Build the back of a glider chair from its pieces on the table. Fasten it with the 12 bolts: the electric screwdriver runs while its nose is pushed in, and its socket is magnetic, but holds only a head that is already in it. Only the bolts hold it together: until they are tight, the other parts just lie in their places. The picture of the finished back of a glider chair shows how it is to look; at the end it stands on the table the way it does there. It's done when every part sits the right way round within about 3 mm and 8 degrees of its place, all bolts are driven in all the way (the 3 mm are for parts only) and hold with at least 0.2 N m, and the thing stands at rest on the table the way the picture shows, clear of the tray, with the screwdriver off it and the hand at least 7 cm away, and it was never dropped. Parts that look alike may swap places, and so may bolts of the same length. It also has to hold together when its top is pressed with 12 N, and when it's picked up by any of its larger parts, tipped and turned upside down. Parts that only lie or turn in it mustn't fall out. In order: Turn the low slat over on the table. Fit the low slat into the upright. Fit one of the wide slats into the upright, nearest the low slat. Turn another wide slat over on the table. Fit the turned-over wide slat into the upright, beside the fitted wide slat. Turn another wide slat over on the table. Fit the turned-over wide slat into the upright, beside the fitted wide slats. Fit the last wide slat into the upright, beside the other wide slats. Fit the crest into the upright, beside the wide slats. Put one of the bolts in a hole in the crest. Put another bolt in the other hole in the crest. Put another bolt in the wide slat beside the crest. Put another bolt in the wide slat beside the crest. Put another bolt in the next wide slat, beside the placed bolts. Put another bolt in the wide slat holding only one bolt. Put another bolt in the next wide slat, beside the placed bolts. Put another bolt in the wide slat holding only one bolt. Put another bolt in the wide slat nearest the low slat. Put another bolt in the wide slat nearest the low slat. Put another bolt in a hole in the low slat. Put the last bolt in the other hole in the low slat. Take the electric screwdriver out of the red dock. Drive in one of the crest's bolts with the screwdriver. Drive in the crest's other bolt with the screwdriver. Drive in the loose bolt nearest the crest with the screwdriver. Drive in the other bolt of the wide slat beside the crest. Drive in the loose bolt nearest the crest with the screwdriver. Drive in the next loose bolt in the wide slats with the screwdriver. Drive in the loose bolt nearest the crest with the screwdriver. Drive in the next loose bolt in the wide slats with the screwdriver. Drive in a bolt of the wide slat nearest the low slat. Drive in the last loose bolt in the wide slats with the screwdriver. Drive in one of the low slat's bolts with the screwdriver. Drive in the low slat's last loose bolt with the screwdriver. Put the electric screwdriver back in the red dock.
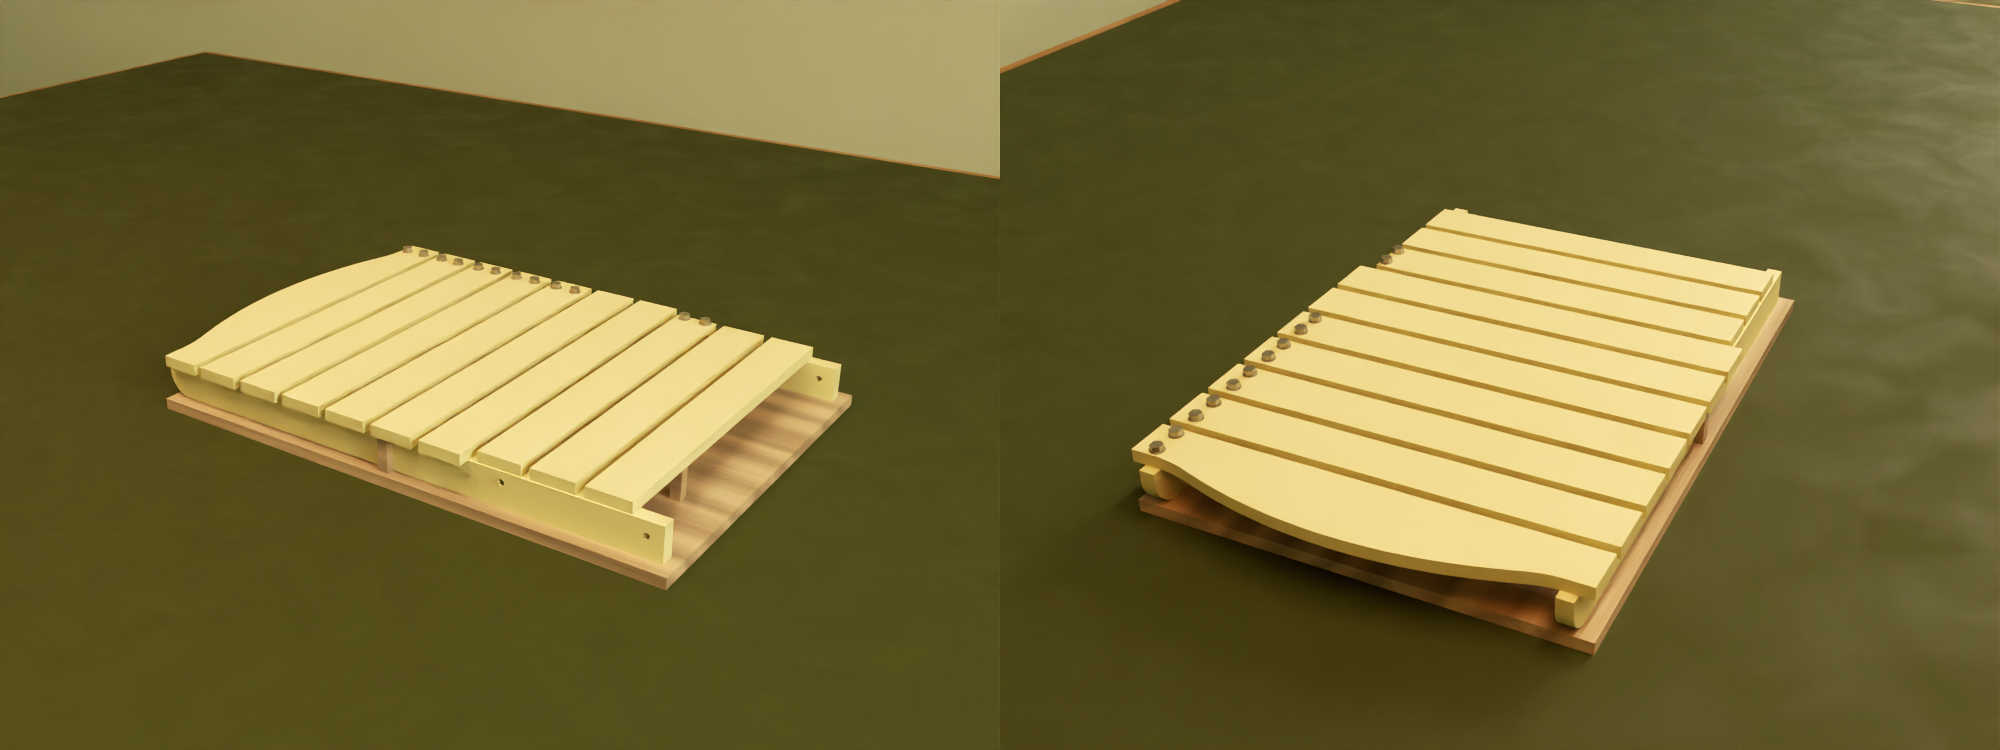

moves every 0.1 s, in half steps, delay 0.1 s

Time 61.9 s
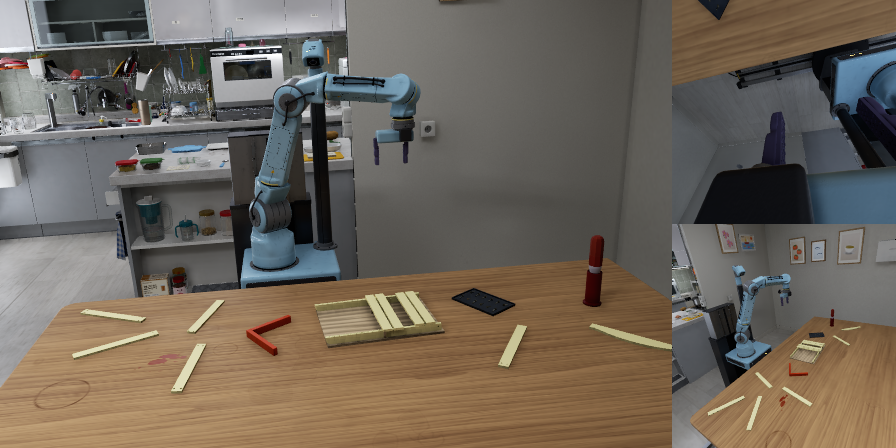C518 R541599687500600500400500490072e461551706

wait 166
R499498498
R496492498500502500500
R488484497500508500460
R477476493500516500500
R461470489500524500500
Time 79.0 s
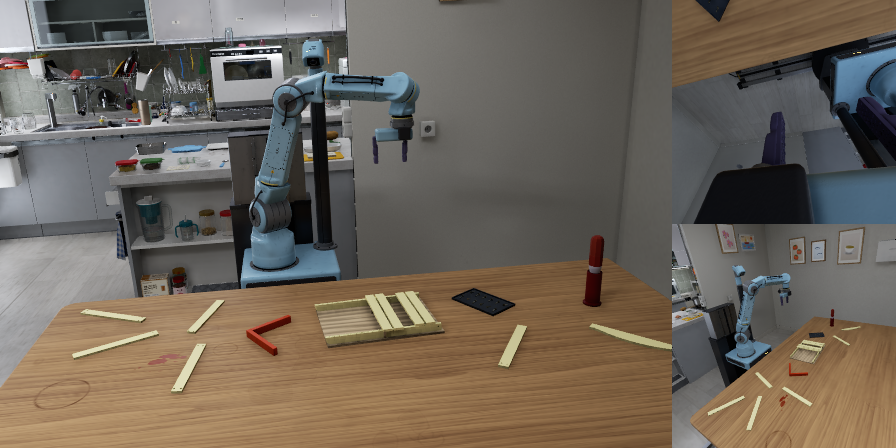C518 R540597686500600500400500493072e460550707

R444470483500530500500
R427476478500536500500
R418486473500540500500
R411492470500542500500
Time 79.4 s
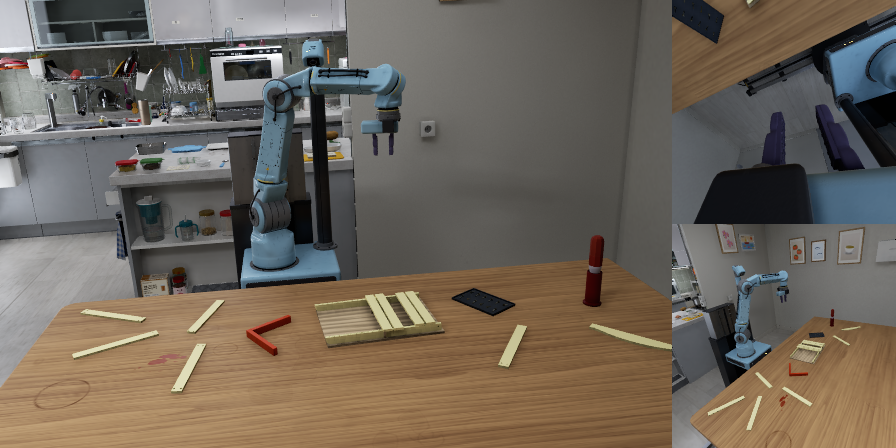C518 R528591683500600500401500514032e452547713

R405498470501542502500
R405504472501540502500
R407502471500540500500
R407498471500542500500
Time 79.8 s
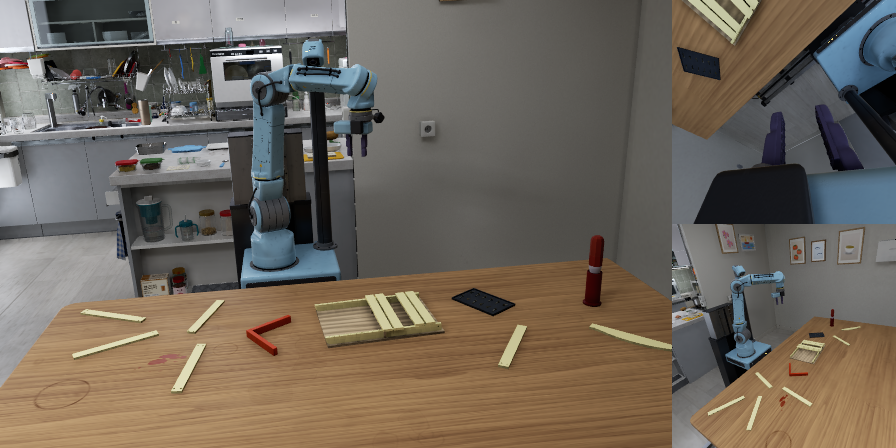C518 R508591677500600500410500544032e442545725

R408498470501542502500
R408498470501542502500
R407498471498540501500
R404498471498540501500
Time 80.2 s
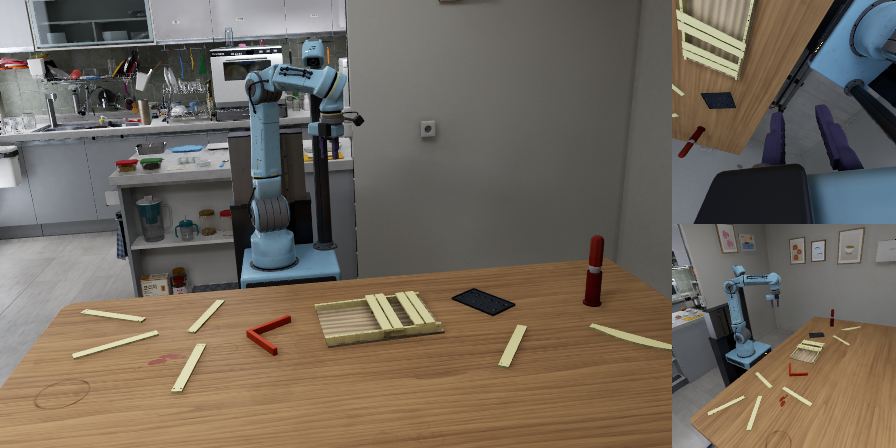C518 R487590671501600501428500570032e437544734

R404498471501540502500
R405498472501540502500
R401500473500542500500
R403500476498542501500
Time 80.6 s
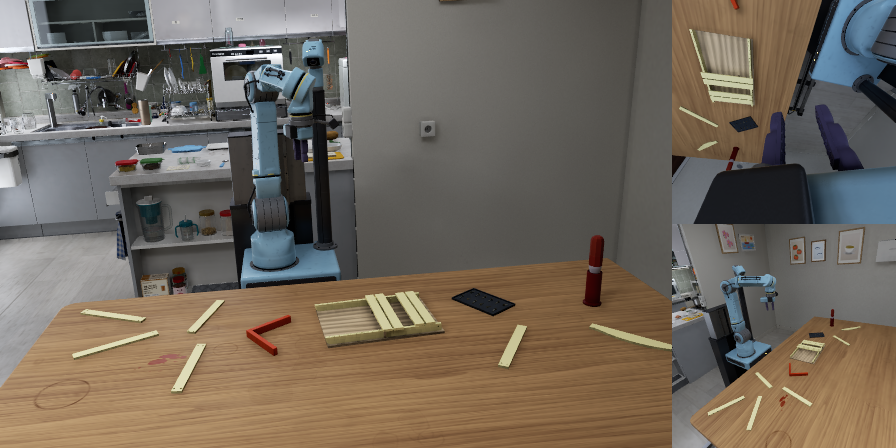C518 R466590665500600500453500588032e435545740

R406500474498540501500
R411500473501538502500
R415500475501538502500
R424500478500534500500
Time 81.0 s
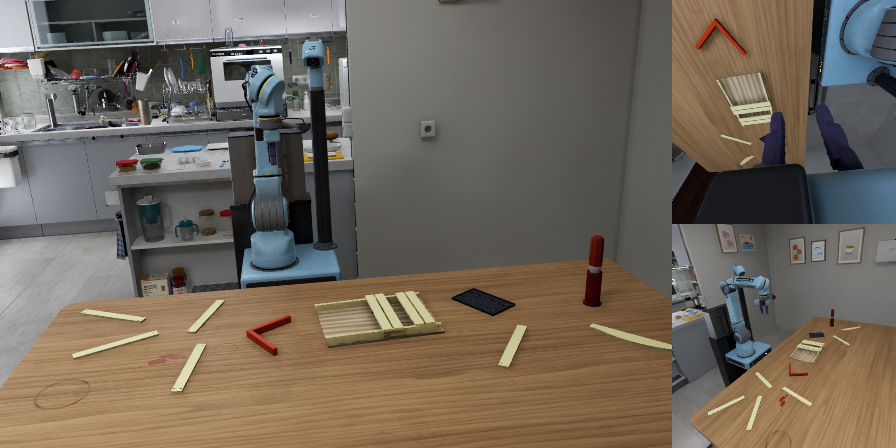C518 R446590660500600500481500598032e435545740

R435500482500528500500
R449502484500522500500
R466500489498514501500
R482498493498508501500
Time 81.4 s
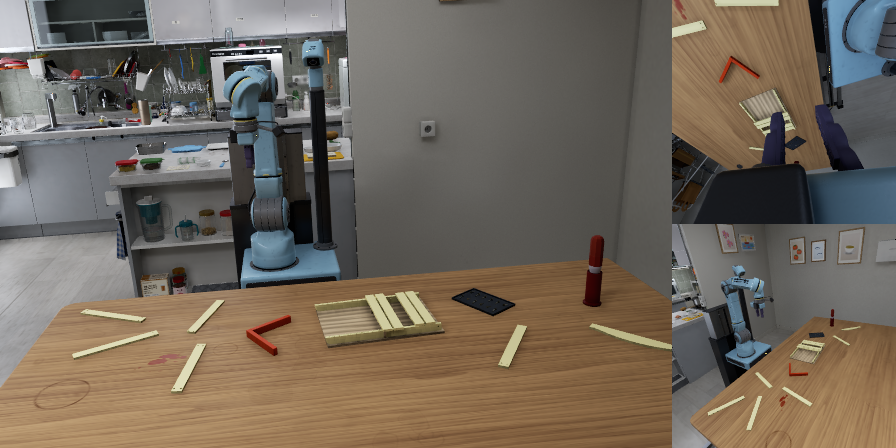C518 R431590655501600500503500600032e435544736

R493500498
hold
hold
hold
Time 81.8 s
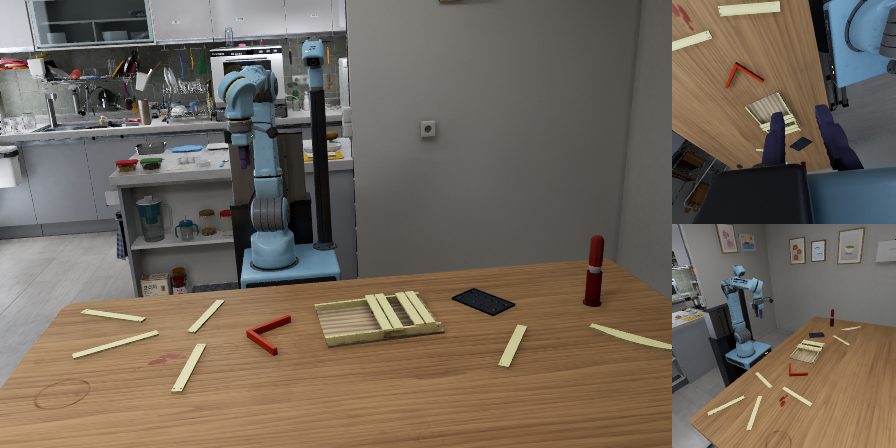C518 R429590655500600500507500600032e435544736

hold
hold
B500503500
B500511500
B500522500
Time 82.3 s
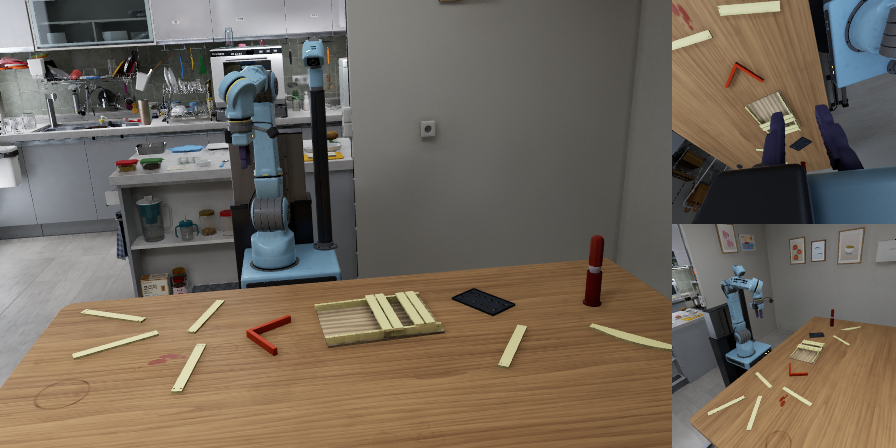C518 R430590655500600500507500600032e435544736

B500534500
B500544500
B500552500
B500558500
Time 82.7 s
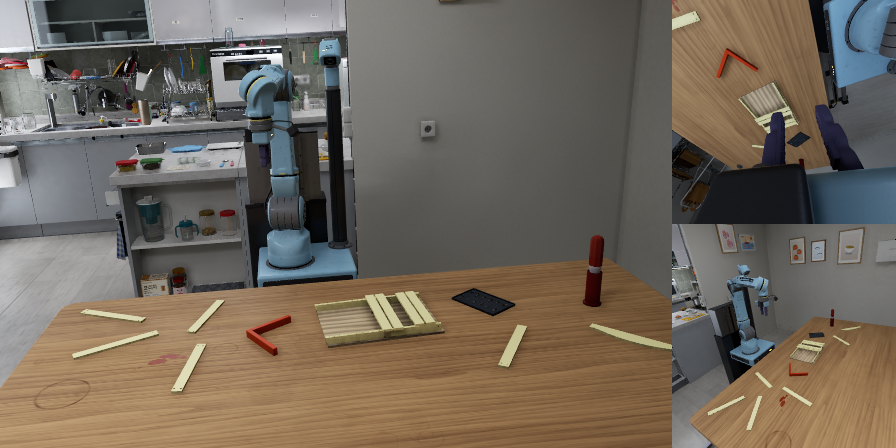C518 R445590656500600500507500600032e448544737

B500562500
B500563500
B500563500
B500559499
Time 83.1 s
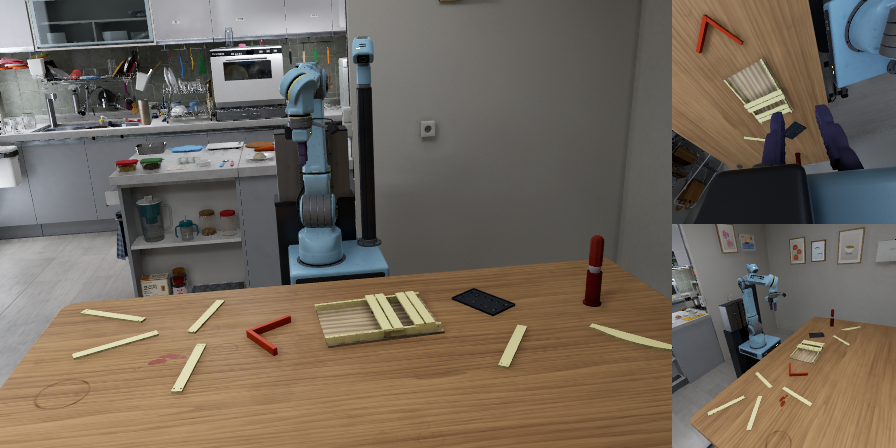C518 R472590659500600500507500600032e474544740

B500554499
B500547500
B500538500
B500528500
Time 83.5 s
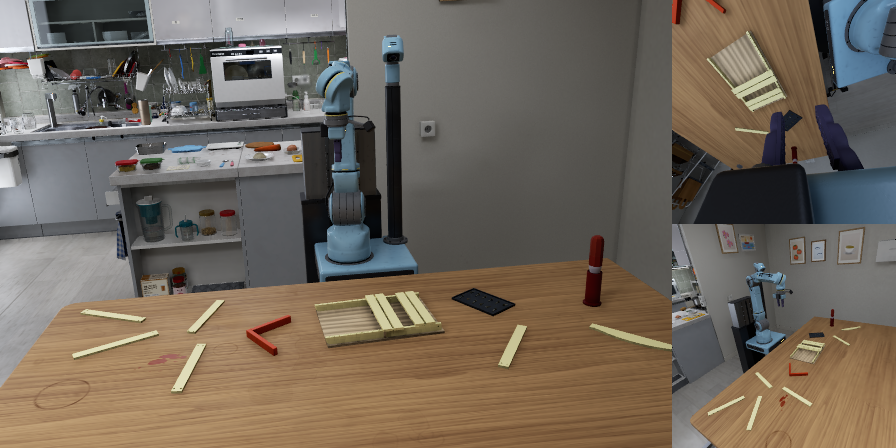C518 R495590662500600500507500600032e498544743

B500516500
hold
hold
hold
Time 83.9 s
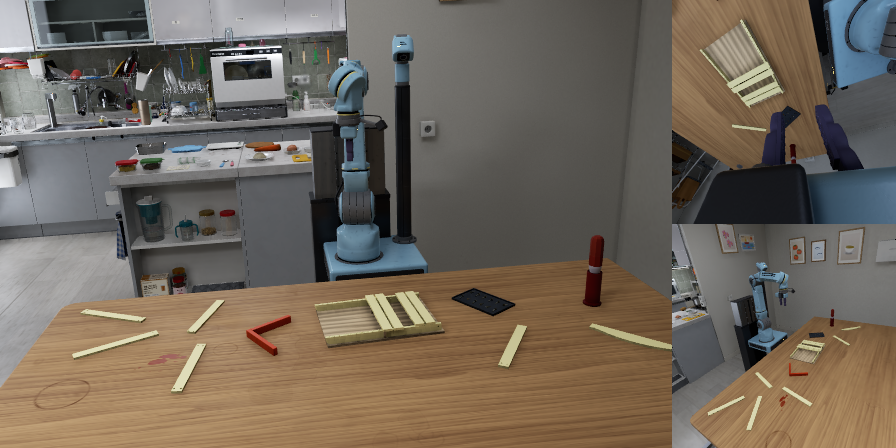C518 R501590662500600500507500600032e506544743

hold
hold
hold
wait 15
R496500498
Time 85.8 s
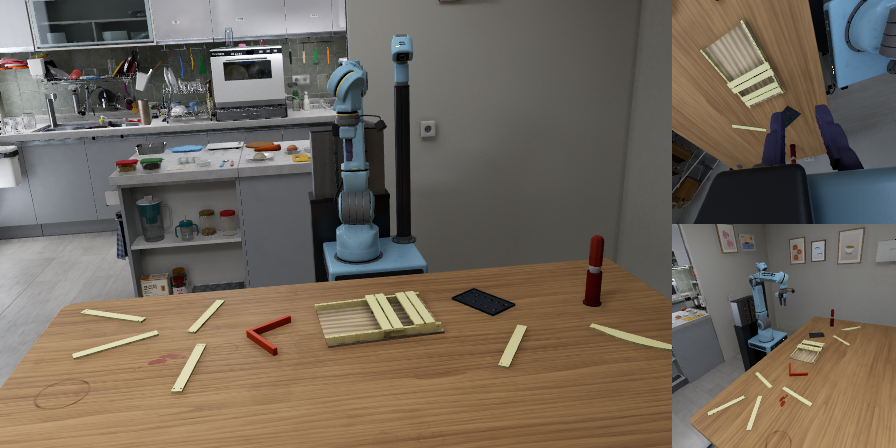C518 R501590662500600500507500600032e506544743

R486500495500504500500
R473498491500508500500
R455498484500512500500
R437500478500516500500
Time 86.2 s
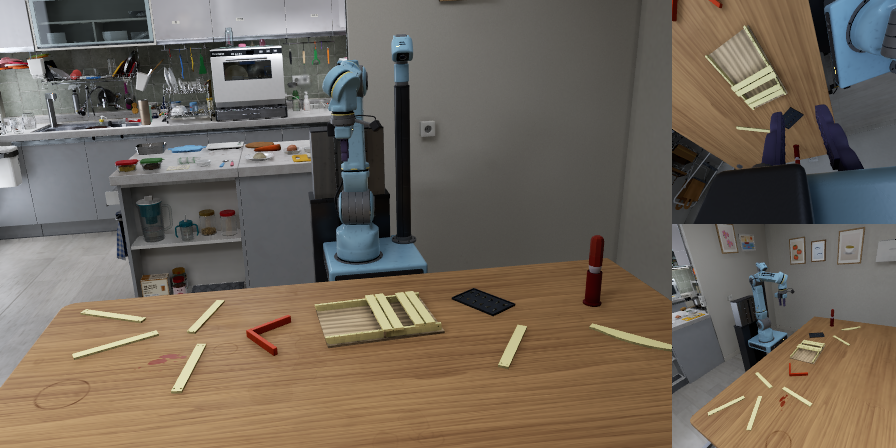C518 R496590661500600500511500599032e506544742

R419502474500520500500
R408504473500522500500
R400502472500524500500
R400500472500524500500
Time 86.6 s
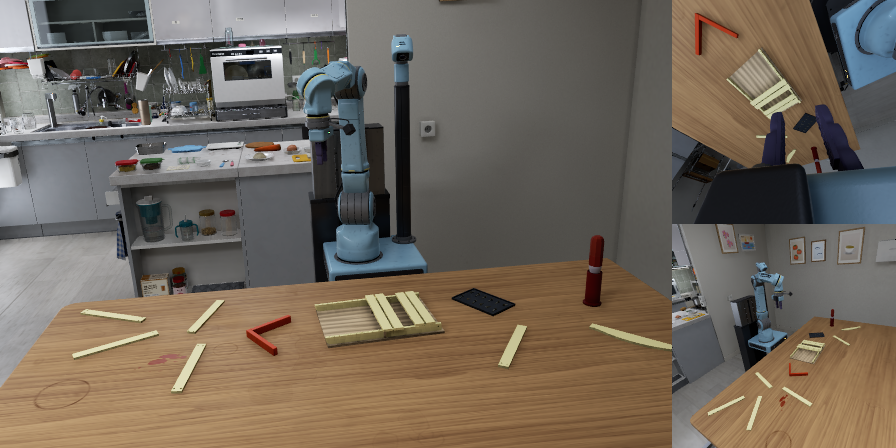C518 R478590655501600500526500597032e504544734

R398500470498524501500
R400500469498524501500
R401500470500526500500
R401502473501526502500
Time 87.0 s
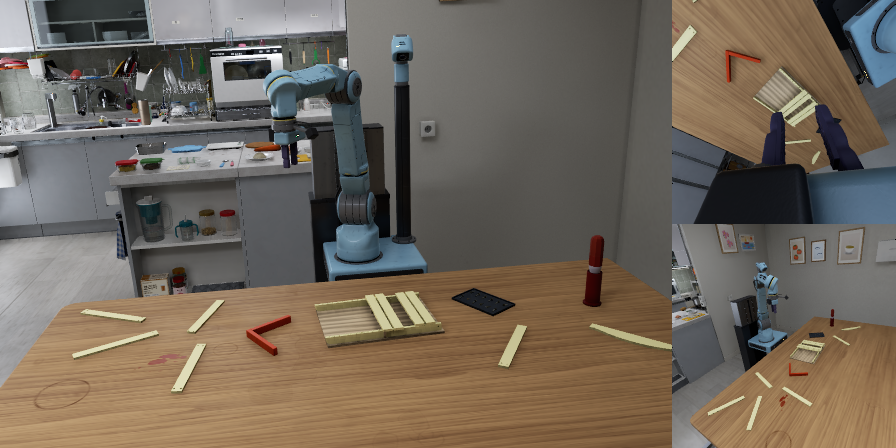C518 R457590649500600500543500590032e499546721

R400504472501524502500
R401506470498524501500
R403512469498526501500
R405518470500528500500
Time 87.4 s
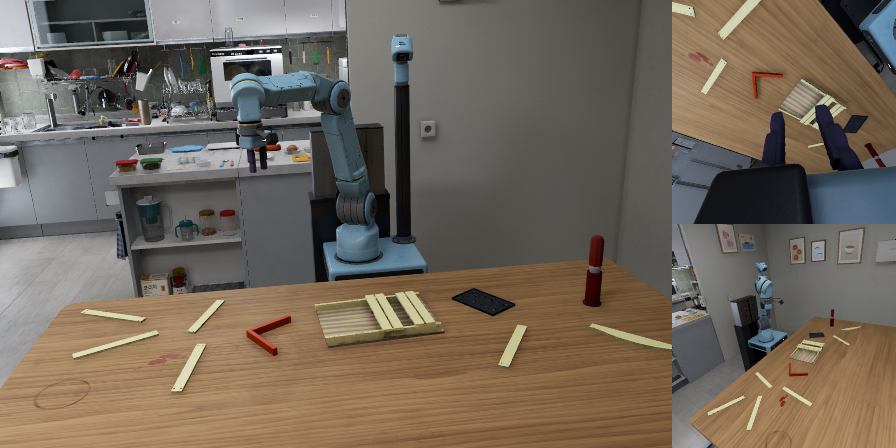C518 R435591643500600500559500580032e490551705

R411526470500530500500
R416538474498534501500
R424552478498538501500
R431566480500540500500
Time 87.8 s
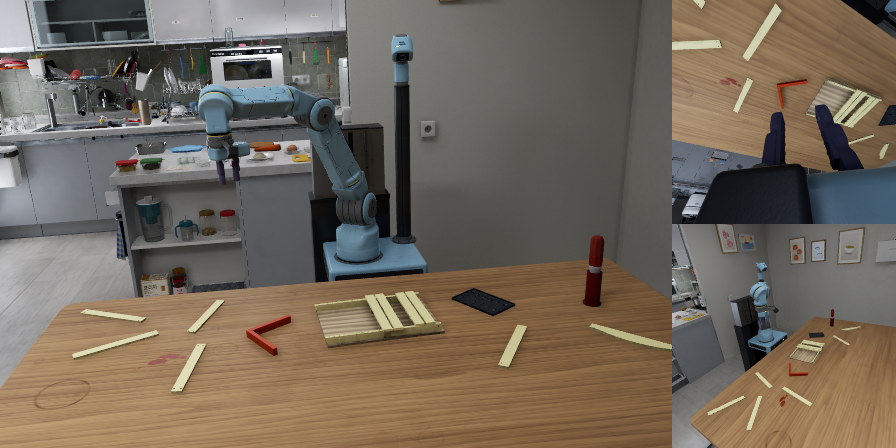C518 R416598637500600500577500564032e477560692

R440574481500540500500
R445580484498540501500
R451586485498536501500
R456592486500534500500
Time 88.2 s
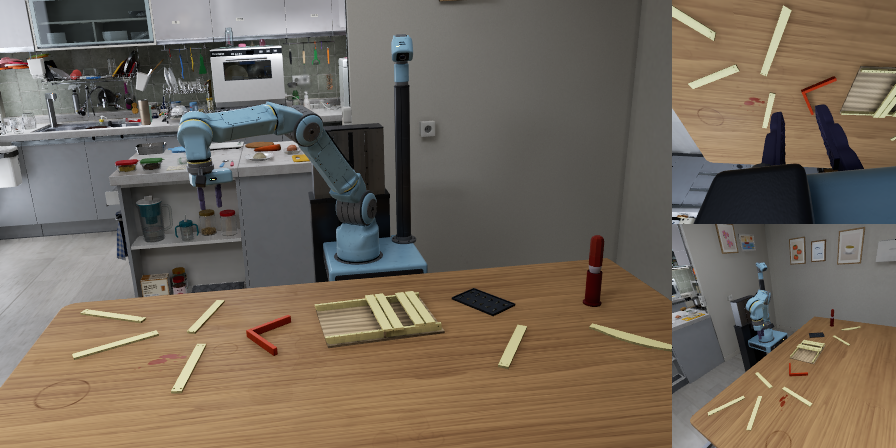C518 R404614634500600500592500538032e469568683

R462596487500532500500
R469596489498530501500
R477600493498528501500
R484602495500526500500
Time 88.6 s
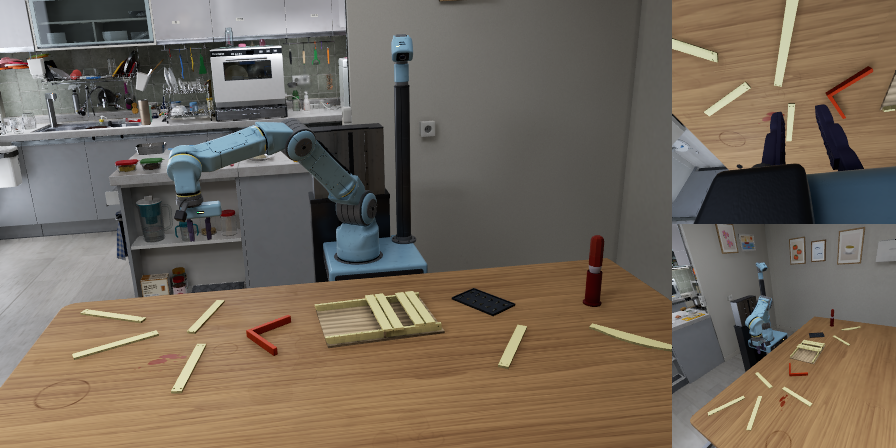C518 R396635631500600500599500516032e463577676

R488604494500526500500
R491604495500526500500e487534477
R493604498500524500500
R494604499500522500500
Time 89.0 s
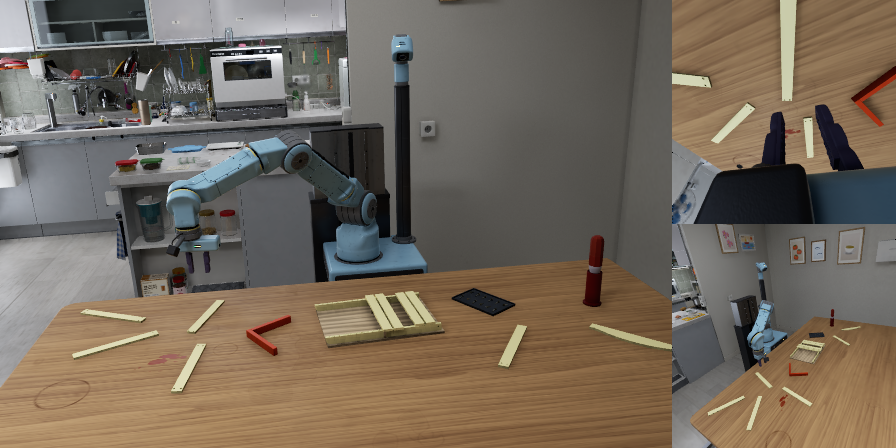C518 R393658630500600500600500496032e460584671

R495600496498520501500
R495590496498518501500
R493574498500514500500
R496556498500510500500
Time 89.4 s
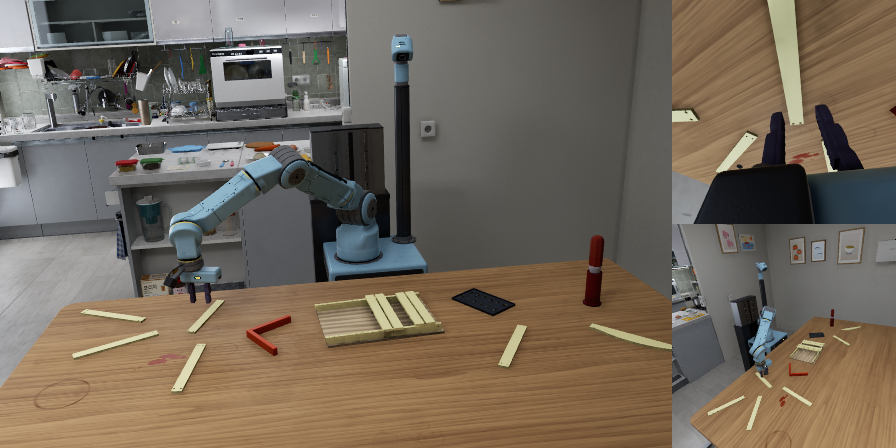C518 R392679630500600500598500482032e457594665

R496536501500506500500
R497520500500504500500
R497508500
hold
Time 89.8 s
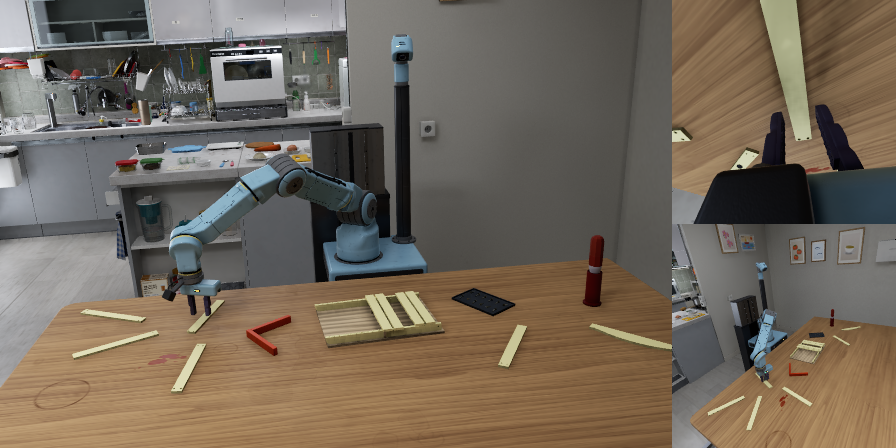C518 R391686629500600501597500477032e455599663

hold
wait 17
R502496499
R503492500500498500500
R513480500498492501500
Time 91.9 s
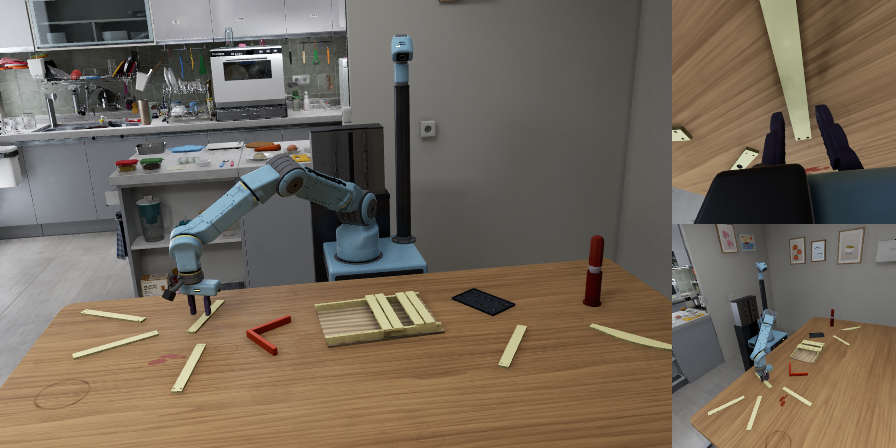C518 R391685629500600500597500477032e456599663

R526468500496484501500
R543458500493474501500
R557452499493464501500
R573454499492458499500
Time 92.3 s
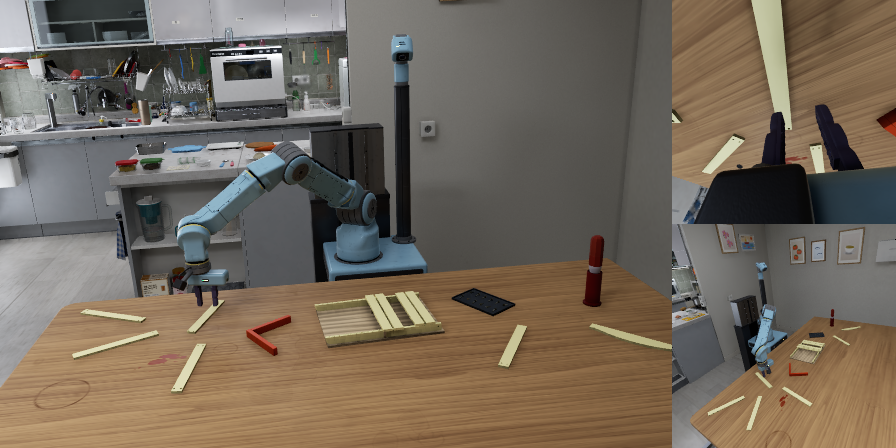C518 R398678629499600496600500492032e460591665

R588462500490456497500
R597476501490454497500
R598488502490454497500
R600496501492456496500e528454536
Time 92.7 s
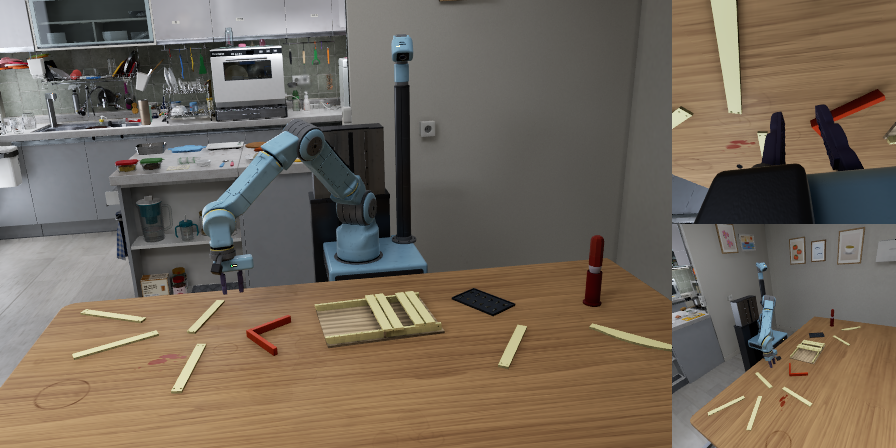C518 R417671629503599490597500526032e469577673

R603500499492458496500
R608502499491458495500
R608500502492458493500
R606498503492458493500
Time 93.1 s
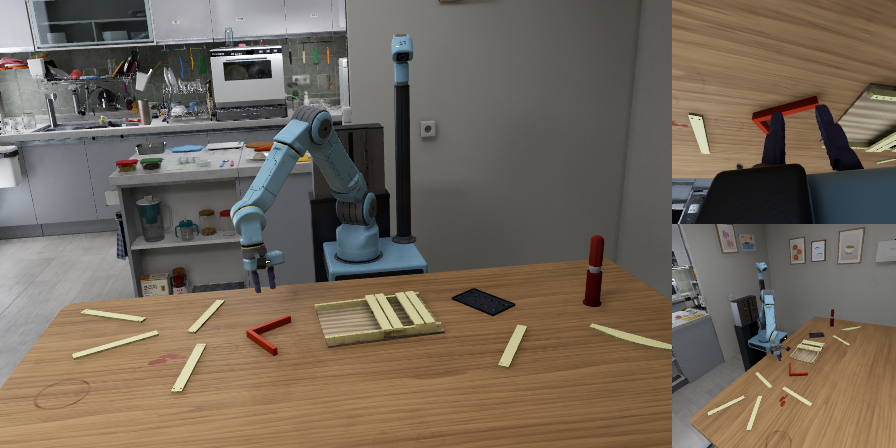C518 R439671629510598485583500556032e476568680

R608498502494456492500
R610498501494456492500
R610500501494458492500
R609500504495458491500
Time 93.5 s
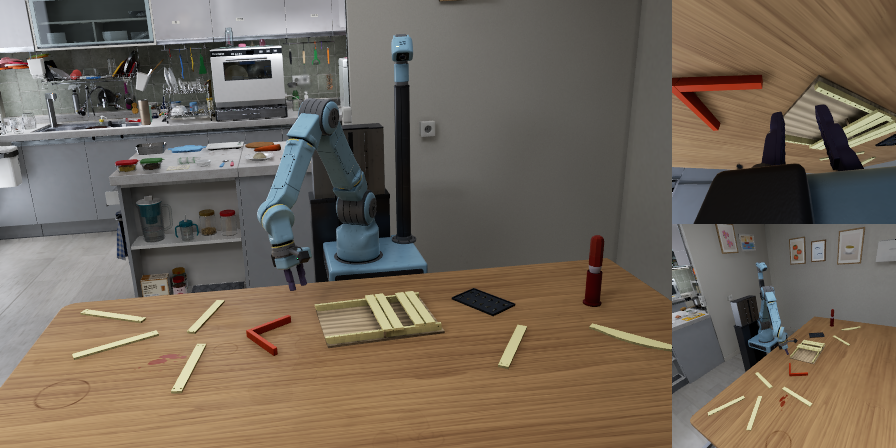C518 R463671630520597485561500579032e481563685

R608498505497456492500
R608498505495456491500
R606500503497458490500e512498499
R605500502500458490500
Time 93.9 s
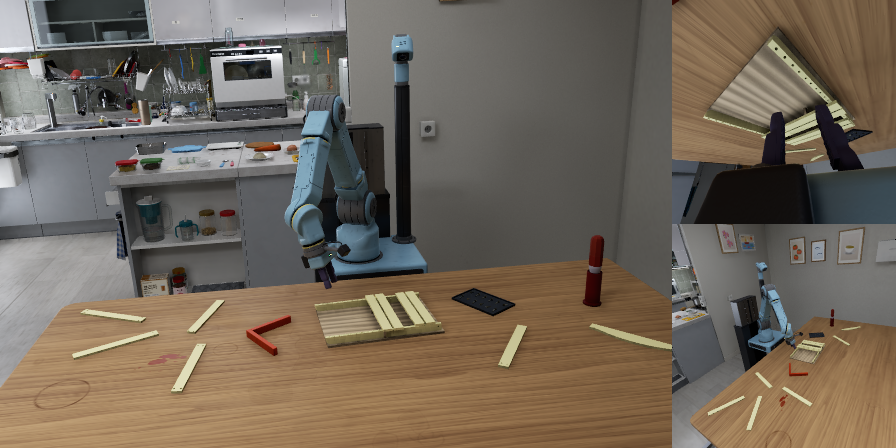C518 R486671630530595490532500595032e486560686

R605500502500456490500
R608500502500456490500
R611500503500458490500
R611498503500458490500
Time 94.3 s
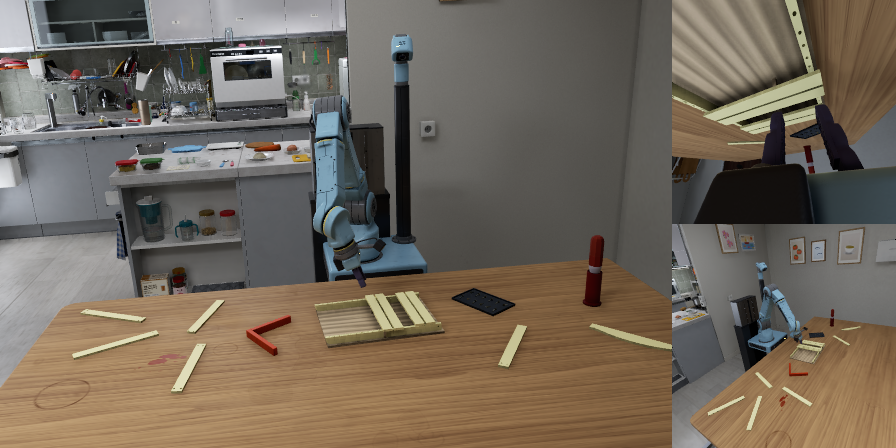C518 R509671631539592501500499600032e490561683

R609496504501458489500
R605498505503458490500
R605502505503456490500
R606502506503456490500e529528462
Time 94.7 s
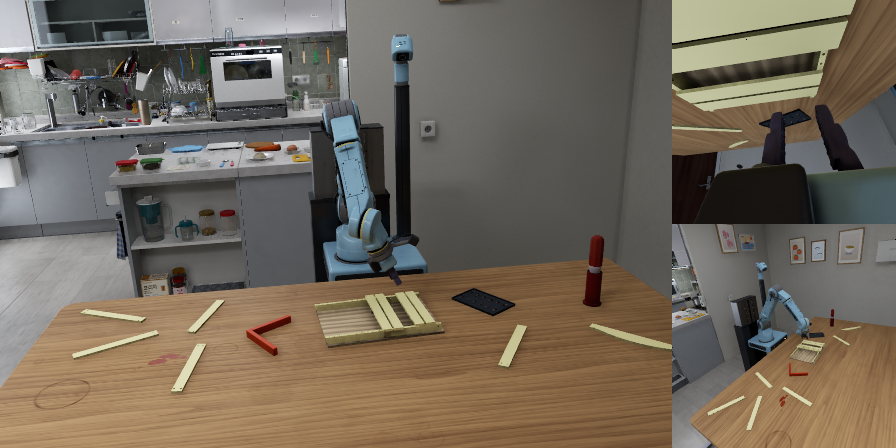C518 R533670631543589515468499595032e497564678

R605502507504458492500
R605500507505458491500
R605498507505456491500
R605498505507456492500
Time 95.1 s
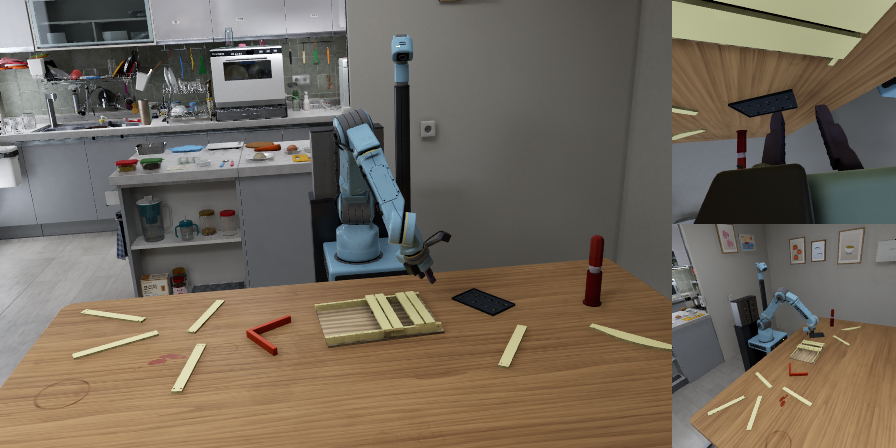C518 R556671632541585532439499580032e505570669

R606498503507458492500
R602498504508460494500
R596498506506460495500
R593500506506460495500
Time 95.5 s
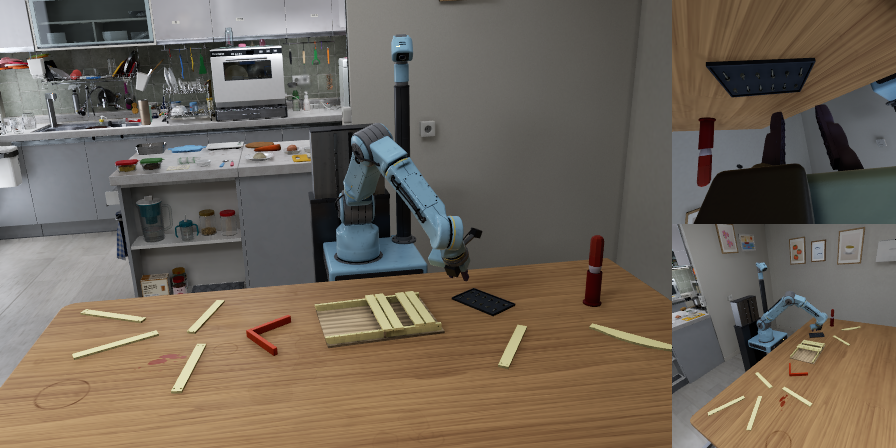C518 R578670633532581549417499556032e518580661

R588502505508462494500
R578502506508466497500
R564502504506472498500
R548502503503480498500
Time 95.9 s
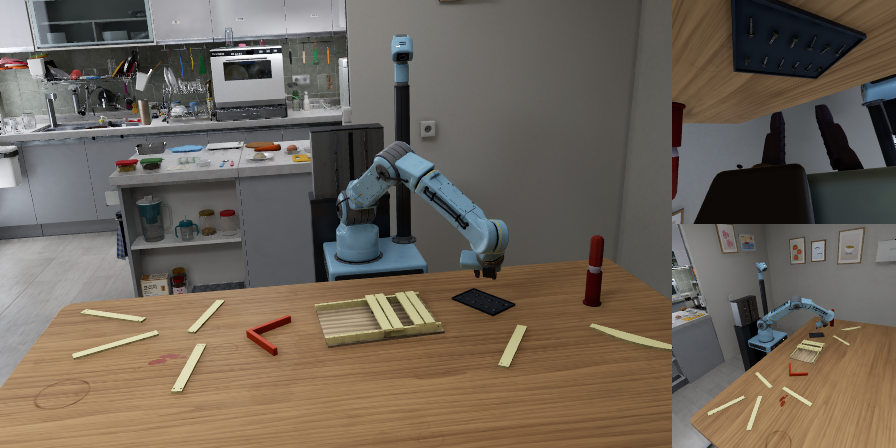C518 R596670634519578560405499532032e532593655

R532502503503486498500
R518498501502492499500
hold
hold
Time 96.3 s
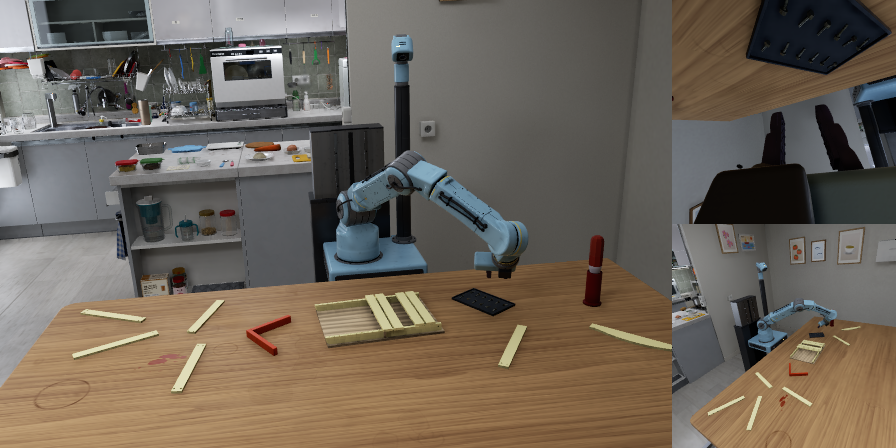C518 R603670634514576563403500523032e540599654

hold
hold
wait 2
B500498500
B500493500
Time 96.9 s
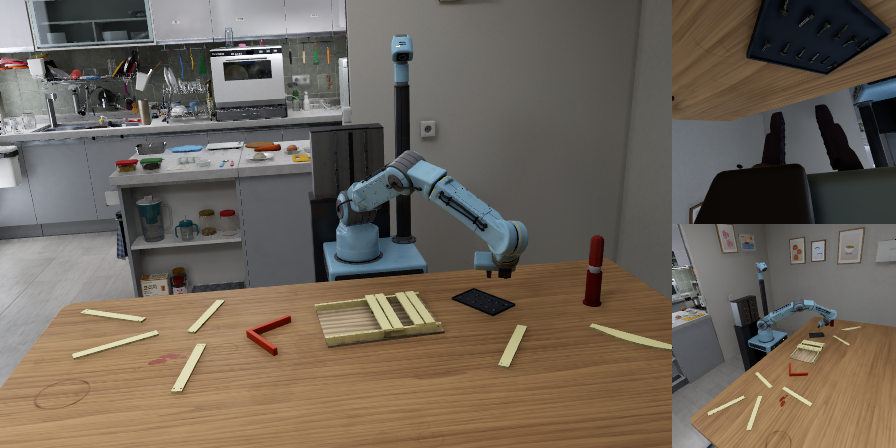C518 R602670634515576563403500523032e540599654

B500487500
B500482500
B500476500
B500471500
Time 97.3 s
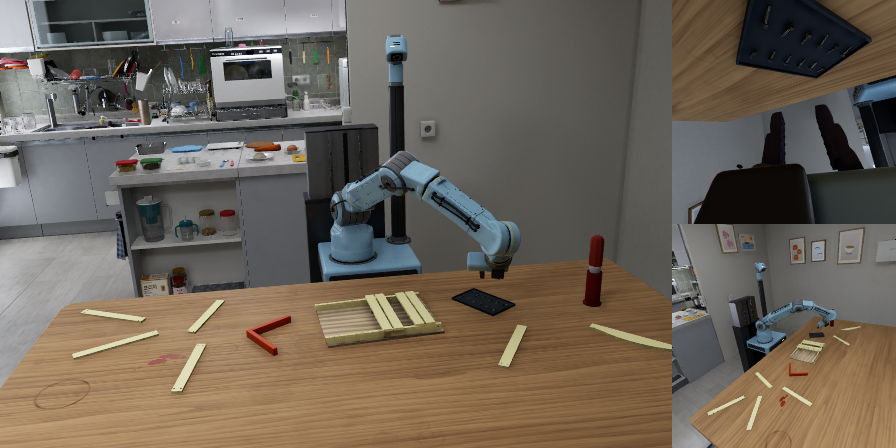C518 R597670634515577563403500523032e535599653

B500466501
B500462501
B500458500
B500453500
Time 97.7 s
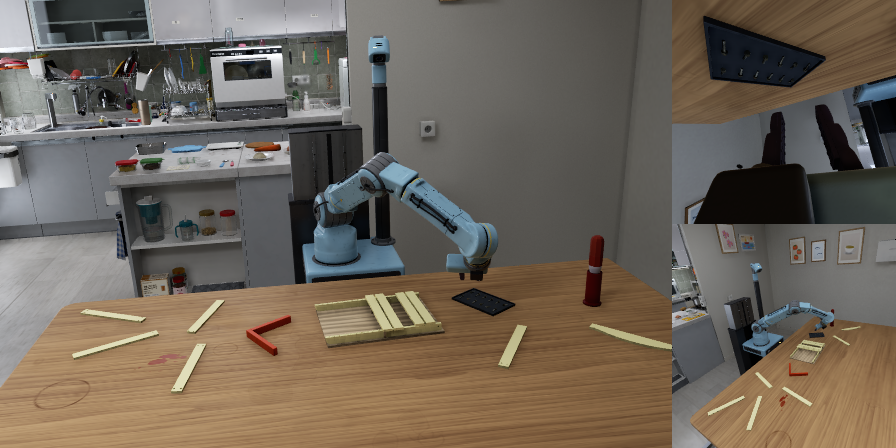C518 R581670632514577563403500523032e521599652

B500449500
B500445501
B500442501
B500438501
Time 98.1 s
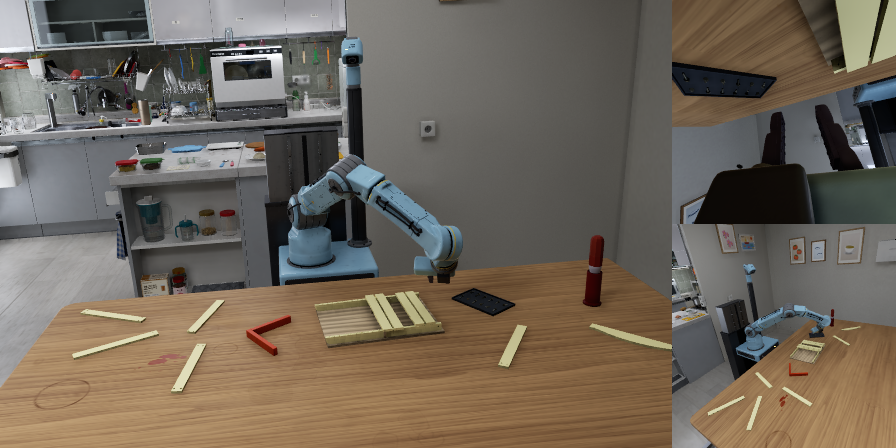C518 R559670630514577563403499523032e500599650

B500436500
B500433500
B500431501
B500431501
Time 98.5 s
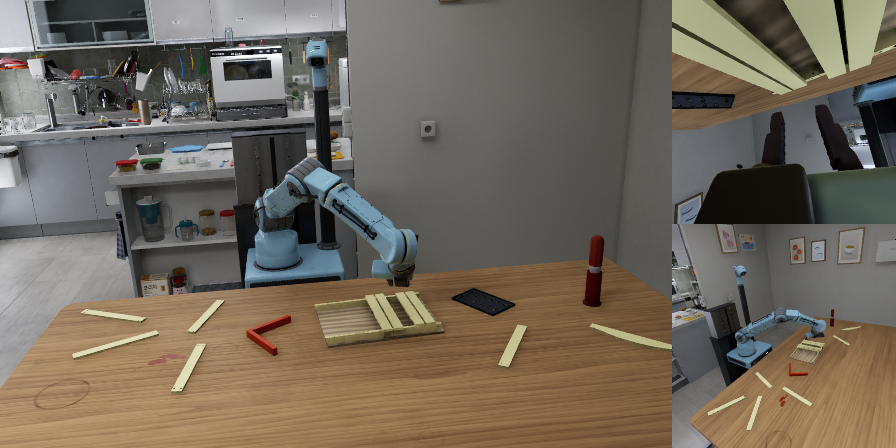C518 R531670627514576563403500523032e472599647

B499429501
B499427500
B500428500
B500428501
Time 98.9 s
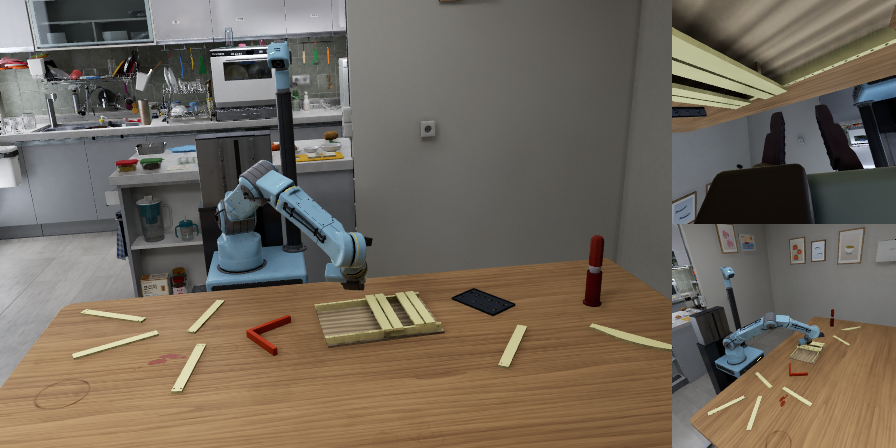C518 R500670624514577563403500523032e442599644

B500428501
B500429501
B499430500
B499432501
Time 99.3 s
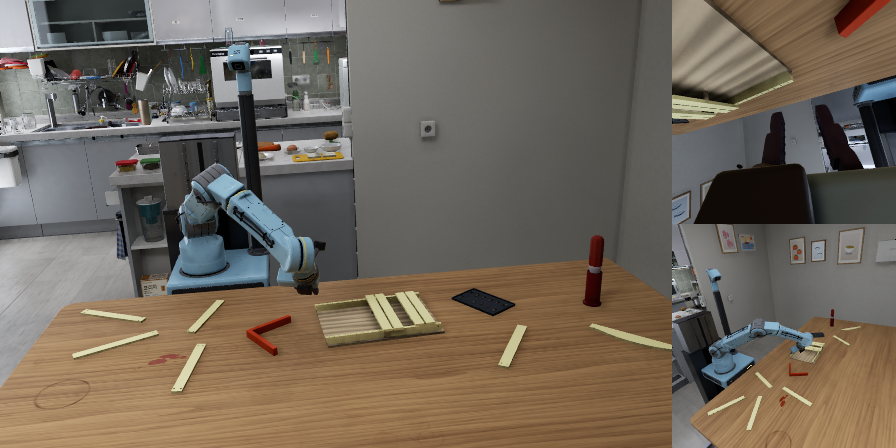C518 R470670621514576563403500522032e411599640

B500435501
B500437501
B499439500
B499442500
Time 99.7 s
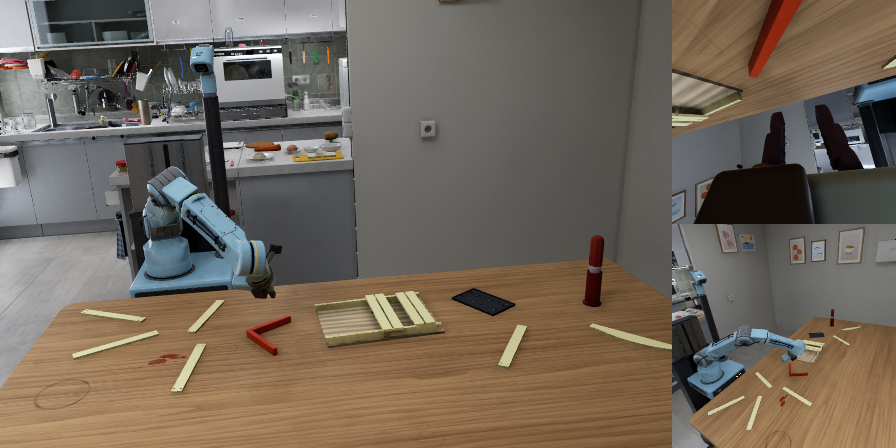C518 R442670618514576563402500522032e383599638

B500446500
B500450501
B499454501
B499458500
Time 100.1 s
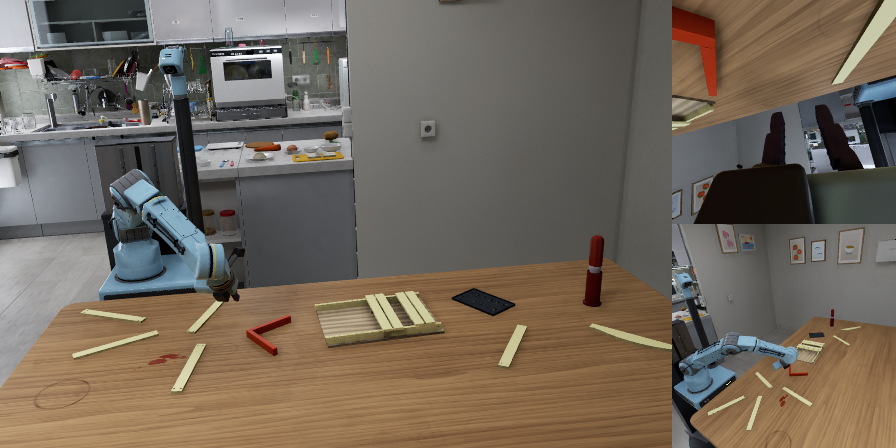C518 R419670616514576563402500522032e359599635

B500463500
B500468500
B500473500
B500477500
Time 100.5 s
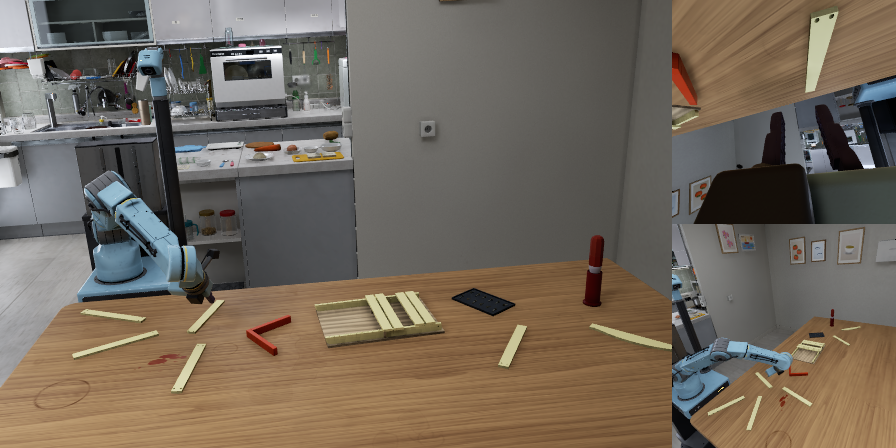C518 R404670615514576563402500522032e343599634

B499482500
B499488501
B500494501
hold
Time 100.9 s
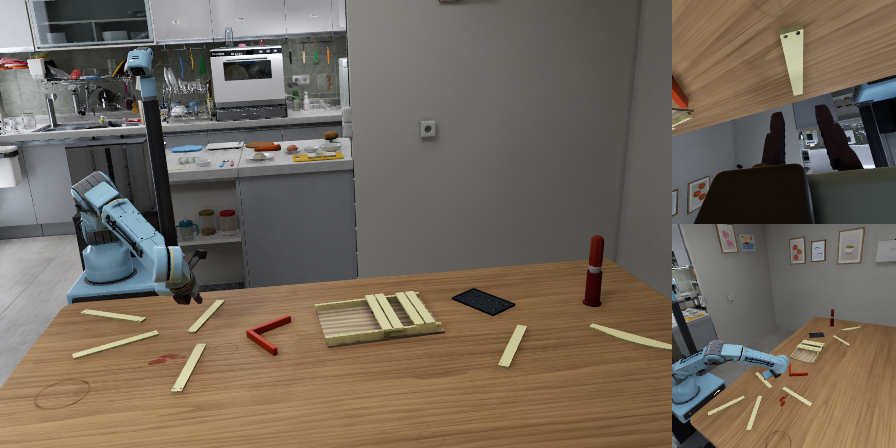C518 R397670614514576563402500522032e335599633

hold
hold
hold
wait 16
R497506500
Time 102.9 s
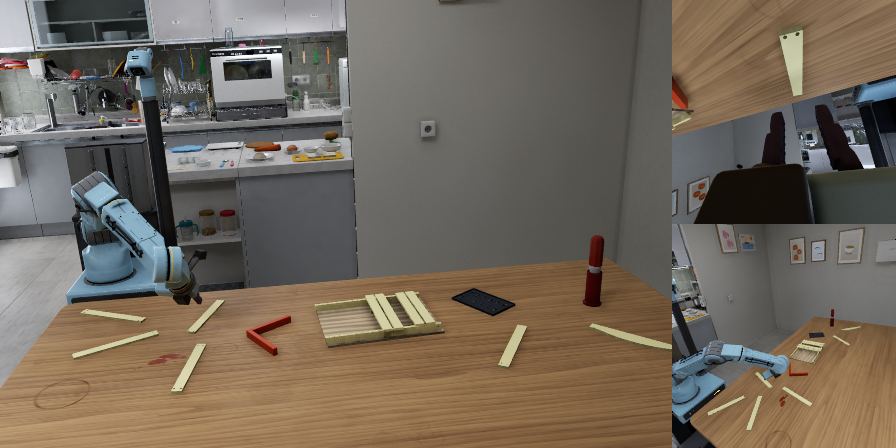C518 R397670614514577563402500522032e334599633

R495516496
R494530495
R492538493500502500500
R492544493
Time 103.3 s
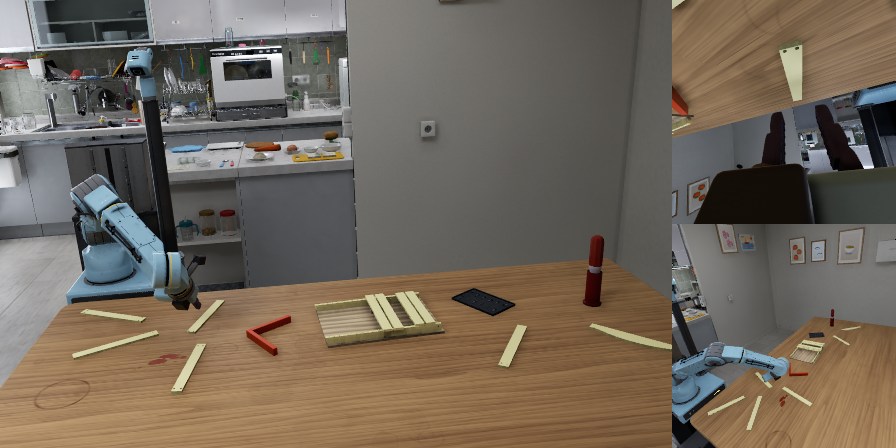C518 R396675613514577563402500522032e334601632

R494544492
R496536495
R499524498
R500512500
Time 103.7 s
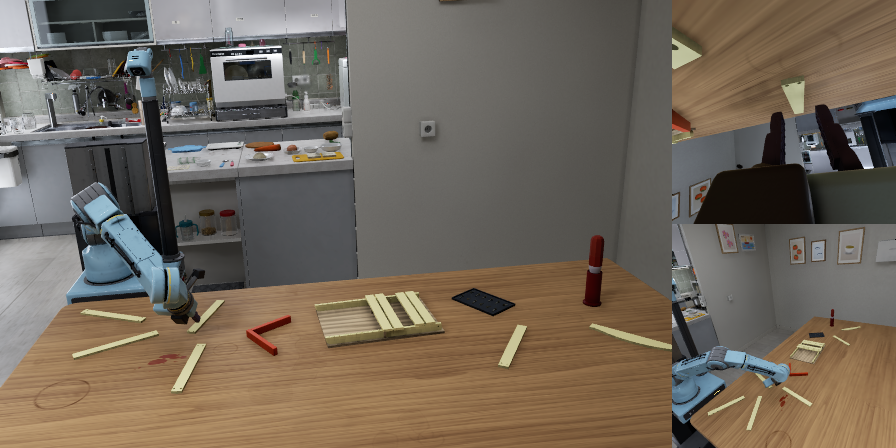C518 R395683612514576563403500522032e334606630

hold
hold
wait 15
R498502501
R498508501
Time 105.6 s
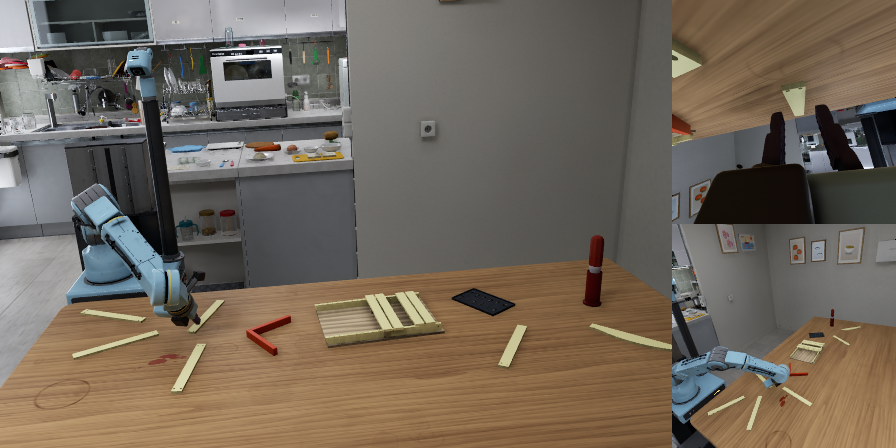C518 R395684612514577563403500523032e335606629

R498514501500502500500
R500522500
R500524500
R501522502
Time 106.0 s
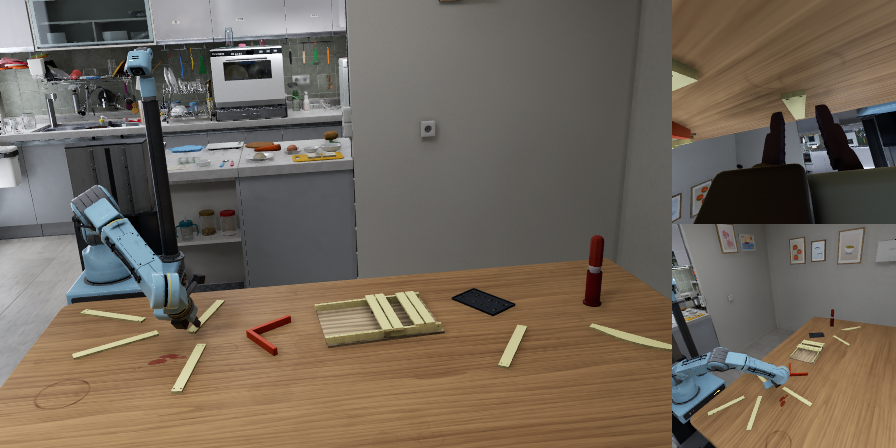C518 R394687612515577563403500523032e335608629

R500516503
R498510501
R500506500
hold
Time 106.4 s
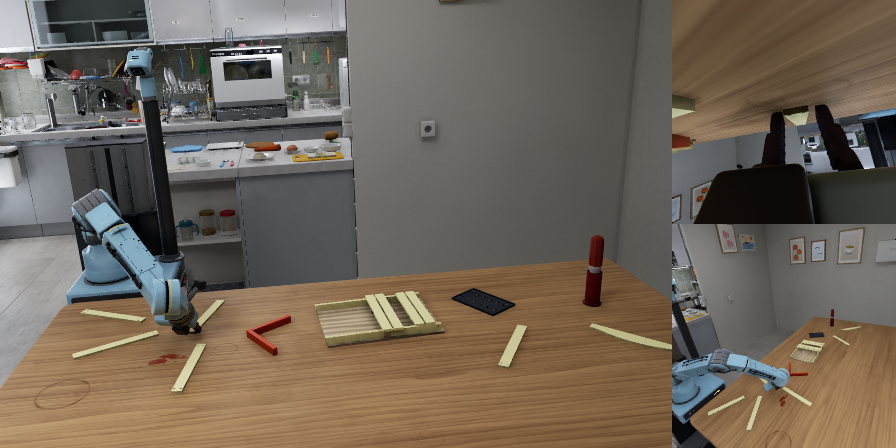C518 R395690613515576563403500523032e335610628

hold
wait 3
R500504500500500500488
hold
hold
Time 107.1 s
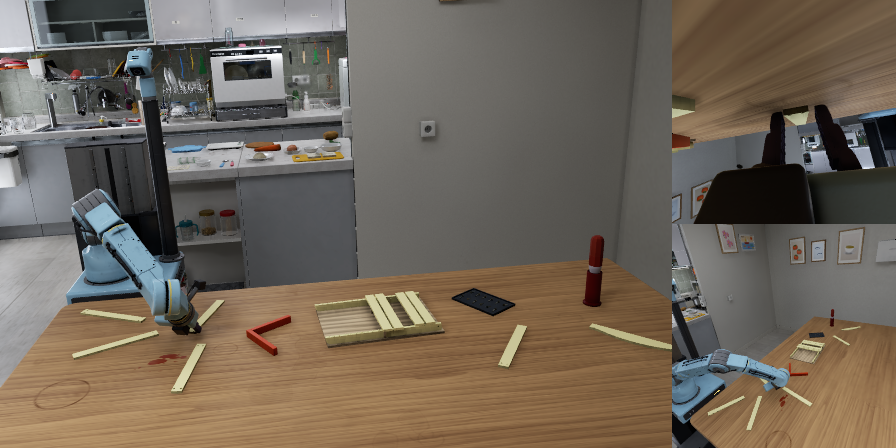C518 R395690613515576563403500523026e335610628

hold
hold
R500504500500500500495
hold
hold
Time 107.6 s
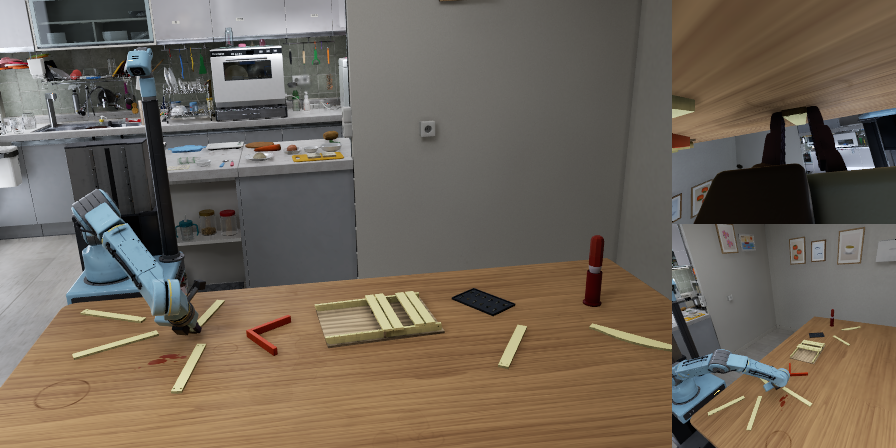C518 R394690613515576563403500523024e335610628

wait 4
R500500500497500502500
R500488500491500502500
R500468503482500503500
R499442508472500506500
R500424510460500511500
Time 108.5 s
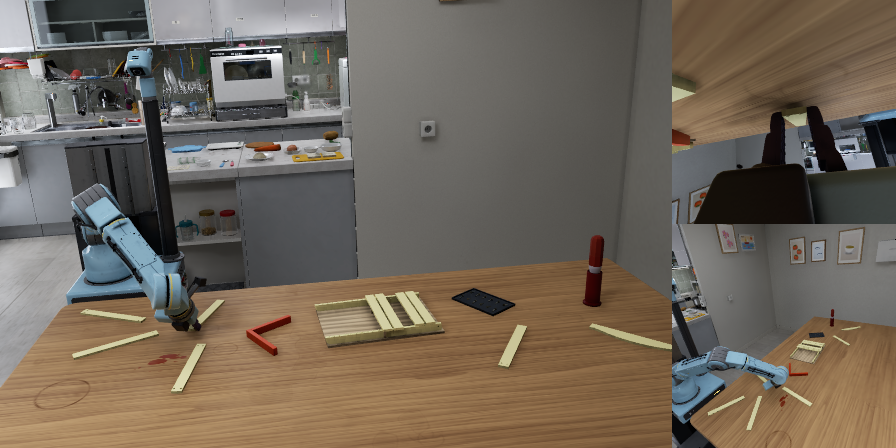C518 R394687613514580558403500523024e335604630

R500410513450500514500
R502406516443500514500e506384599
R502408519440500514500
R501412517435500515500
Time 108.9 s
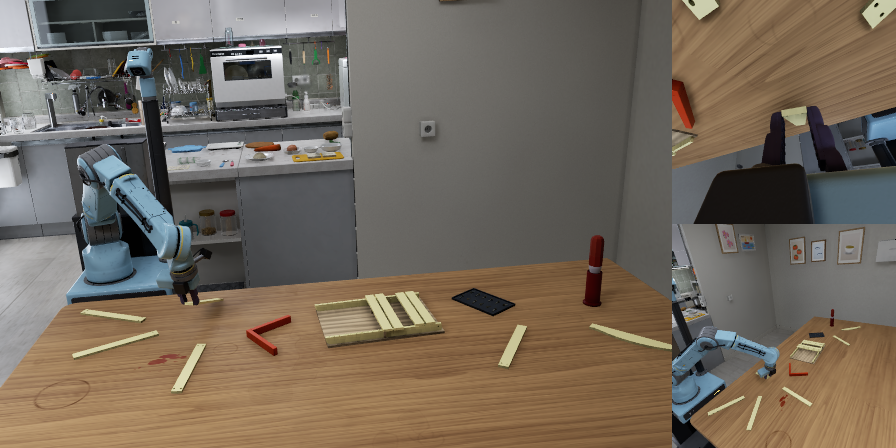C518 R395669616506596526403500523024e336580648

R500420520435500515500
R502428522437500516500
R503440523435500517500
R507450525435500517500
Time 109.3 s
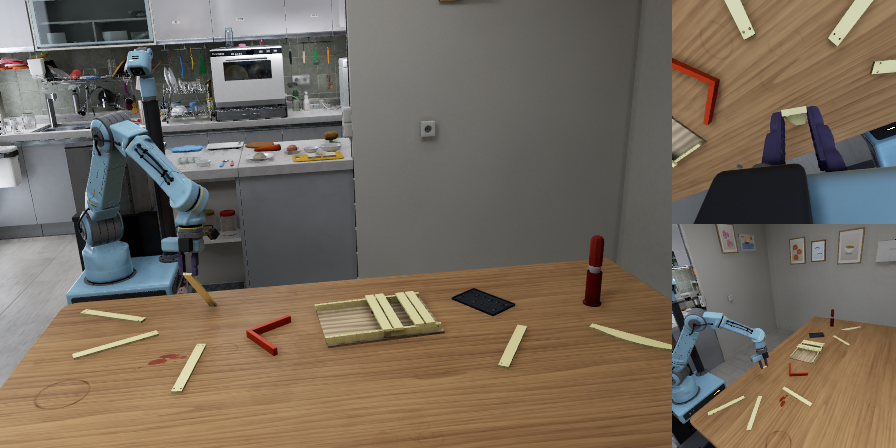C518 R395651620495598479403500523024e339563673

R508462524434502516500
R507476522434502516500
R510492525434500516500
R510506525437500516500
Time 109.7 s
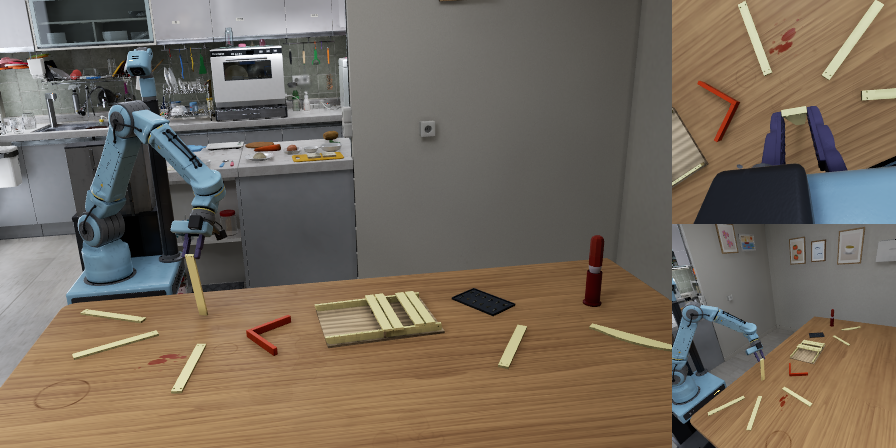C518 R396642625485575436403500523024e346559692

R511522527441502515500e576540542
R512534531451500512500
R512548539
R512554549502500499500
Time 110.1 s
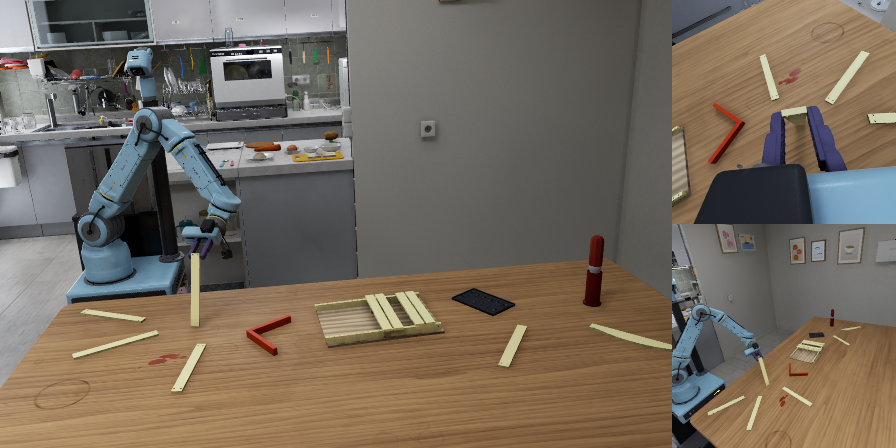C518 R398646631479541411403500523024e360566702

R513560553529502492500
R512562551550500489506
R510562548559500487504
R511566547560500486500
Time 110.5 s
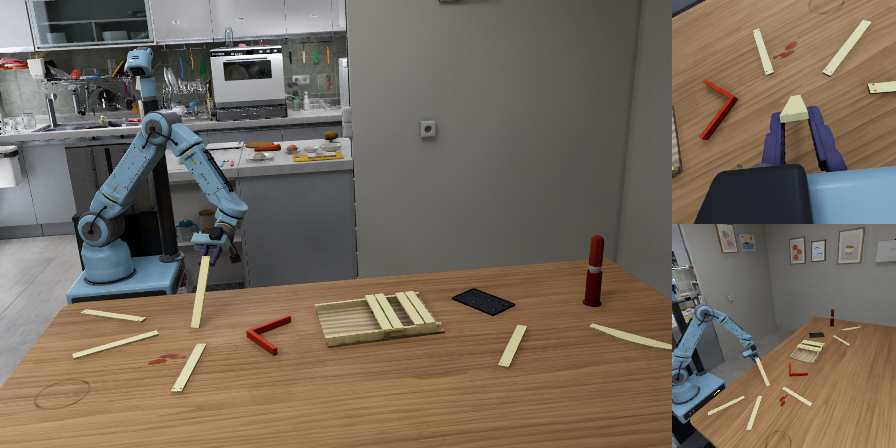C518 R401656644480554418403500523024e362567703

R514568545560500486500
R513568543560500486500
R511572534560500486500
R509574531559498485500
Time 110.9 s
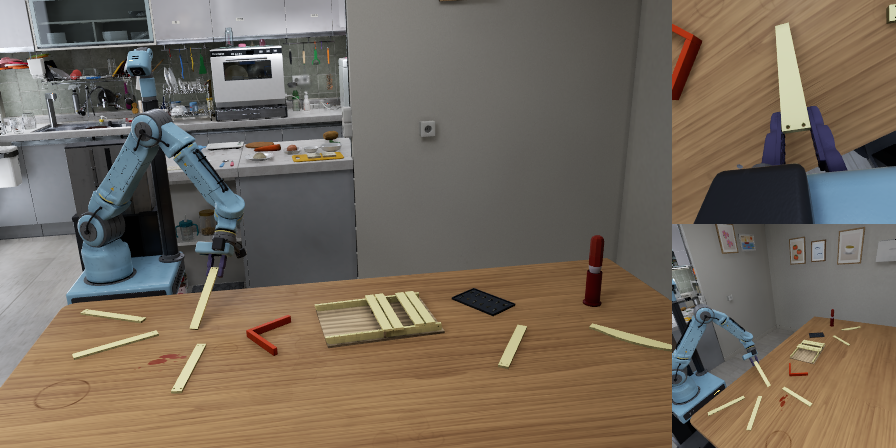C518 R404670653487584447403500524023e358566693

R506570524555498486500
R503562518550500489500
R503550510541500491500
R502540506532500493500
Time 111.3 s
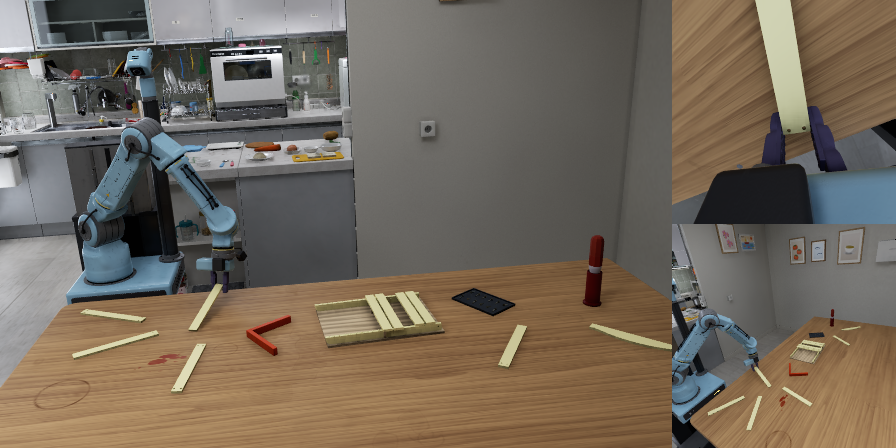C518 R405685658496598483403500523024e356572676

R501526502521500494500
R500516500512500496500
R500506500506500498500
hold
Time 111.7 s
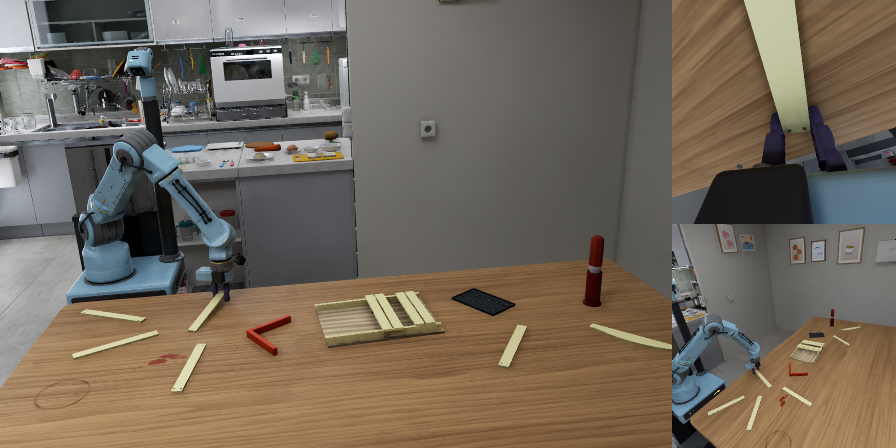C518 R405691659500600499403500523024e354577665

hold
hold
hold
R500500500500500500515
R500500500500500500508
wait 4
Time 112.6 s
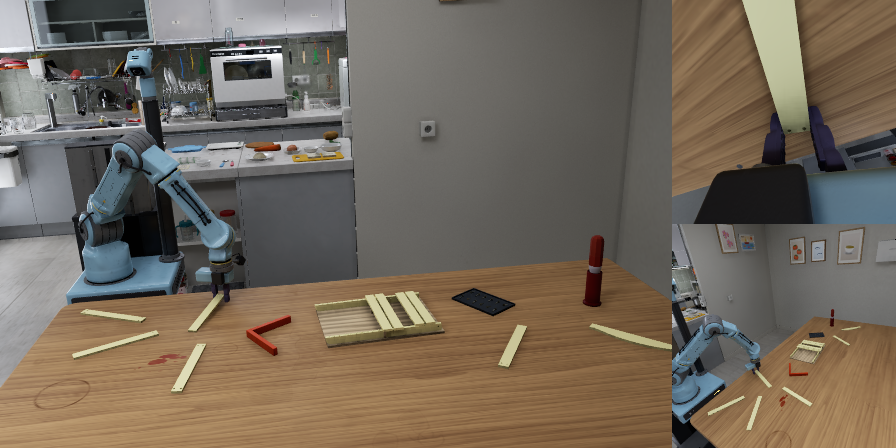C518 R405691659500600500403500523024e354577664

hold
hold
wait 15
R500496500
R499490496
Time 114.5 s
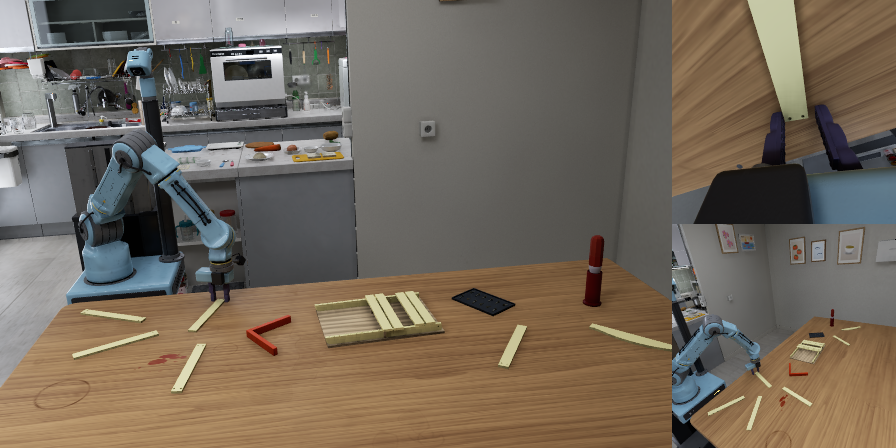C518 R405691659500600500403500523032e354577664

R498484484
R495482471
R492482461
R490484455
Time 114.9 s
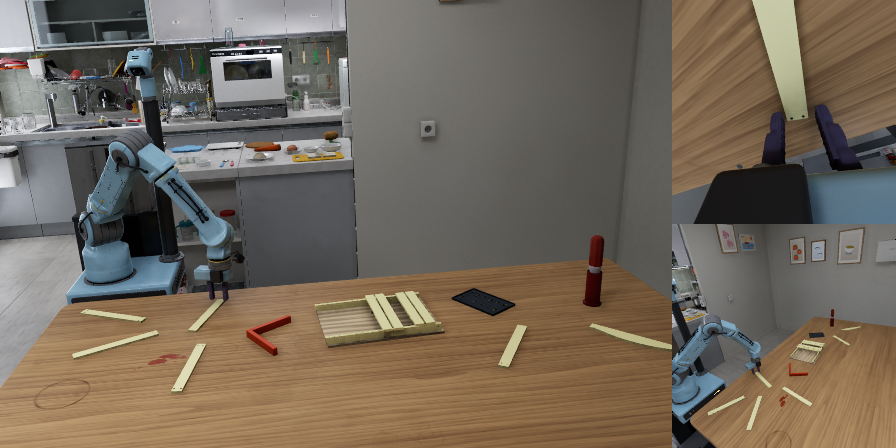C518 R404688656500600500403500523032e351576664

R490490455
R492496461500498500500
R492500471
R497500482
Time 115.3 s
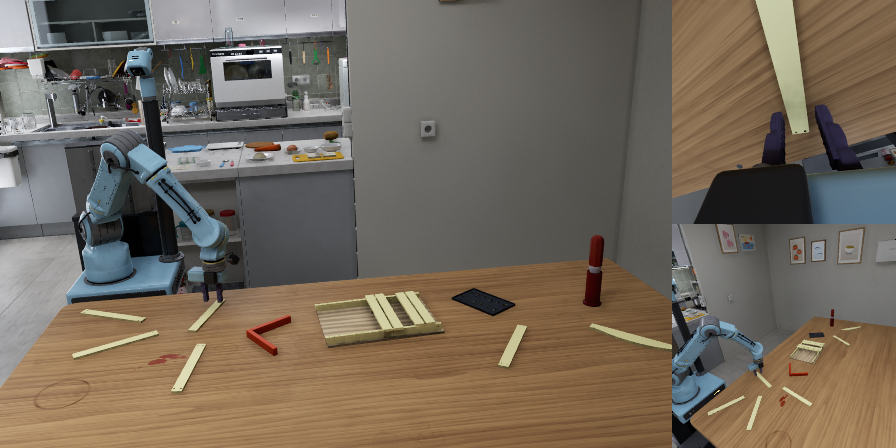C518 R402686647500600500403500523032e347576660

hold
R499500498
hold
hold
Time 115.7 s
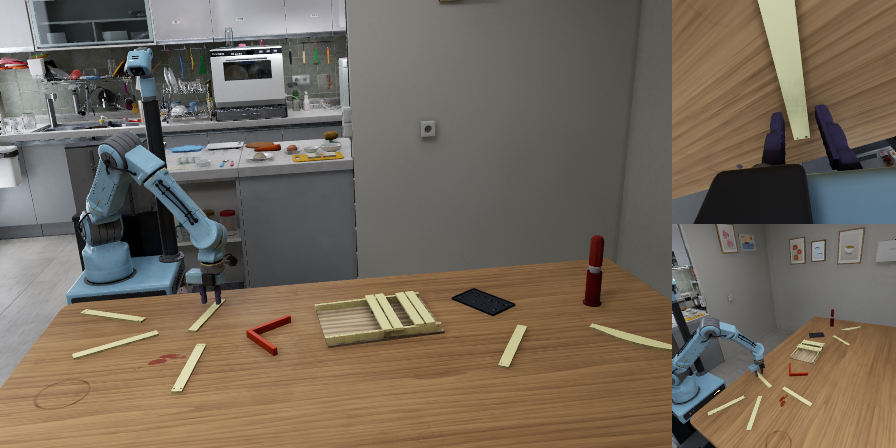C518 R402686644500600500403500522032e346577659

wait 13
R500502500
R500508500e500508490
R500514500
R500520500
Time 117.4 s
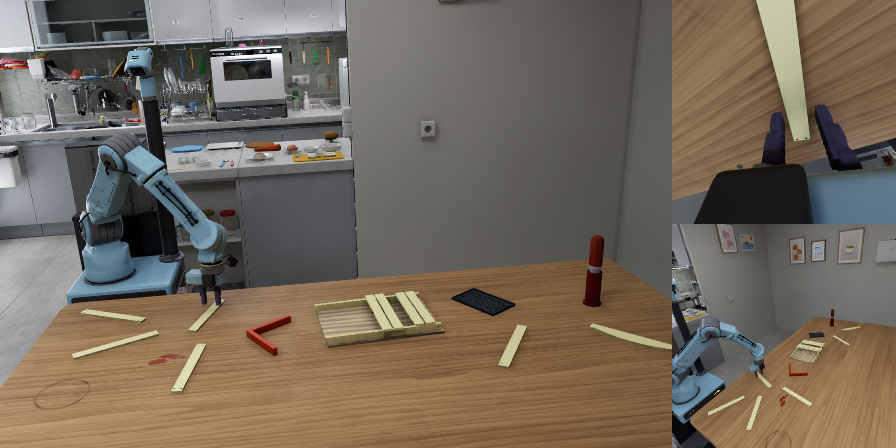C518 R402687644500600500403500522032e346577658

R500520500500502500500
R500516500
R500508500
R500502500
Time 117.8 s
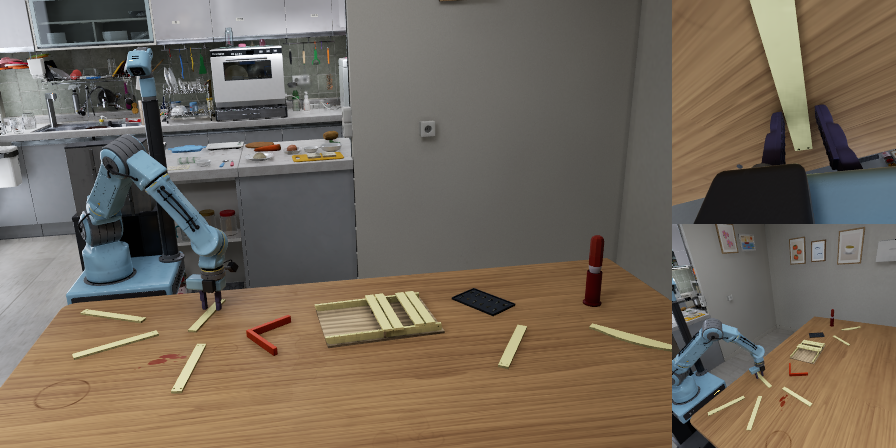C518 R402691645500600500403500523032e348579657

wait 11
R500502500500500500486
hold
R500500500
hold
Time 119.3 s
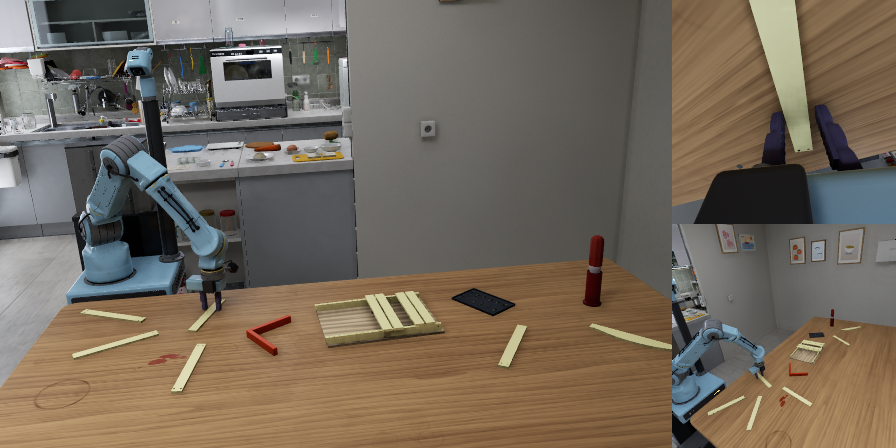C518 R402691644500600500403500523032e348580656

hold
hold
hold
hold
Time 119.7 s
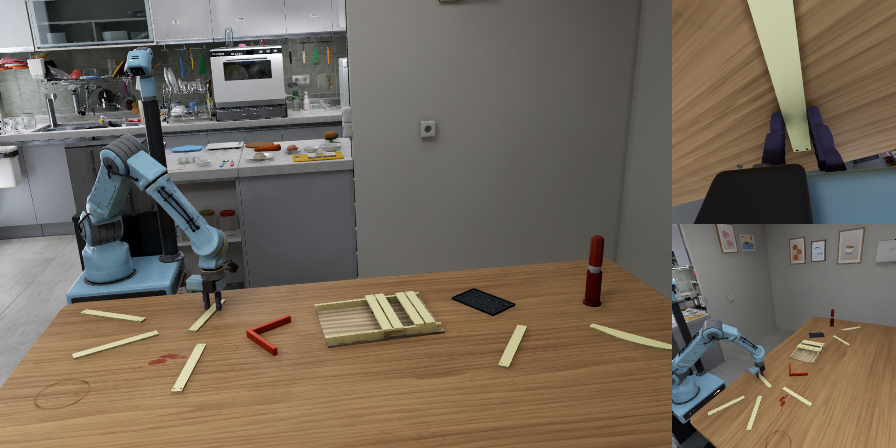C518 R402691644500600500403500523023e348580656

R500500500500500500493
R500500500500500500504
hold
hold
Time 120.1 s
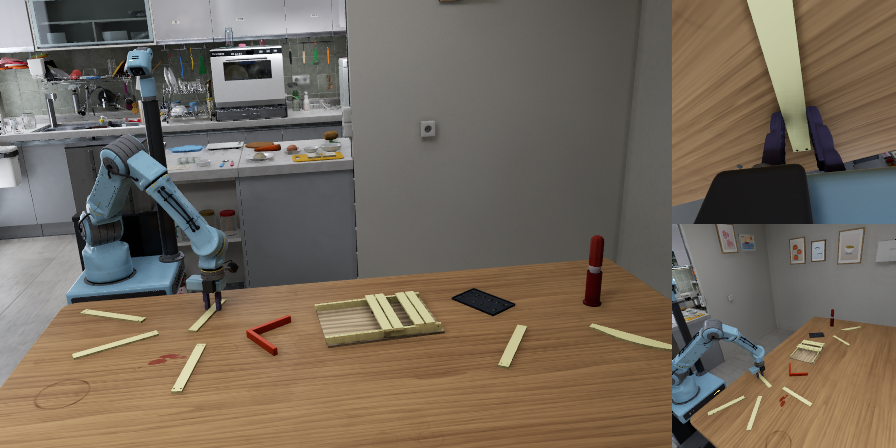C518 R402691644500600500403500523023e348580656

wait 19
R500498500
R500492500
R503482500500498500500
R504468499500496500500
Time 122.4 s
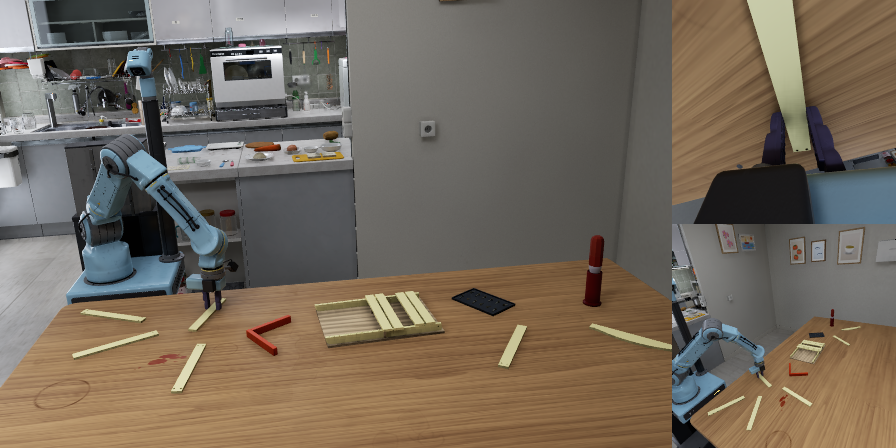C518 R402690644500600500403500523023e348579657

R509454495500494500500
R517442487500490500500
R530440477500484500500
R544446466500480500500
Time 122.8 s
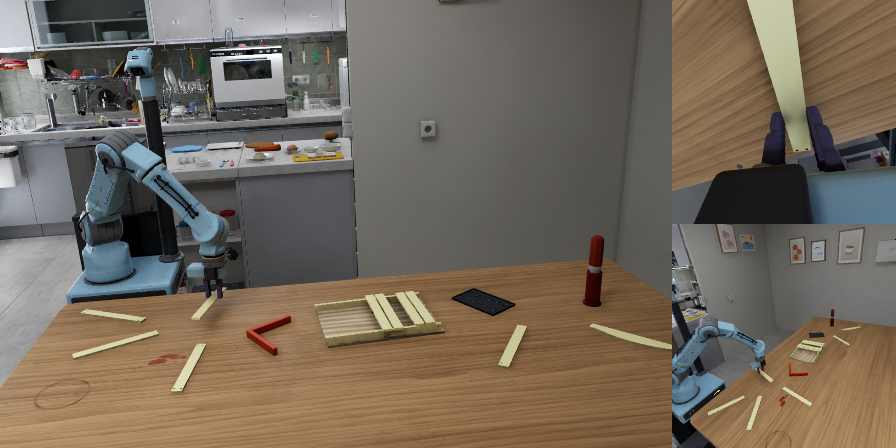C518 R405679642500600500401500517023e345576658

R560458456500478500500
R572474449502476499500
R580488443500476500500
R583496443500478500500
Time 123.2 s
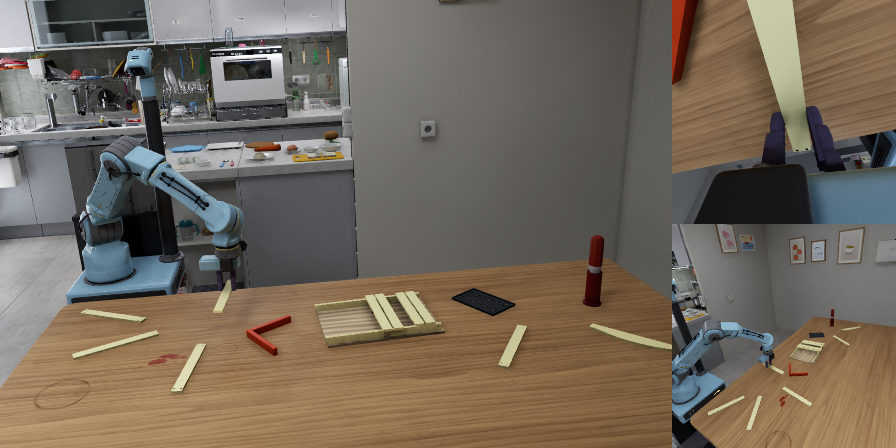C518 R418671632500600501400500500023e348580656

R580500446500482500500
R564504455500484500500
R550502466499486498500
R536500477499492498500
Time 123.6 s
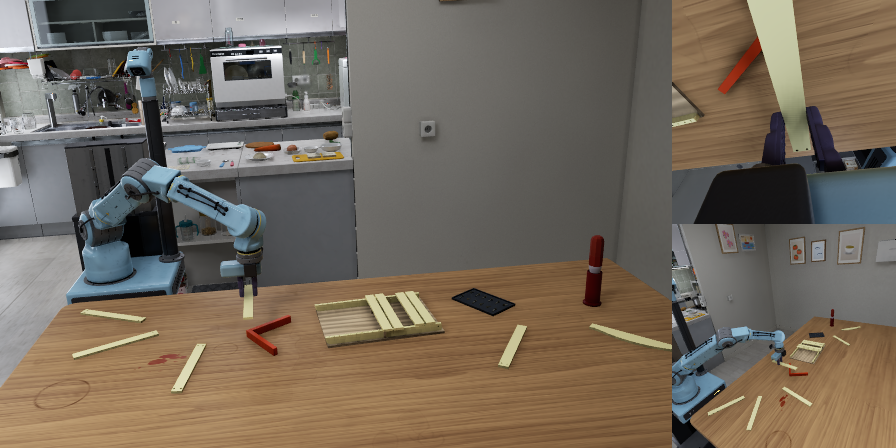C518 R434671622499600501401499486023e361596652

R521500484499496498500
hold
R502500499
hold
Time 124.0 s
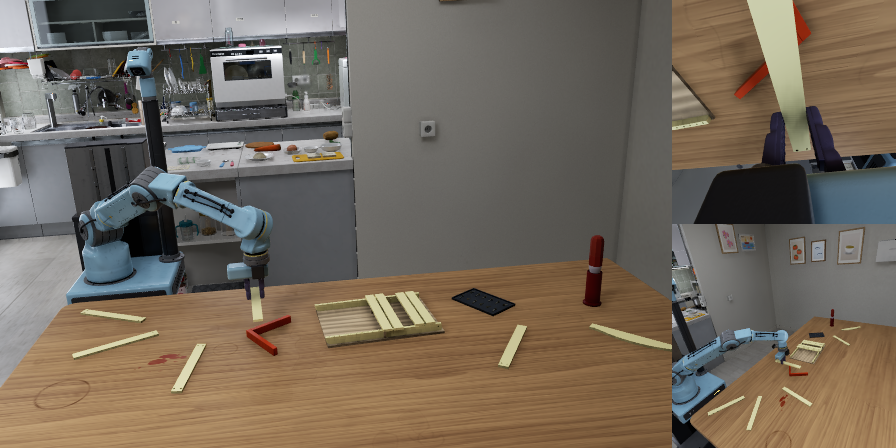C518 R437671619500600501401500483023e365602653

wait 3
B501502500
B501509500
B500519500
B500529500
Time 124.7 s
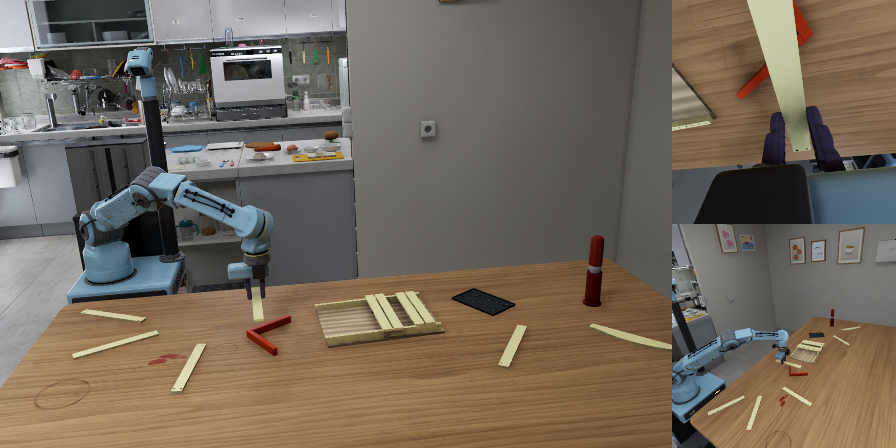C518 R439671619500600501401500483023e366602652

B500537500
B500545500
B501552500
B501558500
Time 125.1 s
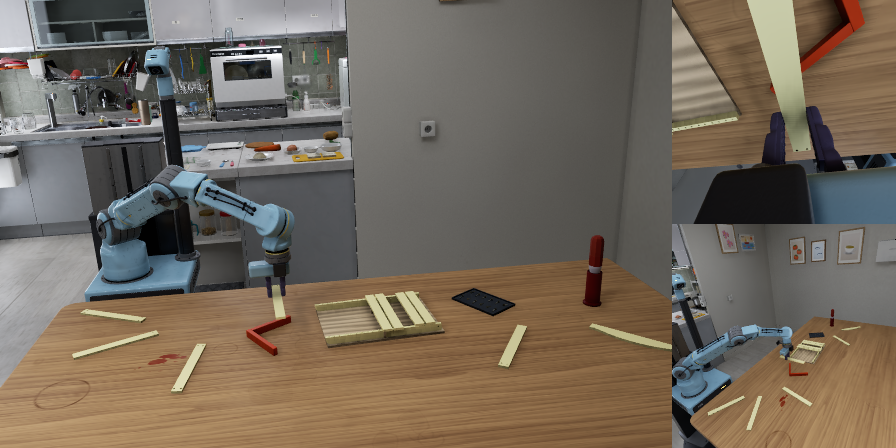C518 R454671621500600501401500483023e382602654

B501562499
B501566499
B501567500
B501566500
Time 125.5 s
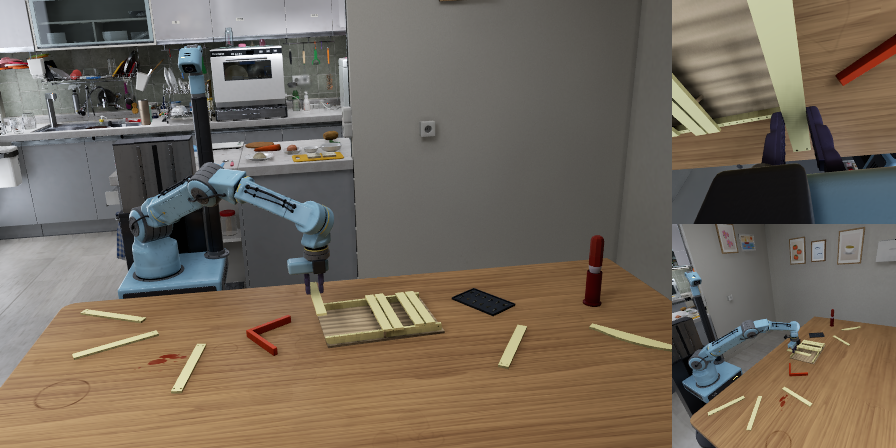C518 R481671623500600501401500483023e408602657

B500564500
B500561500
B501557500
B501552500
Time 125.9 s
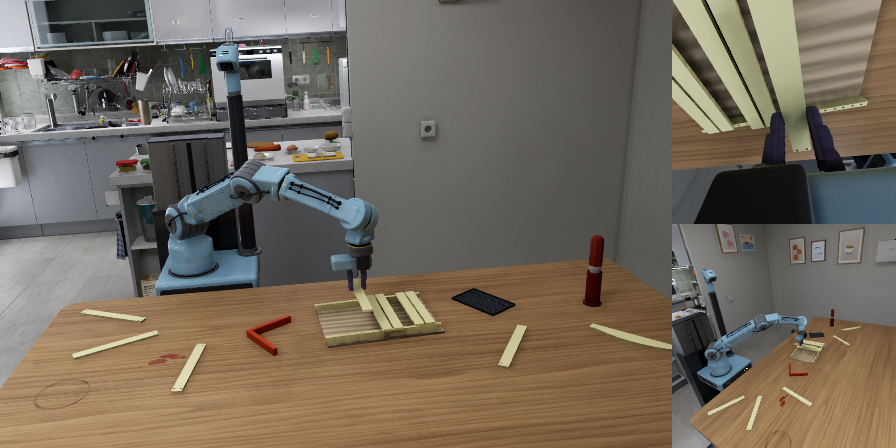C518 R509671627500600501401500483023e436602660

B501546500
B500537500
B500528499
B500518500
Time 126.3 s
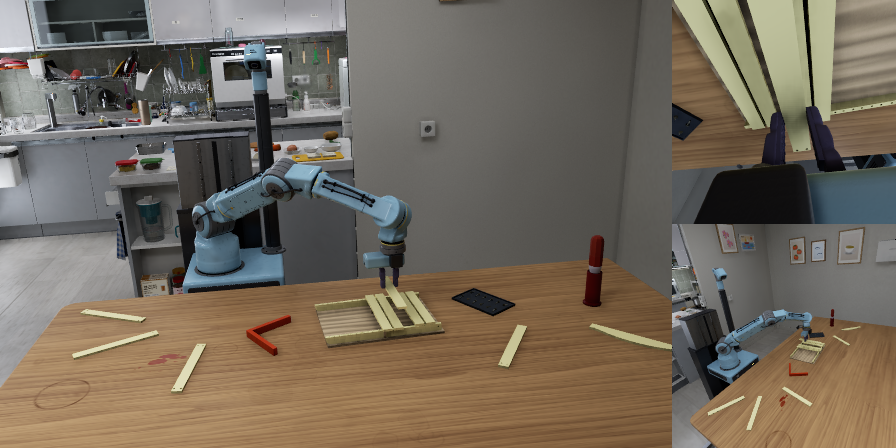C518 R529671628500600501401500483023e456602662

B500509500
hold
hold
hold
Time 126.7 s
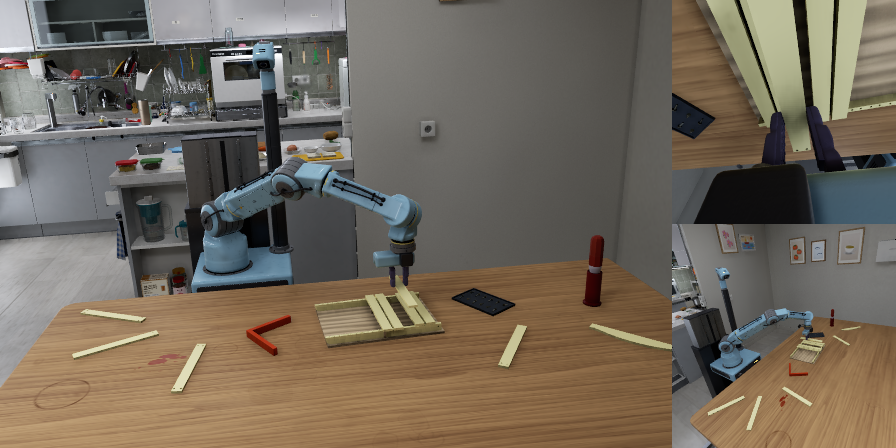C518 R534671629500600501401500484023e461602662

hold
hold
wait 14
R500502500
R496508501
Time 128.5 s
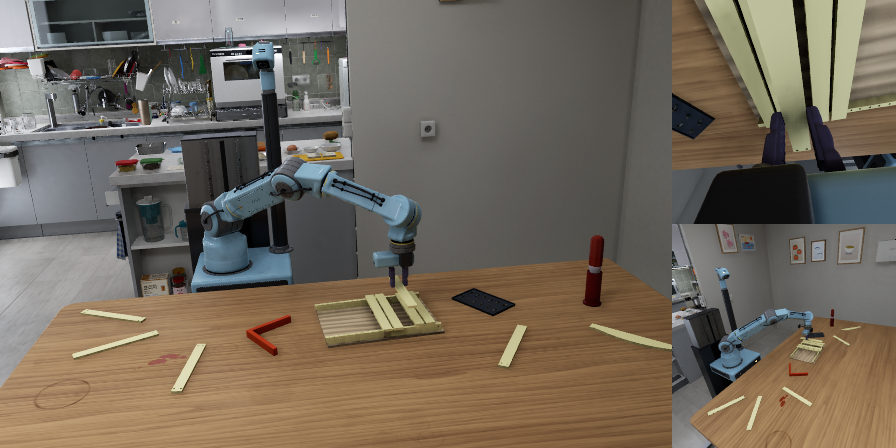C518 R534671629500600501401500483023e461602662

R491518502
R490526500
R493532501
R496536501
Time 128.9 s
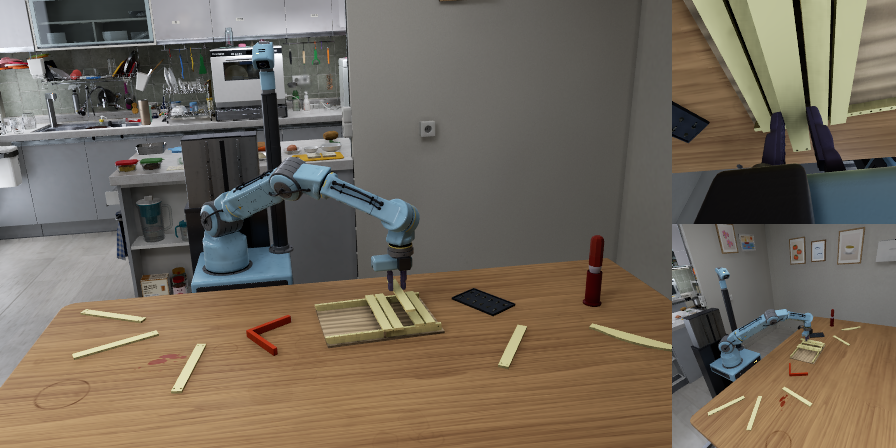C518 R532674629500600501401500484023e460602661

R496532501
R497522500
R499512498
hold
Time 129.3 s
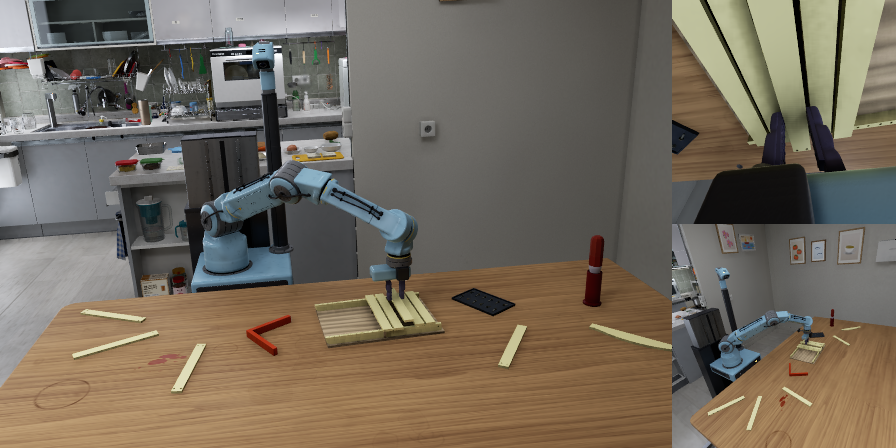C518 R531681629500600501401500483023e460604660

hold
hold
hold
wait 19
R499500498502500499500
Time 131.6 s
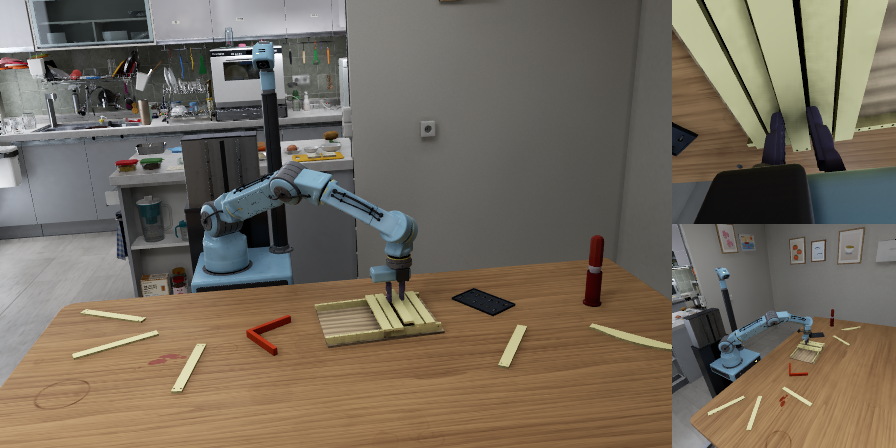C518 R531682629500600501401500483023e460604660

R499502498
R499504498503500500500
R500504500503500500500
R500504500502500499500
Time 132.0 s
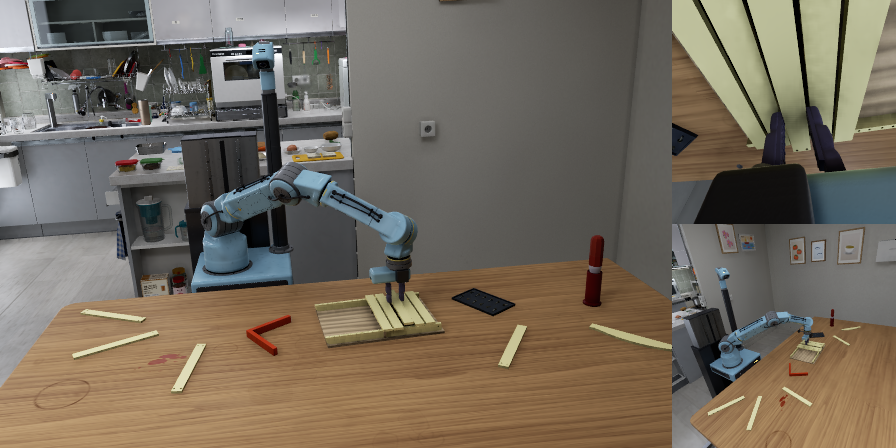C518 R531682629500600502401501483023e460605659

R500504500502500499500
R500504500502500499500
R500504500503500498500
hold
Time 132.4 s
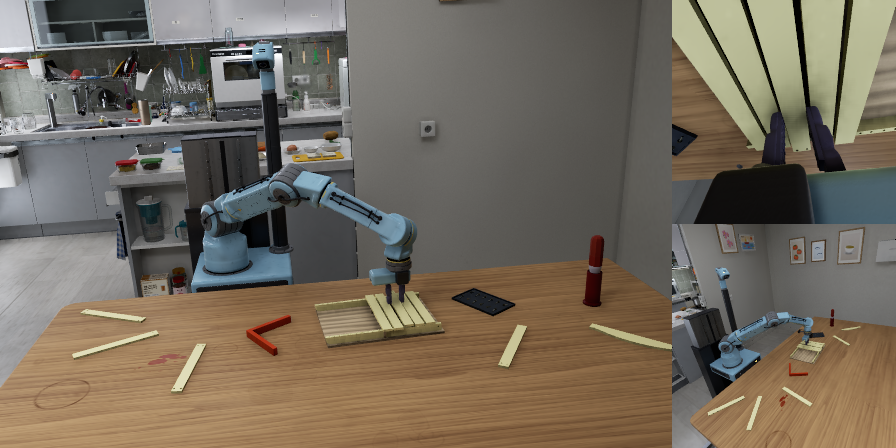C518 R531683629501600504401502483023e460605659

hold
hold
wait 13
R500502500500500503500
hold
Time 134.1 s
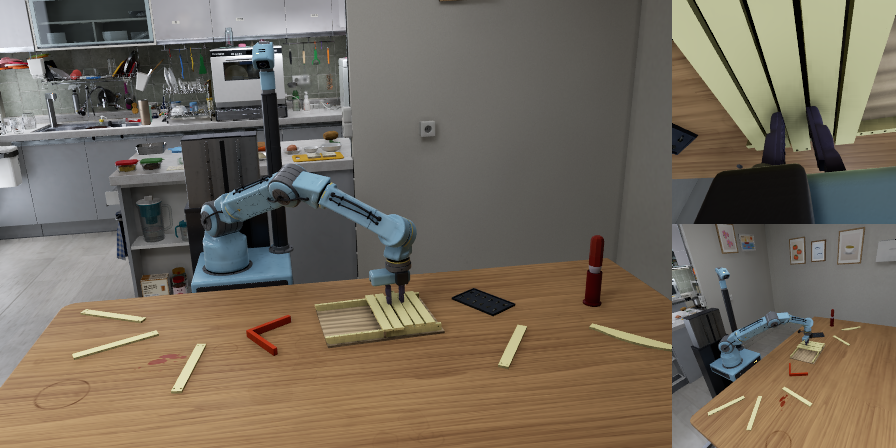C518 R531683629502600504401503483023e459605658

hold
hold
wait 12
R500502500500500500515
hold
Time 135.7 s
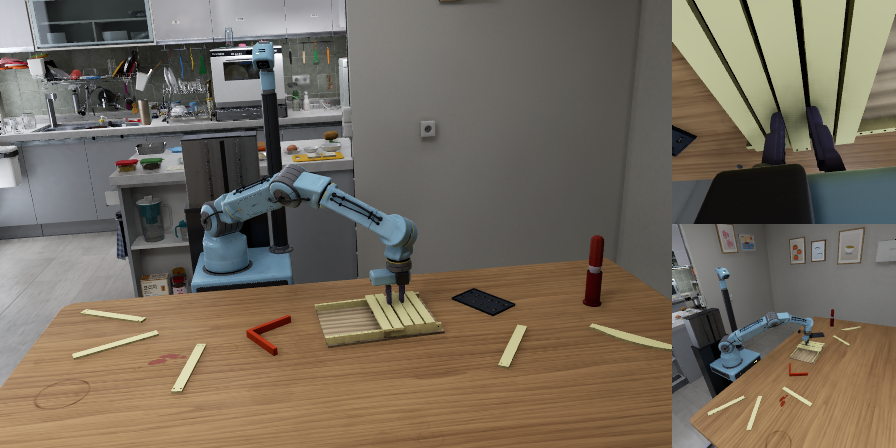C518 R531683629501600504401501483023e460606659

hold
R499502498500500500491
hold
hold
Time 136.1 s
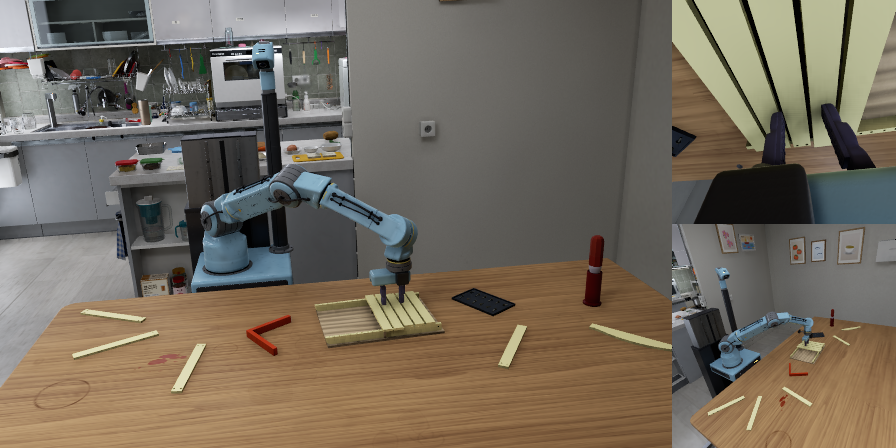C518 R531683629501600504401501483038e460606659

hold
hold
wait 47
R497496500
R494488499500502500507
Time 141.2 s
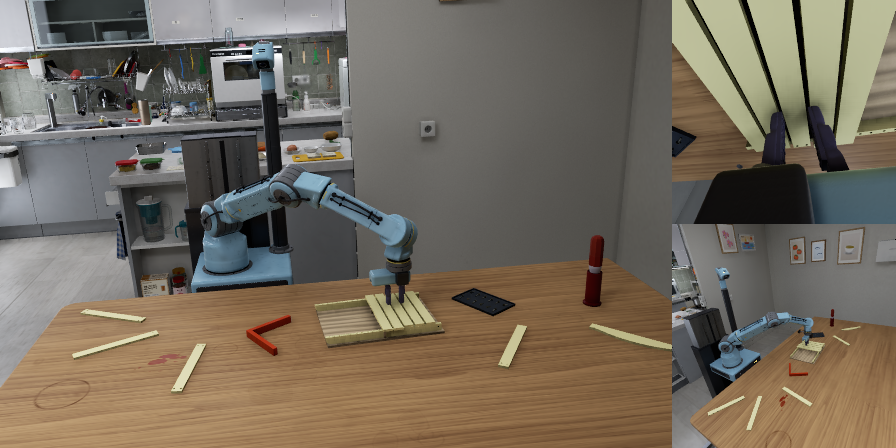C518 R531683629501600504401501483024e460606659

R484476495500506500500
R471466492500508500500
R451460490500512500500
R436460489500516500500
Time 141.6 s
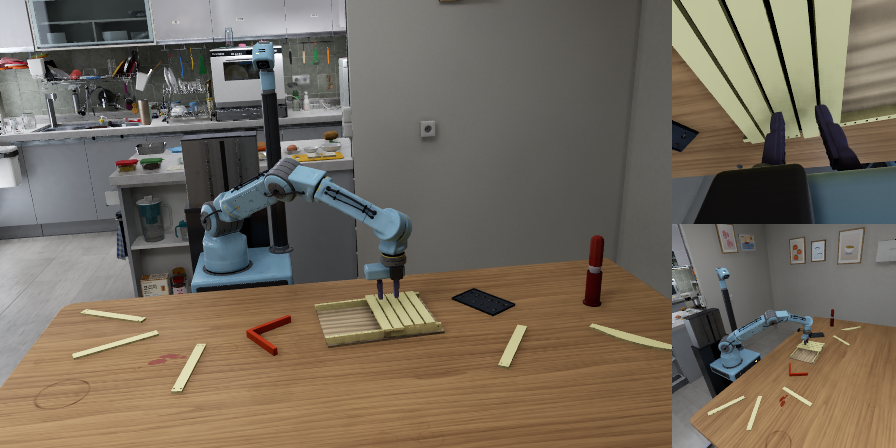C518 R526678627501600504401501488032e457601659

R422466487500518500500
R413476486500518500500e428442492
R404486484500518500500
R397494481498518501500
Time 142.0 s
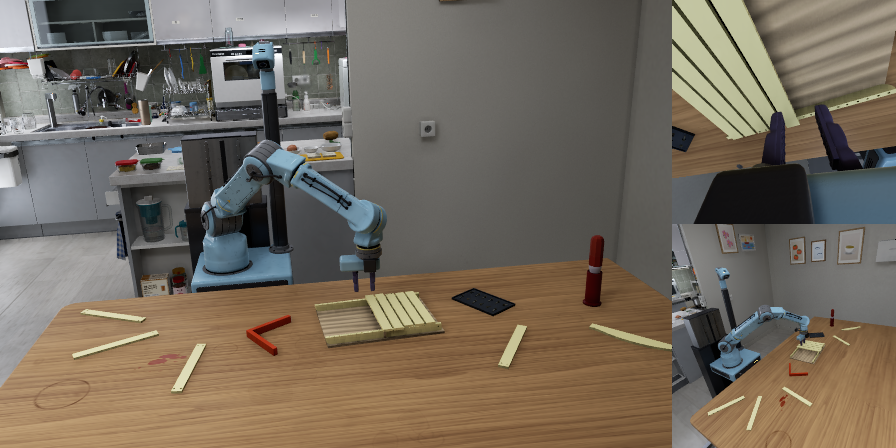C518 R509671625502600503400502502032e444588658

R397498484498518501500
R398498486501518502500
R399498484501518502500e433468501
R401498483500518500500
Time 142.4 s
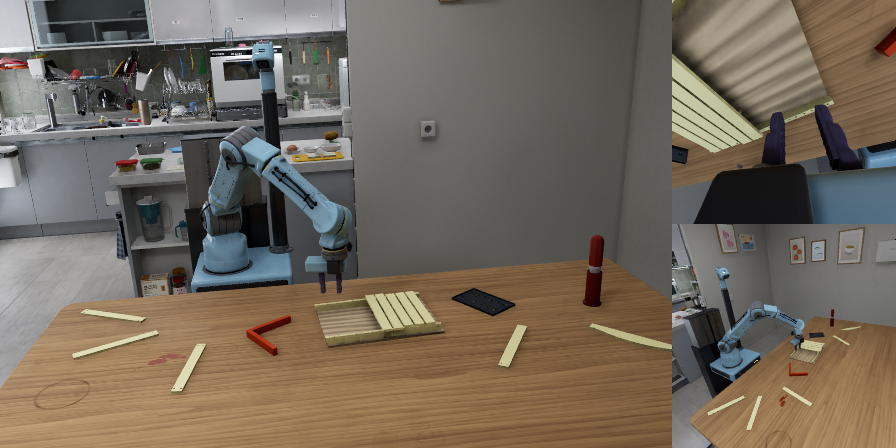C518 R486671621502600503401501515032e429578658

R398498483500518500500
R399500484500518500500
R398502486500518503500
R397502484500518503500
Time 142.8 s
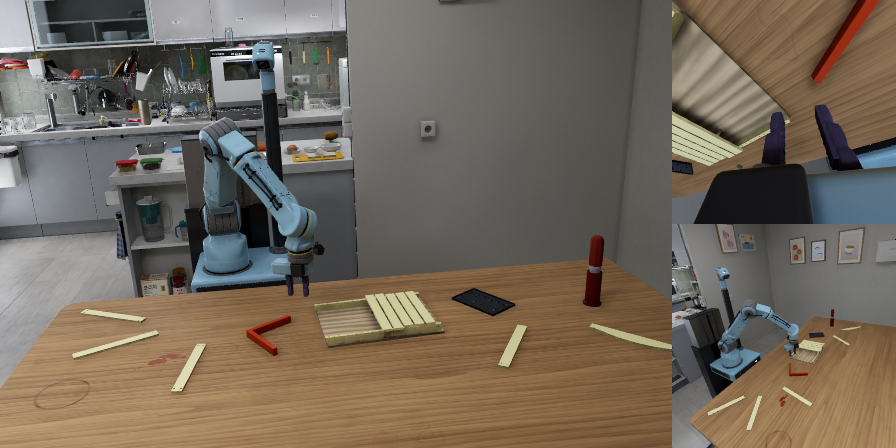C518 R464671618502600502404501529032e415572659

R398500483500518500500
R398500483500518500500e442486507
R401498483500518500500
R401498483500518500500
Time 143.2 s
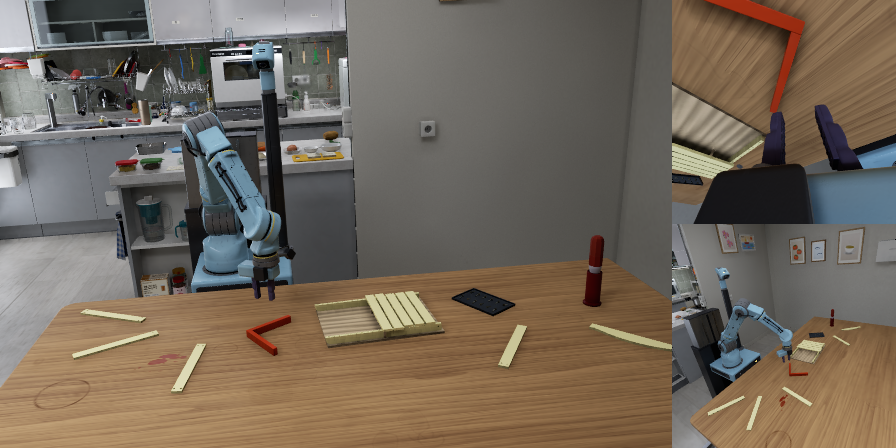C518 R442671615502600502409501541032e403567662

R398500486500518503500
R397502484500516503500
R400502482500516500500
R398502480500518500500
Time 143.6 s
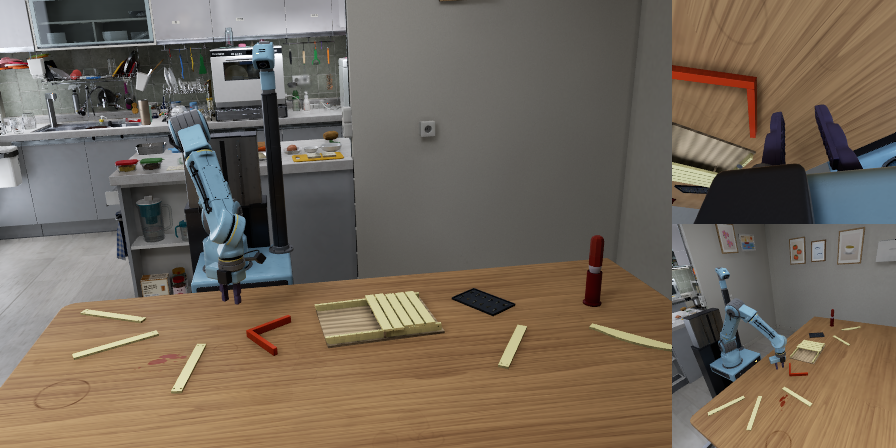C518 R420671611501600501415500553032e393565664

R400502482500518500500e450502504
R398500483498518501500
R395498485498518501500
R398498486501518502500
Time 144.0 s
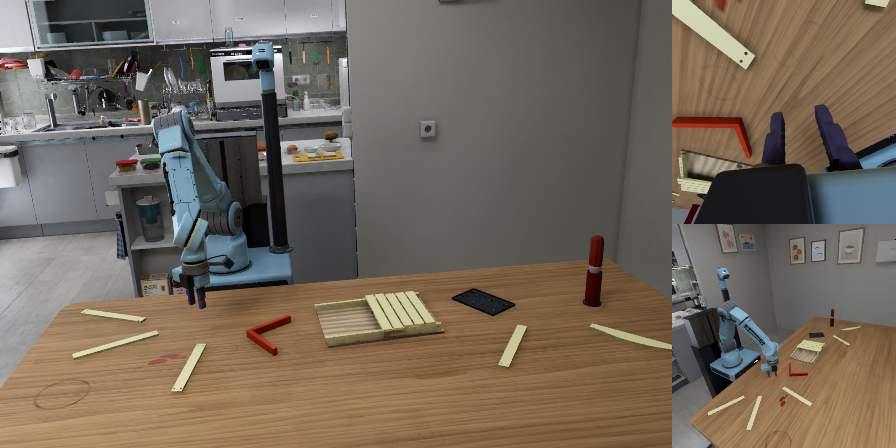C518 R397671608501600500423501564032e382565665

R399498484501518502500
R402500485498518501500e454510503
R406508487498518501500
R409520487500520500500
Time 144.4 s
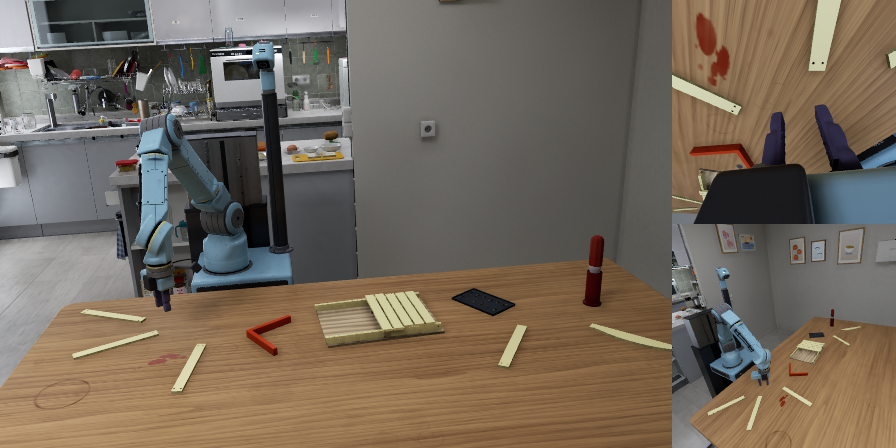C518 R376671605501600500432501574032e373566667

R416532487500520500500
R425540488500518500500
R443546489500516503500
R458548492500514503500
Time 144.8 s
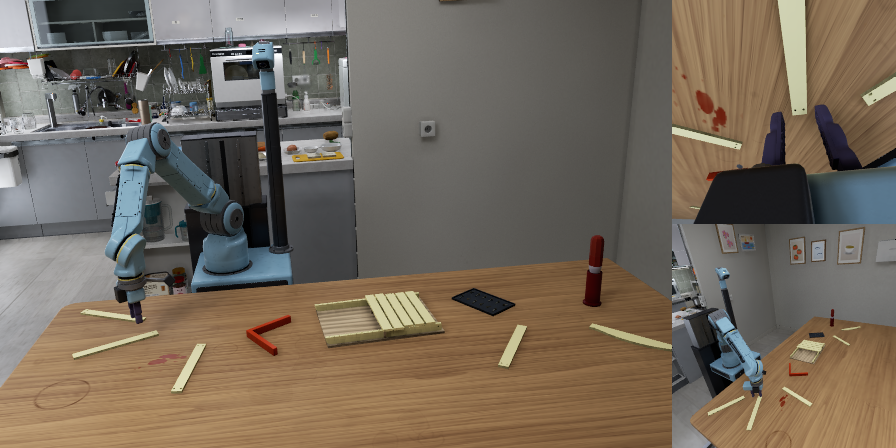C518 R359678602501600500443500582032e364572663

R475538497500510500500
R484524499
R493512501
hold
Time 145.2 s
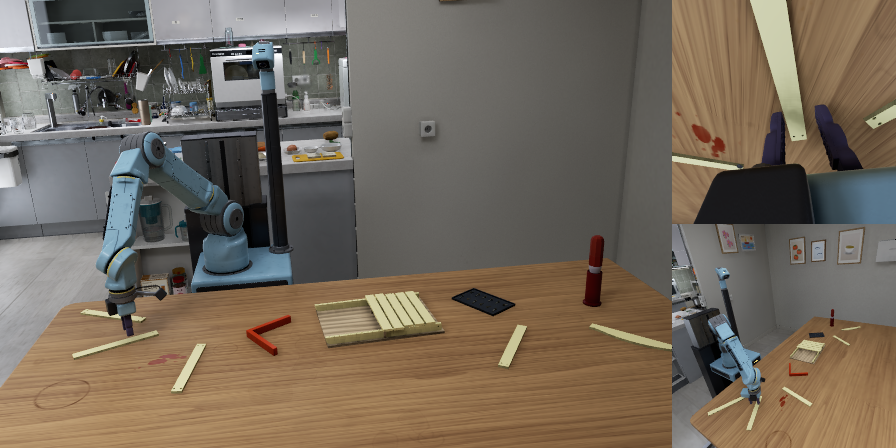C518 R353685601501600500448500586032e361577659

hold
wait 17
R502502499
R502508496500502500500
R502516496
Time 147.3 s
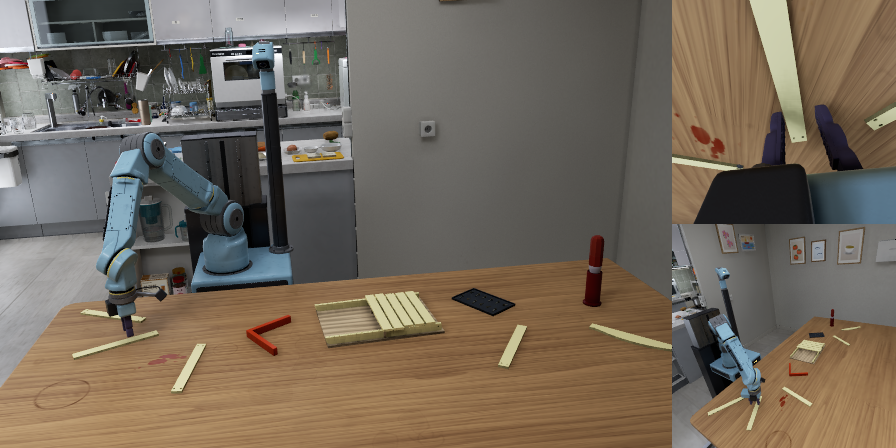C518 R353686601501600500448500585032e361578659

R502522496
R502520496
R500514497
hold
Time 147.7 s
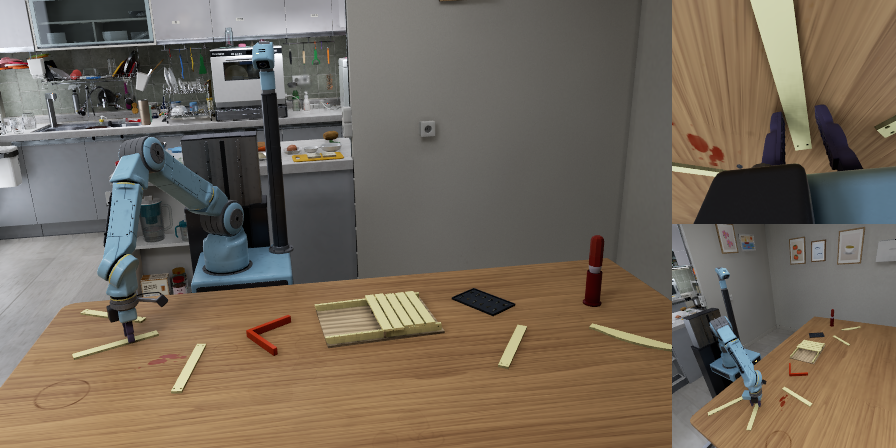C518 R354690600501600500449500586032e361580657

R500502500
hold
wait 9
R500500500500500500486
hold
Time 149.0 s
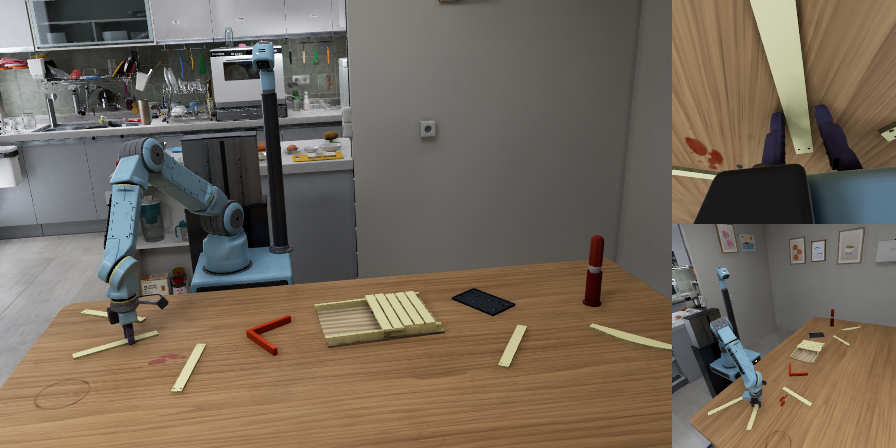C518 R354691600501600500449500586032e360581656

hold
hold
hold
R500500500500500500492
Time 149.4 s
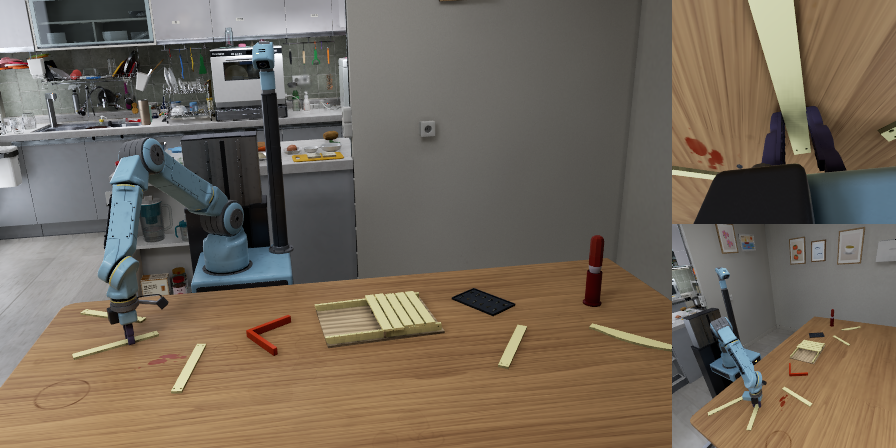C518 R354691600500600500449500586023e360581656

hold
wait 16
R502494499
R502488499
R504474502500498500500
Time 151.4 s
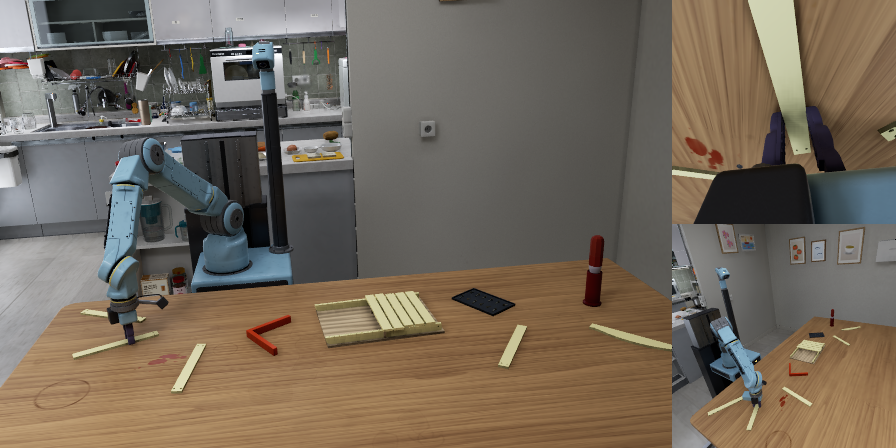C518 R354690600500600500449500586023e361580656

R508462504500494500500e502478522
R519446505500490500500
R531438507500486500500
R549438508500482500500
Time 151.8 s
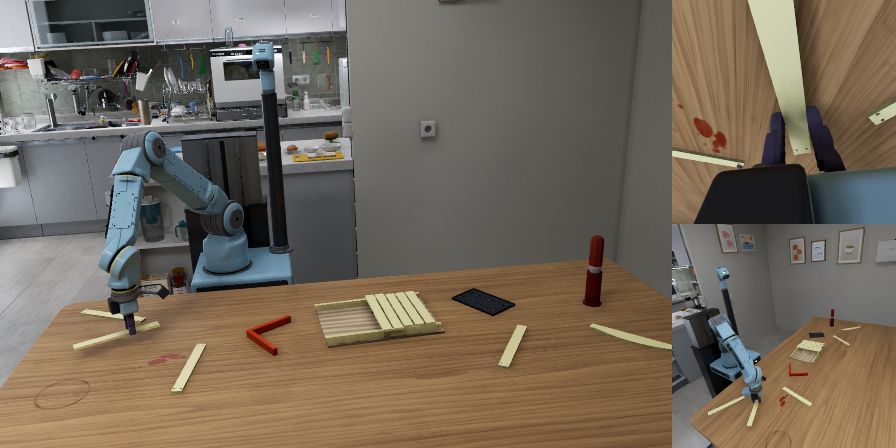C518 R356682601501600500446500584023e362576660

R565448508500480500500
R581462510500480500500
R592476514500478500500
R598488515500478500500
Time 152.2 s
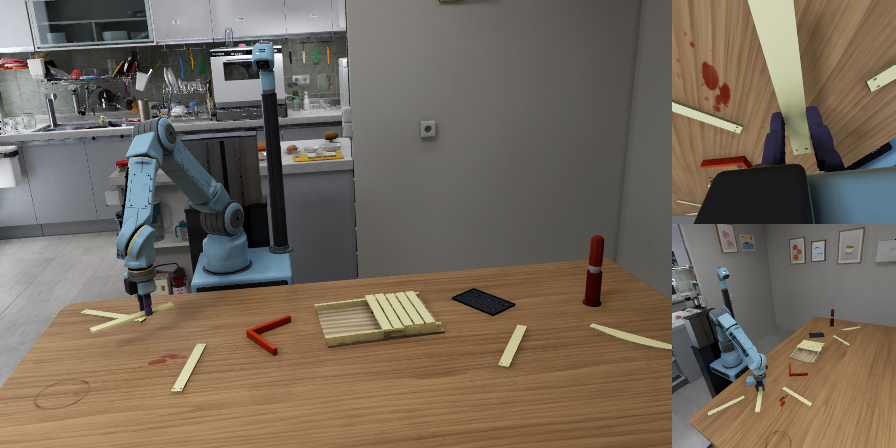C518 R370671603500600500434500575023e369568666

R602496517500478500500e537488502
R603500519502480499500
R600500518502480499500
R605500515500478500500
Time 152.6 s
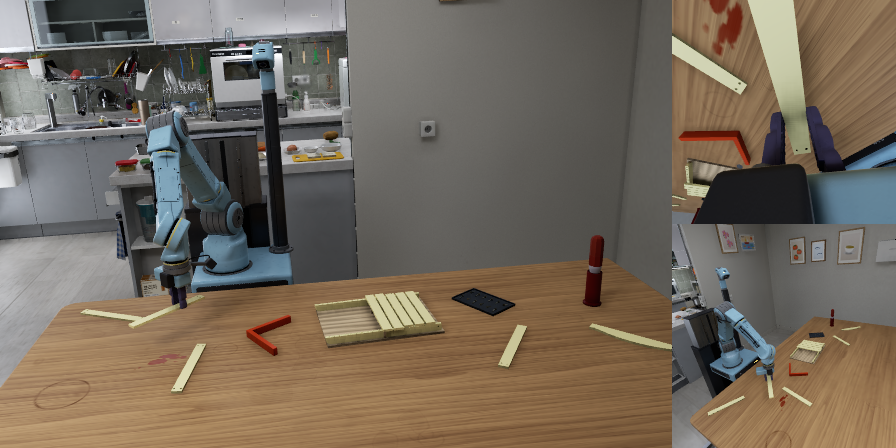C518 R391669606500600500423500564023e378565666

R605500512500480500500
R607500513500480500500
R603500516500480500500
R602498520499478498500e541504494
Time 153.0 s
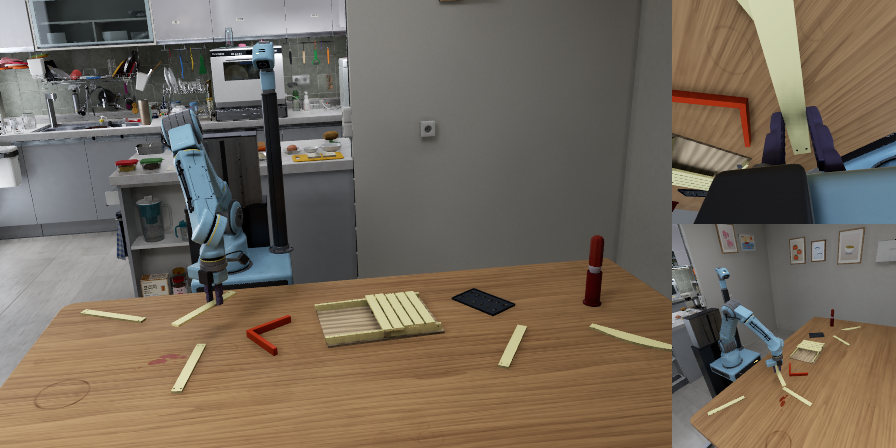C518 R414669609500600501414500551023e389565665

R600498521499478498500
R599500520502480499500
R601502516500480500500
R602504514500480500500
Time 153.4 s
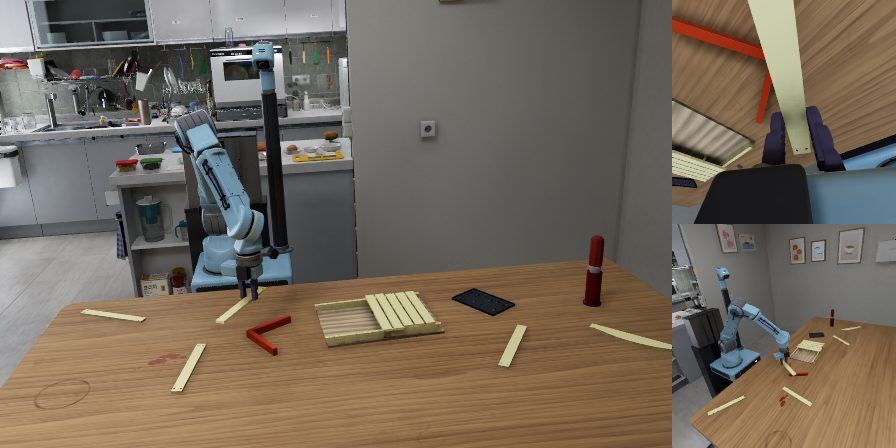C518 R436669613501600501407500537023e399566663

R606502516500480500500
R605502515500480500500e552522482
R602502514499478498500
R601502513499478498500
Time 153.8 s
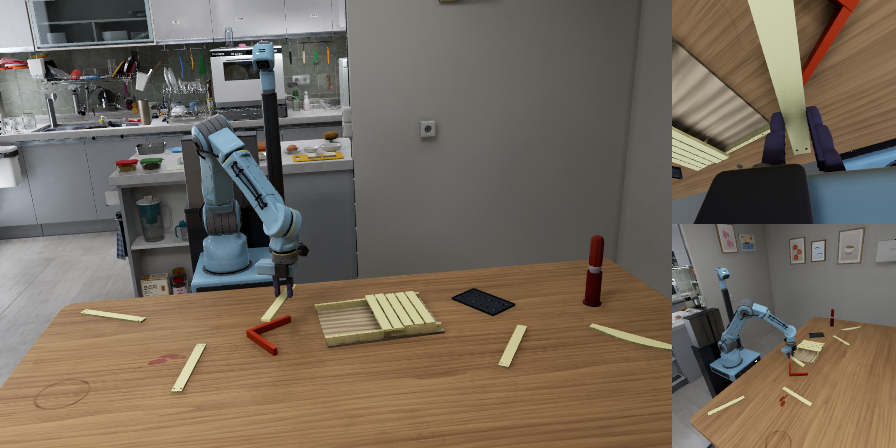C518 R459670616500600501402500522023e411570660

R603500516500480500500
R599500517500480500500
R600502518502480499500
R599510517502478499500
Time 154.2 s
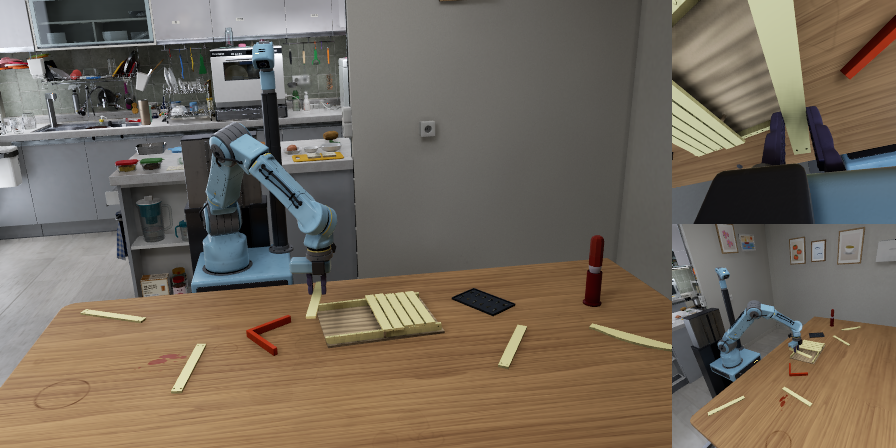C518 R481670619500600501400500506023e424576658

R596520516499478498500e561546488
R583530516499480498500
R567536514500482500500
R549536510500486500500
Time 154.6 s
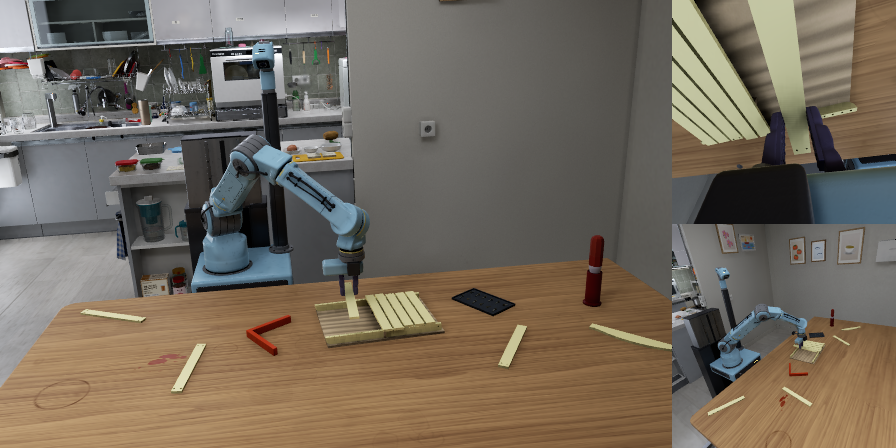C518 R502674623501600501400501490023e437585656

R533532507499490498500
R518524504499494498500
R508512501
R502504499
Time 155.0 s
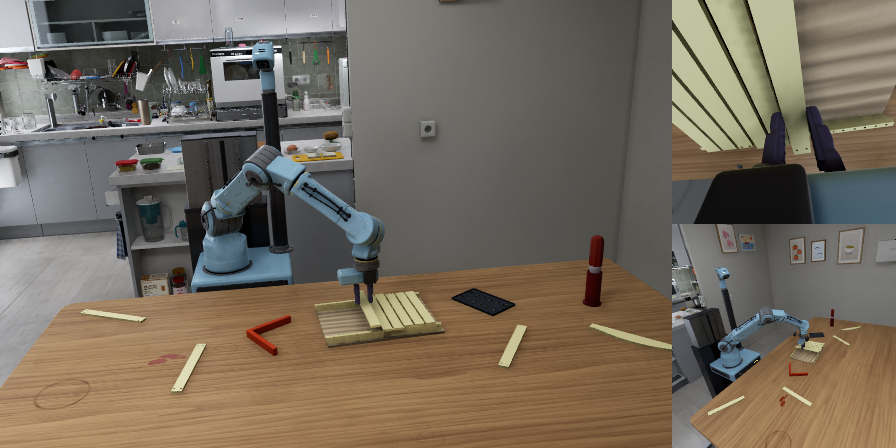C518 R510681625501600501402501482023e444592655

R500502500
hold
hold
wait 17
R500502500501500502500
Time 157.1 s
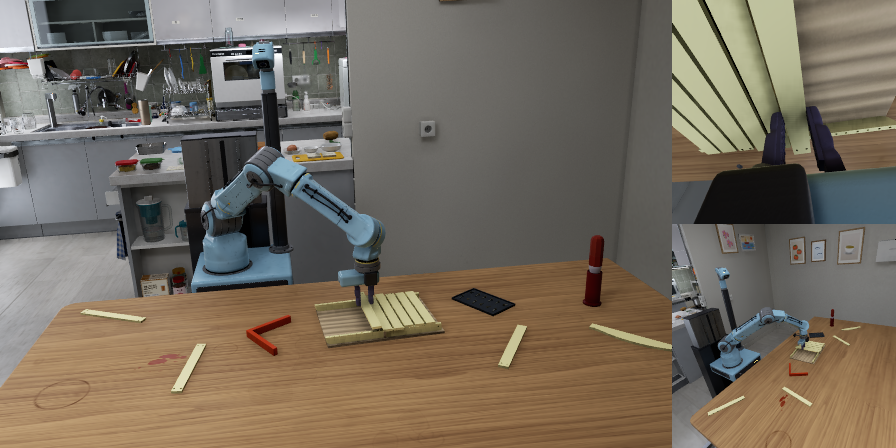C518 R510682625501600501402501482023e444592655

R502502499501502502500
R502504499
R500504500
R500504500
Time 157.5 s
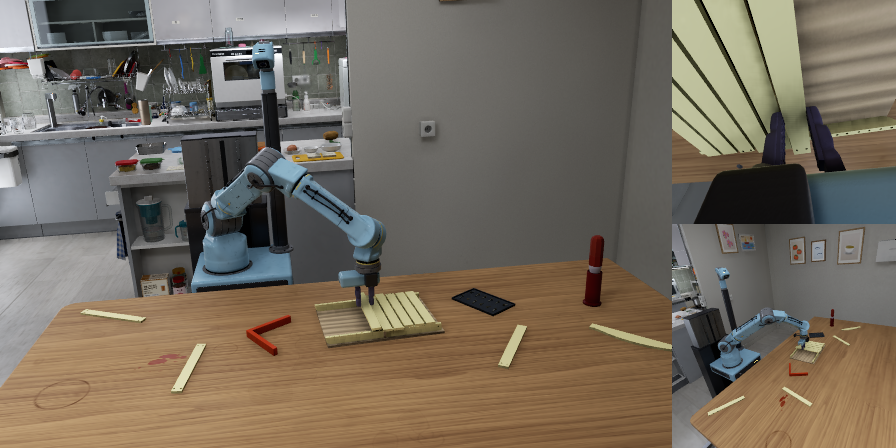C518 R510682625500600502401500483023e445593654

R499504498
R500504500
R500504500
hold
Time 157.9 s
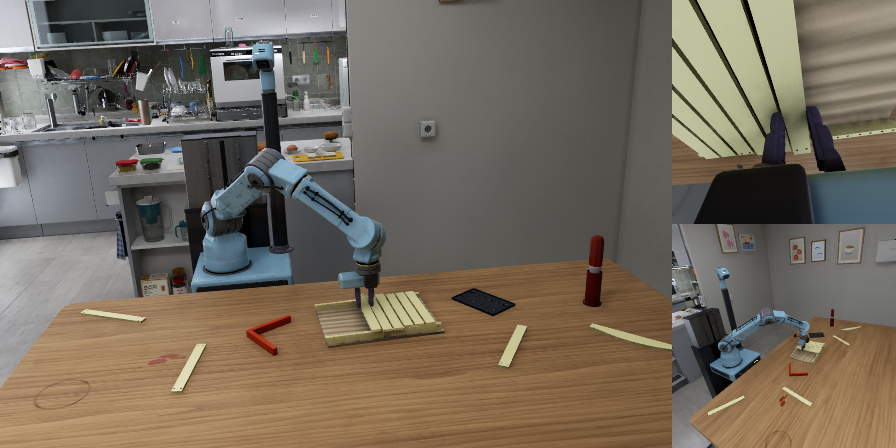C518 R510683625500600502401500483023e445593654

hold
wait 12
R500500500500500500514
hold
R500500500500500500496
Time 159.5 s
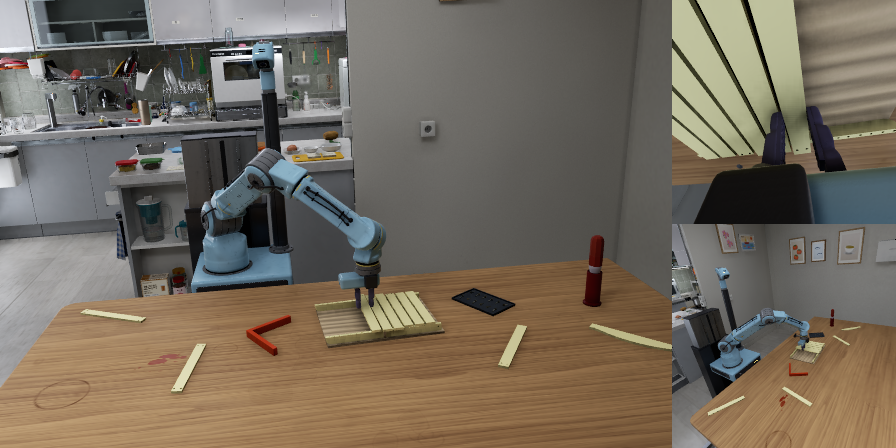C518 R510683625500600502401500483028e445593654

hold
hold
hold
hold
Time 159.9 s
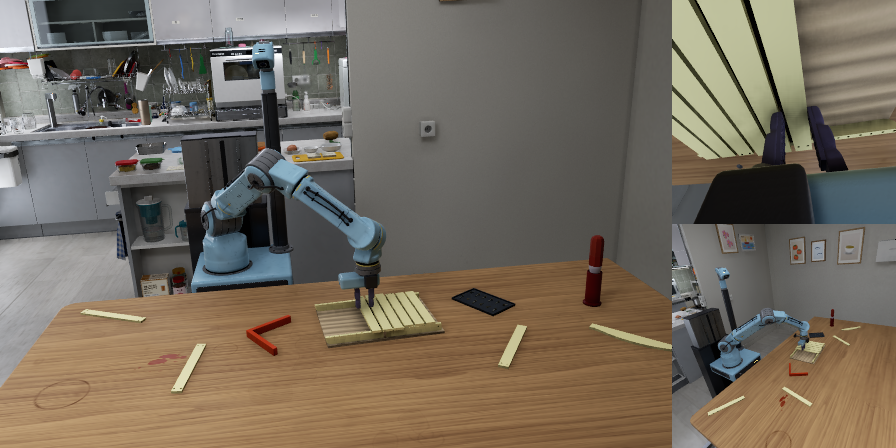C518 R510683625500600502401500483024e445593654

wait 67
R500496500
R497492500500502500500
R488482497503508500508
R475472494504518502500
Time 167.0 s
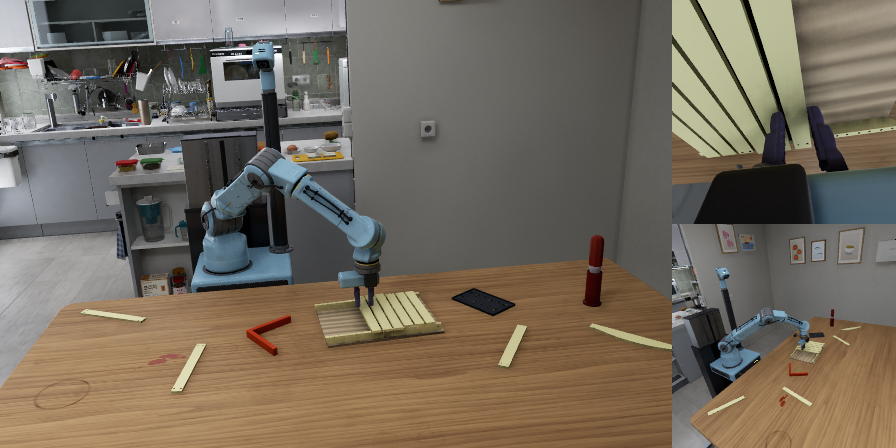C518 R510682625500600502401500484025e444593654

R458464492506528501500
R439462489507538499500
R421464486509546498500
R412472485512552499500e428462498
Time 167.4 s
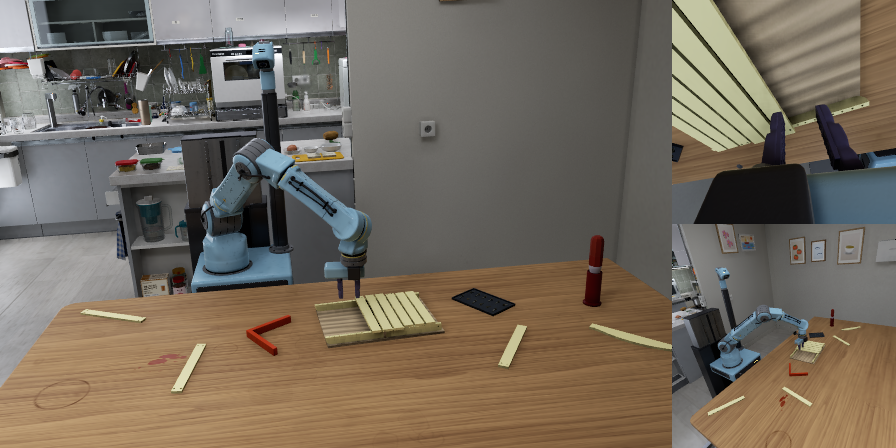C518 R499674622501600506400501508032e437586655

R404482484512552499500
R400490482510550497500
R398496483509550495500
R397500481509550495500
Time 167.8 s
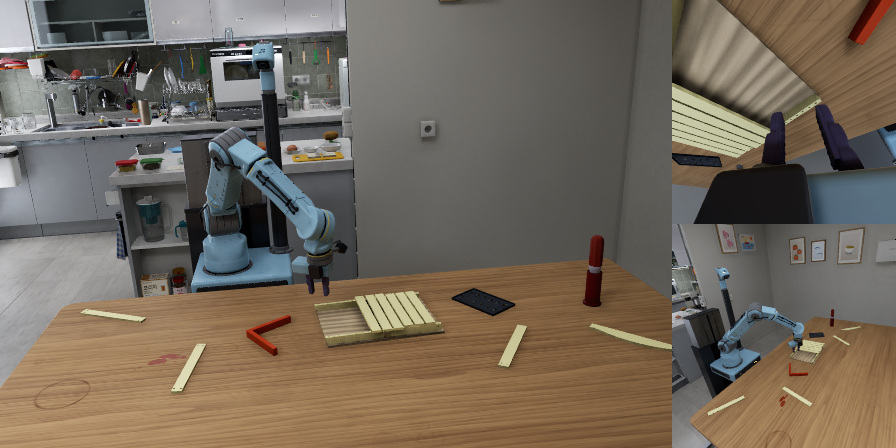C518 R478671619507599512411501545032e422578655

R397500481511548494500
R400500479509548493500e424482503
R400500476507548492500
R400498476505548494500
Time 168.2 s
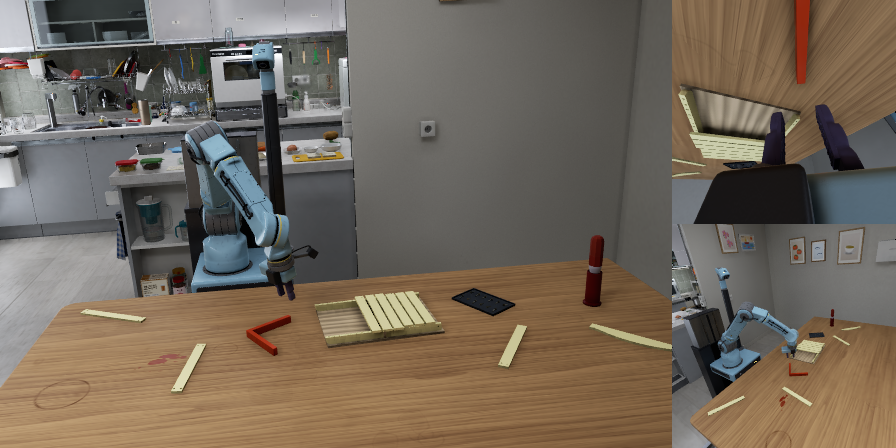C518 R455671615517598514434501575032e406573656

R399498477507548492500
R402500478505548491500e430490511
R402500478504548492500
R400498479503548490500
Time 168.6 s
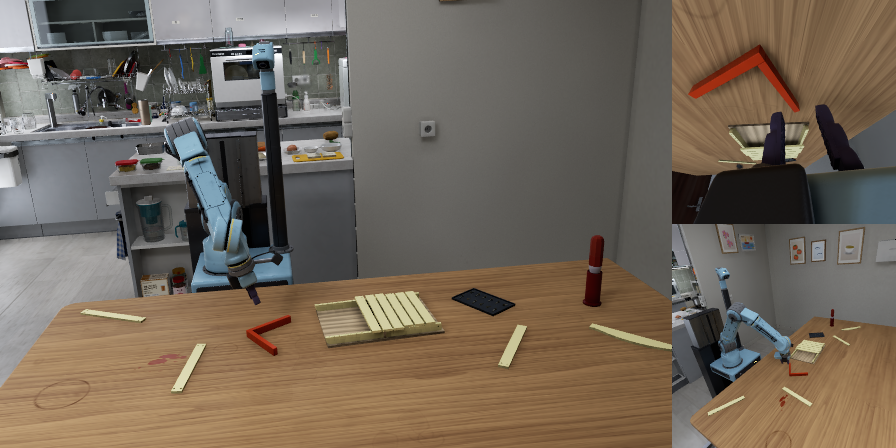C518 R434671610528596510465501594032e391570659

R396498480503548490500
R394498478503548490500
R397498478500548490500e436498519
R399498477498548491500
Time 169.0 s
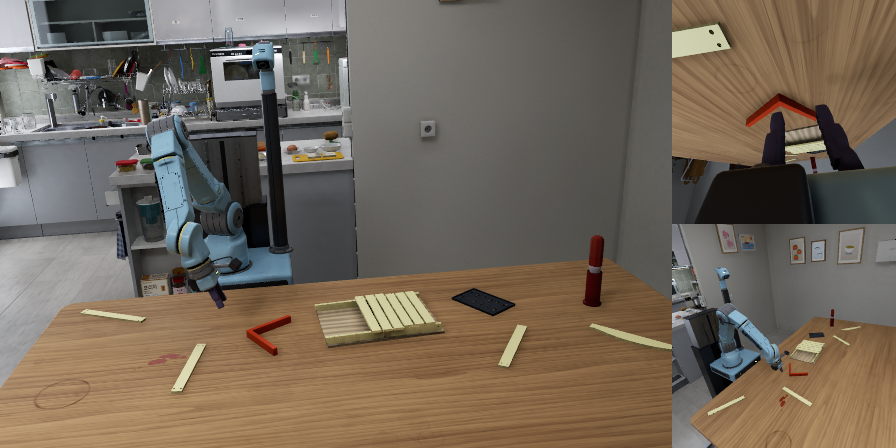C518 R411670606536593500501500600032e378568663

R394500478498550491500
R396500477497548490500
R394498474497548490500
R392498472495548491500e446510519
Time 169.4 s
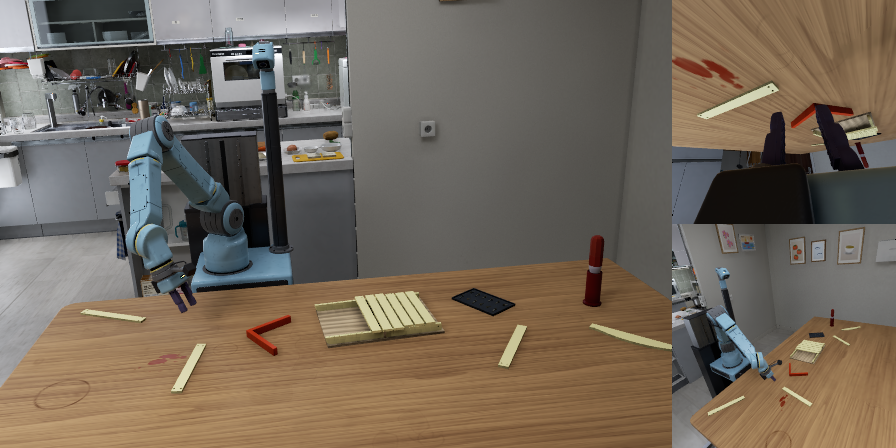C518 R389670602540590484537500593032e366568668

R395500473494548492500
R395498473494550492500
R396498474494550492500
R396500477492548493500
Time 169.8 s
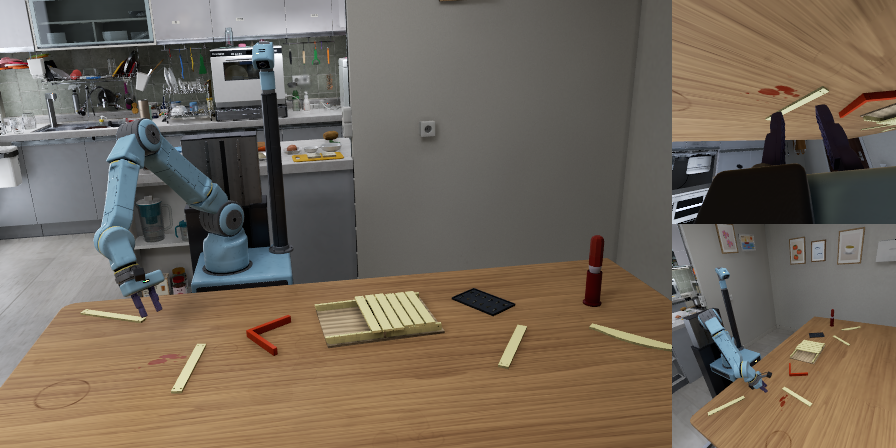C518 R366670596536587466568500573032e355570671

R393504479491548495500
R392502478491548495500e458516515
R393500479492548496500
R396498480490548497500
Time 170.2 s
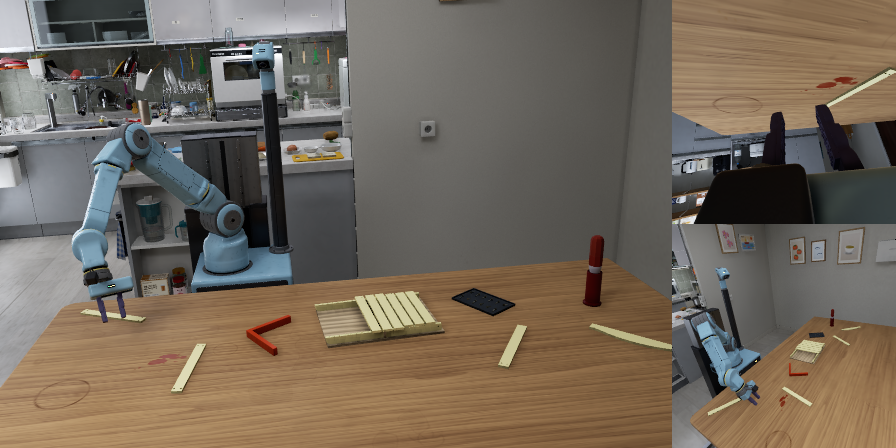C518 R343670591525583450590500544032e347573674

R401496480490546497500
R404498481492544499500
R413500479492540499500
R428498482493532501500
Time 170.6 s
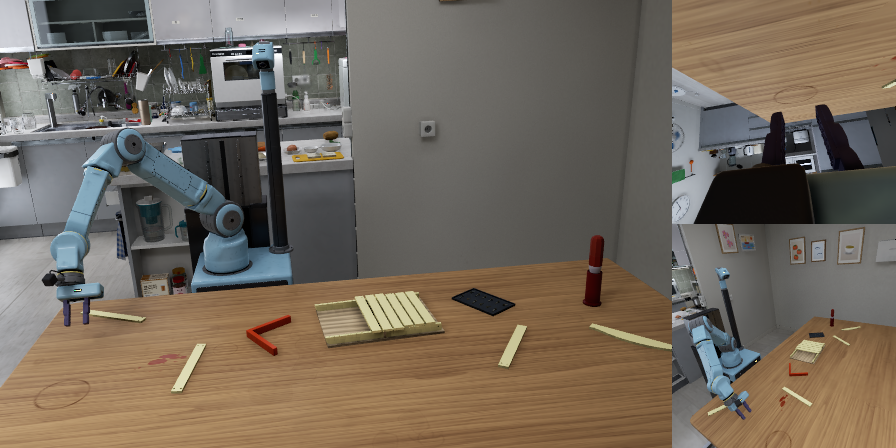C518 R322670587507579439599500511032e342576675

R445498487494524499500
R461498489496516501500e489510499
R475500494498510501500
hold
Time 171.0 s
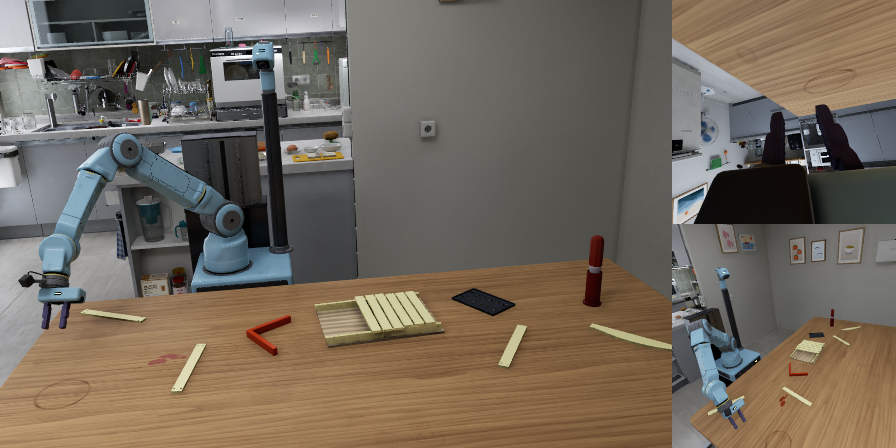C518 R311670584497577436600500495032e339579674

hold
hold
hold
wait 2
B500505500
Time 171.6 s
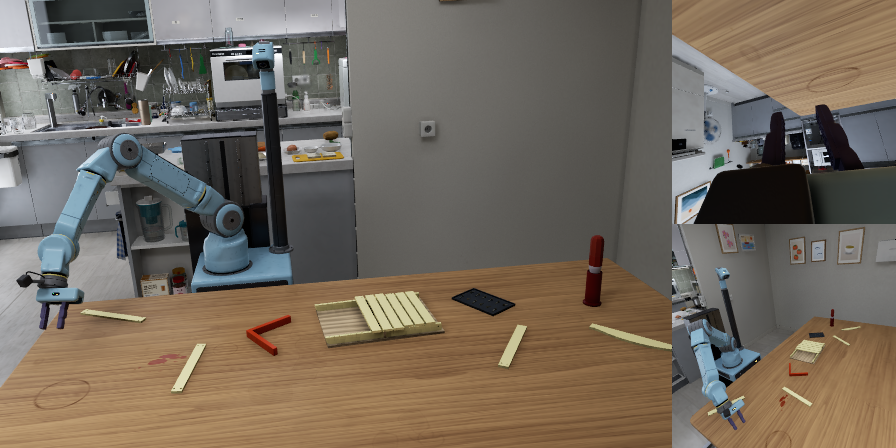C518 R310670584496577436600500494032e339579673

B500513500
B500524500
B500534500
B501544500
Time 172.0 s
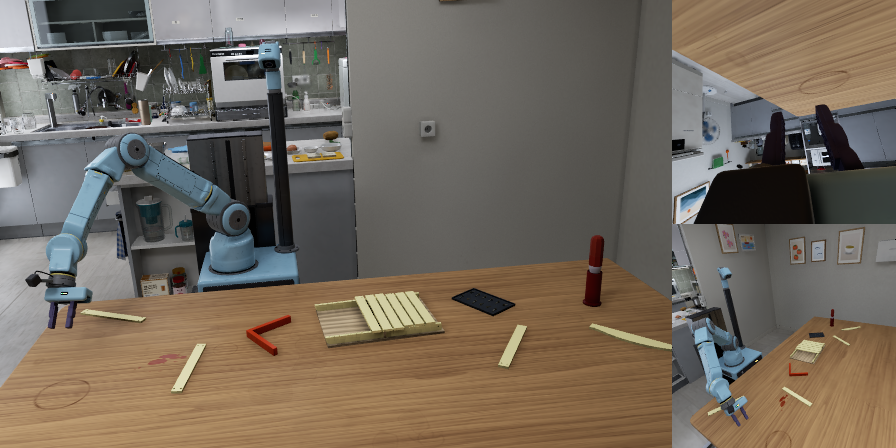C518 R317670585496577436600500494032e344579674

B501551500
B500557500
B500562500
B501565501
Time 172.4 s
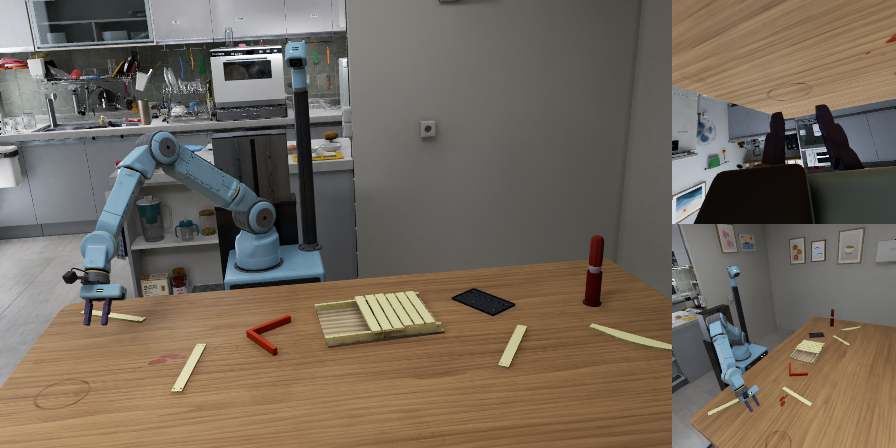C518 R340670587496577436600500494032e366579676

B501566501
B501564500
B501562500
B500559500
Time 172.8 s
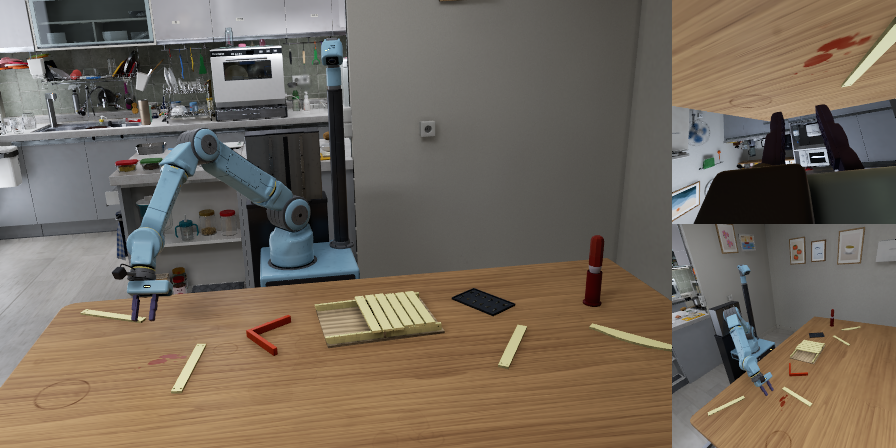C518 R368670590496577436600500494032e394579679

B500554500
B501546500
B501538500
B500529500
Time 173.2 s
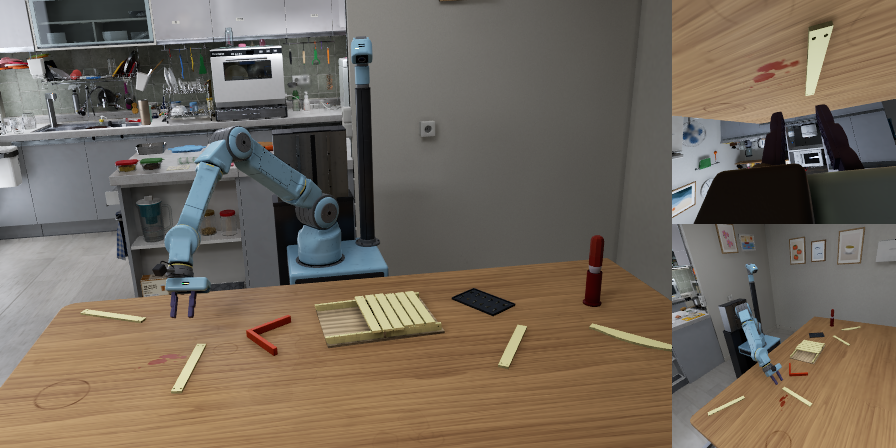C518 R391670592496577436600500494032e417579681

B500519500
B500509500
hold
hold
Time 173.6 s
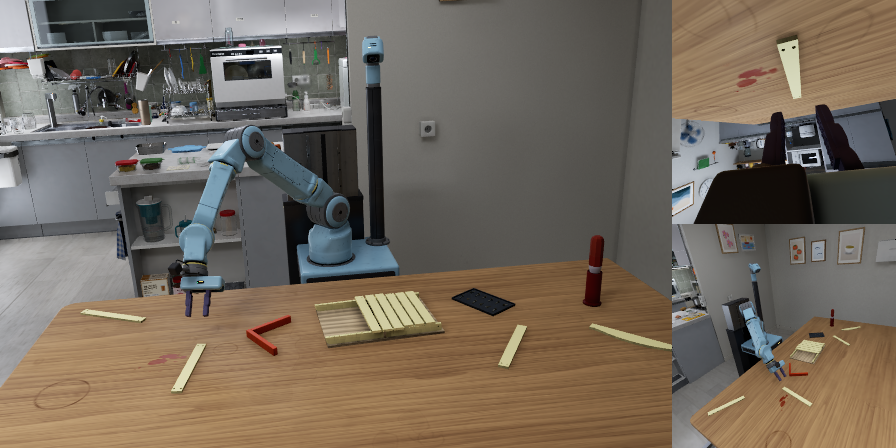C518 R398670593496577436600500494032e426579682

hold
hold
hold
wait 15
R500508500
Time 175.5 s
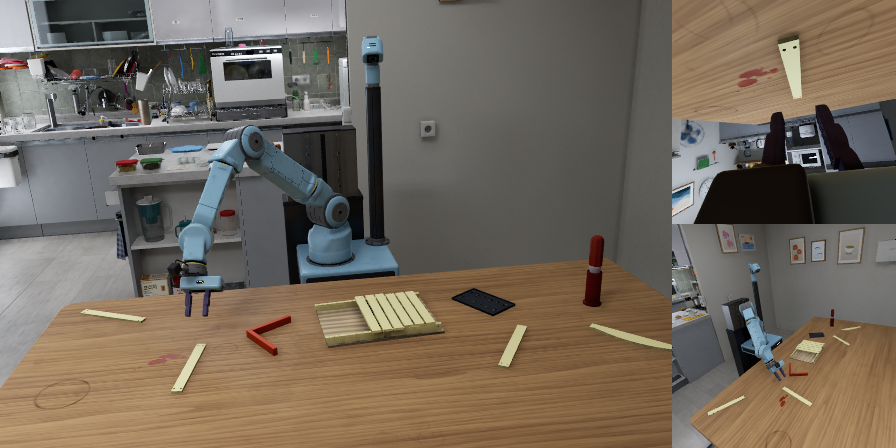C518 R398670593496577436600500494032e426579682

R501520502
R500534500
R500542497
R500546497
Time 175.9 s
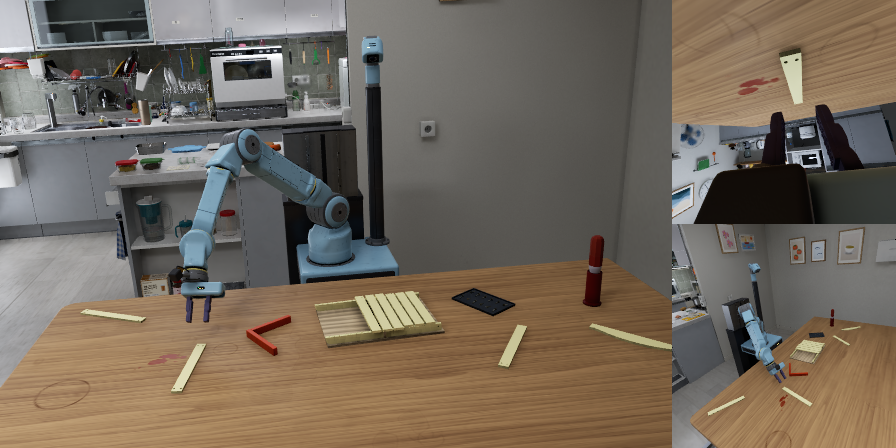C518 R398675593496577436600500494032e424582682

R502544499
R503532500
R501520502
hold
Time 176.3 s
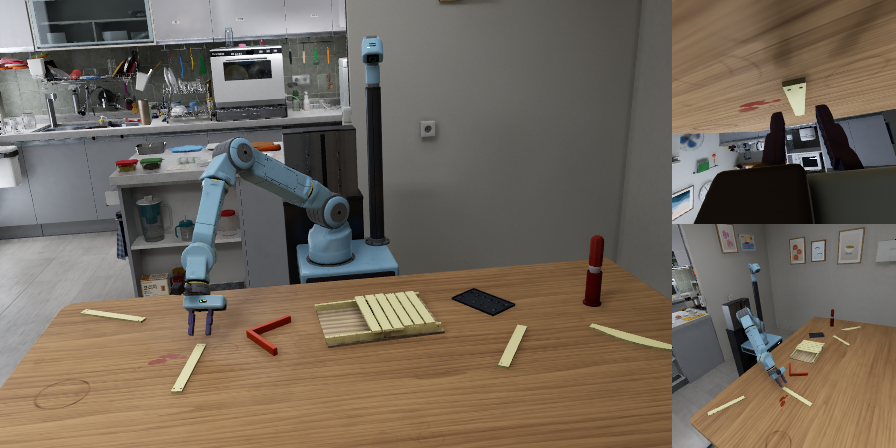C518 R398683593496577436600500494032e418588681

R500502500
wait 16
R500502500
R500506500
R500510497
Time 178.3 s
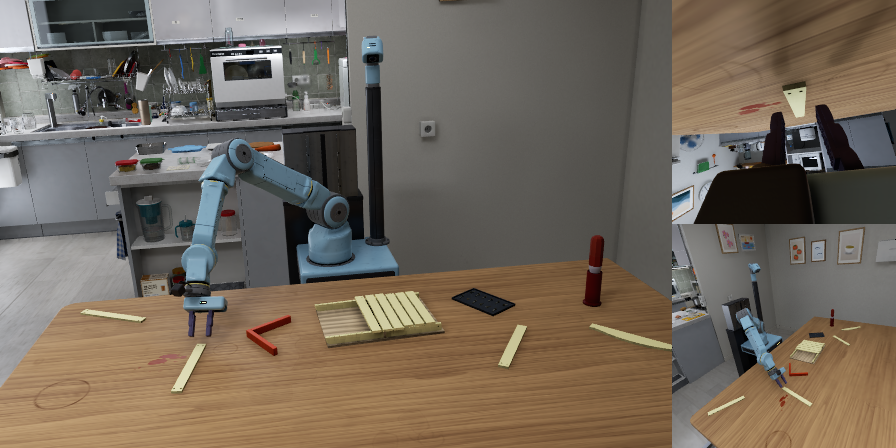C518 R398684593496577436600500494032e417589682

R500516497
R502522496
R500522497
R500518497
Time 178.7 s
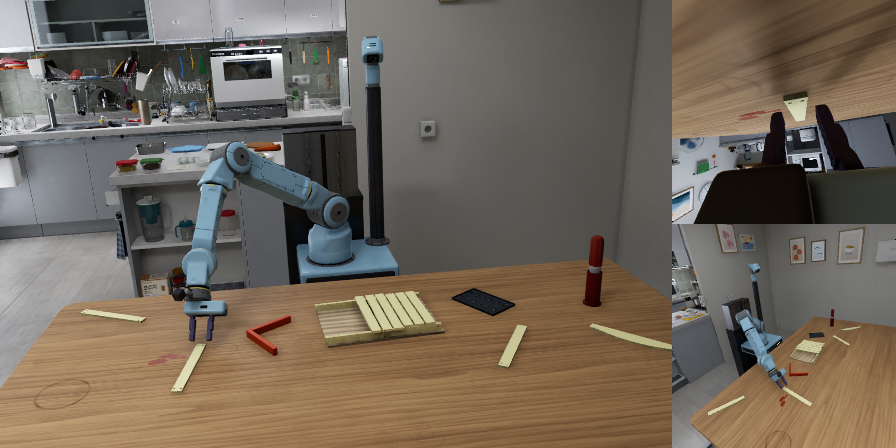C518 R398687592496577436600500494032e416591681

R500512500
R501506502
R501502502
hold
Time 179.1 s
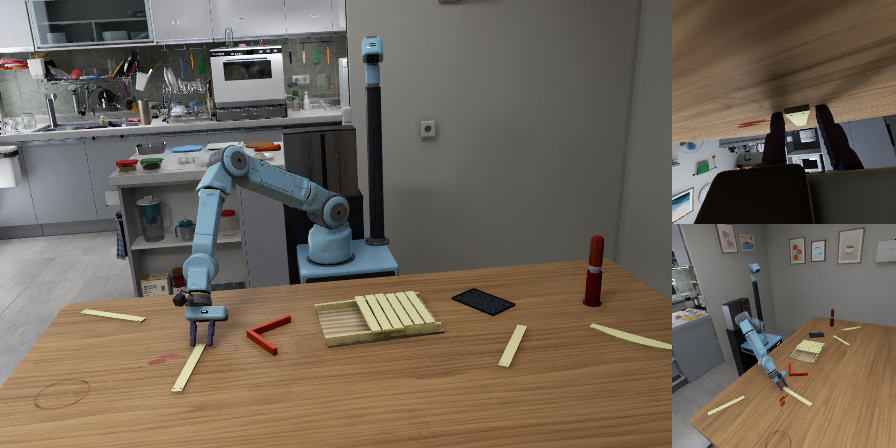C518 R398690592496577436600500494032e414594681

hold
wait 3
R500500500500502500486
hold
hold
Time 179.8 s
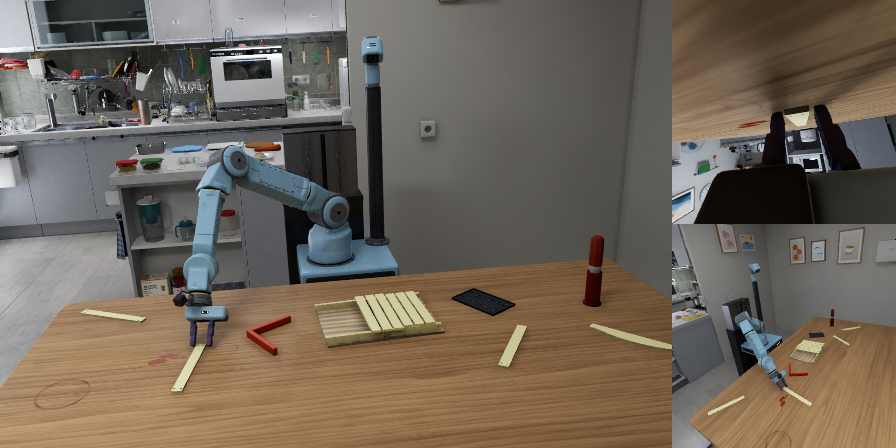C518 R398690592496577436600500494025e414594681

hold
hold
R500500500500500500493
R500500500500500500504
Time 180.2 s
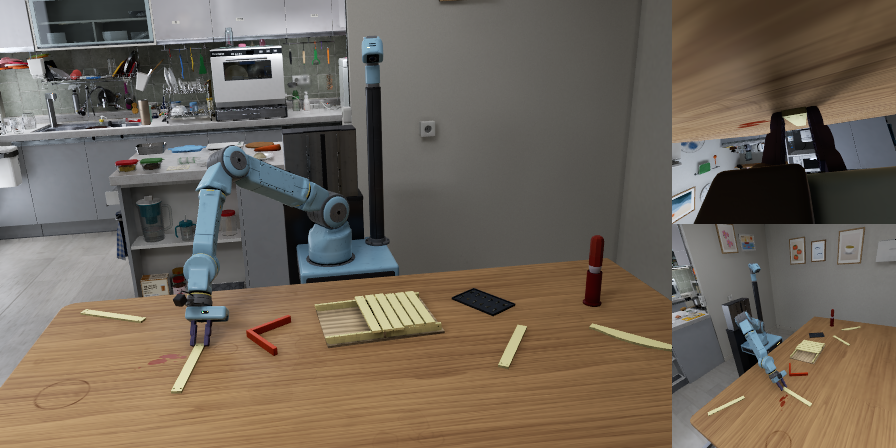C518 R398690592496577436600500494024e414594681

hold
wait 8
R500496500
R502484499504500499500
R502468496510498500500
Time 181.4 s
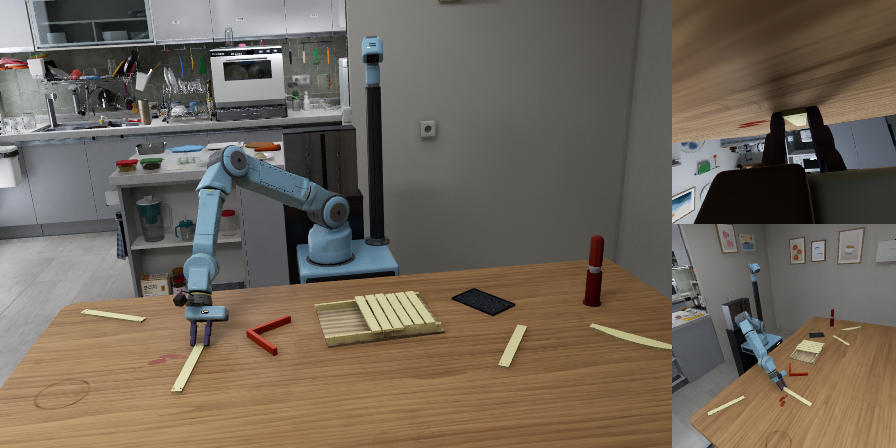C518 R398690592496577436600500494024e414593681

R504450495517498499500e587452455
R502440496522500498500
R499430496524500499500
R499422496530496500500e581478465
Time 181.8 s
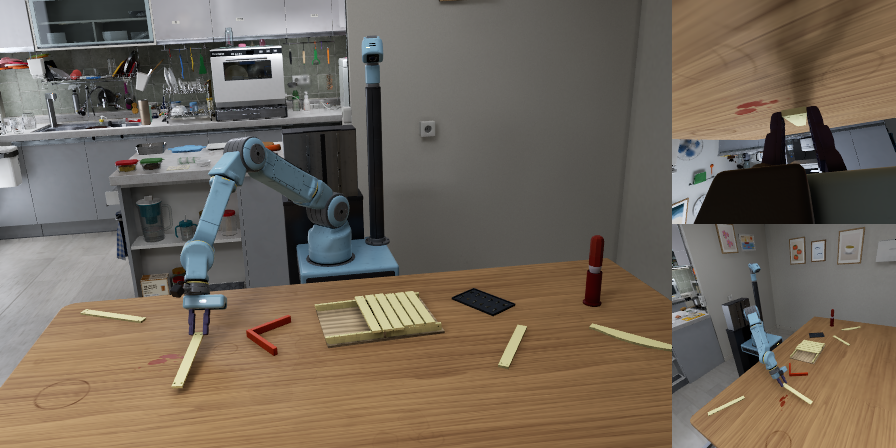C518 R399681592497584445600500495024e430584673

R499420498536494500500
R494426502537490502500
R491432502540484502500
R486438508541478504500
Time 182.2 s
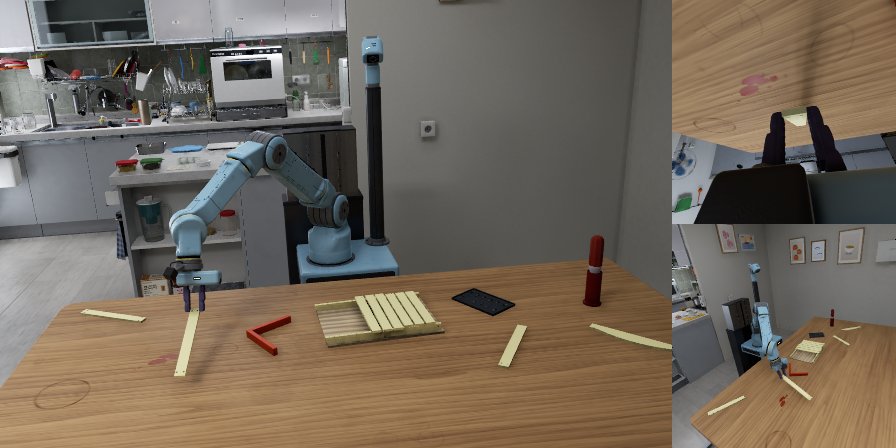C518 R398664591499594467600501500024e444582666

R486444511539472505500
R483444518539464508500
R480448523540458509500
R480454530540454512500
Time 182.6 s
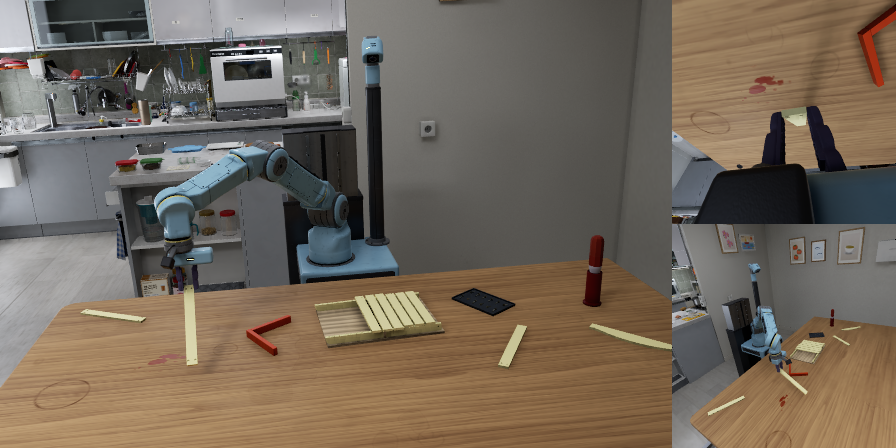C518 R395650594499600496598502521024e444589660

R481460535538450516500
R485462539536448520500
R488464540533448523500
R489468541531450524500
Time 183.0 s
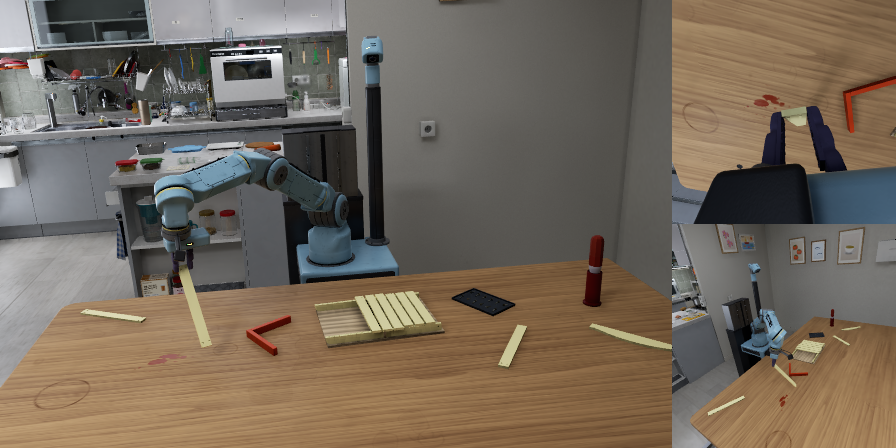C518 R392640601485597520584502555024e446592657

R490470546529450528500
R492476549527450532500
R496482551525450536500
R499488551523454540500e566434545
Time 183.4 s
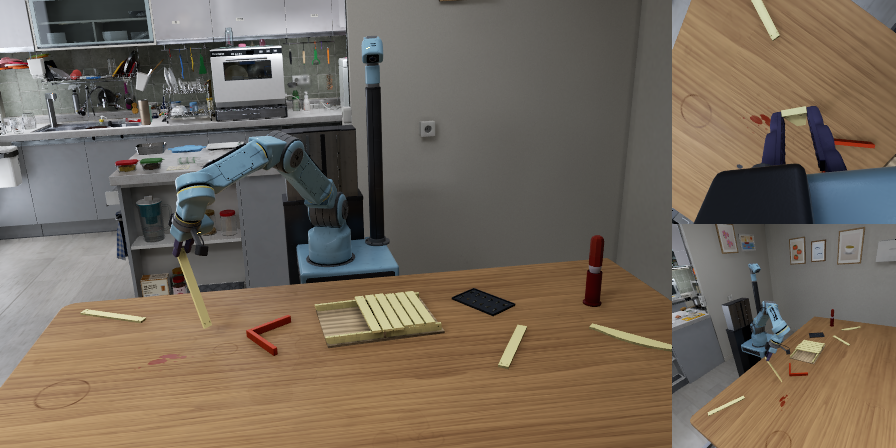C518 R390633610457585529558502581024e457580662

R504496548522458544500
R508508539521466550500
R514528527520476552500
R521546514517484548500
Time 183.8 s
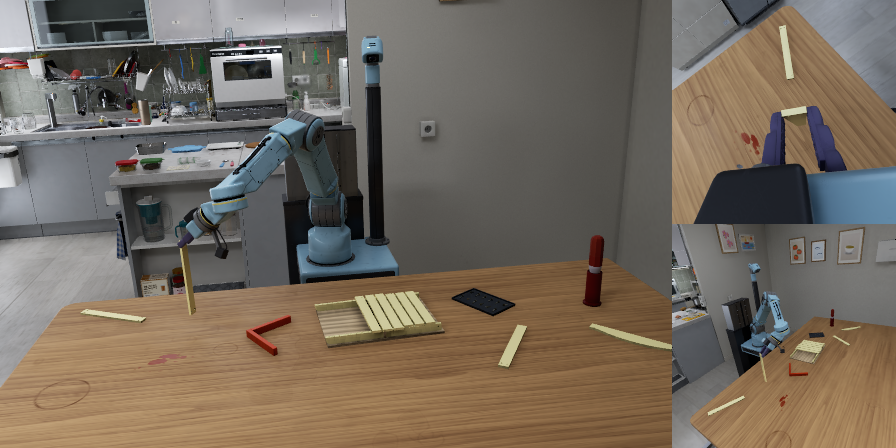C518 R390631620424561523531502595024e472569669

R531564504511490537500
R542570495505496519500
R550568489501500494500
R556562487495500471500
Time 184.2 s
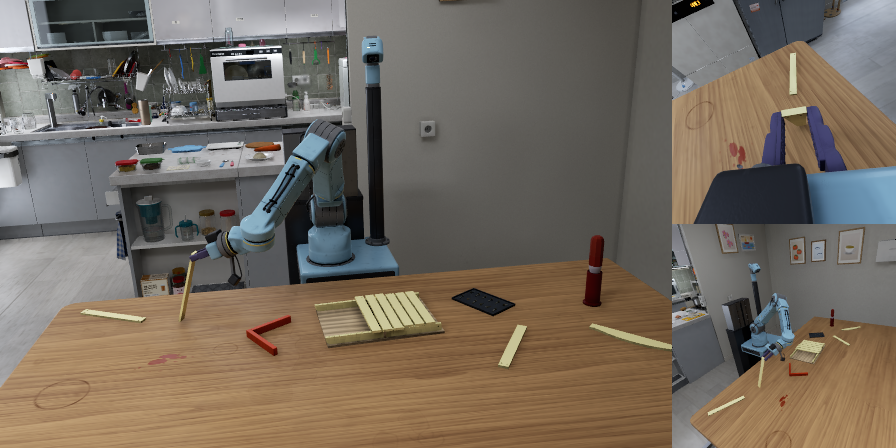C518 R397643621409536521523501597024e486577660

R556566484490498455500
R552570485487500444500
R549572488487500441500
R549568488486498443500e430482521
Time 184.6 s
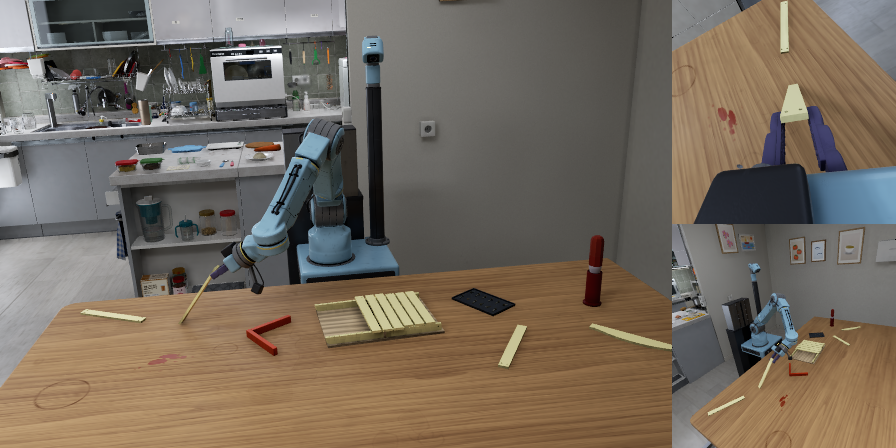C518 R409655618422560519523500597023e482574663

R548572490487498441500
R538572493487498441500
R532576493486498443500
R526574495486500445500
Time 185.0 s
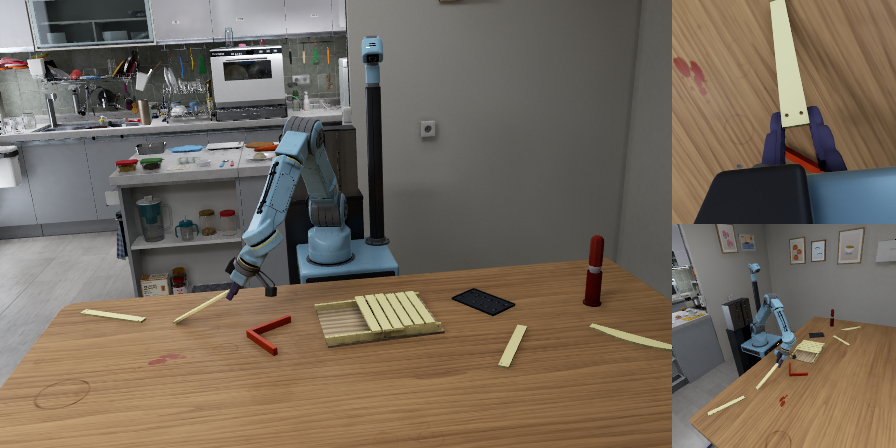C518 R419670616453587512523500597024e468573666

R519568495489500450500
R514558495490498457500
R508544497491498466500
R504532499492500473500
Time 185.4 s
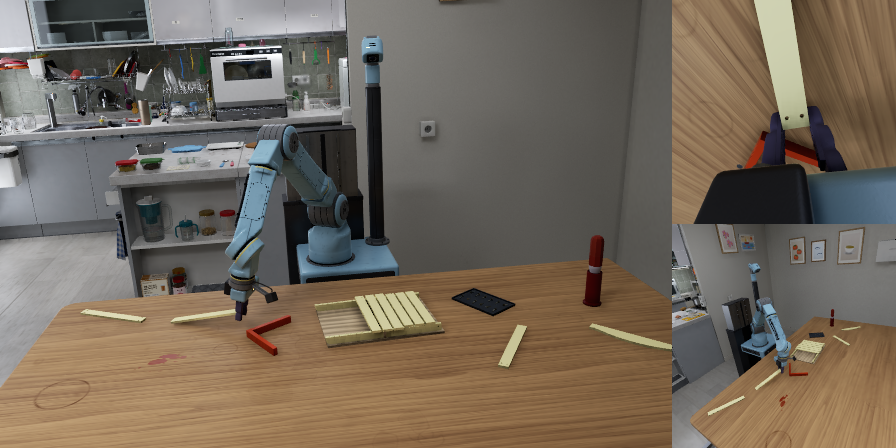C518 R423685615486599504523499597024e450577667

R502522499494500482500
R500514497497500490500
hold
hold
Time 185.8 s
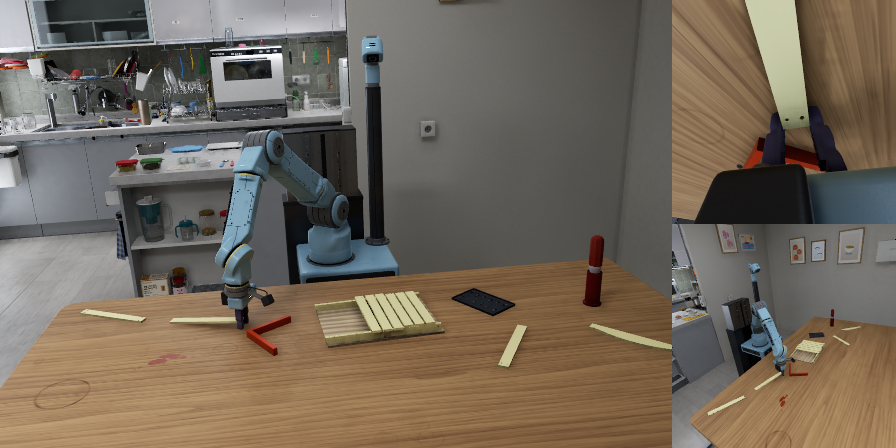C518 R424690615499600500523500597024e442581668

hold
hold
hold
R500500500500500500514
R500500500500500500509
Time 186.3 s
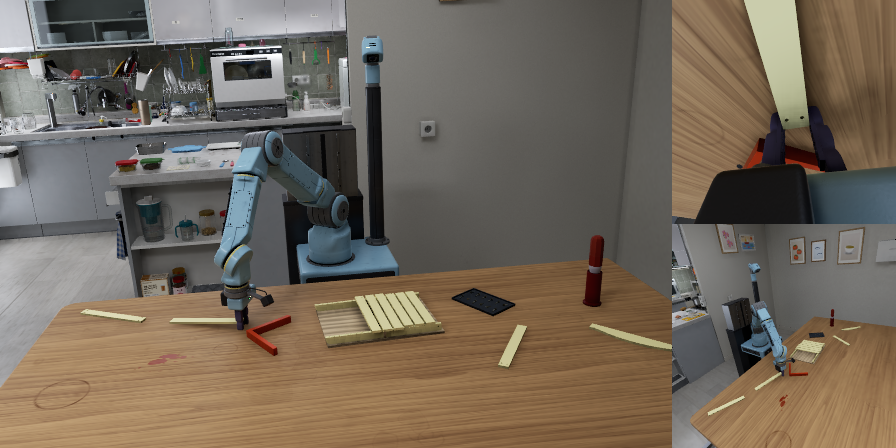C518 R423691615500600500523500597023e441581668

hold
hold
hold
hold
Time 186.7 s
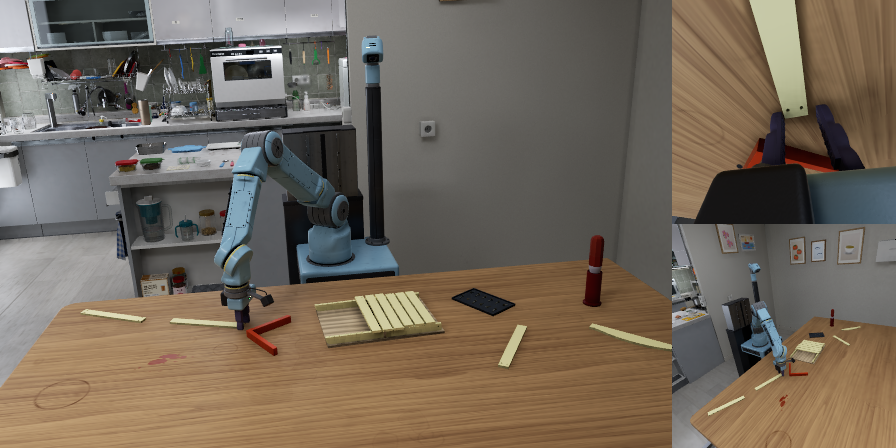C518 R423691615500600500523500597033e441581668

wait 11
R500498500
R498494501
R494488502
R482480503
R469478506
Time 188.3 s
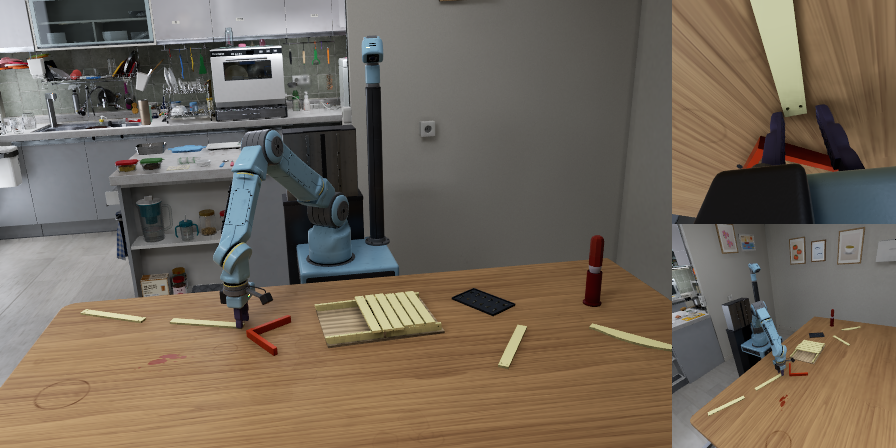C518 R423689615500600500523500597033e441580669

R455482510
R444488513
R444494513e465508517
R450500511
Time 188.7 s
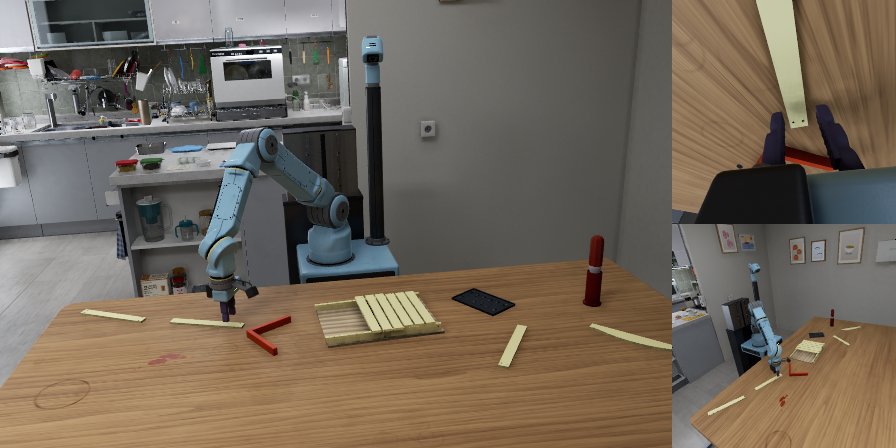C518 R412685617500600500523500597033e437579672

R465506507
R480506503
R491504502
hold
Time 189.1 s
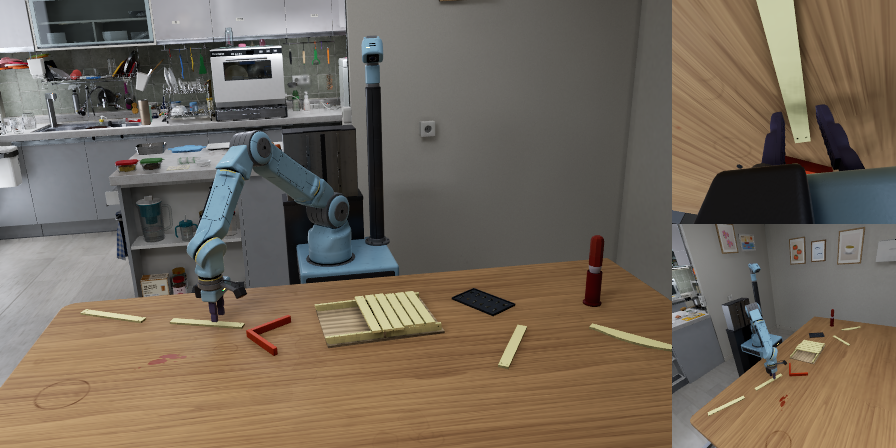C518 R406686619500600500523500597033e432582674

hold
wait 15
R500502500
R502506499
R502512499
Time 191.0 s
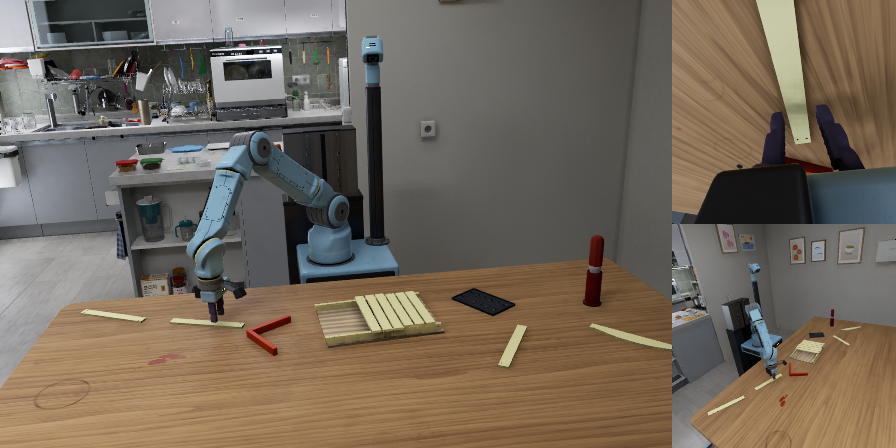C518 R406686619500600500523500597033e432582674

R504518499
R503520500
R500514500
R499506498
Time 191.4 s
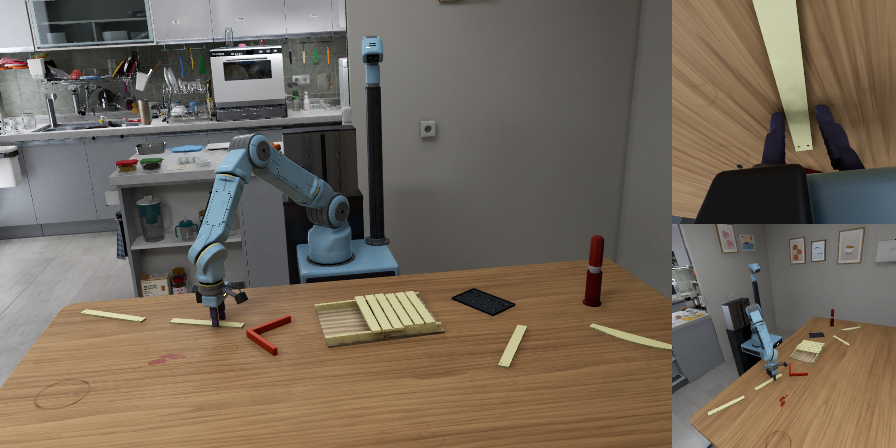C518 R406690619500600500523500597033e432583673

R500502500
hold
hold
hold
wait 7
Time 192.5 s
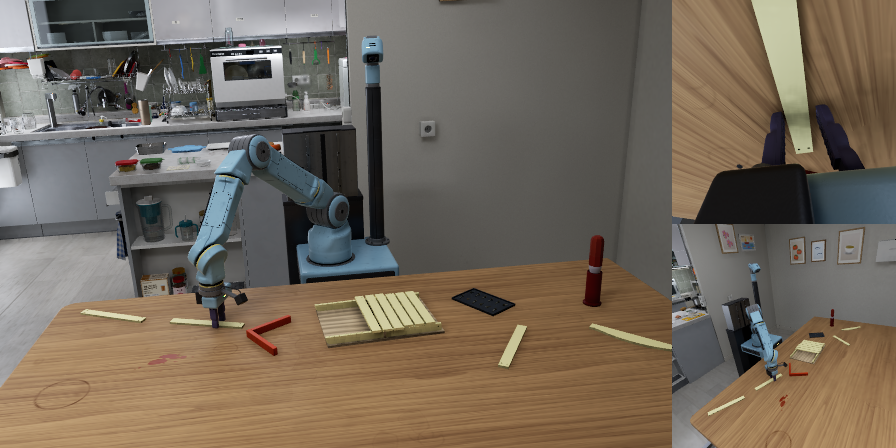C518 R406690619500600500523500597033e431584672

hold
R500500500500500500485
hold
hold
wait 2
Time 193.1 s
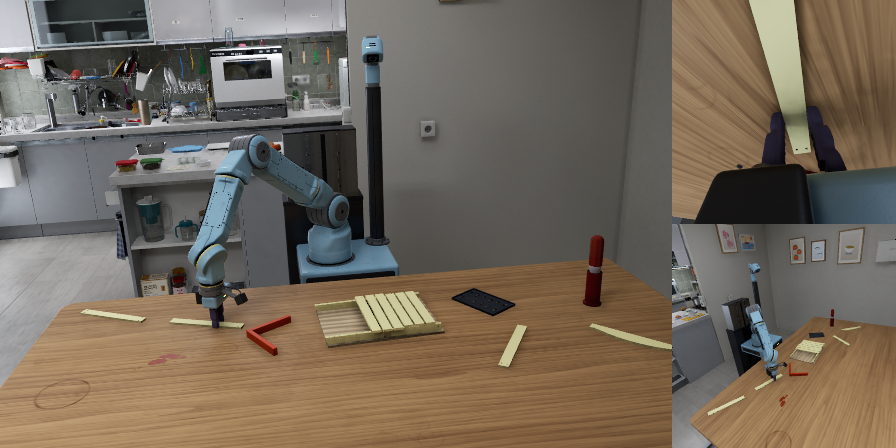C518 R406690619500600500523500597023e431584672

R500500500500500500492
hold
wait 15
R500498500
R500494500
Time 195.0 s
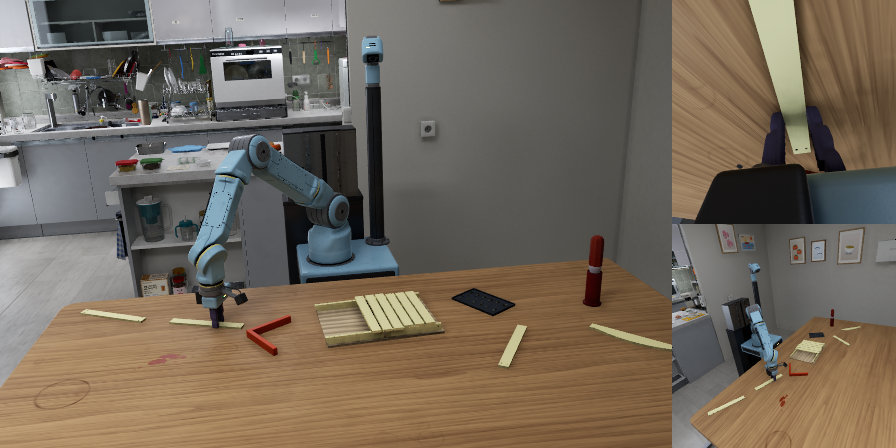C518 R406690619500600500523500597023e431584672

R503484500500496500500
R506468501500490500500
R517456502500482500500
R532452503500470500500
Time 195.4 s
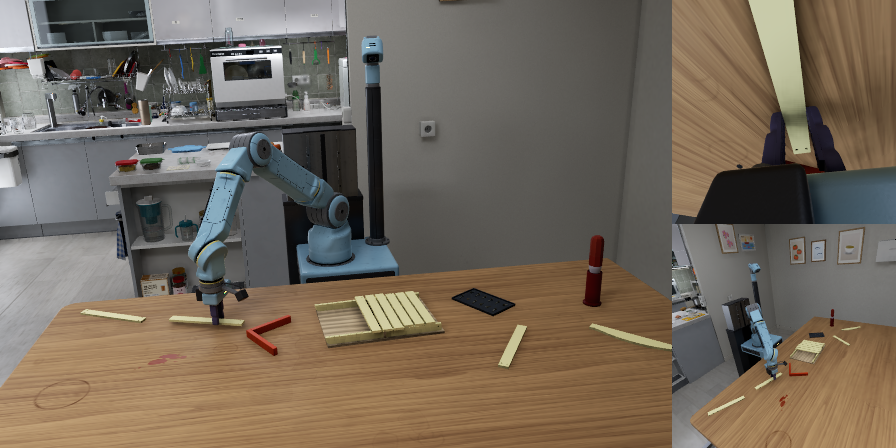C518 R407687619500600500520500598023e432582674

R548454503500460500500
R566462504500452500500
R584472503500444500500
R598486502500442500500e529476511
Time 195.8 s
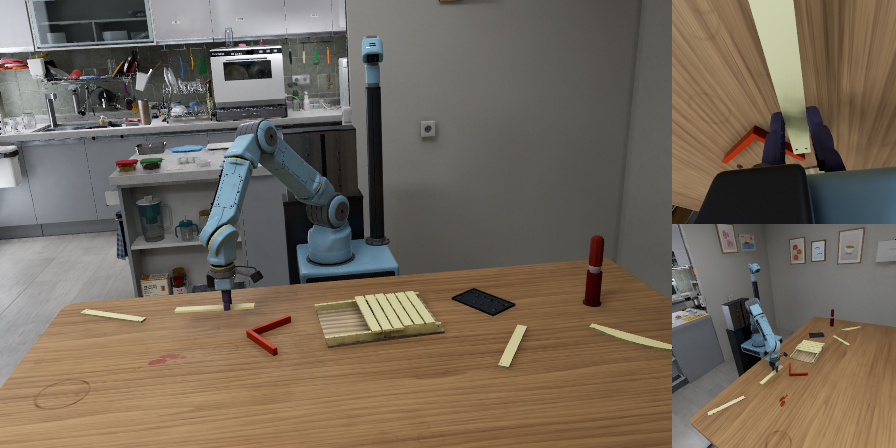C518 R417677619500600500491500600023e438574678

R606496503500442500500
R608500505500444500500
R609500507500444500500
R605502507500444500500
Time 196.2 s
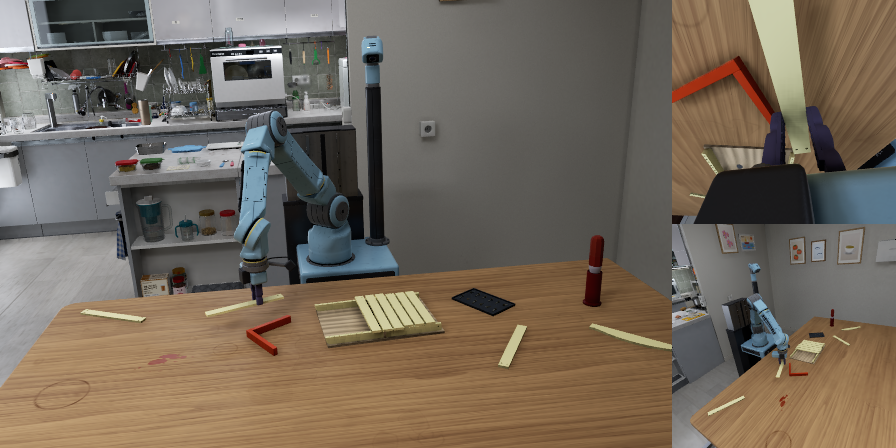C518 R439675620500600500450500587023e445569680

R605500507502444499500
R605500507502444499500e527496492
R606500509500444500500
R603502509499444498500
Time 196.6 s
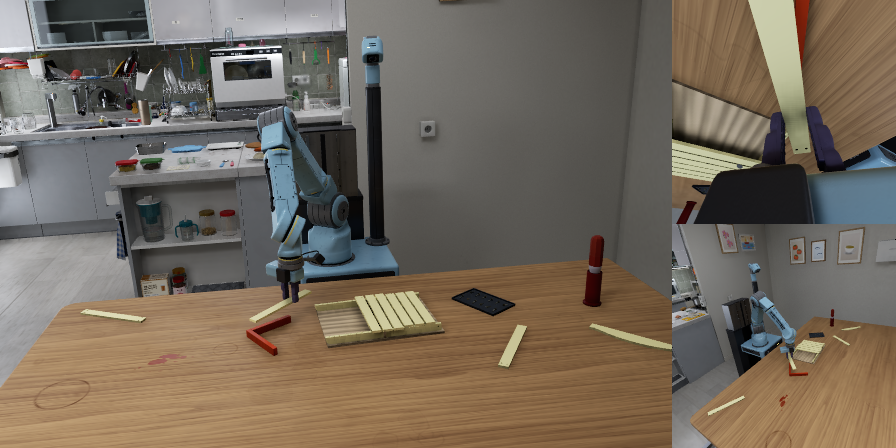C518 R462676621501600500418500558023e452567678

R606502509499442498500
R600504508500444500500
R600506508500444500500
R589510507500450500500e526514475
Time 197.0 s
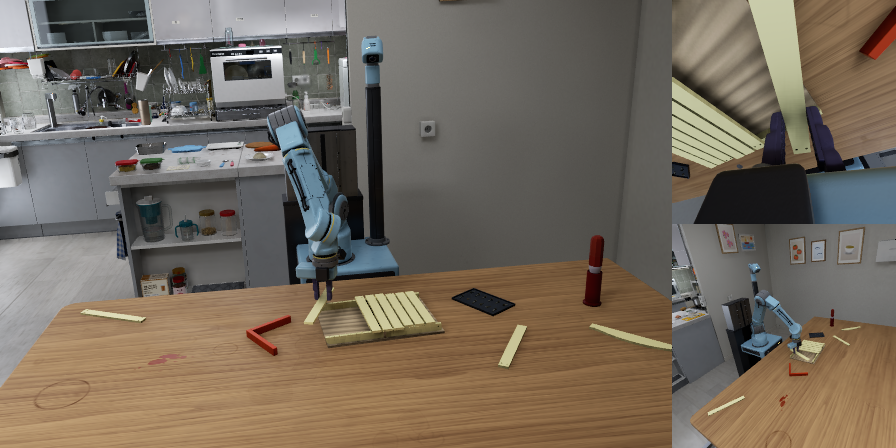C518 R485676623501600500402501519023e460567675

R572514505502458499500
R551518504500470497500
R532516503499480498500
R516512501500490500500
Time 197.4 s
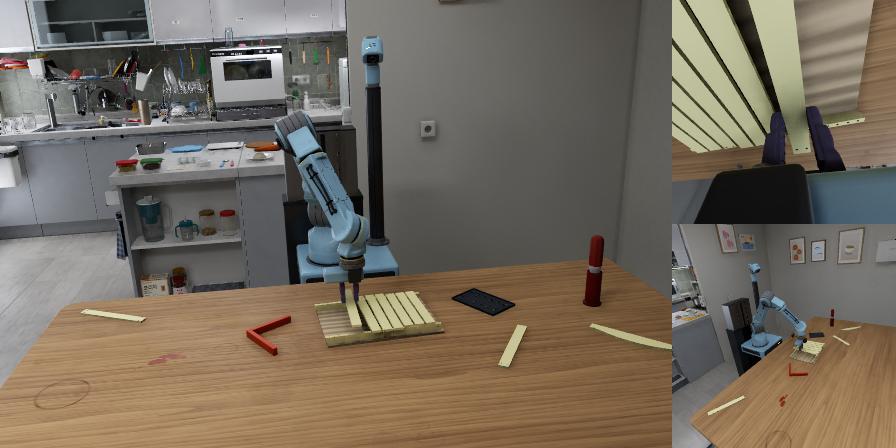C518 R501679624501600501401502487023e465570669

R507508499
R500506500500500500500
R498502501
hold
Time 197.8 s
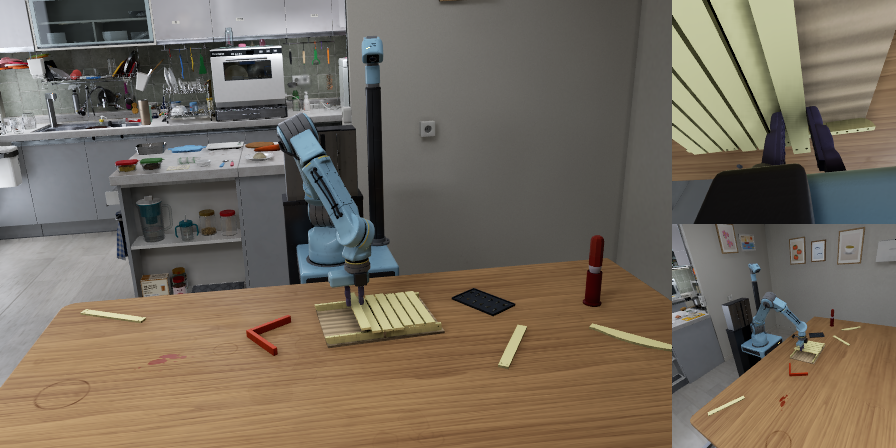C518 R503681624501600501402501482023e466572668

hold
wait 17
R500500500500500503500
R502502499
R502504499
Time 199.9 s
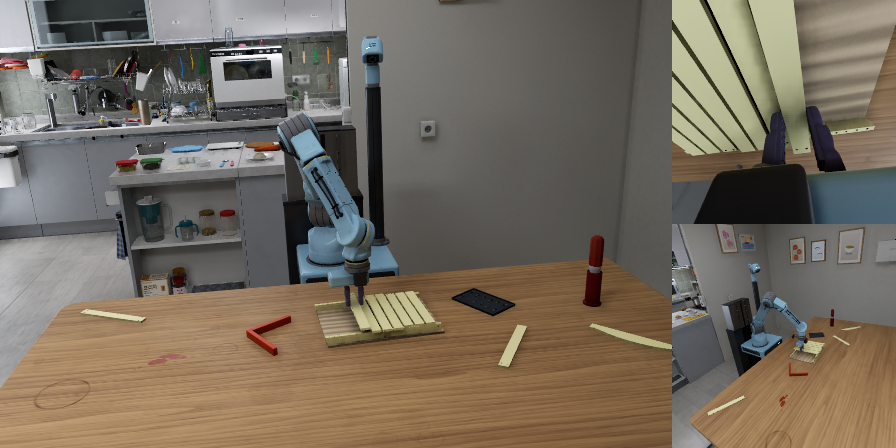C518 R503681624500600501402500482023e467572668

R500504497
R502504499
R500506500
R500506500
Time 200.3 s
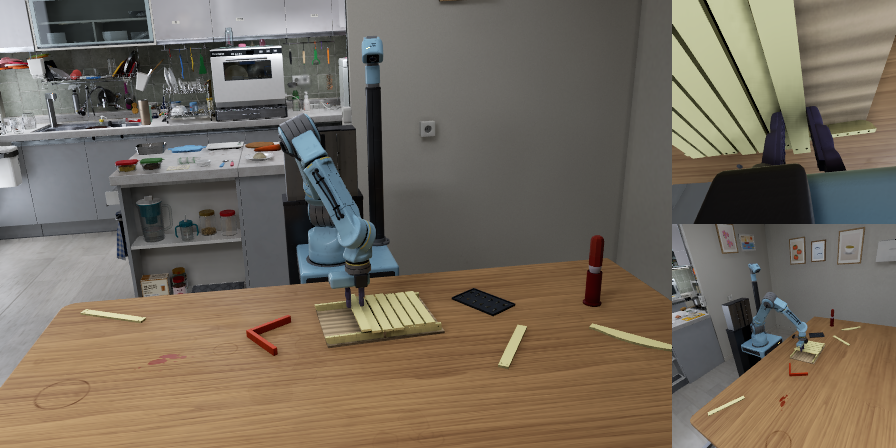C518 R503682623500600501402500482023e467572667

R500504500
R500502500
R500504500
hold
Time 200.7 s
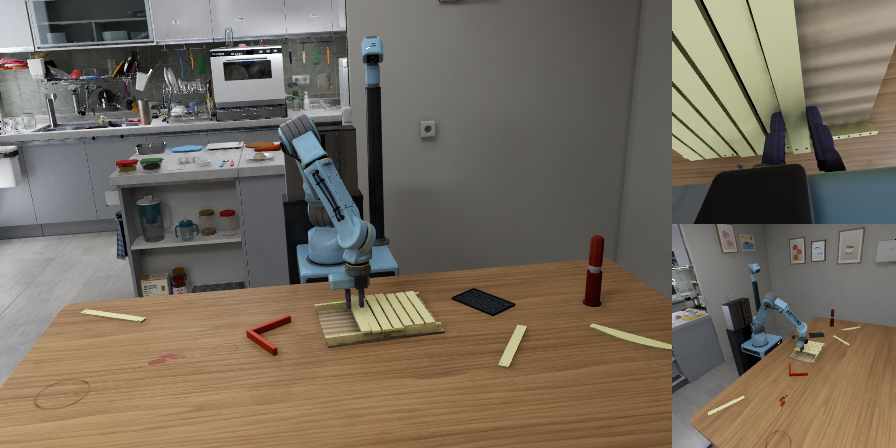C518 R503683623500600501402500482023e468573666

hold
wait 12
R498500501500502500500
hold
R497500500498502501500
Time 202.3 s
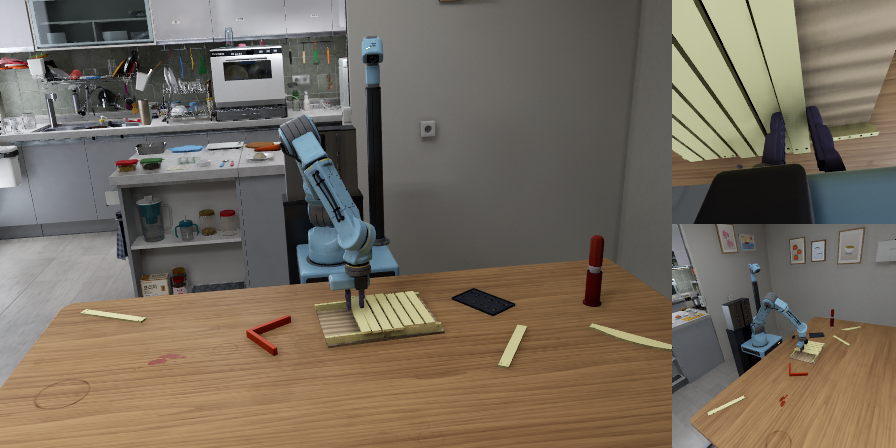C518 R503683623500600501402500483023e468573666

hold
R500500500500500500500
hold
hold
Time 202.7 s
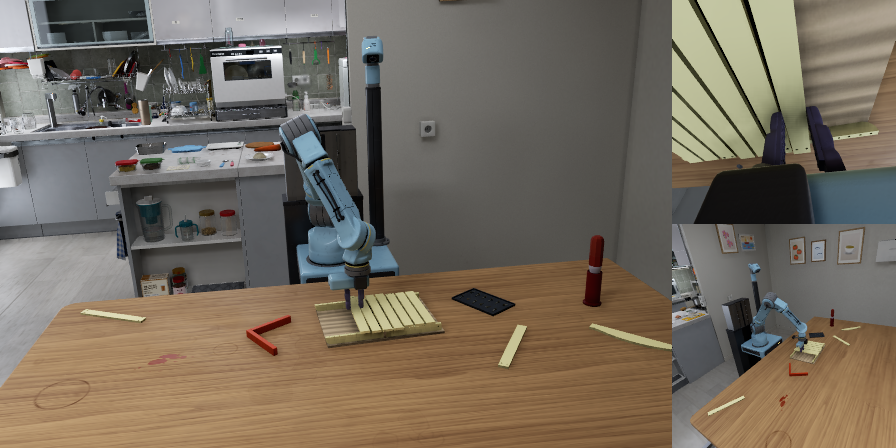C518 R503683623500600500401500484023e468572666

hold
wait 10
R500500500500498497500
hold
R500500500502500499500
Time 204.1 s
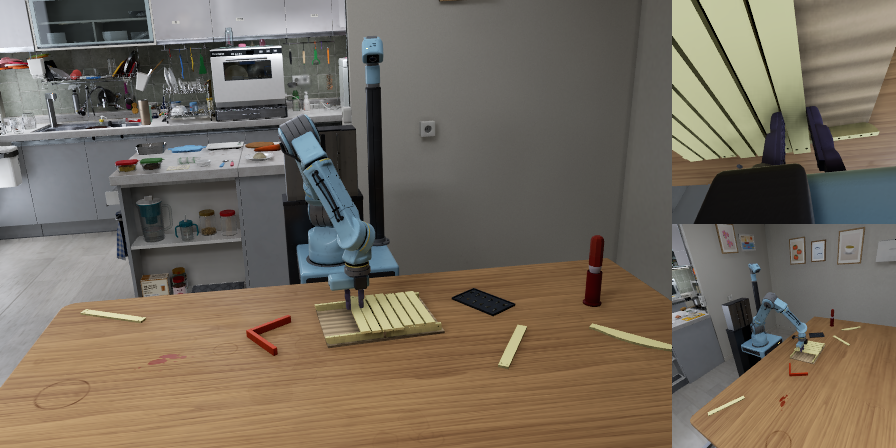C518 R503683623501600501402501483023e467573666

R501498502502500499500
hold
R500500500
hold
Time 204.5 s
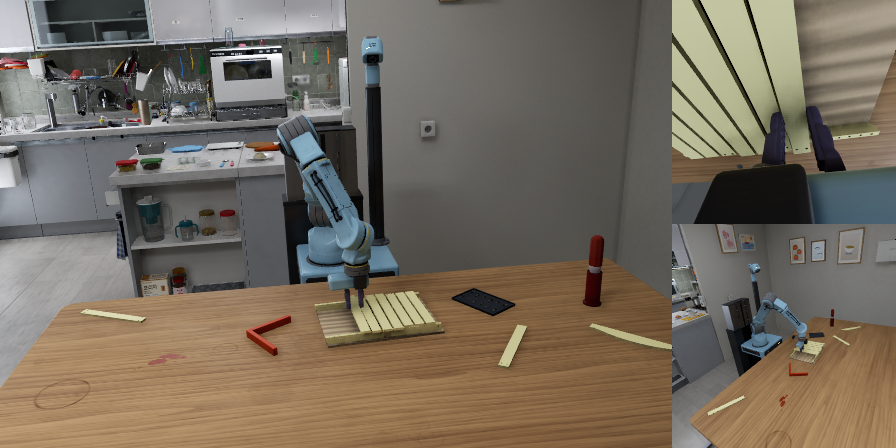C518 R503683624502600501402502483023e466573666

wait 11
R500500500500500500514
hold
hold
R500500500500500500487
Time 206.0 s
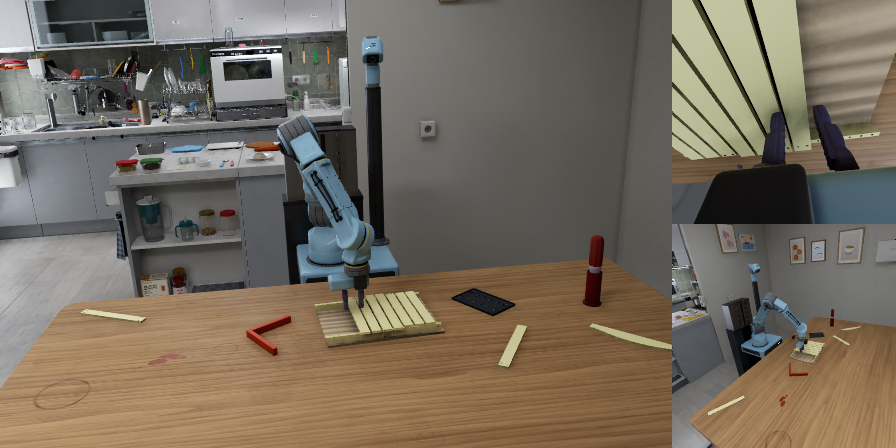C518 R503683624502600501402502483037e467573666

hold
hold
hold
hold
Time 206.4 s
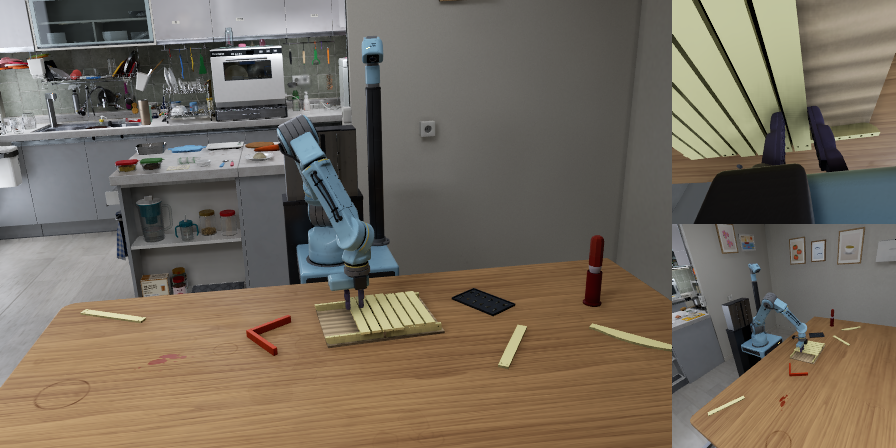C518 R503683624502600501402502483025e467573666

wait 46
R500498500
R497492500500502500500
R491482502503506500508
R481472505506512501500
R468464507506520501500
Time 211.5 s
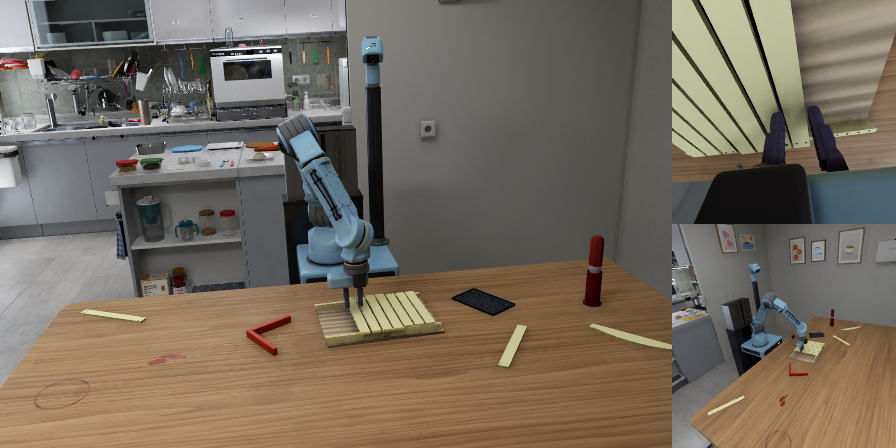C518 R502681624502600502401502484026e466572667

R451458512508528501500
R434460516513534500500
R418470518514538499500
R409482520513540497500e452490532
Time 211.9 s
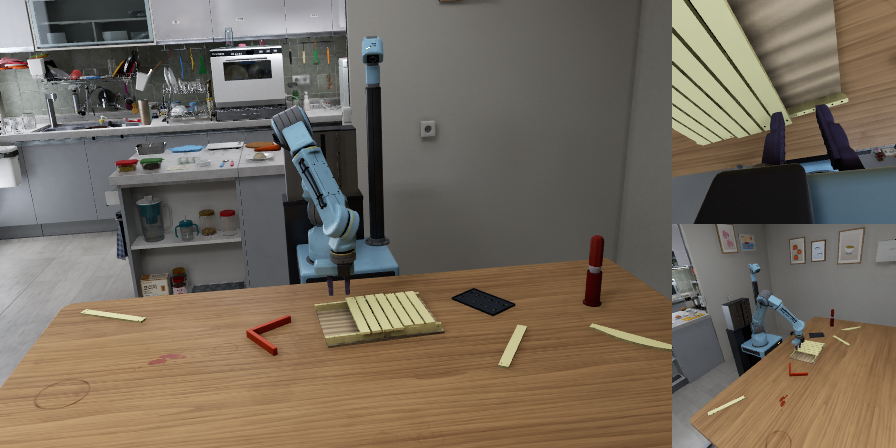C518 R492673626502600508400502504032e461567675

R403492522513540497500
R403500522513540497500
R406500522512538496500
R402498523512538496500
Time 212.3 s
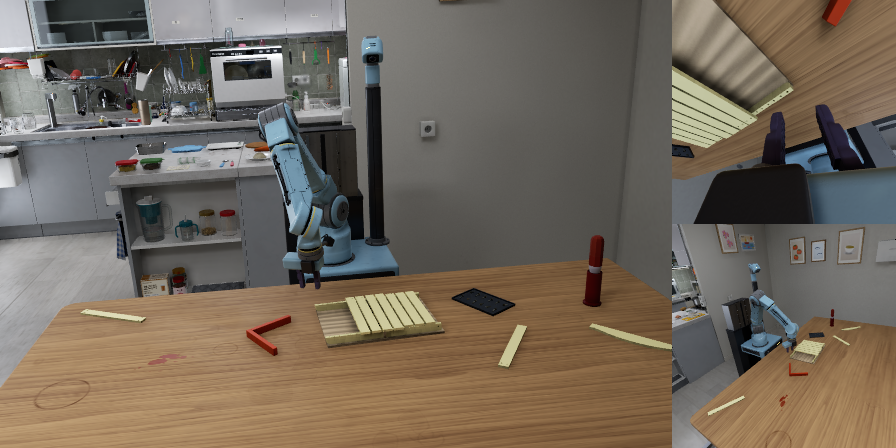C518 R472671631508598516406502534032e451566681

R401498519512538496500e446510522
R402500518512538493500
R402498520511538491500
R405498521511540491500
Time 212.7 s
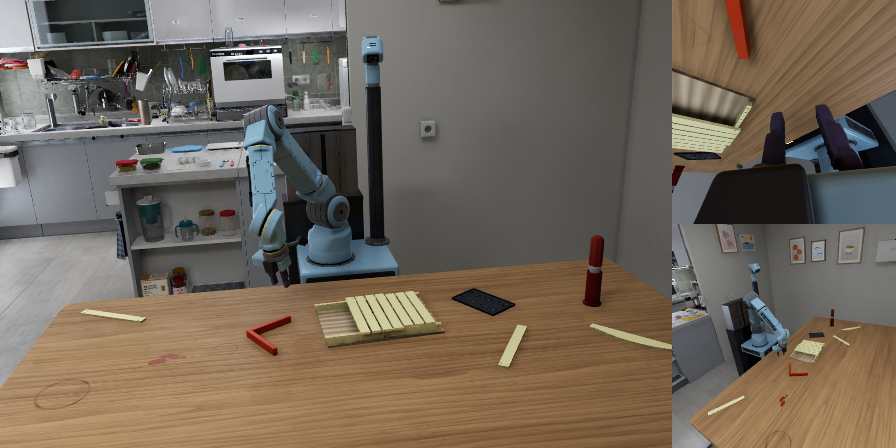C518 R450670636518596521420501560032e440567686

R406498520509540493500
R405500518508538491500
R402500520507538489500
R402502520507538489500e443530524
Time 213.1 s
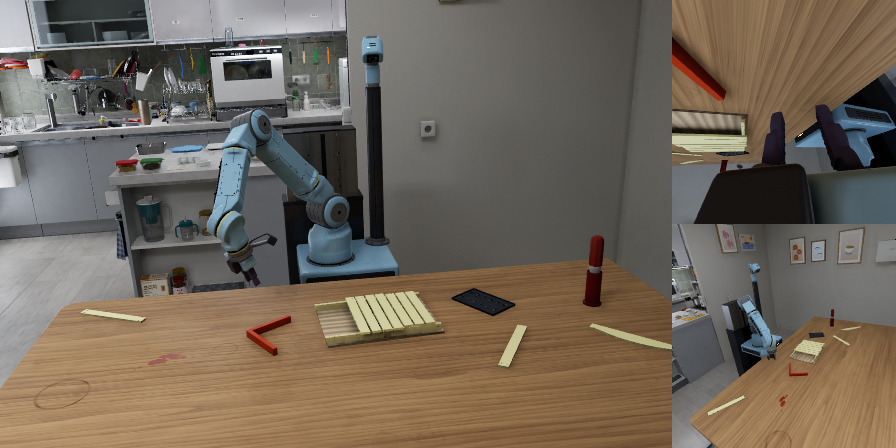C518 R430670640530593521441501581032e430571691

R402500520507538489500
R402502518506540488500
R404502516503540488500
R402502518503538488500
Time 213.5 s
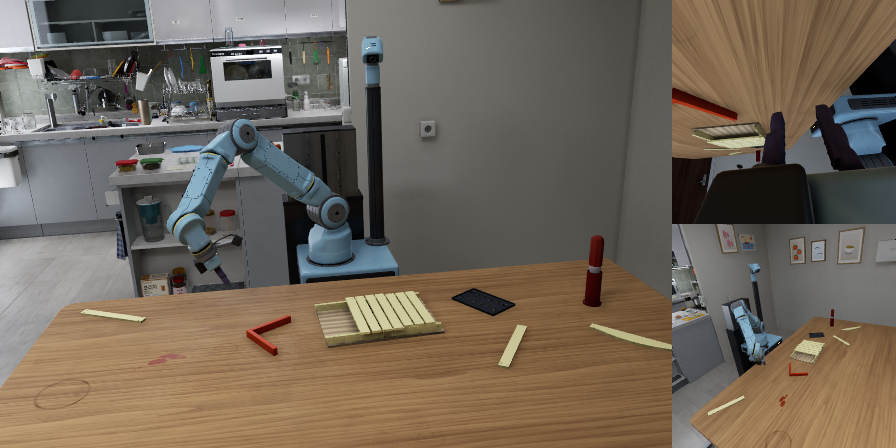C518 R408670645543589515467500594032e418577696

R399500517503538488500
R403500515501538489500
R404500516500538487500e447552526
R407500517500538487500
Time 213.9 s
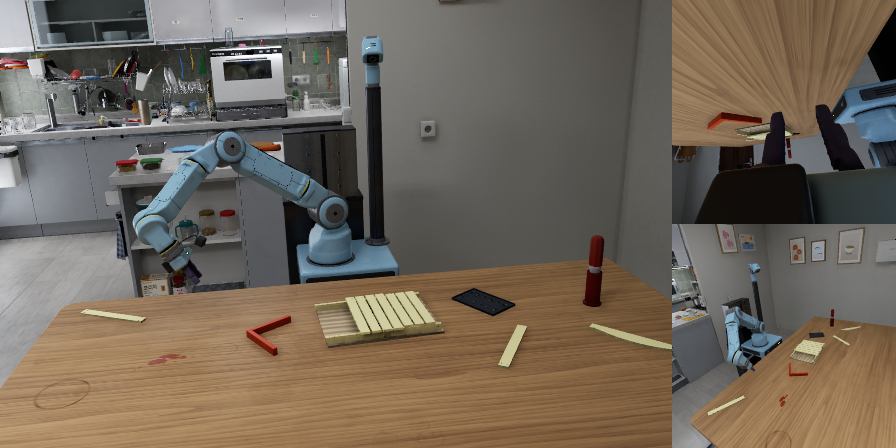C518 R387670649554584502496500600032e408586699

R409500517499536488500
R417498514497534490500
R429500512498528491500
R445500507499520493500
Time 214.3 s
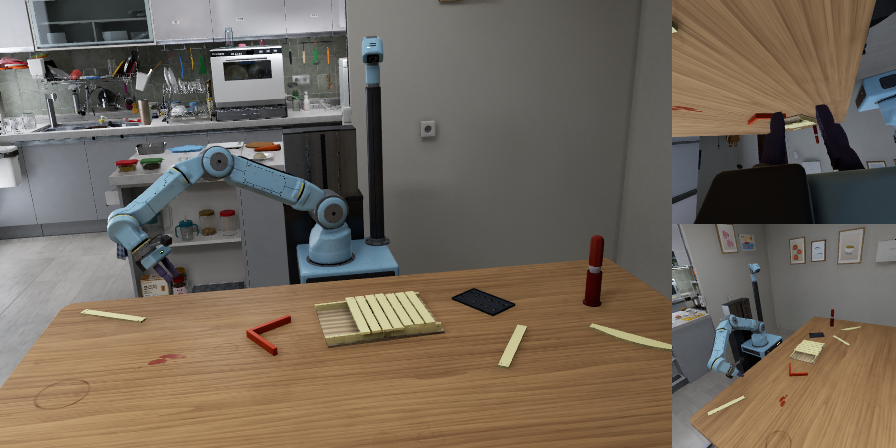C518 R367670652560579486523500597032e398598704

R461500502499514496500
R476500501499510498500
hold
hold
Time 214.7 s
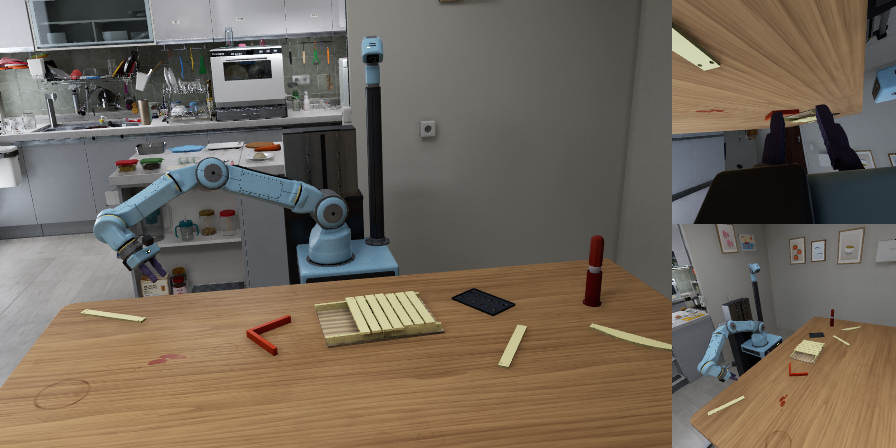C518 R358670654561577479534499594032e394606705

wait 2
R500500500
hold
B500496500
B500486500
B500473500
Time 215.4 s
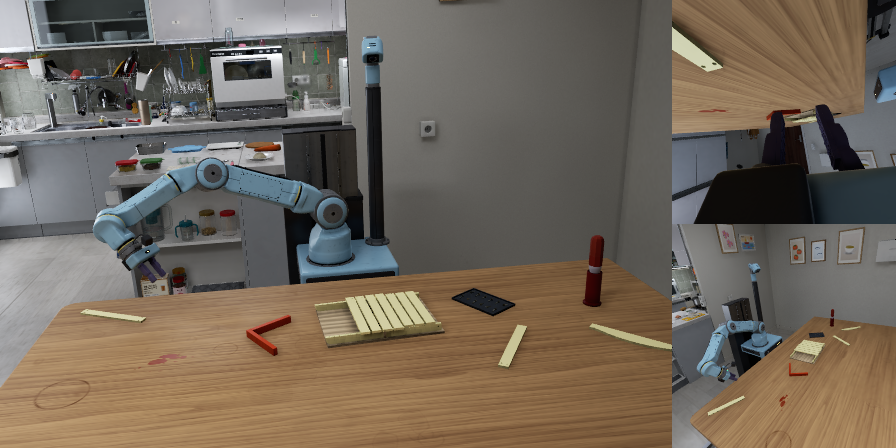C518 R358670654560577478535499594032e393606705

B500460500
B500450500
B499444500
B499441500
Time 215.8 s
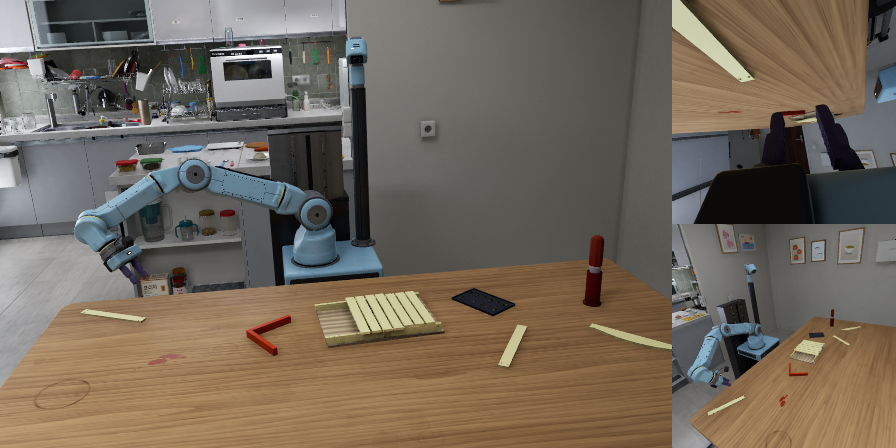C518 R342670652560577478535499594032e378606703

B500440501
B499444501
B499451500
B500461500
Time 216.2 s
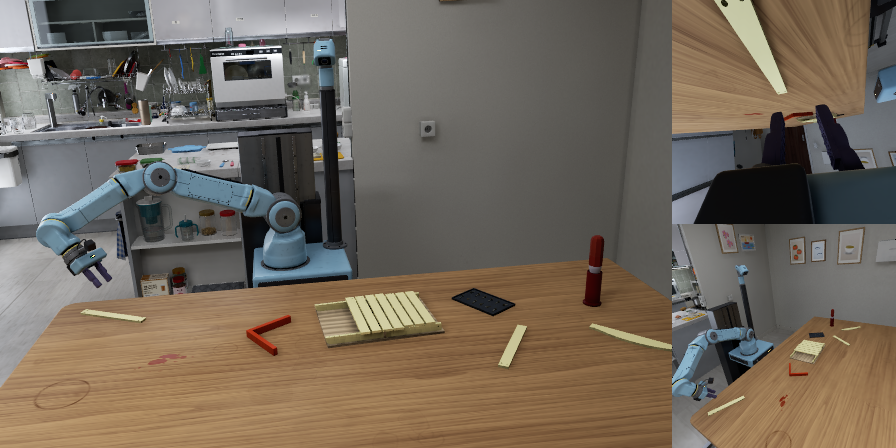C518 R317670649560577478535499594032e352606700

B500474500
B500487500
hold
hold
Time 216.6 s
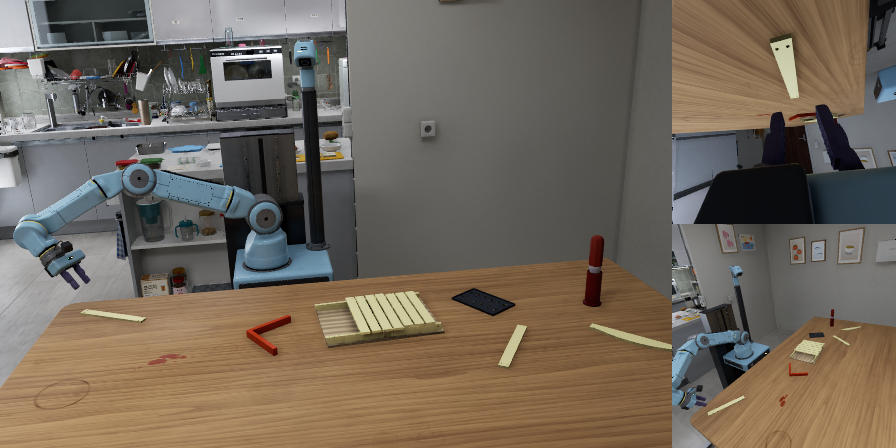C518 R304670648560577478535499594032e340606699

hold
hold
hold
hold
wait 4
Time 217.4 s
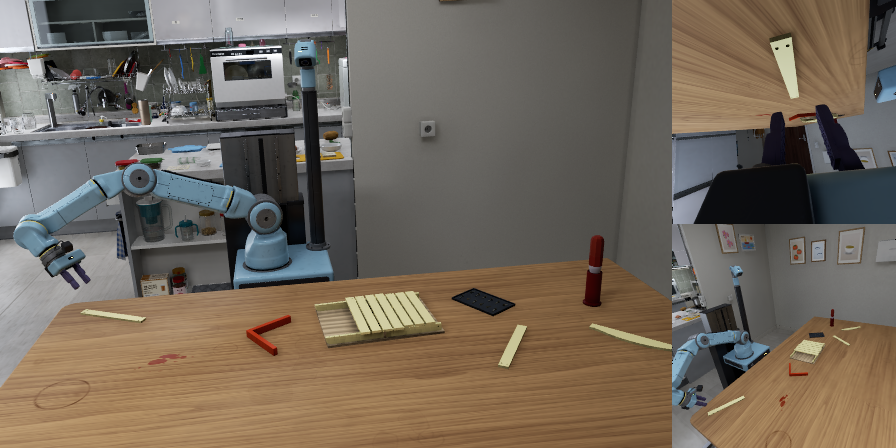C518 R304670648560577478535499594032e340606699

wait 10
R500506500
R498516501
R496528501
R494538502
R496546501
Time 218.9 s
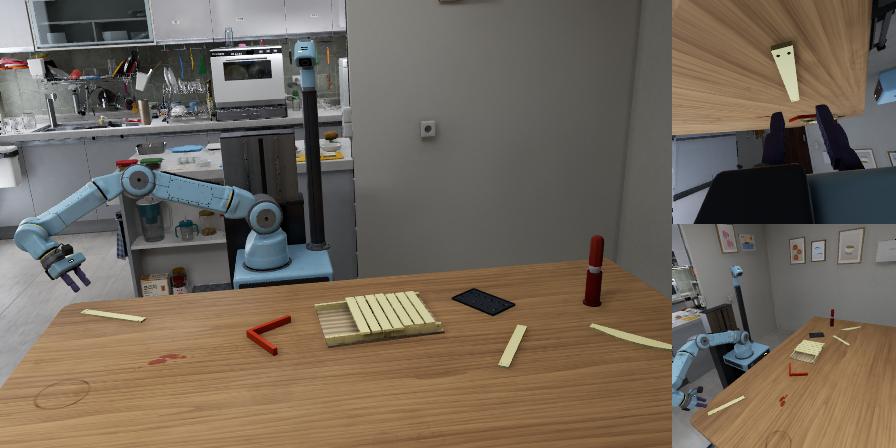C518 R304673648560577478535499594032e339607699

R497546500
R498538501
R498524501
R500512500
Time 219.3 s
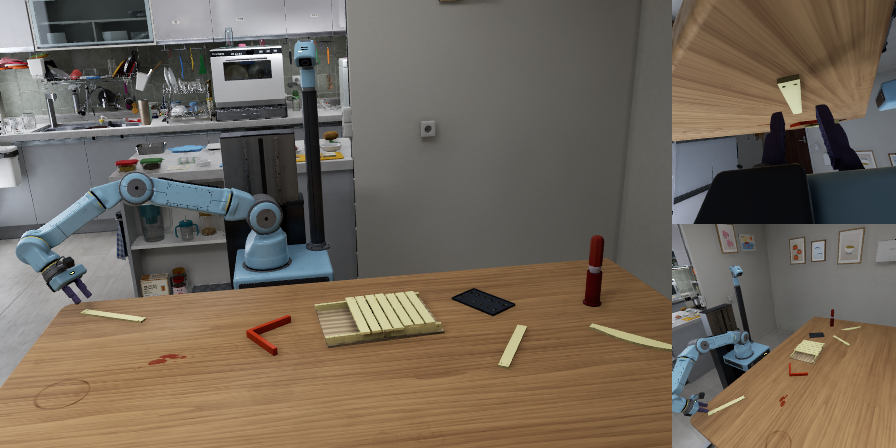C518 R303682648560577478535499594032e337613698

hold
R500500500
hold
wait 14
R500504500
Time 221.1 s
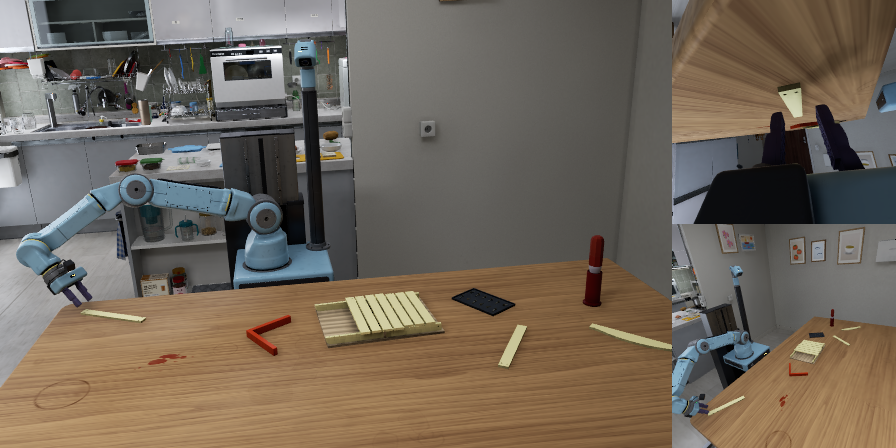C518 R303684648560577478535499594032e337614698

R500508497
R502514496
R504518495
R502522496
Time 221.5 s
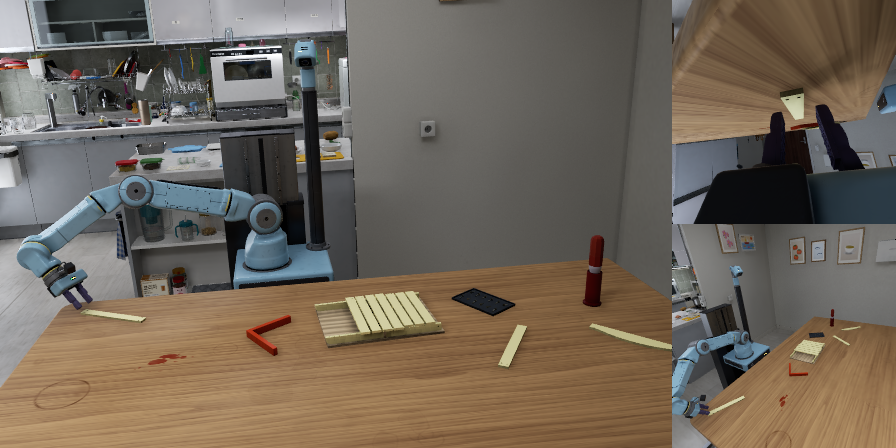C518 R303686647560577478535499594032e337615698

R502522496
R502516499
R500510500
hold
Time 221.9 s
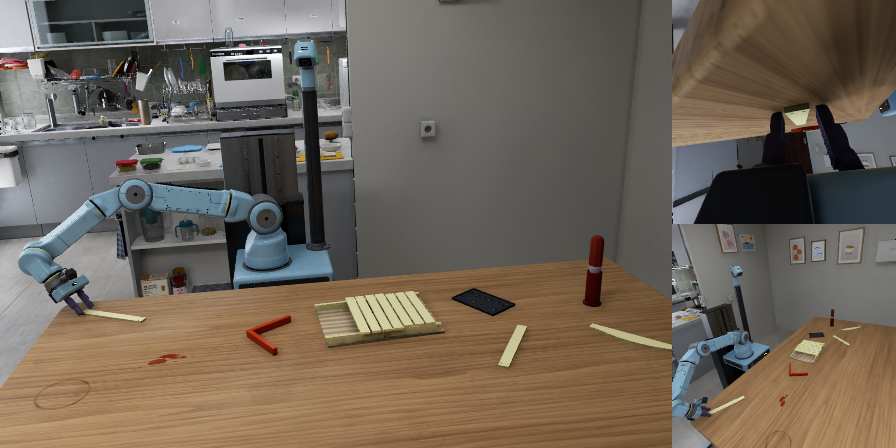C518 R304690647560577478535499594032e336617697

hold
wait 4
R500500500500500500487
hold
hold
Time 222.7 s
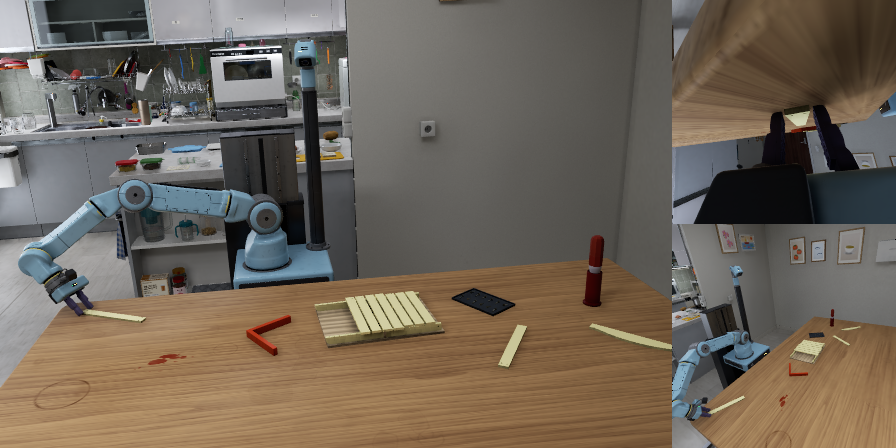C518 R304690647560577478535499594024e336617697

hold
hold
R500500500500500500494
hold
hold
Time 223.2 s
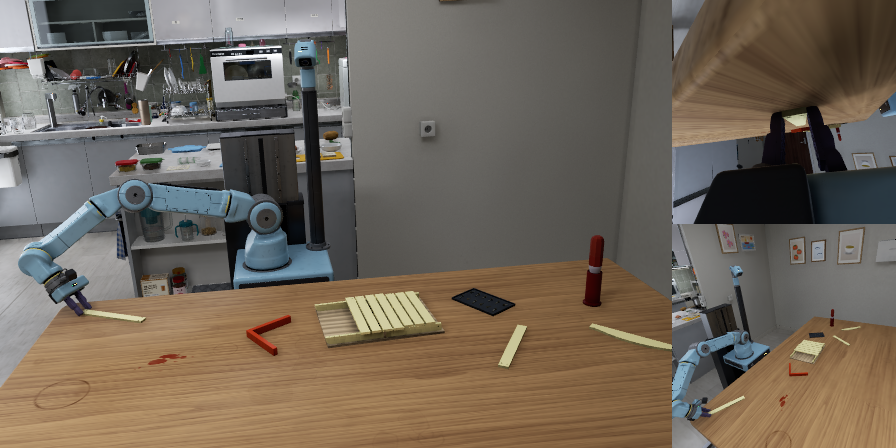C518 R304690647560577478535499594024e336617697

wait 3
R500498500
R503486500502500506500
R504470499504500512500
R507446502507500522500
R510430503513500533500
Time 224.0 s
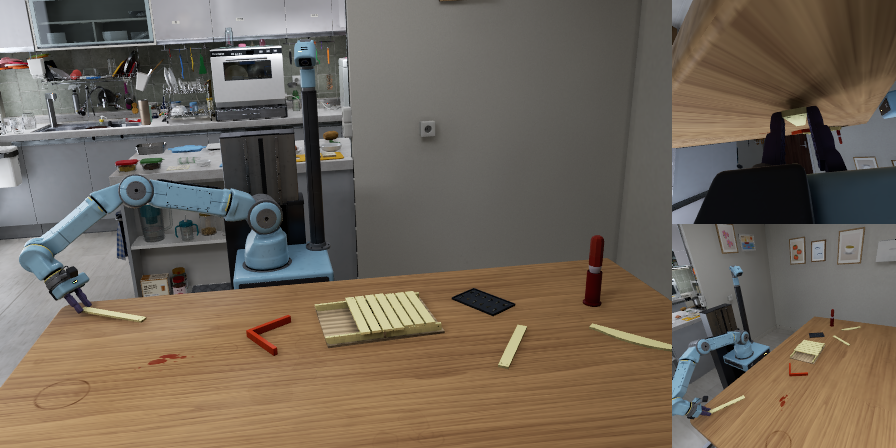C518 R304687647557580479535500594024e338612697

R513414500516500543500e568380496
R514408495518500549500
R515406496519500554500
R518408494521500557500
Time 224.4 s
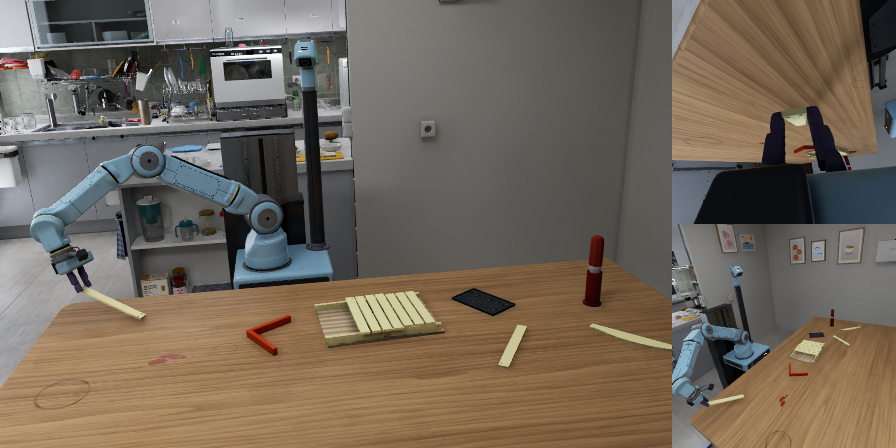C518 R306670647530595489535500594024e352588696

R518414494523500558500
R517422492523500558500
R521430491523500558500
R523440490524500560500e598456472
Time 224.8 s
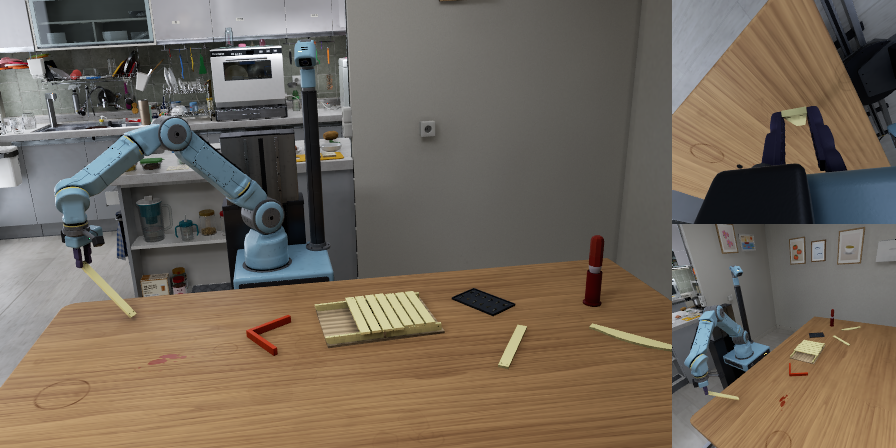C518 R310651645488599504535500594024e375569690

R524452489522500561500
R523464487522502561500
R524478489524502560500
R524490489524500560500
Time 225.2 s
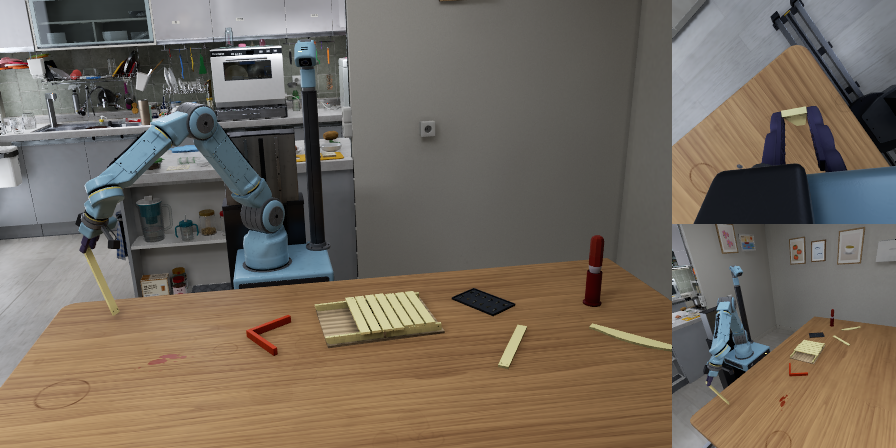C518 R315640643446582519535501594024e395561684

R525504490524500560500
R527518489521502557500e555538424
R532534485517500545500
R537544486509500528500
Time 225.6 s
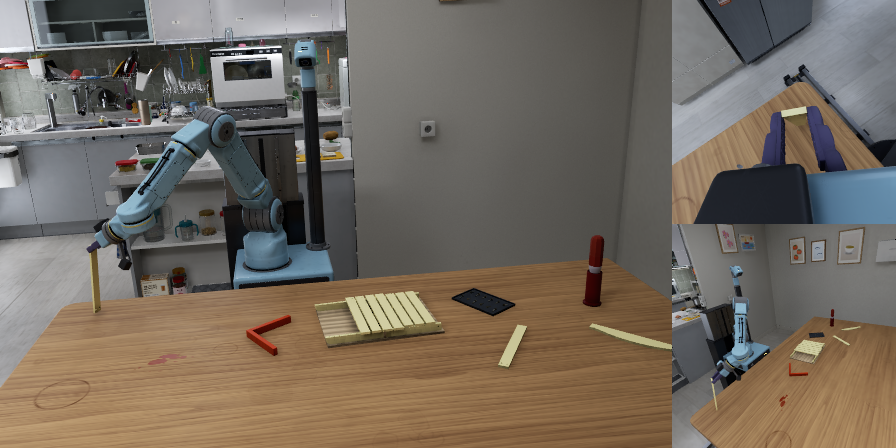C518 R321640641418548530534500594024e409566670

R548548483500500500500
R554556478492500476500
R552564480485500458500
R551568481482500448500
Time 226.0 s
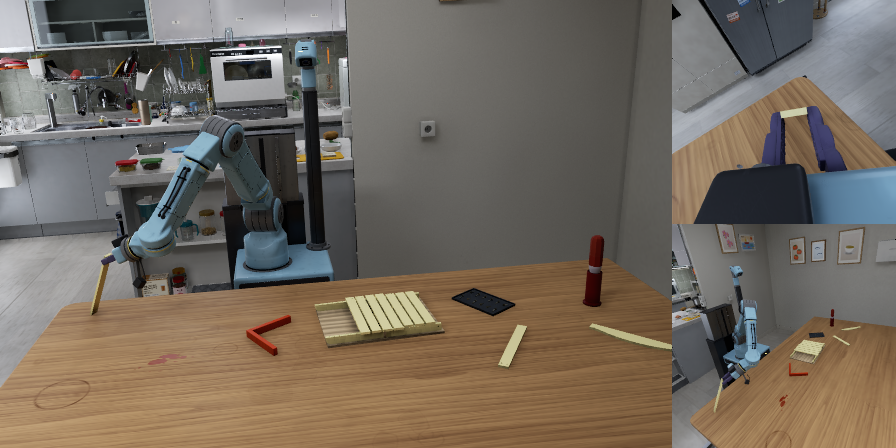C518 R332648637415543531534500594024e414570663

R547570482479500443500
R544570481479500443500
R545570483480500445500
R537570486480500445500
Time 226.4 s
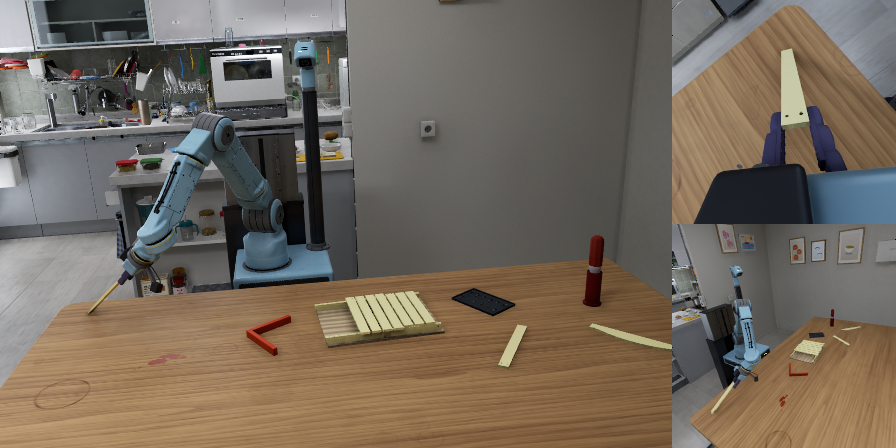C518 R343663633438575523535500594024e407567669

R530574487480498445500
R524574489480498448500
R518568491482500453500e403528525
R514560492484500457500
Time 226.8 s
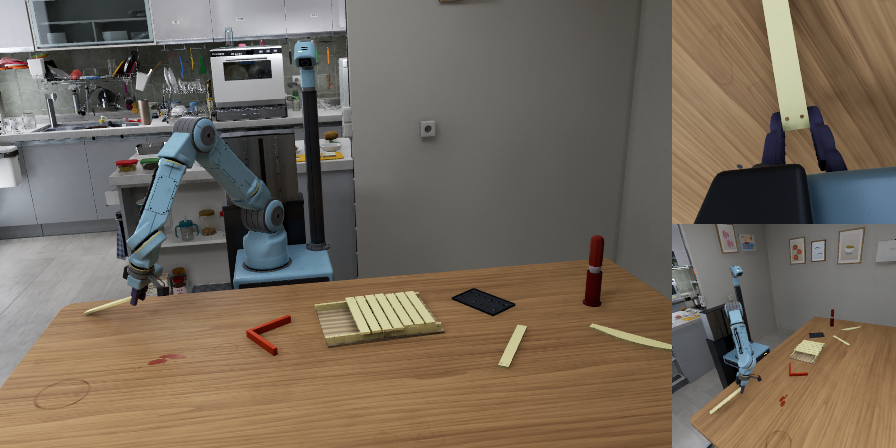C518 R349678631470595511535500594024e392570672

R506546495487500464500
R505536496489500473500
R502522499492498483500
R500514500496498488500
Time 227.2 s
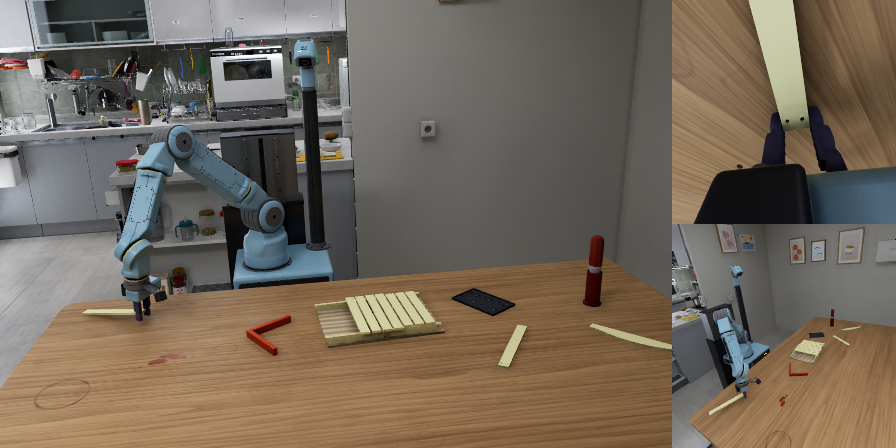C518 R352689630495600502535500594023e376576677

R502506499498500494500
R500502500
hold
hold
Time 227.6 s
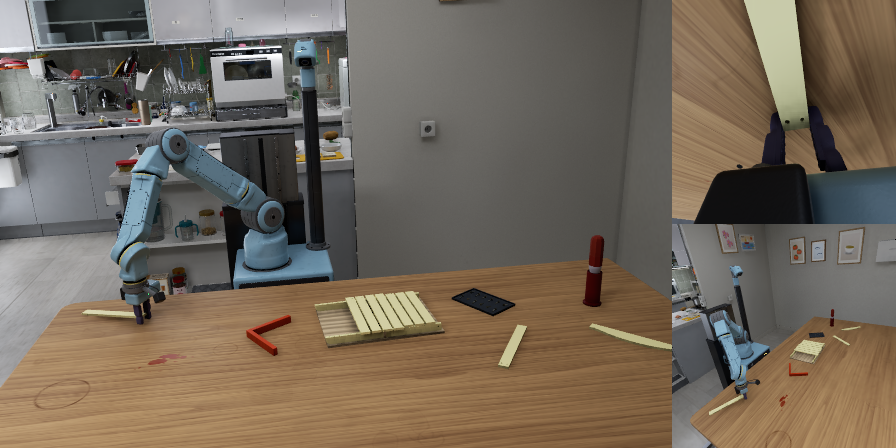C518 R352691630500600500535500594024e372578678

R500500500
hold
R500500500500500500514
R500500500500500500508
hold
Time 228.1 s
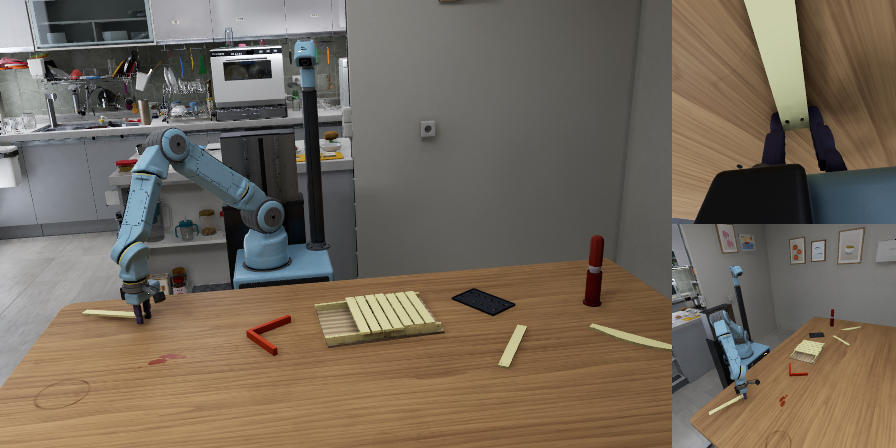C518 R352691630500600500535500594029e372578678

hold
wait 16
R498494501
R495488504
R485482507
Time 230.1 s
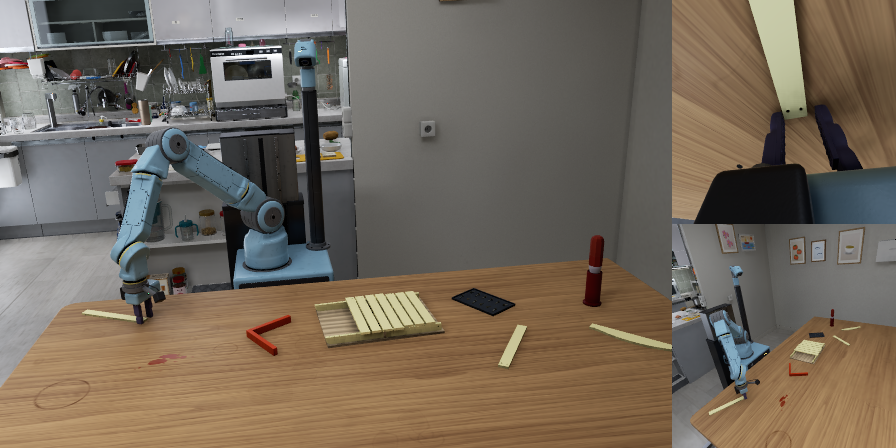C518 R352690630500600500535500594032e372578679

R472482509
R455482514
R446484519
R445492520
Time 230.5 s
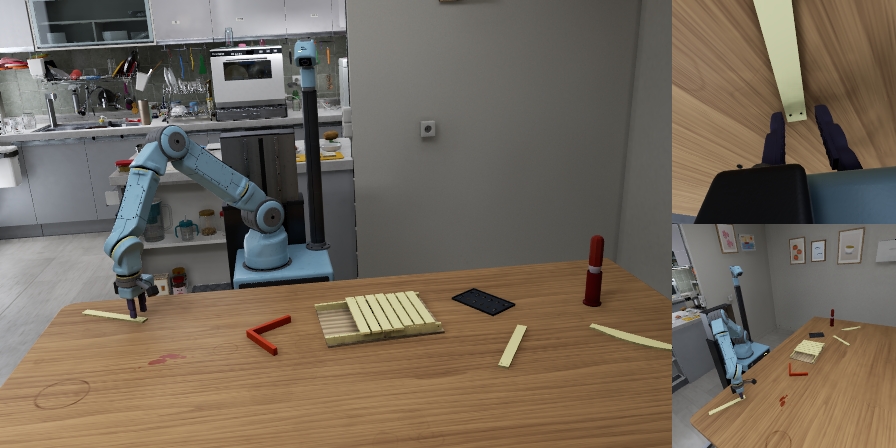C518 R346686632500600500535500594032e371576682

R451500515
R465506510
R481508508
hold
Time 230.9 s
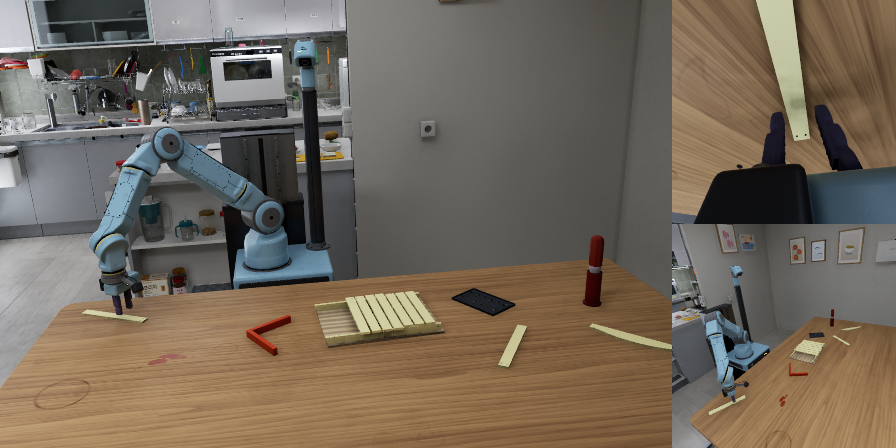C518 R336686635500600500535500594032e366578685

hold
hold
R499500498
hold
R500500500
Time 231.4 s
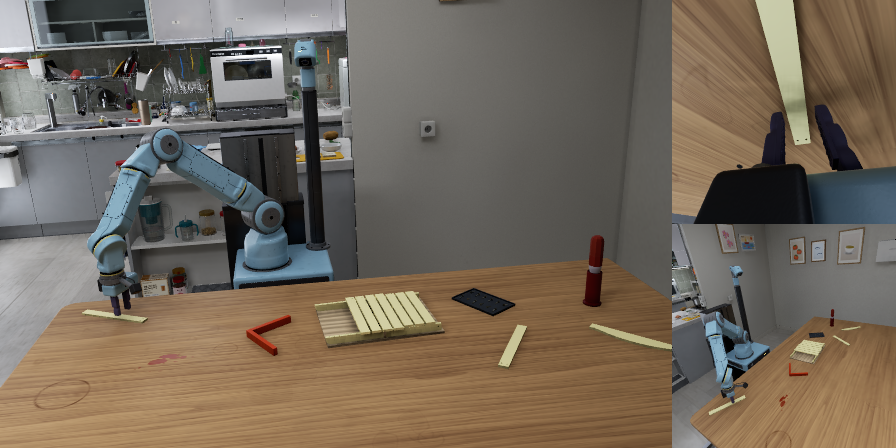C518 R335686636500600500535500594032e366579685

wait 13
R502504499
R502510499
R503514498
R503518498
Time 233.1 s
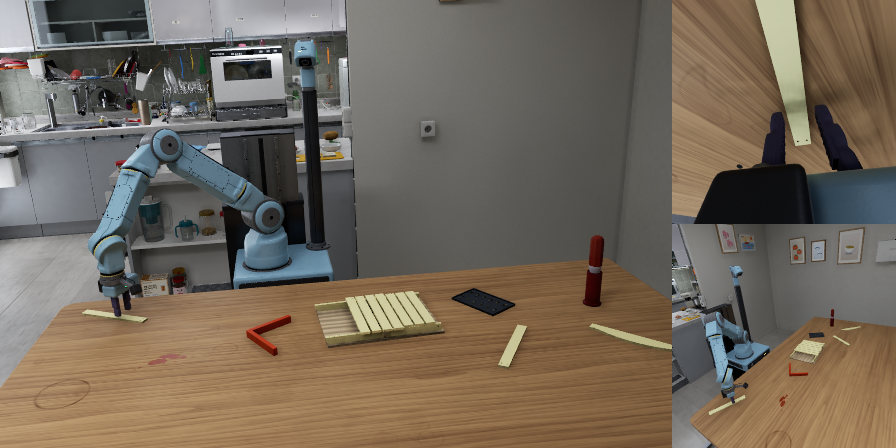C518 R335687636500600500535500594032e365579685

R502516499
R500512500
R500506500
hold
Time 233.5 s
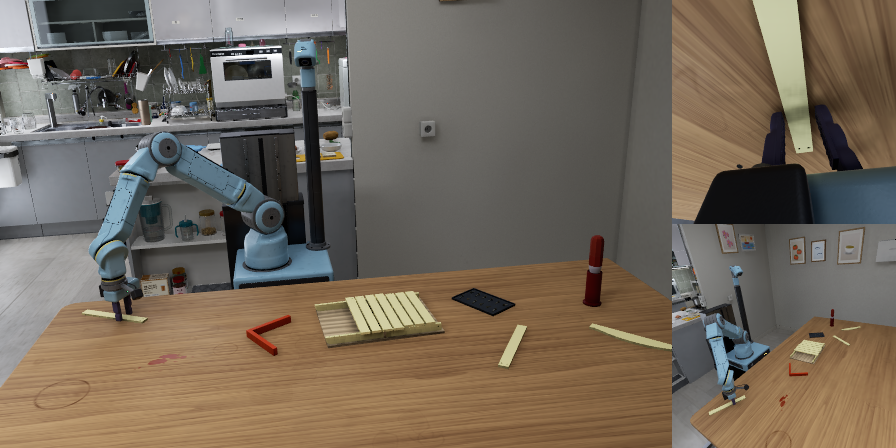C518 R335690635500600500535500594032e365581683

hold
hold
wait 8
R500500500500500500487
hold
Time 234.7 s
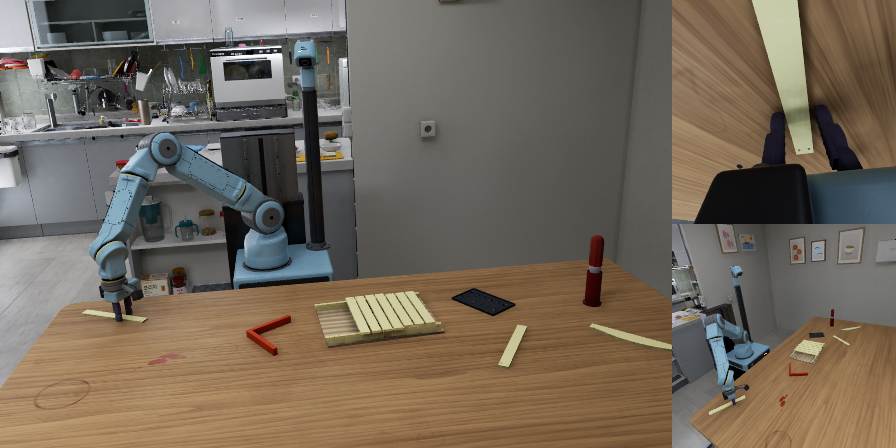C518 R335691635500600500535500594031e365581683

hold
hold
hold
R500500500500500500493
R500500500500500500504
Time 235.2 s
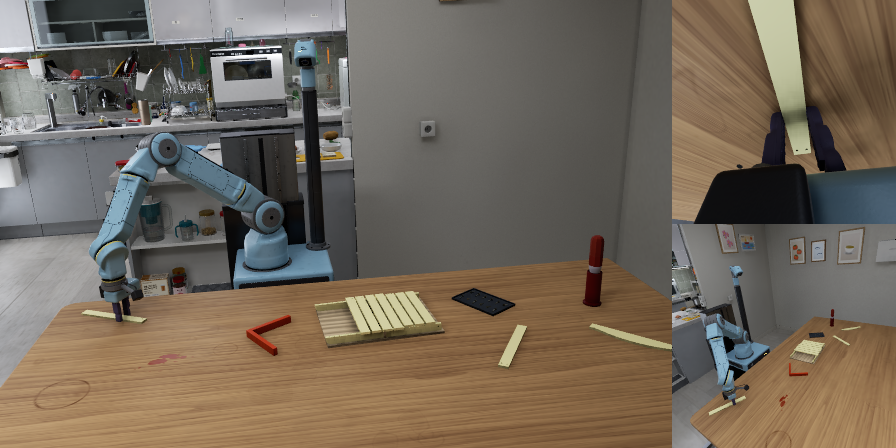C518 R335691635500600500535500594023e365581683

hold
hold
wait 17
R500496500
R500490500
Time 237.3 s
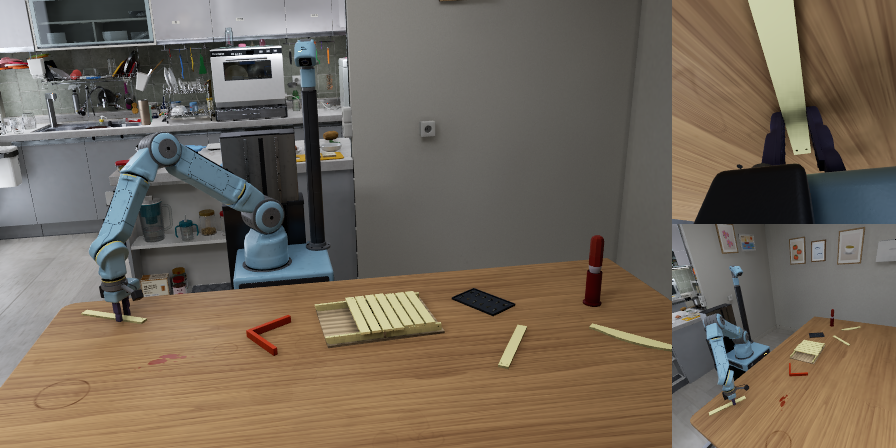C518 R335691635500600500535500594023e365581683

R503478500500496500500
R507464499500492500500e509482518
R517450499500486500500
R529440498500480500500
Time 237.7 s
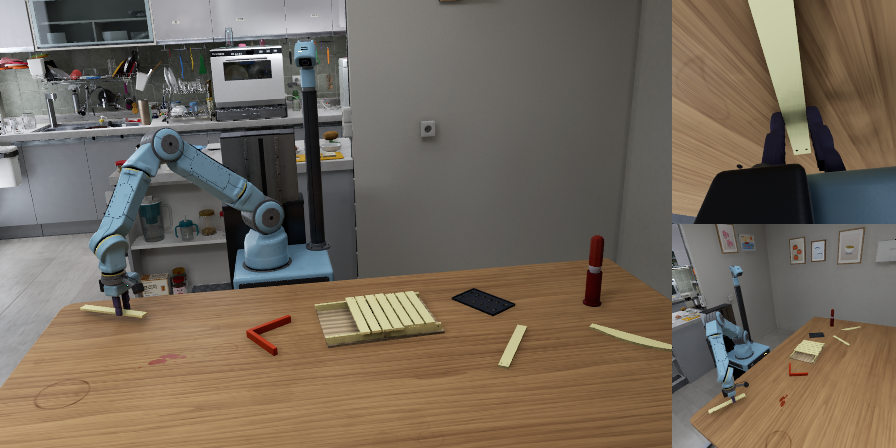C518 R336685635500600500531500595023e366579685

R542438498500474500500
R554444498500468500500
R570458496500466500500
R584470493502464499500e536470510
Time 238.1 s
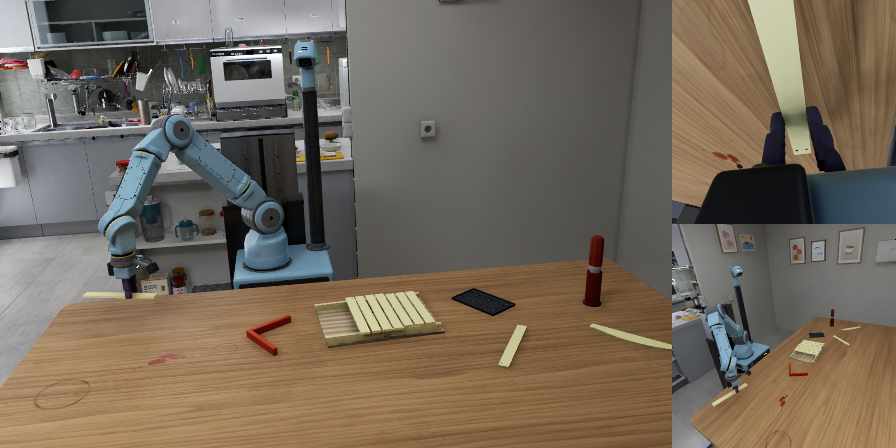C518 R346672635500600499510501599023e373570690

R594482490502464499500
R599492491500466500500
R604498490500466500500
R601498493500466500500e534484494
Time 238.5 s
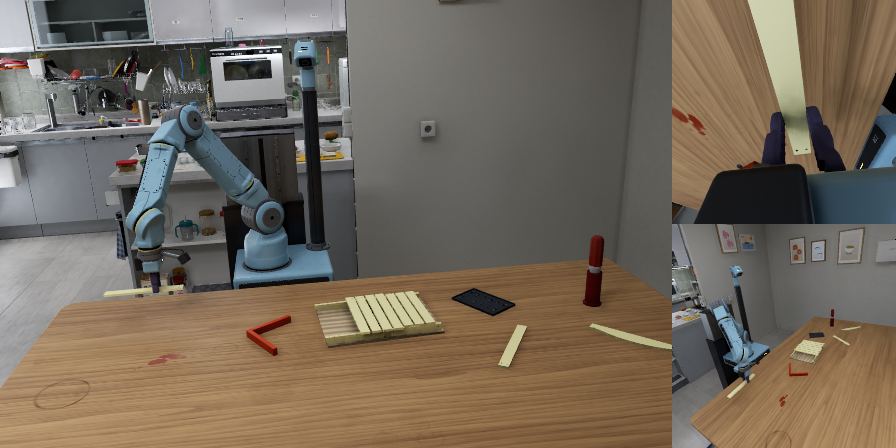C518 R367669632500600500484500599023e382564691

R598500492499466498500
R601502493499466498500
R601502493500466500500
R601500493500466500500
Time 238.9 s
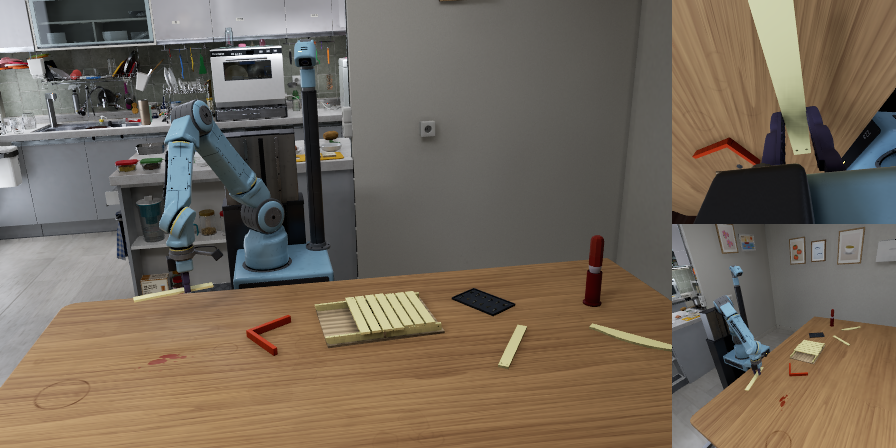C518 R389669630500600499459501591023e390561689

R599498491500466500500e531496484
R599498491500466500500
R601500493500466500500
R601500493499466498500
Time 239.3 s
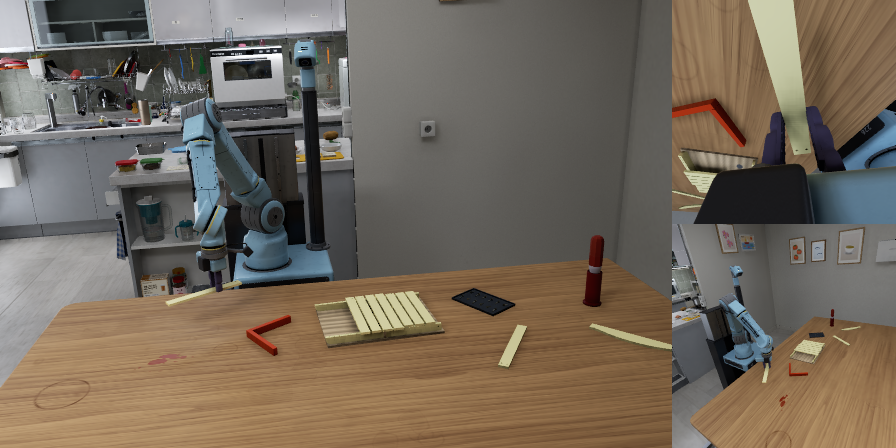C518 R410669628500600499437501578023e397560685

R601500493500466497500
R601500493502466499500e531508471
R604500493500466500500
R602502494500468500500
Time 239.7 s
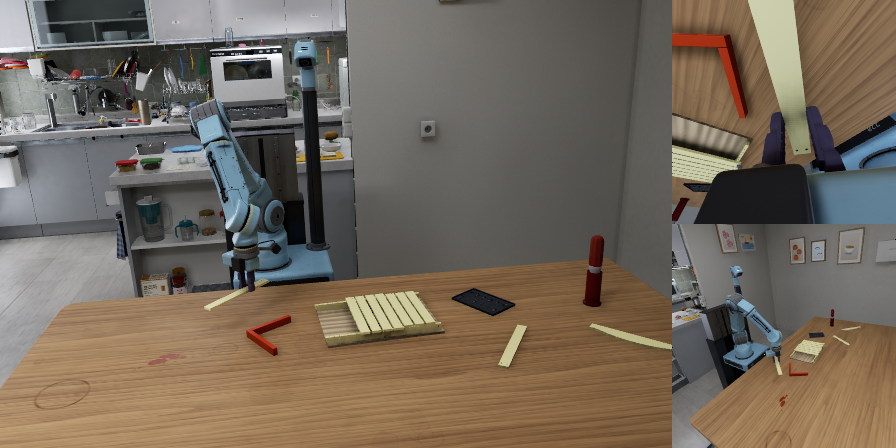C518 R432669627501600500419501559023e405561679

R604502493500466500500e537514463
R604500493499466498500
R602500494499466498500
R601502493500466500500
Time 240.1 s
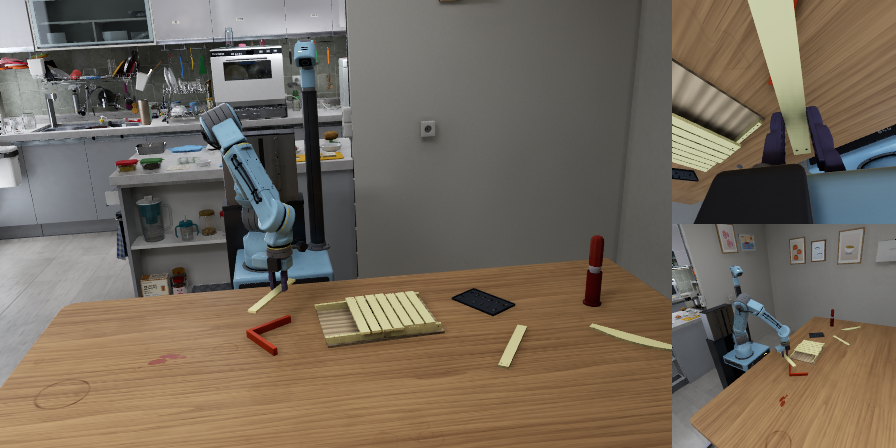C518 R455669625501600500407501537023e413563672

R598504490500466500500e542526460
R598504492500466500500
R596510494499466498500
R595520495499464498500
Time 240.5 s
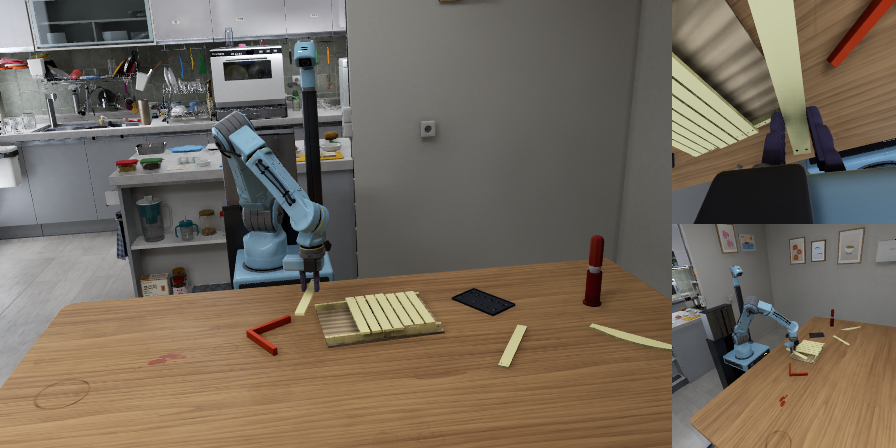C518 R477670623501600500401501512023e423569664

R578530496500466500500
R562536495500472500500e536540462
R546536497499478498500
R530530500499484498500
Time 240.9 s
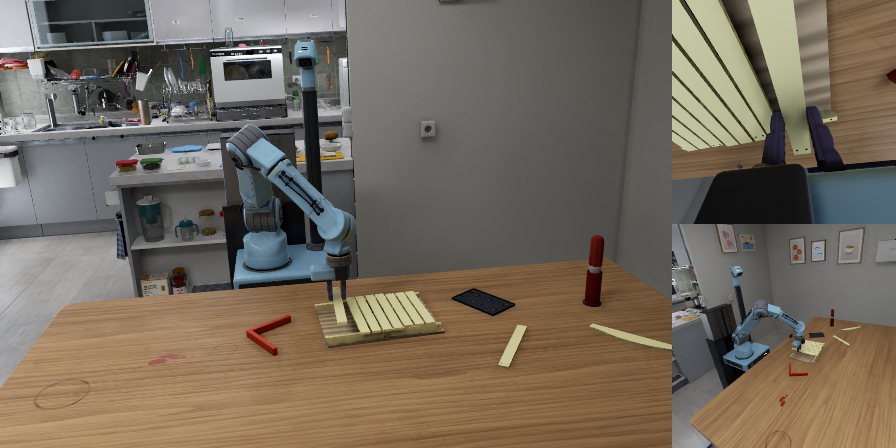C518 R493677622501600501401501488023e434577655

R516522501500490500500
R506514501
R501506502
hold
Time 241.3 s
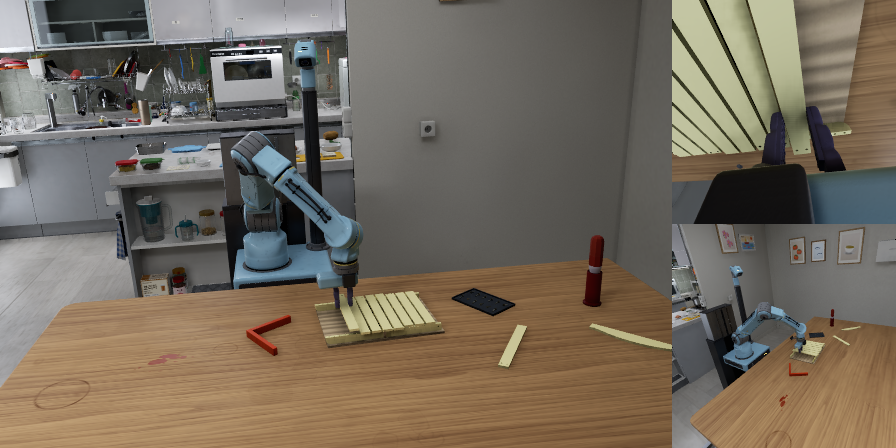C518 R496681622502600501402502482023e437581652

hold
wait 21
R503502500
R503504500501502502500
R502506499
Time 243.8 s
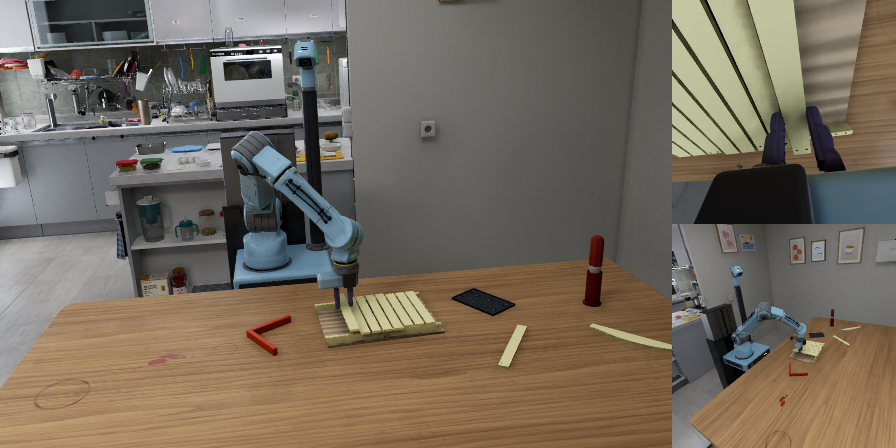C518 R496682622501600501402502482023e437581652

R499504498
R497504500
R498504501
R500506500
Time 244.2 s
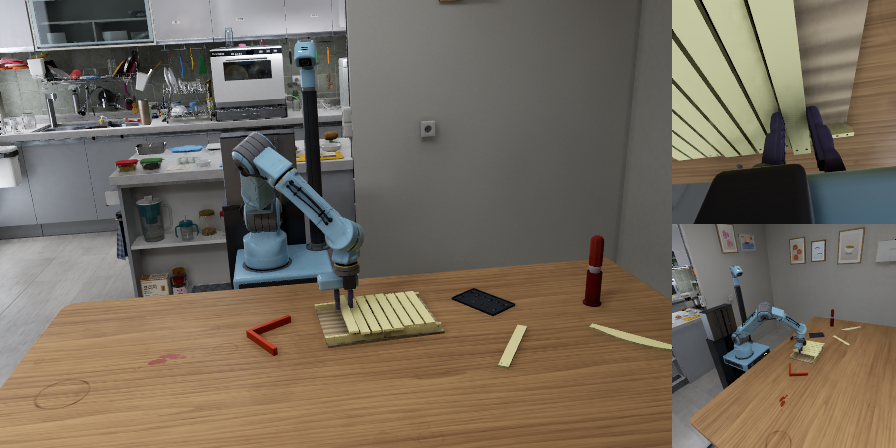C518 R496683622501600501401501483023e438582651

hold
R500502500
hold
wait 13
R500500500500500500515
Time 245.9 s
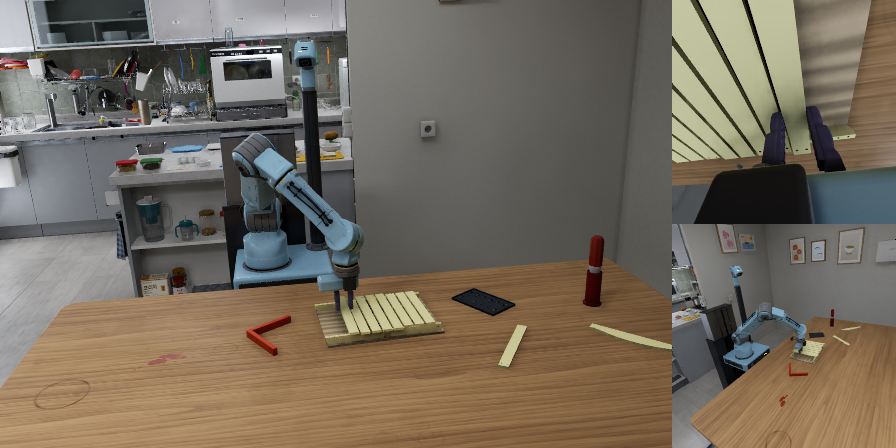C518 R496683622501600501401501483023e438582651

hold
hold
R500500500500500500485
hold
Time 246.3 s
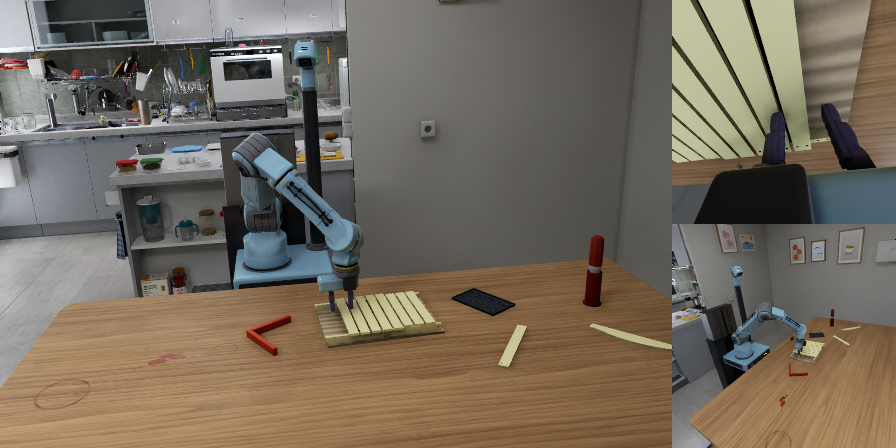C518 R496683622501600501401501483038e438582651

hold
hold
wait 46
R500494500500498500500
R500486497500494500508
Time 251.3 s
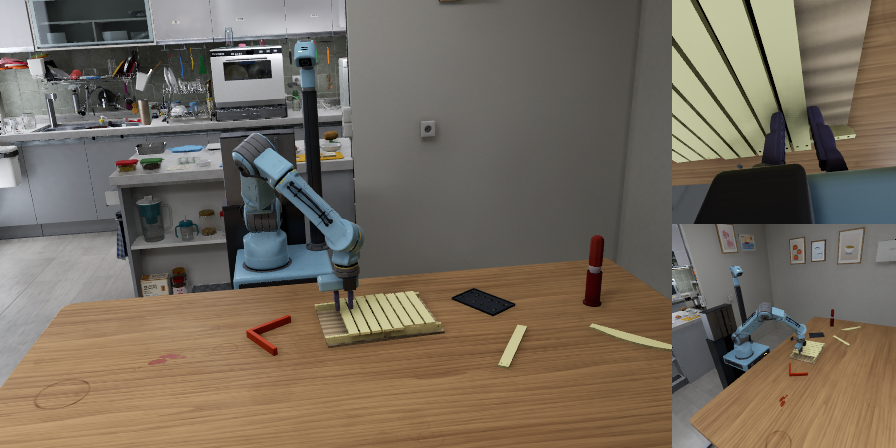C518 R496683622501600501401501483024e438582651

R499474496500486500500
R498466491500476500500
R497462482500462500500
R492462471500452500500
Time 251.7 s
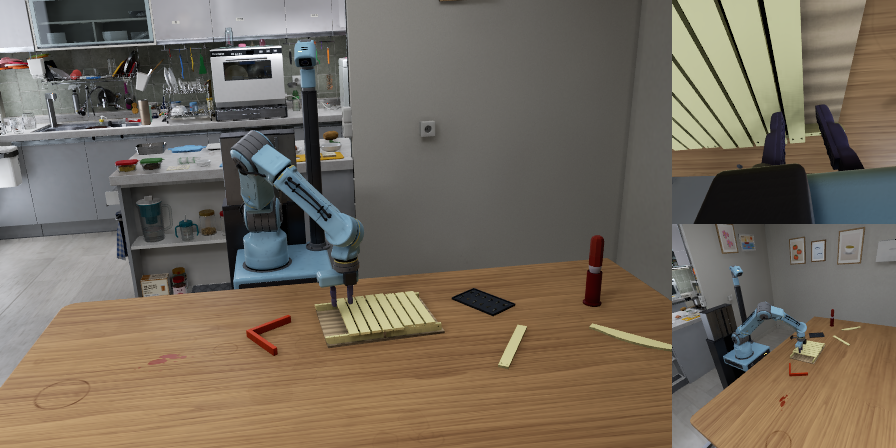C518 R496678621501600501404501473032e436580652

R487468460500444500500e476510488
R485478451500440500500
R480488442500436500500
R478494436498436501500
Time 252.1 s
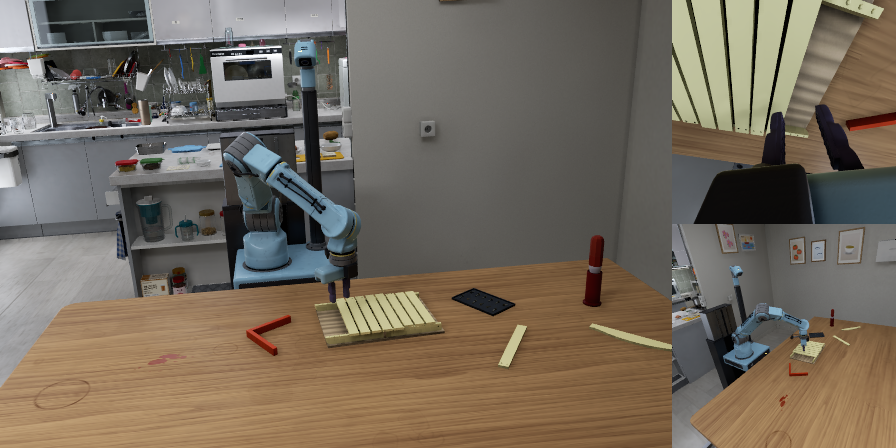C518 R494671613500600502422501437032e432582650

R476498433498438501500
R477500434500440500500e485536474
R480500445499446498500
R482502453499456498500
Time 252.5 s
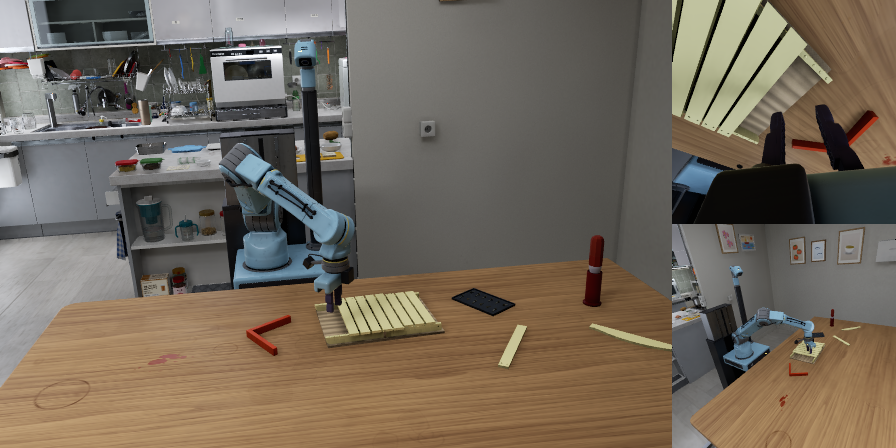C518 R489670599499600501459501409032e429589645

R487500467498470501500
R490500477498480501500
R494500489
R496502495500496500500
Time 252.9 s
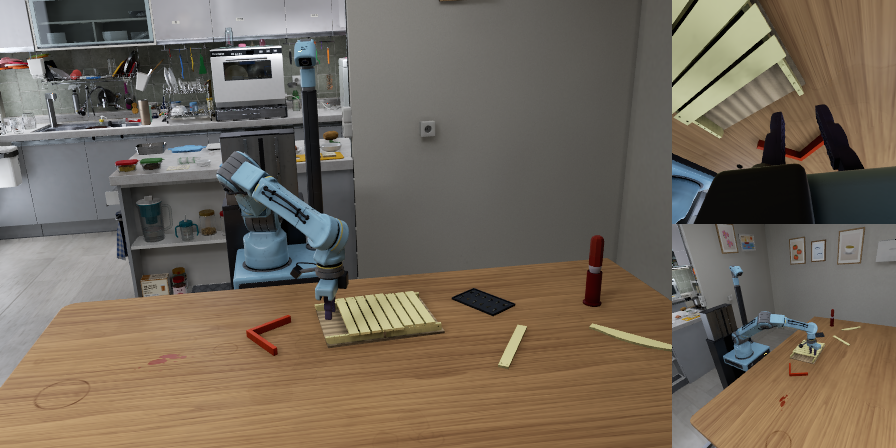C518 R486671592499600501483501401032e428592643

hold
hold
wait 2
B500501500
B500506500
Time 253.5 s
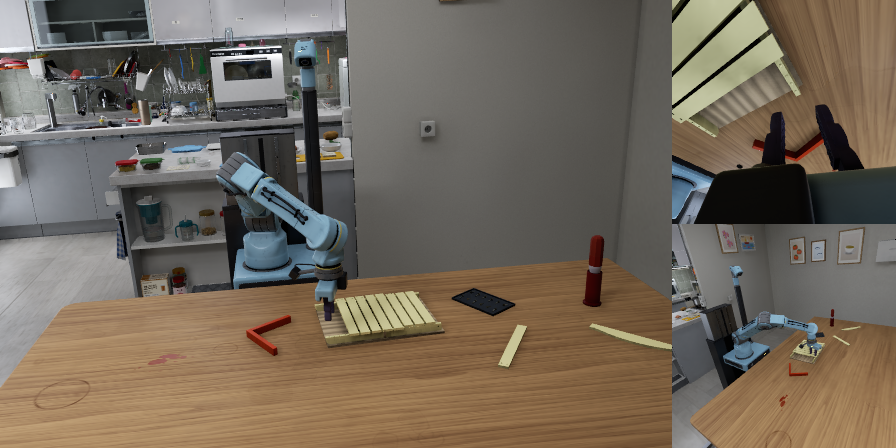C518 R486671591499600501485501401032e428593642

B500514500
B500523500
B500531500
B500539500
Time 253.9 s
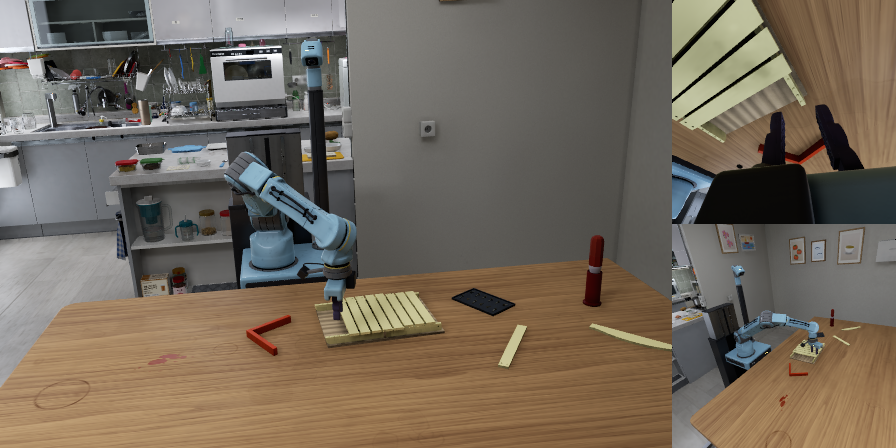C518 R493671592499600501485501401032e433593643

B501546500
B501552500
R500500500 B500557500
B501562500
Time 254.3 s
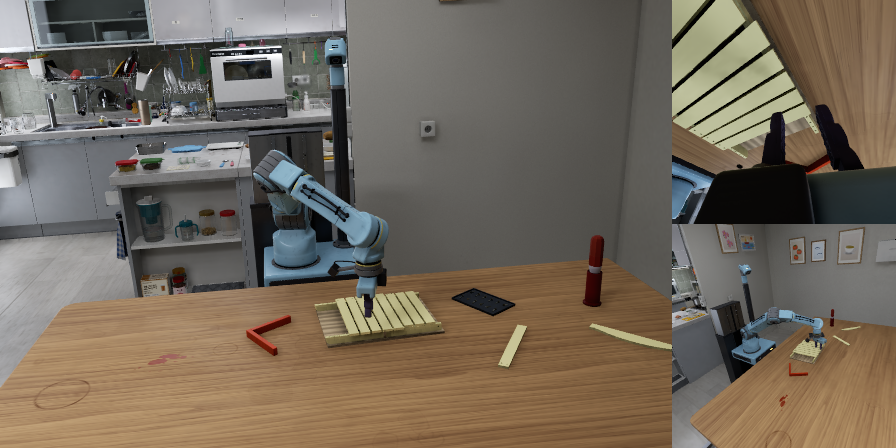C518 R513671594499600501485501401032e452593645

B501564500
B501567499
B501568499
B501569500
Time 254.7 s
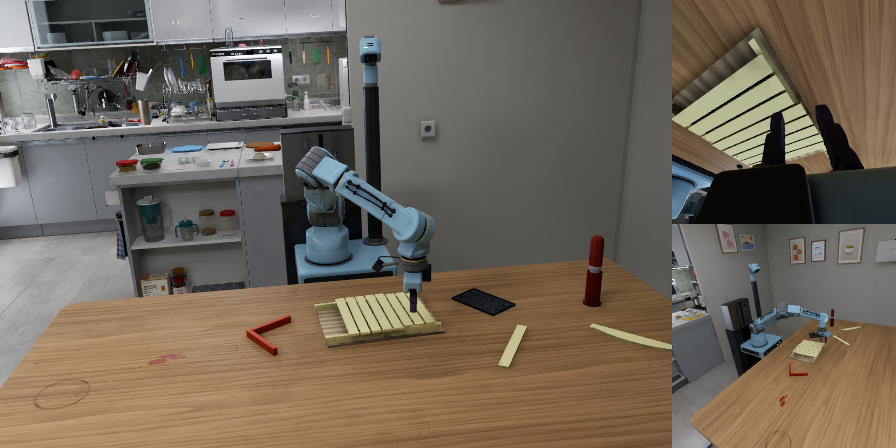C518 R541671597499600501485500401032e480593648

B501567500
B500564500
B500560500
B501556500
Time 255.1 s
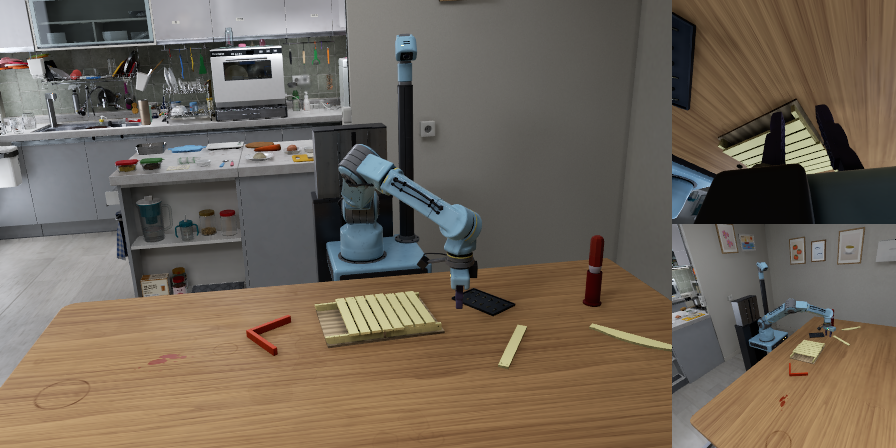C518 R570671600499600501484500401032e508593651

B501551500
B501545500
B500537500
B500529500
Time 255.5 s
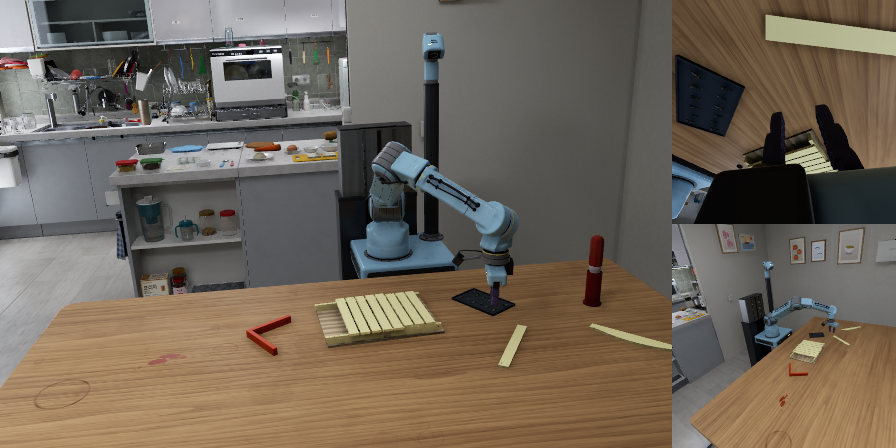C518 R591671602499600501484501401032e531593653

B501521500
B500513499
hold
hold
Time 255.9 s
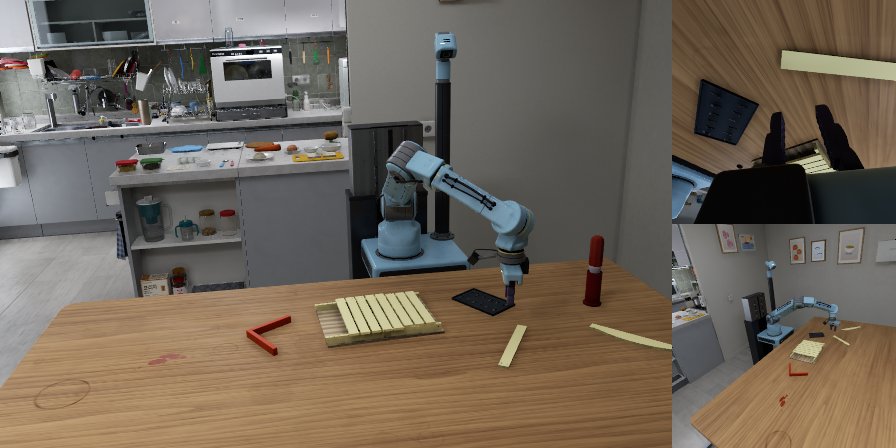C518 R599671603499600501484500401032e541593654

hold
hold
hold
hold
hold
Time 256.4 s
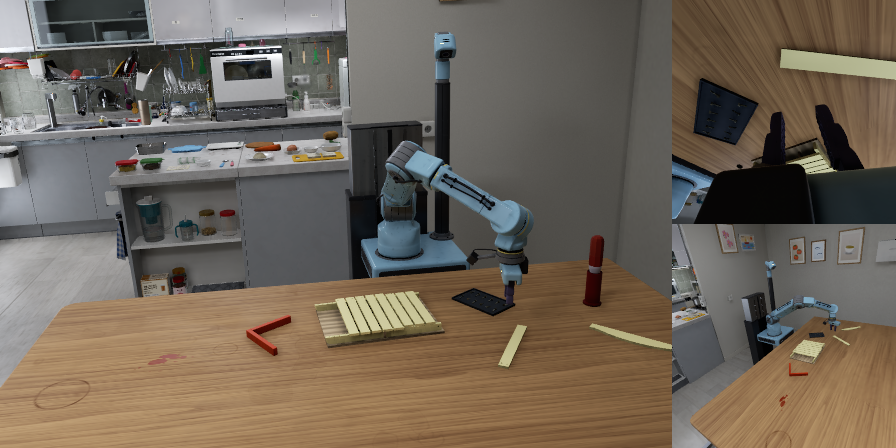C518 R598671603499600501484501401032e540593654

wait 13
R499500496500496500500
R496500488500490500500
R492500476500480500500
R487498464500470500500
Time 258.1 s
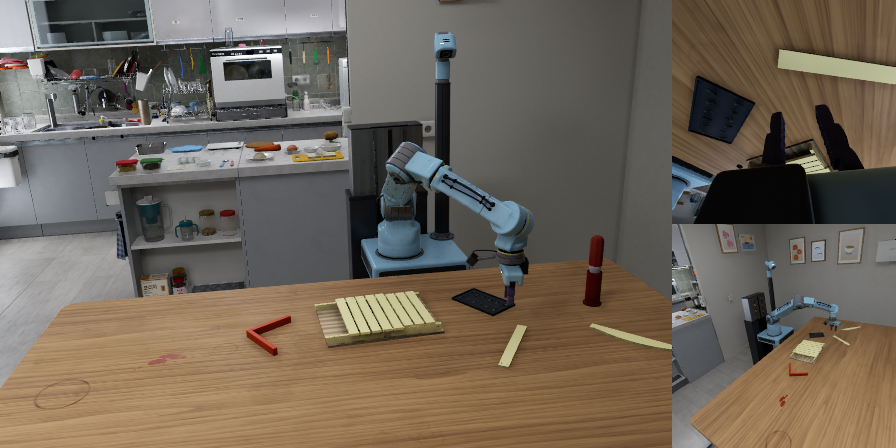C518 R598671601499600501490501401032e541593654

R482498451500460500500
R479500438500450500500
R479502430500442500500
R479506430500438500500
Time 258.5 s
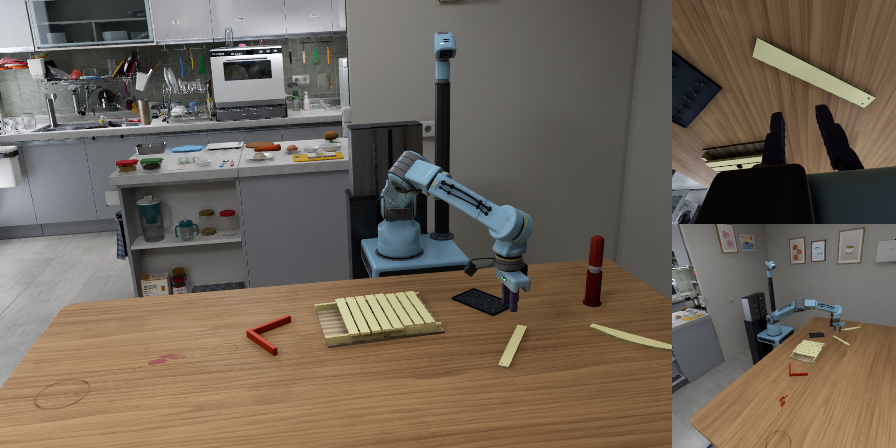C518 R594670590499600501522501403032e542599651

R479512438500438500500
R480522445499438498500
R483532455499440498500
R486544465500442500500
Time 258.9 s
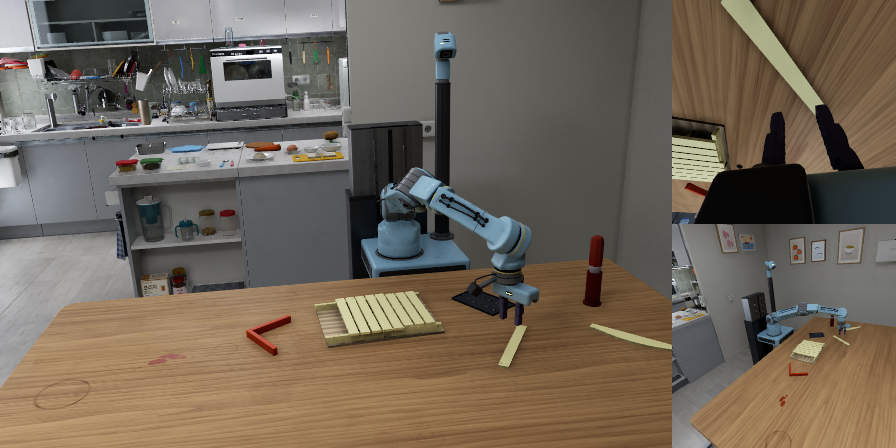C518 R590674577500600500563501423032e546609646

R492548476500450500500
R495546484500460500500e501542489
R497536490500472500500
R499524496500484500500
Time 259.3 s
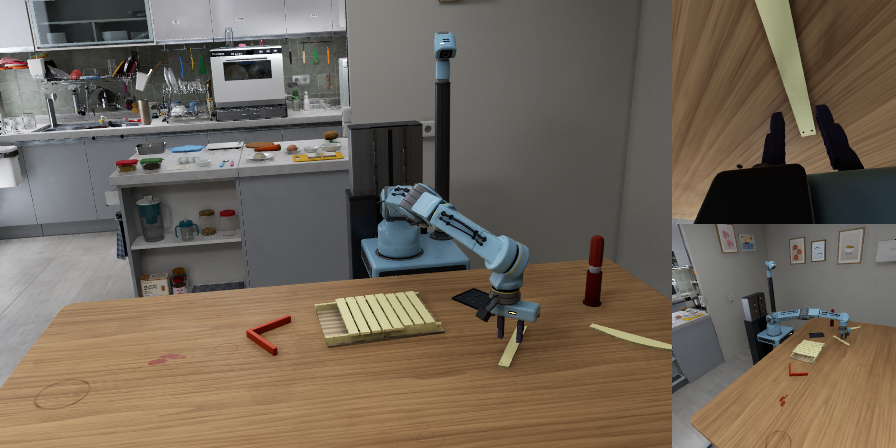C518 R588684573499600501586501449032e548620643

R500512500498492501500
hold
hold
hold
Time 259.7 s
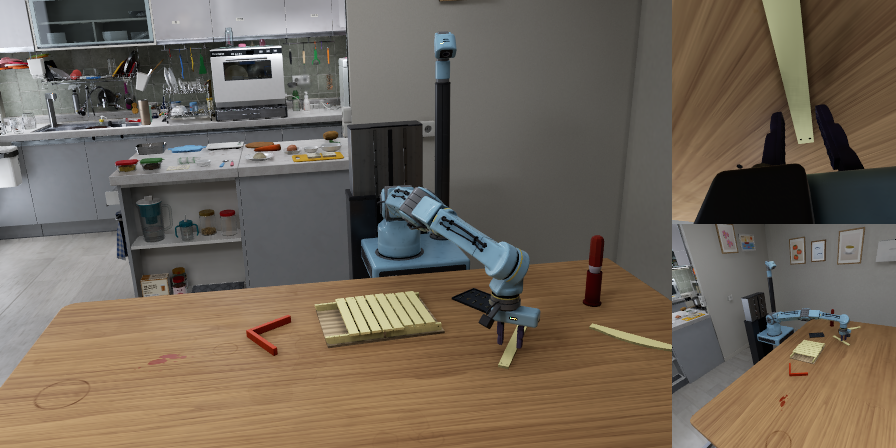C518 R587686573499600500588501453032e548622642

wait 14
R502506499
R503510498500498500500
R505516496
R502520496
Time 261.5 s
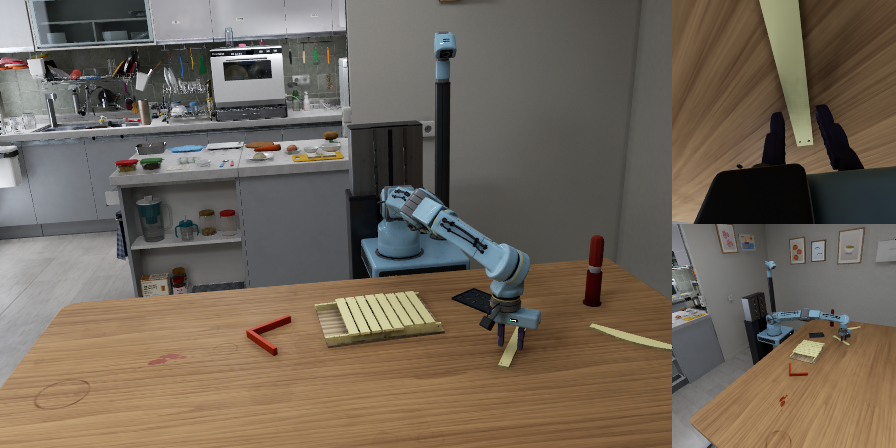C518 R588688572499600500589501454032e549623642

R502518496
R500510497
hold
hold
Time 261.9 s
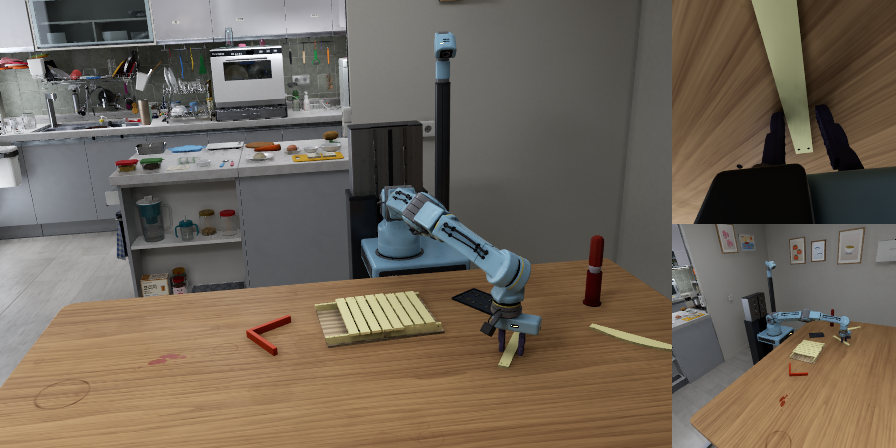C518 R588691572499600500589501454032e550625642

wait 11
R500500500500500500485
hold
hold
hold
hold
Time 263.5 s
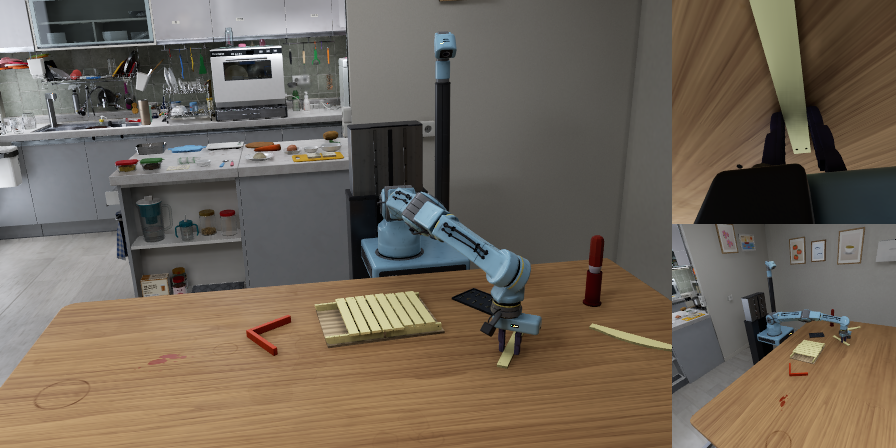C518 R588690572499600500589501454023e550625642

R500502500500500500492
hold
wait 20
R500496500
R500490500
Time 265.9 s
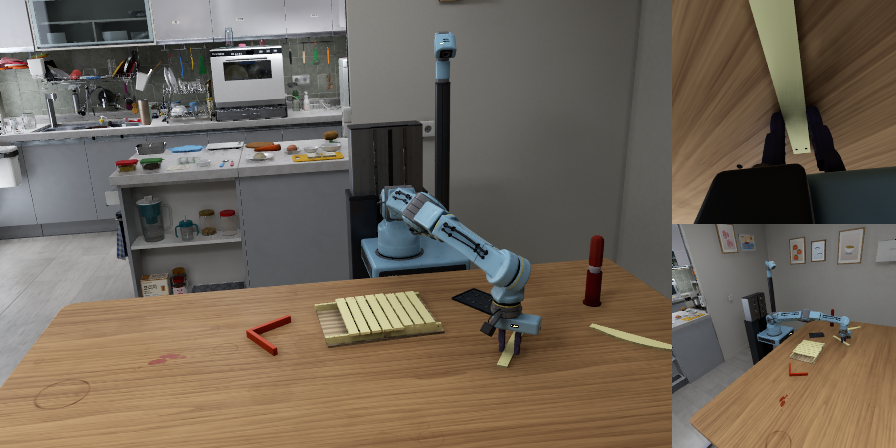C518 R588690572499600500589501454023e550625642

R497476502500506500500
R494464505500514500500
R482454509500524500500
R468452515502534499500
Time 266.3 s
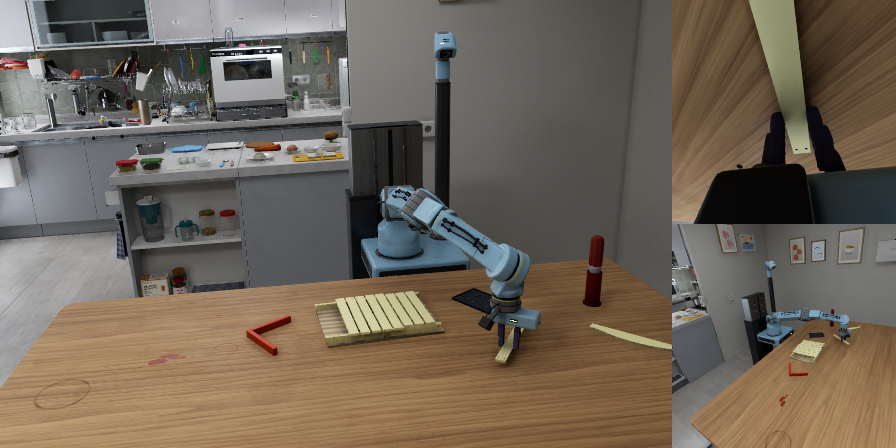C518 R588686572499600500586501450023e549622642

R448458525502546499500
R433466531500554500500e422444520
R423478537500558500500
R419490543500560500500
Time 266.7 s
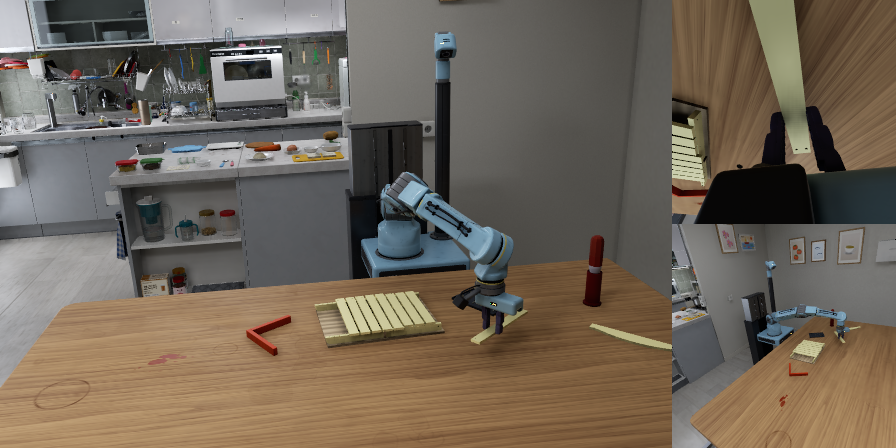C518 R577677577499600500566501425023e537610646

R417498547503560500500
R414498546502560499500
R410500544500560500500e424464539
R408498548501560502500
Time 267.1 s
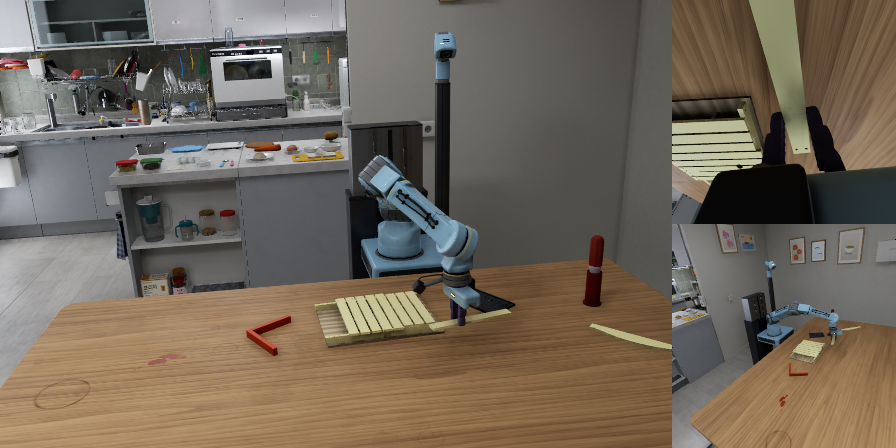C518 R560676586500600501526501404023e520600653

R407500550503560500500
R410498547502560499500
R409498546500560500500
R408500544500560500500e444472549
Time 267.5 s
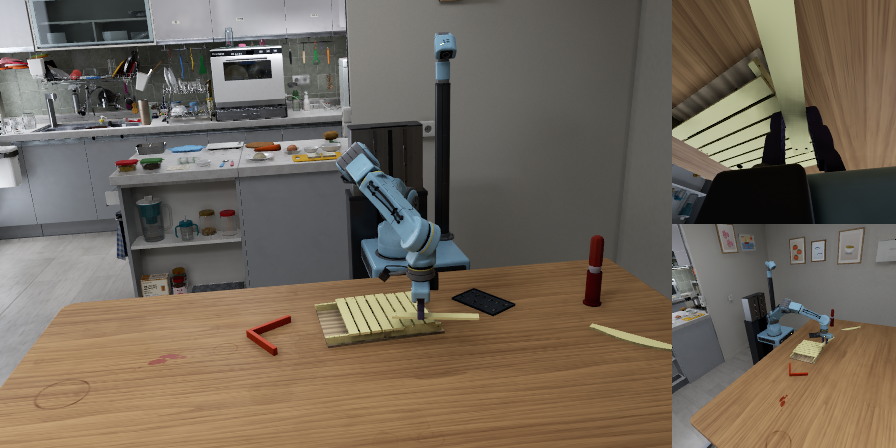C518 R540676596500600502481502402023e505592663

R407502547502560499500
R407502547502560499500
R410500547501560502500
R412500546501560502500
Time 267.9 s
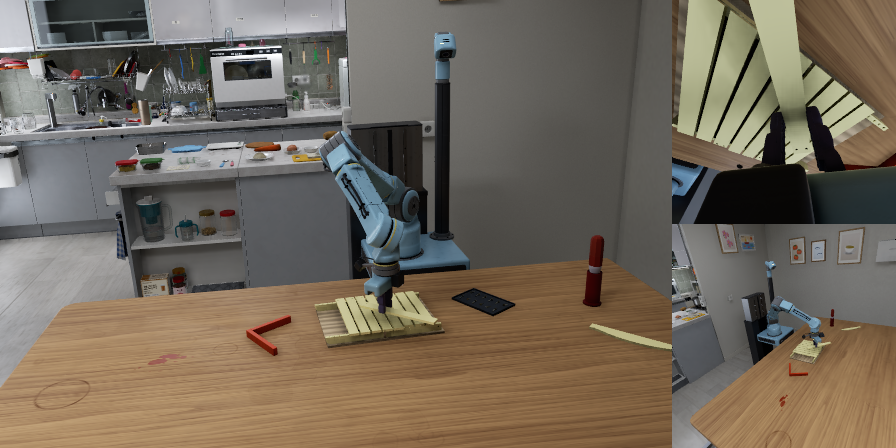C518 R519676606502600501440502420023e494586674

R410502544500560500500e461484548
R414504539500558500500
R426510535502552499500
R439514529502544499500
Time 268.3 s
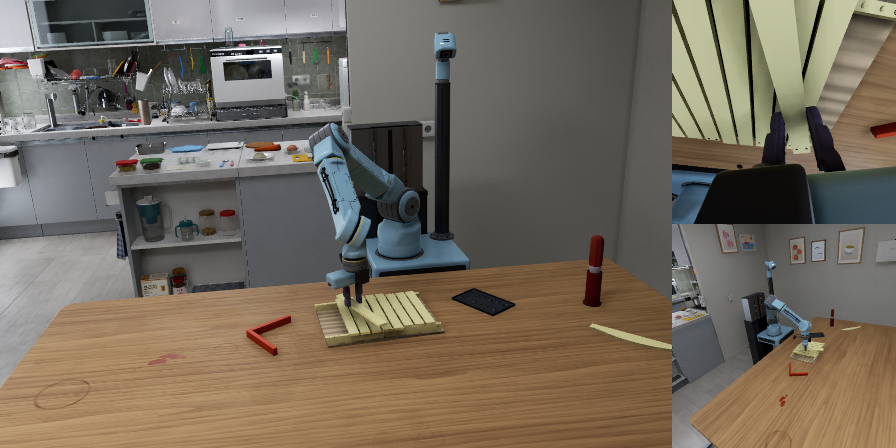C518 R500676616502600501411502455023e487582684

R454518523500534500500
R471518515500522500500
R485512507500512500500
R492508503
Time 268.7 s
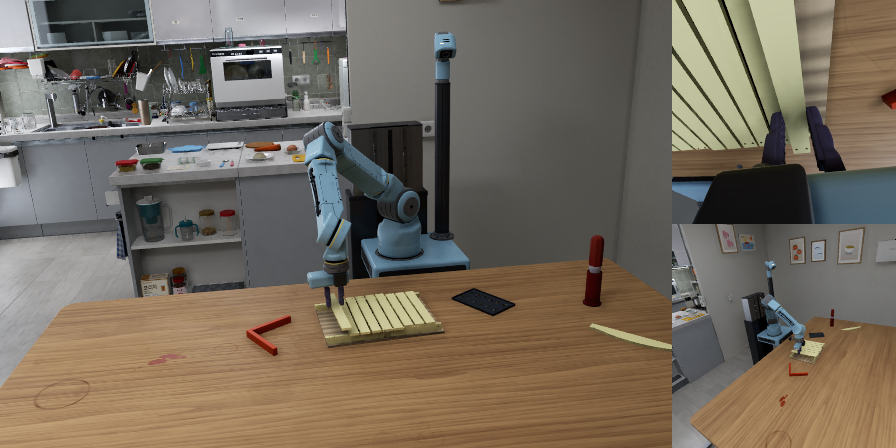C518 R490680621503600501402503479023e483582687

R498506501
hold
R500500500
hold
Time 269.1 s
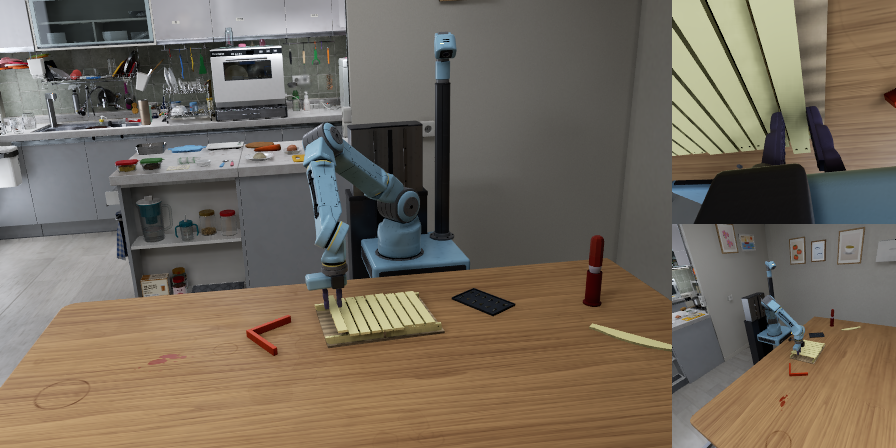C518 R489681621502600501402503481023e483582687

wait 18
R500500500500502500500
R502502499501502502500
R502504499
R502504499
R500504500
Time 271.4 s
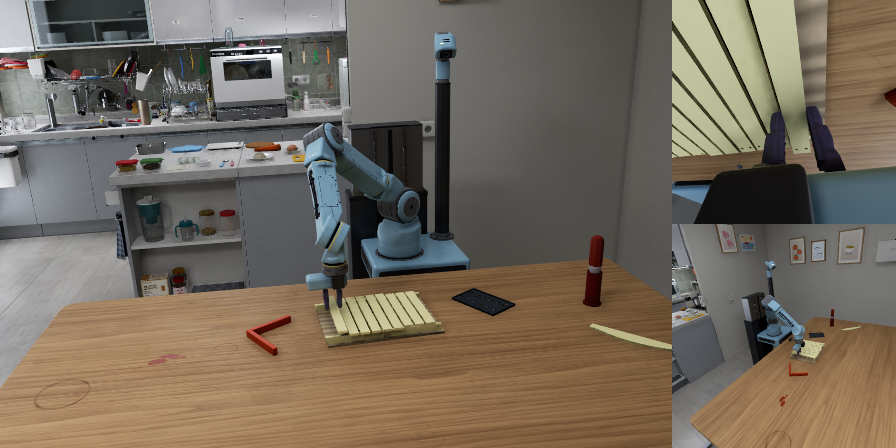C518 R489681621502600501402502482023e483582687

R500504500
R500504500
R500504500
R502504499
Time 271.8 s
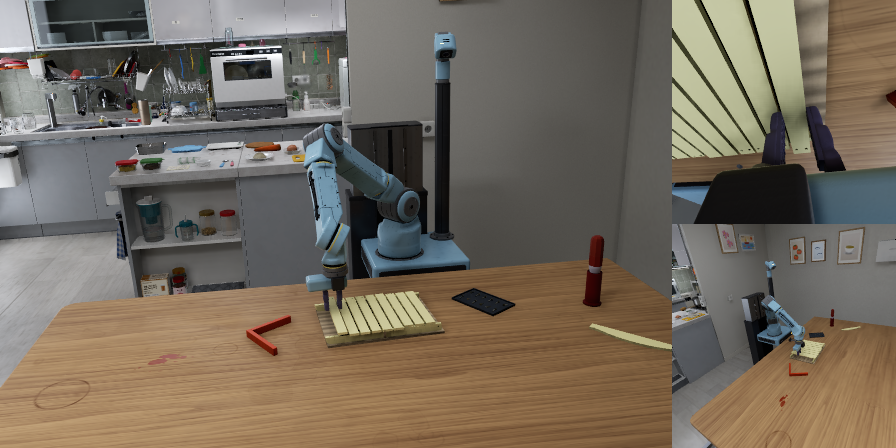C518 R489682621502600501402502482023e483583686

R502504499
R500504500
hold
hold
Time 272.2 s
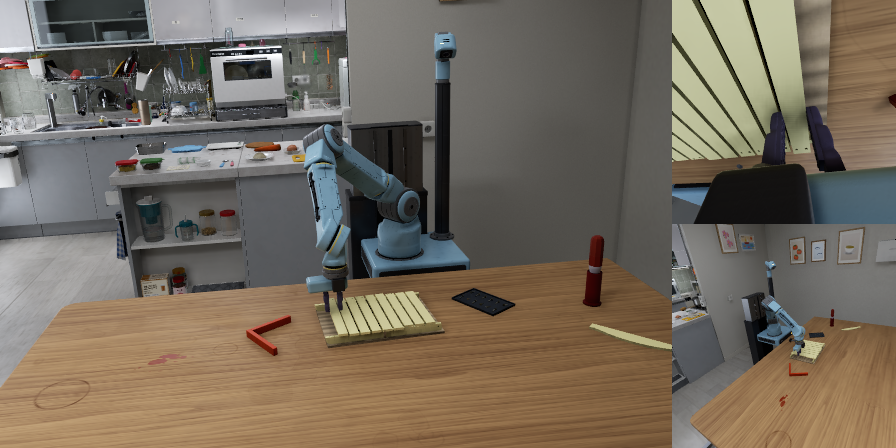C518 R489683621502600501402502482023e483583686

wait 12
R500500500500500500515
hold
hold
R500500500500500500487
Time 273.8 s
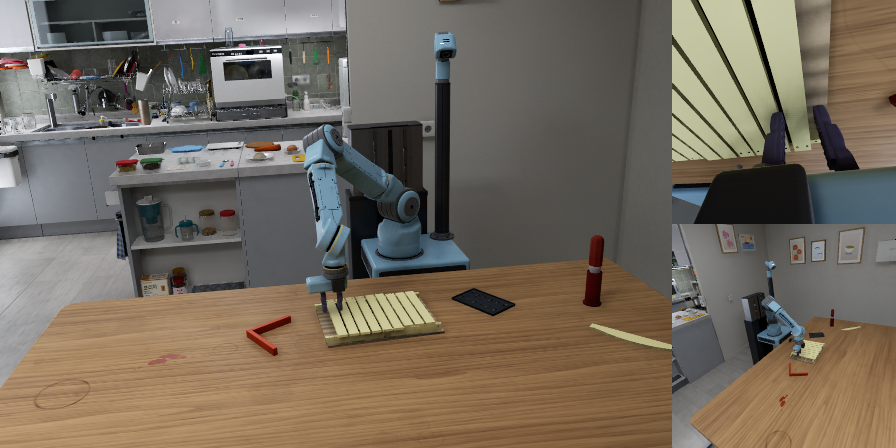C518 R489683621502600501402502482037e483583686

hold
hold
hold
hold
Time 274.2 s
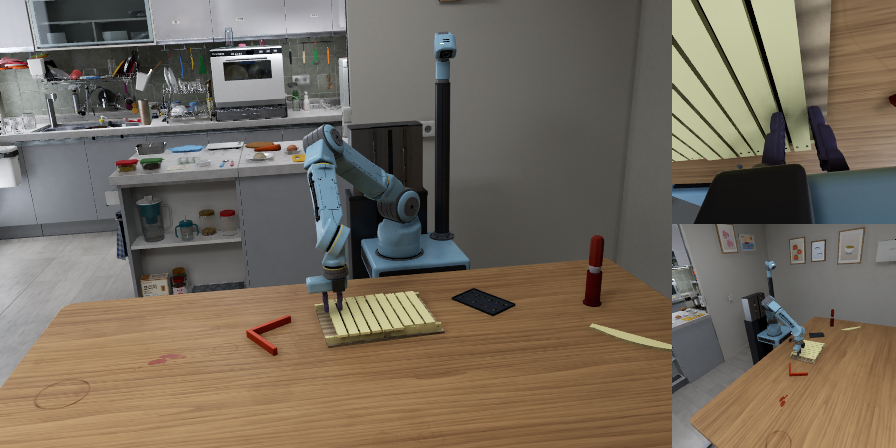C518 R489683621502600501402502482024e483583686

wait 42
R500492500
R500480500e497480502
R500464500e496464501
R500454500e498452497
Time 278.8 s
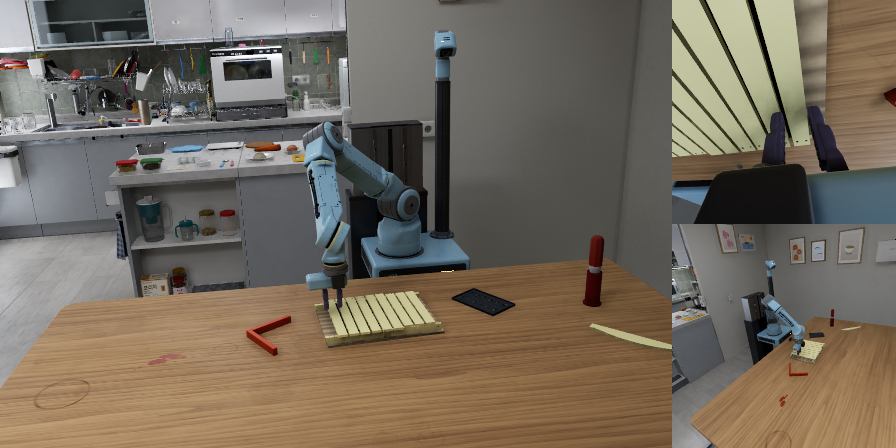C518 R489680621502600501402502482024e483582686

R501446502e499444498
R500438500e499436498
R500436500e498432497
R500440500e495432494
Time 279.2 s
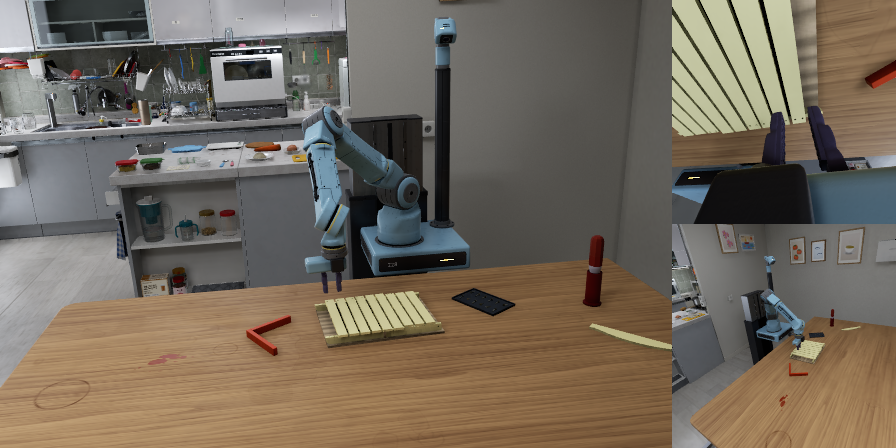C518 R489668621502600501402502482024e483571687

R500446500e491436492
R500456500e489444489
R500470500e487456490
R500486500e489472489
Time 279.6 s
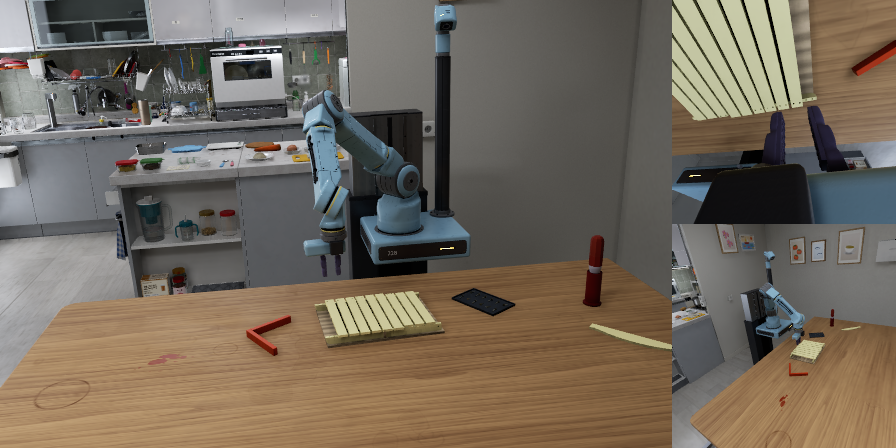C518 R489657621502600501402502482024e484559687

hold
hold
hold
hold
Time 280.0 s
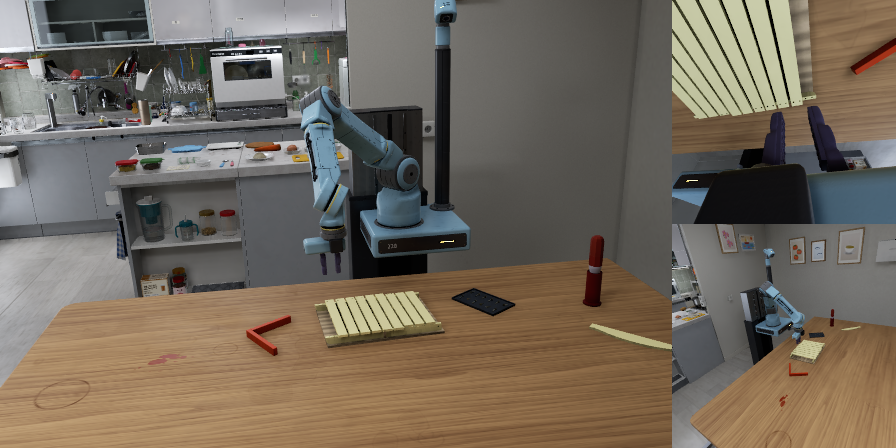C518 R489656621502600501402502482024e483556686

hold
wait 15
R502496499
R503488498
R509480495500498500520
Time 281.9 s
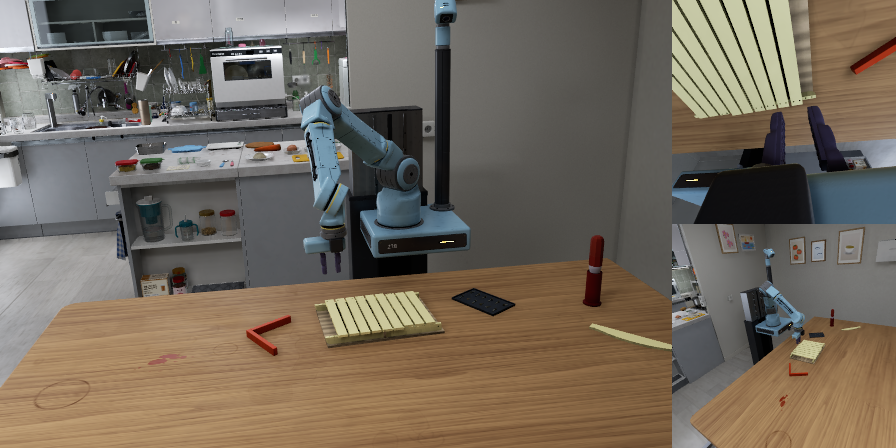C518 R489656621502600501402502482024e483556686

R521474491500494500500
R539470485498490501500
R557470476498488501500
R572476469501486502500
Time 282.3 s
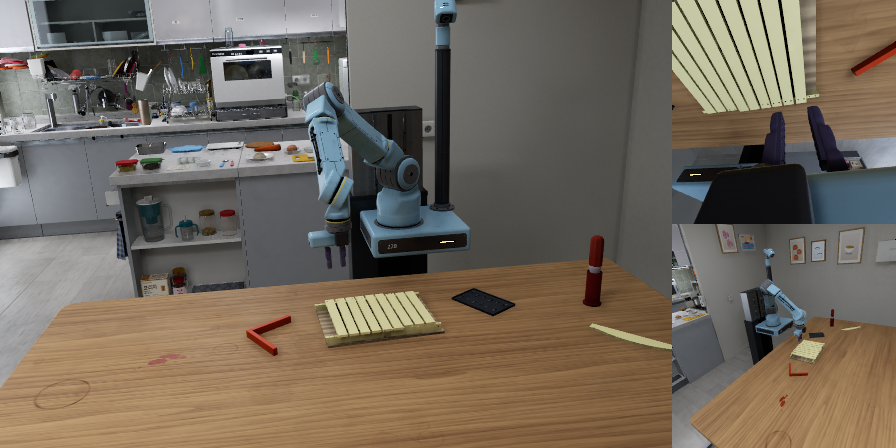C518 R494650619501600501402502478024e486553686

R585488462501484502500e535506463
R594498458500482500500
R595502459500484500500
R595502459498484501500
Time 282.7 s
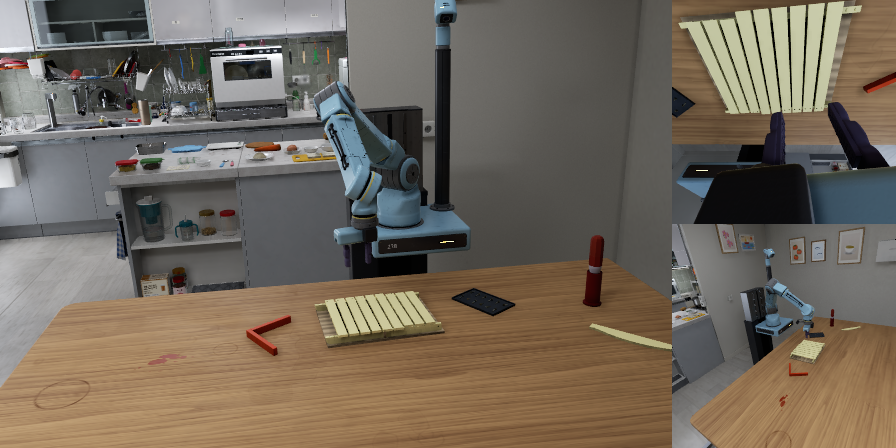C518 R511647611501600501406501467044e494554679

R592502459498484501500
R582502462500486500500
R568500467500488500500
R550498476500490500500
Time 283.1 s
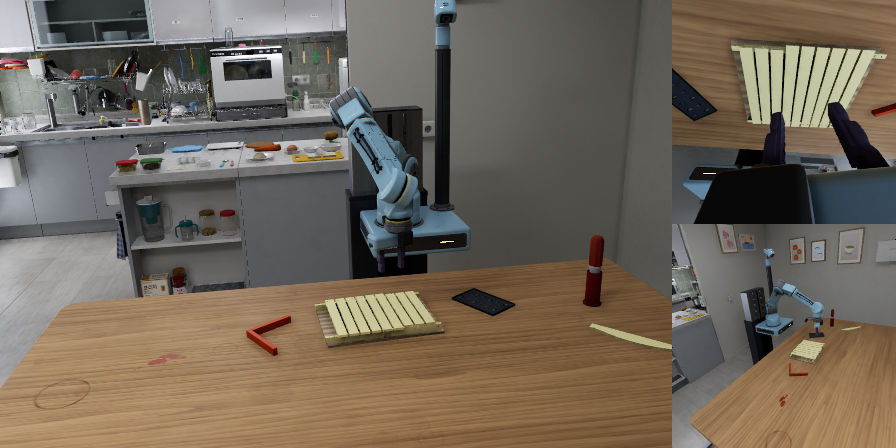C518 R531648602500600501410500456044e505557669

R533498484500494500500e513512485
R518500491
hold
hold
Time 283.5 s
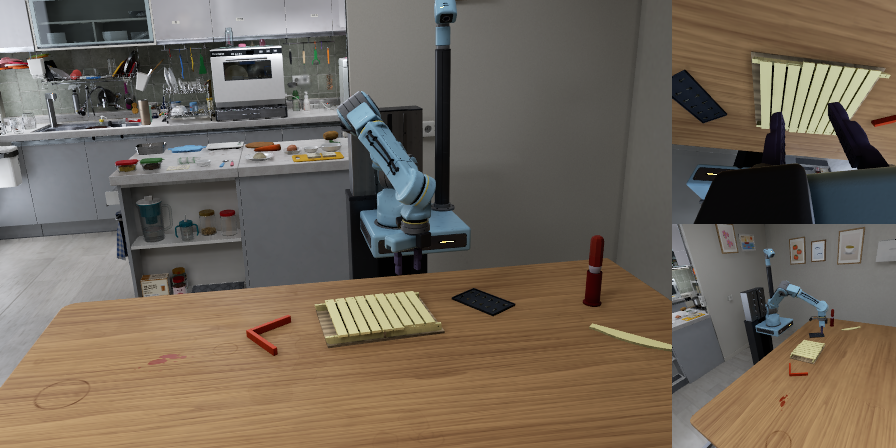C518 R539647598499600501412500452044e509559665

hold
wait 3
B500502500
B500508500
B500518500
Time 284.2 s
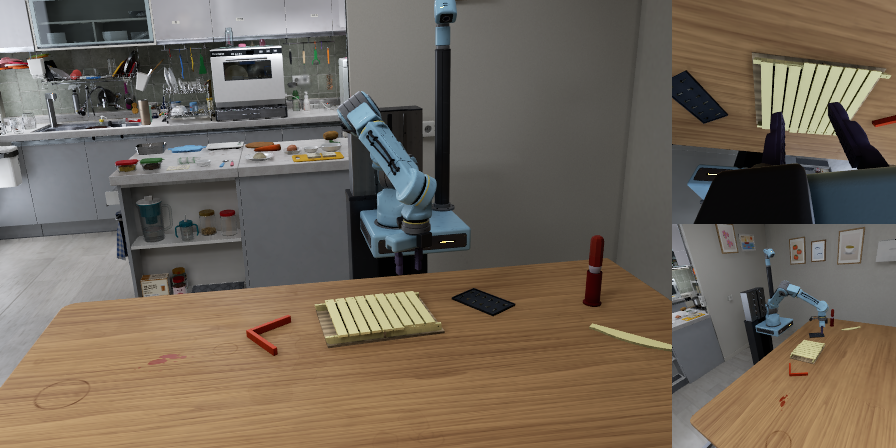C518 R539647598500600501412500452044e509559665

B501530500
B501540500
B500549500
B500555500
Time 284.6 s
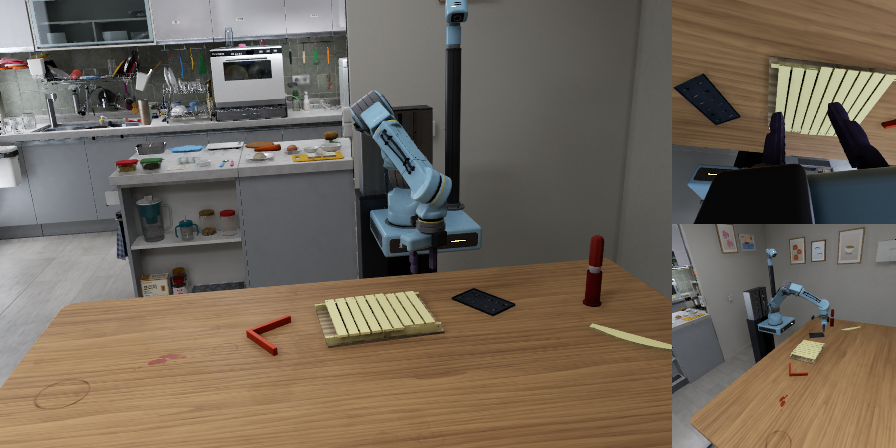C518 R551648599500600501412500452044e521559666

B501561500
R502500499 B501564500
B500565500
B500563500
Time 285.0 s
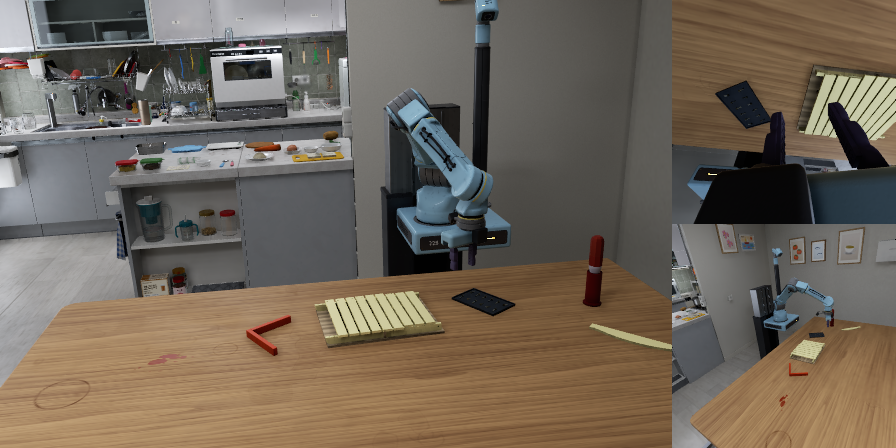C518 R577647602500600501412500452044e547559669

B501560500
B501556500
B500550500
B500542500
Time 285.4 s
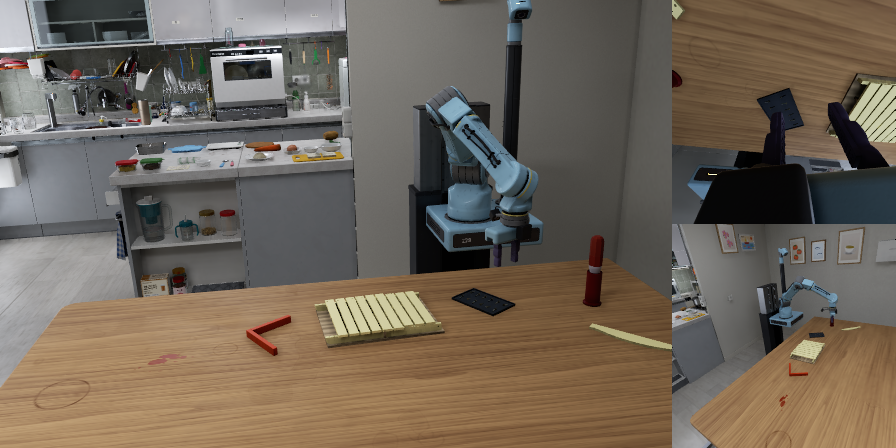C518 R603647605499600501412500452044e573559671

B501531500
B501521500
B500510500
hold
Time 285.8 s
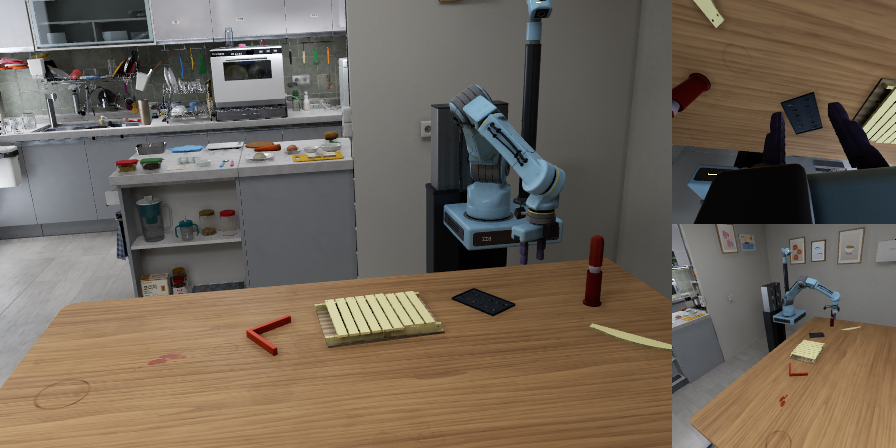C518 R618647606499600501412500452044e587559673

hold
hold
hold
hold
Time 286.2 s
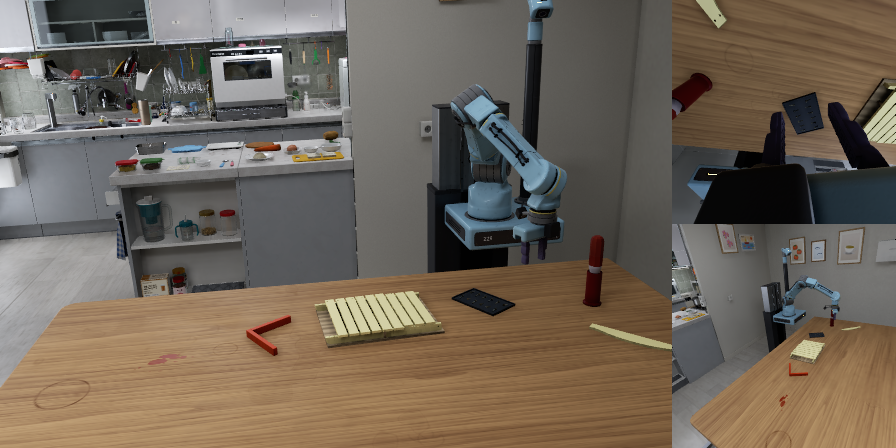C518 R618647606500600501412500452044e588559673

hold
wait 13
R506500498
R515500493500498500500
R533502487500496500500
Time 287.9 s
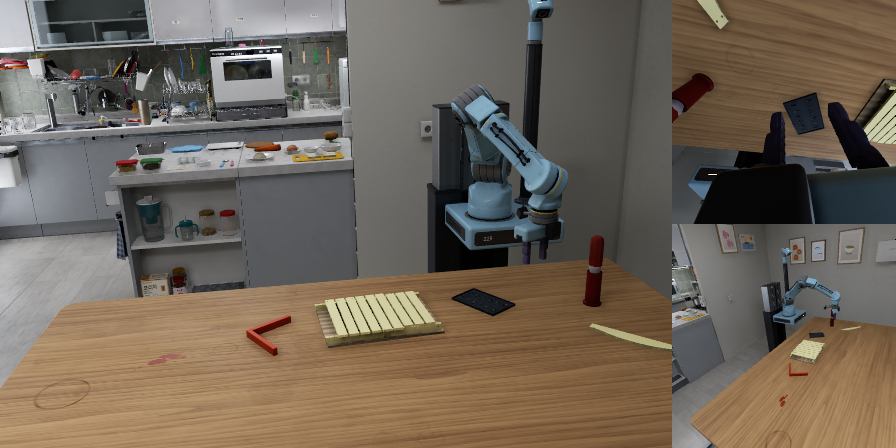C518 R619647606500600501412500452044e588559673

R548502480500494500500
R566500471500492500500
R580498466500490500500
R590500463500490500500
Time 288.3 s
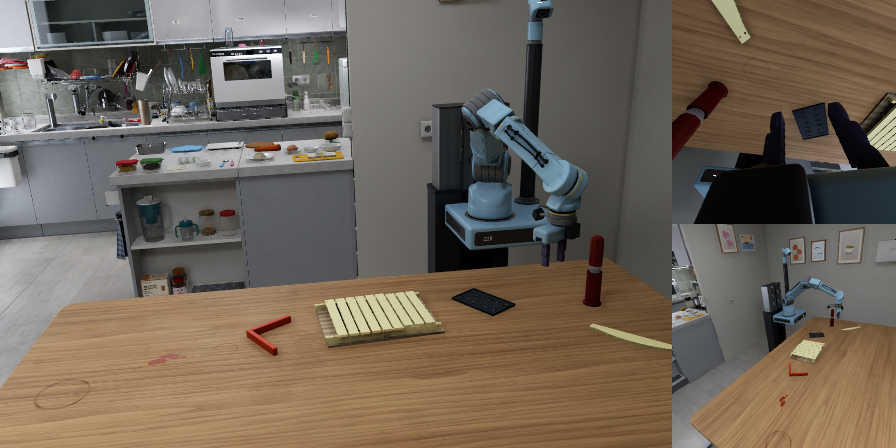C518 R631647601500600501415500447044e595562668

R596504464500490500500
R593512463500488500500e566544464
R586520464500486500500
R579536464499486498500
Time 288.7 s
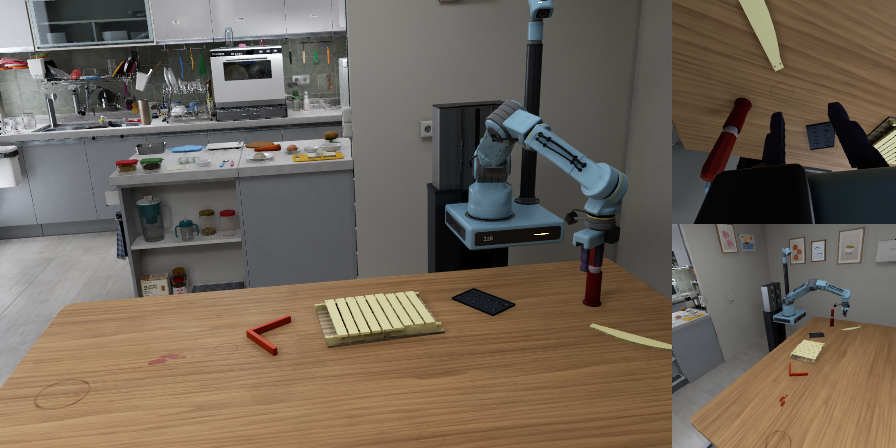C518 R650649593500600501420500440044e609570661

R571550468499486498500
R558568473500486500500
R544582478498488501500
R532590485497488500500
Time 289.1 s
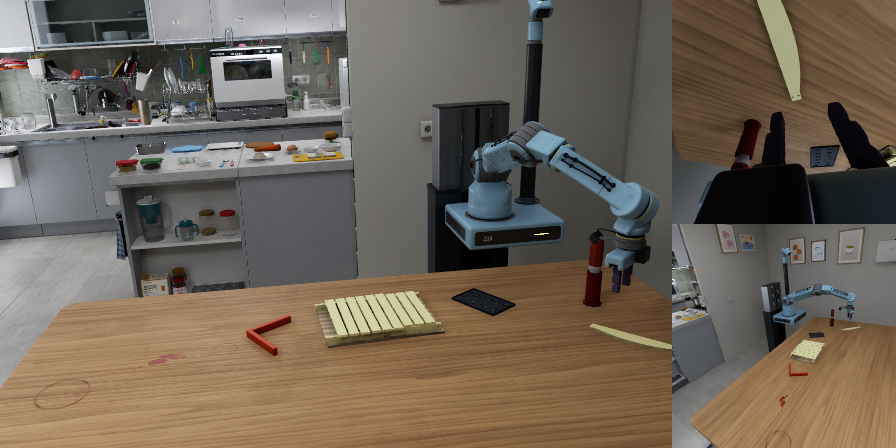C518 R665661587500600501427501432044e623584654

R521594491499488498500e518574481
R512586493500492500500
R506572495500494500500
R505550496
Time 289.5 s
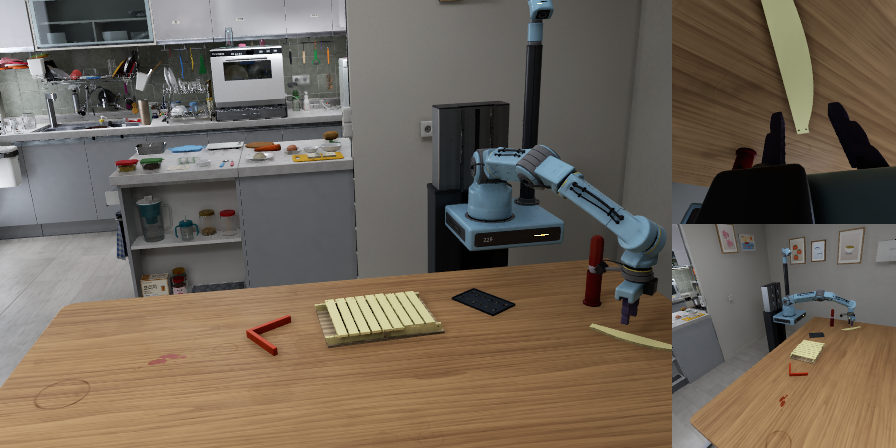C518 R669680585500600501432501427044e628599650

R502532499499498498500
R501516502500498500500
R500504500
hold
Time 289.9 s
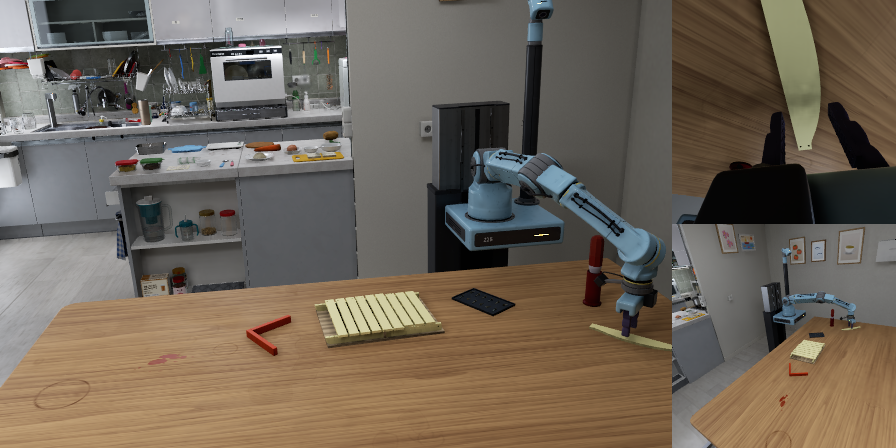C518 R670686585500600501434501425044e629604649

hold
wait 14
R499504498
R499510498
R500516497
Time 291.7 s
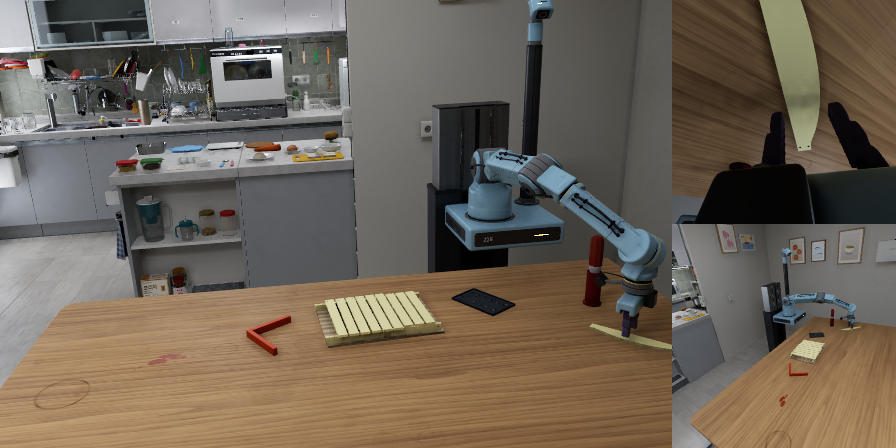C518 R669687584500600501434501425044e630605649

R500520497
R500518497
R502510499
R501504502
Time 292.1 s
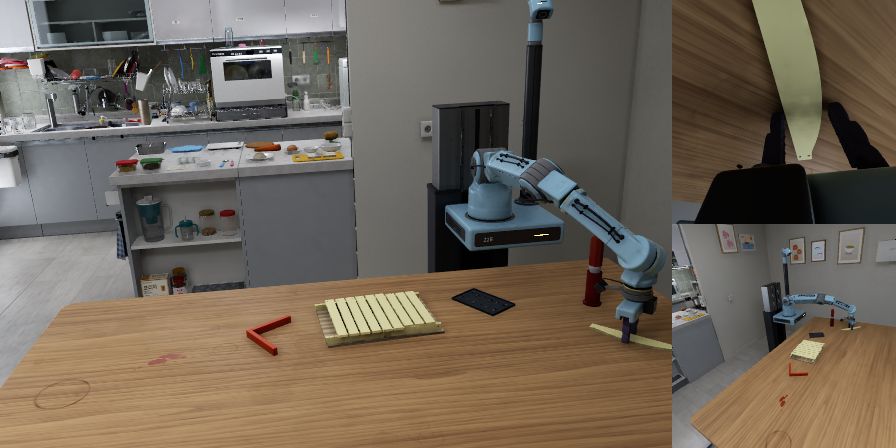C518 R669690584500600501434501425044e631608649

hold
hold
R500498500500502500500
hold
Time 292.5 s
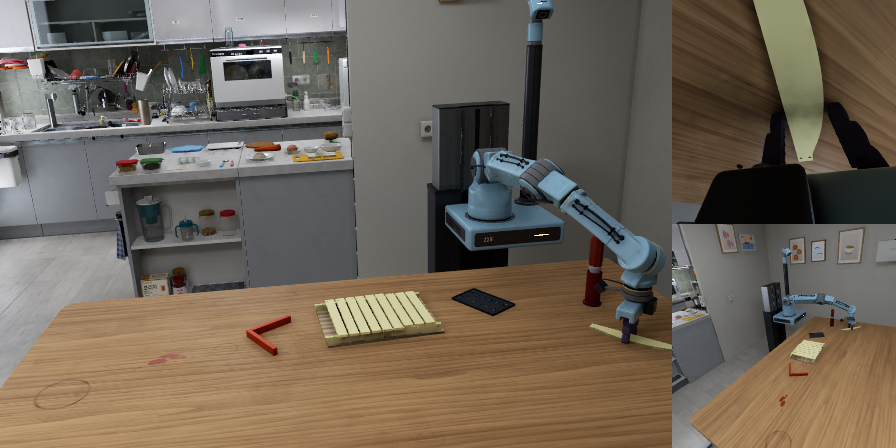C518 R670691584500600501433501425044e631608649

R500500500
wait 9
R500500500500500500486
hold
hold
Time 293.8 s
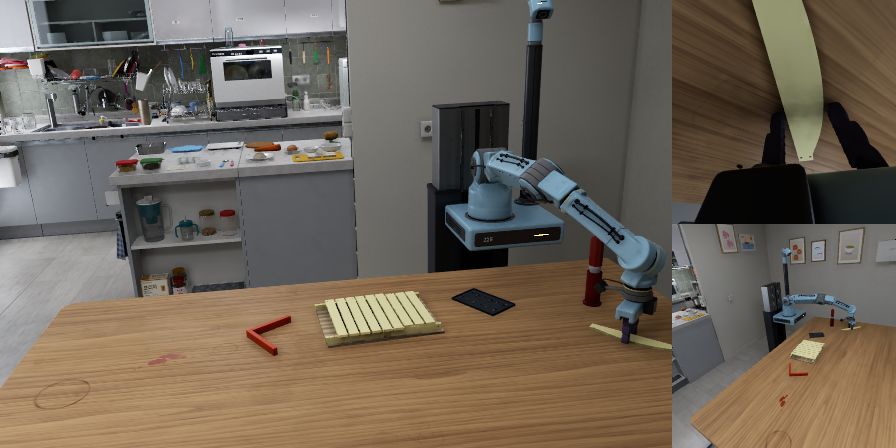C518 R670691584500600501433501426039e631608649

hold
hold
R500500500500500500493
hold
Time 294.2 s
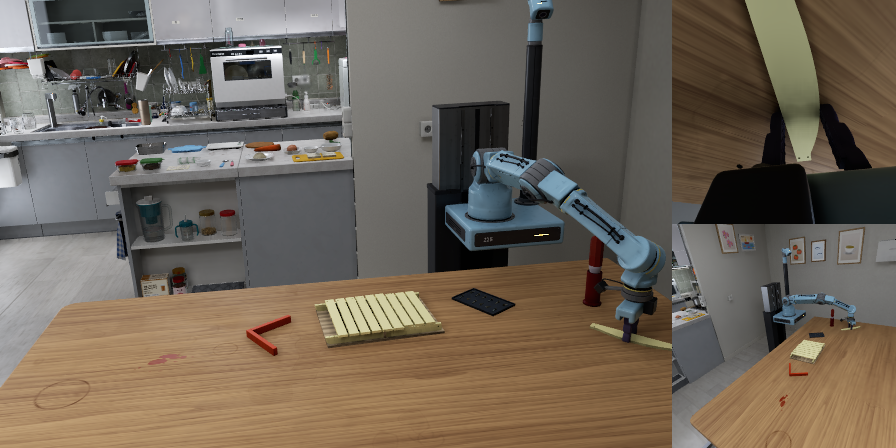C518 R670691584500600501433501426036e631608649

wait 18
R500494500
R499486498
R494472499
R488458501500504500500
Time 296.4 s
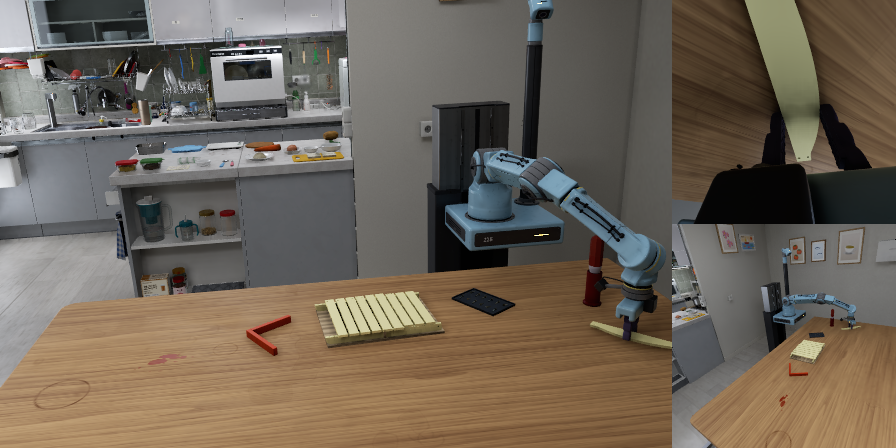C518 R669689584500600501433501426036e631607649

R476446506500506500500
R462440507500508500500e455444507
R446442512500510500500
R428450515500512500500
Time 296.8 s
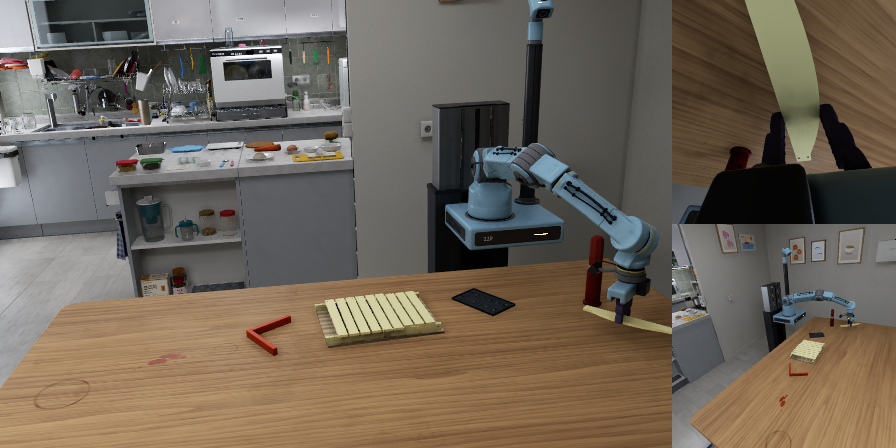C518 R663677585500600501429500429036e625597650

R415468521500512500500
R406482522500512500500
R400492522502512499500
R400496522502512499500e423476522
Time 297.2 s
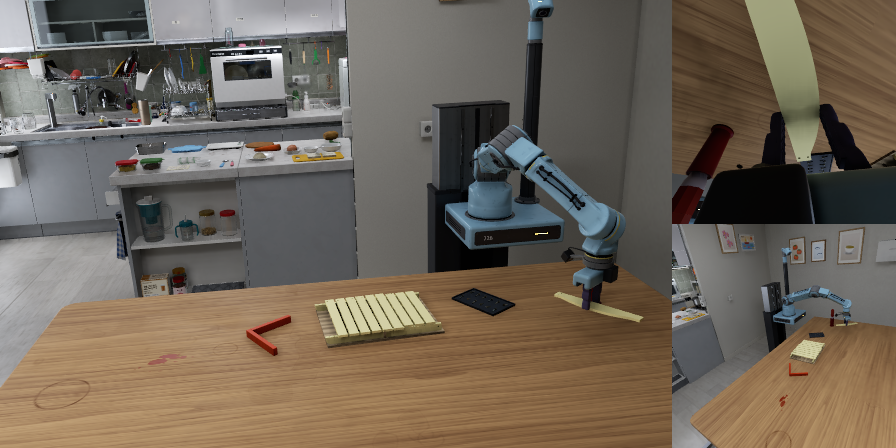C518 R644671589500600500423500436036e610585653

R399498520500512500500
R395500521500512500500
R396502523500512500500
R397504524501512502500e432488530
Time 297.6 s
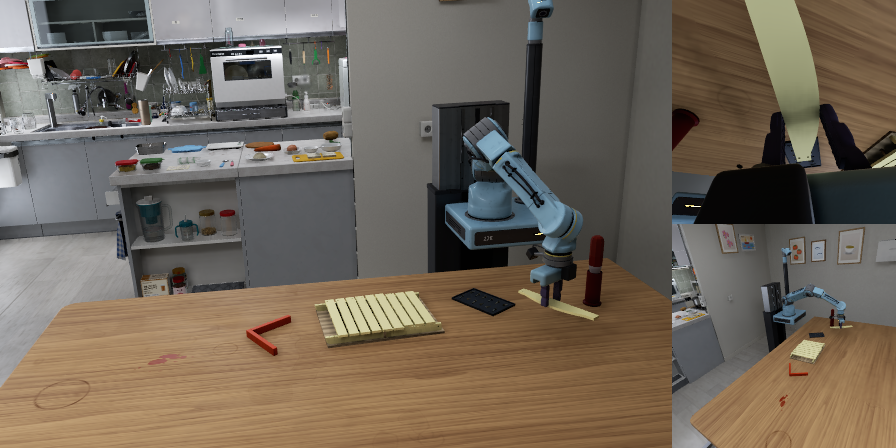C518 R622670594500600501418501443036e594580659

R397500524501512502500
R398494521500512500500
R400494522500512500500
R400498522500512500500
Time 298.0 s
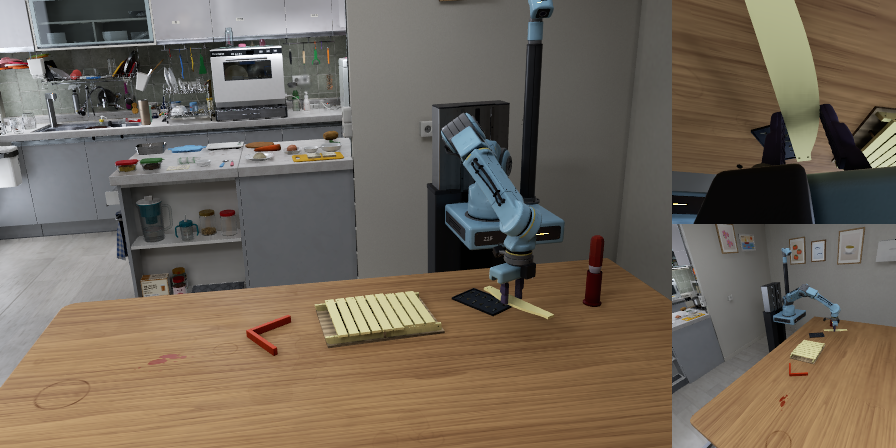C518 R599670599500600501413500451036e580577665

R400500522500512500500e446500532
R399500520500512500500
R399502520500512500500
R398502521500512500500
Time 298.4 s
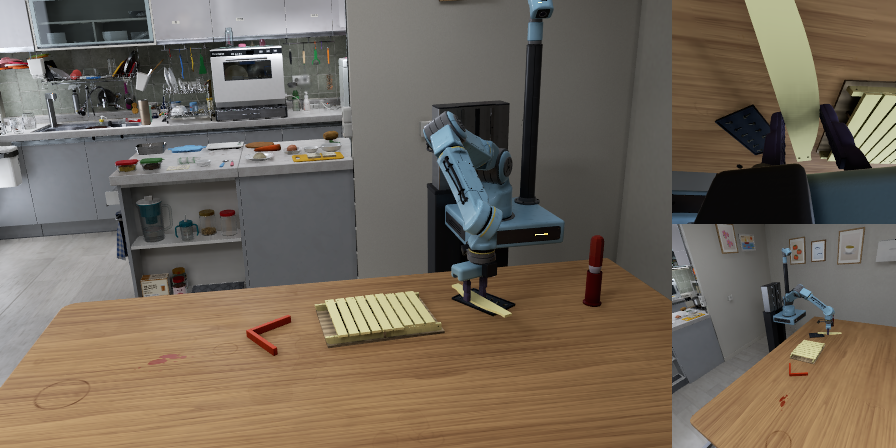C518 R578670604500600501409501459036e568577672

R400502524500512500500e453508531
R400502524500512500500
R397502524500512500500
R397500524500512500500
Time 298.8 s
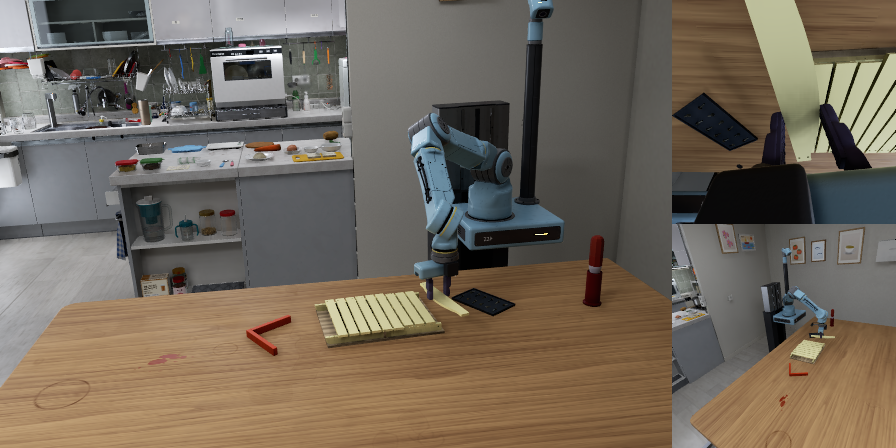C518 R556671609501600501405501468036e559578679

R399500523500512503500e461518528
R402500520500512503500
R405500518500512500500
R411500516500512500500
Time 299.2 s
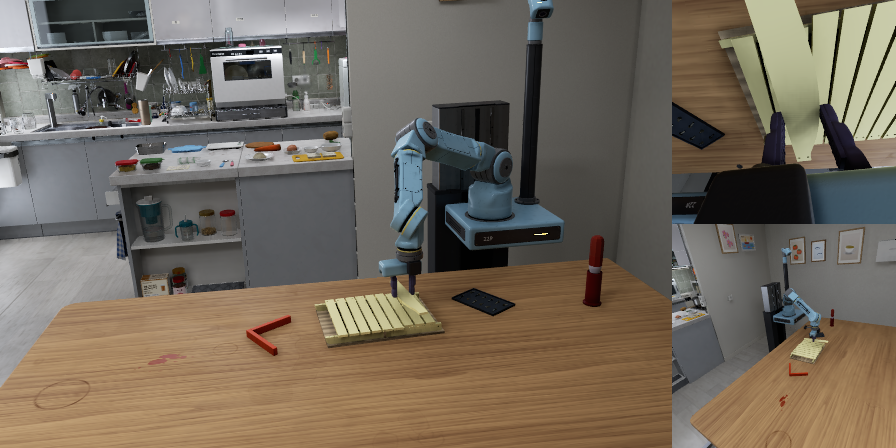C518 R534671614500600501403500477036e550582685

R424498513500510500500
R439498512500508500500
R456500509
R474502505500502500500
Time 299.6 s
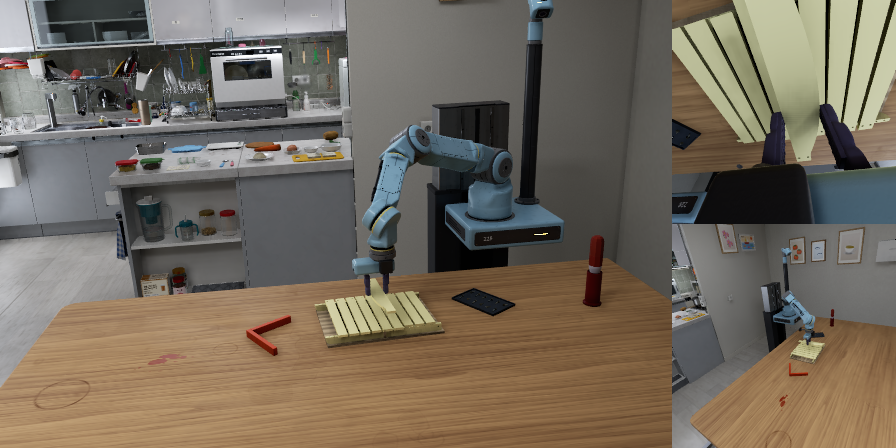C518 R518670617501600501401501483036e546587687

R487500503
hold
R500500500
hold
hold
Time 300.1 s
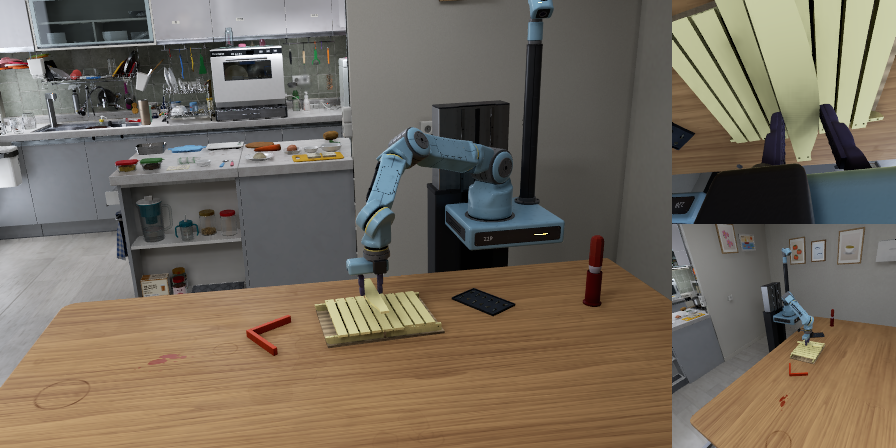C518 R516671617501600501401501484036e545589687

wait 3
B500493500
B500480500
B499465500
B499453500
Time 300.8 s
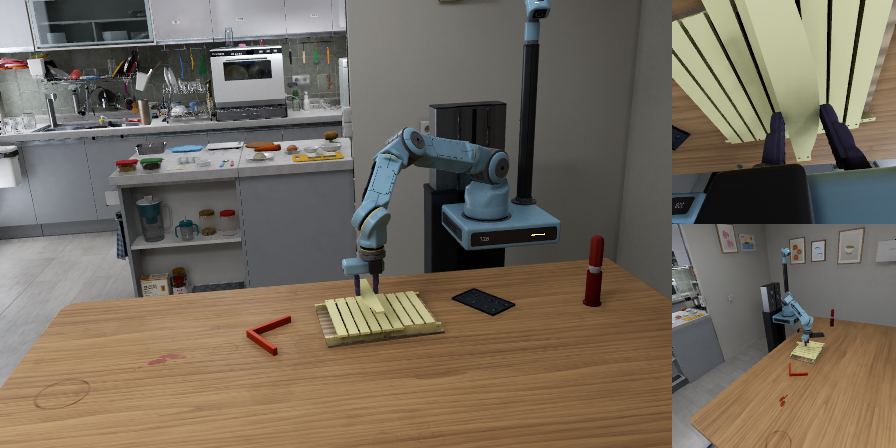C518 R511671617500600501401500484036e542589687

B500447500
B500448500
B499455499
B499467499
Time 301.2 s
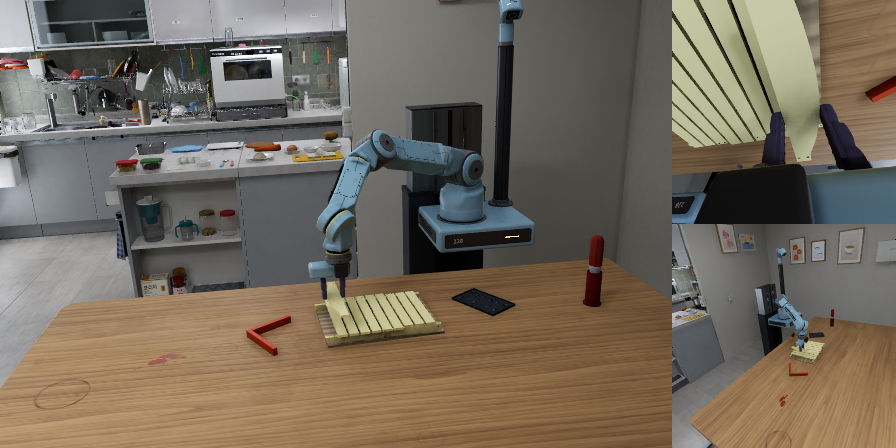C518 R489671614501600501401501484036e521589685

B500483500
hold
hold
hold
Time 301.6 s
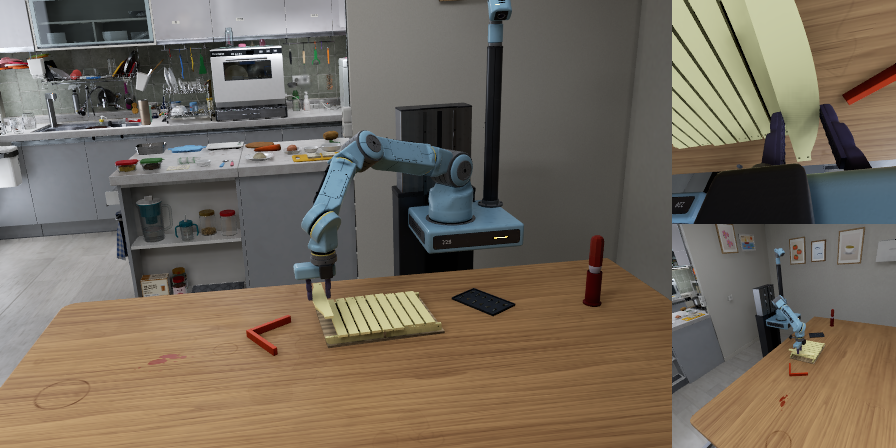C518 R482671614501600501401501484036e511589684

hold
hold
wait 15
R500504500
R500512500
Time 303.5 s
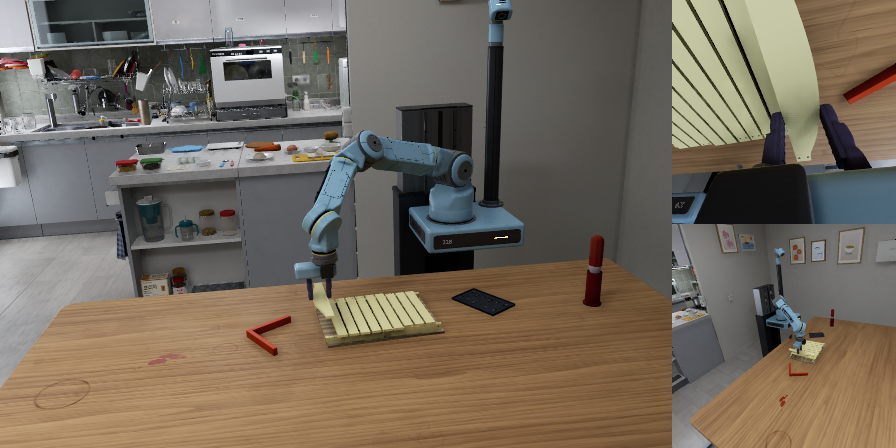C518 R482671614501600501401501484036e511589684

R503520500
R503528500
R503532500
R501534502
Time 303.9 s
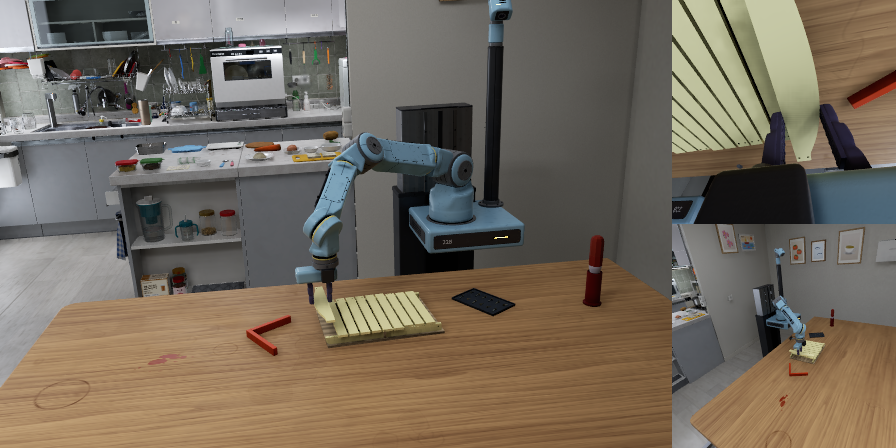C518 R483675614501600501401501484036e511591683

R501528502500500503500
R502520499
R502510499
hold
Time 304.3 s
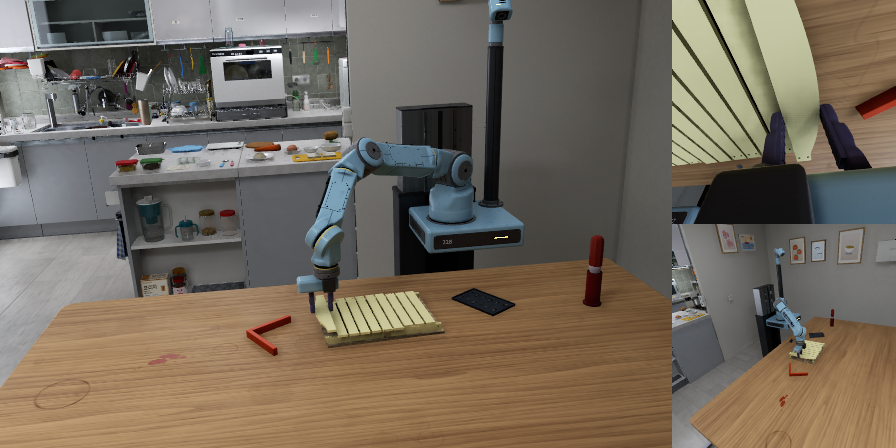C518 R483681614500600501401500484036e511594682

hold
hold
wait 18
R500502497
R500504497502500499500
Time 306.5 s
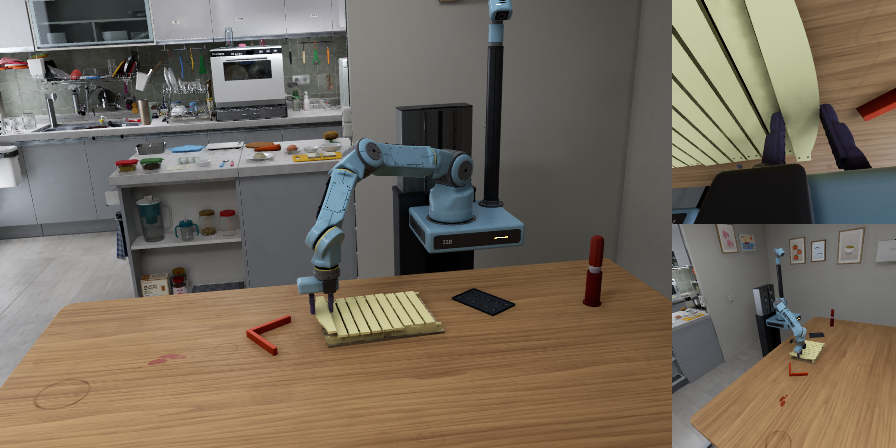C518 R483681614499600501401500484036e511594682

R500506497
R502506499503500500500
R500504500503500500500
R500504500502500499500
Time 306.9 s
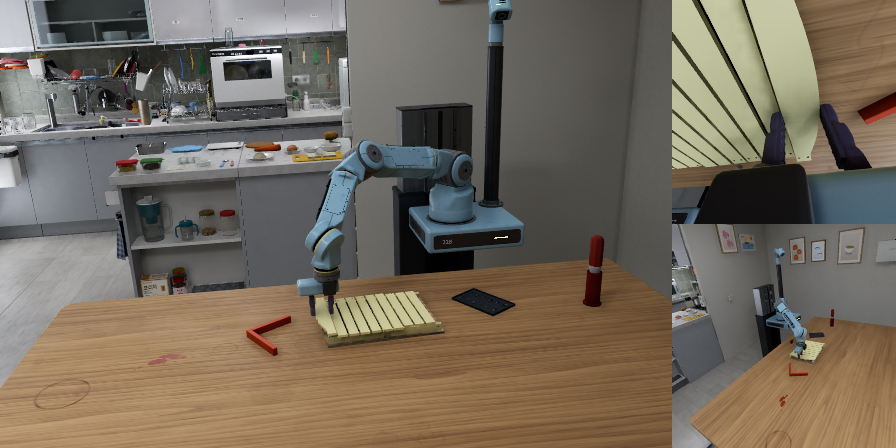C518 R483682614500600502401500484036e511596681

R498504501
R500506500502500499500
hold
hold
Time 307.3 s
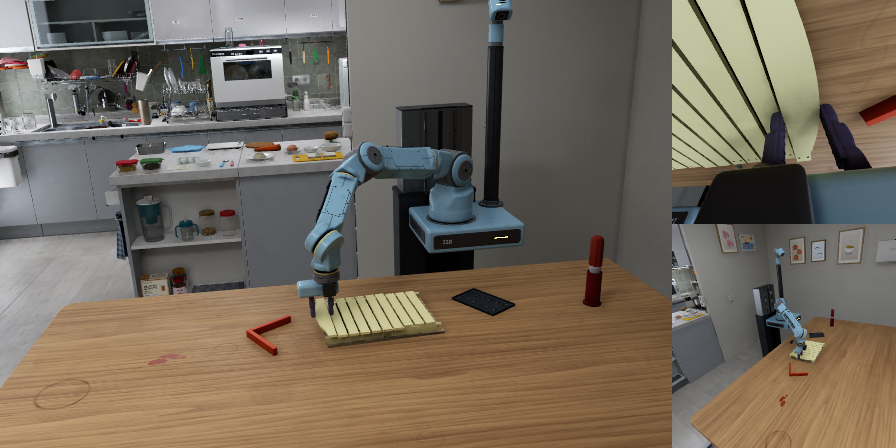C518 R483683614501600503401501484036e511597680

R500500500
R500500500
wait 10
R500500503498500501500
hold
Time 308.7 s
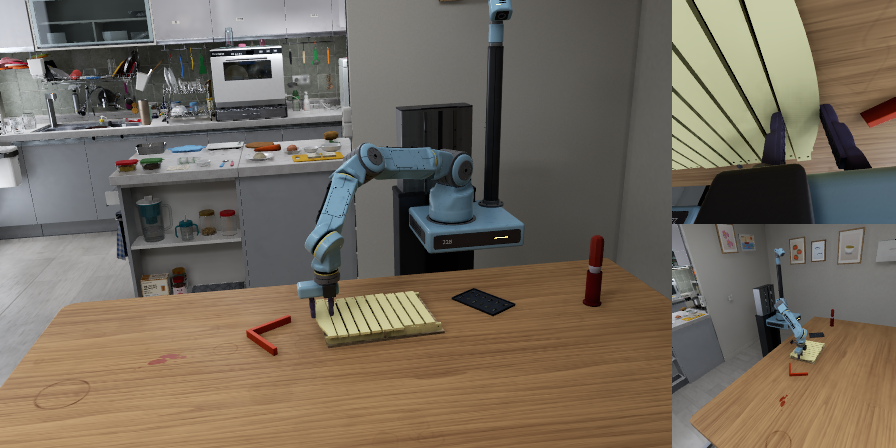C518 R483683614501600503401501484036e512597680

hold
hold
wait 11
R500500500500500500515
hold
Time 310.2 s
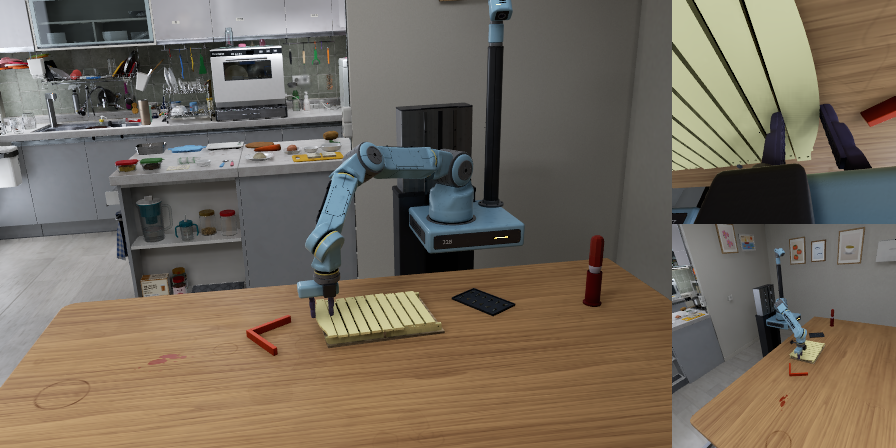C518 R483683614500600503401501484036e511597681

hold
R500500500500500500486
hold
hold
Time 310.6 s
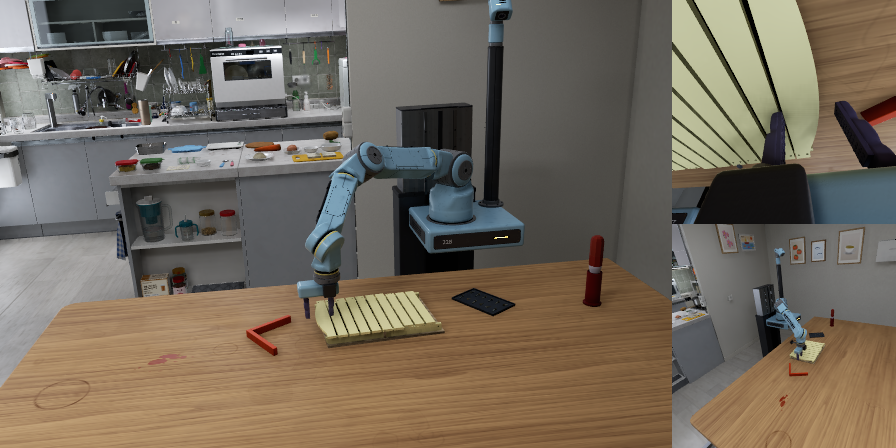C518 R483683614500600503401501484050e511597681

hold
hold
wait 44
R501496502
R501490502
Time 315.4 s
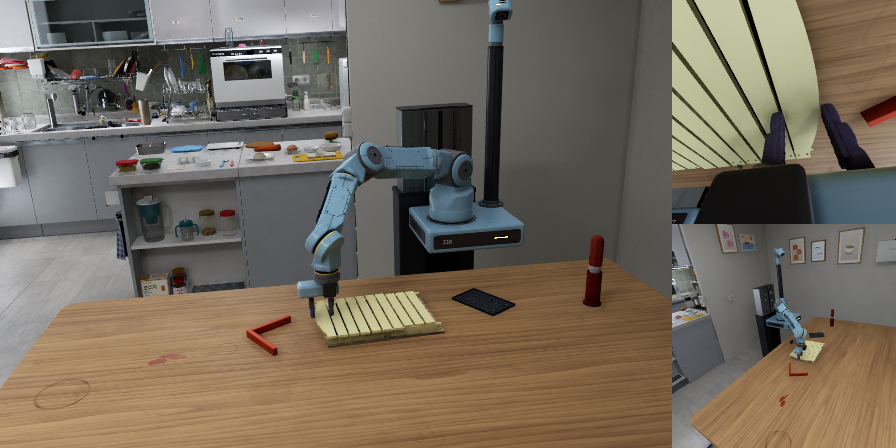C518 R483683614500600503401501484038e511597681

R504478502503504500474
R510466503506510501500
R524454504508514501500
R543450510514520502500
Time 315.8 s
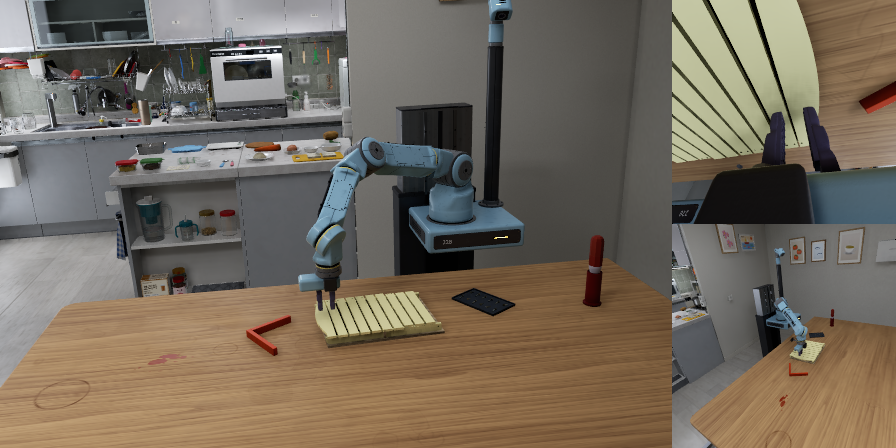C518 R485678615500600505401501489013e512593681

R564458511518524501500e531456488
R581468516522528498500
R593480519522530498500
R603490522522530498500
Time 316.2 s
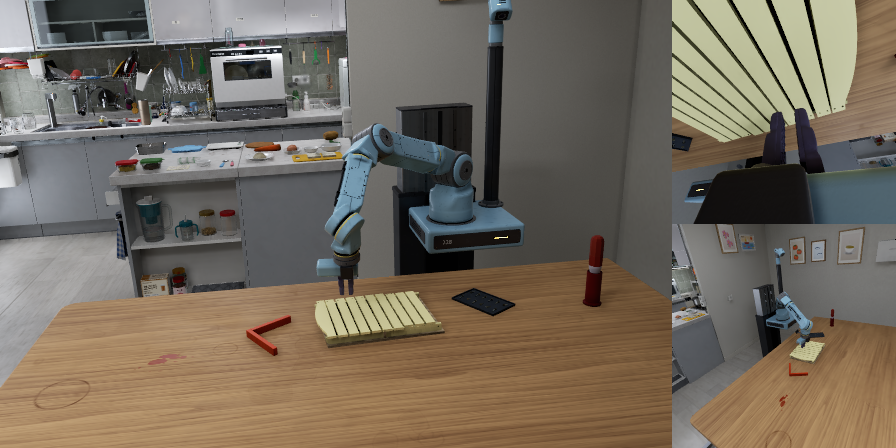C518 R499669618502598518400501508012e519583679

R607498521522528496500
R606500522521528494500e528484484
R607500521521528494500
R609496519519530492500
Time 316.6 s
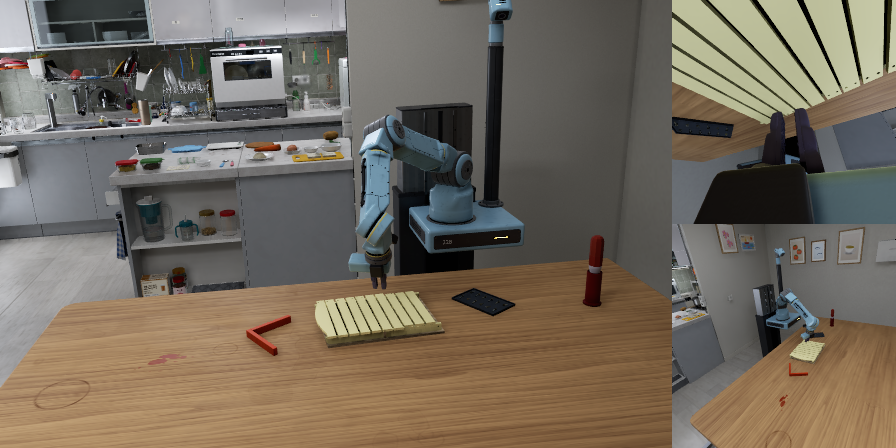C518 R521669622510594532404500529012e526577675

R612496517518530491500
R608496518518528491500e520496487
R608498518518528491500
R608500518519528488500
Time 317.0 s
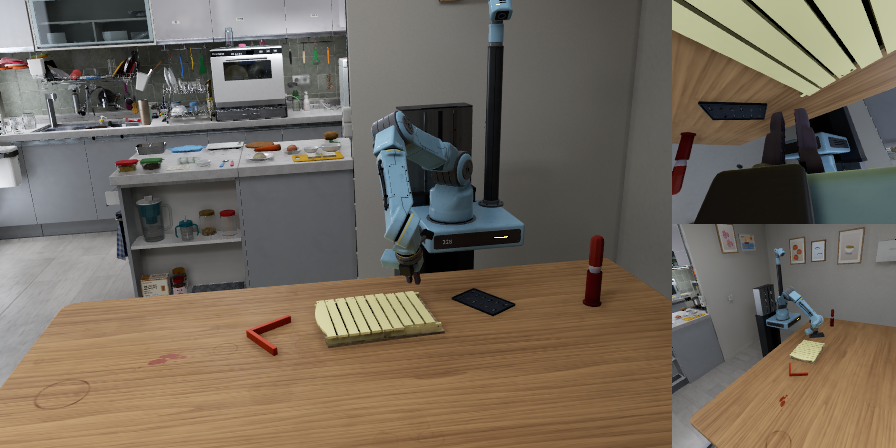C518 R545668626523589541413500549012e532574672

R605502517517528487500
R595506515516528488500
R585512512515528486500e500518490
R571520510513524487500
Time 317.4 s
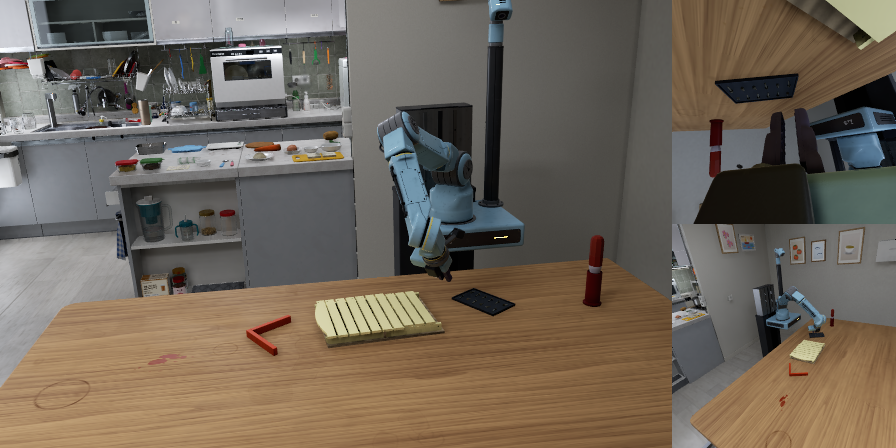C518 R566669630539581545425500566012e536575669

R552528508510520490500
R538532503508516491500
R522534503507514492500
R514530502504510495500
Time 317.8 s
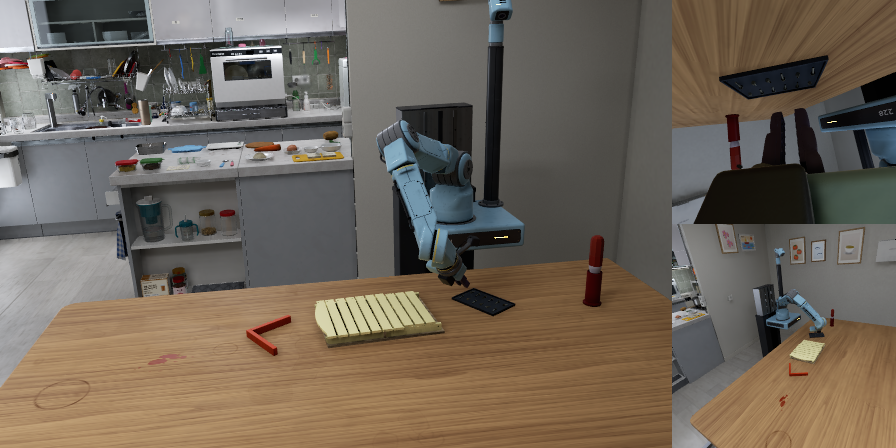C518 R576675631551574544435499576012e535580667

R510522503502506496500
R506514501502504496500
R503508500
R502504499500502500500
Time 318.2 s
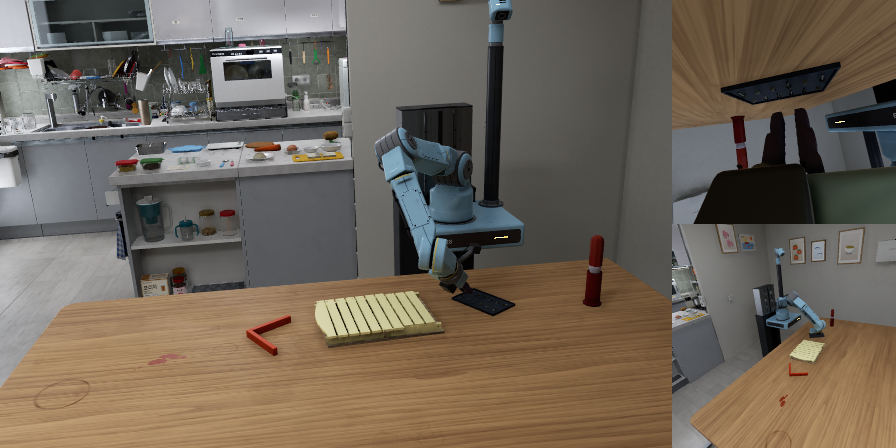C518 R578679631555572543439500579012e534585665

hold
R500500500
hold
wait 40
R509500495500502497500
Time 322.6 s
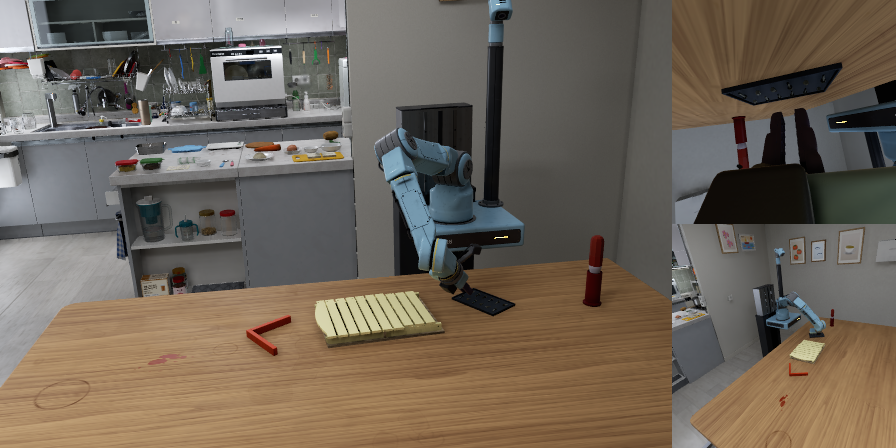C518 R578679631555572543439500579012e534585665

R521504491504506495500
R530512487507510492500e497530490
R533518484507512489500
R532522485507512489500
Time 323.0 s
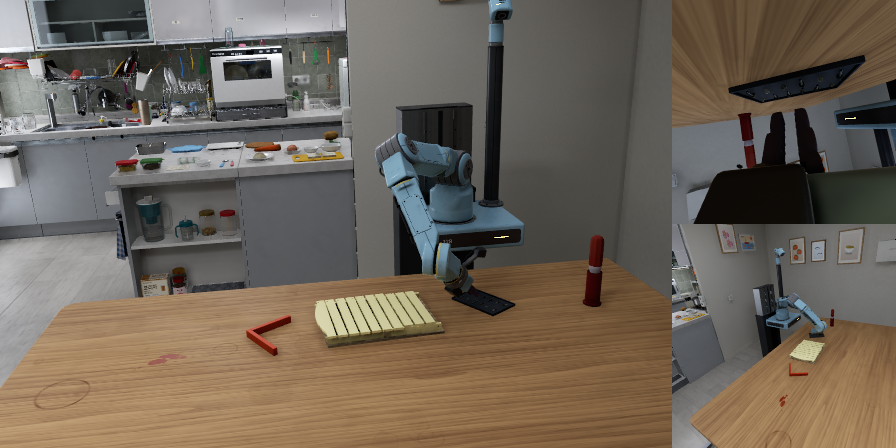C518 R583681629560568542443500582012e534589664

R530524490507512489500
R519520492504508492500
R509516495502506496500
hold
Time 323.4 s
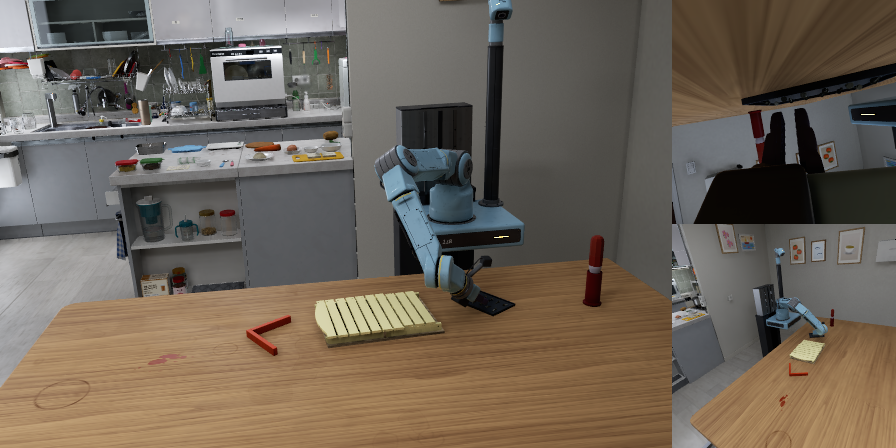C518 R589686627568562540449500586012e533597662

hold
hold
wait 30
R501502502502498499500
R505502504502494499500
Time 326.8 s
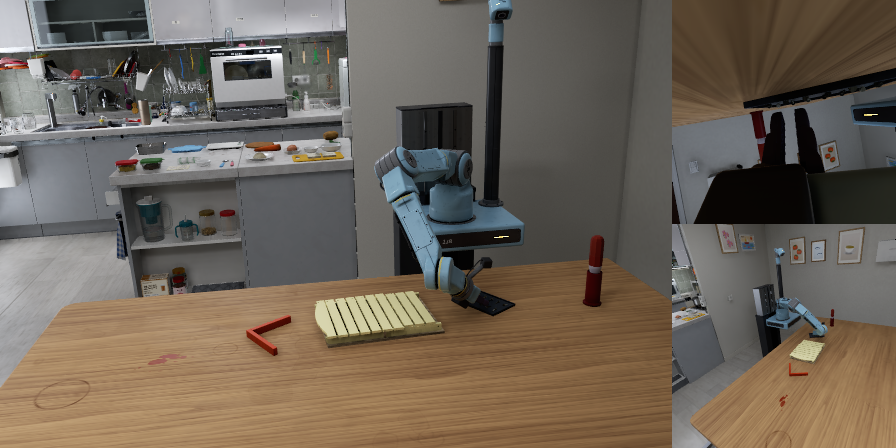C518 R589686627568562539450500587012e533598662

R512504506500492500500
R516508508500488500500
R516510508500488500500
R509512505500492500500
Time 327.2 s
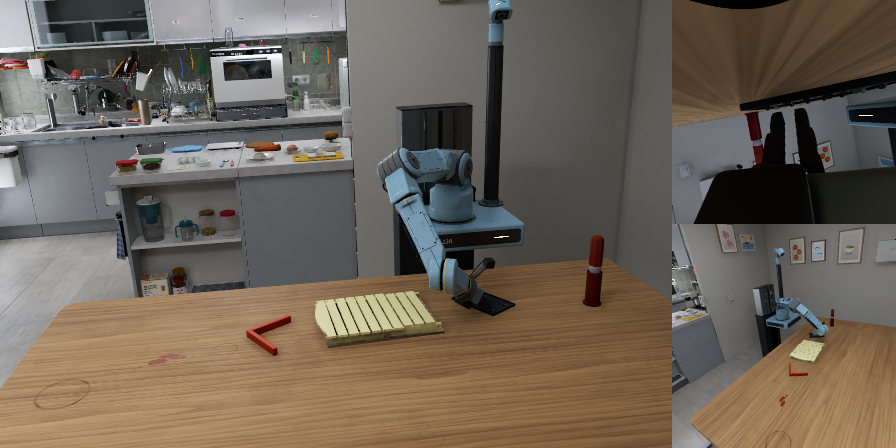C518 R591687628566561544445499584012e536599660

R505510504
R501510502
R500506500
hold
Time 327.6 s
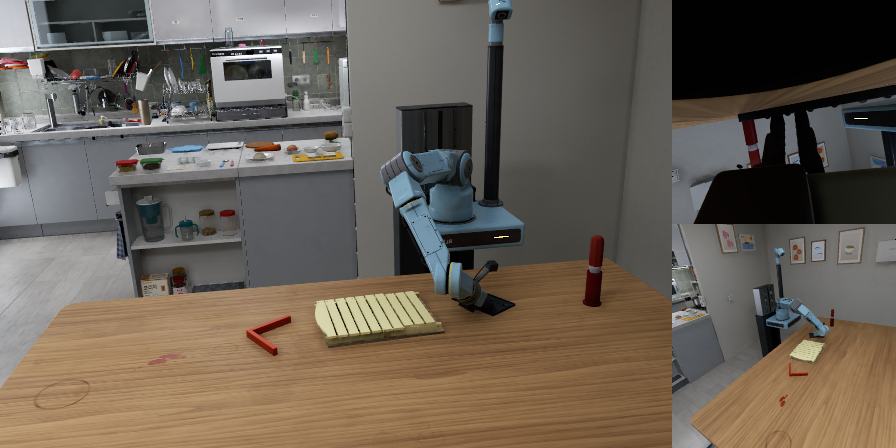C518 R592690629564561546442499582012e537600659

hold
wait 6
R500504500498500501488
hold
R499504498500500500500
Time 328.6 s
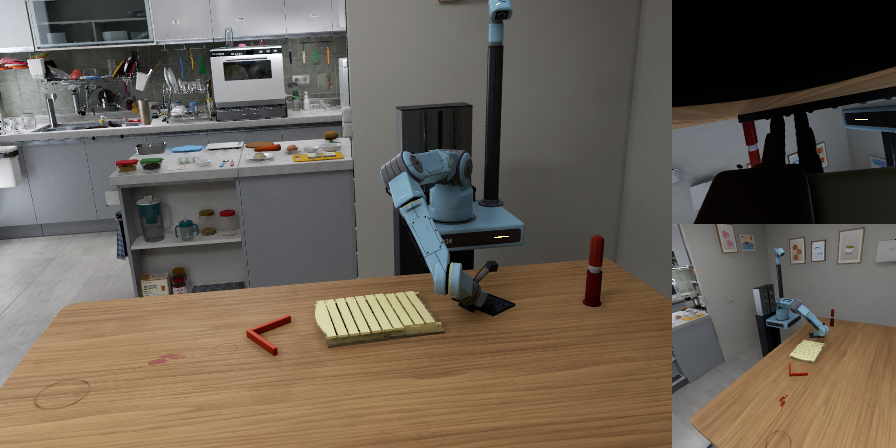C518 R592690629564561546442500582007e537600659

hold
hold
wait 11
R500502500
R497498500
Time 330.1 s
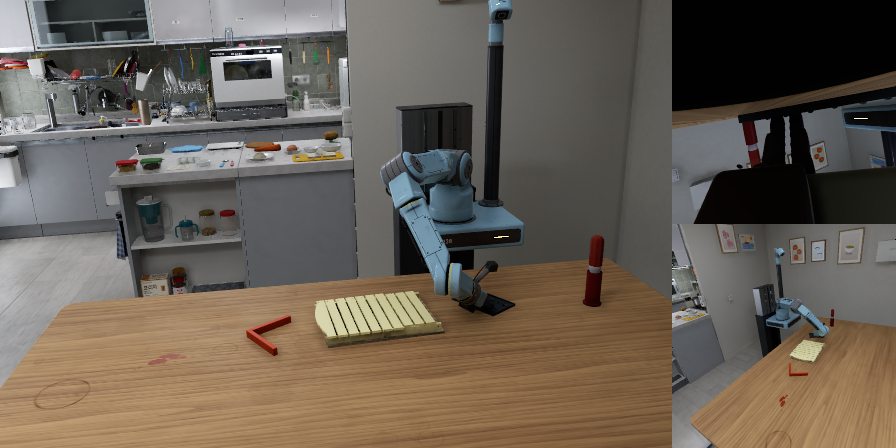C518 R592690629564561546442500581006e537601659

R497490500498500501500
R494474499496504505500
R490458500496508508500
R476444498493512513500e485432529
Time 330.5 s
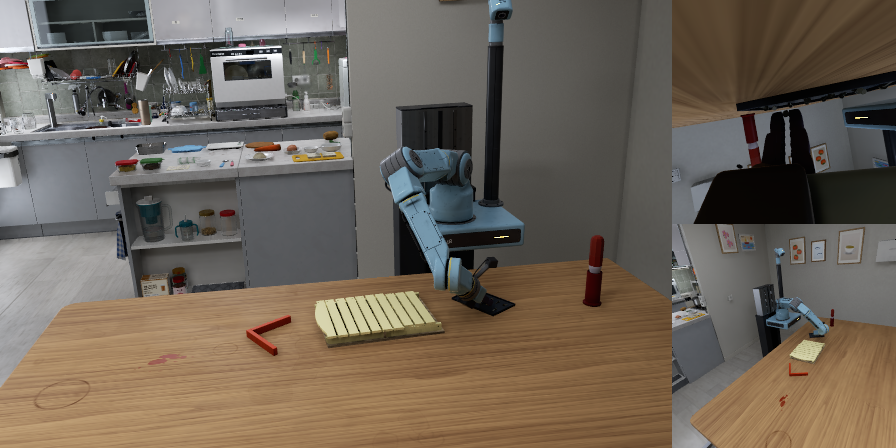C518 R591686629564564544444499583006e537597659

R462438497489516516500
R445442497489520521500
R430454498487522525500
R414468501487524525500
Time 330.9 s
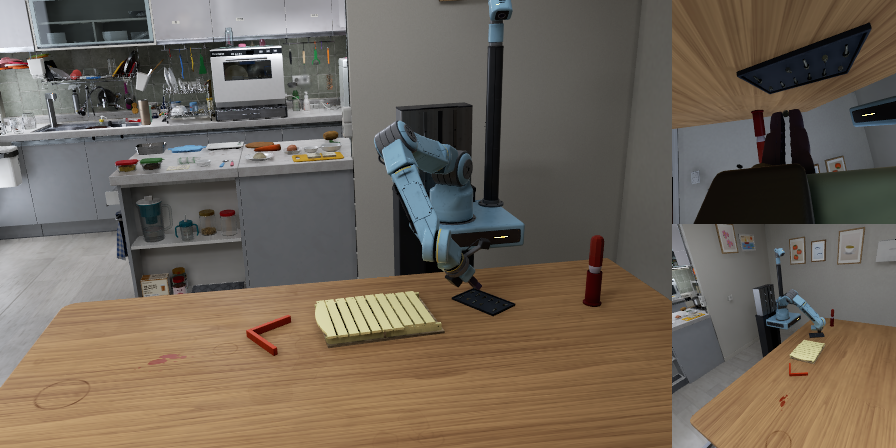C518 R582673628559575531455499589006e534581667

R402480500488524527500
R397492501491522527500
R394498504492522526500e487466535
R391502506492522526500
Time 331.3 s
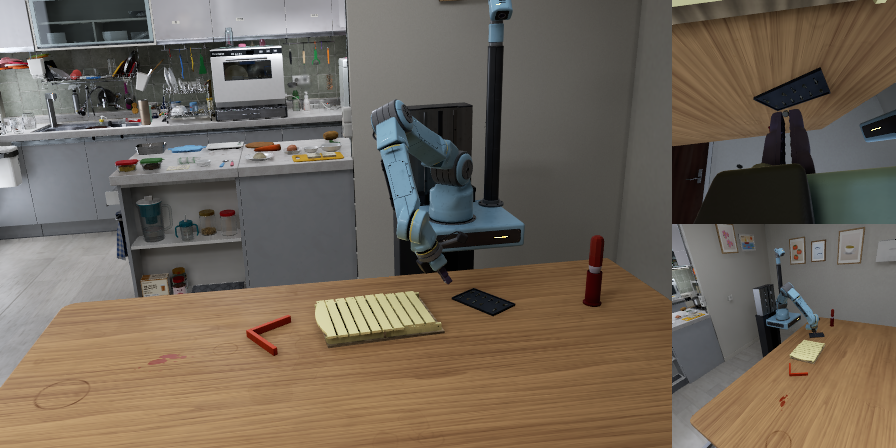C518 R561670629546587515471499596006e532567677

R388502506495522526500
R391502503495522526500
R391502503495522526500
R391502503496522528500e497492512
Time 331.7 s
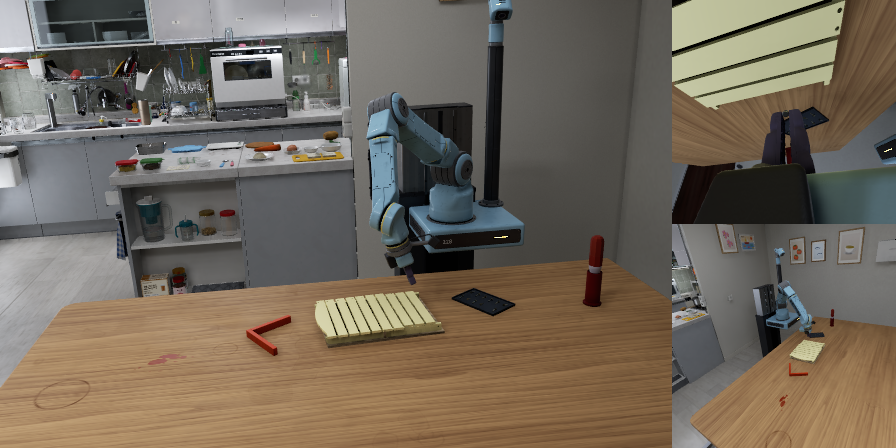C518 R537670630530595504488499599006e530562682

R394502504499522528500
R392502505501522527500
R395500505501520527500
R394504507501520527500
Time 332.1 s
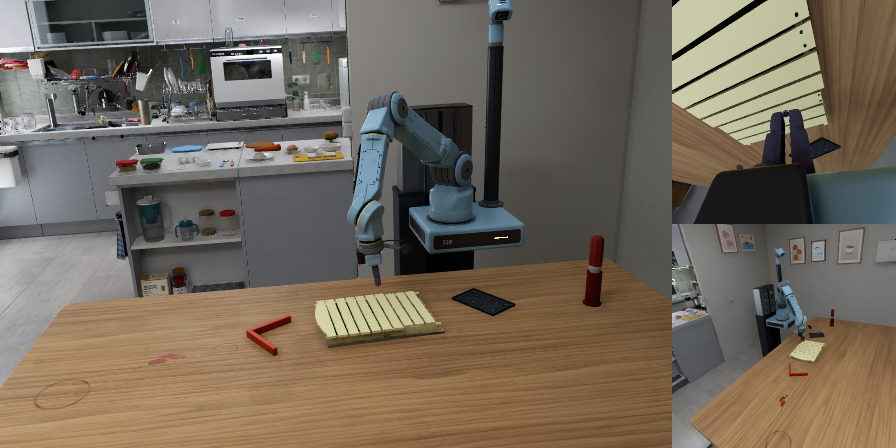C518 R513670632511599500504499600006e530561684

R394504504504522528500
R394508504504524528500
R401514503504522528500e499532476
R412520505505520526500
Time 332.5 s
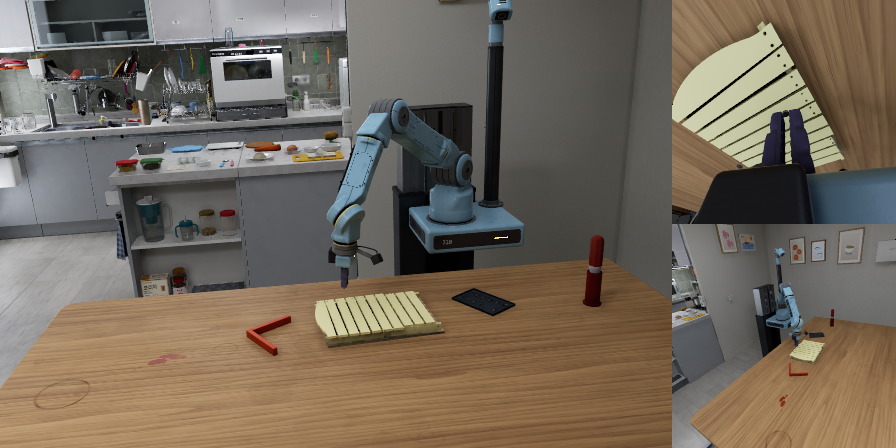C518 R490671633491600503521499598006e530564680

R427526504506518524500
R448528502505514519500
R467528503504510512500
R483522501502506506500
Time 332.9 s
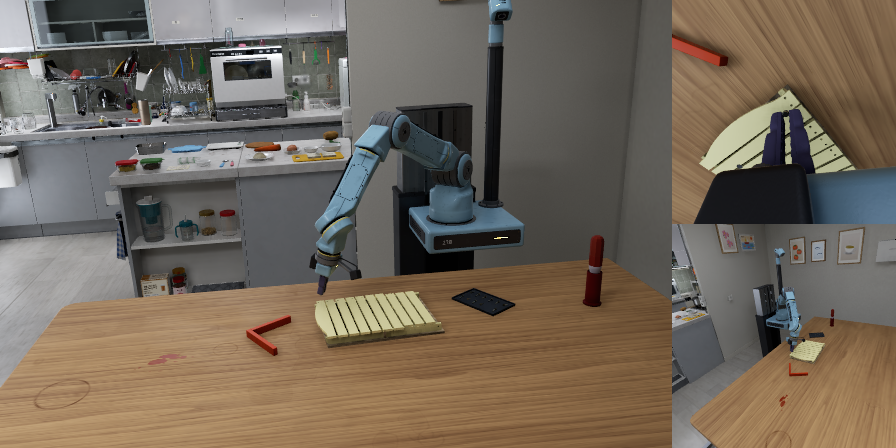C518 R476676634476597508533500595006e530573675

R493514501
R499506498
R500502500
hold
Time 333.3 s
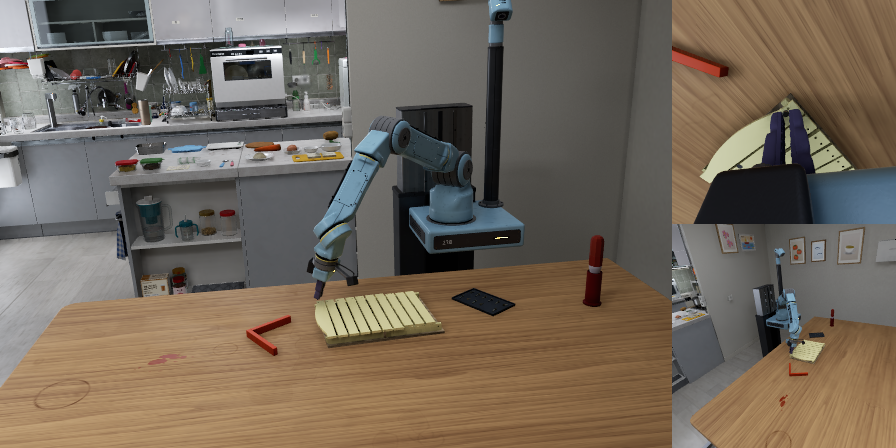C518 R475679634475596509534500594006e530576673

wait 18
R500502500503502500500
R500504500504502499500
R501506502
R500506503
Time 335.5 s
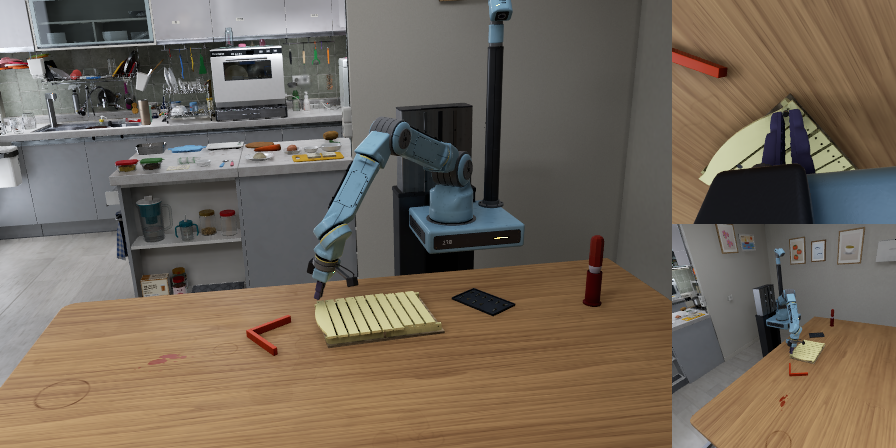C518 R475679634475596511535498594006e530577672

R498504501
R498504501
R501504502
R501504502
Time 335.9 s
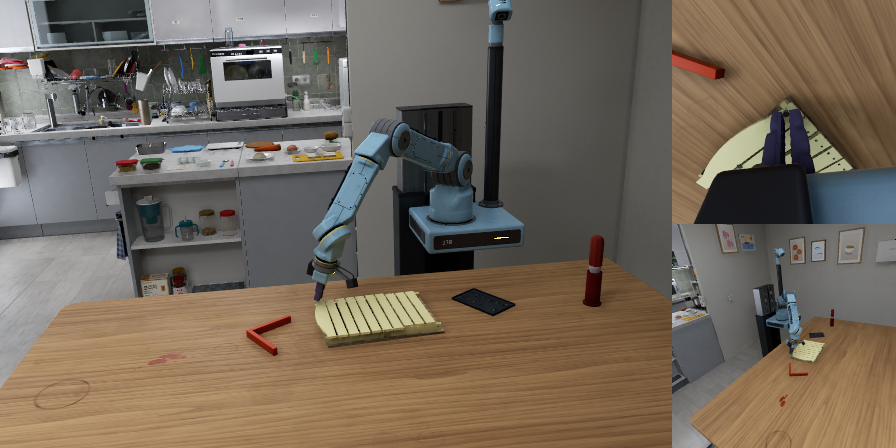C518 R474680634475596511535498594006e530578672

R502506499
R502506499
R503506500
hold
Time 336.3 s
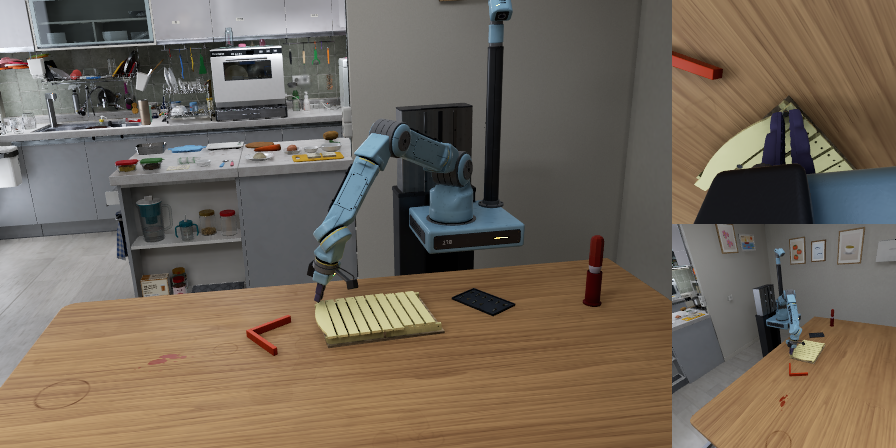C518 R475681634475596511535498594006e530578672

hold
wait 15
R502502499
hold
hold
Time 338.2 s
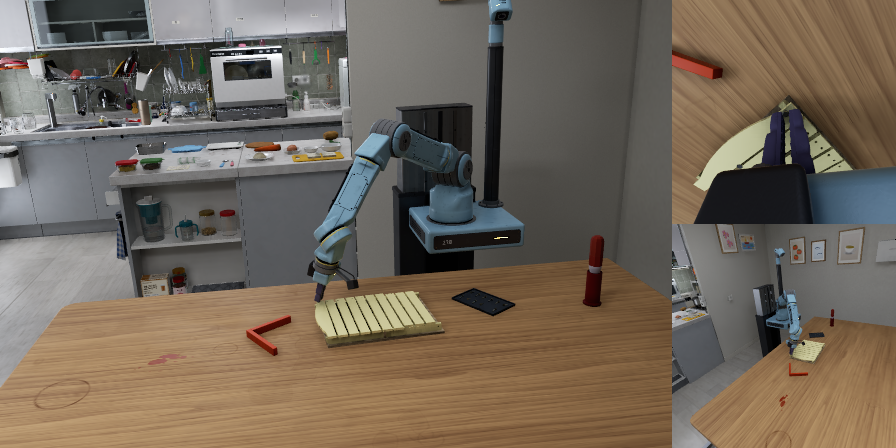C518 R475681634475596511535498594006e530578671

R498502501
hold
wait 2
R501500502
hold
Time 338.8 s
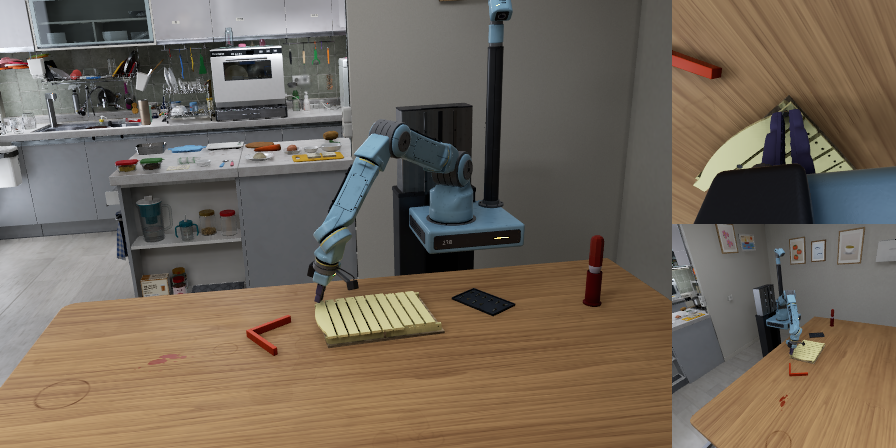C518 R475682634475596511535498594006e530578672

hold
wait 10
R500502500501500502500
R500504500505500509500
R501504502507500515500
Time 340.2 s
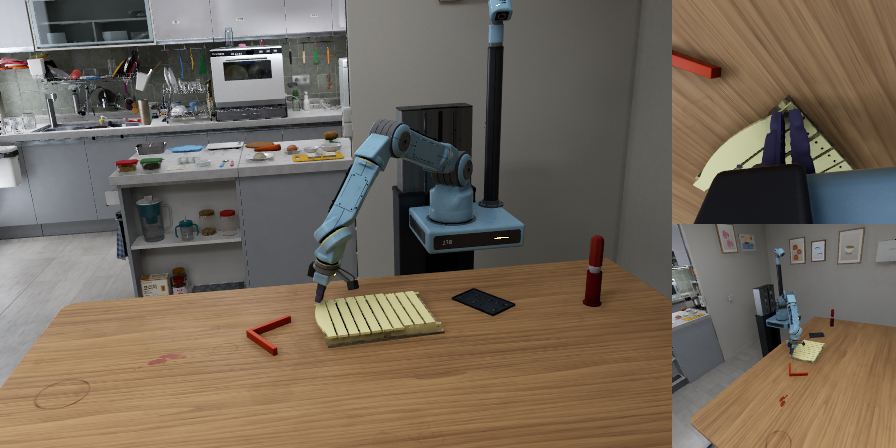C518 R475682634475596511535498594006e530578671

R503504500508500517500
R503502500505500514515
R502502499502500509505
R502500499
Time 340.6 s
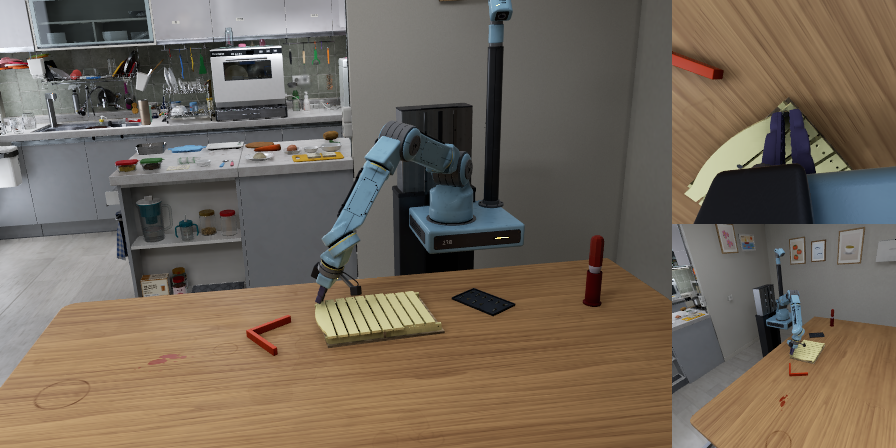C518 R475682634465592516535497594012e537580666

R500500500
hold
hold
hold
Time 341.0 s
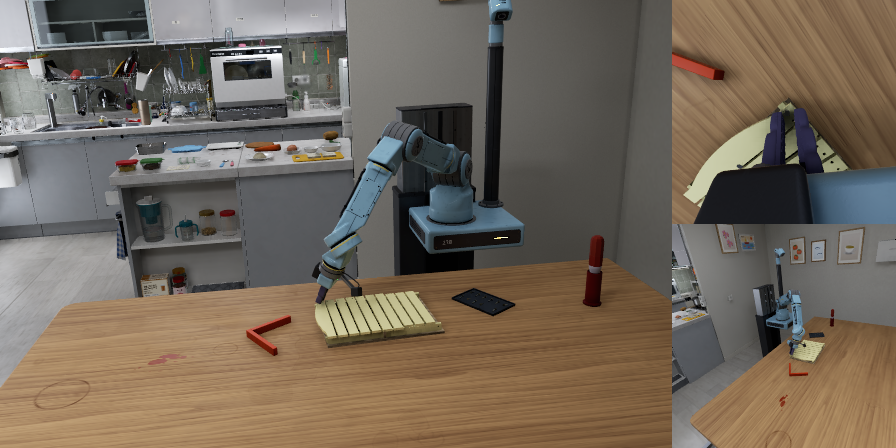C518 R475682634463592516535498594011e538580666

hold
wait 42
R503494500500498500500
R504486499500496497500
R518476497498494491500e490472520
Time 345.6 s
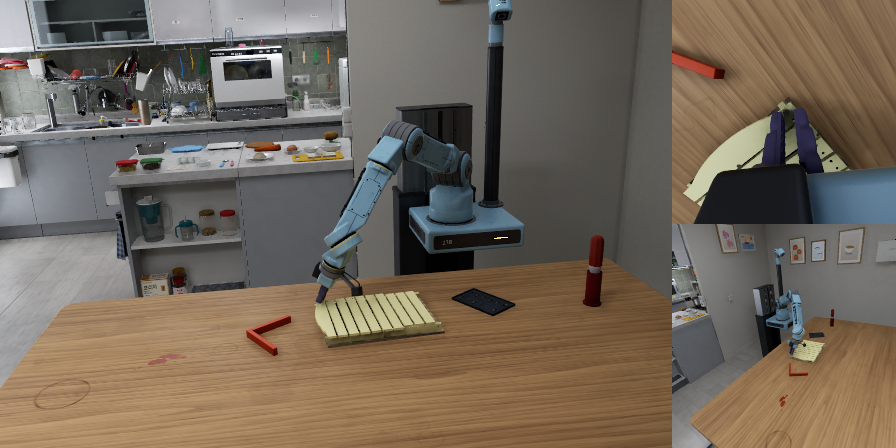C518 R476681634463592515534498594011e538579666

R532470498496488485500
R553468500494482479500
R570470496493478475500
R586478494492476471500
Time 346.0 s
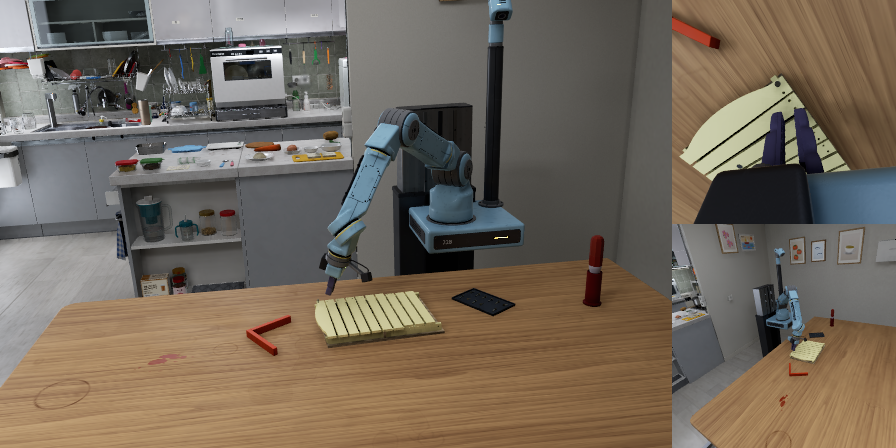C518 R484675634474596509524497597011e536571671

R599488491495474468500
R607496491497472467500
R611500493497472467500e480486526
R609502497499474466500
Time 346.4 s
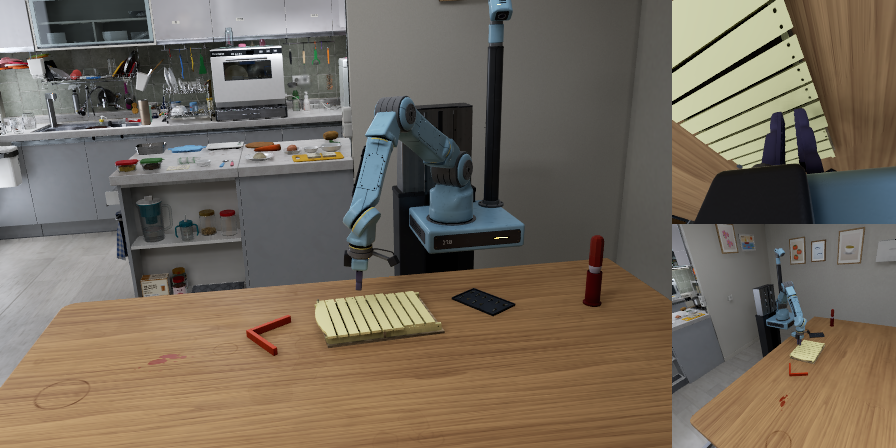C518 R506673632495600502504498600011e535563678

R609502497501474466500
R609500497503474468500
R609498497504474466500
R610500498507472467500
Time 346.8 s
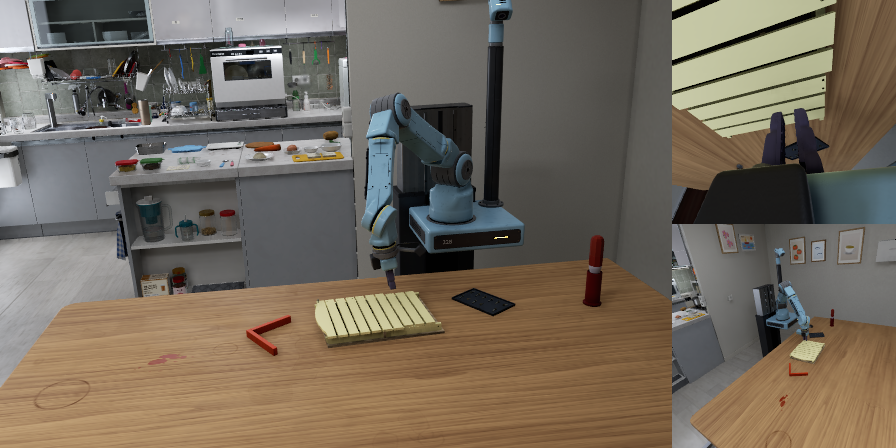C518 R529673631519598505484498599011e532562681

R610502498508472468500e492526486
R611500500508474468500
R608498502511474469500
R608498499513474467500
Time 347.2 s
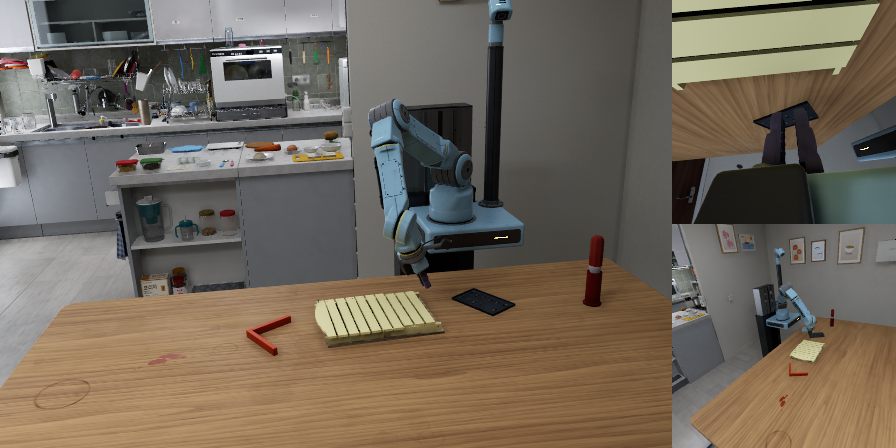C518 R552673630539591516465499594011e531567679

R606502499515472468500
R594510500515474471500
R584516501515476473500e511562459
R567524501514478476500
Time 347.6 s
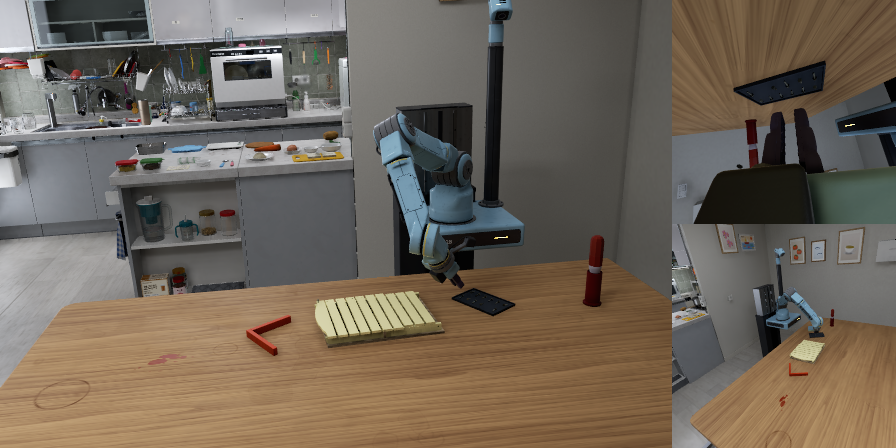C518 R574674630553578534446499584011e533576670

R550530502512480480500
R533534500512484486500
R520534500510488490500
R511532501507492492500
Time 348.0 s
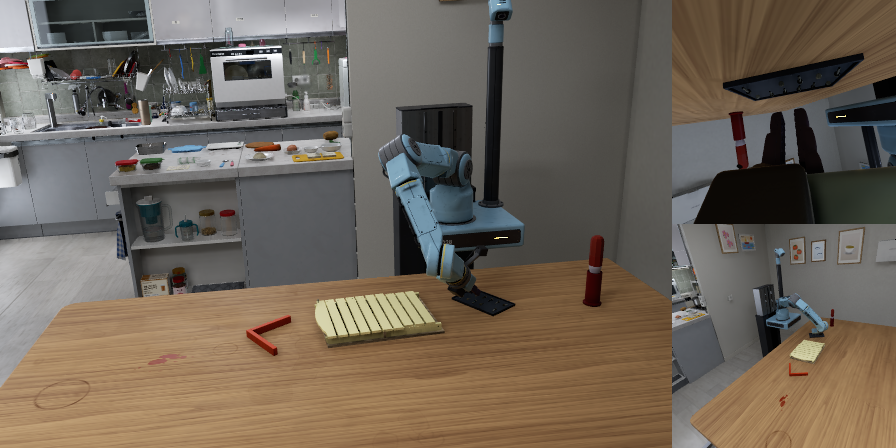C518 R584681630557566549435499576011e536589662

R507526502505494494500
R506518501504496495500
R504512499502498496500
R501506502502498499500
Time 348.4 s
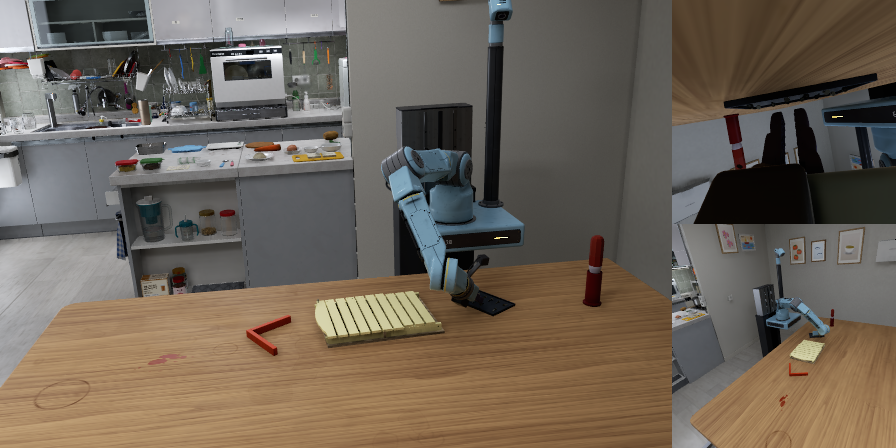C518 R586686630558562554432500573011e538597659

hold
hold
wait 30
R503500500
R506502505500496500500
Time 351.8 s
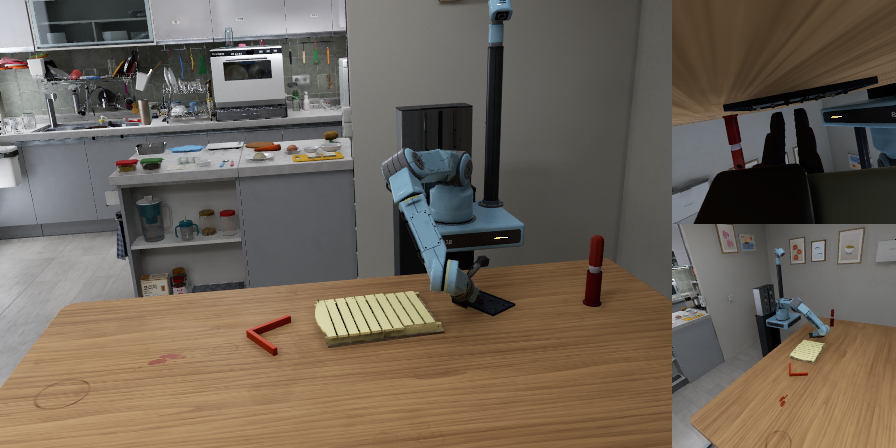C518 R586686631557561554432499573011e538598659

R510506510500492500500
R513508513500490500500
R514510512500490500500
R509512508500492500500
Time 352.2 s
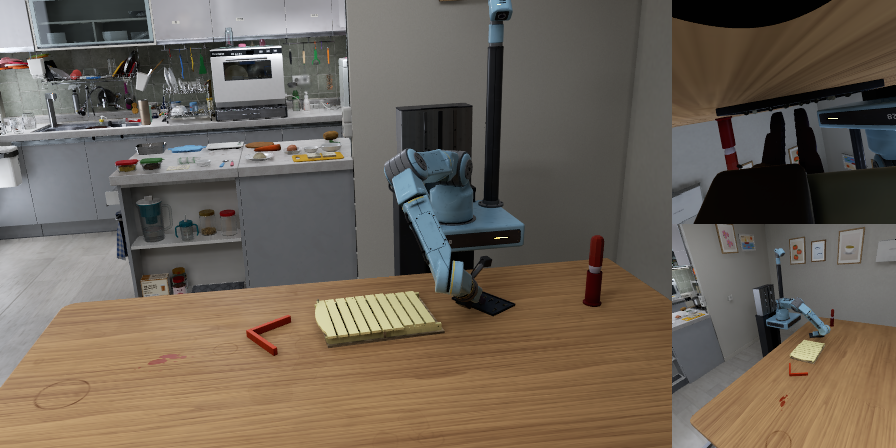C518 R588687633554561557428499569011e540598658

R504512505
R501508502
R501506502
hold
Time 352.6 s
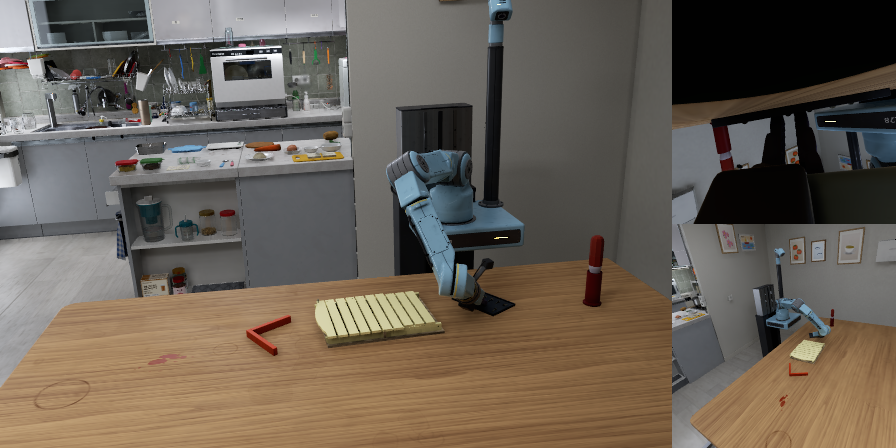C518 R589690633553561559426499567011e541600657

hold
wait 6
R500502500500500500489
hold
hold
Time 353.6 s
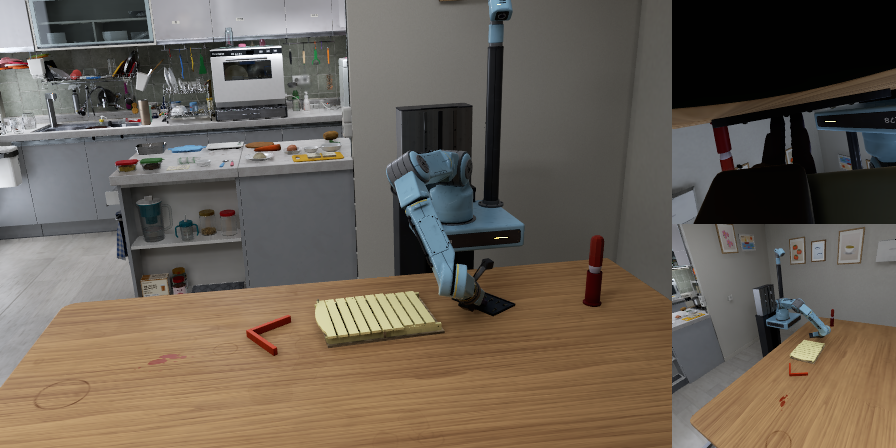C518 R589690633553561559426500567007e541600657

hold
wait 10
R500500500
R500494500498500501500
R498482501497502502500e489482509
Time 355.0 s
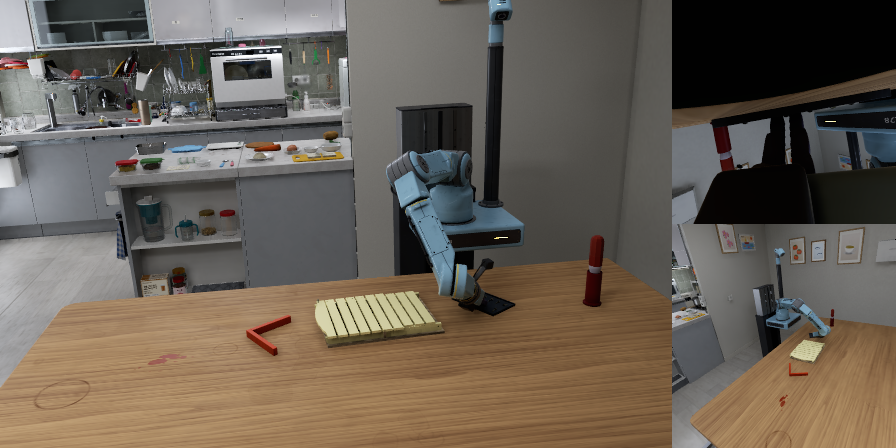C518 R589690633553561559426500567006e541600657

R493466501495506504500
R483452498492512509500
R473442498488518514500
R459438499485522517500
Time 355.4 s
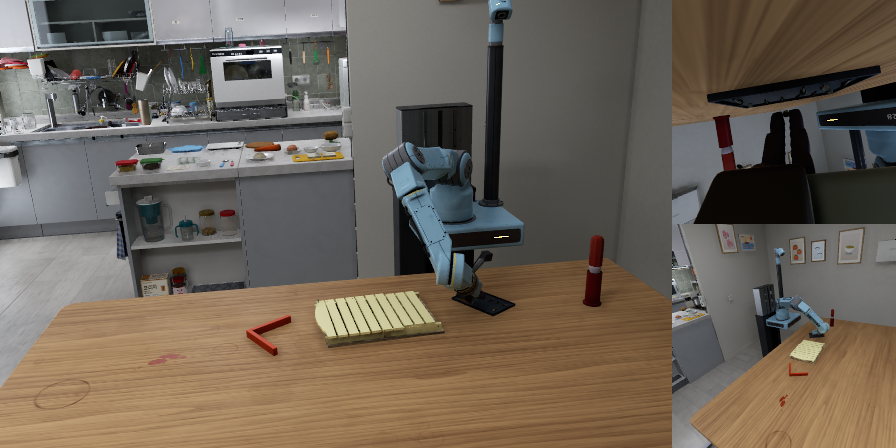C518 R587683633553565554429499571006e538592660

R442446497485526519500
R428460495484530522500
R414476496484530525500
R404488496484528525500e478452550
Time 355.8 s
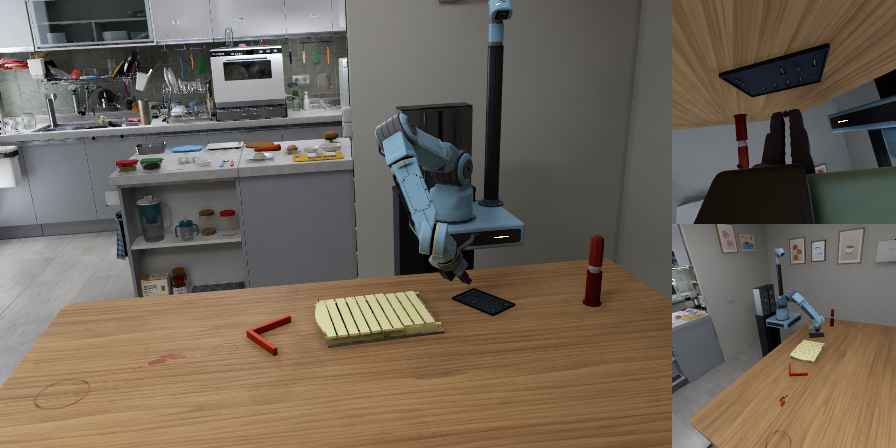C518 R575671633551578535444499583006e534574671

R401496496487528525500
R398500498488528524500
R398502498490526526500
R393502499492526526500
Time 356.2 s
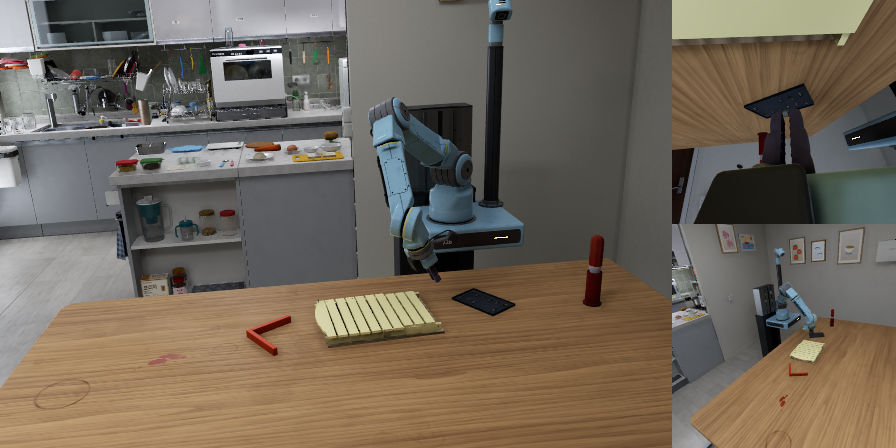C518 R554670632541590517463499593006e530565680

R393502499492526526500e493484521
R393500499494526528500
R393500499496528528500
R396500497496528528500
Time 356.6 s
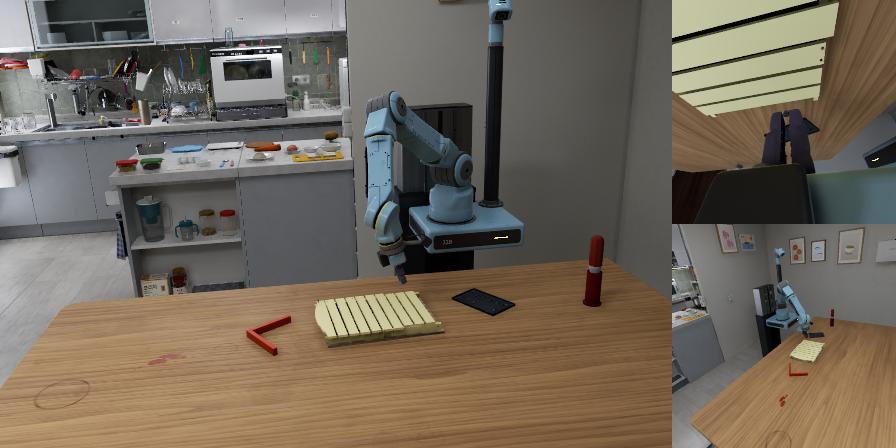C518 R531670633525597505482499598006e529561684

R396502503496526528500
R395502505499526528500e499504496
R397502504501528527500
R397506504502528529500
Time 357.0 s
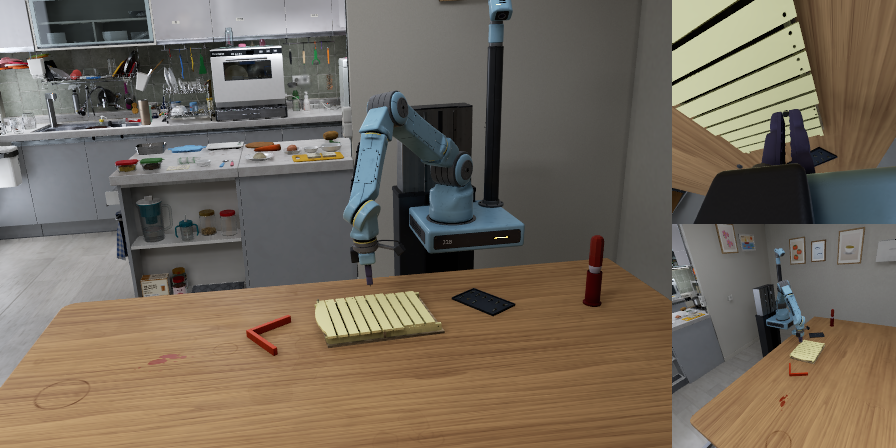C518 R508670633505600501503499600006e530561684

R401512503505528529500
R410520501505526526500
R423526502506524524500
R441530503505520519500
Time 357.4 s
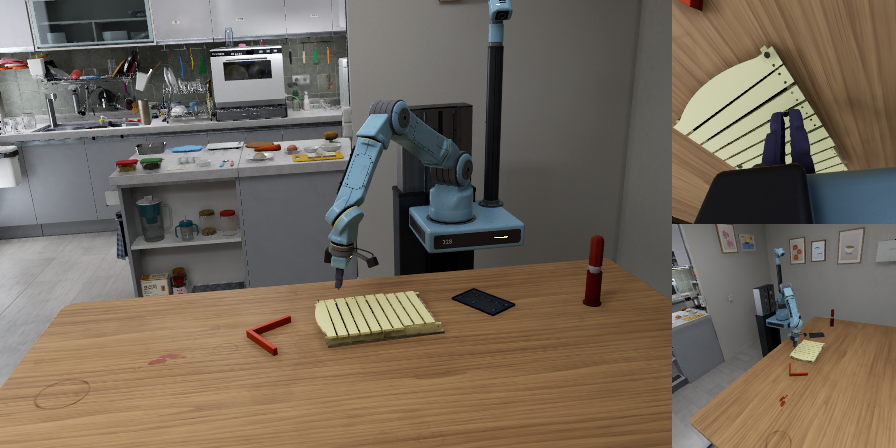C518 R487672634485599504523499597006e531566679

R463530501504514515500
R478526502503508510500
R493516501
R498510501
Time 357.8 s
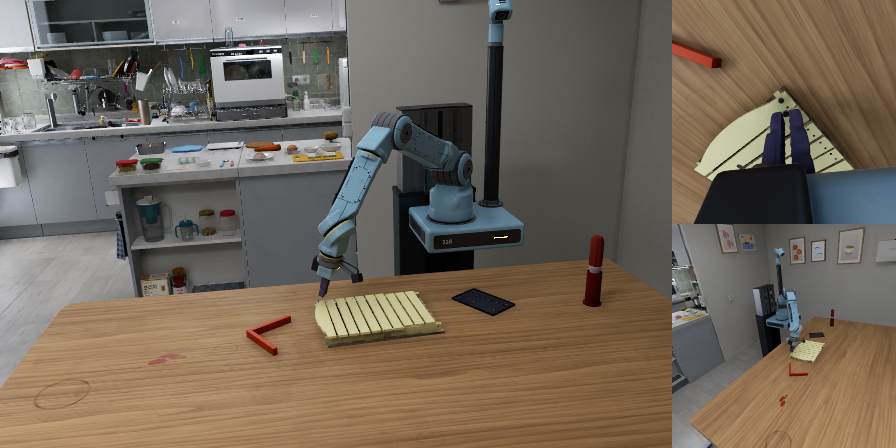C518 R477678635475596509534500594006e532574673

hold
hold
hold
hold
hold
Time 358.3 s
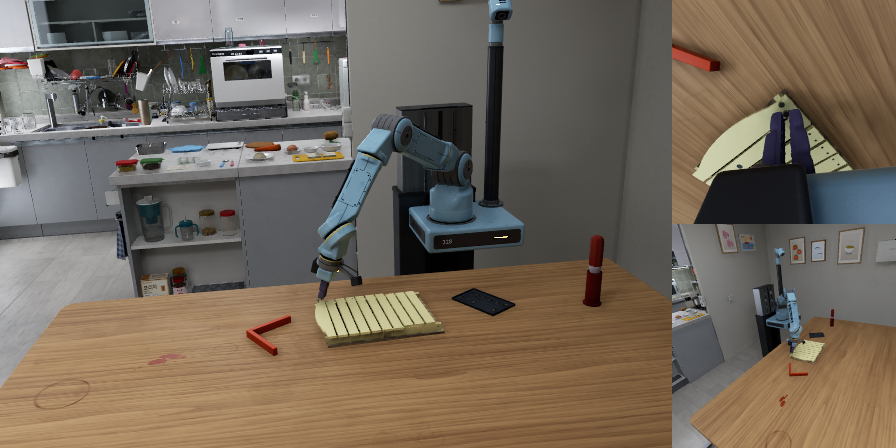C518 R477679635474596510534500594006e531574672

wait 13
R502502499
R502504499498500501500
R503504500
R503504500
R502504499
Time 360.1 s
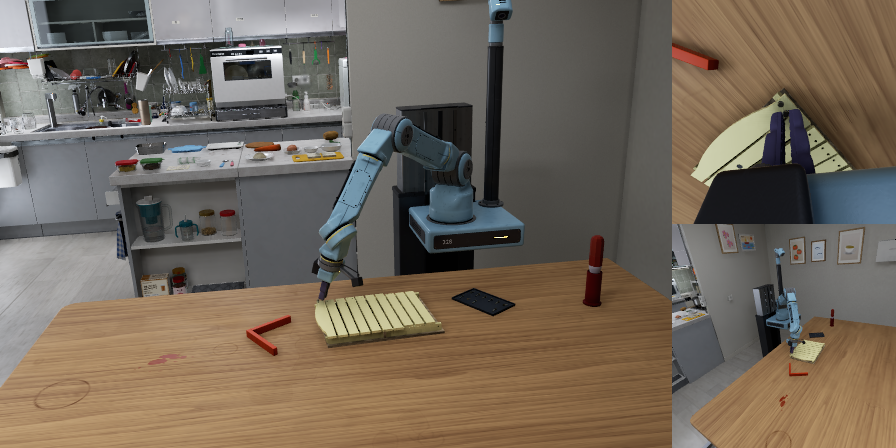C518 R478680635474596509534501594006e532575672

R502504499
R503504500
R503506500
hold
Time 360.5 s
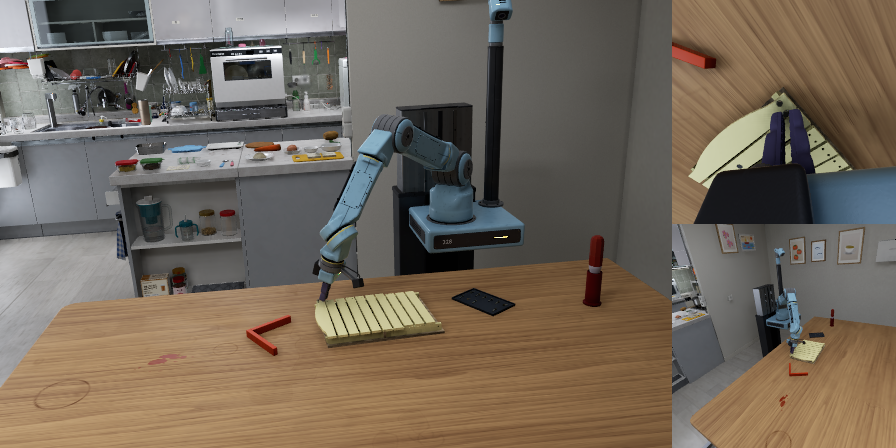C518 R478681635474596509534501594006e532575672

hold
hold
hold
hold
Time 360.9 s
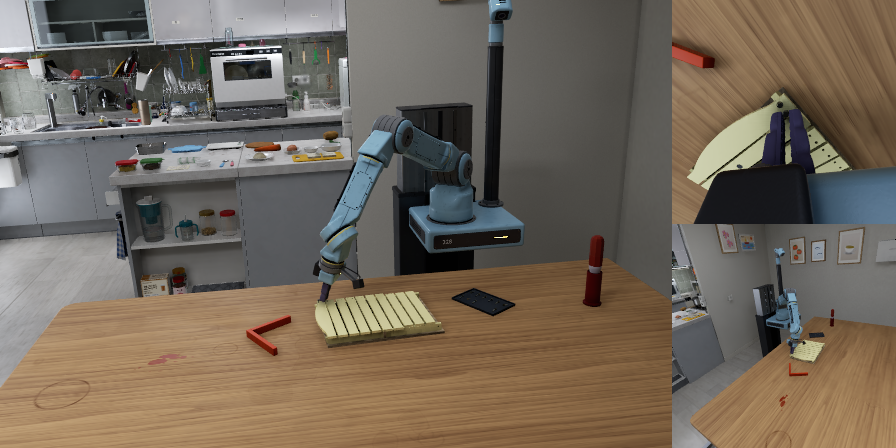C518 R478681635474596509534501594006e532575671

hold
hold
hold
hold
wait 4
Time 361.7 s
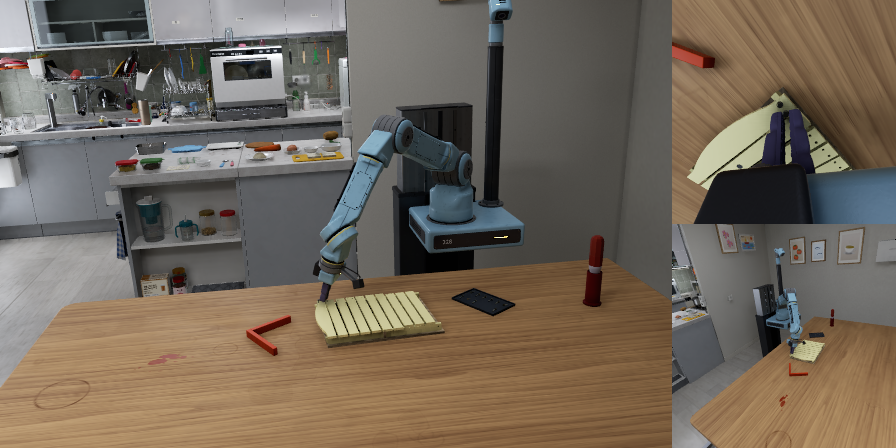C518 R478681635474596509534501594006e532575671

hold
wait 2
R500502500501500504500
R500504500503500510500
R502504499507500515500
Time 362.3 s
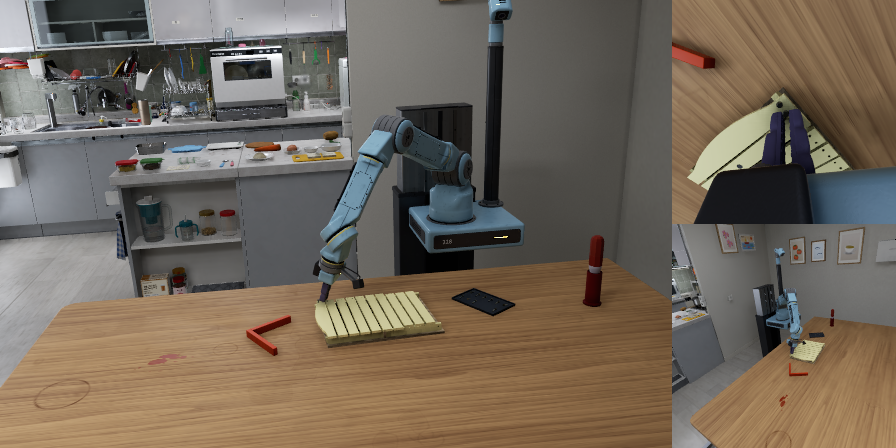C518 R478681635473596509534501594006e533575671

R500504500506502518500
R501502502505500514500
R501502502503500508500
R500500500500500503514
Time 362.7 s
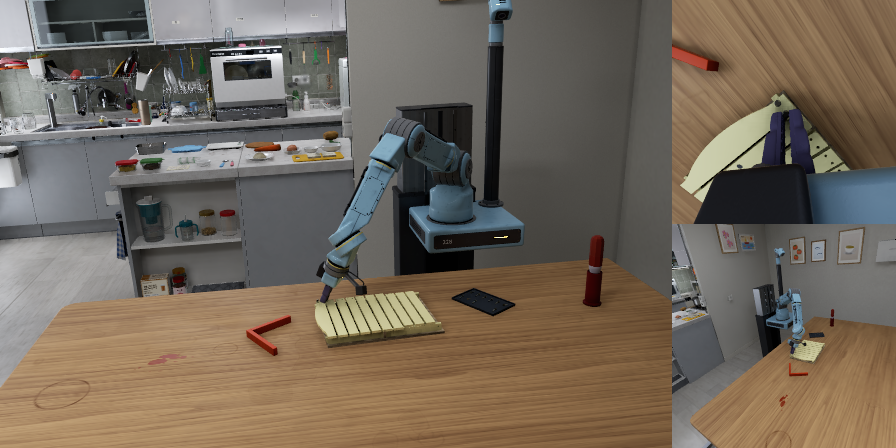C518 R479682635462592513534501594006e540577665

R500500500500500500505
hold
hold
hold
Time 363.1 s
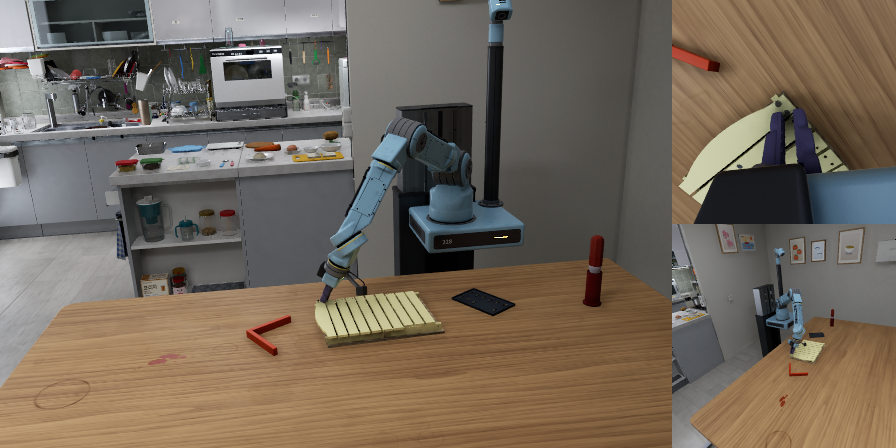C518 R478682635461591513534501594012e541577665

hold
hold
hold
hold
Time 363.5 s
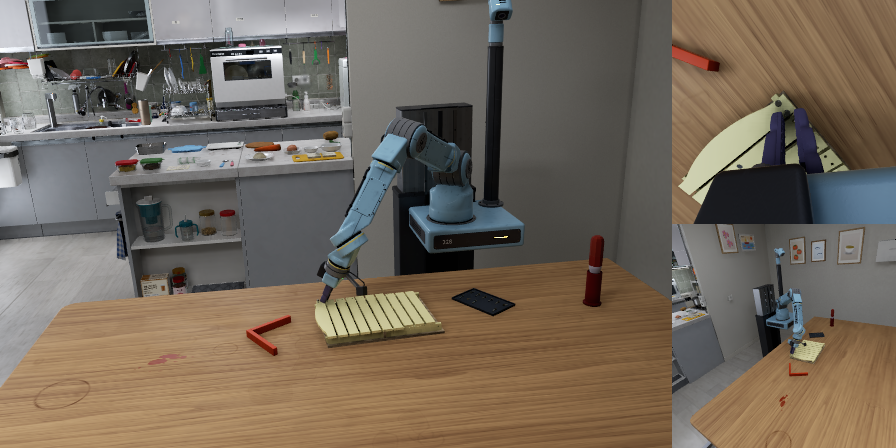C518 R478682635462591513534501594011e541577665

hold
hold
hold
hold
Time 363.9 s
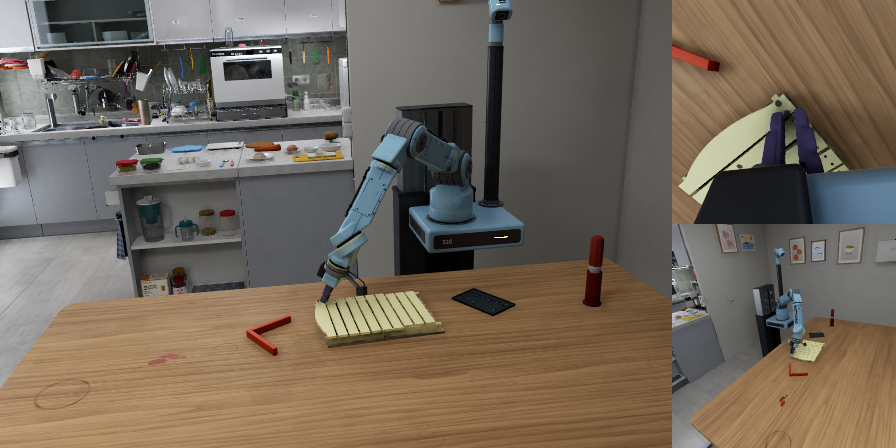C518 R478682635462591513534501594011e541577665

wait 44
R500498500
R502492499499498498500
R510482497498496494500
R524474499496490488500e485464529
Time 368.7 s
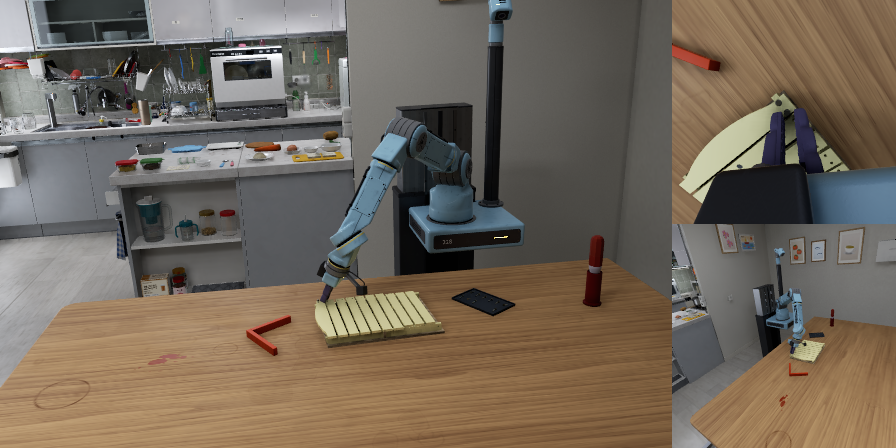C518 R479681635462592513533501594011e540576665

R541470501495484481500
R561468501495478474500
R581474500494474469500
R595484505496470465500
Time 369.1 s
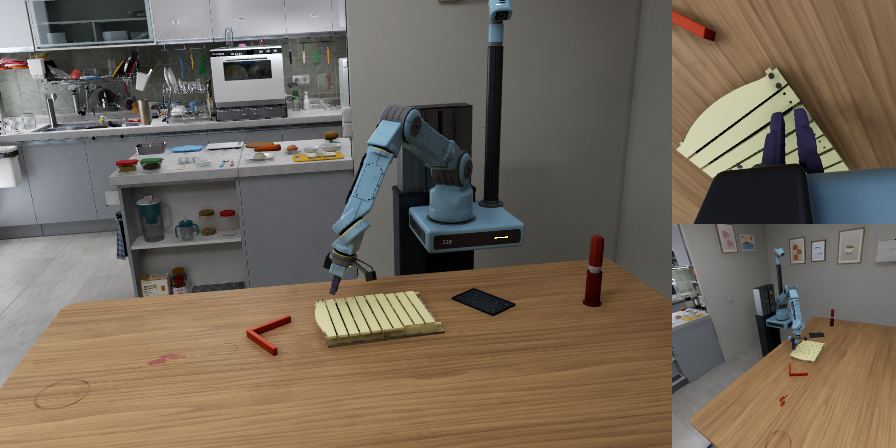C518 R487675634473596506523500597011e537567673

R602492504497470464500
R610496501499470463500
R612498501500470464500e474494528
R612500504502470463500
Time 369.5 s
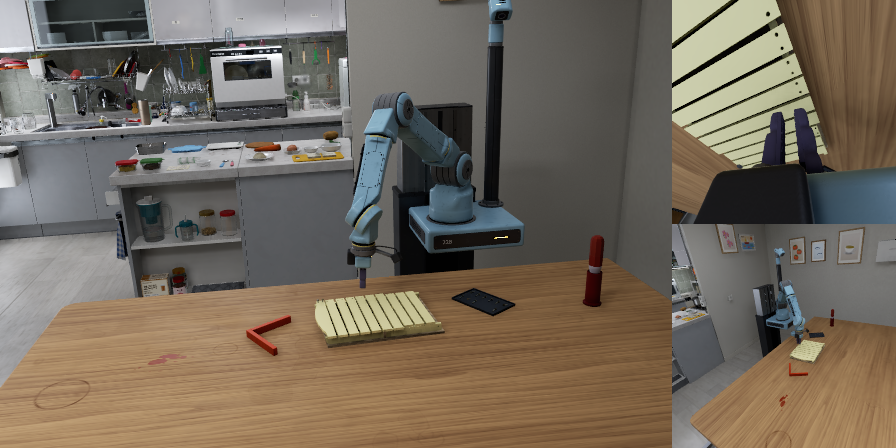C518 R509673635498600500501500600011e533560682

R612500507505470464500
R612500507507470464500
R615498507507470464500
R607498508510470464500e484526489
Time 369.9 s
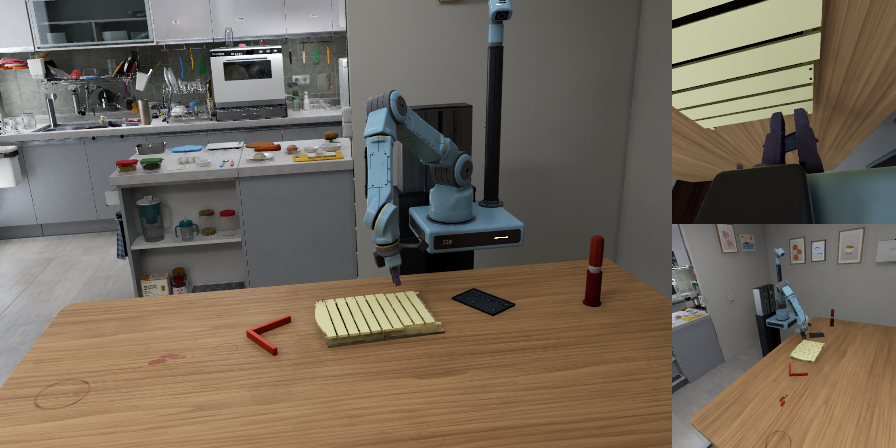C518 R533673635524597506479499598011e529561685

R605500507513470465500
R606504506514470466500
R603508506515470468500
R593512506518470468500e504560456
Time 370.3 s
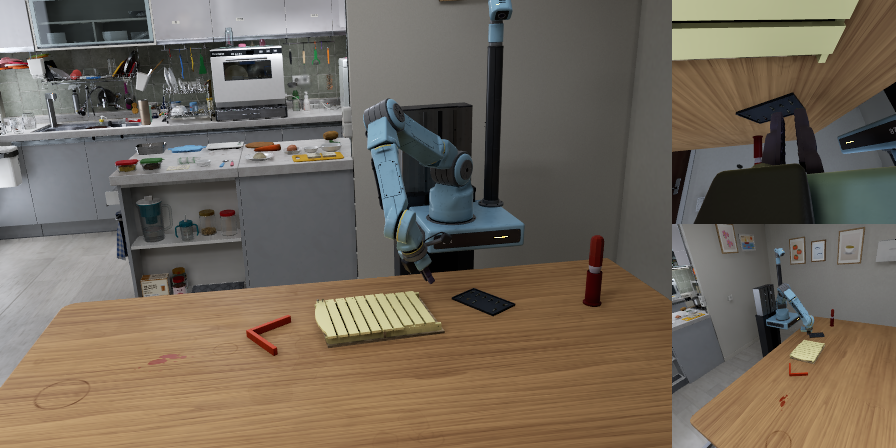C518 R556673637544587521457500590011e528568680

R579518507518472471500
R562526508517476477500
R546534507515480481500
R529538505512484486500
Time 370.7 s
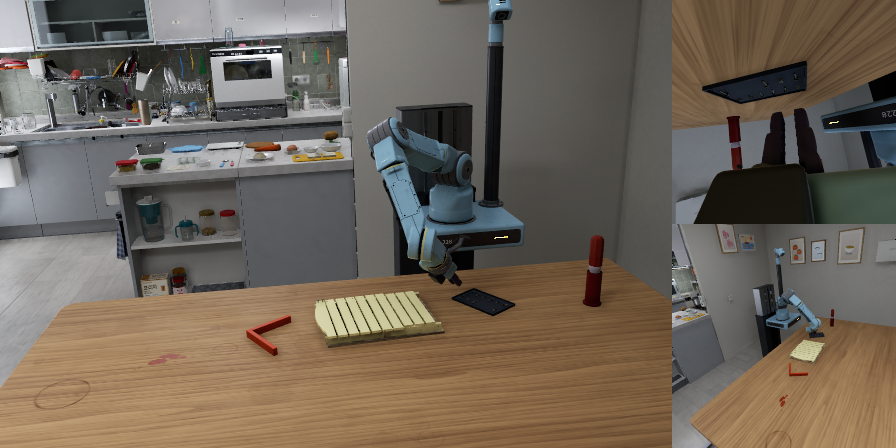C518 R574677638555572542439499580011e529580671

R515534503509488488500
R510530503508490491500
R505524504505492494500
R504514502502496496500e496524495
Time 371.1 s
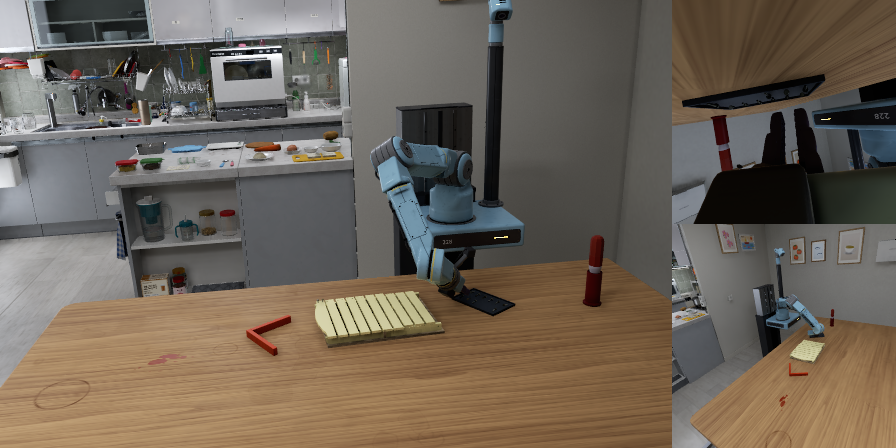C518 R578684639556563553432499573011e531592665

R504508502502498499500
hold
hold
hold
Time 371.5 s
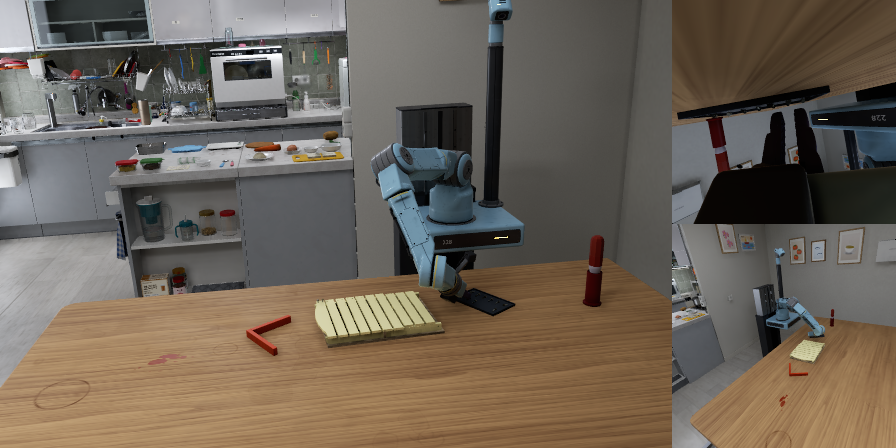C518 R579686639556562556430499571011e531595664

hold
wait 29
R502500503500498500500
R506502508
R511506511500496500500
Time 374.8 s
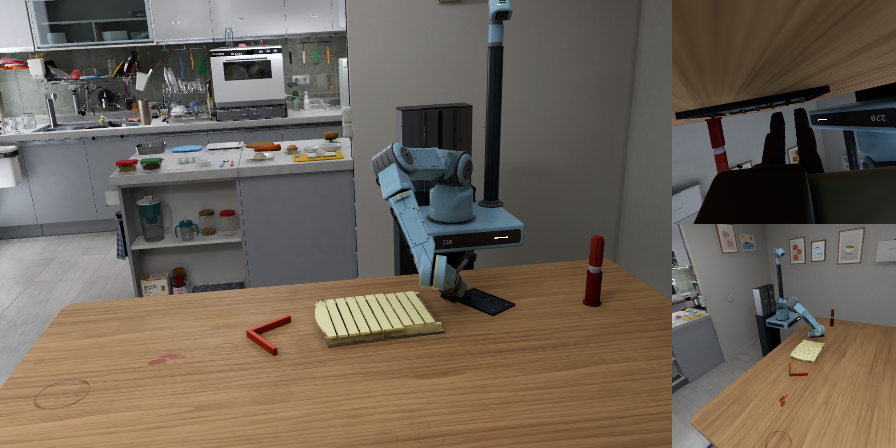C518 R579686640555562556429500571011e531595664

R514510515502494499500
R510512513502494499500
R505514506500496500500
R501510502
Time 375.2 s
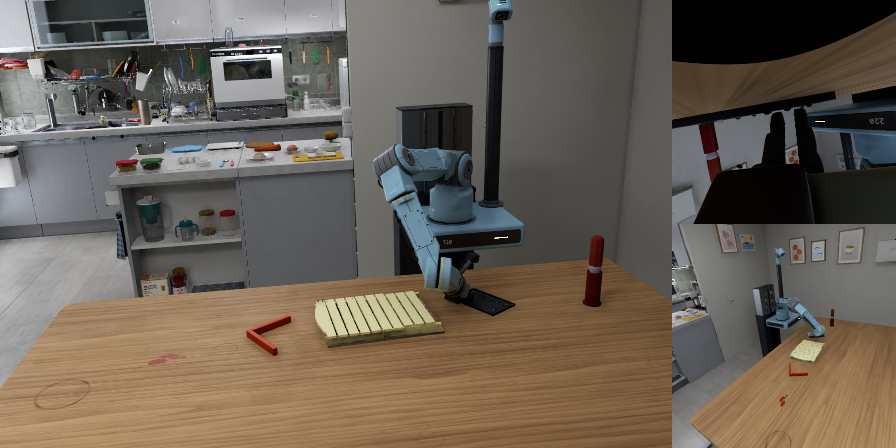C518 R582688642554561558427500568011e532596663

R500506500
hold
R500502500
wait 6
R500502500500500500489
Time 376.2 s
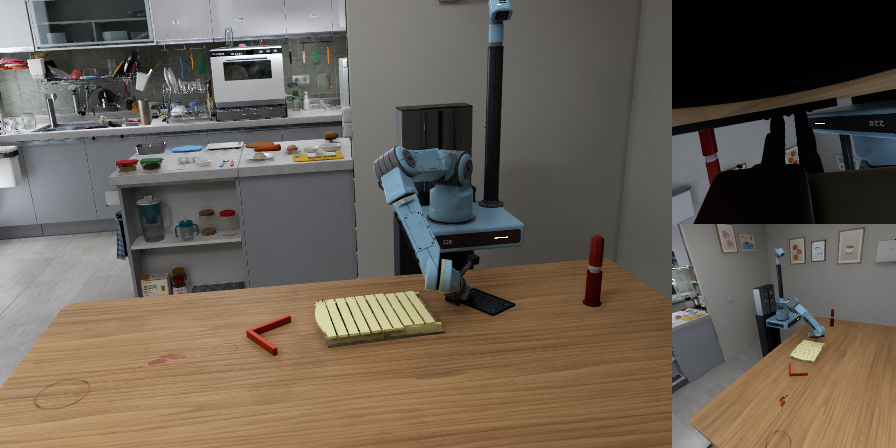C518 R582690642553561558426500568011e532597662

hold
hold
hold
hold
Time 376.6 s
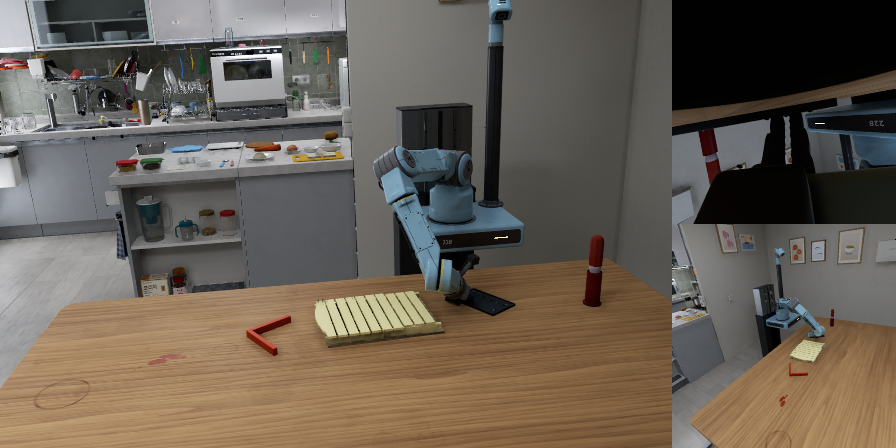C518 R582690642554561558426500568006e532597662

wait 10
R500498500
R500492500498500501500
R497476500495504504500
R493462498495508506500
R483448498490514510500
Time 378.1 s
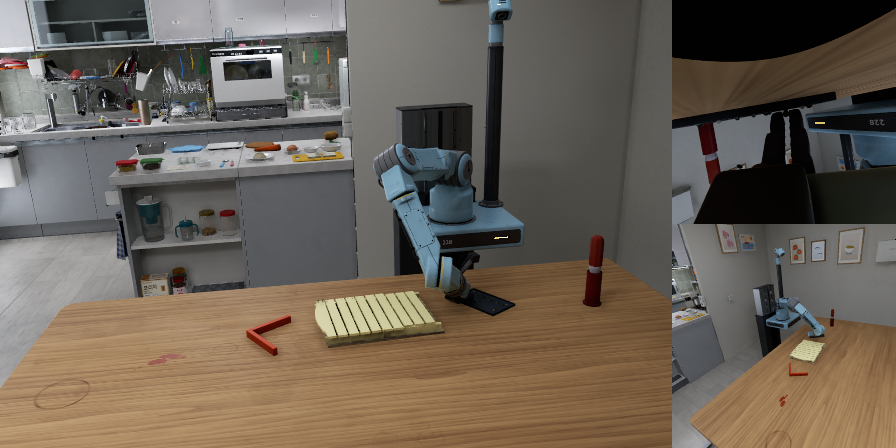C518 R582687642553563557427500569006e532594663

R472442496487520515500
R452440494483526521500e482414555
R439448489483530523500
R422462487481532525500
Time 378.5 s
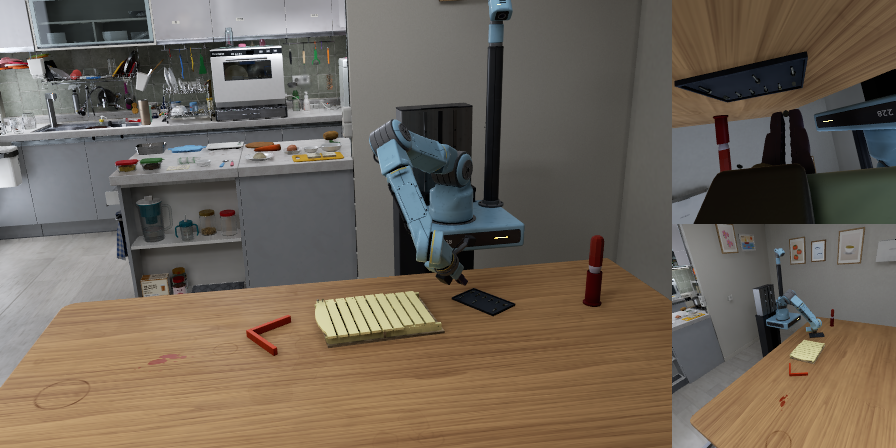C518 R575676642553573543438499578006e530578672

R411478490482532526500
R401492490486530528500
R399500490488530527500
R397502488489530529500e494476528
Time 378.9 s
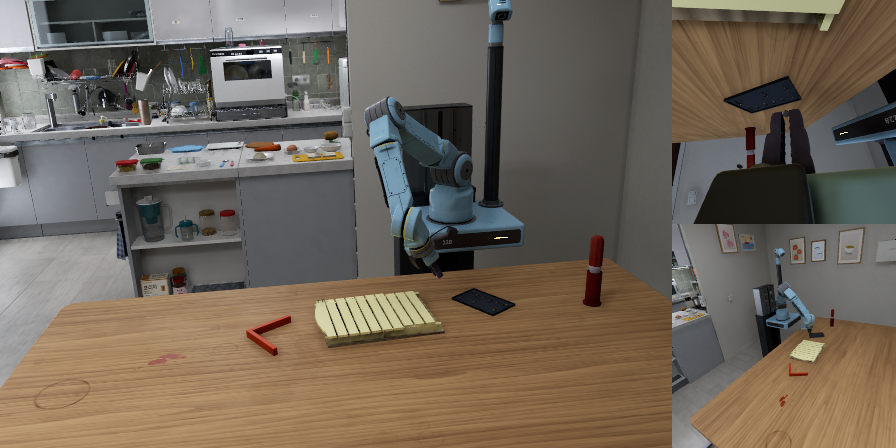C518 R556670640544587521458499591006e528564683

R393502489490530530500
R393500489492528529500
R395500493495528529500
R395502493496530531500
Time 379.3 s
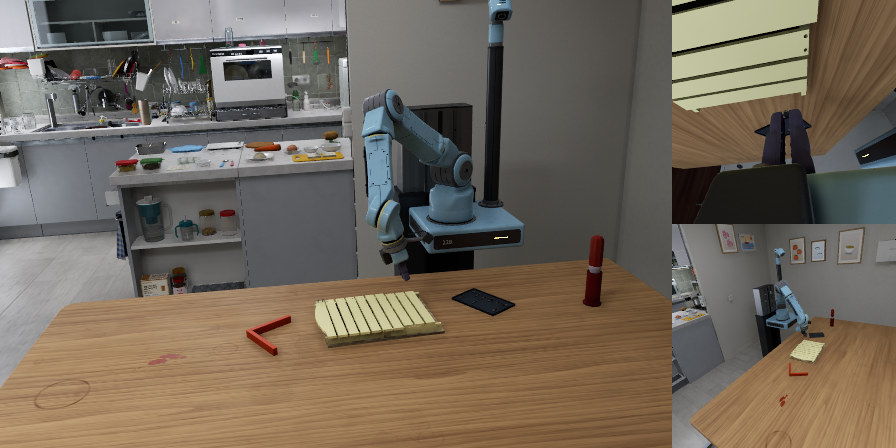C518 R534670637528596507479499598006e527560687

R397504491498530530500
R394504494498528530500e506504488
R392502495500528530500
R395506495503530530500
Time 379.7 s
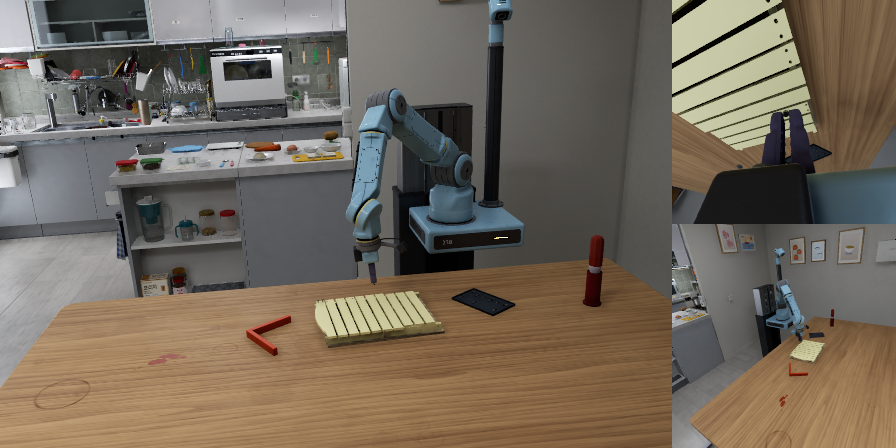C518 R511670636507600501502499600006e529559686

R397512494505530532500
R408518496505528529500e509536463
R426526496505524526500
R448530498506520521500
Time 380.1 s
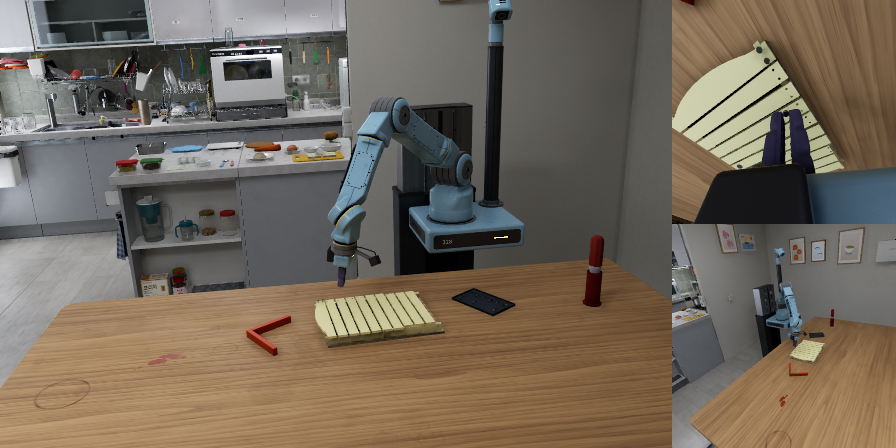C518 R489672636486599504523499597006e531565680

R467530500504514515500
R483524501502508509500
R494516499501504504500
R500510500
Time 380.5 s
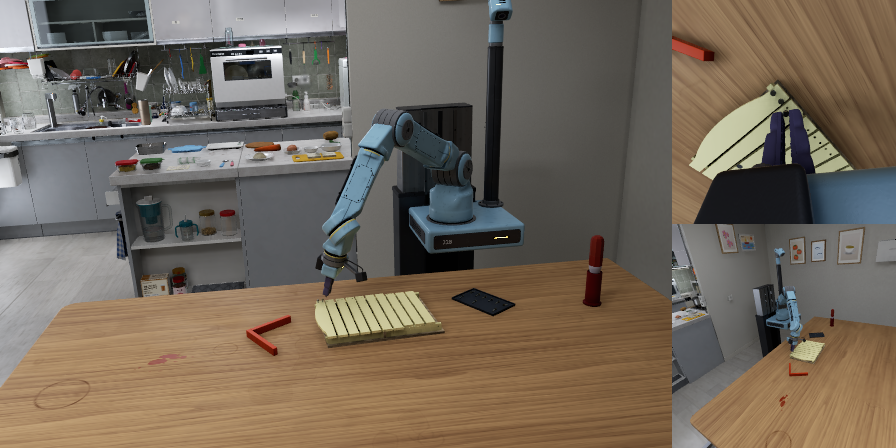C518 R480678635475596509534500594006e533572673

R500504500
hold
hold
hold
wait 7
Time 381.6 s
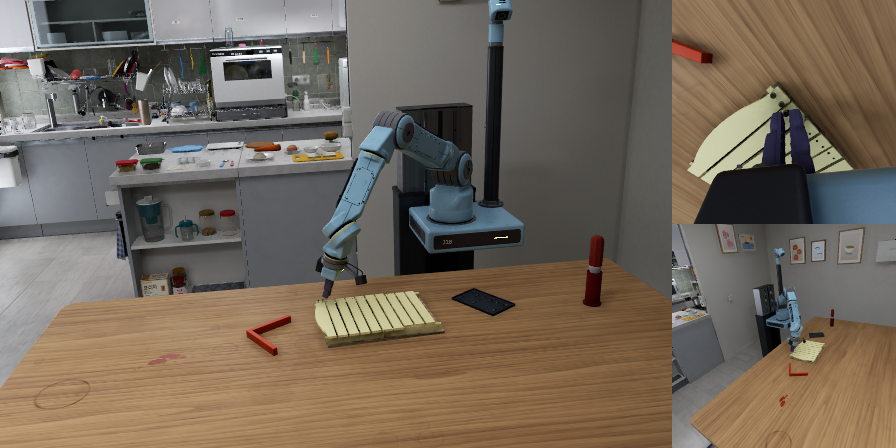C518 R480679635474596509535500594006e533573673

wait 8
R500500500503500498500
R501504502511502494500
R504506502514504492500
R503508500
R500506500
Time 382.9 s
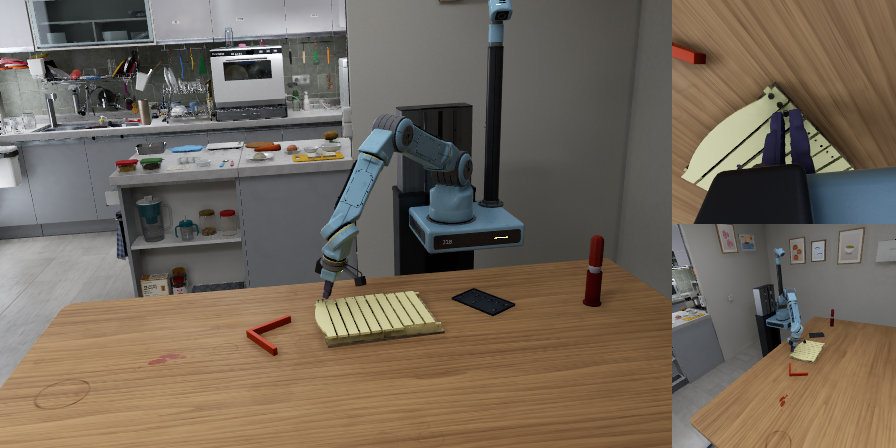C518 R481680636478596516536493593006e532575672

R501506502
R503506500
R502506499
hold
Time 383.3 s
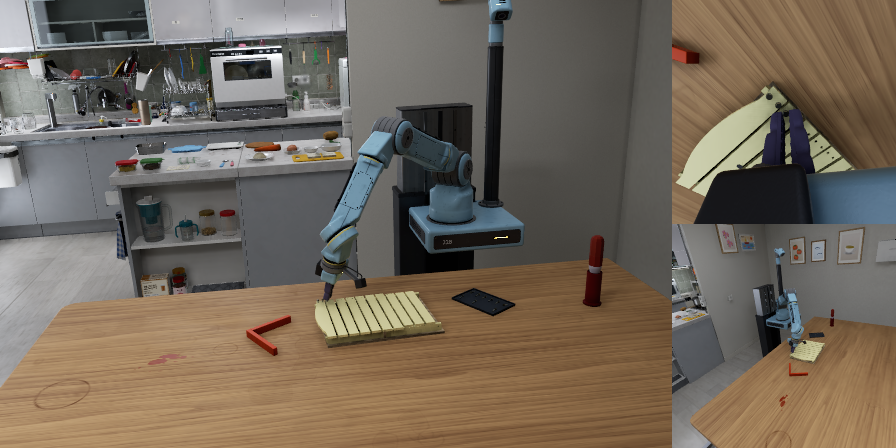C518 R481681636479596516536492593006e532576671

R502506499
hold
hold
hold
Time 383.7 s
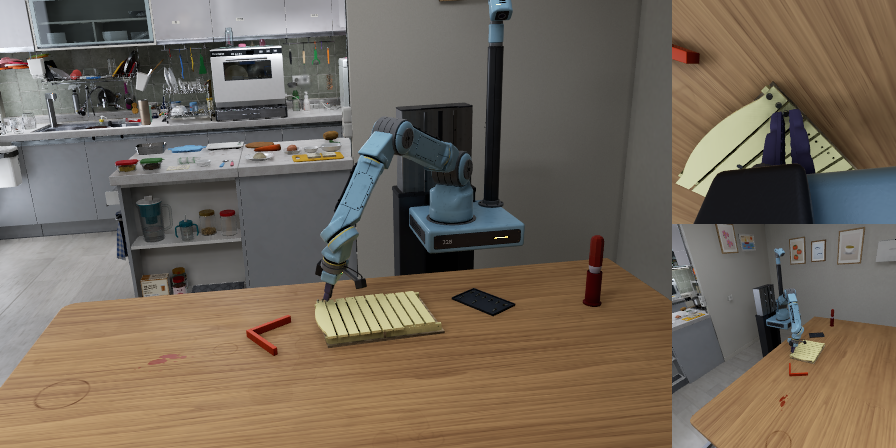C518 R481681636478596517536492593006e532576671

hold
hold
hold
hold
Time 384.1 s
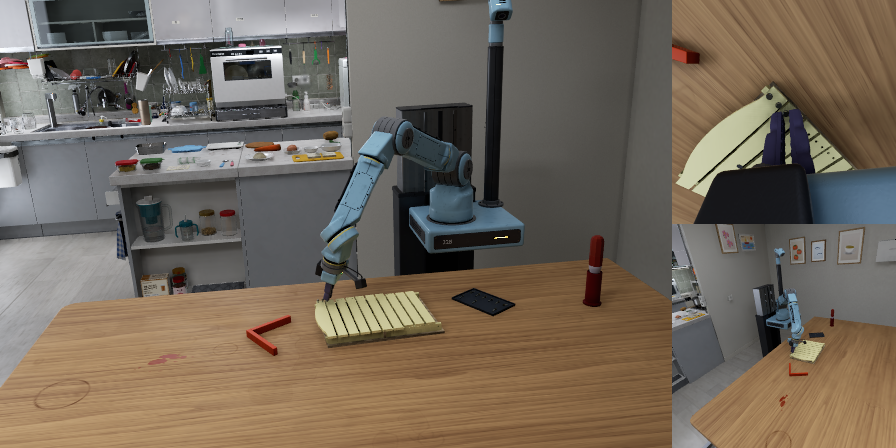C518 R481681636478596517536492593006e532576671

hold
hold
hold
hold
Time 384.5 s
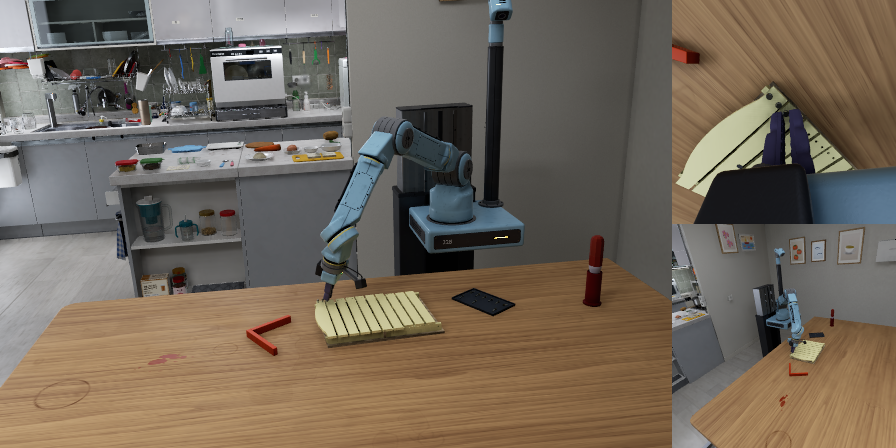C518 R481681636478596517536492593006e532576671

hold
hold
hold
hold
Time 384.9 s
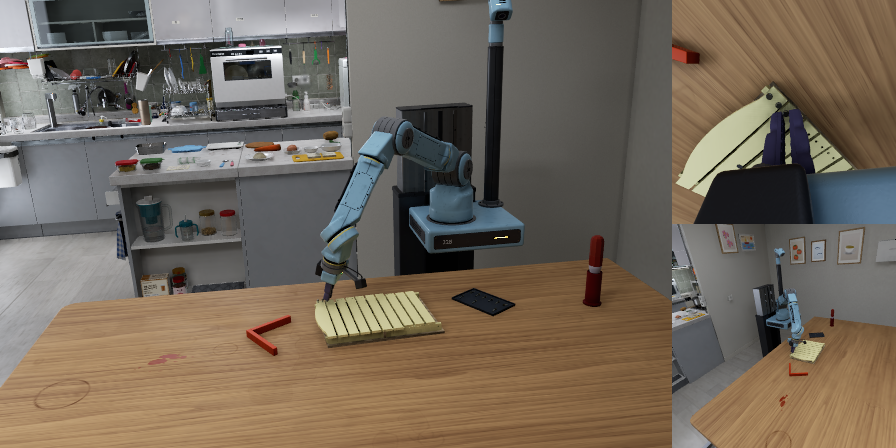C518 R481681636478596517536492593006e532576671

R502504499
R502502499
hold
R502502499
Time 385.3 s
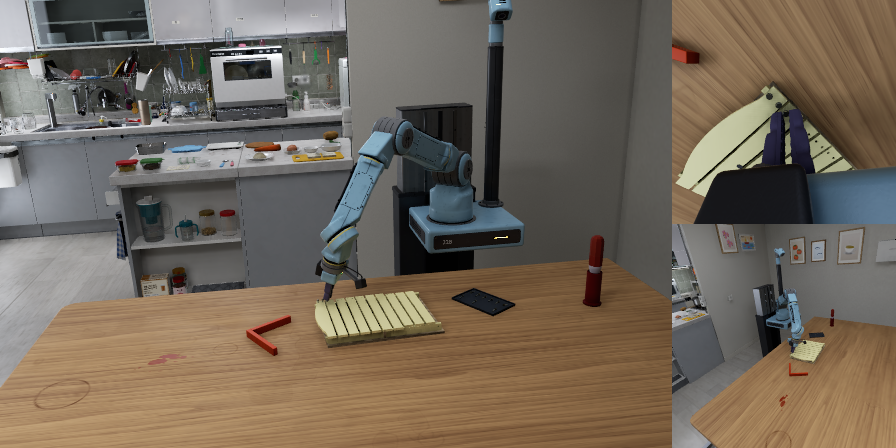C518 R481681635479596517536492593006e532576671

hold
R502502499
hold
hold
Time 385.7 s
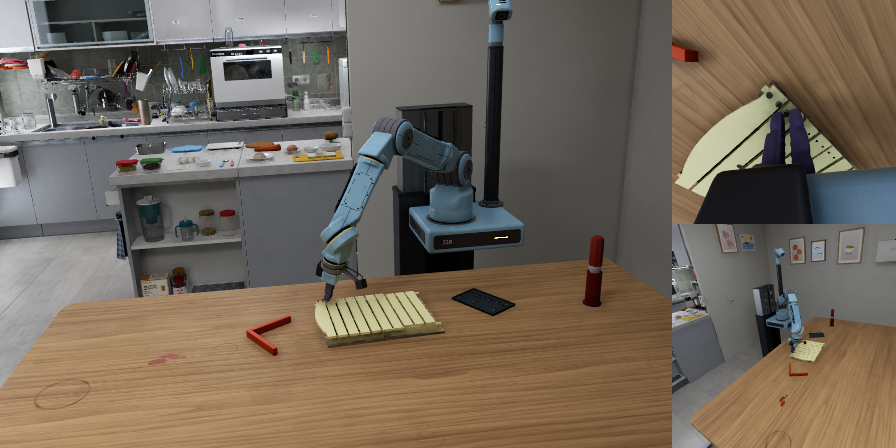C518 R481681635479596516536492593006e532577671

hold
hold
hold
hold
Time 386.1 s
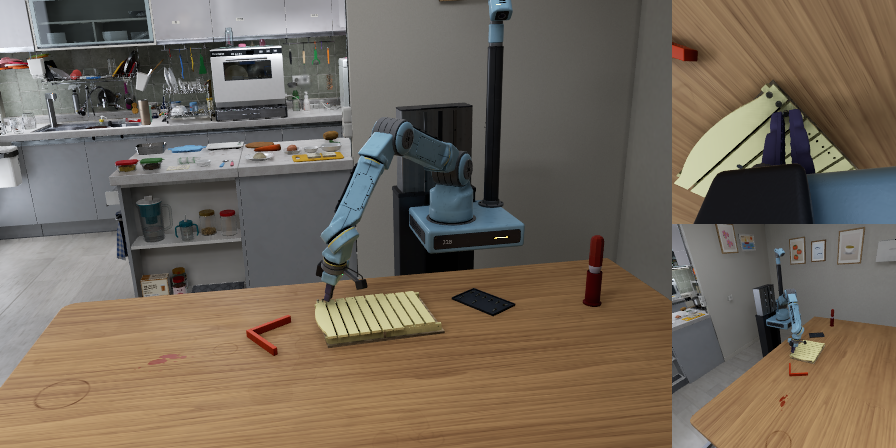C518 R481681635479596516536492593006e532577671

hold
hold
hold
hold
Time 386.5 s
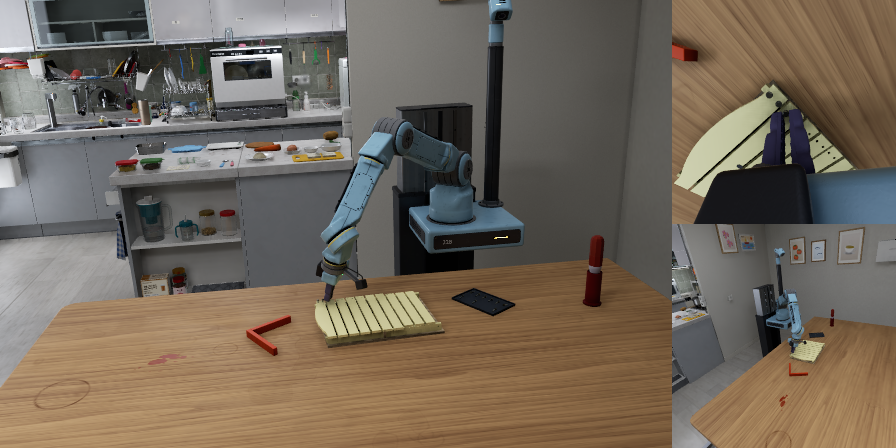C518 R481681635479596516536492593006e532577671

hold
hold
hold
hold
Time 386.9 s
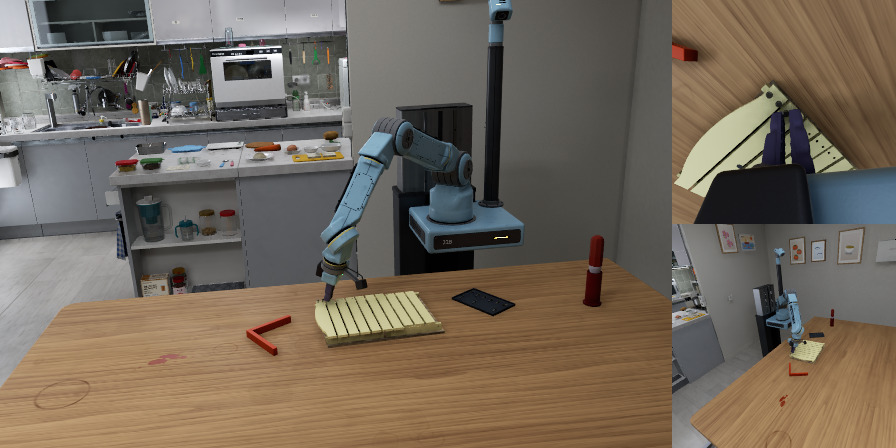C518 R481681635479596516536492593006e532577671

hold
hold
R500502500502500503500
R501502502505500509500
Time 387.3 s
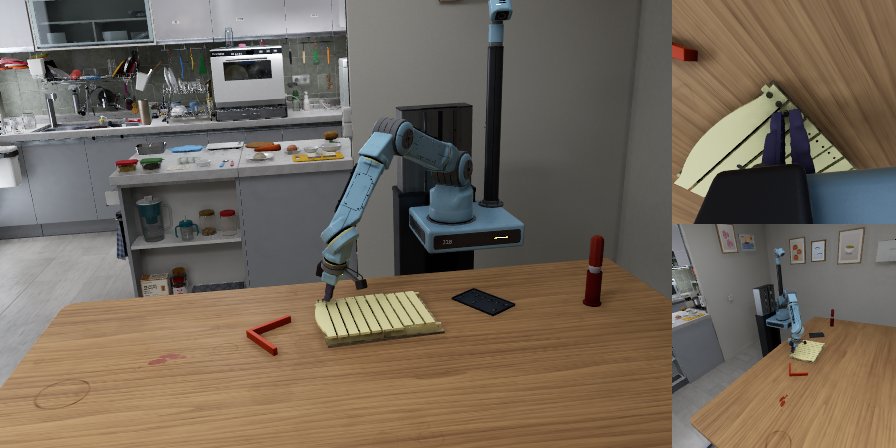C518 R481681635479596516536492593006e532577671

R503504500507500515500
R503504500506498518500
R500504500507498515515
R500500500503500508505
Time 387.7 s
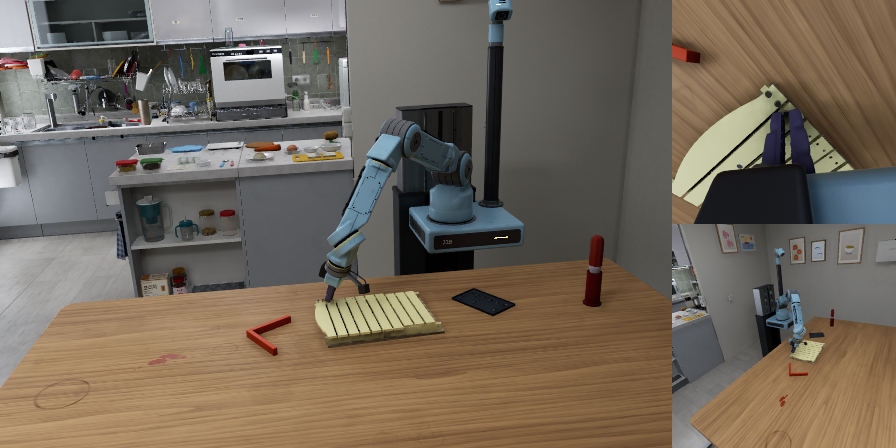C518 R482682635470593520536492593006e538578666

hold
hold
hold
hold
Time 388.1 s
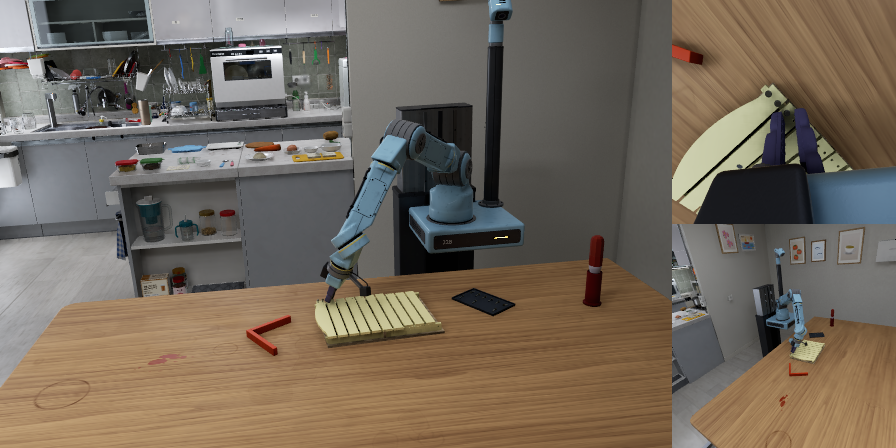C518 R482682635466592521537492593011e540578665

hold
hold
hold
hold
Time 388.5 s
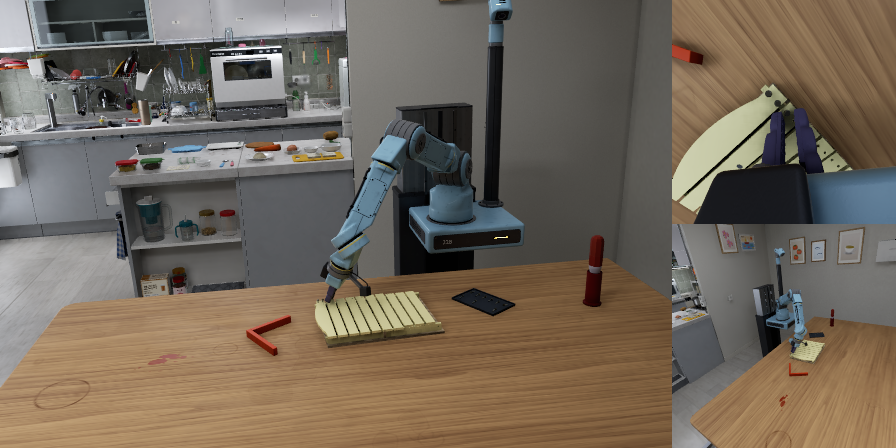C518 R482682635467592521537492593011e540578665

hold
hold
hold
hold
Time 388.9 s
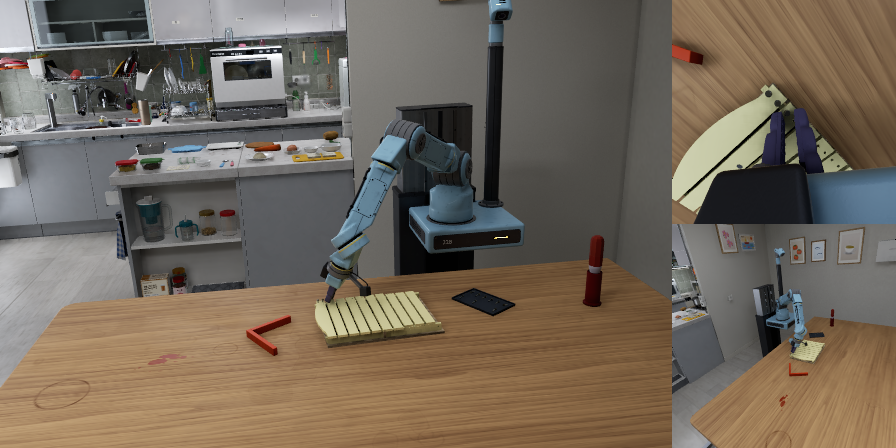C518 R482682635467592521537492593011e540578665

hold
hold
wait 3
R502496499500498500500
R504490499499494498500
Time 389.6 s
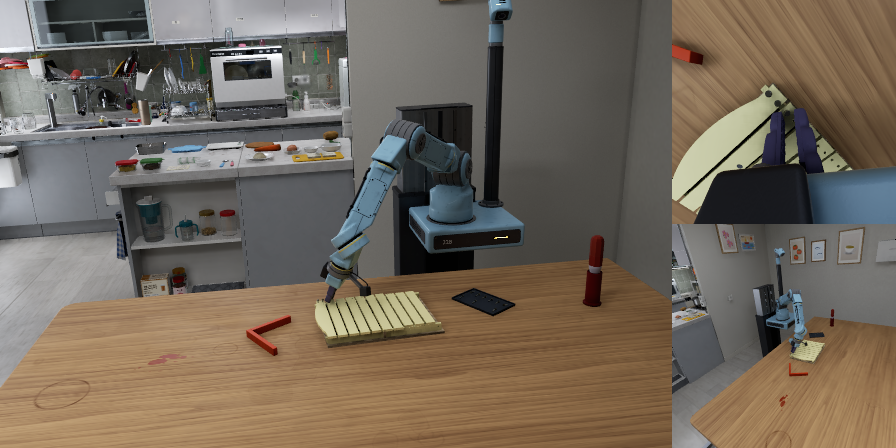C518 R482682635467592521537492593011e540578665

R510480500499484496500
R518474501498474491500
R530470500497462487500e488450537
R541470501498452484500
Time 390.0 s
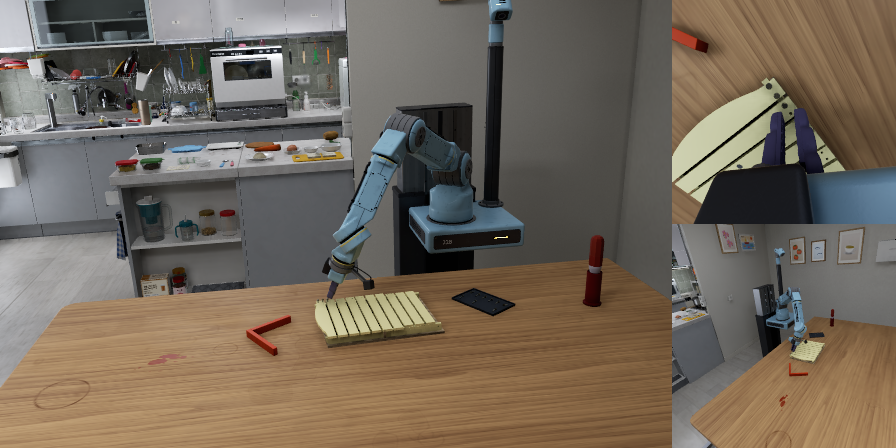C518 R484678635468593517525491596011e540573668

R550476502499444483500
R560484502500438480500
R569492504501436479500
R573494506504438479500
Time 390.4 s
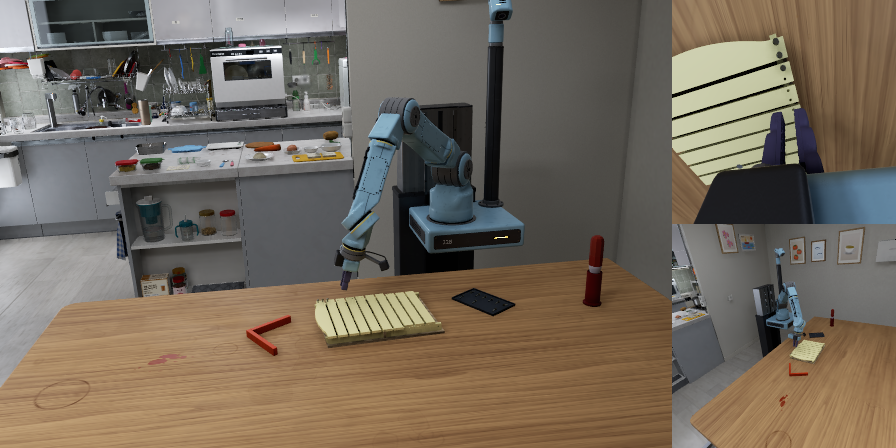C518 R495673635476597504484492598011e537562677

R576496507508438481500
R576498510509436483500
R576500510512438483500e482496519
R576502510515438483500
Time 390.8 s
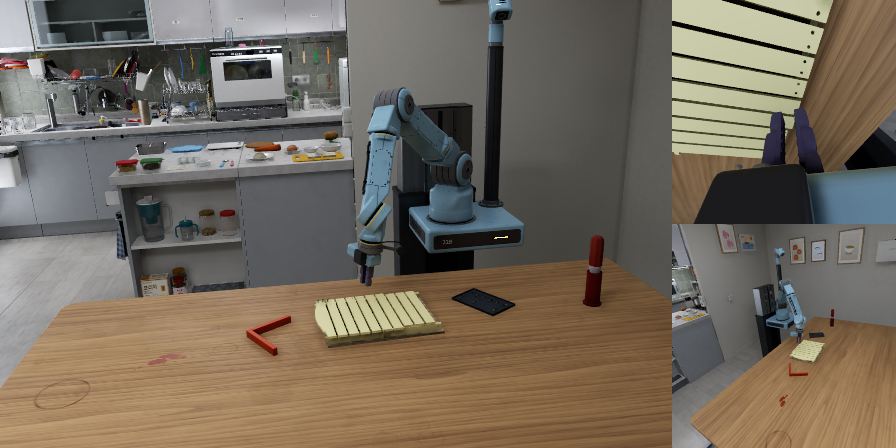C518 R511672636489599501439493579011e534558683

R573502512516438485500
R573502512516436488500
R571502510517436489500
R570500512519438492500
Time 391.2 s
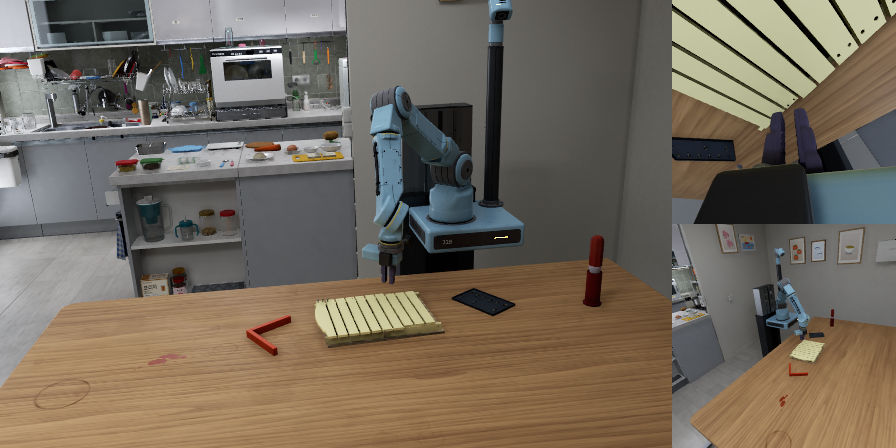C518 R527673639498600509409494541011e533558684

R573498512521438494500
R573498509520438497500
R570498509520438500500
R570498509521438504500e550502466
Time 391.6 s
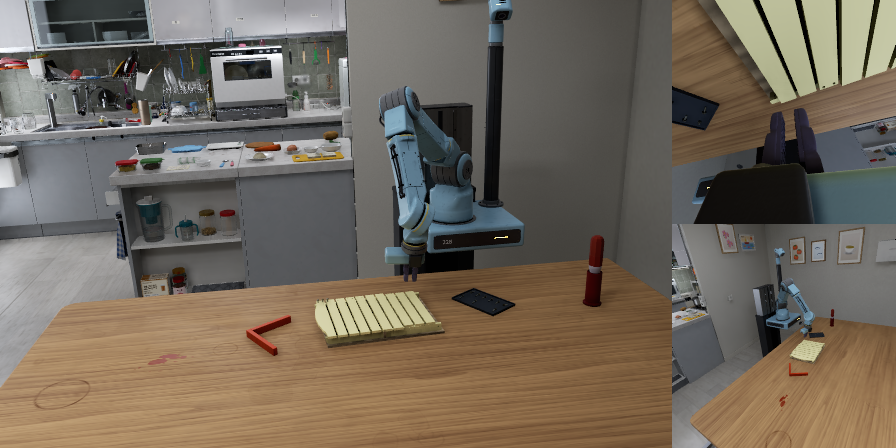C518 R543673641495597523400496495011e539558679

R569498510519438505500
R569498510519436508500
R569498510519436511500
R570498509517438512500
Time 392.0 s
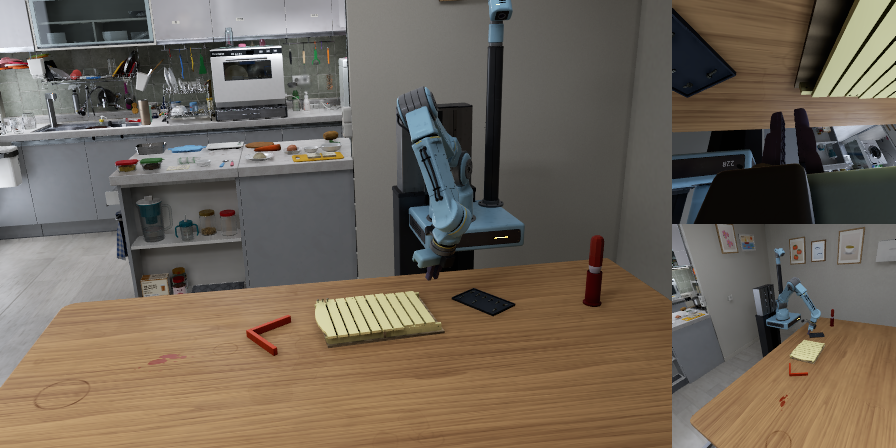C518 R558672643478593531414497449011e552558672

R572498508515438513500
R569498504514438515500e584502478
R568500503511436517500
R565502503509438518500
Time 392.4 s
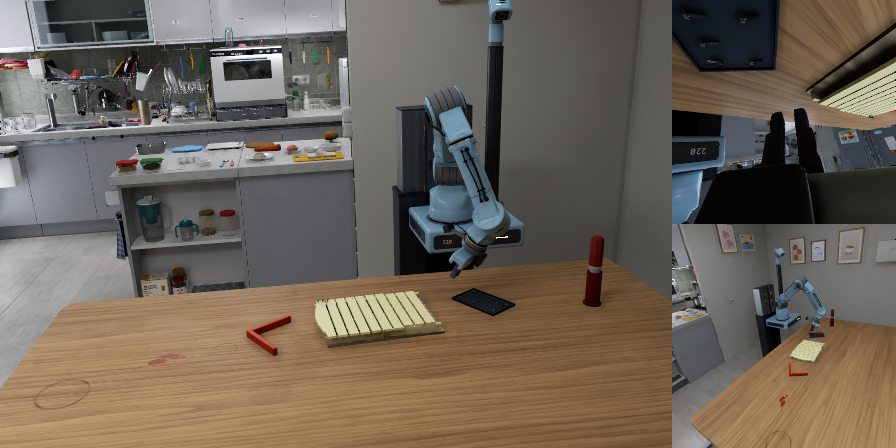C518 R574672644455586525448498415011e570558666

R564504504506438521500
R558506503503438520500e589510491
R553512500502440519500
R544518498501446517500
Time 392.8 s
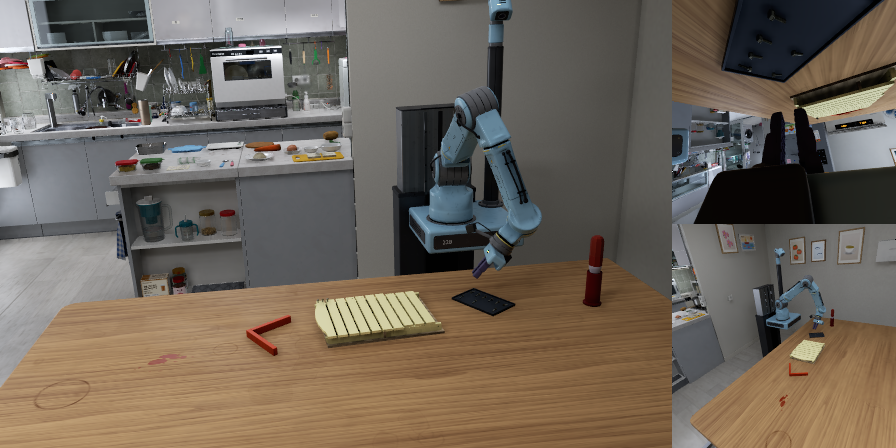C518 R588673645436577503493498400011e590559663

R537526499498450517500
R529528498497454515500
R522534496497460512500
R519536495496464511500
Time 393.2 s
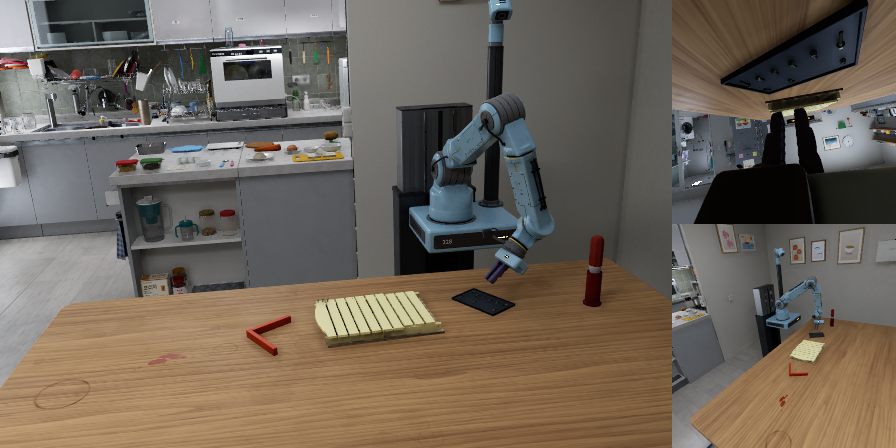C518 R596678645431568477531499405011e607565662

R515532496495470509500
R510526497496474508500
R506516498498482504500
R504510499500488503500
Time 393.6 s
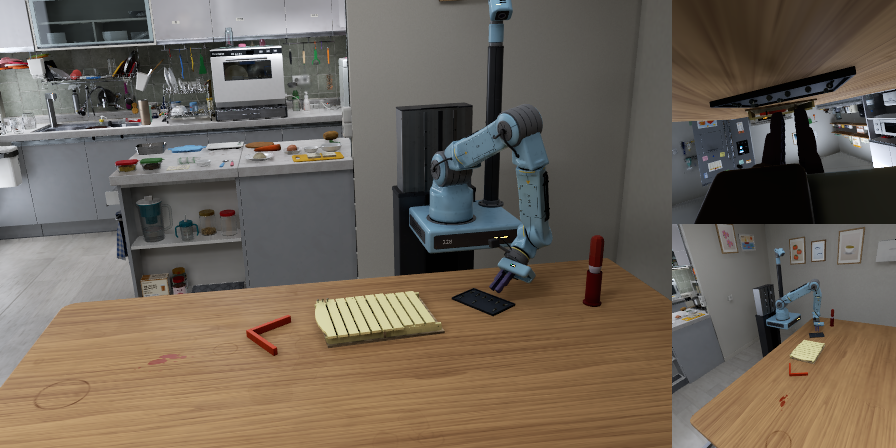C518 R599685644434563459552500415011e617572660

hold
R500502500
hold
hold
hold
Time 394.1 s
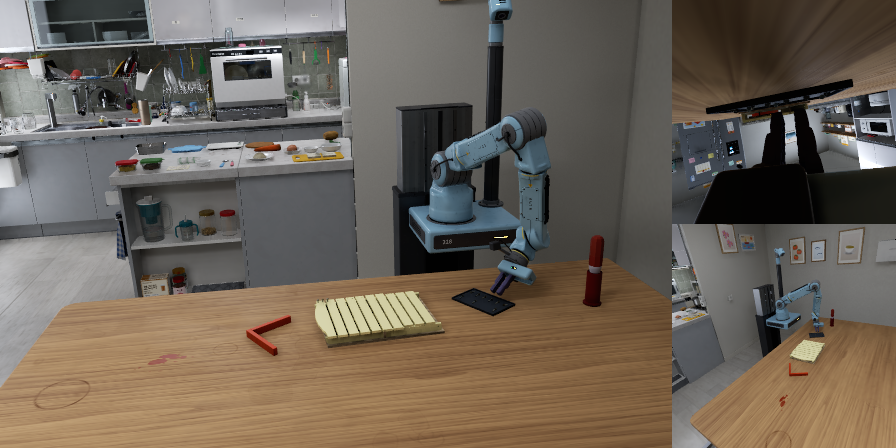C518 R599686644435562456557500418011e619574660

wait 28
R497502500500498500500
R492502496500494500500e492504496
R487504493500488500500
R484508489500486500500
R485512491500486500500
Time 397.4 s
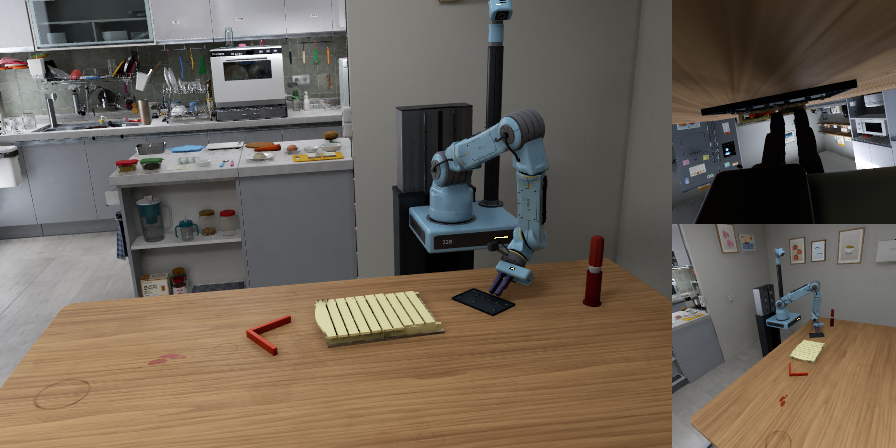C518 R598687643437562453561500420011e618574660

R491512495
R498510497500496500500
R502508499
hold
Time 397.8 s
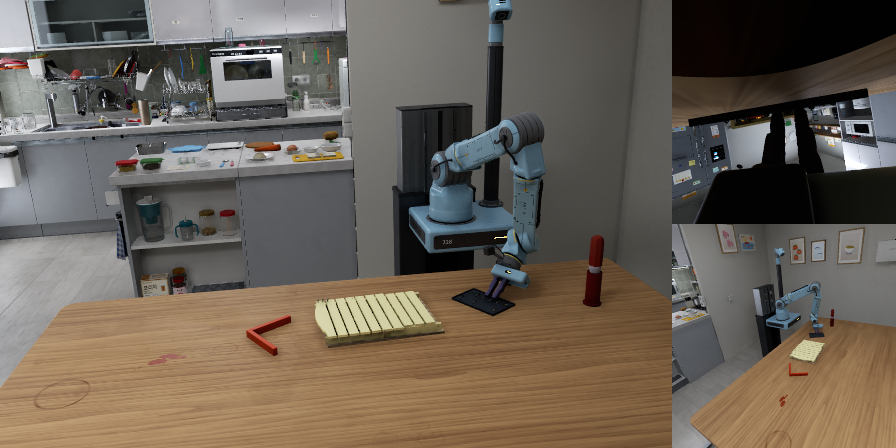C518 R596689642440562449566501425011e617576658

R500502500
hold
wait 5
R500502500500500500489
hold
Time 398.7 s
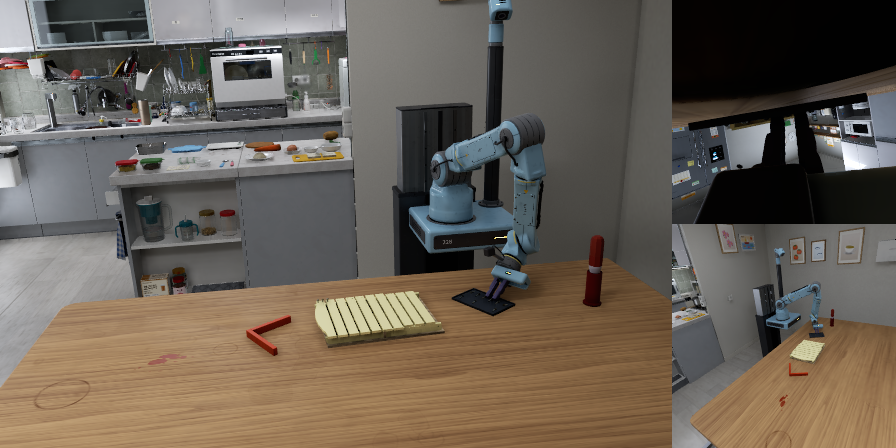C518 R596690642441562448566500425011e617577658

hold
hold
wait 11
R498500501
R498496501
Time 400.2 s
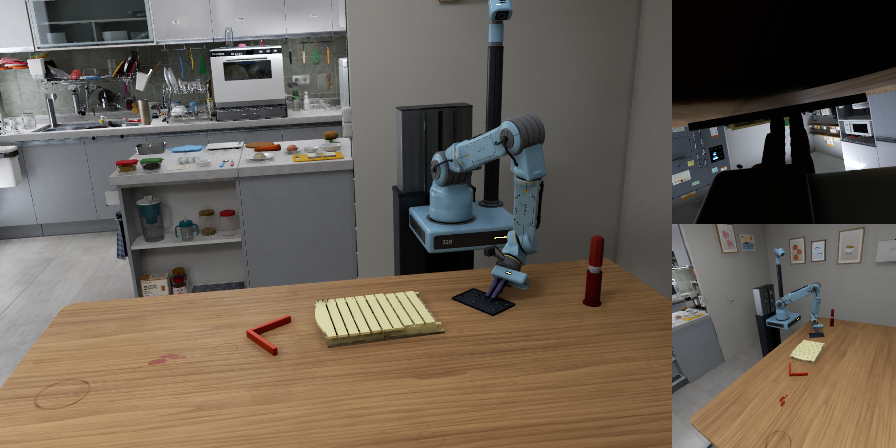C518 R596690642441561448566500425006e618577658

R497488500500504500500
R496476501502514496500
R491464502502524493500
R485454504504534492500
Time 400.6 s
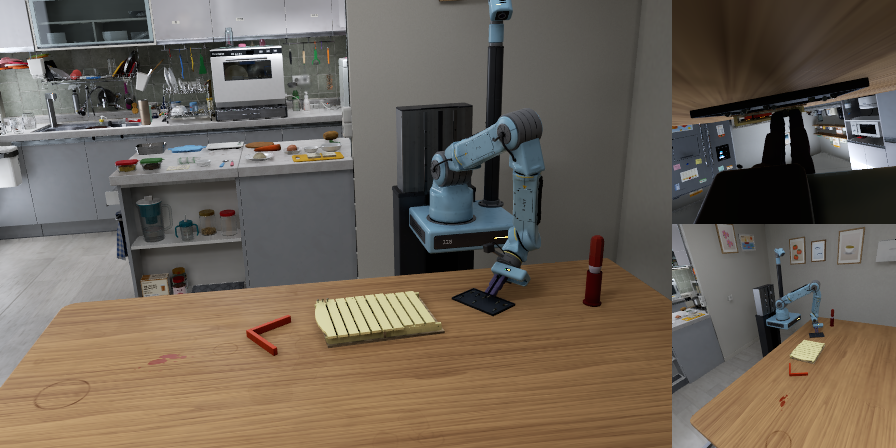C518 R595686642438563453561500420006e616574659

R482448503506544488500
R476450506506554485500e429446517
R471456508506560485500
R463466508505562484500
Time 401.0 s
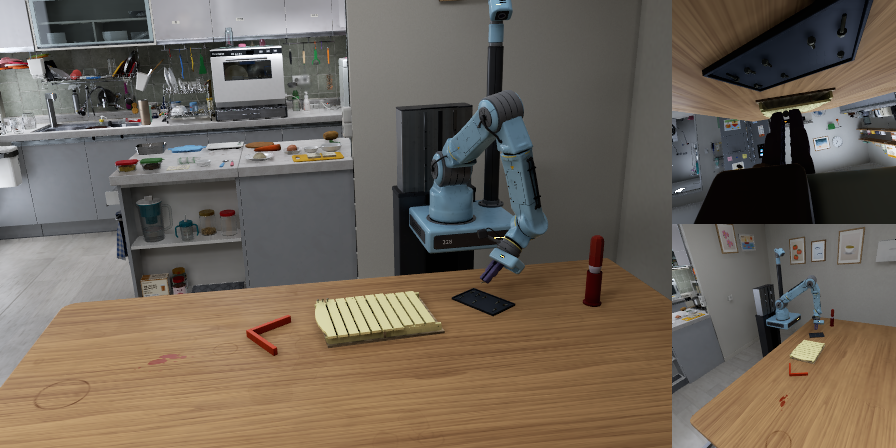C518 R591675643432570478529499404006e604562663

R458474505502562483500
R451484502499562483500
R447490500499562483500
R442494500497562482500e409498507
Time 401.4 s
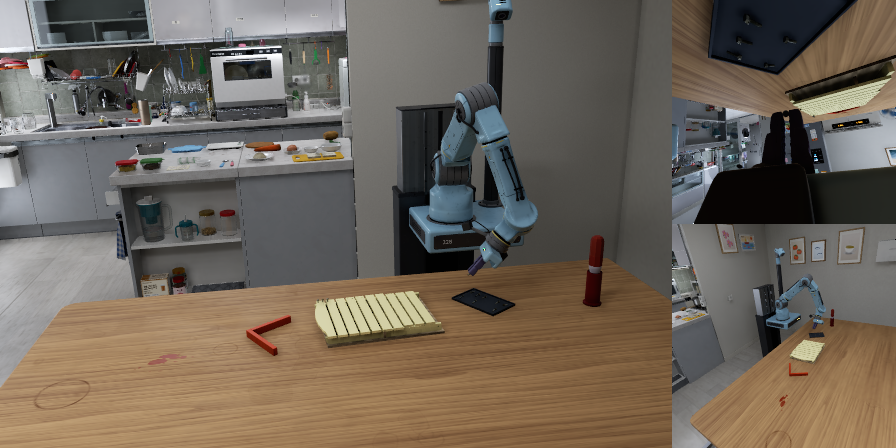C518 R581670644439579510483499401006e588557665

R438496498494562482500
R438500498492560483500
R440502498492560486500
R439502497489562489500
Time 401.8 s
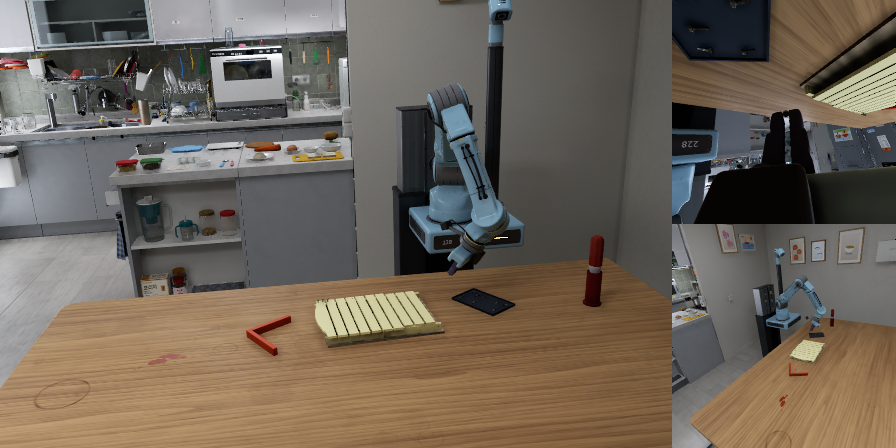C518 R568670643459586529441499419006e570556667

R441500495487560490500
R441500495486560488500e424504526
R439502494484562489500
R437504493484562492500
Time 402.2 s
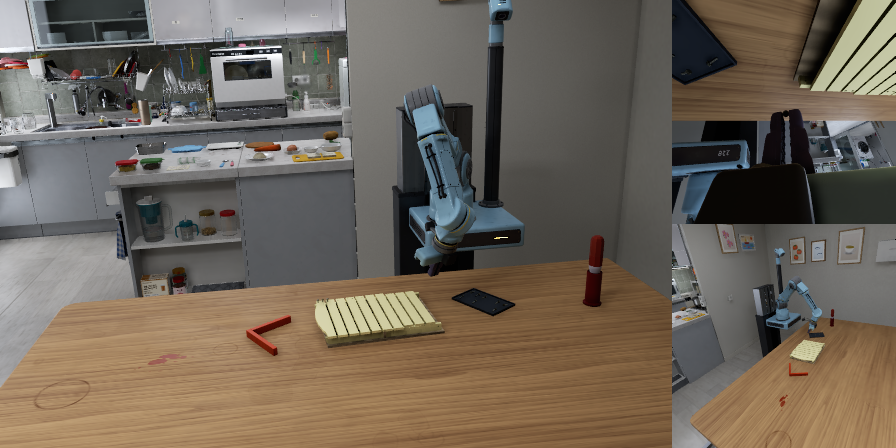C518 R555670642482592534411499454006e554557672

R437502493484560495500
R437500493483560498500
R437500491483562501500
R439500489483562501500e455502530
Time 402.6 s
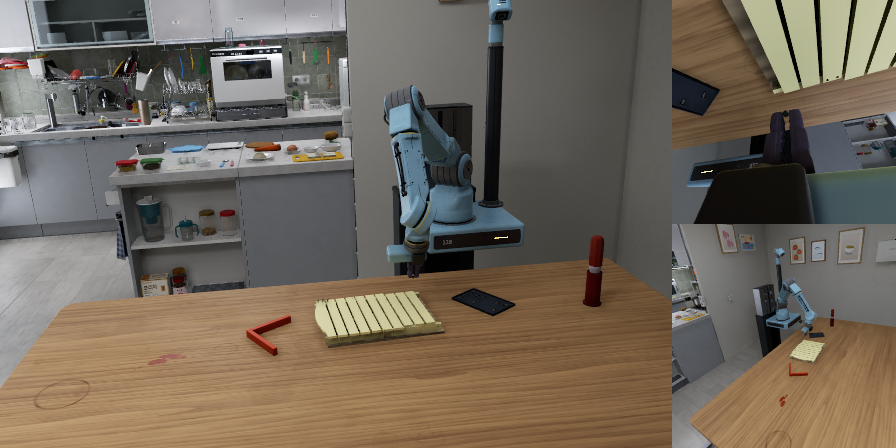C518 R541670641499596527400499499006e541557678

R439500489482560503500
R434500490484560505500
R433500489483560508500
R431502490485560509500
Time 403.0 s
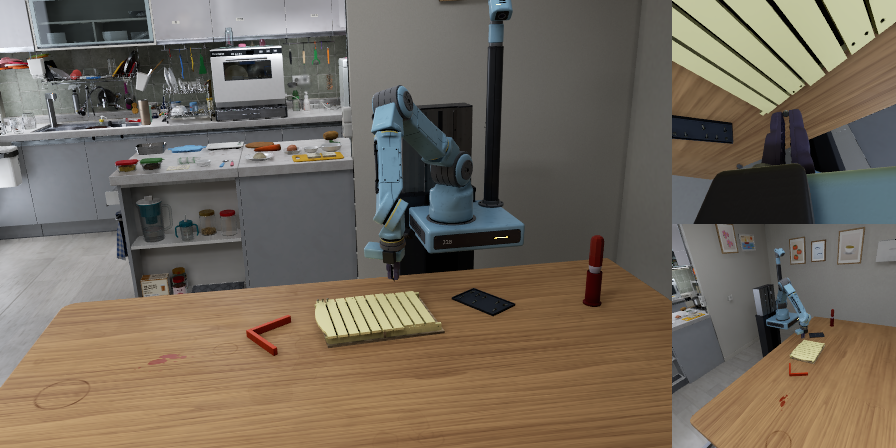C518 R527670639505599513410499544006e534557684

R431502493485560509500
R434502493486562511500
R432500494490562513500
R433500492491560515500
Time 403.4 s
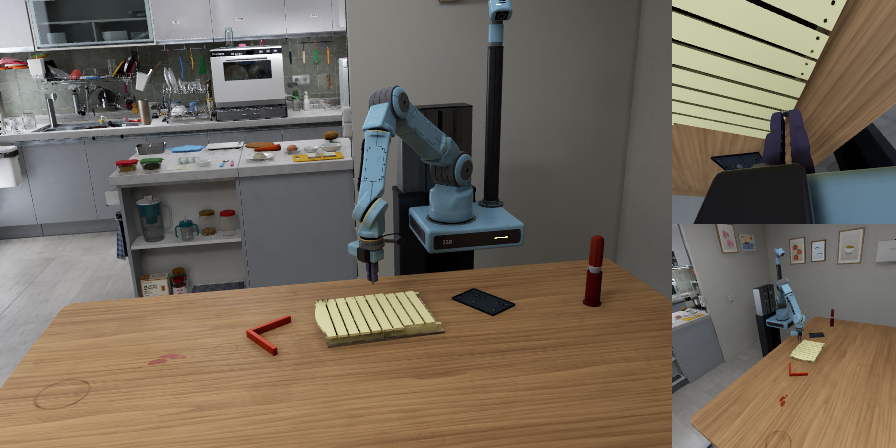C518 R512670637500600501440499580006e531557686

R431500490492560516500e508508484
R432502494493562518500
R436508496496562518500
R442514497498560517500
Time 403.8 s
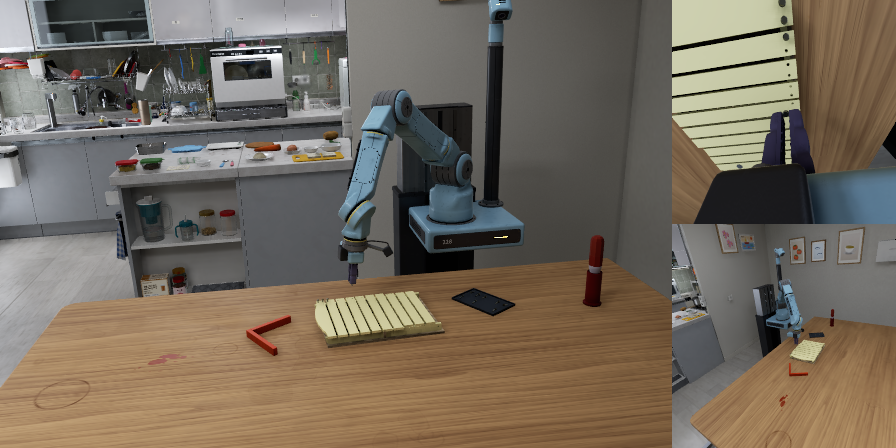C518 R497671636488599499482499598006e533559683

R450518498501556517500
R459522499501550514500
R468526497501542512500
R474526500500530510500
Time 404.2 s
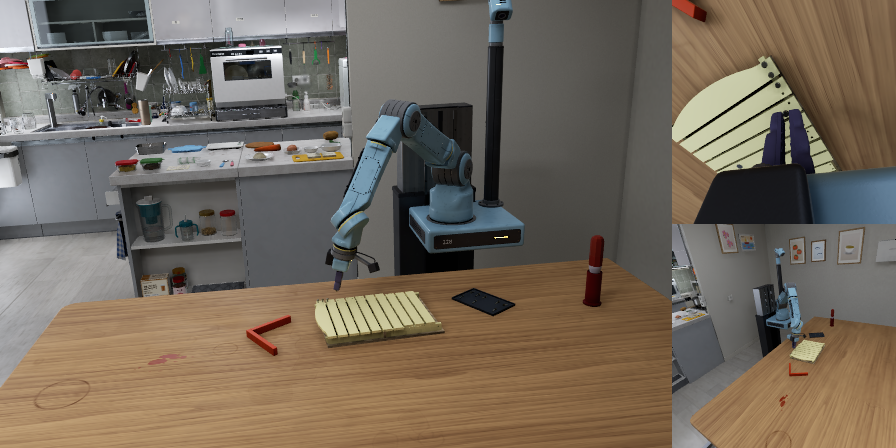C518 R487675636478597506522499598006e537565674

R484520499501520507500
R493514501501510504500
R497510500
hold
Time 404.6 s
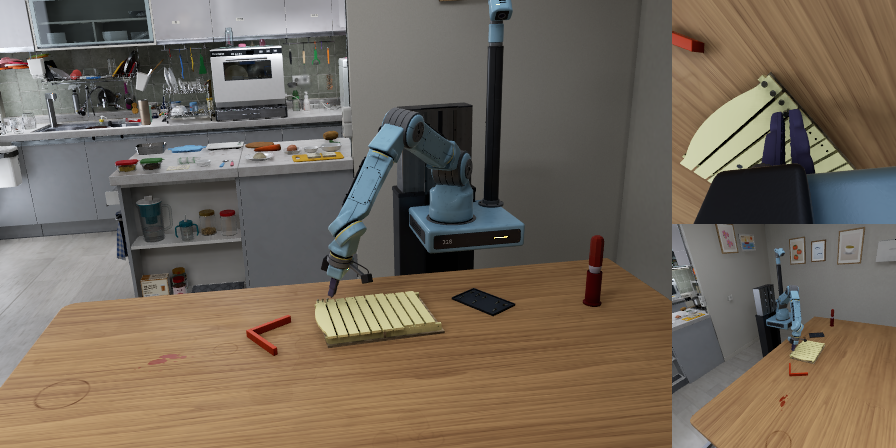C518 R484679636474596509534500594006e539571669

hold
hold
hold
R501500502500502500500
hold
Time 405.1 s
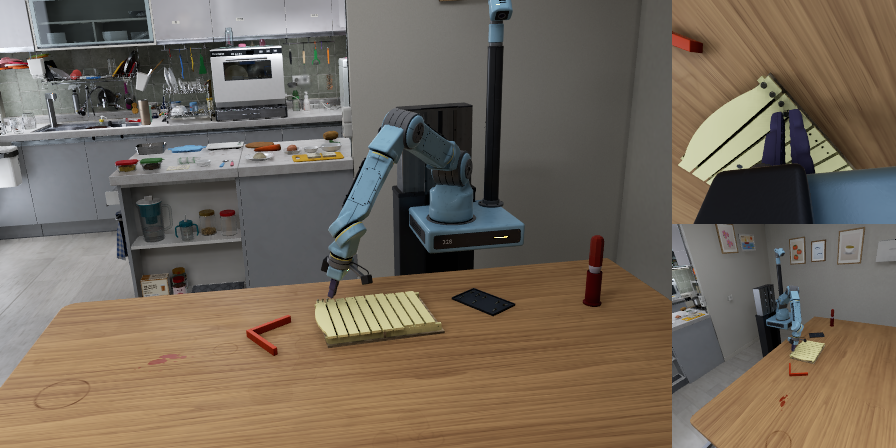C518 R484679636474596509534500594006e539571669

R500500500
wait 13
R500502500502500499500
R502504499505500496500
R503504500506502495500
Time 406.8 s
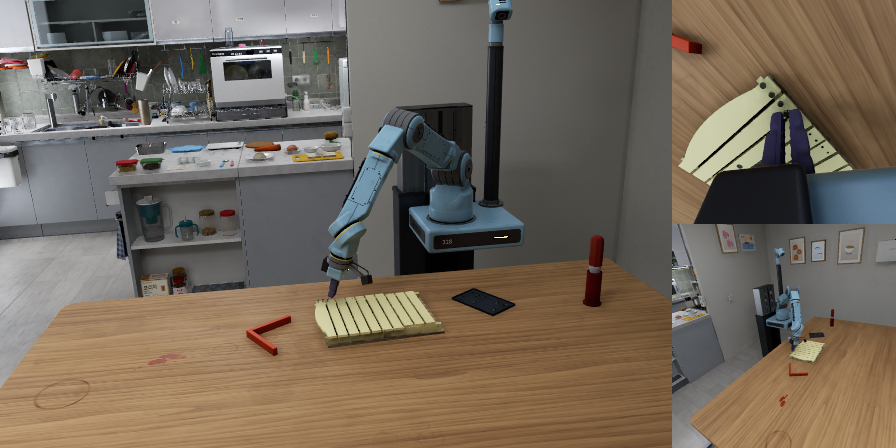C518 R484679636474596510535500594006e539572669

R501504502
R501506502
R500506500
R500506500
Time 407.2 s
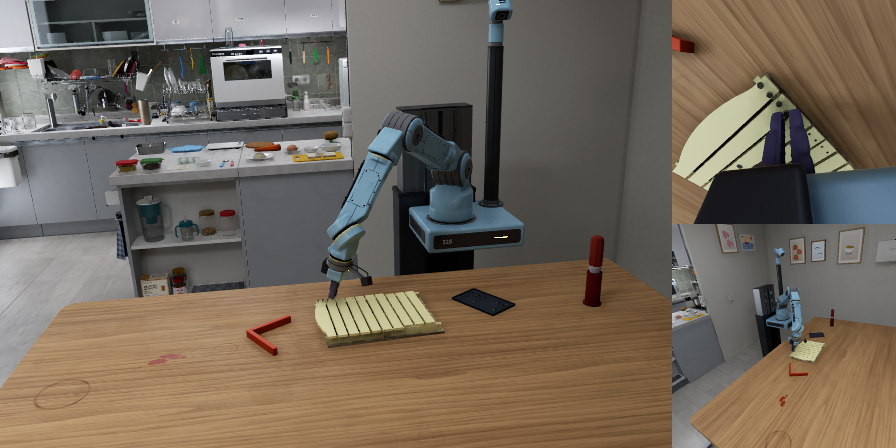C518 R484680636477596513536496593006e538573668

R500506500
R503506500
hold
hold
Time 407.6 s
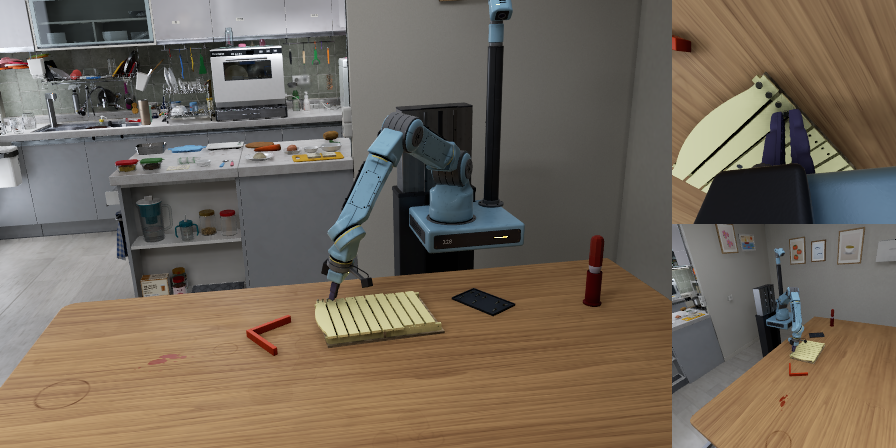C518 R485681636477596513536496593006e538574668

hold
hold
hold
hold
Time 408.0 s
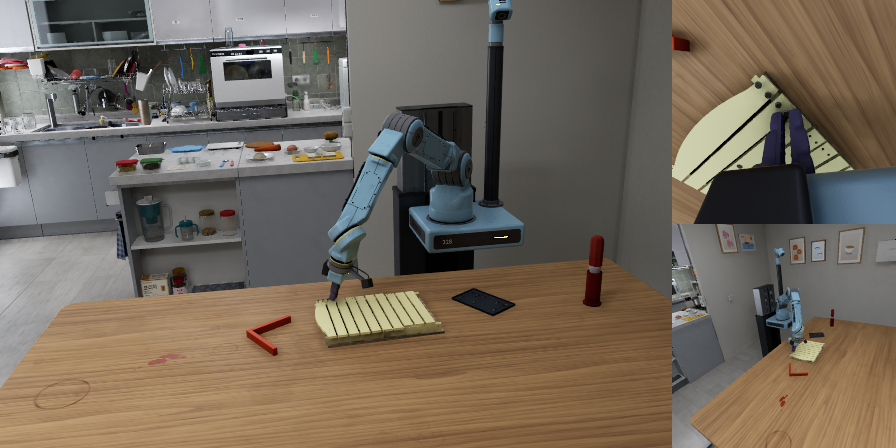C518 R485681636476596513536496593006e538574668

hold
hold
hold
hold
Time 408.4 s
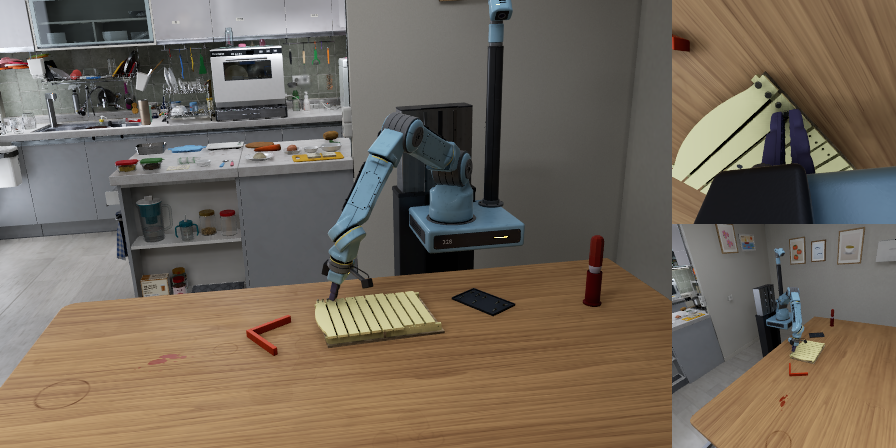C518 R485681636476596513536496593006e538574668

hold
hold
hold
hold
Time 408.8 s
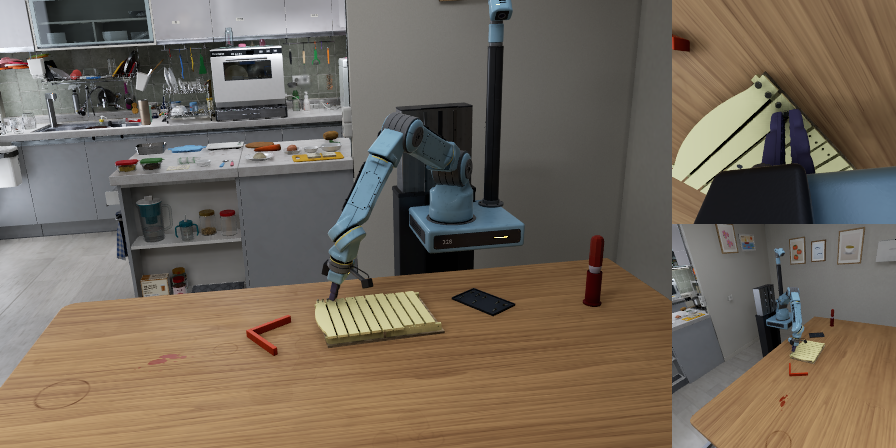C518 R485681636476596513536496593006e538574668

hold
hold
R500502500502500506500
R500502500505500514500
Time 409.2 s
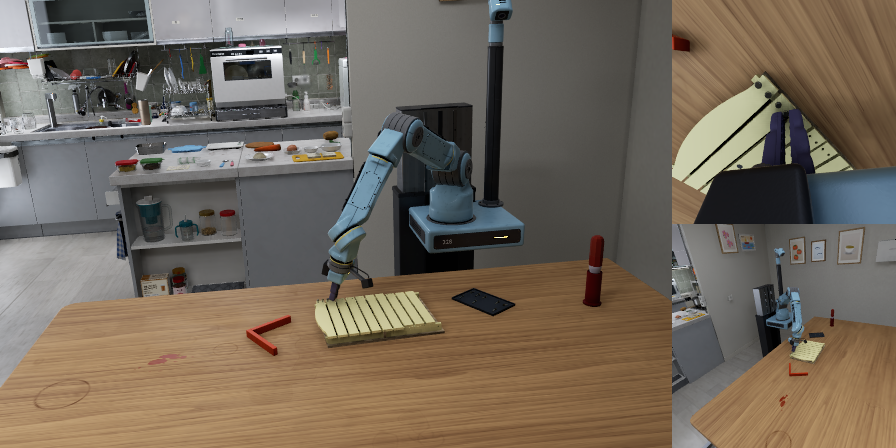C518 R485681636476596513536496593006e538574668

R502504499508498517500e534510476
R502504499506498518514
R502502499504500512505
hold
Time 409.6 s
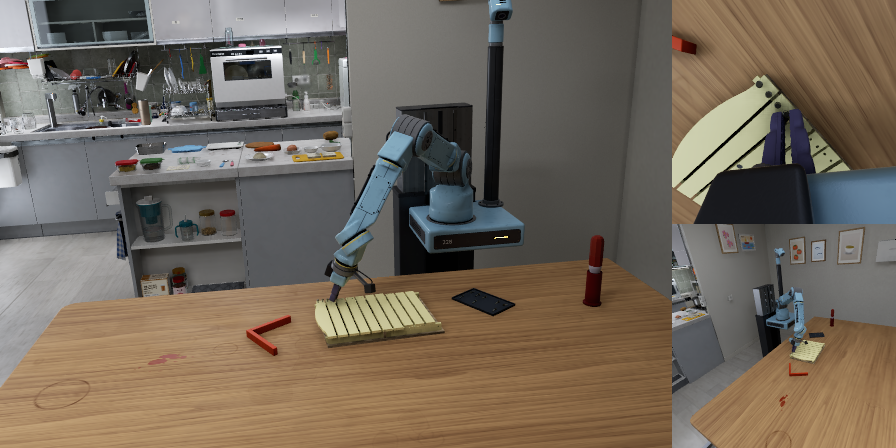C518 R485682636466592517535496594012e545576663

hold
hold
hold
hold
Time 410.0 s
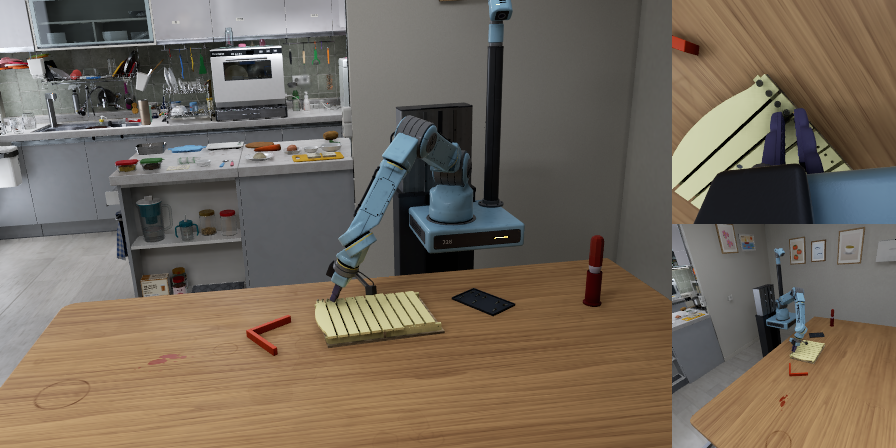C518 R485682636464592518535496593011e547576662

hold
hold
hold
hold
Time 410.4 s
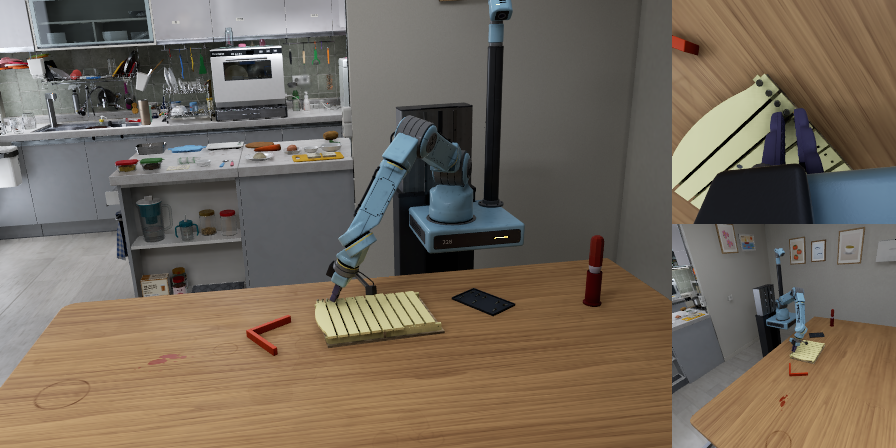C518 R485682636464592518535496593011e547576662

hold
hold
hold
hold
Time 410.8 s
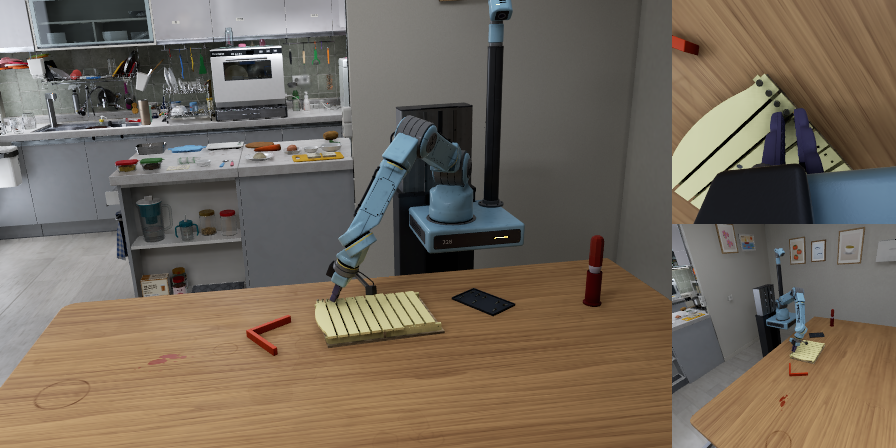C518 R485682636464592518535496593011e547576662

hold
hold
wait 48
R500498500
R501492502499496498500
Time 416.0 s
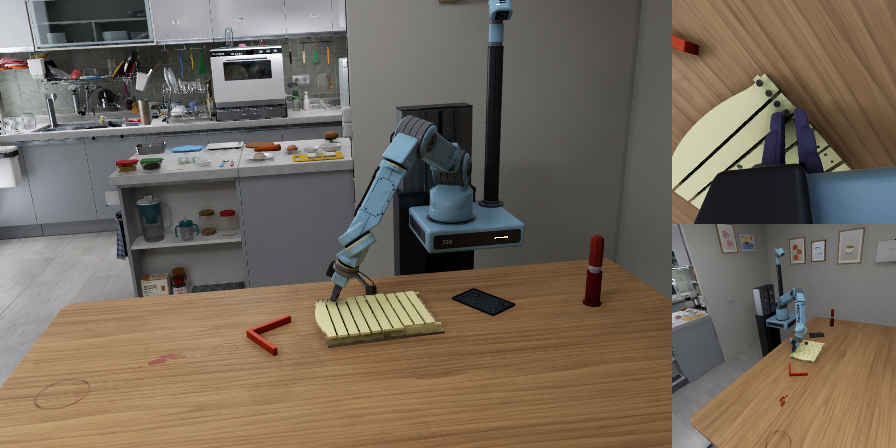C518 R485682636464592518535496593011e547576662

R506484501498490497500
R511478501498482494500
R521474501500470490500
R532472503499458486500
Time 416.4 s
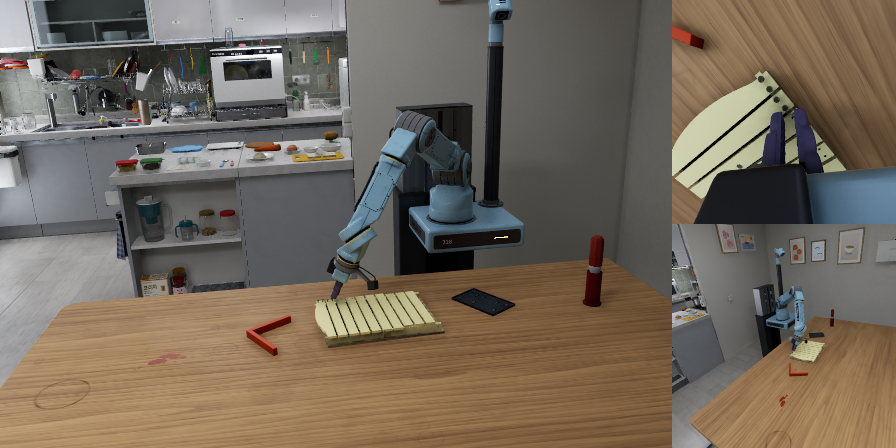C518 R486679636465593514528496596011e546572665

R542472503498448484500
R551476504501442482500
R559484505502440480500
R566492507504438479500
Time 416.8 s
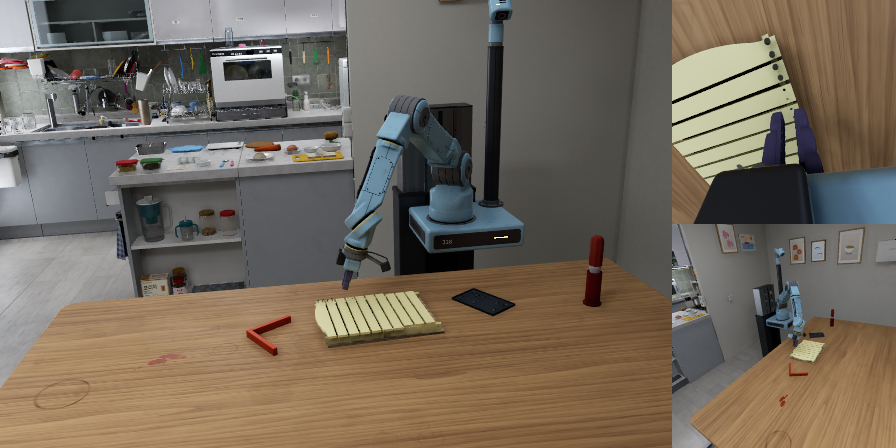C518 R495673636473596502491495600011e543561674

R570498509507438479500
R570500509508438481500
R571502510511438481500e470494530
R574500514512438483500
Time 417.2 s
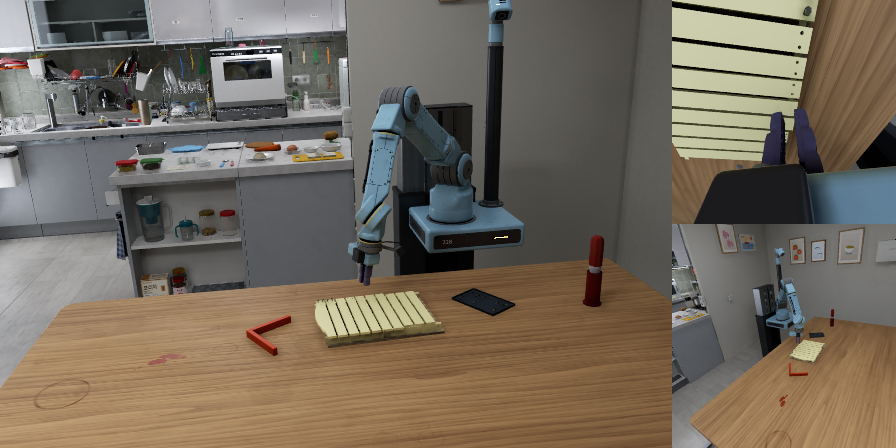C518 R510673638488599498447496585011e537556682

R572498515513438485500
R571498513517438487500
R571502510519438488500
R574502511518438491500
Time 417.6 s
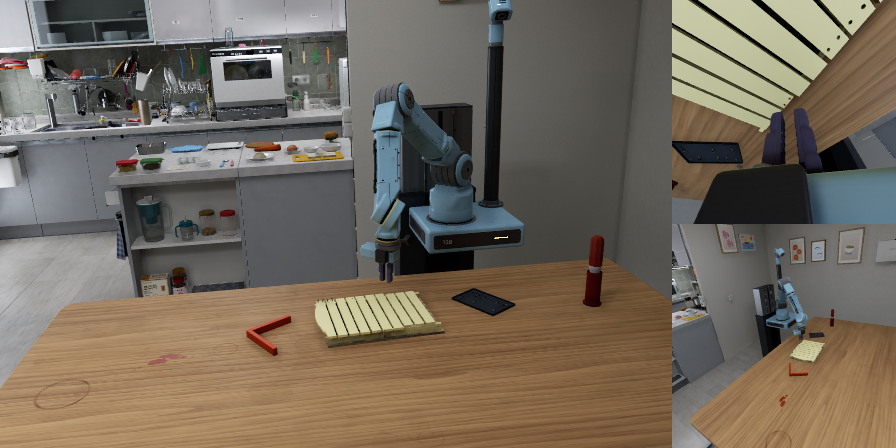C518 R526672640499600506414497551011e535556685

R571500513519438492500
R568500513520438497500
R568500513522438498500
R568498513521436501500
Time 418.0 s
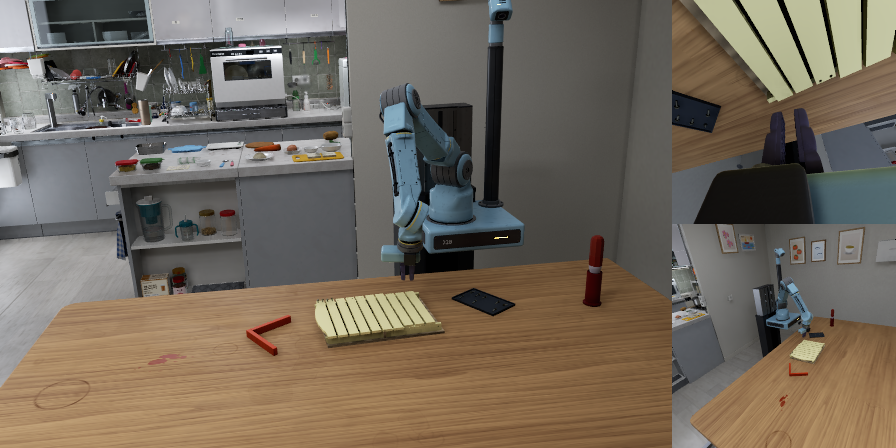C518 R541673643499598520400498506011e540556680

R564500514521438504500e548502468
R564502514521438507500
R564502514519438508500
R564500511517438509500
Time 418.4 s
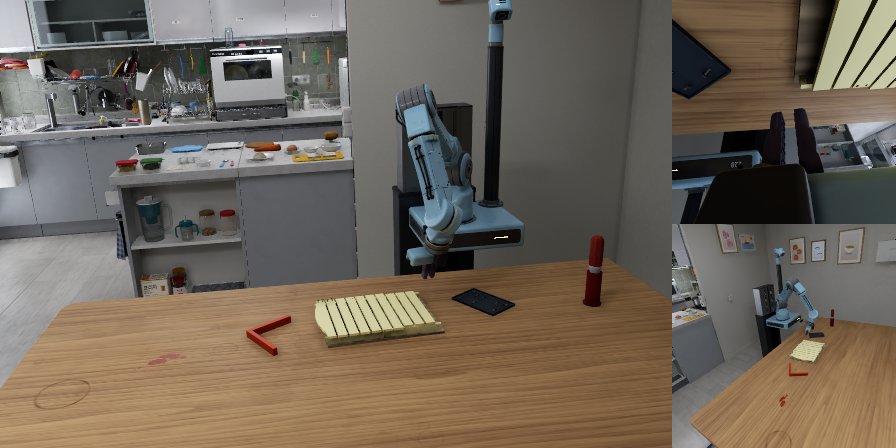C518 R556673646484594531409498459011e551557673

R564500511515438513500
R563500509514440515500
R565498508512438516500e585502479
R562498505512438519500
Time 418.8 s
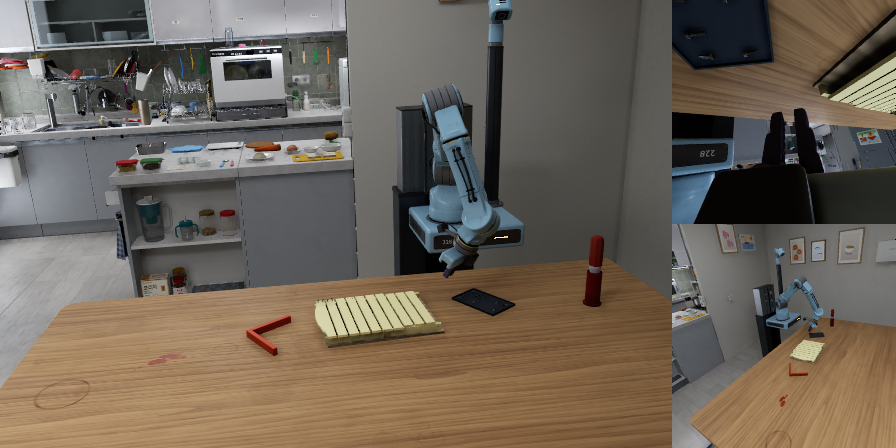C518 R570673648461587529437498422011e568557667

R561500503509438518500
R560504502508438519500
R552508502503440520500
R547514499500442520500
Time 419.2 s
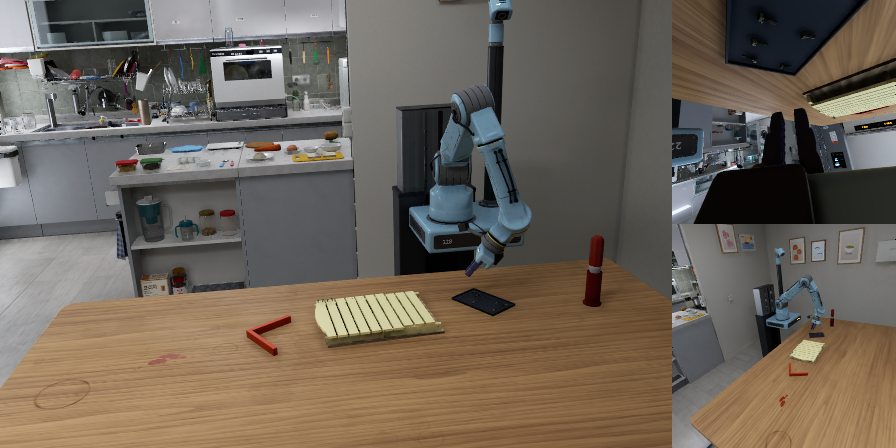C518 R583673649440579512480499402011e588558664

R540520499499446518500e576524494
R530524500499450516500
R523528497498456514500
R519532498497462512500
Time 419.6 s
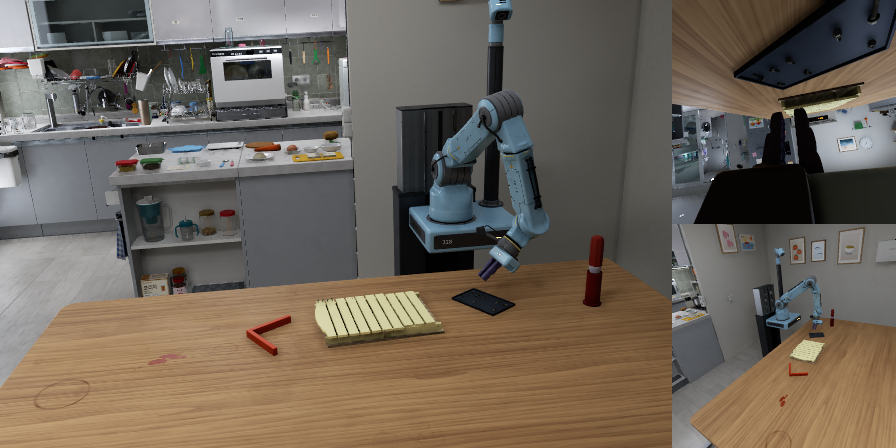C518 R592677649430570485521500402011e606562663

R515534496496466511500
R510528497496470508500
R509522498496476505500
R506516501498484504500
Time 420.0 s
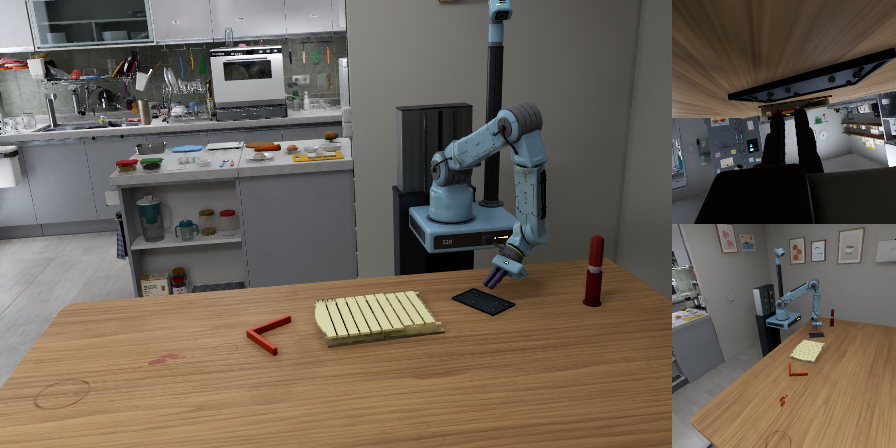C518 R595684648431563465546500411011e617570662

R502510499498492504500
hold
hold
hold
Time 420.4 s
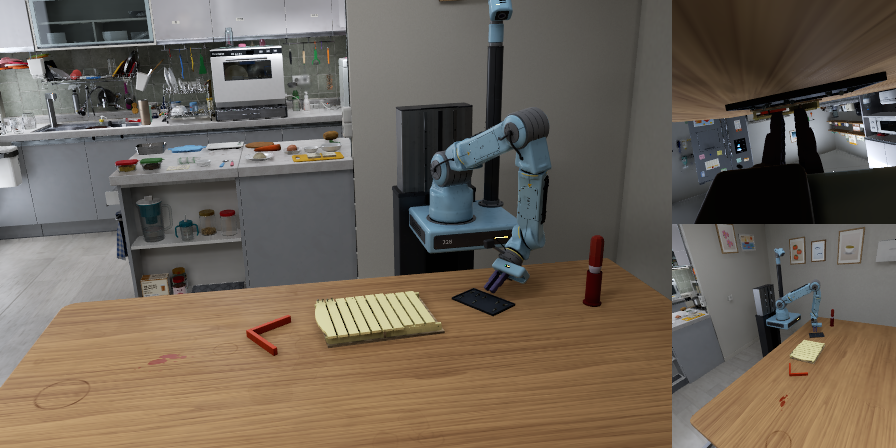C518 R596686648433561458553500415011e621574661

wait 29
R499502498500498500500
R495502496500496500500
R488504494500494500500
R484508492500492500500
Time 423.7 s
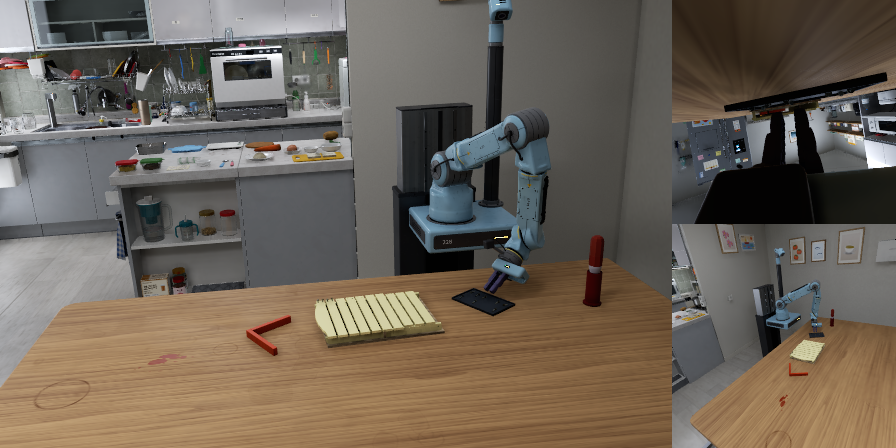C518 R596686648433561458554500416011e621574661

R484510492500492500500
R491512495
R498512497500498500500
R500510500500498500500
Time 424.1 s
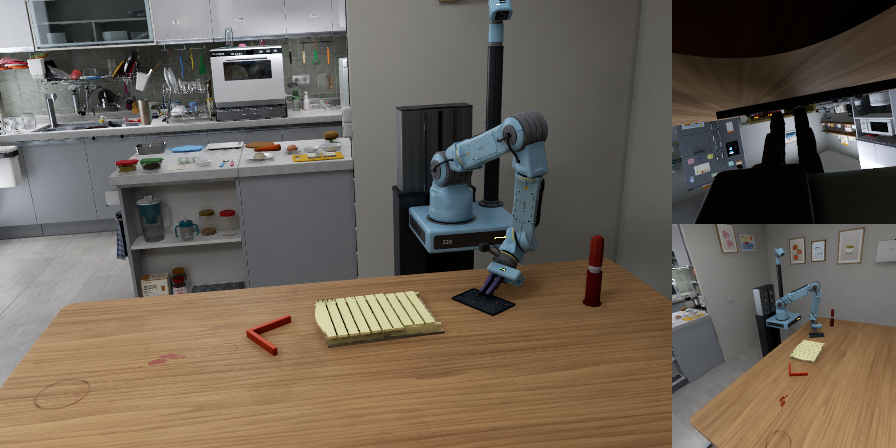C518 R593688647435561455558500418011e620576660

hold
R500502500
hold
hold
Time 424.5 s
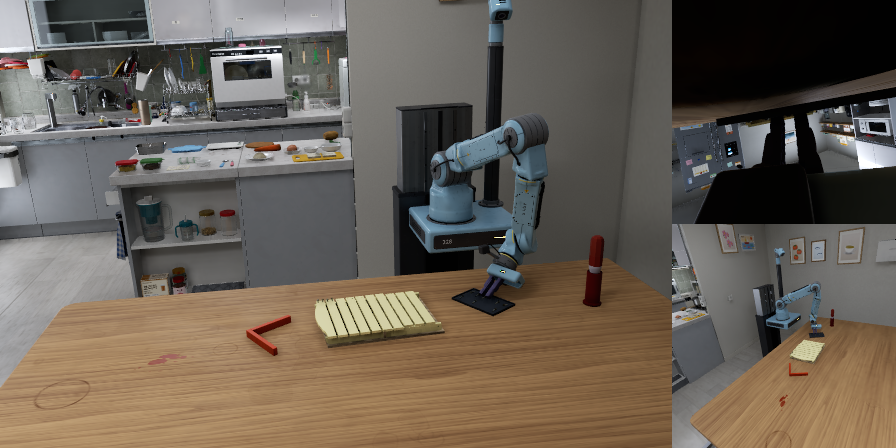C518 R593690646436561454558500419011e620577659

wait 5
R500502500500500500495
R500502500500500500495
R498502501502500499492
hold
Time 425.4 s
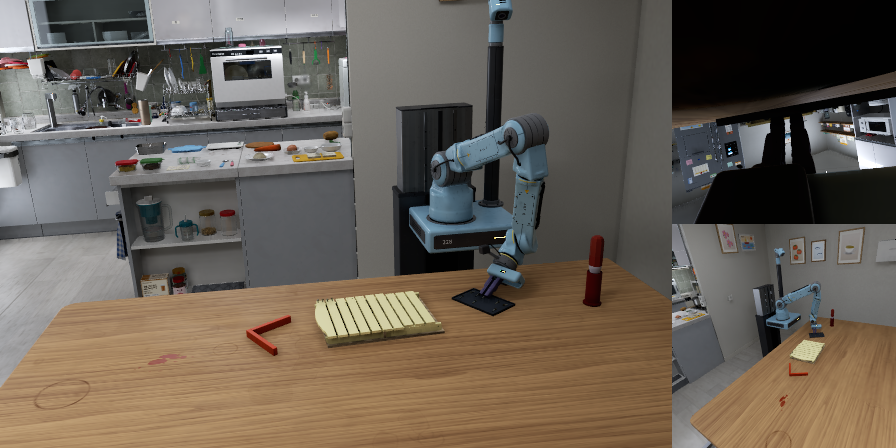C518 R593690646436561454558500419006e620577659

hold
R500502500
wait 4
R500502500500500500500
hold
hold
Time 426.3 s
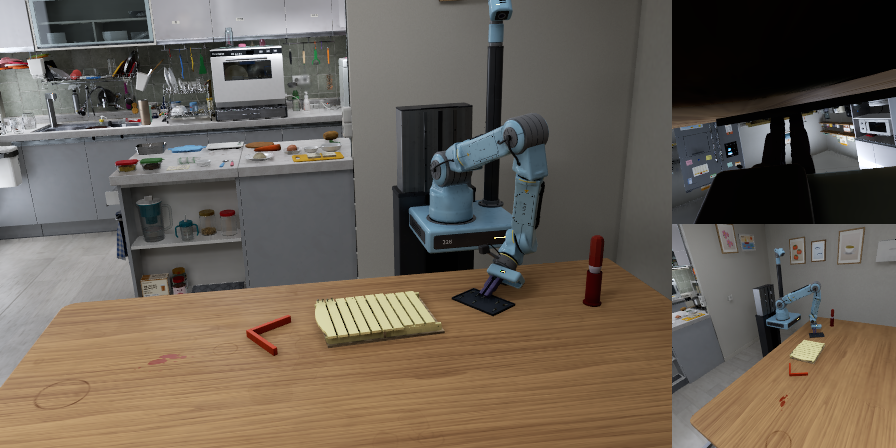C518 R593690646436561454558500419006e620577659

hold
R500498500
R499492498502502499500
R496482501500510497500
R492470503502518496500
R490458503504528492500
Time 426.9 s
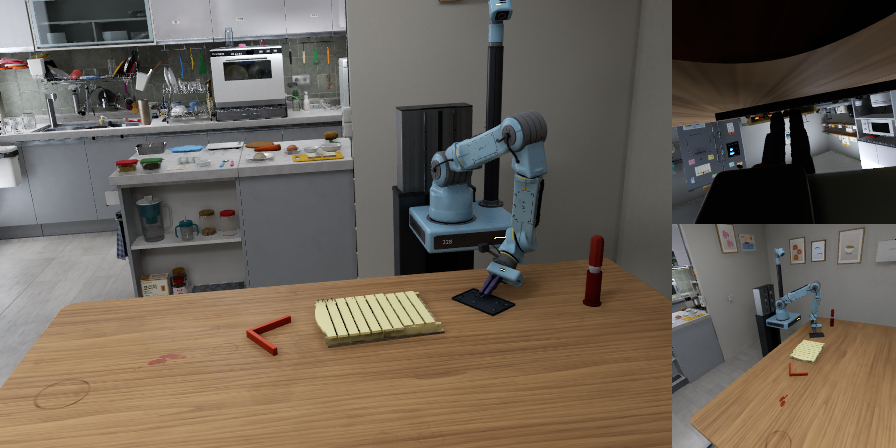C518 R592688646435562456556500417006e619575660

R484450502506542488500
R478448504505552486500e427440516
R476450506505560484500
R471460505504562482500
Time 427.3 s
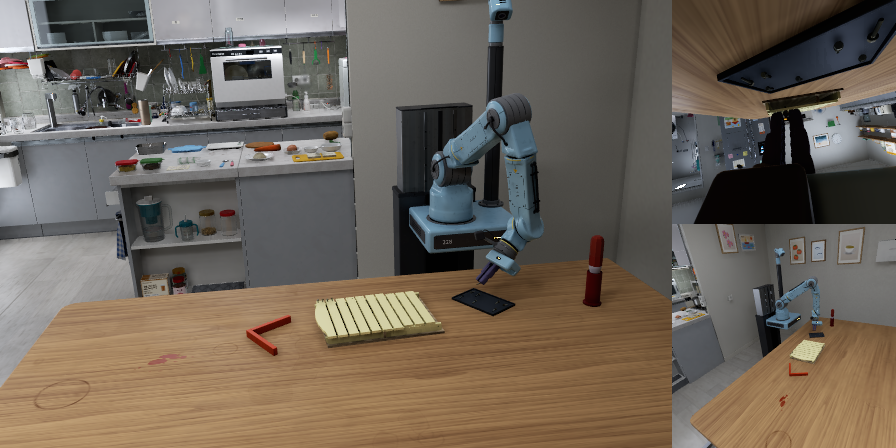C518 R589677647430568478530499405006e607563663

R462470504501564482500
R456480502499564483500
R450488501498562481500
R446492499495562481500
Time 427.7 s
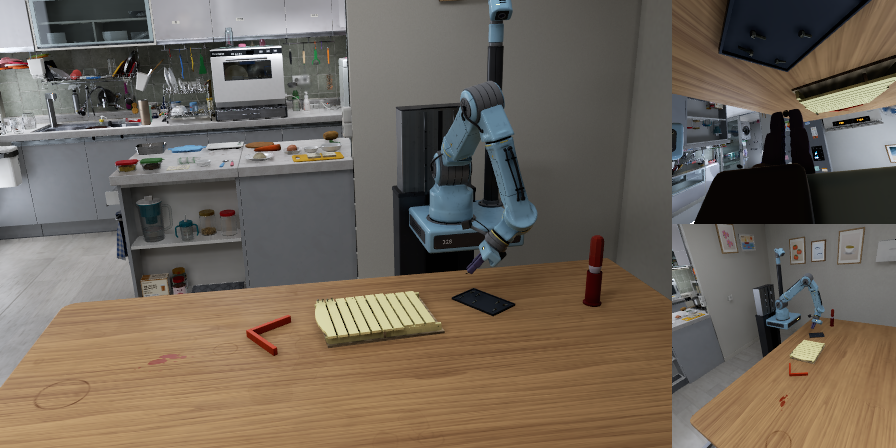C518 R581670648437577510483499401006e590556666

R442496497492564483500e408498508
R441500495491564485500
R439502494489564486500
R439502494487562487500
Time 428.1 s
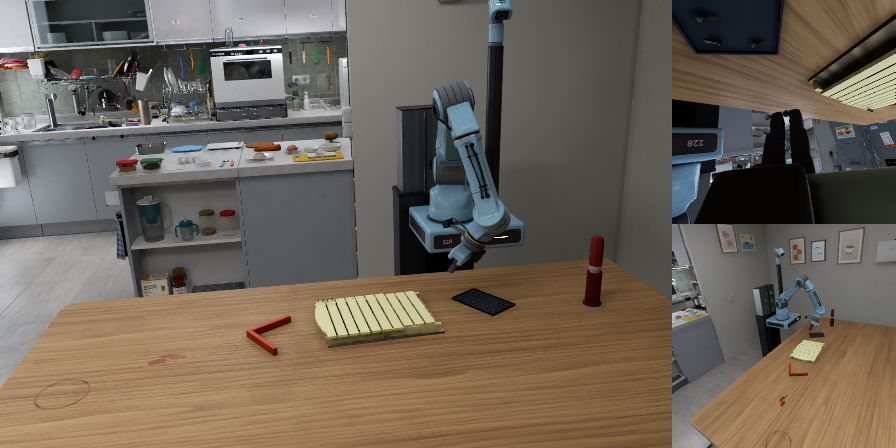C518 R569669647458585531439499421006e571555668

R437500493486562488500
R438500492484562489500
R441500490484564492500
R440502488484562495500e435504530
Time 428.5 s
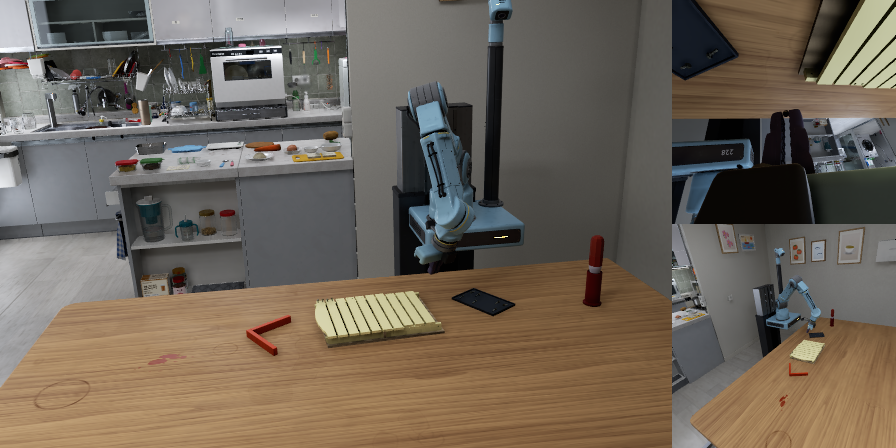C518 R556669646482592536410499457006e555555673

R439504489482562496500
R437504491482564499500
R439502489481562502500
R437502488481562502500
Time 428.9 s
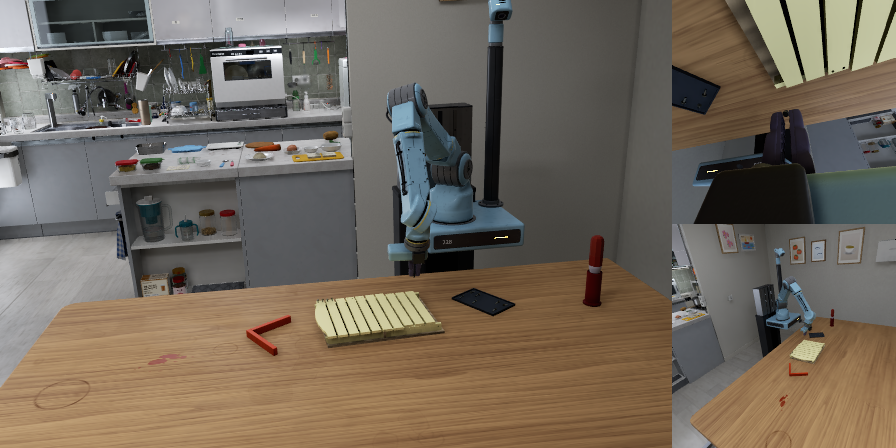C518 R542670643500596527400499503006e542556679

R436500489481562505500
R431500490483564508500
R431500490485562509500
R429500490486562511500
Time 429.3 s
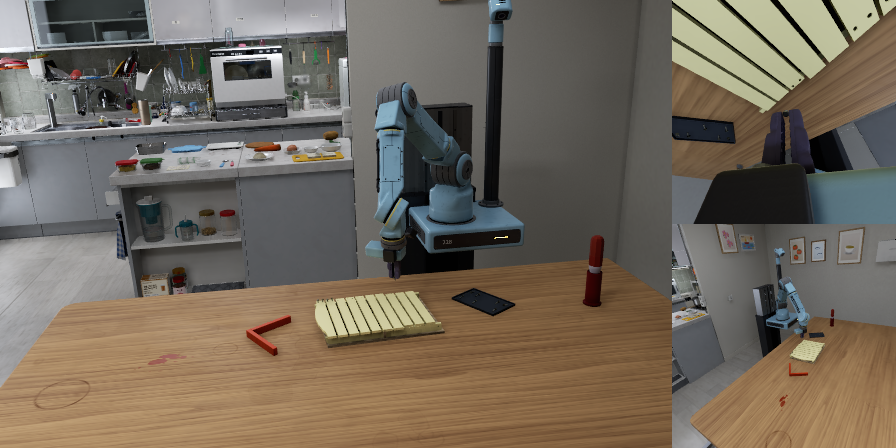C518 R528670641506599512413499549006e536555684

R429500490487562513500
R430500488488562514500
R429500487489562516500e503506490
R430500488492562516500
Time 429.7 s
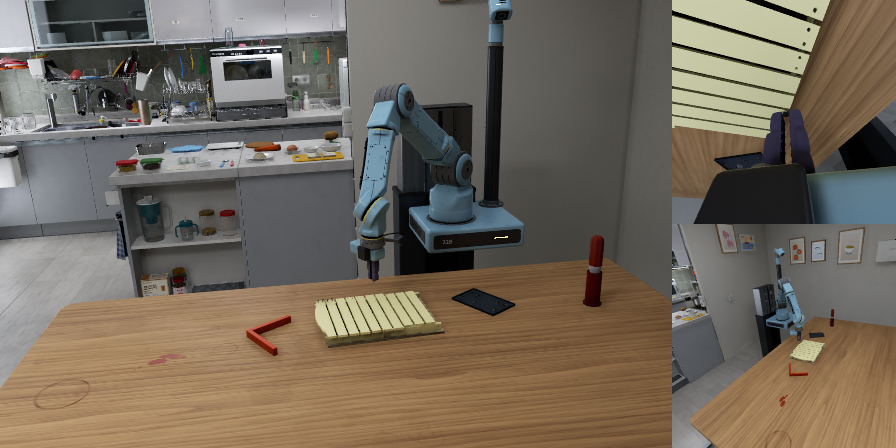C518 R512670639499600501445499583006e535556685

R433504489493562518500
R440510491496564518500
R445516494498562520500
R452520497499558518500
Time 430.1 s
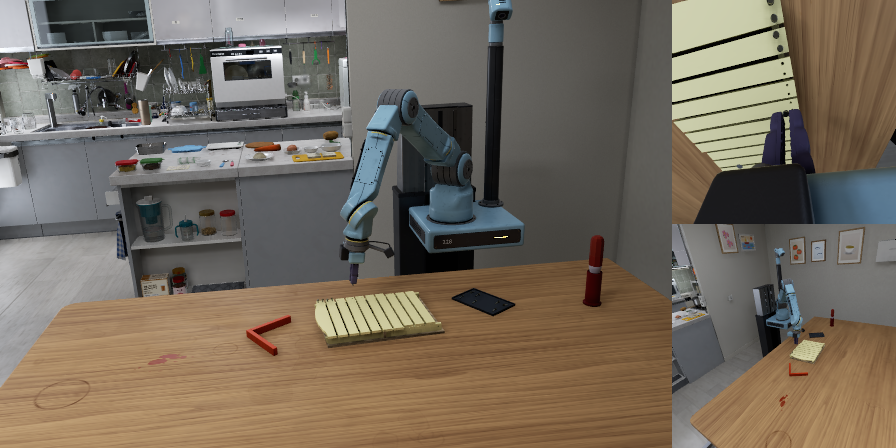C518 R498671637487599499489499599006e538559679

R463526498502550516500
R472528499501540512500
R482526499502528509500
R488518501501516504500
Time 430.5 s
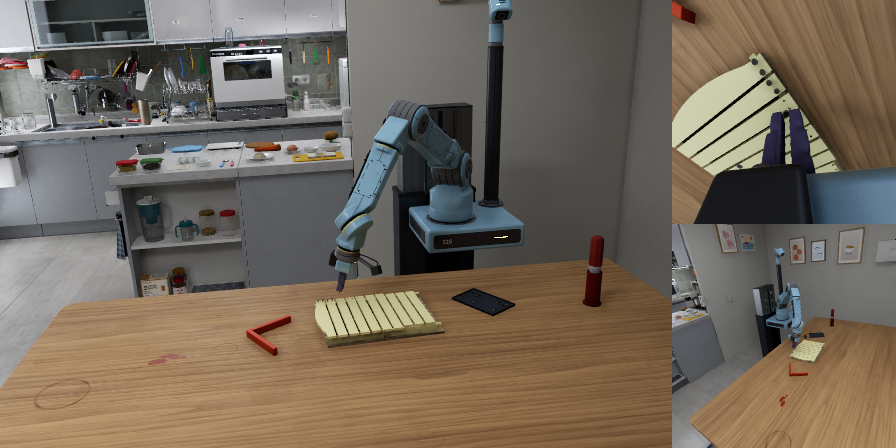C518 R489676637476597507527500596006e543567670

R496512498500506503500
R498506501
R500504500500500500500
hold
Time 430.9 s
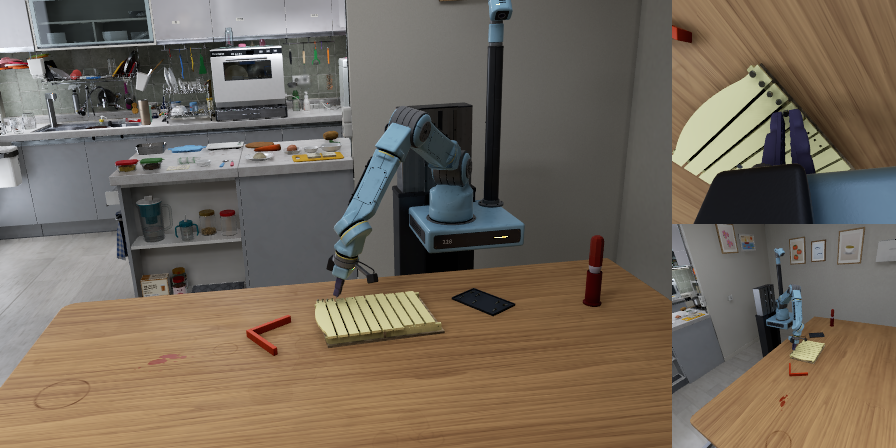C518 R488679637474596509534500594006e544570667

hold
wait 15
R501502502502502499500
R503504500505502496500
R502506499
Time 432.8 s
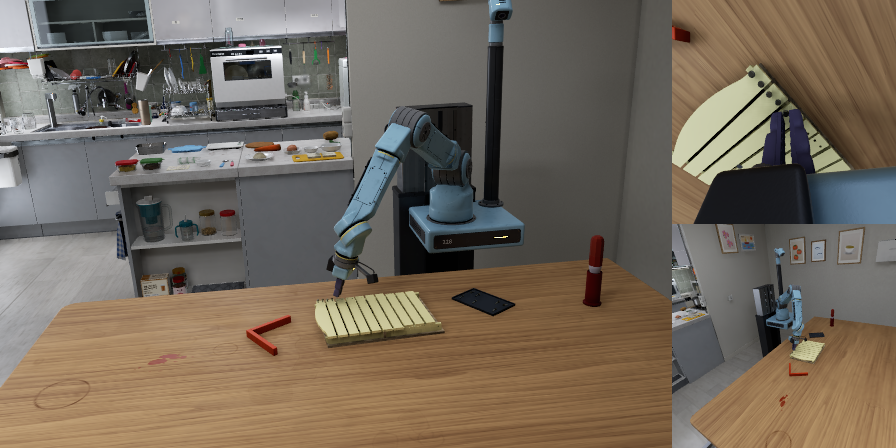C518 R488679637475596510534500594006e543570667

R502506499
R502504499
R502504499
R502504499
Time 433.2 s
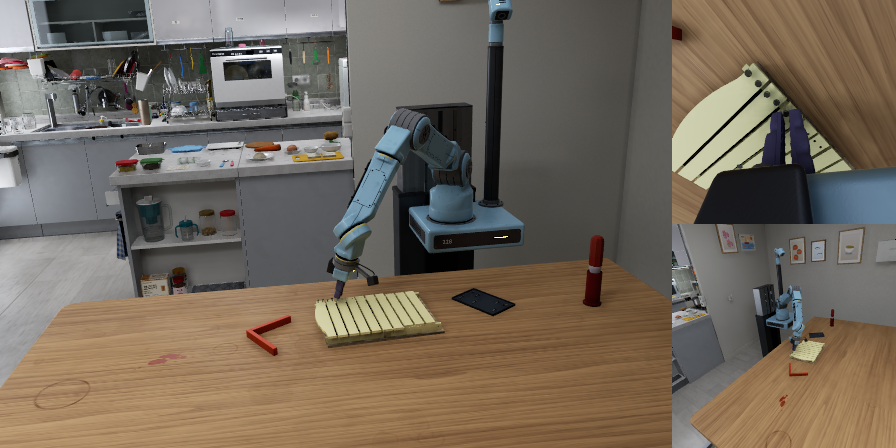C518 R488681637476596511535497594006e543572666

R503506500
hold
hold
hold
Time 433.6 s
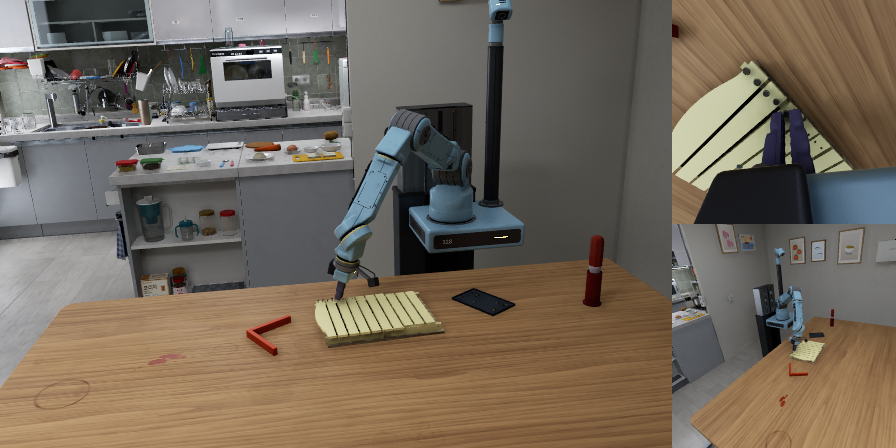C518 R489681637476596511535498594006e543572666

hold
hold
hold
hold
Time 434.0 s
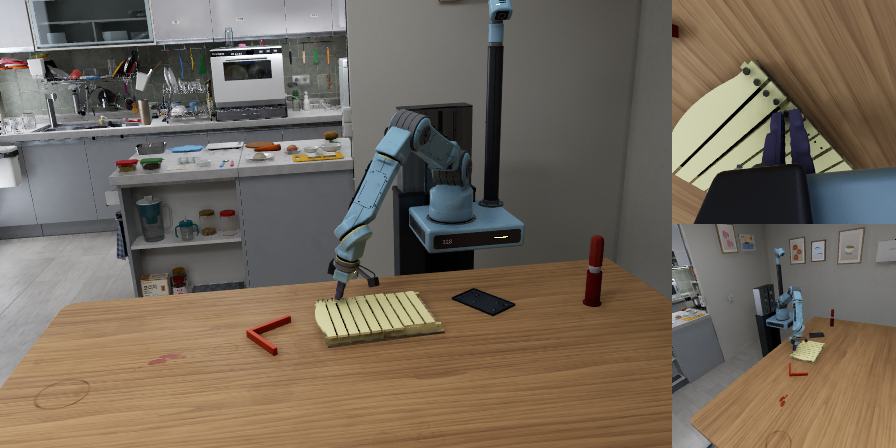C518 R489681637476596511535498594006e543572666

hold
hold
hold
hold
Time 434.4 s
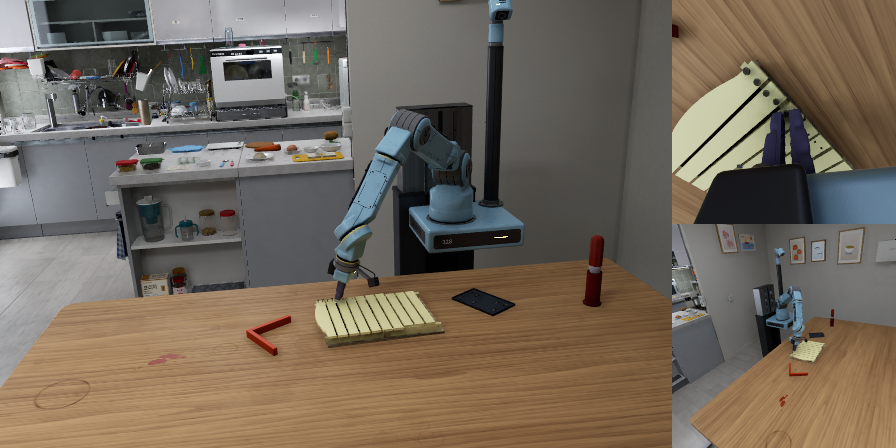C518 R489681637476596511535498594006e543572666

hold
hold
hold
hold
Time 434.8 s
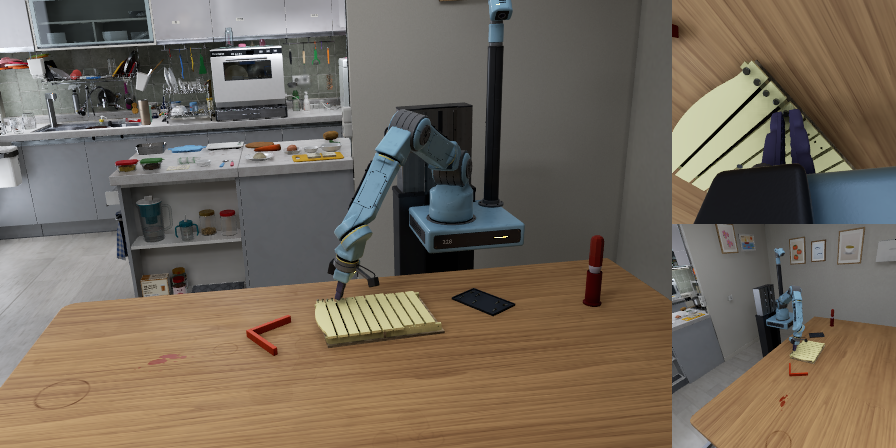C518 R489681637476596511535498594006e543572666

hold
hold
R498502501502500503500
R500502500505500509500
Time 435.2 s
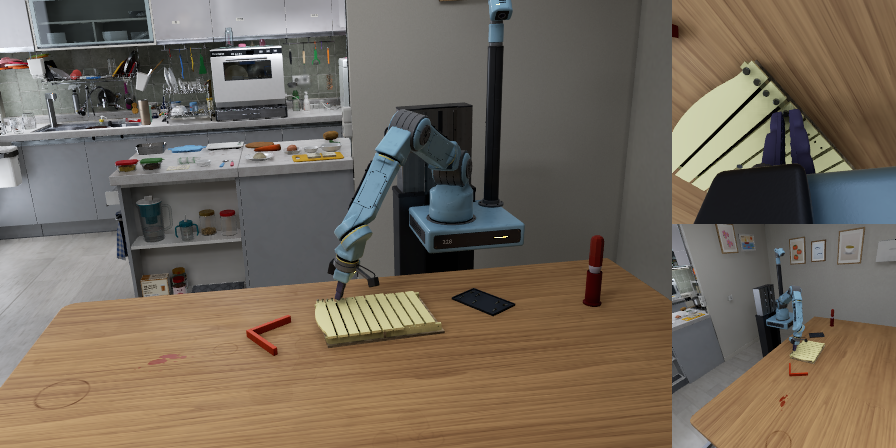C518 R489681637476596511535498594006e543572666

R500504500507500515500
R500504500506500518500
R500502500507500515500e532512480
R500500500
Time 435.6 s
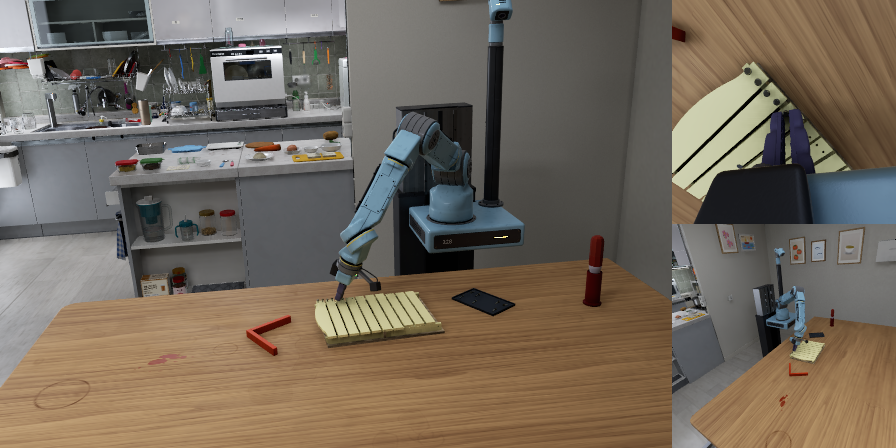C518 R489682637467593515535497594006e550575662

R500500500500500503514
R500500500498500501505
hold
hold
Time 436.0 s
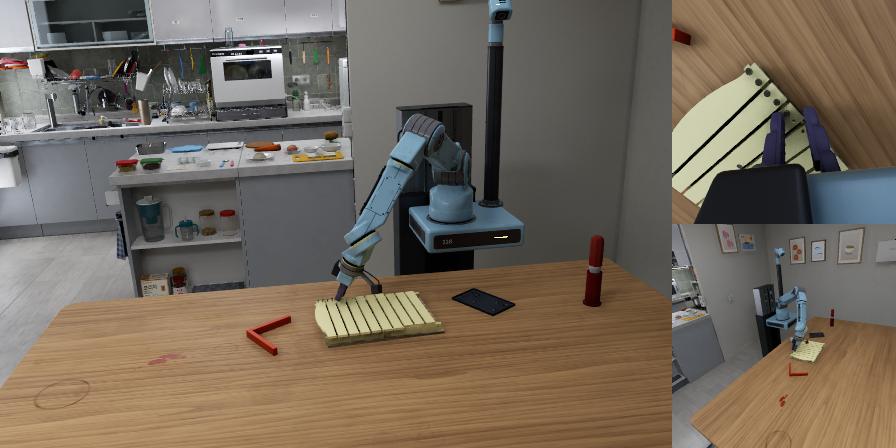C518 R489682637463592516535498594019e552575661

hold
hold
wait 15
R500498500
R503492500502498499500
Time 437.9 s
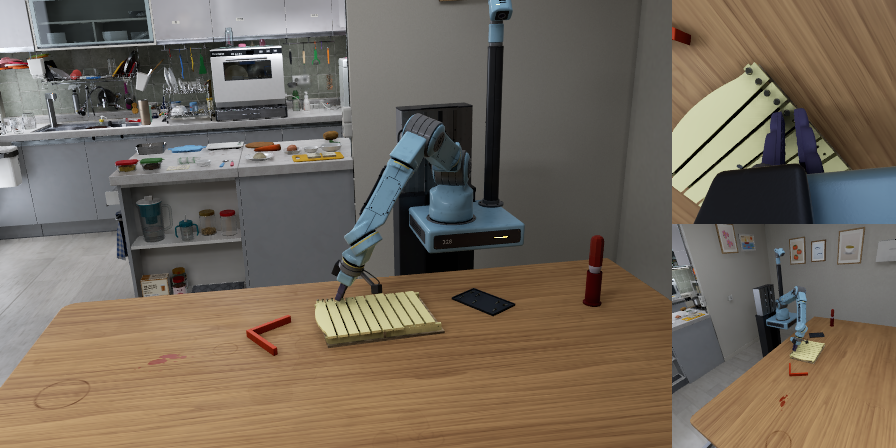C518 R489682637463592516535498594011e552575661

R510484500505492496500
R520476500506484495500
R534470499508474491500
R549468498513464487500
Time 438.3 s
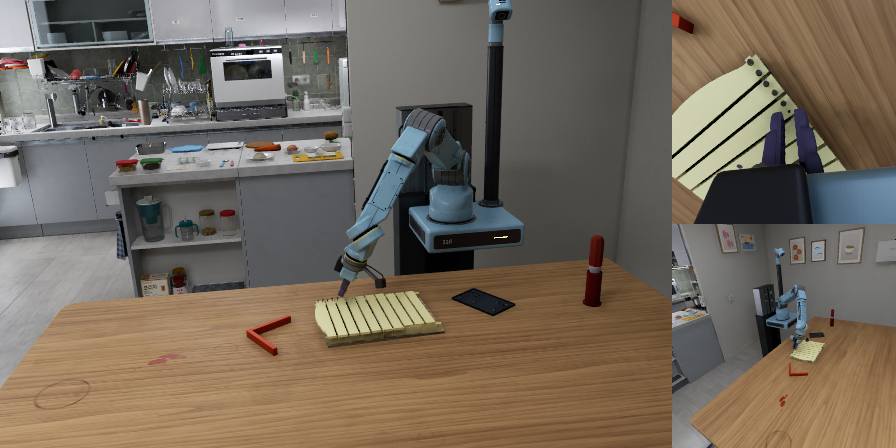C518 R492678637465592516526493596011e553572662

R558470500518456484500
R567476501518450481500
R571482503518448478500
R573488506518446478500
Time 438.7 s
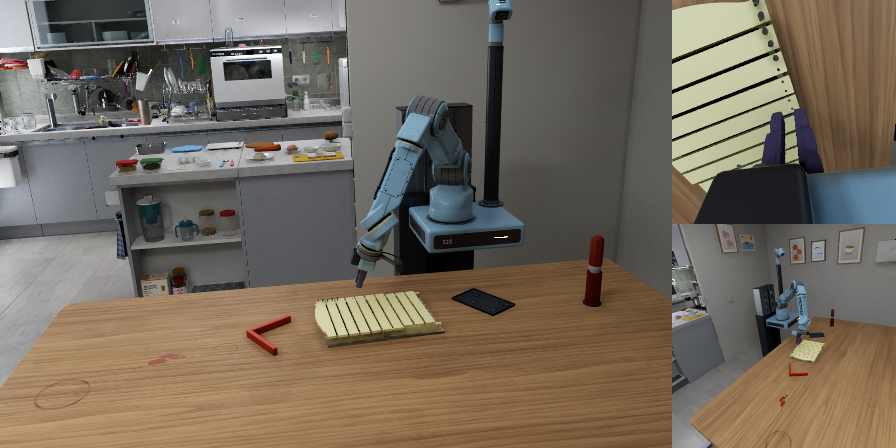C518 R505672636471594517491480598011e555563666

R572494508517444479500
R573494509515444481500
R574496511514444479500
R573498512516444478500
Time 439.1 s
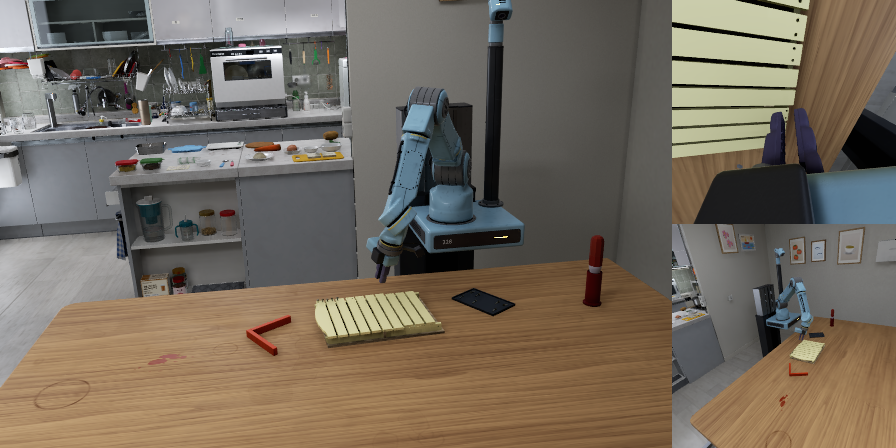C518 R521670638479596518449473582011e557557670

R571500513514444479500
R569502514511444479500e491488515
R569502517511444479500
R567502521511444479500
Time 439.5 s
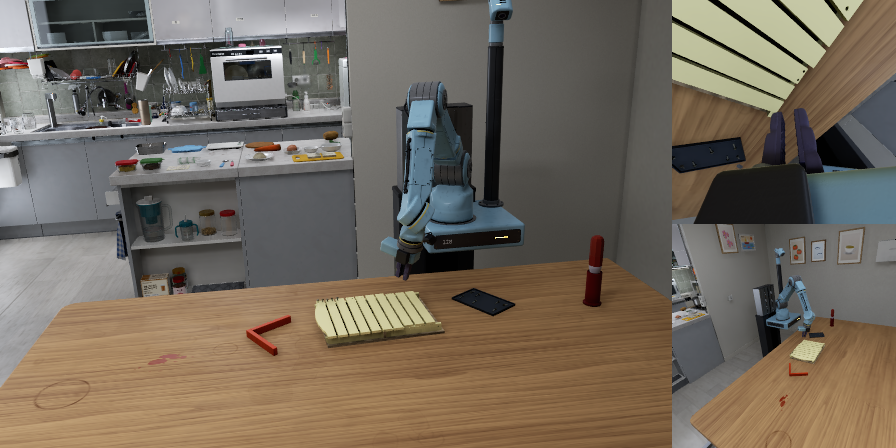C518 R536671640486597520416478549011e556554674

R566502523510444477500
R561500523508446478500
R554498521507452479500
R546498517507460482500
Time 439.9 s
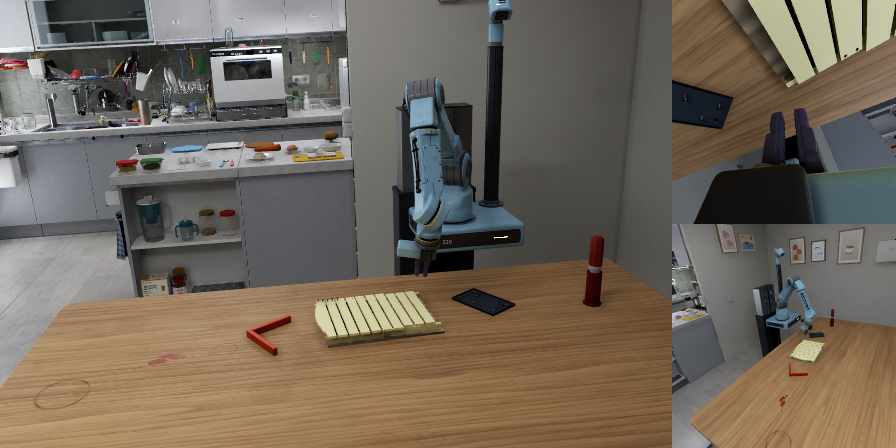C518 R551671645493597523401491510011e555552676

R535498513505468486500
R524500512503478490500
R515500509501488494500
hold
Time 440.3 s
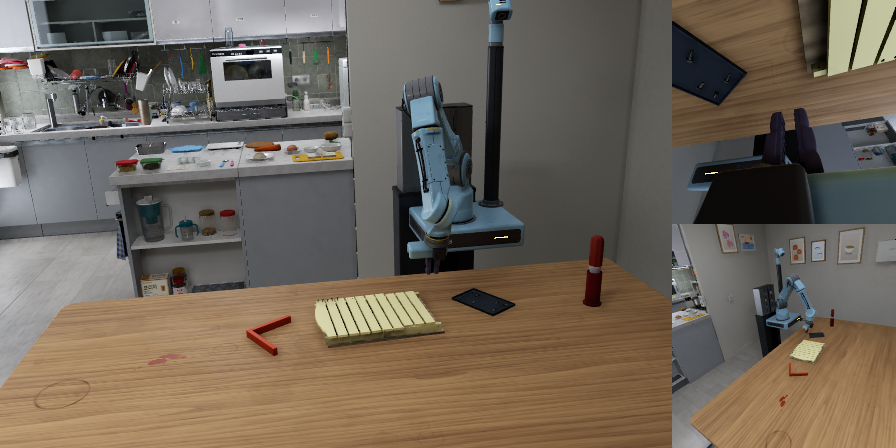C518 R558671648497597525401500488011e554551677

R502500499
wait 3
B500499500
B500491500
B500477500
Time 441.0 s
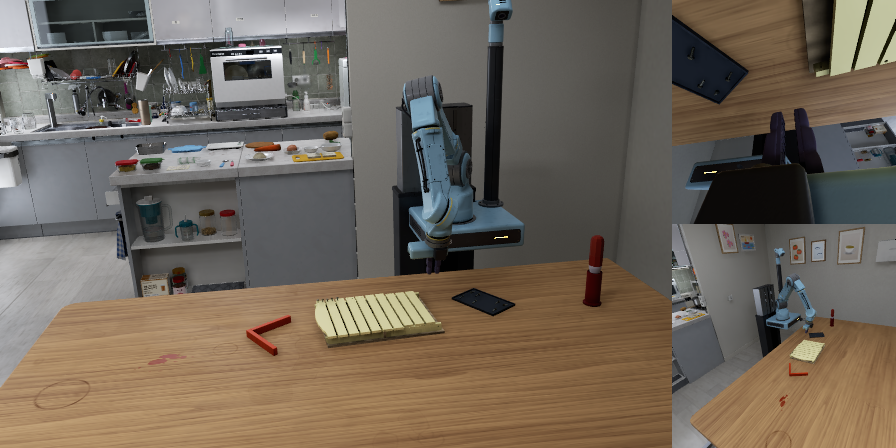C518 R558671648497597525401500488011e554551677

B500462500
B500452500
B499449500
B499454500
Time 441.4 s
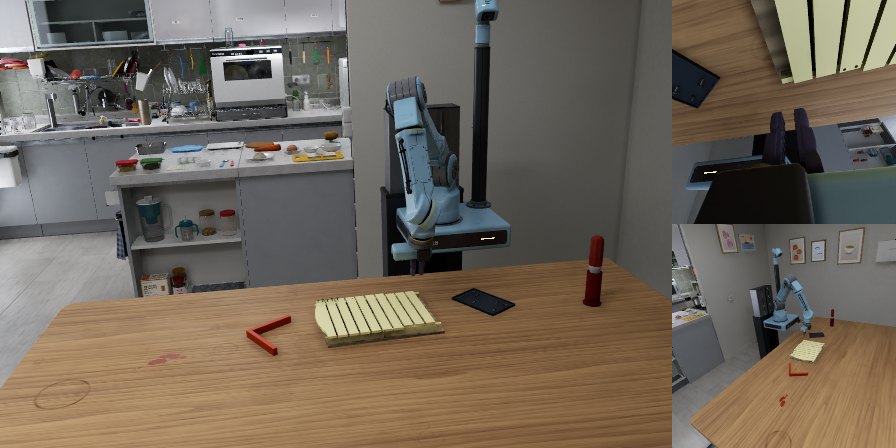C518 R544671646497597525401500488011e540551675

B500465500
B500481500
hold
hold
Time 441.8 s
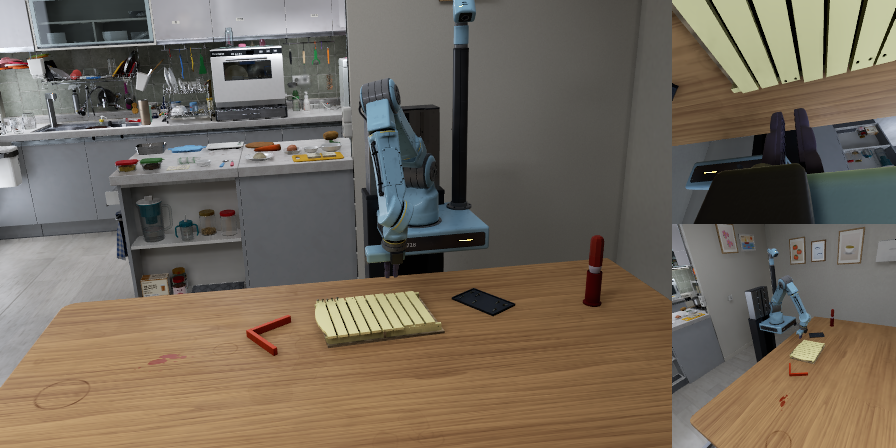C518 R528671645497597525401501488011e524551674

hold
hold
hold
hold
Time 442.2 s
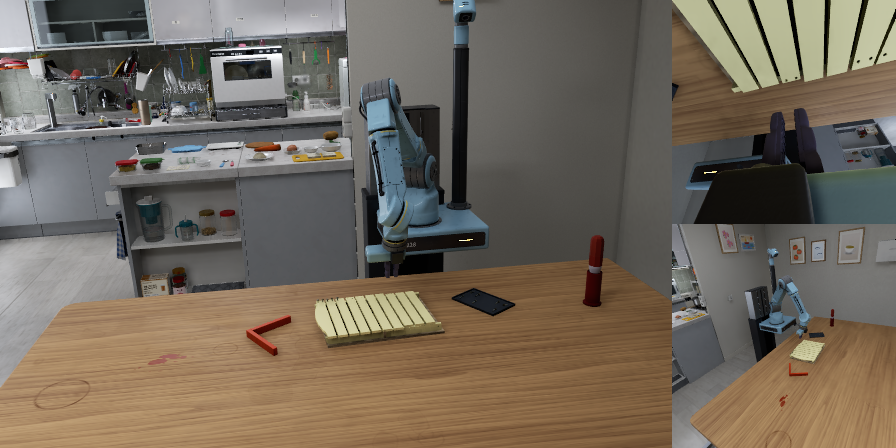C518 R528671645497597525401500488011e524551674

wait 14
R506500501501496502500
R515500503503490500500
R529500508507478502500
R541498511511466504500
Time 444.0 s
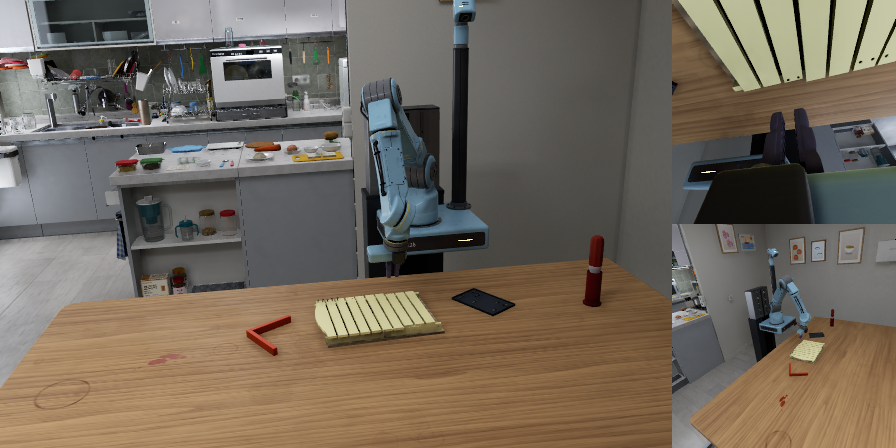C518 R530671645496597525401500484011e526551673

R560498512514456505500
R574500514516446508500
R581502516517440509500
R582500517517436512500
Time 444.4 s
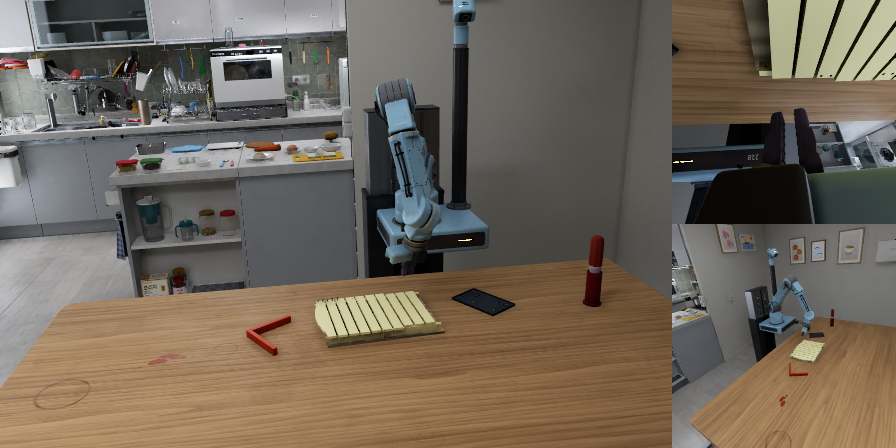C518 R542671648483593531411499454011e537551669

R576500517515436513500
R577500514512436516500
R577500511511438517500e597512491
R580498511509438518500
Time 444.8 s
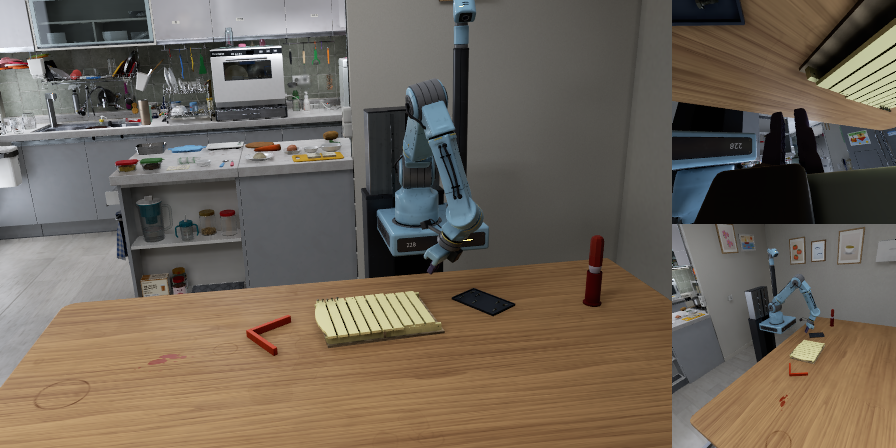C518 R559671651459587528443499418011e558552665

R581498510508438519500
R581498510506438521500
R572506508502438522500
R564516504499438521500
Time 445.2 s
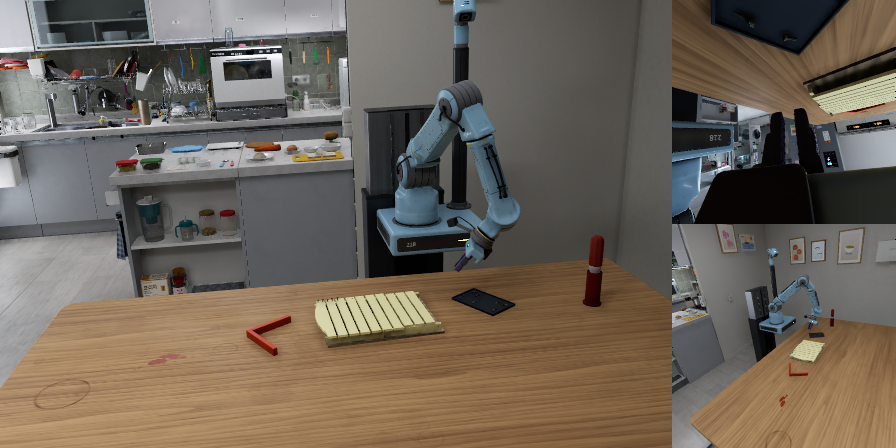C518 R577670653438578508486500401011e580555666

R552528502499442518500
R540536499498446517500e580542511
R529542498495452514500
R520542497494460512500
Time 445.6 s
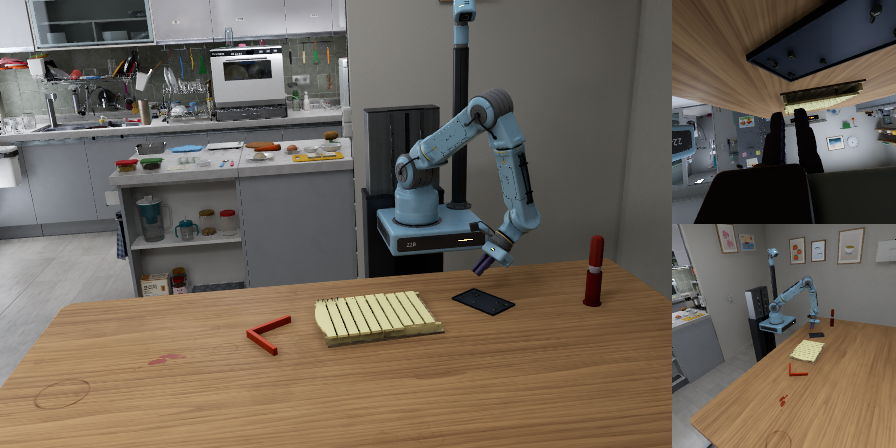C518 R589676654430568478530500405011e601562670

R514538499495468509500
R507530499496476505500
R503522498498484504500
R502514496497490502500
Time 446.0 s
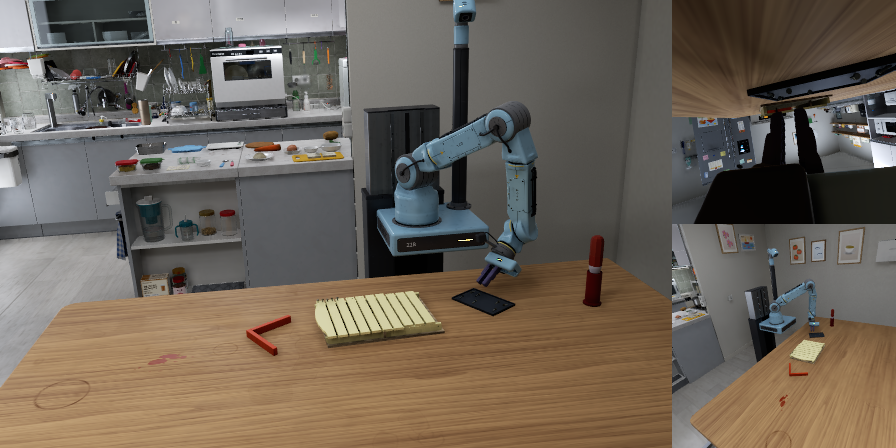C518 R592684654434563459553500415011e612571671

R503508498498494501500
hold
hold
hold
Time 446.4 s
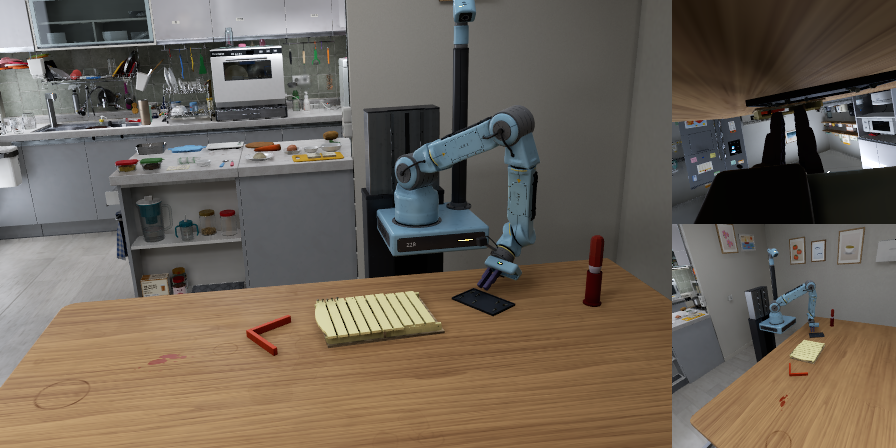C518 R592686653435561455557500418011e614574672

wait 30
R496502498
R492502493500496500500
R488504491500492500500
R485508491500492500500
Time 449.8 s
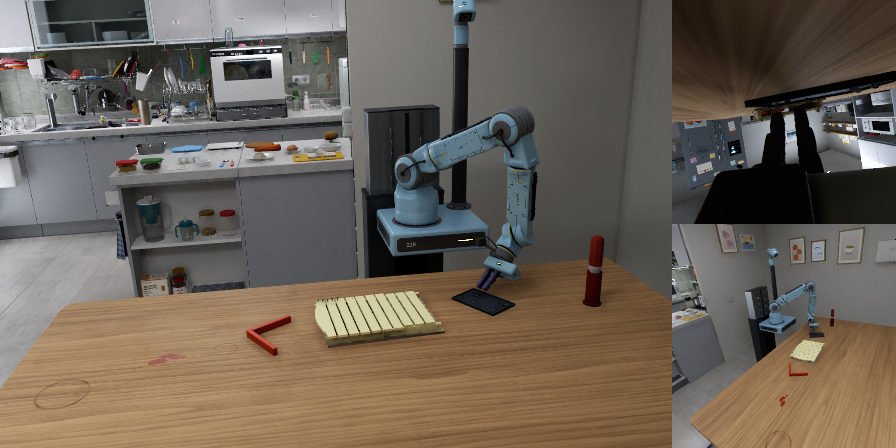C518 R591686653436561454558500418011e614574671

R487512493500492500500
R492512493
R498510497
R499508498
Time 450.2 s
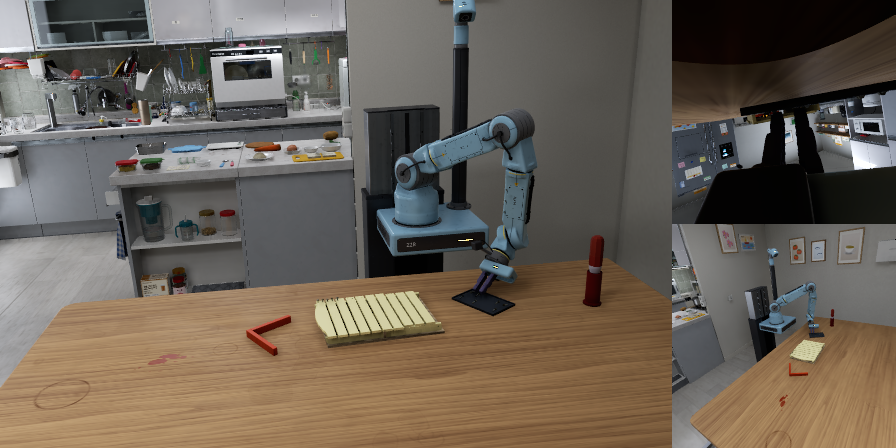C518 R589688651438561451562500422011e614576670

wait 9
R500502500
hold
hold
hold
hold
R500502500
hold
hold
hold
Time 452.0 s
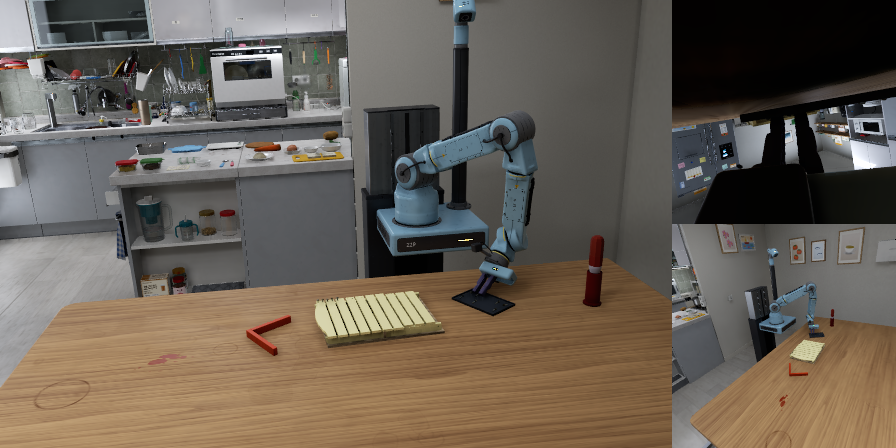C518 R589690651438561451562500422011e614577670

hold
R500502500500498500494
R500502500500498500494
R500502500502500499495
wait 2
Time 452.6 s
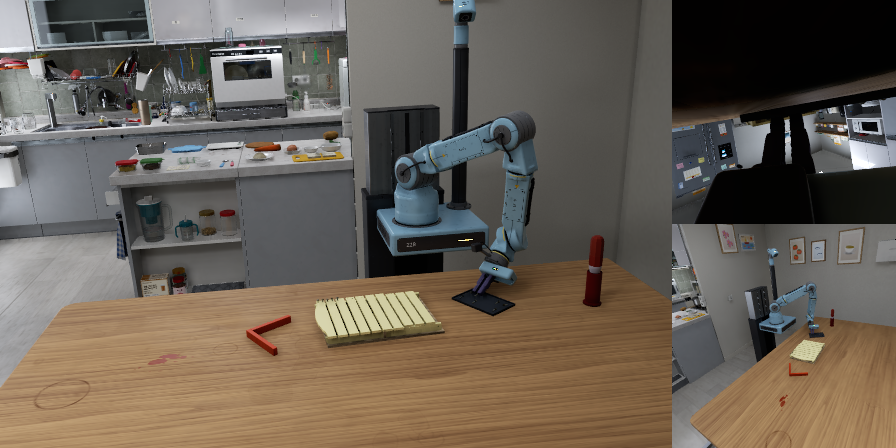C518 R589690651438561450563500422006e614577670

hold
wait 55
R500496500500502500500
R499490498499504498500
R489478496496510495500
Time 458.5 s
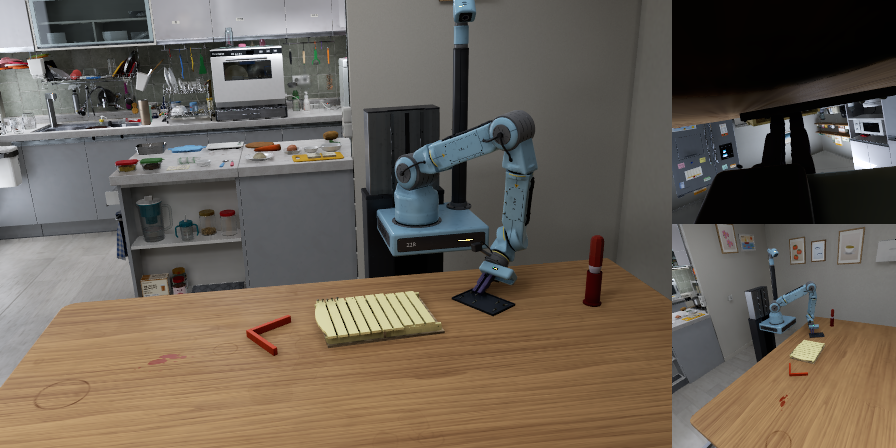C518 R589689651438561451562500421006e614576670

R479468493491518492500
R470458490487530487500
R460454488482542483500
R452454484480550480500
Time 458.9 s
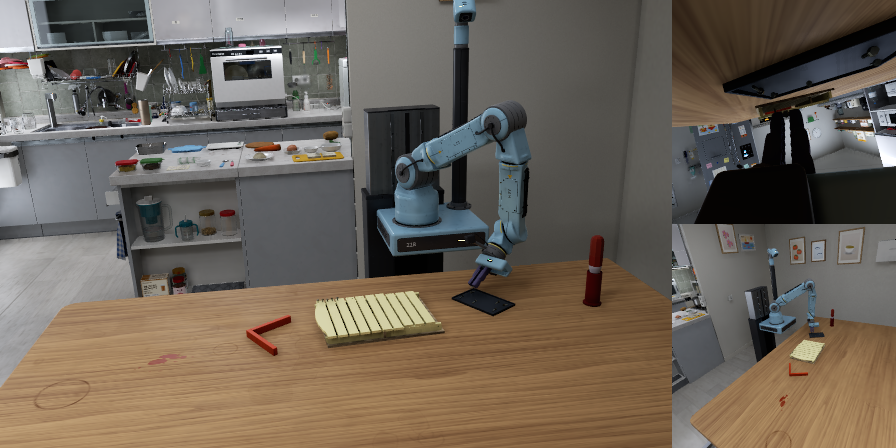C518 R584681649435563458547489412006e608569670

R448458485476554478500e423454489
R448462485474556480500
R449468486472558481500
R449478486472558481500
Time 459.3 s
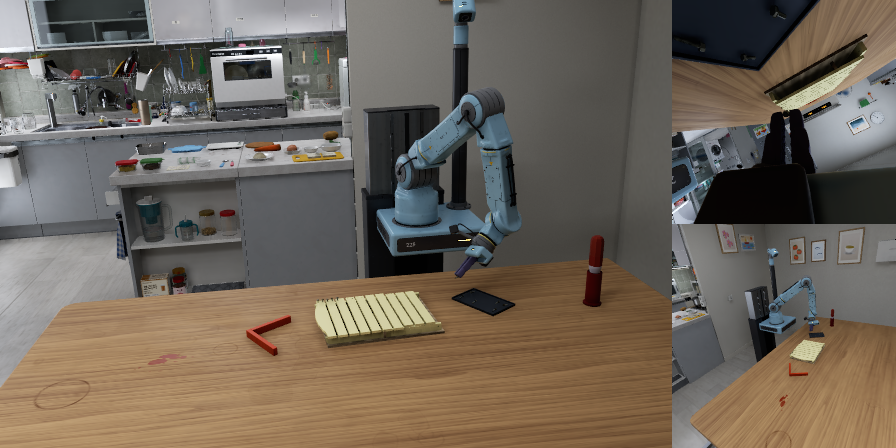C518 R573672646431567473505468406006e593560668

R448486485474556482500
R449492486473556485500
R451496490472556486500
R451498490472556486500
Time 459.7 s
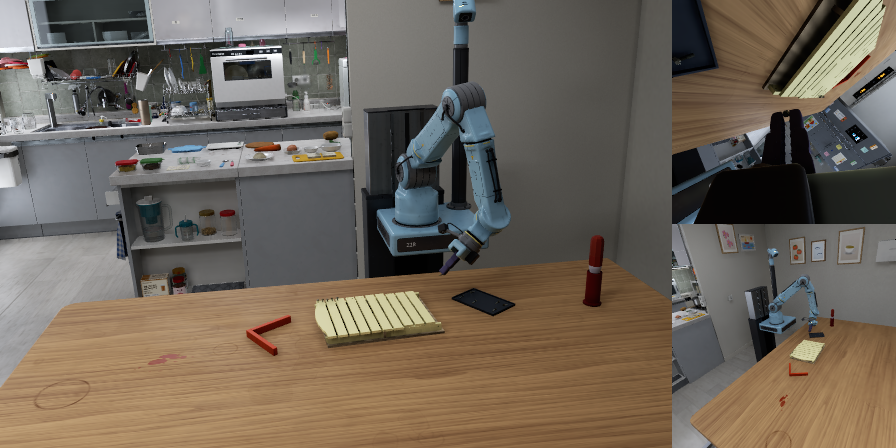C518 R562670643431572489462451421006e580555666

R450498488472558486500
R449498489470558488500e439494494
R450500491471558489500
R450502491473558491500
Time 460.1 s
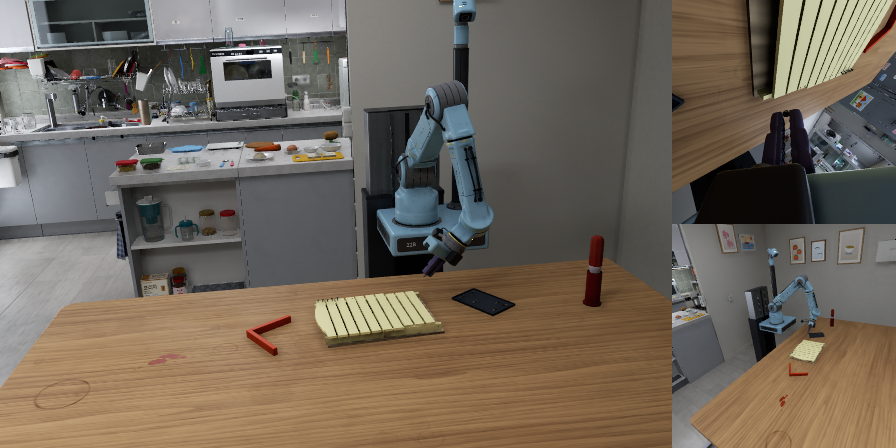C518 R550669640436577501430442458006e568554665

R450502491473558491500
R448502492471558492500
R449502494471558492500
R449502494472558494500
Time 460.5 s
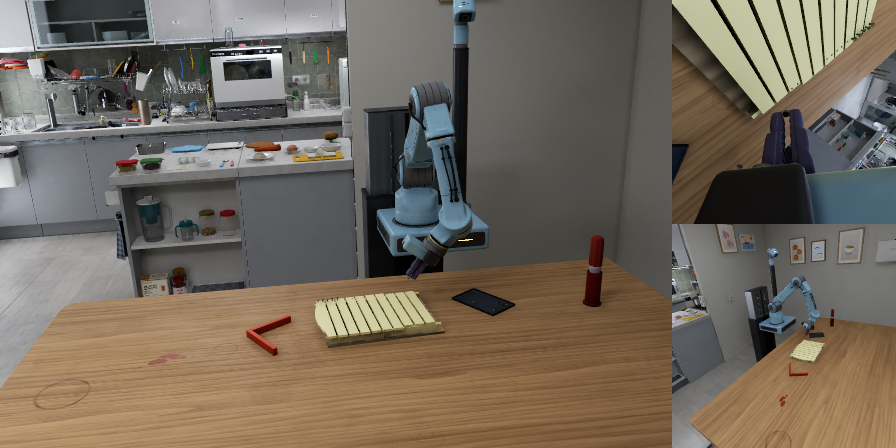C518 R539669639444582511418443505006e557553664

R448502492472558494500
R447502490474558495500
R443502491472558496500e448500508
R441502493472558496500
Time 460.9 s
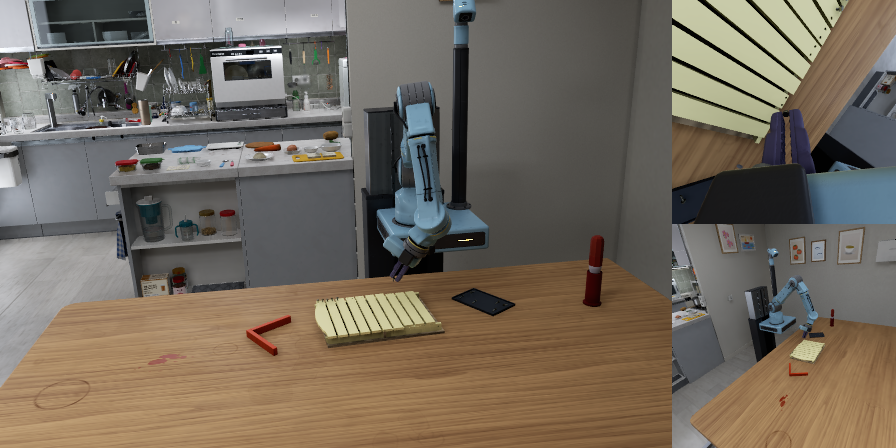C518 R527670637453587516428452551006e547553665

R442502494475560497500
R444504496475560497500
R442508497473560498500
R440510498473560498500
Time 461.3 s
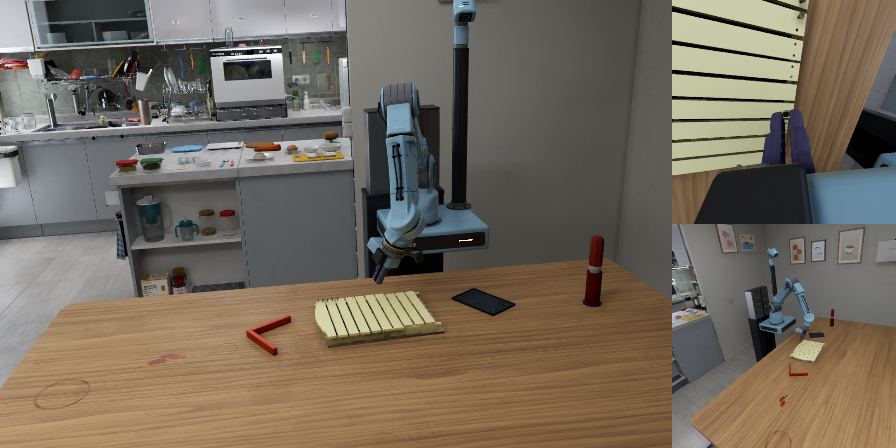C518 R515671636463591517459468585006e537553667

R440510498474560500500
R440512501474558500500
R437516503476558498500e453510508
R441518503479552499500
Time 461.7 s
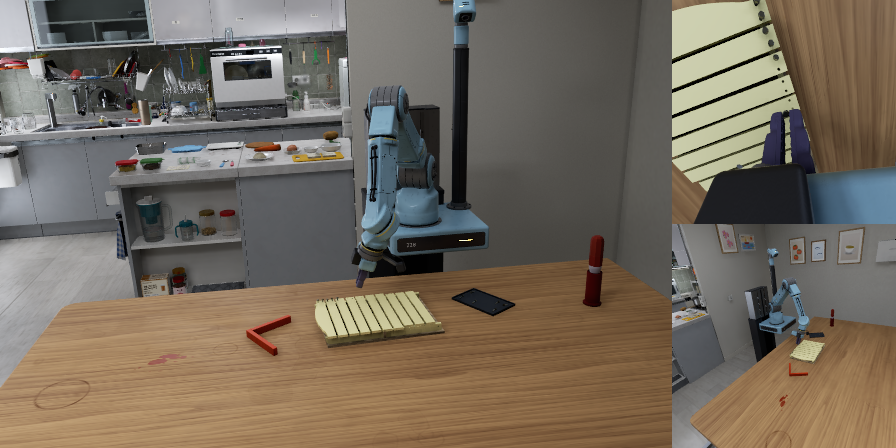C518 R502673637470594514502486599006e529554669

R448520502482544499500
R463518501484532499500
R476518501490522500500
R488514501496512501500
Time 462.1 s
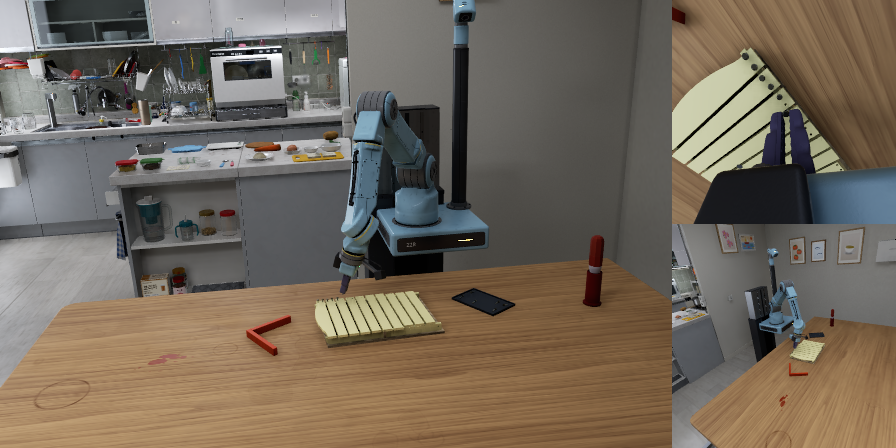C518 R492677637474596510531499595006e521558669

R497510500
hold
R501502502500500500500
R501500502
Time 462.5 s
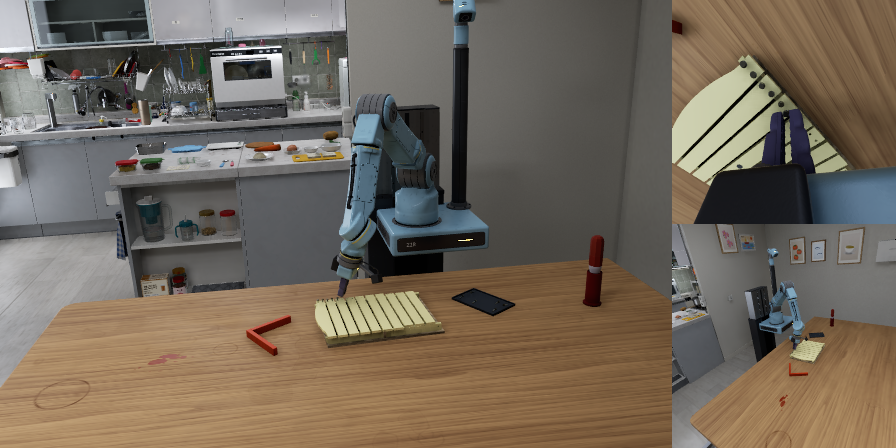C518 R491679637474596510534500594006e521559668

hold
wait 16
R502502499
R502504499
R502506499
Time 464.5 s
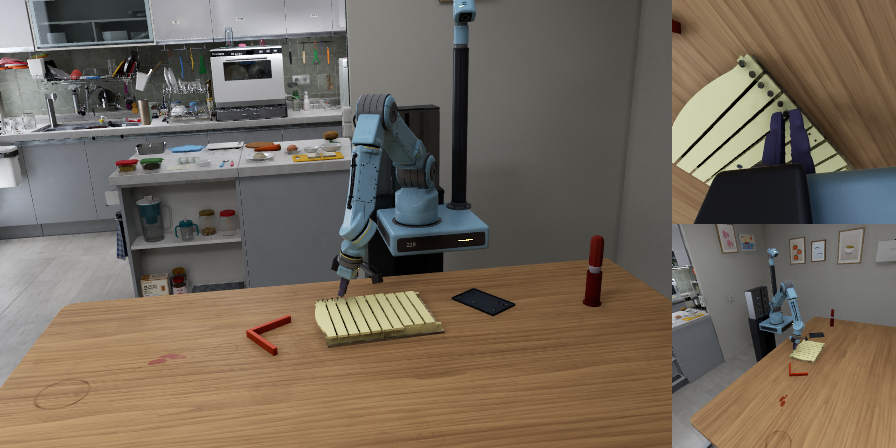C518 R491679637474596510534500594006e521559668

R503506500
hold
R500504500
R500506500
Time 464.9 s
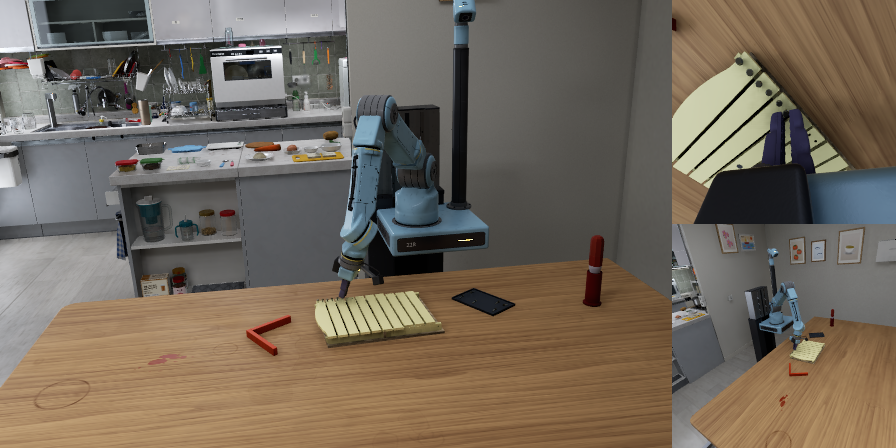C518 R492680637474596510534500594006e521560667

hold
R500502500
R500502500
hold
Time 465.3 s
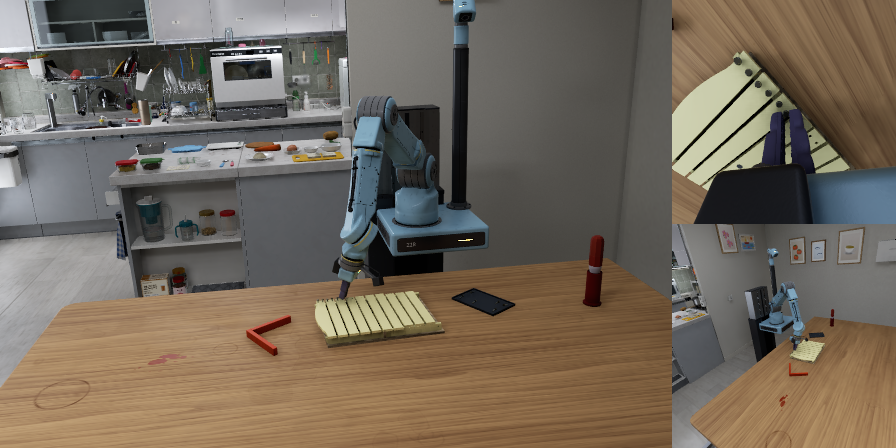C518 R492681637474596510534500594006e521561667

hold
hold
hold
hold
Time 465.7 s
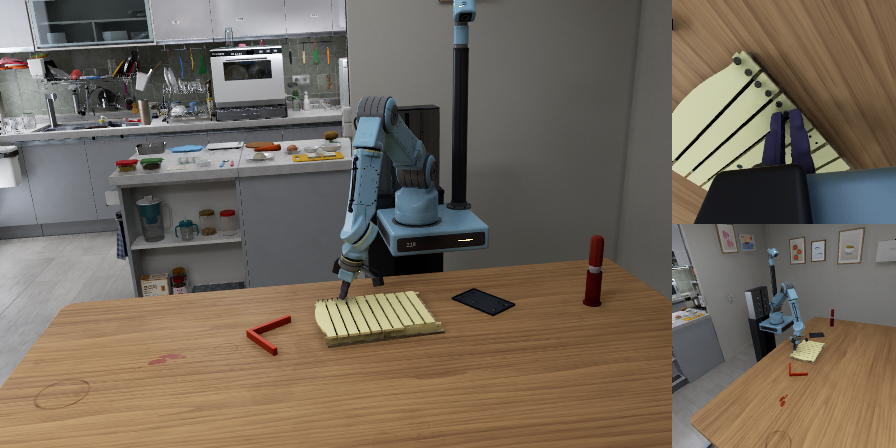C518 R492681637474596510534500594006e521561667

hold
hold
hold
hold
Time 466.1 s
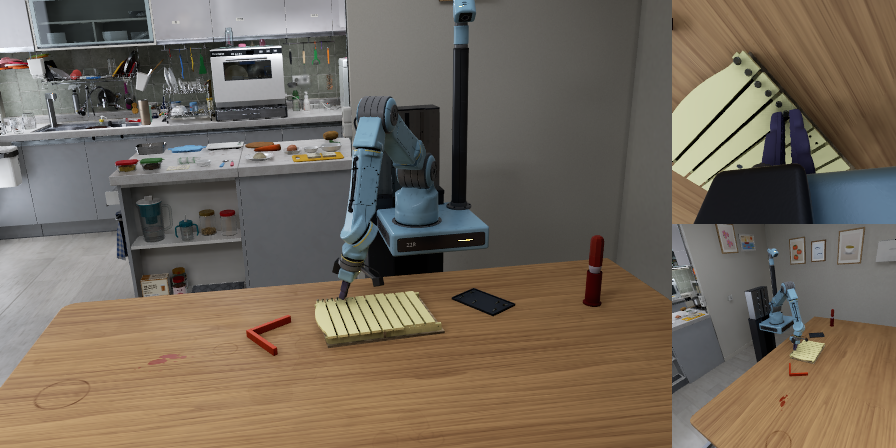C518 R492681637474596510534500594006e521561667

hold
hold
hold
hold
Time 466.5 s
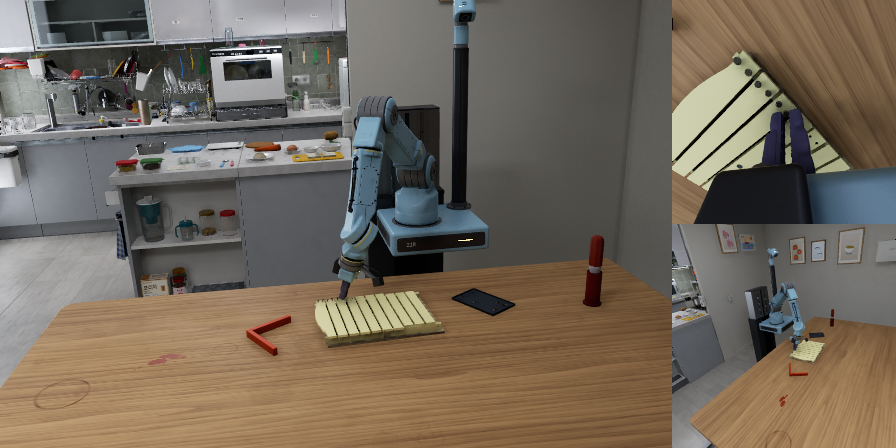C518 R492681637474596510534500594006e521561667

R500500500498500501500
R500502500501500507500
R503502500505500514500
R504504499508500517500e542512475
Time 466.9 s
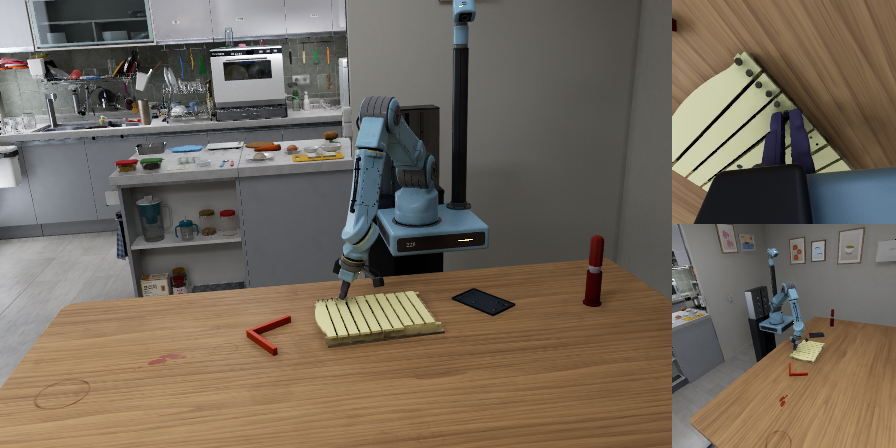C518 R492682637471595510534501594006e523561666

R502504499505502516505
R500502500503502510500
hold
hold
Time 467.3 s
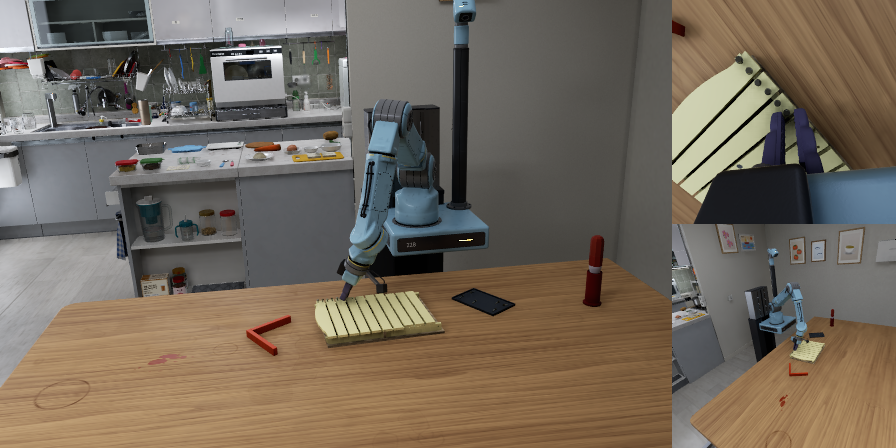C518 R492682637462592514535501594011e531563661

hold
hold
hold
hold
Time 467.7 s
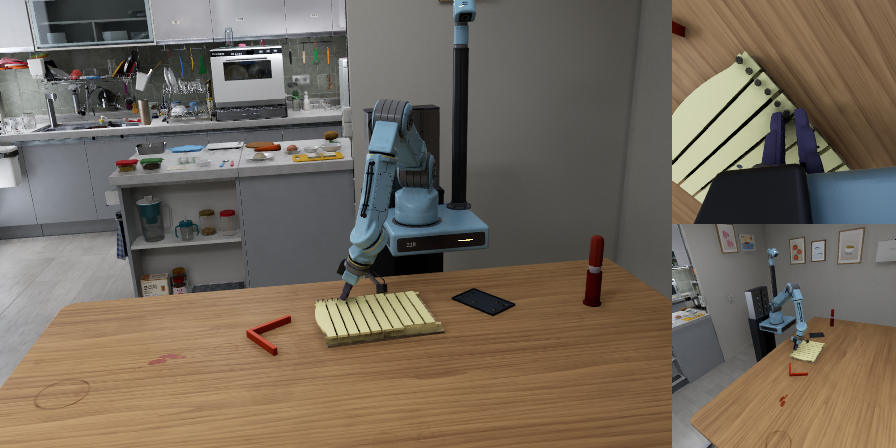C518 R492682637462592514535501594011e531563661

hold
hold
hold
hold
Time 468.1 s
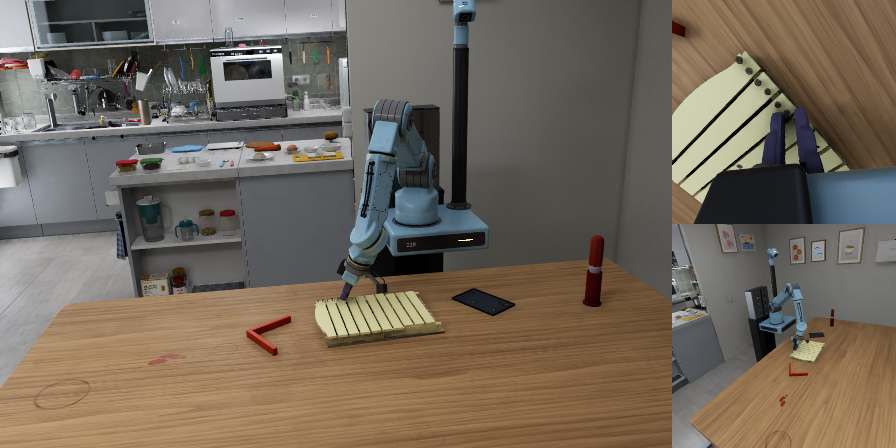C518 R492682637462592514535501594011e531563661

hold
hold
hold
hold
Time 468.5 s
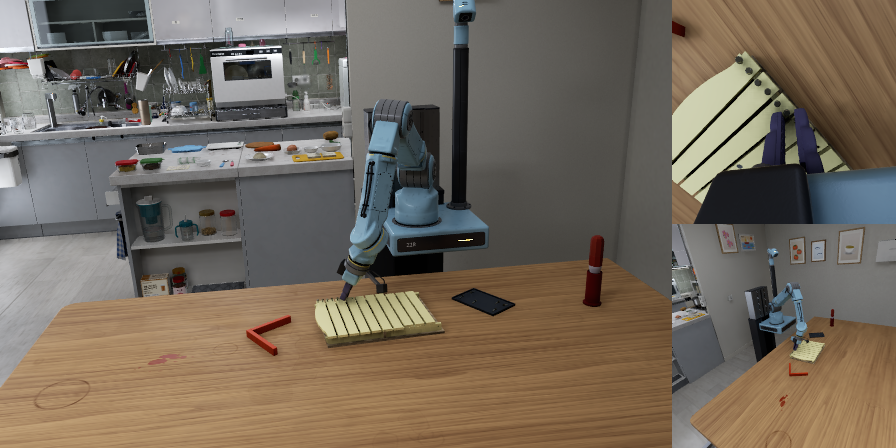C518 R492682637462592514535501594011e531563661

hold
hold
hold
hold
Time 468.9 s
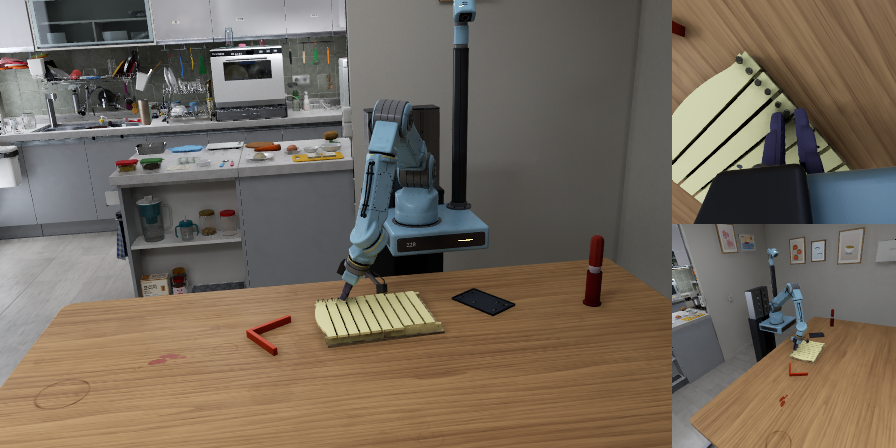C518 R492682637462592514535501594011e531563661

hold
hold
hold
hold
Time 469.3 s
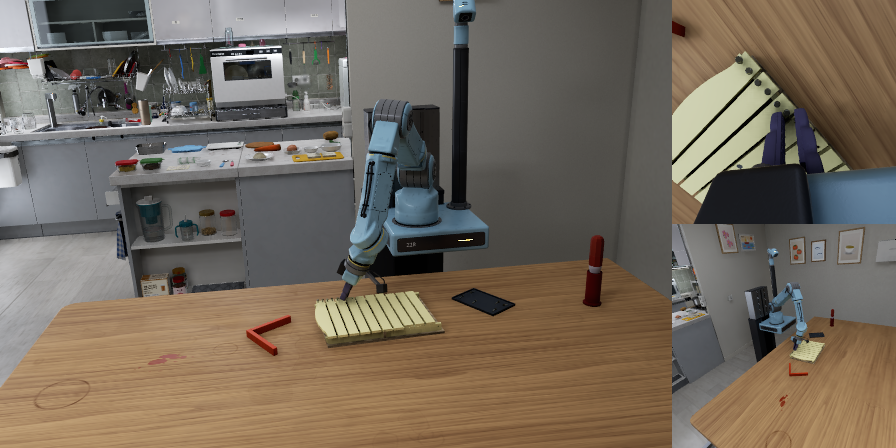C518 R492682637462592514535501594011e531563661

hold
hold
hold
hold
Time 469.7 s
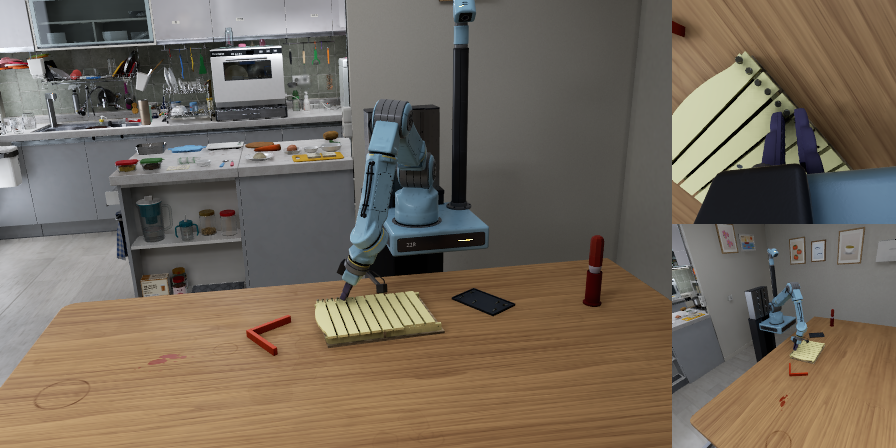C518 R492682637462592514535501594011e531563661

hold
hold
hold
hold
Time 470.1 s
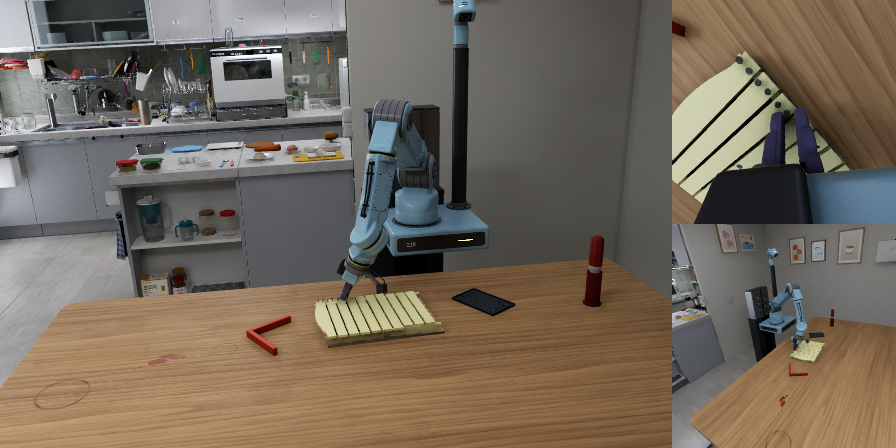C518 R492682637462592514535501594011e531563661

hold
hold
hold
hold
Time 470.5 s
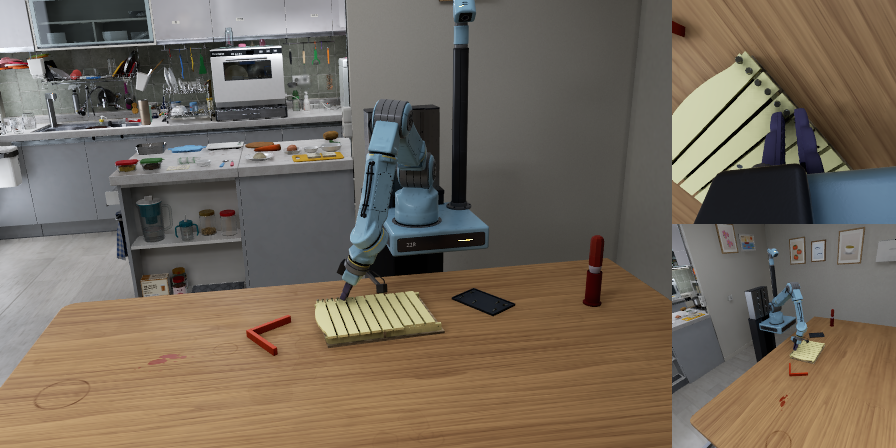C518 R492682637462592514535501594011e531563661

hold
hold
hold
hold
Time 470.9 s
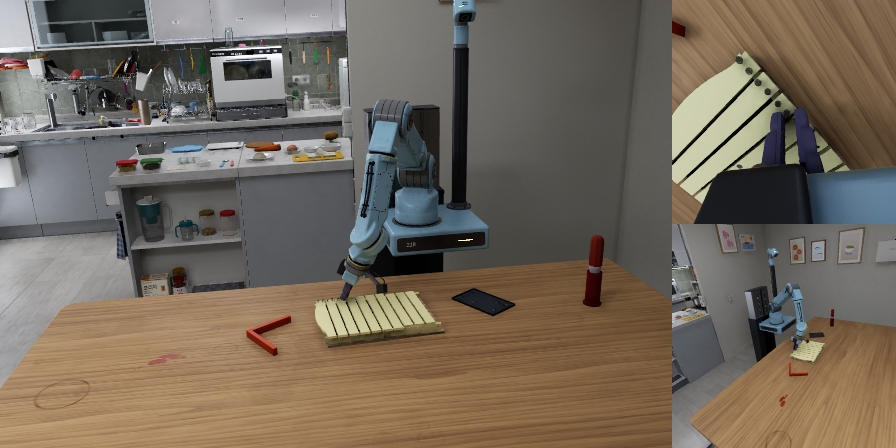C518 R492682637462592514535501594011e531563661

hold
hold
hold
hold
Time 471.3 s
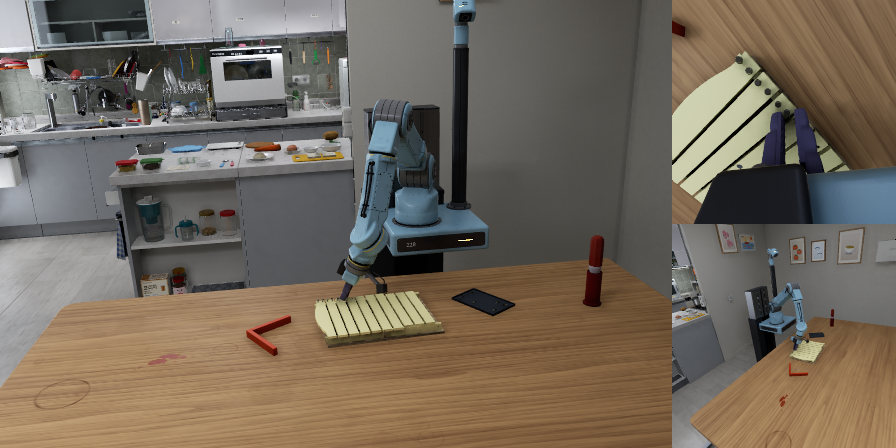C518 R492682637462592514535501594011e531563661

hold
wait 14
R502496499500498500500
R504490499500494500500
R507482499499486496500
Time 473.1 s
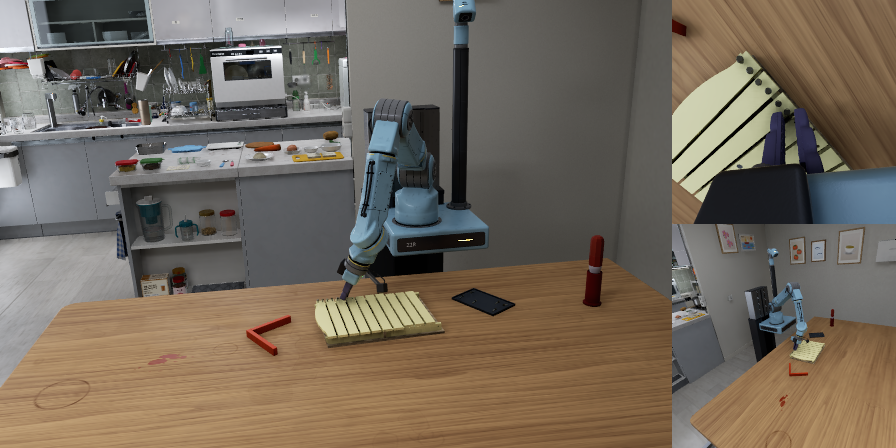C518 R492681637462592513534501594011e531563661

R511476501499476493500
R517472499499464488500
R529472498499454486500
R536476500499446483500
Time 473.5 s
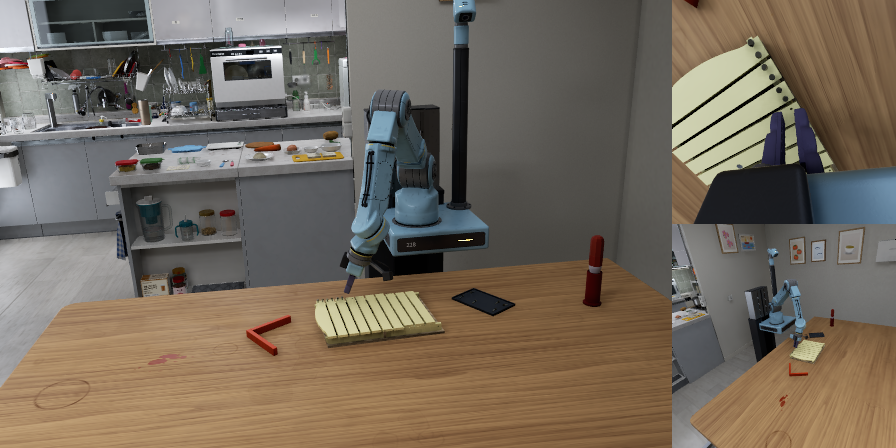C518 R496676637466594505513500599011e530557666

R544482501501440482500
R550490502504438482500
R554496504505440481500
R558500506508440481500e448498530
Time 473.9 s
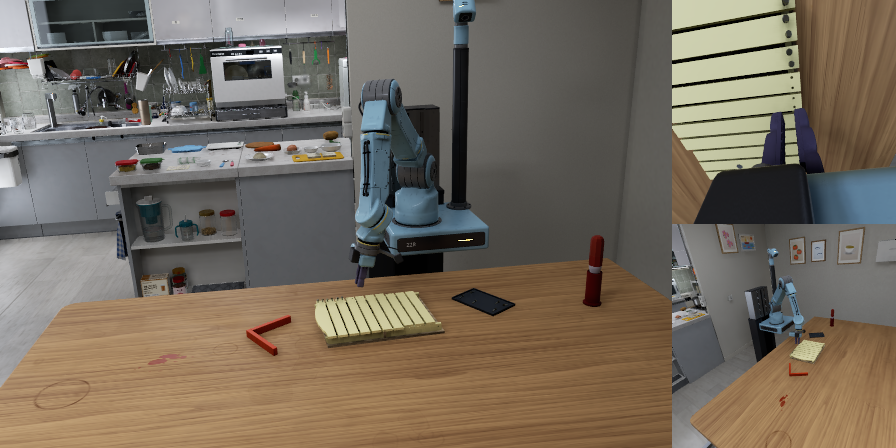C518 R505673637480598494469499595011e525551674

R558502506509440483500
R561502506511438484500
R561500506513438485500
R560500509515438486500
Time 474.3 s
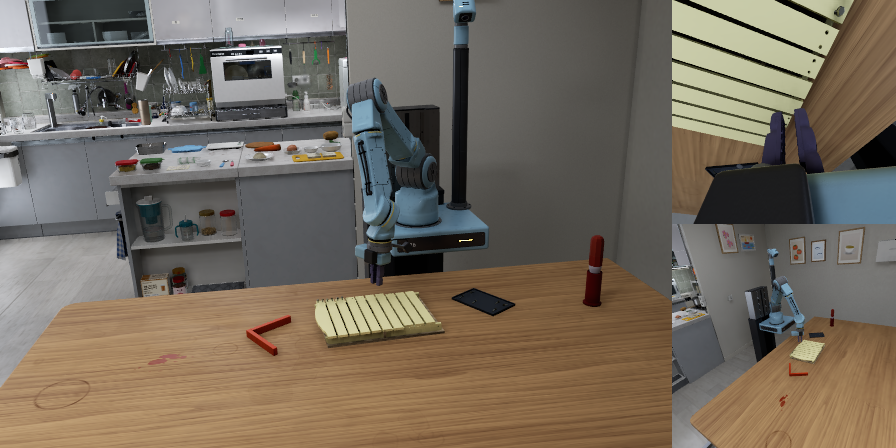C518 R518673638495600496430499571011e515551679

R559500507516438488500
R559500510518440491500e481522489
R559500510518438494500
R556500510519438495500
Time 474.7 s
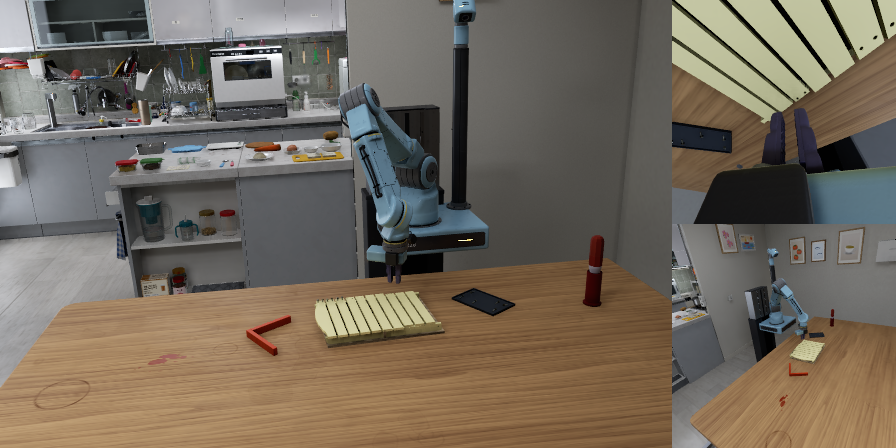C518 R531673640502600508406499533011e510555678

R557498509520440497500
R555500508519440498500
R554500511518438501500e536518465
R554500511519438505500
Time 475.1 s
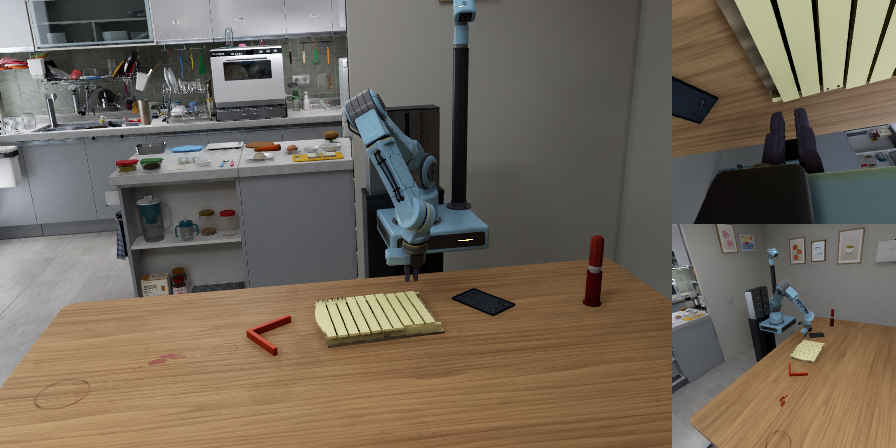C518 R543673641497597522401500487011e514559672

R552500508518440507500
R549500505516440508500
R548498506516440511500
R551496506515438513500e574508471
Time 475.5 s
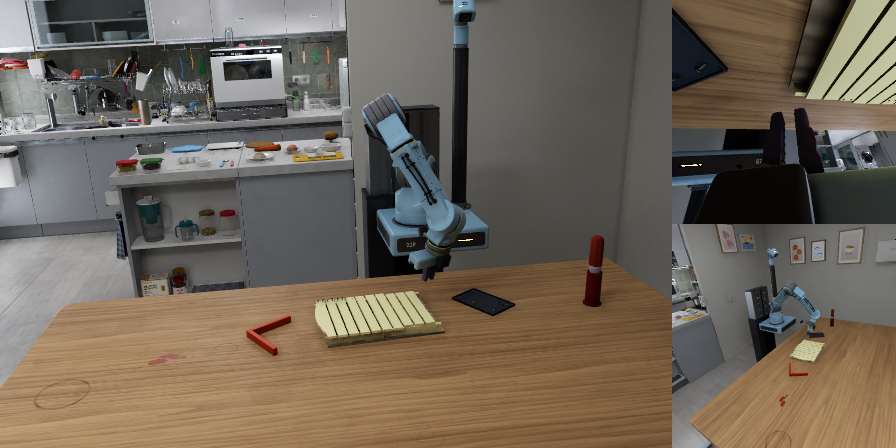C518 R555673643479593530417499444011e526561664

R551496506514438515500
R549498505512440516500
R551498504511440517500
R551498504508440517500
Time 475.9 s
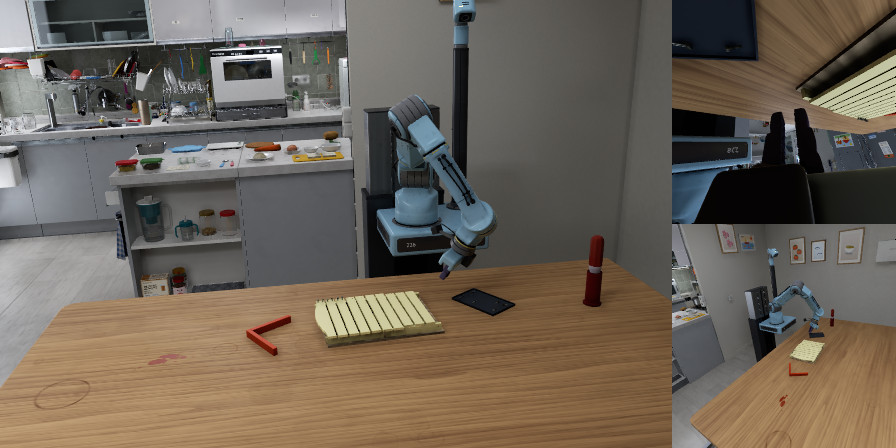C518 R566672644457587524451499413011e543563659

R550500502506438518500
R546504497502440519500e586508497
R543510497500440520500
R539514498499440518500
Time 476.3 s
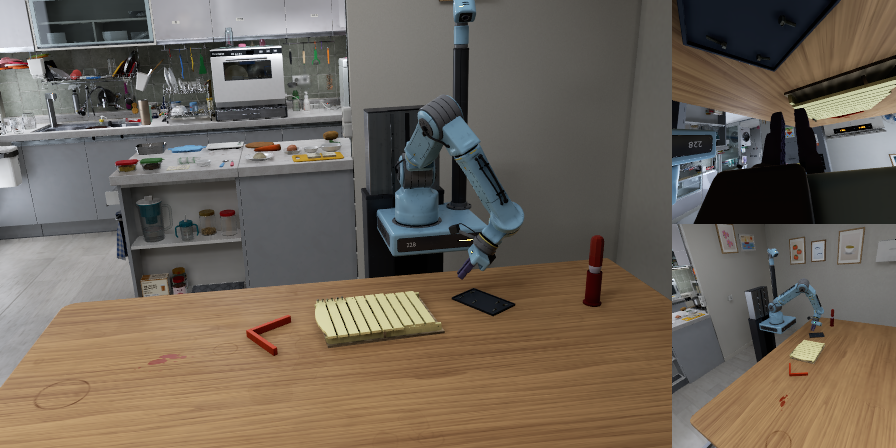C518 R577673644439579503494499400011e563563657

R534518499498442517500
R529524498495446516500
R525528496494450515500e564526501
R520532497495454514500
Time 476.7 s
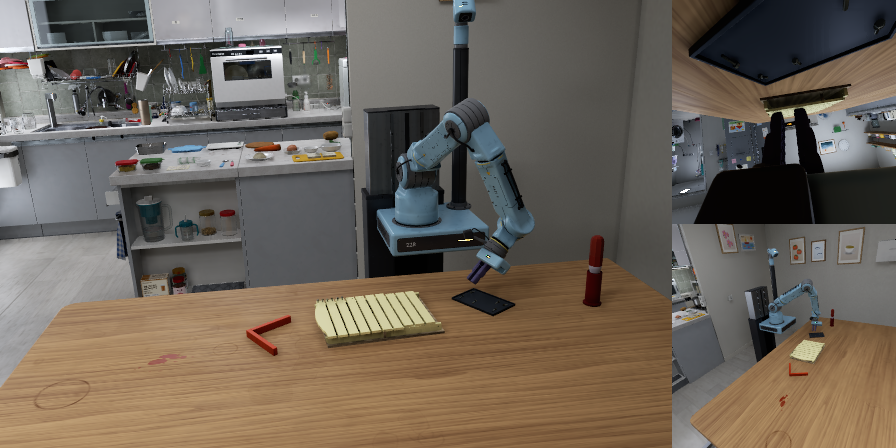C518 R583677644434570474536499407011e580566658

R515534496494458512500
R512530496495464509500
R509524495495472506500
R505518496496480505500
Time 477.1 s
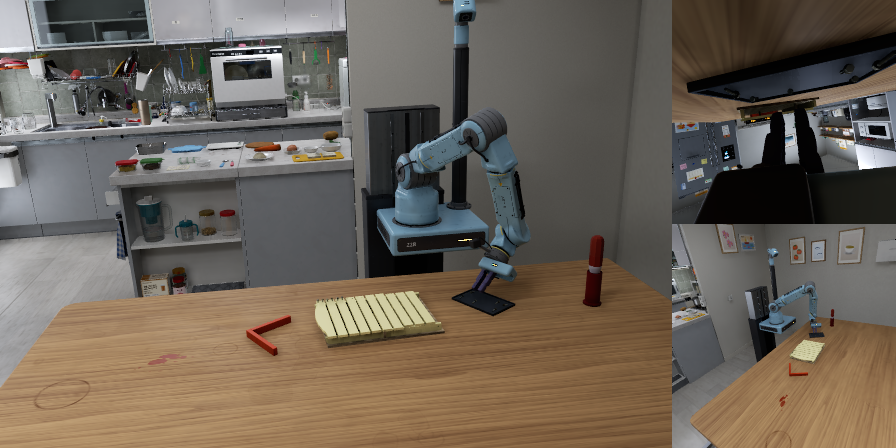C518 R587684643439564452562500421011e592573659

R504512499497486502500
R503504500498494501500
hold
hold
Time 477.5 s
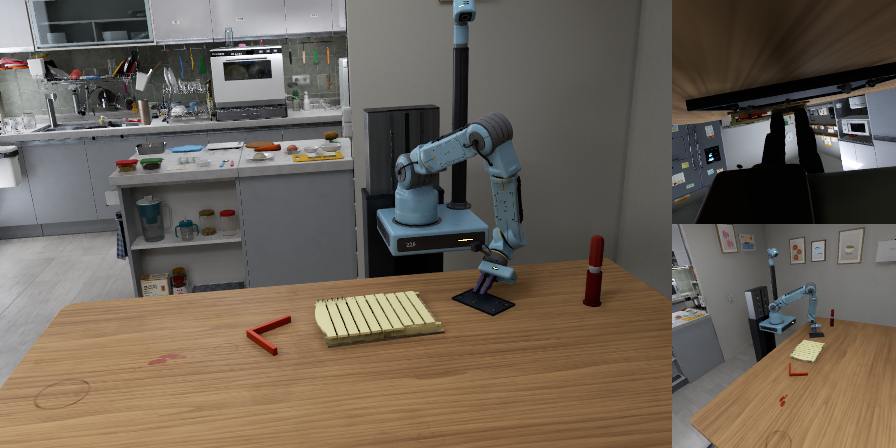C518 R587686643442561446568500427011e596576659

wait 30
R495502496500498500500
R491504492500494500500
R487506487500492500500
R485510487500492500500
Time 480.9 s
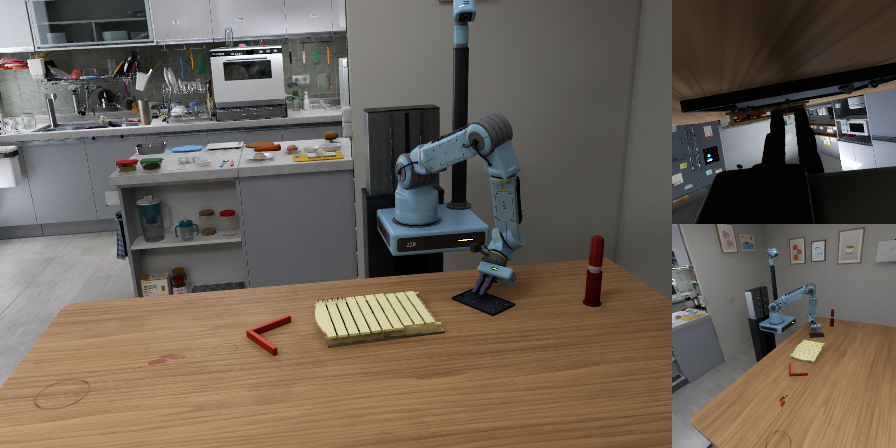C518 R586687642443561445569500428011e596576659

R487512490500494500500
R494512495500496500500
R498510497
hold
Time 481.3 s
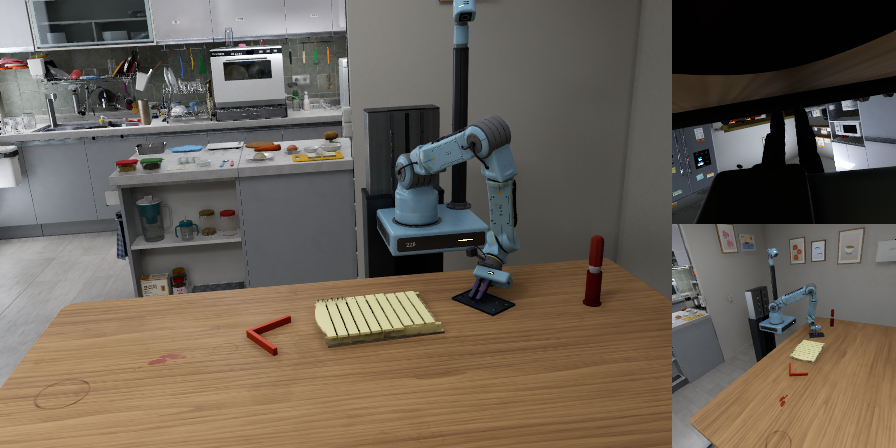C518 R584689640446561443573500431011e595578657

R500504500
R500502500
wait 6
R500502500500500500494
R500502500500500500494
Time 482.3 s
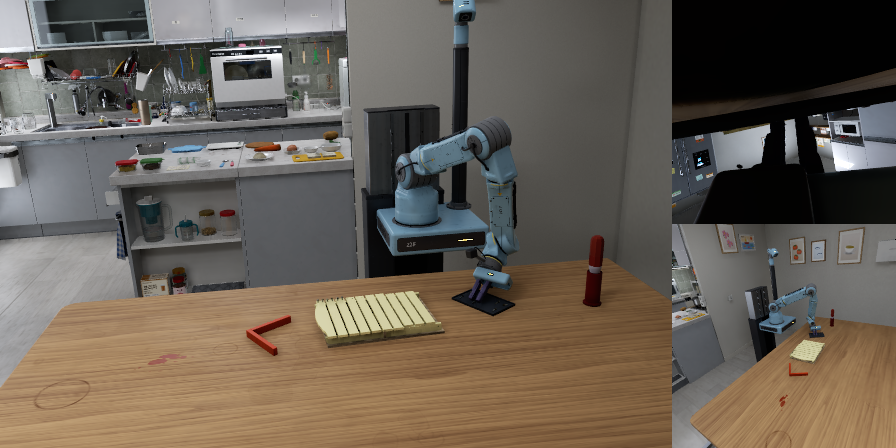C518 R584690640446561443573500431011e595579657

R500502500500500500490
hold
hold
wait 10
R497496500
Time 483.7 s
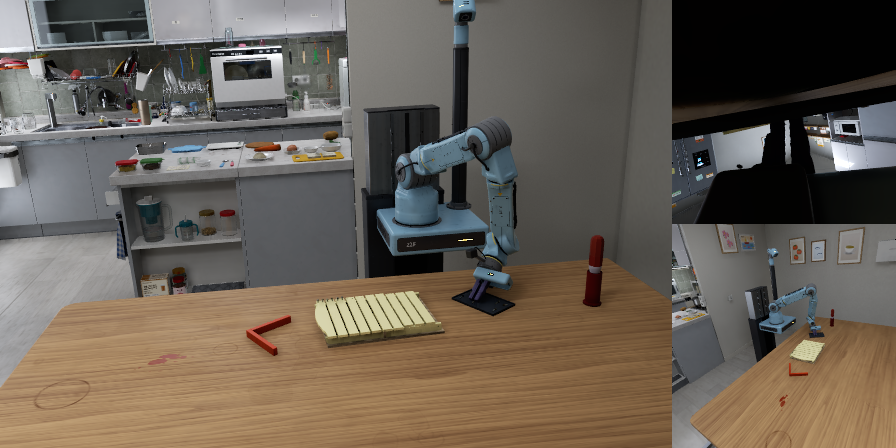C518 R584690640446561442573500431006e595579657

R494490499499504498500
R488478497496512495500
R479468496493520491500e462470499
R468458495489530486500
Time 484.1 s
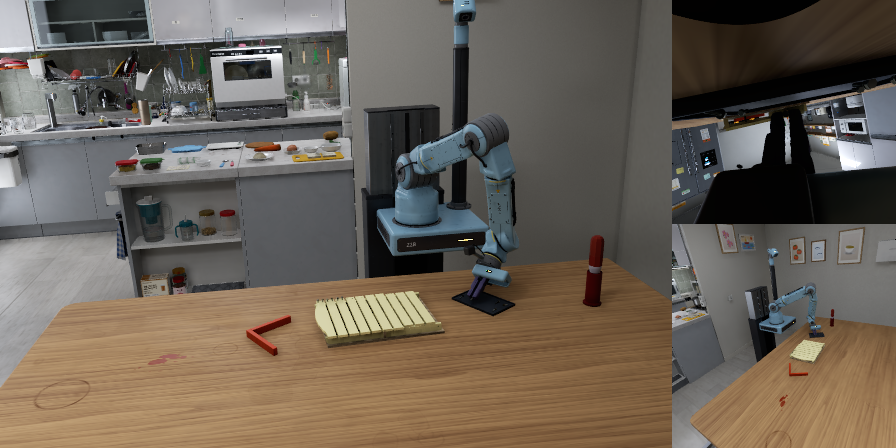C518 R582686639444561444569497427006e593576657

R458454495485538484500
R449454494482548481500
R444458493480554478500
R444464493477554477500
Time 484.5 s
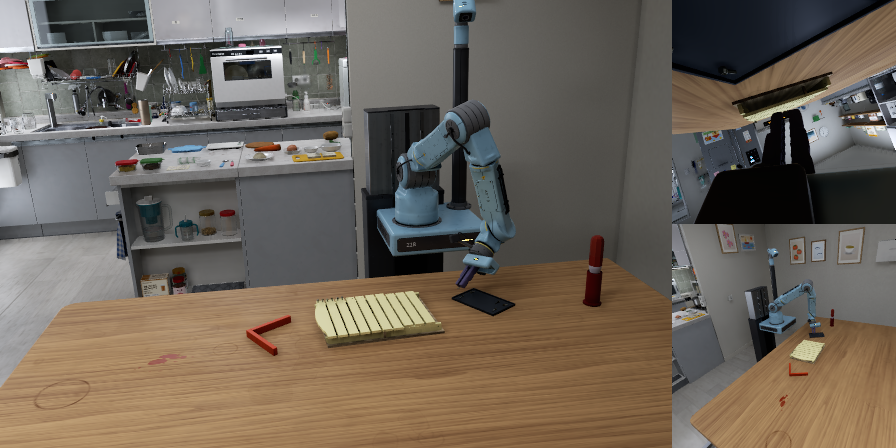C518 R573676638437564456541479411006e581567658

R445470497477554480500e428476502
R448478498475556481500
R448484498475556481500
R450490498475556481500
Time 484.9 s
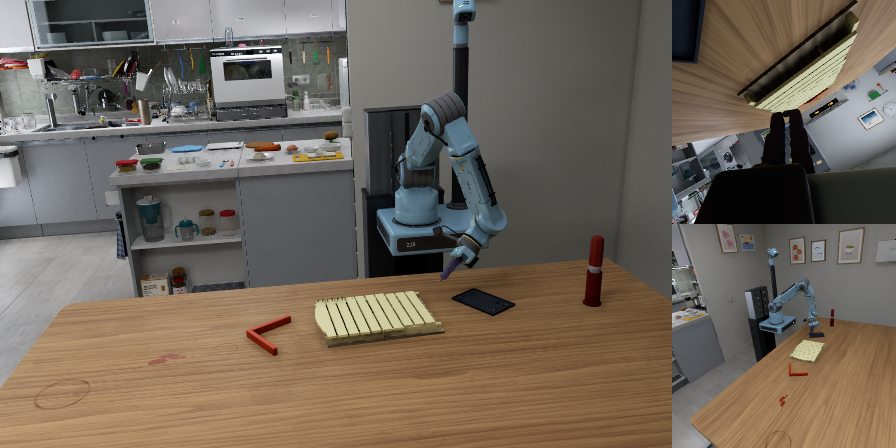C518 R561670637432567471498459409006e565561659

R453494498475556484500
R454496500473554485500
R453498501473556485500e438500505
R453500501473556485500
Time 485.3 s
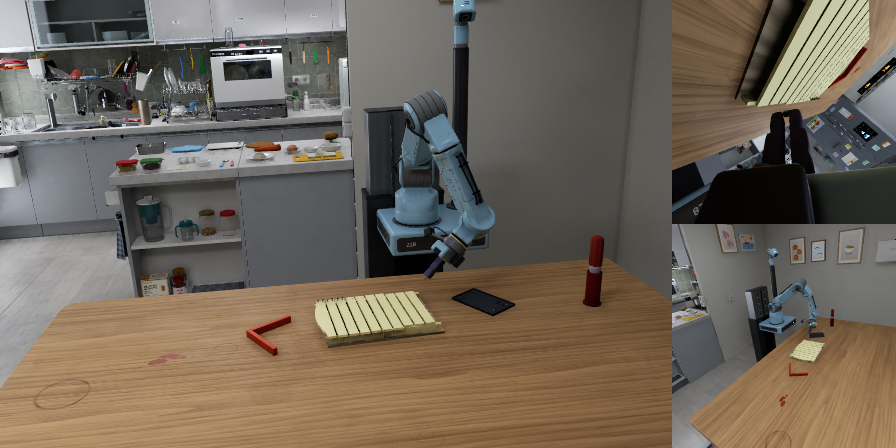C518 R550669636432572486457445428006e553559660

R456502502473556485500
R458502502473556488500
R457502503473556488500
R457502503473556491500e443504511
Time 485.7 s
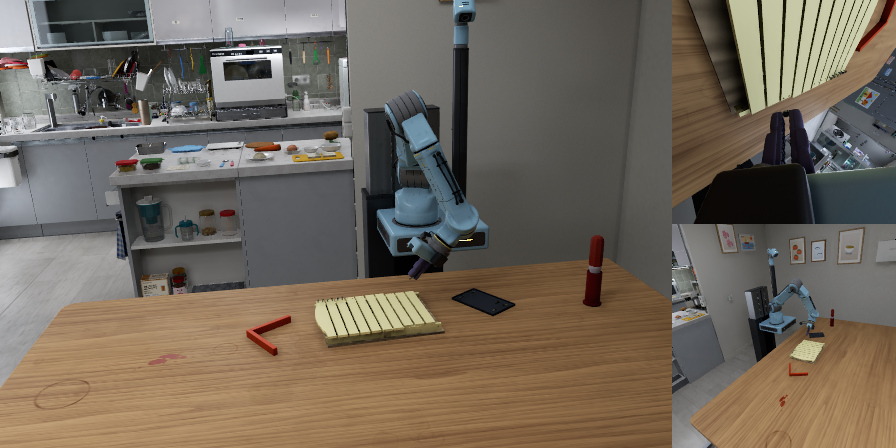C518 R540669637436577500428440465006e541560661

R457502500473556491500
R457504500473556491500
R460502501473556491500
R460498501472558494500
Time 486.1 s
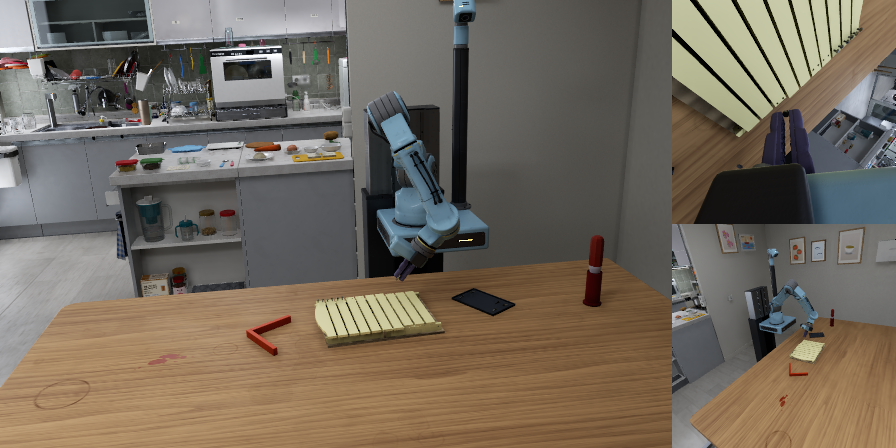C518 R531669637443582509419443511006e529560664

R459498499472558494500e449500522
R459500499472558494500
R456502502475556494500
R457504500475556494500
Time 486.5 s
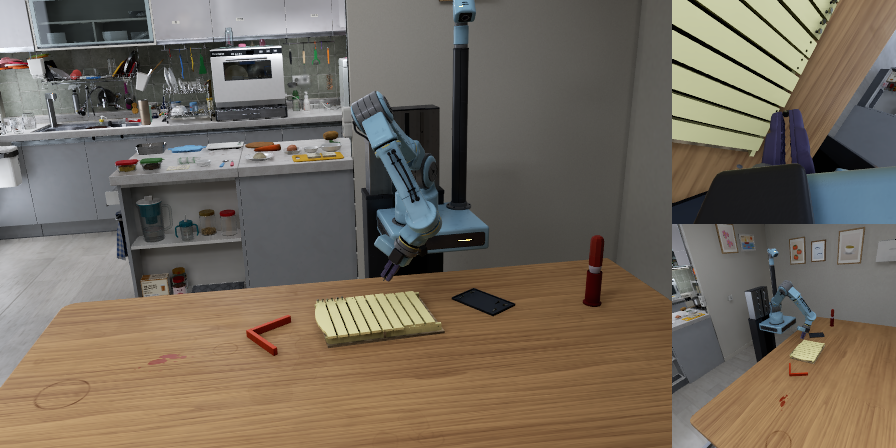C518 R521669637452587514432453556006e518560669

R456506499474558495500e451506525
R456508499475558497500
R459510499475558497500
R459510499475558497500e456510524
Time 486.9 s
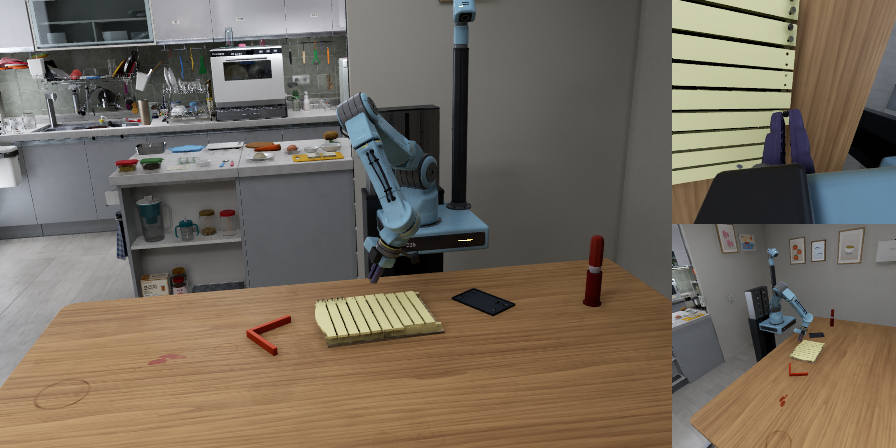C518 R512671638462591516462469587006e508561674

R454510500475558497500
R452512500475556497500
R453516498476556498500
R459518499479550499500e463518521
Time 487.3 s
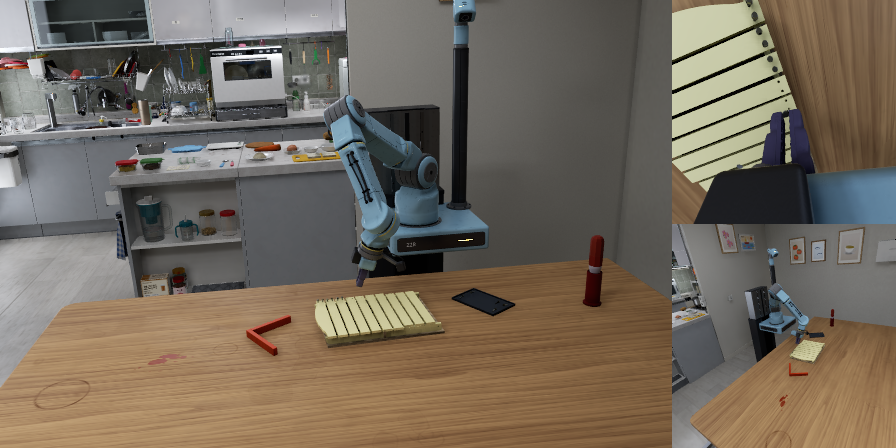C518 R502673638470594513503488599006e499563679

R467520500483542498500
R476518501488530497500
R484516499492520499500
R490514500496510501500
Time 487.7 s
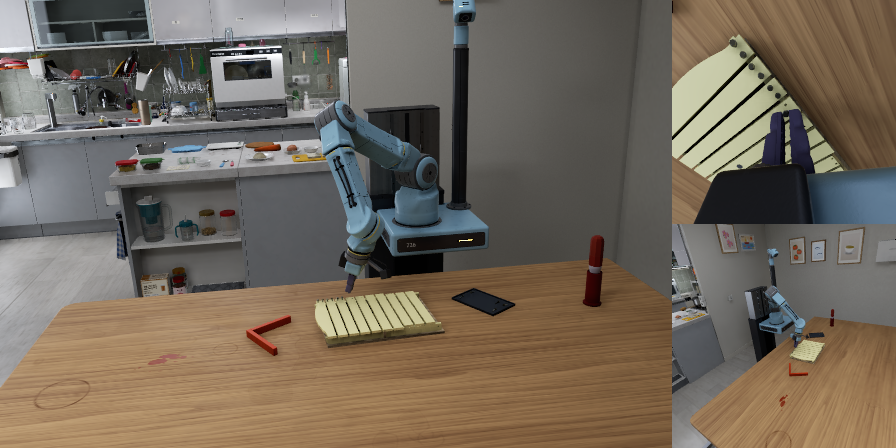C518 R496677638474596510531499595006e493567683

R497510500
hold
hold
hold
hold
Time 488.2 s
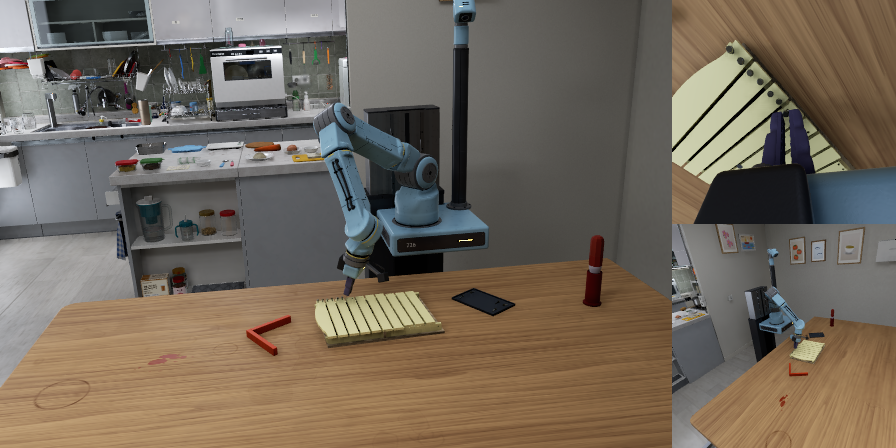C518 R495679638474596509534500594006e492568683

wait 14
R500500500498500501500
R500504497492498503500
R500506497488498507500
R502506499491498505500
R503504500
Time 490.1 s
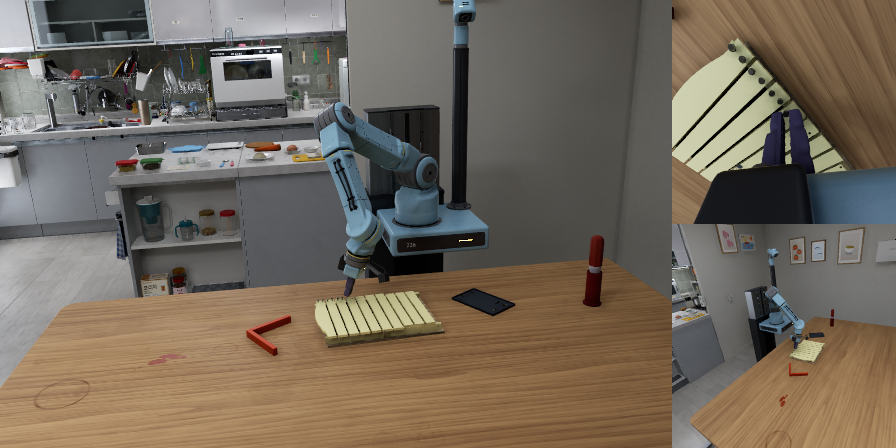C518 R495680638472596504533506594006e493567683

R500504500
R500504500
R502506499
R502506499
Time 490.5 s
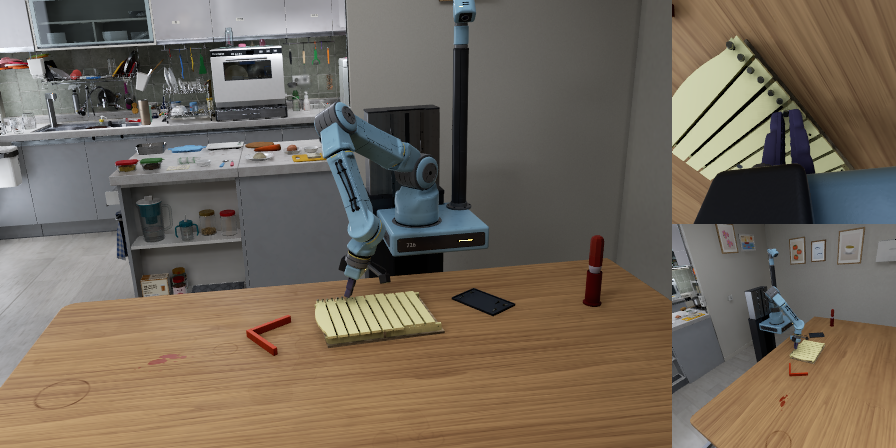C518 R495681638471596503532507594006e493568682

hold
R500504500
hold
hold
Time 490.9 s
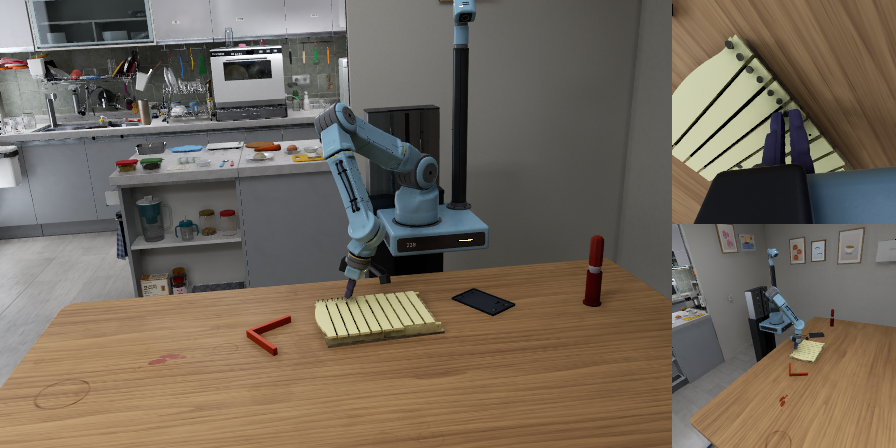C518 R495681638471596503532507594006e493568682

hold
hold
hold
hold
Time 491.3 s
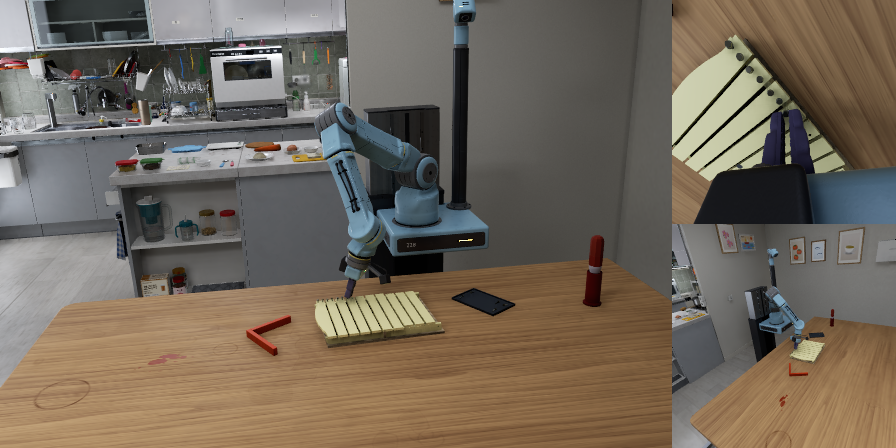C518 R495681638471596503532507594006e493568682

hold
hold
hold
hold
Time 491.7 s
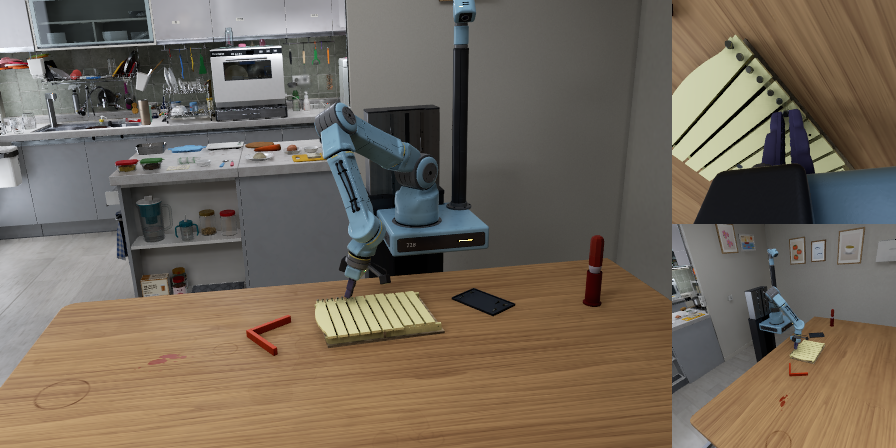C518 R495681638471596503532507594006e493568682

hold
hold
hold
R500502500
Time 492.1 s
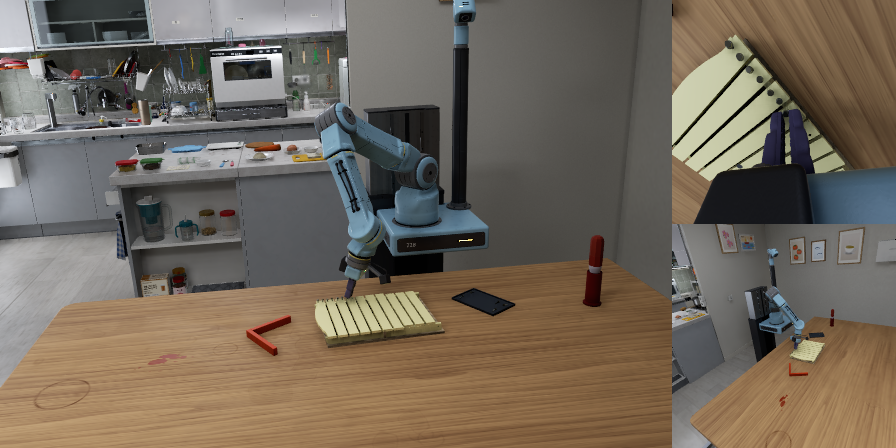C518 R495681638471596503532507594006e493568682

R498502501
R500500503
R501502504
hold
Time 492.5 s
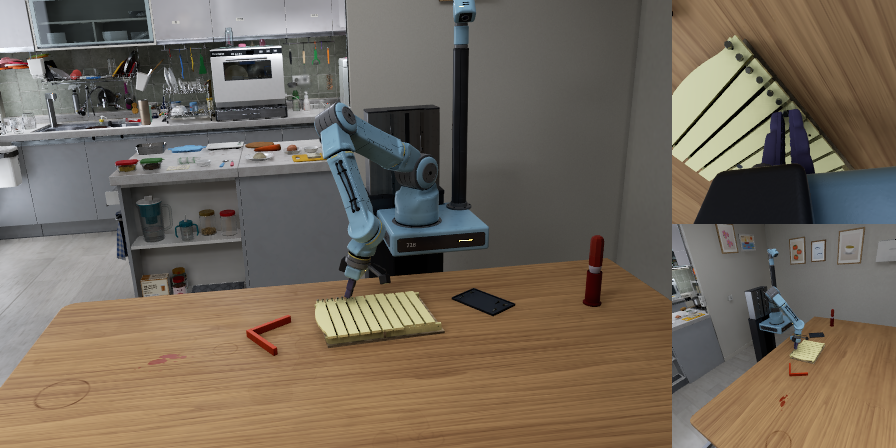C518 R495681638471596503532507594006e493568682

hold
hold
hold
hold
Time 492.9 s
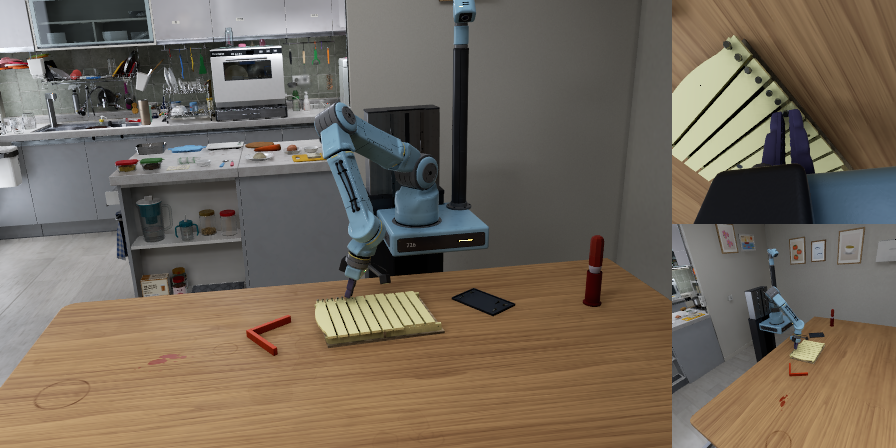C518 R496681638471596503532507594006e493568682

hold
hold
hold
hold
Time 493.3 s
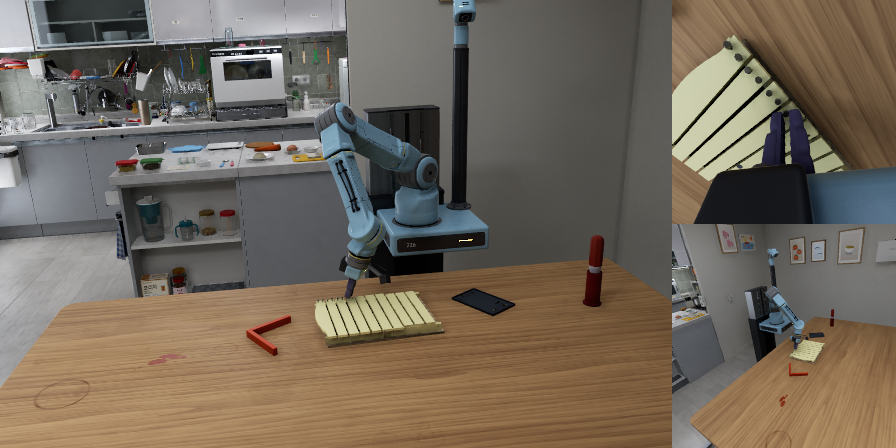C518 R496681638471596503532507594006e493568682

hold
hold
hold
hold
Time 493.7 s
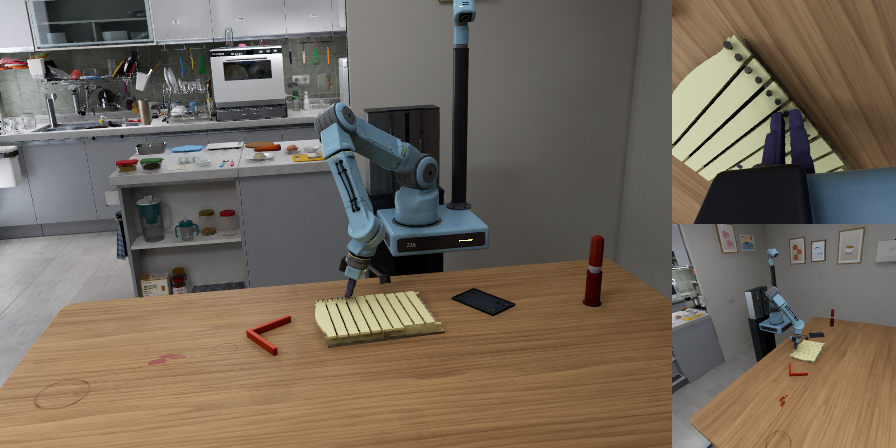C518 R496681638471596503532507594006e493568682

hold
hold
hold
hold
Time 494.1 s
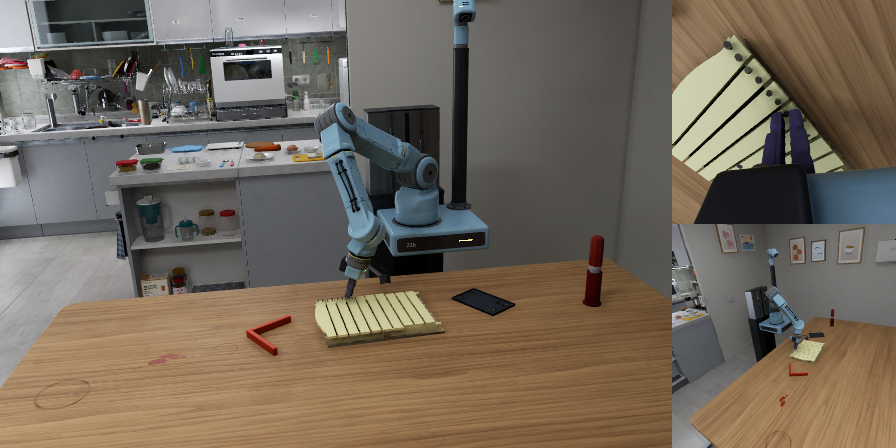C518 R496681638471596503532507594006e493568682

R498498501
R498494501
R498490501
R499490498
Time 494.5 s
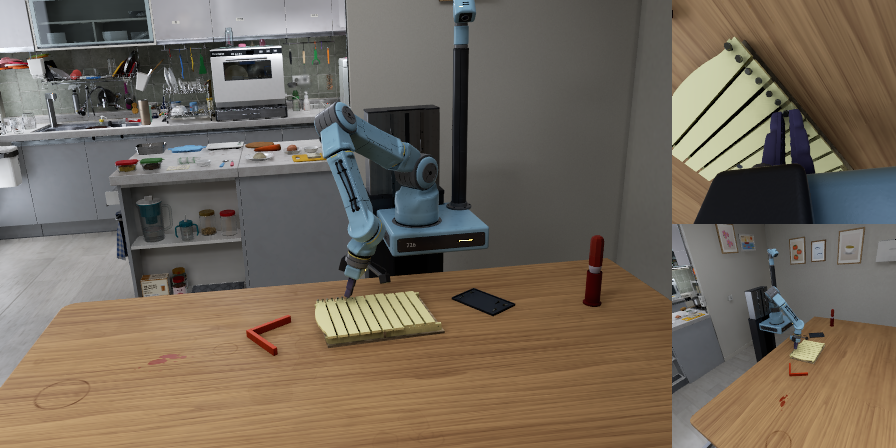C518 R495680638471596503532507594006e493567682

hold
hold
hold
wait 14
R500500500498500501500
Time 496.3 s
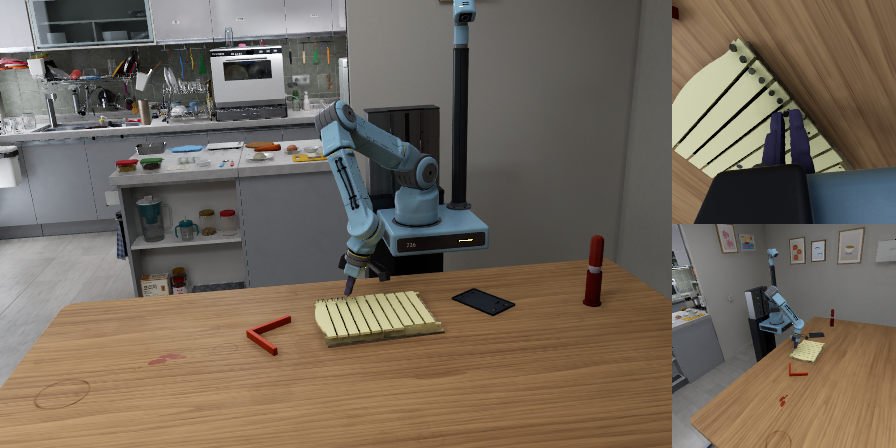C518 R495679638471596503532507594006e493566683

R500502500495498504500
R500504500495498504500
R502504499
R502504499
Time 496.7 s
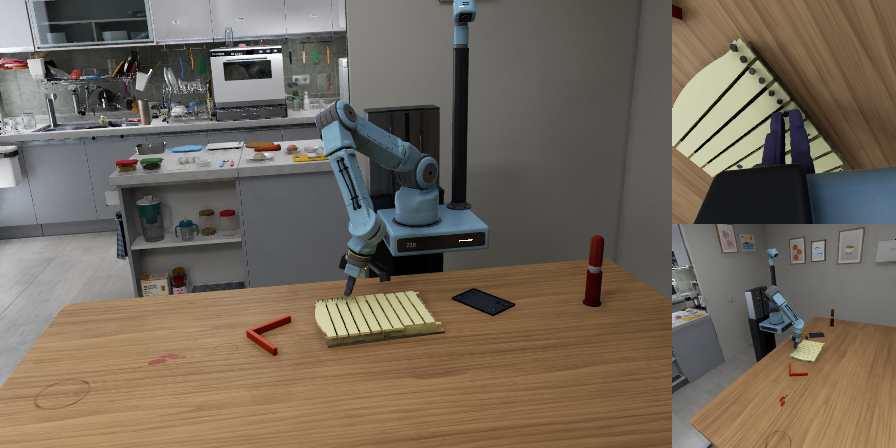C518 R495680638469595500531510594006e493566683

R500504500
R500506500
R502506499
R502504499
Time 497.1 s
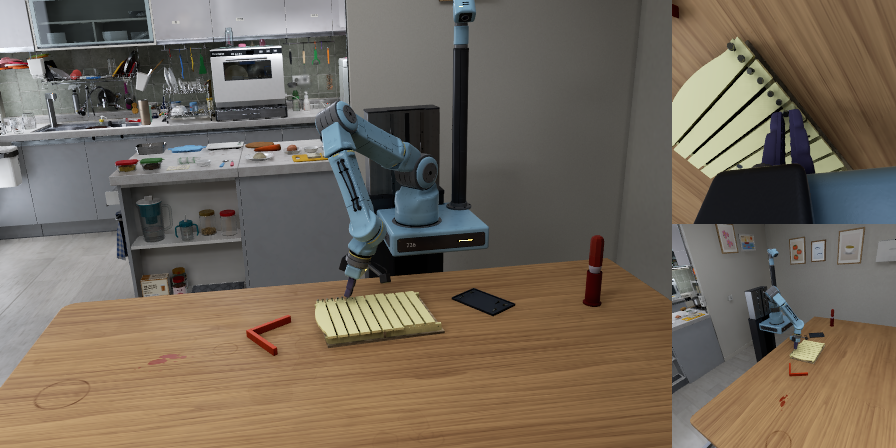C518 R495681638469595500531510594006e493567682

hold
R500502500
hold
hold
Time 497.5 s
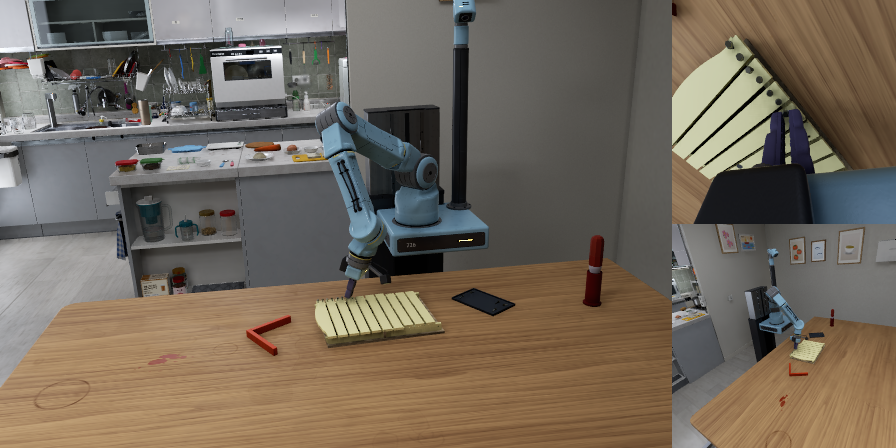C518 R495681638469595500531510594006e493567682

hold
hold
hold
hold
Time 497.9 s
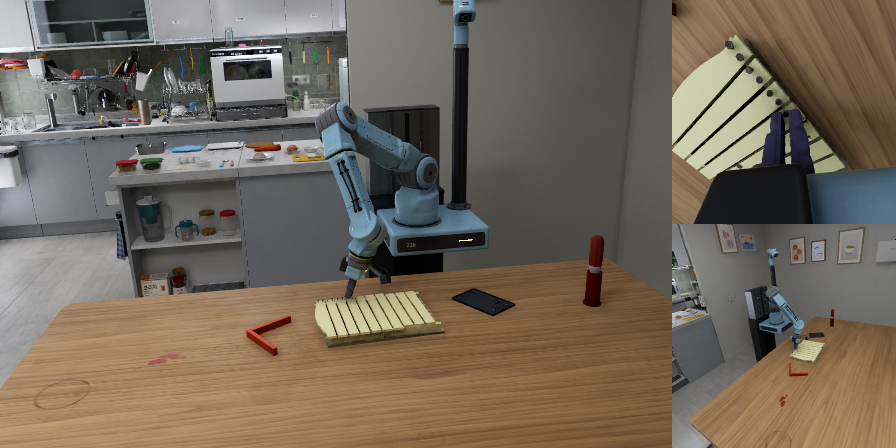C518 R495681638469595500531510594006e493567682

hold
hold
hold
hold
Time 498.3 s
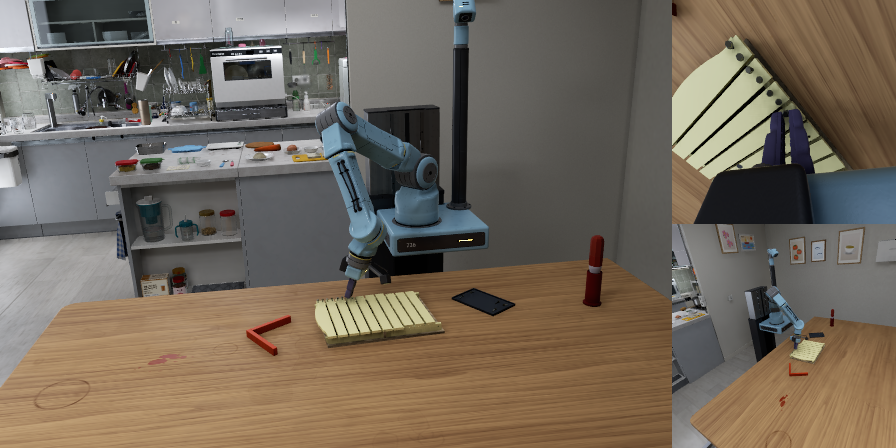C518 R495681638469595500531510594006e493567682

hold
hold
hold
R500502500502500506500
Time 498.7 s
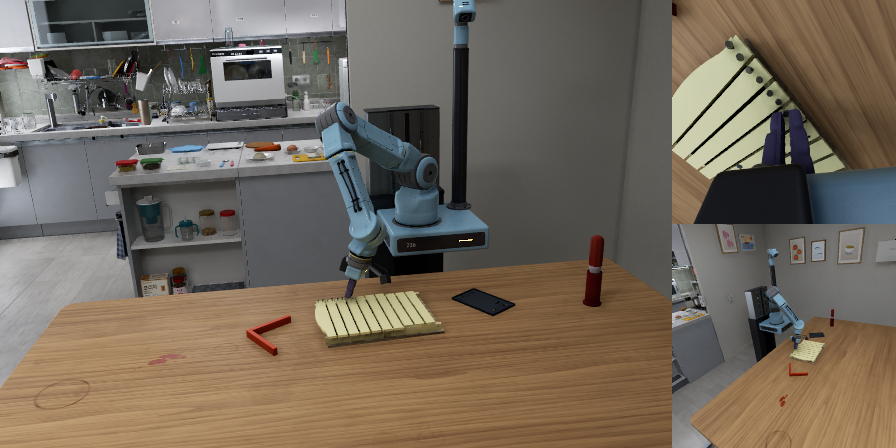C518 R495681638469595500531510594006e493567682

R503502500503502513500
R504504499505502516500
R502502499506502518514
R500502500504502512505
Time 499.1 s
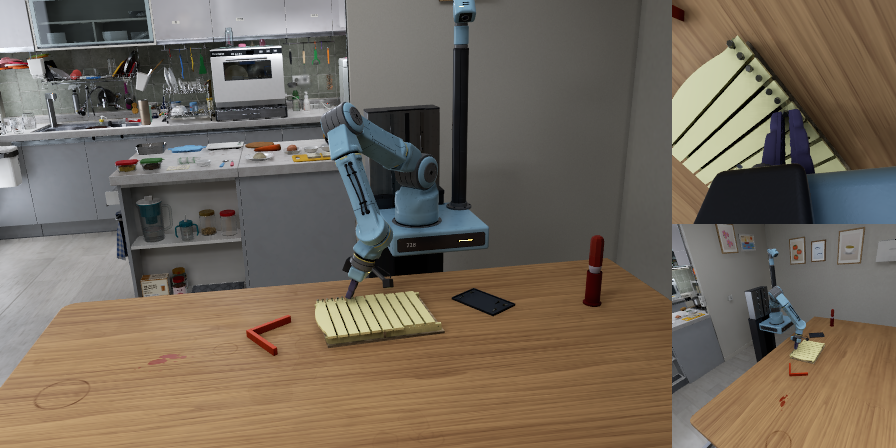C518 R496682638461592503531510594006e497567678

hold
hold
hold
hold
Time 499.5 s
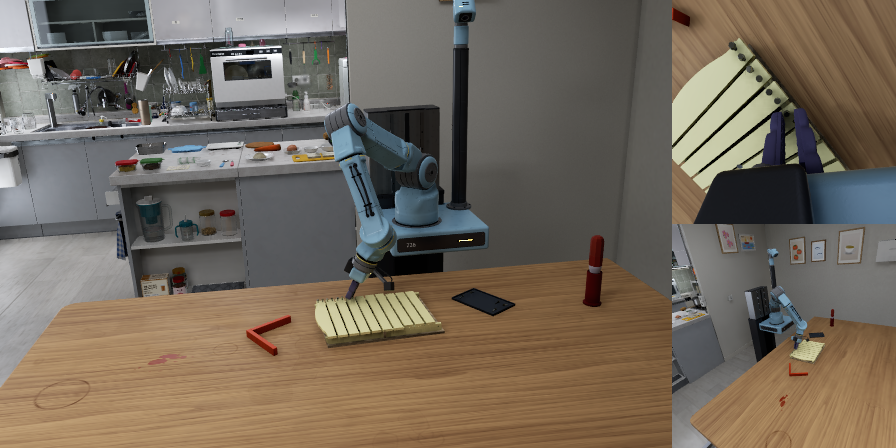C518 R496682638457590505531510594011e500568675

hold
hold
hold
hold
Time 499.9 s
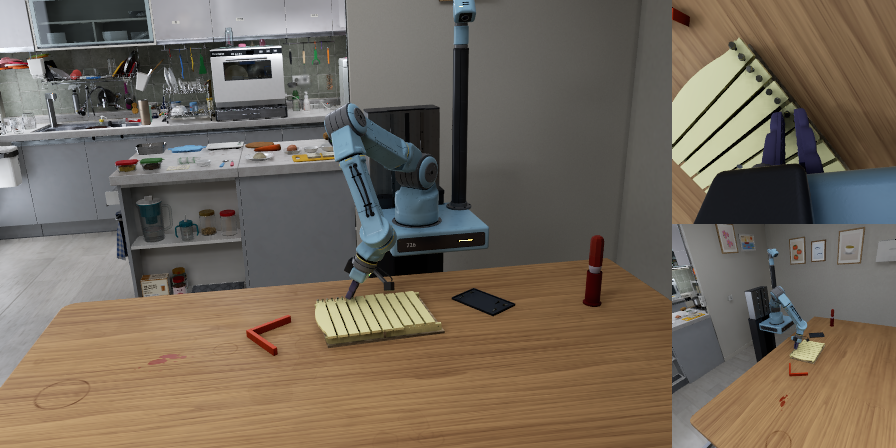C518 R496682638457590505531510594011e500568675

hold
hold
hold
hold
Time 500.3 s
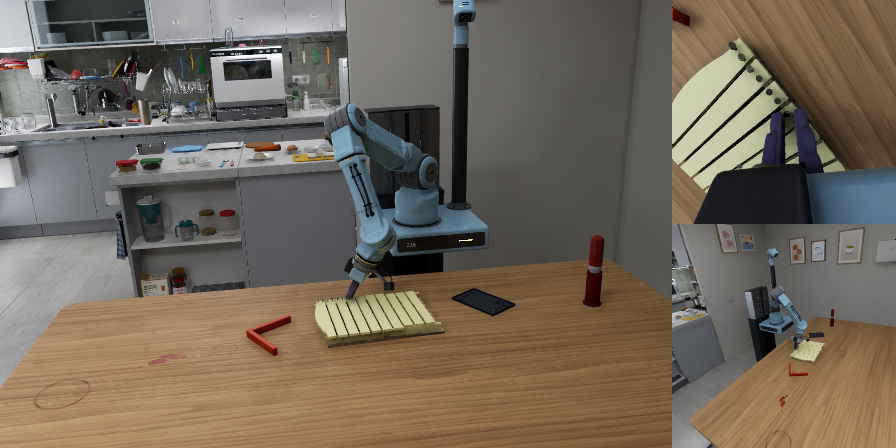C518 R496682638457590505532510594011e500568675

hold
hold
hold
R502498499501498502500
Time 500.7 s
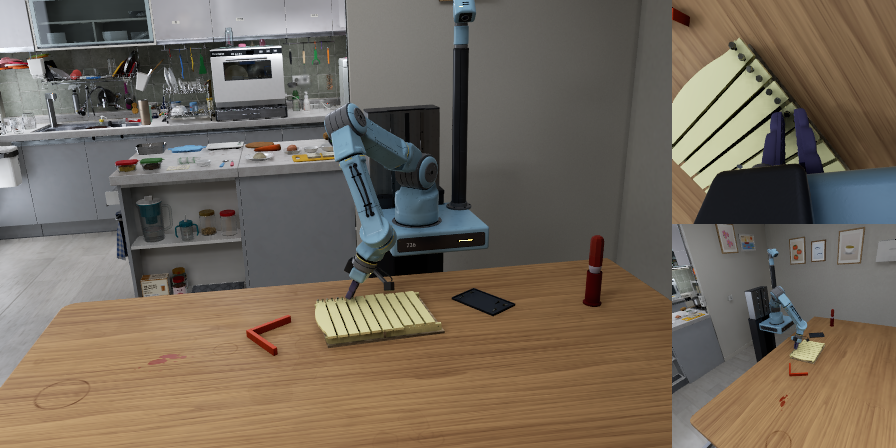C518 R496682638457590505531510594011e500568675

R503492498501496502500
R509484495503492500500
R518476494508482501500e511484501
R530470490514472502500
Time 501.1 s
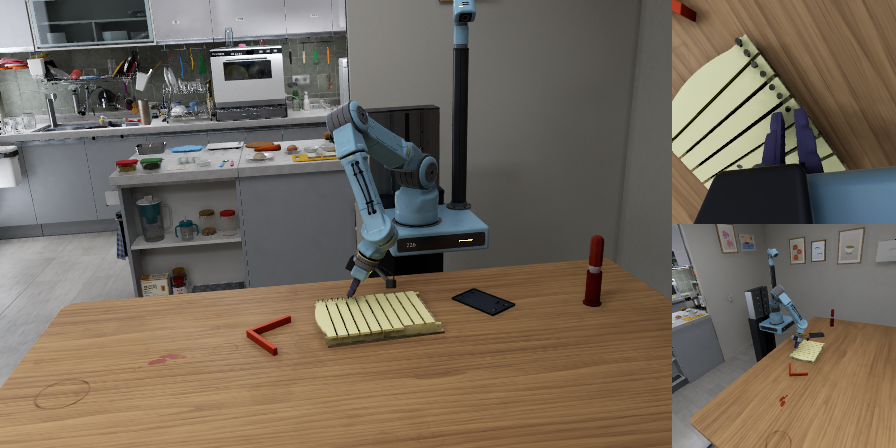C518 R497679637457590504527508596011e501566675

R542466485520460502500
R549464482522450503500
R553466484526446505500
R557470486528442506500
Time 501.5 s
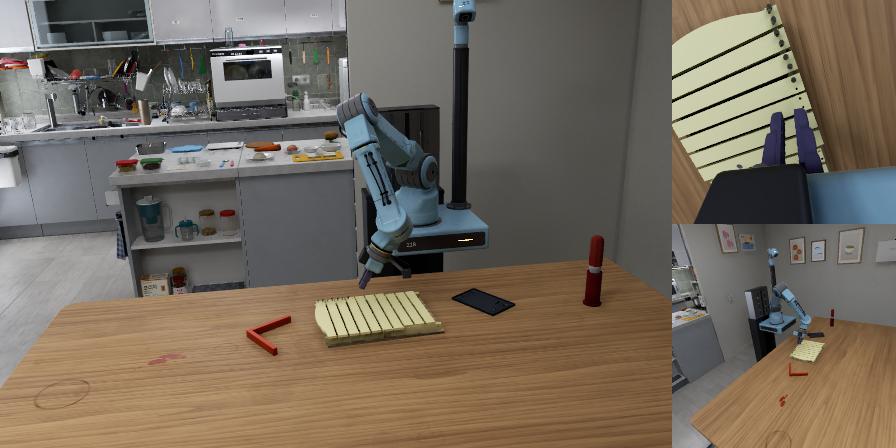C518 R506672634454589503495494600011e508561674

R560476486529442505500e546486484
R559480487529444505500
R560484486528442506500
R561488488529442508500
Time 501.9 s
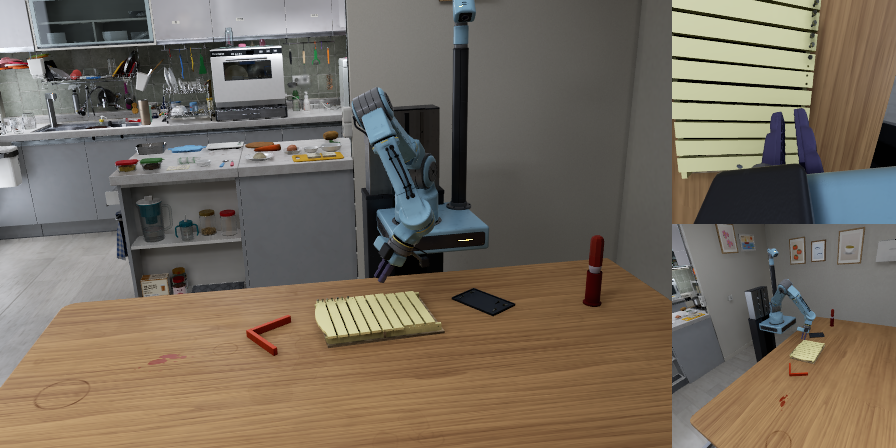C518 R519667630449586501455472585011e519557671

R560492489530442510500
R559496492530444510500
R561498493530444510500e545504483
R559498495530444510500
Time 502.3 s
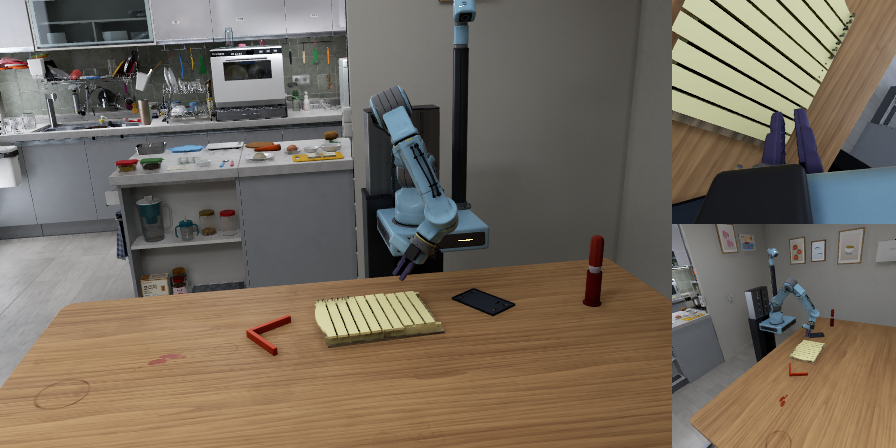C518 R533665628444583497427453550011e531556666

R559500495530444510500
R560498496531444511500
R557500499530444512500
R557500501531444514500
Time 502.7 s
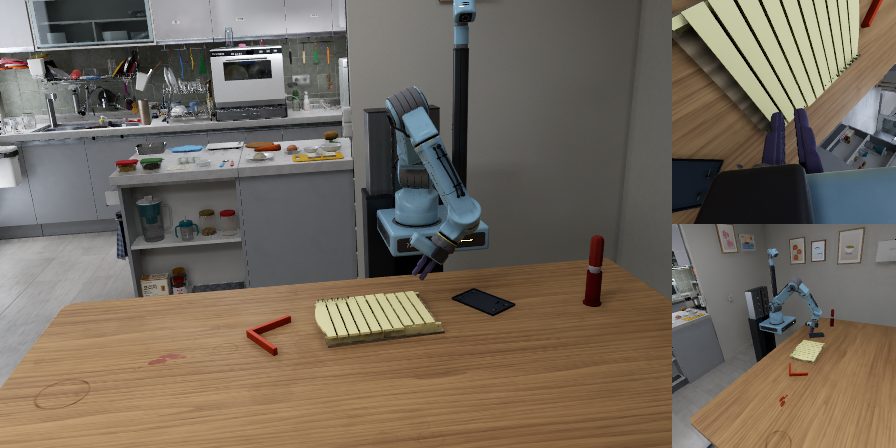C518 R546665627440580491420440504011e541557663

R561498503531444514500e553504490
R561498503531446514500
R561500503532446515500
R562502505532446518500
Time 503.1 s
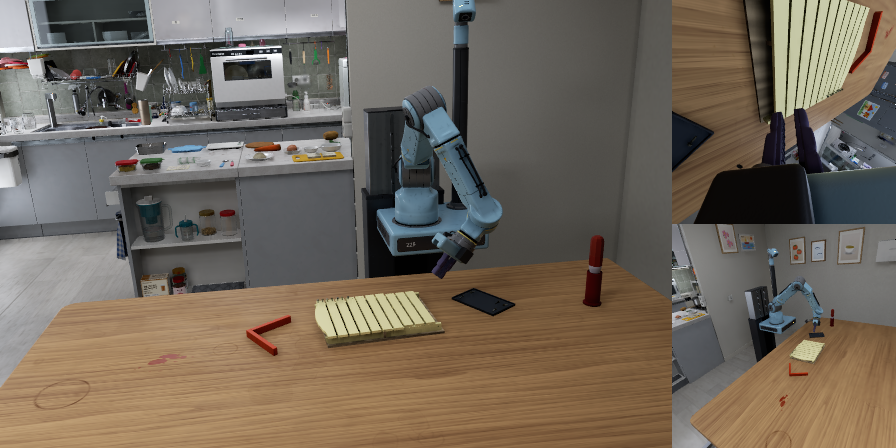C518 R559665627437576484434437458011e553557661

R559502507529446518500
R557504509530446520500
R557506511530448520500e553512500
R561510513530448520500
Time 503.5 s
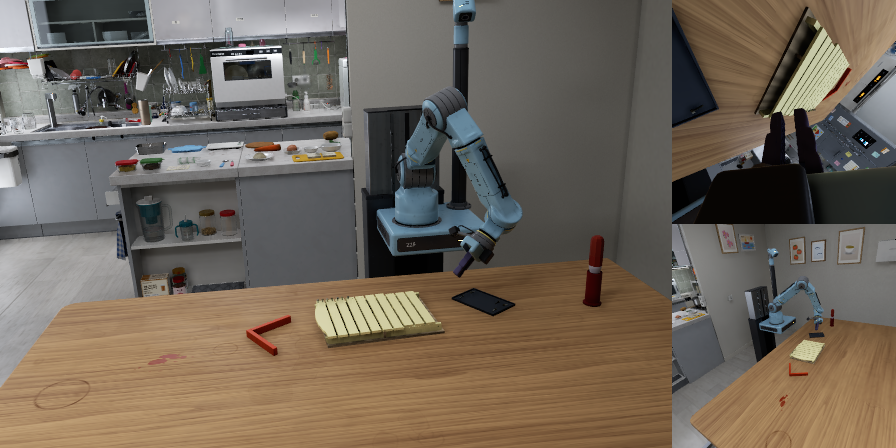C518 R572666629435572475468444423011e566558661

R563516517530448522500
R562522518530448525500
R558528519528450524500
R552534518527454522500
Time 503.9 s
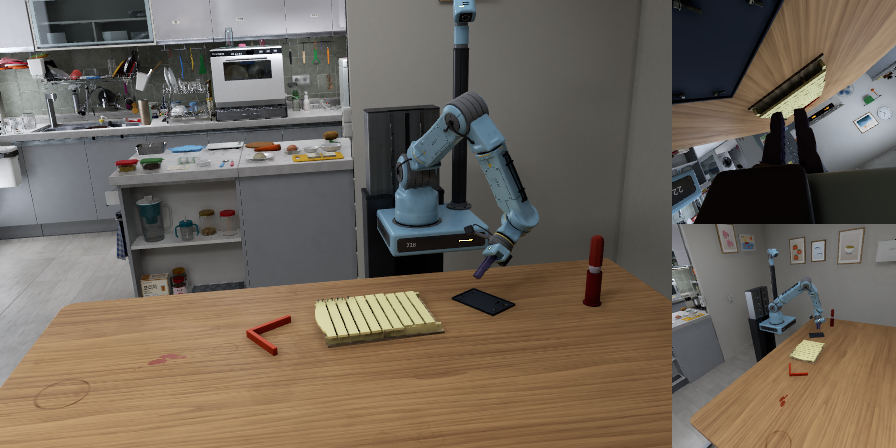C518 R586670633435567465510463408011e580562661

R548538516524458522500e556536497
R542538515520462520500
R537536515518468517500
R530532512515474516500
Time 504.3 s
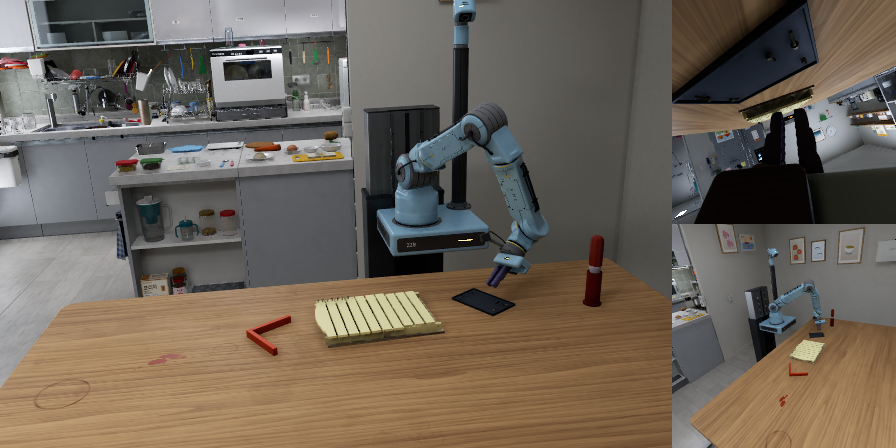C518 R596678637436564457543483411011e593570661

R524528512513476513500
R523524510511480511500
R519520508507484509500
R515516506505488506500
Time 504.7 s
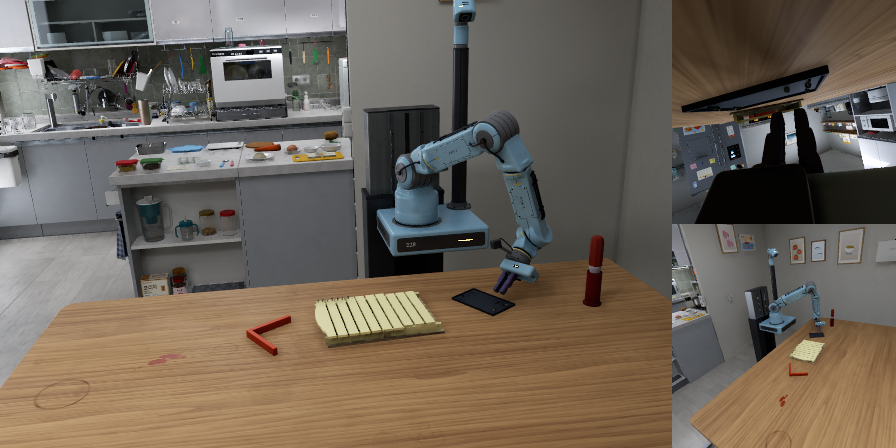C518 R601684639437562453558496418011e601575662

R508512504504492505500
R506506501502496503500
hold
hold
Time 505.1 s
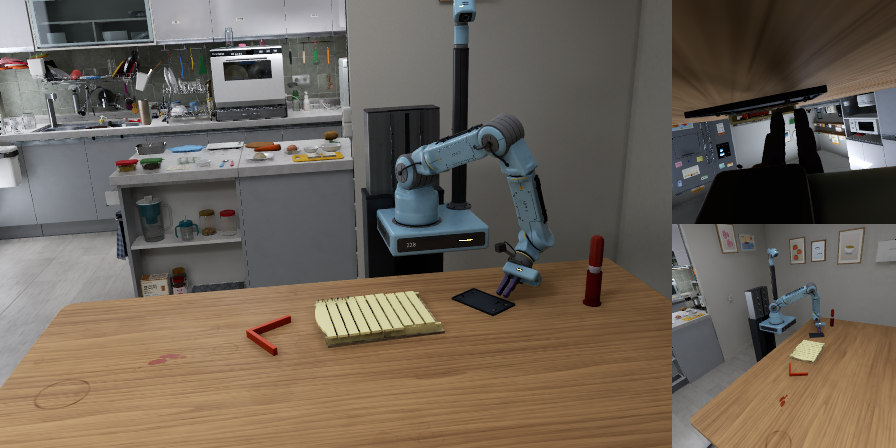C518 R603686640438561451562500422011e605578663

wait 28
R499502498
R494502495500498500500
R488504491
R486508488500496500500
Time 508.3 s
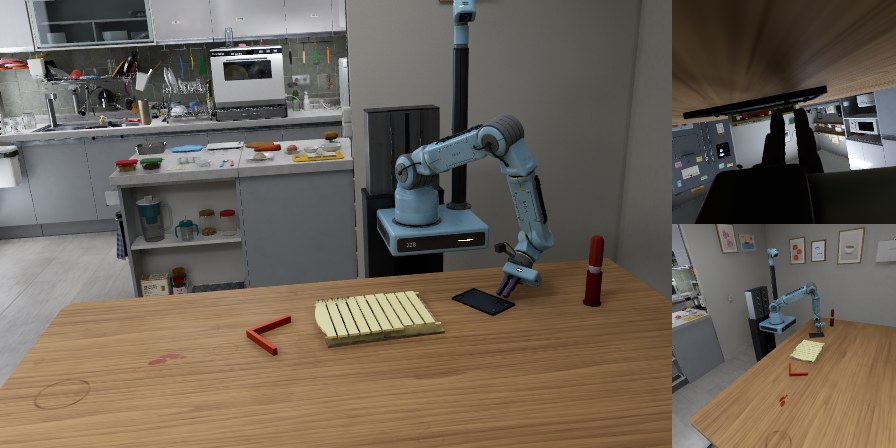C518 R602686639438561451562500422011e605578662

R487512490
R494512495502498499500
R499512498e494510492
R500508500500498500500
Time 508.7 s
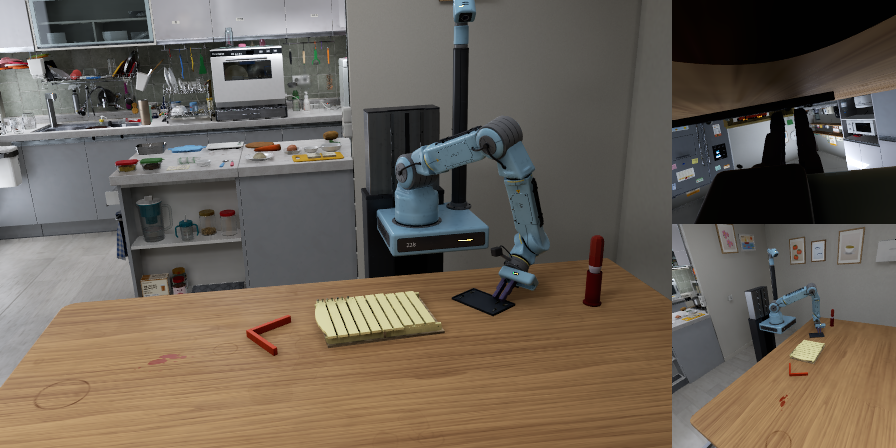C518 R600688637439561450564500423011e603580661

R500506500
hold
R500502500
hold
hold
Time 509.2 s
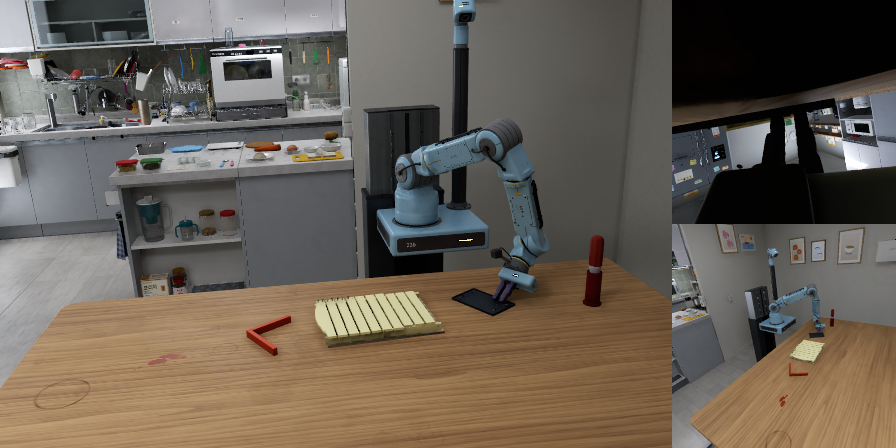C518 R600690637440561449565500424011e603581660

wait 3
R500502500500500500495
R500502500500500500495
R500502500500500500490
hold
hold
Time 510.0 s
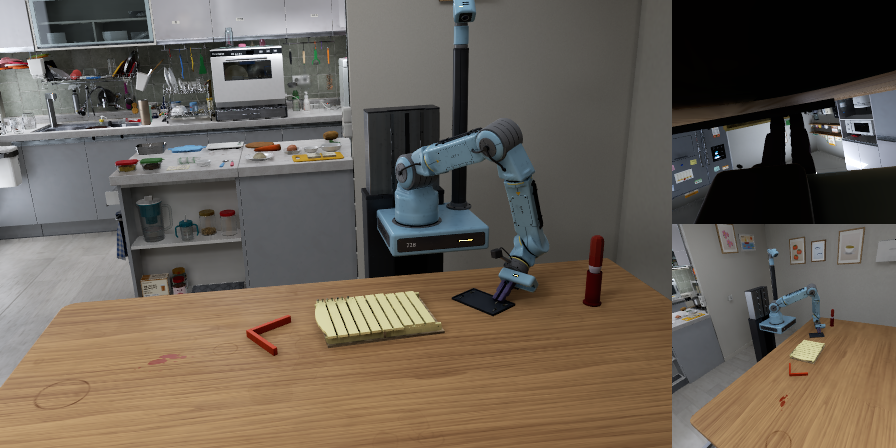C518 R600690637440561449565500424006e603581660

hold
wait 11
R497496500502502499500
R494488499500504497500
R488476497495512494500
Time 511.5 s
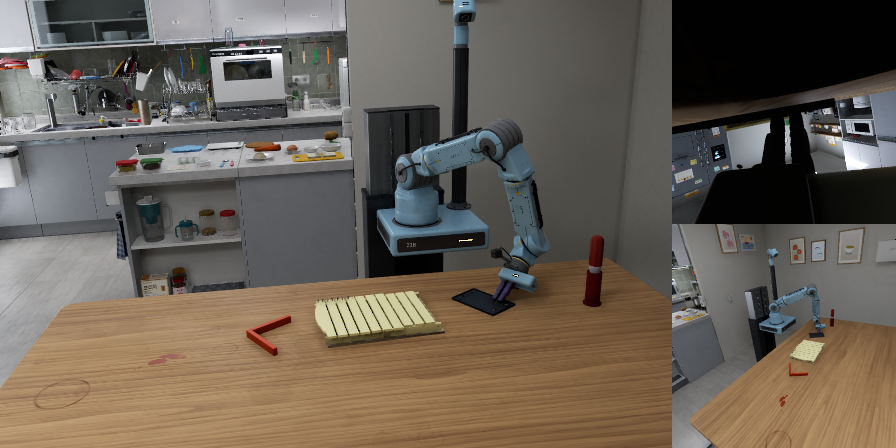C518 R600689637439561449564500423006e603581660

R478468494490520490500
R463460491486532485500
R451454490484542479500
R443454489480550478500e423456492
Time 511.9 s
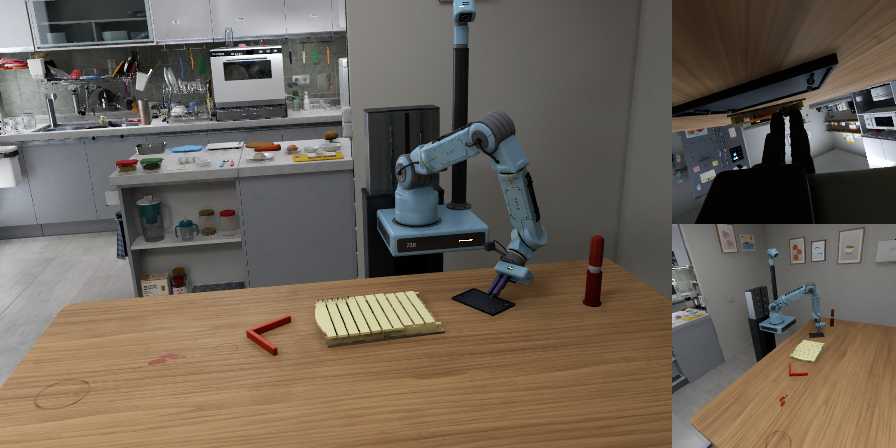C518 R595683636437563454552490415006e596574660

R437456488477554477500
R437464488474556477500
R437470491474556477500
R438478492474556480500
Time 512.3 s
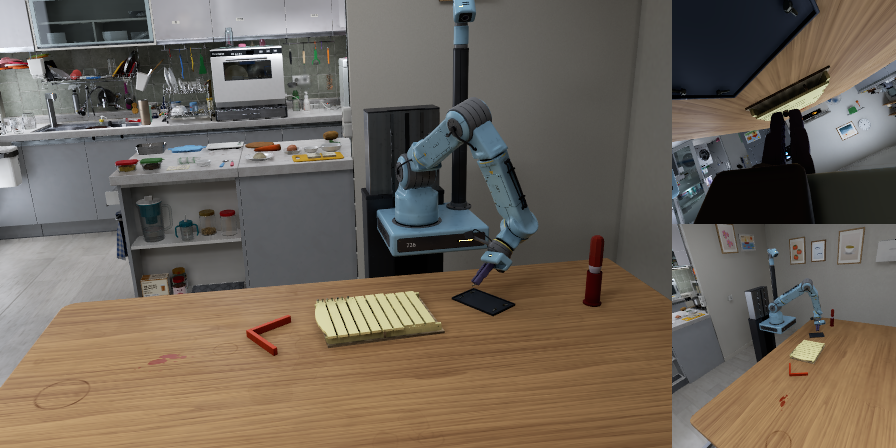C518 R582673633433568469512469406006e580565659

R441486493474556480500e429486497
R442490494472558481500
R441492495474558482500
R444496496473558485500
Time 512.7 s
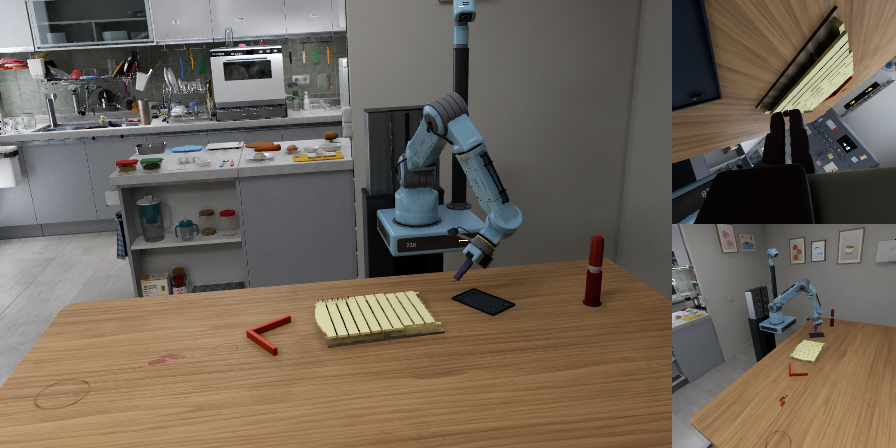C518 R569669632434573483467452419006e565561659

R442498497473558485500
R444500500473558485500e434496503
R446502502472558486500
R447504500473558488500
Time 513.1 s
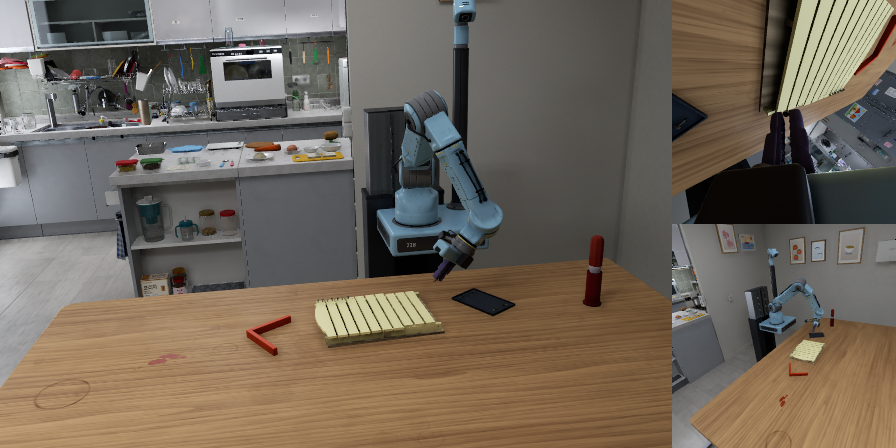C518 R556669631438579496432444452006e552560660

R447502500473558491500
R447500503473560491500e441498513
R446500502473560491500
R446502502473560491500
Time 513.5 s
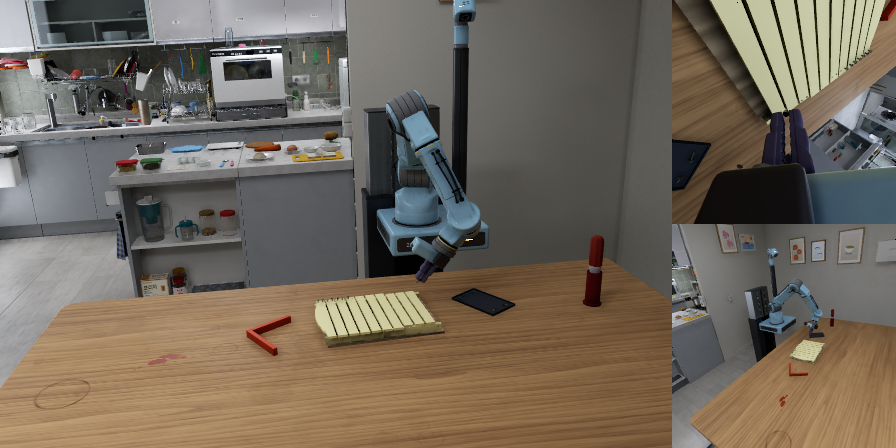C518 R544669631445583505417445498006e539559662

R448502502474558492500
R448502505475558494500e448500518
R446502506475560494500
R446504506475560494500
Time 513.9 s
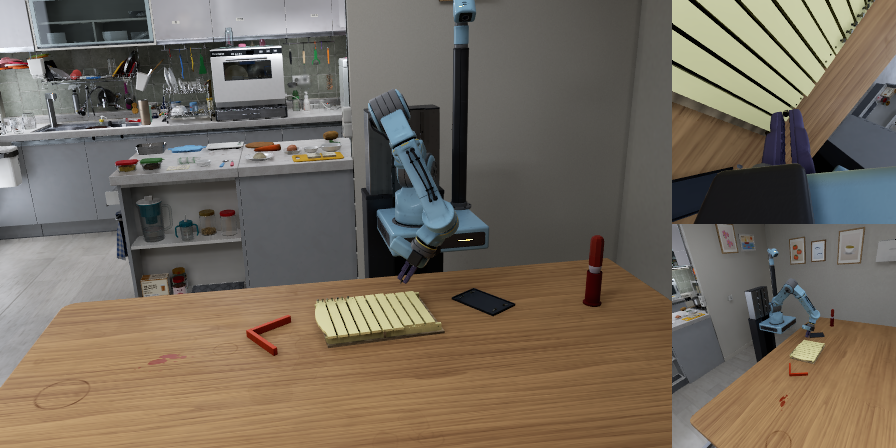C518 R532669632453588510424454546006e528559666

R445506504475560497500
R445508504475560497500e453504521
R446508506475562497500
R446508509478562497500
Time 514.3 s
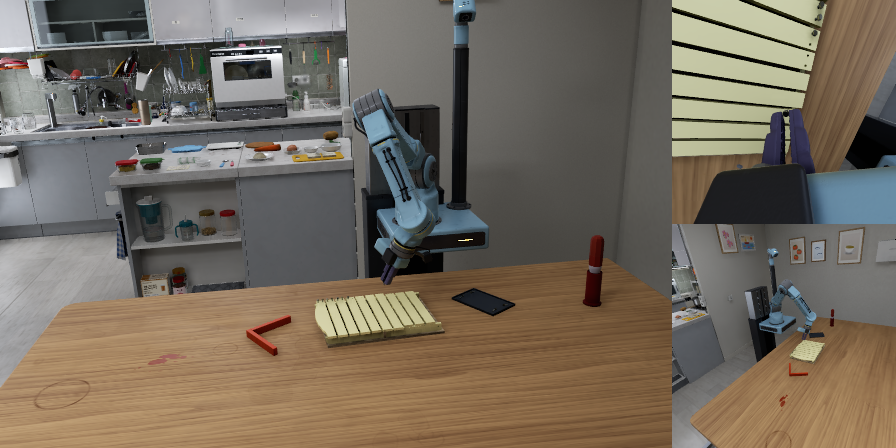C518 R520670634462591513453469582006e518559670

R447510510478560497500
R444514513476560498500e454506526
R444514513476560498500
R452516510480554498500
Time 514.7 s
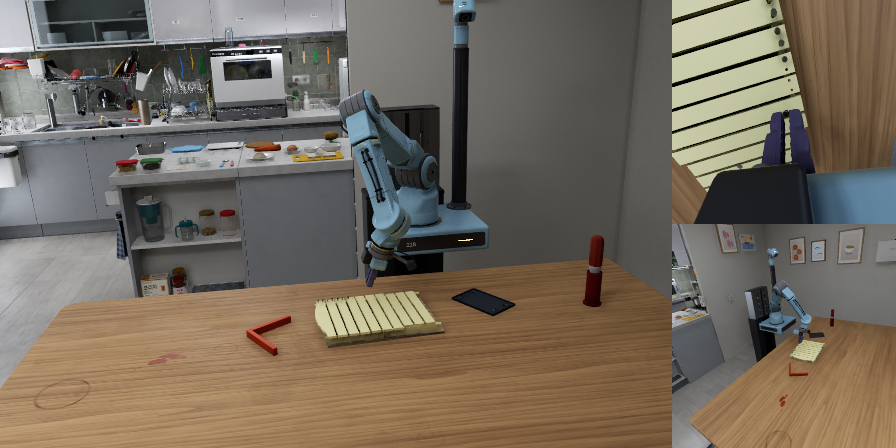C518 R509673636469594512495486599006e508559675

R459518506483546498500
R469520506487534500500
R481518505493522501500
R491514502497510500500
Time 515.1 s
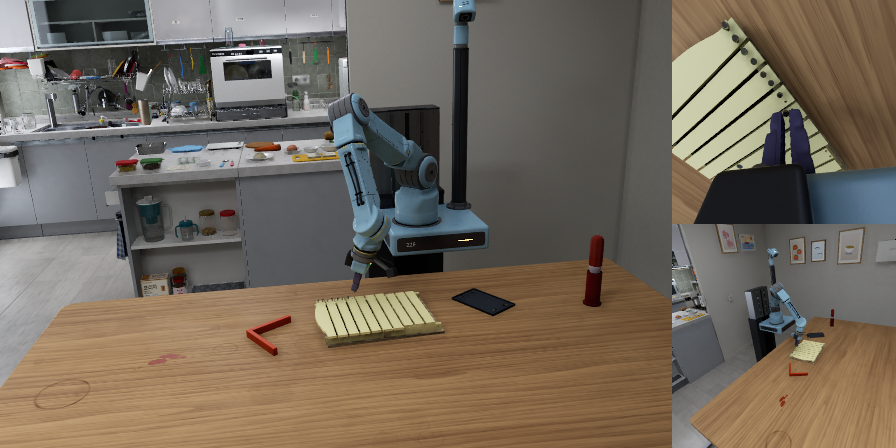C518 R500677638474596510530498595006e502561679

R496508501497504500500
R498504501
hold
hold
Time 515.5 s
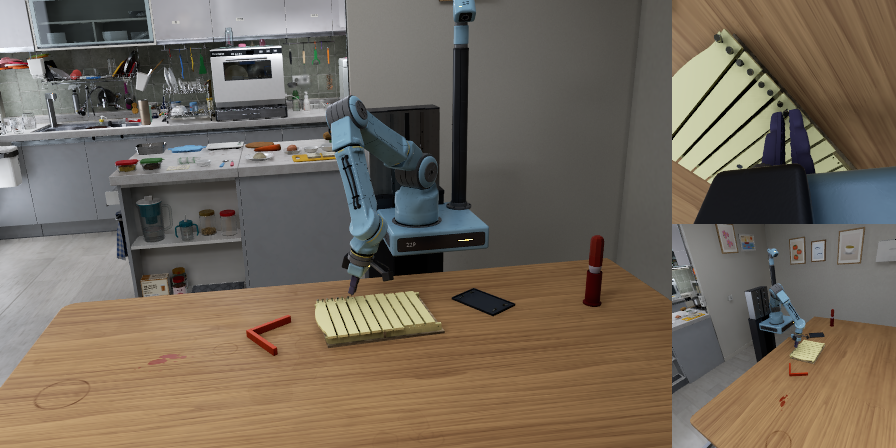C518 R498679639474596509535500594006e501563678

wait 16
R500502500
R502504499
R502504499498500501500
R500506500e497506500
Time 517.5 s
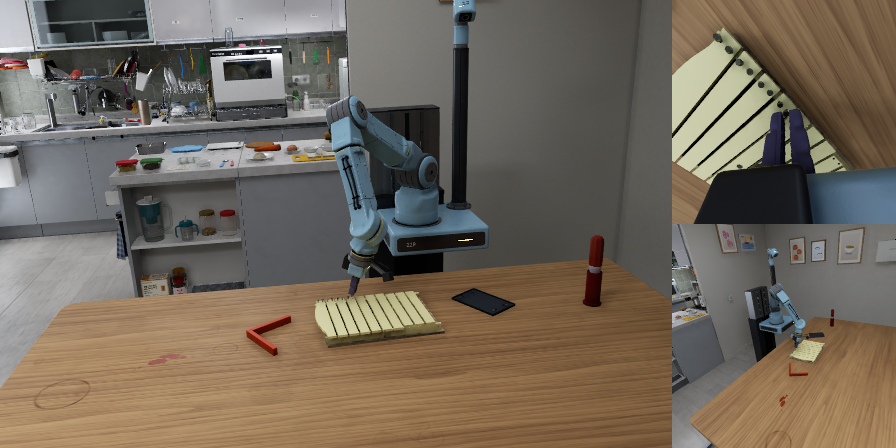C518 R498679639474596509534500594006e501563678

R501506502
hold
R502504499
R502508499
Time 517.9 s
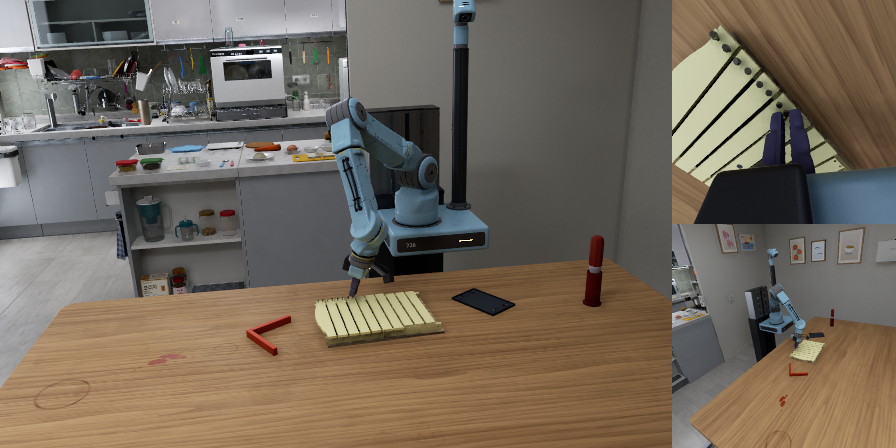C518 R499680639474596508534501594006e501564678

hold
hold
hold
hold
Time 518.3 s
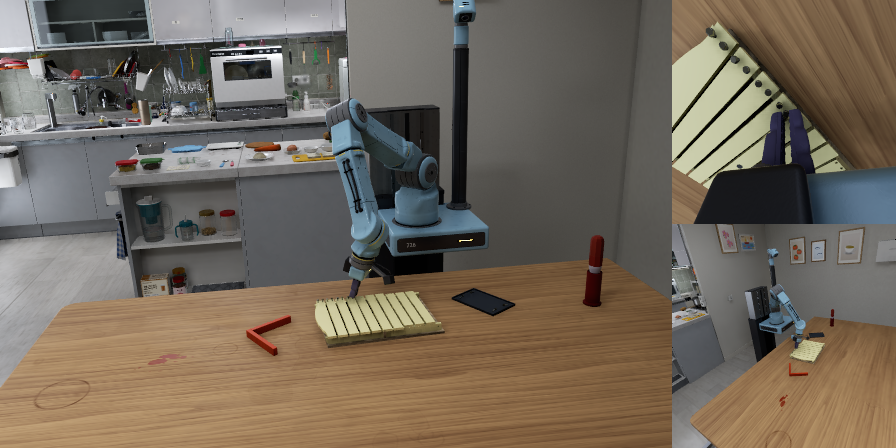C518 R499681639474596508534501594006e501565677

hold
hold
hold
hold
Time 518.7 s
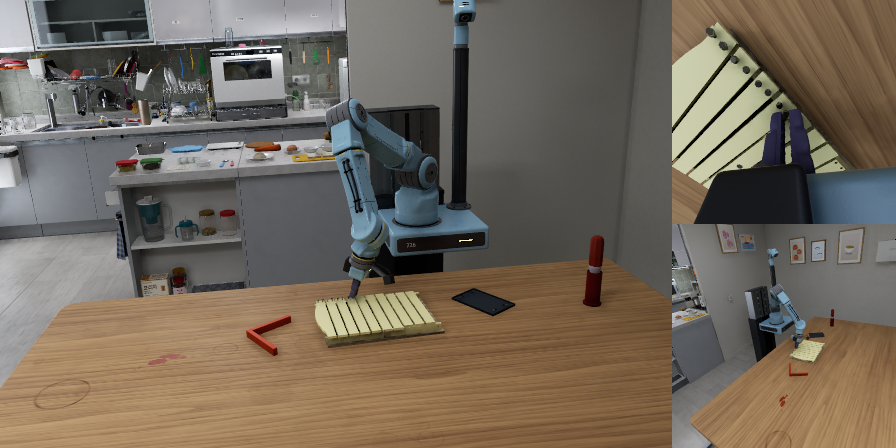C518 R499681639474596508534501594006e501565677

hold
hold
hold
hold
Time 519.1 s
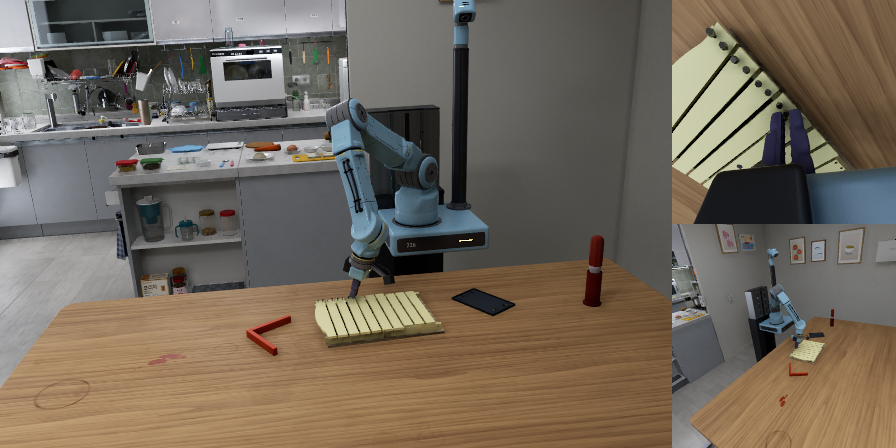C518 R499681639474596508534501594006e501565677

hold
hold
R500502500501500502500
R500502500503500508500
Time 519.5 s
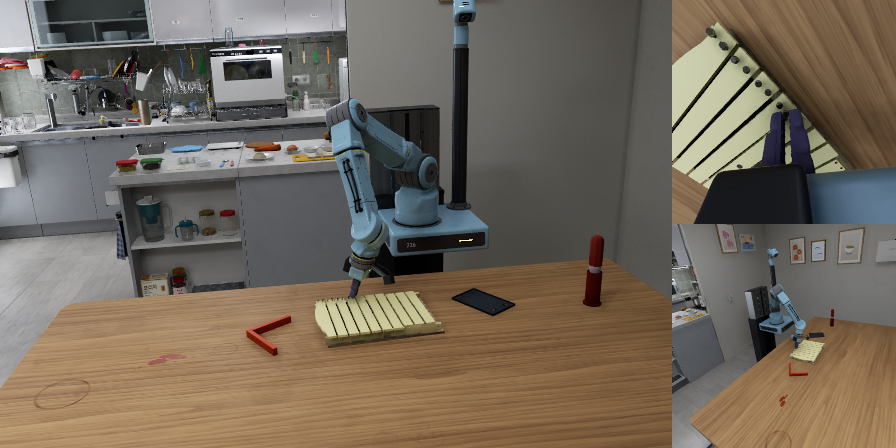C518 R499681639474596508534501594006e501564677

R502504499505500514500
R502504499506500518500
R502502499506500518515
R502500499503500510505
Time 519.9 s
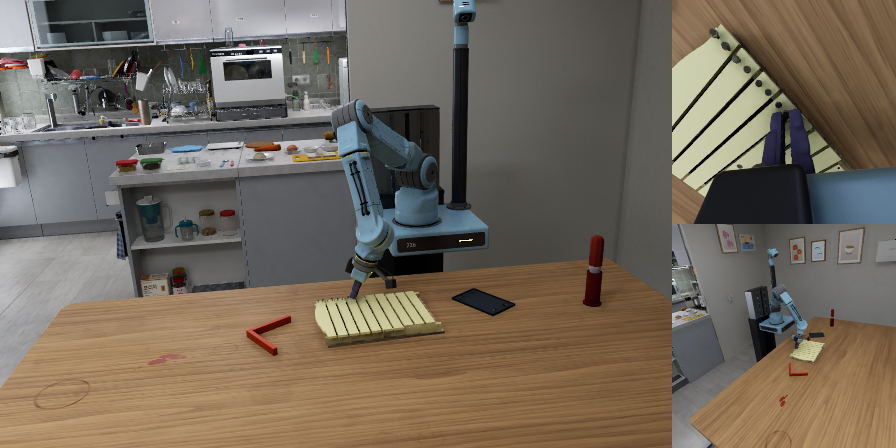C518 R499682638466593511534501594006e505565673

hold
R498500501
hold
hold
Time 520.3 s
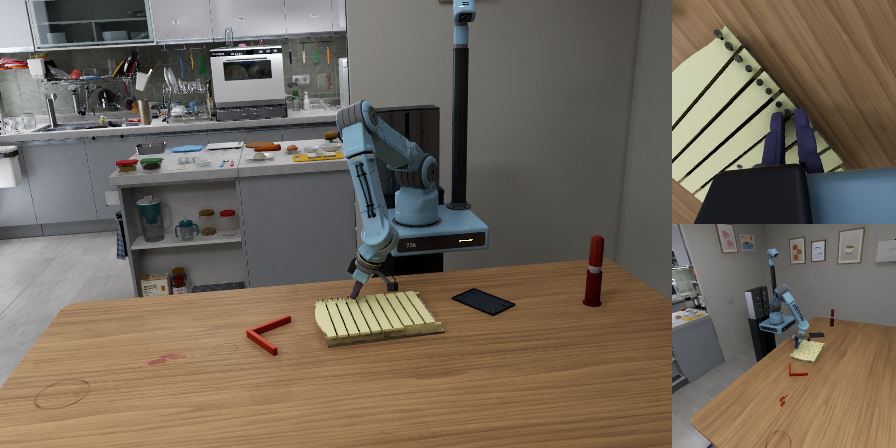C518 R499682638461591513534501594011e508565671

hold
hold
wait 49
R501494502502500499500
R505488504503498498500
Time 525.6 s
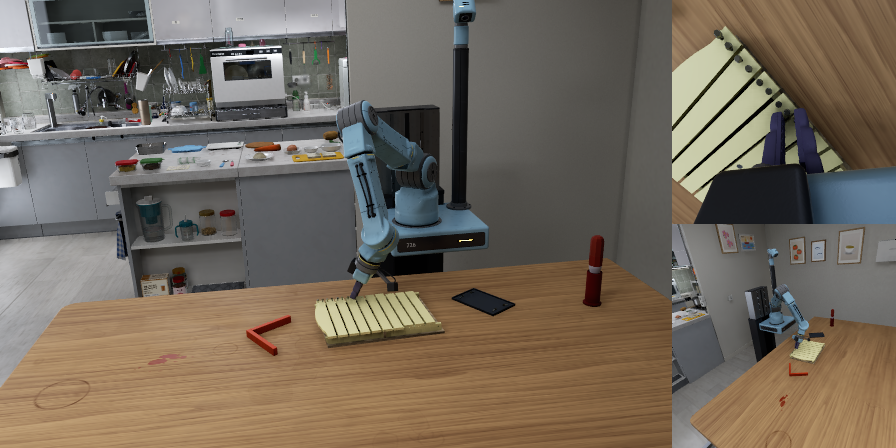C518 R499682638462591513534501594011e508565671

R519480511511494494500
R533476520519490488500
R554472527527484479500e493488513
R570470534532480470500
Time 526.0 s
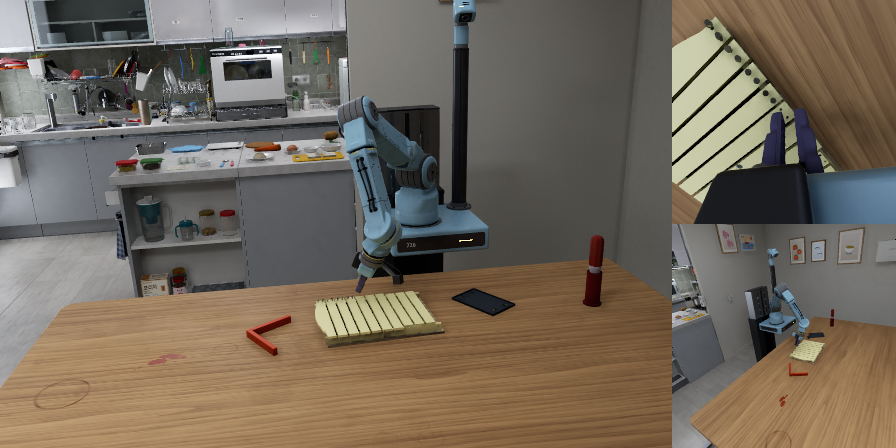C518 R505677641467592520528489595011e509563673

R585476538535476463500
R596484539535474457500
R603490539533474451500e476528496
R606494532527476446500
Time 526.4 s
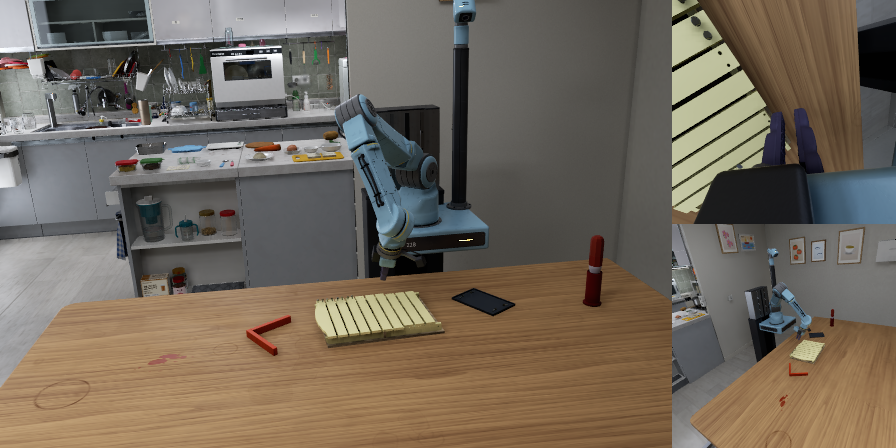C518 R523672649488591539504461592011e507562674

R611494525521478443500
R614496520516480442500e465556487
R614502513509482440500
R612508507502484438500
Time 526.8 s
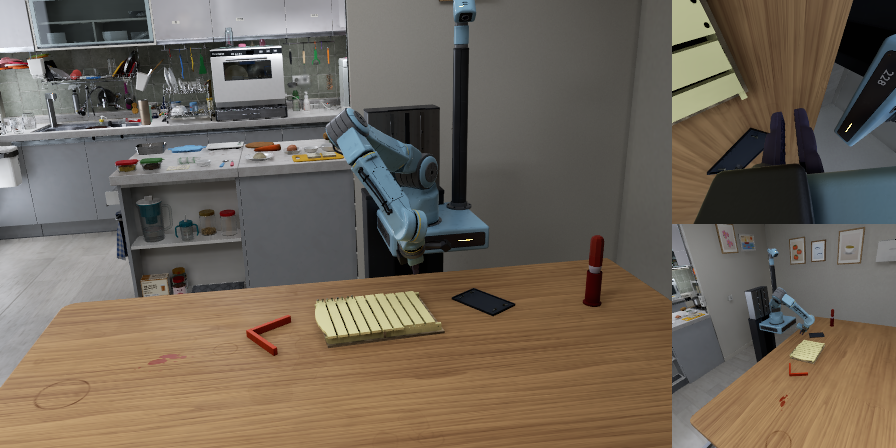C518 R547671654517584552471454584011e501571672

R607518501496486440500e464594483
R597526498491488443500
R585534495491492449500
R572536492490496457500e481600485
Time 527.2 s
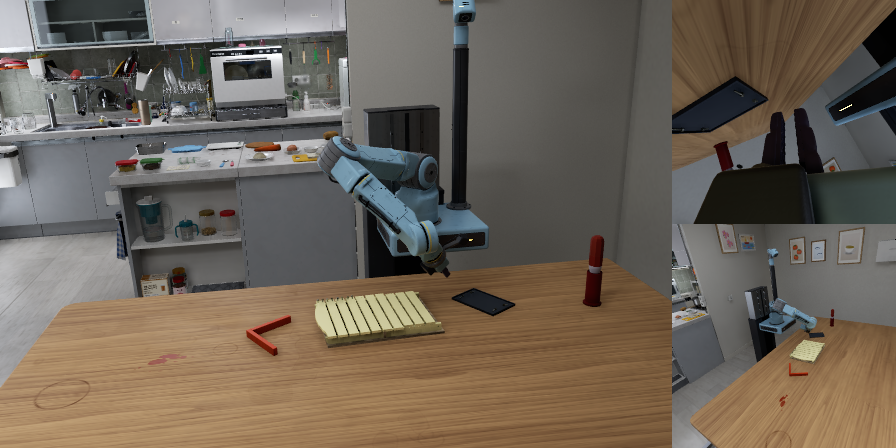C518 R569676654545572553446475580011e494590668

R555534490489498466500
R543532490490498475500
R531528491491500482500
R522522493493500488500
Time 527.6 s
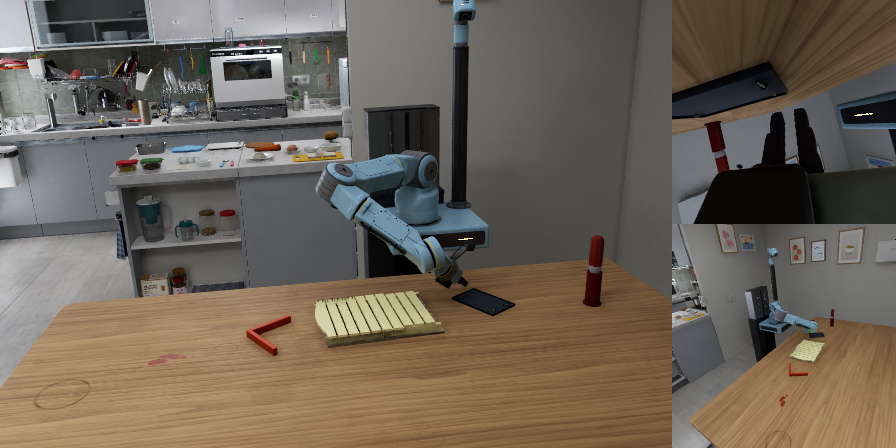C518 R580683652559564549440493580011e491608665

R514516495495500491500
R510510497498500494500
R506504498
hold
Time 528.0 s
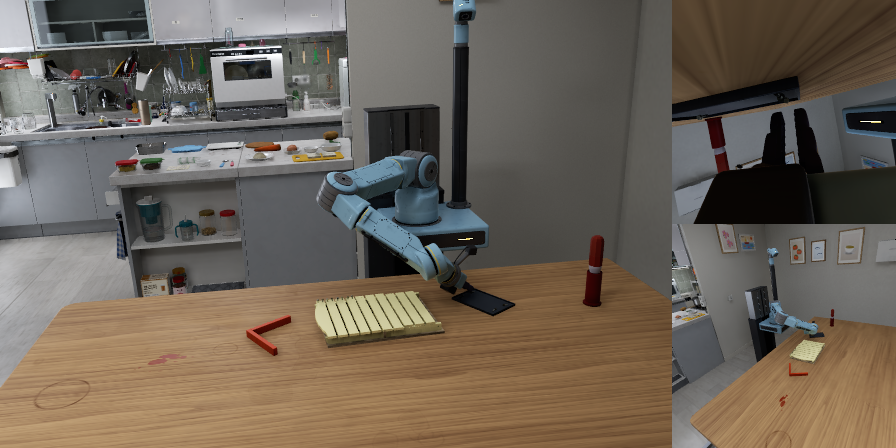C518 R583686651563561547440499580011e491614665

hold
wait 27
R502502503500498500500
R508504507499496498500
R511506511500492500500e508510494
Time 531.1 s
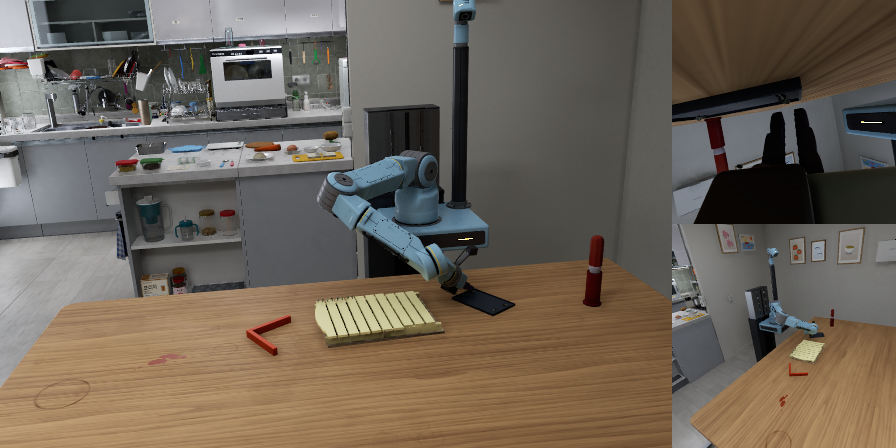C518 R584686652563561548440499580011e492614664

R513508513500492500500
R512508509500494500500
R504506502500494500500
R502506499500492500500
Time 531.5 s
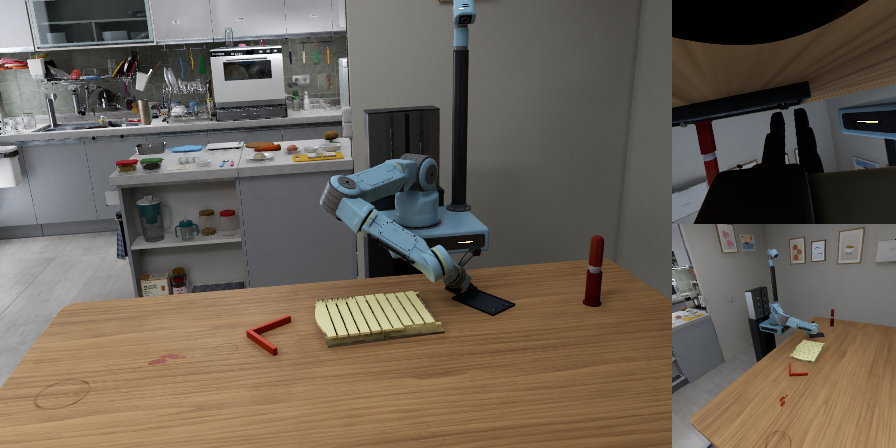C518 R586688654560561551436500576011e494616663

R503502498500488500500
R506500498500486500500
R503500498500486500500
R502502499500488500500
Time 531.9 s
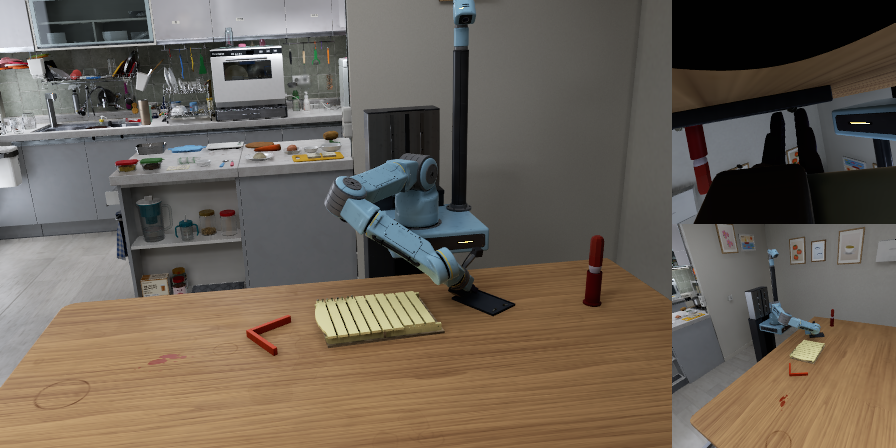C518 R587688653556561556429500570011e497616660

R502506499
R502506499500498500500
R500504500
R500504500
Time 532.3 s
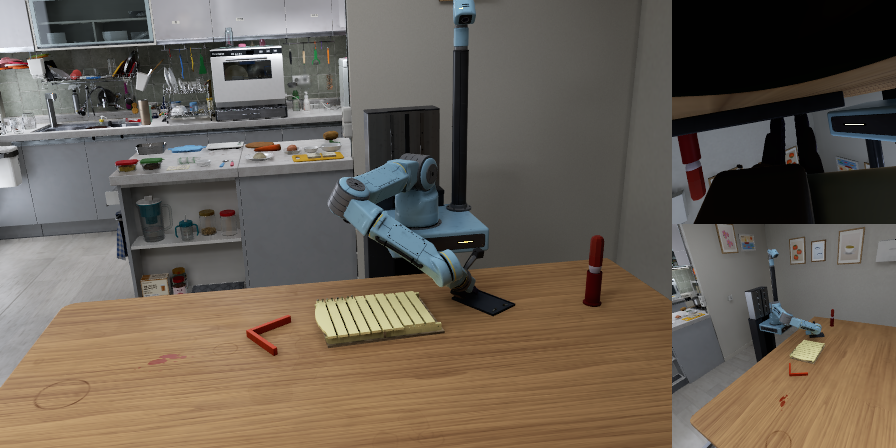C518 R587689653553561558426500567011e499617659

hold
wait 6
R500500500500500500494
R500500500500500500489
hold
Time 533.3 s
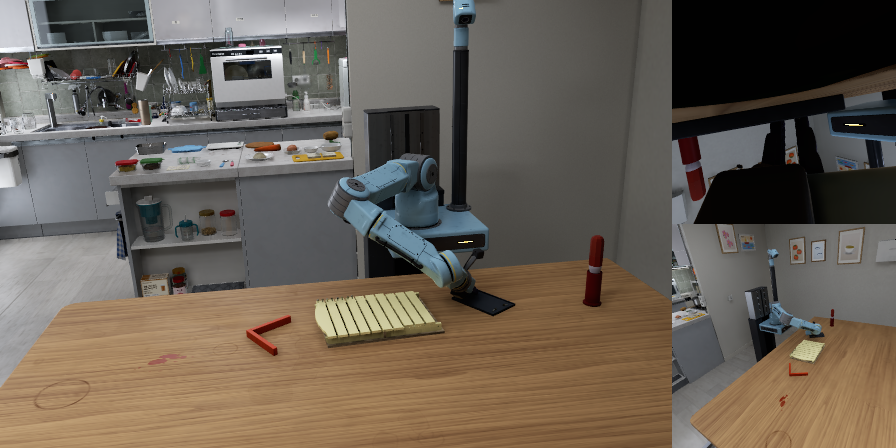C518 R587690653553561559426500567011e500617659

hold
hold
hold
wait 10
R498494501500500503500
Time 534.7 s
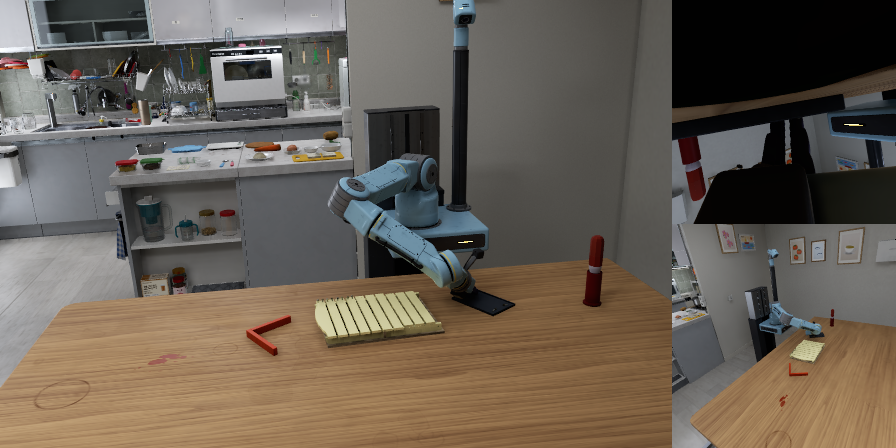C518 R587690653553561559426500567006e500617659

R493484501501500504500
R484472499502502509500
R472462499502504516500
R454452500503506523500
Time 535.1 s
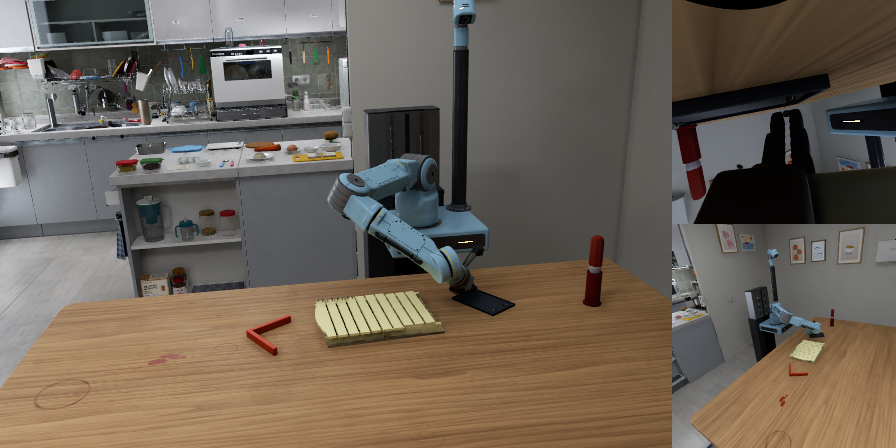C518 R585686653551563559427497568006e499612659

R439446499503510530500e491410525
R424448496503512540500
R414456493503514546500e505398532
R406466490500518548500
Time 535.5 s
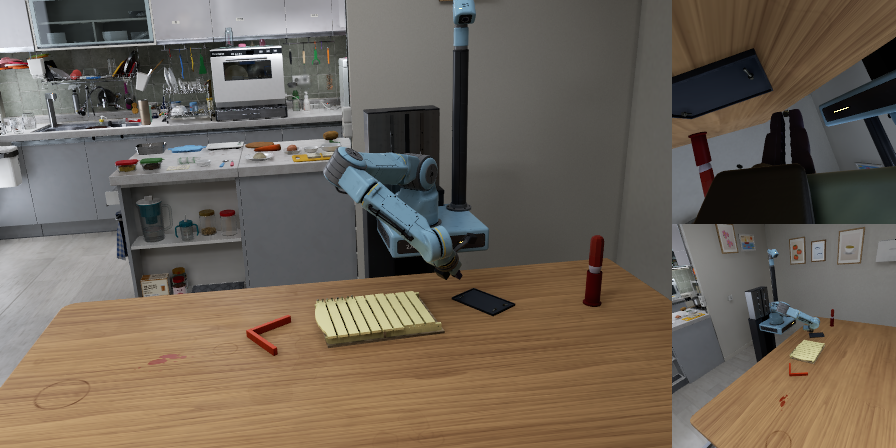C518 R573675653540572557434479572006e498593664

R397476488496522551500
R396488487492524552500e516422533
R394496484489526551500
R393500479485530549500e515446526
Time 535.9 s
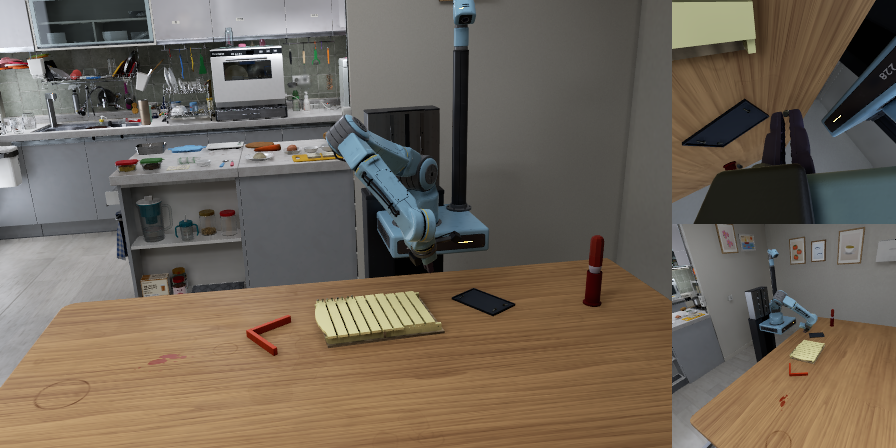C518 R551670650519584550458461582006e501574671

R396502474481532548500
R396506474477532546500
R397508471473534544500e510468520
R398514473469536539500
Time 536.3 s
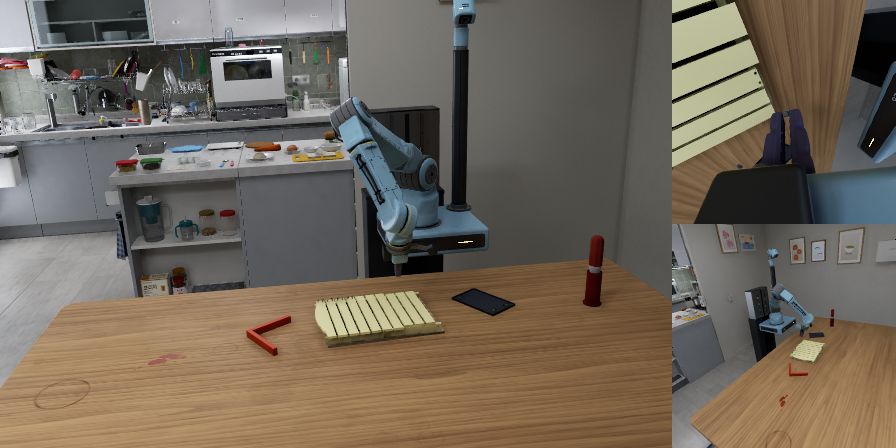C518 R528670646498593536493464593006e504563677

R403520476467536533500
R420526481468532527500
R438528485473526521500e496504498
R457528487481518515500
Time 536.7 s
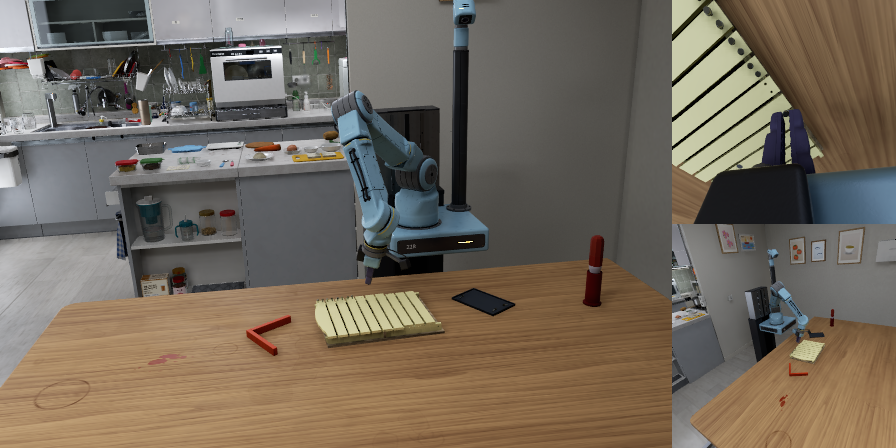C518 R508673641481596518524487596006e505560679

R473524491486512508500
R489518496
R496510498497502502500
hold
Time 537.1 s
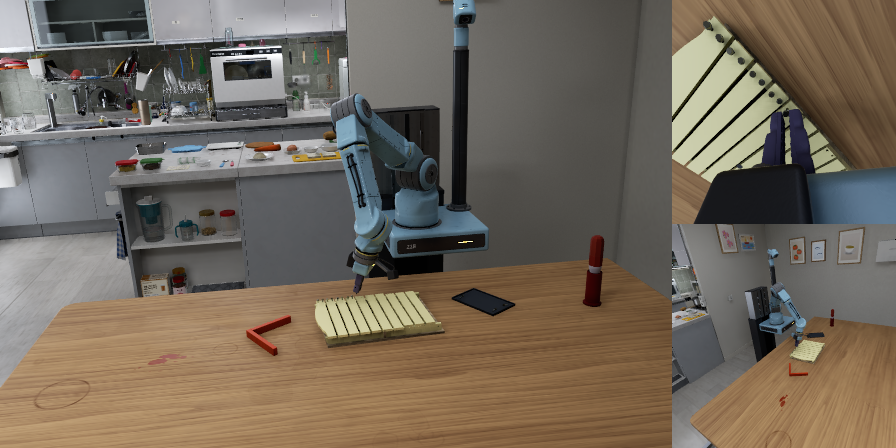C518 R502678639475596510534500594006e504562678

hold
hold
hold
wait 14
R500504500497498502500
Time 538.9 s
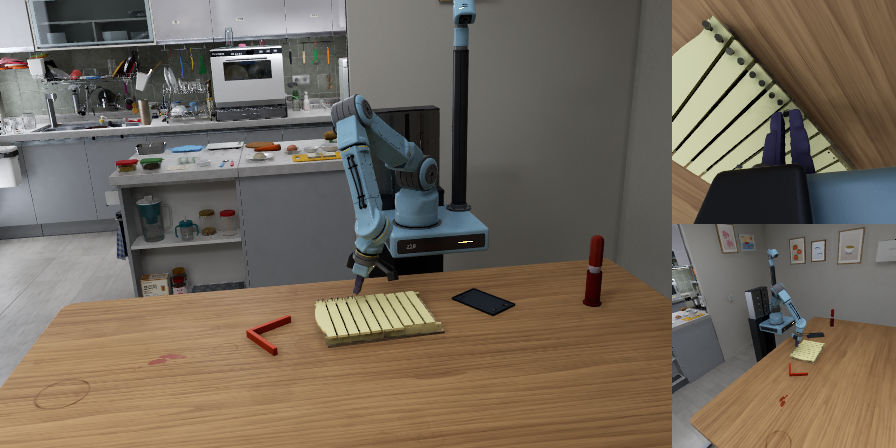C518 R502679639474596509535500594006e504562678

R500506500492498503500
R503506500494498502500
hold
R503504500
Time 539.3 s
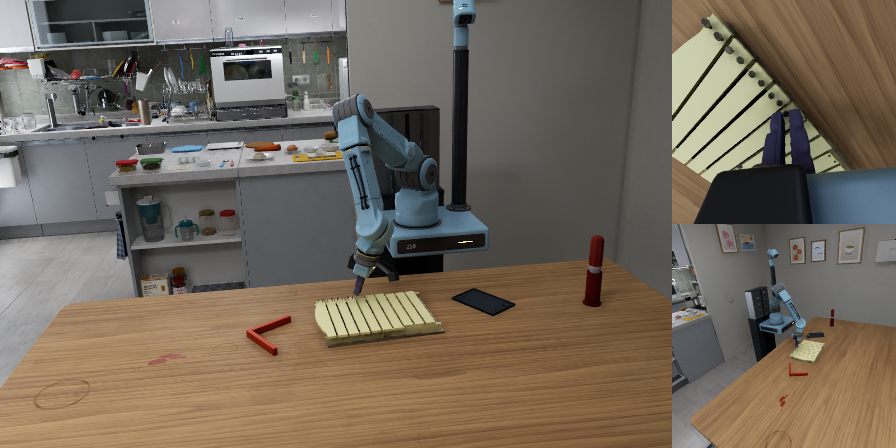C518 R502680639472596505533504594006e505562677

R503506500
R502506499
hold
R502504499
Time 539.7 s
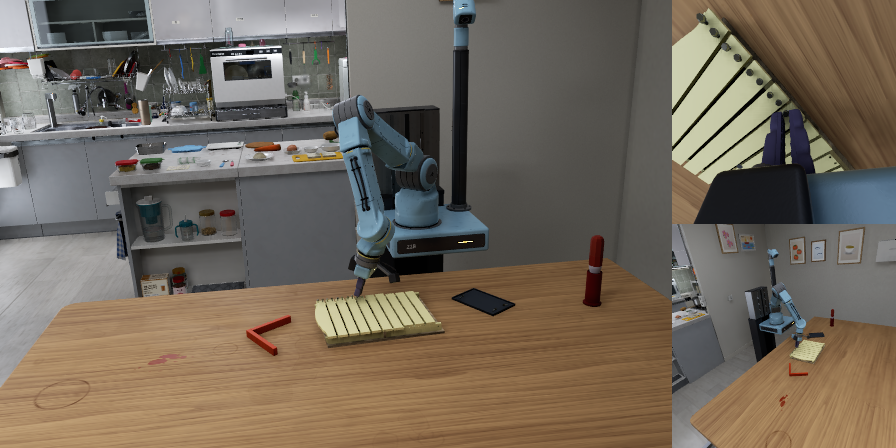C518 R502681639472596505533504594006e505562676

R503506500
hold
hold
hold
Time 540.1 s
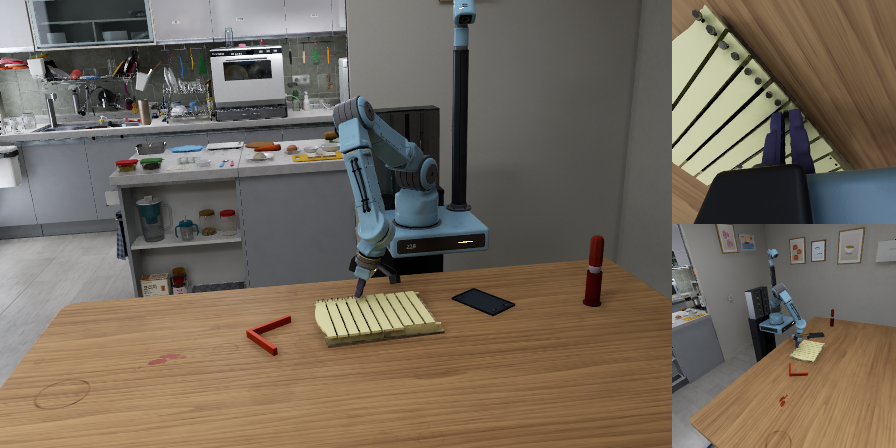C518 R502681639472596505533504594006e506563676

hold
hold
hold
hold
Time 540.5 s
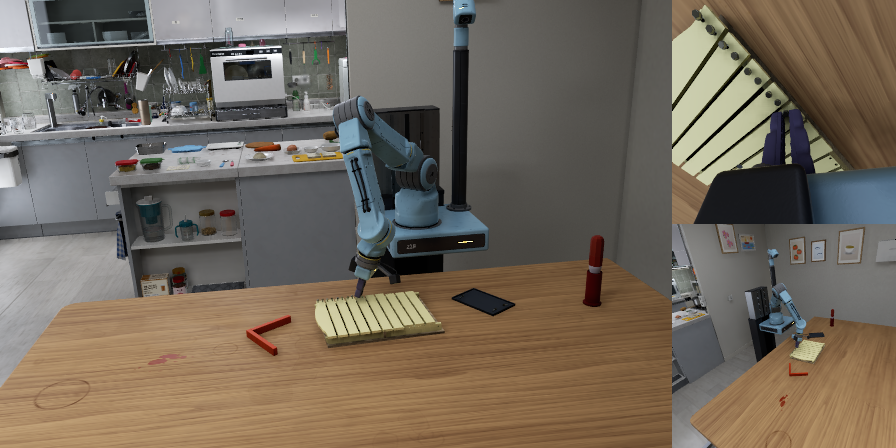C518 R502681639472596505533504594006e506563676

hold
hold
hold
hold
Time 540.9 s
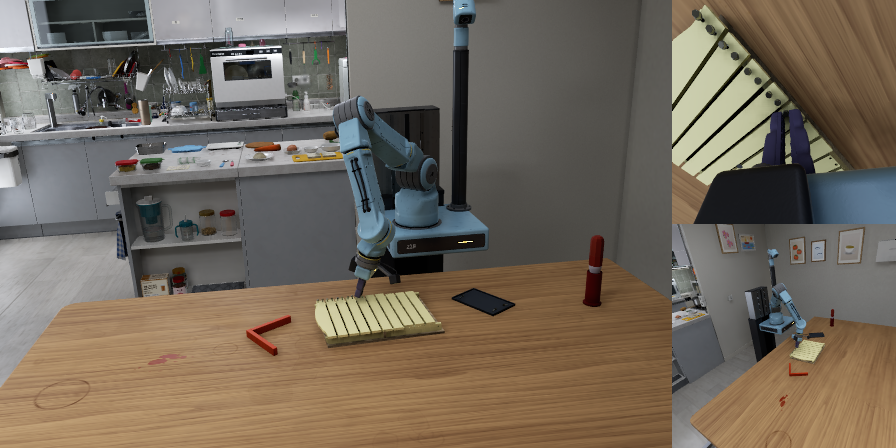C518 R502681639472596505533504594006e506563676

hold
hold
hold
hold
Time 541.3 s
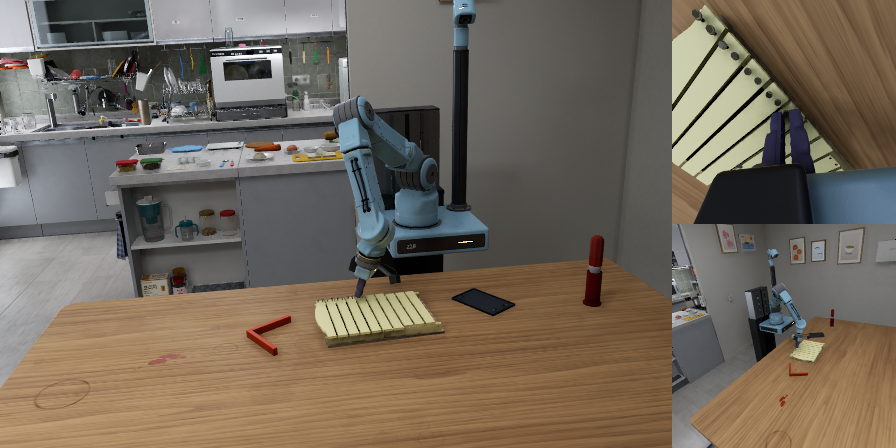C518 R502681639472596505533504594006e506563676

R500502500502500506500
R502504499504500512500
R503504500505502516500
R502502499506502518515
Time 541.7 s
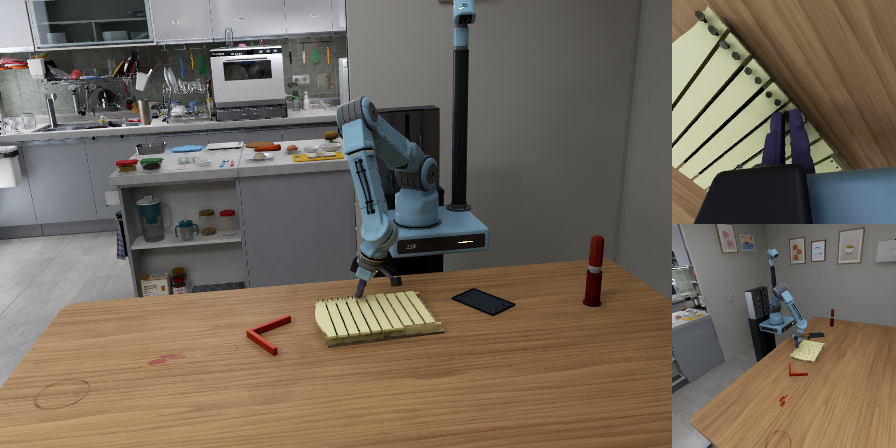C518 R503682639467594507533504594006e508563674

R502500499505500514505
R502500499
hold
hold
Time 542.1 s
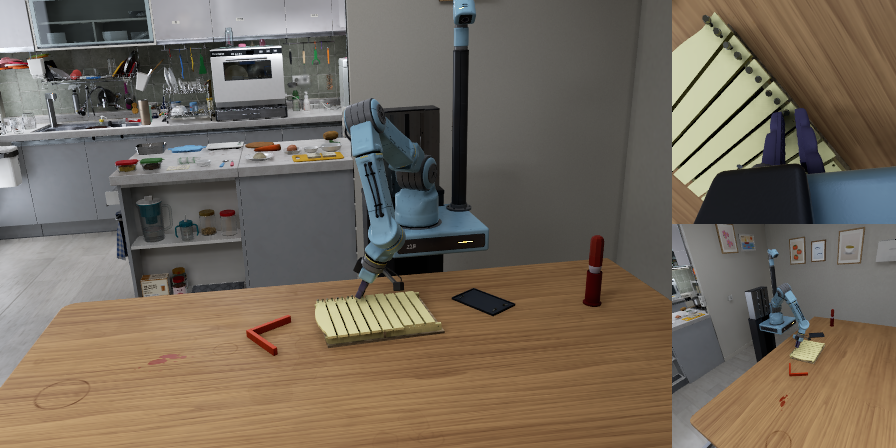C518 R503682639460591510533504594011e513564670

hold
hold
hold
hold
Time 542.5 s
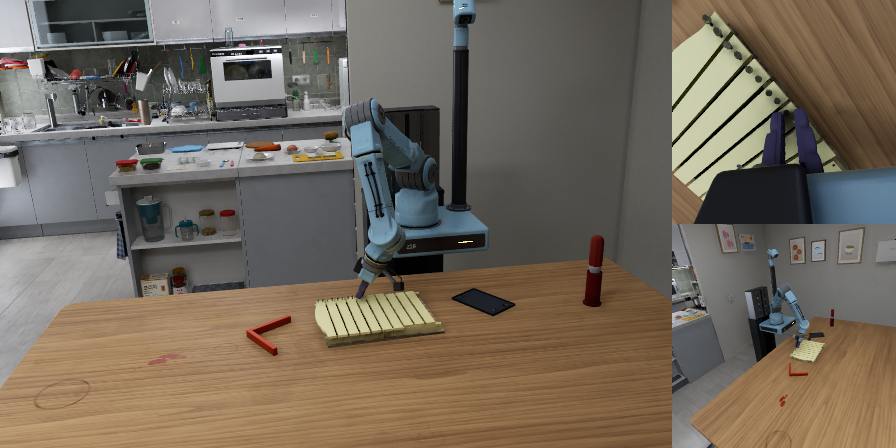C518 R503682639460591510533504594011e513564670

hold
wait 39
R500498500
R503492500502500499500
R512484503508498497500
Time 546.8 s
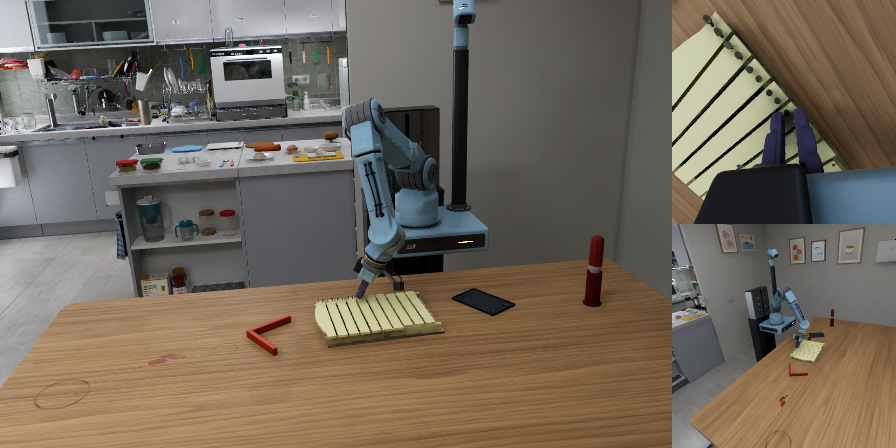C518 R503682639460591510533504594011e513564670

R529476505514494492500
R549470508522490486500e500490510
R569466510530486477500
R587472511535484470500
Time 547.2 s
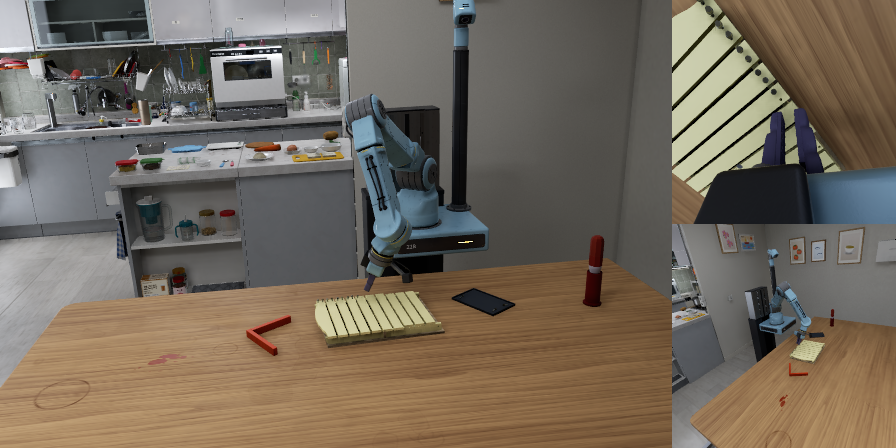C518 R511676640467592520528489596011e514562671

R603480509535482463500e496516488
R610490508533482457500
R612494504526482452500
R614498500519484450500e481546479
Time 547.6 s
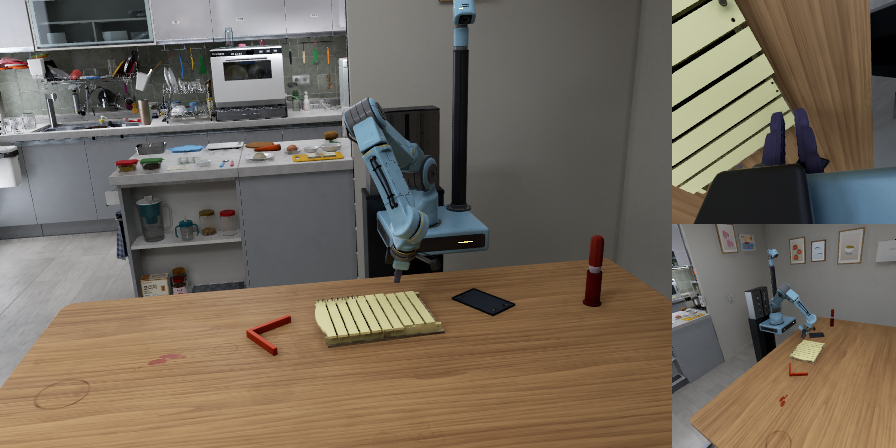C518 R533672642489591539508461592011e513564670

R613498496515484448500
R609500491510486447500e477560477
R612502484504486446500
R609506481500488447500e478576474
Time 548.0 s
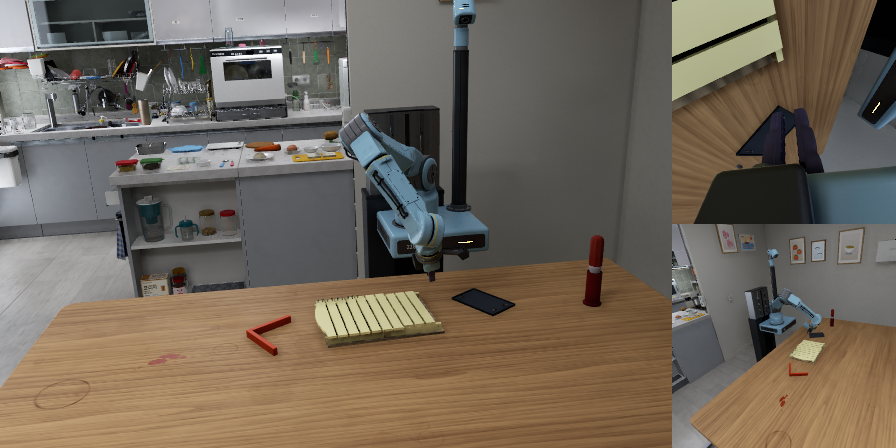C518 R557672640518586548481455587011e510574665

R611510477494490446500
R604518477491492449500
R596524476489492453500e489592476
R582530479487494457500
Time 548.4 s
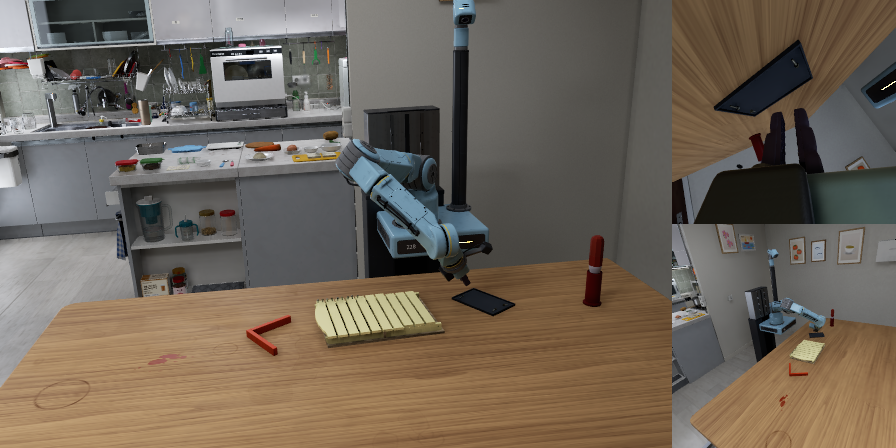C518 R580675635545576547460471587011e507590659

R568534480487498464500
R557532481490498470500
R546530484489498476500
R536524487491500482500
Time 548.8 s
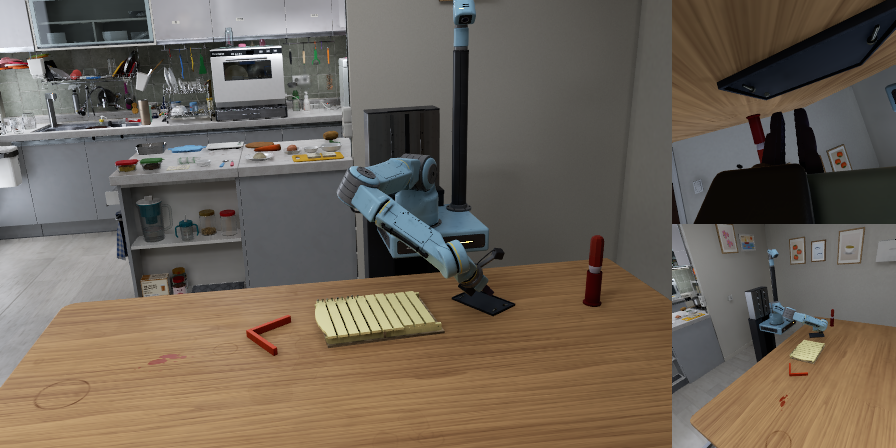C518 R594681631562566542451490587011e506608655

R527520489493500485500
R519516492494500489500
R514512495495500494500
R509506498
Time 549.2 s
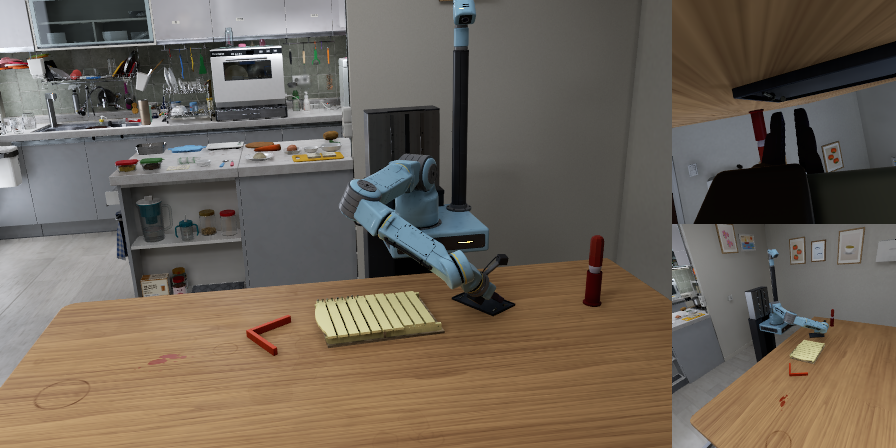C518 R599685629568562539451499587011e507617654

R503504498
hold
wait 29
R501500502
R506502505502496499500
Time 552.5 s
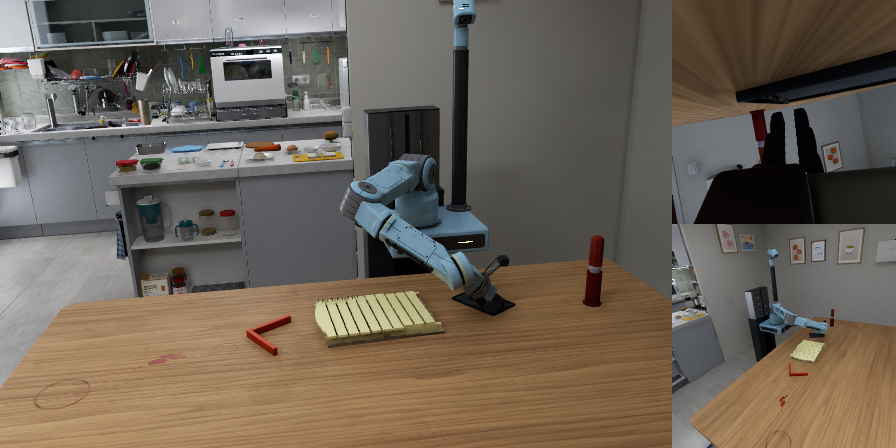C518 R600686629568562539451500587011e508618654

R513502507502490499500e512512493
R517506509500486500500
R519510511500486500500
R512510506
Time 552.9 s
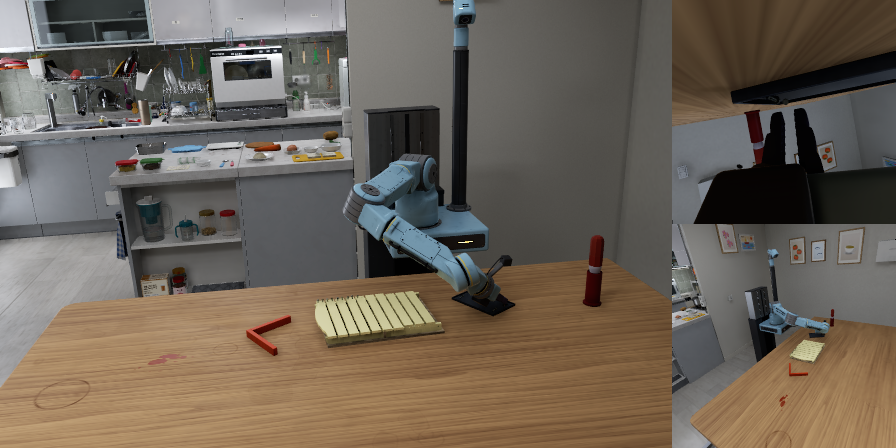C518 R603687630566561543445499584011e510620652

R506508501
R500504500500504500500
R500502503500510500500
R498500504500516500500
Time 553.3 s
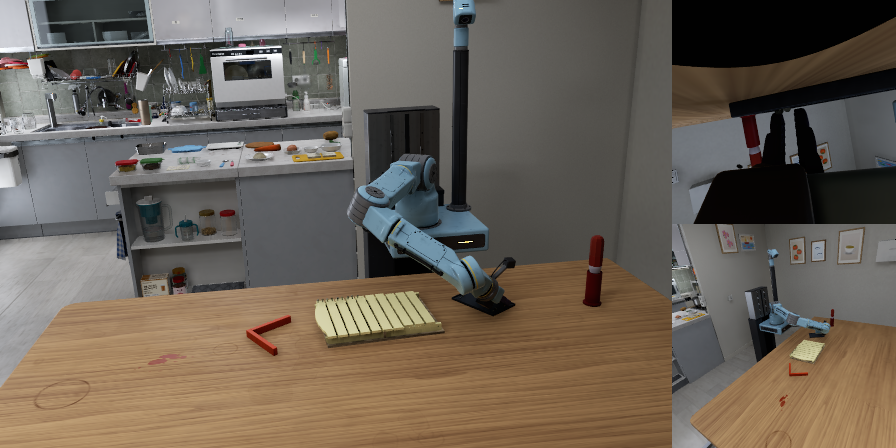C518 R604688631565561545443499582011e512621651

R497500502500516500500
R497502502500512500500
R498506501
R498506501
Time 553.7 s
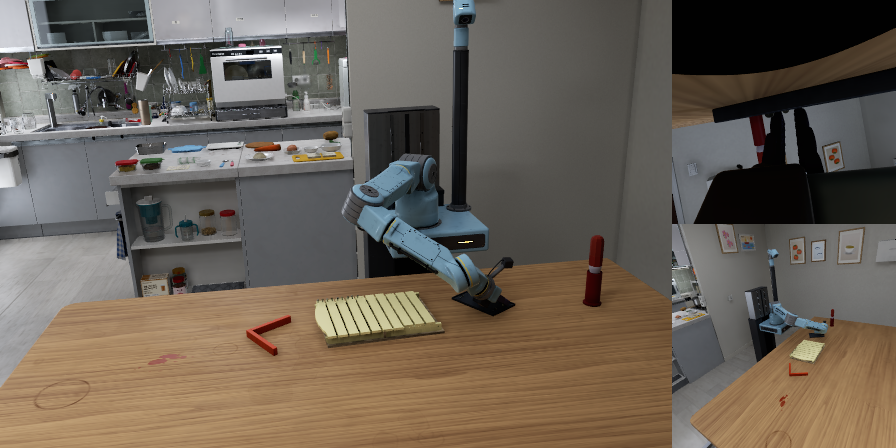C518 R604689632569561538452499588011e509621653

R500506500
hold
hold
hold
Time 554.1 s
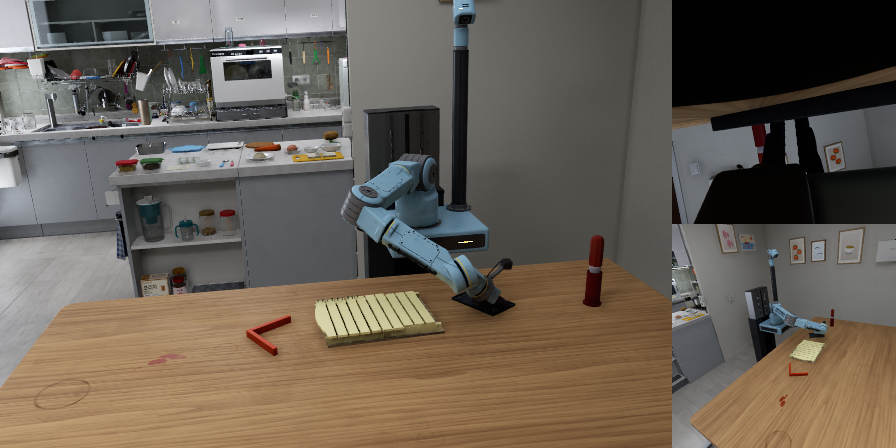C518 R604690632569561538453499588011e508621653

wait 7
R500502500498500501489
hold
hold
hold
hold
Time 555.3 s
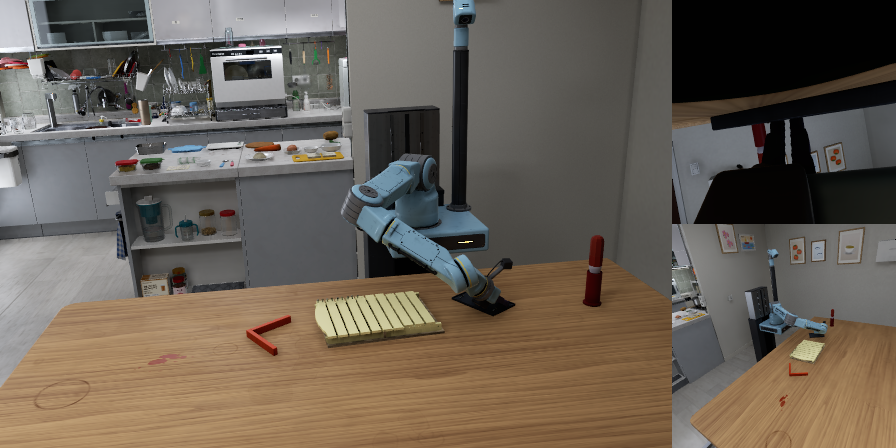C518 R604690632569562537453500588006e508621653

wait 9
R500500500
R497496500
R493486501501502502500
R481474502503502508500
R469464506505502514500e489452509
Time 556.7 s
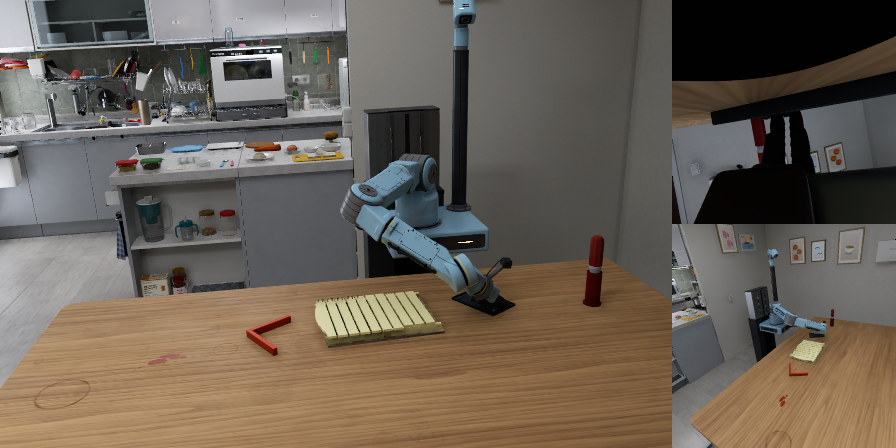C518 R603688632569562537453499588006e508620654

R453454508509502521500
R439448512511504527500
R424448516511506534500e490400523
R412456517512506539500
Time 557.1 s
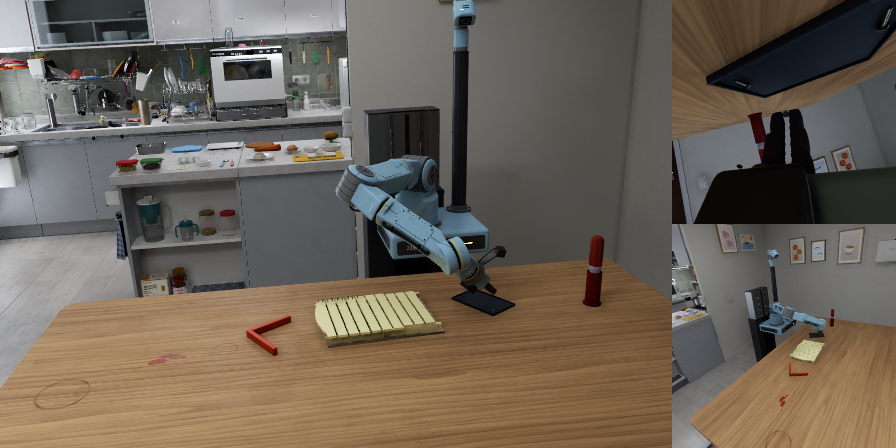C518 R593679633560569539456487589006e505604657

R405468515511508540500
R401478516507510542500e503414533
R397486511506512544500
R396492510504514545500
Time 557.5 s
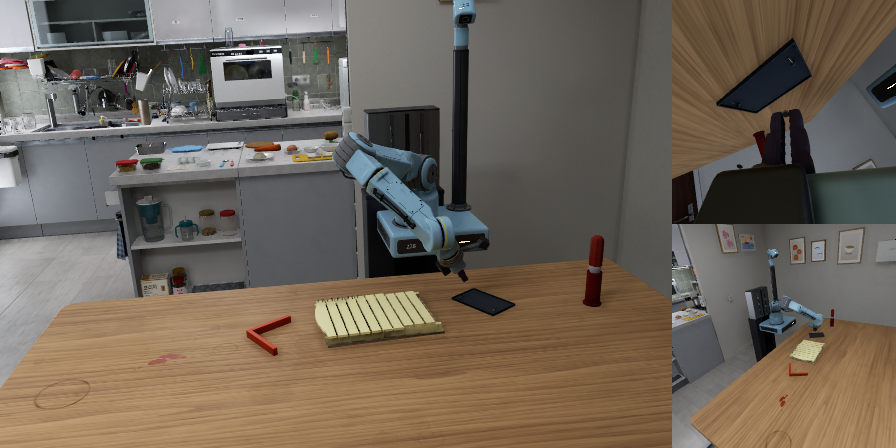C518 R573671637541581541469470590006e504584663

R395498508500516546500e512436529
R394502507496516544500
R390502505492518542500
R391502503489518541500e509452528
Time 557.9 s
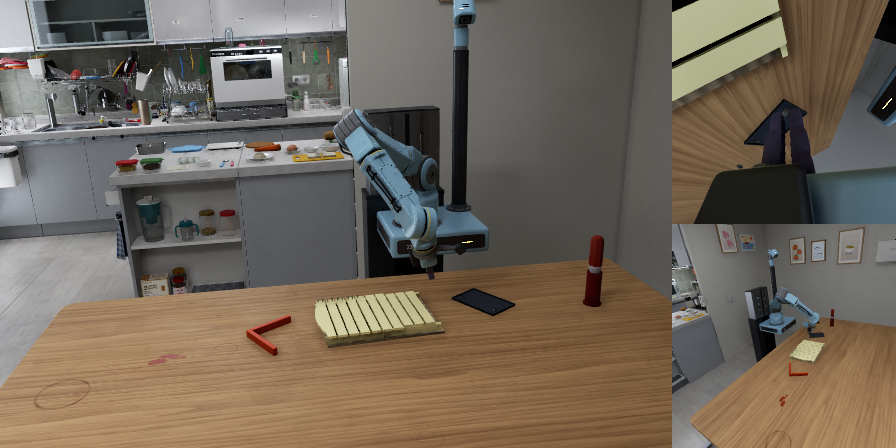C518 R550670639517591538491463592006e507570670

R390504502486520541500
R393510499482522539500
R398516498477522536500e506474518
R406522500475520532500
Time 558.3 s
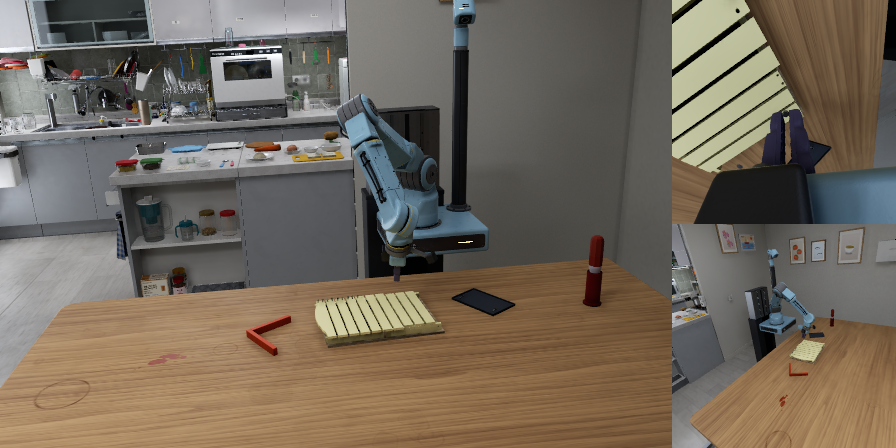C518 R527671640494596528515473595006e509561675

R418528498477518526500
R435528497480514520500e499502498
R453526498484510515500
R472522499489508509500
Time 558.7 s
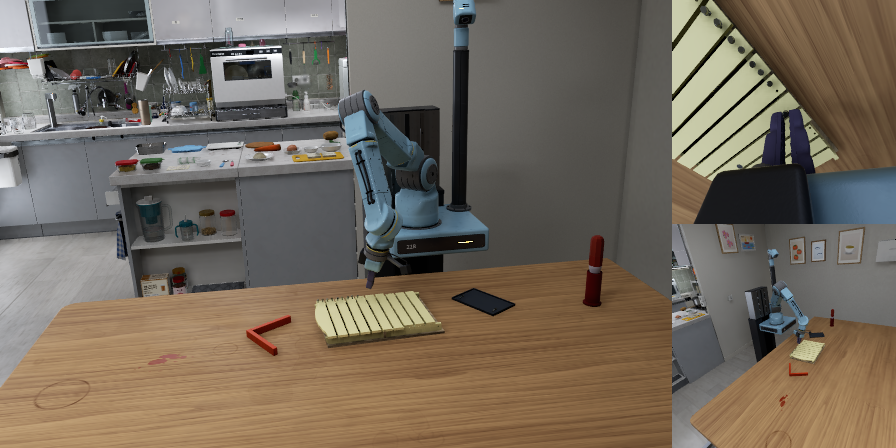C518 R509676640478597514531494595006e509559676

R488514497
R494508499498500501500
hold
hold
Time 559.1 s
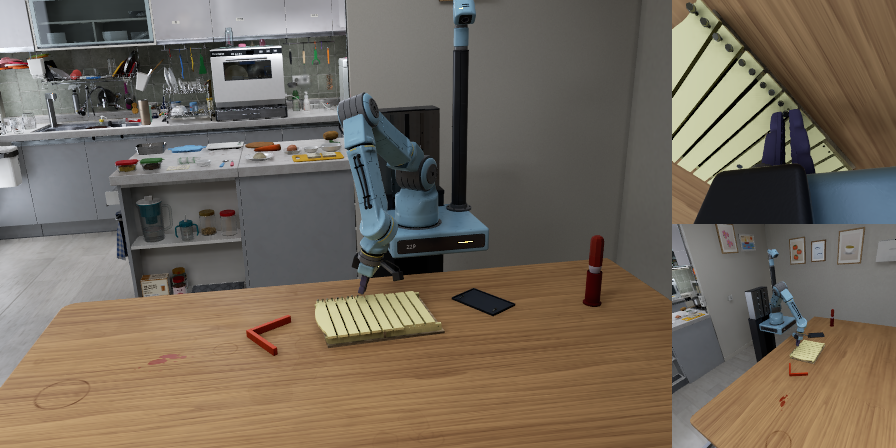C518 R505679640474596509535500594006e509561675

hold
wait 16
R500502500
R501506502
R503506500
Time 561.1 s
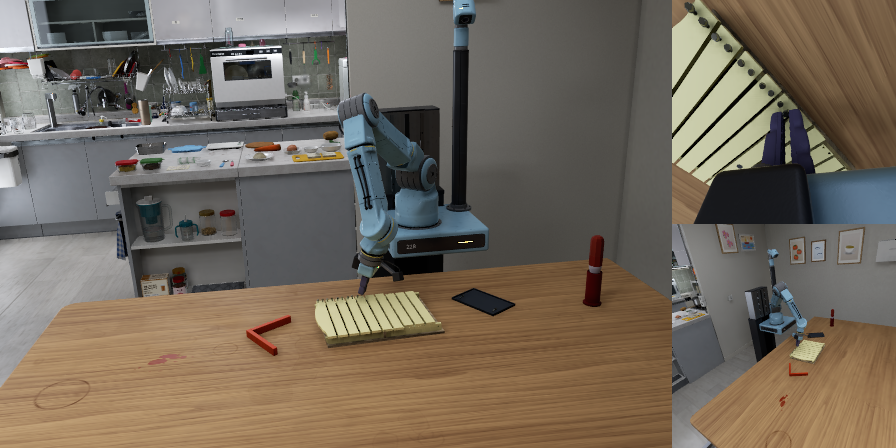C518 R505680640474596509534500594006e509561675

R503506500
hold
R500504500
R500504500
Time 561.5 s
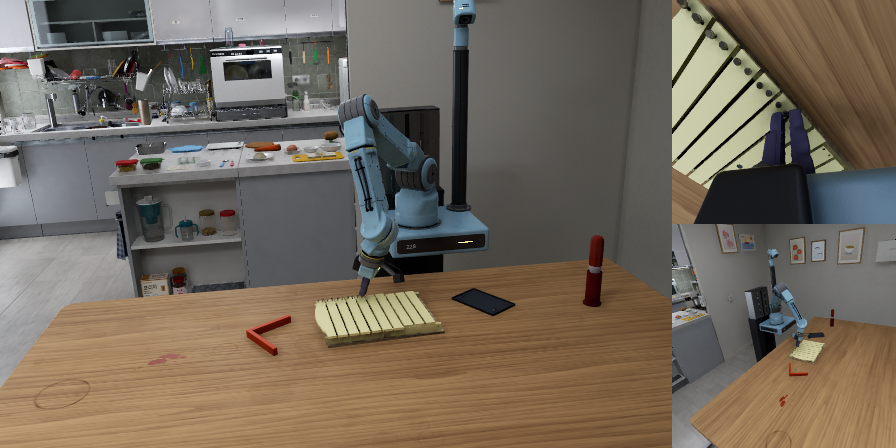C518 R506681640474596509534500594006e509562674

R500504500
hold
hold
hold
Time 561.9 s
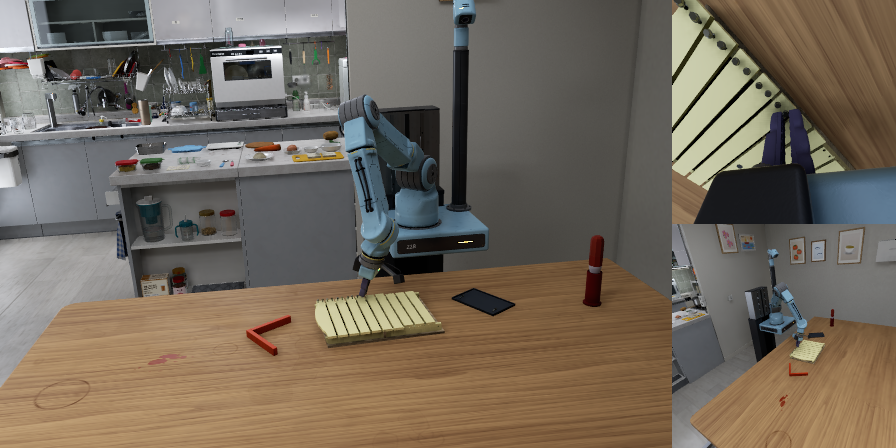C518 R506681640474596509534500594006e509562674

hold
hold
hold
hold
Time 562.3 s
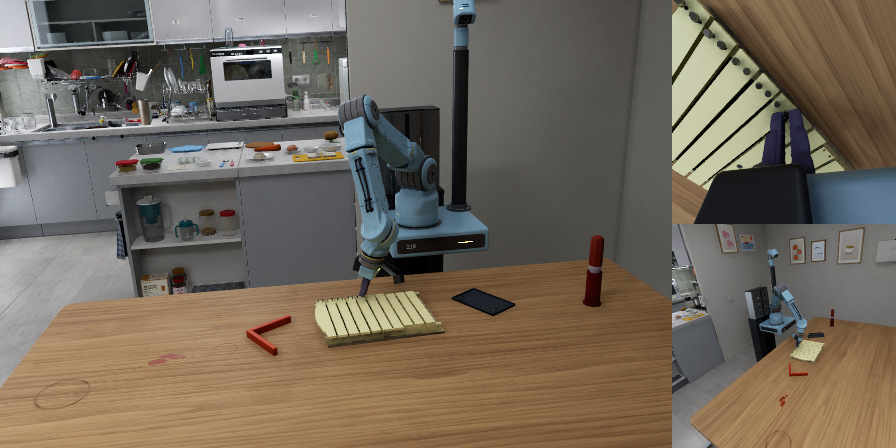C518 R506681640474596509534500594006e509562674

hold
hold
hold
hold
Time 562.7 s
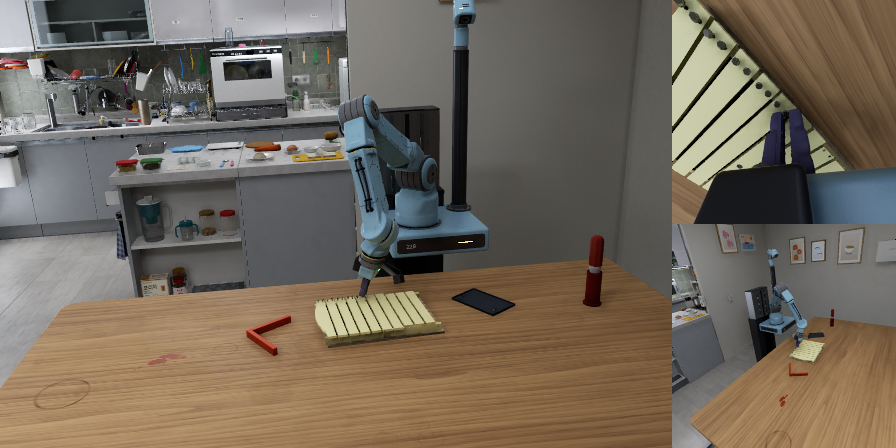C518 R506681640474596509534500594006e509562674

hold
hold
hold
hold
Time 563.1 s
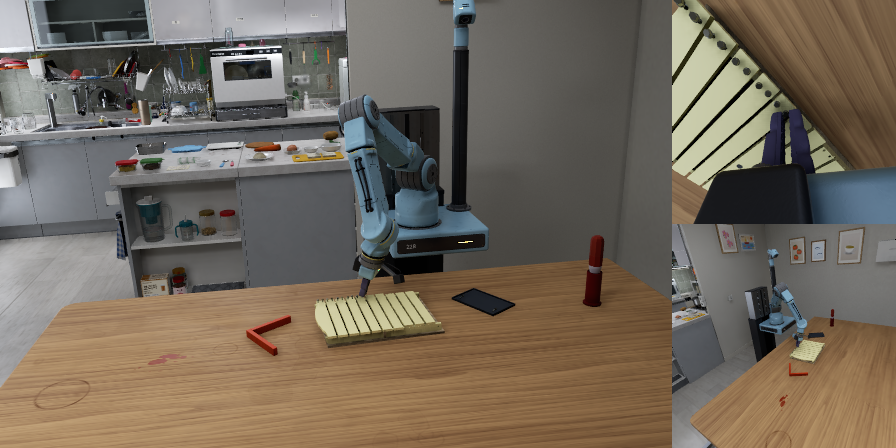C518 R506681640474596509534500594006e509562674

R500502500
hold
hold
R500500497
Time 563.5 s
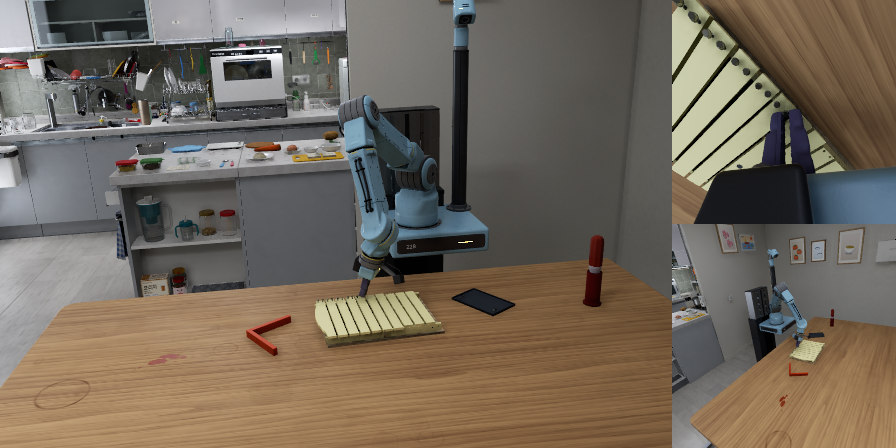C518 R506681640474596509534500594006e509562674

R500502497
hold
R499502498
hold
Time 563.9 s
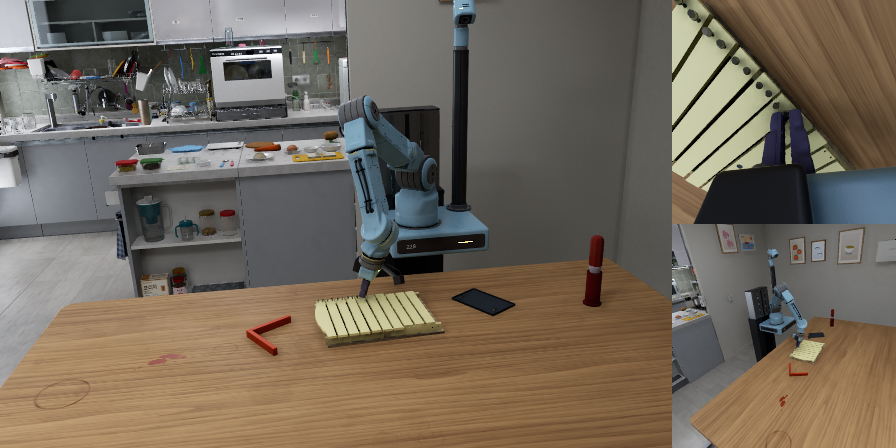C518 R506682640474596509534500594006e509562674

R500502500
hold
hold
hold
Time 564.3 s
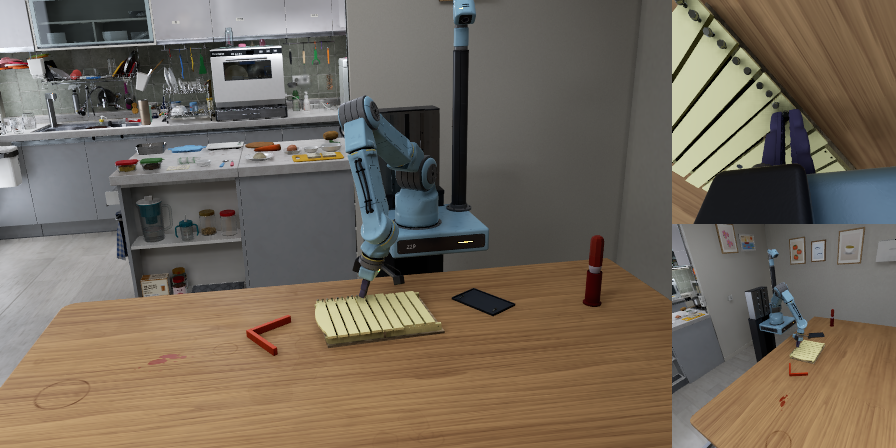C518 R506682639474596509534500594006e509562674

hold
hold
hold
hold
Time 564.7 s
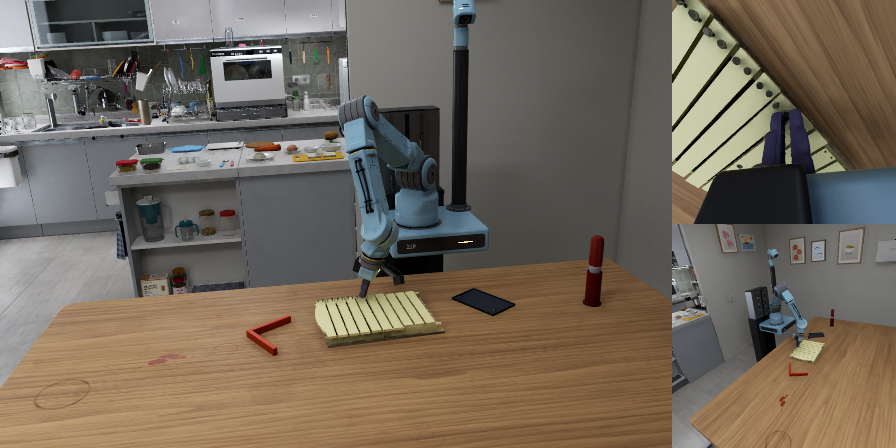C518 R506682639474596509534500594006e509562674

hold
hold
hold
hold
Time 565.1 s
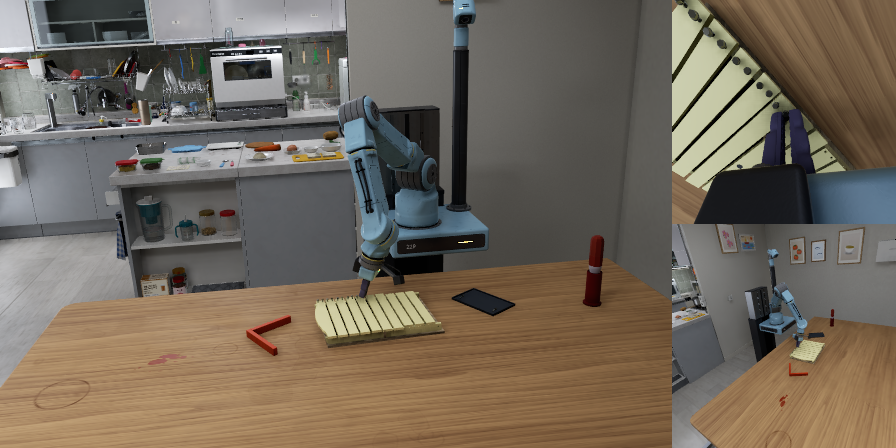C518 R506682639474596509534500594006e509562674

hold
hold
R501502502502500506500
R503502500504500512500
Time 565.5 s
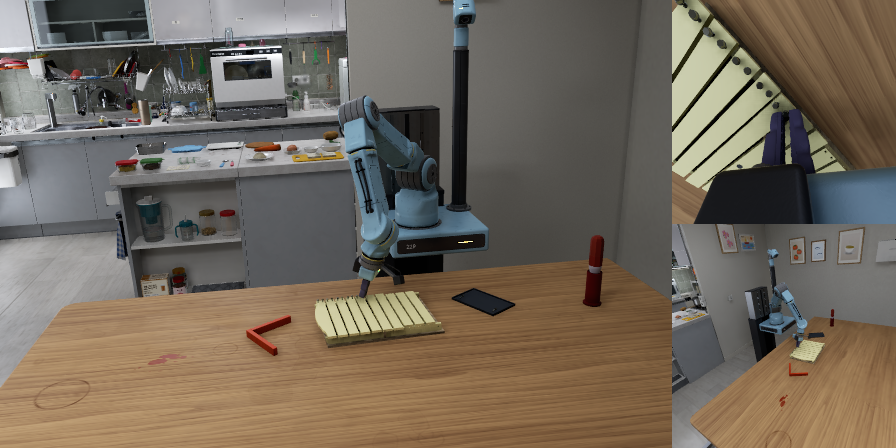C518 R505682640474596510534500594006e509562674

R503502500505500516500
R502502499506500518500
R502500499504502512500
R502500499502500506515
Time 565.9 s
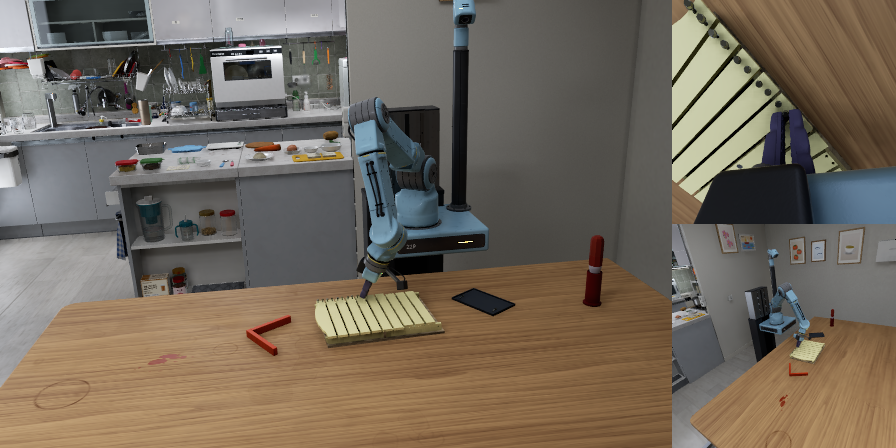C518 R506682640463592513534500594006e516563669

R498500501501500502505
hold
R500500500
hold
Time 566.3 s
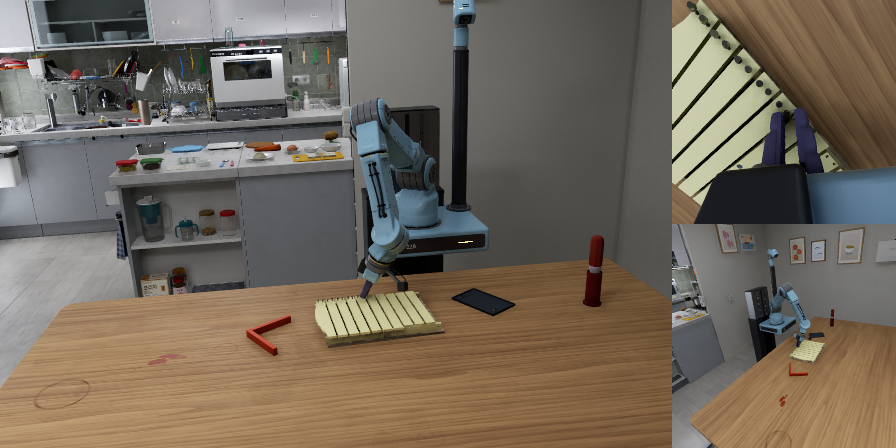C518 R506682640462591514535500594011e517563668

hold
hold
hold
hold
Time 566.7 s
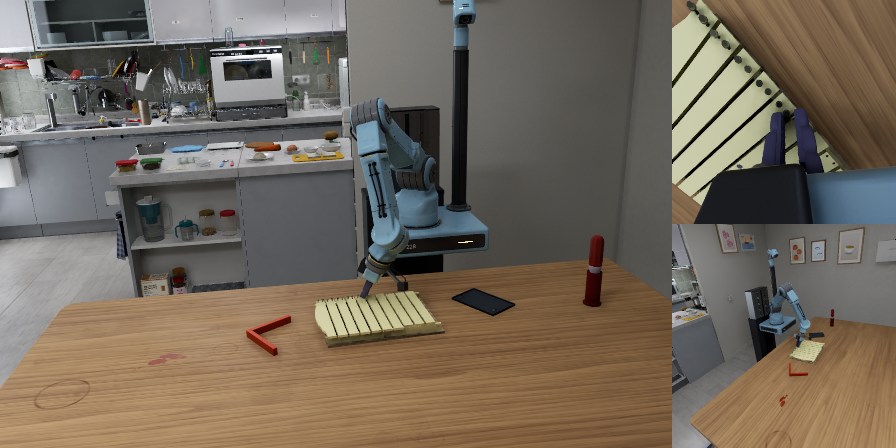C518 R506682640462591514535500594011e517563668

hold
hold
hold
hold
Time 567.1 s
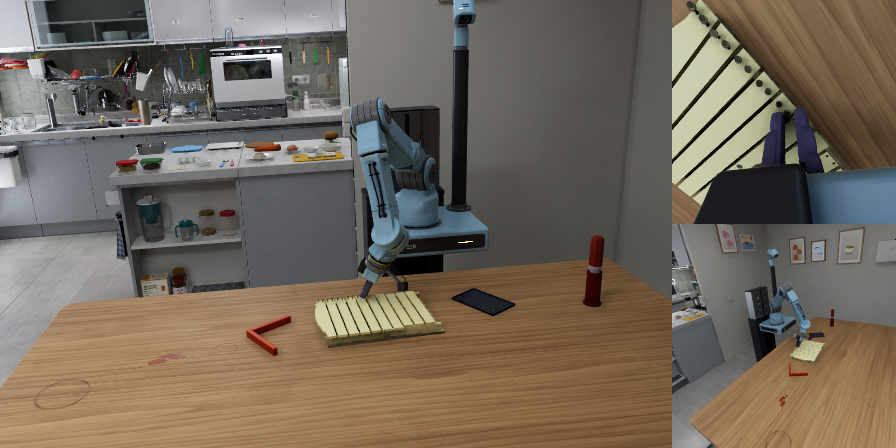C518 R506682640462591514535500594011e517563668

hold
hold
hold
hold
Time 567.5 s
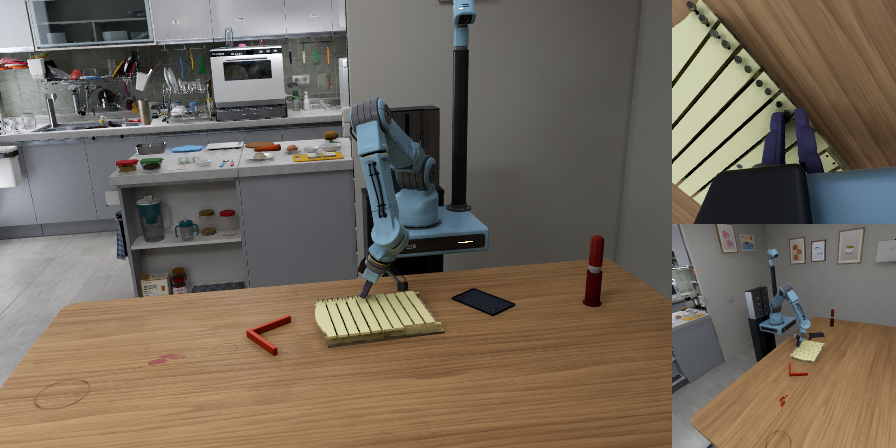C518 R506682640462591514535500594011e517563668

hold
hold
hold
hold
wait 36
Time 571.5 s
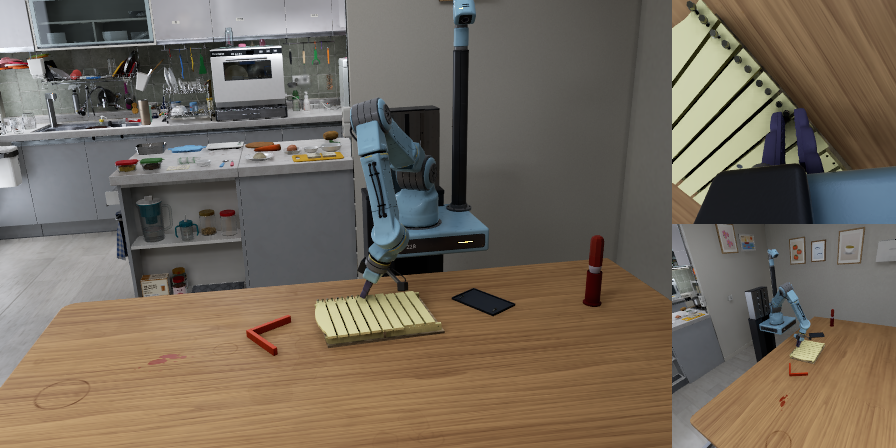C518 R506682640462591514535500594011e517563668

hold
hold
R500498500
R500494500499498498500
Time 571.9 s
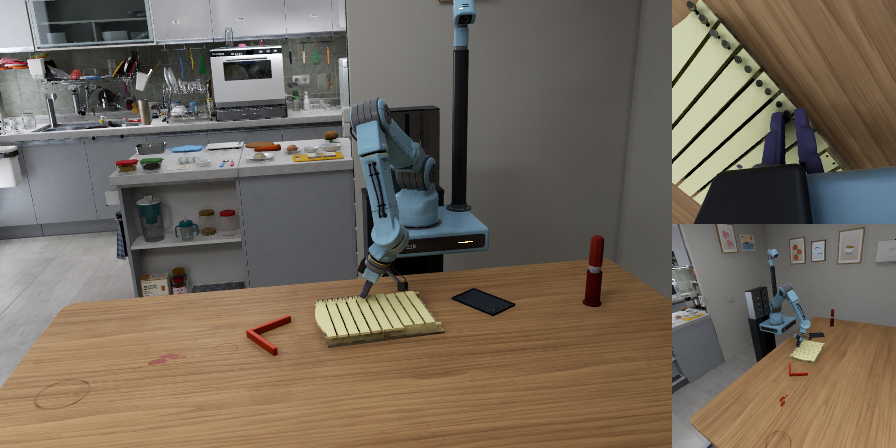C518 R506682640462591514535500594011e517563668

R503490500499494498500
R506482498499486496500
R512474496499476493500
R519470498499464488500
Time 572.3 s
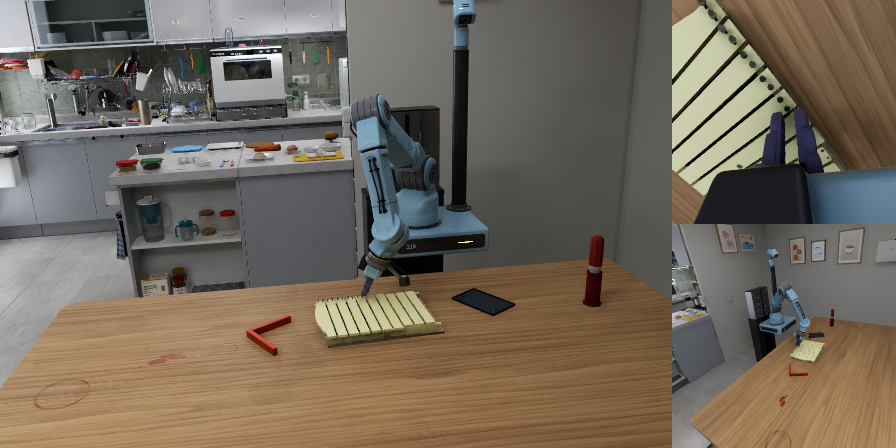C518 R507679639463592511527500596011e517561670

R528472496499452486500e489470534
R535476496499444483500
R541482494501440482500
R549488492504438482500
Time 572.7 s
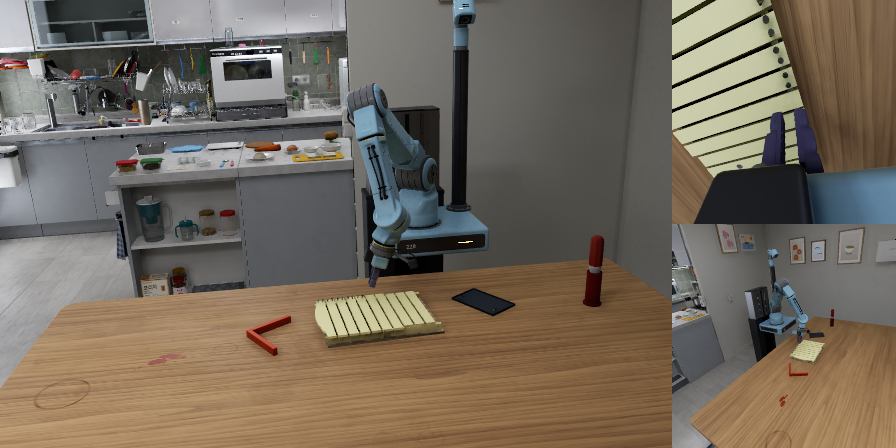C518 R513674638472596498491499600011e515555677

R554496494507440482500
R555500496508440481500e473510508
R559502497509438483500
R559500497511438484500
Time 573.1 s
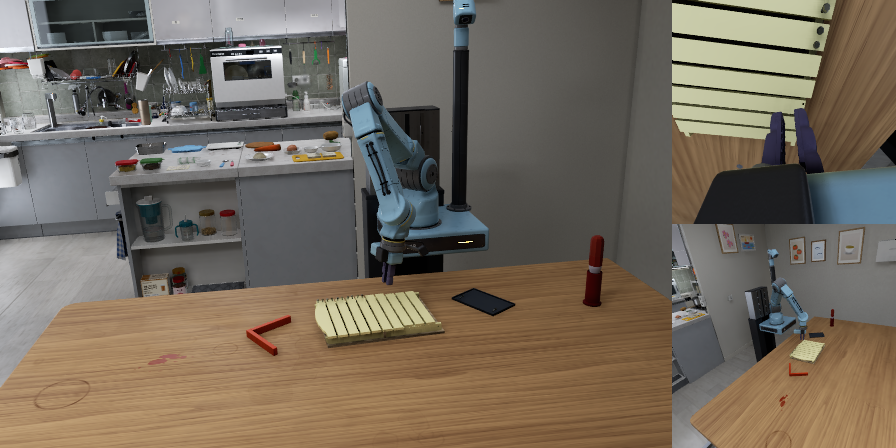C518 R525673637488599494447499585011e512554680

R562500498513438485500
R557500499516440488500e477532487
R556502497517438489500
R554500498518438491500
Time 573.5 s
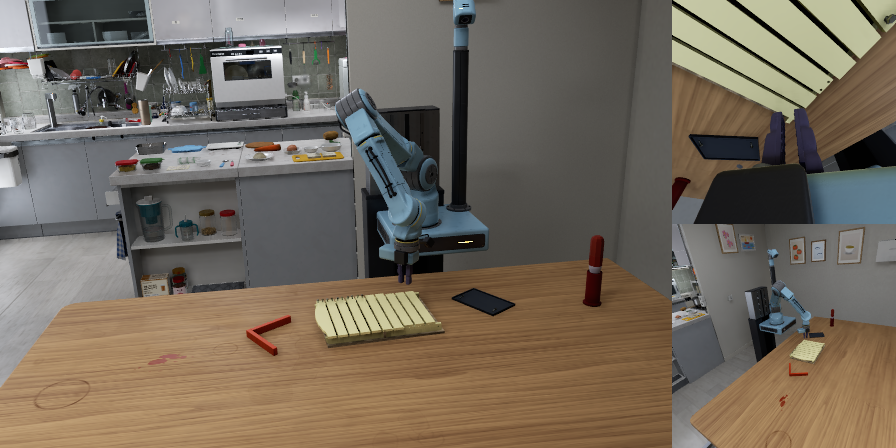C518 R538673636499600502415499553011e508559678

R556500500517438492500
R554500501518440494500
R553500500519438498500e525528460
R553500500518438501500
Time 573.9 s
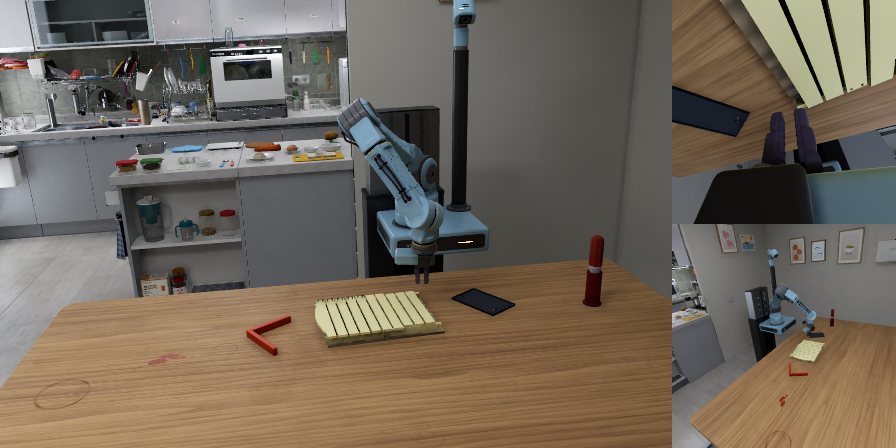C518 R550673635501599516400499509011e509565672

R553500500520438502500
R553500500519440505500
R552498498518440507500
R549500498516440508500e569514464
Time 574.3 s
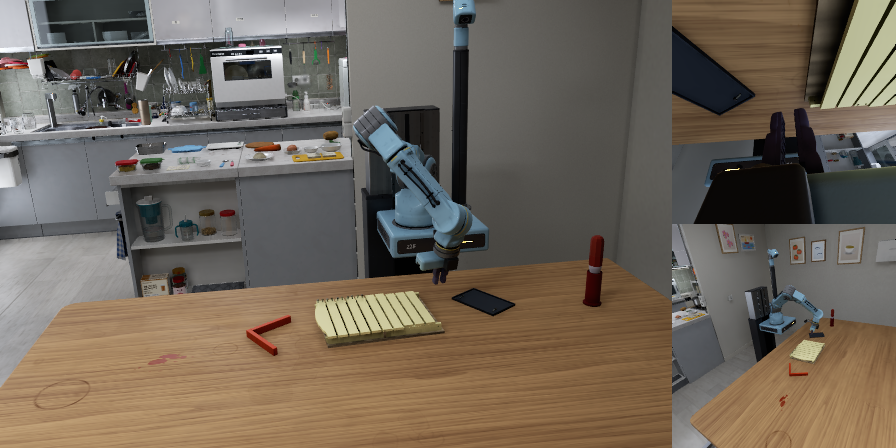C518 R562673635488595527407499463011e520569663

R546502497516438511500
R548502496515438513500
R549498495514438515500
R548498493511438514500e588506483
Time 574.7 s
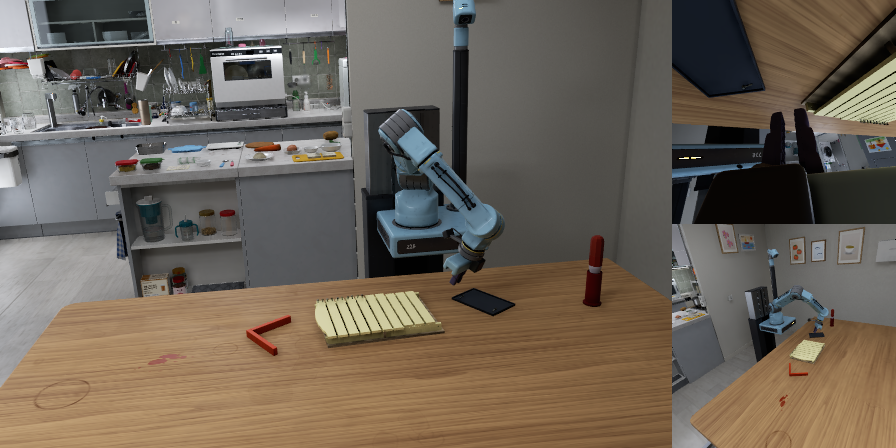C518 R572673635467590528433499425011e536572656

R548498490509440515500
R549500492506440518500
R548502493505438519500
R544504494502440519500e582504502
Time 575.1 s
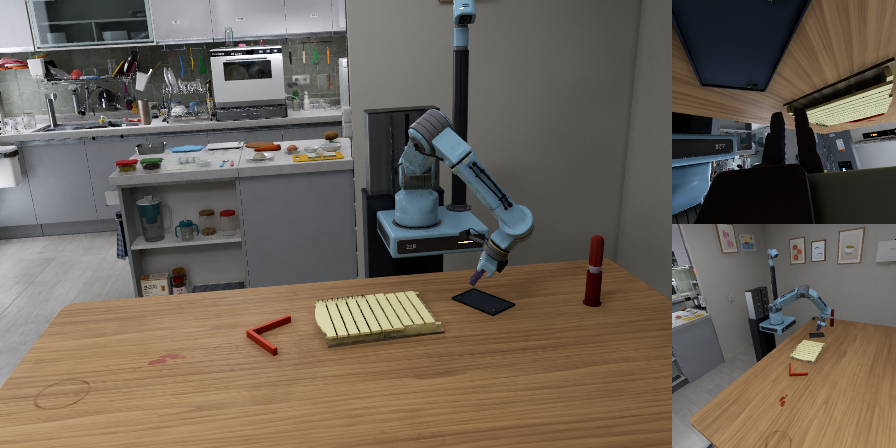C518 R583673633446583514474499403011e556572653

R541508491502440519500
R535514490499440518500
R531520491496442518500
R525524490495446516500e556514507
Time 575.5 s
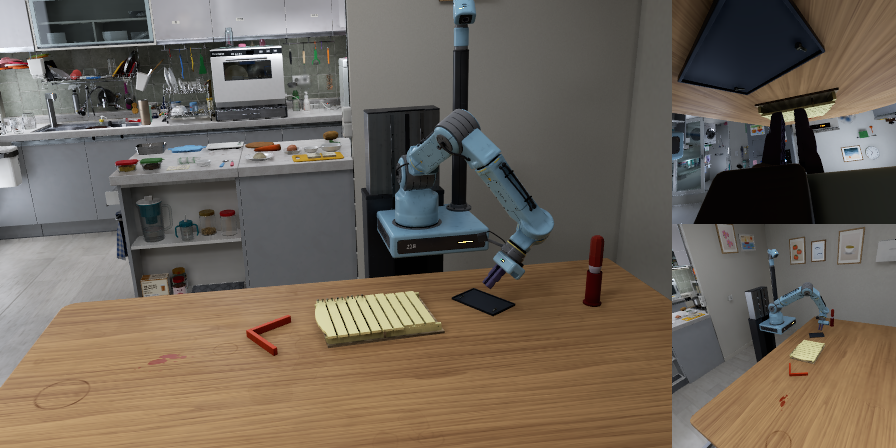C518 R592675631435575487519499402011e574573654

R523528490494448515500
R517530492494452512500
R515532493494456512500
R511530494493464511500
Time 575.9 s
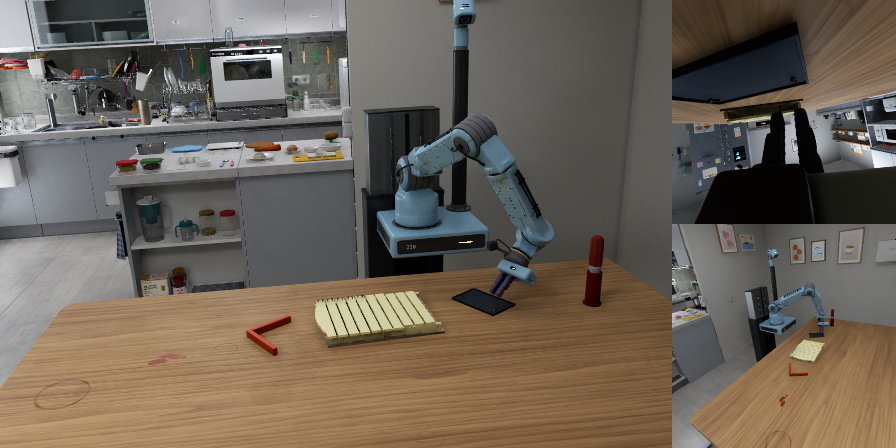C518 R596681630437566460554500416011e585576655

R508524497495472506500
R505514496495482504500
R503510498497488502500e505510496
hold
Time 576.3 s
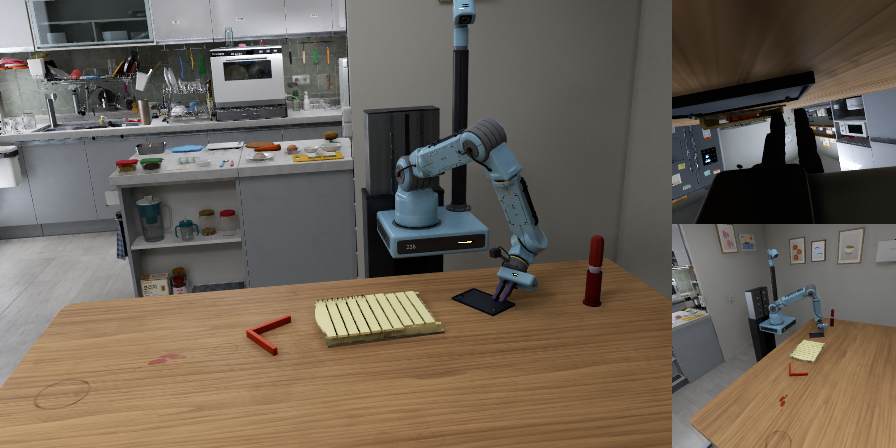C518 R597686629443562446569500427011e591580656

R499502498500498500500
hold
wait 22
R496502498500498500500
R492502493500496500500
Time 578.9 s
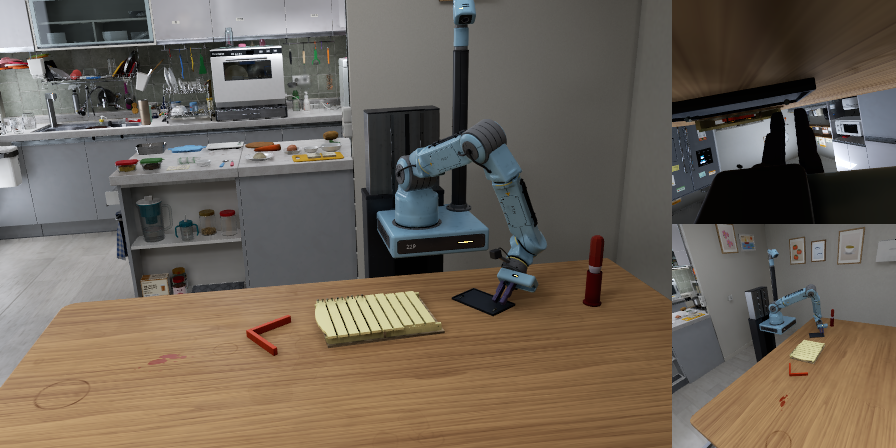C518 R597686629444562445570500429011e591580655

R489506489500496500500
R489508486500494500500
R490510490500494500500
R495506496500496500500
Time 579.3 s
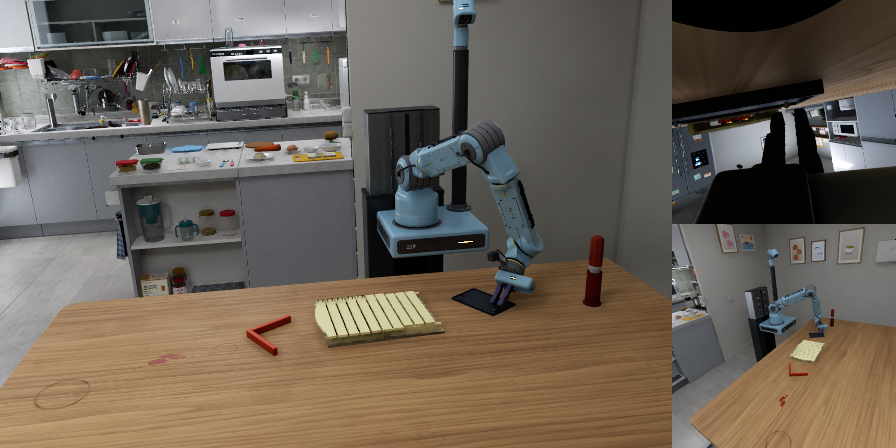C518 R595688626445561443572500431011e590581655

R498504501500494500500
R497502502500488500500
R497500502500486500500
R497500502500486500500
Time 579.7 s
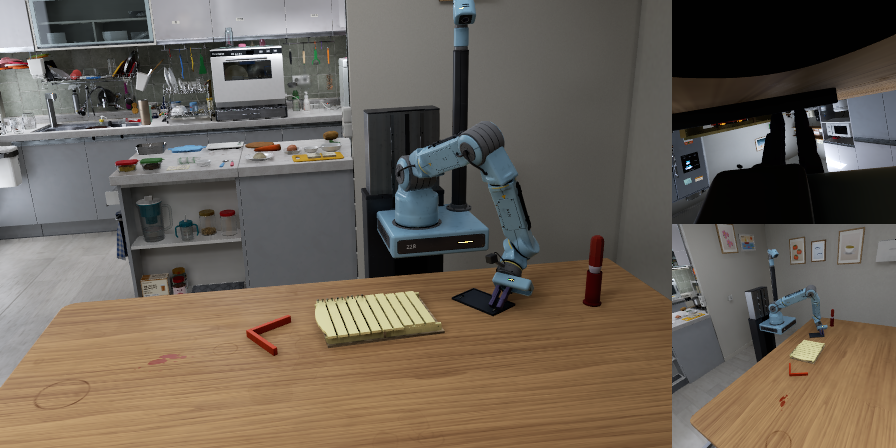C518 R595689626449561440576500435011e589581655

R497502502500488500500
R498504501500492500500
R499506498
R499506498
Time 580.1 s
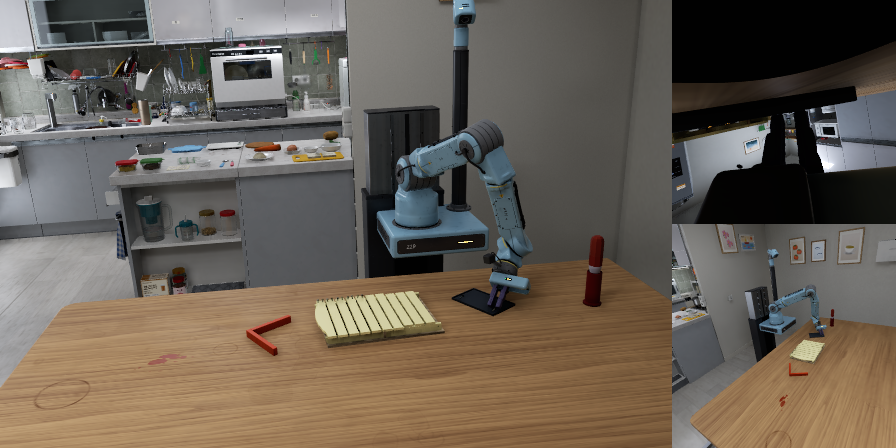C518 R594689627454561436581500442011e589580655

R500504500
hold
hold
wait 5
R500504500500500500494
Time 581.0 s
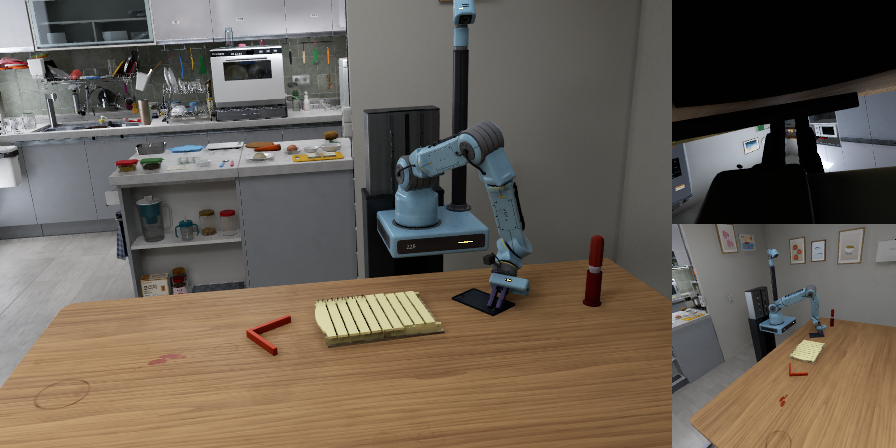C518 R594690627454561436582500442011e589581655

R500504500500500500494
R500504500502500499494
R501500502
hold
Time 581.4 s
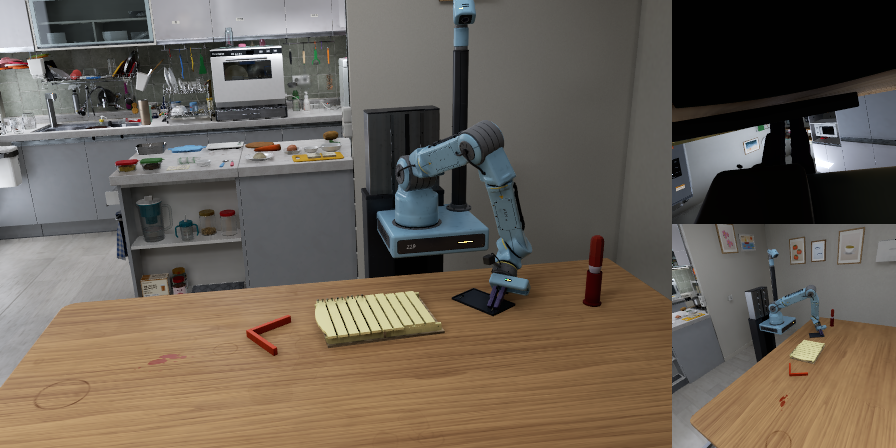C518 R594690627454561436581500442006e589581655

R499504498
R499504498
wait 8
R499500498
R497494500500502500500
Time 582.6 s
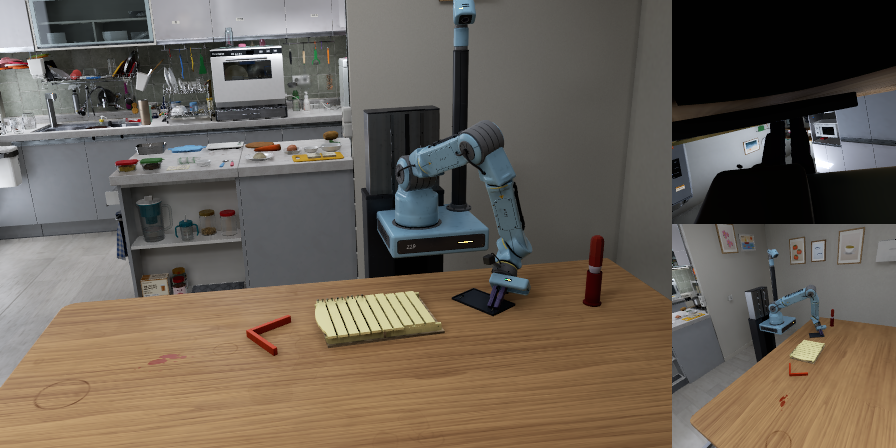C518 R594690627454561436581500442006e589581655

R498484501498506497500
R502470506494512489500
R505460509491522482500
R506452508487530477500e471466508
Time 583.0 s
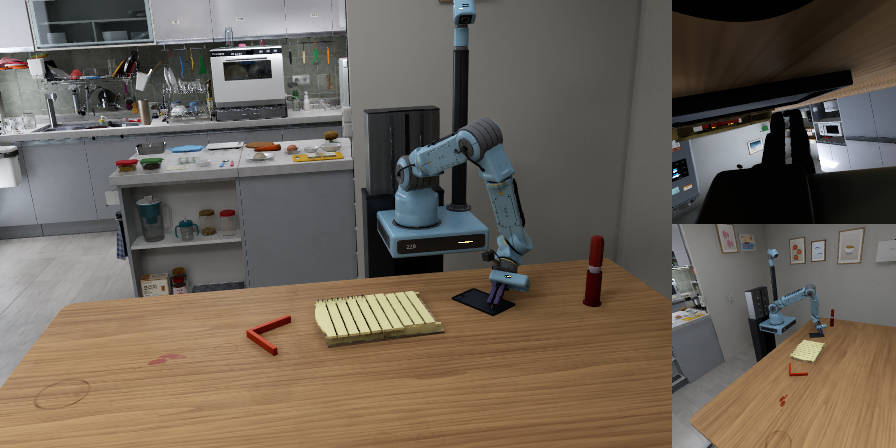C518 R594686627454562437579496438006e588578656

R507452509484538472500
R508456514483544468500
R512460516480548465500
R513468517479550466500
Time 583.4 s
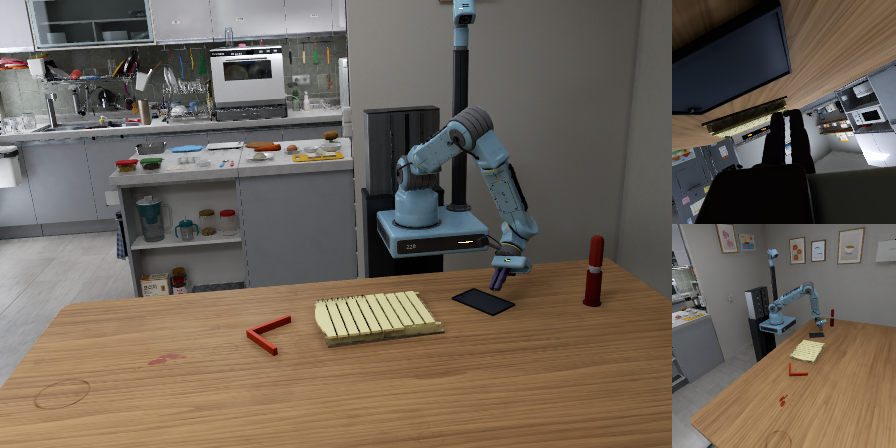C518 R596676629450565442556474422006e582571657

R513476517479550466500
R516484521479548466500e478500494
R518490519479550466500
R519496518480550468500
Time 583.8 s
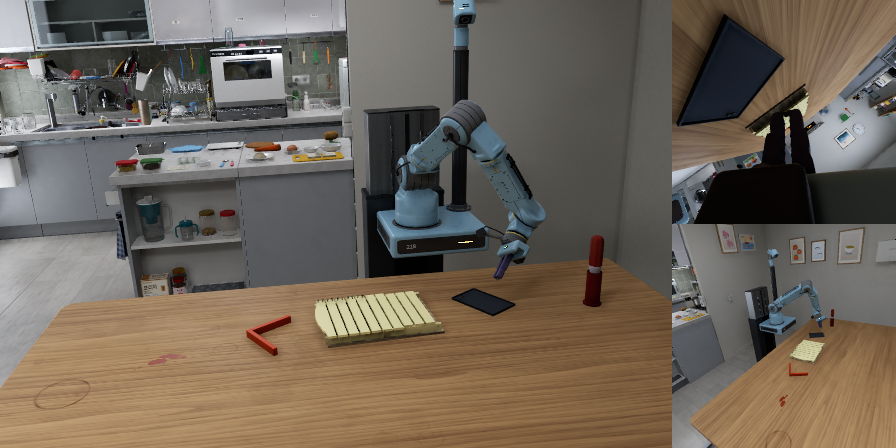C518 R599670633448569450515450415006e577568658

R520500520480550468500
R522500521478550469500e486516488
R523500520478552469500
R526502520480552468500
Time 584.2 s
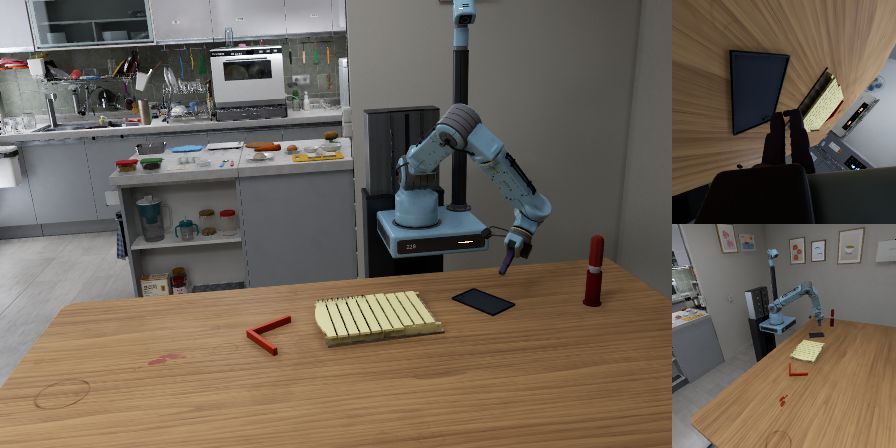C518 R603669637449575458470439427006e574570656

R528502519481550469500
R529504521481552469500
R530504520481554469500e488526484
R530502520482554471500
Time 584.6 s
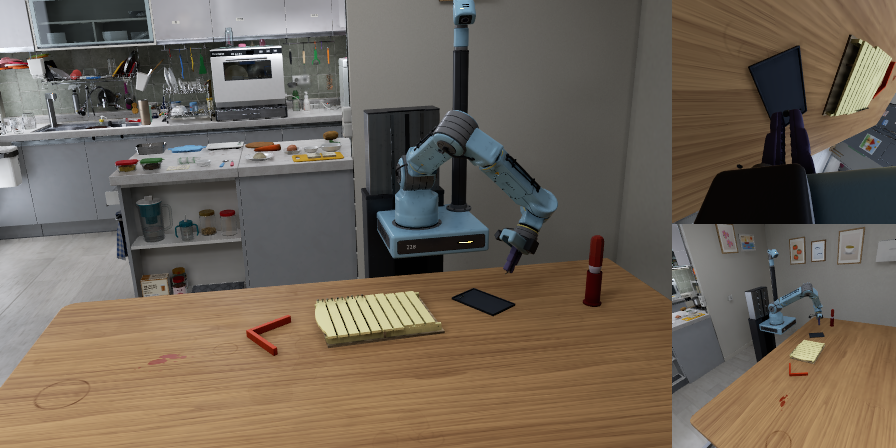C518 R609669642452581466432441455006e572574653

R531502517482552471500
R532502518482554471500
R533502520484556472500e491532485
R535502519485554471500
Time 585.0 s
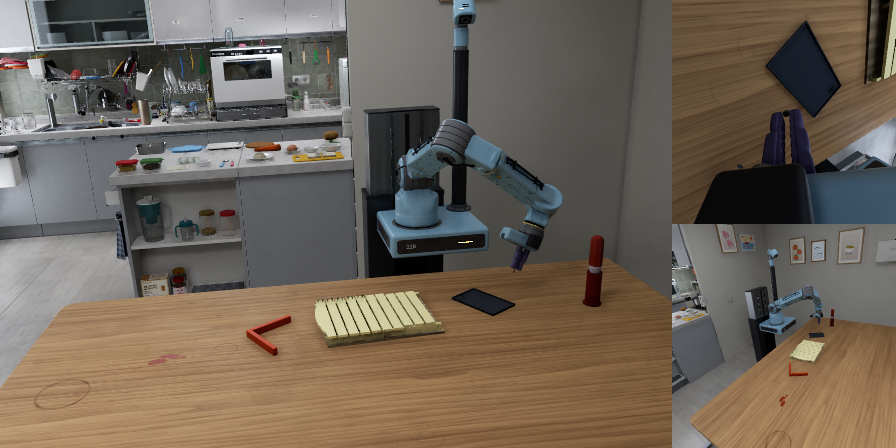C518 R615670646459587472410456496006e570579651

R538502516485554471500
R539502518486556473500
R539502518488556474500
R538502516489554473500e497538487
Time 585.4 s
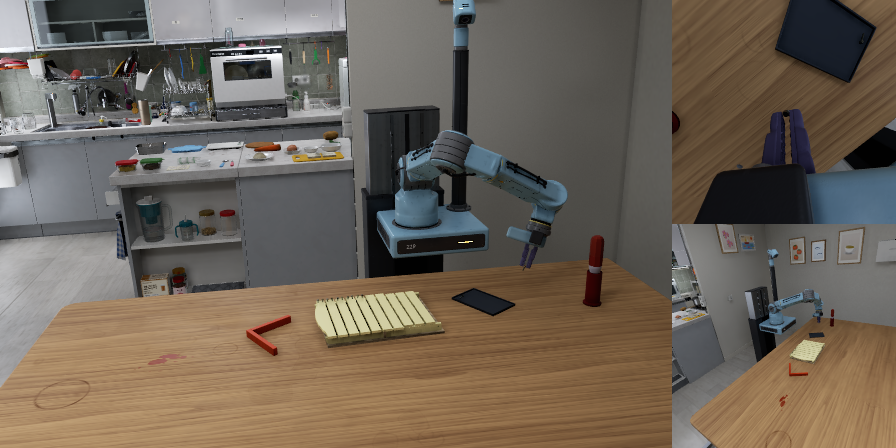C518 R623670650467592478410477538006e569586648

R537500515490550475500
R530500512492542481500
R522500508496530485500
R515500506497520490500
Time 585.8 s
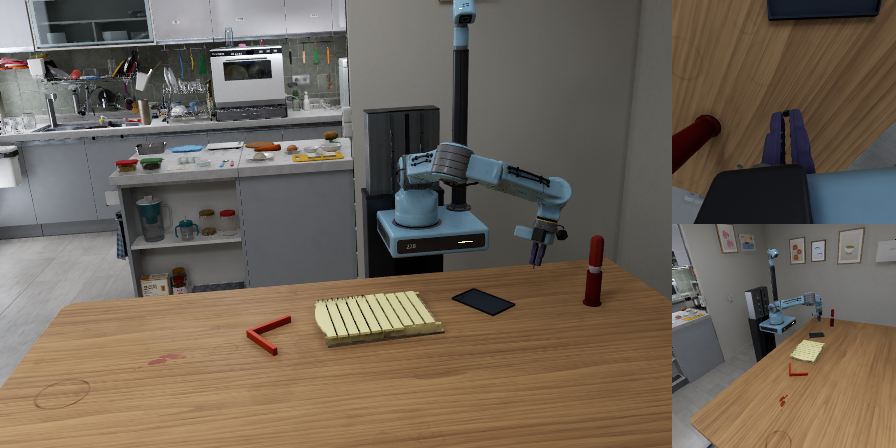C518 R631670653476595482428495570006e569592646

R508500504498512494500
hold
hold
R500500500500500500500
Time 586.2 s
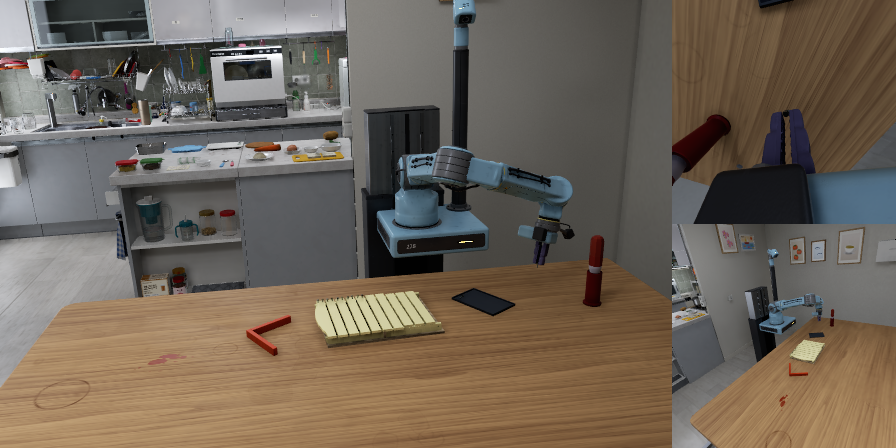C518 R633670654479596482436500577006e569594645

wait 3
B500496500
B500489500
B500479500
B500470500
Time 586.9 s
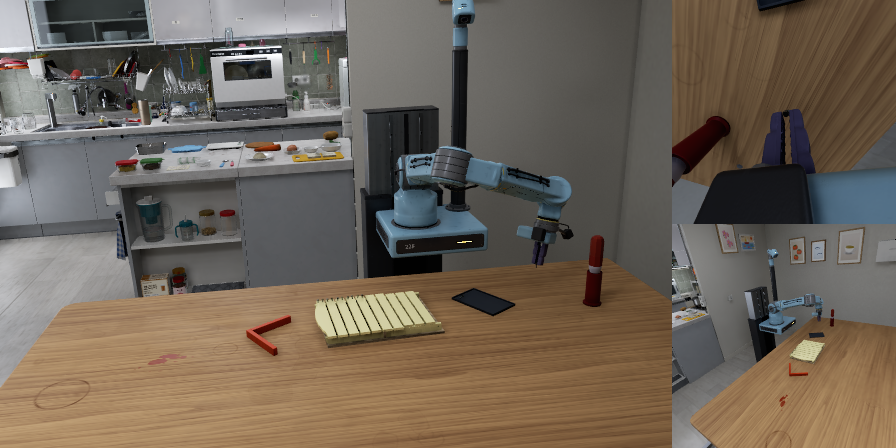C518 R631670654479596482436500577006e568594645

B500462500
B499455500
B499448500
B500442500
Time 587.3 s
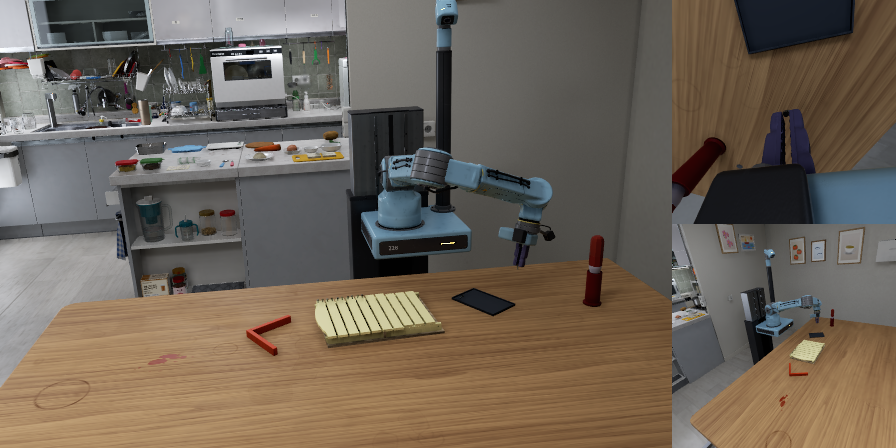C518 R616670652479596482436500577006e552594643

B500439500
B499435500
B499433500
B500432500
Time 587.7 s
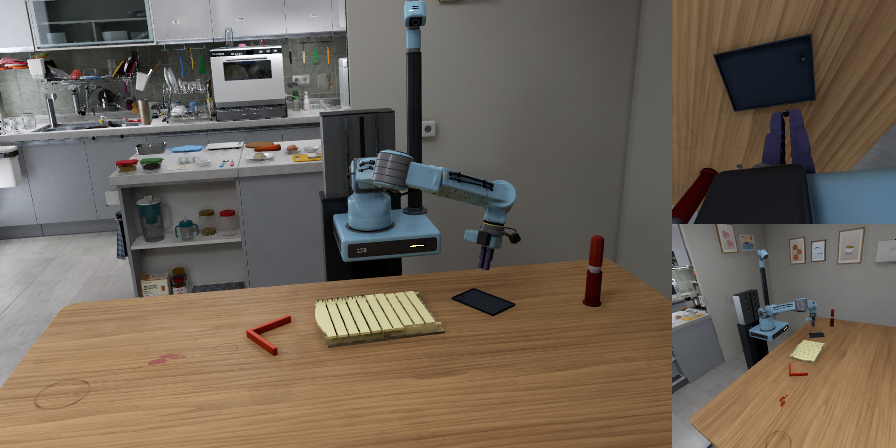C518 R589670650479596482436500577006e526594641

B499432500
B499434500
B500437500
B500440500
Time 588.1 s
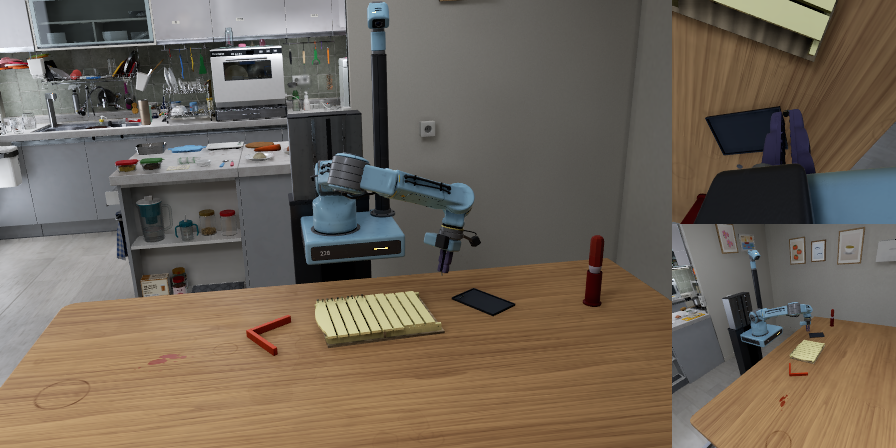C518 R560670647479596482436500577006e497594637

B499446500
R502500499 B499452500
B500459500
B500467500
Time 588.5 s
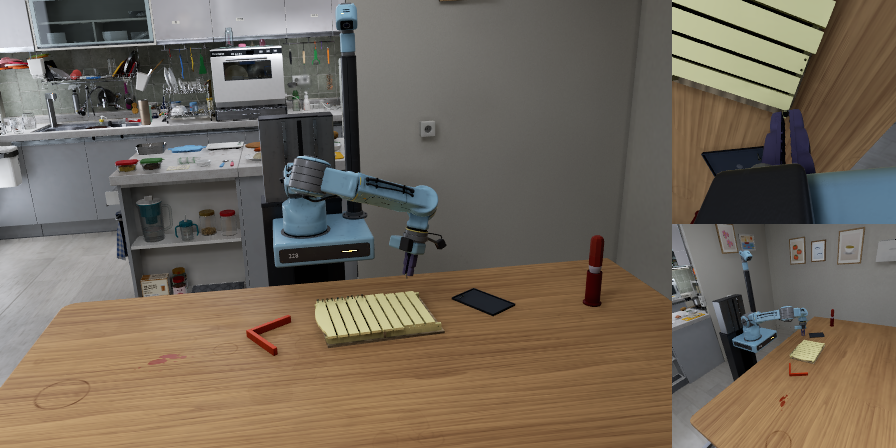C518 R536670644479596482436500577006e473594635

B500474500
B500483500
hold
hold
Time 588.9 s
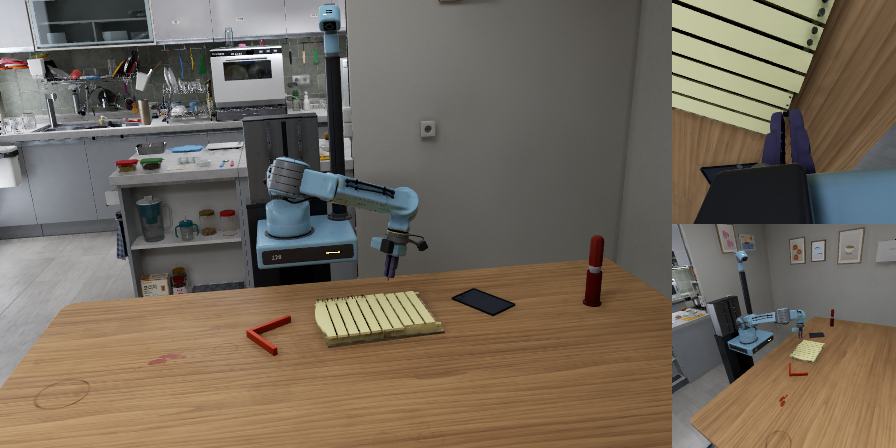C518 R524670642479596482436500577006e461594634

hold
hold
hold
hold
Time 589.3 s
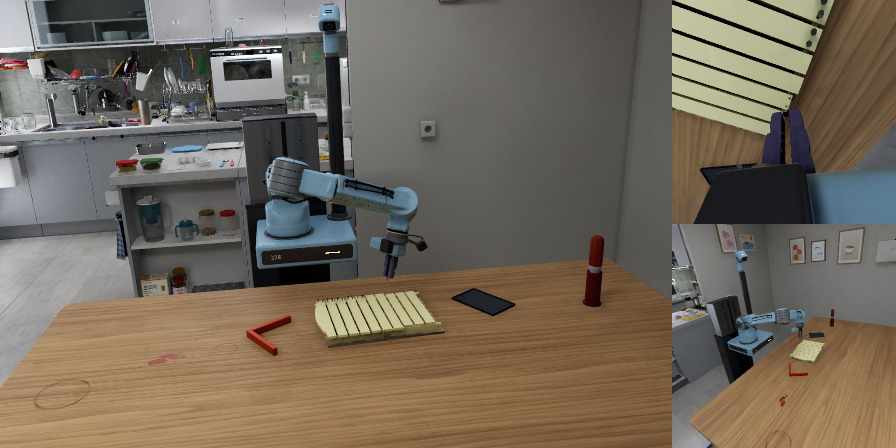C518 R525670643479596482436500577006e461594634

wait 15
R499508498
R497516500
R497522500
R497526500
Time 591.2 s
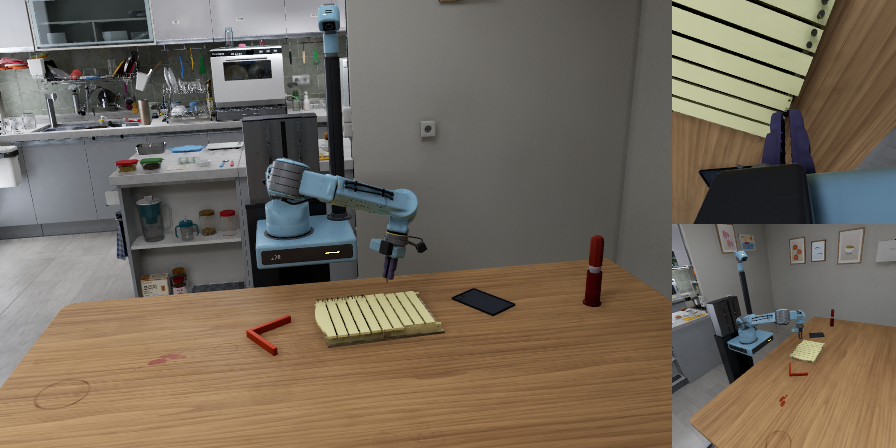C518 R524672642479596482436500577006e461595633

R498528501
R498526501
R498518501
R500510500
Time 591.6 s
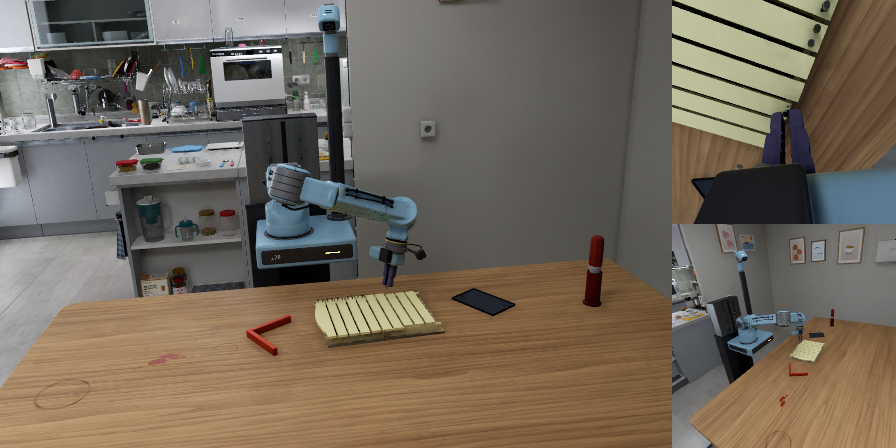C518 R524677643479596482436500577006e462599633

R502504499
R502502499
hold
hold
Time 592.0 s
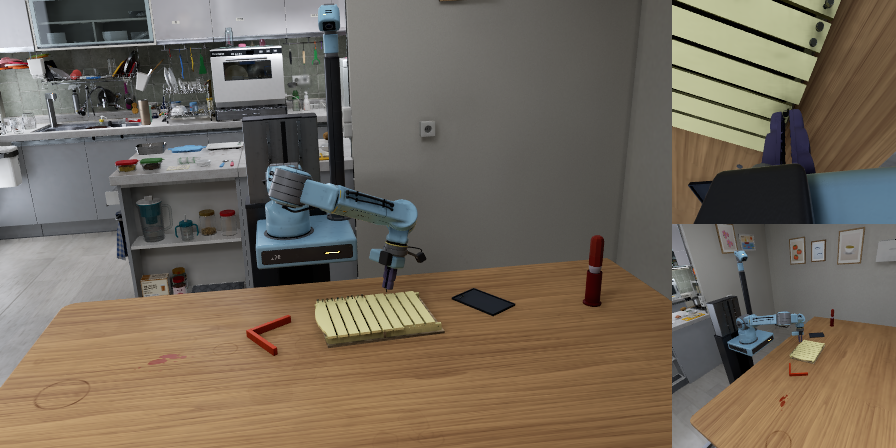C518 R524679642479596482436500577006e462600633

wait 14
R500502500495500496500
R500504500488496491500
R501504502485496491500
R501504502
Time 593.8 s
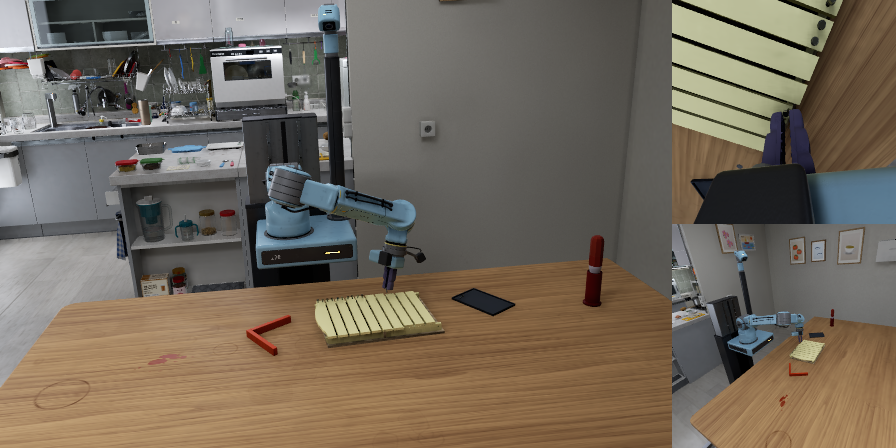C518 R524679642482596478435505576006e461600632

R501506502
R500506500
R501506502
R501506502
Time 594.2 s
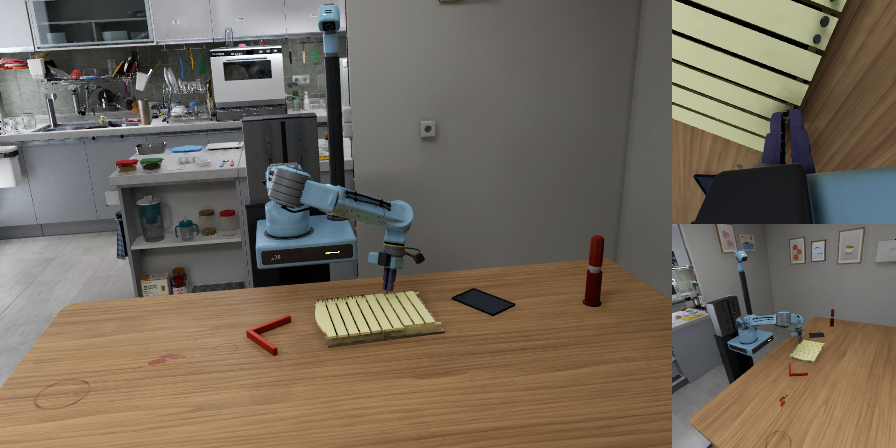C518 R524680643484595475435509575006e462600632

hold
R500506500
hold
hold
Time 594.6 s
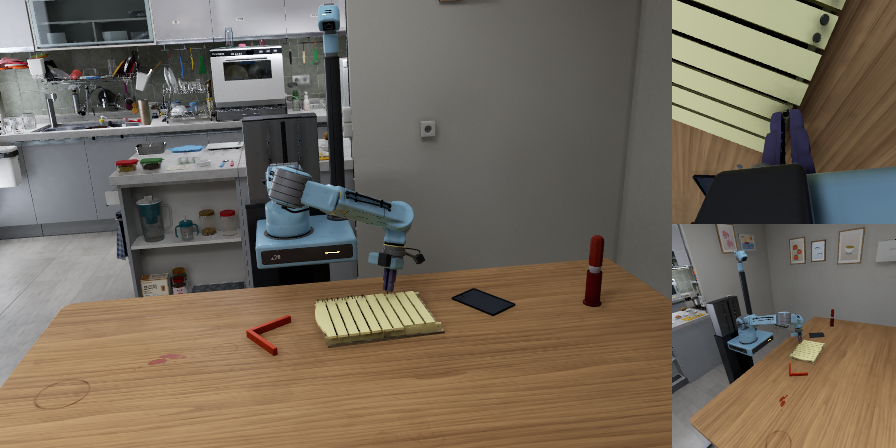C518 R524681643484595474435509575006e462600632

hold
hold
R500504500
hold
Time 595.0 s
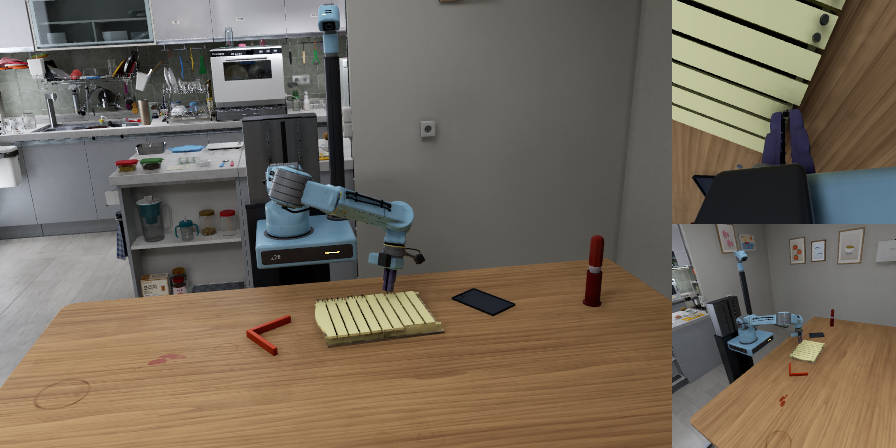C518 R524681643484595474435509575006e462600632

hold
hold
hold
hold
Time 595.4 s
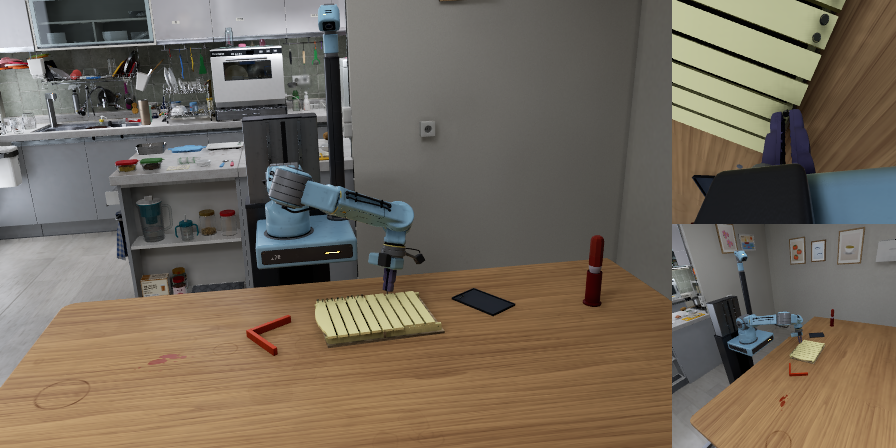C518 R524681643484595474435509575006e462600632

hold
hold
hold
hold
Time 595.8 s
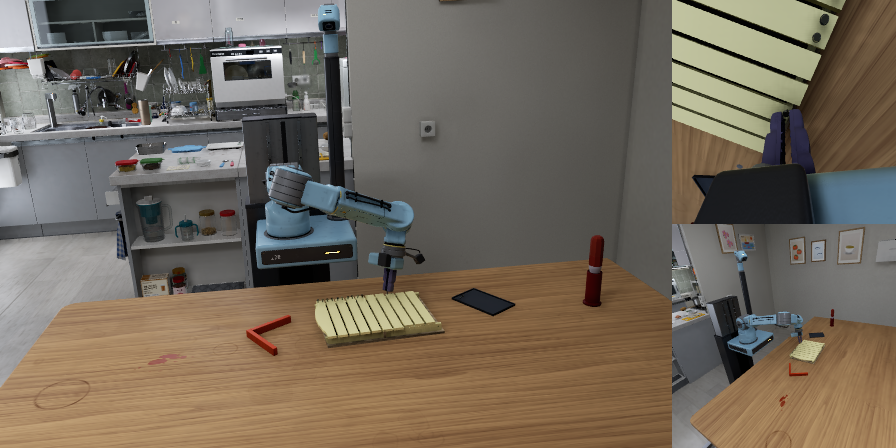C518 R524681643484595474435509575006e462600632

R500502500
Re496508498
R497500500
hold
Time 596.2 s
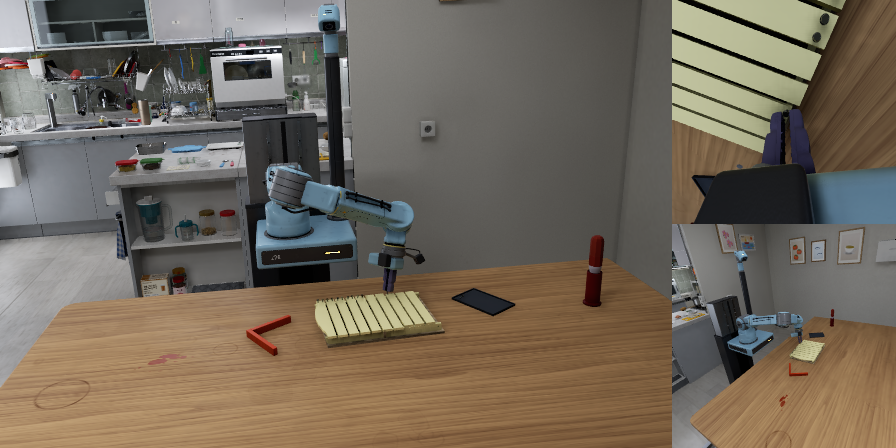C518 R524681643484595474435509575006e462601632

R497500500
hold
R499502498
R500502500
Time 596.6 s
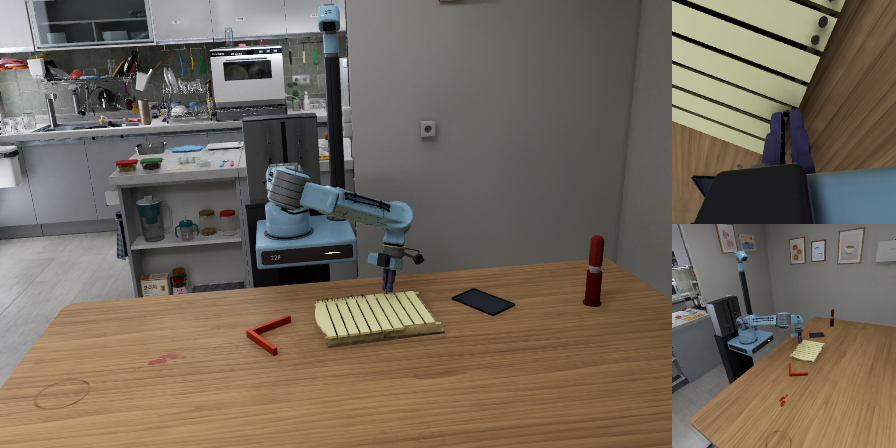C518 R524681643484595475435509575006e461601632

hold
hold
hold
hold
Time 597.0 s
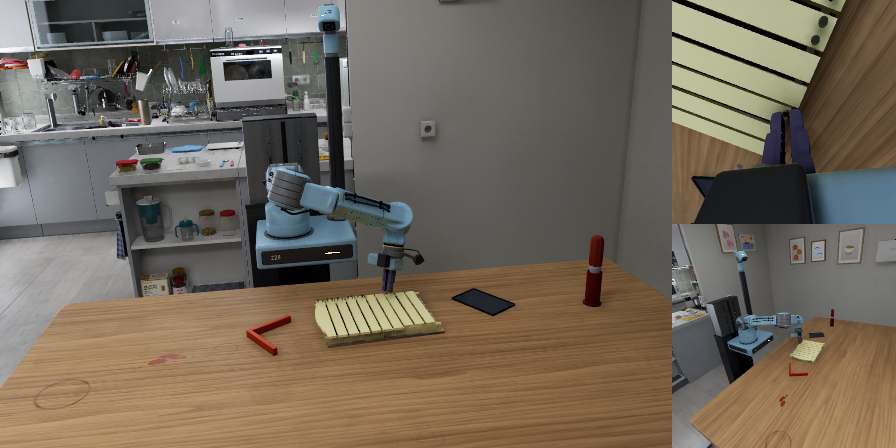C518 R524681643484595475435509575006e461601632

hold
hold
hold
hold
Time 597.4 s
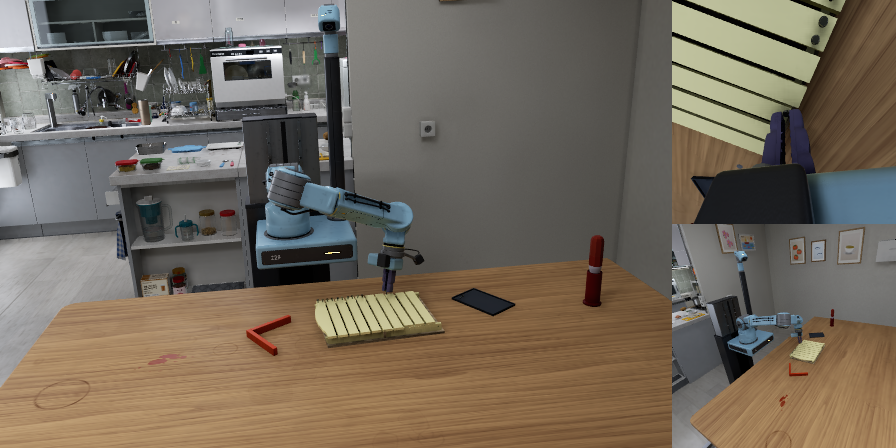C518 R524681643484595475435509575006e461601632

hold
hold
hold
hold
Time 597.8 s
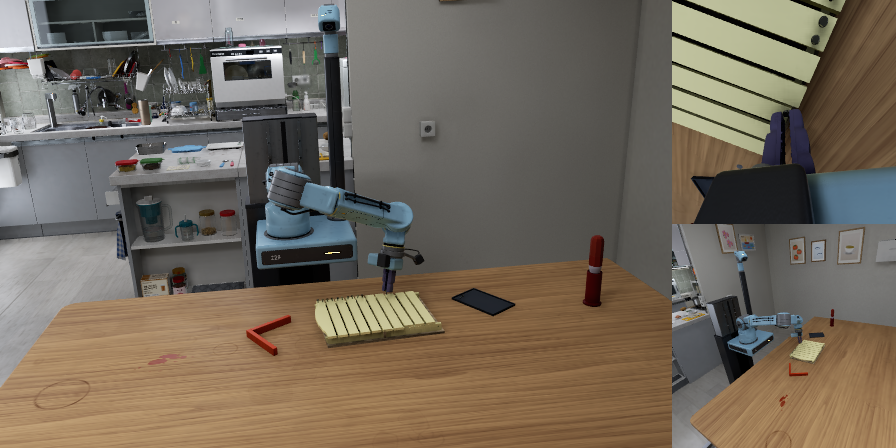C518 R524681643484595475435509575006e461601632

hold
R500502500496500505500
R503504500490500510500
R506504501488500514500
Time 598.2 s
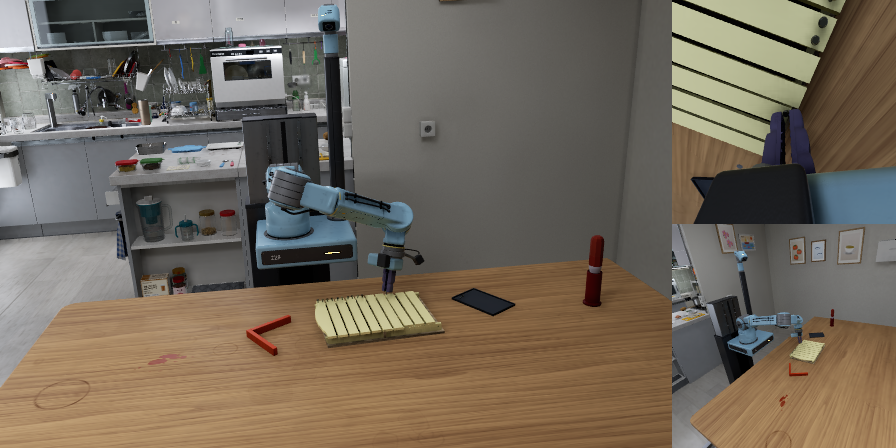C518 R524681643483595474435509575006e462601632

R504504502488502514500
R501502502492502509500
R501500502497500502505
hold
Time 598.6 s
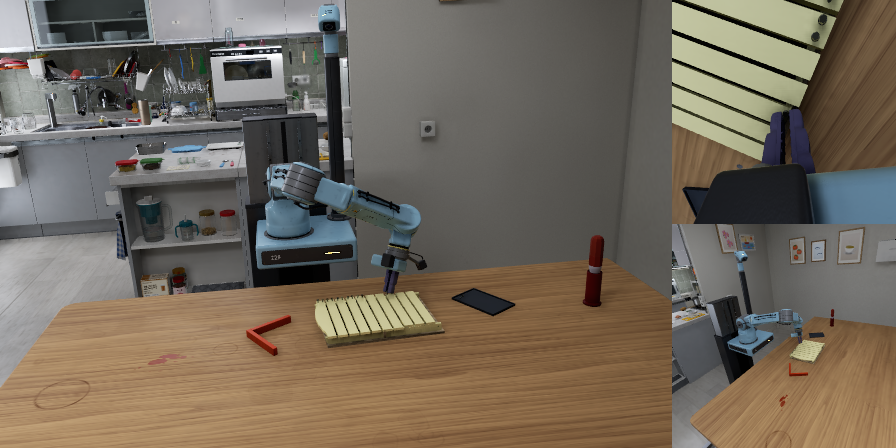C518 R525682643474591466434509575006e471598634

R500500500500500500500
hold
hold
hold
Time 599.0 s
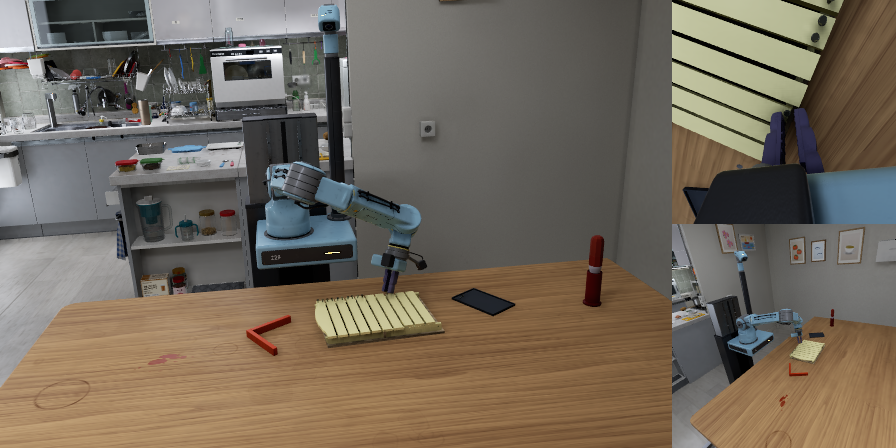C518 R524682643474591466434509575011e471598634

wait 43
R501496502500498500500
R503490500502496499500
R508484501505486496500
R512480503508476494500
R521478504512464493500
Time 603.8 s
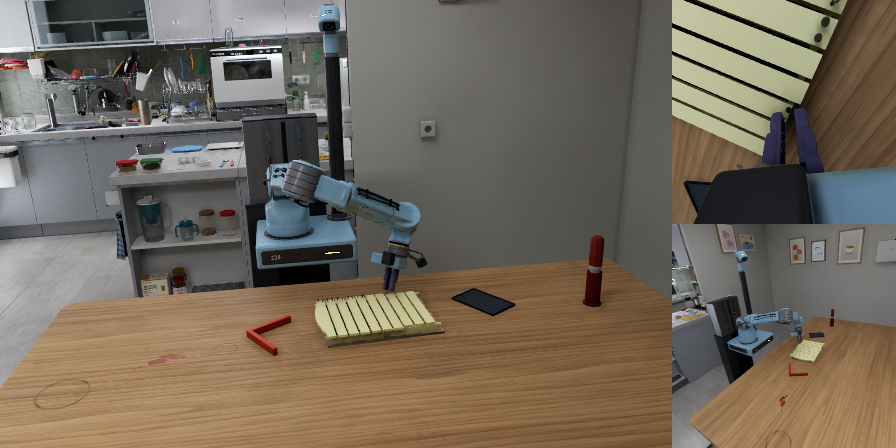C518 R525680643477591466431509572011e470597635

R528478504518454491500e468498495
R535484506523446490500
R540490509523440490500
R547494512524438492500
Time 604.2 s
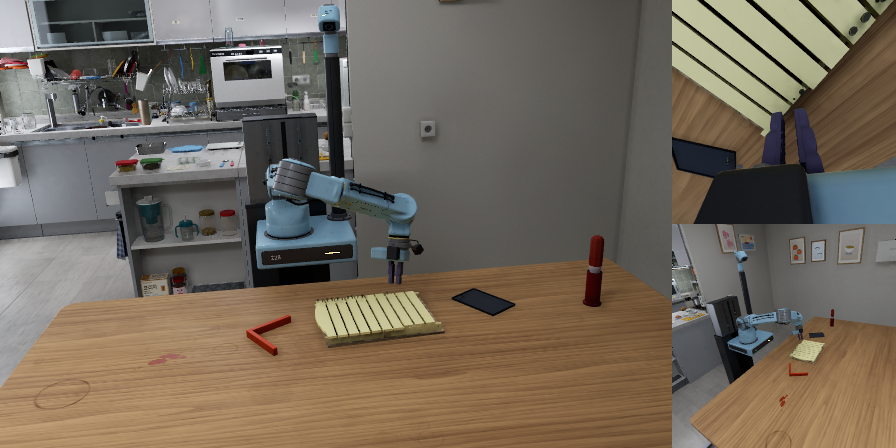C518 R531676644493596474412506547011e464596634

R548498513526440495500e498524494
R545500513526440498500
R547502514526438500500
R547502514525438506500e537522502
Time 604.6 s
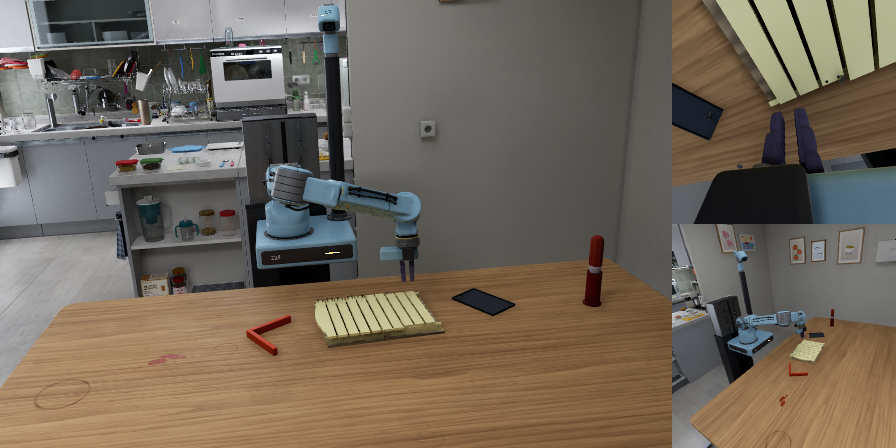C518 R541675647505600492400505504011e464599633

R544504514525438509500
R543504513523438510500
R541502511521438511500
R541498511521438514500e580504524
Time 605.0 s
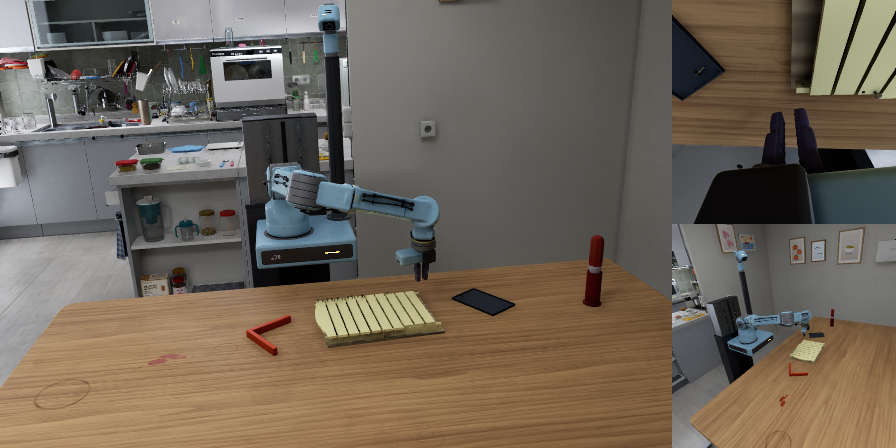C518 R551676649498599512409503460011e474603634

R541498511519438518500
R540500509516438521500
R540498509513438520500e602498553
R541496507512438521500
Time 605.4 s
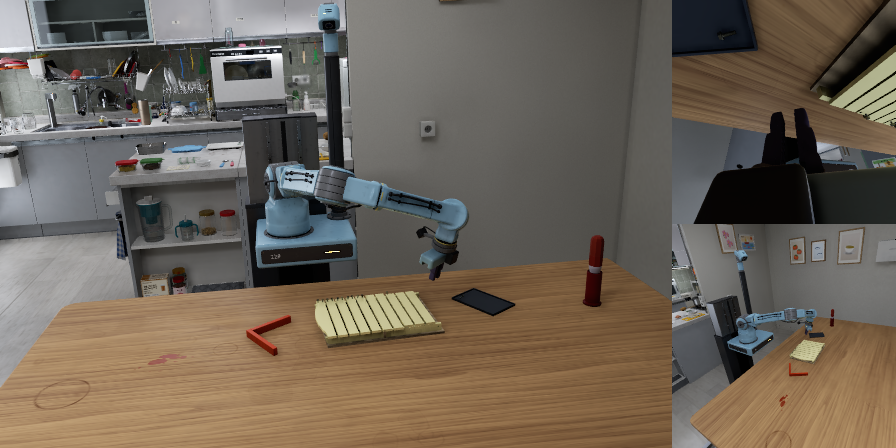C518 R560676652478595521436502423011e494603642

R539498505508438524500
R541500504507438525500
R537502502504438525500
R533504500500438526500
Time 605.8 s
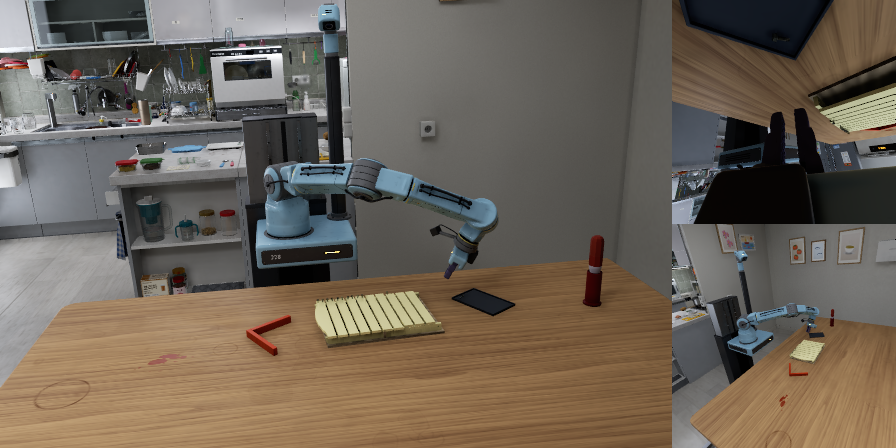C518 R569676653453588512476501403011e516603657

R530508500497438525500
R527516499494438525500e559530573
R522522496493438523500
R518526494490440523500
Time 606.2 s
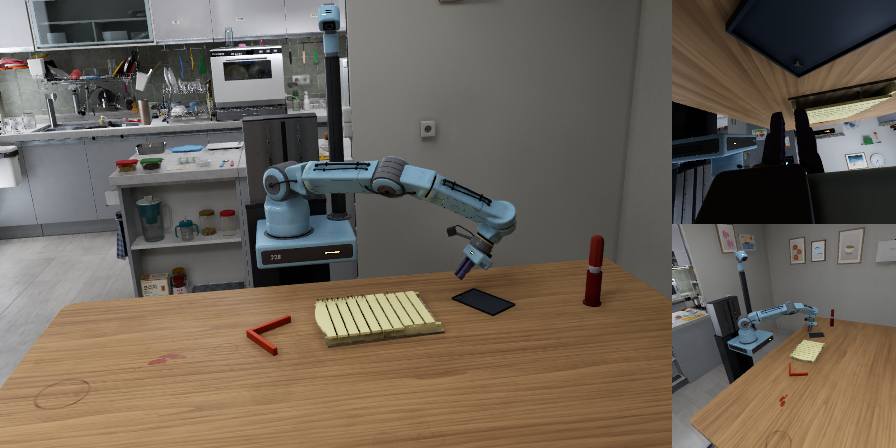C518 R576677654438577487521500402011e532608675

R517528492489444521500
R512530493489454516500
R507528492491462512500
R504520495493472508500
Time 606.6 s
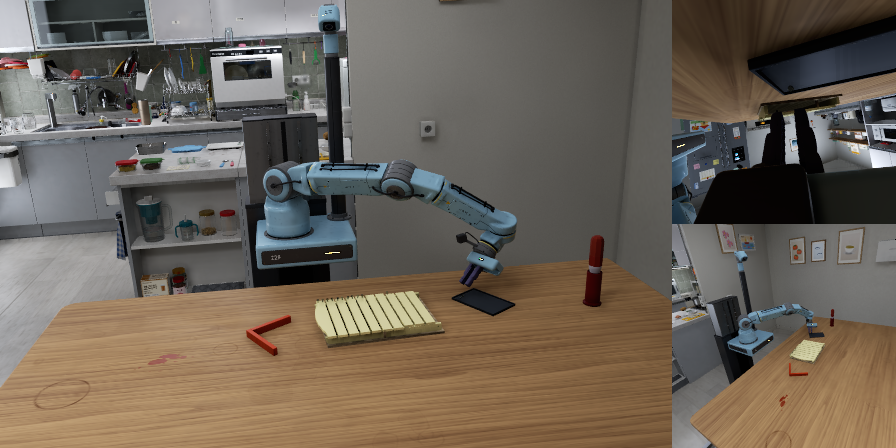C518 R580683653439566457558500418011e538612684

R502512499495482506500
R502506499
Re499504496
hold
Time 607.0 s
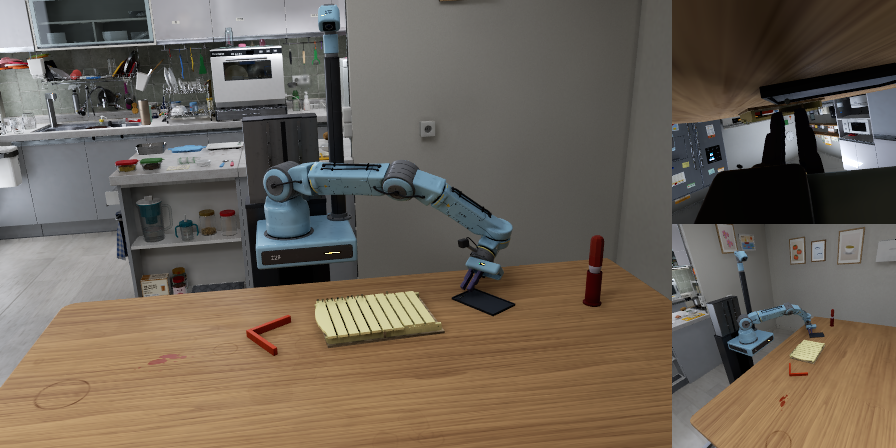C518 R580686652443561445569500428011e539612685

hold
R500504503500498500500
hold
hold
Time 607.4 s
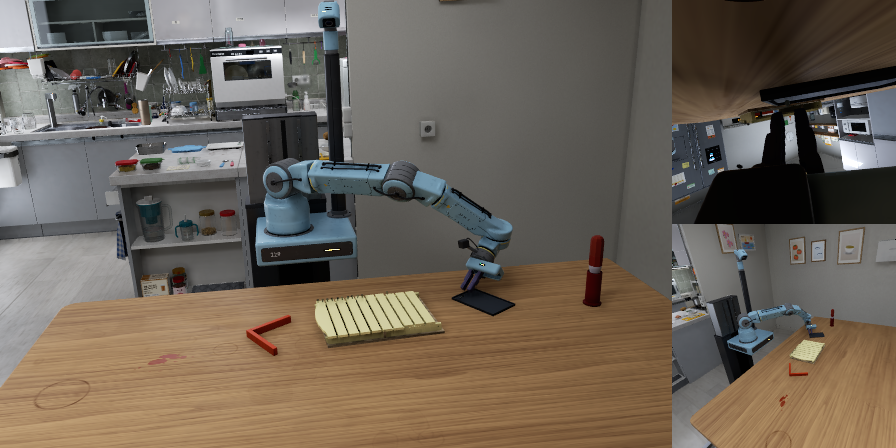C518 R580687652443561445569500428011e539613685

hold
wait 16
R499500498
R494500495500498500500
R489502489500496500500
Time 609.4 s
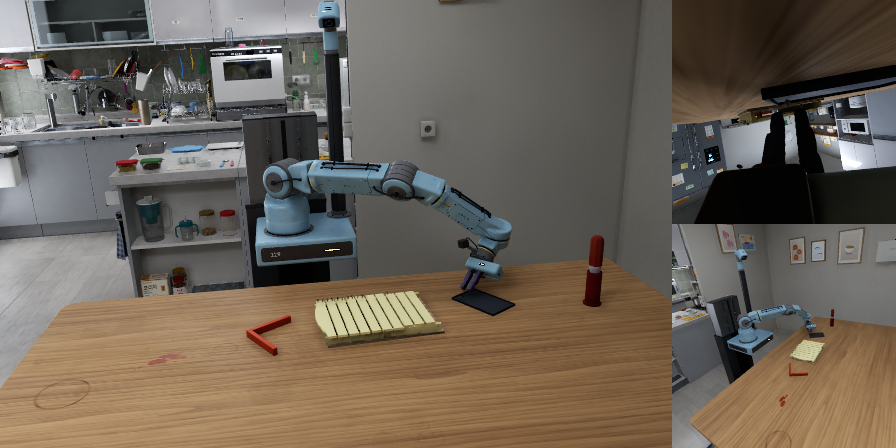C518 R580687652443561445570500428011e539612684

R486506485500494500500
R486510485500494500500
R491510492
R496506495500502500500
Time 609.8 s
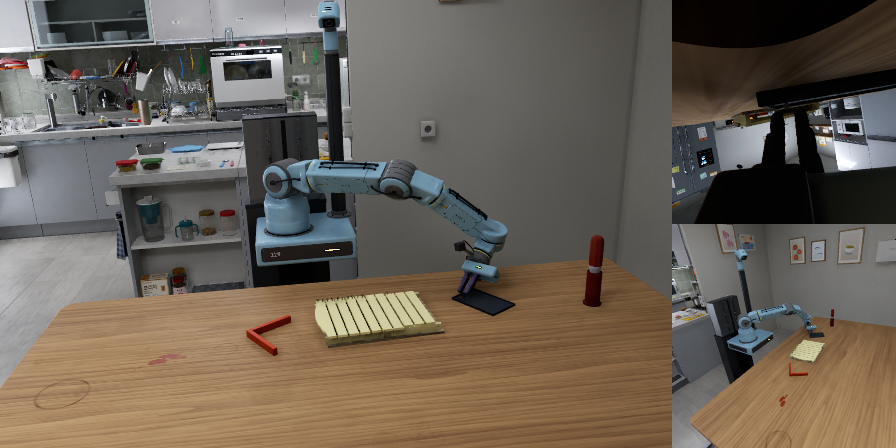C518 R577688649445561443572500431011e537610681

R500502497500508500500
R503500498500514500500
R503500498500516500500
R503500498500516500500
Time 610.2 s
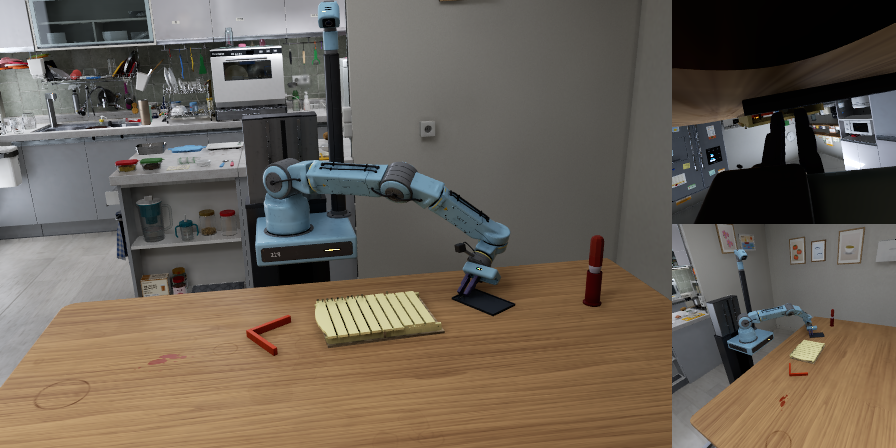C518 R577688648441561447567500426011e537613682

R503502500500512500500
R503506500500506500500
R502506499
R500506500
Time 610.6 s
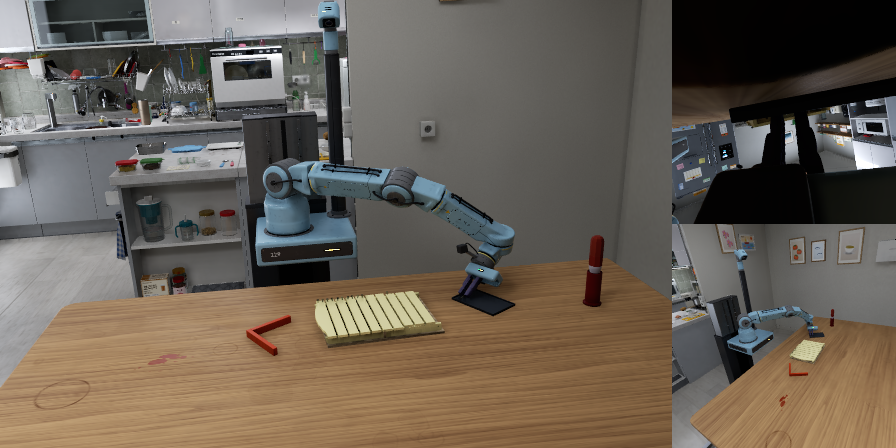C518 R578689648438561451562500421011e539617684

hold
R500502500
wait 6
R500502500500500500489
hold
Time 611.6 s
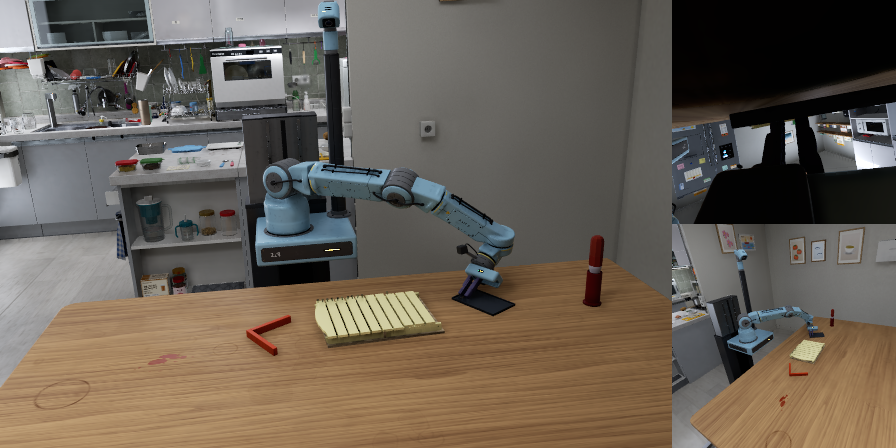C518 R578690648438561451562500421011e539618684

hold
hold
hold
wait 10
R500496500502502499500
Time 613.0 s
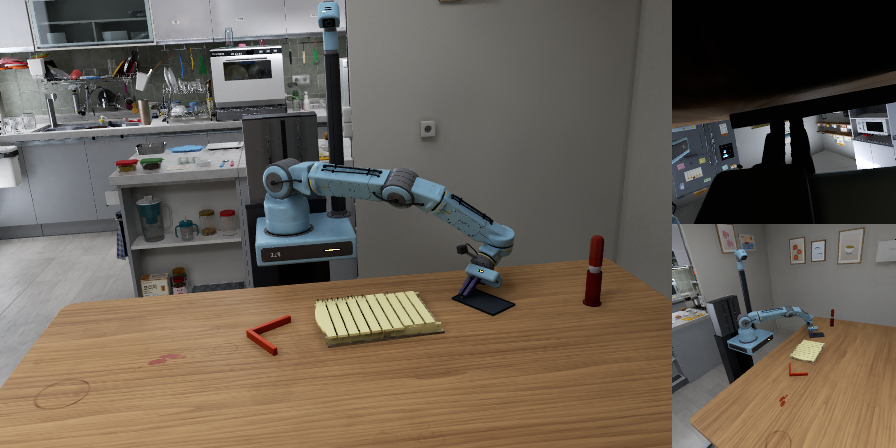C518 R578690648438561451562500421006e539618684

R500488500502506499500
R498476501502514496500
R495470504504524492500
R492462503507536487500
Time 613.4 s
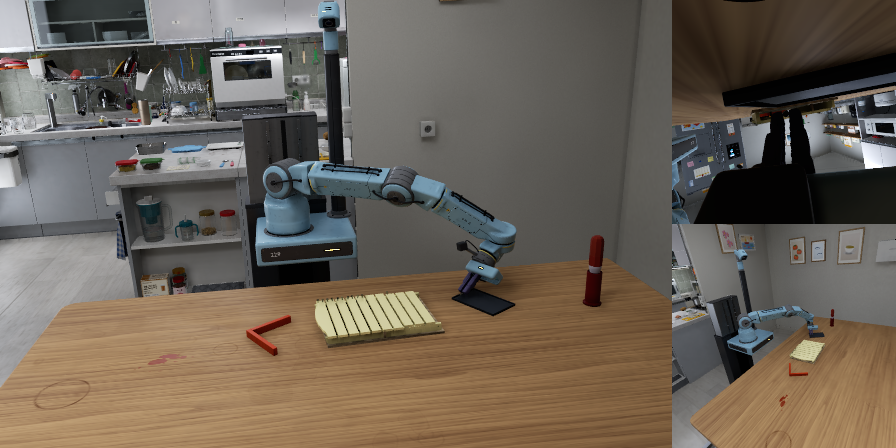C518 R578686649436563456556499417006e539616684

R489460506508548484500
R488462507508556481500
R484466505506560478500e464474447
R478472504504562476500
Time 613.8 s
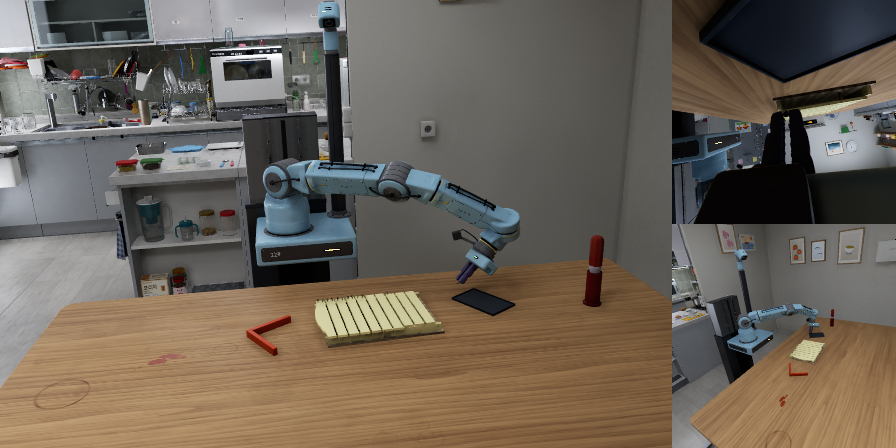C518 R576678650434573484522499402006e536611679

R475478504502562476500
R474486502497562477500
R470492500497562477500
R466496499494562476500e403484411
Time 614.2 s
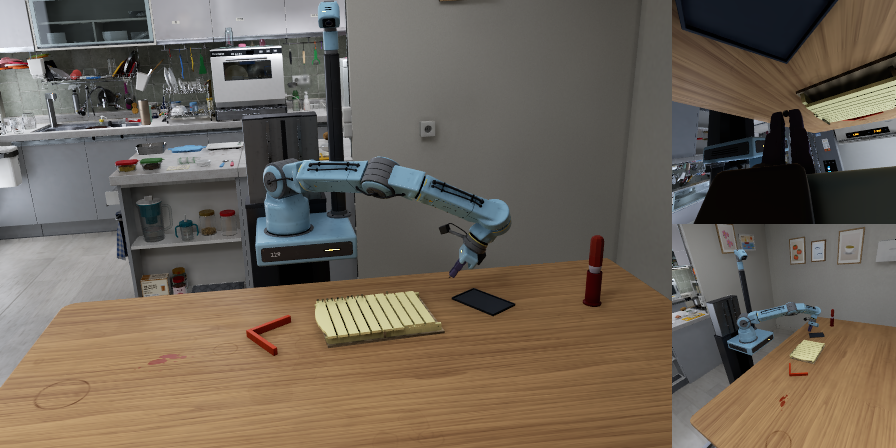C518 R570674650447584511476498403006e523604663

R463498498490562477500
R462500497488562479500
R461502495487562480500e395500437
R461502495484562482500
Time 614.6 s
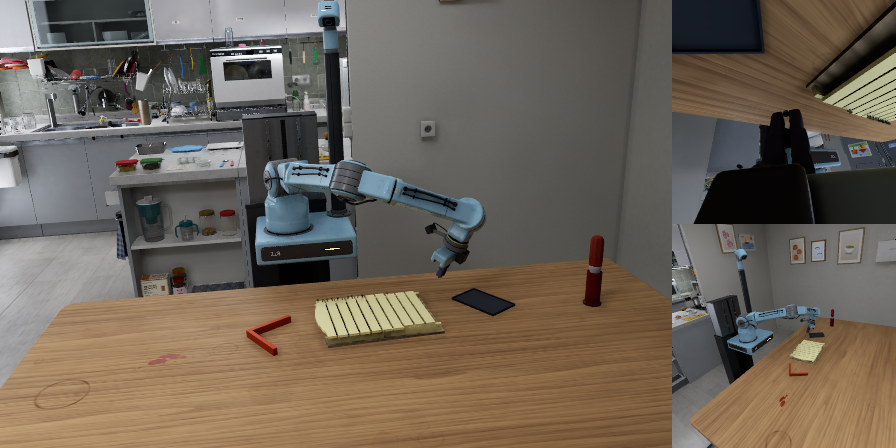C518 R562673649471593524435499424006e502601646

R459502493483562485500e404502455
R459500493480562488500
R458502492480562490500e419496474
R457500490477562493500
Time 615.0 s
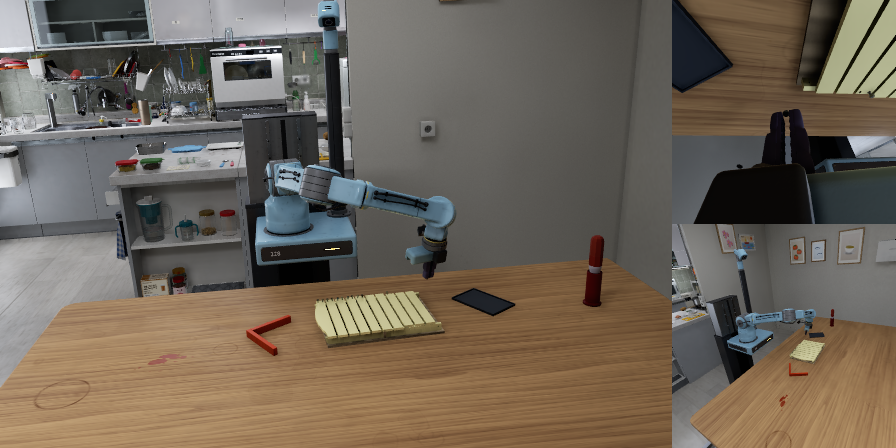C518 R553673648491598519408499462006e481601636

R456500489476562496500e439488487
R454500490476562498500
R454502490477562500500
R453502491477562503500e470482498
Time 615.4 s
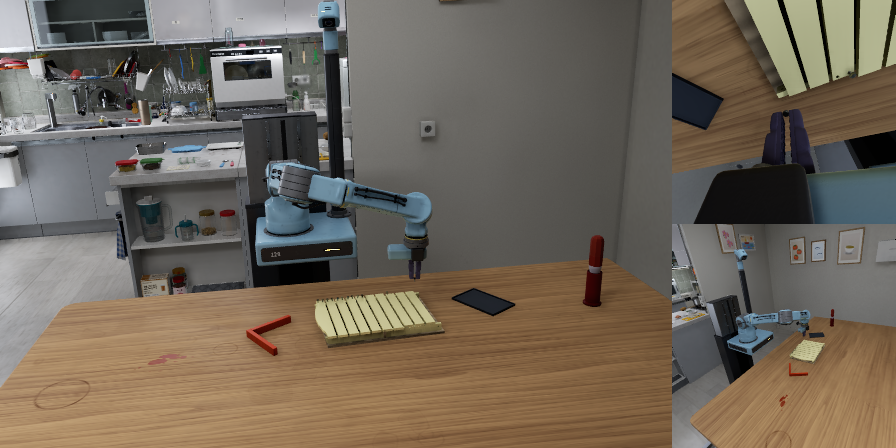C518 R543673645499600503400499507006e468598633

R451502492478562507500
R455506492479562509500
R460510491480560510500
R464514493483554511500e510500503
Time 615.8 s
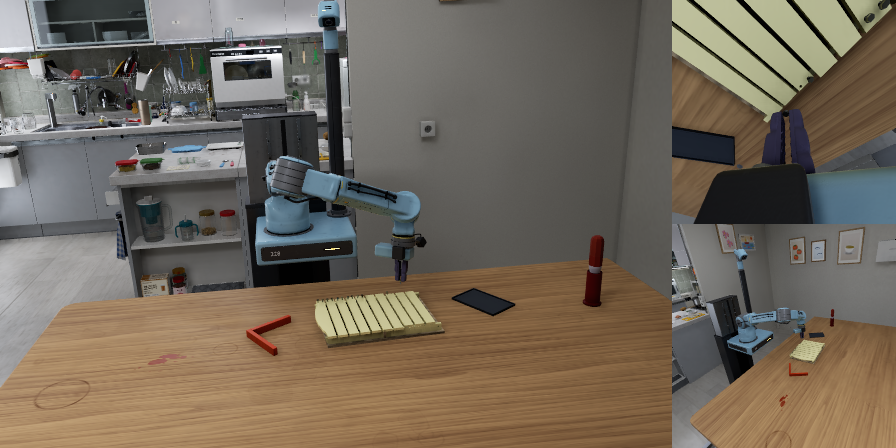C518 R533674644492599488414500551006e463594633

R472516496486544511500
R480518498490532510500
R489516499494522505500
R494514499497512502500
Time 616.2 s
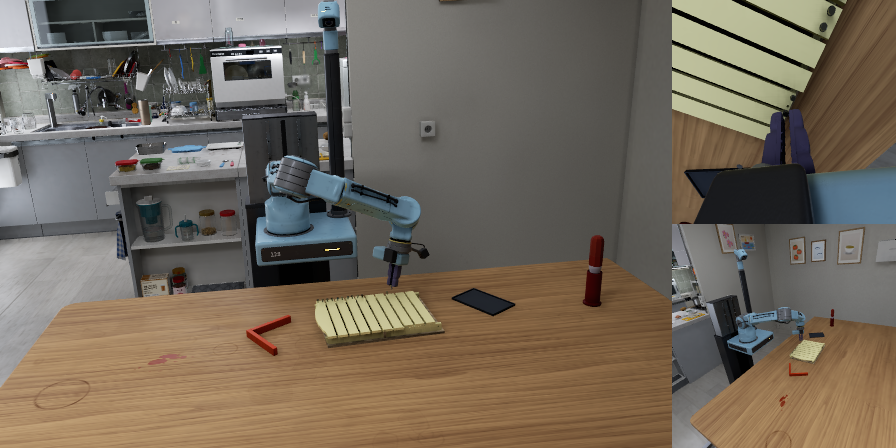C518 R527678643480596482433500574006e466594634

R497508500
hold
hold
hold
hold
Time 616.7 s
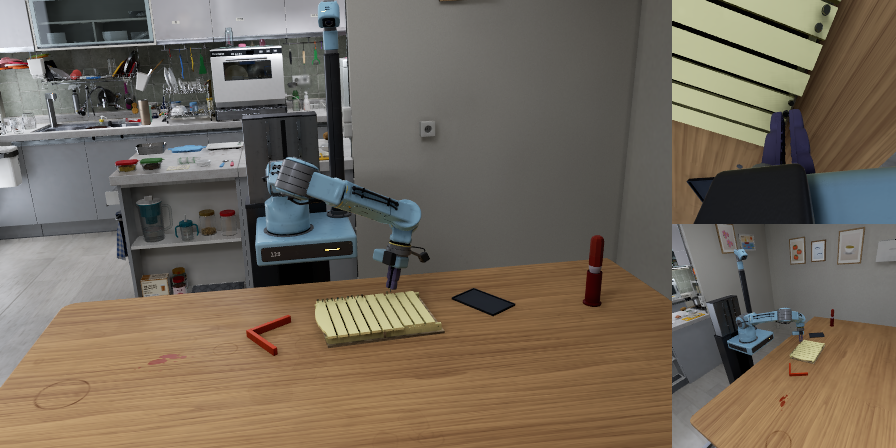C518 R527679643479596482435500576006e467595634

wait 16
R501502502
R501504502
R503504500
R503504500
R501504502
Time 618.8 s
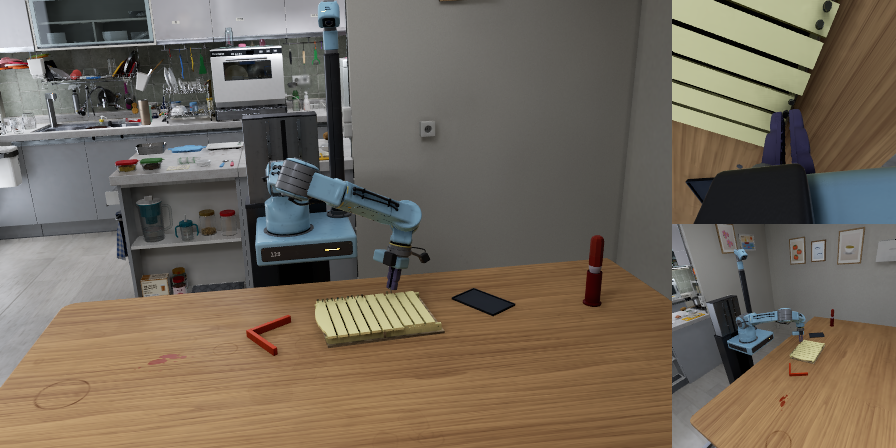C518 R527680643479596482435500576006e467595634

R500504500
R500506500
R503506500
R501504502
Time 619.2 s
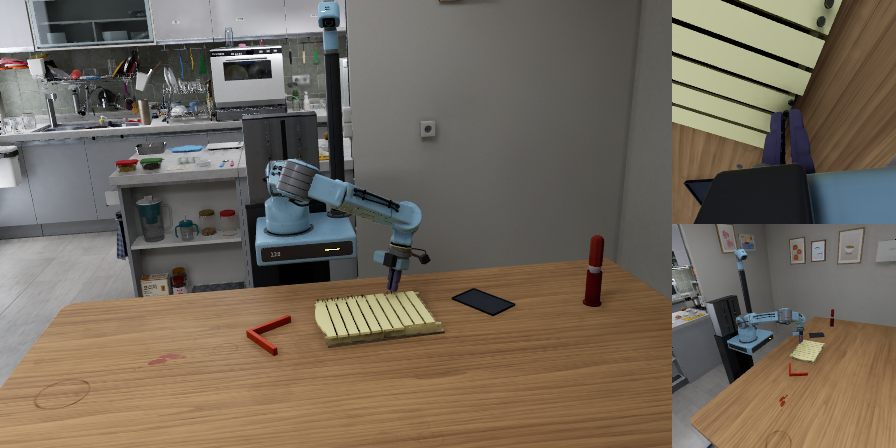C518 R527681643479596482435500576006e467596634

R500502500
hold
hold
hold
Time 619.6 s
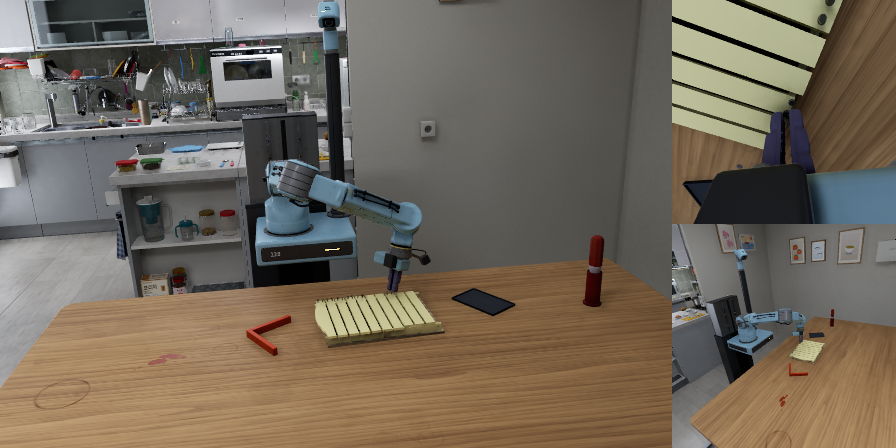C518 R527681643479596482435500576006e468596634

hold
hold
hold
hold
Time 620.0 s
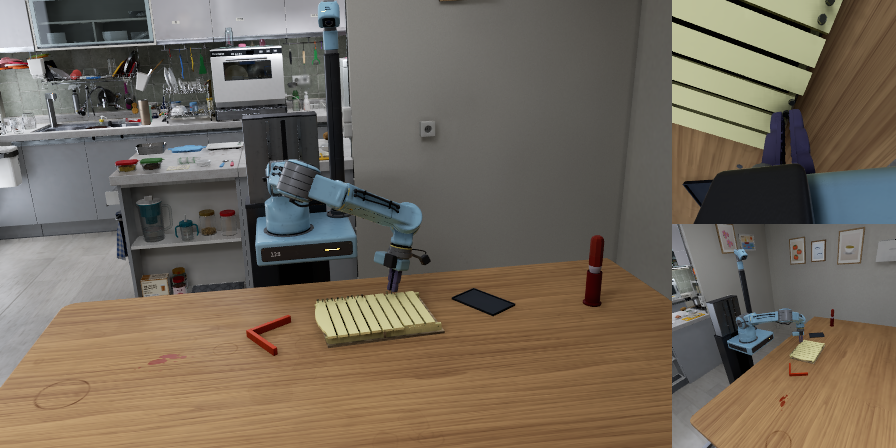C518 R527681643479596482435500576006e468596634

hold
hold
hold
hold
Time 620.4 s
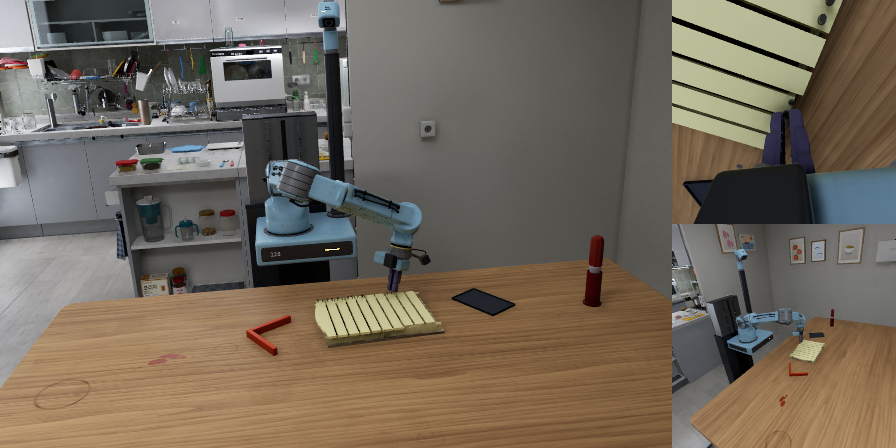C518 R527681643479596482435500576006e468596634

hold
hold
hold
R500502500495500504500
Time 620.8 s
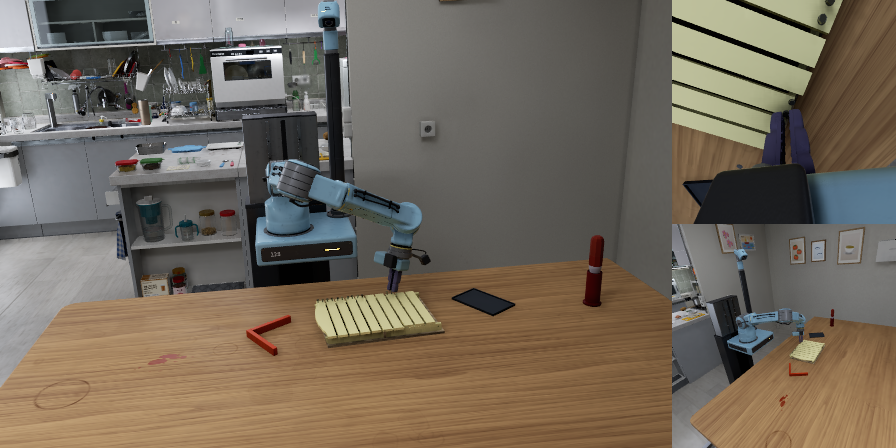C518 R527681643479596482435500576006e468596634

R501504502492500509500
R504504502490500513500
R503502500488500514514
R500502500490500510505
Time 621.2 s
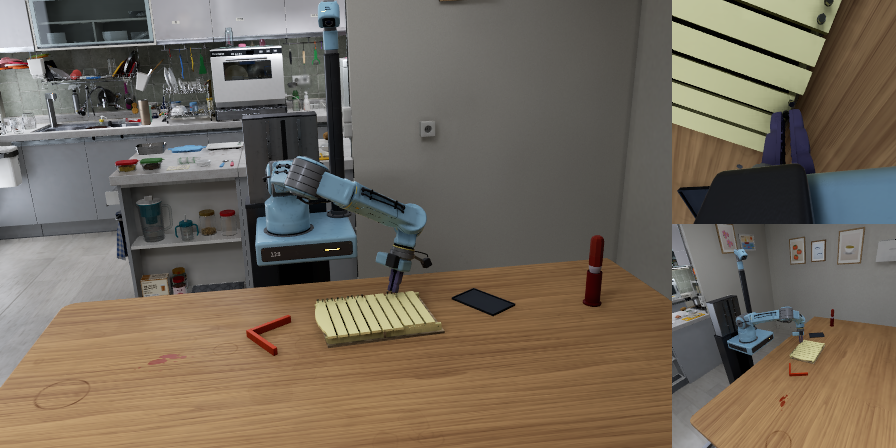C518 R528682644473593476435500576007e473595635

hold
R500500500
hold
hold
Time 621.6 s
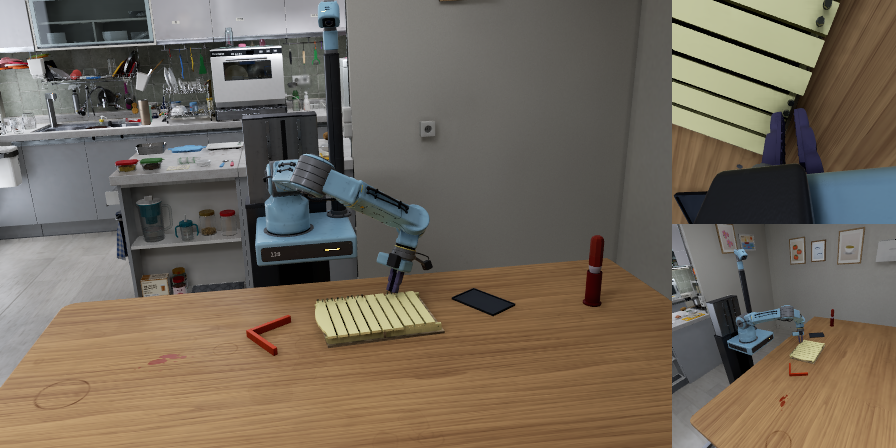C518 R528682644470592473435501576011e477594636

hold
hold
hold
hold
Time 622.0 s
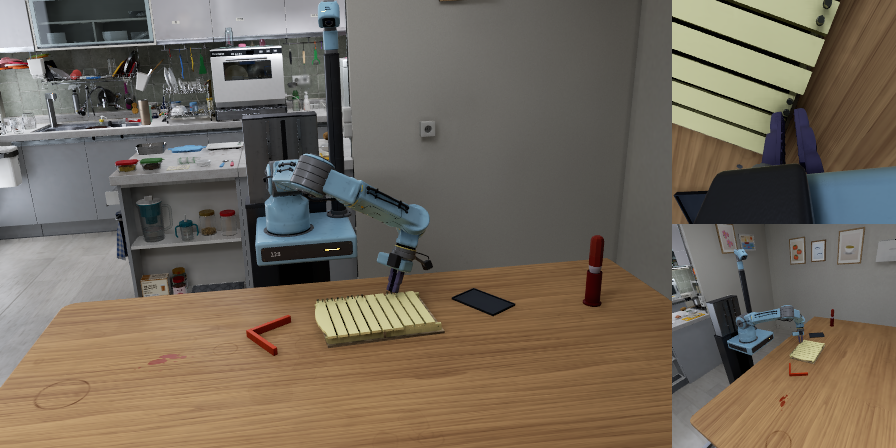C518 R528682644470592473435501576011e477594636

hold
hold
hold
hold
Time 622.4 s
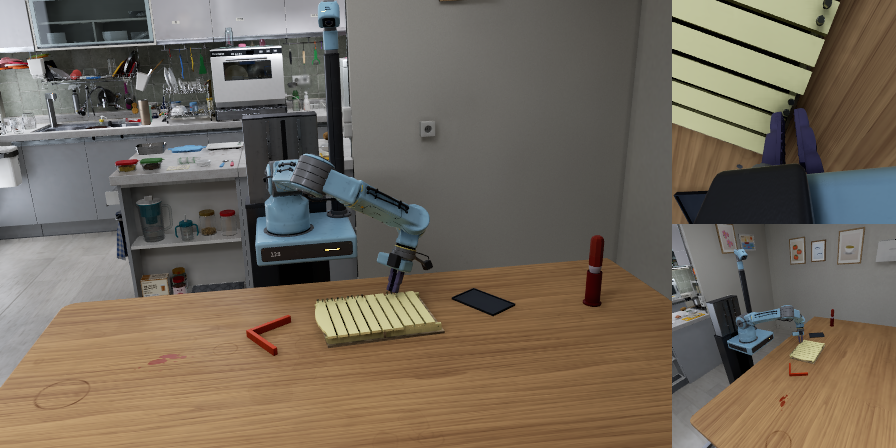C518 R528682644470592474435501576011e477594636

hold
hold
hold
hold
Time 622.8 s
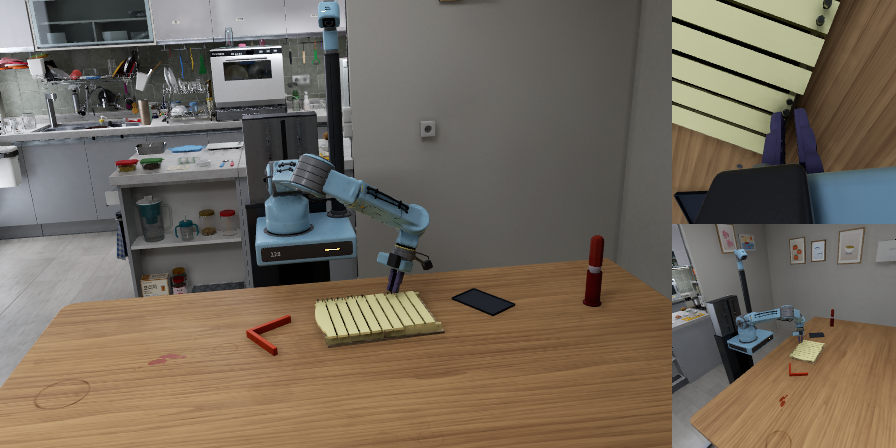C518 R528682644470592474435501576011e477594636

hold
hold
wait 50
R500498500
R502492499
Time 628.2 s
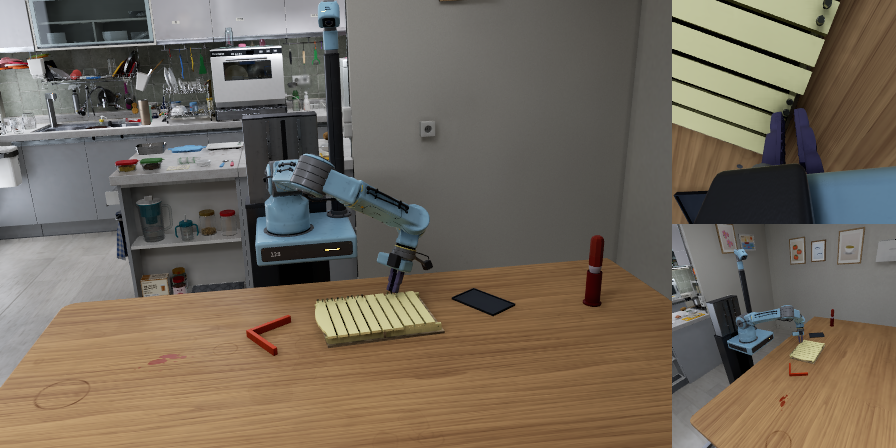C518 R528682644470592474435501576011e477594636

R502480499500502500536e493492501
R502466499502504499500
R500450497502506496500
R502434496504510495500
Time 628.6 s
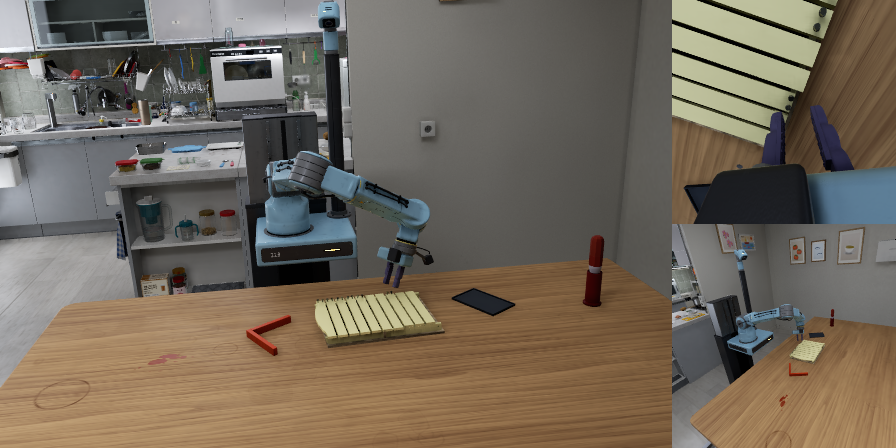C518 R528676643470592475437501577034e475592637

R505424496505512494500
R509418495507514492500e471458508
R511412491507518489500
R514410489507520489500
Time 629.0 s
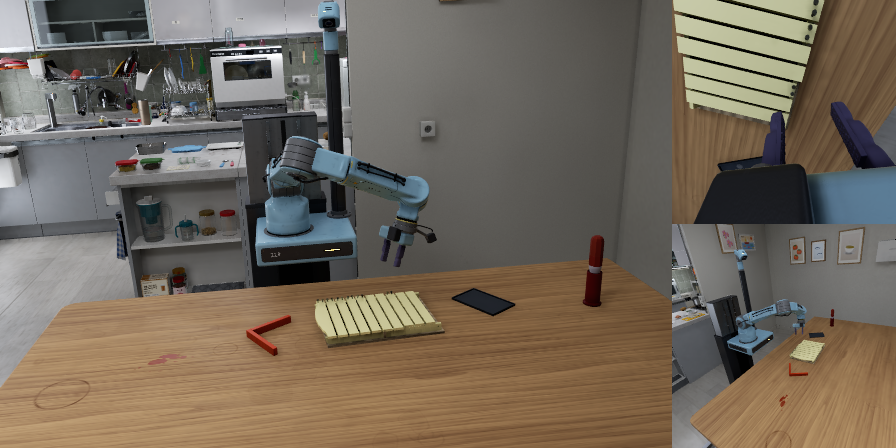C518 R529659642473594481445501583047e470582638

R517412487507522487500e476466508
R524414482508524484500
R531422471508526484500
R543434464508526484500e506494505
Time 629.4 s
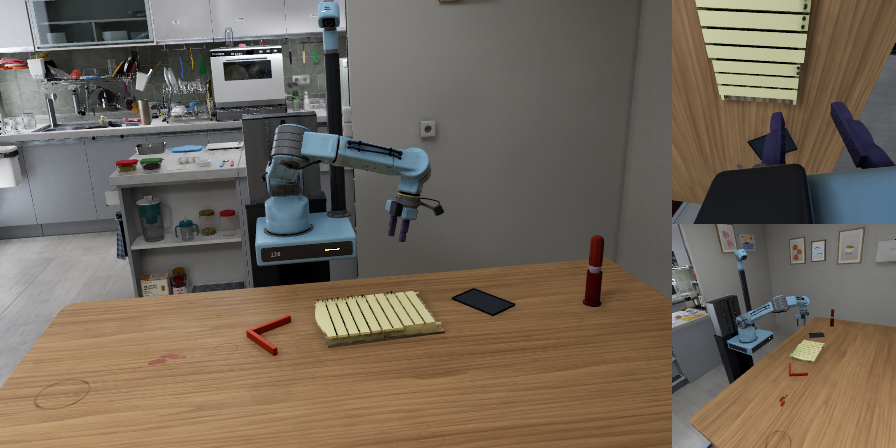C518 R534640639481598491460501592047e465574640

R553450454505526484500
R561462445505524484500
R569474442505520486500
R569488439501516489500
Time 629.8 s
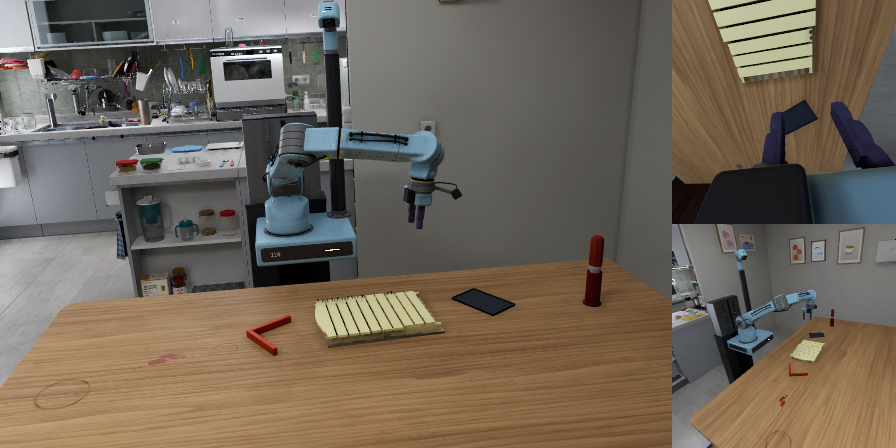C518 R546630629492600498478500597047e468574642

R561498442500514490500e558530503
R550500454501512492500
R537502466501510494500
R526502478499506496500
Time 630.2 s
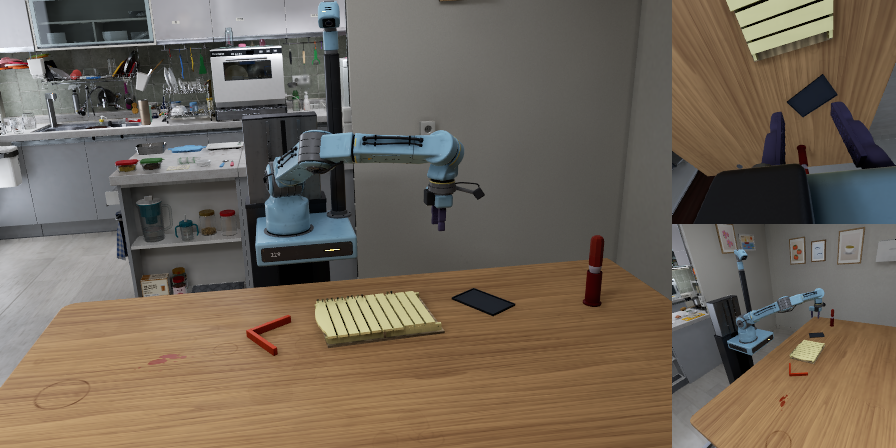C518 R558629618498600500488499599047e481579643

R515502486
R507502492499500498500
hold
hold
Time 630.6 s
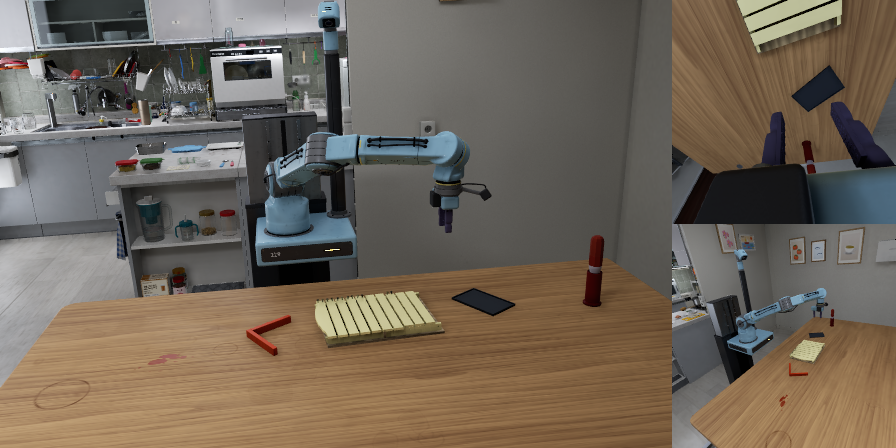C518 R560629615500600500490500599047e485581644

hold
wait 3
B500505500
B500513500
B500522500
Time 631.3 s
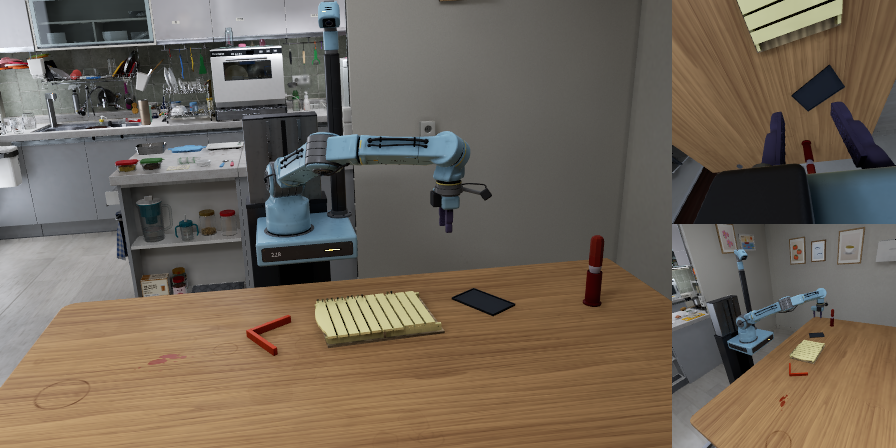C518 R561629615500600500490500599047e485581644

B500531500
B500540499
B501547499
B501553499
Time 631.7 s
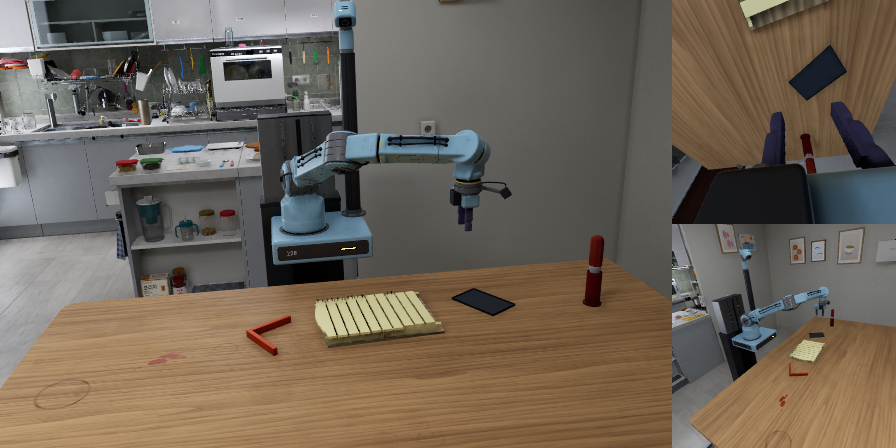C518 R576629617500600500490500599047e498581645

B500558500
B500562500
B500565499
B501567499
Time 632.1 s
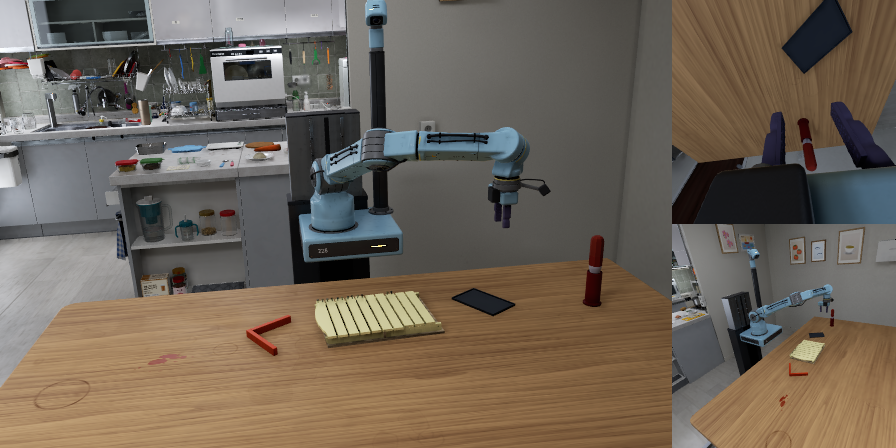C518 R601629619500600500490500599047e522581648

B501567499
B500566499
B500565499
B500561499
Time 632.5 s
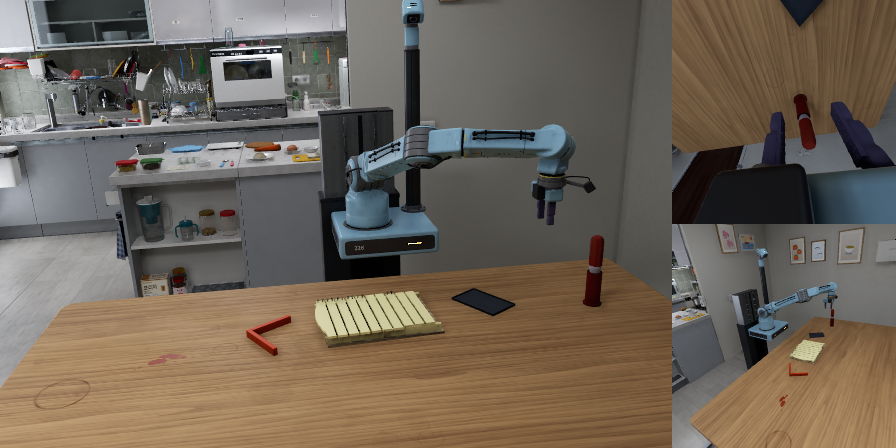C518 R630629622500600500490500600047e551581650

B500556499
B500550500
B500544500
B500537500
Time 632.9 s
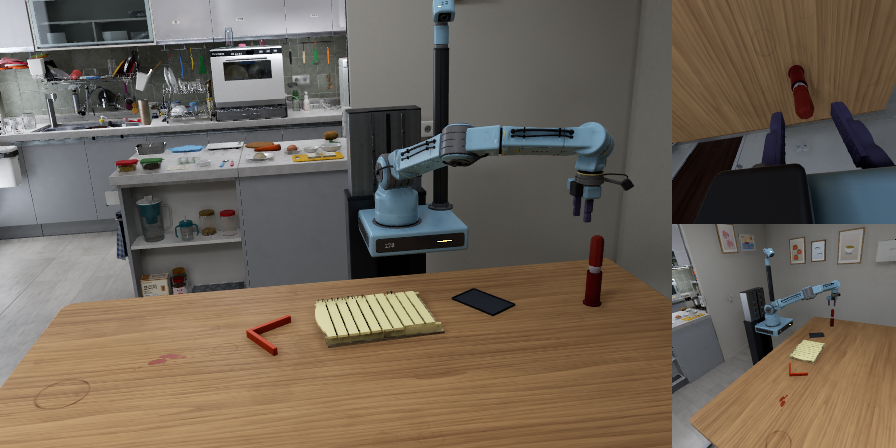C518 R653629624500600500490500600047e575581653

B500528500
B500519500
B500510499
hold
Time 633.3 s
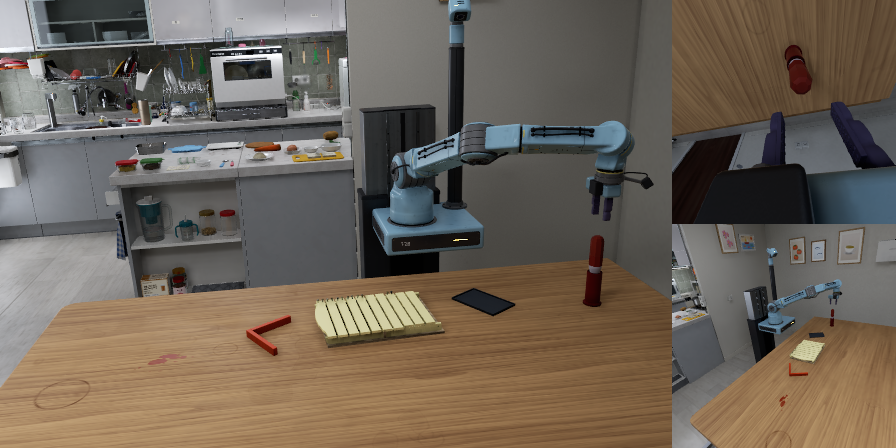C518 R664629625500600500490500600047e588581654

hold
hold
hold
hold
hold
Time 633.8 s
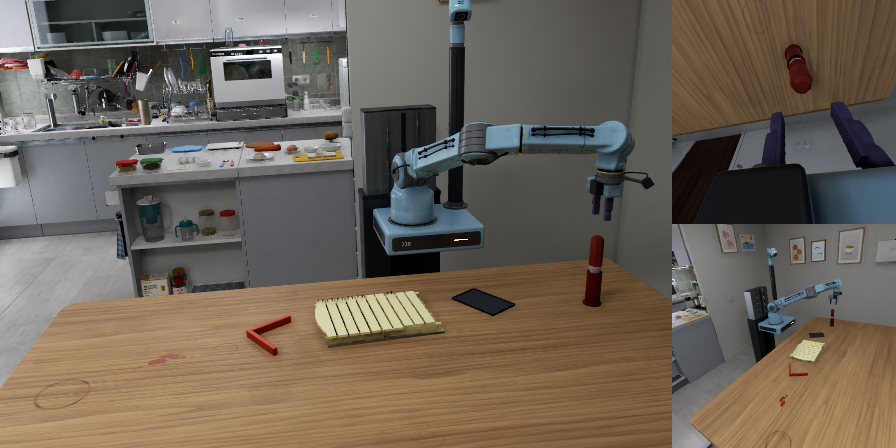C518 R664629625500600500491500600047e589581654

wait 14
R500506500
R498514501
R498520501
R498524501
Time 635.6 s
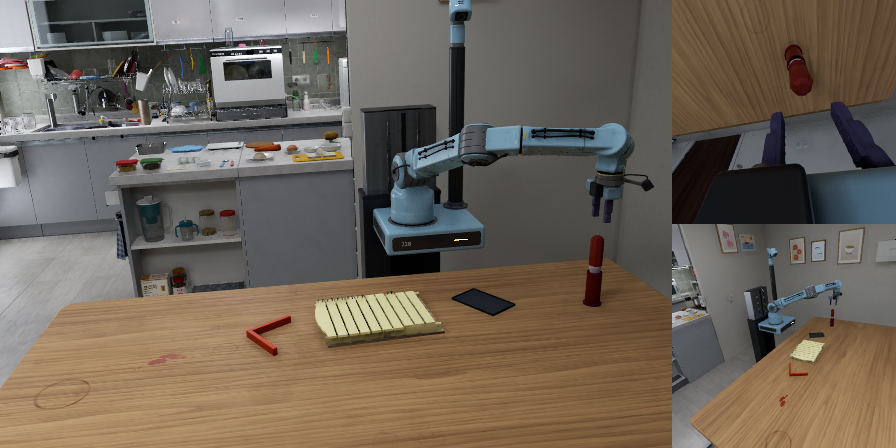C518 R664631625500600500490500600047e588582654

R500526503
R500528503
R500522503
R500514500
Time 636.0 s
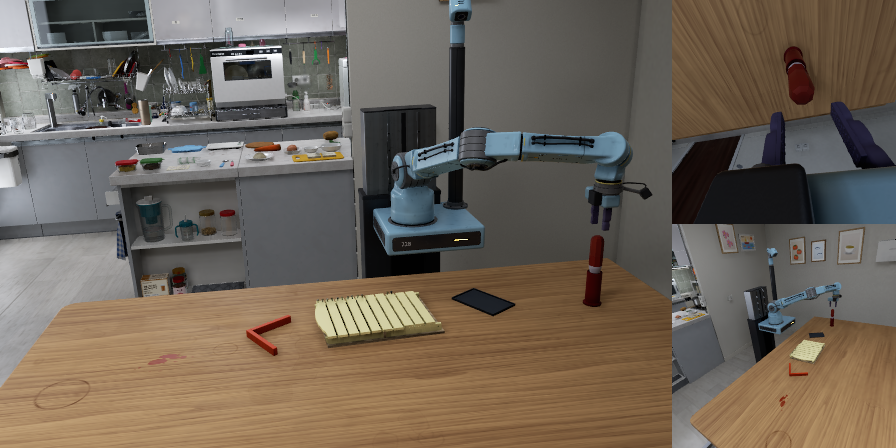C518 R664637626500600500491500600047e588584653

R500506500
hold
hold
hold
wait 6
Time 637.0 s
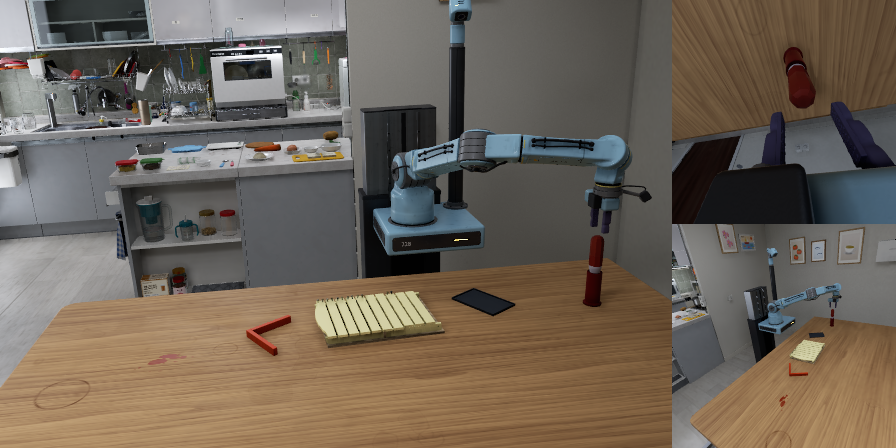C518 R664638626500600500491500600047e587585652

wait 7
R498508501500506500500
R496516501500516500500
R493528501500526500500
R492540503500532500500e486528485
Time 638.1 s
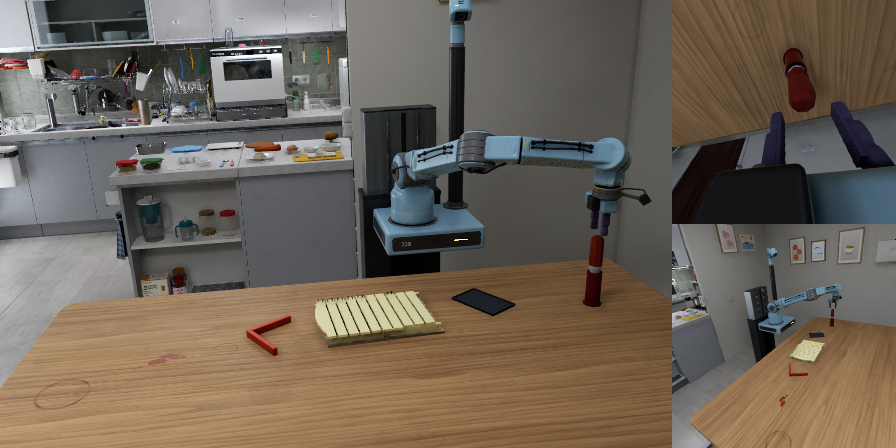C518 R663640626500600500499500600047e587586652

R494550505500524500500
R496554501500512500500
R497550502
R499540506
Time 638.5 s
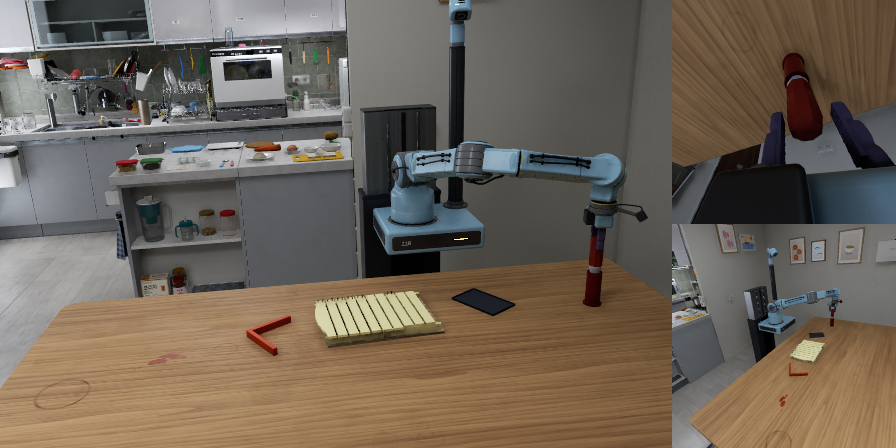C518 R662651627499600500513500599047e585592649

R501526507
R502512506
R500506503
hold
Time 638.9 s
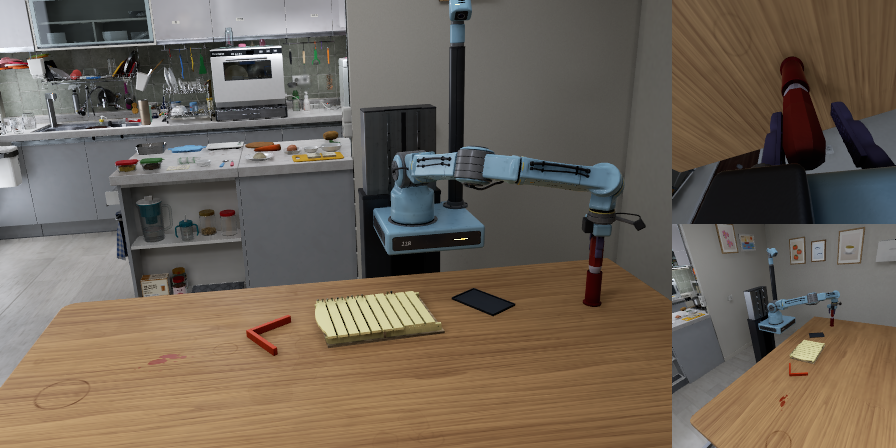C518 R662656628499600499513501599047e585595648

hold
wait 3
R501500502500500500478
hold
hold
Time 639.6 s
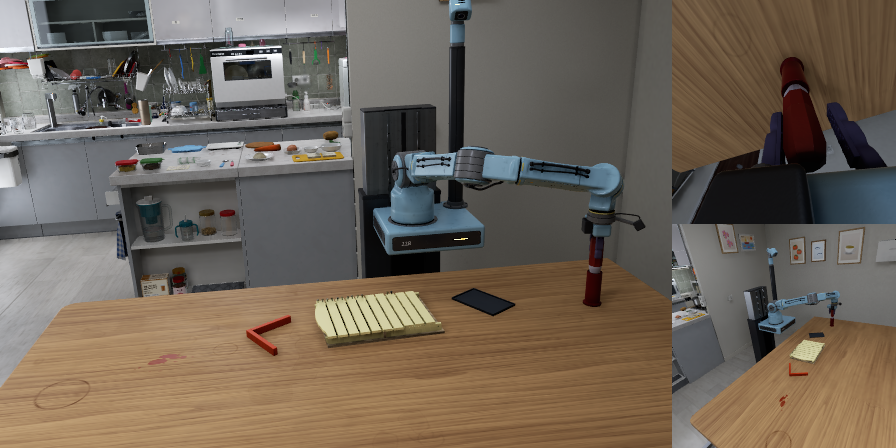C518 R662656628499600499513501599036e584595648

hold
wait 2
R501500502502500499490
hold
hold
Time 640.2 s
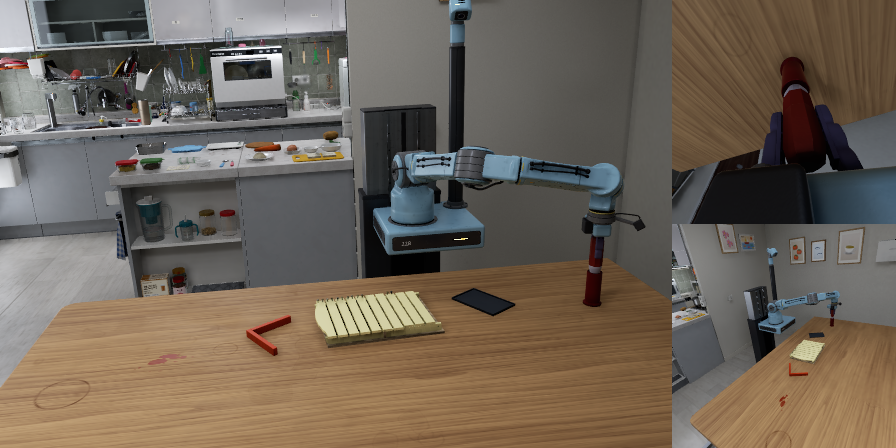C518 R662656628499600499513501599032e584595648

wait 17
R501496502
R501488502
R501474502
R500460500e499484506
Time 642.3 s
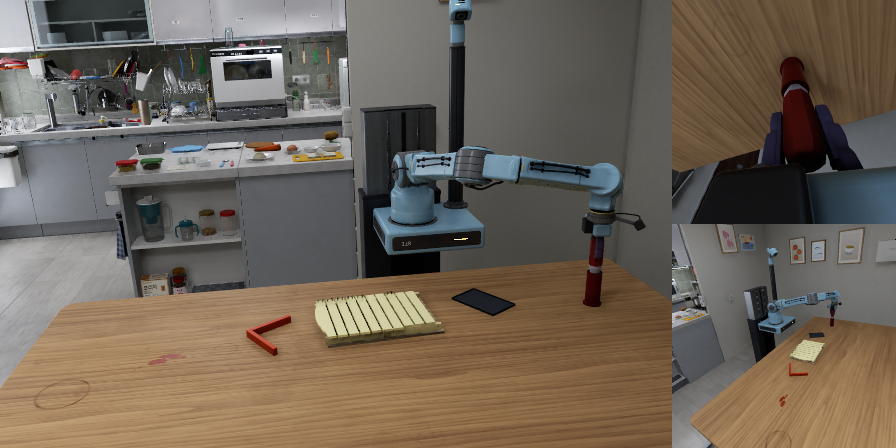C518 R662655628500600500513500599032e584595648

R499446498
R500438500
R500432500
R500434500
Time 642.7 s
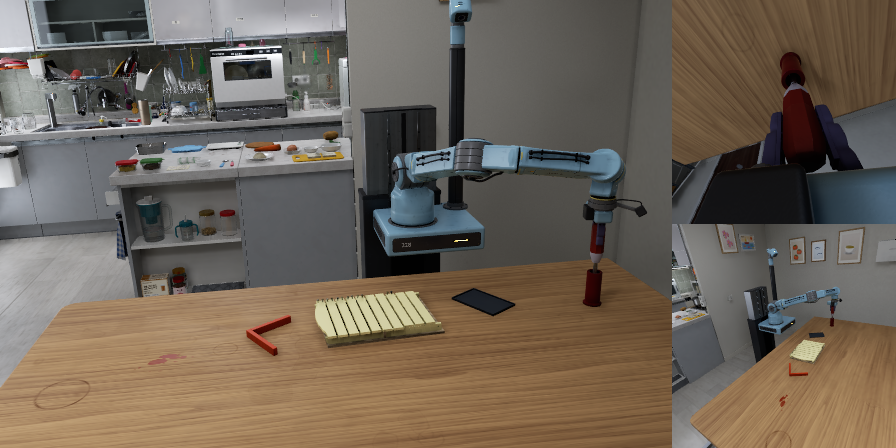C518 R662645628500600500513500599032e584589650

R497434500e501466512
R497438500
R497454500
R498470501
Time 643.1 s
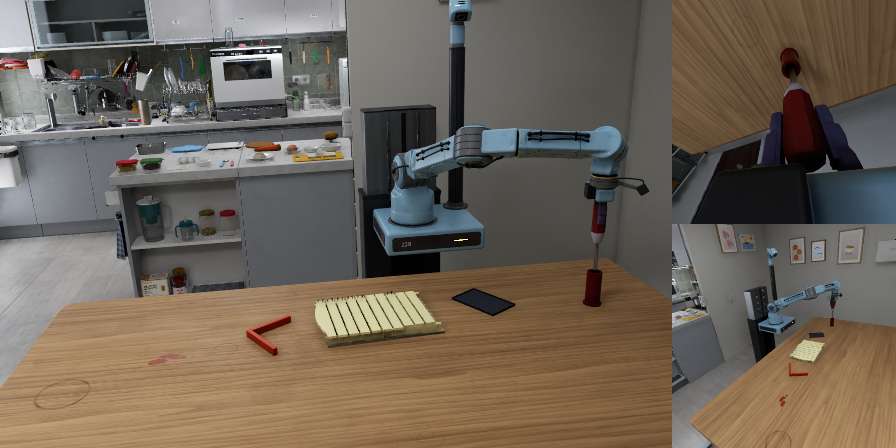C518 R662631628500600500513500599032e585581653

R498484501
R500494500
hold
hold
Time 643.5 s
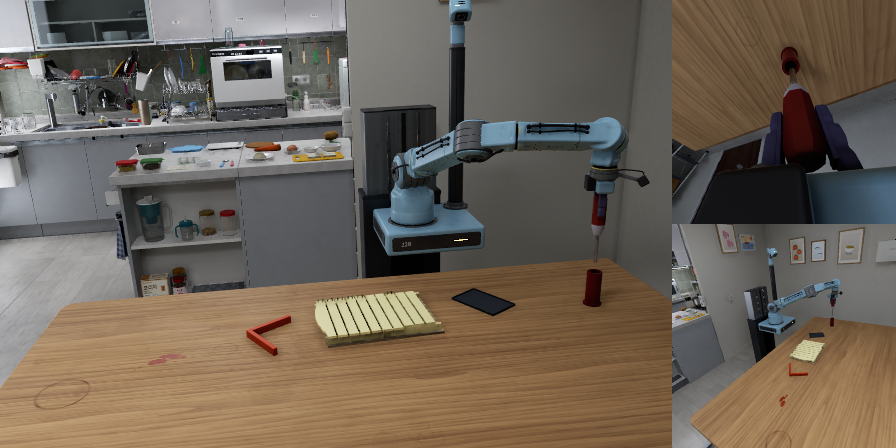C518 R662627628500600500513500599032e585579654

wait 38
R497498500
R487498500
R474498500
R456498502500498500500
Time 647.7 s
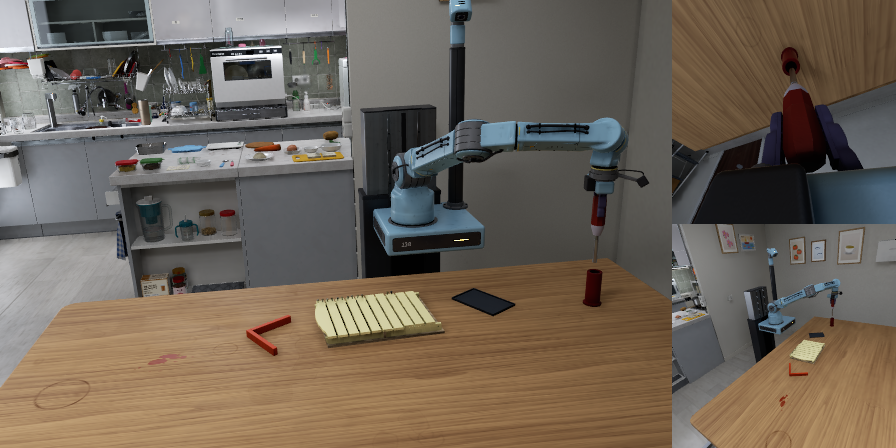C518 R661627628500600500513500599032e584579654

R437498503e432492484
R416500502500498500500
R400500499503496500500
R393496499e395486495
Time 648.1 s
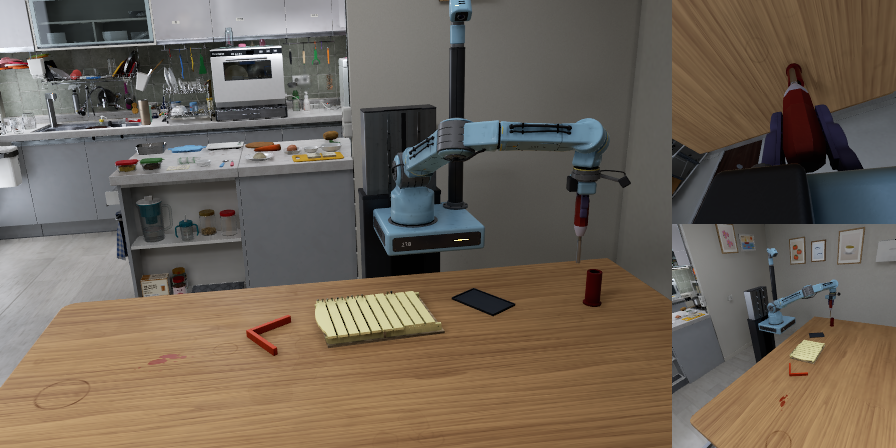C518 R648628629500600499512501599032e570577651

R392494501501496502500
R393496499e396488507
R394496501500498500500
R394498501500496500500
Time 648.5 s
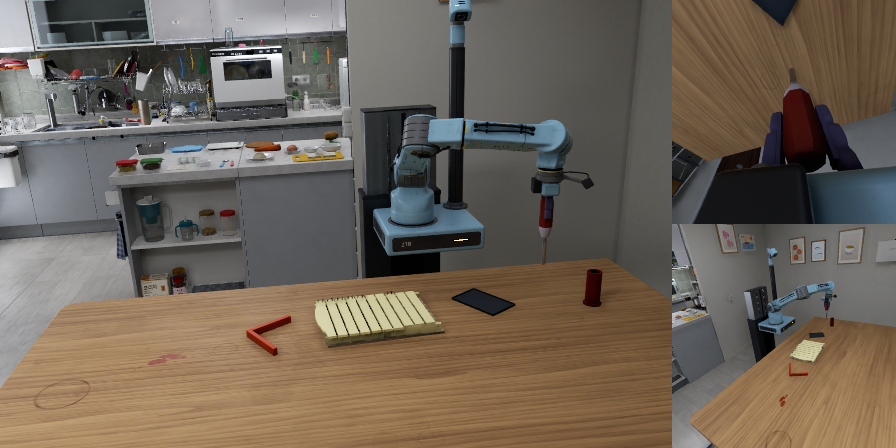C518 R625627629500600500509500600032e547574651

R396498503e403494522
R396498503501496502500
R393500502
R393498502502498499500e409494540
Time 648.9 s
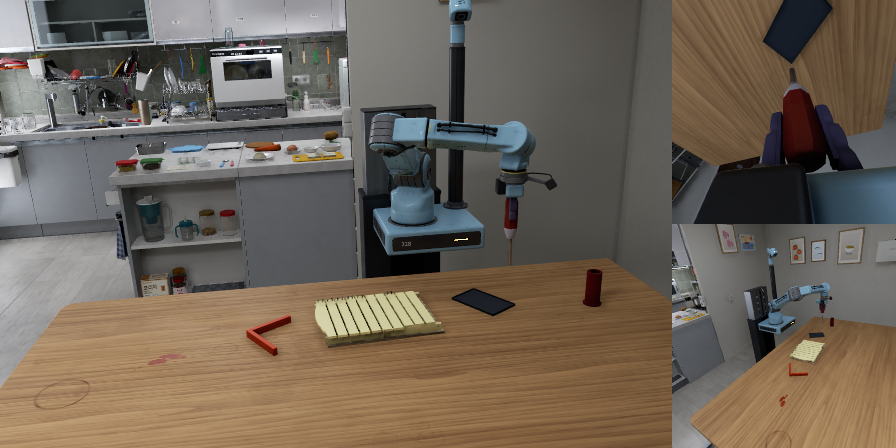C518 R602627629500600499506501600032e526572656

R394496501502496499500
R398500498501496502500e420498544
R397500501
R396502500500498500500e425500550
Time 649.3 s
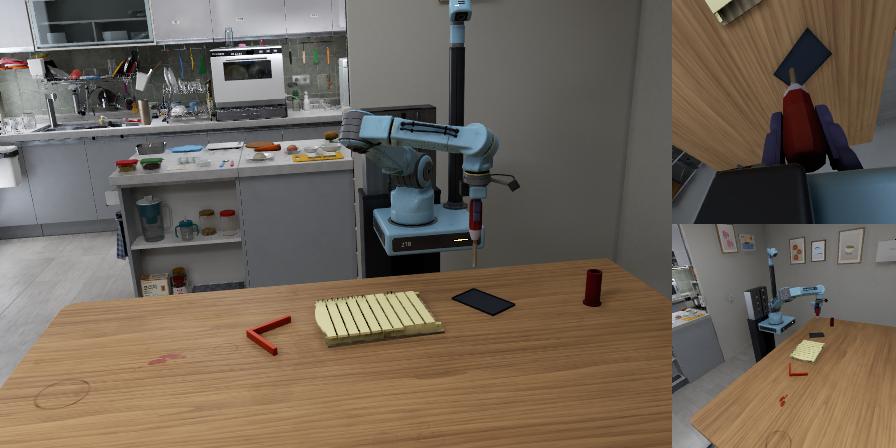C518 R579627629500600500504500600032e507571665

R396498500500496500500
R397498501e436498555
R400498502501496502500
R397500501e444500559
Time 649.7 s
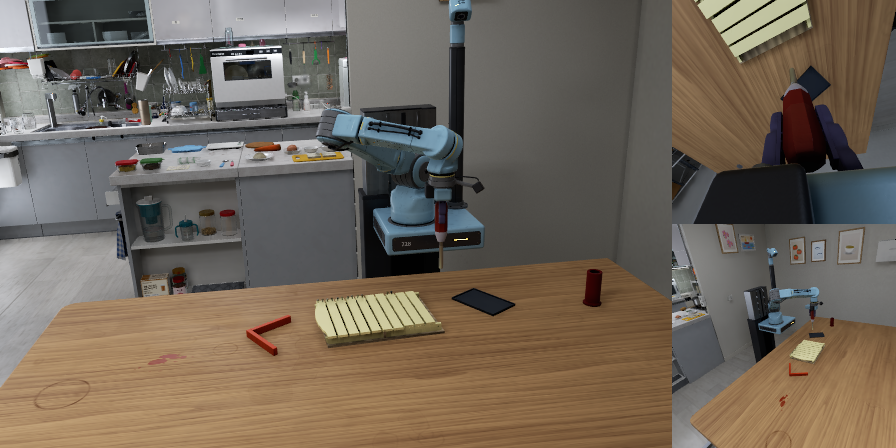C518 R556627629500600500502500600032e491570677

R394498501500498500500
R396498500500496500500
R396496500e460500556
R399496500501498502500
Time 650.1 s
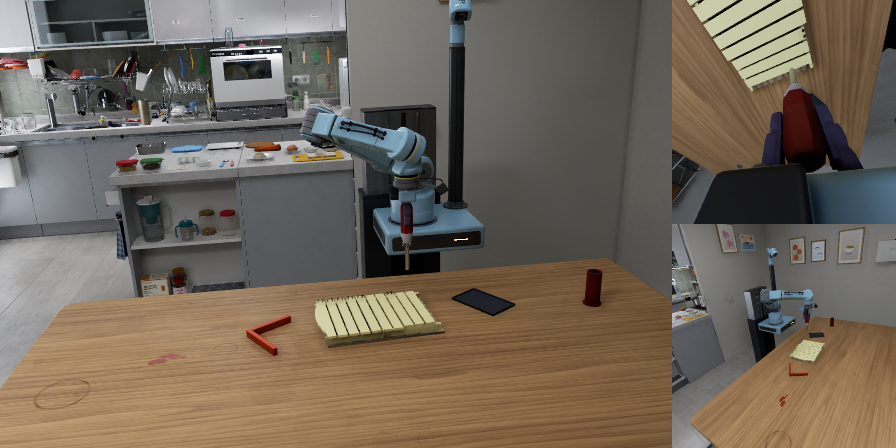C518 R533627630500600500498500600032e480570690

R396496500500498500500
R397496501500496500500e471502548
R394498501500496500500
R393502499501496502500
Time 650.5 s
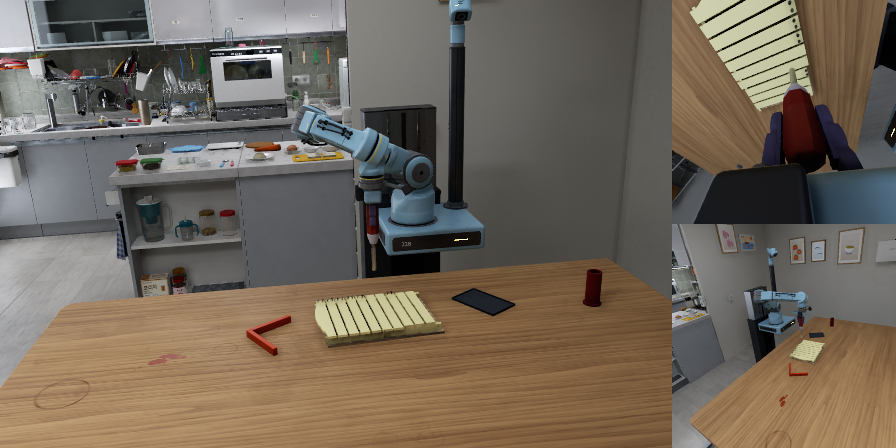C518 R511627630500600500496500600032e473570701

R395506498e482508532
R402512498500498500500
R409522500500496500500
R422536500e483526513
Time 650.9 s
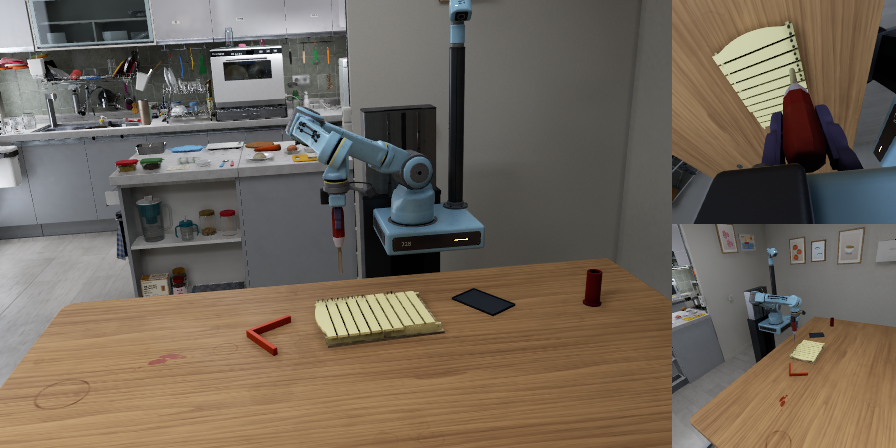C518 R488629630500600500494500600032e469572708

R434548500500498503500
R453552501500496500500
R468546505
R481534502
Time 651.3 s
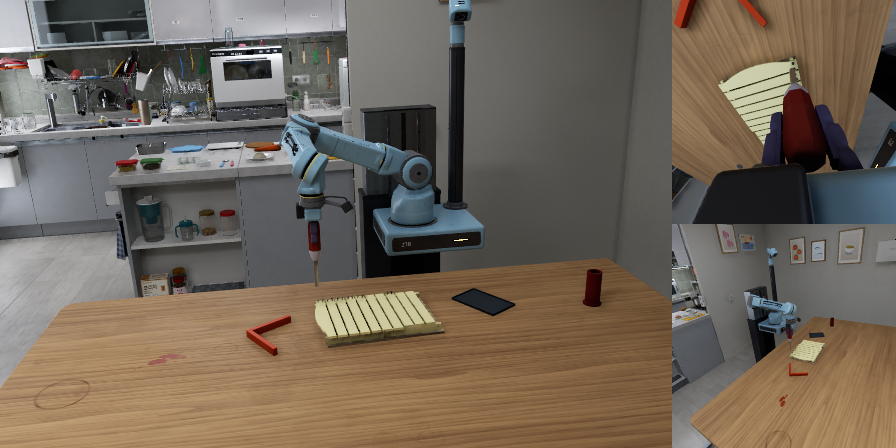C518 R474638630500600500491500600032e465578710

R490522500501500502500e492518499
R497508500
hold
hold
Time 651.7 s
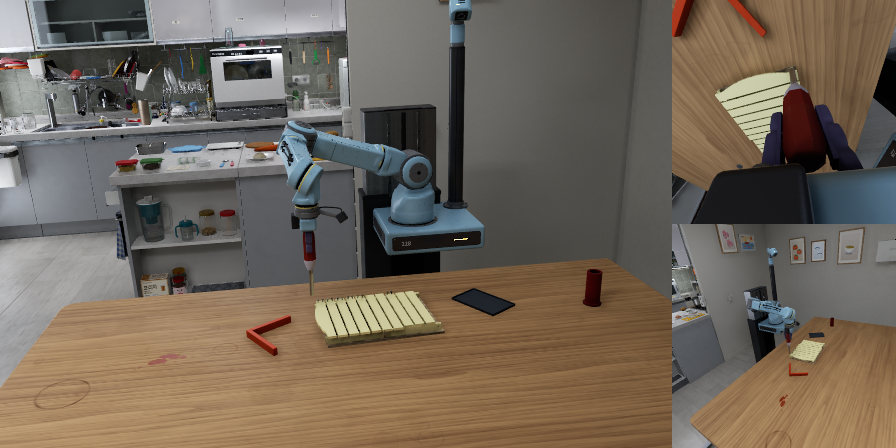C518 R471644630499600500490500600032e463582710

hold
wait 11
R501500502498500501500
R505500504496500501500
R509502508494500499500
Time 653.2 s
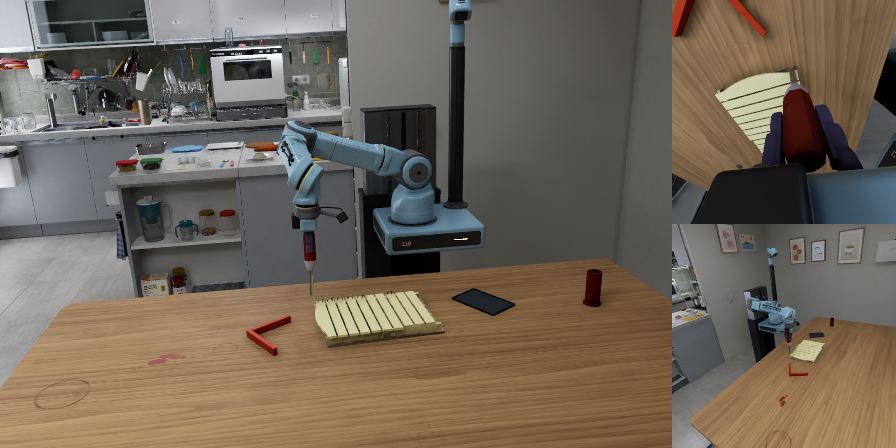C518 R471644630499600499490500600032e463582710

R513504513493500501500
R515506513491500502500
R514504512493500501500
R509504508494500499500
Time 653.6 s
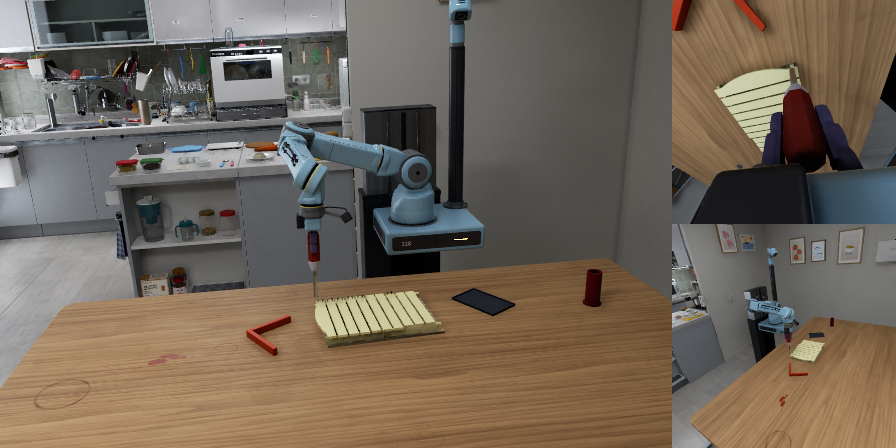C518 R474645633498600493490506599032e461583715

hold
hold
hold
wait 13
R498502501
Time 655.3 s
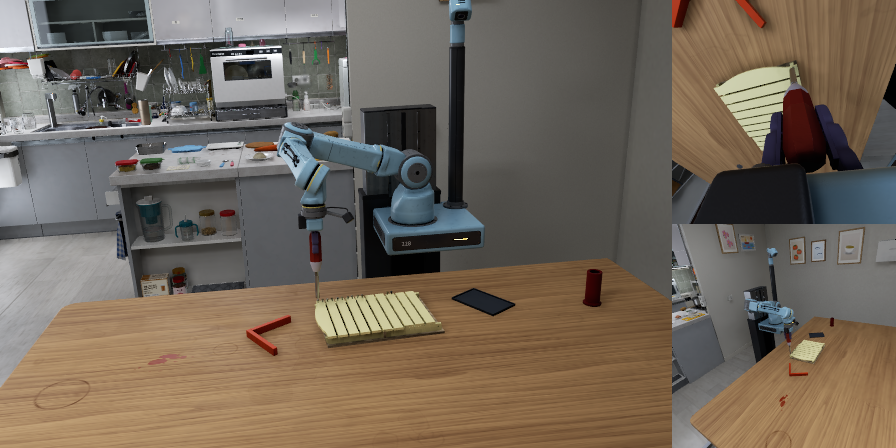C518 R475646633498600492490508599032e460584717

R497506502
R497508502
R500510503
R501510502
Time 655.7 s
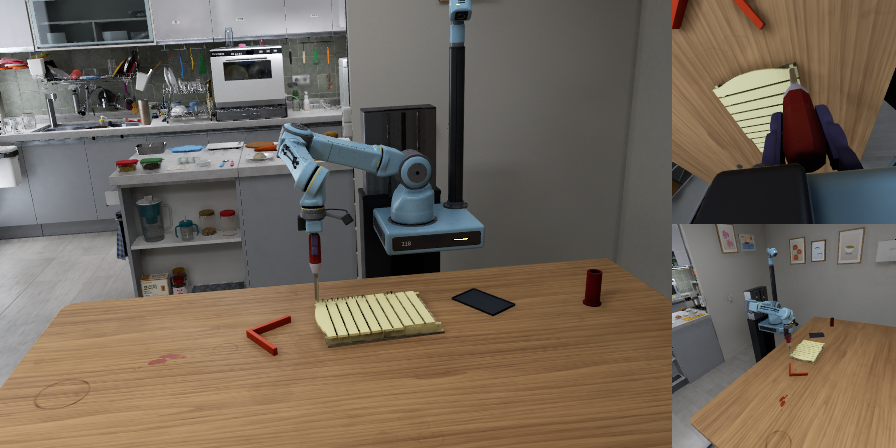C518 R474648634498600491490508599032e460585717

R500510500
R500510500
R500508500
hold
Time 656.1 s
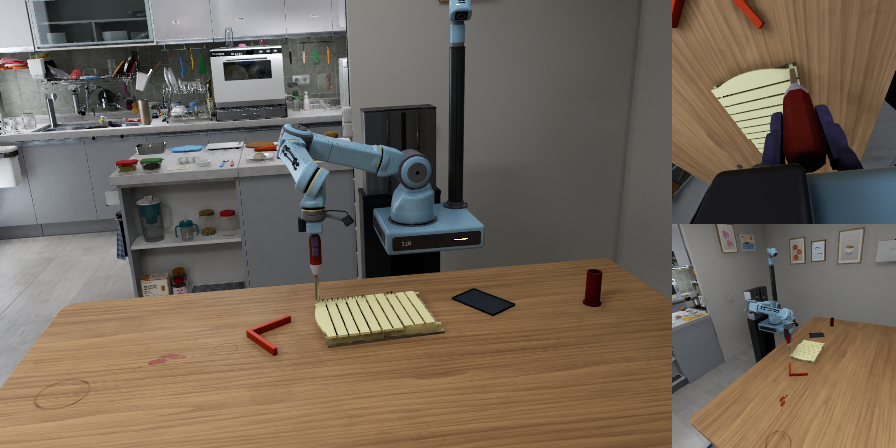C518 R475648634499600492490508599032e460585717

R500508500
hold
R498508501
R498508501
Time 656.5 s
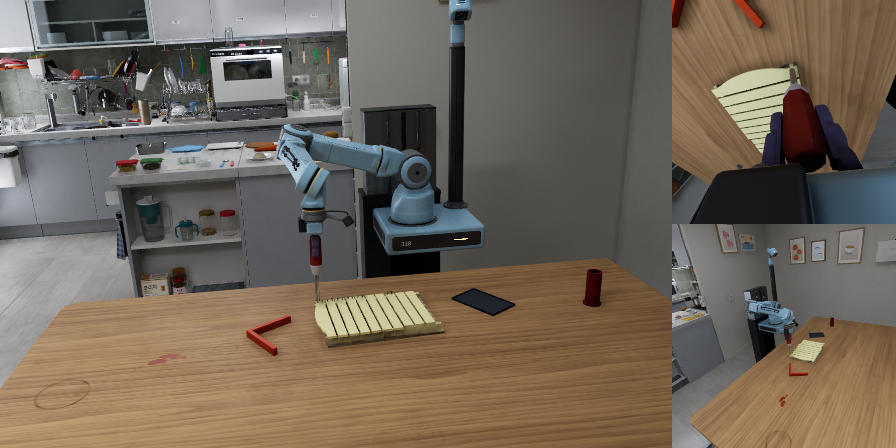C518 R475649634498600491490509599032e460586717

hold
R499508498503500500500
R499508496506500501500
R499508496506500501500
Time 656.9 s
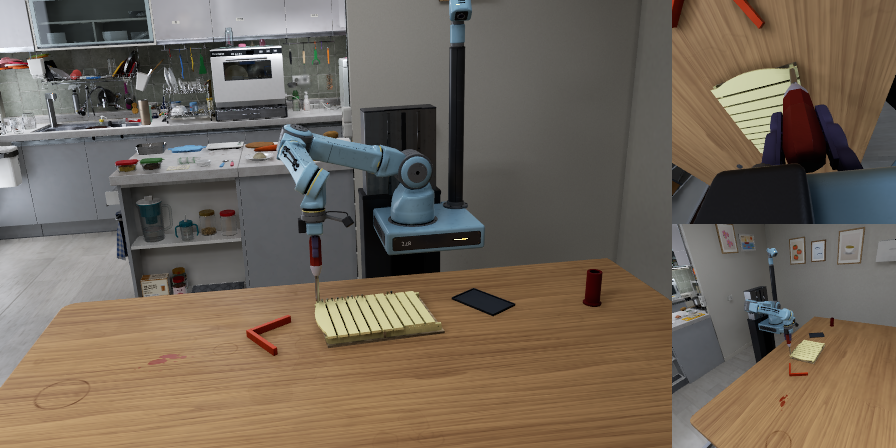C518 R475649633499600492490508599032e460586716

R499508496506500501500
R499508496506500501500
R499508496
R499508496506500501500
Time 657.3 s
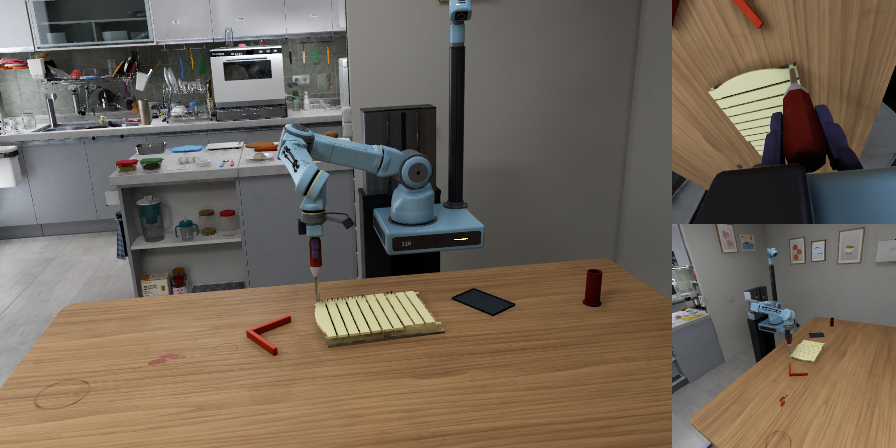C518 R475649632498600496490504599032e461585713

R498508494
R498508494506502501500
R499508496
R500508497503500500500
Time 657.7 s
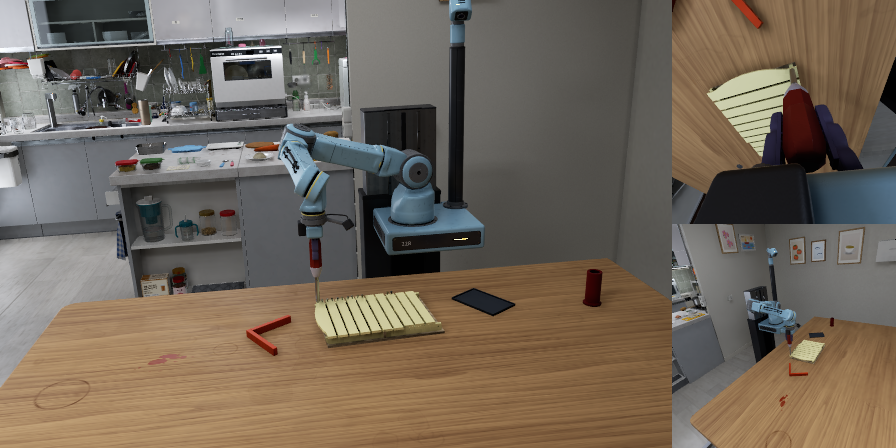C518 R475649631499600499490501600032e462585710

hold
R498508501
R498508501
hold
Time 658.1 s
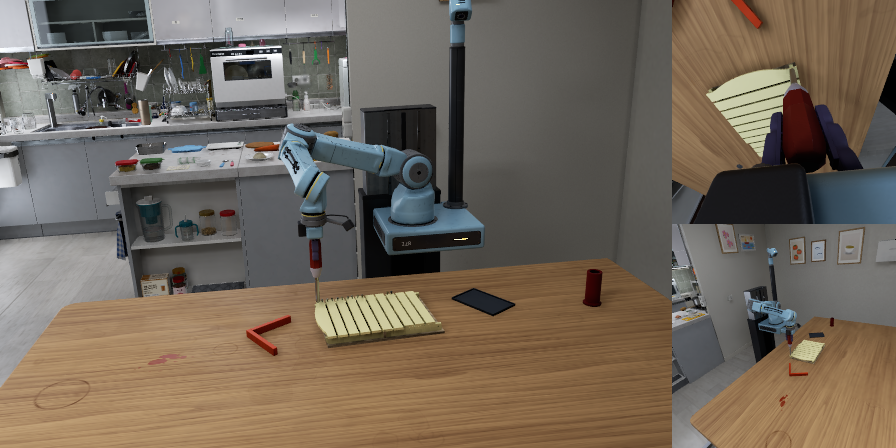C518 R475650631499600500490500599032e463585710

R500508500
hold
hold
R498510501
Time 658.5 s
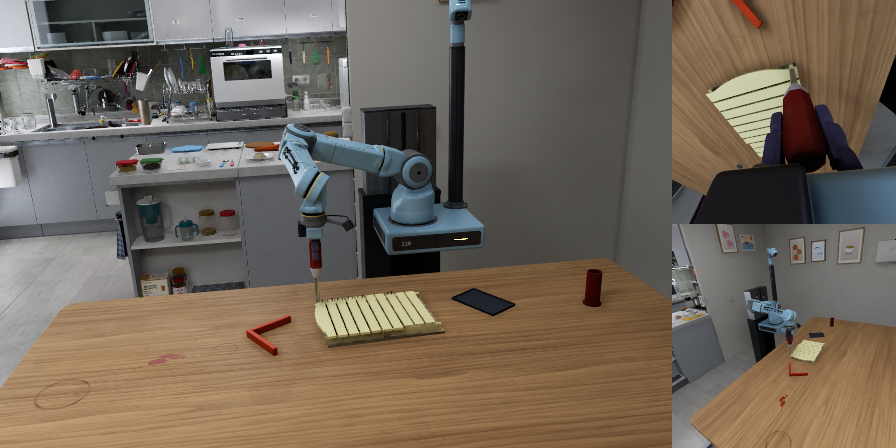C518 R475650631499600500490500599032e463585709

hold
R500508500
hold
R500508500
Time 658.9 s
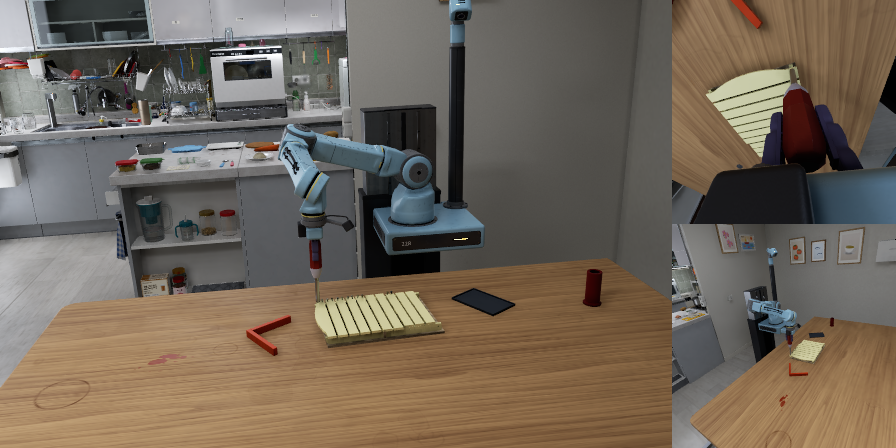C518 R475650631499600500490500599032e462585709

hold
hold
R498510501
hold
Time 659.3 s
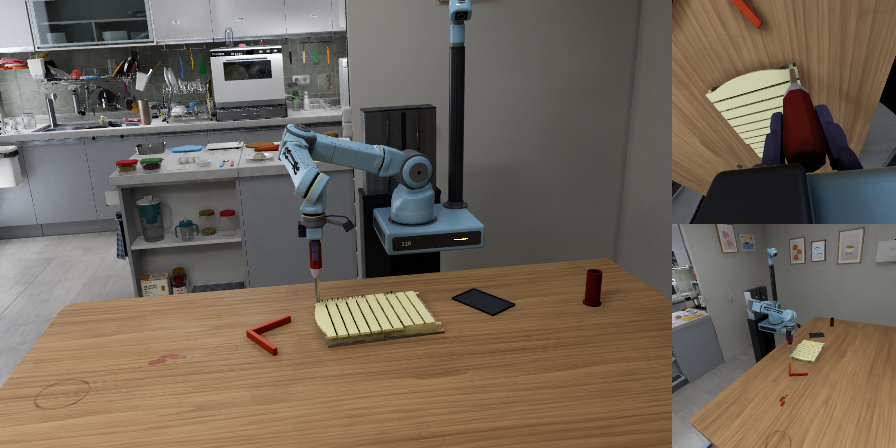C518 R475650631499600500490500599032e463585709

hold
hold
hold
hold
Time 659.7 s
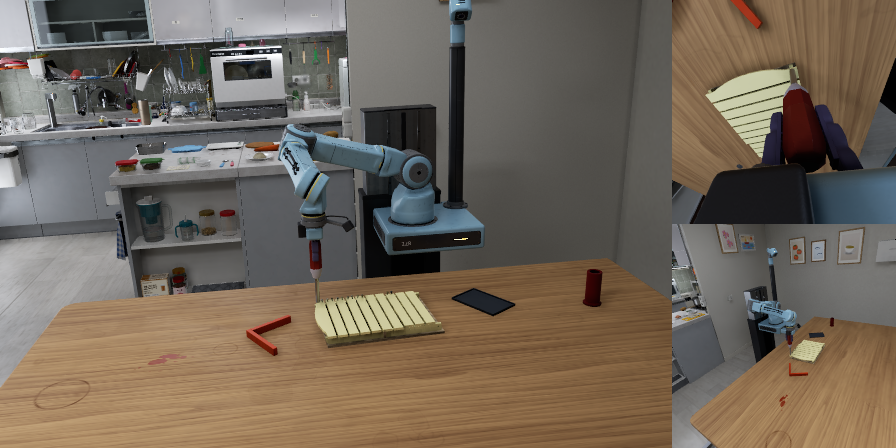C518 R475650631499600500490500599032e462585709

Re759226365
hold
R481502502
R446486502
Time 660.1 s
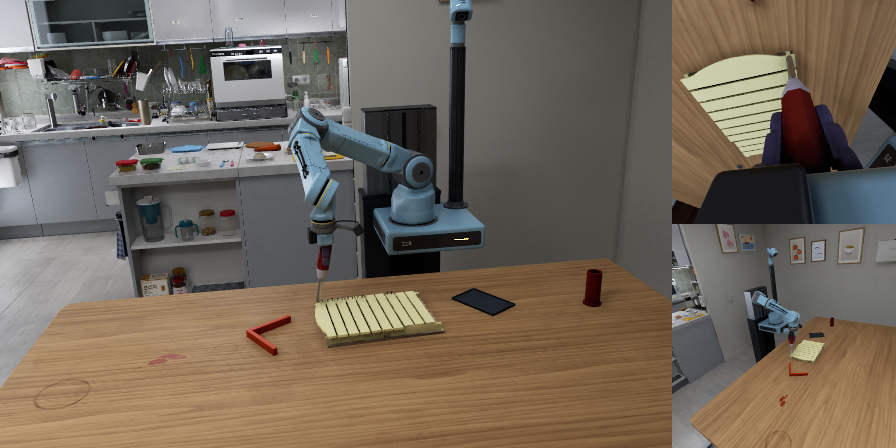C518 R482654630499600507478493597032e471572702

R440490504
R444498500
R453506498
R477512500
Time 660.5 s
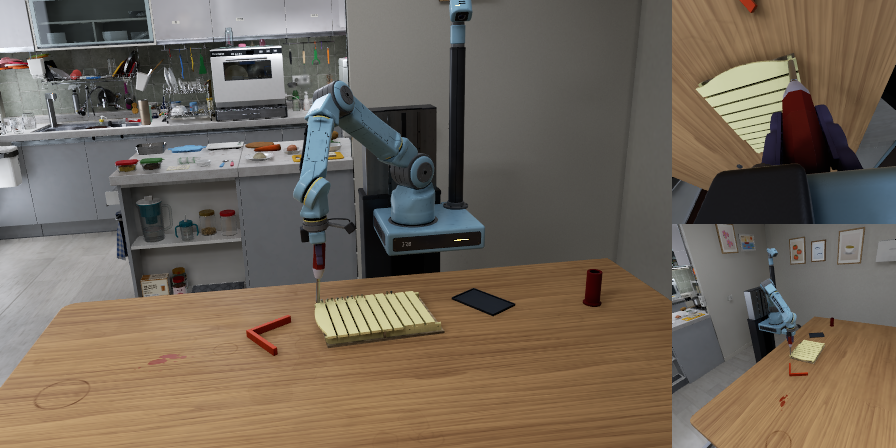C518 R476653631503600500490500600031e492553693

R492510499
R491508502
hold
hold
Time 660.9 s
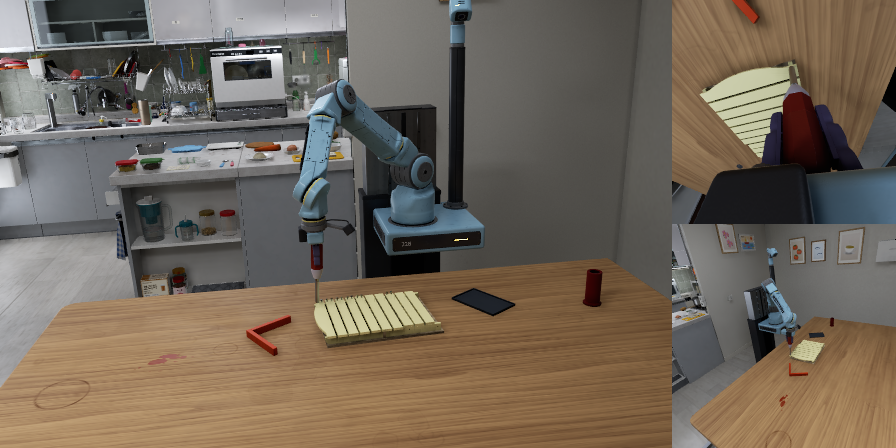C518 R476653631501600500490500599032e494552692

hold
hold
hold
hold
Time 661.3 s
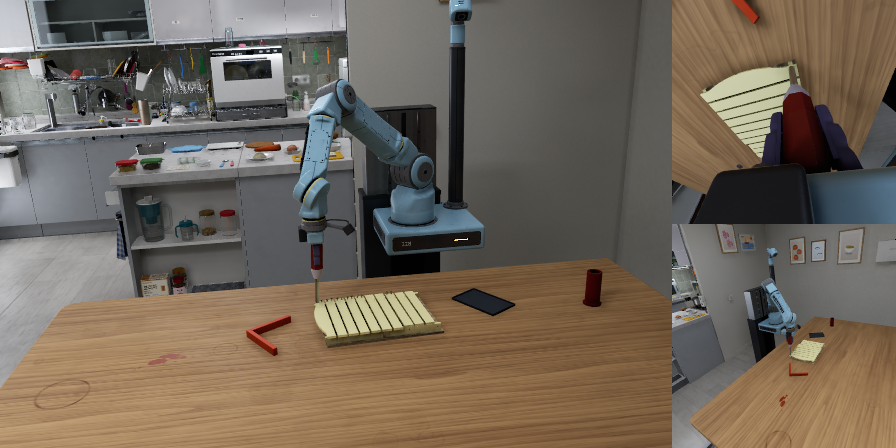C518 R476653631501600500490500599032e494552692

hold
hold
hold
hold
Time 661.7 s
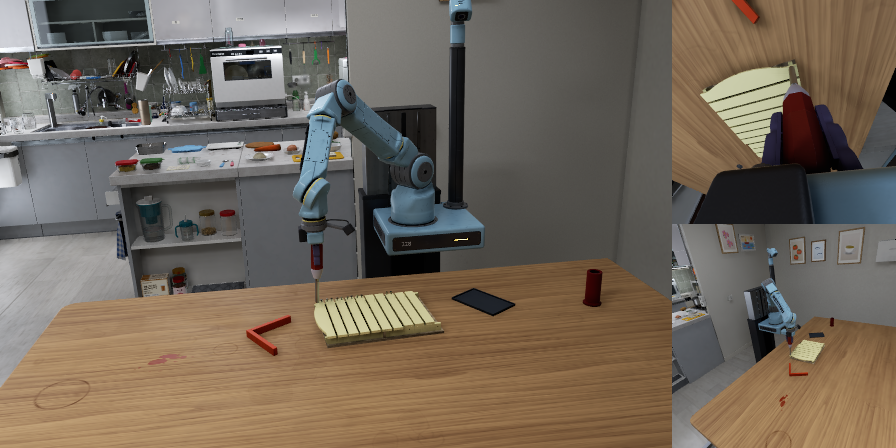C518 R476653631501600500490500599032e494552692

hold
Re570480453
hold
hold
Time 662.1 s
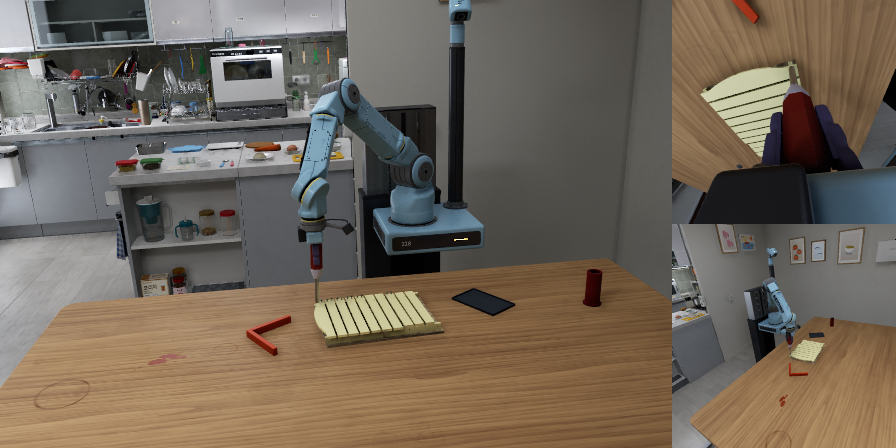C518 R475653631502600500490501599032e497551690

hold
hold
R493508501
hold
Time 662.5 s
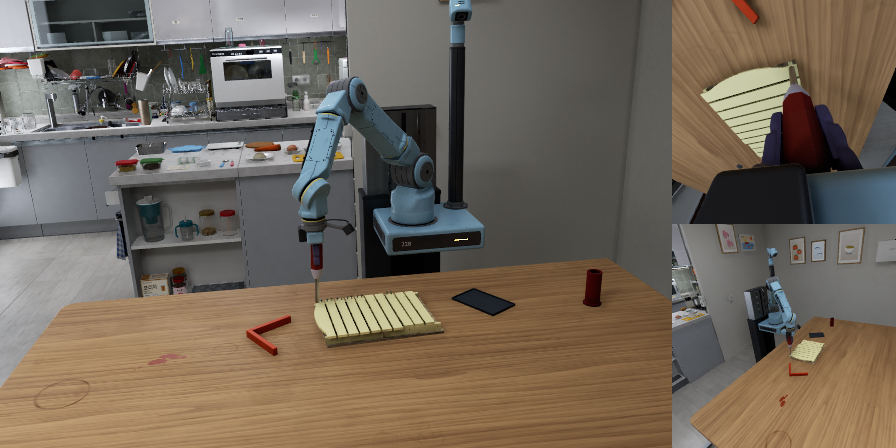C518 R476653631501600500490500600032e502550687

hold
hold
hold
hold
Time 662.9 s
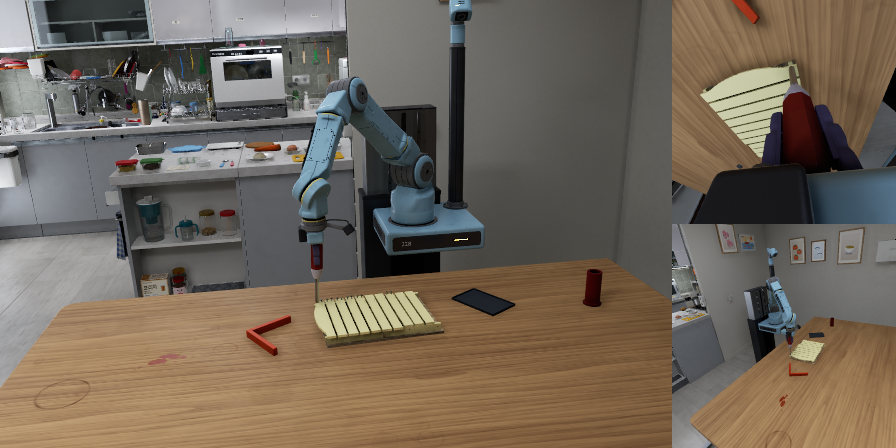C518 R476653631501600500490500600032e502550687

hold
hold
hold
hold
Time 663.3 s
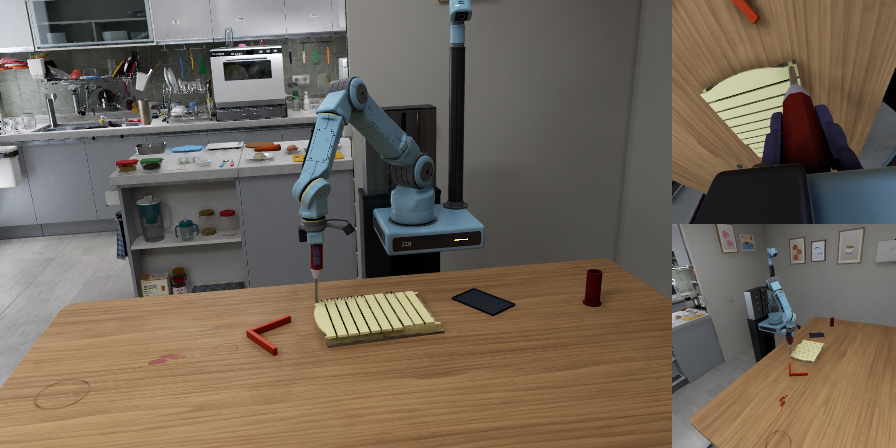C518 R476653631501600500490500600032e502550687

hold
hold
R493504501
R491496502
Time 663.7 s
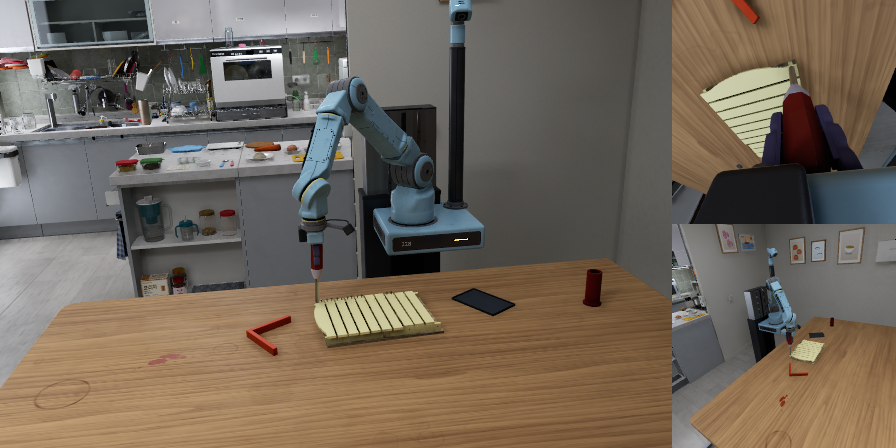C518 R476653631501600500490500600032e502550687

R492494499502500509500
R494498495505500509500
R496500488512500509500
R496500485516500508500
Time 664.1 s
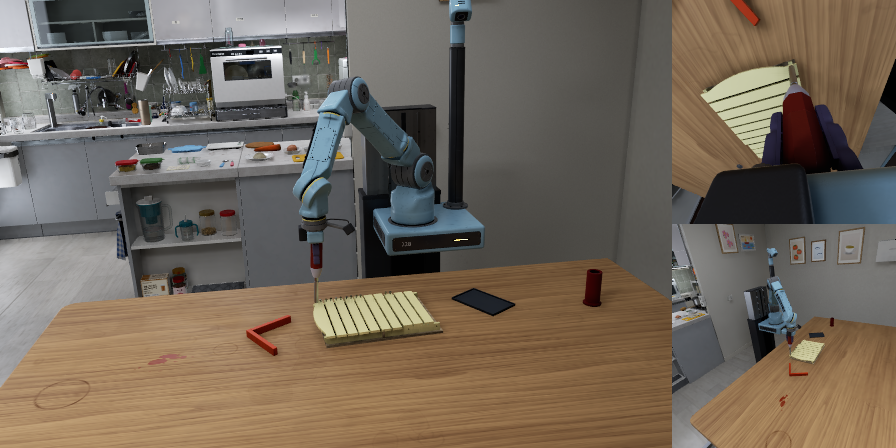C518 R476652630500600503490497599032e503549686

R498502481516500508500
R501502479519500508500
R503502478521498507500
R503504478521498507500
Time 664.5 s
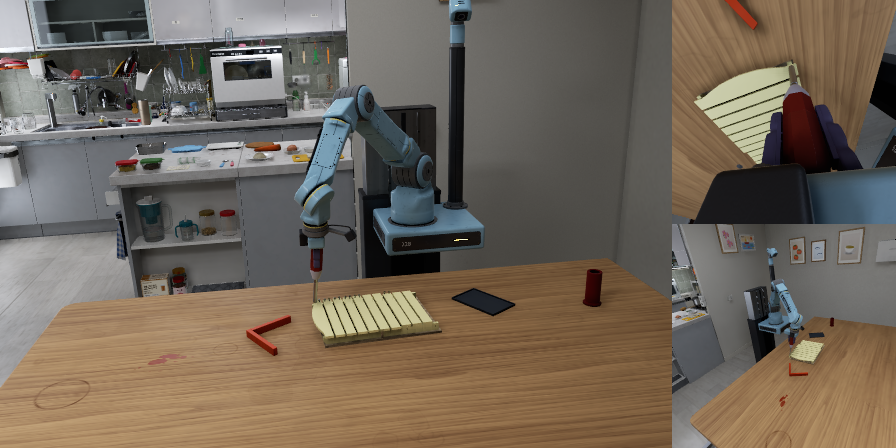C518 R476653626496598517491483598032e506554678

R503504478519500505500
R503506478521500504500
R504508479519500505500
R502508480518500504500
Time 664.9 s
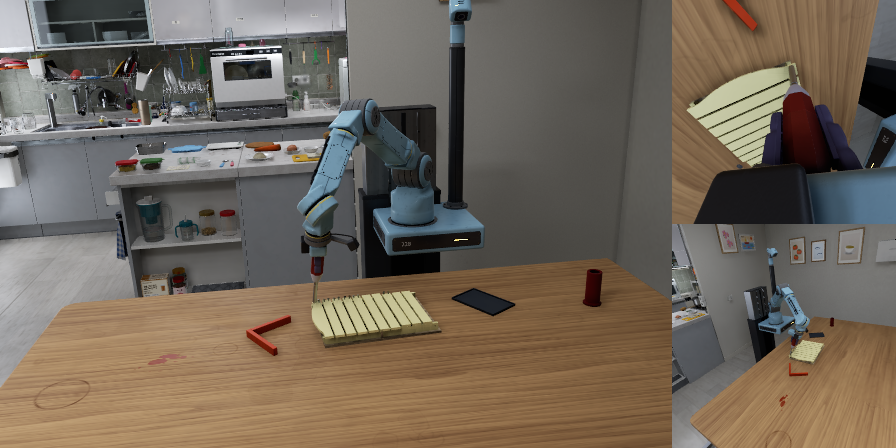C518 R476655621493595532491468594032e509562669

R502506486514500502500
R501502492508500501500
R502498496504500502500
R502496499
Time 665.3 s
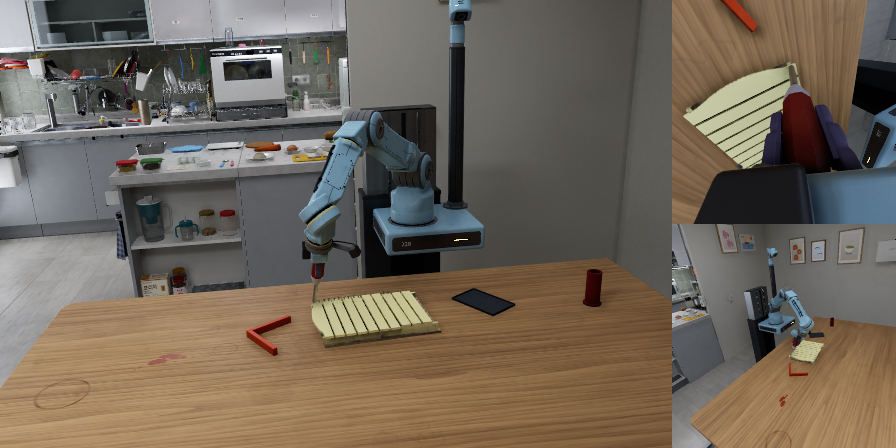C518 R477655618491591540492460591032e512569663

R500496500
R500494500
R500494500
hold
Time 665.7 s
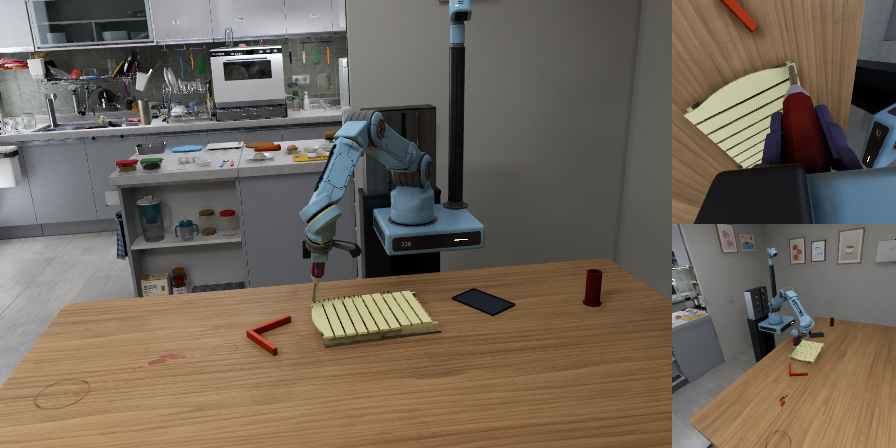C518 R477655618491591540492459591032e512570663

hold
hold
hold
hold
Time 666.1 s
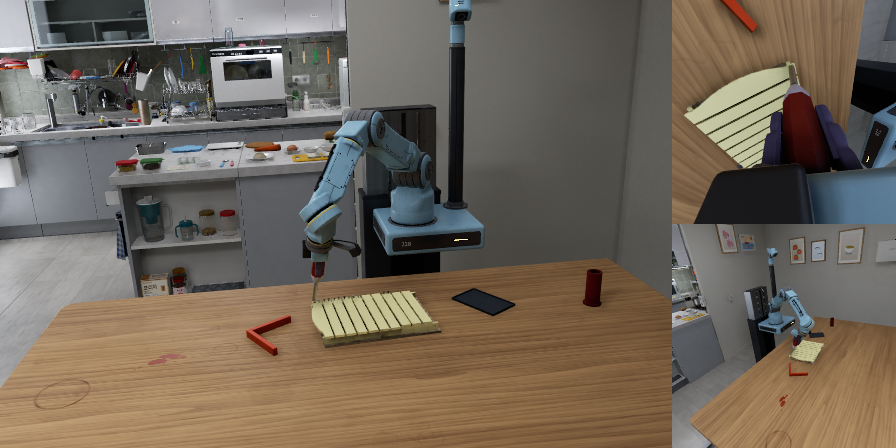C518 R477655618491591540492459591032e512569663

hold
hold
hold
hold
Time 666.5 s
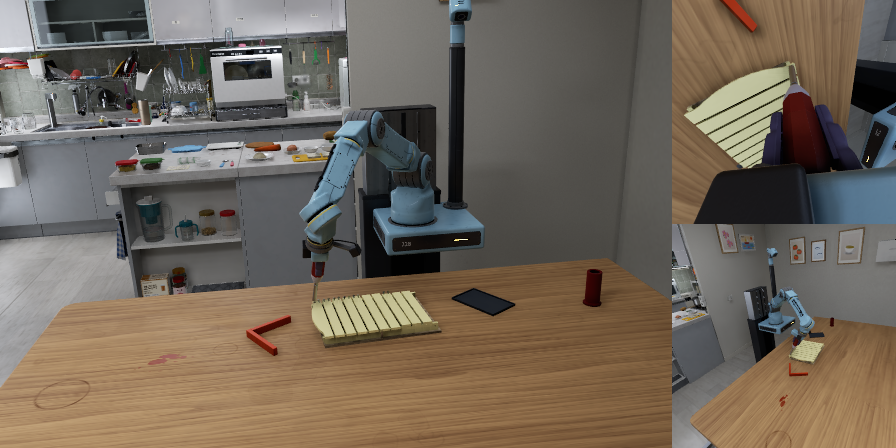C518 R477655618491591540492459591032e512569663

hold
hold
hold
hold
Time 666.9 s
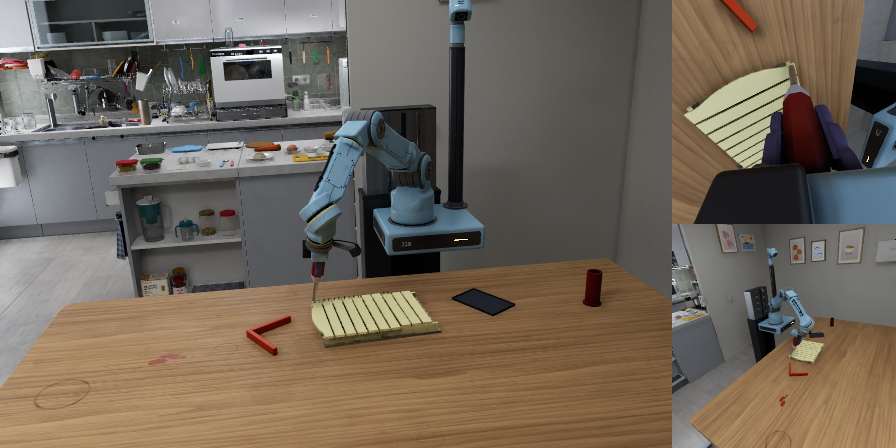C518 R477655618491591540492459591032e512569663

hold
hold
hold
hold
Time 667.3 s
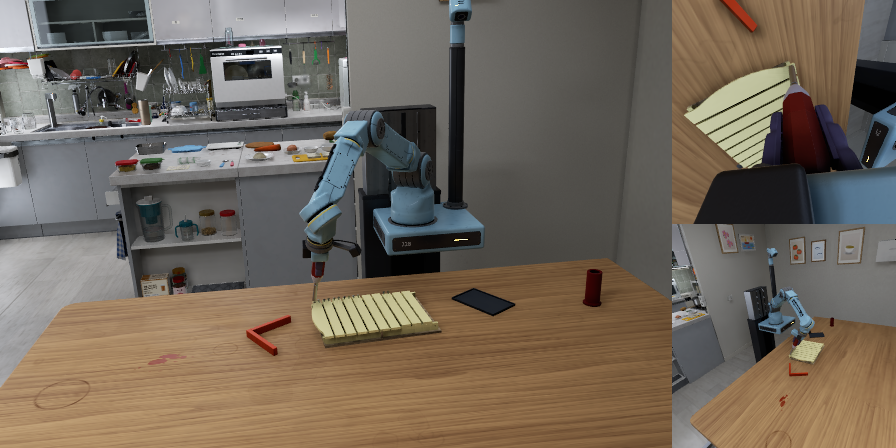C518 R477655618491591540492459591032e512569663

hold
hold
hold
hold
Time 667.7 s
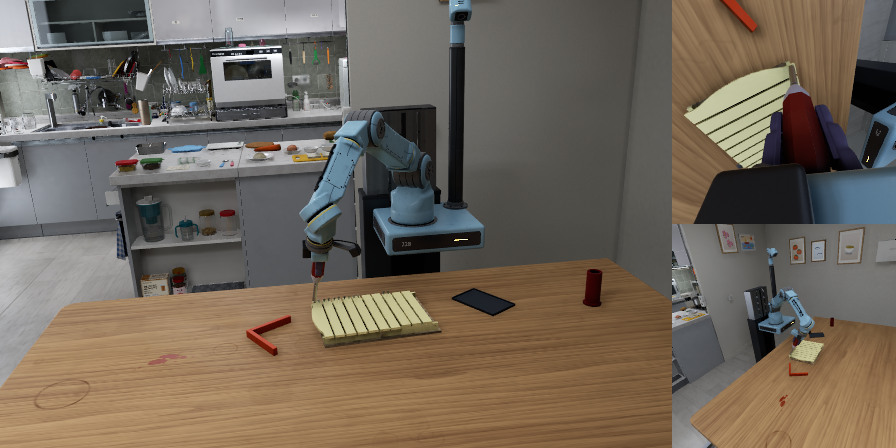C518 R477655618491591540492459591032e512569663

hold
hold
hold
hold
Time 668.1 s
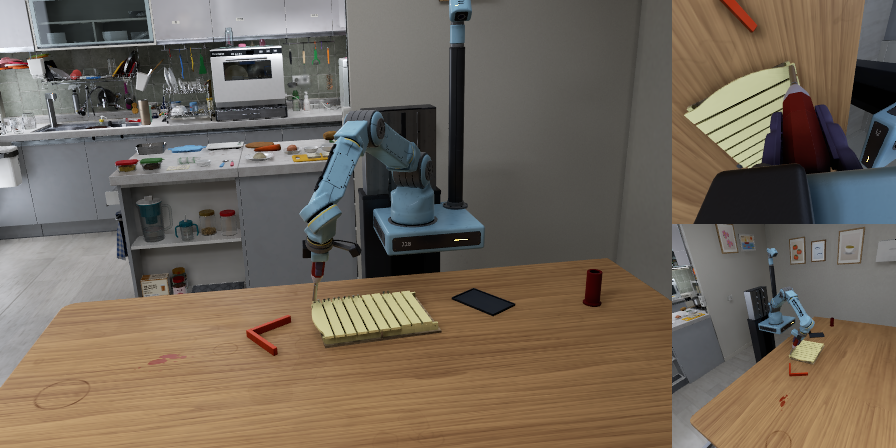C518 R477655618491591540492459591032e512569663

hold
hold
hold
hold
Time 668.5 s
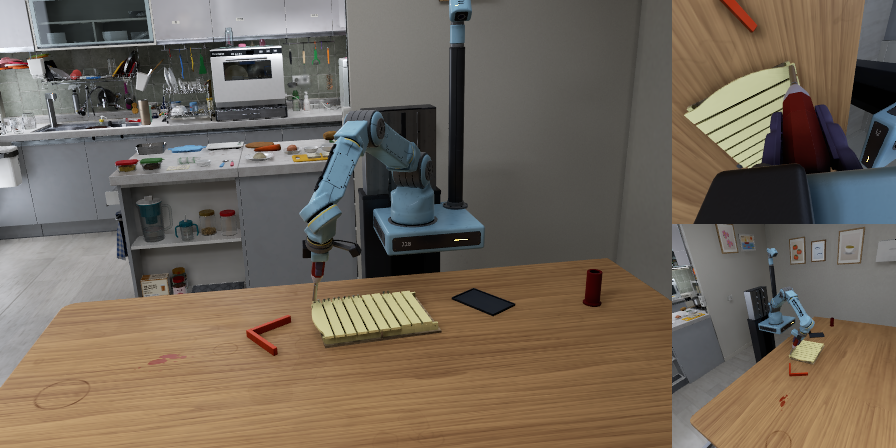C518 R477655618491591540492459591032e512569663

hold
hold
hold
hold
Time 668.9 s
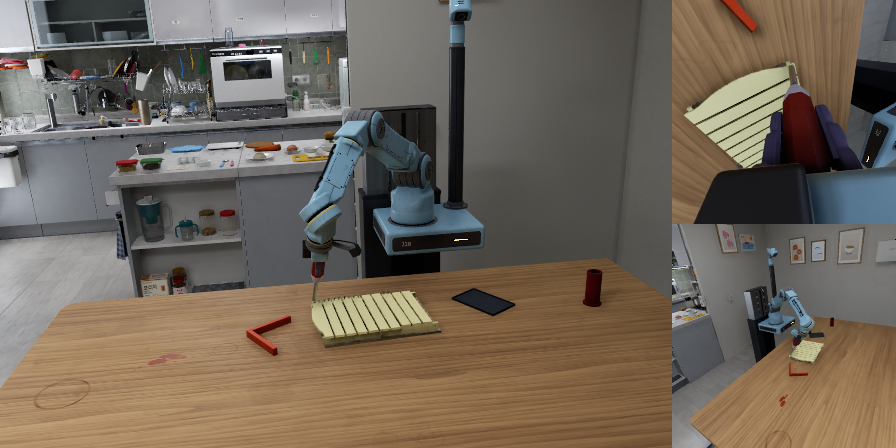C518 R477655618491591540492459591032e512569663

hold
hold
hold
hold
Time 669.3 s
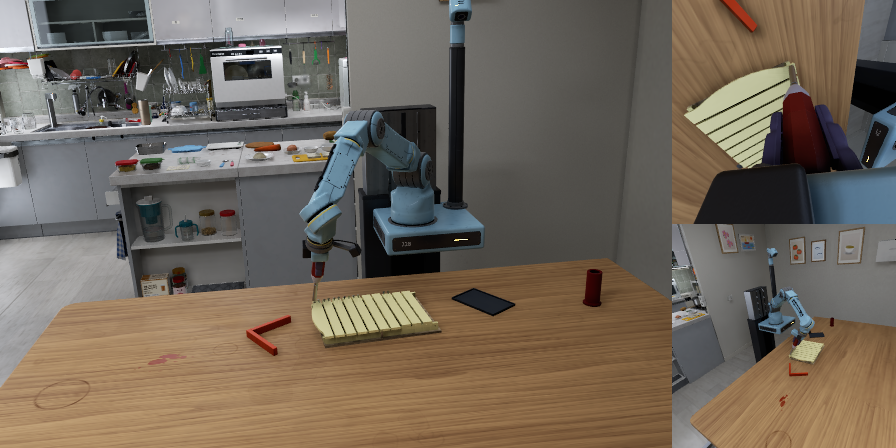C518 R477655618491591540492459591032e512569663

hold
hold
hold
hold
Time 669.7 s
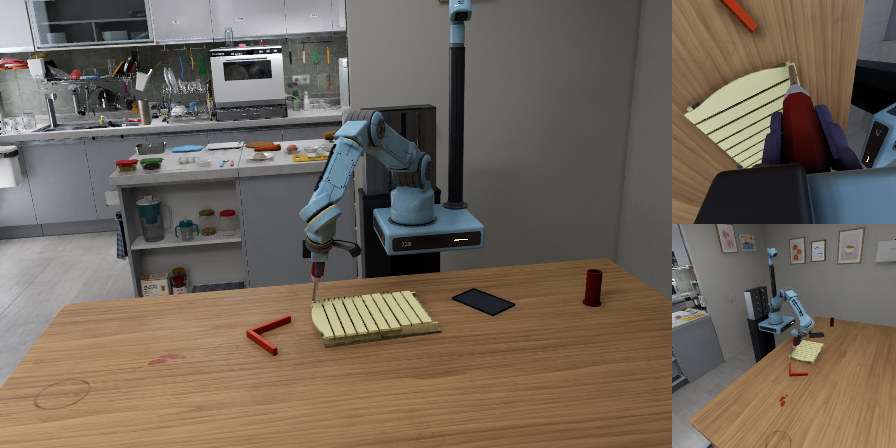C518 R477655618491591540492459591032e512569663

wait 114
R500496503499500498500
R498492507495500496500
R495486514485500494500
R493480521478502492500
R491480527475502487500
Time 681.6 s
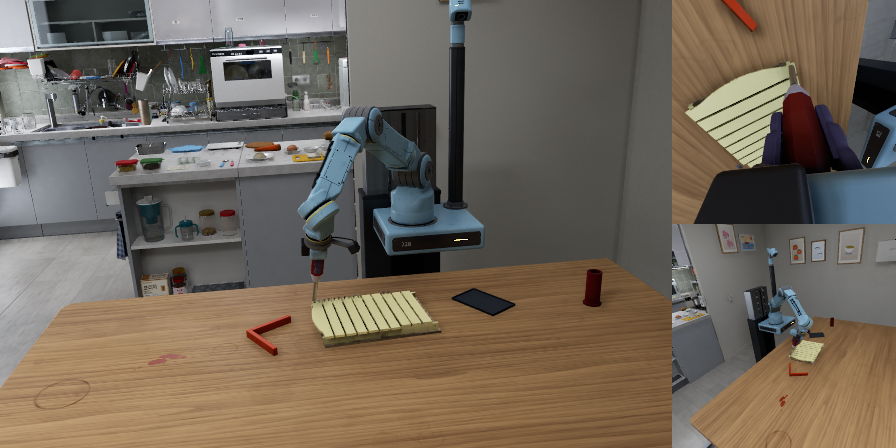C518 R476654620493593535491465593032e510566666

R492482532473500485500e463450567
R491484535472500486500
R494486535470502488500
R495492532473502488500
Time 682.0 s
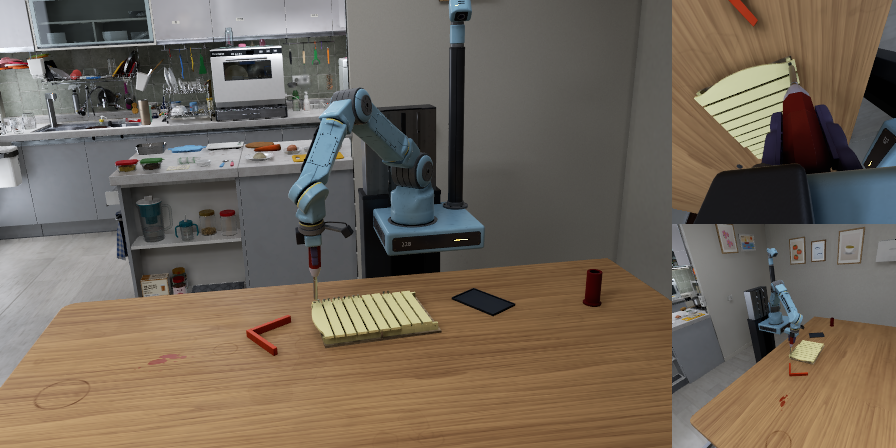C518 R474650626503599515489485598032e503555680

R495494532475502487500
R494496528480502490500
R495496519485500494500
R499498508
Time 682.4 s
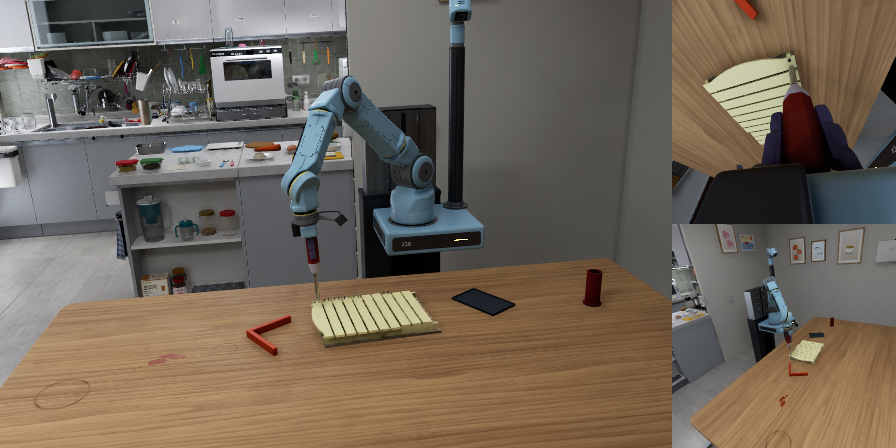C518 R473649633511599496490505599032e498549692

R501498504499500498500
hold
hold
hold
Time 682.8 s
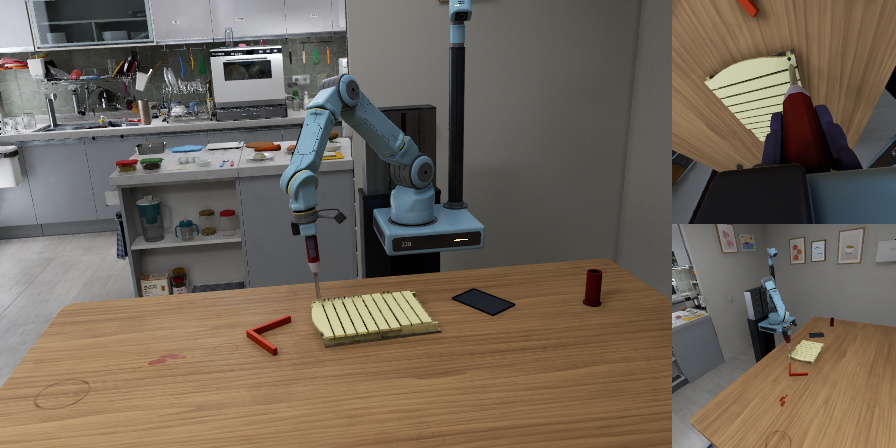C518 R473649634513599493490509599032e496548695

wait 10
R497502500
R496506501
R496510501
R498510501
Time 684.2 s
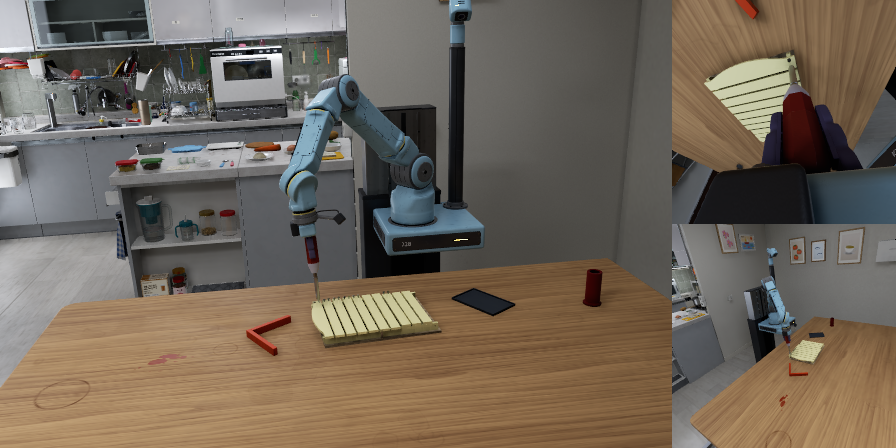C518 R473650634513599493490509599032e496549694

R500512500
R500508500500500500500
R500506500
hold
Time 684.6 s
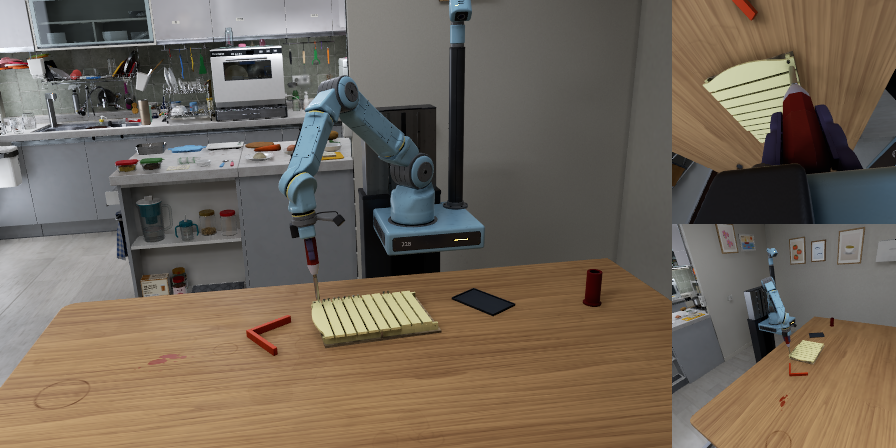C518 R473651634513599493490508599032e495549694

R499508498
hold
hold
R498508501
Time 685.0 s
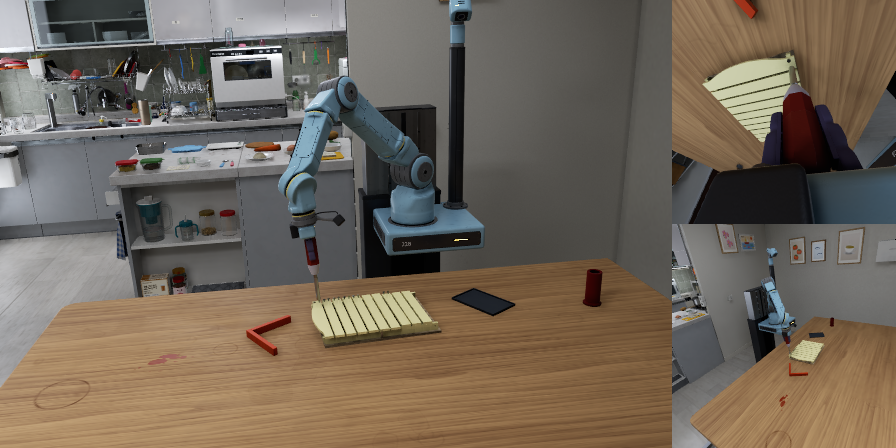C518 R473651634514599492490509599032e495549694

hold
R500508500
R502508499502500503500
R503508498505500506500
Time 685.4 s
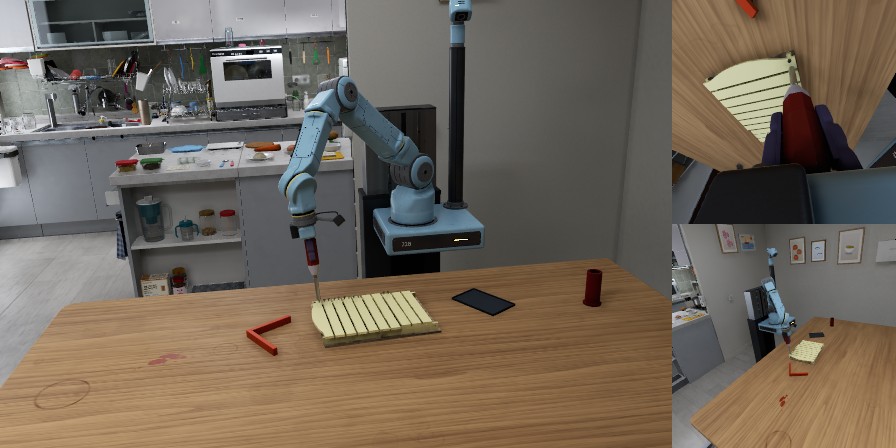C518 R473651634514599492490509599032e495549694

R505506496505500506500
R505506496505500506500
R505508496505500506500
R505508496505500506500
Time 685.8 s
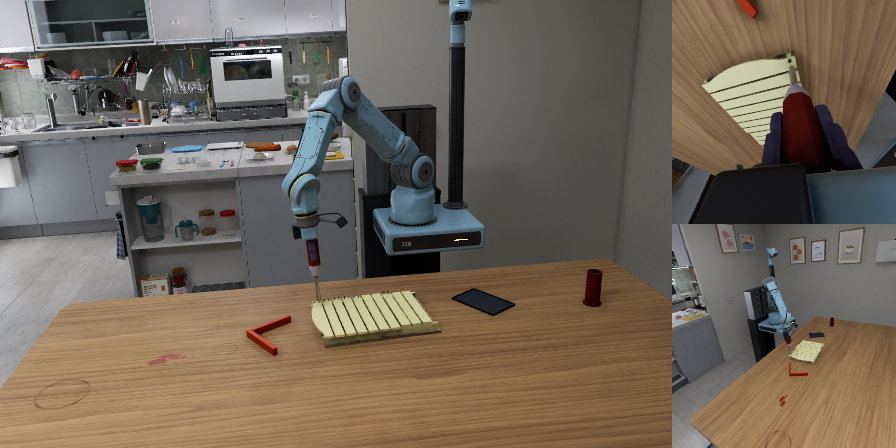C518 R474651633511599495490506599032e497549692

R505508496505500506500
R505508496505500506500
R506508495505500506500
R505508496505500506500
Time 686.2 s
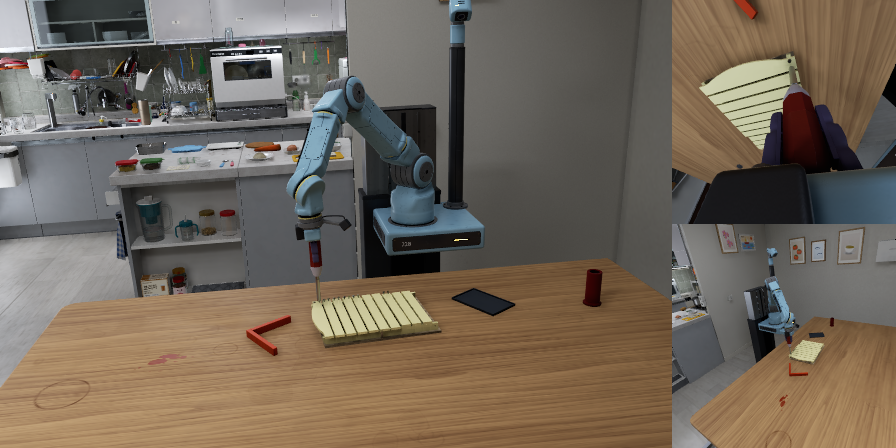C518 R475652632507600499490502599032e500549689

R503508498
hold
hold
R498508501
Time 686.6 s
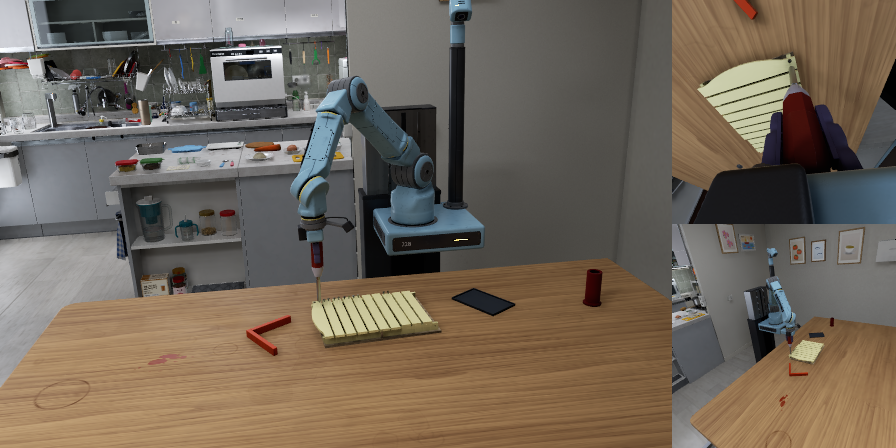C518 R476652631504600501490500599032e502549687

hold
R498508501
hold
R500510500
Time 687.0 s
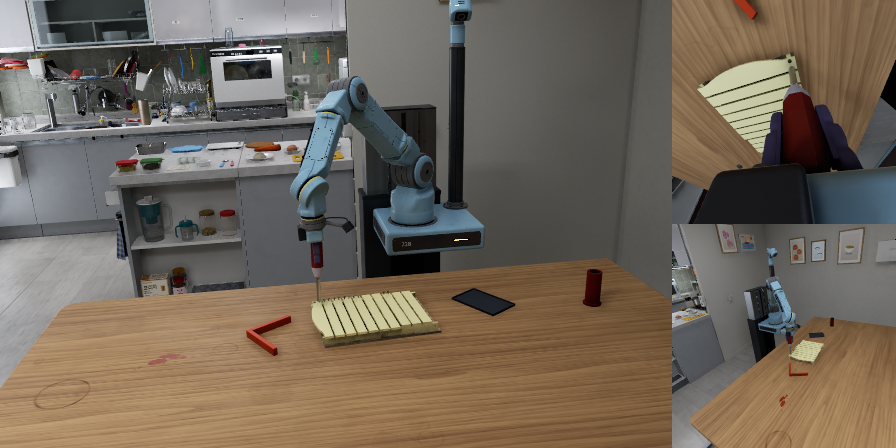C518 R476652631504600501490500599032e502549687

hold
hold
hold
hold
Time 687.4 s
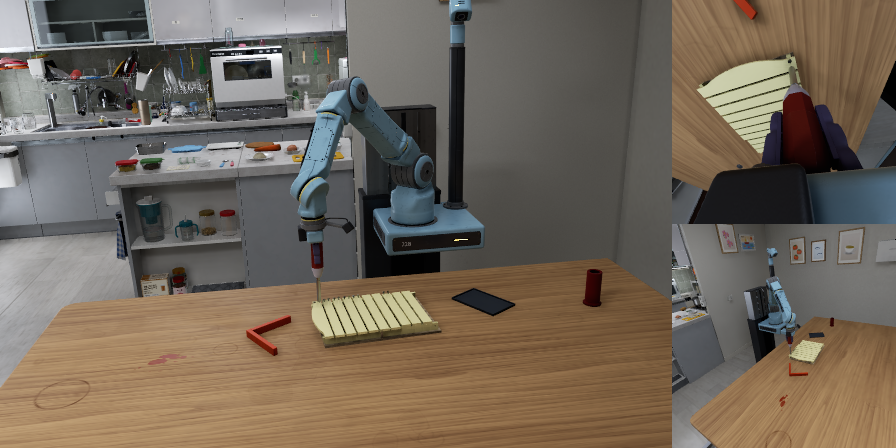C518 R476652631504600501490500599032e502549687

hold
R498508501
hold
hold
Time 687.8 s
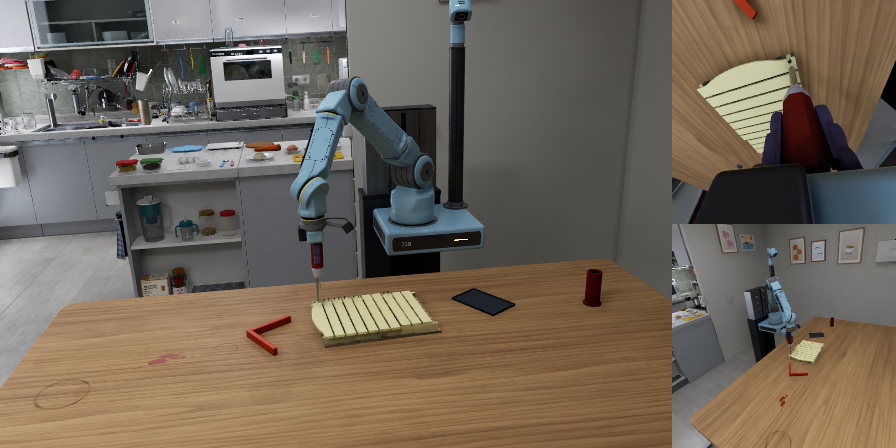C518 R476653631504600501490500599032e502549687

hold
R498510501
hold
hold
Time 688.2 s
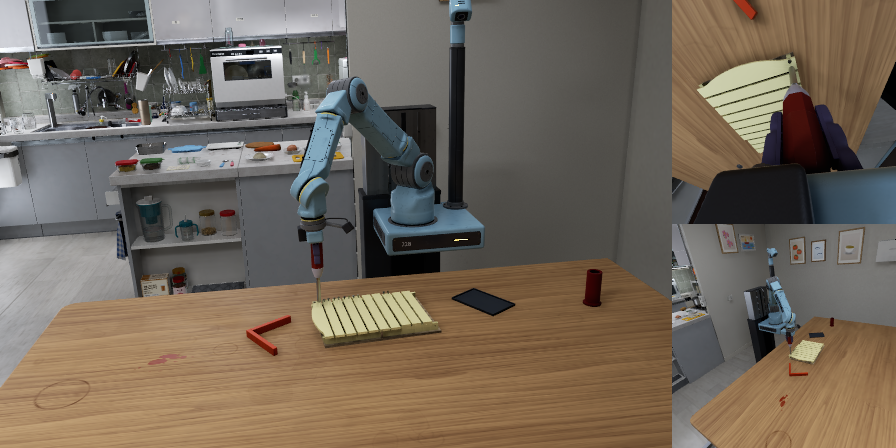C518 R476653631504600501490500599032e502550687

hold
hold
hold
hold
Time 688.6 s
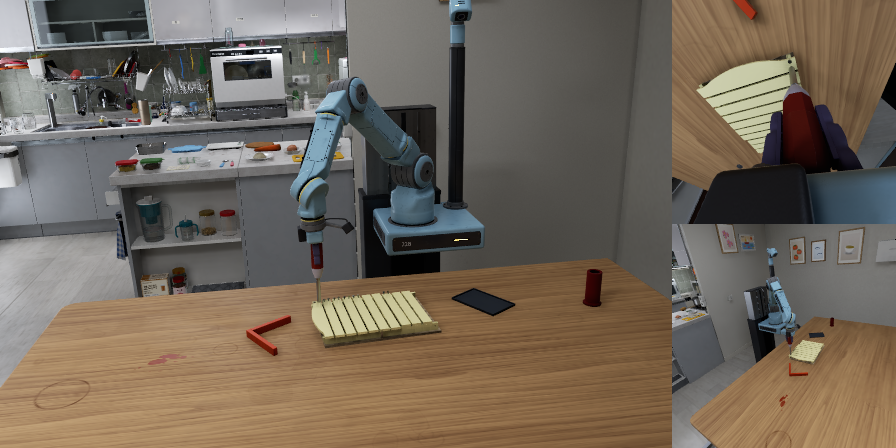C518 R476653631504600501490500599032e502550687

hold
R500508500
hold
hold
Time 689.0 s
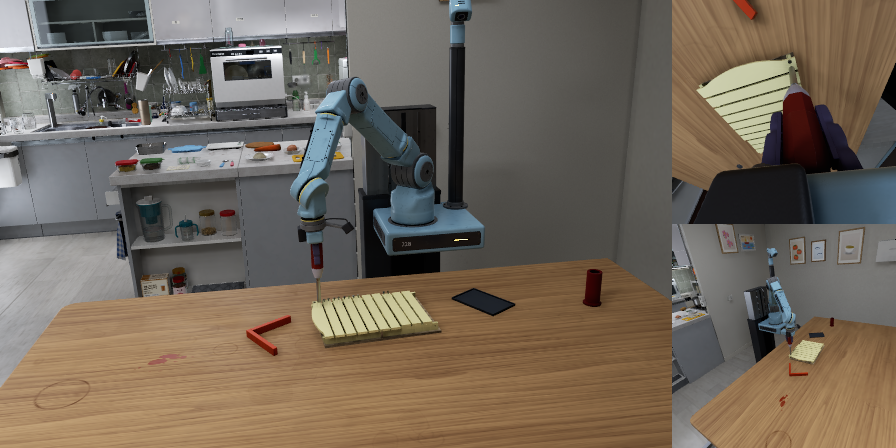C518 R476653631504600501490500599032e502550687

R498508501
hold
hold
R498510501
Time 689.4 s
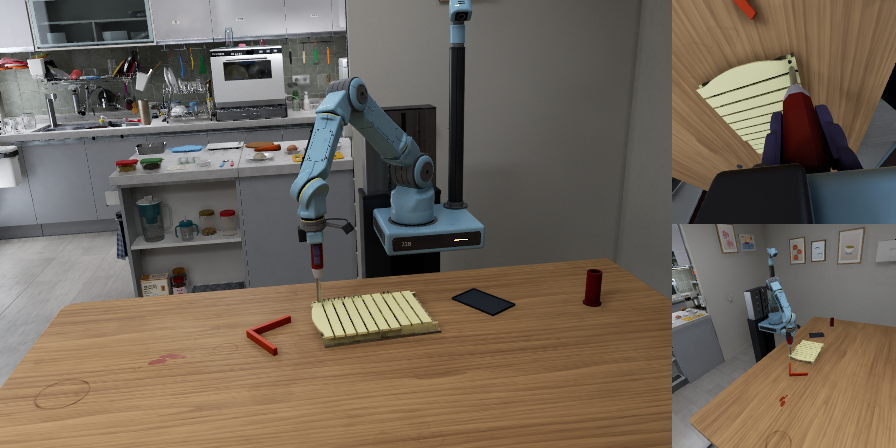C518 R476653631504600501490500599032e502550687

hold
R500508500
hold
hold
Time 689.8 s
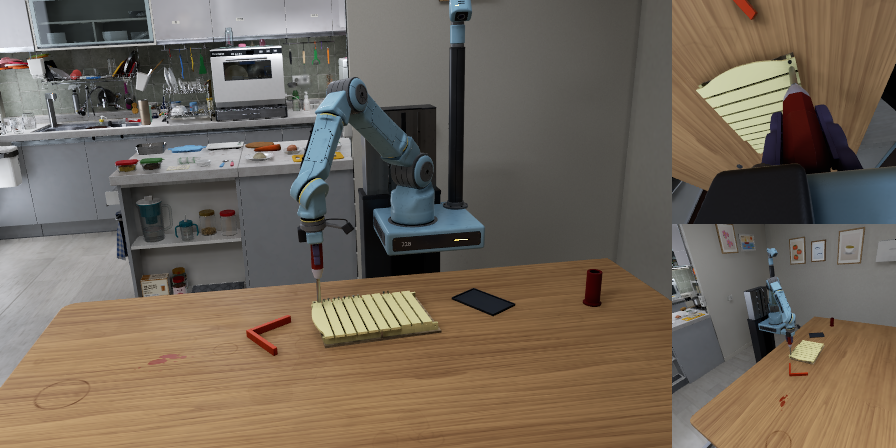C518 R476653631504600501490500599032e502550686

R498508501
hold
hold
hold
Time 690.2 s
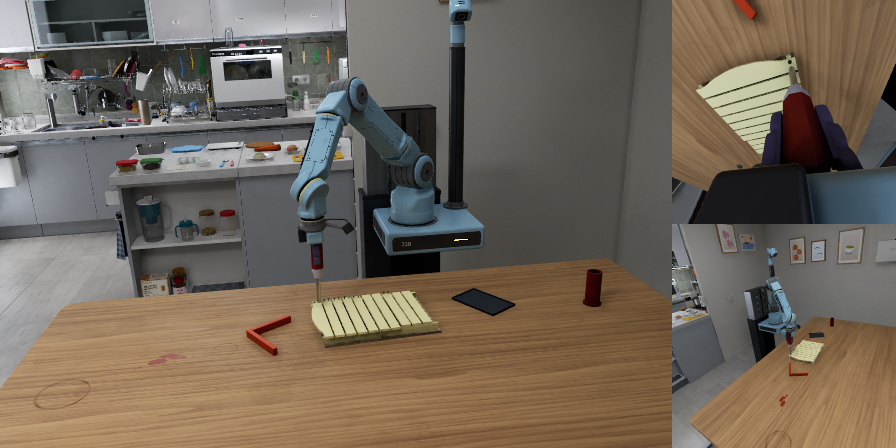C518 R476653631504600501490500599032e502550686

hold
hold
Re615500416
hold
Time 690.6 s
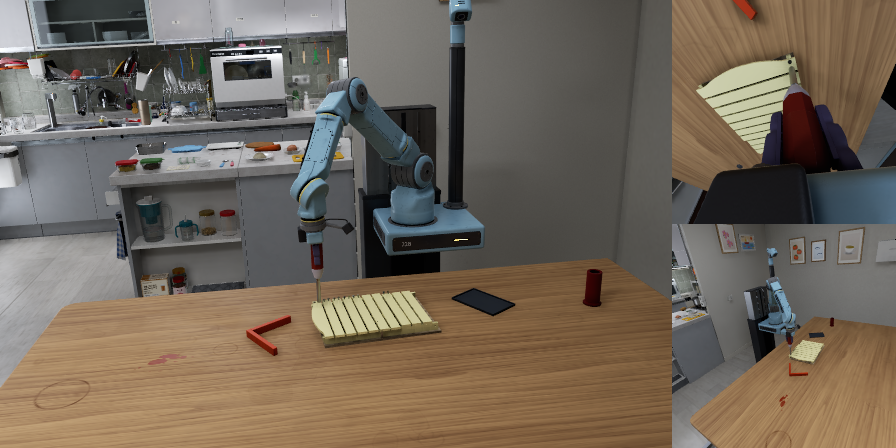C518 R476653631505600501490500599032e502550686

hold
hold
hold
hold
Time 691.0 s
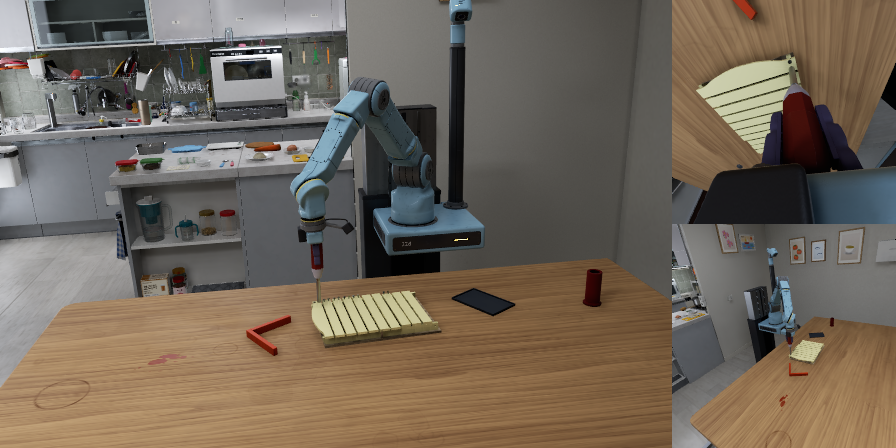C518 R476653631504600501490500599032e516549676

hold
hold
hold
hold
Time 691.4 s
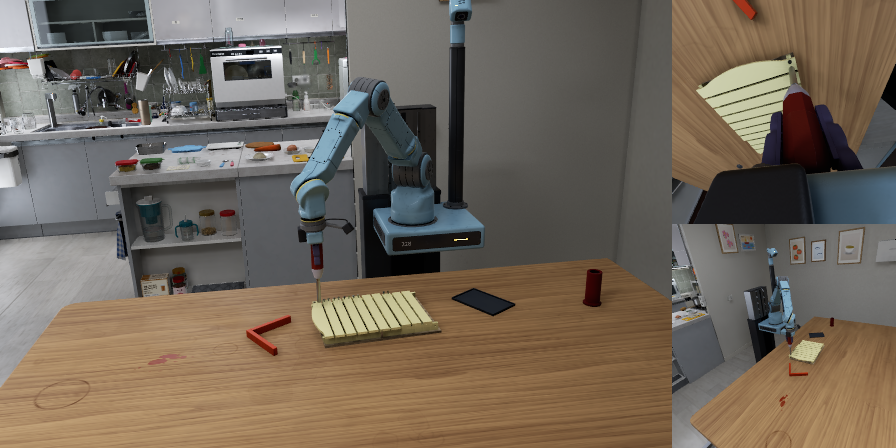C518 R476653631504600501490500599032e516549676

hold
hold
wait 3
R500504500
R498498501
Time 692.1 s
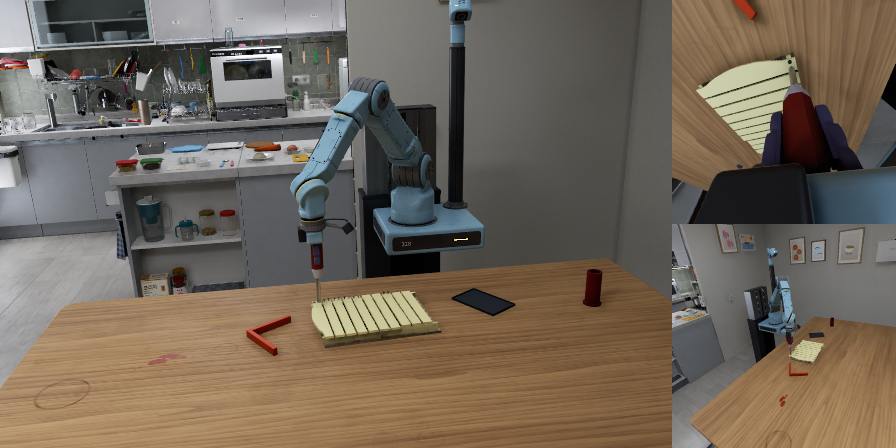C518 R476653631504600501490500599032e516549676

R500496500501500502500
R499498496504500502500
R500500490510500503500
R502500486515500503500
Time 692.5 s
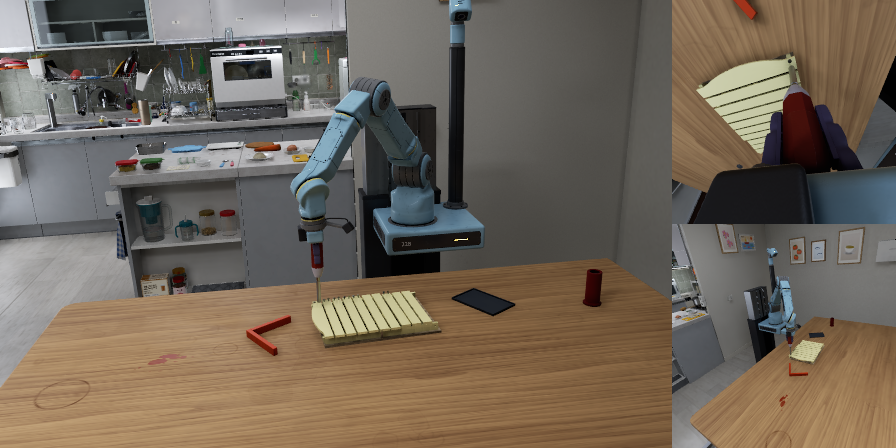C518 R476652630504600503490497599032e517549676

R504500482516500505500
R504500479518500507500
R504502476519500505500
R503504478519500505500
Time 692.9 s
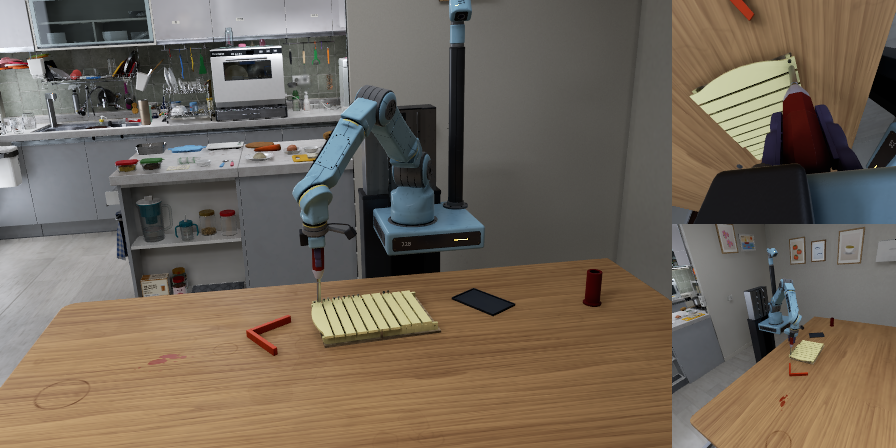C518 R477653627501599517490484598032e520555669

R504506479519500505500
R502506480521500504500
R502506480521500504500
R502508483518500504500
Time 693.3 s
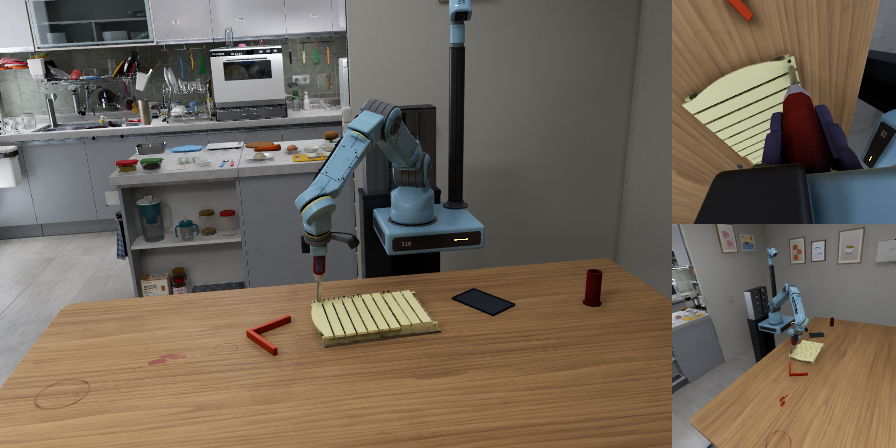C518 R478654622498595532491468594032e523564662

R501504489514500505500
R501500492510498503500
R501496494507498502500
hold
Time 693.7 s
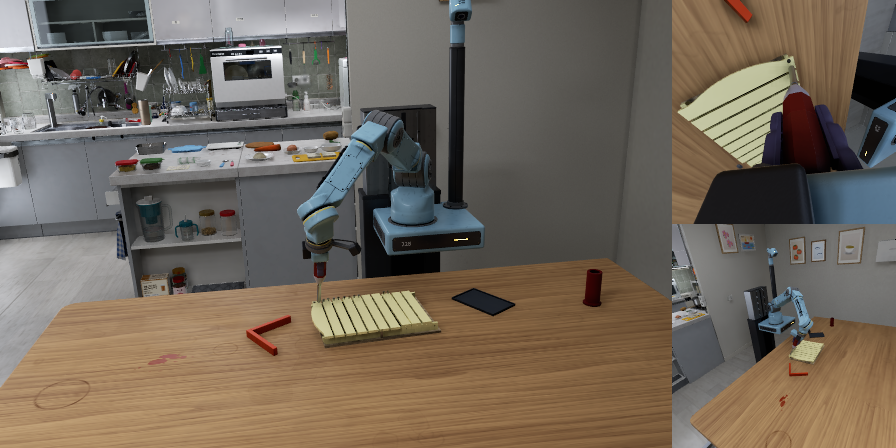C518 R478655619496592540491460591032e524571657

R500496500
R501494502
hold
hold
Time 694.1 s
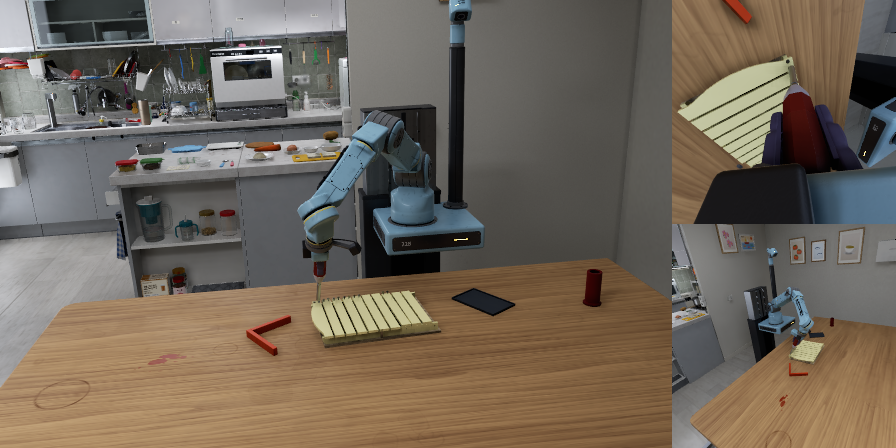C518 R478655619496591540491459591032e524571657

hold
hold
hold
hold
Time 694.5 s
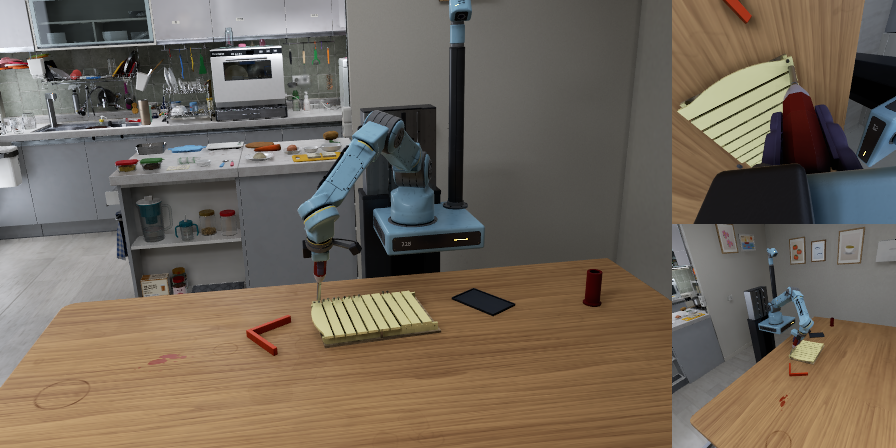C518 R478655619496591540491459591032e524571657

hold
hold
hold
hold
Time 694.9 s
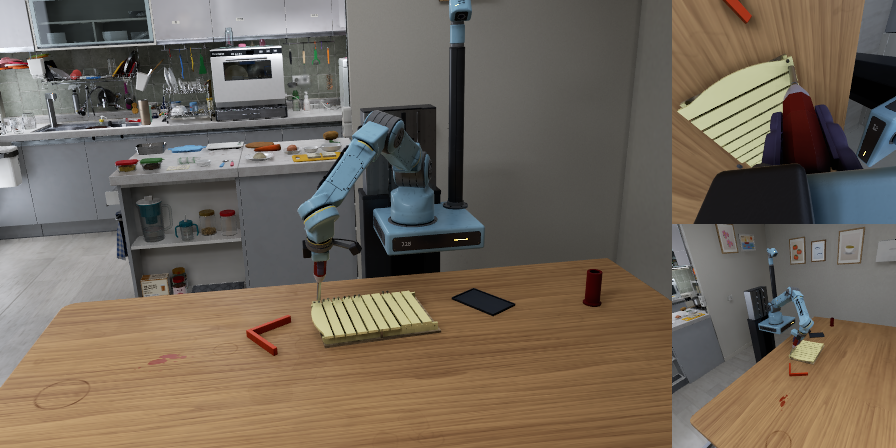C518 R478655619496591540491459591032e524571657

hold
hold
hold
hold
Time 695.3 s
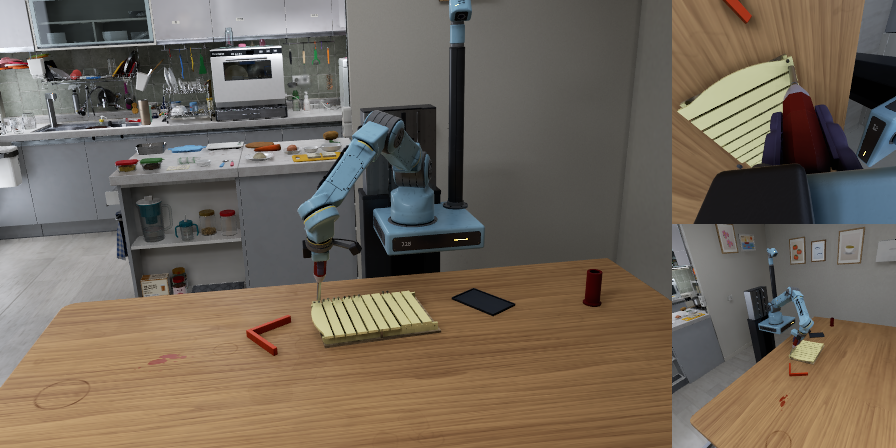C518 R478655619496591540491459591032e524571657

hold
hold
hold
hold
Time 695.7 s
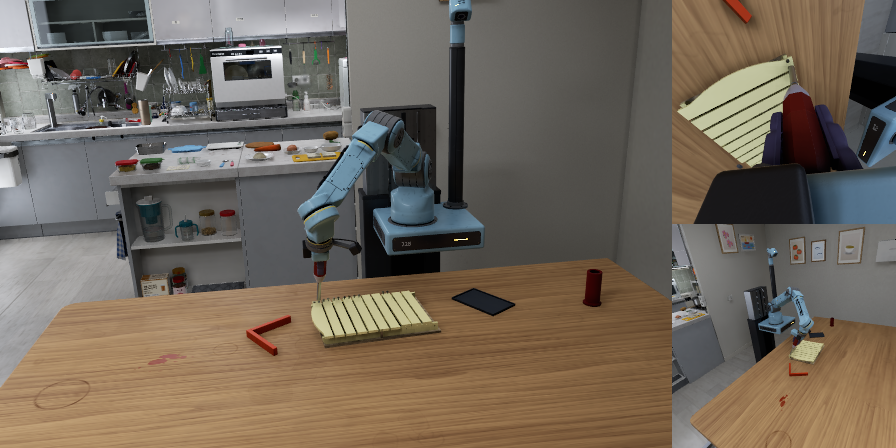C518 R478655619496591540491459591032e524571657

hold
hold
hold
hold
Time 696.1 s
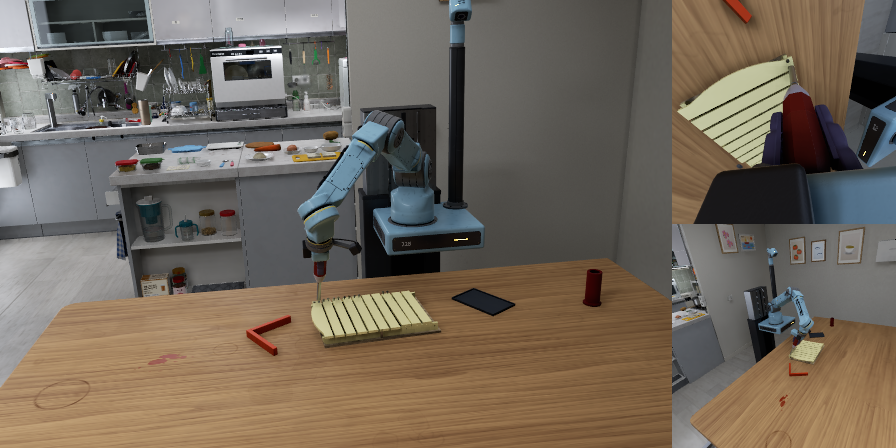C518 R478655619496591540491459591032e524571657

hold
hold
hold
hold
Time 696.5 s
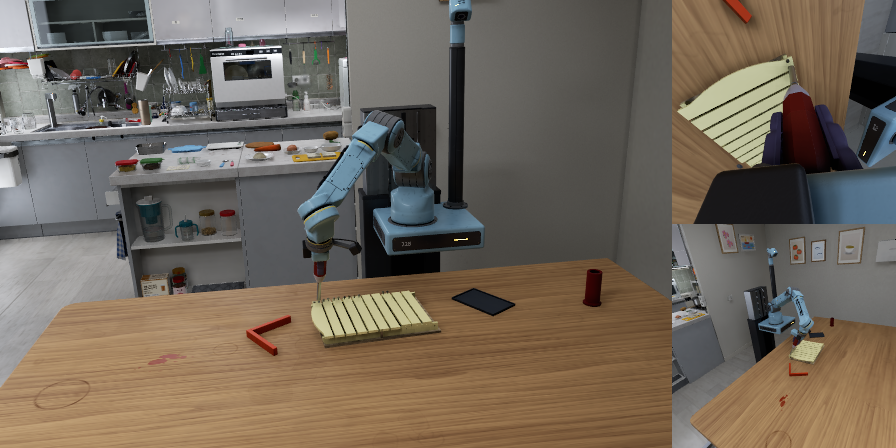C518 R478655619496591540491459591032e524571657

hold
hold
hold
hold
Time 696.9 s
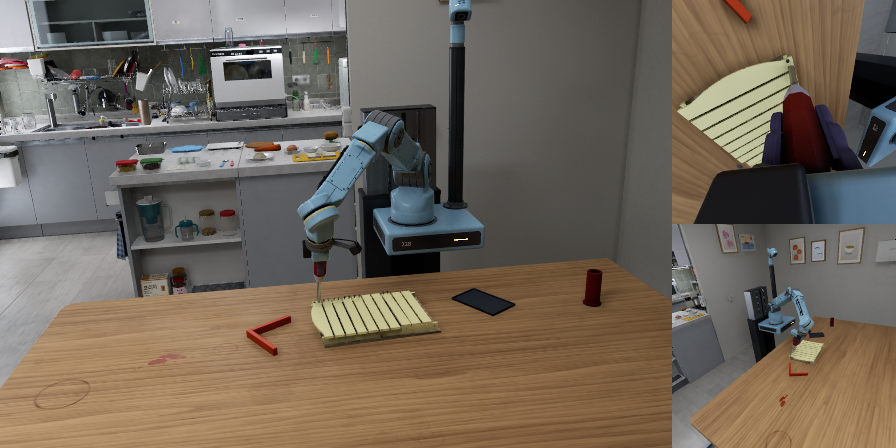C518 R478655619496591540491459591032e524571657

hold
hold
hold
hold
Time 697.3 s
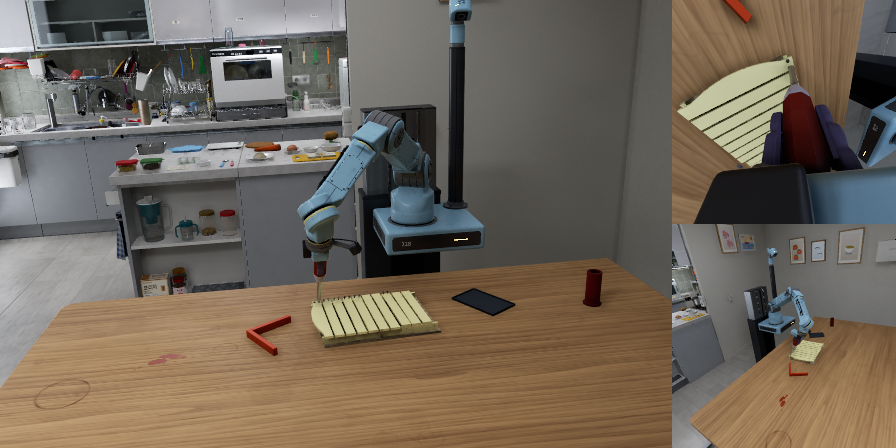C518 R478655619496591540491459591032e524571657

hold
hold
hold
hold
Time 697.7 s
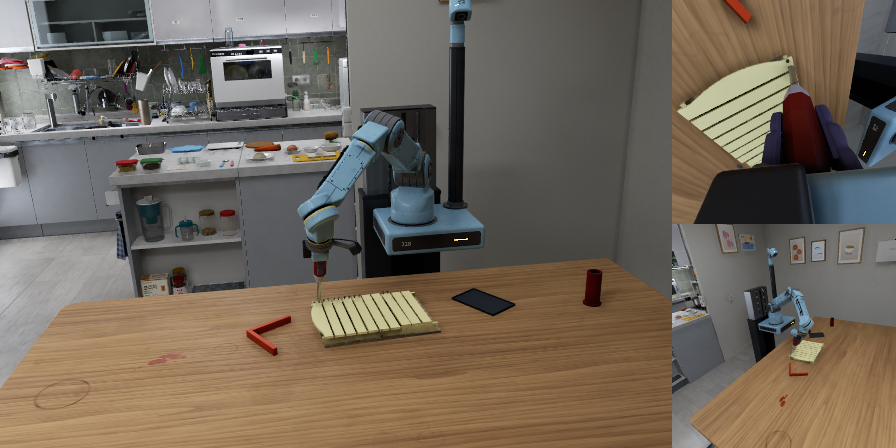C518 R478655619496591540491459591032e524571657

hold
hold
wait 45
R500494503499500498500
R499490506493500498500
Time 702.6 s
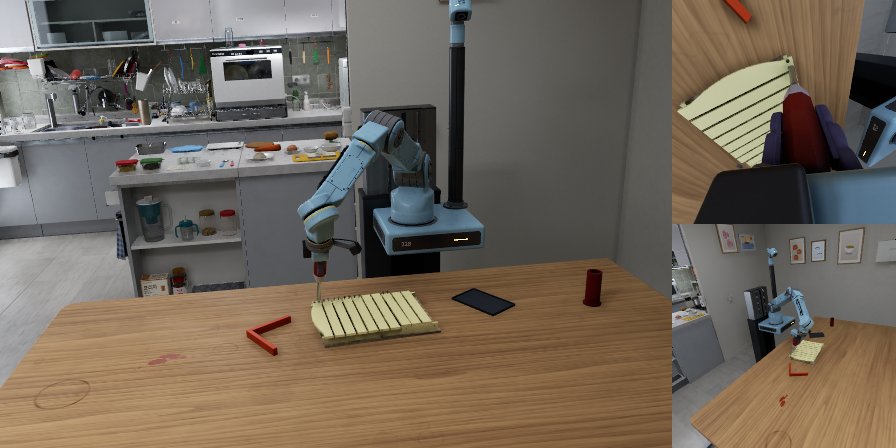C518 R478655619496591540491459591032e524571657

R498484514486500498500
R501480524479500496500
R505478532472500494500
R506480534469502493500
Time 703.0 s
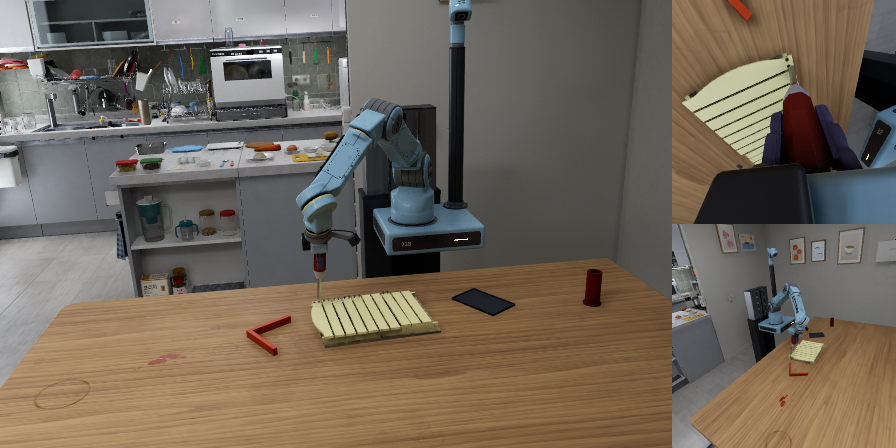C518 R478652623499596528490472595032e524563662

R505484532471502495500
R506488531472500496500
R505492526476500496500
R503494518485500497500
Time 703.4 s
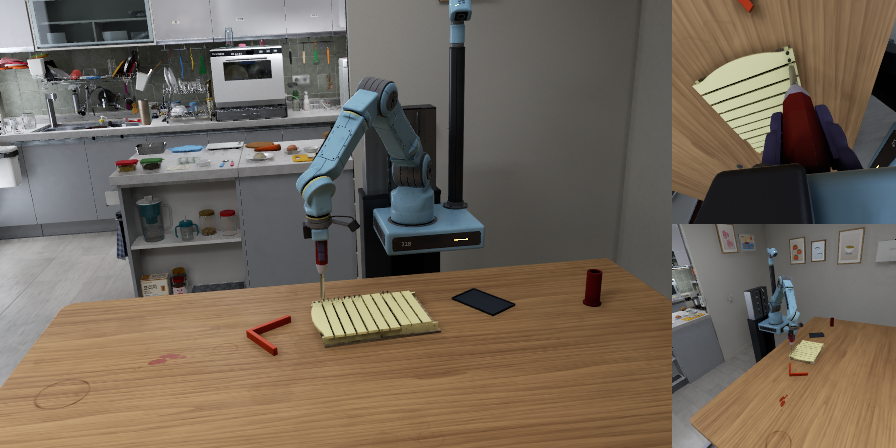C518 R479649630502600506490494599032e522549673

R502496509493500498500
hold
hold
hold
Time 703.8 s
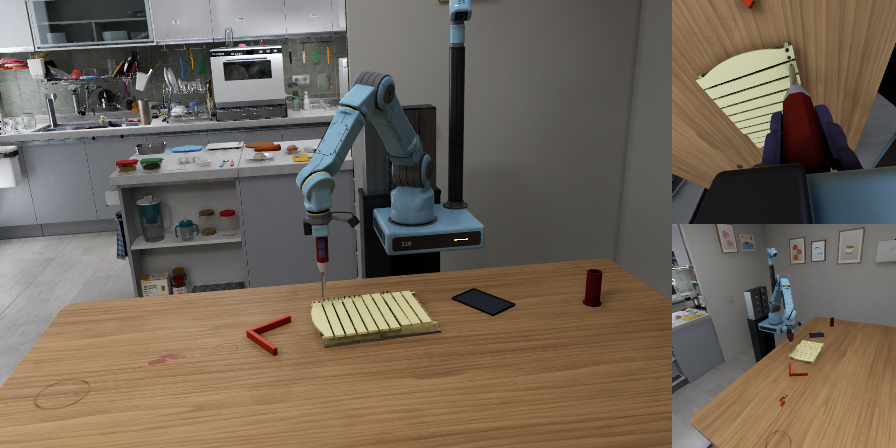C518 R480649632504600501490499600032e520546678

hold
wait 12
R500502500
R497506500
R497508500
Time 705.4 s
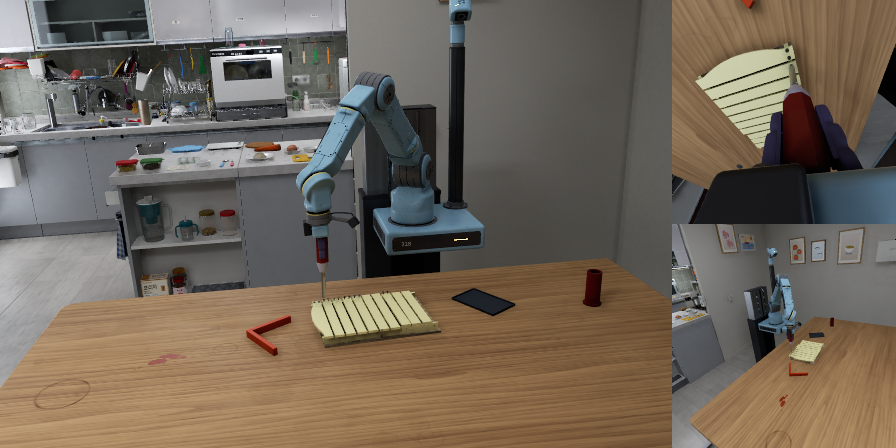C518 R480649632504600501490499600032e520546678

R500508500
R500508500
R500510500
R500510500
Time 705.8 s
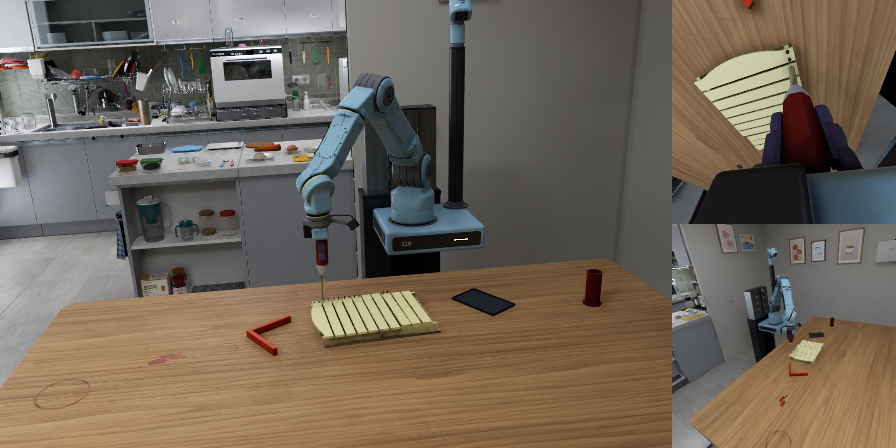C518 R479651632504600501490499600032e520547677

hold
R500506500497498500500
R500506500
hold
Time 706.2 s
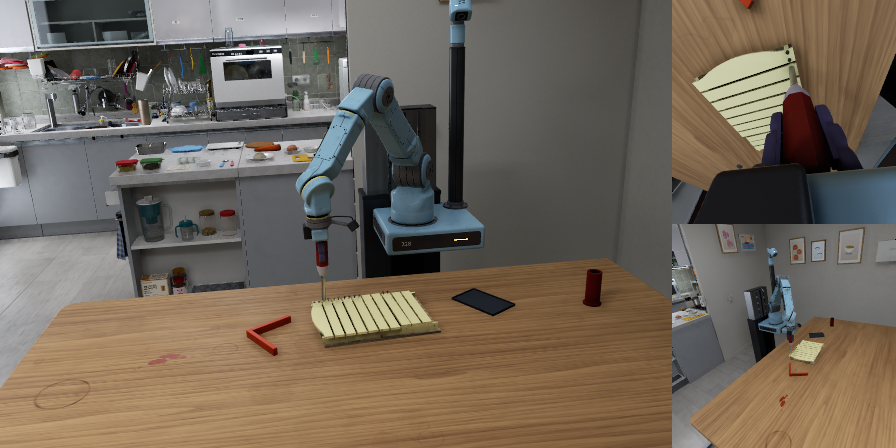C518 R479651632504600501490499599032e519547677

R502506499
R500508500
hold
hold
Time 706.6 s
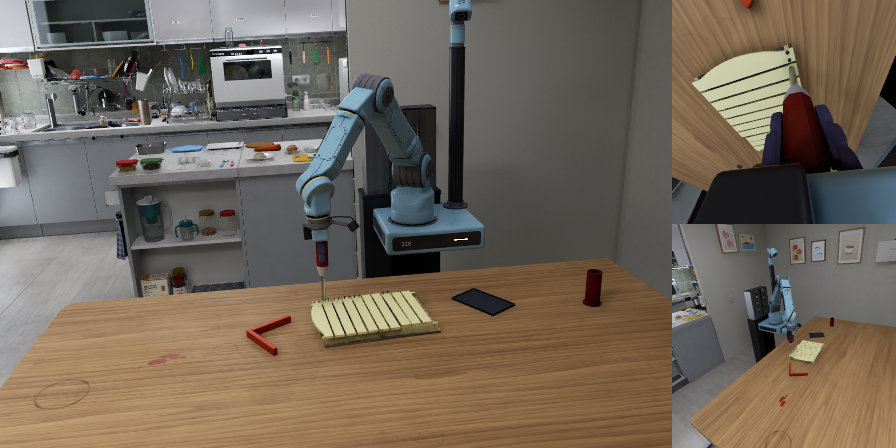C518 R479652632504600501490499599032e519547677

hold
R502508499
hold
hold
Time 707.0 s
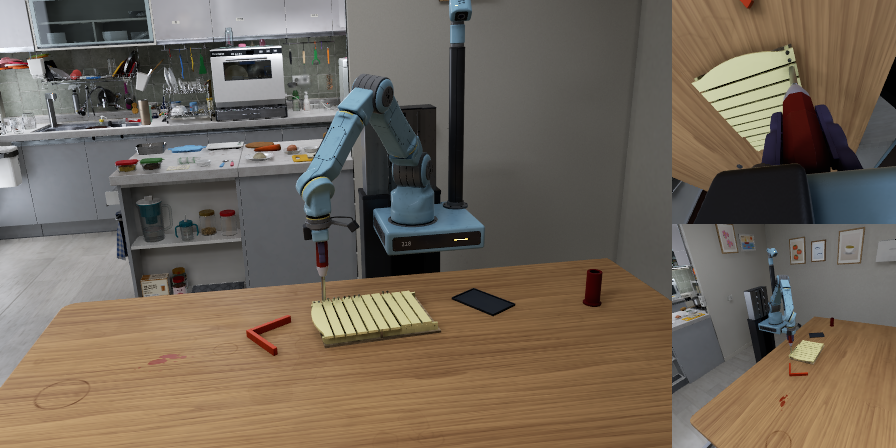C518 R479652632504600501490499599032e519548677

R500506500
hold
R500508500
hold
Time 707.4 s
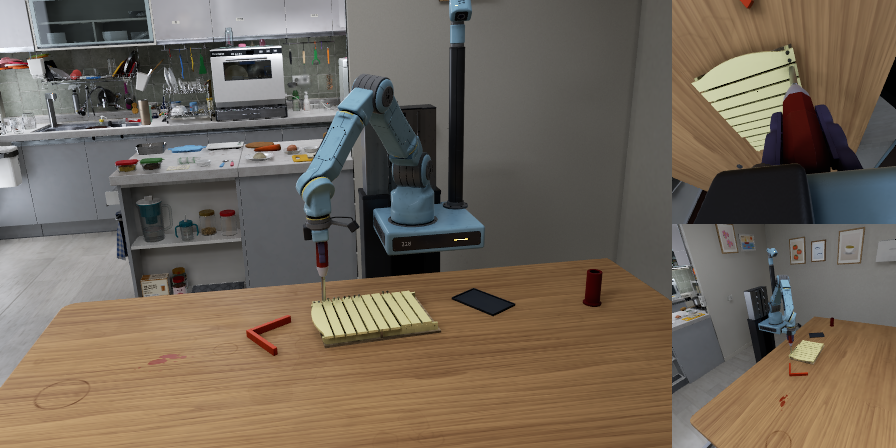C518 R479652632504600501490499599032e519548677

hold
hold
R500508500
hold
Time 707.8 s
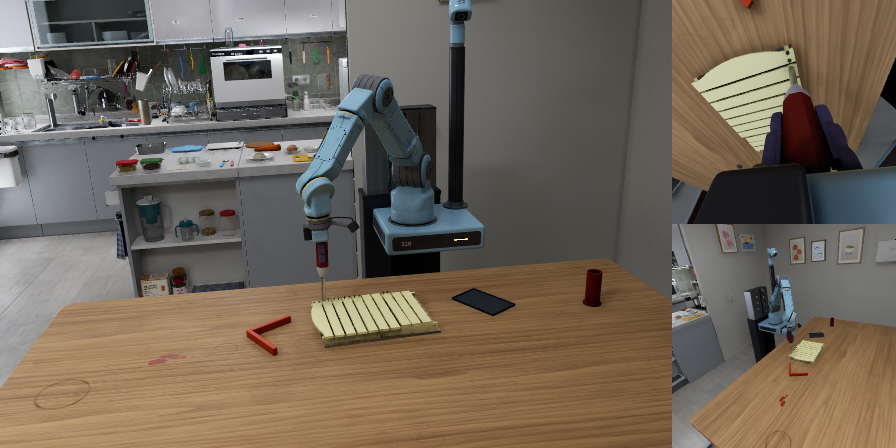C518 R479652632504600501490499599032e519548677

hold
R502508499
hold
hold
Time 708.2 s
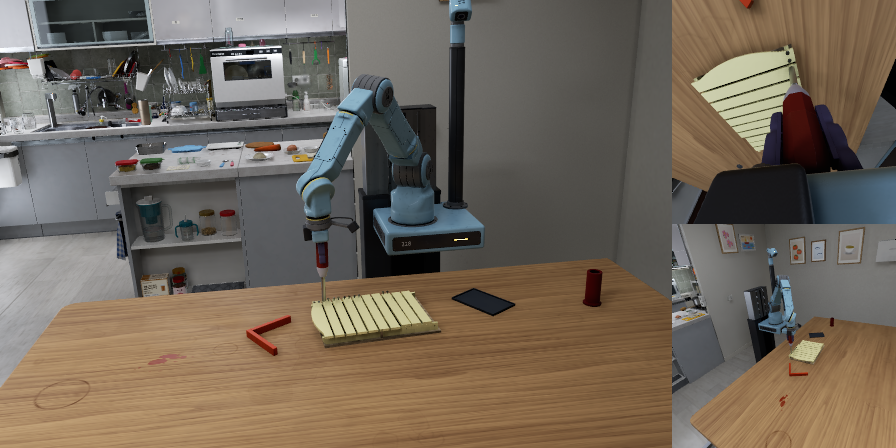C518 R479653632504600501490499599032e519548677

R500508500
hold
hold
hold
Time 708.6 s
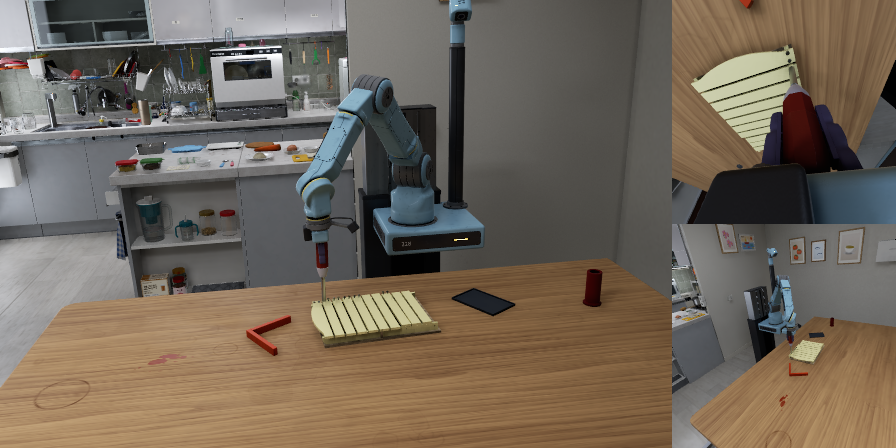C518 R479653632504600501490499599032e519548676

R500508500
hold
hold
R502508499
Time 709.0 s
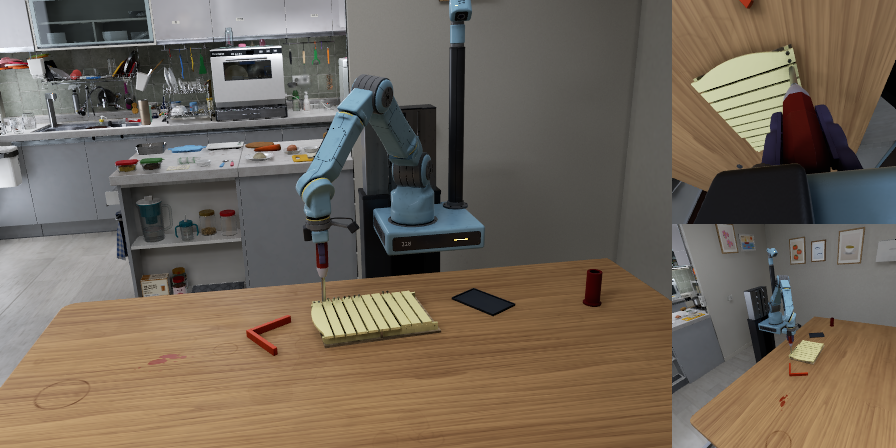C518 R479653632504600501490500599032e519548676

hold
hold
R500508500
hold
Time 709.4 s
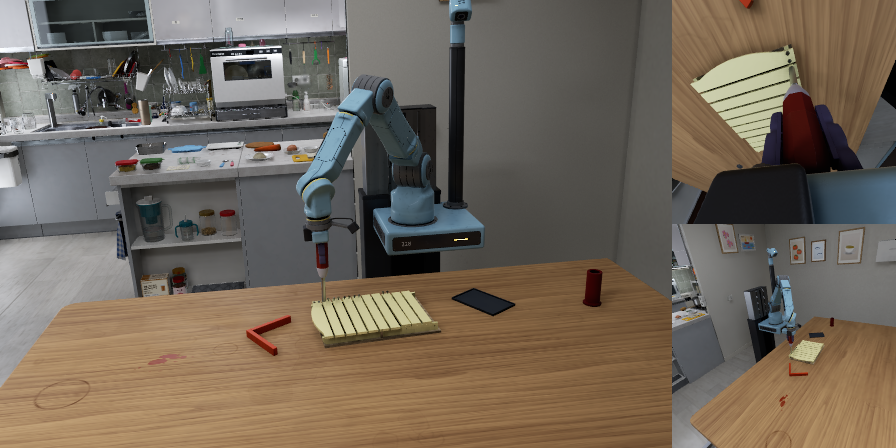C518 R479653632504600501490499599032e519548676

R500510500
hold
hold
hold
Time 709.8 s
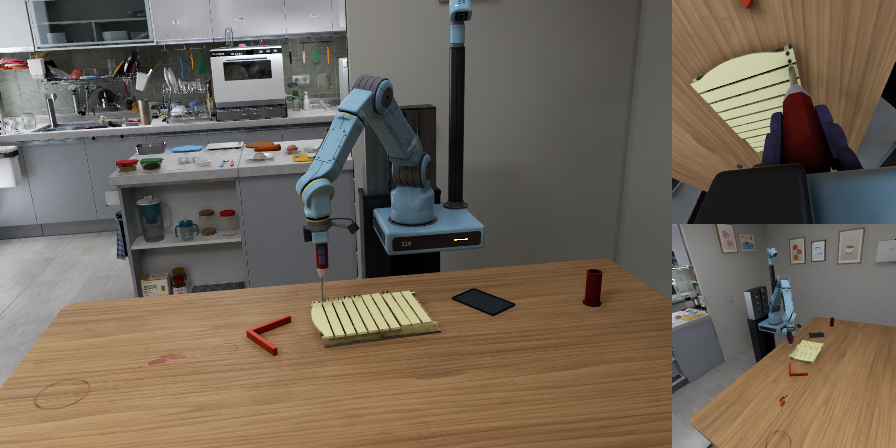C518 R479653632504600501490499599032e519548676

hold
hold
R502508499500502500500
hold
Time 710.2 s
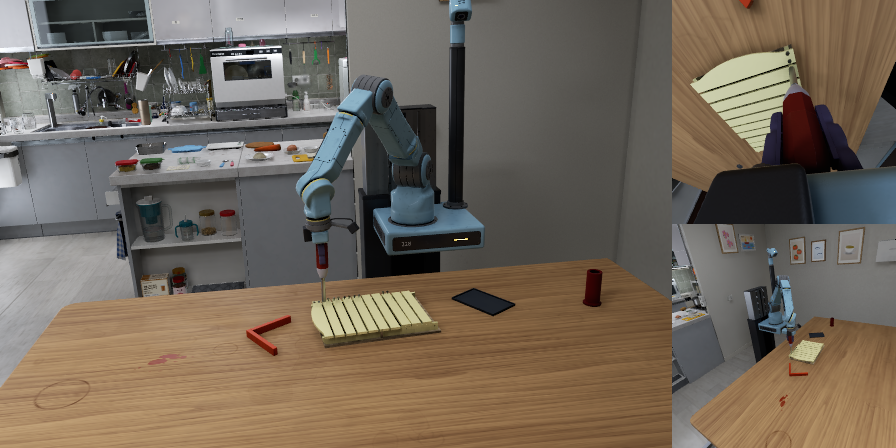C518 R479653632504600501490499599032e519548676

hold
hold
hold
R500510500
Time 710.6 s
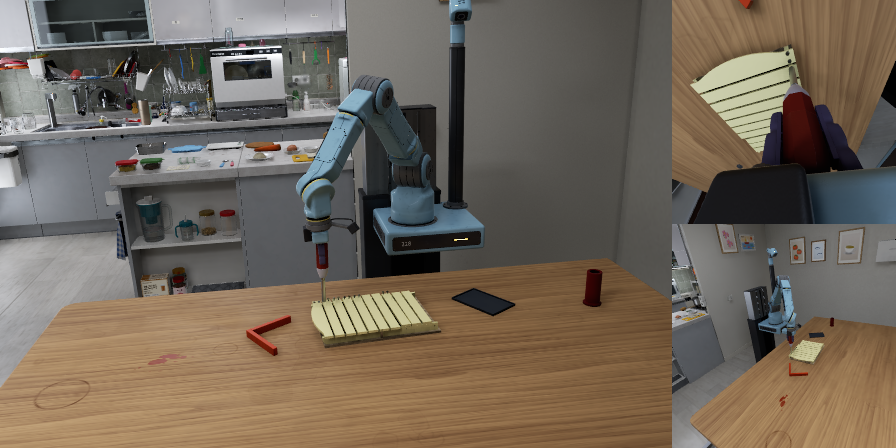C518 R479653632504600501490499599032e519548676

hold
hold
hold
hold
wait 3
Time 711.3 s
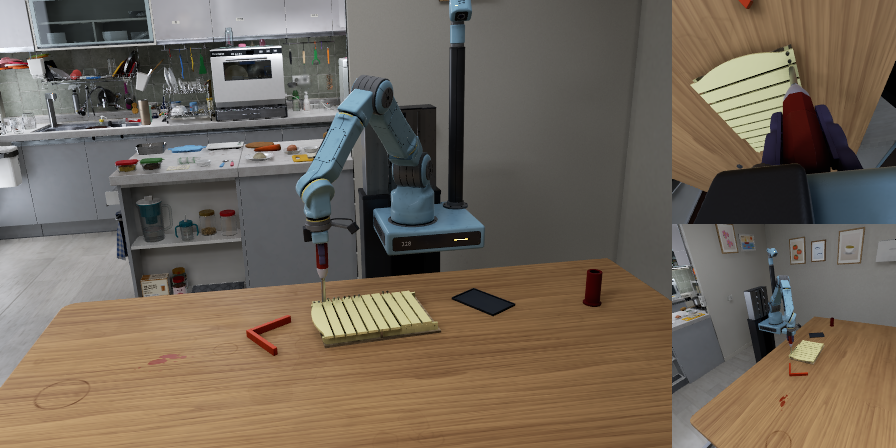C518 R479653632504600501490499599032e519548676

Re530510477
hold
hold
hold
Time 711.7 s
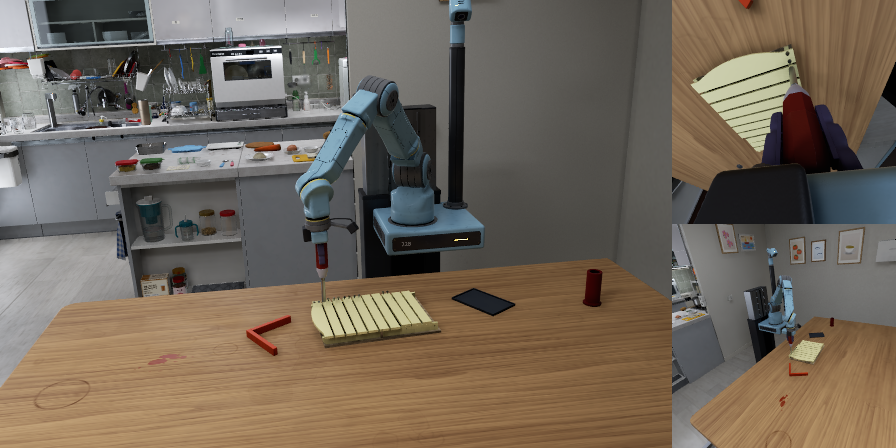C518 R479653632504600501490499599032e523549673

R500508500
hold
hold
hold
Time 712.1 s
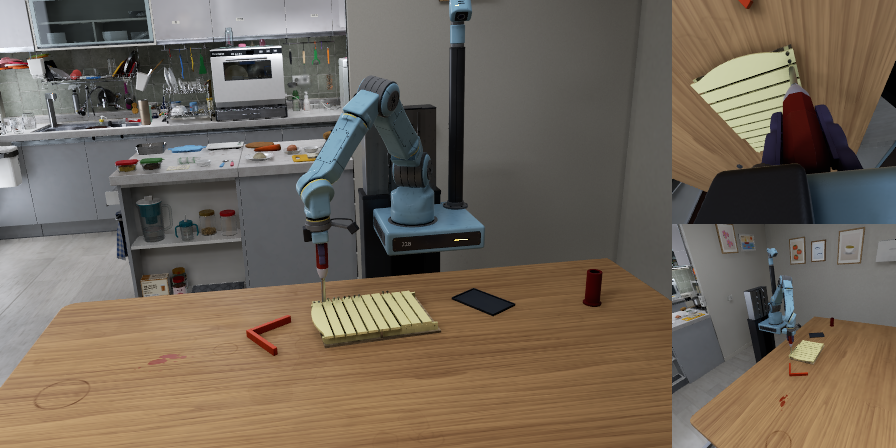C518 R479653632504600501490499599032e523549673

hold
hold
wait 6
R502506499
R500498500
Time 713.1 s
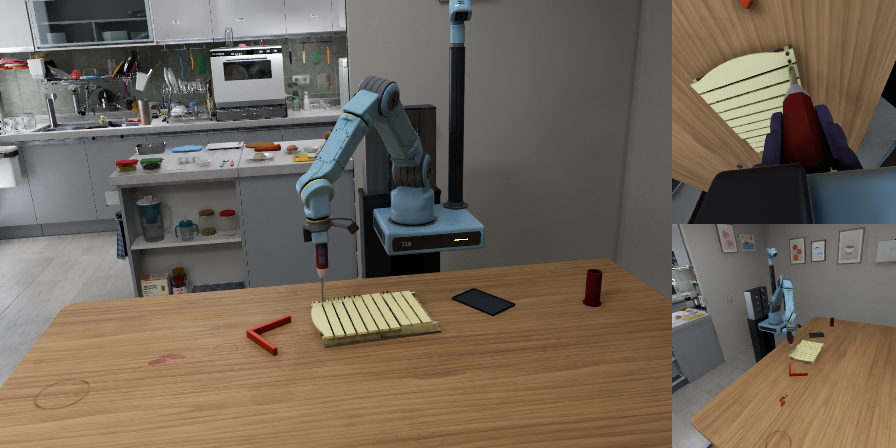C518 R479653632504600501490499599032e523549673

R502494499500500500500
R502496496504500502500
R503498490510500503500
R502498483514500502500
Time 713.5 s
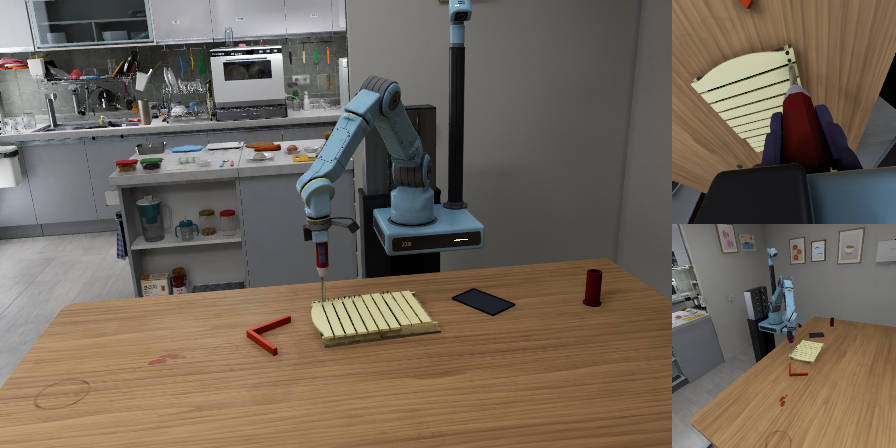C518 R480652631503600504490497599032e524549673

R502498480515500503500
R503500478516500505500
R503500478518500504500
R504504479520500502500
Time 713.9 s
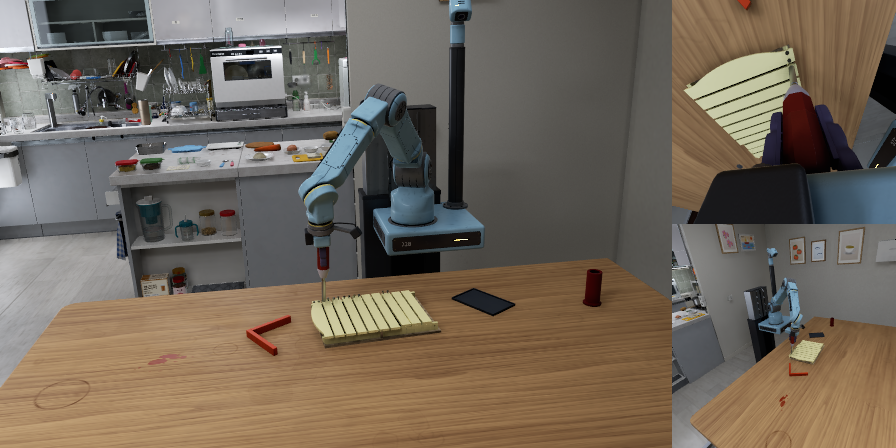C518 R480653627501599517490484598032e527555667

R504506479519500505500
R504506479519500505500
R504506479518500504500
R504506482518500504500
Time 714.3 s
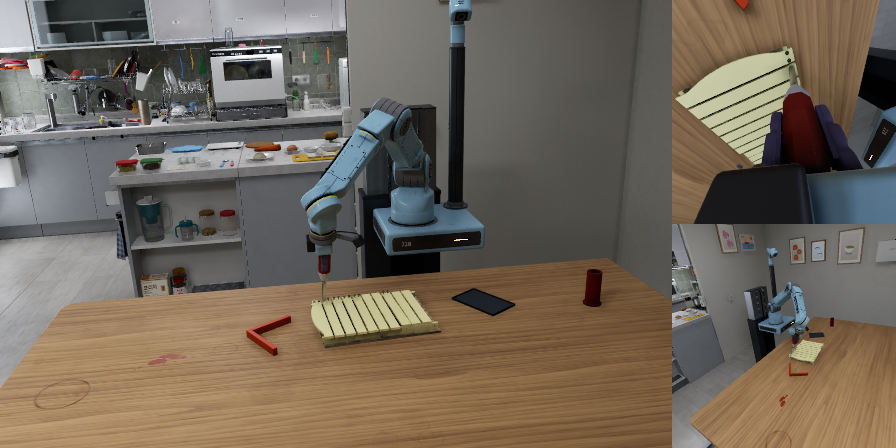C518 R481654622498595531491469595032e529563660

R505504486515500503500
R501502492510500503500
R502496496506500501500
hold
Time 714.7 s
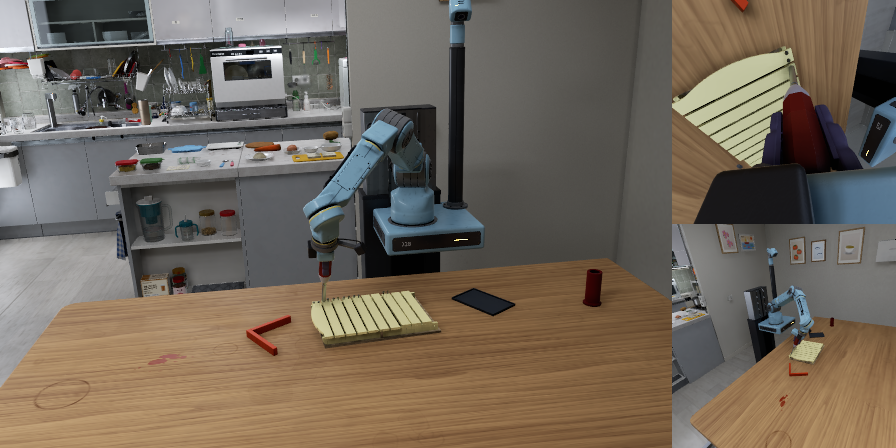C518 R481655620496592540492460591032e530570655

R500496500
R500494500
hold
hold
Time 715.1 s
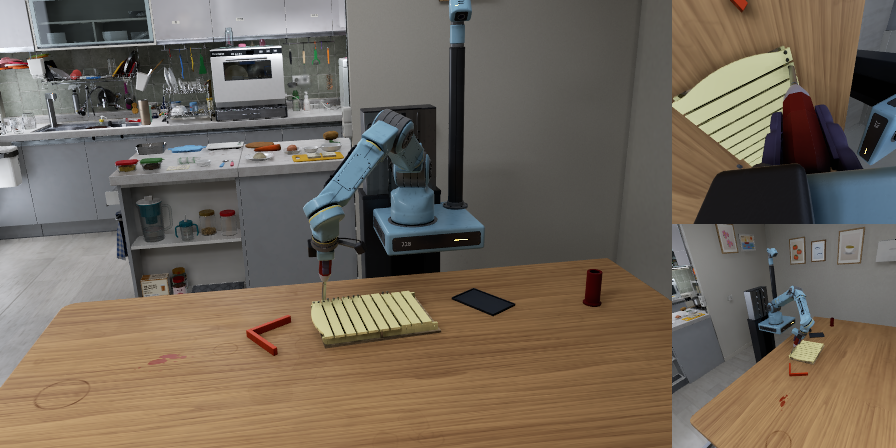C518 R482654620496592540492460591032e530571655

hold
hold
hold
hold
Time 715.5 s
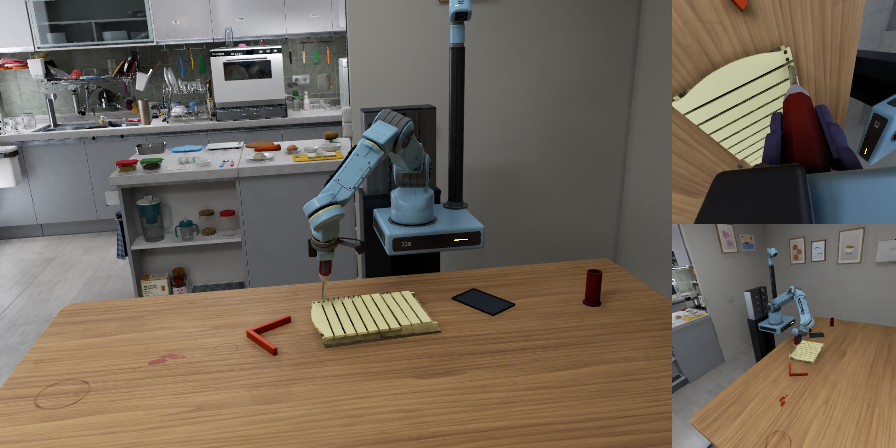C518 R482654620496592540492460591032e530571655

hold
hold
hold
hold
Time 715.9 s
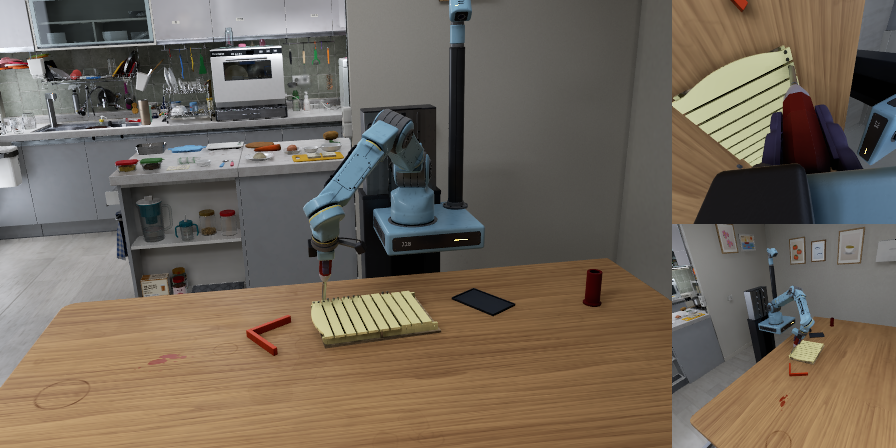C518 R482654620496592540492460591032e530571655

hold
hold
hold
hold
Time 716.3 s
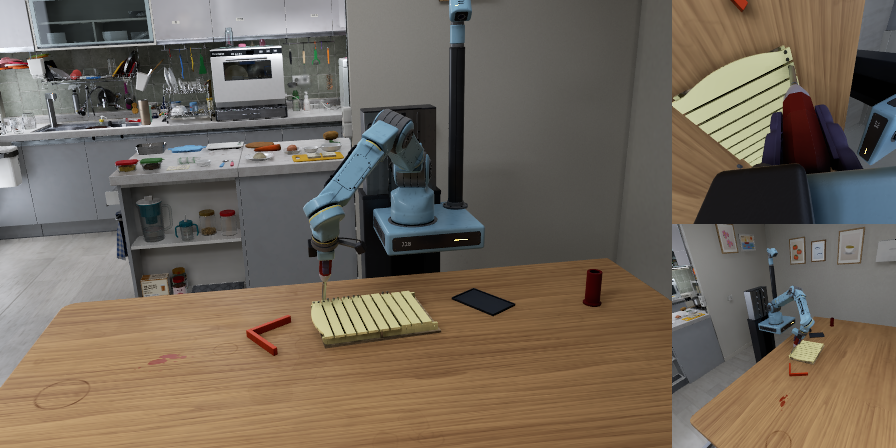C518 R482654620496592540492460591032e530571655

hold
hold
hold
hold
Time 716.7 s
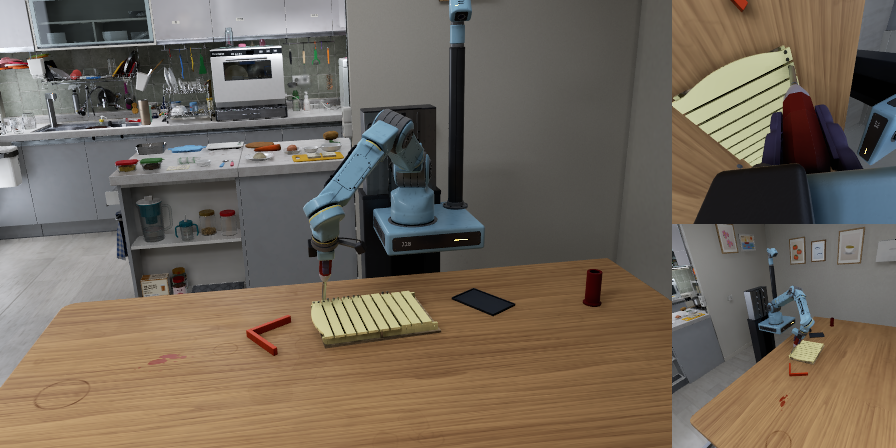C518 R482654620496592540492460591032e530571655

hold
R500494503499500498500
R501490507494500499500
R498486514488500497500
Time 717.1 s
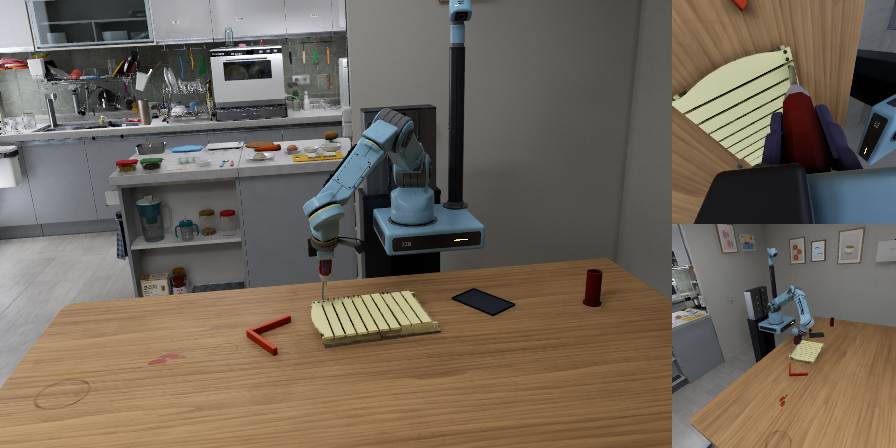C518 R482654620497592539492461592032e530570655

R497482522481500495500
R495480529474500492500
R497480532471502492500
R499484534471502492500
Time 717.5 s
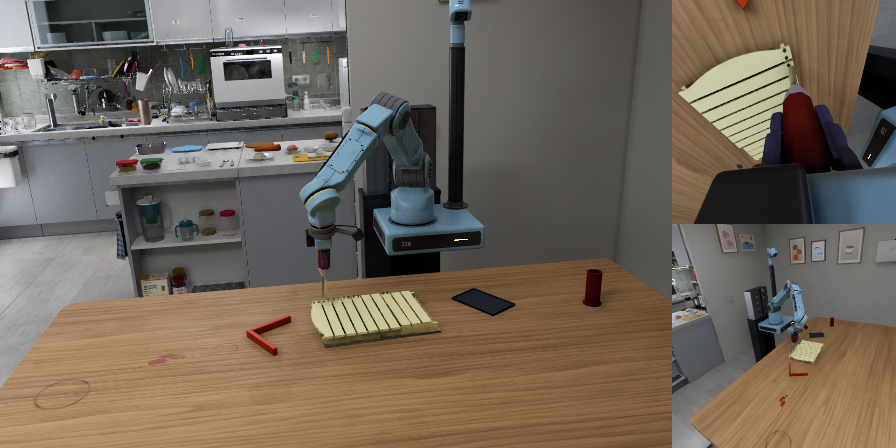C518 R481651625501597523490477597032e529560662

R499488534472500494500
R500492533472500494500
R499494531474500492500
R498496524481500495500
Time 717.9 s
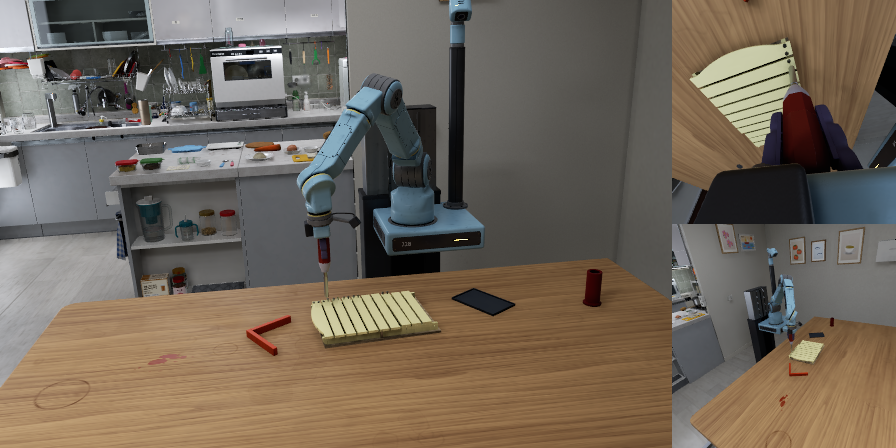C518 R481649632506600502490499600032e525548674

R499496516488500497500
R503496508493500498500
hold
hold
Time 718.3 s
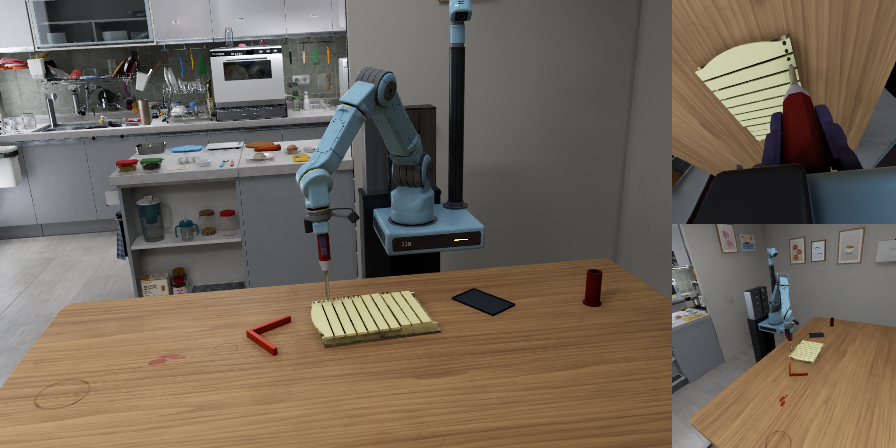C518 R481649635508599493490508599032e521543680

hold
hold
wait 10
R500502500
R497508500
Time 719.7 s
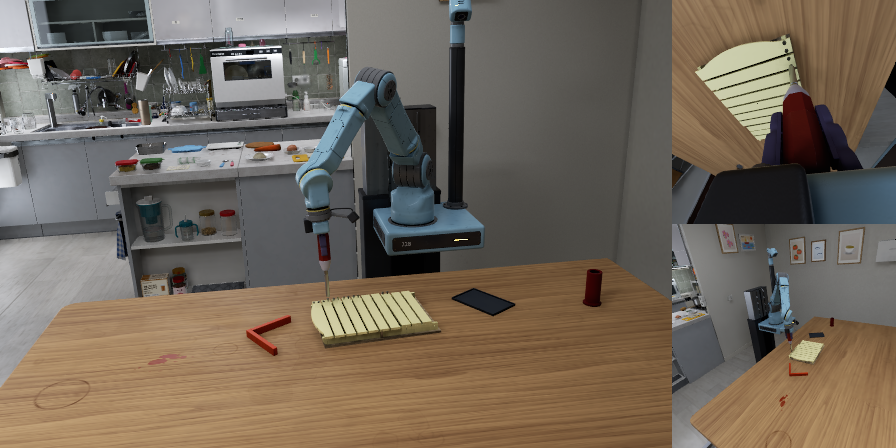C518 R481649635508599493490508599032e521543680

R497510500
R500508500
R500508500
R498508501
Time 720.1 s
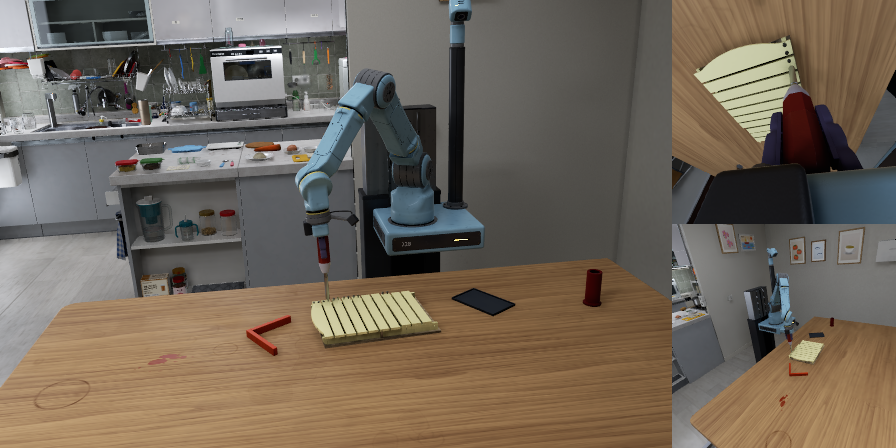C518 R481651635509599493490508599032e521545679

R498510501
hold
hold
R501508502
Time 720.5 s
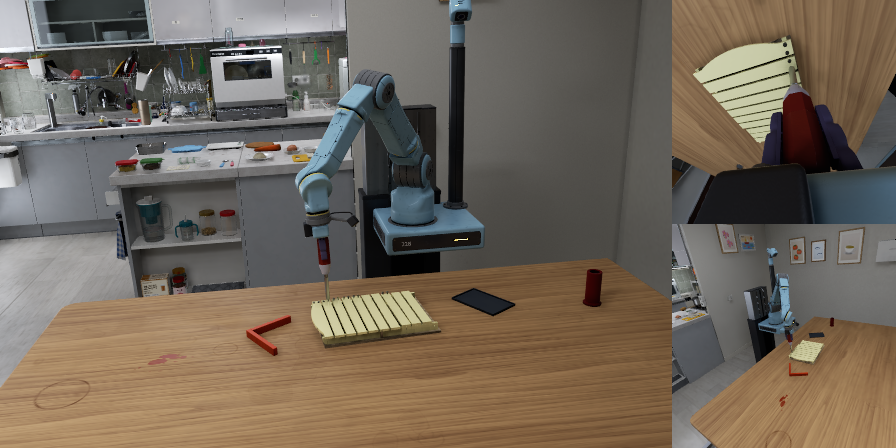C518 R481651635509599492490508599032e520545679

hold
hold
R498506501
hold
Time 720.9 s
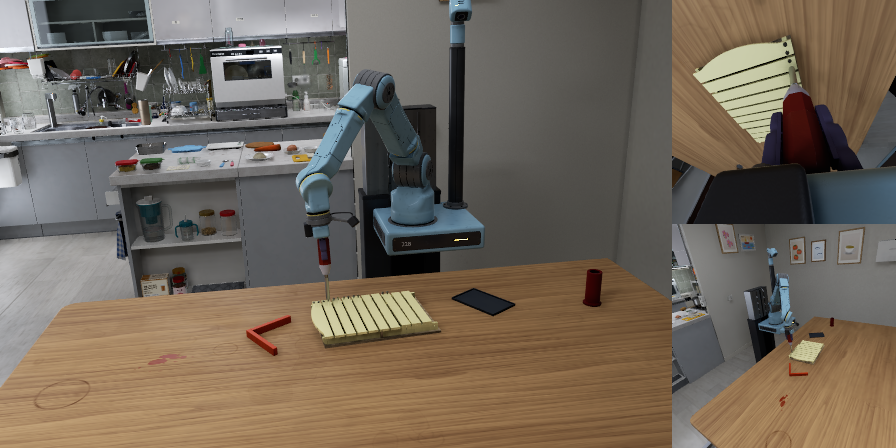C518 R481652635509599492490509599032e520545679

R500508500
R502508499504500502500
R502508496505500504500
R504508495505500504500
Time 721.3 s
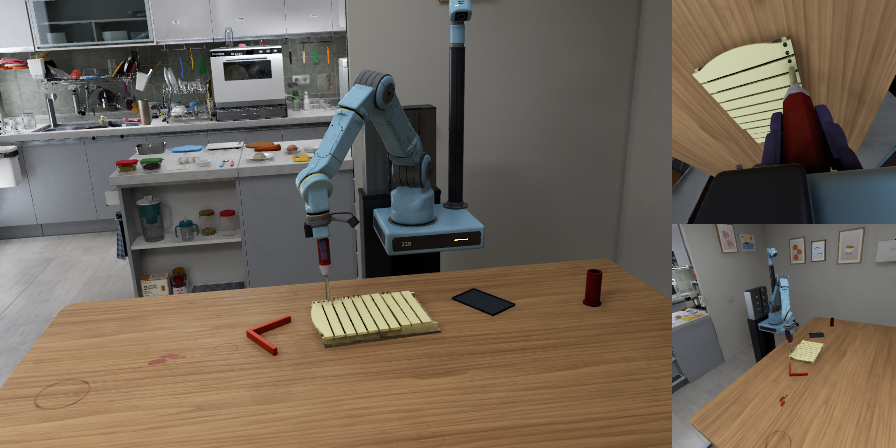C518 R481652635508599493490508599032e521545679

R502508496505500504500
R502508496505500504500
R502508496505500504500
R502508496
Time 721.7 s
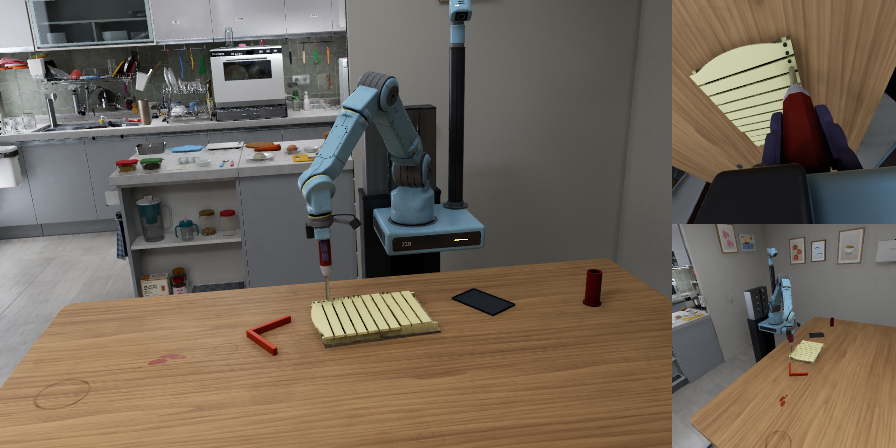C518 R482652633506600497490503599032e523546676

R502508496504500502500
R504508495505500504500
hold
hold
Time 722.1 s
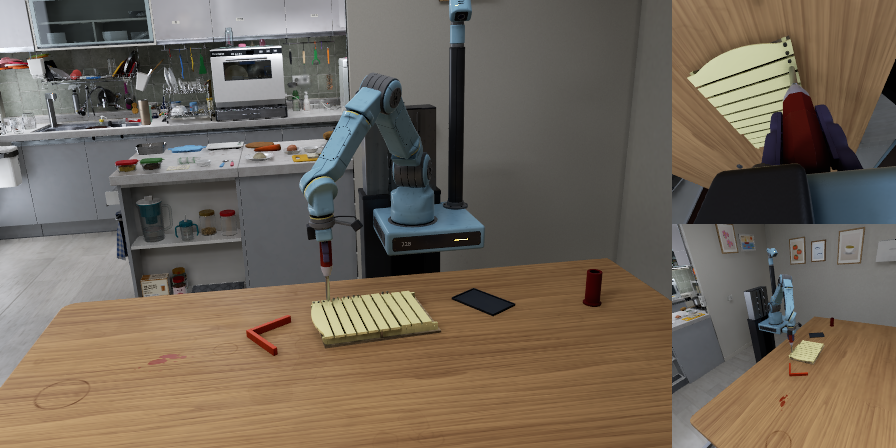C518 R482652632504600501490500599032e525548674

hold
R500508500
hold
hold
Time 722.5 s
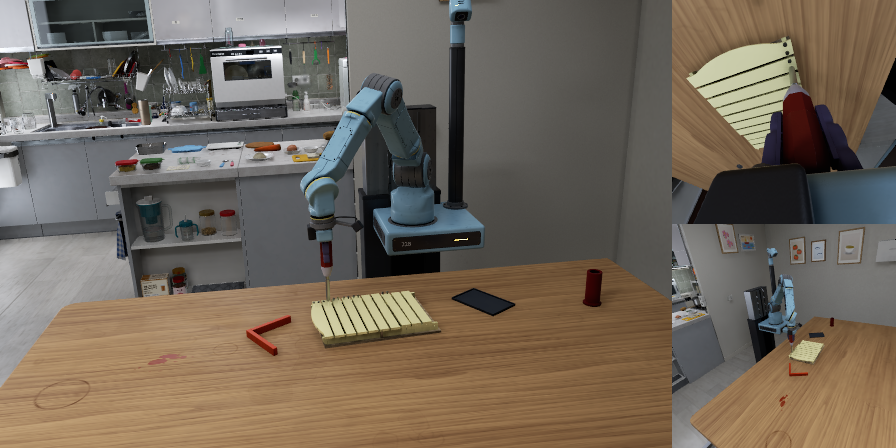C518 R482652632504600501490499599032e525548674

R501508502
hold
hold
R500508500
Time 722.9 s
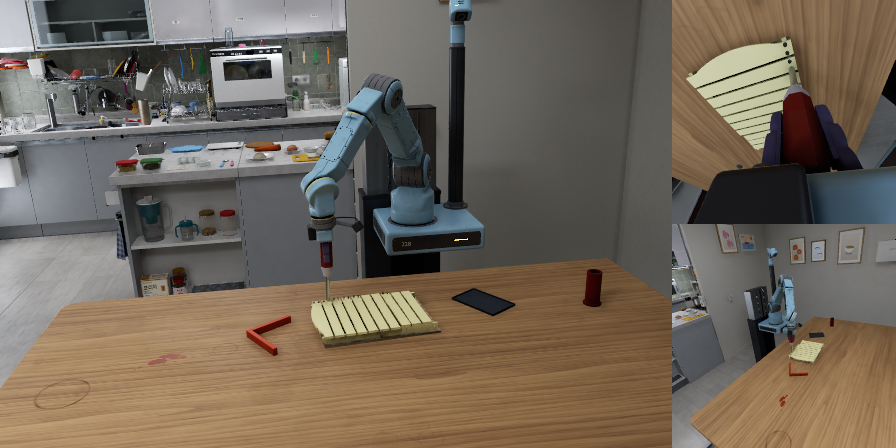C518 R482652632504600501490500599032e525548674

hold
hold
hold
R500508500
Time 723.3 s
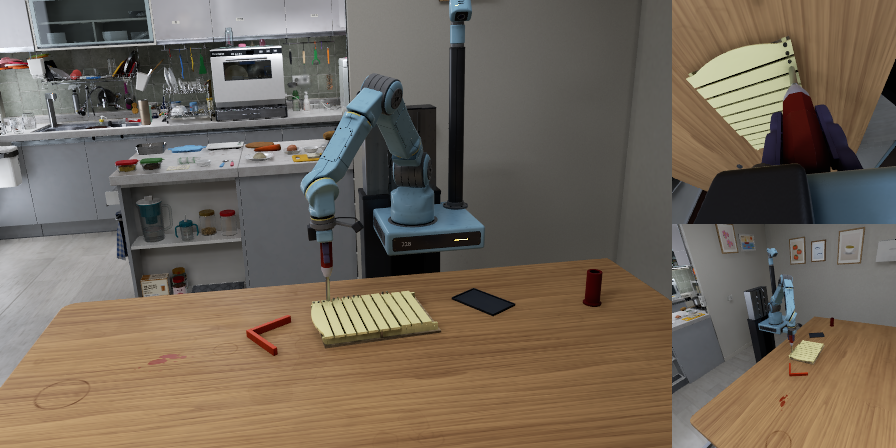C518 R482653632504600501490499599032e525548674

hold
R501510502
R501508502
hold
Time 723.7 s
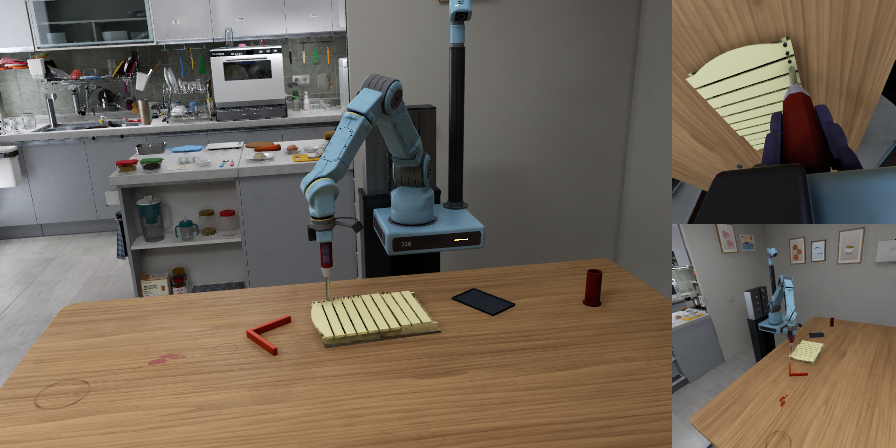C518 R482653632504600501490499599032e525548674

R500508500
hold
hold
hold
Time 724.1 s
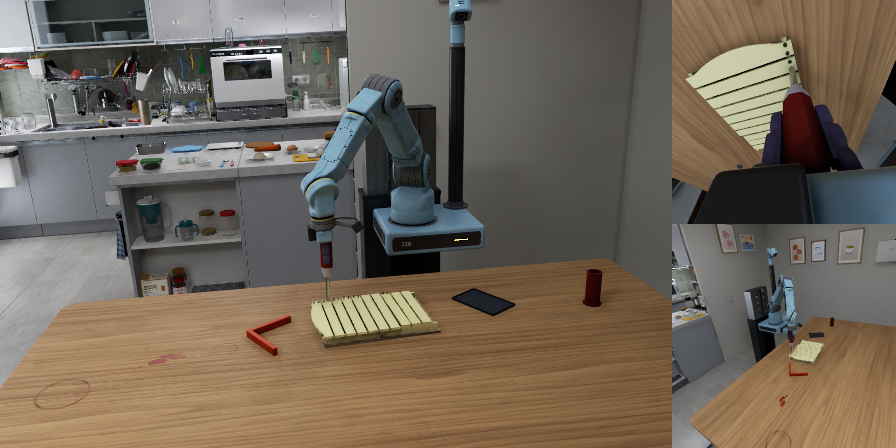C518 R482653632504600501490499599032e525548674

R501510502
hold
R500508500
hold
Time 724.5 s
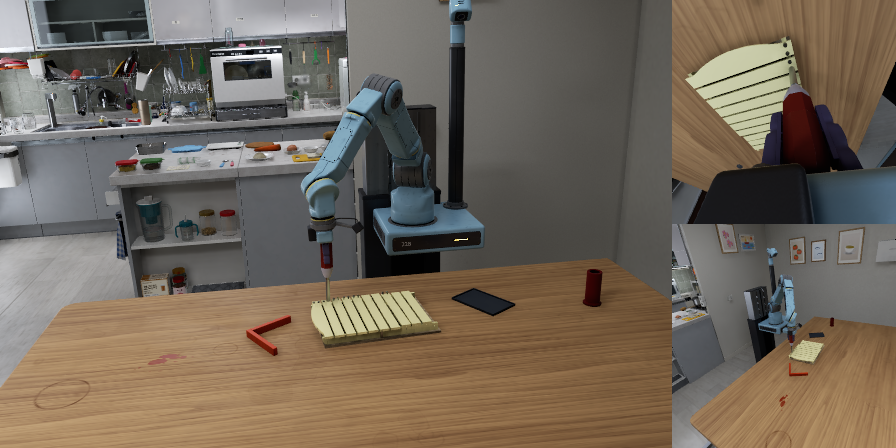C518 R482653632504600501490500599032e525548674

hold
hold
hold
R501510502
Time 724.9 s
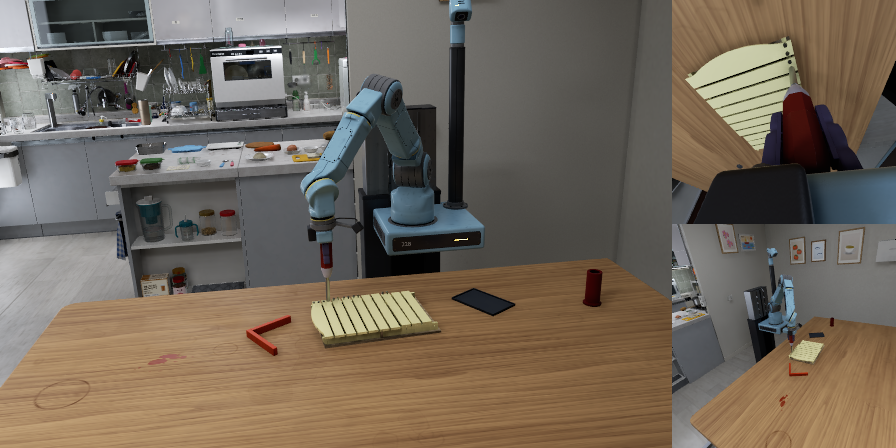C518 R482653632504600501490499599032e525548673

hold
R500508500
hold
hold
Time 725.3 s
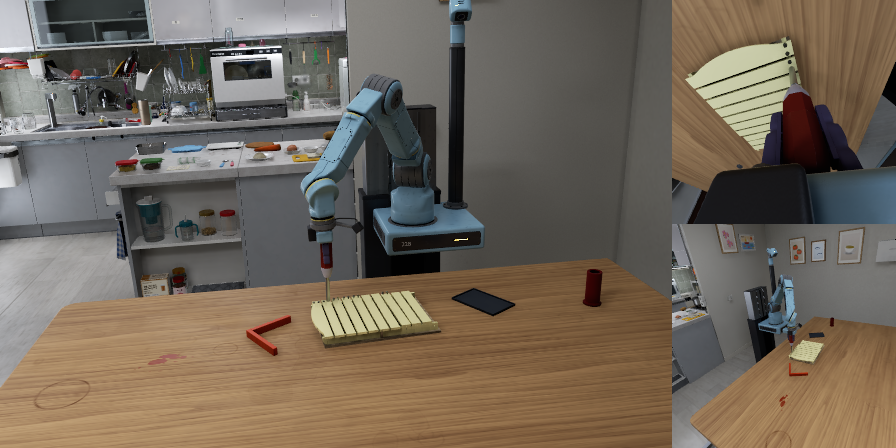C518 R482653632504600501490499599032e525548674

hold
R501510502
hold
hold
R500508500
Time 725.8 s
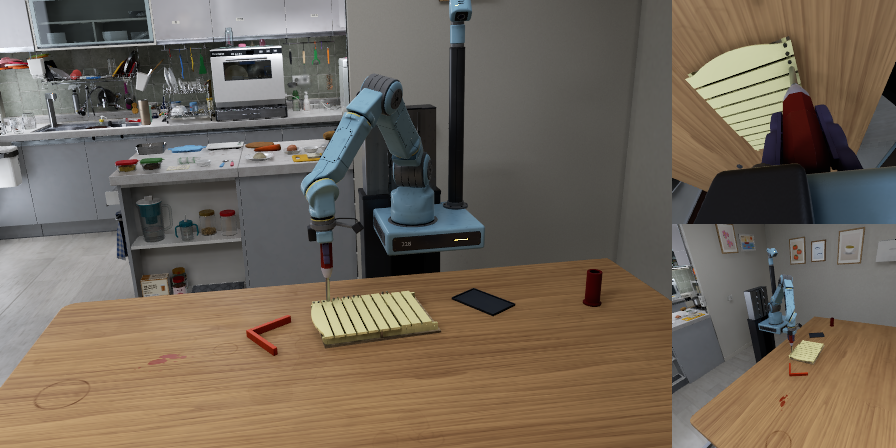C518 R482653632504600501490500599032e525548674

hold
hold
hold
Re508506491
hold
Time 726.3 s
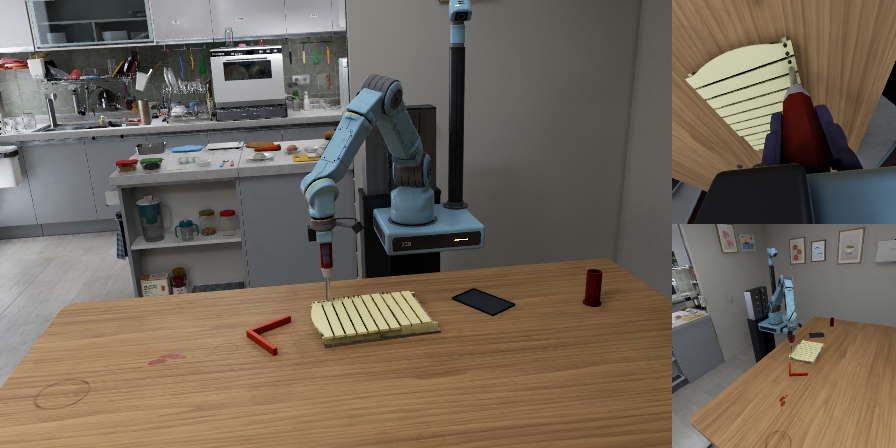C518 R482653632504600501490499599032e525548673

hold
hold
hold
hold
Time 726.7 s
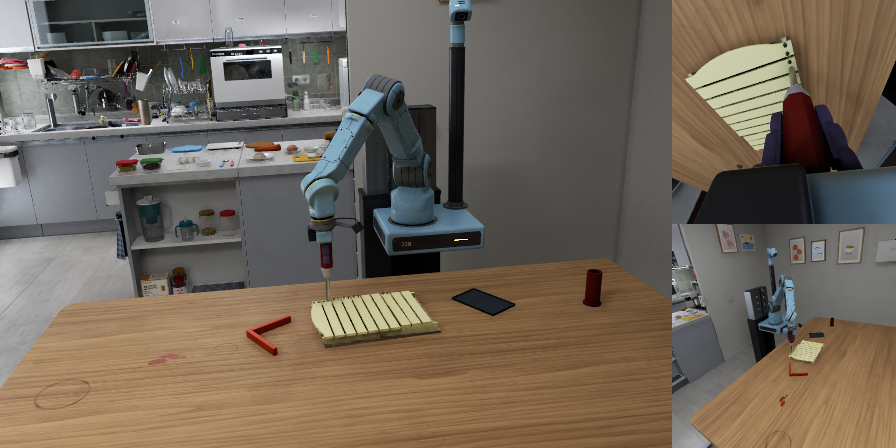C518 R482653632504600501490499599032e526549673

hold
hold
hold
hold
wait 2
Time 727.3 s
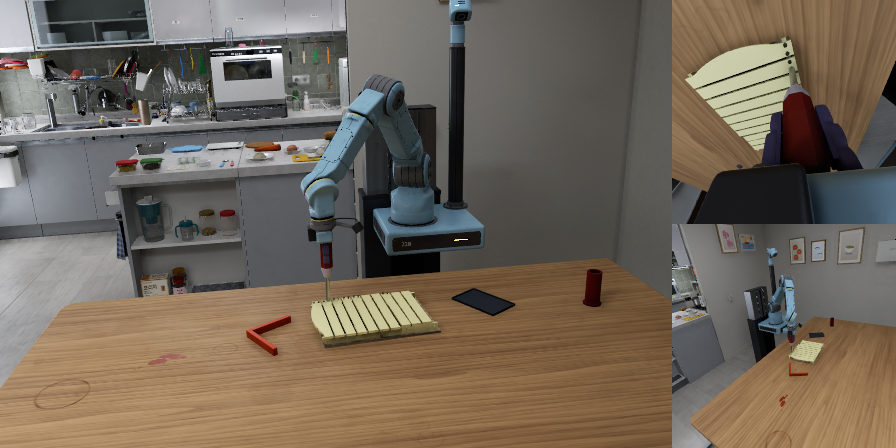C518 R482653632504600501490499599032e526549673

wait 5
R501502502
R501496502
R500498497503500500500
R501502492508500501500
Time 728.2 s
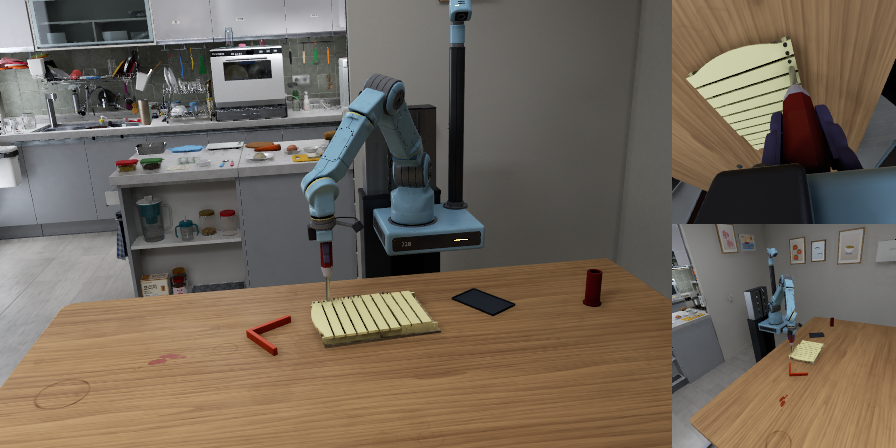C518 R482652632504600501490500599032e526548673

R503504485514500502500
R505504481516500505500
R505504481518500504500
R504504479518502504500
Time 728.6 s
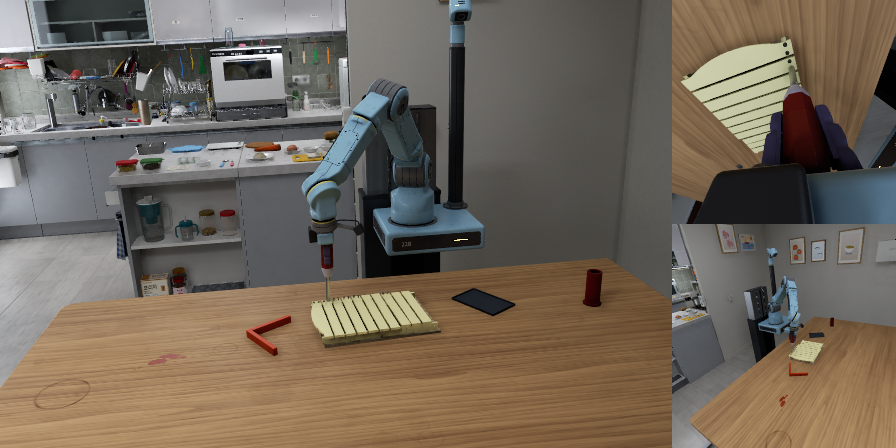C518 R483653629502599511490490599032e529552668

R503504478518500504500
R504506476519500505500
R504506476519500505500
R504506479518500504500
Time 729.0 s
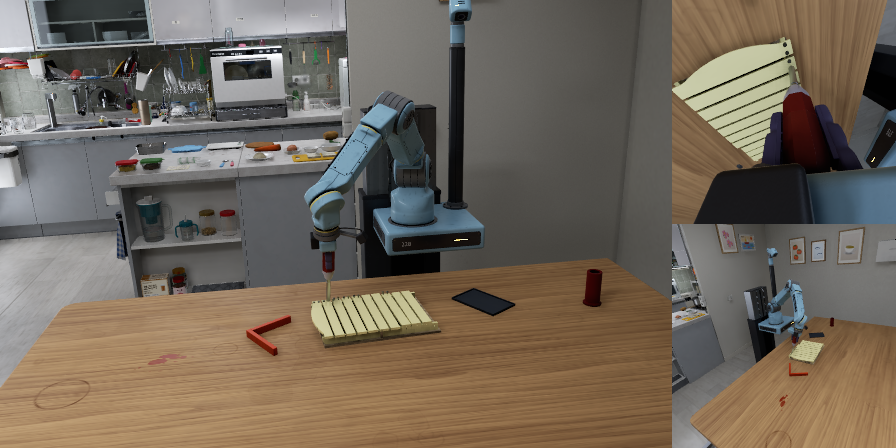C518 R484654625499597526491474596032e532560661

R504506482517500502500
R503506485514500505500
R504502489510500503500
R501498494506500501500
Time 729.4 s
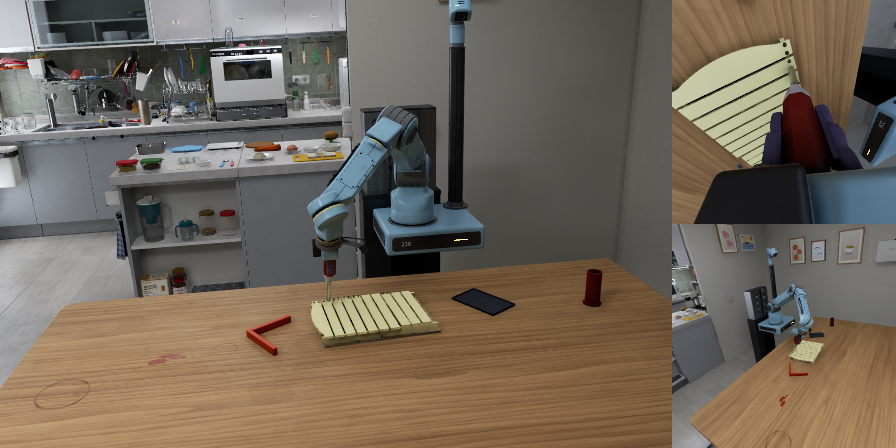C518 R485656621497592538492462592032e533569655

R499496498
R498494501
hold
R500494500
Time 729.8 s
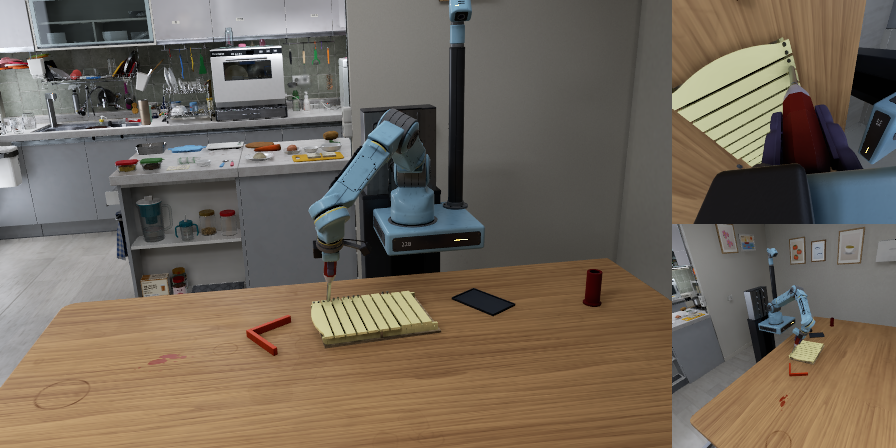C518 R485655620496591540492460591032e533570654

hold
hold
hold
hold
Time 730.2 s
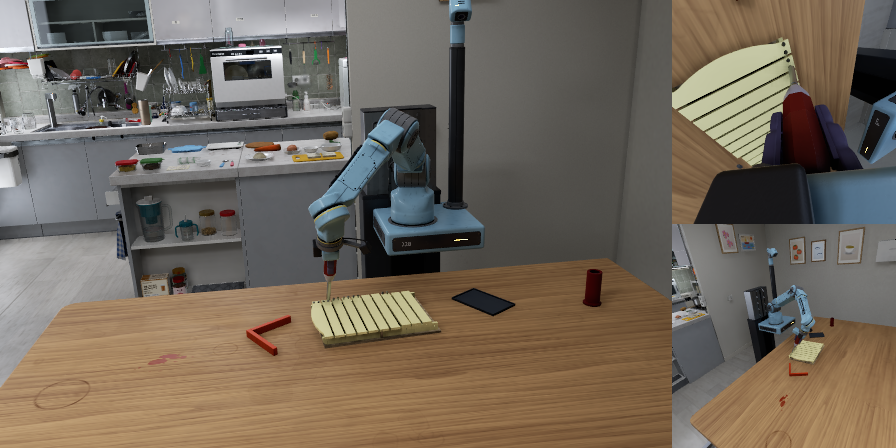C518 R485655620496591540492460591032e534570655

hold
hold
hold
hold
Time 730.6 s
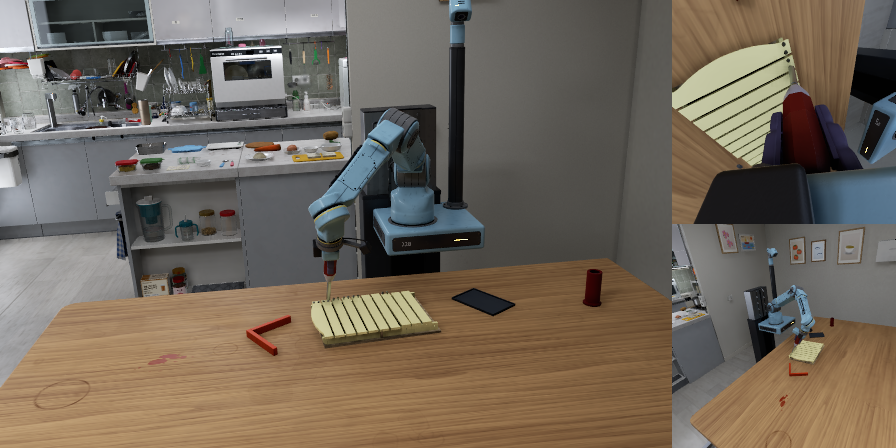C518 R485655620496591540492460591032e534570655

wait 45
R500496503497500500500
R499490508493500498500
R499482518486500498500
R500478526478500497500
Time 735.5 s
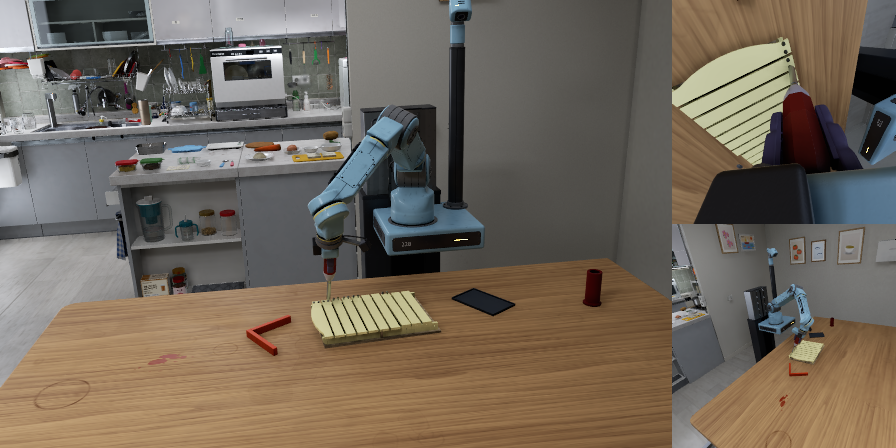C518 R484654621497593537492463593032e533568656

R505478532474500495500
R506482534471500495500
R507486532471500495500
R507488532472500494500
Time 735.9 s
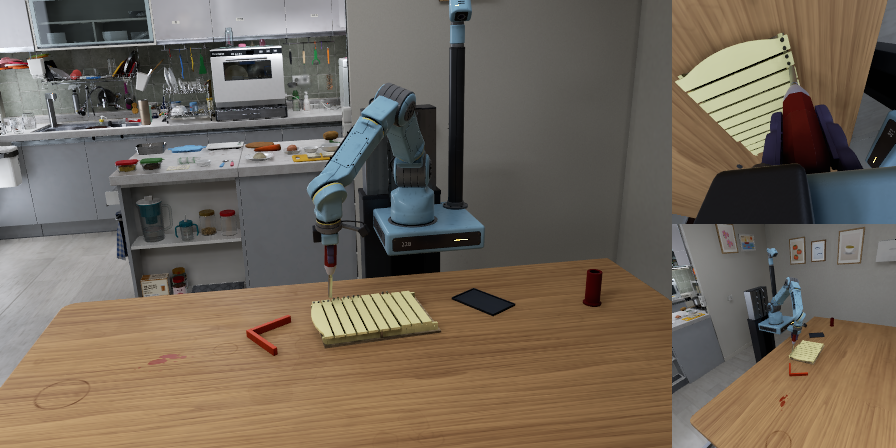C518 R485650628500599516491484598032e533554665

R505492526478500494500
R502494519485500497500
R502496509
R501498504497500500500
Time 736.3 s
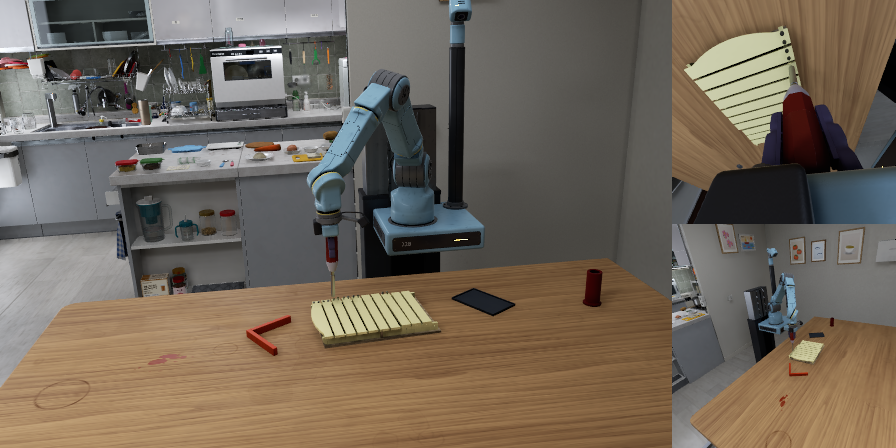C518 R486649633503600501490499600032e530545674

R500498500
hold
hold
hold
hold
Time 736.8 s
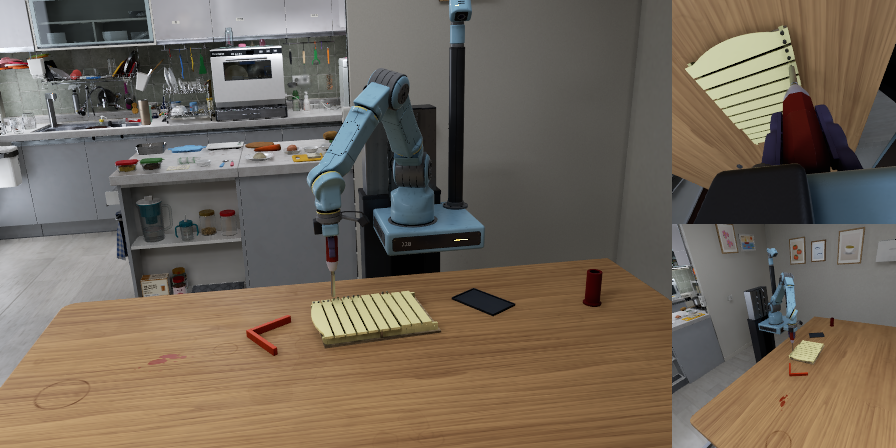C518 R486649633503600501490500600032e530545675

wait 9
R500502500
R500506500
R500510500
R500508500
R500508500
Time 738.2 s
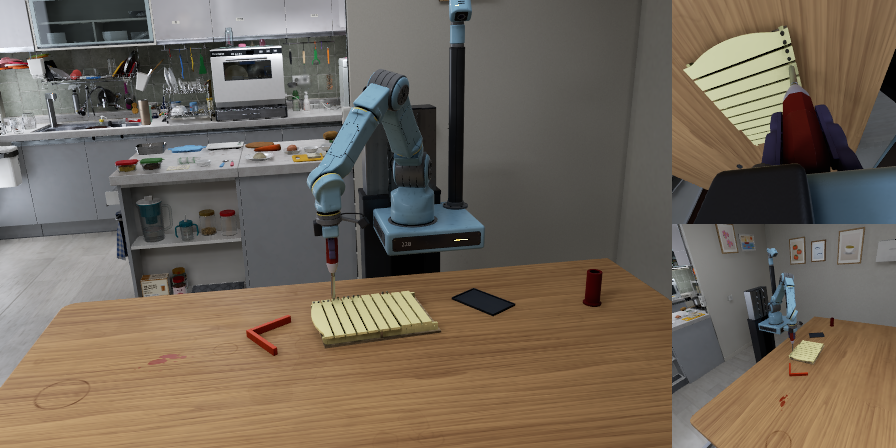C518 R486650633503600501490500600032e529546675

R500510500
hold
R501506502
R500508500
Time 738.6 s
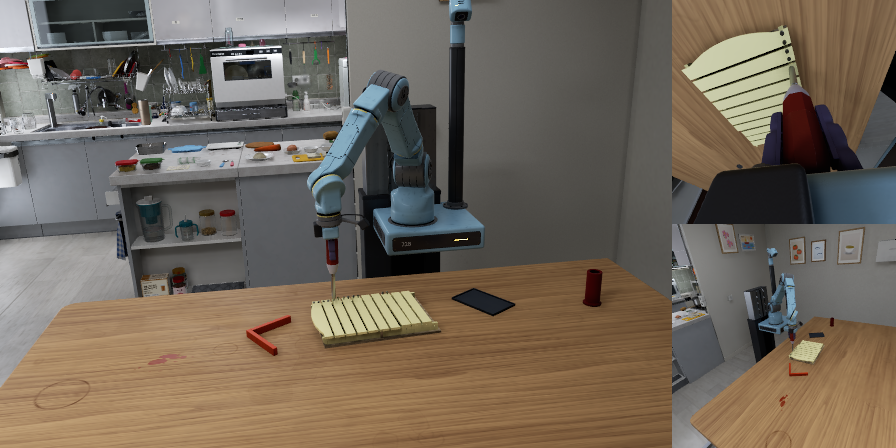C518 R486651633503600501490499600032e529546674

hold
R500506500
hold
R500508500
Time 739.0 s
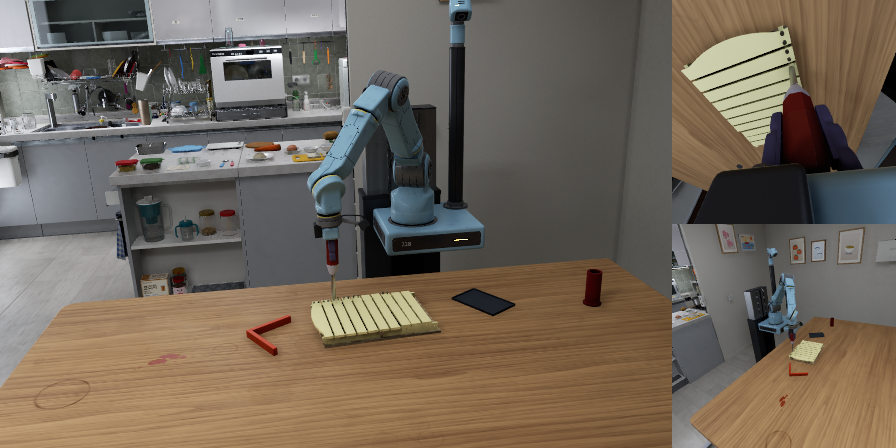C518 R486651633503600501490500600032e529546674

hold
R500508500
hold
hold
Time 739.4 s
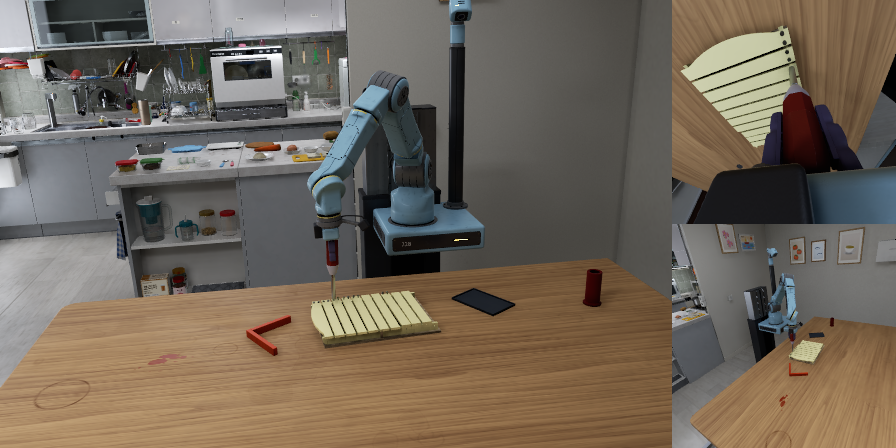C518 R486652633503600501490499600032e529546674

R500508500
hold
hold
R500508500
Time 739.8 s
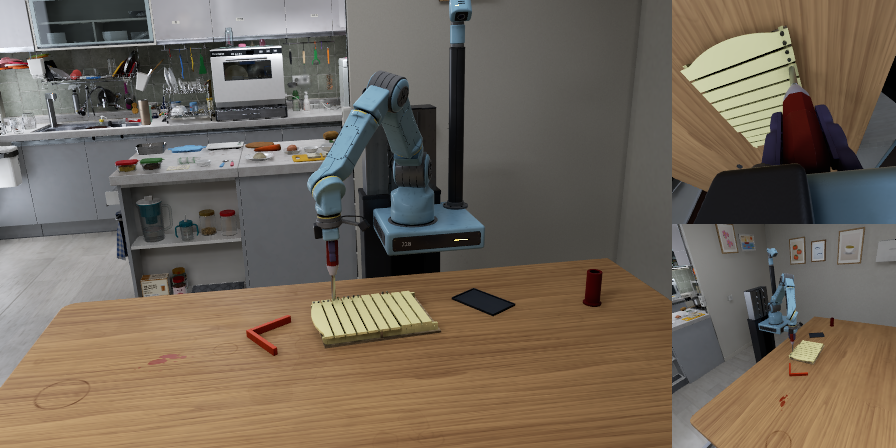C518 R486652633503600501490499600032e529546674

hold
hold
R501508502
hold
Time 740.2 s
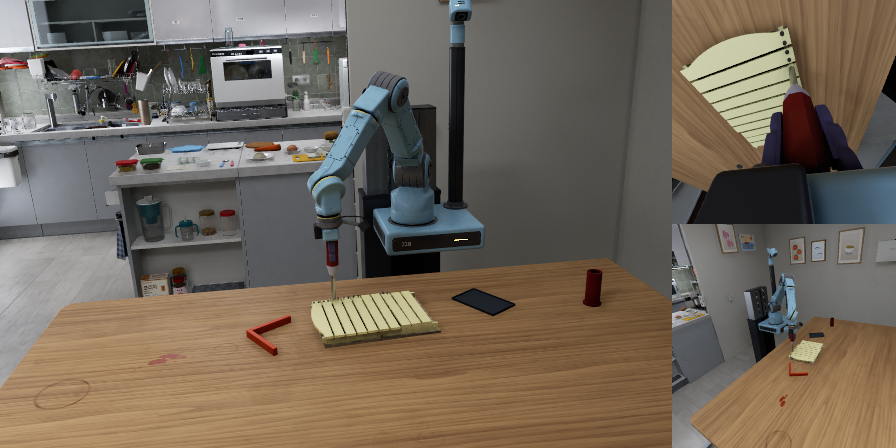C518 R486652633503600501490499600032e529547674

R500508500
hold
hold
hold
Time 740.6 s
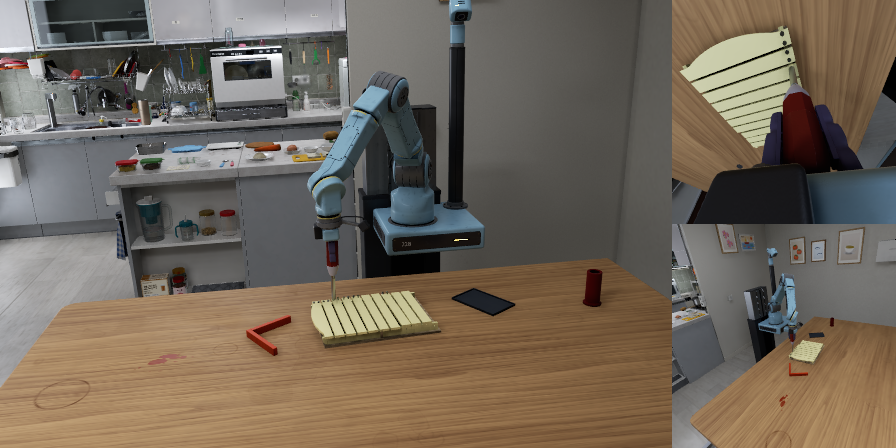C518 R486652633503600501490499600032e529547674

hold
R500508500
hold
hold
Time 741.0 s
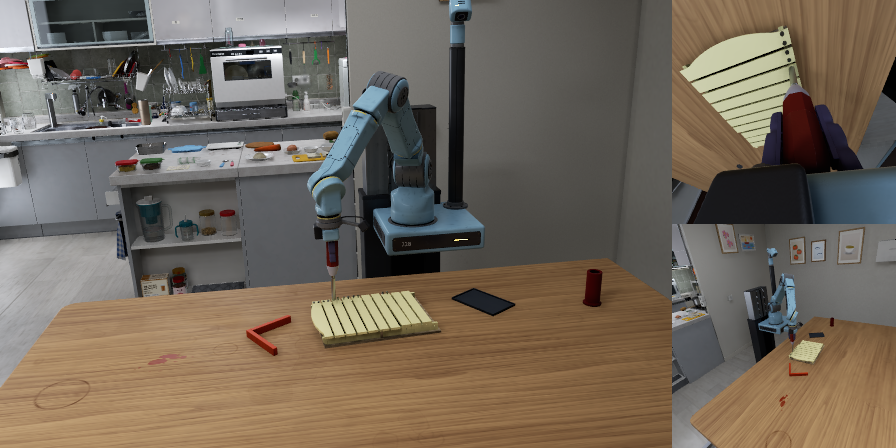C518 R486652633503600501490499600032e529547674

R501508502
hold
R500508500
hold
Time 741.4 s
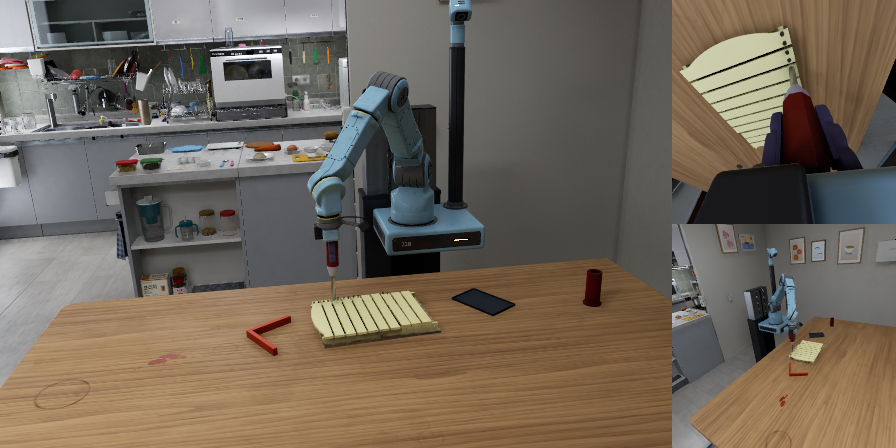C518 R486652633503600501490500600032e529547674

hold
hold
R500508500
hold
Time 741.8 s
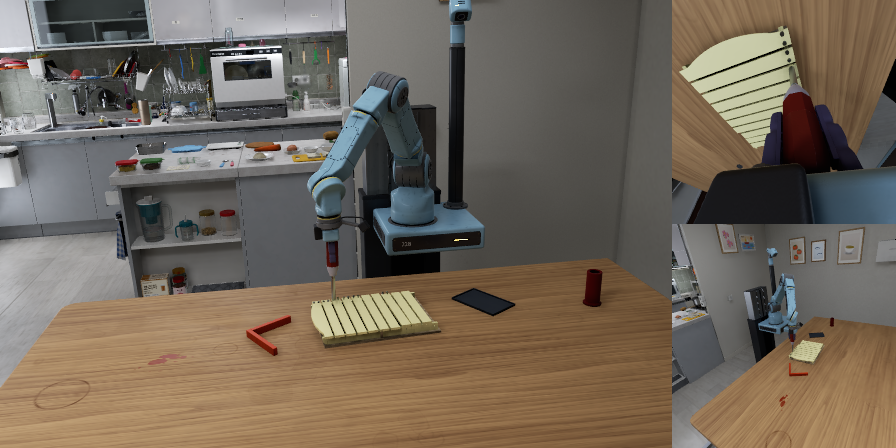C518 R486653633503600501490500600032e529547673

hold
R501508502
hold
R500508500
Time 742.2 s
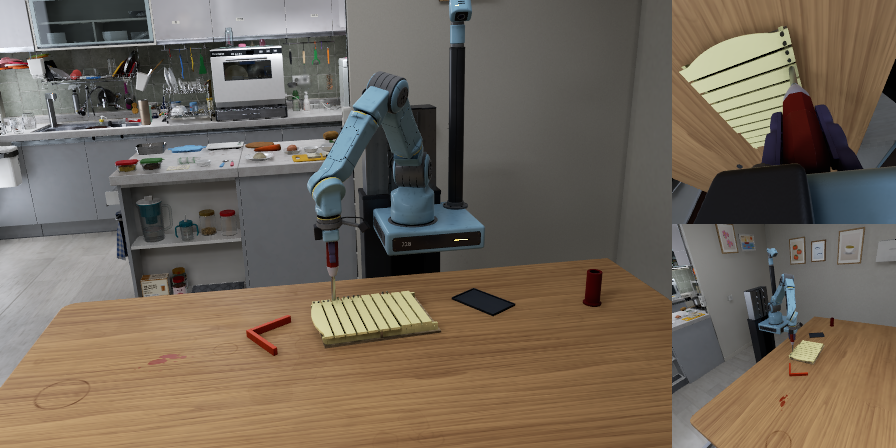C518 R486653633503600501490500600032e529547673

hold
hold
hold
R501508502
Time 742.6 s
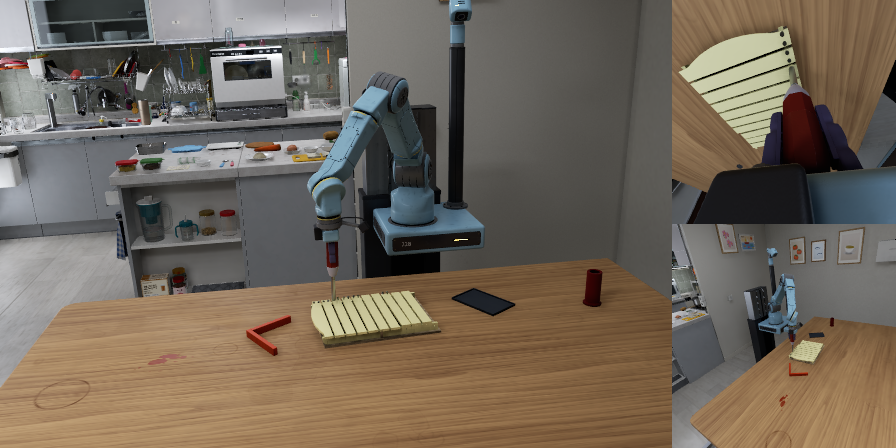C518 R486653633503600501490499600032e529547673

hold
R500508500
hold
hold
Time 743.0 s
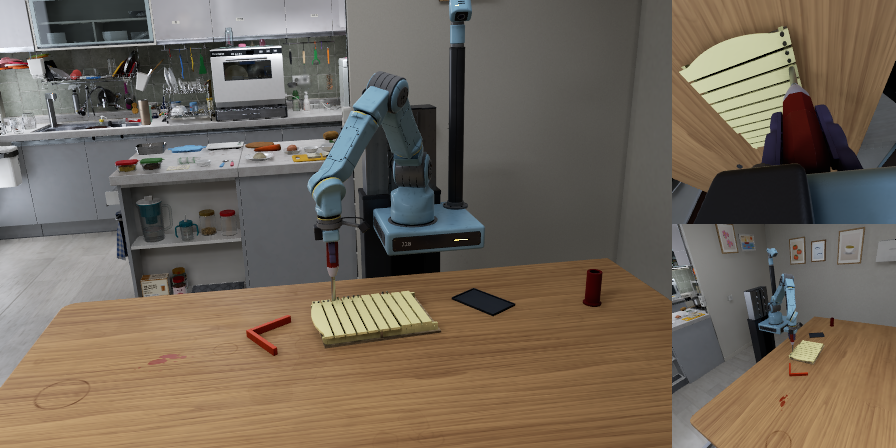C518 R486653633503600501490500600032e529547673

R501508502
hold
hold
R500508500
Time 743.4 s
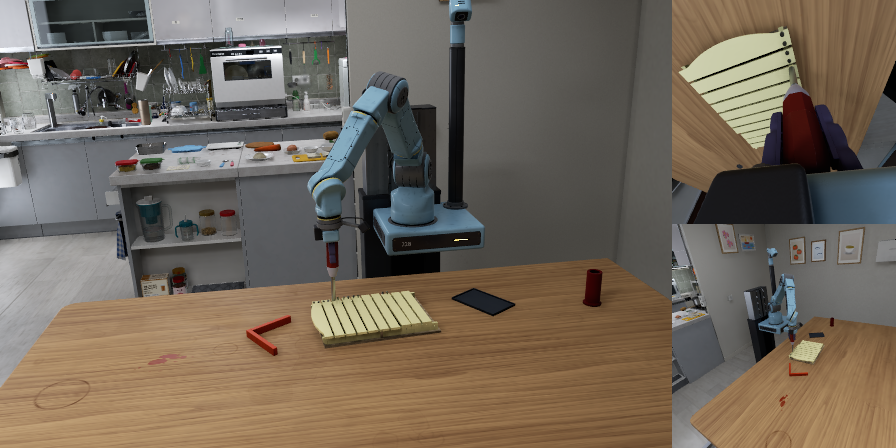C518 R486653633503600501490500600032e529547673

hold
hold
hold
hold
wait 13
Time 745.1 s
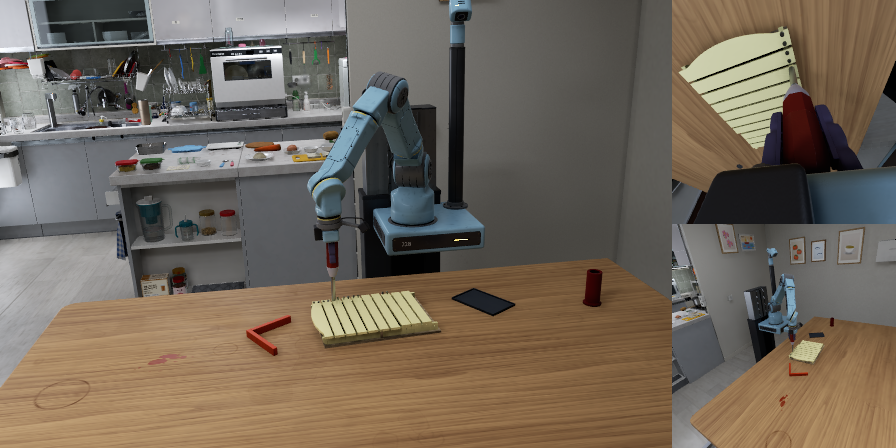C518 R486653633503600501490500600032e529547673

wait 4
R501500502
R500494500502500499500
R502496496504500499500
R503500490508500501500
R505502486514500502500
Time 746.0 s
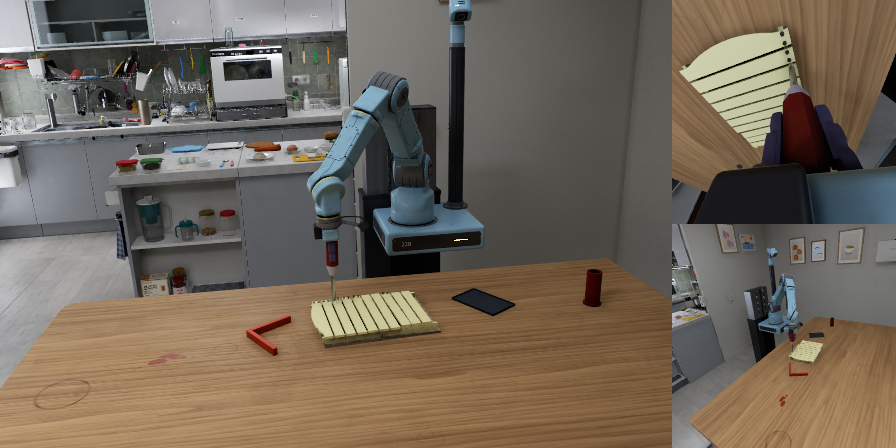C518 R486652633503600502490498600032e529547673

R504504482517500502500
R504504479518500504500
R504504479518500504500
R504504479518500504500
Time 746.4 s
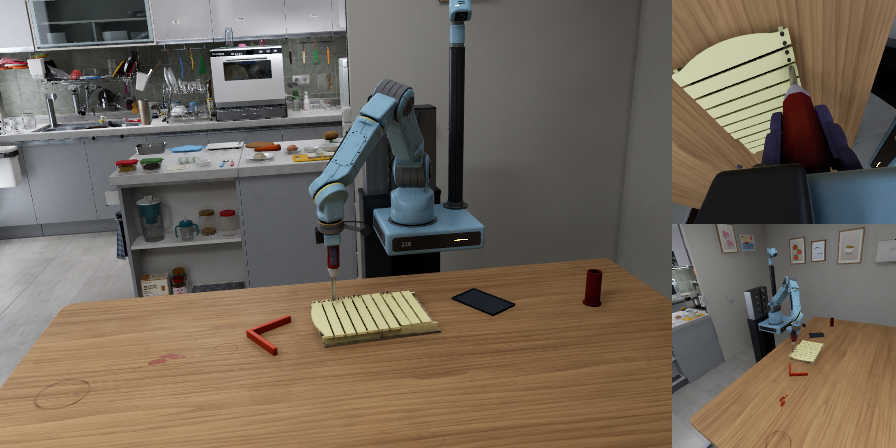C518 R487653629501599515490485598032e533553667

R503504478519500505500
R504506479519500505500
R502506480518498504500
R504506482516498505500
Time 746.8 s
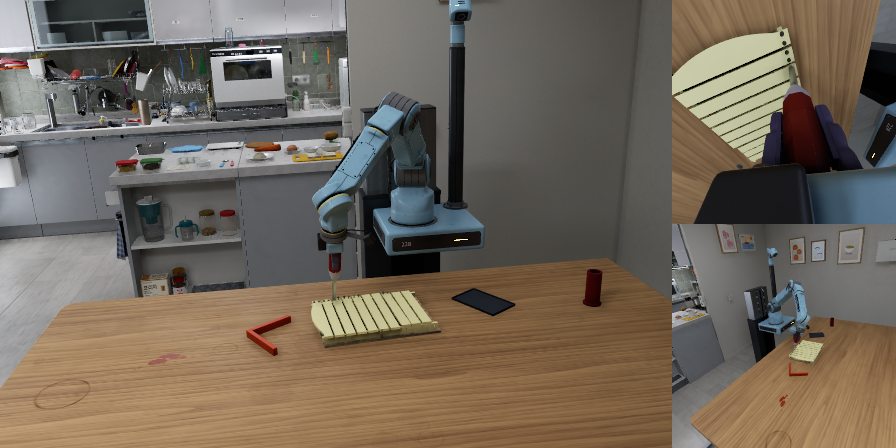C518 R488654625498596530491470595032e535561660

R503504485514500505500
R503500490510500503500
R501498494506500501500
R500496497
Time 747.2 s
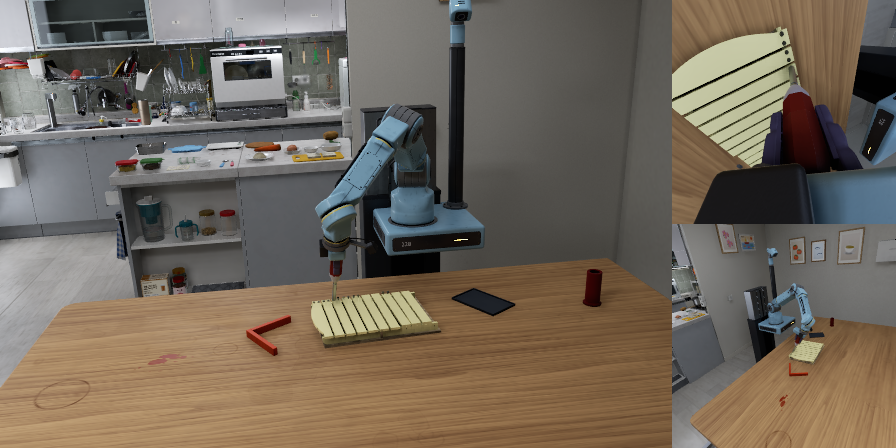C518 R489656621496592539492461592032e537568655

R499496498
R500494500
hold
hold
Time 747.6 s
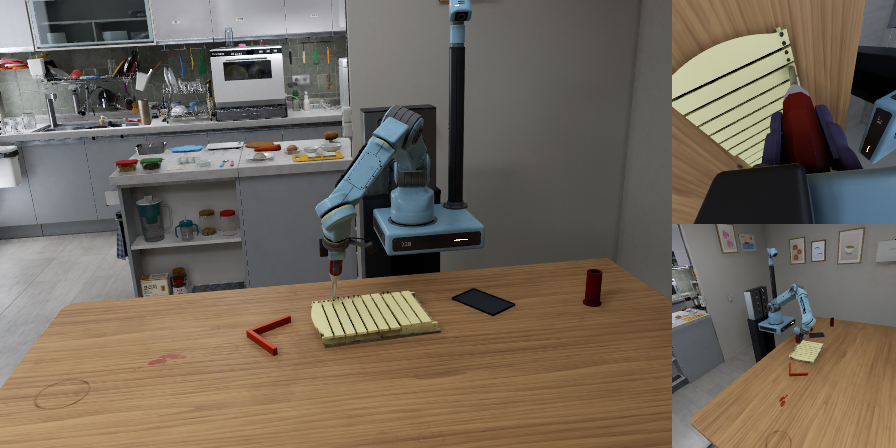C518 R489655621496592540492460591032e537568655

R500498500
hold
R500498500503500500500
hold
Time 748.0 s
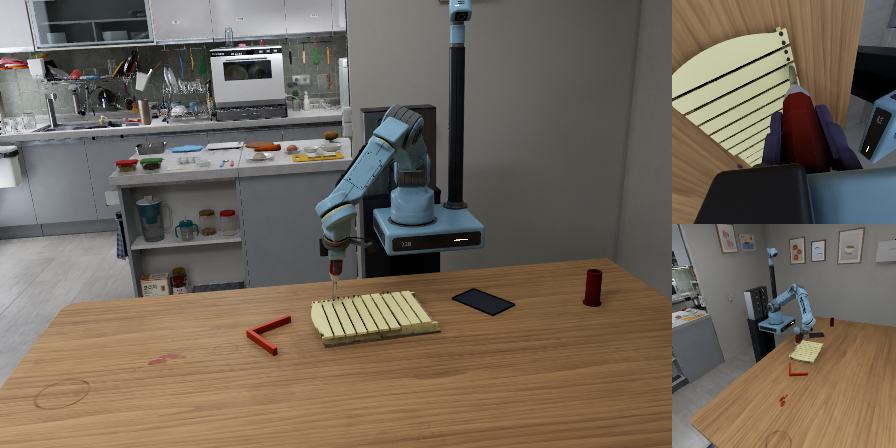C518 R489655621496592540492460591032e537568655

hold
hold
hold
hold
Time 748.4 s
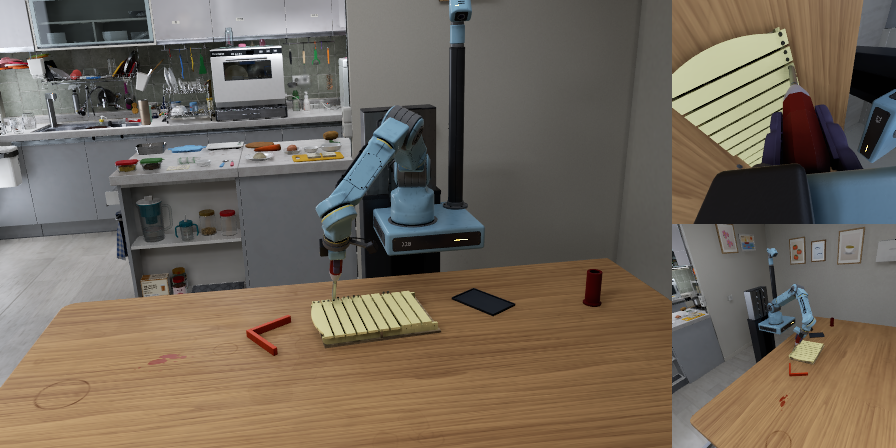C518 R489655621496591541492459591032e537569655

hold
hold
hold
hold
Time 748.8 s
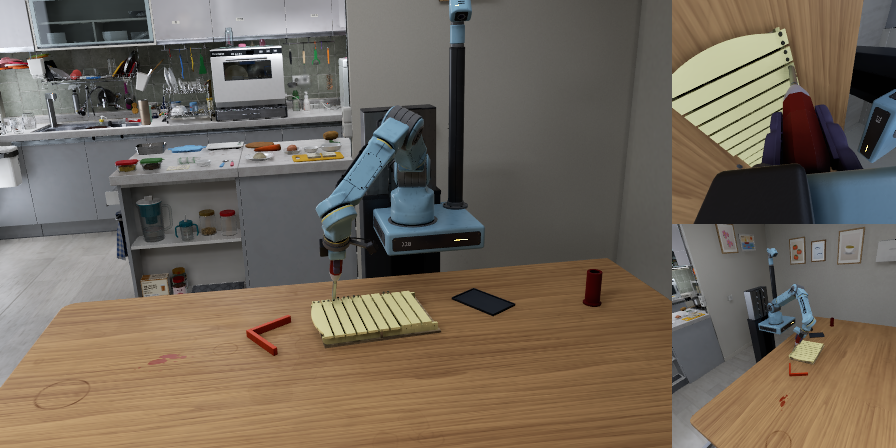C518 R489655621496591541492459591032e537569655

hold
hold
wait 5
R500496503497500500500
R498492507493500498500
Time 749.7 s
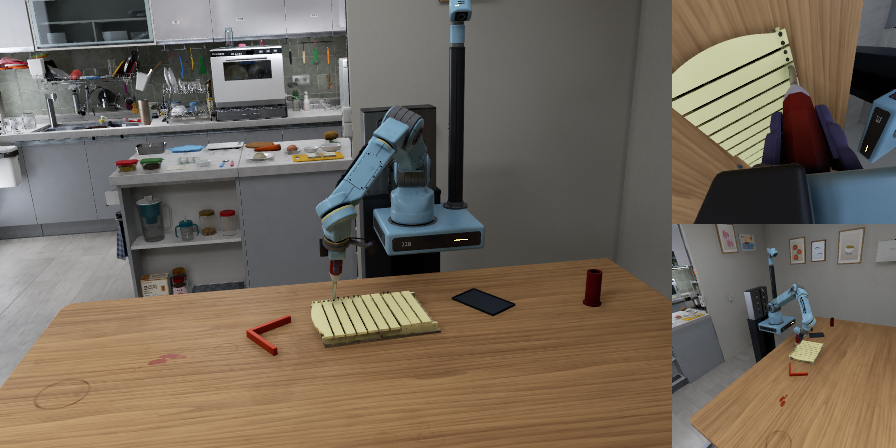C518 R489655621496591541492459591032e537569655

R497486512488500497500
R496482518481500495500
R497480525477500493500
R496480531474500492500
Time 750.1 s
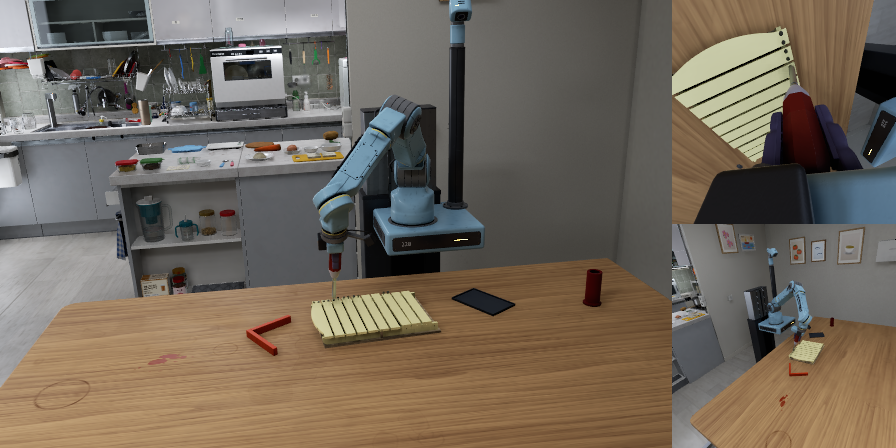C518 R488652624499596529491471595032e536562659

R499484534471500492500
R501486534471502492500
R500490533474502492500
R500492530475500491500
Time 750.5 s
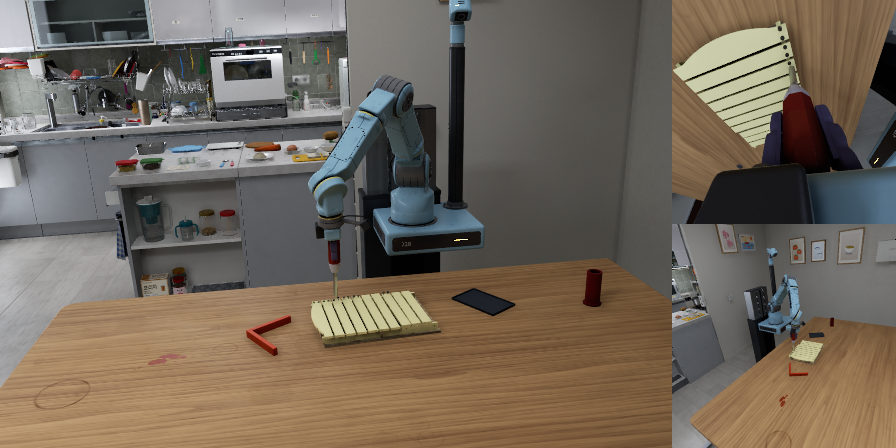C518 R488650631504600508490492599032e532549670

R501494524479500493500
R501494517485500497500
R502496509
R499498506
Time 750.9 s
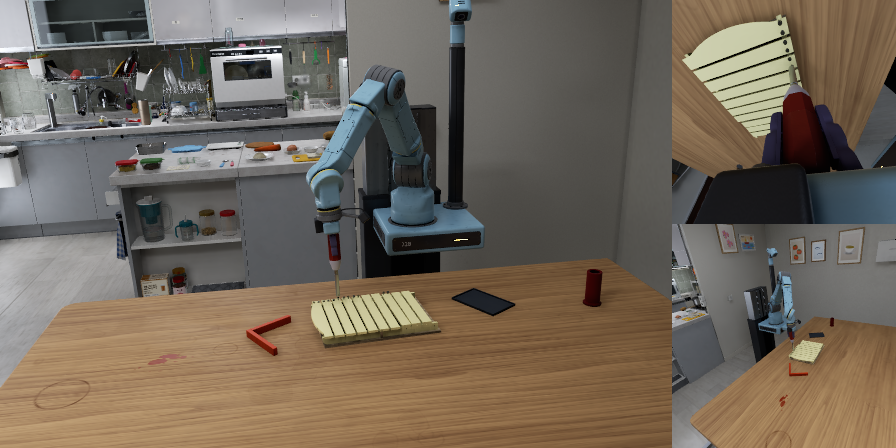C518 R488649636508599494490507599032e527542679

hold
hold
hold
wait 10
R500498500499500498500
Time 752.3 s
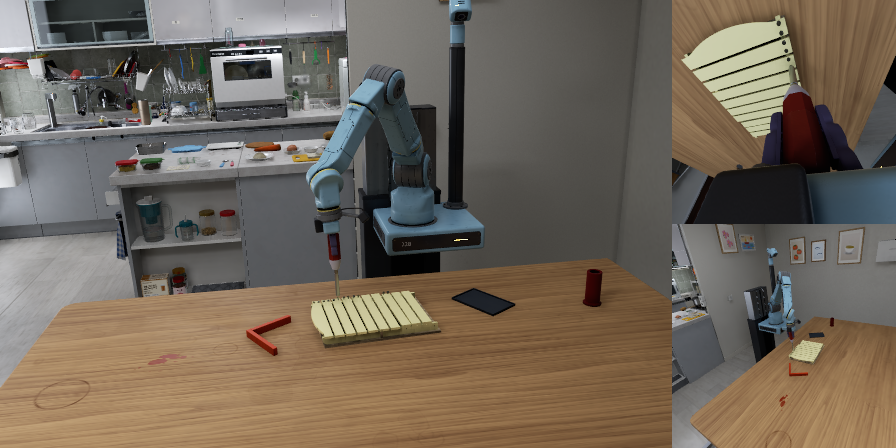C518 R488649636508600494490506599032e527542679

R500500500
R499506498
R500508497
R500508500
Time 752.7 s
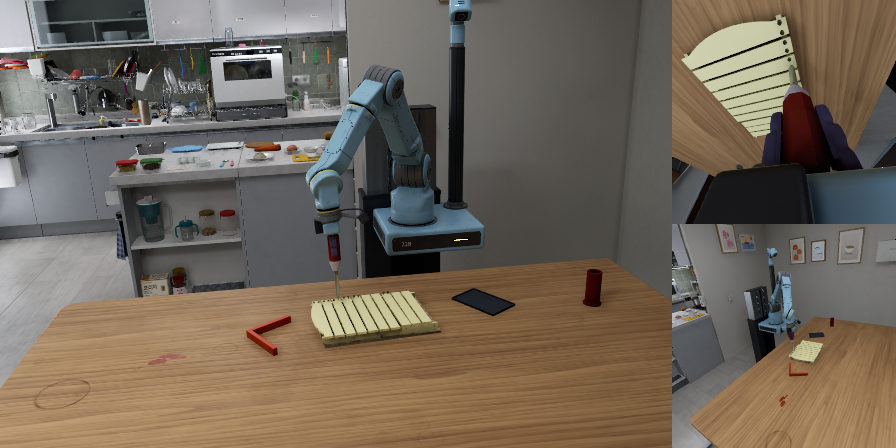C518 R488650636509599494490507599032e527542679

R500508500
R502508499
hold
R500506500
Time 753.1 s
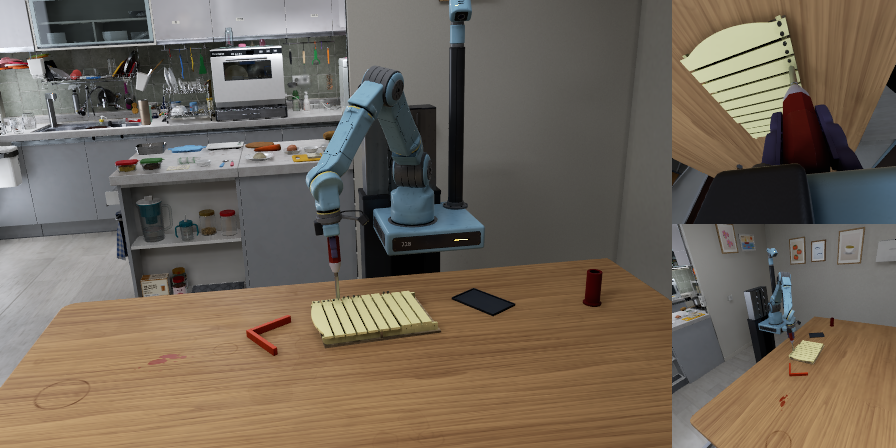C518 R488651636509599494490507599032e526543678

hold
R500506500
hold
R500506500
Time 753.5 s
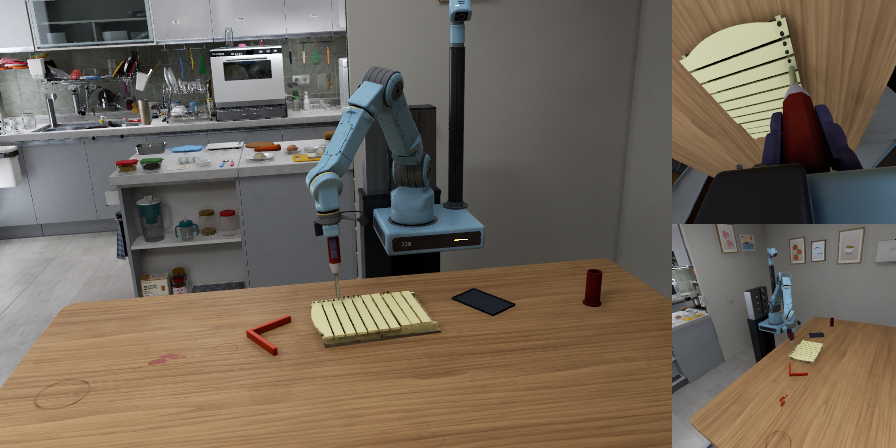C518 R488651636509599494490507599032e526543678

R500506500
R500508500
R502508499501500502500
R503506498
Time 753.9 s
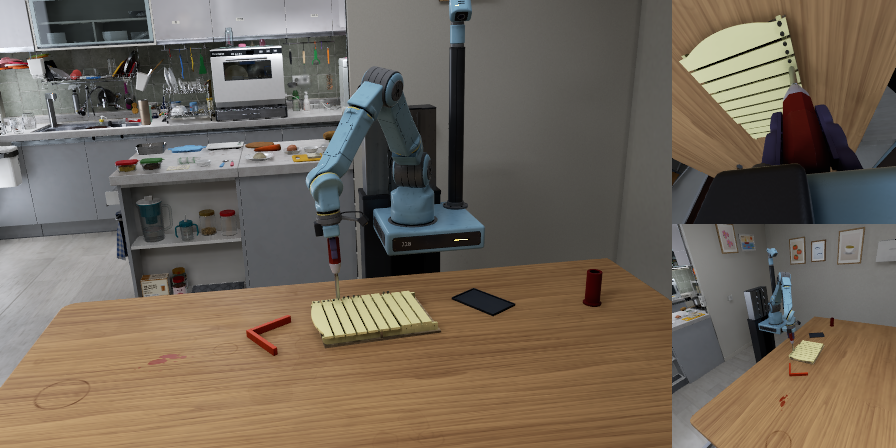C518 R488652636509599494490507599032e526543678

R505506496504500502500
R504508495504500502500
R504508495504500502500
R505508496502500503500
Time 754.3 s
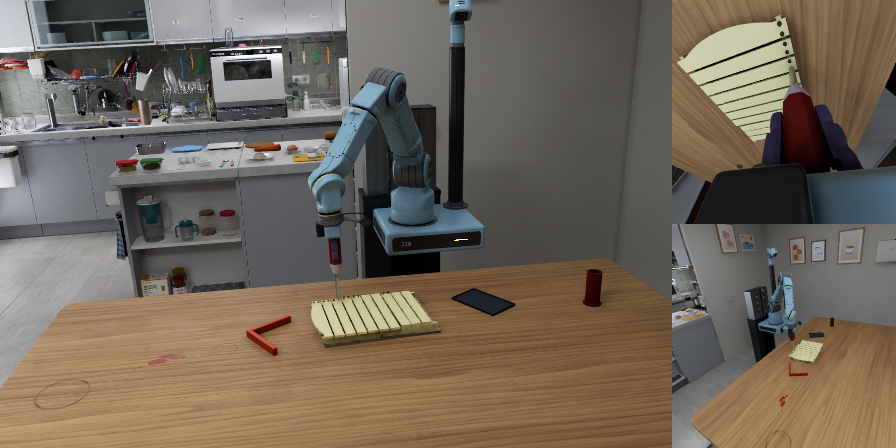C518 R488652635507600497490504599032e528544677

R505508496502500503500
R505506496
R504508495503500500500
R504508495504500502500
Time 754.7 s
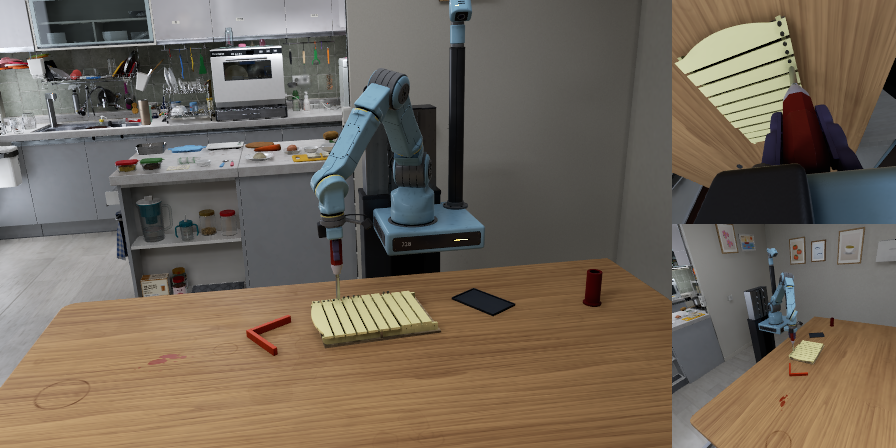C518 R489652634505600499490501599032e530545675

hold
hold
hold
hold
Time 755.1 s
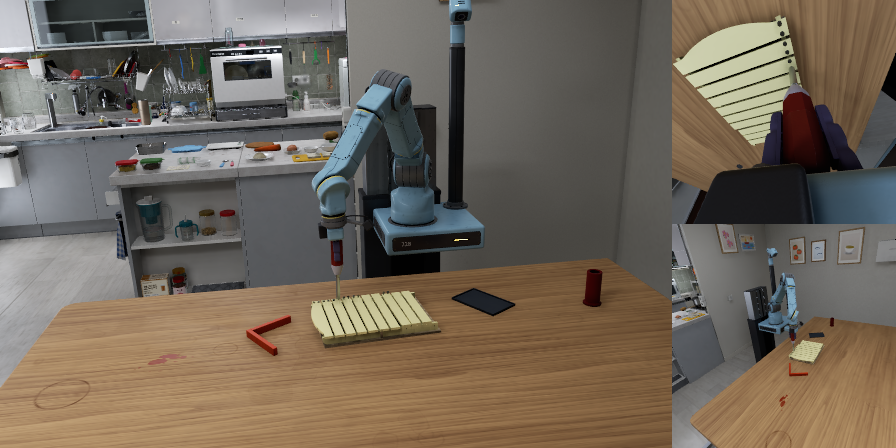C518 R489652634504600501490499599032e531546674

R502508499
hold
hold
hold
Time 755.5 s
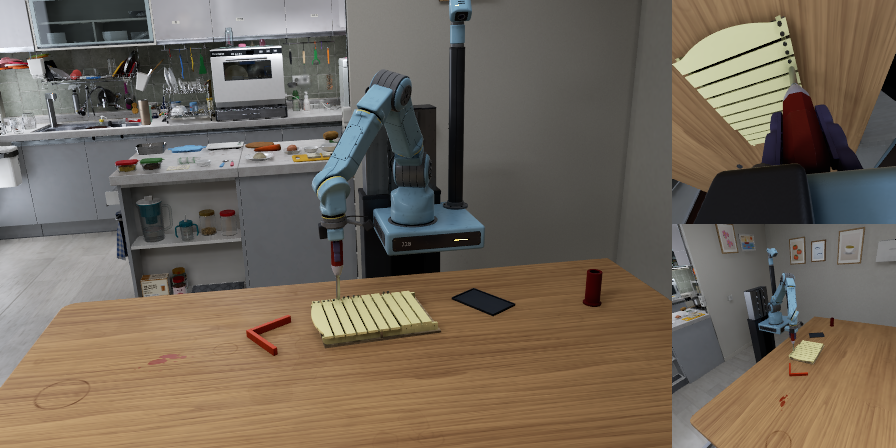C518 R489652634504600501490499599032e531546674

R500508500
hold
hold
hold
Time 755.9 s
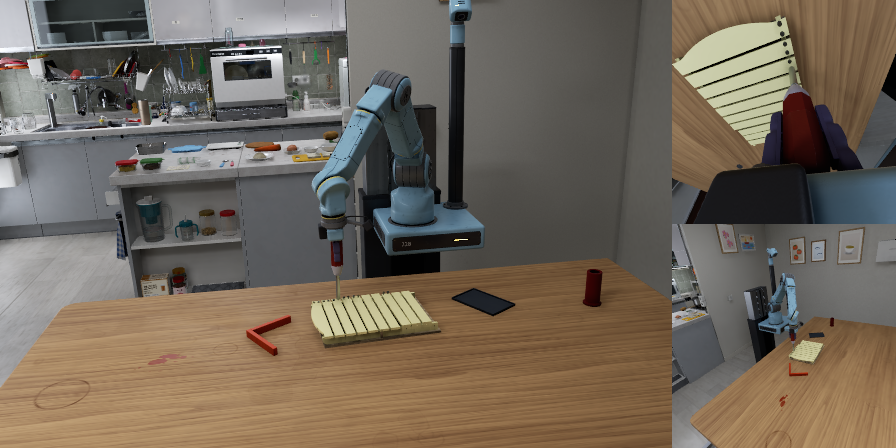C518 R489652634504600501490499599032e531546674

hold
R501508502
hold
R502508499
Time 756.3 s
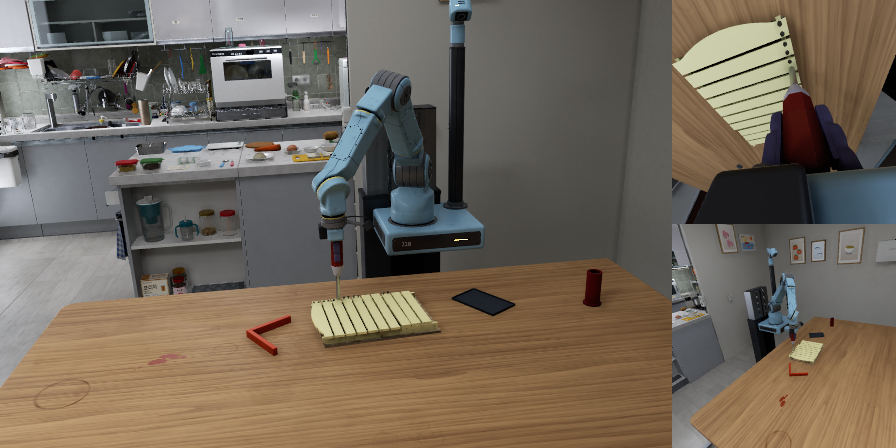C518 R489653634504600501490499599032e531546674

hold
hold
hold
R500508500
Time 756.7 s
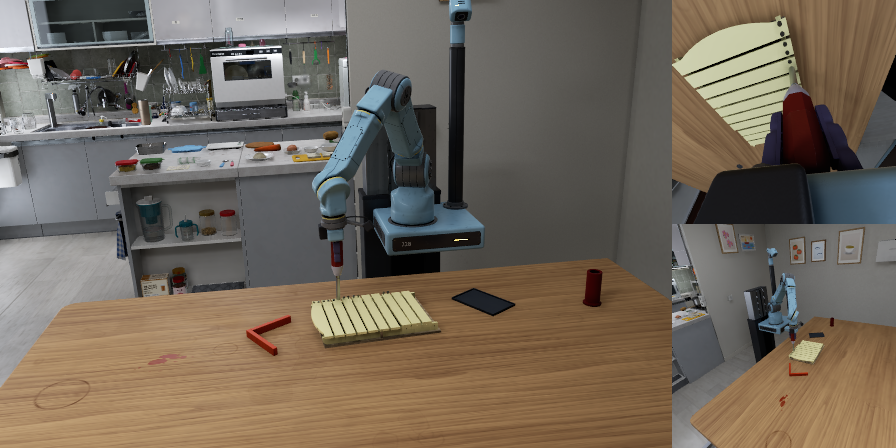C518 R489653634503600501490499599032e531546673

hold
hold
hold
R502508499
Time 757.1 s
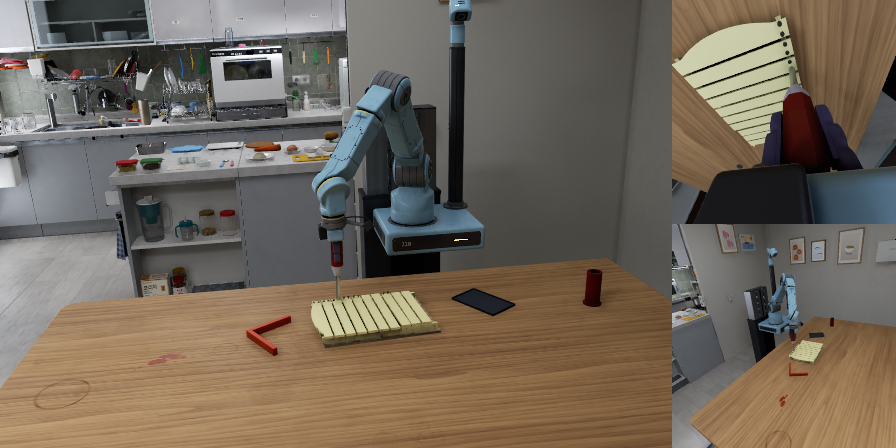C518 R489653634504600501490499599032e531546674

hold
hold
R500508500
hold
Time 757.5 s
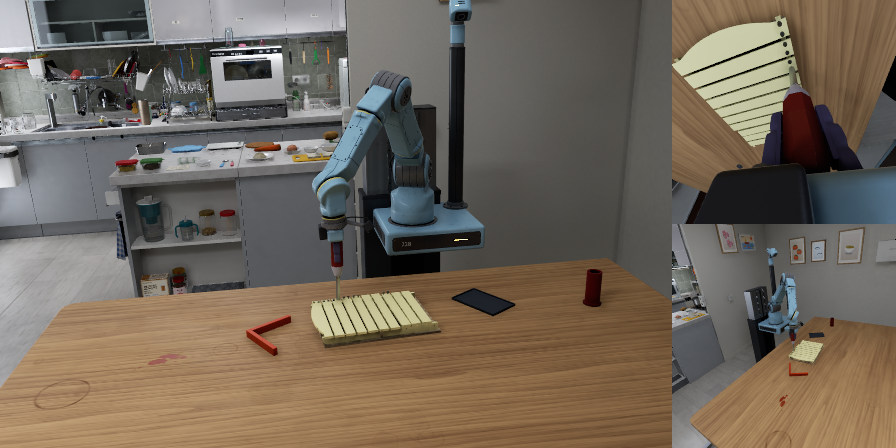C518 R489653634504600501490499599032e531546673

hold
hold
R502508499
hold
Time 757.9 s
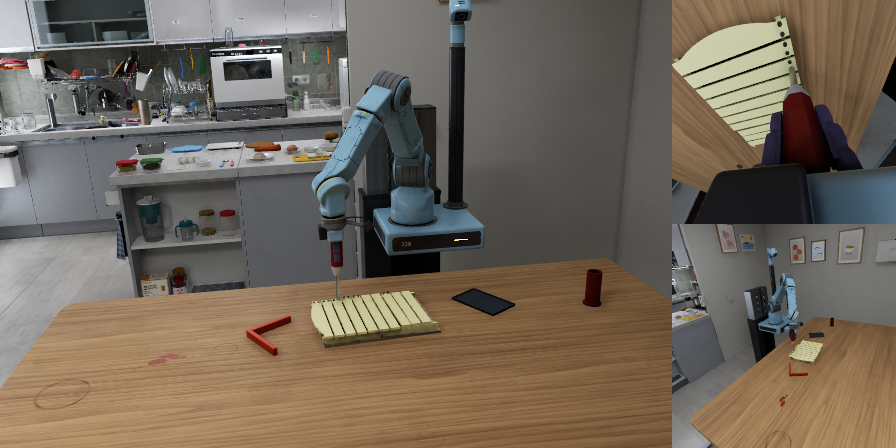C518 R489653634504600501490499599032e531546673

hold
hold
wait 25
R501504502
R500498500
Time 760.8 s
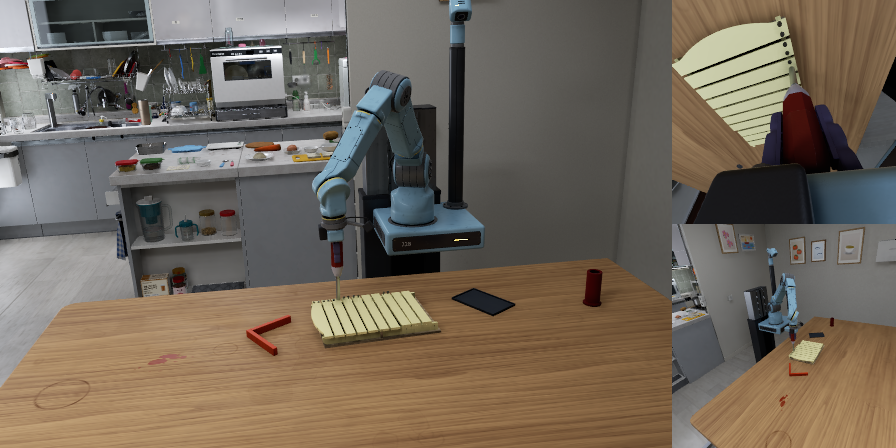C518 R489653634503600501490499599032e531546673

R500498497503500500500
R501500492508500501500
R503504485512500503500
R504504482515500503500
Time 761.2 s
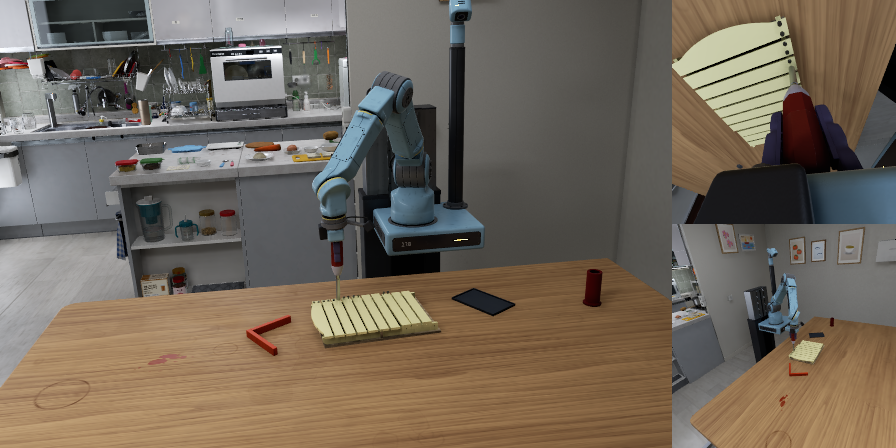C518 R490652632503600506490495599032e532547672

R504506479518500504500
R504506479518500504500
R504506479518500504500
R504508476518500504500
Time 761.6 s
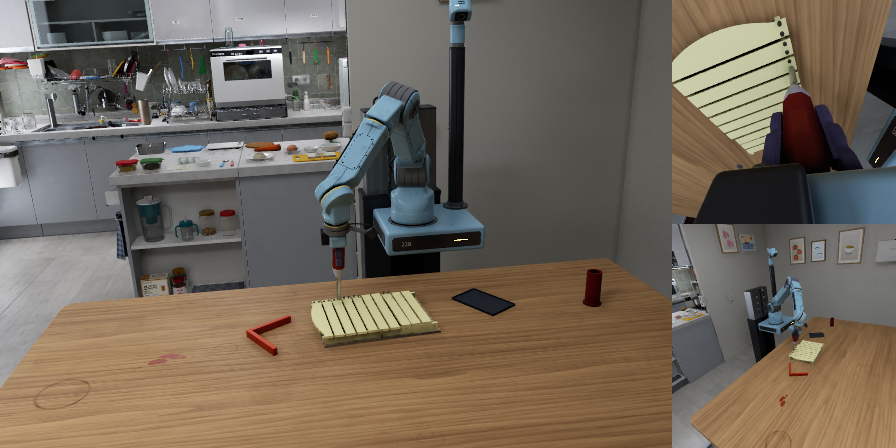C518 R490653628500598520490480598032e536553665

R504508479518500504500
R504508479516500505500
R504506482516500505500
R502506483514500505500
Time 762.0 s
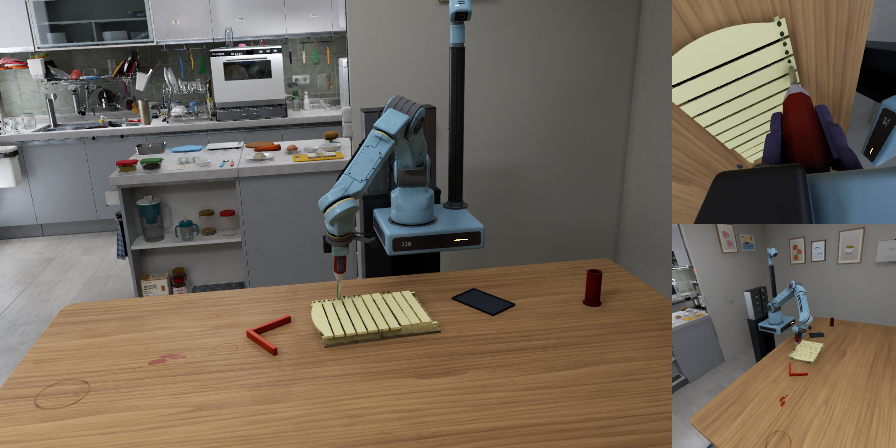C518 R491655624498594535491465593032e538562658

R501502489510500503500
R501498492
R500496497
R502494499
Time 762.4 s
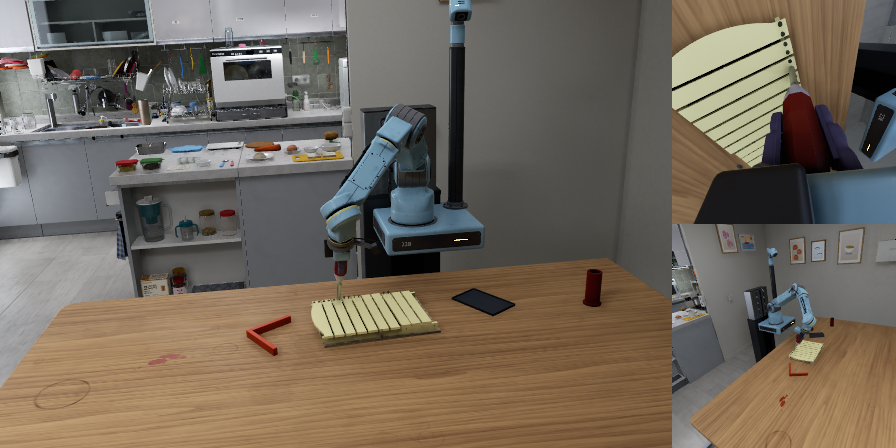C518 R492656621496592540492460591032e539568655

R500494500
R499494498
hold
hold
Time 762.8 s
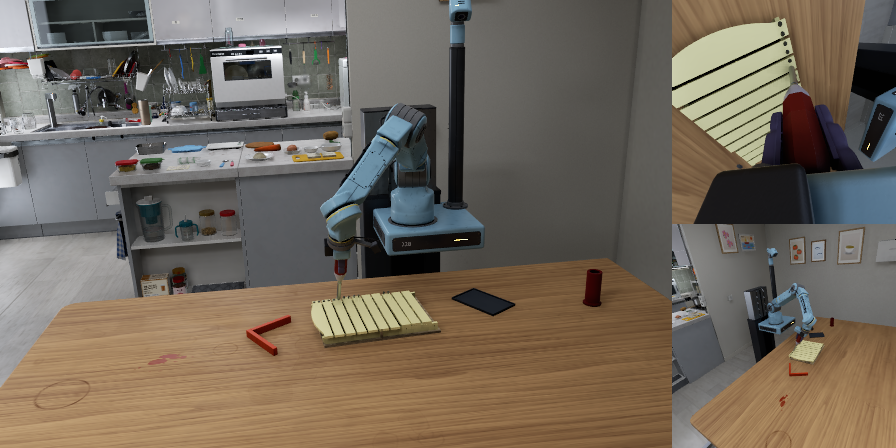C518 R492655621496592540492460591032e539567655

hold
hold
R500498500503500500500
hold
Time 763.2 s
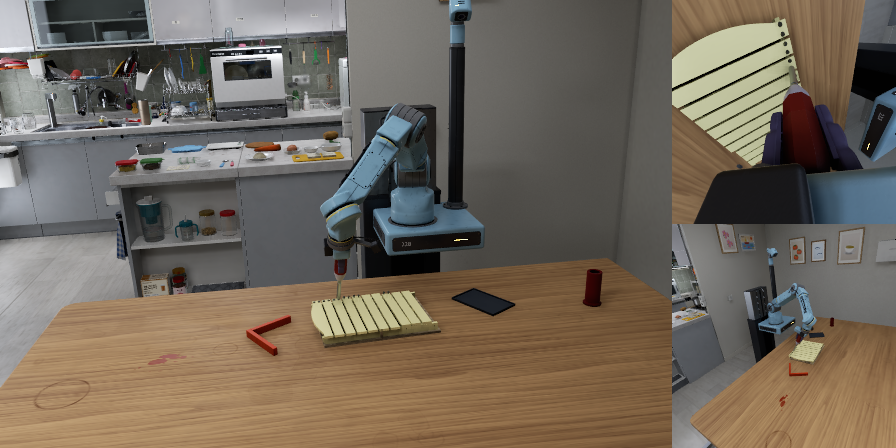C518 R492655621496592540492460591032e539567655

hold
hold
hold
hold
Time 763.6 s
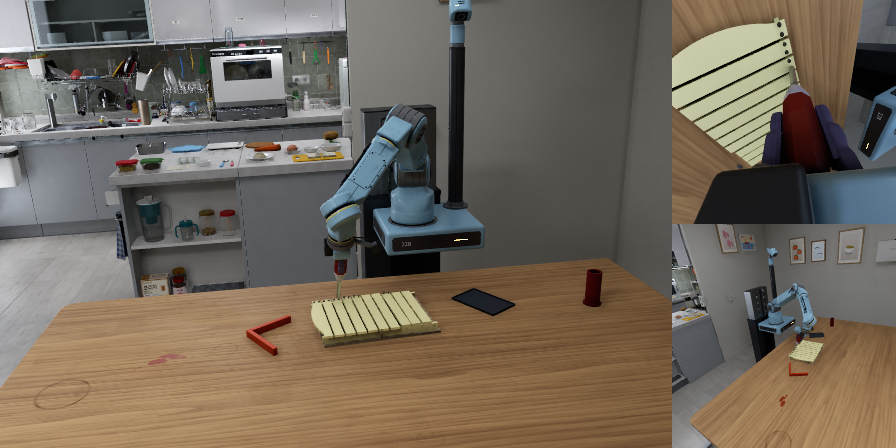C518 R492655621496591541492459591032e539568655

hold
hold
hold
hold
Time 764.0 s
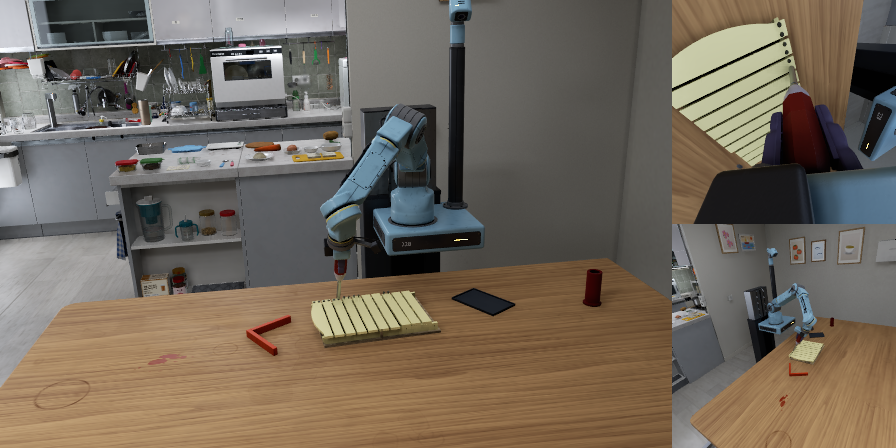C518 R492655621496591541492459591032e539568655

hold
hold
hold
hold
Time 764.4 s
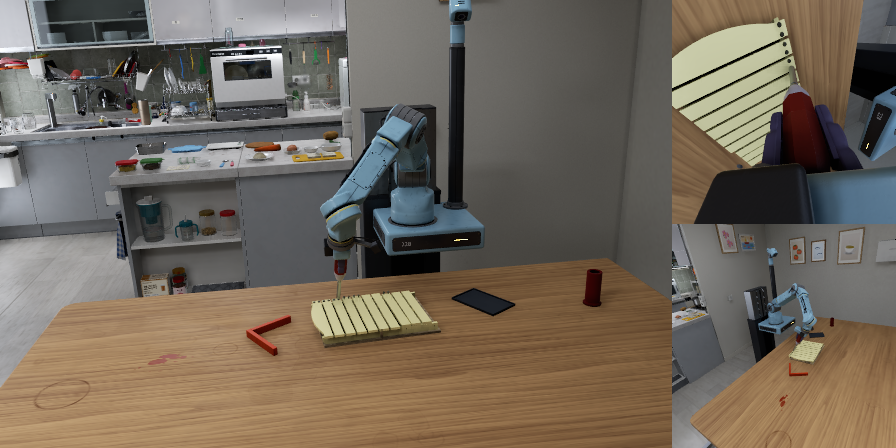C518 R492655621496591541492459591032e539568655

hold
hold
R501496502497498500500
R501492507494500499500
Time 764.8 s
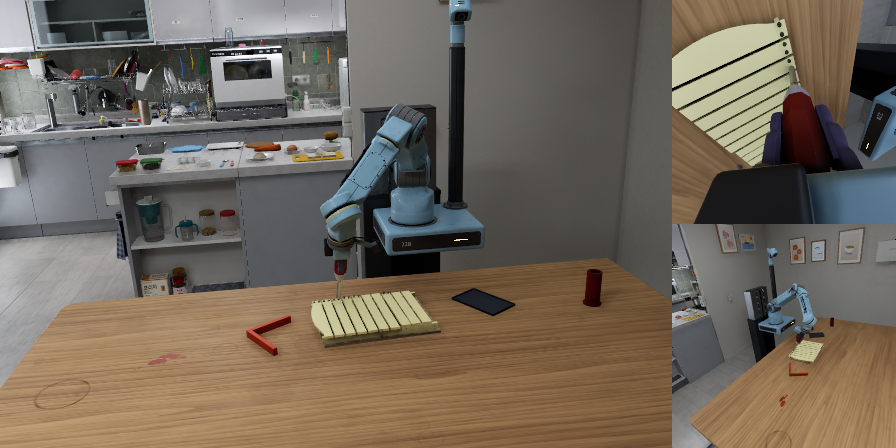C518 R492655621496591541492459591032e539568655

R501486514489500499500
R502482522480500498500
R502478529474500495500
R504478535471500495500
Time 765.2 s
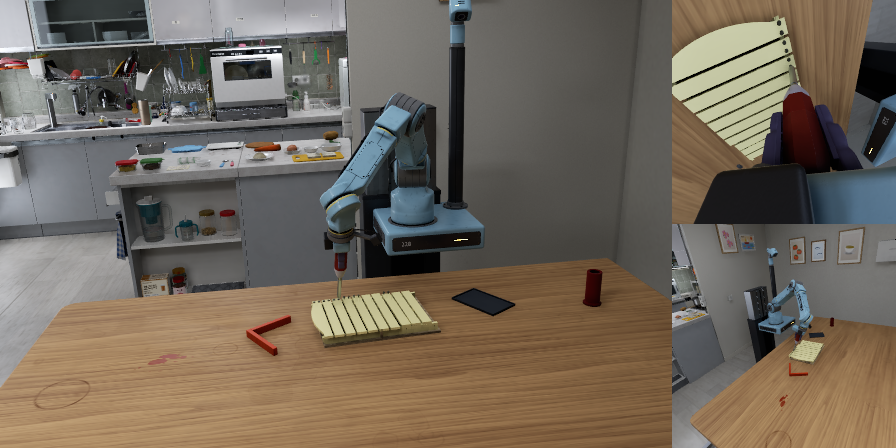C518 R492652625497596529491471595032e539561659

R507484535471500495500
R507488535471500495500
R503490530476500496500
R502494522484500495500
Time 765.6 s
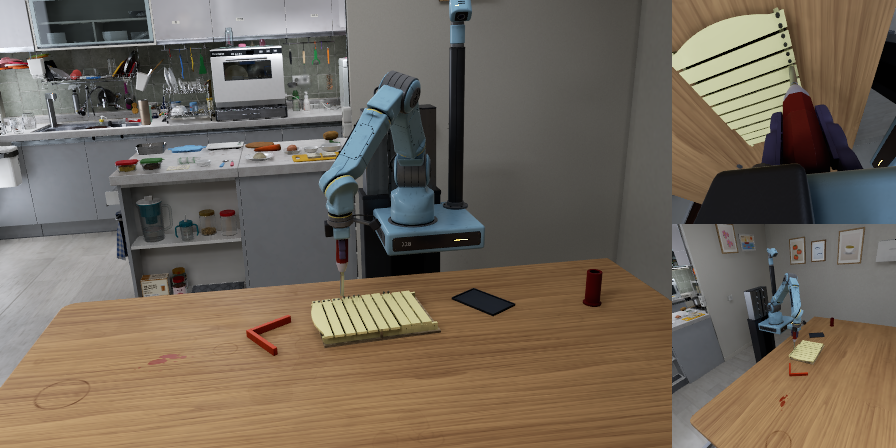C518 R493649632501600507490493599032e537547671

R503496513490500497500
R501498507494500499500
hold
R500498500
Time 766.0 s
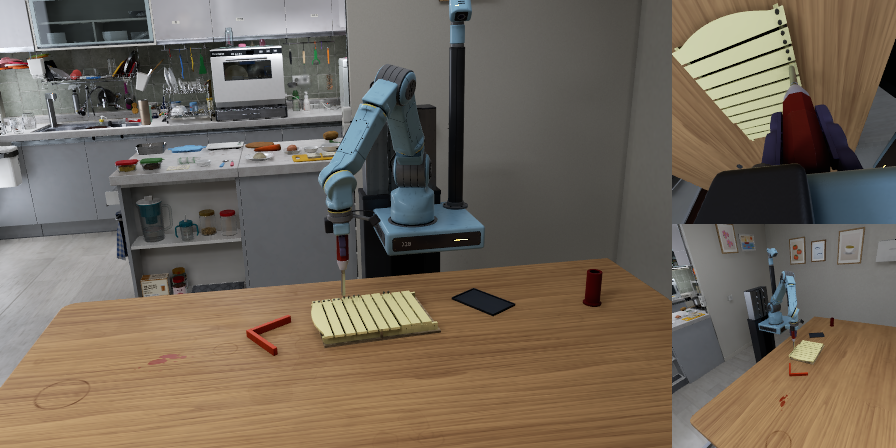C518 R493649635503600500490500600032e535542676

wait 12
R501500502
R501506502
R501508502
R500508500
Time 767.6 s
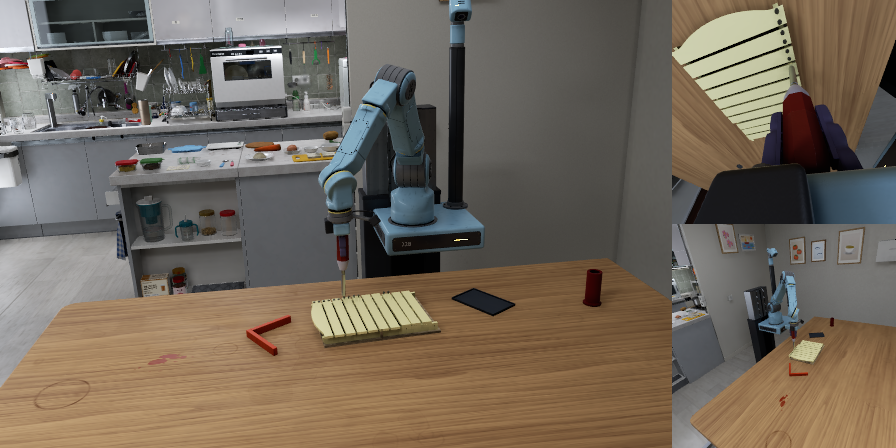C518 R493650635503600500490500600032e534543676

R500508500
hold
R500506500
R500506500
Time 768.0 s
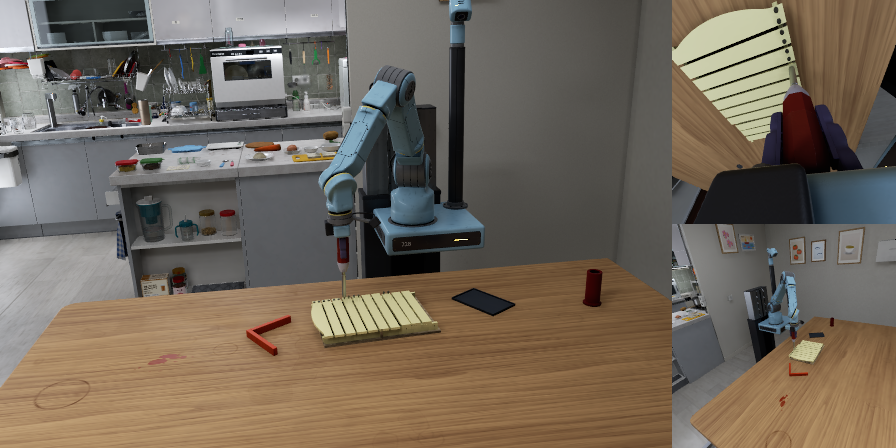C518 R494651635503600501490500600032e534543676

R500508500
hold
hold
R500506500
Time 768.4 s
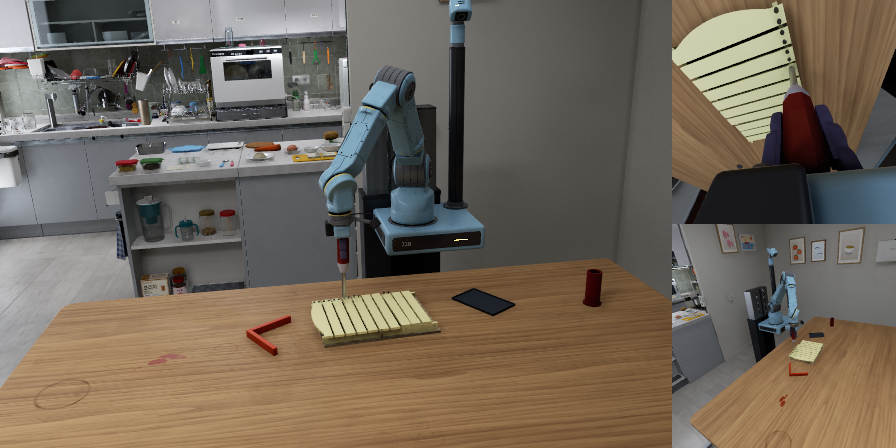C518 R494651635503600500490500600032e534543675

R500508500
hold
hold
hold
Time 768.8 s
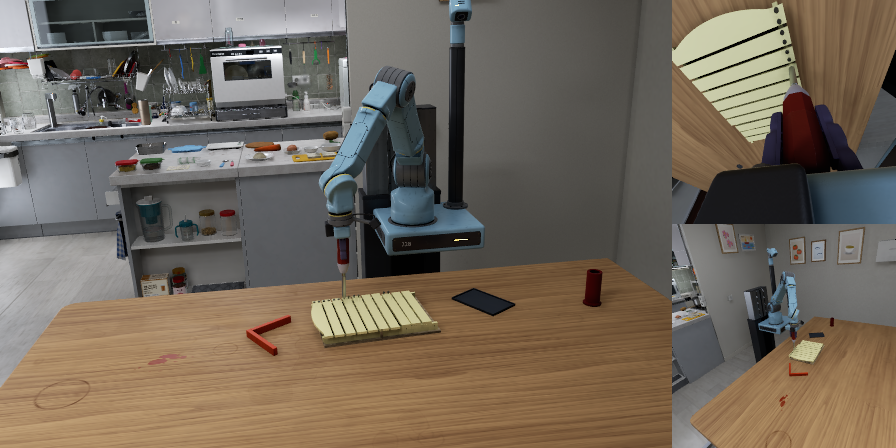C518 R494652635503600500490500600032e534543675

R500508500
hold
hold
hold
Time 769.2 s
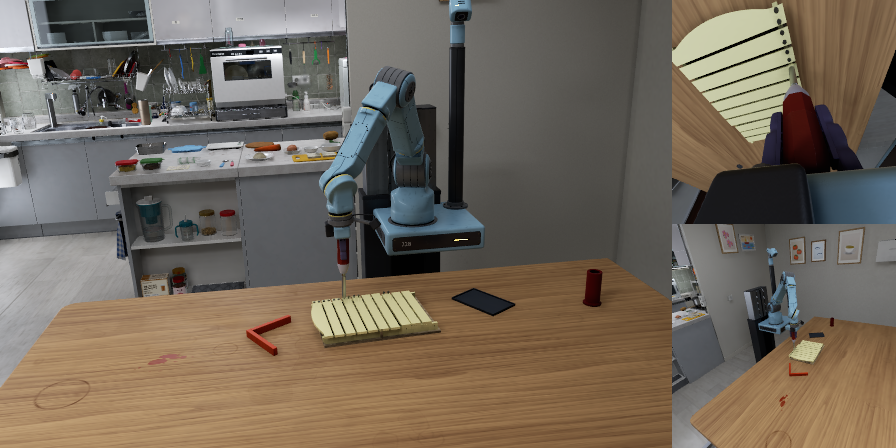C518 R494652635503600501490500600032e534544675

R500508500
hold
hold
R501508502
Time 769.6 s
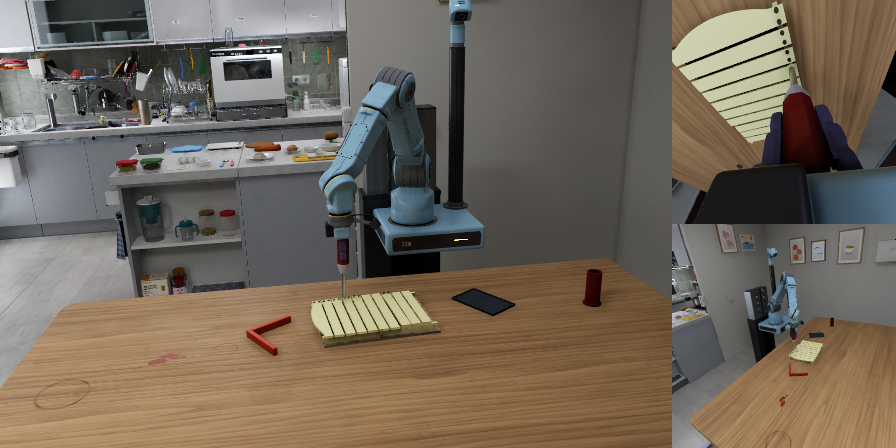C518 R494652635503600501490500600032e534544675

hold
hold
R500508500
hold
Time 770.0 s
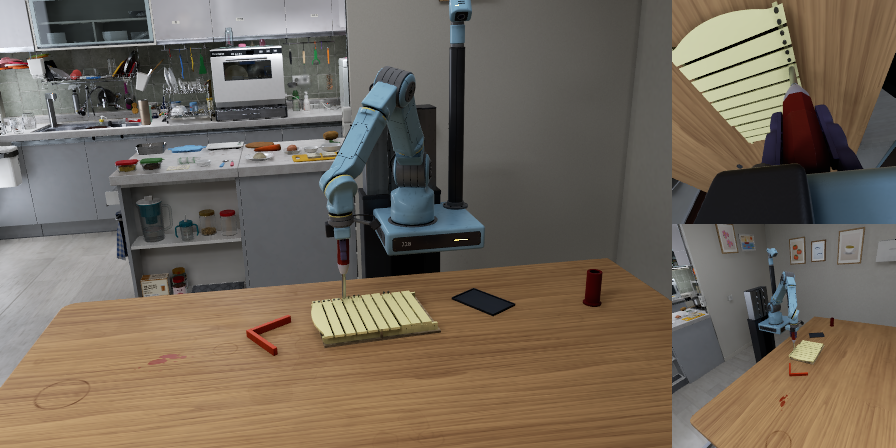C518 R494652635503600500490500600032e534544675

hold
hold
hold
R500508500
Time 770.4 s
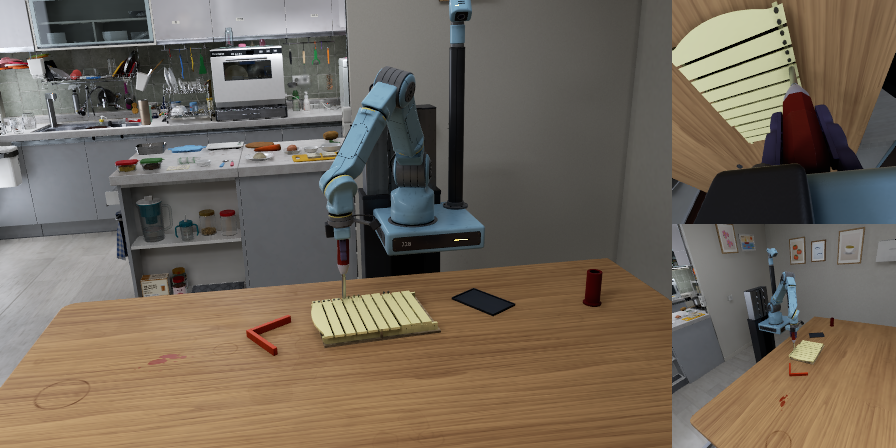C518 R494652635503600500490500600032e534544675

hold
hold
R500508500
hold
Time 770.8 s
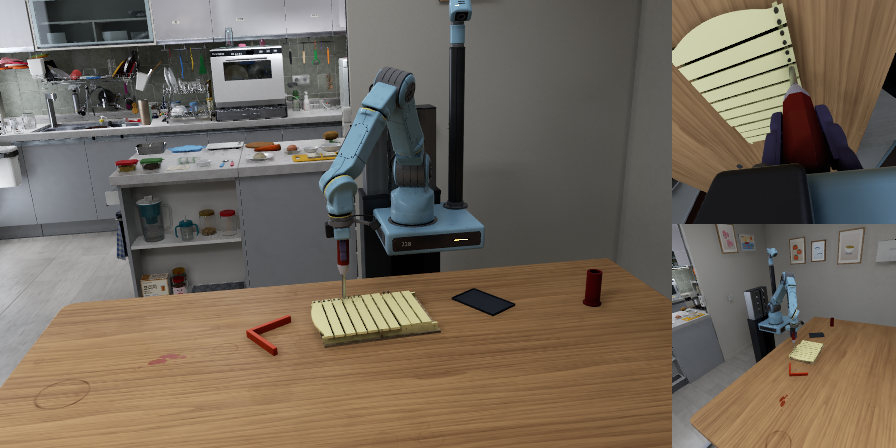C518 R494652635503600501490500600032e534544675

hold
R501508502
hold
R500508500
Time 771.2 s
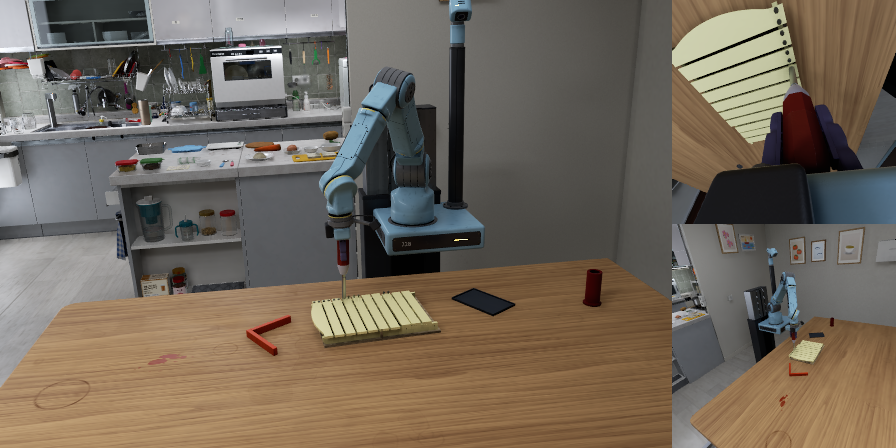C518 R494653635503600500490500600032e534544675

R500508500
hold
hold
R500508500
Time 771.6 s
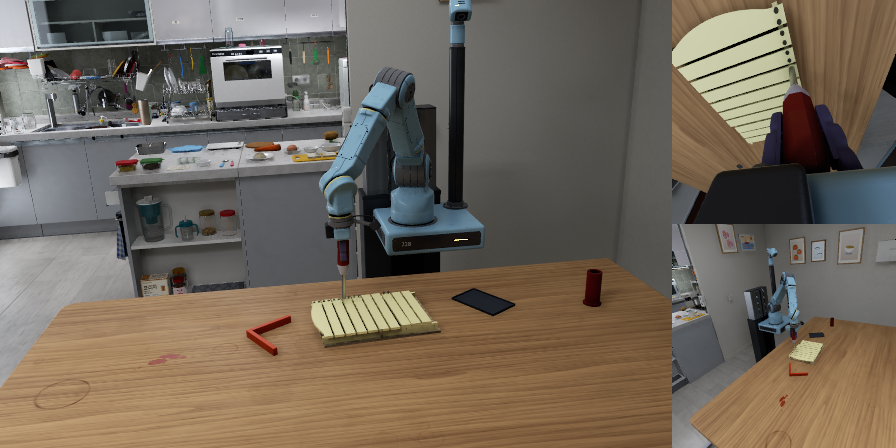C518 R494653635503600500490500600032e534544675

hold
hold
R501508502
hold
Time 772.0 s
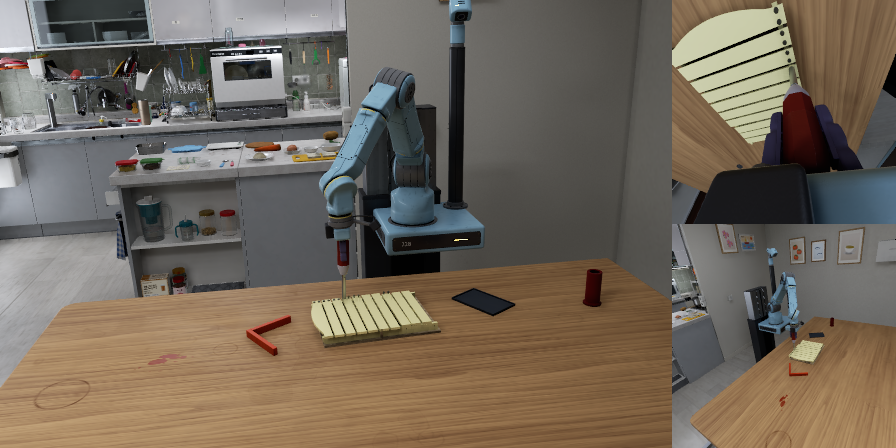C518 R494653635503600501490500600032e534544675

R500508500
R500508500
hold
hold
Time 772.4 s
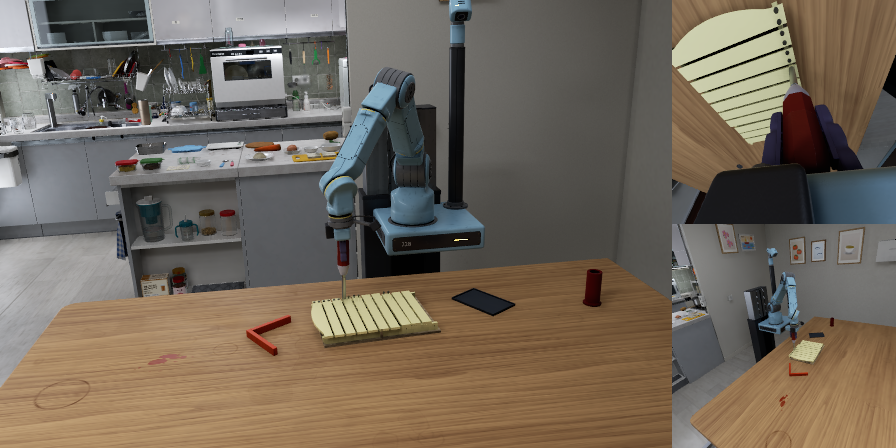C518 R494653635503600501490500600032e534544675

hold
R500508500
hold
hold
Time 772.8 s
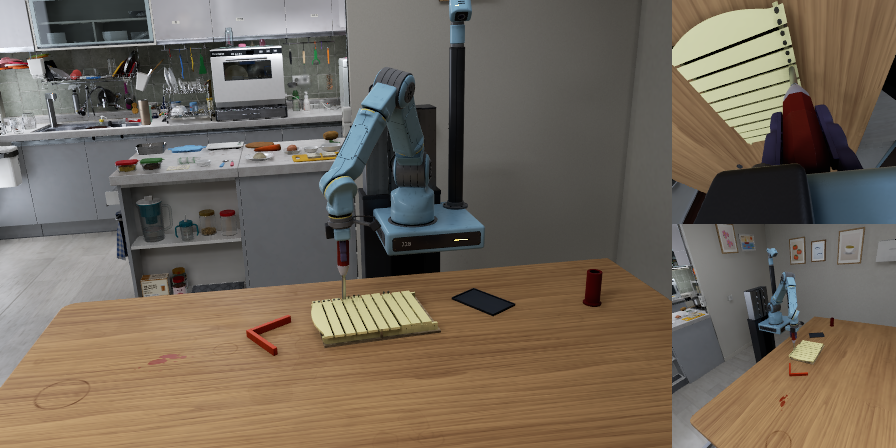C518 R494653635503600501489500599032e534544675

hold
R501510502
hold
hold
hold
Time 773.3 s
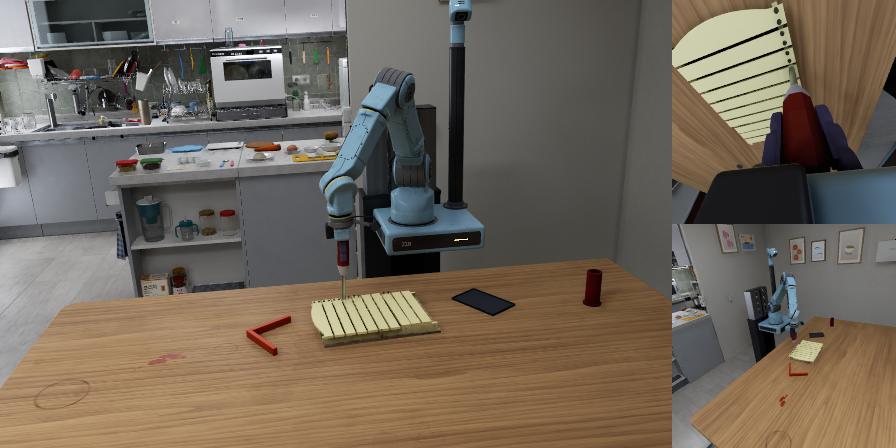C518 R494653635502600500490500600032e534544675

hold
hold
hold
hold
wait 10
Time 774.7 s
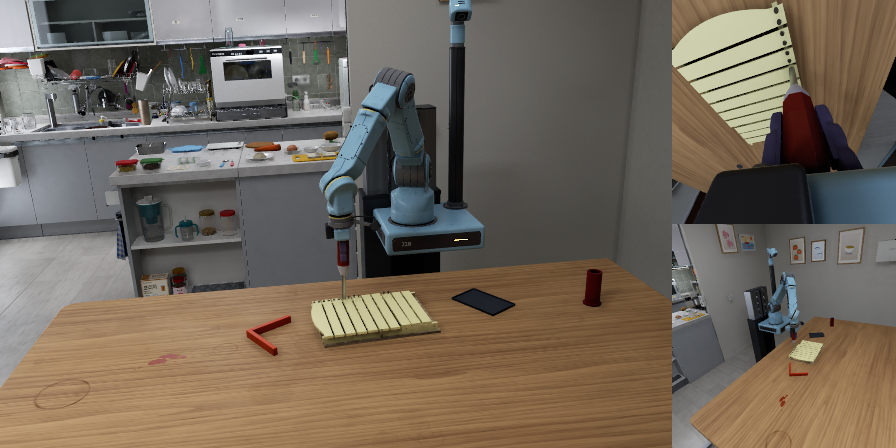C518 R494653635502600500490500600032e534544675

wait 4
R500506500
R500498500
R499494498503500500500
R501496494506500501500
R503498490510500503500
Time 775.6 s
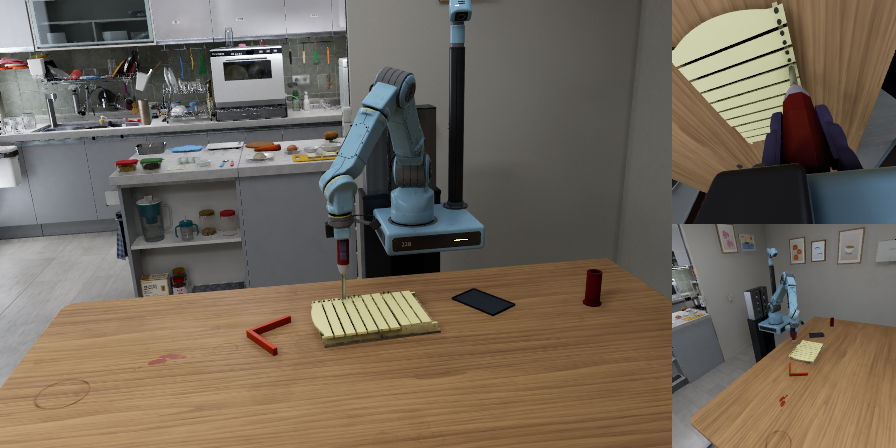C518 R494652635503600502490499599032e534544675

R503500485514500502500
R504500482517500502500
R504502479518500504500
R504502479519500505500
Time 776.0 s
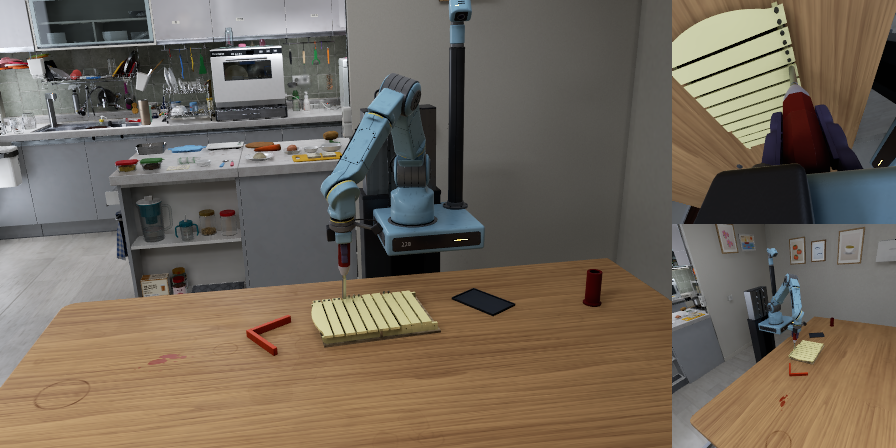C518 R494653631501599513490487599032e537548670

R503504478519500505500
R503506478518500504500
R503506478519500505500
R504508479519500505500
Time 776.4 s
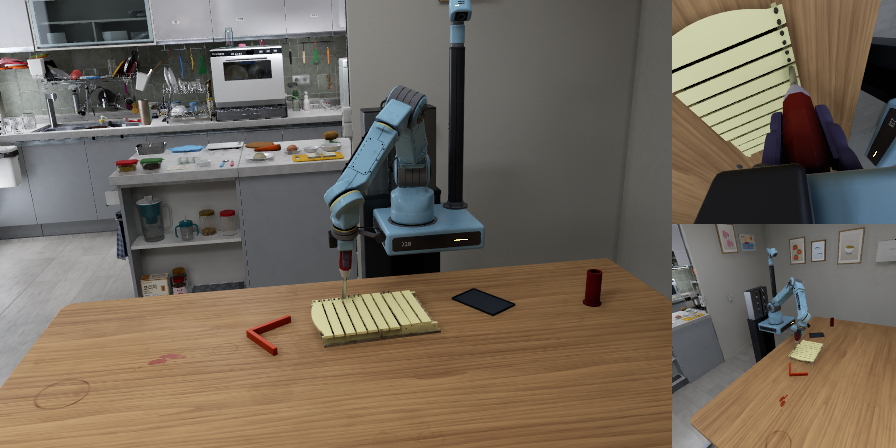C518 R495654627498596528491472596032e540556662

R504508482516500505500
R502504486512500503500
R503500490508498501500
R502496496506498501500
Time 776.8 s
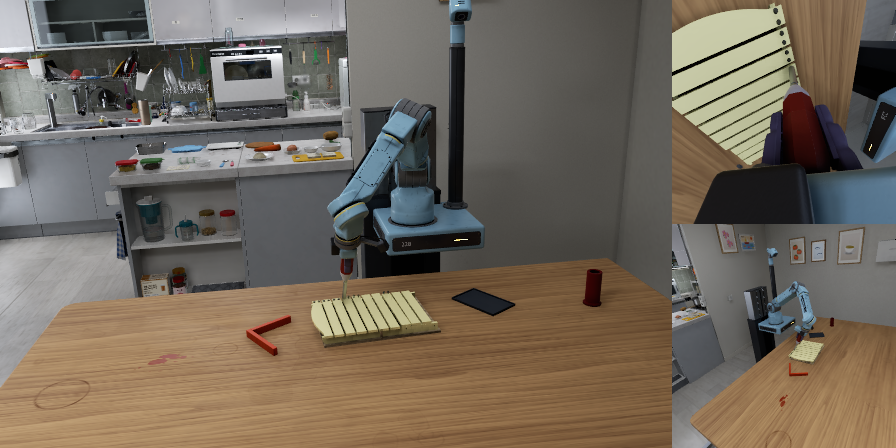C518 R496655623495592539492461592032e542564656

R502494499
R499494498
hold
R500496500
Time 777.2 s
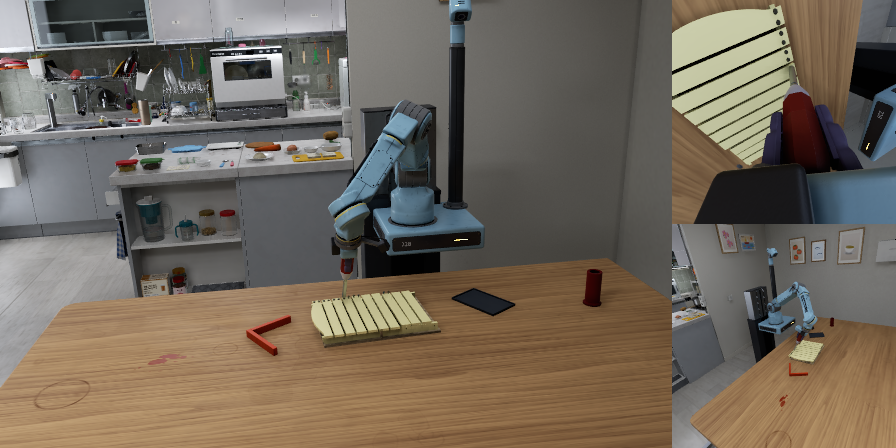C518 R496655622495591540491459591032e542565656

hold
hold
hold
hold
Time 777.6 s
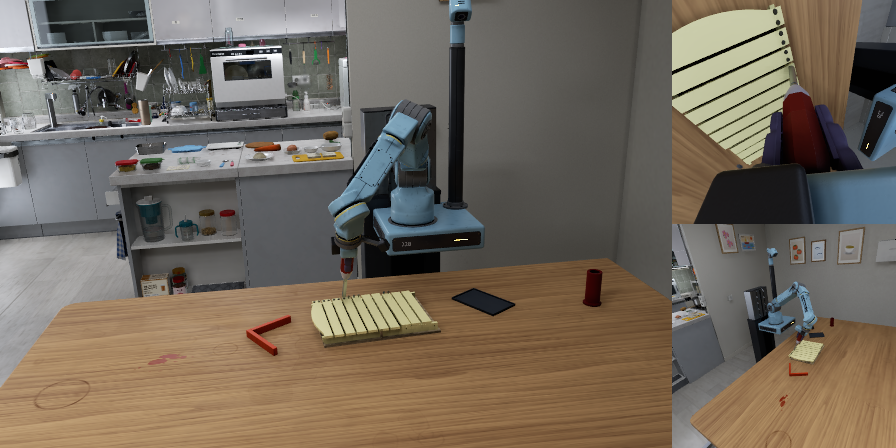C518 R496654623495591540491459591032e542565656

hold
hold
hold
hold
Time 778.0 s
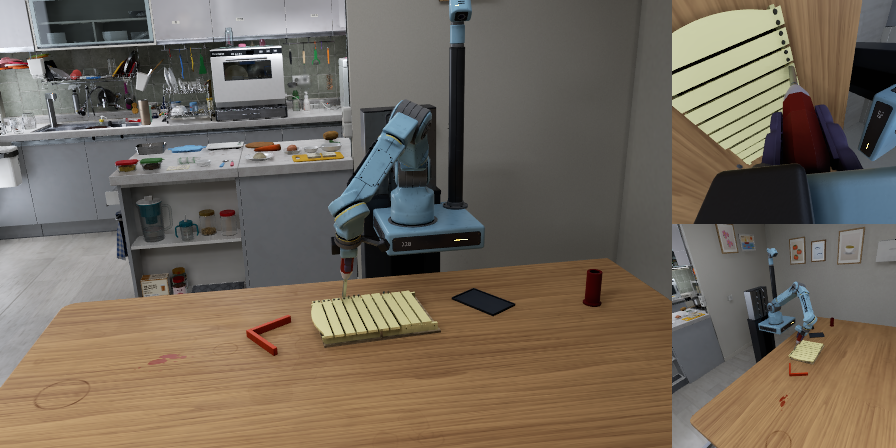C518 R496654623495591540491459591032e542565656

hold
hold
hold
hold
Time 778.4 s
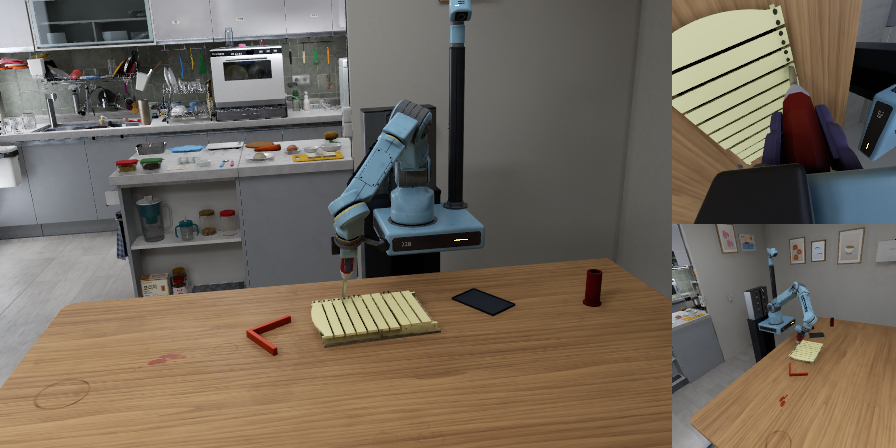C518 R496654623495591540491459591032e542565656

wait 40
R500494503497500500500
R499488508490500497500
R499482518482500496500
R500480526476500496500
R503482530474500495500
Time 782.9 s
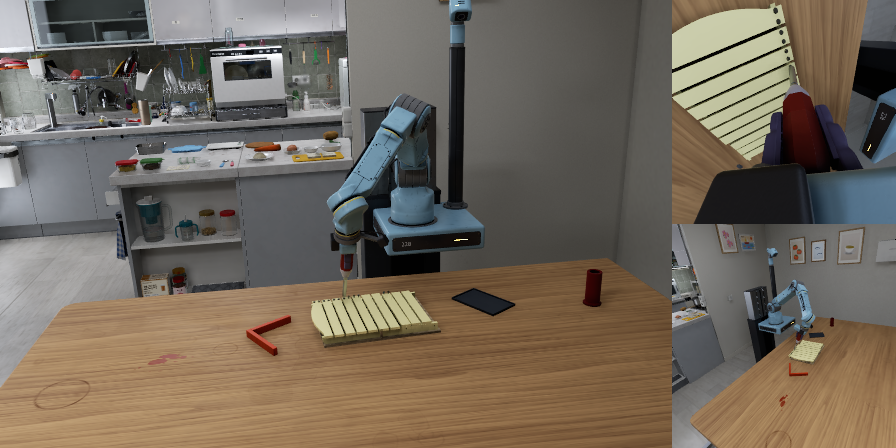C518 R496653625496594533491466594032e542560659

R503484533471500495500
R504486535471502495500
R503488533474500495500
R504492525479500496500
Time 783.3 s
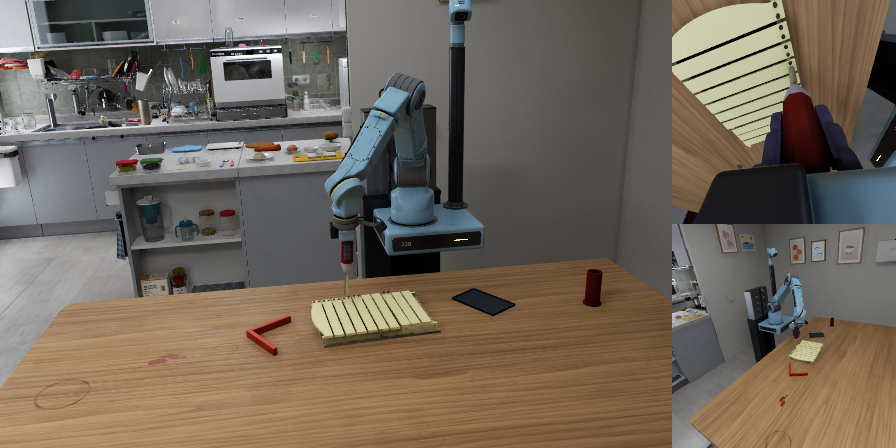C518 R496650632500599512490488599032e540547670

R502494516486500495500
R501496507493500498500
hold
hold
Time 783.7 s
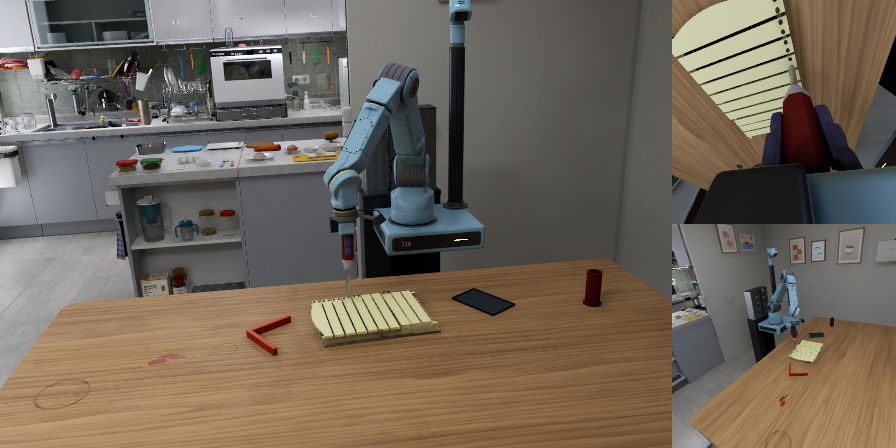C518 R497649635503600500490500600032e537541677

hold
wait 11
R500500500
R500504500
R500506503
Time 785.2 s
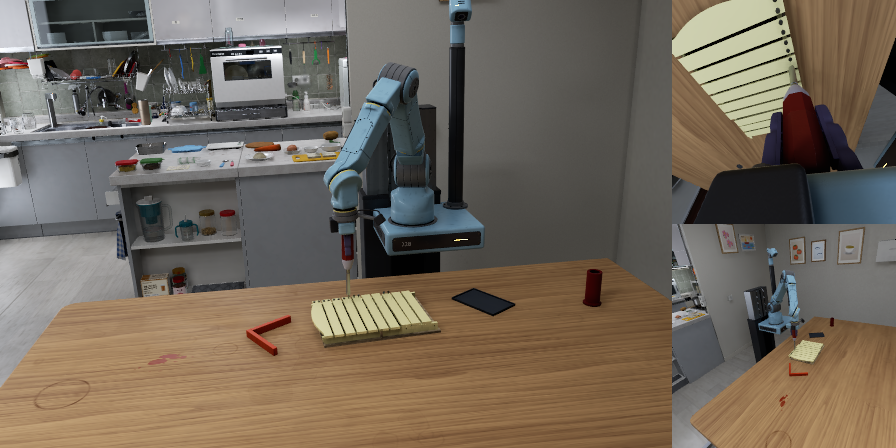C518 R497649635503600500490500600032e537541677

R500508503
R500508500
R500508500
R500510500
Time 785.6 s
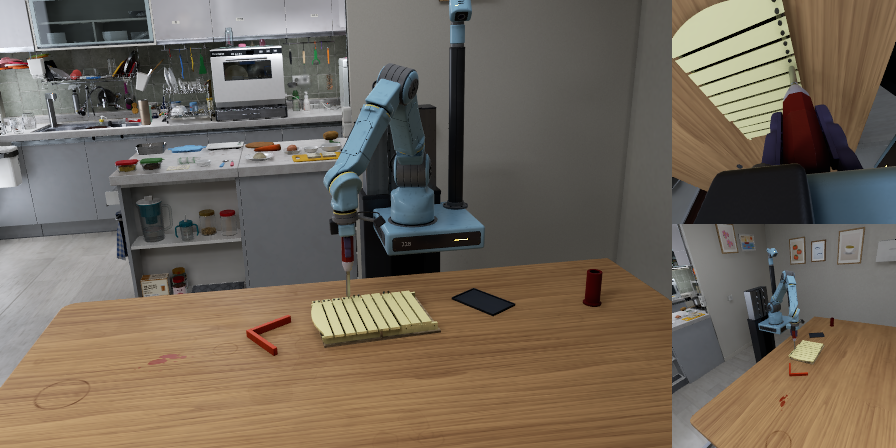C518 R497651635503600501490500600032e536542676

hold
hold
R500504500
hold
R500506500
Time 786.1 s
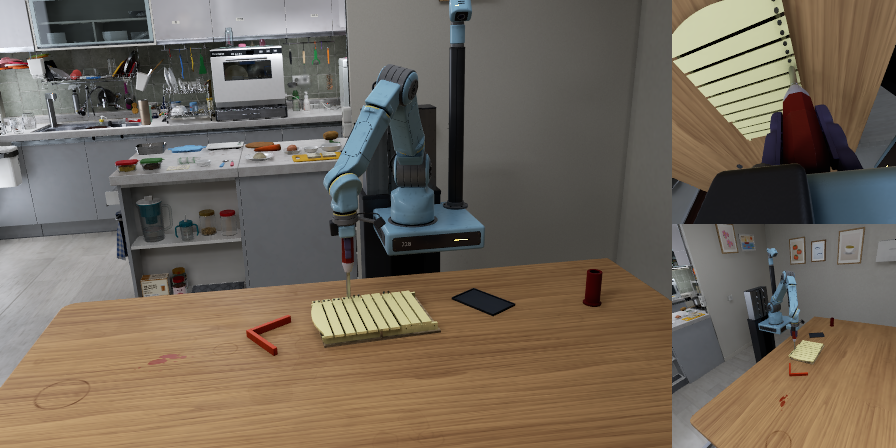C518 R497651636503600501490500600032e536543676

hold
R498506501
R498506501
hold
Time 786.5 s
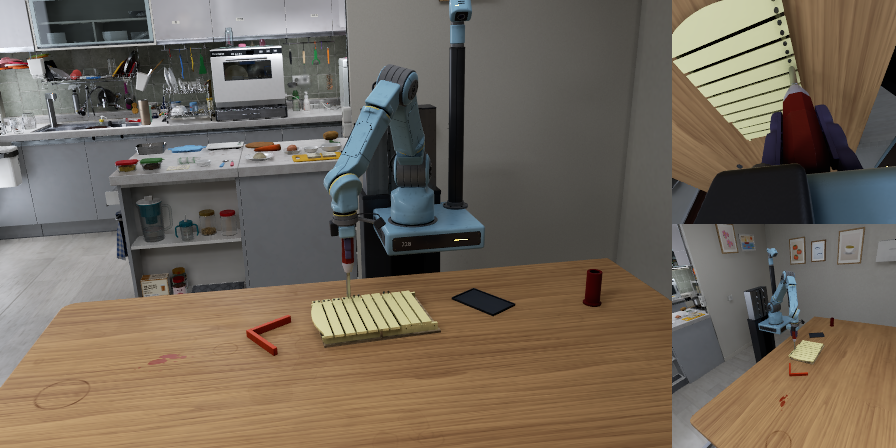C518 R497652636503600501490500600032e536543676

R500506500
R500508500
hold
hold
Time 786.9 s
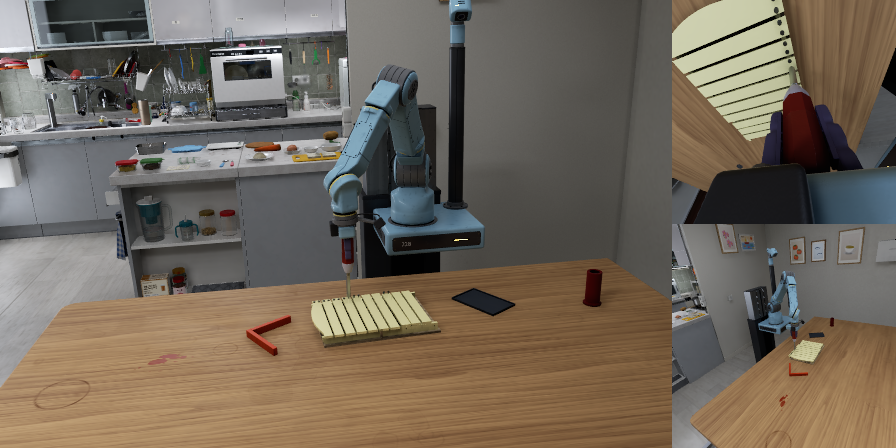C518 R497652636503600500490500600032e536543676

hold
hold
hold
R498508501
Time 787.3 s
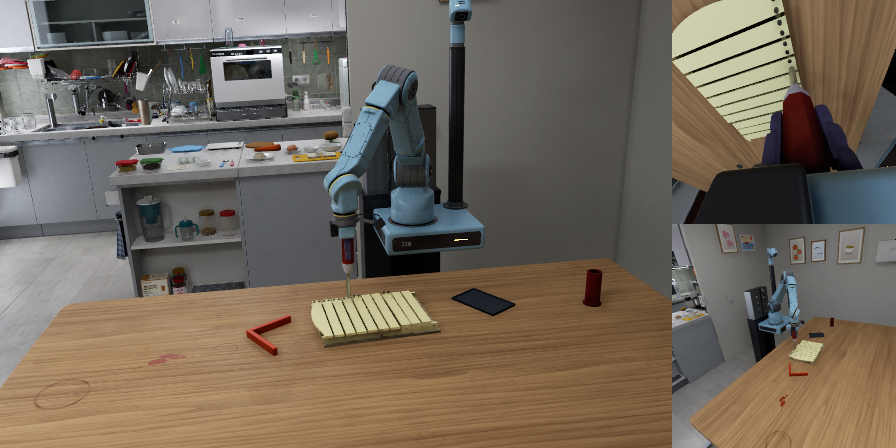C518 R497652636503600500490500600032e536543676

hold
hold
hold
hold
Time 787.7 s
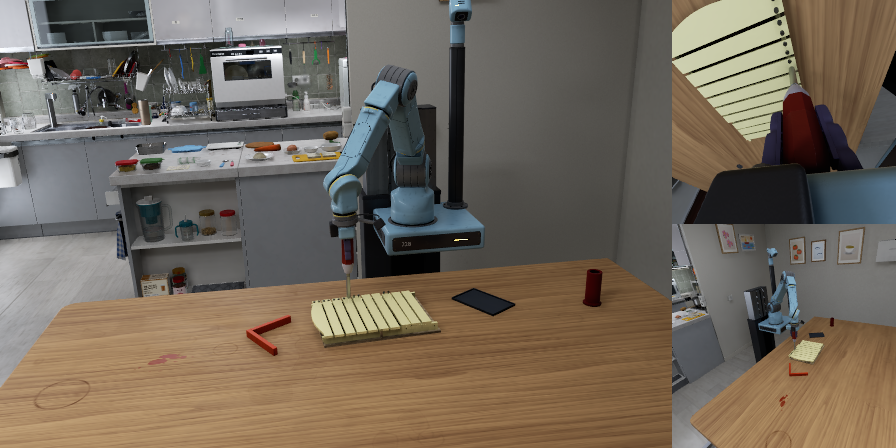C518 R497652636503600500490500600032e536543676

hold
R500508500
hold
hold
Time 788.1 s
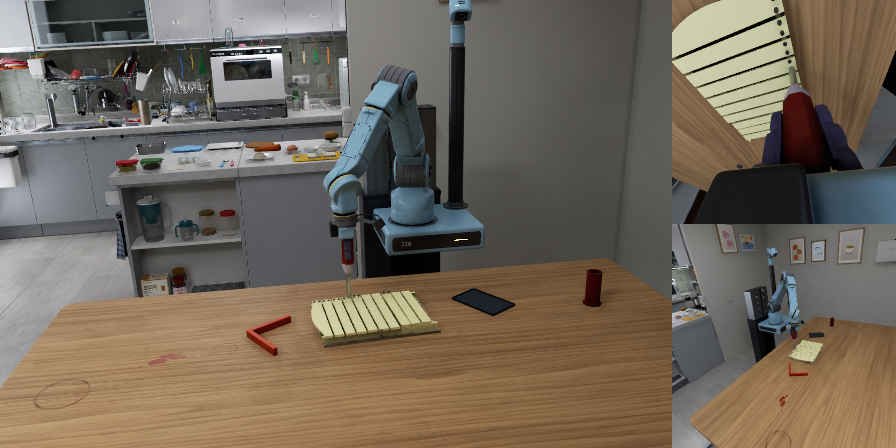C518 R497652636503600500490500600032e535543676

hold
hold
hold
hold
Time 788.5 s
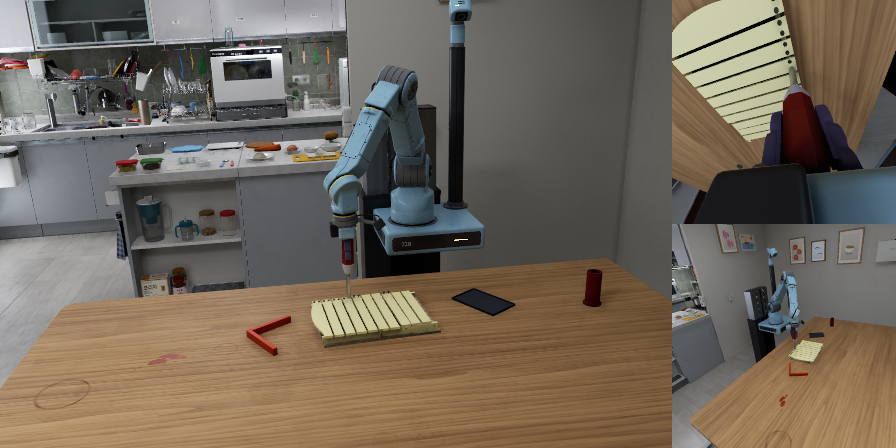C518 R497652636503600500490500600032e536543675

R500508500
hold
hold
hold
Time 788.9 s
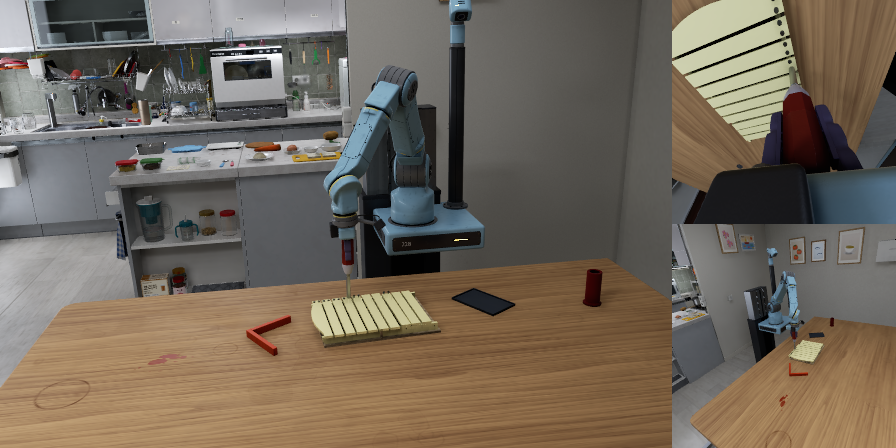C518 R497653636503600500490500600032e536543675

hold
hold
R498508501
hold
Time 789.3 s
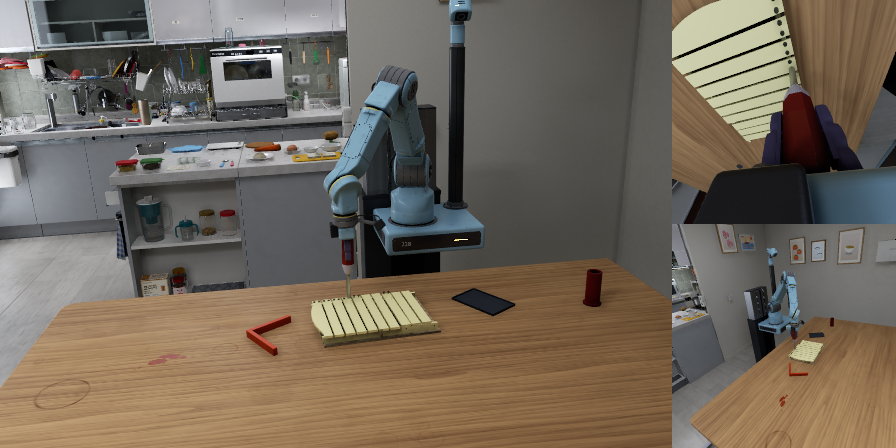C518 R497653636503600500490500600032e536543675

hold
hold
hold
R500508500
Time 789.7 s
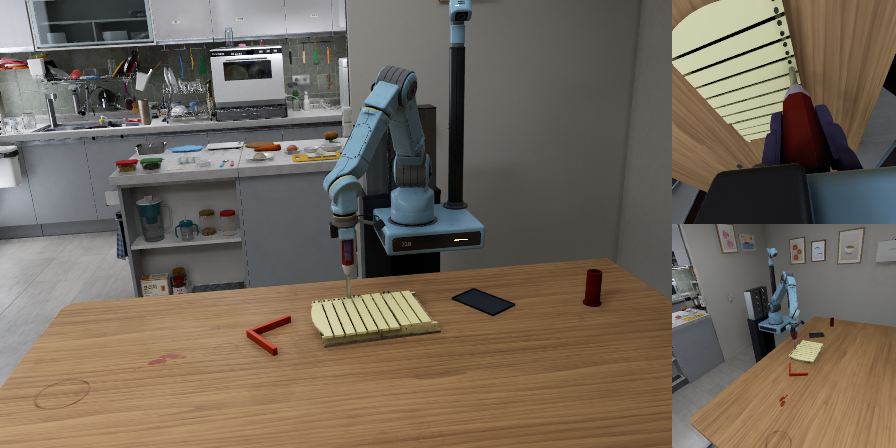C518 R497653636503600500490500600032e535543675

hold
hold
hold
hold
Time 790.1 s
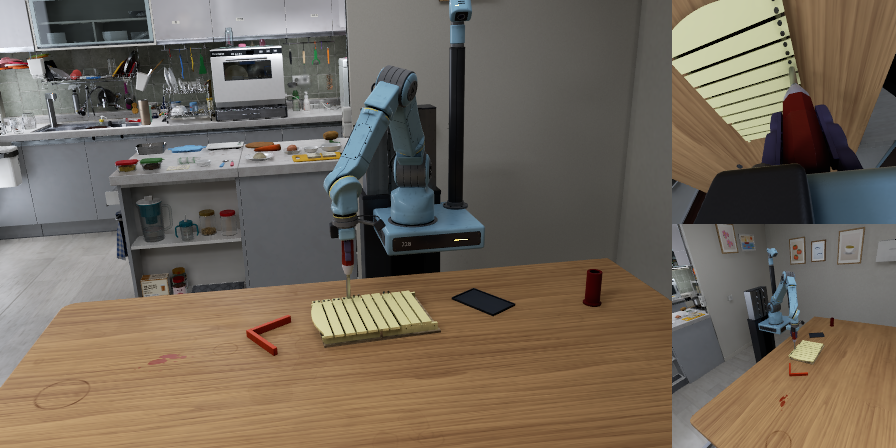C518 R497653636503600500489500599032e535543675

hold
hold
R500508500
hold
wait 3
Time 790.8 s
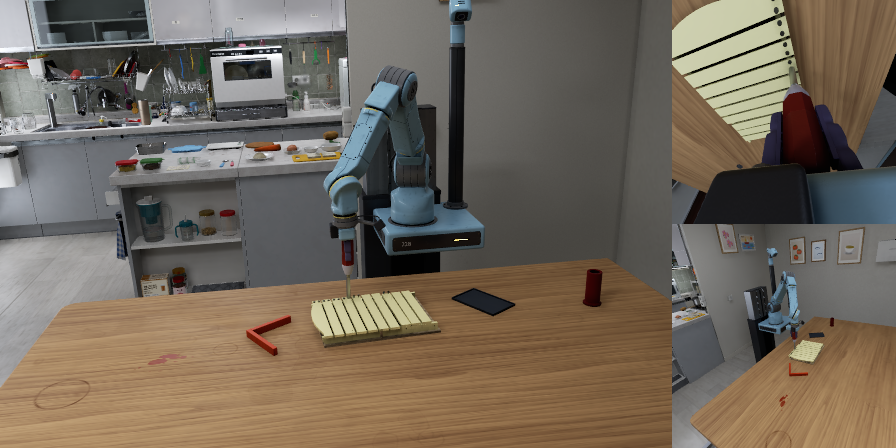C518 R497653636503600500490500599032e535543675

hold
hold
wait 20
R498502501
R498494501
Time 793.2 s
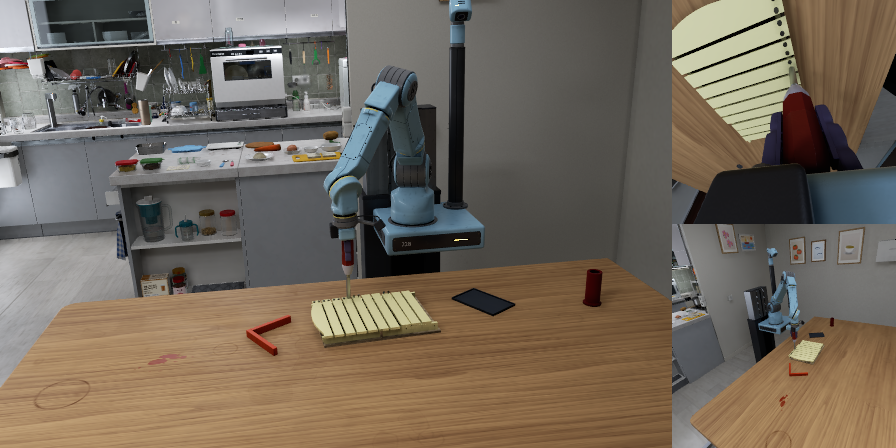C518 R497653636503600500490500599032e535543675

R499494498504500502500
R499498493508500504500
R502500486512500503500
R503500485515500503500
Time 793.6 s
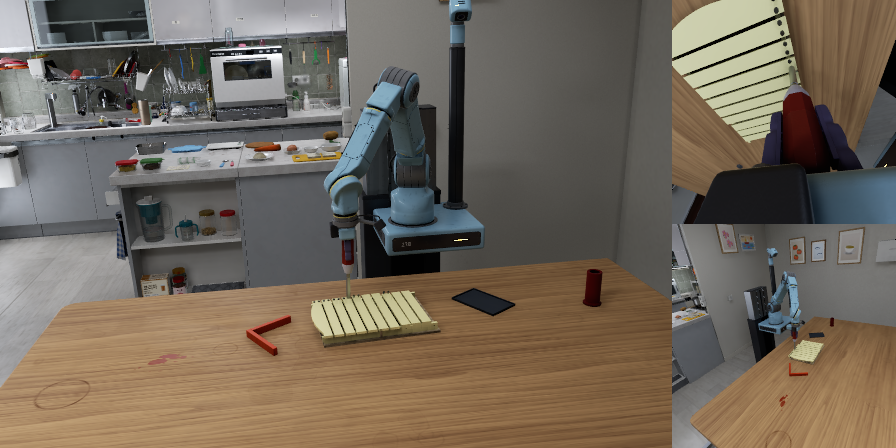C518 R497652635502600505490496599032e537544674

R504502482518500507500
R504504479519500505500
R503504478519500505500
R503504478518500504500
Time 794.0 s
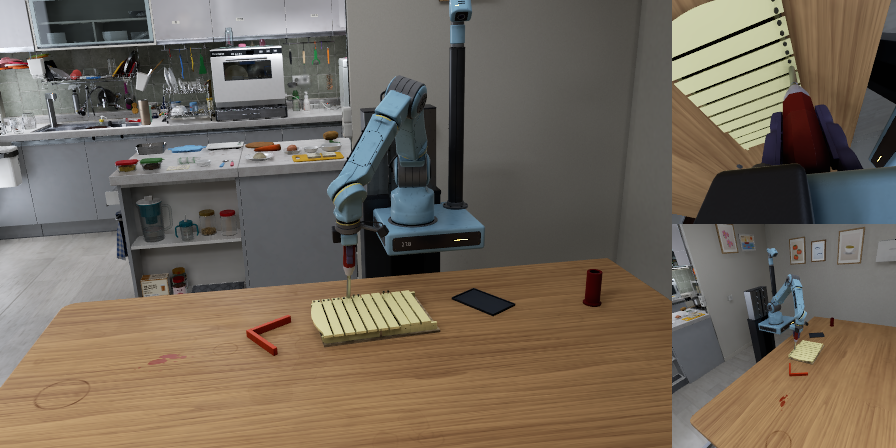C518 R498653631500598519491481598032e541550667

R504504479519500505500
R506506478519498505500
R504508479518498504500
R502506480515500503500
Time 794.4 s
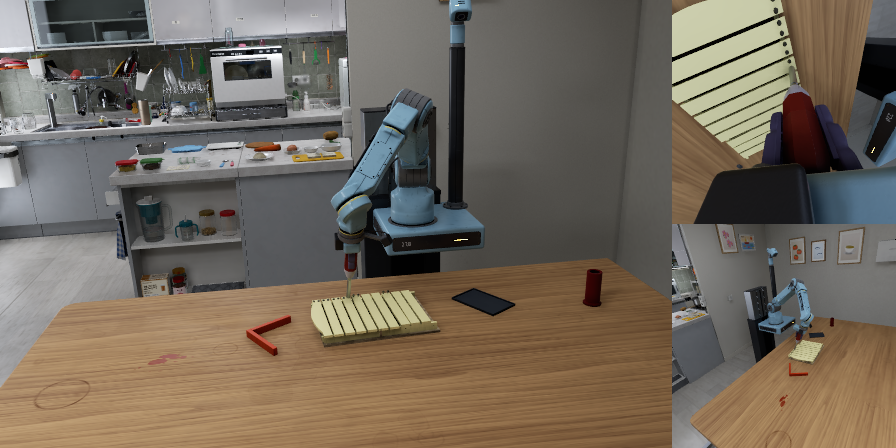C518 R499655626496594533491466594032e544558660

R502502486510500503500
R502498493506500501500
R502496499
R500496497
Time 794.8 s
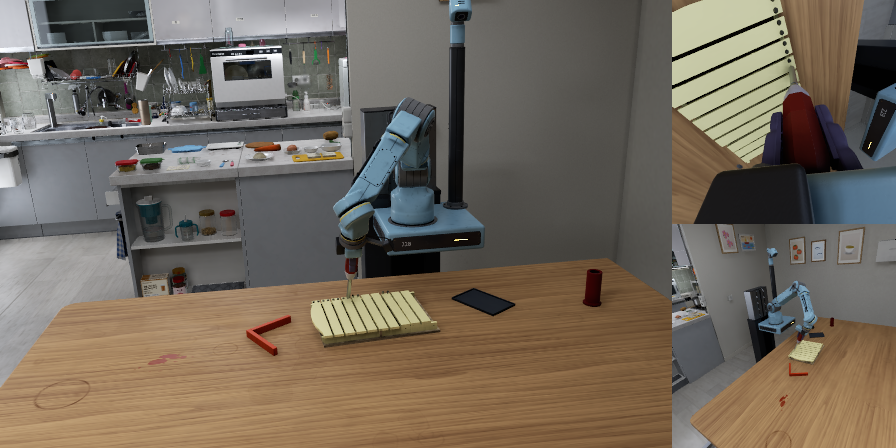C518 R499655624495592540492460591032e544564656

R500494500
R500494500
R500496500
R500498500503500500500
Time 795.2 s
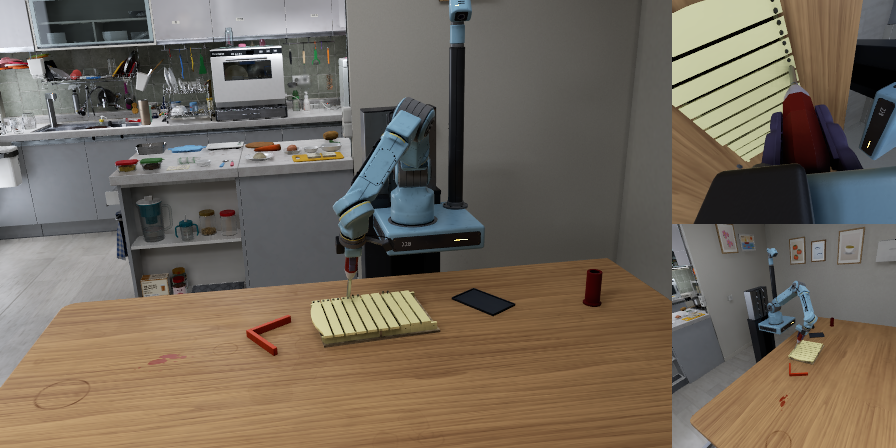C518 R499654623495592540492460591032e544564657

hold
hold
hold
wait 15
R501494504496500498500
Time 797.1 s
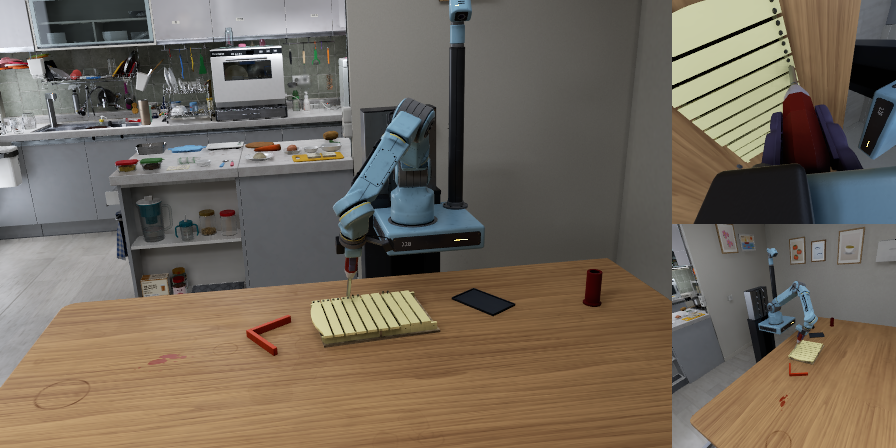C518 R499654623495591541492459591032e544564656

R500488510490500497500
R498482520483500498500
R498480527476500496500
R499480531472500494500
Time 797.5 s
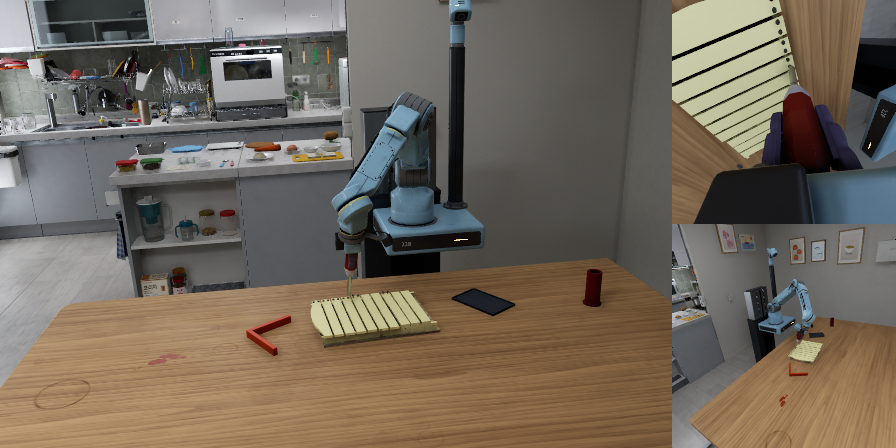C518 R499653625496594534491466594032e544559660

R501482534471500495500
R504486535471500495500
R506488534472500494500
R502492526479500496500
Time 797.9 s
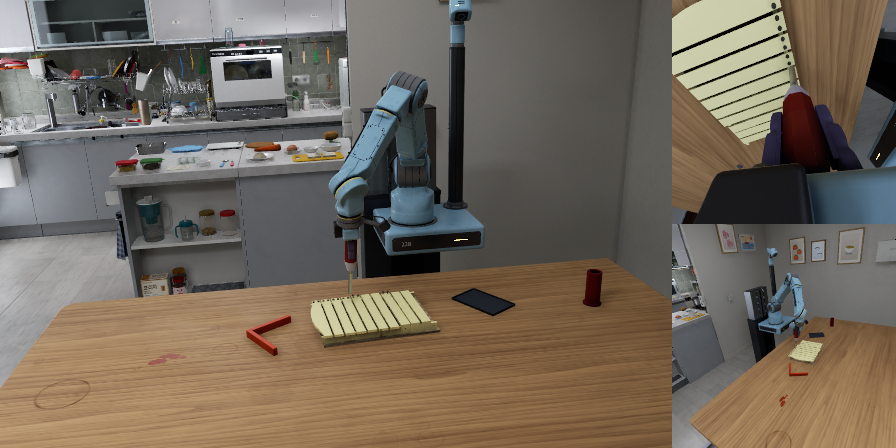C518 R499650633500599512490488599032e541546671

R501494517488500497500
R501496507493500498500
hold
R501498502
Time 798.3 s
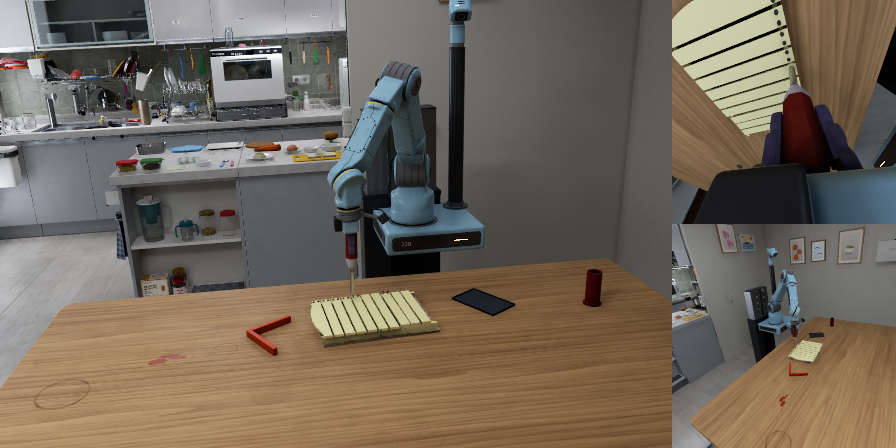C518 R499649637503600501490500599032e538540678

hold
hold
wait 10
R500500500
R500504500
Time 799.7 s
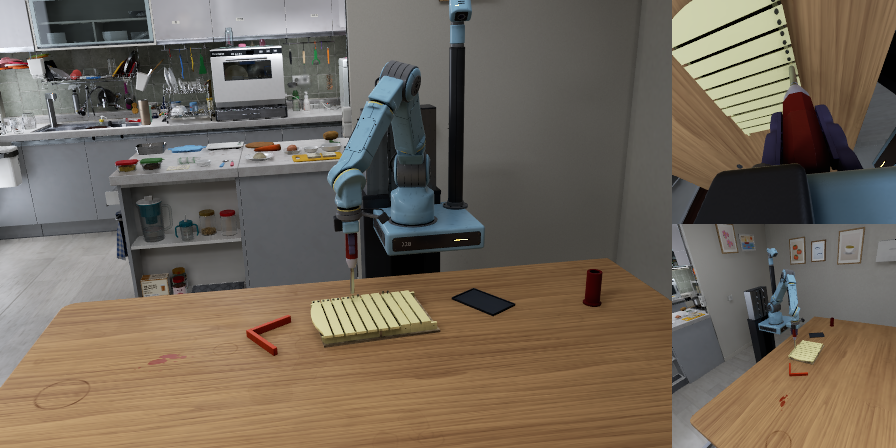C518 R500649637503600500490500599032e538540678

R500508500
R500508500
R500508500
R500508500
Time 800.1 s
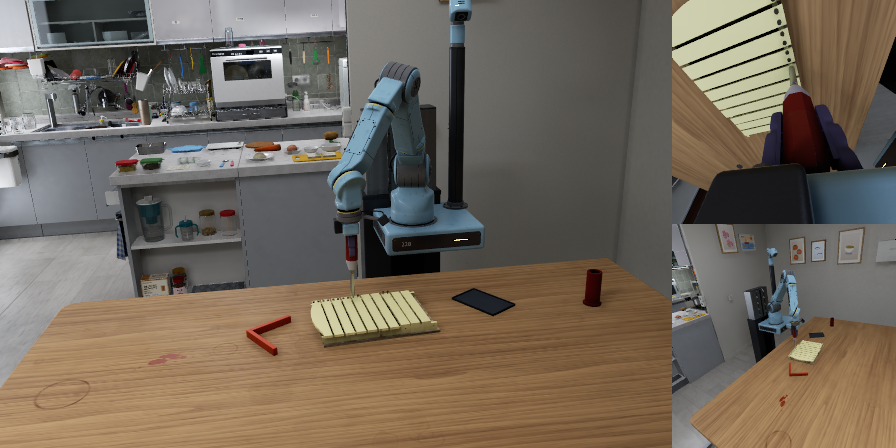C518 R500650637503600501490500599032e538541677

R500508500
hold
R501506502
hold
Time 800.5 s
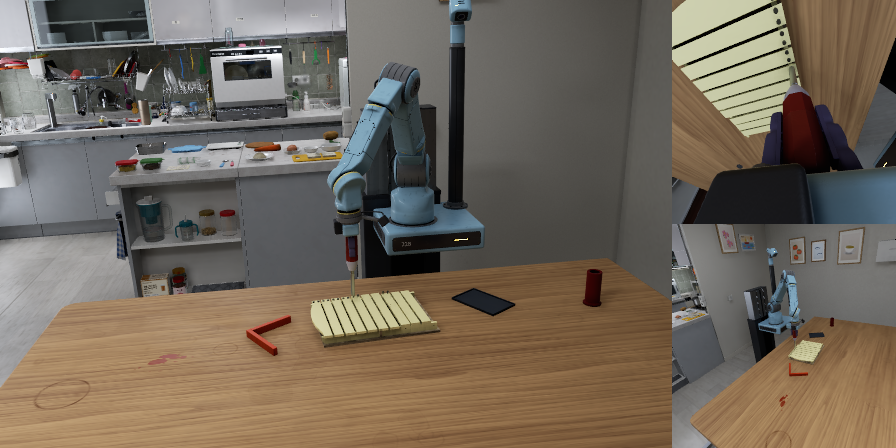C518 R500651637504600501490499599032e538541677

R502508499
hold
hold
hold
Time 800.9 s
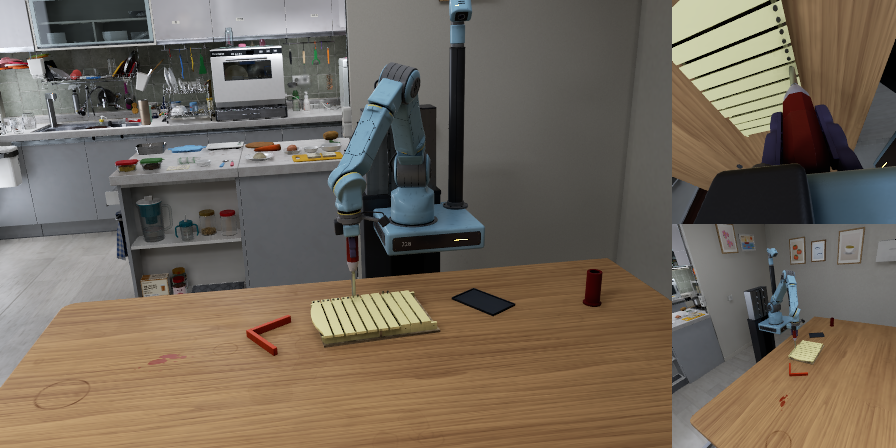C518 R500651637504600501490500599032e538541677

hold
R500506500
hold
R500508500
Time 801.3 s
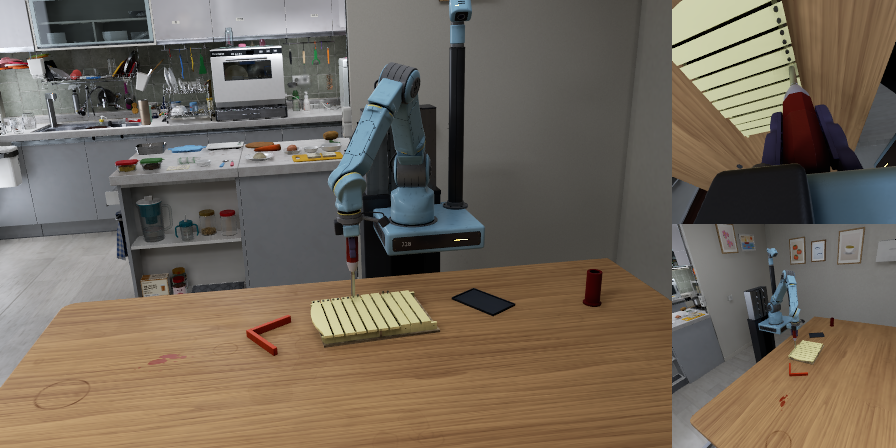C518 R500651637504600500490500599032e538541677

hold
hold
hold
R500508500
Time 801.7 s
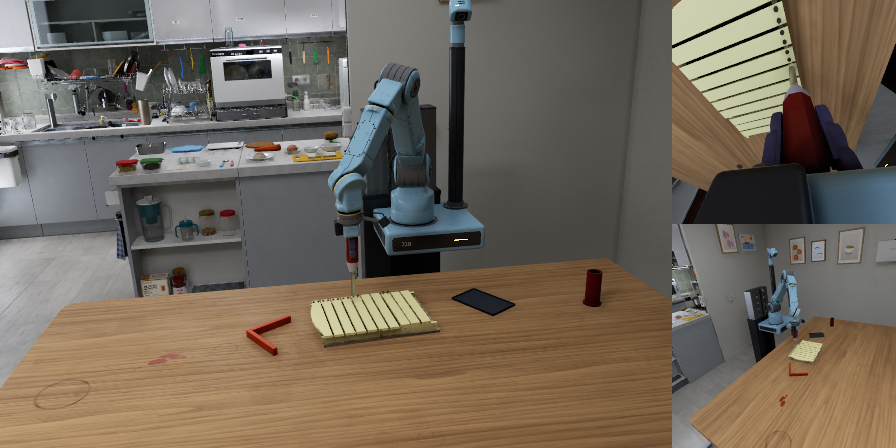C518 R500652637504600501490500599032e538542677

hold
hold
hold
R500508500
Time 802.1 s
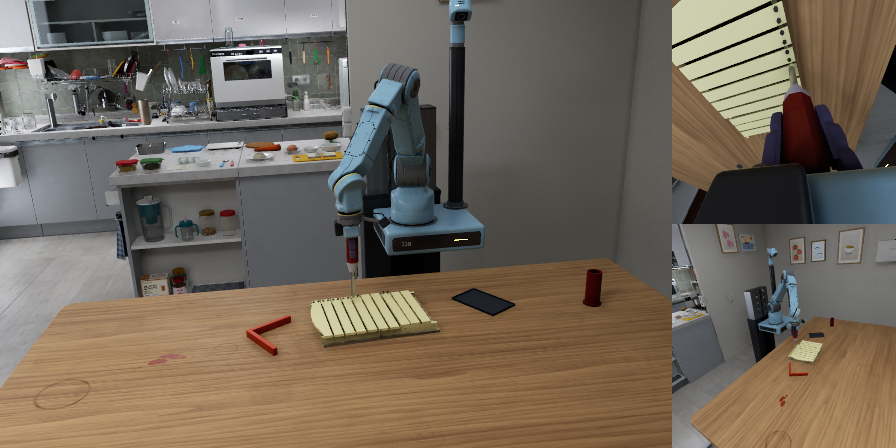C518 R500652637504600501490500599032e537542676

hold
hold
R500508500
hold
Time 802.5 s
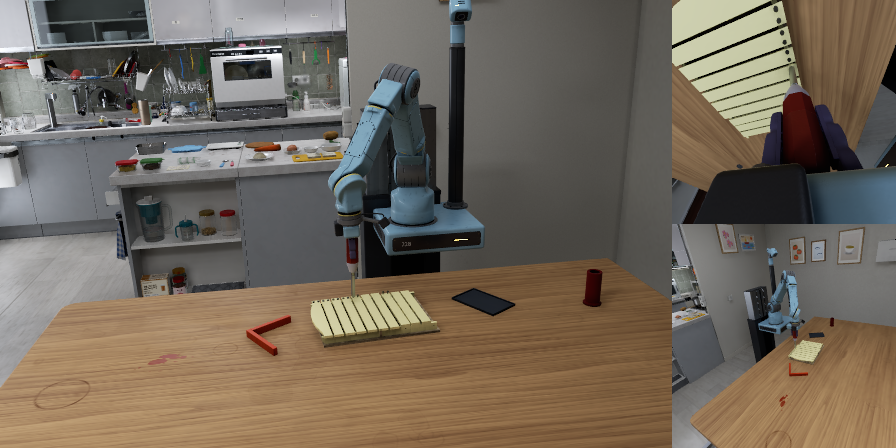C518 R500652637504600501490500599032e537542676

hold
hold
hold
R500508500
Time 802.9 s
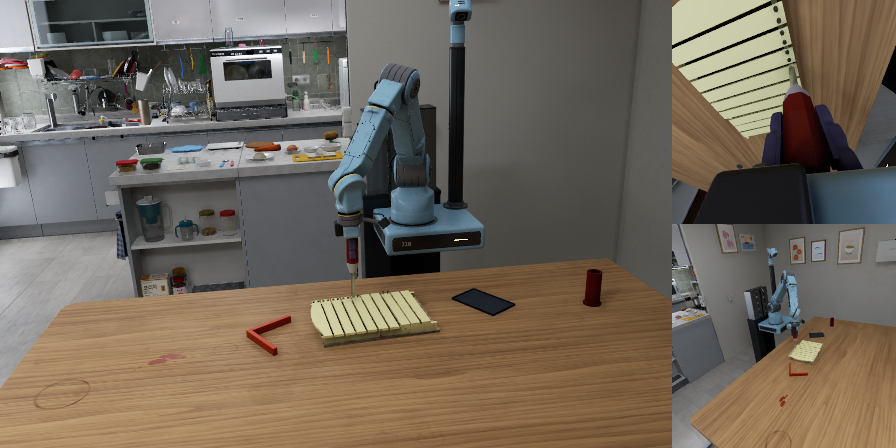C518 R500652637504600501490500599032e537542676

hold
hold
R500508500
hold
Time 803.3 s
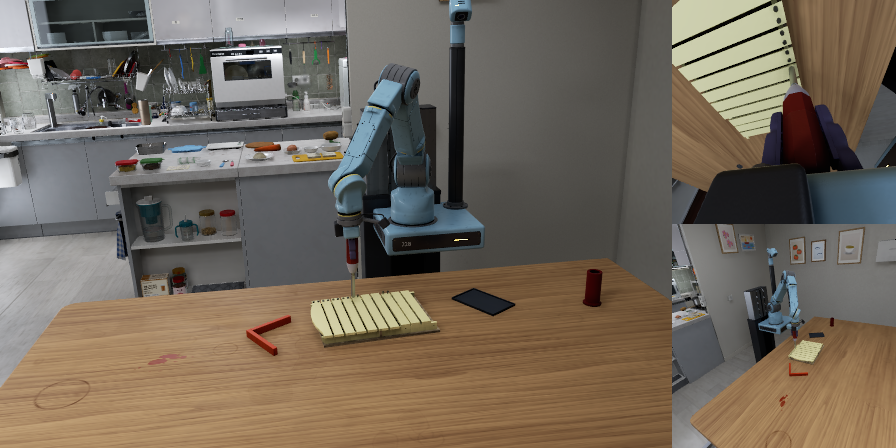C518 R500652637504600501490500599032e537542676

hold
hold
R500508500
hold
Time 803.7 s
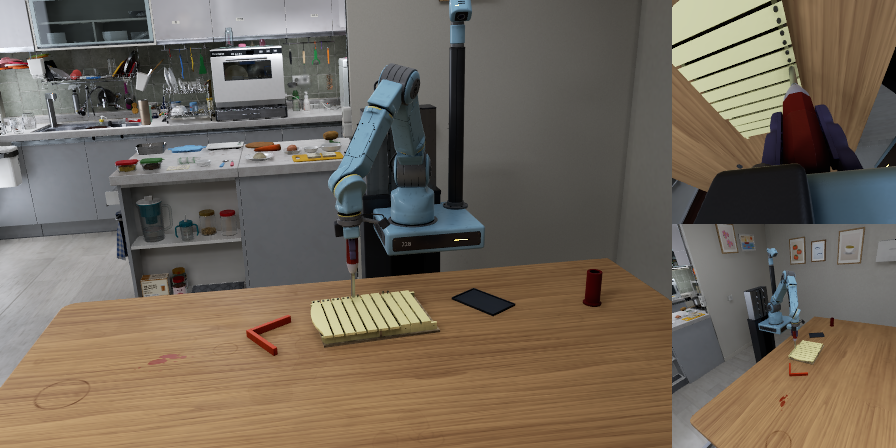C518 R500652637504600501490500599032e537542676

hold
hold
R500508500
hold
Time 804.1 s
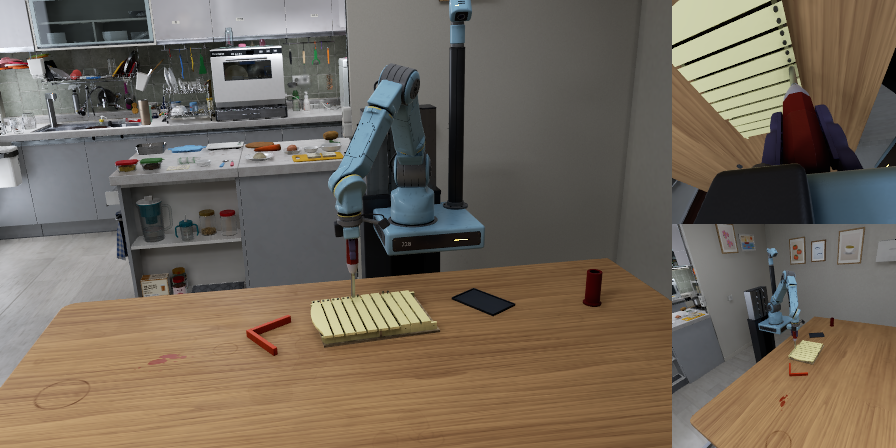C518 R500653637504600501490500599032e537542676

hold
hold
R500508500
hold
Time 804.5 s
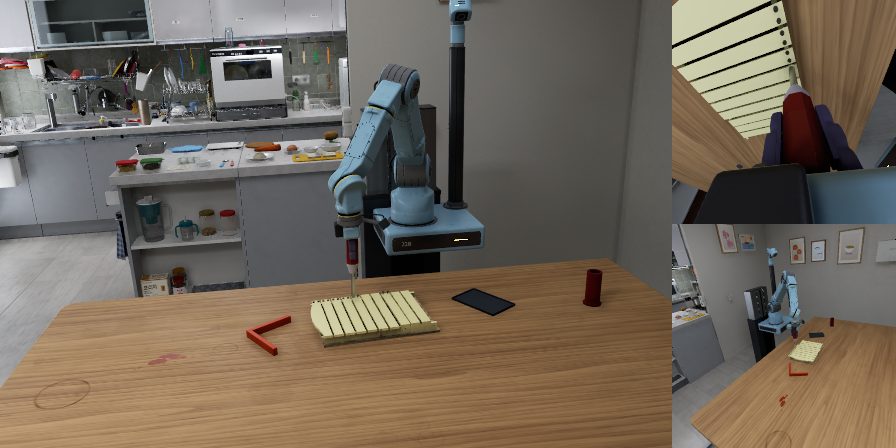C518 R500653637504600501490500599032e537542676

hold
hold
R500508500
hold
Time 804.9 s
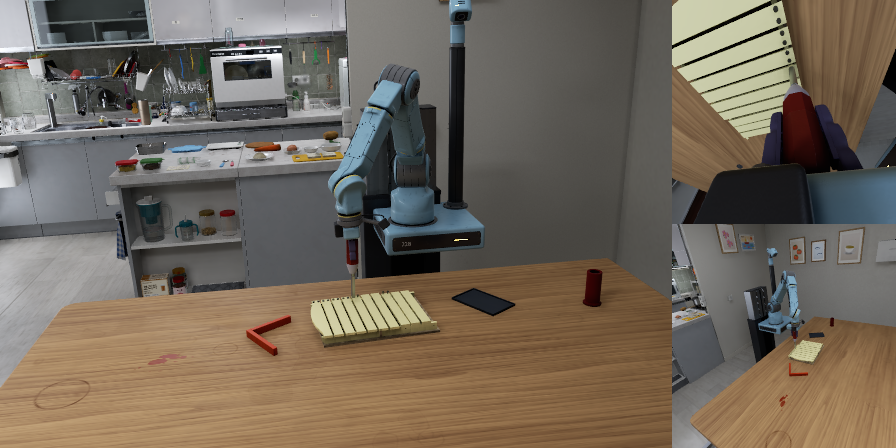C518 R500653637504600501490500599032e537542676

hold
hold
R500508500
hold
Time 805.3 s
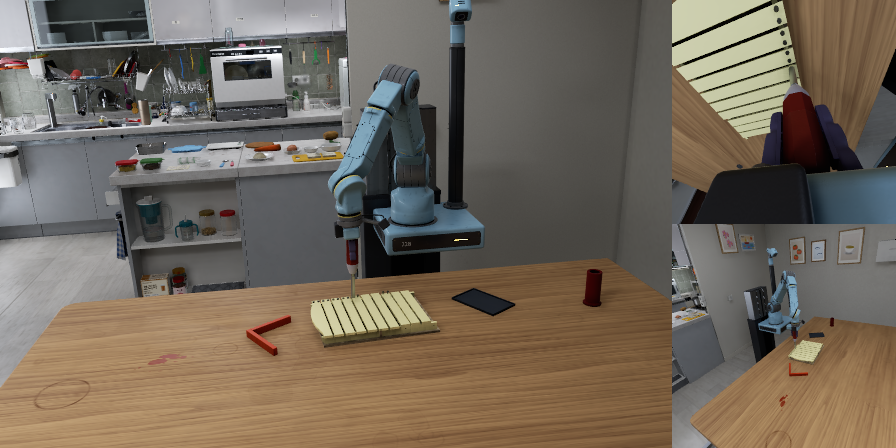C518 R500653637504600501489500599032e537542676

hold
hold
hold
hold
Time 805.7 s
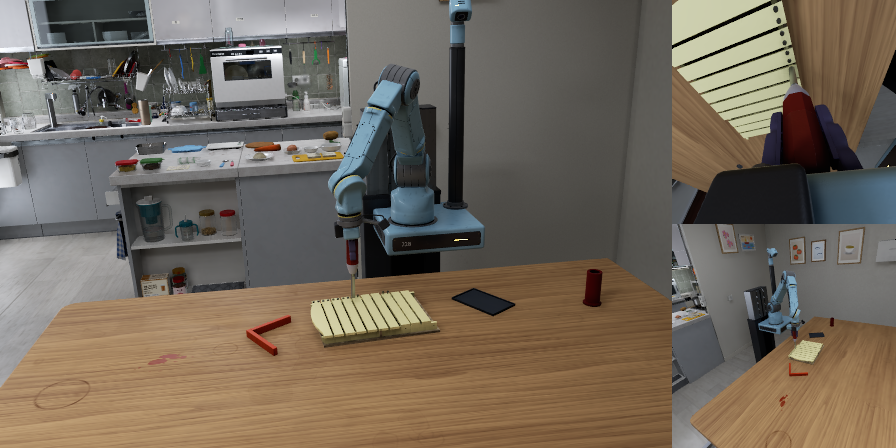C518 R500653637504600501490500599032e537542676

hold
hold
hold
hold
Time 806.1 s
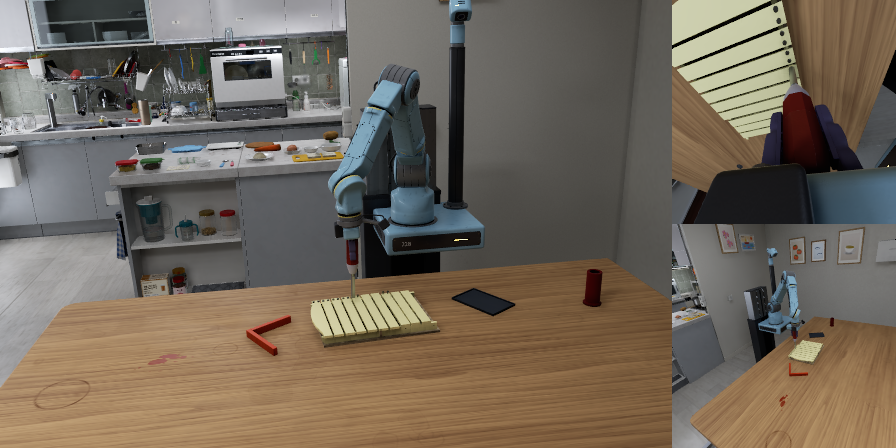C518 R500653637504600501490500599032e537542676

hold
hold
hold
hold
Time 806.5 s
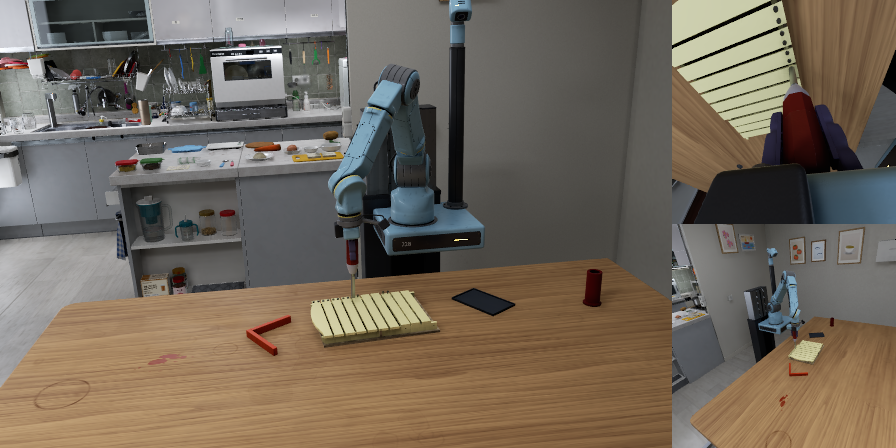C518 R500653637504600501490500599032e537542676

hold
hold
hold
hold
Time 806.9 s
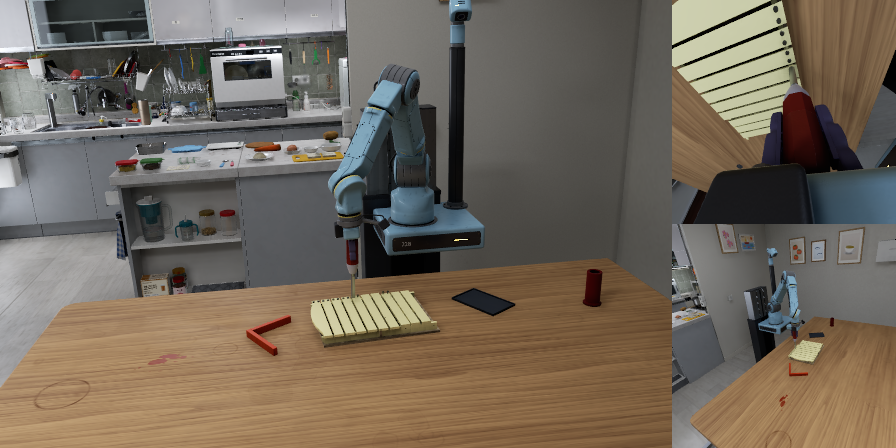C518 R500653637504600501490500599032e537542676

hold
hold
hold
hold
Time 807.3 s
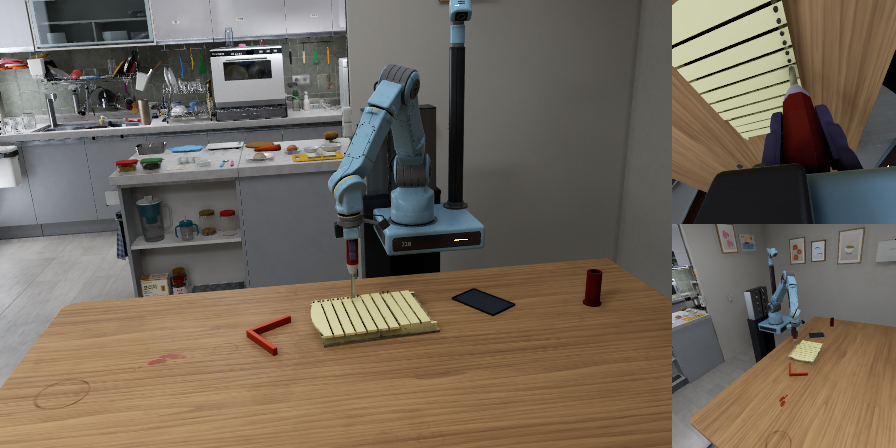C518 R500653637504600501490500599032e537542676

hold
R500504500
R501496502
R500494500501500502500
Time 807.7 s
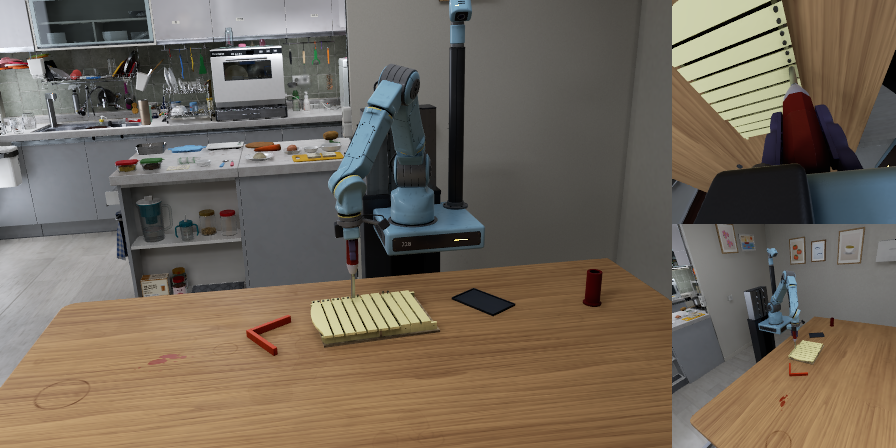C518 R500653637504600501490500599032e537542676

R501496494506500501500
R501498489511500501500
R503498485515500503500
R504500482516500505500
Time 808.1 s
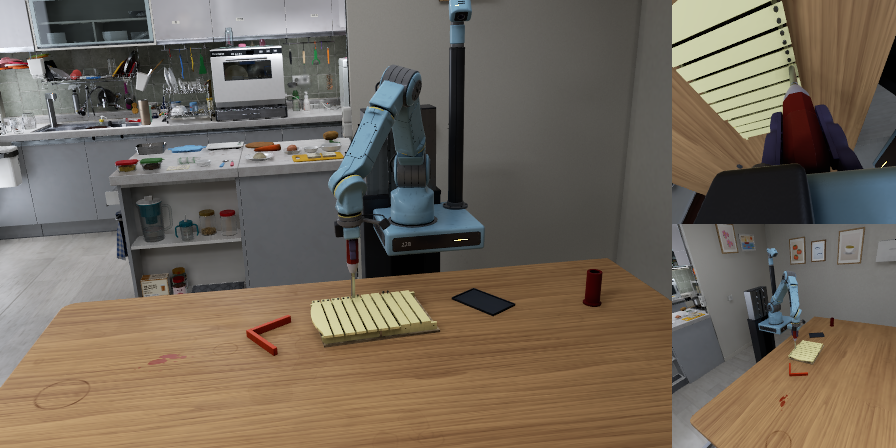C518 R500652635503600505490495599032e539543674

R504502479519500505500
R504502479519500505500
R504504479518500504500
R503504478518500504500
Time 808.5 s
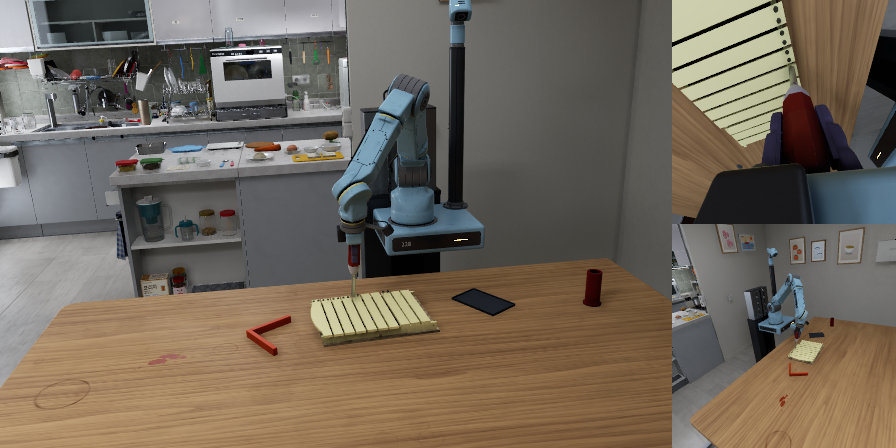C518 R501653631500598519490481598032e543550667

R504506476519500505500
R504506479518500507500
R504506482515500503500
R503504485512500503500
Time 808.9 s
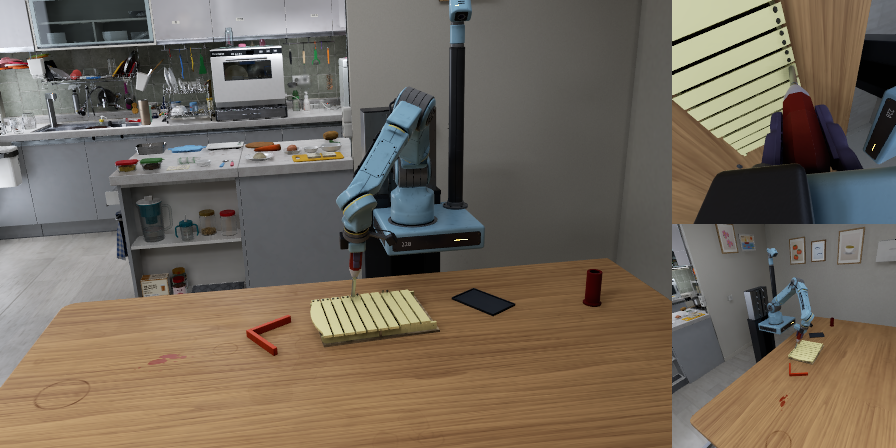C518 R502654627497594534492466594032e546558660

R503500490508498501500
R501496494504498499500
R500492497
hold
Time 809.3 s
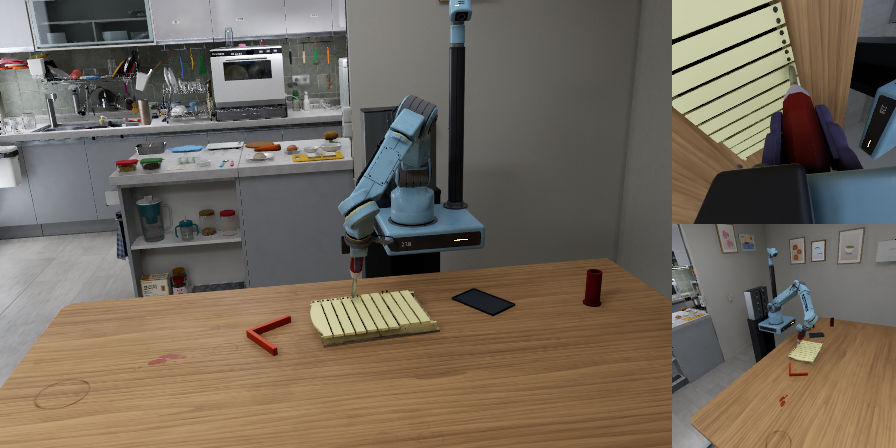C518 R502655625496592540491460591032e546562657

R500496500
hold
hold
hold
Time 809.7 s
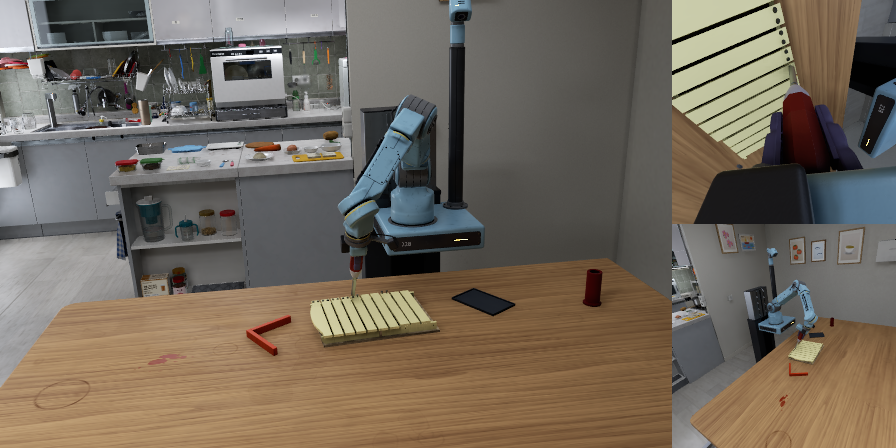C518 R502654624496592540491460591032e546562657

hold
hold
hold
hold
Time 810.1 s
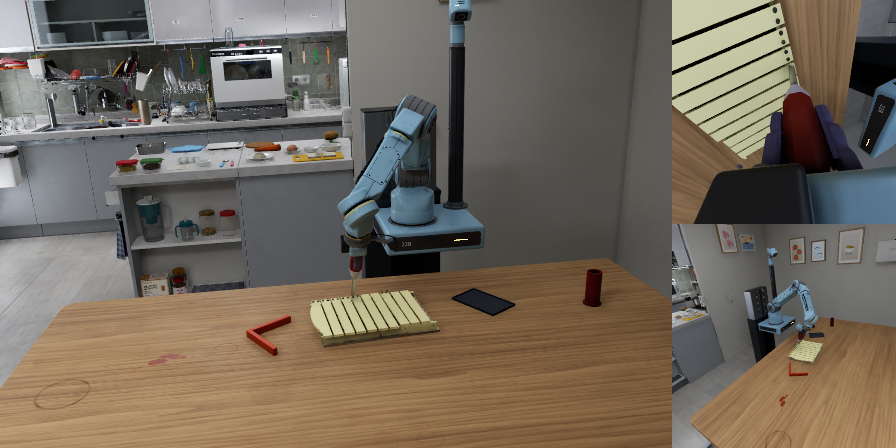C518 R502654624496592540491460591032e546562657

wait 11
R500494503
R499490506494500499500
R498484514486500498500
R497482525479502496500
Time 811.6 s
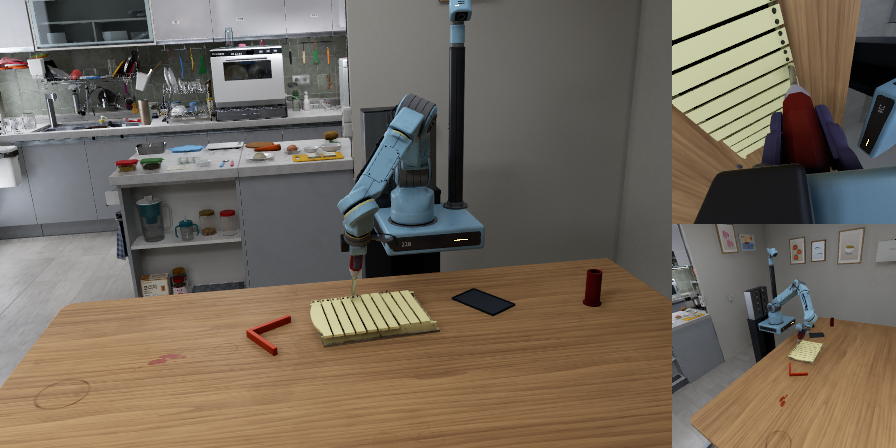C518 R502654625496592538491462592032e546561658

R500480533472502494500
R504480535469500493500
R504484535471500495500
R506488534474500495500
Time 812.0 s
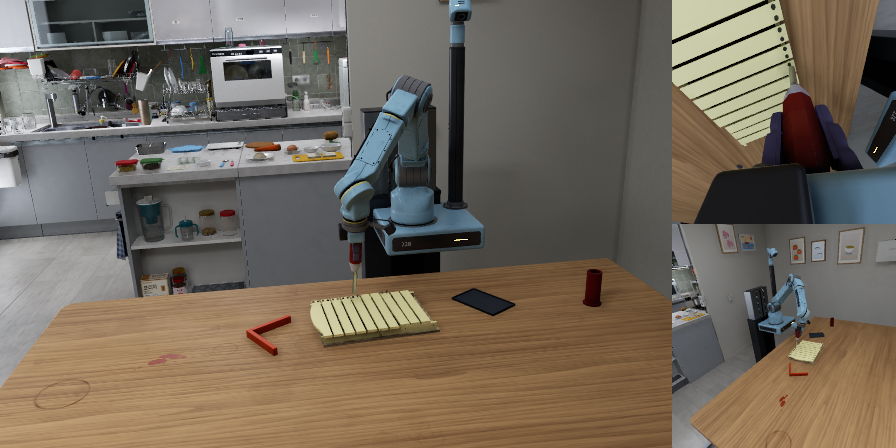C518 R502650631500598519491481598032e544548668

R502490529478500494500
R500492520485500497500
R500496510492500499500
hold
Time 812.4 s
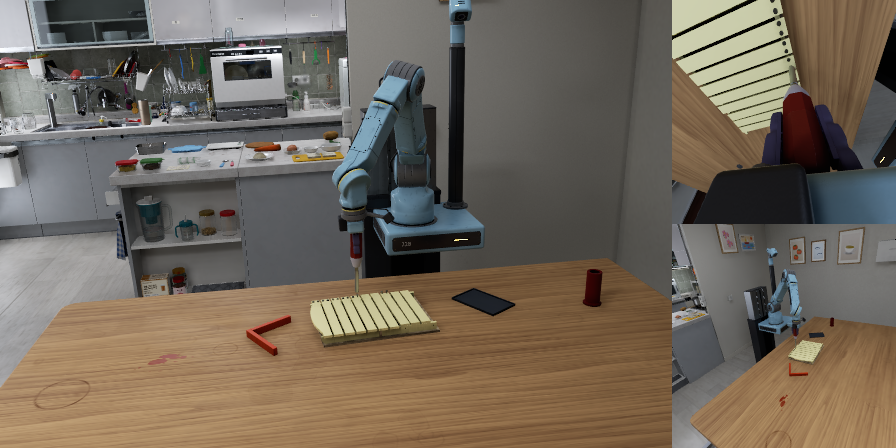C518 R503648637503600502490498600032e541540678

hold
hold
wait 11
R500500500
R500504500499500498500
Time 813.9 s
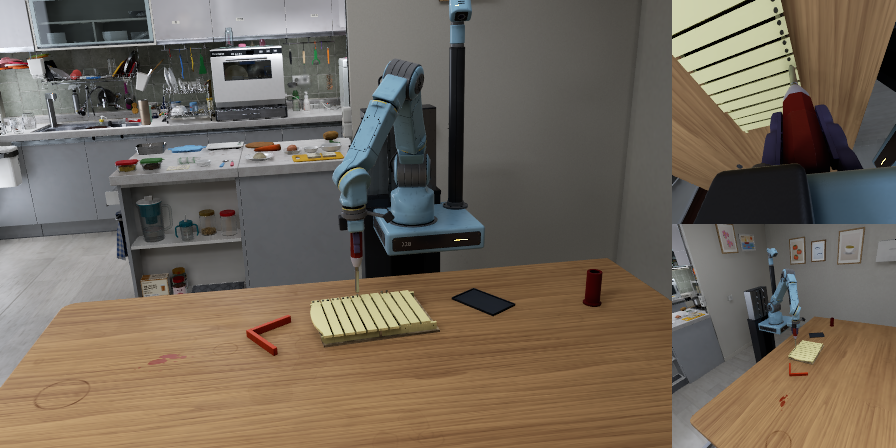C518 R503648638503600501490499599032e540539679

R502506499
R500508500500500500500
R502508499
R500508500
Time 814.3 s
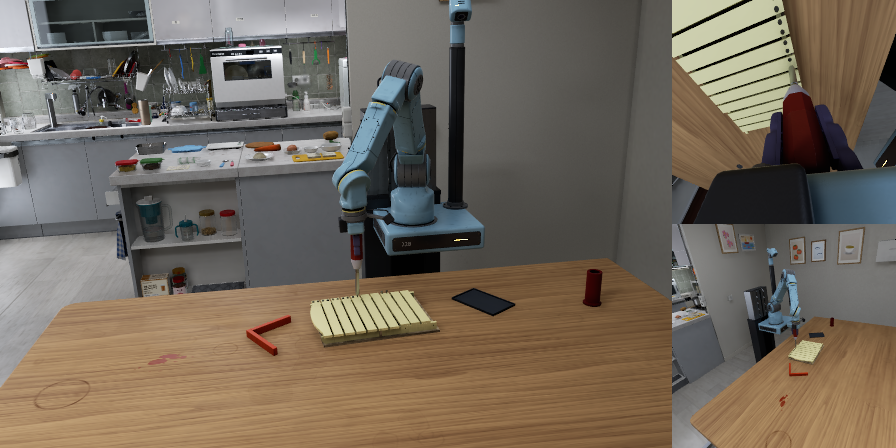C518 R503650637504600500490500599032e540540678

R500508500
hold
hold
R501506502
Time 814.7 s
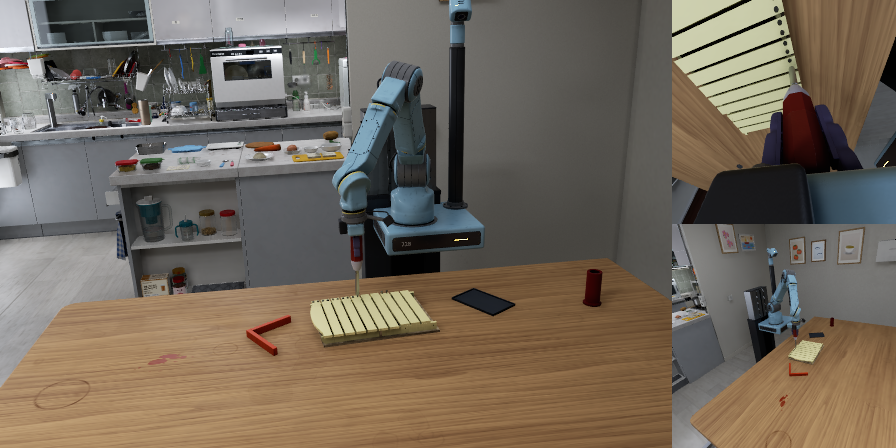C518 R503651637503600501490500599032e540540677

hold
R500504500
R500506500
hold
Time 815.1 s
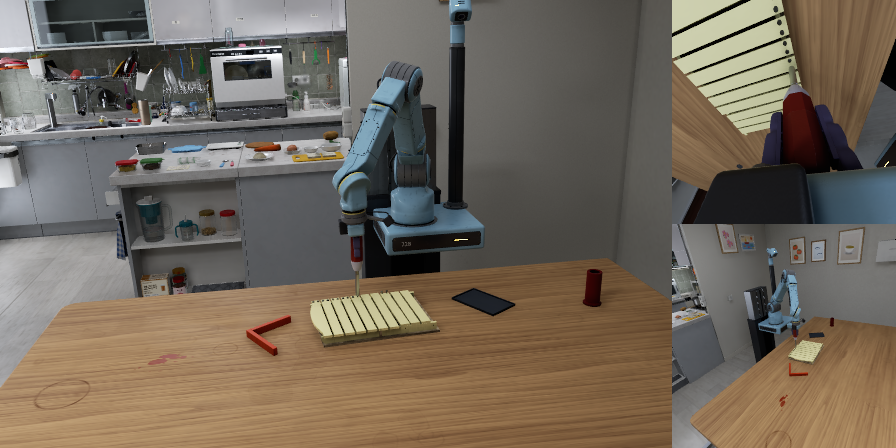C518 R503651637504600501490500599032e540541677

hold
R500506500
hold
hold
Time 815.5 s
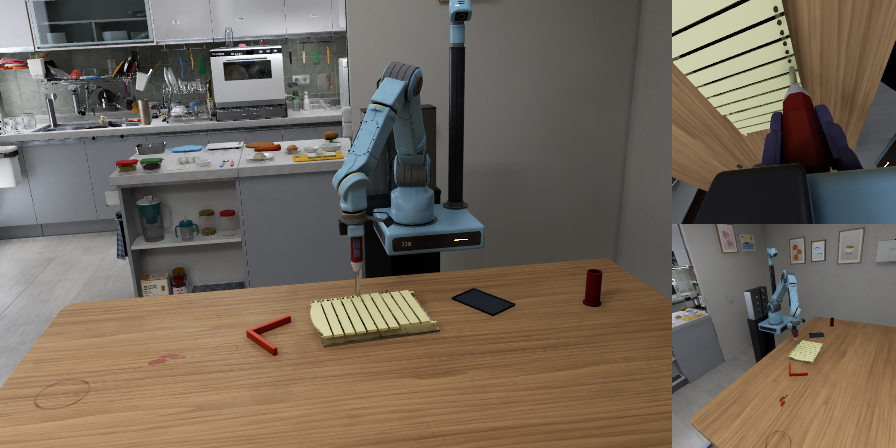C518 R503652637504600501490500599032e539541677

R500506500
hold
hold
R500506500
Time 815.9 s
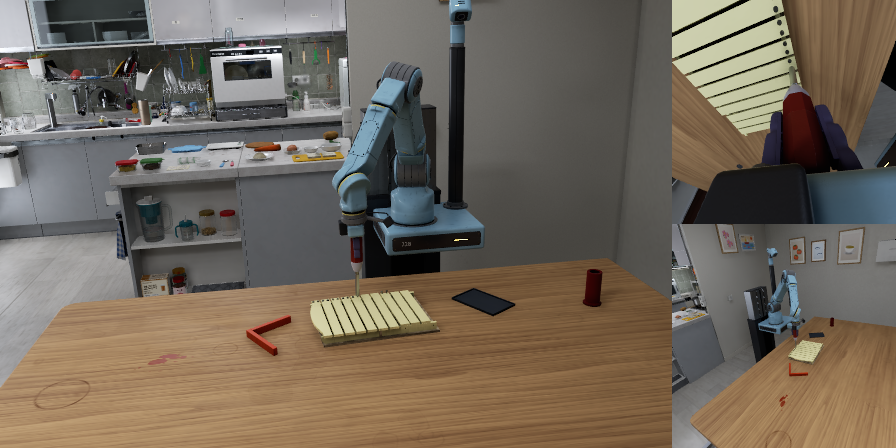C518 R503652637504600501490500600032e539541677

R500508500
hold
hold
hold
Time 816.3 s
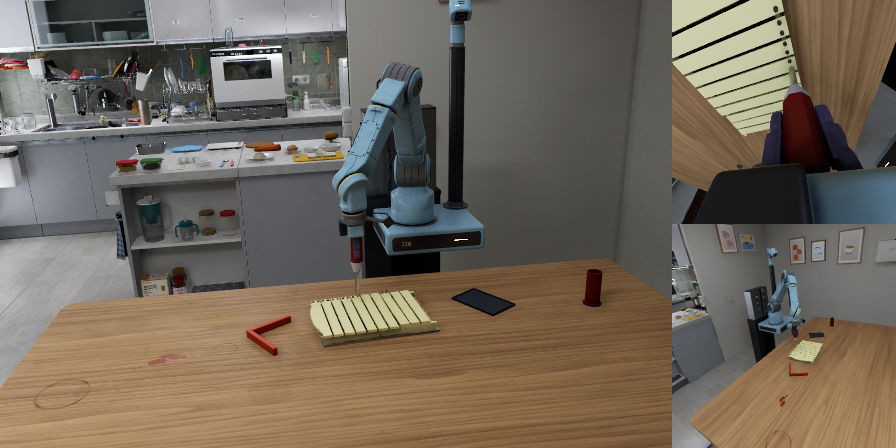C518 R503652637504600501490500600032e539541677

hold
hold
R501508502
hold
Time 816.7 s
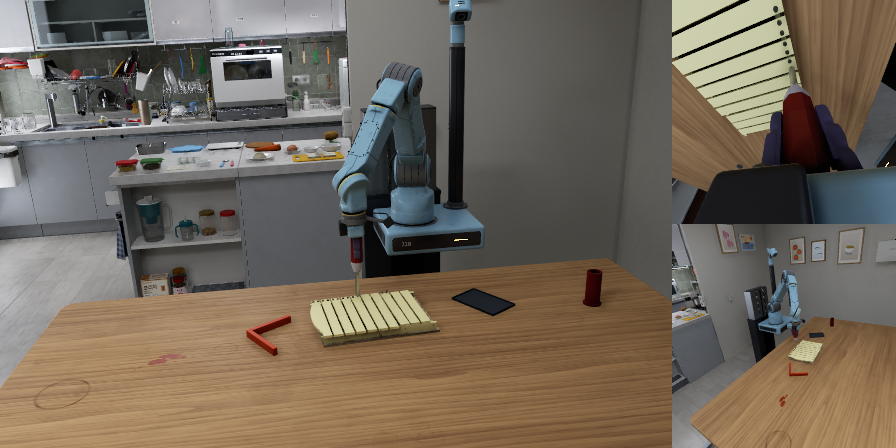C518 R503652637504600501490500600032e539541677

R500506500
hold
hold
R500508500
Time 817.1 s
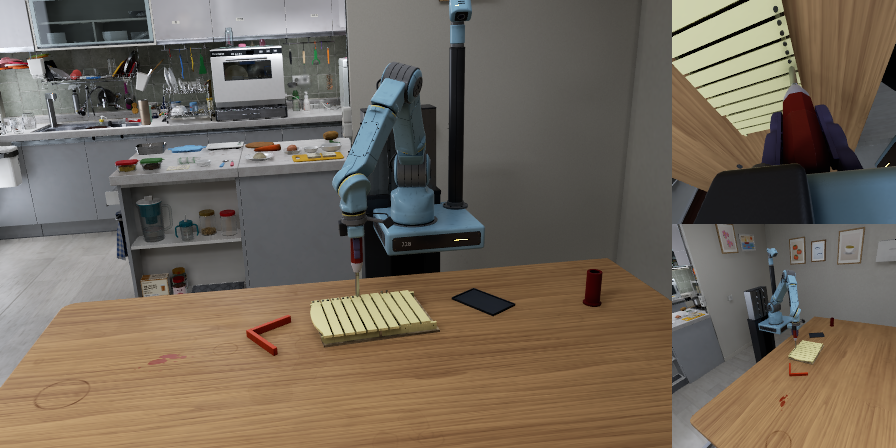C518 R503652637504600501490500599032e539541677

hold
hold
hold
hold
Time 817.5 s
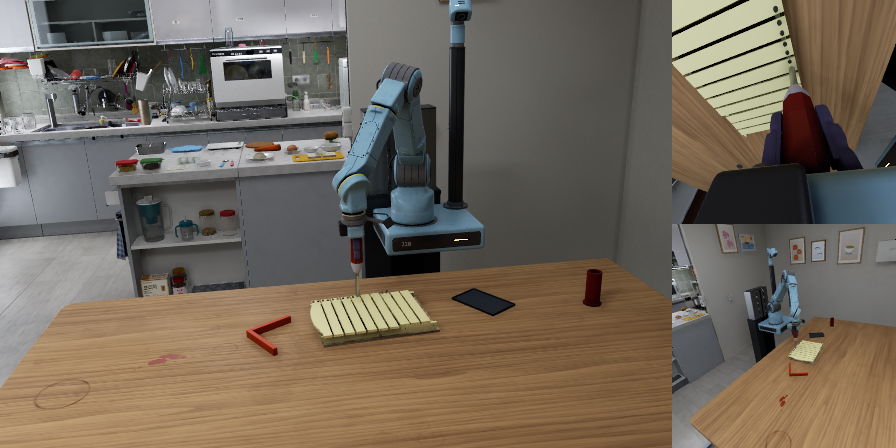C518 R503653637504600501490500600032e539541677

hold
R503508500
hold
hold
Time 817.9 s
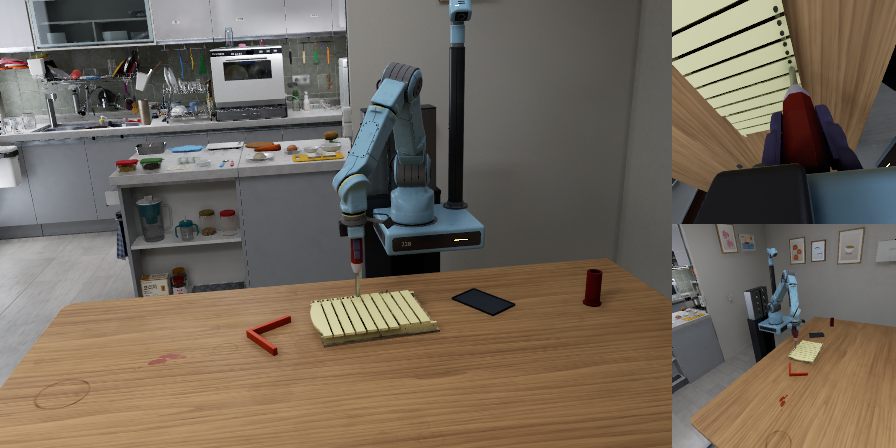C518 R503653637503600501490500599032e539541677

R500506500
hold
R500508500
hold
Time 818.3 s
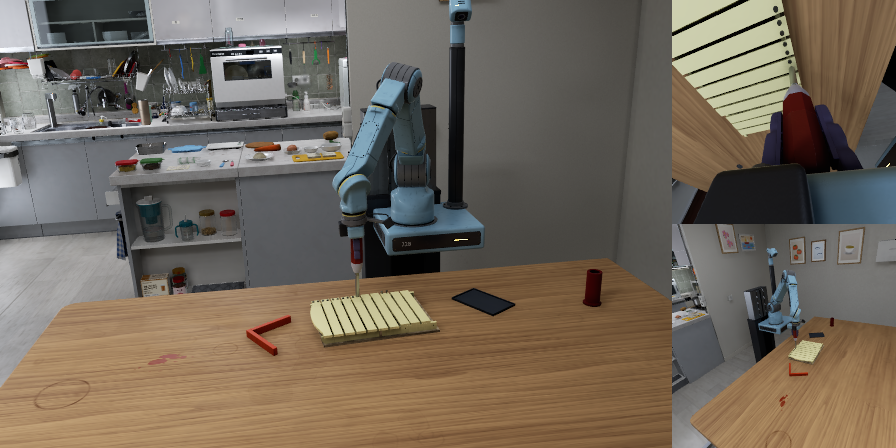C518 R503653637504600501490500599032e539541677

hold
hold
hold
hold
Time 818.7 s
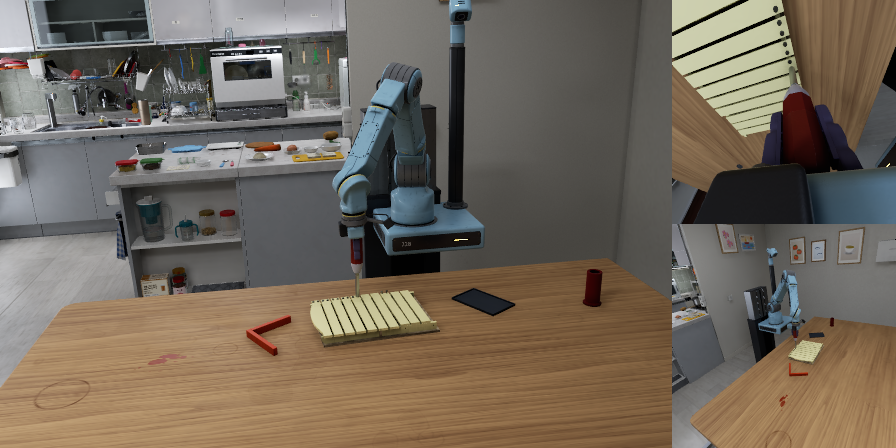C518 R503653637504600501490500599032e539541676

hold
R500508500
hold
hold
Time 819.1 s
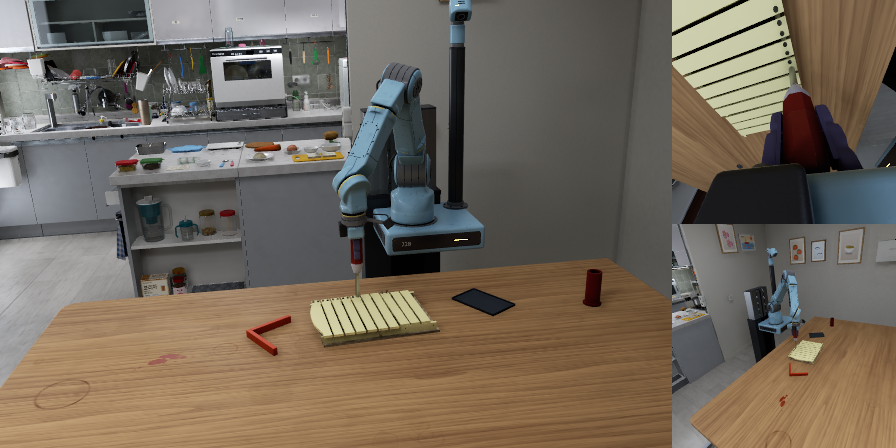C518 R503653637504600501490500599032e539541676

hold
hold
hold
hold
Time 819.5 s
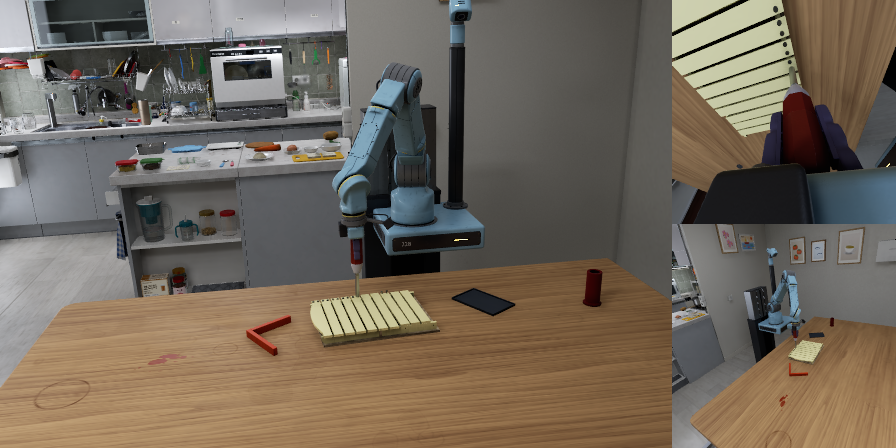C518 R503653637504600501490500599032e539541676

hold
hold
hold
hold
hold
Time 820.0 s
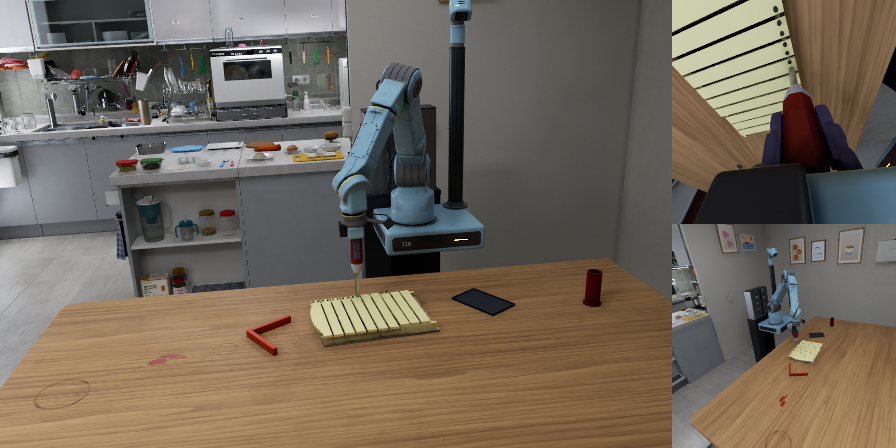C518 R503653637504600501490500599032e539541676

hold
hold
hold
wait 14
R503500500
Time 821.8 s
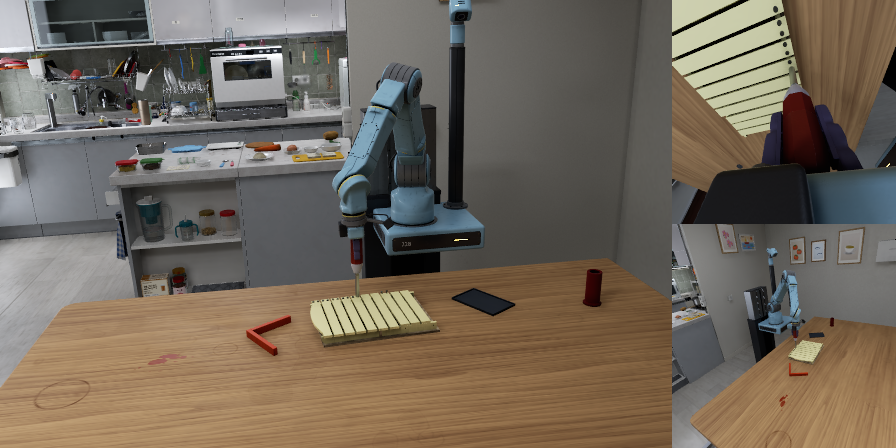C518 R503653637504600501490500599032e539541676

R502496499
R502498496504500502500
R503500490508500501500
R505502486514500502500
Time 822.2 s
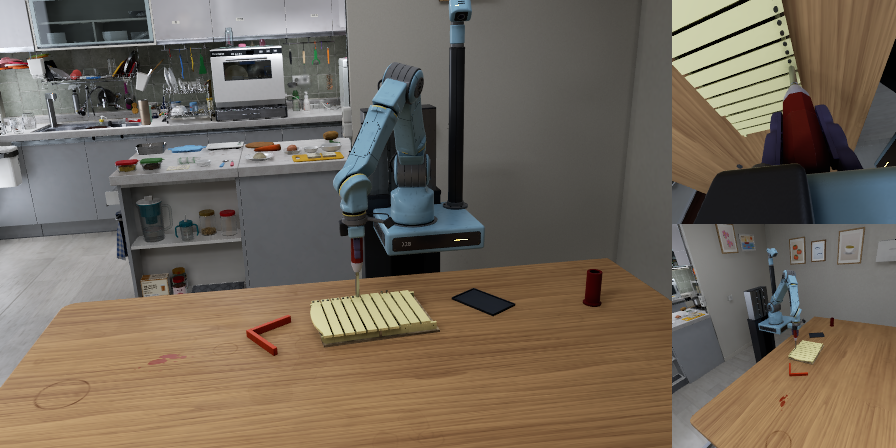C518 R503652637503600503490497599032e540541676

R504502482517500502500
R504502479518500504500
R504502476518500504500
R504504476518500504500
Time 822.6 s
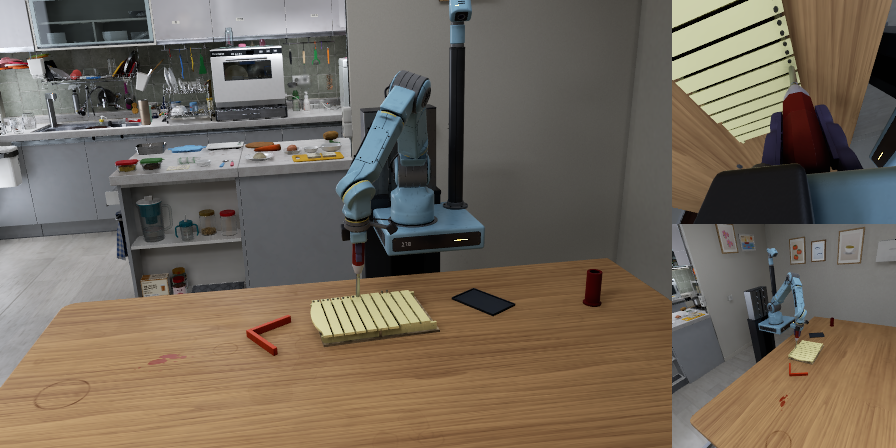C518 R504653633501599517490484598032e544547670

R504506476518500504500
R503506478518500504500
R504506479516500505500
R505506481515500503500
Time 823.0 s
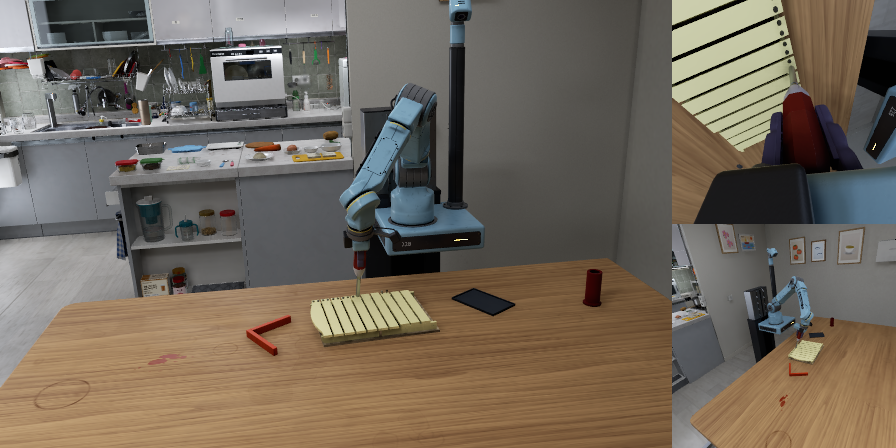C518 R505654628498595531491469594032e547555662

R505504484512500503500
R501502489510500503500
R501498494
R500496500503500500500
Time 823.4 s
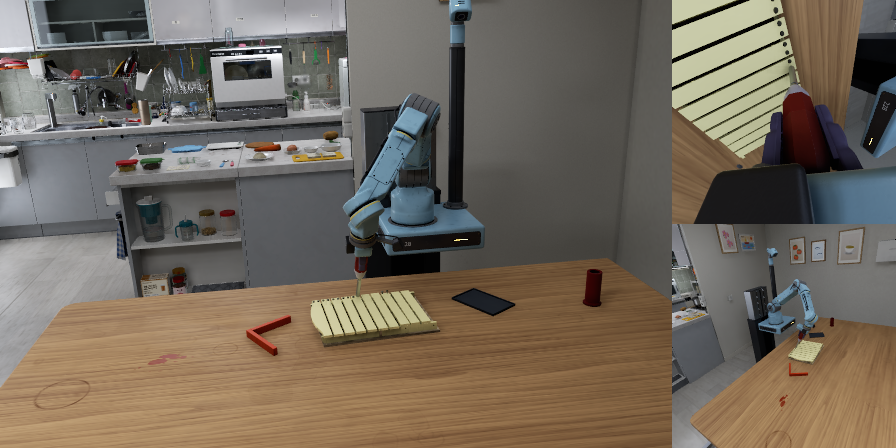C518 R505655625496592540492460591032e549561658

R500494500
hold
R500496500
R500496500
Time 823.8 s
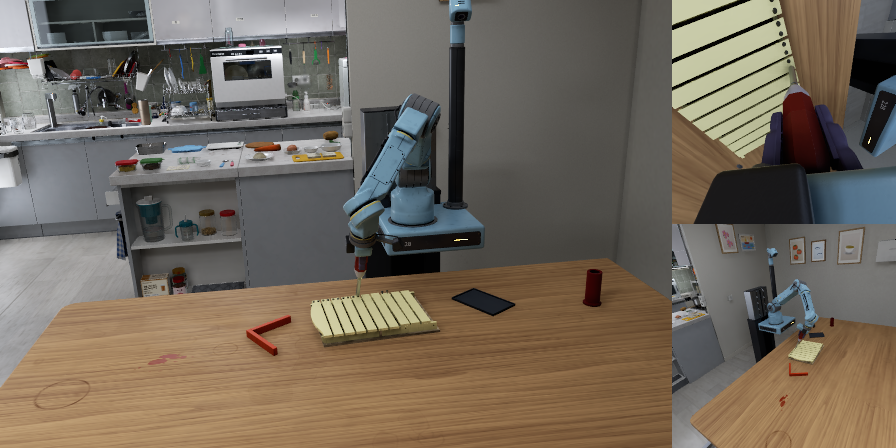C518 R505655625496591540492460591032e549562658

hold
hold
R500498500
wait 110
R501494504497500500500
R501488512493500498500
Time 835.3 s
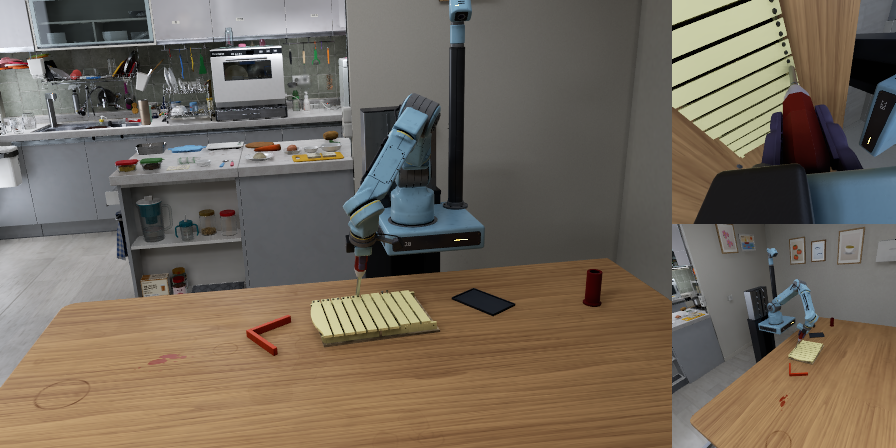C518 R505655625496591540492460591032e549561658

R505484519485500497500
R511484524479500496500
R520484530478500494500
R527484532476500496500
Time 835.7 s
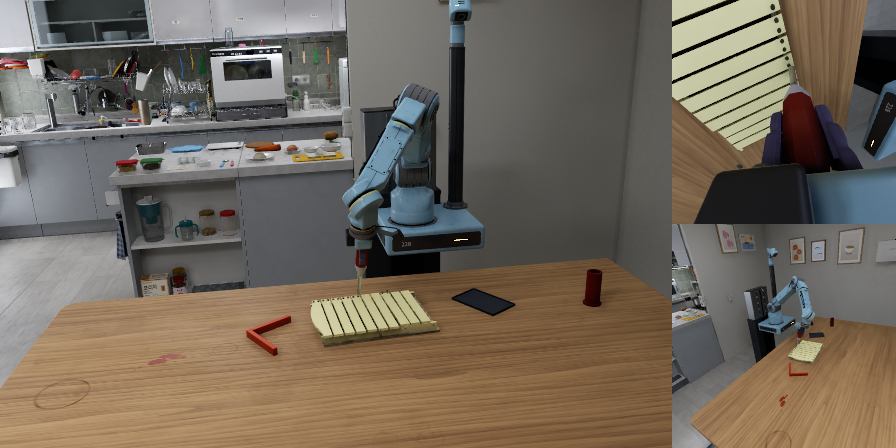C518 R506652629498595530491470595032e549554663

R531484534476500496500
R531486534478500494500
R529488531479500496500
R526488528482500496500
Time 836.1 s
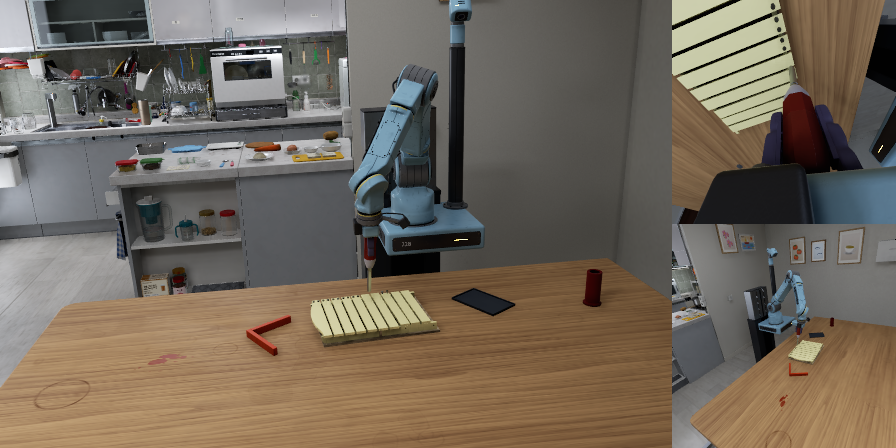C518 R513650636501599513490487599032e549542674

R520490522486500498500
R510492513490500497500
R504496505
R500498503
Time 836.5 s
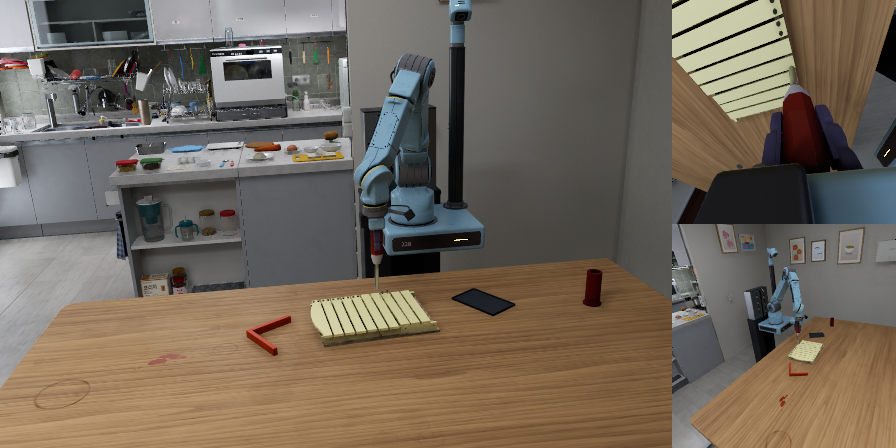C518 R517648641503600501490499600032e549536682

hold
R500498500
hold
hold
hold
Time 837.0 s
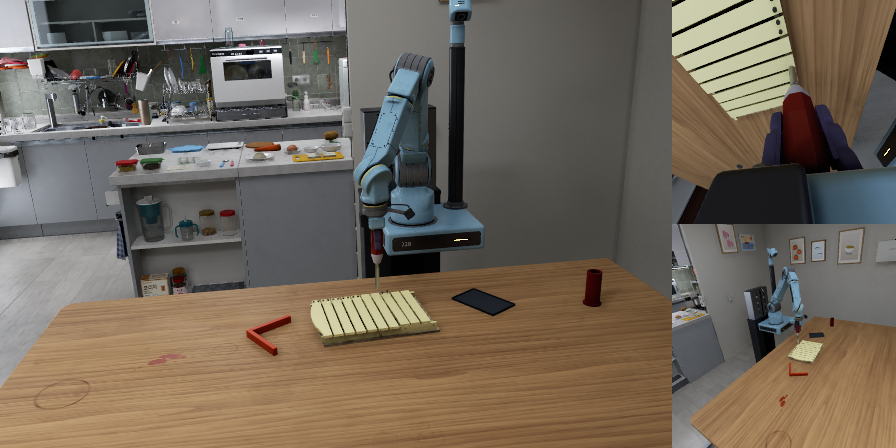C518 R517648641504600501490500599032e548535682

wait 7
R501498502499500498500
R501500502499500496500
R501502502499500493500
R503504500500500490500
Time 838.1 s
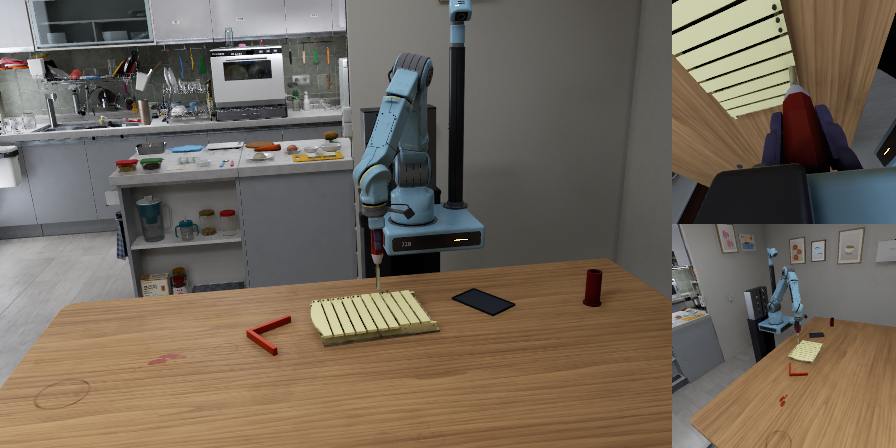C518 R517648641506600500490500599032e548535683

R501502502498500491500
R501500502498500491500
hold
hold
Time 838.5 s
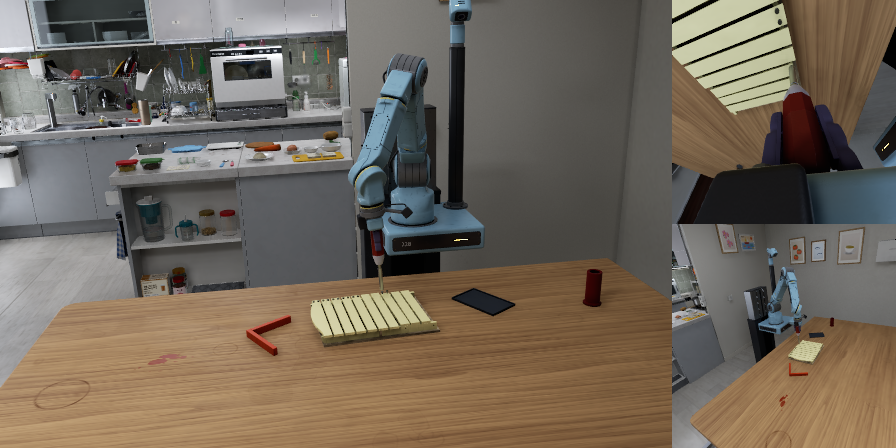C518 R518649641512599499490502600032e544536683

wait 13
R500500500
R498504501
R498508501
R498508501
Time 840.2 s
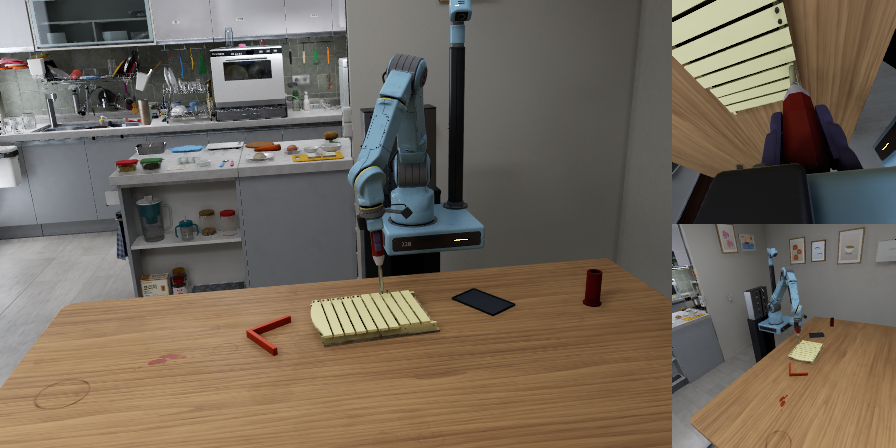C518 R518649641512599499490502599032e543536682

R501506502
R501508502
hold
hold
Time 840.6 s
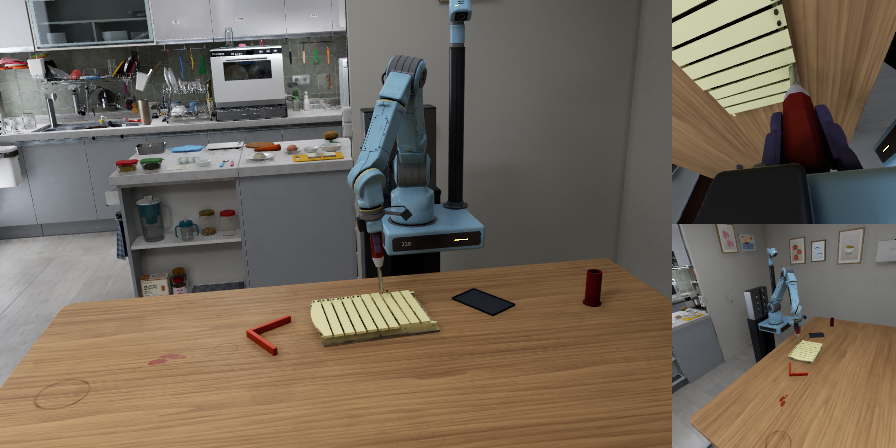C518 R517651641512599499490502599032e543536682

R503504500
R501504502
R503506500
hold
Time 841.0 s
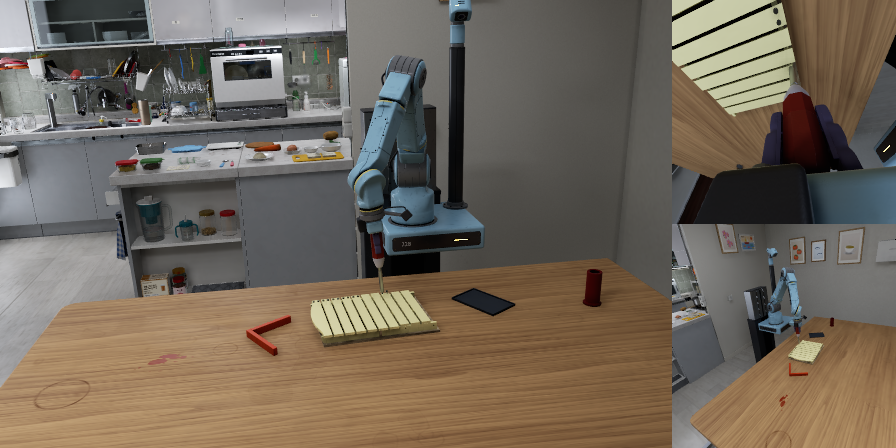C518 R518651641513599499490502600032e543537682

R500506500
hold
hold
R503506500501500504500
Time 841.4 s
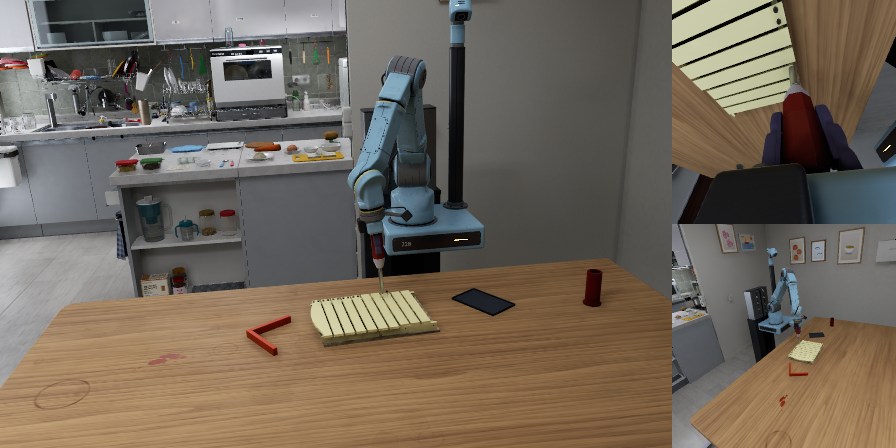C518 R518651641513599499490502600032e543537681

R504506499
R506506501501500507500
R506506501501500507500
R506506501
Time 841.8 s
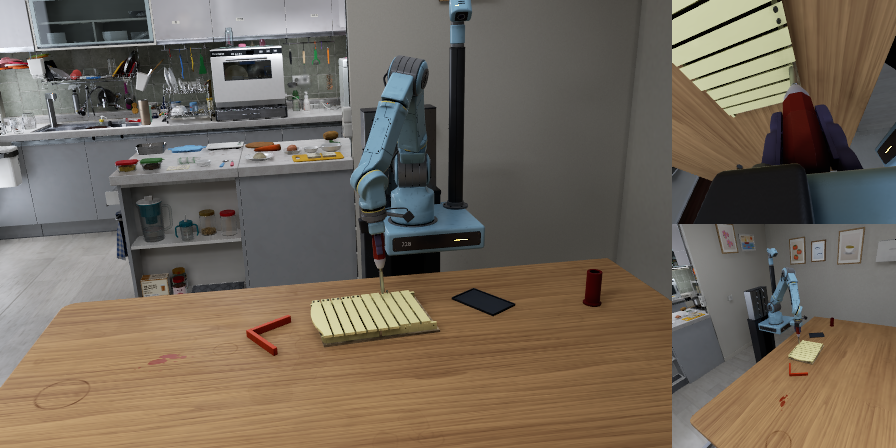C518 R519652641511599500491501600032e544537681

R504506499502500506500
R506506501
R506506501502498506500
R506506501501500504500
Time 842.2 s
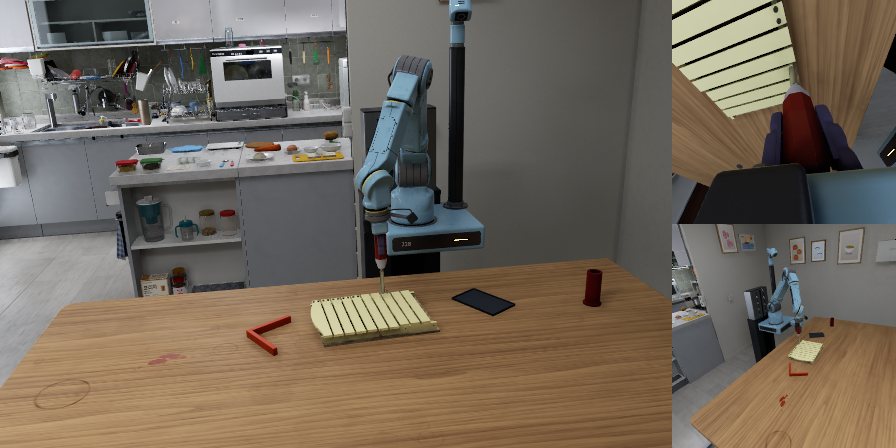C518 R520652641507600500490500600032e547537681

R506506501501500504500
R503506500
hold
R500508500
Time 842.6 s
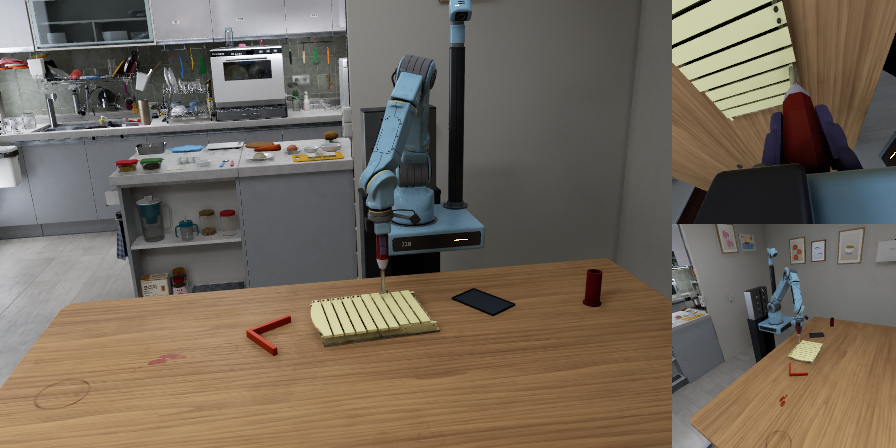C518 R521652641504600500490500600032e550537681

hold
hold
hold
hold
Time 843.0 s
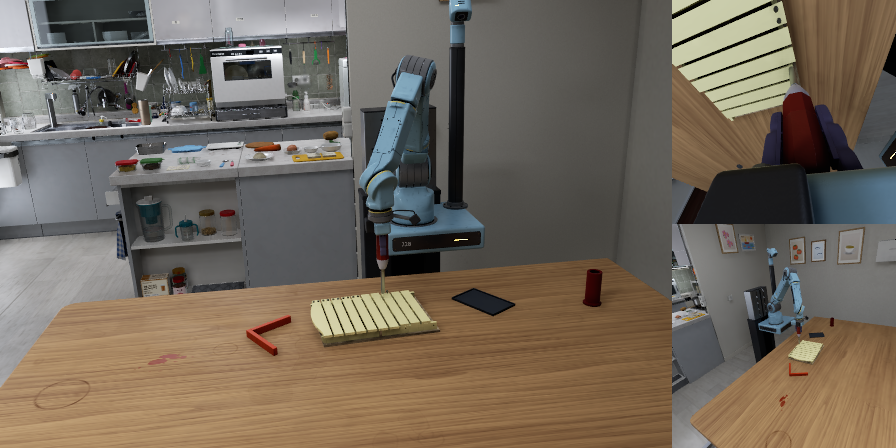C518 R521652641504600501490500600032e550537680

hold
hold
hold
hold
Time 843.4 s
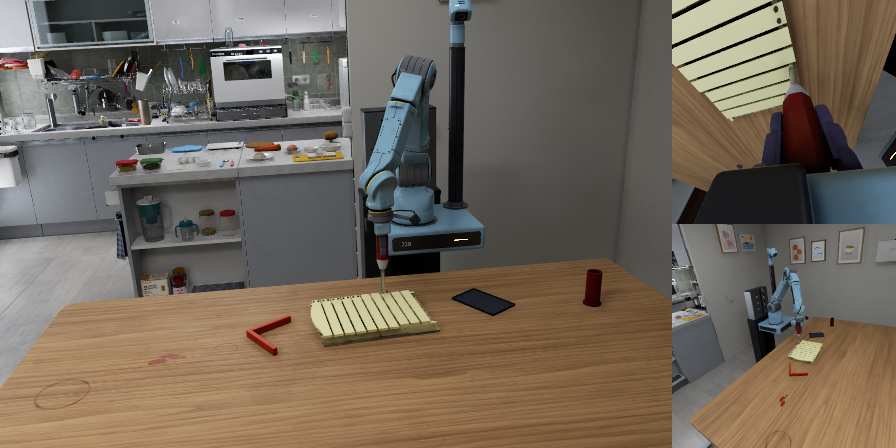C518 R521652641504600501490500600032e550537680

hold
hold
hold
hold
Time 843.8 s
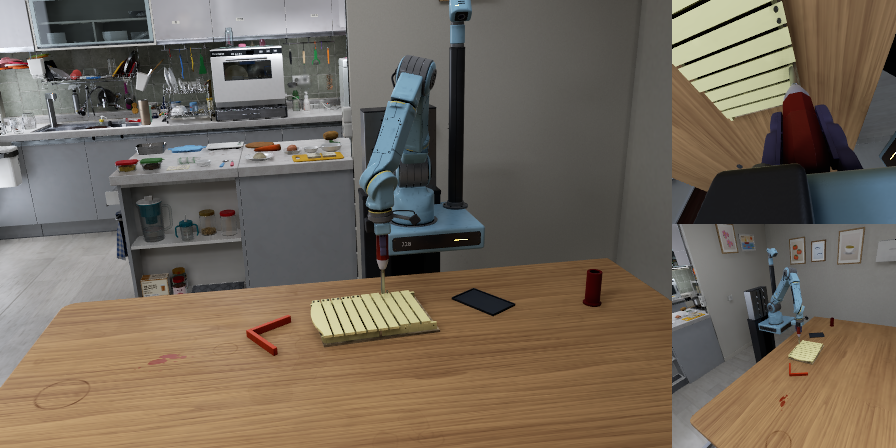C518 R521652641504600501490500600032e550537680

hold
hold
hold
hold
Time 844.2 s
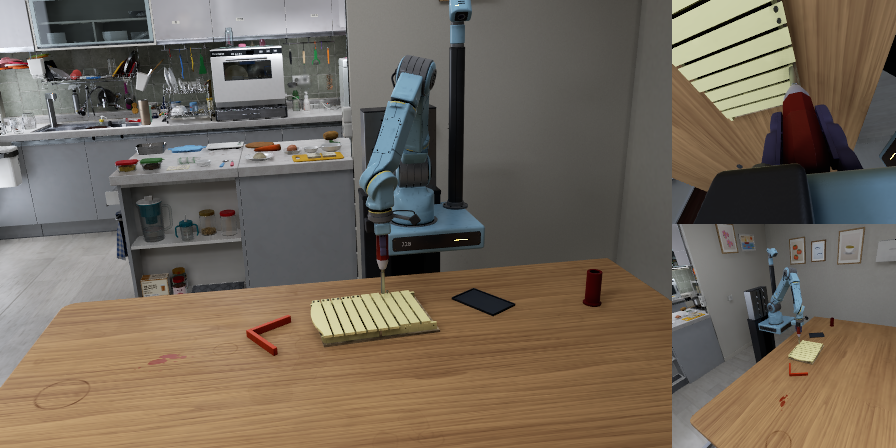C518 R521652641504600501490500600032e549537680

hold
hold
hold
hold
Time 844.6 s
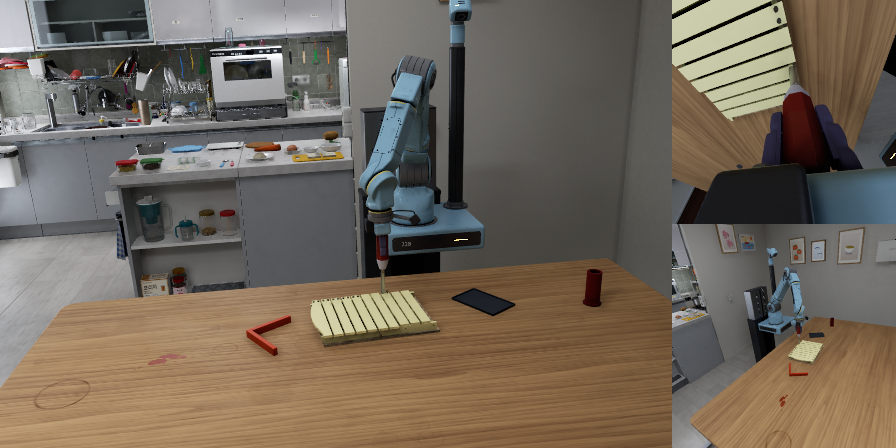C518 R521652641504600501490500600032e549537680

hold
hold
hold
hold
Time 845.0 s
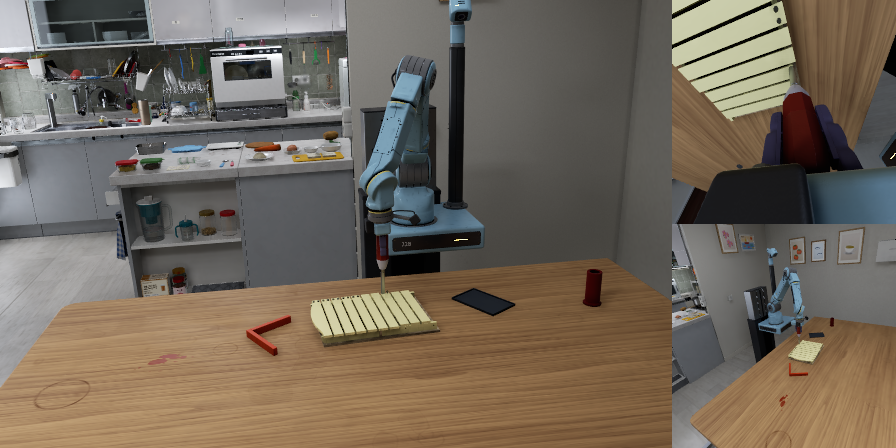C518 R521652641504600501490500600032e549537680

hold
hold
hold
R501506502
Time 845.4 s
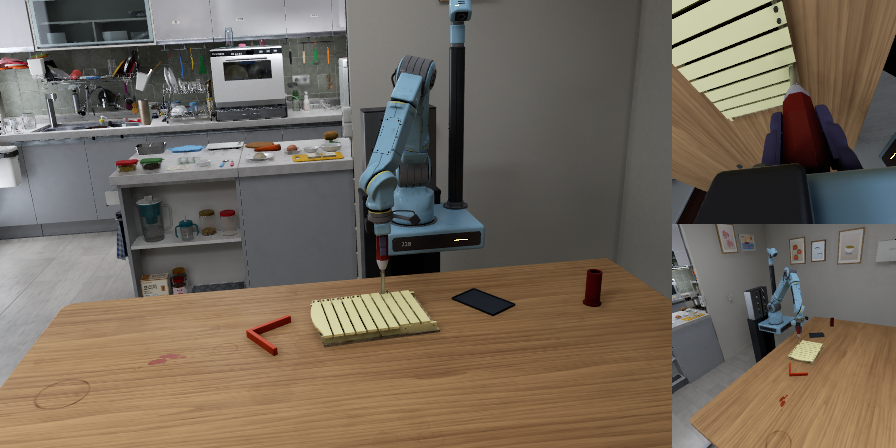C518 R521652641504600501490500599032e549537680

hold
R500506500
R500506500
R500508500
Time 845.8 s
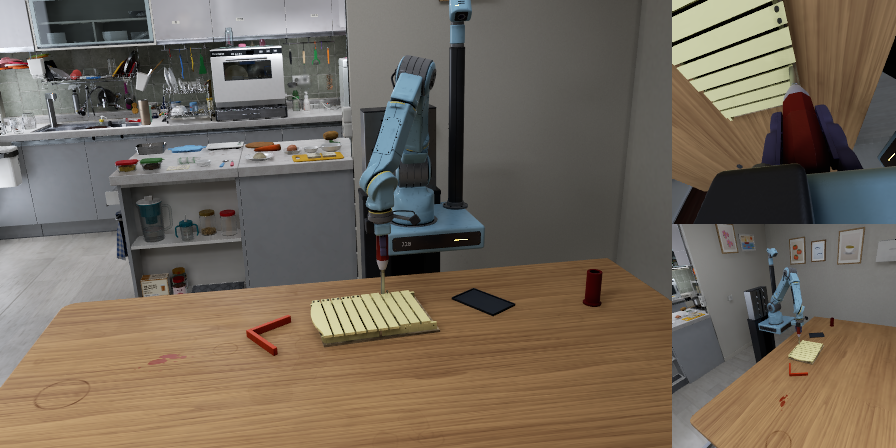C518 R521653641504600501489500599032e549537680

hold
hold
hold
hold
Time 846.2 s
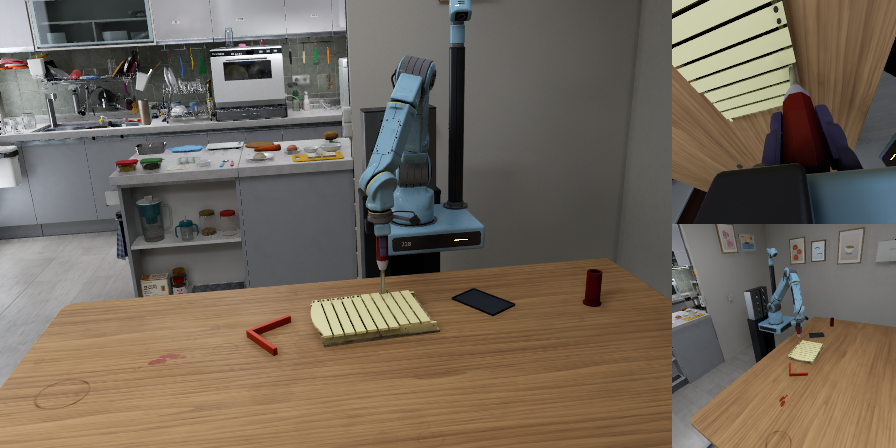C518 R521653641504600501490500599032e549537680

hold
R501508502
hold
hold
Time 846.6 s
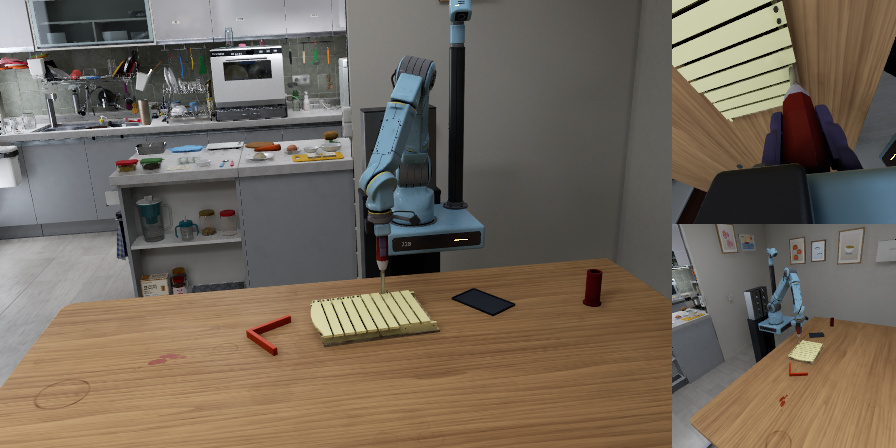C518 R521653641504600501490500599032e549537680

hold
hold
hold
hold
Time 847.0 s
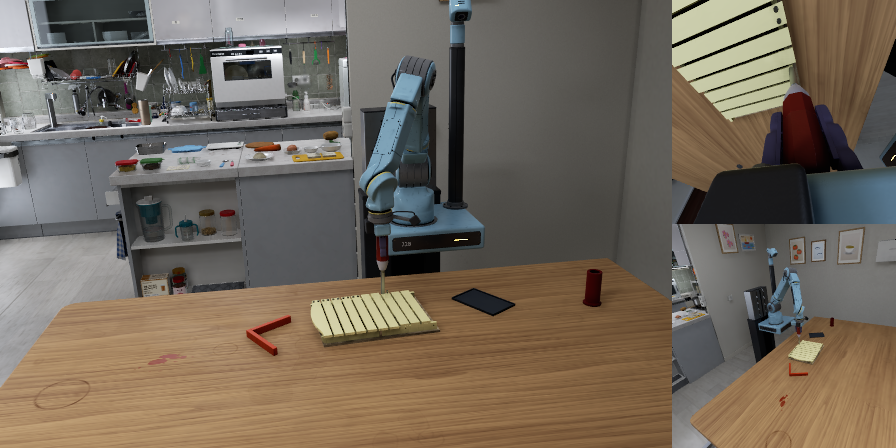C518 R521653641504600500490500599032e549537680

hold
hold
hold
R500508500
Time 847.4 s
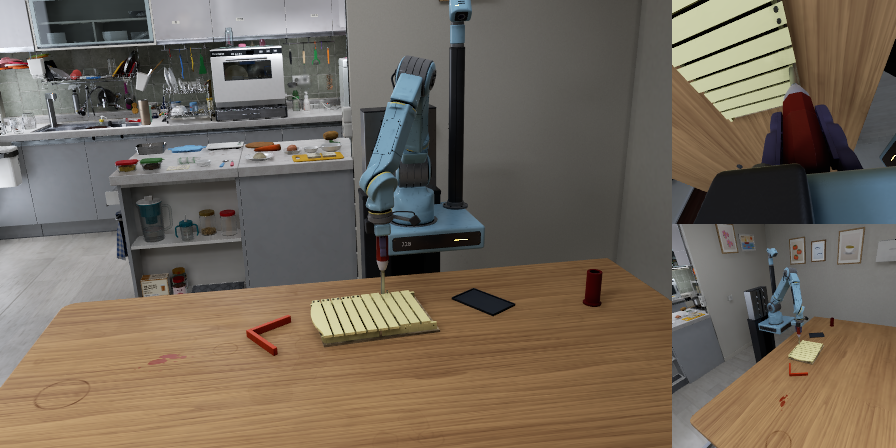C518 R521653641504600500490500599032e549537680

hold
hold
hold
hold
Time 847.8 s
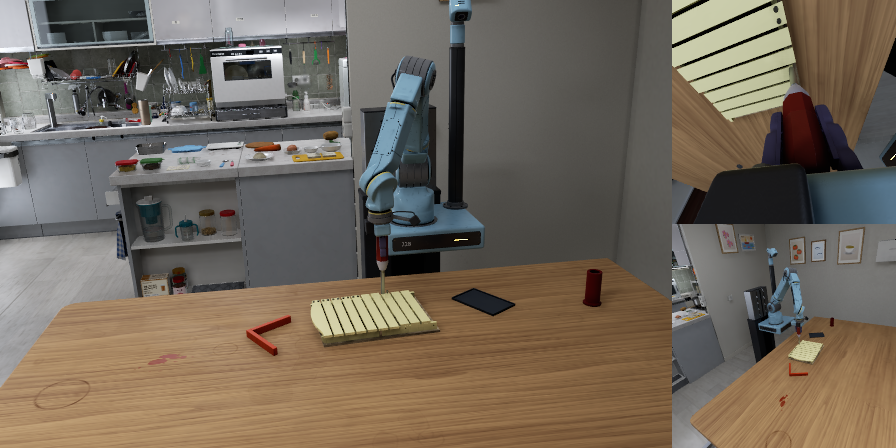C518 R521653641504600501490500599032e549537680

hold
R501506502
hold
R501508502
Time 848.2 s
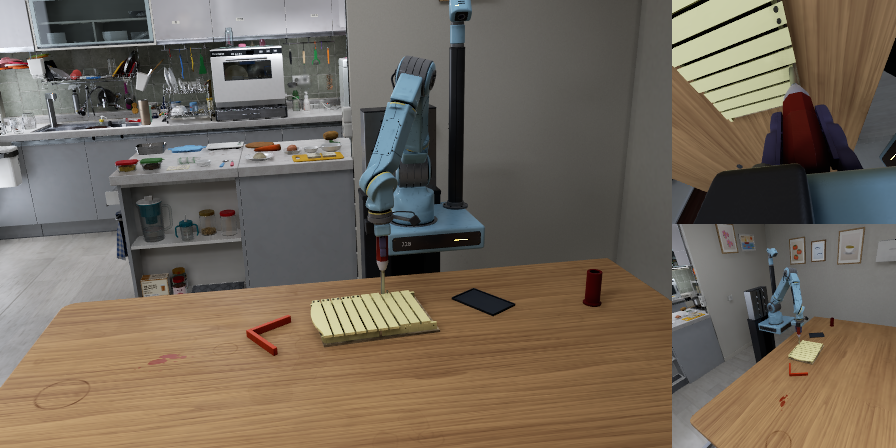C518 R521653641504600501490500599032e549537680

hold
hold
hold
hold
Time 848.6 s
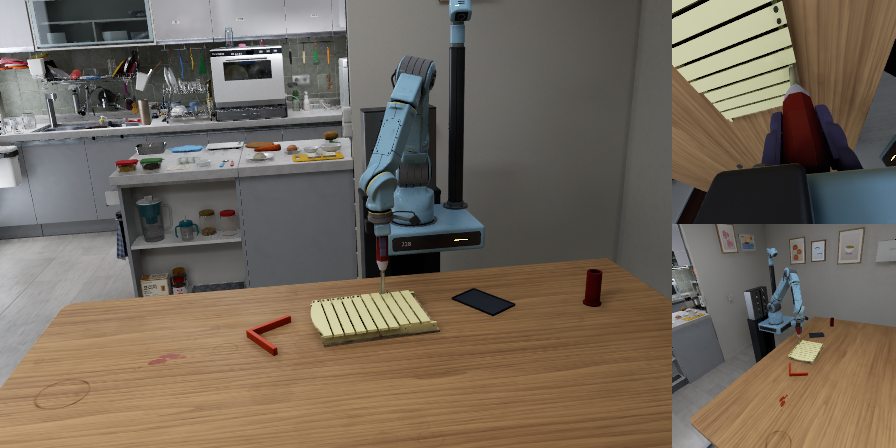C518 R521653641504600500490500599032e549537680

R500506500
hold
hold
R501508502
hold
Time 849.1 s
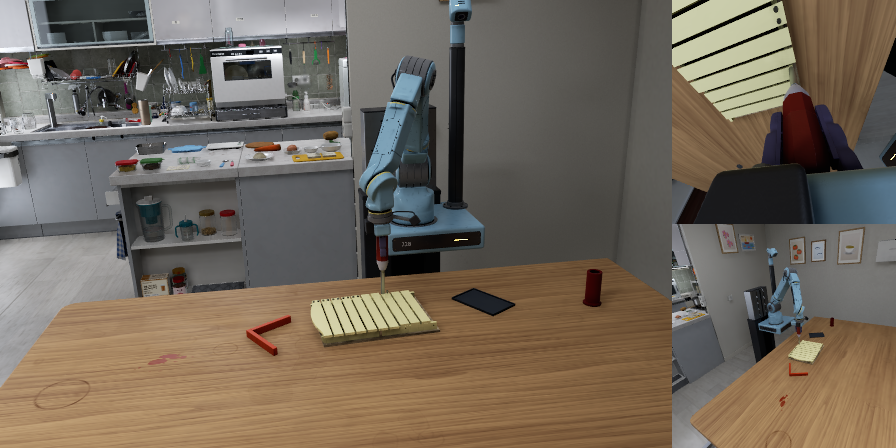C518 R521653641504600501490500599032e549537680

hold
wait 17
R500504500
R500496500
R502492499501500502500
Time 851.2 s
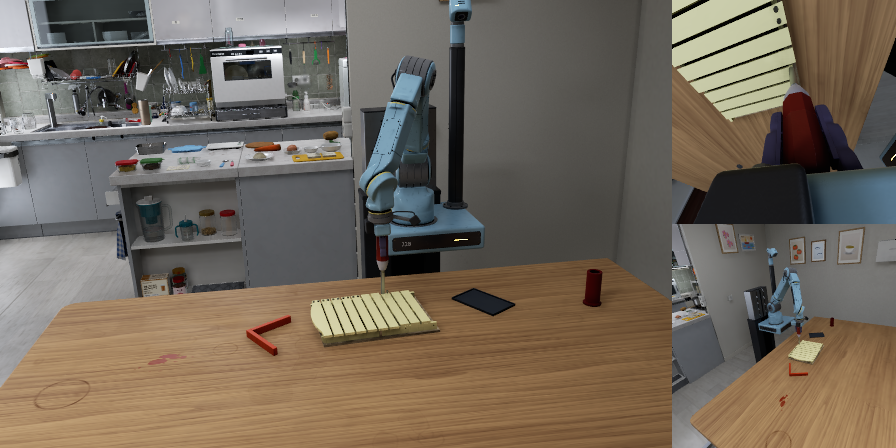C518 R521653641504600501490500599032e549537680

R502496496504500502500
R501498489510500503500
R502500483514500502500
R504500479518500504500
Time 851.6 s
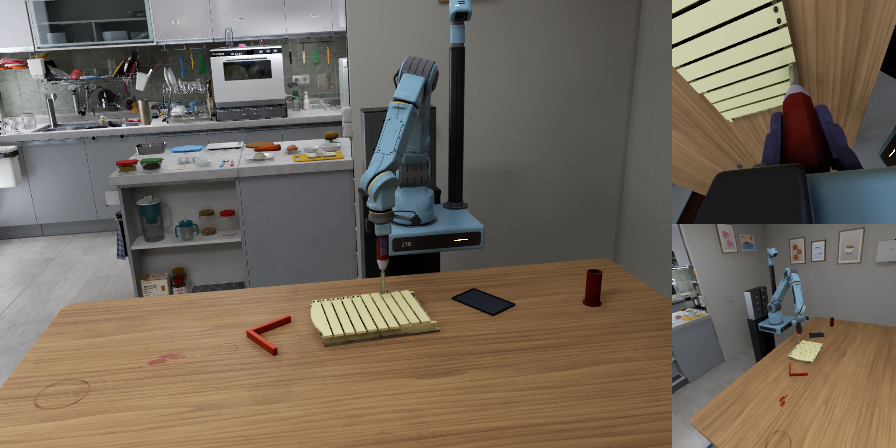C518 R521652640503600505490496599032e551538679

R506502478518500504500
R506502478518500504500
R504504479519500505500
R504506479519500505500
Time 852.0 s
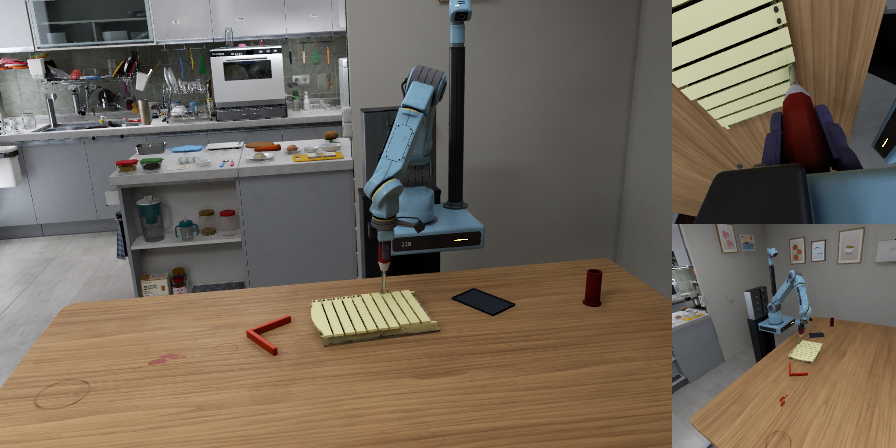C518 R522653635501598519490481598032e556545671

R505506481519500505500
R504506482516500505500
R502506483516500505500
R502504486514500505500
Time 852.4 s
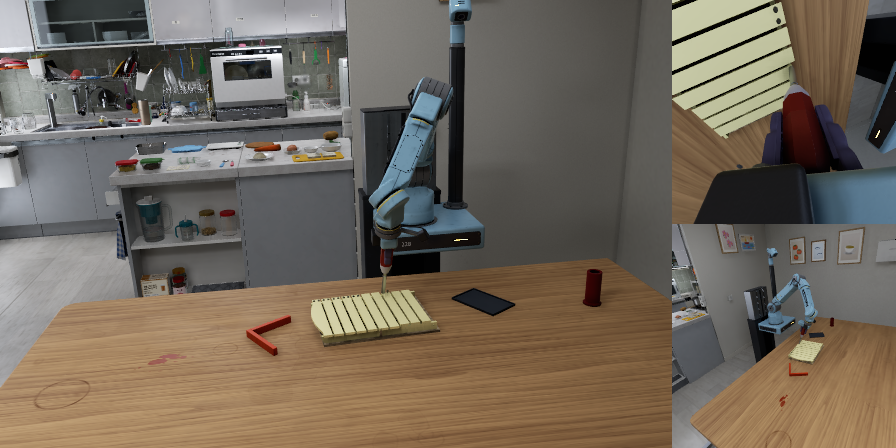C518 R523655631498594533491467594032e559552664

R501500492510498503500
R502496496
R500494497
R499494498
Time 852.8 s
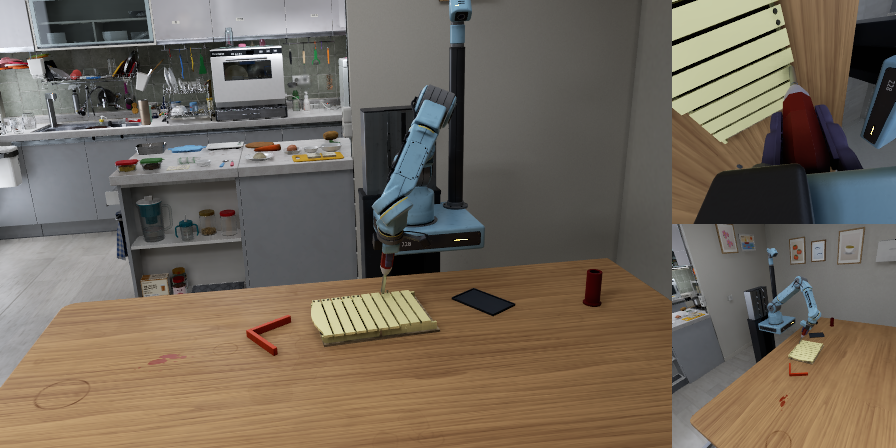C518 R523655629496591540491460591032e560557661

R500494500
R500494500
hold
R500498500
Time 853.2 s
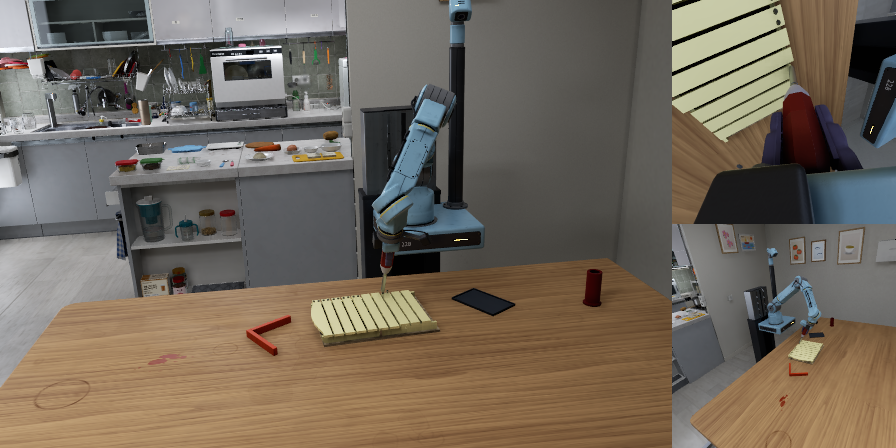C518 R523654629496592540491460591032e560556662

hold
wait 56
R500496503497500500500
R499492508493502498500
R498486517485502497500
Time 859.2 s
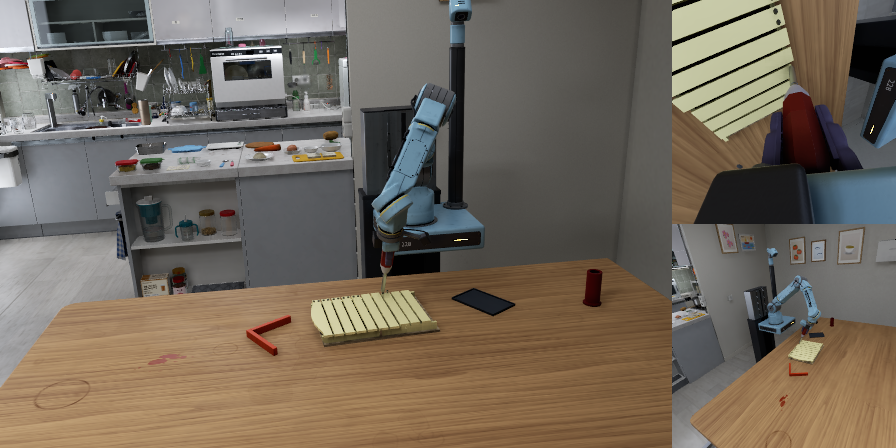C518 R523654629496592539491461592032e560556662

R496480524476500496500
R493478531474500495500
R493480533471500495500
R493484533471500495500
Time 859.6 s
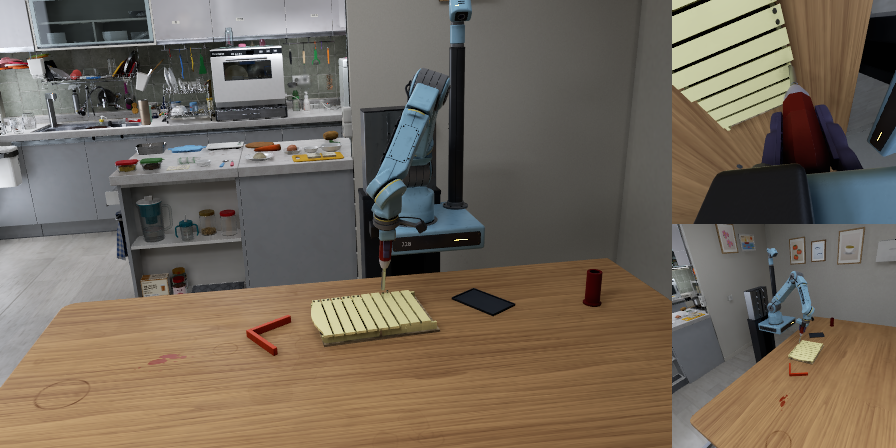C518 R522650635500598522491478597032e557546670

R490484533472500494500
R492488526479500496500
R495492519486500498500
R500496510
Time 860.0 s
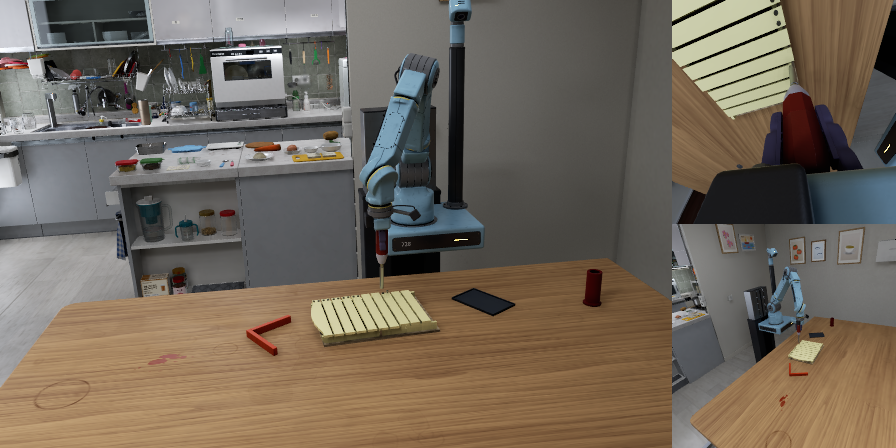C518 R520648641503600503490497599032e552536681

R500498503497500500500
hold
hold
hold
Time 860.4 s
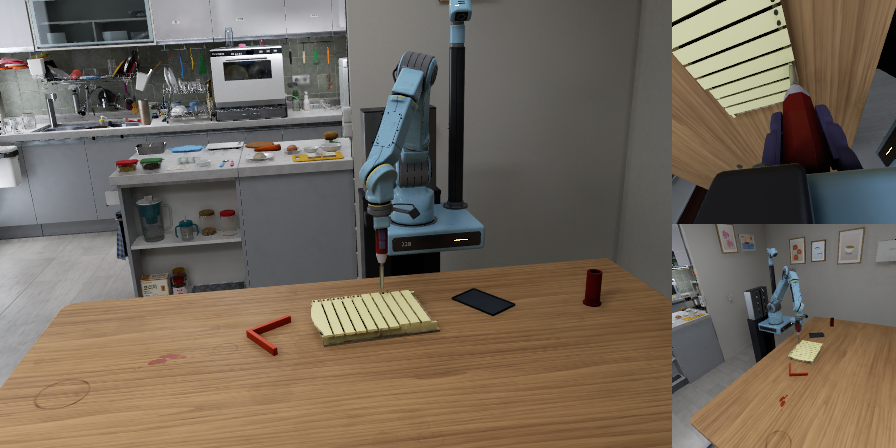C518 R520648642503600500490500600032e551535683

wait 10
R506498501
R508500501
R513502500
R514504502
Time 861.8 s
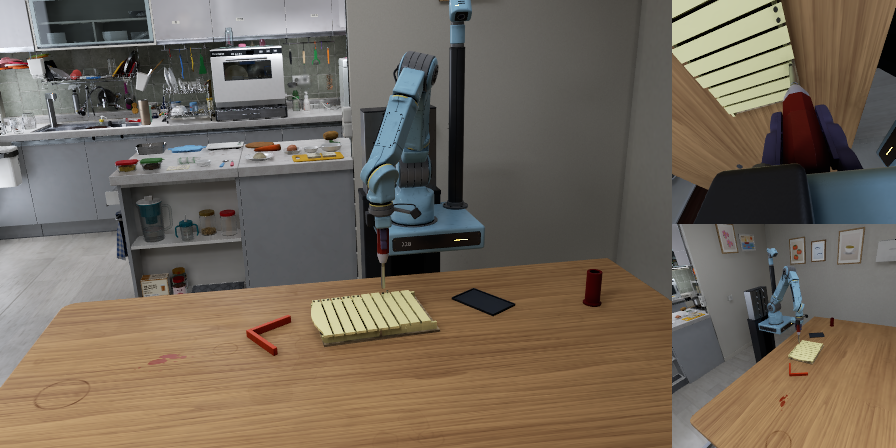C518 R522648642503600500490500600032e551535683

R514502502
R510500503
hold
hold
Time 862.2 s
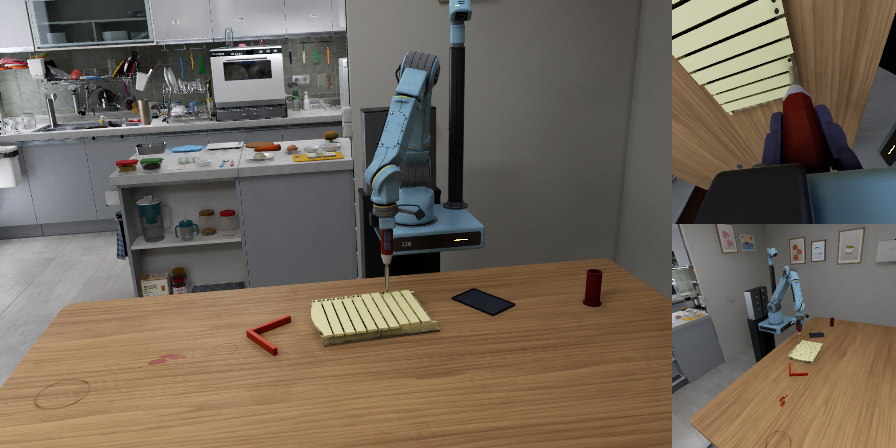C518 R524649642503600500490500600032e553535683

R500498500
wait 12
R501502502
R503506500
R503508500
R500506500
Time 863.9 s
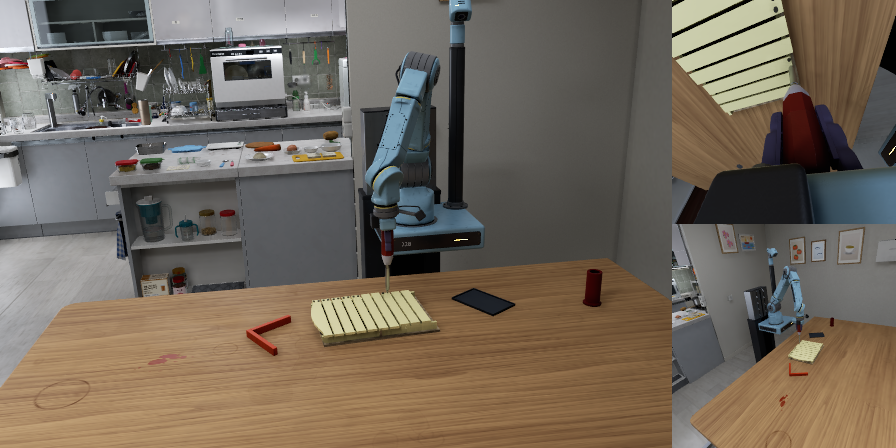C518 R525650642503600500490500600032e553535683

R500506500
R500508500
R500508500
hold
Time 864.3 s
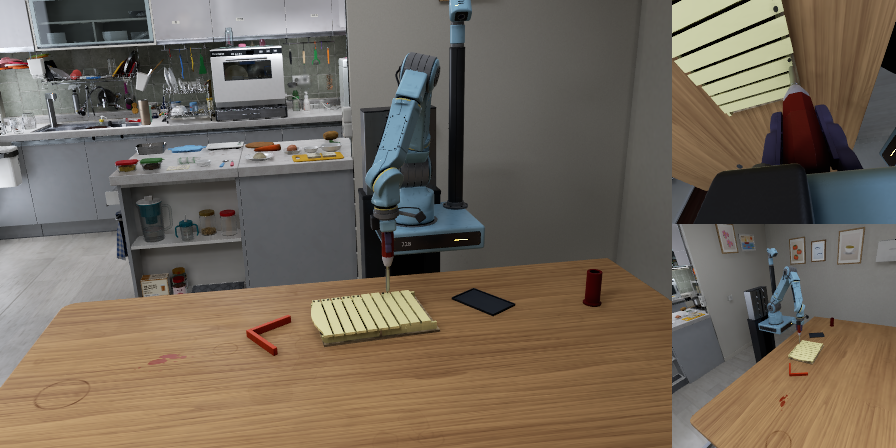C518 R525651642503600500490500600032e552535682

hold
hold
R500506500
hold
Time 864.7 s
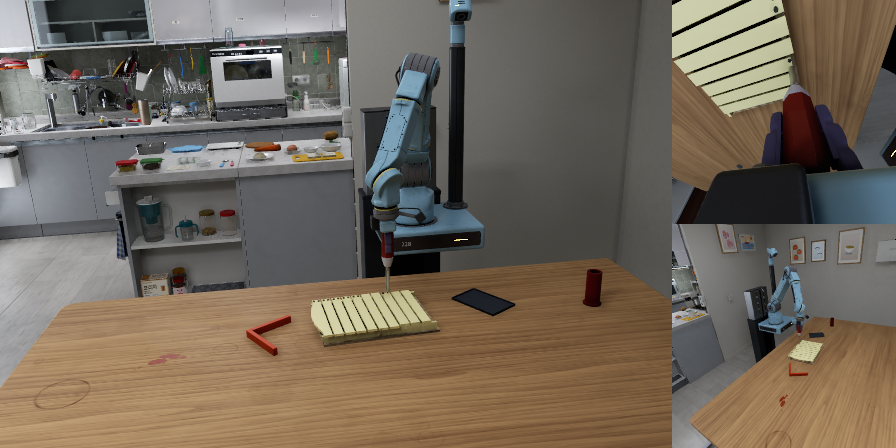C518 R524651642503600500490500600032e552536682

R500506500
R501506502
R501506502
hold
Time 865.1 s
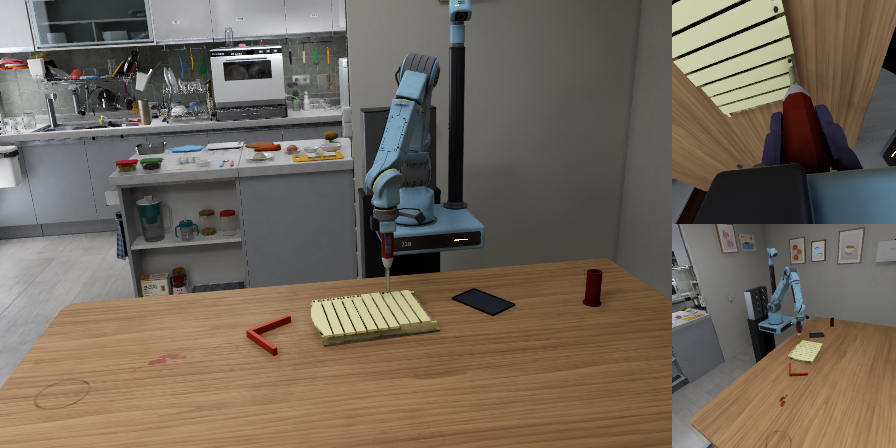C518 R524651642503600500490500600032e552536682

R500506500
R500508500
hold
hold
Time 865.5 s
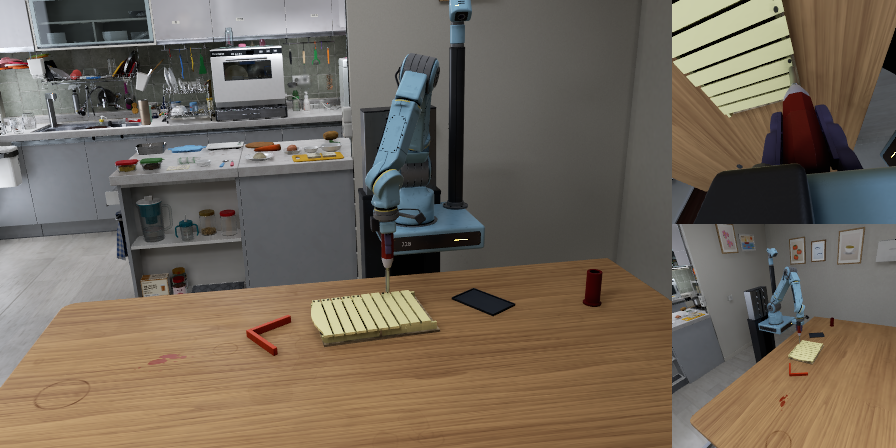C518 R524652642503600500490500600032e552536682

hold
hold
R501508502
hold
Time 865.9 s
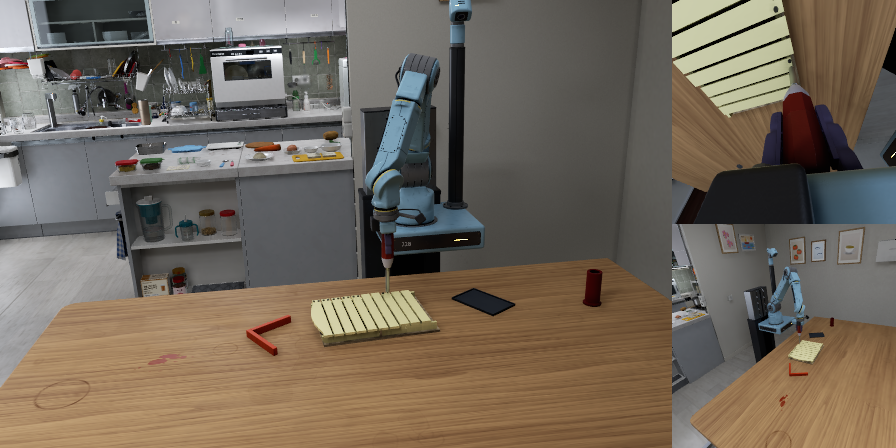C518 R524652642503600500490500600032e552536681

hold
hold
hold
hold
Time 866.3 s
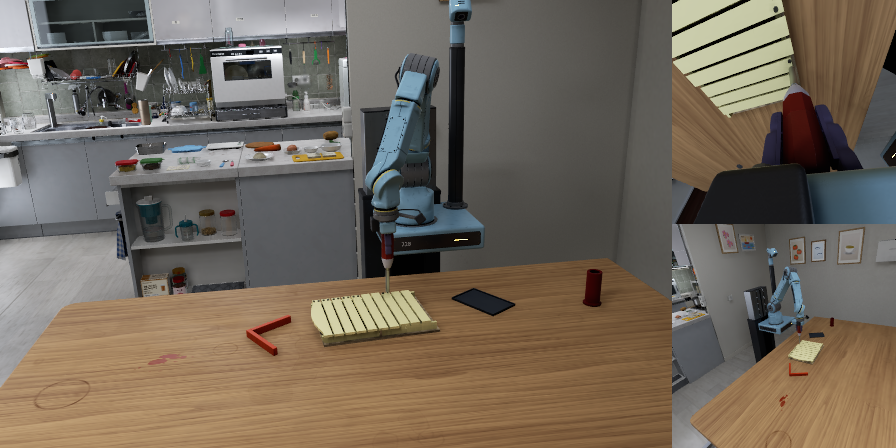C518 R524652642503600500490500600032e552536681

hold
R500508500
hold
hold
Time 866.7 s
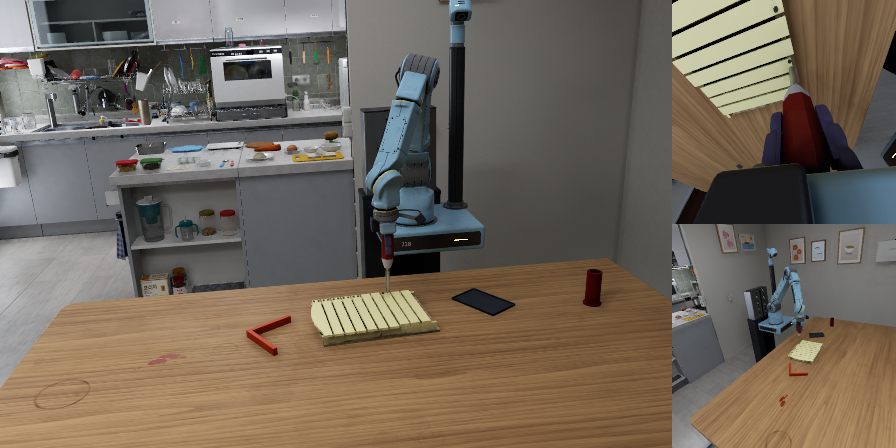C518 R524652642503600500490500600032e552536681

hold
hold
hold
hold
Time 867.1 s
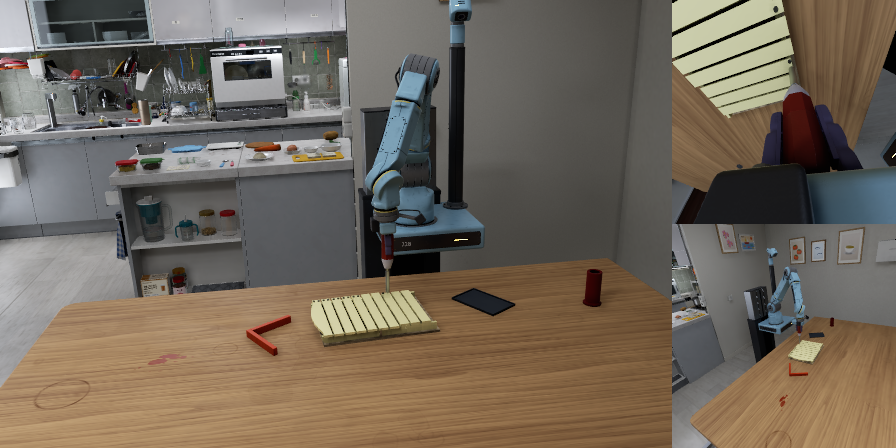C518 R524652642503600500490500600032e552536681

R501508502
hold
hold
hold
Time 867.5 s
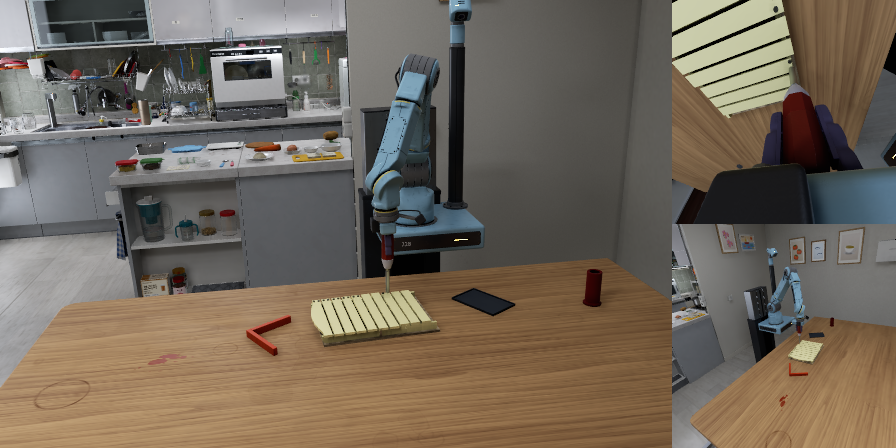C518 R524653642503600500490500600032e552536681

hold
hold
hold
hold
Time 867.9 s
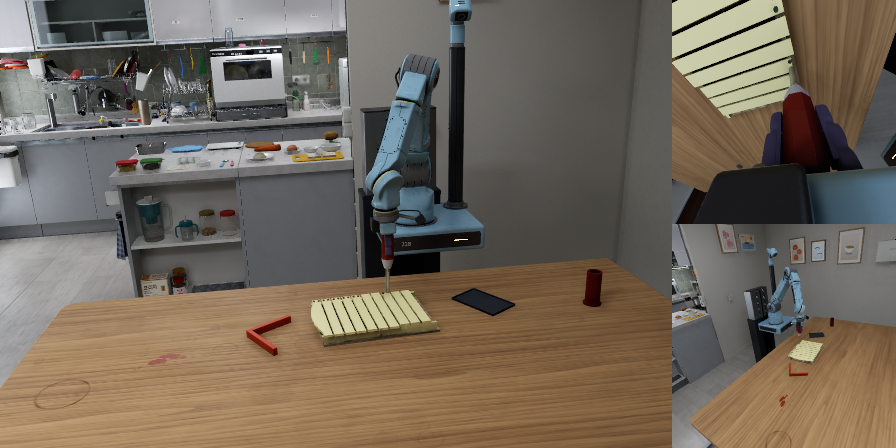C518 R524653642503600500490500600032e552536681

R500508500
hold
hold
hold
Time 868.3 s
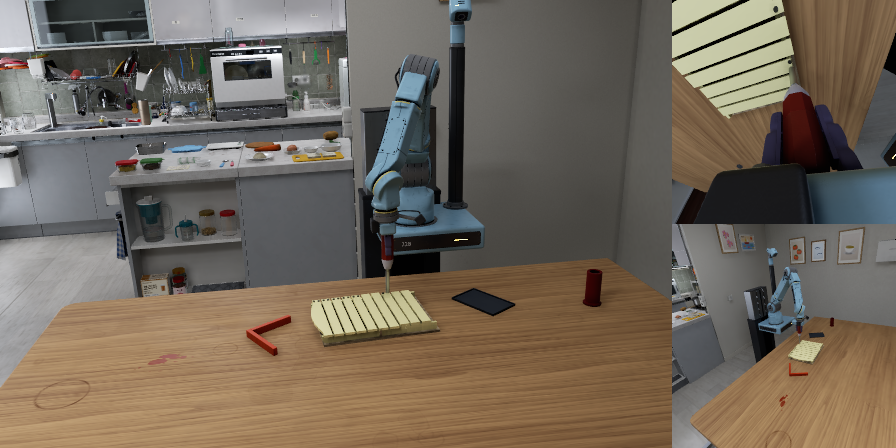C518 R524653642503600500490500600032e552537681

hold
hold
hold
R501508502
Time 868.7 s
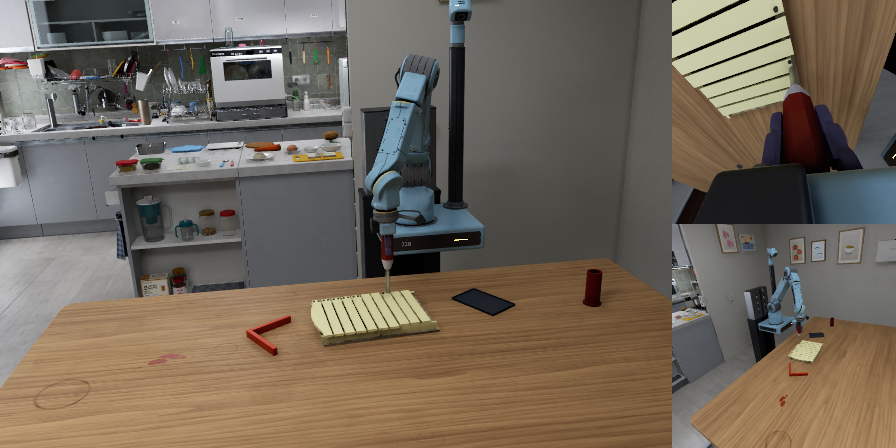C518 R524653642503600500490500600032e552537681

hold
R501506502
hold
hold
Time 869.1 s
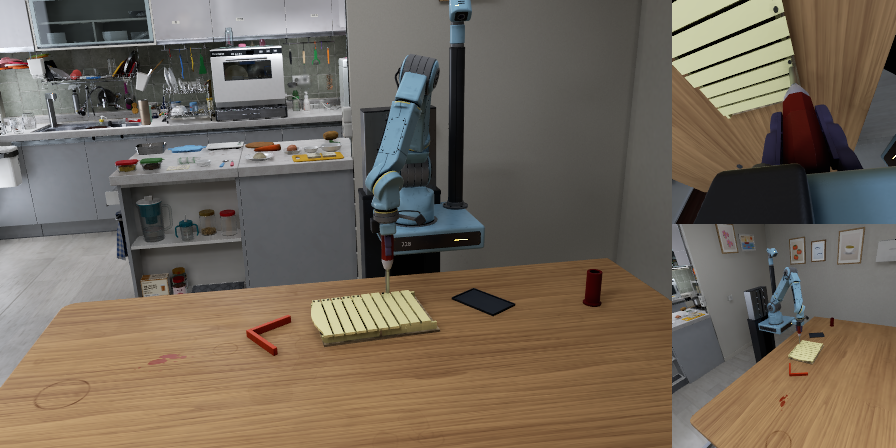C518 R524653642503600500490500600032e552537681

hold
hold
hold
hold
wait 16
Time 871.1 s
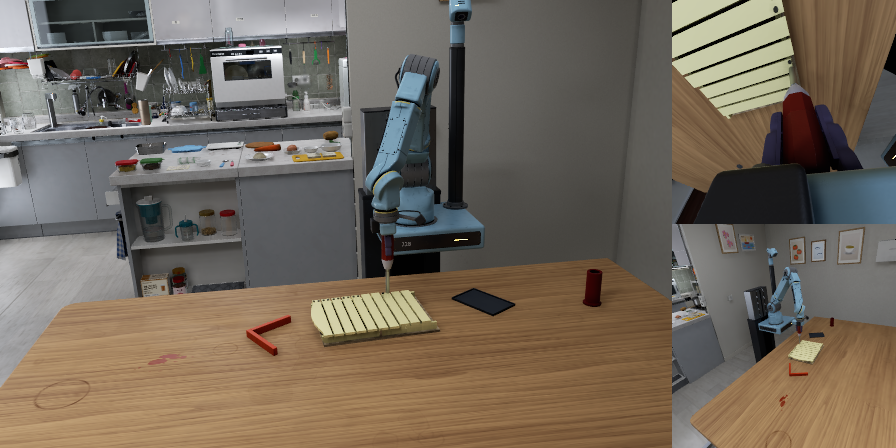C518 R524653642503600500490500600032e552537681

hold
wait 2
R500502500
R500496500502500499500
R500496497504500499500
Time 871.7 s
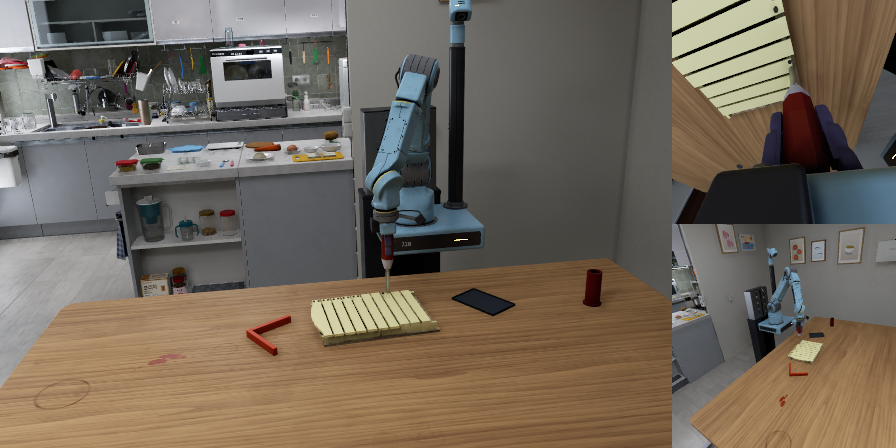C518 R524652642503600501490500600032e552536681

R502498493508500501500
R505500486514500502500
R505502484517500502500
R505502481518500504500
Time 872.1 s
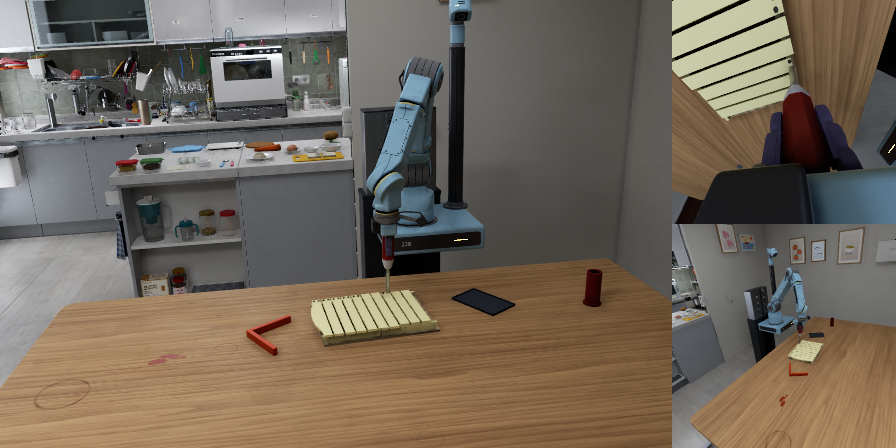C518 R525652640502600508490492599032e554538678

R504502479518500504500
R503504478518500504500
R501506479519500505500
R504506479519500505500
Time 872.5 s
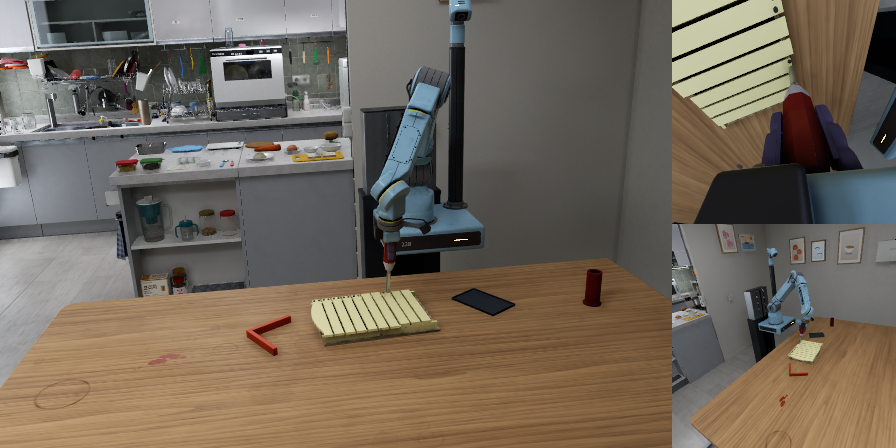C518 R526653635500597523491477597032e558545671

R504506479519500505500
R504506479516500505500
R505506484514500505500
R504502489511500501500
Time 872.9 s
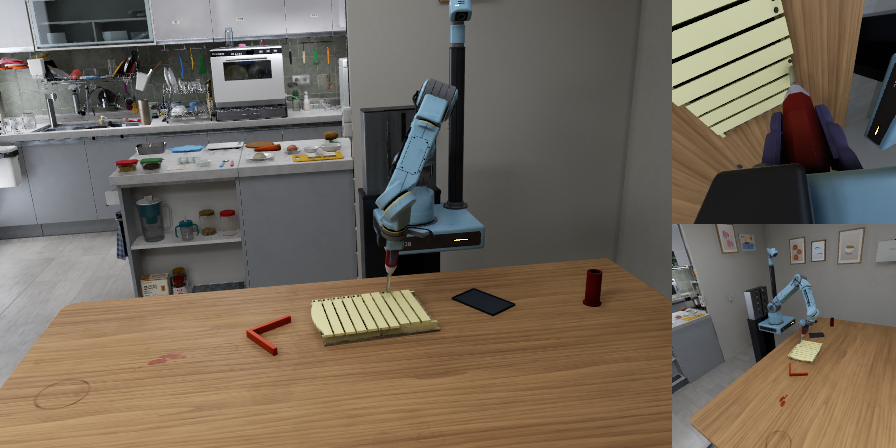C518 R526655631497593536492464593032e561553664

R502500493507498499500
R499498498503498500500
R500496500
R500494500
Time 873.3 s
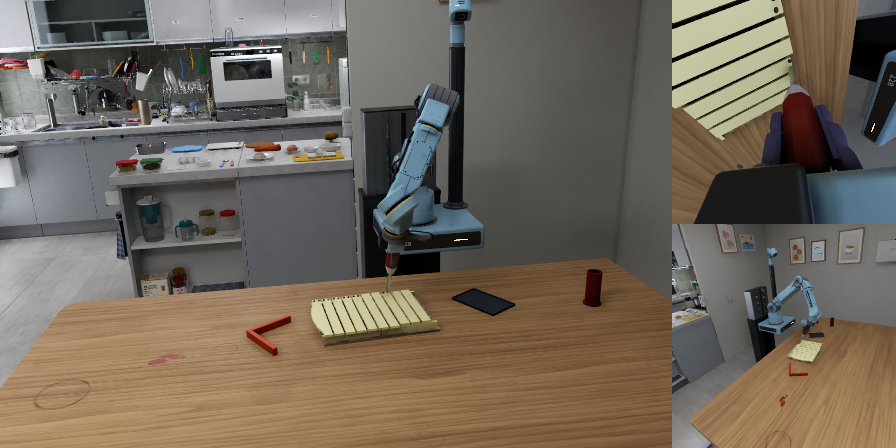C518 R527655630496591540491460591032e562556662

R500494500
hold
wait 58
R500496500
R500490500
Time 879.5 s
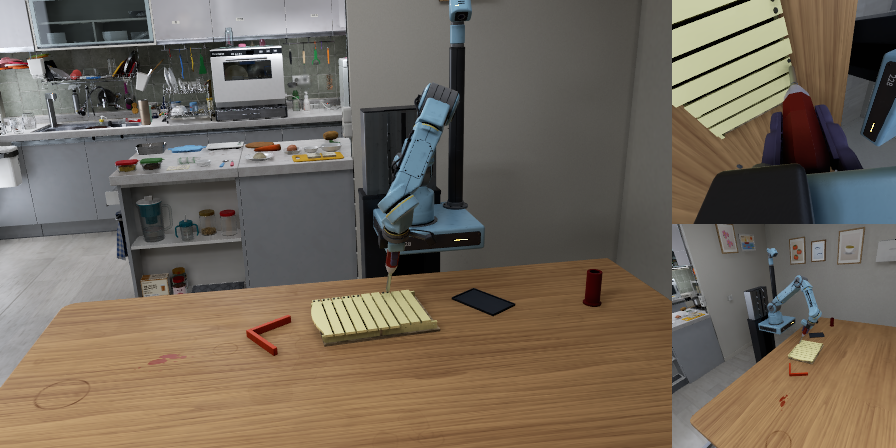C518 R527654630496592540491460591032e562555662

R503480500
R506464501
R513446500497500500500
R526432500494500499500
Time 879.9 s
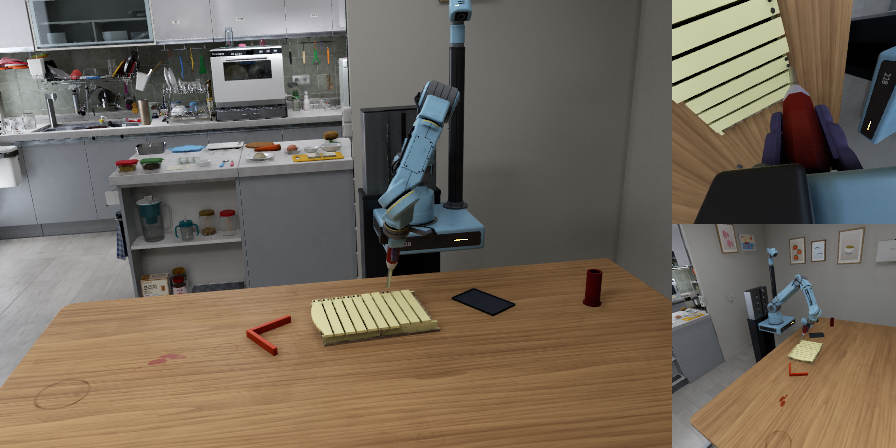C518 R527650630496591540491460591032e562553664

R543426500493500498500
R560430499493500498500
R571444500492500499500
R588460503492500499500
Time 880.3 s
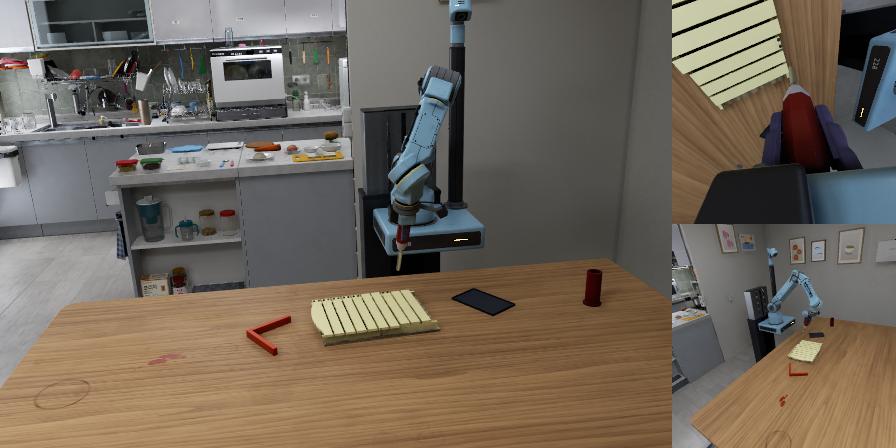C518 R536636630497594535491465593032e566544674

R598476502492500499500
R604490497493500498500
R606498496493500498500
R605500495493500498500
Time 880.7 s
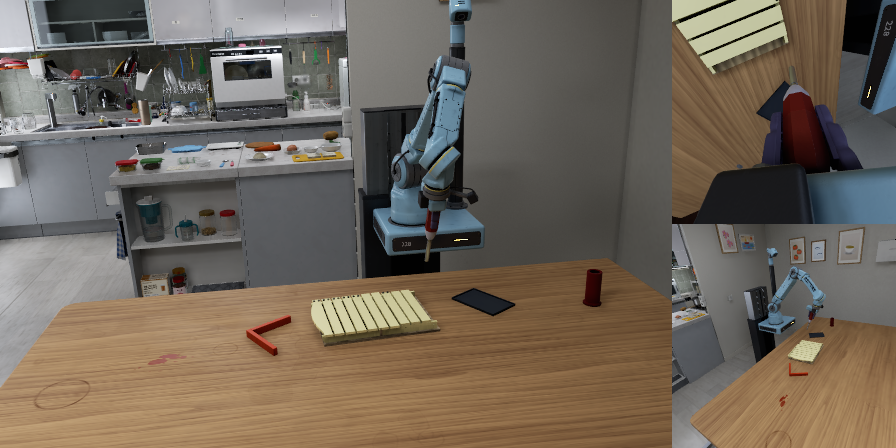C518 R557630630498596529491471595032e574538682

R607500498490500497500
R608498499490500497500
R607498501493500498500
R606498496493500498500
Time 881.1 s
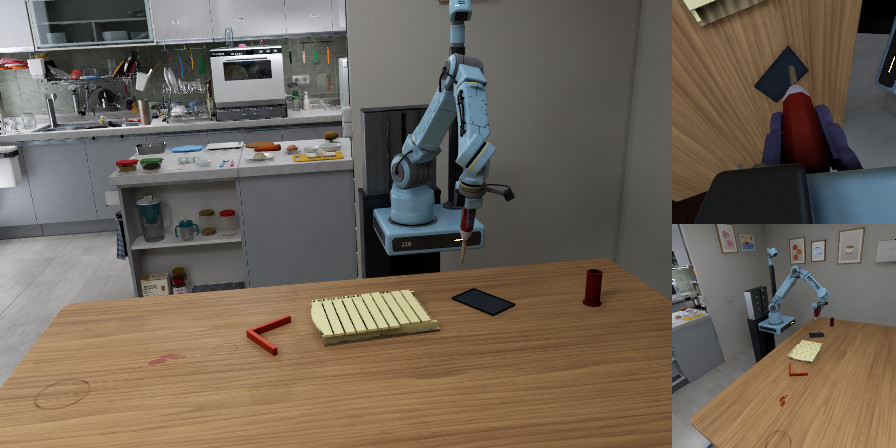C518 R580630629499597523490477597032e584538687

R603500496492500499500
R606500499492500499500
R604500500493500498500
R602498502493500498500
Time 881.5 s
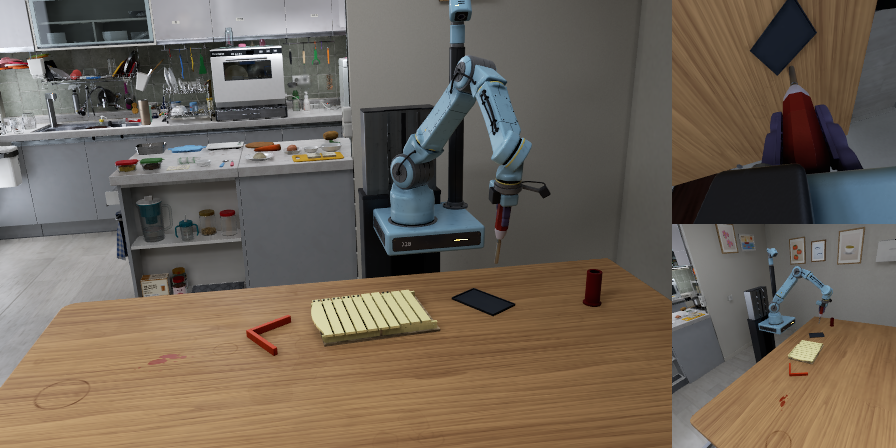C518 R602631628500599517490483598032e593540690

R600498501490500497500
R602498502490500497500
R601498500493500498500
R600498501493500498500
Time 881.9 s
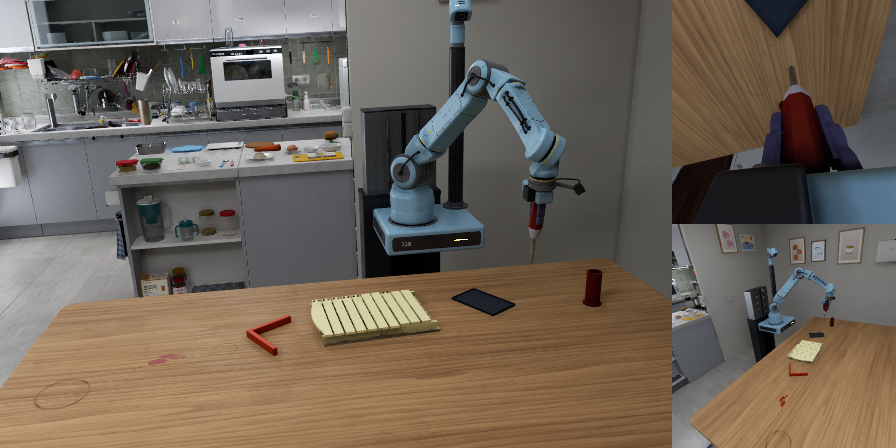C518 R625631628501599510490490599032e603544692

R597498501493500498500
R586498499493500498500
R572500498494498499500
R557500499494498499500
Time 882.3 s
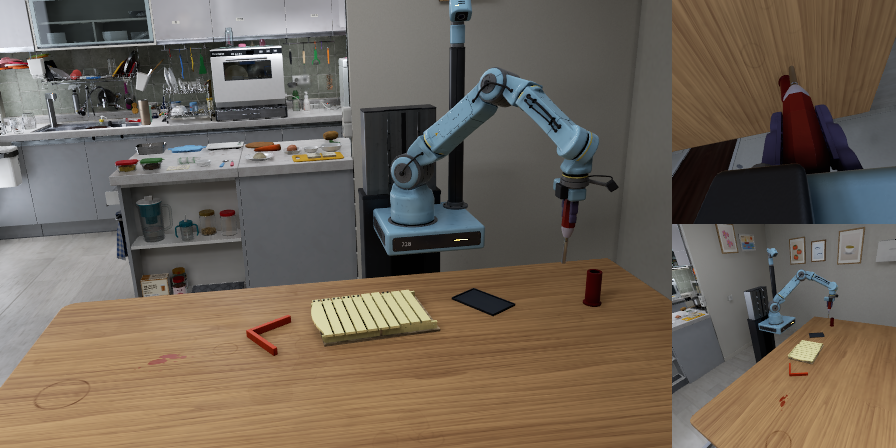C518 R645631628502600505491495599032e612550694

R550500499496500498500
R543498500
R537498499497500500500
R531498501
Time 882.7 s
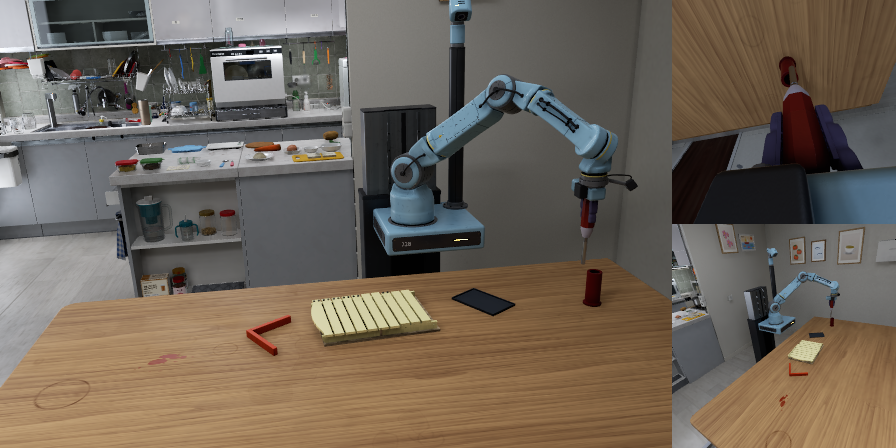C518 R657631628503600503490498599032e617555694

R525498503497500500500
R517498499
R512498499
hold
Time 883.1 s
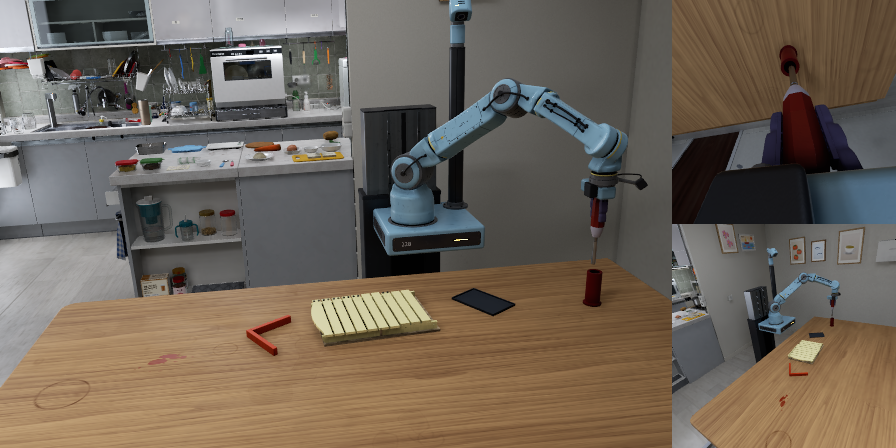C518 R663631628503600500490500599032e620558694

hold
hold
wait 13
R500500500
R502504499
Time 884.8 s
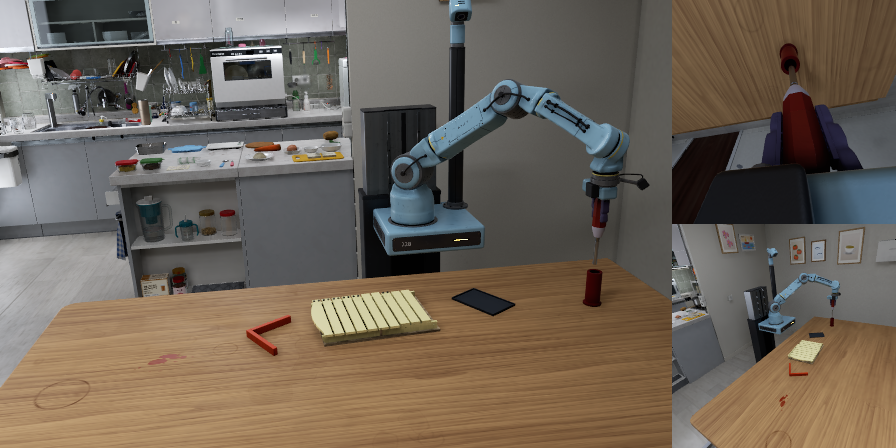C518 R663631628503600500490500599032e620558694

R503514498
R504522499
R503526500
R503528500
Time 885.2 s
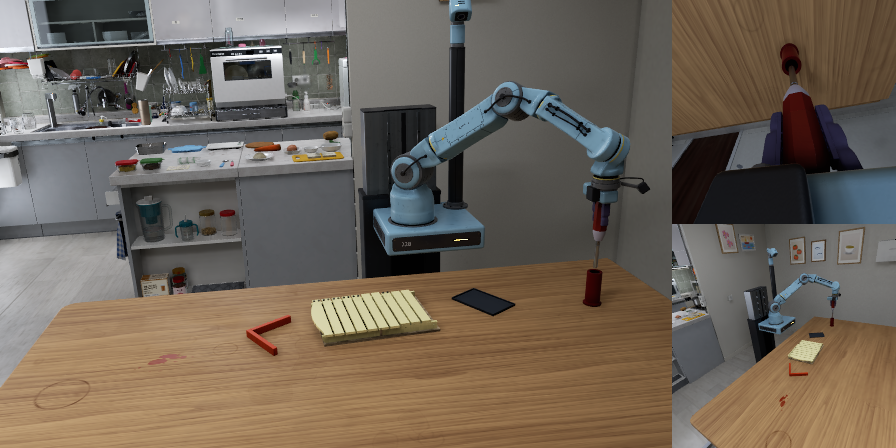C518 R664634628503600500490500599032e621560693

R500536500
R498548501
R498554501
R500560500
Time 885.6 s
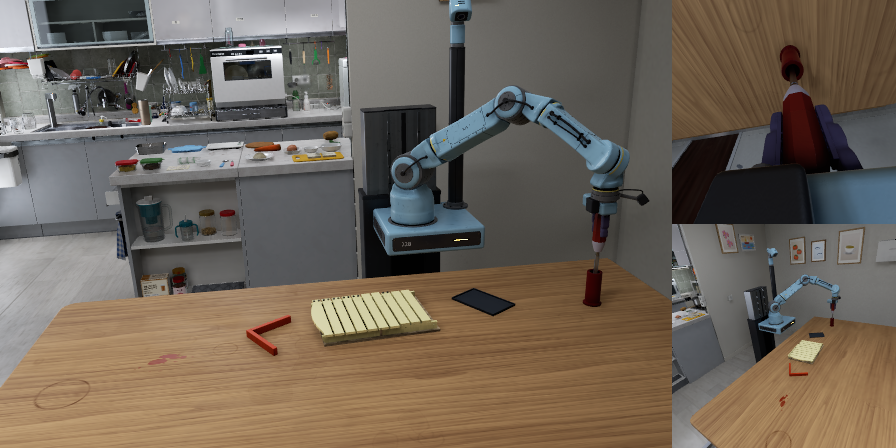C518 R664643628503600500490500599032e623563692

R500556500
R500548500
R500532503
R500518503
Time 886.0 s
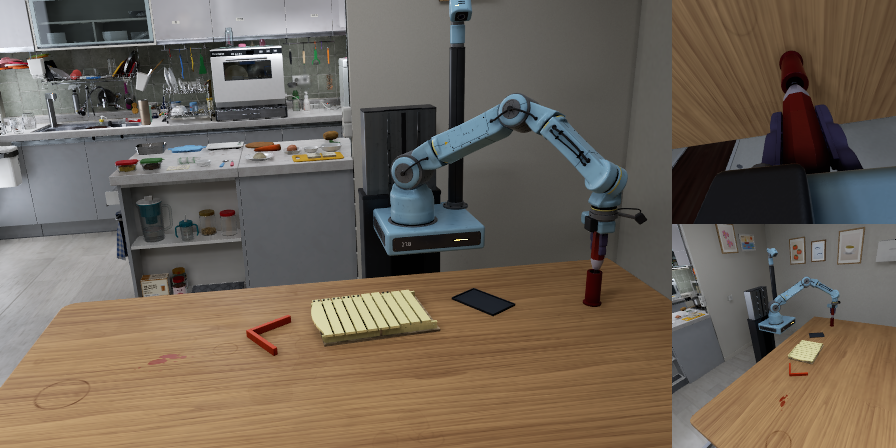C518 R664655628503600500490500599032e625568690

R500508503
R501506502
hold
R504500502
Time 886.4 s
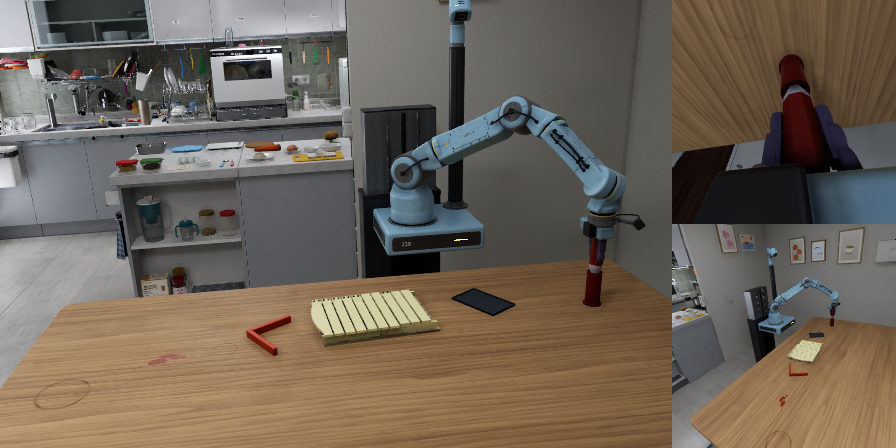C518 R664658628502600500490500599032e626569689

hold
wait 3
R504500502500500497515
R504502502
hold
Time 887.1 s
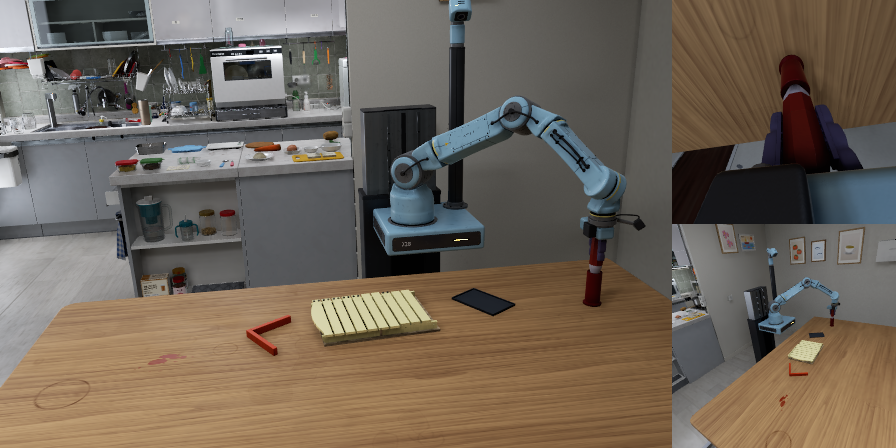C518 R664658628503600500490500599036e626569690

hold
hold
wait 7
R500498497
R499494496
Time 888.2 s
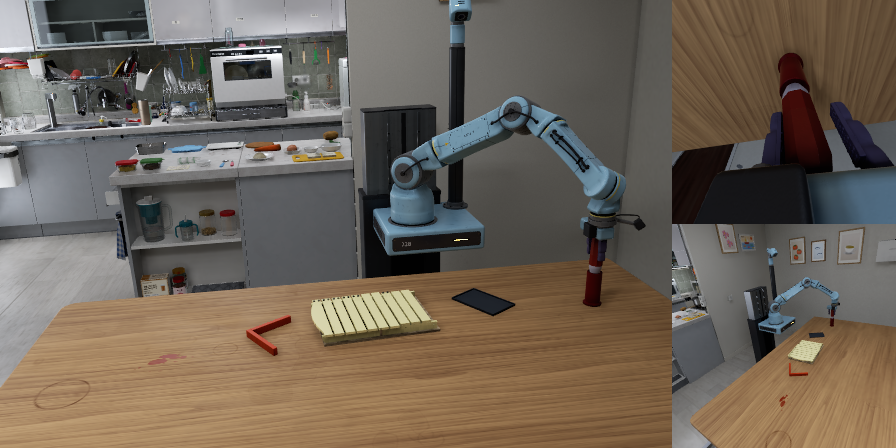C518 R664658628503600500490500599047e626569689

R501482494
R504466495
R502450496
R500442497
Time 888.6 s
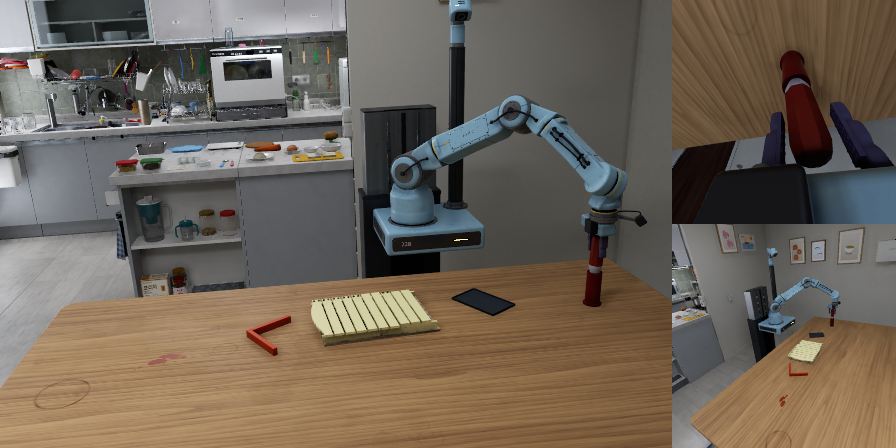C518 R664654627503600500490500599047e625568689

R500436500
R500440500
R499452498
R498470497
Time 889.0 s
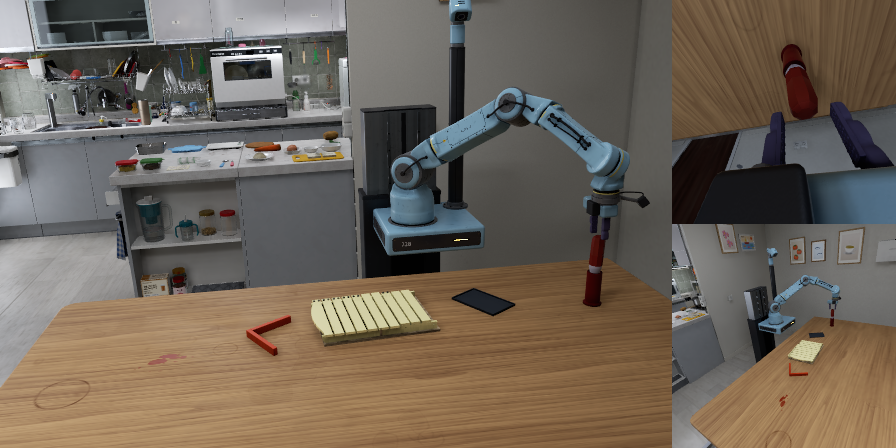C518 R664641627503600500490500599047e622563691

R500486497
R500496500
hold
hold
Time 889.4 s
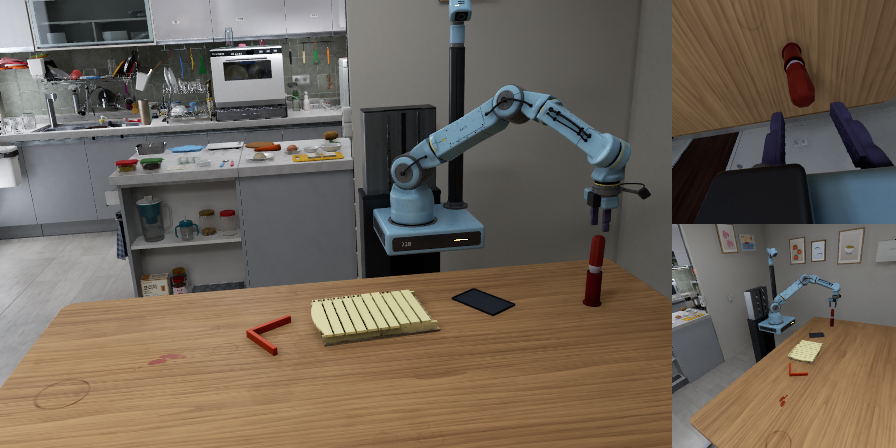C518 R664637626503600500490500599047e621561692

hold
hold
hold
hold
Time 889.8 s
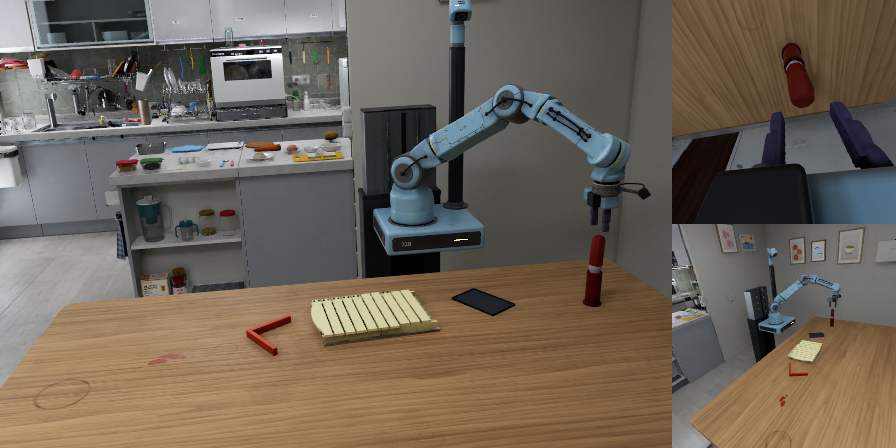C518 R664637626503600500490500599047e621561692

hold
hold
hold
hold
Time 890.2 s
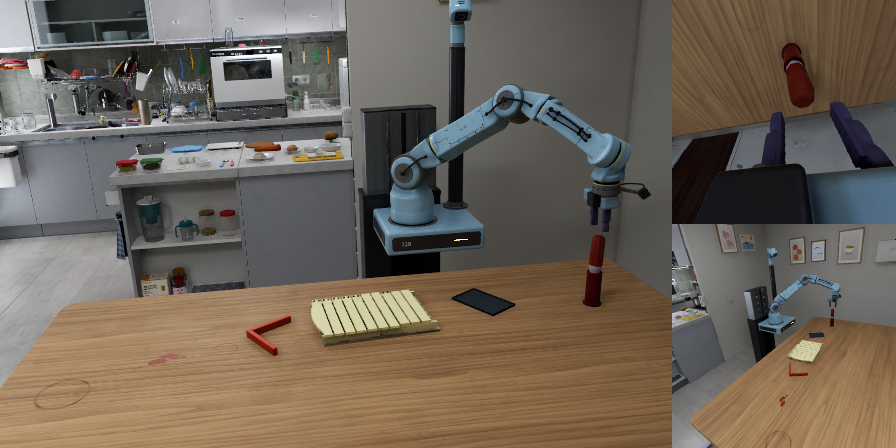C518 R664637626503600500490500599047e621561692

done
